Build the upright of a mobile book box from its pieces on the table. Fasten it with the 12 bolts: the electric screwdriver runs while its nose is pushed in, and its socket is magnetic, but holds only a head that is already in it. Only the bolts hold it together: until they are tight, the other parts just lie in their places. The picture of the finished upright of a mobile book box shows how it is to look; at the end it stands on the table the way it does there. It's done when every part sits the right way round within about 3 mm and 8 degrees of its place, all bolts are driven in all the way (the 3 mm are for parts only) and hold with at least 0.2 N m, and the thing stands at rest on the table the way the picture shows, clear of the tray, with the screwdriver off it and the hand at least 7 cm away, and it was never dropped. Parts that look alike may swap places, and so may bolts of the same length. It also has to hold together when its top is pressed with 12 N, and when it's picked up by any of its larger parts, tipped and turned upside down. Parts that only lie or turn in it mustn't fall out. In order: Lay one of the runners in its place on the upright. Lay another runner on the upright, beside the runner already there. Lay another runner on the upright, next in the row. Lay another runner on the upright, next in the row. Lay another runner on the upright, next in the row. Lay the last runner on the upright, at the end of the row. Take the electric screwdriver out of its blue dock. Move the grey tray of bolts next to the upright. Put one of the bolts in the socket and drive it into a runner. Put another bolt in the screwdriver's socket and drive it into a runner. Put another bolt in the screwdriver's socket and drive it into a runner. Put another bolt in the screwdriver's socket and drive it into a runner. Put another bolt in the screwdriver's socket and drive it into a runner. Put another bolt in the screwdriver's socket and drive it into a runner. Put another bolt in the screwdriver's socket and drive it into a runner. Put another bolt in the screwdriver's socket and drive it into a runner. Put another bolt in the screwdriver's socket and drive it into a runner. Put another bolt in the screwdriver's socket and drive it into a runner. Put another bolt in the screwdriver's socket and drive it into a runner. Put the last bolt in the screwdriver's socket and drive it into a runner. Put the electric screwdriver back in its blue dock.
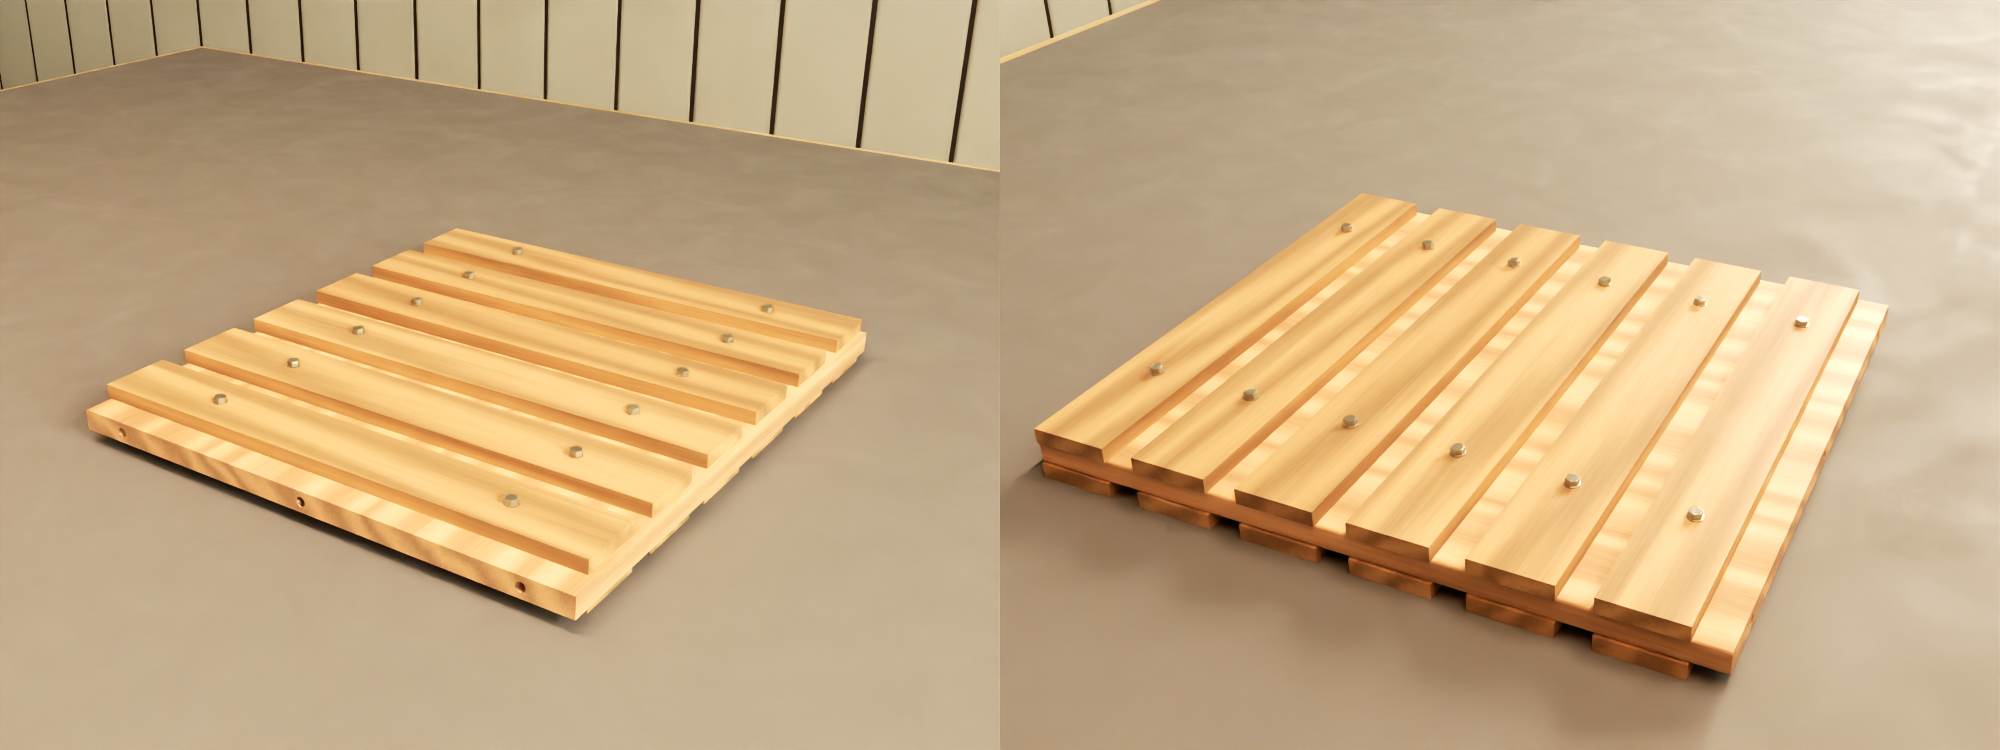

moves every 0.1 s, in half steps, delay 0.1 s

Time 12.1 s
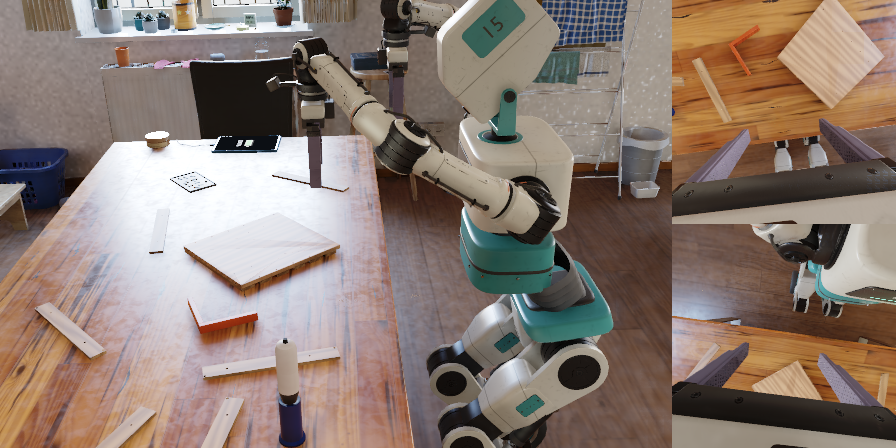C526 R536642706500600499501499400128e587601754 L487653632500600499498501600128e531621580

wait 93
R500496500 L500496500
R500486500e500486500 L500486500e500486500
R500472500e500470500 L500472500e500470498
R500462500e500458502 L500460500e500458498
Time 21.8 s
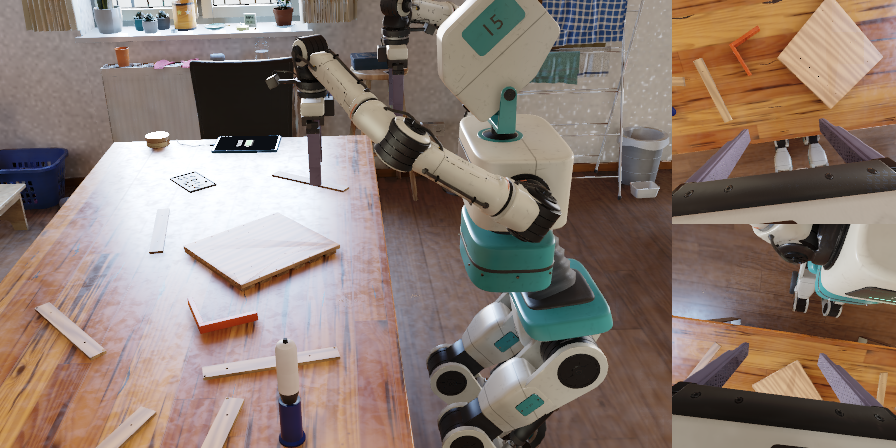C526 R536640706500600499501499400128e587599754 L487650632500600499498501600128e531619580

R500452500e500450502 L500452500e500452498
R500444500e500442502 L500444500e500444498
R500438500e500434502 L500438500e498436499
R500436500e499428506 L500436500e495432495
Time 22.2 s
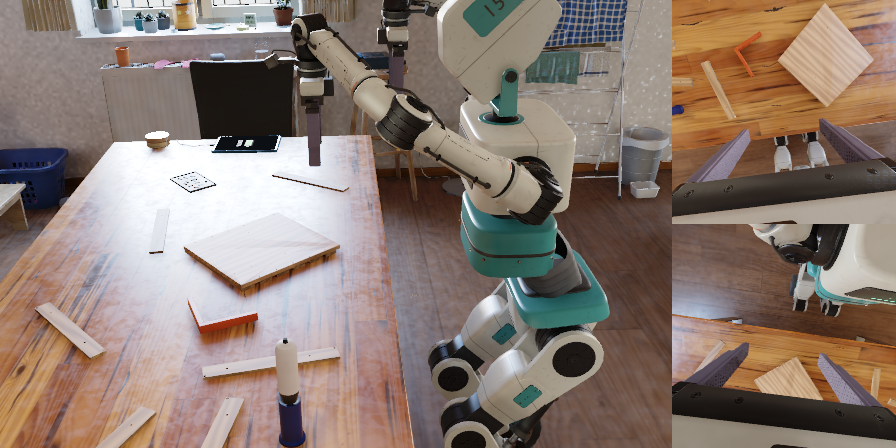C526 R536628706500600499501499400128e587589754 L487639632500600500498500600128e531609581

R500436500e498424511 L500436500e490430492
R500440500e497420515 L498440500e487432489
R500448500e496422517 L498448500e482436486
R500458500e497426521 L499456502e479442482
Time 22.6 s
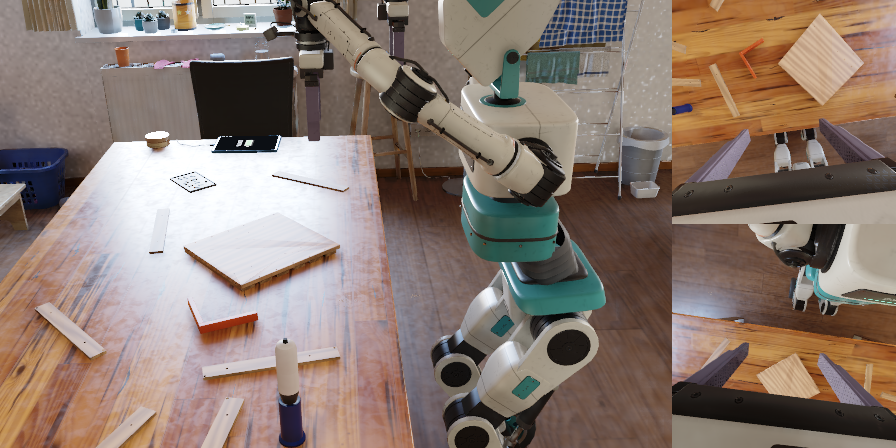C526 R536614706500600499501499400128e587578752 L487625632499600500498500600128e533596582

R500468500e497436521 L499466502e479452482
R500482500e497450521 L499480502e479466482
R500494500e496468519 Le482482486
hold
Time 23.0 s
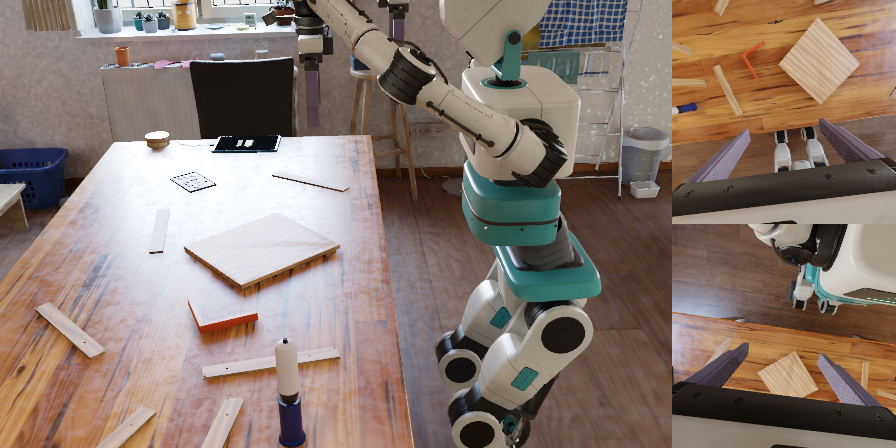C526 R536608706500600499501499400128e587569753 L487619633500600499498501600128e532587581

hold
hold
hold
hold
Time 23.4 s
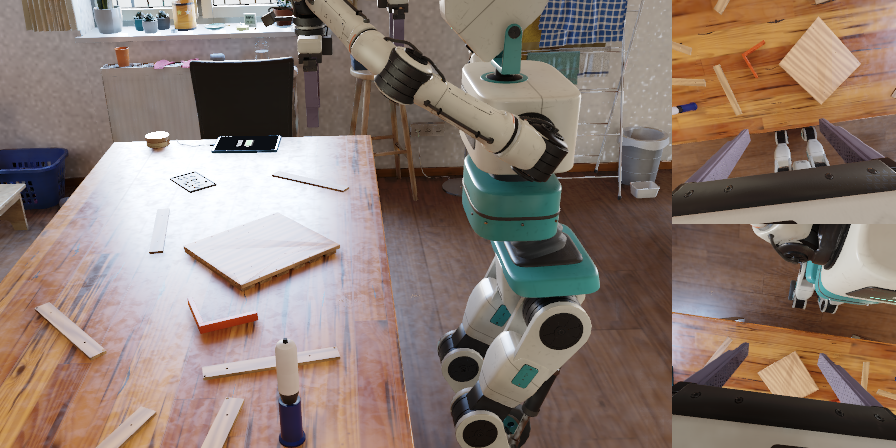C526 R536609706500600499501499400128e587567754 L487619633500600499498501600128e531587580

hold
R497500507500504502500
R494502520499512502500
R492504535497522505500
R487508552497530507500
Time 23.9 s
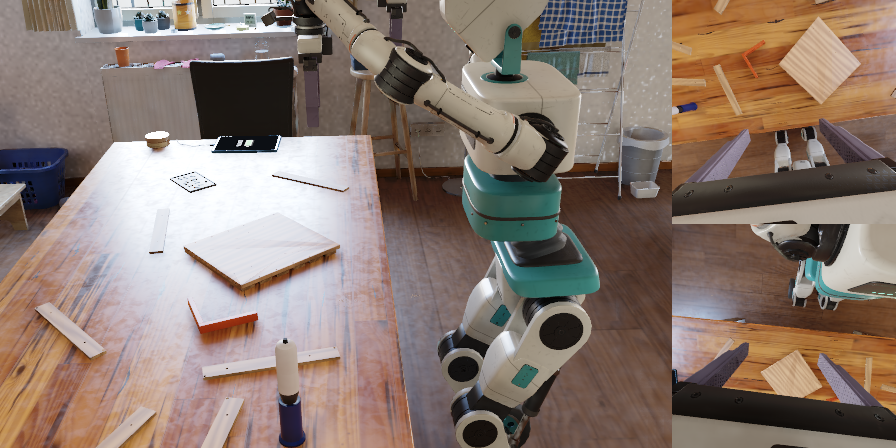C526 R535609709498600498495498400128e588568755 L487619632500600499498501600128e531586580

R486514565496538509500
R485520575494546510500
R485528584492552510500e537546545
R485540588490556509500
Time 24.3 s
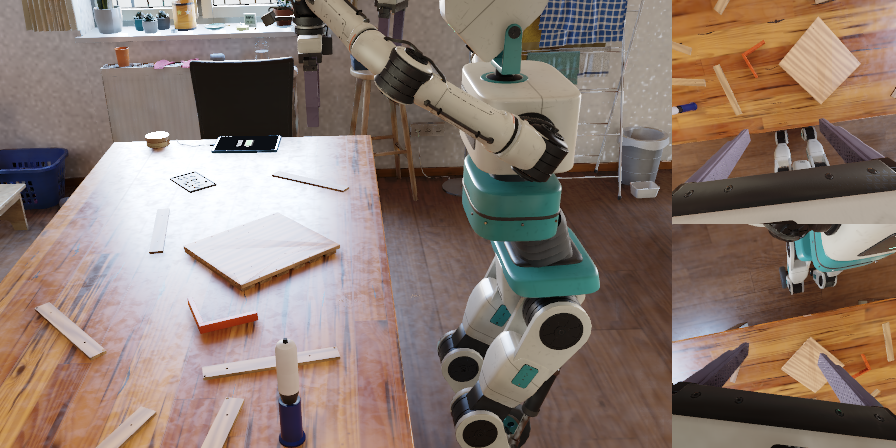C526 R532613724490599495464492407128e593575764 L487619633500600499498501600128e531586580

R485552588489560507500
R482564582487560505500
R479576570486558503500e514588544
R475588553486556501500
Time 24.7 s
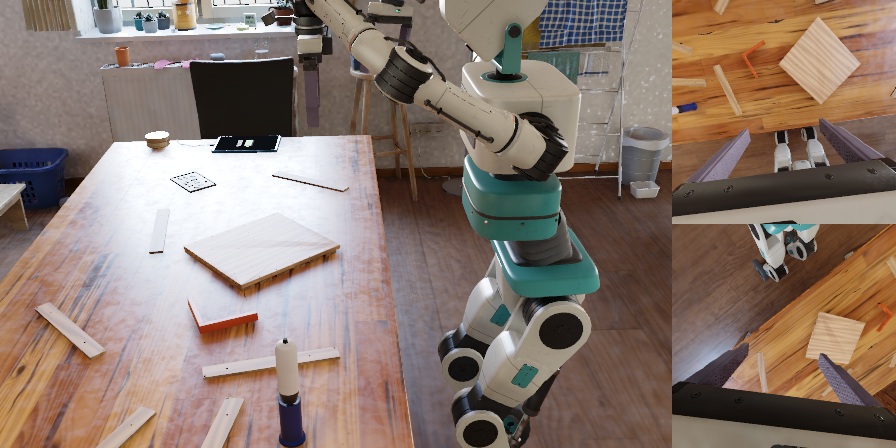C526 R529626742482598491427480434128e599591775 L487619633500600499498501600128e531586580

R469594534486552501500
R464596512485546499500
R457594490485540499500e461592519
R451588466488536501500e447590510
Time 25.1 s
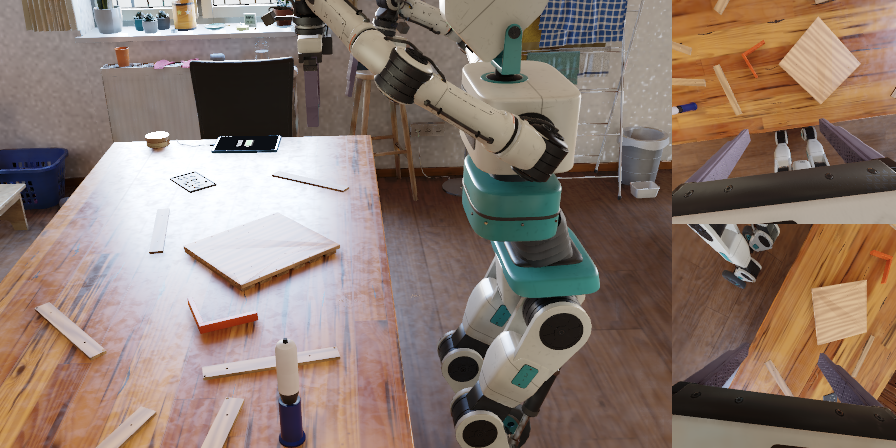C526 R521647748478596486408474469128e597613783 L487619633500600499498501600128e531586580

R447578447492530500500e434582501 L500500498
R446568435492524502500e426574492 Le500500498
R445552422495518505500e425556485
R449538415497514507500e421546479
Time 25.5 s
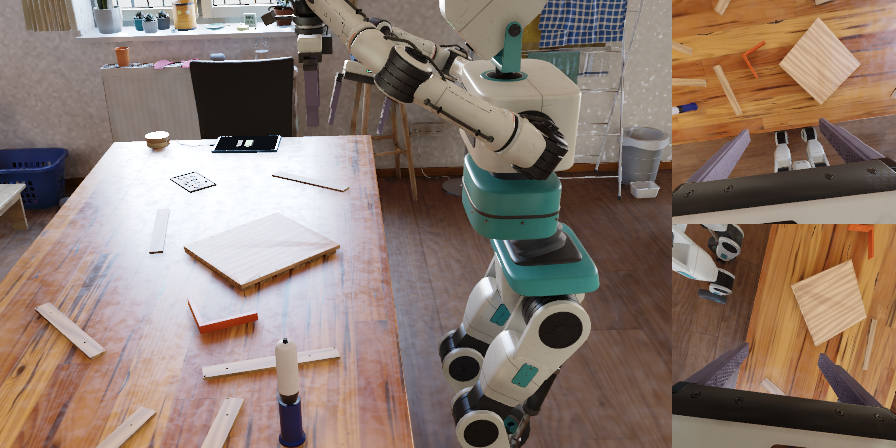C526 R509664735473595485404472491128e583632783 L487619632500600499498501600128e530586580

R453526412496512509500e427530476
R460518417496508511500e434522474
R467510421498506511500e440514473
R475504430498504511500e447506473
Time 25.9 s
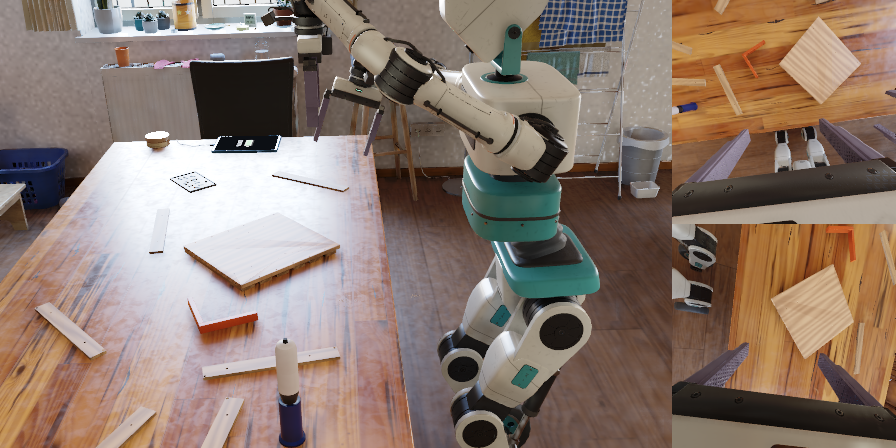C526 R500669715466593486406466500128e566640778 L487619632500600499498501600128e531587580

R482500441498502511500e458502479
R485500454500502508500
R490498467499500504500e478498485
R495500481499500502500
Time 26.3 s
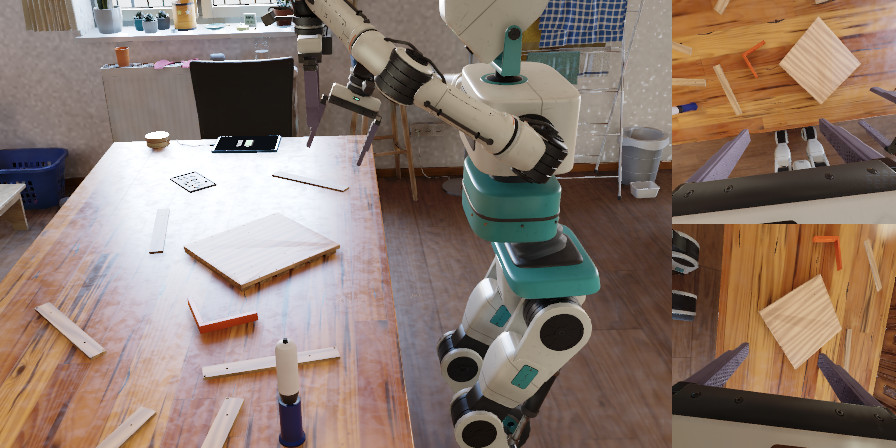C526 R496669703460591486409460502128e555641772 L487619633500600499498501600128e531587581

R498500492
hold
hold
hold
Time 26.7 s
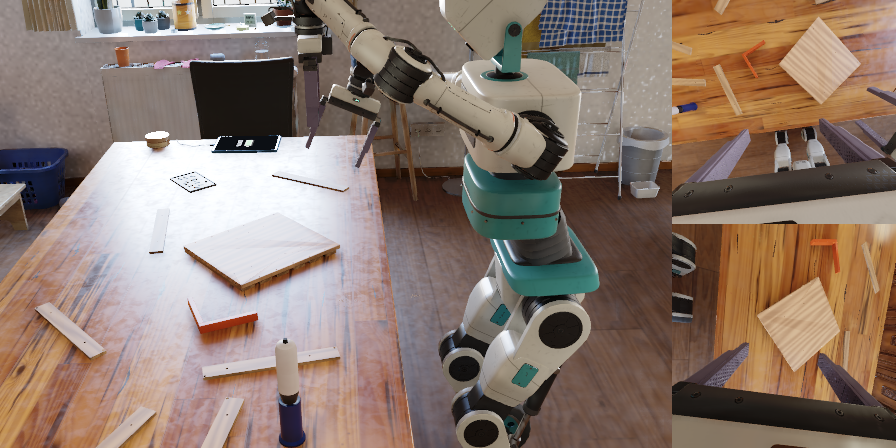C526 R495669701459590486409459502128e553641771 L487619632500600499498501600128e530586580

hold
R500500500
hold
L500500500500500500493
L502512491501506504500
L505530476502514508481e512500446
Re500498502 L507548459503520512500e526494416
L510562446505528513488e529504395
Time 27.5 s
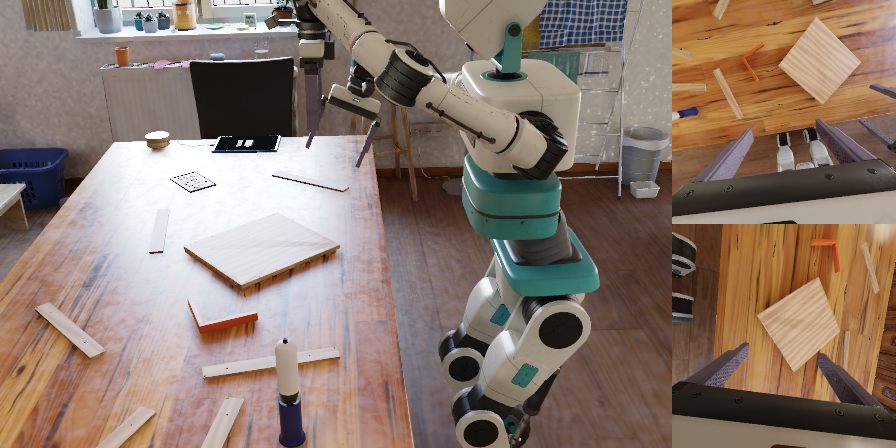C526 R495669702459590486409459502128e553641771 L488622630497600500503500600109e531586574

L515572439504532516500
L514574435502532518487
L512572438502534518500
L510572438500534518488
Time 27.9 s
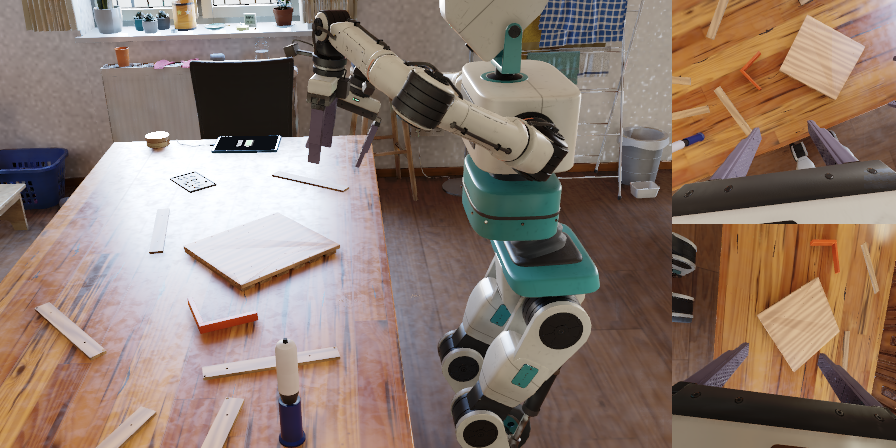C526 R495669701459590486409459502128e554641771 L491638617484599504526500597084e538591550

L510572436498532519500
L511572434496532519488e555550419
L512572436496532519500
L515568439496530519494
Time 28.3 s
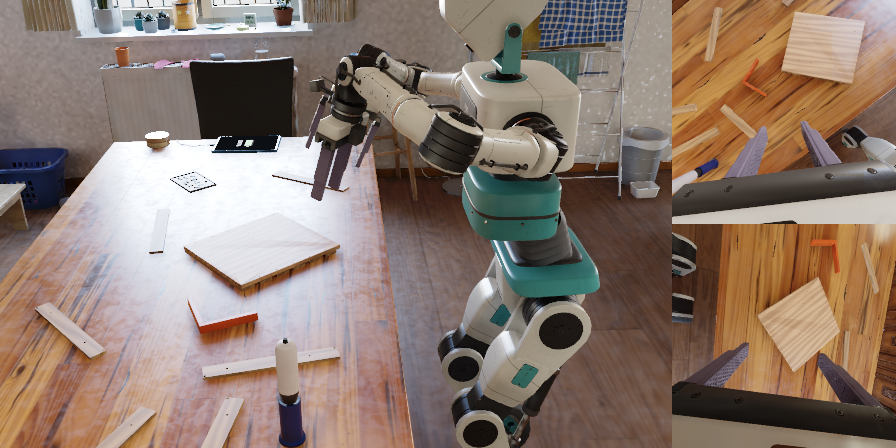C526 R495669701459590486409459502128e554641771 L494654602471595509549507587060e548603530

L514558447496526517500
L509544461495520513500
L505526478496510507500
L502510491499502502500
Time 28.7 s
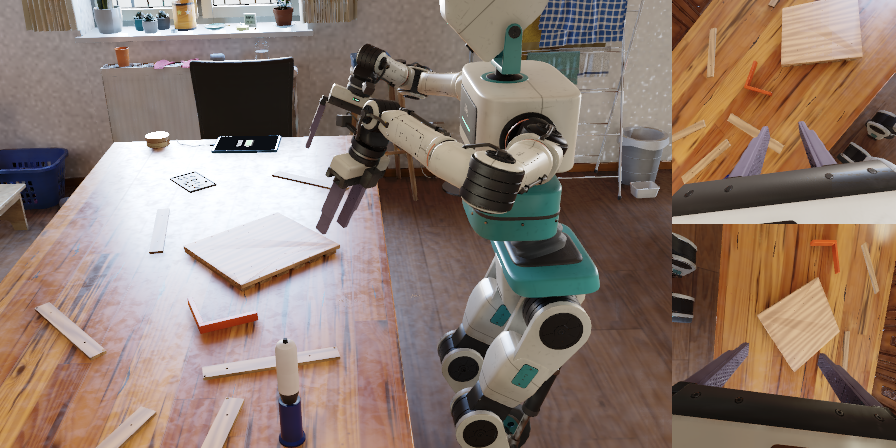C526 R495669701459590486409459502128e553641771 L497667591460591513564517575054e562614518

L500502498500500500500
hold
hold
hold
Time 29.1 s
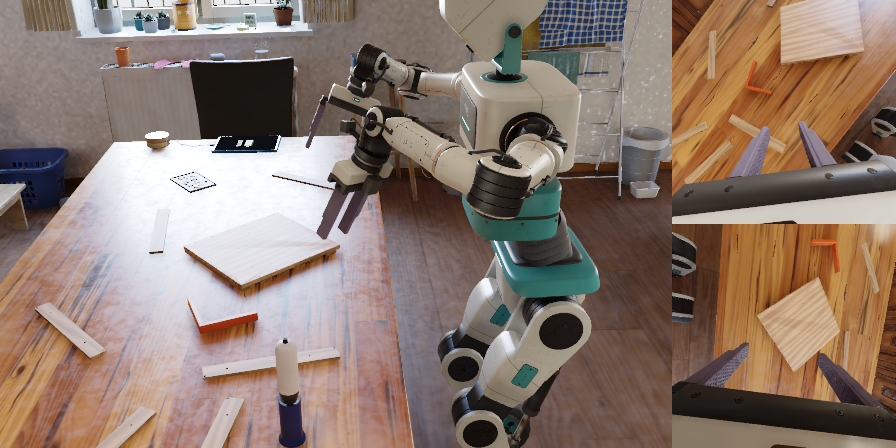C526 R495669701459590486409459502128e553641771 L497669590459590513565518574054e563615517

hold
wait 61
R500500502 L500500502 B503500497
R504500509500502500500 L496500509500502500500 B513500484
R512502526500506500500 L486500528500508500500 B527499467
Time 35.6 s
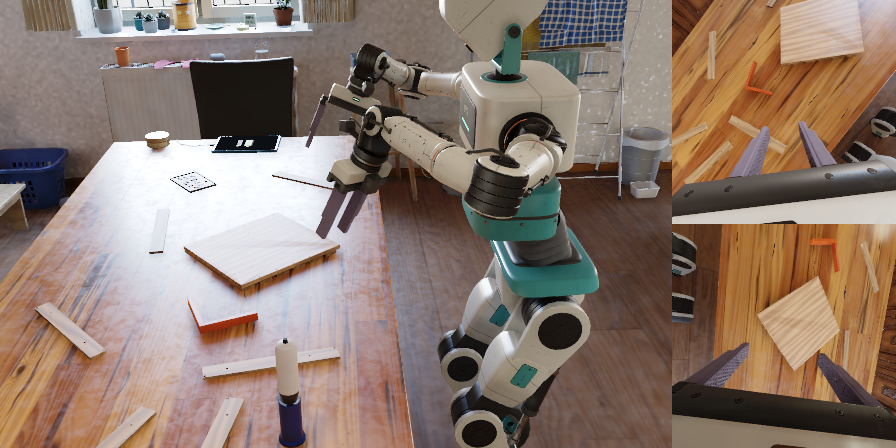C526 R495669703459590486409459503128e554641771 L496668591459590514566518573054e562615517

R520504543500510500500 L475502545500512500500 B538498453
R522504542500512498500 L478504546500512498500 B541498449
R518500525 L490500529 B536499455
R504498499500500500500 L502498500500500502500 B524499469
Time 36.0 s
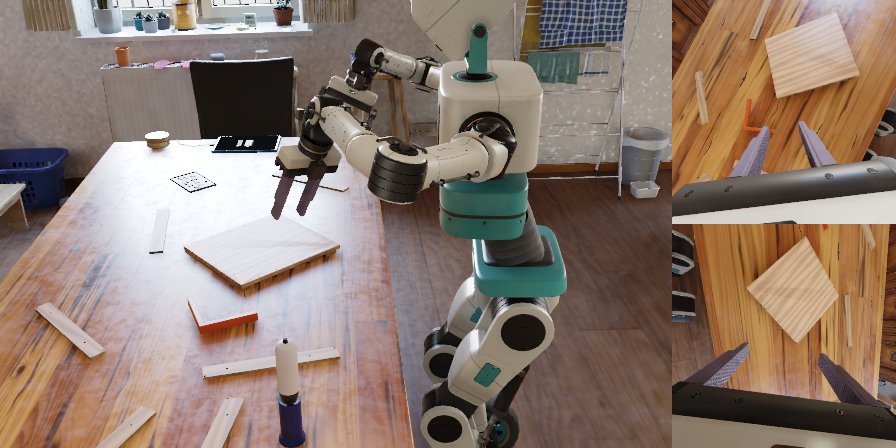C526 R493669726457590496412459522128e564639782 L469669617464591522580518557054e525614530

R484498477500494502500 L510498471500494502500e522498480 B510500486
R476498469500490500500 L513496460500490502500 B500500488
B498500475
R509500512500504500500 L499500513500502500500 B499500458
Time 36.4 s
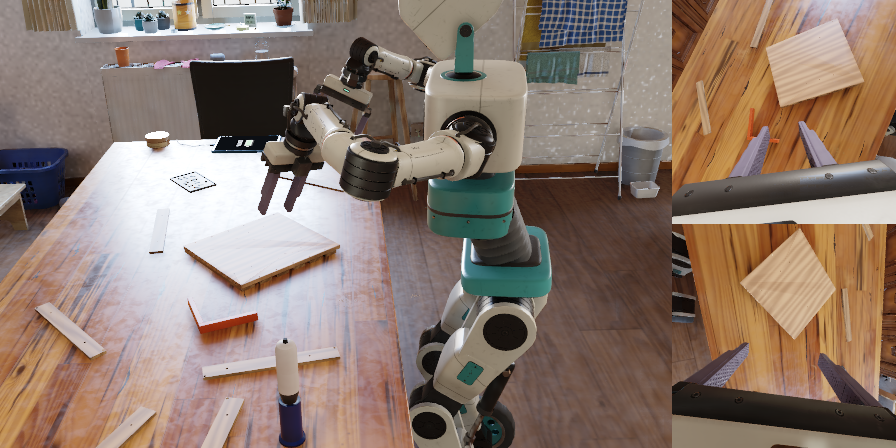C526 R491669728457590496412459523128e563640783 L465669620464590523581518556054e513614533

R525500535500510502500 L492502543500510500500 B500500445
R533500535500510502500 L493500549500510500500 B500500437
R530500524500508500500 L498498537500508500500 B500500436
R515500511 L500500518 B500500441
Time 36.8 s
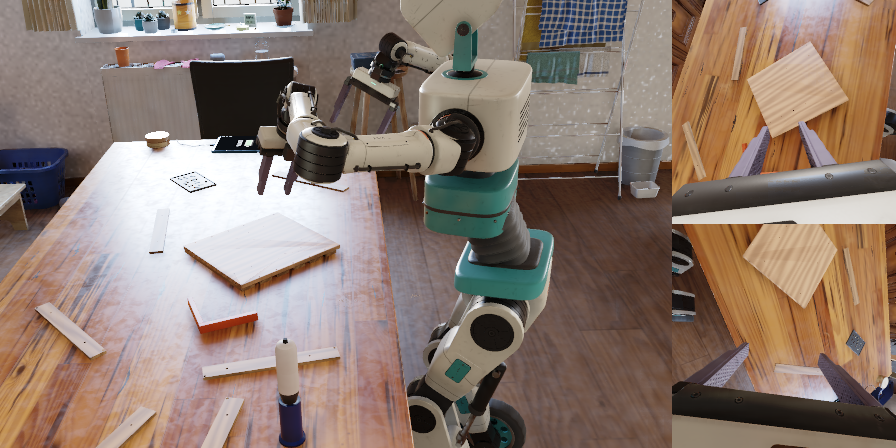C526 R512669749457590507420458544128e592638786 L462669649470590531592518535054e493613551

R497500497 L499500496500500500500 B500500451
R480500486500496500500 L497500476500496500500 B501500465
R464500478500490500500 L494500458500490500500 B501500482
R454500472500488498500 L494500446500488500500
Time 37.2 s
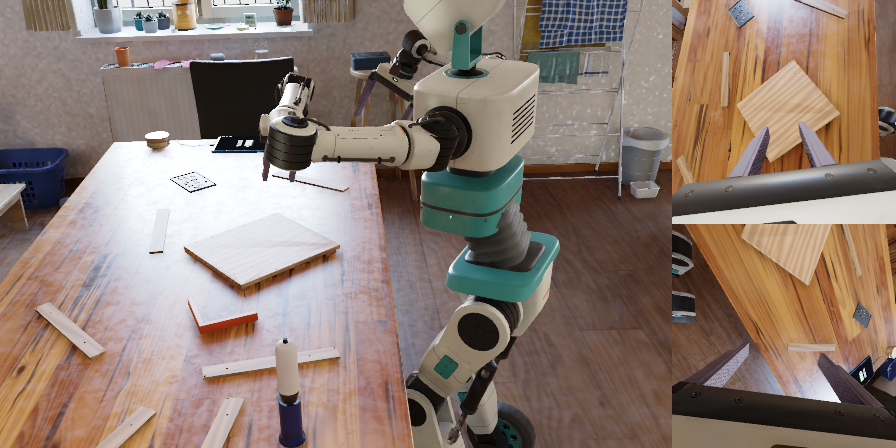C526 R525669757458590512426458553128e613638784 L463669664474591534595518524054e479613567

R457500473500488500500 L494500448502488500500
R469500481502492500500 L498500464500492500500
R484498491 L500500484
R495500497500498500500 L499500494500498500500
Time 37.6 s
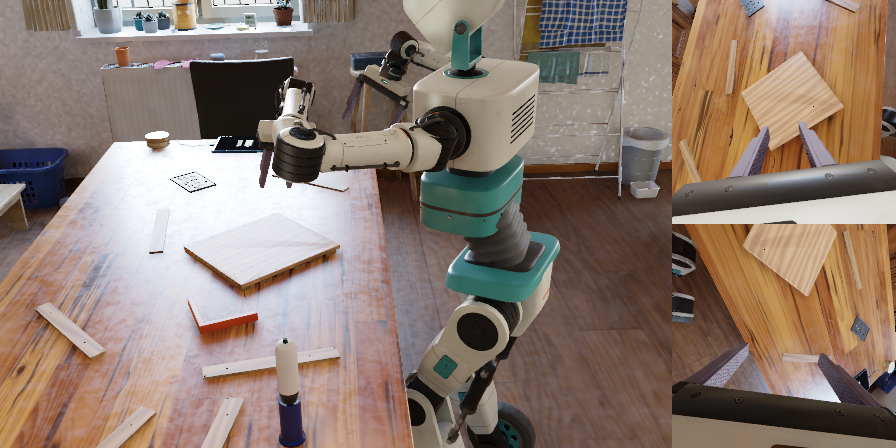C526 R517669752458590509422459547128e602641784 L462669655472590532593518531054e482615559

hold
hold
hold
hold
hold
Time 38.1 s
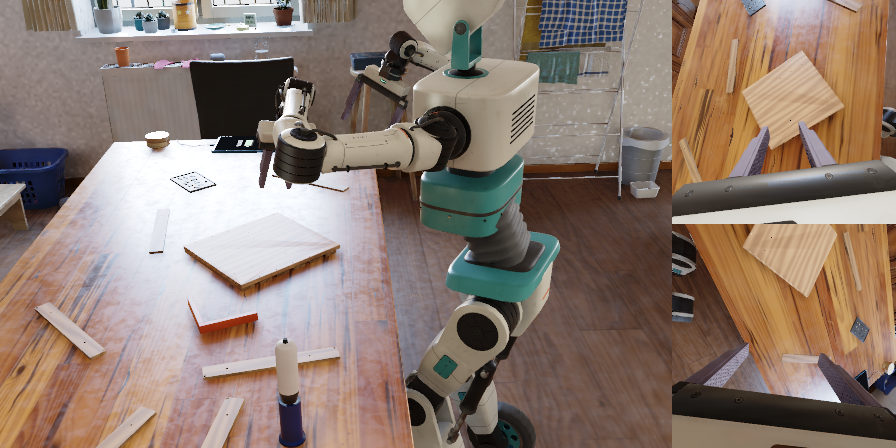C526 R517669752457590508422459547128e601641783 L462669655472590532593518531054e483616558

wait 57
R500500500500500500493
R490512511496512499500
R479528525490528500481
R467542543484542500500
R455552556482554500488
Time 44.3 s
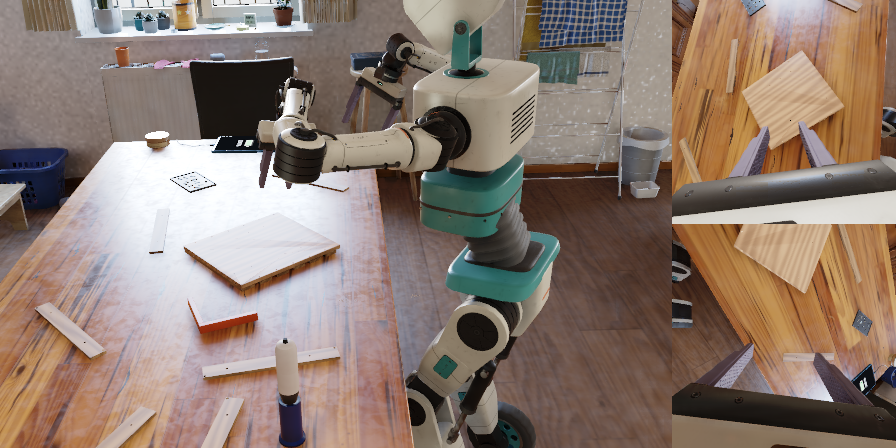C526 R514672755459591509427461556109e601643783 L462669654472590532593518531054e483616558

R452558558480562501500
R454560560480566501488
R455558564480566501500
R454558566482566502487
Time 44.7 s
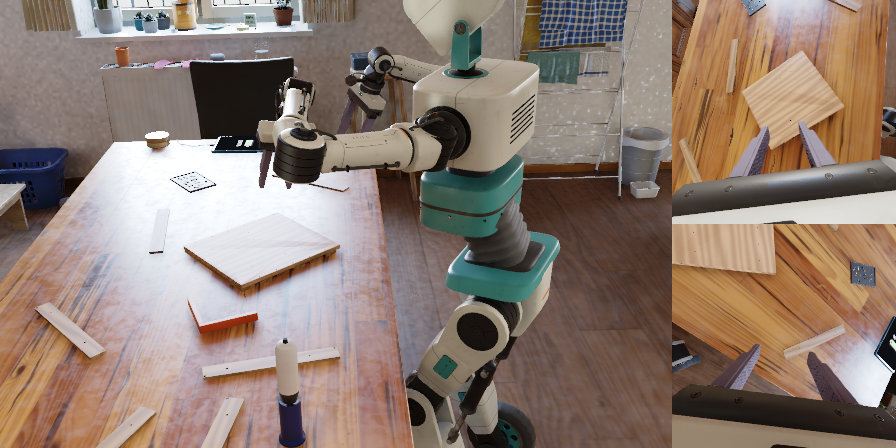C526 R504685767464593512461473588085e595648781 L462669655472590532593518531054e483616558

R453558564482566504500
R453558562484566504489
R453560564484566504500
R453562564485566506493
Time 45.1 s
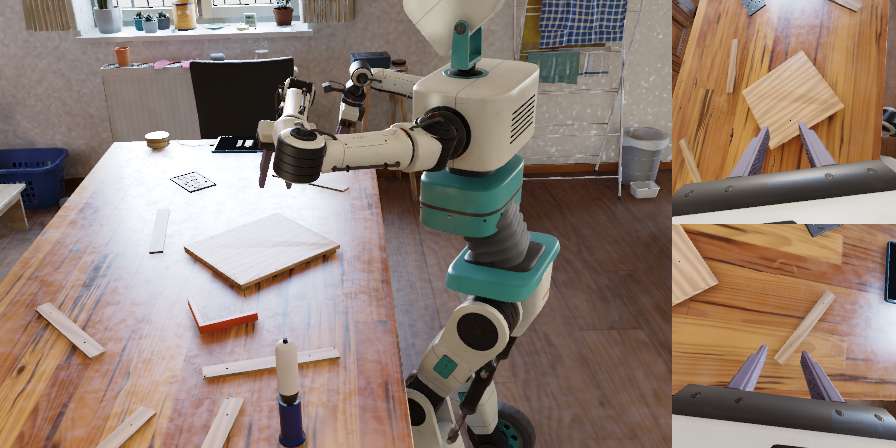C526 R493698781471594515509487599061e586654778 L462669655471590532593518531054e483616558

R461566554489556505500
R468568538493542504500
R478562521497526505500
R490552509501512504500
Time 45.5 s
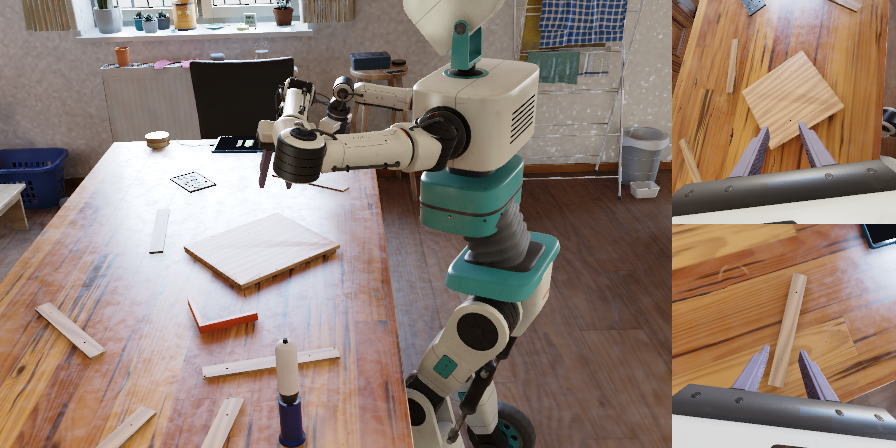C526 R484712793476596517549497587054e575658772 L462669655471590532593518531054e483616558

R497532503
R498512500
hold
hold
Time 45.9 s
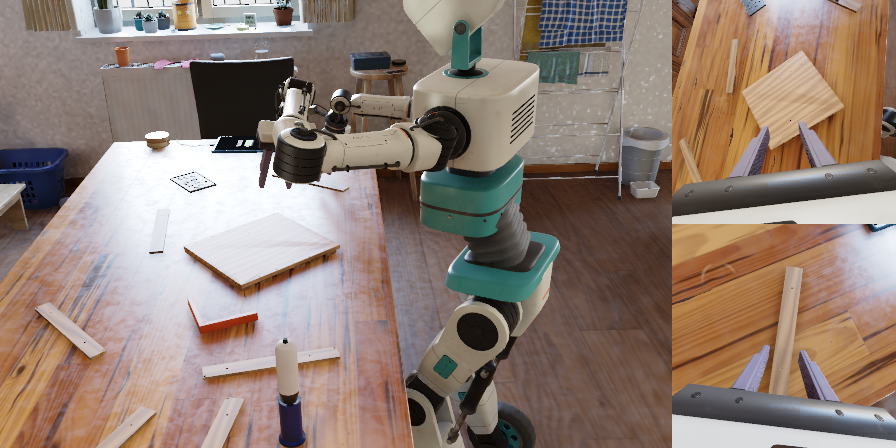C526 R482720794475595518554498584054e574660770 L462669655472590532593518531054e483616558

hold
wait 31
R500504500
R496514501
R494526501
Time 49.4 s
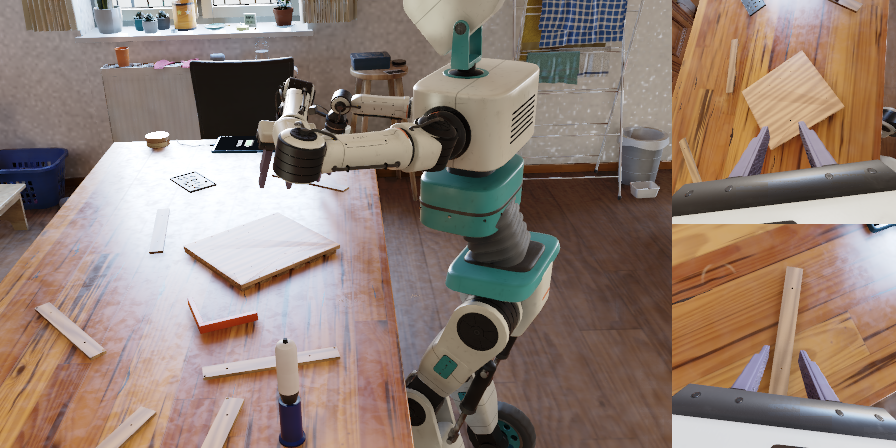C526 R482720794475595518554498584054e574661770 L462669655472590532593518531054e483616558

R498530500
R500526500
R500514500
hold
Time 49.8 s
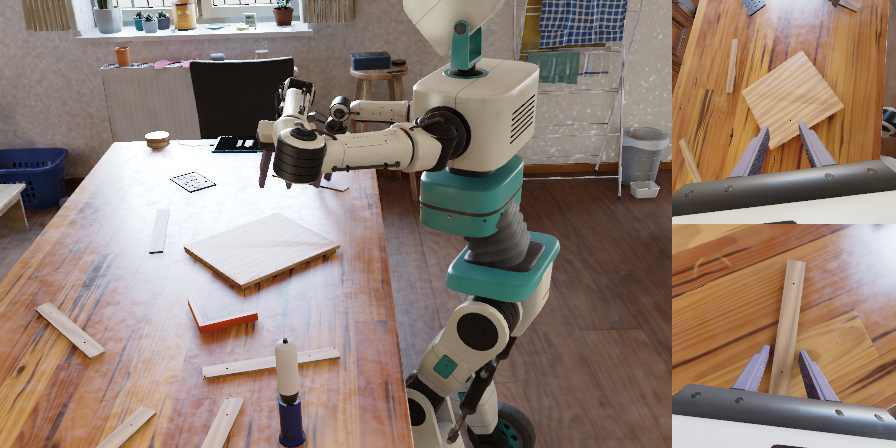C526 R482726794475595518554498584054e573662769 L462669655472590532593518531054e483616558

hold
R500502500500500500460
R500502500500500500460
R500502500500500498460
hold
R500504502502500500460
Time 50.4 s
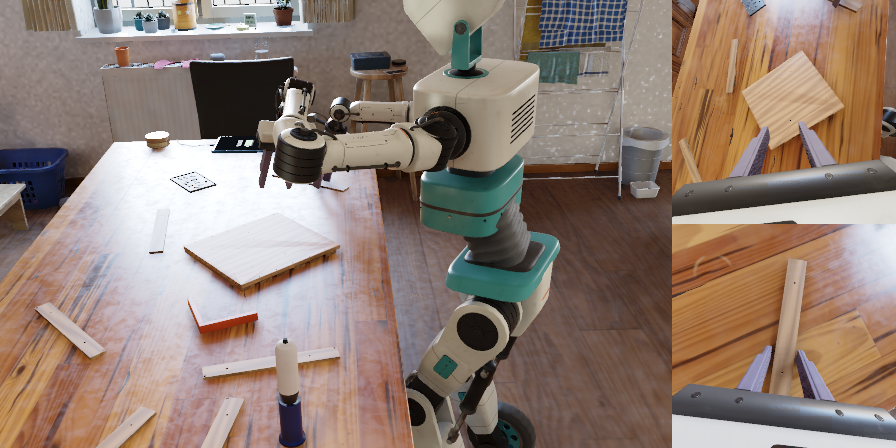C526 R482726795475595518554498584037e573662769 L462669654472590532593518531054e483616558

R500502500502500500490
R500498500500500500490
R500478500500500500490
R500452500500500502500
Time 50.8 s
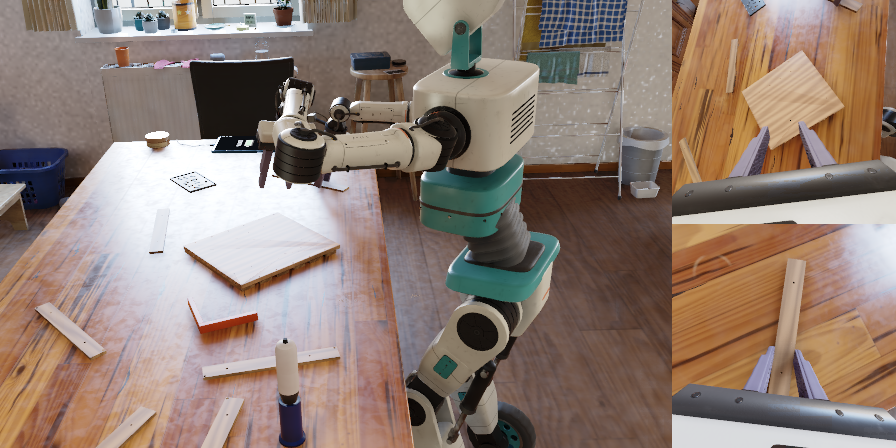C526 R482726794476595518554498584035e573662769 L462669655472590532593518531054e483616558

R504430493500502502500
R517424484500504500500
R537440463498510500500
R551458447498514500500
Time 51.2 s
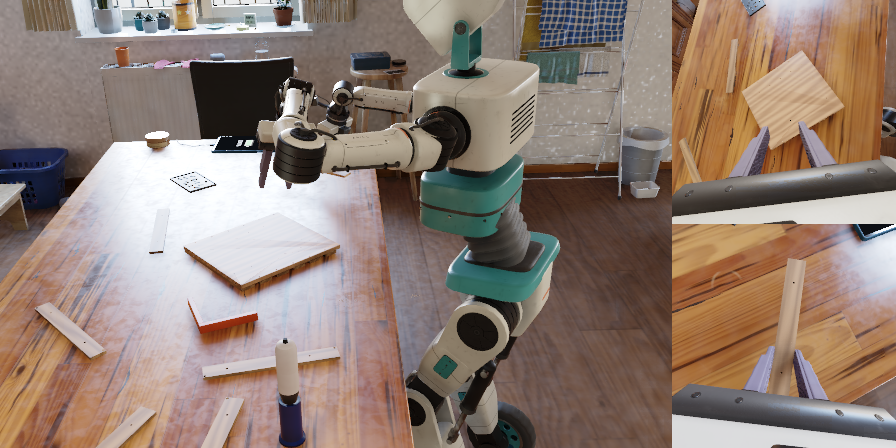C526 R484711792475595519556498583035e576659772 L462669655472590532593518531054e483616558

R562476438498516500500
R565484436498518500500
R565488434496518501500
R559490437496516499500e533516501
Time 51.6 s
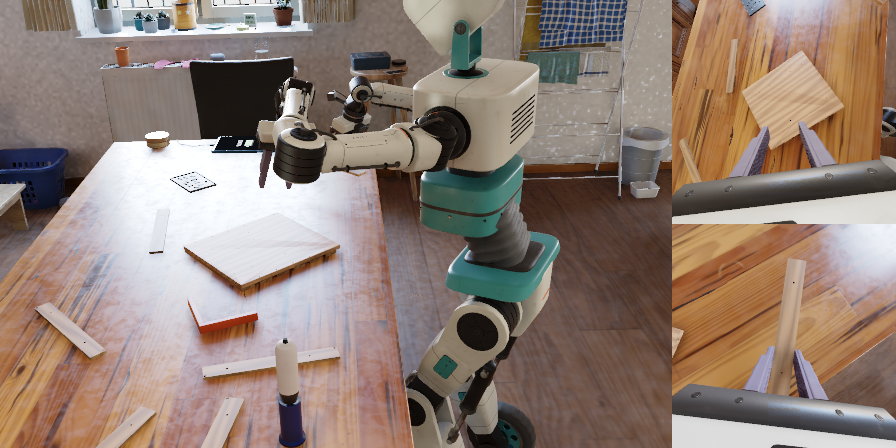C526 R498705778475594522566500575035e587660775 L462669655472590532593518531054e483616558

R548494450498514499500
R533498466498510500500
R516500482
hold
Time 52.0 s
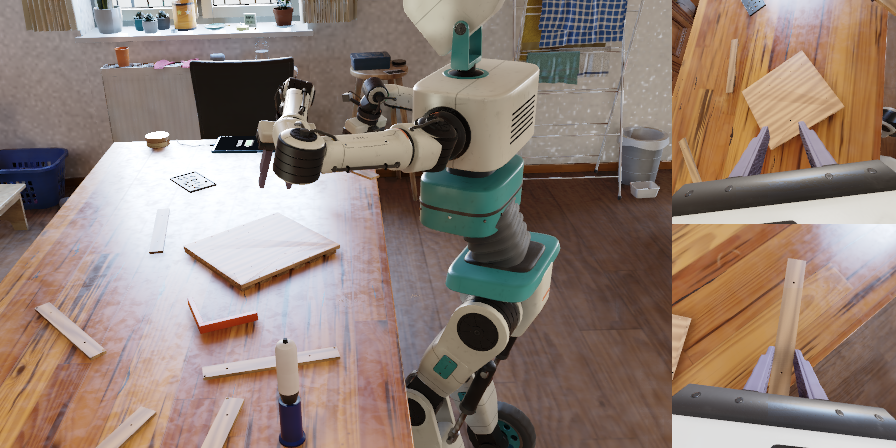C526 R507704768477595522573502569035e594662776 L462669655472590532593518531054e483616558

R500500500500500498500
hold
hold
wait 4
R502500501 L500500502 B500500495
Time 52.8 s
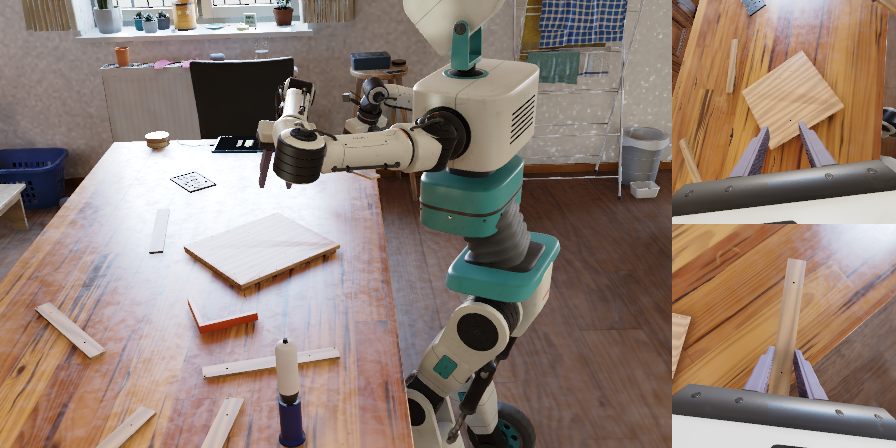C526 R507704768478595522573501569035e593662776 L462669655472590532593518531054e483616558

R512500506500504500500 L501500512500502500500 B501500486
R524500515500506502500 L502500524500506500500 B502500475
R532502521500508500500 L504500534500508500500 B502500466
R535500519500508500500 L506500536500508500500 B503500457
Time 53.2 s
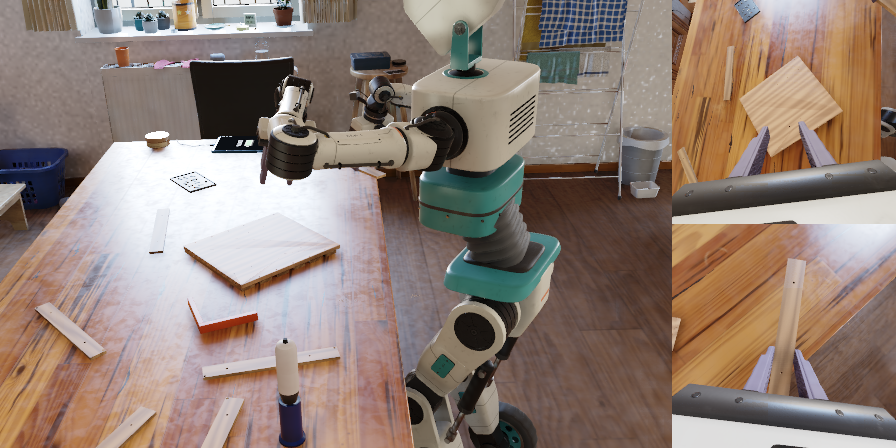C526 R515704773479595524577501564035e601662776 L462669662474590534595518526054e478615565

R537498516500508500500 L506500534500508500500 B503500449
R534500515500508500500 L508500533500508500500 B504500442
R532500513500506500500 L509500529500506500500 B504500436
R528500508500506498500 L510500524500506502500 B505499431
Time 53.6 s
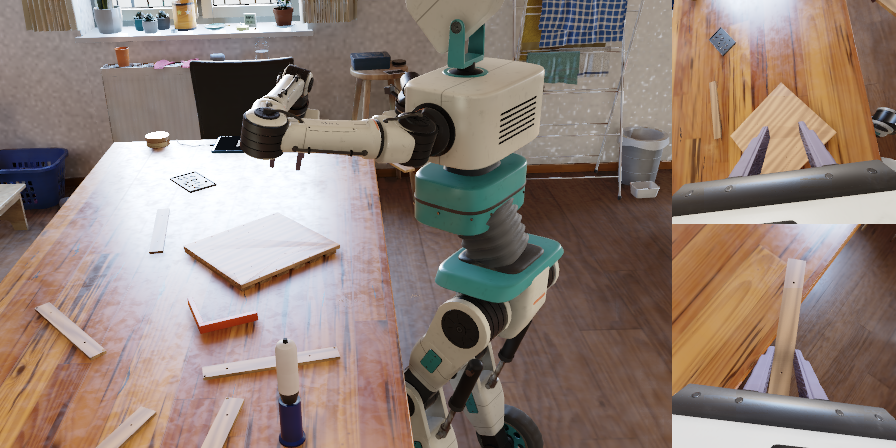C526 R542704786484595528589501546035e627660773 L467669690482591538598518504054e463614591

R526500504500506498500 L511498520500506502500 B505499427
R522500505500504500500 L508498519500504500500 B505500424
R517500502 L507500513 B505500422
R512500497500502500500 L506500507502502500500 B505500422
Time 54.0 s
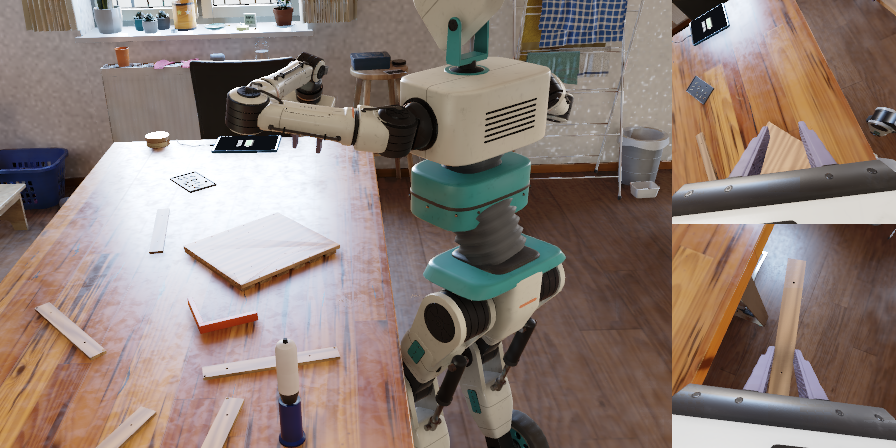C526 R578704795492595531598501521035e658658760 L480669721492591542596518478054e451613627

B505499424
R498500500 L500500498 B504499427
R492500502 L495500495 B504500430
R488500503500498500500 L490498492500498500500 B504500435
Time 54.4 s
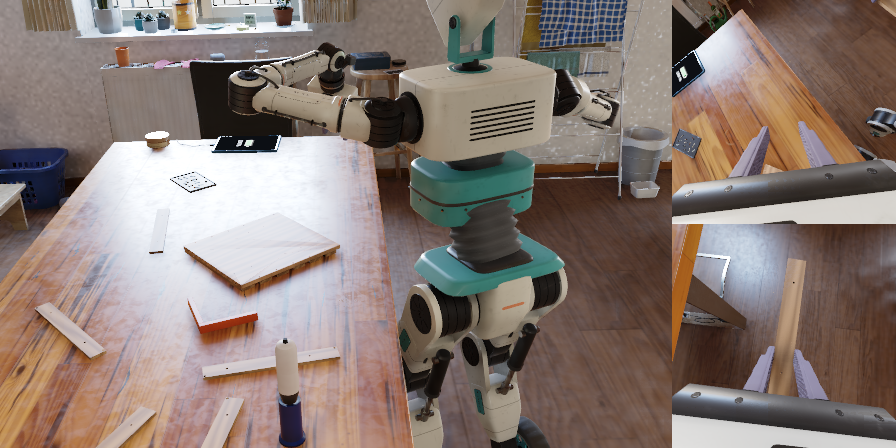C526 R613704793500595532600501496035e682657741 L500669746503590543588518455054e448614661

R482500504502496500500 L485500489500496500500 B504500441
R477500507502494500500 L483500488500494500500 B504500448
R474498510500494500500 L480500486500494500500 B503500456
R470498513500494498500 L476500485500494500500e490498474 B502500465
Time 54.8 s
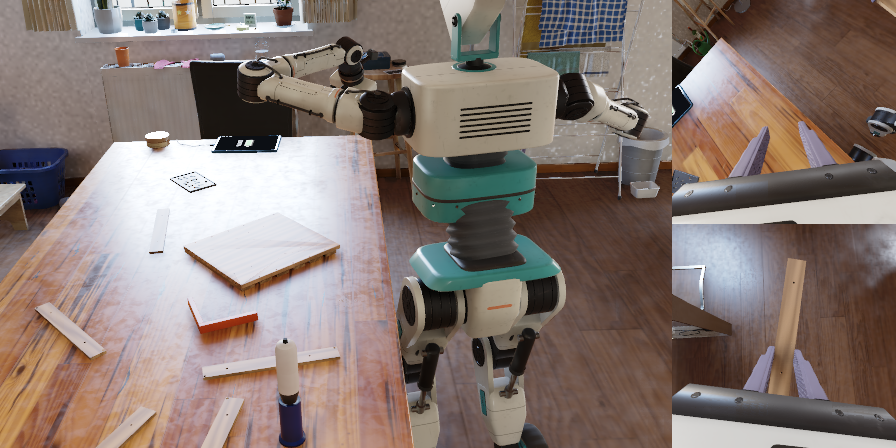C526 R634704788505595532598502480035e693659725 L515669760510591541579518442054e450614685

R466500514500494500500 L473500482500492500500 B501500475
R462500515500492500500 L469500481500492500500 B501500485
R461498517500492500500 L467498481500492500500 B500500494
R464500514500492500500 L469500483500492500500 B495500499
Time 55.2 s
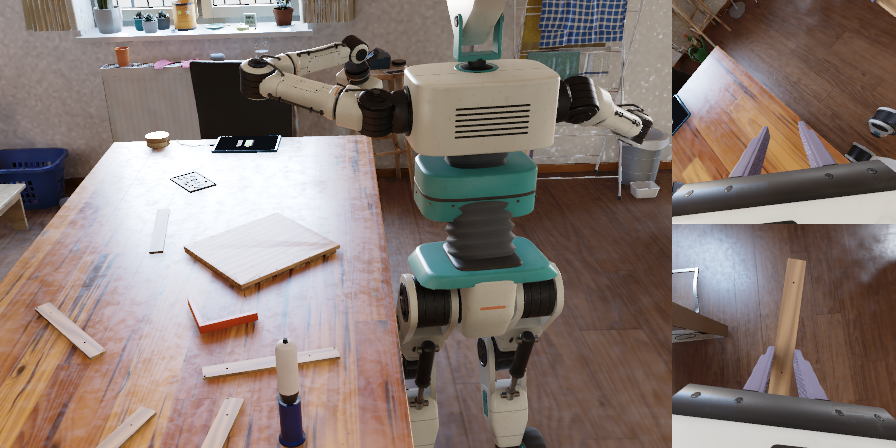C526 R638704788506595531597501477035e693661721 L518669762511590541578518440054e450615691

R474500510502494500500 L478500487500494500500 B486500500
R482498504502496500500 L489498488 B475500500
L496498493 B465500500
R498498499 L497500497500498500500 B456500500
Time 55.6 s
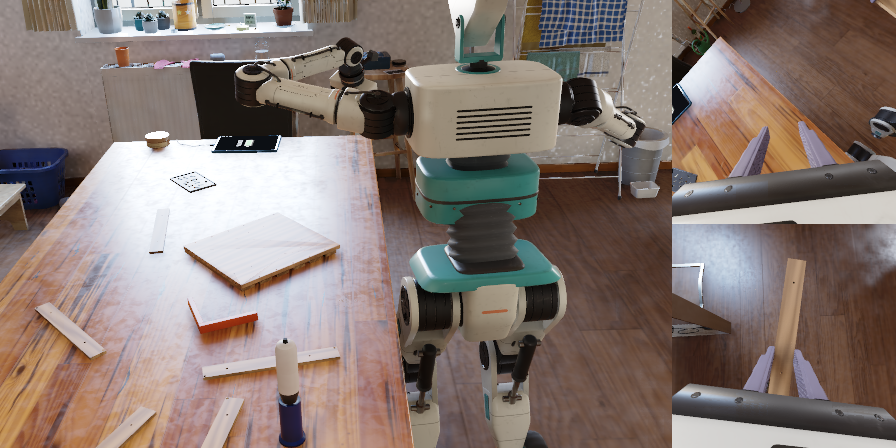C526 R632704784505595531598501482035e689663719 L514669754509590542580518443054e449616680

B449500500
B443500500
B439500500
B436500500
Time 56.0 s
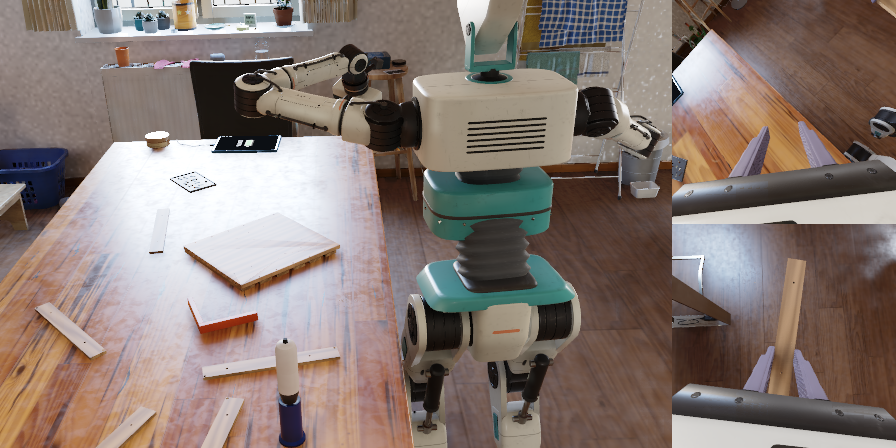C526 R635704762505595531598501482035e692663697 L516669732509591542581518444054e451616658

R500498500 B435500500
B435500500
B438500500
B442500500
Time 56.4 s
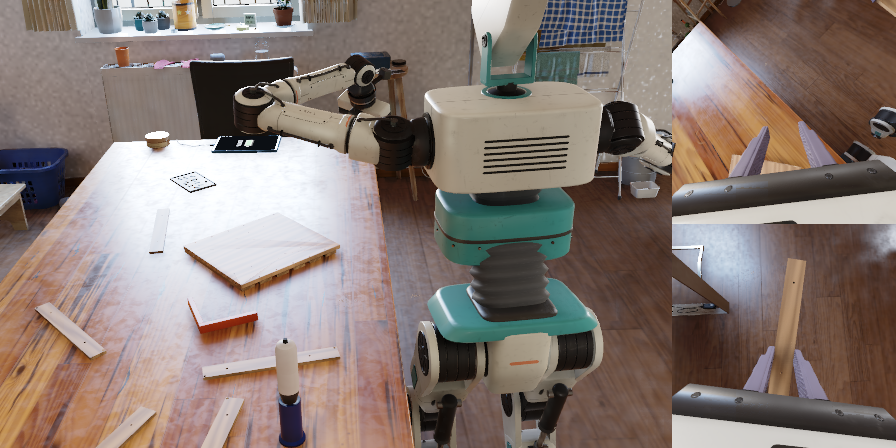C526 R638704733505595531598501482035e695663669 L520669703509590542581518444054e455616629

B447500500
B454500500
B462500500
B471500500
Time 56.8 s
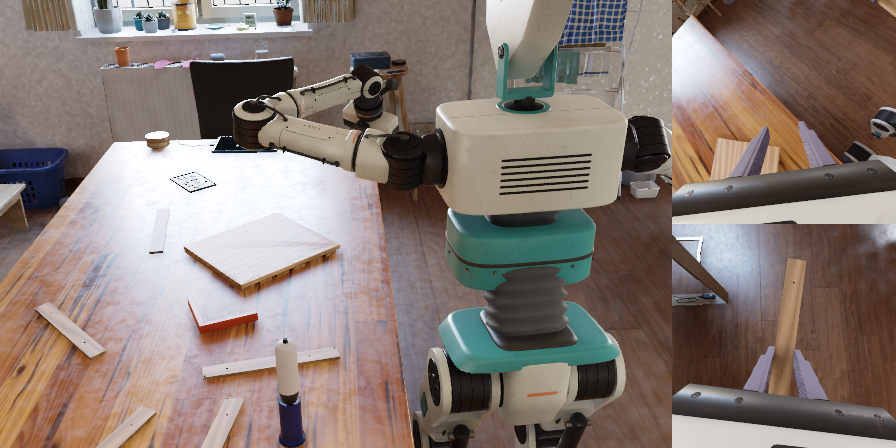C526 R641704709505595532598501482035e698663645 L523668678509590542581518444054e458616605

B481500500
B491500500
R497502503 L498502500500500500500 B499500504
R491502506500498500500 L491502496500498500500 B503500511
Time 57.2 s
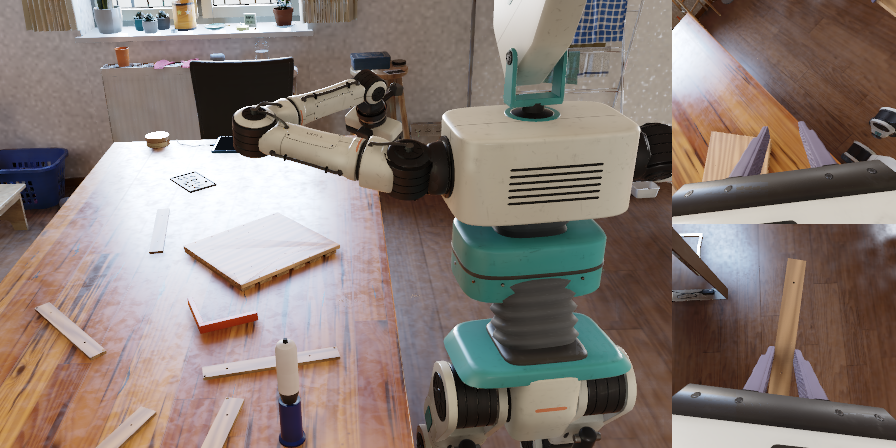C526 R642704700505595532598501482035e699663635 L524668669509590542581518444054e459616595

R478500509500494500500 L483500490500496500500 B505500521
R467498510500492500500 L476498483500494500500 B507500532
R461500511500492500500 L470500478500492500500 B509500541
R460500511500492500500 L472502478500492500500 B510500549
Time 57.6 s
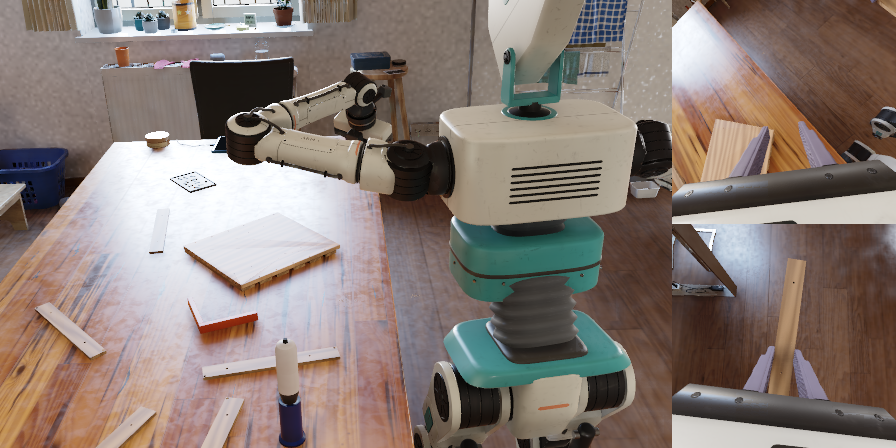C526 R629704706501595532600501492035e691663646 L514668664505590543586518451054e456617585

R461498507502492500500 L474500477500492500500 B511501557
R464498504502494500500 L478500476500492500500 B513501563
R468498503500494500500 L480500478500494500500 B515501569
R474502502500494500500 L486500483498496500500 B516501573
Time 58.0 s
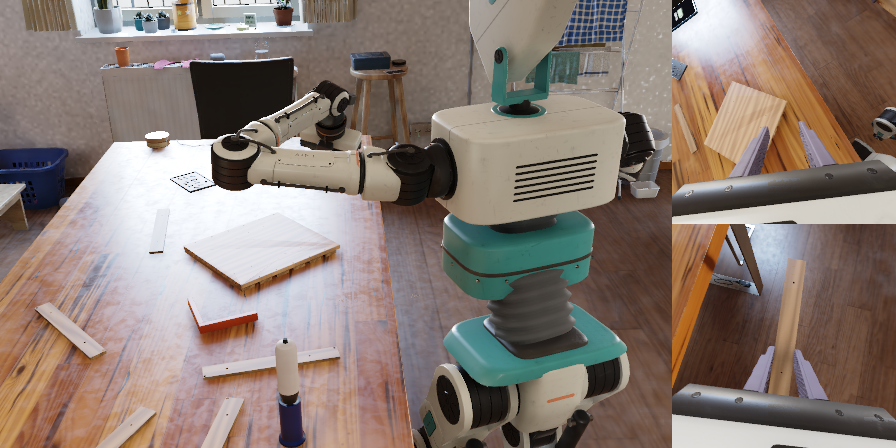C526 R594704716494595531599501515035e668664670 L492669648495590543595518473054e453620559

R477500499500496502500 L491500486498496500500 B516501575
R485498497500496502500 L493500487500496500500 B517501577
R491498498 L496500491 B517501578
R494500499 B516501576
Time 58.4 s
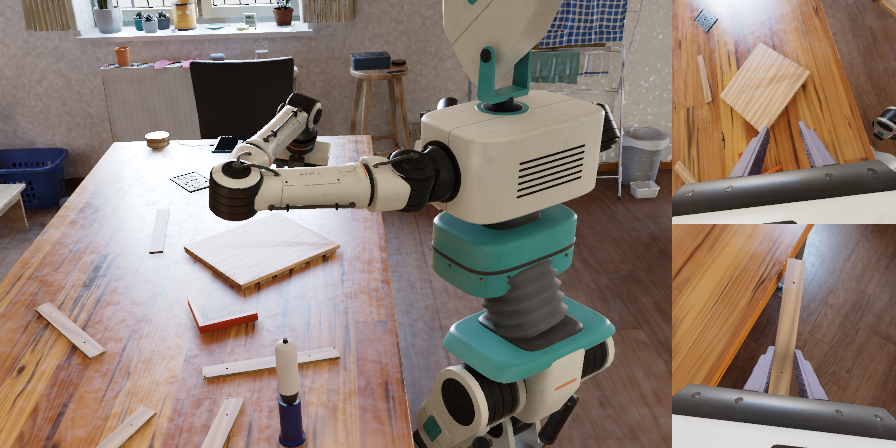C526 R553704718486595528591501541035e636664692 L473669626484590540598518499054e458621530

R500500500 L500500500 B516502573
R506498501502502501500 L503500503 B515501569
R512500506 L503500512500502500500 B514501565
R519500510500504500500 L504500518500504500500 B512501558
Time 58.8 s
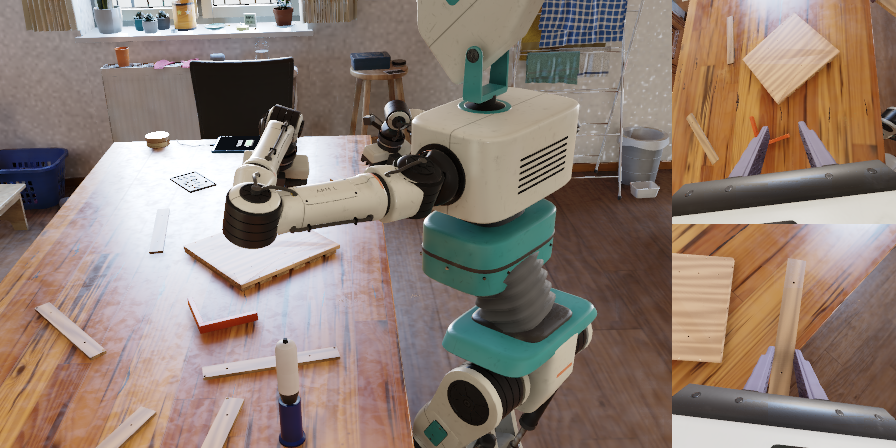C526 R517704712480595525580501560035e604664705 L460669604475590535596518522054e468621507

R521498512 L503500520500504500500 B511501551
R526500515500506500500 L502500524500506500500e487484522 B509500543
R529500518500508500500 L503498530500506500500 B507500534
R532500521500508500500 L504500534500508500500 B505500524
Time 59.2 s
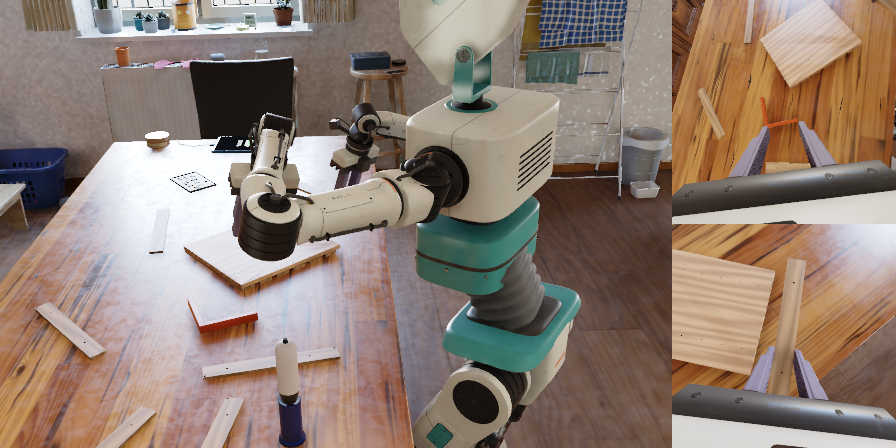C526 R497704705477595522571501570035e584663711 L454669591471590532592518534054e476619495

R534500521500508500500 L502502534500508500500 B503500514
R536500522500508500500 L500500537500508500500
R534500521500508500500 L502498534500508500500
R526500515498506500500 L502498526500506500500
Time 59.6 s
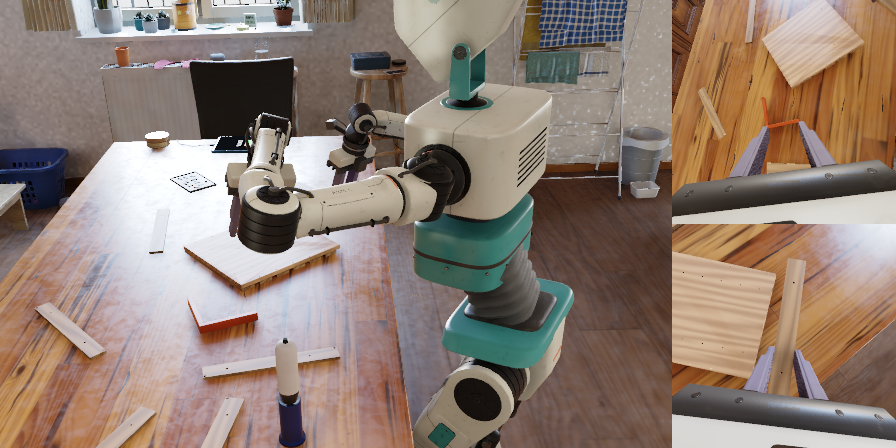C526 R498704707477595522572501569035e584662714 L453669593471590532593518533054e474617497

R514500507 L501500514
R505500505
hold
R500500500 L500500500
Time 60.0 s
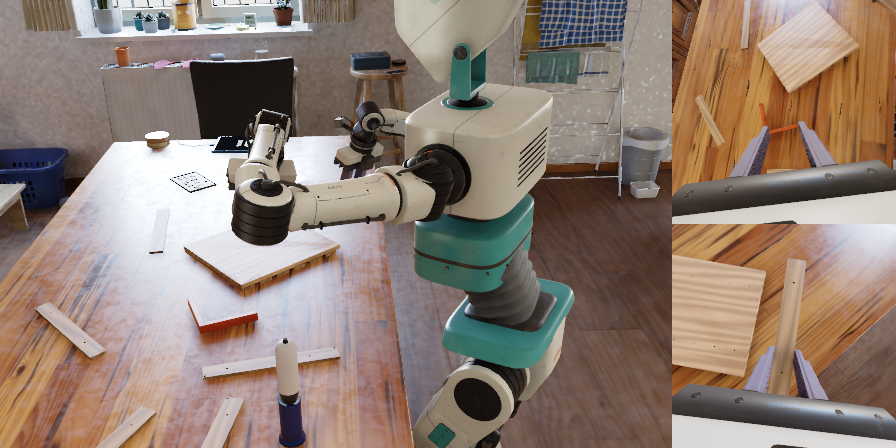C526 R502704710477595522574502567035e588662715 L454669597472590533594518530054e472616501

hold
hold
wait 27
R490502494
R471504482
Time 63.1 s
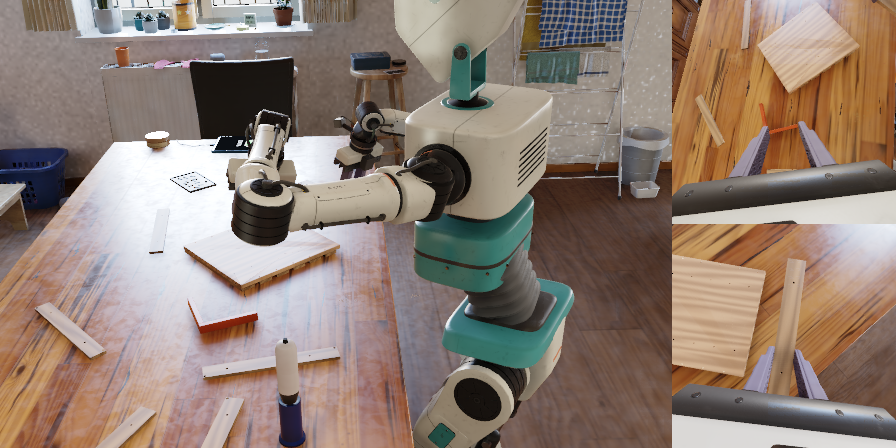C526 R501704710478595522574502567035e588662715 L454669597472590533594518530054e472616501

R450508471501502498500
R433512460503504497500
R426516454501504498500
R423516450501504498500
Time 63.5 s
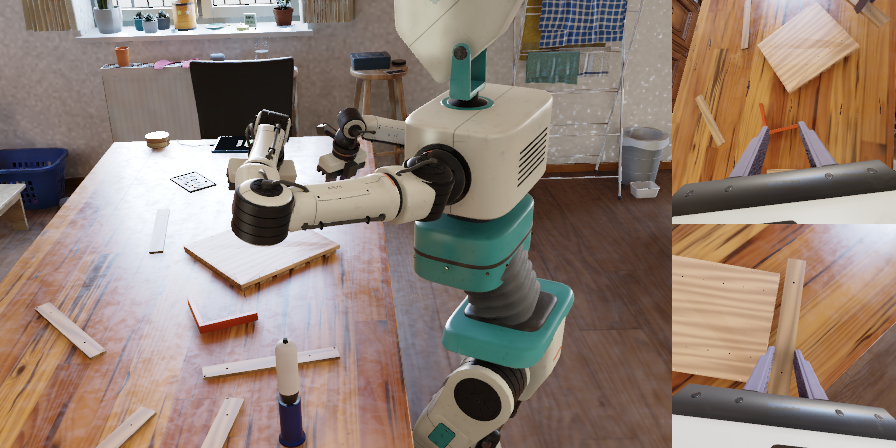C526 R489707702480595523575499566035e576664711 L453669597472590533594518530054e472616501

R434524456e432492471
R452540468502502501500
R471546482
R488542493
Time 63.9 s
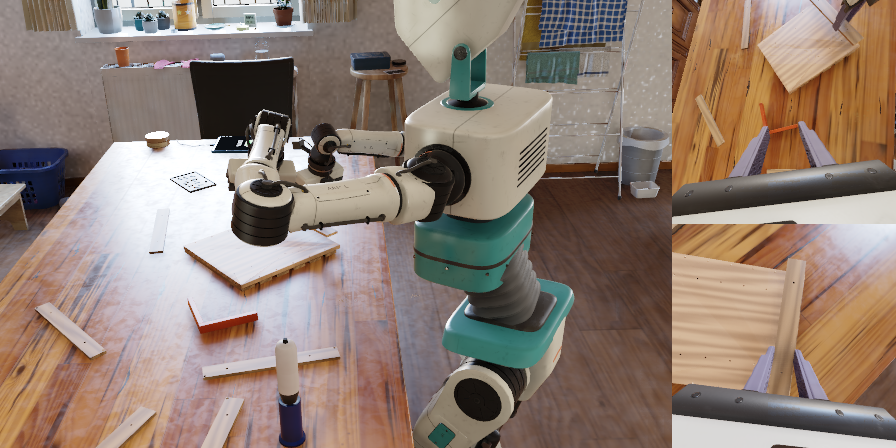C526 R476714693482595525577498564035e560664703 L454669597472590533594518530054e472616501

R500530498
R502514500500500500500
hold
hold
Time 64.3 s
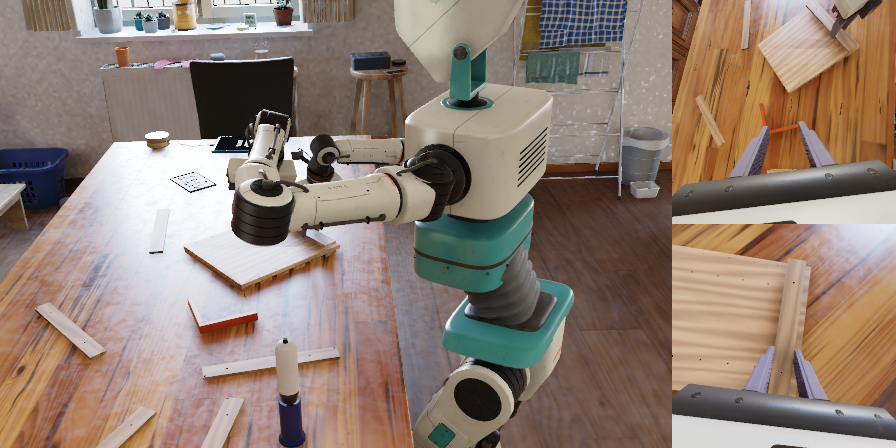C526 R476719693482595525577498564035e560666702 L454669597472590533594518530054e472616501

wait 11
R500502500
R500506502
R500510502
R500508500
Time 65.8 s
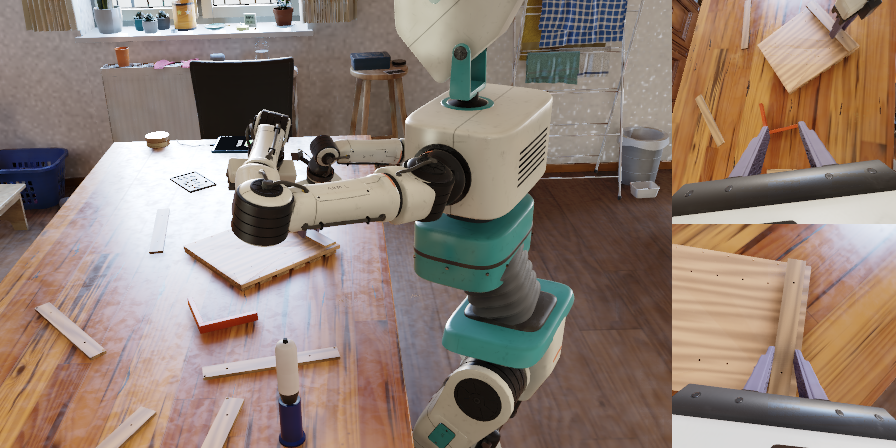C526 R476720693482595525577498564035e560667702 L454669597472590533594518530054e472616501

R500506500
R500506500
R500508500
R500508498
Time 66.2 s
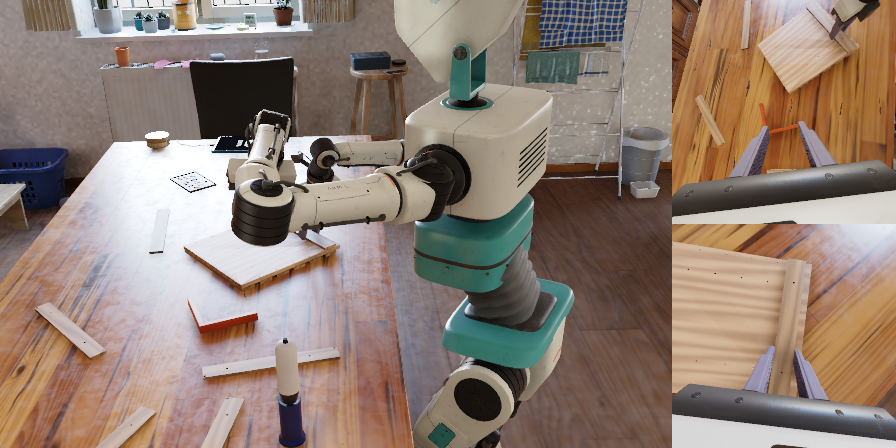C526 R476721693482595525577498564035e561667701 L454669597472590533594518530054e472616501

hold
R500504500
hold
hold
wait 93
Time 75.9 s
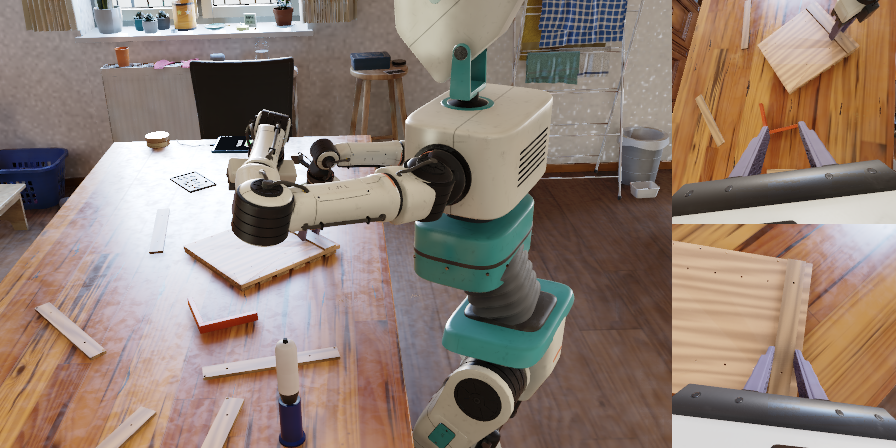C526 R476722693481595525577498564035e561667701 L454669597472590533594518530054e472616501

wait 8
R500504500500500500514
R500504500500500500504
hold
hold
hold
hold
R500502498
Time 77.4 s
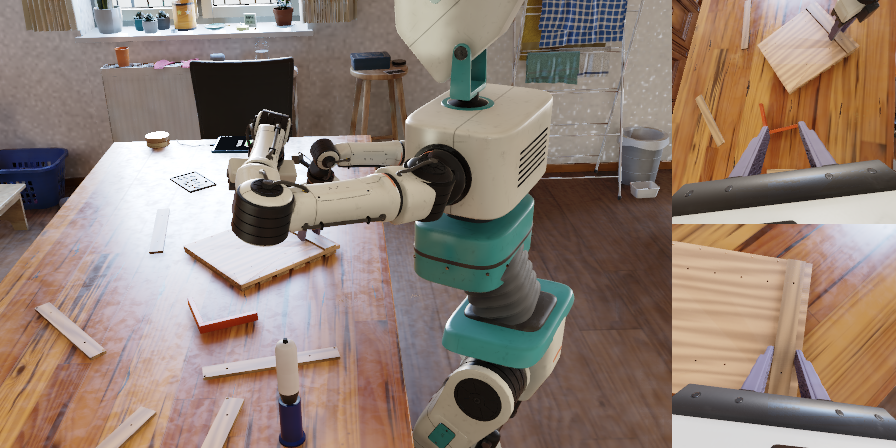C526 R476722693481595525577498564039e561667701 L454669597472590533594518530054e472616501

R502482500
R502456500500500500511 L496502499
R504428501500498500500 L480510494502496501500
R511412502500492500515 L458520489507492503500
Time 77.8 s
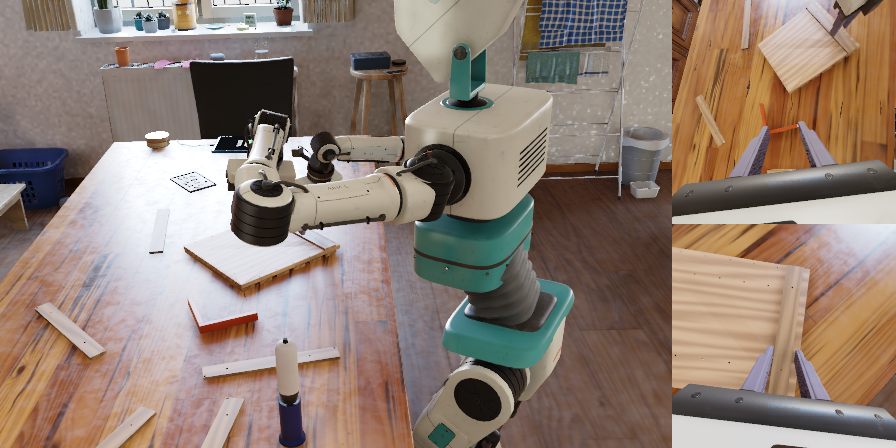C526 R476715693481595525576498564039e560666702 L453669597472590533594518530054e472616500

R529412501500478500500 L437530486511490502500
R548418501502464500500 L420536484511490504500
R560424502504456501500 L413542481513488505500
R566428503503454503500 L411544480513486505500
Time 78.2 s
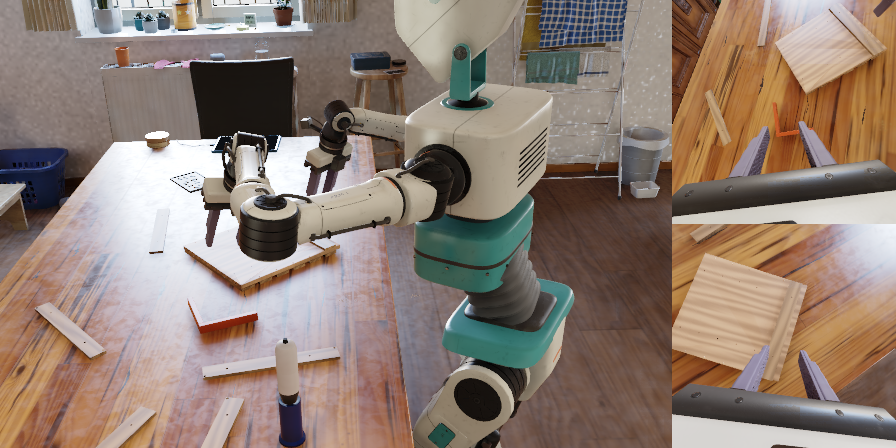C526 R484696693475595522562498579054e565659709 L438676594468587537591517539054e475621496

R570430502505452503500 L411542478513486505500
R570430500505452505500 L411540478513488505500
R566428499505454505500 L413540477515488505500
R561430498507456504500 L415538479515486505500
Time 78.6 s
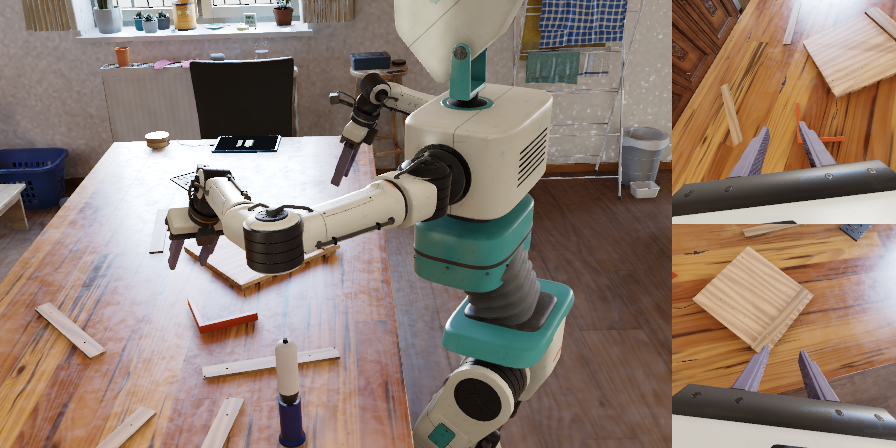C526 R500680694465592515530496595054e582652718 L418686588461582542586515549054e477625494

R549444499507464504500 L413538479515486503500e492508510
R533460499505474503500 L412540482515488503500
R516480500 L411540480515488505500
L413542477515488505500
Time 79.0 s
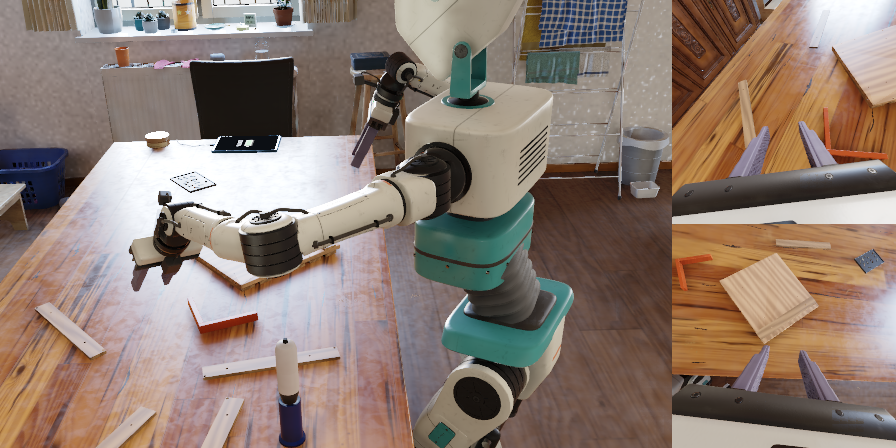C526 R510669693458590510507492599054e595644722 L398695584455576547580511559054e475628496

L411538478515488503500
L411536480515488503500
L412536482515488503500
L416538483515490503500
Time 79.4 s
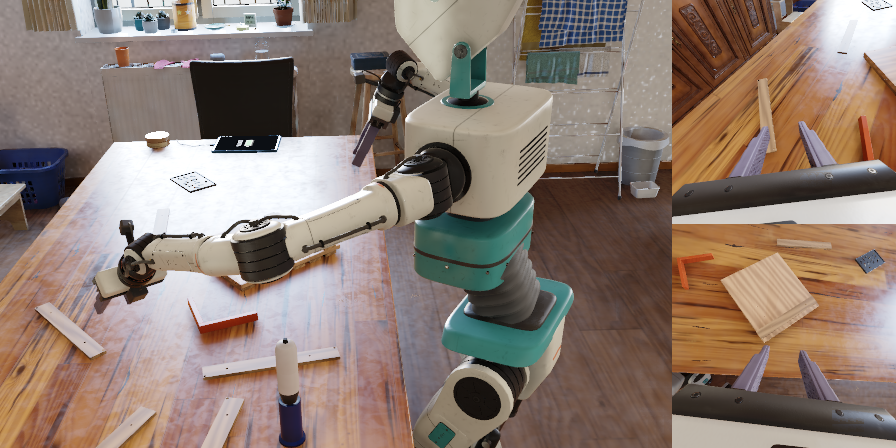C526 R510668693459591510507492599054e595644722 L379704578450570551575505566054e471634502

L433548487513492503500
R500500500500498500500 L453558492509494502500
L474554496505496503500
L494544499
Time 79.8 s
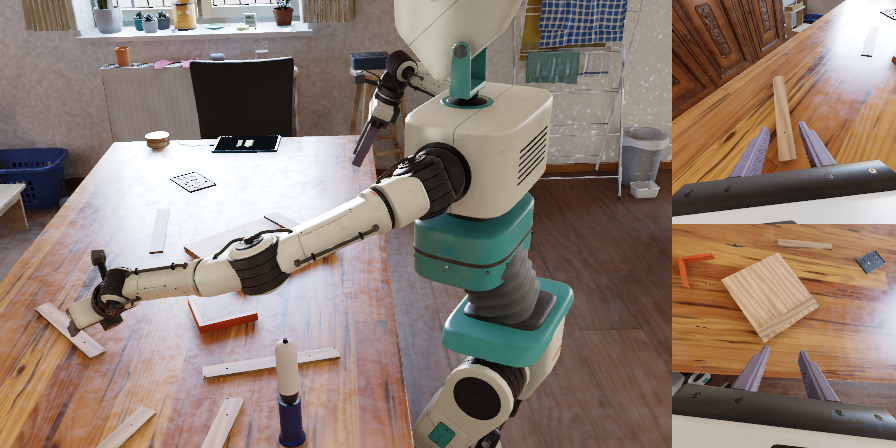C526 R510668693459591510506492600054e595644722 L366715575447565555571500570054e467646514

L498522500
L498506500
L500500502
hold
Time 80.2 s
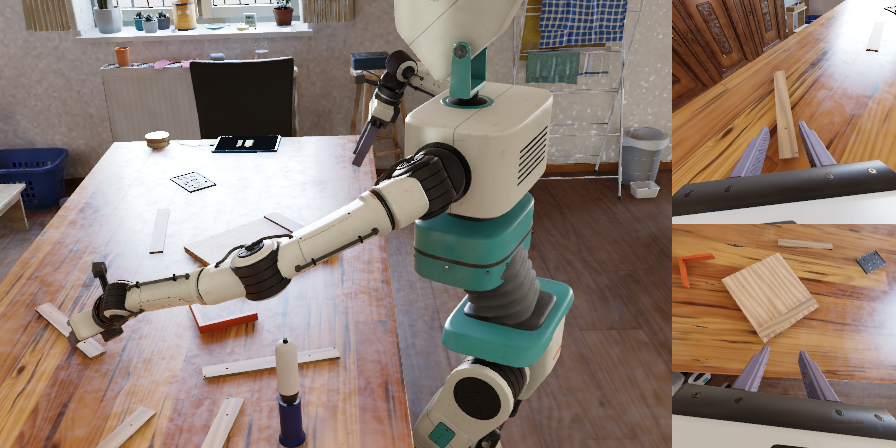C526 R510668693459591510506492600054e595644722 L365719575445564554571500571054e467651518

hold
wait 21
L500502500
L503514497
L507528494
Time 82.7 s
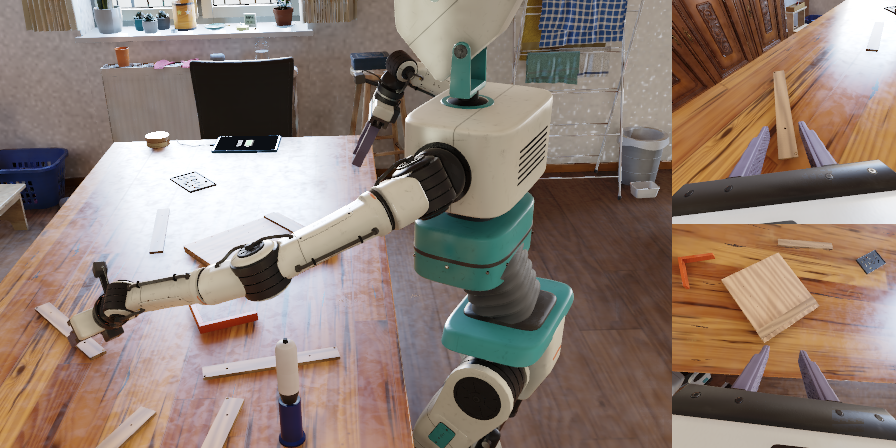C526 R510668693459591510506492600054e595644722 L366719575445564554571500571054e468651518

L505534495
L501528498502500500460e499514513
L502518500501500498460
L500504500500500500460
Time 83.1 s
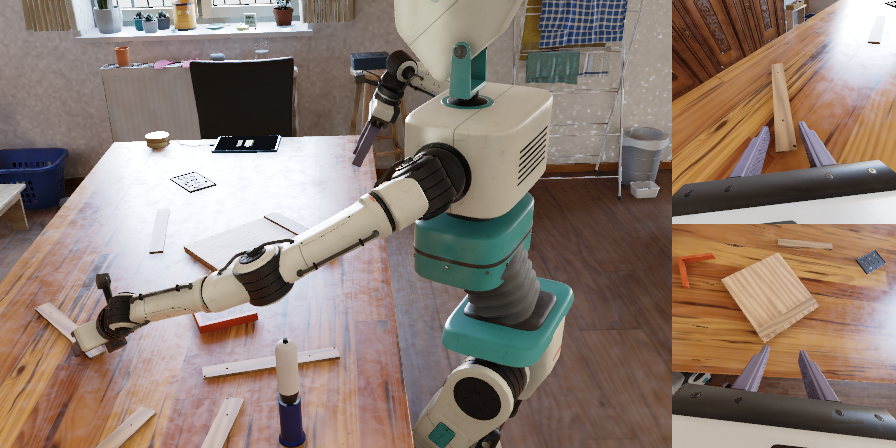C526 R510669693459591510506492600054e595644722 L367726574446564555571500570054e468654520

L500504500500500500460
L502504501500500498490
L502504501500500498490
L502500501500500500490
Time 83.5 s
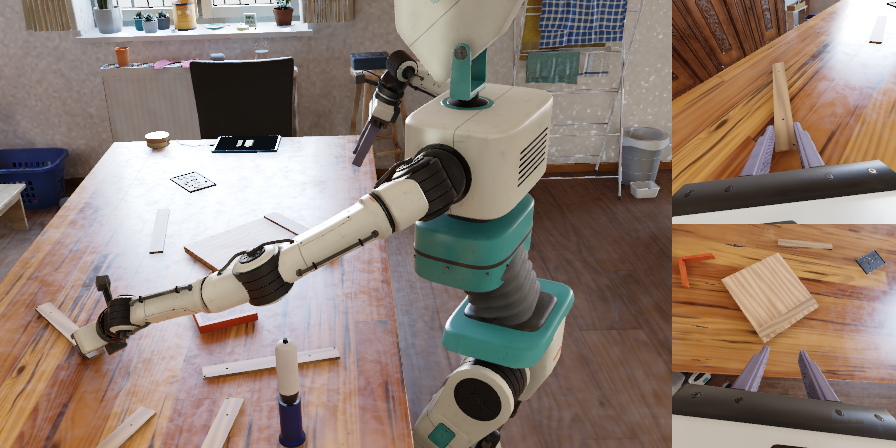C526 R510668693459591510506492600054e595644722 L366726574445564554571500571035e468654520

L502478501
L504448501
L506422501501500498500
L514416507506498492500
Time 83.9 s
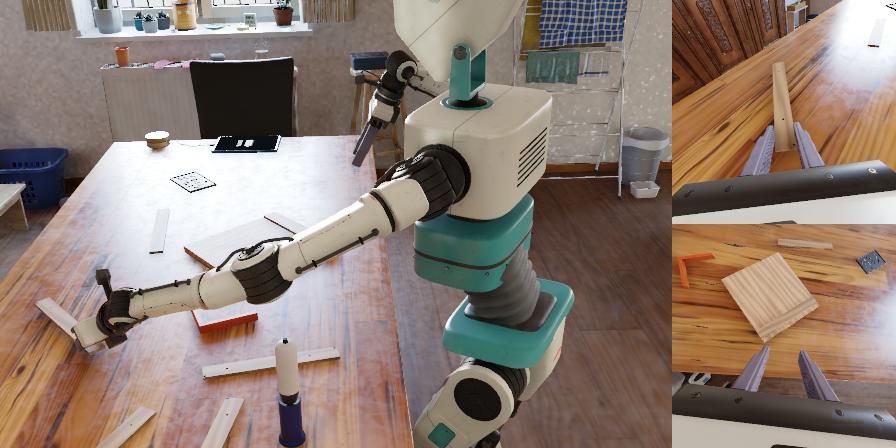C526 R510669693459591510506492600054e595644722 L367720574445564554570500571035e468651515

L531420519512492483500
L554432529518488473500
L572444537523482466500e513450458
L584454542525480459500
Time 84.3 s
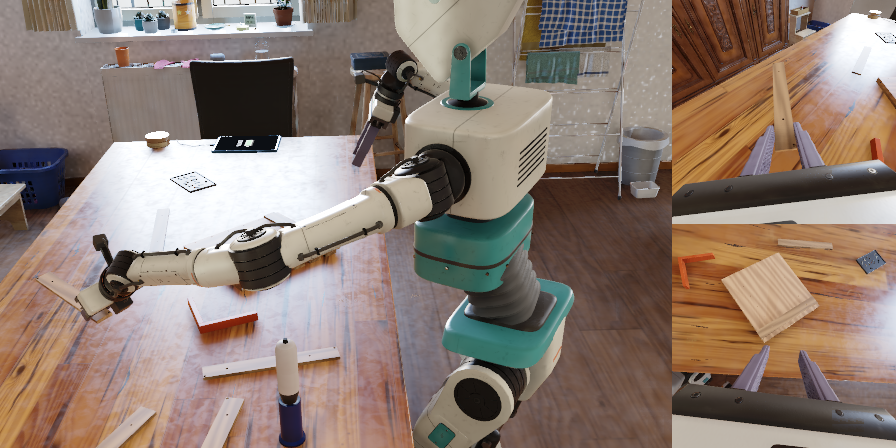C526 R510669693459591510506492600054e595644722 L374703578450566556565486575035e469639506

L590460543527478457500
R498498499498502500500 L592460544526478455500
R493498487490512500500 L590462545524478453500
R484496475478522501500 L589464545522478454500e511476485
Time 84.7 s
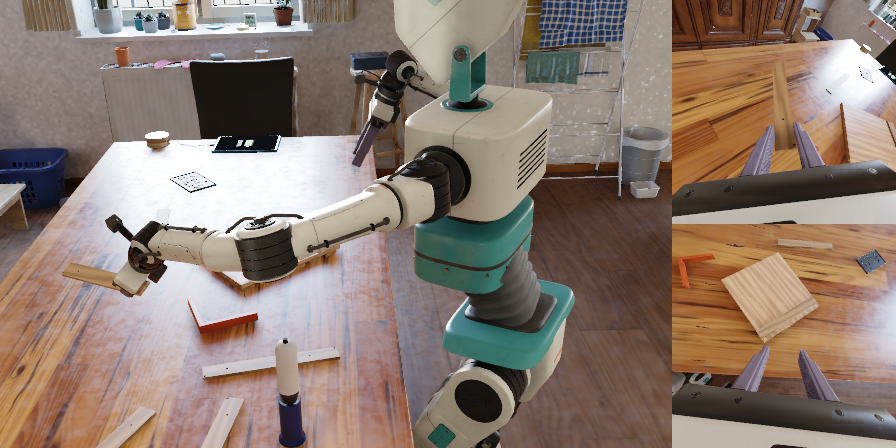C526 R510668693459591509506493600054e595645722 L393693587461568562542453578035e473631498

R475494463466532502500e472506494 L589462545520478454500
R472492451457542500500 L589460545518478453500e506484490
R469490448454544496500 L586460544515478451500
R467486446454544496500 L586456544515478451500
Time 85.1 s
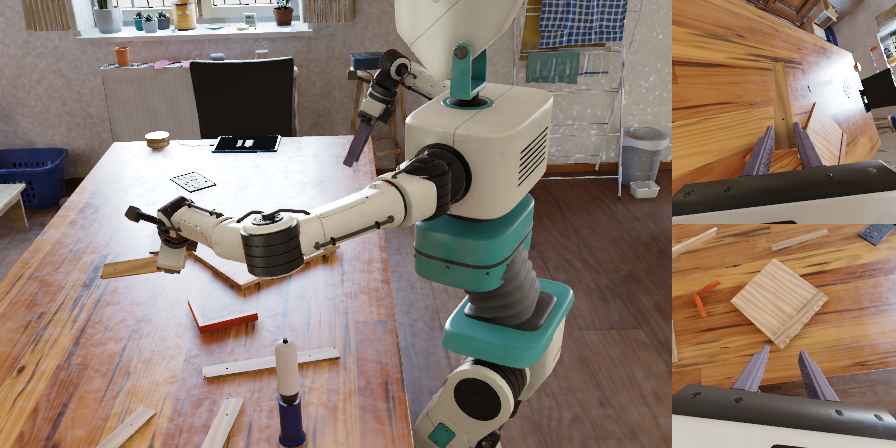C526 R505667685460591497530517594054e589646721 L412685597474570566507433574035e476627495

R469490448455544492500 L588460543513476452500
R469488448455544490500 L584456544511476452500
R469486448454544488500 L584456542509478451500
R471488447453544484500 L584456542509478451500e496482507
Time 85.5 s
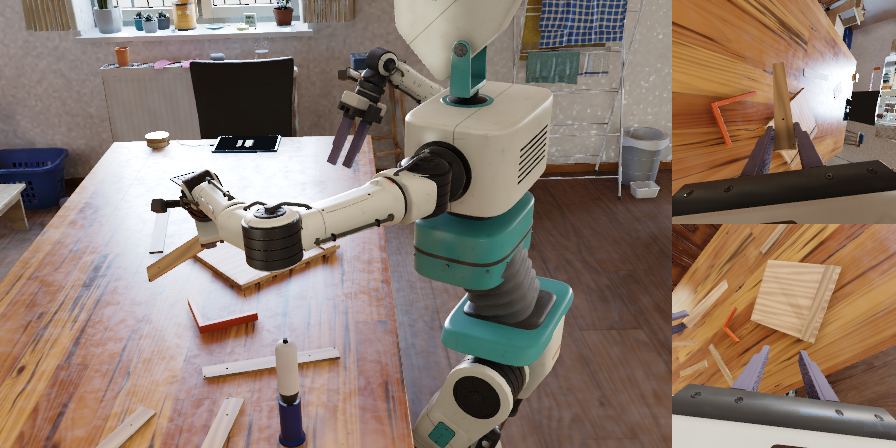C526 R497664674461589478560543567054e580649718 L430675607487571570468431565035e476624494

R471490447455542482500e461520482 L584458544507476451500
R471488447454540480500 L587458546505476450500e490482517
R469484446455540475500 L586456544503478450500
R467482446455540474500 L588454541501478451500
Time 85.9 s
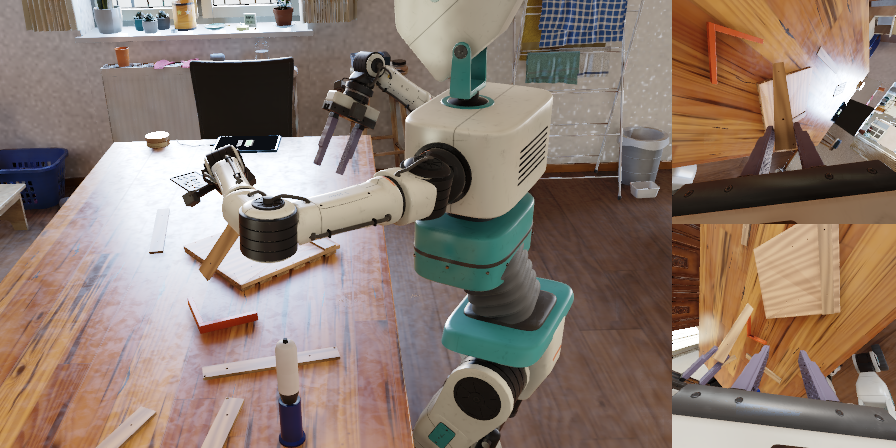C526 R491662663463584460583549526054e571653714 L449666617501569572433447552035e474621497

R467486446456538471500 L587460539499478451500
R467486448458536471500 L581462539498478455500
R469492446460534470500 L567468532498482464500e491478523
R469502446465528471500 L548474522500488473500
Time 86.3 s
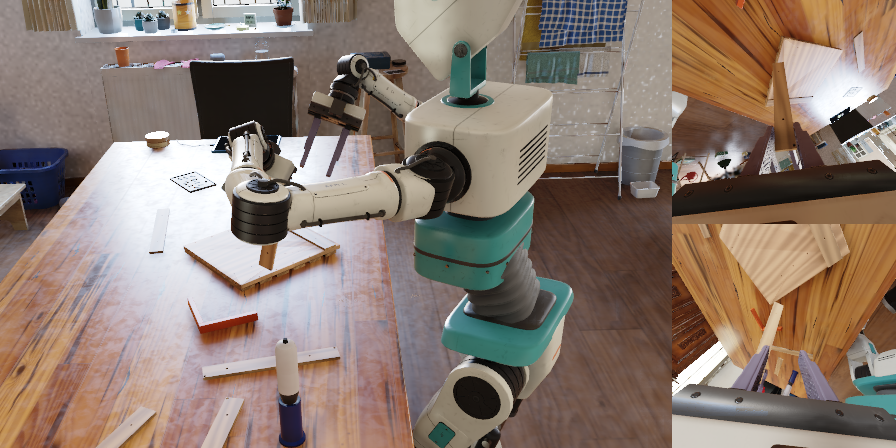C526 R484659651467575443594530485054e563655709 L467657626514567573411476539035e471616502

R475516454477516483500 L525486511501494485500
R482524465490508494500
R492516483
hold
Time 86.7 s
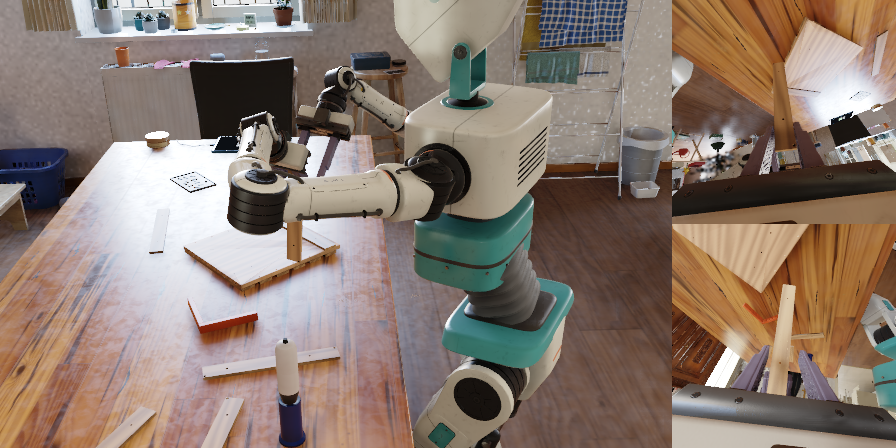C526 R478662641469569435594512468054e558659704 L474653629518565573407488534035e470614504

R500500500
hold
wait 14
R500502498
R491510490502500500500
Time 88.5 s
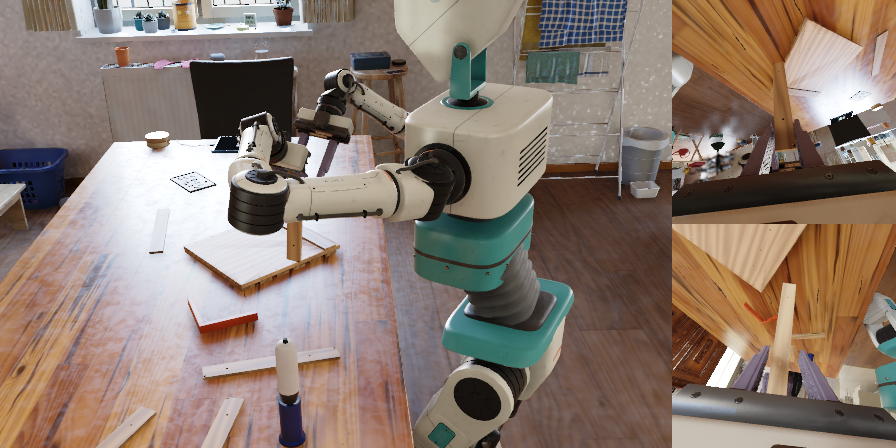C526 R478662641468569435594513468054e558660704 L474653629518565573407488534035e470614504

R483518481504498501500
R483520479
R489520480
R495512489 L500498502
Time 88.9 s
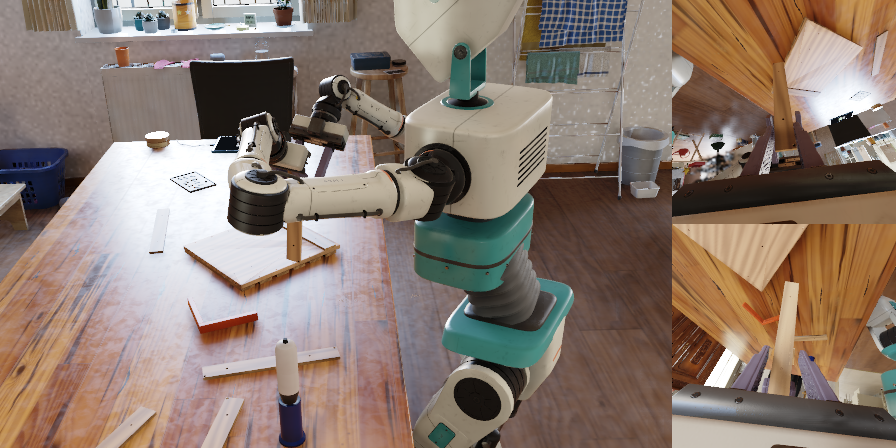C526 R475666637469570436594513469054e556660702 L474653629518565573407488534035e470614504

hold
R500500500
R500500500500500500460
R500500500500500500460
R500500500500500500460
hold
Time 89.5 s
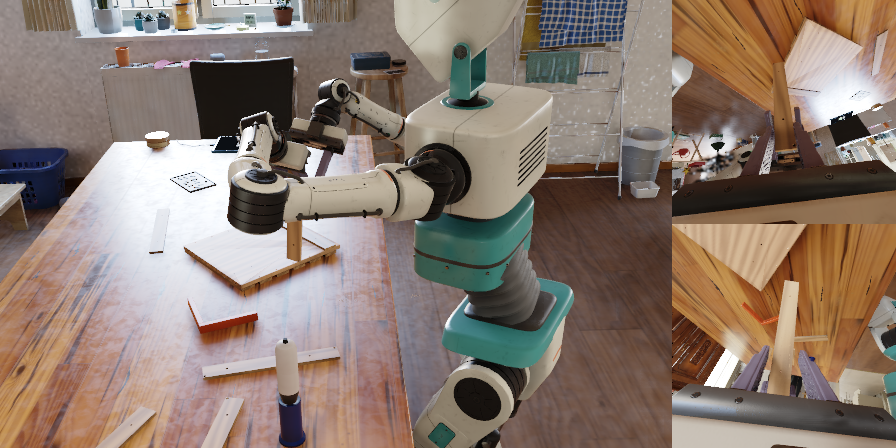C526 R475667636469570436594513469054e556661701 L474653629518565573407488534035e470614505

R500500500500500500460
L498500500500500500500
hold
hold
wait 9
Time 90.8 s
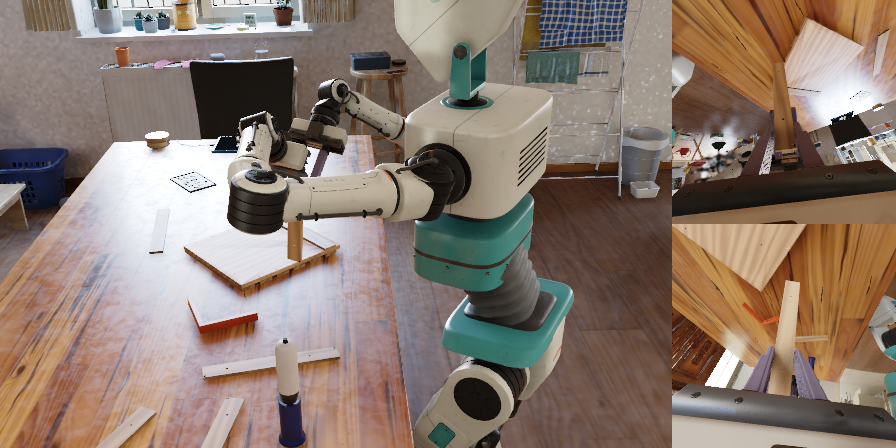C526 R474667636468570436594513468035e555661701 L474653629519565573407488534035e470614505

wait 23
L500500500500500500519
hold
hold
hold
hold
hold
L498494492
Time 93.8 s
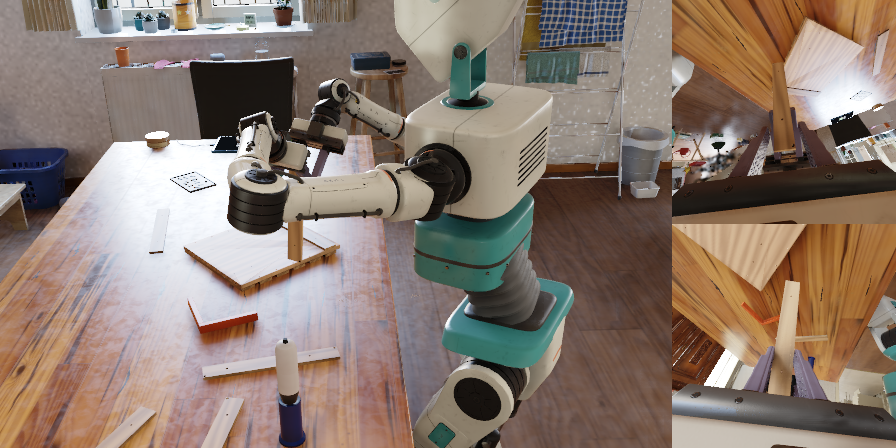C526 R475667636469570436594513469035e555661701 L474653629518565573407488534054e470614505

L495480477
L490470457499502502500
L488470439492506508500
R503492505 L488486431482514519500
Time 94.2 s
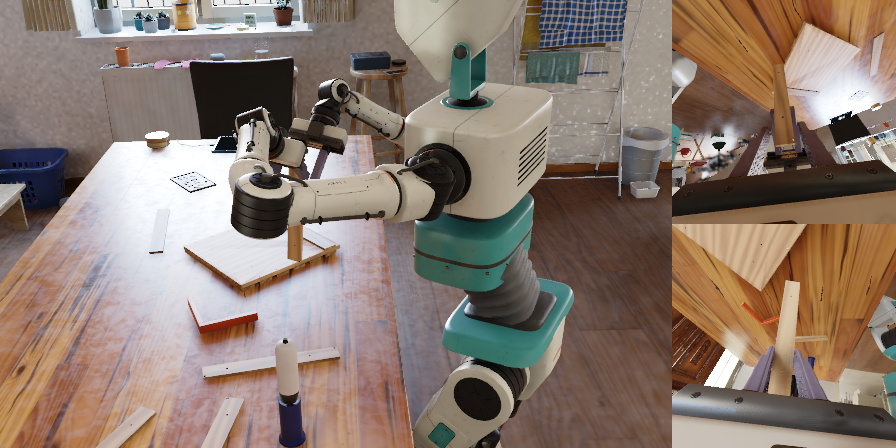C526 R475667636469570436594513469035e556661701 L472649624518566573407488534054e473614500

R511478520 L489520433472524529500
R512478534509498502500 L487544437463532533500e497478513
R505496546524492507500 L487552437459534534500
R492522545539486509500 L486550438458536532500
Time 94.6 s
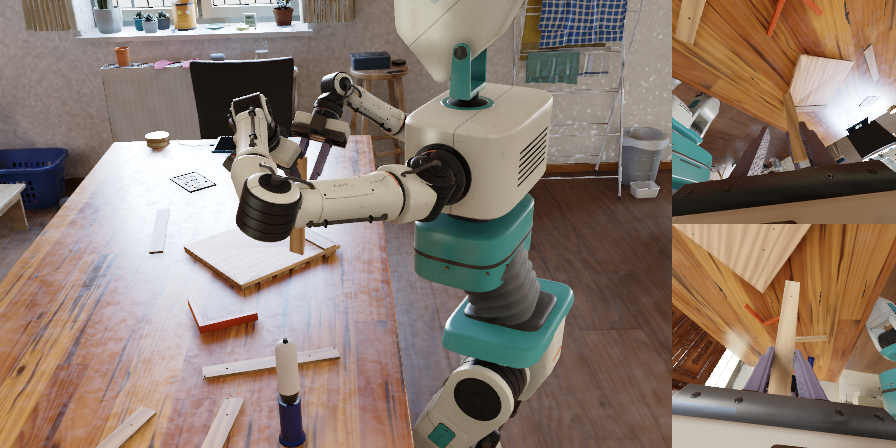C526 R476664640468572438594515469035e556659704 L470652609515582556418479553054e475612498

R478548538552482511500 L486550438457540528500
R473566535556478510500 L485548436456540525500
R476570536557476507500 L487544435457540520500
R479568544557476505500 L489536443462536515500
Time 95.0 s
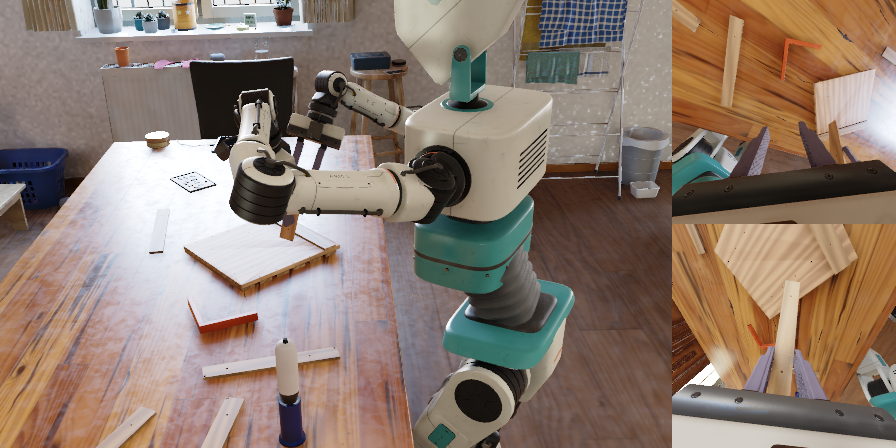C526 R472673649469587462595530491035e552653704 L468663596507597523442485580054e472608504

R483564551554474504500 L490528457470526511500
R485562561554474504500 L494520473479516507500
R487560567555472506500 L498508490490508502500
R492558570555472506500
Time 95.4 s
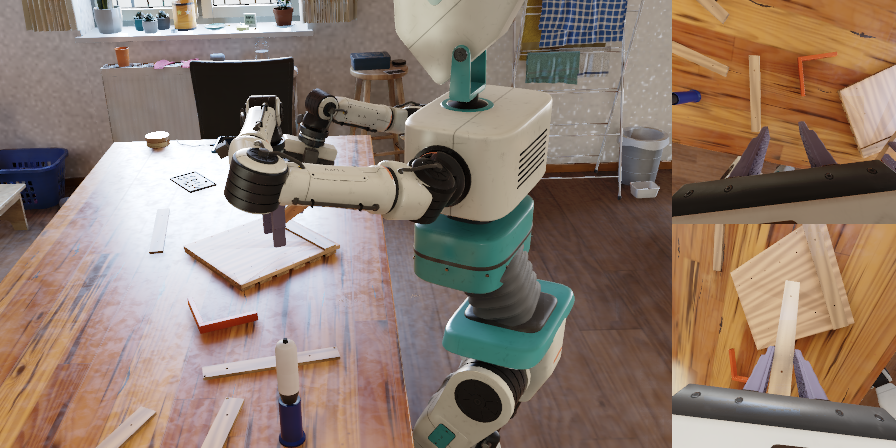C526 R468687659470595496592530524035e548649702 L466669586501600500461500592054e470607509

R495556575554472502500 L500500500
R497554575551474498500
R498558572549476497500
R499560560540480495500
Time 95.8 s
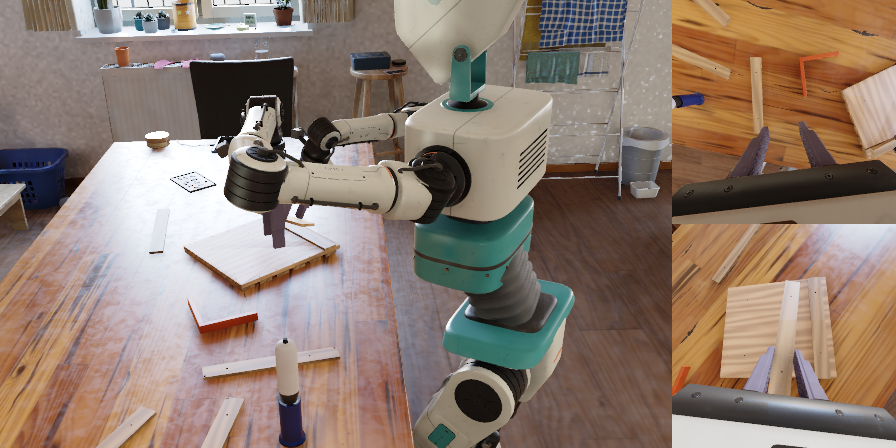C526 R466700675466590528583515553035e550649703 L466670586501600499462502593054e469607510

R499560541528488496500
R499554523516494498500
R500546508
R500532500502498500500
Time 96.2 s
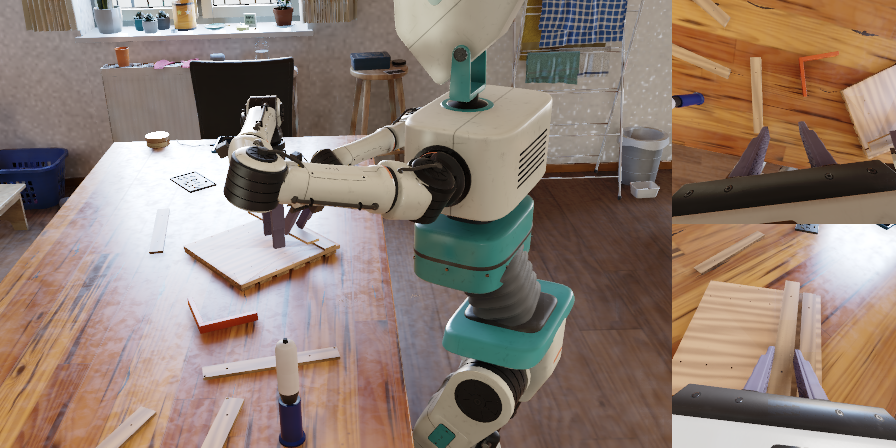C526 R466713685464582545577499564035e550652703 L466670586501600499462501592054e469607510

R500514500
hold
R502500500
hold
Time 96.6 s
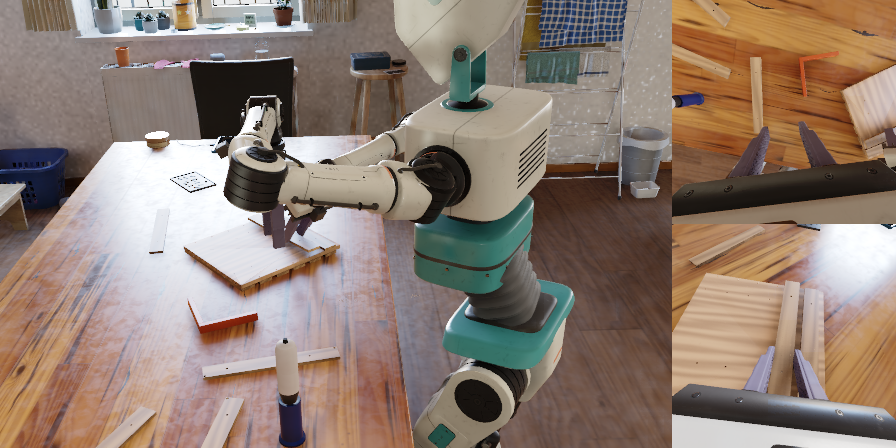C526 R466718685464582545577498564035e551654702 L466670586501600499462501592054e469607510

hold
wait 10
R500502500
R500508500
R500512500
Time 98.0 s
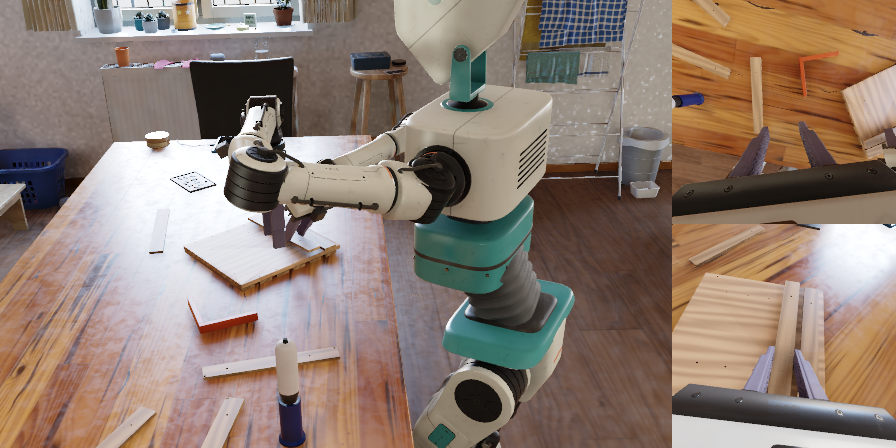C526 R466718685464582545577498564035e551654702 L466670586501600499462501592054e469607510

R498508500
R498506500
R500506500
R502508500
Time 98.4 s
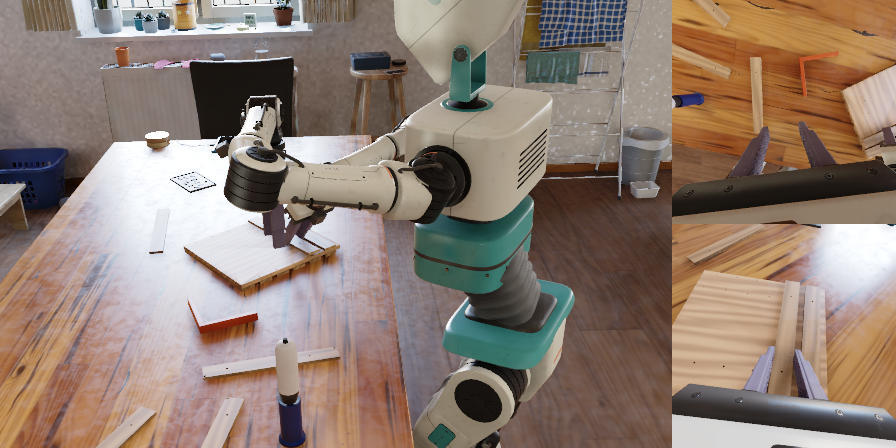C526 R466720685464582545577498564035e551655701 L466670586501600499462501592054e469607510

R501508498
R501512498
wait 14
R501504498
R503496495
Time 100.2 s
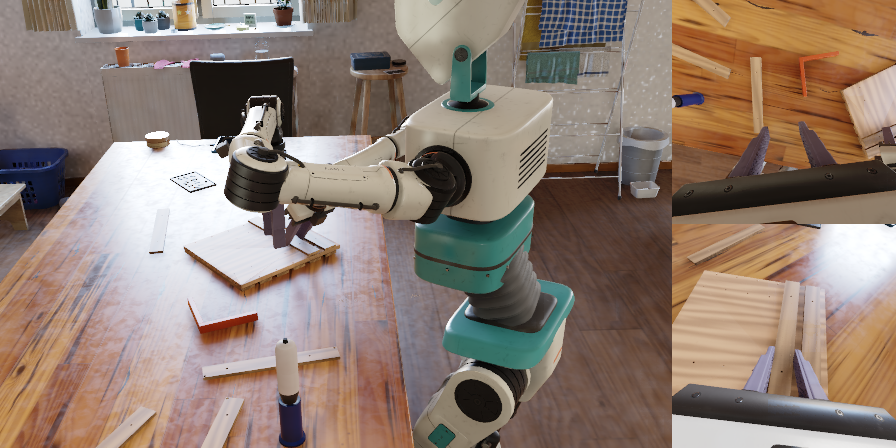C526 R466720685464581545577499564035e551656701 L466670586501600499462501592054e469607510

R503494497
hold
R500500500
R500504498
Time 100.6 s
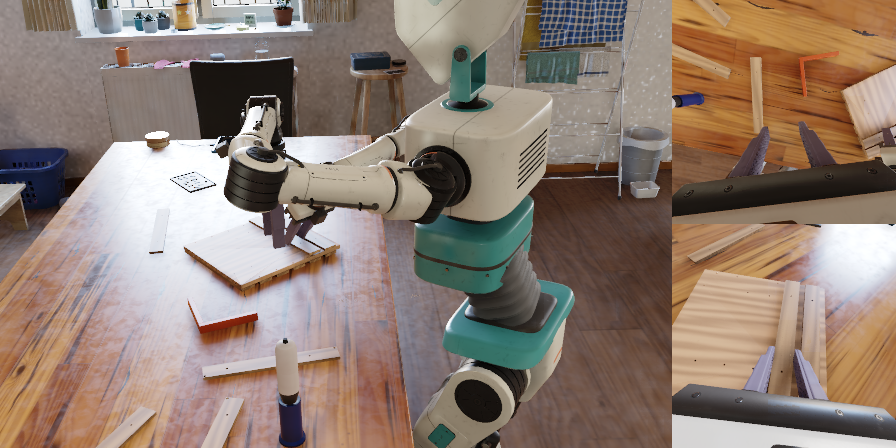C526 R466720684464582545577498564035e551655701 L466670586501600499462501592054e469607510

R500508498
R500508500 L500500500
R500506500500500502500
hold
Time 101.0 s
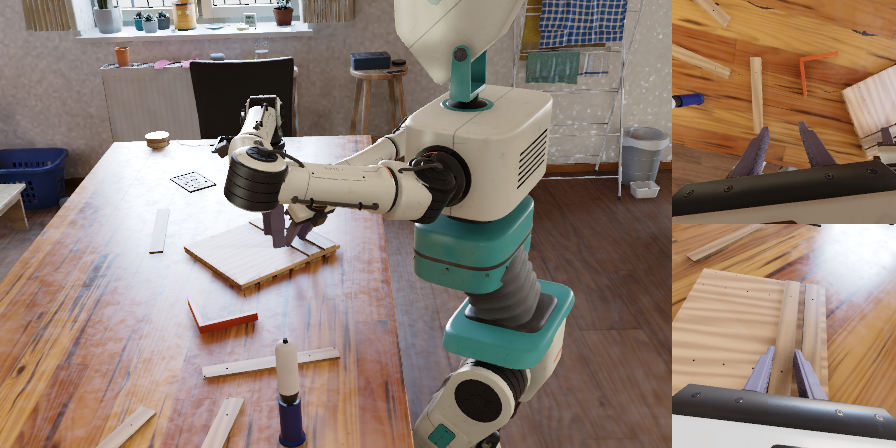C526 R466721684464582545577498564035e551656701 L466670586501600499462501592054e469607510

hold
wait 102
R500504500500500498514
R500504500500500498504
hold
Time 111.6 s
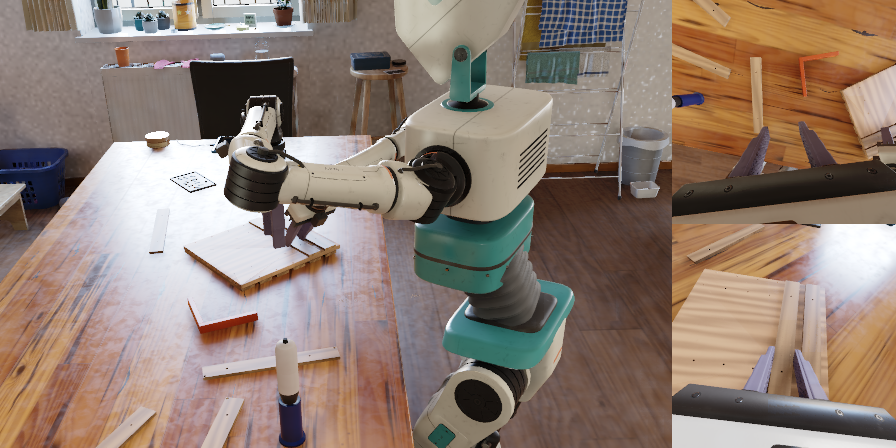C526 R466721684464581546577498564035e551656701 L466670586501600499462501592054e469607510

hold
hold
hold
hold
R500490502
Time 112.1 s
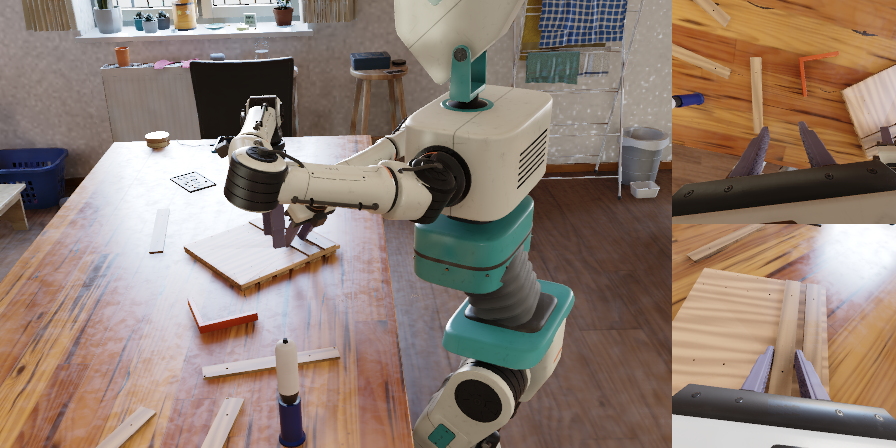C526 R466721684464582545577498564039e551656701 L466670586501600499462501592054e469607510

R500468500500500500510
R500440500 L492510494500502502500e503498493
R506422501500498500515 L481524482499502506500
R523418501499490496500 L468540468498504509500
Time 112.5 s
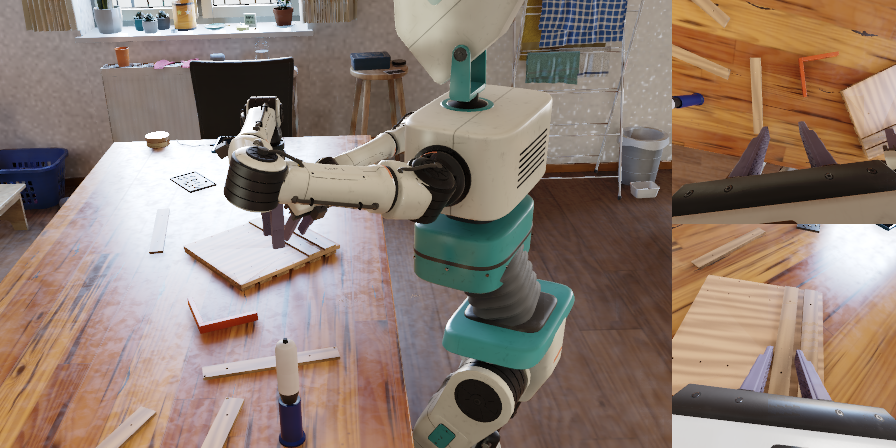C526 R466714684464581545577499564050e551653702 L465670586500600499462501593054e470607509

R545424506498478490500 L458554459496506511500
R560434513499468486500 L452560452497506513500
R568440519499462486500 L448560446497506515500
R570440519499460486500 L448560444497508515500
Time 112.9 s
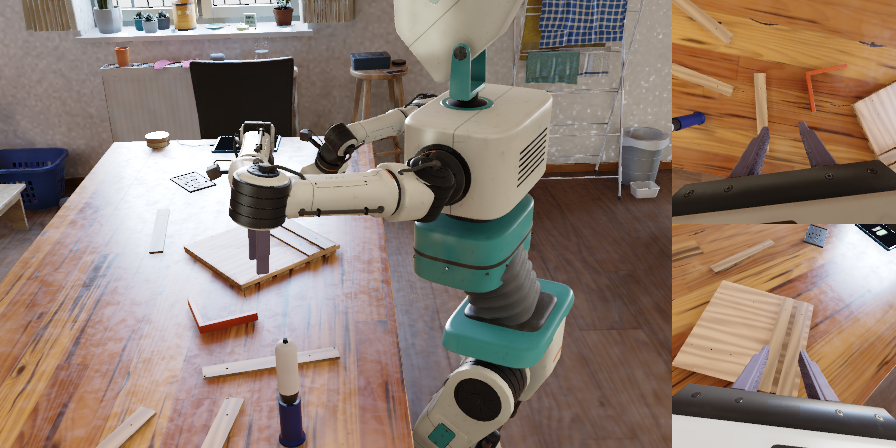C526 R475697686462584539566495575054e559644711 L457682577492600497466500594054e472613502

R572442516499460486500 L450560446495508513500
R573442514499458488500 L451560448495506513500
R575442515498458490500e595456529 L449560450495506515500e518518473
R571442514498460490500 L451560450495506515500
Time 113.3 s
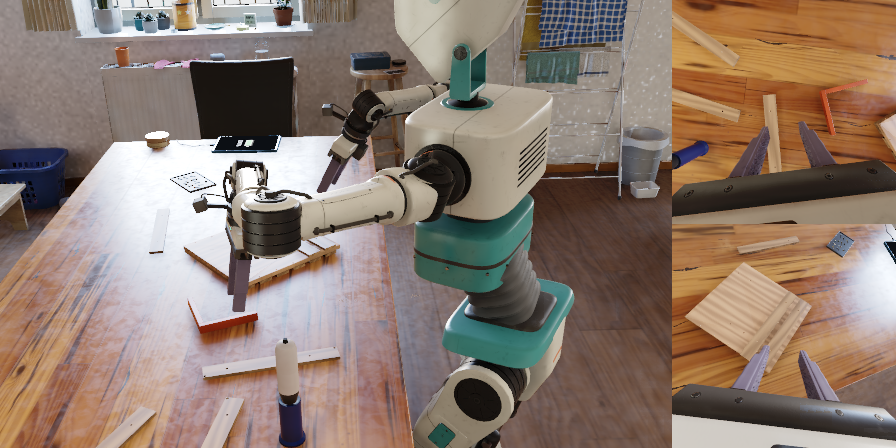C526 R492684689460588526538490592054e578635721 L446695565482598495471500596054e477620494

R567442513498460492500 L452560454495506513500
R554450512499466494500 L462562462496506511500
R541464509499474496500 L474562475497504507500
R524480505499484496500 L485556489499502504500
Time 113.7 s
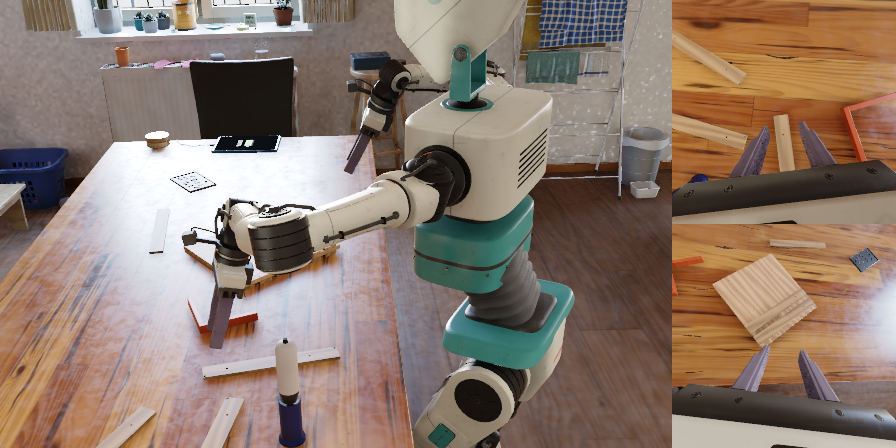C526 R506671693458590514510490599054e597628724 L436709554472596492476501597054e480624490

R509494502500494498500 L495546495
L500530498
hold
hold
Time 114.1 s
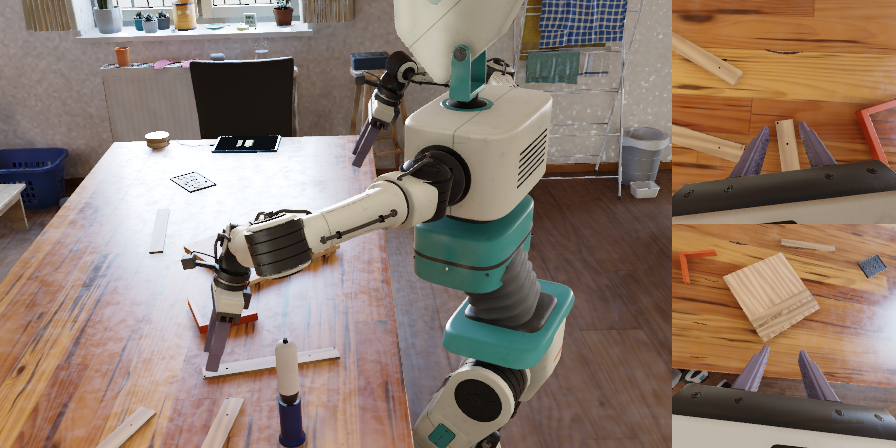C526 R510669693459590510502490599054e601627724 L434720553470595492477501597054e478626492

hold
hold
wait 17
L500504500
L498518500
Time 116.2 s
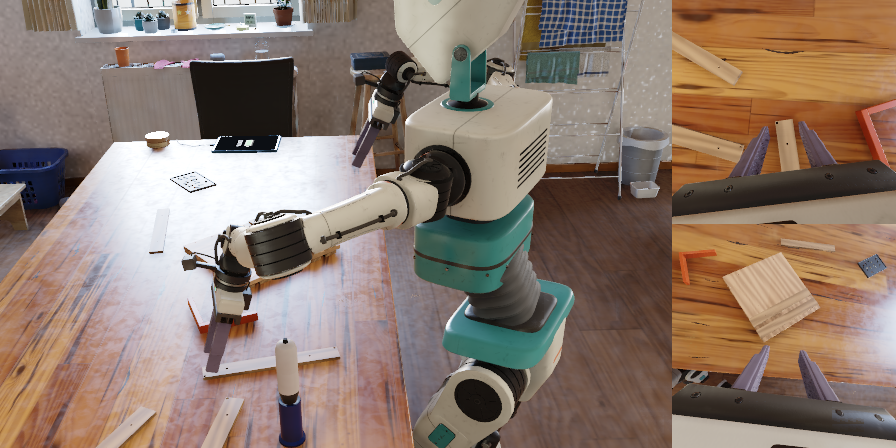C526 R510669693459591510502490599054e601627724 L434720553470595492477501597054e478626492

L496530501499500502500
L498530500
L500522502500500500460
L500510500500500500460
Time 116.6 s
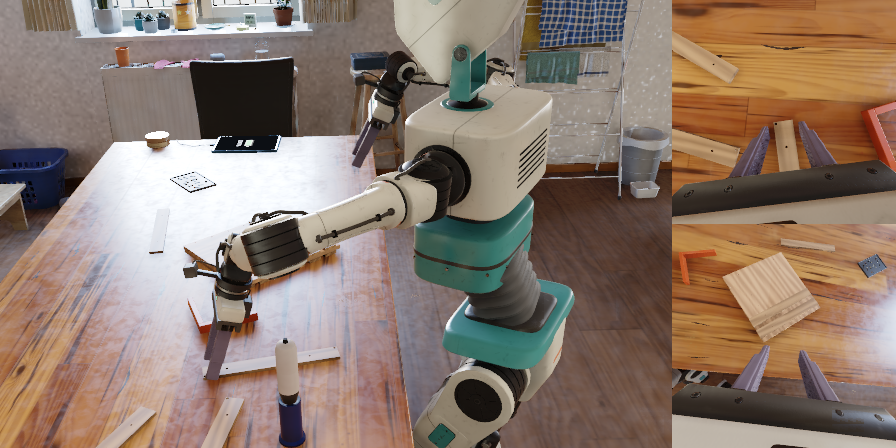C526 R510669693459591510502490599054e601627724 L434725553469595492477501597054e476627494

L500502500500500500460
L500500500500500500460
L500500500500500500490
L500500500500500500490
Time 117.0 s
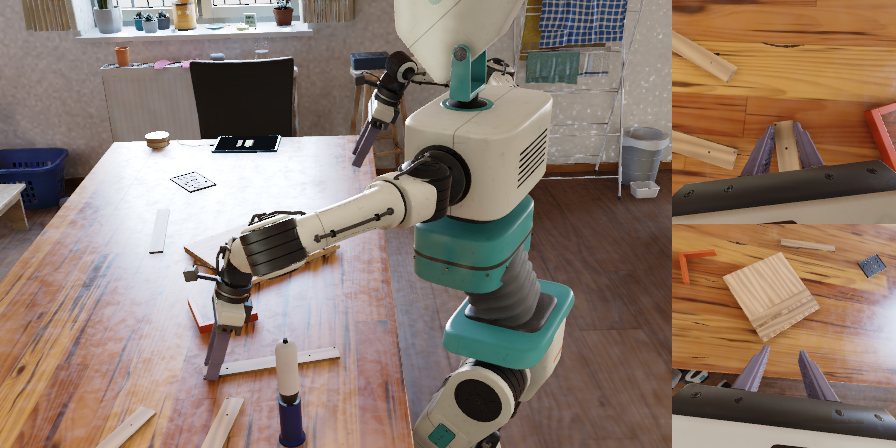C526 R510669693459590510502490599054e601627724 L434726553469595491477501597035e476628494

L500492500500500500490
L500470500
L500446502502500500500
L500428508504500499500
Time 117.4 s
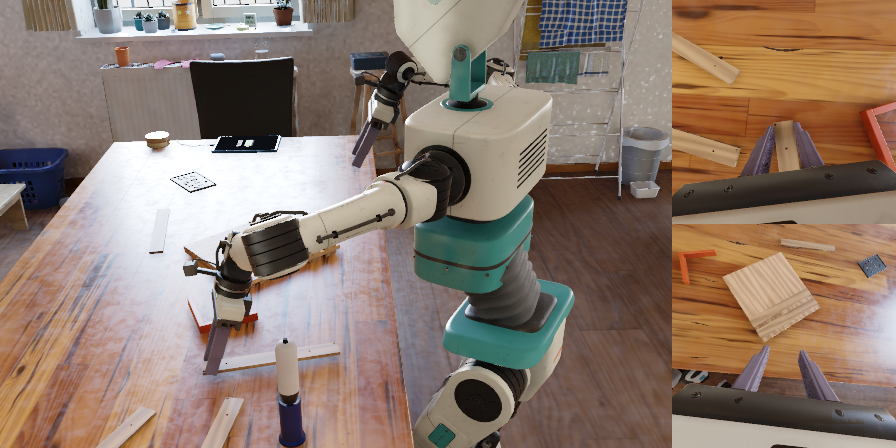C526 R510669693459591510502490599054e601627724 L434722553469595492477501597035e477627493

L501420522510500500500
L501426547523498503500
L498438570534496504500
L497450591544496504500
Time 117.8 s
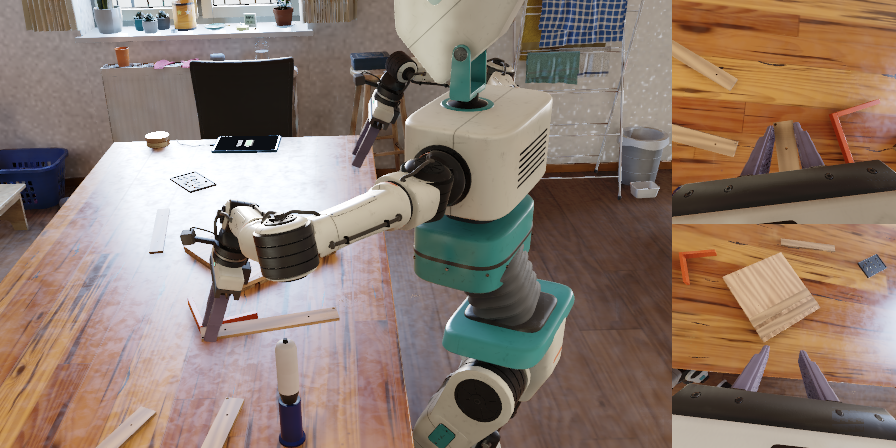C526 R510669693459590510502490599054e601627724 L434705560468594504476488596035e481625488

R497498497496502501500 L497460603552498502500
R488492484485508506500 L500464607556498501500
R477488471470514511500 L500462607556498501500
R467484456457520516500 L502464606555500499500e497500503
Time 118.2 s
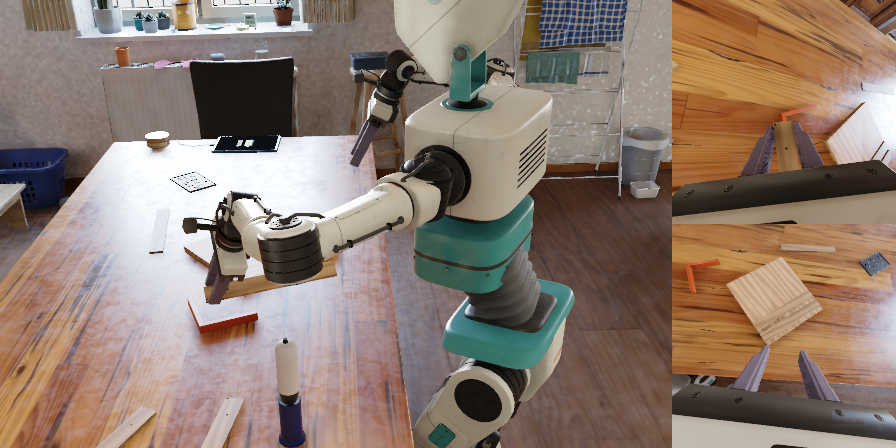C526 R508667691456590504507498600054e601627724 L433695582465585538474452584035e483626487

R462478443449524518500 L505464608556500495500
R461476439444524515500 L505462608556500493500
R462474441441522512500 L506462607556502493500
R462474441438520508500 L506460605556504493500
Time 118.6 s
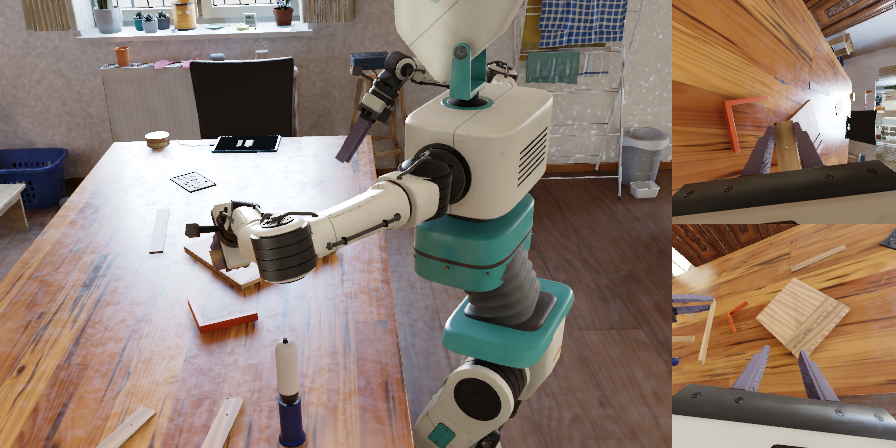C526 R500663679445581479522539589054e603629724 L433687606467563570472423557035e480626489

R462474441440518506500 L505458601554506492500
R465472447443514503500 L507460593551508490500
R470472450445512501500 L506462587549508489500
R470472450442510497500 L503462585549510489500
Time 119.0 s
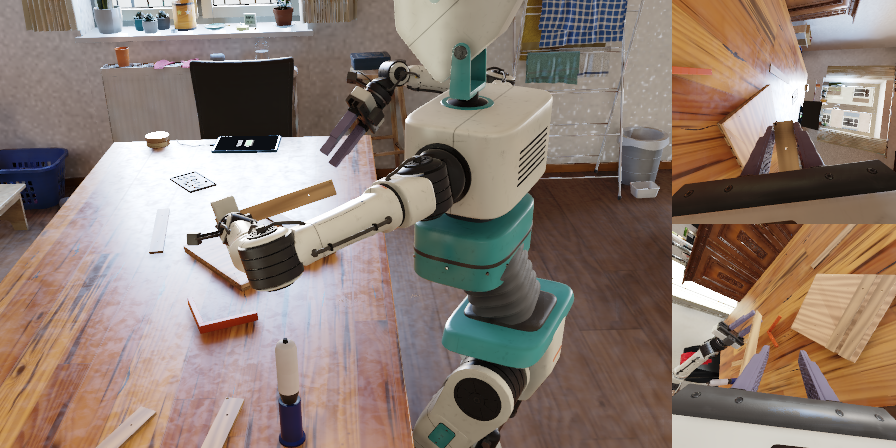C526 R492656667439563453531574559054e602634724 L434678627474533591468408524035e475634497

R467472446437508496500 L503462585547510489500e484580557
R462476443441506493500e470530497 L502470571539508491500
R461482439449504493500 L502480551529506493500
R465492447468502495500 L500488527516504496500
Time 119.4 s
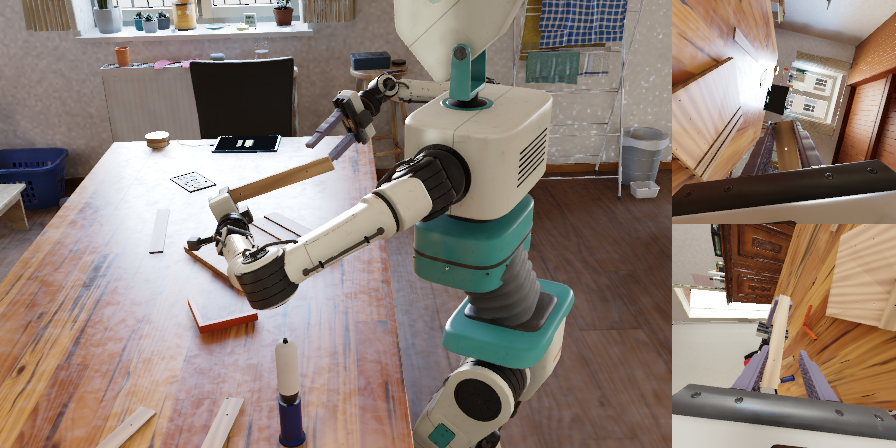C526 R484651655438540433538591519054e597640723 L434670643482504598462408497035e471650508

R473504461485500499500
R485506479
R496504493500500500500
R500500500
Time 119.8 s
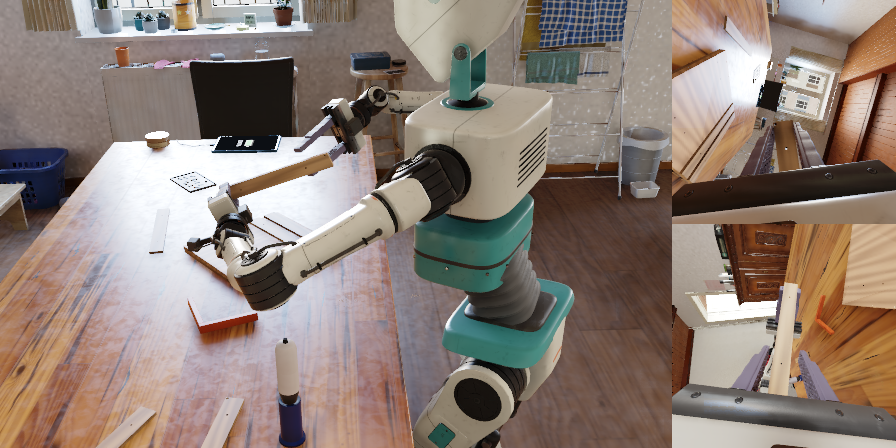C526 R479652648438533429539592509054e590644722 L434670645483500599461408493035e470652512

hold
hold
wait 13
R497502497
R487506487
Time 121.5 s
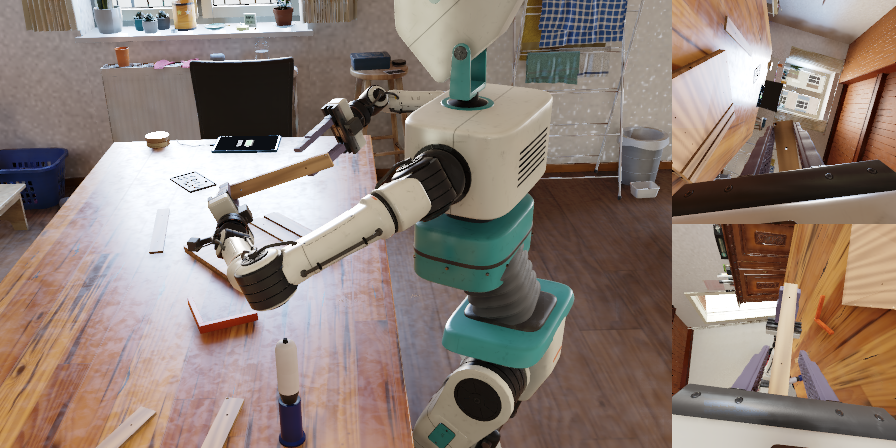C526 R479652648438534429539591509054e590644722 L434670645483500599461408494035e470652512

R477510479
R476510477500502502500
R481506480
R491502488500500500500
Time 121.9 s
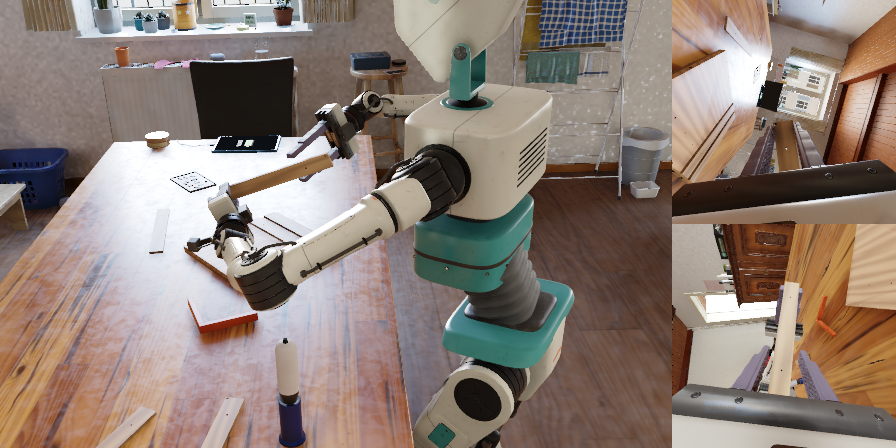C526 R474654643438533429539592509054e585645721 L434670645483500599461408494035e470652512

R497500497
hold
R500500502500500500460
R500500500500500500460
R500500500500500500460
R500500500
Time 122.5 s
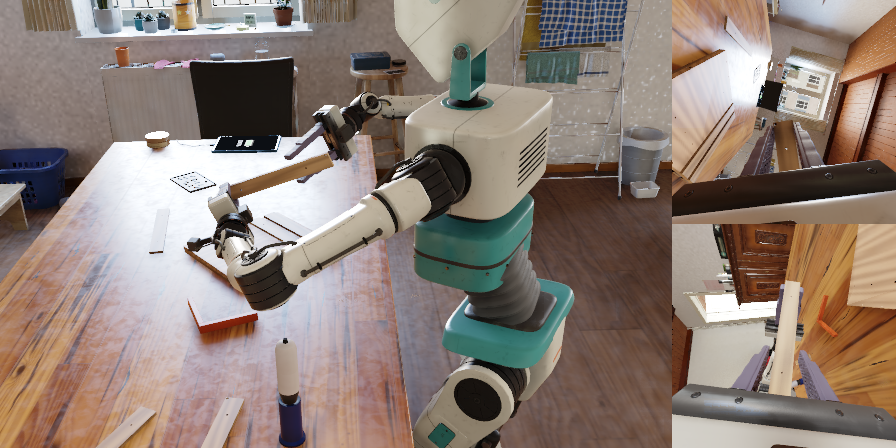C526 R474654643438534429539592509054e583645721 L434670645483500599461408494035e470652512

R500500500500500500460
R500500500500500500464
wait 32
L500500500500500500519
hold
hold
hold
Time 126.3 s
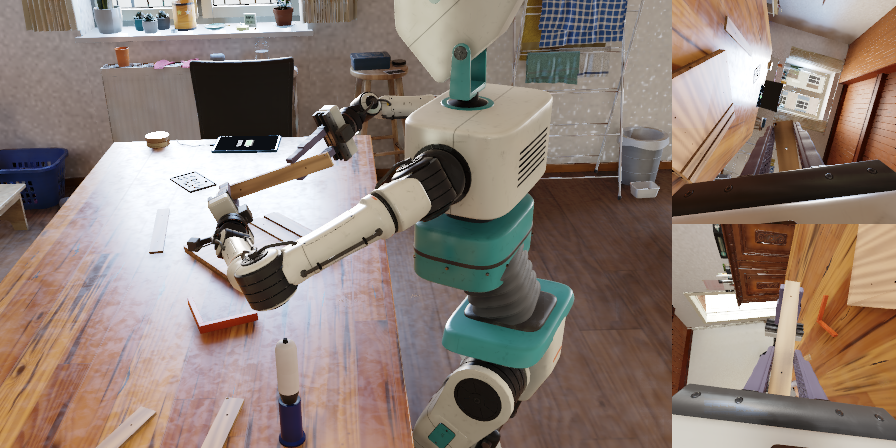C526 R474654643438534429539592509035e583645721 L434670645483500599461408494035e470652512

hold
hold
L502500491
L503502470
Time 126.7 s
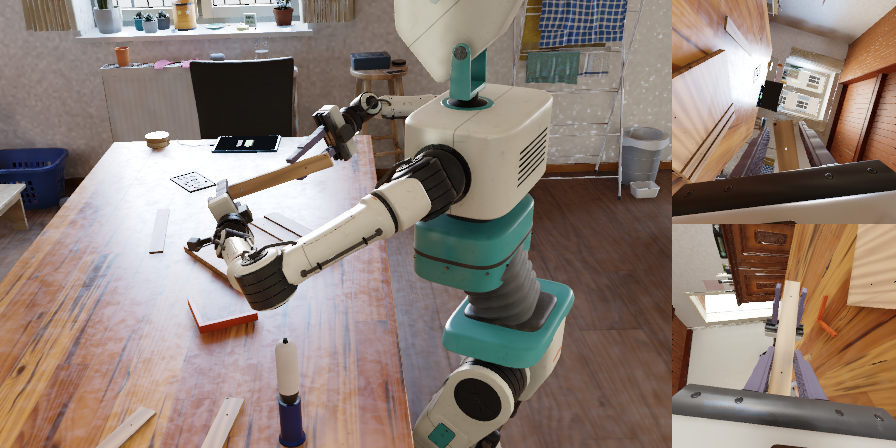C526 R474654643438534429539592509035e583645721 L434670645483500599461408494054e470652512

L506502447498498500500
L511502432491496506500
R506498507 L513500431479492515500
R520492522 L514498445463488525500
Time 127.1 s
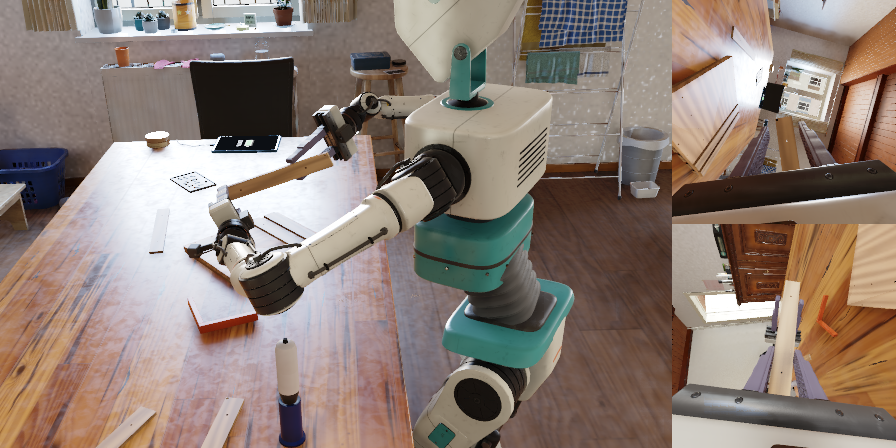C526 R474654643438534429539592509035e583645721 L436670635481503598463407496054e474649502

R523496538508504498500 L517498457450488530500
R507522550525508494500 L518498461444490532500
R484550553542512488500 L516496461444492532500
R460570548552516484500 L515496460443494528500
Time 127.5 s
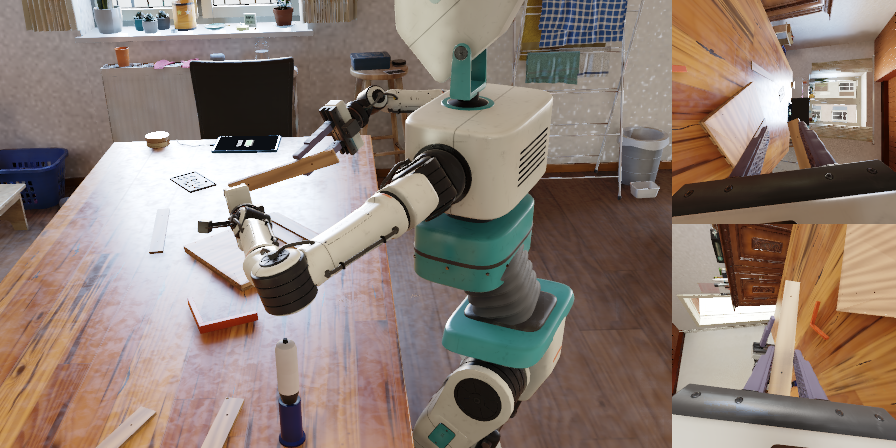C526 R477655650437541434541590516035e588641722 L440669624469532590482405527054e479641492

R448580543558518483500 L515496458440498526500
R450584542561518482500 L517496457440500524500
R457586543561516480500 L516496461447502519500
R463586544561516480500 L511496469458504512500
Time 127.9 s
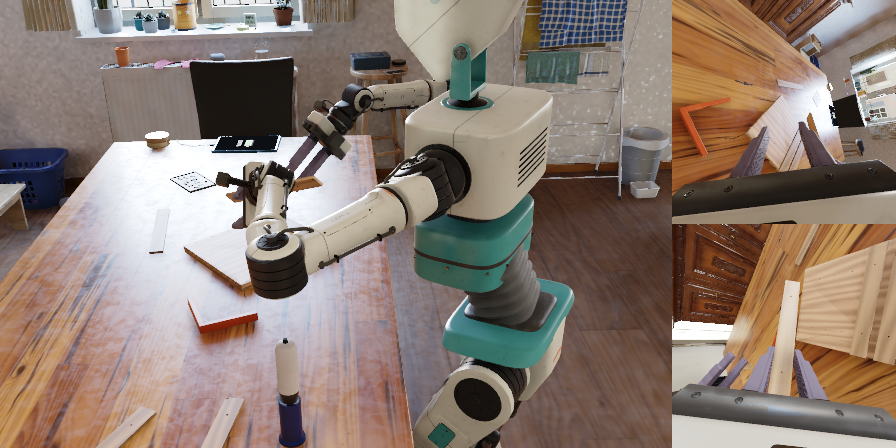C526 R467672659438571466555570545035e574633720 L444667616458560568500425566054e476635495

R469588544561514480500e405482454 L508496480471504507500
R475590545561514480500 L504498491486500503500e489490515
R482592545559512478500 L500500498
R486590538554510477500 L498500500500500500500
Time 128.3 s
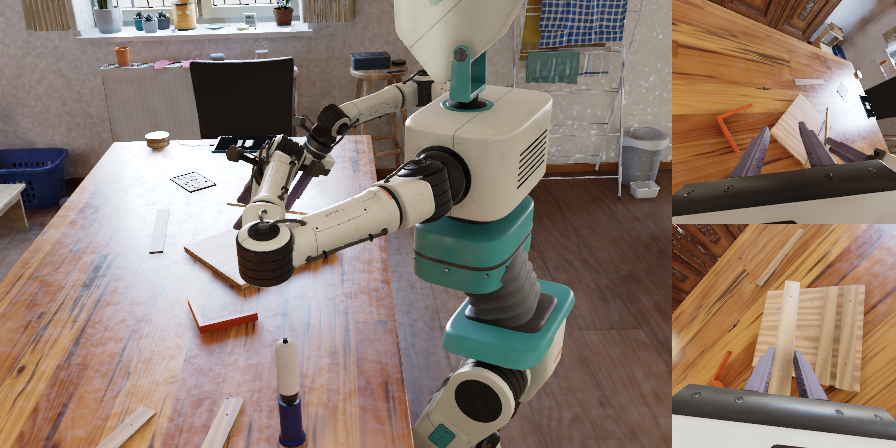C526 R459691669449586510570534563035e553629710 L446667611454571553505442581054e472633500

R490586529544508479500
R492574518530504487500
R496564511517502492500
R501554504507502496500
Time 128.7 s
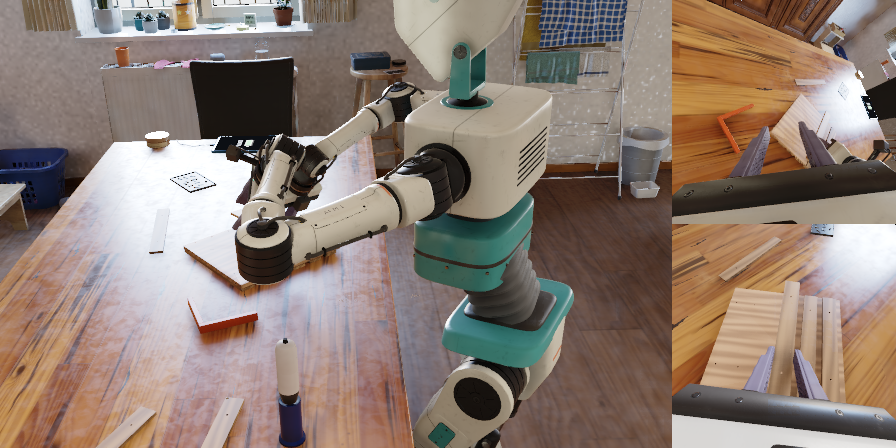C526 R456710675463583541576502564035e538634695 L446667611454571553505442582054e472632500

R501540498
R501520498
hold
hold
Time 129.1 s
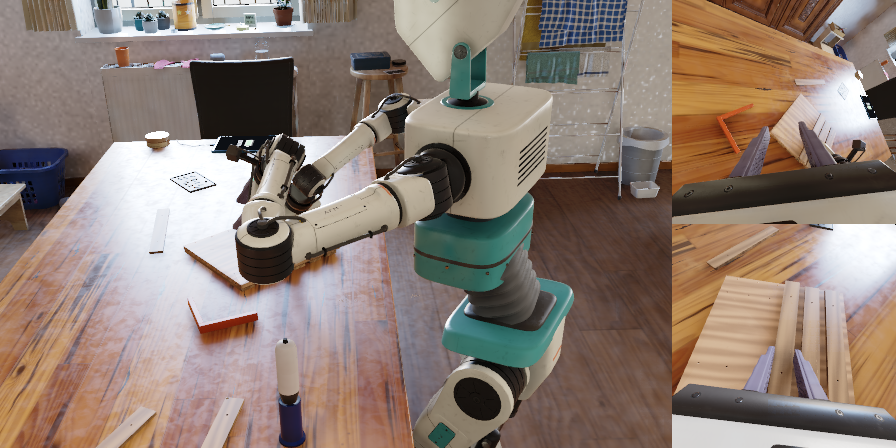C526 R456718676464582544577499564035e536639692 L446667611454571553505442581054e472632500

R500500500502500500500
hold
hold
hold
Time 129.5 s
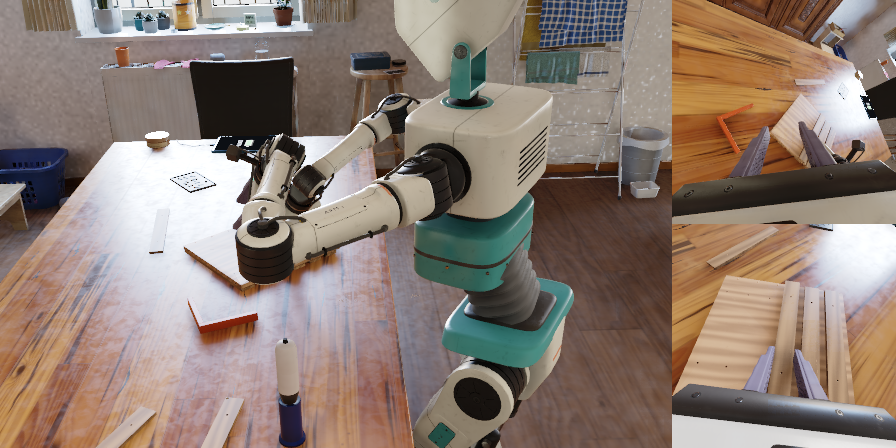C526 R456718676465582545577498564035e536639692 L446667611454571554505442581054e472632500

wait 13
R502502501
R502506501
R502508500
R500506500
R500506500
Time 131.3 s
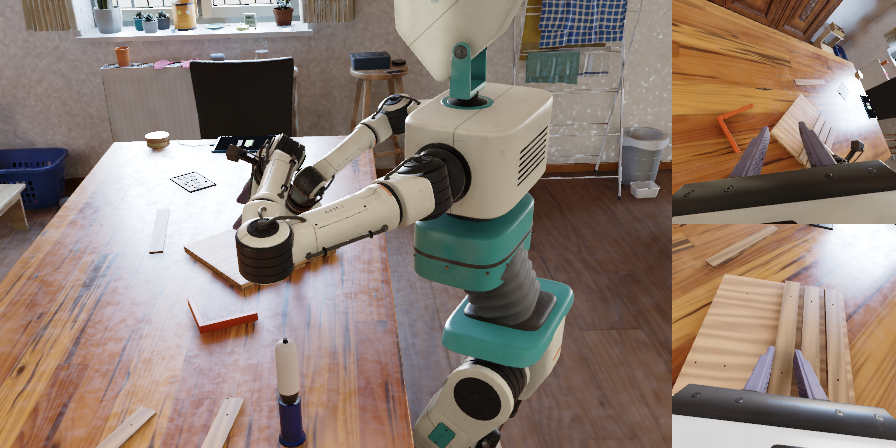C526 R456719676465582545577498564035e536640692 L446667611454571553505442581054e472632500

R500506500
R500508500
R500506500
hold
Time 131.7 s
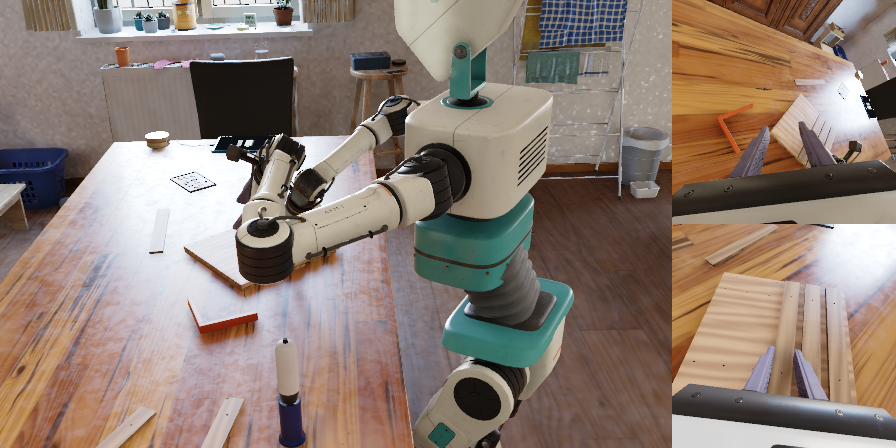C526 R456720676464582545577498564035e536640692 L446667611454571554505442581054e472632500

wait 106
R500506500500500498514
R500506500500500498504
hold
hold
hold
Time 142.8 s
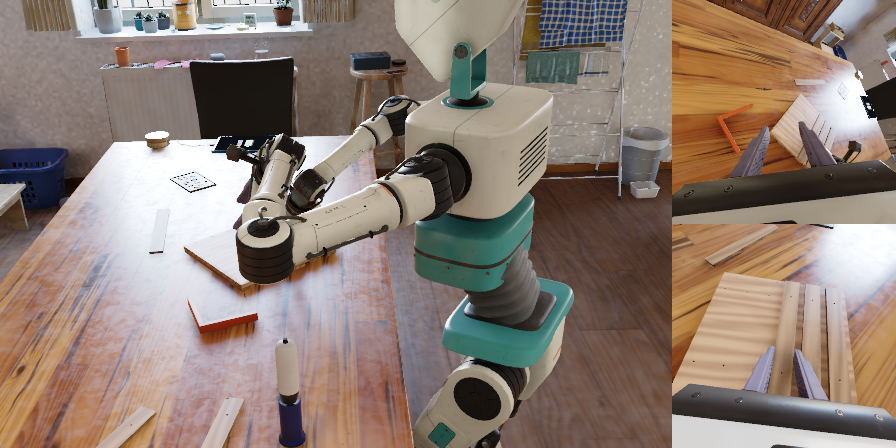C526 R456721676465582545577498564043e536640692 L446667611454571554505442581054e472632500

hold
hold
hold
R500500502500500500500
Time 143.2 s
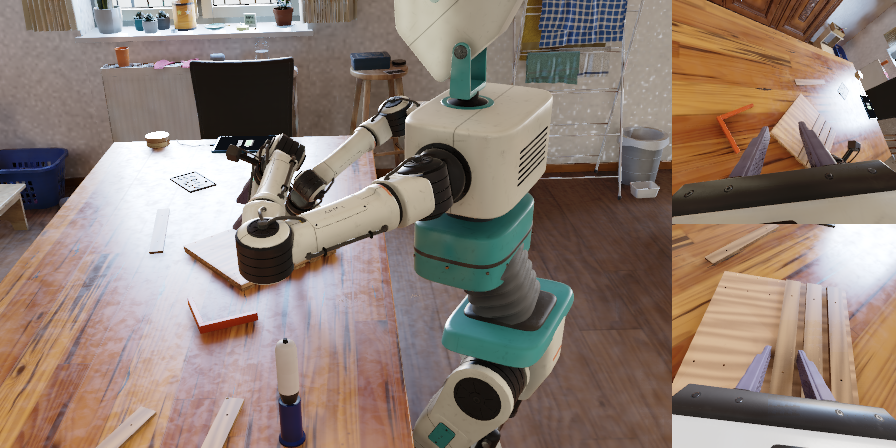C526 R456721676465582545577498564039e536641691 L446667611454571554505442581054e472632500

hold
hold
R500486500
R502464500500500500510
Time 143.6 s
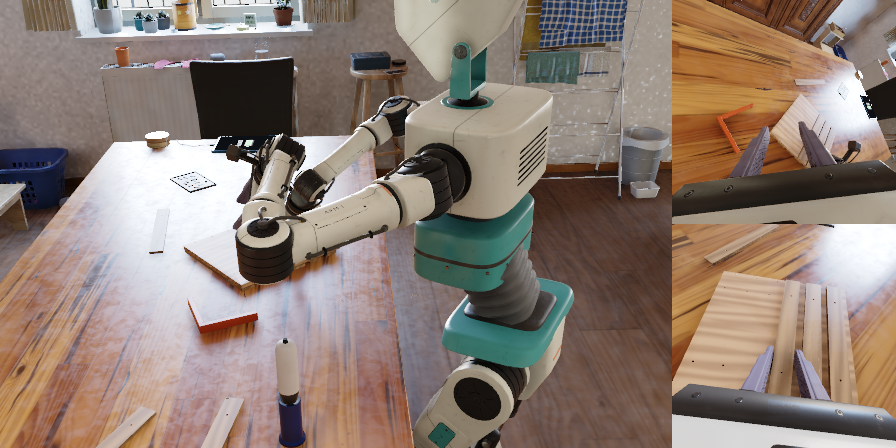C526 R456721676465582545577498564039e536641692 L446667611454571554505442581054e472632500

R504438499 L500508482492506502500
R506422501500498498515 L498518455481514506500
R526422504498492492500 L496528429471522509500
R555436508496486482500e535448543 L495536409463528511500
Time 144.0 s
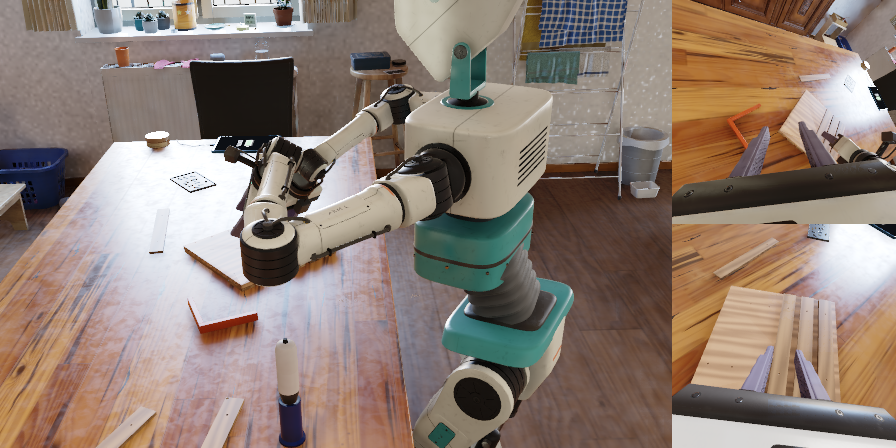C526 R458706676465583544576498565045e538634695 L446670605456575550513451586054e474631497

R573450512493482477500 L495540399459532510500
R581458514492478475500 L494540397457534508500
R586462515492476475500 L492542397456536506500
R588462515491474478500 L492542397458538506500
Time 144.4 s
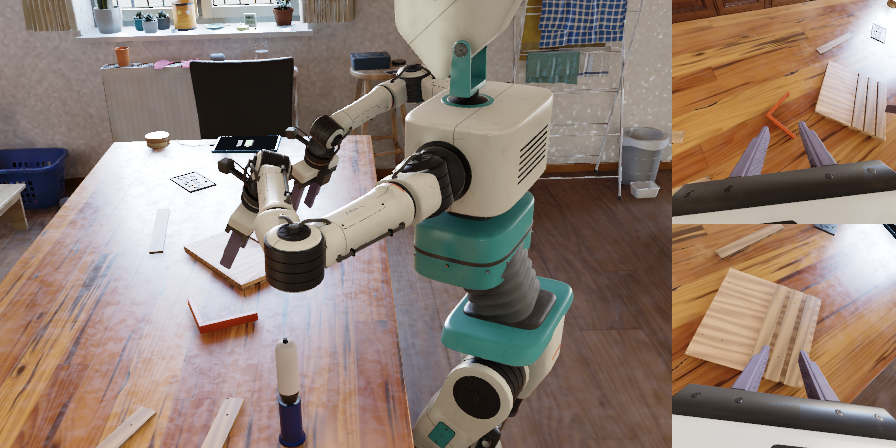C526 R474695679473590535564490576054e547624705 L445678582461585535539480590054e485628485

R588460515489474478500 L494542397460538503500e540498468
R588460515490474476500e568472536 L495540399461538501500
R588460515488474476500 L495538400461540499500
R588460517487474478500 L493540399462542496500
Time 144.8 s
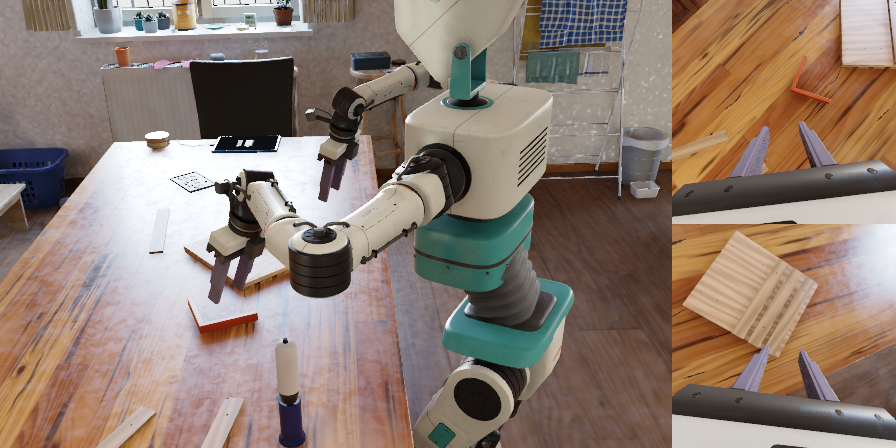C526 R493686682482595523545487588054e563618715 L444688559468593519564506576054e494626478

R588462517487474480500 L494540397462542495500
R590460514487474480500 L496536396463542492500e522500487
R587460511485474481500 L496534396465542490500
R580460510486474483500 L494534397467542489500
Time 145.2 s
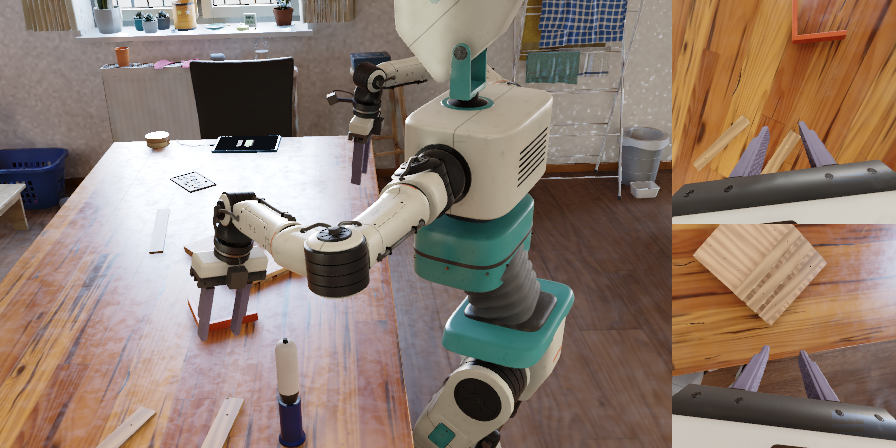C526 R513677686492599511524491597054e580615721 L443696536477597502586520548054e500624474

R565466507488478484500 L495534399468544487500
R550476505491484488500 L495532399468544485500
R530486503494490493500 L495534399469542483500
L495536400471542480500
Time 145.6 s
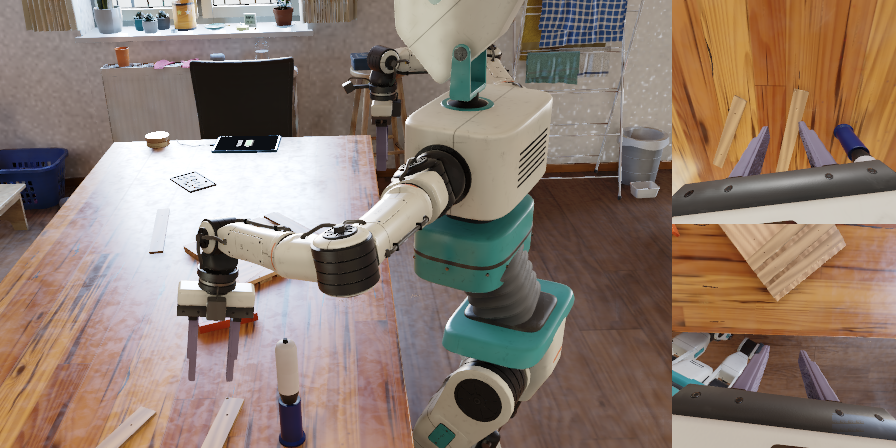C526 R526670688500600503509497600054e592615723 L443704513486598484598516512054e503623473

L498542412475538481500
L499552433482528484500
L499554459489516490500
L500548482495508497500
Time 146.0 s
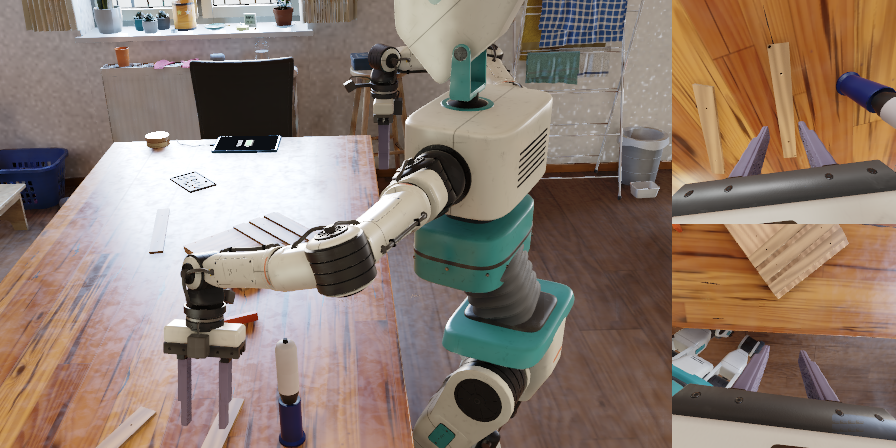C526 R527669688500600502508498600054e593615723 L442714495494596471599502485054e501623474

L501532496
L500512500
L500502500
hold
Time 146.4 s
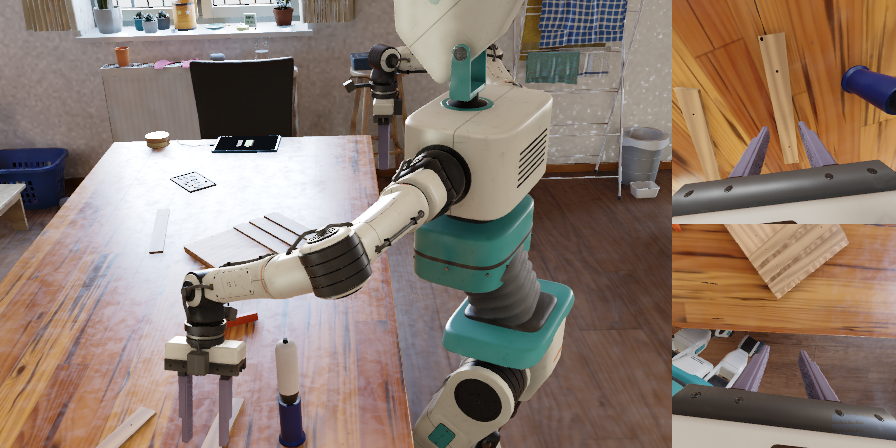C526 R527670688500600502508498600054e593615723 L442720494494595470599501483054e499625475

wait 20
L500504500
L501516498
L505528495
L503532497
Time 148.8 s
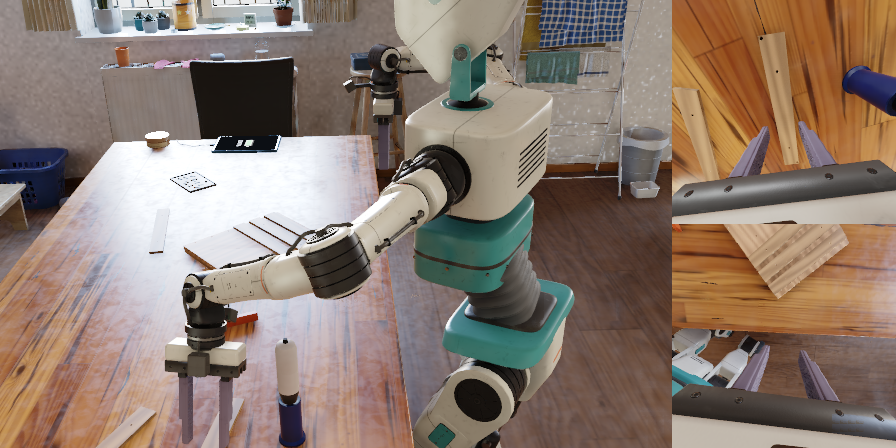C526 R527670688500600502508498600054e593615723 L442721494494595470599501483054e499625475

L500526500500500500460
L500514500500500500460
L500504500500500500460
L502502500500500500460
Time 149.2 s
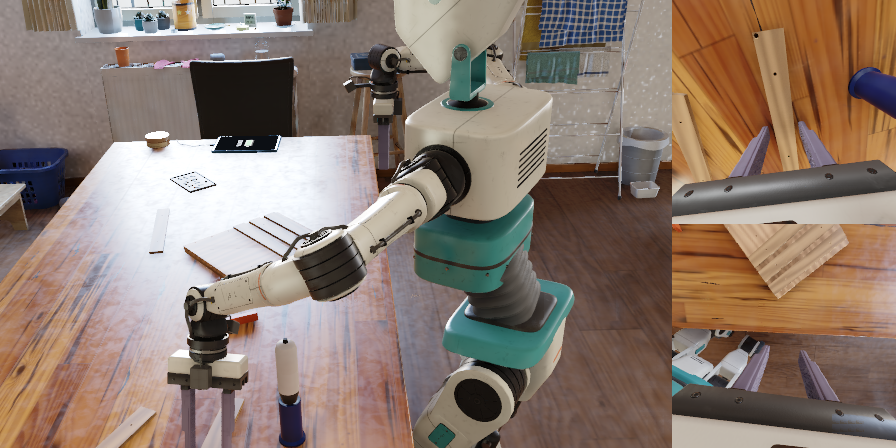C526 R527670688500600502508498600054e593615723 L443726493494595470599501483048e498626476

L500502500500500500490
L500502500500500500490
L500496500500500500490
L500474498
L500446500
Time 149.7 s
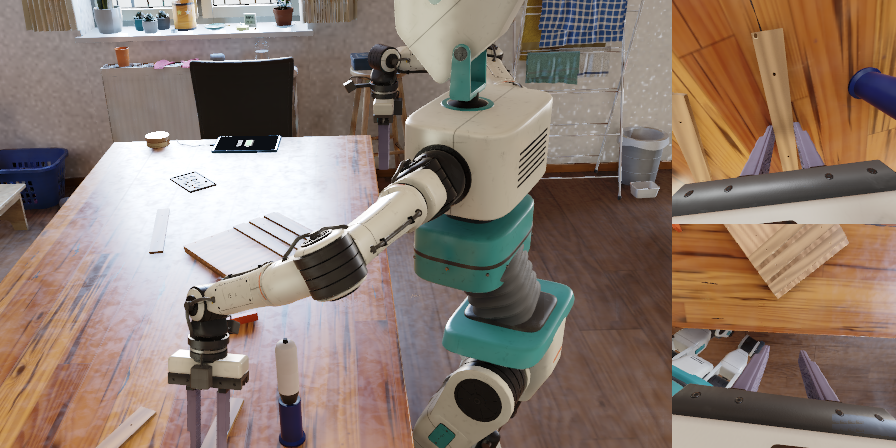C526 R527670688500600502508498600054e593615723 L443726493494595470599501483035e498626476

L504424507502500500500
L508418519506498499500e527490485
Re502492500 L518428543513494495500
L528444567521490491500
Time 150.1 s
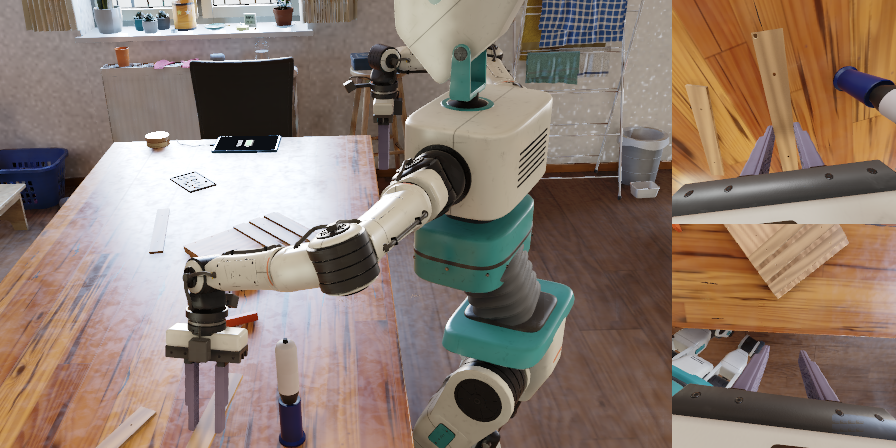C526 R527670688500600502508498600054e593615723 L444711495494596472599502484035e503623473

L534458586524486490500
L539466598528484487500
L540470600530484487500
L539472598530484487500
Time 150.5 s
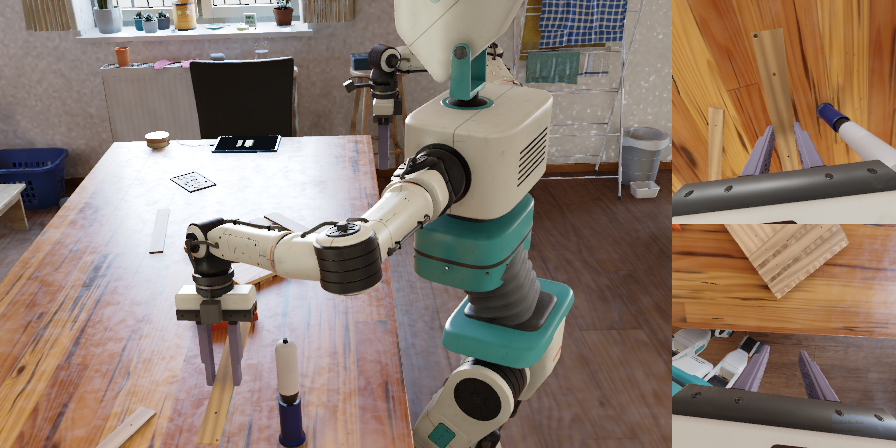C526 R527670688500600502508498600054e593614723 L451700513502599490600497494035e504622473

L538474600527484485500
L536474602527484485500
L538472602529484485500
L538470600529486483500
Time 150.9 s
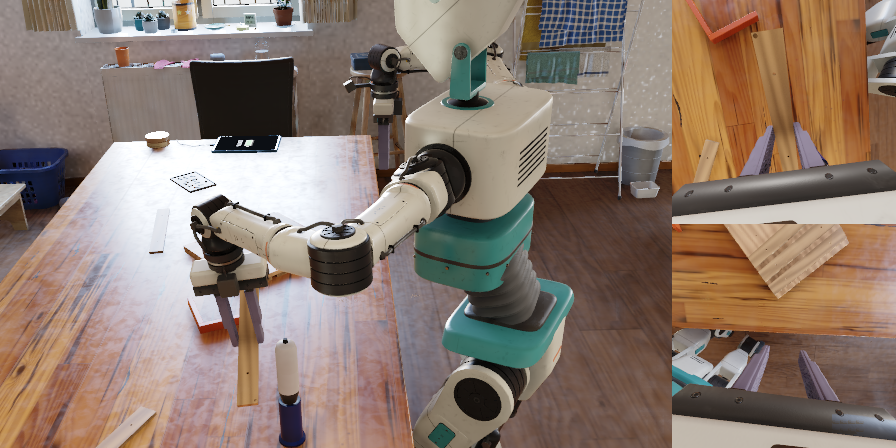C526 R527670688500600502508498600054e593614723 L459694535512599512599487504035e501623474

L535468599527486483500
L536466601527486483500
L538466600527484482500
R500500498497500503500 L537470598528486481500
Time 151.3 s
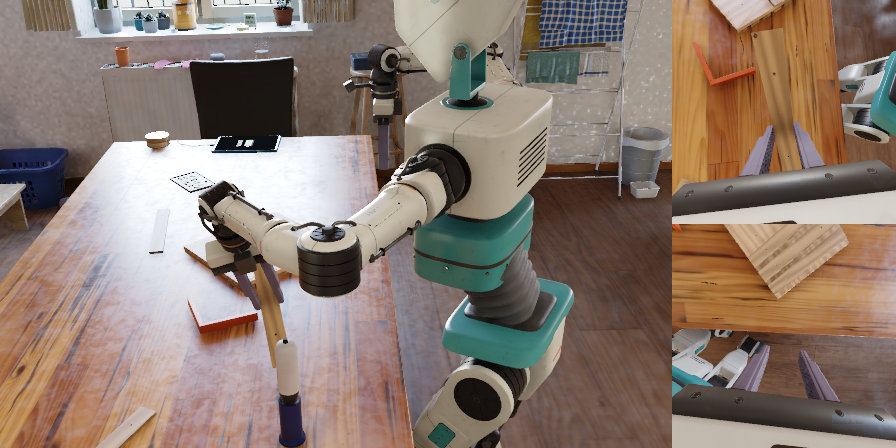C526 R527670688500600502508498600054e593614723 L467687558521592534596474511035e497625476

R496500491488502509500 L537470598528486481500
R492500481475502518500 L537466598526486480500
R487500470464504529500 L537464596524488480500
R484500465455504537500 L535464597526488480500
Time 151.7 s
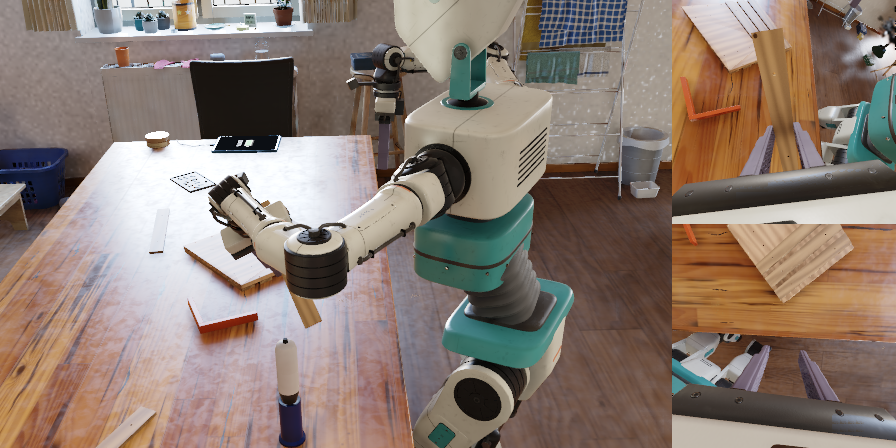C526 R526669685493599492509508599054e598617724 L475680580529579554589457515035e492627479

R483496463452504540500 L535464597526488480500e472508523
R484492465451504538500 L535464597526488478500
R484490465449504538500 L535464597526488478500
R484490465447504539500 L535464597526490478500e465518535
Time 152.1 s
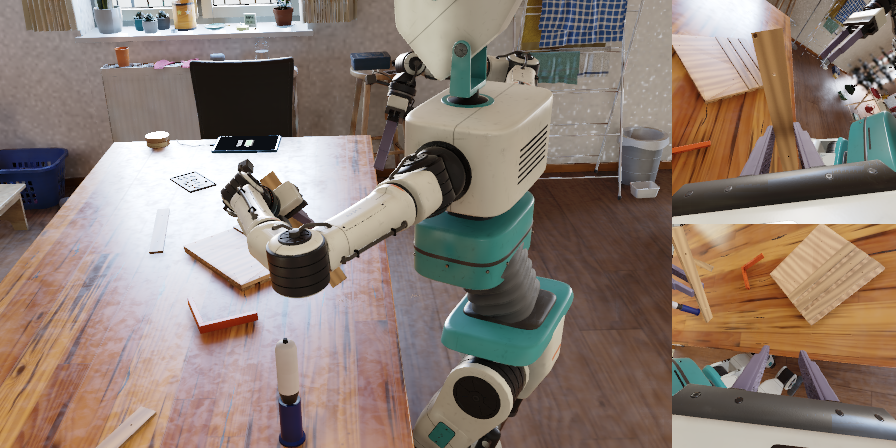C526 R523668678466585459504545589054e619623721 L483672601535562570579440512035e485630485

R484488467449504537500 L533464597526490478500
R486486468449502537500 L532464595524490478500
R489484470449502537500 L534464595523492476500
R489484472449502537500 L536464594525492476500
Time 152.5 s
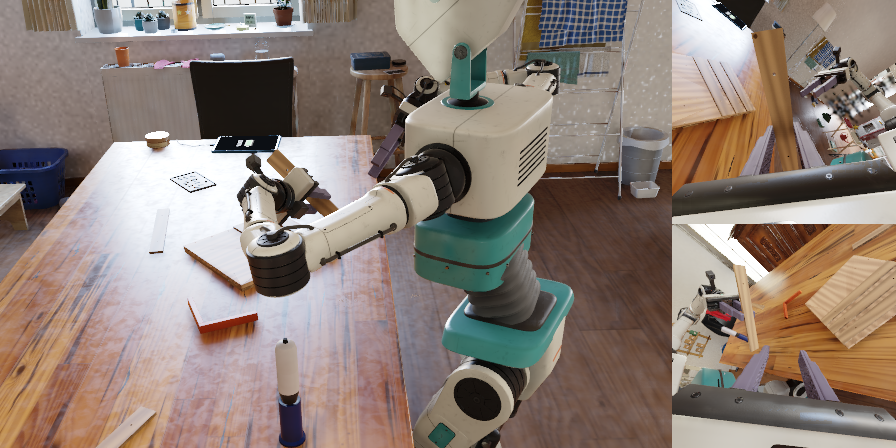C526 R520666671446550433489575565054e631627717 L490664623539541583567426506035e477635494

R490484474449502537500 L534464593525492476500e468538565
R490484474449502537500 L530464585522494479500
R487480470451502536500 L522472569517496484500
R482478465458502532500 L516482550514496489500
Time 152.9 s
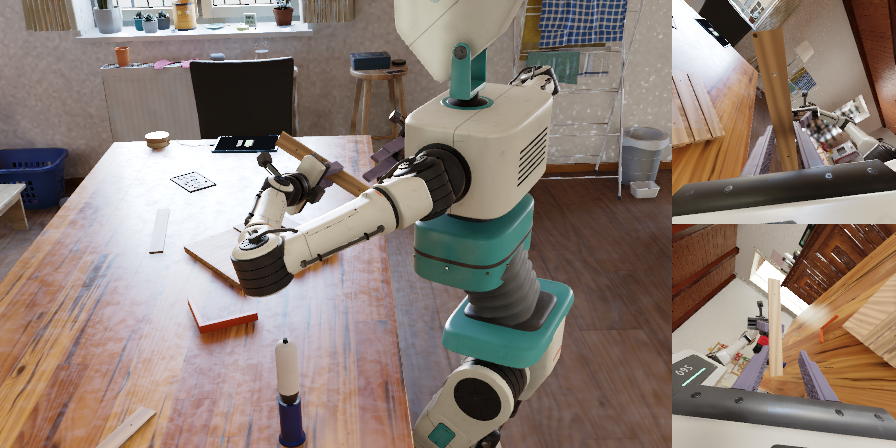C526 R518663665437504422467589532054e628631718 L497656643540518590552415494035e469644509

R475482465476500520500e450530514 L508492525509498494500
R476488469492500508500
R485492481
hold
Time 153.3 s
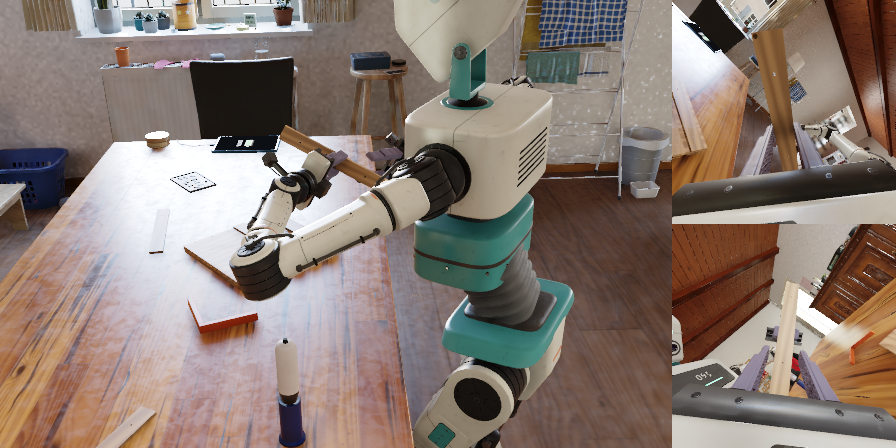C526 R514660658438478425453587513054e617638721 L499654650540510591547412489035e468649515

hold
hold
L500500500
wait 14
R495498495
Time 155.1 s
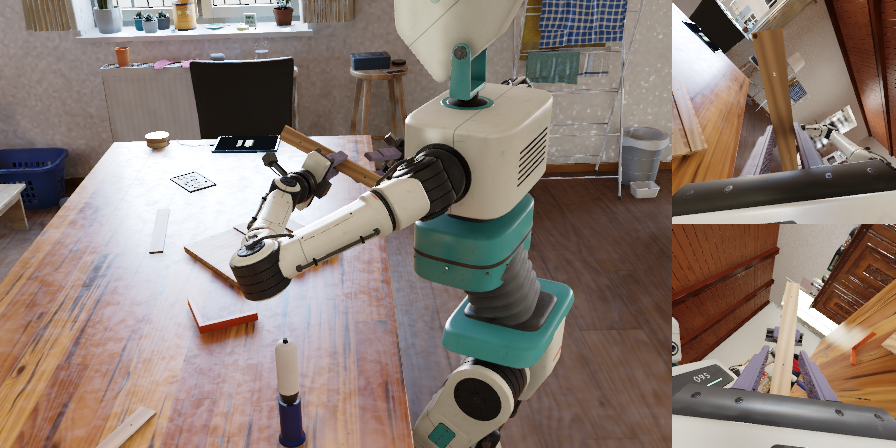C526 R513660657438478425453587513054e617638721 L499654649540510591547412489035e468649515

R484496485500502500500
R479496478
R479496478
R484496485
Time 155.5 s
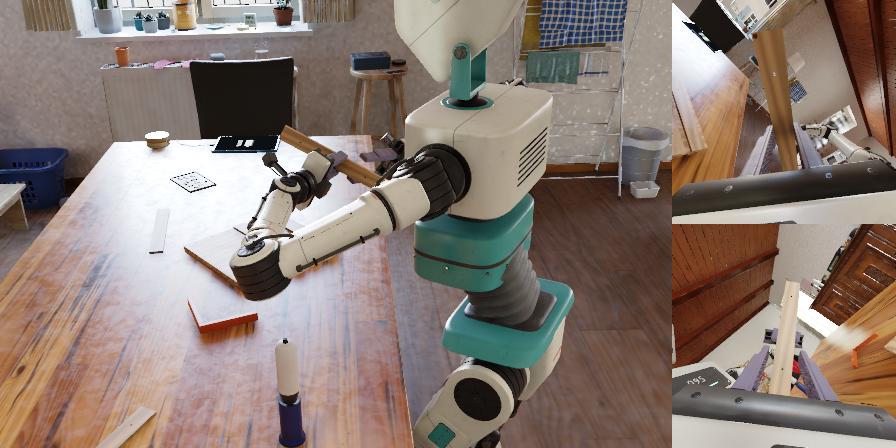C526 R510659654437478425453587514054e615639721 L499654649540510591547412489035e468649514

R494498493
hold
hold
R500500500500500500460
R500500500500500500460
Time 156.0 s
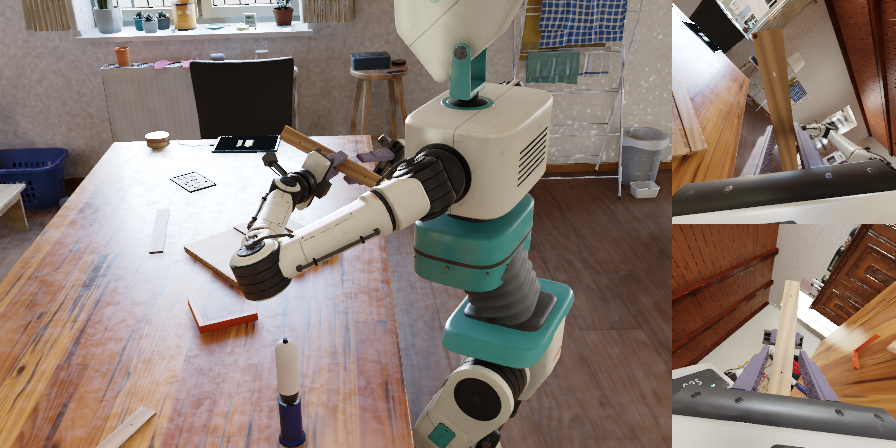C526 R508658652437478425453587514054e613640722 L499654649540510591547412489035e468649515

R500500500500500500460
hold
R500500500500500500460
R500500500500500500490
R500500500500500500490
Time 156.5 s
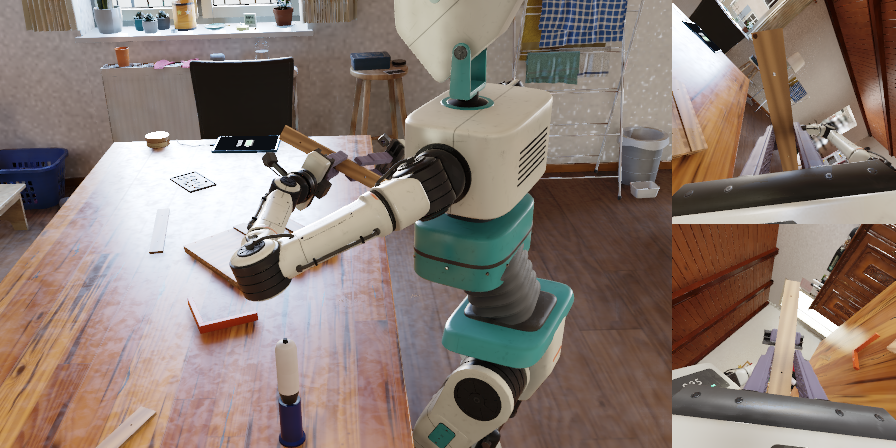C526 R508658652437478425453587514035e613640722 L499654649540510591547412489035e468649515

R500500500500500500490
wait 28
L500500500500500500519
hold
hold
hold
hold
hold
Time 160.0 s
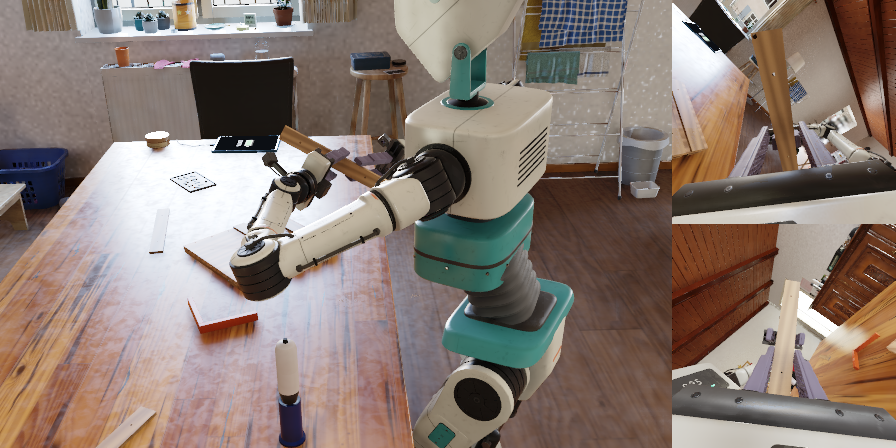C526 R508658652437478425453587514035e613640722 L499654649540510591547412489054e468649515

L500500498
L491498479
L480496459498500500500
L470498441493500504500
R502500501 L465504430485500508500
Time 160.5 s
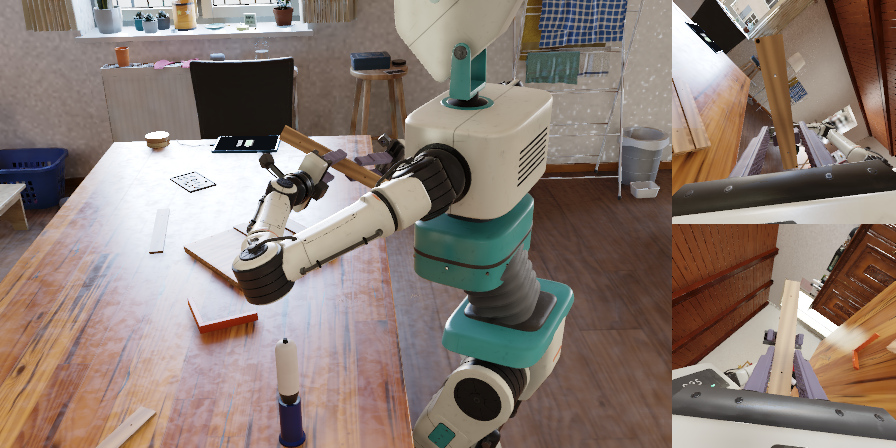C526 R508658652437478425453587514035e613640722 L497653645540511591547412490054e470648510

R514504517 L462516425467502516500
R522512534501502498500 L462528423450502522500
R495528542511514487500 L459532421440500526500
R458544539523526476500 L457534420439500529500e499440496
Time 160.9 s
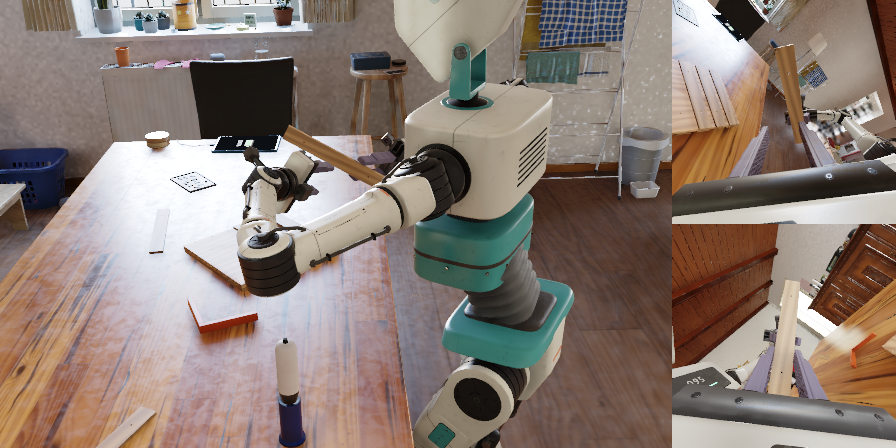C526 R511660656437479426454588515035e616639721 L489656628538536585557418510054e474635498

R424550528532534470500 L454536418437500529500
R405554522537538465500 L454536416437500529500
R400558519540538462500 L451532415437500529500
R404556518540538460500 L451528413437500529500e478464538
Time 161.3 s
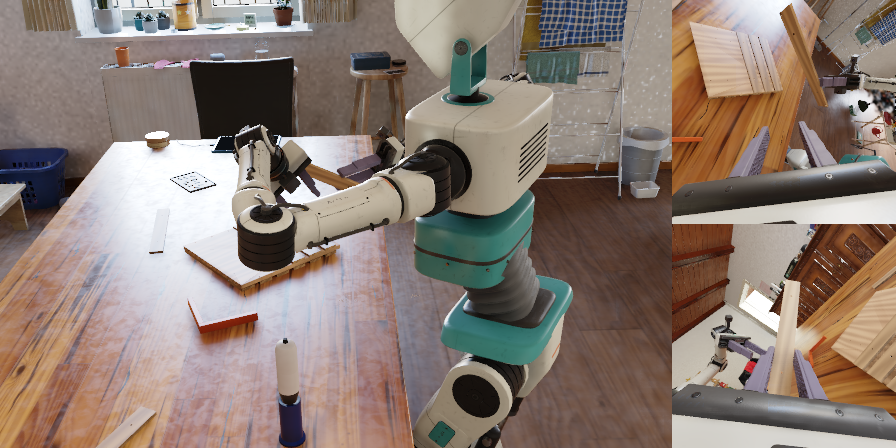C526 R496670662419510442480588543035e615636721 L480663611525577558571445543054e473625499

R409558517540538460500 L453524412439500529500
R413560514541538458500 L452518417440500526500
R417558513541536458500 L459514431450500522500
R423562514541536458500 L472510449463500517500
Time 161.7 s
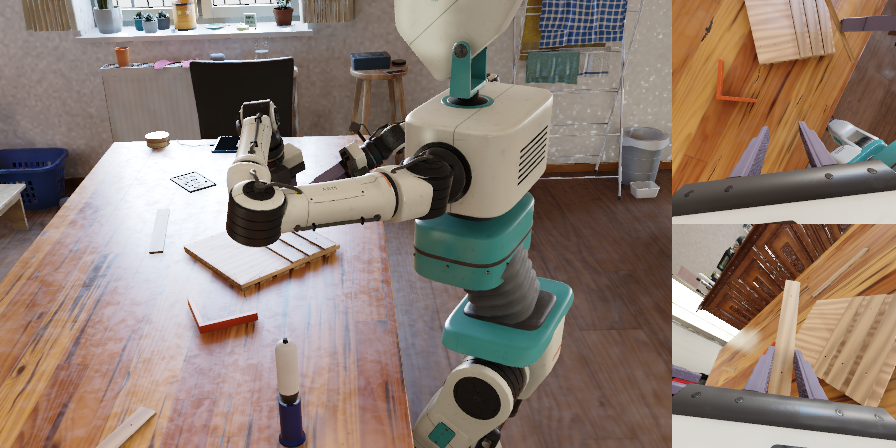C526 R475683665417550475522570568035e591636723 L471668592507598517579484560054e468618507

R427562511540534458500 L485504473480500511500
R432562508540534458500
R438560506538532460500
R443556503534528461500
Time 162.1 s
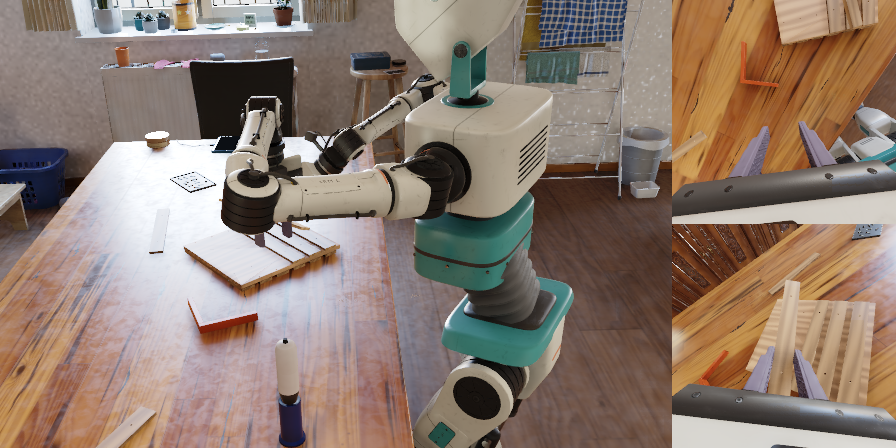C526 R457697667436576515558535573035e554632710 L467670586499600500579501561054e466616511

R455556500527522467500 L500500500
R469562497521516477500
R483560498513508487500
R492552500
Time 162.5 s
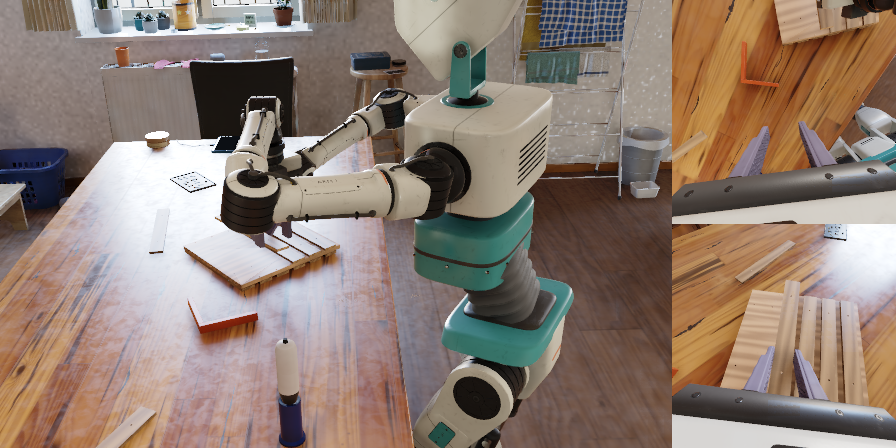C526 R447710667462583542576502565035e531636685 L467670586499600500579501561054e466616511

R498536500500500500500
R500516498
hold
hold
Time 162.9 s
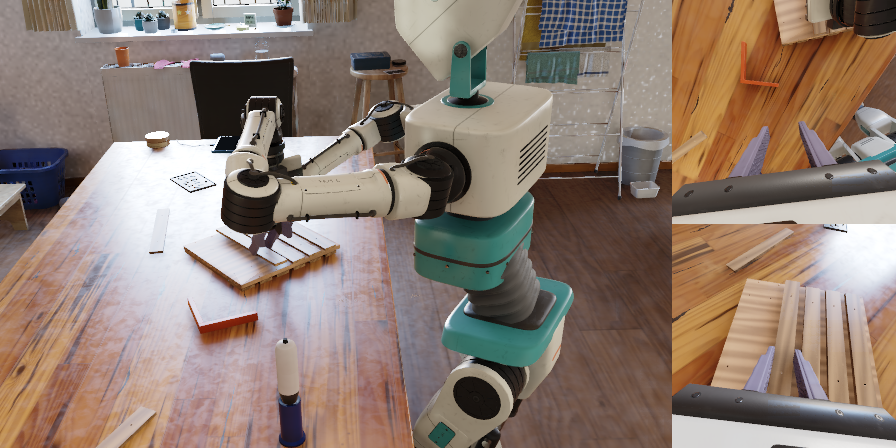C526 R446718667464582544577499564035e530640681 L467670586499600500579501561054e466616511

hold
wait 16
R502504501
R505510503502500500500
R505510503
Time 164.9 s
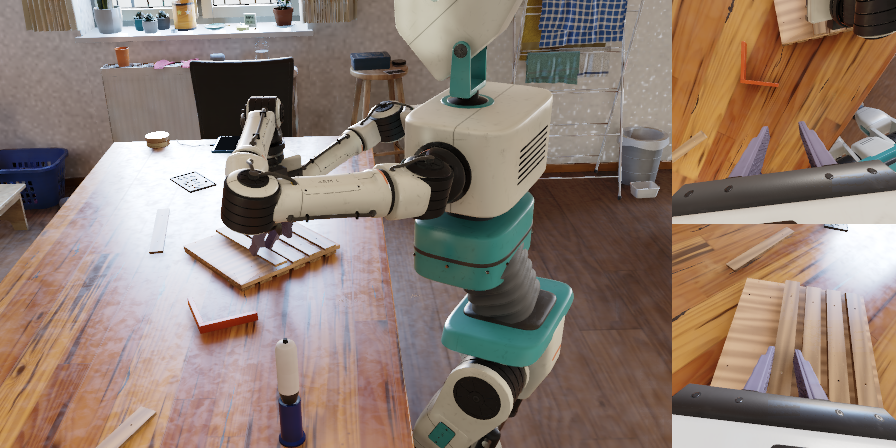C526 R446719667464582544577499564035e530640681 L467670586499600500579501561054e466616511

R502508501e498498499
R500508502 Le502494500
R498506500
R500506500
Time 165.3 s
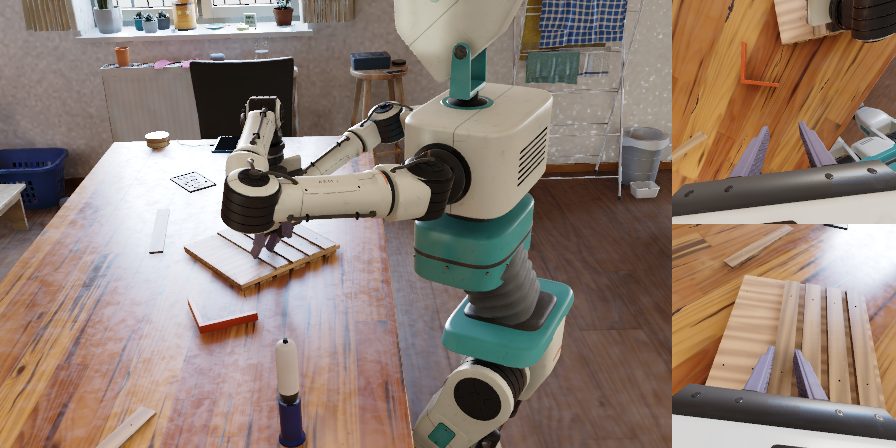C526 R447721668465582544577498564035e530641681 L467670586499600500579501561054e467616511

R500508500
hold
hold
hold
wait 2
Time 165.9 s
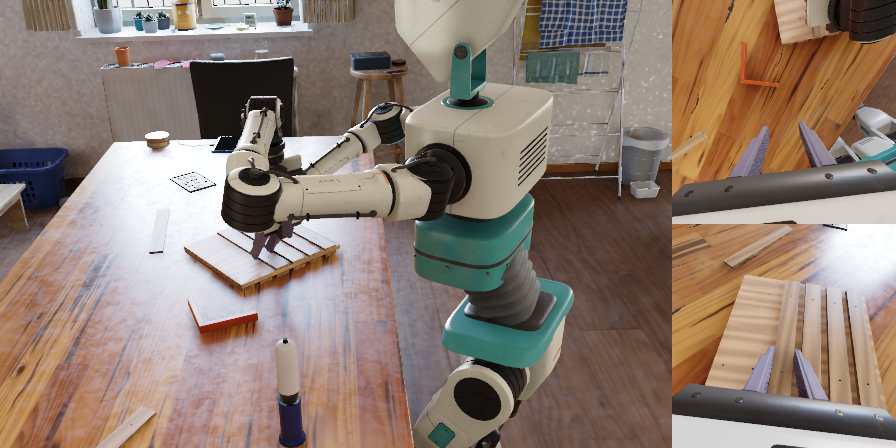C526 R447721668465582545577498564035e529641680 L467670586499600500579501561054e467616511

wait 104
R500508500498500500515
R500508500498500500504
hold
R500506500
hold
hold
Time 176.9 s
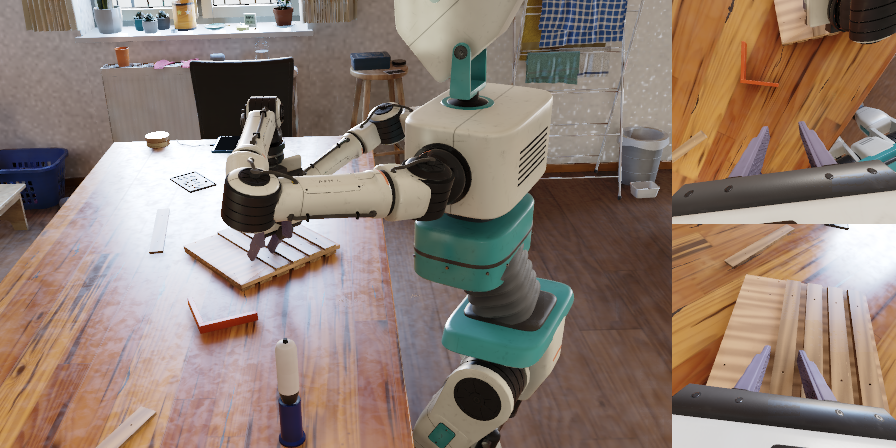C526 R446721667464582544577499564050e529641680 L467670586499600500579501561054e467616511

hold
hold
R502506501500500500500
hold
R500504502
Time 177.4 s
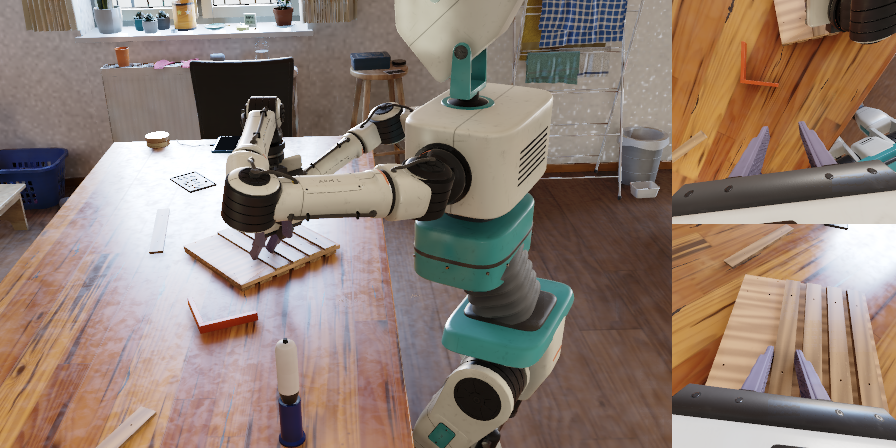C526 R447721668464582545577499564039e530641680 L467670586499600500579501561054e467616511

R500488500
R500466500500500500510 L498500500
R500438502498502500500 L489506486496506501500
R503422503496504501515 L474516469492512502500
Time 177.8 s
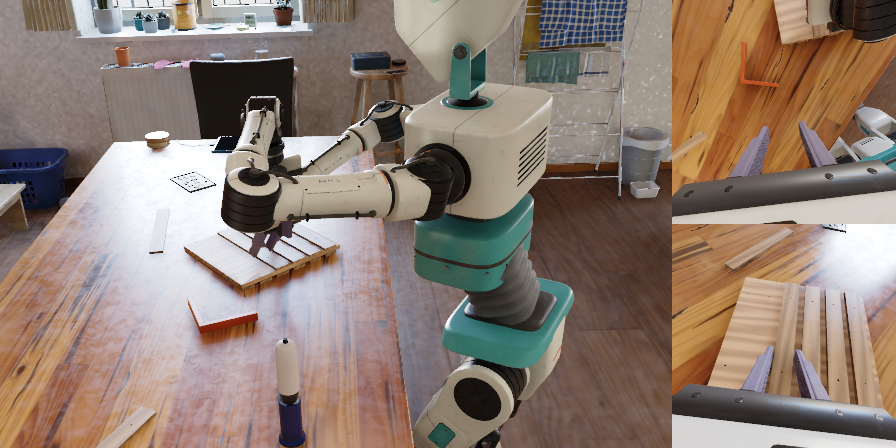C526 R446718668464582545577499564039e530639681 L467670586499600500579501561054e467616511

R522424513490514509500 L458524450491518504500
R549434524479526515500e541462569 L448530436489524505500
R566444530472536519500 L444532429485528506500
R573454530468540520500 L442534427483528506500
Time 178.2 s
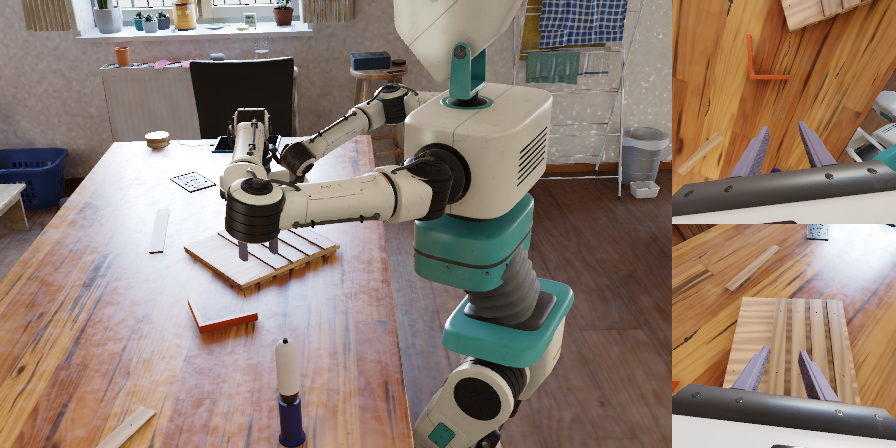C526 R452701671463583541583509555054e535631691 L458675575496600493587506549054e469618505

R577460529467542518500 L440536426484526504500
R581458529467544518500 L437536424484526504500
R581460529465544516500 L438536426482528504500
R579462529464544514500 L436536429482528502500
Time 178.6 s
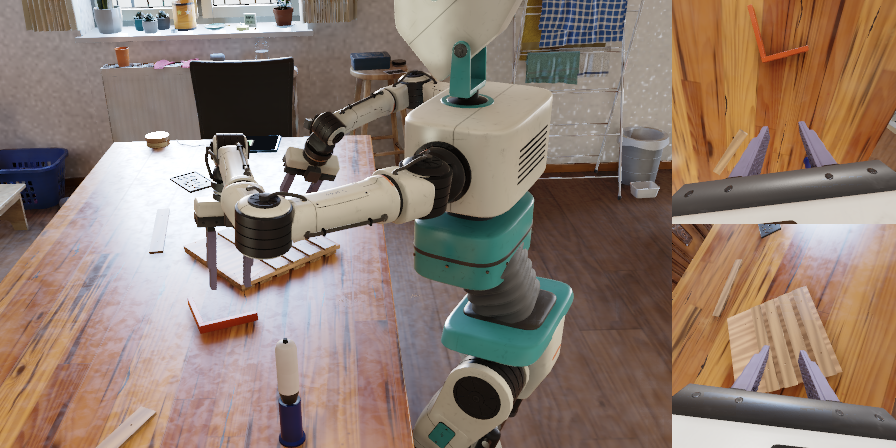C526 R469690678461587531592533522054e551629708 L445683558491598483595513529054e473622498

R575460530466544512500 L435534431482528502500
R573458530466544512500 L436534429482528502500
R575458530465546510500e594490534 L440536428482526500500
R579458531465546508500 L440536428482526500500e504504493
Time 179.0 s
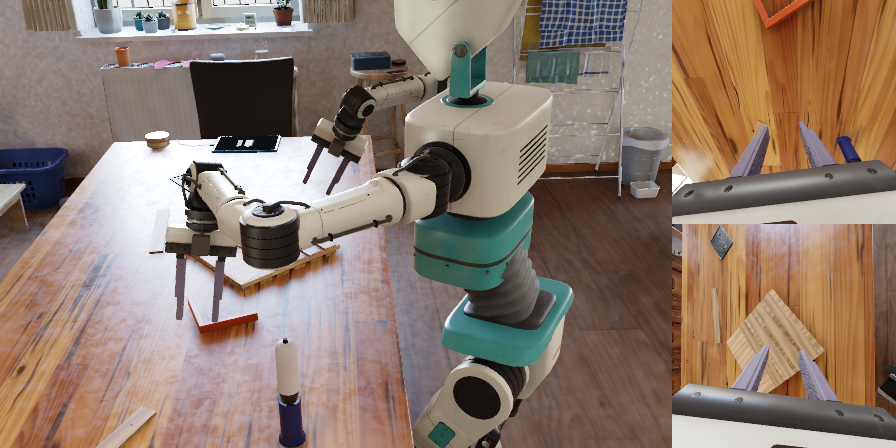C526 R486681685460589521588544481054e571628719 L431691542486595472599516505054e475624495

R577460529465544508500 L436536427482526500500
R572462526466542506500 L435536425481526498500
R558466521472534504500 L436534427481526498500
R545476516480526501500 L436536429481526498500
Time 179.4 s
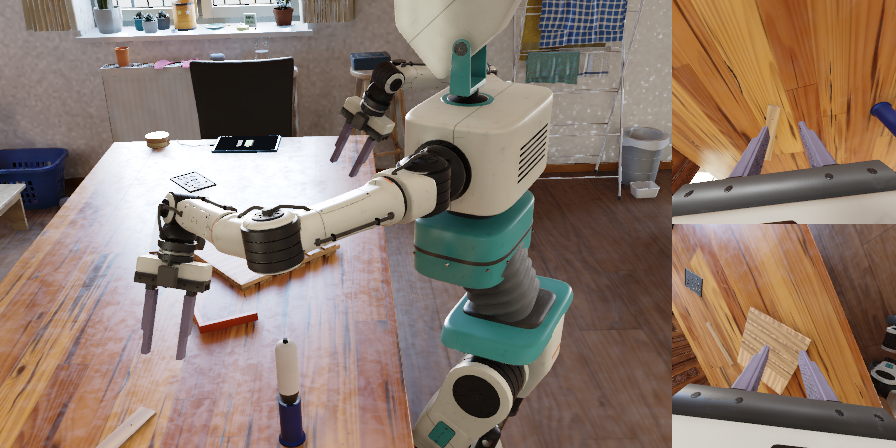C526 R503671692459590510572539443054e593627724 L418699525482591462598513484054e476626494

R525488511487516499500 L437536431481524496500
L437536432481524496500
L448542446483520498500
L463552463487514499500e485512522
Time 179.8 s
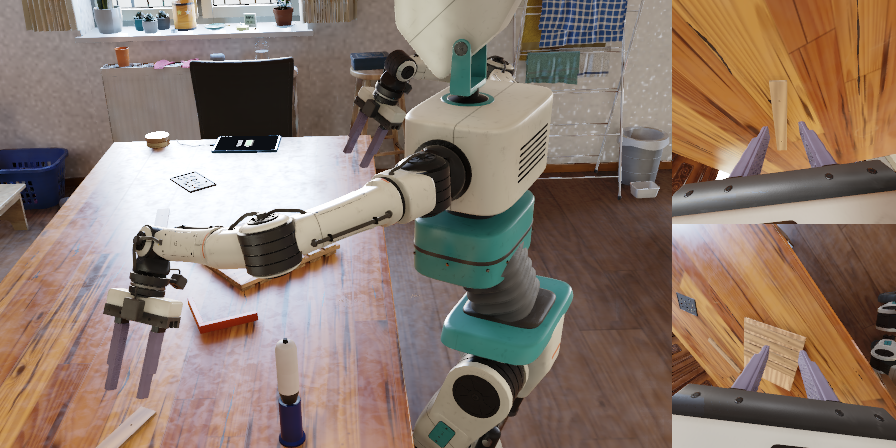C526 R509668695459591506564534431054e601626724 L404707508478585452593505464054e474629497

R500500500e502496500 L479552480494510499500
L491544496e491512514
Re504494499 L500530502
L500512502e500510500
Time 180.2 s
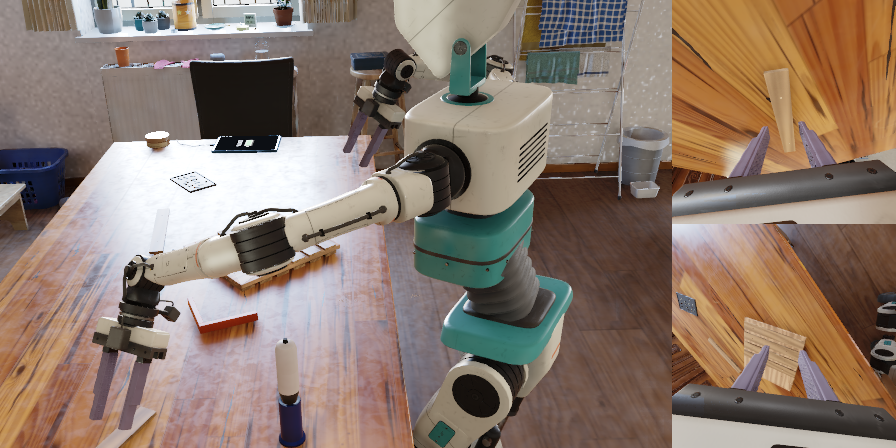C526 R509668695459591506564533431054e601626724 L399718502475582449590501457054e471631501

Re504496499
hold
hold
hold
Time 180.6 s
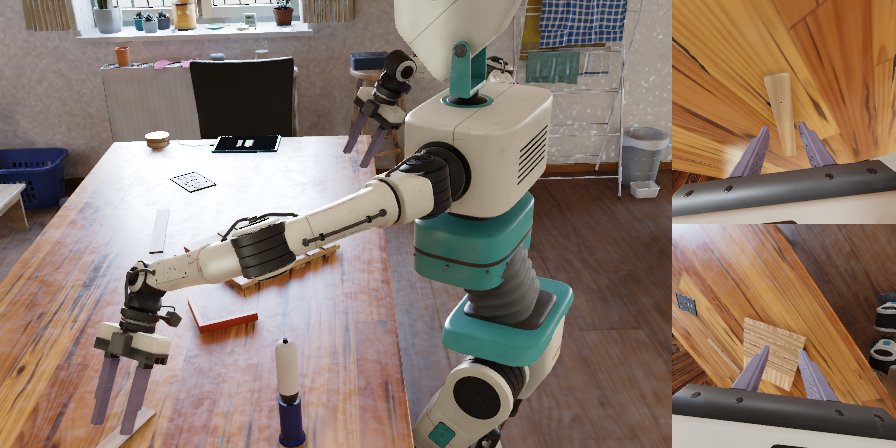C526 R509668695459591506564533431054e601626724 L399719503475582449590502457054e471632501

hold
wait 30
L500504500498500500500
L502516500
L504528499
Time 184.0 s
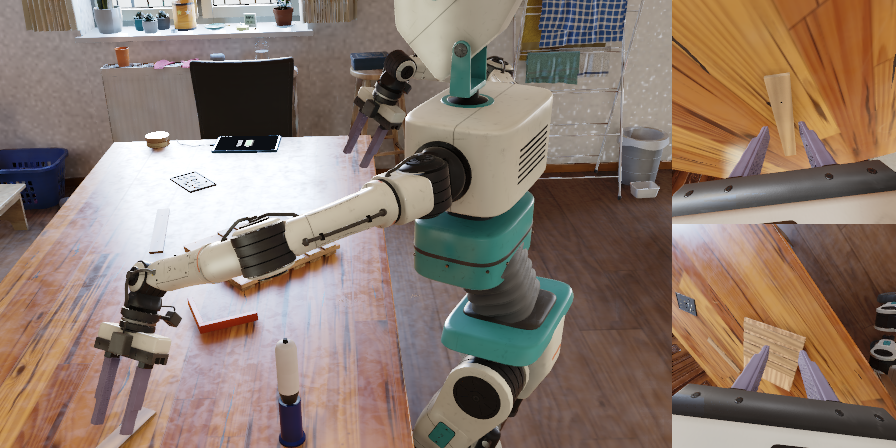C526 R509668695459591506564533431054e601626724 L399720503475582449590501457054e471632502

L501530498
L500524500500502500460
L500512502500502500460
L500502500500500500460
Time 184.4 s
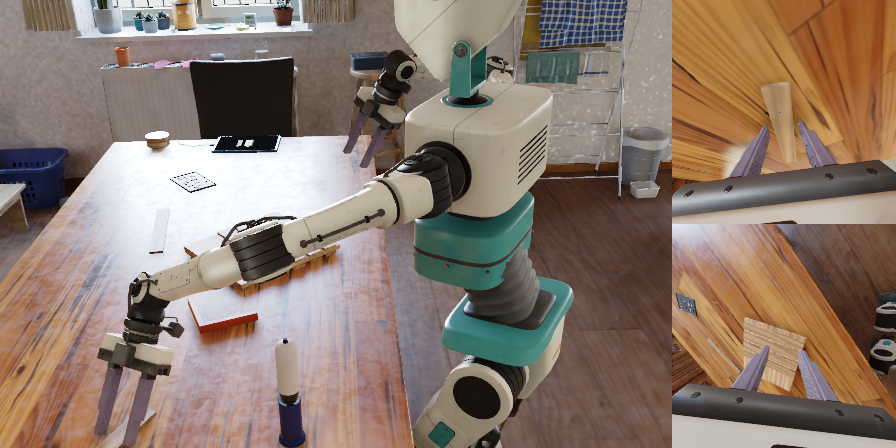C526 R509668695459591506564533431054e600626724 L400726502474582449590501457054e471635503

L500502500500500500500
hold
L500502498500500502490
L500494498500500502490
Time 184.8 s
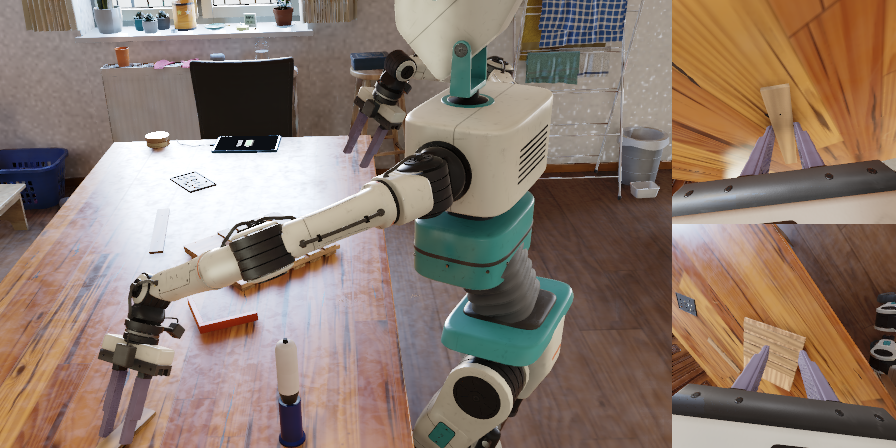C526 R509668695459591506564533431054e600626724 L400726503475582448590501457036e470635504

L500472498500500500490
L500446502
L506428509502496501500
L513424520509486502500
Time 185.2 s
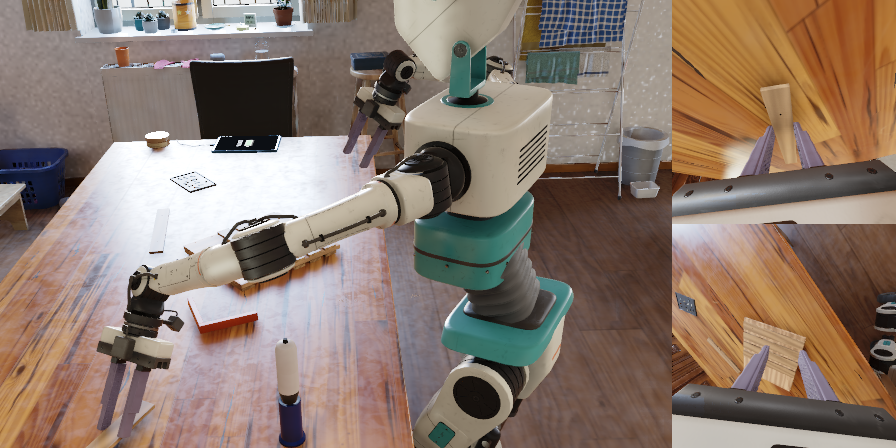C526 R509668695459591506564533431054e600626724 L400720503474582449590502457035e472633501

L526434543517472504500
L540448565522462507500
L546460575525454509500e497482503
L548466583528450506500
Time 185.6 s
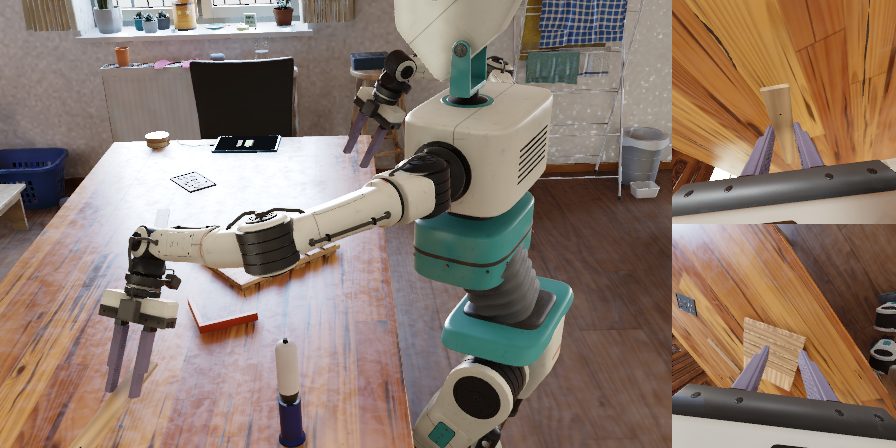C526 R509668695459591506564533431054e600626724 L405705512479587455596510475035e474628497

L549468587528448504500
L549470587525446502500
L549470589525444500500
L548468592522444499500
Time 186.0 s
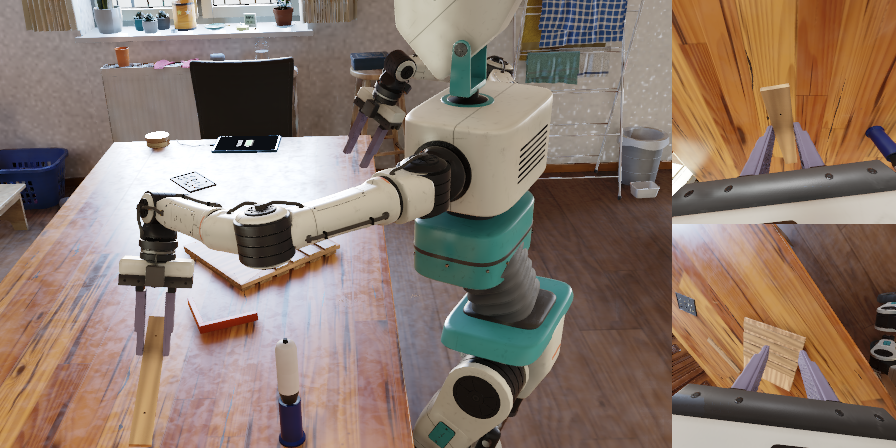C526 R509668695459591506564533431054e600626724 L416697531491594467597515517035e472626499

L549468589520444497500e487488522
L551468589519444495500
L551468587519444494500
L553470586516446490500
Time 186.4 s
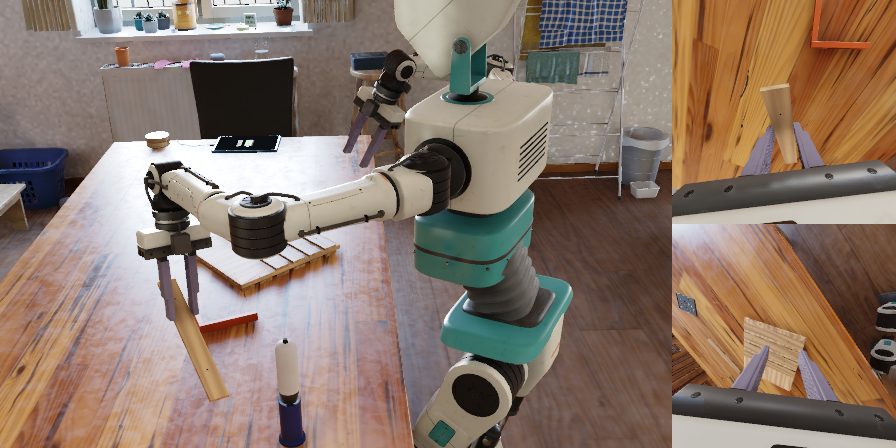C526 R509668695459591506564533431054e601625724 L426690551503598482581509559035e469624504

L551468585514446489500
L545468578512450489500e489490523
Re500508500 L534474560508460490500
L524482540506474492500
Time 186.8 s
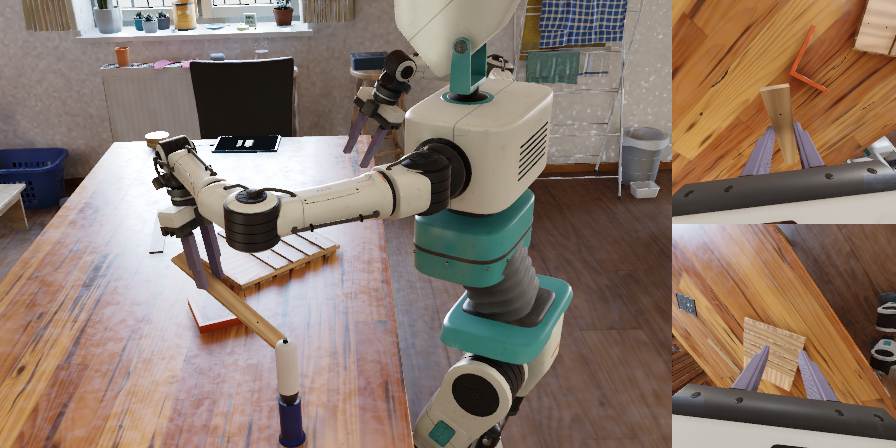C526 R509668695459591506564533431054e601625724 L437682570515599496551496586035e467623509

L510492518503488495500
hold
L500500500
hold
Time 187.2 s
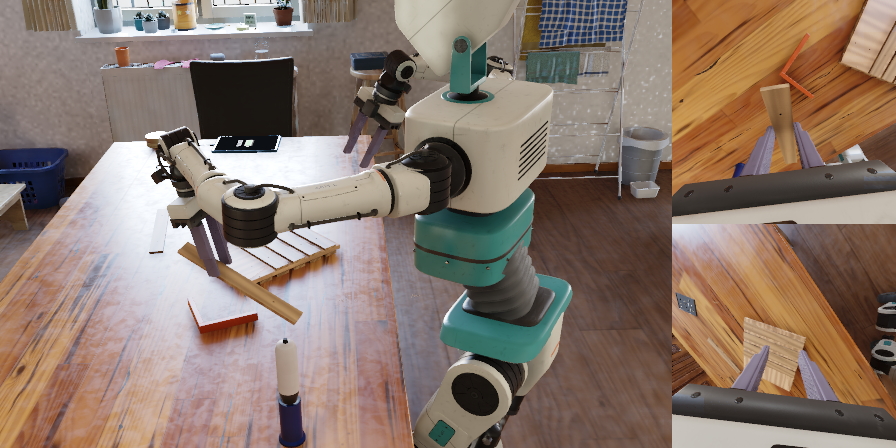C526 R509668695459591506564533431054e601626724 L440680575519598500540492592035e466622510

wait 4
B499500499
R505500503 L499500504 B491500492
R517500510500504500500 L498498519500504500500 B477500479
R535498517500508502500 L503496538500508502500 B463501465
R546496522500510502500 L505496550500510502500 B452502454
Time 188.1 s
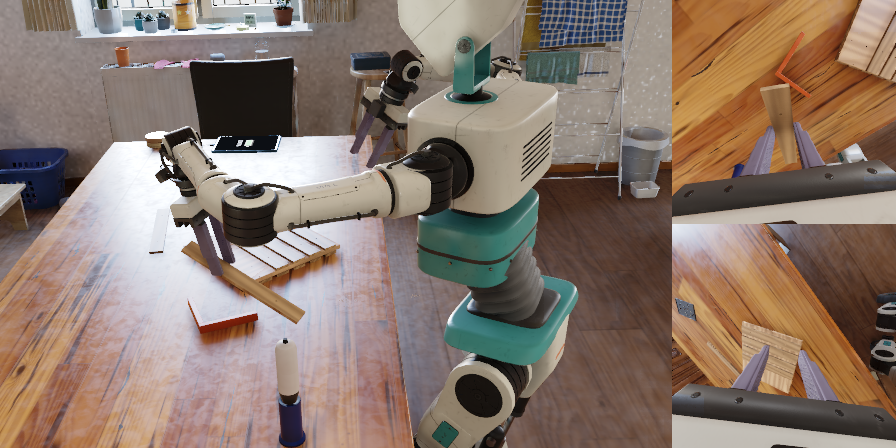C526 R517668696460591508561533428054e610626721 L442680579519598500543492590035e467622513

R541498519500510500500 L505498548500510502500 B446503449
R529500512500506500500 L504500534 B446503450
L501500512 B453502455
R491500498 L498500490 B464501465
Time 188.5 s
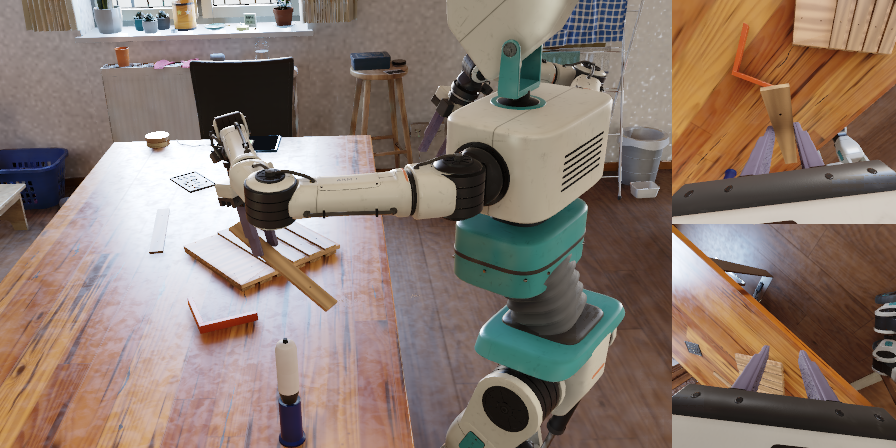C526 R562668693462591516544534417054e658625699 L464680596518598495562493578035e474622527

R470502493500496498500 L492502473500496498500 B478501479
R457502490500490498500 L486504458500490498500 B492500491
R458502489500490500500 L486504458501490498500 B501500490
R481502498500496500500 L494502483 B502500478
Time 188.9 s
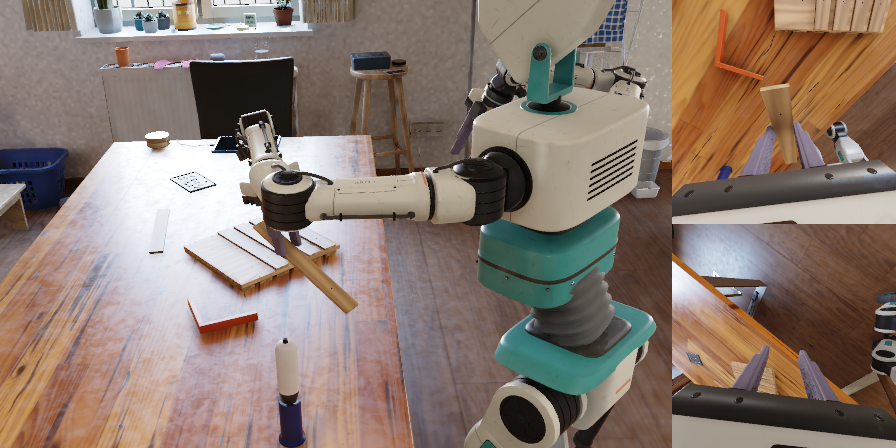C526 R574668686463591518541534415054e670626688 L473680593517598495564492576035e480623523

R516500507500504500500 L505498519498504500500 B501500462
R542498511500510500500 L512496542498510500500 B500500449
R547500510500510500500 L516498550498512500500 B499500440
R540500505500508500500 L516500543500510502500 B499500434
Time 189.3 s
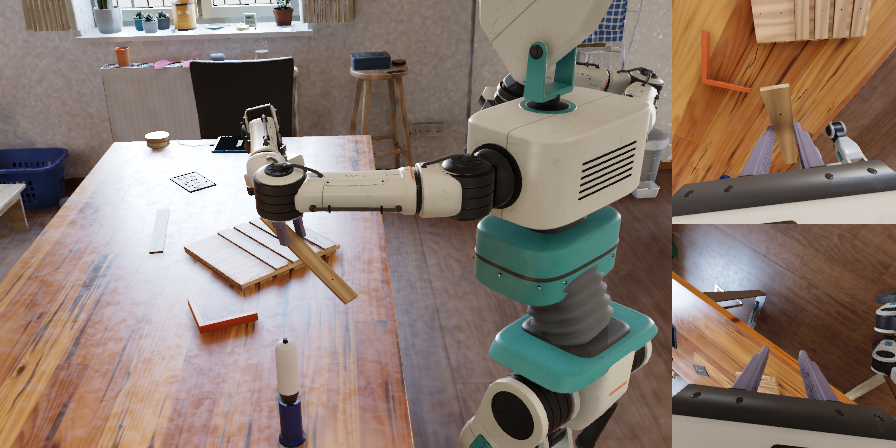C526 R589668691465591523530534411054e684626681 L476680610518598493573492568035e475623540

R533500499500508500500 L515500531502506501500e505492532 B500500430
R522500499 L511500522502504500500 B500500429
R510500500500502500500 L507500511 B500500433
R498500500500500500500 L500498498 B500500439
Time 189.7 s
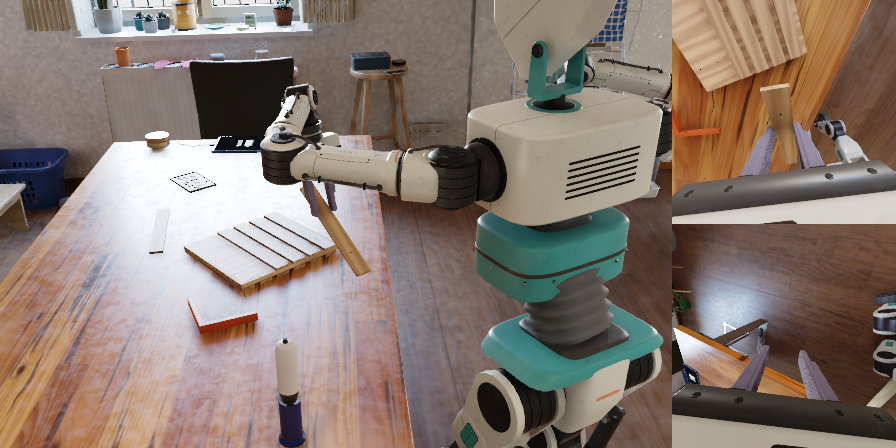C526 R623668691473591531505534406054e713625656 L493680644515598489589492545035e476622576

R486500501500498500500 L489500486500496500500 B500500448
R475500506500494500500 L480500476500494500500 B500500459
R463500509500492498500e475498533 L472500468500492500500 B500500472
R455500510500490498500 L467500463500490500500e479500456 B500500487
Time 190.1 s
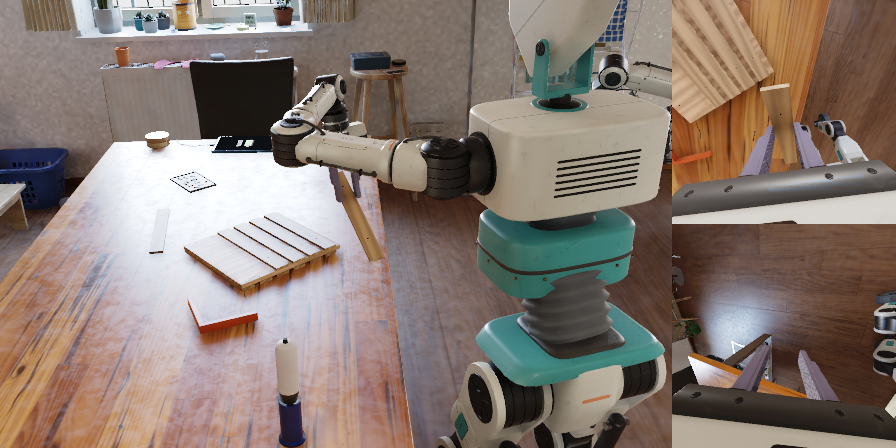C526 R641668688477591535491534406054e725626640 L506680659513598487594492532035e478622595

R451500511500488500500e468502540 L464502459500488500500 B503500497
R457500510500490500500 L467502463500490498500 B510500501
R471498509500494500500 L479496478500494498500 B520500501
R487504505 L491502490 B530500500
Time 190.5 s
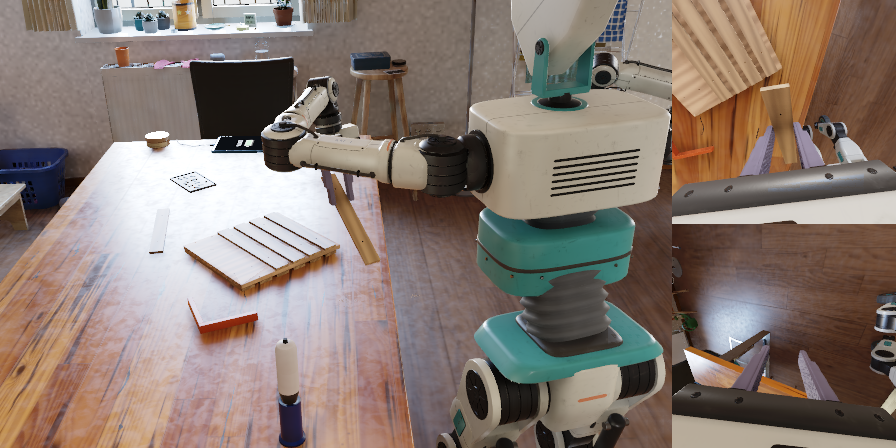C526 R634667691476591534497534406054e720626647 L500680655514598488592492537035e473622590

R495504505 L496502499 B539500500
R497502503 L498502500 B547500500
B553500500
B558500500
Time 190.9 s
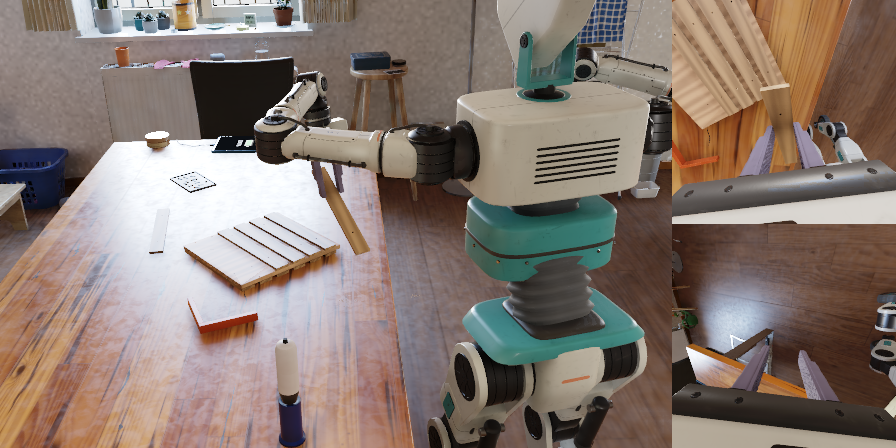C526 R627668707475591533498533406054e713626665 L494680669514598488592492538035e468623604

B562500500
R500500500 B565500501
B566500501
B566500500
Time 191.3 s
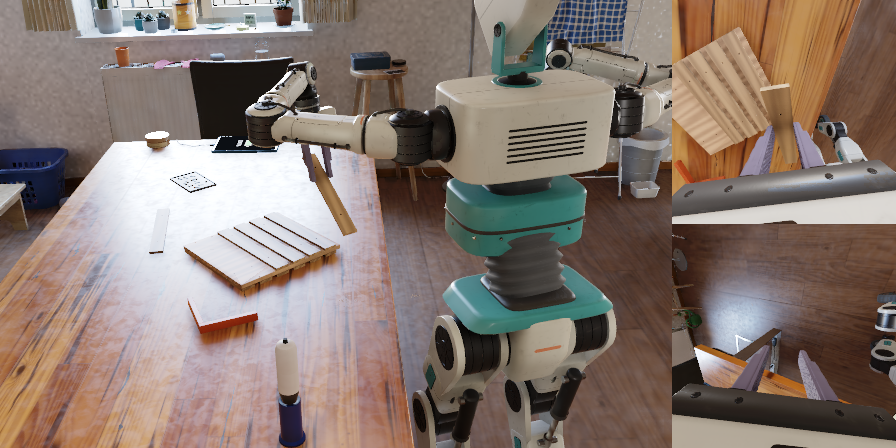C526 R620668734475591533498533406054e706626692 L487680696514598488592492539035e461623630

B565500500
B562500500
B558500500
B552500501
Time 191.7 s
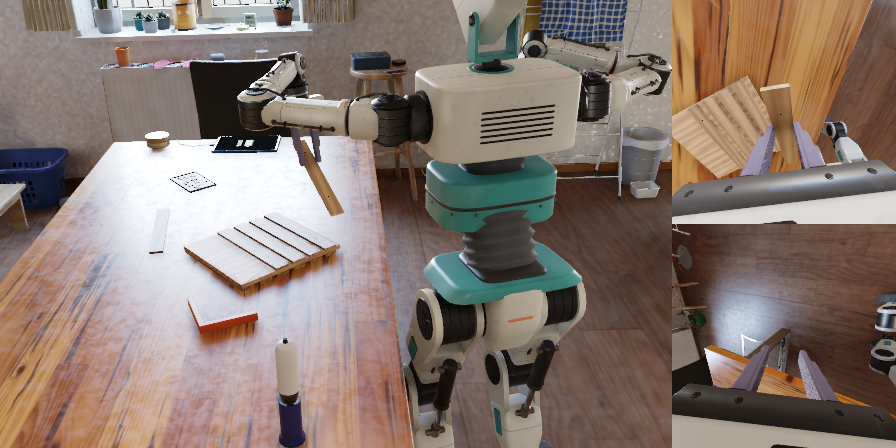C526 R612668762475591533498533406054e698626720 L479680724514598488592492539035e453623658

B546500501
B538500500
B529500500
B520500500
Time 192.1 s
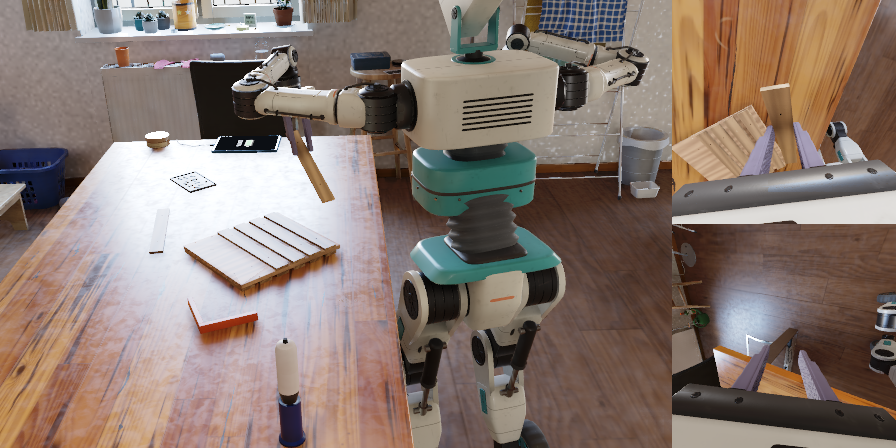C526 R606668783475591532498533406054e692626741 L473680744514598487592492539035e447623679

B511500500
hold
hold
hold
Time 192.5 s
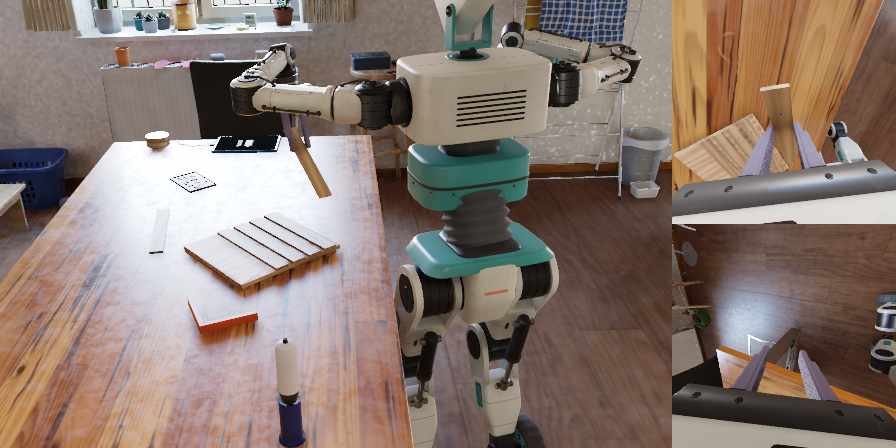C526 R604668788475591533498533406054e691626746 L471680750514598488592492539035e446623684

hold
hold
hold
hold
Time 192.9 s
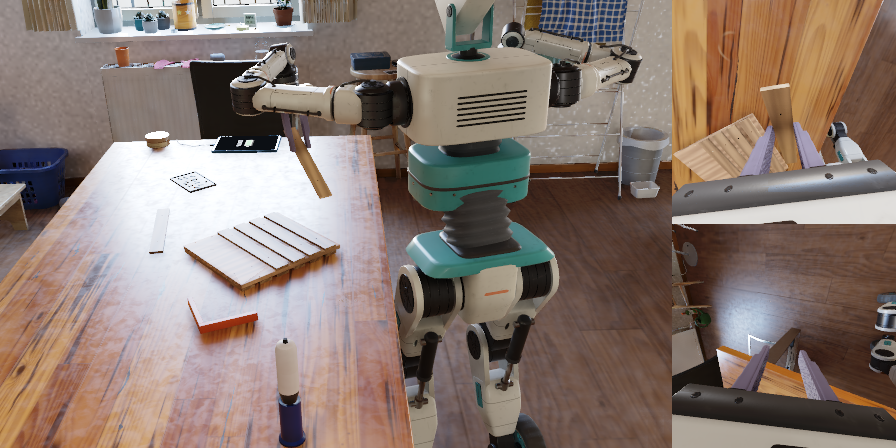C526 R604668788475591533498533406054e691626746 L472680749514598488592492539035e446623684

hold
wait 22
L494504491
L482510473495496497500
L466518452491494496500
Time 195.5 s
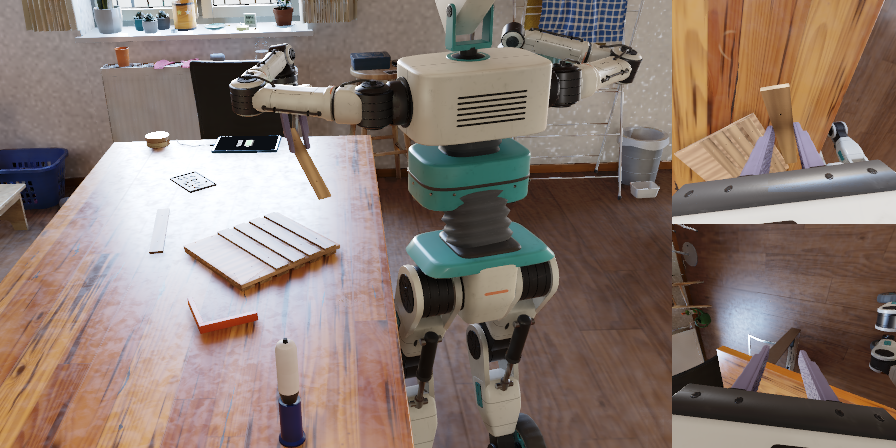C526 R604668788475591533498533406054e691626746 L470681748514598487592492539035e445623683

L454526433488492494500
L447530420488490494500
L446530418487490495500
L447530420487492495500
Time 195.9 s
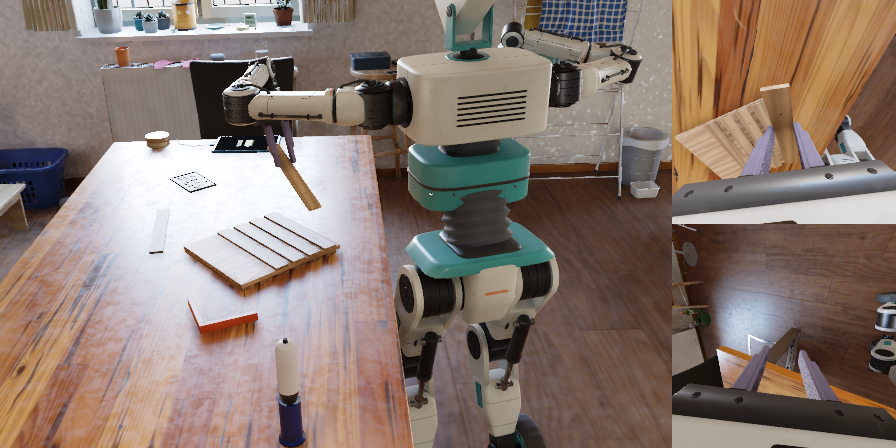C526 R604668788475591533498533406054e691626746 L460687733520596481588491546035e443625672

L445530422485492495500
L443528423485490495500
L441528423487490495500
L443528421487492495500
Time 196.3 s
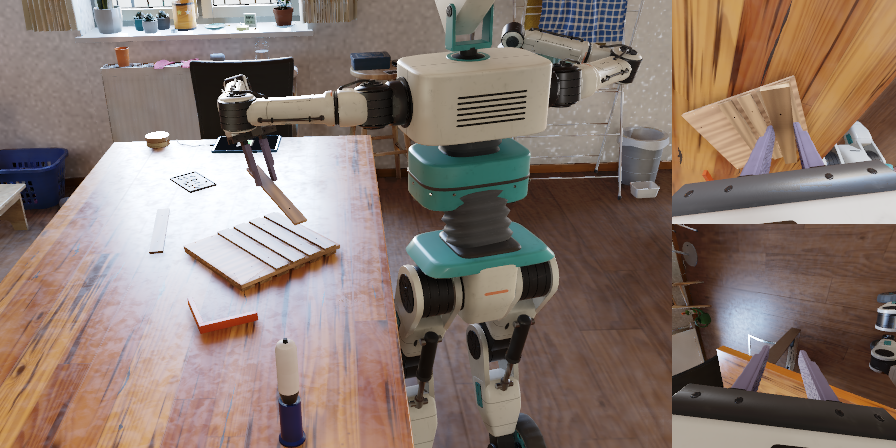C526 R604668788475591533498533406054e691626746 L448693715526592472584493553035e442626661

L445528422485492497500
L445530424485492497500
L445532422485492497500
L445534422485492497500
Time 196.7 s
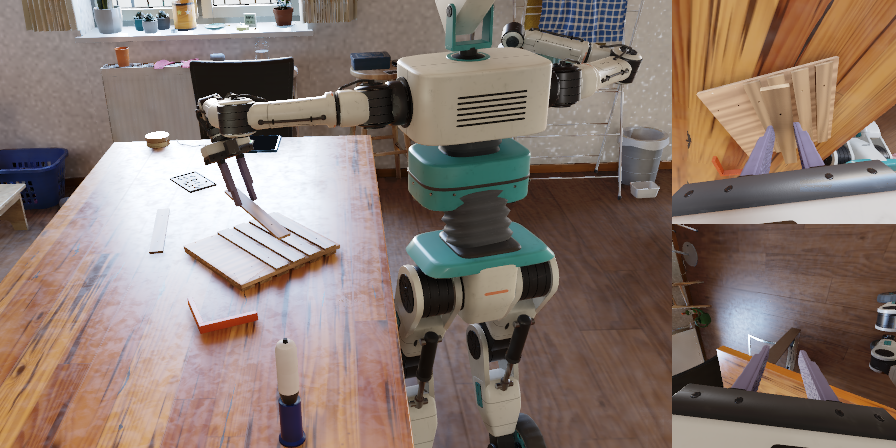C526 R604668788475591533498533406054e691626746 L435700698531588464580496559035e442627654

L447532424485492497500
L454536433487494499500
L466550450490496500500
L481556470494498499500
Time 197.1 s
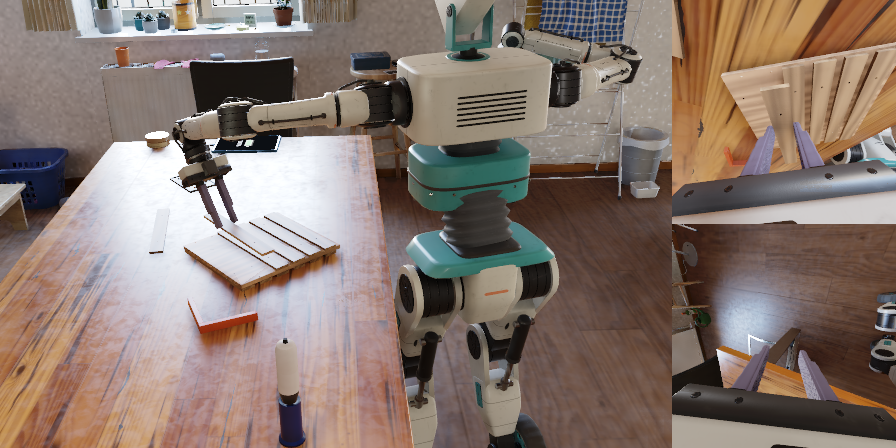C526 R604668788475591533498533406054e691626746 L424708682536583457577500564035e442629653

L491550488e501510520
L497534497
L498514500500500502500
hold
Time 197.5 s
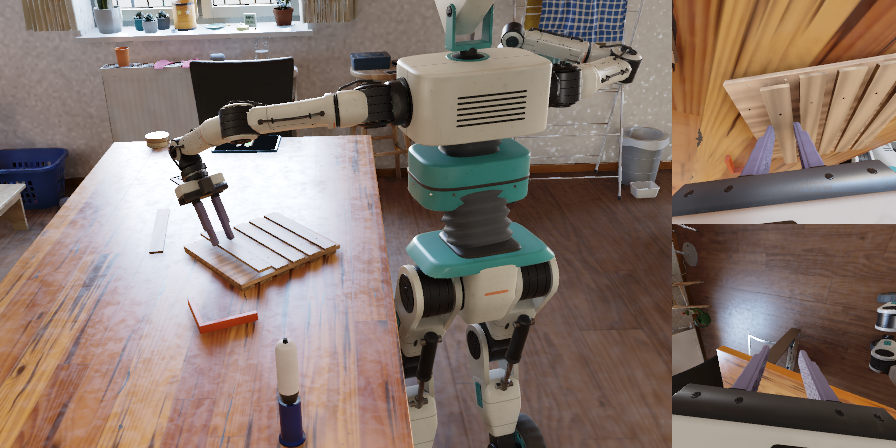C526 R604668788475591533498533406054e691626746 L423718679536582456576501565035e442631657

L500500500
hold
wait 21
L500504502500500498500
L502510501498502499500
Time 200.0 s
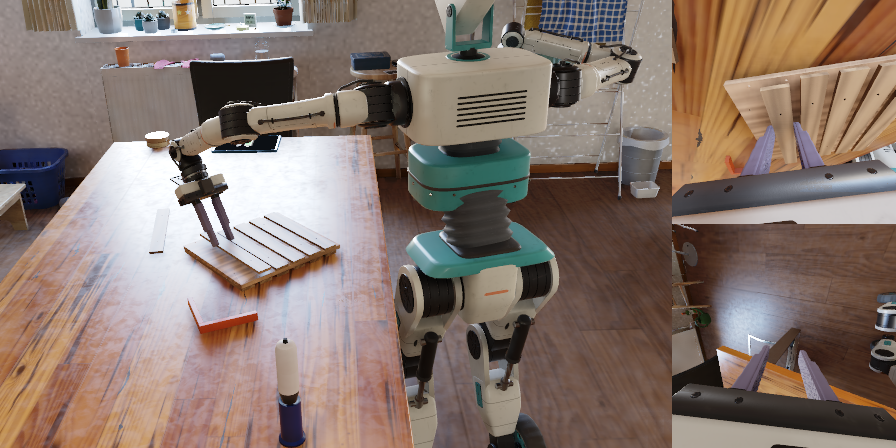C526 R604668788475591533498533406054e691626746 L422718679536582456576501565035e442631657

L502510501
L500508500
L498506500
L500506500
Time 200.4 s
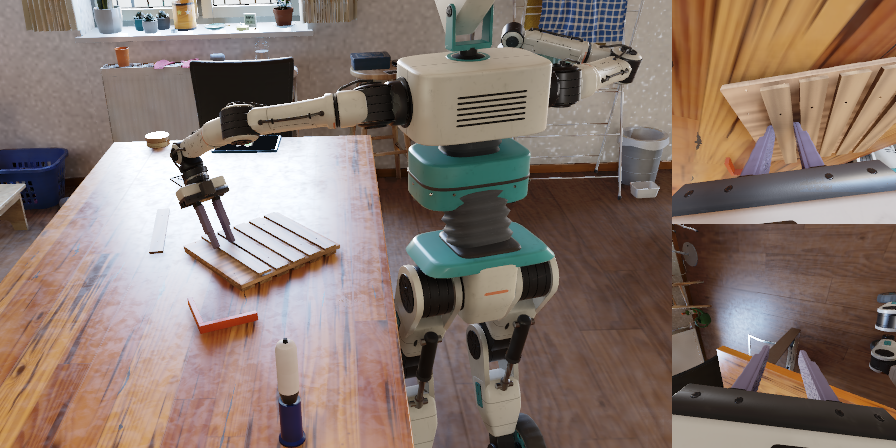C526 R604668788475591533498533406054e691626746 L423720680536582455577501564035e442633659

L500506500
L500506500
L500506502
hold
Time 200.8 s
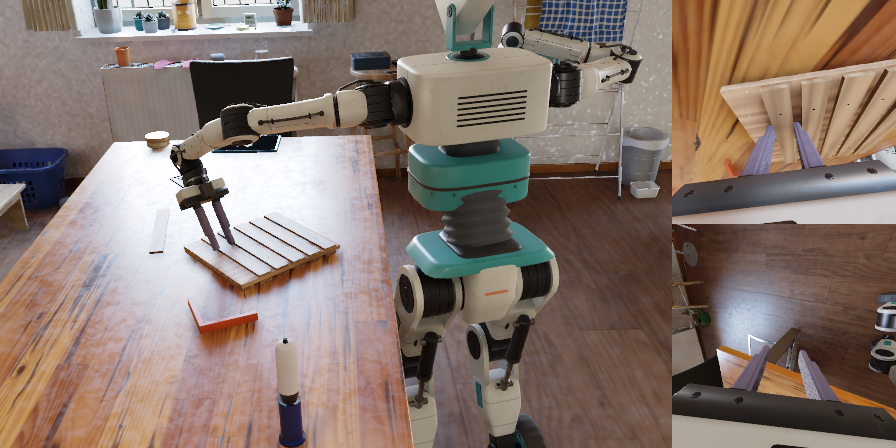C526 R604668788475591533498533406054e691626746 L423721679536581455577501564035e442633660

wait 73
L500504502500500500514
L500504502500500500504
hold
hold
hold
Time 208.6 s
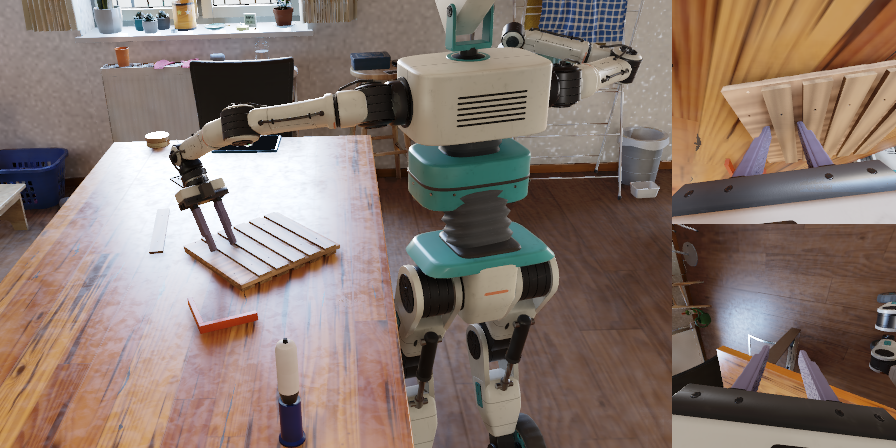C526 R604668788475591533498533406054e691626746 L422721679536581455576502565049e442633660

hold
hold
hold
L502492500
L501472498
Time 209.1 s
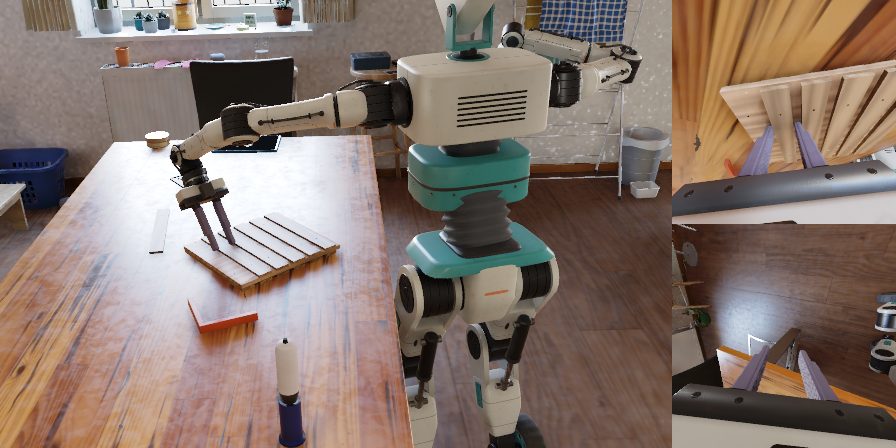C526 R604668788475591533498533406054e691626746 L423721680537581455577501564039e442633660

L499444496500498502511
L496420499501494504500
L486430503498482511515
L473466508497464523500
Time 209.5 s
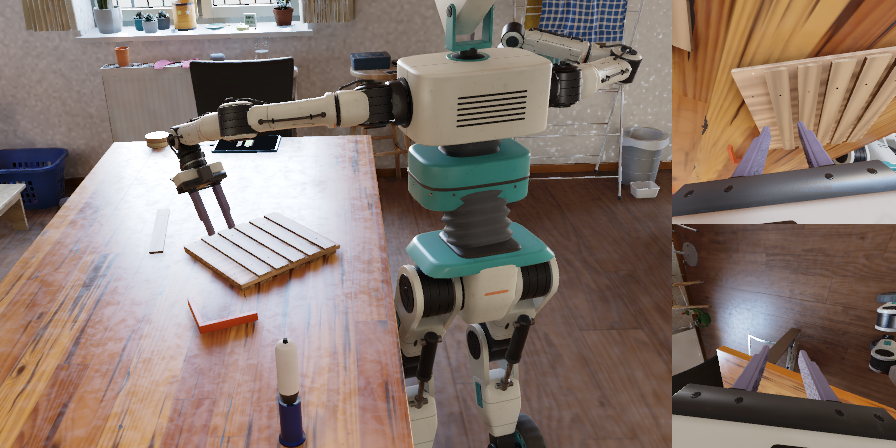C526 R604668788475591533498533406054e691626746 L422708680536583457574503567054e442629654

L464492512497450531500
L460504513499444531500
L460506511500444529500
L460506511500444529500
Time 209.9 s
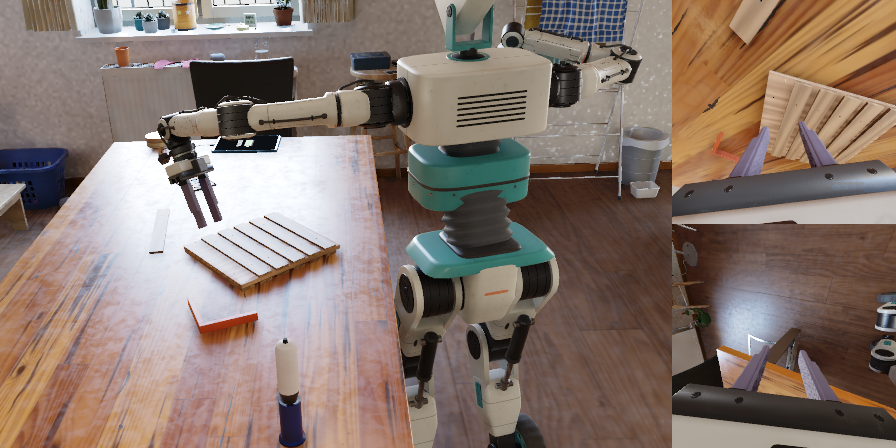C526 R604668788475591533498533406054e691626746 L414706682531590468541518590054e442627650

L460506513500442527500
L460506511502442524500
L460508511503442524500
L460506511505440521500
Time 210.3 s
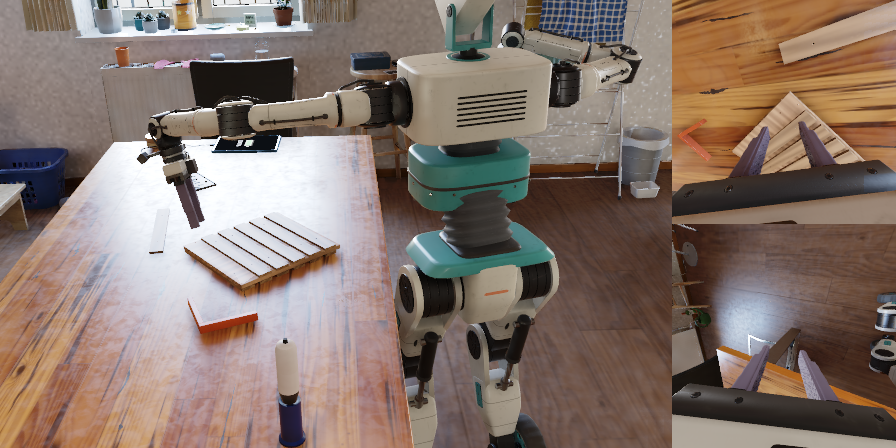C526 R604668788475591533498533406054e691626746 L404707685524595481494521598054e442626648

L460504511506440519500
L460504511508440517500
L460506511509438514500
L460506513511438512500
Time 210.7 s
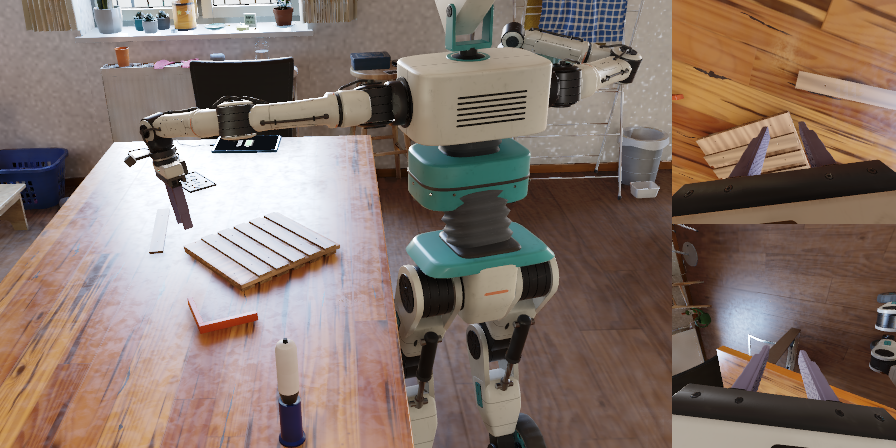C526 R604668788475591533498533406054e691626746 L395708687516599495447513584054e443626645

L460504513511438510500
L462504513512438507500
L462504513513438505500
L460502513515438503500
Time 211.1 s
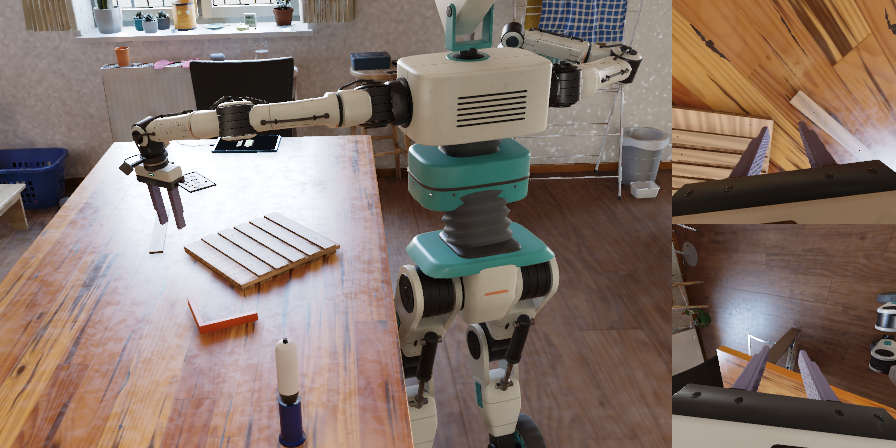C526 R604668788475591533498533406054e691626746 L385709689509599510413503550054e443626644

L458502514516440500500
L460502511516440500500
L463514511516444498500
L467532508516452496500
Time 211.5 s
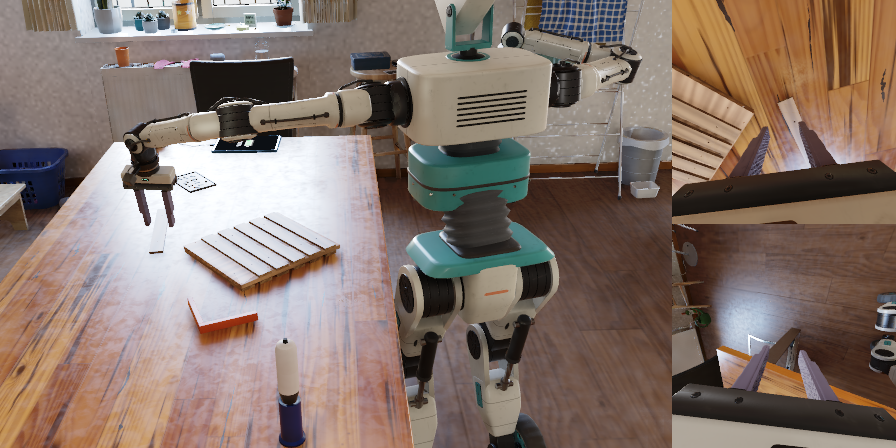C526 R604668788475591533498533406054e691626746 L376710691501597524400499505054e443626644

L477542507512468497500
L488544503504486501500
L498532500500496502500
L500514500
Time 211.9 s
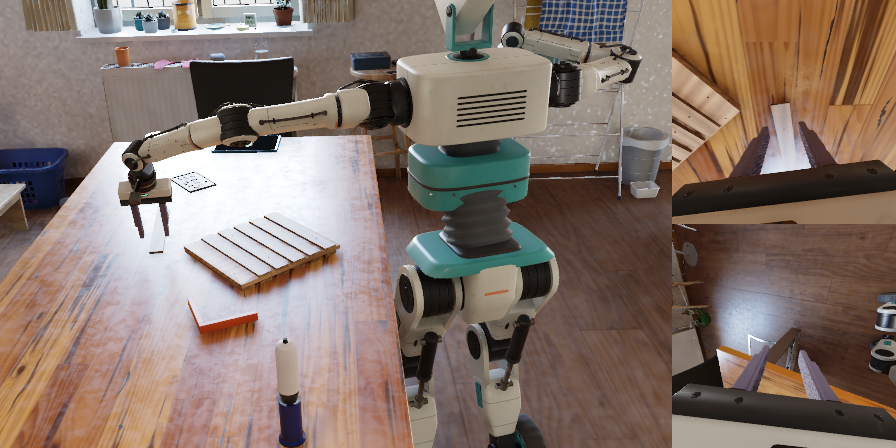C526 R604668788475591533498533406054e691626746 L372719692497595530401501485054e443630648

hold
hold
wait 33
L500506500
L501520498
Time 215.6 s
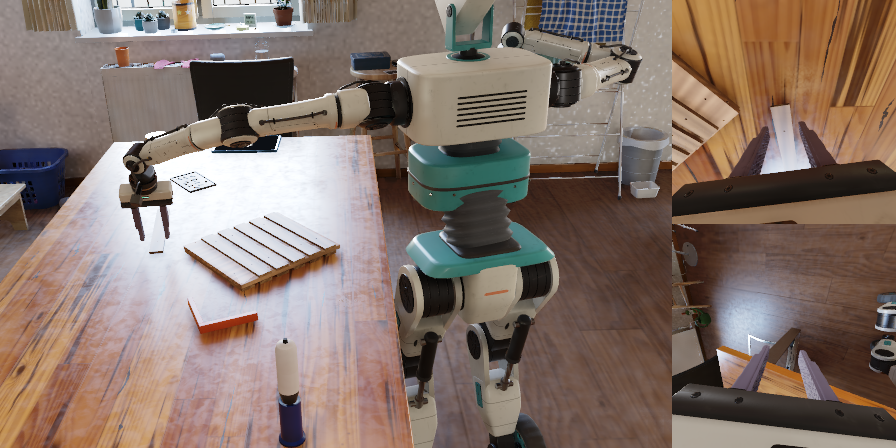C526 R604668788475591533498533406054e691626746 L372719692496595530401501485054e443630648

L503530497
L502530500
L500522500
L500510500
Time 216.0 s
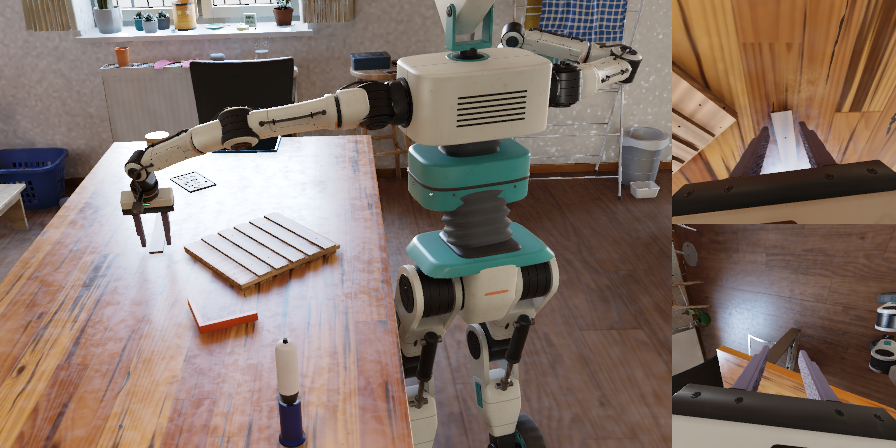C526 R604668788475591533498533406054e691626746 L372725692496595530401501485054e443633650

hold
hold
L500500500500502498460
L500500500500502498460
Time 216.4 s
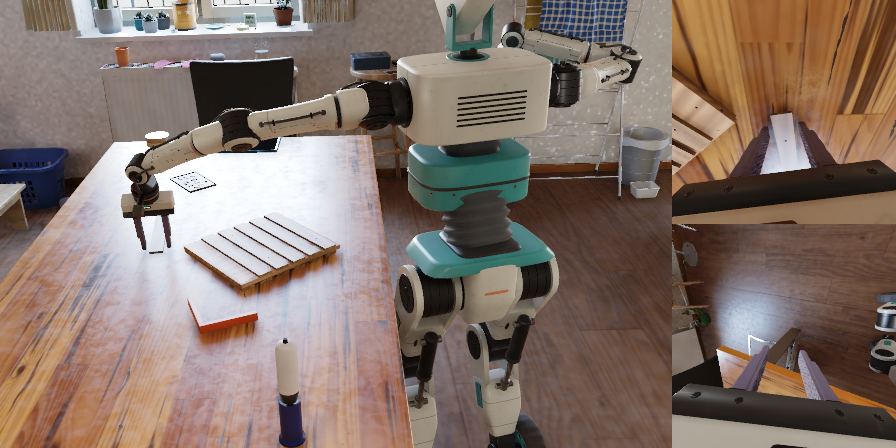C526 R604668788475591533498533406054e691626746 L372726692496595530401501485054e443634651

L500502502500500500460
L500500500
L500500498500500500490
L500500498500500500490
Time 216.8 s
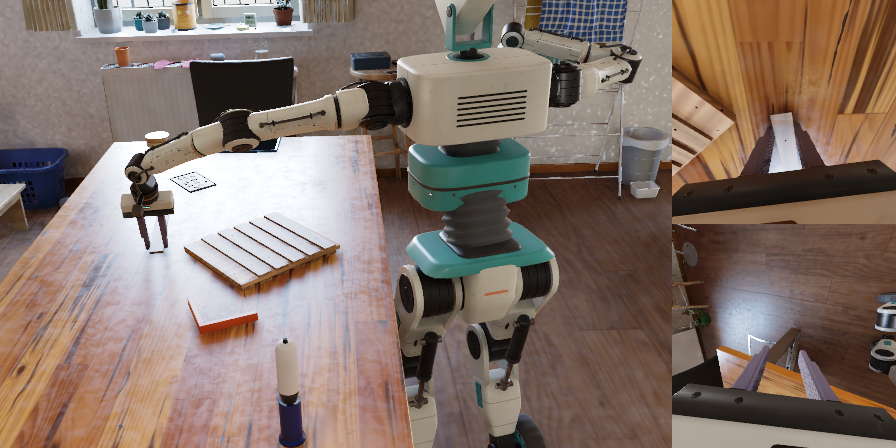C526 R604668788475591533498533406054e691626746 L373726692497595530401502485035e443634652

L500490500500500500490
L498466500
L503442503
L514428507500504500500
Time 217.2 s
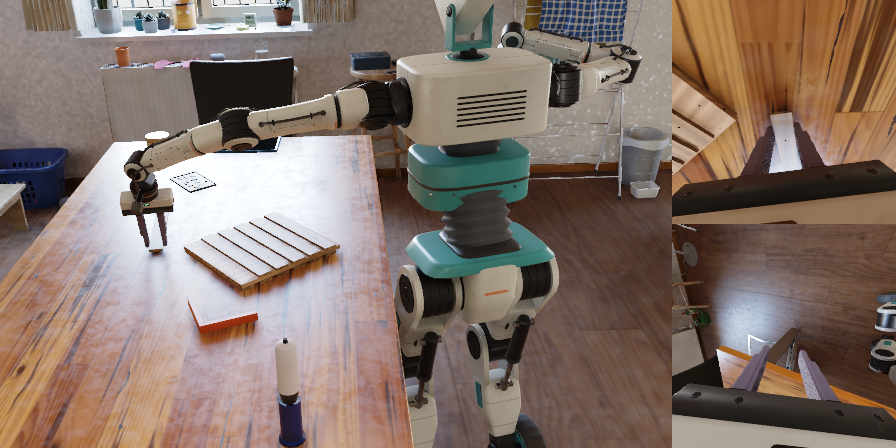C526 R604668788475591533498533406054e691626746 L372723692497595530401501485035e442632650

L531430517500512502500
L557452532500520502500
L578474545499526502500
L588486551498528500500
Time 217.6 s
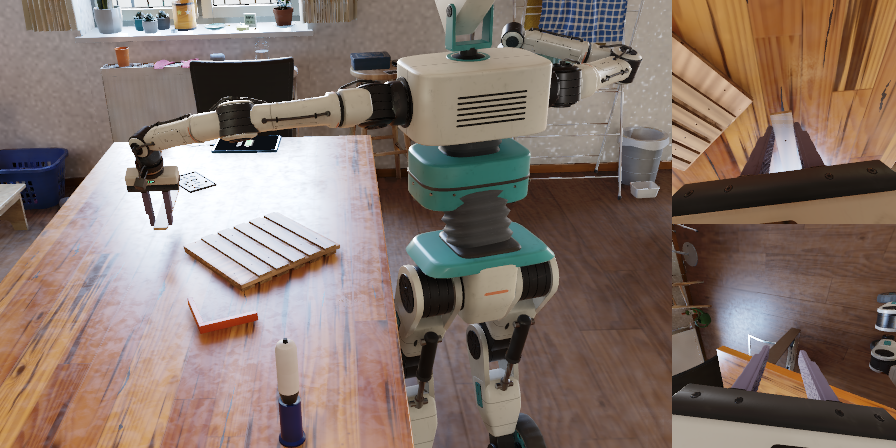C526 R604668788475591533498533406054e691626746 L379709696498595530400500494035e444624639

L590488553498530500500
L590488553498530500500
L590488553500530500500
L590490551500530500500
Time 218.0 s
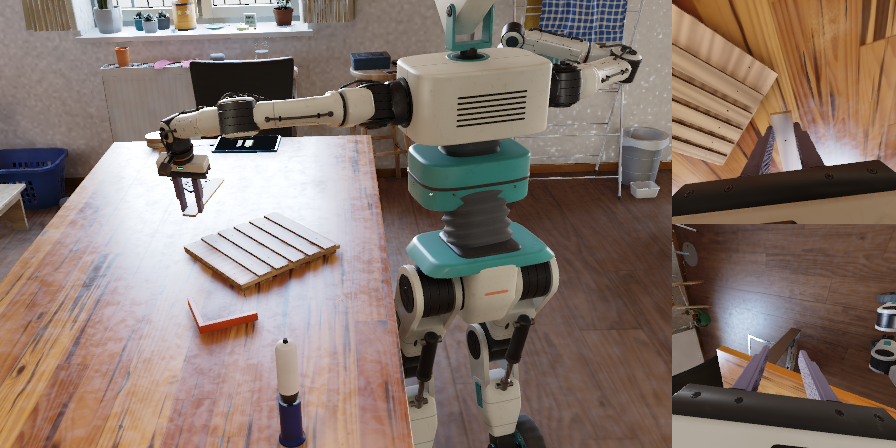C526 R604668788475591533498533406054e691626746 L399706708502596527401497516035e446621634

L592492551500530502500
L592490552500532502500
L592490552500532500500
L590490553500530500500
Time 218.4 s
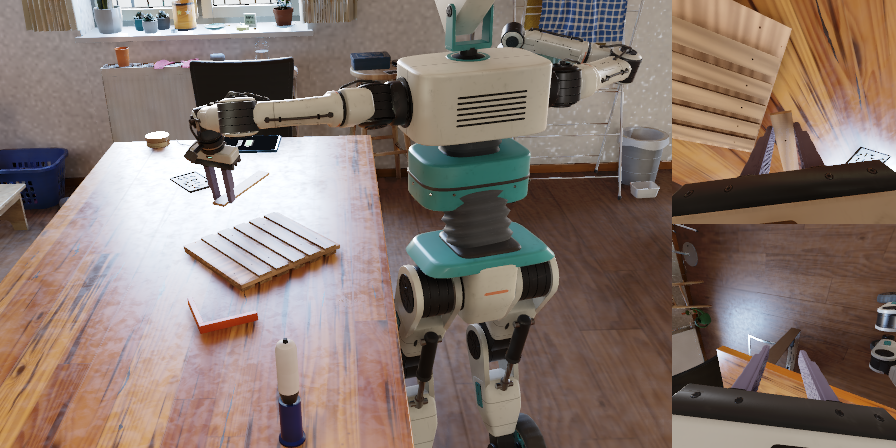C526 R604668788475591533498533406054e691626746 L419704720507596526408496539035e445621635

L590492553500530502500
L590492551502530501500
L590492551502530500500
L588490551502530500500
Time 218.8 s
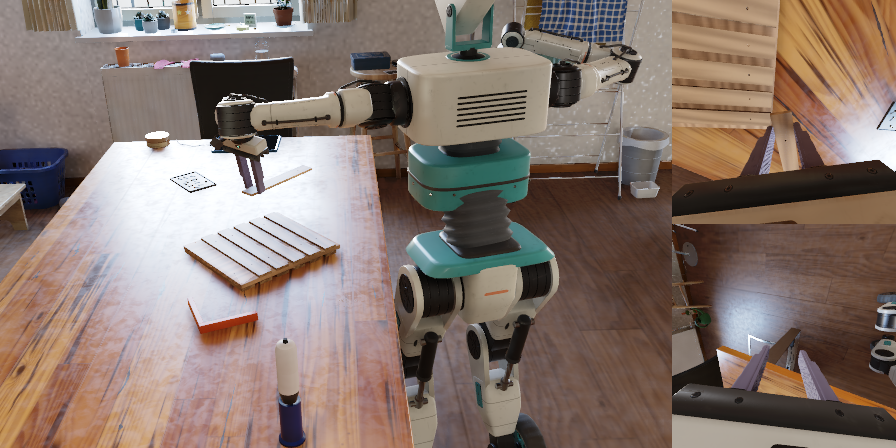C526 R604668788475591533498533406054e691626746 L440702732511597524420494560035e443624642

L587490549502530501500
L589490549502530501500e495514557
L590490551504530499500
L590490551504530499500
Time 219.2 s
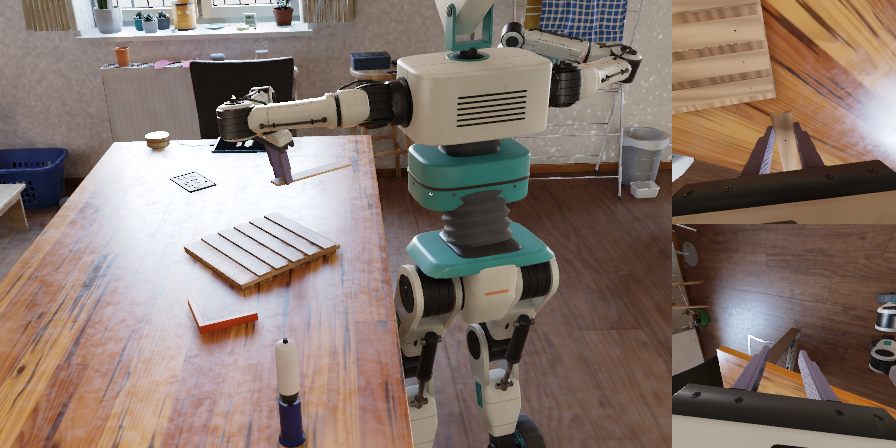C526 R604668788475591533498533406054e691626746 L460700744515596522436493577035e442628653

L590492551504530499500e504516571
L587492549504528501500
L578494545504526501500
L562494535504520499500
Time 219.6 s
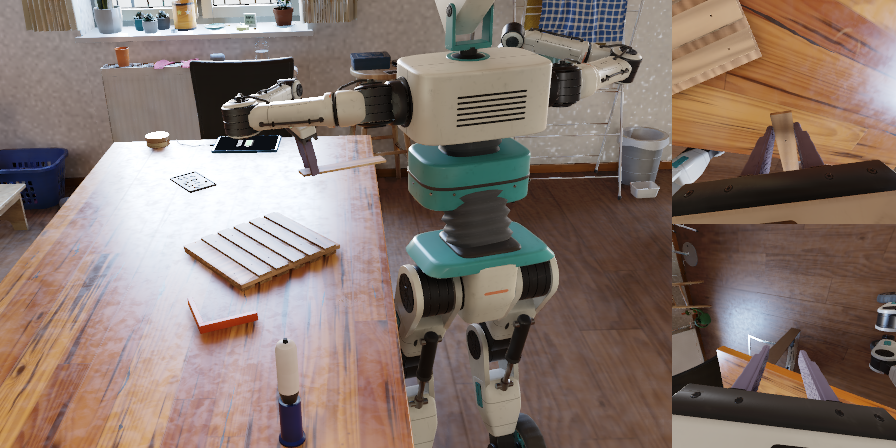C526 R604668788475591533498533406054e691626746 L480698755519596520455490589035e443632669

L540494523501512498500
L517496512502506500500
hold
hold
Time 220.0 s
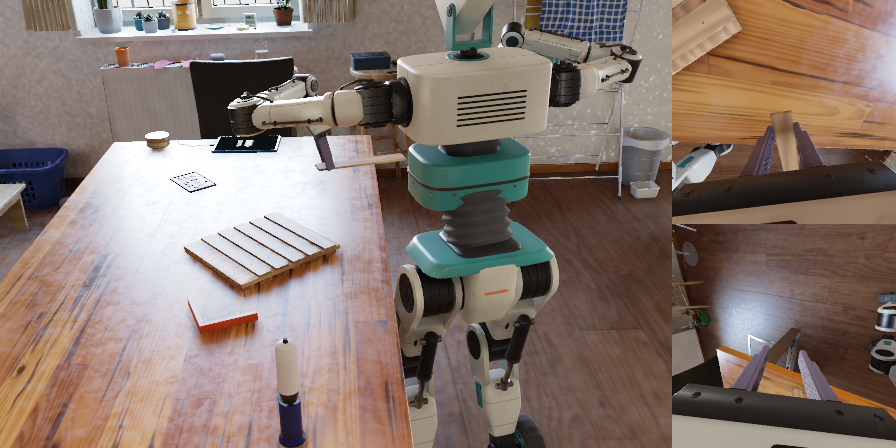C526 R604668788475591533498533406054e691626746 L489697761521596519465489593035e445634678

hold
hold
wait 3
B500500498
R508500498500502500500 L507500504500502500500 B500500488
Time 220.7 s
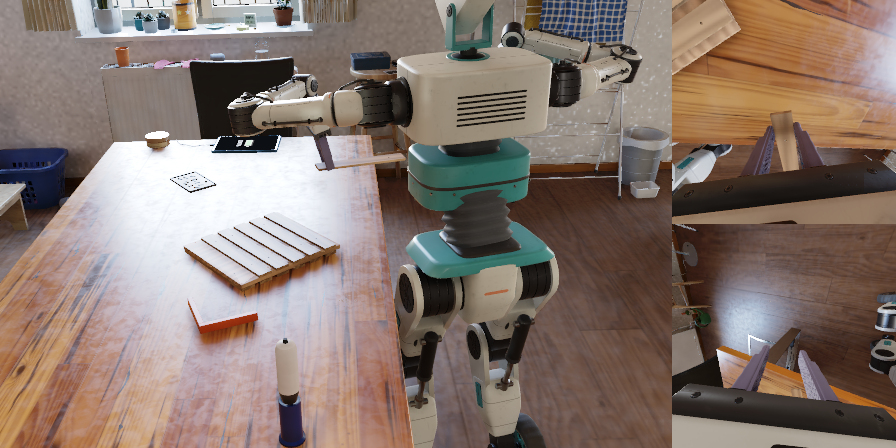C526 R604668788475591533498533406054e691626746 L489697761522596520465489593035e445634678

R523500495500506500500 L521500518500506500500 B500500473
R543500490500510500500 L536498531498510500500 B500500457
R553500488500512500500 L545498533500512500500 B500500445
R548500485500510500500 L544498529500510500500e521500544 B500500437
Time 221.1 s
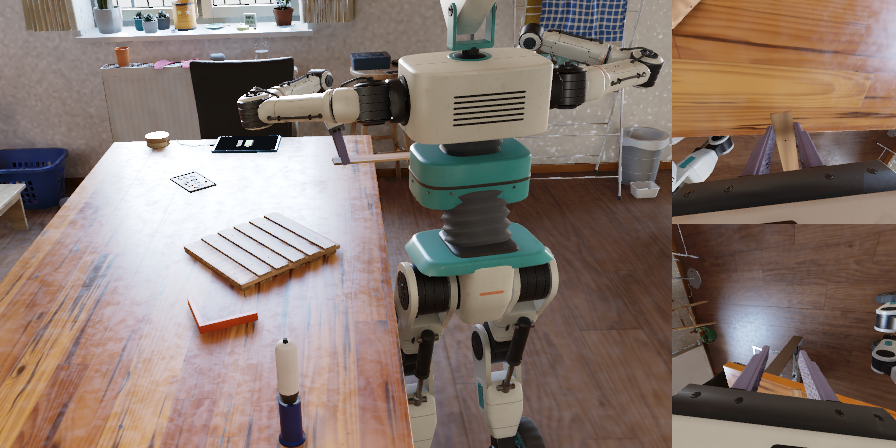C526 R623668783481591536483533407054e700626733 L505697774525596515481490598035e448635694

R535500484500508500500 L536498520500508500500 B500500434
R520500489 L521500512 B500500436
R503500497 L504500501 B500500443
R487500507500498500500 L487500495502498500500 B500500454
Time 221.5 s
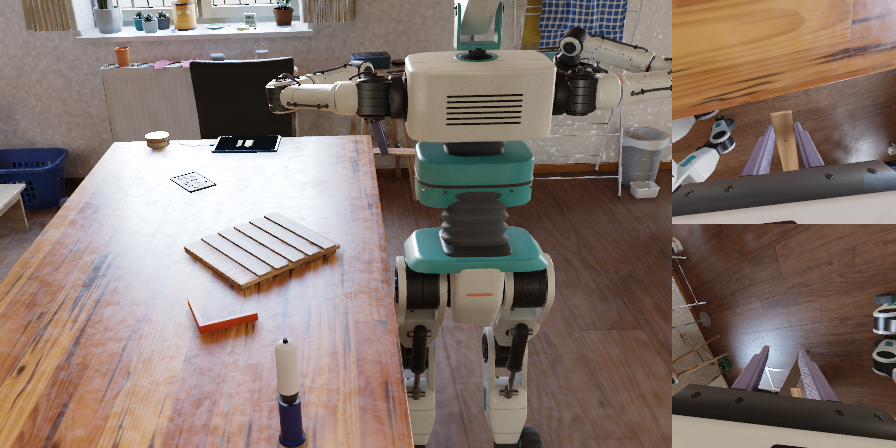C526 R652668768490591540461534414054e715625699 L536697789527596508505490599035e462635726

R475500516500494500500 L469500491502494500500 B500500469
R463500527500490500500 L456500486500490498500 B500500485
R456500531500488498500 L446500482500488498500 B506500497
R459500528500490498500 L451500483500490498500 B518500501
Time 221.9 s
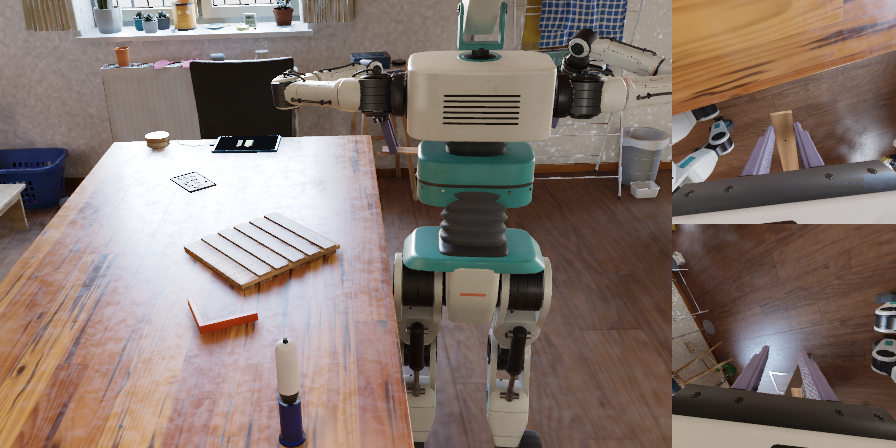C526 R654668767491591540459534415054e716626691 L539697790528596508508489599035e465635734

R474500522500494500500 L467502491498492500500 B528500501
R489504513498496500500 L487504499498496500500 B529500500
B517500500
L497498497 B504500502
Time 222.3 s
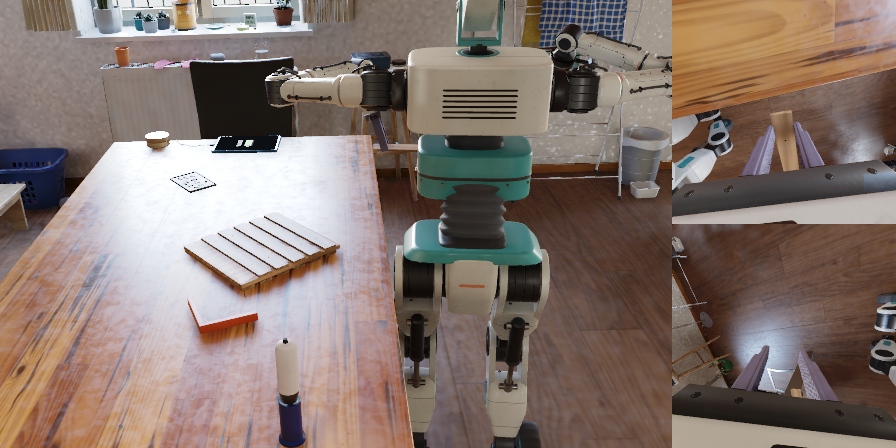C526 R650669782489592539463533413054e714627710 L534697800527596509502489599035e461634737

R495494497 L494496493 B498500506
R491498504502498501500 L488498494502498500500 B499500511
R486502511500496500500 L483502496500496500500 B500500518
R482500512500494500500 L480500492498494500500 B501500524
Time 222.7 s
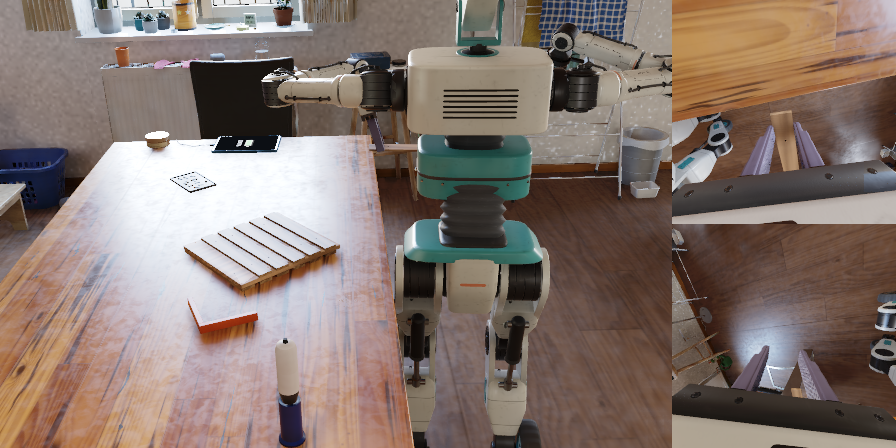C526 R646668784487591539466533412054e713627714 L529697797527596511499489599035e459634735

R480498511500494500500e490494519 L479498488500494500500 B501500529
R481500508500496500500 L481500490500496498500 B501500534
R481502508500496500500 L481502490500496498500 B501500539
R481502508500496500500 L481500488500496500500 B501500544
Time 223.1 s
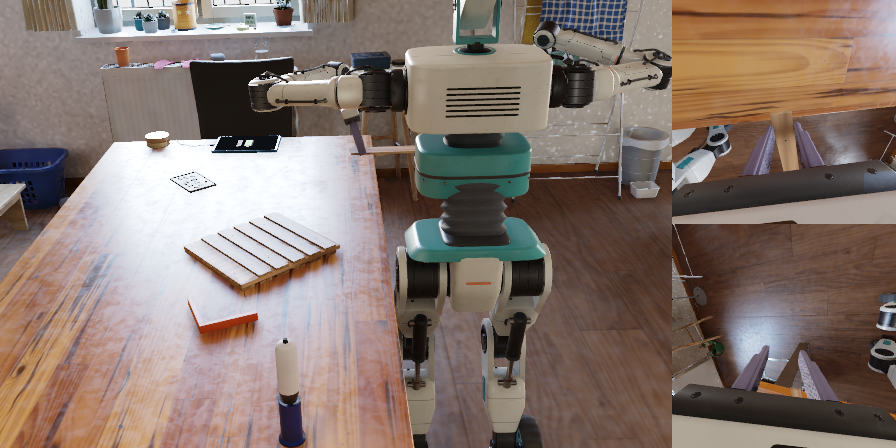C526 R630668792482591537479533408054e707626730 L513697789525596514485489598035e452632720

R481498506500496500500 L481498488500496500500 B501500549
R481498505500496500500 L483500490500496500500 B502500553
R482500504500496500500 L485500489500496500500 B502500557
R483500506502496500500 L487500489500496500500 B501500561
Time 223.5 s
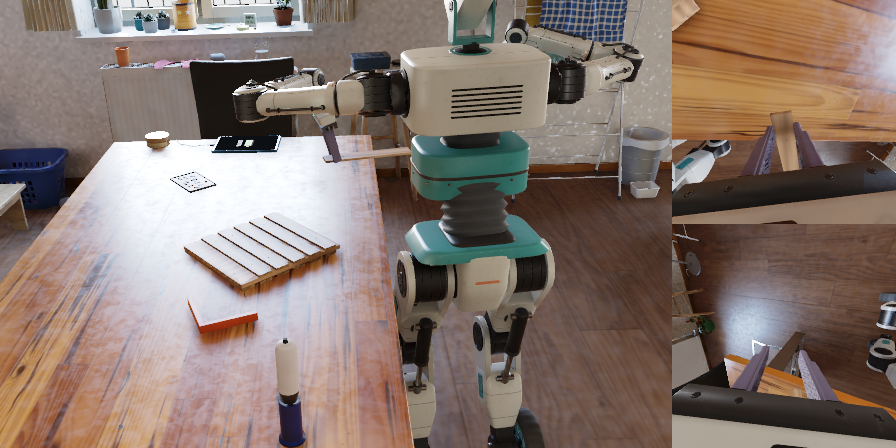C526 R607668800476591533496533406054e694627752 L492697775522596519467489594035e445631696

R484500504502496500500 L487498487500496500500 B501500565
R484498500500496500500 L489498486500496500500 B502500569
R486500501500496500500 L491500488500496500500 B502500572
R486500501 L491502490 B502500575
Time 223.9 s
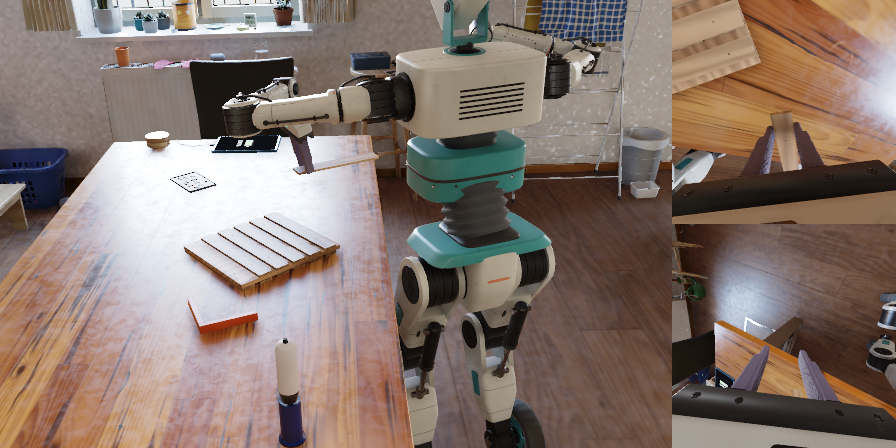C526 R577668803469591526519533408054e673627776 L471697751516596524446489583035e443630665

R489500498500498502500 L493500489500498498500 B502500577
R491500498 L496500491 B502500579
R491500498500498500500 L496500493500498500500 B502501580
R493500497 L498500492 B502501581
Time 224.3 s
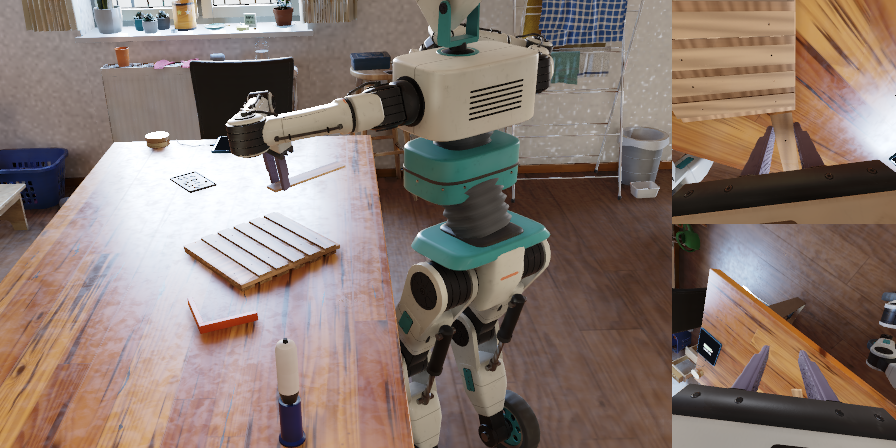C526 R544668798463591517542533416054e644628796 L455697721511596527426489566035e450630630

R495500497500498500500 L499500494500498500500 B502500582
R498500499 L499500496 B502500583
R498500499 B502500583
L500500498 B502500583
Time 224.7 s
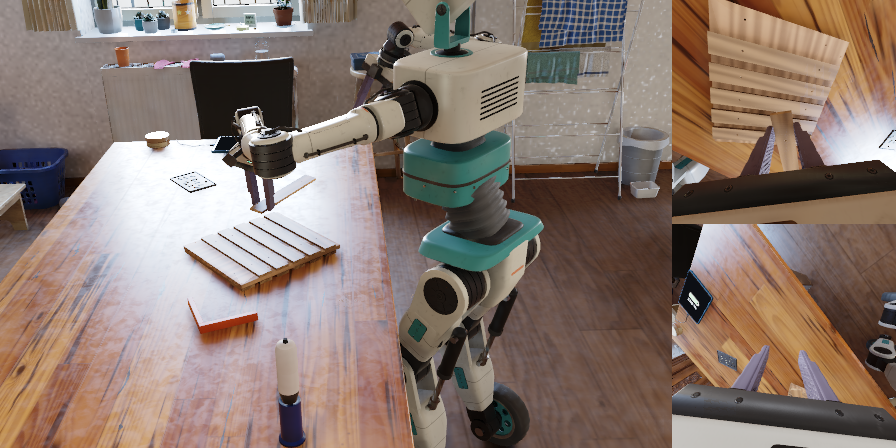C526 R512668785460591507563533430054e610628809 L447697686503596529411489544035e467629598

B502500582
R502498501 B502500581
R503498503 L501498504 B502500580
R503500503 L499500506 B502500578
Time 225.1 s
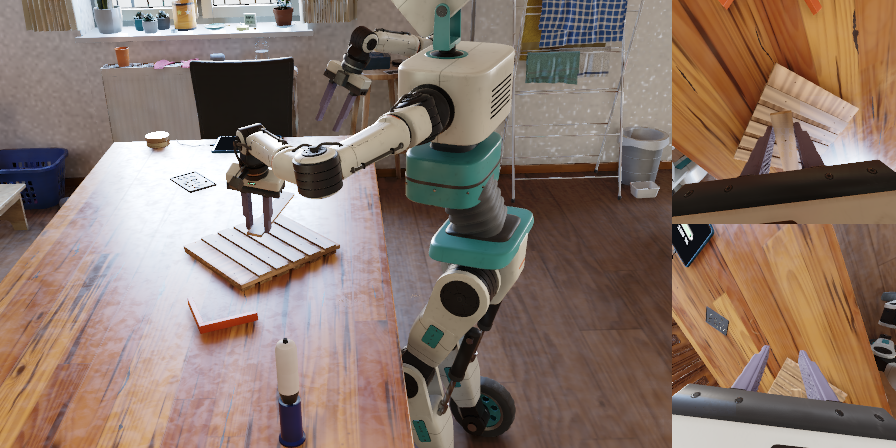C526 R486668764459591496579533448054e574628812 L448697652495596529403489520035e490629572

R505500503 L497500507500502500500 B502500575
R505500505500502500500 L497500507 B502500573
R506500507 L498498509500502500500 B502500570
R506500509500502502500 L496500511 B501500567
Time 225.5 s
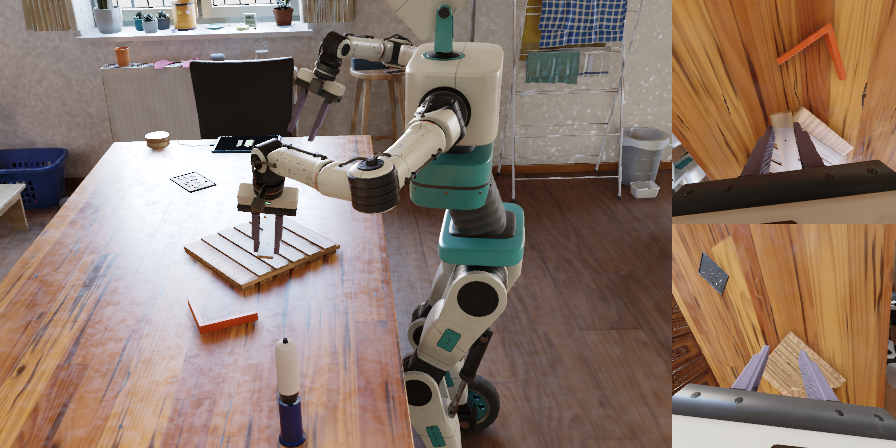C526 R469668741461591487589533467054e543628808 L457697624489596527401489498035e516630555

R507500511500504502500 L494500512500502500500 B501501563
R505500513500504500500 L494500512500504500500 B502501559
R505500513500504500500 L493500512500504500500 B502500555
R506500515 L491500516500504500500 B501500551
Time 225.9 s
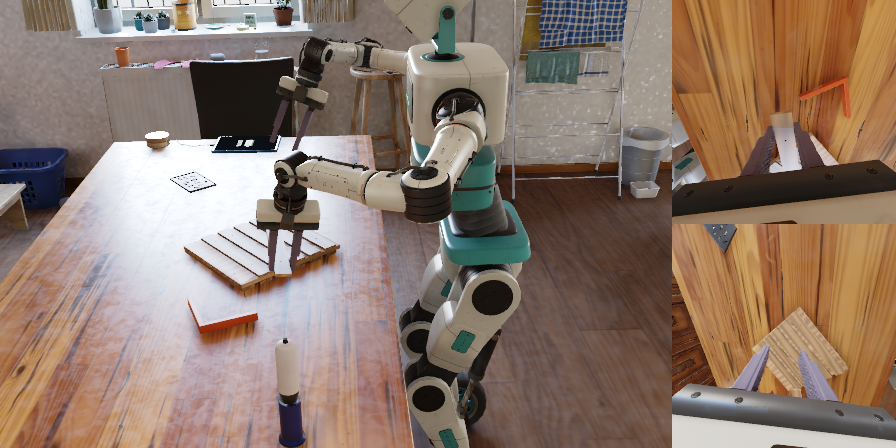C526 R459668722464591481593533483054e519628800 L467697604485596525402489481035e538631545

R506498517500504500500 L491498516500504500500 B501500546
R506498517500504500500 L489498515500504500500 B501500541
R504500518500504500500 L487500515500504500500 B501500536
R505502519500504500500 L487500515500504500500 B501500531
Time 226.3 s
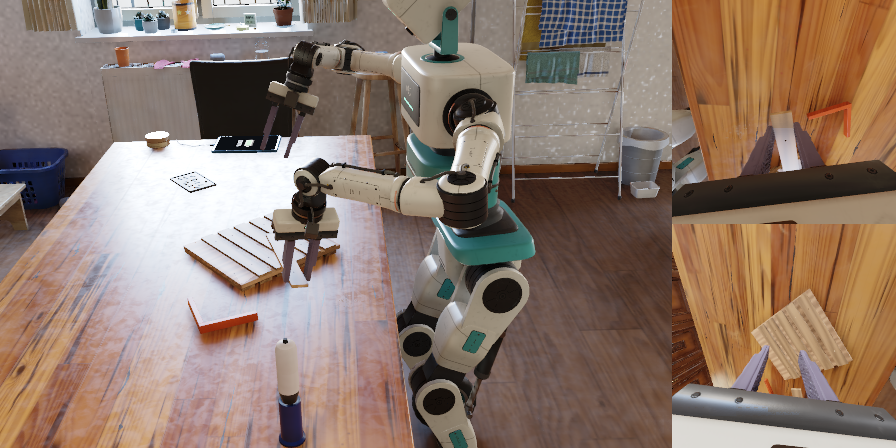C526 R454668708466591477594534493054e504627792 L475697592482596523405489471035e554632542

R506500519500504500500 L487500515500504500500 B500500526
R505500519500504500500 L487500515500504500500 B500500521
R505500521500506500500 L486500518500504500500 B500500515
R505500521500506500500 L484500518500504500500 B501500509
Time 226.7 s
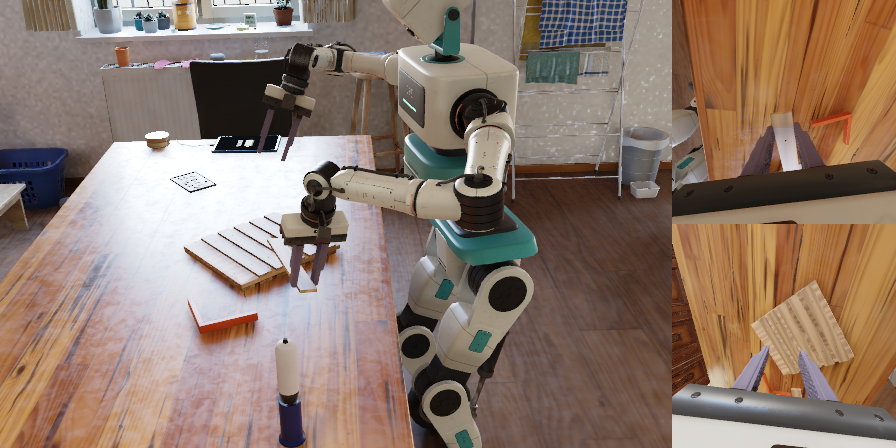C526 R453668703467591475594534497054e497627789 L479697588481596522406489467035e561633542

R505500521500504500500 L484498518500506500500
R503500522500504500500 L485498516500506502500
R504500516500504500500 L489500515
R504500507 L494500508
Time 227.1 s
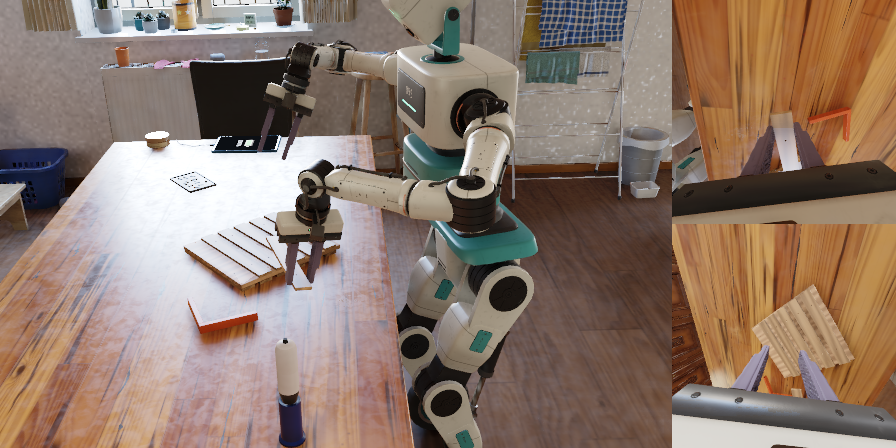C526 R454668707466591476594534494054e499627791 L476697591482596522405489469035e558634543

hold
hold
hold
L500500500500502500500
hold
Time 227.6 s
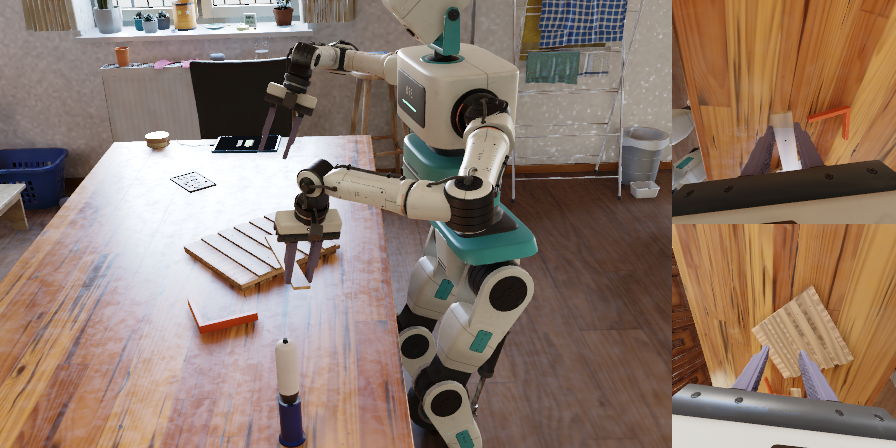C526 R454668707466591477594534494054e500627792 L475697591481596522405489469035e557634543

hold
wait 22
L489504515502496500500
L473508535501492498500
L457510553501488498500
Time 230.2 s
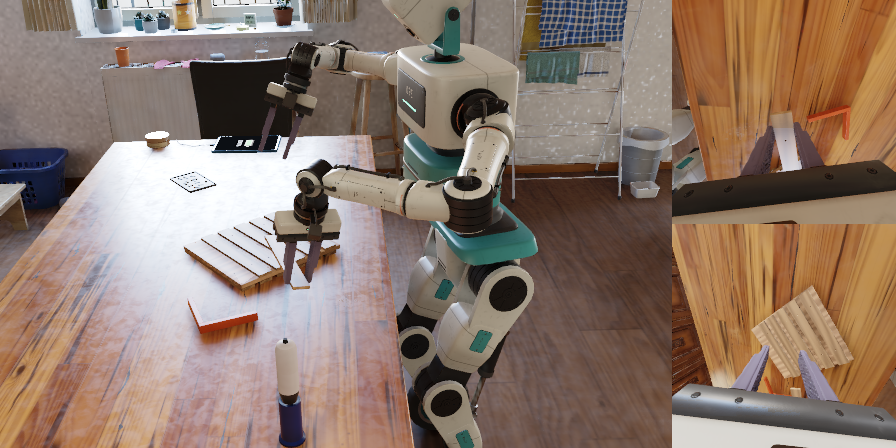C526 R454668707466591477594534494054e500627792 L474697593481596523406489469035e555635543

L446512566503486497500
L442514575505484497500
L440516580506482499500
L442516577504482499500e430512553
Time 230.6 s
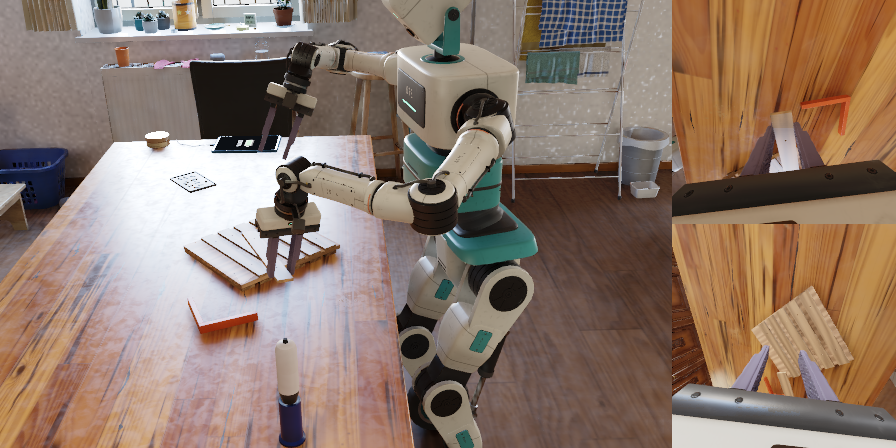C526 R454668707466591477594534494054e500627792 L463700606482596523409493459035e540639551

L442514575503484497500
L440512576505484497500
L438514576506482499500
L440516576504482499500
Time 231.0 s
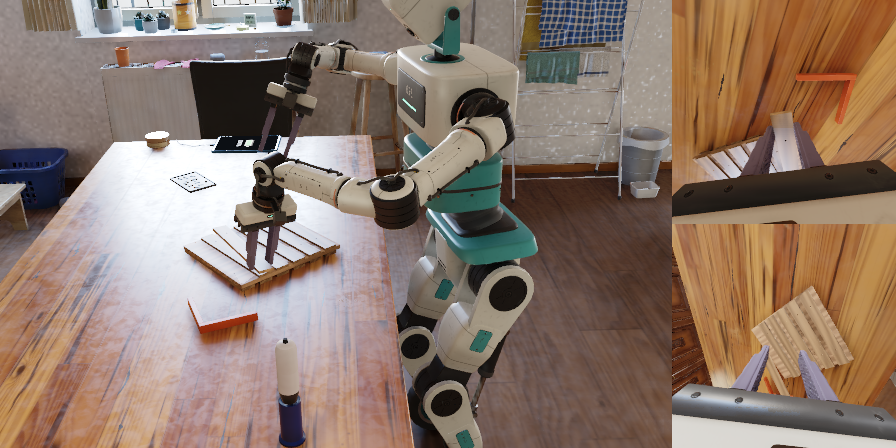C526 R454668707466591477594534494054e500627792 L450704623483596524415498447035e524642565

L441518573504484499500e448504576
L454532558504488499500
L470546538504490499500
L486550520
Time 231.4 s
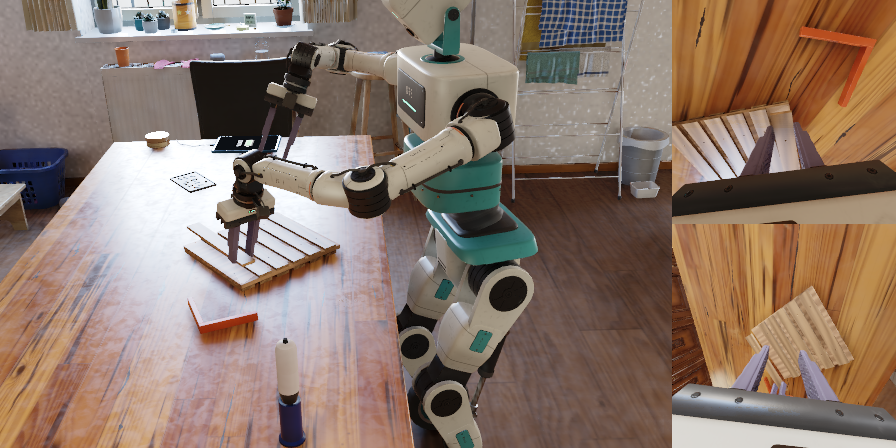C526 R454668708466591477594534494054e500627792 L437709639482595524422501437035e513644581

L495544505500498502500
L498528499
hold
L500500500
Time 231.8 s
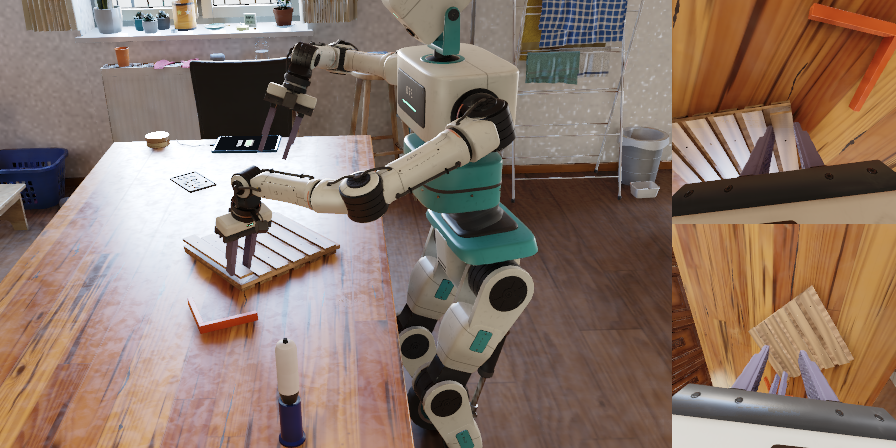C526 R454668707466591477594534494054e500627792 L435718641481595524424502435035e512648585

hold
hold
hold
hold
L500500500
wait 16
L501502498
L503504495
L503506495
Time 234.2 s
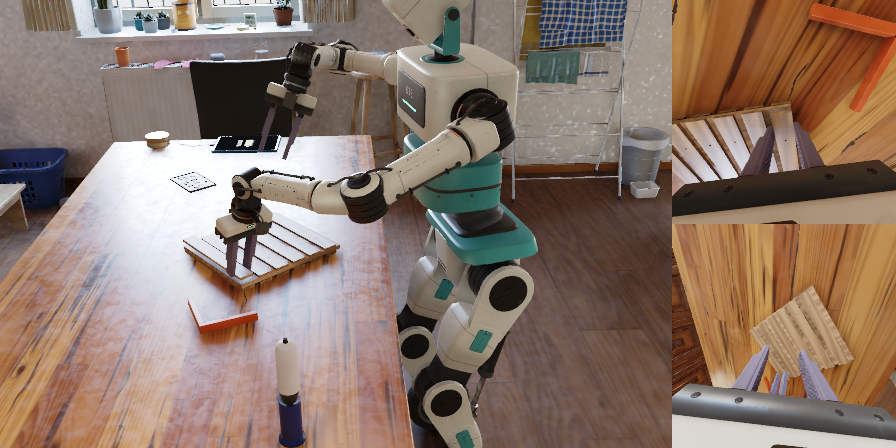C526 R454668707466591477594534494054e500627792 L436719641481595524424501435035e512648585

L501506498
L500506500498500500500
L500508500
L500508500
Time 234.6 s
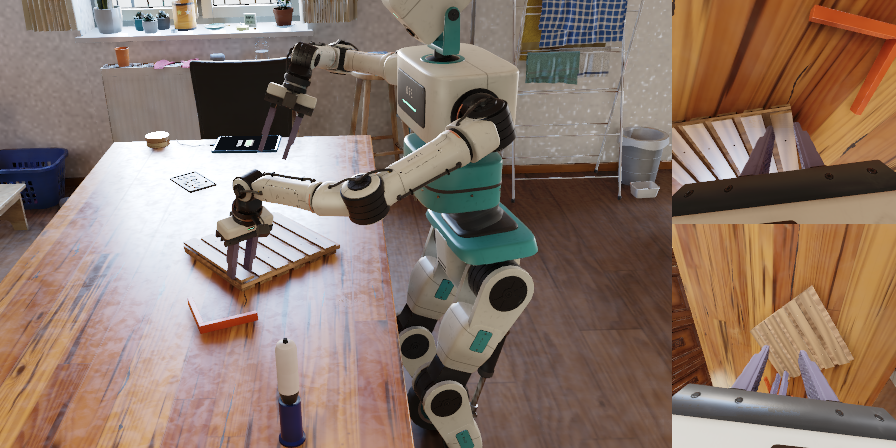C526 R454668707466591477594534494054e500627792 L436720640481595523424501435035e513649585

L502506500
L502506500
L500506500
L500506500
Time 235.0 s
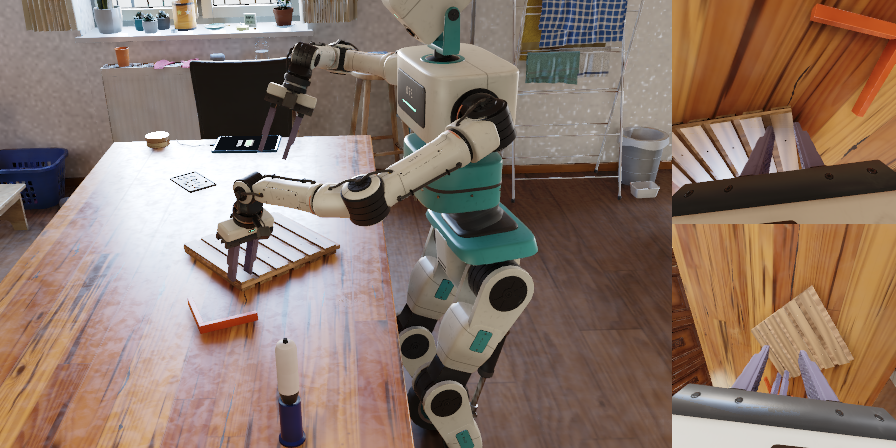C526 R454668707466591477594534494054e500627792 L436722640481595524424501435035e513650585

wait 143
L500504500500500500514
L500504500500500500504
hold
L502504500
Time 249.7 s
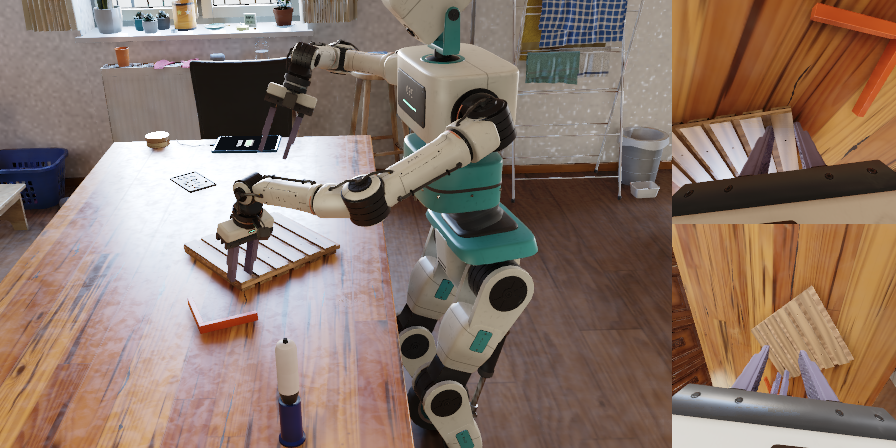C526 R454668707466591477594534494054e500627792 L436722640481595524424501435048e513650585

L502504501
hold
L500492498
L500470498
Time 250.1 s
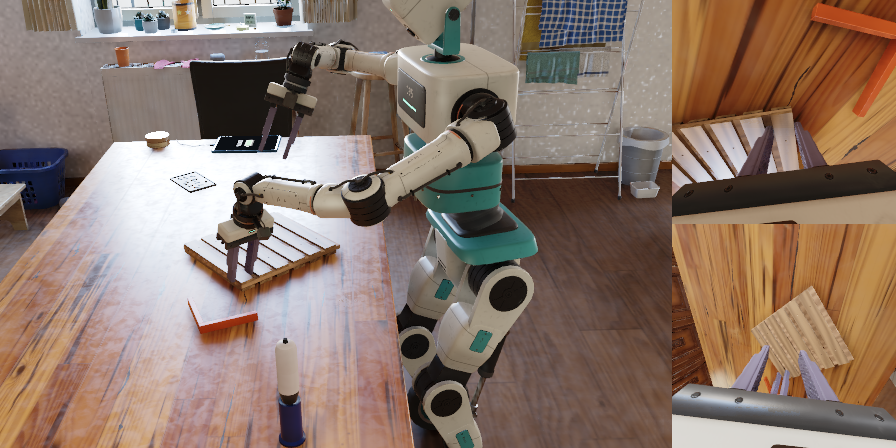C526 R454668707466591477594534494054e500627792 L436722640481595524424501435039e513650585

L500442500498502500511e495468487
L503422497499504502500
L516420482495516505515
L536430461489534513500
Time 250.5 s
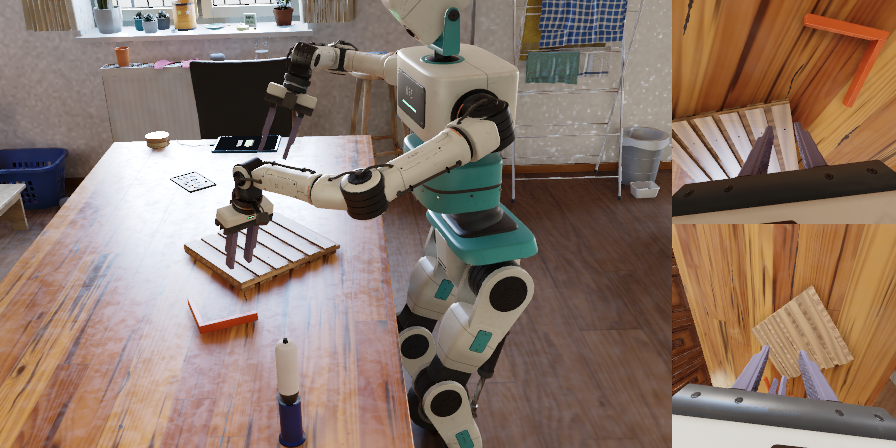C526 R454668707466591477594534494054e500627792 L436710640480595523423500436039e513644582

L551438447482548519500
L558444441478556520500
L560450441477558518500e552462431
L560452439477556518500
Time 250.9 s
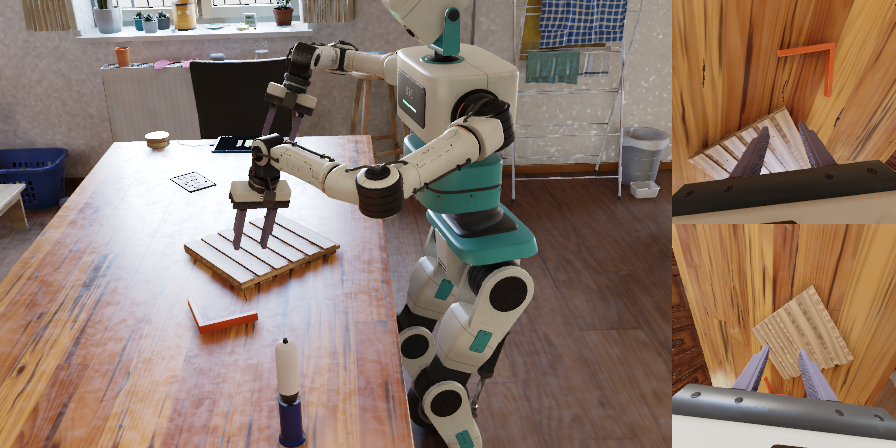C526 R454668707466591476594534494054e500627792 L447695630475595518408482466054e521638567

L562452438475556518500
L560454439473556517500
L558452439471556515500
L558448439470556513500
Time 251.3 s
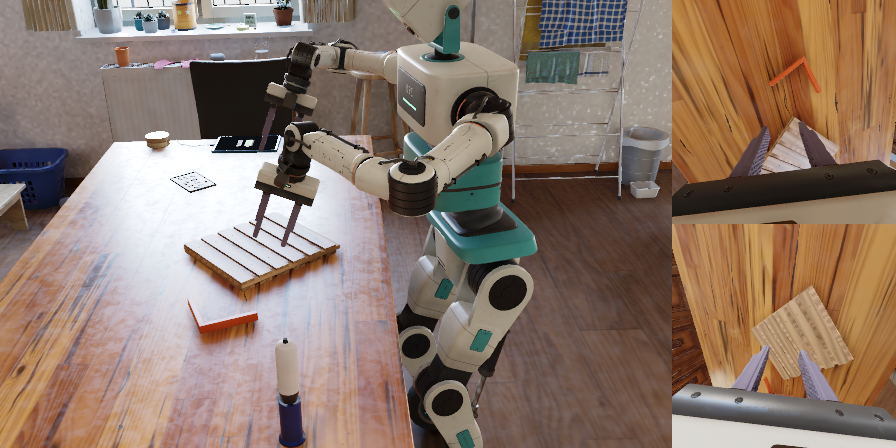C526 R454668707466591477594534494054e500626792 L461684617467594513407466512054e535630553

L557450437470556513500
L558454439472554511500
L549460447474546510500
L538468460479534507500
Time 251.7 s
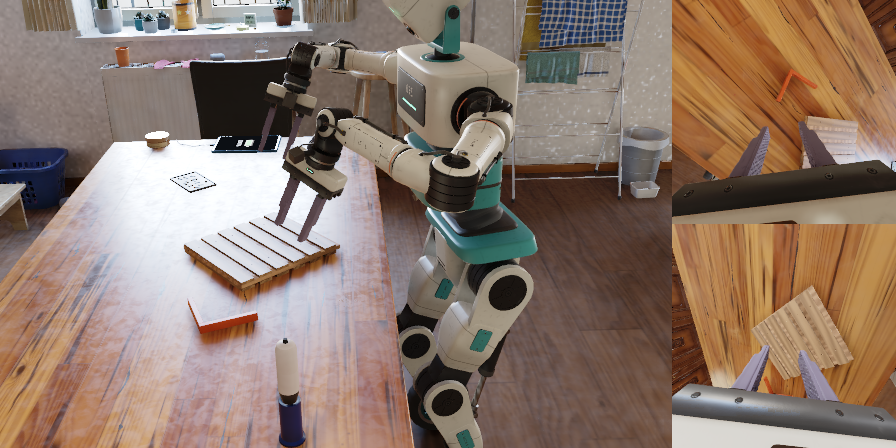C526 R454668707466591476594534494054e500626792 L474673604461592507426464556054e552625544

L523480476486522503500
L508494490
L501500498
hold
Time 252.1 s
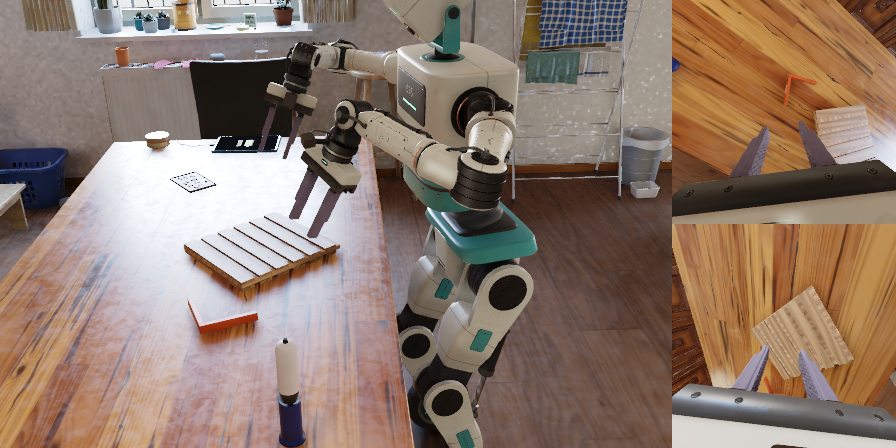C526 R454668707466591477594534494054e500626792 L480669599458591504439468572054e560623541

hold
hold
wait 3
R501500504 L497500503500502500500 B503500492
R505500519500504500500 L487500515500504500500 B508500476
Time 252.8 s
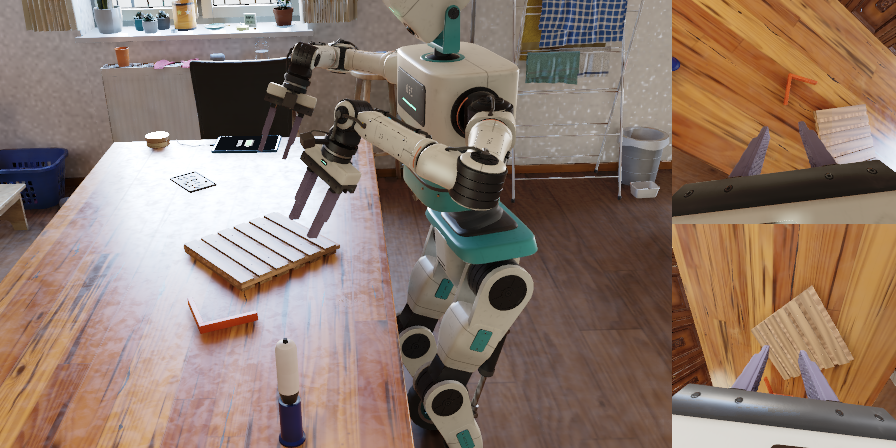C526 R454668708466591477594534494054e500626792 L480669599459591504439469572054e560623541

R510502541500510500500 L473502533500508500500 B513500458
R514502552500512500500 L469502544498512500500 B517499448
R516500541500510500500 L477500540498512500500e461494517 B518499447
R508500519e519500510 B515499455
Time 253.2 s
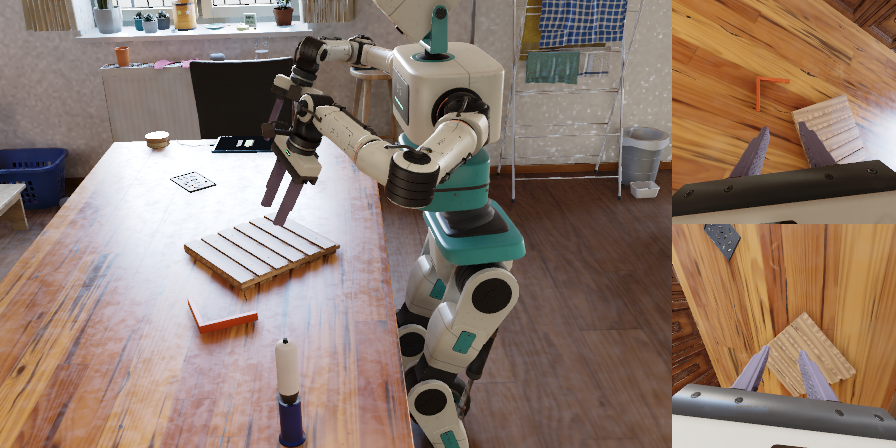C526 R456668731461591484591534475054e515625803 L460669619460591512455469584054e532623546

R498502492500498498500 L504500491500498500500 B509500470
R487500470500492498500 L515498468502492500500 B503500488
R477496454500490500500 L522496454502488501500
R480498457502490501500 L523500456500488502500
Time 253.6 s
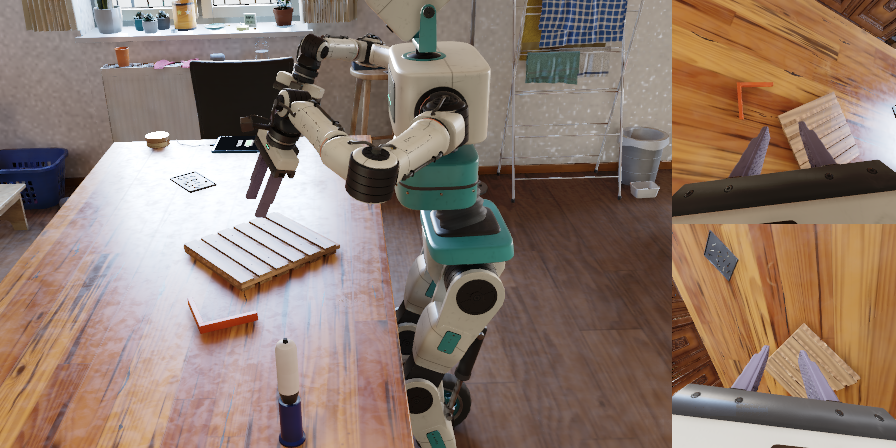C526 R456668736461591485590533470054e523626808 L453668625461591514459469586054e515623550

R486500475 L513502474
R494502491500498500500 L504500491500498498500
L501500498
R500500500
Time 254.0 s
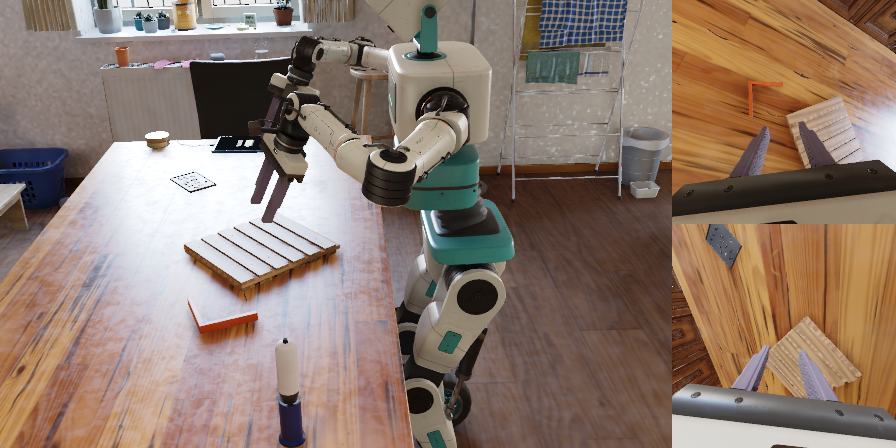C526 R453668731462591485591534474054e515627804 L456669619461591513455469584054e522623547

hold
hold
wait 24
L503500485500500498500
L507500461499500496504
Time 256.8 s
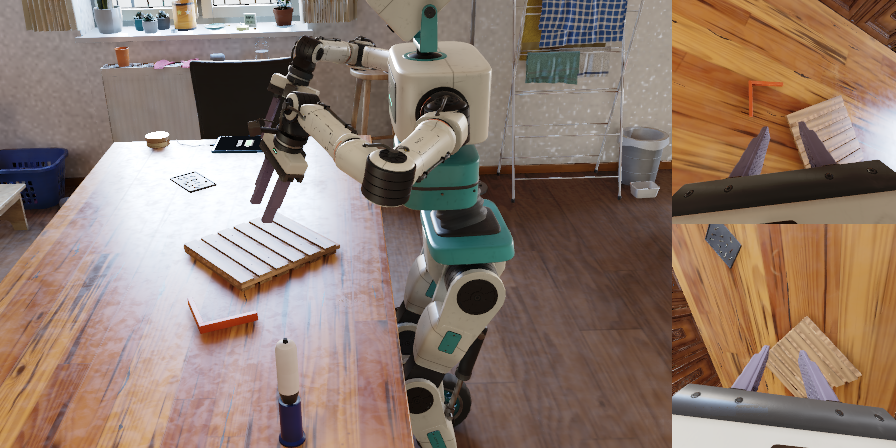C526 R453668731462591484591534474054e515627804 L456669619461591513455469584054e522623547

L511500434499500494500
L515500414498498490500
L517502404495498489500
L518502399495500489505
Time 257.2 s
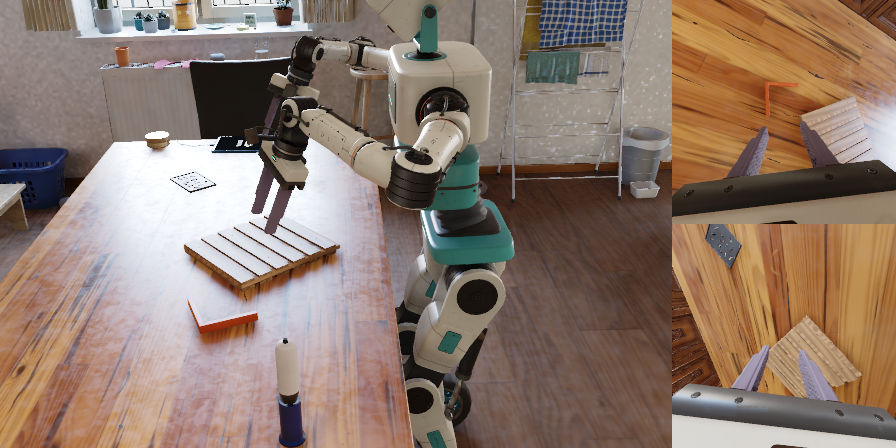C526 R453668731462591484591534474054e515627804 L459669603466593511452473584058e532622543

L517500395495500489500
L517498395495498489500
L517498397495498489500
L517500397496498491506
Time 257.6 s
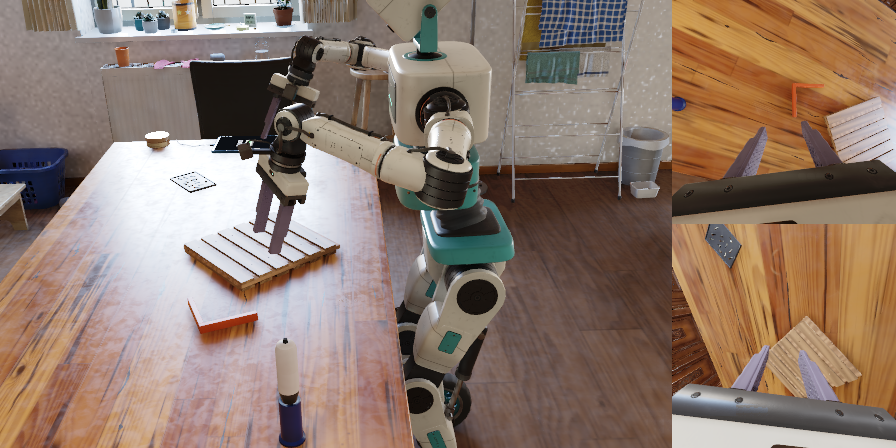C526 R453668731462591484591534474054e515627804 L463669580474596508450479584064e545621540

L517500397496498491500
L518500399495498489500
L516502400495498489500
L516502400495498489500
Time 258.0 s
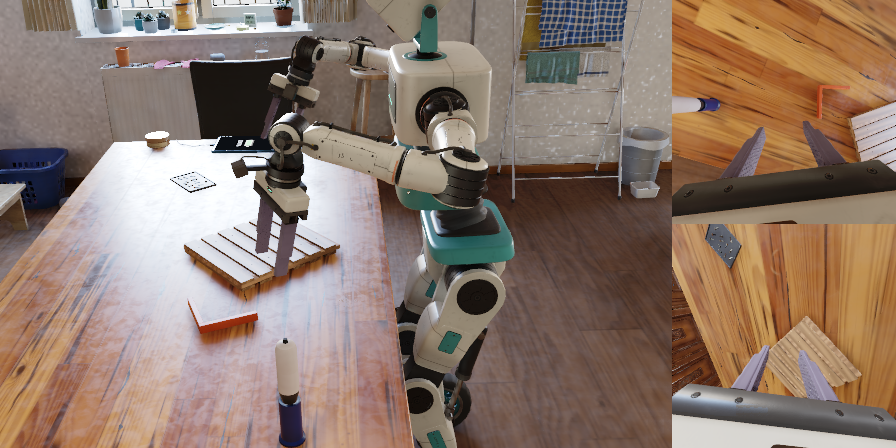C526 R453668731462591484591534474054e515627804 L467669558482598506448485584070e551621539

L516500400495498489500
L514500402493498489500
L512500401493498489500
L513500398493498489500
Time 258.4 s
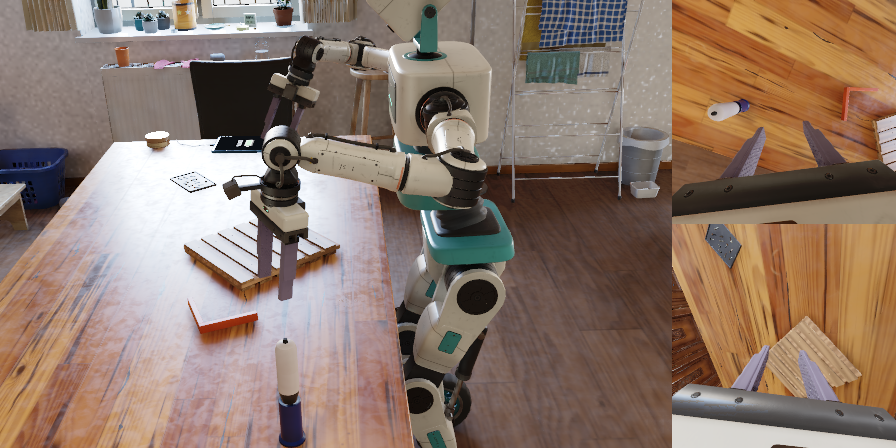C526 R453668731462591484591534474054e515627804 L470669535490599503446492584070e551621539

L515502398493498489500
L516504402494498491500
L514504417494500491500e468494505
L510502436494500493500
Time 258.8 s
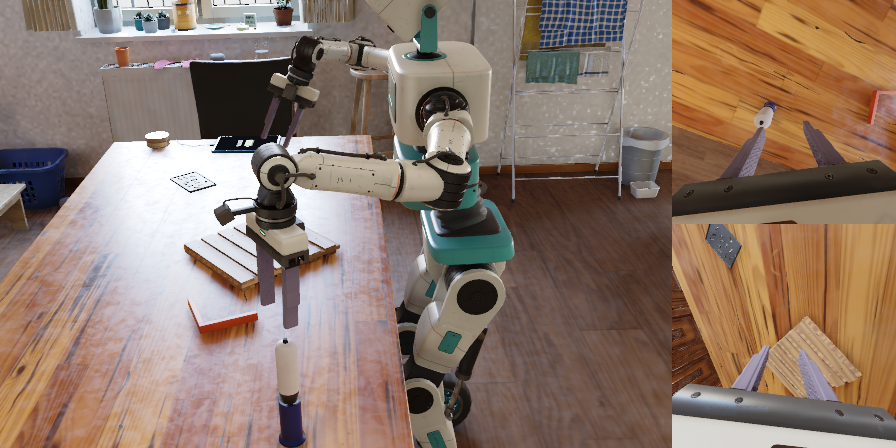C526 R453668731462591484591534474054e515627804 L474669513498600501445498583070e544622540

L505500462
L501500485
L499498496
hold
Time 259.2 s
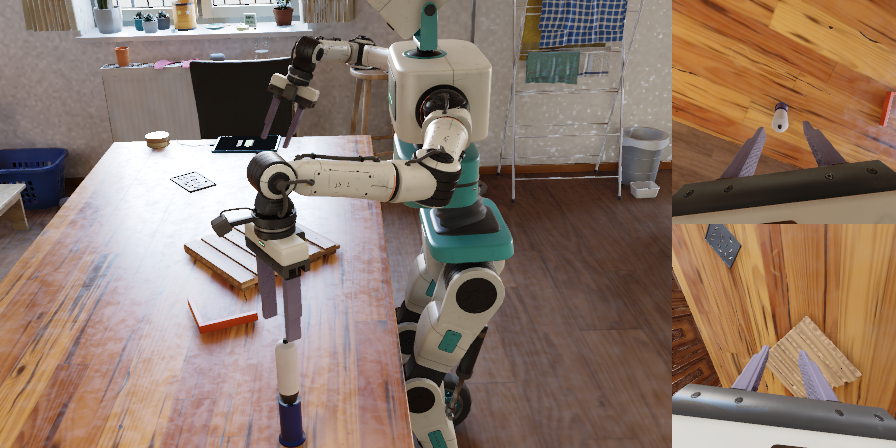C526 R453668731462591484591534474054e516626804 L475670507500600499445500583070e540621541

L500500500
hold
hold
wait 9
L501510498
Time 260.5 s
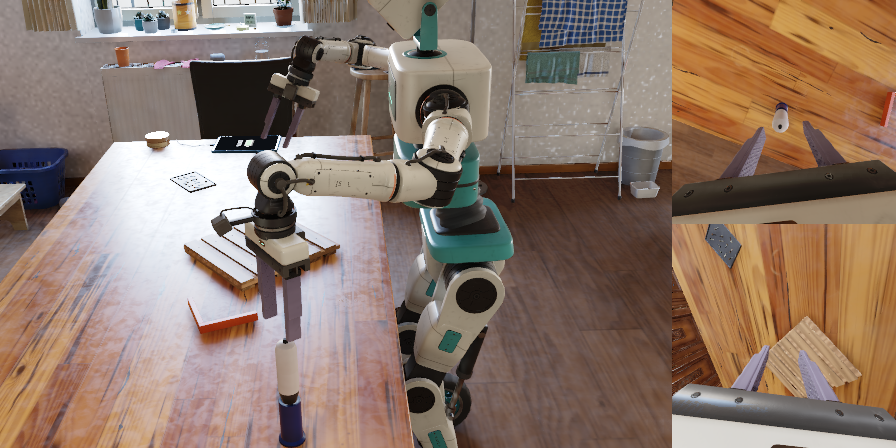C526 R453668731462591484591534474054e516626804 L475669506500600499445501583070e540621540

L506526490
L506538488
L504540493
L501538498
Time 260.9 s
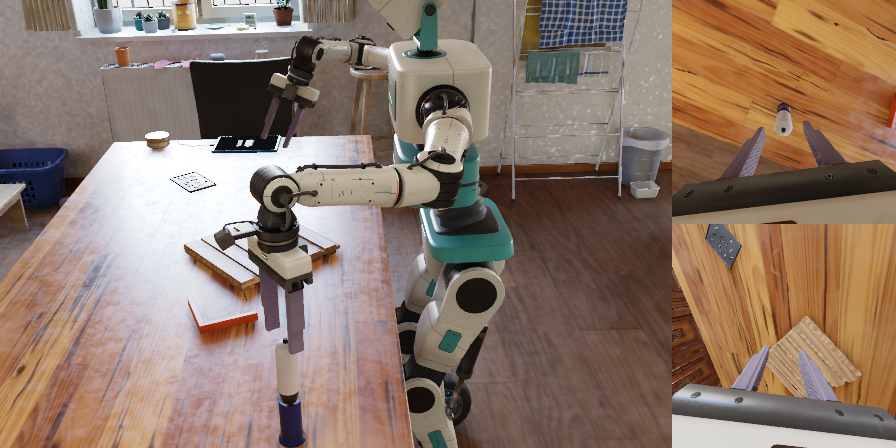C526 R453668731462591484591534474054e516626804 L476676505500600499445501583070e541621540

L500536500
L498536500
L500536500
L500536502
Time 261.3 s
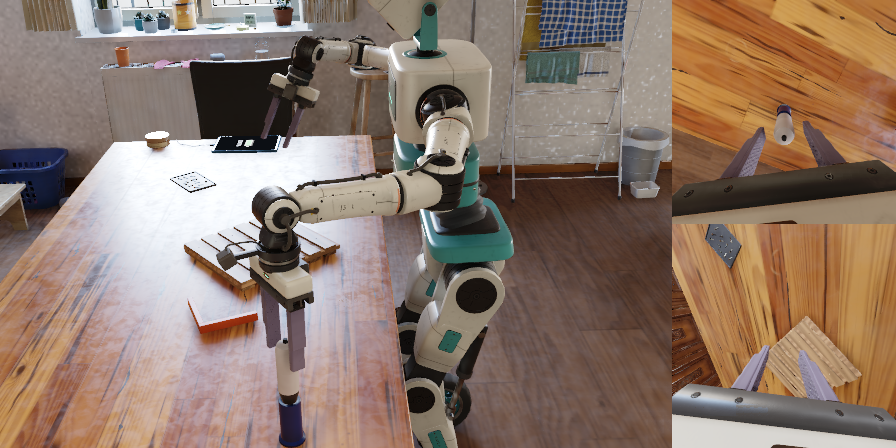C526 R453668731462591484591534474054e516626804 L476684505500600499445501583070e542623540

L502534501
L502534500
L500536500
L500538500
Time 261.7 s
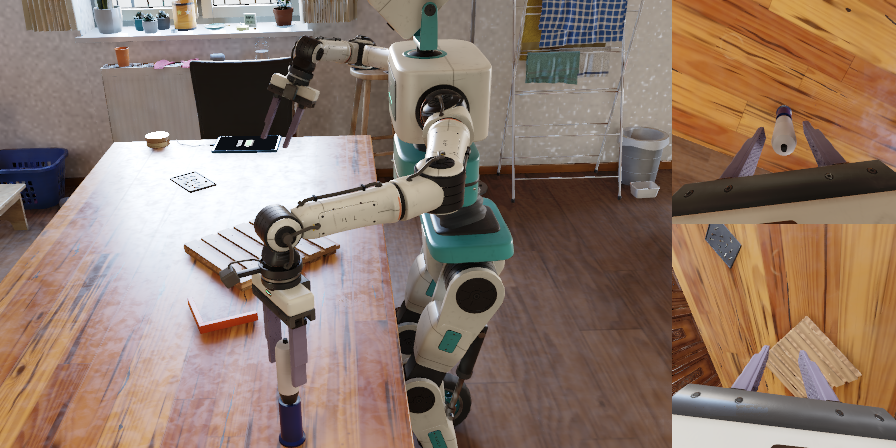C526 R453668731462591484591534474054e516626804 L477692505500600499445501583070e543624540

L502536500
L502534500
L501530498
L500520498500500500460
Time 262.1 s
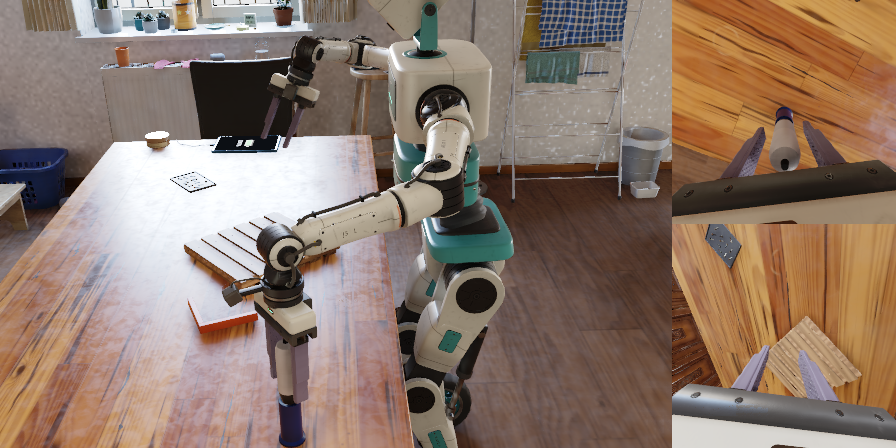C526 R453668731462591484591534474054e516626804 L477700505500600499445501583070e543625540

L500508500500500500460
L500502500500500500460
hold
L500500500500500500460
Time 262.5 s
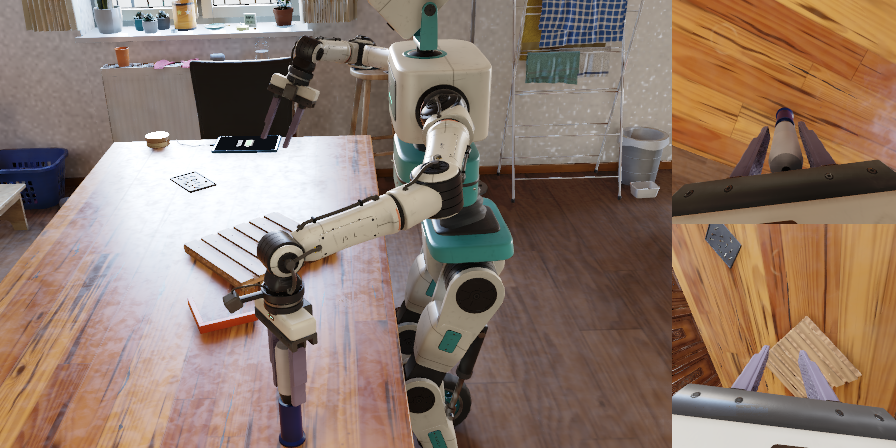C526 R453668731462591484591534474054e516626804 L477702505500600499445501583042e542626540

L501500498500500500463
hold
hold
L501488498
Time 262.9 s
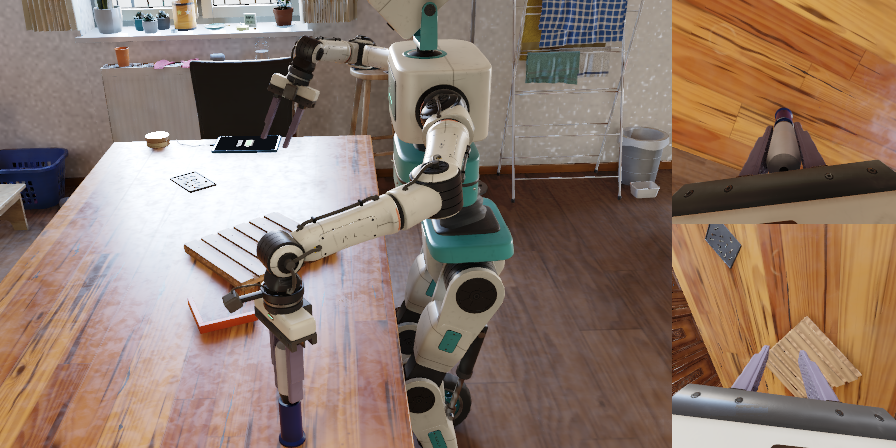C526 R453668731462591484591534474054e516626804 L477702505500600499445500583037e542626540

L500466500
L500444500
L500432502
L498430500
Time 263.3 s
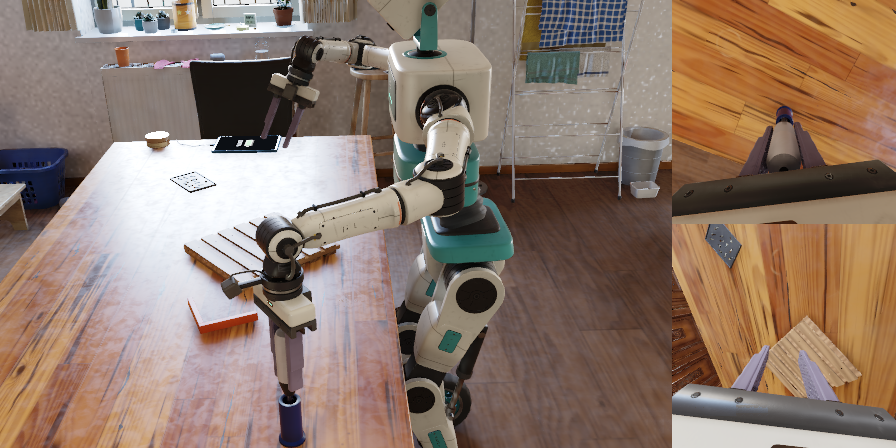C526 R453668731462591485591534474054e516626804 L477694505500600499445501583037e543625540

L498434499
L499438513500504498500
L498446535500512500500
L498460562500524500500
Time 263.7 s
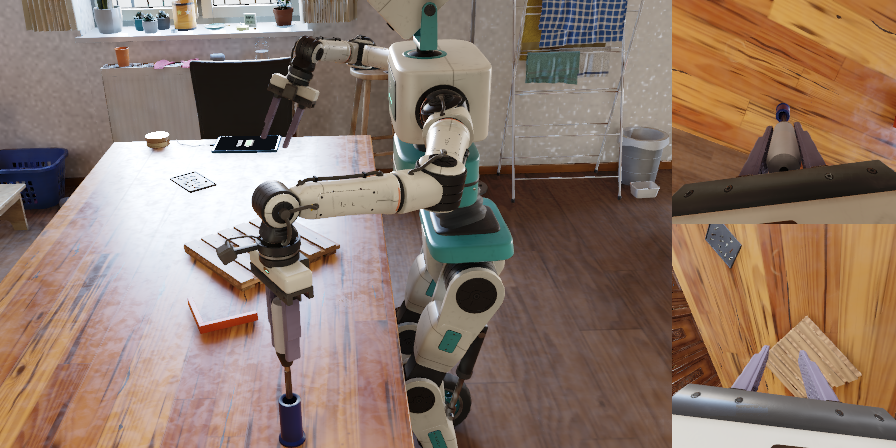C526 R453668731462591485591534474054e516626804 L477680507500600499447501585037e543623540

L497478585502534500500
L496490597502538500500
L495492604502540500500
L495492604502542500500
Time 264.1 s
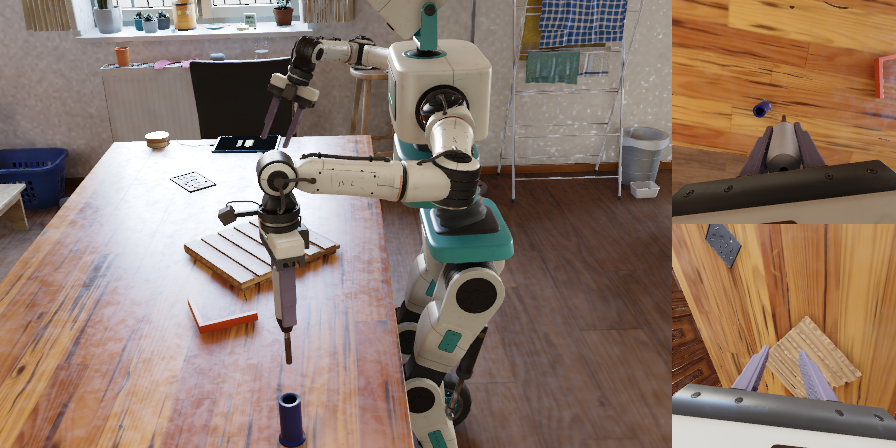C526 R453668731462591485591534474054e516626804 L476675526500600498471502596037e548621539

L497494603502542500500
L497494603502540500500
L495494602502540500500
L495494602502540500500
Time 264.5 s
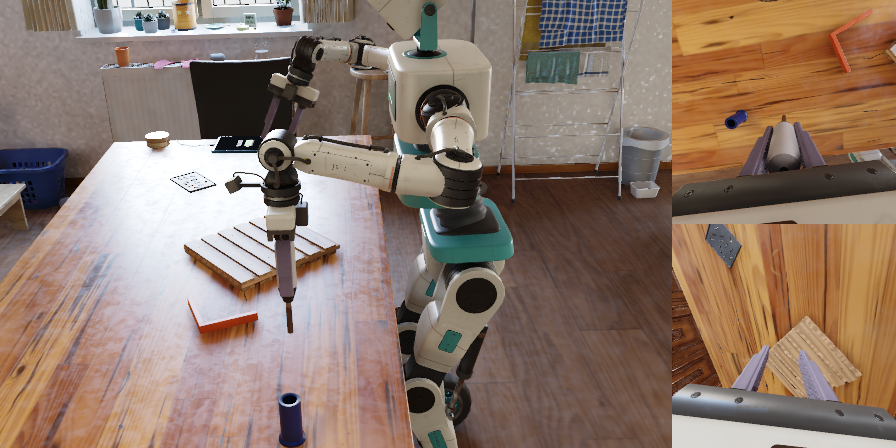C526 R453668731462591485591534474054e516626804 L475674548499600498502502600037e549621539

L494492600502542500500e470502505
L494488600502542500500
L494490600502540500500
L494492600502540500500e451506511
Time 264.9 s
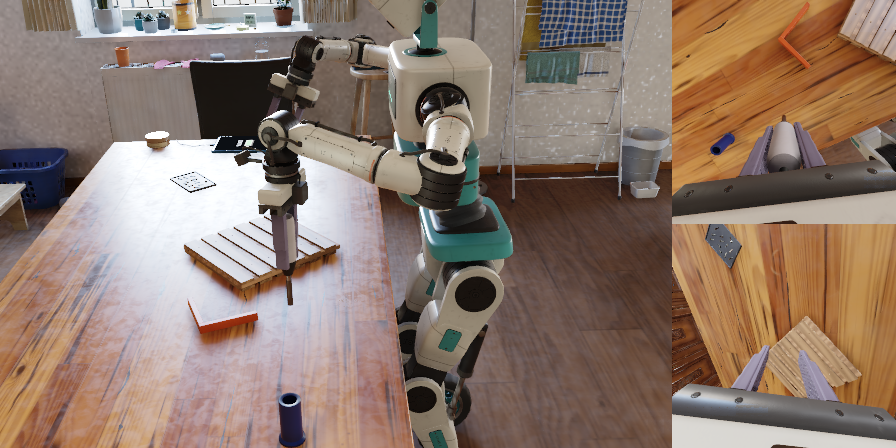C526 R453668731462591485591534474054e516626804 L474673570499600499534501594037e542622540

Re498506499 L494492600502540500500
L496492599502540500500e439504520
Re498504500 L497490601502540500500
L495488602502540501500e431498530
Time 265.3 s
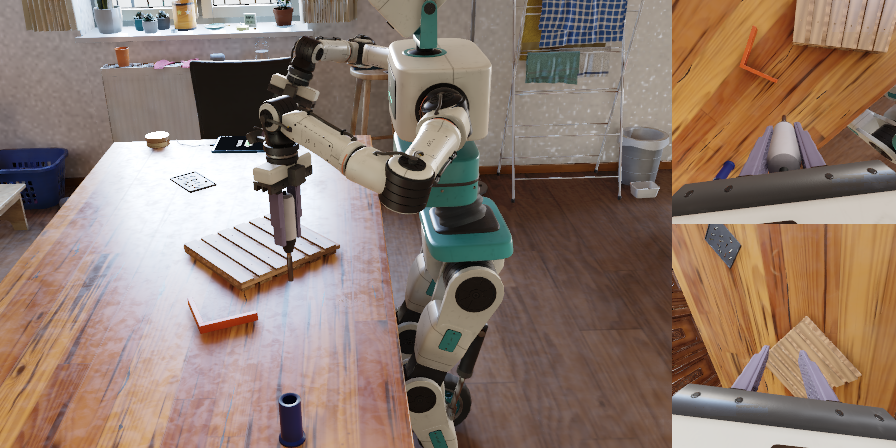C526 R453668731462591485591534474054e516626804 L473671592499600499561501579037e530624544

L496492597500538500500
L495490585500534500500
L500496564502526500500
L498496537502516501500
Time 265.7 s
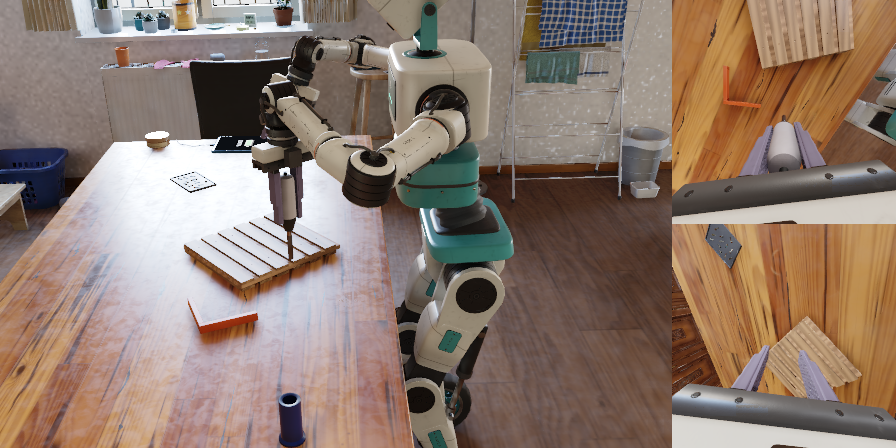C526 R453668731462591485591534474054e516626804 L473670612499600499581501559037e514625552

L499496515
hold
hold
hold
hold
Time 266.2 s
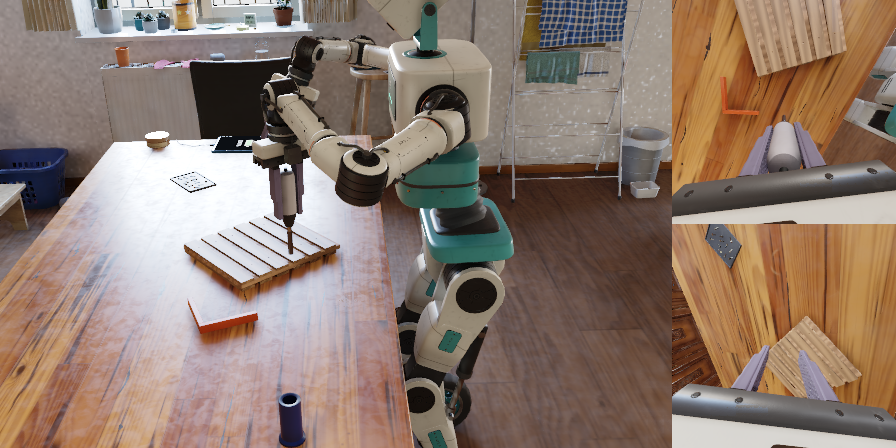C526 R453668731462591484591534474054e516626804 L472670615499600500583501556037e511625554

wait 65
B500500502
R499500496 L503498497 B499500507
R495500487500496500500 L508498490500498500500 B498500517
R490500476500494500500 L514498480500494500500 B496500527
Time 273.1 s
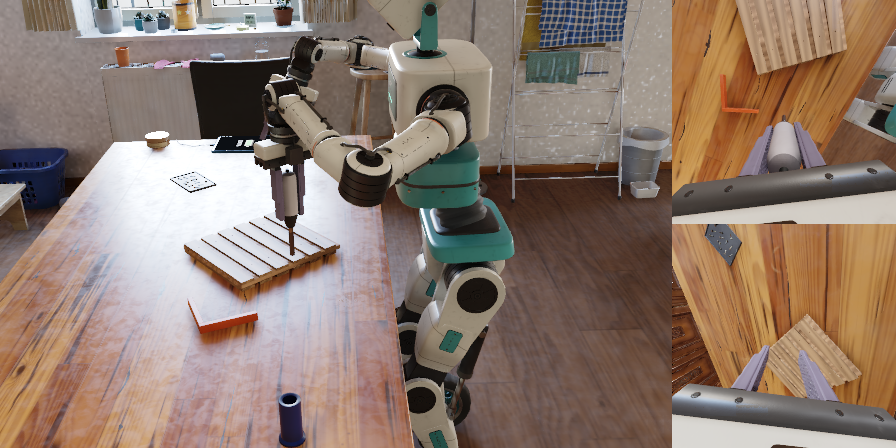C526 R452668729462591484591534476054e514626804 L474670613499600500582501557037e512625553

R486498466500492500500 L518498473500492500500 B495500537
R488498464500492500500 L522496472500492500500 B494500546
R490500467500492500500 L521496475500492500500 B493500553
R493500471500492502500 L520498479500492500500 B492499560
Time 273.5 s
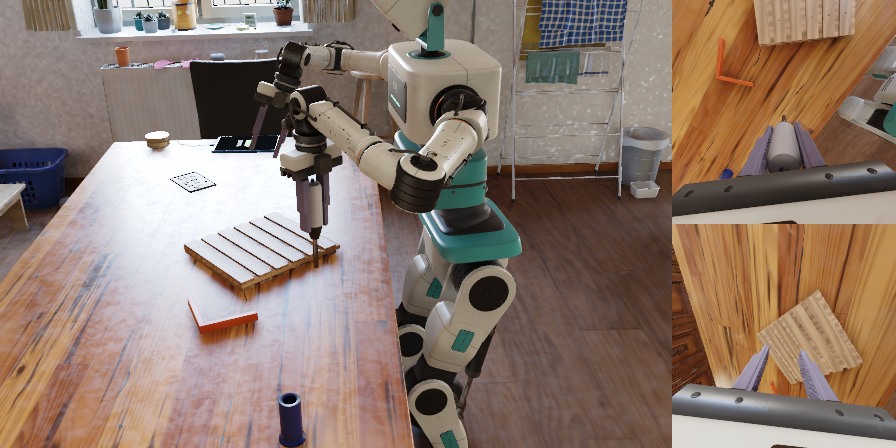C526 R447668706466591477594533493054e497627792 L490669597498600500570501571037e534625545

R496500472500494502500 L521498483500494498500 B491499566
R498500474500494500500 L519496485500494498500 B491499571
R499498478 L518498488500494500500 B491499574
R500500484500496500500 L514498491500496500500 B490499577
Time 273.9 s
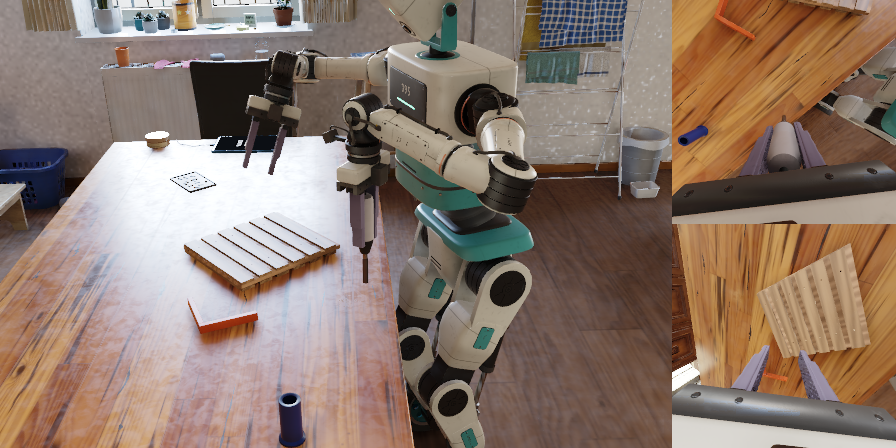C526 R447668675473591469593533518054e476628771 L517669580499600500549501587037e572624540

R501500487 L511496495500498500500 B490500578
R502498491 L507496496 B490500577
R501500498 B490499575
R499500506 L497498503 B490499572
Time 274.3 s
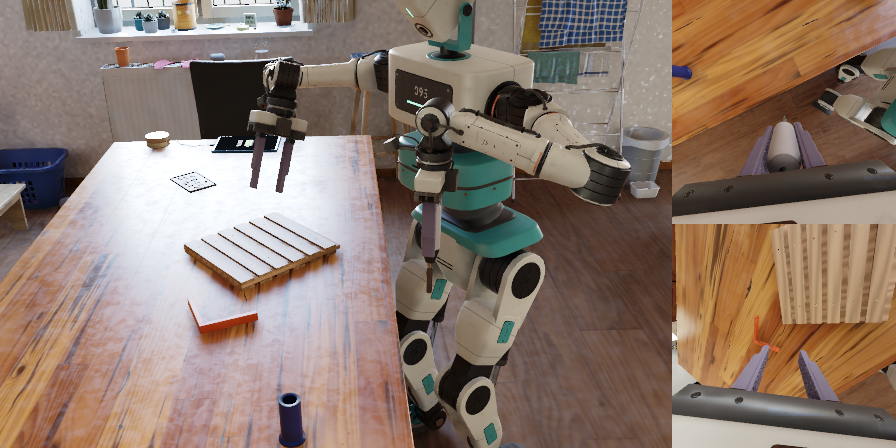C526 R457668644482591464585533541054e459628743 L548670571499600500525501597037e613624546

R496500511 L491498506 B491499568
R494500512498502500500 L486498503500502500500 B492500563
R493500516498504500500 L484498502500504500500 B493500556
R490500521500506500500 L480498503500506500500 B494500549
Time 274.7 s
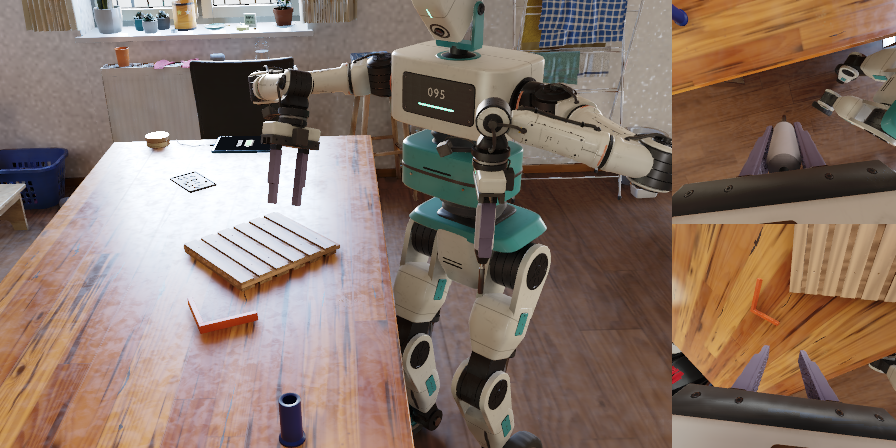C526 R469668624489591460575534556054e452628721 L572670570499600500506501600037e642624559

R487500526500506500500 L474496504500506500500 B495500540
R484500528500506500500 L472496502500506498500 B496500531
R482500529500508500500 L470498503500508498500 B497500522
R481500531500508500500 L466498502500508500500 B498500512
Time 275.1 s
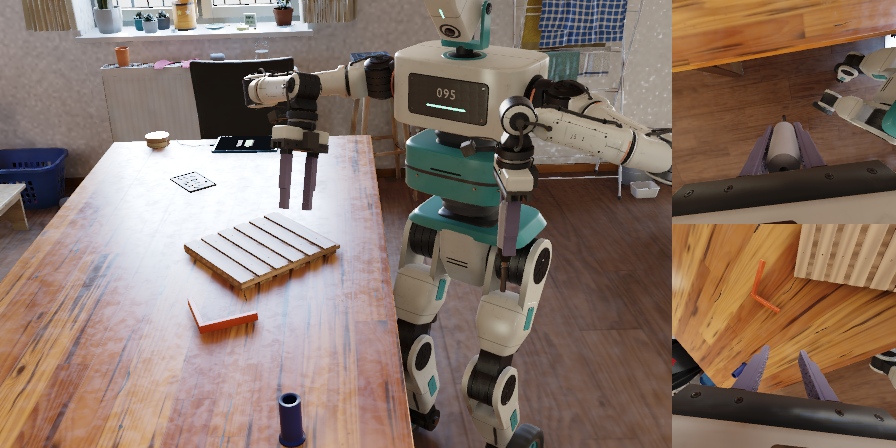C526 R474668619492591459571534561054e449628712 L581670571500600500499500600037e653625567

R481500533500508500500 L464498502500510502500e469496489 B498500500
R478500538500510500500 L460496503498510500500 B491500486
R475500545500512500500 L456496504498510500500 B480500471
R478498554500512500500 L451496511500512500500 B470501456
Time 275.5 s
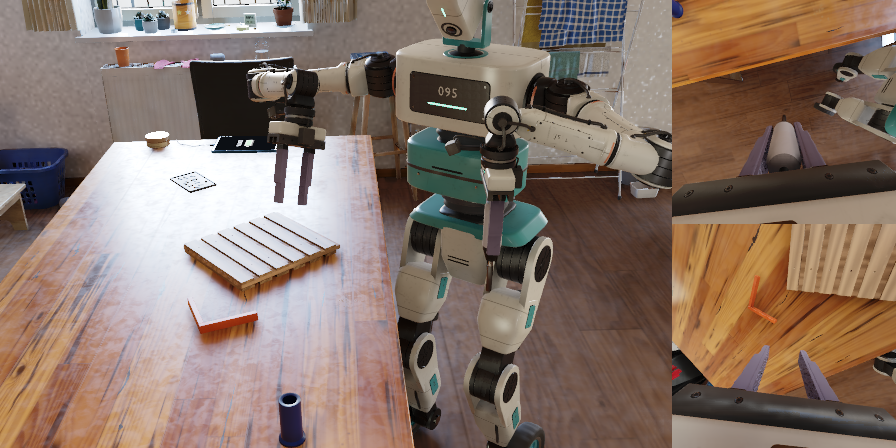C526 R470668631488591461577534555054e451626722 L573670574500600500508500600037e646625566

R480496556500512500500 L452494513499514502500 B462502444
R483500549500512500500 L456496512499512502500 B457502437
R491500539500508500500 L466498512498508500500 B454503433
R496500528500506500500 L480496511500506500500 B455503434
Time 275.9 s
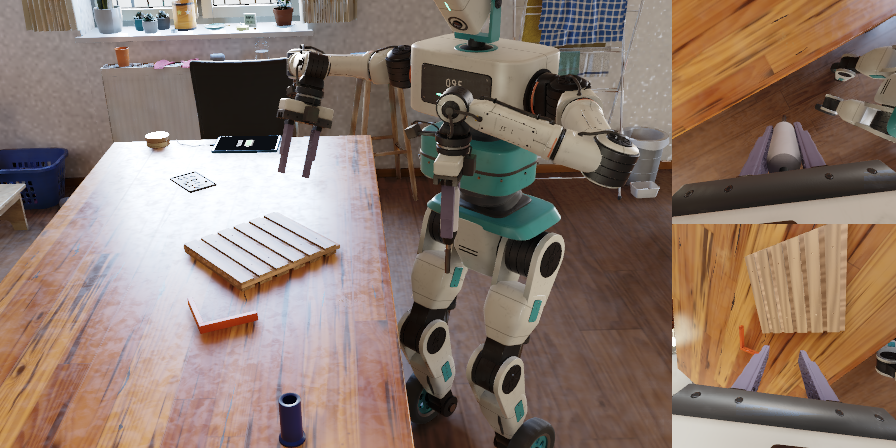C526 R471668677478591465588534532054e474624767 L554670594499600500535500594037e625626569

L495496503500502502500 B458502438
R500500492500498500500 L505498495500498502500 B464502446
R500500475502494500500 L518500488500494500500 B472502458
R501500459502492500500 L528500479500492500500 B482501473
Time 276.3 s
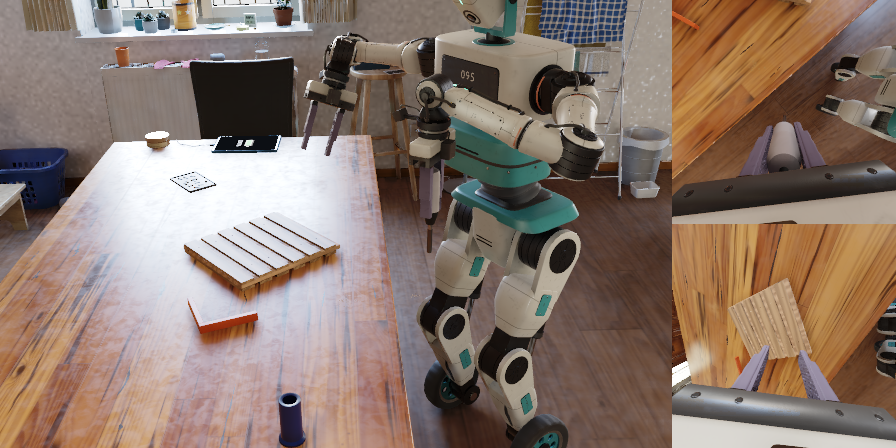C526 R483668712472591469593534515054e506624803 L550669615499600500552501585037e612626578

R500500447500490500500 L536500471502490500500 B493500489
R499502445500488500500 L539500473502488500500 B507500499
R500502455502490500500 L534500478500490500500 B522500501
R498502472502494500500 L519500485500494498500 B536500501
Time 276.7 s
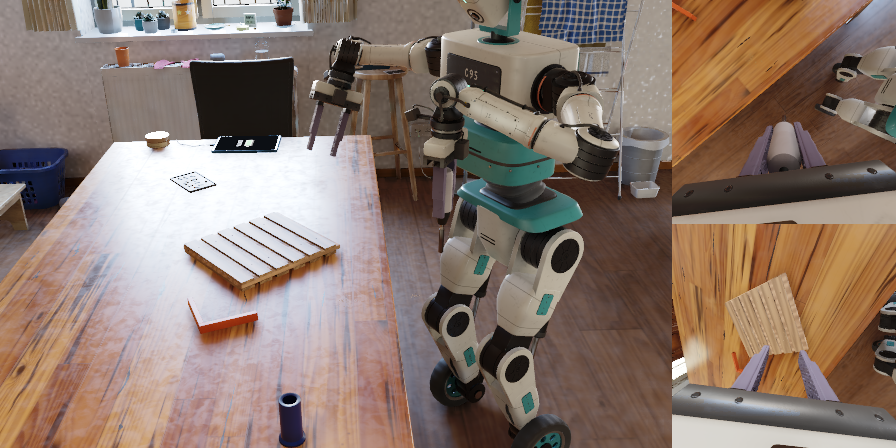C526 R485668706473591468592534520054e507626801 L556669612498600500548501588037e618626577

R497502486 L506498492 B547500501
L500498498 B553500500
B555500500
B551500501
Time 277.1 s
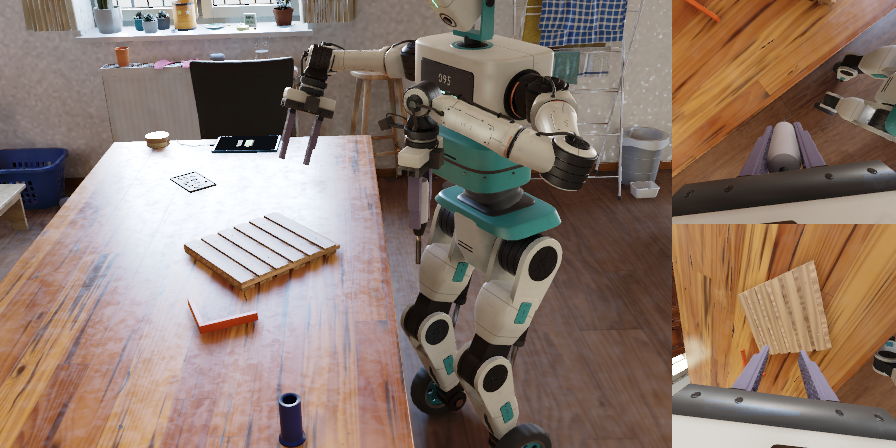C526 R466668692474591468592534522054e488627787 L539670600499600500546501589037e605625567

R500500500 L500496500500498500500 B542500501
L502496501 B530500500
B515500500
hold
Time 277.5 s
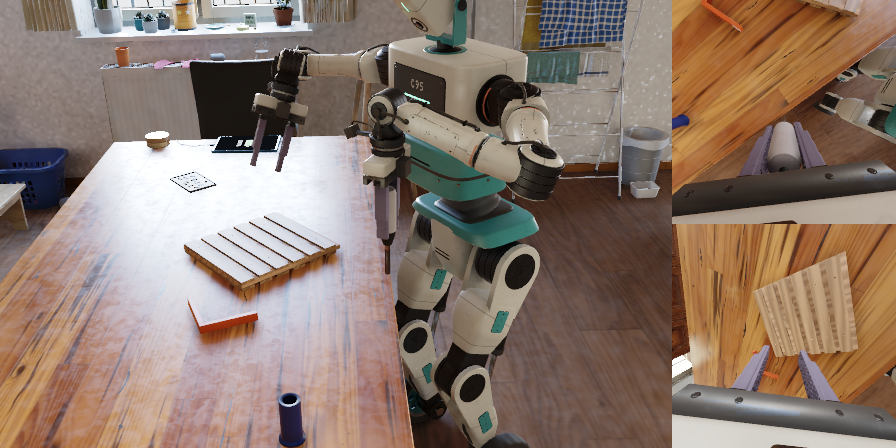C526 R451668683474591468592533522054e471627777 L524670591499600500545500589037e588625557

R505498503498500500500
R502498501
hold
hold
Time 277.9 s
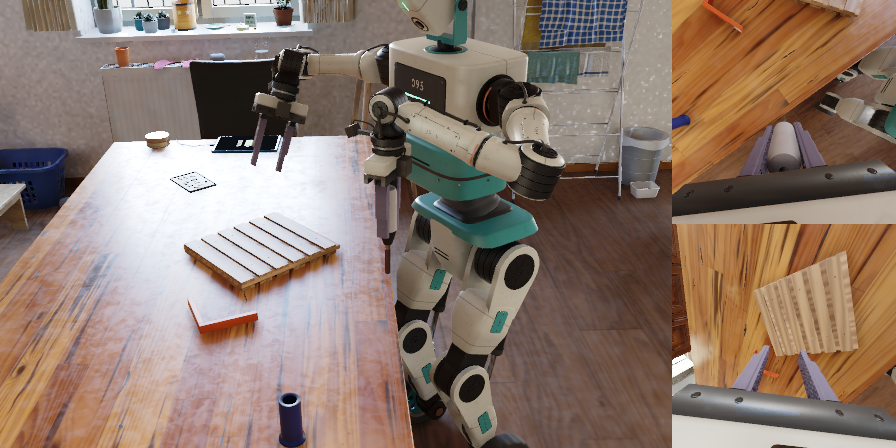C526 R452668683474591468592534522054e470627777 L525669592499600500545501589037e588625557

hold
hold
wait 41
R491504514500508498500
R480510536501520496507
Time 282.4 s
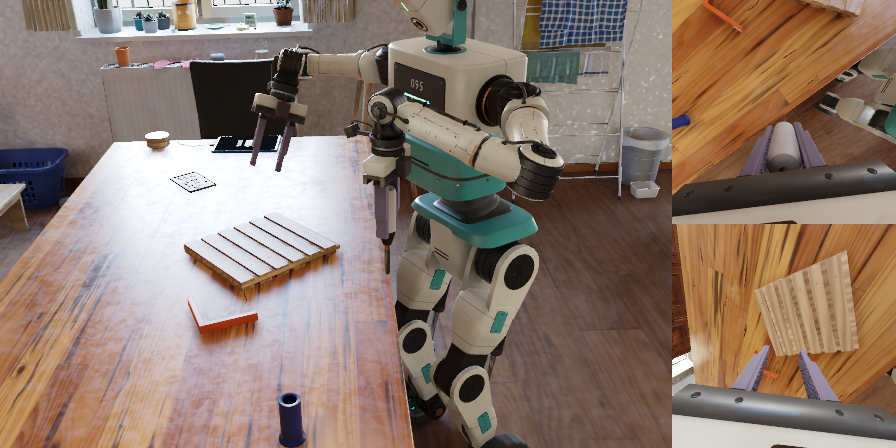C526 R451668683474591468592534522054e470627777 L525670591499600500545501589037e588625556

R466518557503534495500
R452524577503546495512
R448528586501552496500
R449530588501554496508
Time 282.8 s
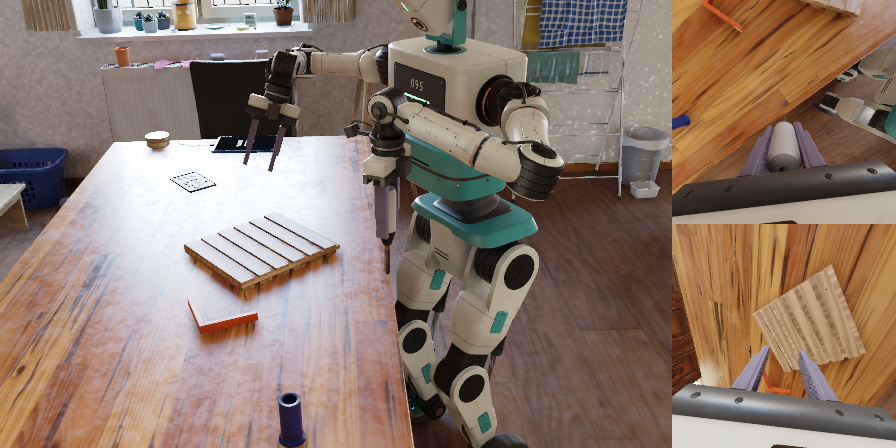C526 R444672695470592476595530499062e474626783 L525670591499600500545501589037e588625556

R449530588501556498500
R447528588502556500505
R449528588500554502500
R449526588499554504504
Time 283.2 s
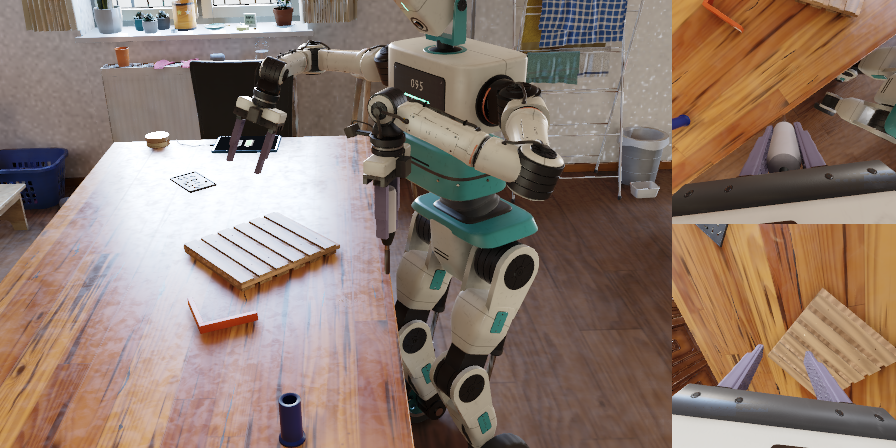C526 R432678715465593490587528459075e480626791 L525670591499600500545501589037e588625556

R449526588499554506500
R449528588500554508505
R449530588498552511500
R450530586497552513505
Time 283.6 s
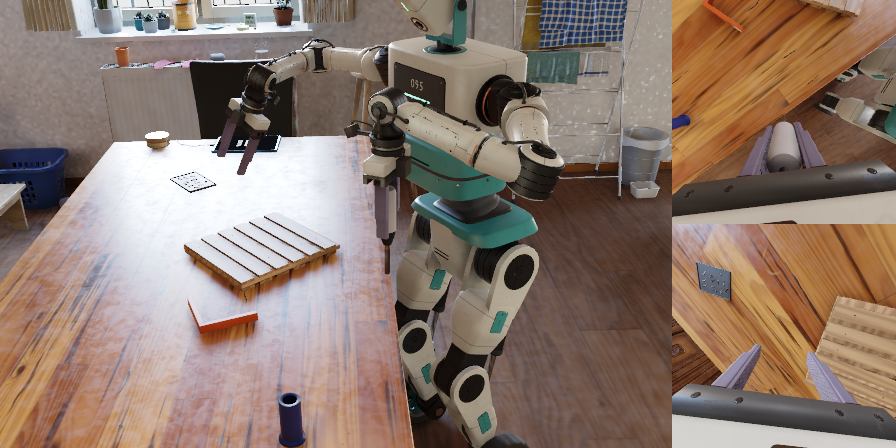C526 R421685734460592505561530427084e484625795 L525670591499600500545501589037e588625556

R450528586497552515500
R450526586497552515504
R450524586496552517500
R454526585496550519505
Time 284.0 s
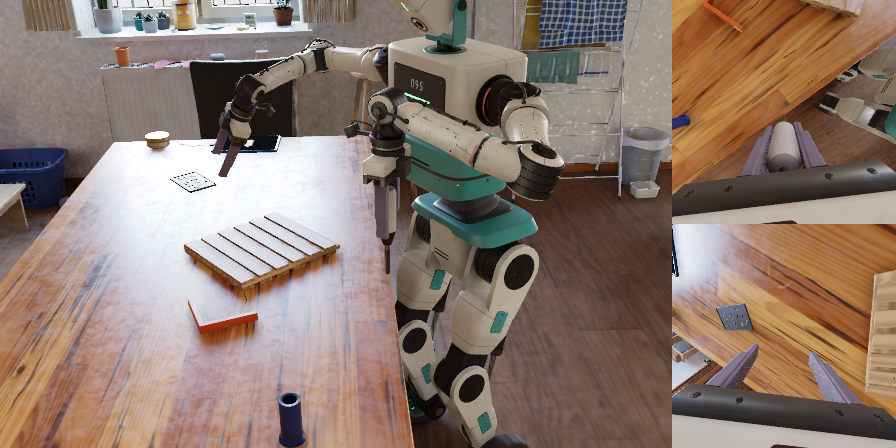C526 R410691753456588520524532408093e486626796 L525670591499600500545501589037e588625556

R452526585497548521500
R446524584495548524505e489506490
R444524585496548526500
R446520584496546528504
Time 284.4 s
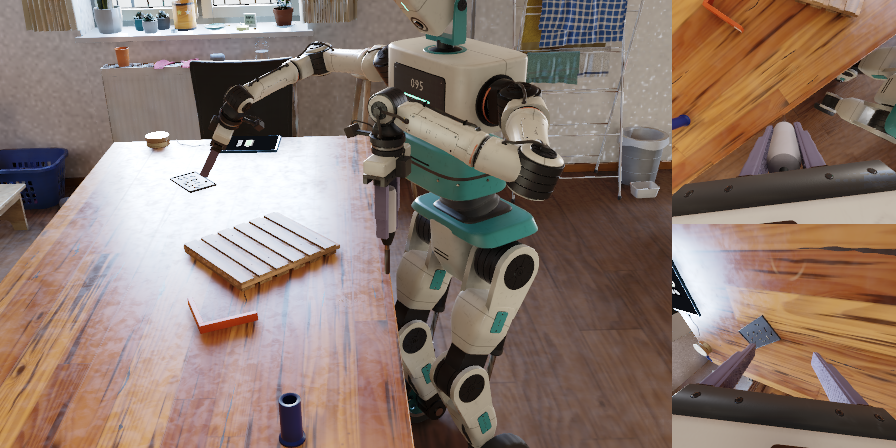C526 R399697772454582534482529406103e485628795 L525669592499600500545501589037e588625556

R448522586495546530500
R448522586495544532507
R450524586495542532500
R450526584493542532500
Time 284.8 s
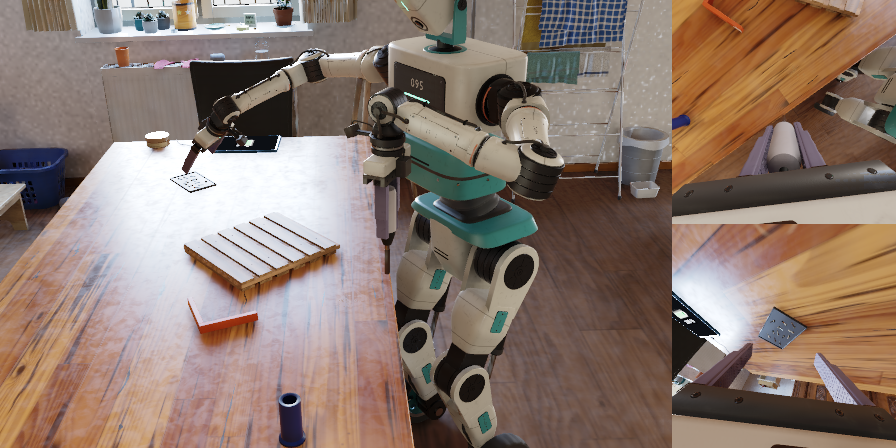C526 R387703792452573549444517419115e481632790 L525670592499600500545501589037e588625556

R459536569494534528500
R474550547499522521500e479532462
R485556526499512513500
R492548508
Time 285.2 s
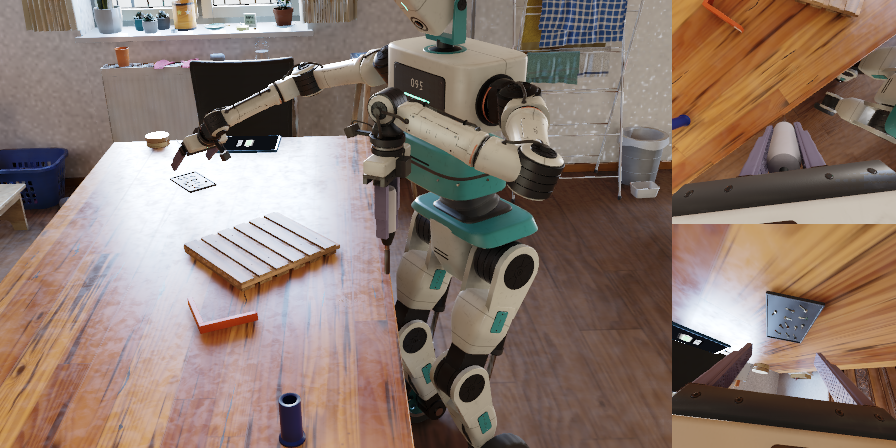C526 R378712807452565559423501436114e476640782 L525670591499600500545501589037e588625556

R498534499
hold
hold
hold
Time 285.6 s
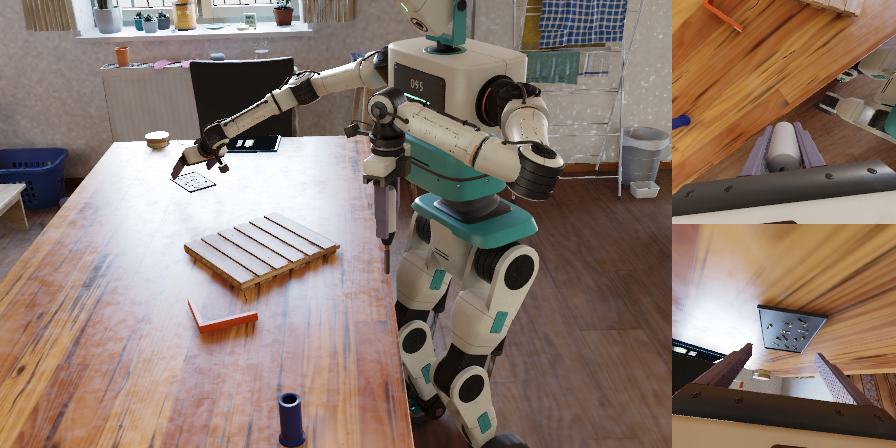C526 R377719808452564559422499437114e475644778 L525669591499600500545501589037e588626556

R500500500
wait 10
R501512498
R503526497502500501500
R501532498
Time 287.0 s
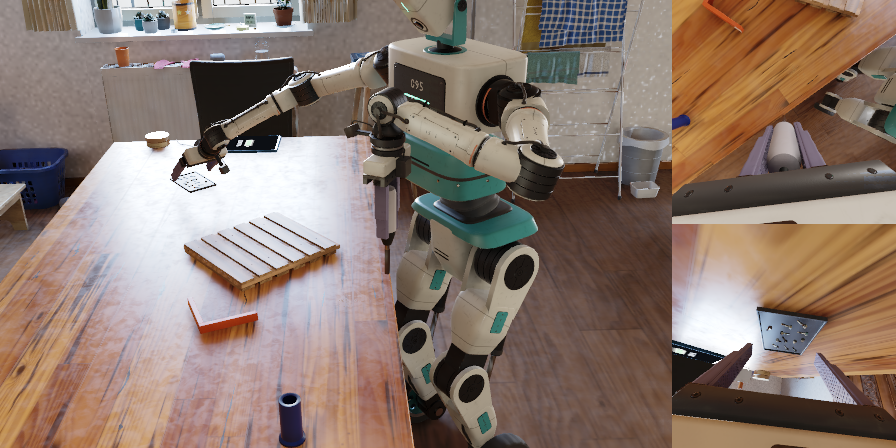C526 R377721808451564559422499437114e475645777 L525670591499600500545501589037e588626556

R502530500500500500500
R502518500
R500506500
hold
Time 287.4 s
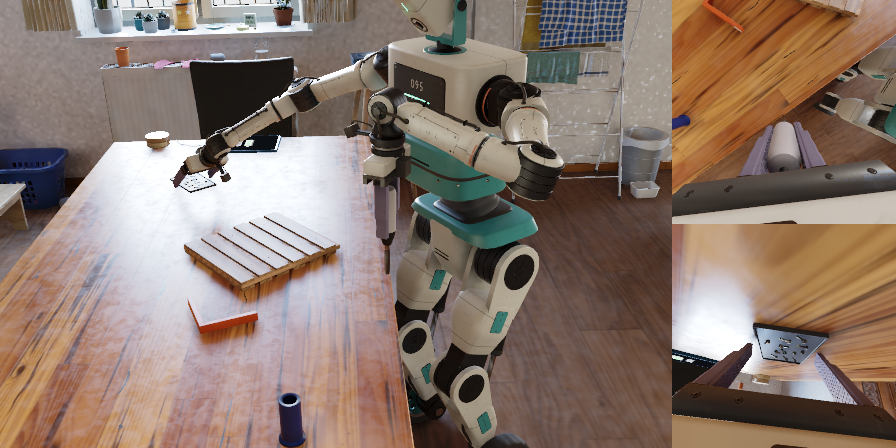C526 R378726807451564560422499437114e474648774 L525669591499600500545501589037e588626556

R500500500500500500460
R500500500500500500460
R500500500500500500460
hold
R500500500500500500460
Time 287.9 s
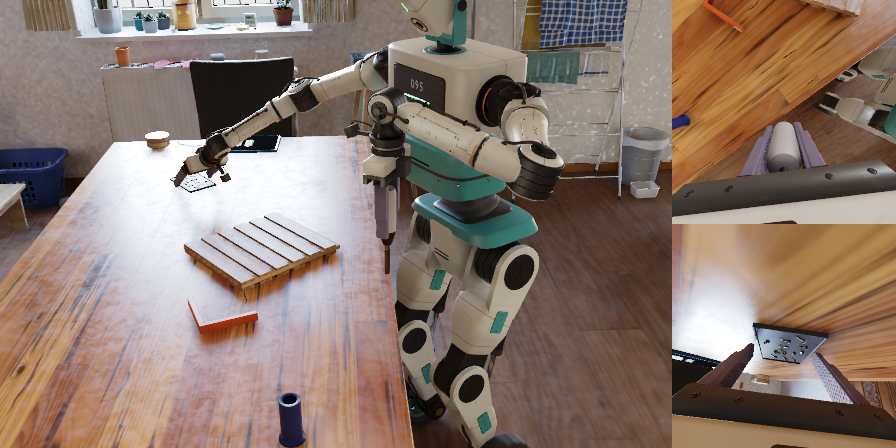C526 R378726807451564560422499437098e474648774 L525670591499600500545501589037e588626556

R500502502500500500490
R500500502500500500490
R499488502500500500490
R499472502
R500452500
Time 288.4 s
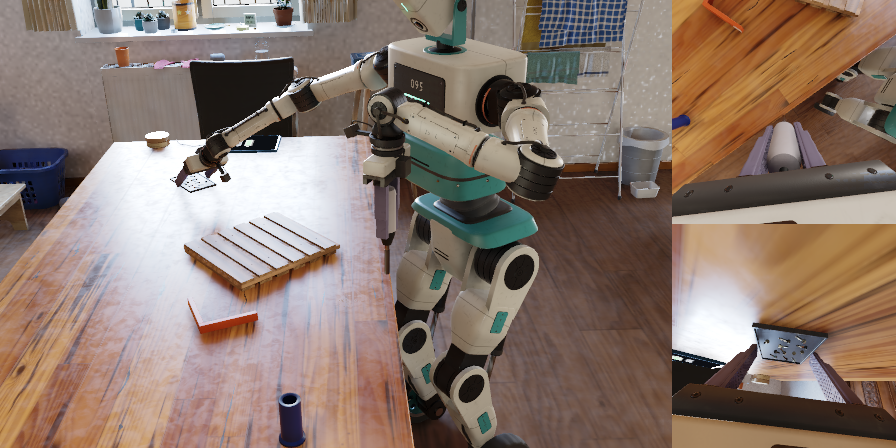C526 R378726807451564560422499437096e474648774 L525670592499600500545501589037e588626556

R503438497500500502500
R513446487500492500500
R526460478500484498500
R536474469500478498500
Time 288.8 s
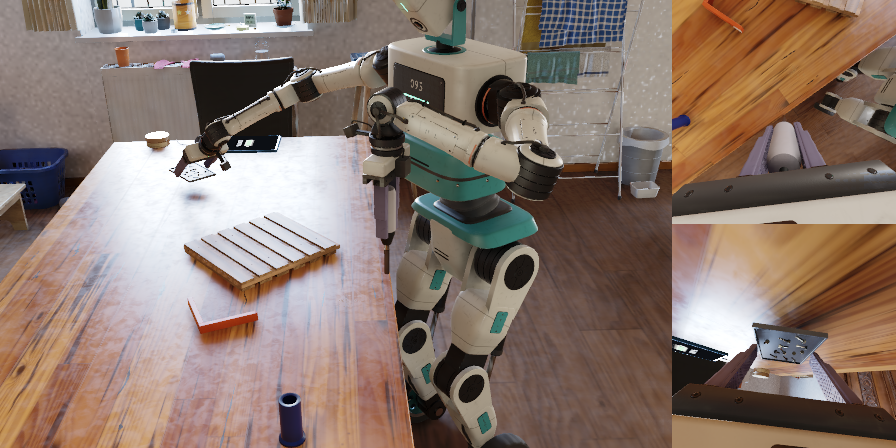C526 R379716806450565558424499435096e477642782 L524669592499600500545501589037e588626557

R540482462498474499500
R544490459497472497500
R545492457500472498500
R548494458500472498500
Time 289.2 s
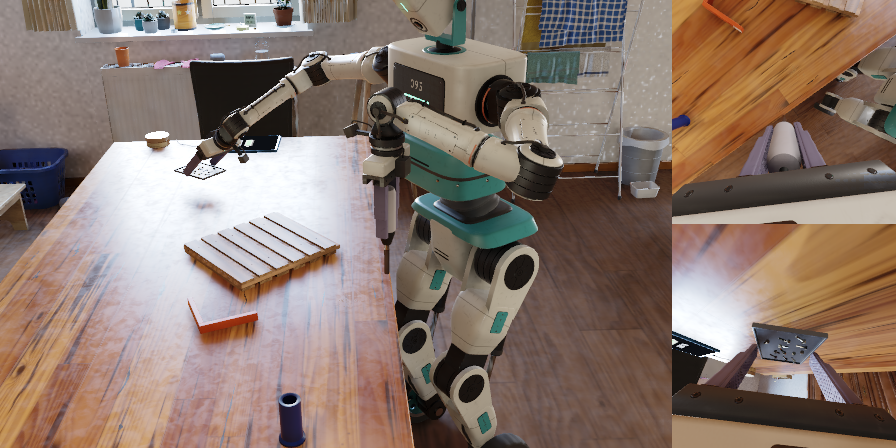C526 R388713798442567545438499421096e485633794 L525669592499600500545501589037e588626557

R546492459498472499500
R544490461498472500500
R544492459500472502500
R546494459500472502500
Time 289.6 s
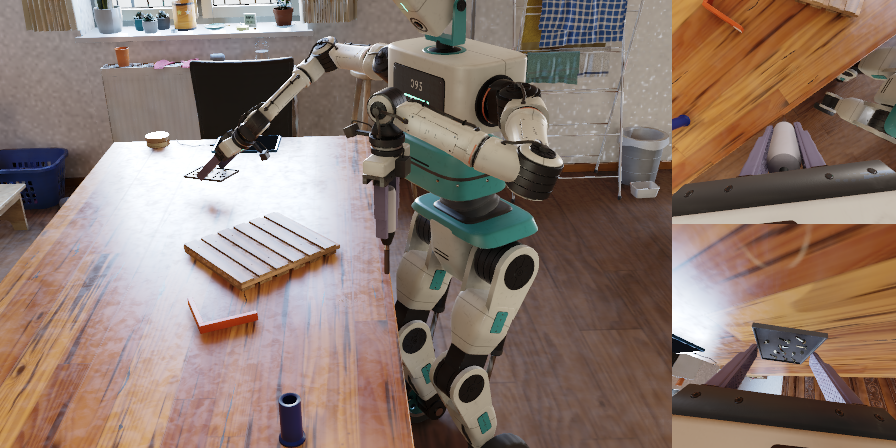C526 R398712789434569530457499410096e493624801 L525669592499600500545501589037e588626556

R545494457500472502500
R548492460501474504500
R551492462501474504500
R553492463501472504500
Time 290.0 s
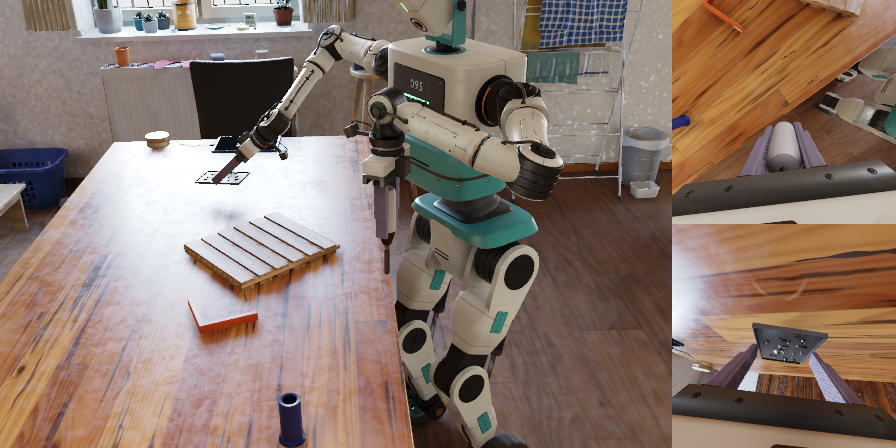C526 R408712780428567515478498403096e498617805 L525670592499600500545501589037e588626556

R553494463501472504500
R557494464500472502500
R564496465502472501500e525480509
R567498468502474501500
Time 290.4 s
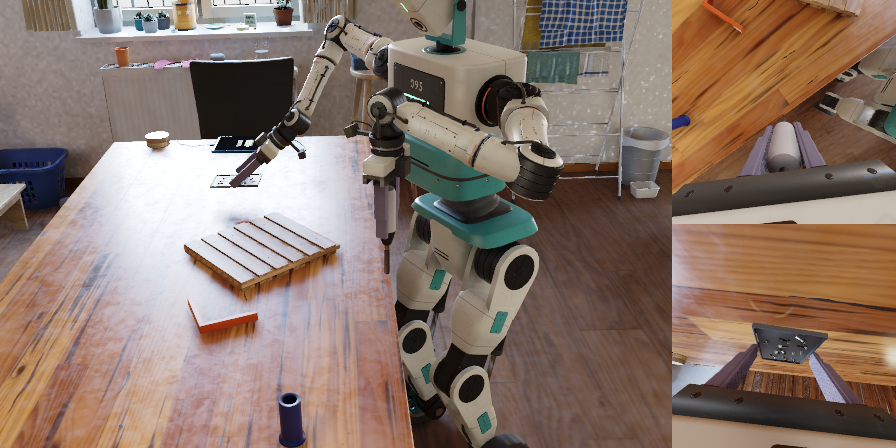C526 R420712773425566499500498400096e503610807 L525670592499600500545501589037e588626556

R567496468500474502500
R572498473500474500500
R572498475500474500500
R574500481500476500500
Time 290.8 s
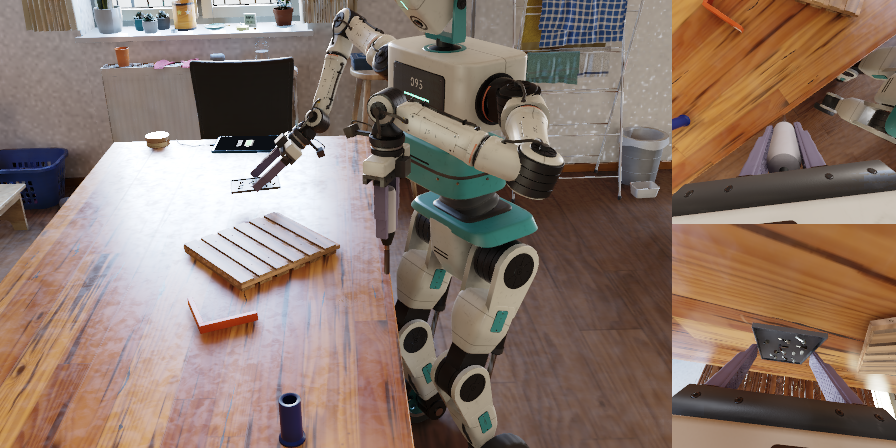C526 R435712766427566484520499402096e509606809 L525670592499600500545501589037e588625556

R574502483500476500500
R572500483500476502500
R574498481500476502500
R574498481500478502500
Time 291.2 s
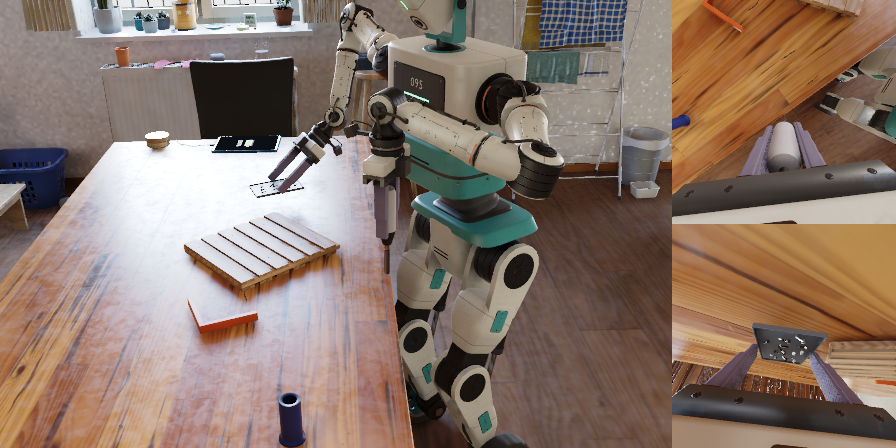C526 R451713762431566470539498408096e514602810 L525670592499600500545501589037e588625556

R574498481500478502500
R574502481499478502500
R569504480499478502500
R558516483499482502500
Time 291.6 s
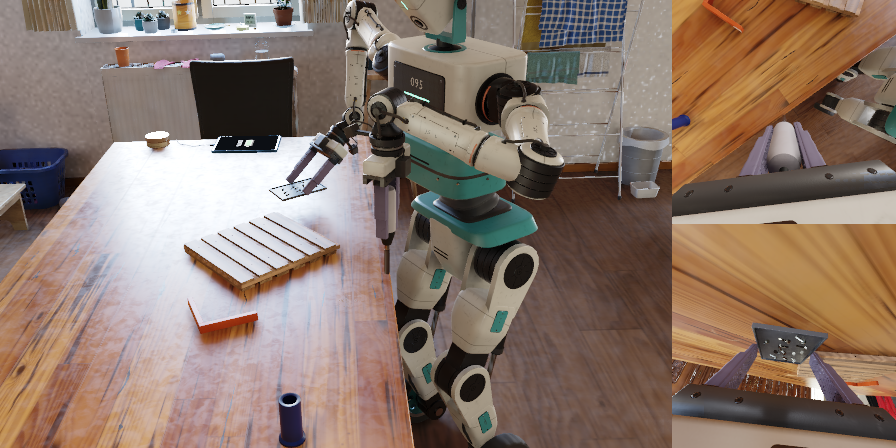C526 R468714759437565458554499416096e516600810 L525670592499600500545501589037e588625556

R541528490499488502500
R522532497500492502500
R510528498e465532492
R503514497
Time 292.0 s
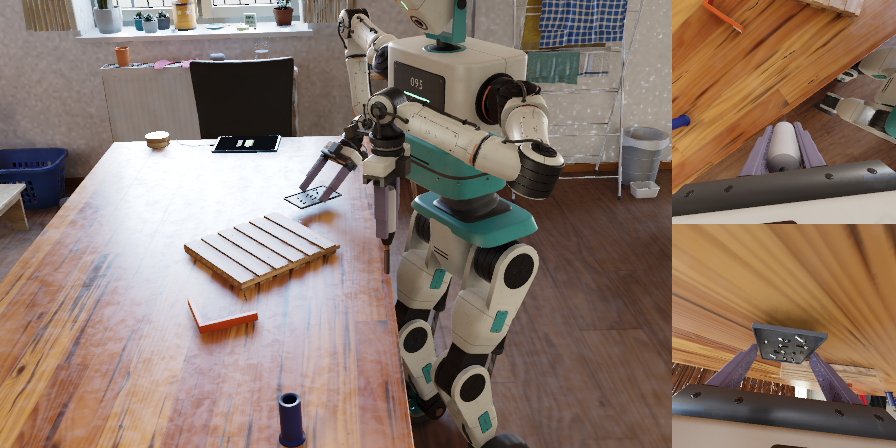C526 R477720756441564451563499422096e511606810 L525669592499600500545501589037e588625556

R502502500
hold
hold
R502496500
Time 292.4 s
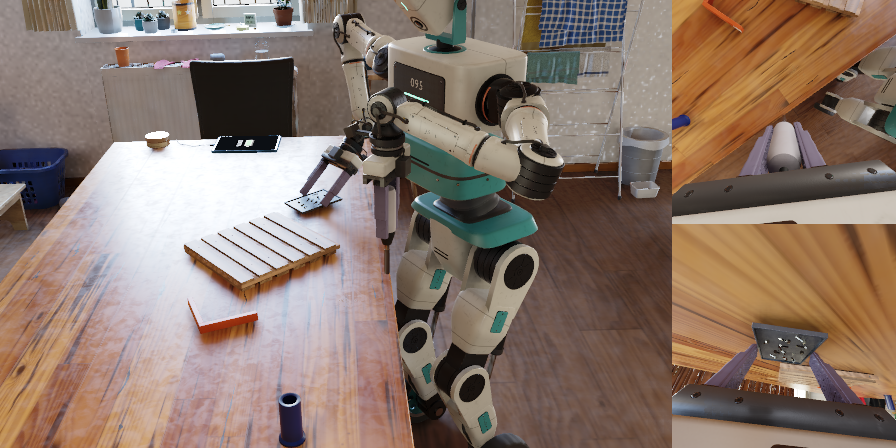C526 R477723756441565452563499422096e508608809 L525669592499600500545501589037e588625556

R502496500499500502500
hold
R502494500498500500500
hold
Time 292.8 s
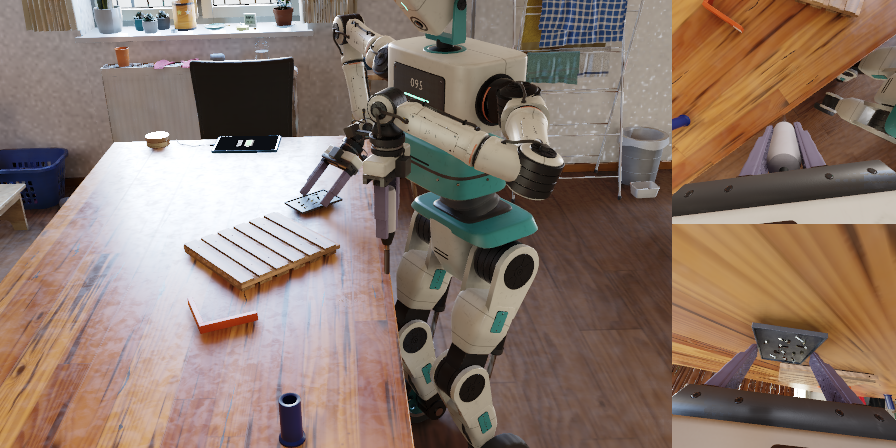C526 R477723756441564451563499422096e507609809 L525670592499600500545501589037e588625556

hold
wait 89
R500498502
R500502502
R502504500
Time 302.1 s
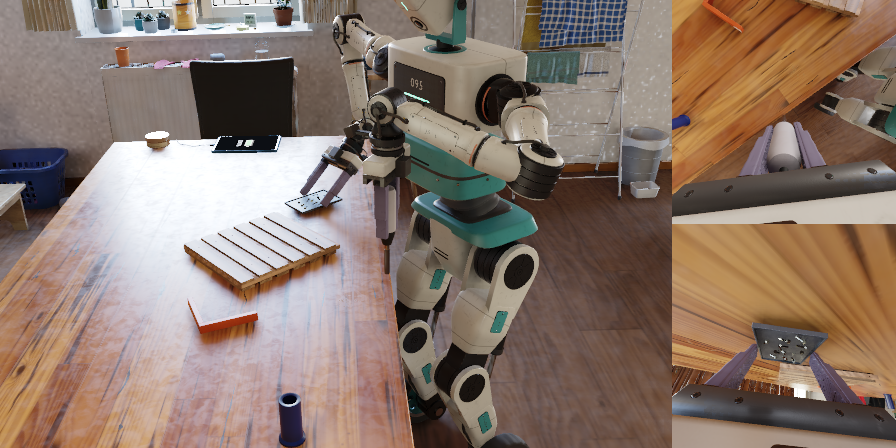C526 R477723756441564451563499422096e507609809 L525670592499600500545501589037e588625556

R502506500
R500506502
R500504502
R502500501
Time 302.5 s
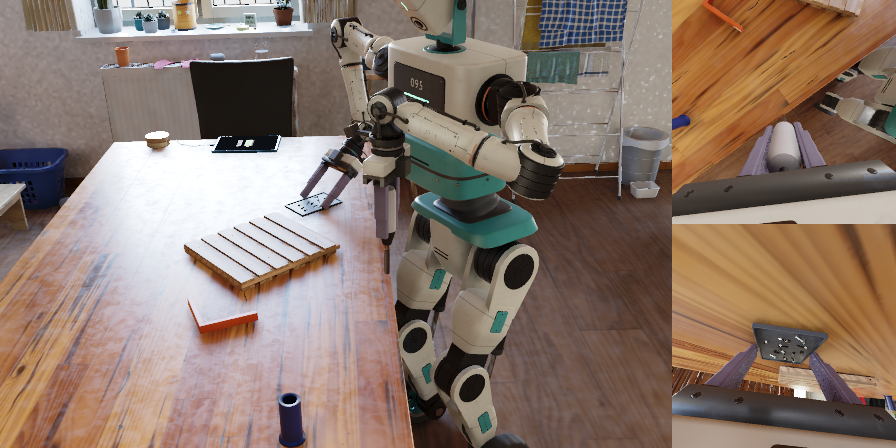C526 R477725756441564451563499422096e506611808 L525670592499600500545501589037e588625556

R502500501
R500504500500500500514
R500504500
hold
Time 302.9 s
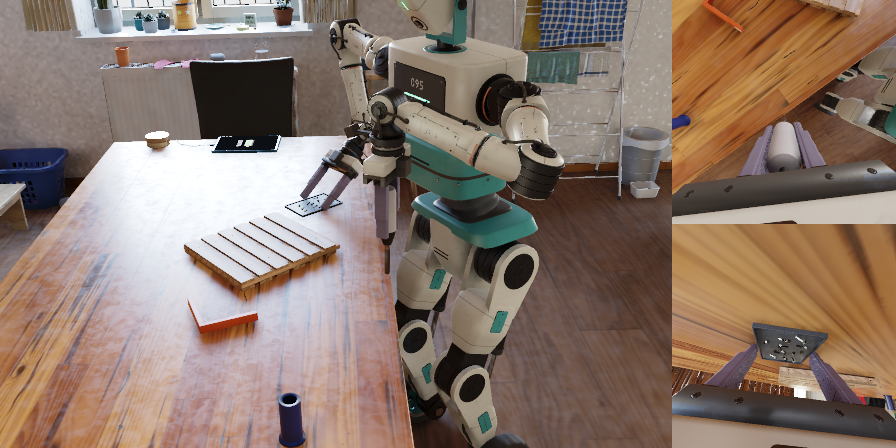C526 R477726756441564451563499422096e505612808 L525669592499600500545501589037e588625557

hold
hold
hold
R498500500
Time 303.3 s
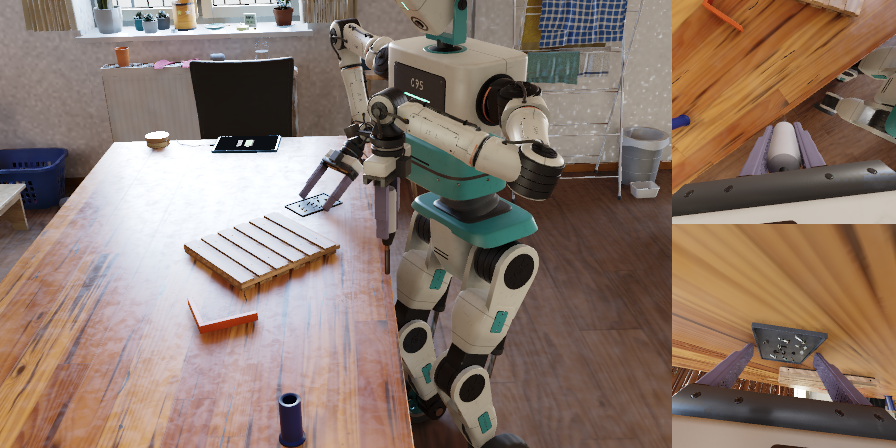C526 R477726756440564451563499422110e505612808 L525670591499600500545501589037e588625556

R500480500
R500458498
R494442493504494499500
R481438482508486498500
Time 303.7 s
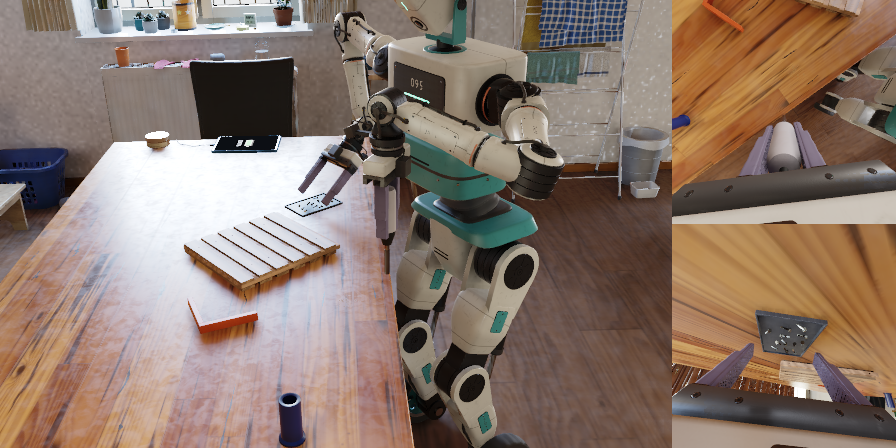C526 R477720756441564451563499423110e508607809 L525670592499600500545501589037e588625557

R465444465513476495500
R454452451517468492500
R454458451517466492500
R459464458515468494500
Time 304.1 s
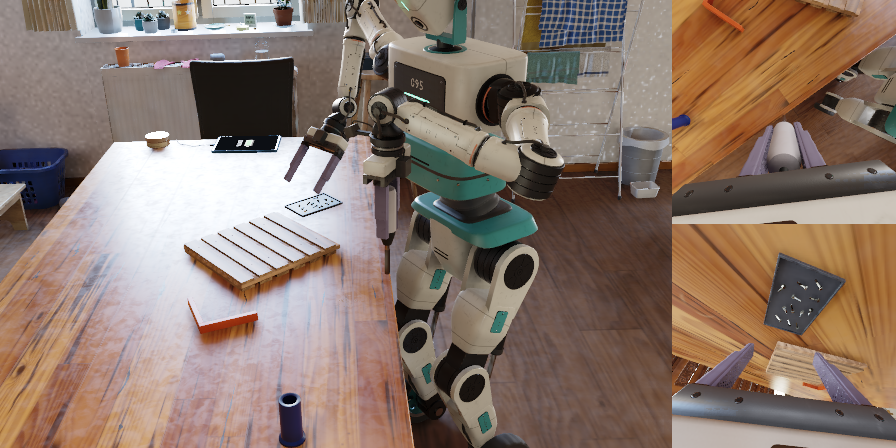C526 R468707747454572448578504437110e517593808 L525670591499600500545501589037e588625557

R464470469512474497500e477474481
R474480484508486498500e456464469
R487488487504492499500
R486486493502494500500e446456453
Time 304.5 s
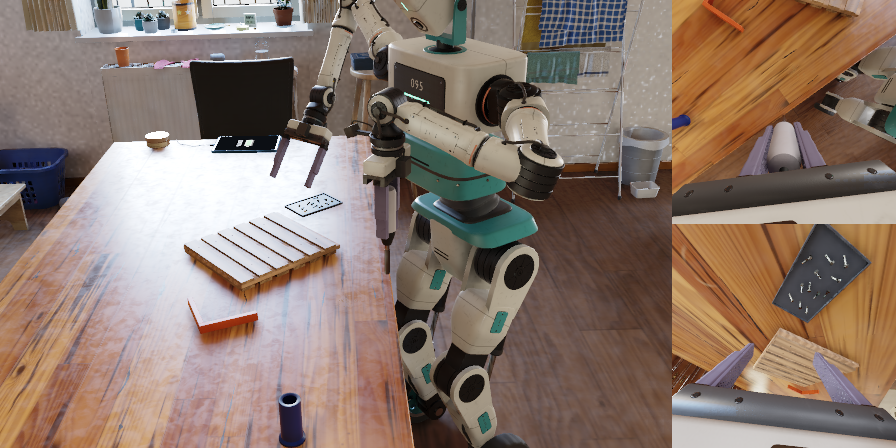C526 R461702741465578448587507451110e513586803 L525669591499600500545501589037e588625557

R487488495502492500500e423442424
R491494486502492500500e416450413
R493496487500494500500e427464414
R496496493500496500500e435474416
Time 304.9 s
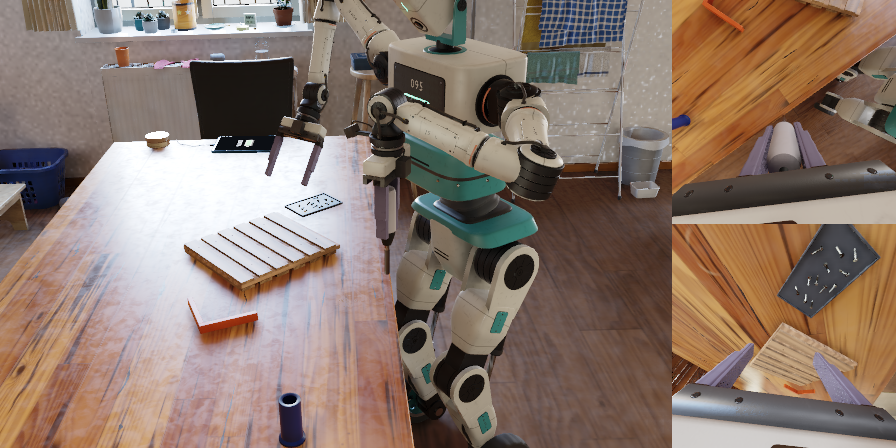C526 R459700739468579448590507456110e498576789 L525670591499600500545501589037e588626557

R499498494e455486441
R501500498500498500500
hold
hold
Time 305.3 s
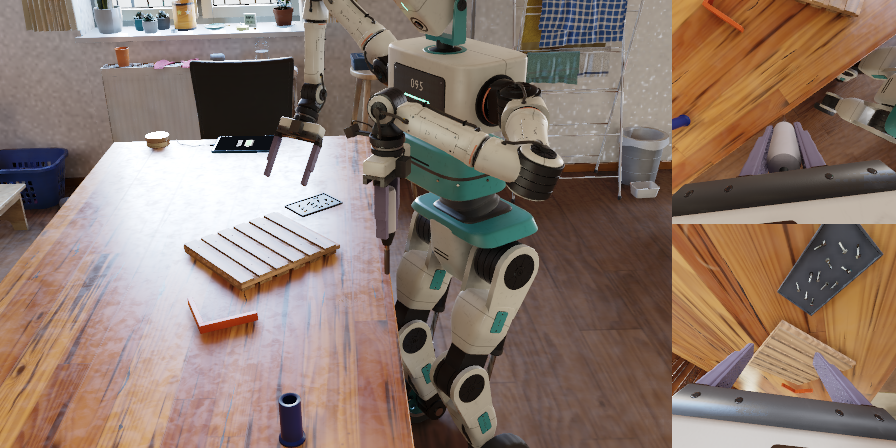C526 R458699738469579447590507458110e489572776 L525670591499600500545501589037e588625556

hold
hold
R500500500
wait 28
R498500500498502500500
R492500500496504501500
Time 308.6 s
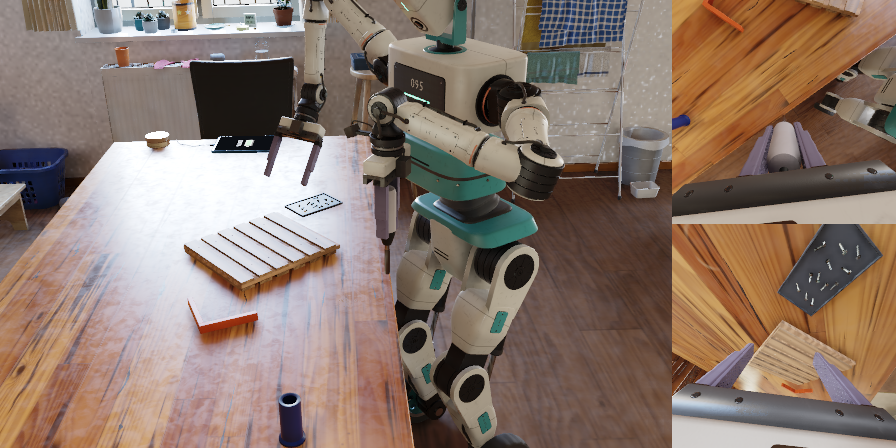C526 R458699738469579447590507458110e489572776 L525670591499600500545501589037e588625556

R485498499495508503500
R482496500493510506500e512512526
R478496501491512506500
R471496500489516507500e517522539
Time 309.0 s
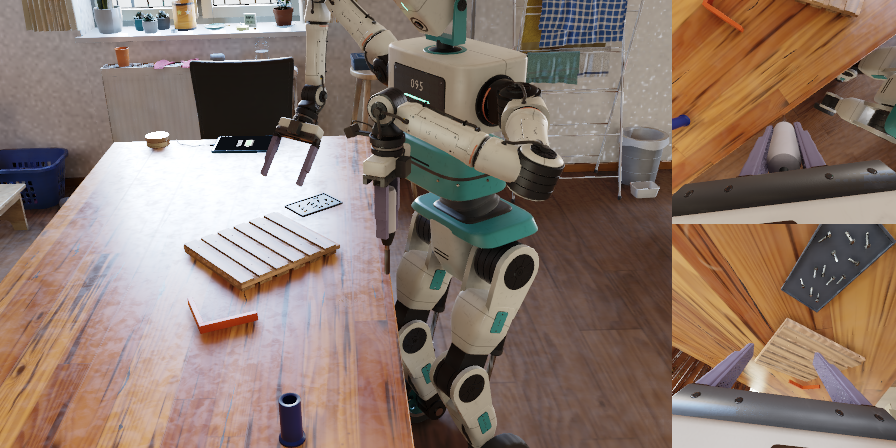C526 R455699738463576446587507452110e490574780 L525670591499600500545501589037e588626556

R467496499488518509500e521530546
R467498498486520509500e519538547
R466500496483522508500e517544547
R463502490481522506500e517552547
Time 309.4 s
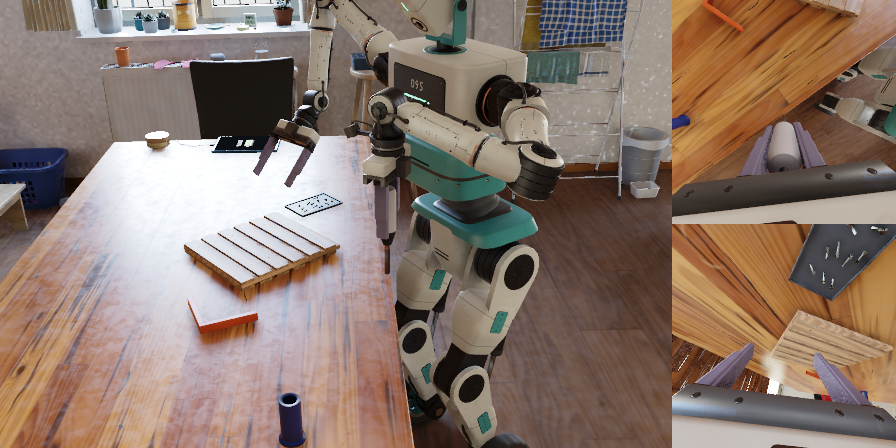C526 R448698737451567444579507439110e494581789 L525669591499600500545501589037e588626556

R464508486481524505500e517562547
R466512479480524503500e514570544
R470514470478522501500e509578537
R472518457477520499500e504586528
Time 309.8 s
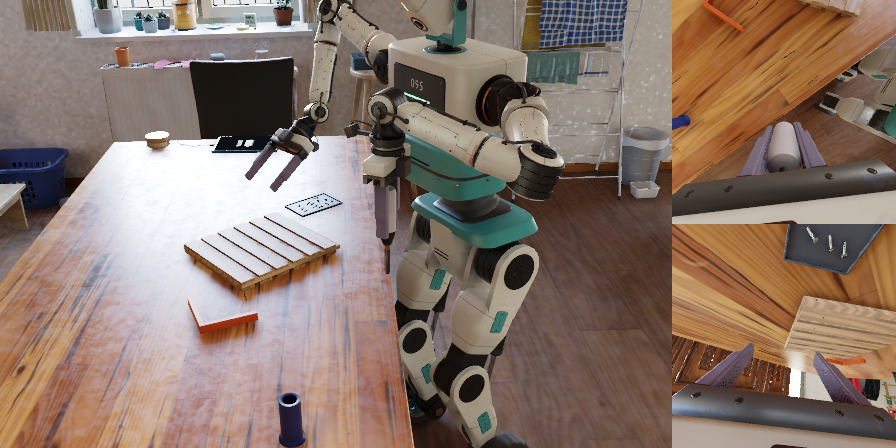C526 R440701733439557444566498425110e498594800 L525669591499600500545501589037e588625556

R474520442476518495500
R481520426476514493500e490596509
R485518409477510491500
R488514388476506487500
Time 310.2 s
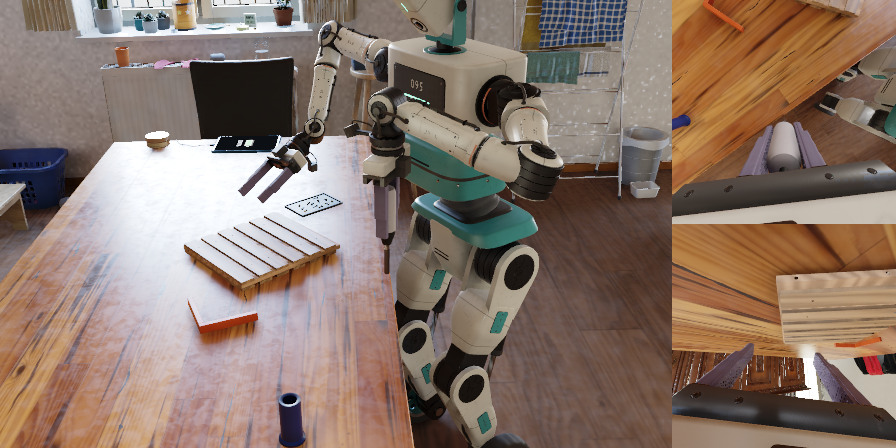C526 R436705718435549442556480420110e497615804 L525669592499600500545501589037e587626556

R496510376474504484500e464592467
R500496367473502480500
R503480362474500477500e450560446
R510472364475498473500
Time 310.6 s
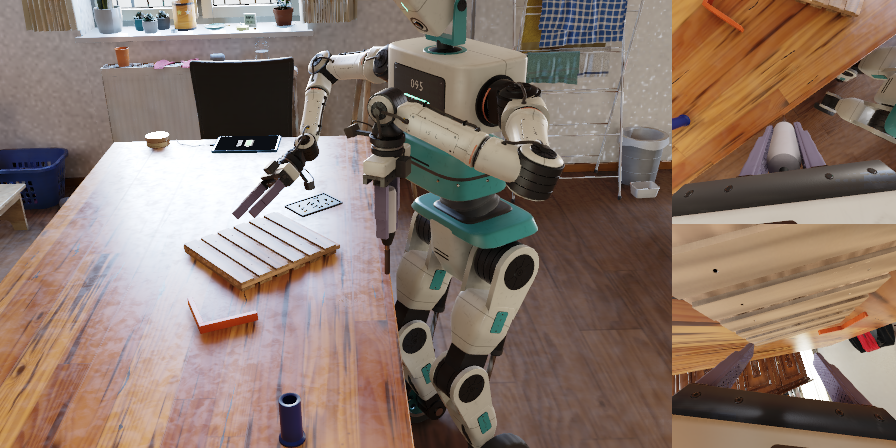C526 R435706690440546435550457425110e489635797 L525670592499600500545501589037e588626556

R507462373477500472500e446530435
R505460388481504472500
R504458403487506470500e447498432
R509462416493506471500
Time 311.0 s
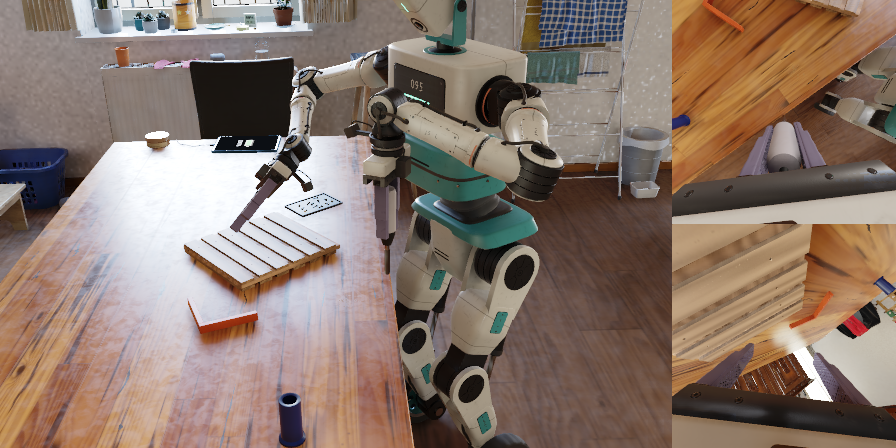C526 R436698662448547428537436432110e477643782 L525670591499600500545501589037e587626557

R514464427498506472500e454474435
R520470438502504473500
R521476456511506475500e464460441
R520488481519510477500
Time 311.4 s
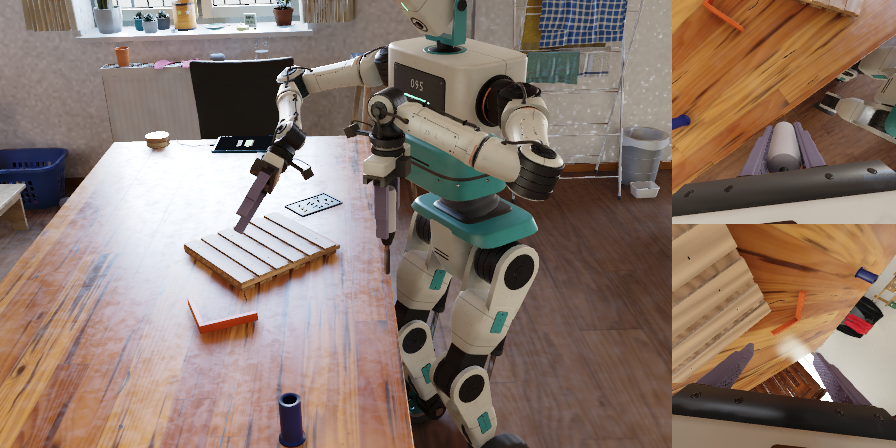C526 R440690647456557431519430431110e467639767 L525670591499600500545501589037e587626557

R518496506526512480500e477454452
R517504527532514480500
R518502541535514482500e485454462
R523502548537512483500
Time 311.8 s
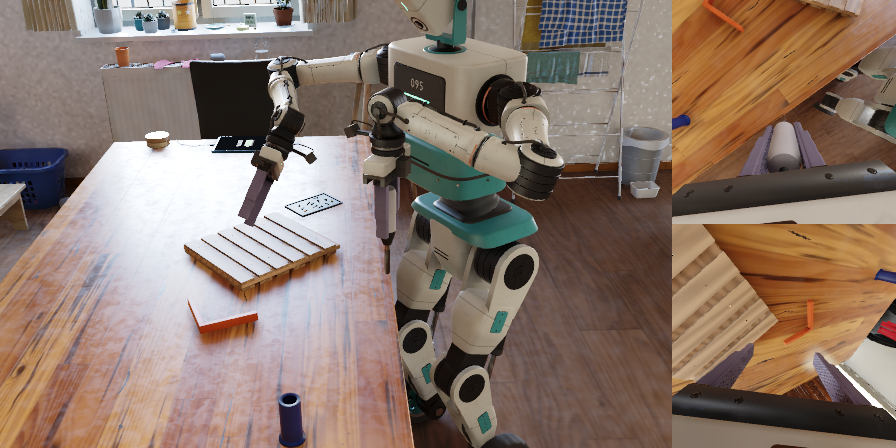C526 R444689649460577449502445416110e462629756 L525670592499600500545501589037e588625557

R526496551536510486500e491458469
R529492553534508488500
R528488551532506488500e496462474
R528484549530504489500
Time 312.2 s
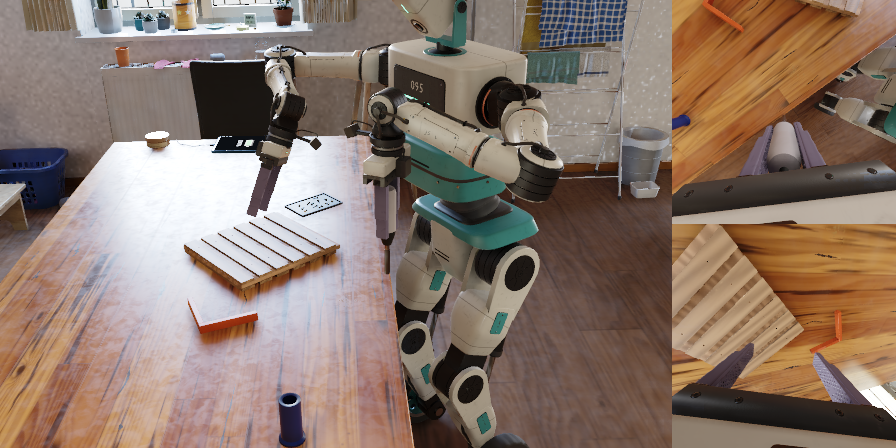C526 R450688661466591475491470405110e460620750 L525669591499600500545501589037e587626557

R527484545529502491500e499468480
R524486540525502492500
R518482533519502494500e501476487
R514484525515502494500
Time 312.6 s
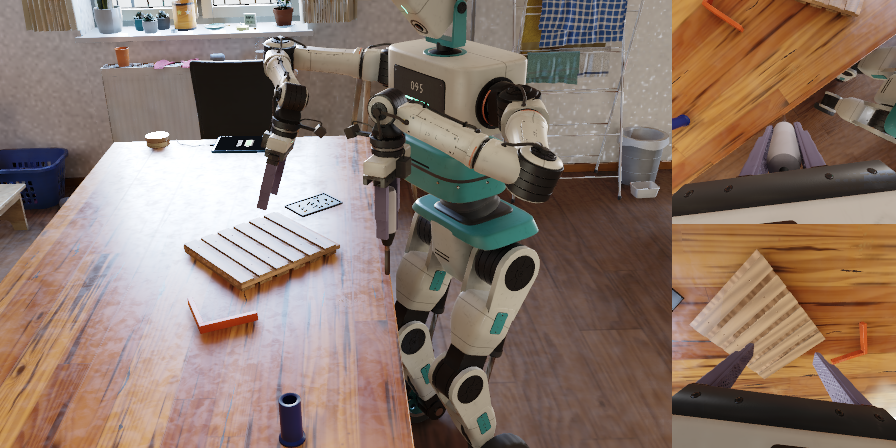C526 R455684670472596494488490401110e460613746 L525670591499600500545501589037e587626557

R511490520512502497500
R507496513508500498500
R503498505
R500498502
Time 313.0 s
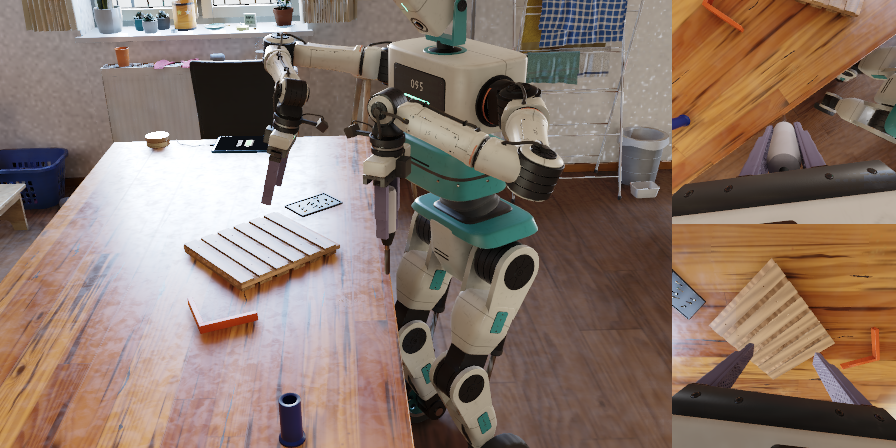C526 R457682674474596502487498401110e460610744 L525670591499600500545501589037e588626557

hold
hold
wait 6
R501500504 L499498502 B500500494
R499500513500504500500 L489498507500504500500 B501500484
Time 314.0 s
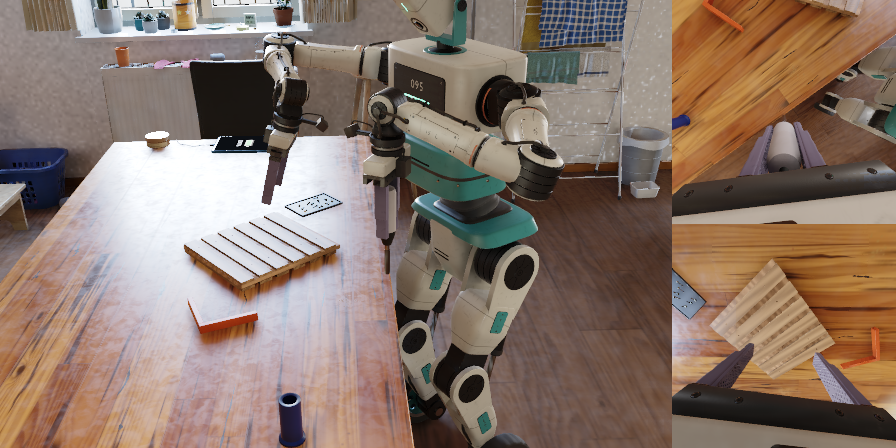C526 R457681674474596502487498401110e460610744 L525670592499600500545501589037e588626556

R496500528500508500500 L476498514500506500500 B502500472
R494500536500508500500 L469496517500508500500 B503500461
R497500540500508500500 L470496521498510500500 B503500452
R501500539500508500500 L472498523498508500500 B503500443
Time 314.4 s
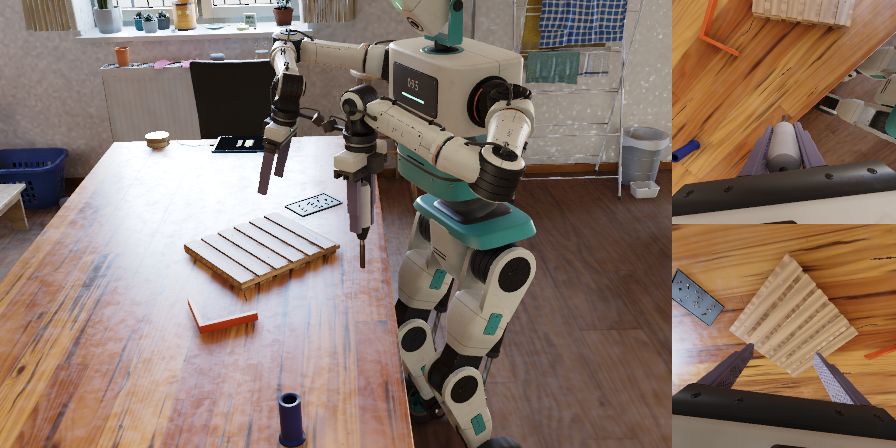C526 R455681692474596506472498404110e465610758 L509669600499600500558500581037e571626557

R502500534500508500500e511494528 L476498522500508500500 B504500436
R503500530500508500500 L480498519500508500500 B505499431
R505500523500506500500 L485498516500506502500 B505499427
R506500519500504500500 L489496515500504502500 B504500425
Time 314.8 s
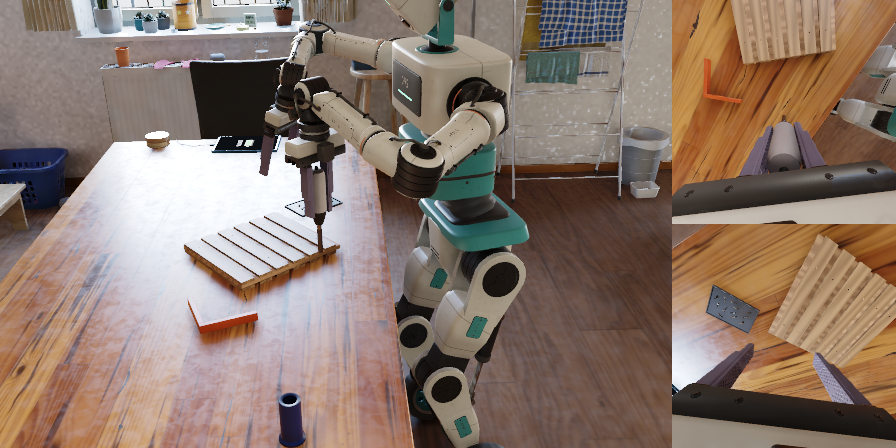C526 R457682723476596512448498415110e481610784 L486670620499600500577500563037e536626564

R505500513 L494496512 B504500424
R503500505500502500500 L499498504500502500500 B505500426
R500500500 L500498500500500500500 B505500429
R496500493501498498500 L503498493500498500500 B504500434
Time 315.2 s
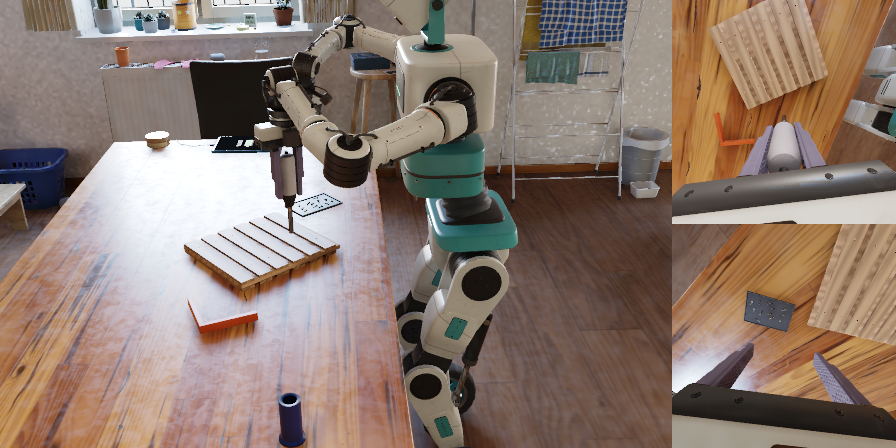C526 R467682751480596517428497431110e506610805 L469670645499600500591501542037e504626578

R495498487 L506496488500496502500 B504499440
R490498484500496500500 L508496482500496502500 B503499448
R485500481500494500500 L507498478500494500500 B503500457
R482500475500492500500 L508498472500492498500 B502500468
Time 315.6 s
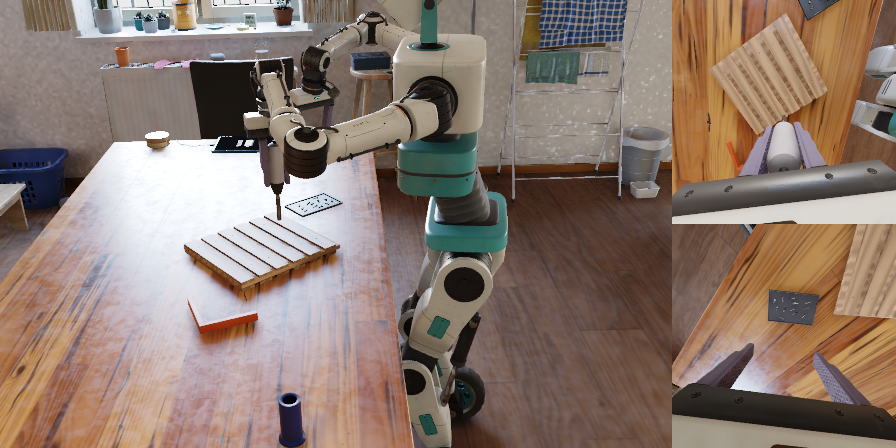C526 R476682767484597520418498442110e525610815 L462669661499600500596501528037e484626591

R476500469500490500500 L508498465500492500500 B501500479
R474500467500490502500 L510498463502492500500 B500500490
R476498469500492502500 L512498464502490500500
R482498473500494500500 L509498469500492500500
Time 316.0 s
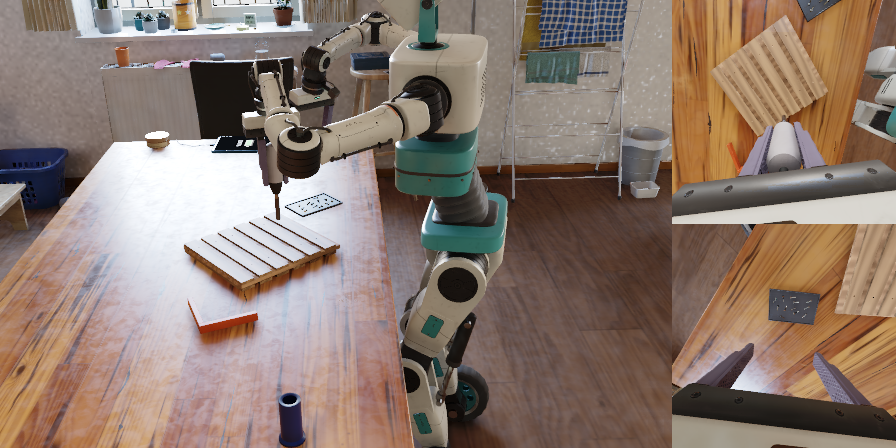C526 R475682766483596520419498441110e527610814 L462670660499600501596501529037e481626592

R488500482500494500500 L506498480498496499500
R494500493 L502498491498498499500
R498500499
hold
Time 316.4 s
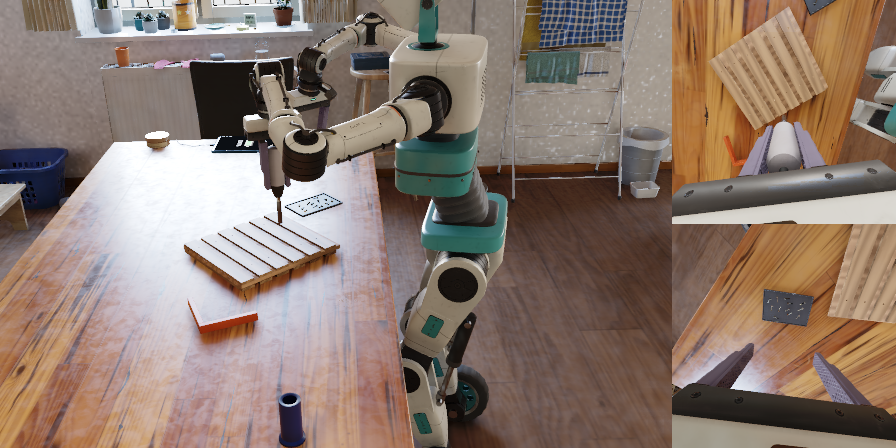C526 R472681762482596520421498438110e523610811 L463670656499600500595501532037e483626588

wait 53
R500500500500500500460
R502518500495500497460
R503544497490500494460
R503570497485500489500
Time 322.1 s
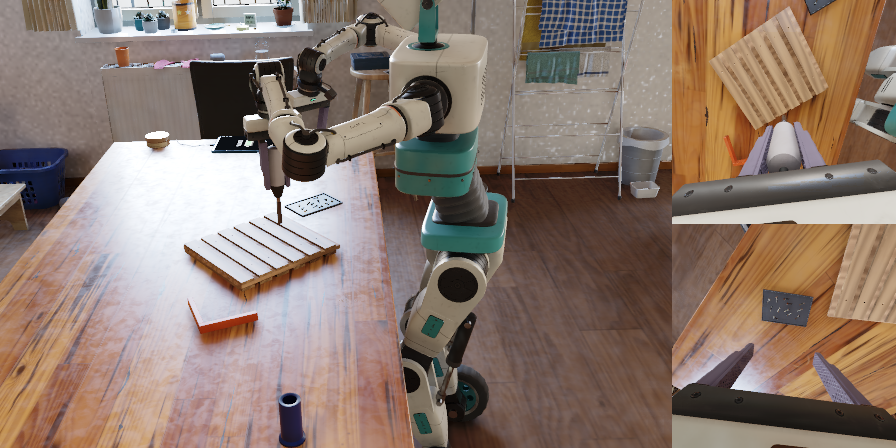C526 R472683762483597518421498438110e524611811 L463670656499600500595501532037e483626588

R503588497480500486500
R505596497480500486460
R508596498482502486460e502546501
R506582499486502491460
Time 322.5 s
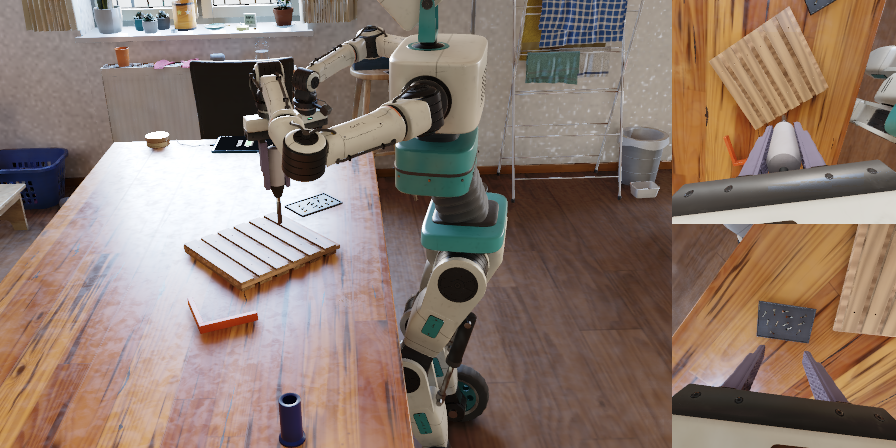C526 R473701762493600506421498439070e524622812 L463670656499600500595501532037e483626588

R502560500493500497460
R500534502498500500460
R500512500500500500460
R500502500500500500480
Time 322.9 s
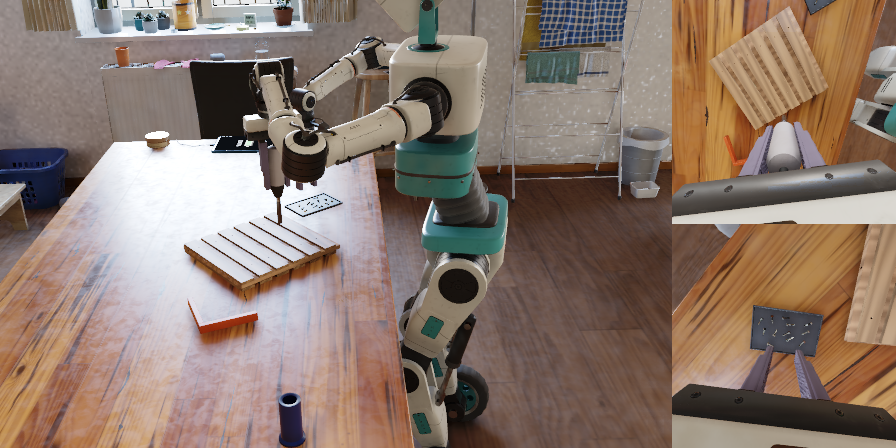C526 R474715762498600499421498439030e524628812 L463670656499600500595501532037e483627588

hold
hold
hold
hold
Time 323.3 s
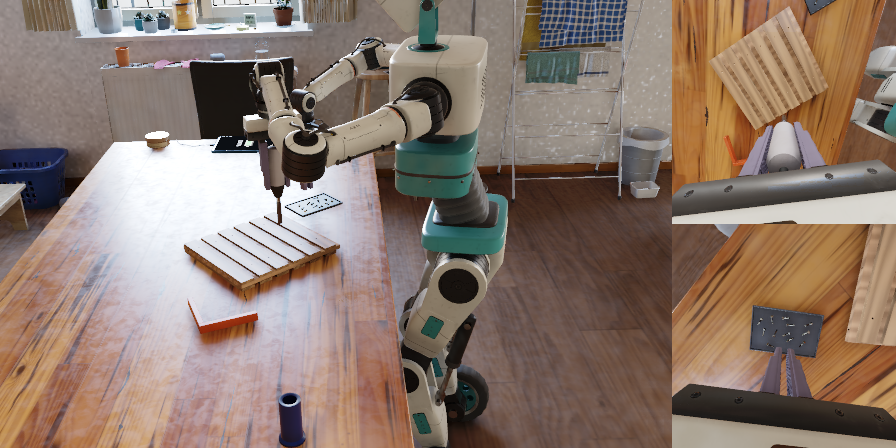C526 R474716762498600499421498439009e524628812 L463670656499600500595501532037e483627588

hold
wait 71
R495502497503500503507
R487506489512504507500
R479512482521508512500
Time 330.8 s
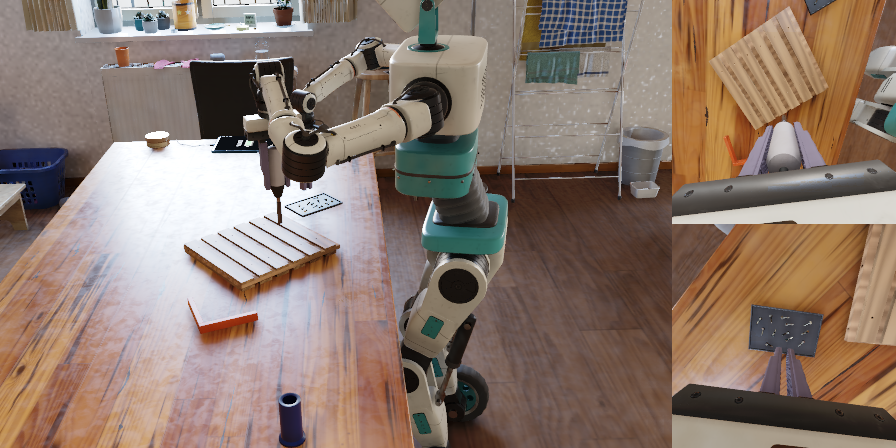C526 R473716761496600501420498440009e524628812 L463670656499600500595501532037e483627588

R472516476527512518500
R474518475527512518500
R481522482518508514500
R489522490508504508500
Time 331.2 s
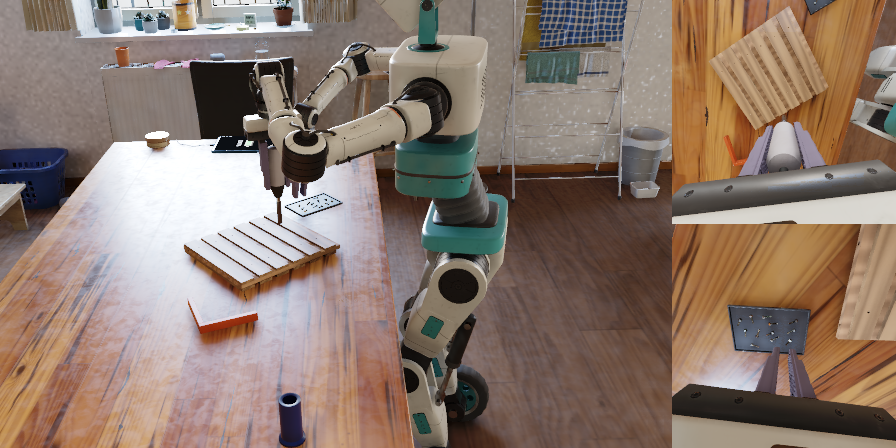C526 R467720755485597520416499446016e515630802 L463670656499600500595501532037e483627588

R497512497
hold
hold
hold
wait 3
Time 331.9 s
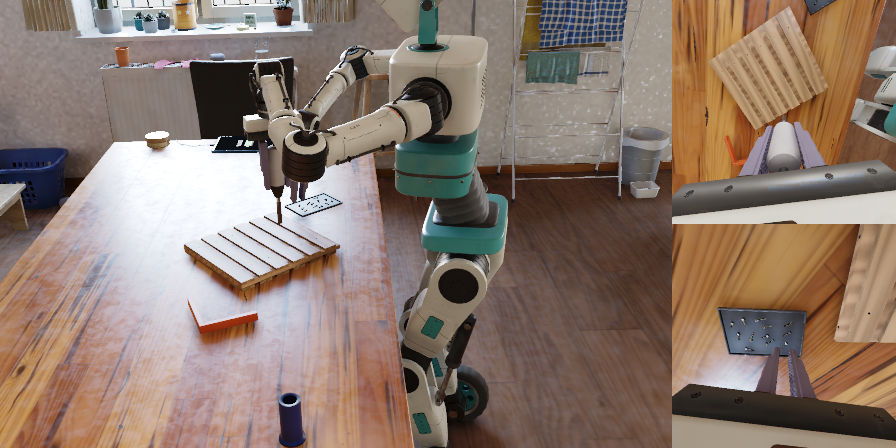C526 R467722755483596522415498447016e513632799 L463670656499600500595501532037e483627588

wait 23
R500504502
R500508502
R500510502e497498495
R500510500
R498508500
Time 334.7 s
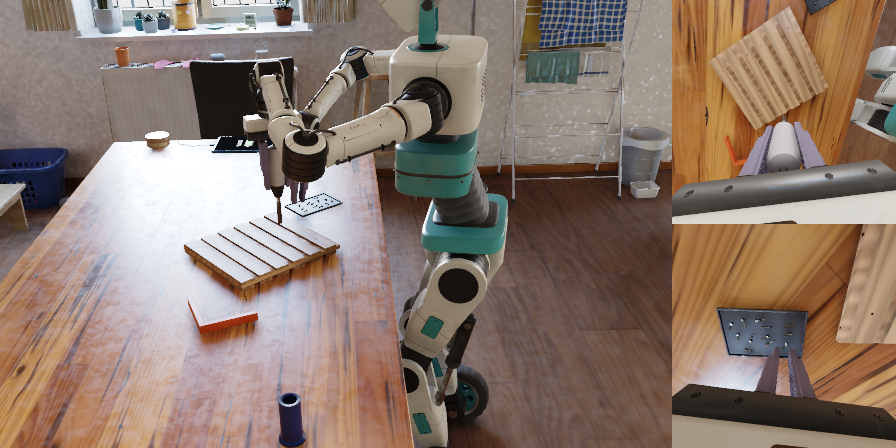C526 R467724755484596522415498447016e513632799 L463670656499600500595501532037e483626588

R500508500
R500508500
R500508500
hold
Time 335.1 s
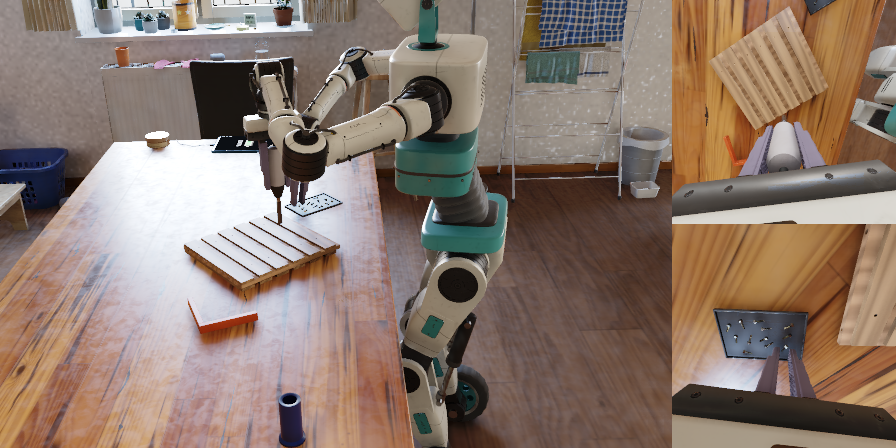C526 R467726755483596522415498447016e512633798 L463670656499600500595501532037e483626588

hold
R500502500500500500490
hold
hold
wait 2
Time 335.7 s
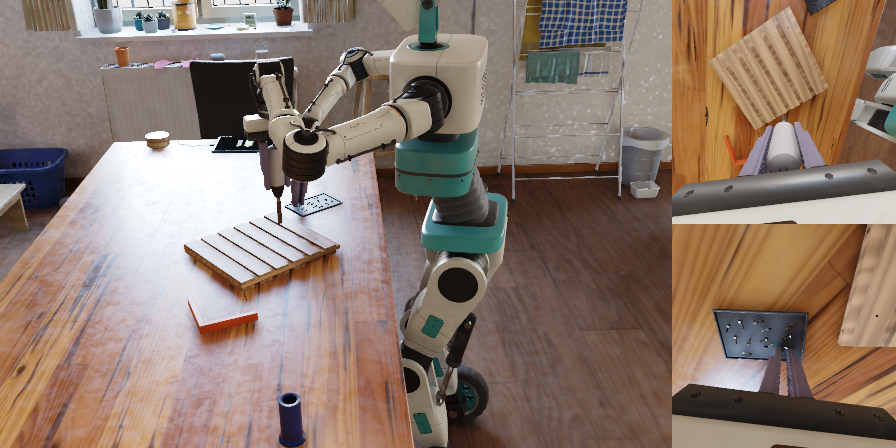C526 R467726755484596522415498447003e512633798 L463670656499600500595501532037e483626588

R500502502
hold
hold
R500502502502500500495
hold
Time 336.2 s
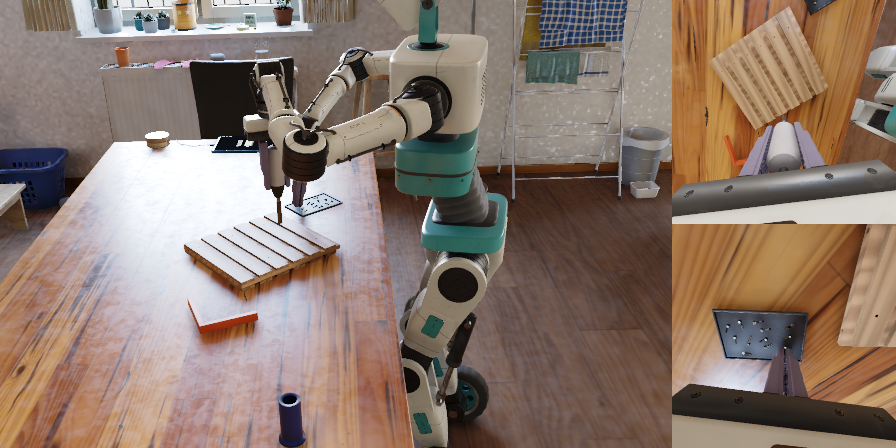C526 R467726755483596522415498447003e512633798 L463670656499600500595501532037e483626588

R500502502500500500500
hold
hold
hold
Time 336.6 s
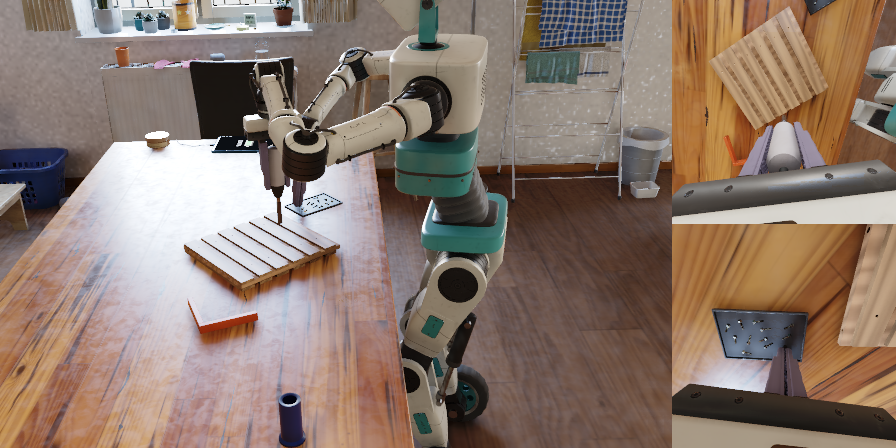C526 R466726755483596523415498447002e512633798 L463670656499600500595501532037e483626588

hold
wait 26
R502492501
R500470500
R493450489493504504500
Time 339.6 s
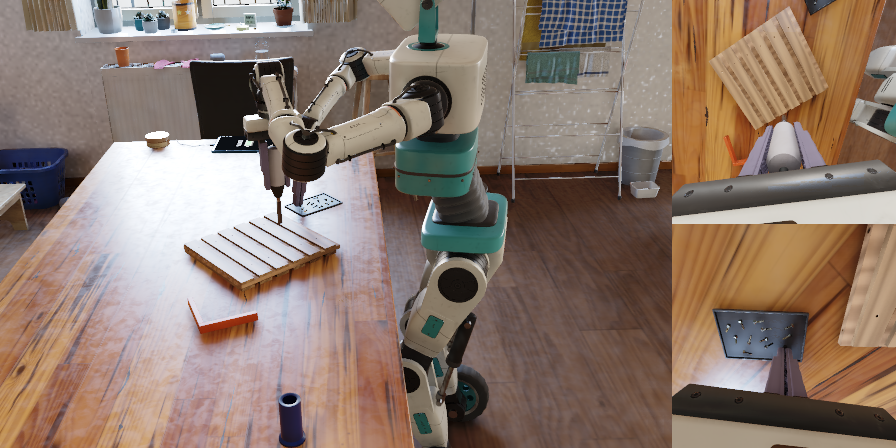C526 R467725755484596523415498447002e512633798 L463670656499600500595501532037e483626588

R485442469480512511500
R474450449469522515500 L499496502500492500500
R468466432457528516500e519504520 L494494510500478500500e495478503
R468476423448530516500 L490490517500462500500e492460508
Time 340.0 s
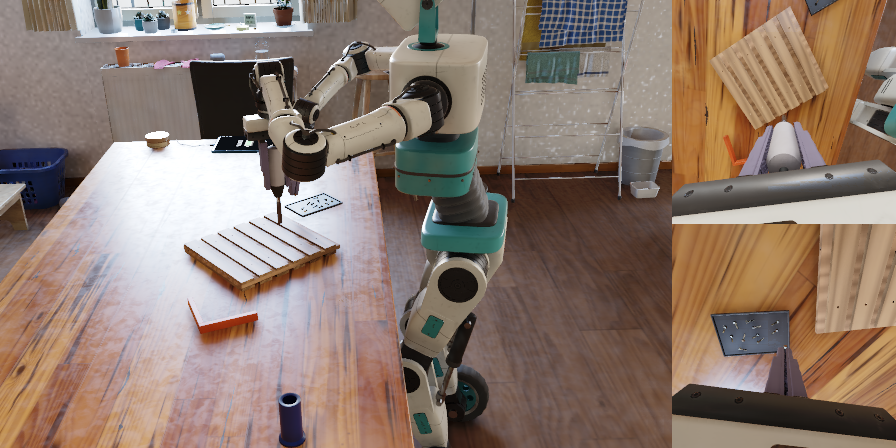C526 R463714749478597511411485456002e515630802 L463670656499600500594501535037e483626588

R465476422444530517500 L487486522500448500500
R463476422444530513500 L483486524500438500500e483484523
R463476422442530507500 L482486527500434502500
R462474425442528505500e520538508 L482484527500436502500
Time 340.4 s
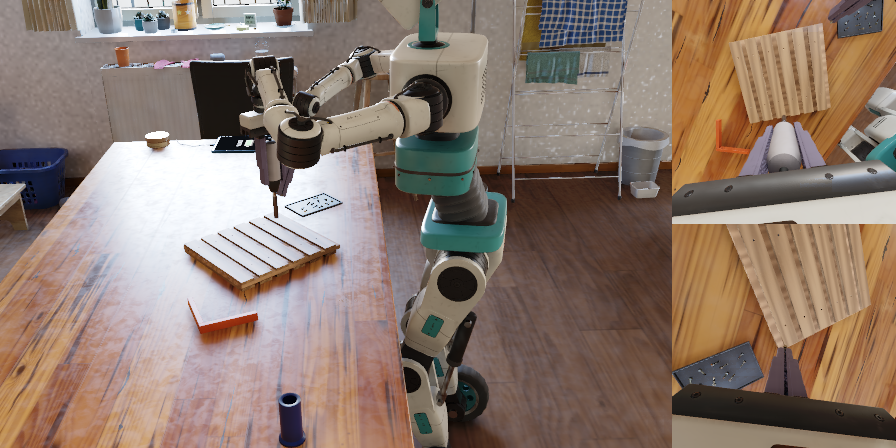C526 R456709731467592478407464489002e520635806 L460668661500600499574501567037e480620591

R462472425439526504500 L483484524500436500500e485480524
R464472424438524498500 L483486524500434500500e488470521
R466472426439522496500 L482486527500434502500
R467472428439520494500 L483486524500434502500
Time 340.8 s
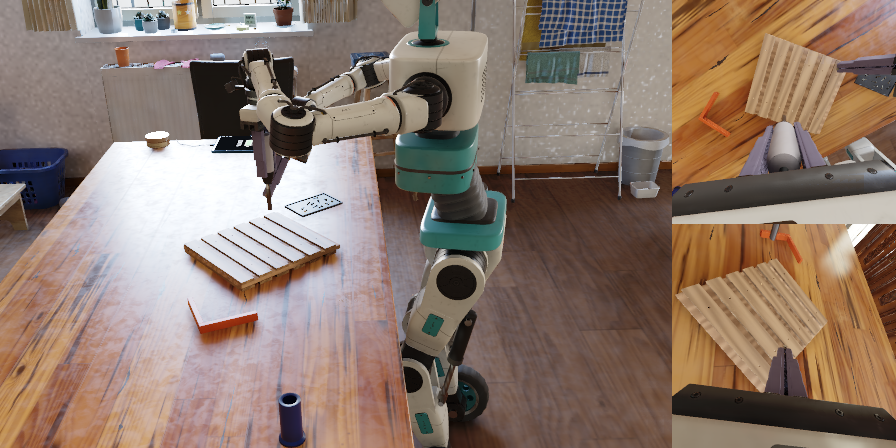C526 R448702714459574447409467525002e523643806 L455665667500600499532501595037e477616597

R465470430440516489500 L481482525500434502500
R469474439446512490500 L482484527500434502500e488484527
R479480454459508491500 L484486526502436500500
R487488470474504494500 L479484534502438500500
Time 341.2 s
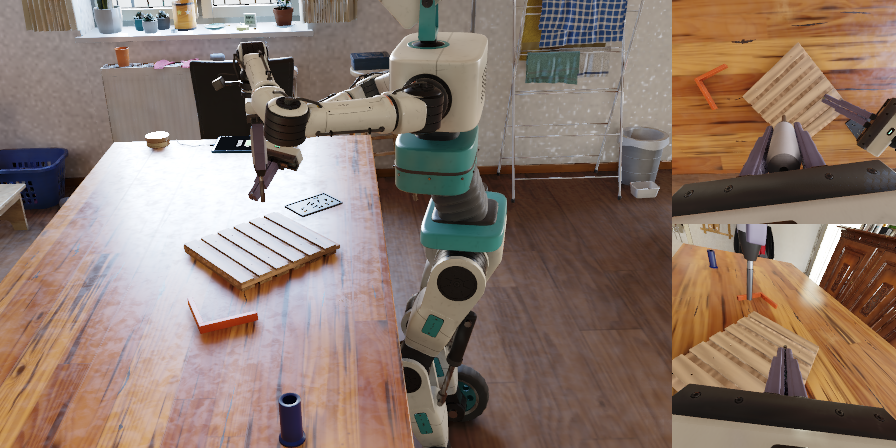C526 R440696700456549425412491546002e524655800 L450662673499600498481502598037e474613603

R494494485487502499500 L468482547500442502500
L457486561500456502500
L449492573500478502500
L454504566
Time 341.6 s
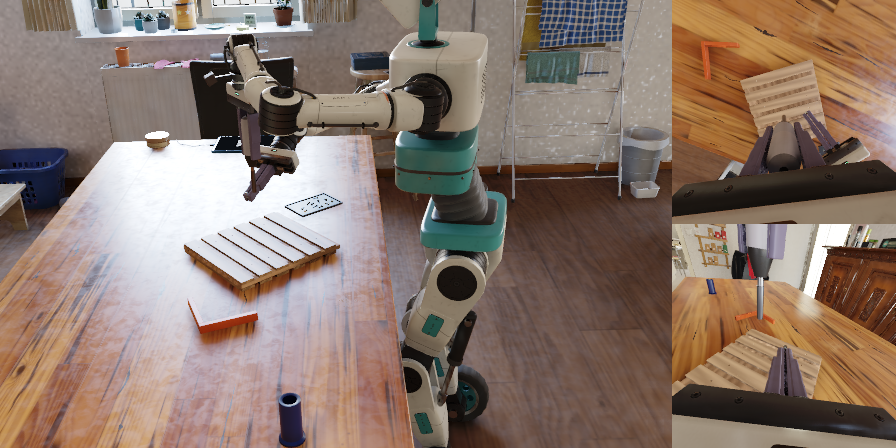C526 R439694696455541420413499548002e525660796 L443659683501600499442501582037e470611615

L471520544e494500546
L487526522
hold
hold
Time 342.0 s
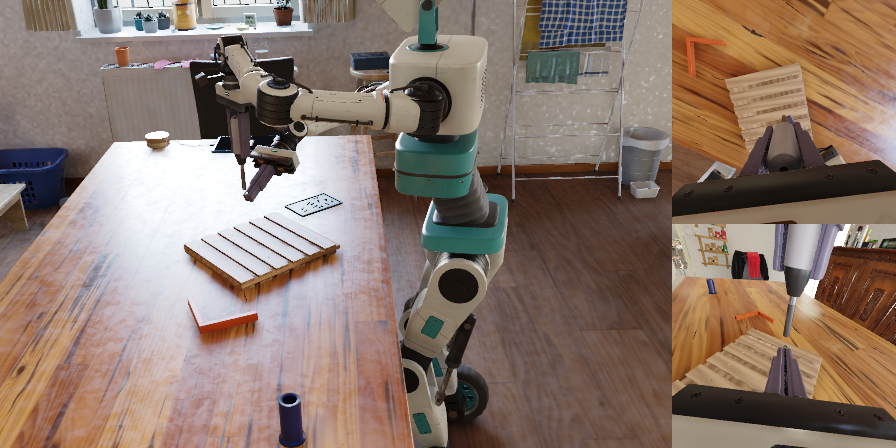C526 R439694696455541420412499548002e524661797 L436663694500600498440501580037e468611626

L500498500
hold
hold
L502498500
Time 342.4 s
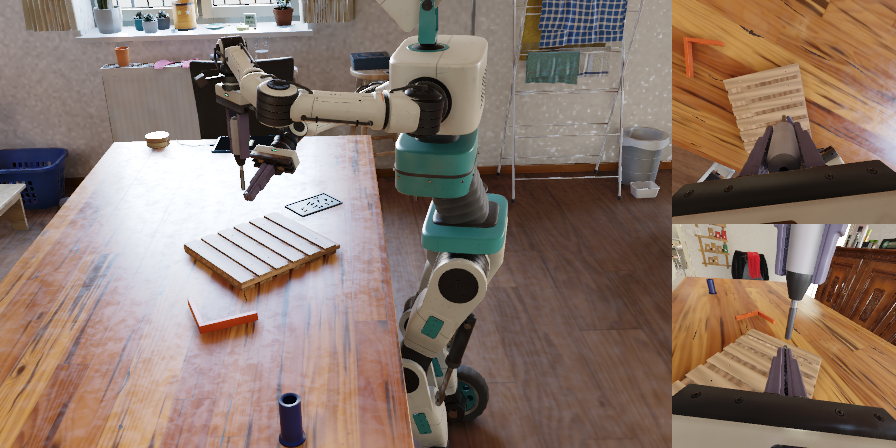C526 R439694696455541420412499548002e524661797 L435663694500600499440501580037e468611626

hold
hold
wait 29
L503500503
L506500507
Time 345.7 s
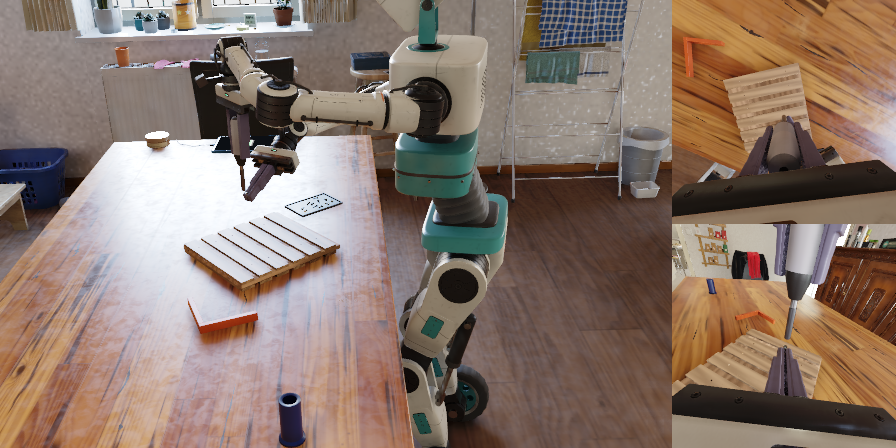C526 R439694696455541420412499548002e524661797 L435663694500600499440501580037e468611626

L506502509
L506502509
L504502507
L501502504
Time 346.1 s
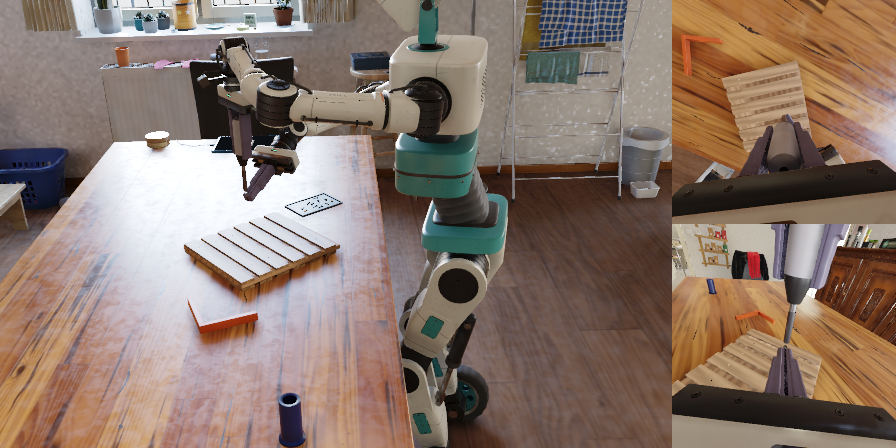C526 R439694696455541420412499548002e524661797 L437664695500600499440501580037e468612627

L500502500
L501502498
L502502500
L500500500
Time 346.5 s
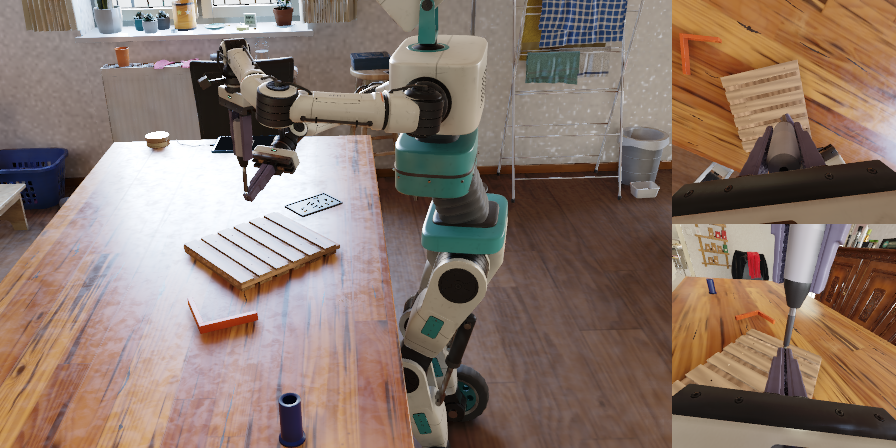C526 R439694696455541420412499548002e524661797 L437665696500600499440501580037e468612627

L500500500
L500500498500504498500
L500500498500530500500
L498500499500560500500
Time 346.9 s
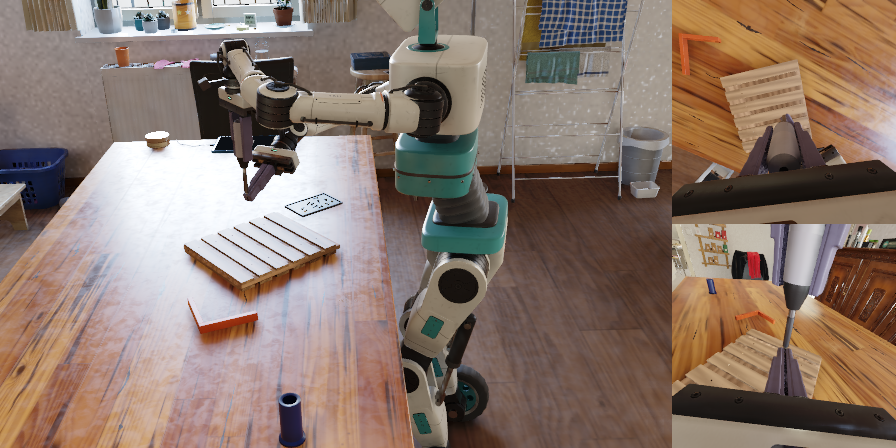C526 R439694696455541420412499548002e524661797 L437665696500600499441501581037e468613627

L498498500498580500500e500498500
L500498500498590500500
R502498501 L500498502499594502500
L500500502500596500500
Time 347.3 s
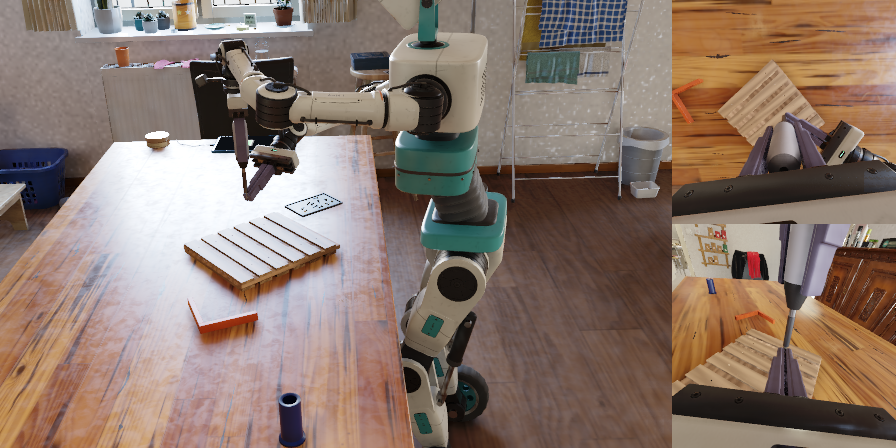C526 R439694696455541420412499548002e525660796 L437665696499600499495501600037e468613627

L500498500500594500500e501498498
L500500500500590500500
L502498500500584500500
L502498500500574500500
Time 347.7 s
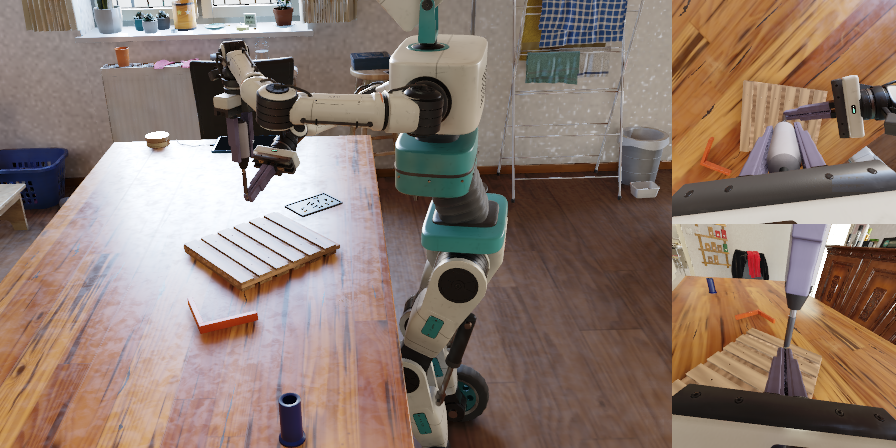C526 R439695696456541420412499548002e525661797 L438666695499600500562501578037e468614627

L500500500500546500500
hold
L500500500
hold
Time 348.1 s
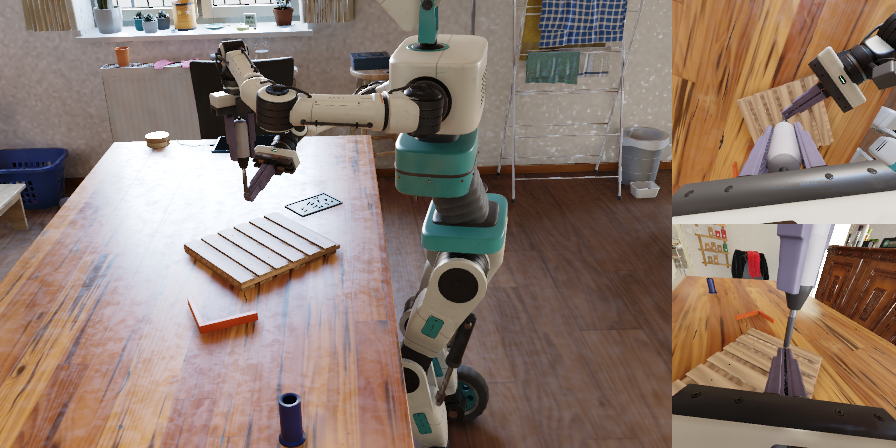C526 R439695696455541420412499548002e525661797 L438666695499600501586501551037e468614627

hold
hold
hold
hold
hold
hold
hold
hold
hold
hold
R500498500
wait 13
L502498500
L504494499
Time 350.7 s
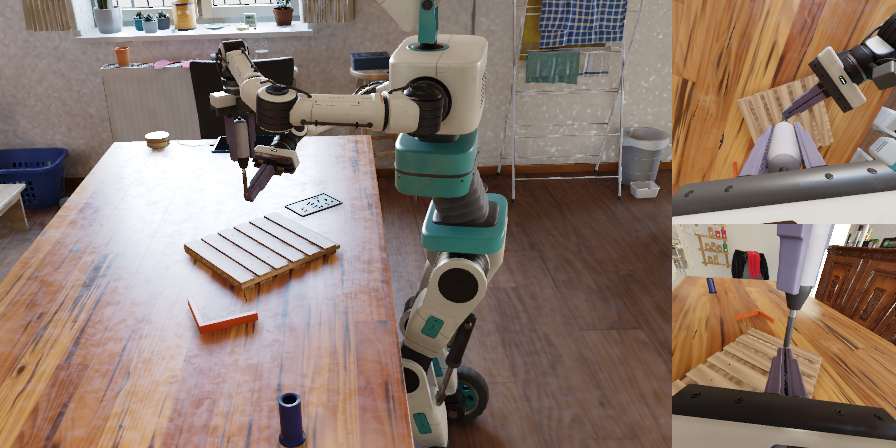C526 R439695696456541420412499548002e524661797 L438666695499600500586501552037e468614627

L504492499
L502496500
L500500500
hold
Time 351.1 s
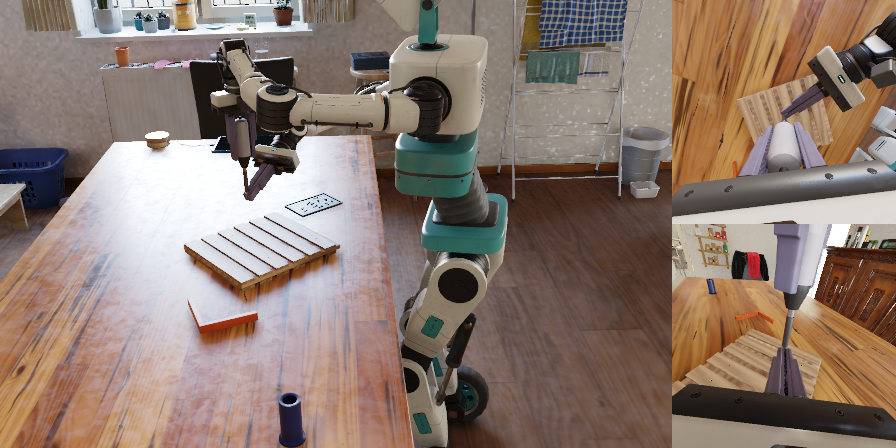C526 R439694696455541420412499548002e525661797 L438665695499600500586501552037e468614627

L500502500
hold
L500500498500486500500e501494496
L500500498500454500500
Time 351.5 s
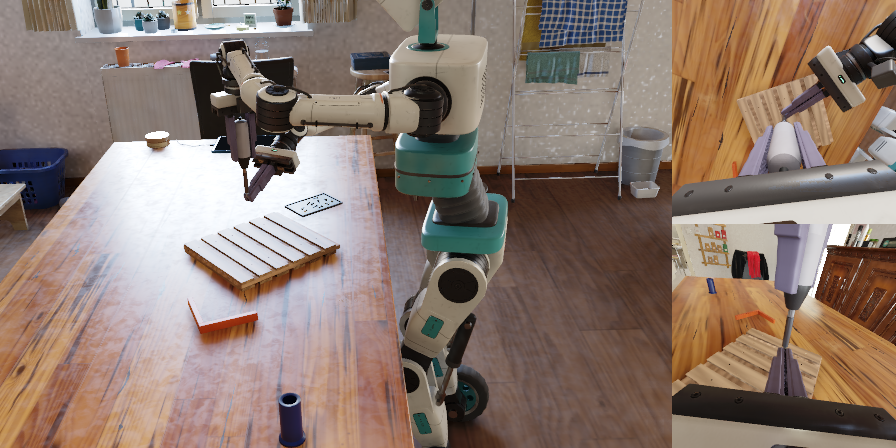C526 R439695696455541420412499548002e525661797 L438666695499600501585501553037e468614627

L500500498500428500500
L500500500500414500500
L500500500498406500500e500494502
L502500501498404500500
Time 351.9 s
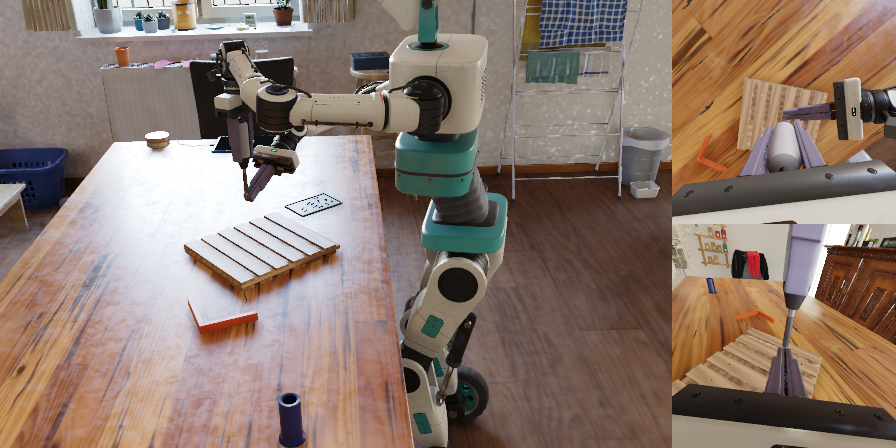C526 R439695696456541420412499548002e525661797 L438666695499600500543501590037e468614626

L500500502500406500500
L500500502500408500500
L500498500500412500500e500494500
L502500500500420500500
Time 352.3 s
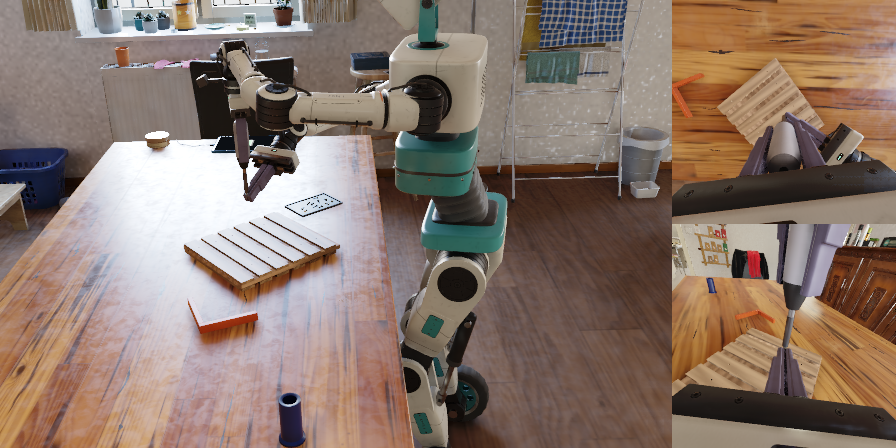C526 R439695696456541420412499548002e525660797 L437666696500600498472502596037e467613627

L502500500500440502500
L500500500500470500500
hold
hold
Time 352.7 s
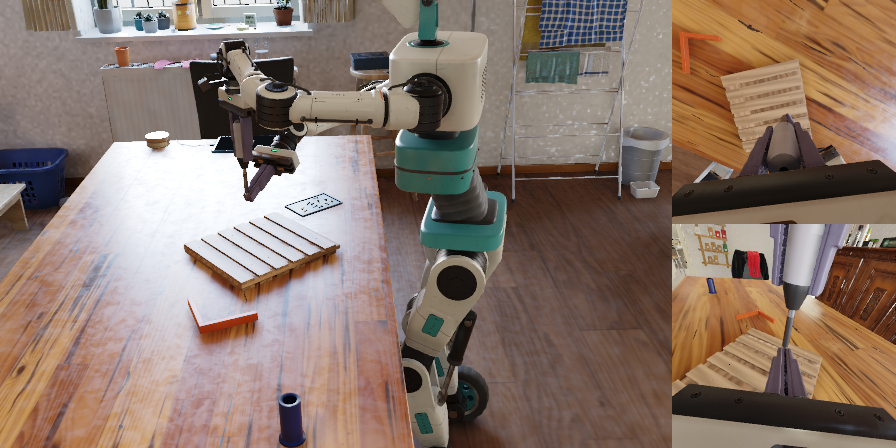C526 R439695696455541420412499548002e525660796 L437666696501600499440501580037e467613627

hold
hold
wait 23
L500494502
L501490504
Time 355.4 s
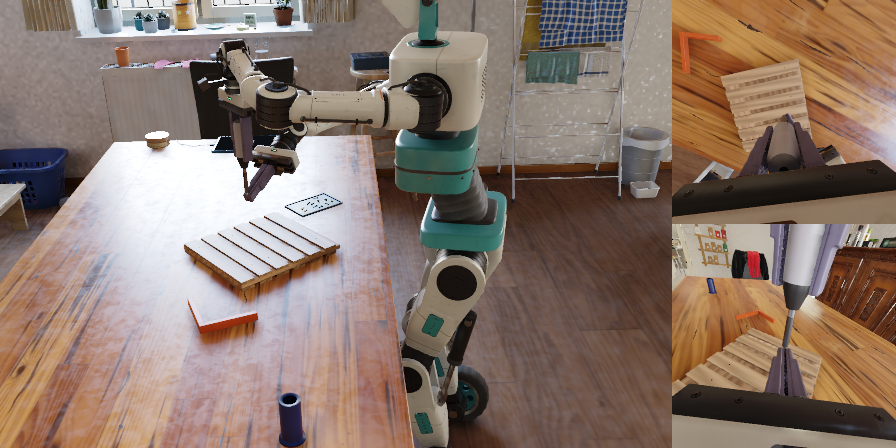C526 R439695696456541420412499548002e525660796 L437666696500600498440501580037e467613627

hold
L500498502
L500502500
L500502500
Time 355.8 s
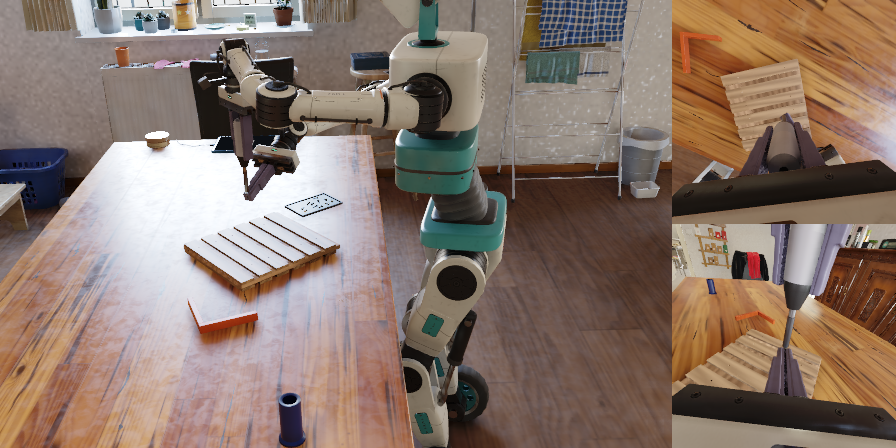C526 R439694696455541420412499548002e525660796 L437665696500600498440502580037e467612628

L500500500
L500500498500508500500
L500500498500536500500
L500500498500566502500
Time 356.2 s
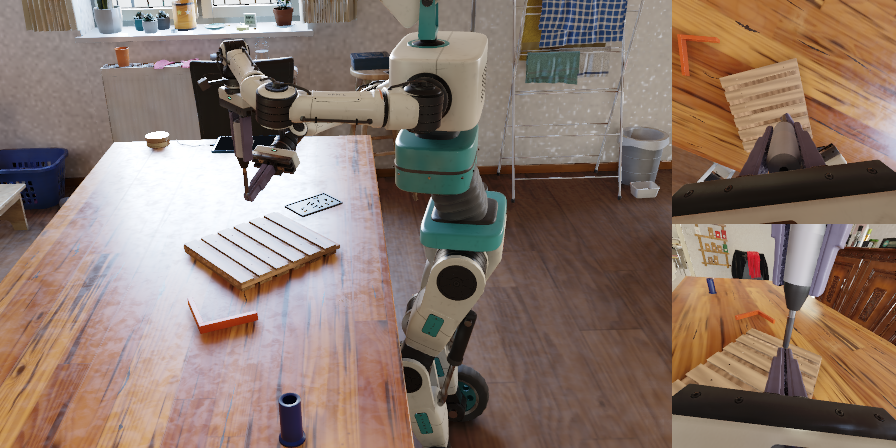C526 R439694696455541420412499548002e525660796 L437666696500600499445501584037e467613628

L500498500500584502500
L500498500500592500500
L500500502500596500500e500496500
L500500502500596500500
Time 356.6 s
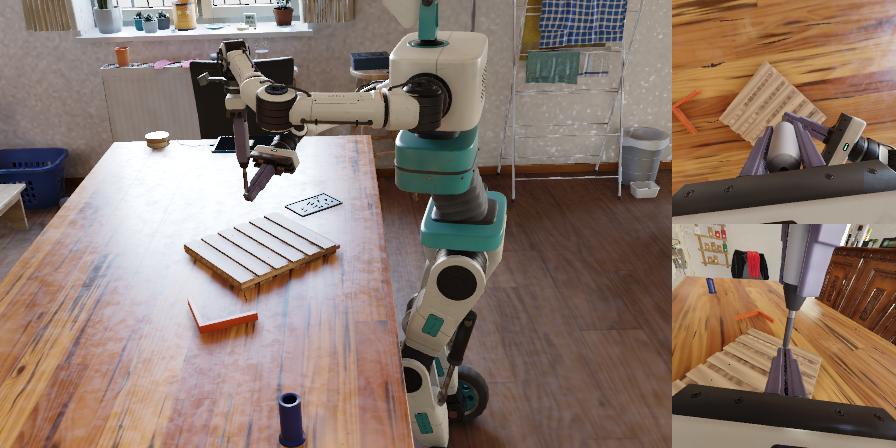C526 R439695696455541420412499548002e525660796 L438666696499600499508501600037e467614627

L502498501500592500500
L502498501500588500500
L502496501502584500500
L500498500500570500500e501496498
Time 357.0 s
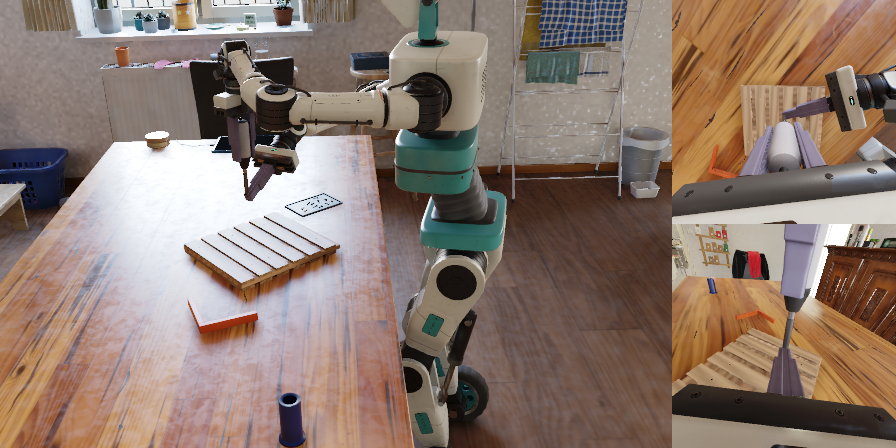C526 R439694696456541420412499548000e525660796 L438666696498600500570501571037e467614627

L500498502500538500500
L500496502502512500500
hold
hold
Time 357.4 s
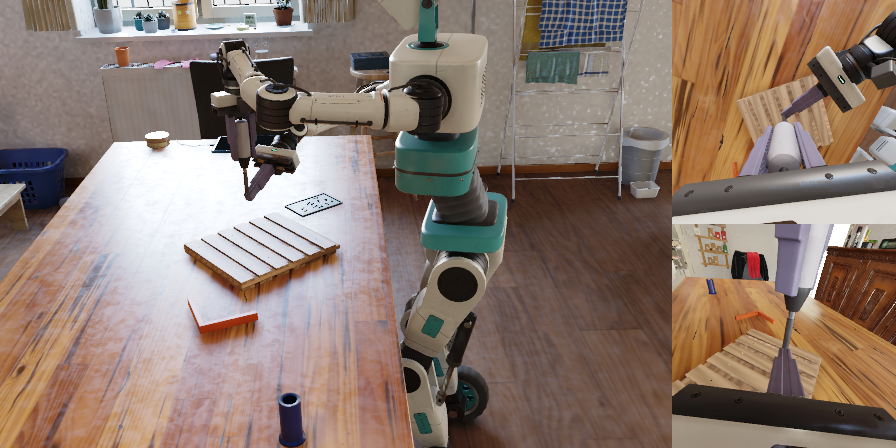C526 R439694696455541420413499548000e525661797 L438666696499600500586501551037e467613627

hold
hold
hold
hold
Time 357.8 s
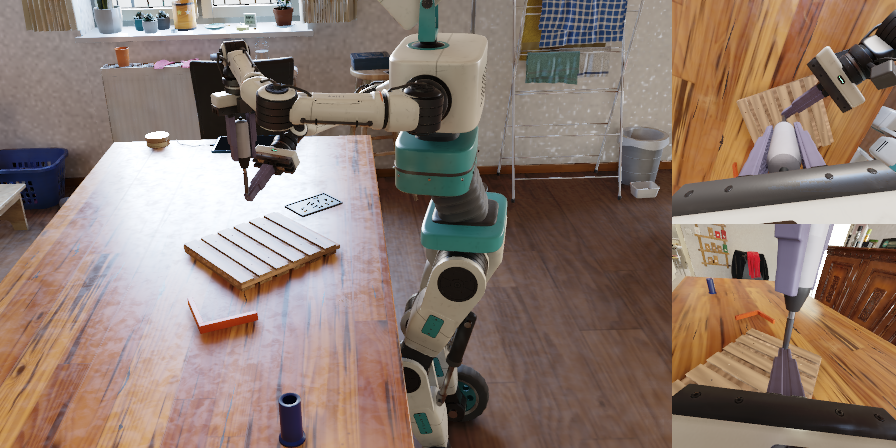C526 R439694696455541420412499548000e525661797 L438666696499600500586501551037e467614627

hold
hold
hold
hold
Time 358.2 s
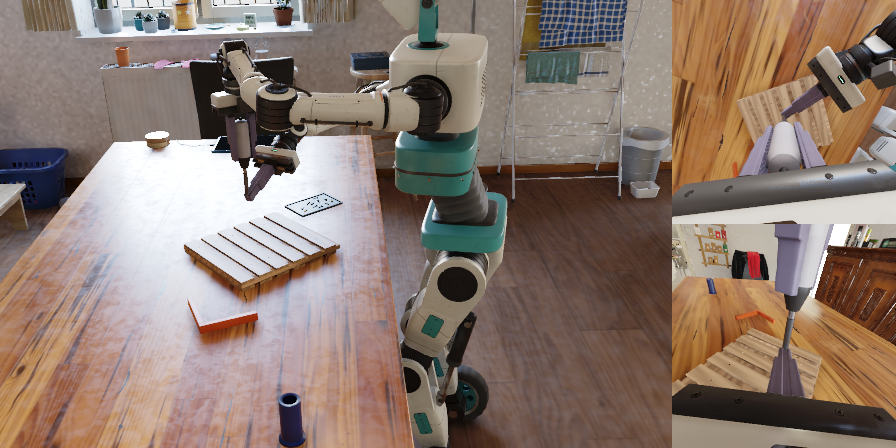C526 R439694696455541420412499548000e525661797 L438666695499600500586501551037e467614627

hold
hold
hold
hold
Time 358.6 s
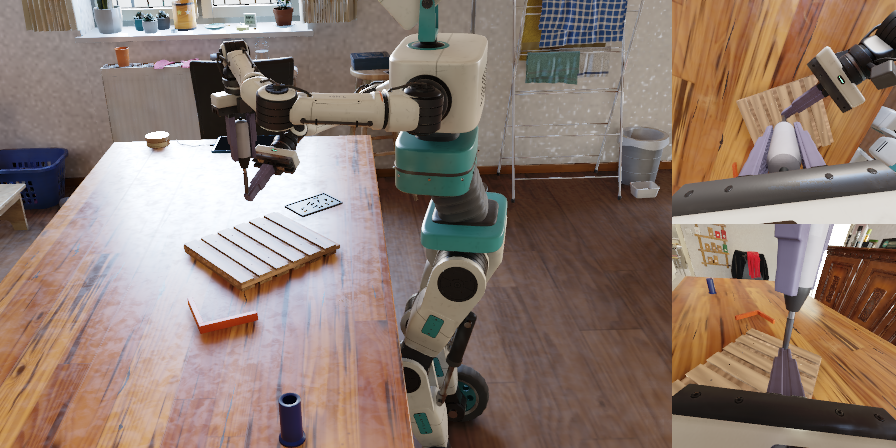C526 R439694696455541420412499548000e525661797 L438666696499600501586501551037e467614627

hold
hold
hold
hold
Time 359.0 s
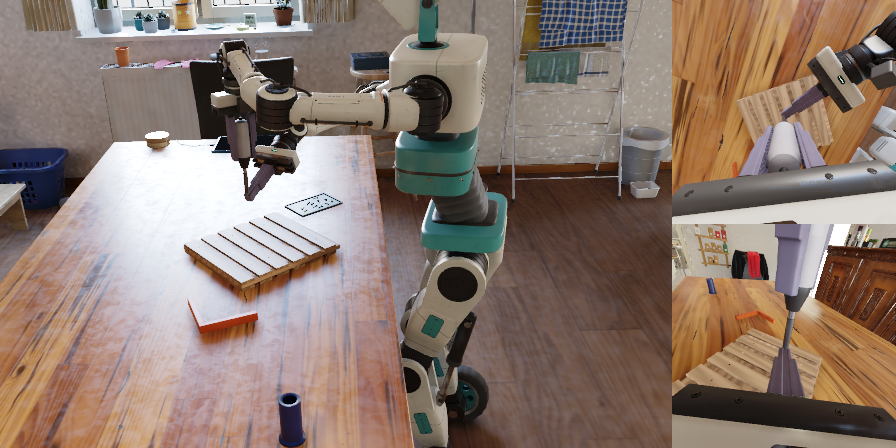C526 R439694696455541420412499548000e525660797 L438666696499600500586501551037e467614627

hold
hold
hold
hold
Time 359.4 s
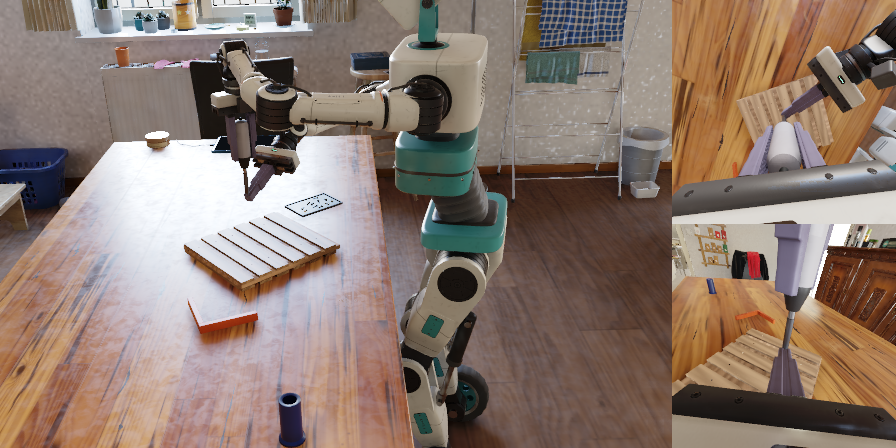C526 R439694696455541420412499548000e525661797 L438666695499600500586501551037e467614627

hold
hold
hold
hold
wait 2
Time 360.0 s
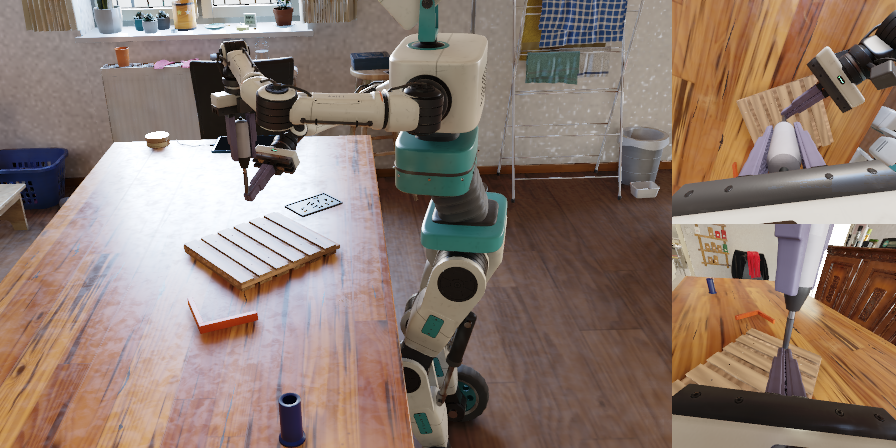C526 R439694696455541420412499548000e525660797 L438666696499600500586501551037e467614627

hold
hold
hold
hold
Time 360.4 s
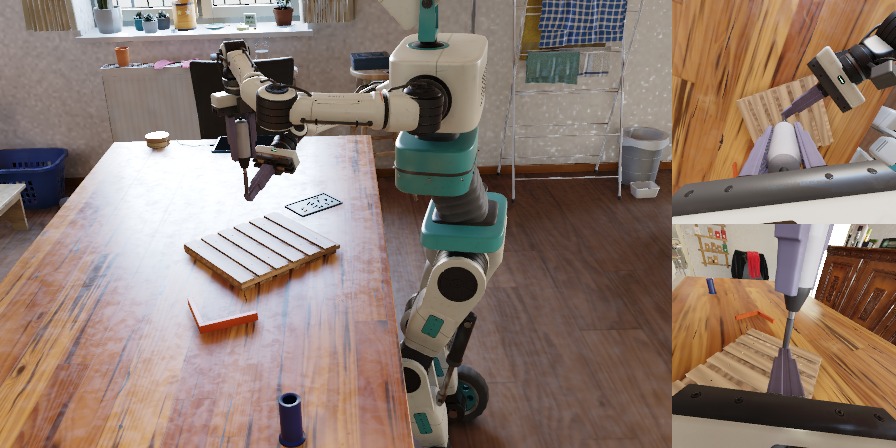C526 R439694696455541420412499548000e525660797 L438666695499600500586501551037e467614627

R500500498500500500514
R500500498500500500511
R500500500
hold
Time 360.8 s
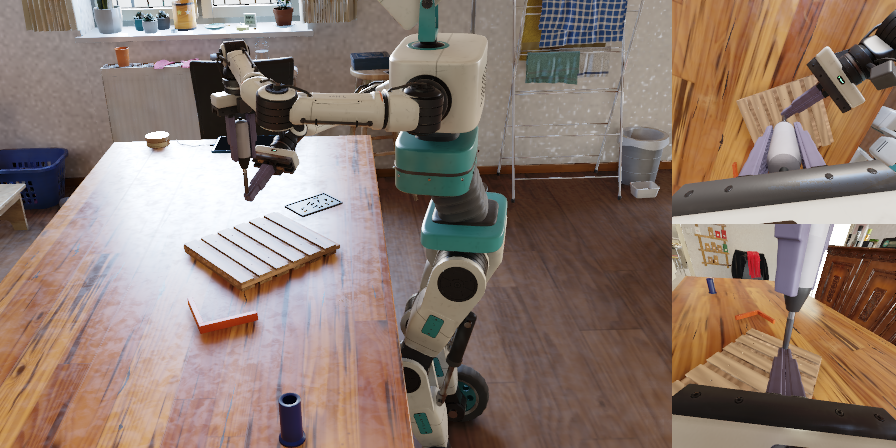C526 R439694696456541420412499548000e525660797 L438666696499600500586501551037e467614627

hold
hold
R506498507
R516490525502500500500
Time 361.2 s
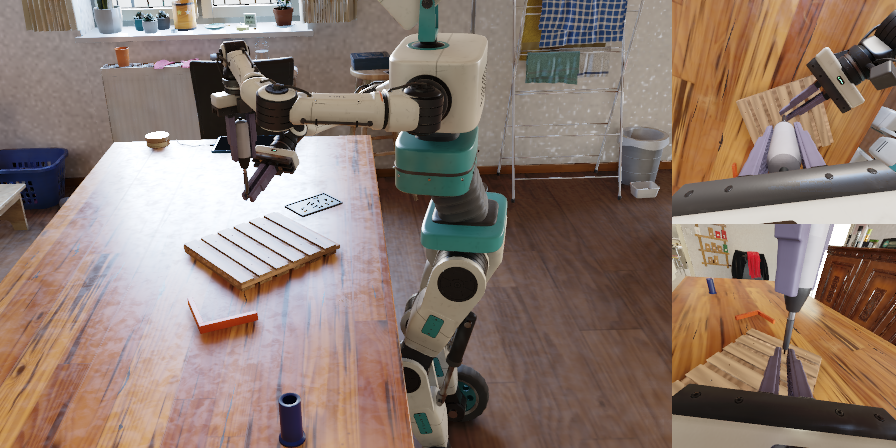C526 R439694696456541420412499548011e525661797 L438666696499600501586501551037e467614627

R525488547508500498500 L501496494
R538502565523496493500 L498488476
R546522575540494489500 L496488456
R550540583554490483500 L493502436
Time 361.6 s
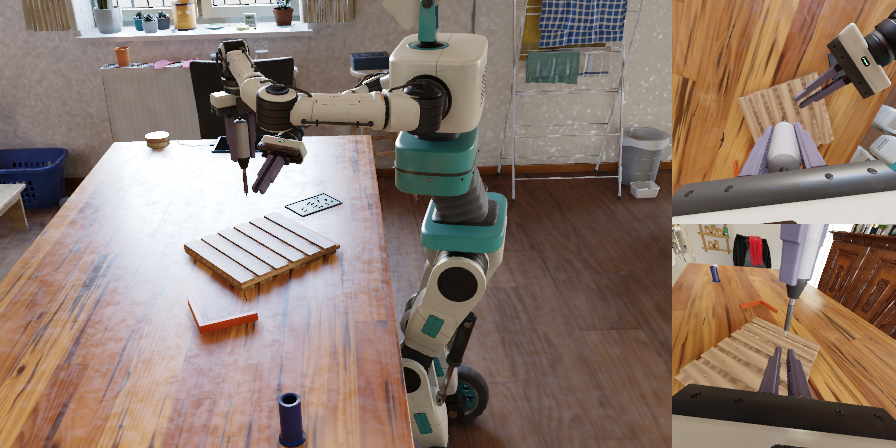C526 R445694708458552426412496547011e528655805 L438665692499600501586501551037e468614625

R553554588561488480500 L493520424
R554556592562486477500e479442509 L490530420
R557554594562486477500 L489534418
R560550597564484475500 L489536416e524514437
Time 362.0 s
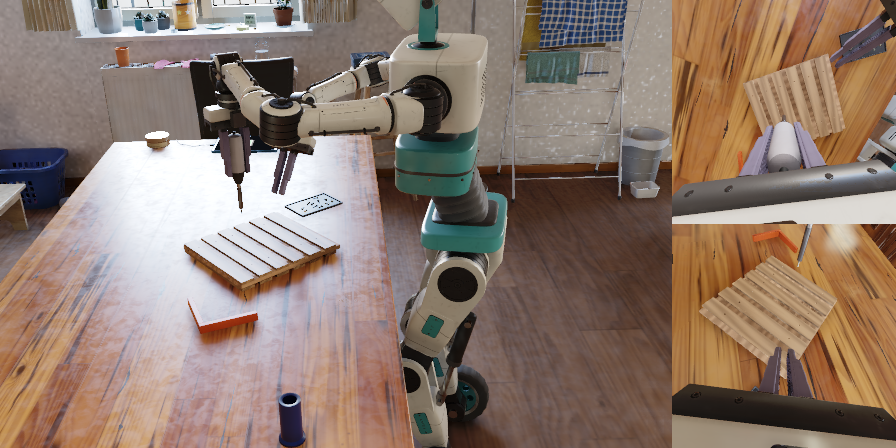C526 R457705727473585454407490535011e527642810 L436670675499600501586501551037e471617611

R561548597562484473500 L487536417
R555548588555484473500 L489536416
R543550570544488477500e469490472 L491538424
R524550540525492486500 L492544438
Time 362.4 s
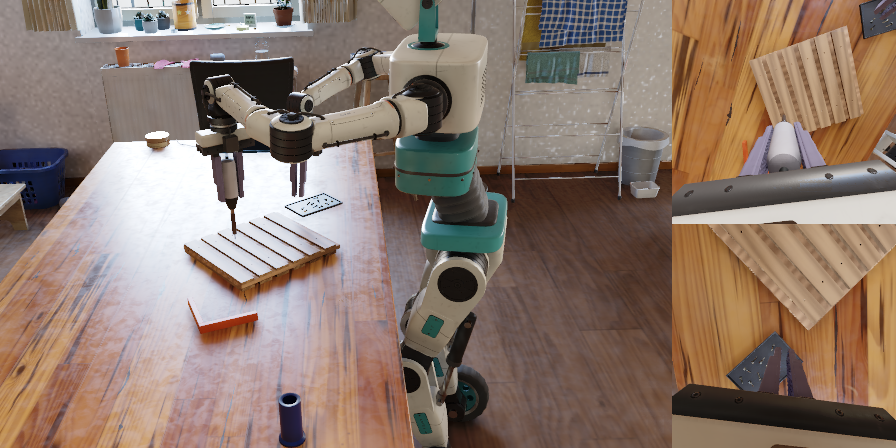C526 R469716746494600492402495520011e521635808 L434679657499600501586501551037e477621597

R510542516511496493500 L495548460
R505524503 L499544480498500500500
R500506500 L503530493
L502514501
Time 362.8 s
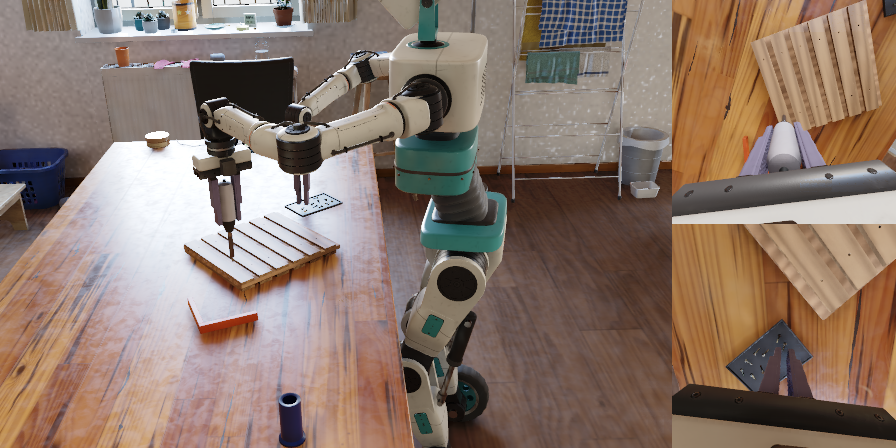C526 R471723750498600500402498518011e519637804 L433689649499600500586501551037e481624591

hold
hold
L500496500
hold
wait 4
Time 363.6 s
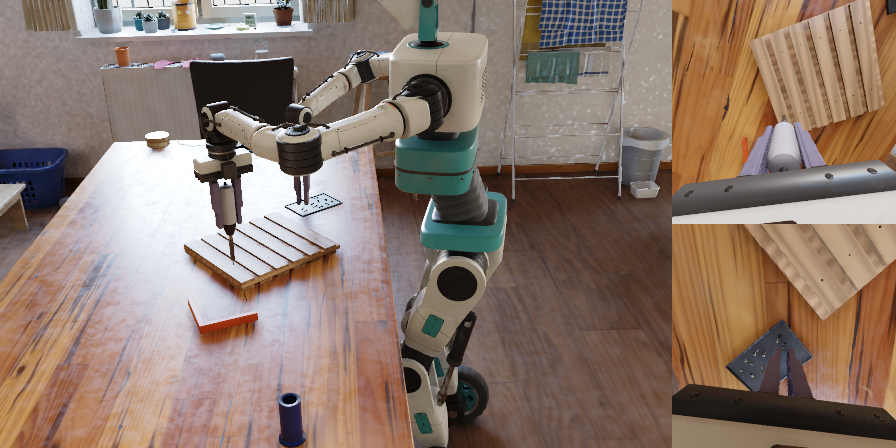C526 R471723750498600500402498518011e519637804 L433690649499600500586501551037e481625591

hold
hold
hold
hold
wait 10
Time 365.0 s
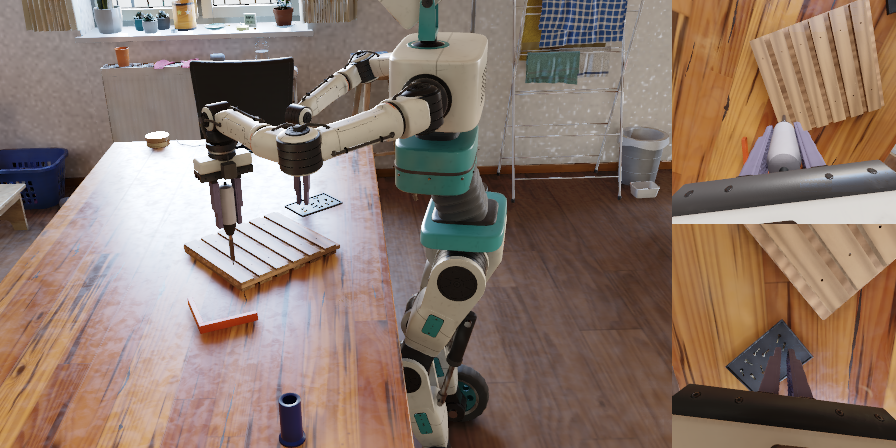C526 R471723750498600500402498518011e519637804 L433690649499600500586501551037e481625591

hold
hold
hold
hold
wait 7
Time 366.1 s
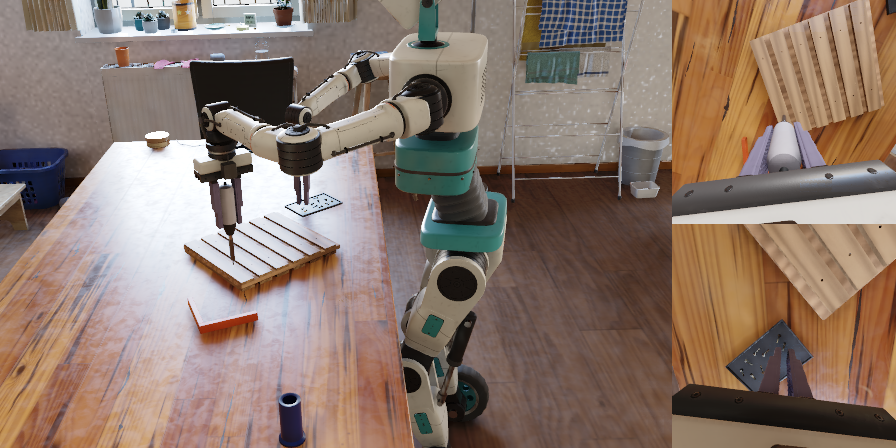C526 R471723750498600500402498518011e519637804 L433690649499600500586501551037e481625591

L500498498
R502504500 L503500493
R502508500 L503502487
R502510500 L503502487
R500510500 L502502491
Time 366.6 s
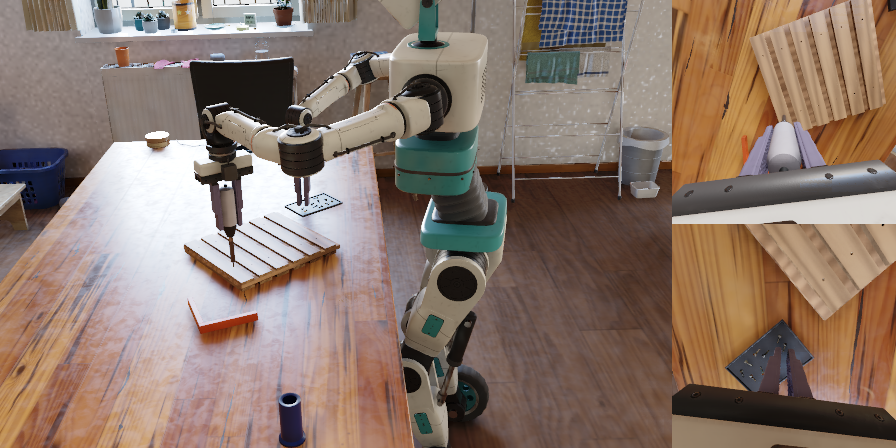C526 R471724750498600500402498518011e519637804 L434691647499600500586501551037e482625590

R500510500 L501502496
R500508500 L500502498
R500508500 L500504500
R500506500500500500496 L500504500
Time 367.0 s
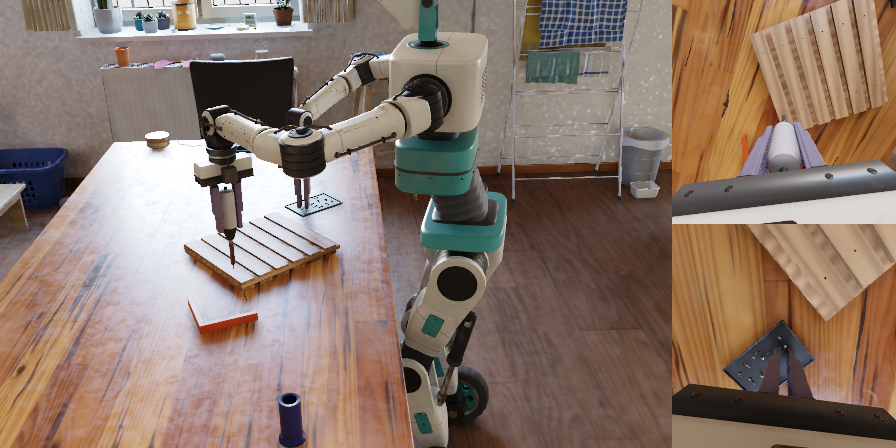C526 R471726750498600500402498518011e519638804 L434692646499600500586501551037e483626589

R500504500 L502502500
L502502500
L500504500
L500504502
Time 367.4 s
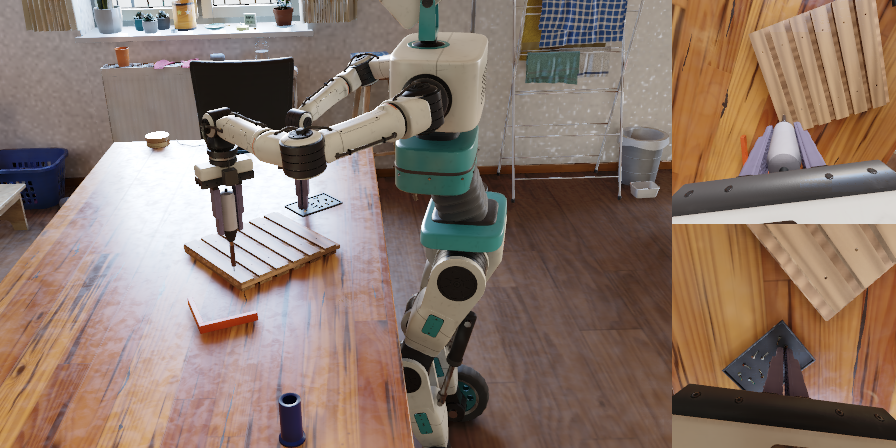C526 R471727750498600501402498518004e518638803 L434693646499600500586501551037e483626589

hold
hold
R500504500500500500495
hold
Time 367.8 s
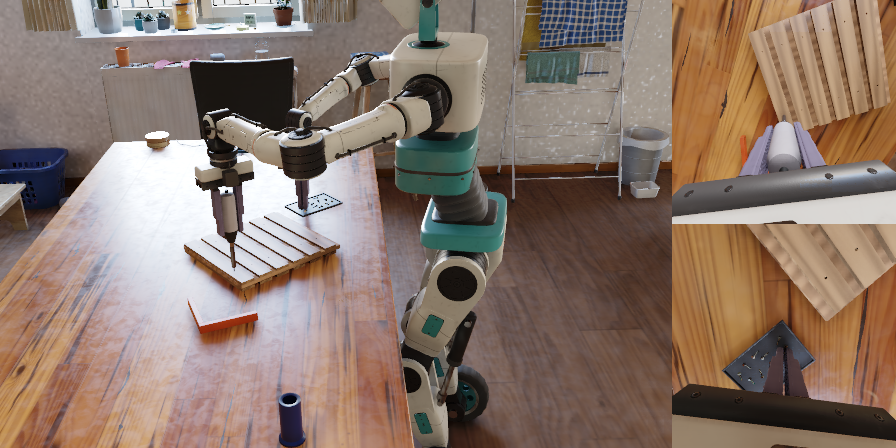C526 R471727750498600501402498518002e518638803 L434694646499600500586501551037e483627589

hold
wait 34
R502492500 L500502500
R500470500 L498508500
R491448490493502506500 L500512500
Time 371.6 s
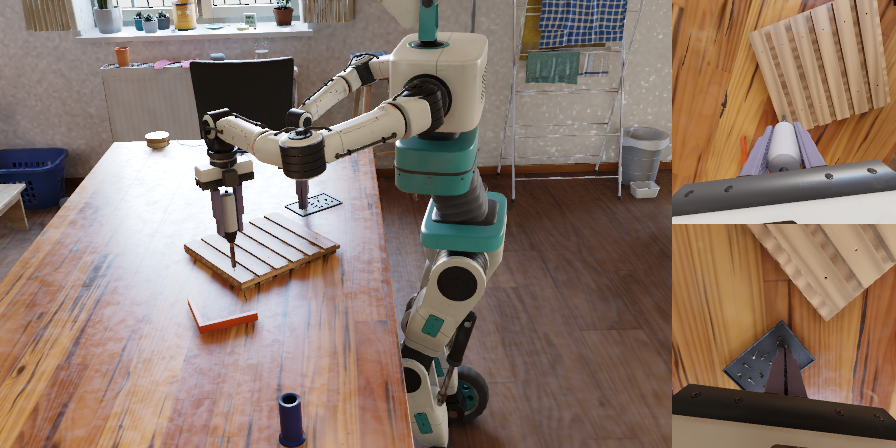C526 R471726749498600501402498518002e518638804 L434694646499600500586501551037e483627589

R483440469480506511500e516478523 L500514500
R469448446465508516500 L500514500
R454460425452510522500
R447468414444512525500
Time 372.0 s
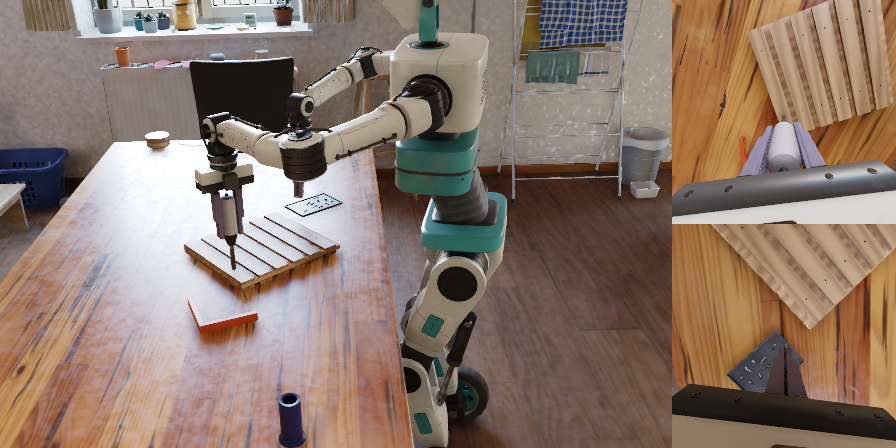C526 R467714743490599486403493522002e521635808 L434696646499600500586501551037e482628589

R445470414442512526500e532536515
R448470416442512524500
R449468415442512524500 L502510500
R449466415440510524500
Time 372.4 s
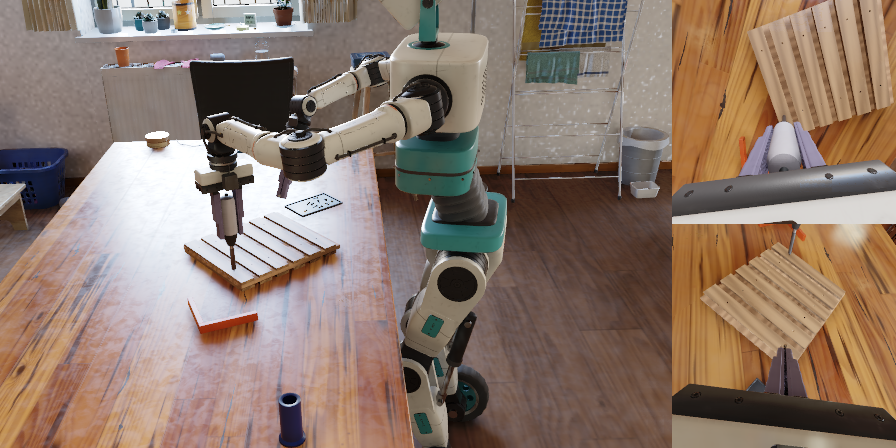C526 R456707724471581449407489535002e527643810 L434696646499600500586501551037e482628589

R448466418439508522500 L500510500
R449466422439508520500
R449466423441506520500 L500510500
R456470436451506518500
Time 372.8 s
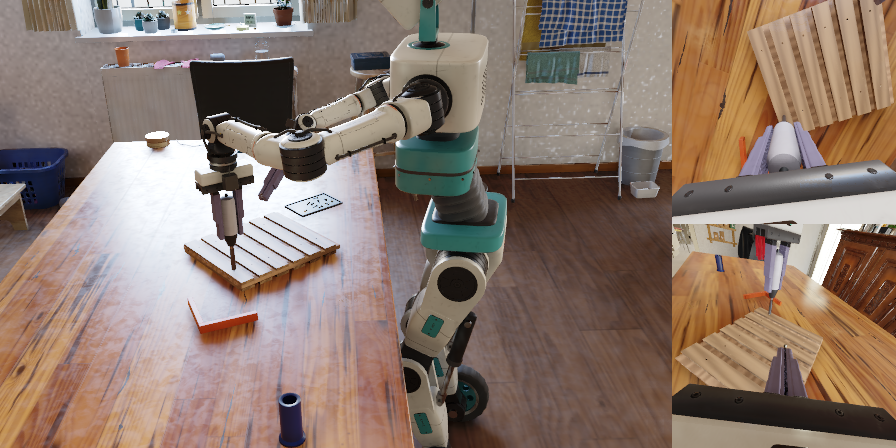C526 R446699706457545421411493545002e532660804 L434696646499600500586501551037e482628589

R469478454461506511500
R481488472475504508500
R493496487 L500510500
R499500496498500500500
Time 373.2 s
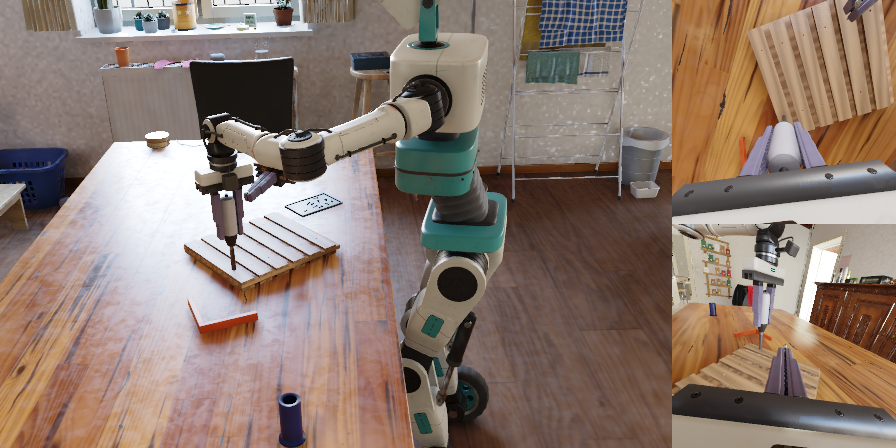C526 R438694696452516414413499549002e535677788 L434697646499600500586501551037e482628589

R500502500 L502510501
hold
hold
L500510500
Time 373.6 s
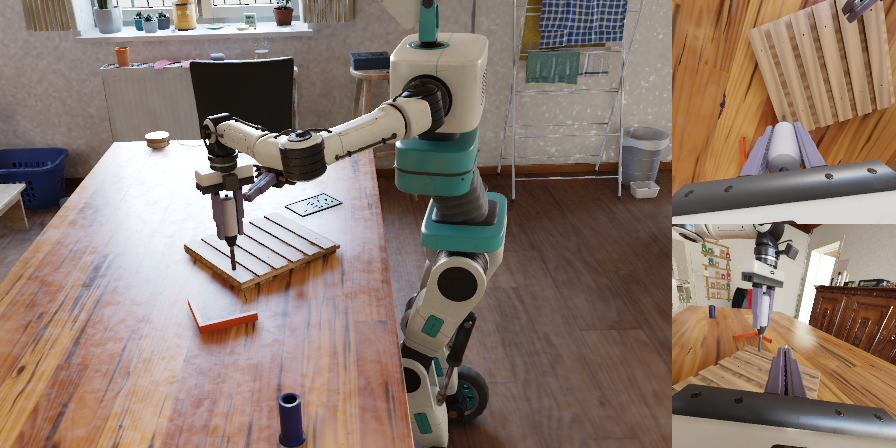C526 R438694696452515414413499549002e535677787 L434697646498600500586502551037e482628589

hold
hold
hold
hold
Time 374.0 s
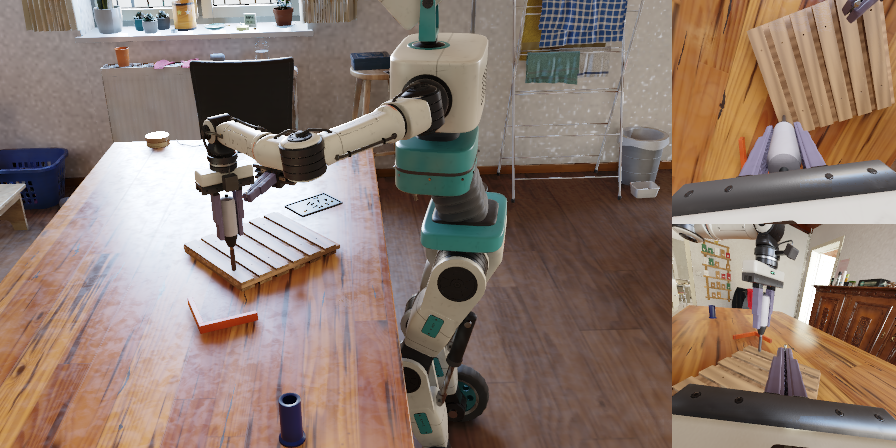C526 R438694696452515414413499549002e535677787 L434697646499600500586501551037e482628589

hold
L502510500
hold
hold
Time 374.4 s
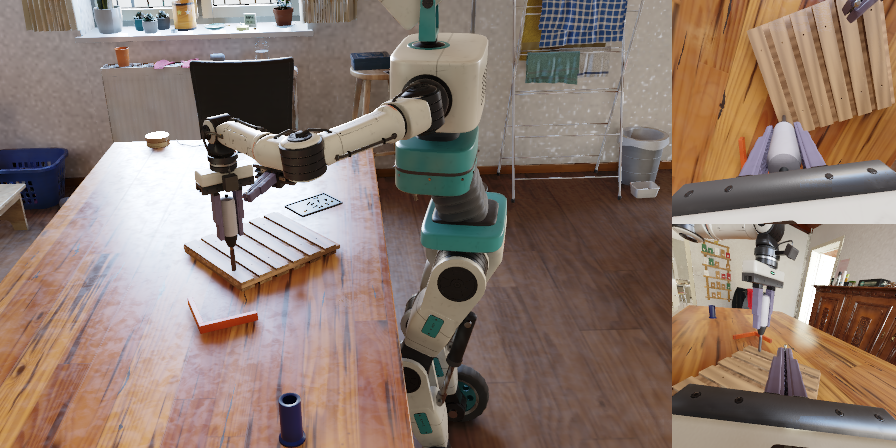C526 R438694696452515414413499549002e535677787 L434697646499600500586501551037e482628589

hold
hold
hold
L502510500
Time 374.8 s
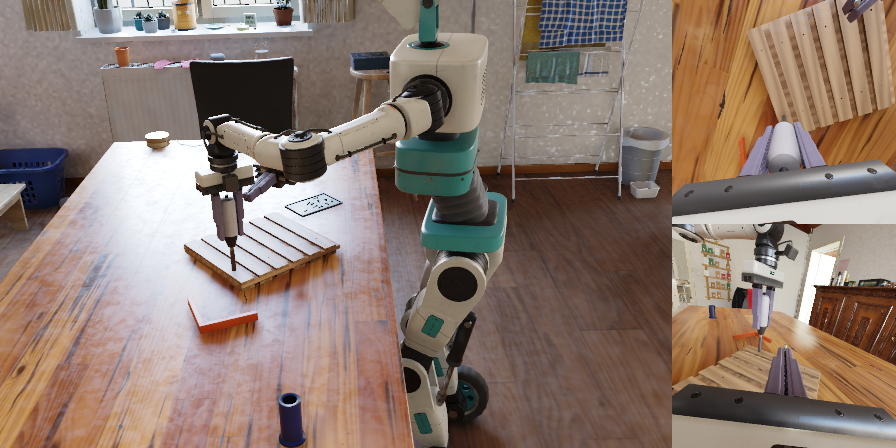C526 R438694696452515414413499549002e535677787 L434697646499600500586501551037e483628589

hold
hold
L500510500
hold
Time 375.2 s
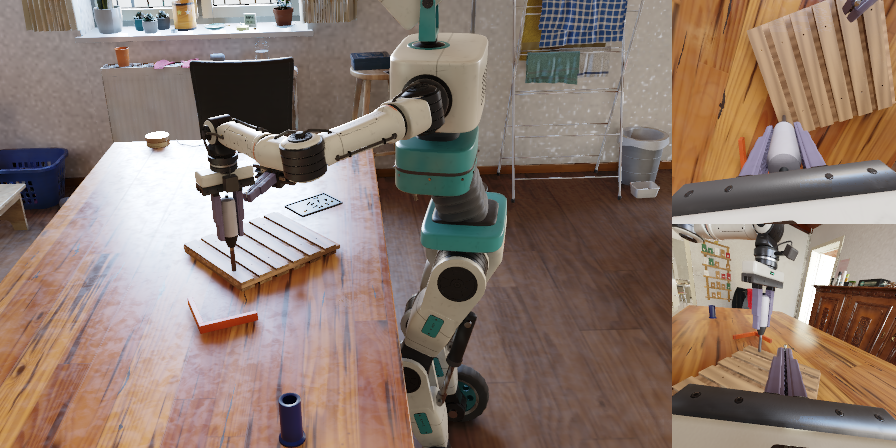C526 R438694696452515414413499549002e535677787 L434697646498600500586501551037e483628589

hold
hold
hold
hold
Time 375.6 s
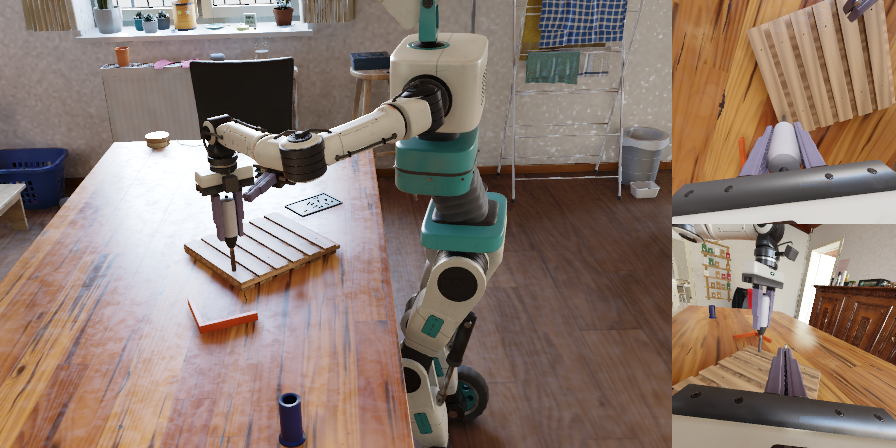C526 R438694696452515414413499549002e535677787 L434698646499600500586501551037e482628589

hold
hold
hold
hold
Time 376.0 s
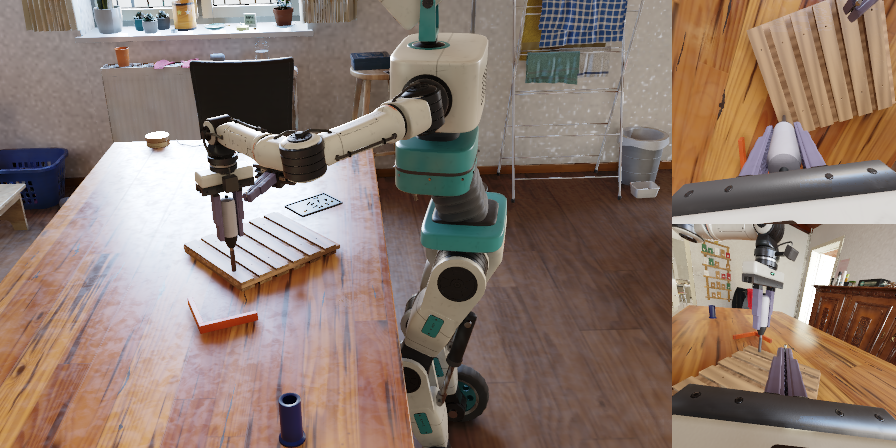C526 R438694696452515414413499549002e535677787 L434698646499600500586501551037e482628589

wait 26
L500506500
L500494500
L500484500e501488496
L500478500
L500460500500498500500
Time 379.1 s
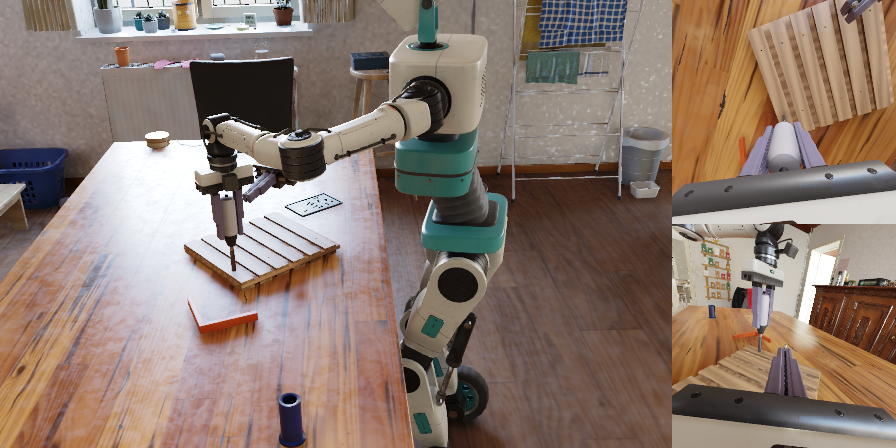C526 R438695696452515414413499549002e535677788 L434696646499600500586501551037e482627589

L501444504500492500500
L503436512500484500500
L503444524500464500500
L503454532500446500500
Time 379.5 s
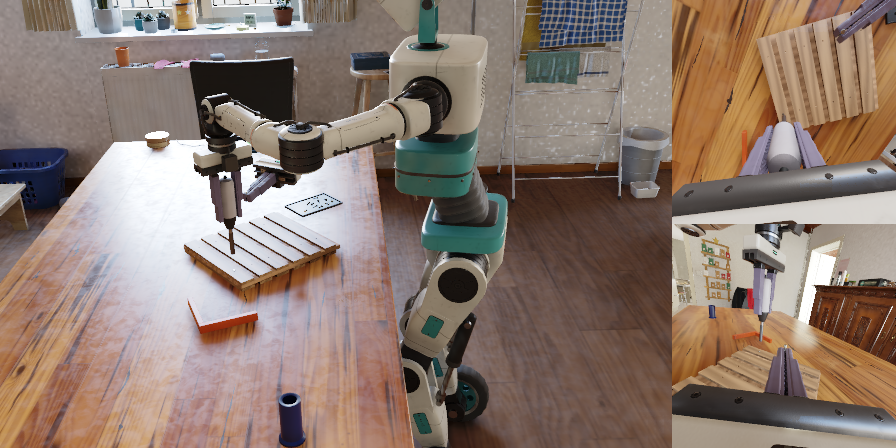C526 R438694696452515414413499549002e535677788 L434684648498600500580501560037e482624589

L502462534500438500500e483482524
L502464536500436500500
L504464536500436500500
L504464536500438500500
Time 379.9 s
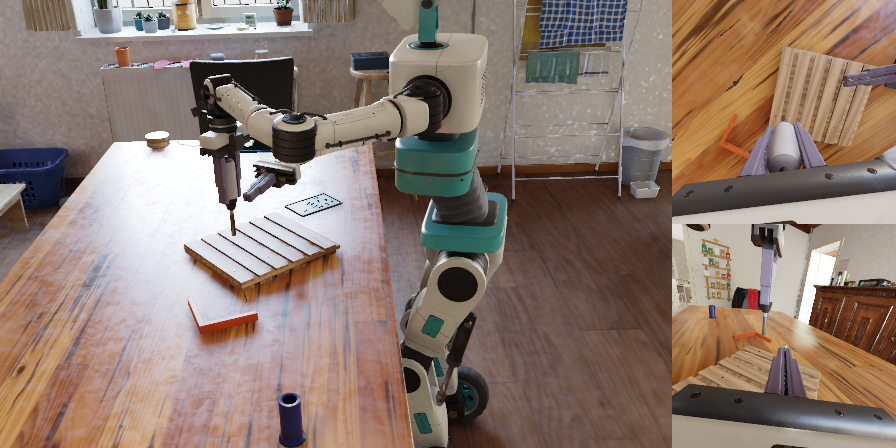C526 R438694696452515414413499549002e535677788 L434676656499600499543501590037e478620595

L502462536500438500500
L503462538502438500500
L502462536502438500500e486478530
L502462536500436500500
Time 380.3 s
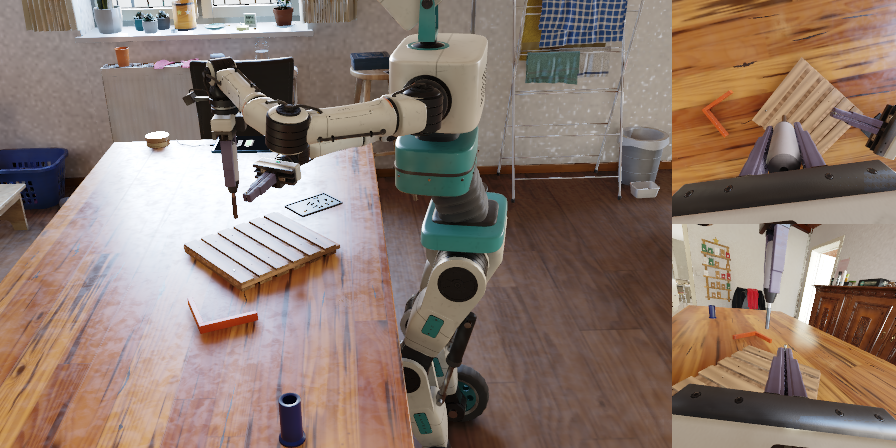C526 R438695696452515414413499549002e535677788 L434668665500600499497501600037e475617601

L505464538500436500500
L507464546500440500500
L504468563500450500500
L506476581500462502500
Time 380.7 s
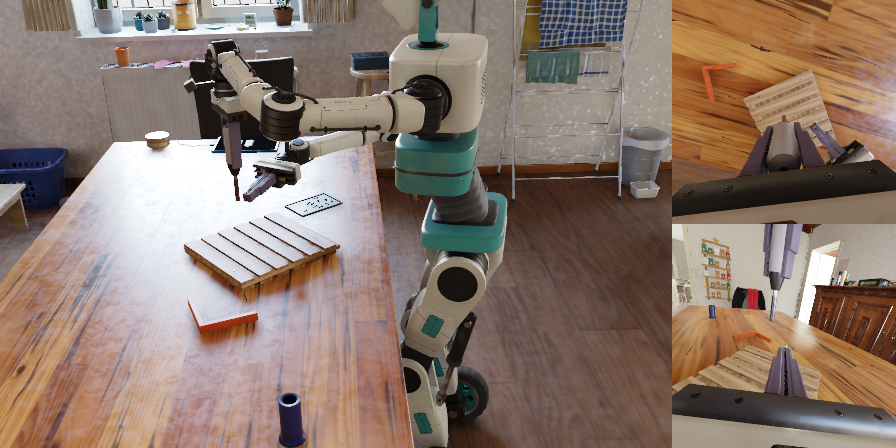C526 R438695696452515414413499549002e535677788 L435660674501600499452502587037e472613609

L508490588500480502500e486484571
L506504581500494502500
L504520552
L501530522
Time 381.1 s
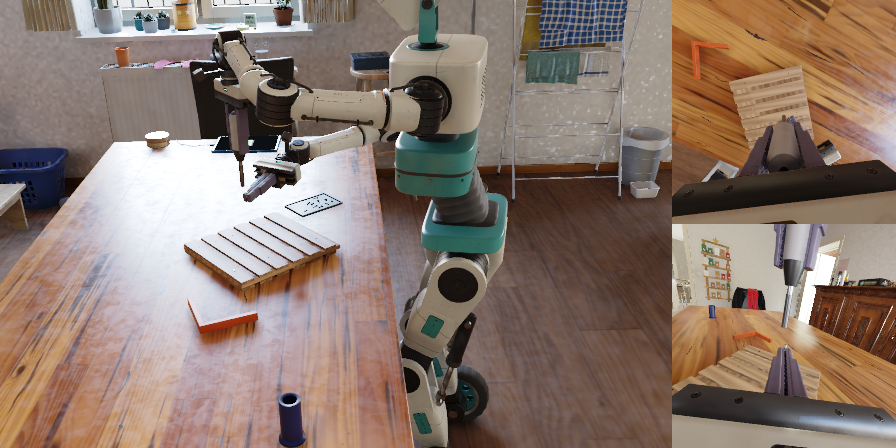C526 R438695696452515414413499549002e535677788 L436659693500600498440501580037e468610624

L499520504
hold
hold
hold
hold
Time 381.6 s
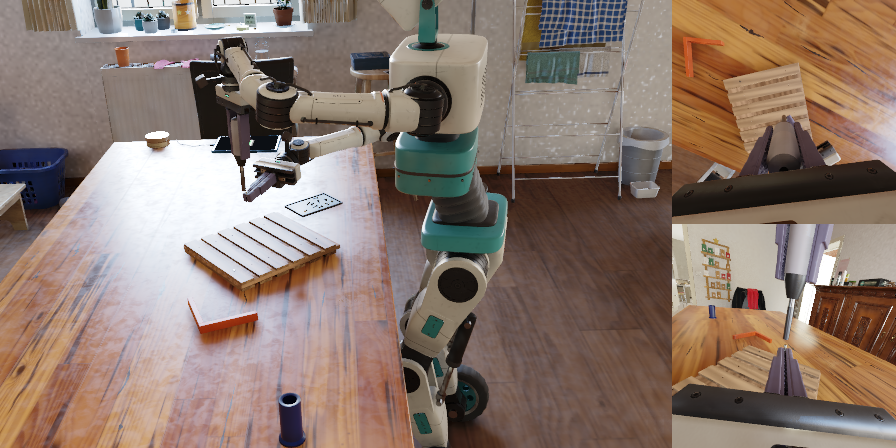C526 R438695696452515414413499549002e535677788 L435663694500600499440501580037e468612626

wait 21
L503498505
L505498511
L505498511
L504500509
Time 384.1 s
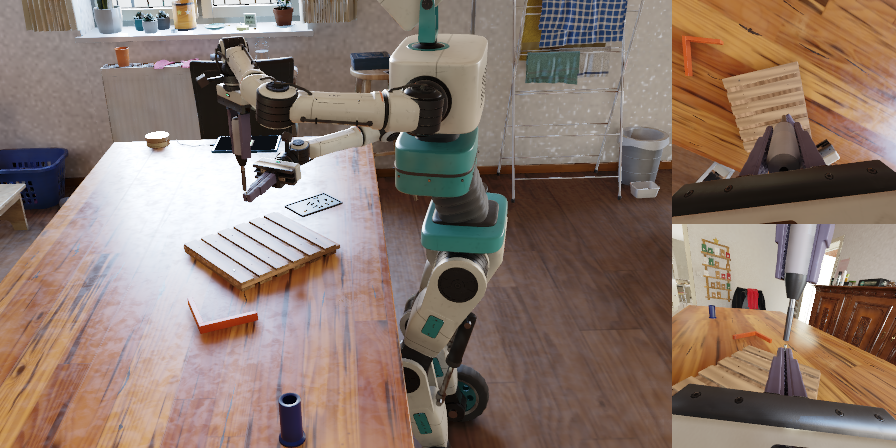C526 R438695696452515414413499549002e535677788 L436663695500600499440501580037e468612627

L504502507
R500498500 L503502505
L502502501
hold
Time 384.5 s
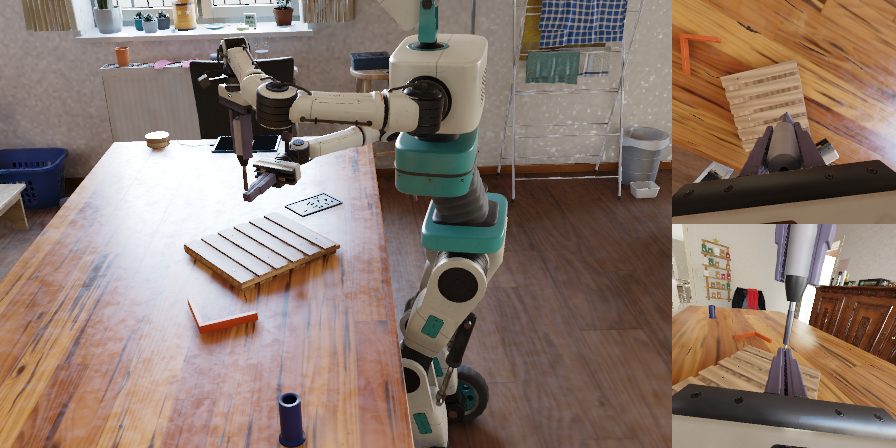C526 R438694696452515414413499549002e535677788 L437664697500600499440501580037e467613628

L500500500
L500502500
L500502498
hold
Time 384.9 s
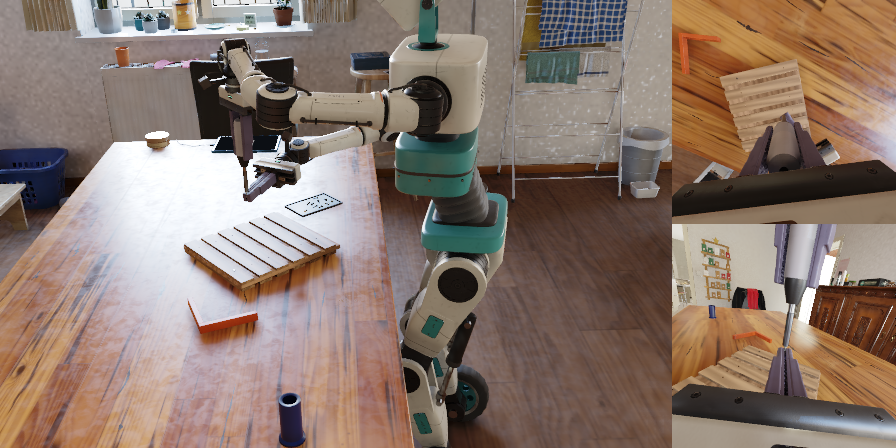C526 R438695696452515414413499549002e535677788 L437665697500600499440501580037e467613628

L500500498500526500500
L500500498500560498500
L500500498500580498500e500498498
Re501498498 L500500498500590500500
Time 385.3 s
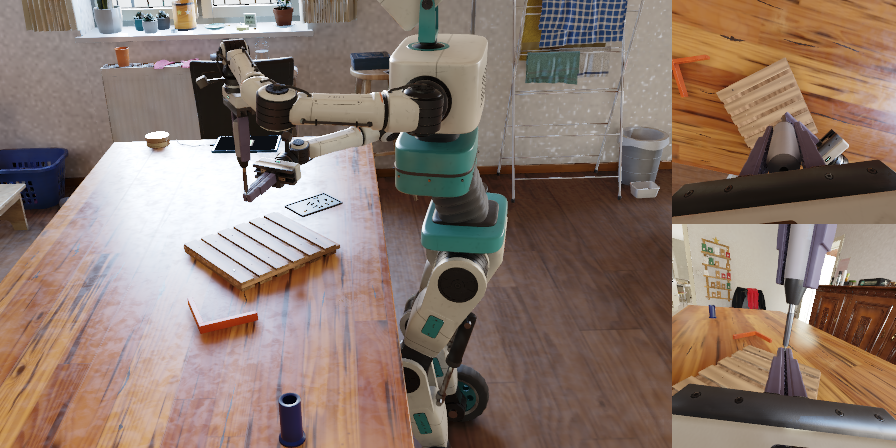C526 R438695696452515414413499549002e535677788 L437665696500600499467501594037e467614628

L502500500498594500500e500498500
Re500504502 L500500500498594500500
L500496502498594500500e500496502
Re499504504 L500498500498592500500
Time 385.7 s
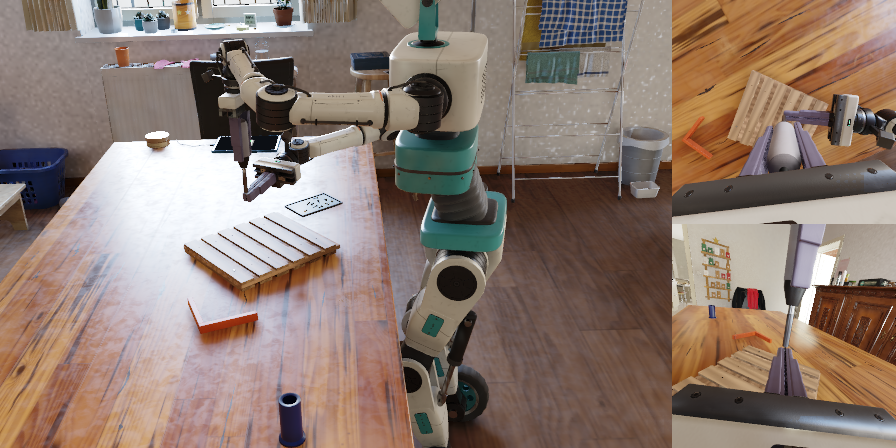C526 R438695696452515414413499549001e535676787 L438666696499600500538501593037e467614627

L500496500500584500500e501496498
L500500498500576500500
L500496500500550500500
hold
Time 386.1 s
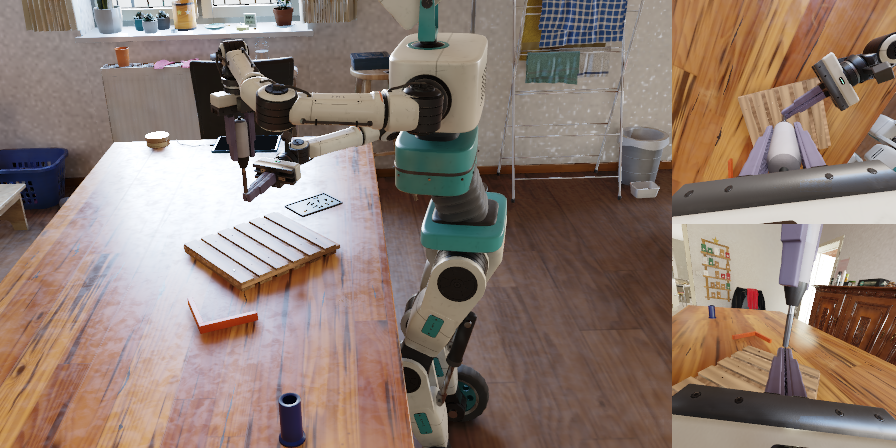C526 R438694696452515414413499549002e535677788 L438665695499600500584501554037e467614627

hold
L500498500500500500500
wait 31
R502500500500500500514
R500500500500500500510
hold
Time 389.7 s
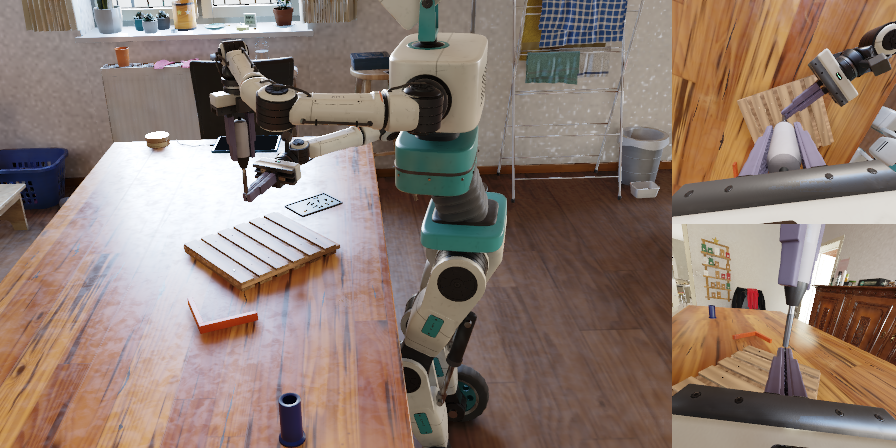C526 R438694696452515414413499549002e535677788 L438665695499600500586501552037e467614627

R500500500
hold
hold
R506500507
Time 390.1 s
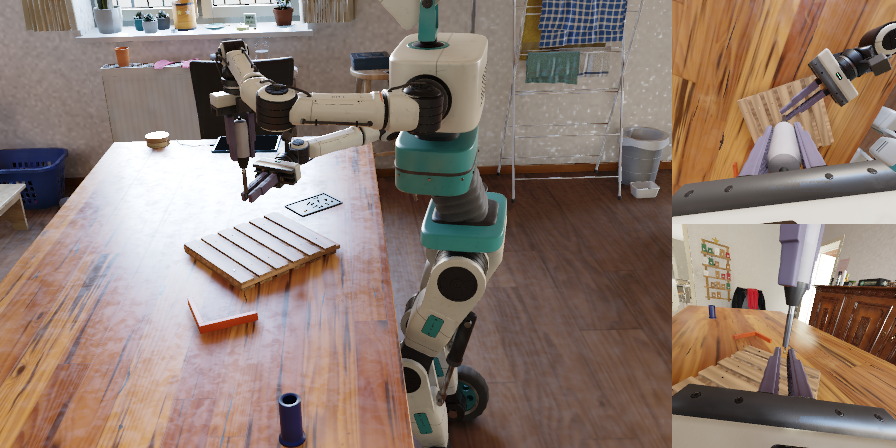C526 R438694696452515414413499549012e535677788 L438666695499600500586501552037e467614627

R518498525
R529500545508500498500 L495494497
R539514561527498492500 L479488488
R546526567541496484500 L460492478
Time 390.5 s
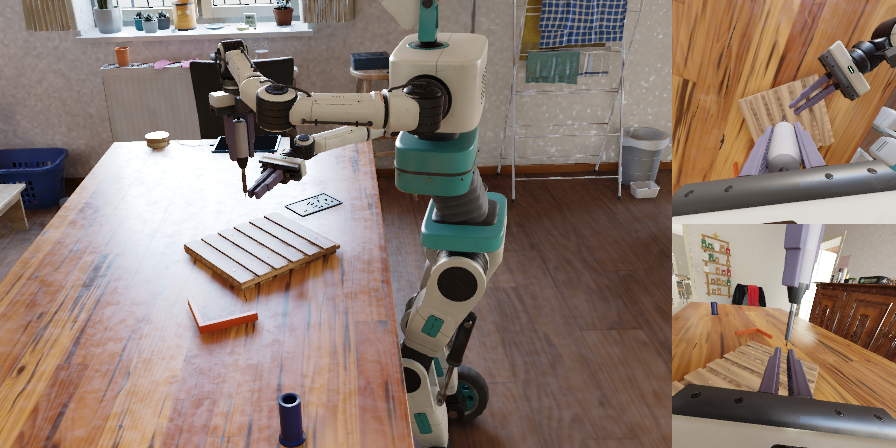C526 R443695703452520415413498549012e538675793 L437665695499600500586501551037e467614627

R548536567553496480500 L444514472
R550542564561494478500 L435534470
R551544568562492475500 L432546473
R552544572562492475500e469424517 L431550475
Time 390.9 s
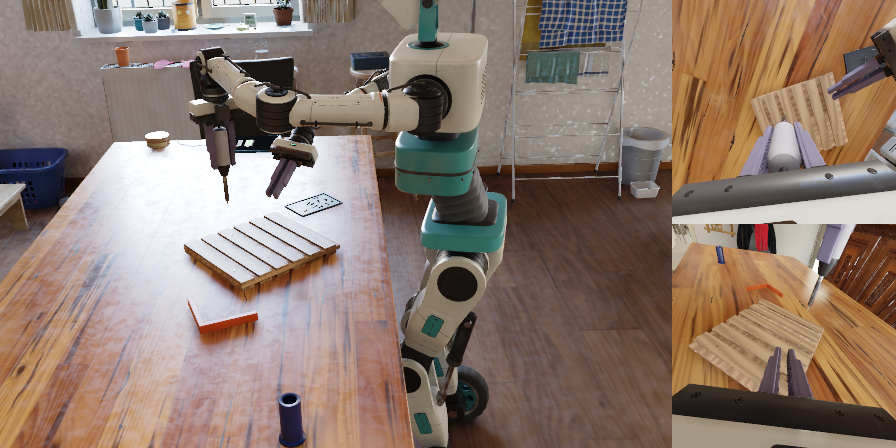C526 R453702717461560430410492543012e536654811 L424670688500600500586500552037e467615628

R552542572562492475500 L433554475
R551538570562490473500 L439554475
R551534570561490471500 L452554478
R549532571561490469500 L466552485
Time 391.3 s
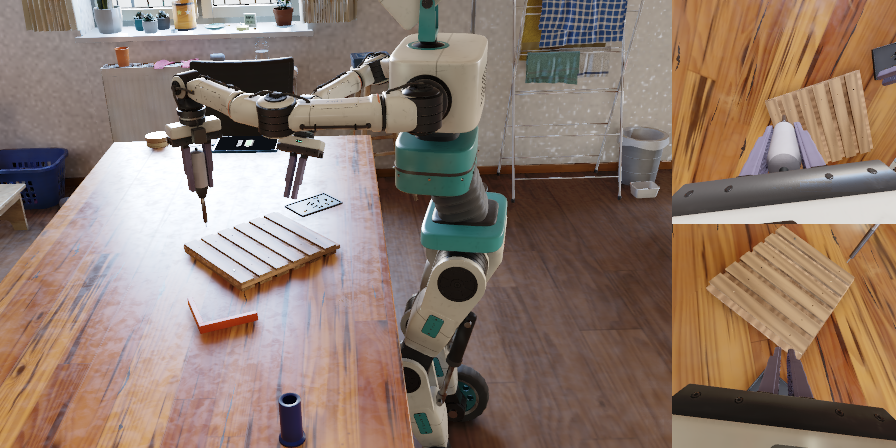C526 R464711733478590464406491534012e529640813 L410682683500600501586500552037e467620634

R546534567557488470500e445472459 L484544493
R539538555546490477500 L496530499
R525542529525494486500 L500514502
R512538507509498494500
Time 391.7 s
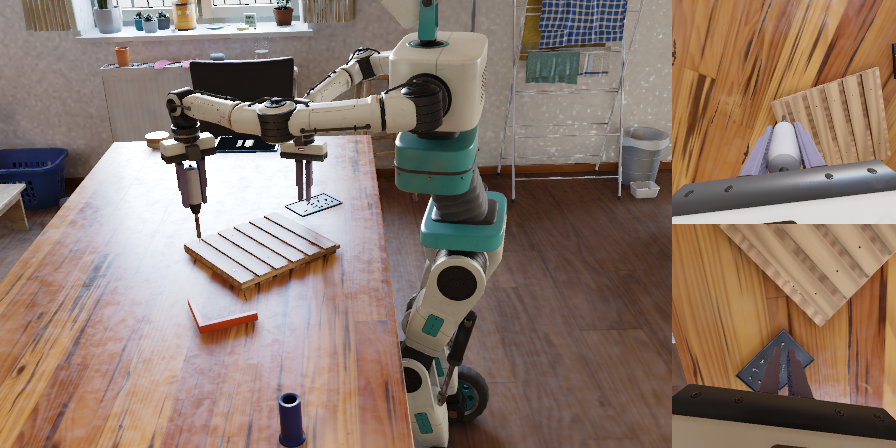C526 R473719745496600499403497525012e519635806 L407691681499600500586501552037e467624637

R504520501
L502496500
hold
R500500500
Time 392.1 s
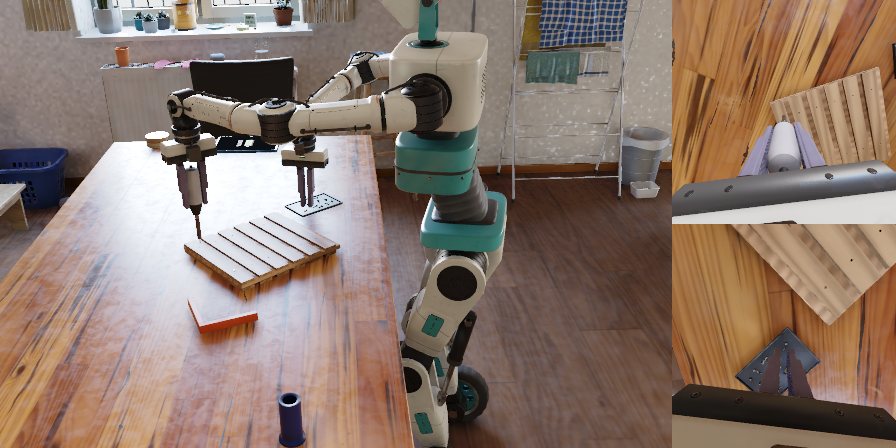C526 R474723746498600500403498524012e518637804 L407691681499600500586501552037e467625637

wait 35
R500500498 L500496498
R498504499 L498498492
R498508499 L497498488
R500510498 L499500488
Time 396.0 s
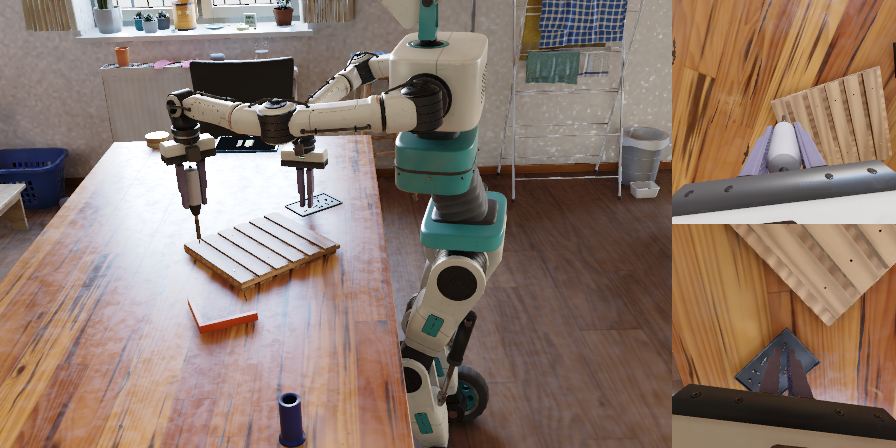C526 R474724746498600500403498524012e518638803 L407692680499600500586501552037e467625636

R502508500 L500502492
R502508500 L499502496
R500508500 L500502498
R500508500 L500504500
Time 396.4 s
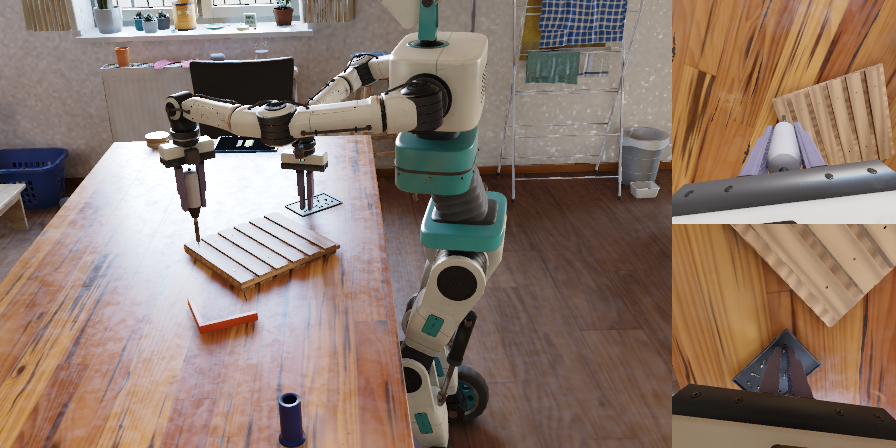C526 R474726745498600500403498524012e518639803 L406692679499600500586501552037e467625635

R502506500500500500495 L500504500
hold
L500500500
L500502500
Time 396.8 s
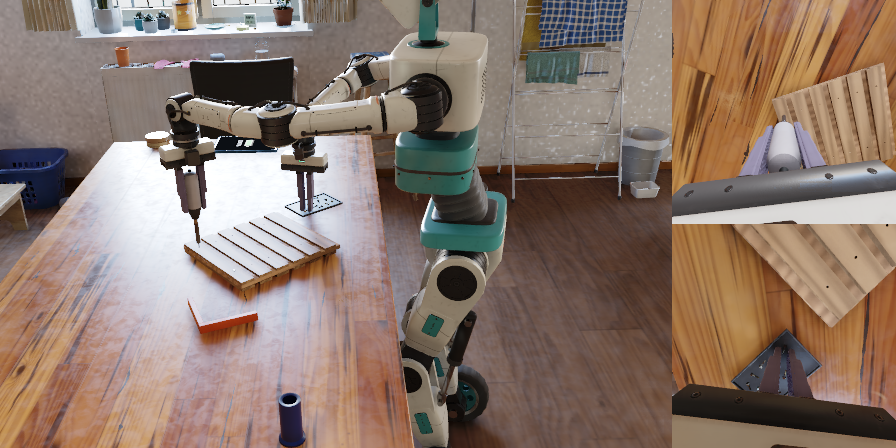C526 R474727745498600501403498524012e518639803 L406693679499600500586501552037e467626635

R500502500500500500489
L500504500
hold
hold
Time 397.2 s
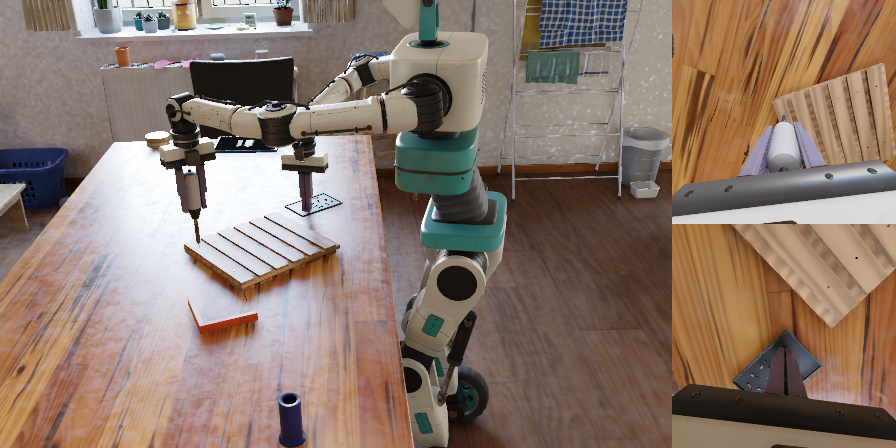C526 R474727745498600500403498524002e518639803 L406693679499600500586501552037e467626635

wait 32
L502502500
L500502498
hold
L498502500
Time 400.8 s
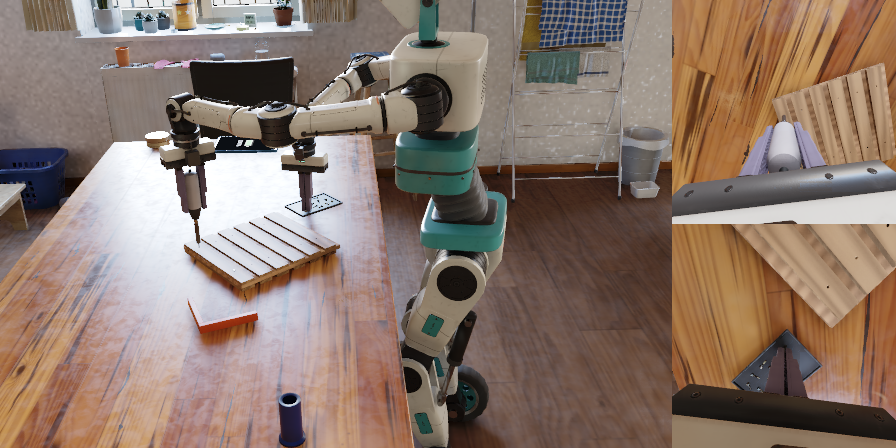C526 R474727745498600500403498524002e518639803 L406694678499600500586501552037e467626635

hold
L498496500
L500500500
L500502500
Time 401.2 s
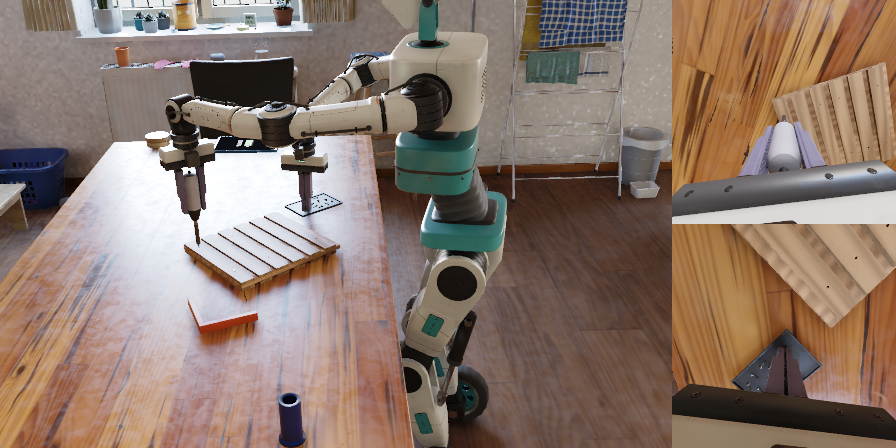C526 R474727745498600500403498524002e518639803 L406694678499600500586501552037e467626635

L500502500
L500502500
L500502500
L498502500502500500500
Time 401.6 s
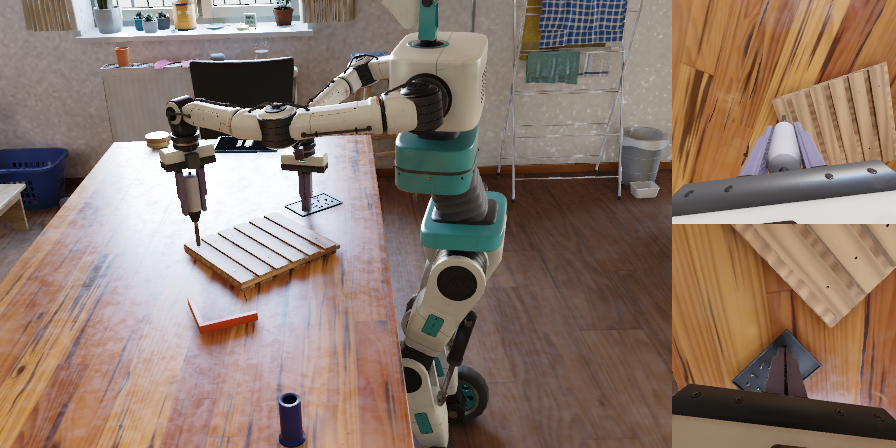C526 R474727745498600500403498524002e518639803 L406695679499600500586501552037e467627635

L498502500
L500504502
L500506502
hold
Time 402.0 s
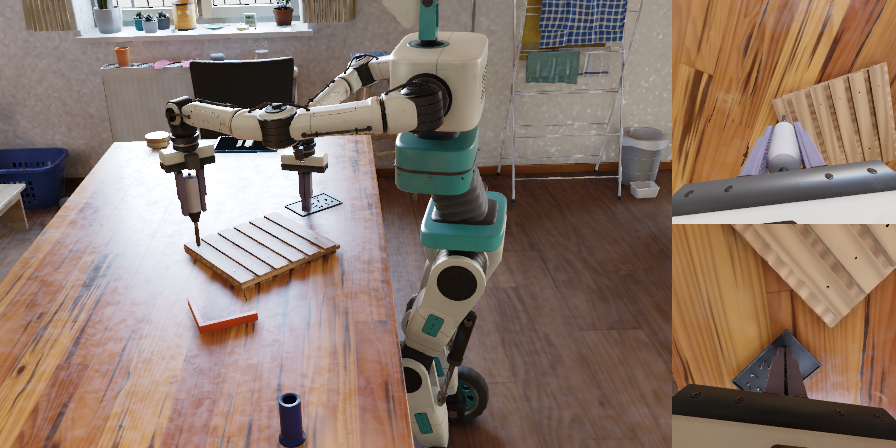C526 R474727745498600500403498524002e518639803 L406695678499600501586501552037e467627635

hold
L500504500500500500500
hold
L500502500500500498500
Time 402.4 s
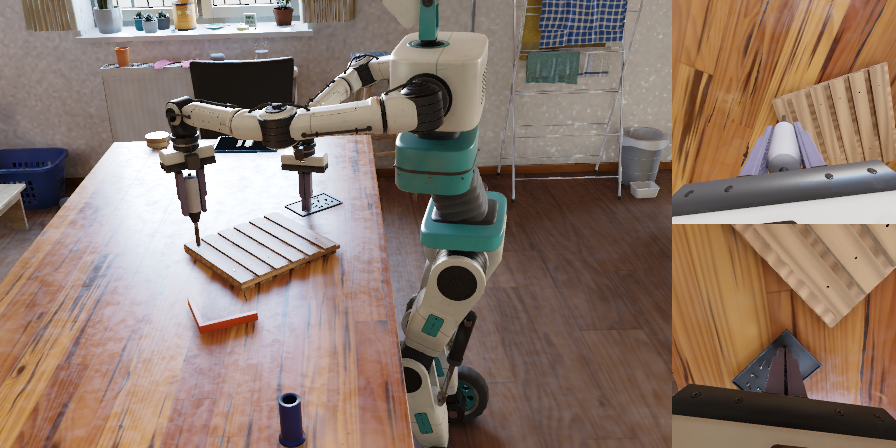C526 R474727745498600500403498524002e518639803 L406696678499600500586501552037e467627636

R500500500 L500498500500500500500
hold
hold
hold
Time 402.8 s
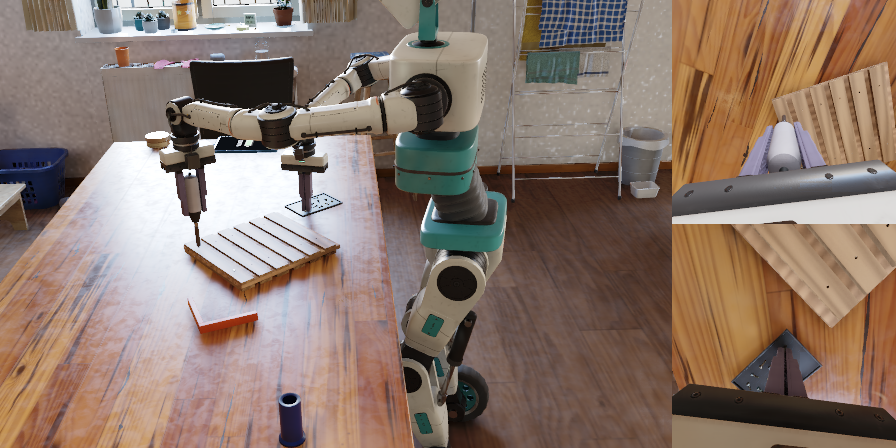C526 R474727745498600501403498524002e518639803 L406695678499600500586501552037e467627635

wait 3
R500490500 L500502500
R498472500 L500506500
R492454492493502504500 L500512500
R481444472480504511500 L500516500
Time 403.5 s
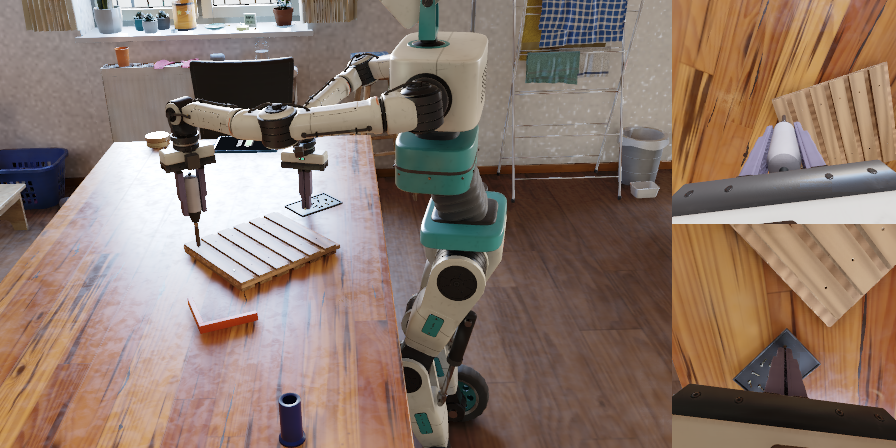C526 R474724745498600501403498524002e518638803 L406696678499600500586501552037e467627635

R466448452467506516500 L500516500
R454462435456508521500
R445472424447508527500e536524522
R445472420443510528500 L500514500
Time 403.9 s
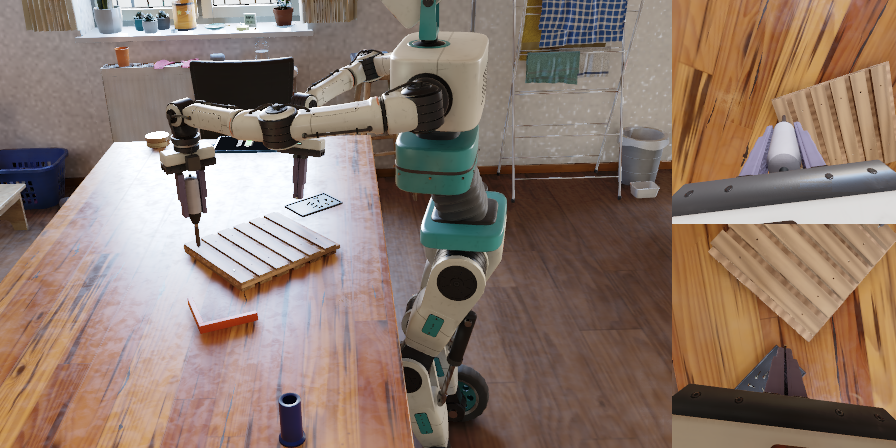C526 R467713736486596478405493530002e523638808 L406696678499600500586501552037e467628636

R445468420440510526500
R445466422440508524500
R445464424442508524500
R444464425442508524500
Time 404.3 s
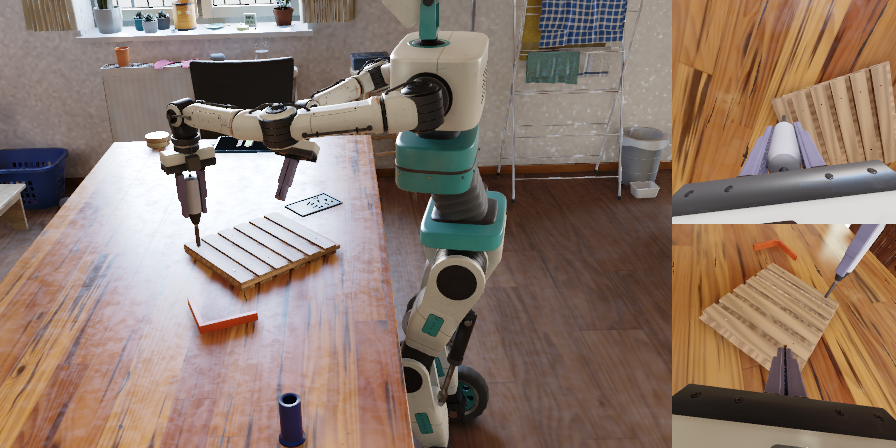C526 R456705718467573441409491540002e530647810 L406697678499600500586501552037e467627636

R442464427442506524500
R445466431441506522500 L500514500
R453472439449506518500
R465478455460504515500
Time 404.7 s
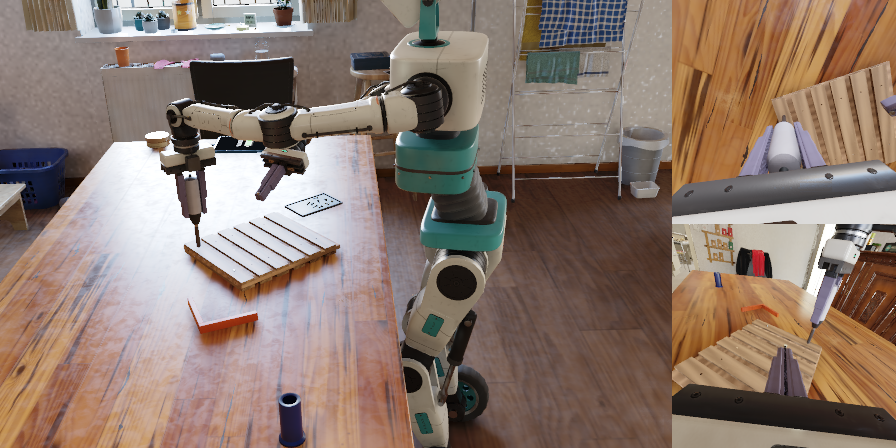C526 R444697703455535418412496547002e534665800 L406697678499600500586501552037e467627636

R477486471474502510500 L500514500
hold
R499500496 L500514500
hold
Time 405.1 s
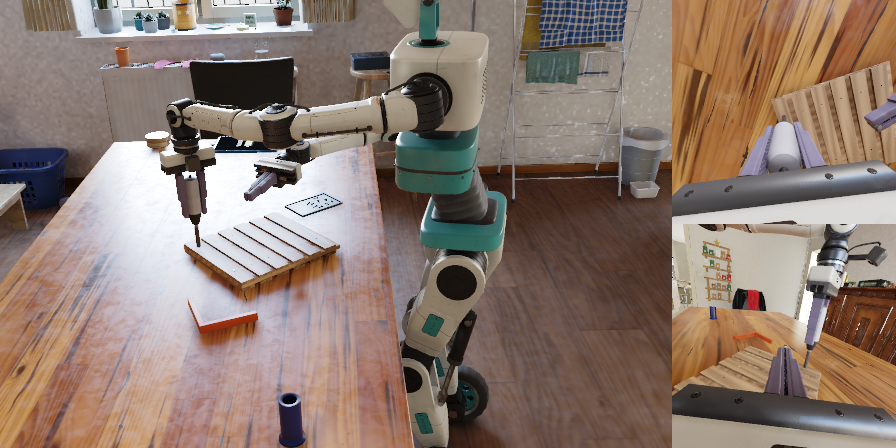C526 R439694696452514414413499549002e536677787 L406697678499600500586501552037e467628636

R498502499500500500500 L498514500
hold
L500514500
hold
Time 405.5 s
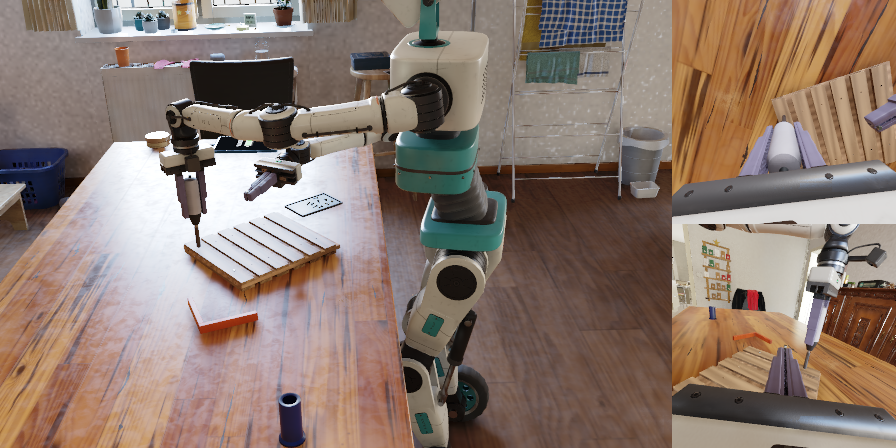C526 R439694696452514414413499549002e536677787 L406697678499600500586501552037e467628637

hold
hold
hold
hold
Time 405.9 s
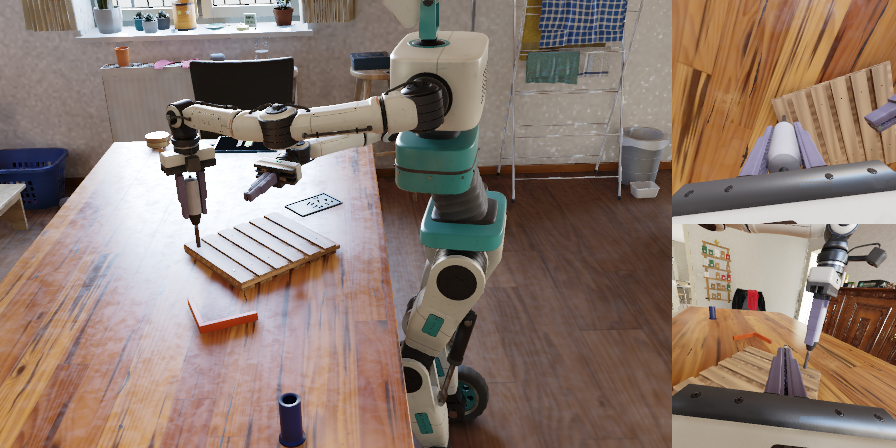C526 R439694696452514414413499549002e536677787 L406697678499600500586501552037e467628636

hold
hold
L500512500
hold
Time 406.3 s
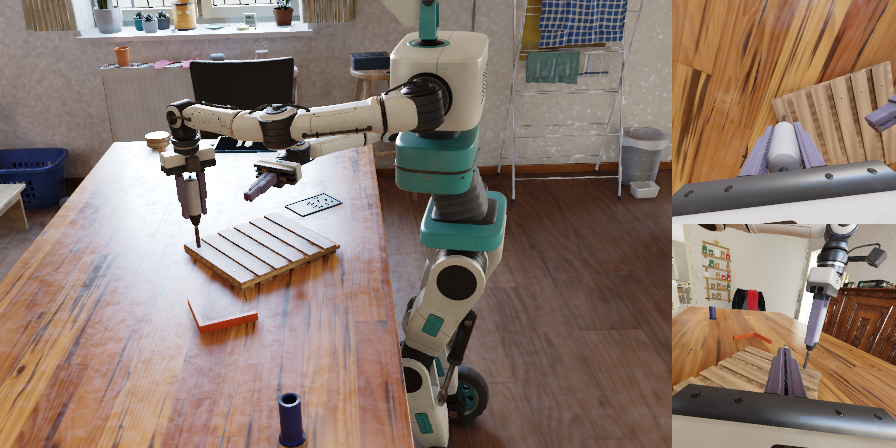C526 R439694696452514414413499549002e536677787 L406697678499600500586501552037e467628636

L500514500
hold
hold
hold
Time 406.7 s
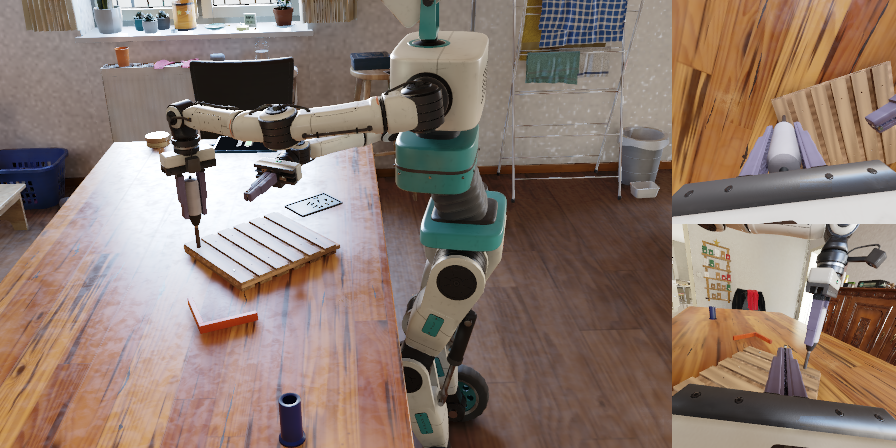C526 R439694696452514414413499549002e536677787 L406698678499600500586501552037e467628636

hold
hold
hold
hold
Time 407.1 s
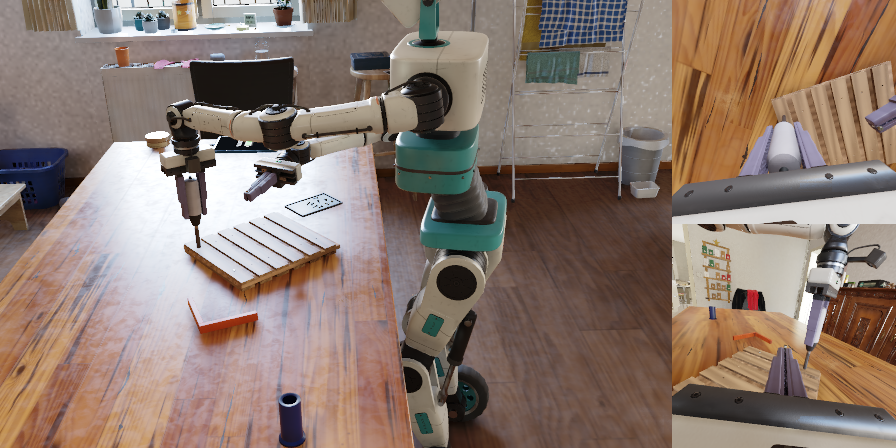C526 R439694696452514414413499549002e536677787 L406698678499600500586501552037e467628636

L498512500
hold
hold
hold
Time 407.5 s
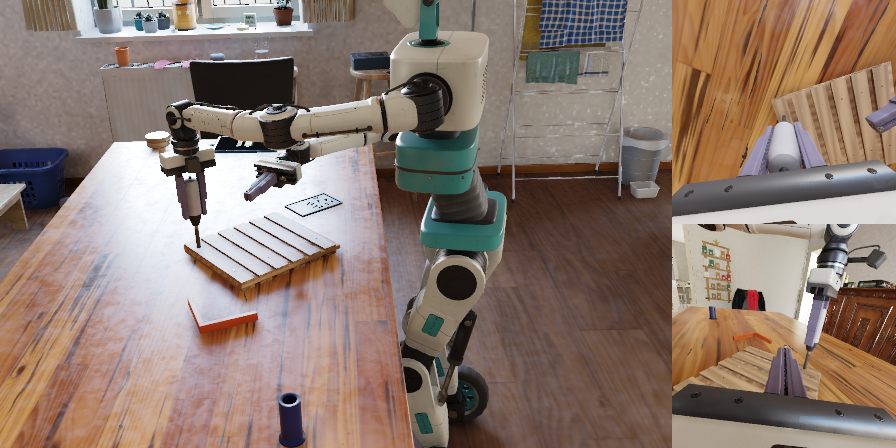C526 R439694696452514414413499549002e536677787 L406698678499600500586501552037e467628637

hold
hold
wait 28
L500500500
L498488500
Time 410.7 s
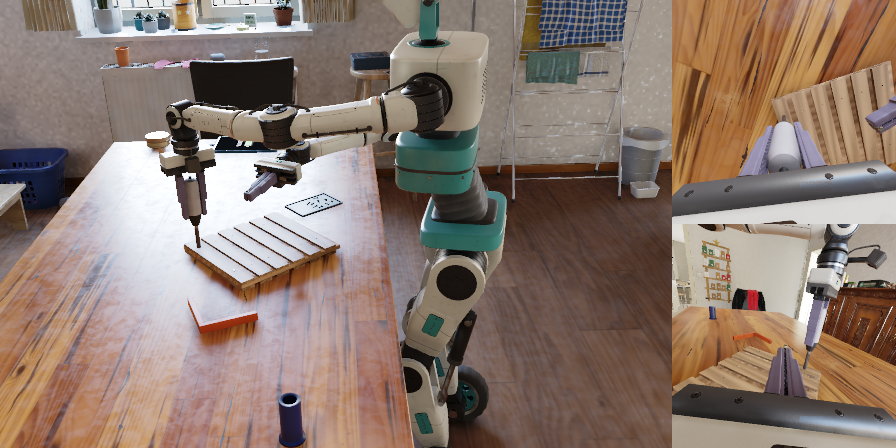C526 R439694696452514414413499549002e536677787 L406698678499600500586501552037e467628637

R500500500 L498480499
L500472500
L502448500500494502500
L504436501500488500500
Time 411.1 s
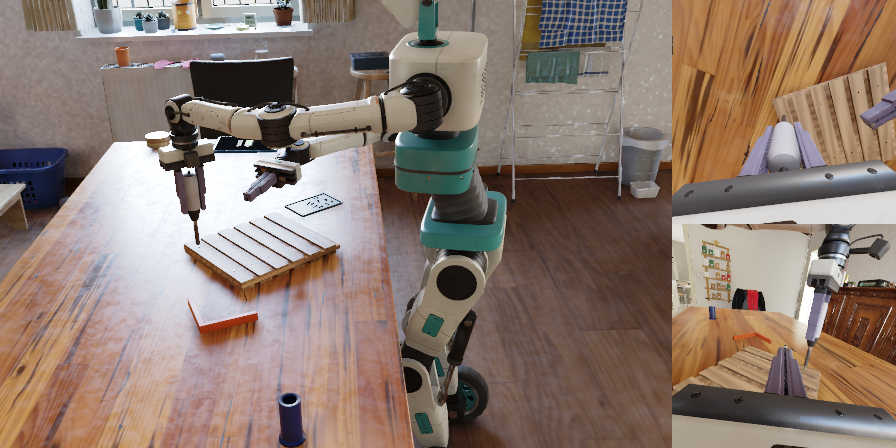C526 R439694696452514414413499549002e536677787 L406693678499600500585501552037e467626635

L510440506500468500500
L517454510500448500500
L519460510500440500500
L518460508500438498500e500480492
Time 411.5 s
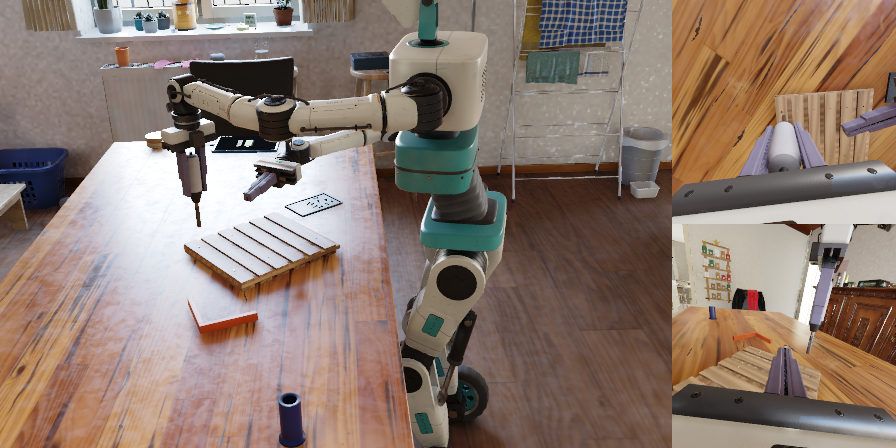C526 R439694696452514414413499549002e536677787 L408681680498600500566501575037e467622633

L521460510500436498500
L521460510500436500500
L521460510500438500500
L520462508502438500500
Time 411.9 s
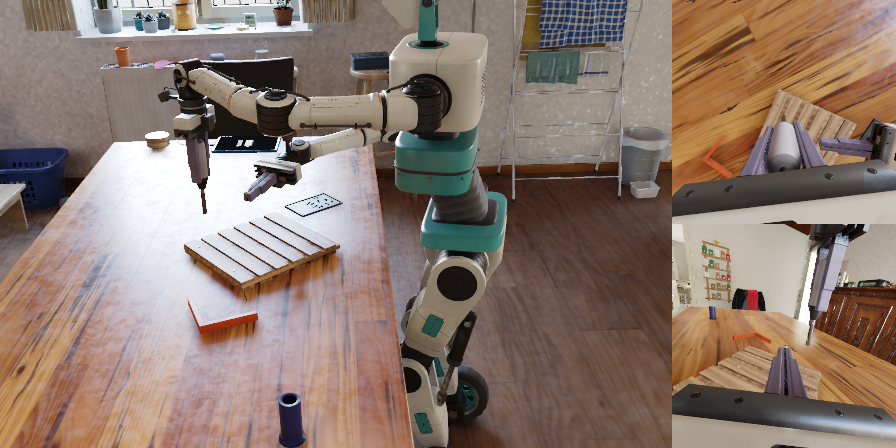C526 R439694696452514414413499549002e536677787 L412673683498600499523501597037e467618631

L518464508502438500500
L518464506500438498500e501480498
Re500498502 L521464510500436498500
L523464511500438500500e501484498
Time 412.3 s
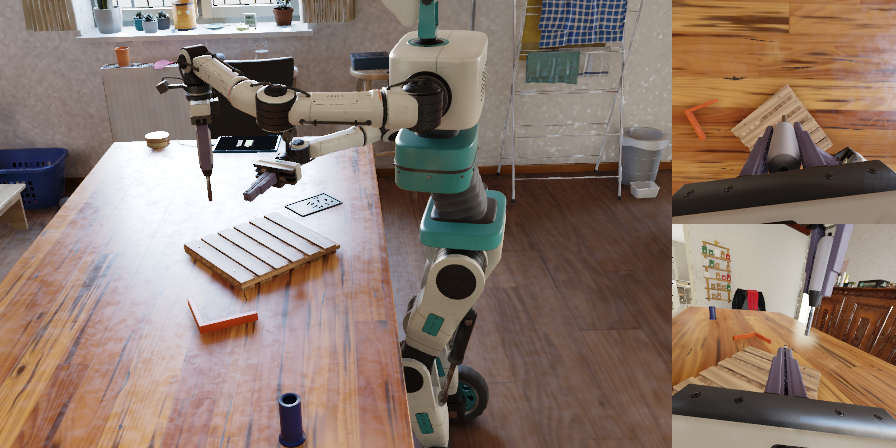C526 R438694696452514414413499549002e536677786 L416664684500600499475501597037e467615630

L539470520500446500500
L560470527500456500500
L573484532500476500500e503486485
L573496532500492500500
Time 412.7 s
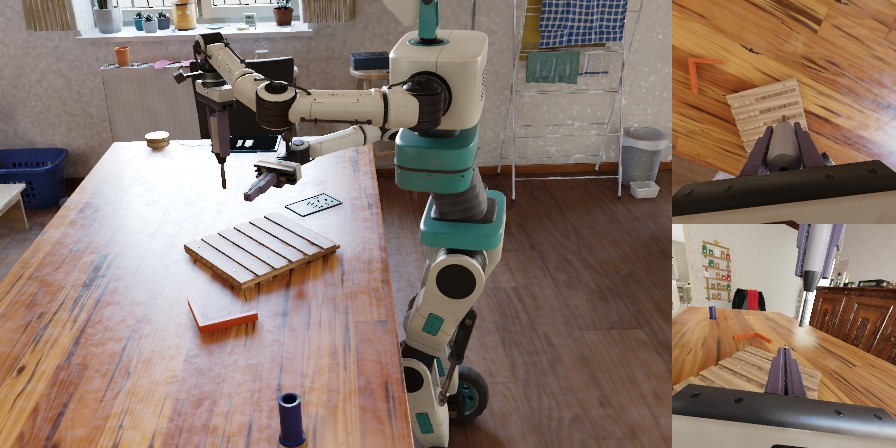C526 R439694696452514414413499549002e536676786 L426659689499600499441501581037e467613629

L551516523e501500494
L524530515
L508524506
hold
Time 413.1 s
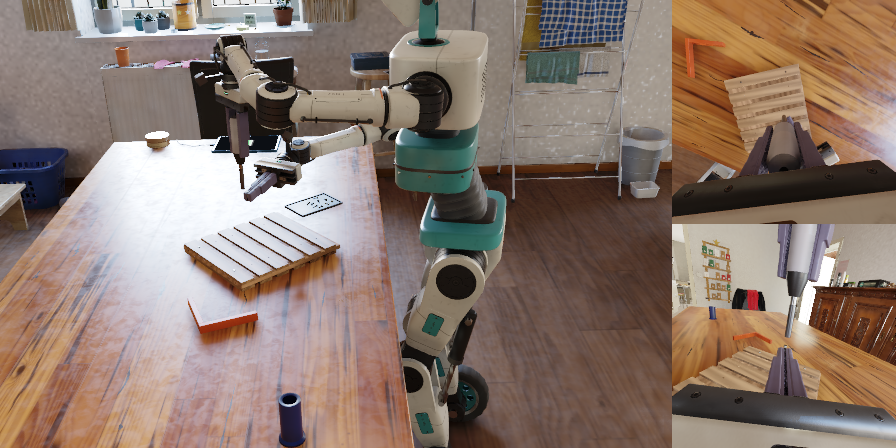C526 R439694696452514414413499549002e536676787 L435663694500600498440501580037e467612627

hold
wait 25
L502498501
L505498505
L508500508
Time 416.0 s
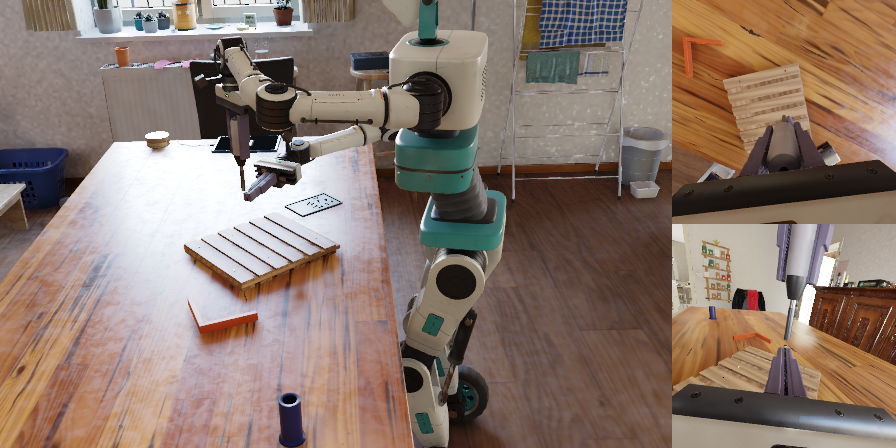C526 R439694696452514414413499549002e536676787 L435663694500600498440501580037e467613627

L507500511
L505500511
L504502507
L502502501
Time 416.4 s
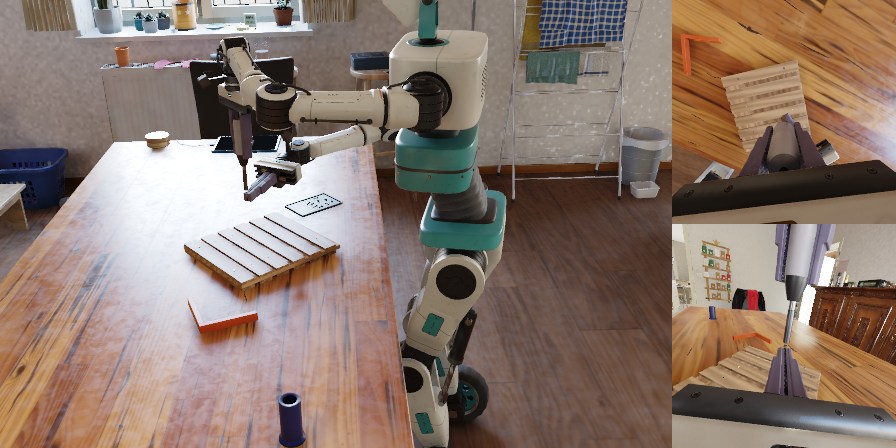C526 R439694696452514414413499549002e536676787 L437664696500600498440501580037e467613628

L500502500
L500502500
L500502500
R500498500
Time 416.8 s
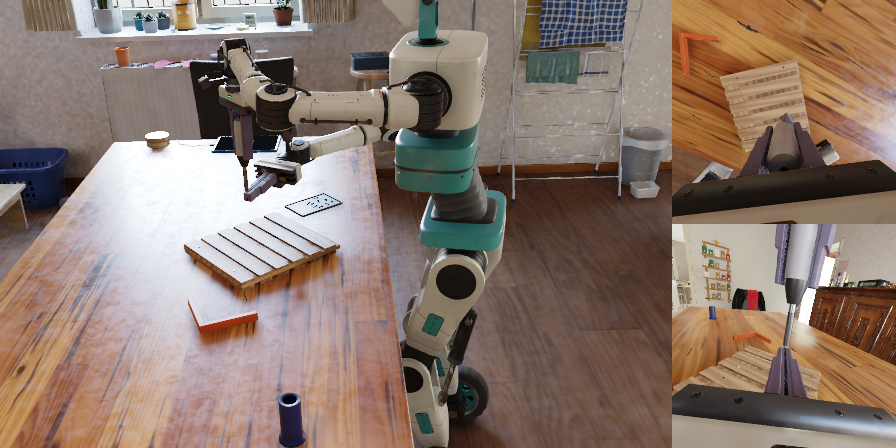C526 R439694696452514414413499549002e536676787 L437665697500600499440501580037e467614628

L500500500
L500502500500510500500
L500502498500540500500
L500502498500568500500
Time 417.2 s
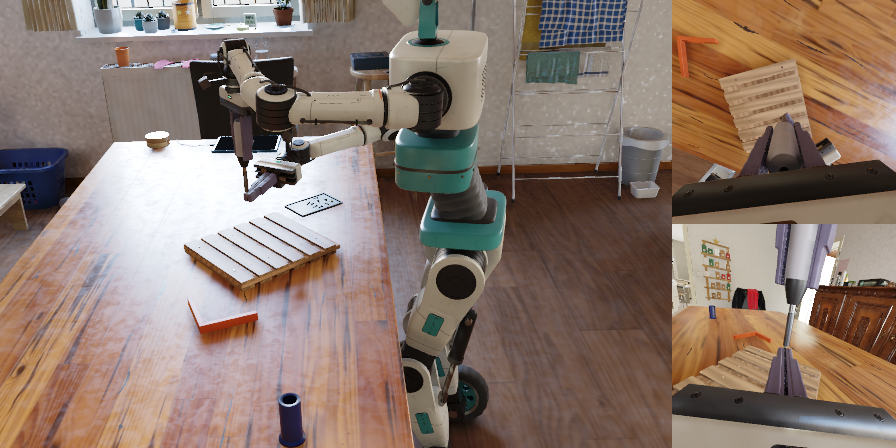C526 R439695696452515414413499549002e536676787 L437665697500600499447501585037e467614628

L500502498500584500500
L500502500500592500500e500498498
Re501502498 L500502500500594500500
L502500500500594500500e500498498
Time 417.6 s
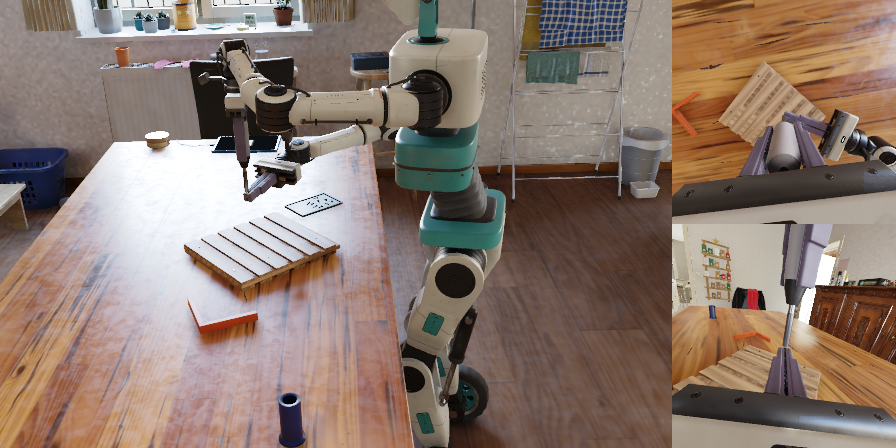C526 R438694696452515414413499549002e536676786 L437665697500600499510501600037e467615628

Re500506502 L500502500500594502500
L500498500500590502500e500496500
L500504502500582500500
L499496502500566500500
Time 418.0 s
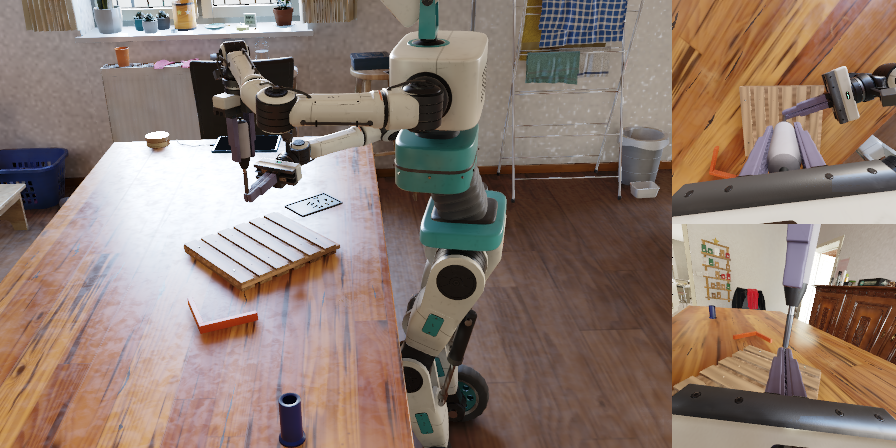C526 R438694696451515414413499549001e536677787 L438666696499600500572501570037e467615628

L502500500500536500500
hold
L500500500
L500500500500500500500
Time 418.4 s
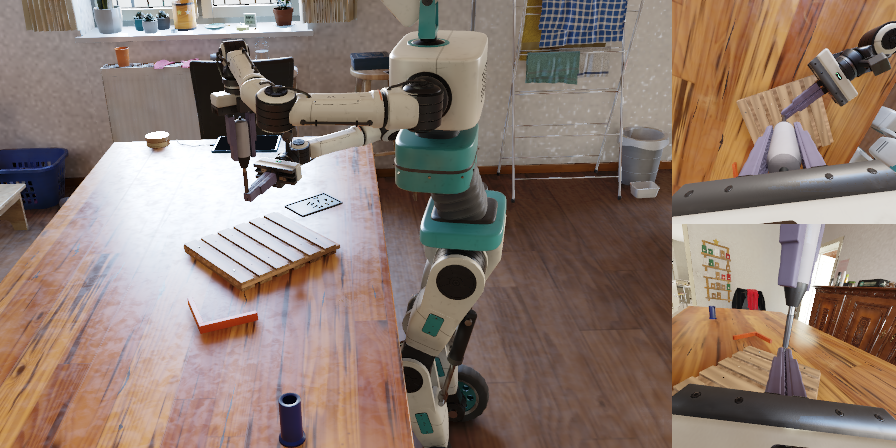C526 R439694696452514414413499549001e536676787 L438666696499600500586501551037e467615628

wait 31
R500500500500500500514
R500500500500500500509
hold
hold
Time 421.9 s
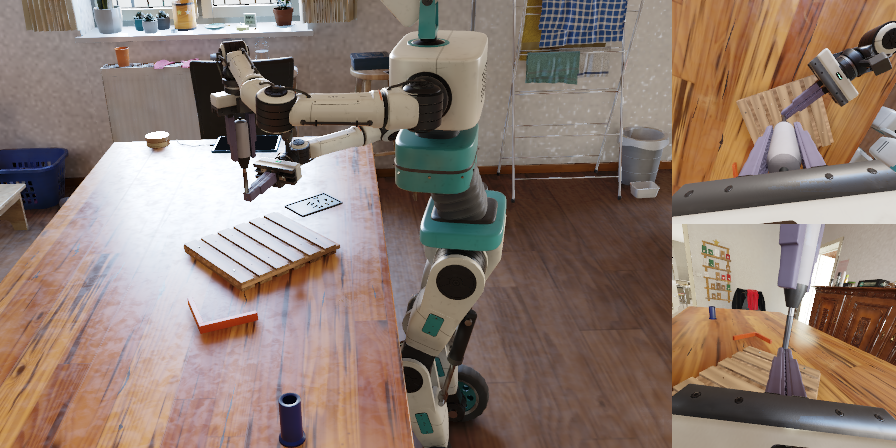C526 R438694696452514414413499549000e536677787 L438666696499600500586501551037e467615628

hold
hold
R502500501
R512498518
R524498540504500501500 L498496500
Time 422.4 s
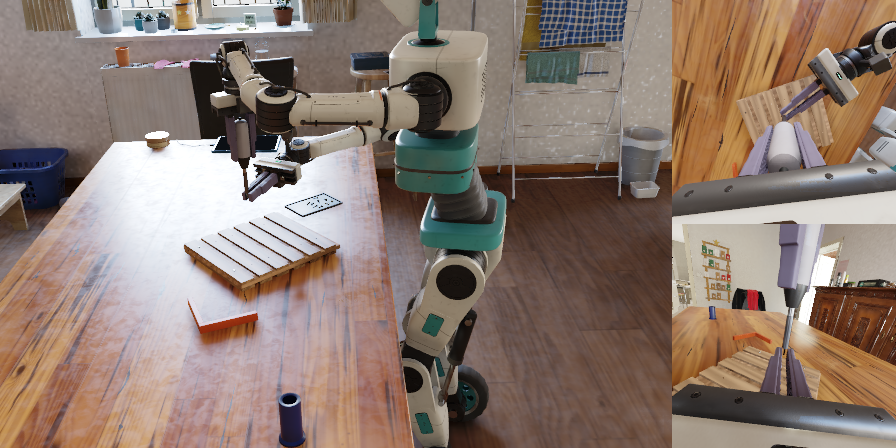C526 R439694696452514414413499549009e536677787 L438666696499600500586501551037e467615628

R536504557516498500500 L482492494
R546512567531496501500 L462490488
R552522574548492501500 L449512483
R555532580559488499500 L443542484
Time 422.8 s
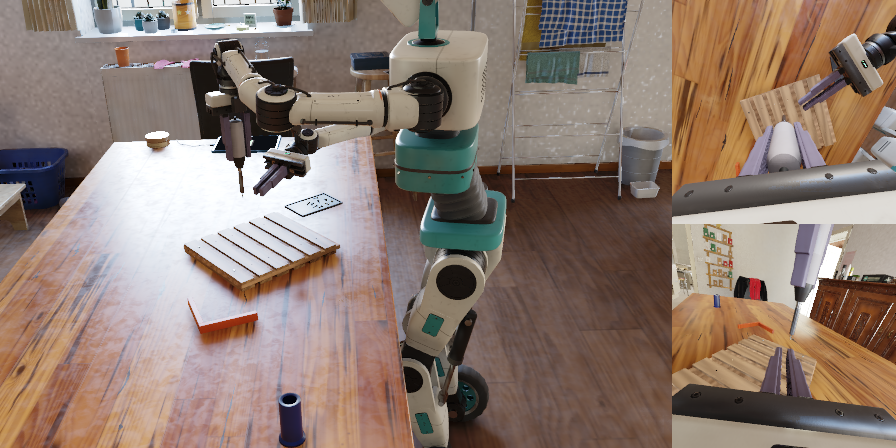C526 R446695708452525416412492547009e542671800 L434665694499600500586500551037e467614629

R558536583563484498500 L442564487
R560538583563480496500e502416551 L442568489e498522519
R560540583562478494500 L453568490
R558538583562476492500 L467566491
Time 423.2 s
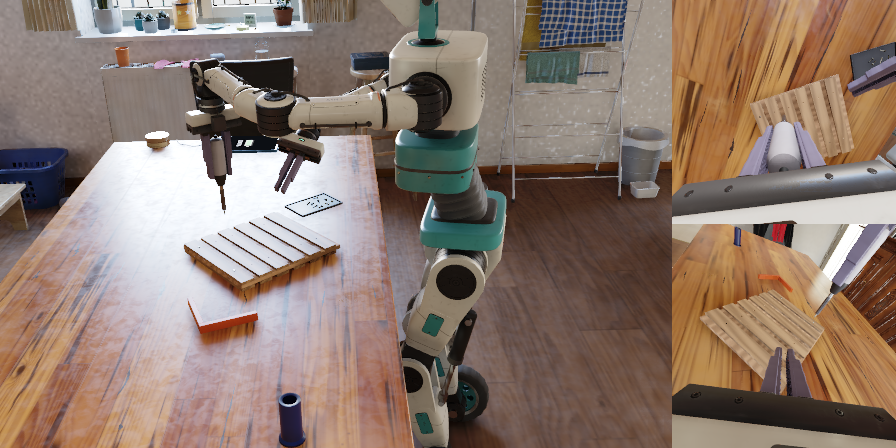C526 R459702725461561431408475529009e543651816 L421678691500600500586500551037e467619632

R561536584561474490500 L485556495
R561532586558472486500 L496540499
R564530590558470483500 L502520500
R566530589557468481500e477470499 L502504500
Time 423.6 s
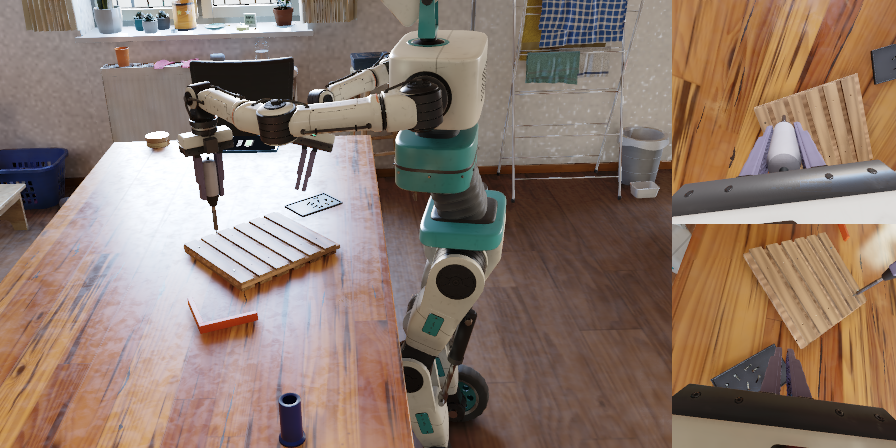C526 R472710744476589460404474499009e542641819 L417690690499600500586501551037e467625634

R560534583551468480500 L500498500
R548540575544472479500
R530544550529482485500
R513542520513492493500
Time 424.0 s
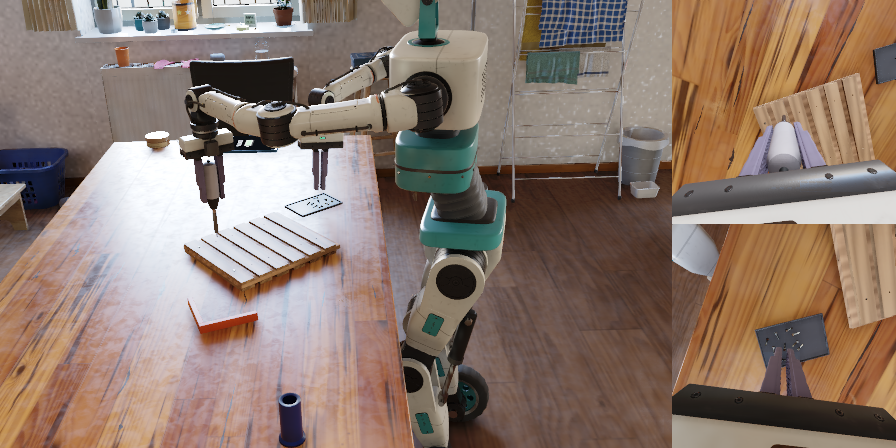C526 R484718763495600493405493471009e538638819 L417691690499600500586501551037e467625634

R505526505
R502508500
hold
hold
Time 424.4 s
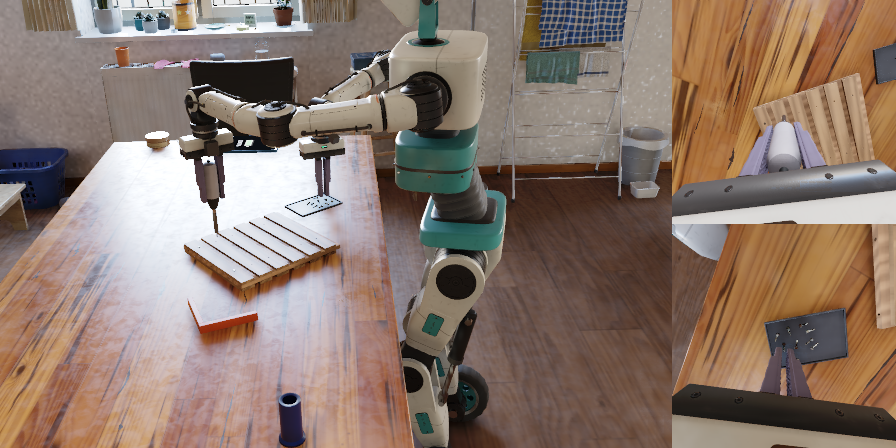C526 R486723765498600499406498467009e537640817 L417691690499600500586501551037e467625634

hold
hold
hold
hold
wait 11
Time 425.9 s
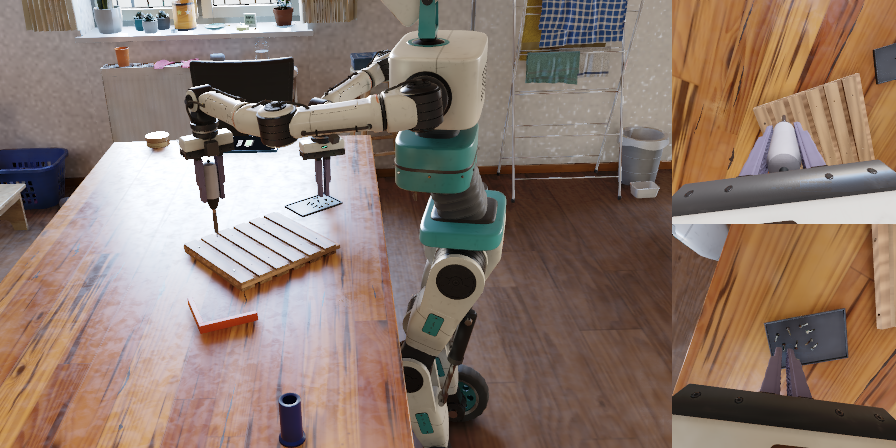C526 R486723765498600499406498467009e537640817 L417691690499600500586501551037e467625634

hold
hold
hold
hold
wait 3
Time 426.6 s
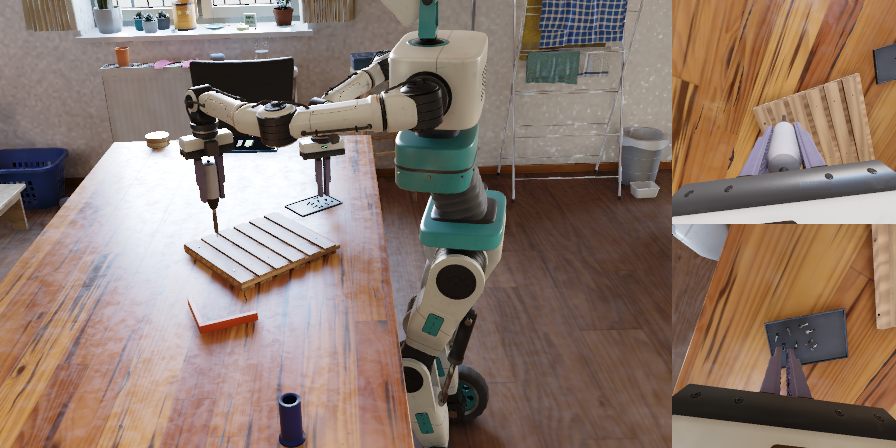C526 R486723765498600499406498467009e537640817 L417691690499600500586501551037e467625634

hold
hold
hold
hold
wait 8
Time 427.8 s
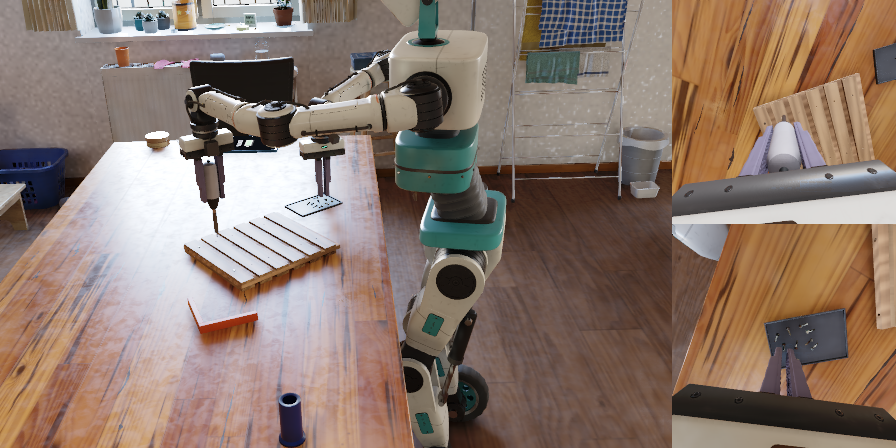C526 R486723765498600499406498467009e537640817 L417691690499600500586501551037e467625634

hold
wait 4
R500502500 L500498498
R502504501 L498500492
R502508501 L497502488
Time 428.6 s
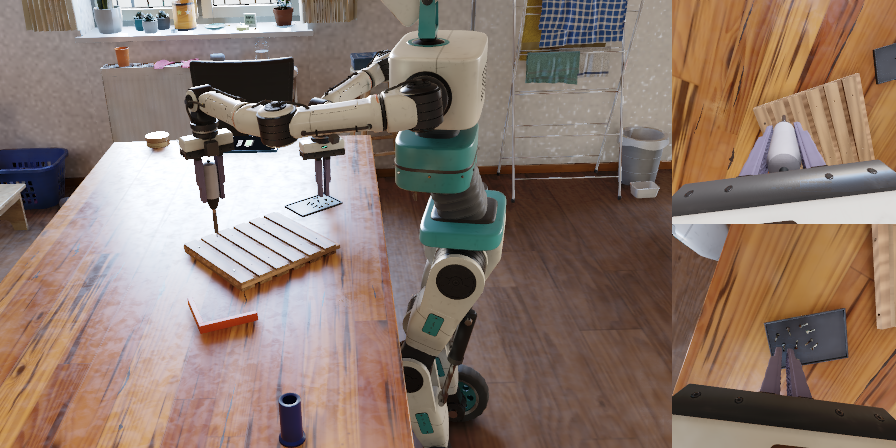C526 R486723765498600499406497467009e537640817 L417691690499600500586501551037e467625634

R502508501 L497504488
R502508500 L498504492
R500508500 L499502496
R500508500 L501502498
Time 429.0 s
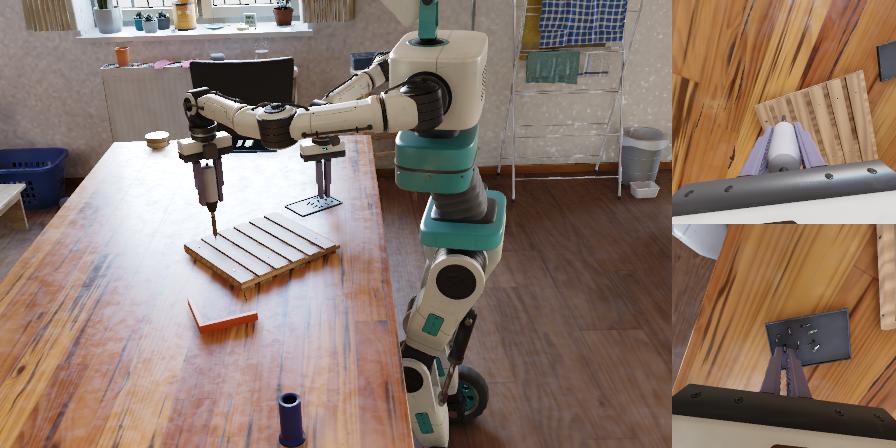C526 R486725765498600499406498467009e538640817 L416693687499600500586501551037e467626633

R500506500 L501502498
R500506500500500500503 L500502500
R500502500500500500503 L500502500
R500502502500500500503 L500502500
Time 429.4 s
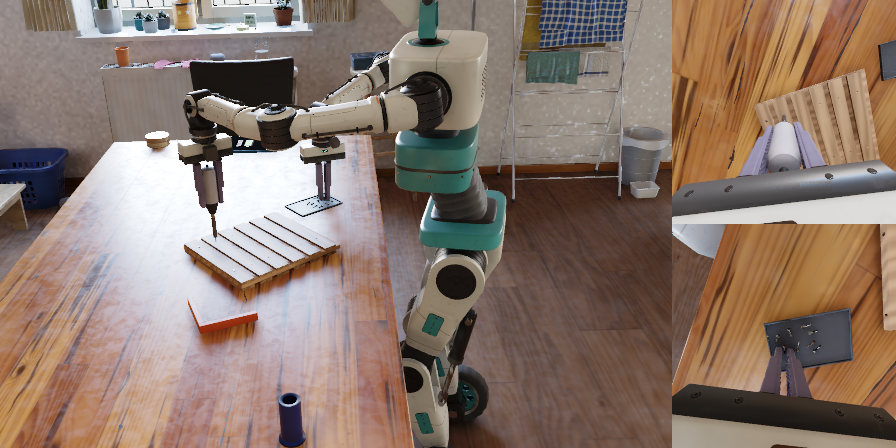C526 R486727765498600499406498467009e537641817 L416694687499600500586501551037e467627632

R500502500500500500503 L498502500
R500504502500500500495 L500500500
hold
L500498500
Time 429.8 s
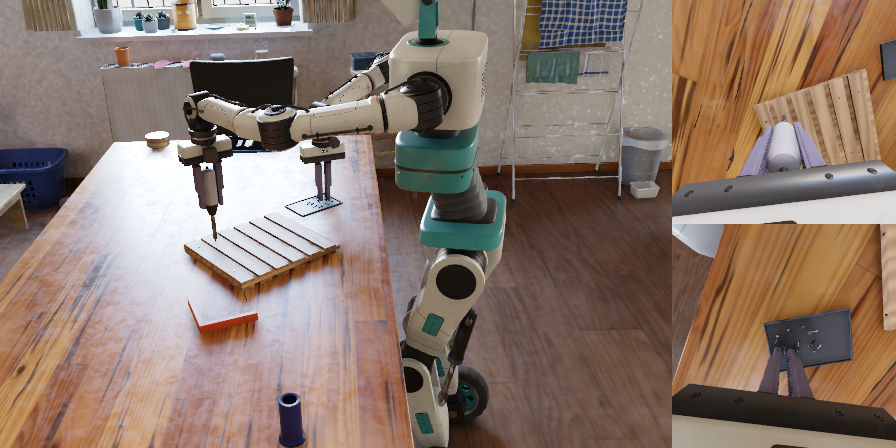C526 R486727765498600499406498467012e537641817 L416695687499600500586501551037e467627632

R498502499
R500502500500500500495
hold
hold
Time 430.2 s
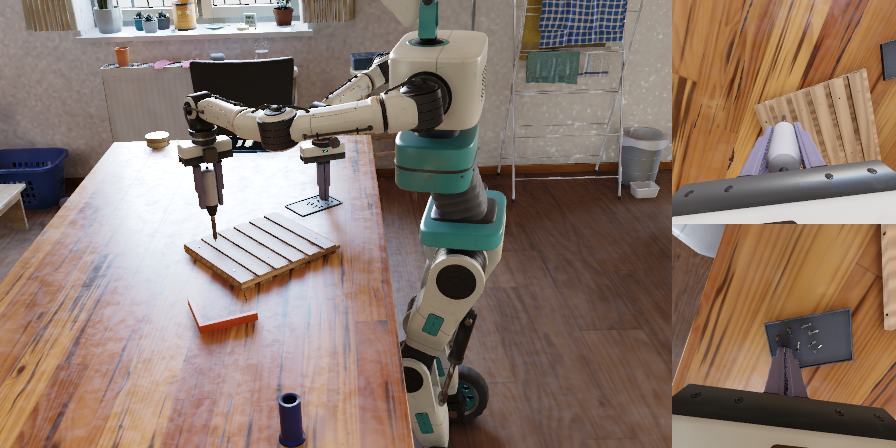C526 R486727766498600499406498467002e537641817 L416695687499600500586501551037e467627632

hold
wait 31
R500496500 L500500500
R500474500 L500506500
R494450491495504503500 L500512500
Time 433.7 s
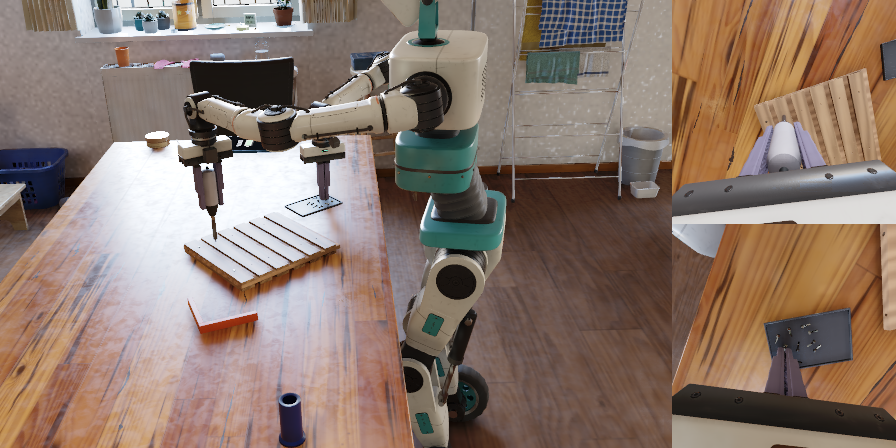C526 R486726765498600499406498467002e537641817 L416695687499600500586501551037e467627632

R481442463481512508500e509478510 L500514502
R468448433466520512500 L500520502
R457462411452526515500
R449474397442528517500
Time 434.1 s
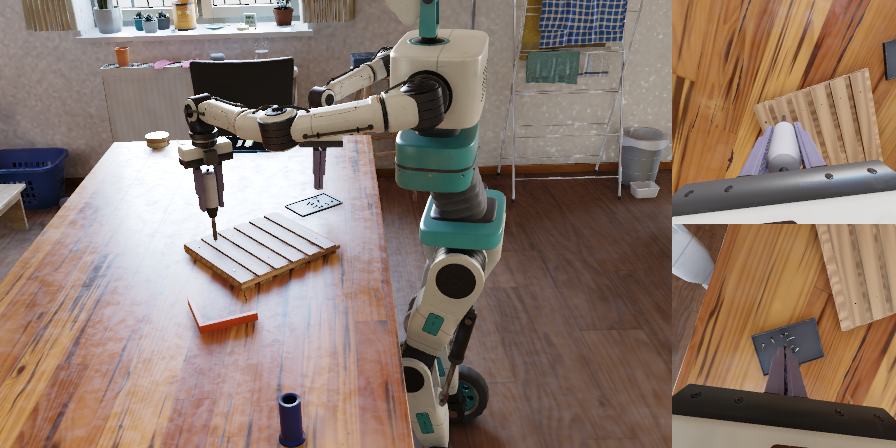C526 R481714755489598481403485479002e539637819 L416696687499600500586501551037e468628633

R445474394440530516500 L500514500
R445472396437530513500e513534495
R445470396435526511500
R445466396434524507500 L502514501
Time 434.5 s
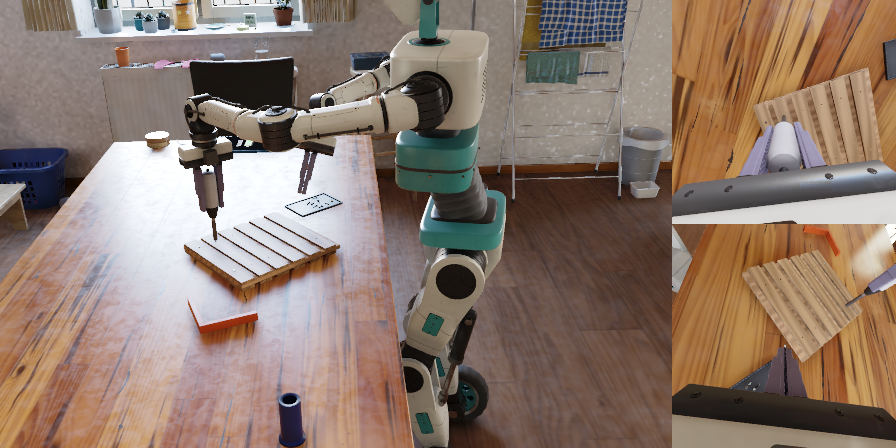C526 R470708732472578444404474511002e542644818 L416697687499600500586501551037e468628633

R445466398433522505500
R446466400433520503500 L500516500
R447466404434516501500 L500516500
R451468415438512500500
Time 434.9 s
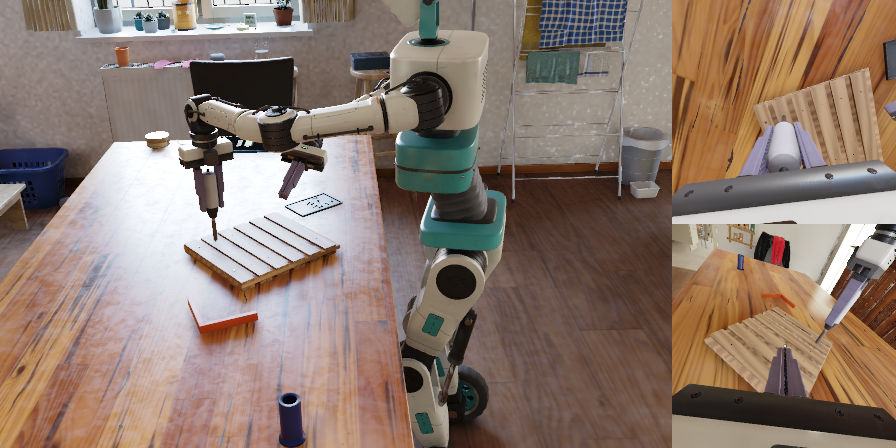C526 R459700710460542418408485537002e543659811 L416697687499600500586501551037e468628633

R462474435451510499500
R474484457465506500500
R487494480
R495500495496502499500
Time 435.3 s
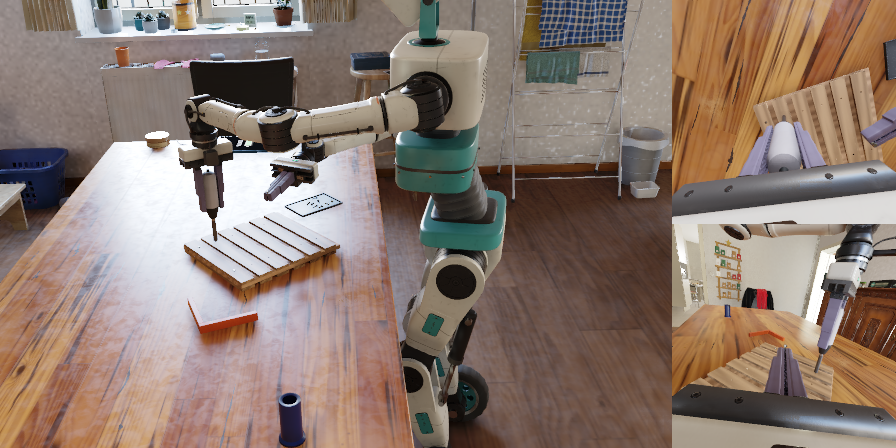C526 R452695697456514411410499544002e544676794 L416697687499600500586501551037e468628633

L500516500
R500502500500500500500
R500502500
hold
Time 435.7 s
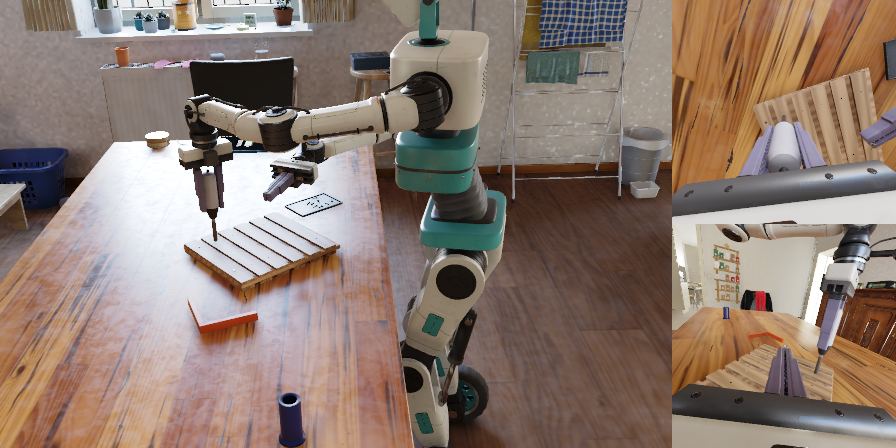C526 R451695697455514412411499545002e544677793 L416697687499600500586501551037e468628633

hold
hold
hold
hold
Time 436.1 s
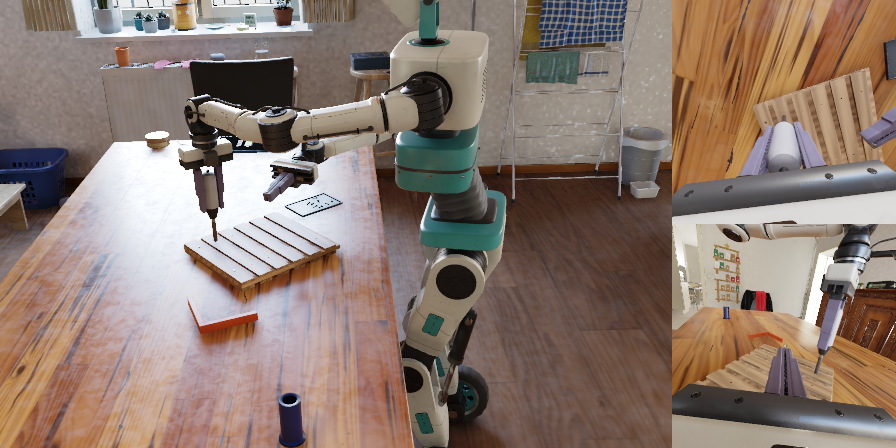C526 R452695697456514412411499545002e544677793 L416697687499600500586501551037e468629633

L500514500
L500516500
hold
hold
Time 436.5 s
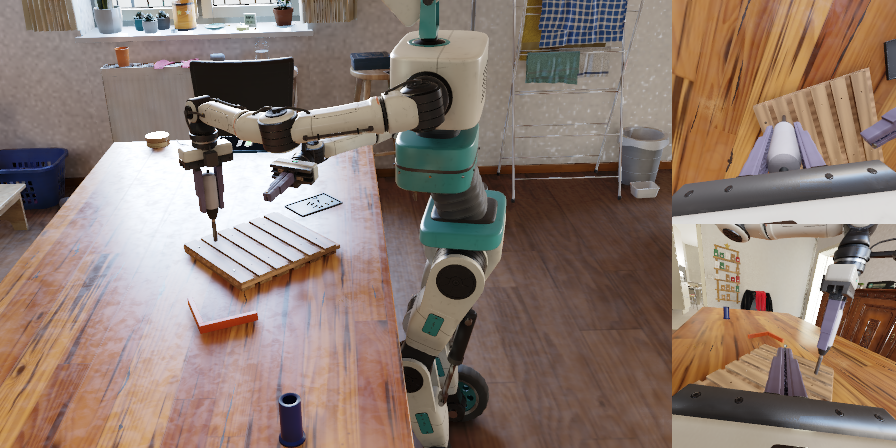C526 R452695697456514412411499545002e544677793 L416697687499600500586501551037e468629633

hold
hold
hold
hold
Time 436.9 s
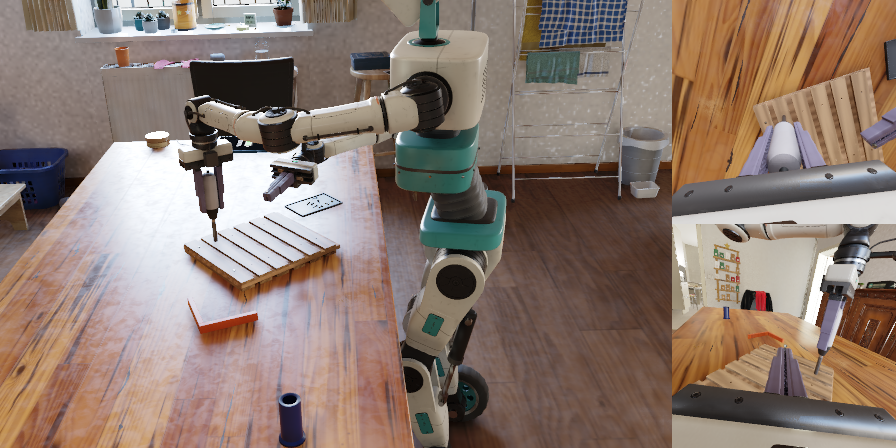C526 R452695697456514412411499545002e544677793 L416698687499600500586501551037e468629633

hold
hold
hold
hold
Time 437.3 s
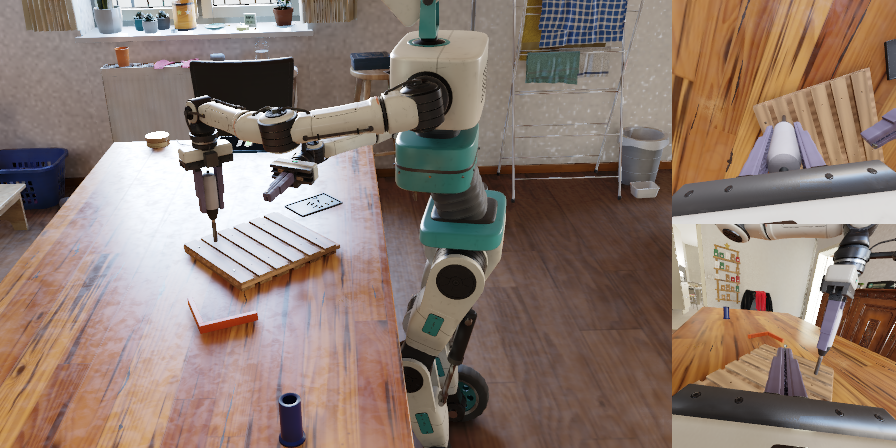C526 R451695697456514412411499545002e544677793 L416698687499600500586501551037e468629633

hold
hold
hold
hold
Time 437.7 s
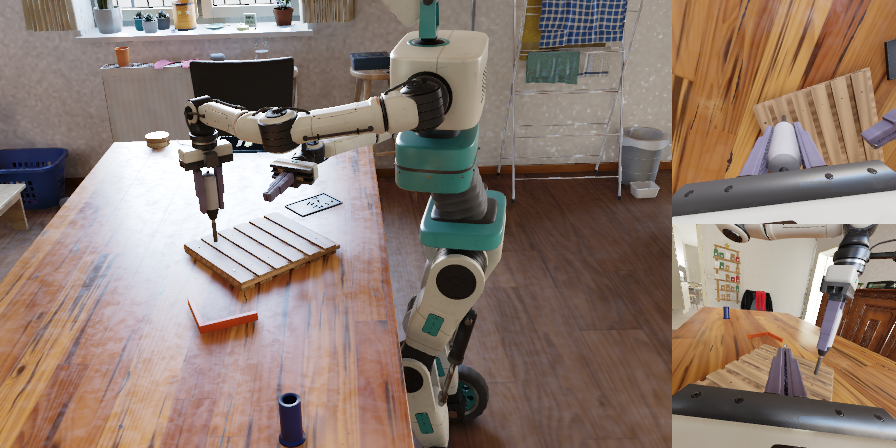C526 R451695697456514412411499545002e544677793 L416698687499600500585501552037e468629633

L500512500
hold
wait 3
L500502500
L500490500
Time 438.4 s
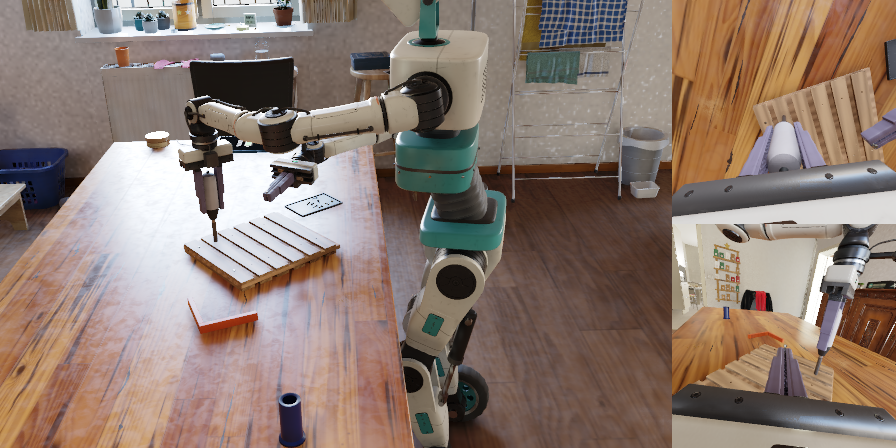C526 R451695697456514412411499545002e544677793 L416698687499600500586501551037e468629633

L500482500e499486494
L500472502
L502450501500496500500
L507438503500488500500
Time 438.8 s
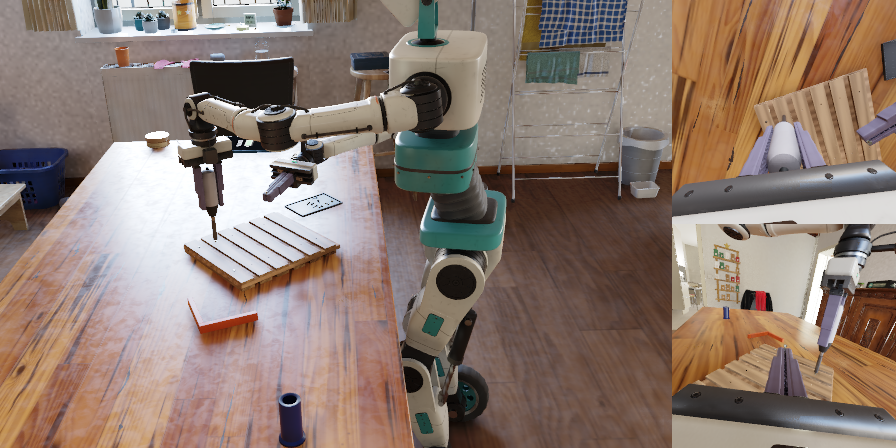C526 R451695697456514411411499545002e544677793 L416694687499600500586501551037e467627632

L511440504500470500500
L517452502500450500500
L521460503500440500500e499482488
L519464504500436500500
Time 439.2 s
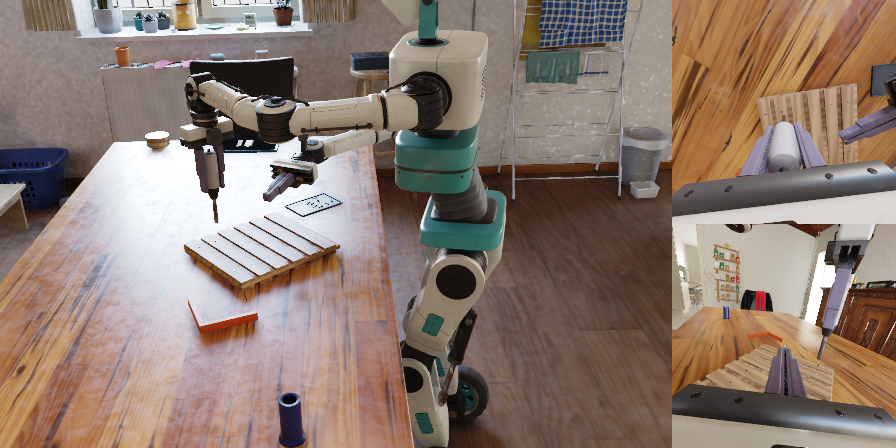C526 R451695697456514412411499545002e544677793 L418682688499600500572501570037e467622630

L519466504500436498500
L522464505501438498500
L524464505500438500500
L522462505500438500500e501480494
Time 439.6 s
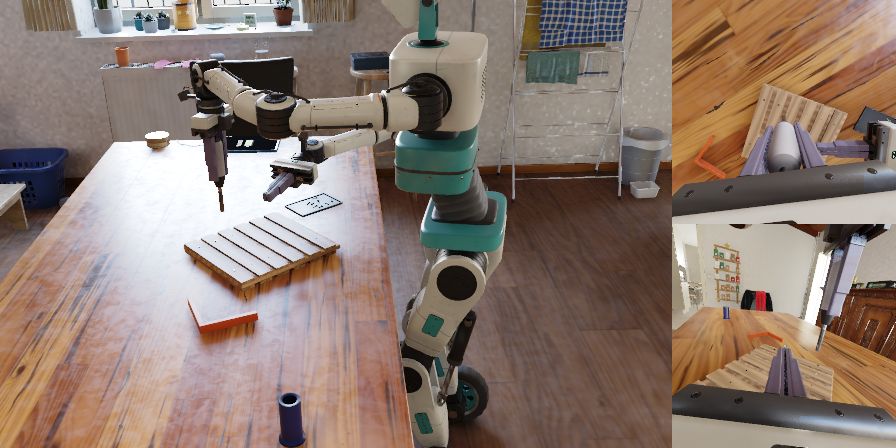C526 R451695697456514412411499545002e544678793 L422675689499600500531501595037e467619629

L519462504500436500500
L521462503500436500500
L521464503500438498500
L522462507500438500500
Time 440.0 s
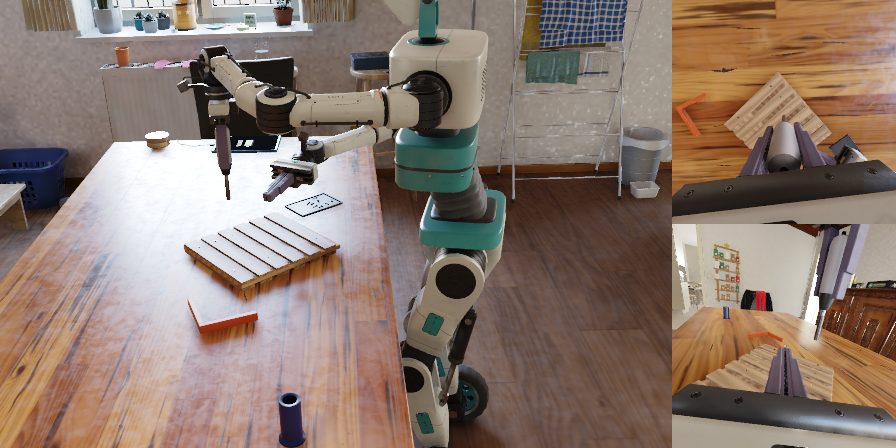C526 R451695697456514412411499545002e544677792 L427667690499600499482501598037e467615627

L542466511500446500500e502480491
L564470512500456500500e504470481
Re497502505 L579482514500472500500e506476480
L585496519
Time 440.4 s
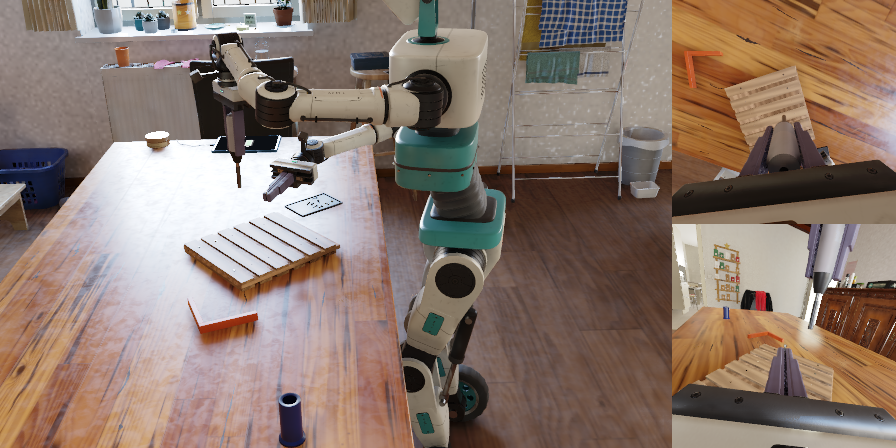C526 R451695697456514412411499545002e544676792 L435659692499600498444501583037e468611625

L561514515
L530528507
L511526502
hold
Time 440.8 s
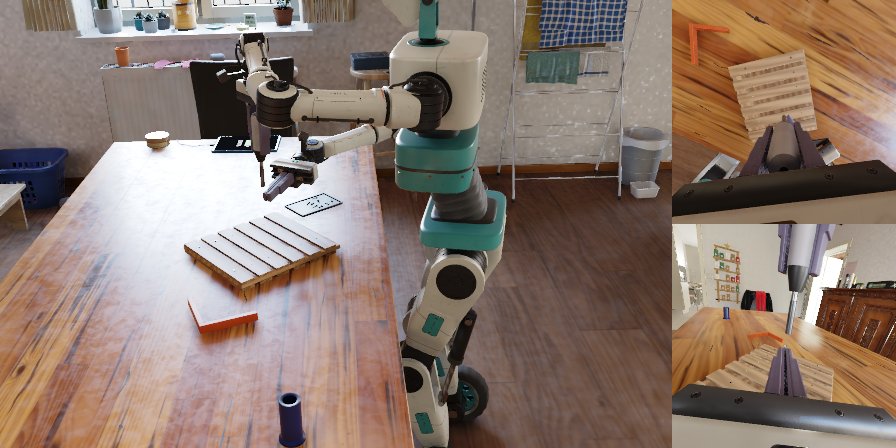C526 R451695697456514411411499545002e544677793 L448662695499600498440501580037e468612623

hold
hold
hold
hold
hold
L500498500
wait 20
L501498504
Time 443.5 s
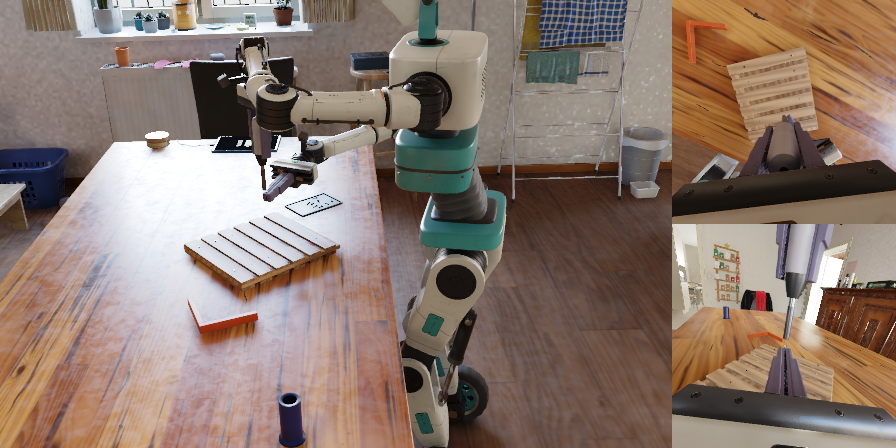C526 R451695697456514412411499545002e544677793 L449664695500600498440501580037e468612623

L502500508
L504500509
L506502509
L504502507
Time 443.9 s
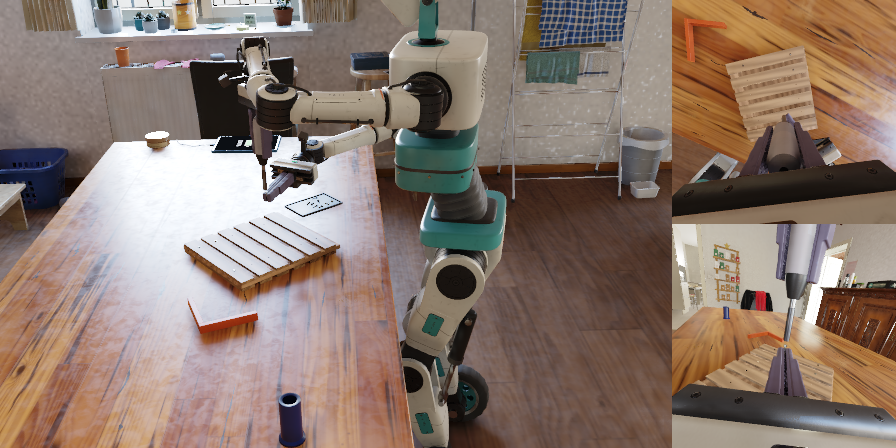C526 R451695697456514412411499545002e544677793 L449664697500600498440501580037e468613624

L503502505
L503502503
L500502500
L500502500
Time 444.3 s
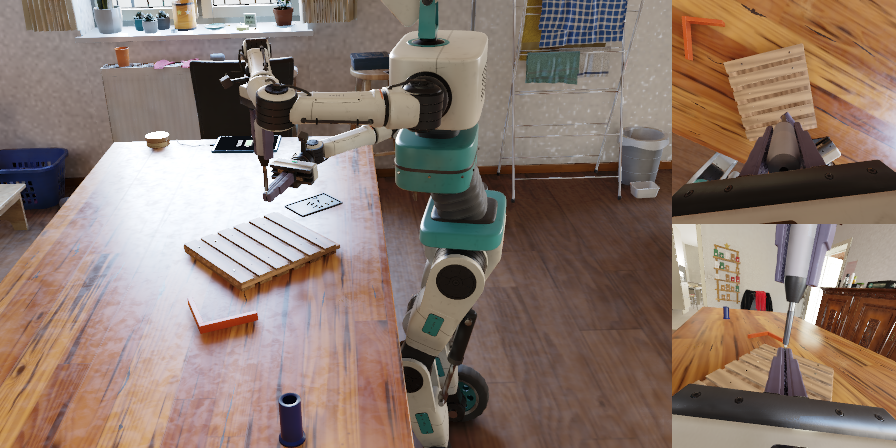C526 R451695697456514412411499545002e544677793 L450665698500600498440501580037e468613625

L500502500
hold
R500498500 L500500498
L500500498500522500500
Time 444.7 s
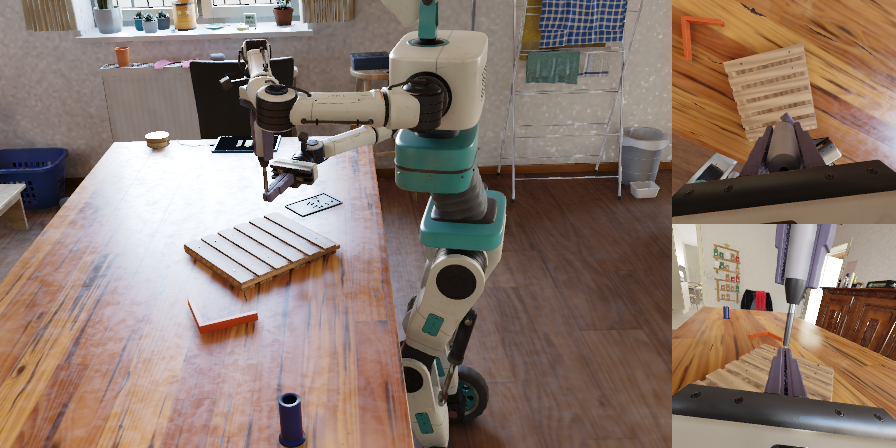C526 R451695697456514412411499545002e544677793 L450666698500600498440501580037e468614625

L500500498500556500500
L500500498500580500500e501498496
L500500498500590500500
L502498500500594500500
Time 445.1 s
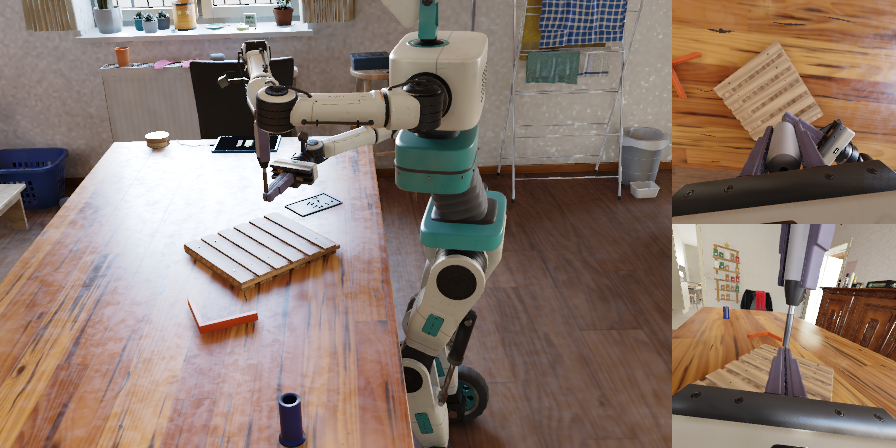C526 R451695697455514412411499545001e544677793 L450666698500600499483501598037e468614625

L502498500500594500500
L502498500500594500500e500498500
L500500500500592500500
L500500500498586500500
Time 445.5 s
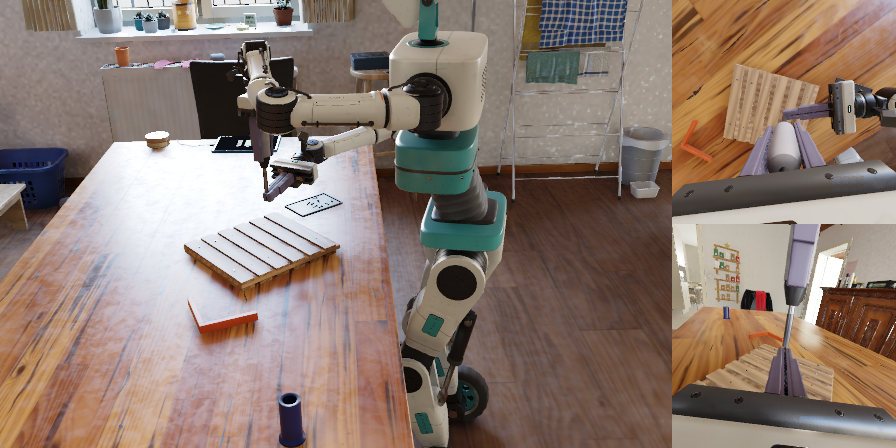C526 R451695697456514412411499545001e544677793 L451666697499600500552500585037e468614624

L500498500498576500500
L500498500500552500500
hold
L500498500500504500500
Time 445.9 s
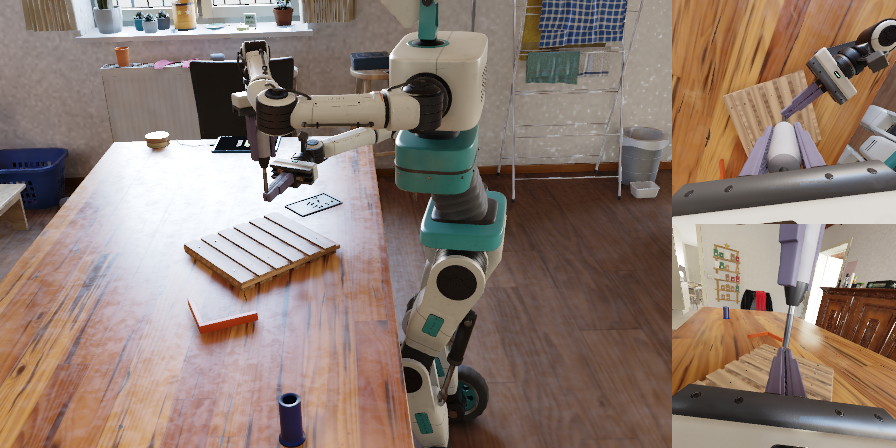C526 R451695697456514412411499545001e544677793 L451666697499600501586501551037e468615624

hold
hold
hold
hold
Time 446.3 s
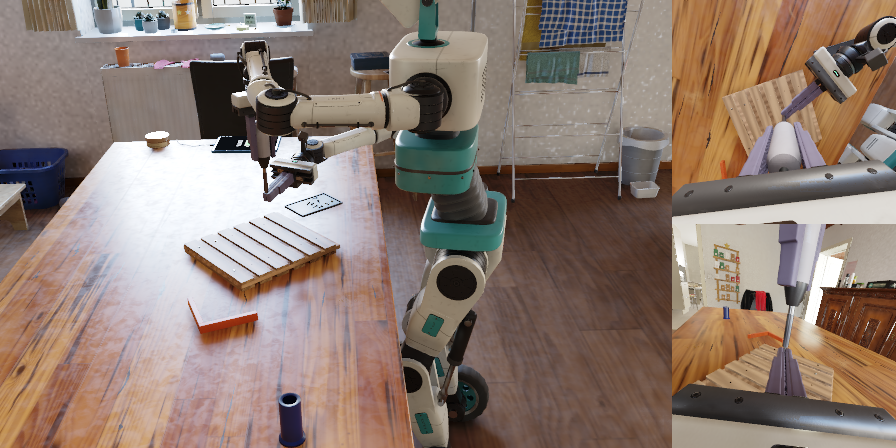C526 R451695697456514412411499545000e544677793 L451666697499600501586500551037e468615624

hold
hold
hold
hold
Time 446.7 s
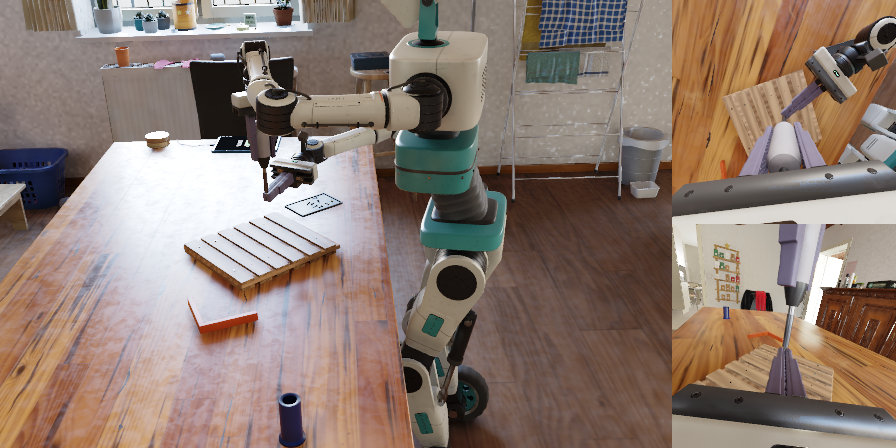C526 R451695697456514412411499545000e544677793 L451666697499600501586500551037e468615624

L502498500
hold
hold
L500498500
hold
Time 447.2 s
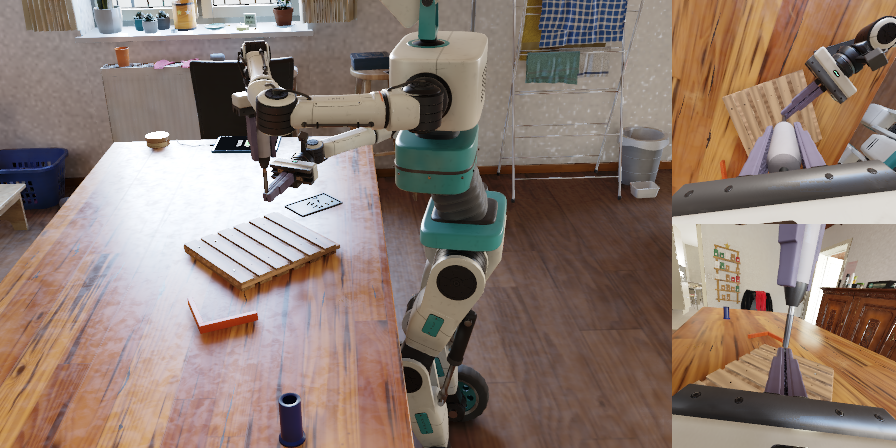C526 R451695697456514411411499545002e544677793 L451666697499600501586501551037e468615624

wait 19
R500500500500500500515
R500500500500500500508
hold
hold
hold
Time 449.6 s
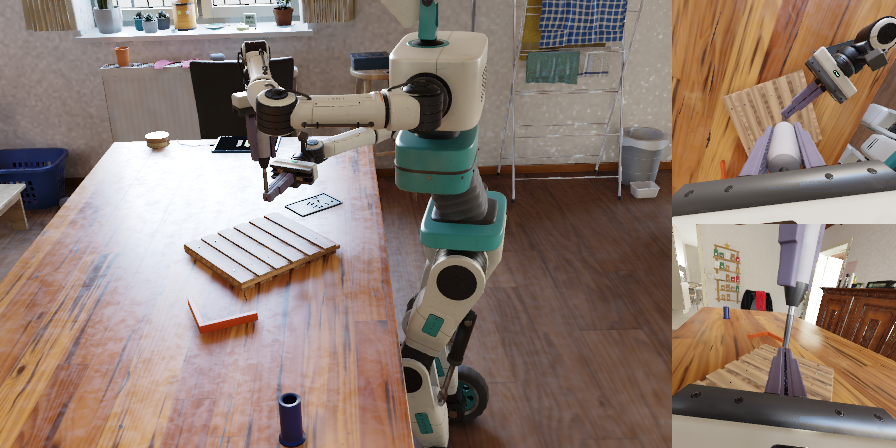C526 R451695697456514411411499545005e544677793 L451667697499600501586501551037e468615624

hold
hold
R508498515
R516496535502500501500
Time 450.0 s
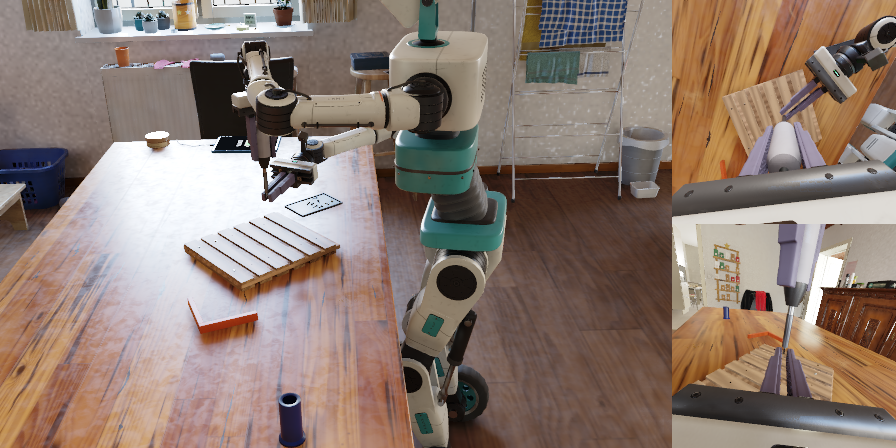C526 R451695697456514411411499545009e544677793 L451667697499600500586501551037e468615624

R526502551514500507500 L497492486e503490485
R531510561531502511500 L494488464
R532520558547500516500 L488500441
R531526552555496518500 L482522424
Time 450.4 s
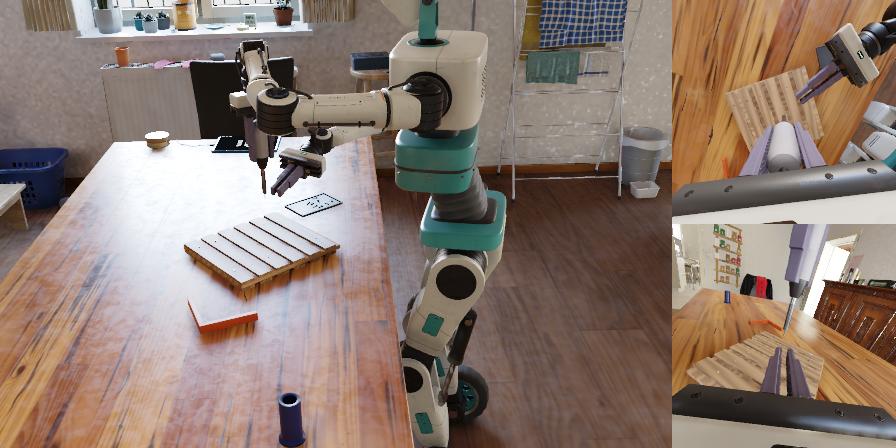C526 R457697709453526416412486544009e549671803 L450665692499600501586501551037e468614621

R530526550559494517500 L479536417
R534526550561490515500 L481540416
R535526552560486513500 L481542418
R533526554560484513500 L481544420e529514438
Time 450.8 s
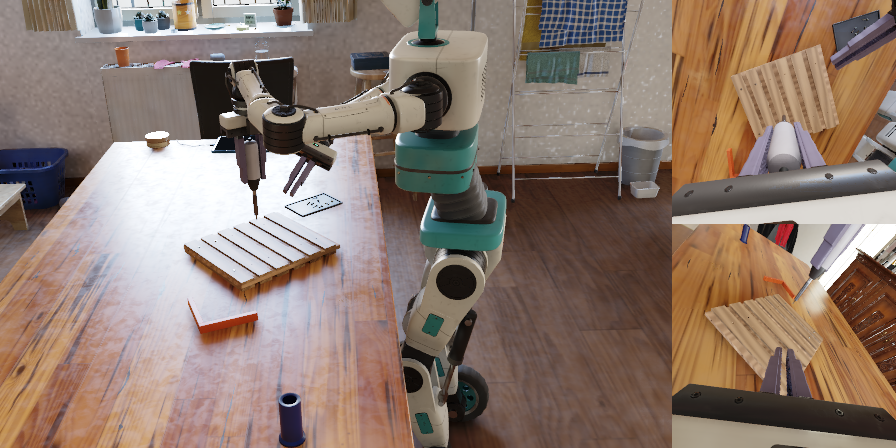C526 R465702720453555431413457526009e548654816 L446674673499600501586500551037e473619605

R531524554560482509500e494472510 L483548428
R531520554561480506500 L488552441
R532520556560476502500 L493550463
R534526556559474499500 L499548486
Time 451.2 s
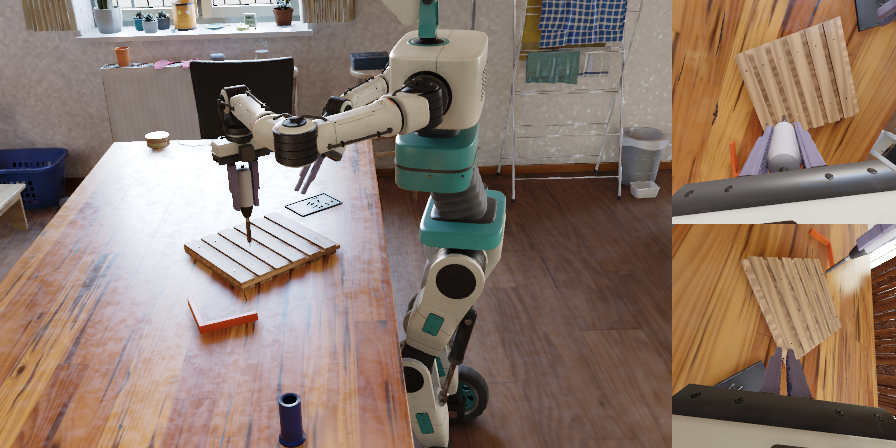C526 R472707732456578456416447490009e548647819 L443686658499600501586500551037e479622593

R535522555559472497500 L498526500
R535520553558472493500e458482489 L500508500
R535518553555470487500
R535520553554468483500
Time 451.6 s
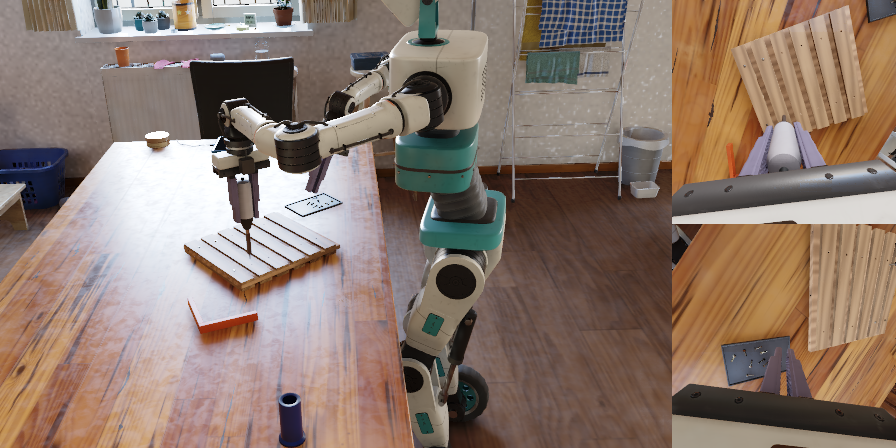C526 R479712745464592486421462452009e541643818 L443691658499600501586501551037e480625592

R535526552551470482500
R532532550547472481500
R522538534533480484500
R509540514515492492500e482510484
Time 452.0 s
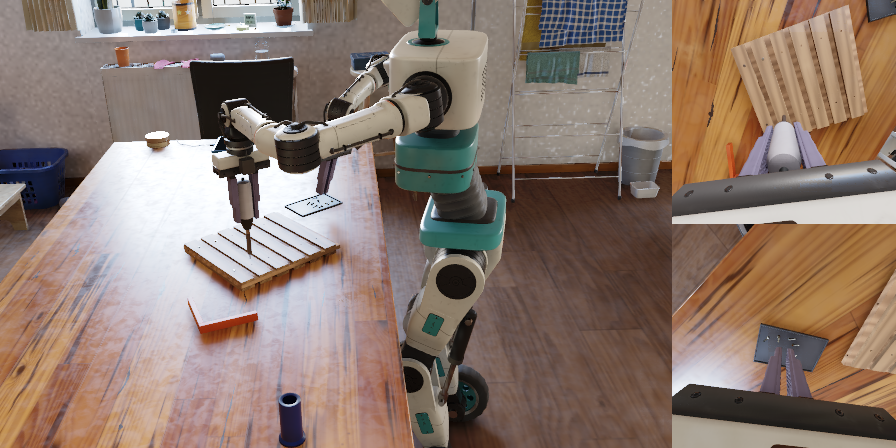C526 R486718756476596514431494427009e532642813 L443691658499600500586501551037e480625592

R505530503
R502512500500500500500
hold
hold
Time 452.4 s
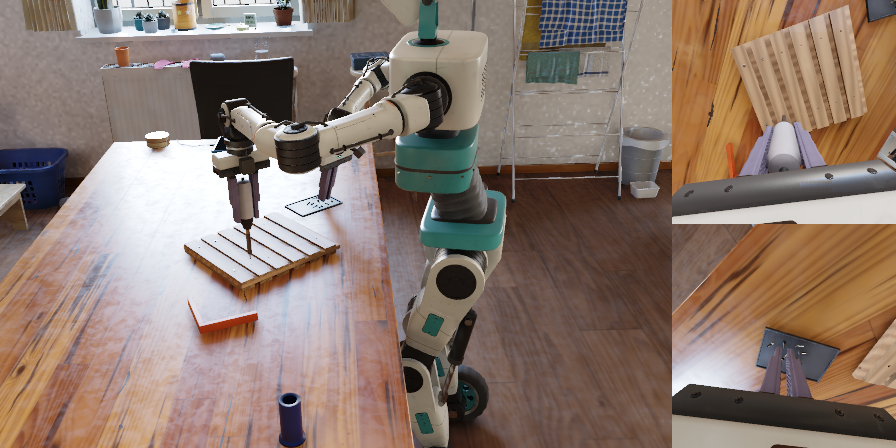C526 R486723757478596517433498426009e530644811 L443691658499600501586501551037e480625592

hold
hold
hold
hold
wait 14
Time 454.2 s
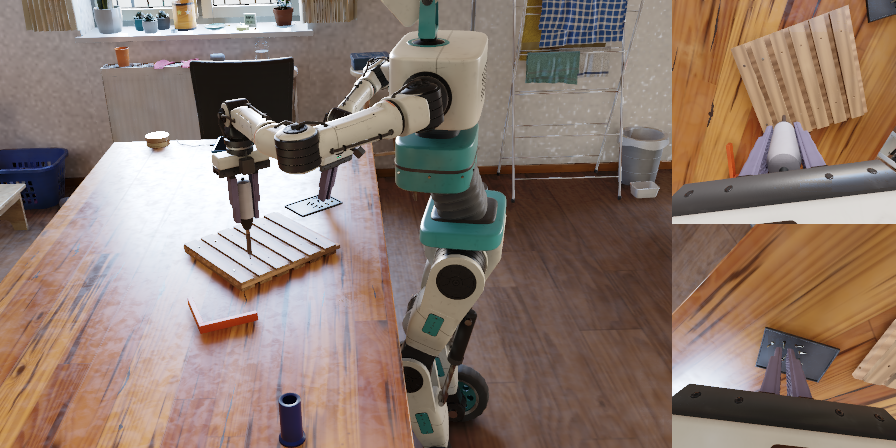C526 R486723757478596517433498426009e530644811 L443691658499600501586501551037e480625592

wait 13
L501498498
R502504501 L502502489
R502508501 L503504485
R502510500 L505502487
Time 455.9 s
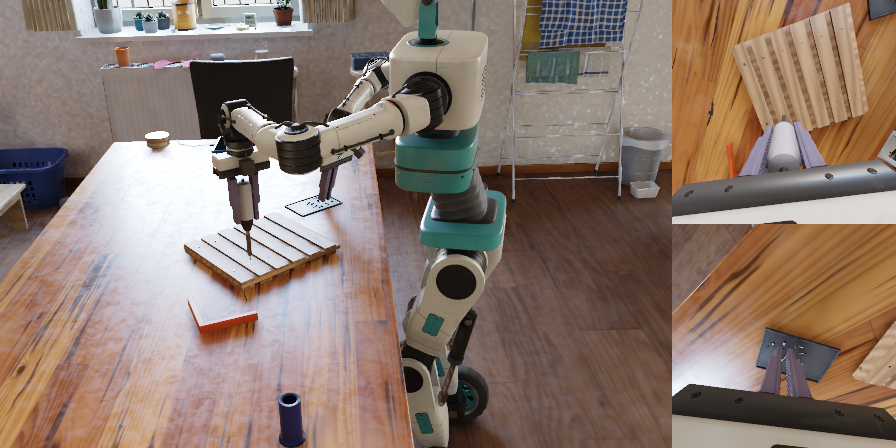C526 R487723757478596517433498426009e530644811 L443692656499600501586501551037e481625592

R500510500 L504502491
R500508500 L503504495
R502508500 L501504498
R502508500 L500504500
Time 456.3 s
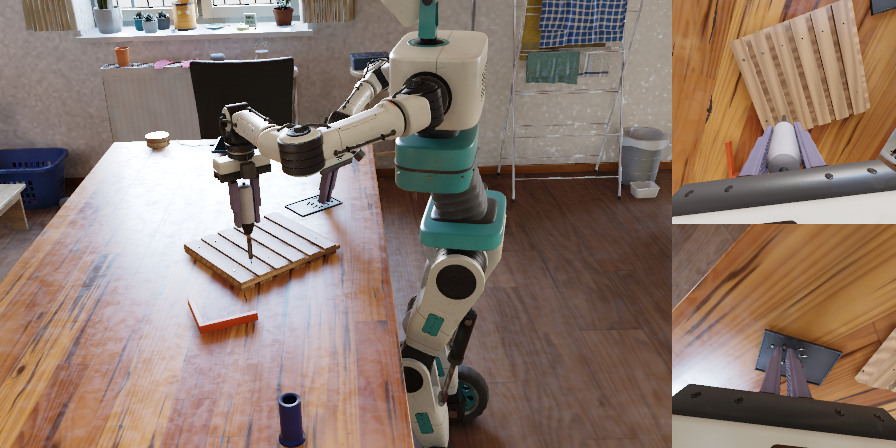C526 R487725757478596517433498426009e531645811 L444693654499600501586501551037e482625590

R500506500500500500503 L500502500
R498504500500500500503 L500502500
R500504500500500500503 L500502500
R500504500500500500503 L500502500
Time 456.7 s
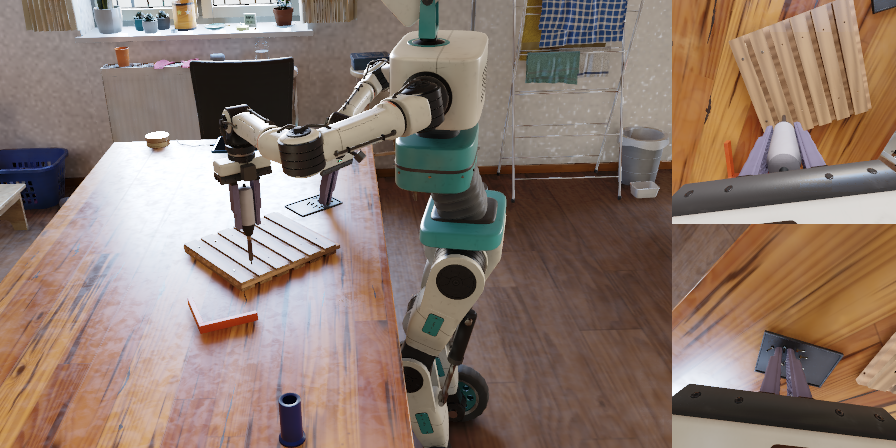C526 R487726757478596517433498426013e531645811 L444694654499600501586501551037e482626590

R500504502500500500494
hold
R500504502500500500488
hold
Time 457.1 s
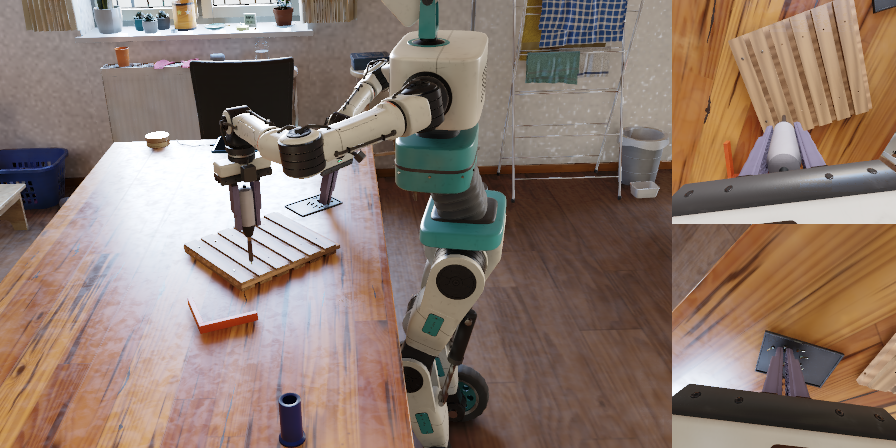C526 R487726757478596517433498426002e531645811 L444695654499600501586501551037e482626590

hold
hold
hold
hold
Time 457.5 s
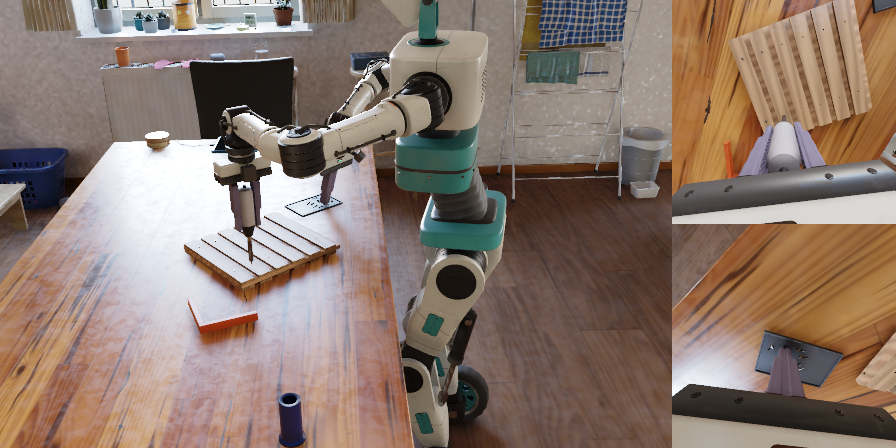C526 R487726757478596517433498426000e530645811 L444695654499600501586501551037e482626590

hold
hold
hold
hold
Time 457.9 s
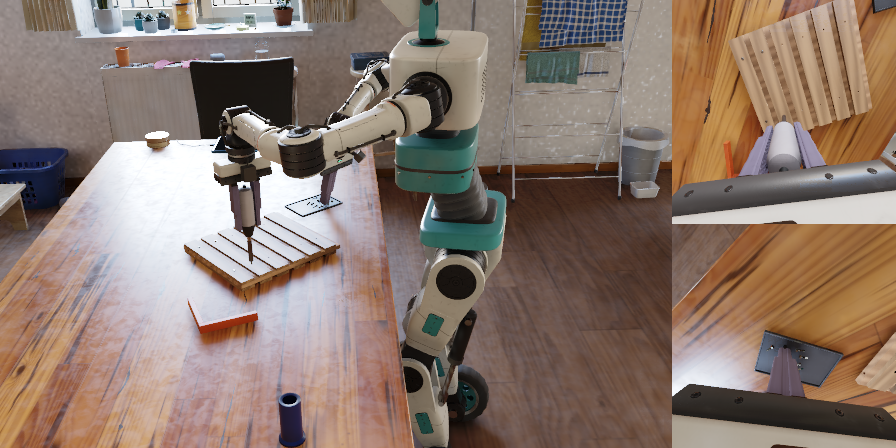C526 R487726757478596517433498426000e531645811 L444695654499600501586501551037e482626590

hold
hold
hold
R500504502500500500514 L500500502
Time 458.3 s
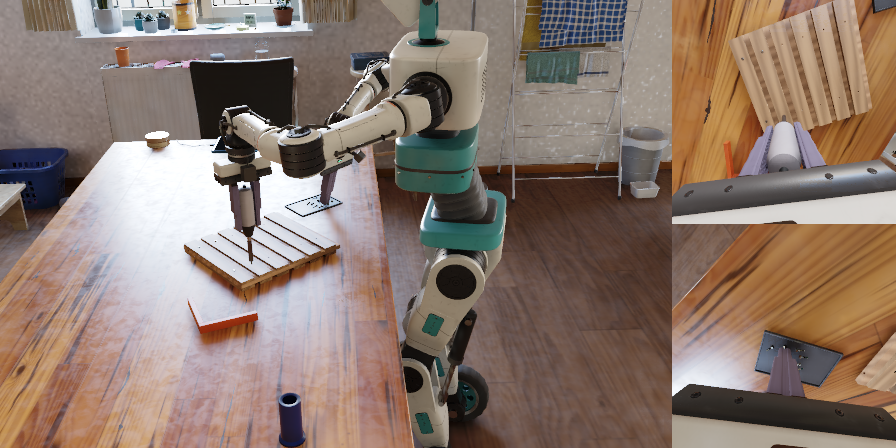C526 R487726757478596517433498426000e531645811 L444695654499600501586501551037e482626590

R500504500500500500510 L500504500
R500502502 L500510500
R500496502 L500514500
R500488502 L500518500
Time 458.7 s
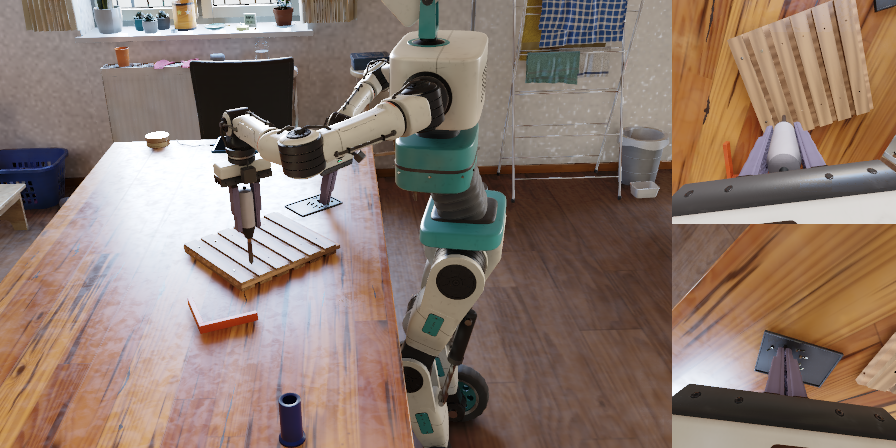C526 R487726757478596517433498426010e531645811 L444696654499600500586501551037e482626590

R500482500 L500516500
R500482500 L500514498
R498490500
hold
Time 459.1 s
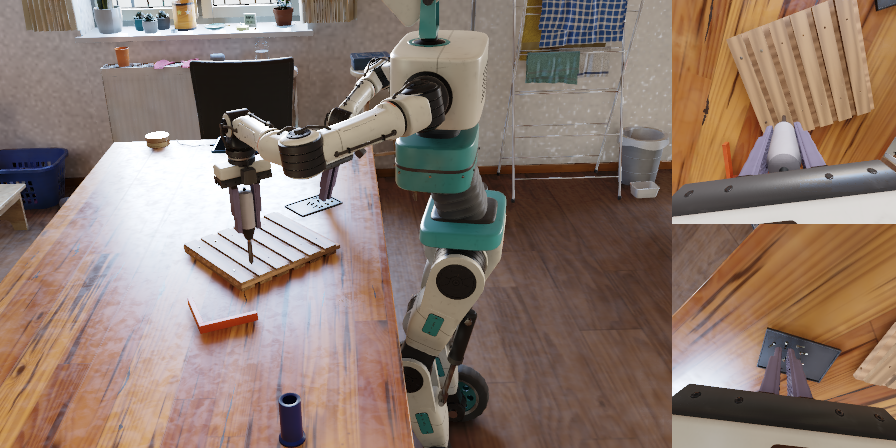C526 R487722757478596517433498426010e531644812 L444696654499600500586501551037e482627590

hold
hold
hold
L500514500
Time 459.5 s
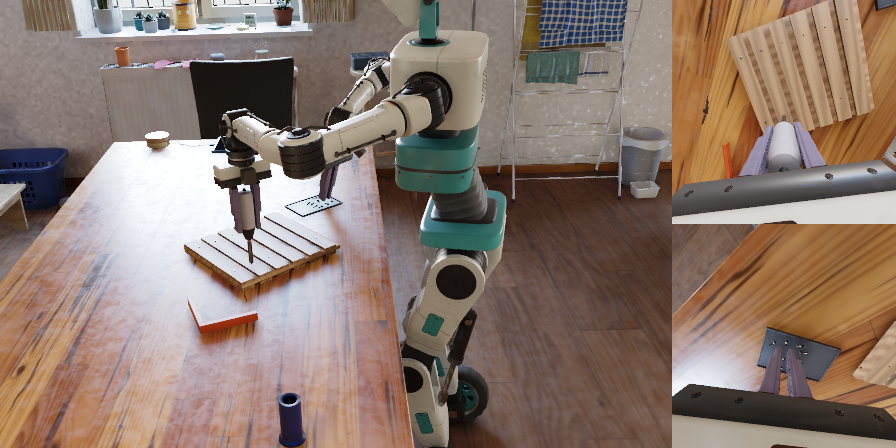C526 R487722757478596517433498426010e531644812 L443697654499600500586500551037e482627590

hold
hold
hold
hold
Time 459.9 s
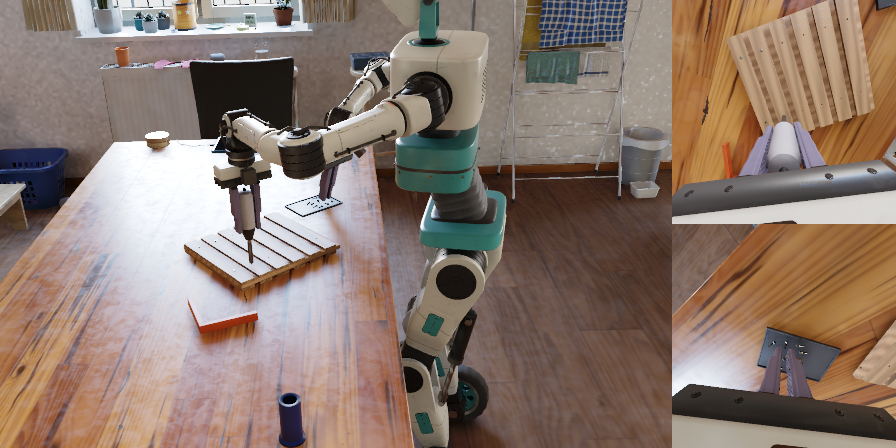C526 R487722757478596517433498426010e531644812 L444697654499600500586501551037e482627590

L500514500
hold
hold
L500514500
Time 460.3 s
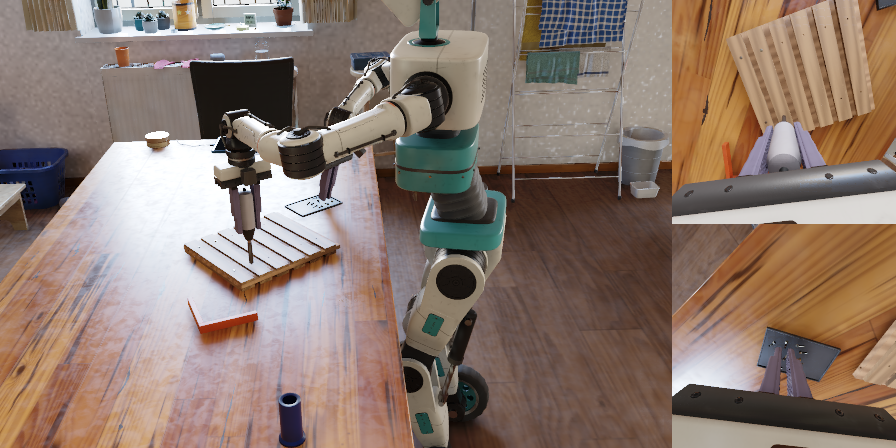C526 R487722757478596517433498426010e531644812 L444697654499600500586501551037e482627590

hold
hold
L500514500
hold
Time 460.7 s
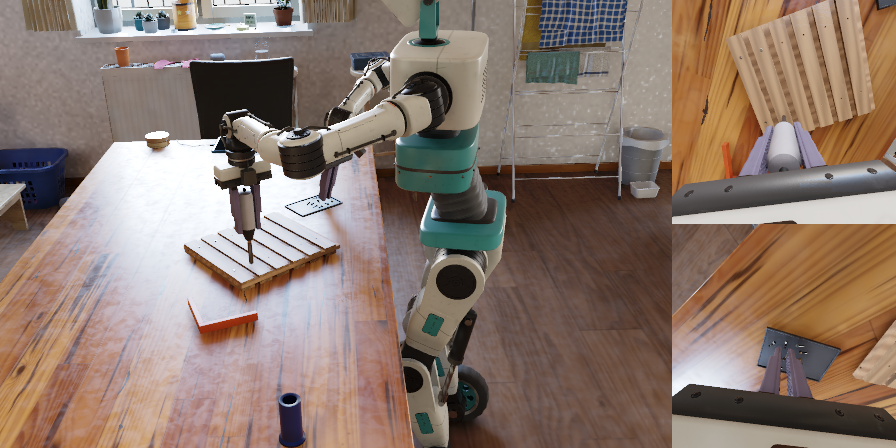C526 R487722757478596517433498426010e531644812 L444697654499600500586501551037e482627590

hold
hold
L500514500
hold
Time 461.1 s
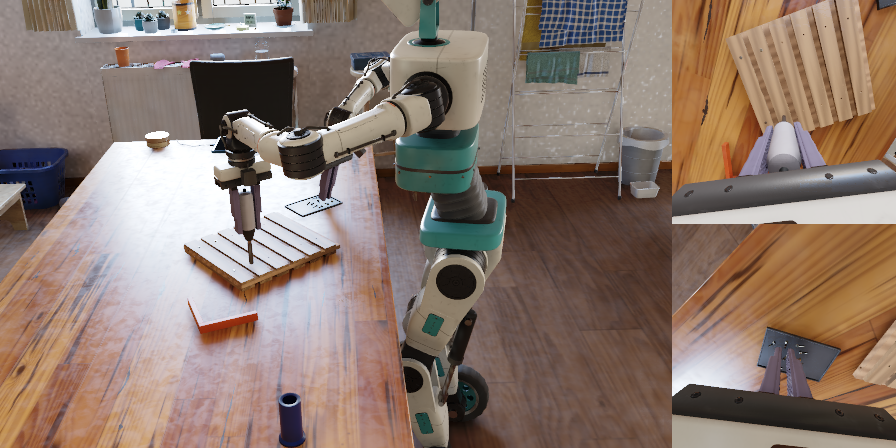C526 R487722757478596517433498426010e531644812 L444697654499600500586501551037e482627590

hold
hold
L502514500
hold
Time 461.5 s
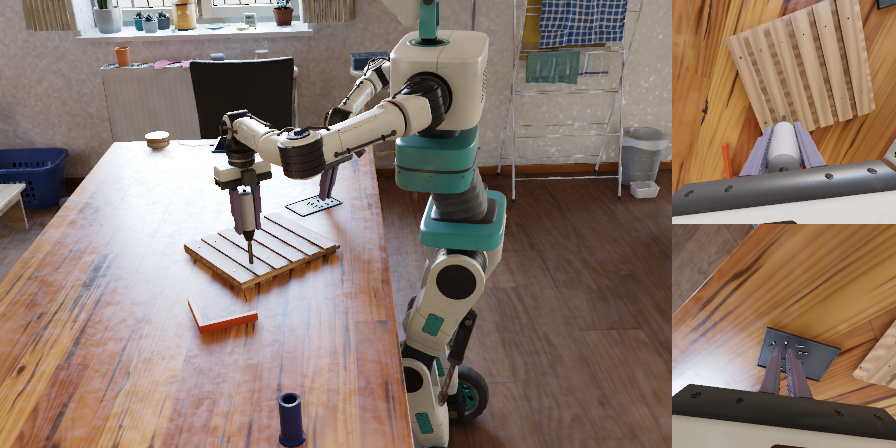C526 R487722757478596517433498426010e531644812 L444697654499600500586501551037e482627590

L500514500
hold
hold
L500514500
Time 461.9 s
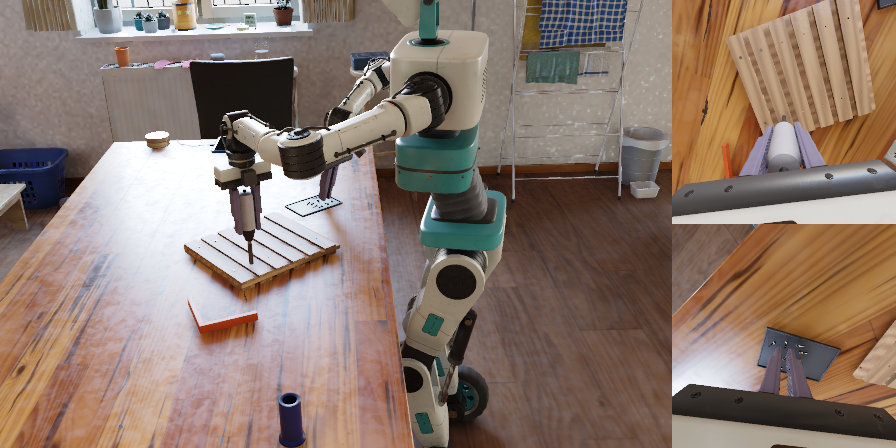C526 R487722757478596517433498426010e531644812 L444698654499600500586501551037e482627590

hold
hold
hold
hold
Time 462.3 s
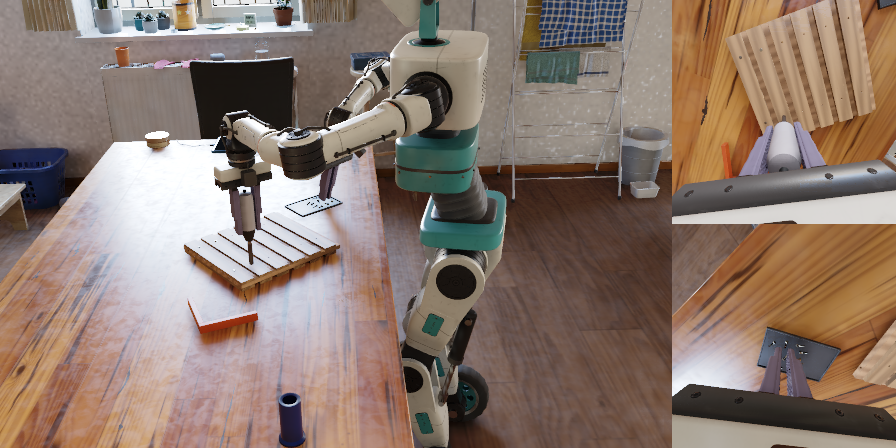C526 R487722757478596517433498426010e531644812 L444698654499600500586501551037e482627590

hold
hold
hold
hold
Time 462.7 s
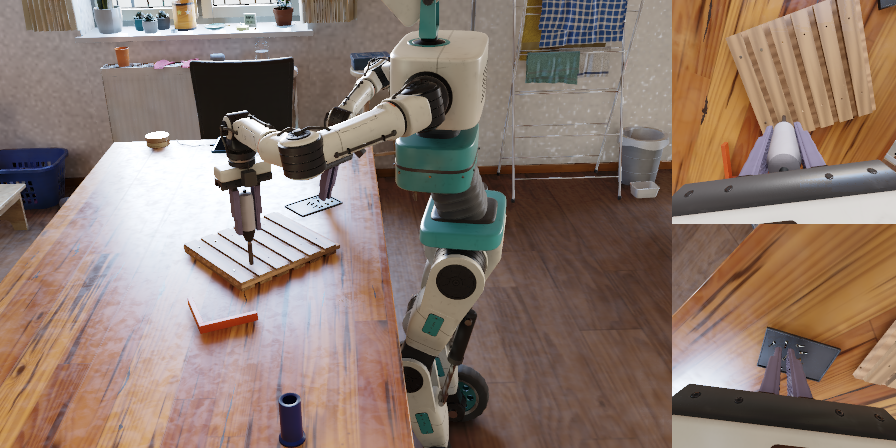C526 R487722757478596517433498426010e531644812 L444698654499600500586501551037e482627590

hold
hold
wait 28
R500500500500504500500
R500500500500514500500
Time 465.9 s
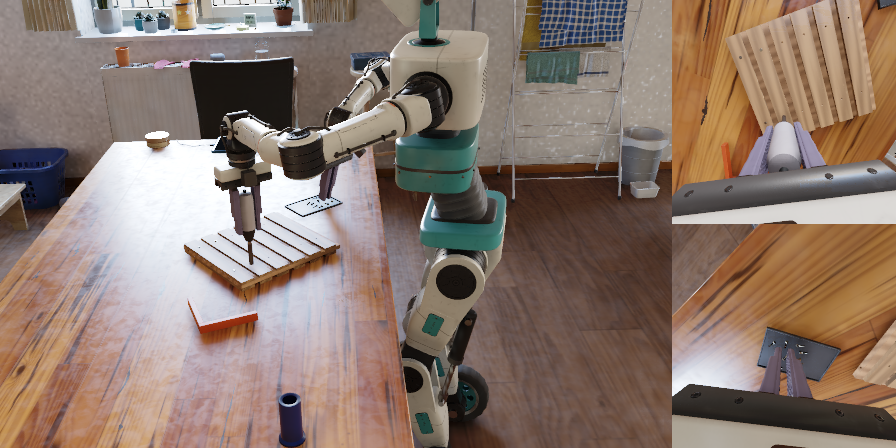C526 R487722757478596517433498426010e531644812 L444698654499600500586501551037e482627590

R500502498500522500500
R502504500500524498500
R502502500500522498500e490502492
R500502500500520500500
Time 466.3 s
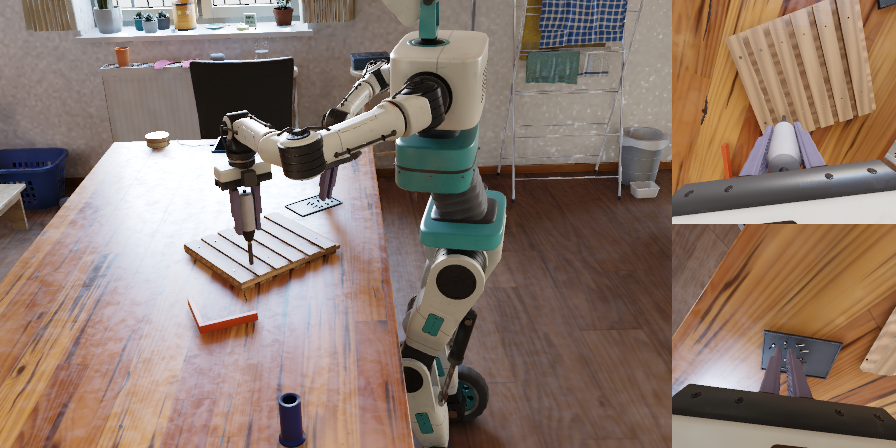C526 R487723757482596520422498438010e530646810 L444698654499600500586501551037e482627590

R500504500500514502500
R500506500500506500500
R498506500
R498508500
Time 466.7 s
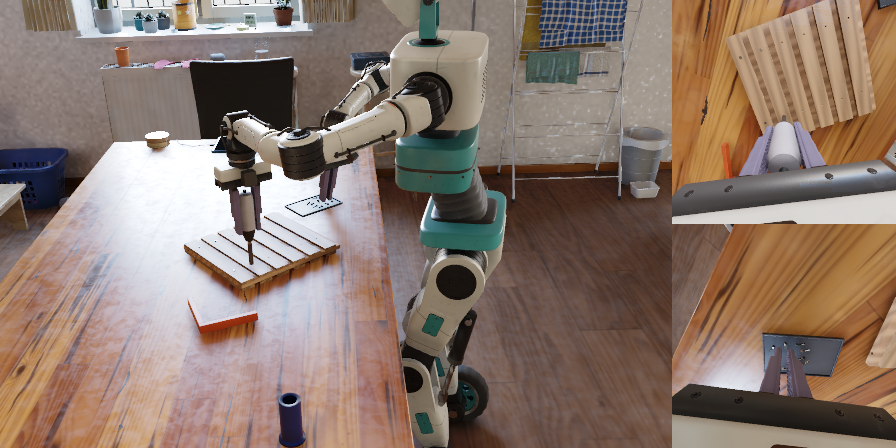C526 R487723757483596522417498445010e528646809 L444698654499600500586501551037e482627590

R500508500
R500508500
R500510500
R500510500
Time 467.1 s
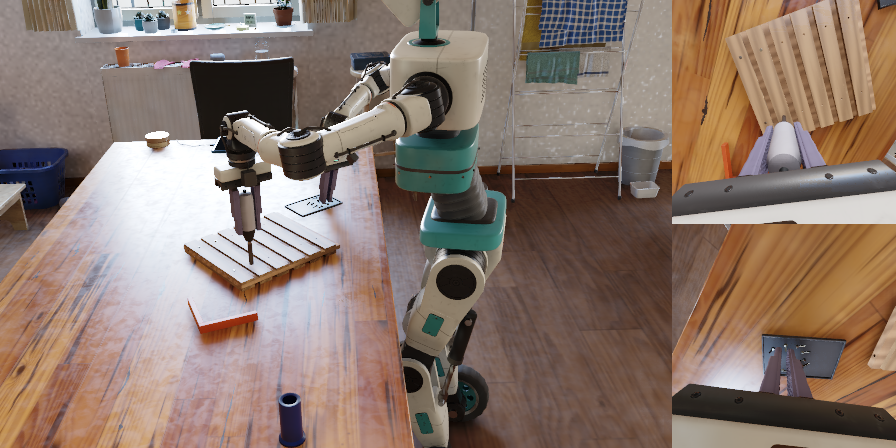C526 R488725757483596522417498445010e529647809 L444698654499600500586501551037e482627590

hold
R498502499
R498502499500500500497
hold
hold
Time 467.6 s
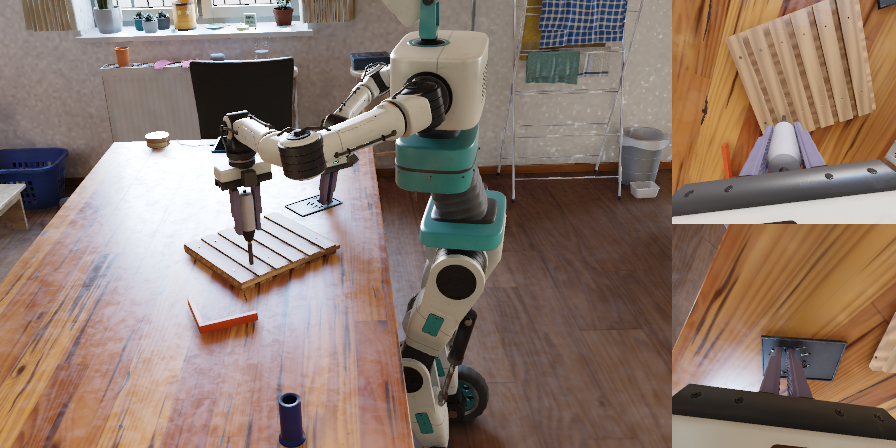C526 R487726757483596522417498445010e529647808 L444698654499600500586501551037e482627590

hold
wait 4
R500502500500500500495
hold
hold
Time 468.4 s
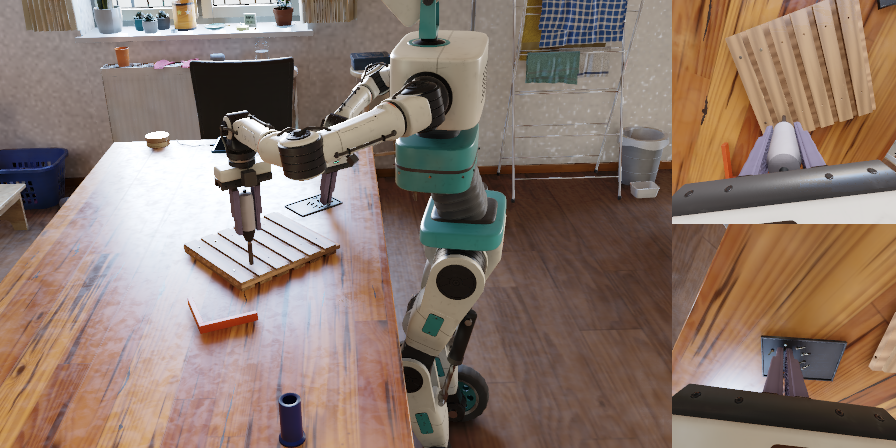C526 R488726757483596522417498445004e529648808 L444698654499600500586501551037e482627590

hold
hold
R498502500
hold
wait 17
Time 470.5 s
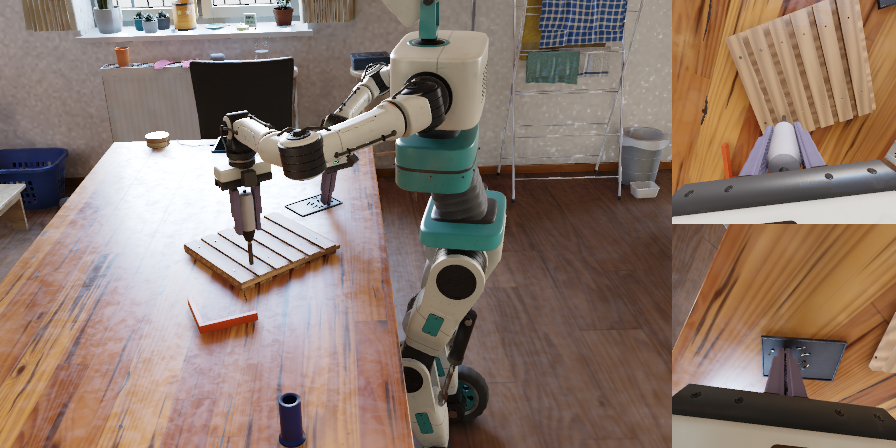C526 R488726757483596522417498445002e529647808 L444698654499600500586501551037e482627590

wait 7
R498498500
R500478500 L500500502
R497456497498502500500 L500488502
R487446478487510505500 L500480502
R474446459472518513500 L500468502
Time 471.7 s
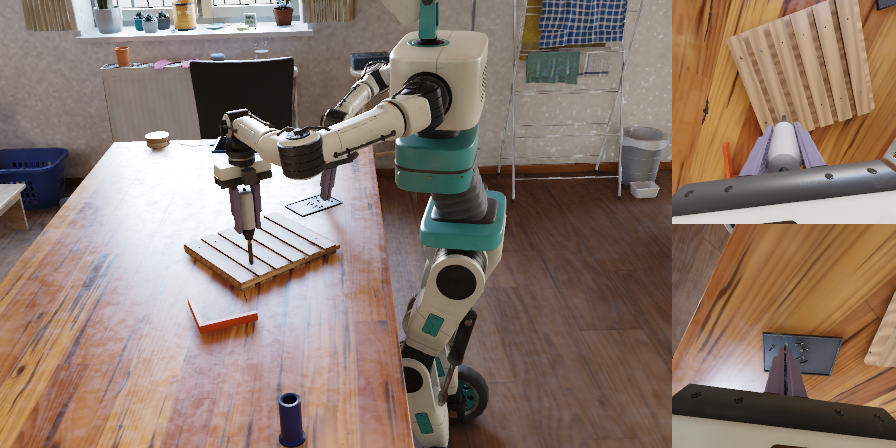C526 R487721757483596521416497445002e529646809 L444697655499600500586501551037e482627590

R461458439459524516500e515492513 L503448503500494500500
R454472426451528518500 L503438505500486500500
R453478423446530515500 L501442514500466500500
R455478422443530511500 L503456522500446500500
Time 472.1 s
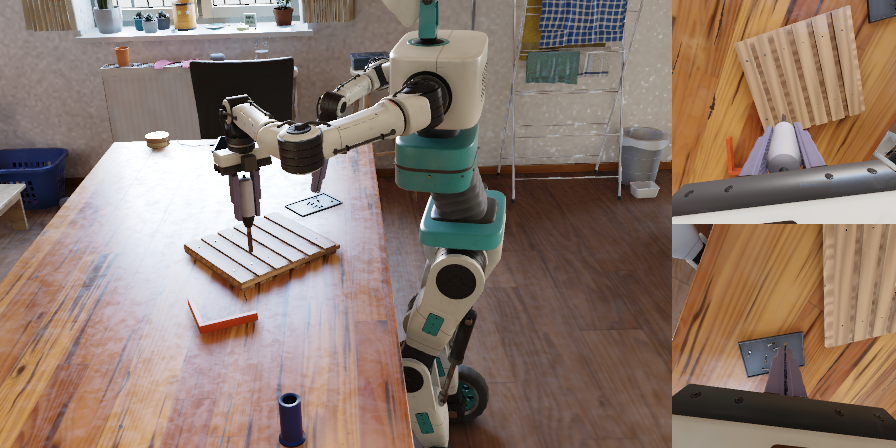C526 R480711744474597497410475465002e531645811 L444687655499600501583501556037e482624590

R453478423442530507500e523524503 L504462528500438500500
R453478423442530505500 L506464527500438498500
R453476423441528501500 L504462528500438500500
R453476423440524499500 L504462528500438500500
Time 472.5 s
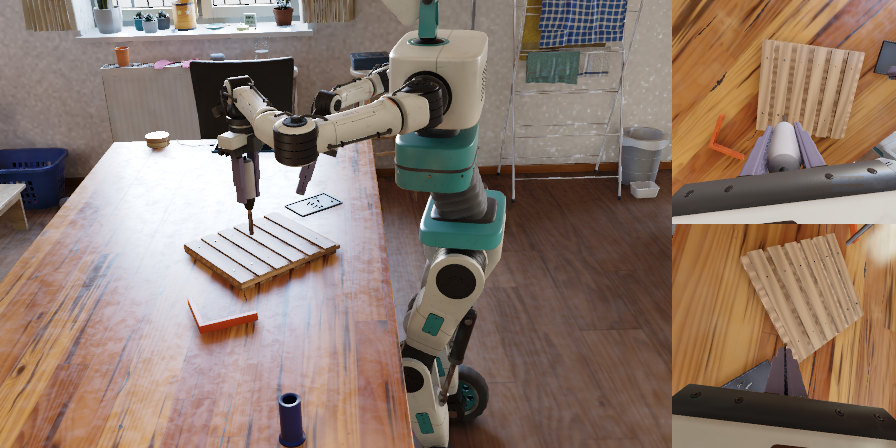C526 R470706727465586464407463501002e536650812 L444678661499600500551501586037e479621594

R454476425439522496500e509538484 L504464528500438500500
R456474424439520492500 L504464528500438500500e487480524
R456472426438516490500 L504462528500438500500
R459472431442514489500 L506462527500438500500
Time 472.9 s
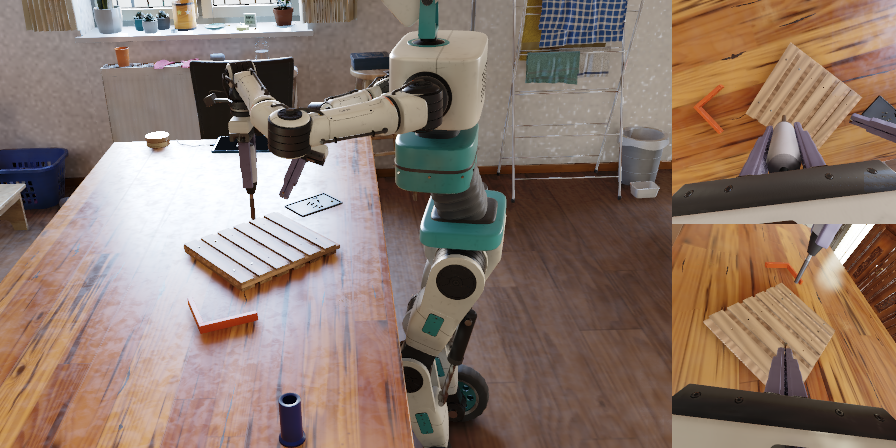C526 R459700710460565435408476532002e537659807 L445670668499600499505501600037e476618599

R467476446455510490500 L507464529500438500500
R477482462467506491500 L506464534500438500500
R487492480483504496500 L507468550502446501500
L512474569502458501500e484466553
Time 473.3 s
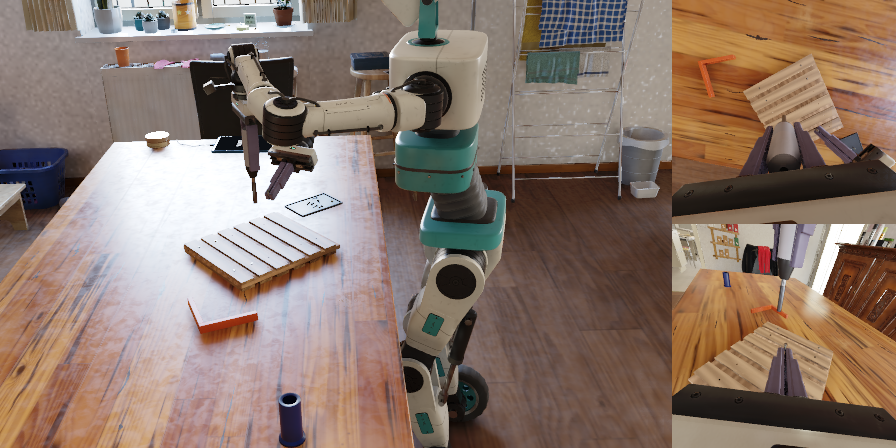C526 R452695698459542419410498544002e536667799 L445662674500600498458502591037e473614606

L513484581500476500500e484458565
L511496582500492500500
L509516555
L504526528
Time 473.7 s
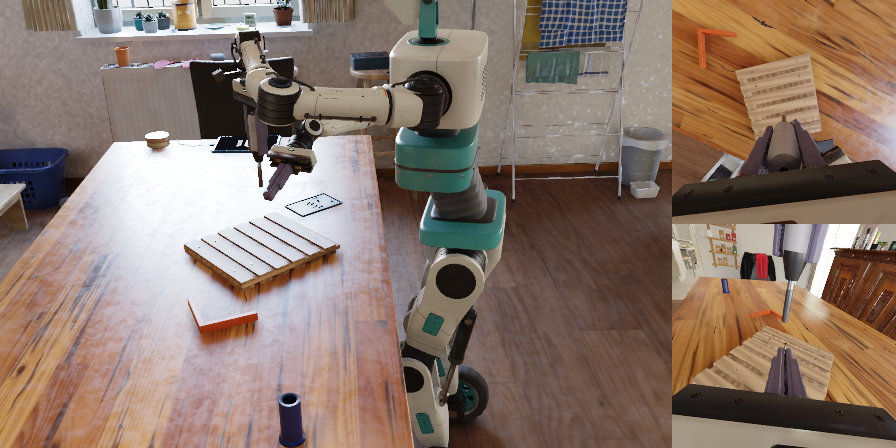C526 R452695698458540419411498545002e537668799 L448659691501600498440502580037e469608620

L502518508
hold
hold
hold
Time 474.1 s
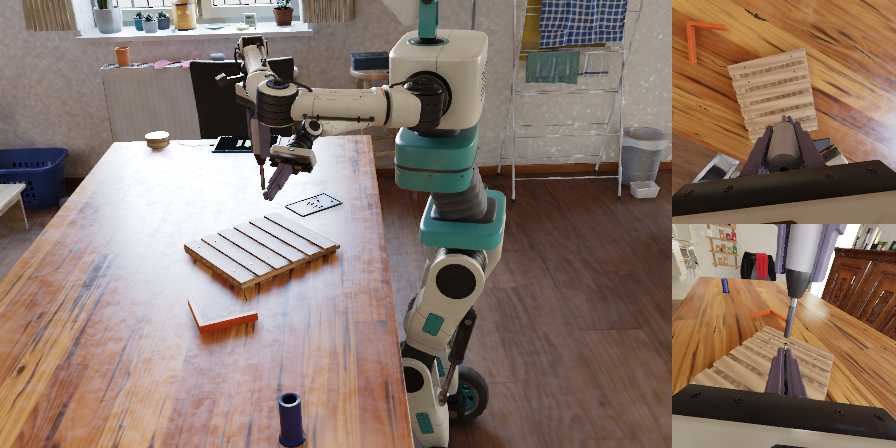C526 R451695697459541419411498545002e537668799 L448663695500600499440501580037e468610622

hold
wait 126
L502498501
L504502507
L505504511
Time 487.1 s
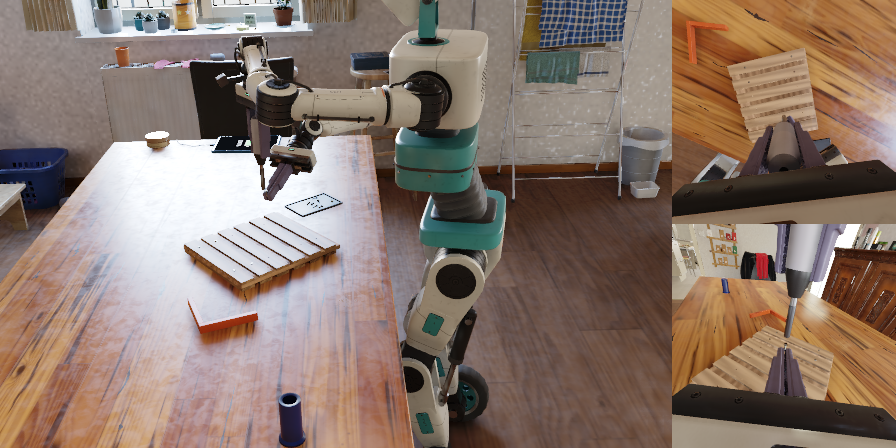C526 R451695698459541419411498545002e537668799 L448663695500600499440501580037e468610622

L505504511
L504504509
R500498500 L504504507
L503502503
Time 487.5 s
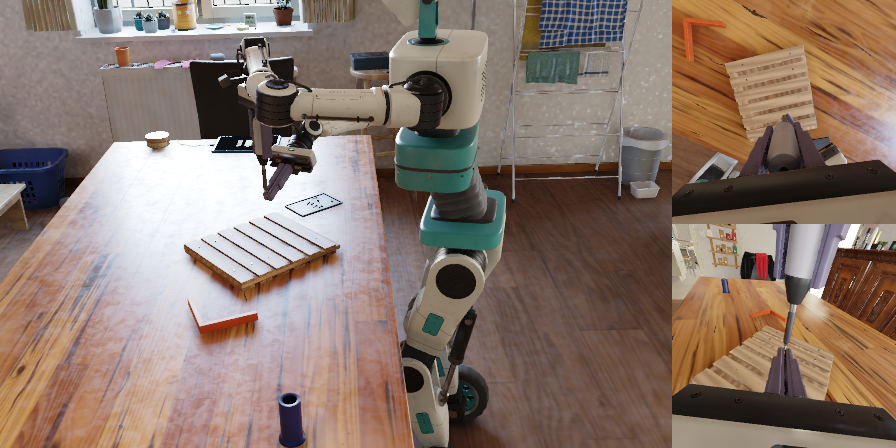C526 R451695698459541419411498545002e537668799 L449665697500600499440501580037e468611624

L500502502
L500502500
L500502500
L500502500
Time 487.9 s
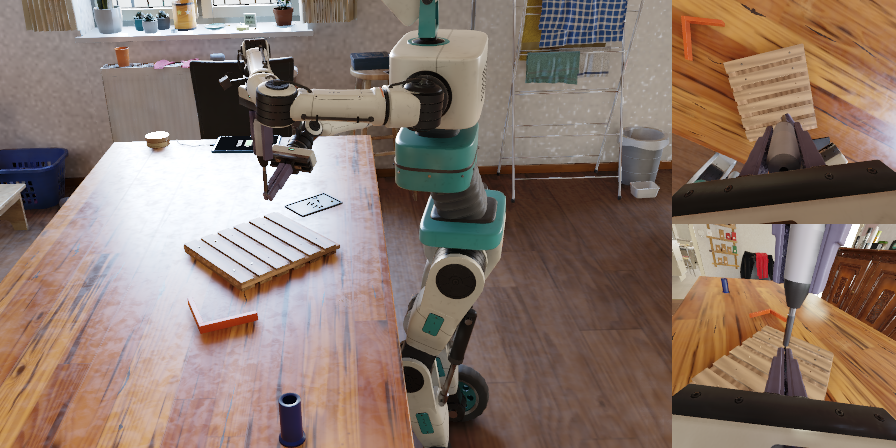C526 R451695698459541419411498545002e536667799 L449665698500600499440501580037e468611625

hold
L500502500500508500500
L500502500500538500500
L500502500500568500500e500498498
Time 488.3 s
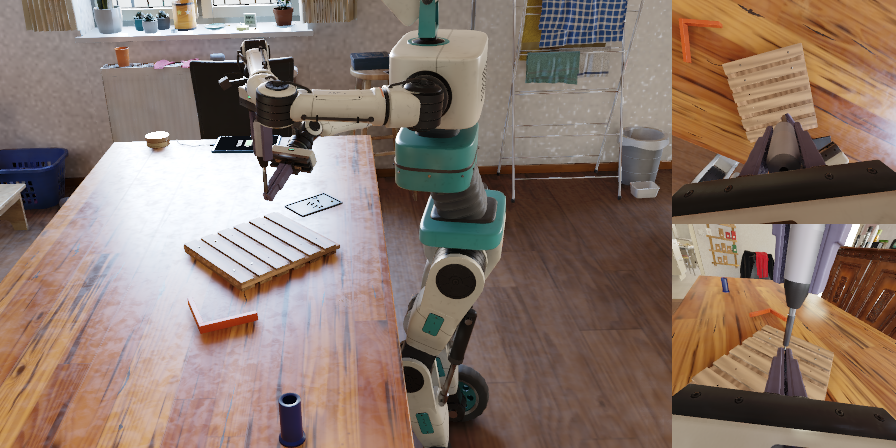C526 R451695698459541419411499545002e536667799 L449666698500600499446501584037e468611624

Re500500502 L502502500500586502500
L502502500500594502500e501504498
L500502500500594500500
L499500502500594500500
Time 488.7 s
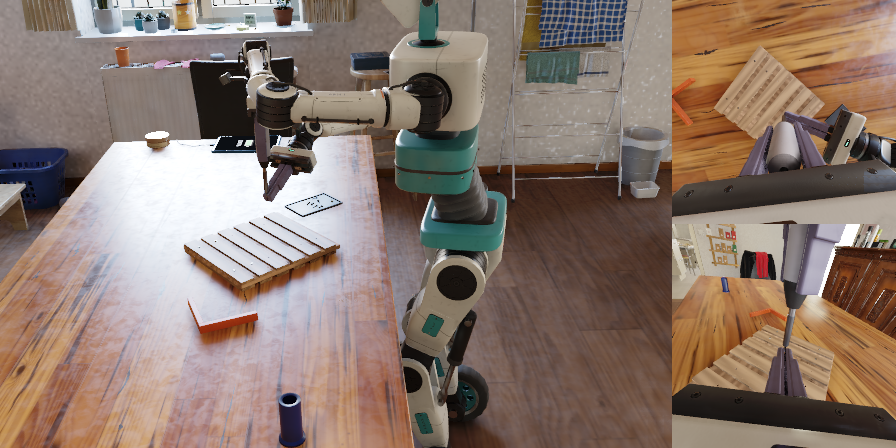C526 R451695697459541419411498545001e536668799 L450666697499600499510501600037e468612624

L500502502500594500500e500500498
L500502500500590500500
R502498500498500500500 L500502500502582500500
L500504500502566500500
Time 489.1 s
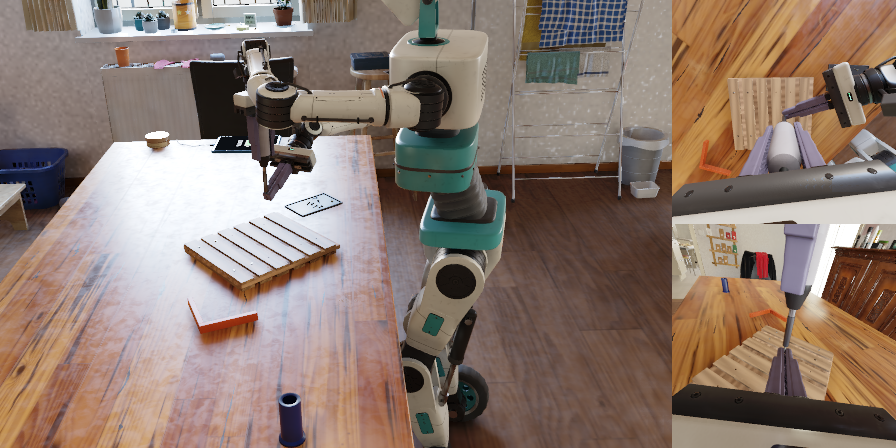C526 R451695698459541419411498545001e536667799 L451666697499600500572501570037e468612624

L500500500500536500500
hold
hold
hold
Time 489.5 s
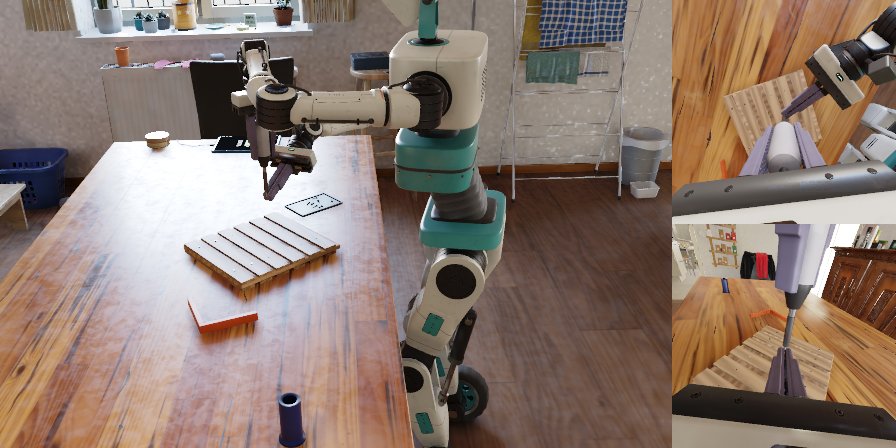C526 R452695698459541419411499545002e536667799 L451666697499600500586501551037e468613624

hold
L500500500
L500496502
L500494502500470502500
L500496502500426500500e502492500
Re500502500 L500498500502400500500
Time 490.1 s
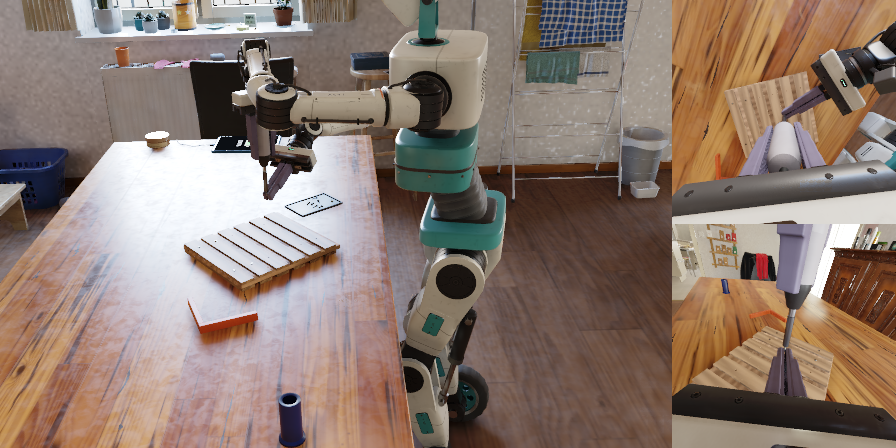C526 R451695698459540418411499545001e536667799 L451665697499600500575501566037e468613624

L500498500502392501500
L500496500500392502500
L500500500500392500500
L498498500500392500500
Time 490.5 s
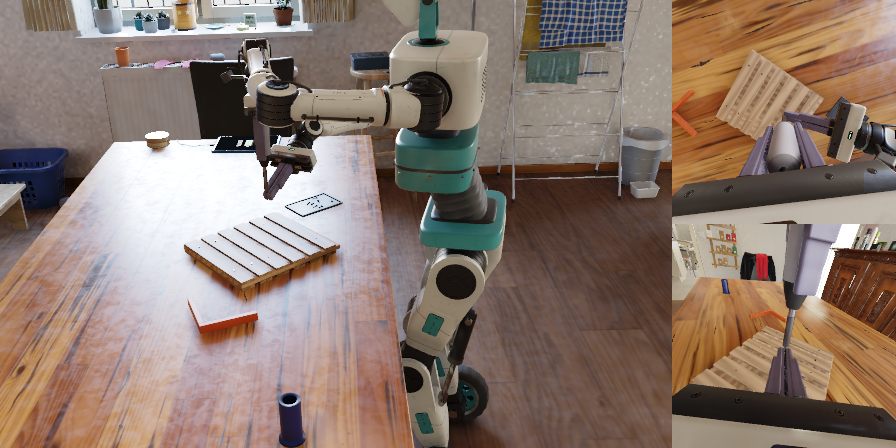C526 R452695697458540418411499545001e536668799 L450665698499600499503501600037e468611624

L500498500500392500500
L500498500500420502500
L500498502500466502500
hold
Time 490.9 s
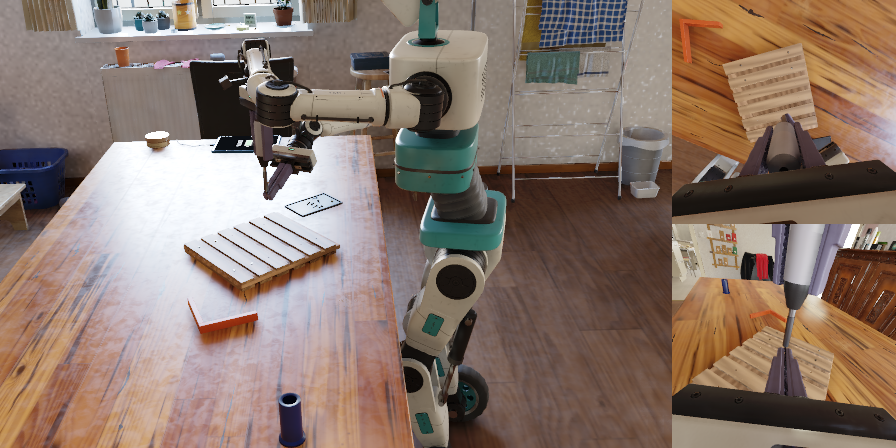C526 R452695698459540418411499545002e536668799 L450666698500600499441501580037e468611625

L500498500500500500500
L500498500
hold
hold
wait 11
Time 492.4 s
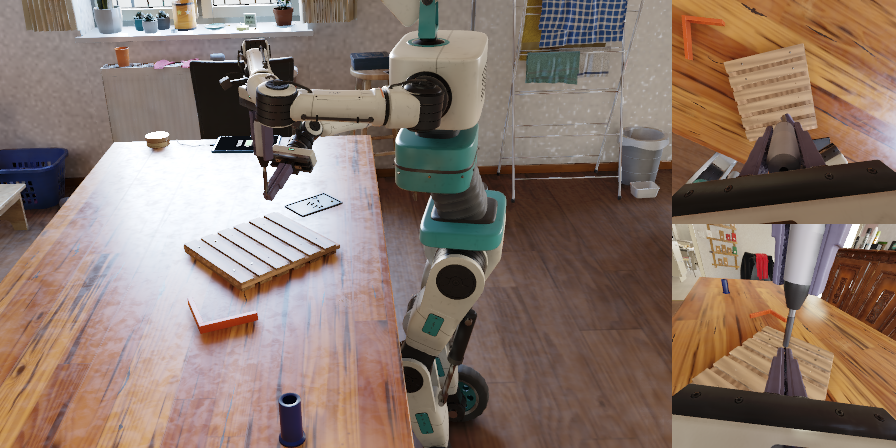C526 R452695698459540418411499545002e536668799 L449666698500600498440501580037e468611625

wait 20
R500500500500500500515
hold
hold
hold
hold
R507494511
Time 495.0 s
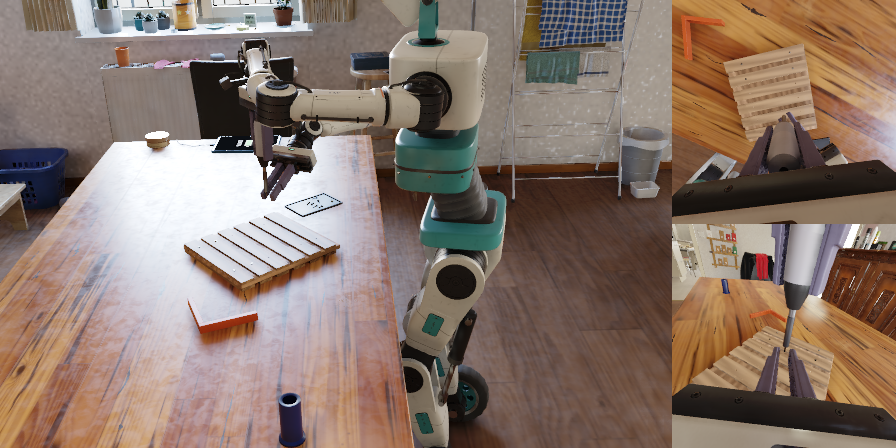C526 R452695698459540418411499545017e536668799 L449666698500600498440501580037e468611625

R517486531502498501500
R523486544511492512500 L502494489
R525492546525482527500 L501488471
R523500538533474537500 L500498449e509496451
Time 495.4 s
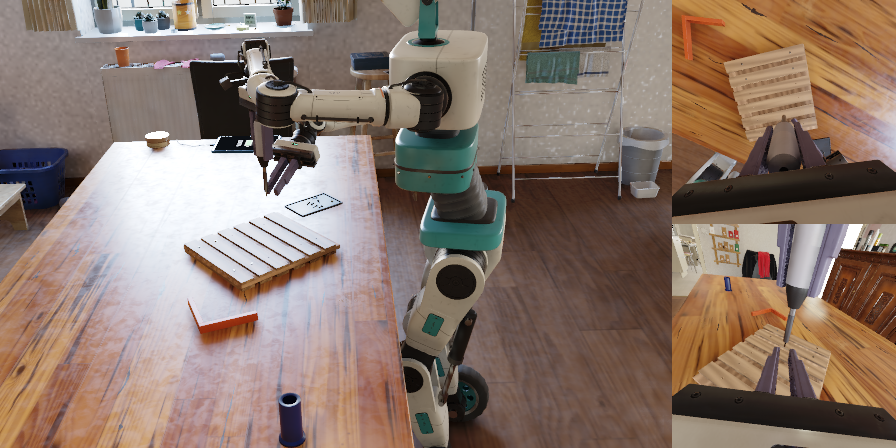C526 R455693704459542419410493542017e540665803 L450666697500600498440501580037e468611624

R517508529539470542500 L501518432
R514514525539468542500 L497538427
R514516525539466542500 L497548427
R514514525538464540500 L500552428
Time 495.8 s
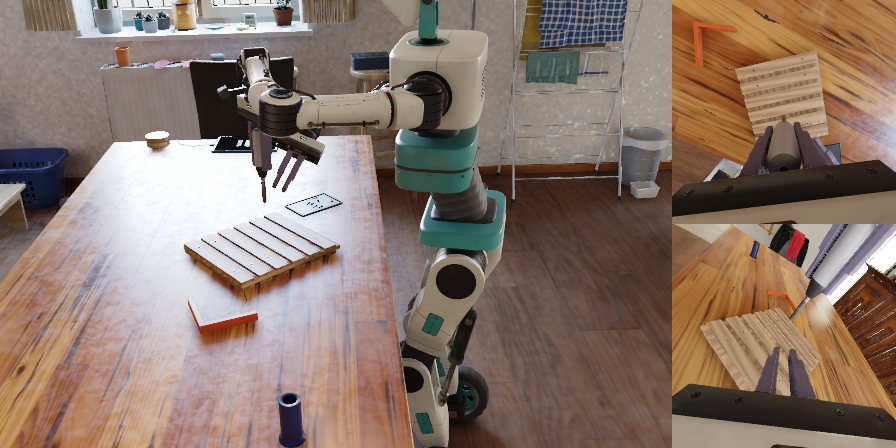C526 R459694711461551423411456515017e542661808 L449669683500600499440501580037e471613610

R514512525538464538500 L499552426
R514516525538462538500 L500552436
R514514525537458537500 L500552455
R515514527535458535500e493476514 L498546476e512512481
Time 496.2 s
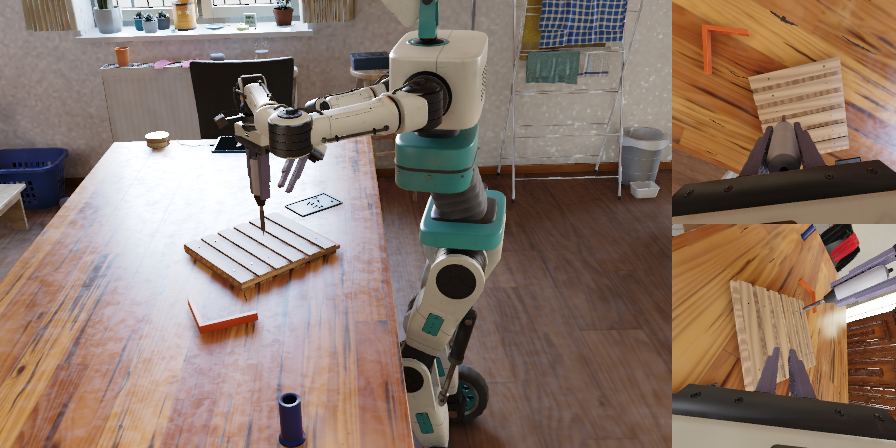C526 R462698717464561430431432476017e542657811 L449682668500600499440501580037e477619597

R517514527535456535500 L500540492
R517514527534454533500 L500524500
R515512527534454533500
R515514527534452531500 L500498500
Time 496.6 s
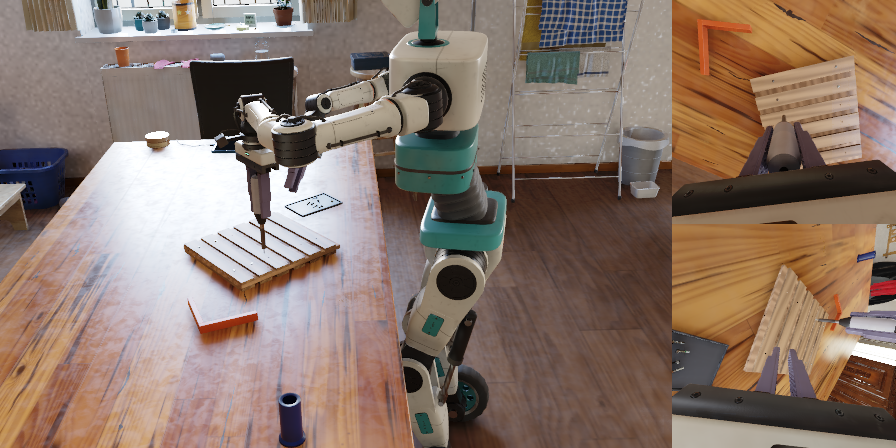C526 R465701723469571436466429438017e541652814 L449691664500600498440501580037e479622594

R515514527533450529500
R514512525533450527500
R516512525531448526500
R516512525531446526500
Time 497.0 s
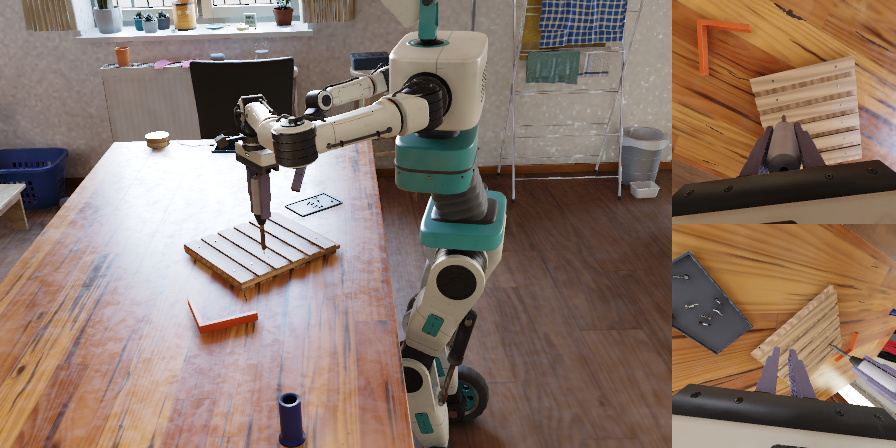C526 R468704730474579445509445417017e540649815 L449691664500600498440501580037e479622594

R514512525530446524500
R514512525530446522500e490480502
R514512525529444520500
R517512527527442518500
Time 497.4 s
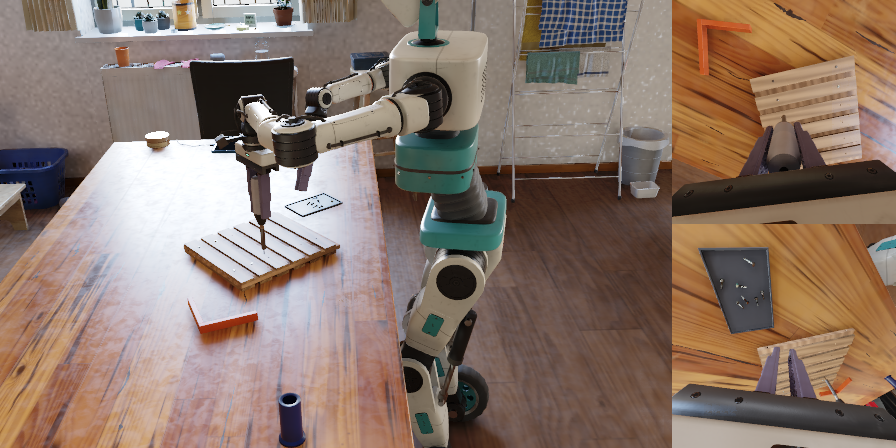C526 R470707735479587454553471420017e538645816 L449691664500600498440501580037e479622594

R517512527526442516500
R516512525526442516500
R514510525526440515500
R517512527525440511500
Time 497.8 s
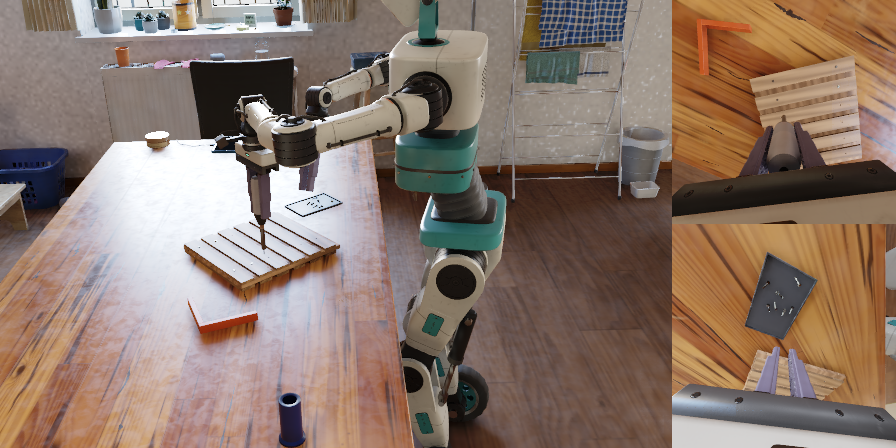C526 R473709741485593465585495448017e537642816 L449691664500600498440501580037e479622594

R515510527523440509500
R515512527523438509500e490482500
R515512527522438507500
R517512527522438505500 L500498500
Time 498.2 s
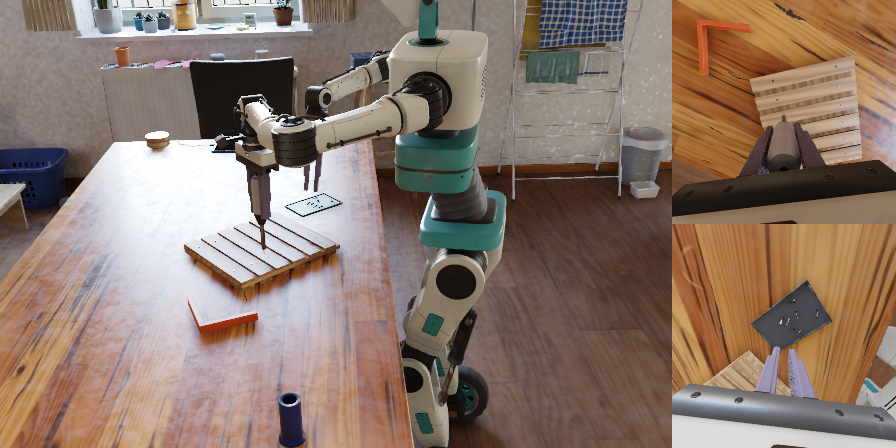C526 R476711747491597477599508494017e535639816 L449691664500600498440501580037e479622594

R515510529519436504500
R517510529518436500500
R515510527518436500500
R514516525518438498500
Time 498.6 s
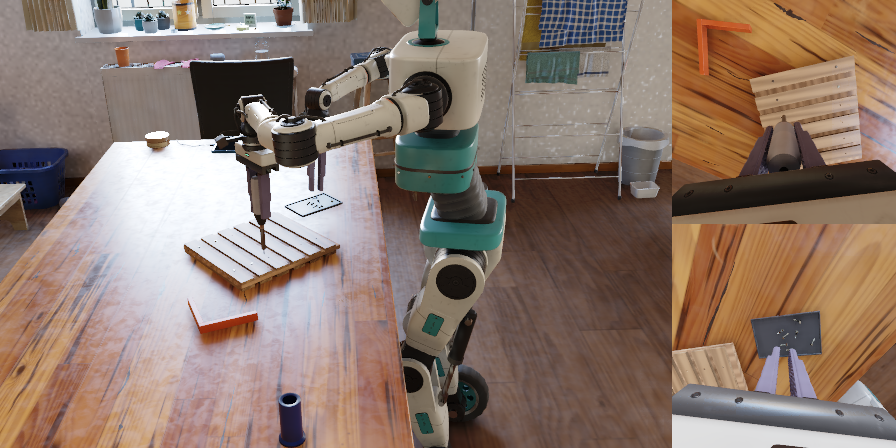C526 R479714752496599489590508543017e533637816 L449691664500600498440501580037e479622594

R516522523516440496500
R510532516511456495500
R506542509505478497500
R502534501502492500500
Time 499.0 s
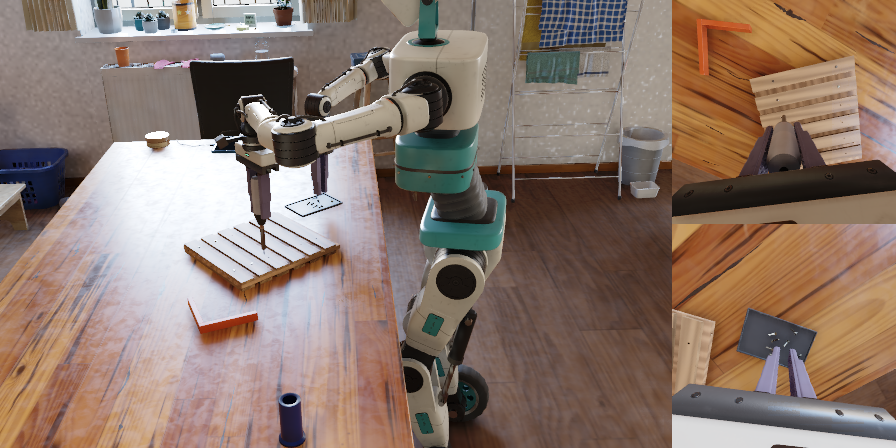C526 R482719757501600500564499577017e531637814 L449691664500600498440501580037e479622594

R500514500
hold
hold
hold
hold
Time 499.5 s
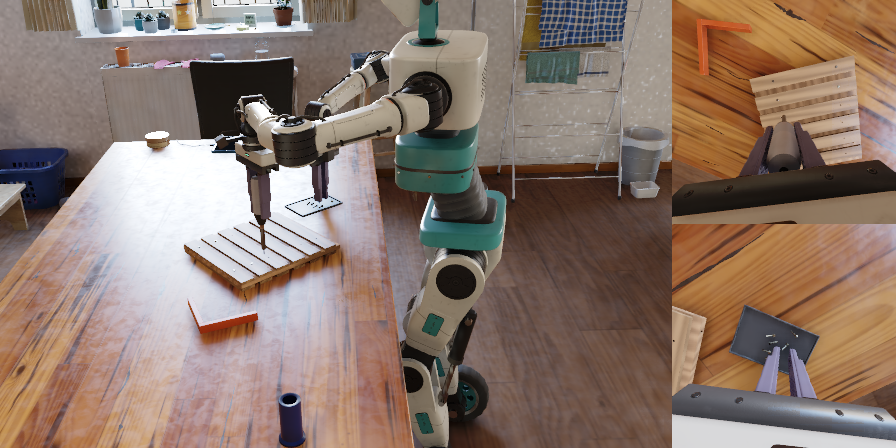C526 R482723757501600501561498579017e530639813 L449691664500600498440501580037e479622594

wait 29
L502498500
R500504500 L508500498
R500508502 L512502497
R500510500 L512502497
R500508500 L510502498
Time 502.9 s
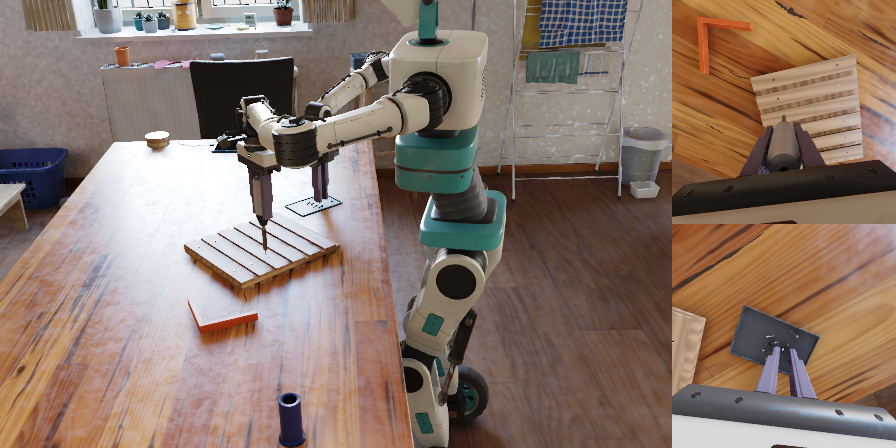C526 R482724757501600501561498579017e530639813 L451692664500600498440501580037e479622593

R500508500 L506502499
R500508500 L504502499
R500506500 L502502500
R500506502500500500490 L500502500
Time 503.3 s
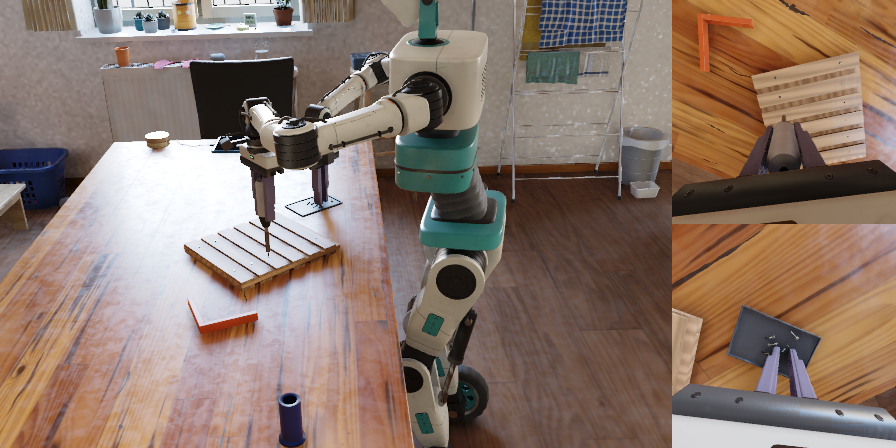C526 R482726757501600501561498579017e530640813 L452693664500600498440501580037e480623593

L500502500
R500502500 L500502500
L500502500
L500502500
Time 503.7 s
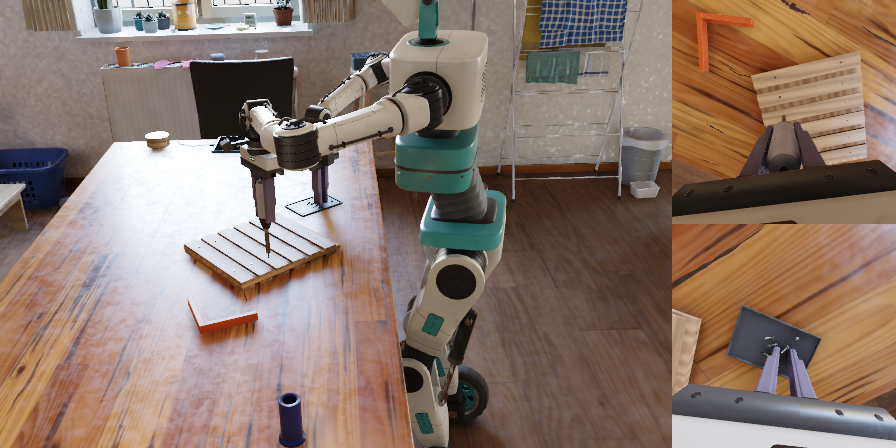C526 R482727757501600501561498579017e530640813 L452694664500600499440501580037e480623593

hold
hold
R500502500500500500495
hold
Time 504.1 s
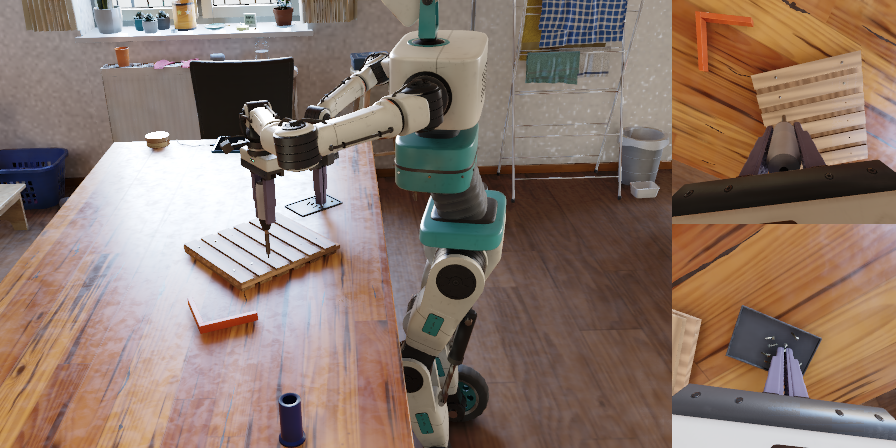C526 R482727757501600501561498579003e530640813 L452694664500600499440501580037e480624593

hold
hold
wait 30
R502500500 L500500500
R500482500e499486504 L500506500
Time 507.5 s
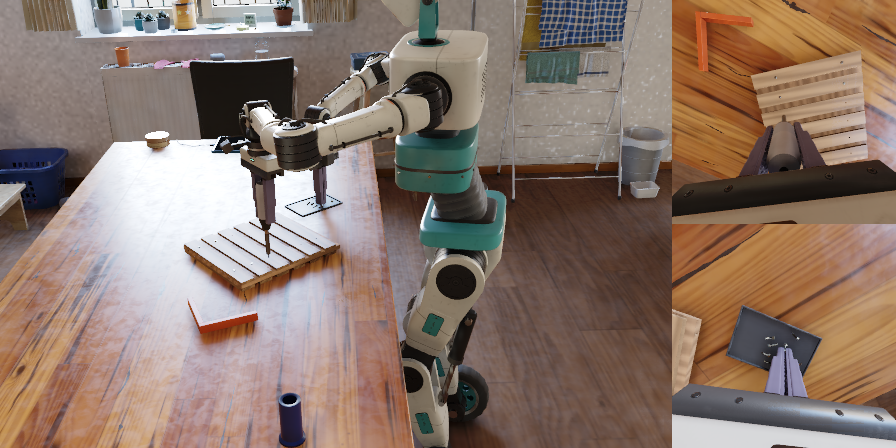C526 R482727757501600501561498579002e530640813 L452694664500600499440501580037e480624593

R498460499499500502500 L500512500
R482448486497494513500 L500514500
R466450469497484523500 L500518500
R446462451496476536500 L500516500
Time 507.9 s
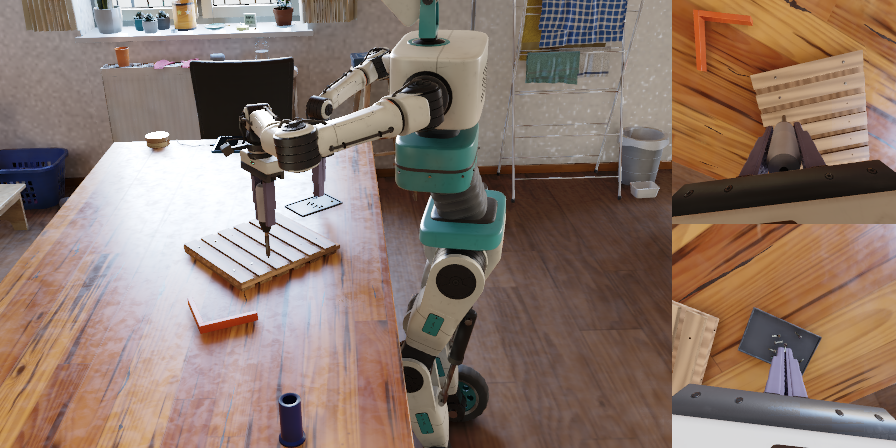C526 R480718755494600500558504581002e531637814 L452696664500600498440501580037e480624593

R432476436497472548500
R426482427498470554500
R421480424501470555500
R420478428504470554500
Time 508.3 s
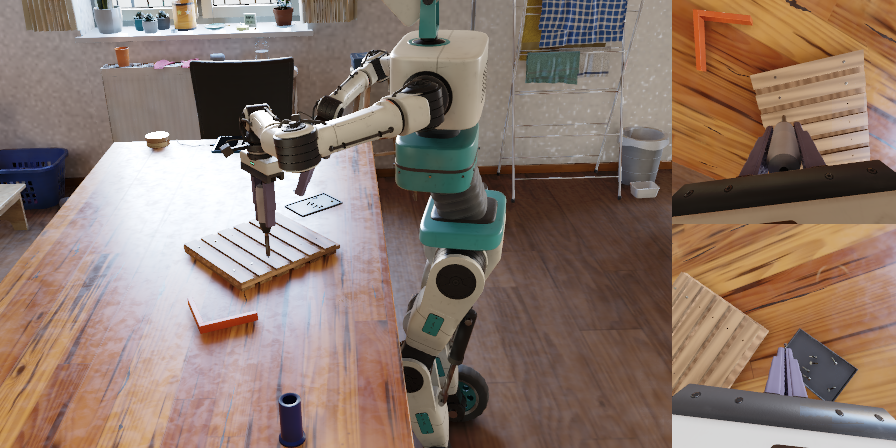C526 R465712740460591493534522591002e529638812 L452697664500600498440502580037e479625593

R422476430507472556500 L500514500
R424474431507476558500
R427474433512478559500 L502514500
R428476430514480558500
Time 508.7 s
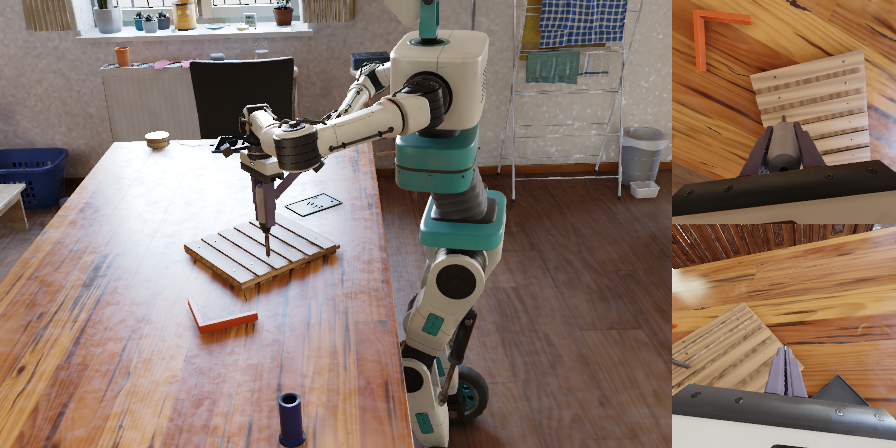C526 R450706724428568486505525597002e524646805 L452697664500600498440502580037e479625593

R430474428516482558500
R435472431517486558500e477546438
R440470436517488556500
R449478450514492544500 L502514500
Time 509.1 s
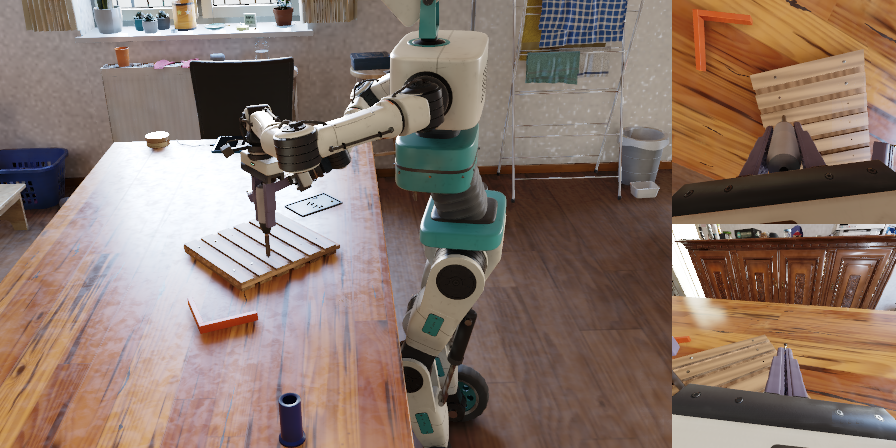C526 R436700709407533482484510598002e520657793 L452697664500600498440502580037e479625593

R463488463512496532500
R479494480506498519500
hold
hold
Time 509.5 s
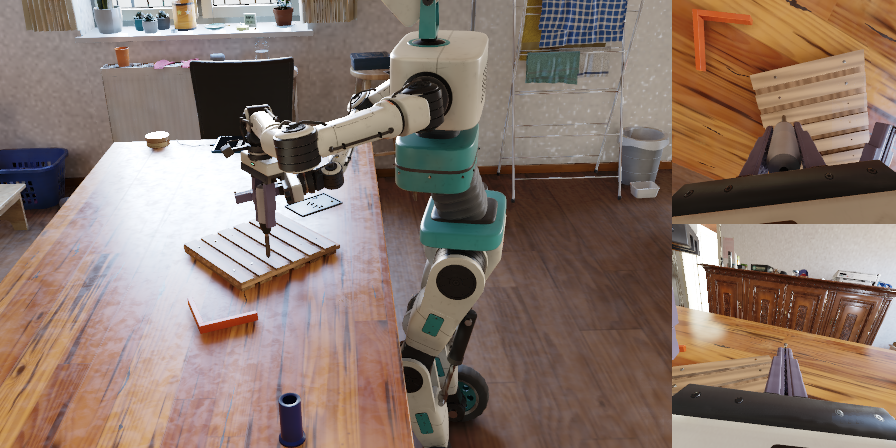C526 R429698702403514480480499598002e517662783 L452697664500600498440501580037e479625593

hold
hold
L500512500
hold
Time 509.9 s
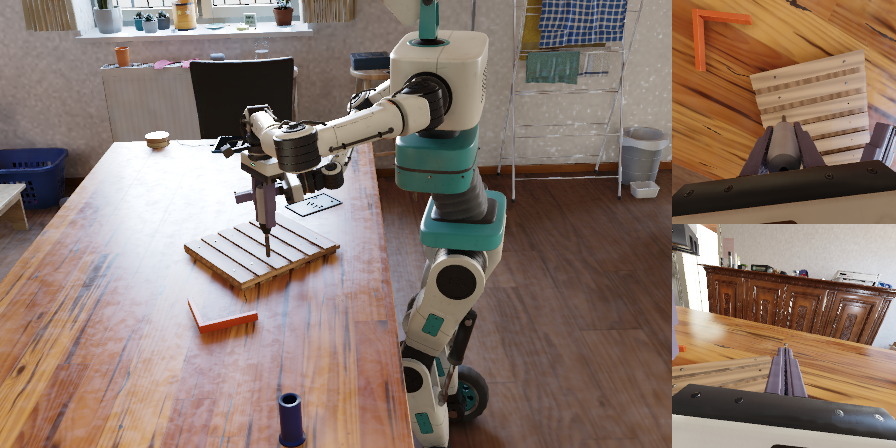C526 R429698702403514480480500598002e517662783 L452697664500600498440501580037e480625593

hold
hold
L502512500
hold
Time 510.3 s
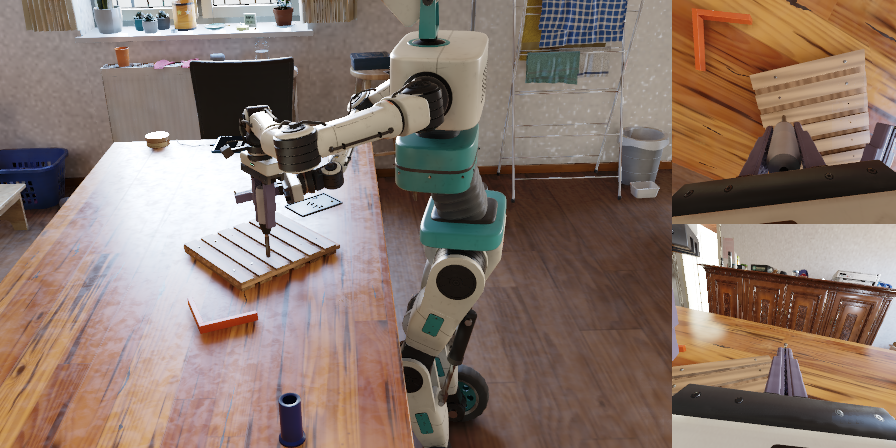C526 R429698702403514480480500598002e517662783 L452697664500600498440502580037e479625593

L502512500
hold
hold
L500512500
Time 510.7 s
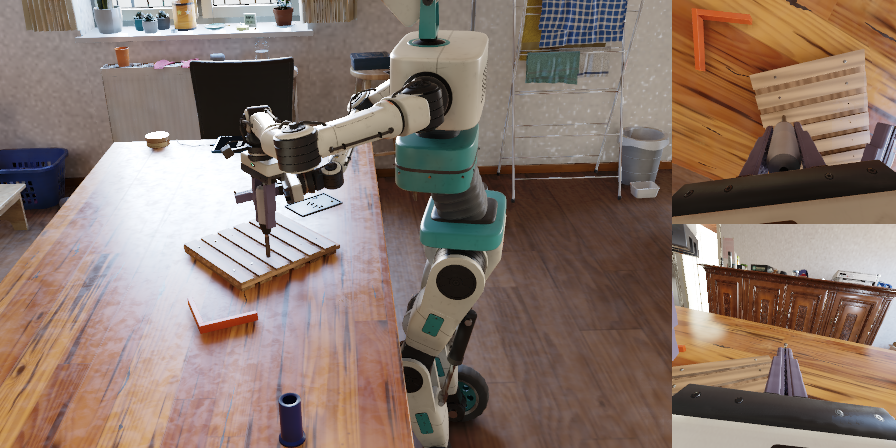C526 R429698702403514480480500598002e517662783 L452698664500600498440502580037e480625593

hold
hold
hold
hold
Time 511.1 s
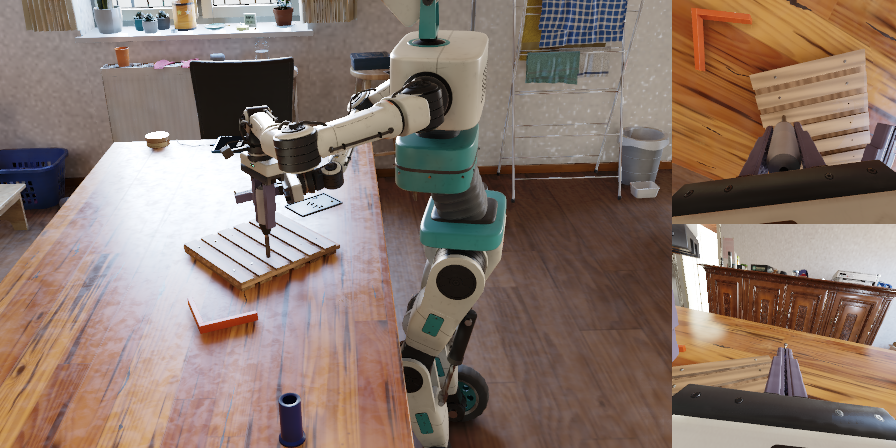C526 R429698702403514480480500598002e517662783 L452698664500600498440502580037e479625593

L500512500
hold
L502512500
hold
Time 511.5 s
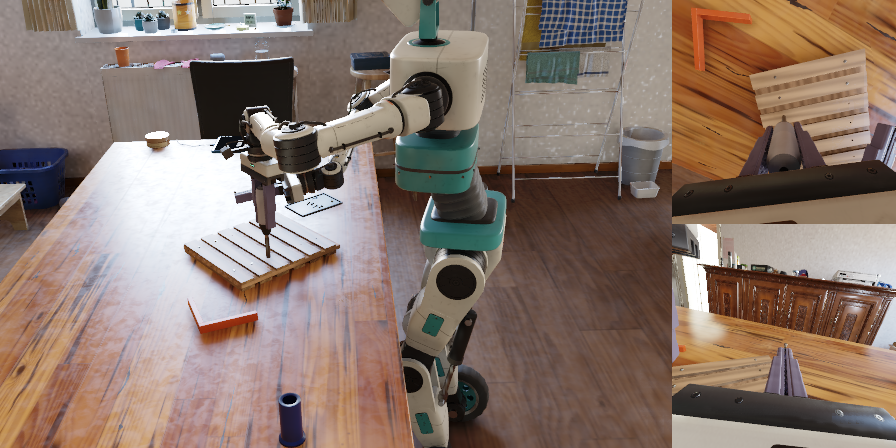C526 R429698702403514480480500598002e517662783 L452698664500600498440502580037e479625593

hold
hold
hold
hold
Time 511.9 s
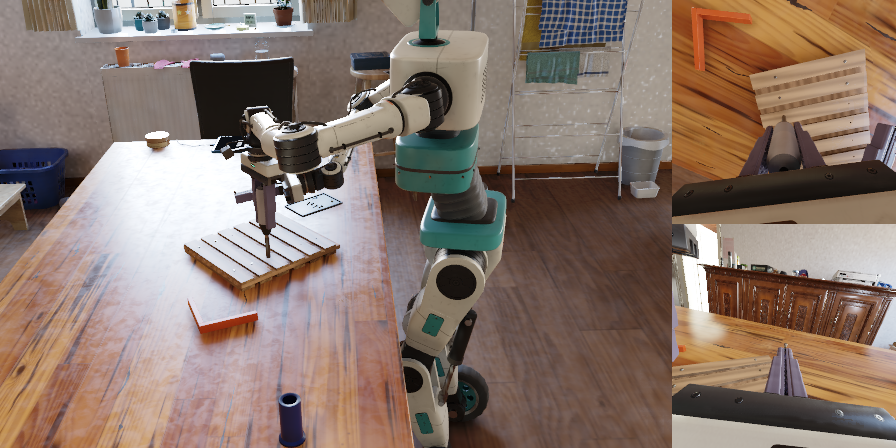C526 R429698702403514480480500598002e517662783 L452698664500600498440501580037e480625593

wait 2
L500510500
L500500500
L502488500
L502480500
L500470502
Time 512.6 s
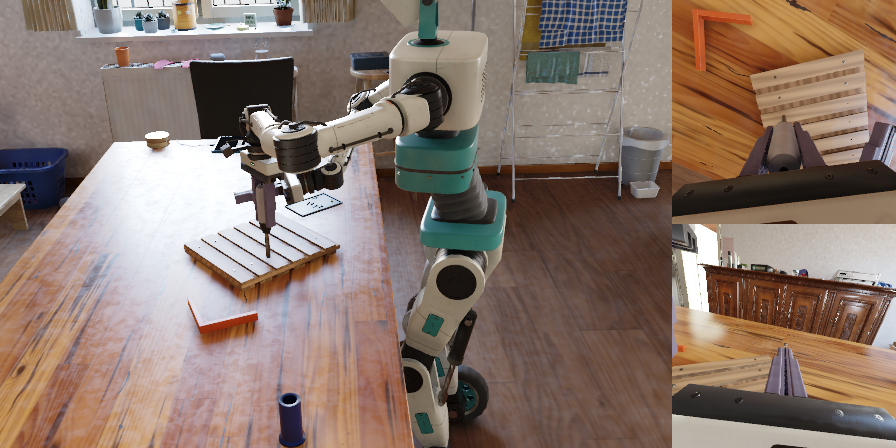C526 R429698702403514480480500598002e517662783 L452697664500600498440501580037e480625593

L499448506
L495434513e491470512
L481430531
L465432551
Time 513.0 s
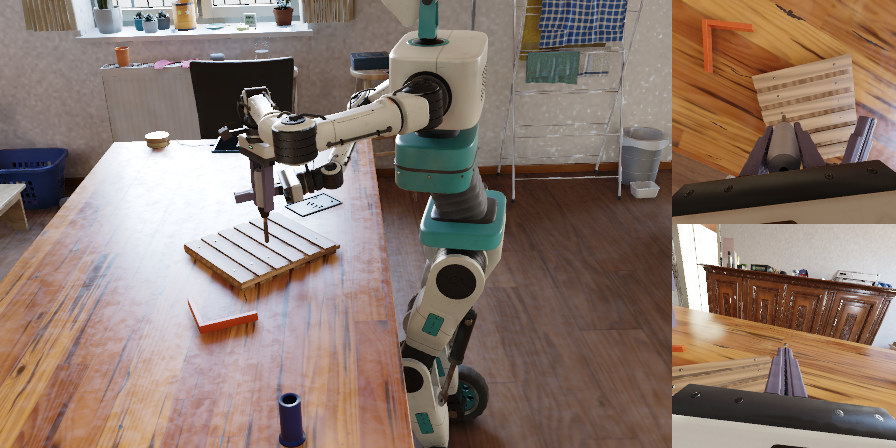C526 R429698702403514480480500598002e517662783 L451685666500600499440501580037e479621594

L459436561
L457438563
R500500500 L457440563
L459444563
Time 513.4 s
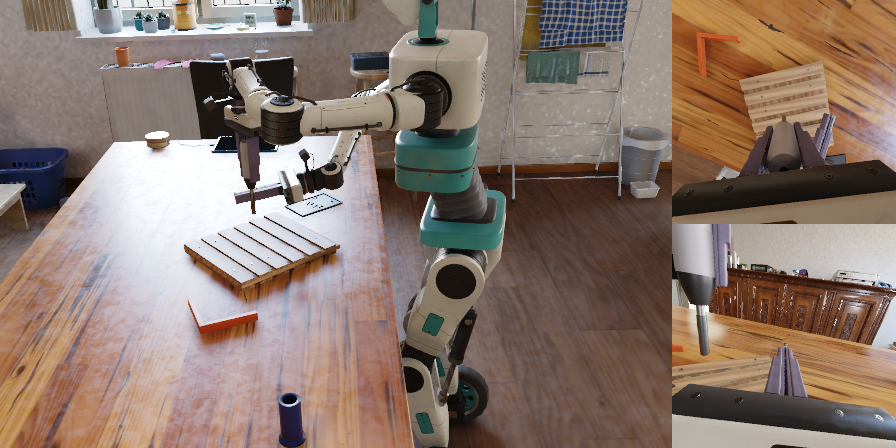C526 R429698702403514481480500598002e518662783 L442671679501600498440502580037e472615608

L456454568e484470580
L452466575
R500500500 L448484578
L449498573
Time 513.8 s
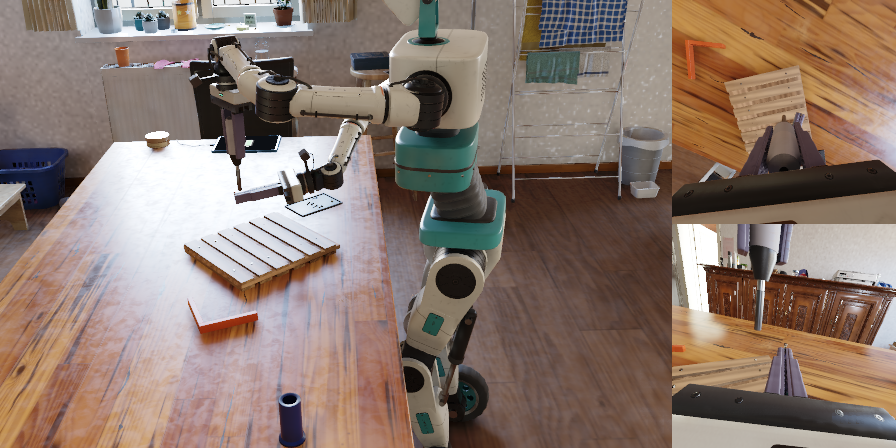C526 R429698702403514480480500598002e518662782 L431662695501600498440502580037e468609627

L464516547
L484530520
L495526503
hold
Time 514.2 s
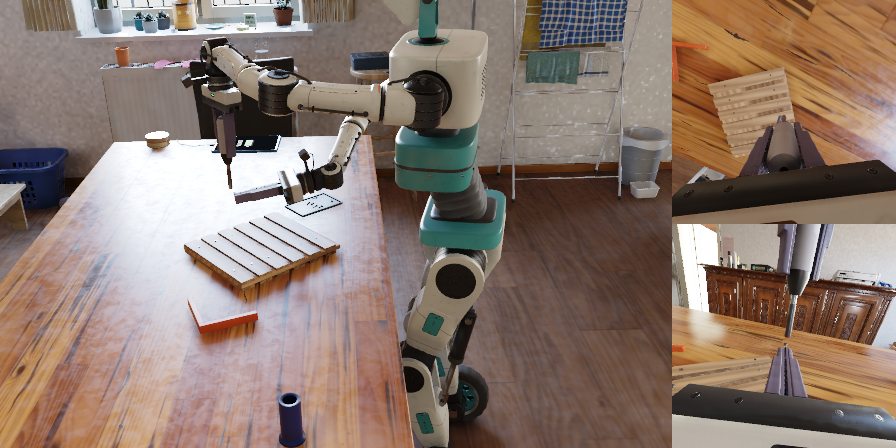C526 R429698702403514480480500598002e518662782 L425666704500600498440502580037e467610642

hold
hold
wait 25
L504498499
L510498498
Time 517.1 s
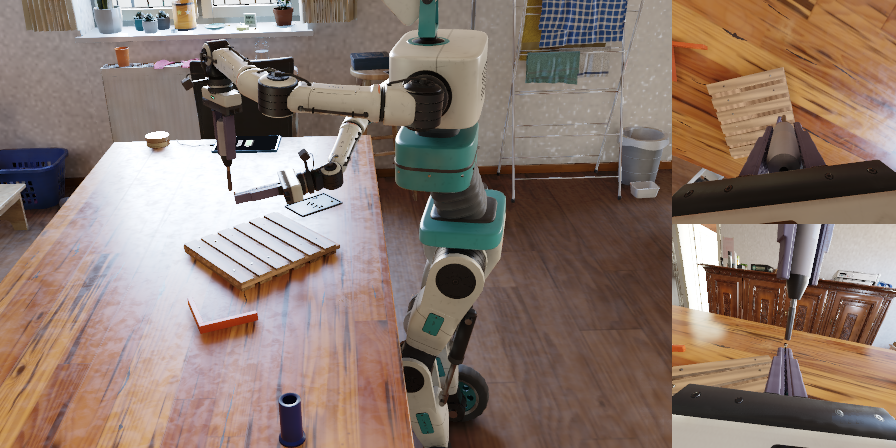C526 R429698702403514480480500598002e518662782 L425667704500600499440501580037e467611641

L512498497
L510498500
L507500503
L505502503
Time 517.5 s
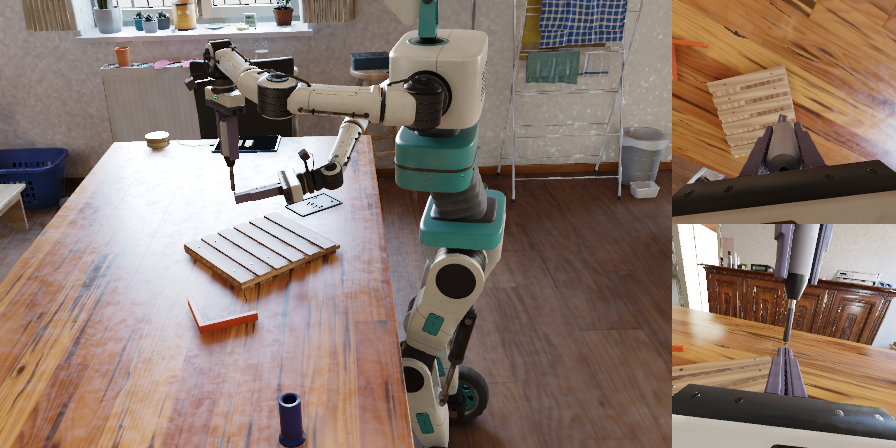C526 R429698702403514480480500598002e518662782 L427667704500600499440501580037e467611639

L502502501
L502502500
L500502500
hold
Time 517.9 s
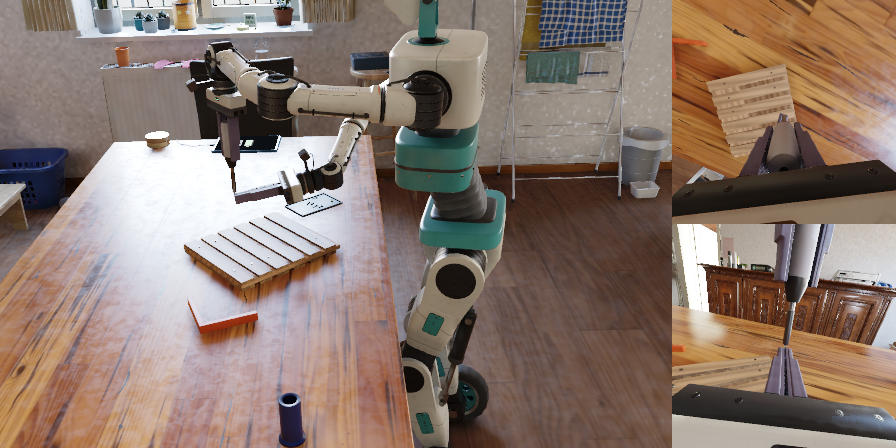C526 R429698702403514480480500598002e518662782 L427668704500600499440501580037e467612639

L500500500
L500502500500502500500
L500502498500526500500
L498500499500558500500e501496498
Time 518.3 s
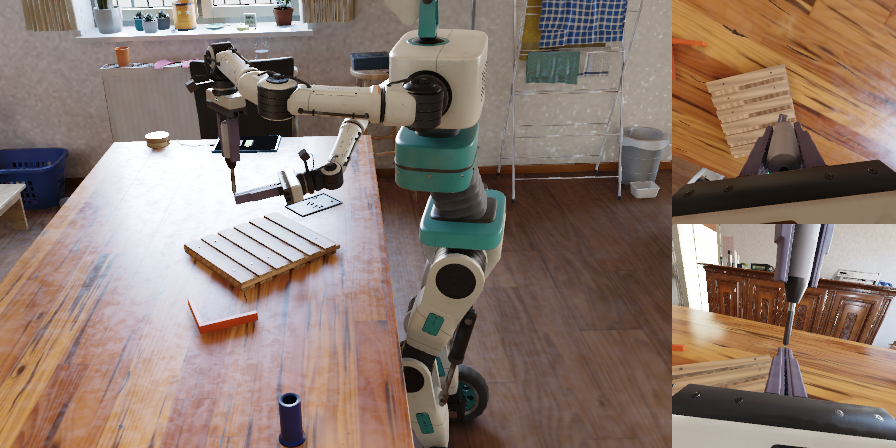C526 R429699702403515480480500598002e518662782 L427669704500600499443501582037e467612639

L500500498500580500500
L500500500500590500500
L502500500500594502500e499498496
L502502500500596500500
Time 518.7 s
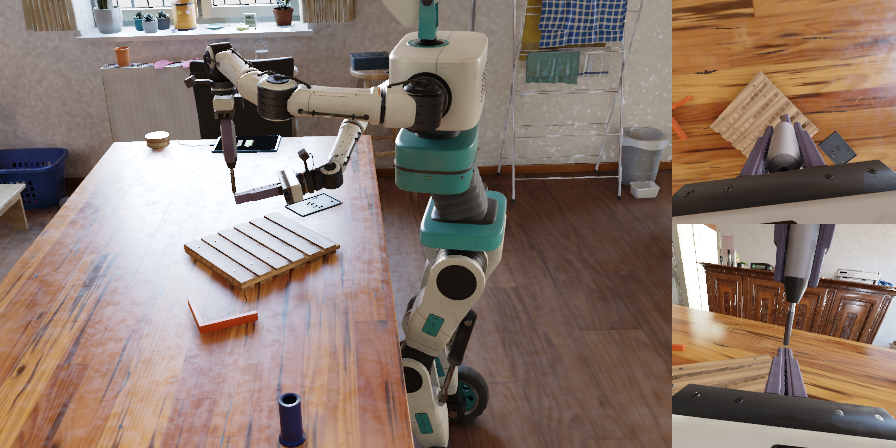C526 R429698702403515481480500598002e517662783 L428669704499600499502501600037e467612639

L502500500500594500500
L502500500500592500500
L502500500500586500500e500496498
L502500500500576500500
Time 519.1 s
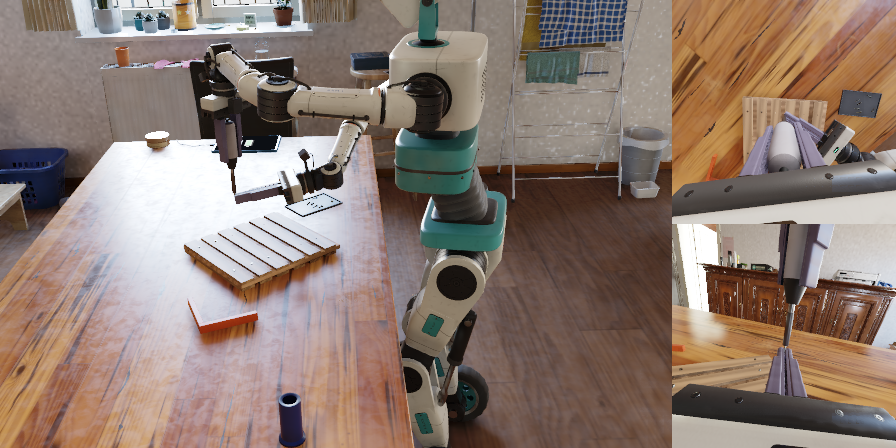C526 R429698702403514480480500598001e517662783 L429669703499600500567501574037e467613638

L502500500500548500500
L500500500
L500498500500502500500
hold
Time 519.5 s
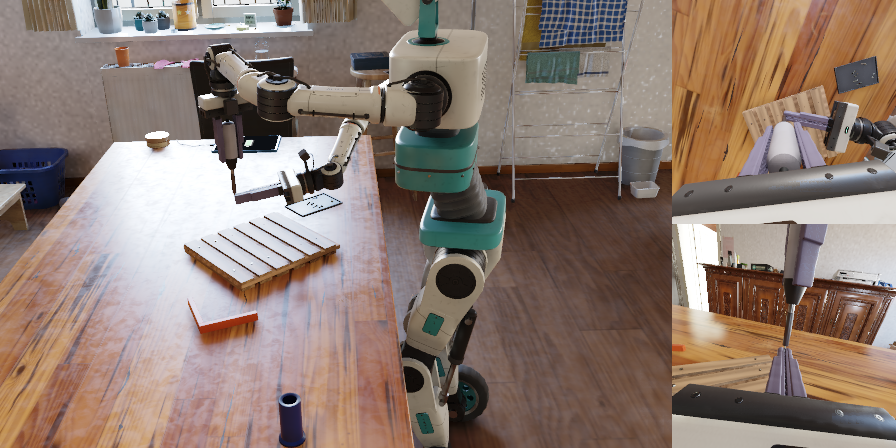C526 R429698702403514480480500598001e518662782 L429669703499600501586501552037e467612638

hold
R500498500
hold
hold
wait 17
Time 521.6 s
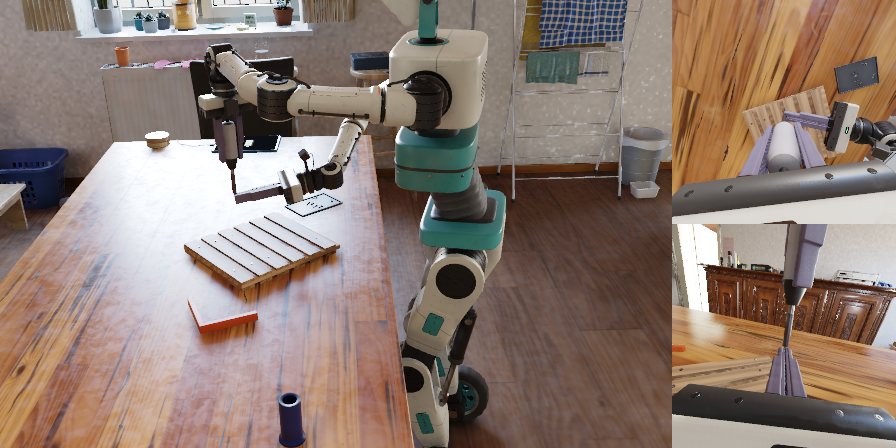C526 R429698702403514480480500598000e517662782 L429669703499600501586501552037e467612638

hold
hold
hold
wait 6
R500500500500500500514
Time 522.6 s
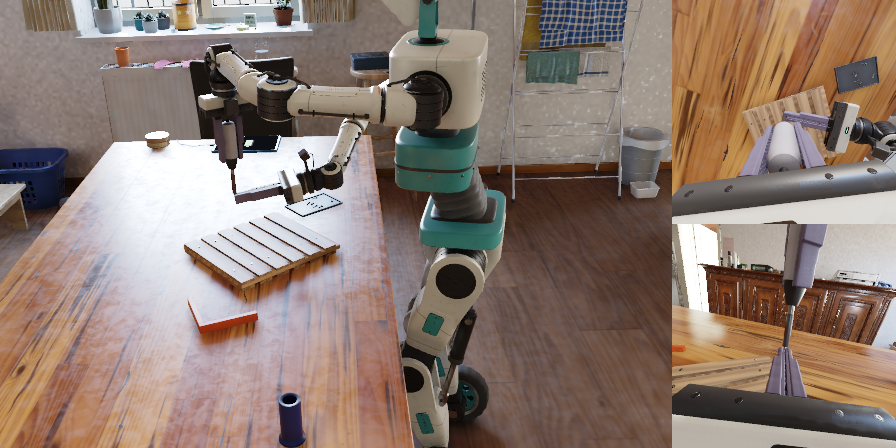C526 R429698702403514480480500598000e517662782 L429669703499600501586501552037e467612638

R500500500500500500510
hold
hold
R511498504
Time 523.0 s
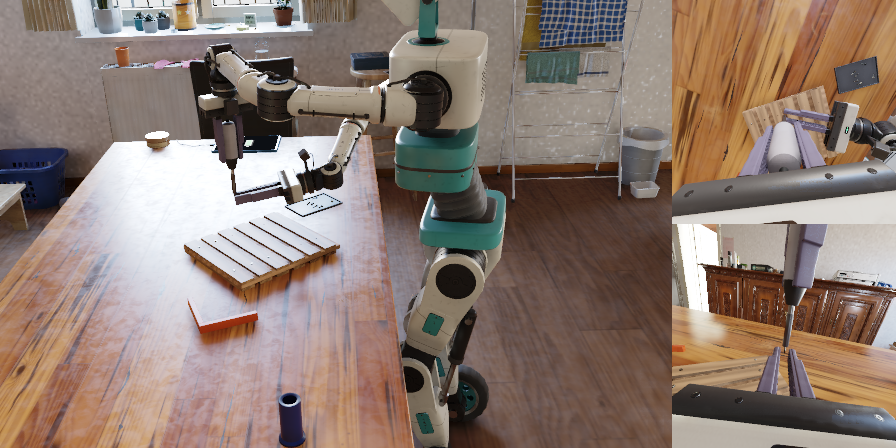C526 R429698702403514480480500598015e517662782 L429669703499600501586501552037e467612638

R535496508501500498500
R554500522506500490500 L500504498
R564512545515498474500 L494520493
R566524563521496458500e509442572 L489538486
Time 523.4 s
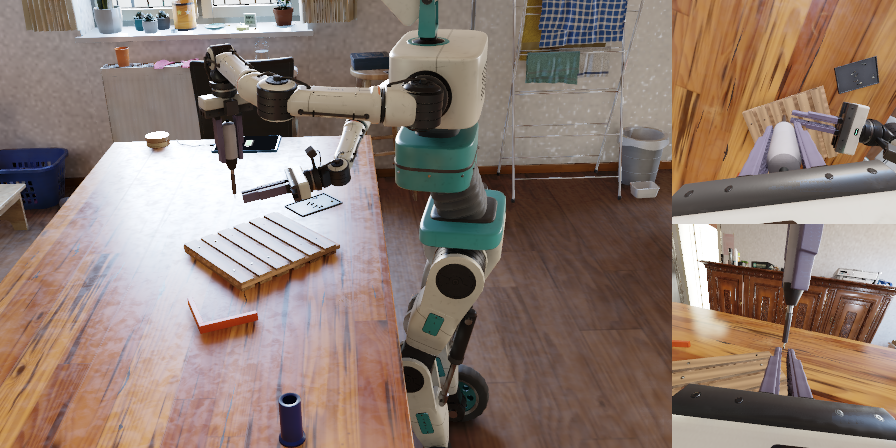C526 R436698705404518481480498598011e520661787 L429670703499600501586501552037e467612638

R564534573527494447500 L487554480
R563538578530490442500 L487562480
R566538581529488440500 L491558488
R567534585529488438500 L496550493e501520498
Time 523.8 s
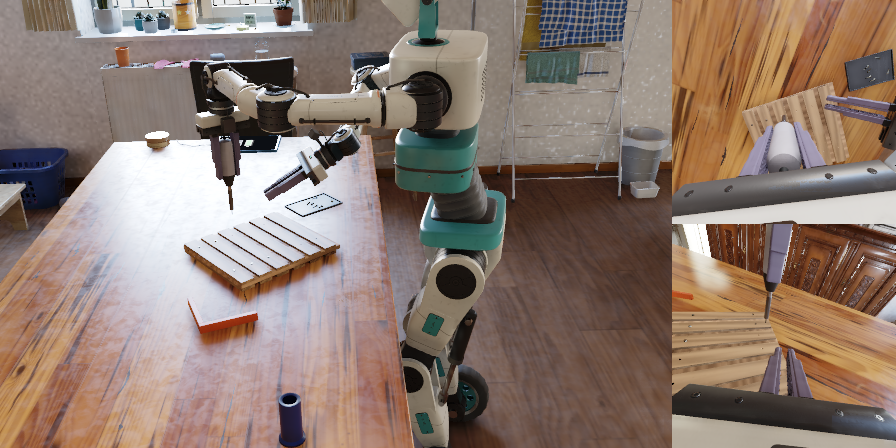C526 R450704720418555483473488595011e521645803 L426681699499600501586501552037e467619635

R569532585528486436500 L500540498
R571530584526484434500e498410519 L500526500
R574532581521484433500 L502514500e498506500
R571528578518484436500
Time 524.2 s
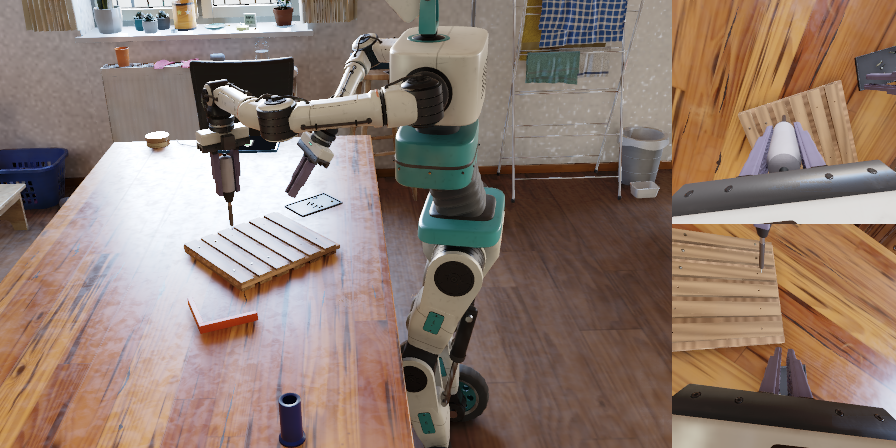C526 R464711739453588492456485588011e522624810 L426691698499600501586501552037e467624635

R568528572515482441500 L500492502
R556536557511486452500
R530542532506492474500
R511538514504496489500
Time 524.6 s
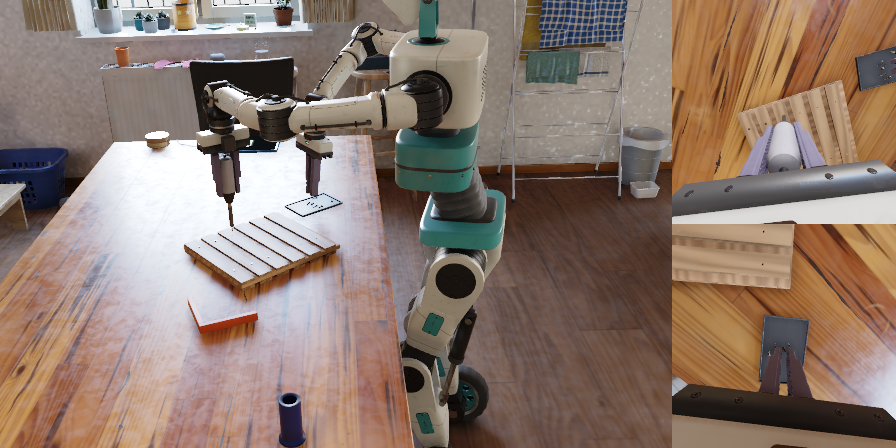C526 R478718754494600500441497581011e521618810 L426691698499600501586501552037e467623635

R503518503
hold
hold
hold
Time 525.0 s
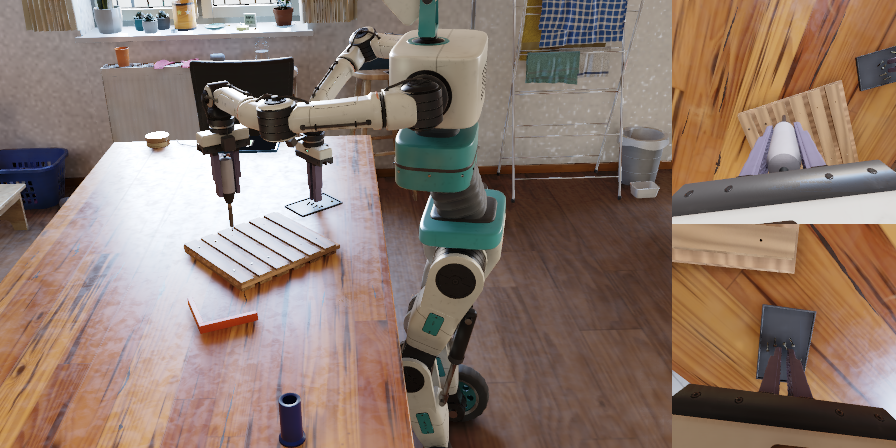C526 R479723756499600501440499580011e520620808 L426691698499600501586501552037e467623635

hold
R500500500
hold
hold
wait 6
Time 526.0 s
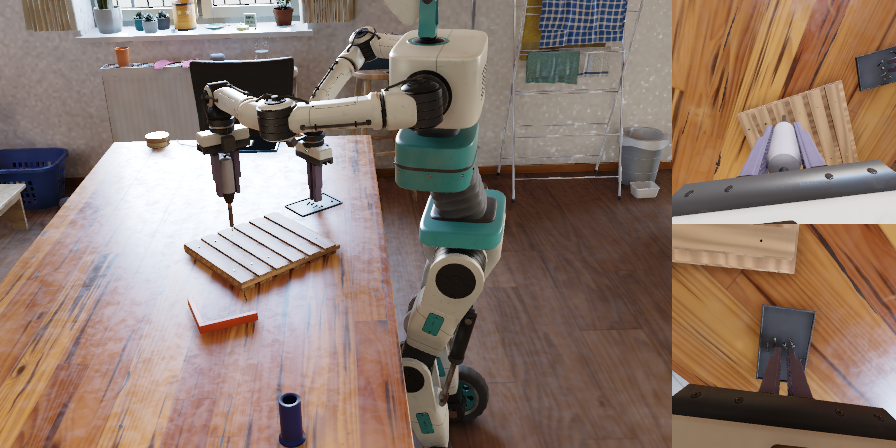C526 R479723756499600501440498580011e520620808 L426691698499600501586501552037e467623635

hold
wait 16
L500498498
R499504502 L500498492
R499506502 L501500487
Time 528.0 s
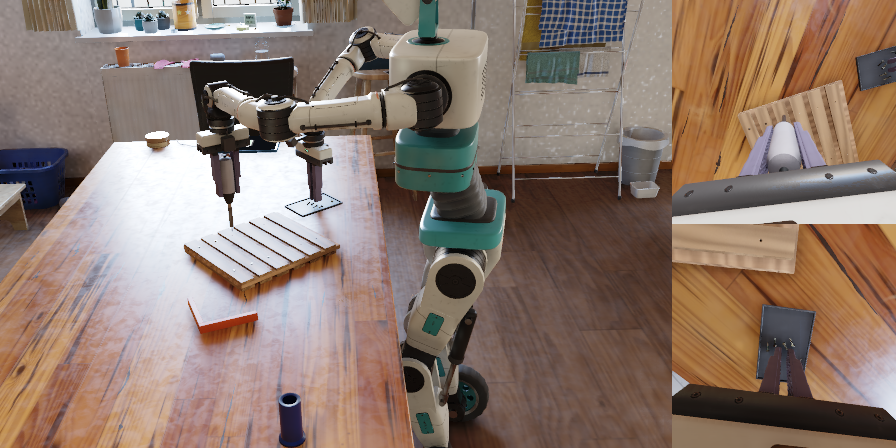C526 R479723756499600501440498580011e520620808 L426691698499600501586501552037e467623635

R500508502 L499502488
R500508502 L500504490
R500508500 L501504494
R500508500 L501504498
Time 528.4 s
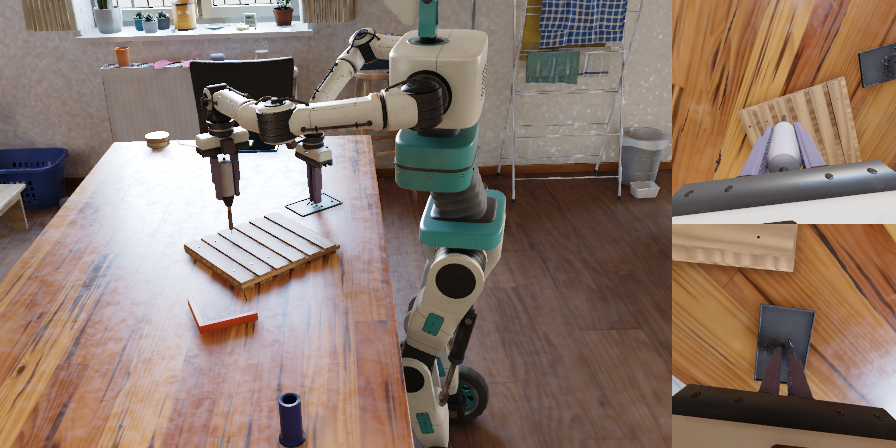C526 R479725756499600501440498580011e520621808 L426693695499600501586501552037e467623632

R500508502 L502502500
R500506500500500500496 L500502500
L500502500
L500502500
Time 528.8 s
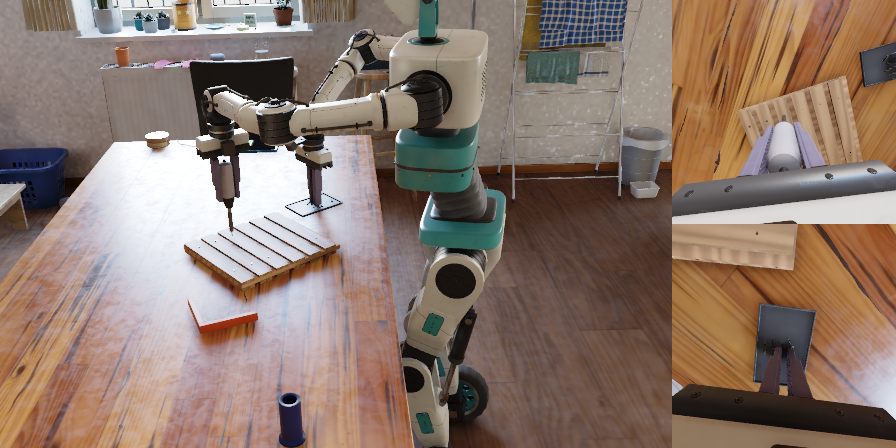C526 R479727756499600502440498580011e520622808 L426694695499600501586501552037e467624632

R500502500 L498502500
R502502500500502500495
hold
L500498500
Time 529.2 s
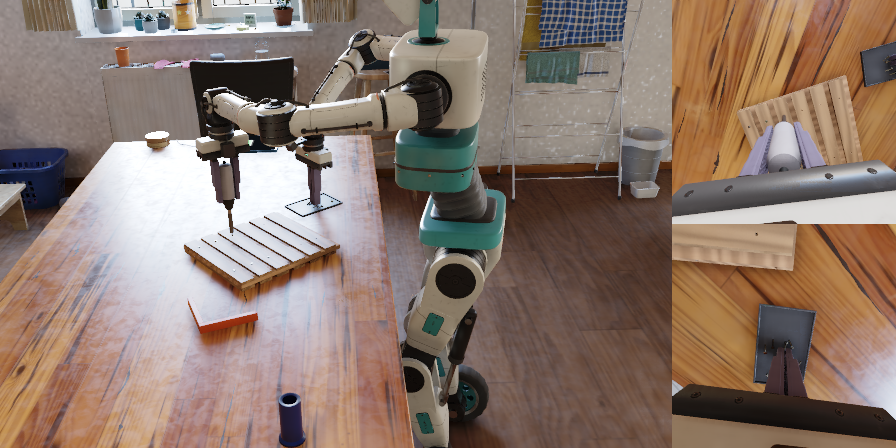C526 R479727756499600502440498580002e520622808 L426694695499600501586500552037e467625632

hold
hold
hold
hold
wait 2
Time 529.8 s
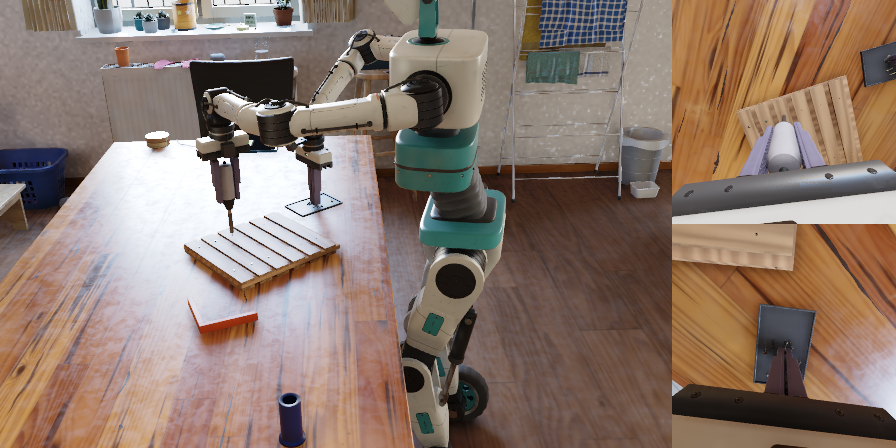C526 R479727756499600502440498580002e520622808 L426695695499600501586500552037e467625632

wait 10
R500502500500500500514
R500502500500500500508 L500504500
R500500500 L500512500
R502494500 L500516500
R502486500 L500518500
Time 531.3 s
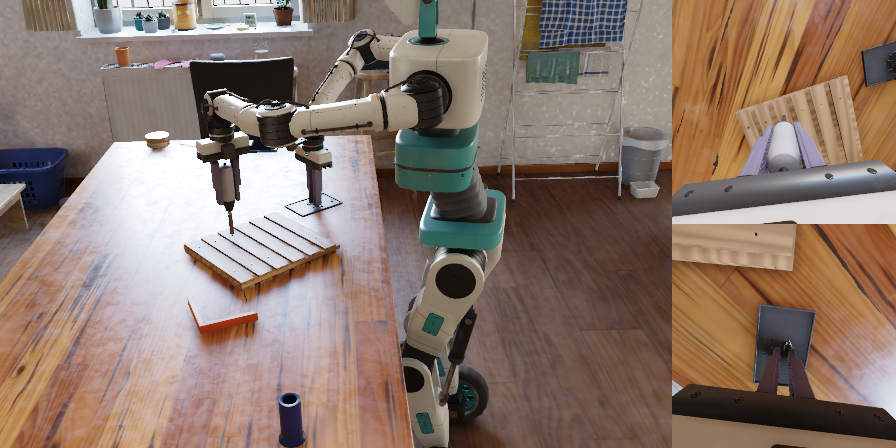C526 R479726756499600502440498580009e519622808 L426696695499600501586501552037e467625632

R498482500
R498484500 L500514500
hold
hold
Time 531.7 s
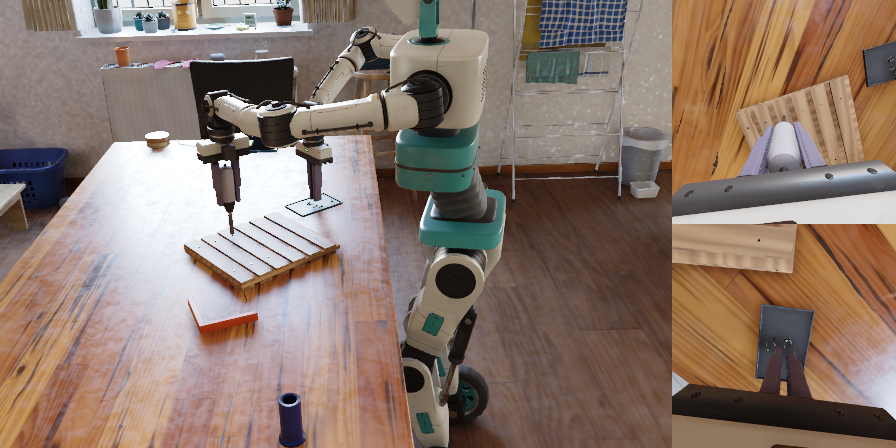C526 R479723756499600502440498580009e520621809 L426697695499600500586501552037e467626633

hold
L498514500
hold
hold
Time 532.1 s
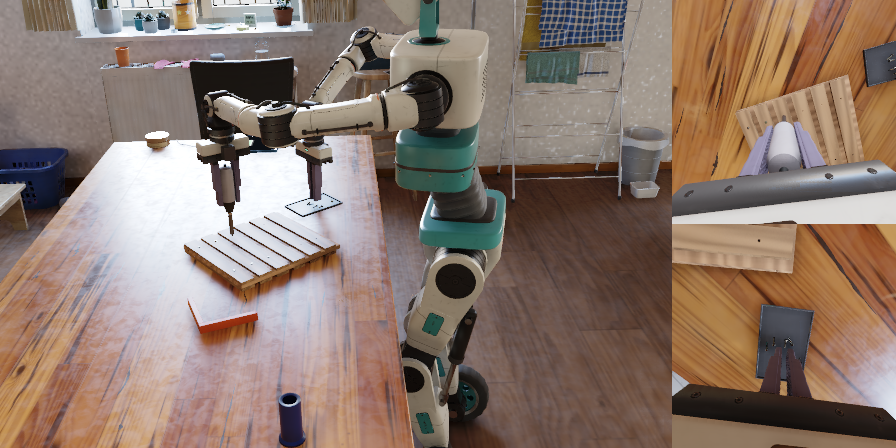C526 R479723756499600502440498580009e520620809 L426697695499600500586501552037e467626633

L500514500
hold
hold
hold
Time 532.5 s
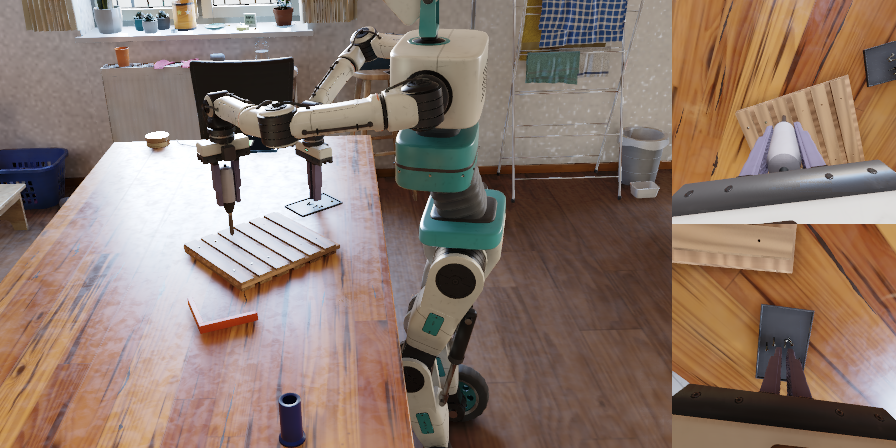C526 R479723756499600502440498580009e520620809 L426697695499600500586501552037e467626633

hold
hold
hold
hold
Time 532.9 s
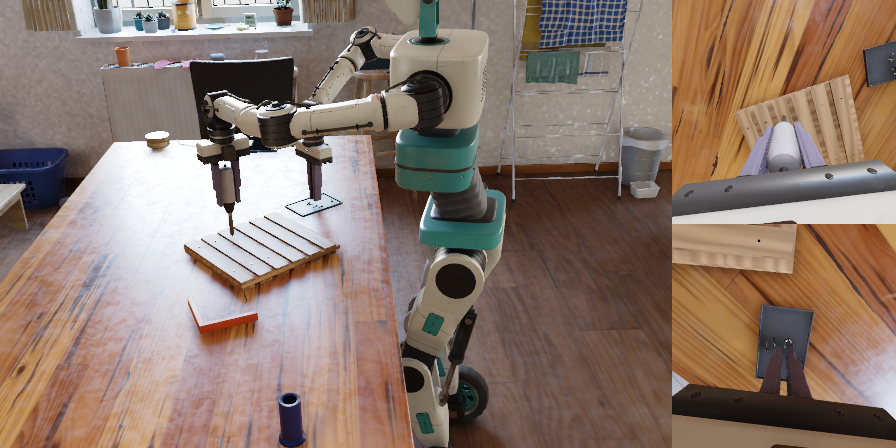C526 R479723756499600502440498580009e520620809 L426697695499600500586501552037e467626633

hold
R500500500 L500512500
L500514500
hold
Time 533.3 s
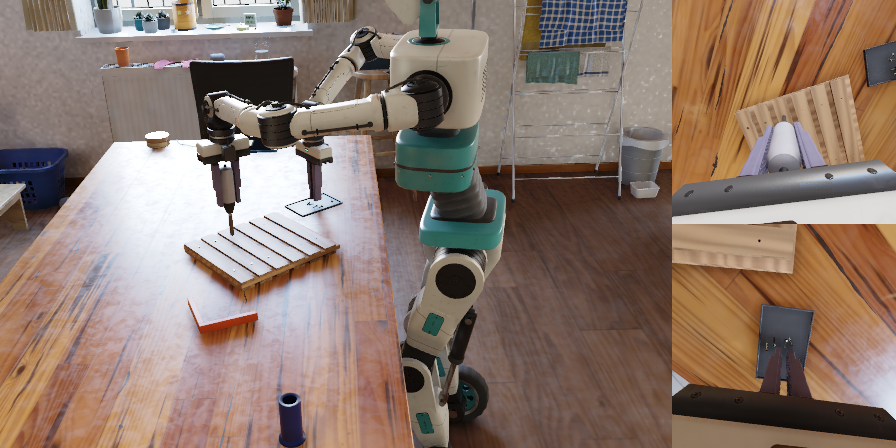C526 R479723756499600502440498580009e520620809 L426697695499600500586501552037e467626633

R498500500
hold
hold
hold
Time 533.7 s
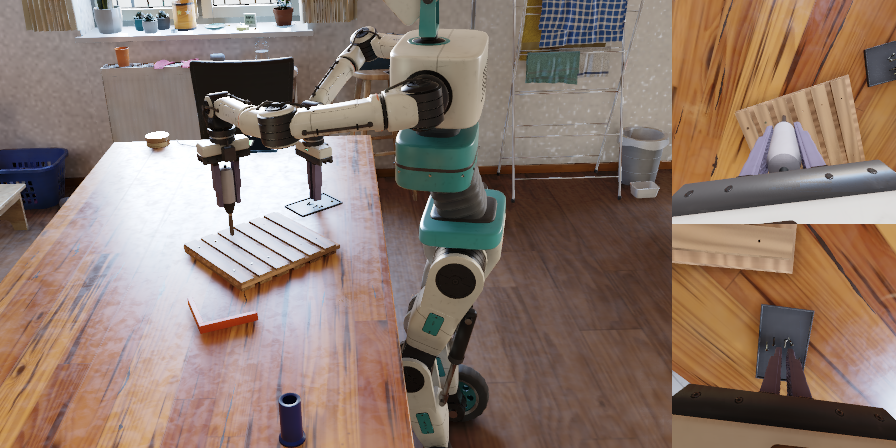C526 R479723756499600502440498580009e520620809 L426697695499600500586501552037e467626633

L498514500
hold
hold
hold
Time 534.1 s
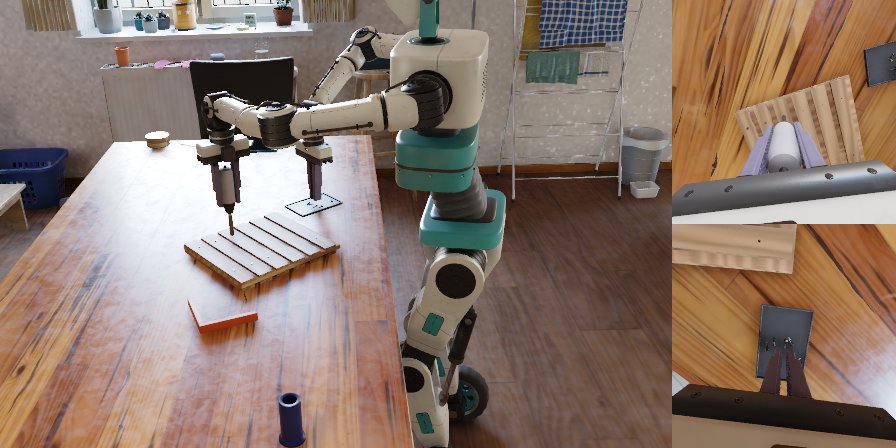C526 R479723756499600502440498580009e520620809 L426697695499600500586501552037e467626633

L500514500
hold
hold
L500514500
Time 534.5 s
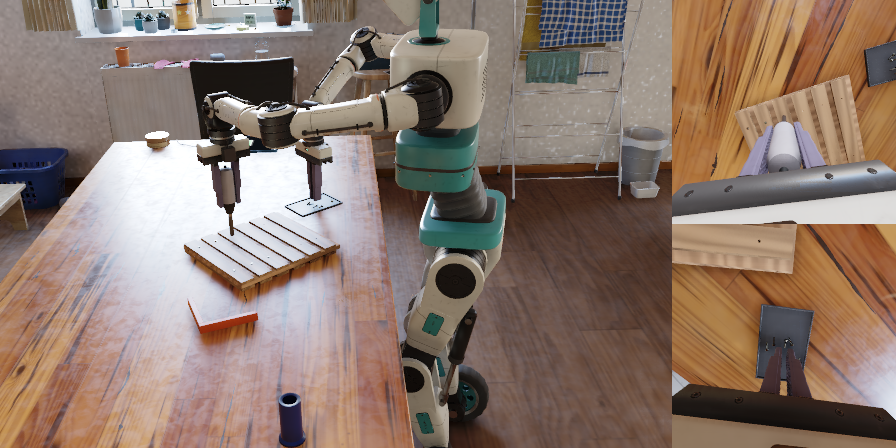C526 R479723756499600502440498580009e520620809 L426698695499600500586501552037e467626633

hold
hold
hold
L498514500
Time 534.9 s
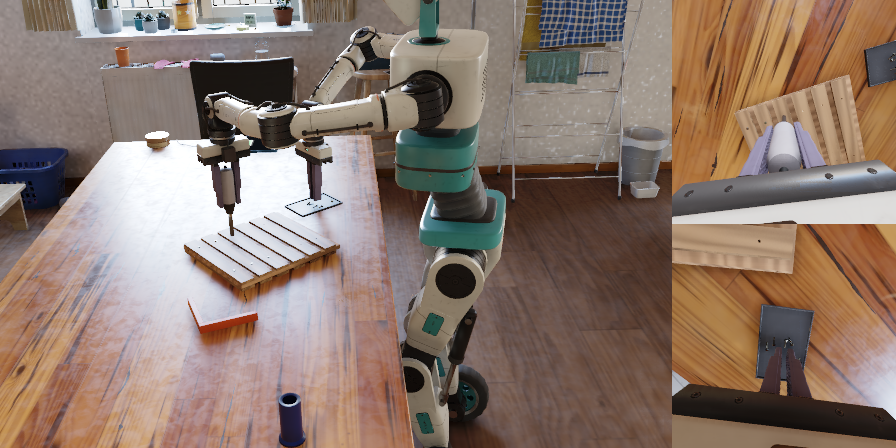C526 R479723756499600502440498580009e520620809 L426698695499600500586501552037e467626633

hold
hold
hold
hold
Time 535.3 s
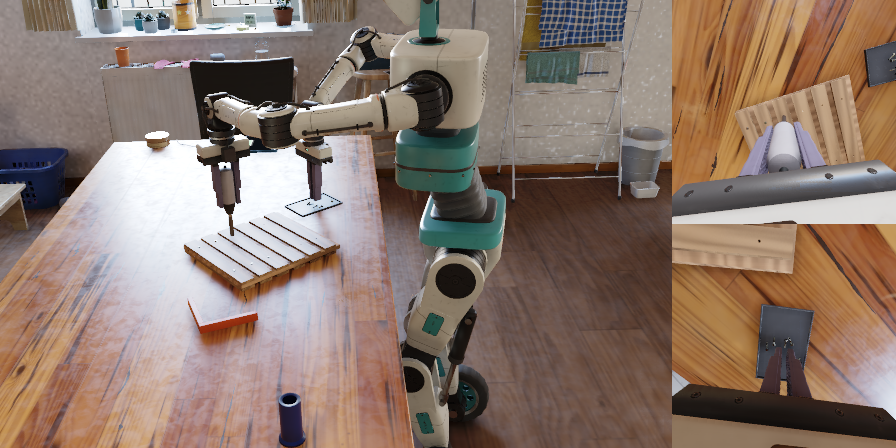C526 R479723756499600502440498580009e520620809 L426698695499600500585501552037e467626633

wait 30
R498502500500504500500
R498502499500514500500
R498504499500522500500
R500504498500524500500
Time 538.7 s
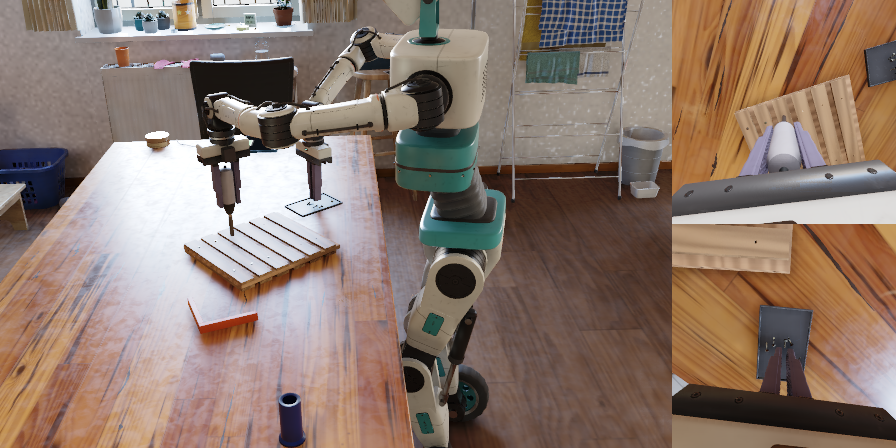C526 R479723756499600502444498583009e520621809 L426698695499600500586501552037e467626633

R500504498500518500500
R500506500
R500508500
R500510500
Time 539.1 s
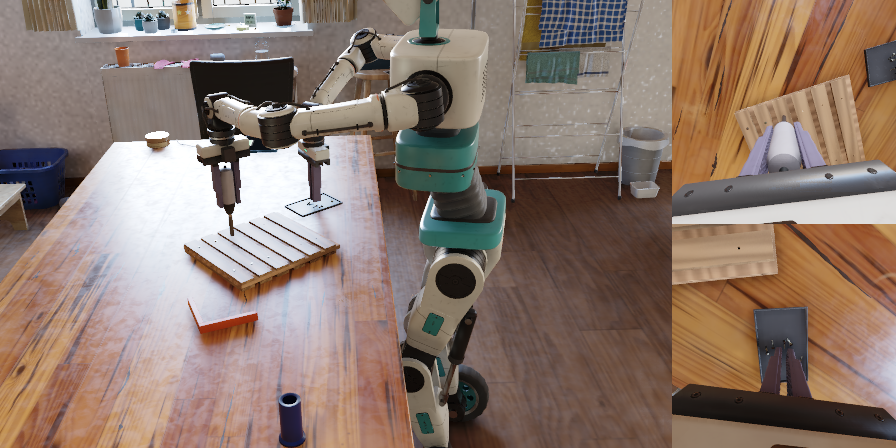C526 R479724756499600502455498589009e520622808 L426698695499600500586501552037e467626633

R500510500
R498508500
R498508499
R498508499
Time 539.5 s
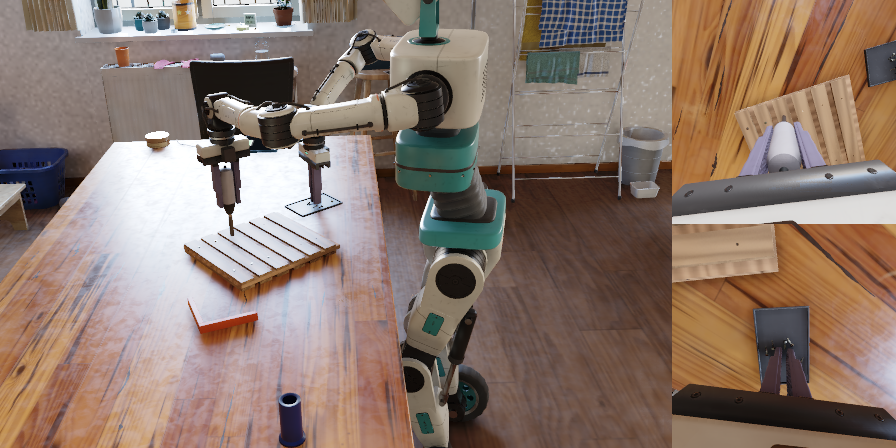C526 R479725756499600502455498589009e520623808 L426698695499600500586501552037e467626633

R498506500
R500504500
hold
hold
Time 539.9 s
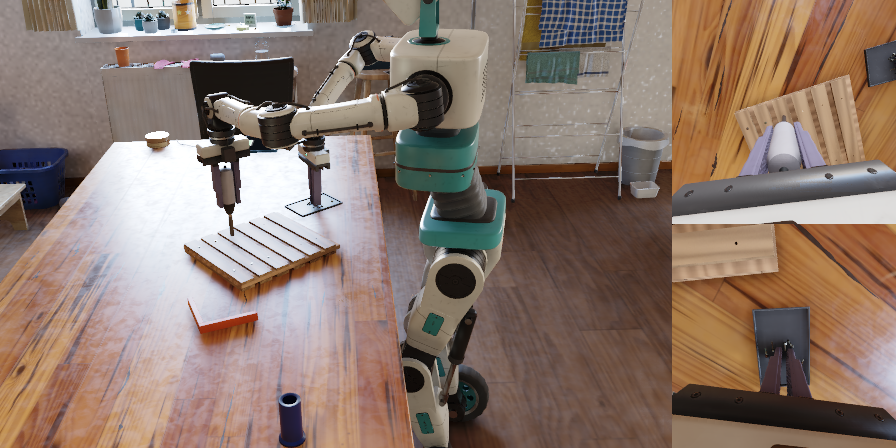C526 R479727756499600502455498589009e520623808 L426698695499600500586501552037e467626633

R498502500500500500503
R498502500500500500503
R498502500500500500503
R498502500500500500503
R500502500500500500494
hold
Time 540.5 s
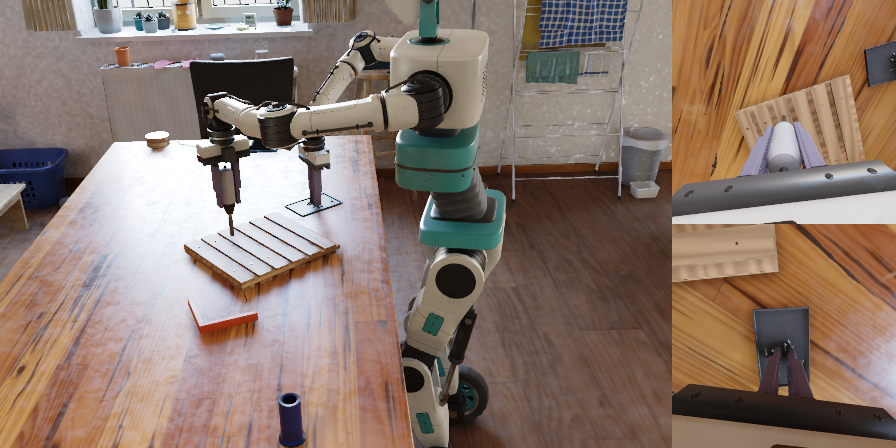C526 R479727756499600502455498589012e520623808 L426698695499600500586501552037e467626633

hold
hold
hold
hold
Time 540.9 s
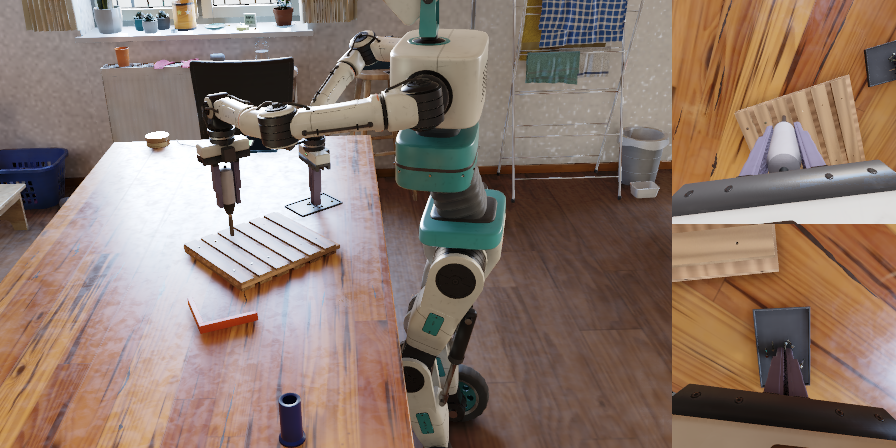C526 R479727755499600502455498589003e520623808 L426698695499600500586501552037e467626633

R498502500500500498495
hold
hold
hold
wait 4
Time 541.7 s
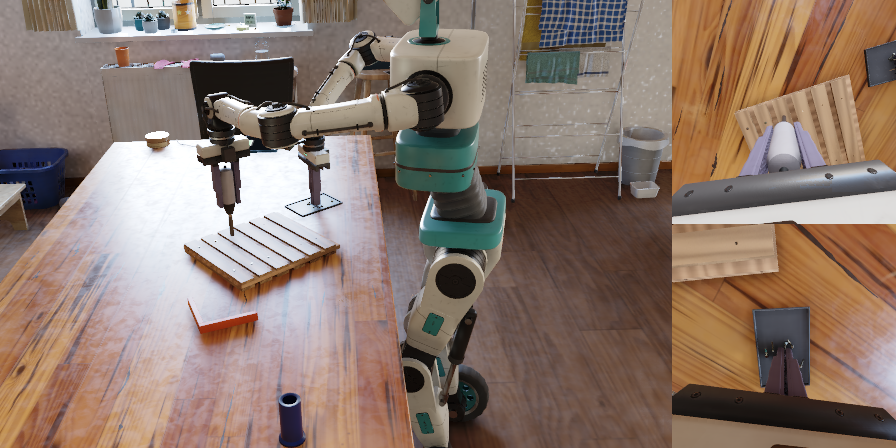C526 R479727756499600502455498589002e520623808 L426698695499600500586501552037e467626633

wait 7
R500502500500500500514
R500502500500500500508
hold
hold
hold
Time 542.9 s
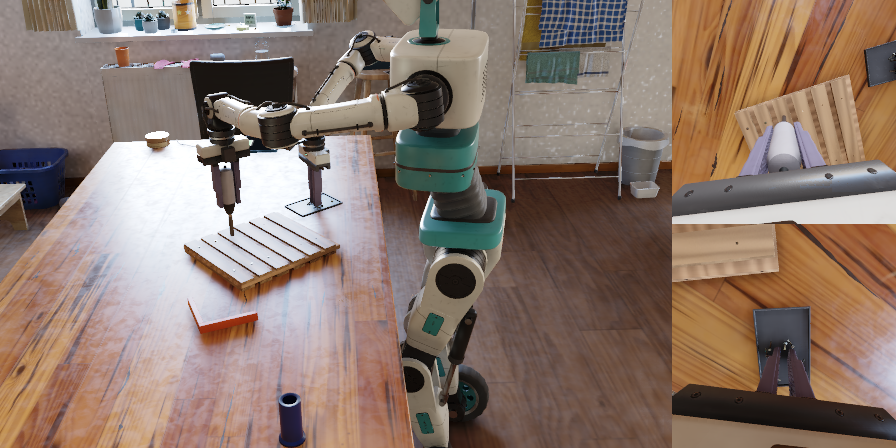C526 R479727755499600502455498589009e520623808 L426698695499600500586501552037e467626633

hold
hold
R498496500
R500486500
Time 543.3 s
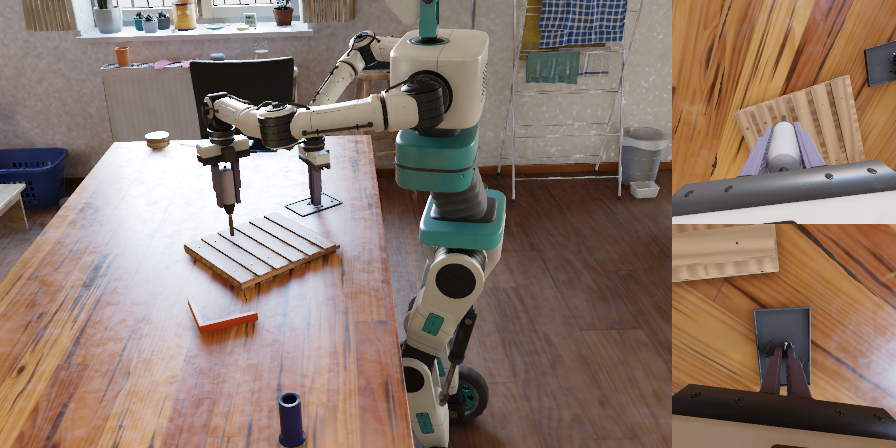C526 R479726755499600502455498589009e520623808 L426698695499600500586501552037e467626633

R500482500
R498484500
R498488500e500488502
hold
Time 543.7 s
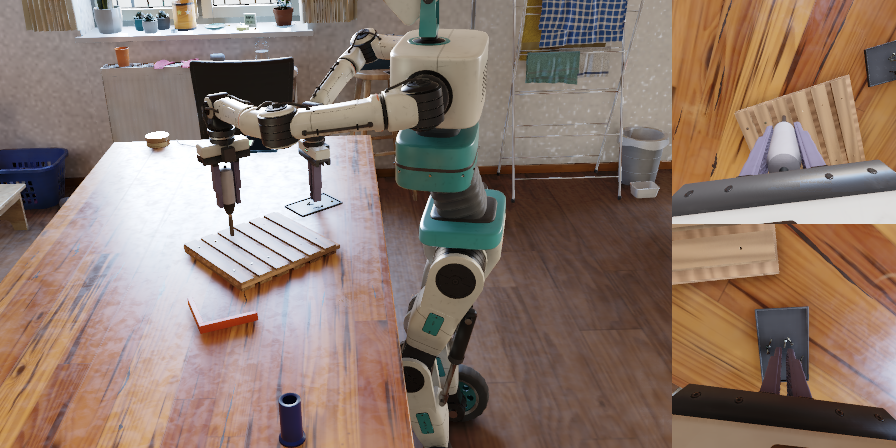C526 R479723756499600502455498589009e520622809 L426698695499600500586501552037e467626633

hold
hold
hold
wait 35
R500502498500510500500
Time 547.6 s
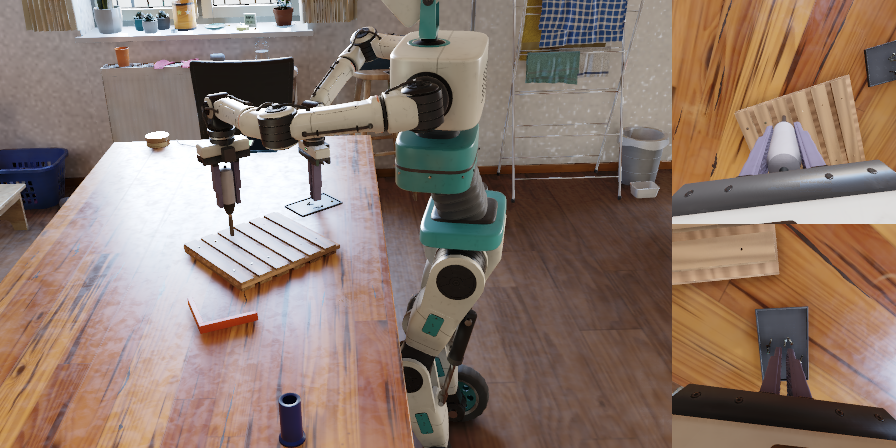C526 R479722756499600502455498589009e520621809 L426698695499600500586501552037e467627633

R500502498498522500500
R500502498498530500500
R498502499499534502500
R497502497499536502500
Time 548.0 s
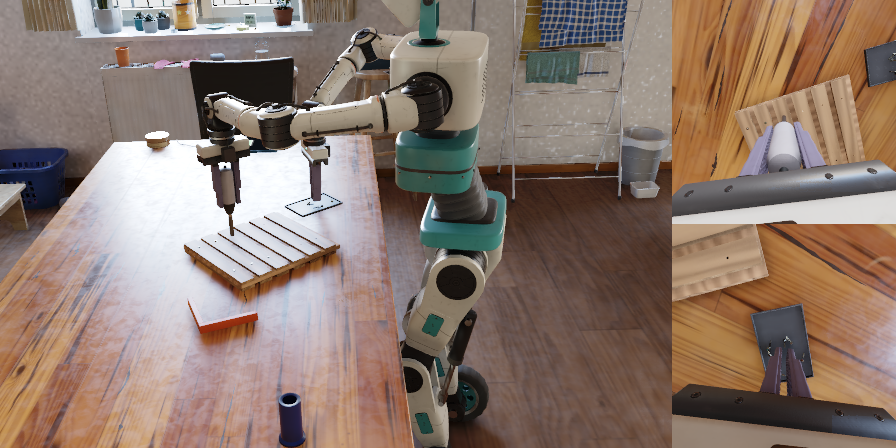C526 R479723755499600501472499596009e521621809 L426698695499600500586501552037e467627633

R499500496498536500500
R500500498498536500500e500498500
R500502498498536500500 Le500500498
R501502496498536500500
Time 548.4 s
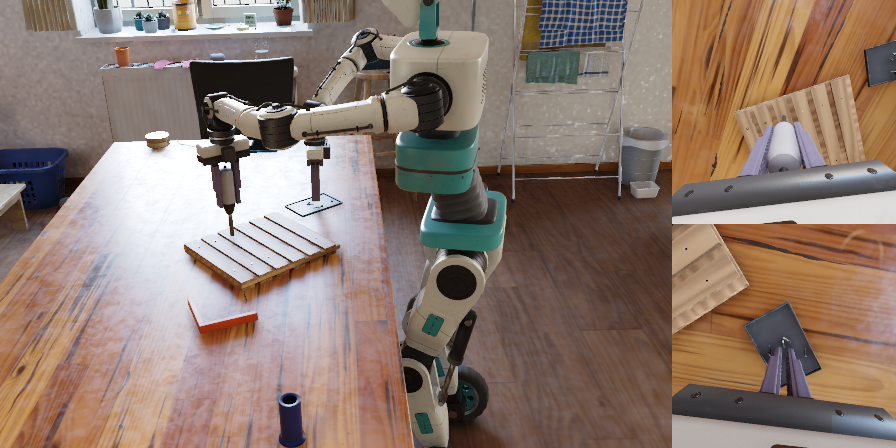C526 R479723755498600500500500600009e521622810 L426698695499600500586501552037e467627633

R499502496498536500500
R499502496498536500500
R499500496498536500500
R499500496498536500500
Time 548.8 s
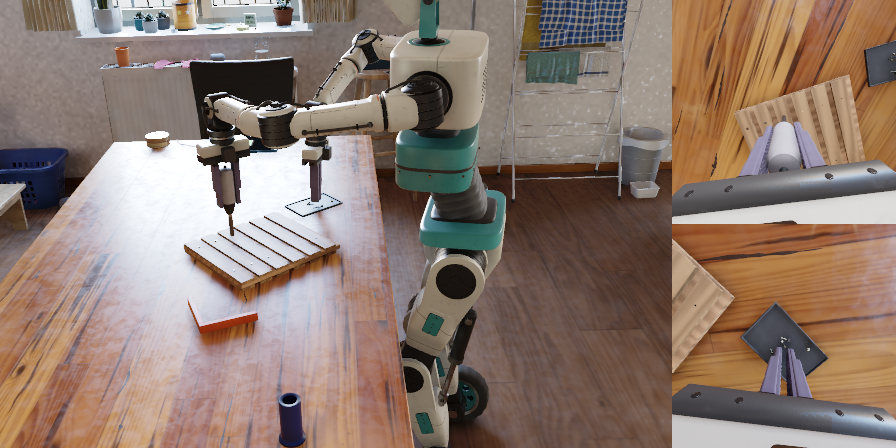C526 R479723754497600499528502596009e522622810 L426698695499600500586501552037e467626633

R499500496498536500500
R499502496498536499500
R500502498498536499500
R500502498498536500500
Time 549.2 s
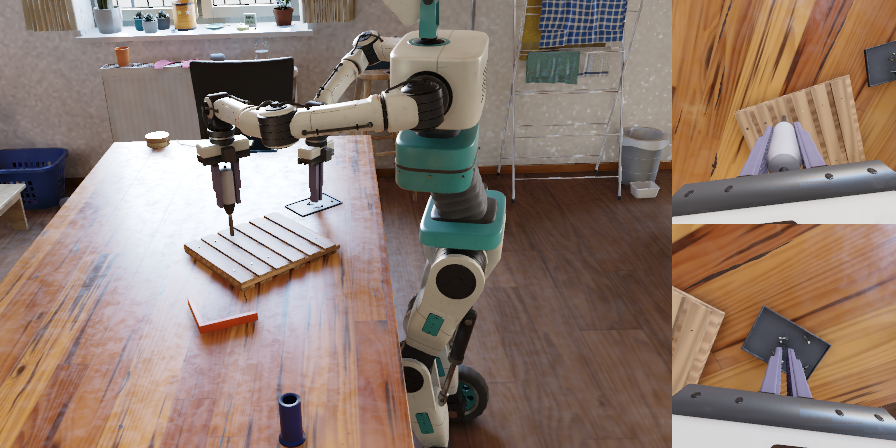C526 R479723753497600498554503584009e522624810 L426698695499600500586501552037e467626633

R499500496498536500500
R501500496496536501500
R501502496496536501500e502500501
R500502498498536499500
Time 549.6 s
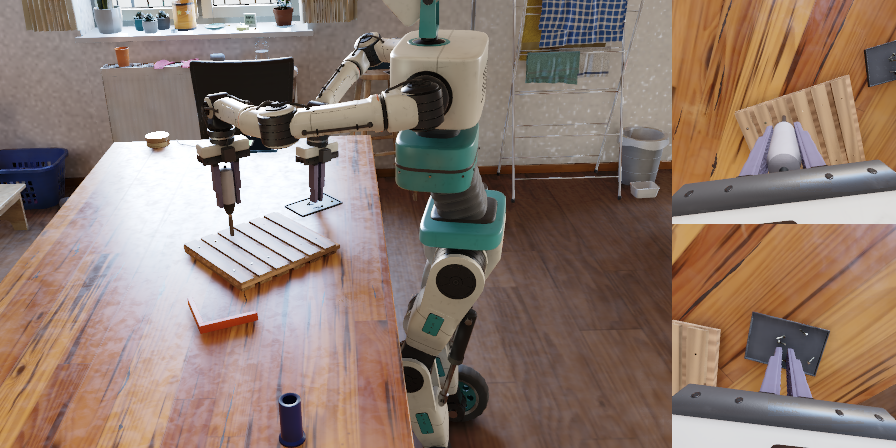C526 R479723753496600497575505566009e523625811 L426698695499600500586501552037e467626633

R499500496498536499500
R499502496496536499500
R500502498496536499500
R500502498498536499500
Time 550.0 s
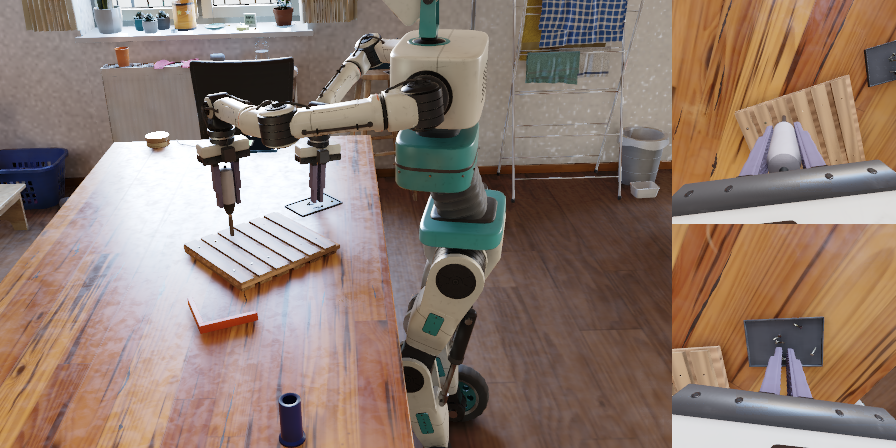C526 R479723752496600495591506542009e524626811 L426698695499600500586501552037e467626633

R499502496498534499500
R499502496496534501500
R499500496496536501500
R499500496496536499500
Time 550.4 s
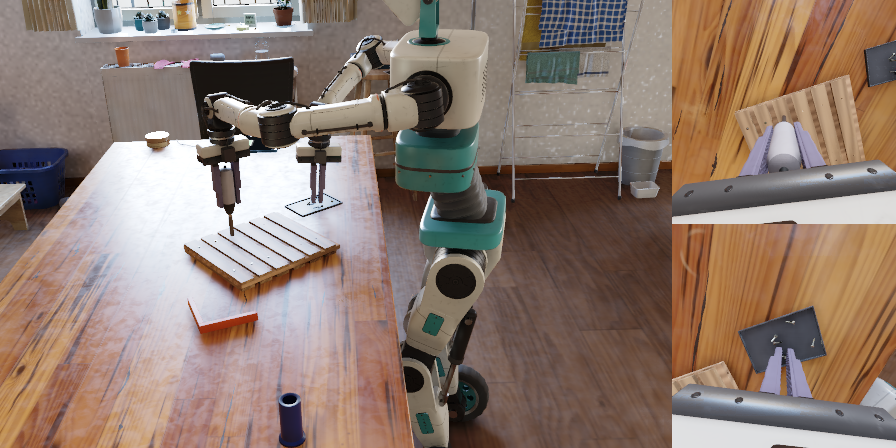C526 R479723752494600494599507515009e525627812 L426698695499600500586501552037e467626633

R499500496496536499500e500500500
R501500496496536499500
R501500496498536499500
R500502498497536497500
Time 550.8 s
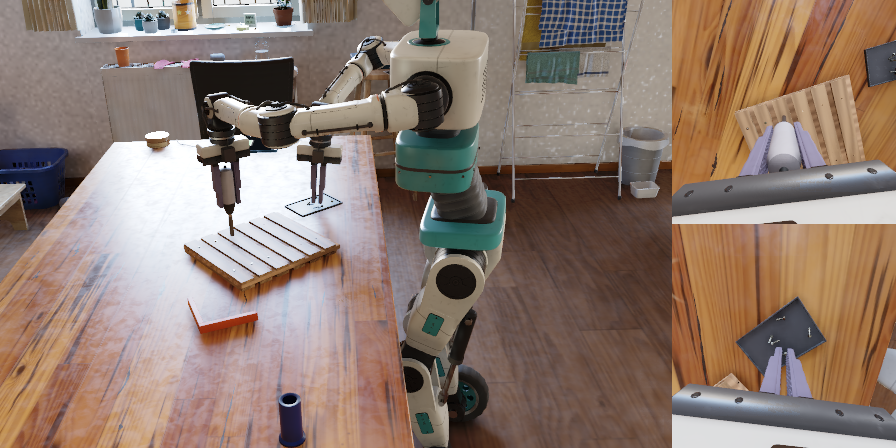C526 R480722751493599493599506487009e525628812 L426698695499600500586501552037e467626633

R499502496495536497500
R499502496496536499500
R499502496496534499500
R499502496496534499500
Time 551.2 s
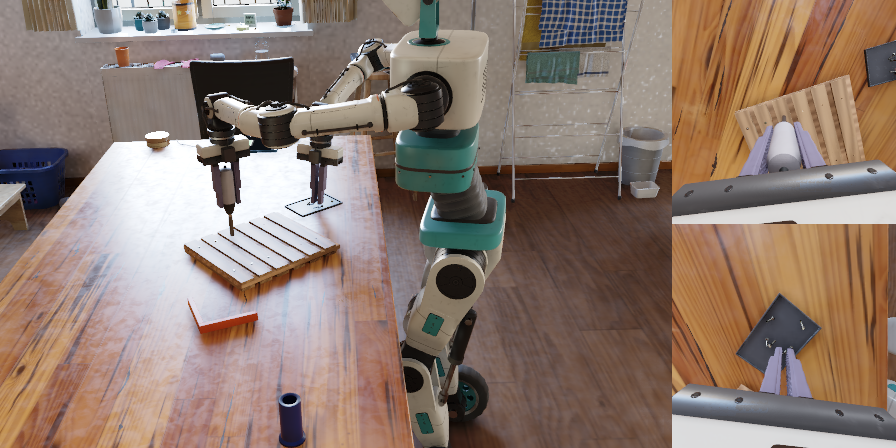C526 R480723751492599492591504459009e526630812 L426698695499600500586501552037e467626633

R499502496496536499500
R499502496496536499500
R500500498495536497500e502500501
R500500498495532497500
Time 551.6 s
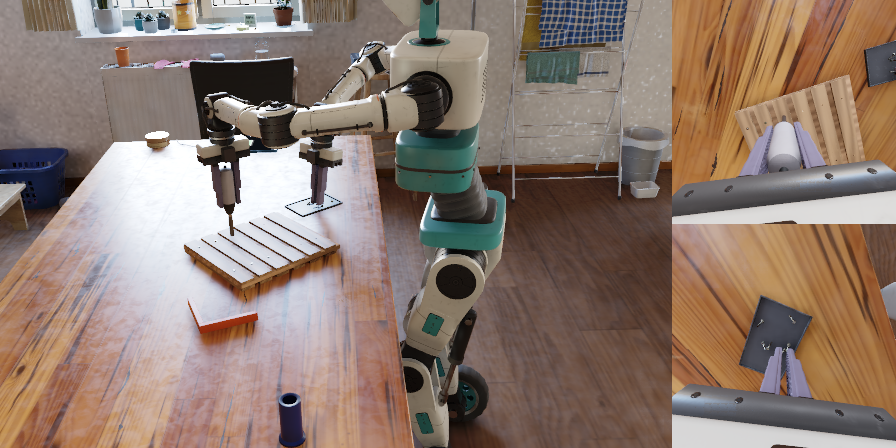C526 R480723750491599491577501436009e527632813 L426698695499600500586501552037e467626633

R500502498496528499500
R500502498496520501500
R498500499498508500500
hold
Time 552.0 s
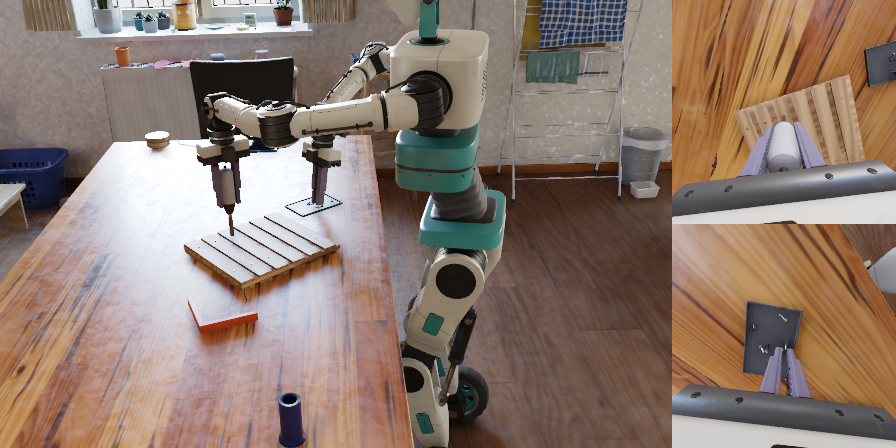C526 R481723750489599489563498423009e528633813 L426698695499600500586501552037e467626633

hold
hold
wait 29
R500502500
R500506502
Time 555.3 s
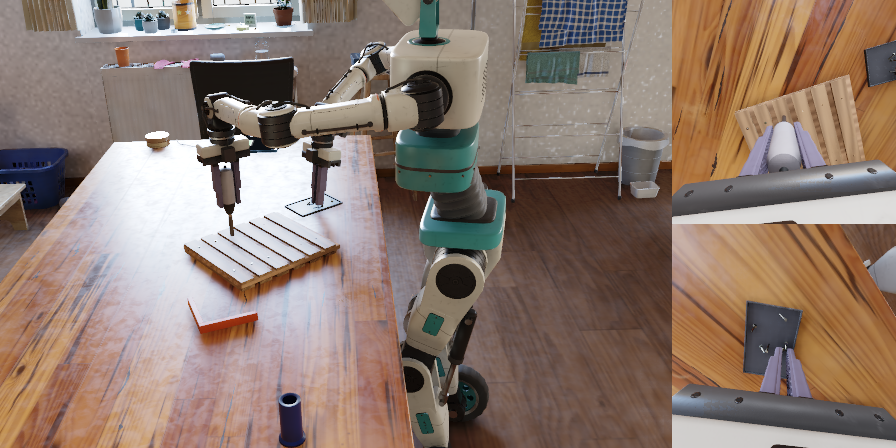C526 R480723749489599489564498423009e528633813 L426698695499600500586501552037e467626633

R500508502
R499508502
R498510500
R500510500
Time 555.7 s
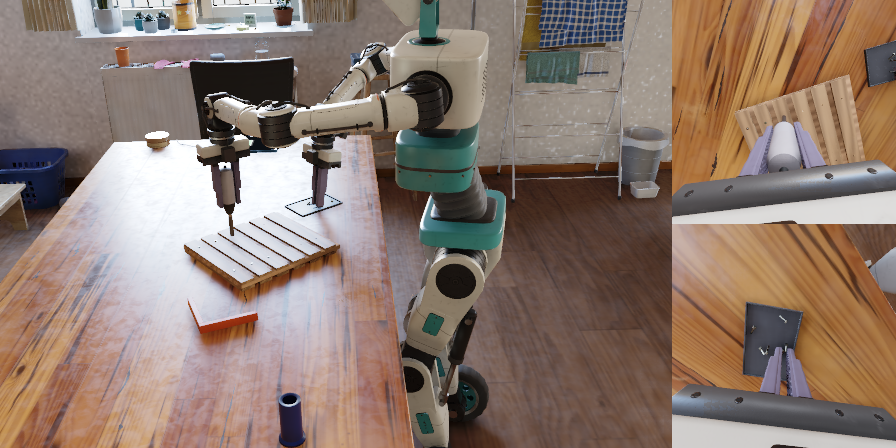C526 R481724750490599489563498423009e528633813 L426698695499600500586501552037e467626633

R500508500
R500508500
R500508500
hold
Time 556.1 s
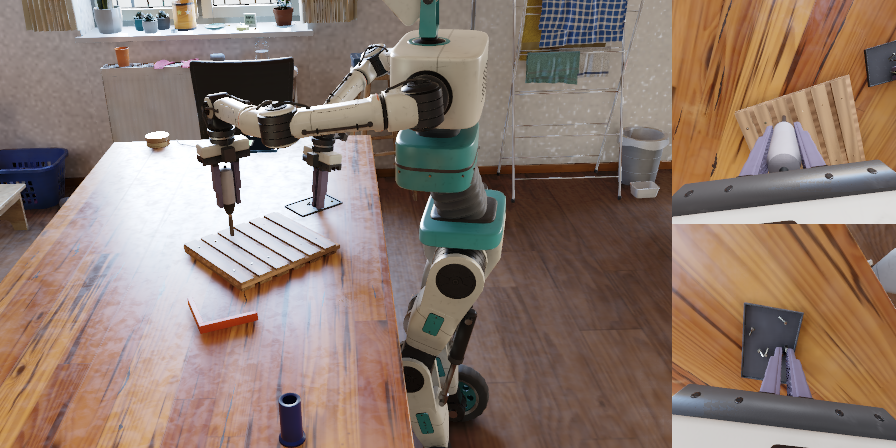C526 R481726750489599489564498423009e528634813 L426698695499600500586501552037e467626633

hold
R500504498500500498503
R500504498500500498503
R500504500500500500503
R500504500500500500503
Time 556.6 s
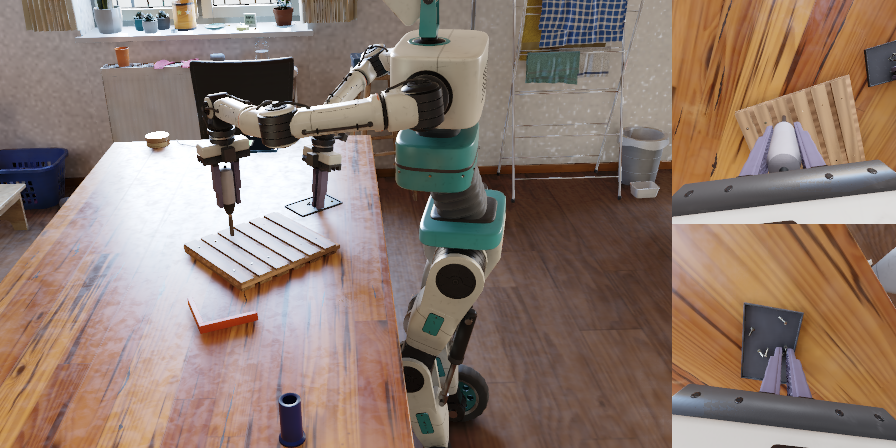C526 R481726750490599489563498423009e528634813 L426698695499600500586501552037e467626633

R500504500500500500503
R501502498500498498495
hold
hold
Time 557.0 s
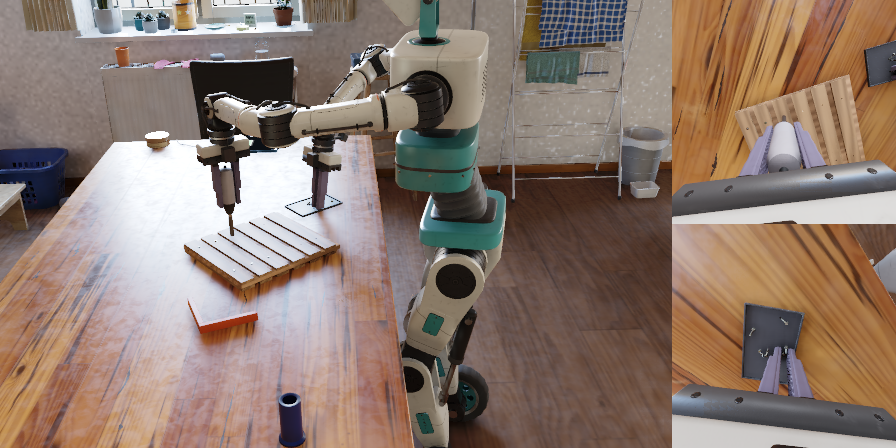C526 R481726750489599489564499423012e528634813 L426698695499600500586501552037e467626633

R500502498500500500500
hold
hold
hold
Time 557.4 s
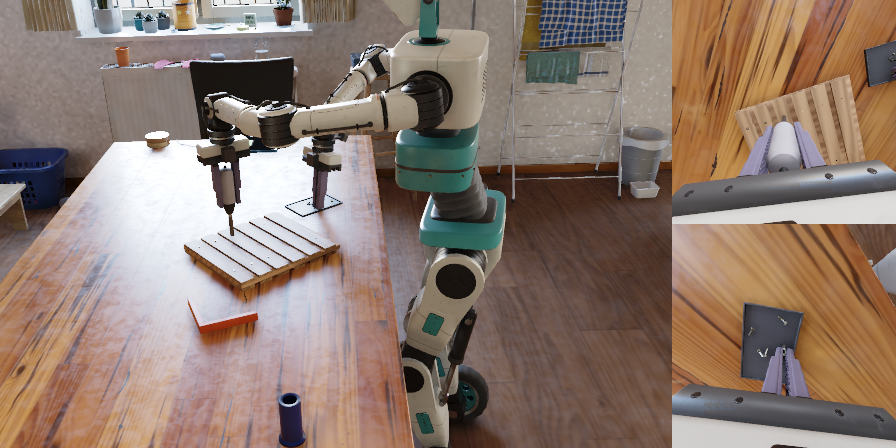C526 R481726750490599489564498423006e528634813 L426698695499600500586501552037e467626633

hold
hold
hold
hold
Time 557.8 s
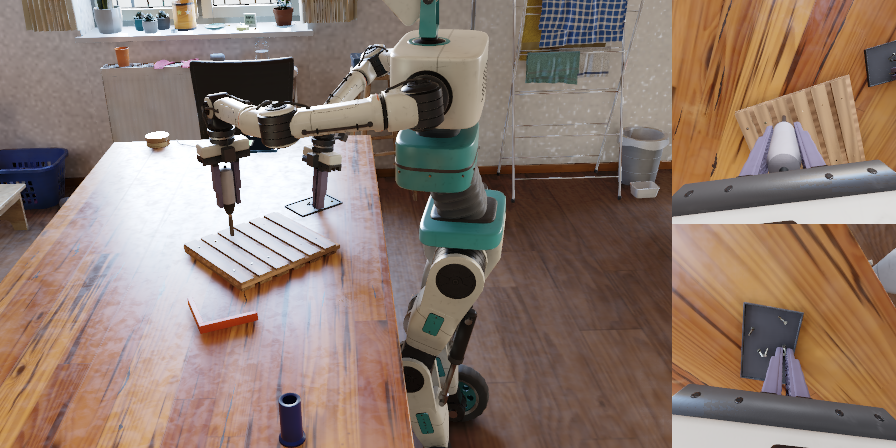C526 R481726750490599489564498423006e528634813 L426698695499600500586501552037e467626633

hold
hold
hold
hold
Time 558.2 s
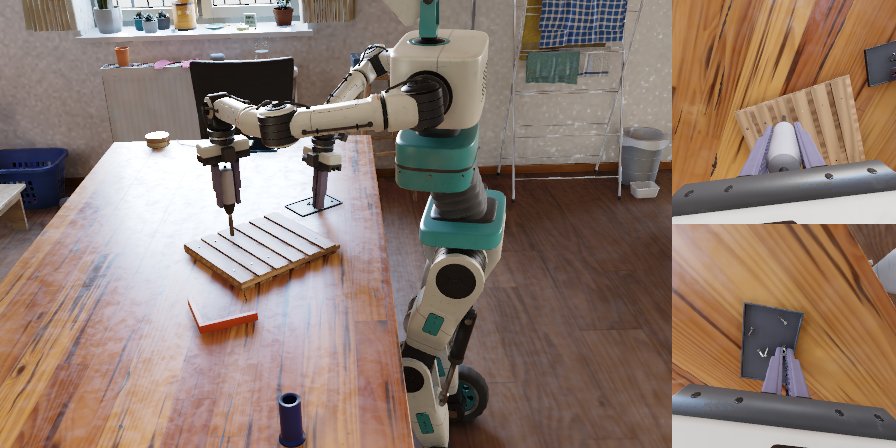C526 R481726750490599489564498423006e528634813 L426698695499600500586501552037e467626633

hold
hold
hold
hold
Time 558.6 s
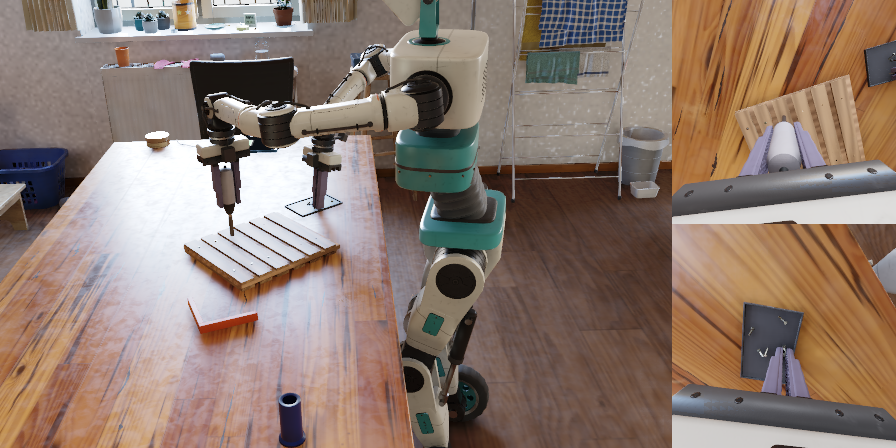C526 R481726750490599489564498423006e528634813 L426698695499600500586501552037e467626633

hold
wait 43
R500502500500500500507
hold
hold
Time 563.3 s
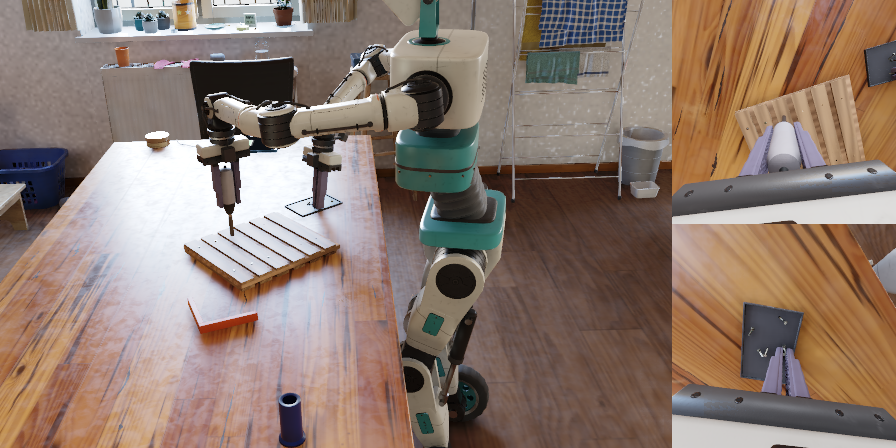C526 R481726750489599489564498423006e528634813 L426698695499600500586501552037e467626633

hold
R501498498
R501490498
R501484496
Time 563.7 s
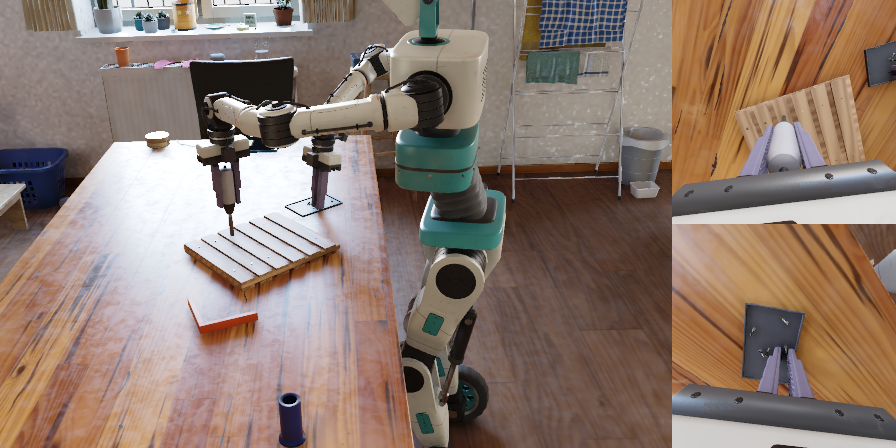C526 R481726750489599490564499423013e528634813 L426698695499600500586501552037e467626633

R501482496
R500488500
R499496502
hold
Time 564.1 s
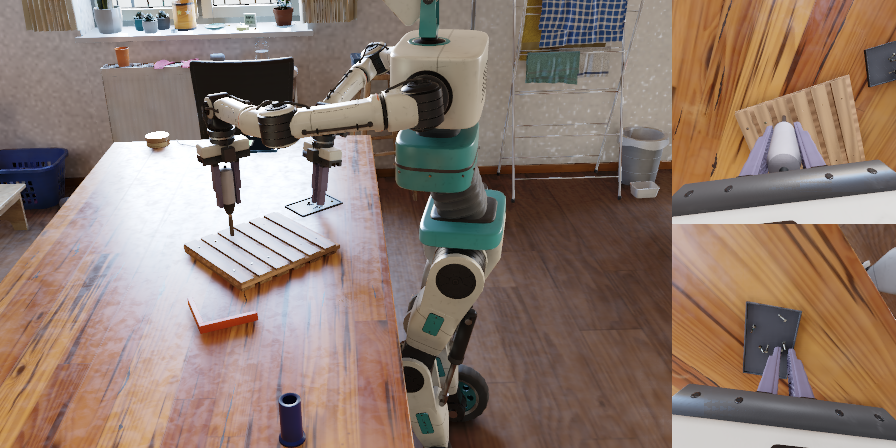C526 R481722750489599489564499423013e528633813 L426698695499600500586501552037e467626633

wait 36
R498500500500500500494
hold
hold
hold
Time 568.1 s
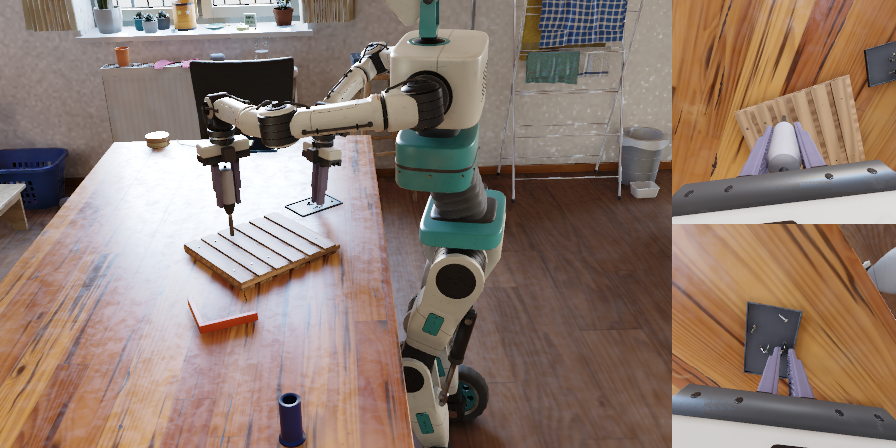C526 R481722750489599489564499423010e528633814 L426698695499600500586501552037e467626633

R500502500502494500500
R500502500502482500500
R500502500504472501500
R500502502504466501500
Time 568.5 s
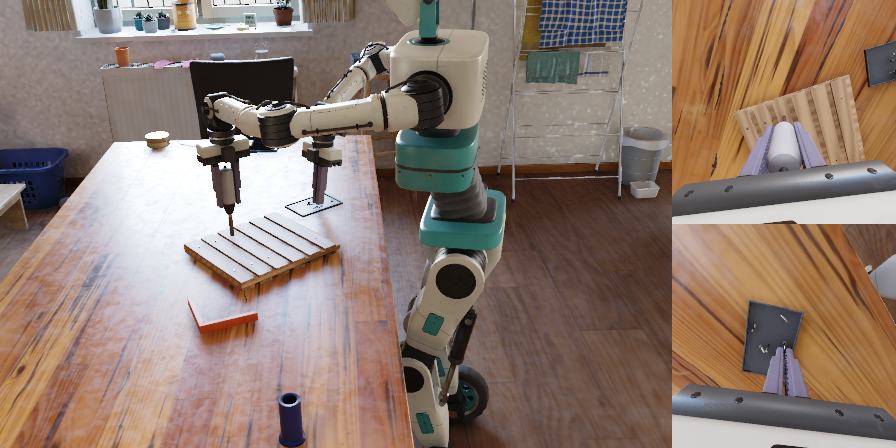C526 R481722750490599490569499427005e528633813 L426698695499600500586501552037e467626633

R500502502504462501500e493488497
R500500502504462501500
R500500502504462501500
R500502502504464501500
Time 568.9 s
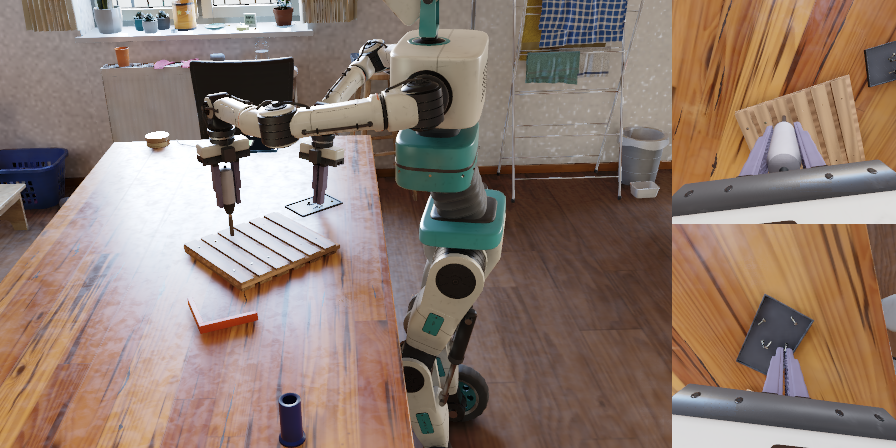C526 R481723750492599491586503449005e527630813 L426698695499600500586501552037e467626633

R502502501504464501500
R502502500504462501500
R500500500504462501500
R499500502504464501500
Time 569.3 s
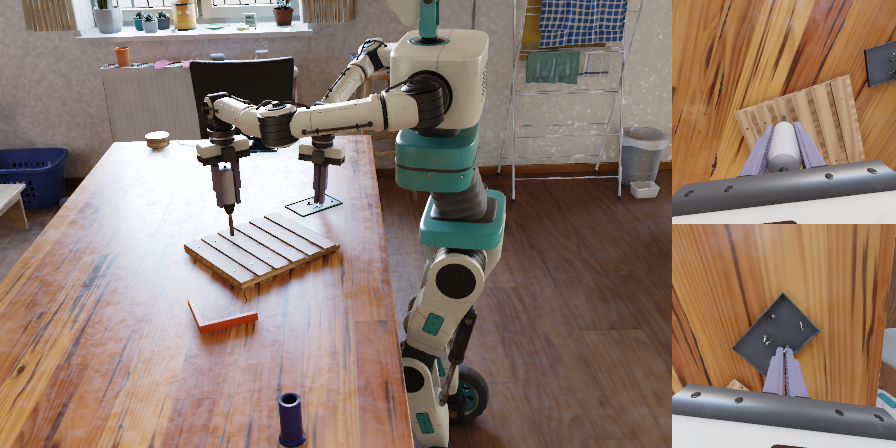C526 R481723750493599492597505476005e526629813 L426698695499600500586501552037e467626633

R499500502504464501500
R500502502504462501500e493488497
R500502502504462501500
R500500502504464501500
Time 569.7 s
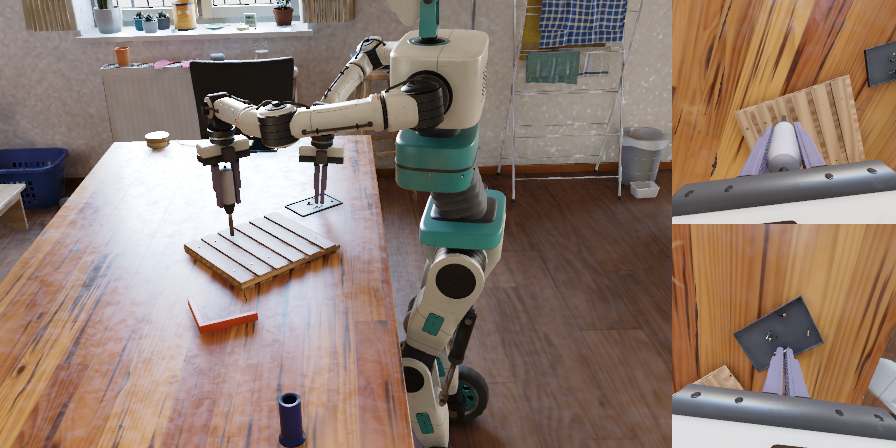C526 R481723750494600494600506506005e525628812 L426698695499600500586501552037e467626633

R502502501504464501500
R502502501502462500500
R500502502502462500500
R500500502504464501500
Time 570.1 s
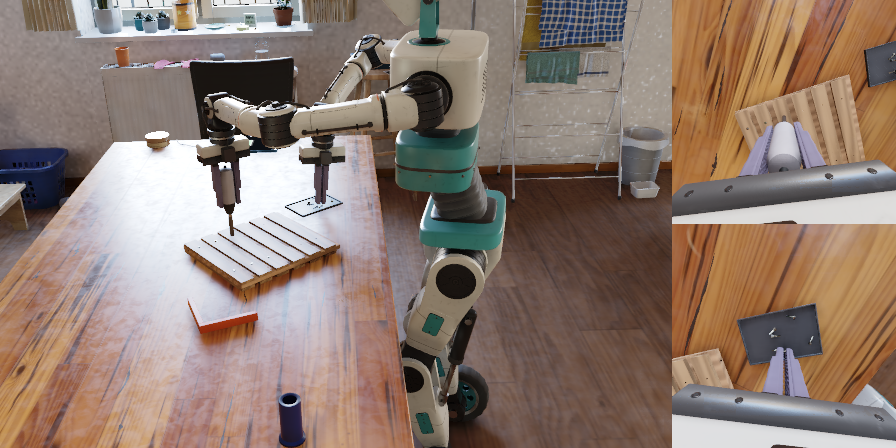C526 R482723750495600495594507534005e524626812 L426698695499600500586501552037e467626633

R500500500504464501500
R500500502502462500500
R500502502502462500500e495488497
R502502501504464501500
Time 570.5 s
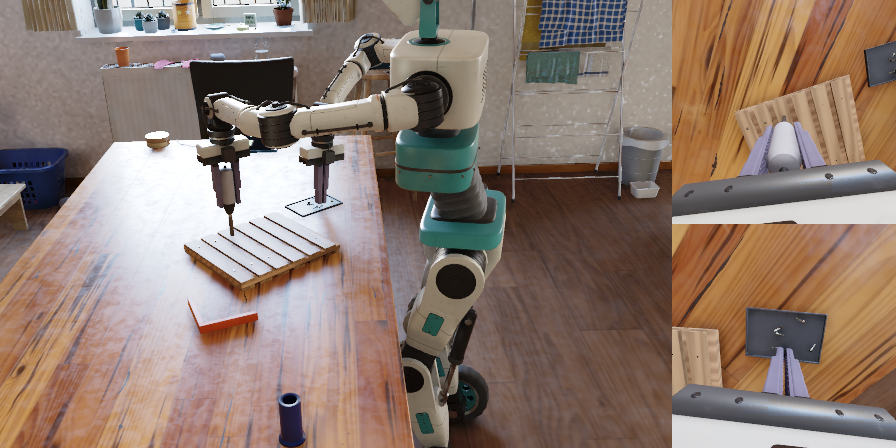C526 R482722750496600496580506560005e523625811 L426698695499600500586501552037e467626633

R502502501504464501500
R502502501502462500500
R500500500502462500500
R500502500502464500500
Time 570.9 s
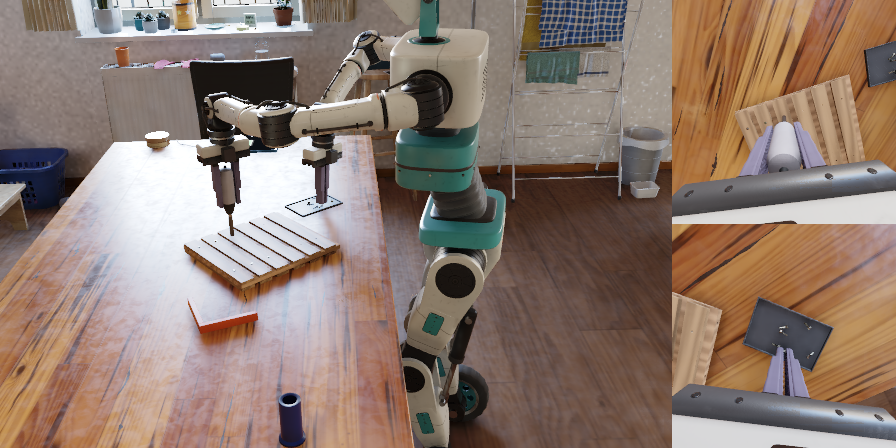C526 R483723750496600497559504581005e522624810 L426698695499600500586501552037e467626633

R500502502502464500500
R500502502502462500500
R500502502502462500500
R502502501504464499500
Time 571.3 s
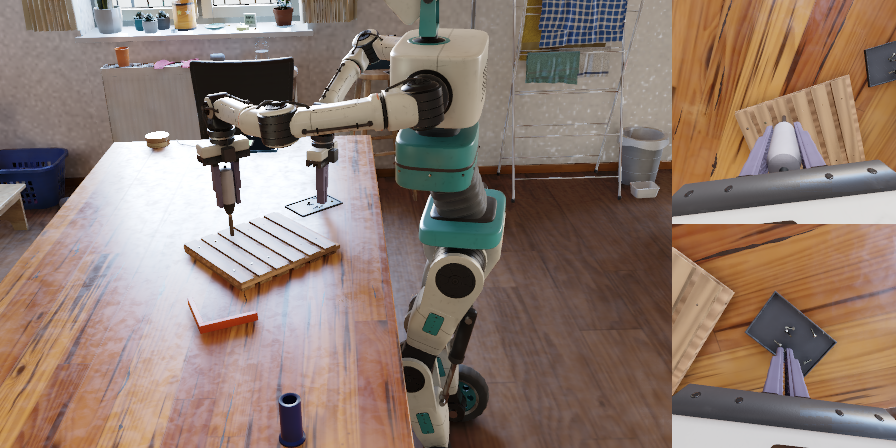C526 R483723750497600498533503594005e522623810 L426698695499600500586501552037e467626633

R502500501504464499500
R500500502502462500500
R500500502502462500500e495488497
R500502502502464500500
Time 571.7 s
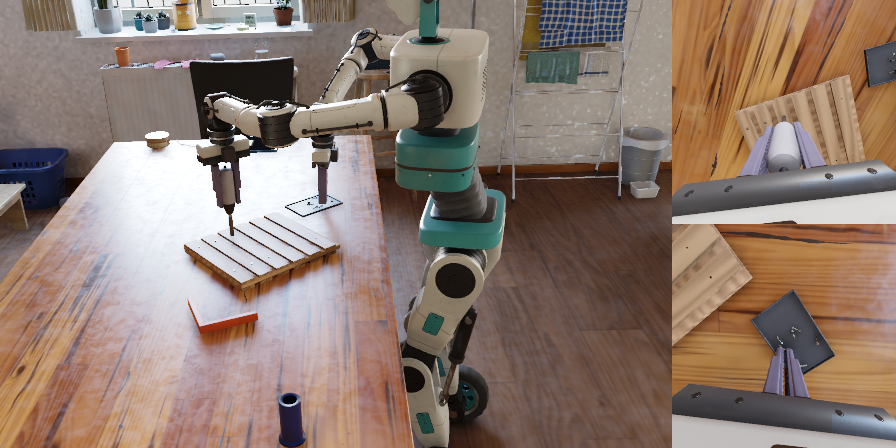C526 R484723750497600500504500600005e521622809 L426698695499600500586501552037e467626633

R500502500501464498500
R500500500501462498500
R502500501502462500500
R502502501502464500500
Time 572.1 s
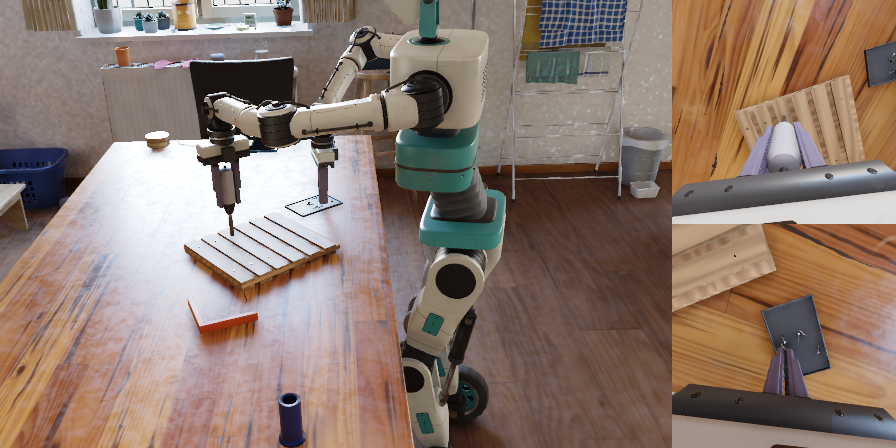C526 R485723750498600500475499597005e520620808 L426698695499600500586501552037e467626633

R500502502501464498500
R500502502500462498500
R500502502500464500500
R500500502502468500500
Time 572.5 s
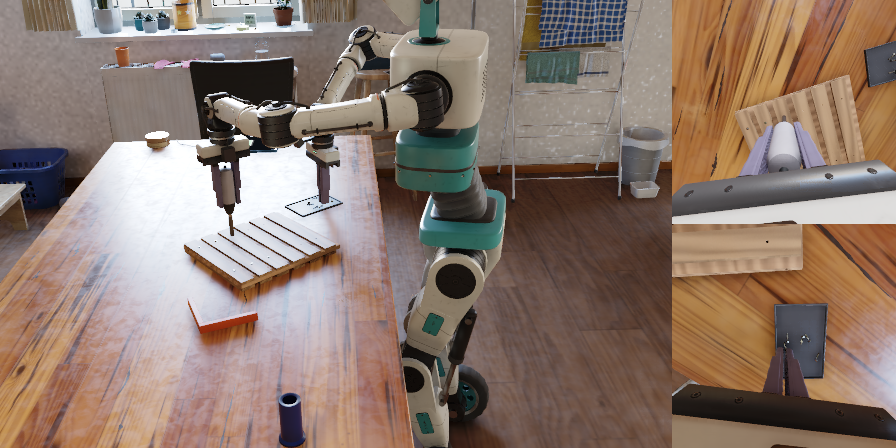C526 R486723750498600501448498586005e519619808 L426698695499600500586501552037e467626633

R500500502501476498500
hold
hold
hold
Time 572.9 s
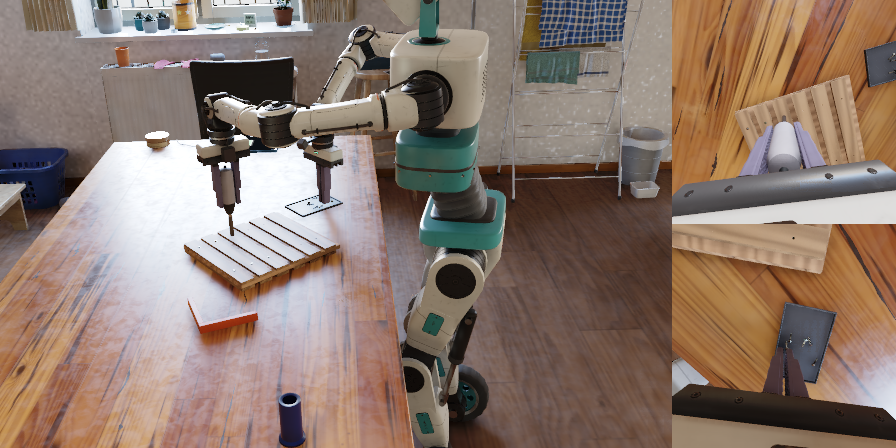C526 R486723751499600501434498575005e519619808 L426698695499600500586501552037e467626633

hold
hold
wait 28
R498502500
R498504500
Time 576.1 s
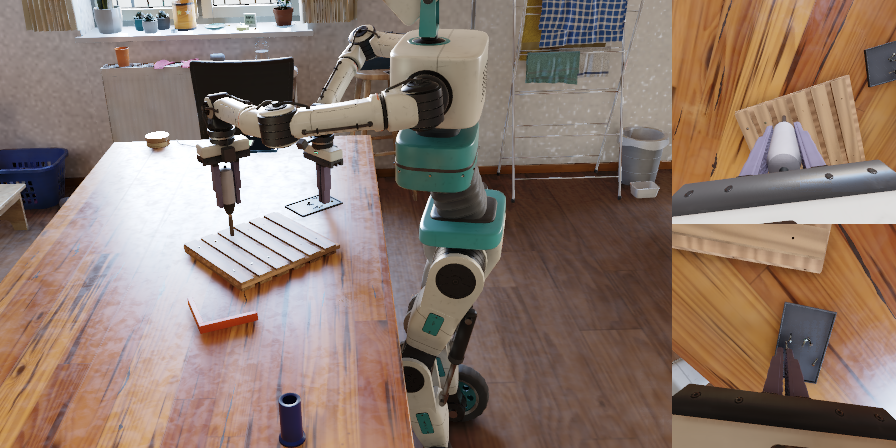C526 R486723751499600501434498576005e519619808 L426698695499600500586501552037e467626633

R498508500
R498510500e495498495
R498510500
R498510499
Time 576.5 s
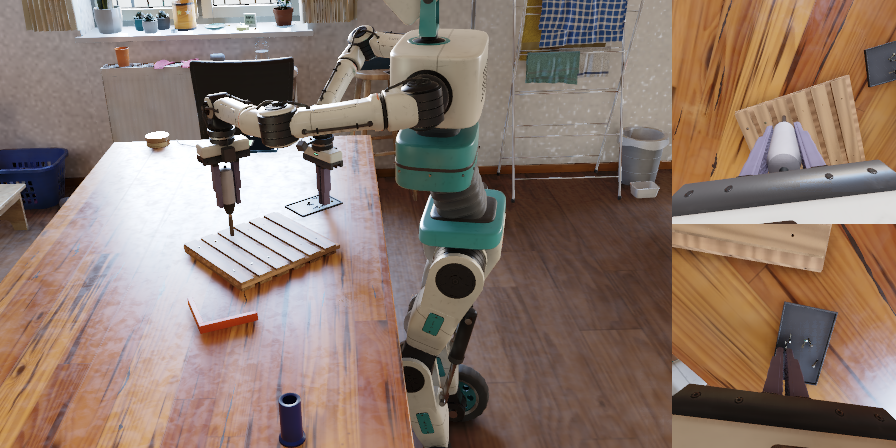C526 R486724751499600501435498576005e519619807 L426698695499600500586501552037e467626633

R500510500
R500512500
R500514500500500500495
hold
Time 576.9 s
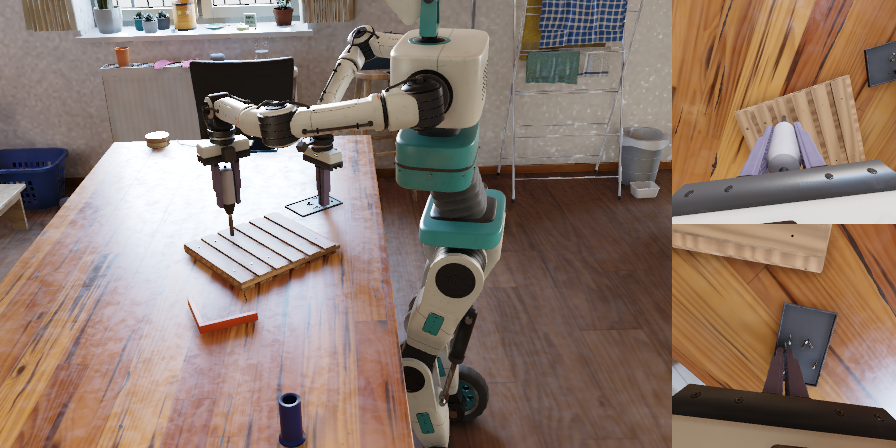C526 R486725751498600502435498576005e518619807 L426698695499600500586501552037e467626633

hold
hold
hold
hold
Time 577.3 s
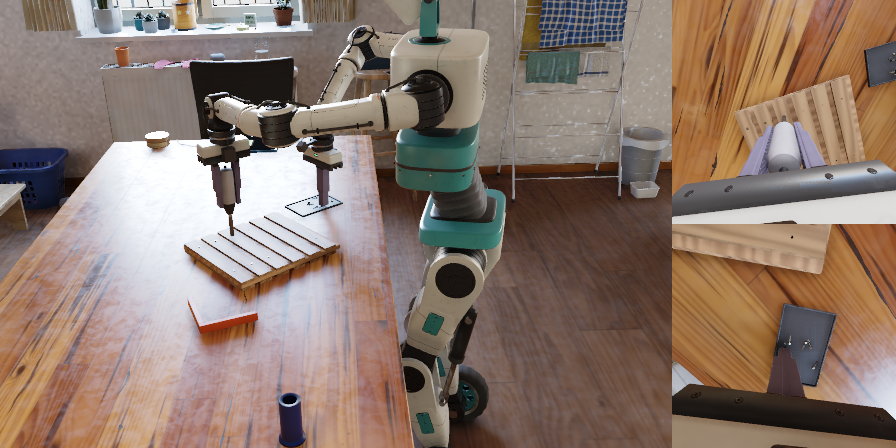C526 R485725751498600502435497576000e518619807 L426698695499600500586501552037e467626633

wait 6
R502514501500500498514
R502514501500500498510
hold
hold
hold
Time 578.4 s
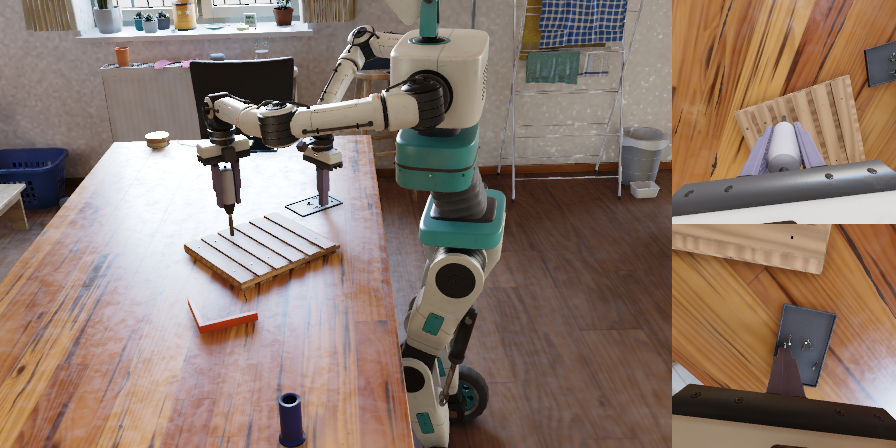C526 R486725750498600501435498576010e518619807 L426698695499600500586501552037e467626633

R503514503
R505510503
R505498503
R504488501
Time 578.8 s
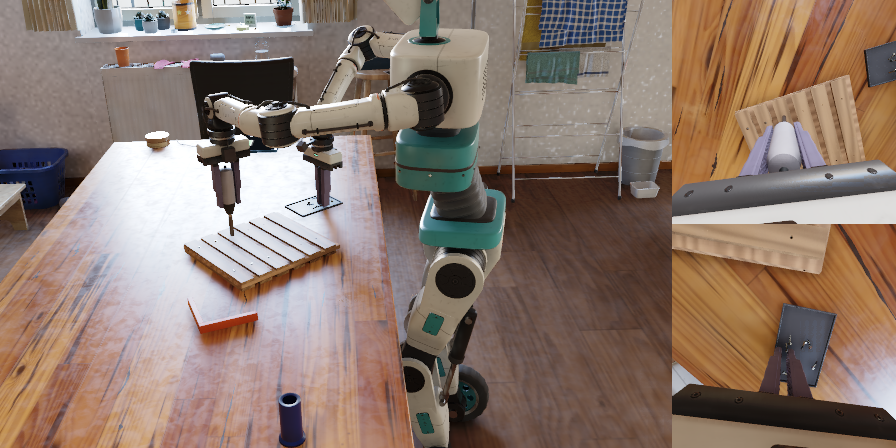C526 R486725751498600501435498576010e519619807 L426698695499600500586501552037e467626633

R500480498
R498482499
R498490500
hold
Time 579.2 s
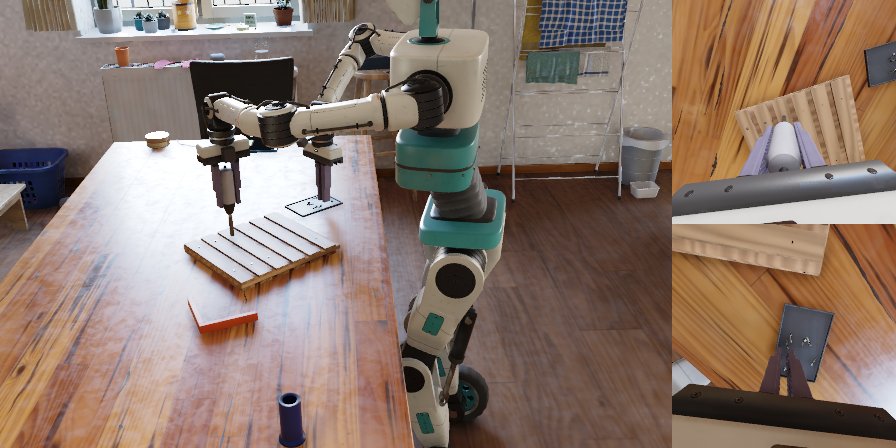C526 R486721751498600501435498576010e519618808 L426698695499600500586501552037e467626633

hold
hold
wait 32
R500502500500500500505
hold
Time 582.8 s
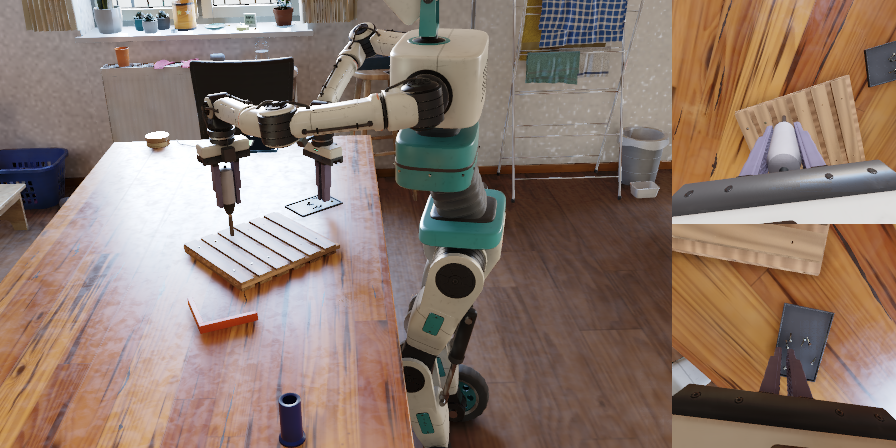C526 R486721751498600501435498576010e519617808 L426698695499600500586501552037e467626633

hold
hold
R498500500
R496500501500508500500
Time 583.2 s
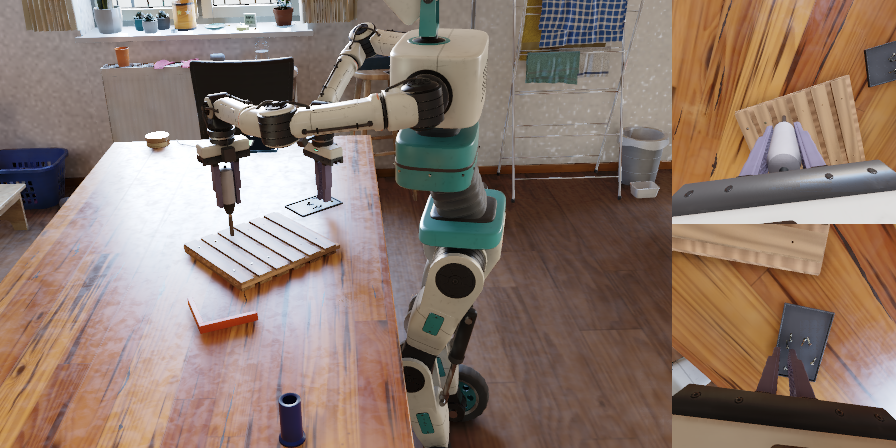C526 R486721751498600501435498576015e519617808 L426698695499600500586501552037e467626633

R493500504500522500500
R493502504500530498500
R493504504500534500500
R491504504500536500500
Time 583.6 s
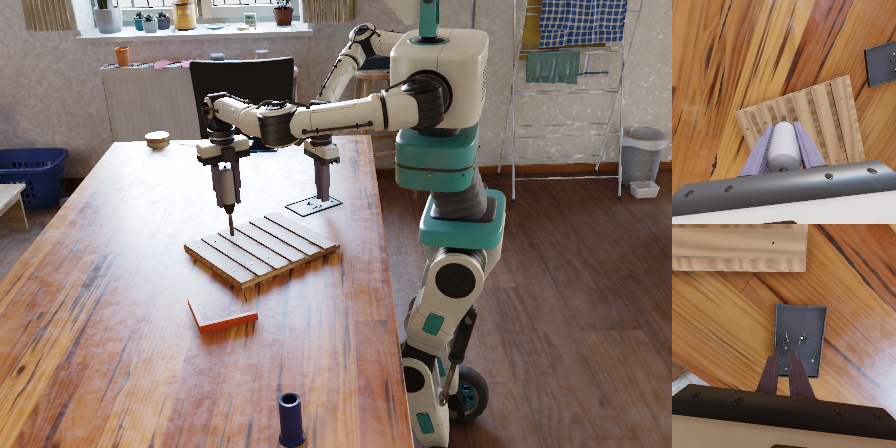C526 R485721751499600501449498586015e519618808 L426698695499600500586501552037e467626633

R491502504500536500500
R491502504500536500500e498498499
R491502504500536500500
R491500504500536500500
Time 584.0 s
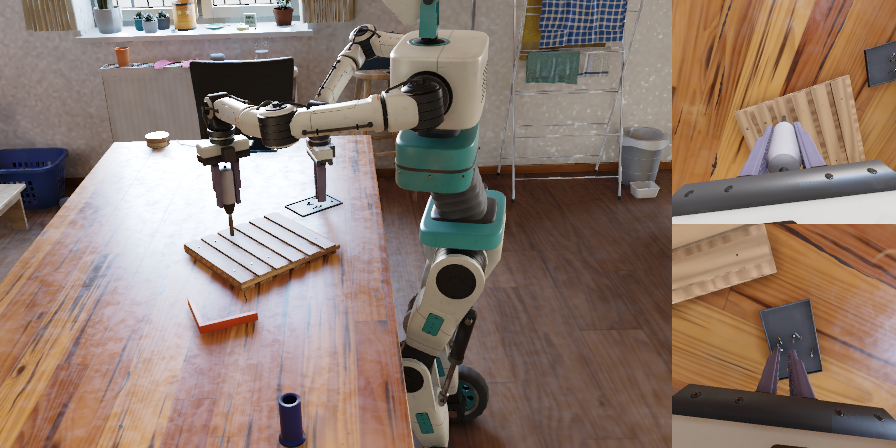C526 R483722752499600501475498597015e519619808 L426698695499600500586501552037e467626633

R491502506500536500500
R493504506500536500500
R491502504500534500500
R491502504500534500500
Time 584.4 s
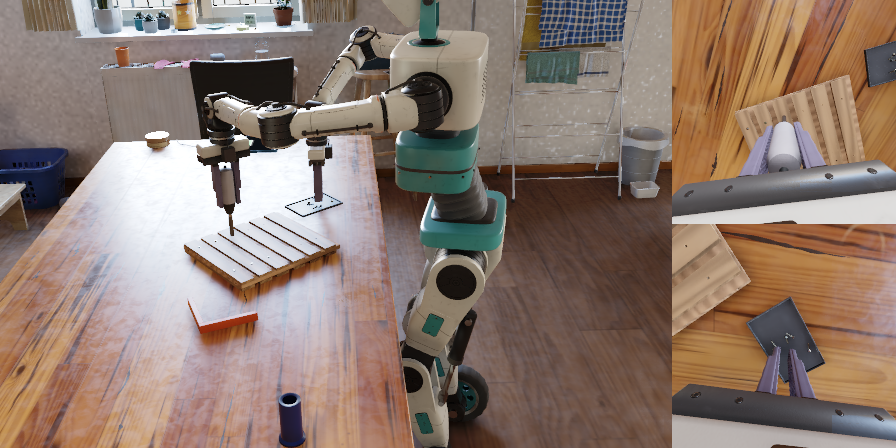C526 R481722753500600502503498600015e520620808 L426698695499600500586501552037e467626633

R491504504500536500500
R491504506500536500500
R491502504500536500500e497498497
R491500504500536500500
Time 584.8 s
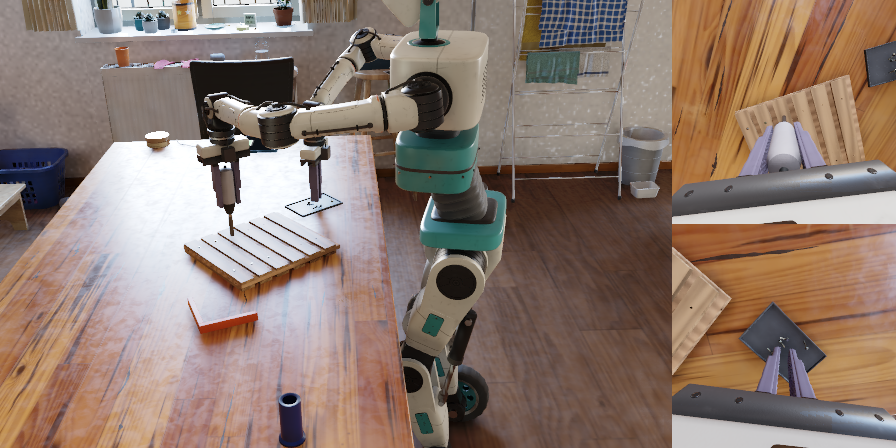C526 R479722755500600501531499595015e520621808 L426698695499600500586501552037e467626633

R491502504500536500500
R491504506500536498500
R491504506500534500500
R491504504500534500500
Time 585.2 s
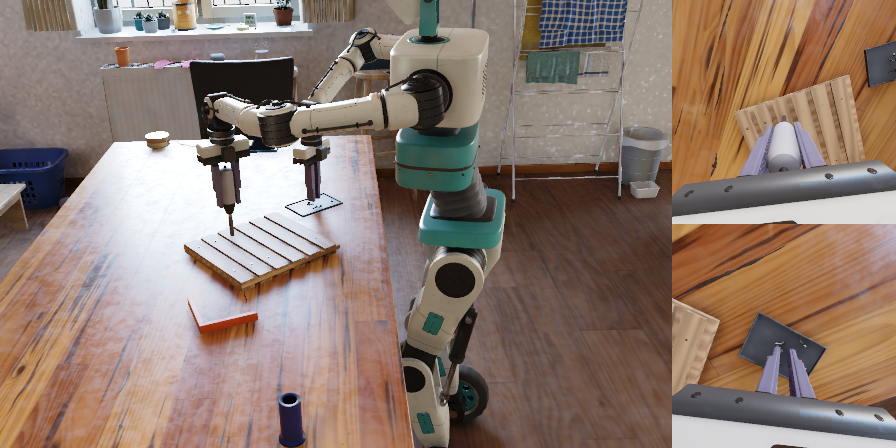C526 R477722756501600501556499583015e520621808 L426698695499600500586501552037e467626633

R491502504500536500500
R491502504500536500500
R493502504500536500500e498498499
R493502504500536500500
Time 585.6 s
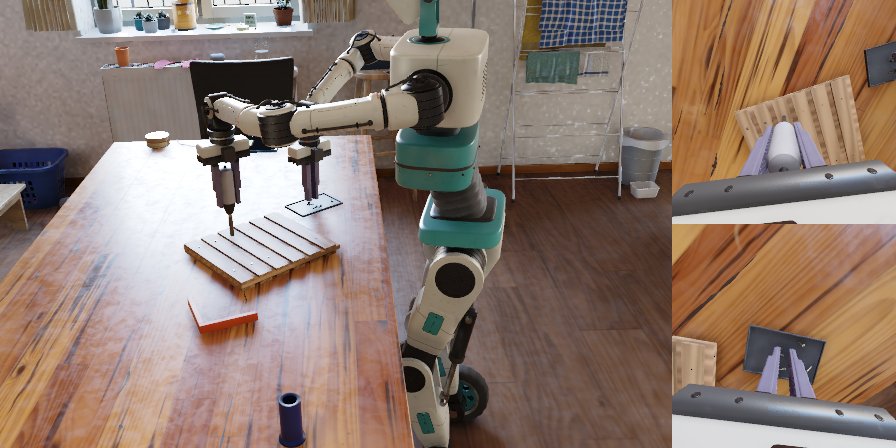C526 R475723757501600501577499564015e520623808 L426698695499600500586501552037e467626633

R491502504500534500500
R491502506500536500500
R491502506500536500500
R491502504500532500500
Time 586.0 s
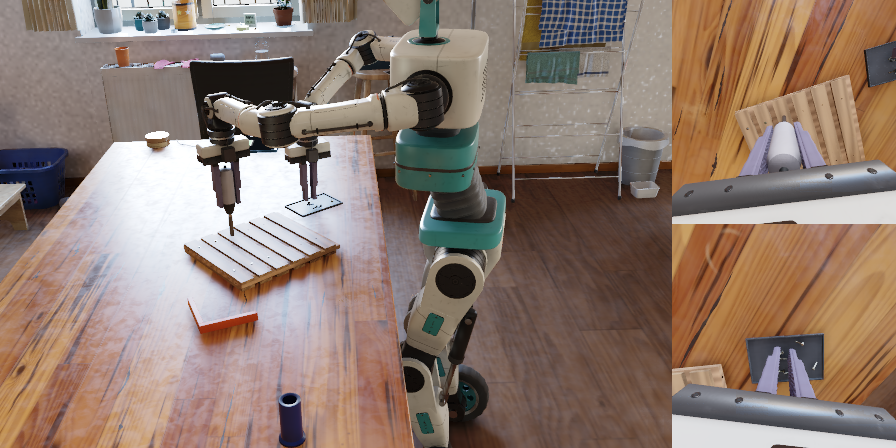C526 R473723758501600500592499540015e520623808 L426698695499600500586501552037e467626633

R493502504500528500500
R495500503500518500500
hold
hold
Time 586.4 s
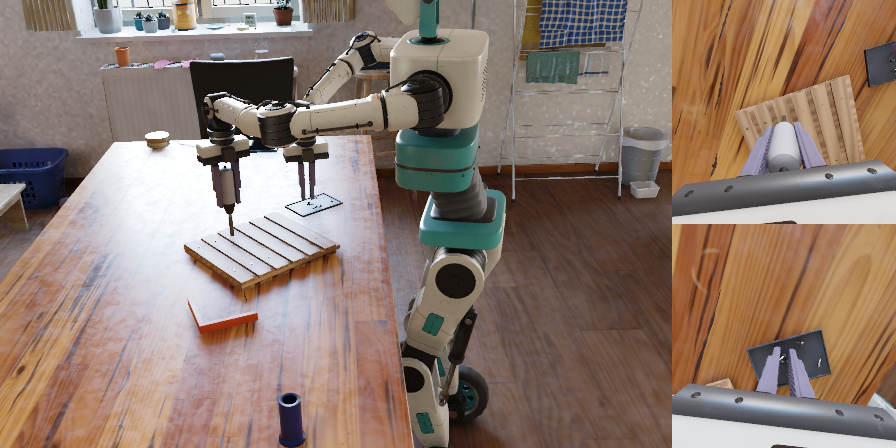C526 R472723759501600500597499524015e520624808 L426698695499600500586501552037e467626633

hold
R500502500
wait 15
R498506500
R500510500
R500510500
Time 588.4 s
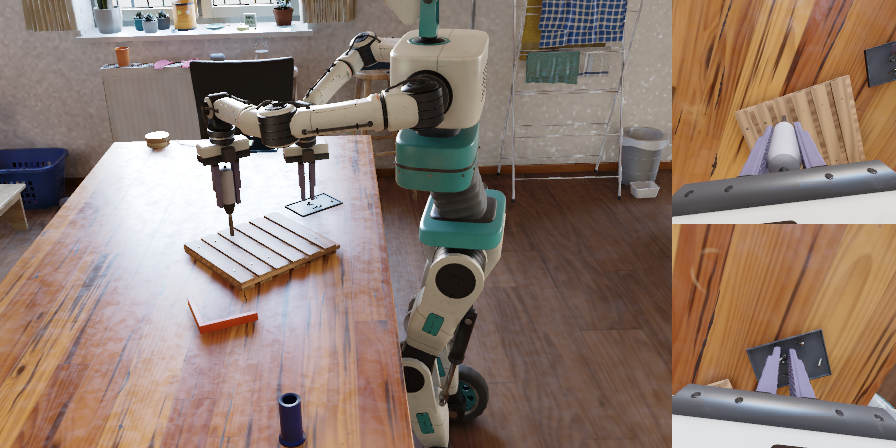C526 R472724759501600500597499524015e520624808 L426698695499600500586501552037e467626633

R498510500
R498510500
R498510500
R498508500
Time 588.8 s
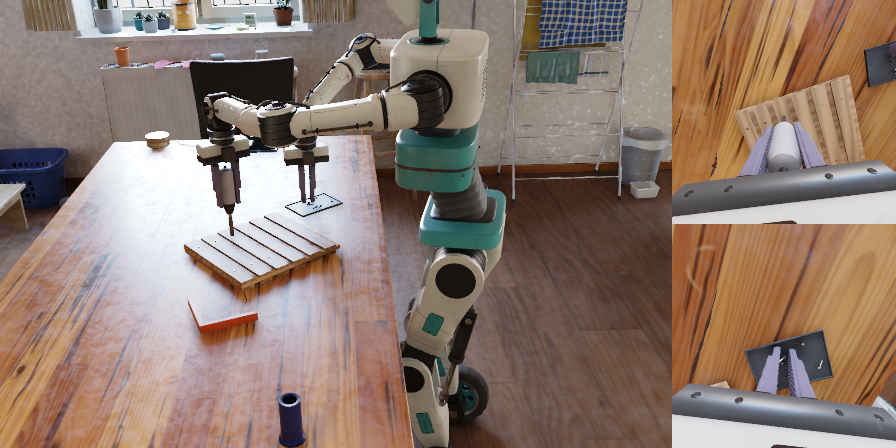C526 R472726759501600500597499524015e520625808 L426698695499600500586501552037e467626633

R500508500e495496497
hold
R500504500500502498485
hold
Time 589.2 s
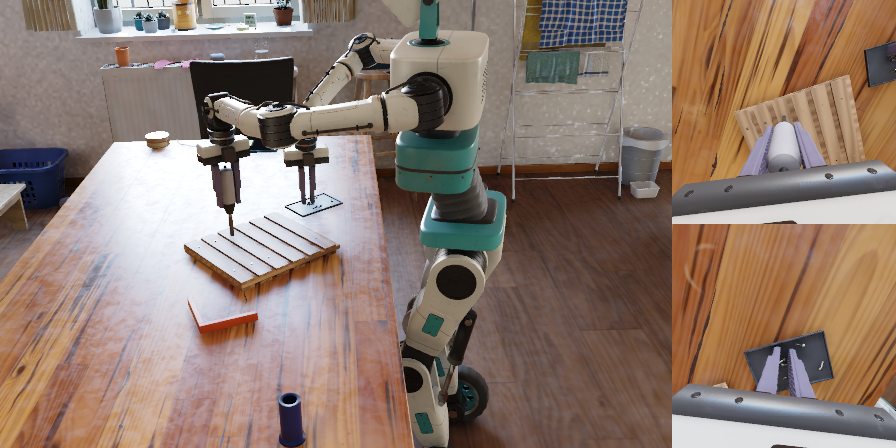C526 R472727759501600500597499524015e519625807 L426698695499600500586501552037e467626633

hold
hold
hold
hold
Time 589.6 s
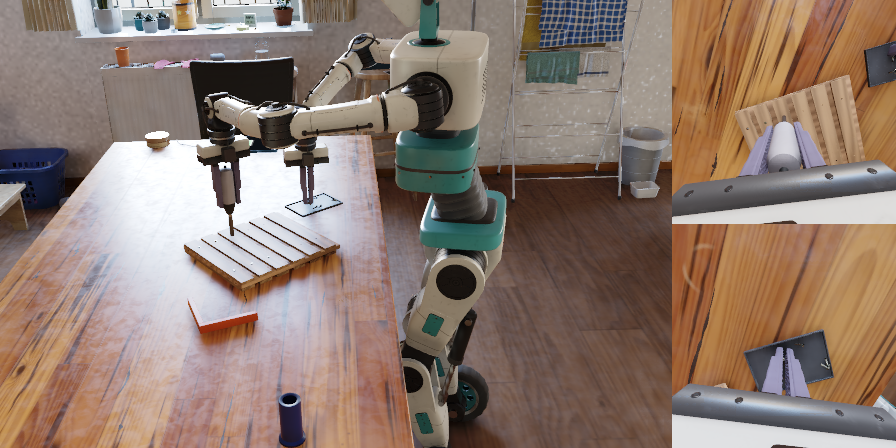C526 R472726759502600500597498523006e519625807 L426698695499600500586501552037e467626633

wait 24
R502498501500498500500
R504486501500496500500
R513480505500488500500
R531488509502476500500
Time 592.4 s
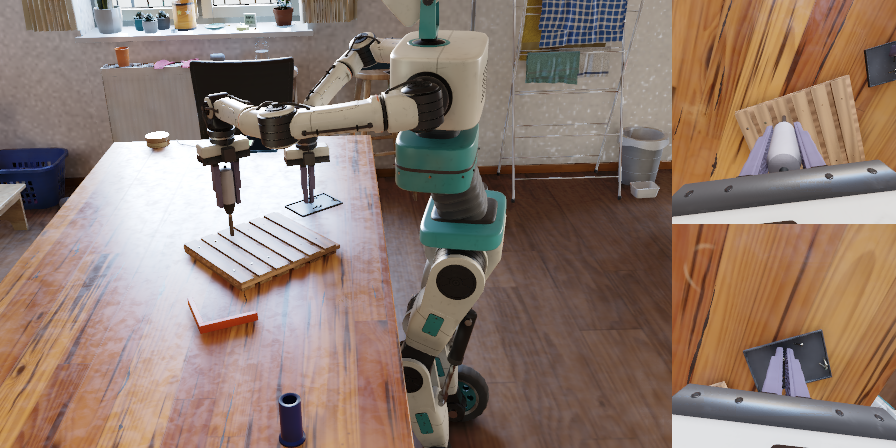C526 R473725759501600500597499525006e520624808 L426698695499600500586501552037e467626633

R540500511500470500500
R538506512500470498500
R528512508500478498500
R511518504
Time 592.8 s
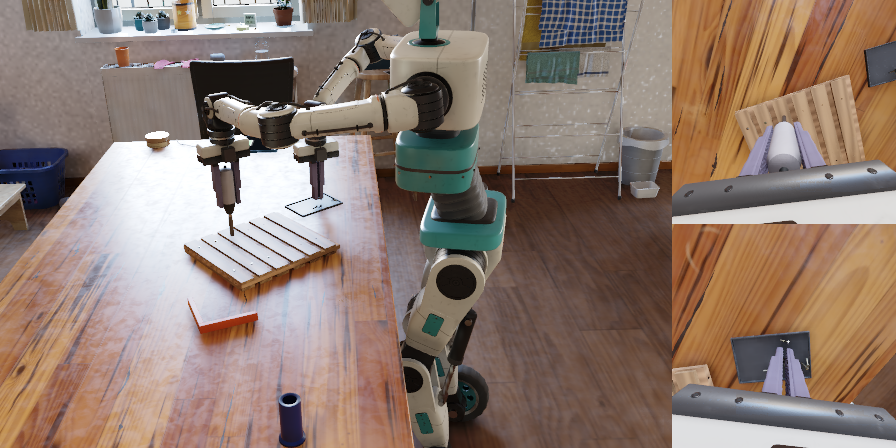C526 R480724761501600500590499544006e524622812 L426698695499600500586501552037e467626633

R502516501
R498508499
R498504499500500500515
R500502500500500500507
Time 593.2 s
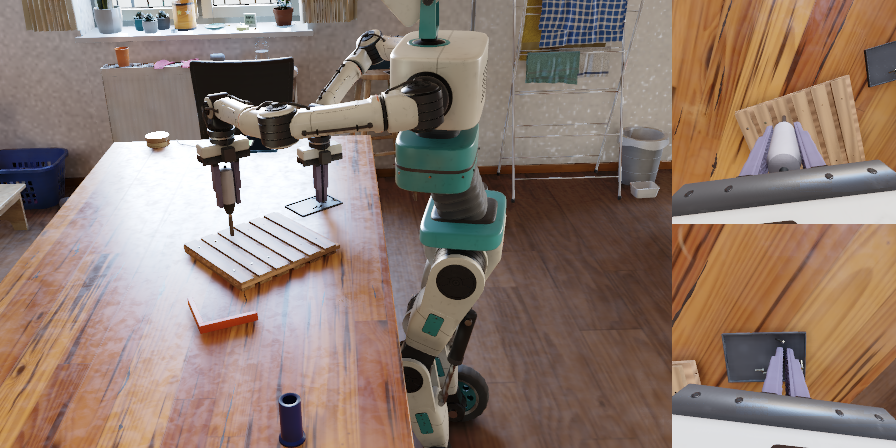C526 R482726762501600500588499548006e525624813 L426698695499600500586501552037e467626633

hold
R498502500
hold
hold
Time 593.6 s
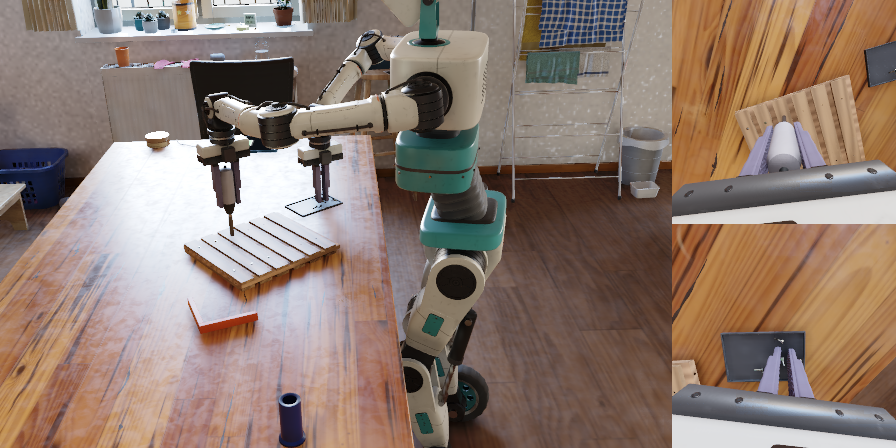C526 R482726762501600500588499548013e525624813 L426698695499600500586501552037e467626633

R500496500500500500497
R500482500500502500500
R499480496500512500500
R500490492500526500500
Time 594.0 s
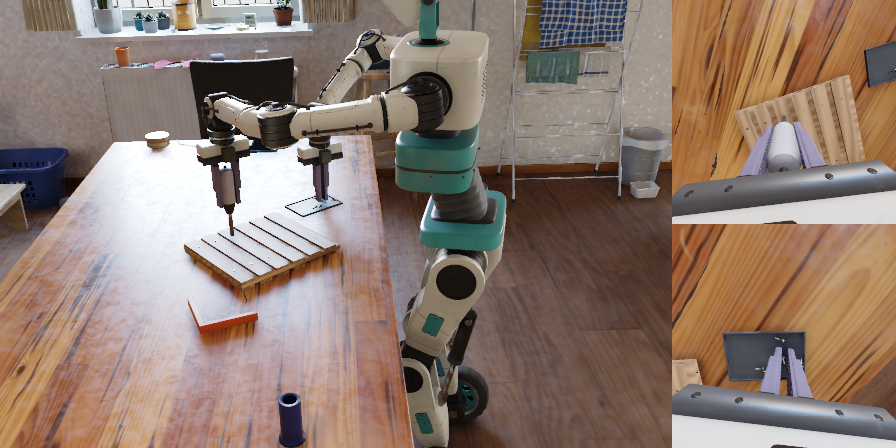C526 R482725762501600500588499547010e525623813 L426698695499600500586501552037e467626633

R501500487500538500500e492498494
R501502487500542500500
R499502488500542498500
R499502488500542498500
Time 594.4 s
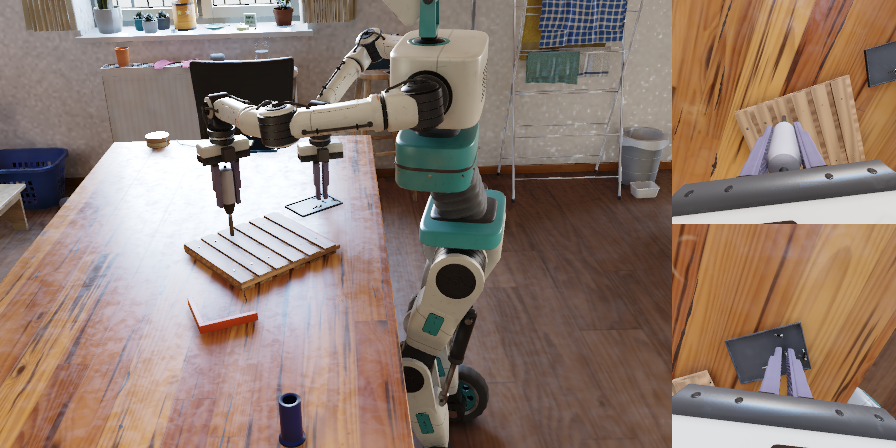C526 R483723760501600500597499523010e524622812 L426698695499600500586501552037e467626633

R500502490500540500500
R500502492500534500500
R501500494500522500500
R500500498500510500500
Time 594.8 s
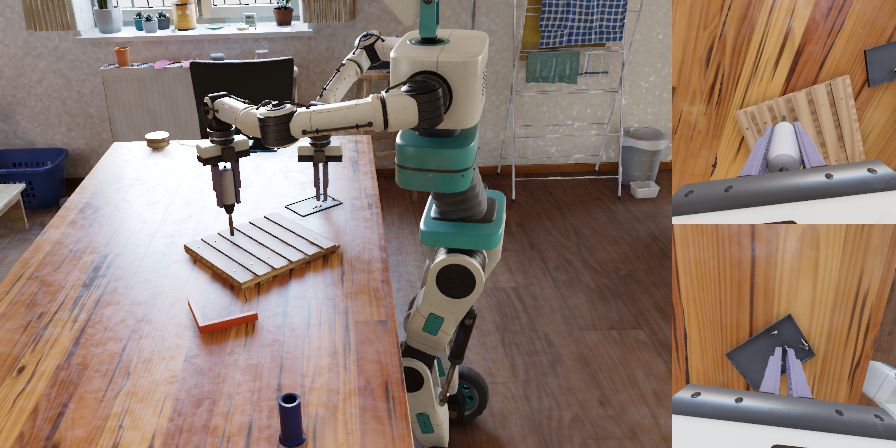C526 R483724758501600499600499493010e524624811 L426698695499600500586501552037e467626633

hold
hold
hold
hold
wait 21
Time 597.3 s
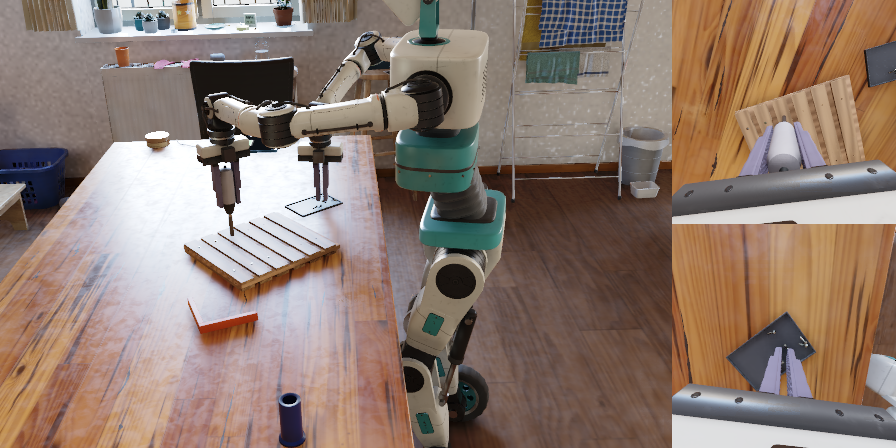C526 R483723757501600499599499488010e524624811 L426698695499600500586501552037e467626633

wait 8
R498504499500502500500
R497508497
R498510499500502500500
R498510500
R500510500
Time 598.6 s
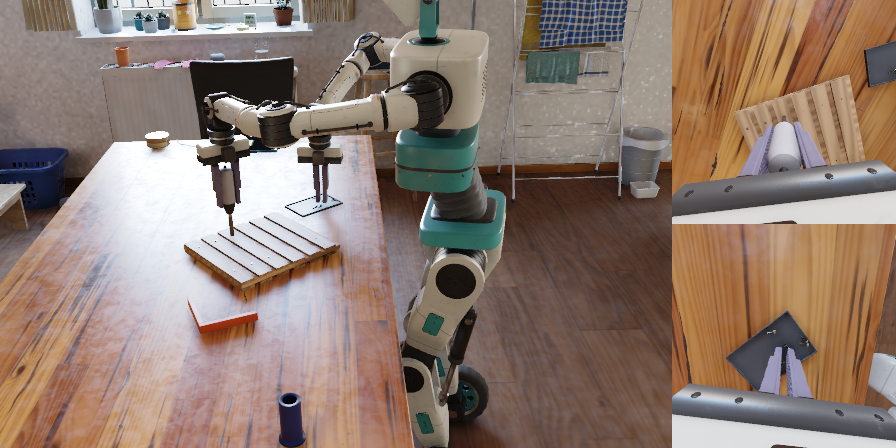C526 R483725757501600499599499487010e523625811 L426698695499600500586501552037e467626633

R500508500
R500508500
R500512500500500498497
hold
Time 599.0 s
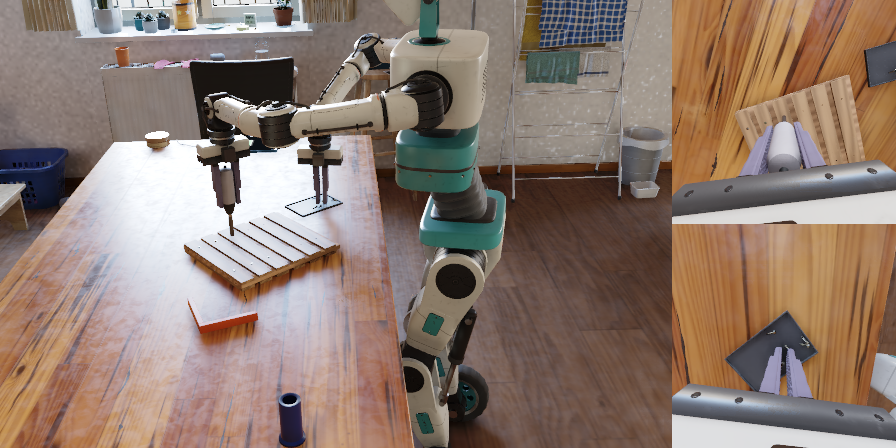C526 R483726757501600499599499487010e523626811 L426698695499600500586501552037e467626633

hold
hold
R500512502500500500500
hold
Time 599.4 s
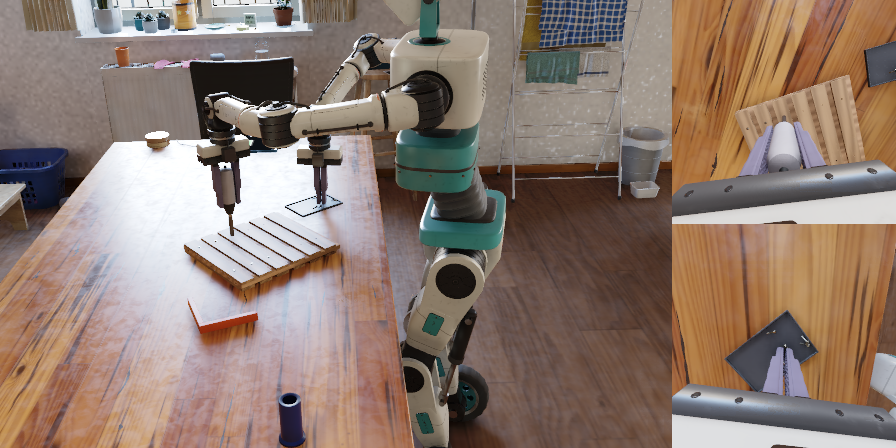C526 R483726757501600499599498487004e523626810 L426698695499600500586501552037e467626633

R500512502500500500495
hold
hold
hold
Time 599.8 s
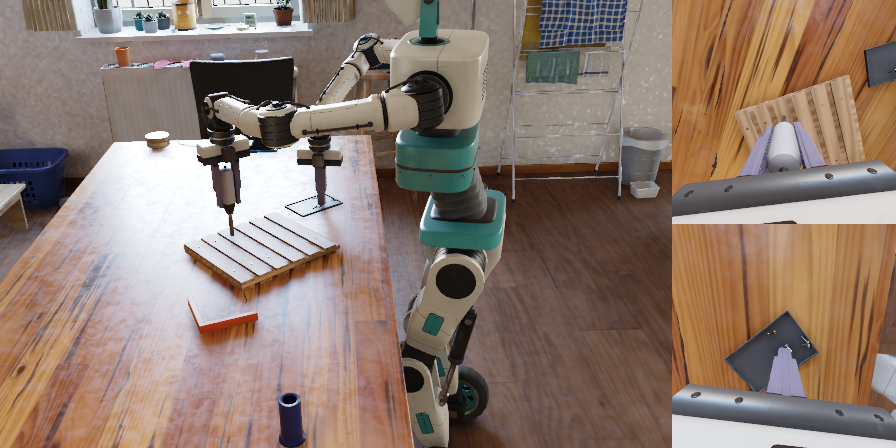C526 R483726757501600500599499487000e523626810 L426698695499600500586501552037e467626633

hold
hold
hold
hold
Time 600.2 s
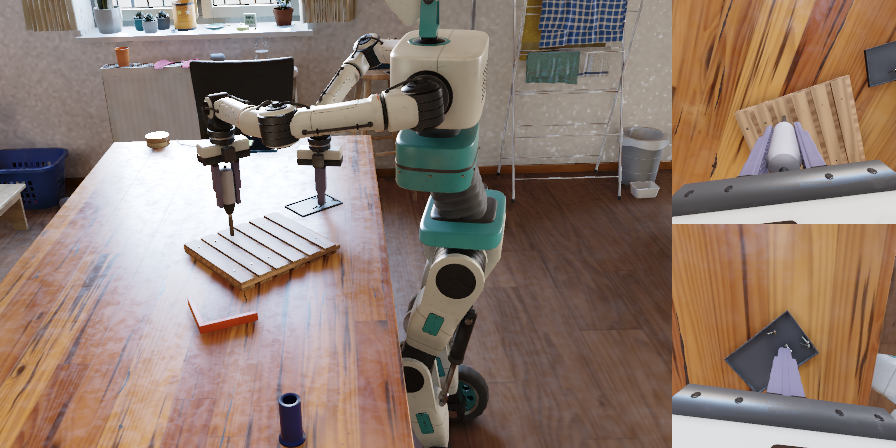C526 R483726757501600500599499487000e523626810 L426698695499600500586501552037e467626633

hold
hold
R500508500498500499514
R500508500498500499510
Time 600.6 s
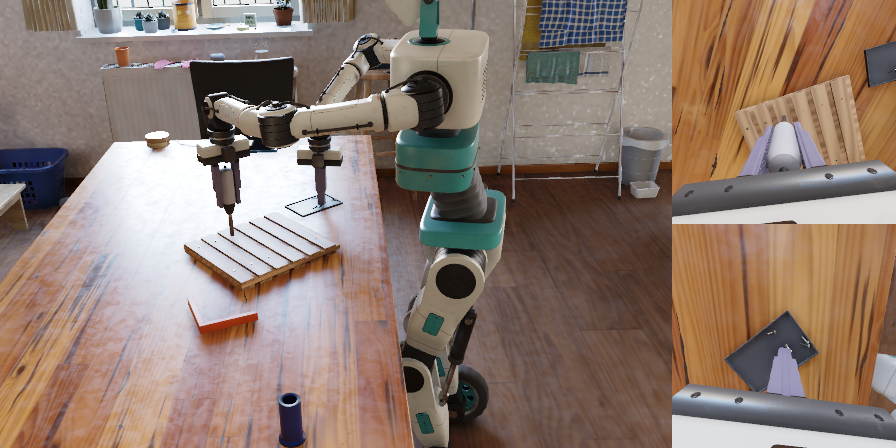C526 R483726757501600500599499487000e523626810 L426698695499600500586501552037e467626633

R500508502500500500500
hold
hold
hold
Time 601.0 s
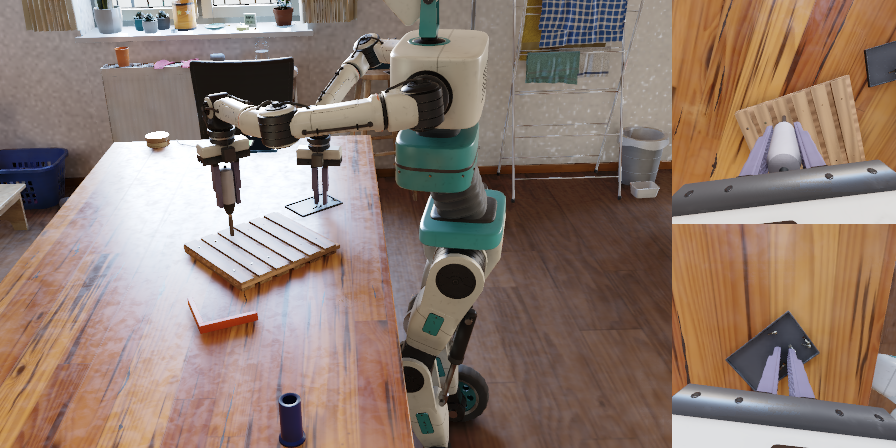C526 R482726757501600500599499487013e523626810 L426698695499600500586501552037e467626633

R502506500
R502498500
R504490499
R500482500
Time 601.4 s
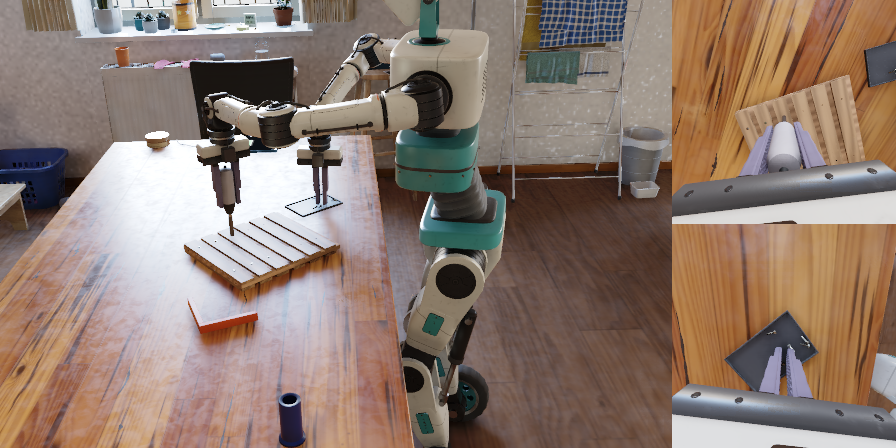C526 R483726757502600500599498487010e523626810 L426698695499600500586501552037e467626633

R498482500e501484504
hold
R500498500
hold
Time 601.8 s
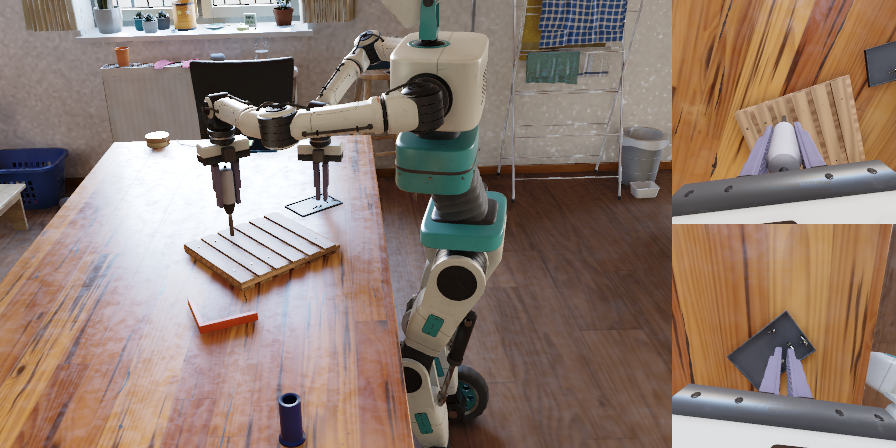C526 R483723757501600500599499487010e523624811 L426698695499600500586501552037e467627633

hold
hold
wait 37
R500500500500492498500
R502500501497478497500
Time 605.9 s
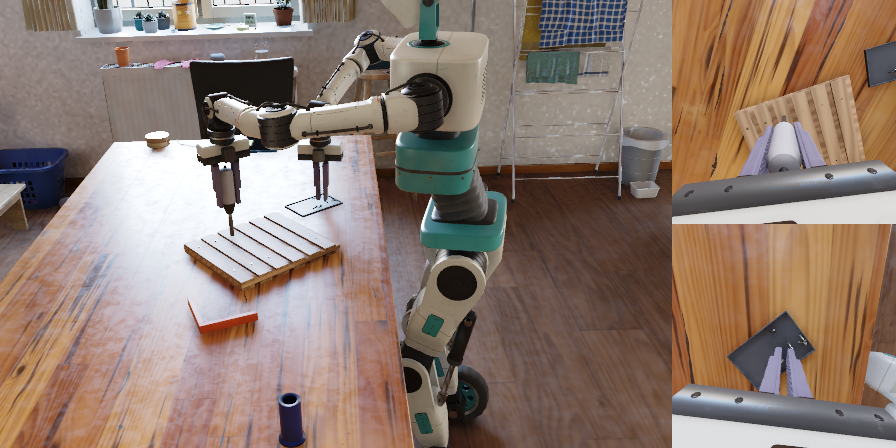C526 R483722757502600499599498488010e523623811 L426698695499600500586501552037e467627633

R502500501497470495500
R504502501496466493500
R506502499496464493500
R506502501496464493500
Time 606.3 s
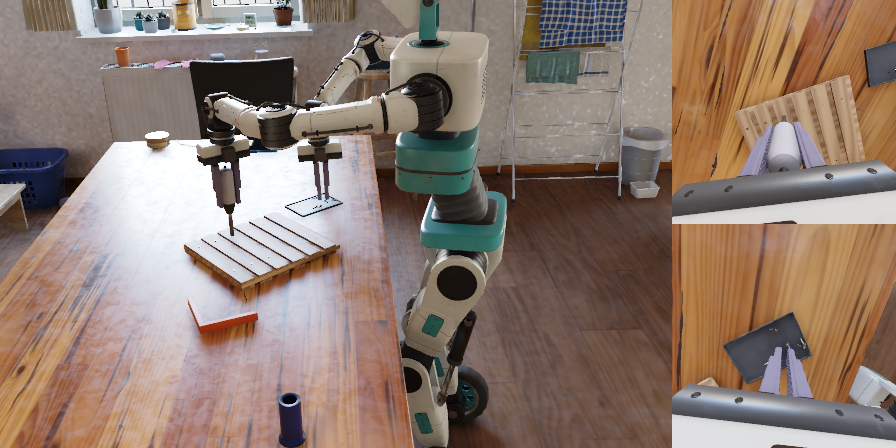C526 R484722757506600498599494511010e523623811 L426698695499600500586501552037e467627633

R504502501494462493500
R504502501495464495500e497496497
R507500503495464495500
R507502503494464493500
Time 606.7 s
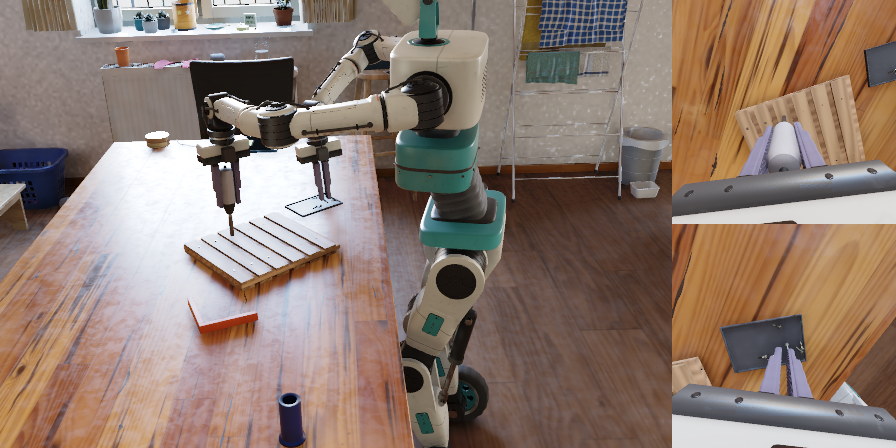C526 R485722757511599497592491539010e523623811 L426698695499600500586501552037e467626633

R507502503492464494500
R504500501493464496500
R504500501493464496500
R504500501490464494500
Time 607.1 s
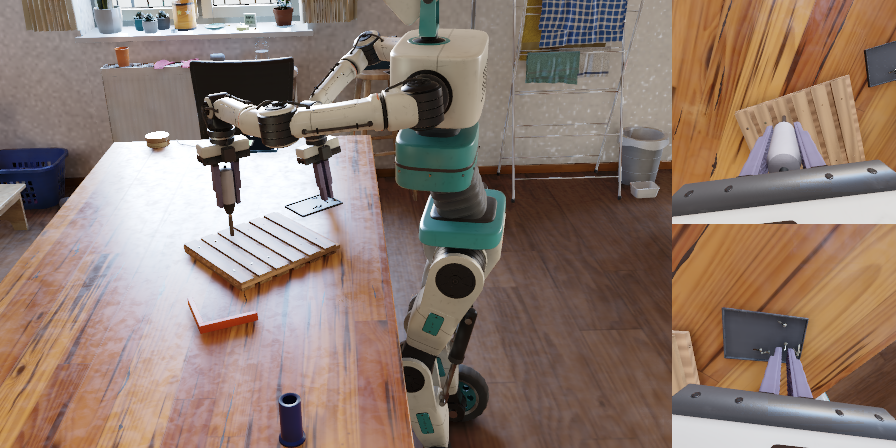C526 R487723757517599496576490564010e523624811 L426698695499600500586501552037e467626633

R504500501490464494500
R504502501491464496500
R506502501491464496500e498498499
R506500501489464496500
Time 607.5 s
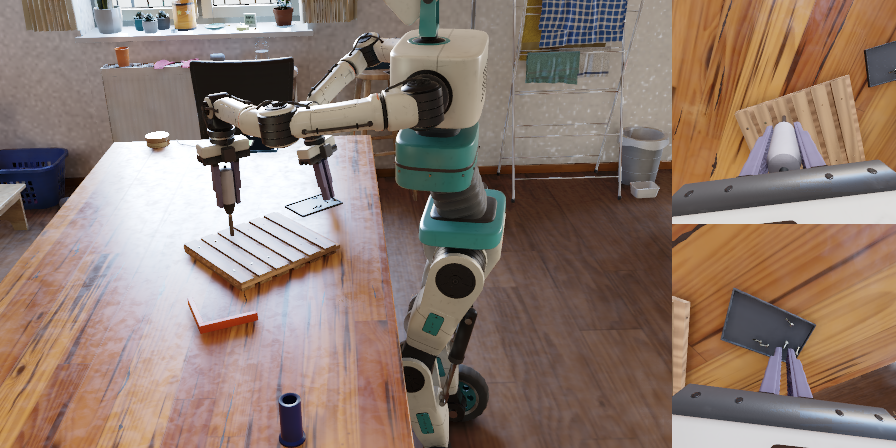C526 R488723757522597494555493583010e523625810 L426698695499600500586501552037e467626633

R504500501489468496500
R504500501491472496500
R502500501493480497500
hold
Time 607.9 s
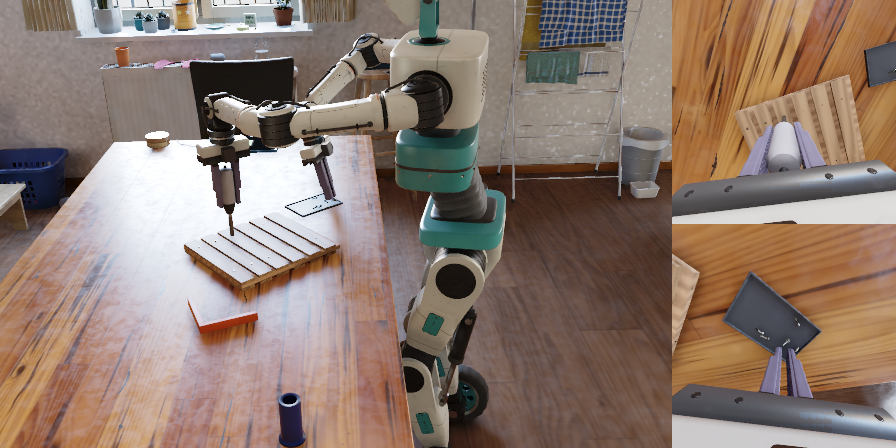C526 R490722757526596493534498594010e522625810 L426698695499600500586501552037e467626633

hold
hold
hold
R500502500
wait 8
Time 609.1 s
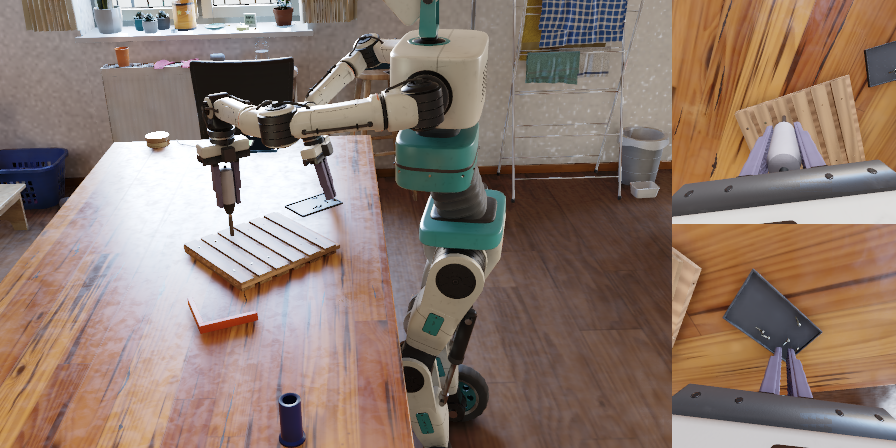C526 R490722757526596492532499595010e523626810 L426698695499600500586501552037e467626633

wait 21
R498504499
R500508498
R500510498
R498510499
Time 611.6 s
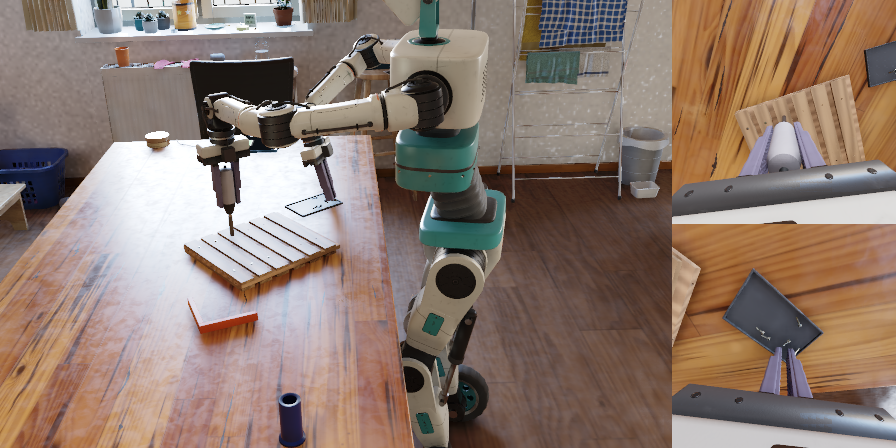C526 R490723757526596492532499595010e522626810 L426698695499600500586501552037e467626633

R498510500
R500510500
R500510500
R498508500
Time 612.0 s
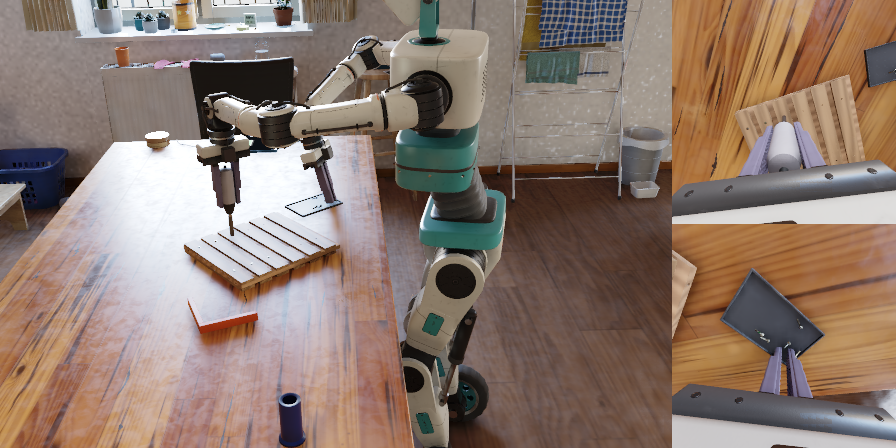C526 R490725756526596492532499595010e522627810 L426698695499600500586501552037e467626633

hold
hold
R498504500500498500497
hold
hold
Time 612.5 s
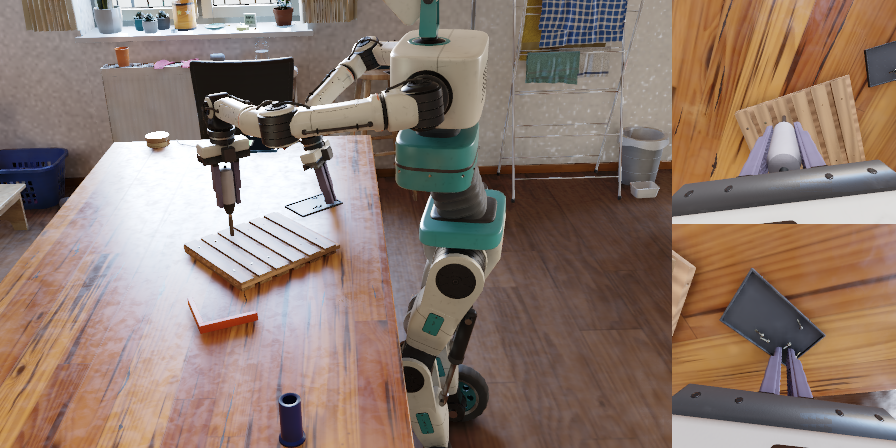C526 R490726756527596493532498595010e522628809 L426698695499600500586501552037e467626633

hold
hold
hold
R499504502500502500495
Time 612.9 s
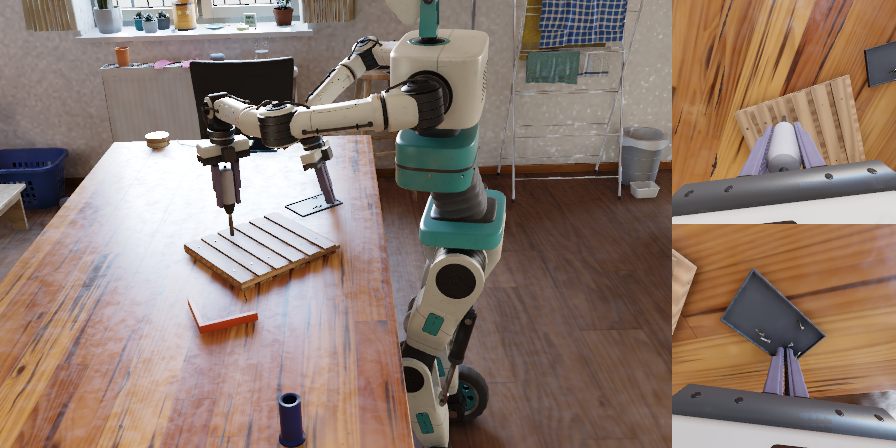C526 R490726756527596493531498595004e522628809 L426698695499600500586501552037e467626633

hold
R498502500500500500500
hold
hold
hold
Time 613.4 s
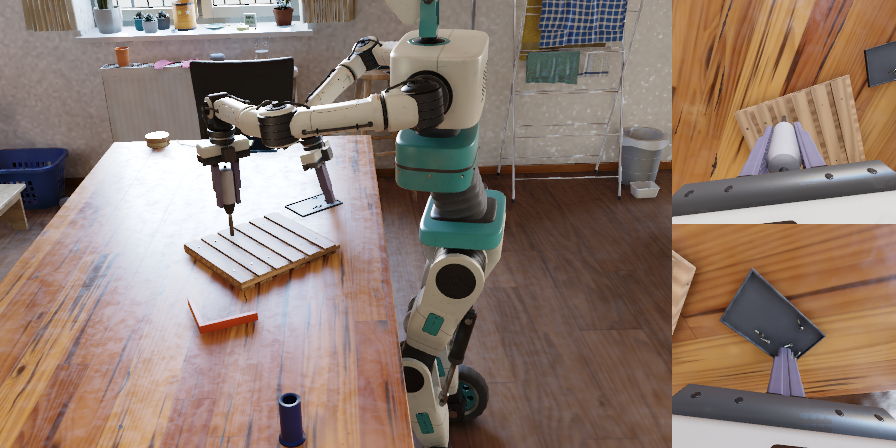C526 R490726756526596493532498595000e522628809 L426698695499600500586501552037e467626633

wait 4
R500502500500500500514
R500502500500500500510
hold
hold
hold
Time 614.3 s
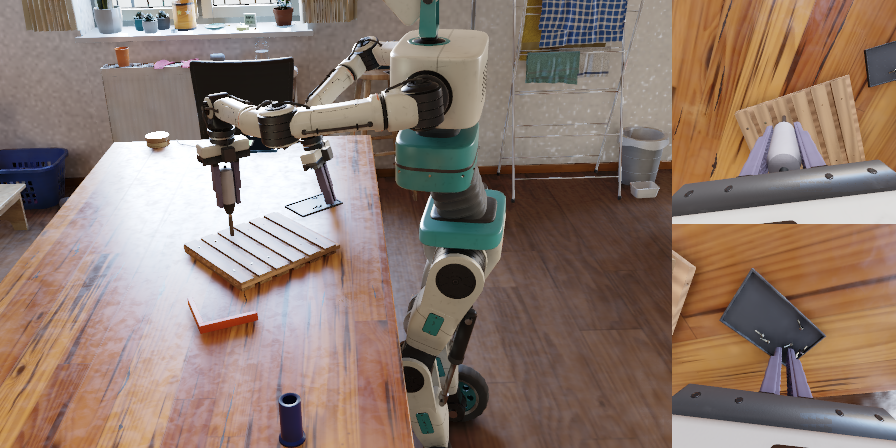C526 R490726756526596493532498595010e522628809 L426698695499600500586501552037e467626633

hold
R498500500
R499492502
R499484502
R500482500
R500488498
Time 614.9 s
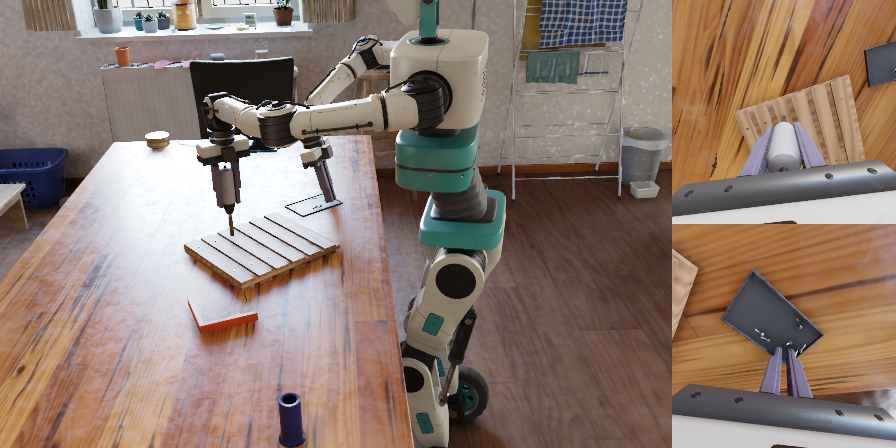C526 R490724757526596493532498595010e522627810 L426698695499600500586501552037e467626633

hold
R500500500
hold
hold
R498500500
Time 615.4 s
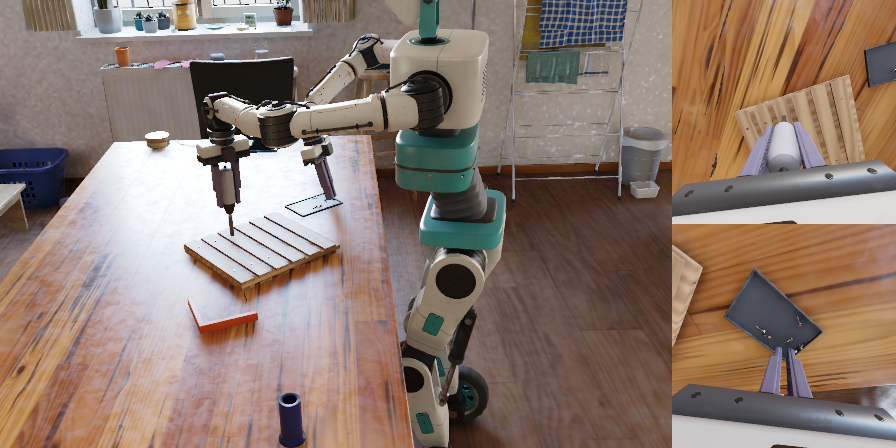C526 R490722756526596493532498595010e522626810 L426698695499600500586501552037e467626633

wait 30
R498502500500502502500
R498504499504508507500
R498504499509514512500e503486505
R498504499509518514500
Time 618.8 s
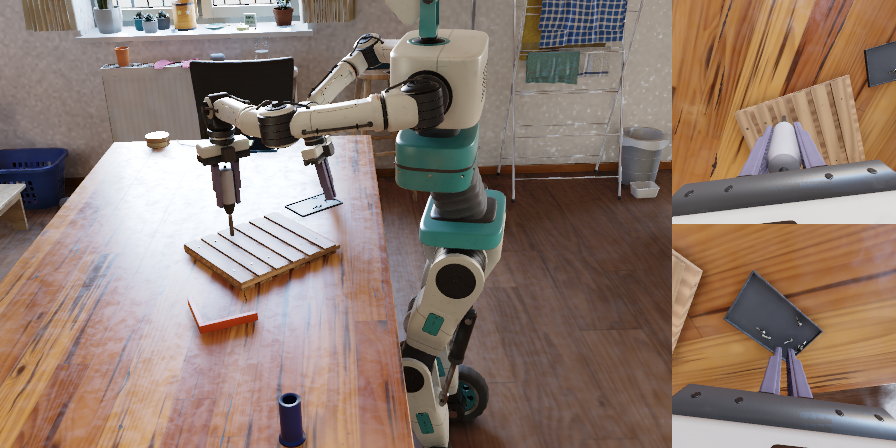C526 R490723756522597494536498593010e523626811 L426698695499600500586501552037e467626633

R498504499510520516500
R498506499510520518500
R498506499508518517500
R496504499506516515500
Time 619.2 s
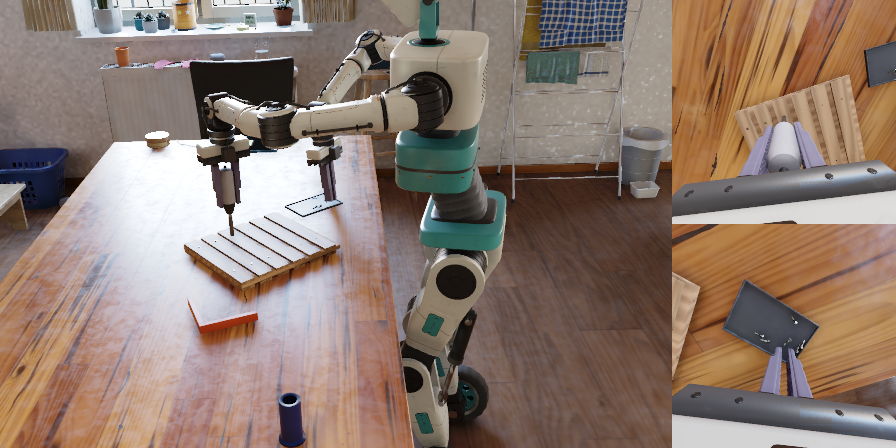C526 R490723756509600499550497587010e524623812 L426698695499600500586501552037e467626633

R496504499505514513500
R500504500
R500506500500502502500
R499510502
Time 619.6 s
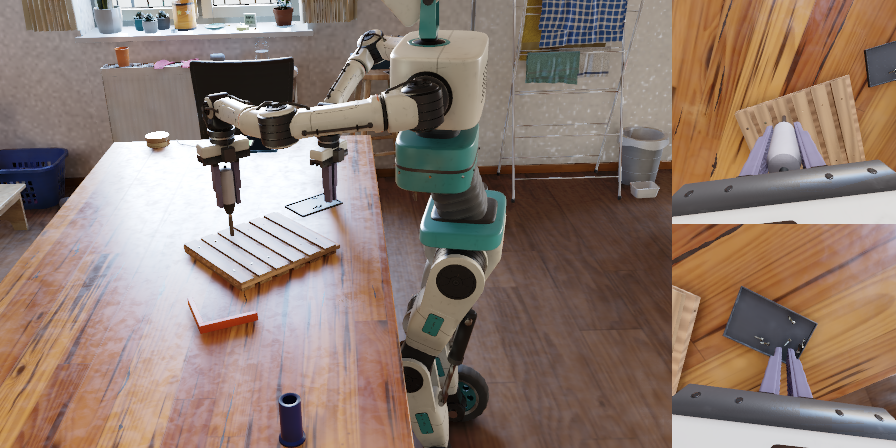C526 R489724756501600501557498582010e526624813 L426698695499600500586501552037e467626633

R500510502
R500510500
R498510499
R498508499
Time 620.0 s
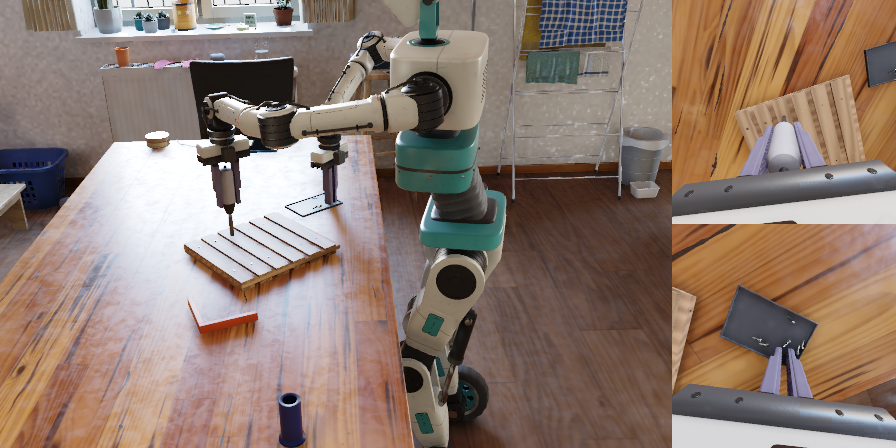C526 R490726756501600501557499582010e526625813 L426698695499600500586501552037e467626633

R500506498
R500506500500500500497
hold
hold
hold
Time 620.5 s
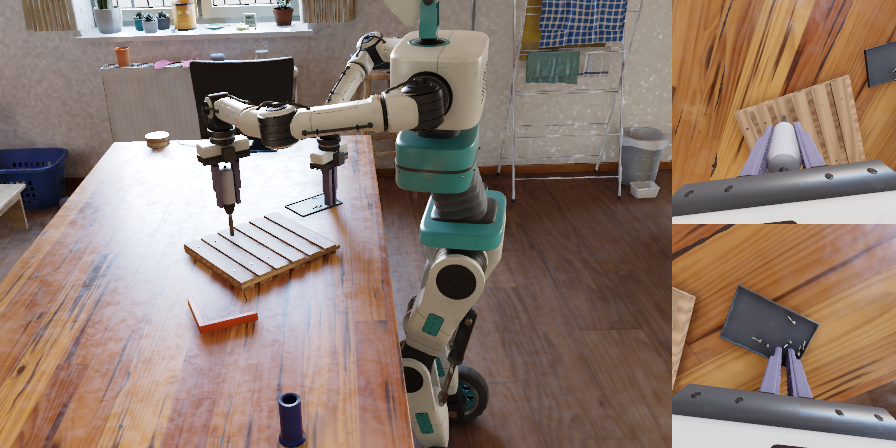C526 R489727756501600502557498582004e525625813 L426698695499600500586501552037e467626633

hold
hold
R500506500500500498495
hold
R500506500500500500500
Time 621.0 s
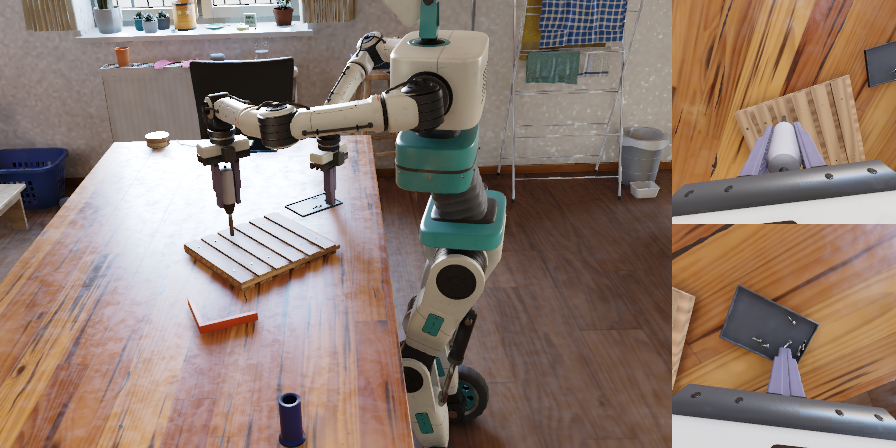C526 R489727756501600501557498582000e525625813 L426698695499600500586501552037e467626633

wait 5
R500506500500500500514
R500506500500500500510
hold
hold
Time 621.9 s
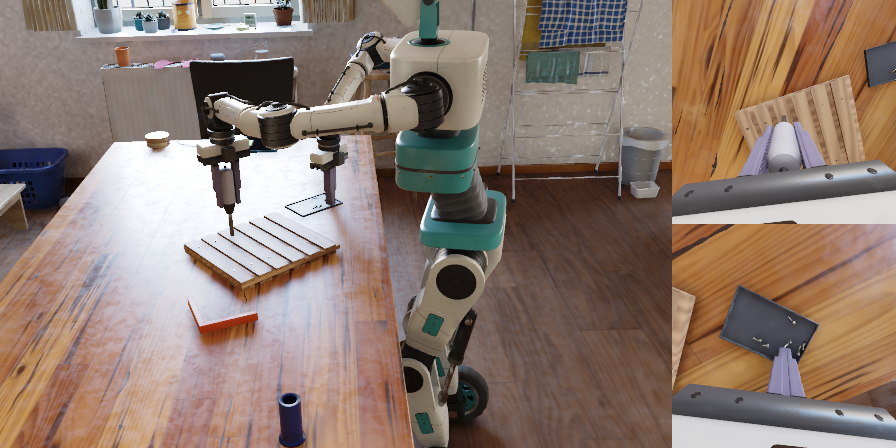C526 R489727756501600501557498582000e525625813 L426698695499600500586501552037e467626633

R500506502
hold
R500504500
R500496500
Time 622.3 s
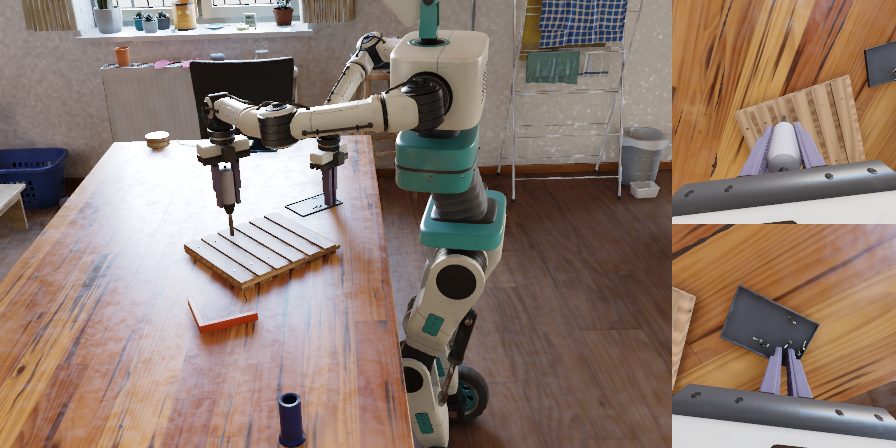C526 R489727756501600501557498582010e525625813 L426698695499600500586501552037e467626633

R500488500
R500482500
R500484500
R498492500
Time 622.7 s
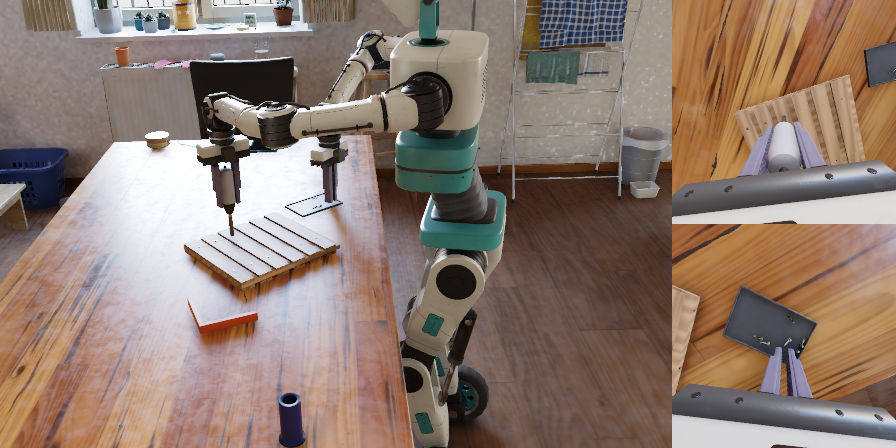C526 R490724756501600501557499582010e526624813 L426698695499600500586501552037e467626633

R498498500
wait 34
R500500500500500500504
hold
R493502506500498500500
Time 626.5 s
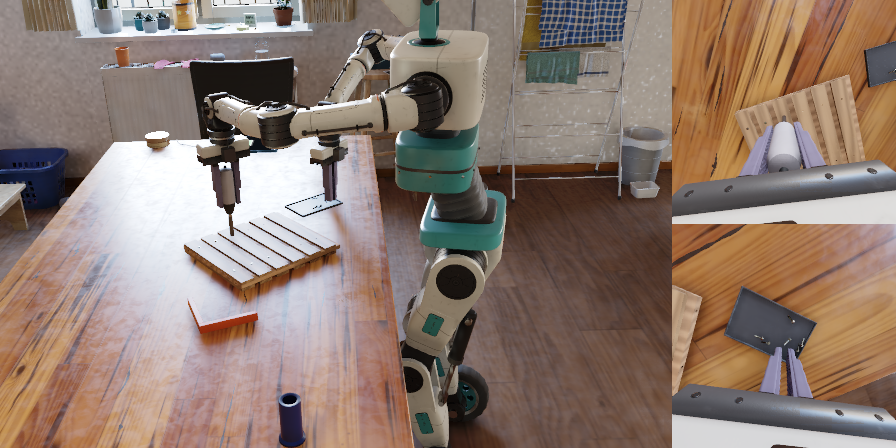C526 R490723756501600501557499582010e526623813 L426698695499600500586501552037e467626633

R481504517500490500497
R473504525500482498500
R470504530500478498500e500490500
R470502530500476500500
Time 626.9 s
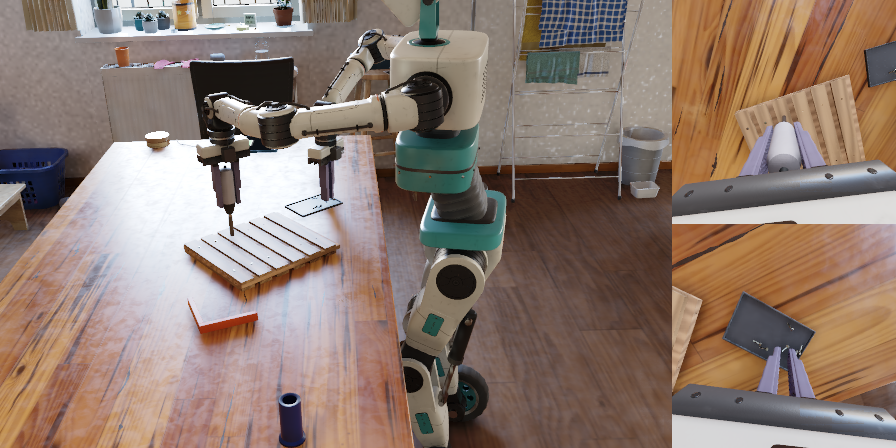C526 R486723759501600501551498586011e526623814 L426698695499600500586501552037e467626633

R474502529500478500500
R481504523500484500500
R488500511
R497500503
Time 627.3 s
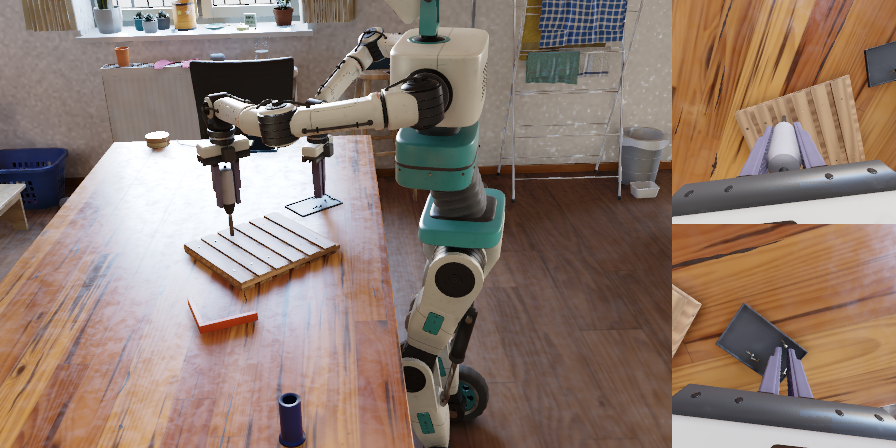C526 R481724764501600501536498593011e526622814 L426698695499600500586501552037e467625633

hold
hold
hold
hold
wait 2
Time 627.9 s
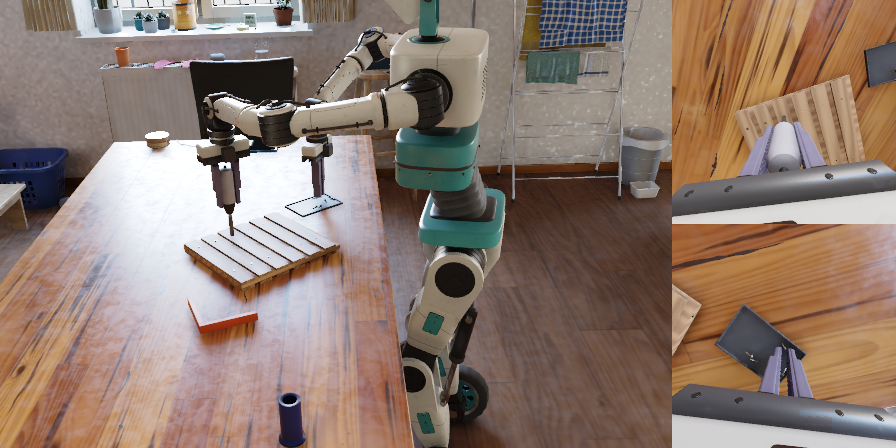C526 R481724765501600501536498593011e527622814 L426698695499600500586501552037e467625633

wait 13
R498502500
R498506500
R498510499
R498510499
R500508500
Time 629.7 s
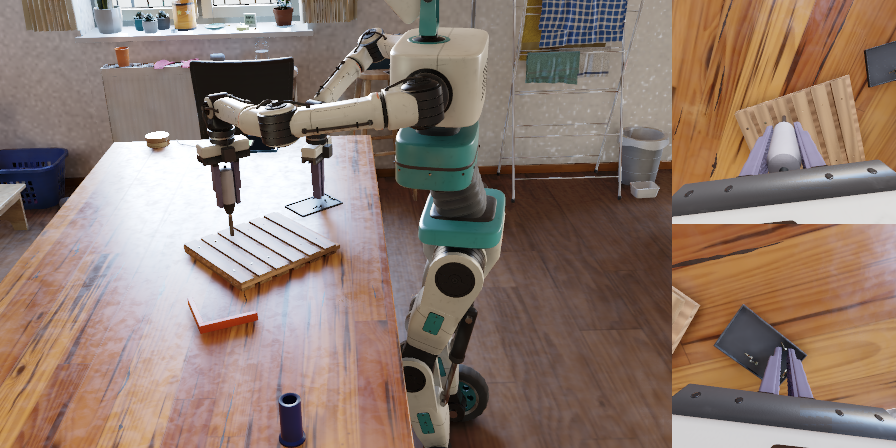C526 R480725765501600502536498593011e526622814 L426698695499600500586501552037e467625633

R500508500
R500510500
R498510500
R498506500
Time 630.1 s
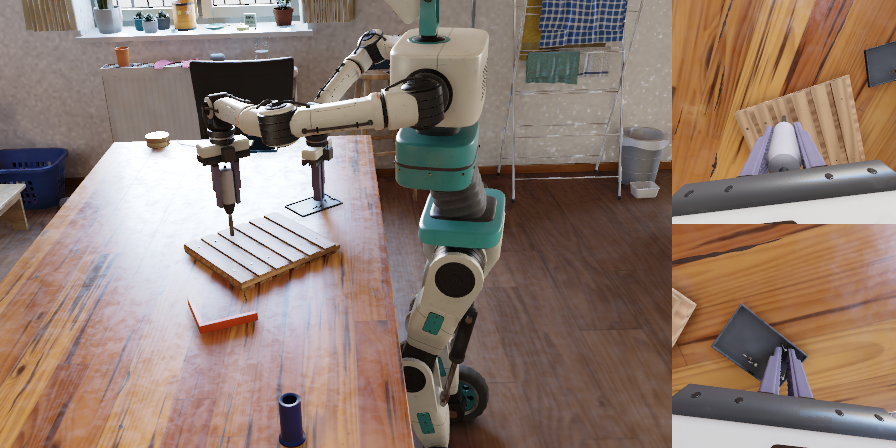C526 R481727765501600502536498593011e526623813 L426698695499600500586501552037e467625633

hold
R498506500500500500489
hold
hold
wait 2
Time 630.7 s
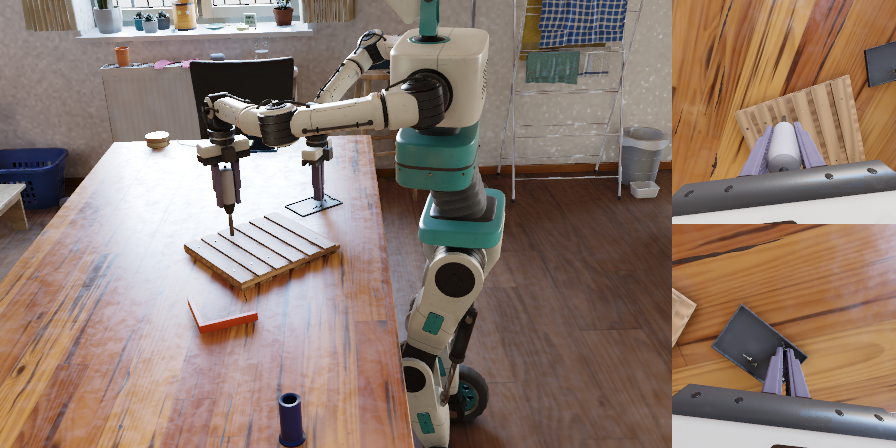C526 R480727765501600502536498593006e526624813 L426698695499600500586501552037e467625633

hold
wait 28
R500504500
R498492500500496500500
R498482499500490500500
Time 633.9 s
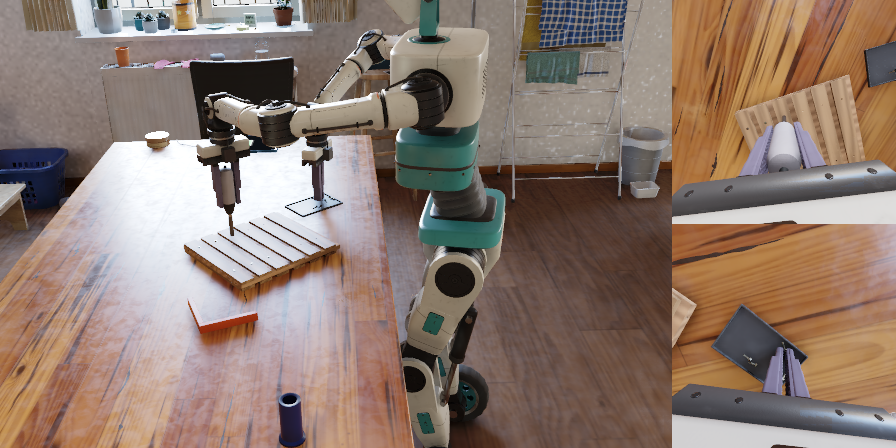C526 R480727765501600502536498593006e526624813 L426698695499600500586501552037e467625633

R497484495500478500500
R496494491500466500500
R496500491500462500500
R496502491500460500500
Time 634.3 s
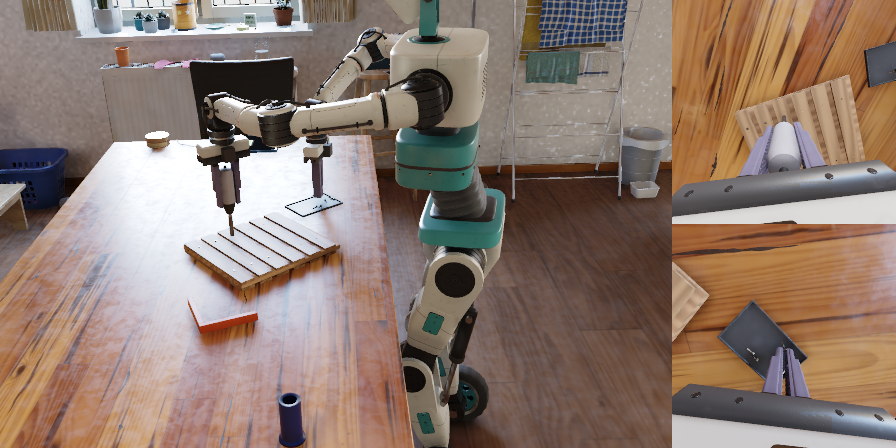C526 R480724763500600502520498598006e526622813 L426698695499600500586501552037e467625633

R496502491500460498500
R496502491500462498500
R496500493500462500500e490492492
R498502492500460500500
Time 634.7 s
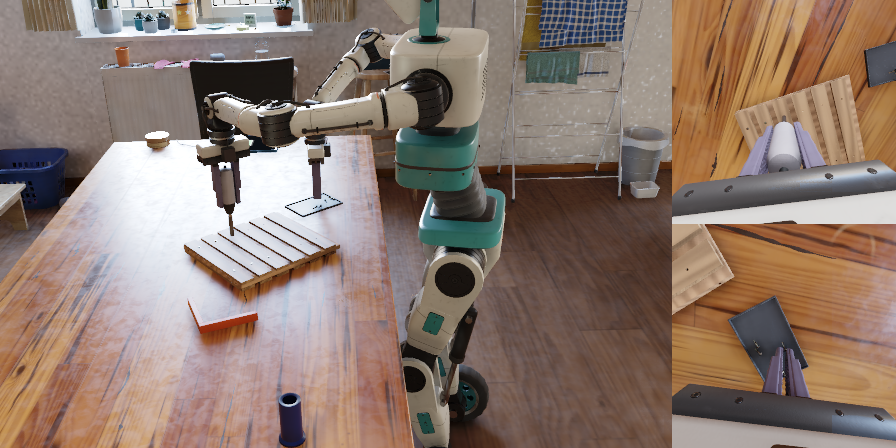C526 R480724761500600502489498599006e524622812 L426698695499600500586501552037e467625633

R496504491500462500500
R496508493500468500500
R497514497500482500500
R498520499
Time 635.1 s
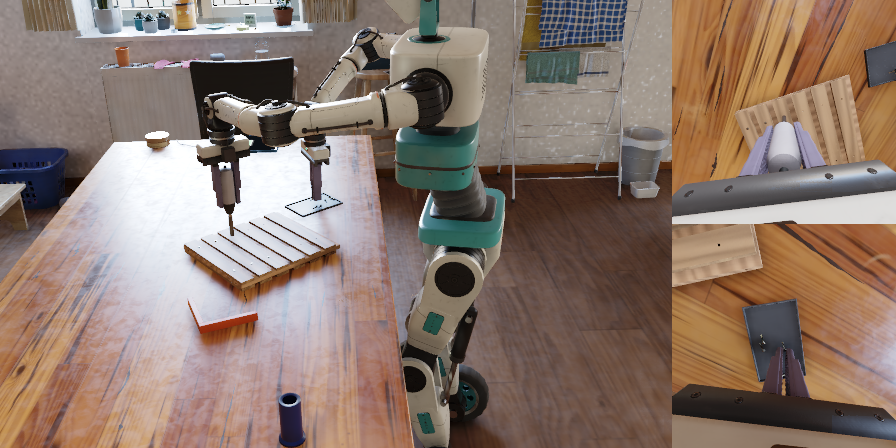C526 R480724759499600502462498592006e522621810 L426698695499600500586501552037e467625633

R500514500
R500506500500500500514
R500506502500500500507
hold
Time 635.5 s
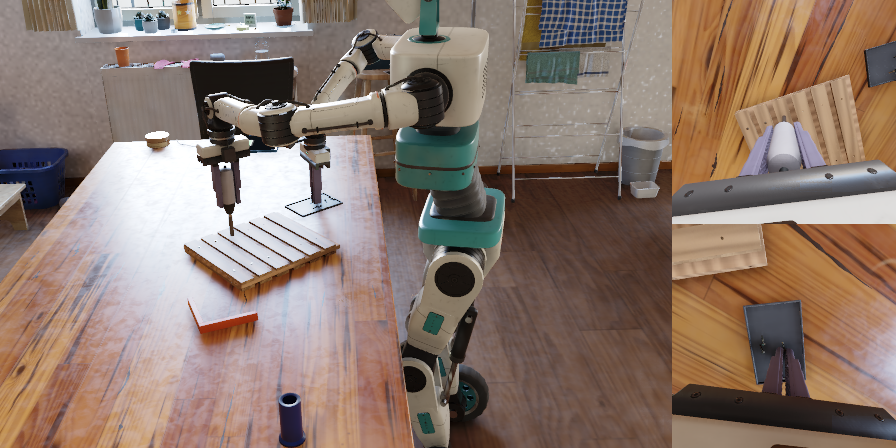C526 R479727759499600502459498591006e522623810 L426698695499600500586501552037e467625633

hold
hold
hold
R500502502500502500497
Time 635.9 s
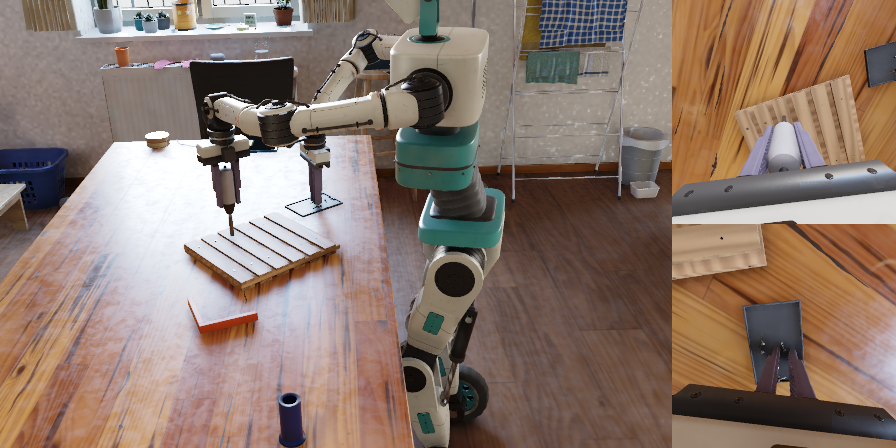C526 R479727759499600502459498591013e522623810 L426698695499600500586501552037e467625633

R500492502
R500480502500506500500
R498482499500520500500
R495492497500536498500
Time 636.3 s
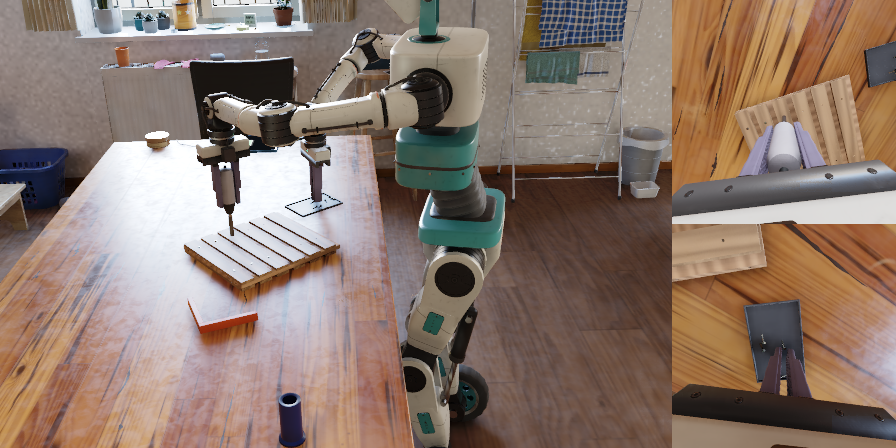C526 R480724759499600502461498592009e522622810 L426698695499600500586501552037e467625633

R495500497500542498500e495498497
R497502497500544500500
R495500497500544500500
R495500497500544500500
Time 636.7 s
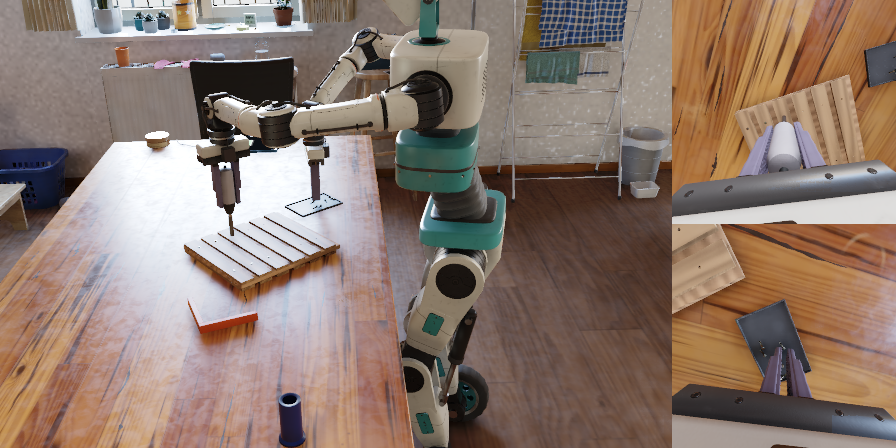C526 R479723759500600502491498600009e522621810 L426698695499600500586501552037e467626633

R497502497500544500500
R497502497500542500500
R495502497500542500500
R496502499500544500500
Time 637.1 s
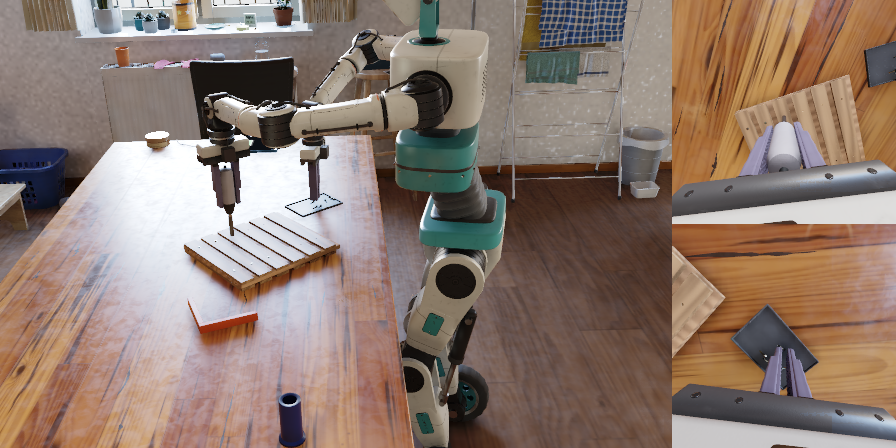C526 R478723758500600502524498597009e522623810 L426698695499600500586501552037e467626633

R496502499500544500500e497500497
R496502499500544500500
R496502499500544500500
R496502499500544500500
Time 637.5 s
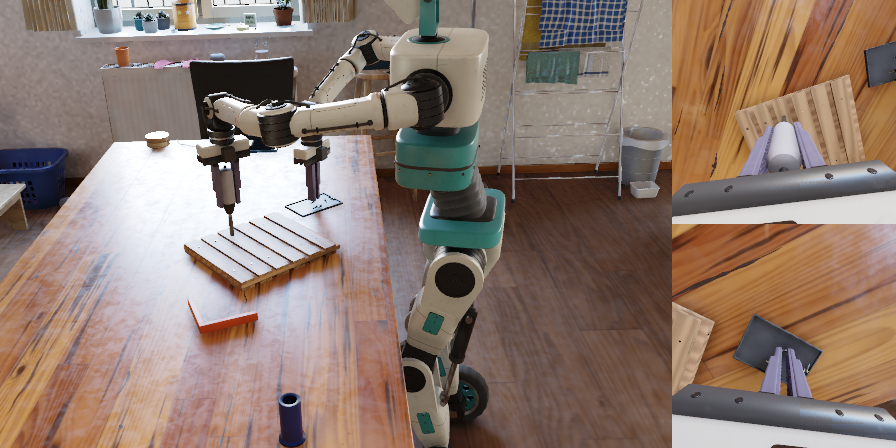C526 R477723758501600501556498583009e521623809 L426698695499600500586501552037e467625633

R496500499500544500500
R498500499500542500500
R498500499500542500500
R495500497500544500500e497498497
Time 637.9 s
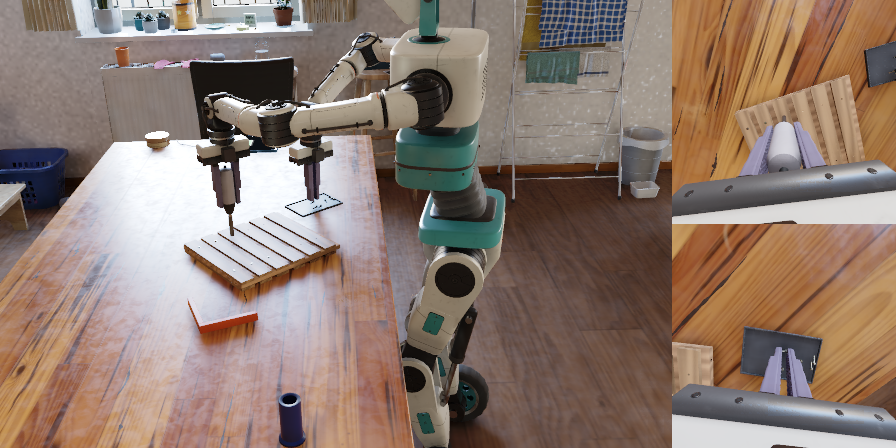C526 R476723758501600501580499560009e522625809 L426698695499600500586501552037e467625633

R495500497500544500500
R495502497500544500500
R498502499500544500500
R498502499500544500500
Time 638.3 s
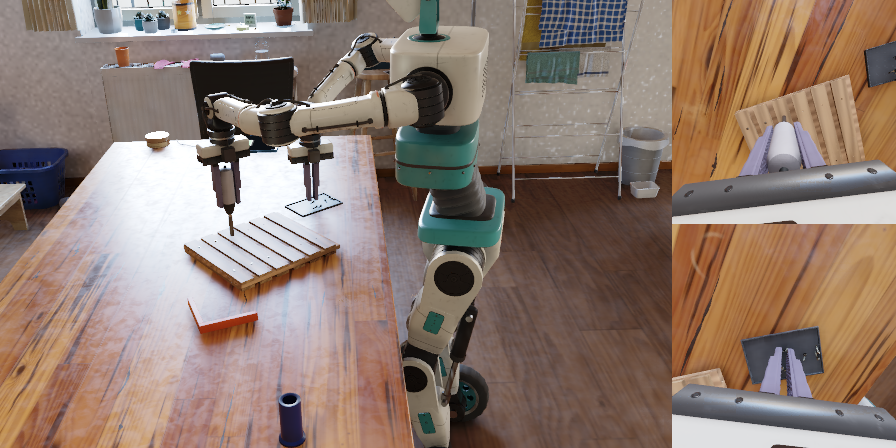C526 R475723758501600500596499529009e521625809 L426698695499600500586501552037e467625633

R496502499500544498500
R494500499500542500500e495500497
R495500497500542500500
R497500497500544500500
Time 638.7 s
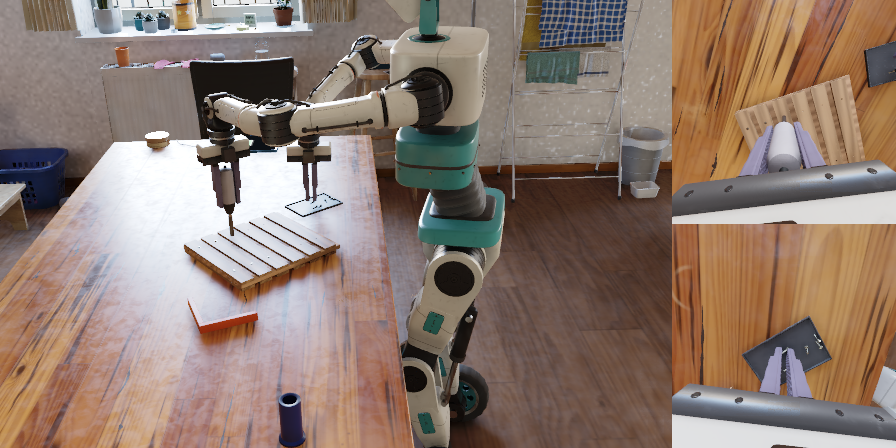C526 R475723758501600500600499495009e521626808 L426698695499600500586501552037e467625633

R497500497500544500500
R497502497500542500500
R498502499500538500500
R498500499500530500500
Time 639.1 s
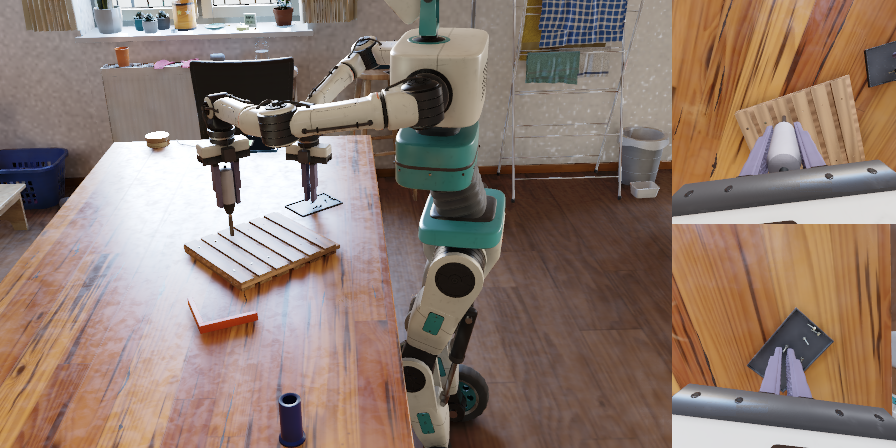C526 R475723757501600499593499462009e521627808 L426698695499600500586501552037e467625633

R498500500500518498500
hold
hold
hold
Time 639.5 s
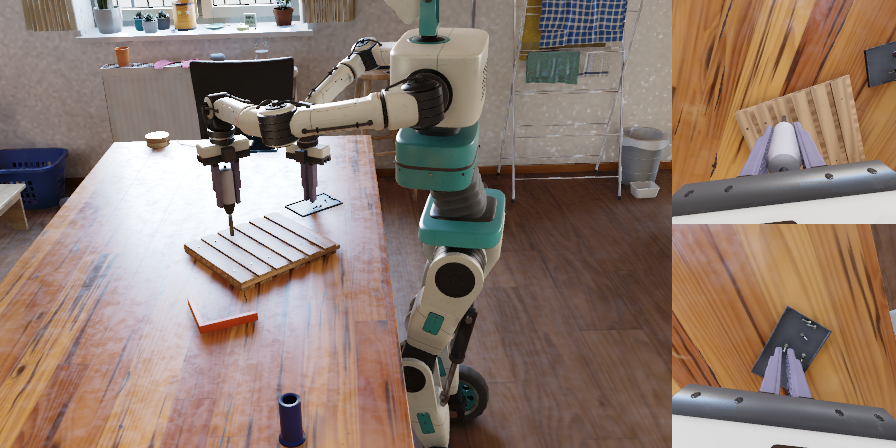C526 R475723757502600499586498449009e521628808 L426698695499600500586501552037e467625633

hold
hold
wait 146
R498502499500504500500
R498502499500514500500e498496499
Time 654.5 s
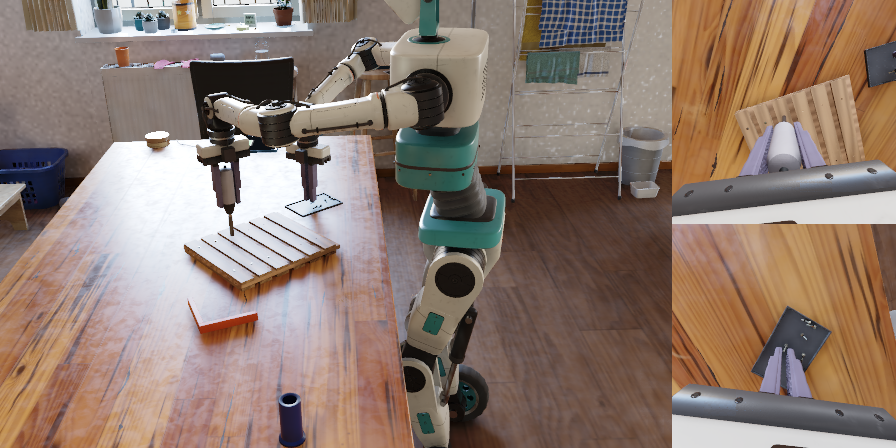C526 R475723757502600499586498449009e521628808 L426698695499600500586501552037e467625633

R498502499500522500500
R496502499500524500500
R496502499500520500500
R498504499
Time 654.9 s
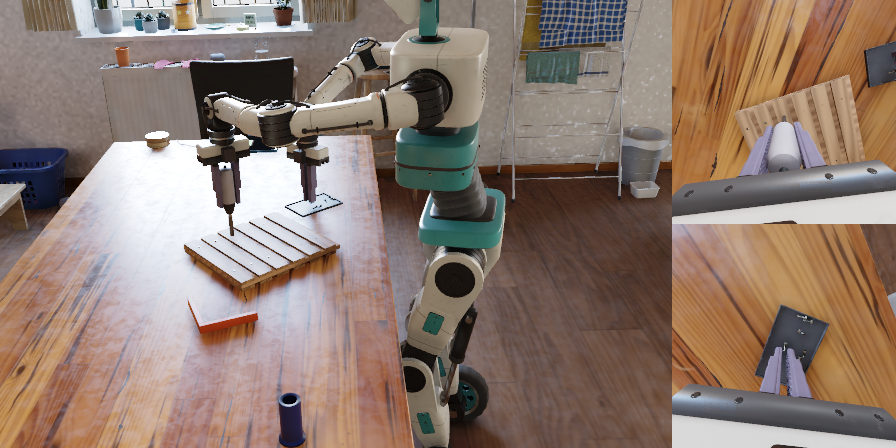C526 R474723757501600499577498436009e520628808 L426698695499600500586501552037e467625633

R500508500
R498510500
R498510500
R498508500
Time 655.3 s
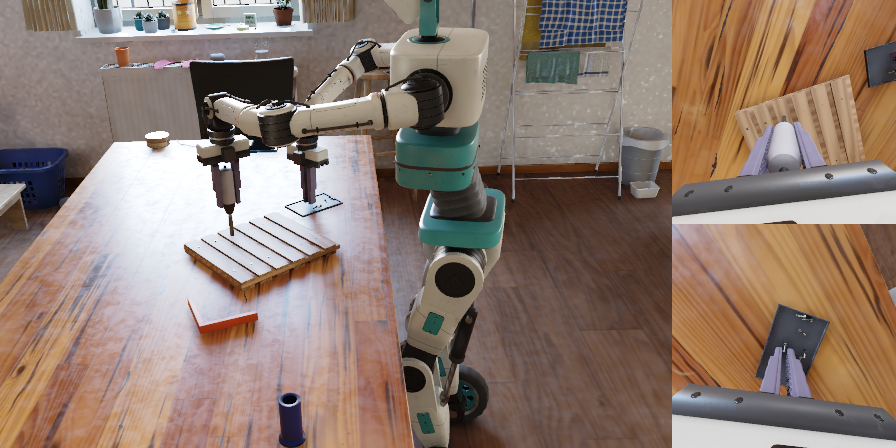C526 R474725757501600499575498434009e520629807 L426698695499600500586501552037e467625633

R498508500
R500508498
R500506498
hold
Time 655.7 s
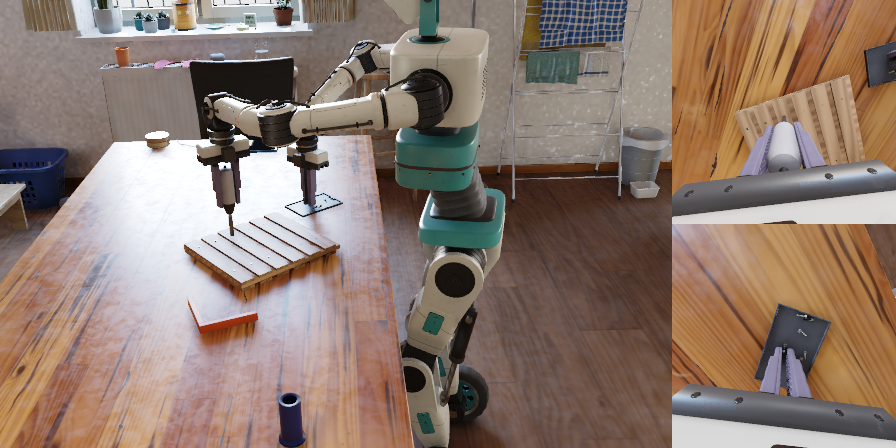C526 R474726757501600499575498434009e520630807 L426698695499600500586501552037e467625633

hold
R500502500500500500503
R500502500500500500503
R500502500500500500503
R500502500500500500495
hold
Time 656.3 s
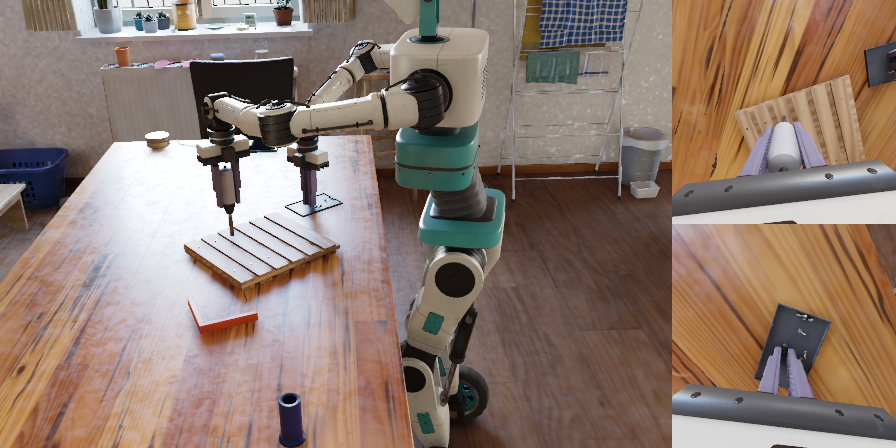C526 R474727757501600499575499434012e520630807 L426698695499600500586501552037e467625633

hold
hold
hold
hold
hold
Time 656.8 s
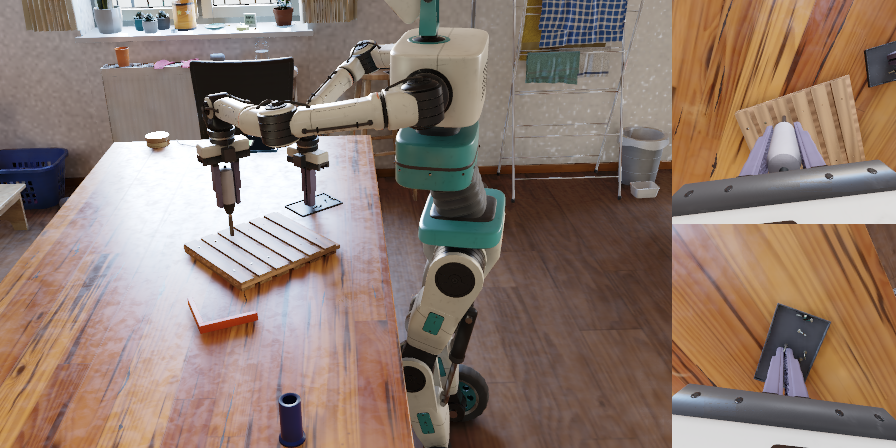C526 R474727757501600499575499434004e520630807 L426698695499600500586501552037e467625633

R498502500500500500495
hold
hold
hold
hold
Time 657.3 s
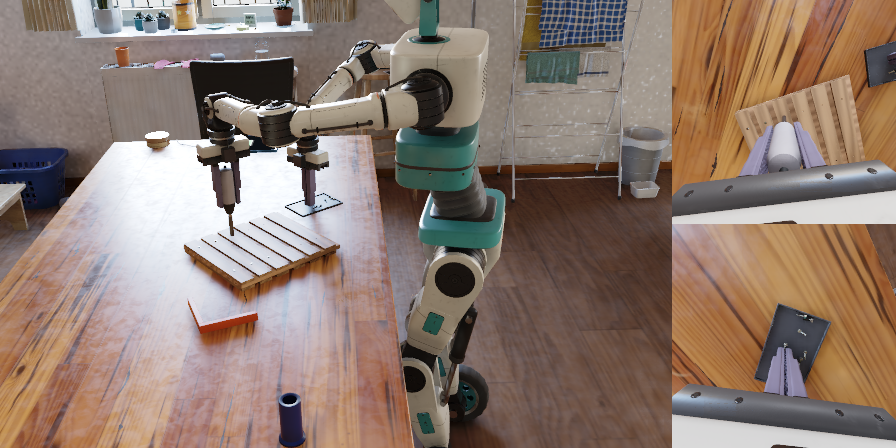C526 R474727757501600499575499434002e520630807 L426698695499600500586501552037e467625633

hold
hold
hold
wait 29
R498490500
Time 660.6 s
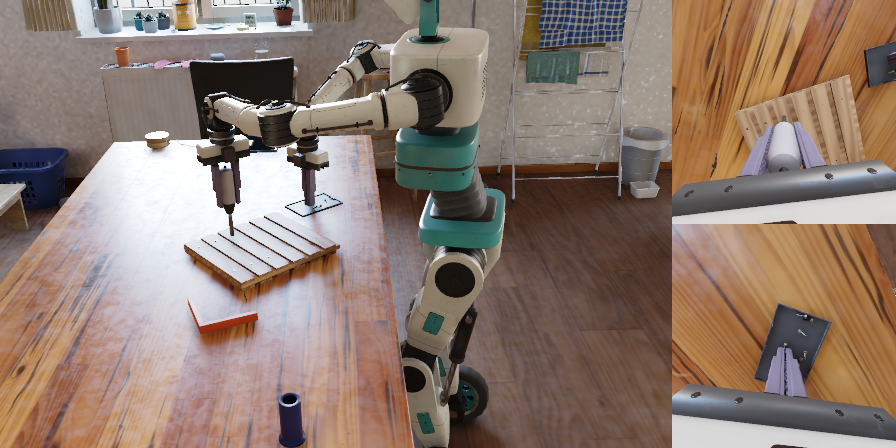C526 R474727757501600499575499434002e520630807 L426698695499600500586501552037e467625633

R498466500
R496450493497490505500
R492450483494472512500e512470518
R486464475492456520500
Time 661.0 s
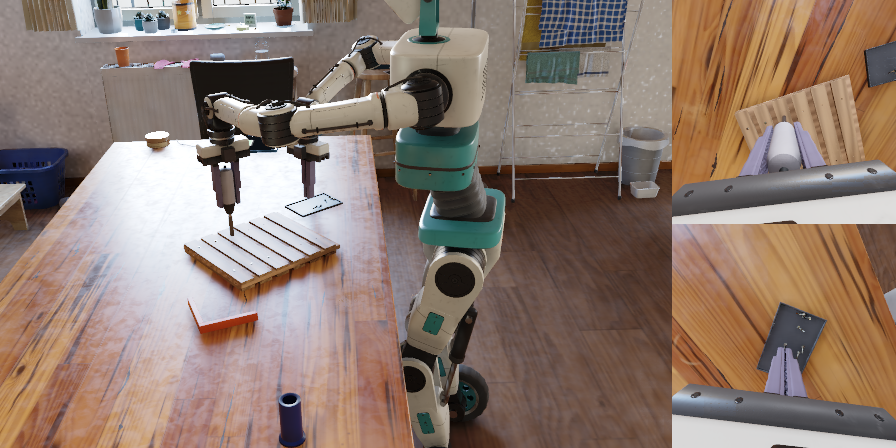C526 R474719755497600497579500439002e521627809 L426698695499600500586501552037e467625633

R483484469494446526500
R482496465495442530500
R484498465497442531500
R484498465499444533500e517502510
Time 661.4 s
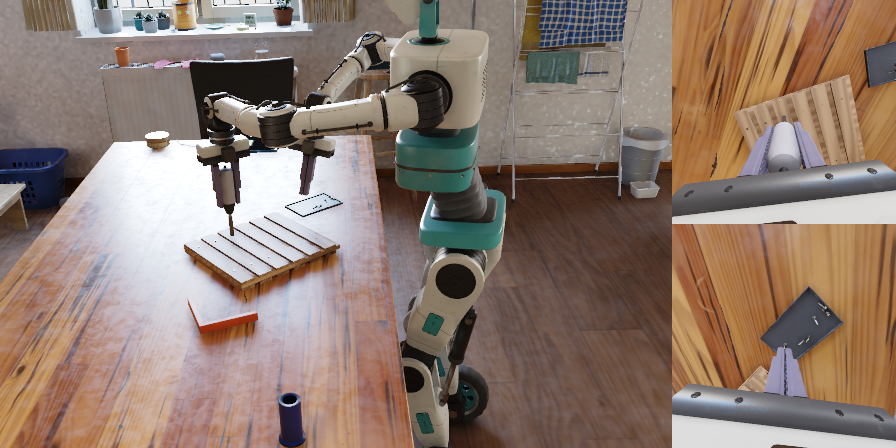C526 R470715748480597488596517476002e525625812 L426698695499600500586501552037e467626633

R482496465502446536500
R482496465505448538500 L500506500
R486496464509448539500 L500494502
R484494465511450540500 L500484502
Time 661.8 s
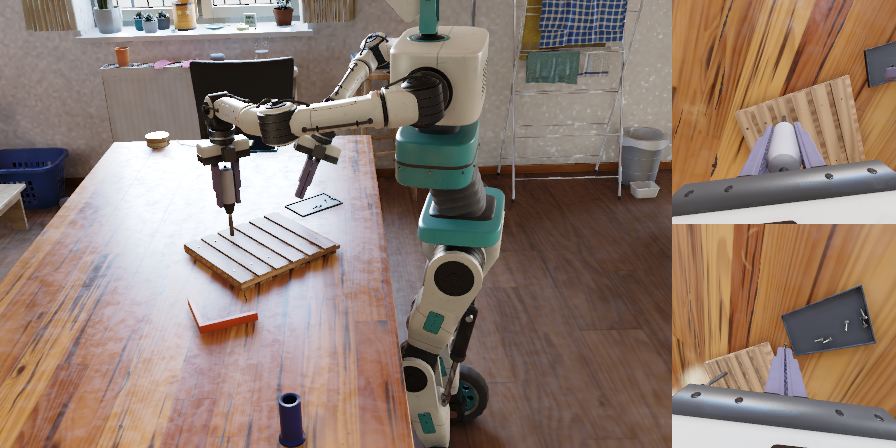C526 R467713740460589478588543517002e528626814 L426697695499600500586501552037e467625633

R484494467513452540500 L500478500
R484492467516452541500 L500458500500498500500
R486492466519454545500 L504442501500492500500
R488492468521458546500 L507442504500476500500
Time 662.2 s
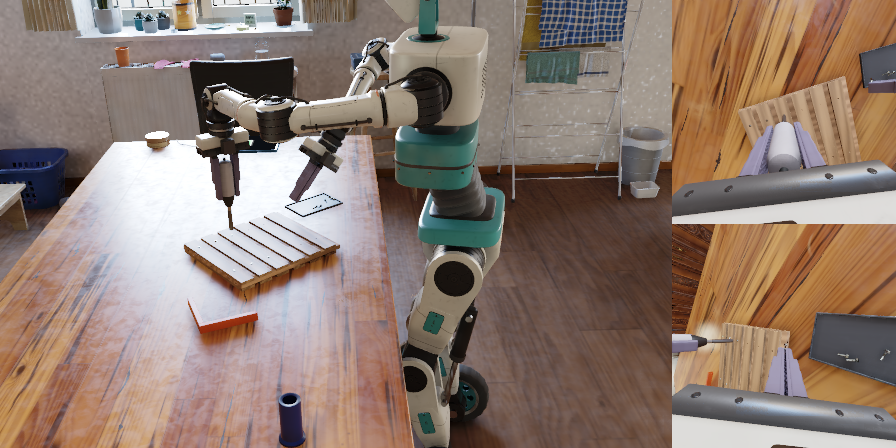C526 R464712732444577470558563552002e530630815 L426691696499600500585501553037e467623633

R486492466523460548500 L513458503500454500500
R486492466525462547500e502536491 L515472505500442500500
R486490466526466549500 L516478507500438498500e500490500
R486490466528468551500 L516478507500438498500
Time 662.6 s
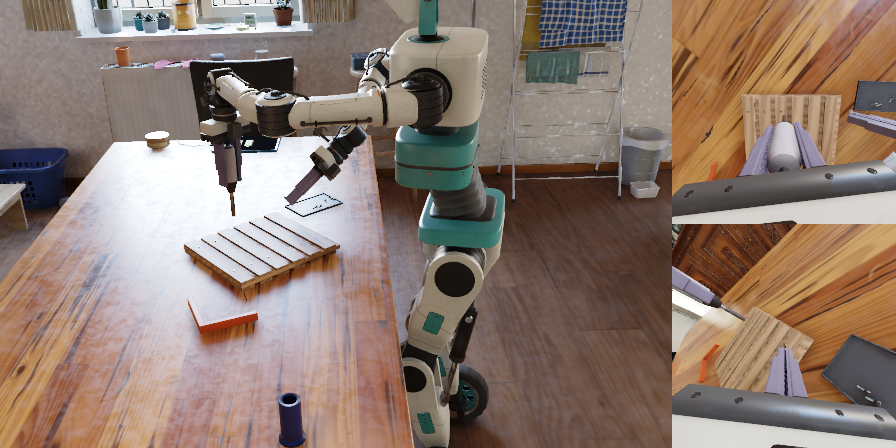C526 R462710724429560463514564576002e532638814 L428682697498600500560501580037e467619631

R486488468530470550500e500534482 L516476507500438500500
R486486468532474550500 L516474507500438500500
R490488465533478552500 L515478505500438500500
R490490465533480552500 L513480505500436500500
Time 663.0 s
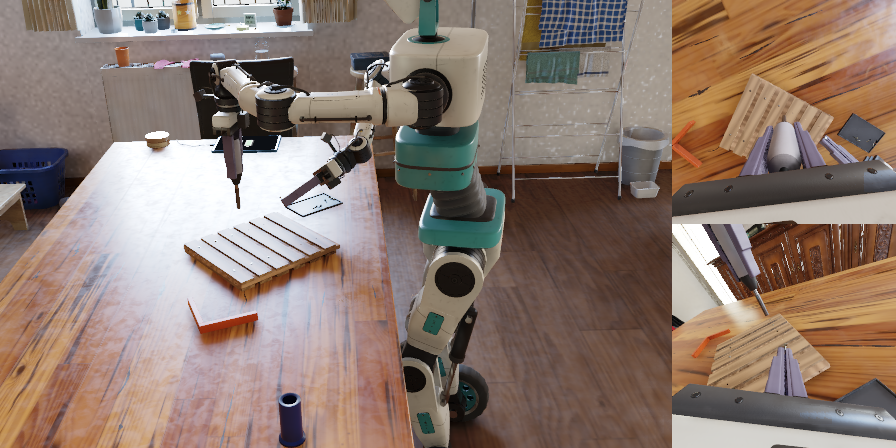C526 R459708716418539458474541587002e531646810 L431677699499600499516501599037e467616632

R490488467535484552500e482530467 L513478505502436500500
R491488471531488546500 L516476507502438500500
R495492479523492536500 L516476507500438500500
R497496488513496522500 L532478513500444500500
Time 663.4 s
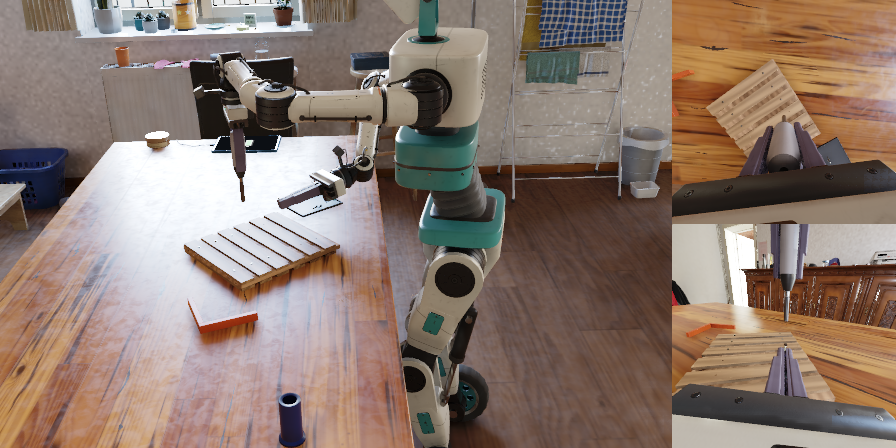C526 R458706709413518455455506589002e528653803 L434673700499600499468501595037e467615631

R499498496506498509500 L554480522500452500500
L570486529500466500500e499490506
L580494533
L566510526
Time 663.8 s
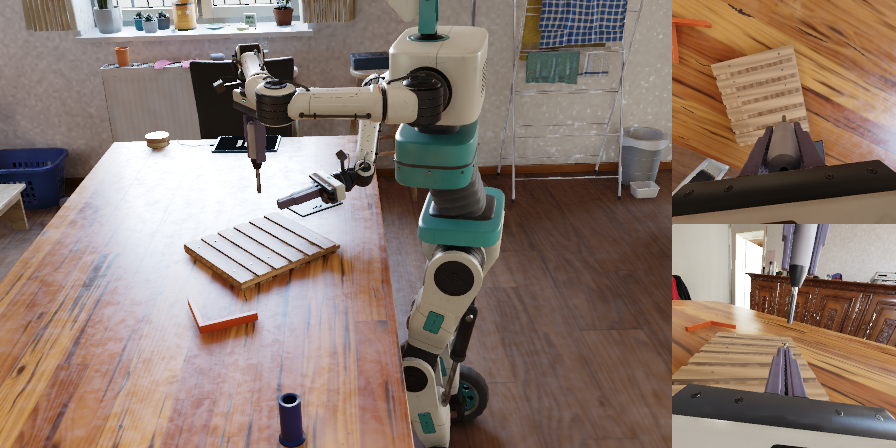C526 R458706708412514454454499589002e528655801 L446669705499600499440501580037e467613632

L536528514500500498500
L512528506
hold
L500500500
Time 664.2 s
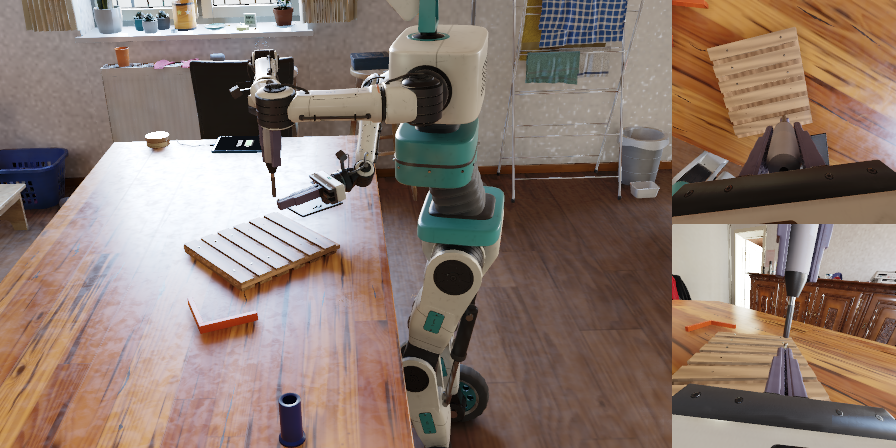C526 R458706708412514454454499589002e528654801 L453675708500600498440501580037e467615634

hold
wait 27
L502498501
L505498503
L510500506
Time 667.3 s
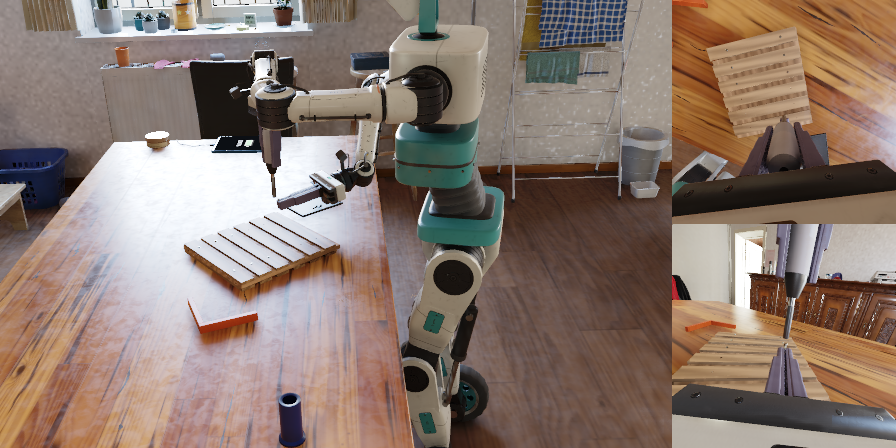C526 R458706708412514454454499589002e528654801 L453675708500600498440501580037e467616634

L510500506
L510500506
L507500504
L503502503
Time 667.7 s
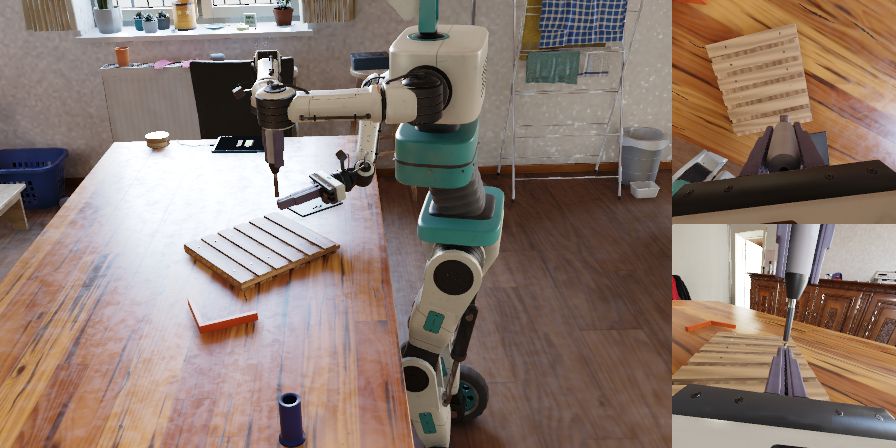C526 R458706709412514454454499589002e528654801 L455675710500600498440501580037e467616635

L500502502
L500502500
L500502500
hold
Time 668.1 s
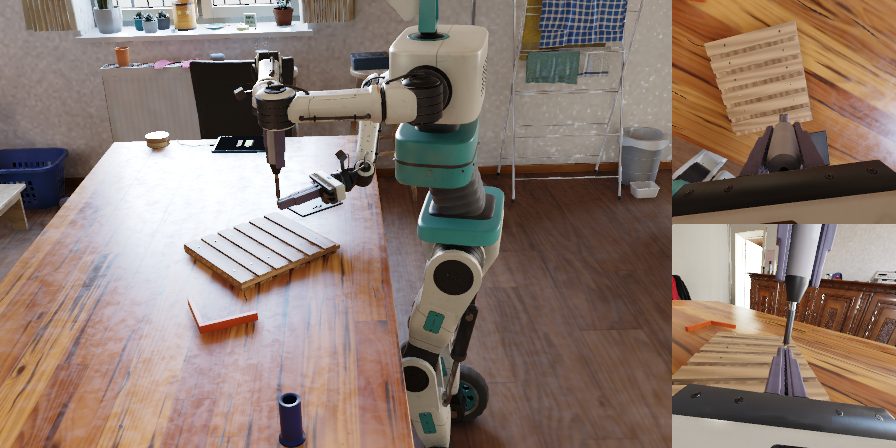C526 R458706709412514454454499589002e528654801 L456676710500600498440501580037e467616635

L500500498
L498502499500506500500
L498500499500536500500
R500496498 L498500499500566502500
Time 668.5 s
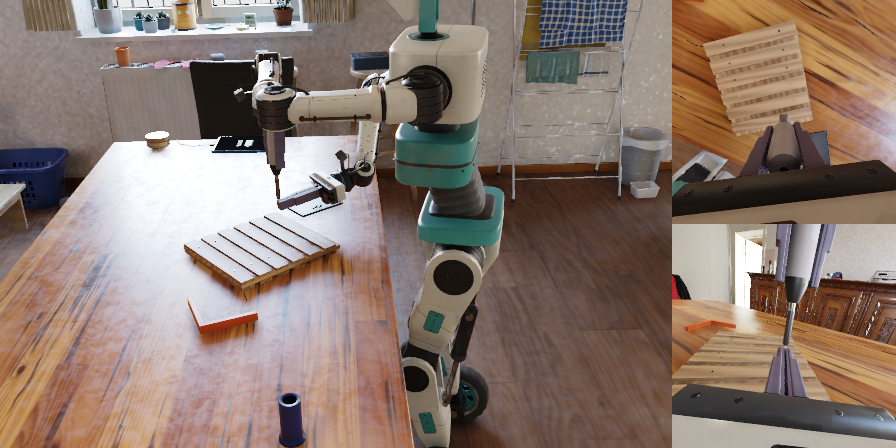C526 R458707709412514454454499589002e528654801 L456677710500600499442501581037e467617635

L500500498500584502500
L500498500500592500500e500494498
L500498502500594500500
L502498501500594502500
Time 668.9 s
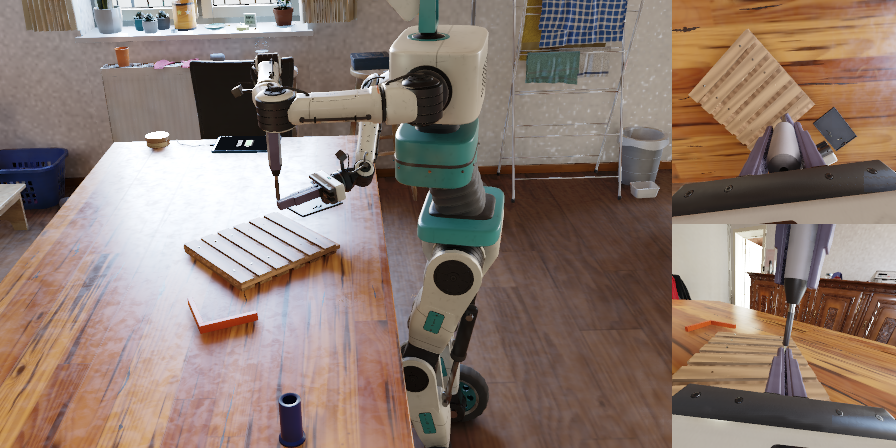C526 R458706708412514454454499589001e528655801 L456677710500600499499501600037e467617634

L502500501500594502500
L502500500500590500500e500496498
L502500500500582500500
L502498500500570500500
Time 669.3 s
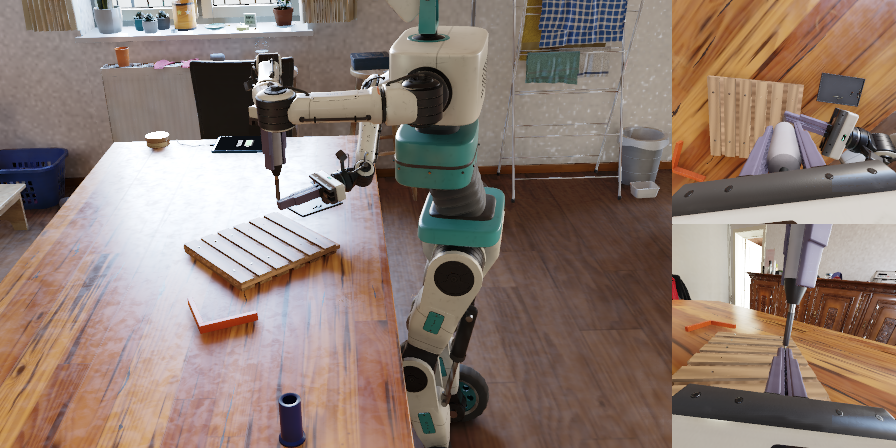C526 R458706708412514454454499589001e528655801 L457677709499600500564501576037e467616634

L500498500500540500500
hold
hold
L502500500500500500500
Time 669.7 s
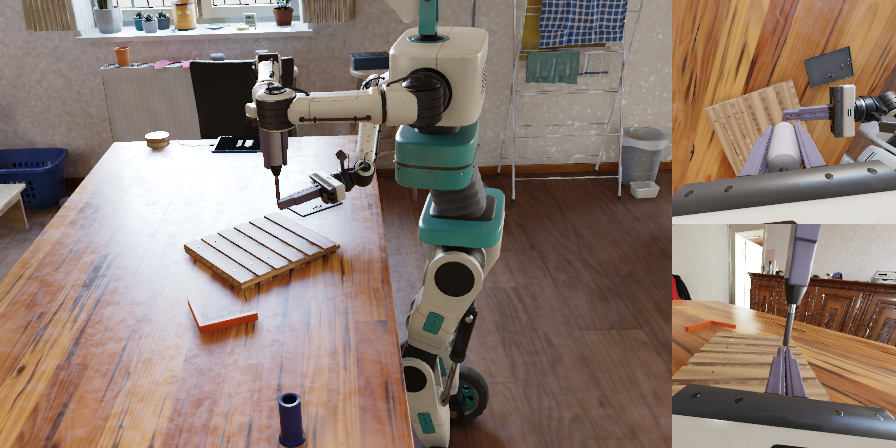C526 R458706708412514454454499589001e528655801 L457677709499600500586501551037e467617634

hold
hold
L500498500
hold
hold
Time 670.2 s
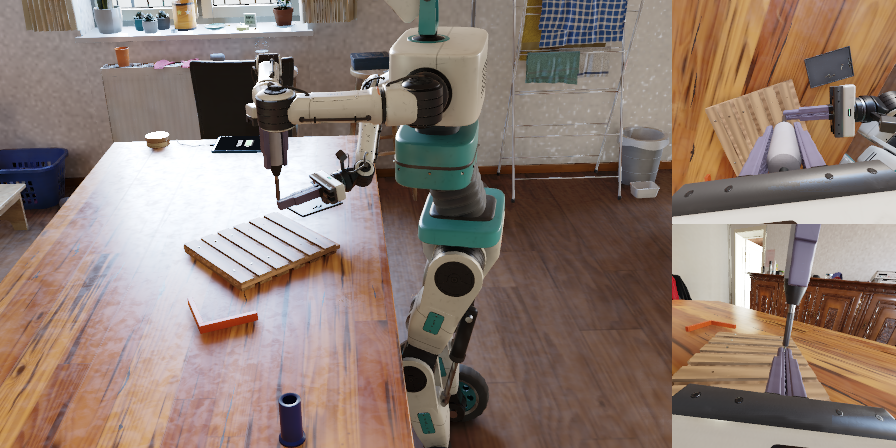C526 R458706708412514454454499589000e528655801 L457677709499600500586501551037e467617634

hold
hold
hold
hold
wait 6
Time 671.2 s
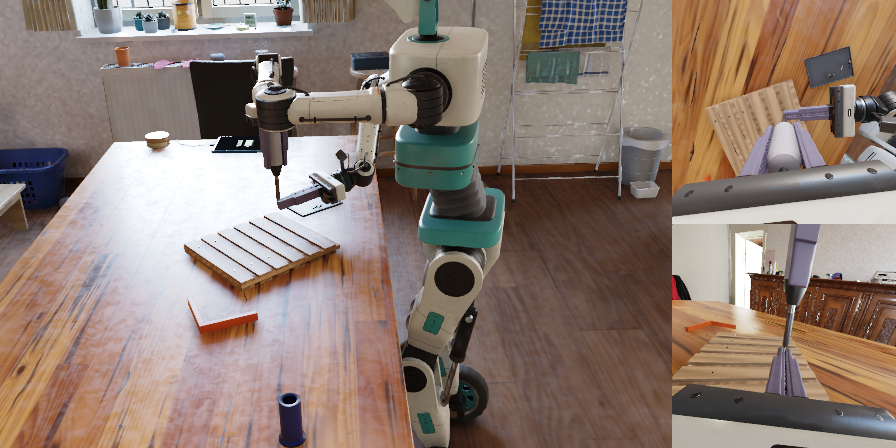C526 R457706708412514454454499589000e528655801 L457677709499600500586501551037e467617634

hold
hold
hold
hold
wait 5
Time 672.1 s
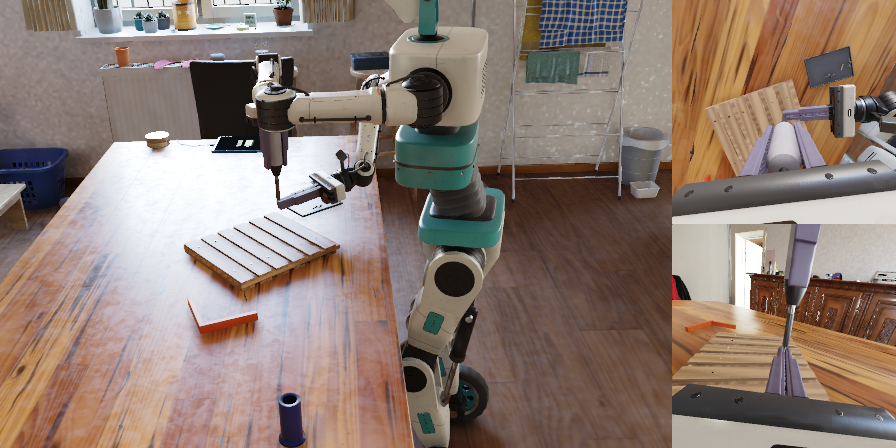C526 R458706708412514454454499589000e528655801 L457677709499600500586501551037e467617634

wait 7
R500500500500500500514
R500500500500500500511
hold
hold
hold
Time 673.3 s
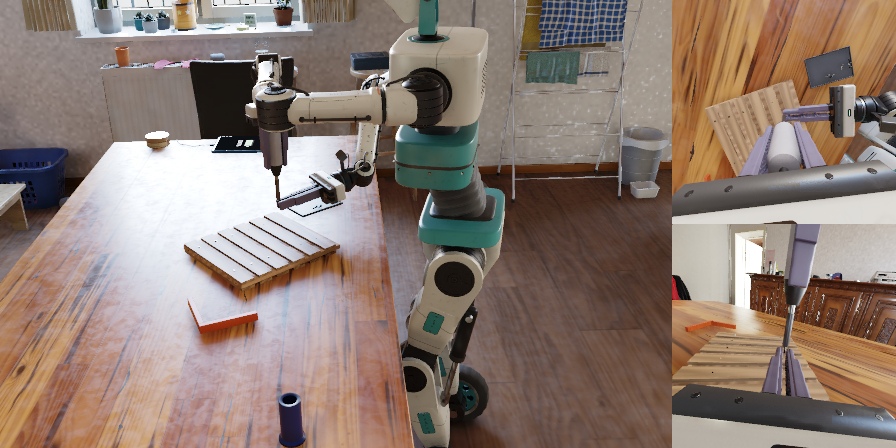C526 R457706708412514454454499589015e528655801 L457677709499600500586501551037e467617634

hold
R509500504
R526496516500500498500
R540496530496502491500 L502496491
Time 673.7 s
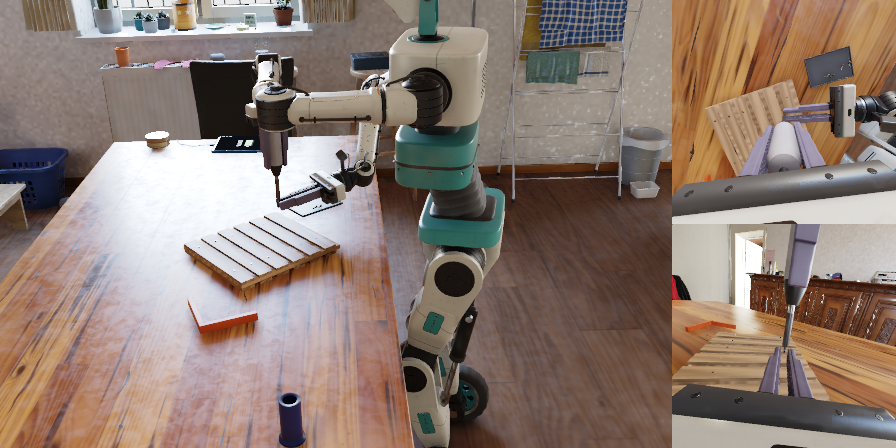C526 R458706709412514454454499589012e528655801 L457677709499600500586501551037e467617634

R544500539489506472500 L505488470
R539506544481508455500 L508488445
R528510543480512447500e520446543 L509504424
R522514542479518443500 L512520411
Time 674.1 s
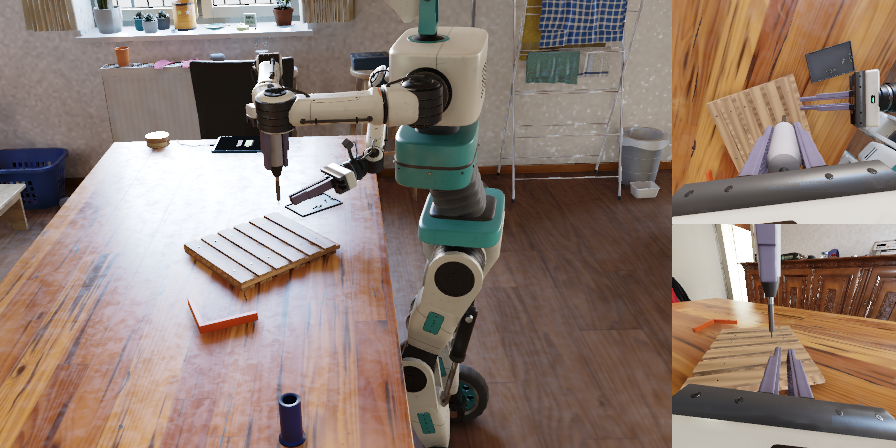C526 R467706717415528456459516590012e535649811 L458676703498600501586501551037e467616627

R522516542481522443500 L513528407
R524516542481524443500e496440519 L512530411
R524516542483528444500 L511538424
R523516544485532444500 L509542442
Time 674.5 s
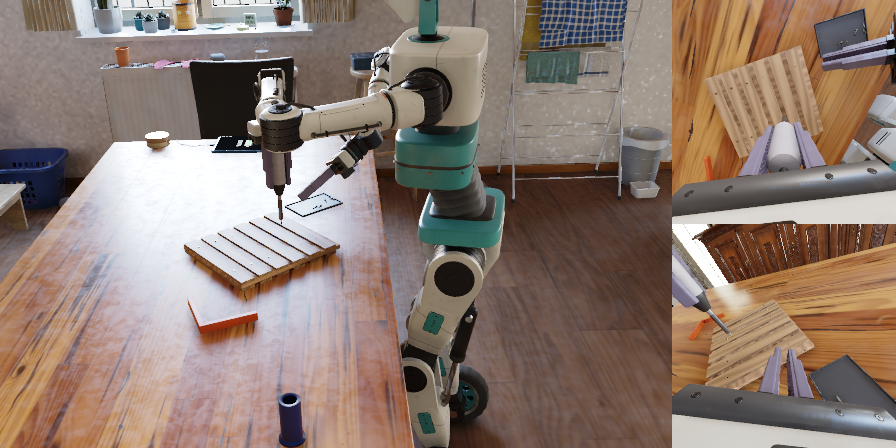C526 R471709727427557462486542590012e536636817 L461682683498600501586501551037e472620607

R525516544489536445500 L505544470
R525514544492538446500 L502536489
R527514545494540448500 L500518498
R527514545496542449500
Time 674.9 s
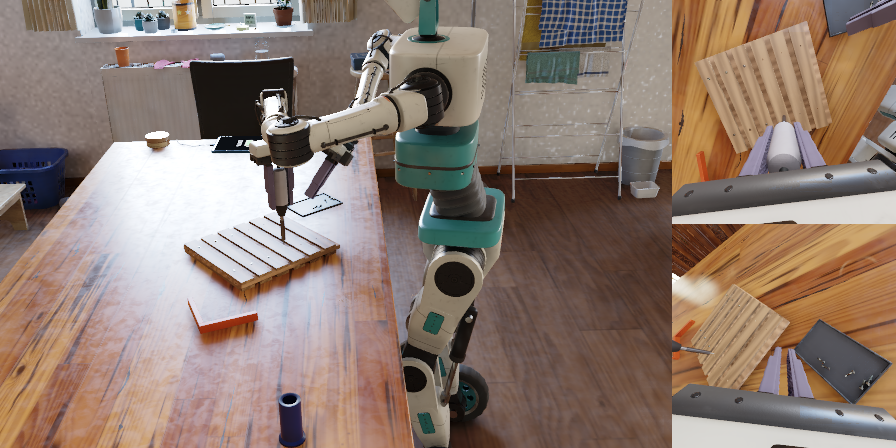C526 R476711736447580472529548583012e533623818 L462691675499600500586501551037e476624600

R526512543501544451500
R527512545504546454500
R527510545508548455500
R527510545510548457500
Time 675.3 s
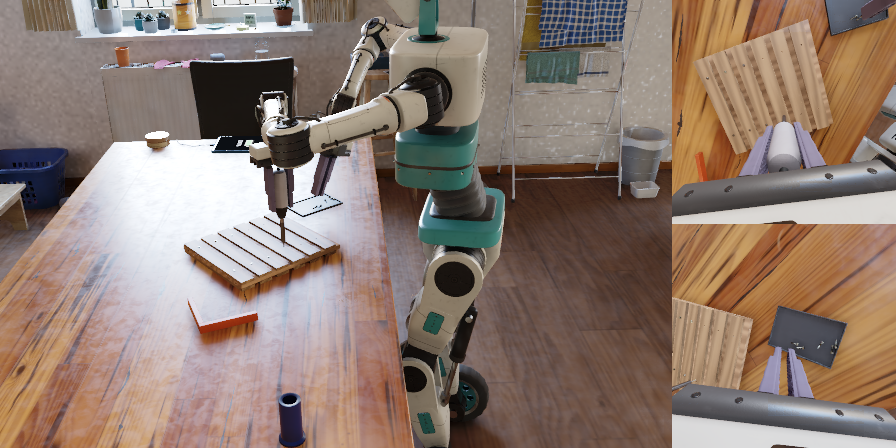C526 R481714746473595485570530565012e529614816 L462692674499600500586501551037e476625600

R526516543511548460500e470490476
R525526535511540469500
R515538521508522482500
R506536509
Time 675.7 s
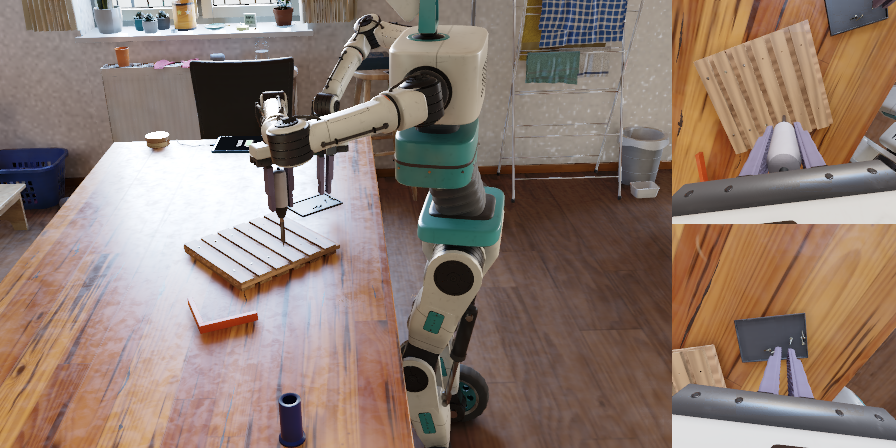C526 R486718756499600498593502537012e523612811 L462692674499600500586501551037e476624600

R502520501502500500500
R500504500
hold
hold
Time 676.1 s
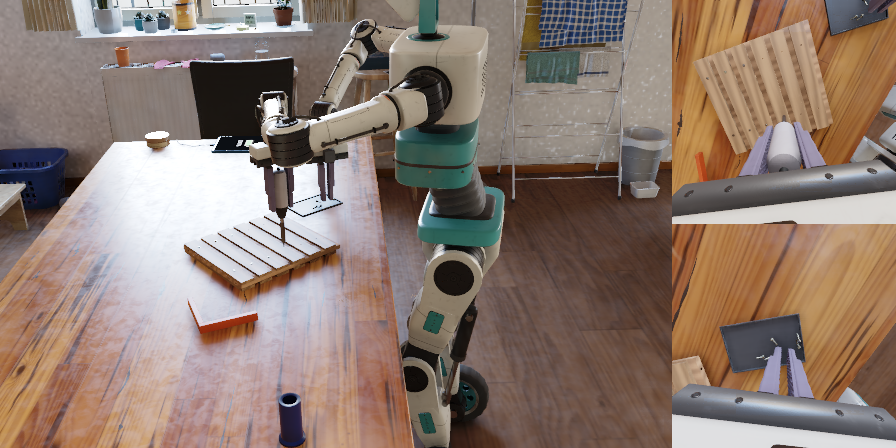C526 R486723757502600500594498535012e521615810 L462692675499600500586501551037e476624600

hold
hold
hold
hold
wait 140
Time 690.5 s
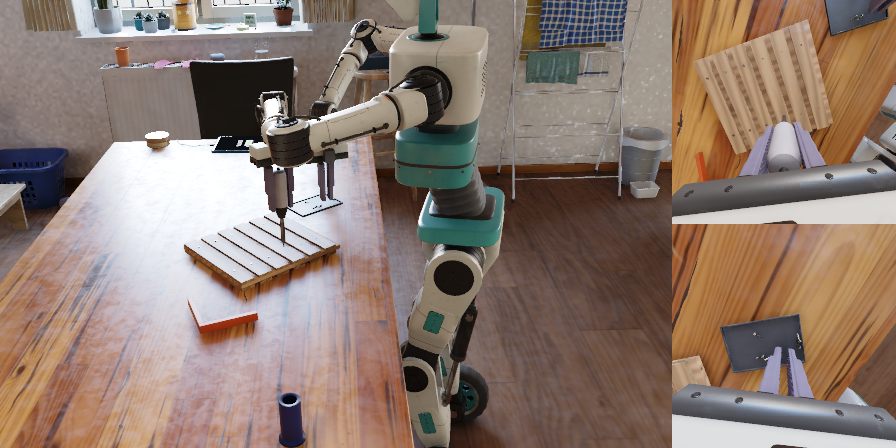C526 R486723757502600500594498535012e521615810 L462692675499600500586501551037e476624600

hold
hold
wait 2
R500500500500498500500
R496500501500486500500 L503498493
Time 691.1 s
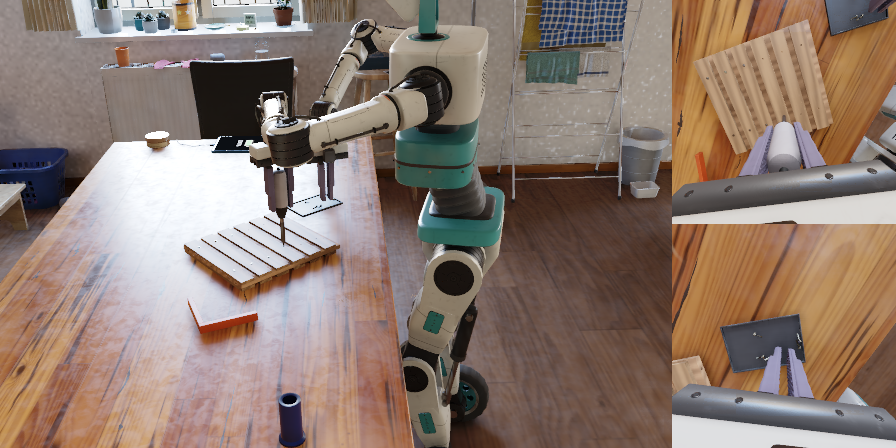C526 R486723757502600500594498535012e521615810 L462692675499600500586501551037e476624600

R492502502500474500500e502510501 L503500487
R488500503500468500500e505516503 L503502487
R488500503500466500500 L504502491
R488500503500464500500 L503504495
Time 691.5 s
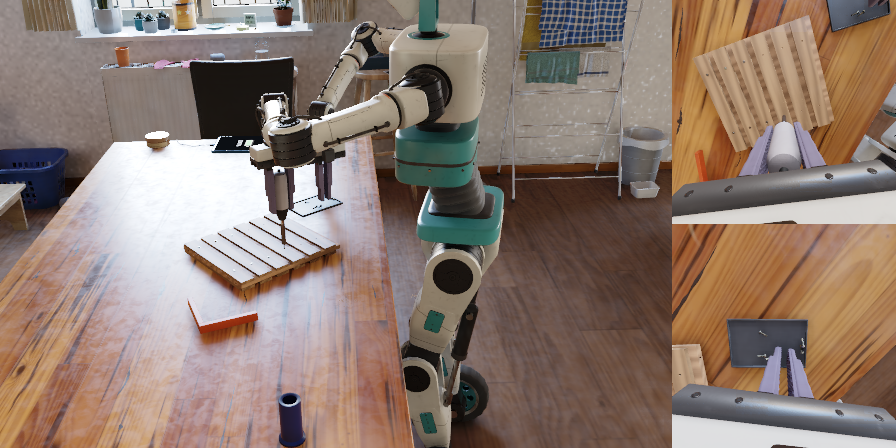C526 R484723757502600501585498553012e522617810 L463692672499600500586501551037e477624598

R488502501500464500500 L501506498
R488500501500464500500 L500502498
R488500503500464500500 L500502500
R488498503500464500500 L500504500
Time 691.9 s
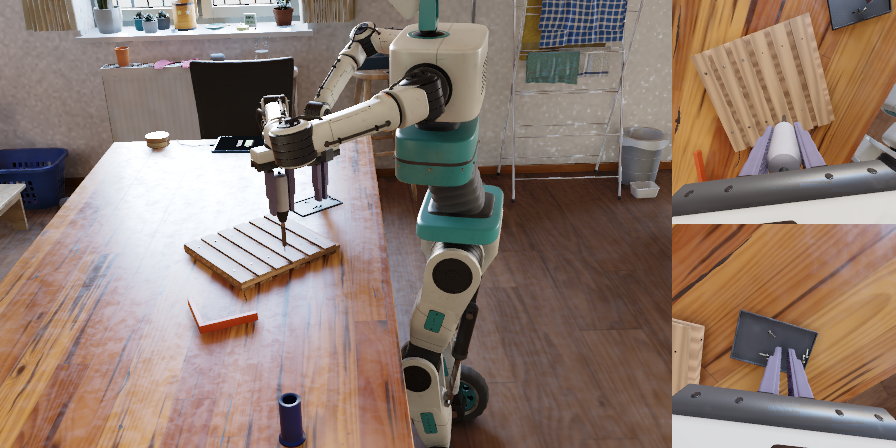C526 R482723757502600501566498575012e520617809 L463693672499600501586501551037e478624597

R488498501500464500500 L500506500
R488500501500464500500 L500508498
R488500503498466500500 L500508498
R490500502498466500500
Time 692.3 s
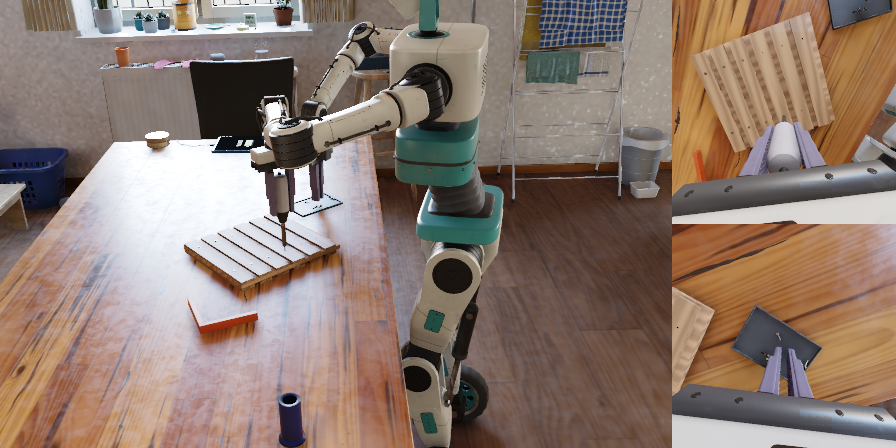C526 R480723757501600502543498590012e519617808 L463694672499600500586501551037e478624597

R488500501500464502500 L500506500
R487500499500464502500
R488500501500464500500
R488500503500464500500e492494494
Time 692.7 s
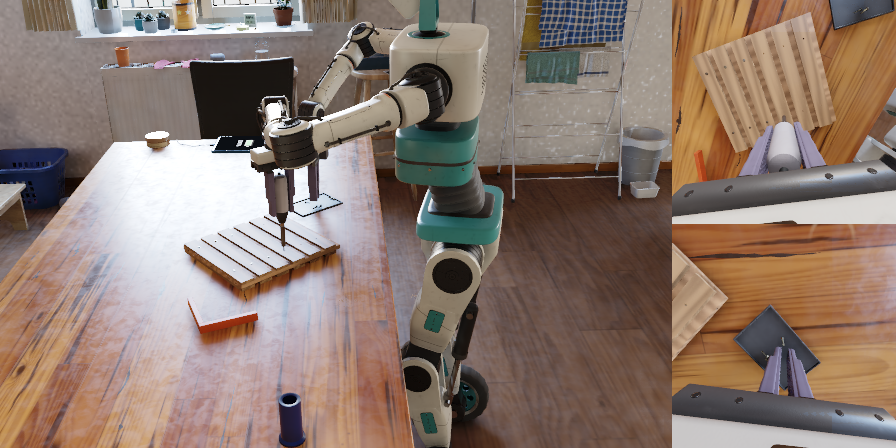C526 R477723757500600502517498599012e519617807 L463694672498600500586501552037e478624597

R490500502500466500500
R490500500500468500500
R490500500500474500500
R496502501500486500500
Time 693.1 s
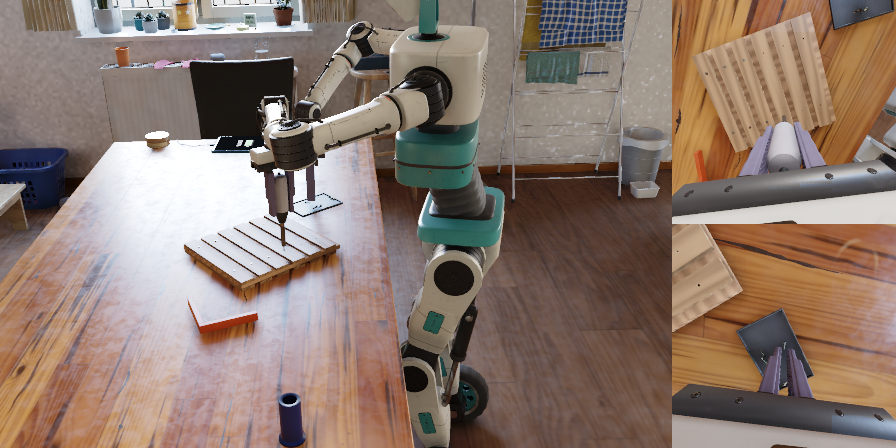C526 R475723757500600502491498600012e518616806 L463694672498600500586501552037e478625597

hold
hold
hold
hold
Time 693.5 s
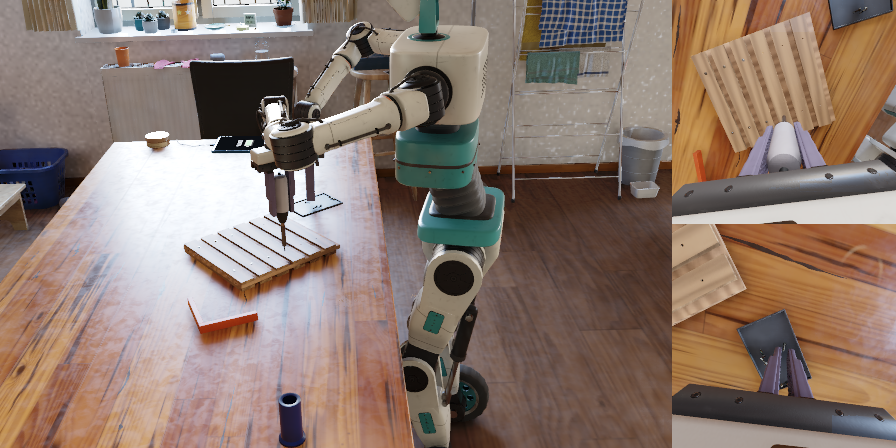C526 R475723757499600502487498599012e517616806 L463694672499600500586501552037e478625597

hold
hold
hold
hold
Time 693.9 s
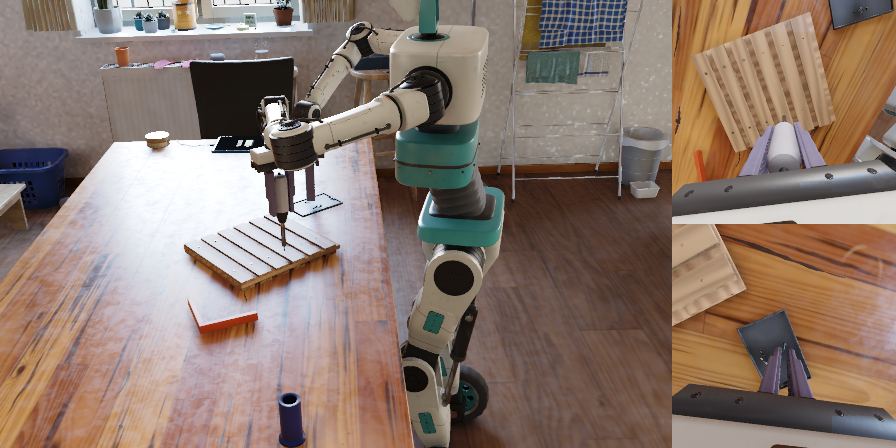C526 R475723757499600502487498599012e517616806 L463694672498600500586501552037e478625597

hold
hold
hold
hold
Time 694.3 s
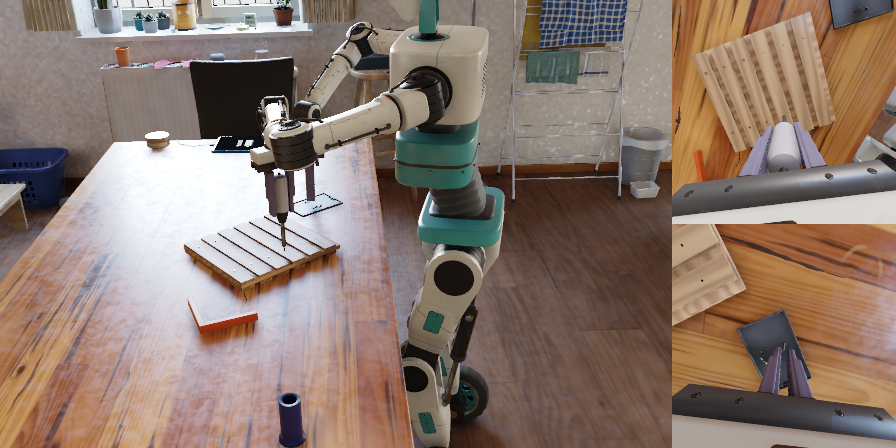C526 R475723757499600502487498599012e517616806 L463694672498600500586501552037e478625597

hold
hold
hold
hold
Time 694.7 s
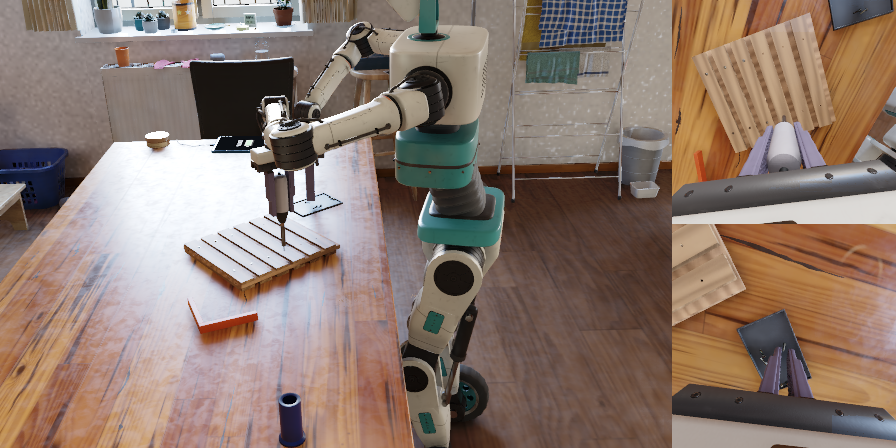C526 R475723758499600502487498599012e517616806 L463694672498600501586501551037e478625597

hold
hold
hold
hold
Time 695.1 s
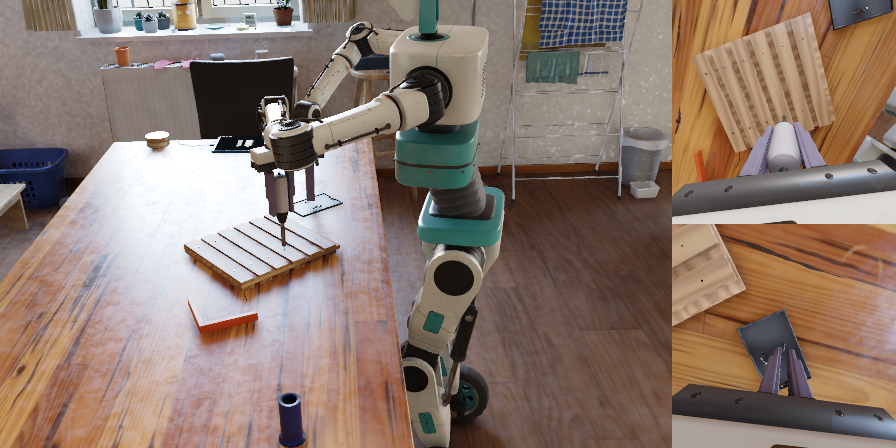C526 R475723758499600502487498599012e517616806 L463694672498600501586501551037e478625597

hold
hold
hold
hold
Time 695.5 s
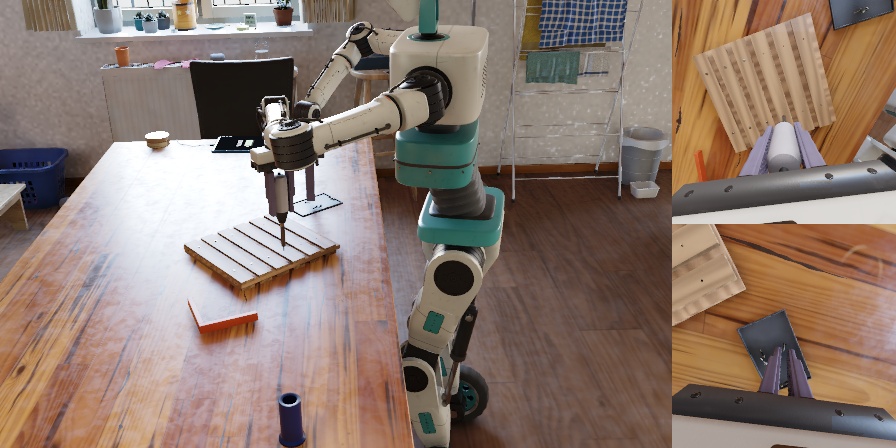C526 R475723757499600502487498599012e517616806 L463694672498600500586502552037e478625597

hold
hold
hold
hold
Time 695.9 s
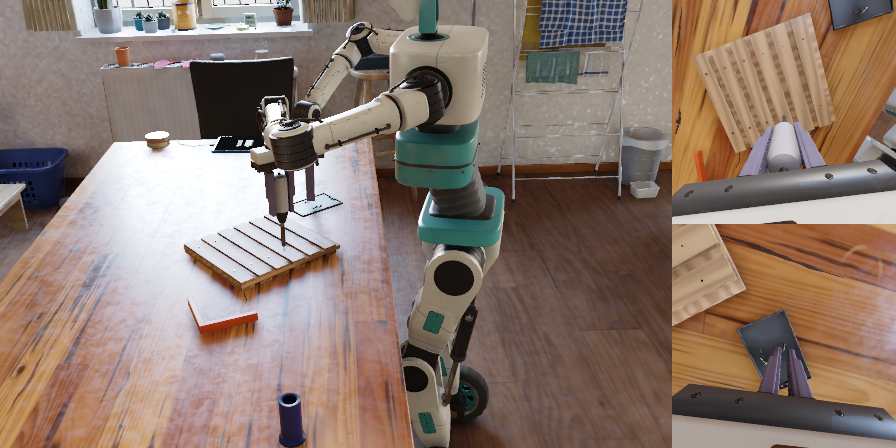C526 R475723758499600502487498599012e517616806 L463694672498600501586501552037e478625597

hold
hold
hold
hold
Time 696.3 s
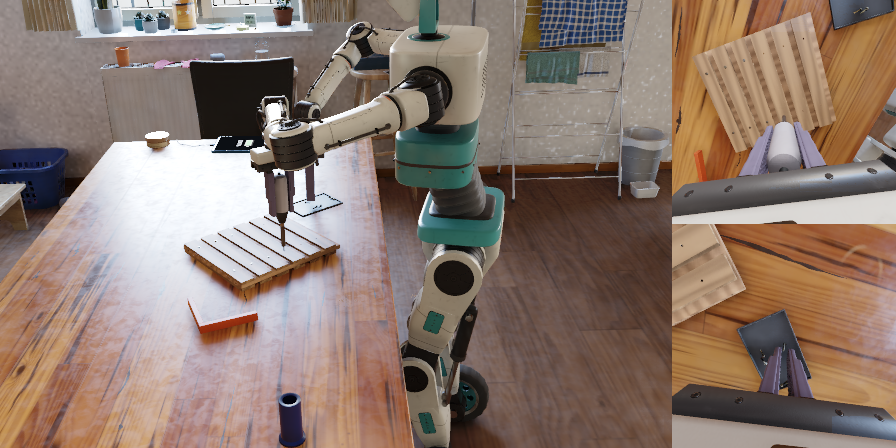C526 R475723757499600502487498599012e517616806 L463694672498600500586501552037e478625597

hold
hold
hold
hold
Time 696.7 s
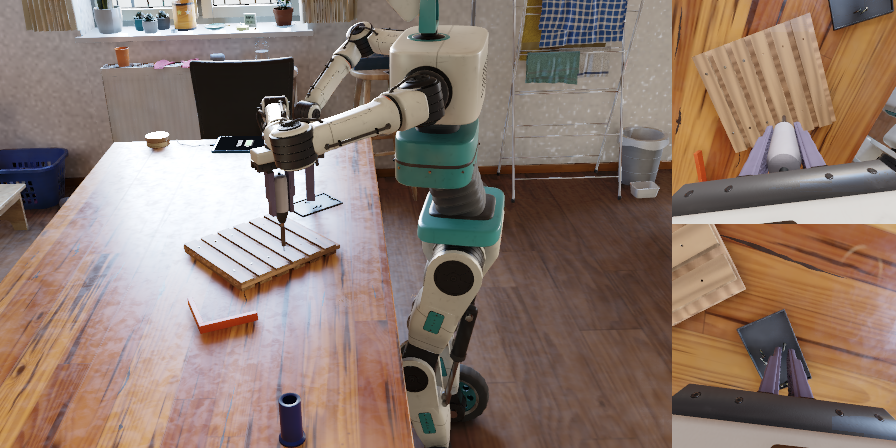C526 R475723757499600502487498599012e517616806 L463694672498600501586501551037e478625597

hold
hold
hold
hold
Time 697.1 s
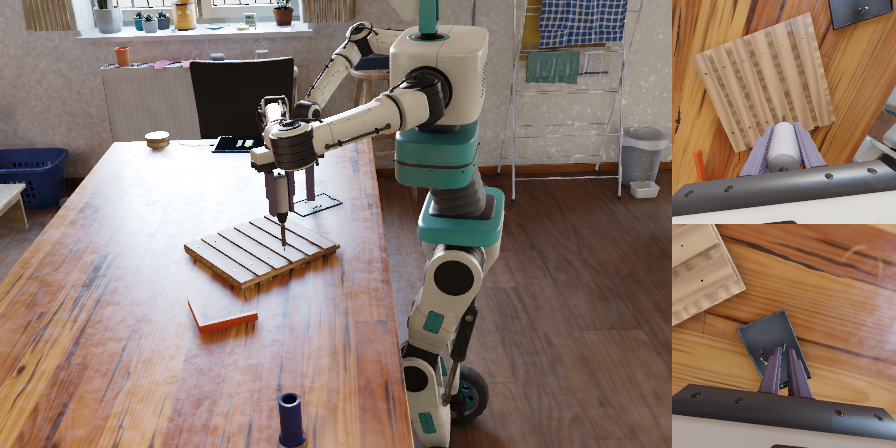C526 R475723757499600502487498599012e517616806 L463694672498600500586501552037e478625597

hold
hold
hold
hold
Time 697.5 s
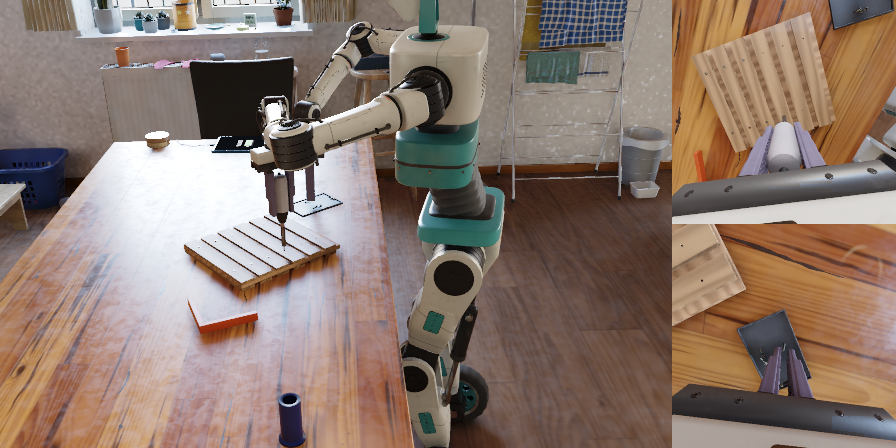C526 R475723757499600502487498599012e517616806 L463694672498600500586501552037e478625597

hold
hold
hold
hold
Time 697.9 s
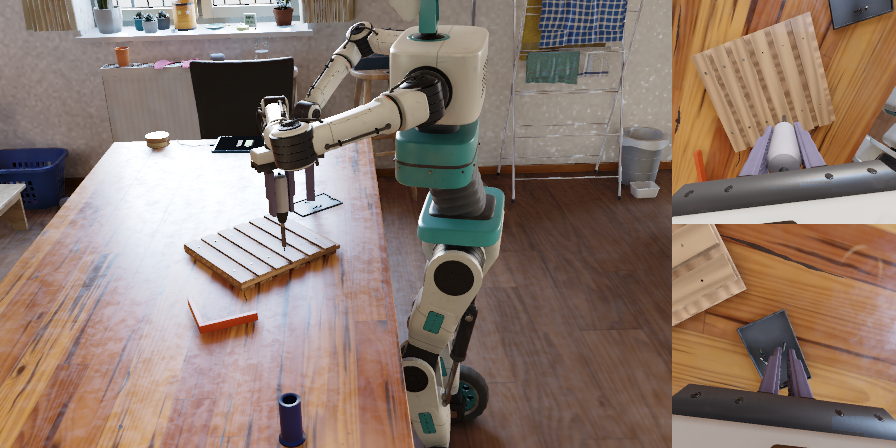C526 R475723757499600502487498599012e517616806 L463694672499600500586501552037e478625597

hold
hold
hold
hold
R500500500
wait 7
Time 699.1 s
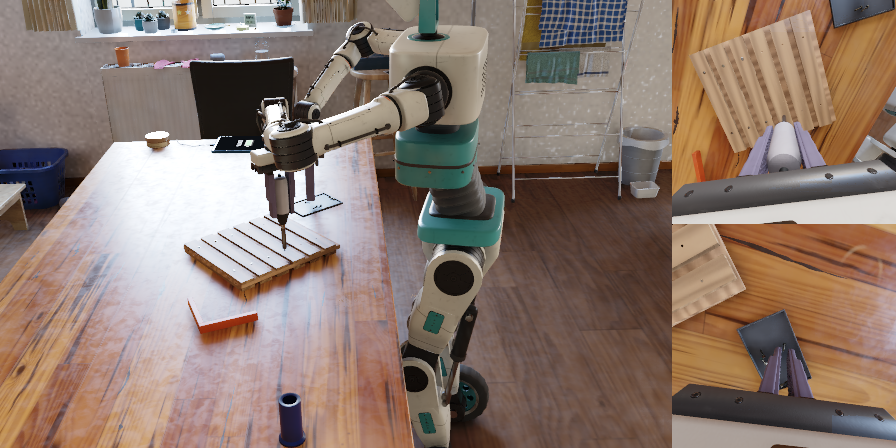C526 R475723757499600502487498599012e517616806 L463695672499600500586501551037e478625597

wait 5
R502502500 L500502500
R502506500 L500508502
R502508500 L500514502
R500510500 L500518500
R498510500 L500518500
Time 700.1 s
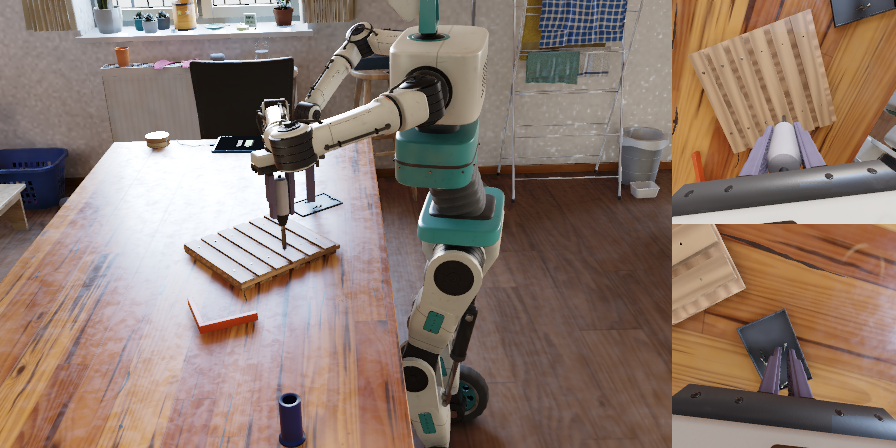C526 R475724757499600502487498599012e517617806 L463696672499600500586501551037e477626598

R498510500 L500516500
R498508500
R500508500
hold
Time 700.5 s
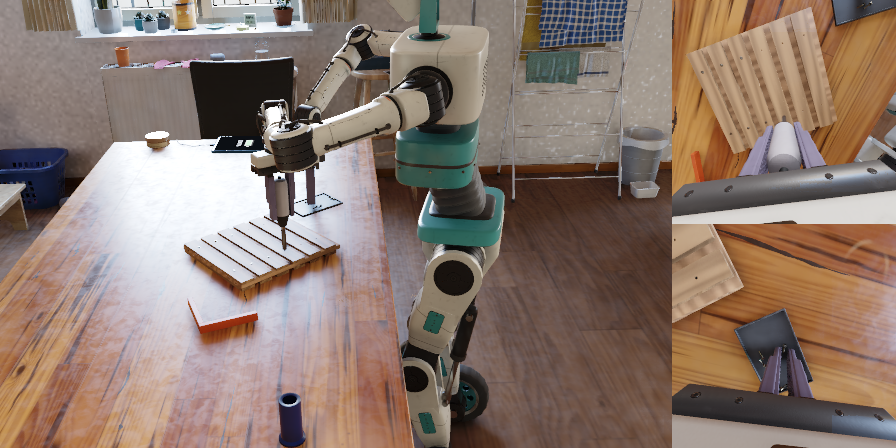C526 R475726758499600502487498599012e517618805 L463697672499600499586501551037e477626598

R500504500
R500504500500500498495
hold
R500504500500500500500
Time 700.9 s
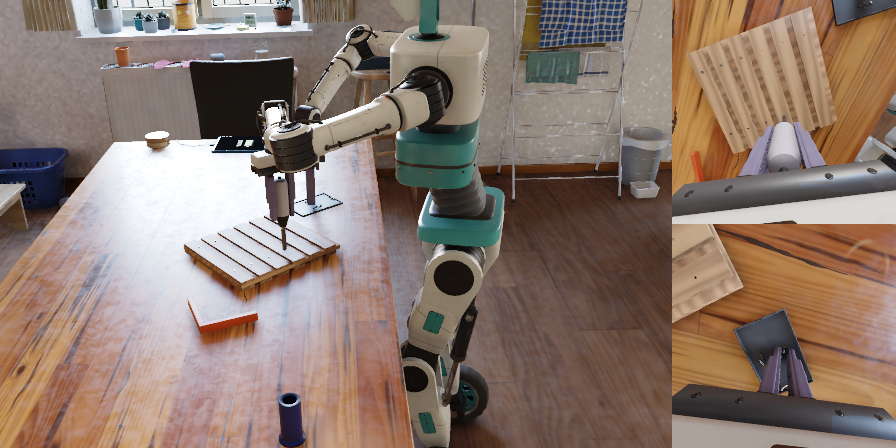C526 R475727758500600502487498599012e517619805 L463697672499600499586501551037e477626598

L500514500
hold
hold
R498504499500500500495
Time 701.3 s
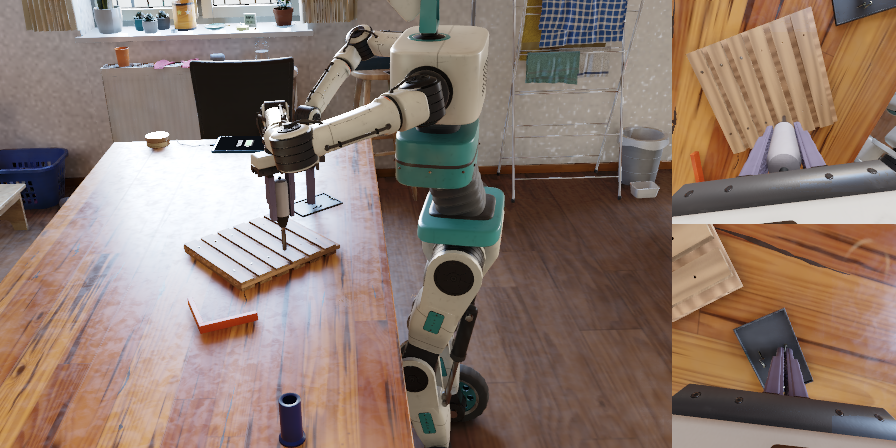C526 R475727758500600502487498599003e517618805 L463697672499600499586501551037e477626598

hold
hold
hold
hold
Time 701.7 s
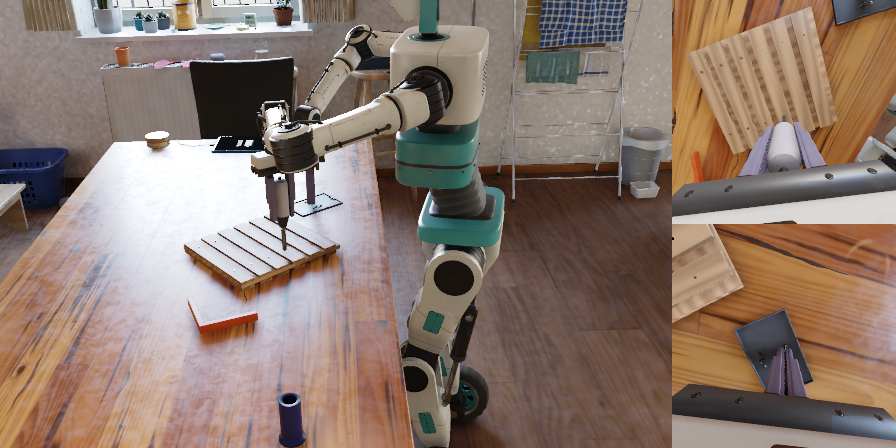C526 R475727757500600502487498599002e517618805 L463697672499600499586501551037e477626598

L500514500
hold
hold
hold
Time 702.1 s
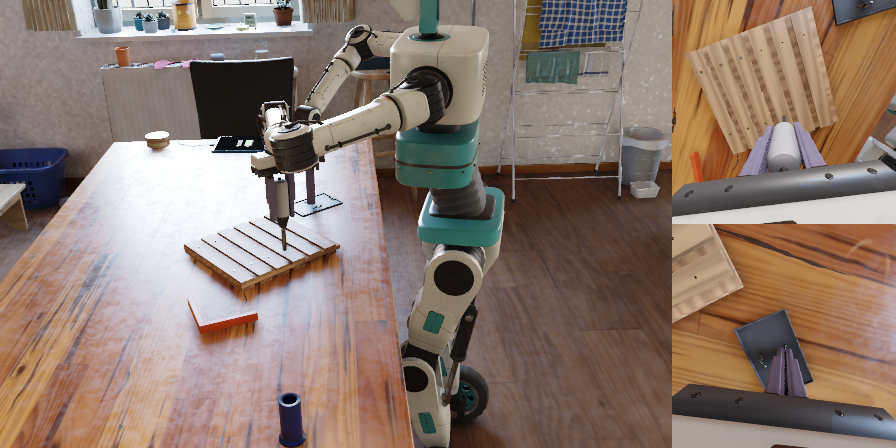C526 R475727757500600502487498599002e517618805 L463697672499600499586501551037e477627598

hold
L500514500
hold
hold
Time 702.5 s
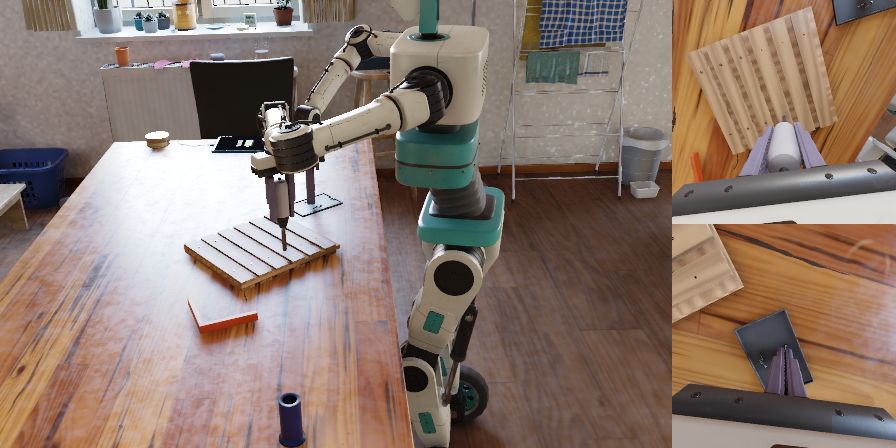C526 R475727757500600502487498599002e517618805 L463697672499600500586501551037e477627598

hold
L500514500
hold
hold
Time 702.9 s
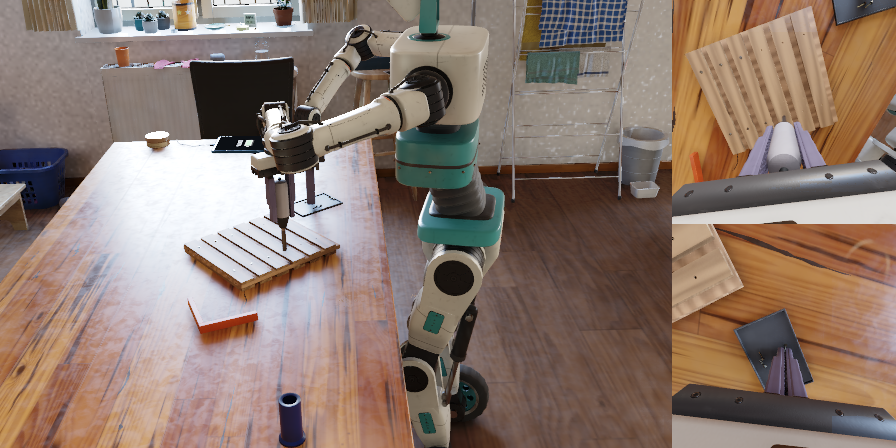C526 R475727757500600502487498599002e517618805 L463698672499600500586501551037e477627598

hold
hold
L500514500
hold
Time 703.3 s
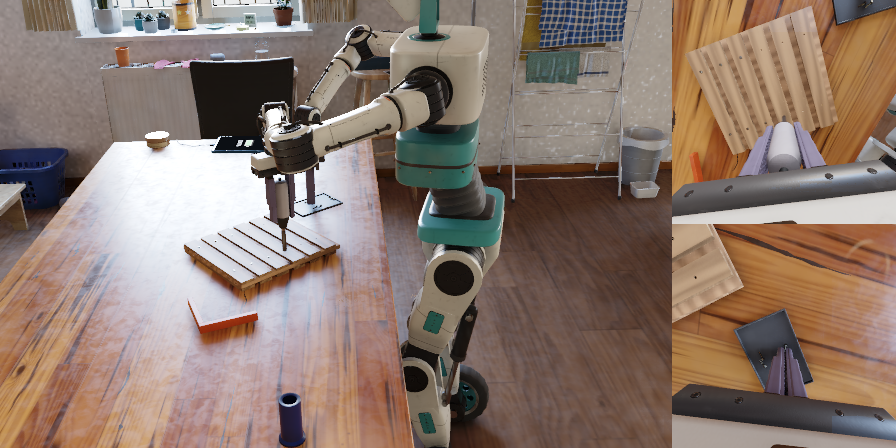C526 R475727757500600502487498599002e517619805 L463698671499600500586501551037e477627598

hold
hold
hold
hold
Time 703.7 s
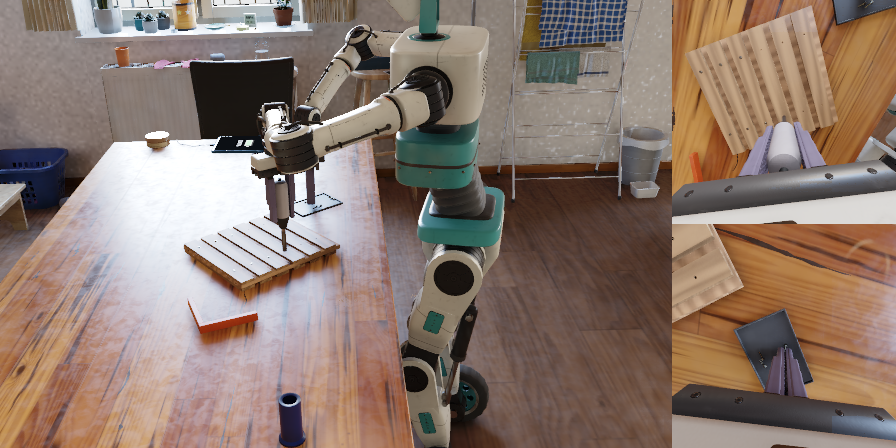C526 R475727757500600502487498599002e517619805 L463698671499600500586501552037e478627598

hold
L500514500
hold
hold
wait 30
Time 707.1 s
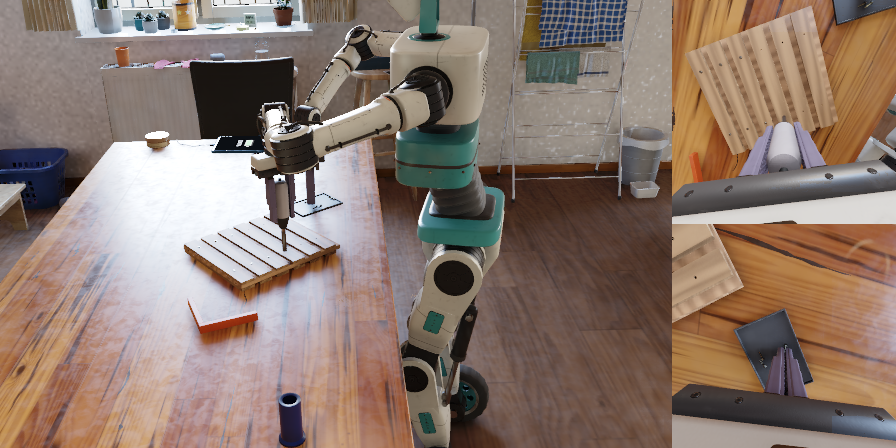C526 R475727757500600502487498599002e517619805 L463698671499600500586501551037e478627598

hold
R500494500 L500508500
R498474500 L498498500
R494454491496498507500 L498486500
R489448470488494521500e524468523 L500478500
R480458451484490537500 L500462500502498501500
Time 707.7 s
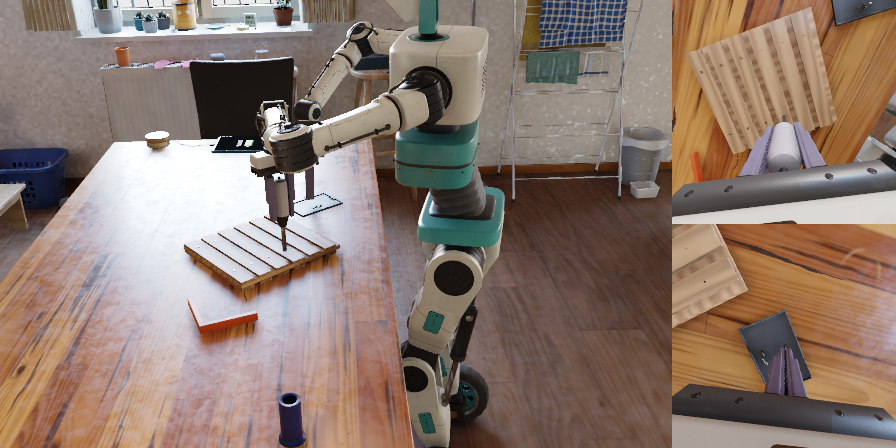C526 R475721757497600500486499599002e519616807 L463697671500600500586500551037e478626598

R471478437478488548500 L499444502500492502500
R466490426475486553500 L498442509500476500500
R465488422476484557500e544580529 L496458517500456498500
R466484424477486559500e555610526 L495472522500444498500e485488524
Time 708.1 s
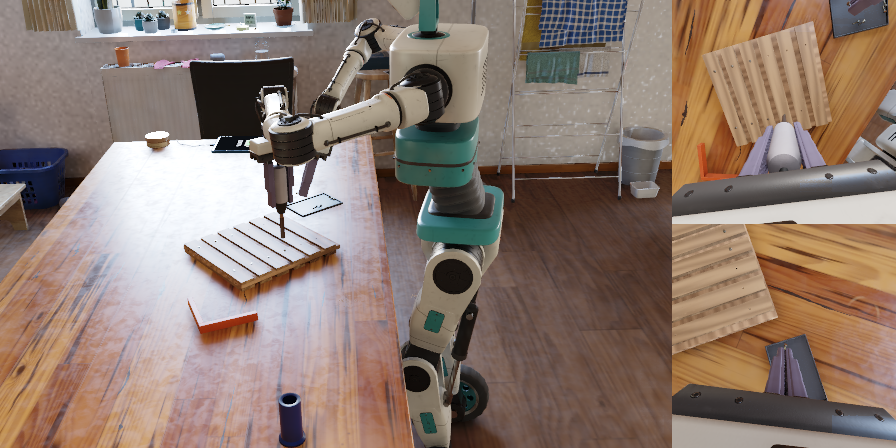C526 R469715743465592484476508597002e525617813 L463686672498600501581501559037e477622597

R465482428479488558500 L495476524500440500500
R466478432481488558500 L496476526500440500500
R470480433483490557500 L497482521500442500500
R473480436483494557500 L495480522500444500500
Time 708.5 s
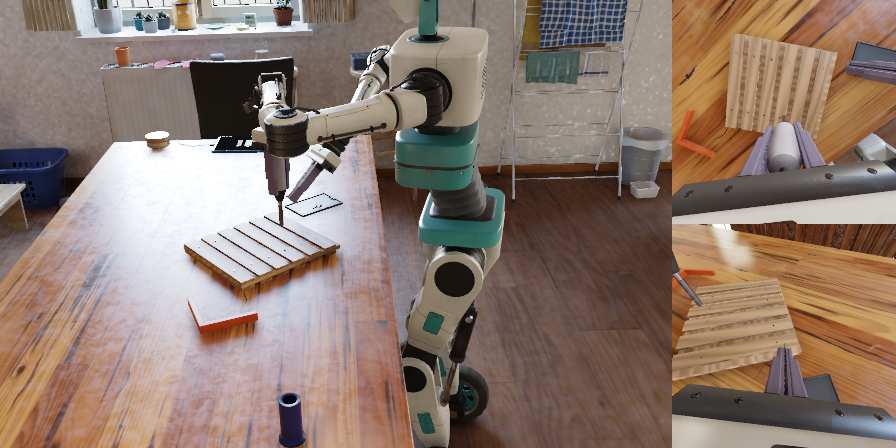C526 R463711727433566465462510592002e535639815 L461681678499600500547501588037e474620603

R477480436484494557500 L497480521500444500500
R480482439486496553500e558610448 L496480519500442500500e491486523
R485486452490498543500 L495478522500442500500
R492494467494500534500 L495478524500440500500
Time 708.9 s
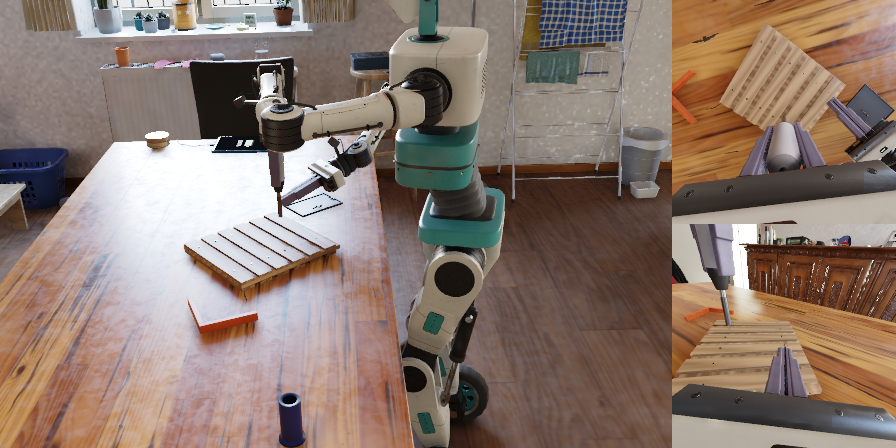C526 R458706713415529456455504589002e546663807 L460677683499600499504501600037e472618608

R496498482496500519500 L495478524500438500500
R499500494 L494478526500438500500
L490482543500446502500
L484484565500458502500e486484563
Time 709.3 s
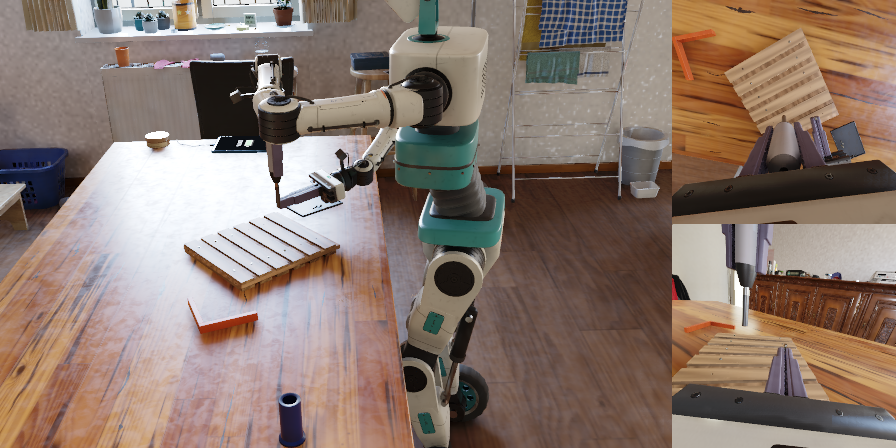C526 R457705708412514455454499589002e550671801 L458672688500600498458502591037e470616614

Re504504499 L482490580500476502500
L482500582502492501500
L488516556
L494528526
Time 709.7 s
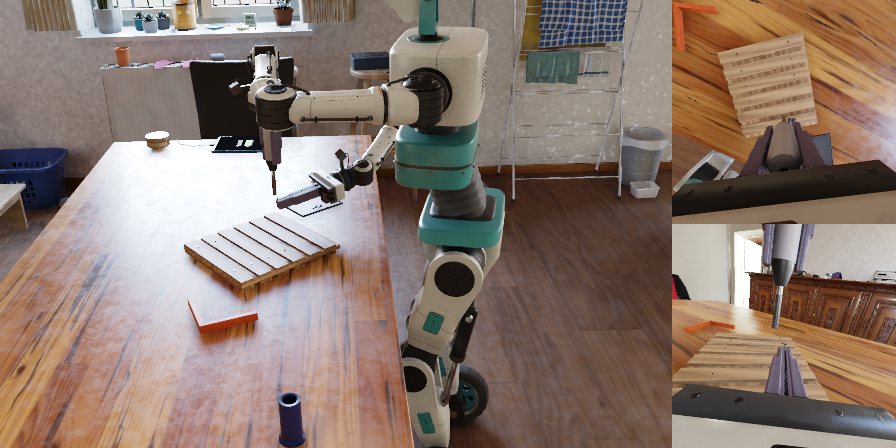C526 R457706708412514455454499589002e550672801 L454671705500600498440502580037e467614630

L498522509
L499506502500500500500
hold
hold
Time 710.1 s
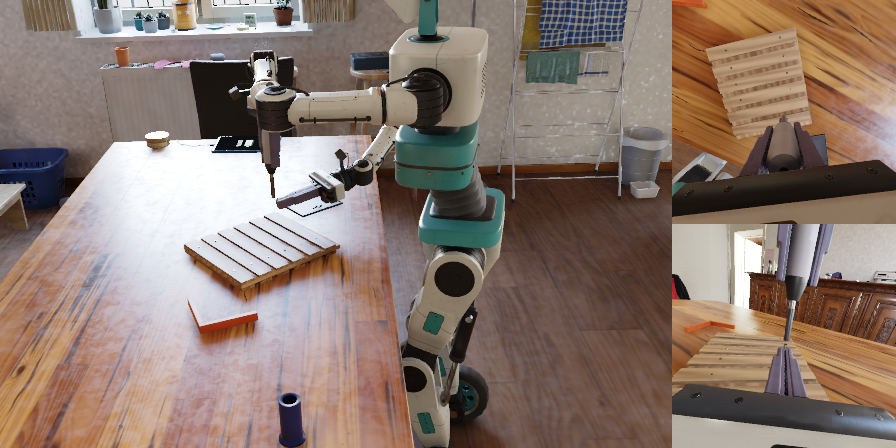C526 R457705708412514455454499589002e550671801 L453675708500600499440501580037e467616634

hold
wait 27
L504498501
L509498504
L511498504
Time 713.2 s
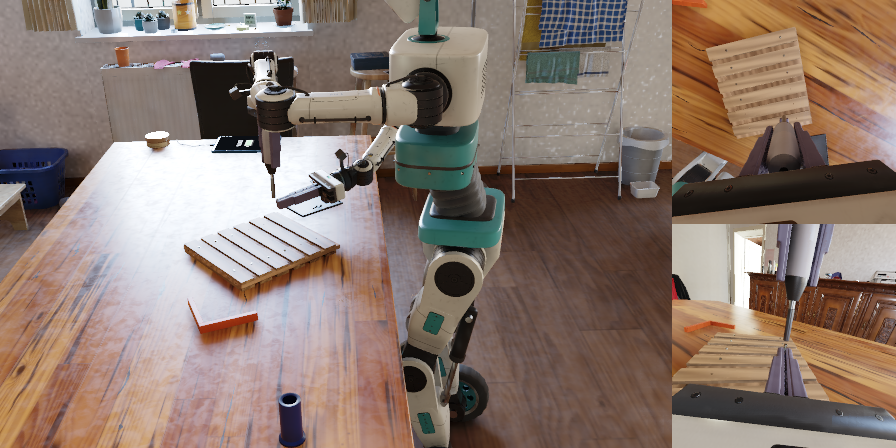C526 R457706708412514455454499589002e550671801 L453675708500600499440501580037e467617634

L509498504
L507500503
L505502503
hold
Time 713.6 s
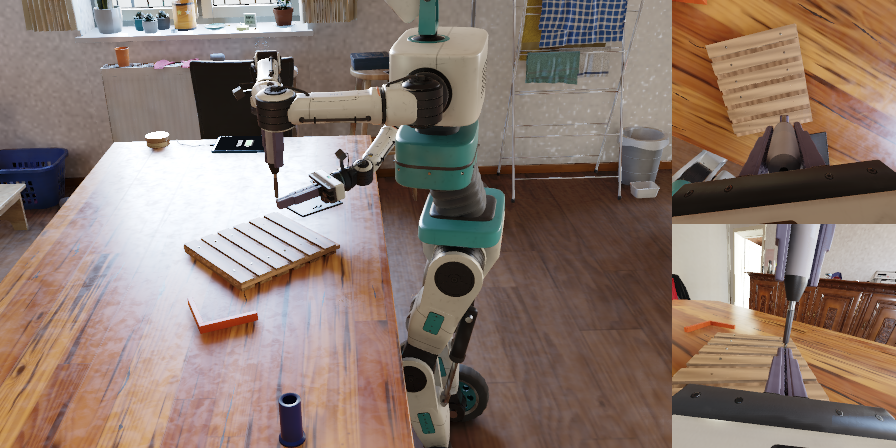C526 R457706708412514455454499589002e550671801 L455675709500600499440501580037e467617634

L500502502
L500502500e500494500
R500498500 L500502500
hold
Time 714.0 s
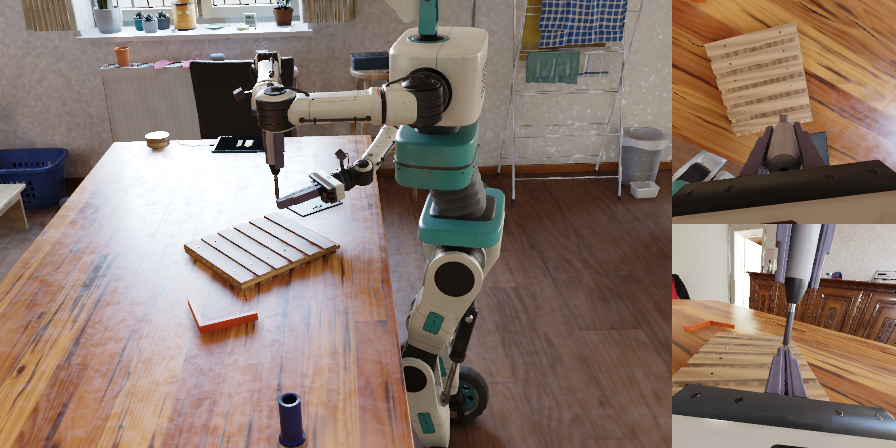C526 R457706708412515455454499589002e550671801 L455676709500600499440501580037e467617634

L500502500500504500500
L498502500500532500500
R500496500499498502500 L498502500500564500500
L500502500500584500500
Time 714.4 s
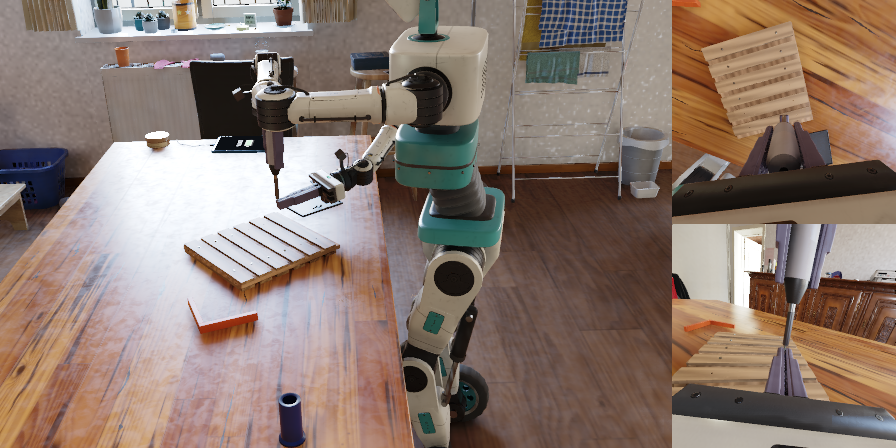C526 R457706708412515455454499589002e550671801 L455676710500600499449501586037e467617634

L500500500500592500500
L502500500500594502500e500494498
L502500500500594502500
L500500500500594500500
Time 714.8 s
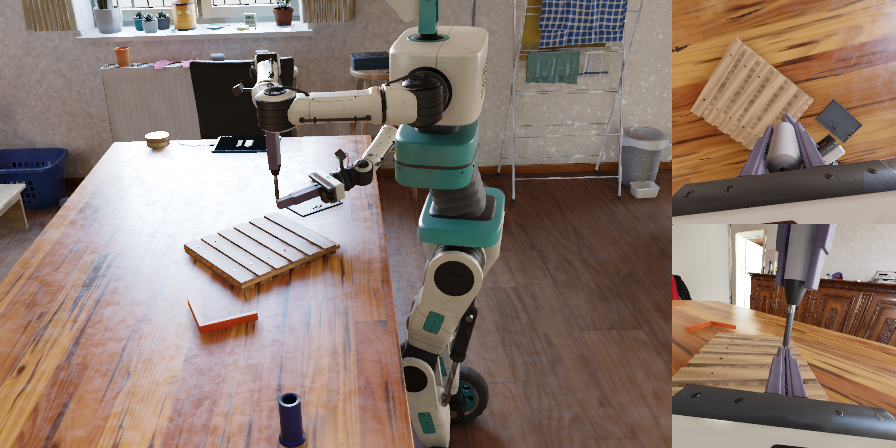C526 R457706708412514454454499589001e551671801 L456677710499600499515501599037e467617634

L500500500500590500500
L500500500500584500500
L500500500500572500500e500496500
L500500500500542500500
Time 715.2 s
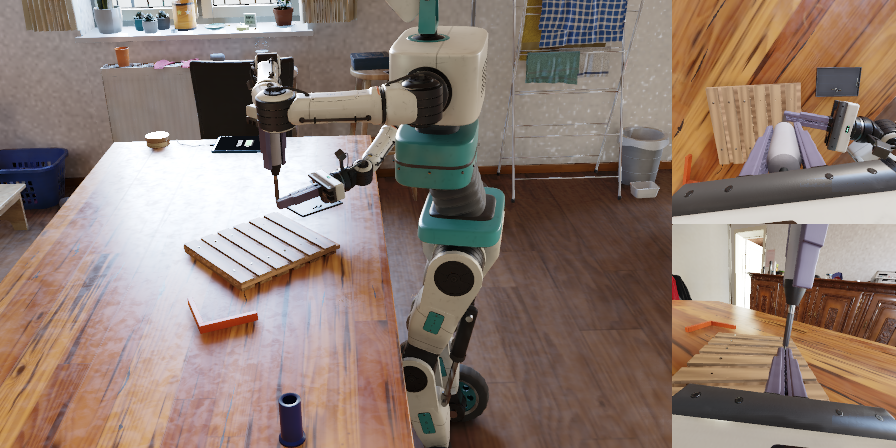C526 R457706708412514454454499589001e551671801 L456677709499600500575500567037e467617634

hold
hold
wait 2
L500498500
L500496500
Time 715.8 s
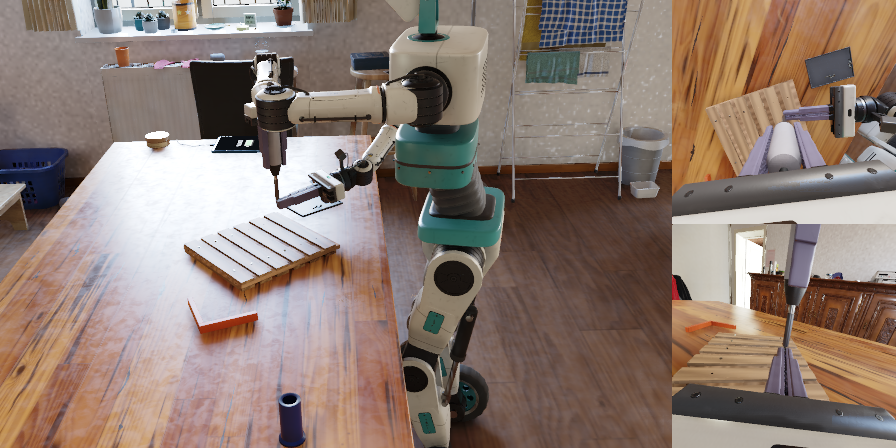C526 R457706708412514454453499588002e551671801 L457677709499600501586500552037e467616634

L500496500500484500500
L500496500500440500500
R502500500 L500498500500406500500
L500498500500394500500e500496502
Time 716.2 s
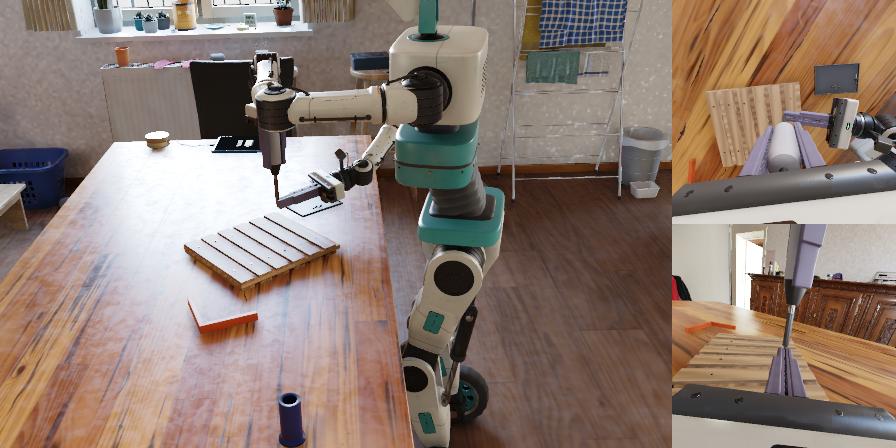C526 R457705708412514454453499588001e551671801 L456676709499600500566500575037e467617634

Re500504500 L500496500500392500500
L500498500500392500500e499496502
L500498500500392500500
L500494500500392502500
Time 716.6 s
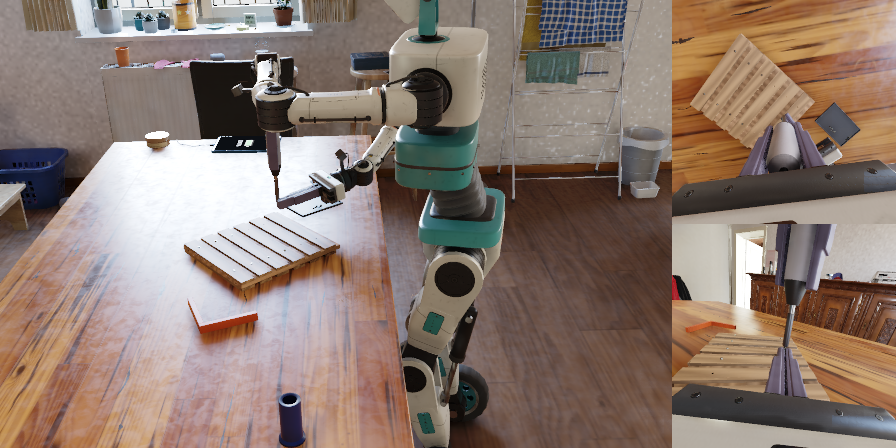C526 R457705708412514454454499589001e551672801 L455676710500600499488501599037e467617634

L500498500500410502500
L500500500500452500500
L500502500500486500500
hold
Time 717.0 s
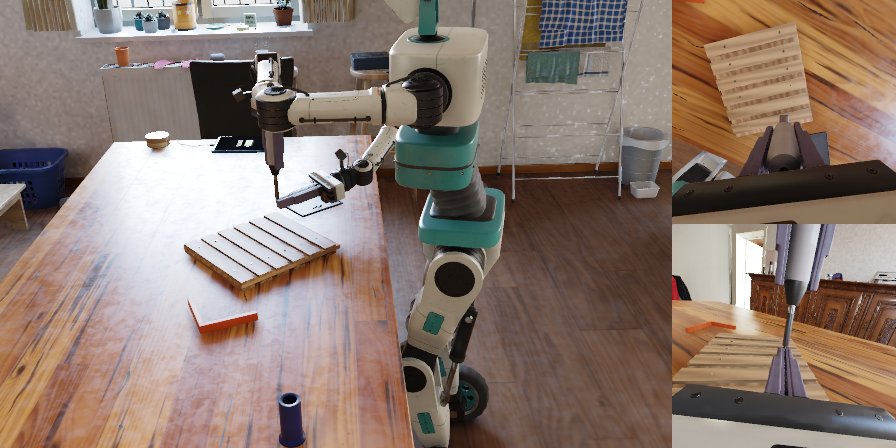C526 R457705708412514454453499588002e551671801 L455677709500600499440501580037e467617634

hold
hold
L500498500
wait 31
R500500500500500500514
R500500500500500500510
hold
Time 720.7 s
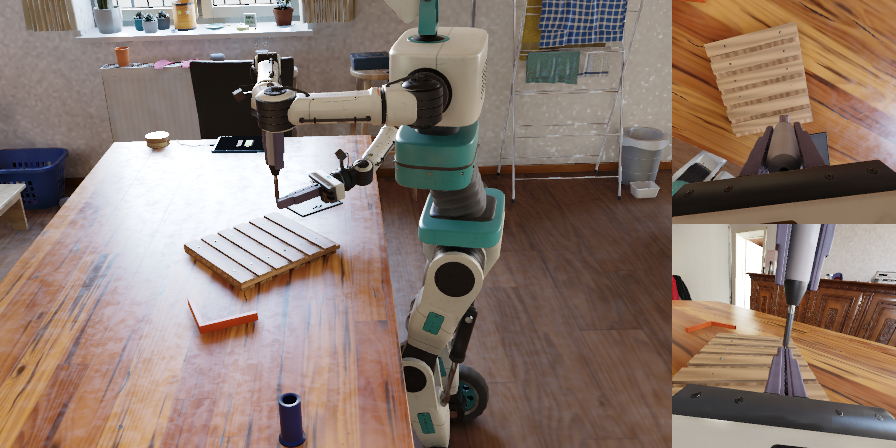C526 R457705708412514454453499589002e551671801 L455677709500600499440501580037e467617634

hold
hold
hold
R505500503
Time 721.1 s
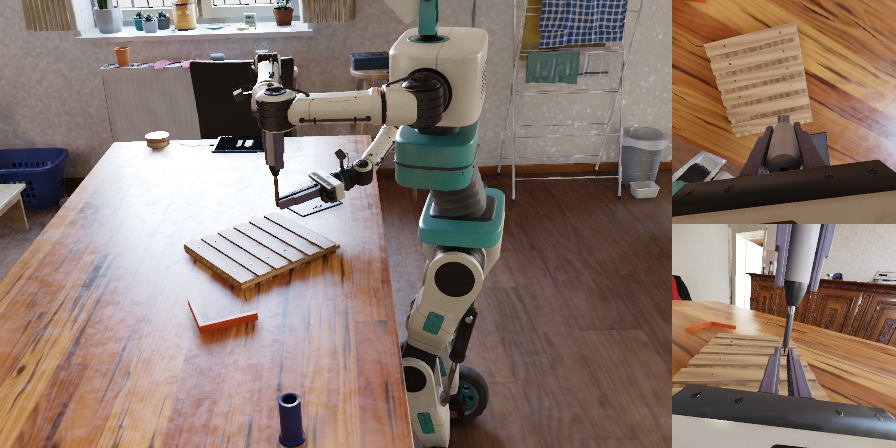C526 R457705708412514454453499589012e551671801 L455677709500600499440501580037e467617634

R524498513500502498500
R539496526494502493500 L496496499
R540500532482504477500 L476490495
R530506530471508462500 L452488489
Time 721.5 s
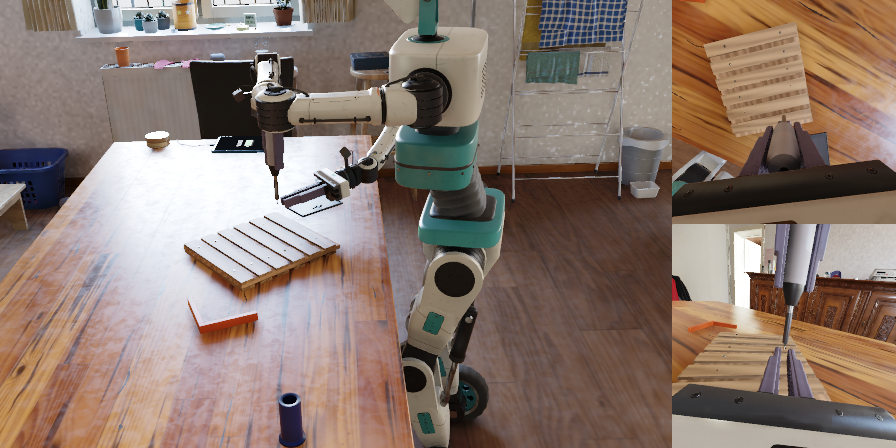C526 R462705711412516455454502589012e554670804 L455677709500600499440501580037e467617634

R517510527466514452500 L433508479e501496494
R510508524464518451500e489466523 L428530472
R507510521464520451500 L434550472e500520492
R507514523465522448500 L447560477
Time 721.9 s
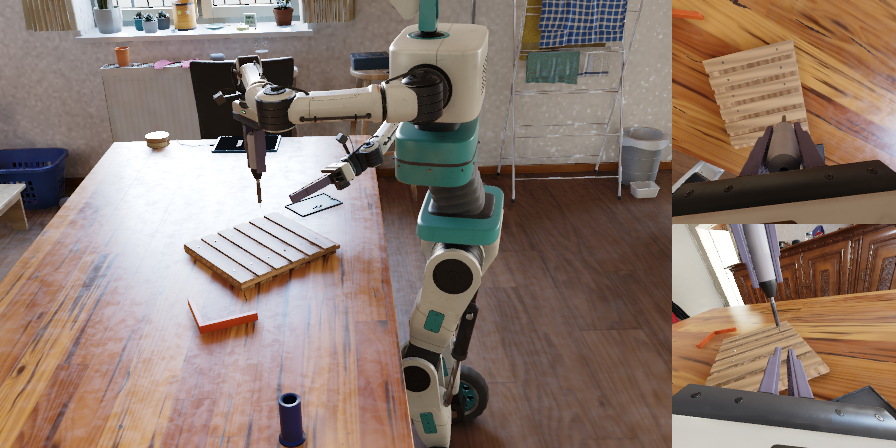C526 R466706718416534457470538588012e556663810 L441679705500600499440501580037e467618633

R507508523465526448500 L468550487
R509512521468530450500 L490542492
R507512521468532452500 L498522499
R507512523471534453500
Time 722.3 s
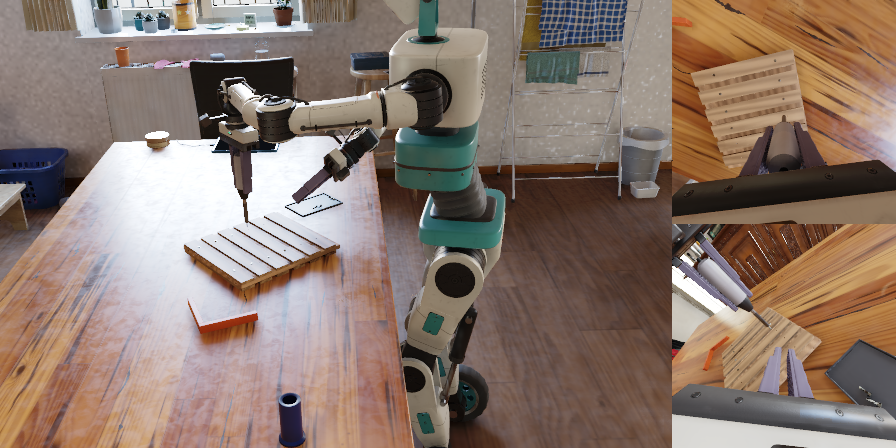C526 R467708723425554461507564576012e552658814 L434691701500600499440501580037e467623633

R510512524473536453500
R509510522475540454500
R509510522477542454500
R509510522477544456500
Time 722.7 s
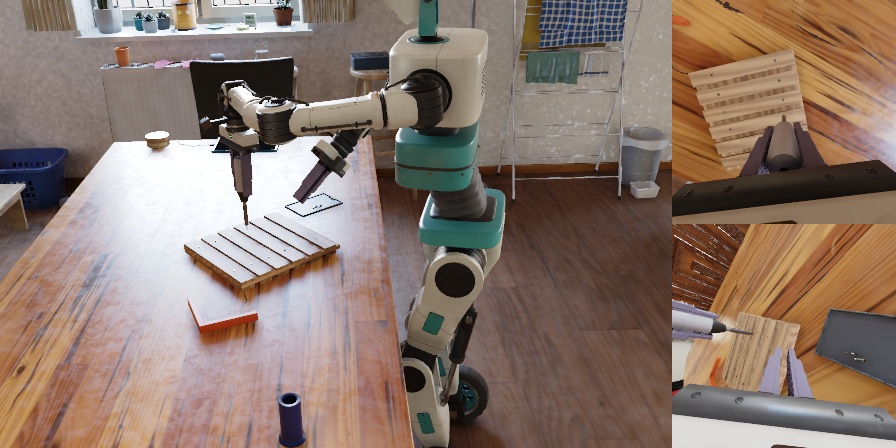C526 R468710728438571467551568553012e548655815 L434692702500600499440501580037e467624633

R510510524480546457500
R512510524484548459500
R512508524487550460500
R512506524489552461500
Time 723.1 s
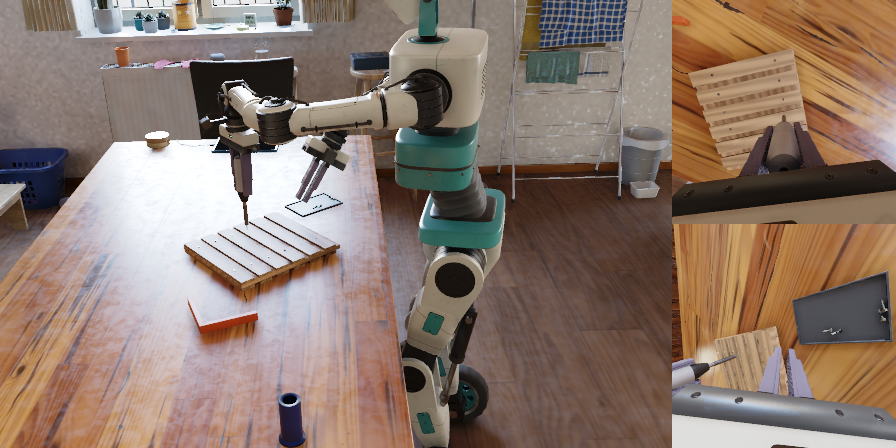C526 R470713734454585474584551518012e544654813 L434692702500600499440501580037e467624633

R512506524491554463500e474498484
R512506524494554464500
R510506524496556466500
R512506524499556467500
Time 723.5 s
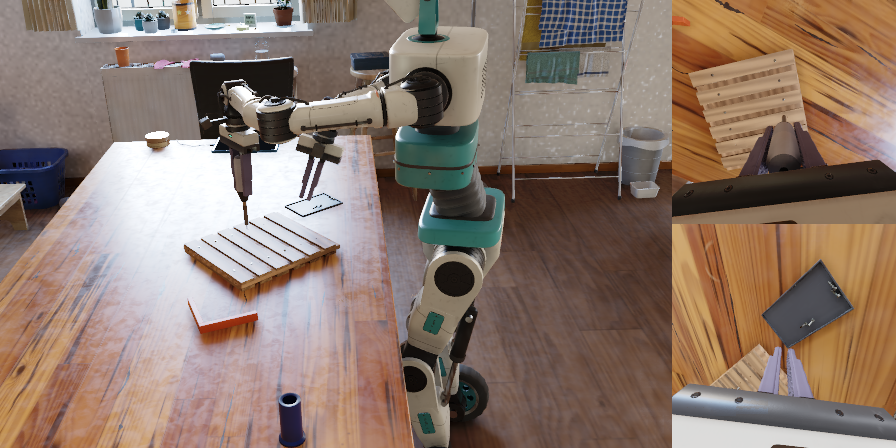C526 R472714740472594483594524477012e539655809 L434692702500600499440501580037e467623633

R512504524503558470500
R510506524506558472500
R509512522506556472500
R509522521507550476500
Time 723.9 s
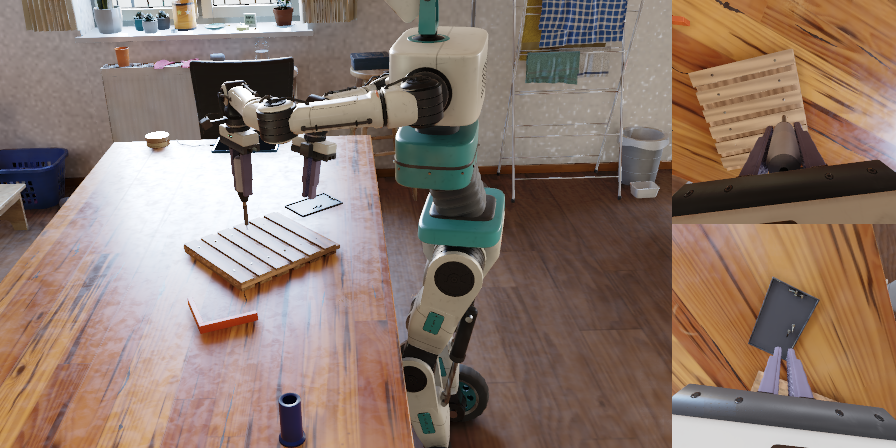C526 R475716745490599493578504438012e533657804 L434692702500600499440501580037e467623633

R505534513507530486500
R503538505505512495500
R503524503
hold
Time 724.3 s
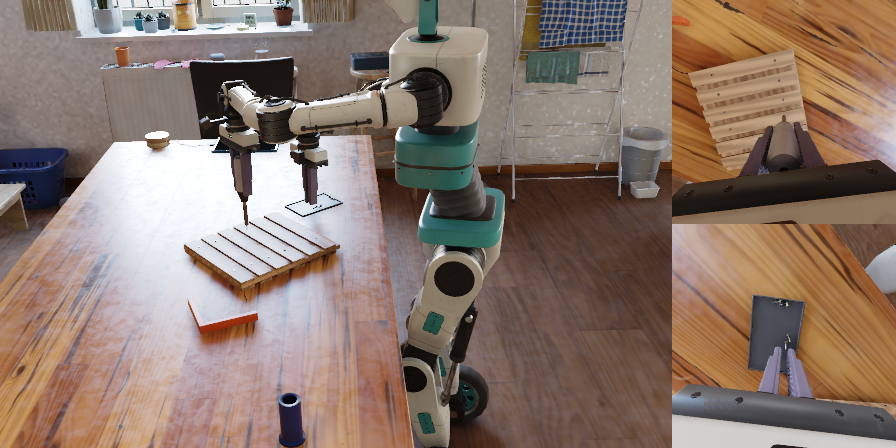C526 R476722748501600498560498420012e530659800 L434692702500600499440501580037e467623633

hold
hold
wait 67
R500502498 L501498504
R500506498 L500500510
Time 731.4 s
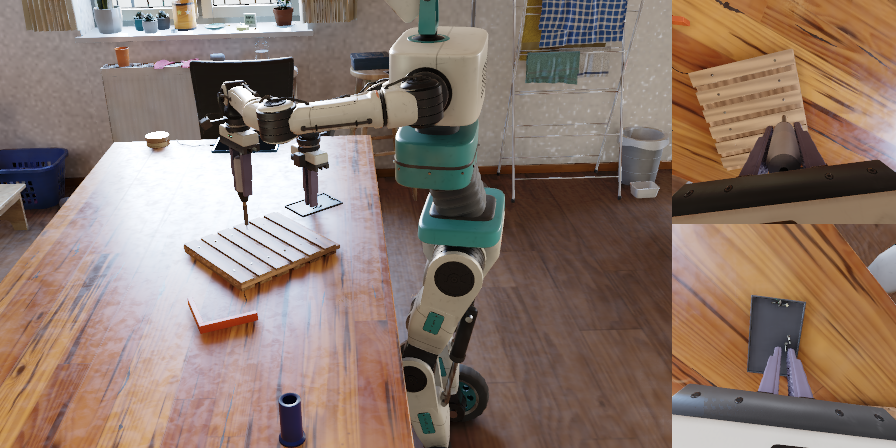C526 R476723749501600499560499420012e531660800 L434692702500600499440501580037e467623633

R500508498 L501502514
R500508498 L501502512
R500508498 L502502508
R500508500 L501504504
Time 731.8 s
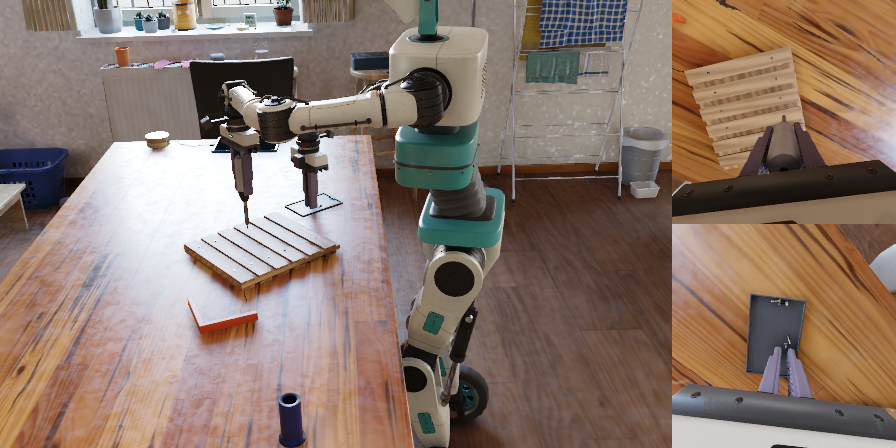C526 R476725748501600499560498420012e530660799 L434693704500600499440501580037e467624635

R500508500 L500504500
R500508502 L500502500
R500506502500500500495 L500502500
L500504500
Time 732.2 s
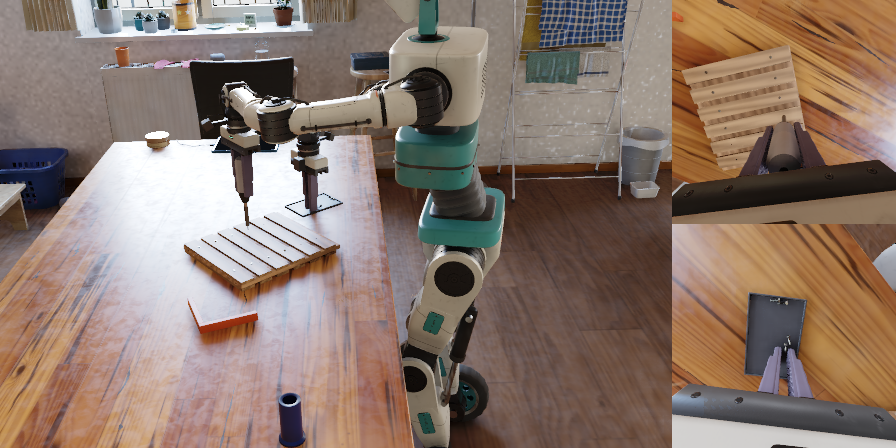C526 R476727748501600499560499420012e531661799 L434694704500600499440501580037e467624636

L500504500
L500502500
L500500500
hold
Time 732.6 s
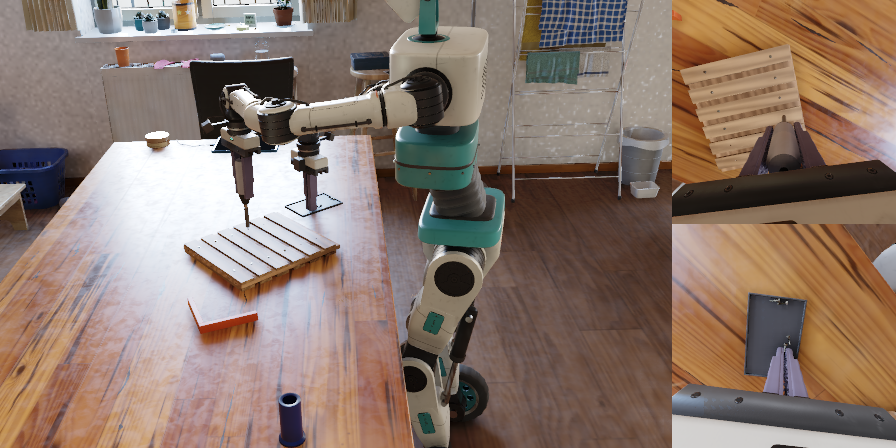C526 R476727748501600498560498420003e531661799 L434695704500600499440501580037e467625636

R500504502500500500495
hold
hold
hold
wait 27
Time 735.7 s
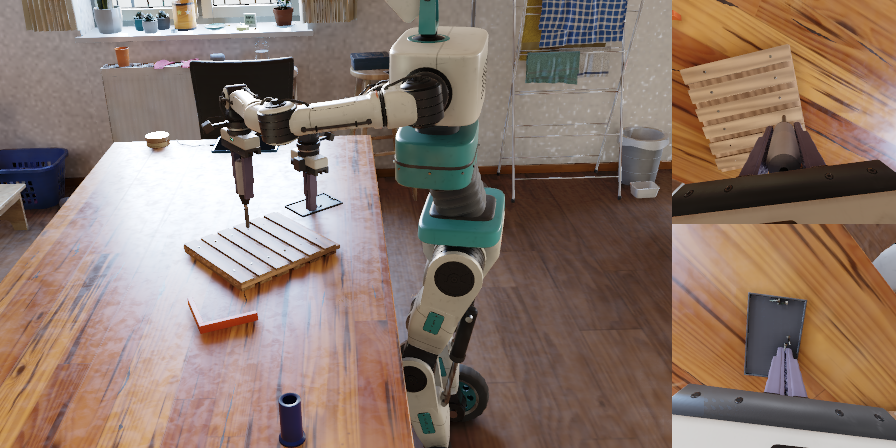C526 R476727748501600498560498420002e531661799 L434695704500600499440501580037e467625636

hold
R500488502 L500502500
R500464500500502500500 L500510500
R499448494493514504500 L500514500
R501448485485530508500 L500518502
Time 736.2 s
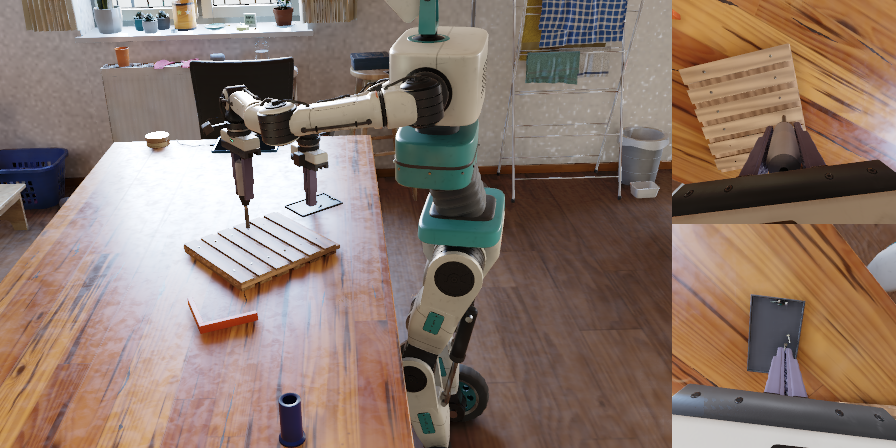C526 R476721748500600497558498419002e530660799 L434696704500600499440501580037e467625636

R504464481477544507500 L500518502
R501480479473552506500
R499490480468556505500 L500516500
R499492480466556504500e552514521
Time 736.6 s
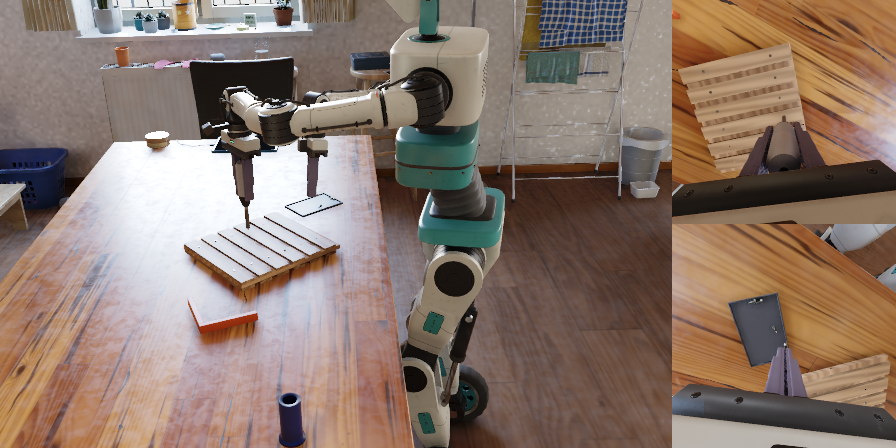C526 R477714744490598481527484405002e537661803 L434697704500600498440502580037e468626637

R500490482466556502500
R500488482465554498500 L500516500
R500490482462552495500
R500490482459550493500 L500516500
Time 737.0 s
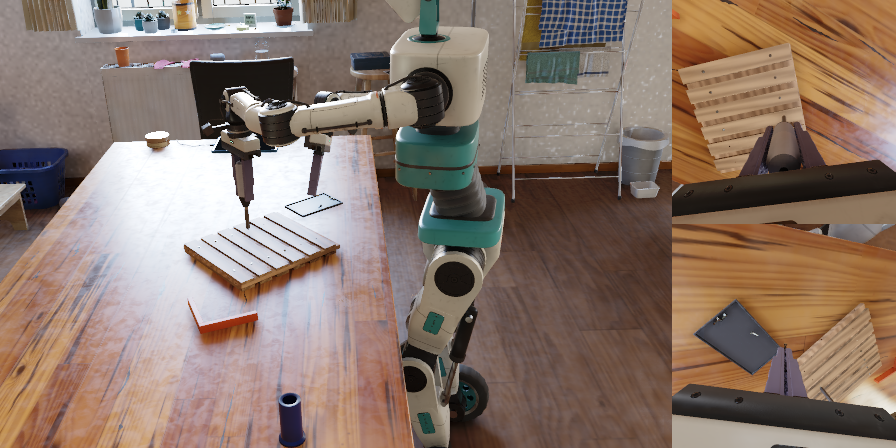C526 R478712740478590462486459410002e549664807 L434697704500600498440501580037e468626637

R502488481459550491500
R502488481458548487500
R502488481458544485500 L500516500
R502488481455542484500
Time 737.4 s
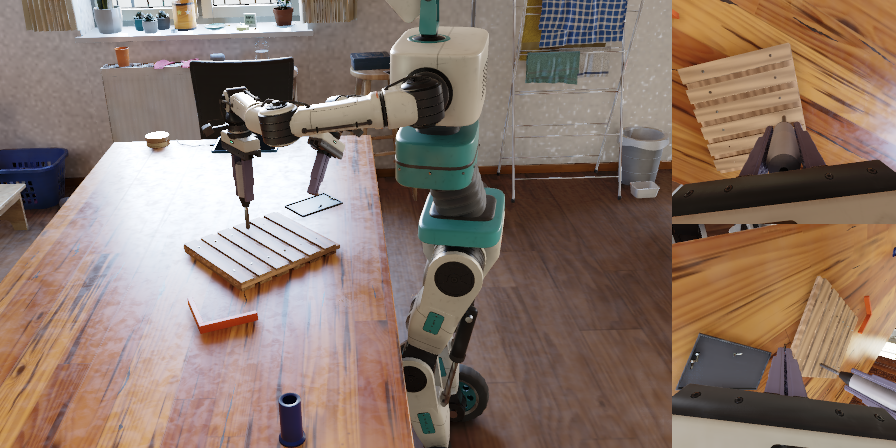C526 R479710735468577445452437439002e561668808 L434697704500600498440501580037e468626636

R502488481454542480500
R502486481452540478500 L500516500
R502484481452536478500
R502486483451532476500
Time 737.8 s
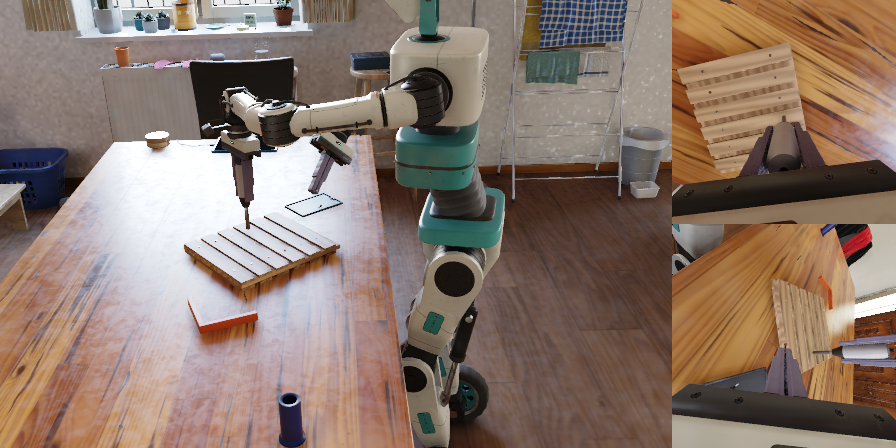C526 R480706731459560432428432483002e572671807 L434697704500600498440501580037e468626636

R502486483450530472500 L500516500
R502486483448528471500
R502486483448526471500
R502486483448522471500
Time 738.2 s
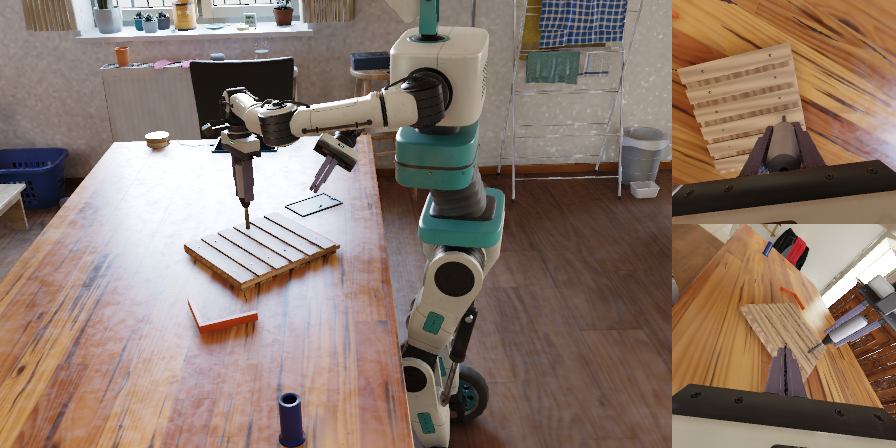C526 R481703727453541422416452525002e581675802 L434697704500600498440501580037e468626636

R502484483448518469500 L500516500
R503486485448516469500
R504488489457510473500 L500516500
R502490491469506481500
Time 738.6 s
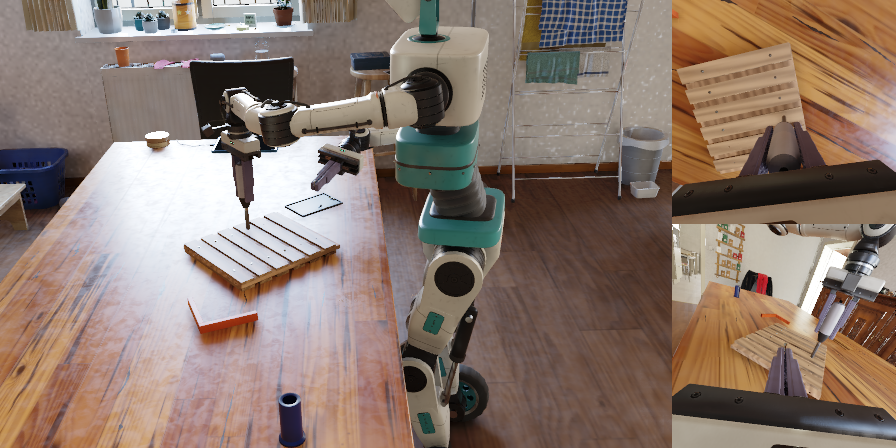C526 R482700724449520416414487549002e586679795 L434697704500600498440501580037e468626636

R501494494481504490500
R500500498493502496500
hold
L500516500
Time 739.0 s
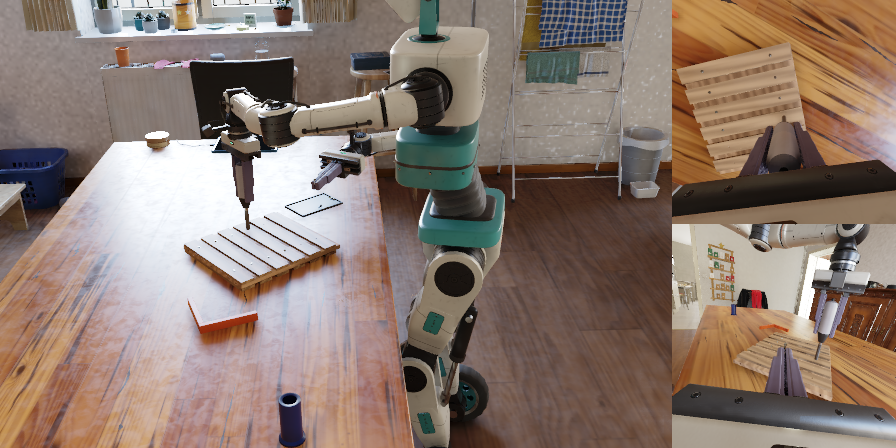C526 R482698723449514415414500552002e588681792 L434698704500600498440501580037e468626636

hold
hold
hold
hold
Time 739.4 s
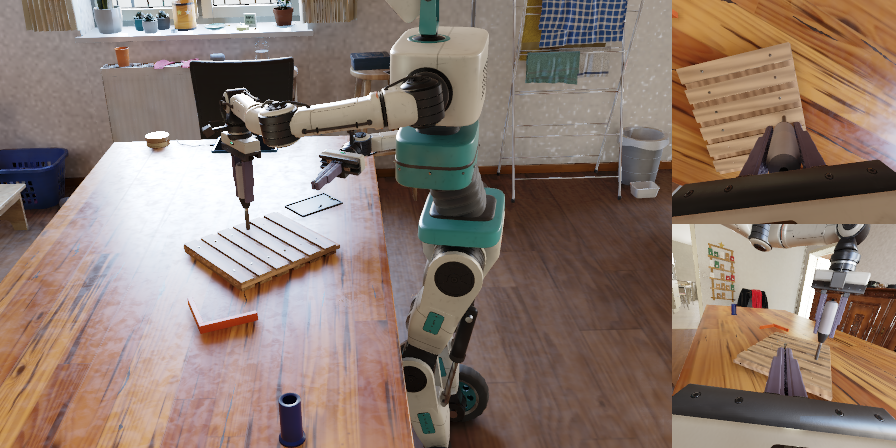C526 R482698723449514415414500552002e588681792 L434698704500600498440501580037e468627636

L500516500
hold
hold
hold
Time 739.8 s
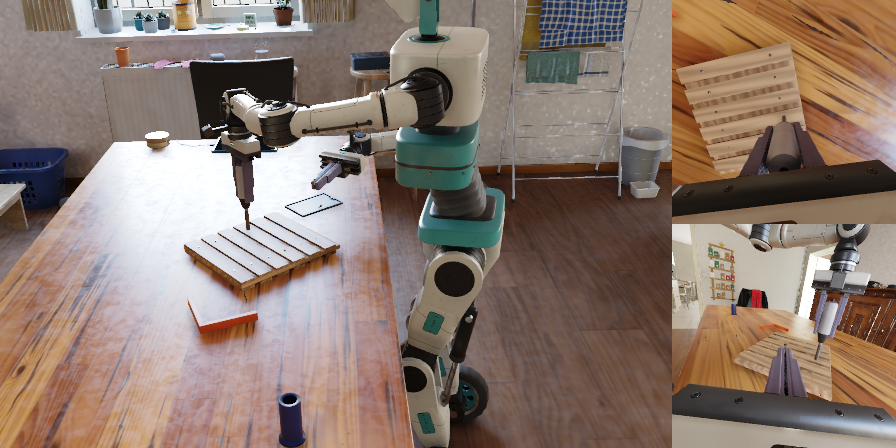C526 R482698723449514415414499552002e588681792 L434698704500600498440501580037e468627636

hold
hold
hold
hold
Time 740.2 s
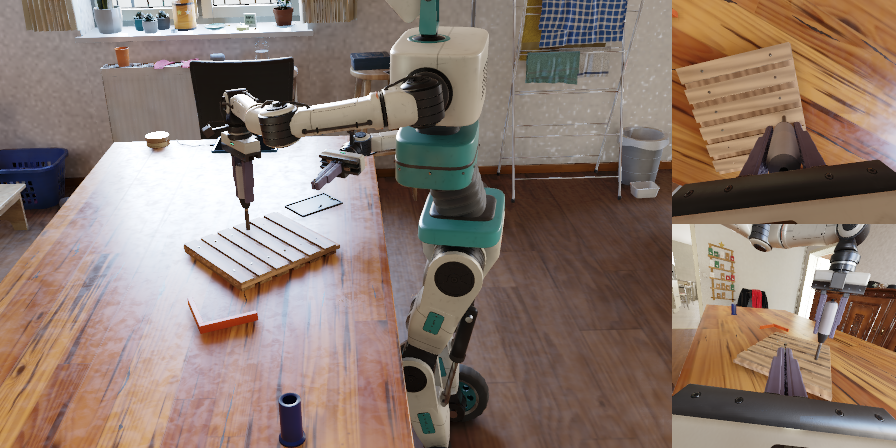C526 R482698723449514415414499552002e588681792 L434698704500600498440501580037e468627636

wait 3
L500512500
L500500500
L500488500
L500480500
L502466500
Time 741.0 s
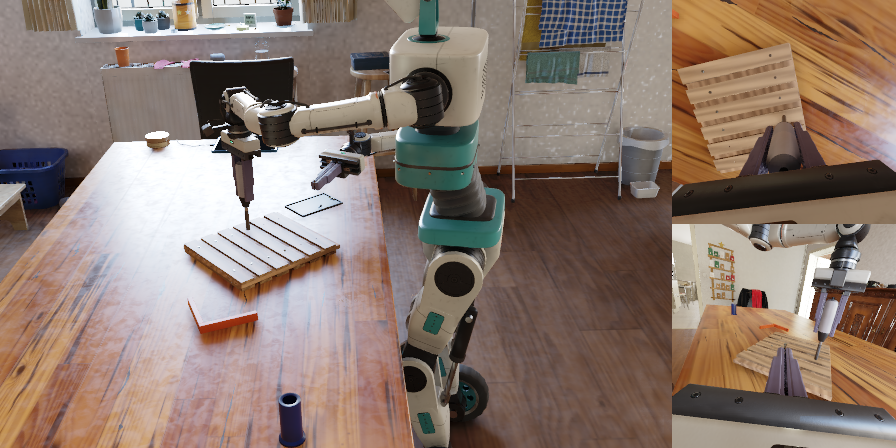C526 R482699723449514415414500552002e588681792 L434697704500600498440501580037e468626636

L507444503e498468499
R500500500e498500499 L516434509
L540432515e498466499
L560436519
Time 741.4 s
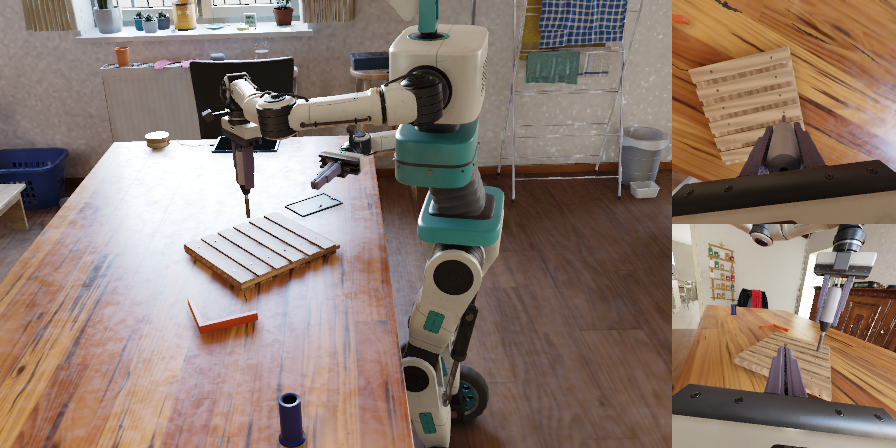C526 R482698723449514415414499552002e588680791 L436686705500600499440501580037e467621635

L567434523
L571440524
L573440524
L575446524e502470518
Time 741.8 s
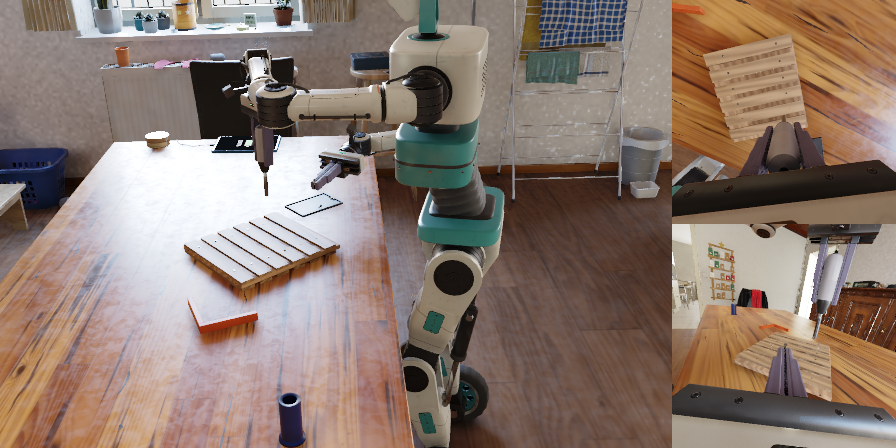C526 R482698723449514415414500552002e588680791 L450673710499600499440501580037e467615636

L580456527
L585468530
L587484531
L576502527
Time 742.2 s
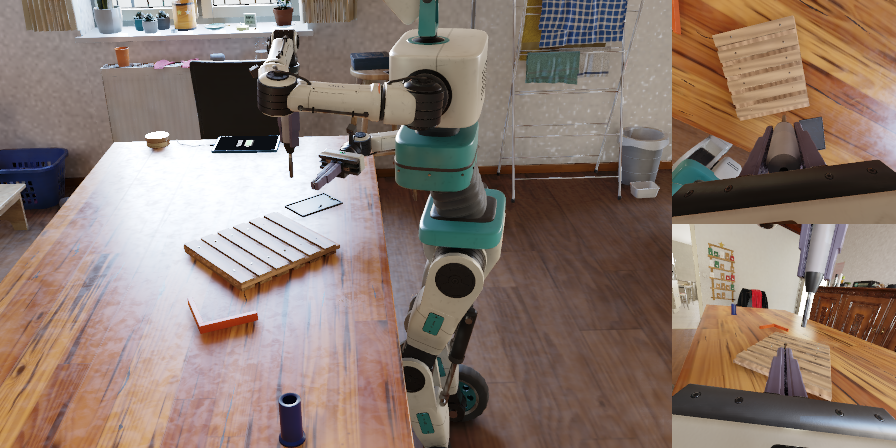C526 R482698723449514415414500552002e588682792 L468663716499600499440501580037e467609641

L545520518
L518530506
L504520501
hold
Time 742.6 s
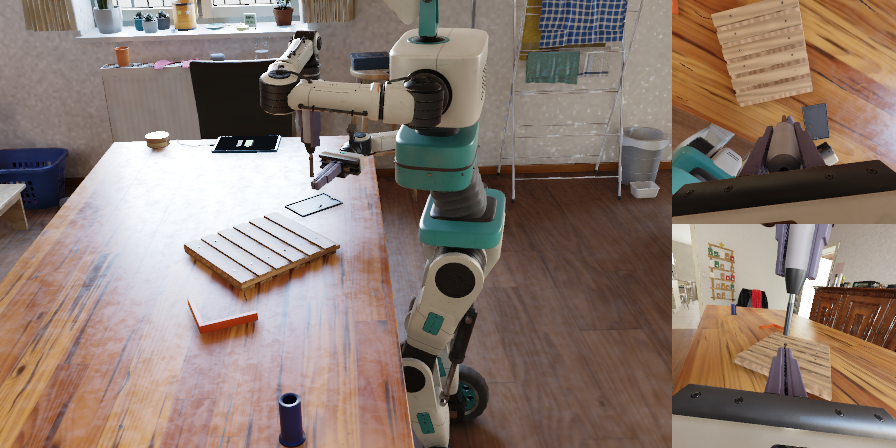C526 R482698723449514415414500552002e588682792 L479667720500600498440501580037e468611646

hold
hold
hold
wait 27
L501496504
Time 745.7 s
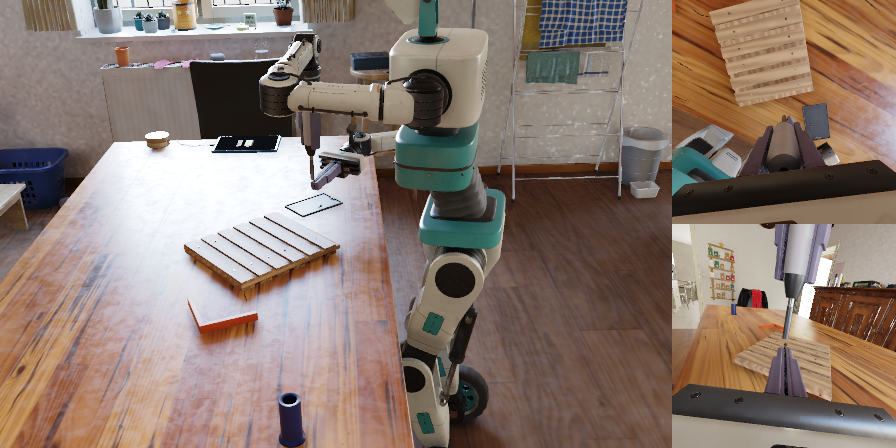C526 R482699723449514415414500552002e588682792 L479667720500600499440501580037e468612646

L500496510
L503496514
L507498511
L506500507
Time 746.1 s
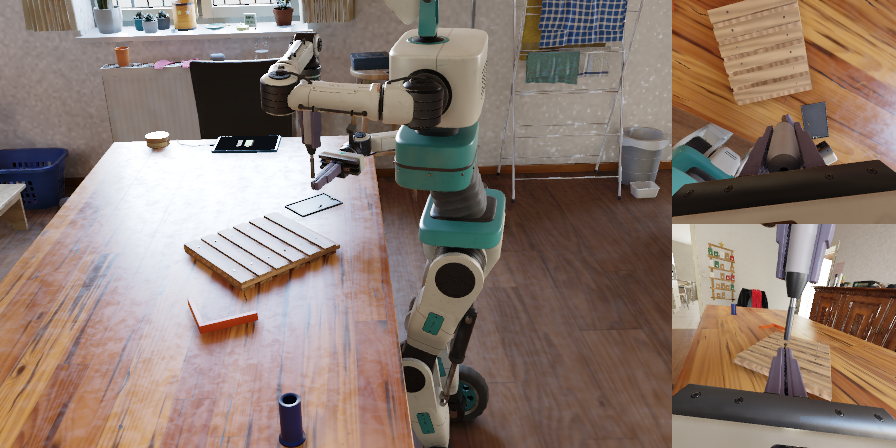C526 R482699723449514415414500552002e588682792 L479667723500600498440501580037e468612648

R500498500 L503502503
L500502502
L500502500
L500502500
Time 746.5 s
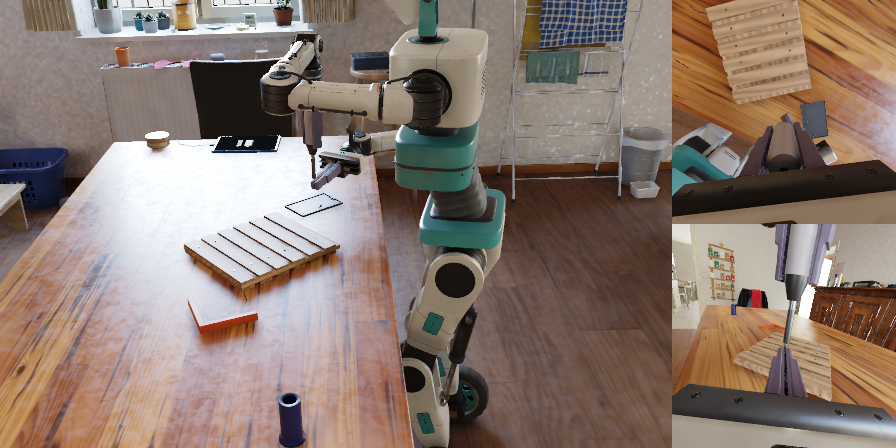C526 R482698723449514415414500552002e588681792 L480668723500600499440501580037e468612649

L500502500
L500502498
hold
L498500499500524500500
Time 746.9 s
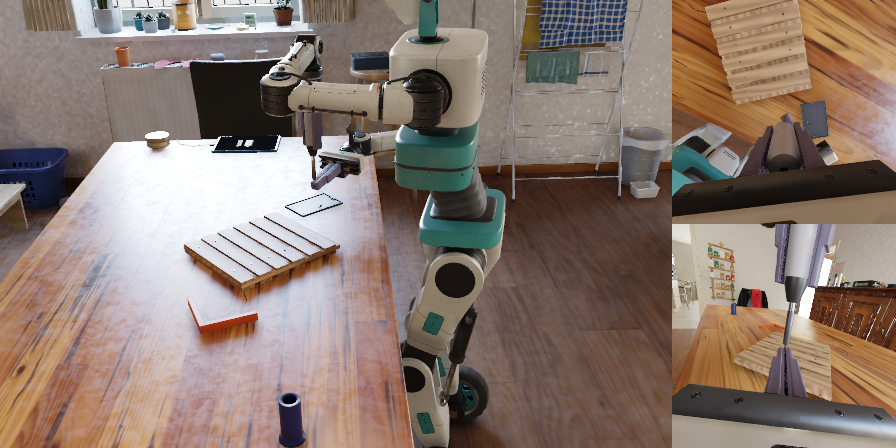C526 R482698723449514415414500552002e588681792 L480669723500600499440501580037e468612649

L498500499498556500500e500496500
L500500498498578500500
L500502500499590502500
L500502500500594502500
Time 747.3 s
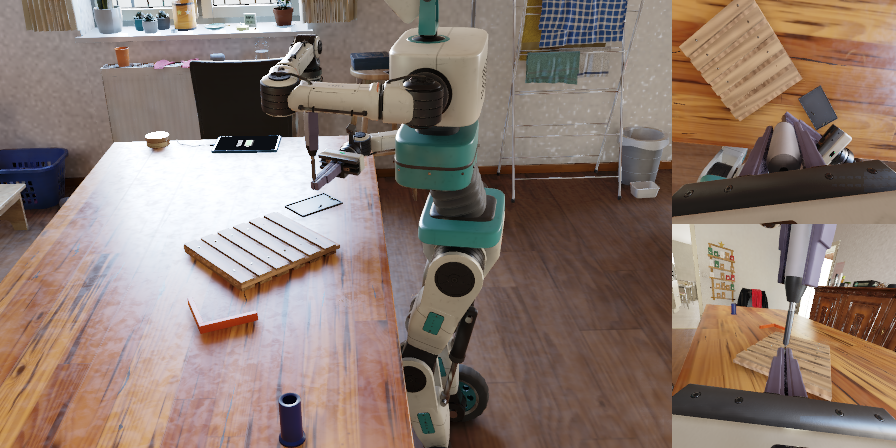C526 R482699723449514415414500552002e588681792 L480669723500600499482501598037e468612648

L500500500500594500500
L500500502498594500500e501496504
L500500502499592502500
L500498502500586502500
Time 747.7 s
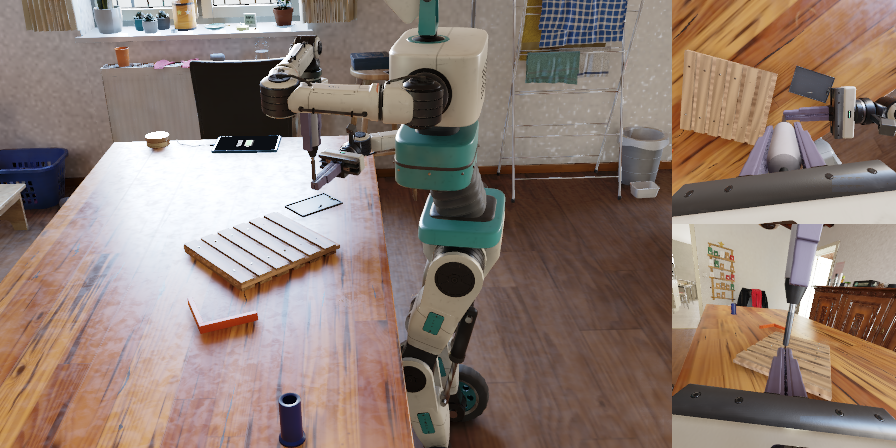C526 R482698723449514415414500552001e588681792 L481669723499600499552501585037e468613648

L500500500500578500500
L500500500500552500500
hold
hold
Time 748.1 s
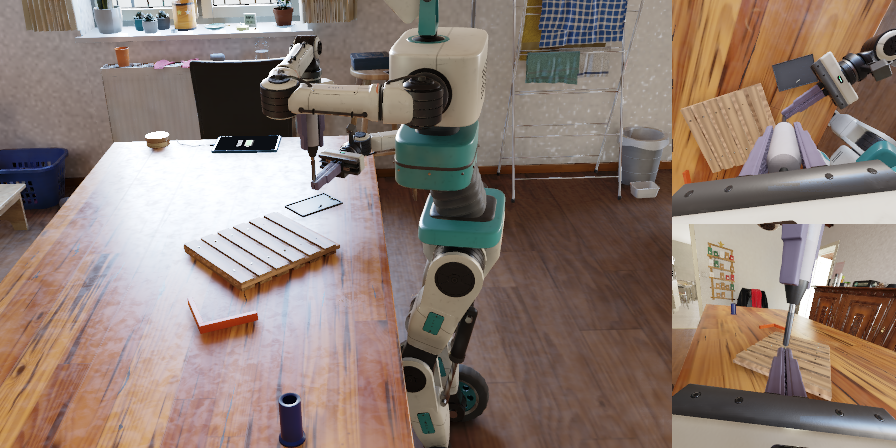C526 R482698723449514415414500552001e588681792 L481669723499600500586501552037e468614649

L500498500
hold
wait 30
R500500500500500500514
R500500500500500500508
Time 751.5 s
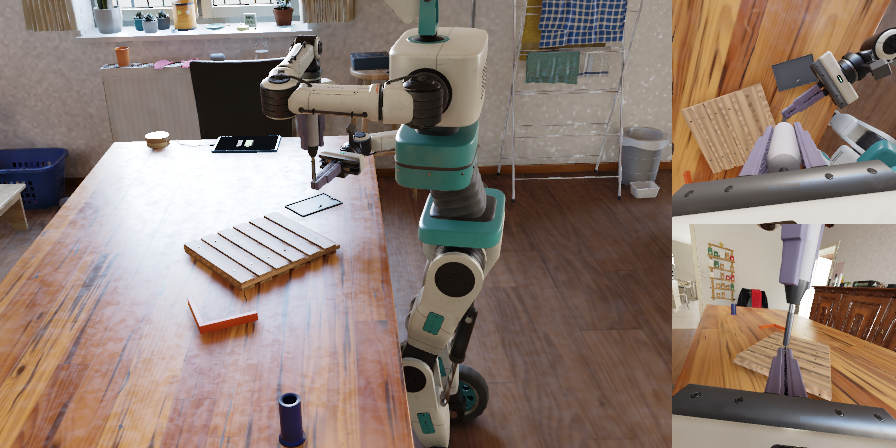C526 R482698723449514415414500552002e588681792 L481669723499600500585501552037e468614649

hold
hold
L500498500500502500500
hold
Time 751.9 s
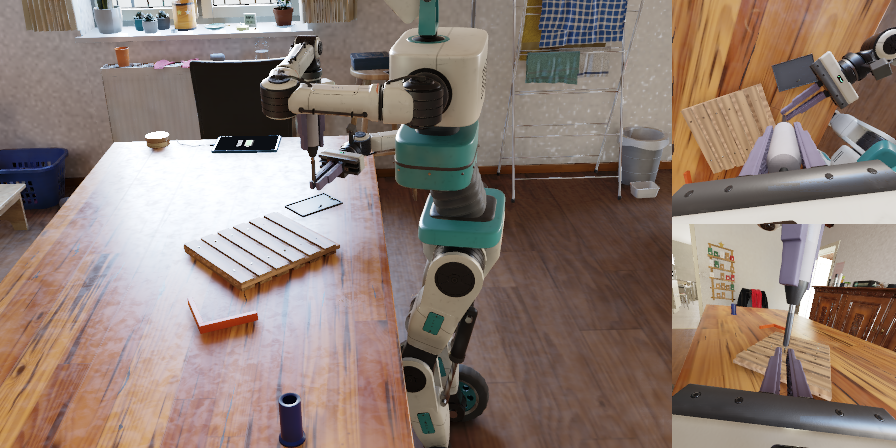C526 R482698723449514415414500552009e588681792 L481669723499600500586501552037e468614649

hold
R509498514500500502500
R521496536503498503500
R520500543517496510500 L496492484
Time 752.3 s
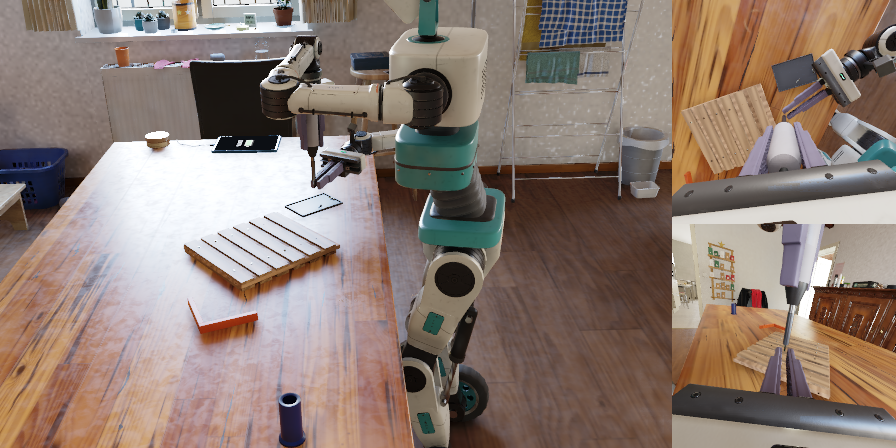C526 R483698725449514415414499552009e589681792 L481669723499600500586501551037e468614649

R512508536536492522500 L491488463
R506514525550488531500 L486498442
R500516516555484534500 L482516424e494508421
R496516511555480532500 L481530416
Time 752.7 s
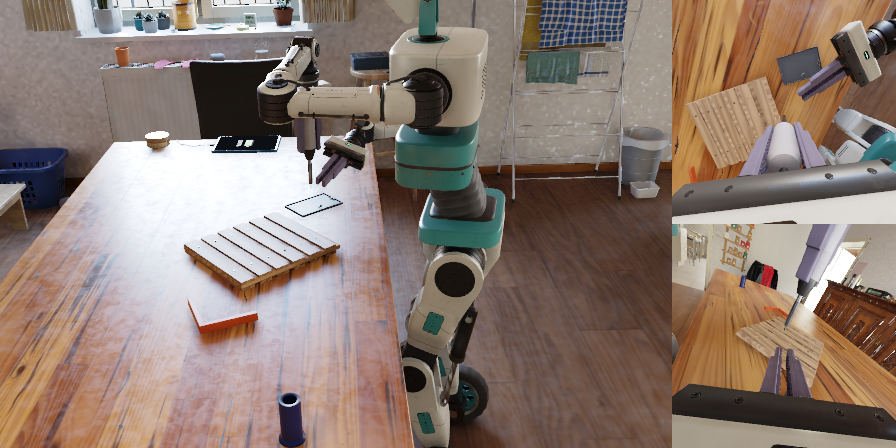C526 R486700732451530418414468540009e591675799 L479669713499600501586501551037e467615641

R494518510554476530500 L481536416
R496518511552472531500 L482538416
R497518513552470529500 L482538414
R497518513551468527500 L482542422
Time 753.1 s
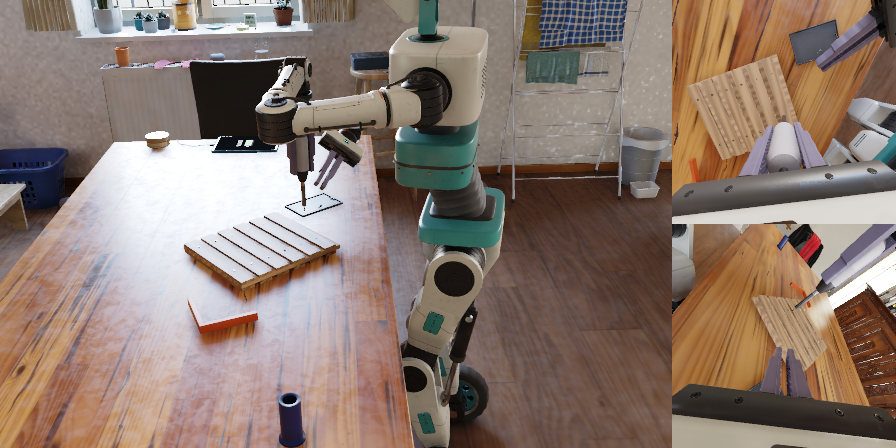C526 R485704735456550426422438504009e585671806 L475678694499600501586501551037e468619621

R495516513551464525500 L484548438
R497516513551462523500 L489548463
R497516513548460522500 L497542486e507514486
R499514515546456520500 L499526496
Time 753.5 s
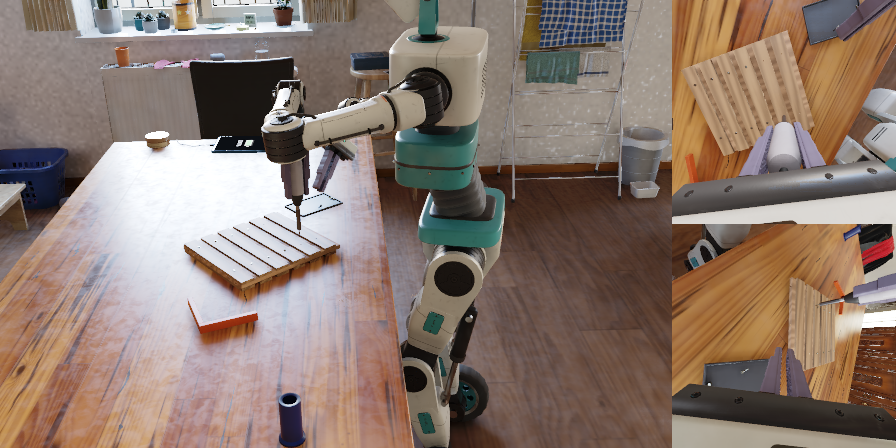C526 R483708738463570438441431458009e575668810 L472689682499600500586501551037e473625607

R499512515545454516500 L500508500
R497512515544452514500
R497514515542450513500
R497514515541448509500
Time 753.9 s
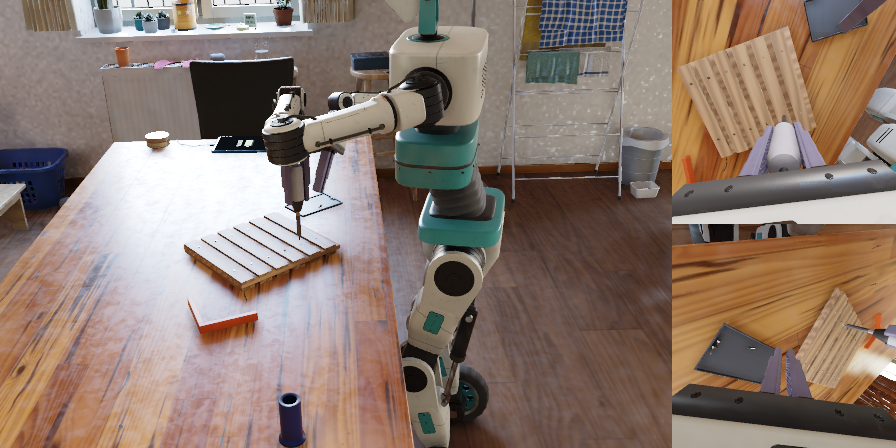C526 R482711742473584453473447420009e564666811 L472691682499600500586501551037e473626606

R498512517541446507500
R497512515538444504500
R497512515535444500500
R497510515534444498500
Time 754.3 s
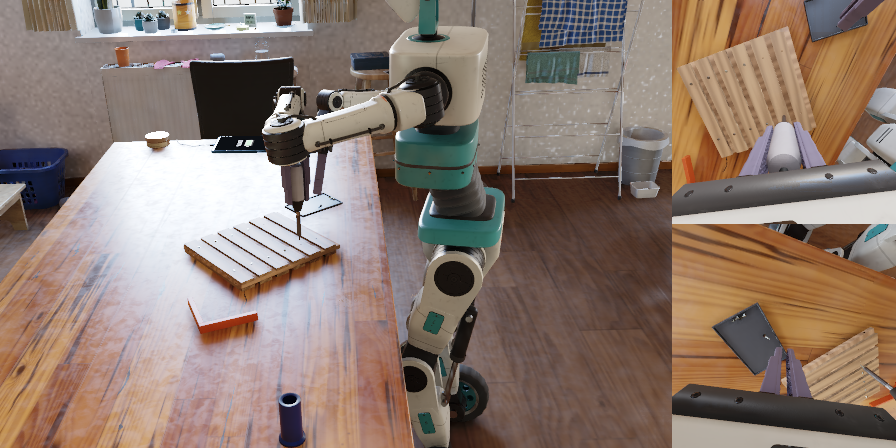C526 R481713745485595472514474405009e550663809 L472691682499600500586501551037e473626606

R497510515532442497500
R497516515529442493500 L500498500
R499522515528444489500
R498532511521460491500
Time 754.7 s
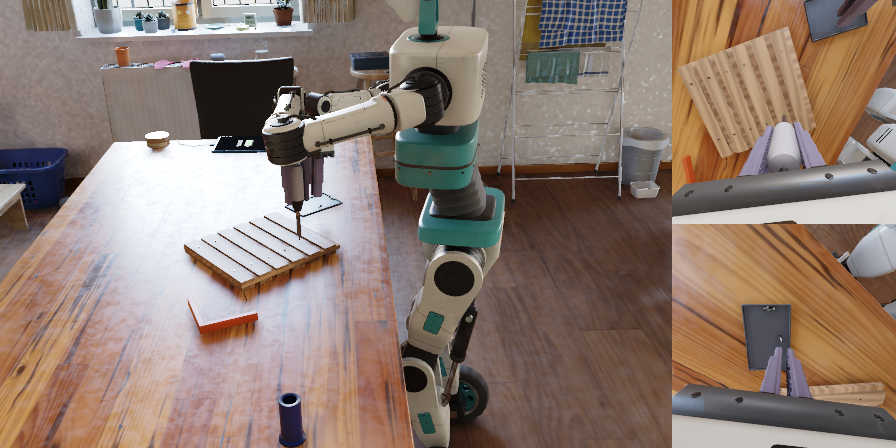C526 R480716749497600491554494416009e538660804 L472691682499600500586501551037e473626607

R499540504509482496500
R500532502
hold
hold
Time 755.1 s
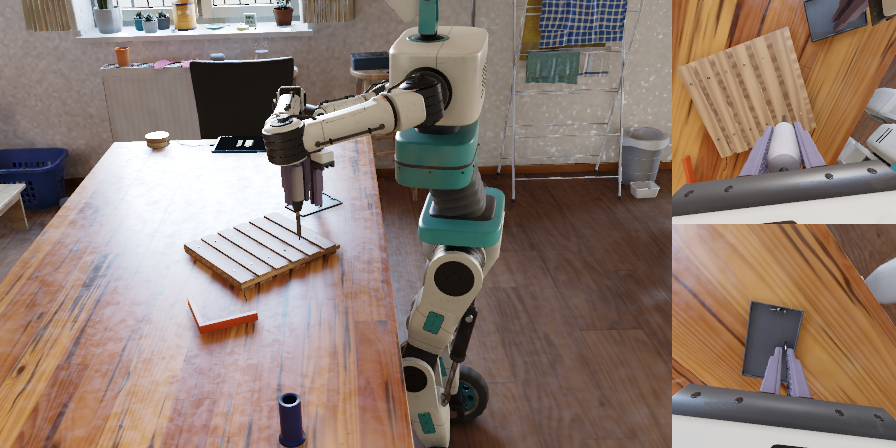C526 R480723750501600498565498424009e534661801 L472691682499600500586501551037e473626606

hold
hold
R500500500
hold
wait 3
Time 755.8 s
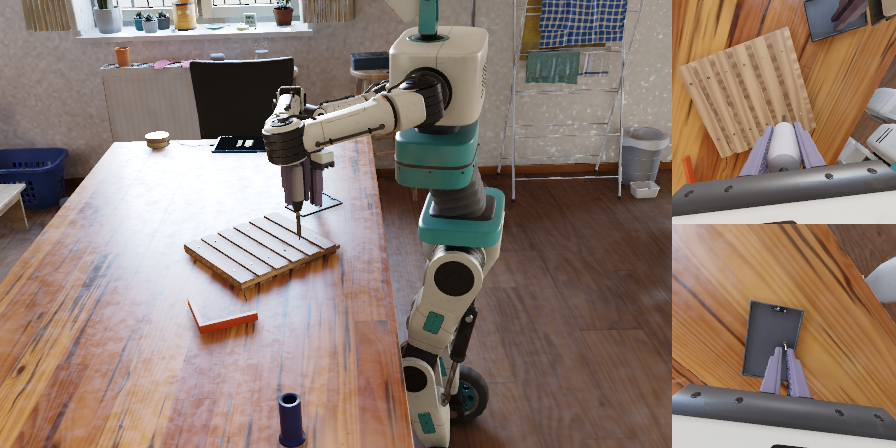C526 R480723749501600498565498424009e534661801 L472691682499600500586501551037e473626606

hold
hold
hold
hold
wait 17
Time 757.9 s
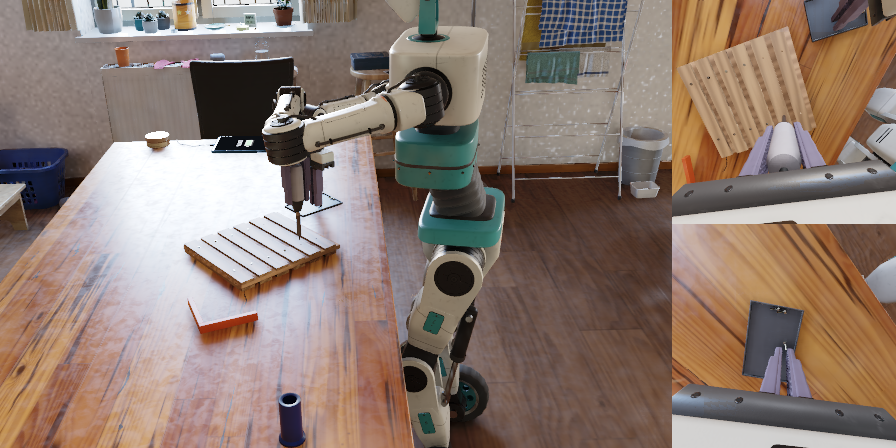C526 R480723749501600498565498424009e534661801 L472691682499600500586501551037e473626606

hold
hold
hold
hold
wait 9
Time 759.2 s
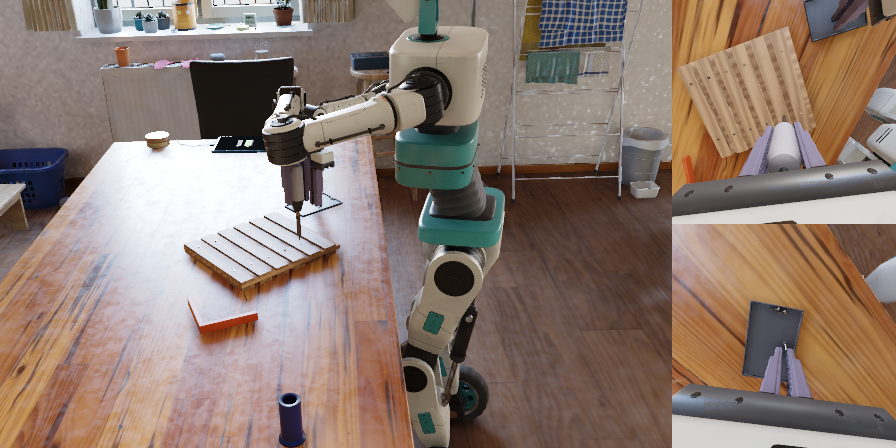C526 R480723749501600498565498424009e534661801 L472691682499600500586501551037e473626606

hold
hold
hold
hold
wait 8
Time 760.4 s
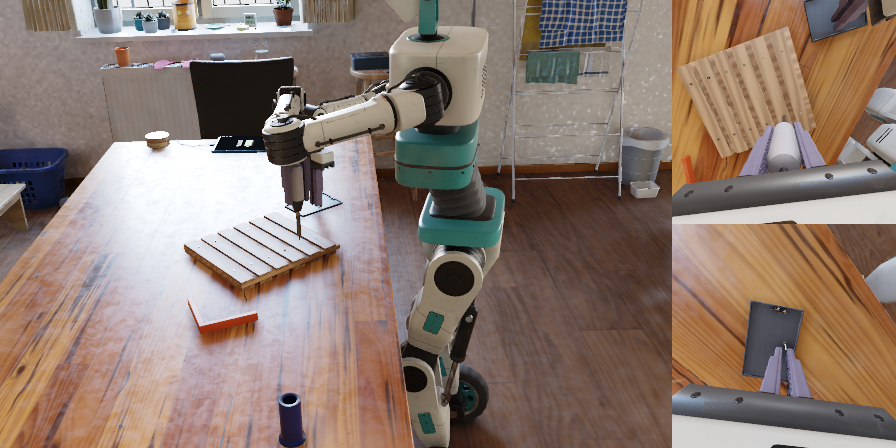C526 R480723749501600498565498424009e534661801 L472691682499600500586501551037e473626606

hold
hold
hold
hold
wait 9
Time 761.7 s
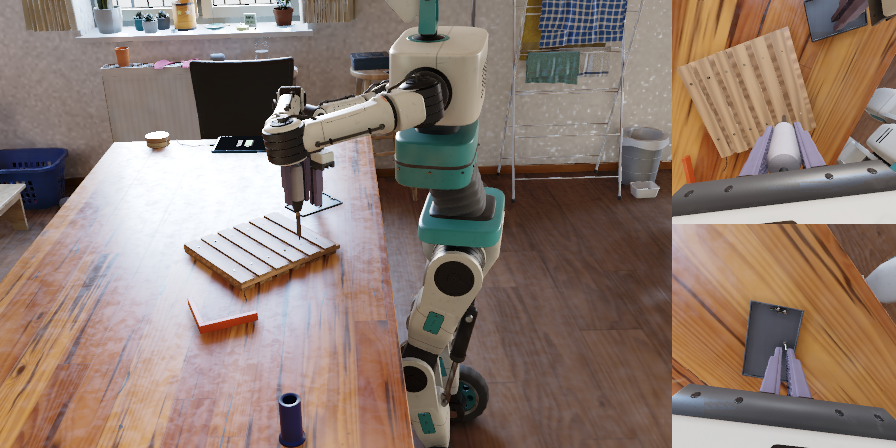C526 R480723749501600498565498424009e534661801 L472691682499600500586501551037e473626606

R502502501 L501500496
R502506501 L502502491
R502510501 L504502489
R500510502 L502502491
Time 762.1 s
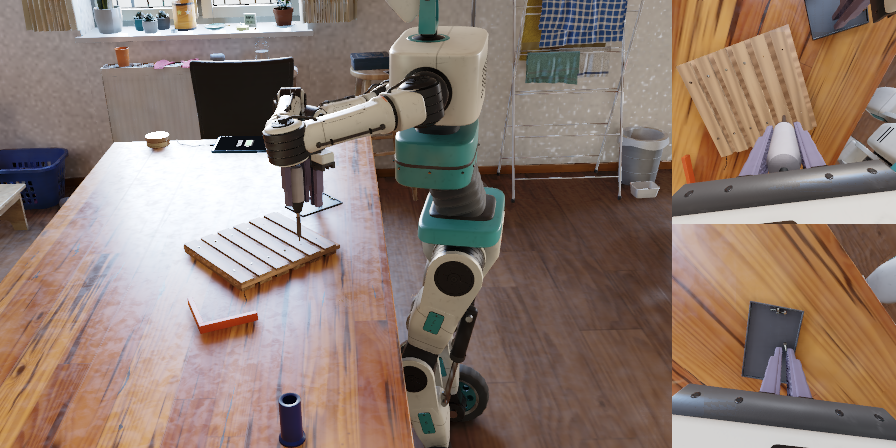C526 R480724750501600498565498424009e534661801 L472692681499600500586501551037e474626605

R500508500 L501502496
R501508498 L501502498
R500508500 L500502500
R500506500500500500503 L500504500
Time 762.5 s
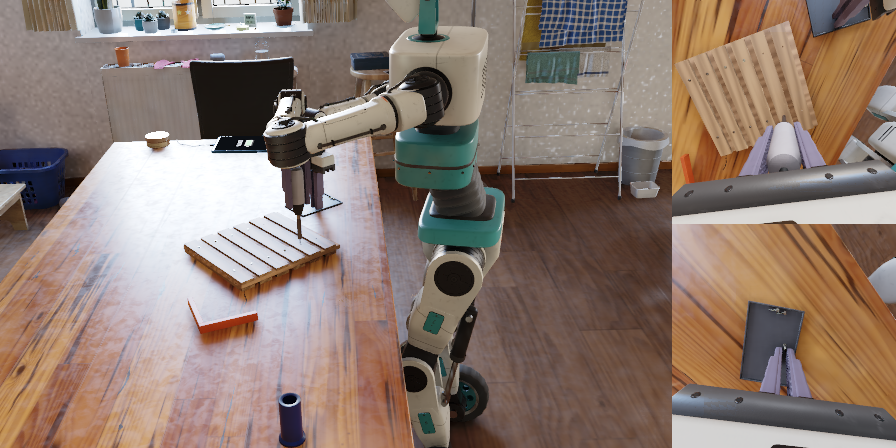C526 R480726750501600498565498424009e535662801 L473693680499600500586501551037e474626604

R500504500500500500503 L500504500
R500502500500500500503 L500502500
R500502500500500500503 L500502500
R500502500500500500491 L500504500
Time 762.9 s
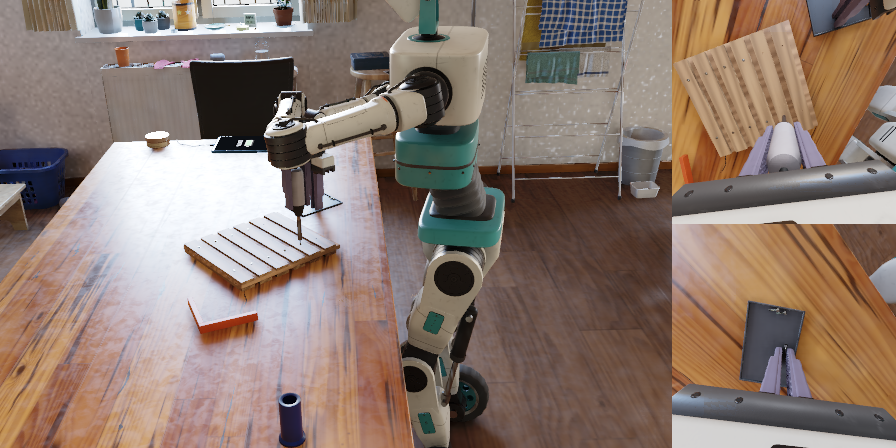C526 R480727750501600498565498424012e535662801 L473693680499600500586501551037e474627604

hold
hold
hold
hold
hold
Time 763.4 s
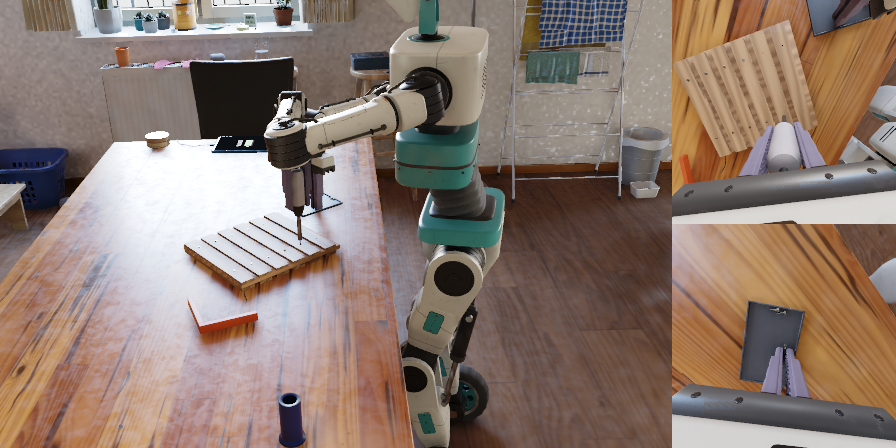C526 R480726750501600499565498424002e535662801 L473694680499600500586501551037e474627604

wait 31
L500504500
hold
L500502500
hold
L501502498
L500502498
L496502501
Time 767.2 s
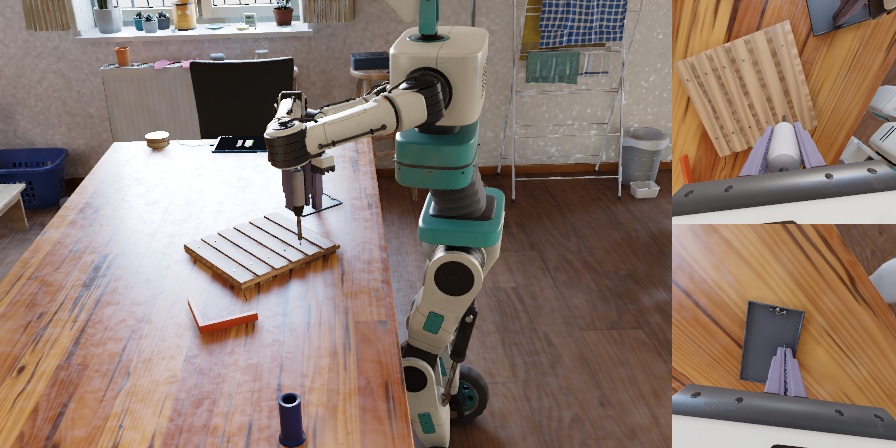C526 R480727750501600498565498424002e535662801 L473694680499600500586501551037e474627604

hold
L500500502
L501500504
L501502504
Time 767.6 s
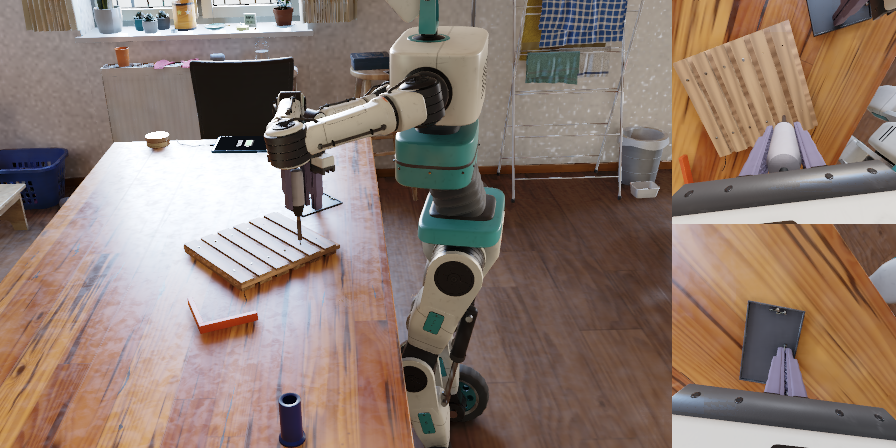C526 R480727750501600498565498424002e535662801 L473693680499600500586501551037e474627604

L502502501
hold
L502500500
L501500498
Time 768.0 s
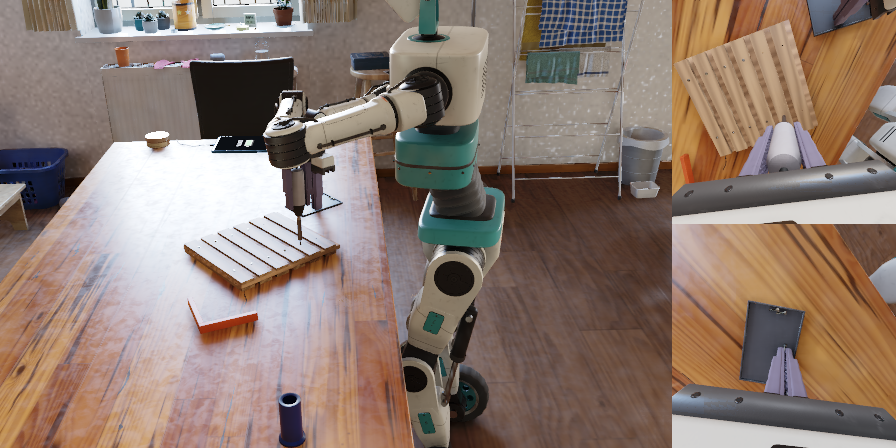C526 R480727750501600498565498424002e535662801 L473694680498600499586502551037e474627605

L501502496
hold
L499500496
R500502502 L497502497
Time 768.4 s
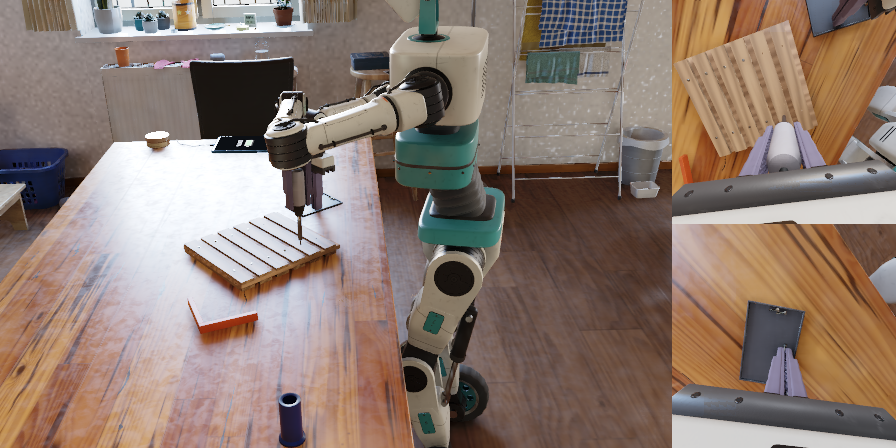C526 R480726750501600498565498424002e535662801 L473693680498600501586501551037e475627604

L496502499
L494500501
L495500503
L495502503
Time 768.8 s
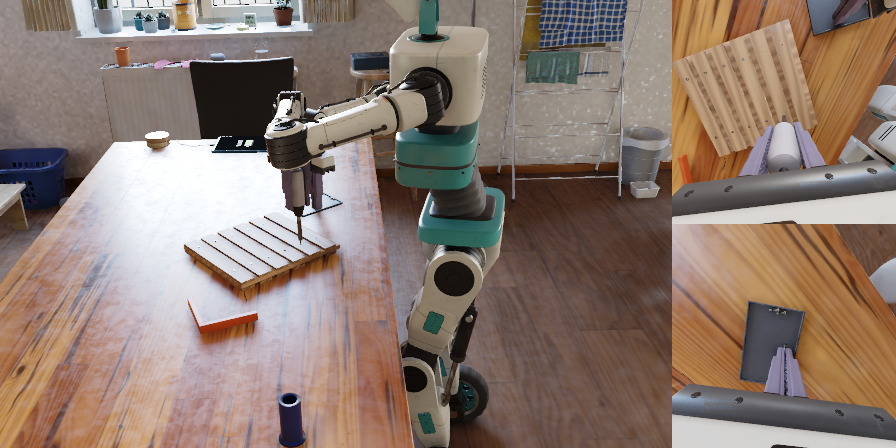C526 R480726750501600498565498424002e535662801 L473693680500600500586500551037e475627604

L495500503
L497500503
L499502504
L503500503
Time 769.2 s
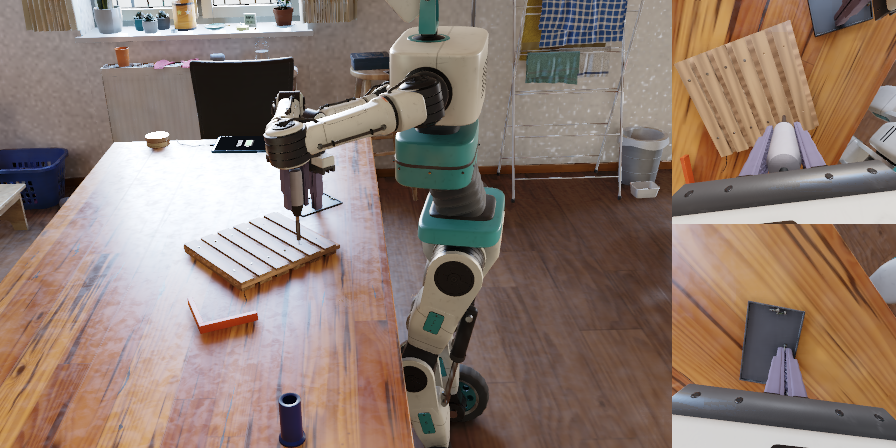C526 R480727750501600498565498424002e535662801 L472694680499600500586501551037e474627604

L505500503
L505502503
L505502503
L505500503
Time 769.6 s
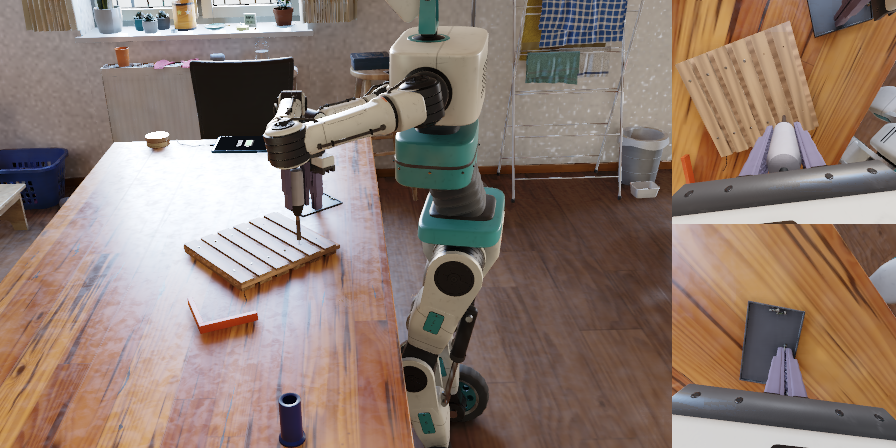C526 R480727750501600498565498424002e535662801 L472694680498600500586502551037e474627605

L506502501
hold
L504500499
L503500497
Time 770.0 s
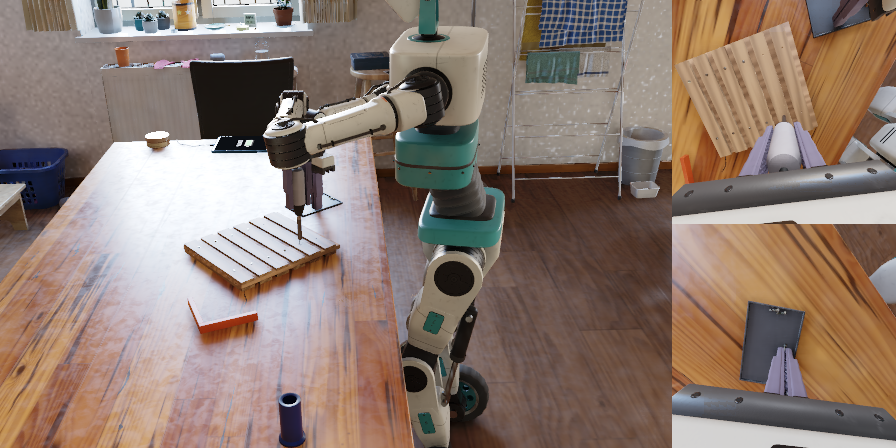C526 R480727750501600498565498424002e535662801 L473693681498600500586502551037e474627605

L503502495
hold
L501502496
hold
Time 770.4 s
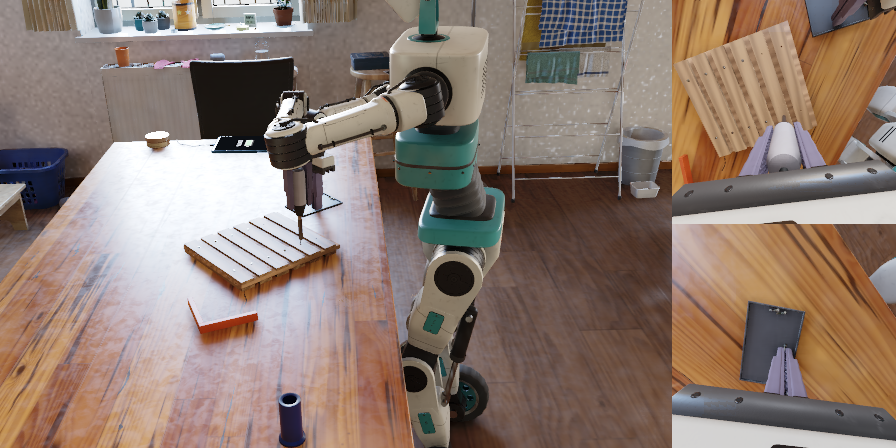C526 R480726750501600498565498424002e535662801 L474693680498600500586501551037e474627604

hold
hold
L499498502
L499500502
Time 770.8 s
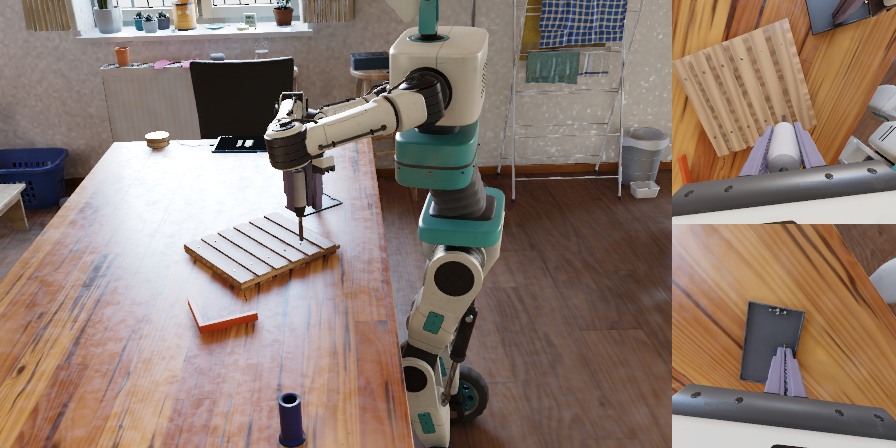C526 R480727750501600498565498424002e535662801 L474694680499600500586501551037e474627604

L498502500
L500502500
L500502500
L500502500
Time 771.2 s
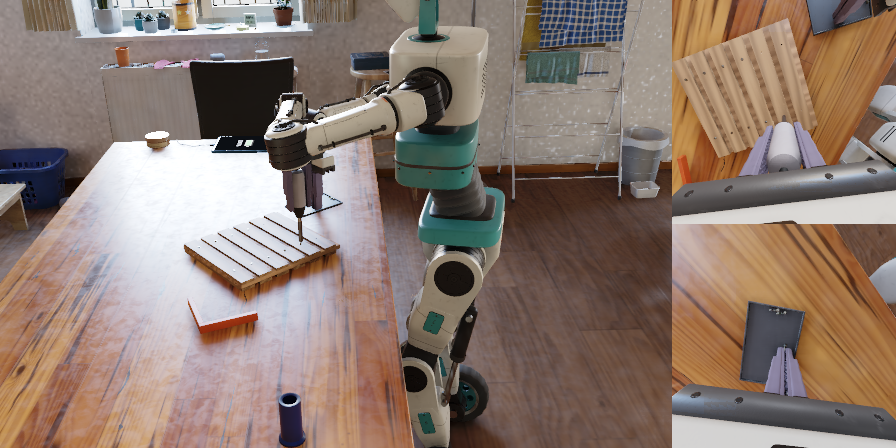C526 R480727750501600498565498424002e535662801 L473695680499600500586501551037e474628604

L500502500
L502504500
hold
L500504500
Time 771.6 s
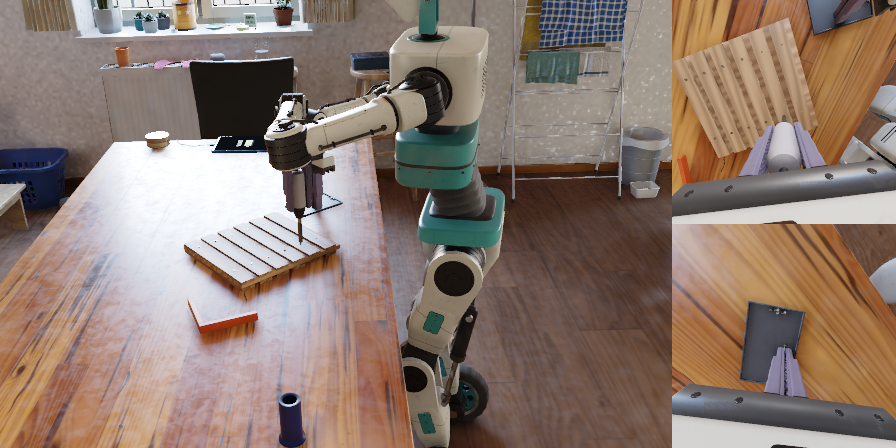C526 R480727750501600498565498424002e535662801 L473695680498600500586501551037e474628604

L500504500
L500502500500500500500
L502502500500500502500
hold
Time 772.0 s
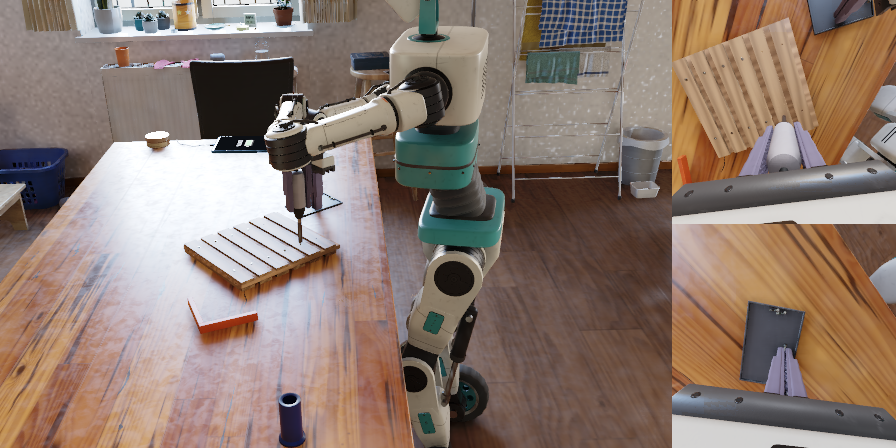C526 R480727750501600498565498424002e535662801 L473695680498600500586502551037e474628604

R500500500 L498498500
L498498500500500498500
hold
hold
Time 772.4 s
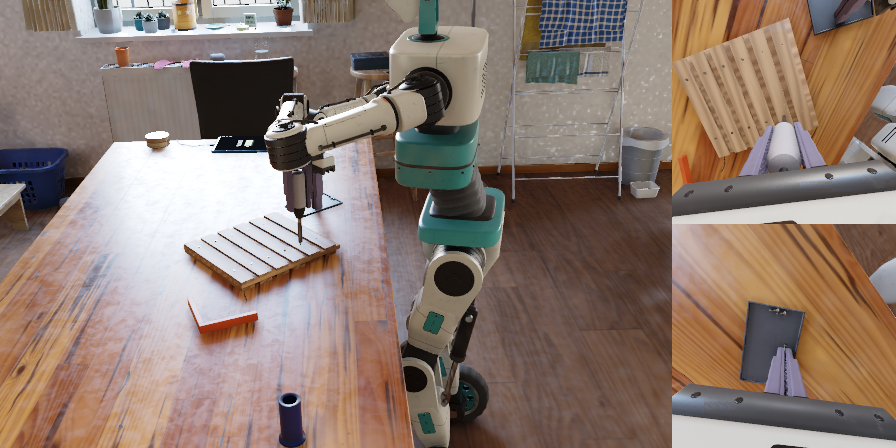C526 R480727750501600498565498424002e535662801 L473695680498600500586502551037e474628604

hold
hold
hold
R500486500 L500502500
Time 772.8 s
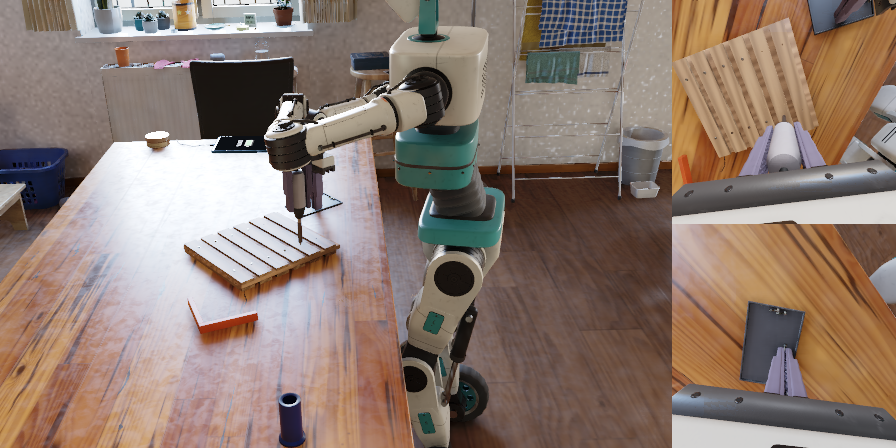C526 R480726750501600498565498424002e535662801 L473695680498600500586502551037e474628604

R500466498 L500506502
R501452494495512503500 L500512502
R502450489485530508500 L500516502
R500462484477544507500 L500514500
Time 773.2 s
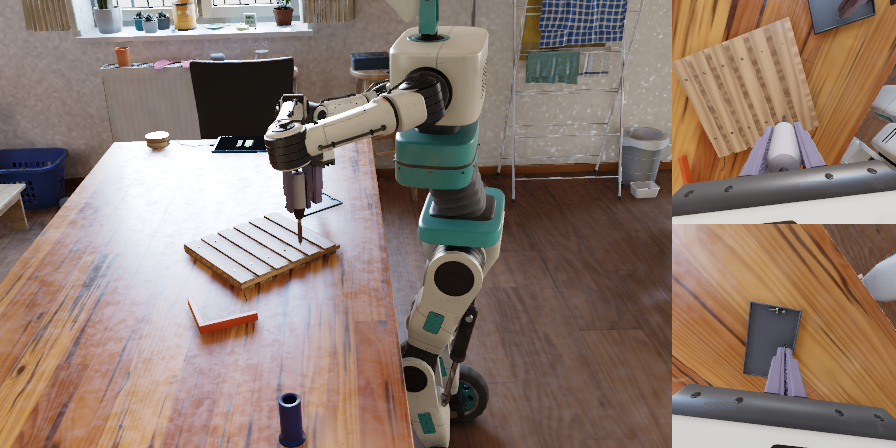C526 R480720749499600497562498421002e535660802 L473696680498600499586502551037e474628605

R499480478473554506500 L500514498502500500500
R497490478470558505500
R497492478468556503500
R497490478466556502500
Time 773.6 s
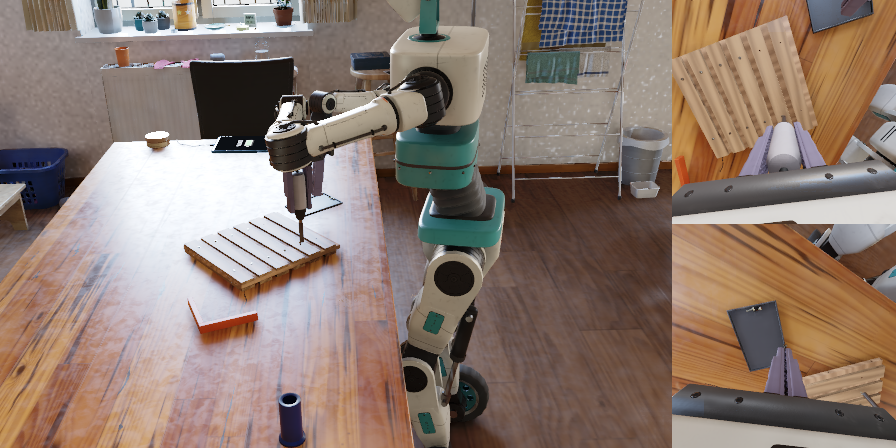C526 R481714745489597479527483405002e543663806 L474696680499600499586501551037e474628605

R497490478463556498500
R497488478462554495500 L500510502
R497488480461552493500
R499488480459550491500
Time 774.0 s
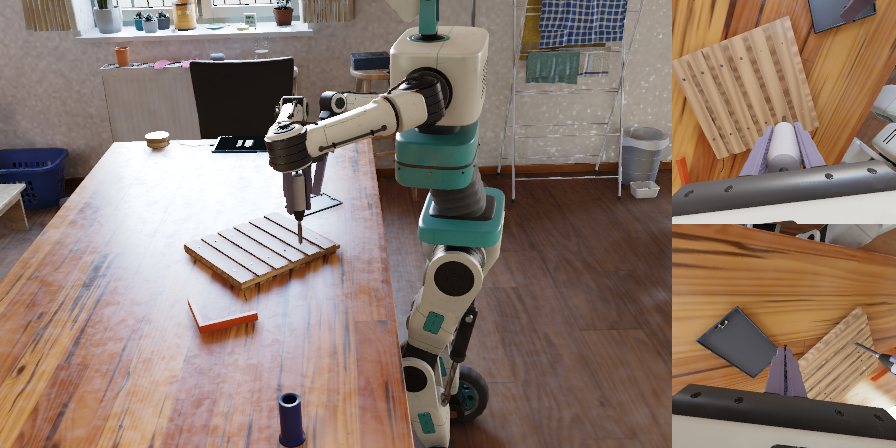C526 R481712740477589460486456411002e555667807 L473697680498600500586502551037e474629605

R502488481458548487500 L500510500
R500488482458546485500
R497486480455544484500 L500510500
R499486480452542480500
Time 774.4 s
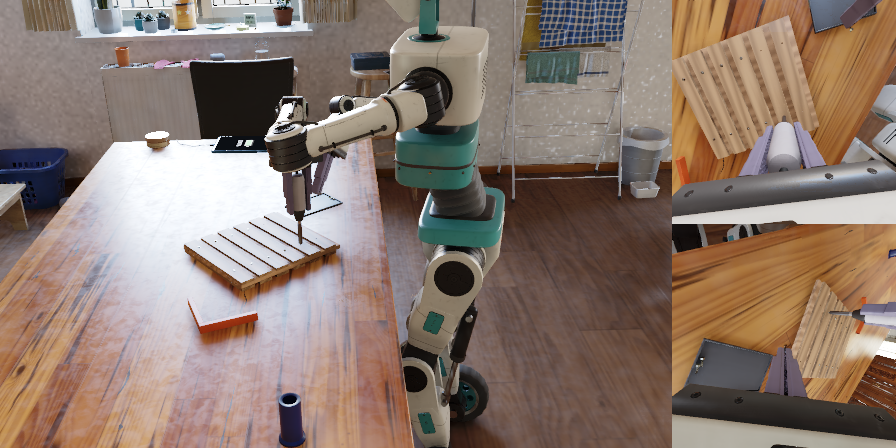C526 R481709736467576444452435441002e567670807 L473697680498600500586502551037e474629604

R500486482452540478500
R500486482451538476500
R500486482451534474500 L500510502
R500486482450532472500
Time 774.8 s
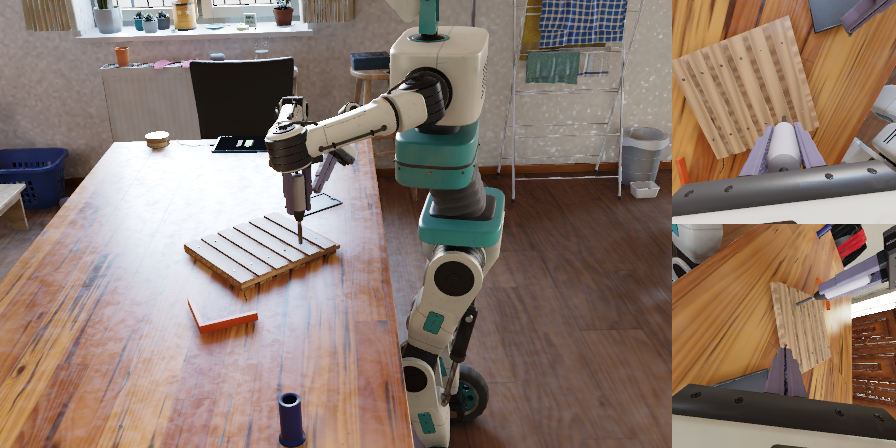C526 R482706731458559430428432486002e577673804 L473697680498600500586501551037e475629604

R498484482448530471500 L500510500
R498484482448526471500
R500484482448522469500
R502486481448518469500
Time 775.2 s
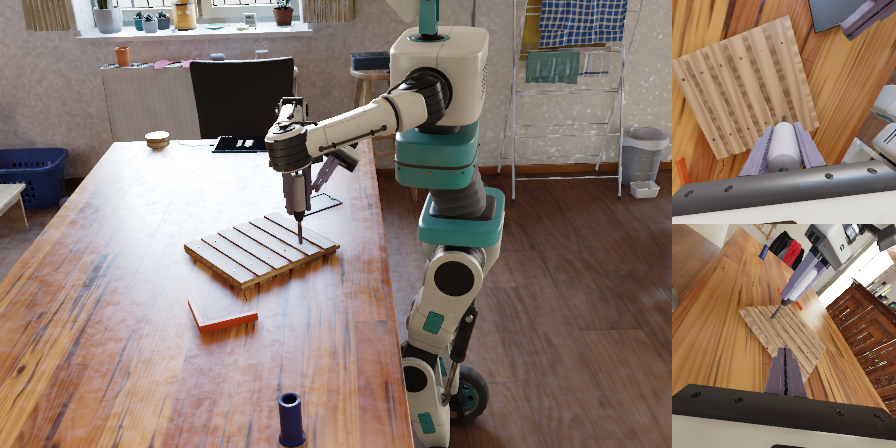C526 R482702727452539421416453528002e584678797 L473697680499600500586501551037e475629604

R502484483448516469500 L502510500
R501486487454512472500
R500490490466506479500 L500510502
R501494494479504488500
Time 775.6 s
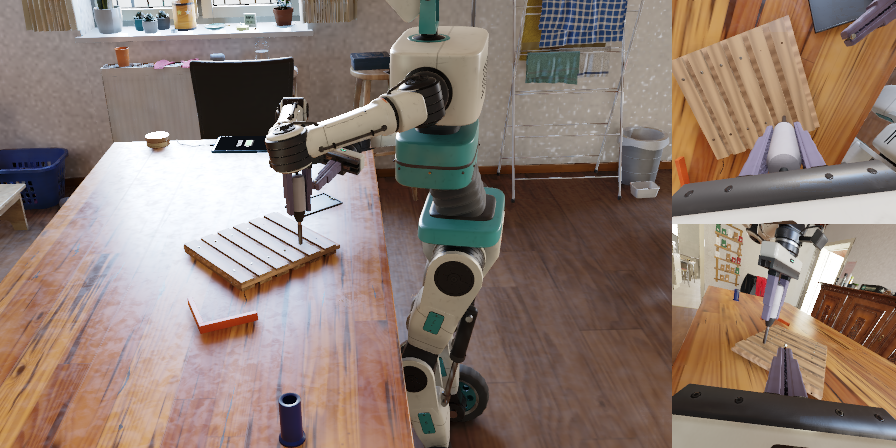C526 R482699724449519416414490550002e588681790 L473697680498600500586502551037e475629604

R500498498
R500500500500500498500
L500510500
hold
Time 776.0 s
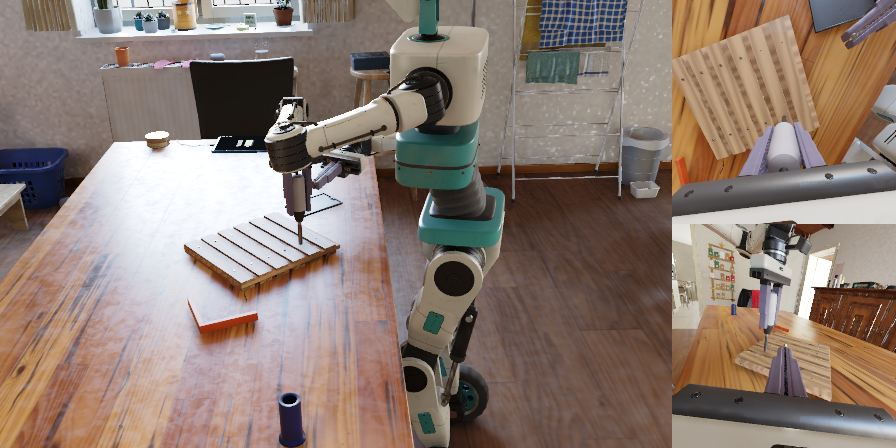C526 R482698723449514415414499552002e589682788 L473698680498600499586502551037e474629605

hold
hold
L500510502
hold
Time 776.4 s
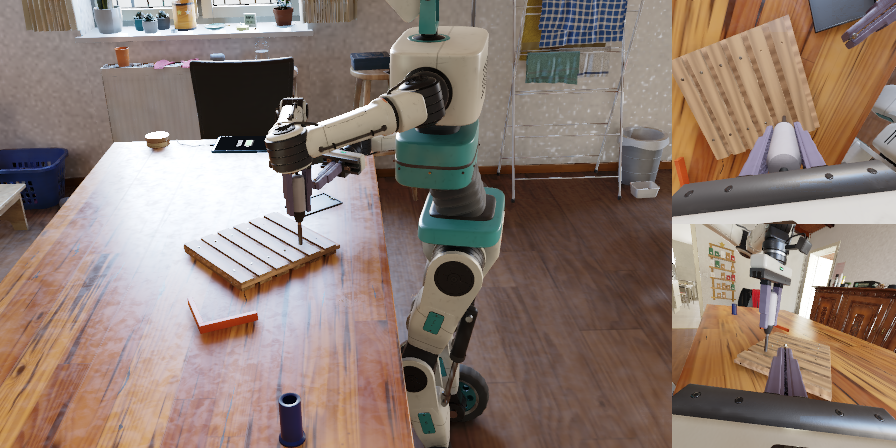C526 R482698723449514415414499551002e589682788 L473698680498600500586501551037e475629604

hold
L500510500
hold
hold
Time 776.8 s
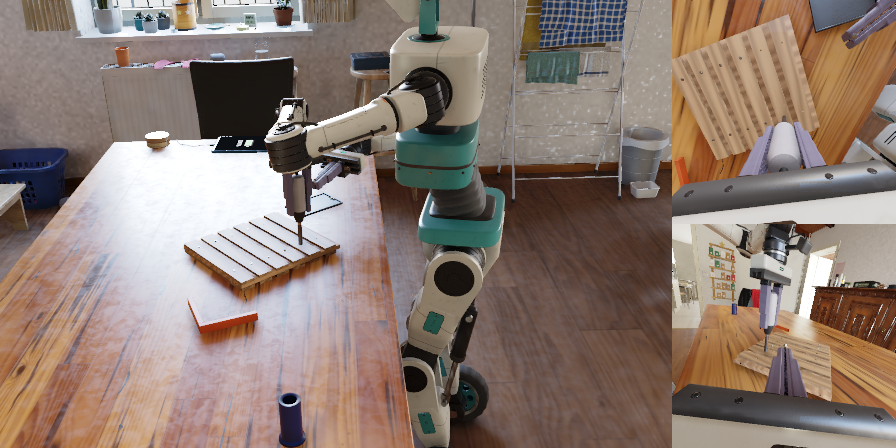C526 R482698723449514415414499551002e589682788 L473698680498600499586502551037e475629605

hold
hold
hold
hold
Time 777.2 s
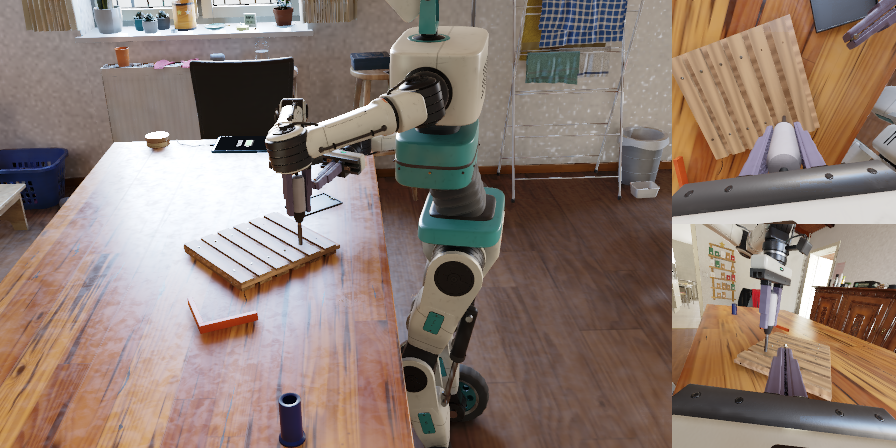C526 R482698723449514415414499551002e589682788 L473698680499600500586501552037e475629604

hold
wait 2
L500500500
L500486500
L500478500
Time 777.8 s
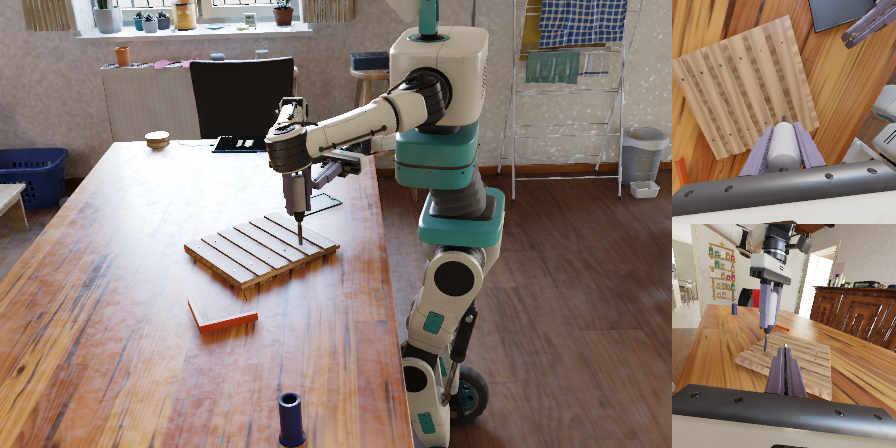C526 R482698723449514415414499551002e589682788 L473697680499600500586501551037e475629604

L500472502
R500498500 L501456504500496500500
L501440506500488500500
L503440512500472500500
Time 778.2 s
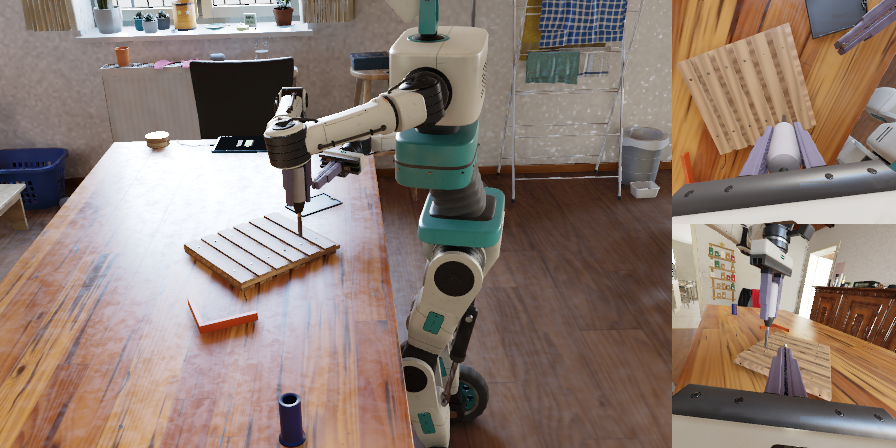C526 R482698723449514415414499551002e589682789 L473689680499600500585501553037e474627604

L505456521500452500500
L504464528500440500500e487482532
L504466528500436500500
L505468530500438500500
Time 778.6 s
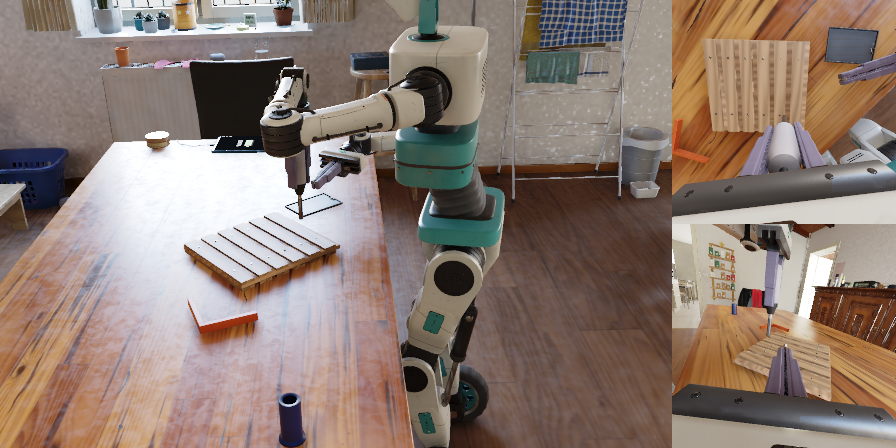C526 R482698723449514415414499551002e588682788 L474679686498600500559501581037e472622609

L507470529500438500500
L507468529500436500500
L506468527502436500500e492480528
L504468528502438500500
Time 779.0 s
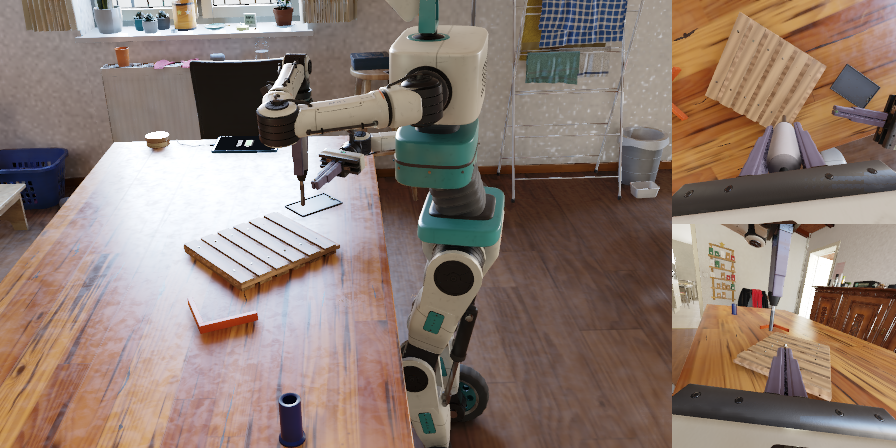C526 R482698723449514415414499551002e588682788 L475673692499600499513502599037e469619617

L504468528500438500500
R500500500 L507468529500438500500
L509470531500438500500
L511472547500444500500e497468548
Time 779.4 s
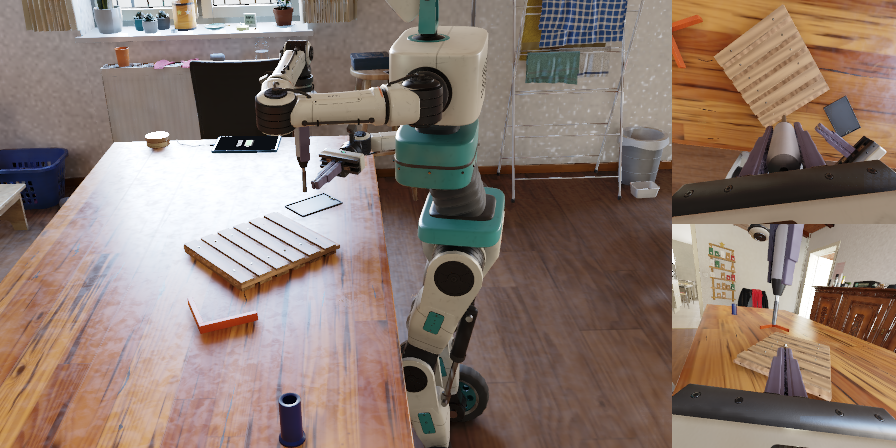C526 R482698723449514415414499551002e589682788 L475666699500600498466502594037e468615624

Re500500502 L512474569502456500500e498450564
L515482583502472501500
L518494584
L514516560500498500500
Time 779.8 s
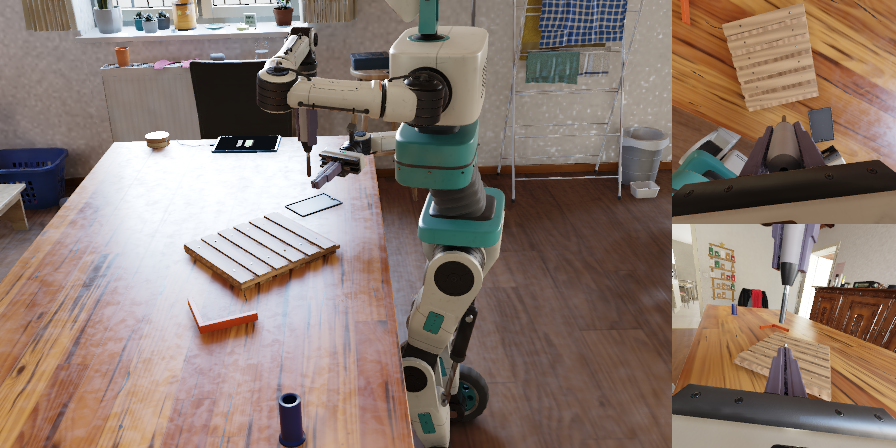C526 R482698723449514415414499551002e588682789 L478662714500600498440501580037e467607638

L505530530
L500526508
L500510502
hold
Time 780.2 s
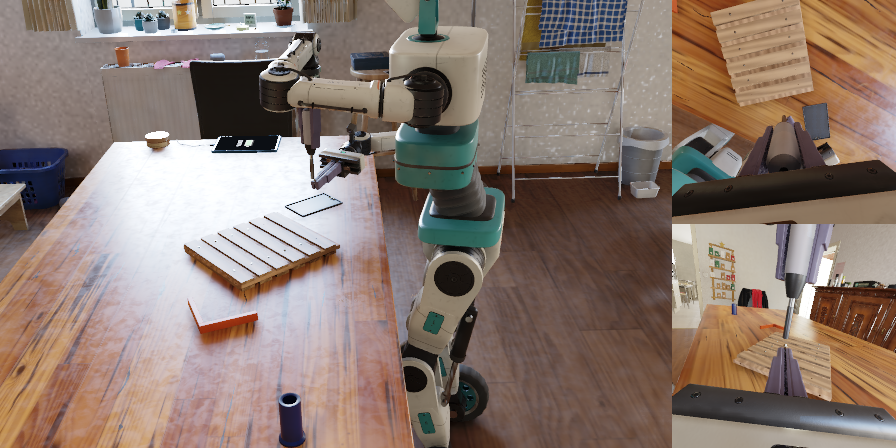C526 R482698723449514415414499551002e588682789 L479667721500600498440502580037e468609646

hold
hold
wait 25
L501498506
L503498512
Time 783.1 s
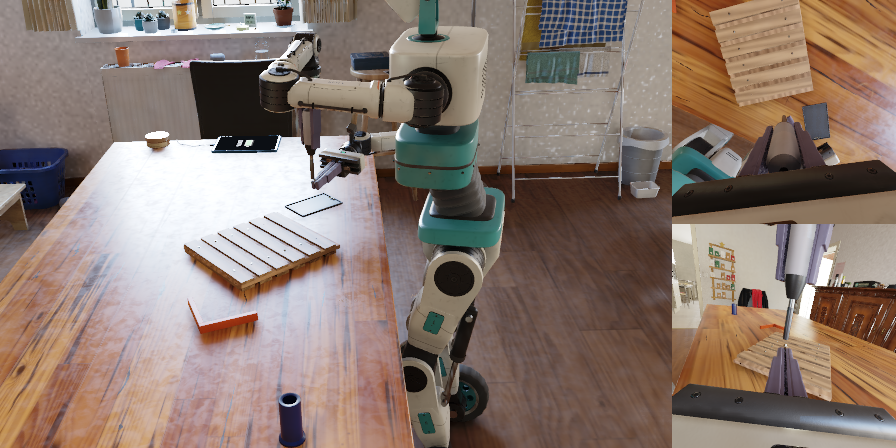C526 R482698723449514415414499551002e588682789 L479667721500600498440501580037e468610646

L505498511
L506498509
L504498507
L501500504
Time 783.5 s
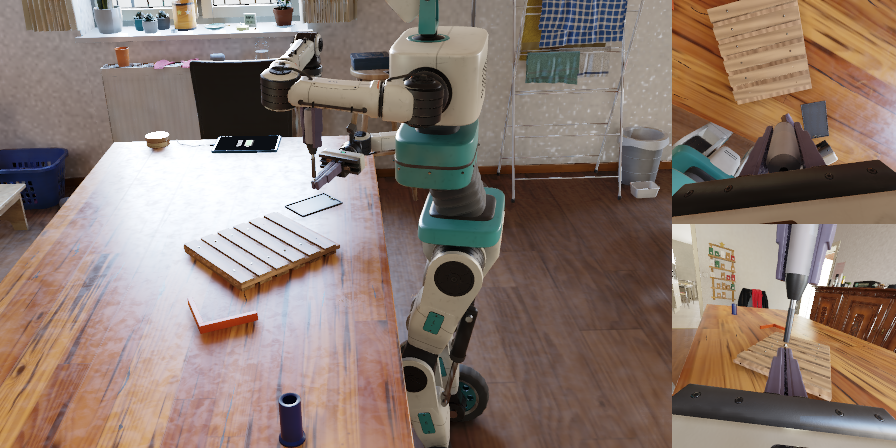C526 R482698723449514415414499551002e588682789 L480667723500600498440502580037e468610649

L500502502
L502504500
hold
L500502500
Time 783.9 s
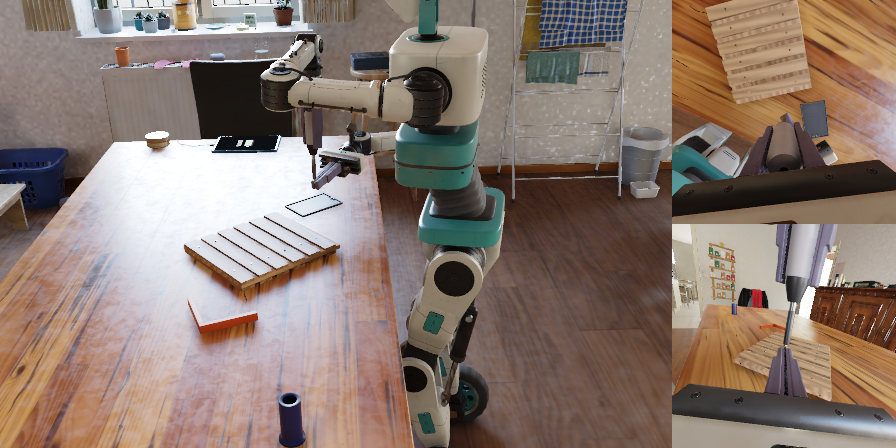C526 R482698723449514415414499551002e588682789 L480668724500600498440502580037e468610649

hold
L500500498500506500500
L499500496500532500500e499494496
L500500498500564500500
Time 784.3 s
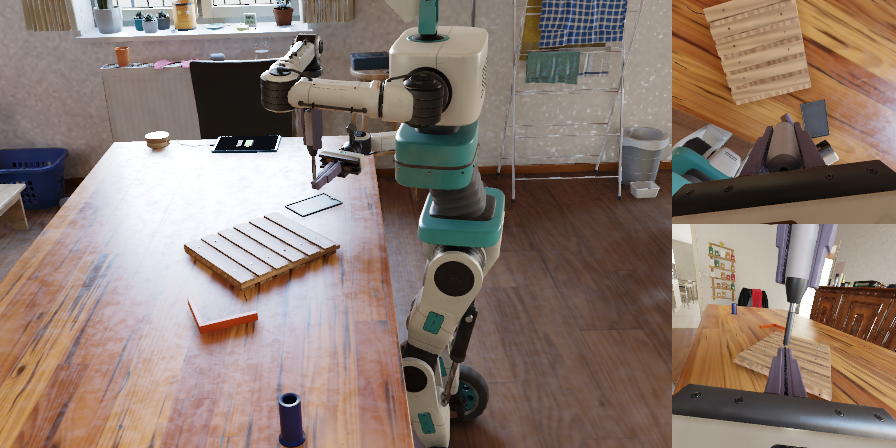C526 R482698723449514415414499551002e588682789 L480669723500600498445501583037e468610649

L500500500500582502500
L500500502500590502500
L500500502500594500500
L500500502500596500500
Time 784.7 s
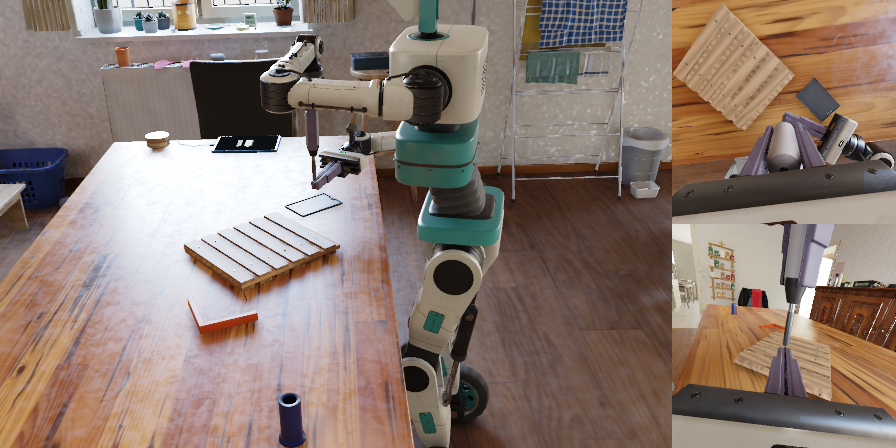C526 R482698723449514415414499552002e588681788 L481669723499600499506501600037e468611648

L500498502500594502500
L500498502500590502500e500496500
Re500506502 L500498500500584500500
L500498500500572500500
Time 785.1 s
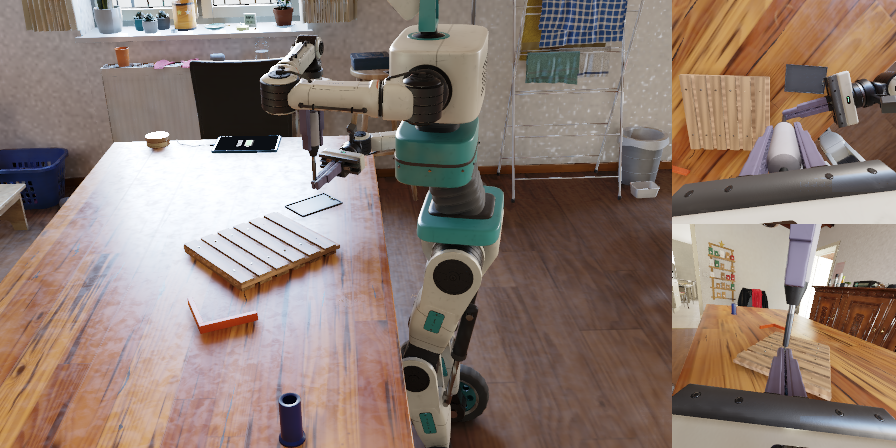C526 R482698723449514415414499552001e588681788 L482669723499600500569501572037e468612649

L500498500500542502500
L500496500
L500498500500502500500
hold
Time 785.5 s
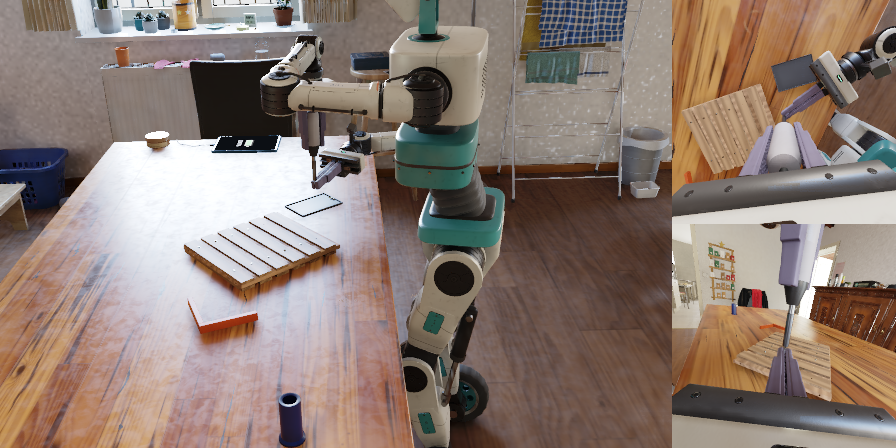C526 R482698723449514415414499552001e588682789 L482669723499600500586501551037e468612649

hold
hold
hold
hold
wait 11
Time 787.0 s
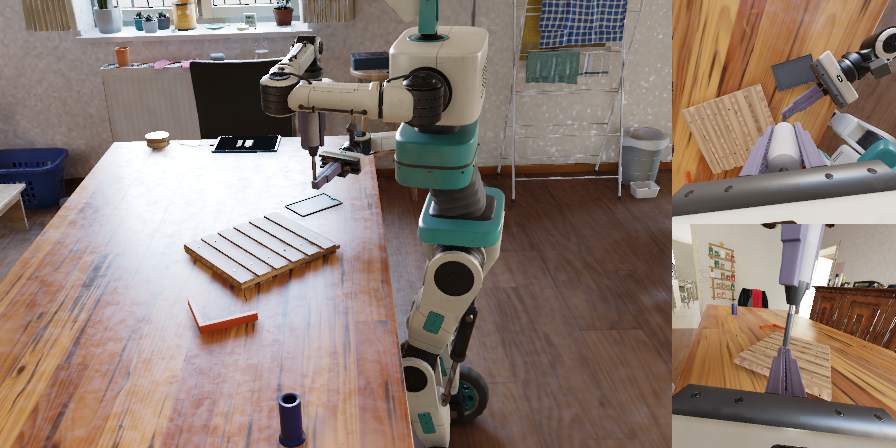C526 R482698723449514415414499552000e588682789 L482669723499600500586501551037e468612649

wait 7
R500500500500500500514
R500500500500500500510
hold
hold
hold
hold
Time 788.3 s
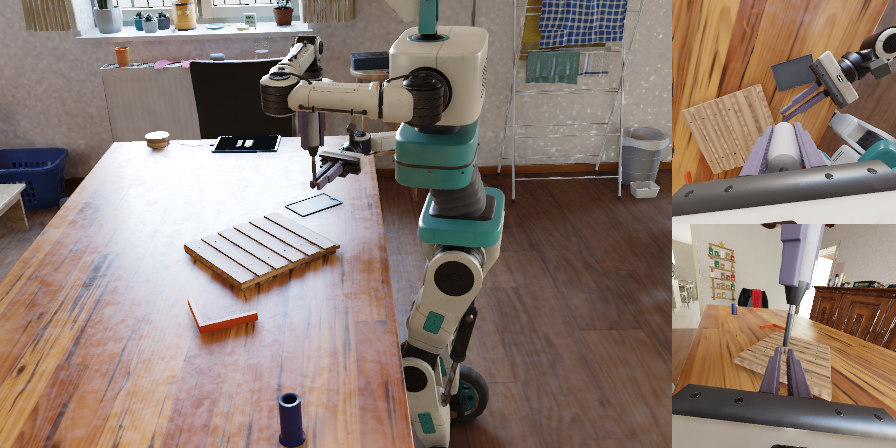C526 R482698723449514415414499551011e588682789 L482669723499600500586501551037e468612649

R506498507
R516496525
R525500544509500496500 L494494499
R525512556526500488500 L476490495
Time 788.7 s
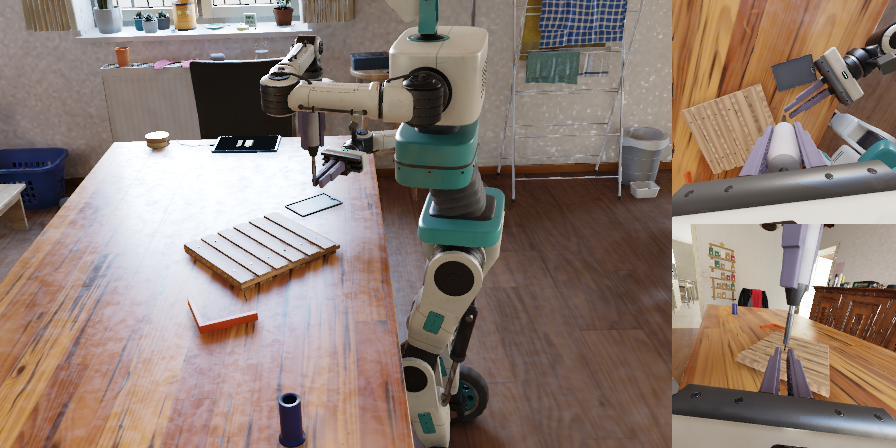C526 R485698727449516415414499552011e590681790 L482669723499600500586501551037e468612649

R522522561543498480500 L455492490
R519530555552496476500 L437508484e496500474
R516534552556496475500e462436577 L428526480
R515534554557496472500 L424540481e497518476
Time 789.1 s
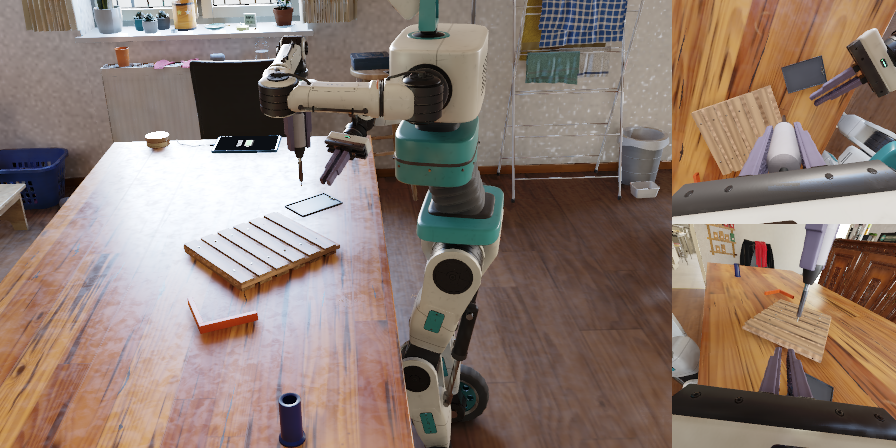C526 R489702739456550426413495549011e591667806 L470669720499600500586501551037e468612645

R516532558557496470500 L422544483
R514528560559496472500 L423536485
R516530558559496470500 L433542485
R516526558556494468500 L445546492
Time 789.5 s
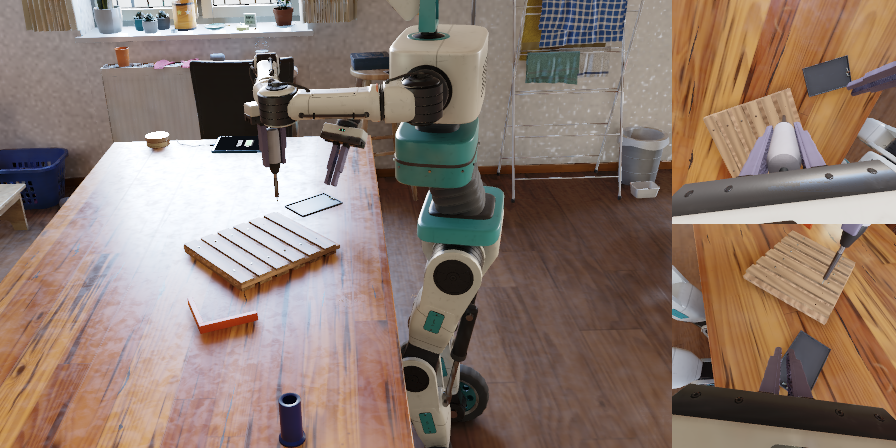C526 R492709751472585456410493544011e578660815 L454680716499600500586500551037e467617642

R517528558554494469500 L464550496
R517532554553494471500 L484544500
R512536544544494475500 L496532501
R508540525525496486500 L500514500
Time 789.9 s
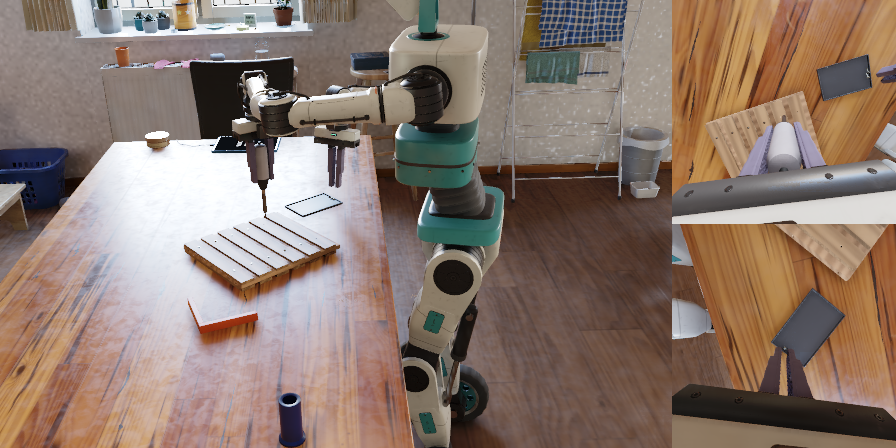C526 R495716763494600494407496538011e560662812 L447690715499600500586501551037e468622643

R504538509
R502520501
R501504498500500500500
R501500498
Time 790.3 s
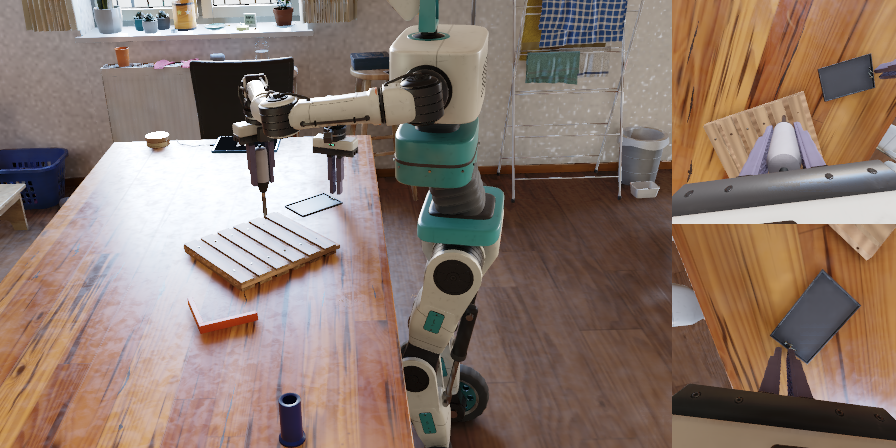C526 R495722765498600501407498537011e556664809 L447691715499600500586501551037e468623643

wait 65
R500500500500500500490
R500500498 L497500495
R501500496 L493502489
R501504496 L495502487
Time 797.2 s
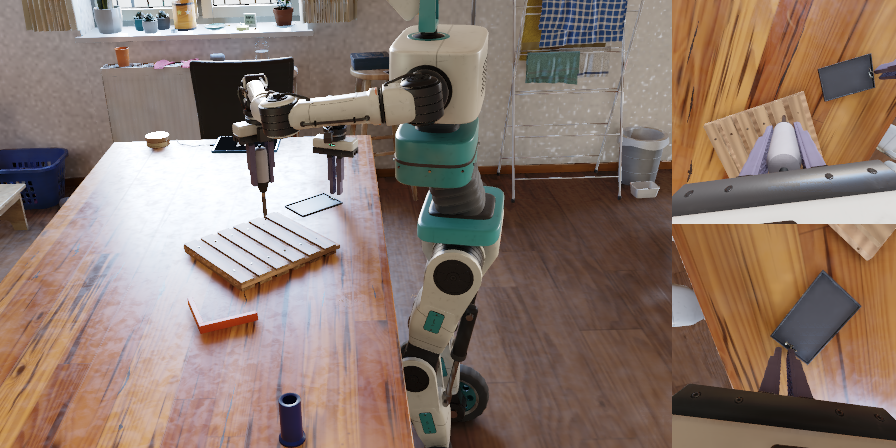C526 R496722765498600501407498537002e556665809 L446692715499600500586501551037e468623642

R501508498 L496500491
R500510500 L497500495
R500510500 L500502498
R500510500 L500504500
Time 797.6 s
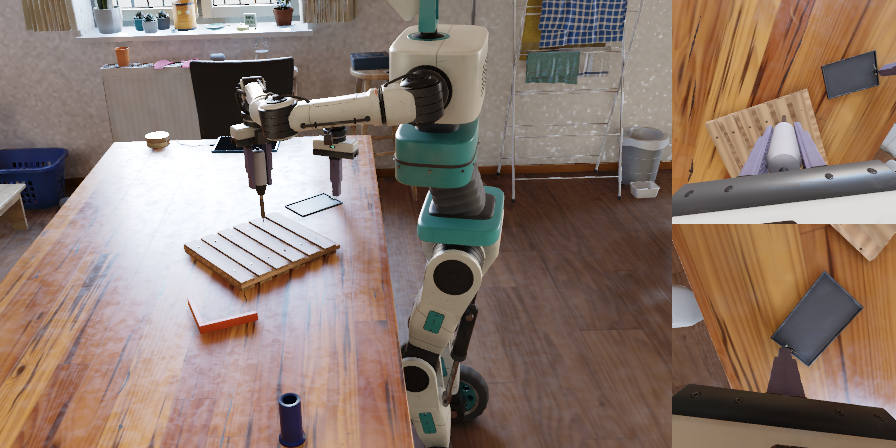C526 R496724765498600501407498537000e556665808 L445692713499600500586501551037e468624640

R500510498 L500504500
R496506493 L500502500
R495502487 L502502500
R494500485 L502504500
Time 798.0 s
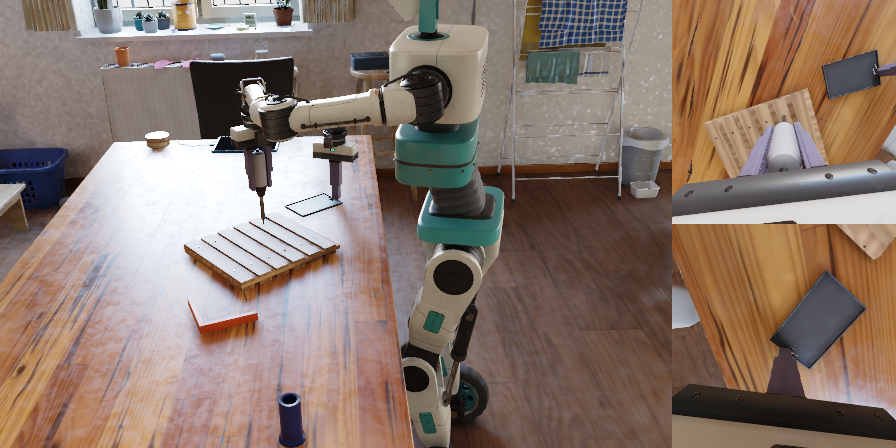C526 R495726764498600501407498537000e556666808 L445693713499600500586501551037e468625640

R494498485 L500506500e500496498
R494498485
R495498489
R498492500
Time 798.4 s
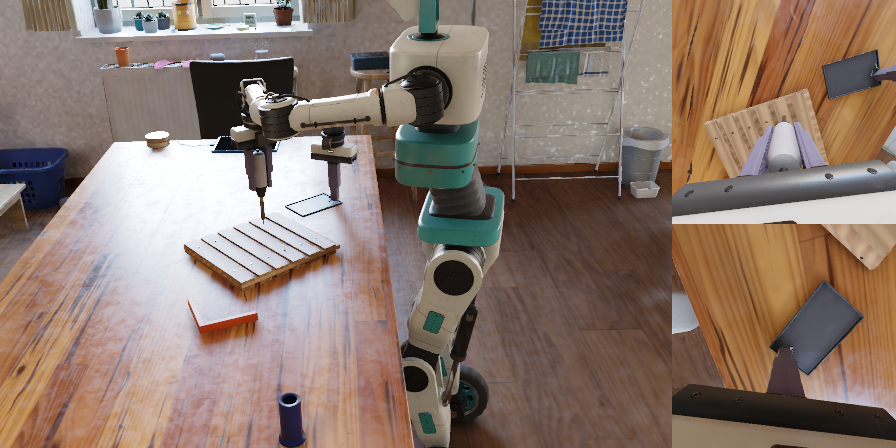C526 R494725760498600501407498537000e554668806 L445694713499600500586501551037e468624641

R502486510
R506486515
R506490515
R504494507
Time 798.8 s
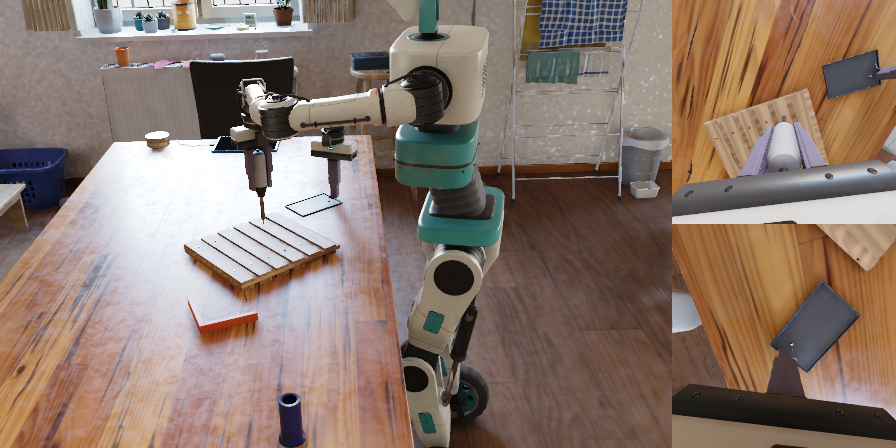C526 R495723762498600501407497537000e554667807 L445694713499600500586501551037e468624641

R500498502
hold
hold
hold
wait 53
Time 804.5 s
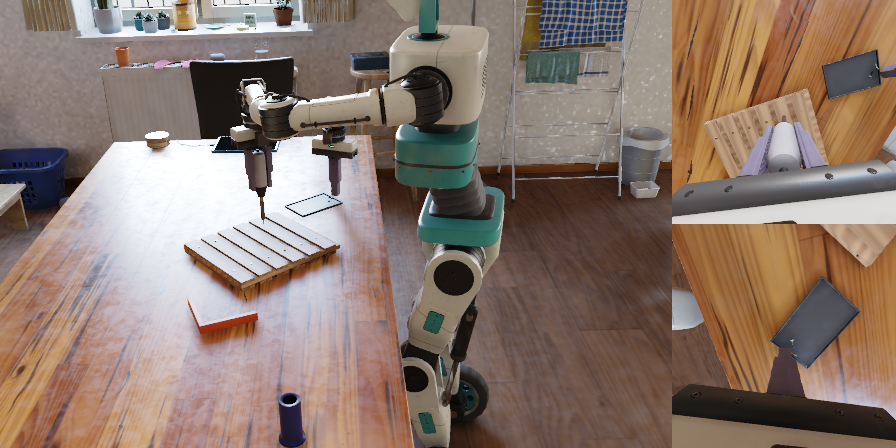C526 R495722763498600501407498537000e555666807 L445694713499600500586501551037e468624641

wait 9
R500500500500500500514
R500500500500500500511 L500502500
L500498500
R498492499500496500500 L500496498
R493482496500488500500 L500494498
R487488489500478500500 L500496498
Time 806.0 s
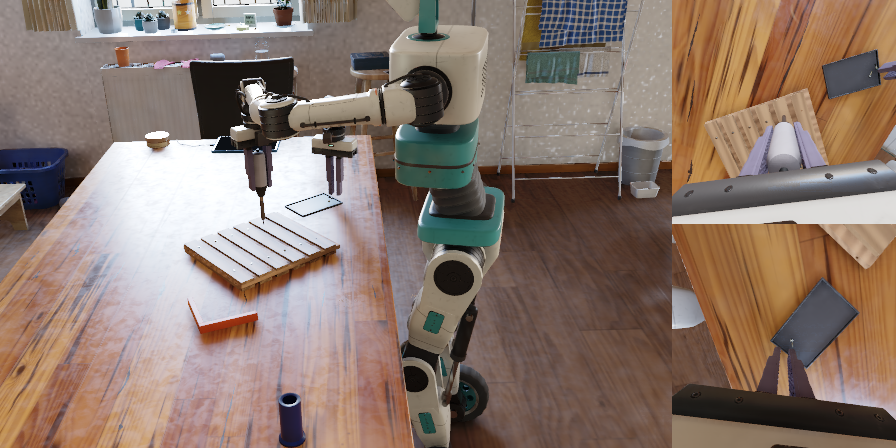C526 R495721763498600501406498534011e555666807 L445693712499600500586501551037e467624640

R483508481500470500500 L500498500
R481516482500468500500 L500502500
R484516485500470500500 L500502500
R489510488500480500500 L500502500
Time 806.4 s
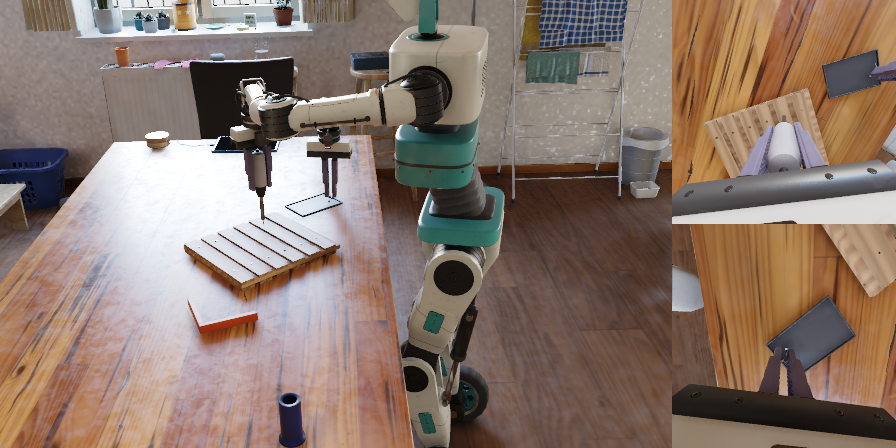C526 R491722759498600501401498513011e550666806 L445693712499600500586501551037e468624640

L500504500
R500502500
hold
hold
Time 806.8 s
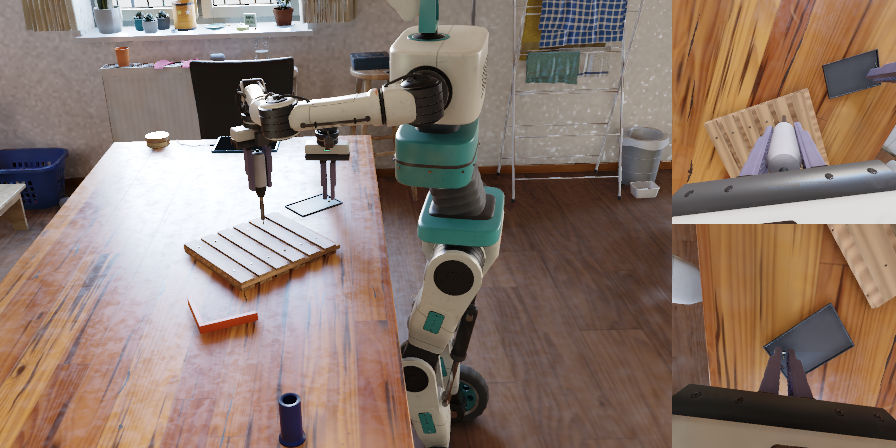C526 R490723758498600501400498507011e548666805 L445694712499600500586501551037e468624640

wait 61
L500504500
hold
hold
hold
L501502498
L500502498
L498502499
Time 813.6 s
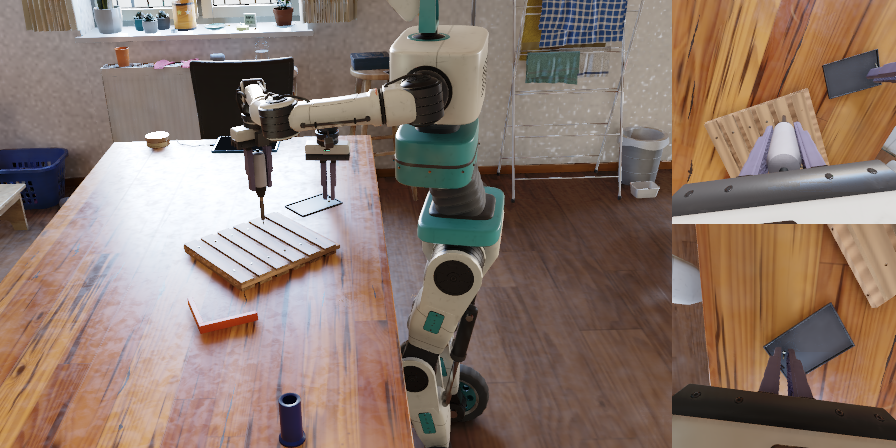C526 R490723758498600501400498507011e548666805 L445694712498600500586501551037e468624640

L496502501
L499502502
L501502504
hold
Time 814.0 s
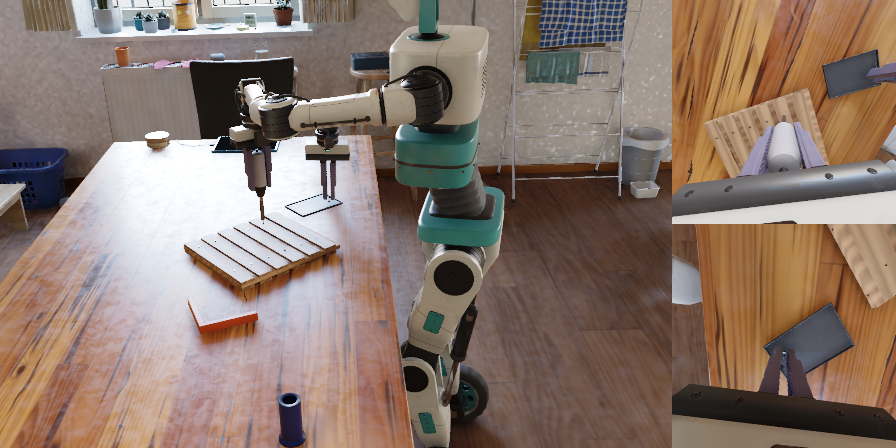C526 R490723758498600501400498507011e548666805 L445694712499600500586501551037e468624641

L502500501
L504500501
hold
L502502500
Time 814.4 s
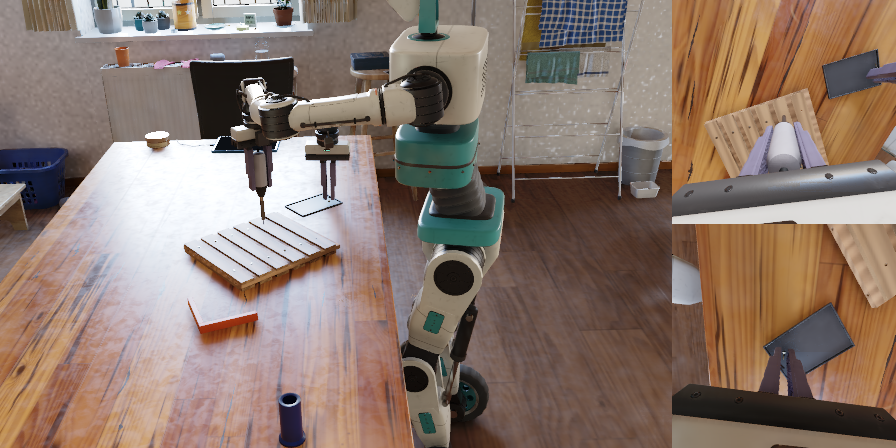C526 R490723758498600501400498507011e548666805 L446693713498600500586501551037e468624641

L501502496
hold
L497500497
L497500497
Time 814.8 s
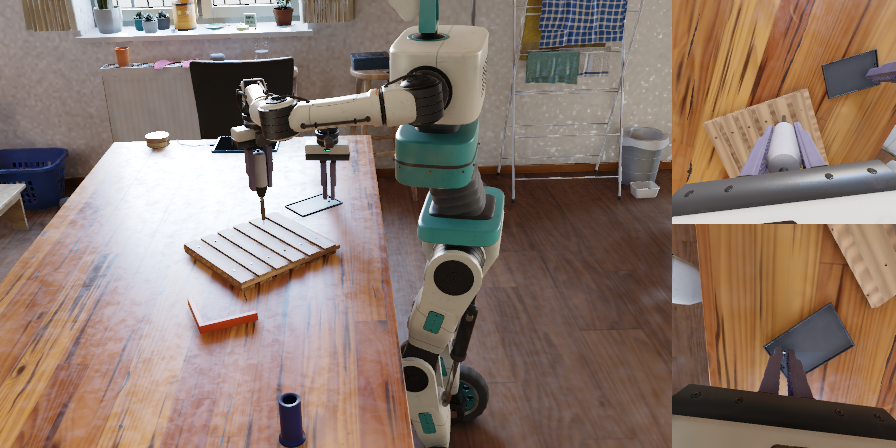C526 R490723758498600501400498507011e548666805 L446693712499600501586501551037e468624640

L496502499
L498498500
L500496502
L500498502
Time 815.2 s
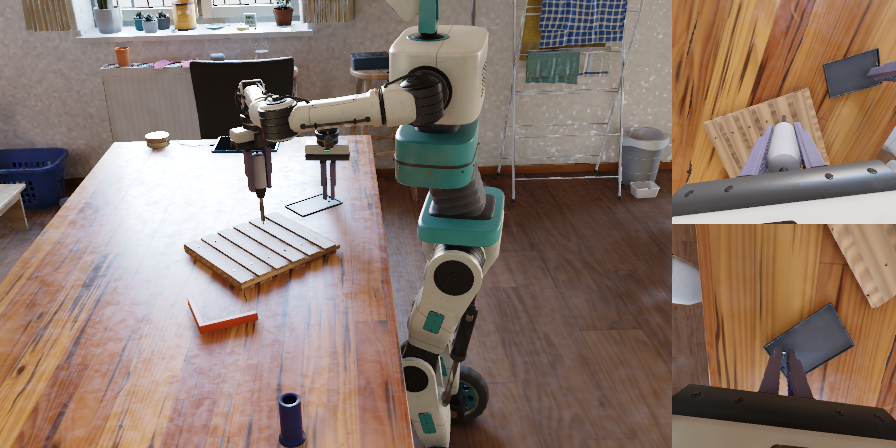C526 R490723758498600501400498507011e548666805 L445694712499600500586501551037e468624640

L500502500502500501500
L500502500
L500502500502500500500
R500500500 L500502502
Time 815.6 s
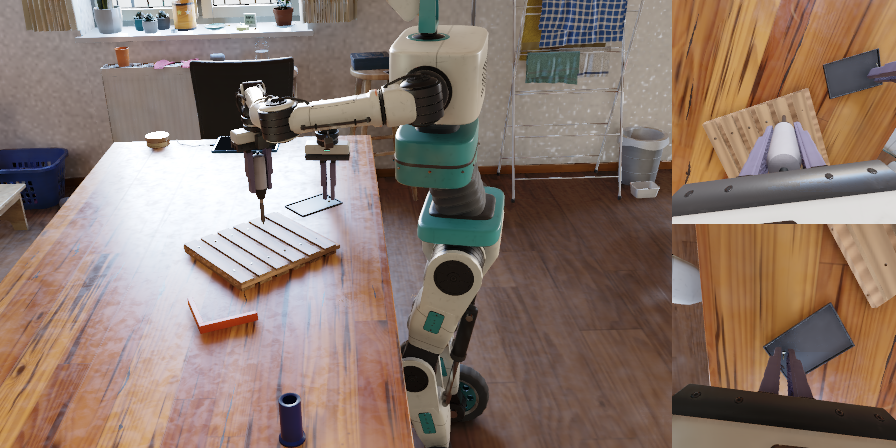C526 R490723758498600501400498507011e548666805 L445695712499600501586500551037e468625639

L500502502
L500502502
L500502502
L500504502
L500506500
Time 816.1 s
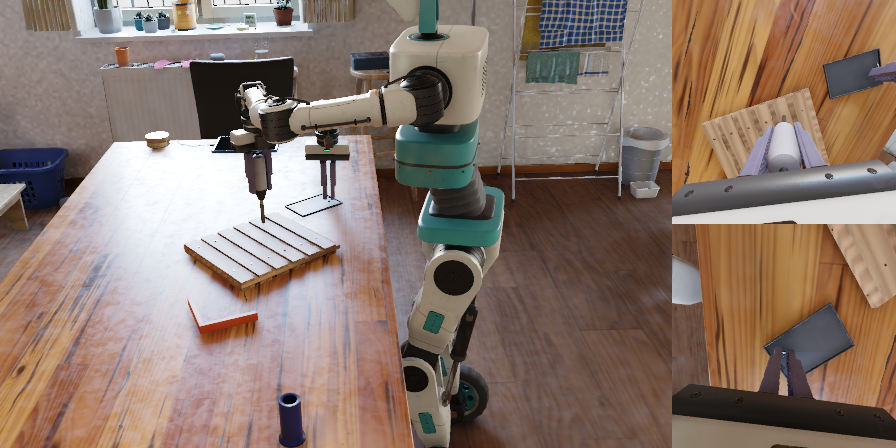C526 R490723758498600501400498507011e548666805 L445696712499600501586500551037e468625639

L500504500
hold
L500502500500500500500
hold
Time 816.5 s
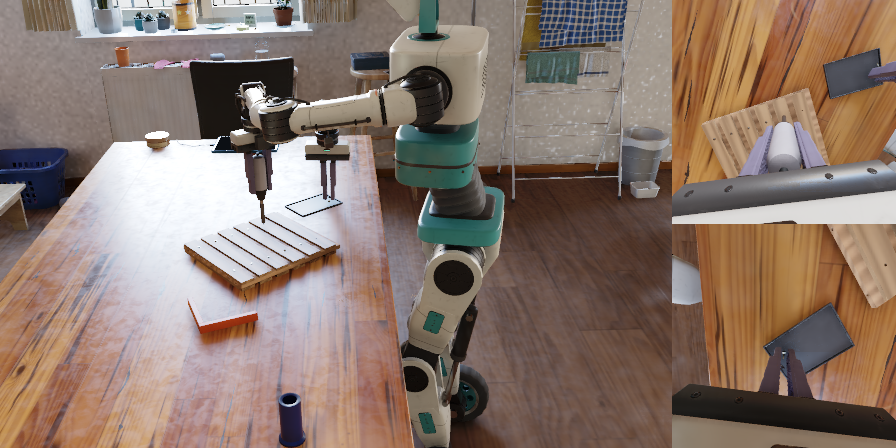C526 R490723758498600501400498507011e548666805 L445696712499600501586500551037e468625639

L500498500
hold
hold
hold
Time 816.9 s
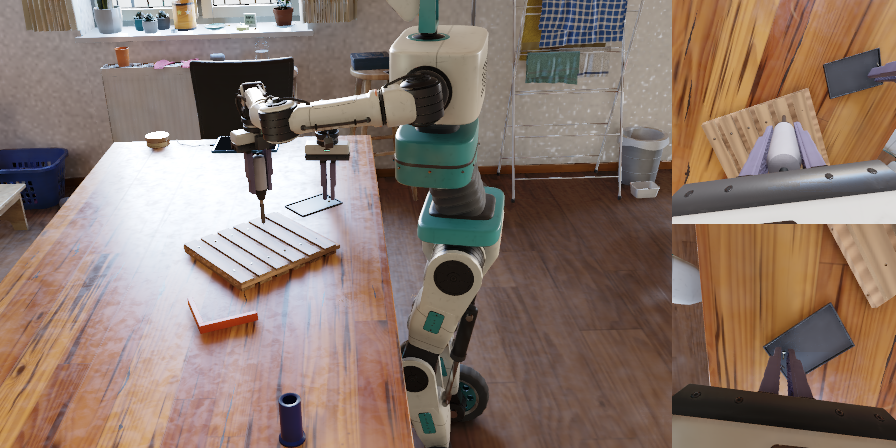C526 R490723758498600501400498507011e548666805 L445696712499600501586500551037e468625639

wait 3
R500502500 L500502500
R500506498 L500508500
R500508498 L500512502
R500510498 L500514500
R500510498 L500514500
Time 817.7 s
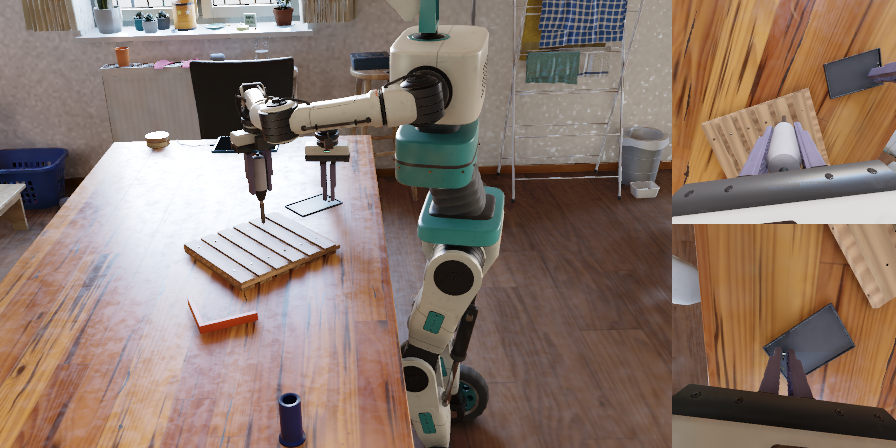C526 R490724758498600501400498507011e548666804 L445696712499600501586500551037e468626640

R500508500 L500512500500500500500
R500508500 L500512500
R500508502
R500506500
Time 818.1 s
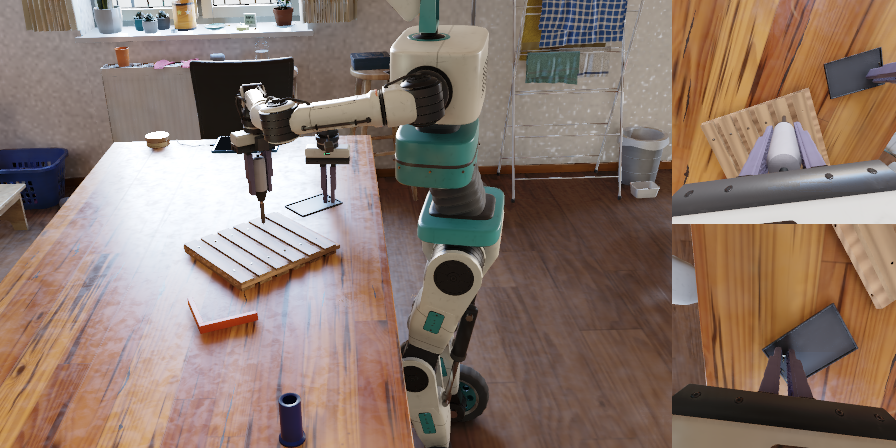C526 R490726758498600501400498507011e549667804 L445697712499600500586501551037e468626640

L500512498
R500502500500500500489 L500512498500500500500
hold
hold
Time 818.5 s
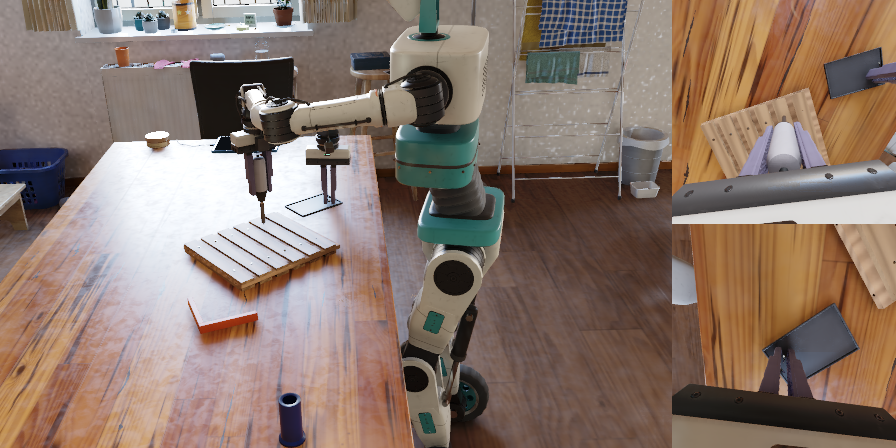C526 R490727758498600501400498507011e549667804 L445697712499600501586501551037e468626640

hold
hold
hold
hold
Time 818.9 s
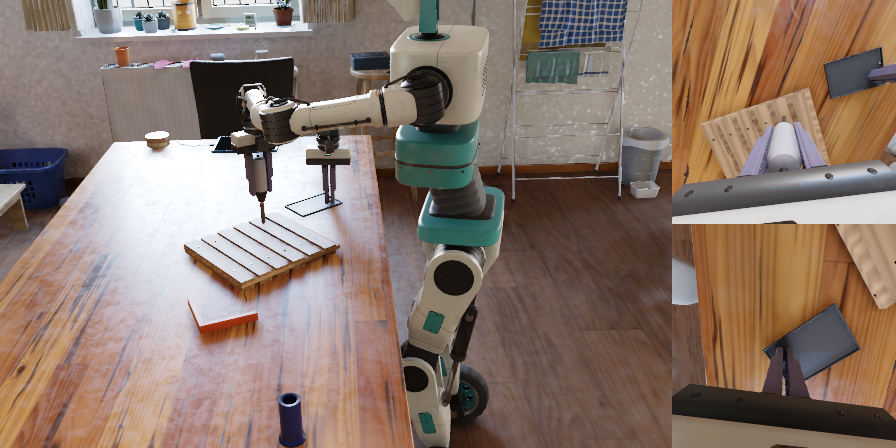C526 R491727758498600501400498507006e549667804 L445697712499600501586501551037e468626640

hold
hold
hold
L500510500
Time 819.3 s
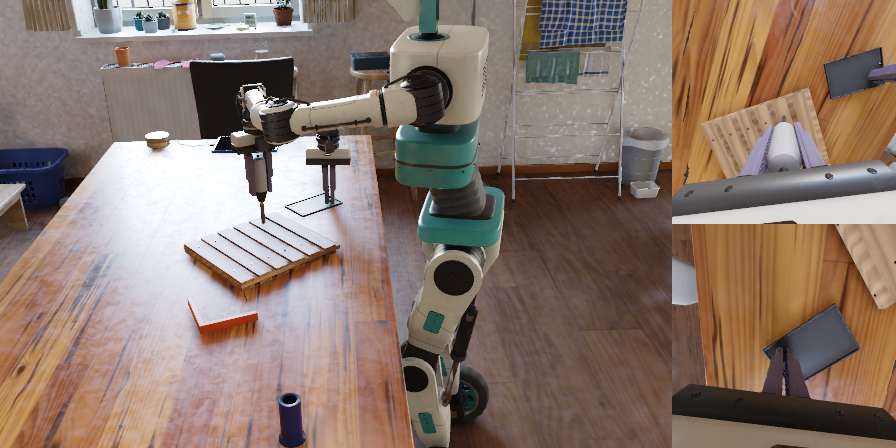C526 R491727758498600501400498507006e549667804 L445697712499600501586501551037e468626640

hold
L500510498
L500510498
hold
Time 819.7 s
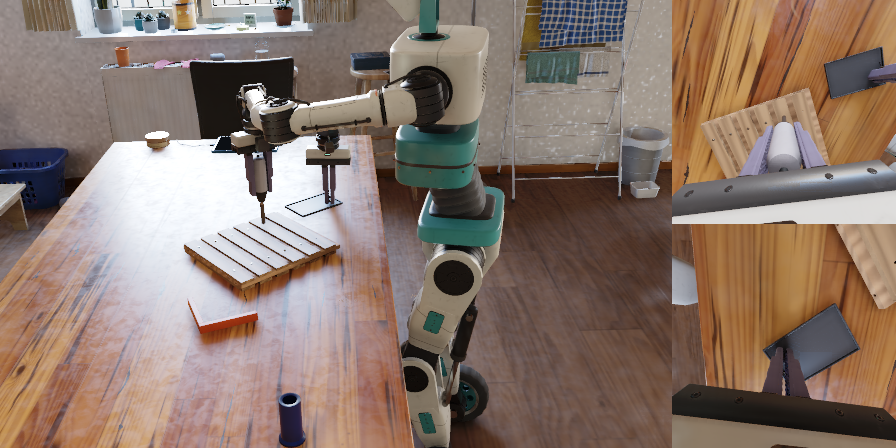C526 R491727758498600501400498507005e549667804 L445697712499600500586501551037e468626640

hold
hold
L500510498
hold
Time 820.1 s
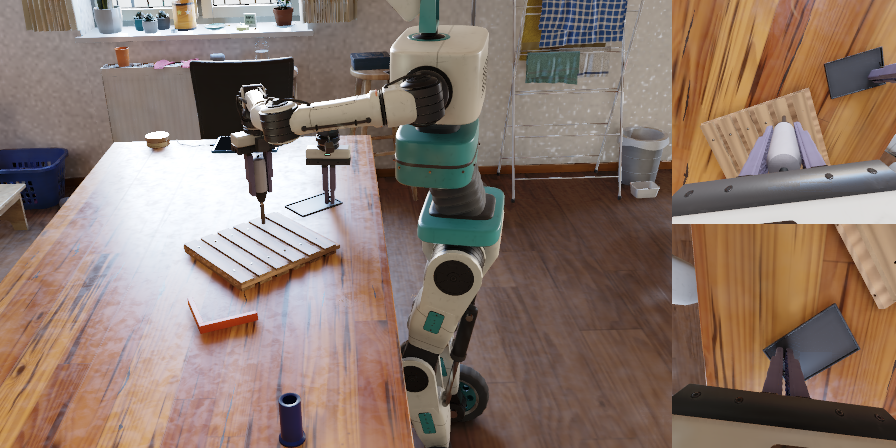C526 R491727758498600501400498507005e549667804 L445697712499600501586501551037e468626640

hold
hold
L500510498
L500512498
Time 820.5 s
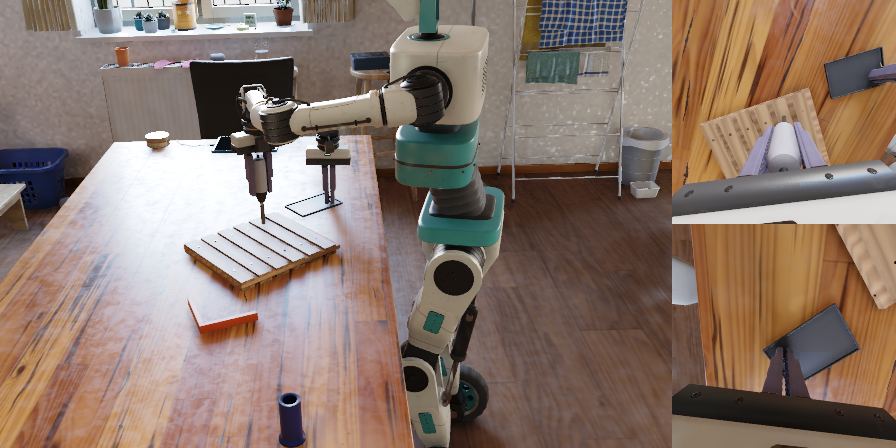C526 R491727758498600501400498507005e549667804 L445697712499600501586501551037e468626640

hold
hold
hold
hold
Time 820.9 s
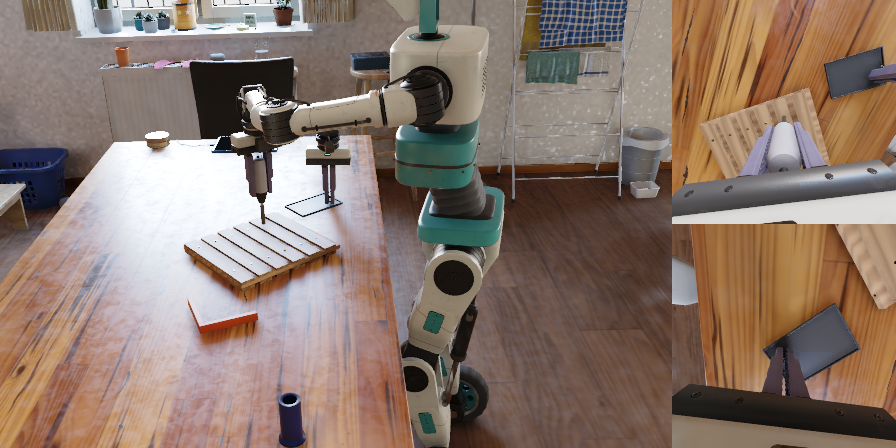C526 R491727758498600501400498507005e549667804 L445698712499600501586501551037e468626640

hold
L500510498
hold
L500512498
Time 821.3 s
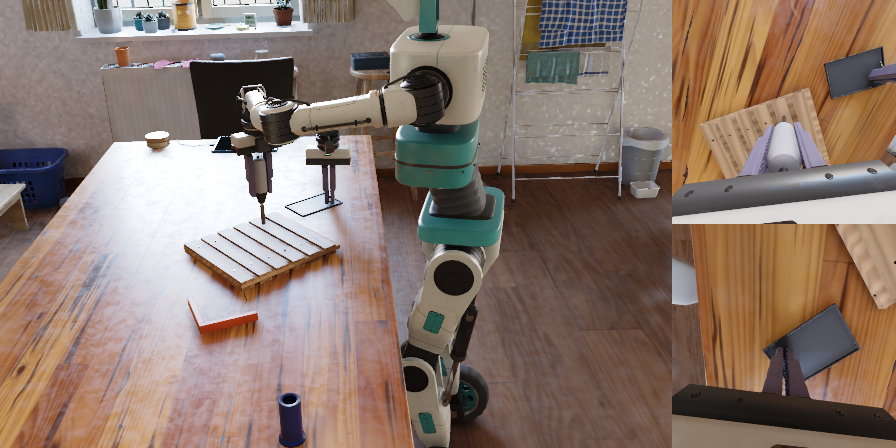C526 R491727758498600501400498507005e549667804 L445698712499600501586501551037e468626640

hold
hold
hold
hold
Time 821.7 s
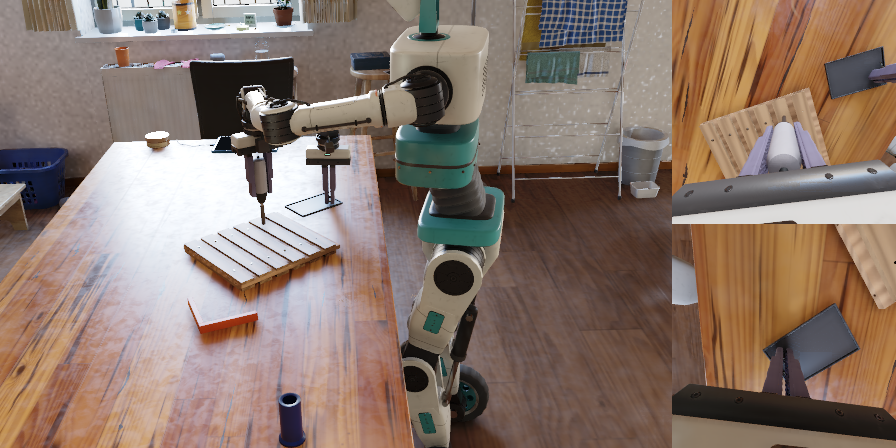C526 R491727758498600501400498507005e549667804 L445698712499600501586501551037e468627640

L500512500
hold
hold
hold
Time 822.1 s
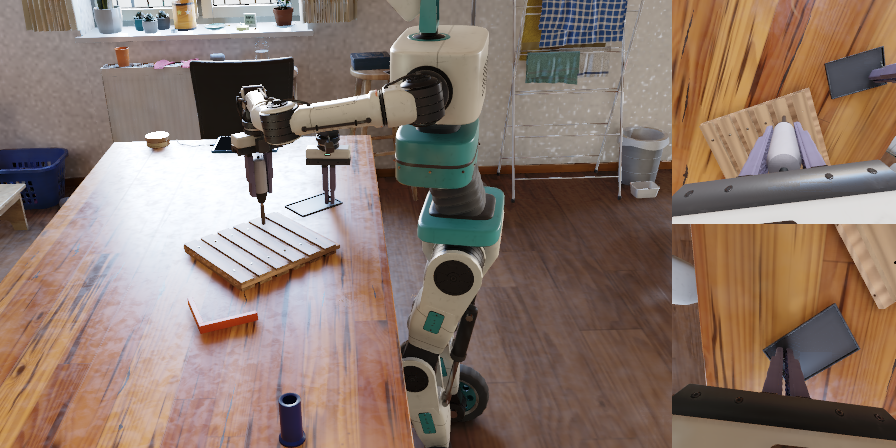C526 R491727758498600501400498507005e549667804 L445698712499600500586501551037e468627640

hold
hold
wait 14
R496500501
R494488499
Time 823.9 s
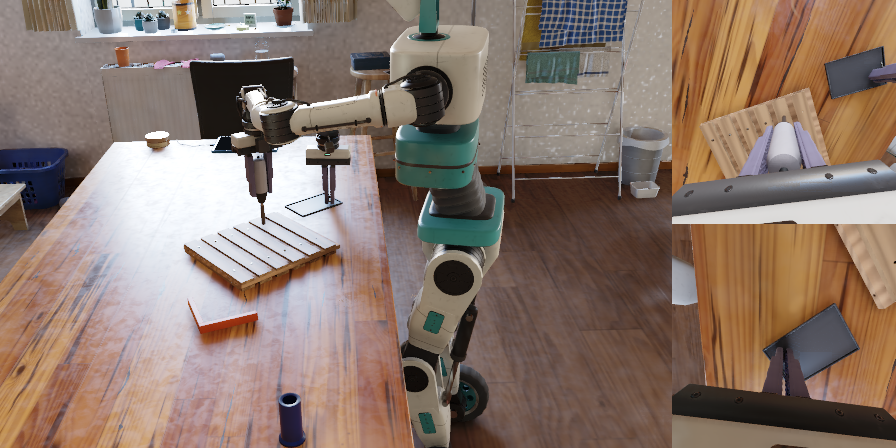C526 R491727758498600501400498507005e549667804 L445698712499600500586501551037e468627640

R487480495
R474490485
R471506482
R481516490
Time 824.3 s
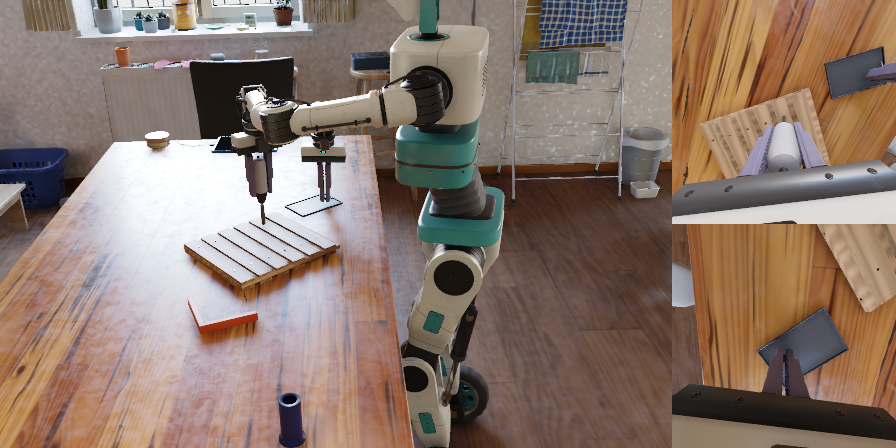C526 R486724756498600501400498507005e546667802 L445698712499600500586501551037e468627640

R494518499
hold
R500504502500500500514
R500502502500500500507
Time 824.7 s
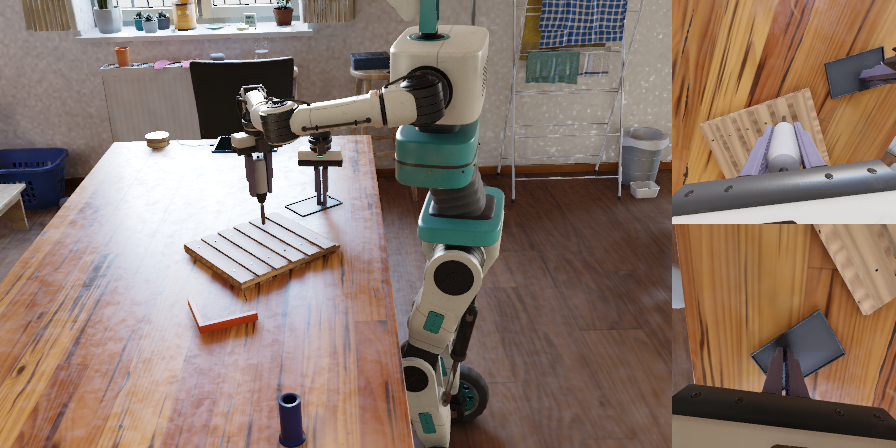C526 R485727755498600501400497507005e544668800 L445698712499600500586501551037e468626640

hold
hold
hold
hold
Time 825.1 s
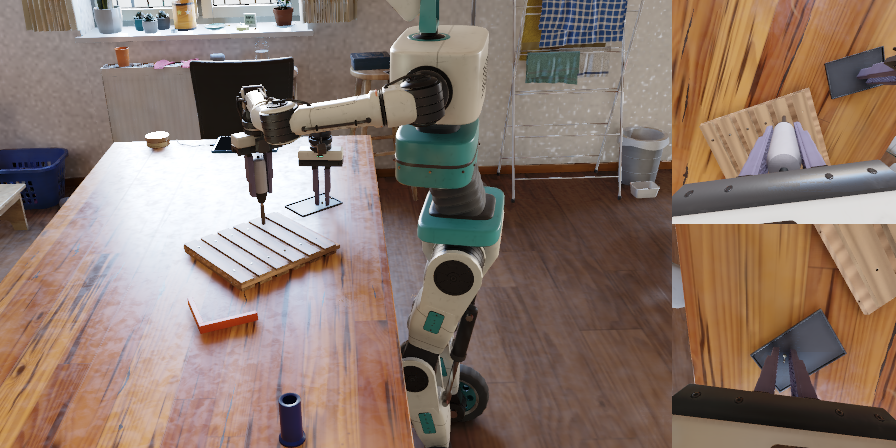C526 R485727755498600501400498507013e544668801 L445698712499600500586501551037e468626640

R496498501
R498486500
R501478506
R503486520500498500500
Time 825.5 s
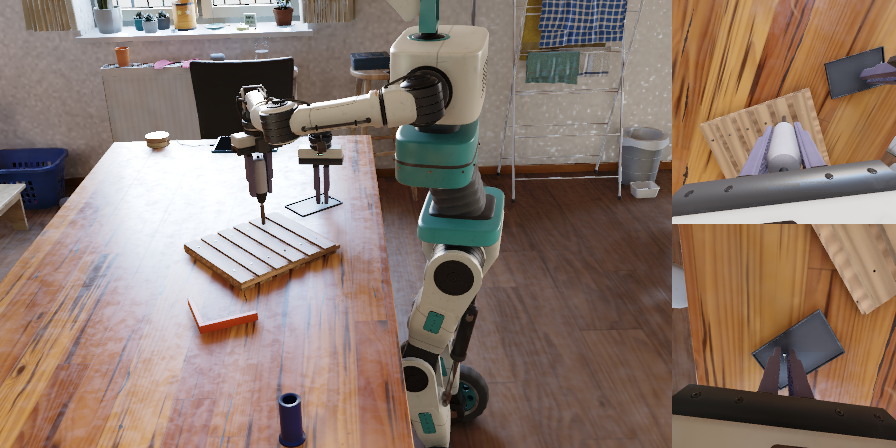C526 R485724755498600501400498507012e544668801 L445698712499600500586501551037e468626640

R502496526500496500503
R502500518
hold
R498502500500500498495
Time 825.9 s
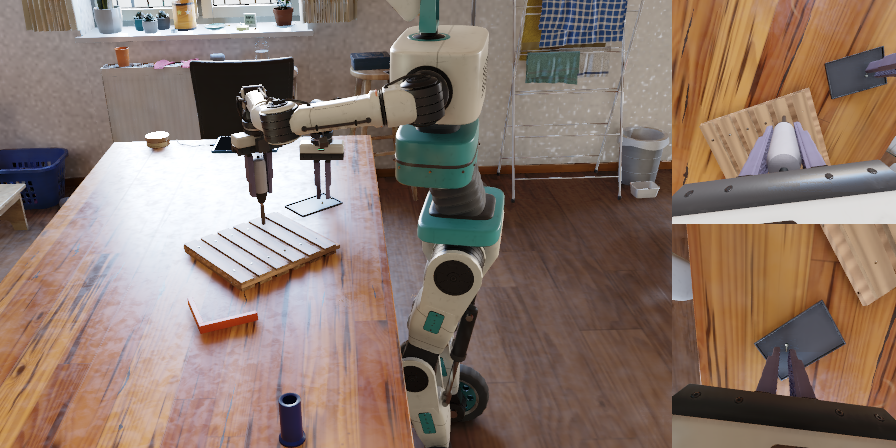C526 R486723760497600500400497505015e546666803 L445698712499600500586501551037e468626640

hold
hold
hold
hold
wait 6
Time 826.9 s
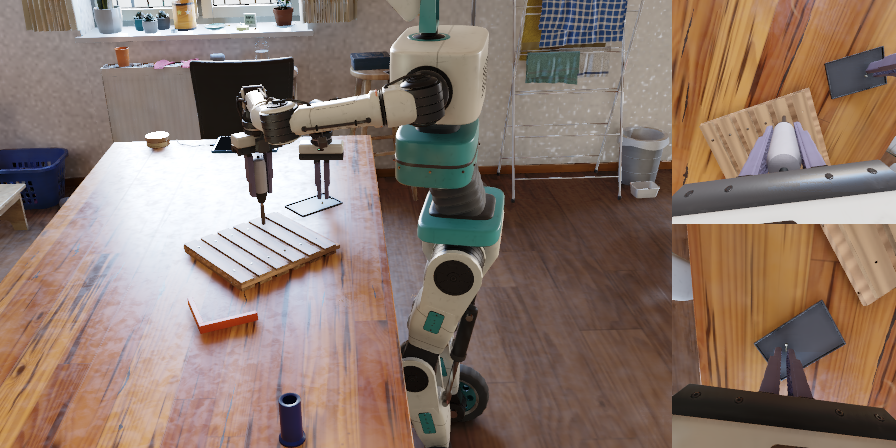C526 R486723759498600500400498505010e546666803 L445698712499600500586501551037e468626640

hold
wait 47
R498500500500494500500
R496502501500484500500
R494502501500480500500
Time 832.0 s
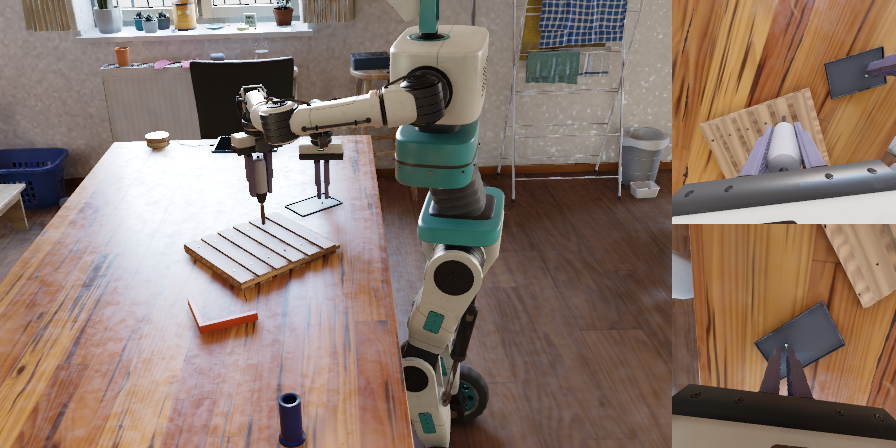C526 R486723760498600500400498501010e546666803 L445698712499600500586501551037e468627640

R494502501500480500500
R497504503500488500500
R499506502500496500500
R498508500
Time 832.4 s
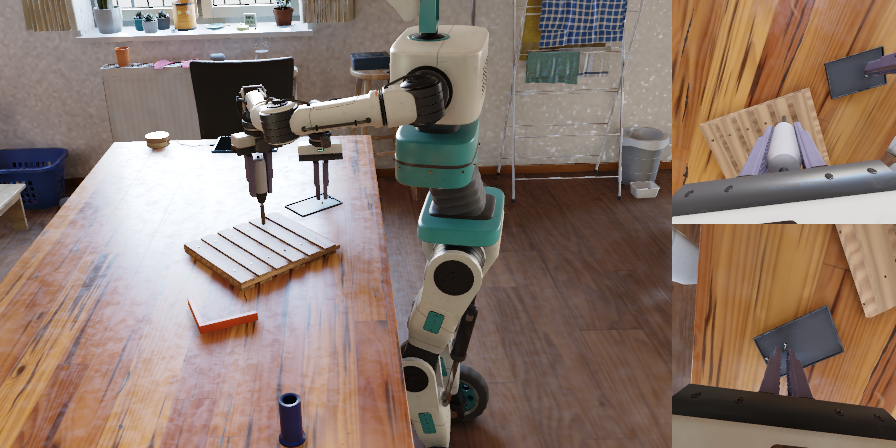C526 R485724760498600500401498490010e545665804 L445698712499600500586501551037e468626640

R498510500
R500510500
R500508500
R500508500
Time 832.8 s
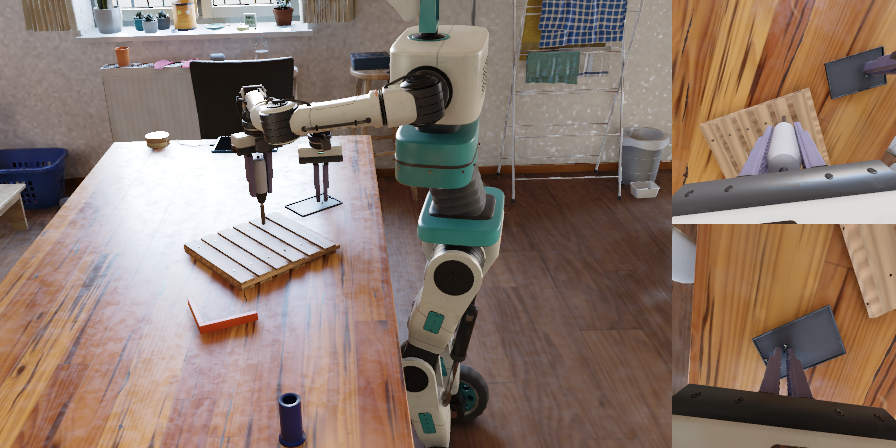C526 R485726760498600500401498490010e545666803 L445698712499600500586501551037e468626640

R500508500
R500506500
R500504500500500500496
hold
hold
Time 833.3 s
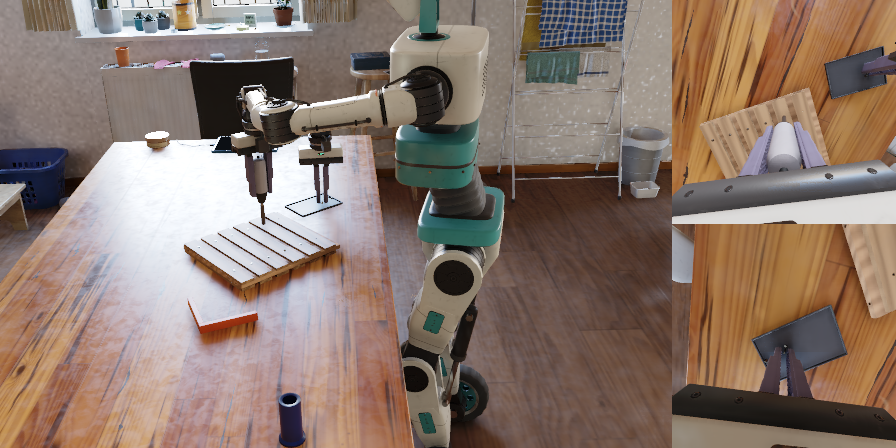C526 R485727760498600500401498490011e545666803 L445698712499600500586501551037e468627640

hold
R496504501
hold
hold
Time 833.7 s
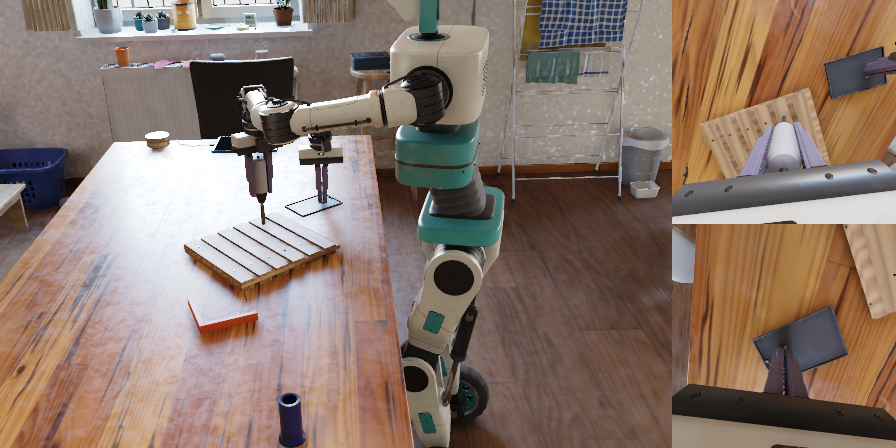C526 R485727760498600500401498490003e545666803 L446698712499600500586501551037e468627640

R498504500500500500495
hold
hold
hold
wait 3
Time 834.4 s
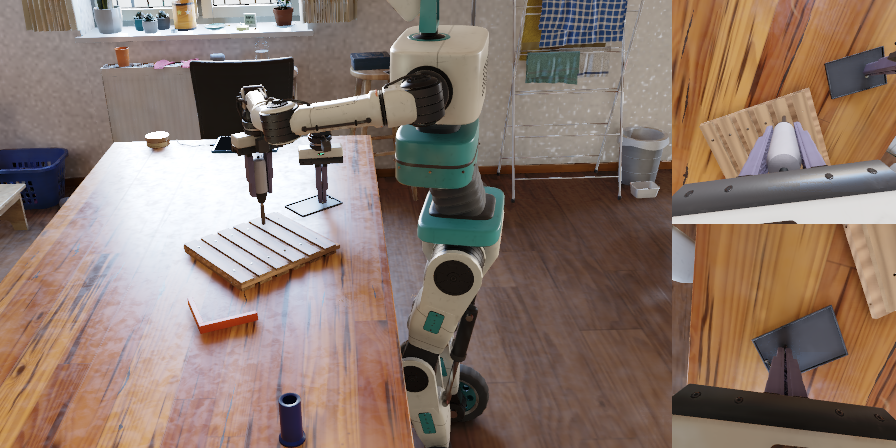C526 R485727760498600500401498490002e545666803 L445698712499600500586501551037e468627640

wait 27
R498492500 L500506500
R498470500 L502494500
R496450493491504506500e502484516 L502482500
R496442474476512514500 L500478500
R498450457463518517500 L502458500500498500500
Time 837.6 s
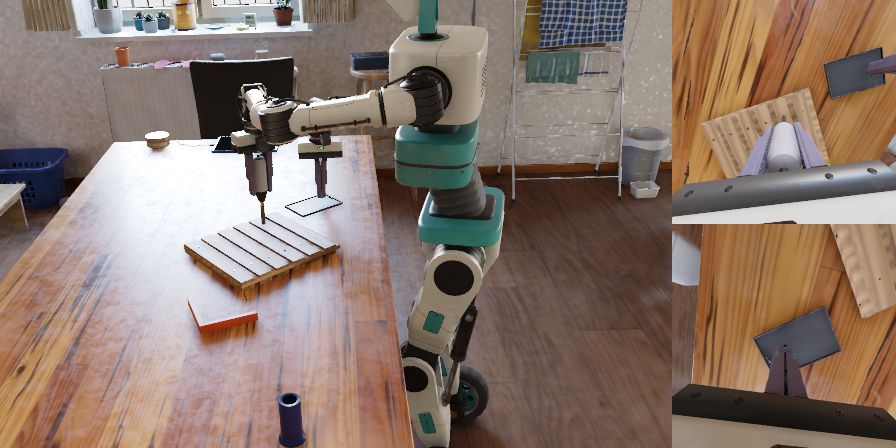C526 R484720759496600498401496491002e545664805 L446697712498600500586501551037e468626640

R498468445452522522500 L504442499500492500500
R494478440444524523500 L508440500500478500500
R492478440441524522500 L515452503500456498500
R493476442441522518500 L519462504500442498500e499478502
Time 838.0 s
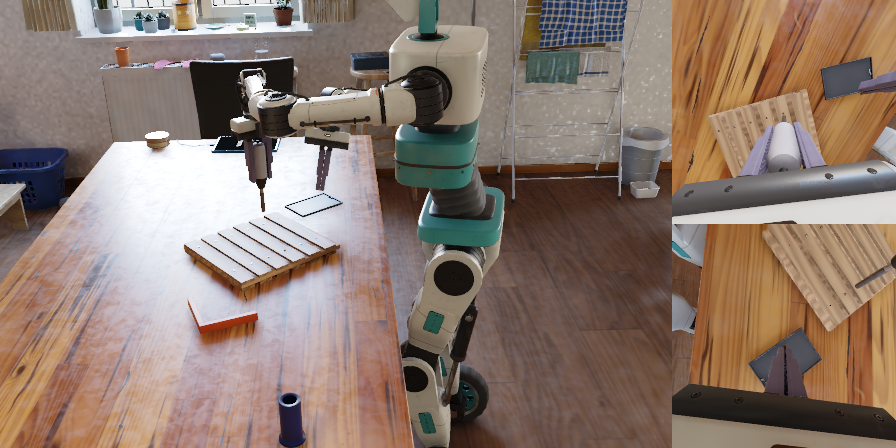C526 R484712748478591466402481511002e560665810 L446686712499600501581501558037e467621639

R495474444440520516500 L522464505500438500500
R496472446440518516500 L522466505498438500500
R496470446438516514500 L524468505500438500500
R496468448437514511500 L524468505500438500500
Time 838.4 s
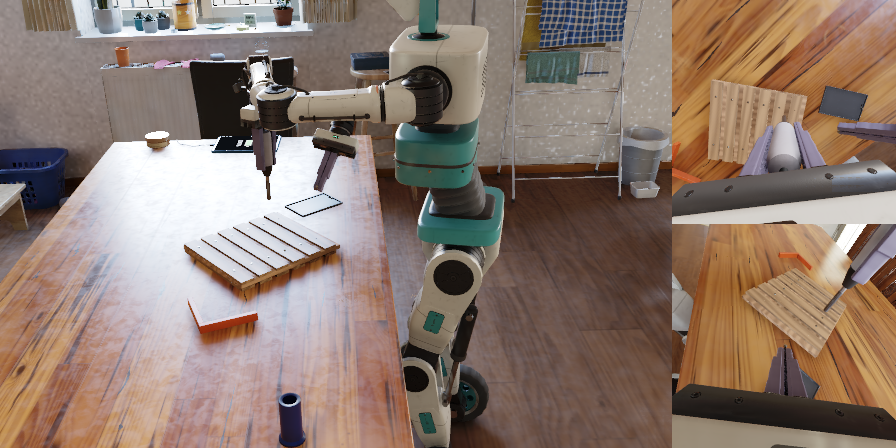C526 R483706736461564434409480536002e577668808 L451678714499600499546501589037e467617639

R497468451439512510500 L519466504500436498500
R498472457445510509500 L520466506500436498500e499480506
R501478467456506506500 L520468508500438500500
R501484479472502504500 L522468507500438500500
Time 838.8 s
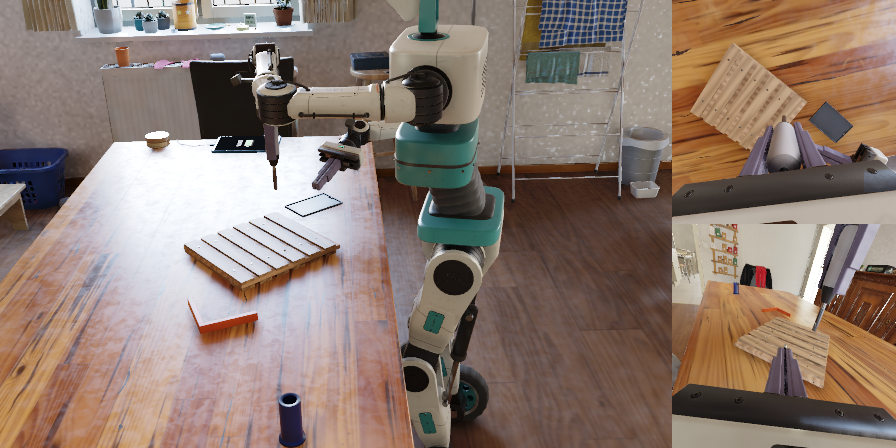C526 R482700726450525417414494550002e587677796 L455671715500600499499501600037e467614640

L524468507500438500500
R501498496 L535470508500442500500
L558474513500450500500e503482512
R500500500500500500500 L576480519500466500500
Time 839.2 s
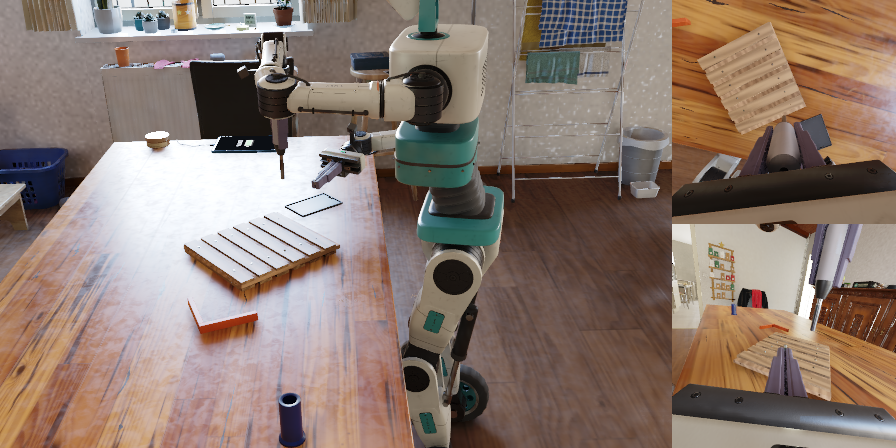C526 R482698723449514415414499552002e588680791 L460664717500600499454501589037e467611642

L585490519500484500500
L572506516
L541526509
L517530504
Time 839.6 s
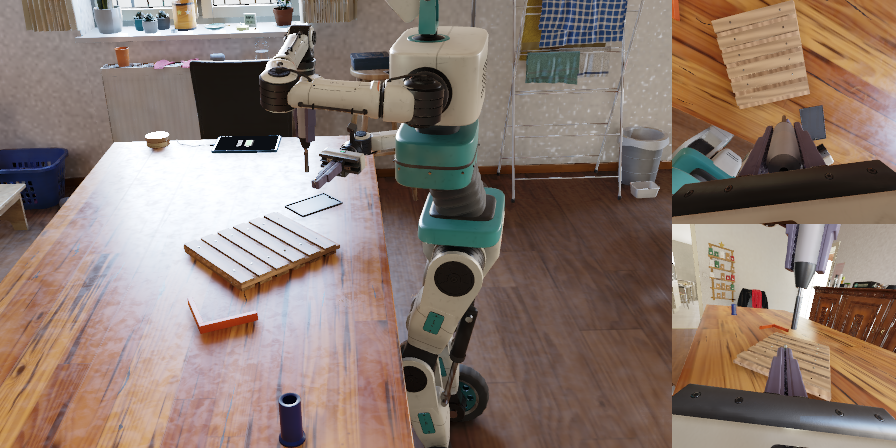C526 R482698723449514415414499552002e588681791 L477663721499600499440501580037e468610647

L504516501
hold
hold
hold
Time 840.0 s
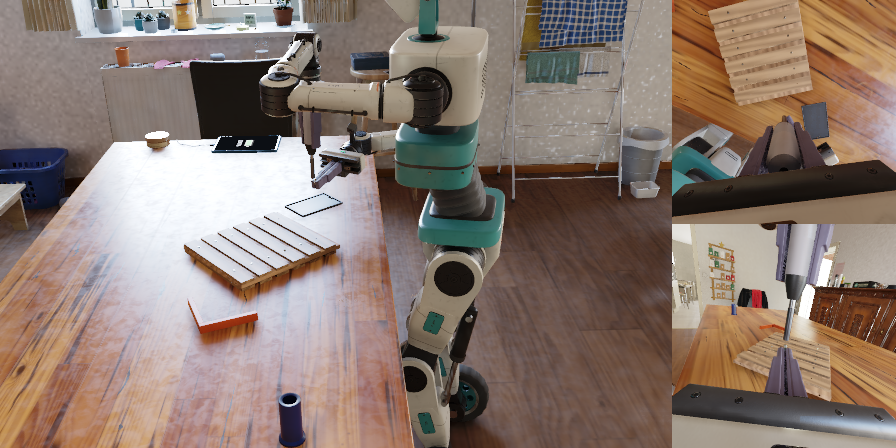C526 R482698723449514415414499552002e588681791 L479667721500600499440501580037e468612647

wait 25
L502498501
L504498507
L504498509
L504498509
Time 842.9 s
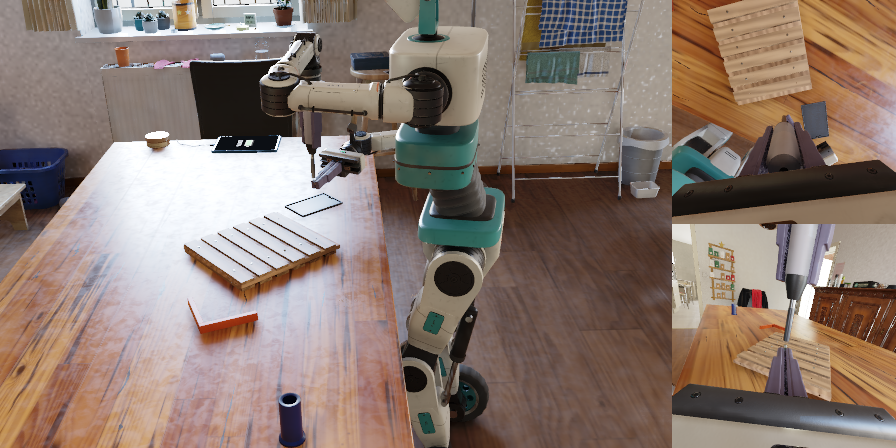C526 R482698723449514415414499552002e588681791 L480667722500600499440501580037e468612648

L504500507
hold
L502502501
L500504502
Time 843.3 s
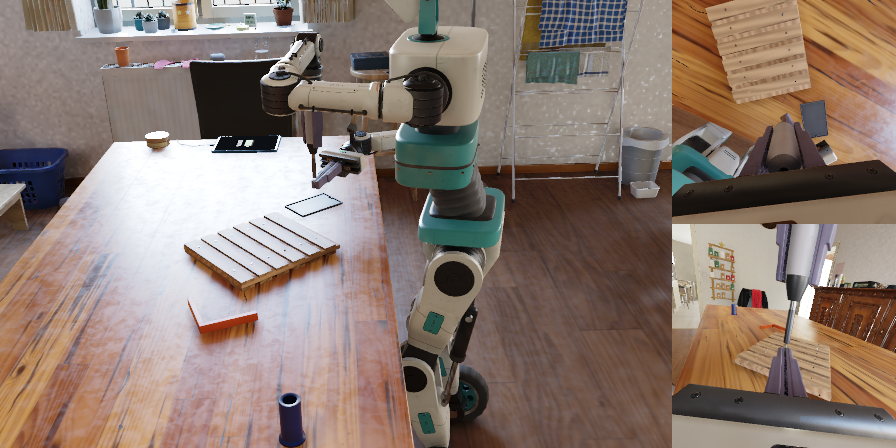C526 R482698723449514415414499552002e588681791 L480668724500600499440501580037e468612650

L500504500
L500502500
L500500498
L500500498
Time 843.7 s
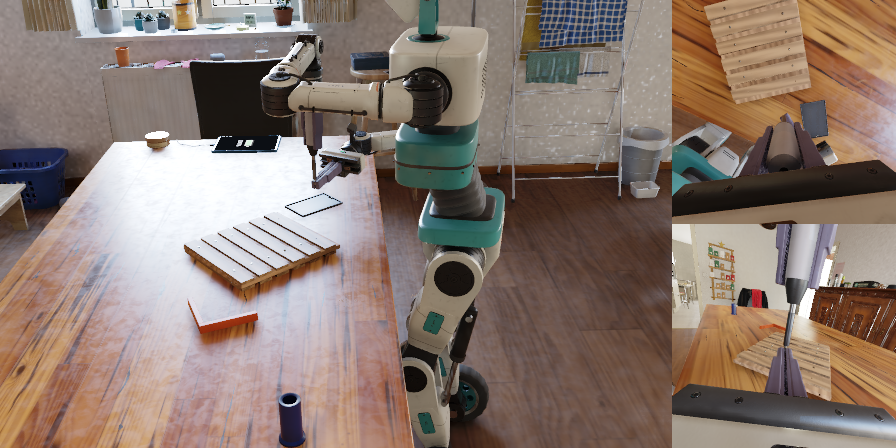C526 R482698723449514415414499552002e588681791 L480669724500600499440501580037e468613650

L500500498500514500500
L500500500500546500500
L500500500500574500500
L500500500498588500500e500496500
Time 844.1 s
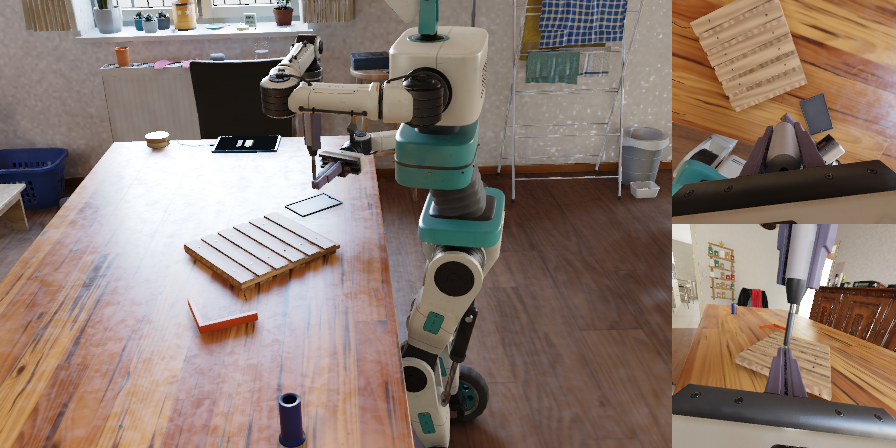C526 R482698723449514415414499552002e588681791 L480669724500600499461501592037e468614649

L500500500498592500500
L502500500500594500500
L502500500500594500500
R500496500 L500500500500592500500
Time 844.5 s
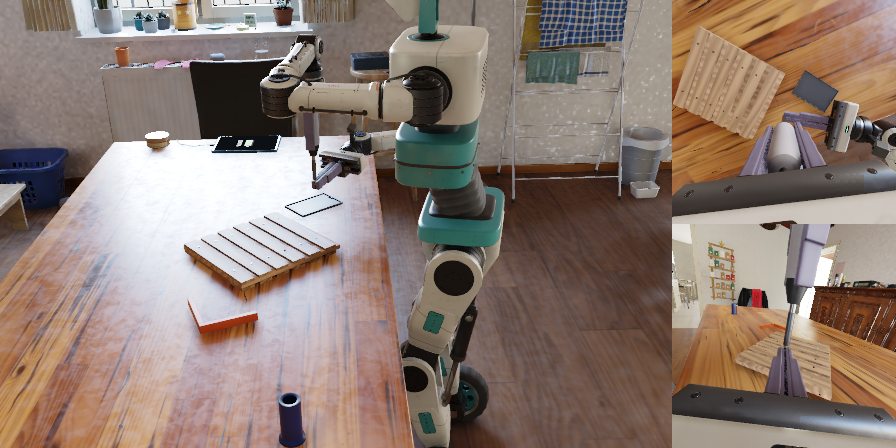C526 R482698723449514415414499552002e588681791 L481669724499600500531501595037e468614649

L502502501500588500500e500498500
R500498500498500500500 L502502501500580500500
L502502500500560500500
L500500500500530500500
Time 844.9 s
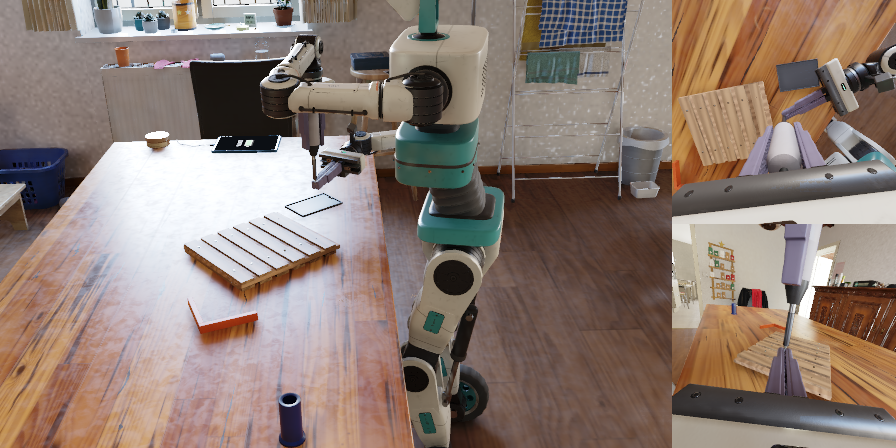C526 R482698723449514415414500552001e588680791 L482669723499600501582500558037e468614649

L500500500
hold
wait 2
L500490500
L500476500
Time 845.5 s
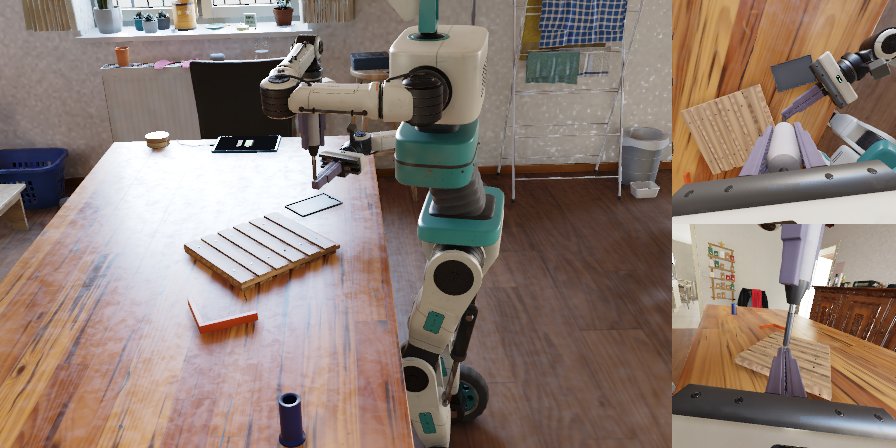C526 R482698723449514415414500552000e588680791 L482669723499600501586501551037e468614649

L500474500
hold
hold
hold
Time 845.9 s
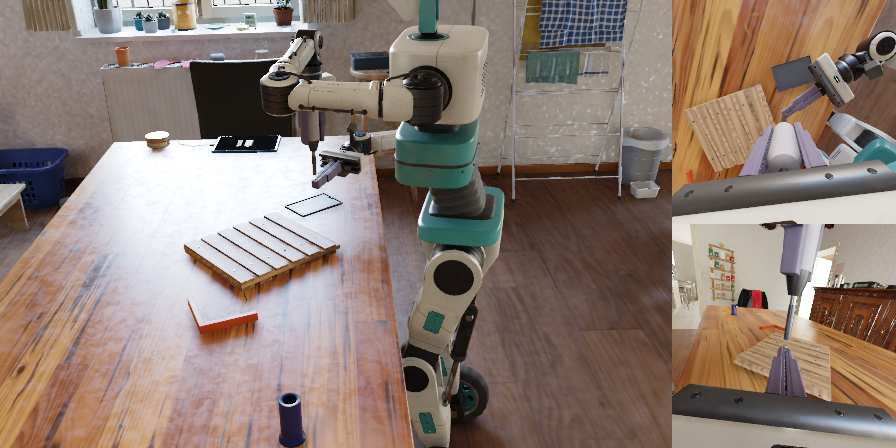C526 R482698723449514415414499552000e588680791 L482665723499600501586501551037e468612649

hold
hold
hold
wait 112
L500498500500492500500
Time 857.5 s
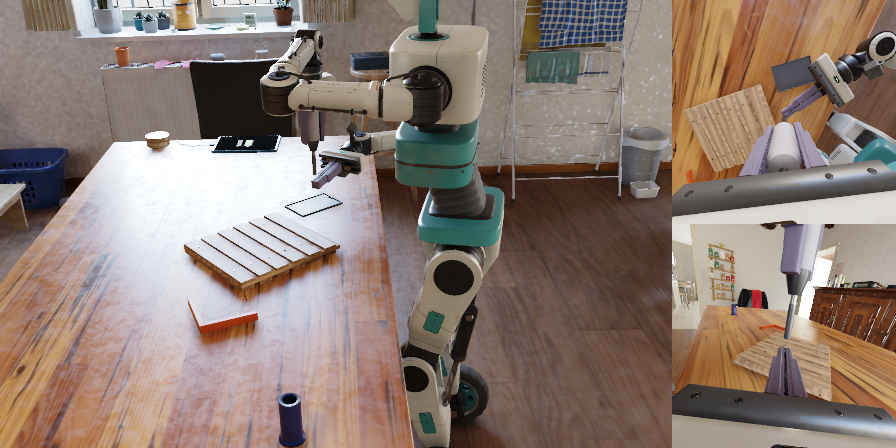C526 R482698723449514415414500552002e588680791 L482665723499600501586500551037e468612649

L500498498500480500500
L500498498500472500500
L500498498500468500500
L500498498500468500500
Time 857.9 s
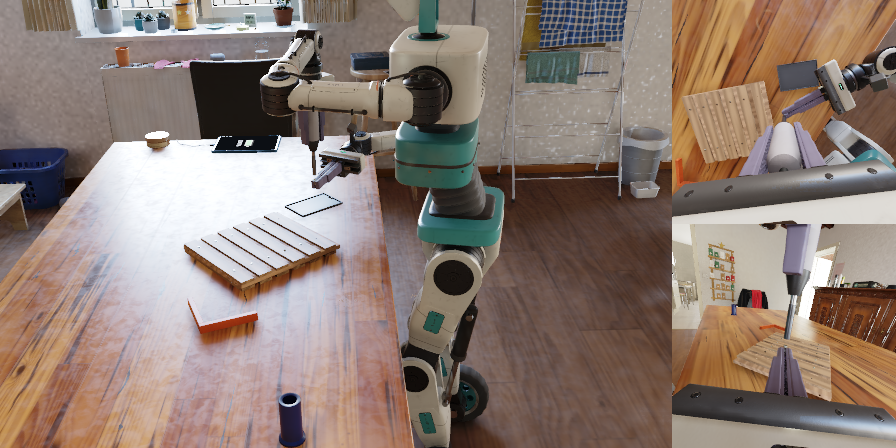C526 R482698723449514415414500552002e588680791 L482665723499600500576501565037e468612649

L500500498500466500500
L500500498500466500500
L498498499500466500500e500492498
Re500500502 L498498499500466500500
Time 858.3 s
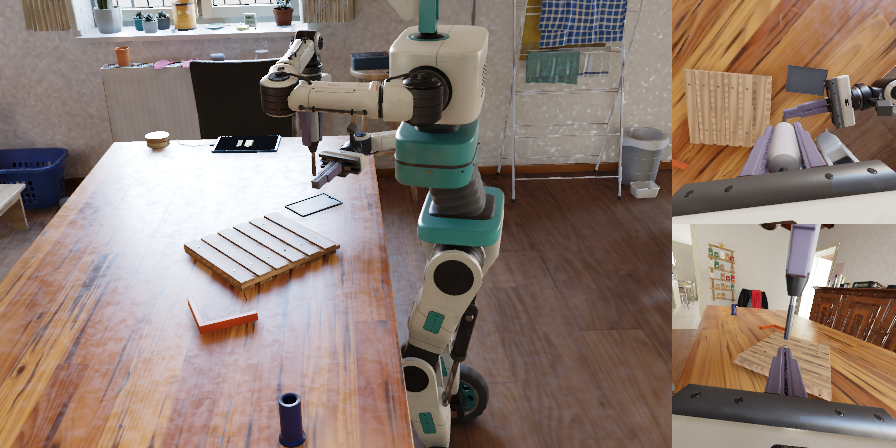C526 R482698723449514415414499552002e588680791 L481666723499600500557501582037e468613649

L498500499500466500500
L500498498500466500500
L500496498500466500500
L501498498500468500500e500492498
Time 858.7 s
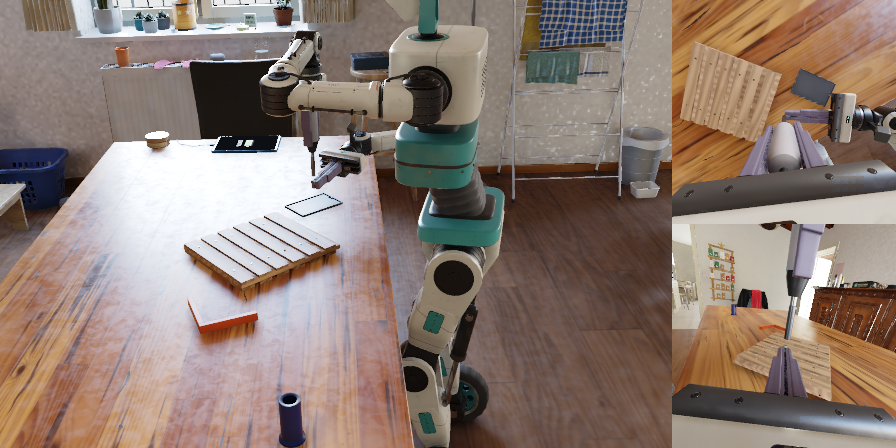C526 R482698723449514415414500552002e588680791 L481666723499600500533501595037e468612648

L500498498500468500500
L500498498500466500500
L499498496500466500500
L499498496500466500500
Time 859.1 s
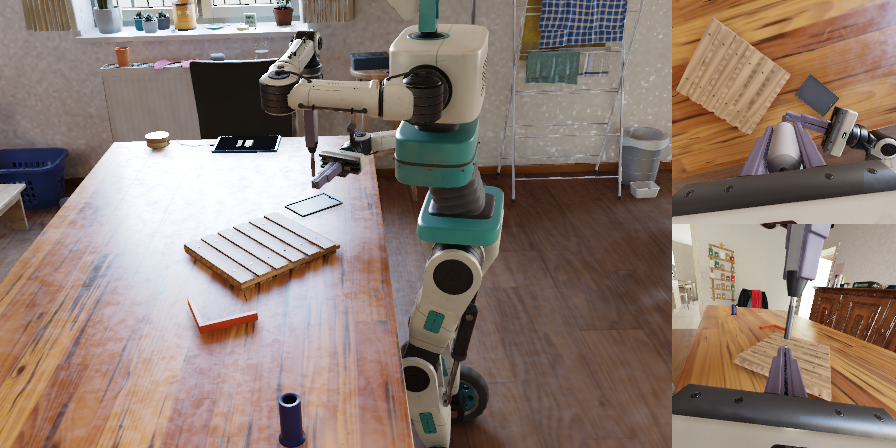C526 R482698723449514415414499552002e588680791 L480666723499600499507501600037e468611648

L500498498500466500500
L500500498500466500500
L498500499500466500500
L498500499500468500500
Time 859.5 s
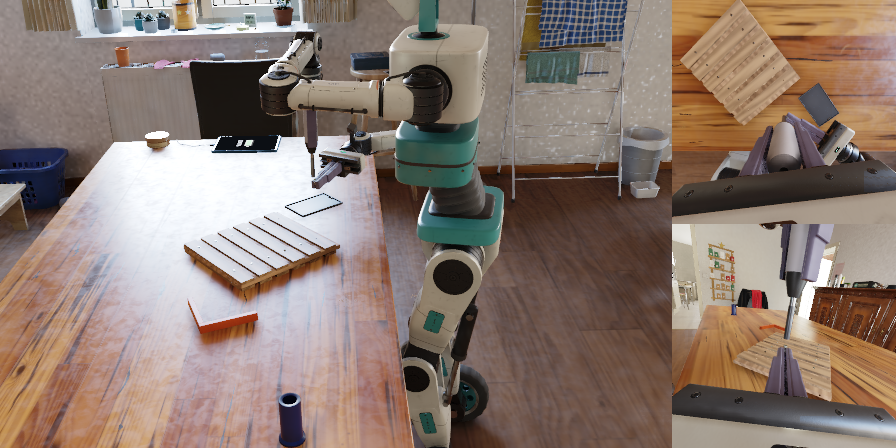C526 R482698723449514415414500552002e588680791 L480666722499600499480501598037e468612648

L500500498500468500500
L500500498500466500500e500494498
Re500504502 L500498498500466500500
L500498498500468500500e500496498
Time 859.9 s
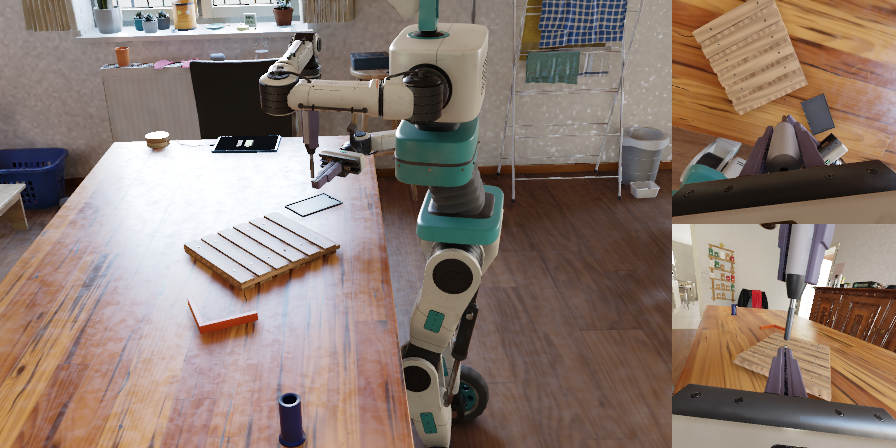C526 R482698723449514415414499552002e588679790 L479667722500600499455501589037e468611647

Re500504502 L500498498500472500500
L500498500500482500500
hold
hold
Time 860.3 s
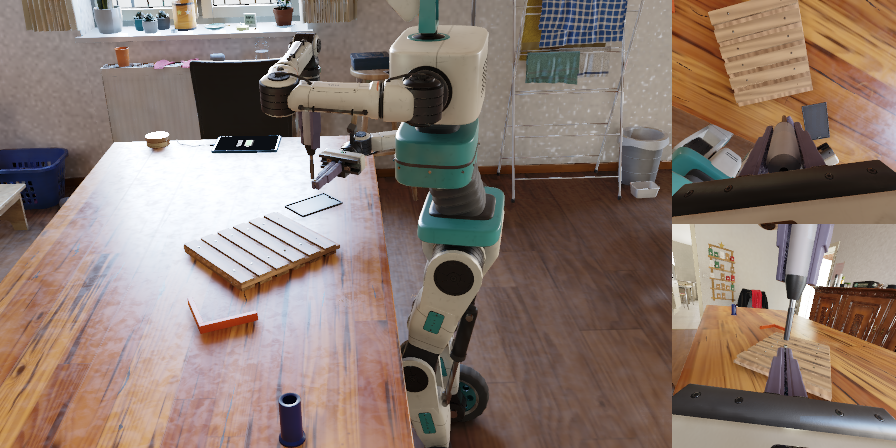C526 R482698723449514415414500552002e588681791 L479667721500600498440501580037e468612647

L500498500500500500500
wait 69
L502496500
L505496503e500492502
L506498509
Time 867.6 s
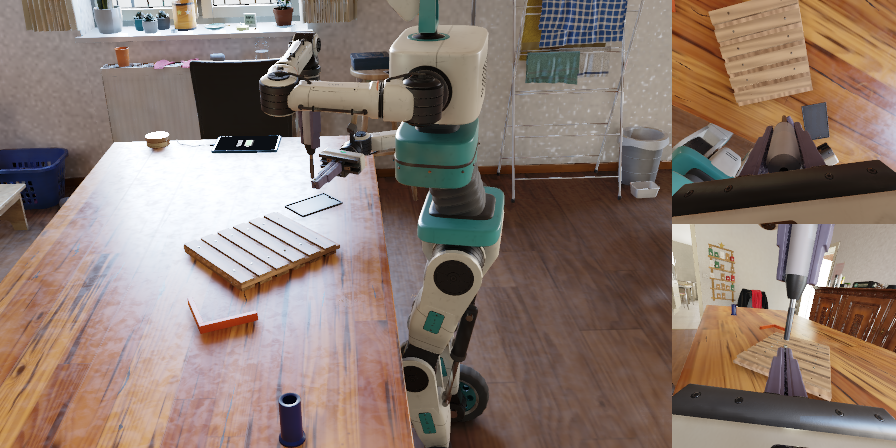C526 R482698723449514415414499552002e588680791 L479667721500600498440501580037e468612647

L507500511
L506500509
L504500507
L501502506
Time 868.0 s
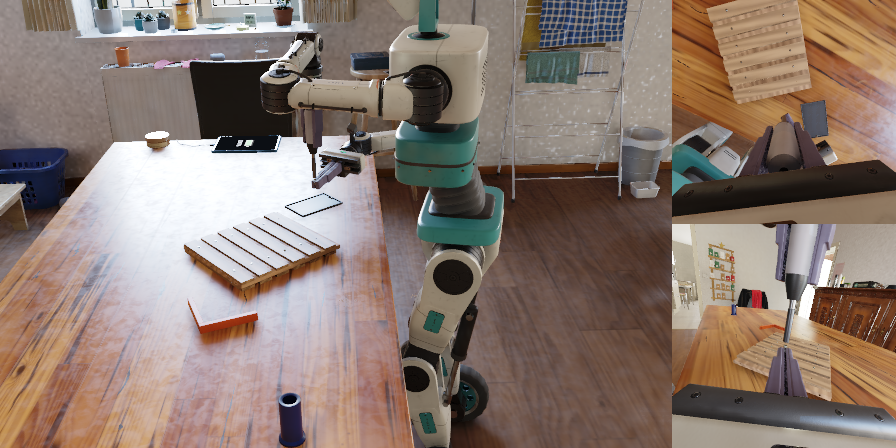C526 R482698723449514415414500552002e588680791 L480667724500600498440501580037e468611649

L500502502
L500502500
L500502498
L500502500
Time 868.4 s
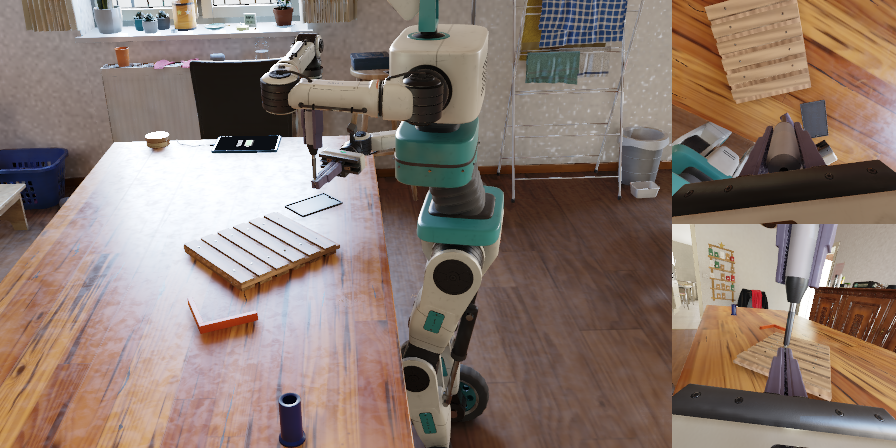C526 R482698723449514415414500552002e588680791 L480668724500600498440501580037e468612650

L500502500
L500500498500506500500
L500500498500532500500
L500498498500564500500
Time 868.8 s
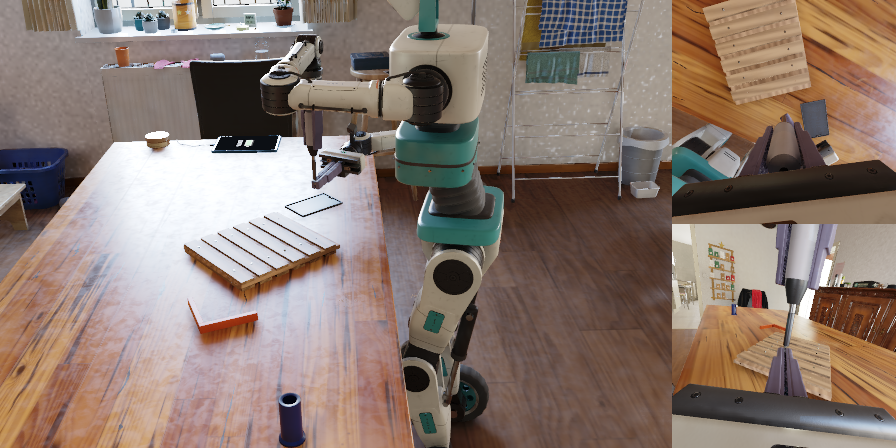C526 R482698723449514415414500552002e588680791 L480669724500600498445501583037e468612649

L500500500500584500500
L500500502500592500500
L502500501500594500500e500498500
L502500501500594500500
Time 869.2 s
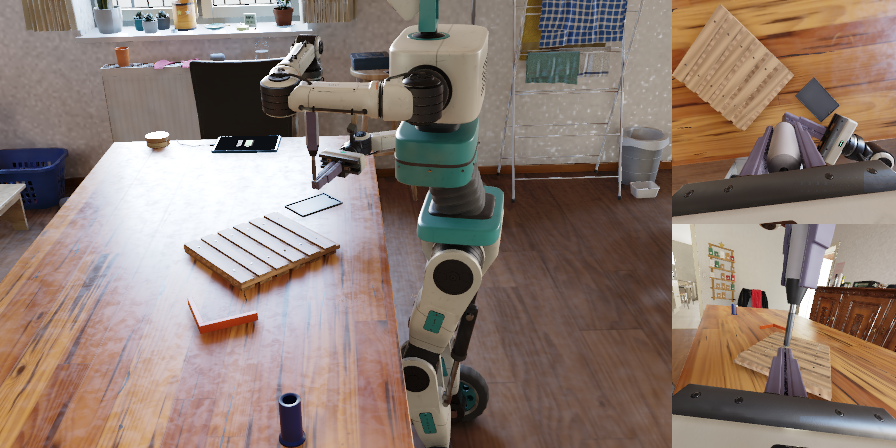C526 R482698723449514415414500552002e588680791 L481669724499600499506501600037e468613649

L502500500500592500500
L500500500500590500500
L500500500500584500500
R502500500 L500498500500572500500
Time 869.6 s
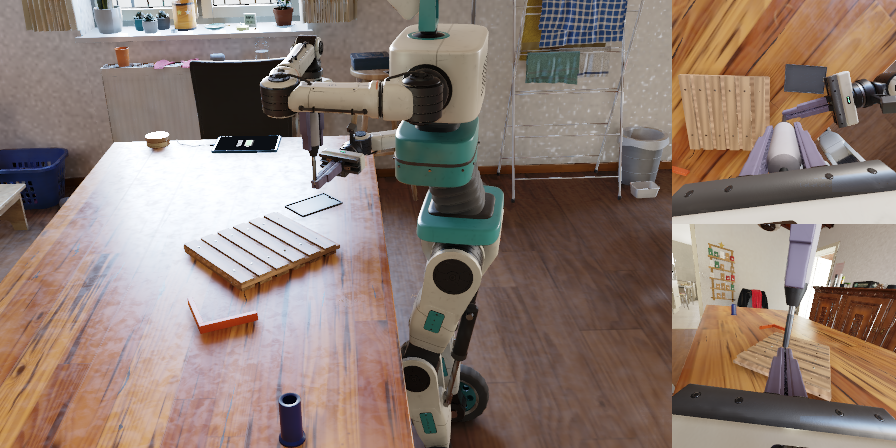C526 R482698723449514415414500552001e588680791 L482669724499600500569501572037e468614649

L500496500500542502500
L500496500500514502500
hold
hold
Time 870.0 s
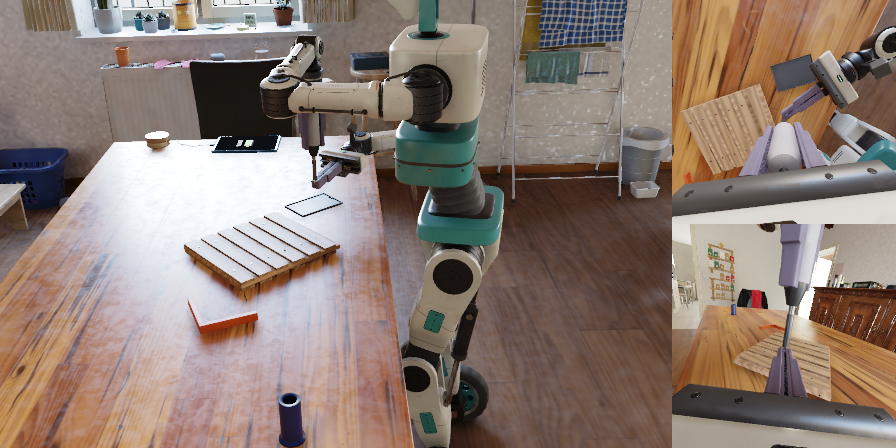C526 R482698723449514415414500552002e588680790 L482669723499600500586501551037e468614649

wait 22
R500502500500500500514
R500502500500500500508
hold
hold
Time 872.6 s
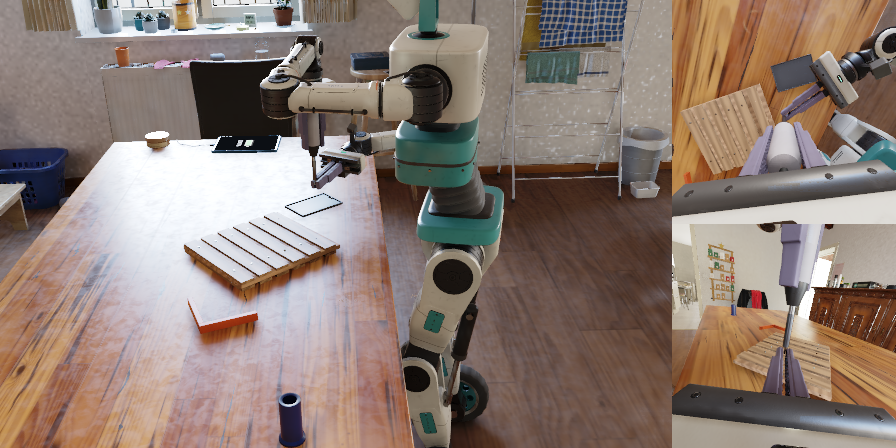C526 R482698723449514415414500552015e588680790 L482669723499600500586501551037e468614649

R507498511502500500500
R515496529
R521502546511500495500 L501496487
R521512557530498487500 L502490465e494492464
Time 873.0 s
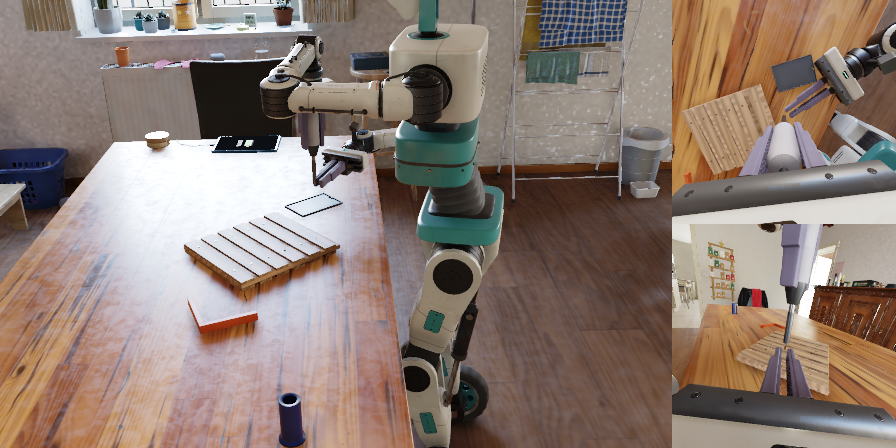C526 R485698727449516416415499552009e590678792 L482669723498600500586501551037e468614649

R518524559546496479500e492436590 L500500438
R514532558554496475500 L498528420e494516419
R511534557555496473500e458440575 L498548412
R510530559557496472500 L499550414
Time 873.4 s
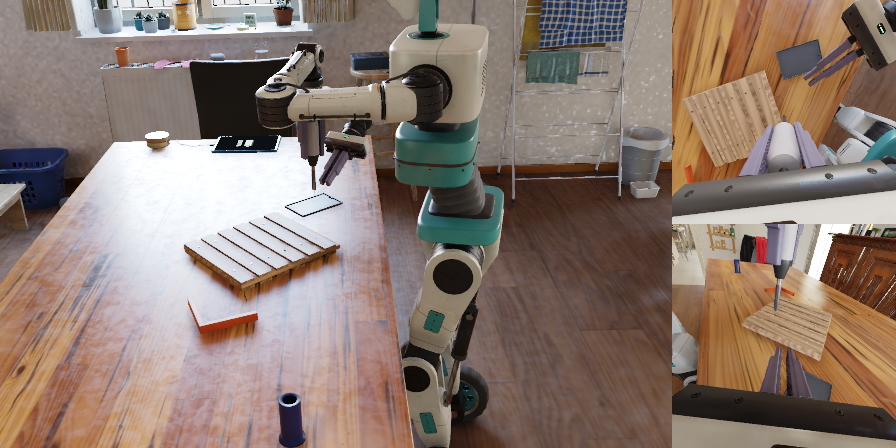C526 R488703740456552427413495548009e589665809 L482672709498600501586501551037e467616637

R512532559559496472500 L500558420
R510528561559496472500 L499560434e513524431
R511530563557496470500 L502556454
R511528565556494468500 L501546479
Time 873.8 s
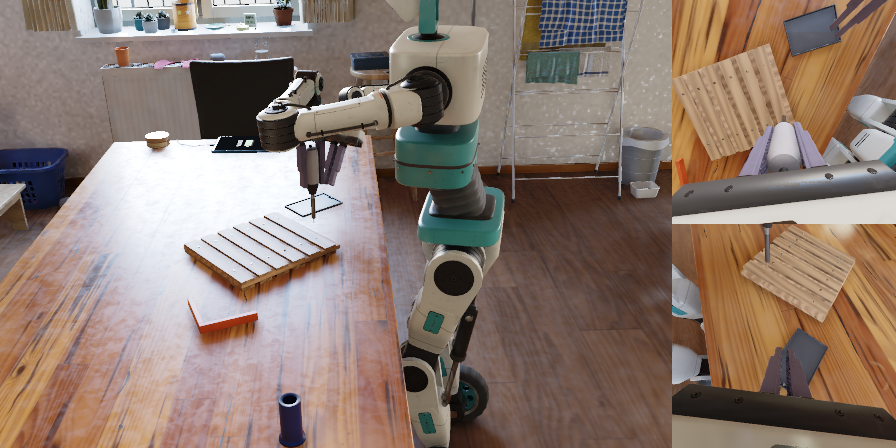C526 R490710753473586458410493543009e575658817 L482686692498600501586501551037e469623618

R513528565554494469500 L499530496
R514534560553494471500 L500512500
R510538545540496478500
R507542521520498487500
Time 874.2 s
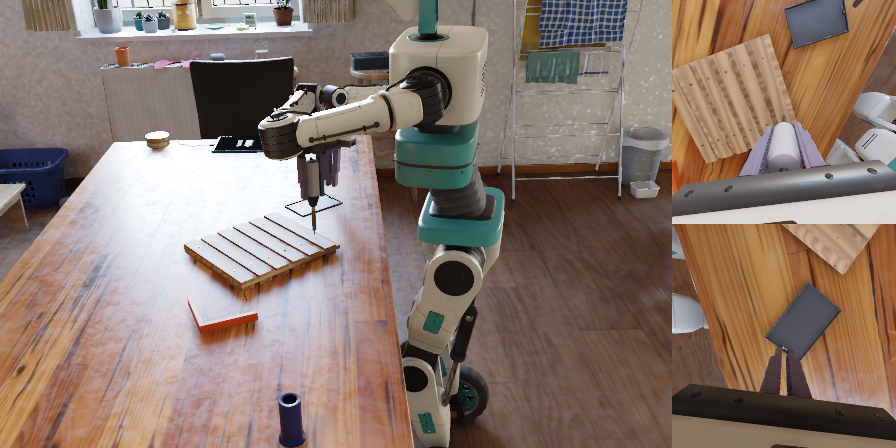C526 R492717766494600495407497537009e558661813 L482692691499600500586501551037e470626616

R505536505507498494500
R502518500
hold
hold
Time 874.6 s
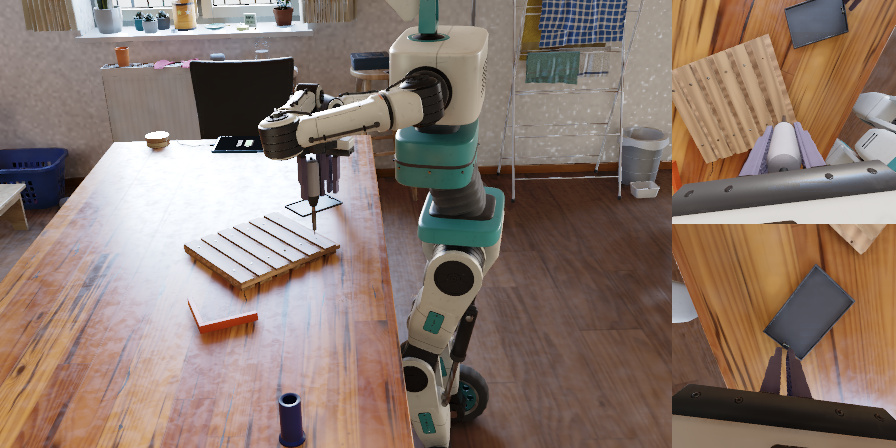C526 R493722768498600501407498536009e554663810 L482692691498600500586501551037e470626616

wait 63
R502500500500500500491 L500498498
R504498501 L502498491
R504498501 L506500488
R502502500 L504502491
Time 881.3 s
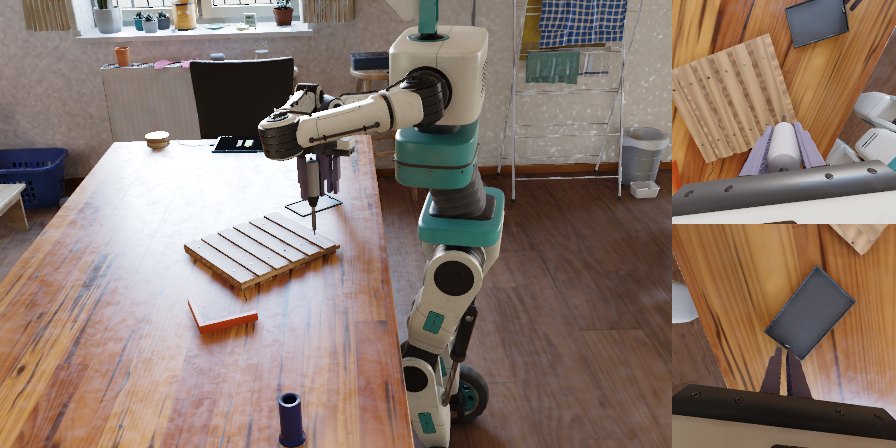C526 R493722768498600501407498536009e555663811 L482692690498600500586501551037e470626615

R501508498 L503502493
R501510498 L501502496
R500510500
R500510502 L502502500
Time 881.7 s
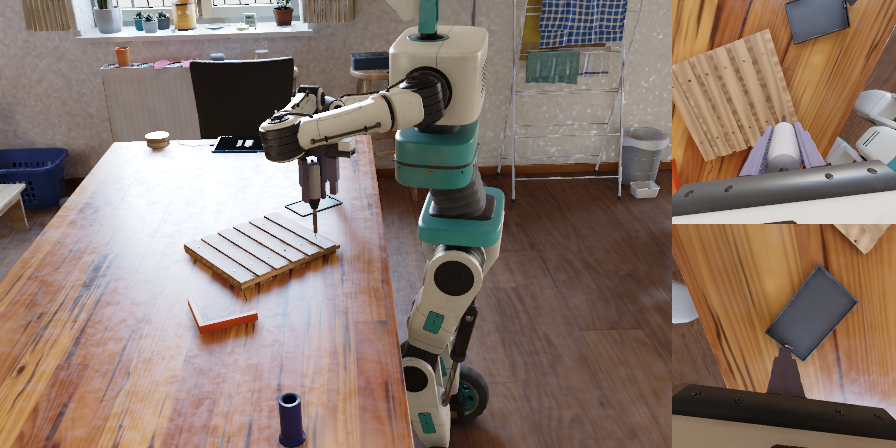C526 R494724768498600501407498536000e555663810 L483693688498600500586501551037e471627613

R500508498 L500502500
R494504493 L500502500
R491500488 L500504500
R492500485
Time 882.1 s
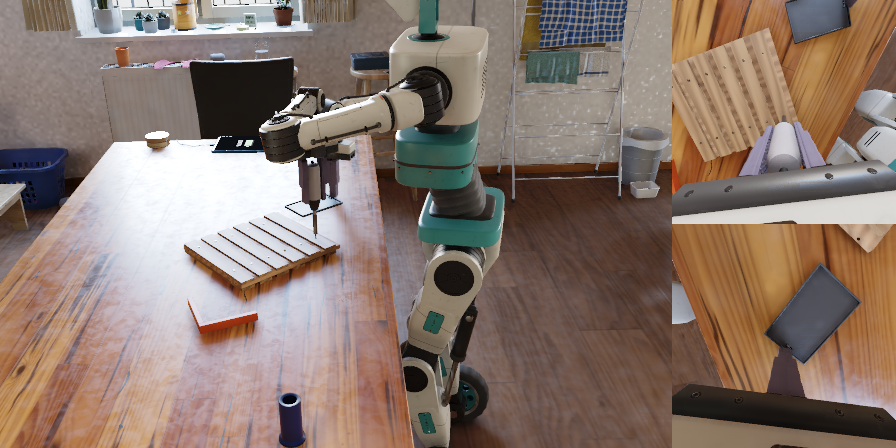C526 R493725767498600501407498536000e555664809 L483694688498600500586501551037e471627613

R494500483 L500506500
R494500483
R494500485500502500500
R494500485
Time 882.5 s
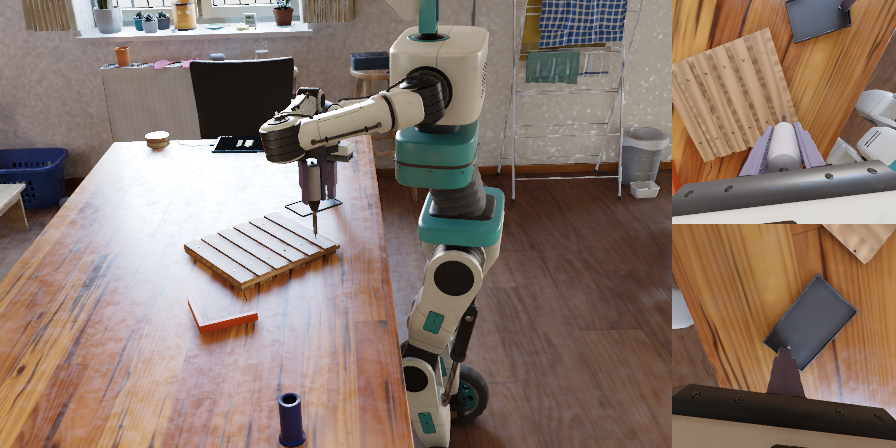C526 R492725763498600501407498536000e552665807 L483694688498600500586501551037e471627613

R492500485
R492500485
R496498491
R501492504
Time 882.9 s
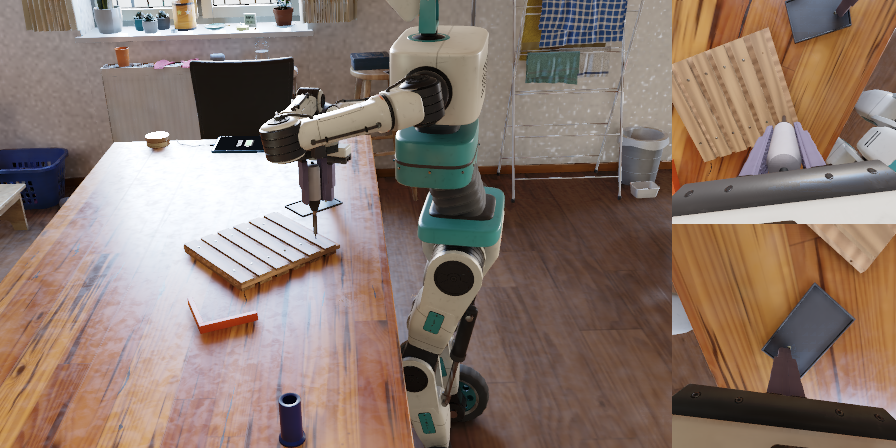C526 R490725760498600501407498537000e550667805 L483694688498600500586501551037e471627613

R505486513
R506486515
R505490511
R504494507
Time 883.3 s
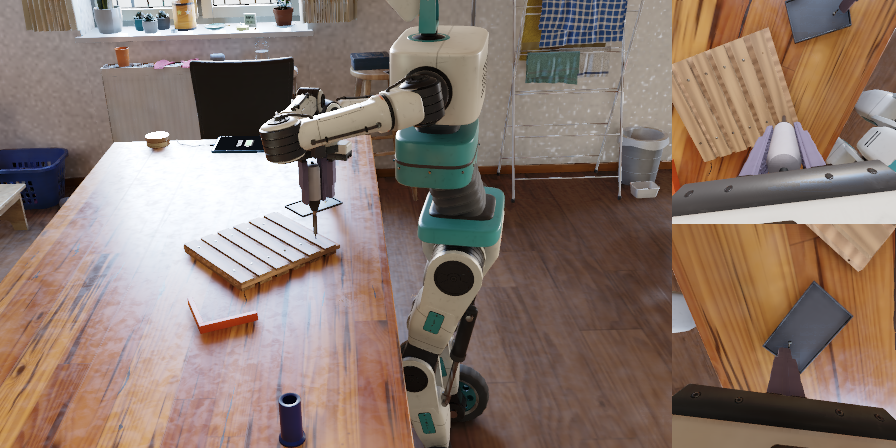C526 R491723762498600501407498537000e551666806 L483694688498600500586501551037e471627613

R500498502
hold
hold
hold
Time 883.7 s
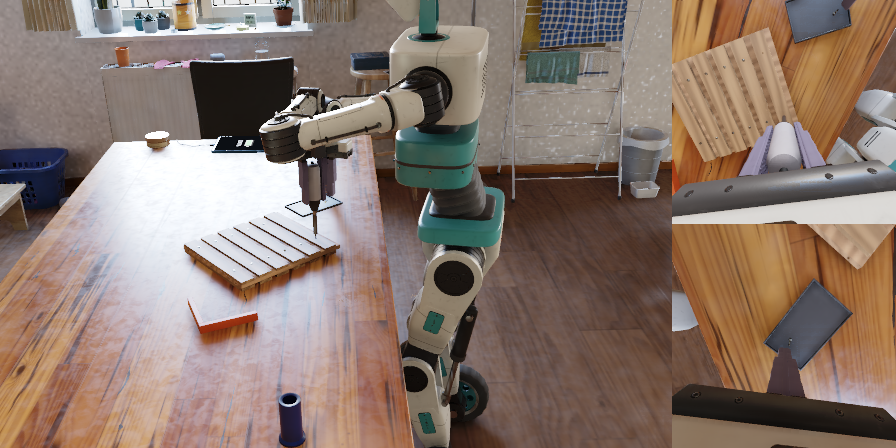C526 R491722763498600501407498537000e551665807 L483694688498600500586501551037e471627613

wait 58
R500500500500500500514
R500500500500500500511 L502502500
L502498500
R498494499500498500500 L502496500
R493488497500496500500 L502496500
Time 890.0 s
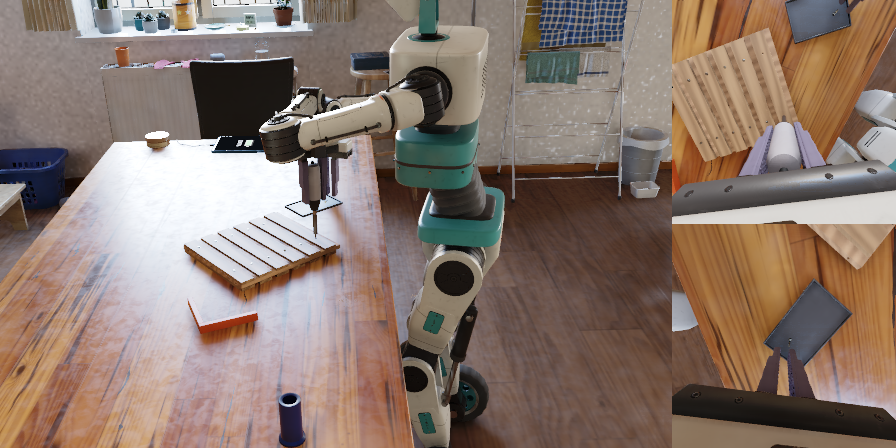C526 R491722763498600501407498537014e551665807 L483694688498600500586501551037e471627613

R487496495500492500500
R485514495500490500500 L500498500
R489518498500492500500 L498502500
L500504500
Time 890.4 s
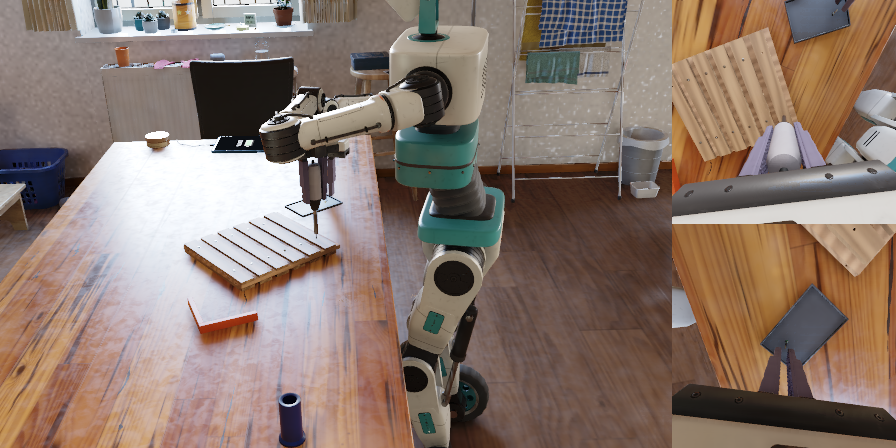C526 R489722762498600501405498532011e549665806 L483693688498600500586501551037e471627613

R500502498 L500502500
L500502500
L500502500
hold
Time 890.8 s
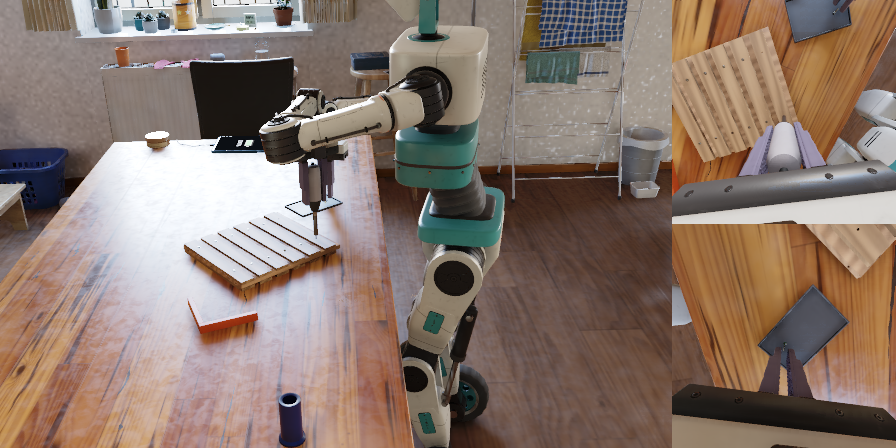C526 R488723762498600501405498530011e549666806 L483695688499600500586501551037e471628613

hold
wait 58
L500498500
R500502500 L500504500
R500506500 L500512500
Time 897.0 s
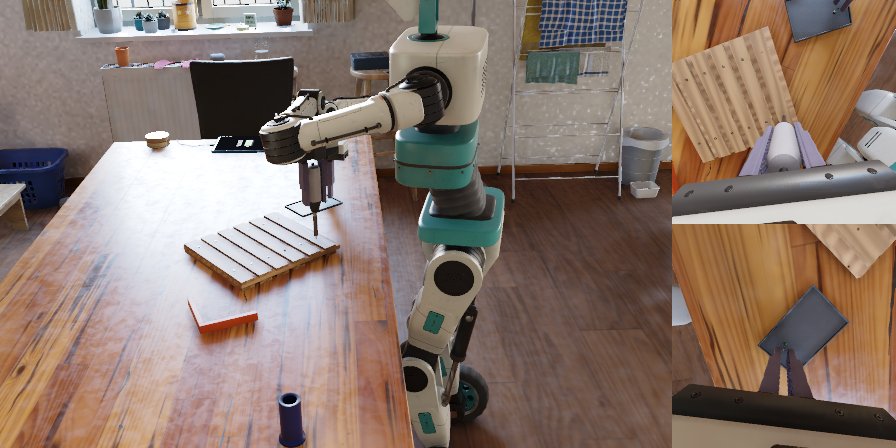C526 R488723762498600501405498530011e549666806 L483695688498600500586501551037e471628613

R502510500 L500516500
R502510500 L500518500
R500508500 L500516500
R500508500
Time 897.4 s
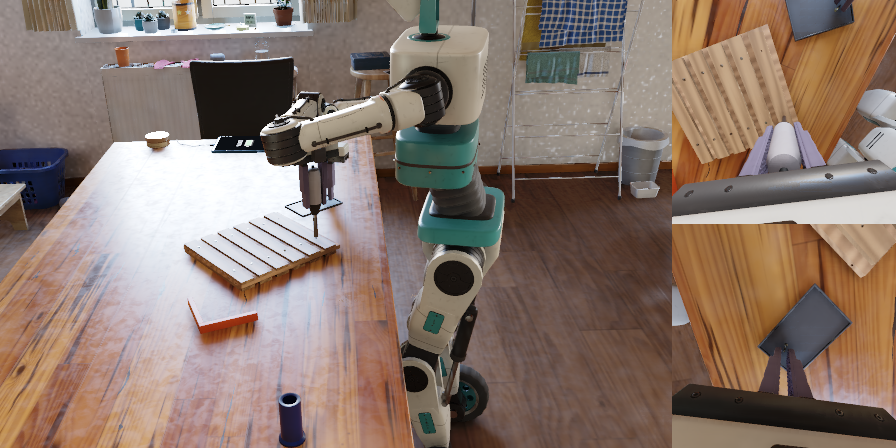C526 R489725762498600501405498530011e549666805 L483697688498600500586501551037e471629613

R500508500
R498508500 L500514500
hold
hold
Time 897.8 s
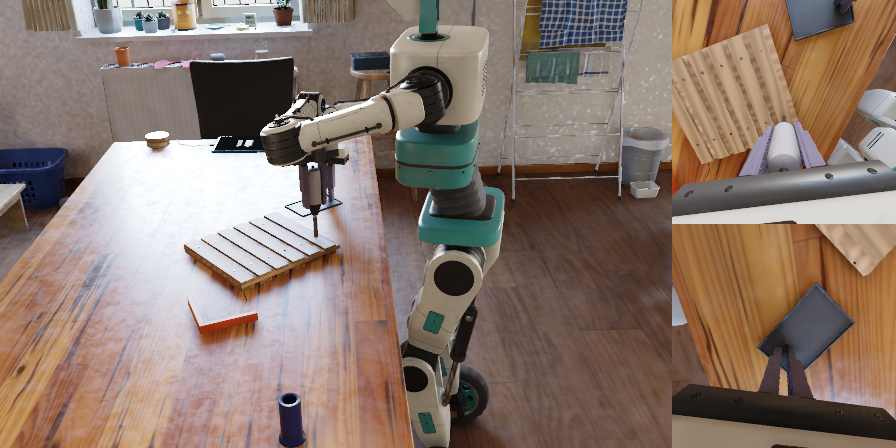C526 R489727762498600501405498530011e550667805 L483697688498600500586501551037e471629613

R498504500500500500496
hold
hold
hold
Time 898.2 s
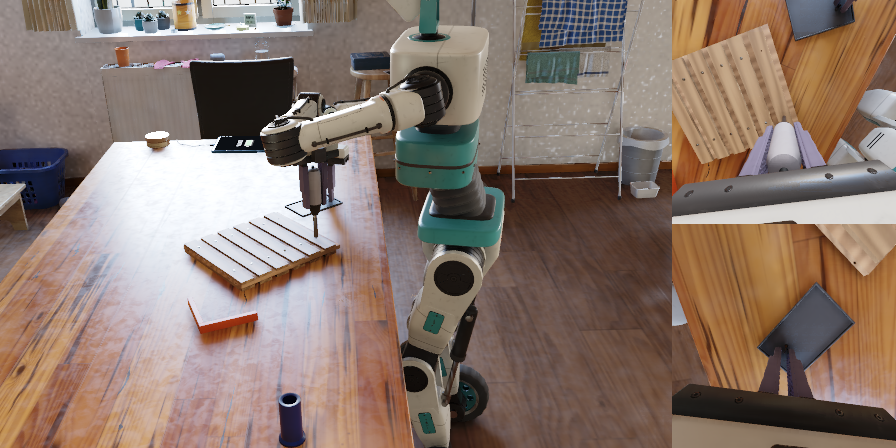C526 R489727762498600501405498530006e549667805 L483697688498600500586501551037e471629614

hold
L500512500
R500504500500500500495
L500512500
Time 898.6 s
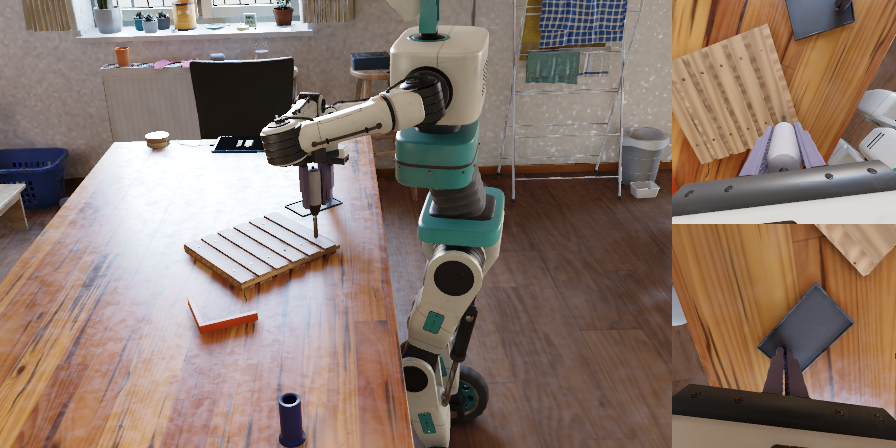C526 R489727762498600501405498530002e549667805 L483697688498600500586501551037e471629614

hold
L500512500
hold
hold
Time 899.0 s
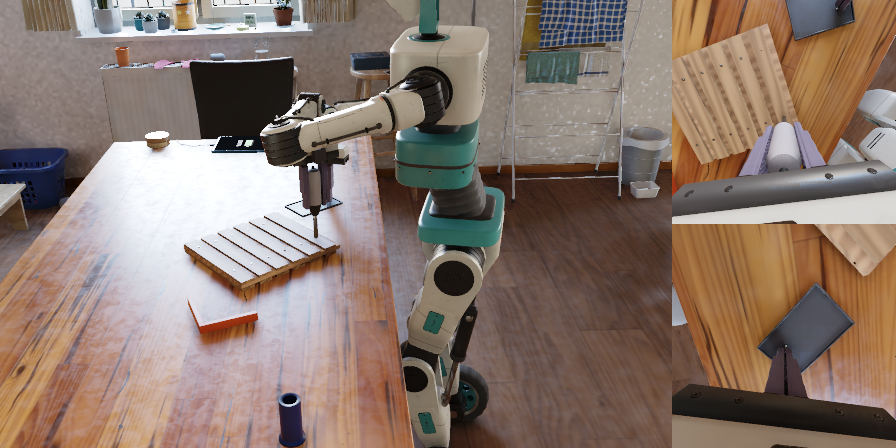C526 R489727762498600501405498530002e549667805 L483697688498600500586501551037e471629613

hold
hold
L500512500
hold
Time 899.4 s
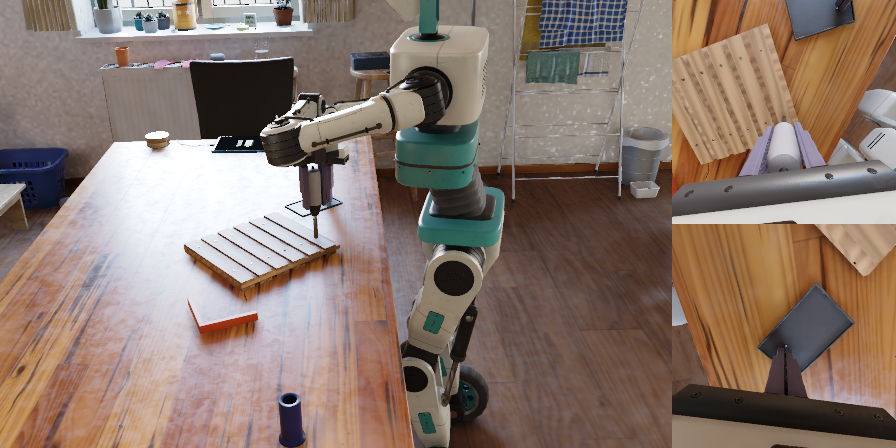C526 R489727762498600501405498530002e549667805 L483697688498600500586501551037e471629613

hold
hold
hold
L502510500
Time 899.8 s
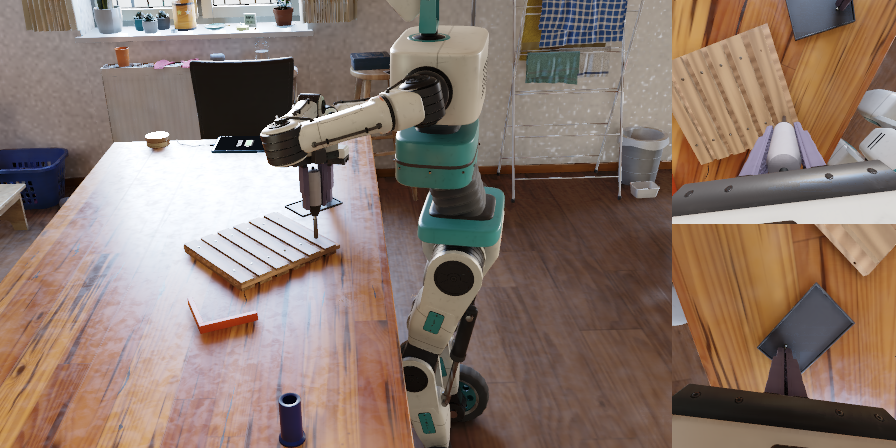C526 R489727762498600501405498530002e549667805 L483698688498600500586501551037e471629613

hold
L502510500
hold
L500510500
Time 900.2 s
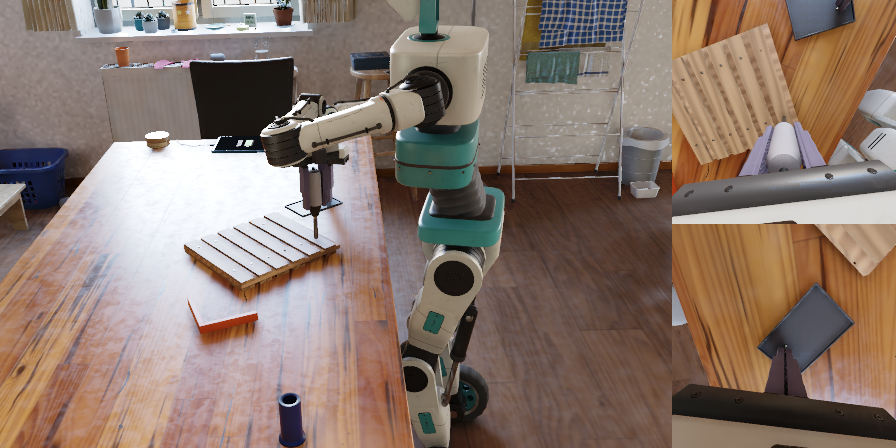C526 R489727762498600501405498530002e549667805 L483698688498600500586502551037e471629613

hold
L500510500
hold
L500510500
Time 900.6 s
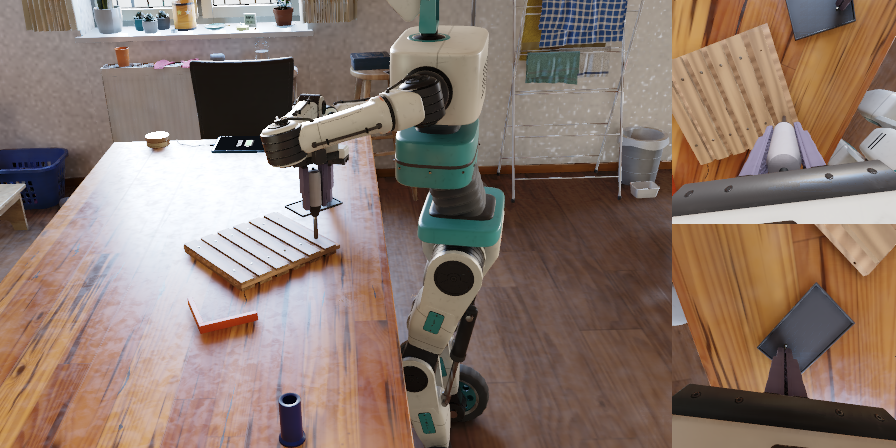C526 R489727762498600501405498530002e549667805 L483698688498600500586502551037e471629613

hold
L500510500
hold
hold
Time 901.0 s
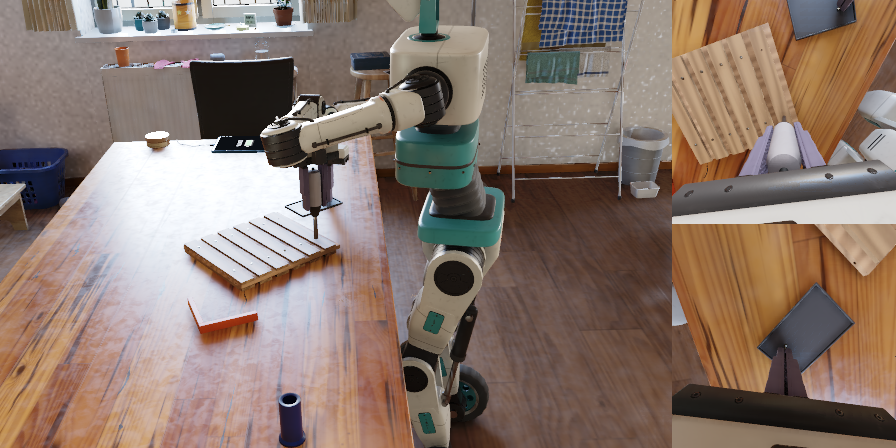C526 R489727762498600501405498530002e549667805 L483698688498600500585501552037e471629613

hold
hold
L500512502
hold
hold
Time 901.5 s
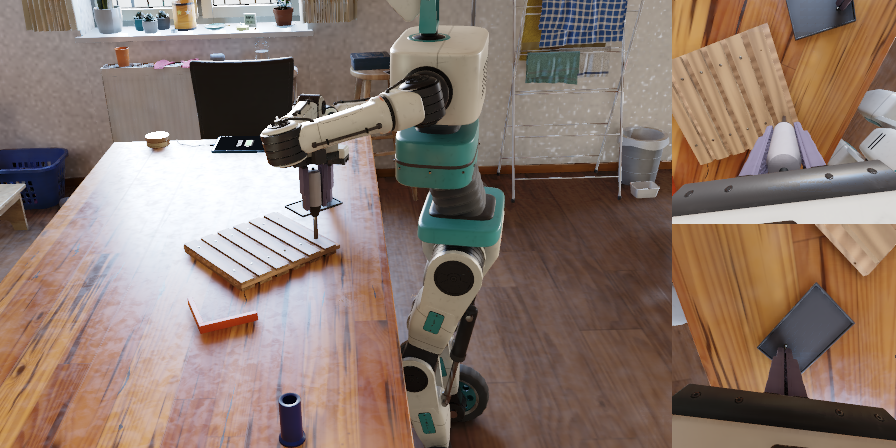C526 R489727762498600501405498530002e549667805 L483698688498600500586502551037e471629613

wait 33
R498496500 L500508500
R498476500 L500496500
R499454494495502503500e499482515 L500484502
R495444481482504510500 L500478502
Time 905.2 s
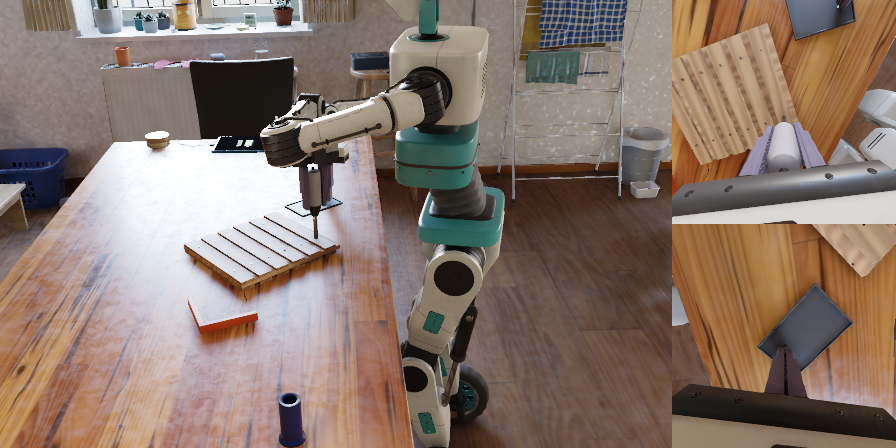C526 R488724762498600501405498530002e549666805 L483697688499600500586501551037e471629613

R491446463469504517500 L502464501502498500500
R490462447456506523500 L502446500500492500500
R486476438447508527500 L499434504500482500500
R485478436445508529500 L500446510500462498500e493470514
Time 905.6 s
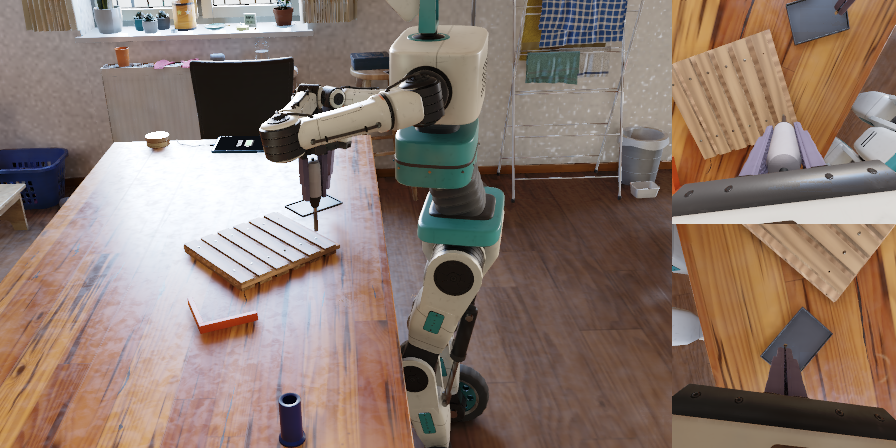C526 R487713754486597479406494535002e556664810 L483690688498600501584501554037e471626613

R487474437445508529500 L500462516500444498500
R490472439443508528500 L498468519500438500500
R490470441442508526500 L498468517500438500500
R491468443444506525500 L498466517500438500500
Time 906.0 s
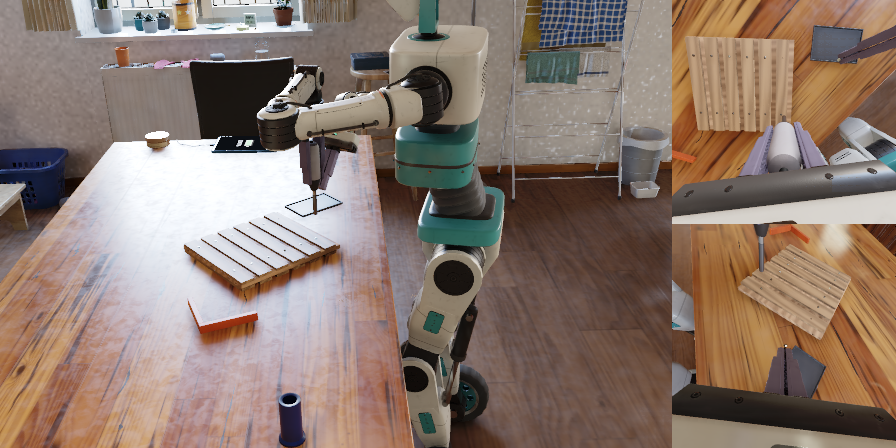C526 R485708740465574443410492544002e574665811 L483680692499600500558501581037e469621617

R491468445444506525500 L498468517500438500500
R490470449444506523500 L496468517500438500500
R492472455450504522500 L498468519500438500500e495476522
R494476464461502517500 L498470519500438500500
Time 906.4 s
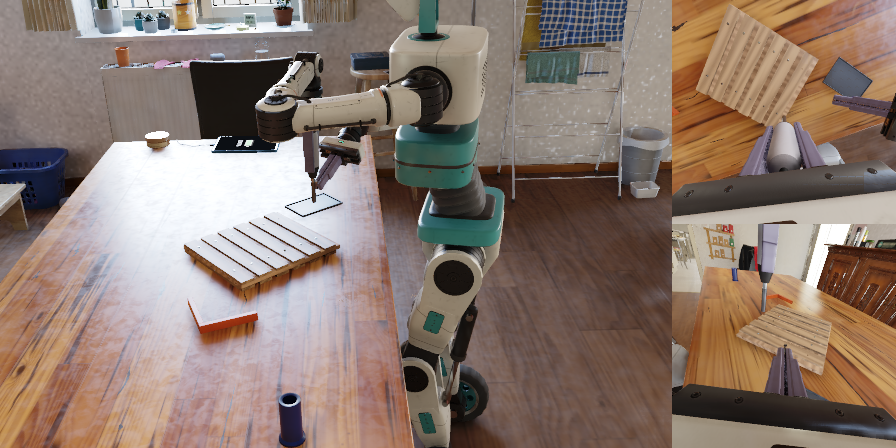C526 R483701729452537420414496551002e586673803 L482673696499600499514501599037e468618622

R498482476474500512500 L500468518500438500500
R501492487487500505500 L498468517500436500500
R501498496496500501500 L498470527500440500500
L497474550500450500500
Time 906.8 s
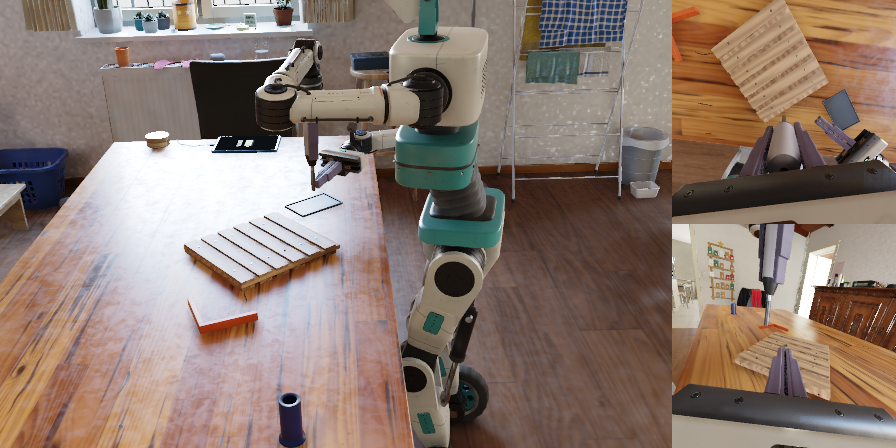C526 R482697723448514416415500552002e589680792 L481666700500600498466501594037e467613626

L496480573500462502500
L497492585500480502500
L498504579
L499520548
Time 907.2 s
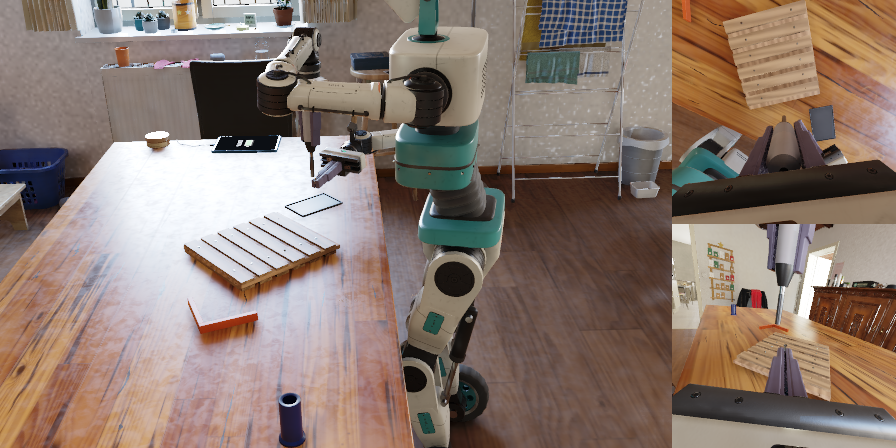C526 R482697723448514415415500552002e588680792 L479662715500600498440502580037e467609642

L500530516
L499520502
hold
hold
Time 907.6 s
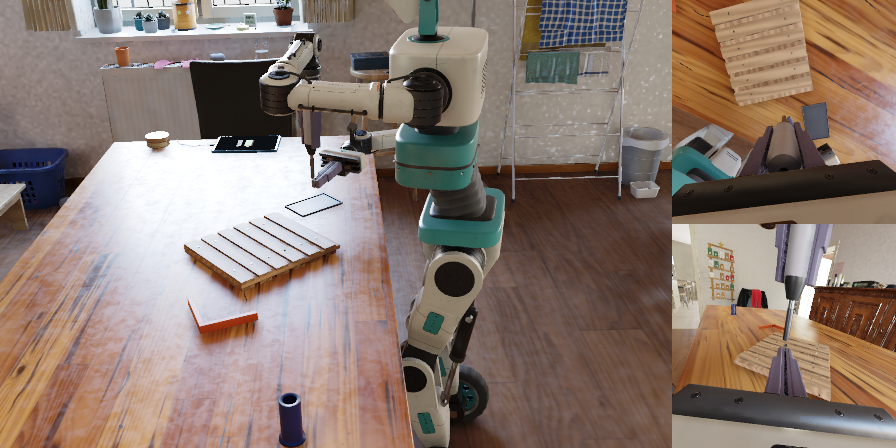C526 R482697723449514415415500552002e588680792 L479667721500600498440501580037e468612647

hold
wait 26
L503498505
L507498511
L507498513
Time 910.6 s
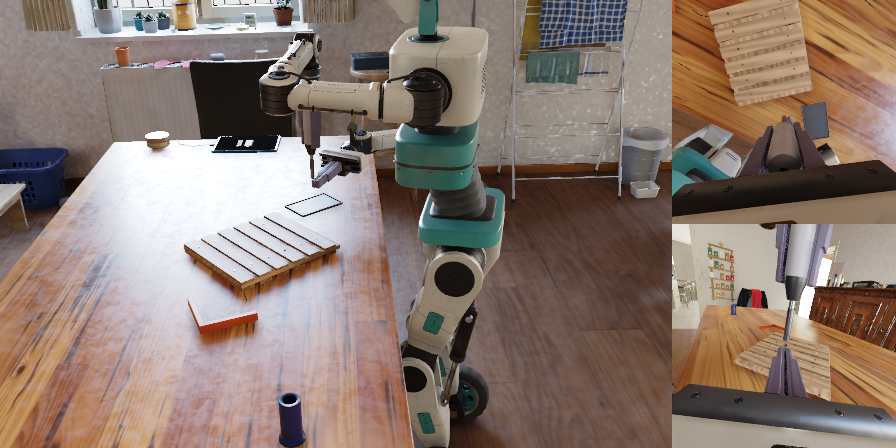C526 R482697723449514415415500552002e588680792 L479667722500600498440501580037e468612647

L507498511500498500500
L504500507
hold
L500502500
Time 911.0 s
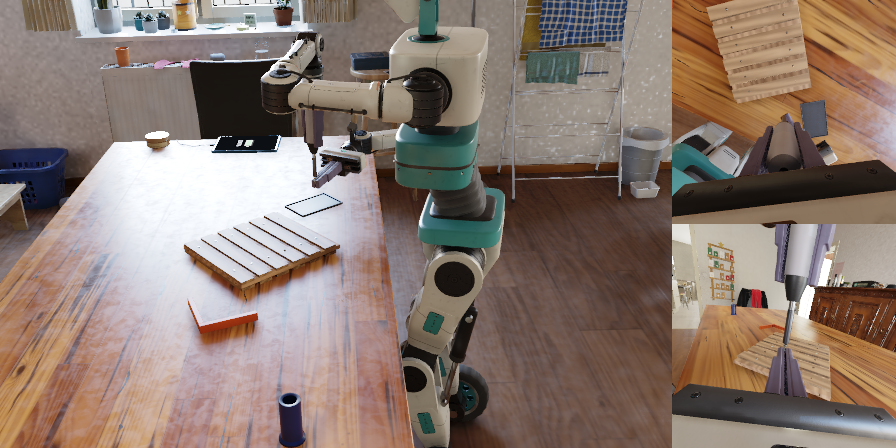C526 R482697723449514415415500552002e588680792 L481667724500600498440501580037e468612650

L500502500
L500502500
L500502500
L500502498
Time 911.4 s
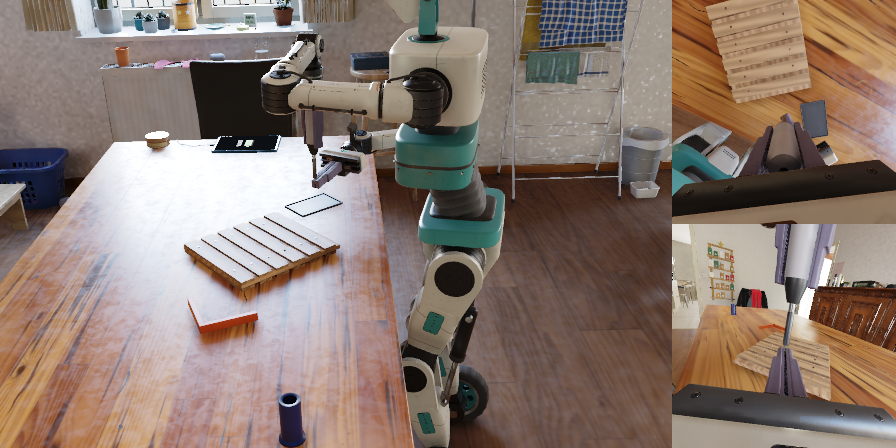C526 R482698723449514416415500552002e588680792 L480668724500600498440501580037e468612650

L500502498500508500500
R500496500 L498502499500538500500e499496496
L498502499500566500500
L500502498500584502500
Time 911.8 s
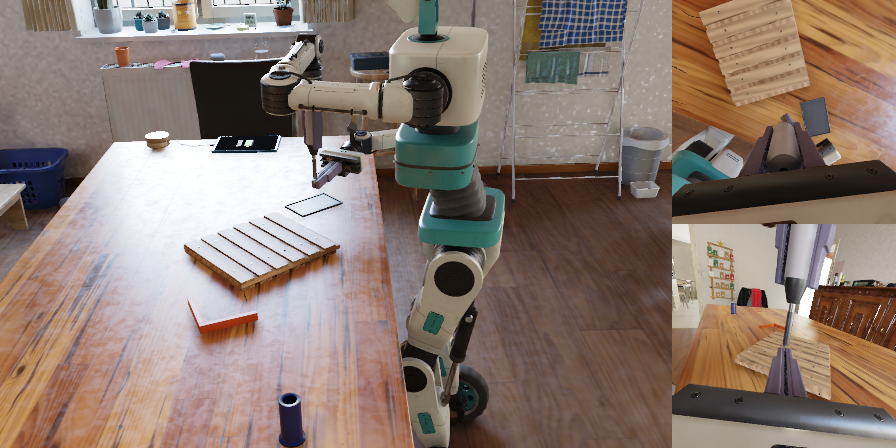C526 R482698723449515416415500552002e588680792 L480668724500600499451501587037e468612649

L500502500500592502500
L500500502499594502500
L501500504498594500500
L500500502500594500500e500498502
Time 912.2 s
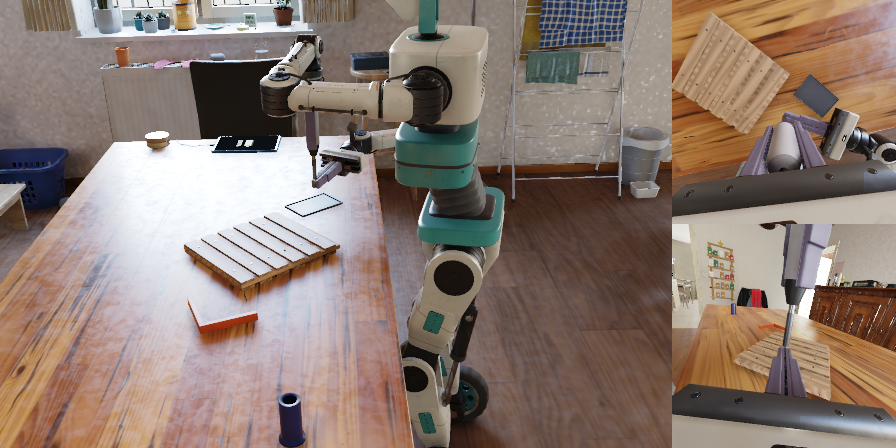C526 R482697723449515416415500552001e588680792 L481669724499600499517501599037e468613649

L502500500500590500500
L502500500500582502500
L502500501500570500500
L500500502500540500500
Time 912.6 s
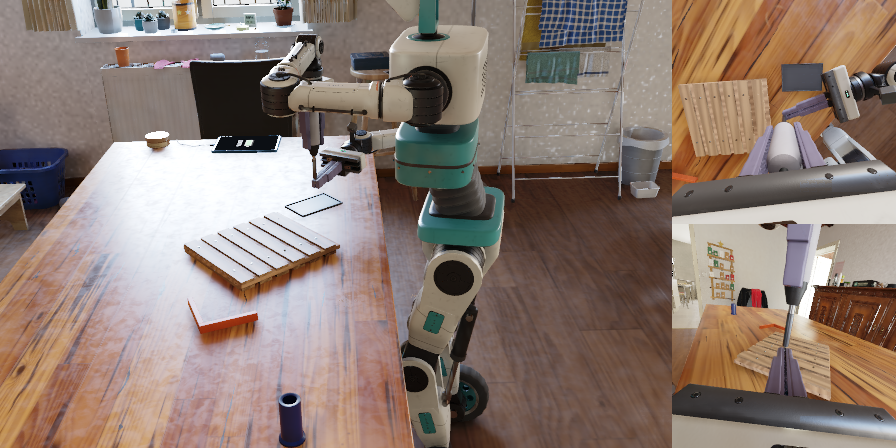C526 R483697723449515416415500552001e588680792 L482669724499600500575501566037e468613649

hold
hold
hold
hold
hold
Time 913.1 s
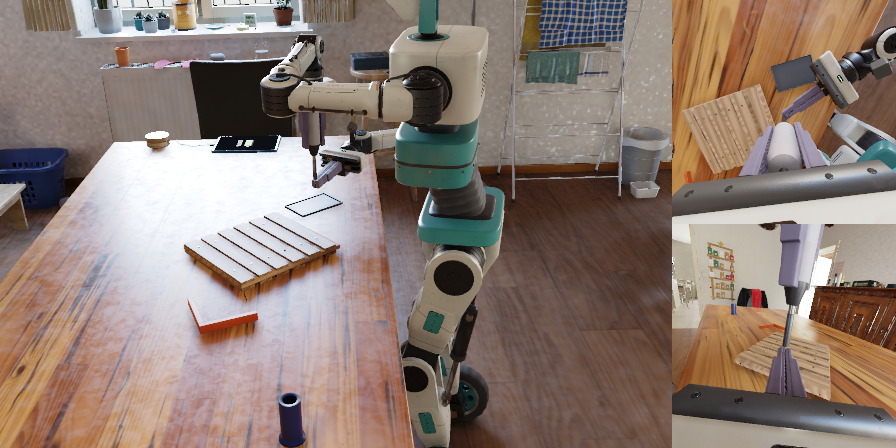C526 R483697723449515415415500552000e588680792 L482669724499600500586501551037e468613650

hold
R500498500499500502514
R500500500500500500512
R500500500500500500500
hold
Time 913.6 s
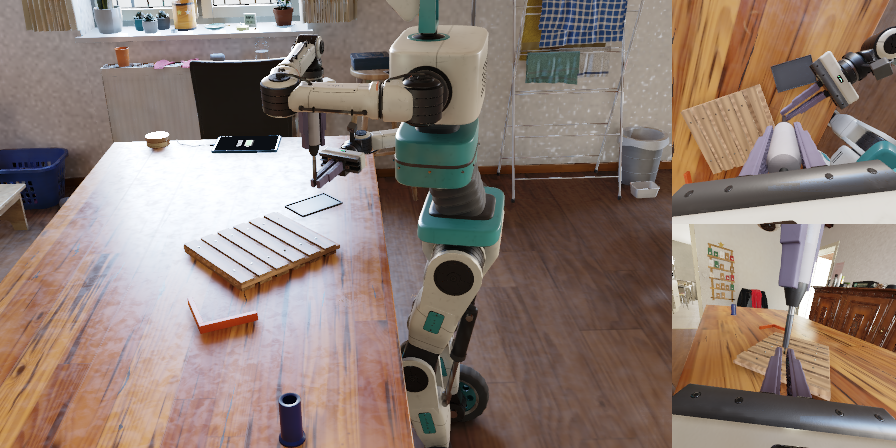C526 R482697723449514415414499552015e588680792 L482669724499600500586501552037e468613650

hold
R507500511
R517496527502500500500 L500496500
R517488545513502501500 L487492499
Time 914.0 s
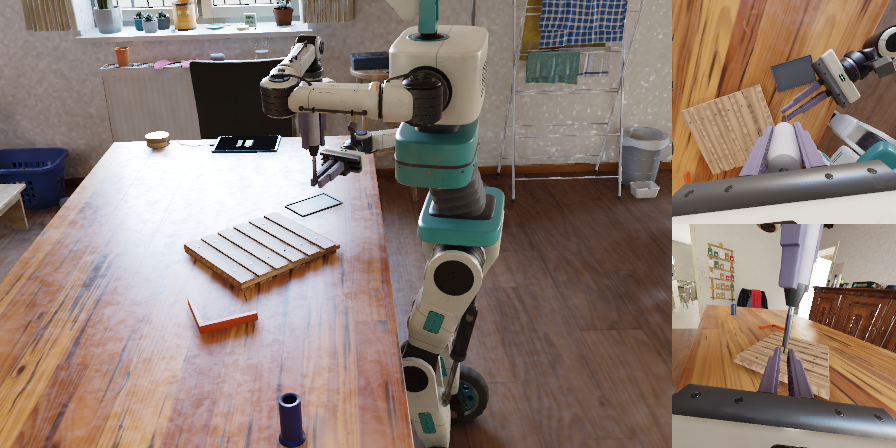C526 R483697725448514416415499552013e589679792 L482669724499600500586501552037e468614649

R510478559527506502500 L467486498
R500472564542506503500 L446502498
R491466560552506504500 L433530501
R485464559558504503500e477416579 L429550502e499518496
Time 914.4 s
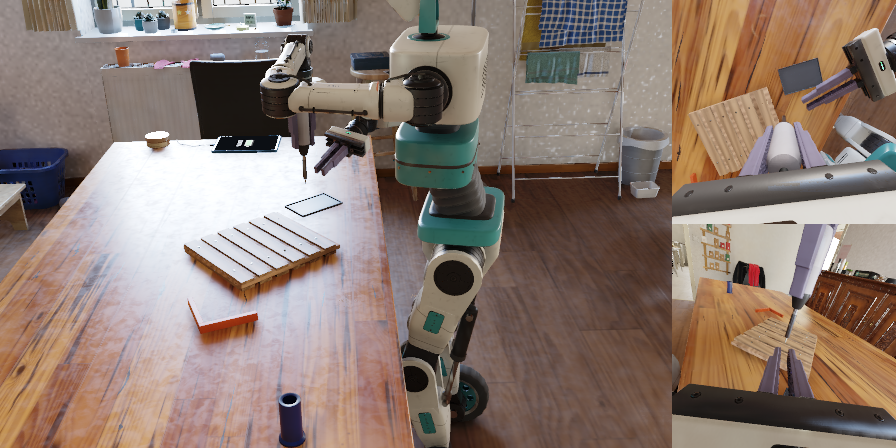C526 R485692738445534424417484553013e593669804 L473670723499600500586501552037e468613648

R485464559560502502500 L429556502
R485464561560500501500 L439560502
R484464563559498497500 L453562503
R482460566558496495500 L472554502
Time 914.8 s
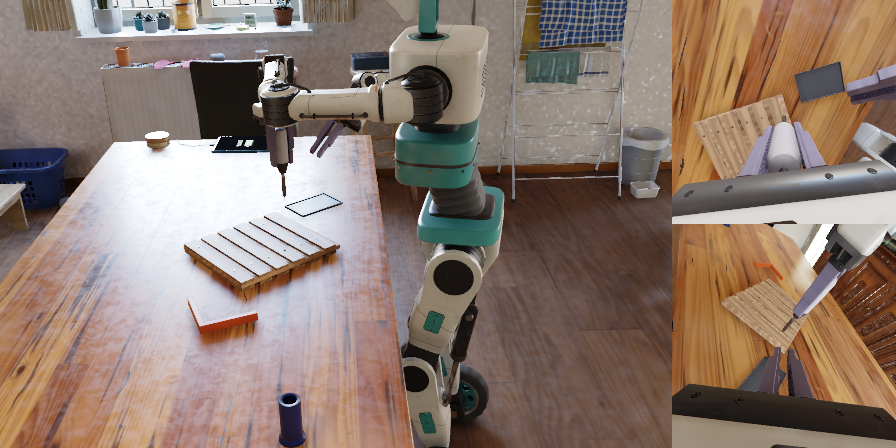C526 R481683751444563447418461541013e586652819 L459683724499600500586500552037e468619648

R484458563560494492500 L490544502
R486458563557494491500 L498526500
R485456561555492487500 L500508500
R487464552546492487500 L500498500
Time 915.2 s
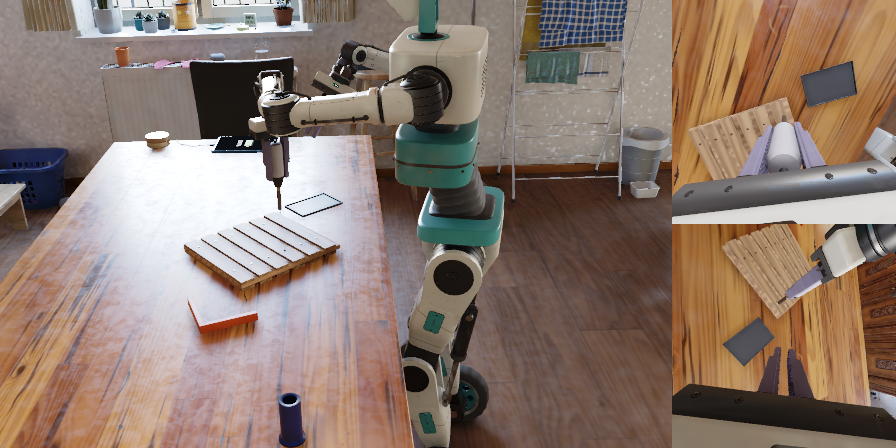C526 R478674765449583478414452517013e568647822 L456692724499600500586501552037e469624649

R493472539535492490500
R497484523521496493500
hold
R500500500502500500500
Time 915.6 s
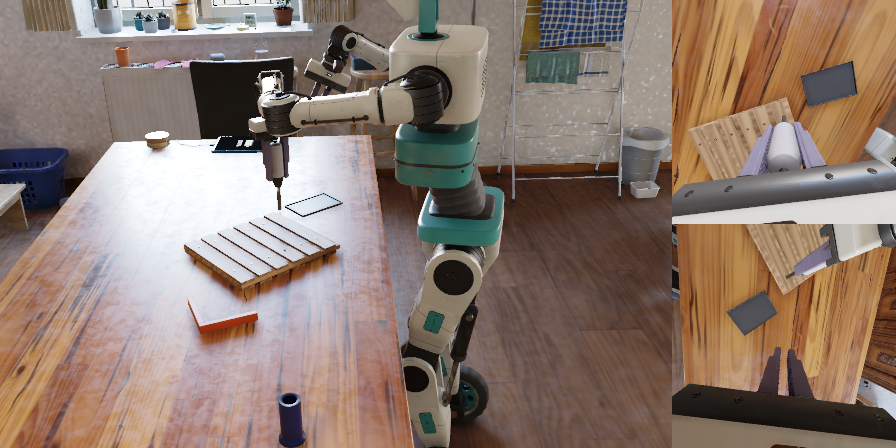C526 R476669772456589496410456503013e552644821 L456692724499600500586501552037e469624649

R500500500
hold
hold
hold
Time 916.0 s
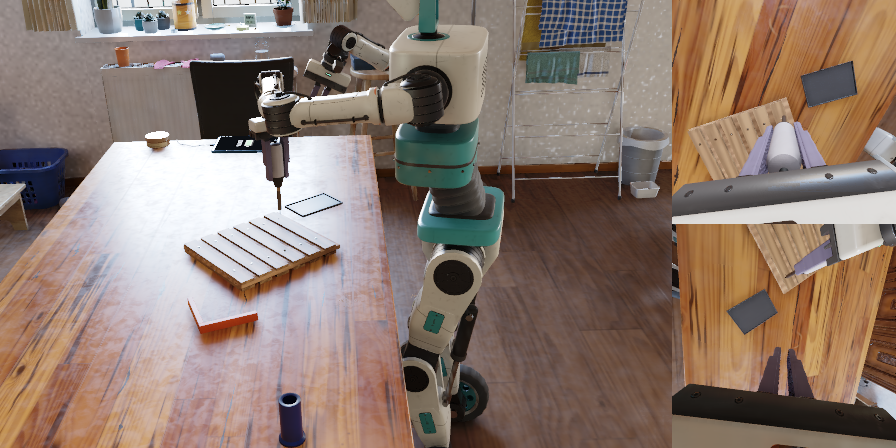C526 R476669772456590496410456503013e552644821 L456692724499600500586501552037e469624649

hold
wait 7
L499498494
L495500489
L495502487
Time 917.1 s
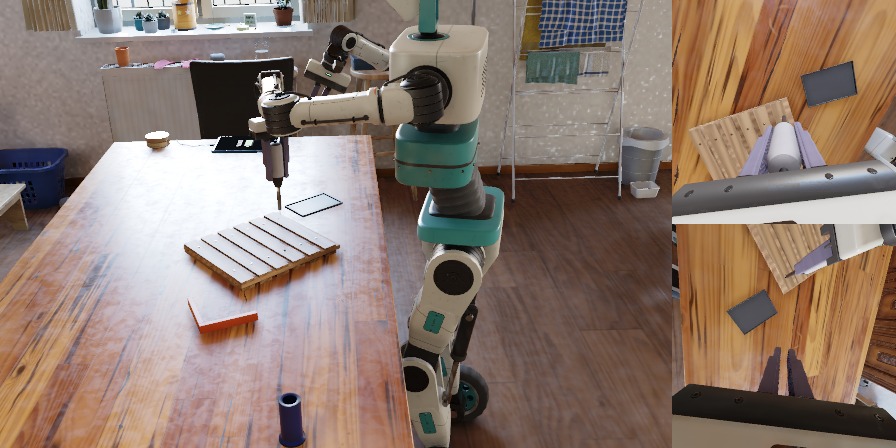C526 R476669772456590496410456503013e552644821 L456692723499600500586501552037e469624648

L497502488
L498502492
L499502496
L500502498
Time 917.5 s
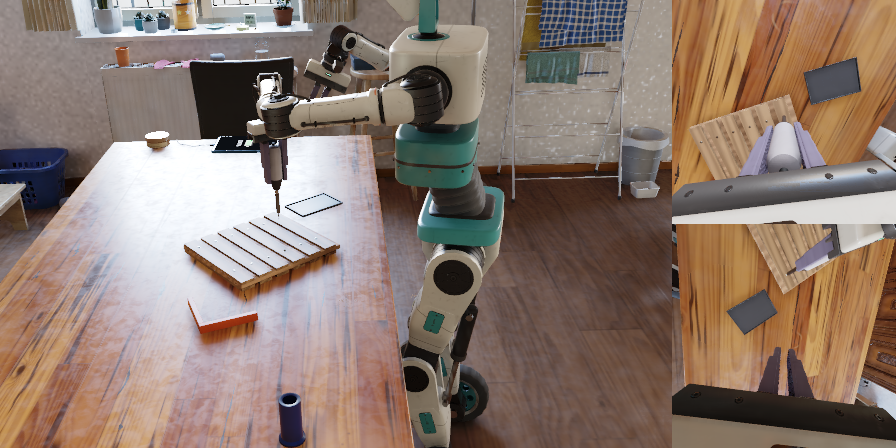C526 R476669772456590496410456503013e552644821 L455693721499600501586501552037e468625646

L500504500
hold
L502502500
L502502500
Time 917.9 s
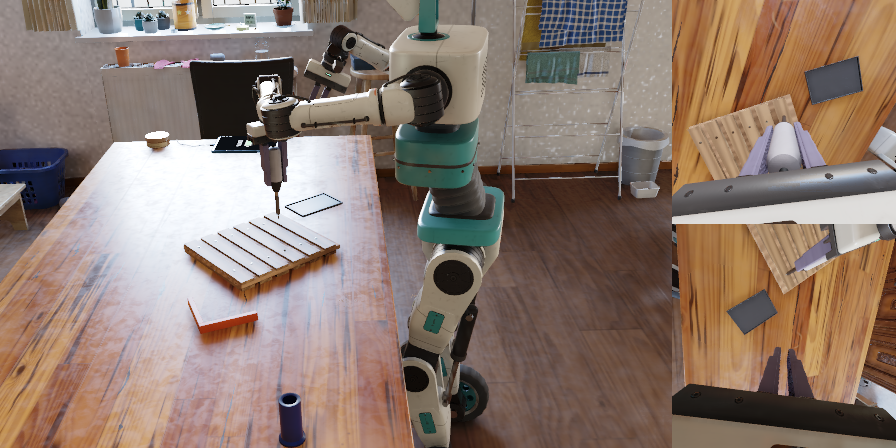C526 R476669772456590496410456503013e552644821 L455694721499600500586501552037e468625646

L500504500
L500502500
hold
hold
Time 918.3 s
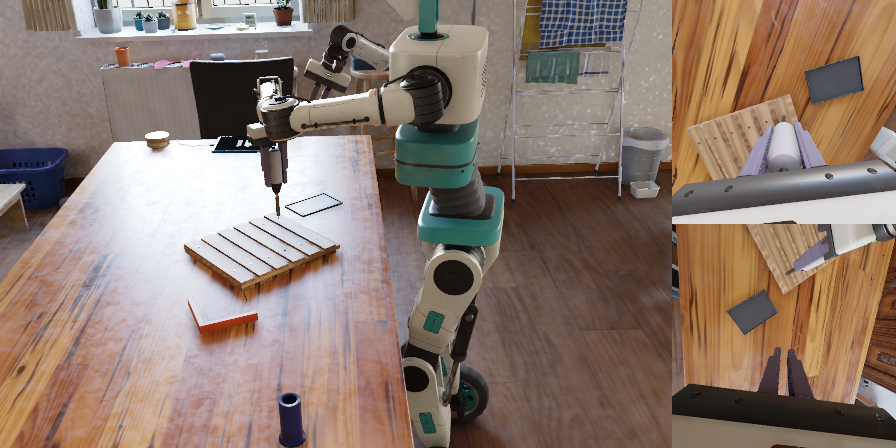C526 R476669772456590496410456503013e552644821 L455695721499600500586501552037e468626646

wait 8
L500502500
L500510502e500500502
L500516502
L500516500
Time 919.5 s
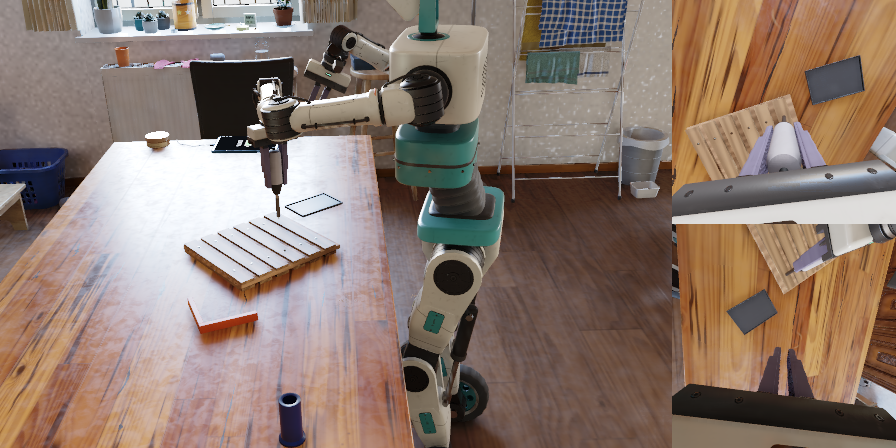C526 R476669772456590496410456503013e552644821 L455696721499600500586501552037e469626646

L500516500
L500512500
hold
hold
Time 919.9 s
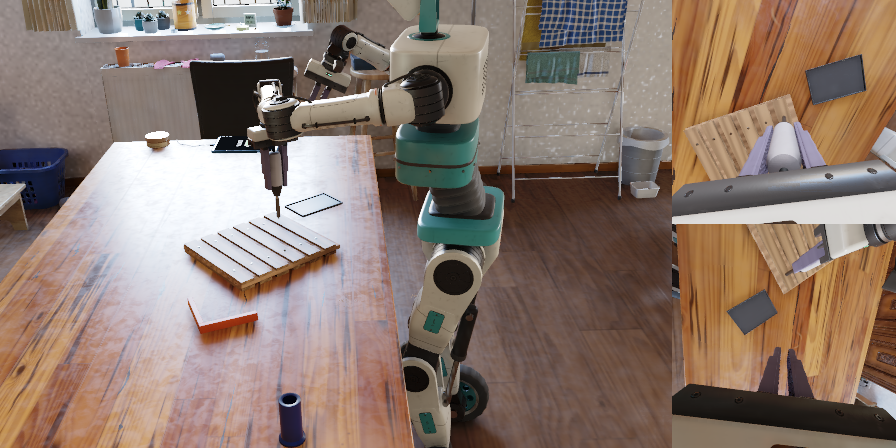C526 R476669772456589496410456503013e552644821 L455697721499600500586501552037e469626647

L500512500
hold
L500512500
hold
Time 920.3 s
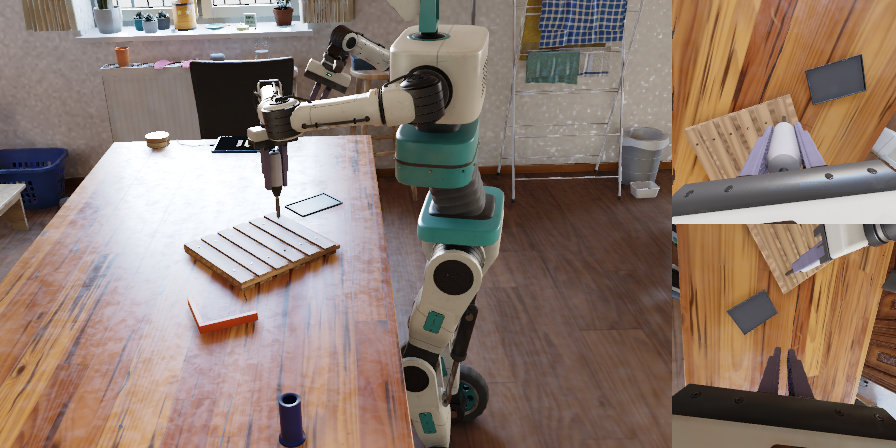C526 R476669772456589496410456503013e552644821 L455697721499600500586501552037e469627647

L500512500
hold
L500512500
hold
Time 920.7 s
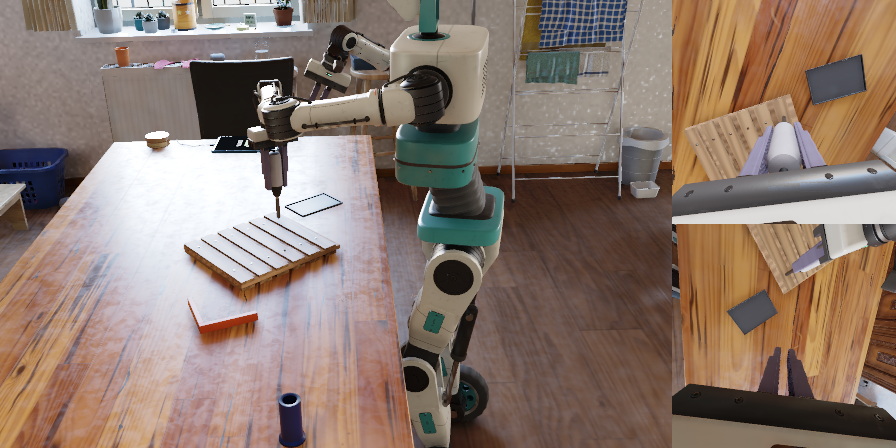C526 R476669772456589496410456503013e552644821 L455697721499600500586501552037e469627647

L500512500
hold
L500512500
hold
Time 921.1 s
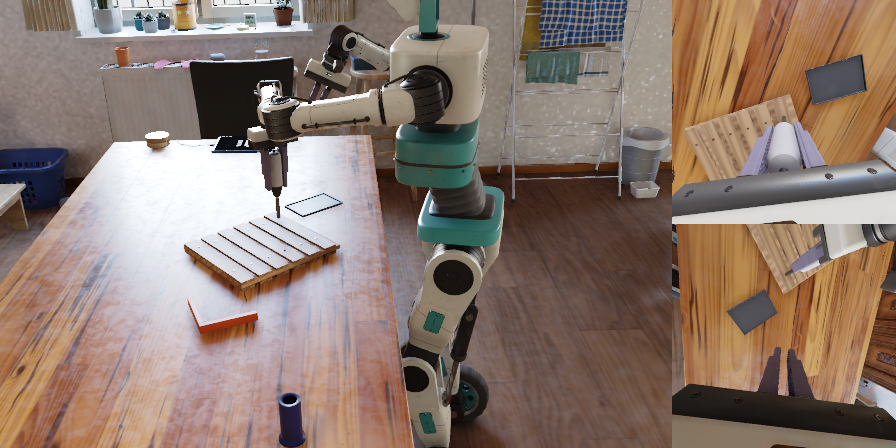C526 R476669772456589496410456503013e552644821 L455697721499600500586501552037e469627647

L500512500
L500514500
hold
hold
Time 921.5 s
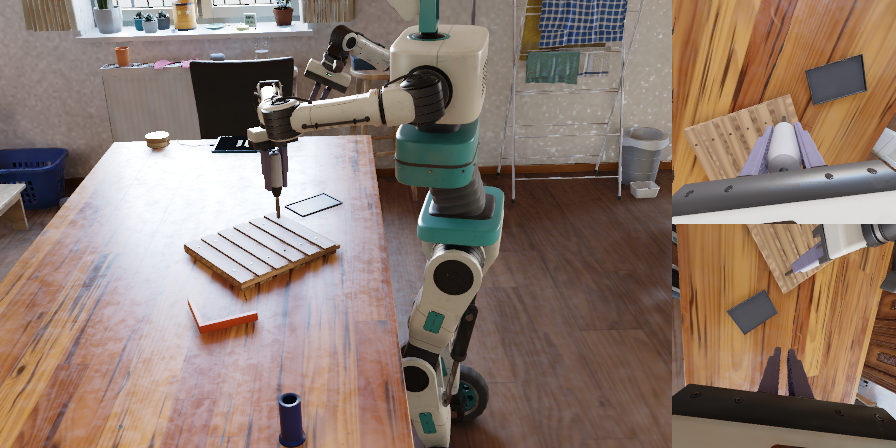C526 R476669772456589496410456503013e552644821 L455697721499600500586501552037e469627647

hold
hold
hold
hold
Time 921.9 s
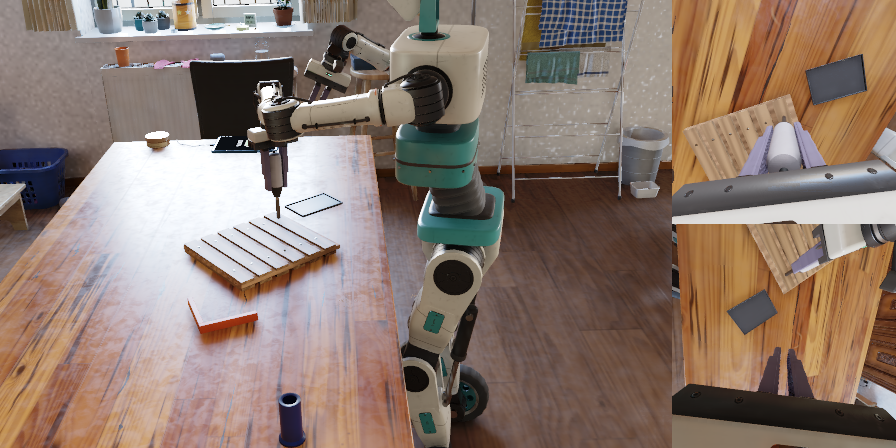C526 R476669772456589496410456503013e552644821 L455698721499600500586501552037e469627647

L502514500
hold
hold
hold
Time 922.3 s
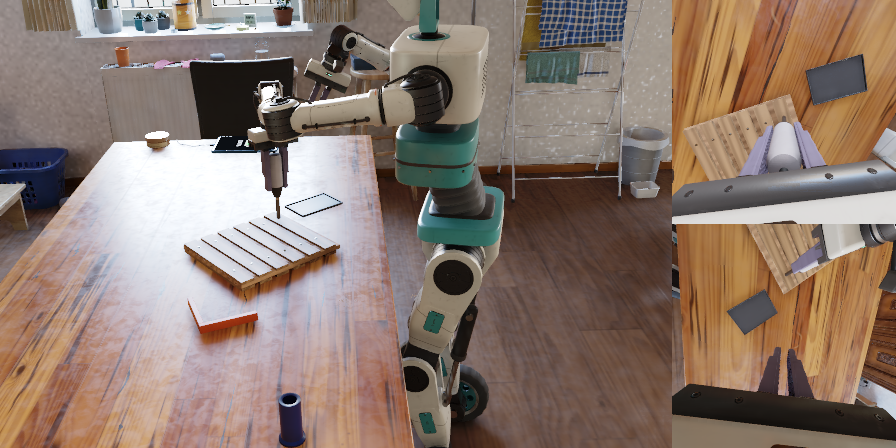C526 R476669772456589496410456503013e552644821 L455698721498600500586501552037e469627646

L500512500
L500512498
hold
L500512500
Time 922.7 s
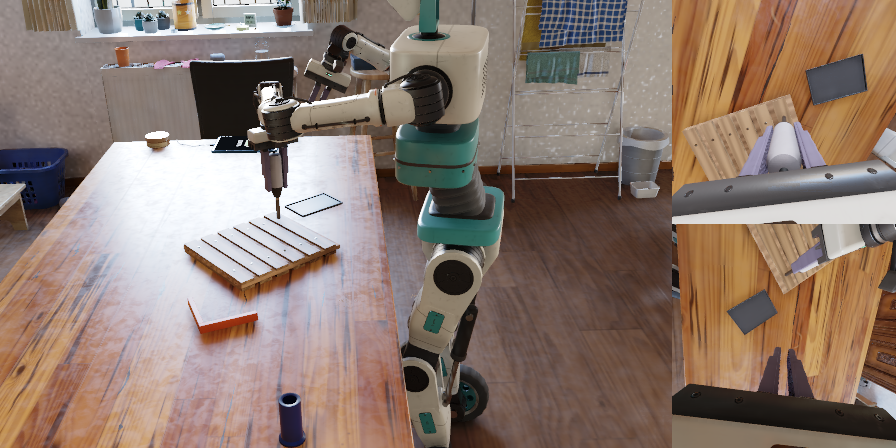C526 R476669772456589496410456503013e552644821 L455698721499600500586501552037e469627646

hold
hold
L500512500
hold
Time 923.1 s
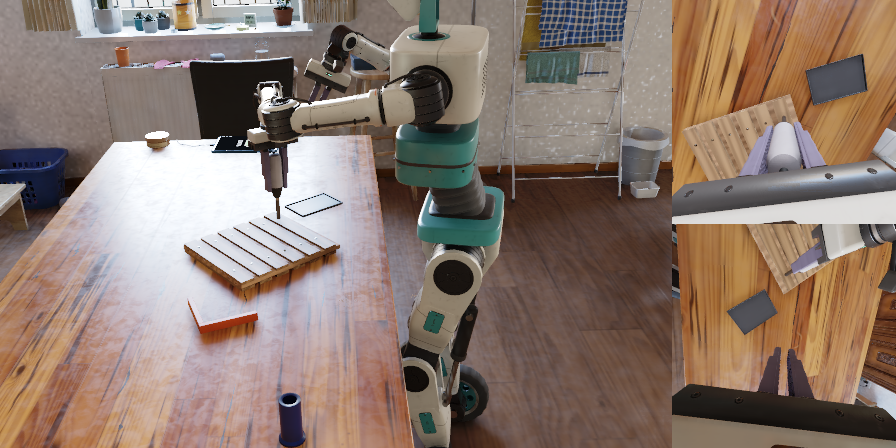C526 R476669772456589496410456503013e552644821 L455698721499600500586501552037e469627646

hold
L500512500
hold
hold
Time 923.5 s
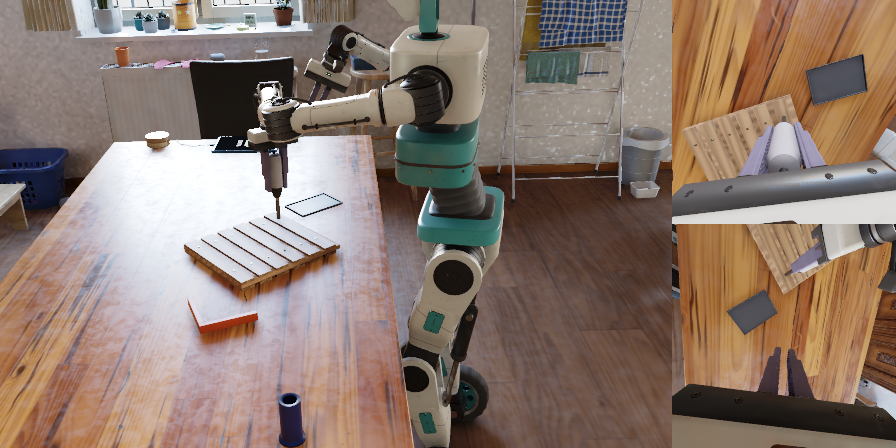C526 R476669772456589496410456503013e552644821 L455698721499600500585501552037e469627646

hold
hold
hold
hold
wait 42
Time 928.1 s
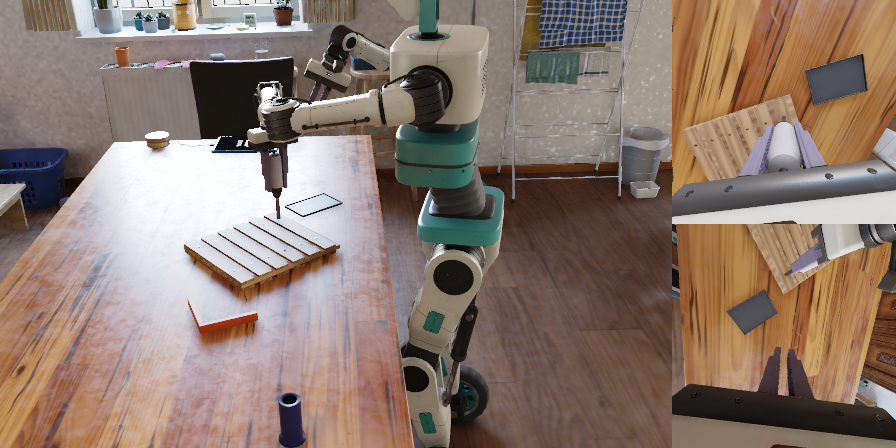C526 R476669772456589496410456503013e552644821 L455698721499600500586501552037e469627646

hold
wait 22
L500510500
L500498500
L500486500
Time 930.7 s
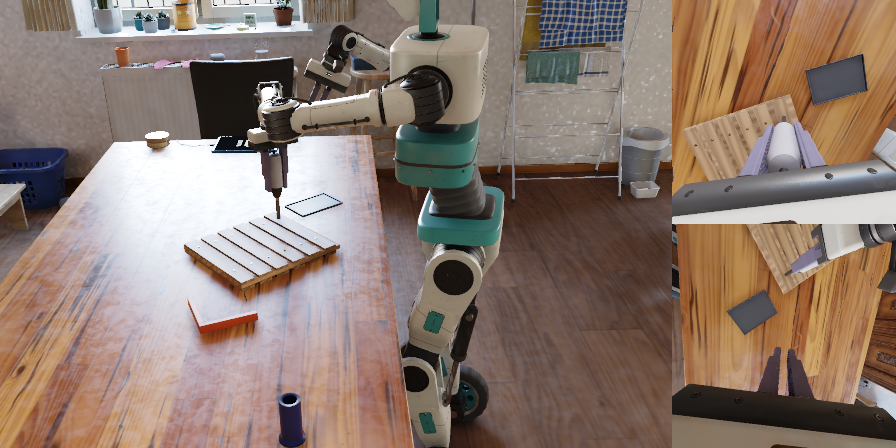C526 R476669772456589496410456503013e552644821 L455698721499600500586501552037e469627646

R500500500 L502476500
L501464498
L503448487
L503444470e493468469
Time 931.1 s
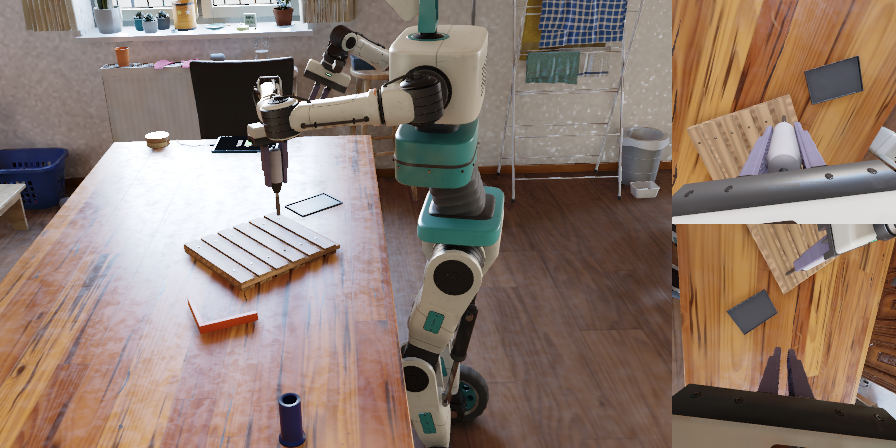C526 R476669772456590496410456503013e552644821 L455693720499600501586501552037e468625646

L505458441
L509480414
L510492401
L509494399
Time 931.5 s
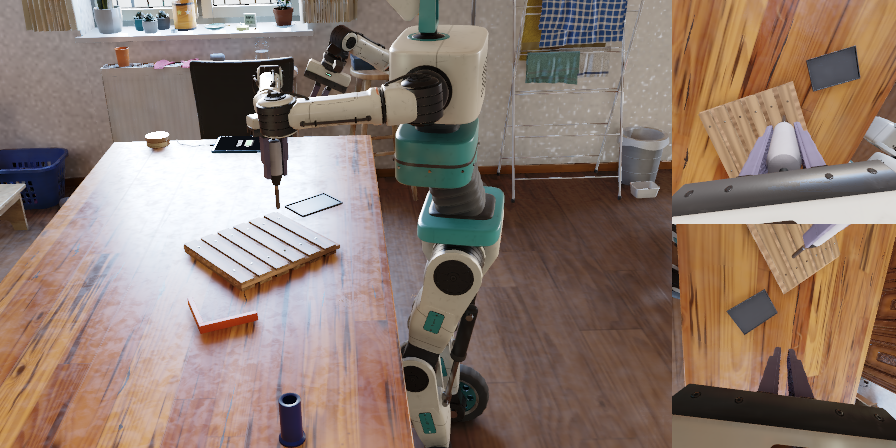C526 R476669772456590496410456503013e552644821 L457685708498600501586501552037e467621632

L510492403e516492408
L509492406
L507492406
L506490404
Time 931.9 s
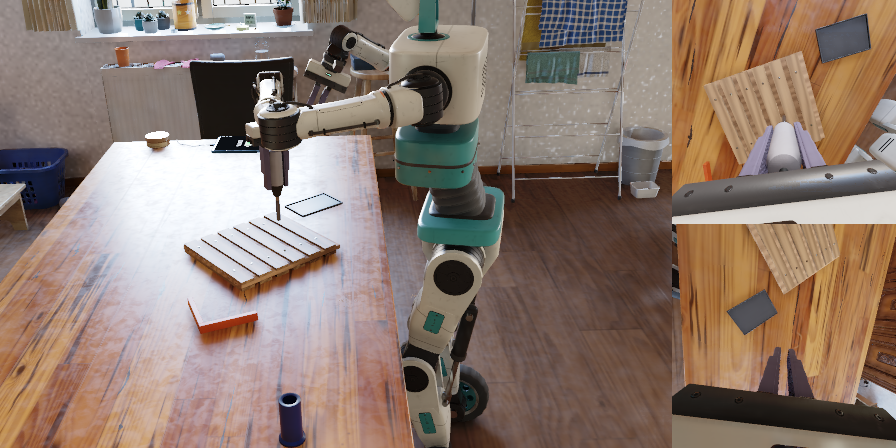C526 R476669772456590496410456503013e552644821 L459683686498600501586501552037e471620611

L508488402
L512486401
L511486399
L509486399e564484421
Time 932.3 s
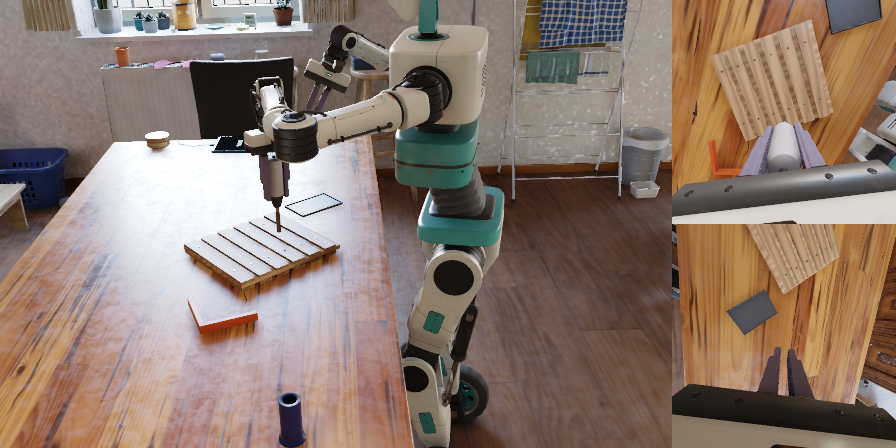C526 R476669772456590496410456503013e552644821 L461681665498600501586501552037e481619591

Re498500499 L509486399
L510486401e573488434
Re496506499 L510488401
L509486399
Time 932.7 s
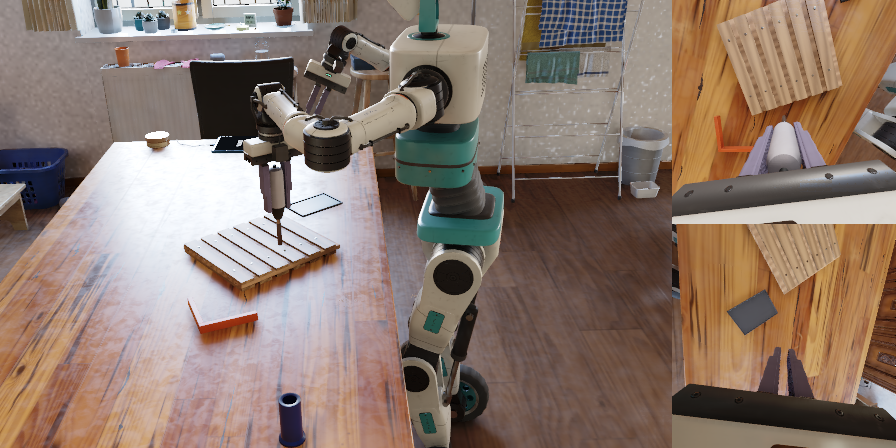C526 R476669772456590496410456503013e552644821 L464678642499600501586501552037e497617574

L511490399
L508488402
L508488404
L510486403
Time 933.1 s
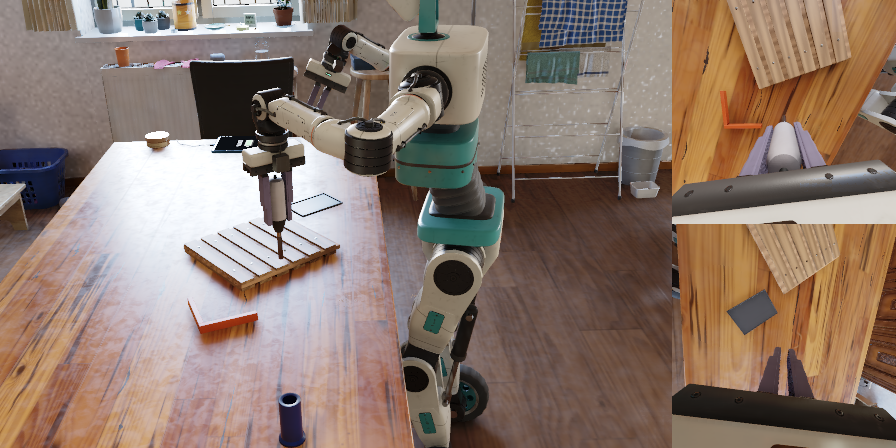C526 R476669772456590496410456503013e552644821 L466676620498600501586501551037e516615563

L512488403498496499500e570496482
L512488401498492500500
L510488401500482500500e561500490
Re502494500 L508490402500472500500
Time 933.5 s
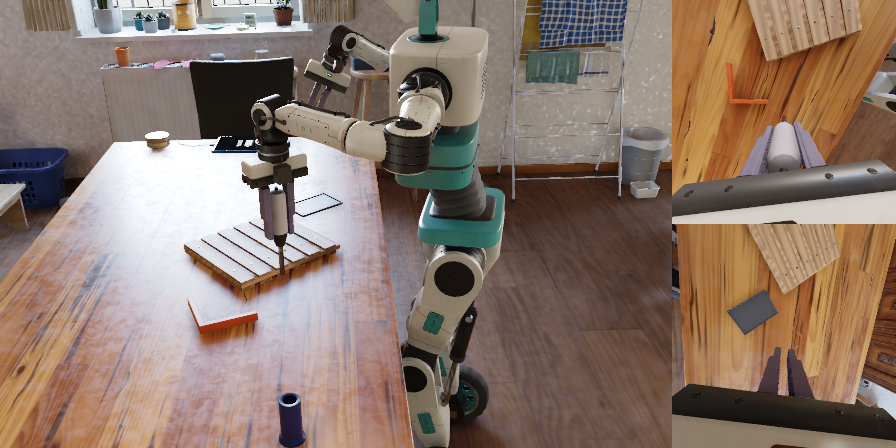C526 R476669772456590496410456503013e551645821 L469674598499600501584501554037e532613559

L507494400498460500500e544500496
Re502494501 L509496399498450500500
L512496401498444499500e531504499
L510496401498442499500
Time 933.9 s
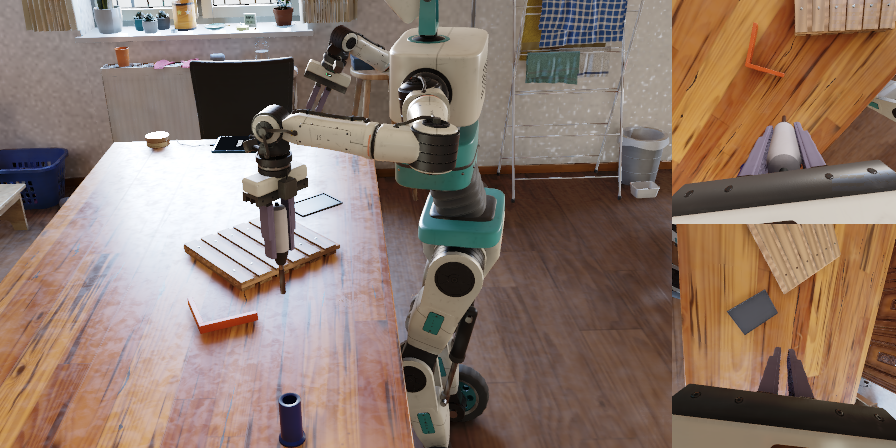C526 R476669772456590496410456503013e551645821 L471673575498600501564500576037e543612558

L510498403498440500500
L510498401498438500500
L510498401498440500500e504502499
L508498404498440500500
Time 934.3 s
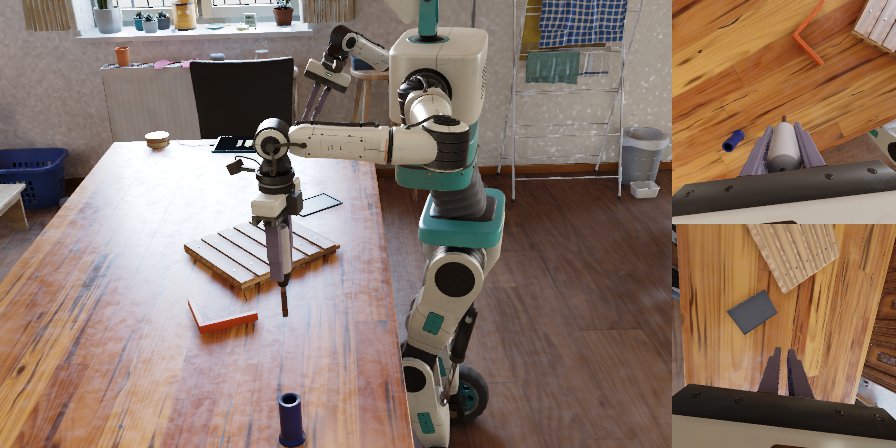C526 R476669772456590496410456503013e551645821 L473673554499600500523500597037e547612558

L508500404498440500500
L508500402498440500500
L508496402498438500500
L508494404498440500500
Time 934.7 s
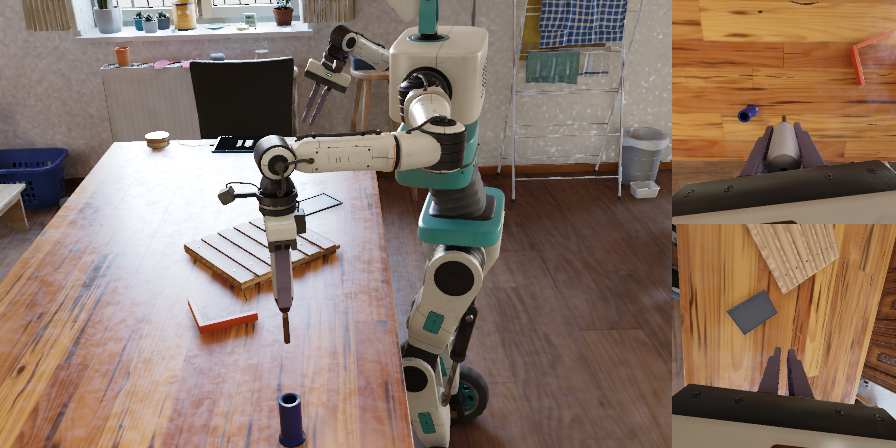C526 R476669772456590496410456503013e552644821 L475673532499600500476500597037e545612558

L509498406496442501500
L508502412496444501500
L503512436498460500500
L500520463498478500500
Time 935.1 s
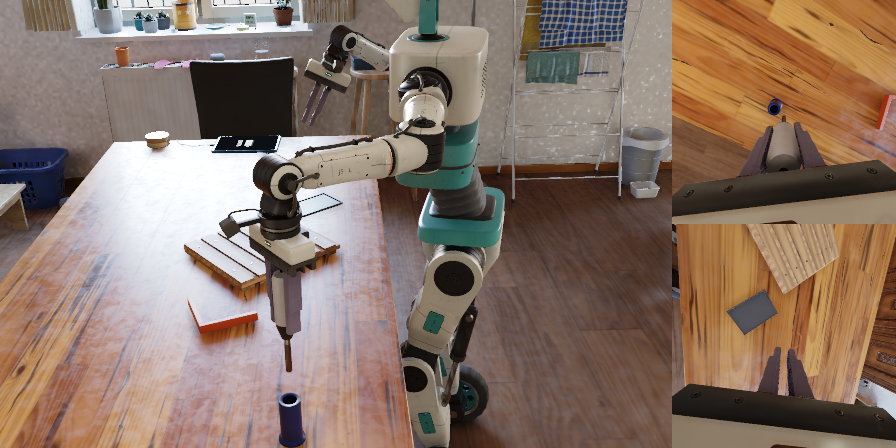C526 R476669772456590496410456503013e552644821 L477673510499600499436500576037e535613558

L498514484
hold
L498496500498500500500
hold
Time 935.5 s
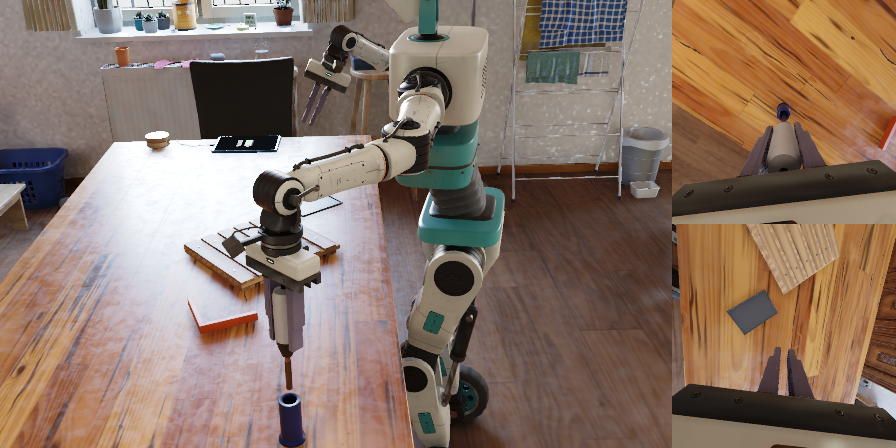C526 R476669772456590496410456503013e552644821 L477676505499600498428500570037e530613559

hold
L500498502
hold
hold
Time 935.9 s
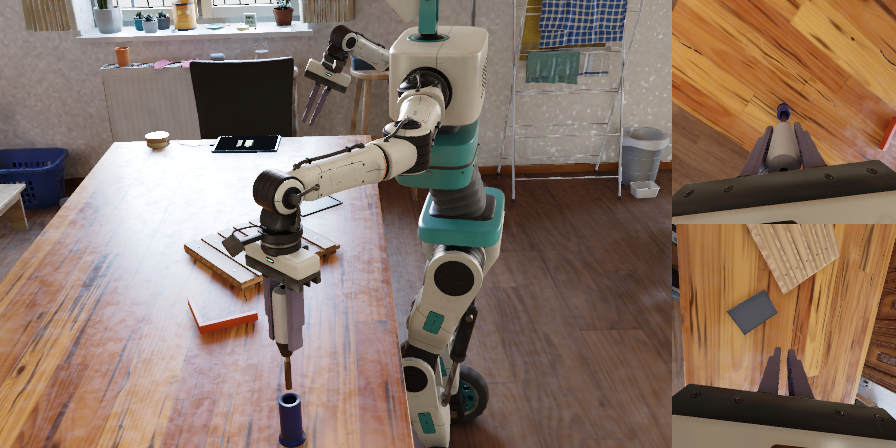C526 R476669772456590496410456503013e552644821 L477676505499600498428501569037e531613559

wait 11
L500500500
L497510497
L497522497
L500532498
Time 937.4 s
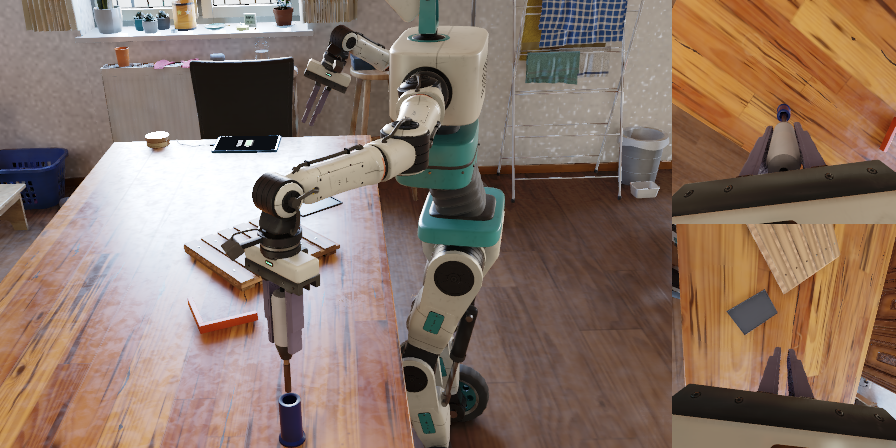C526 R476669772456590496410456503013e552644821 L476678505499600498428501569037e530614559

L502538500
L502542501
L502542501
L502540500
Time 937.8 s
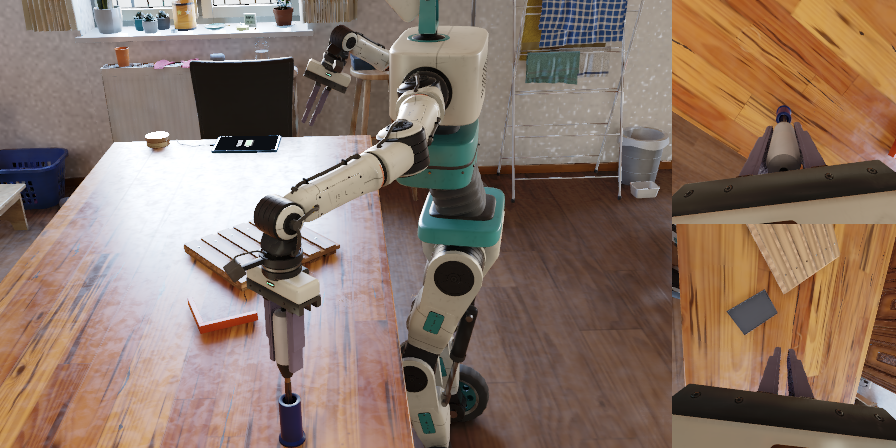C526 R476669772456590496410456503013e552644821 L476688505499600498428501569037e529614559

L500534500
L500528500
L500520498
L501514498
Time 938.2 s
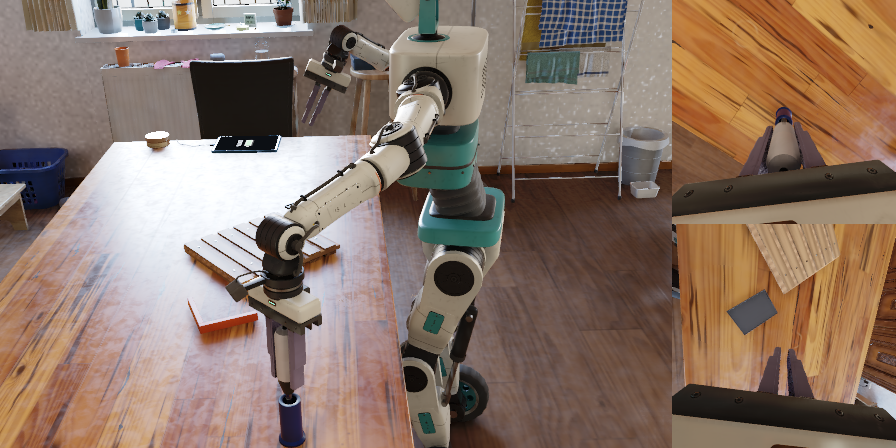C526 R476669772456590496410456503013e552644821 L476696505499600498428501569037e527615560

L502512500
L500510502
L499506502
L500506500
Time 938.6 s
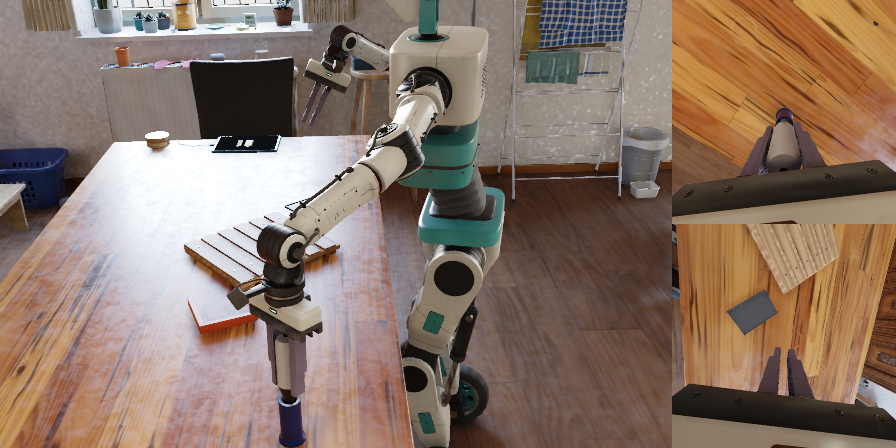C526 R476669772456590496410456503013e552644821 L477699505499600498428501569037e526616560

L502508500
L500506500
L500506500
L500504500
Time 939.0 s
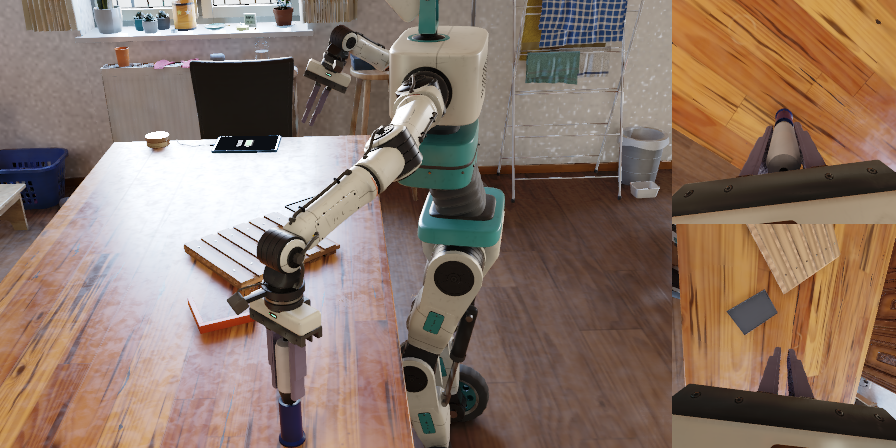C526 R476669772456590496410456503013e552644821 L476701505499600498428501569037e525616560

L500502500
hold
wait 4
L500500498500500500529
hold
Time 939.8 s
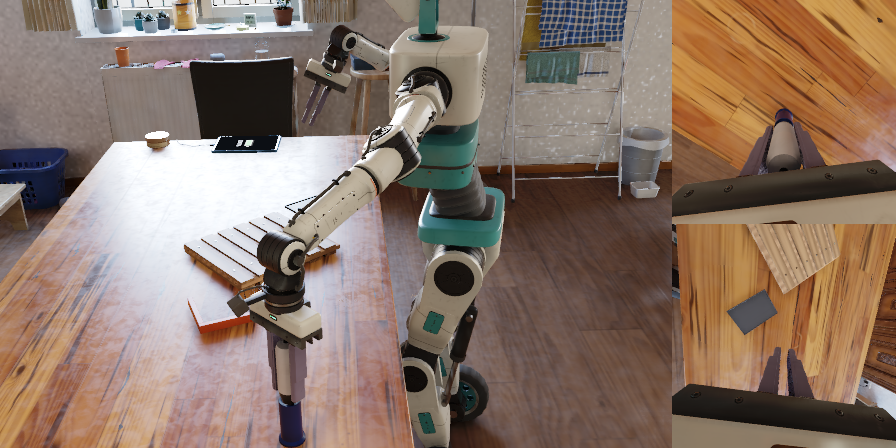C526 R476669772456590496410456503013e552644821 L476702505499600498428501569037e524617560

hold
hold
hold
hold
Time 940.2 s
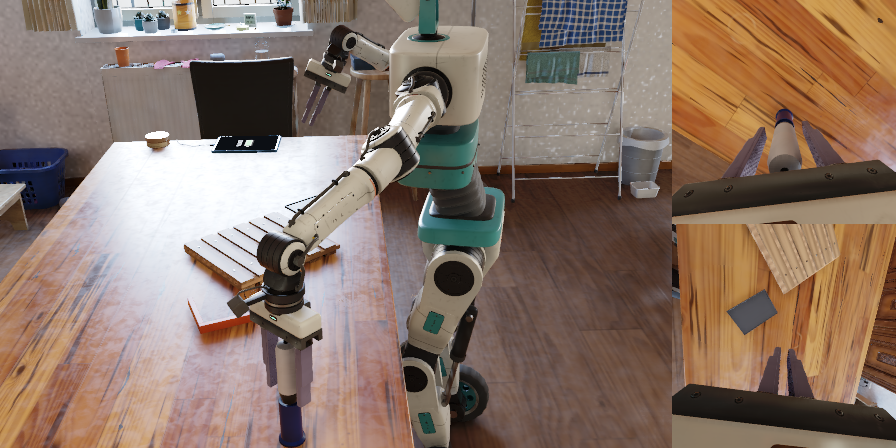C526 R476669772456590496410456503013e552644821 L476702504499600498428501569066e524617560

L500498502
L500482502
L498462500
L500446500
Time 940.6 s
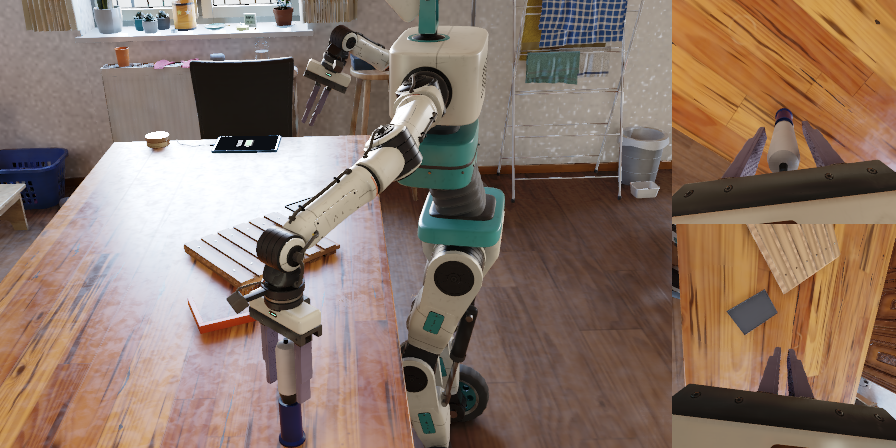C526 R476669772456590496410456503013e552644821 L476699505499600498428501569066e525616560

L500440500
L500436500
L500436500
L500436500
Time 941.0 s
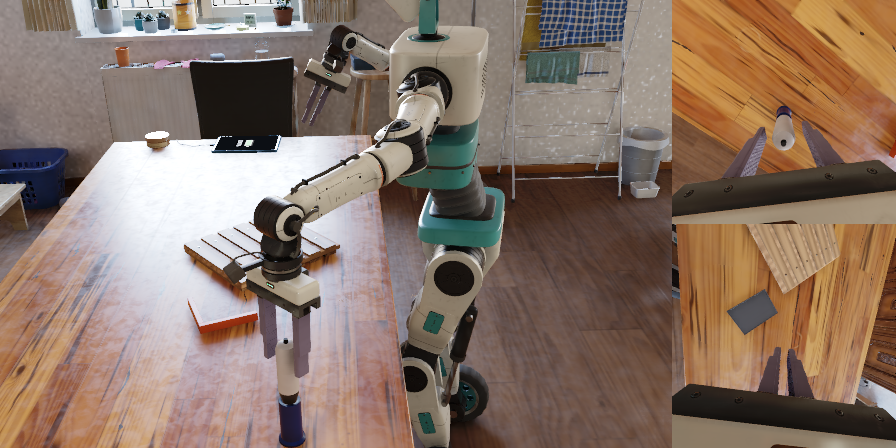C526 R476669772456590496410456503013e552644821 L476685505499600498428501569066e528614559

L500438500
L500448500
L500460502
L500480502
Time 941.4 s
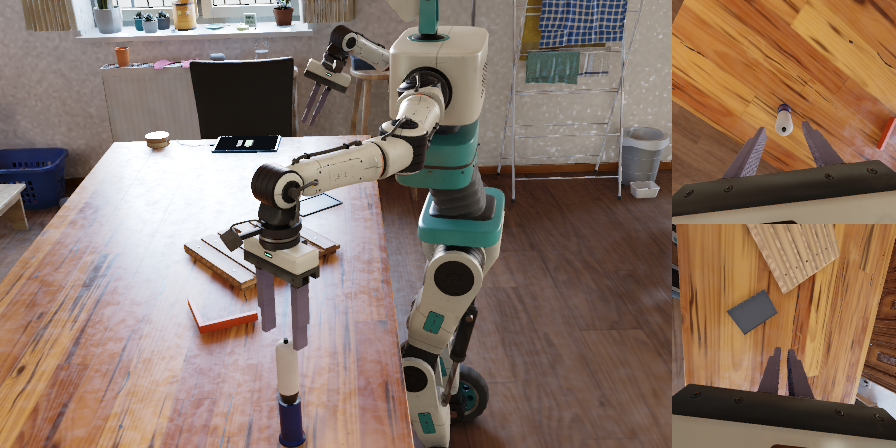C526 R476669772456590496410456503013e552644821 L476672504499600498428501569066e529613559

hold
L499500502
hold
L500500500
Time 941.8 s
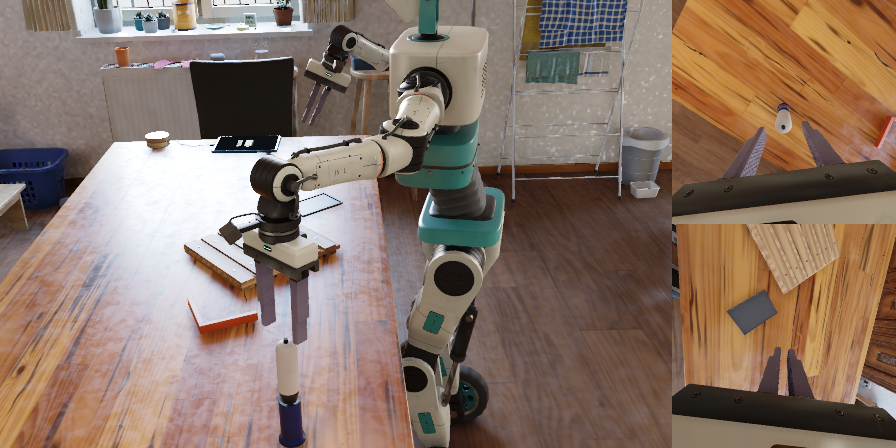C526 R476669772456590496410456503013e552644821 L476671505499600498428501569066e528613559

hold
hold
hold
hold
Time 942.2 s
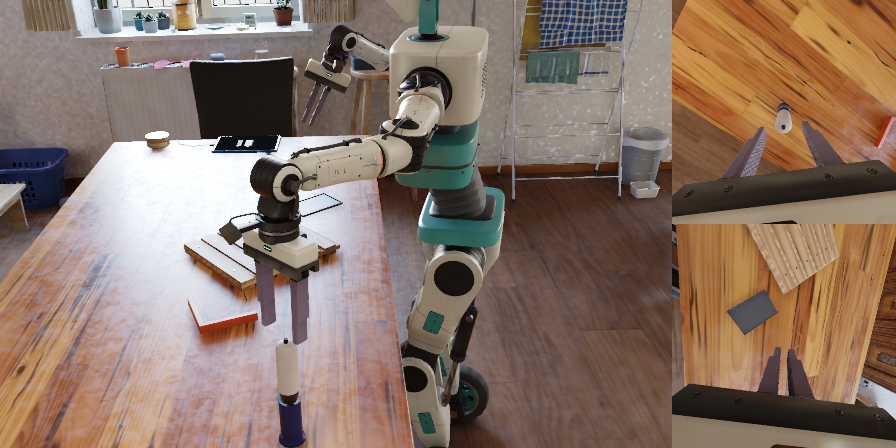C526 R476669772456590496410456503013e552644821 L476671505499600498428501569066e528613559

hold
hold
hold
hold
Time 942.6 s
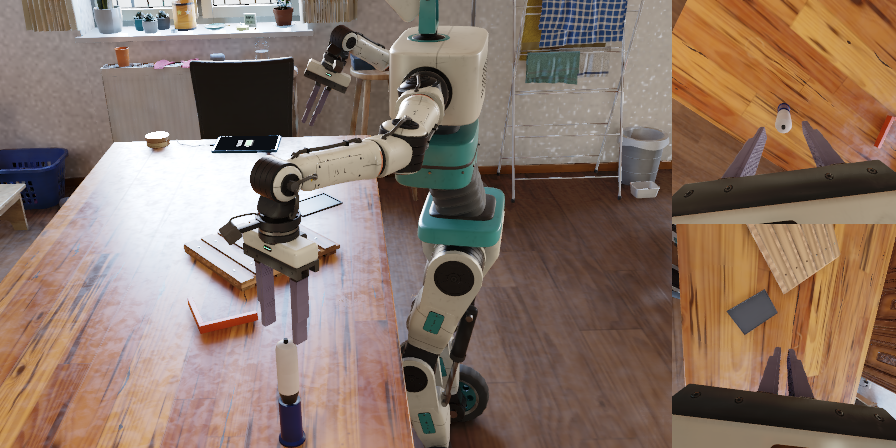C526 R476669772456590496410456503013e552644821 L476671505499600498428501569066e528613559

done
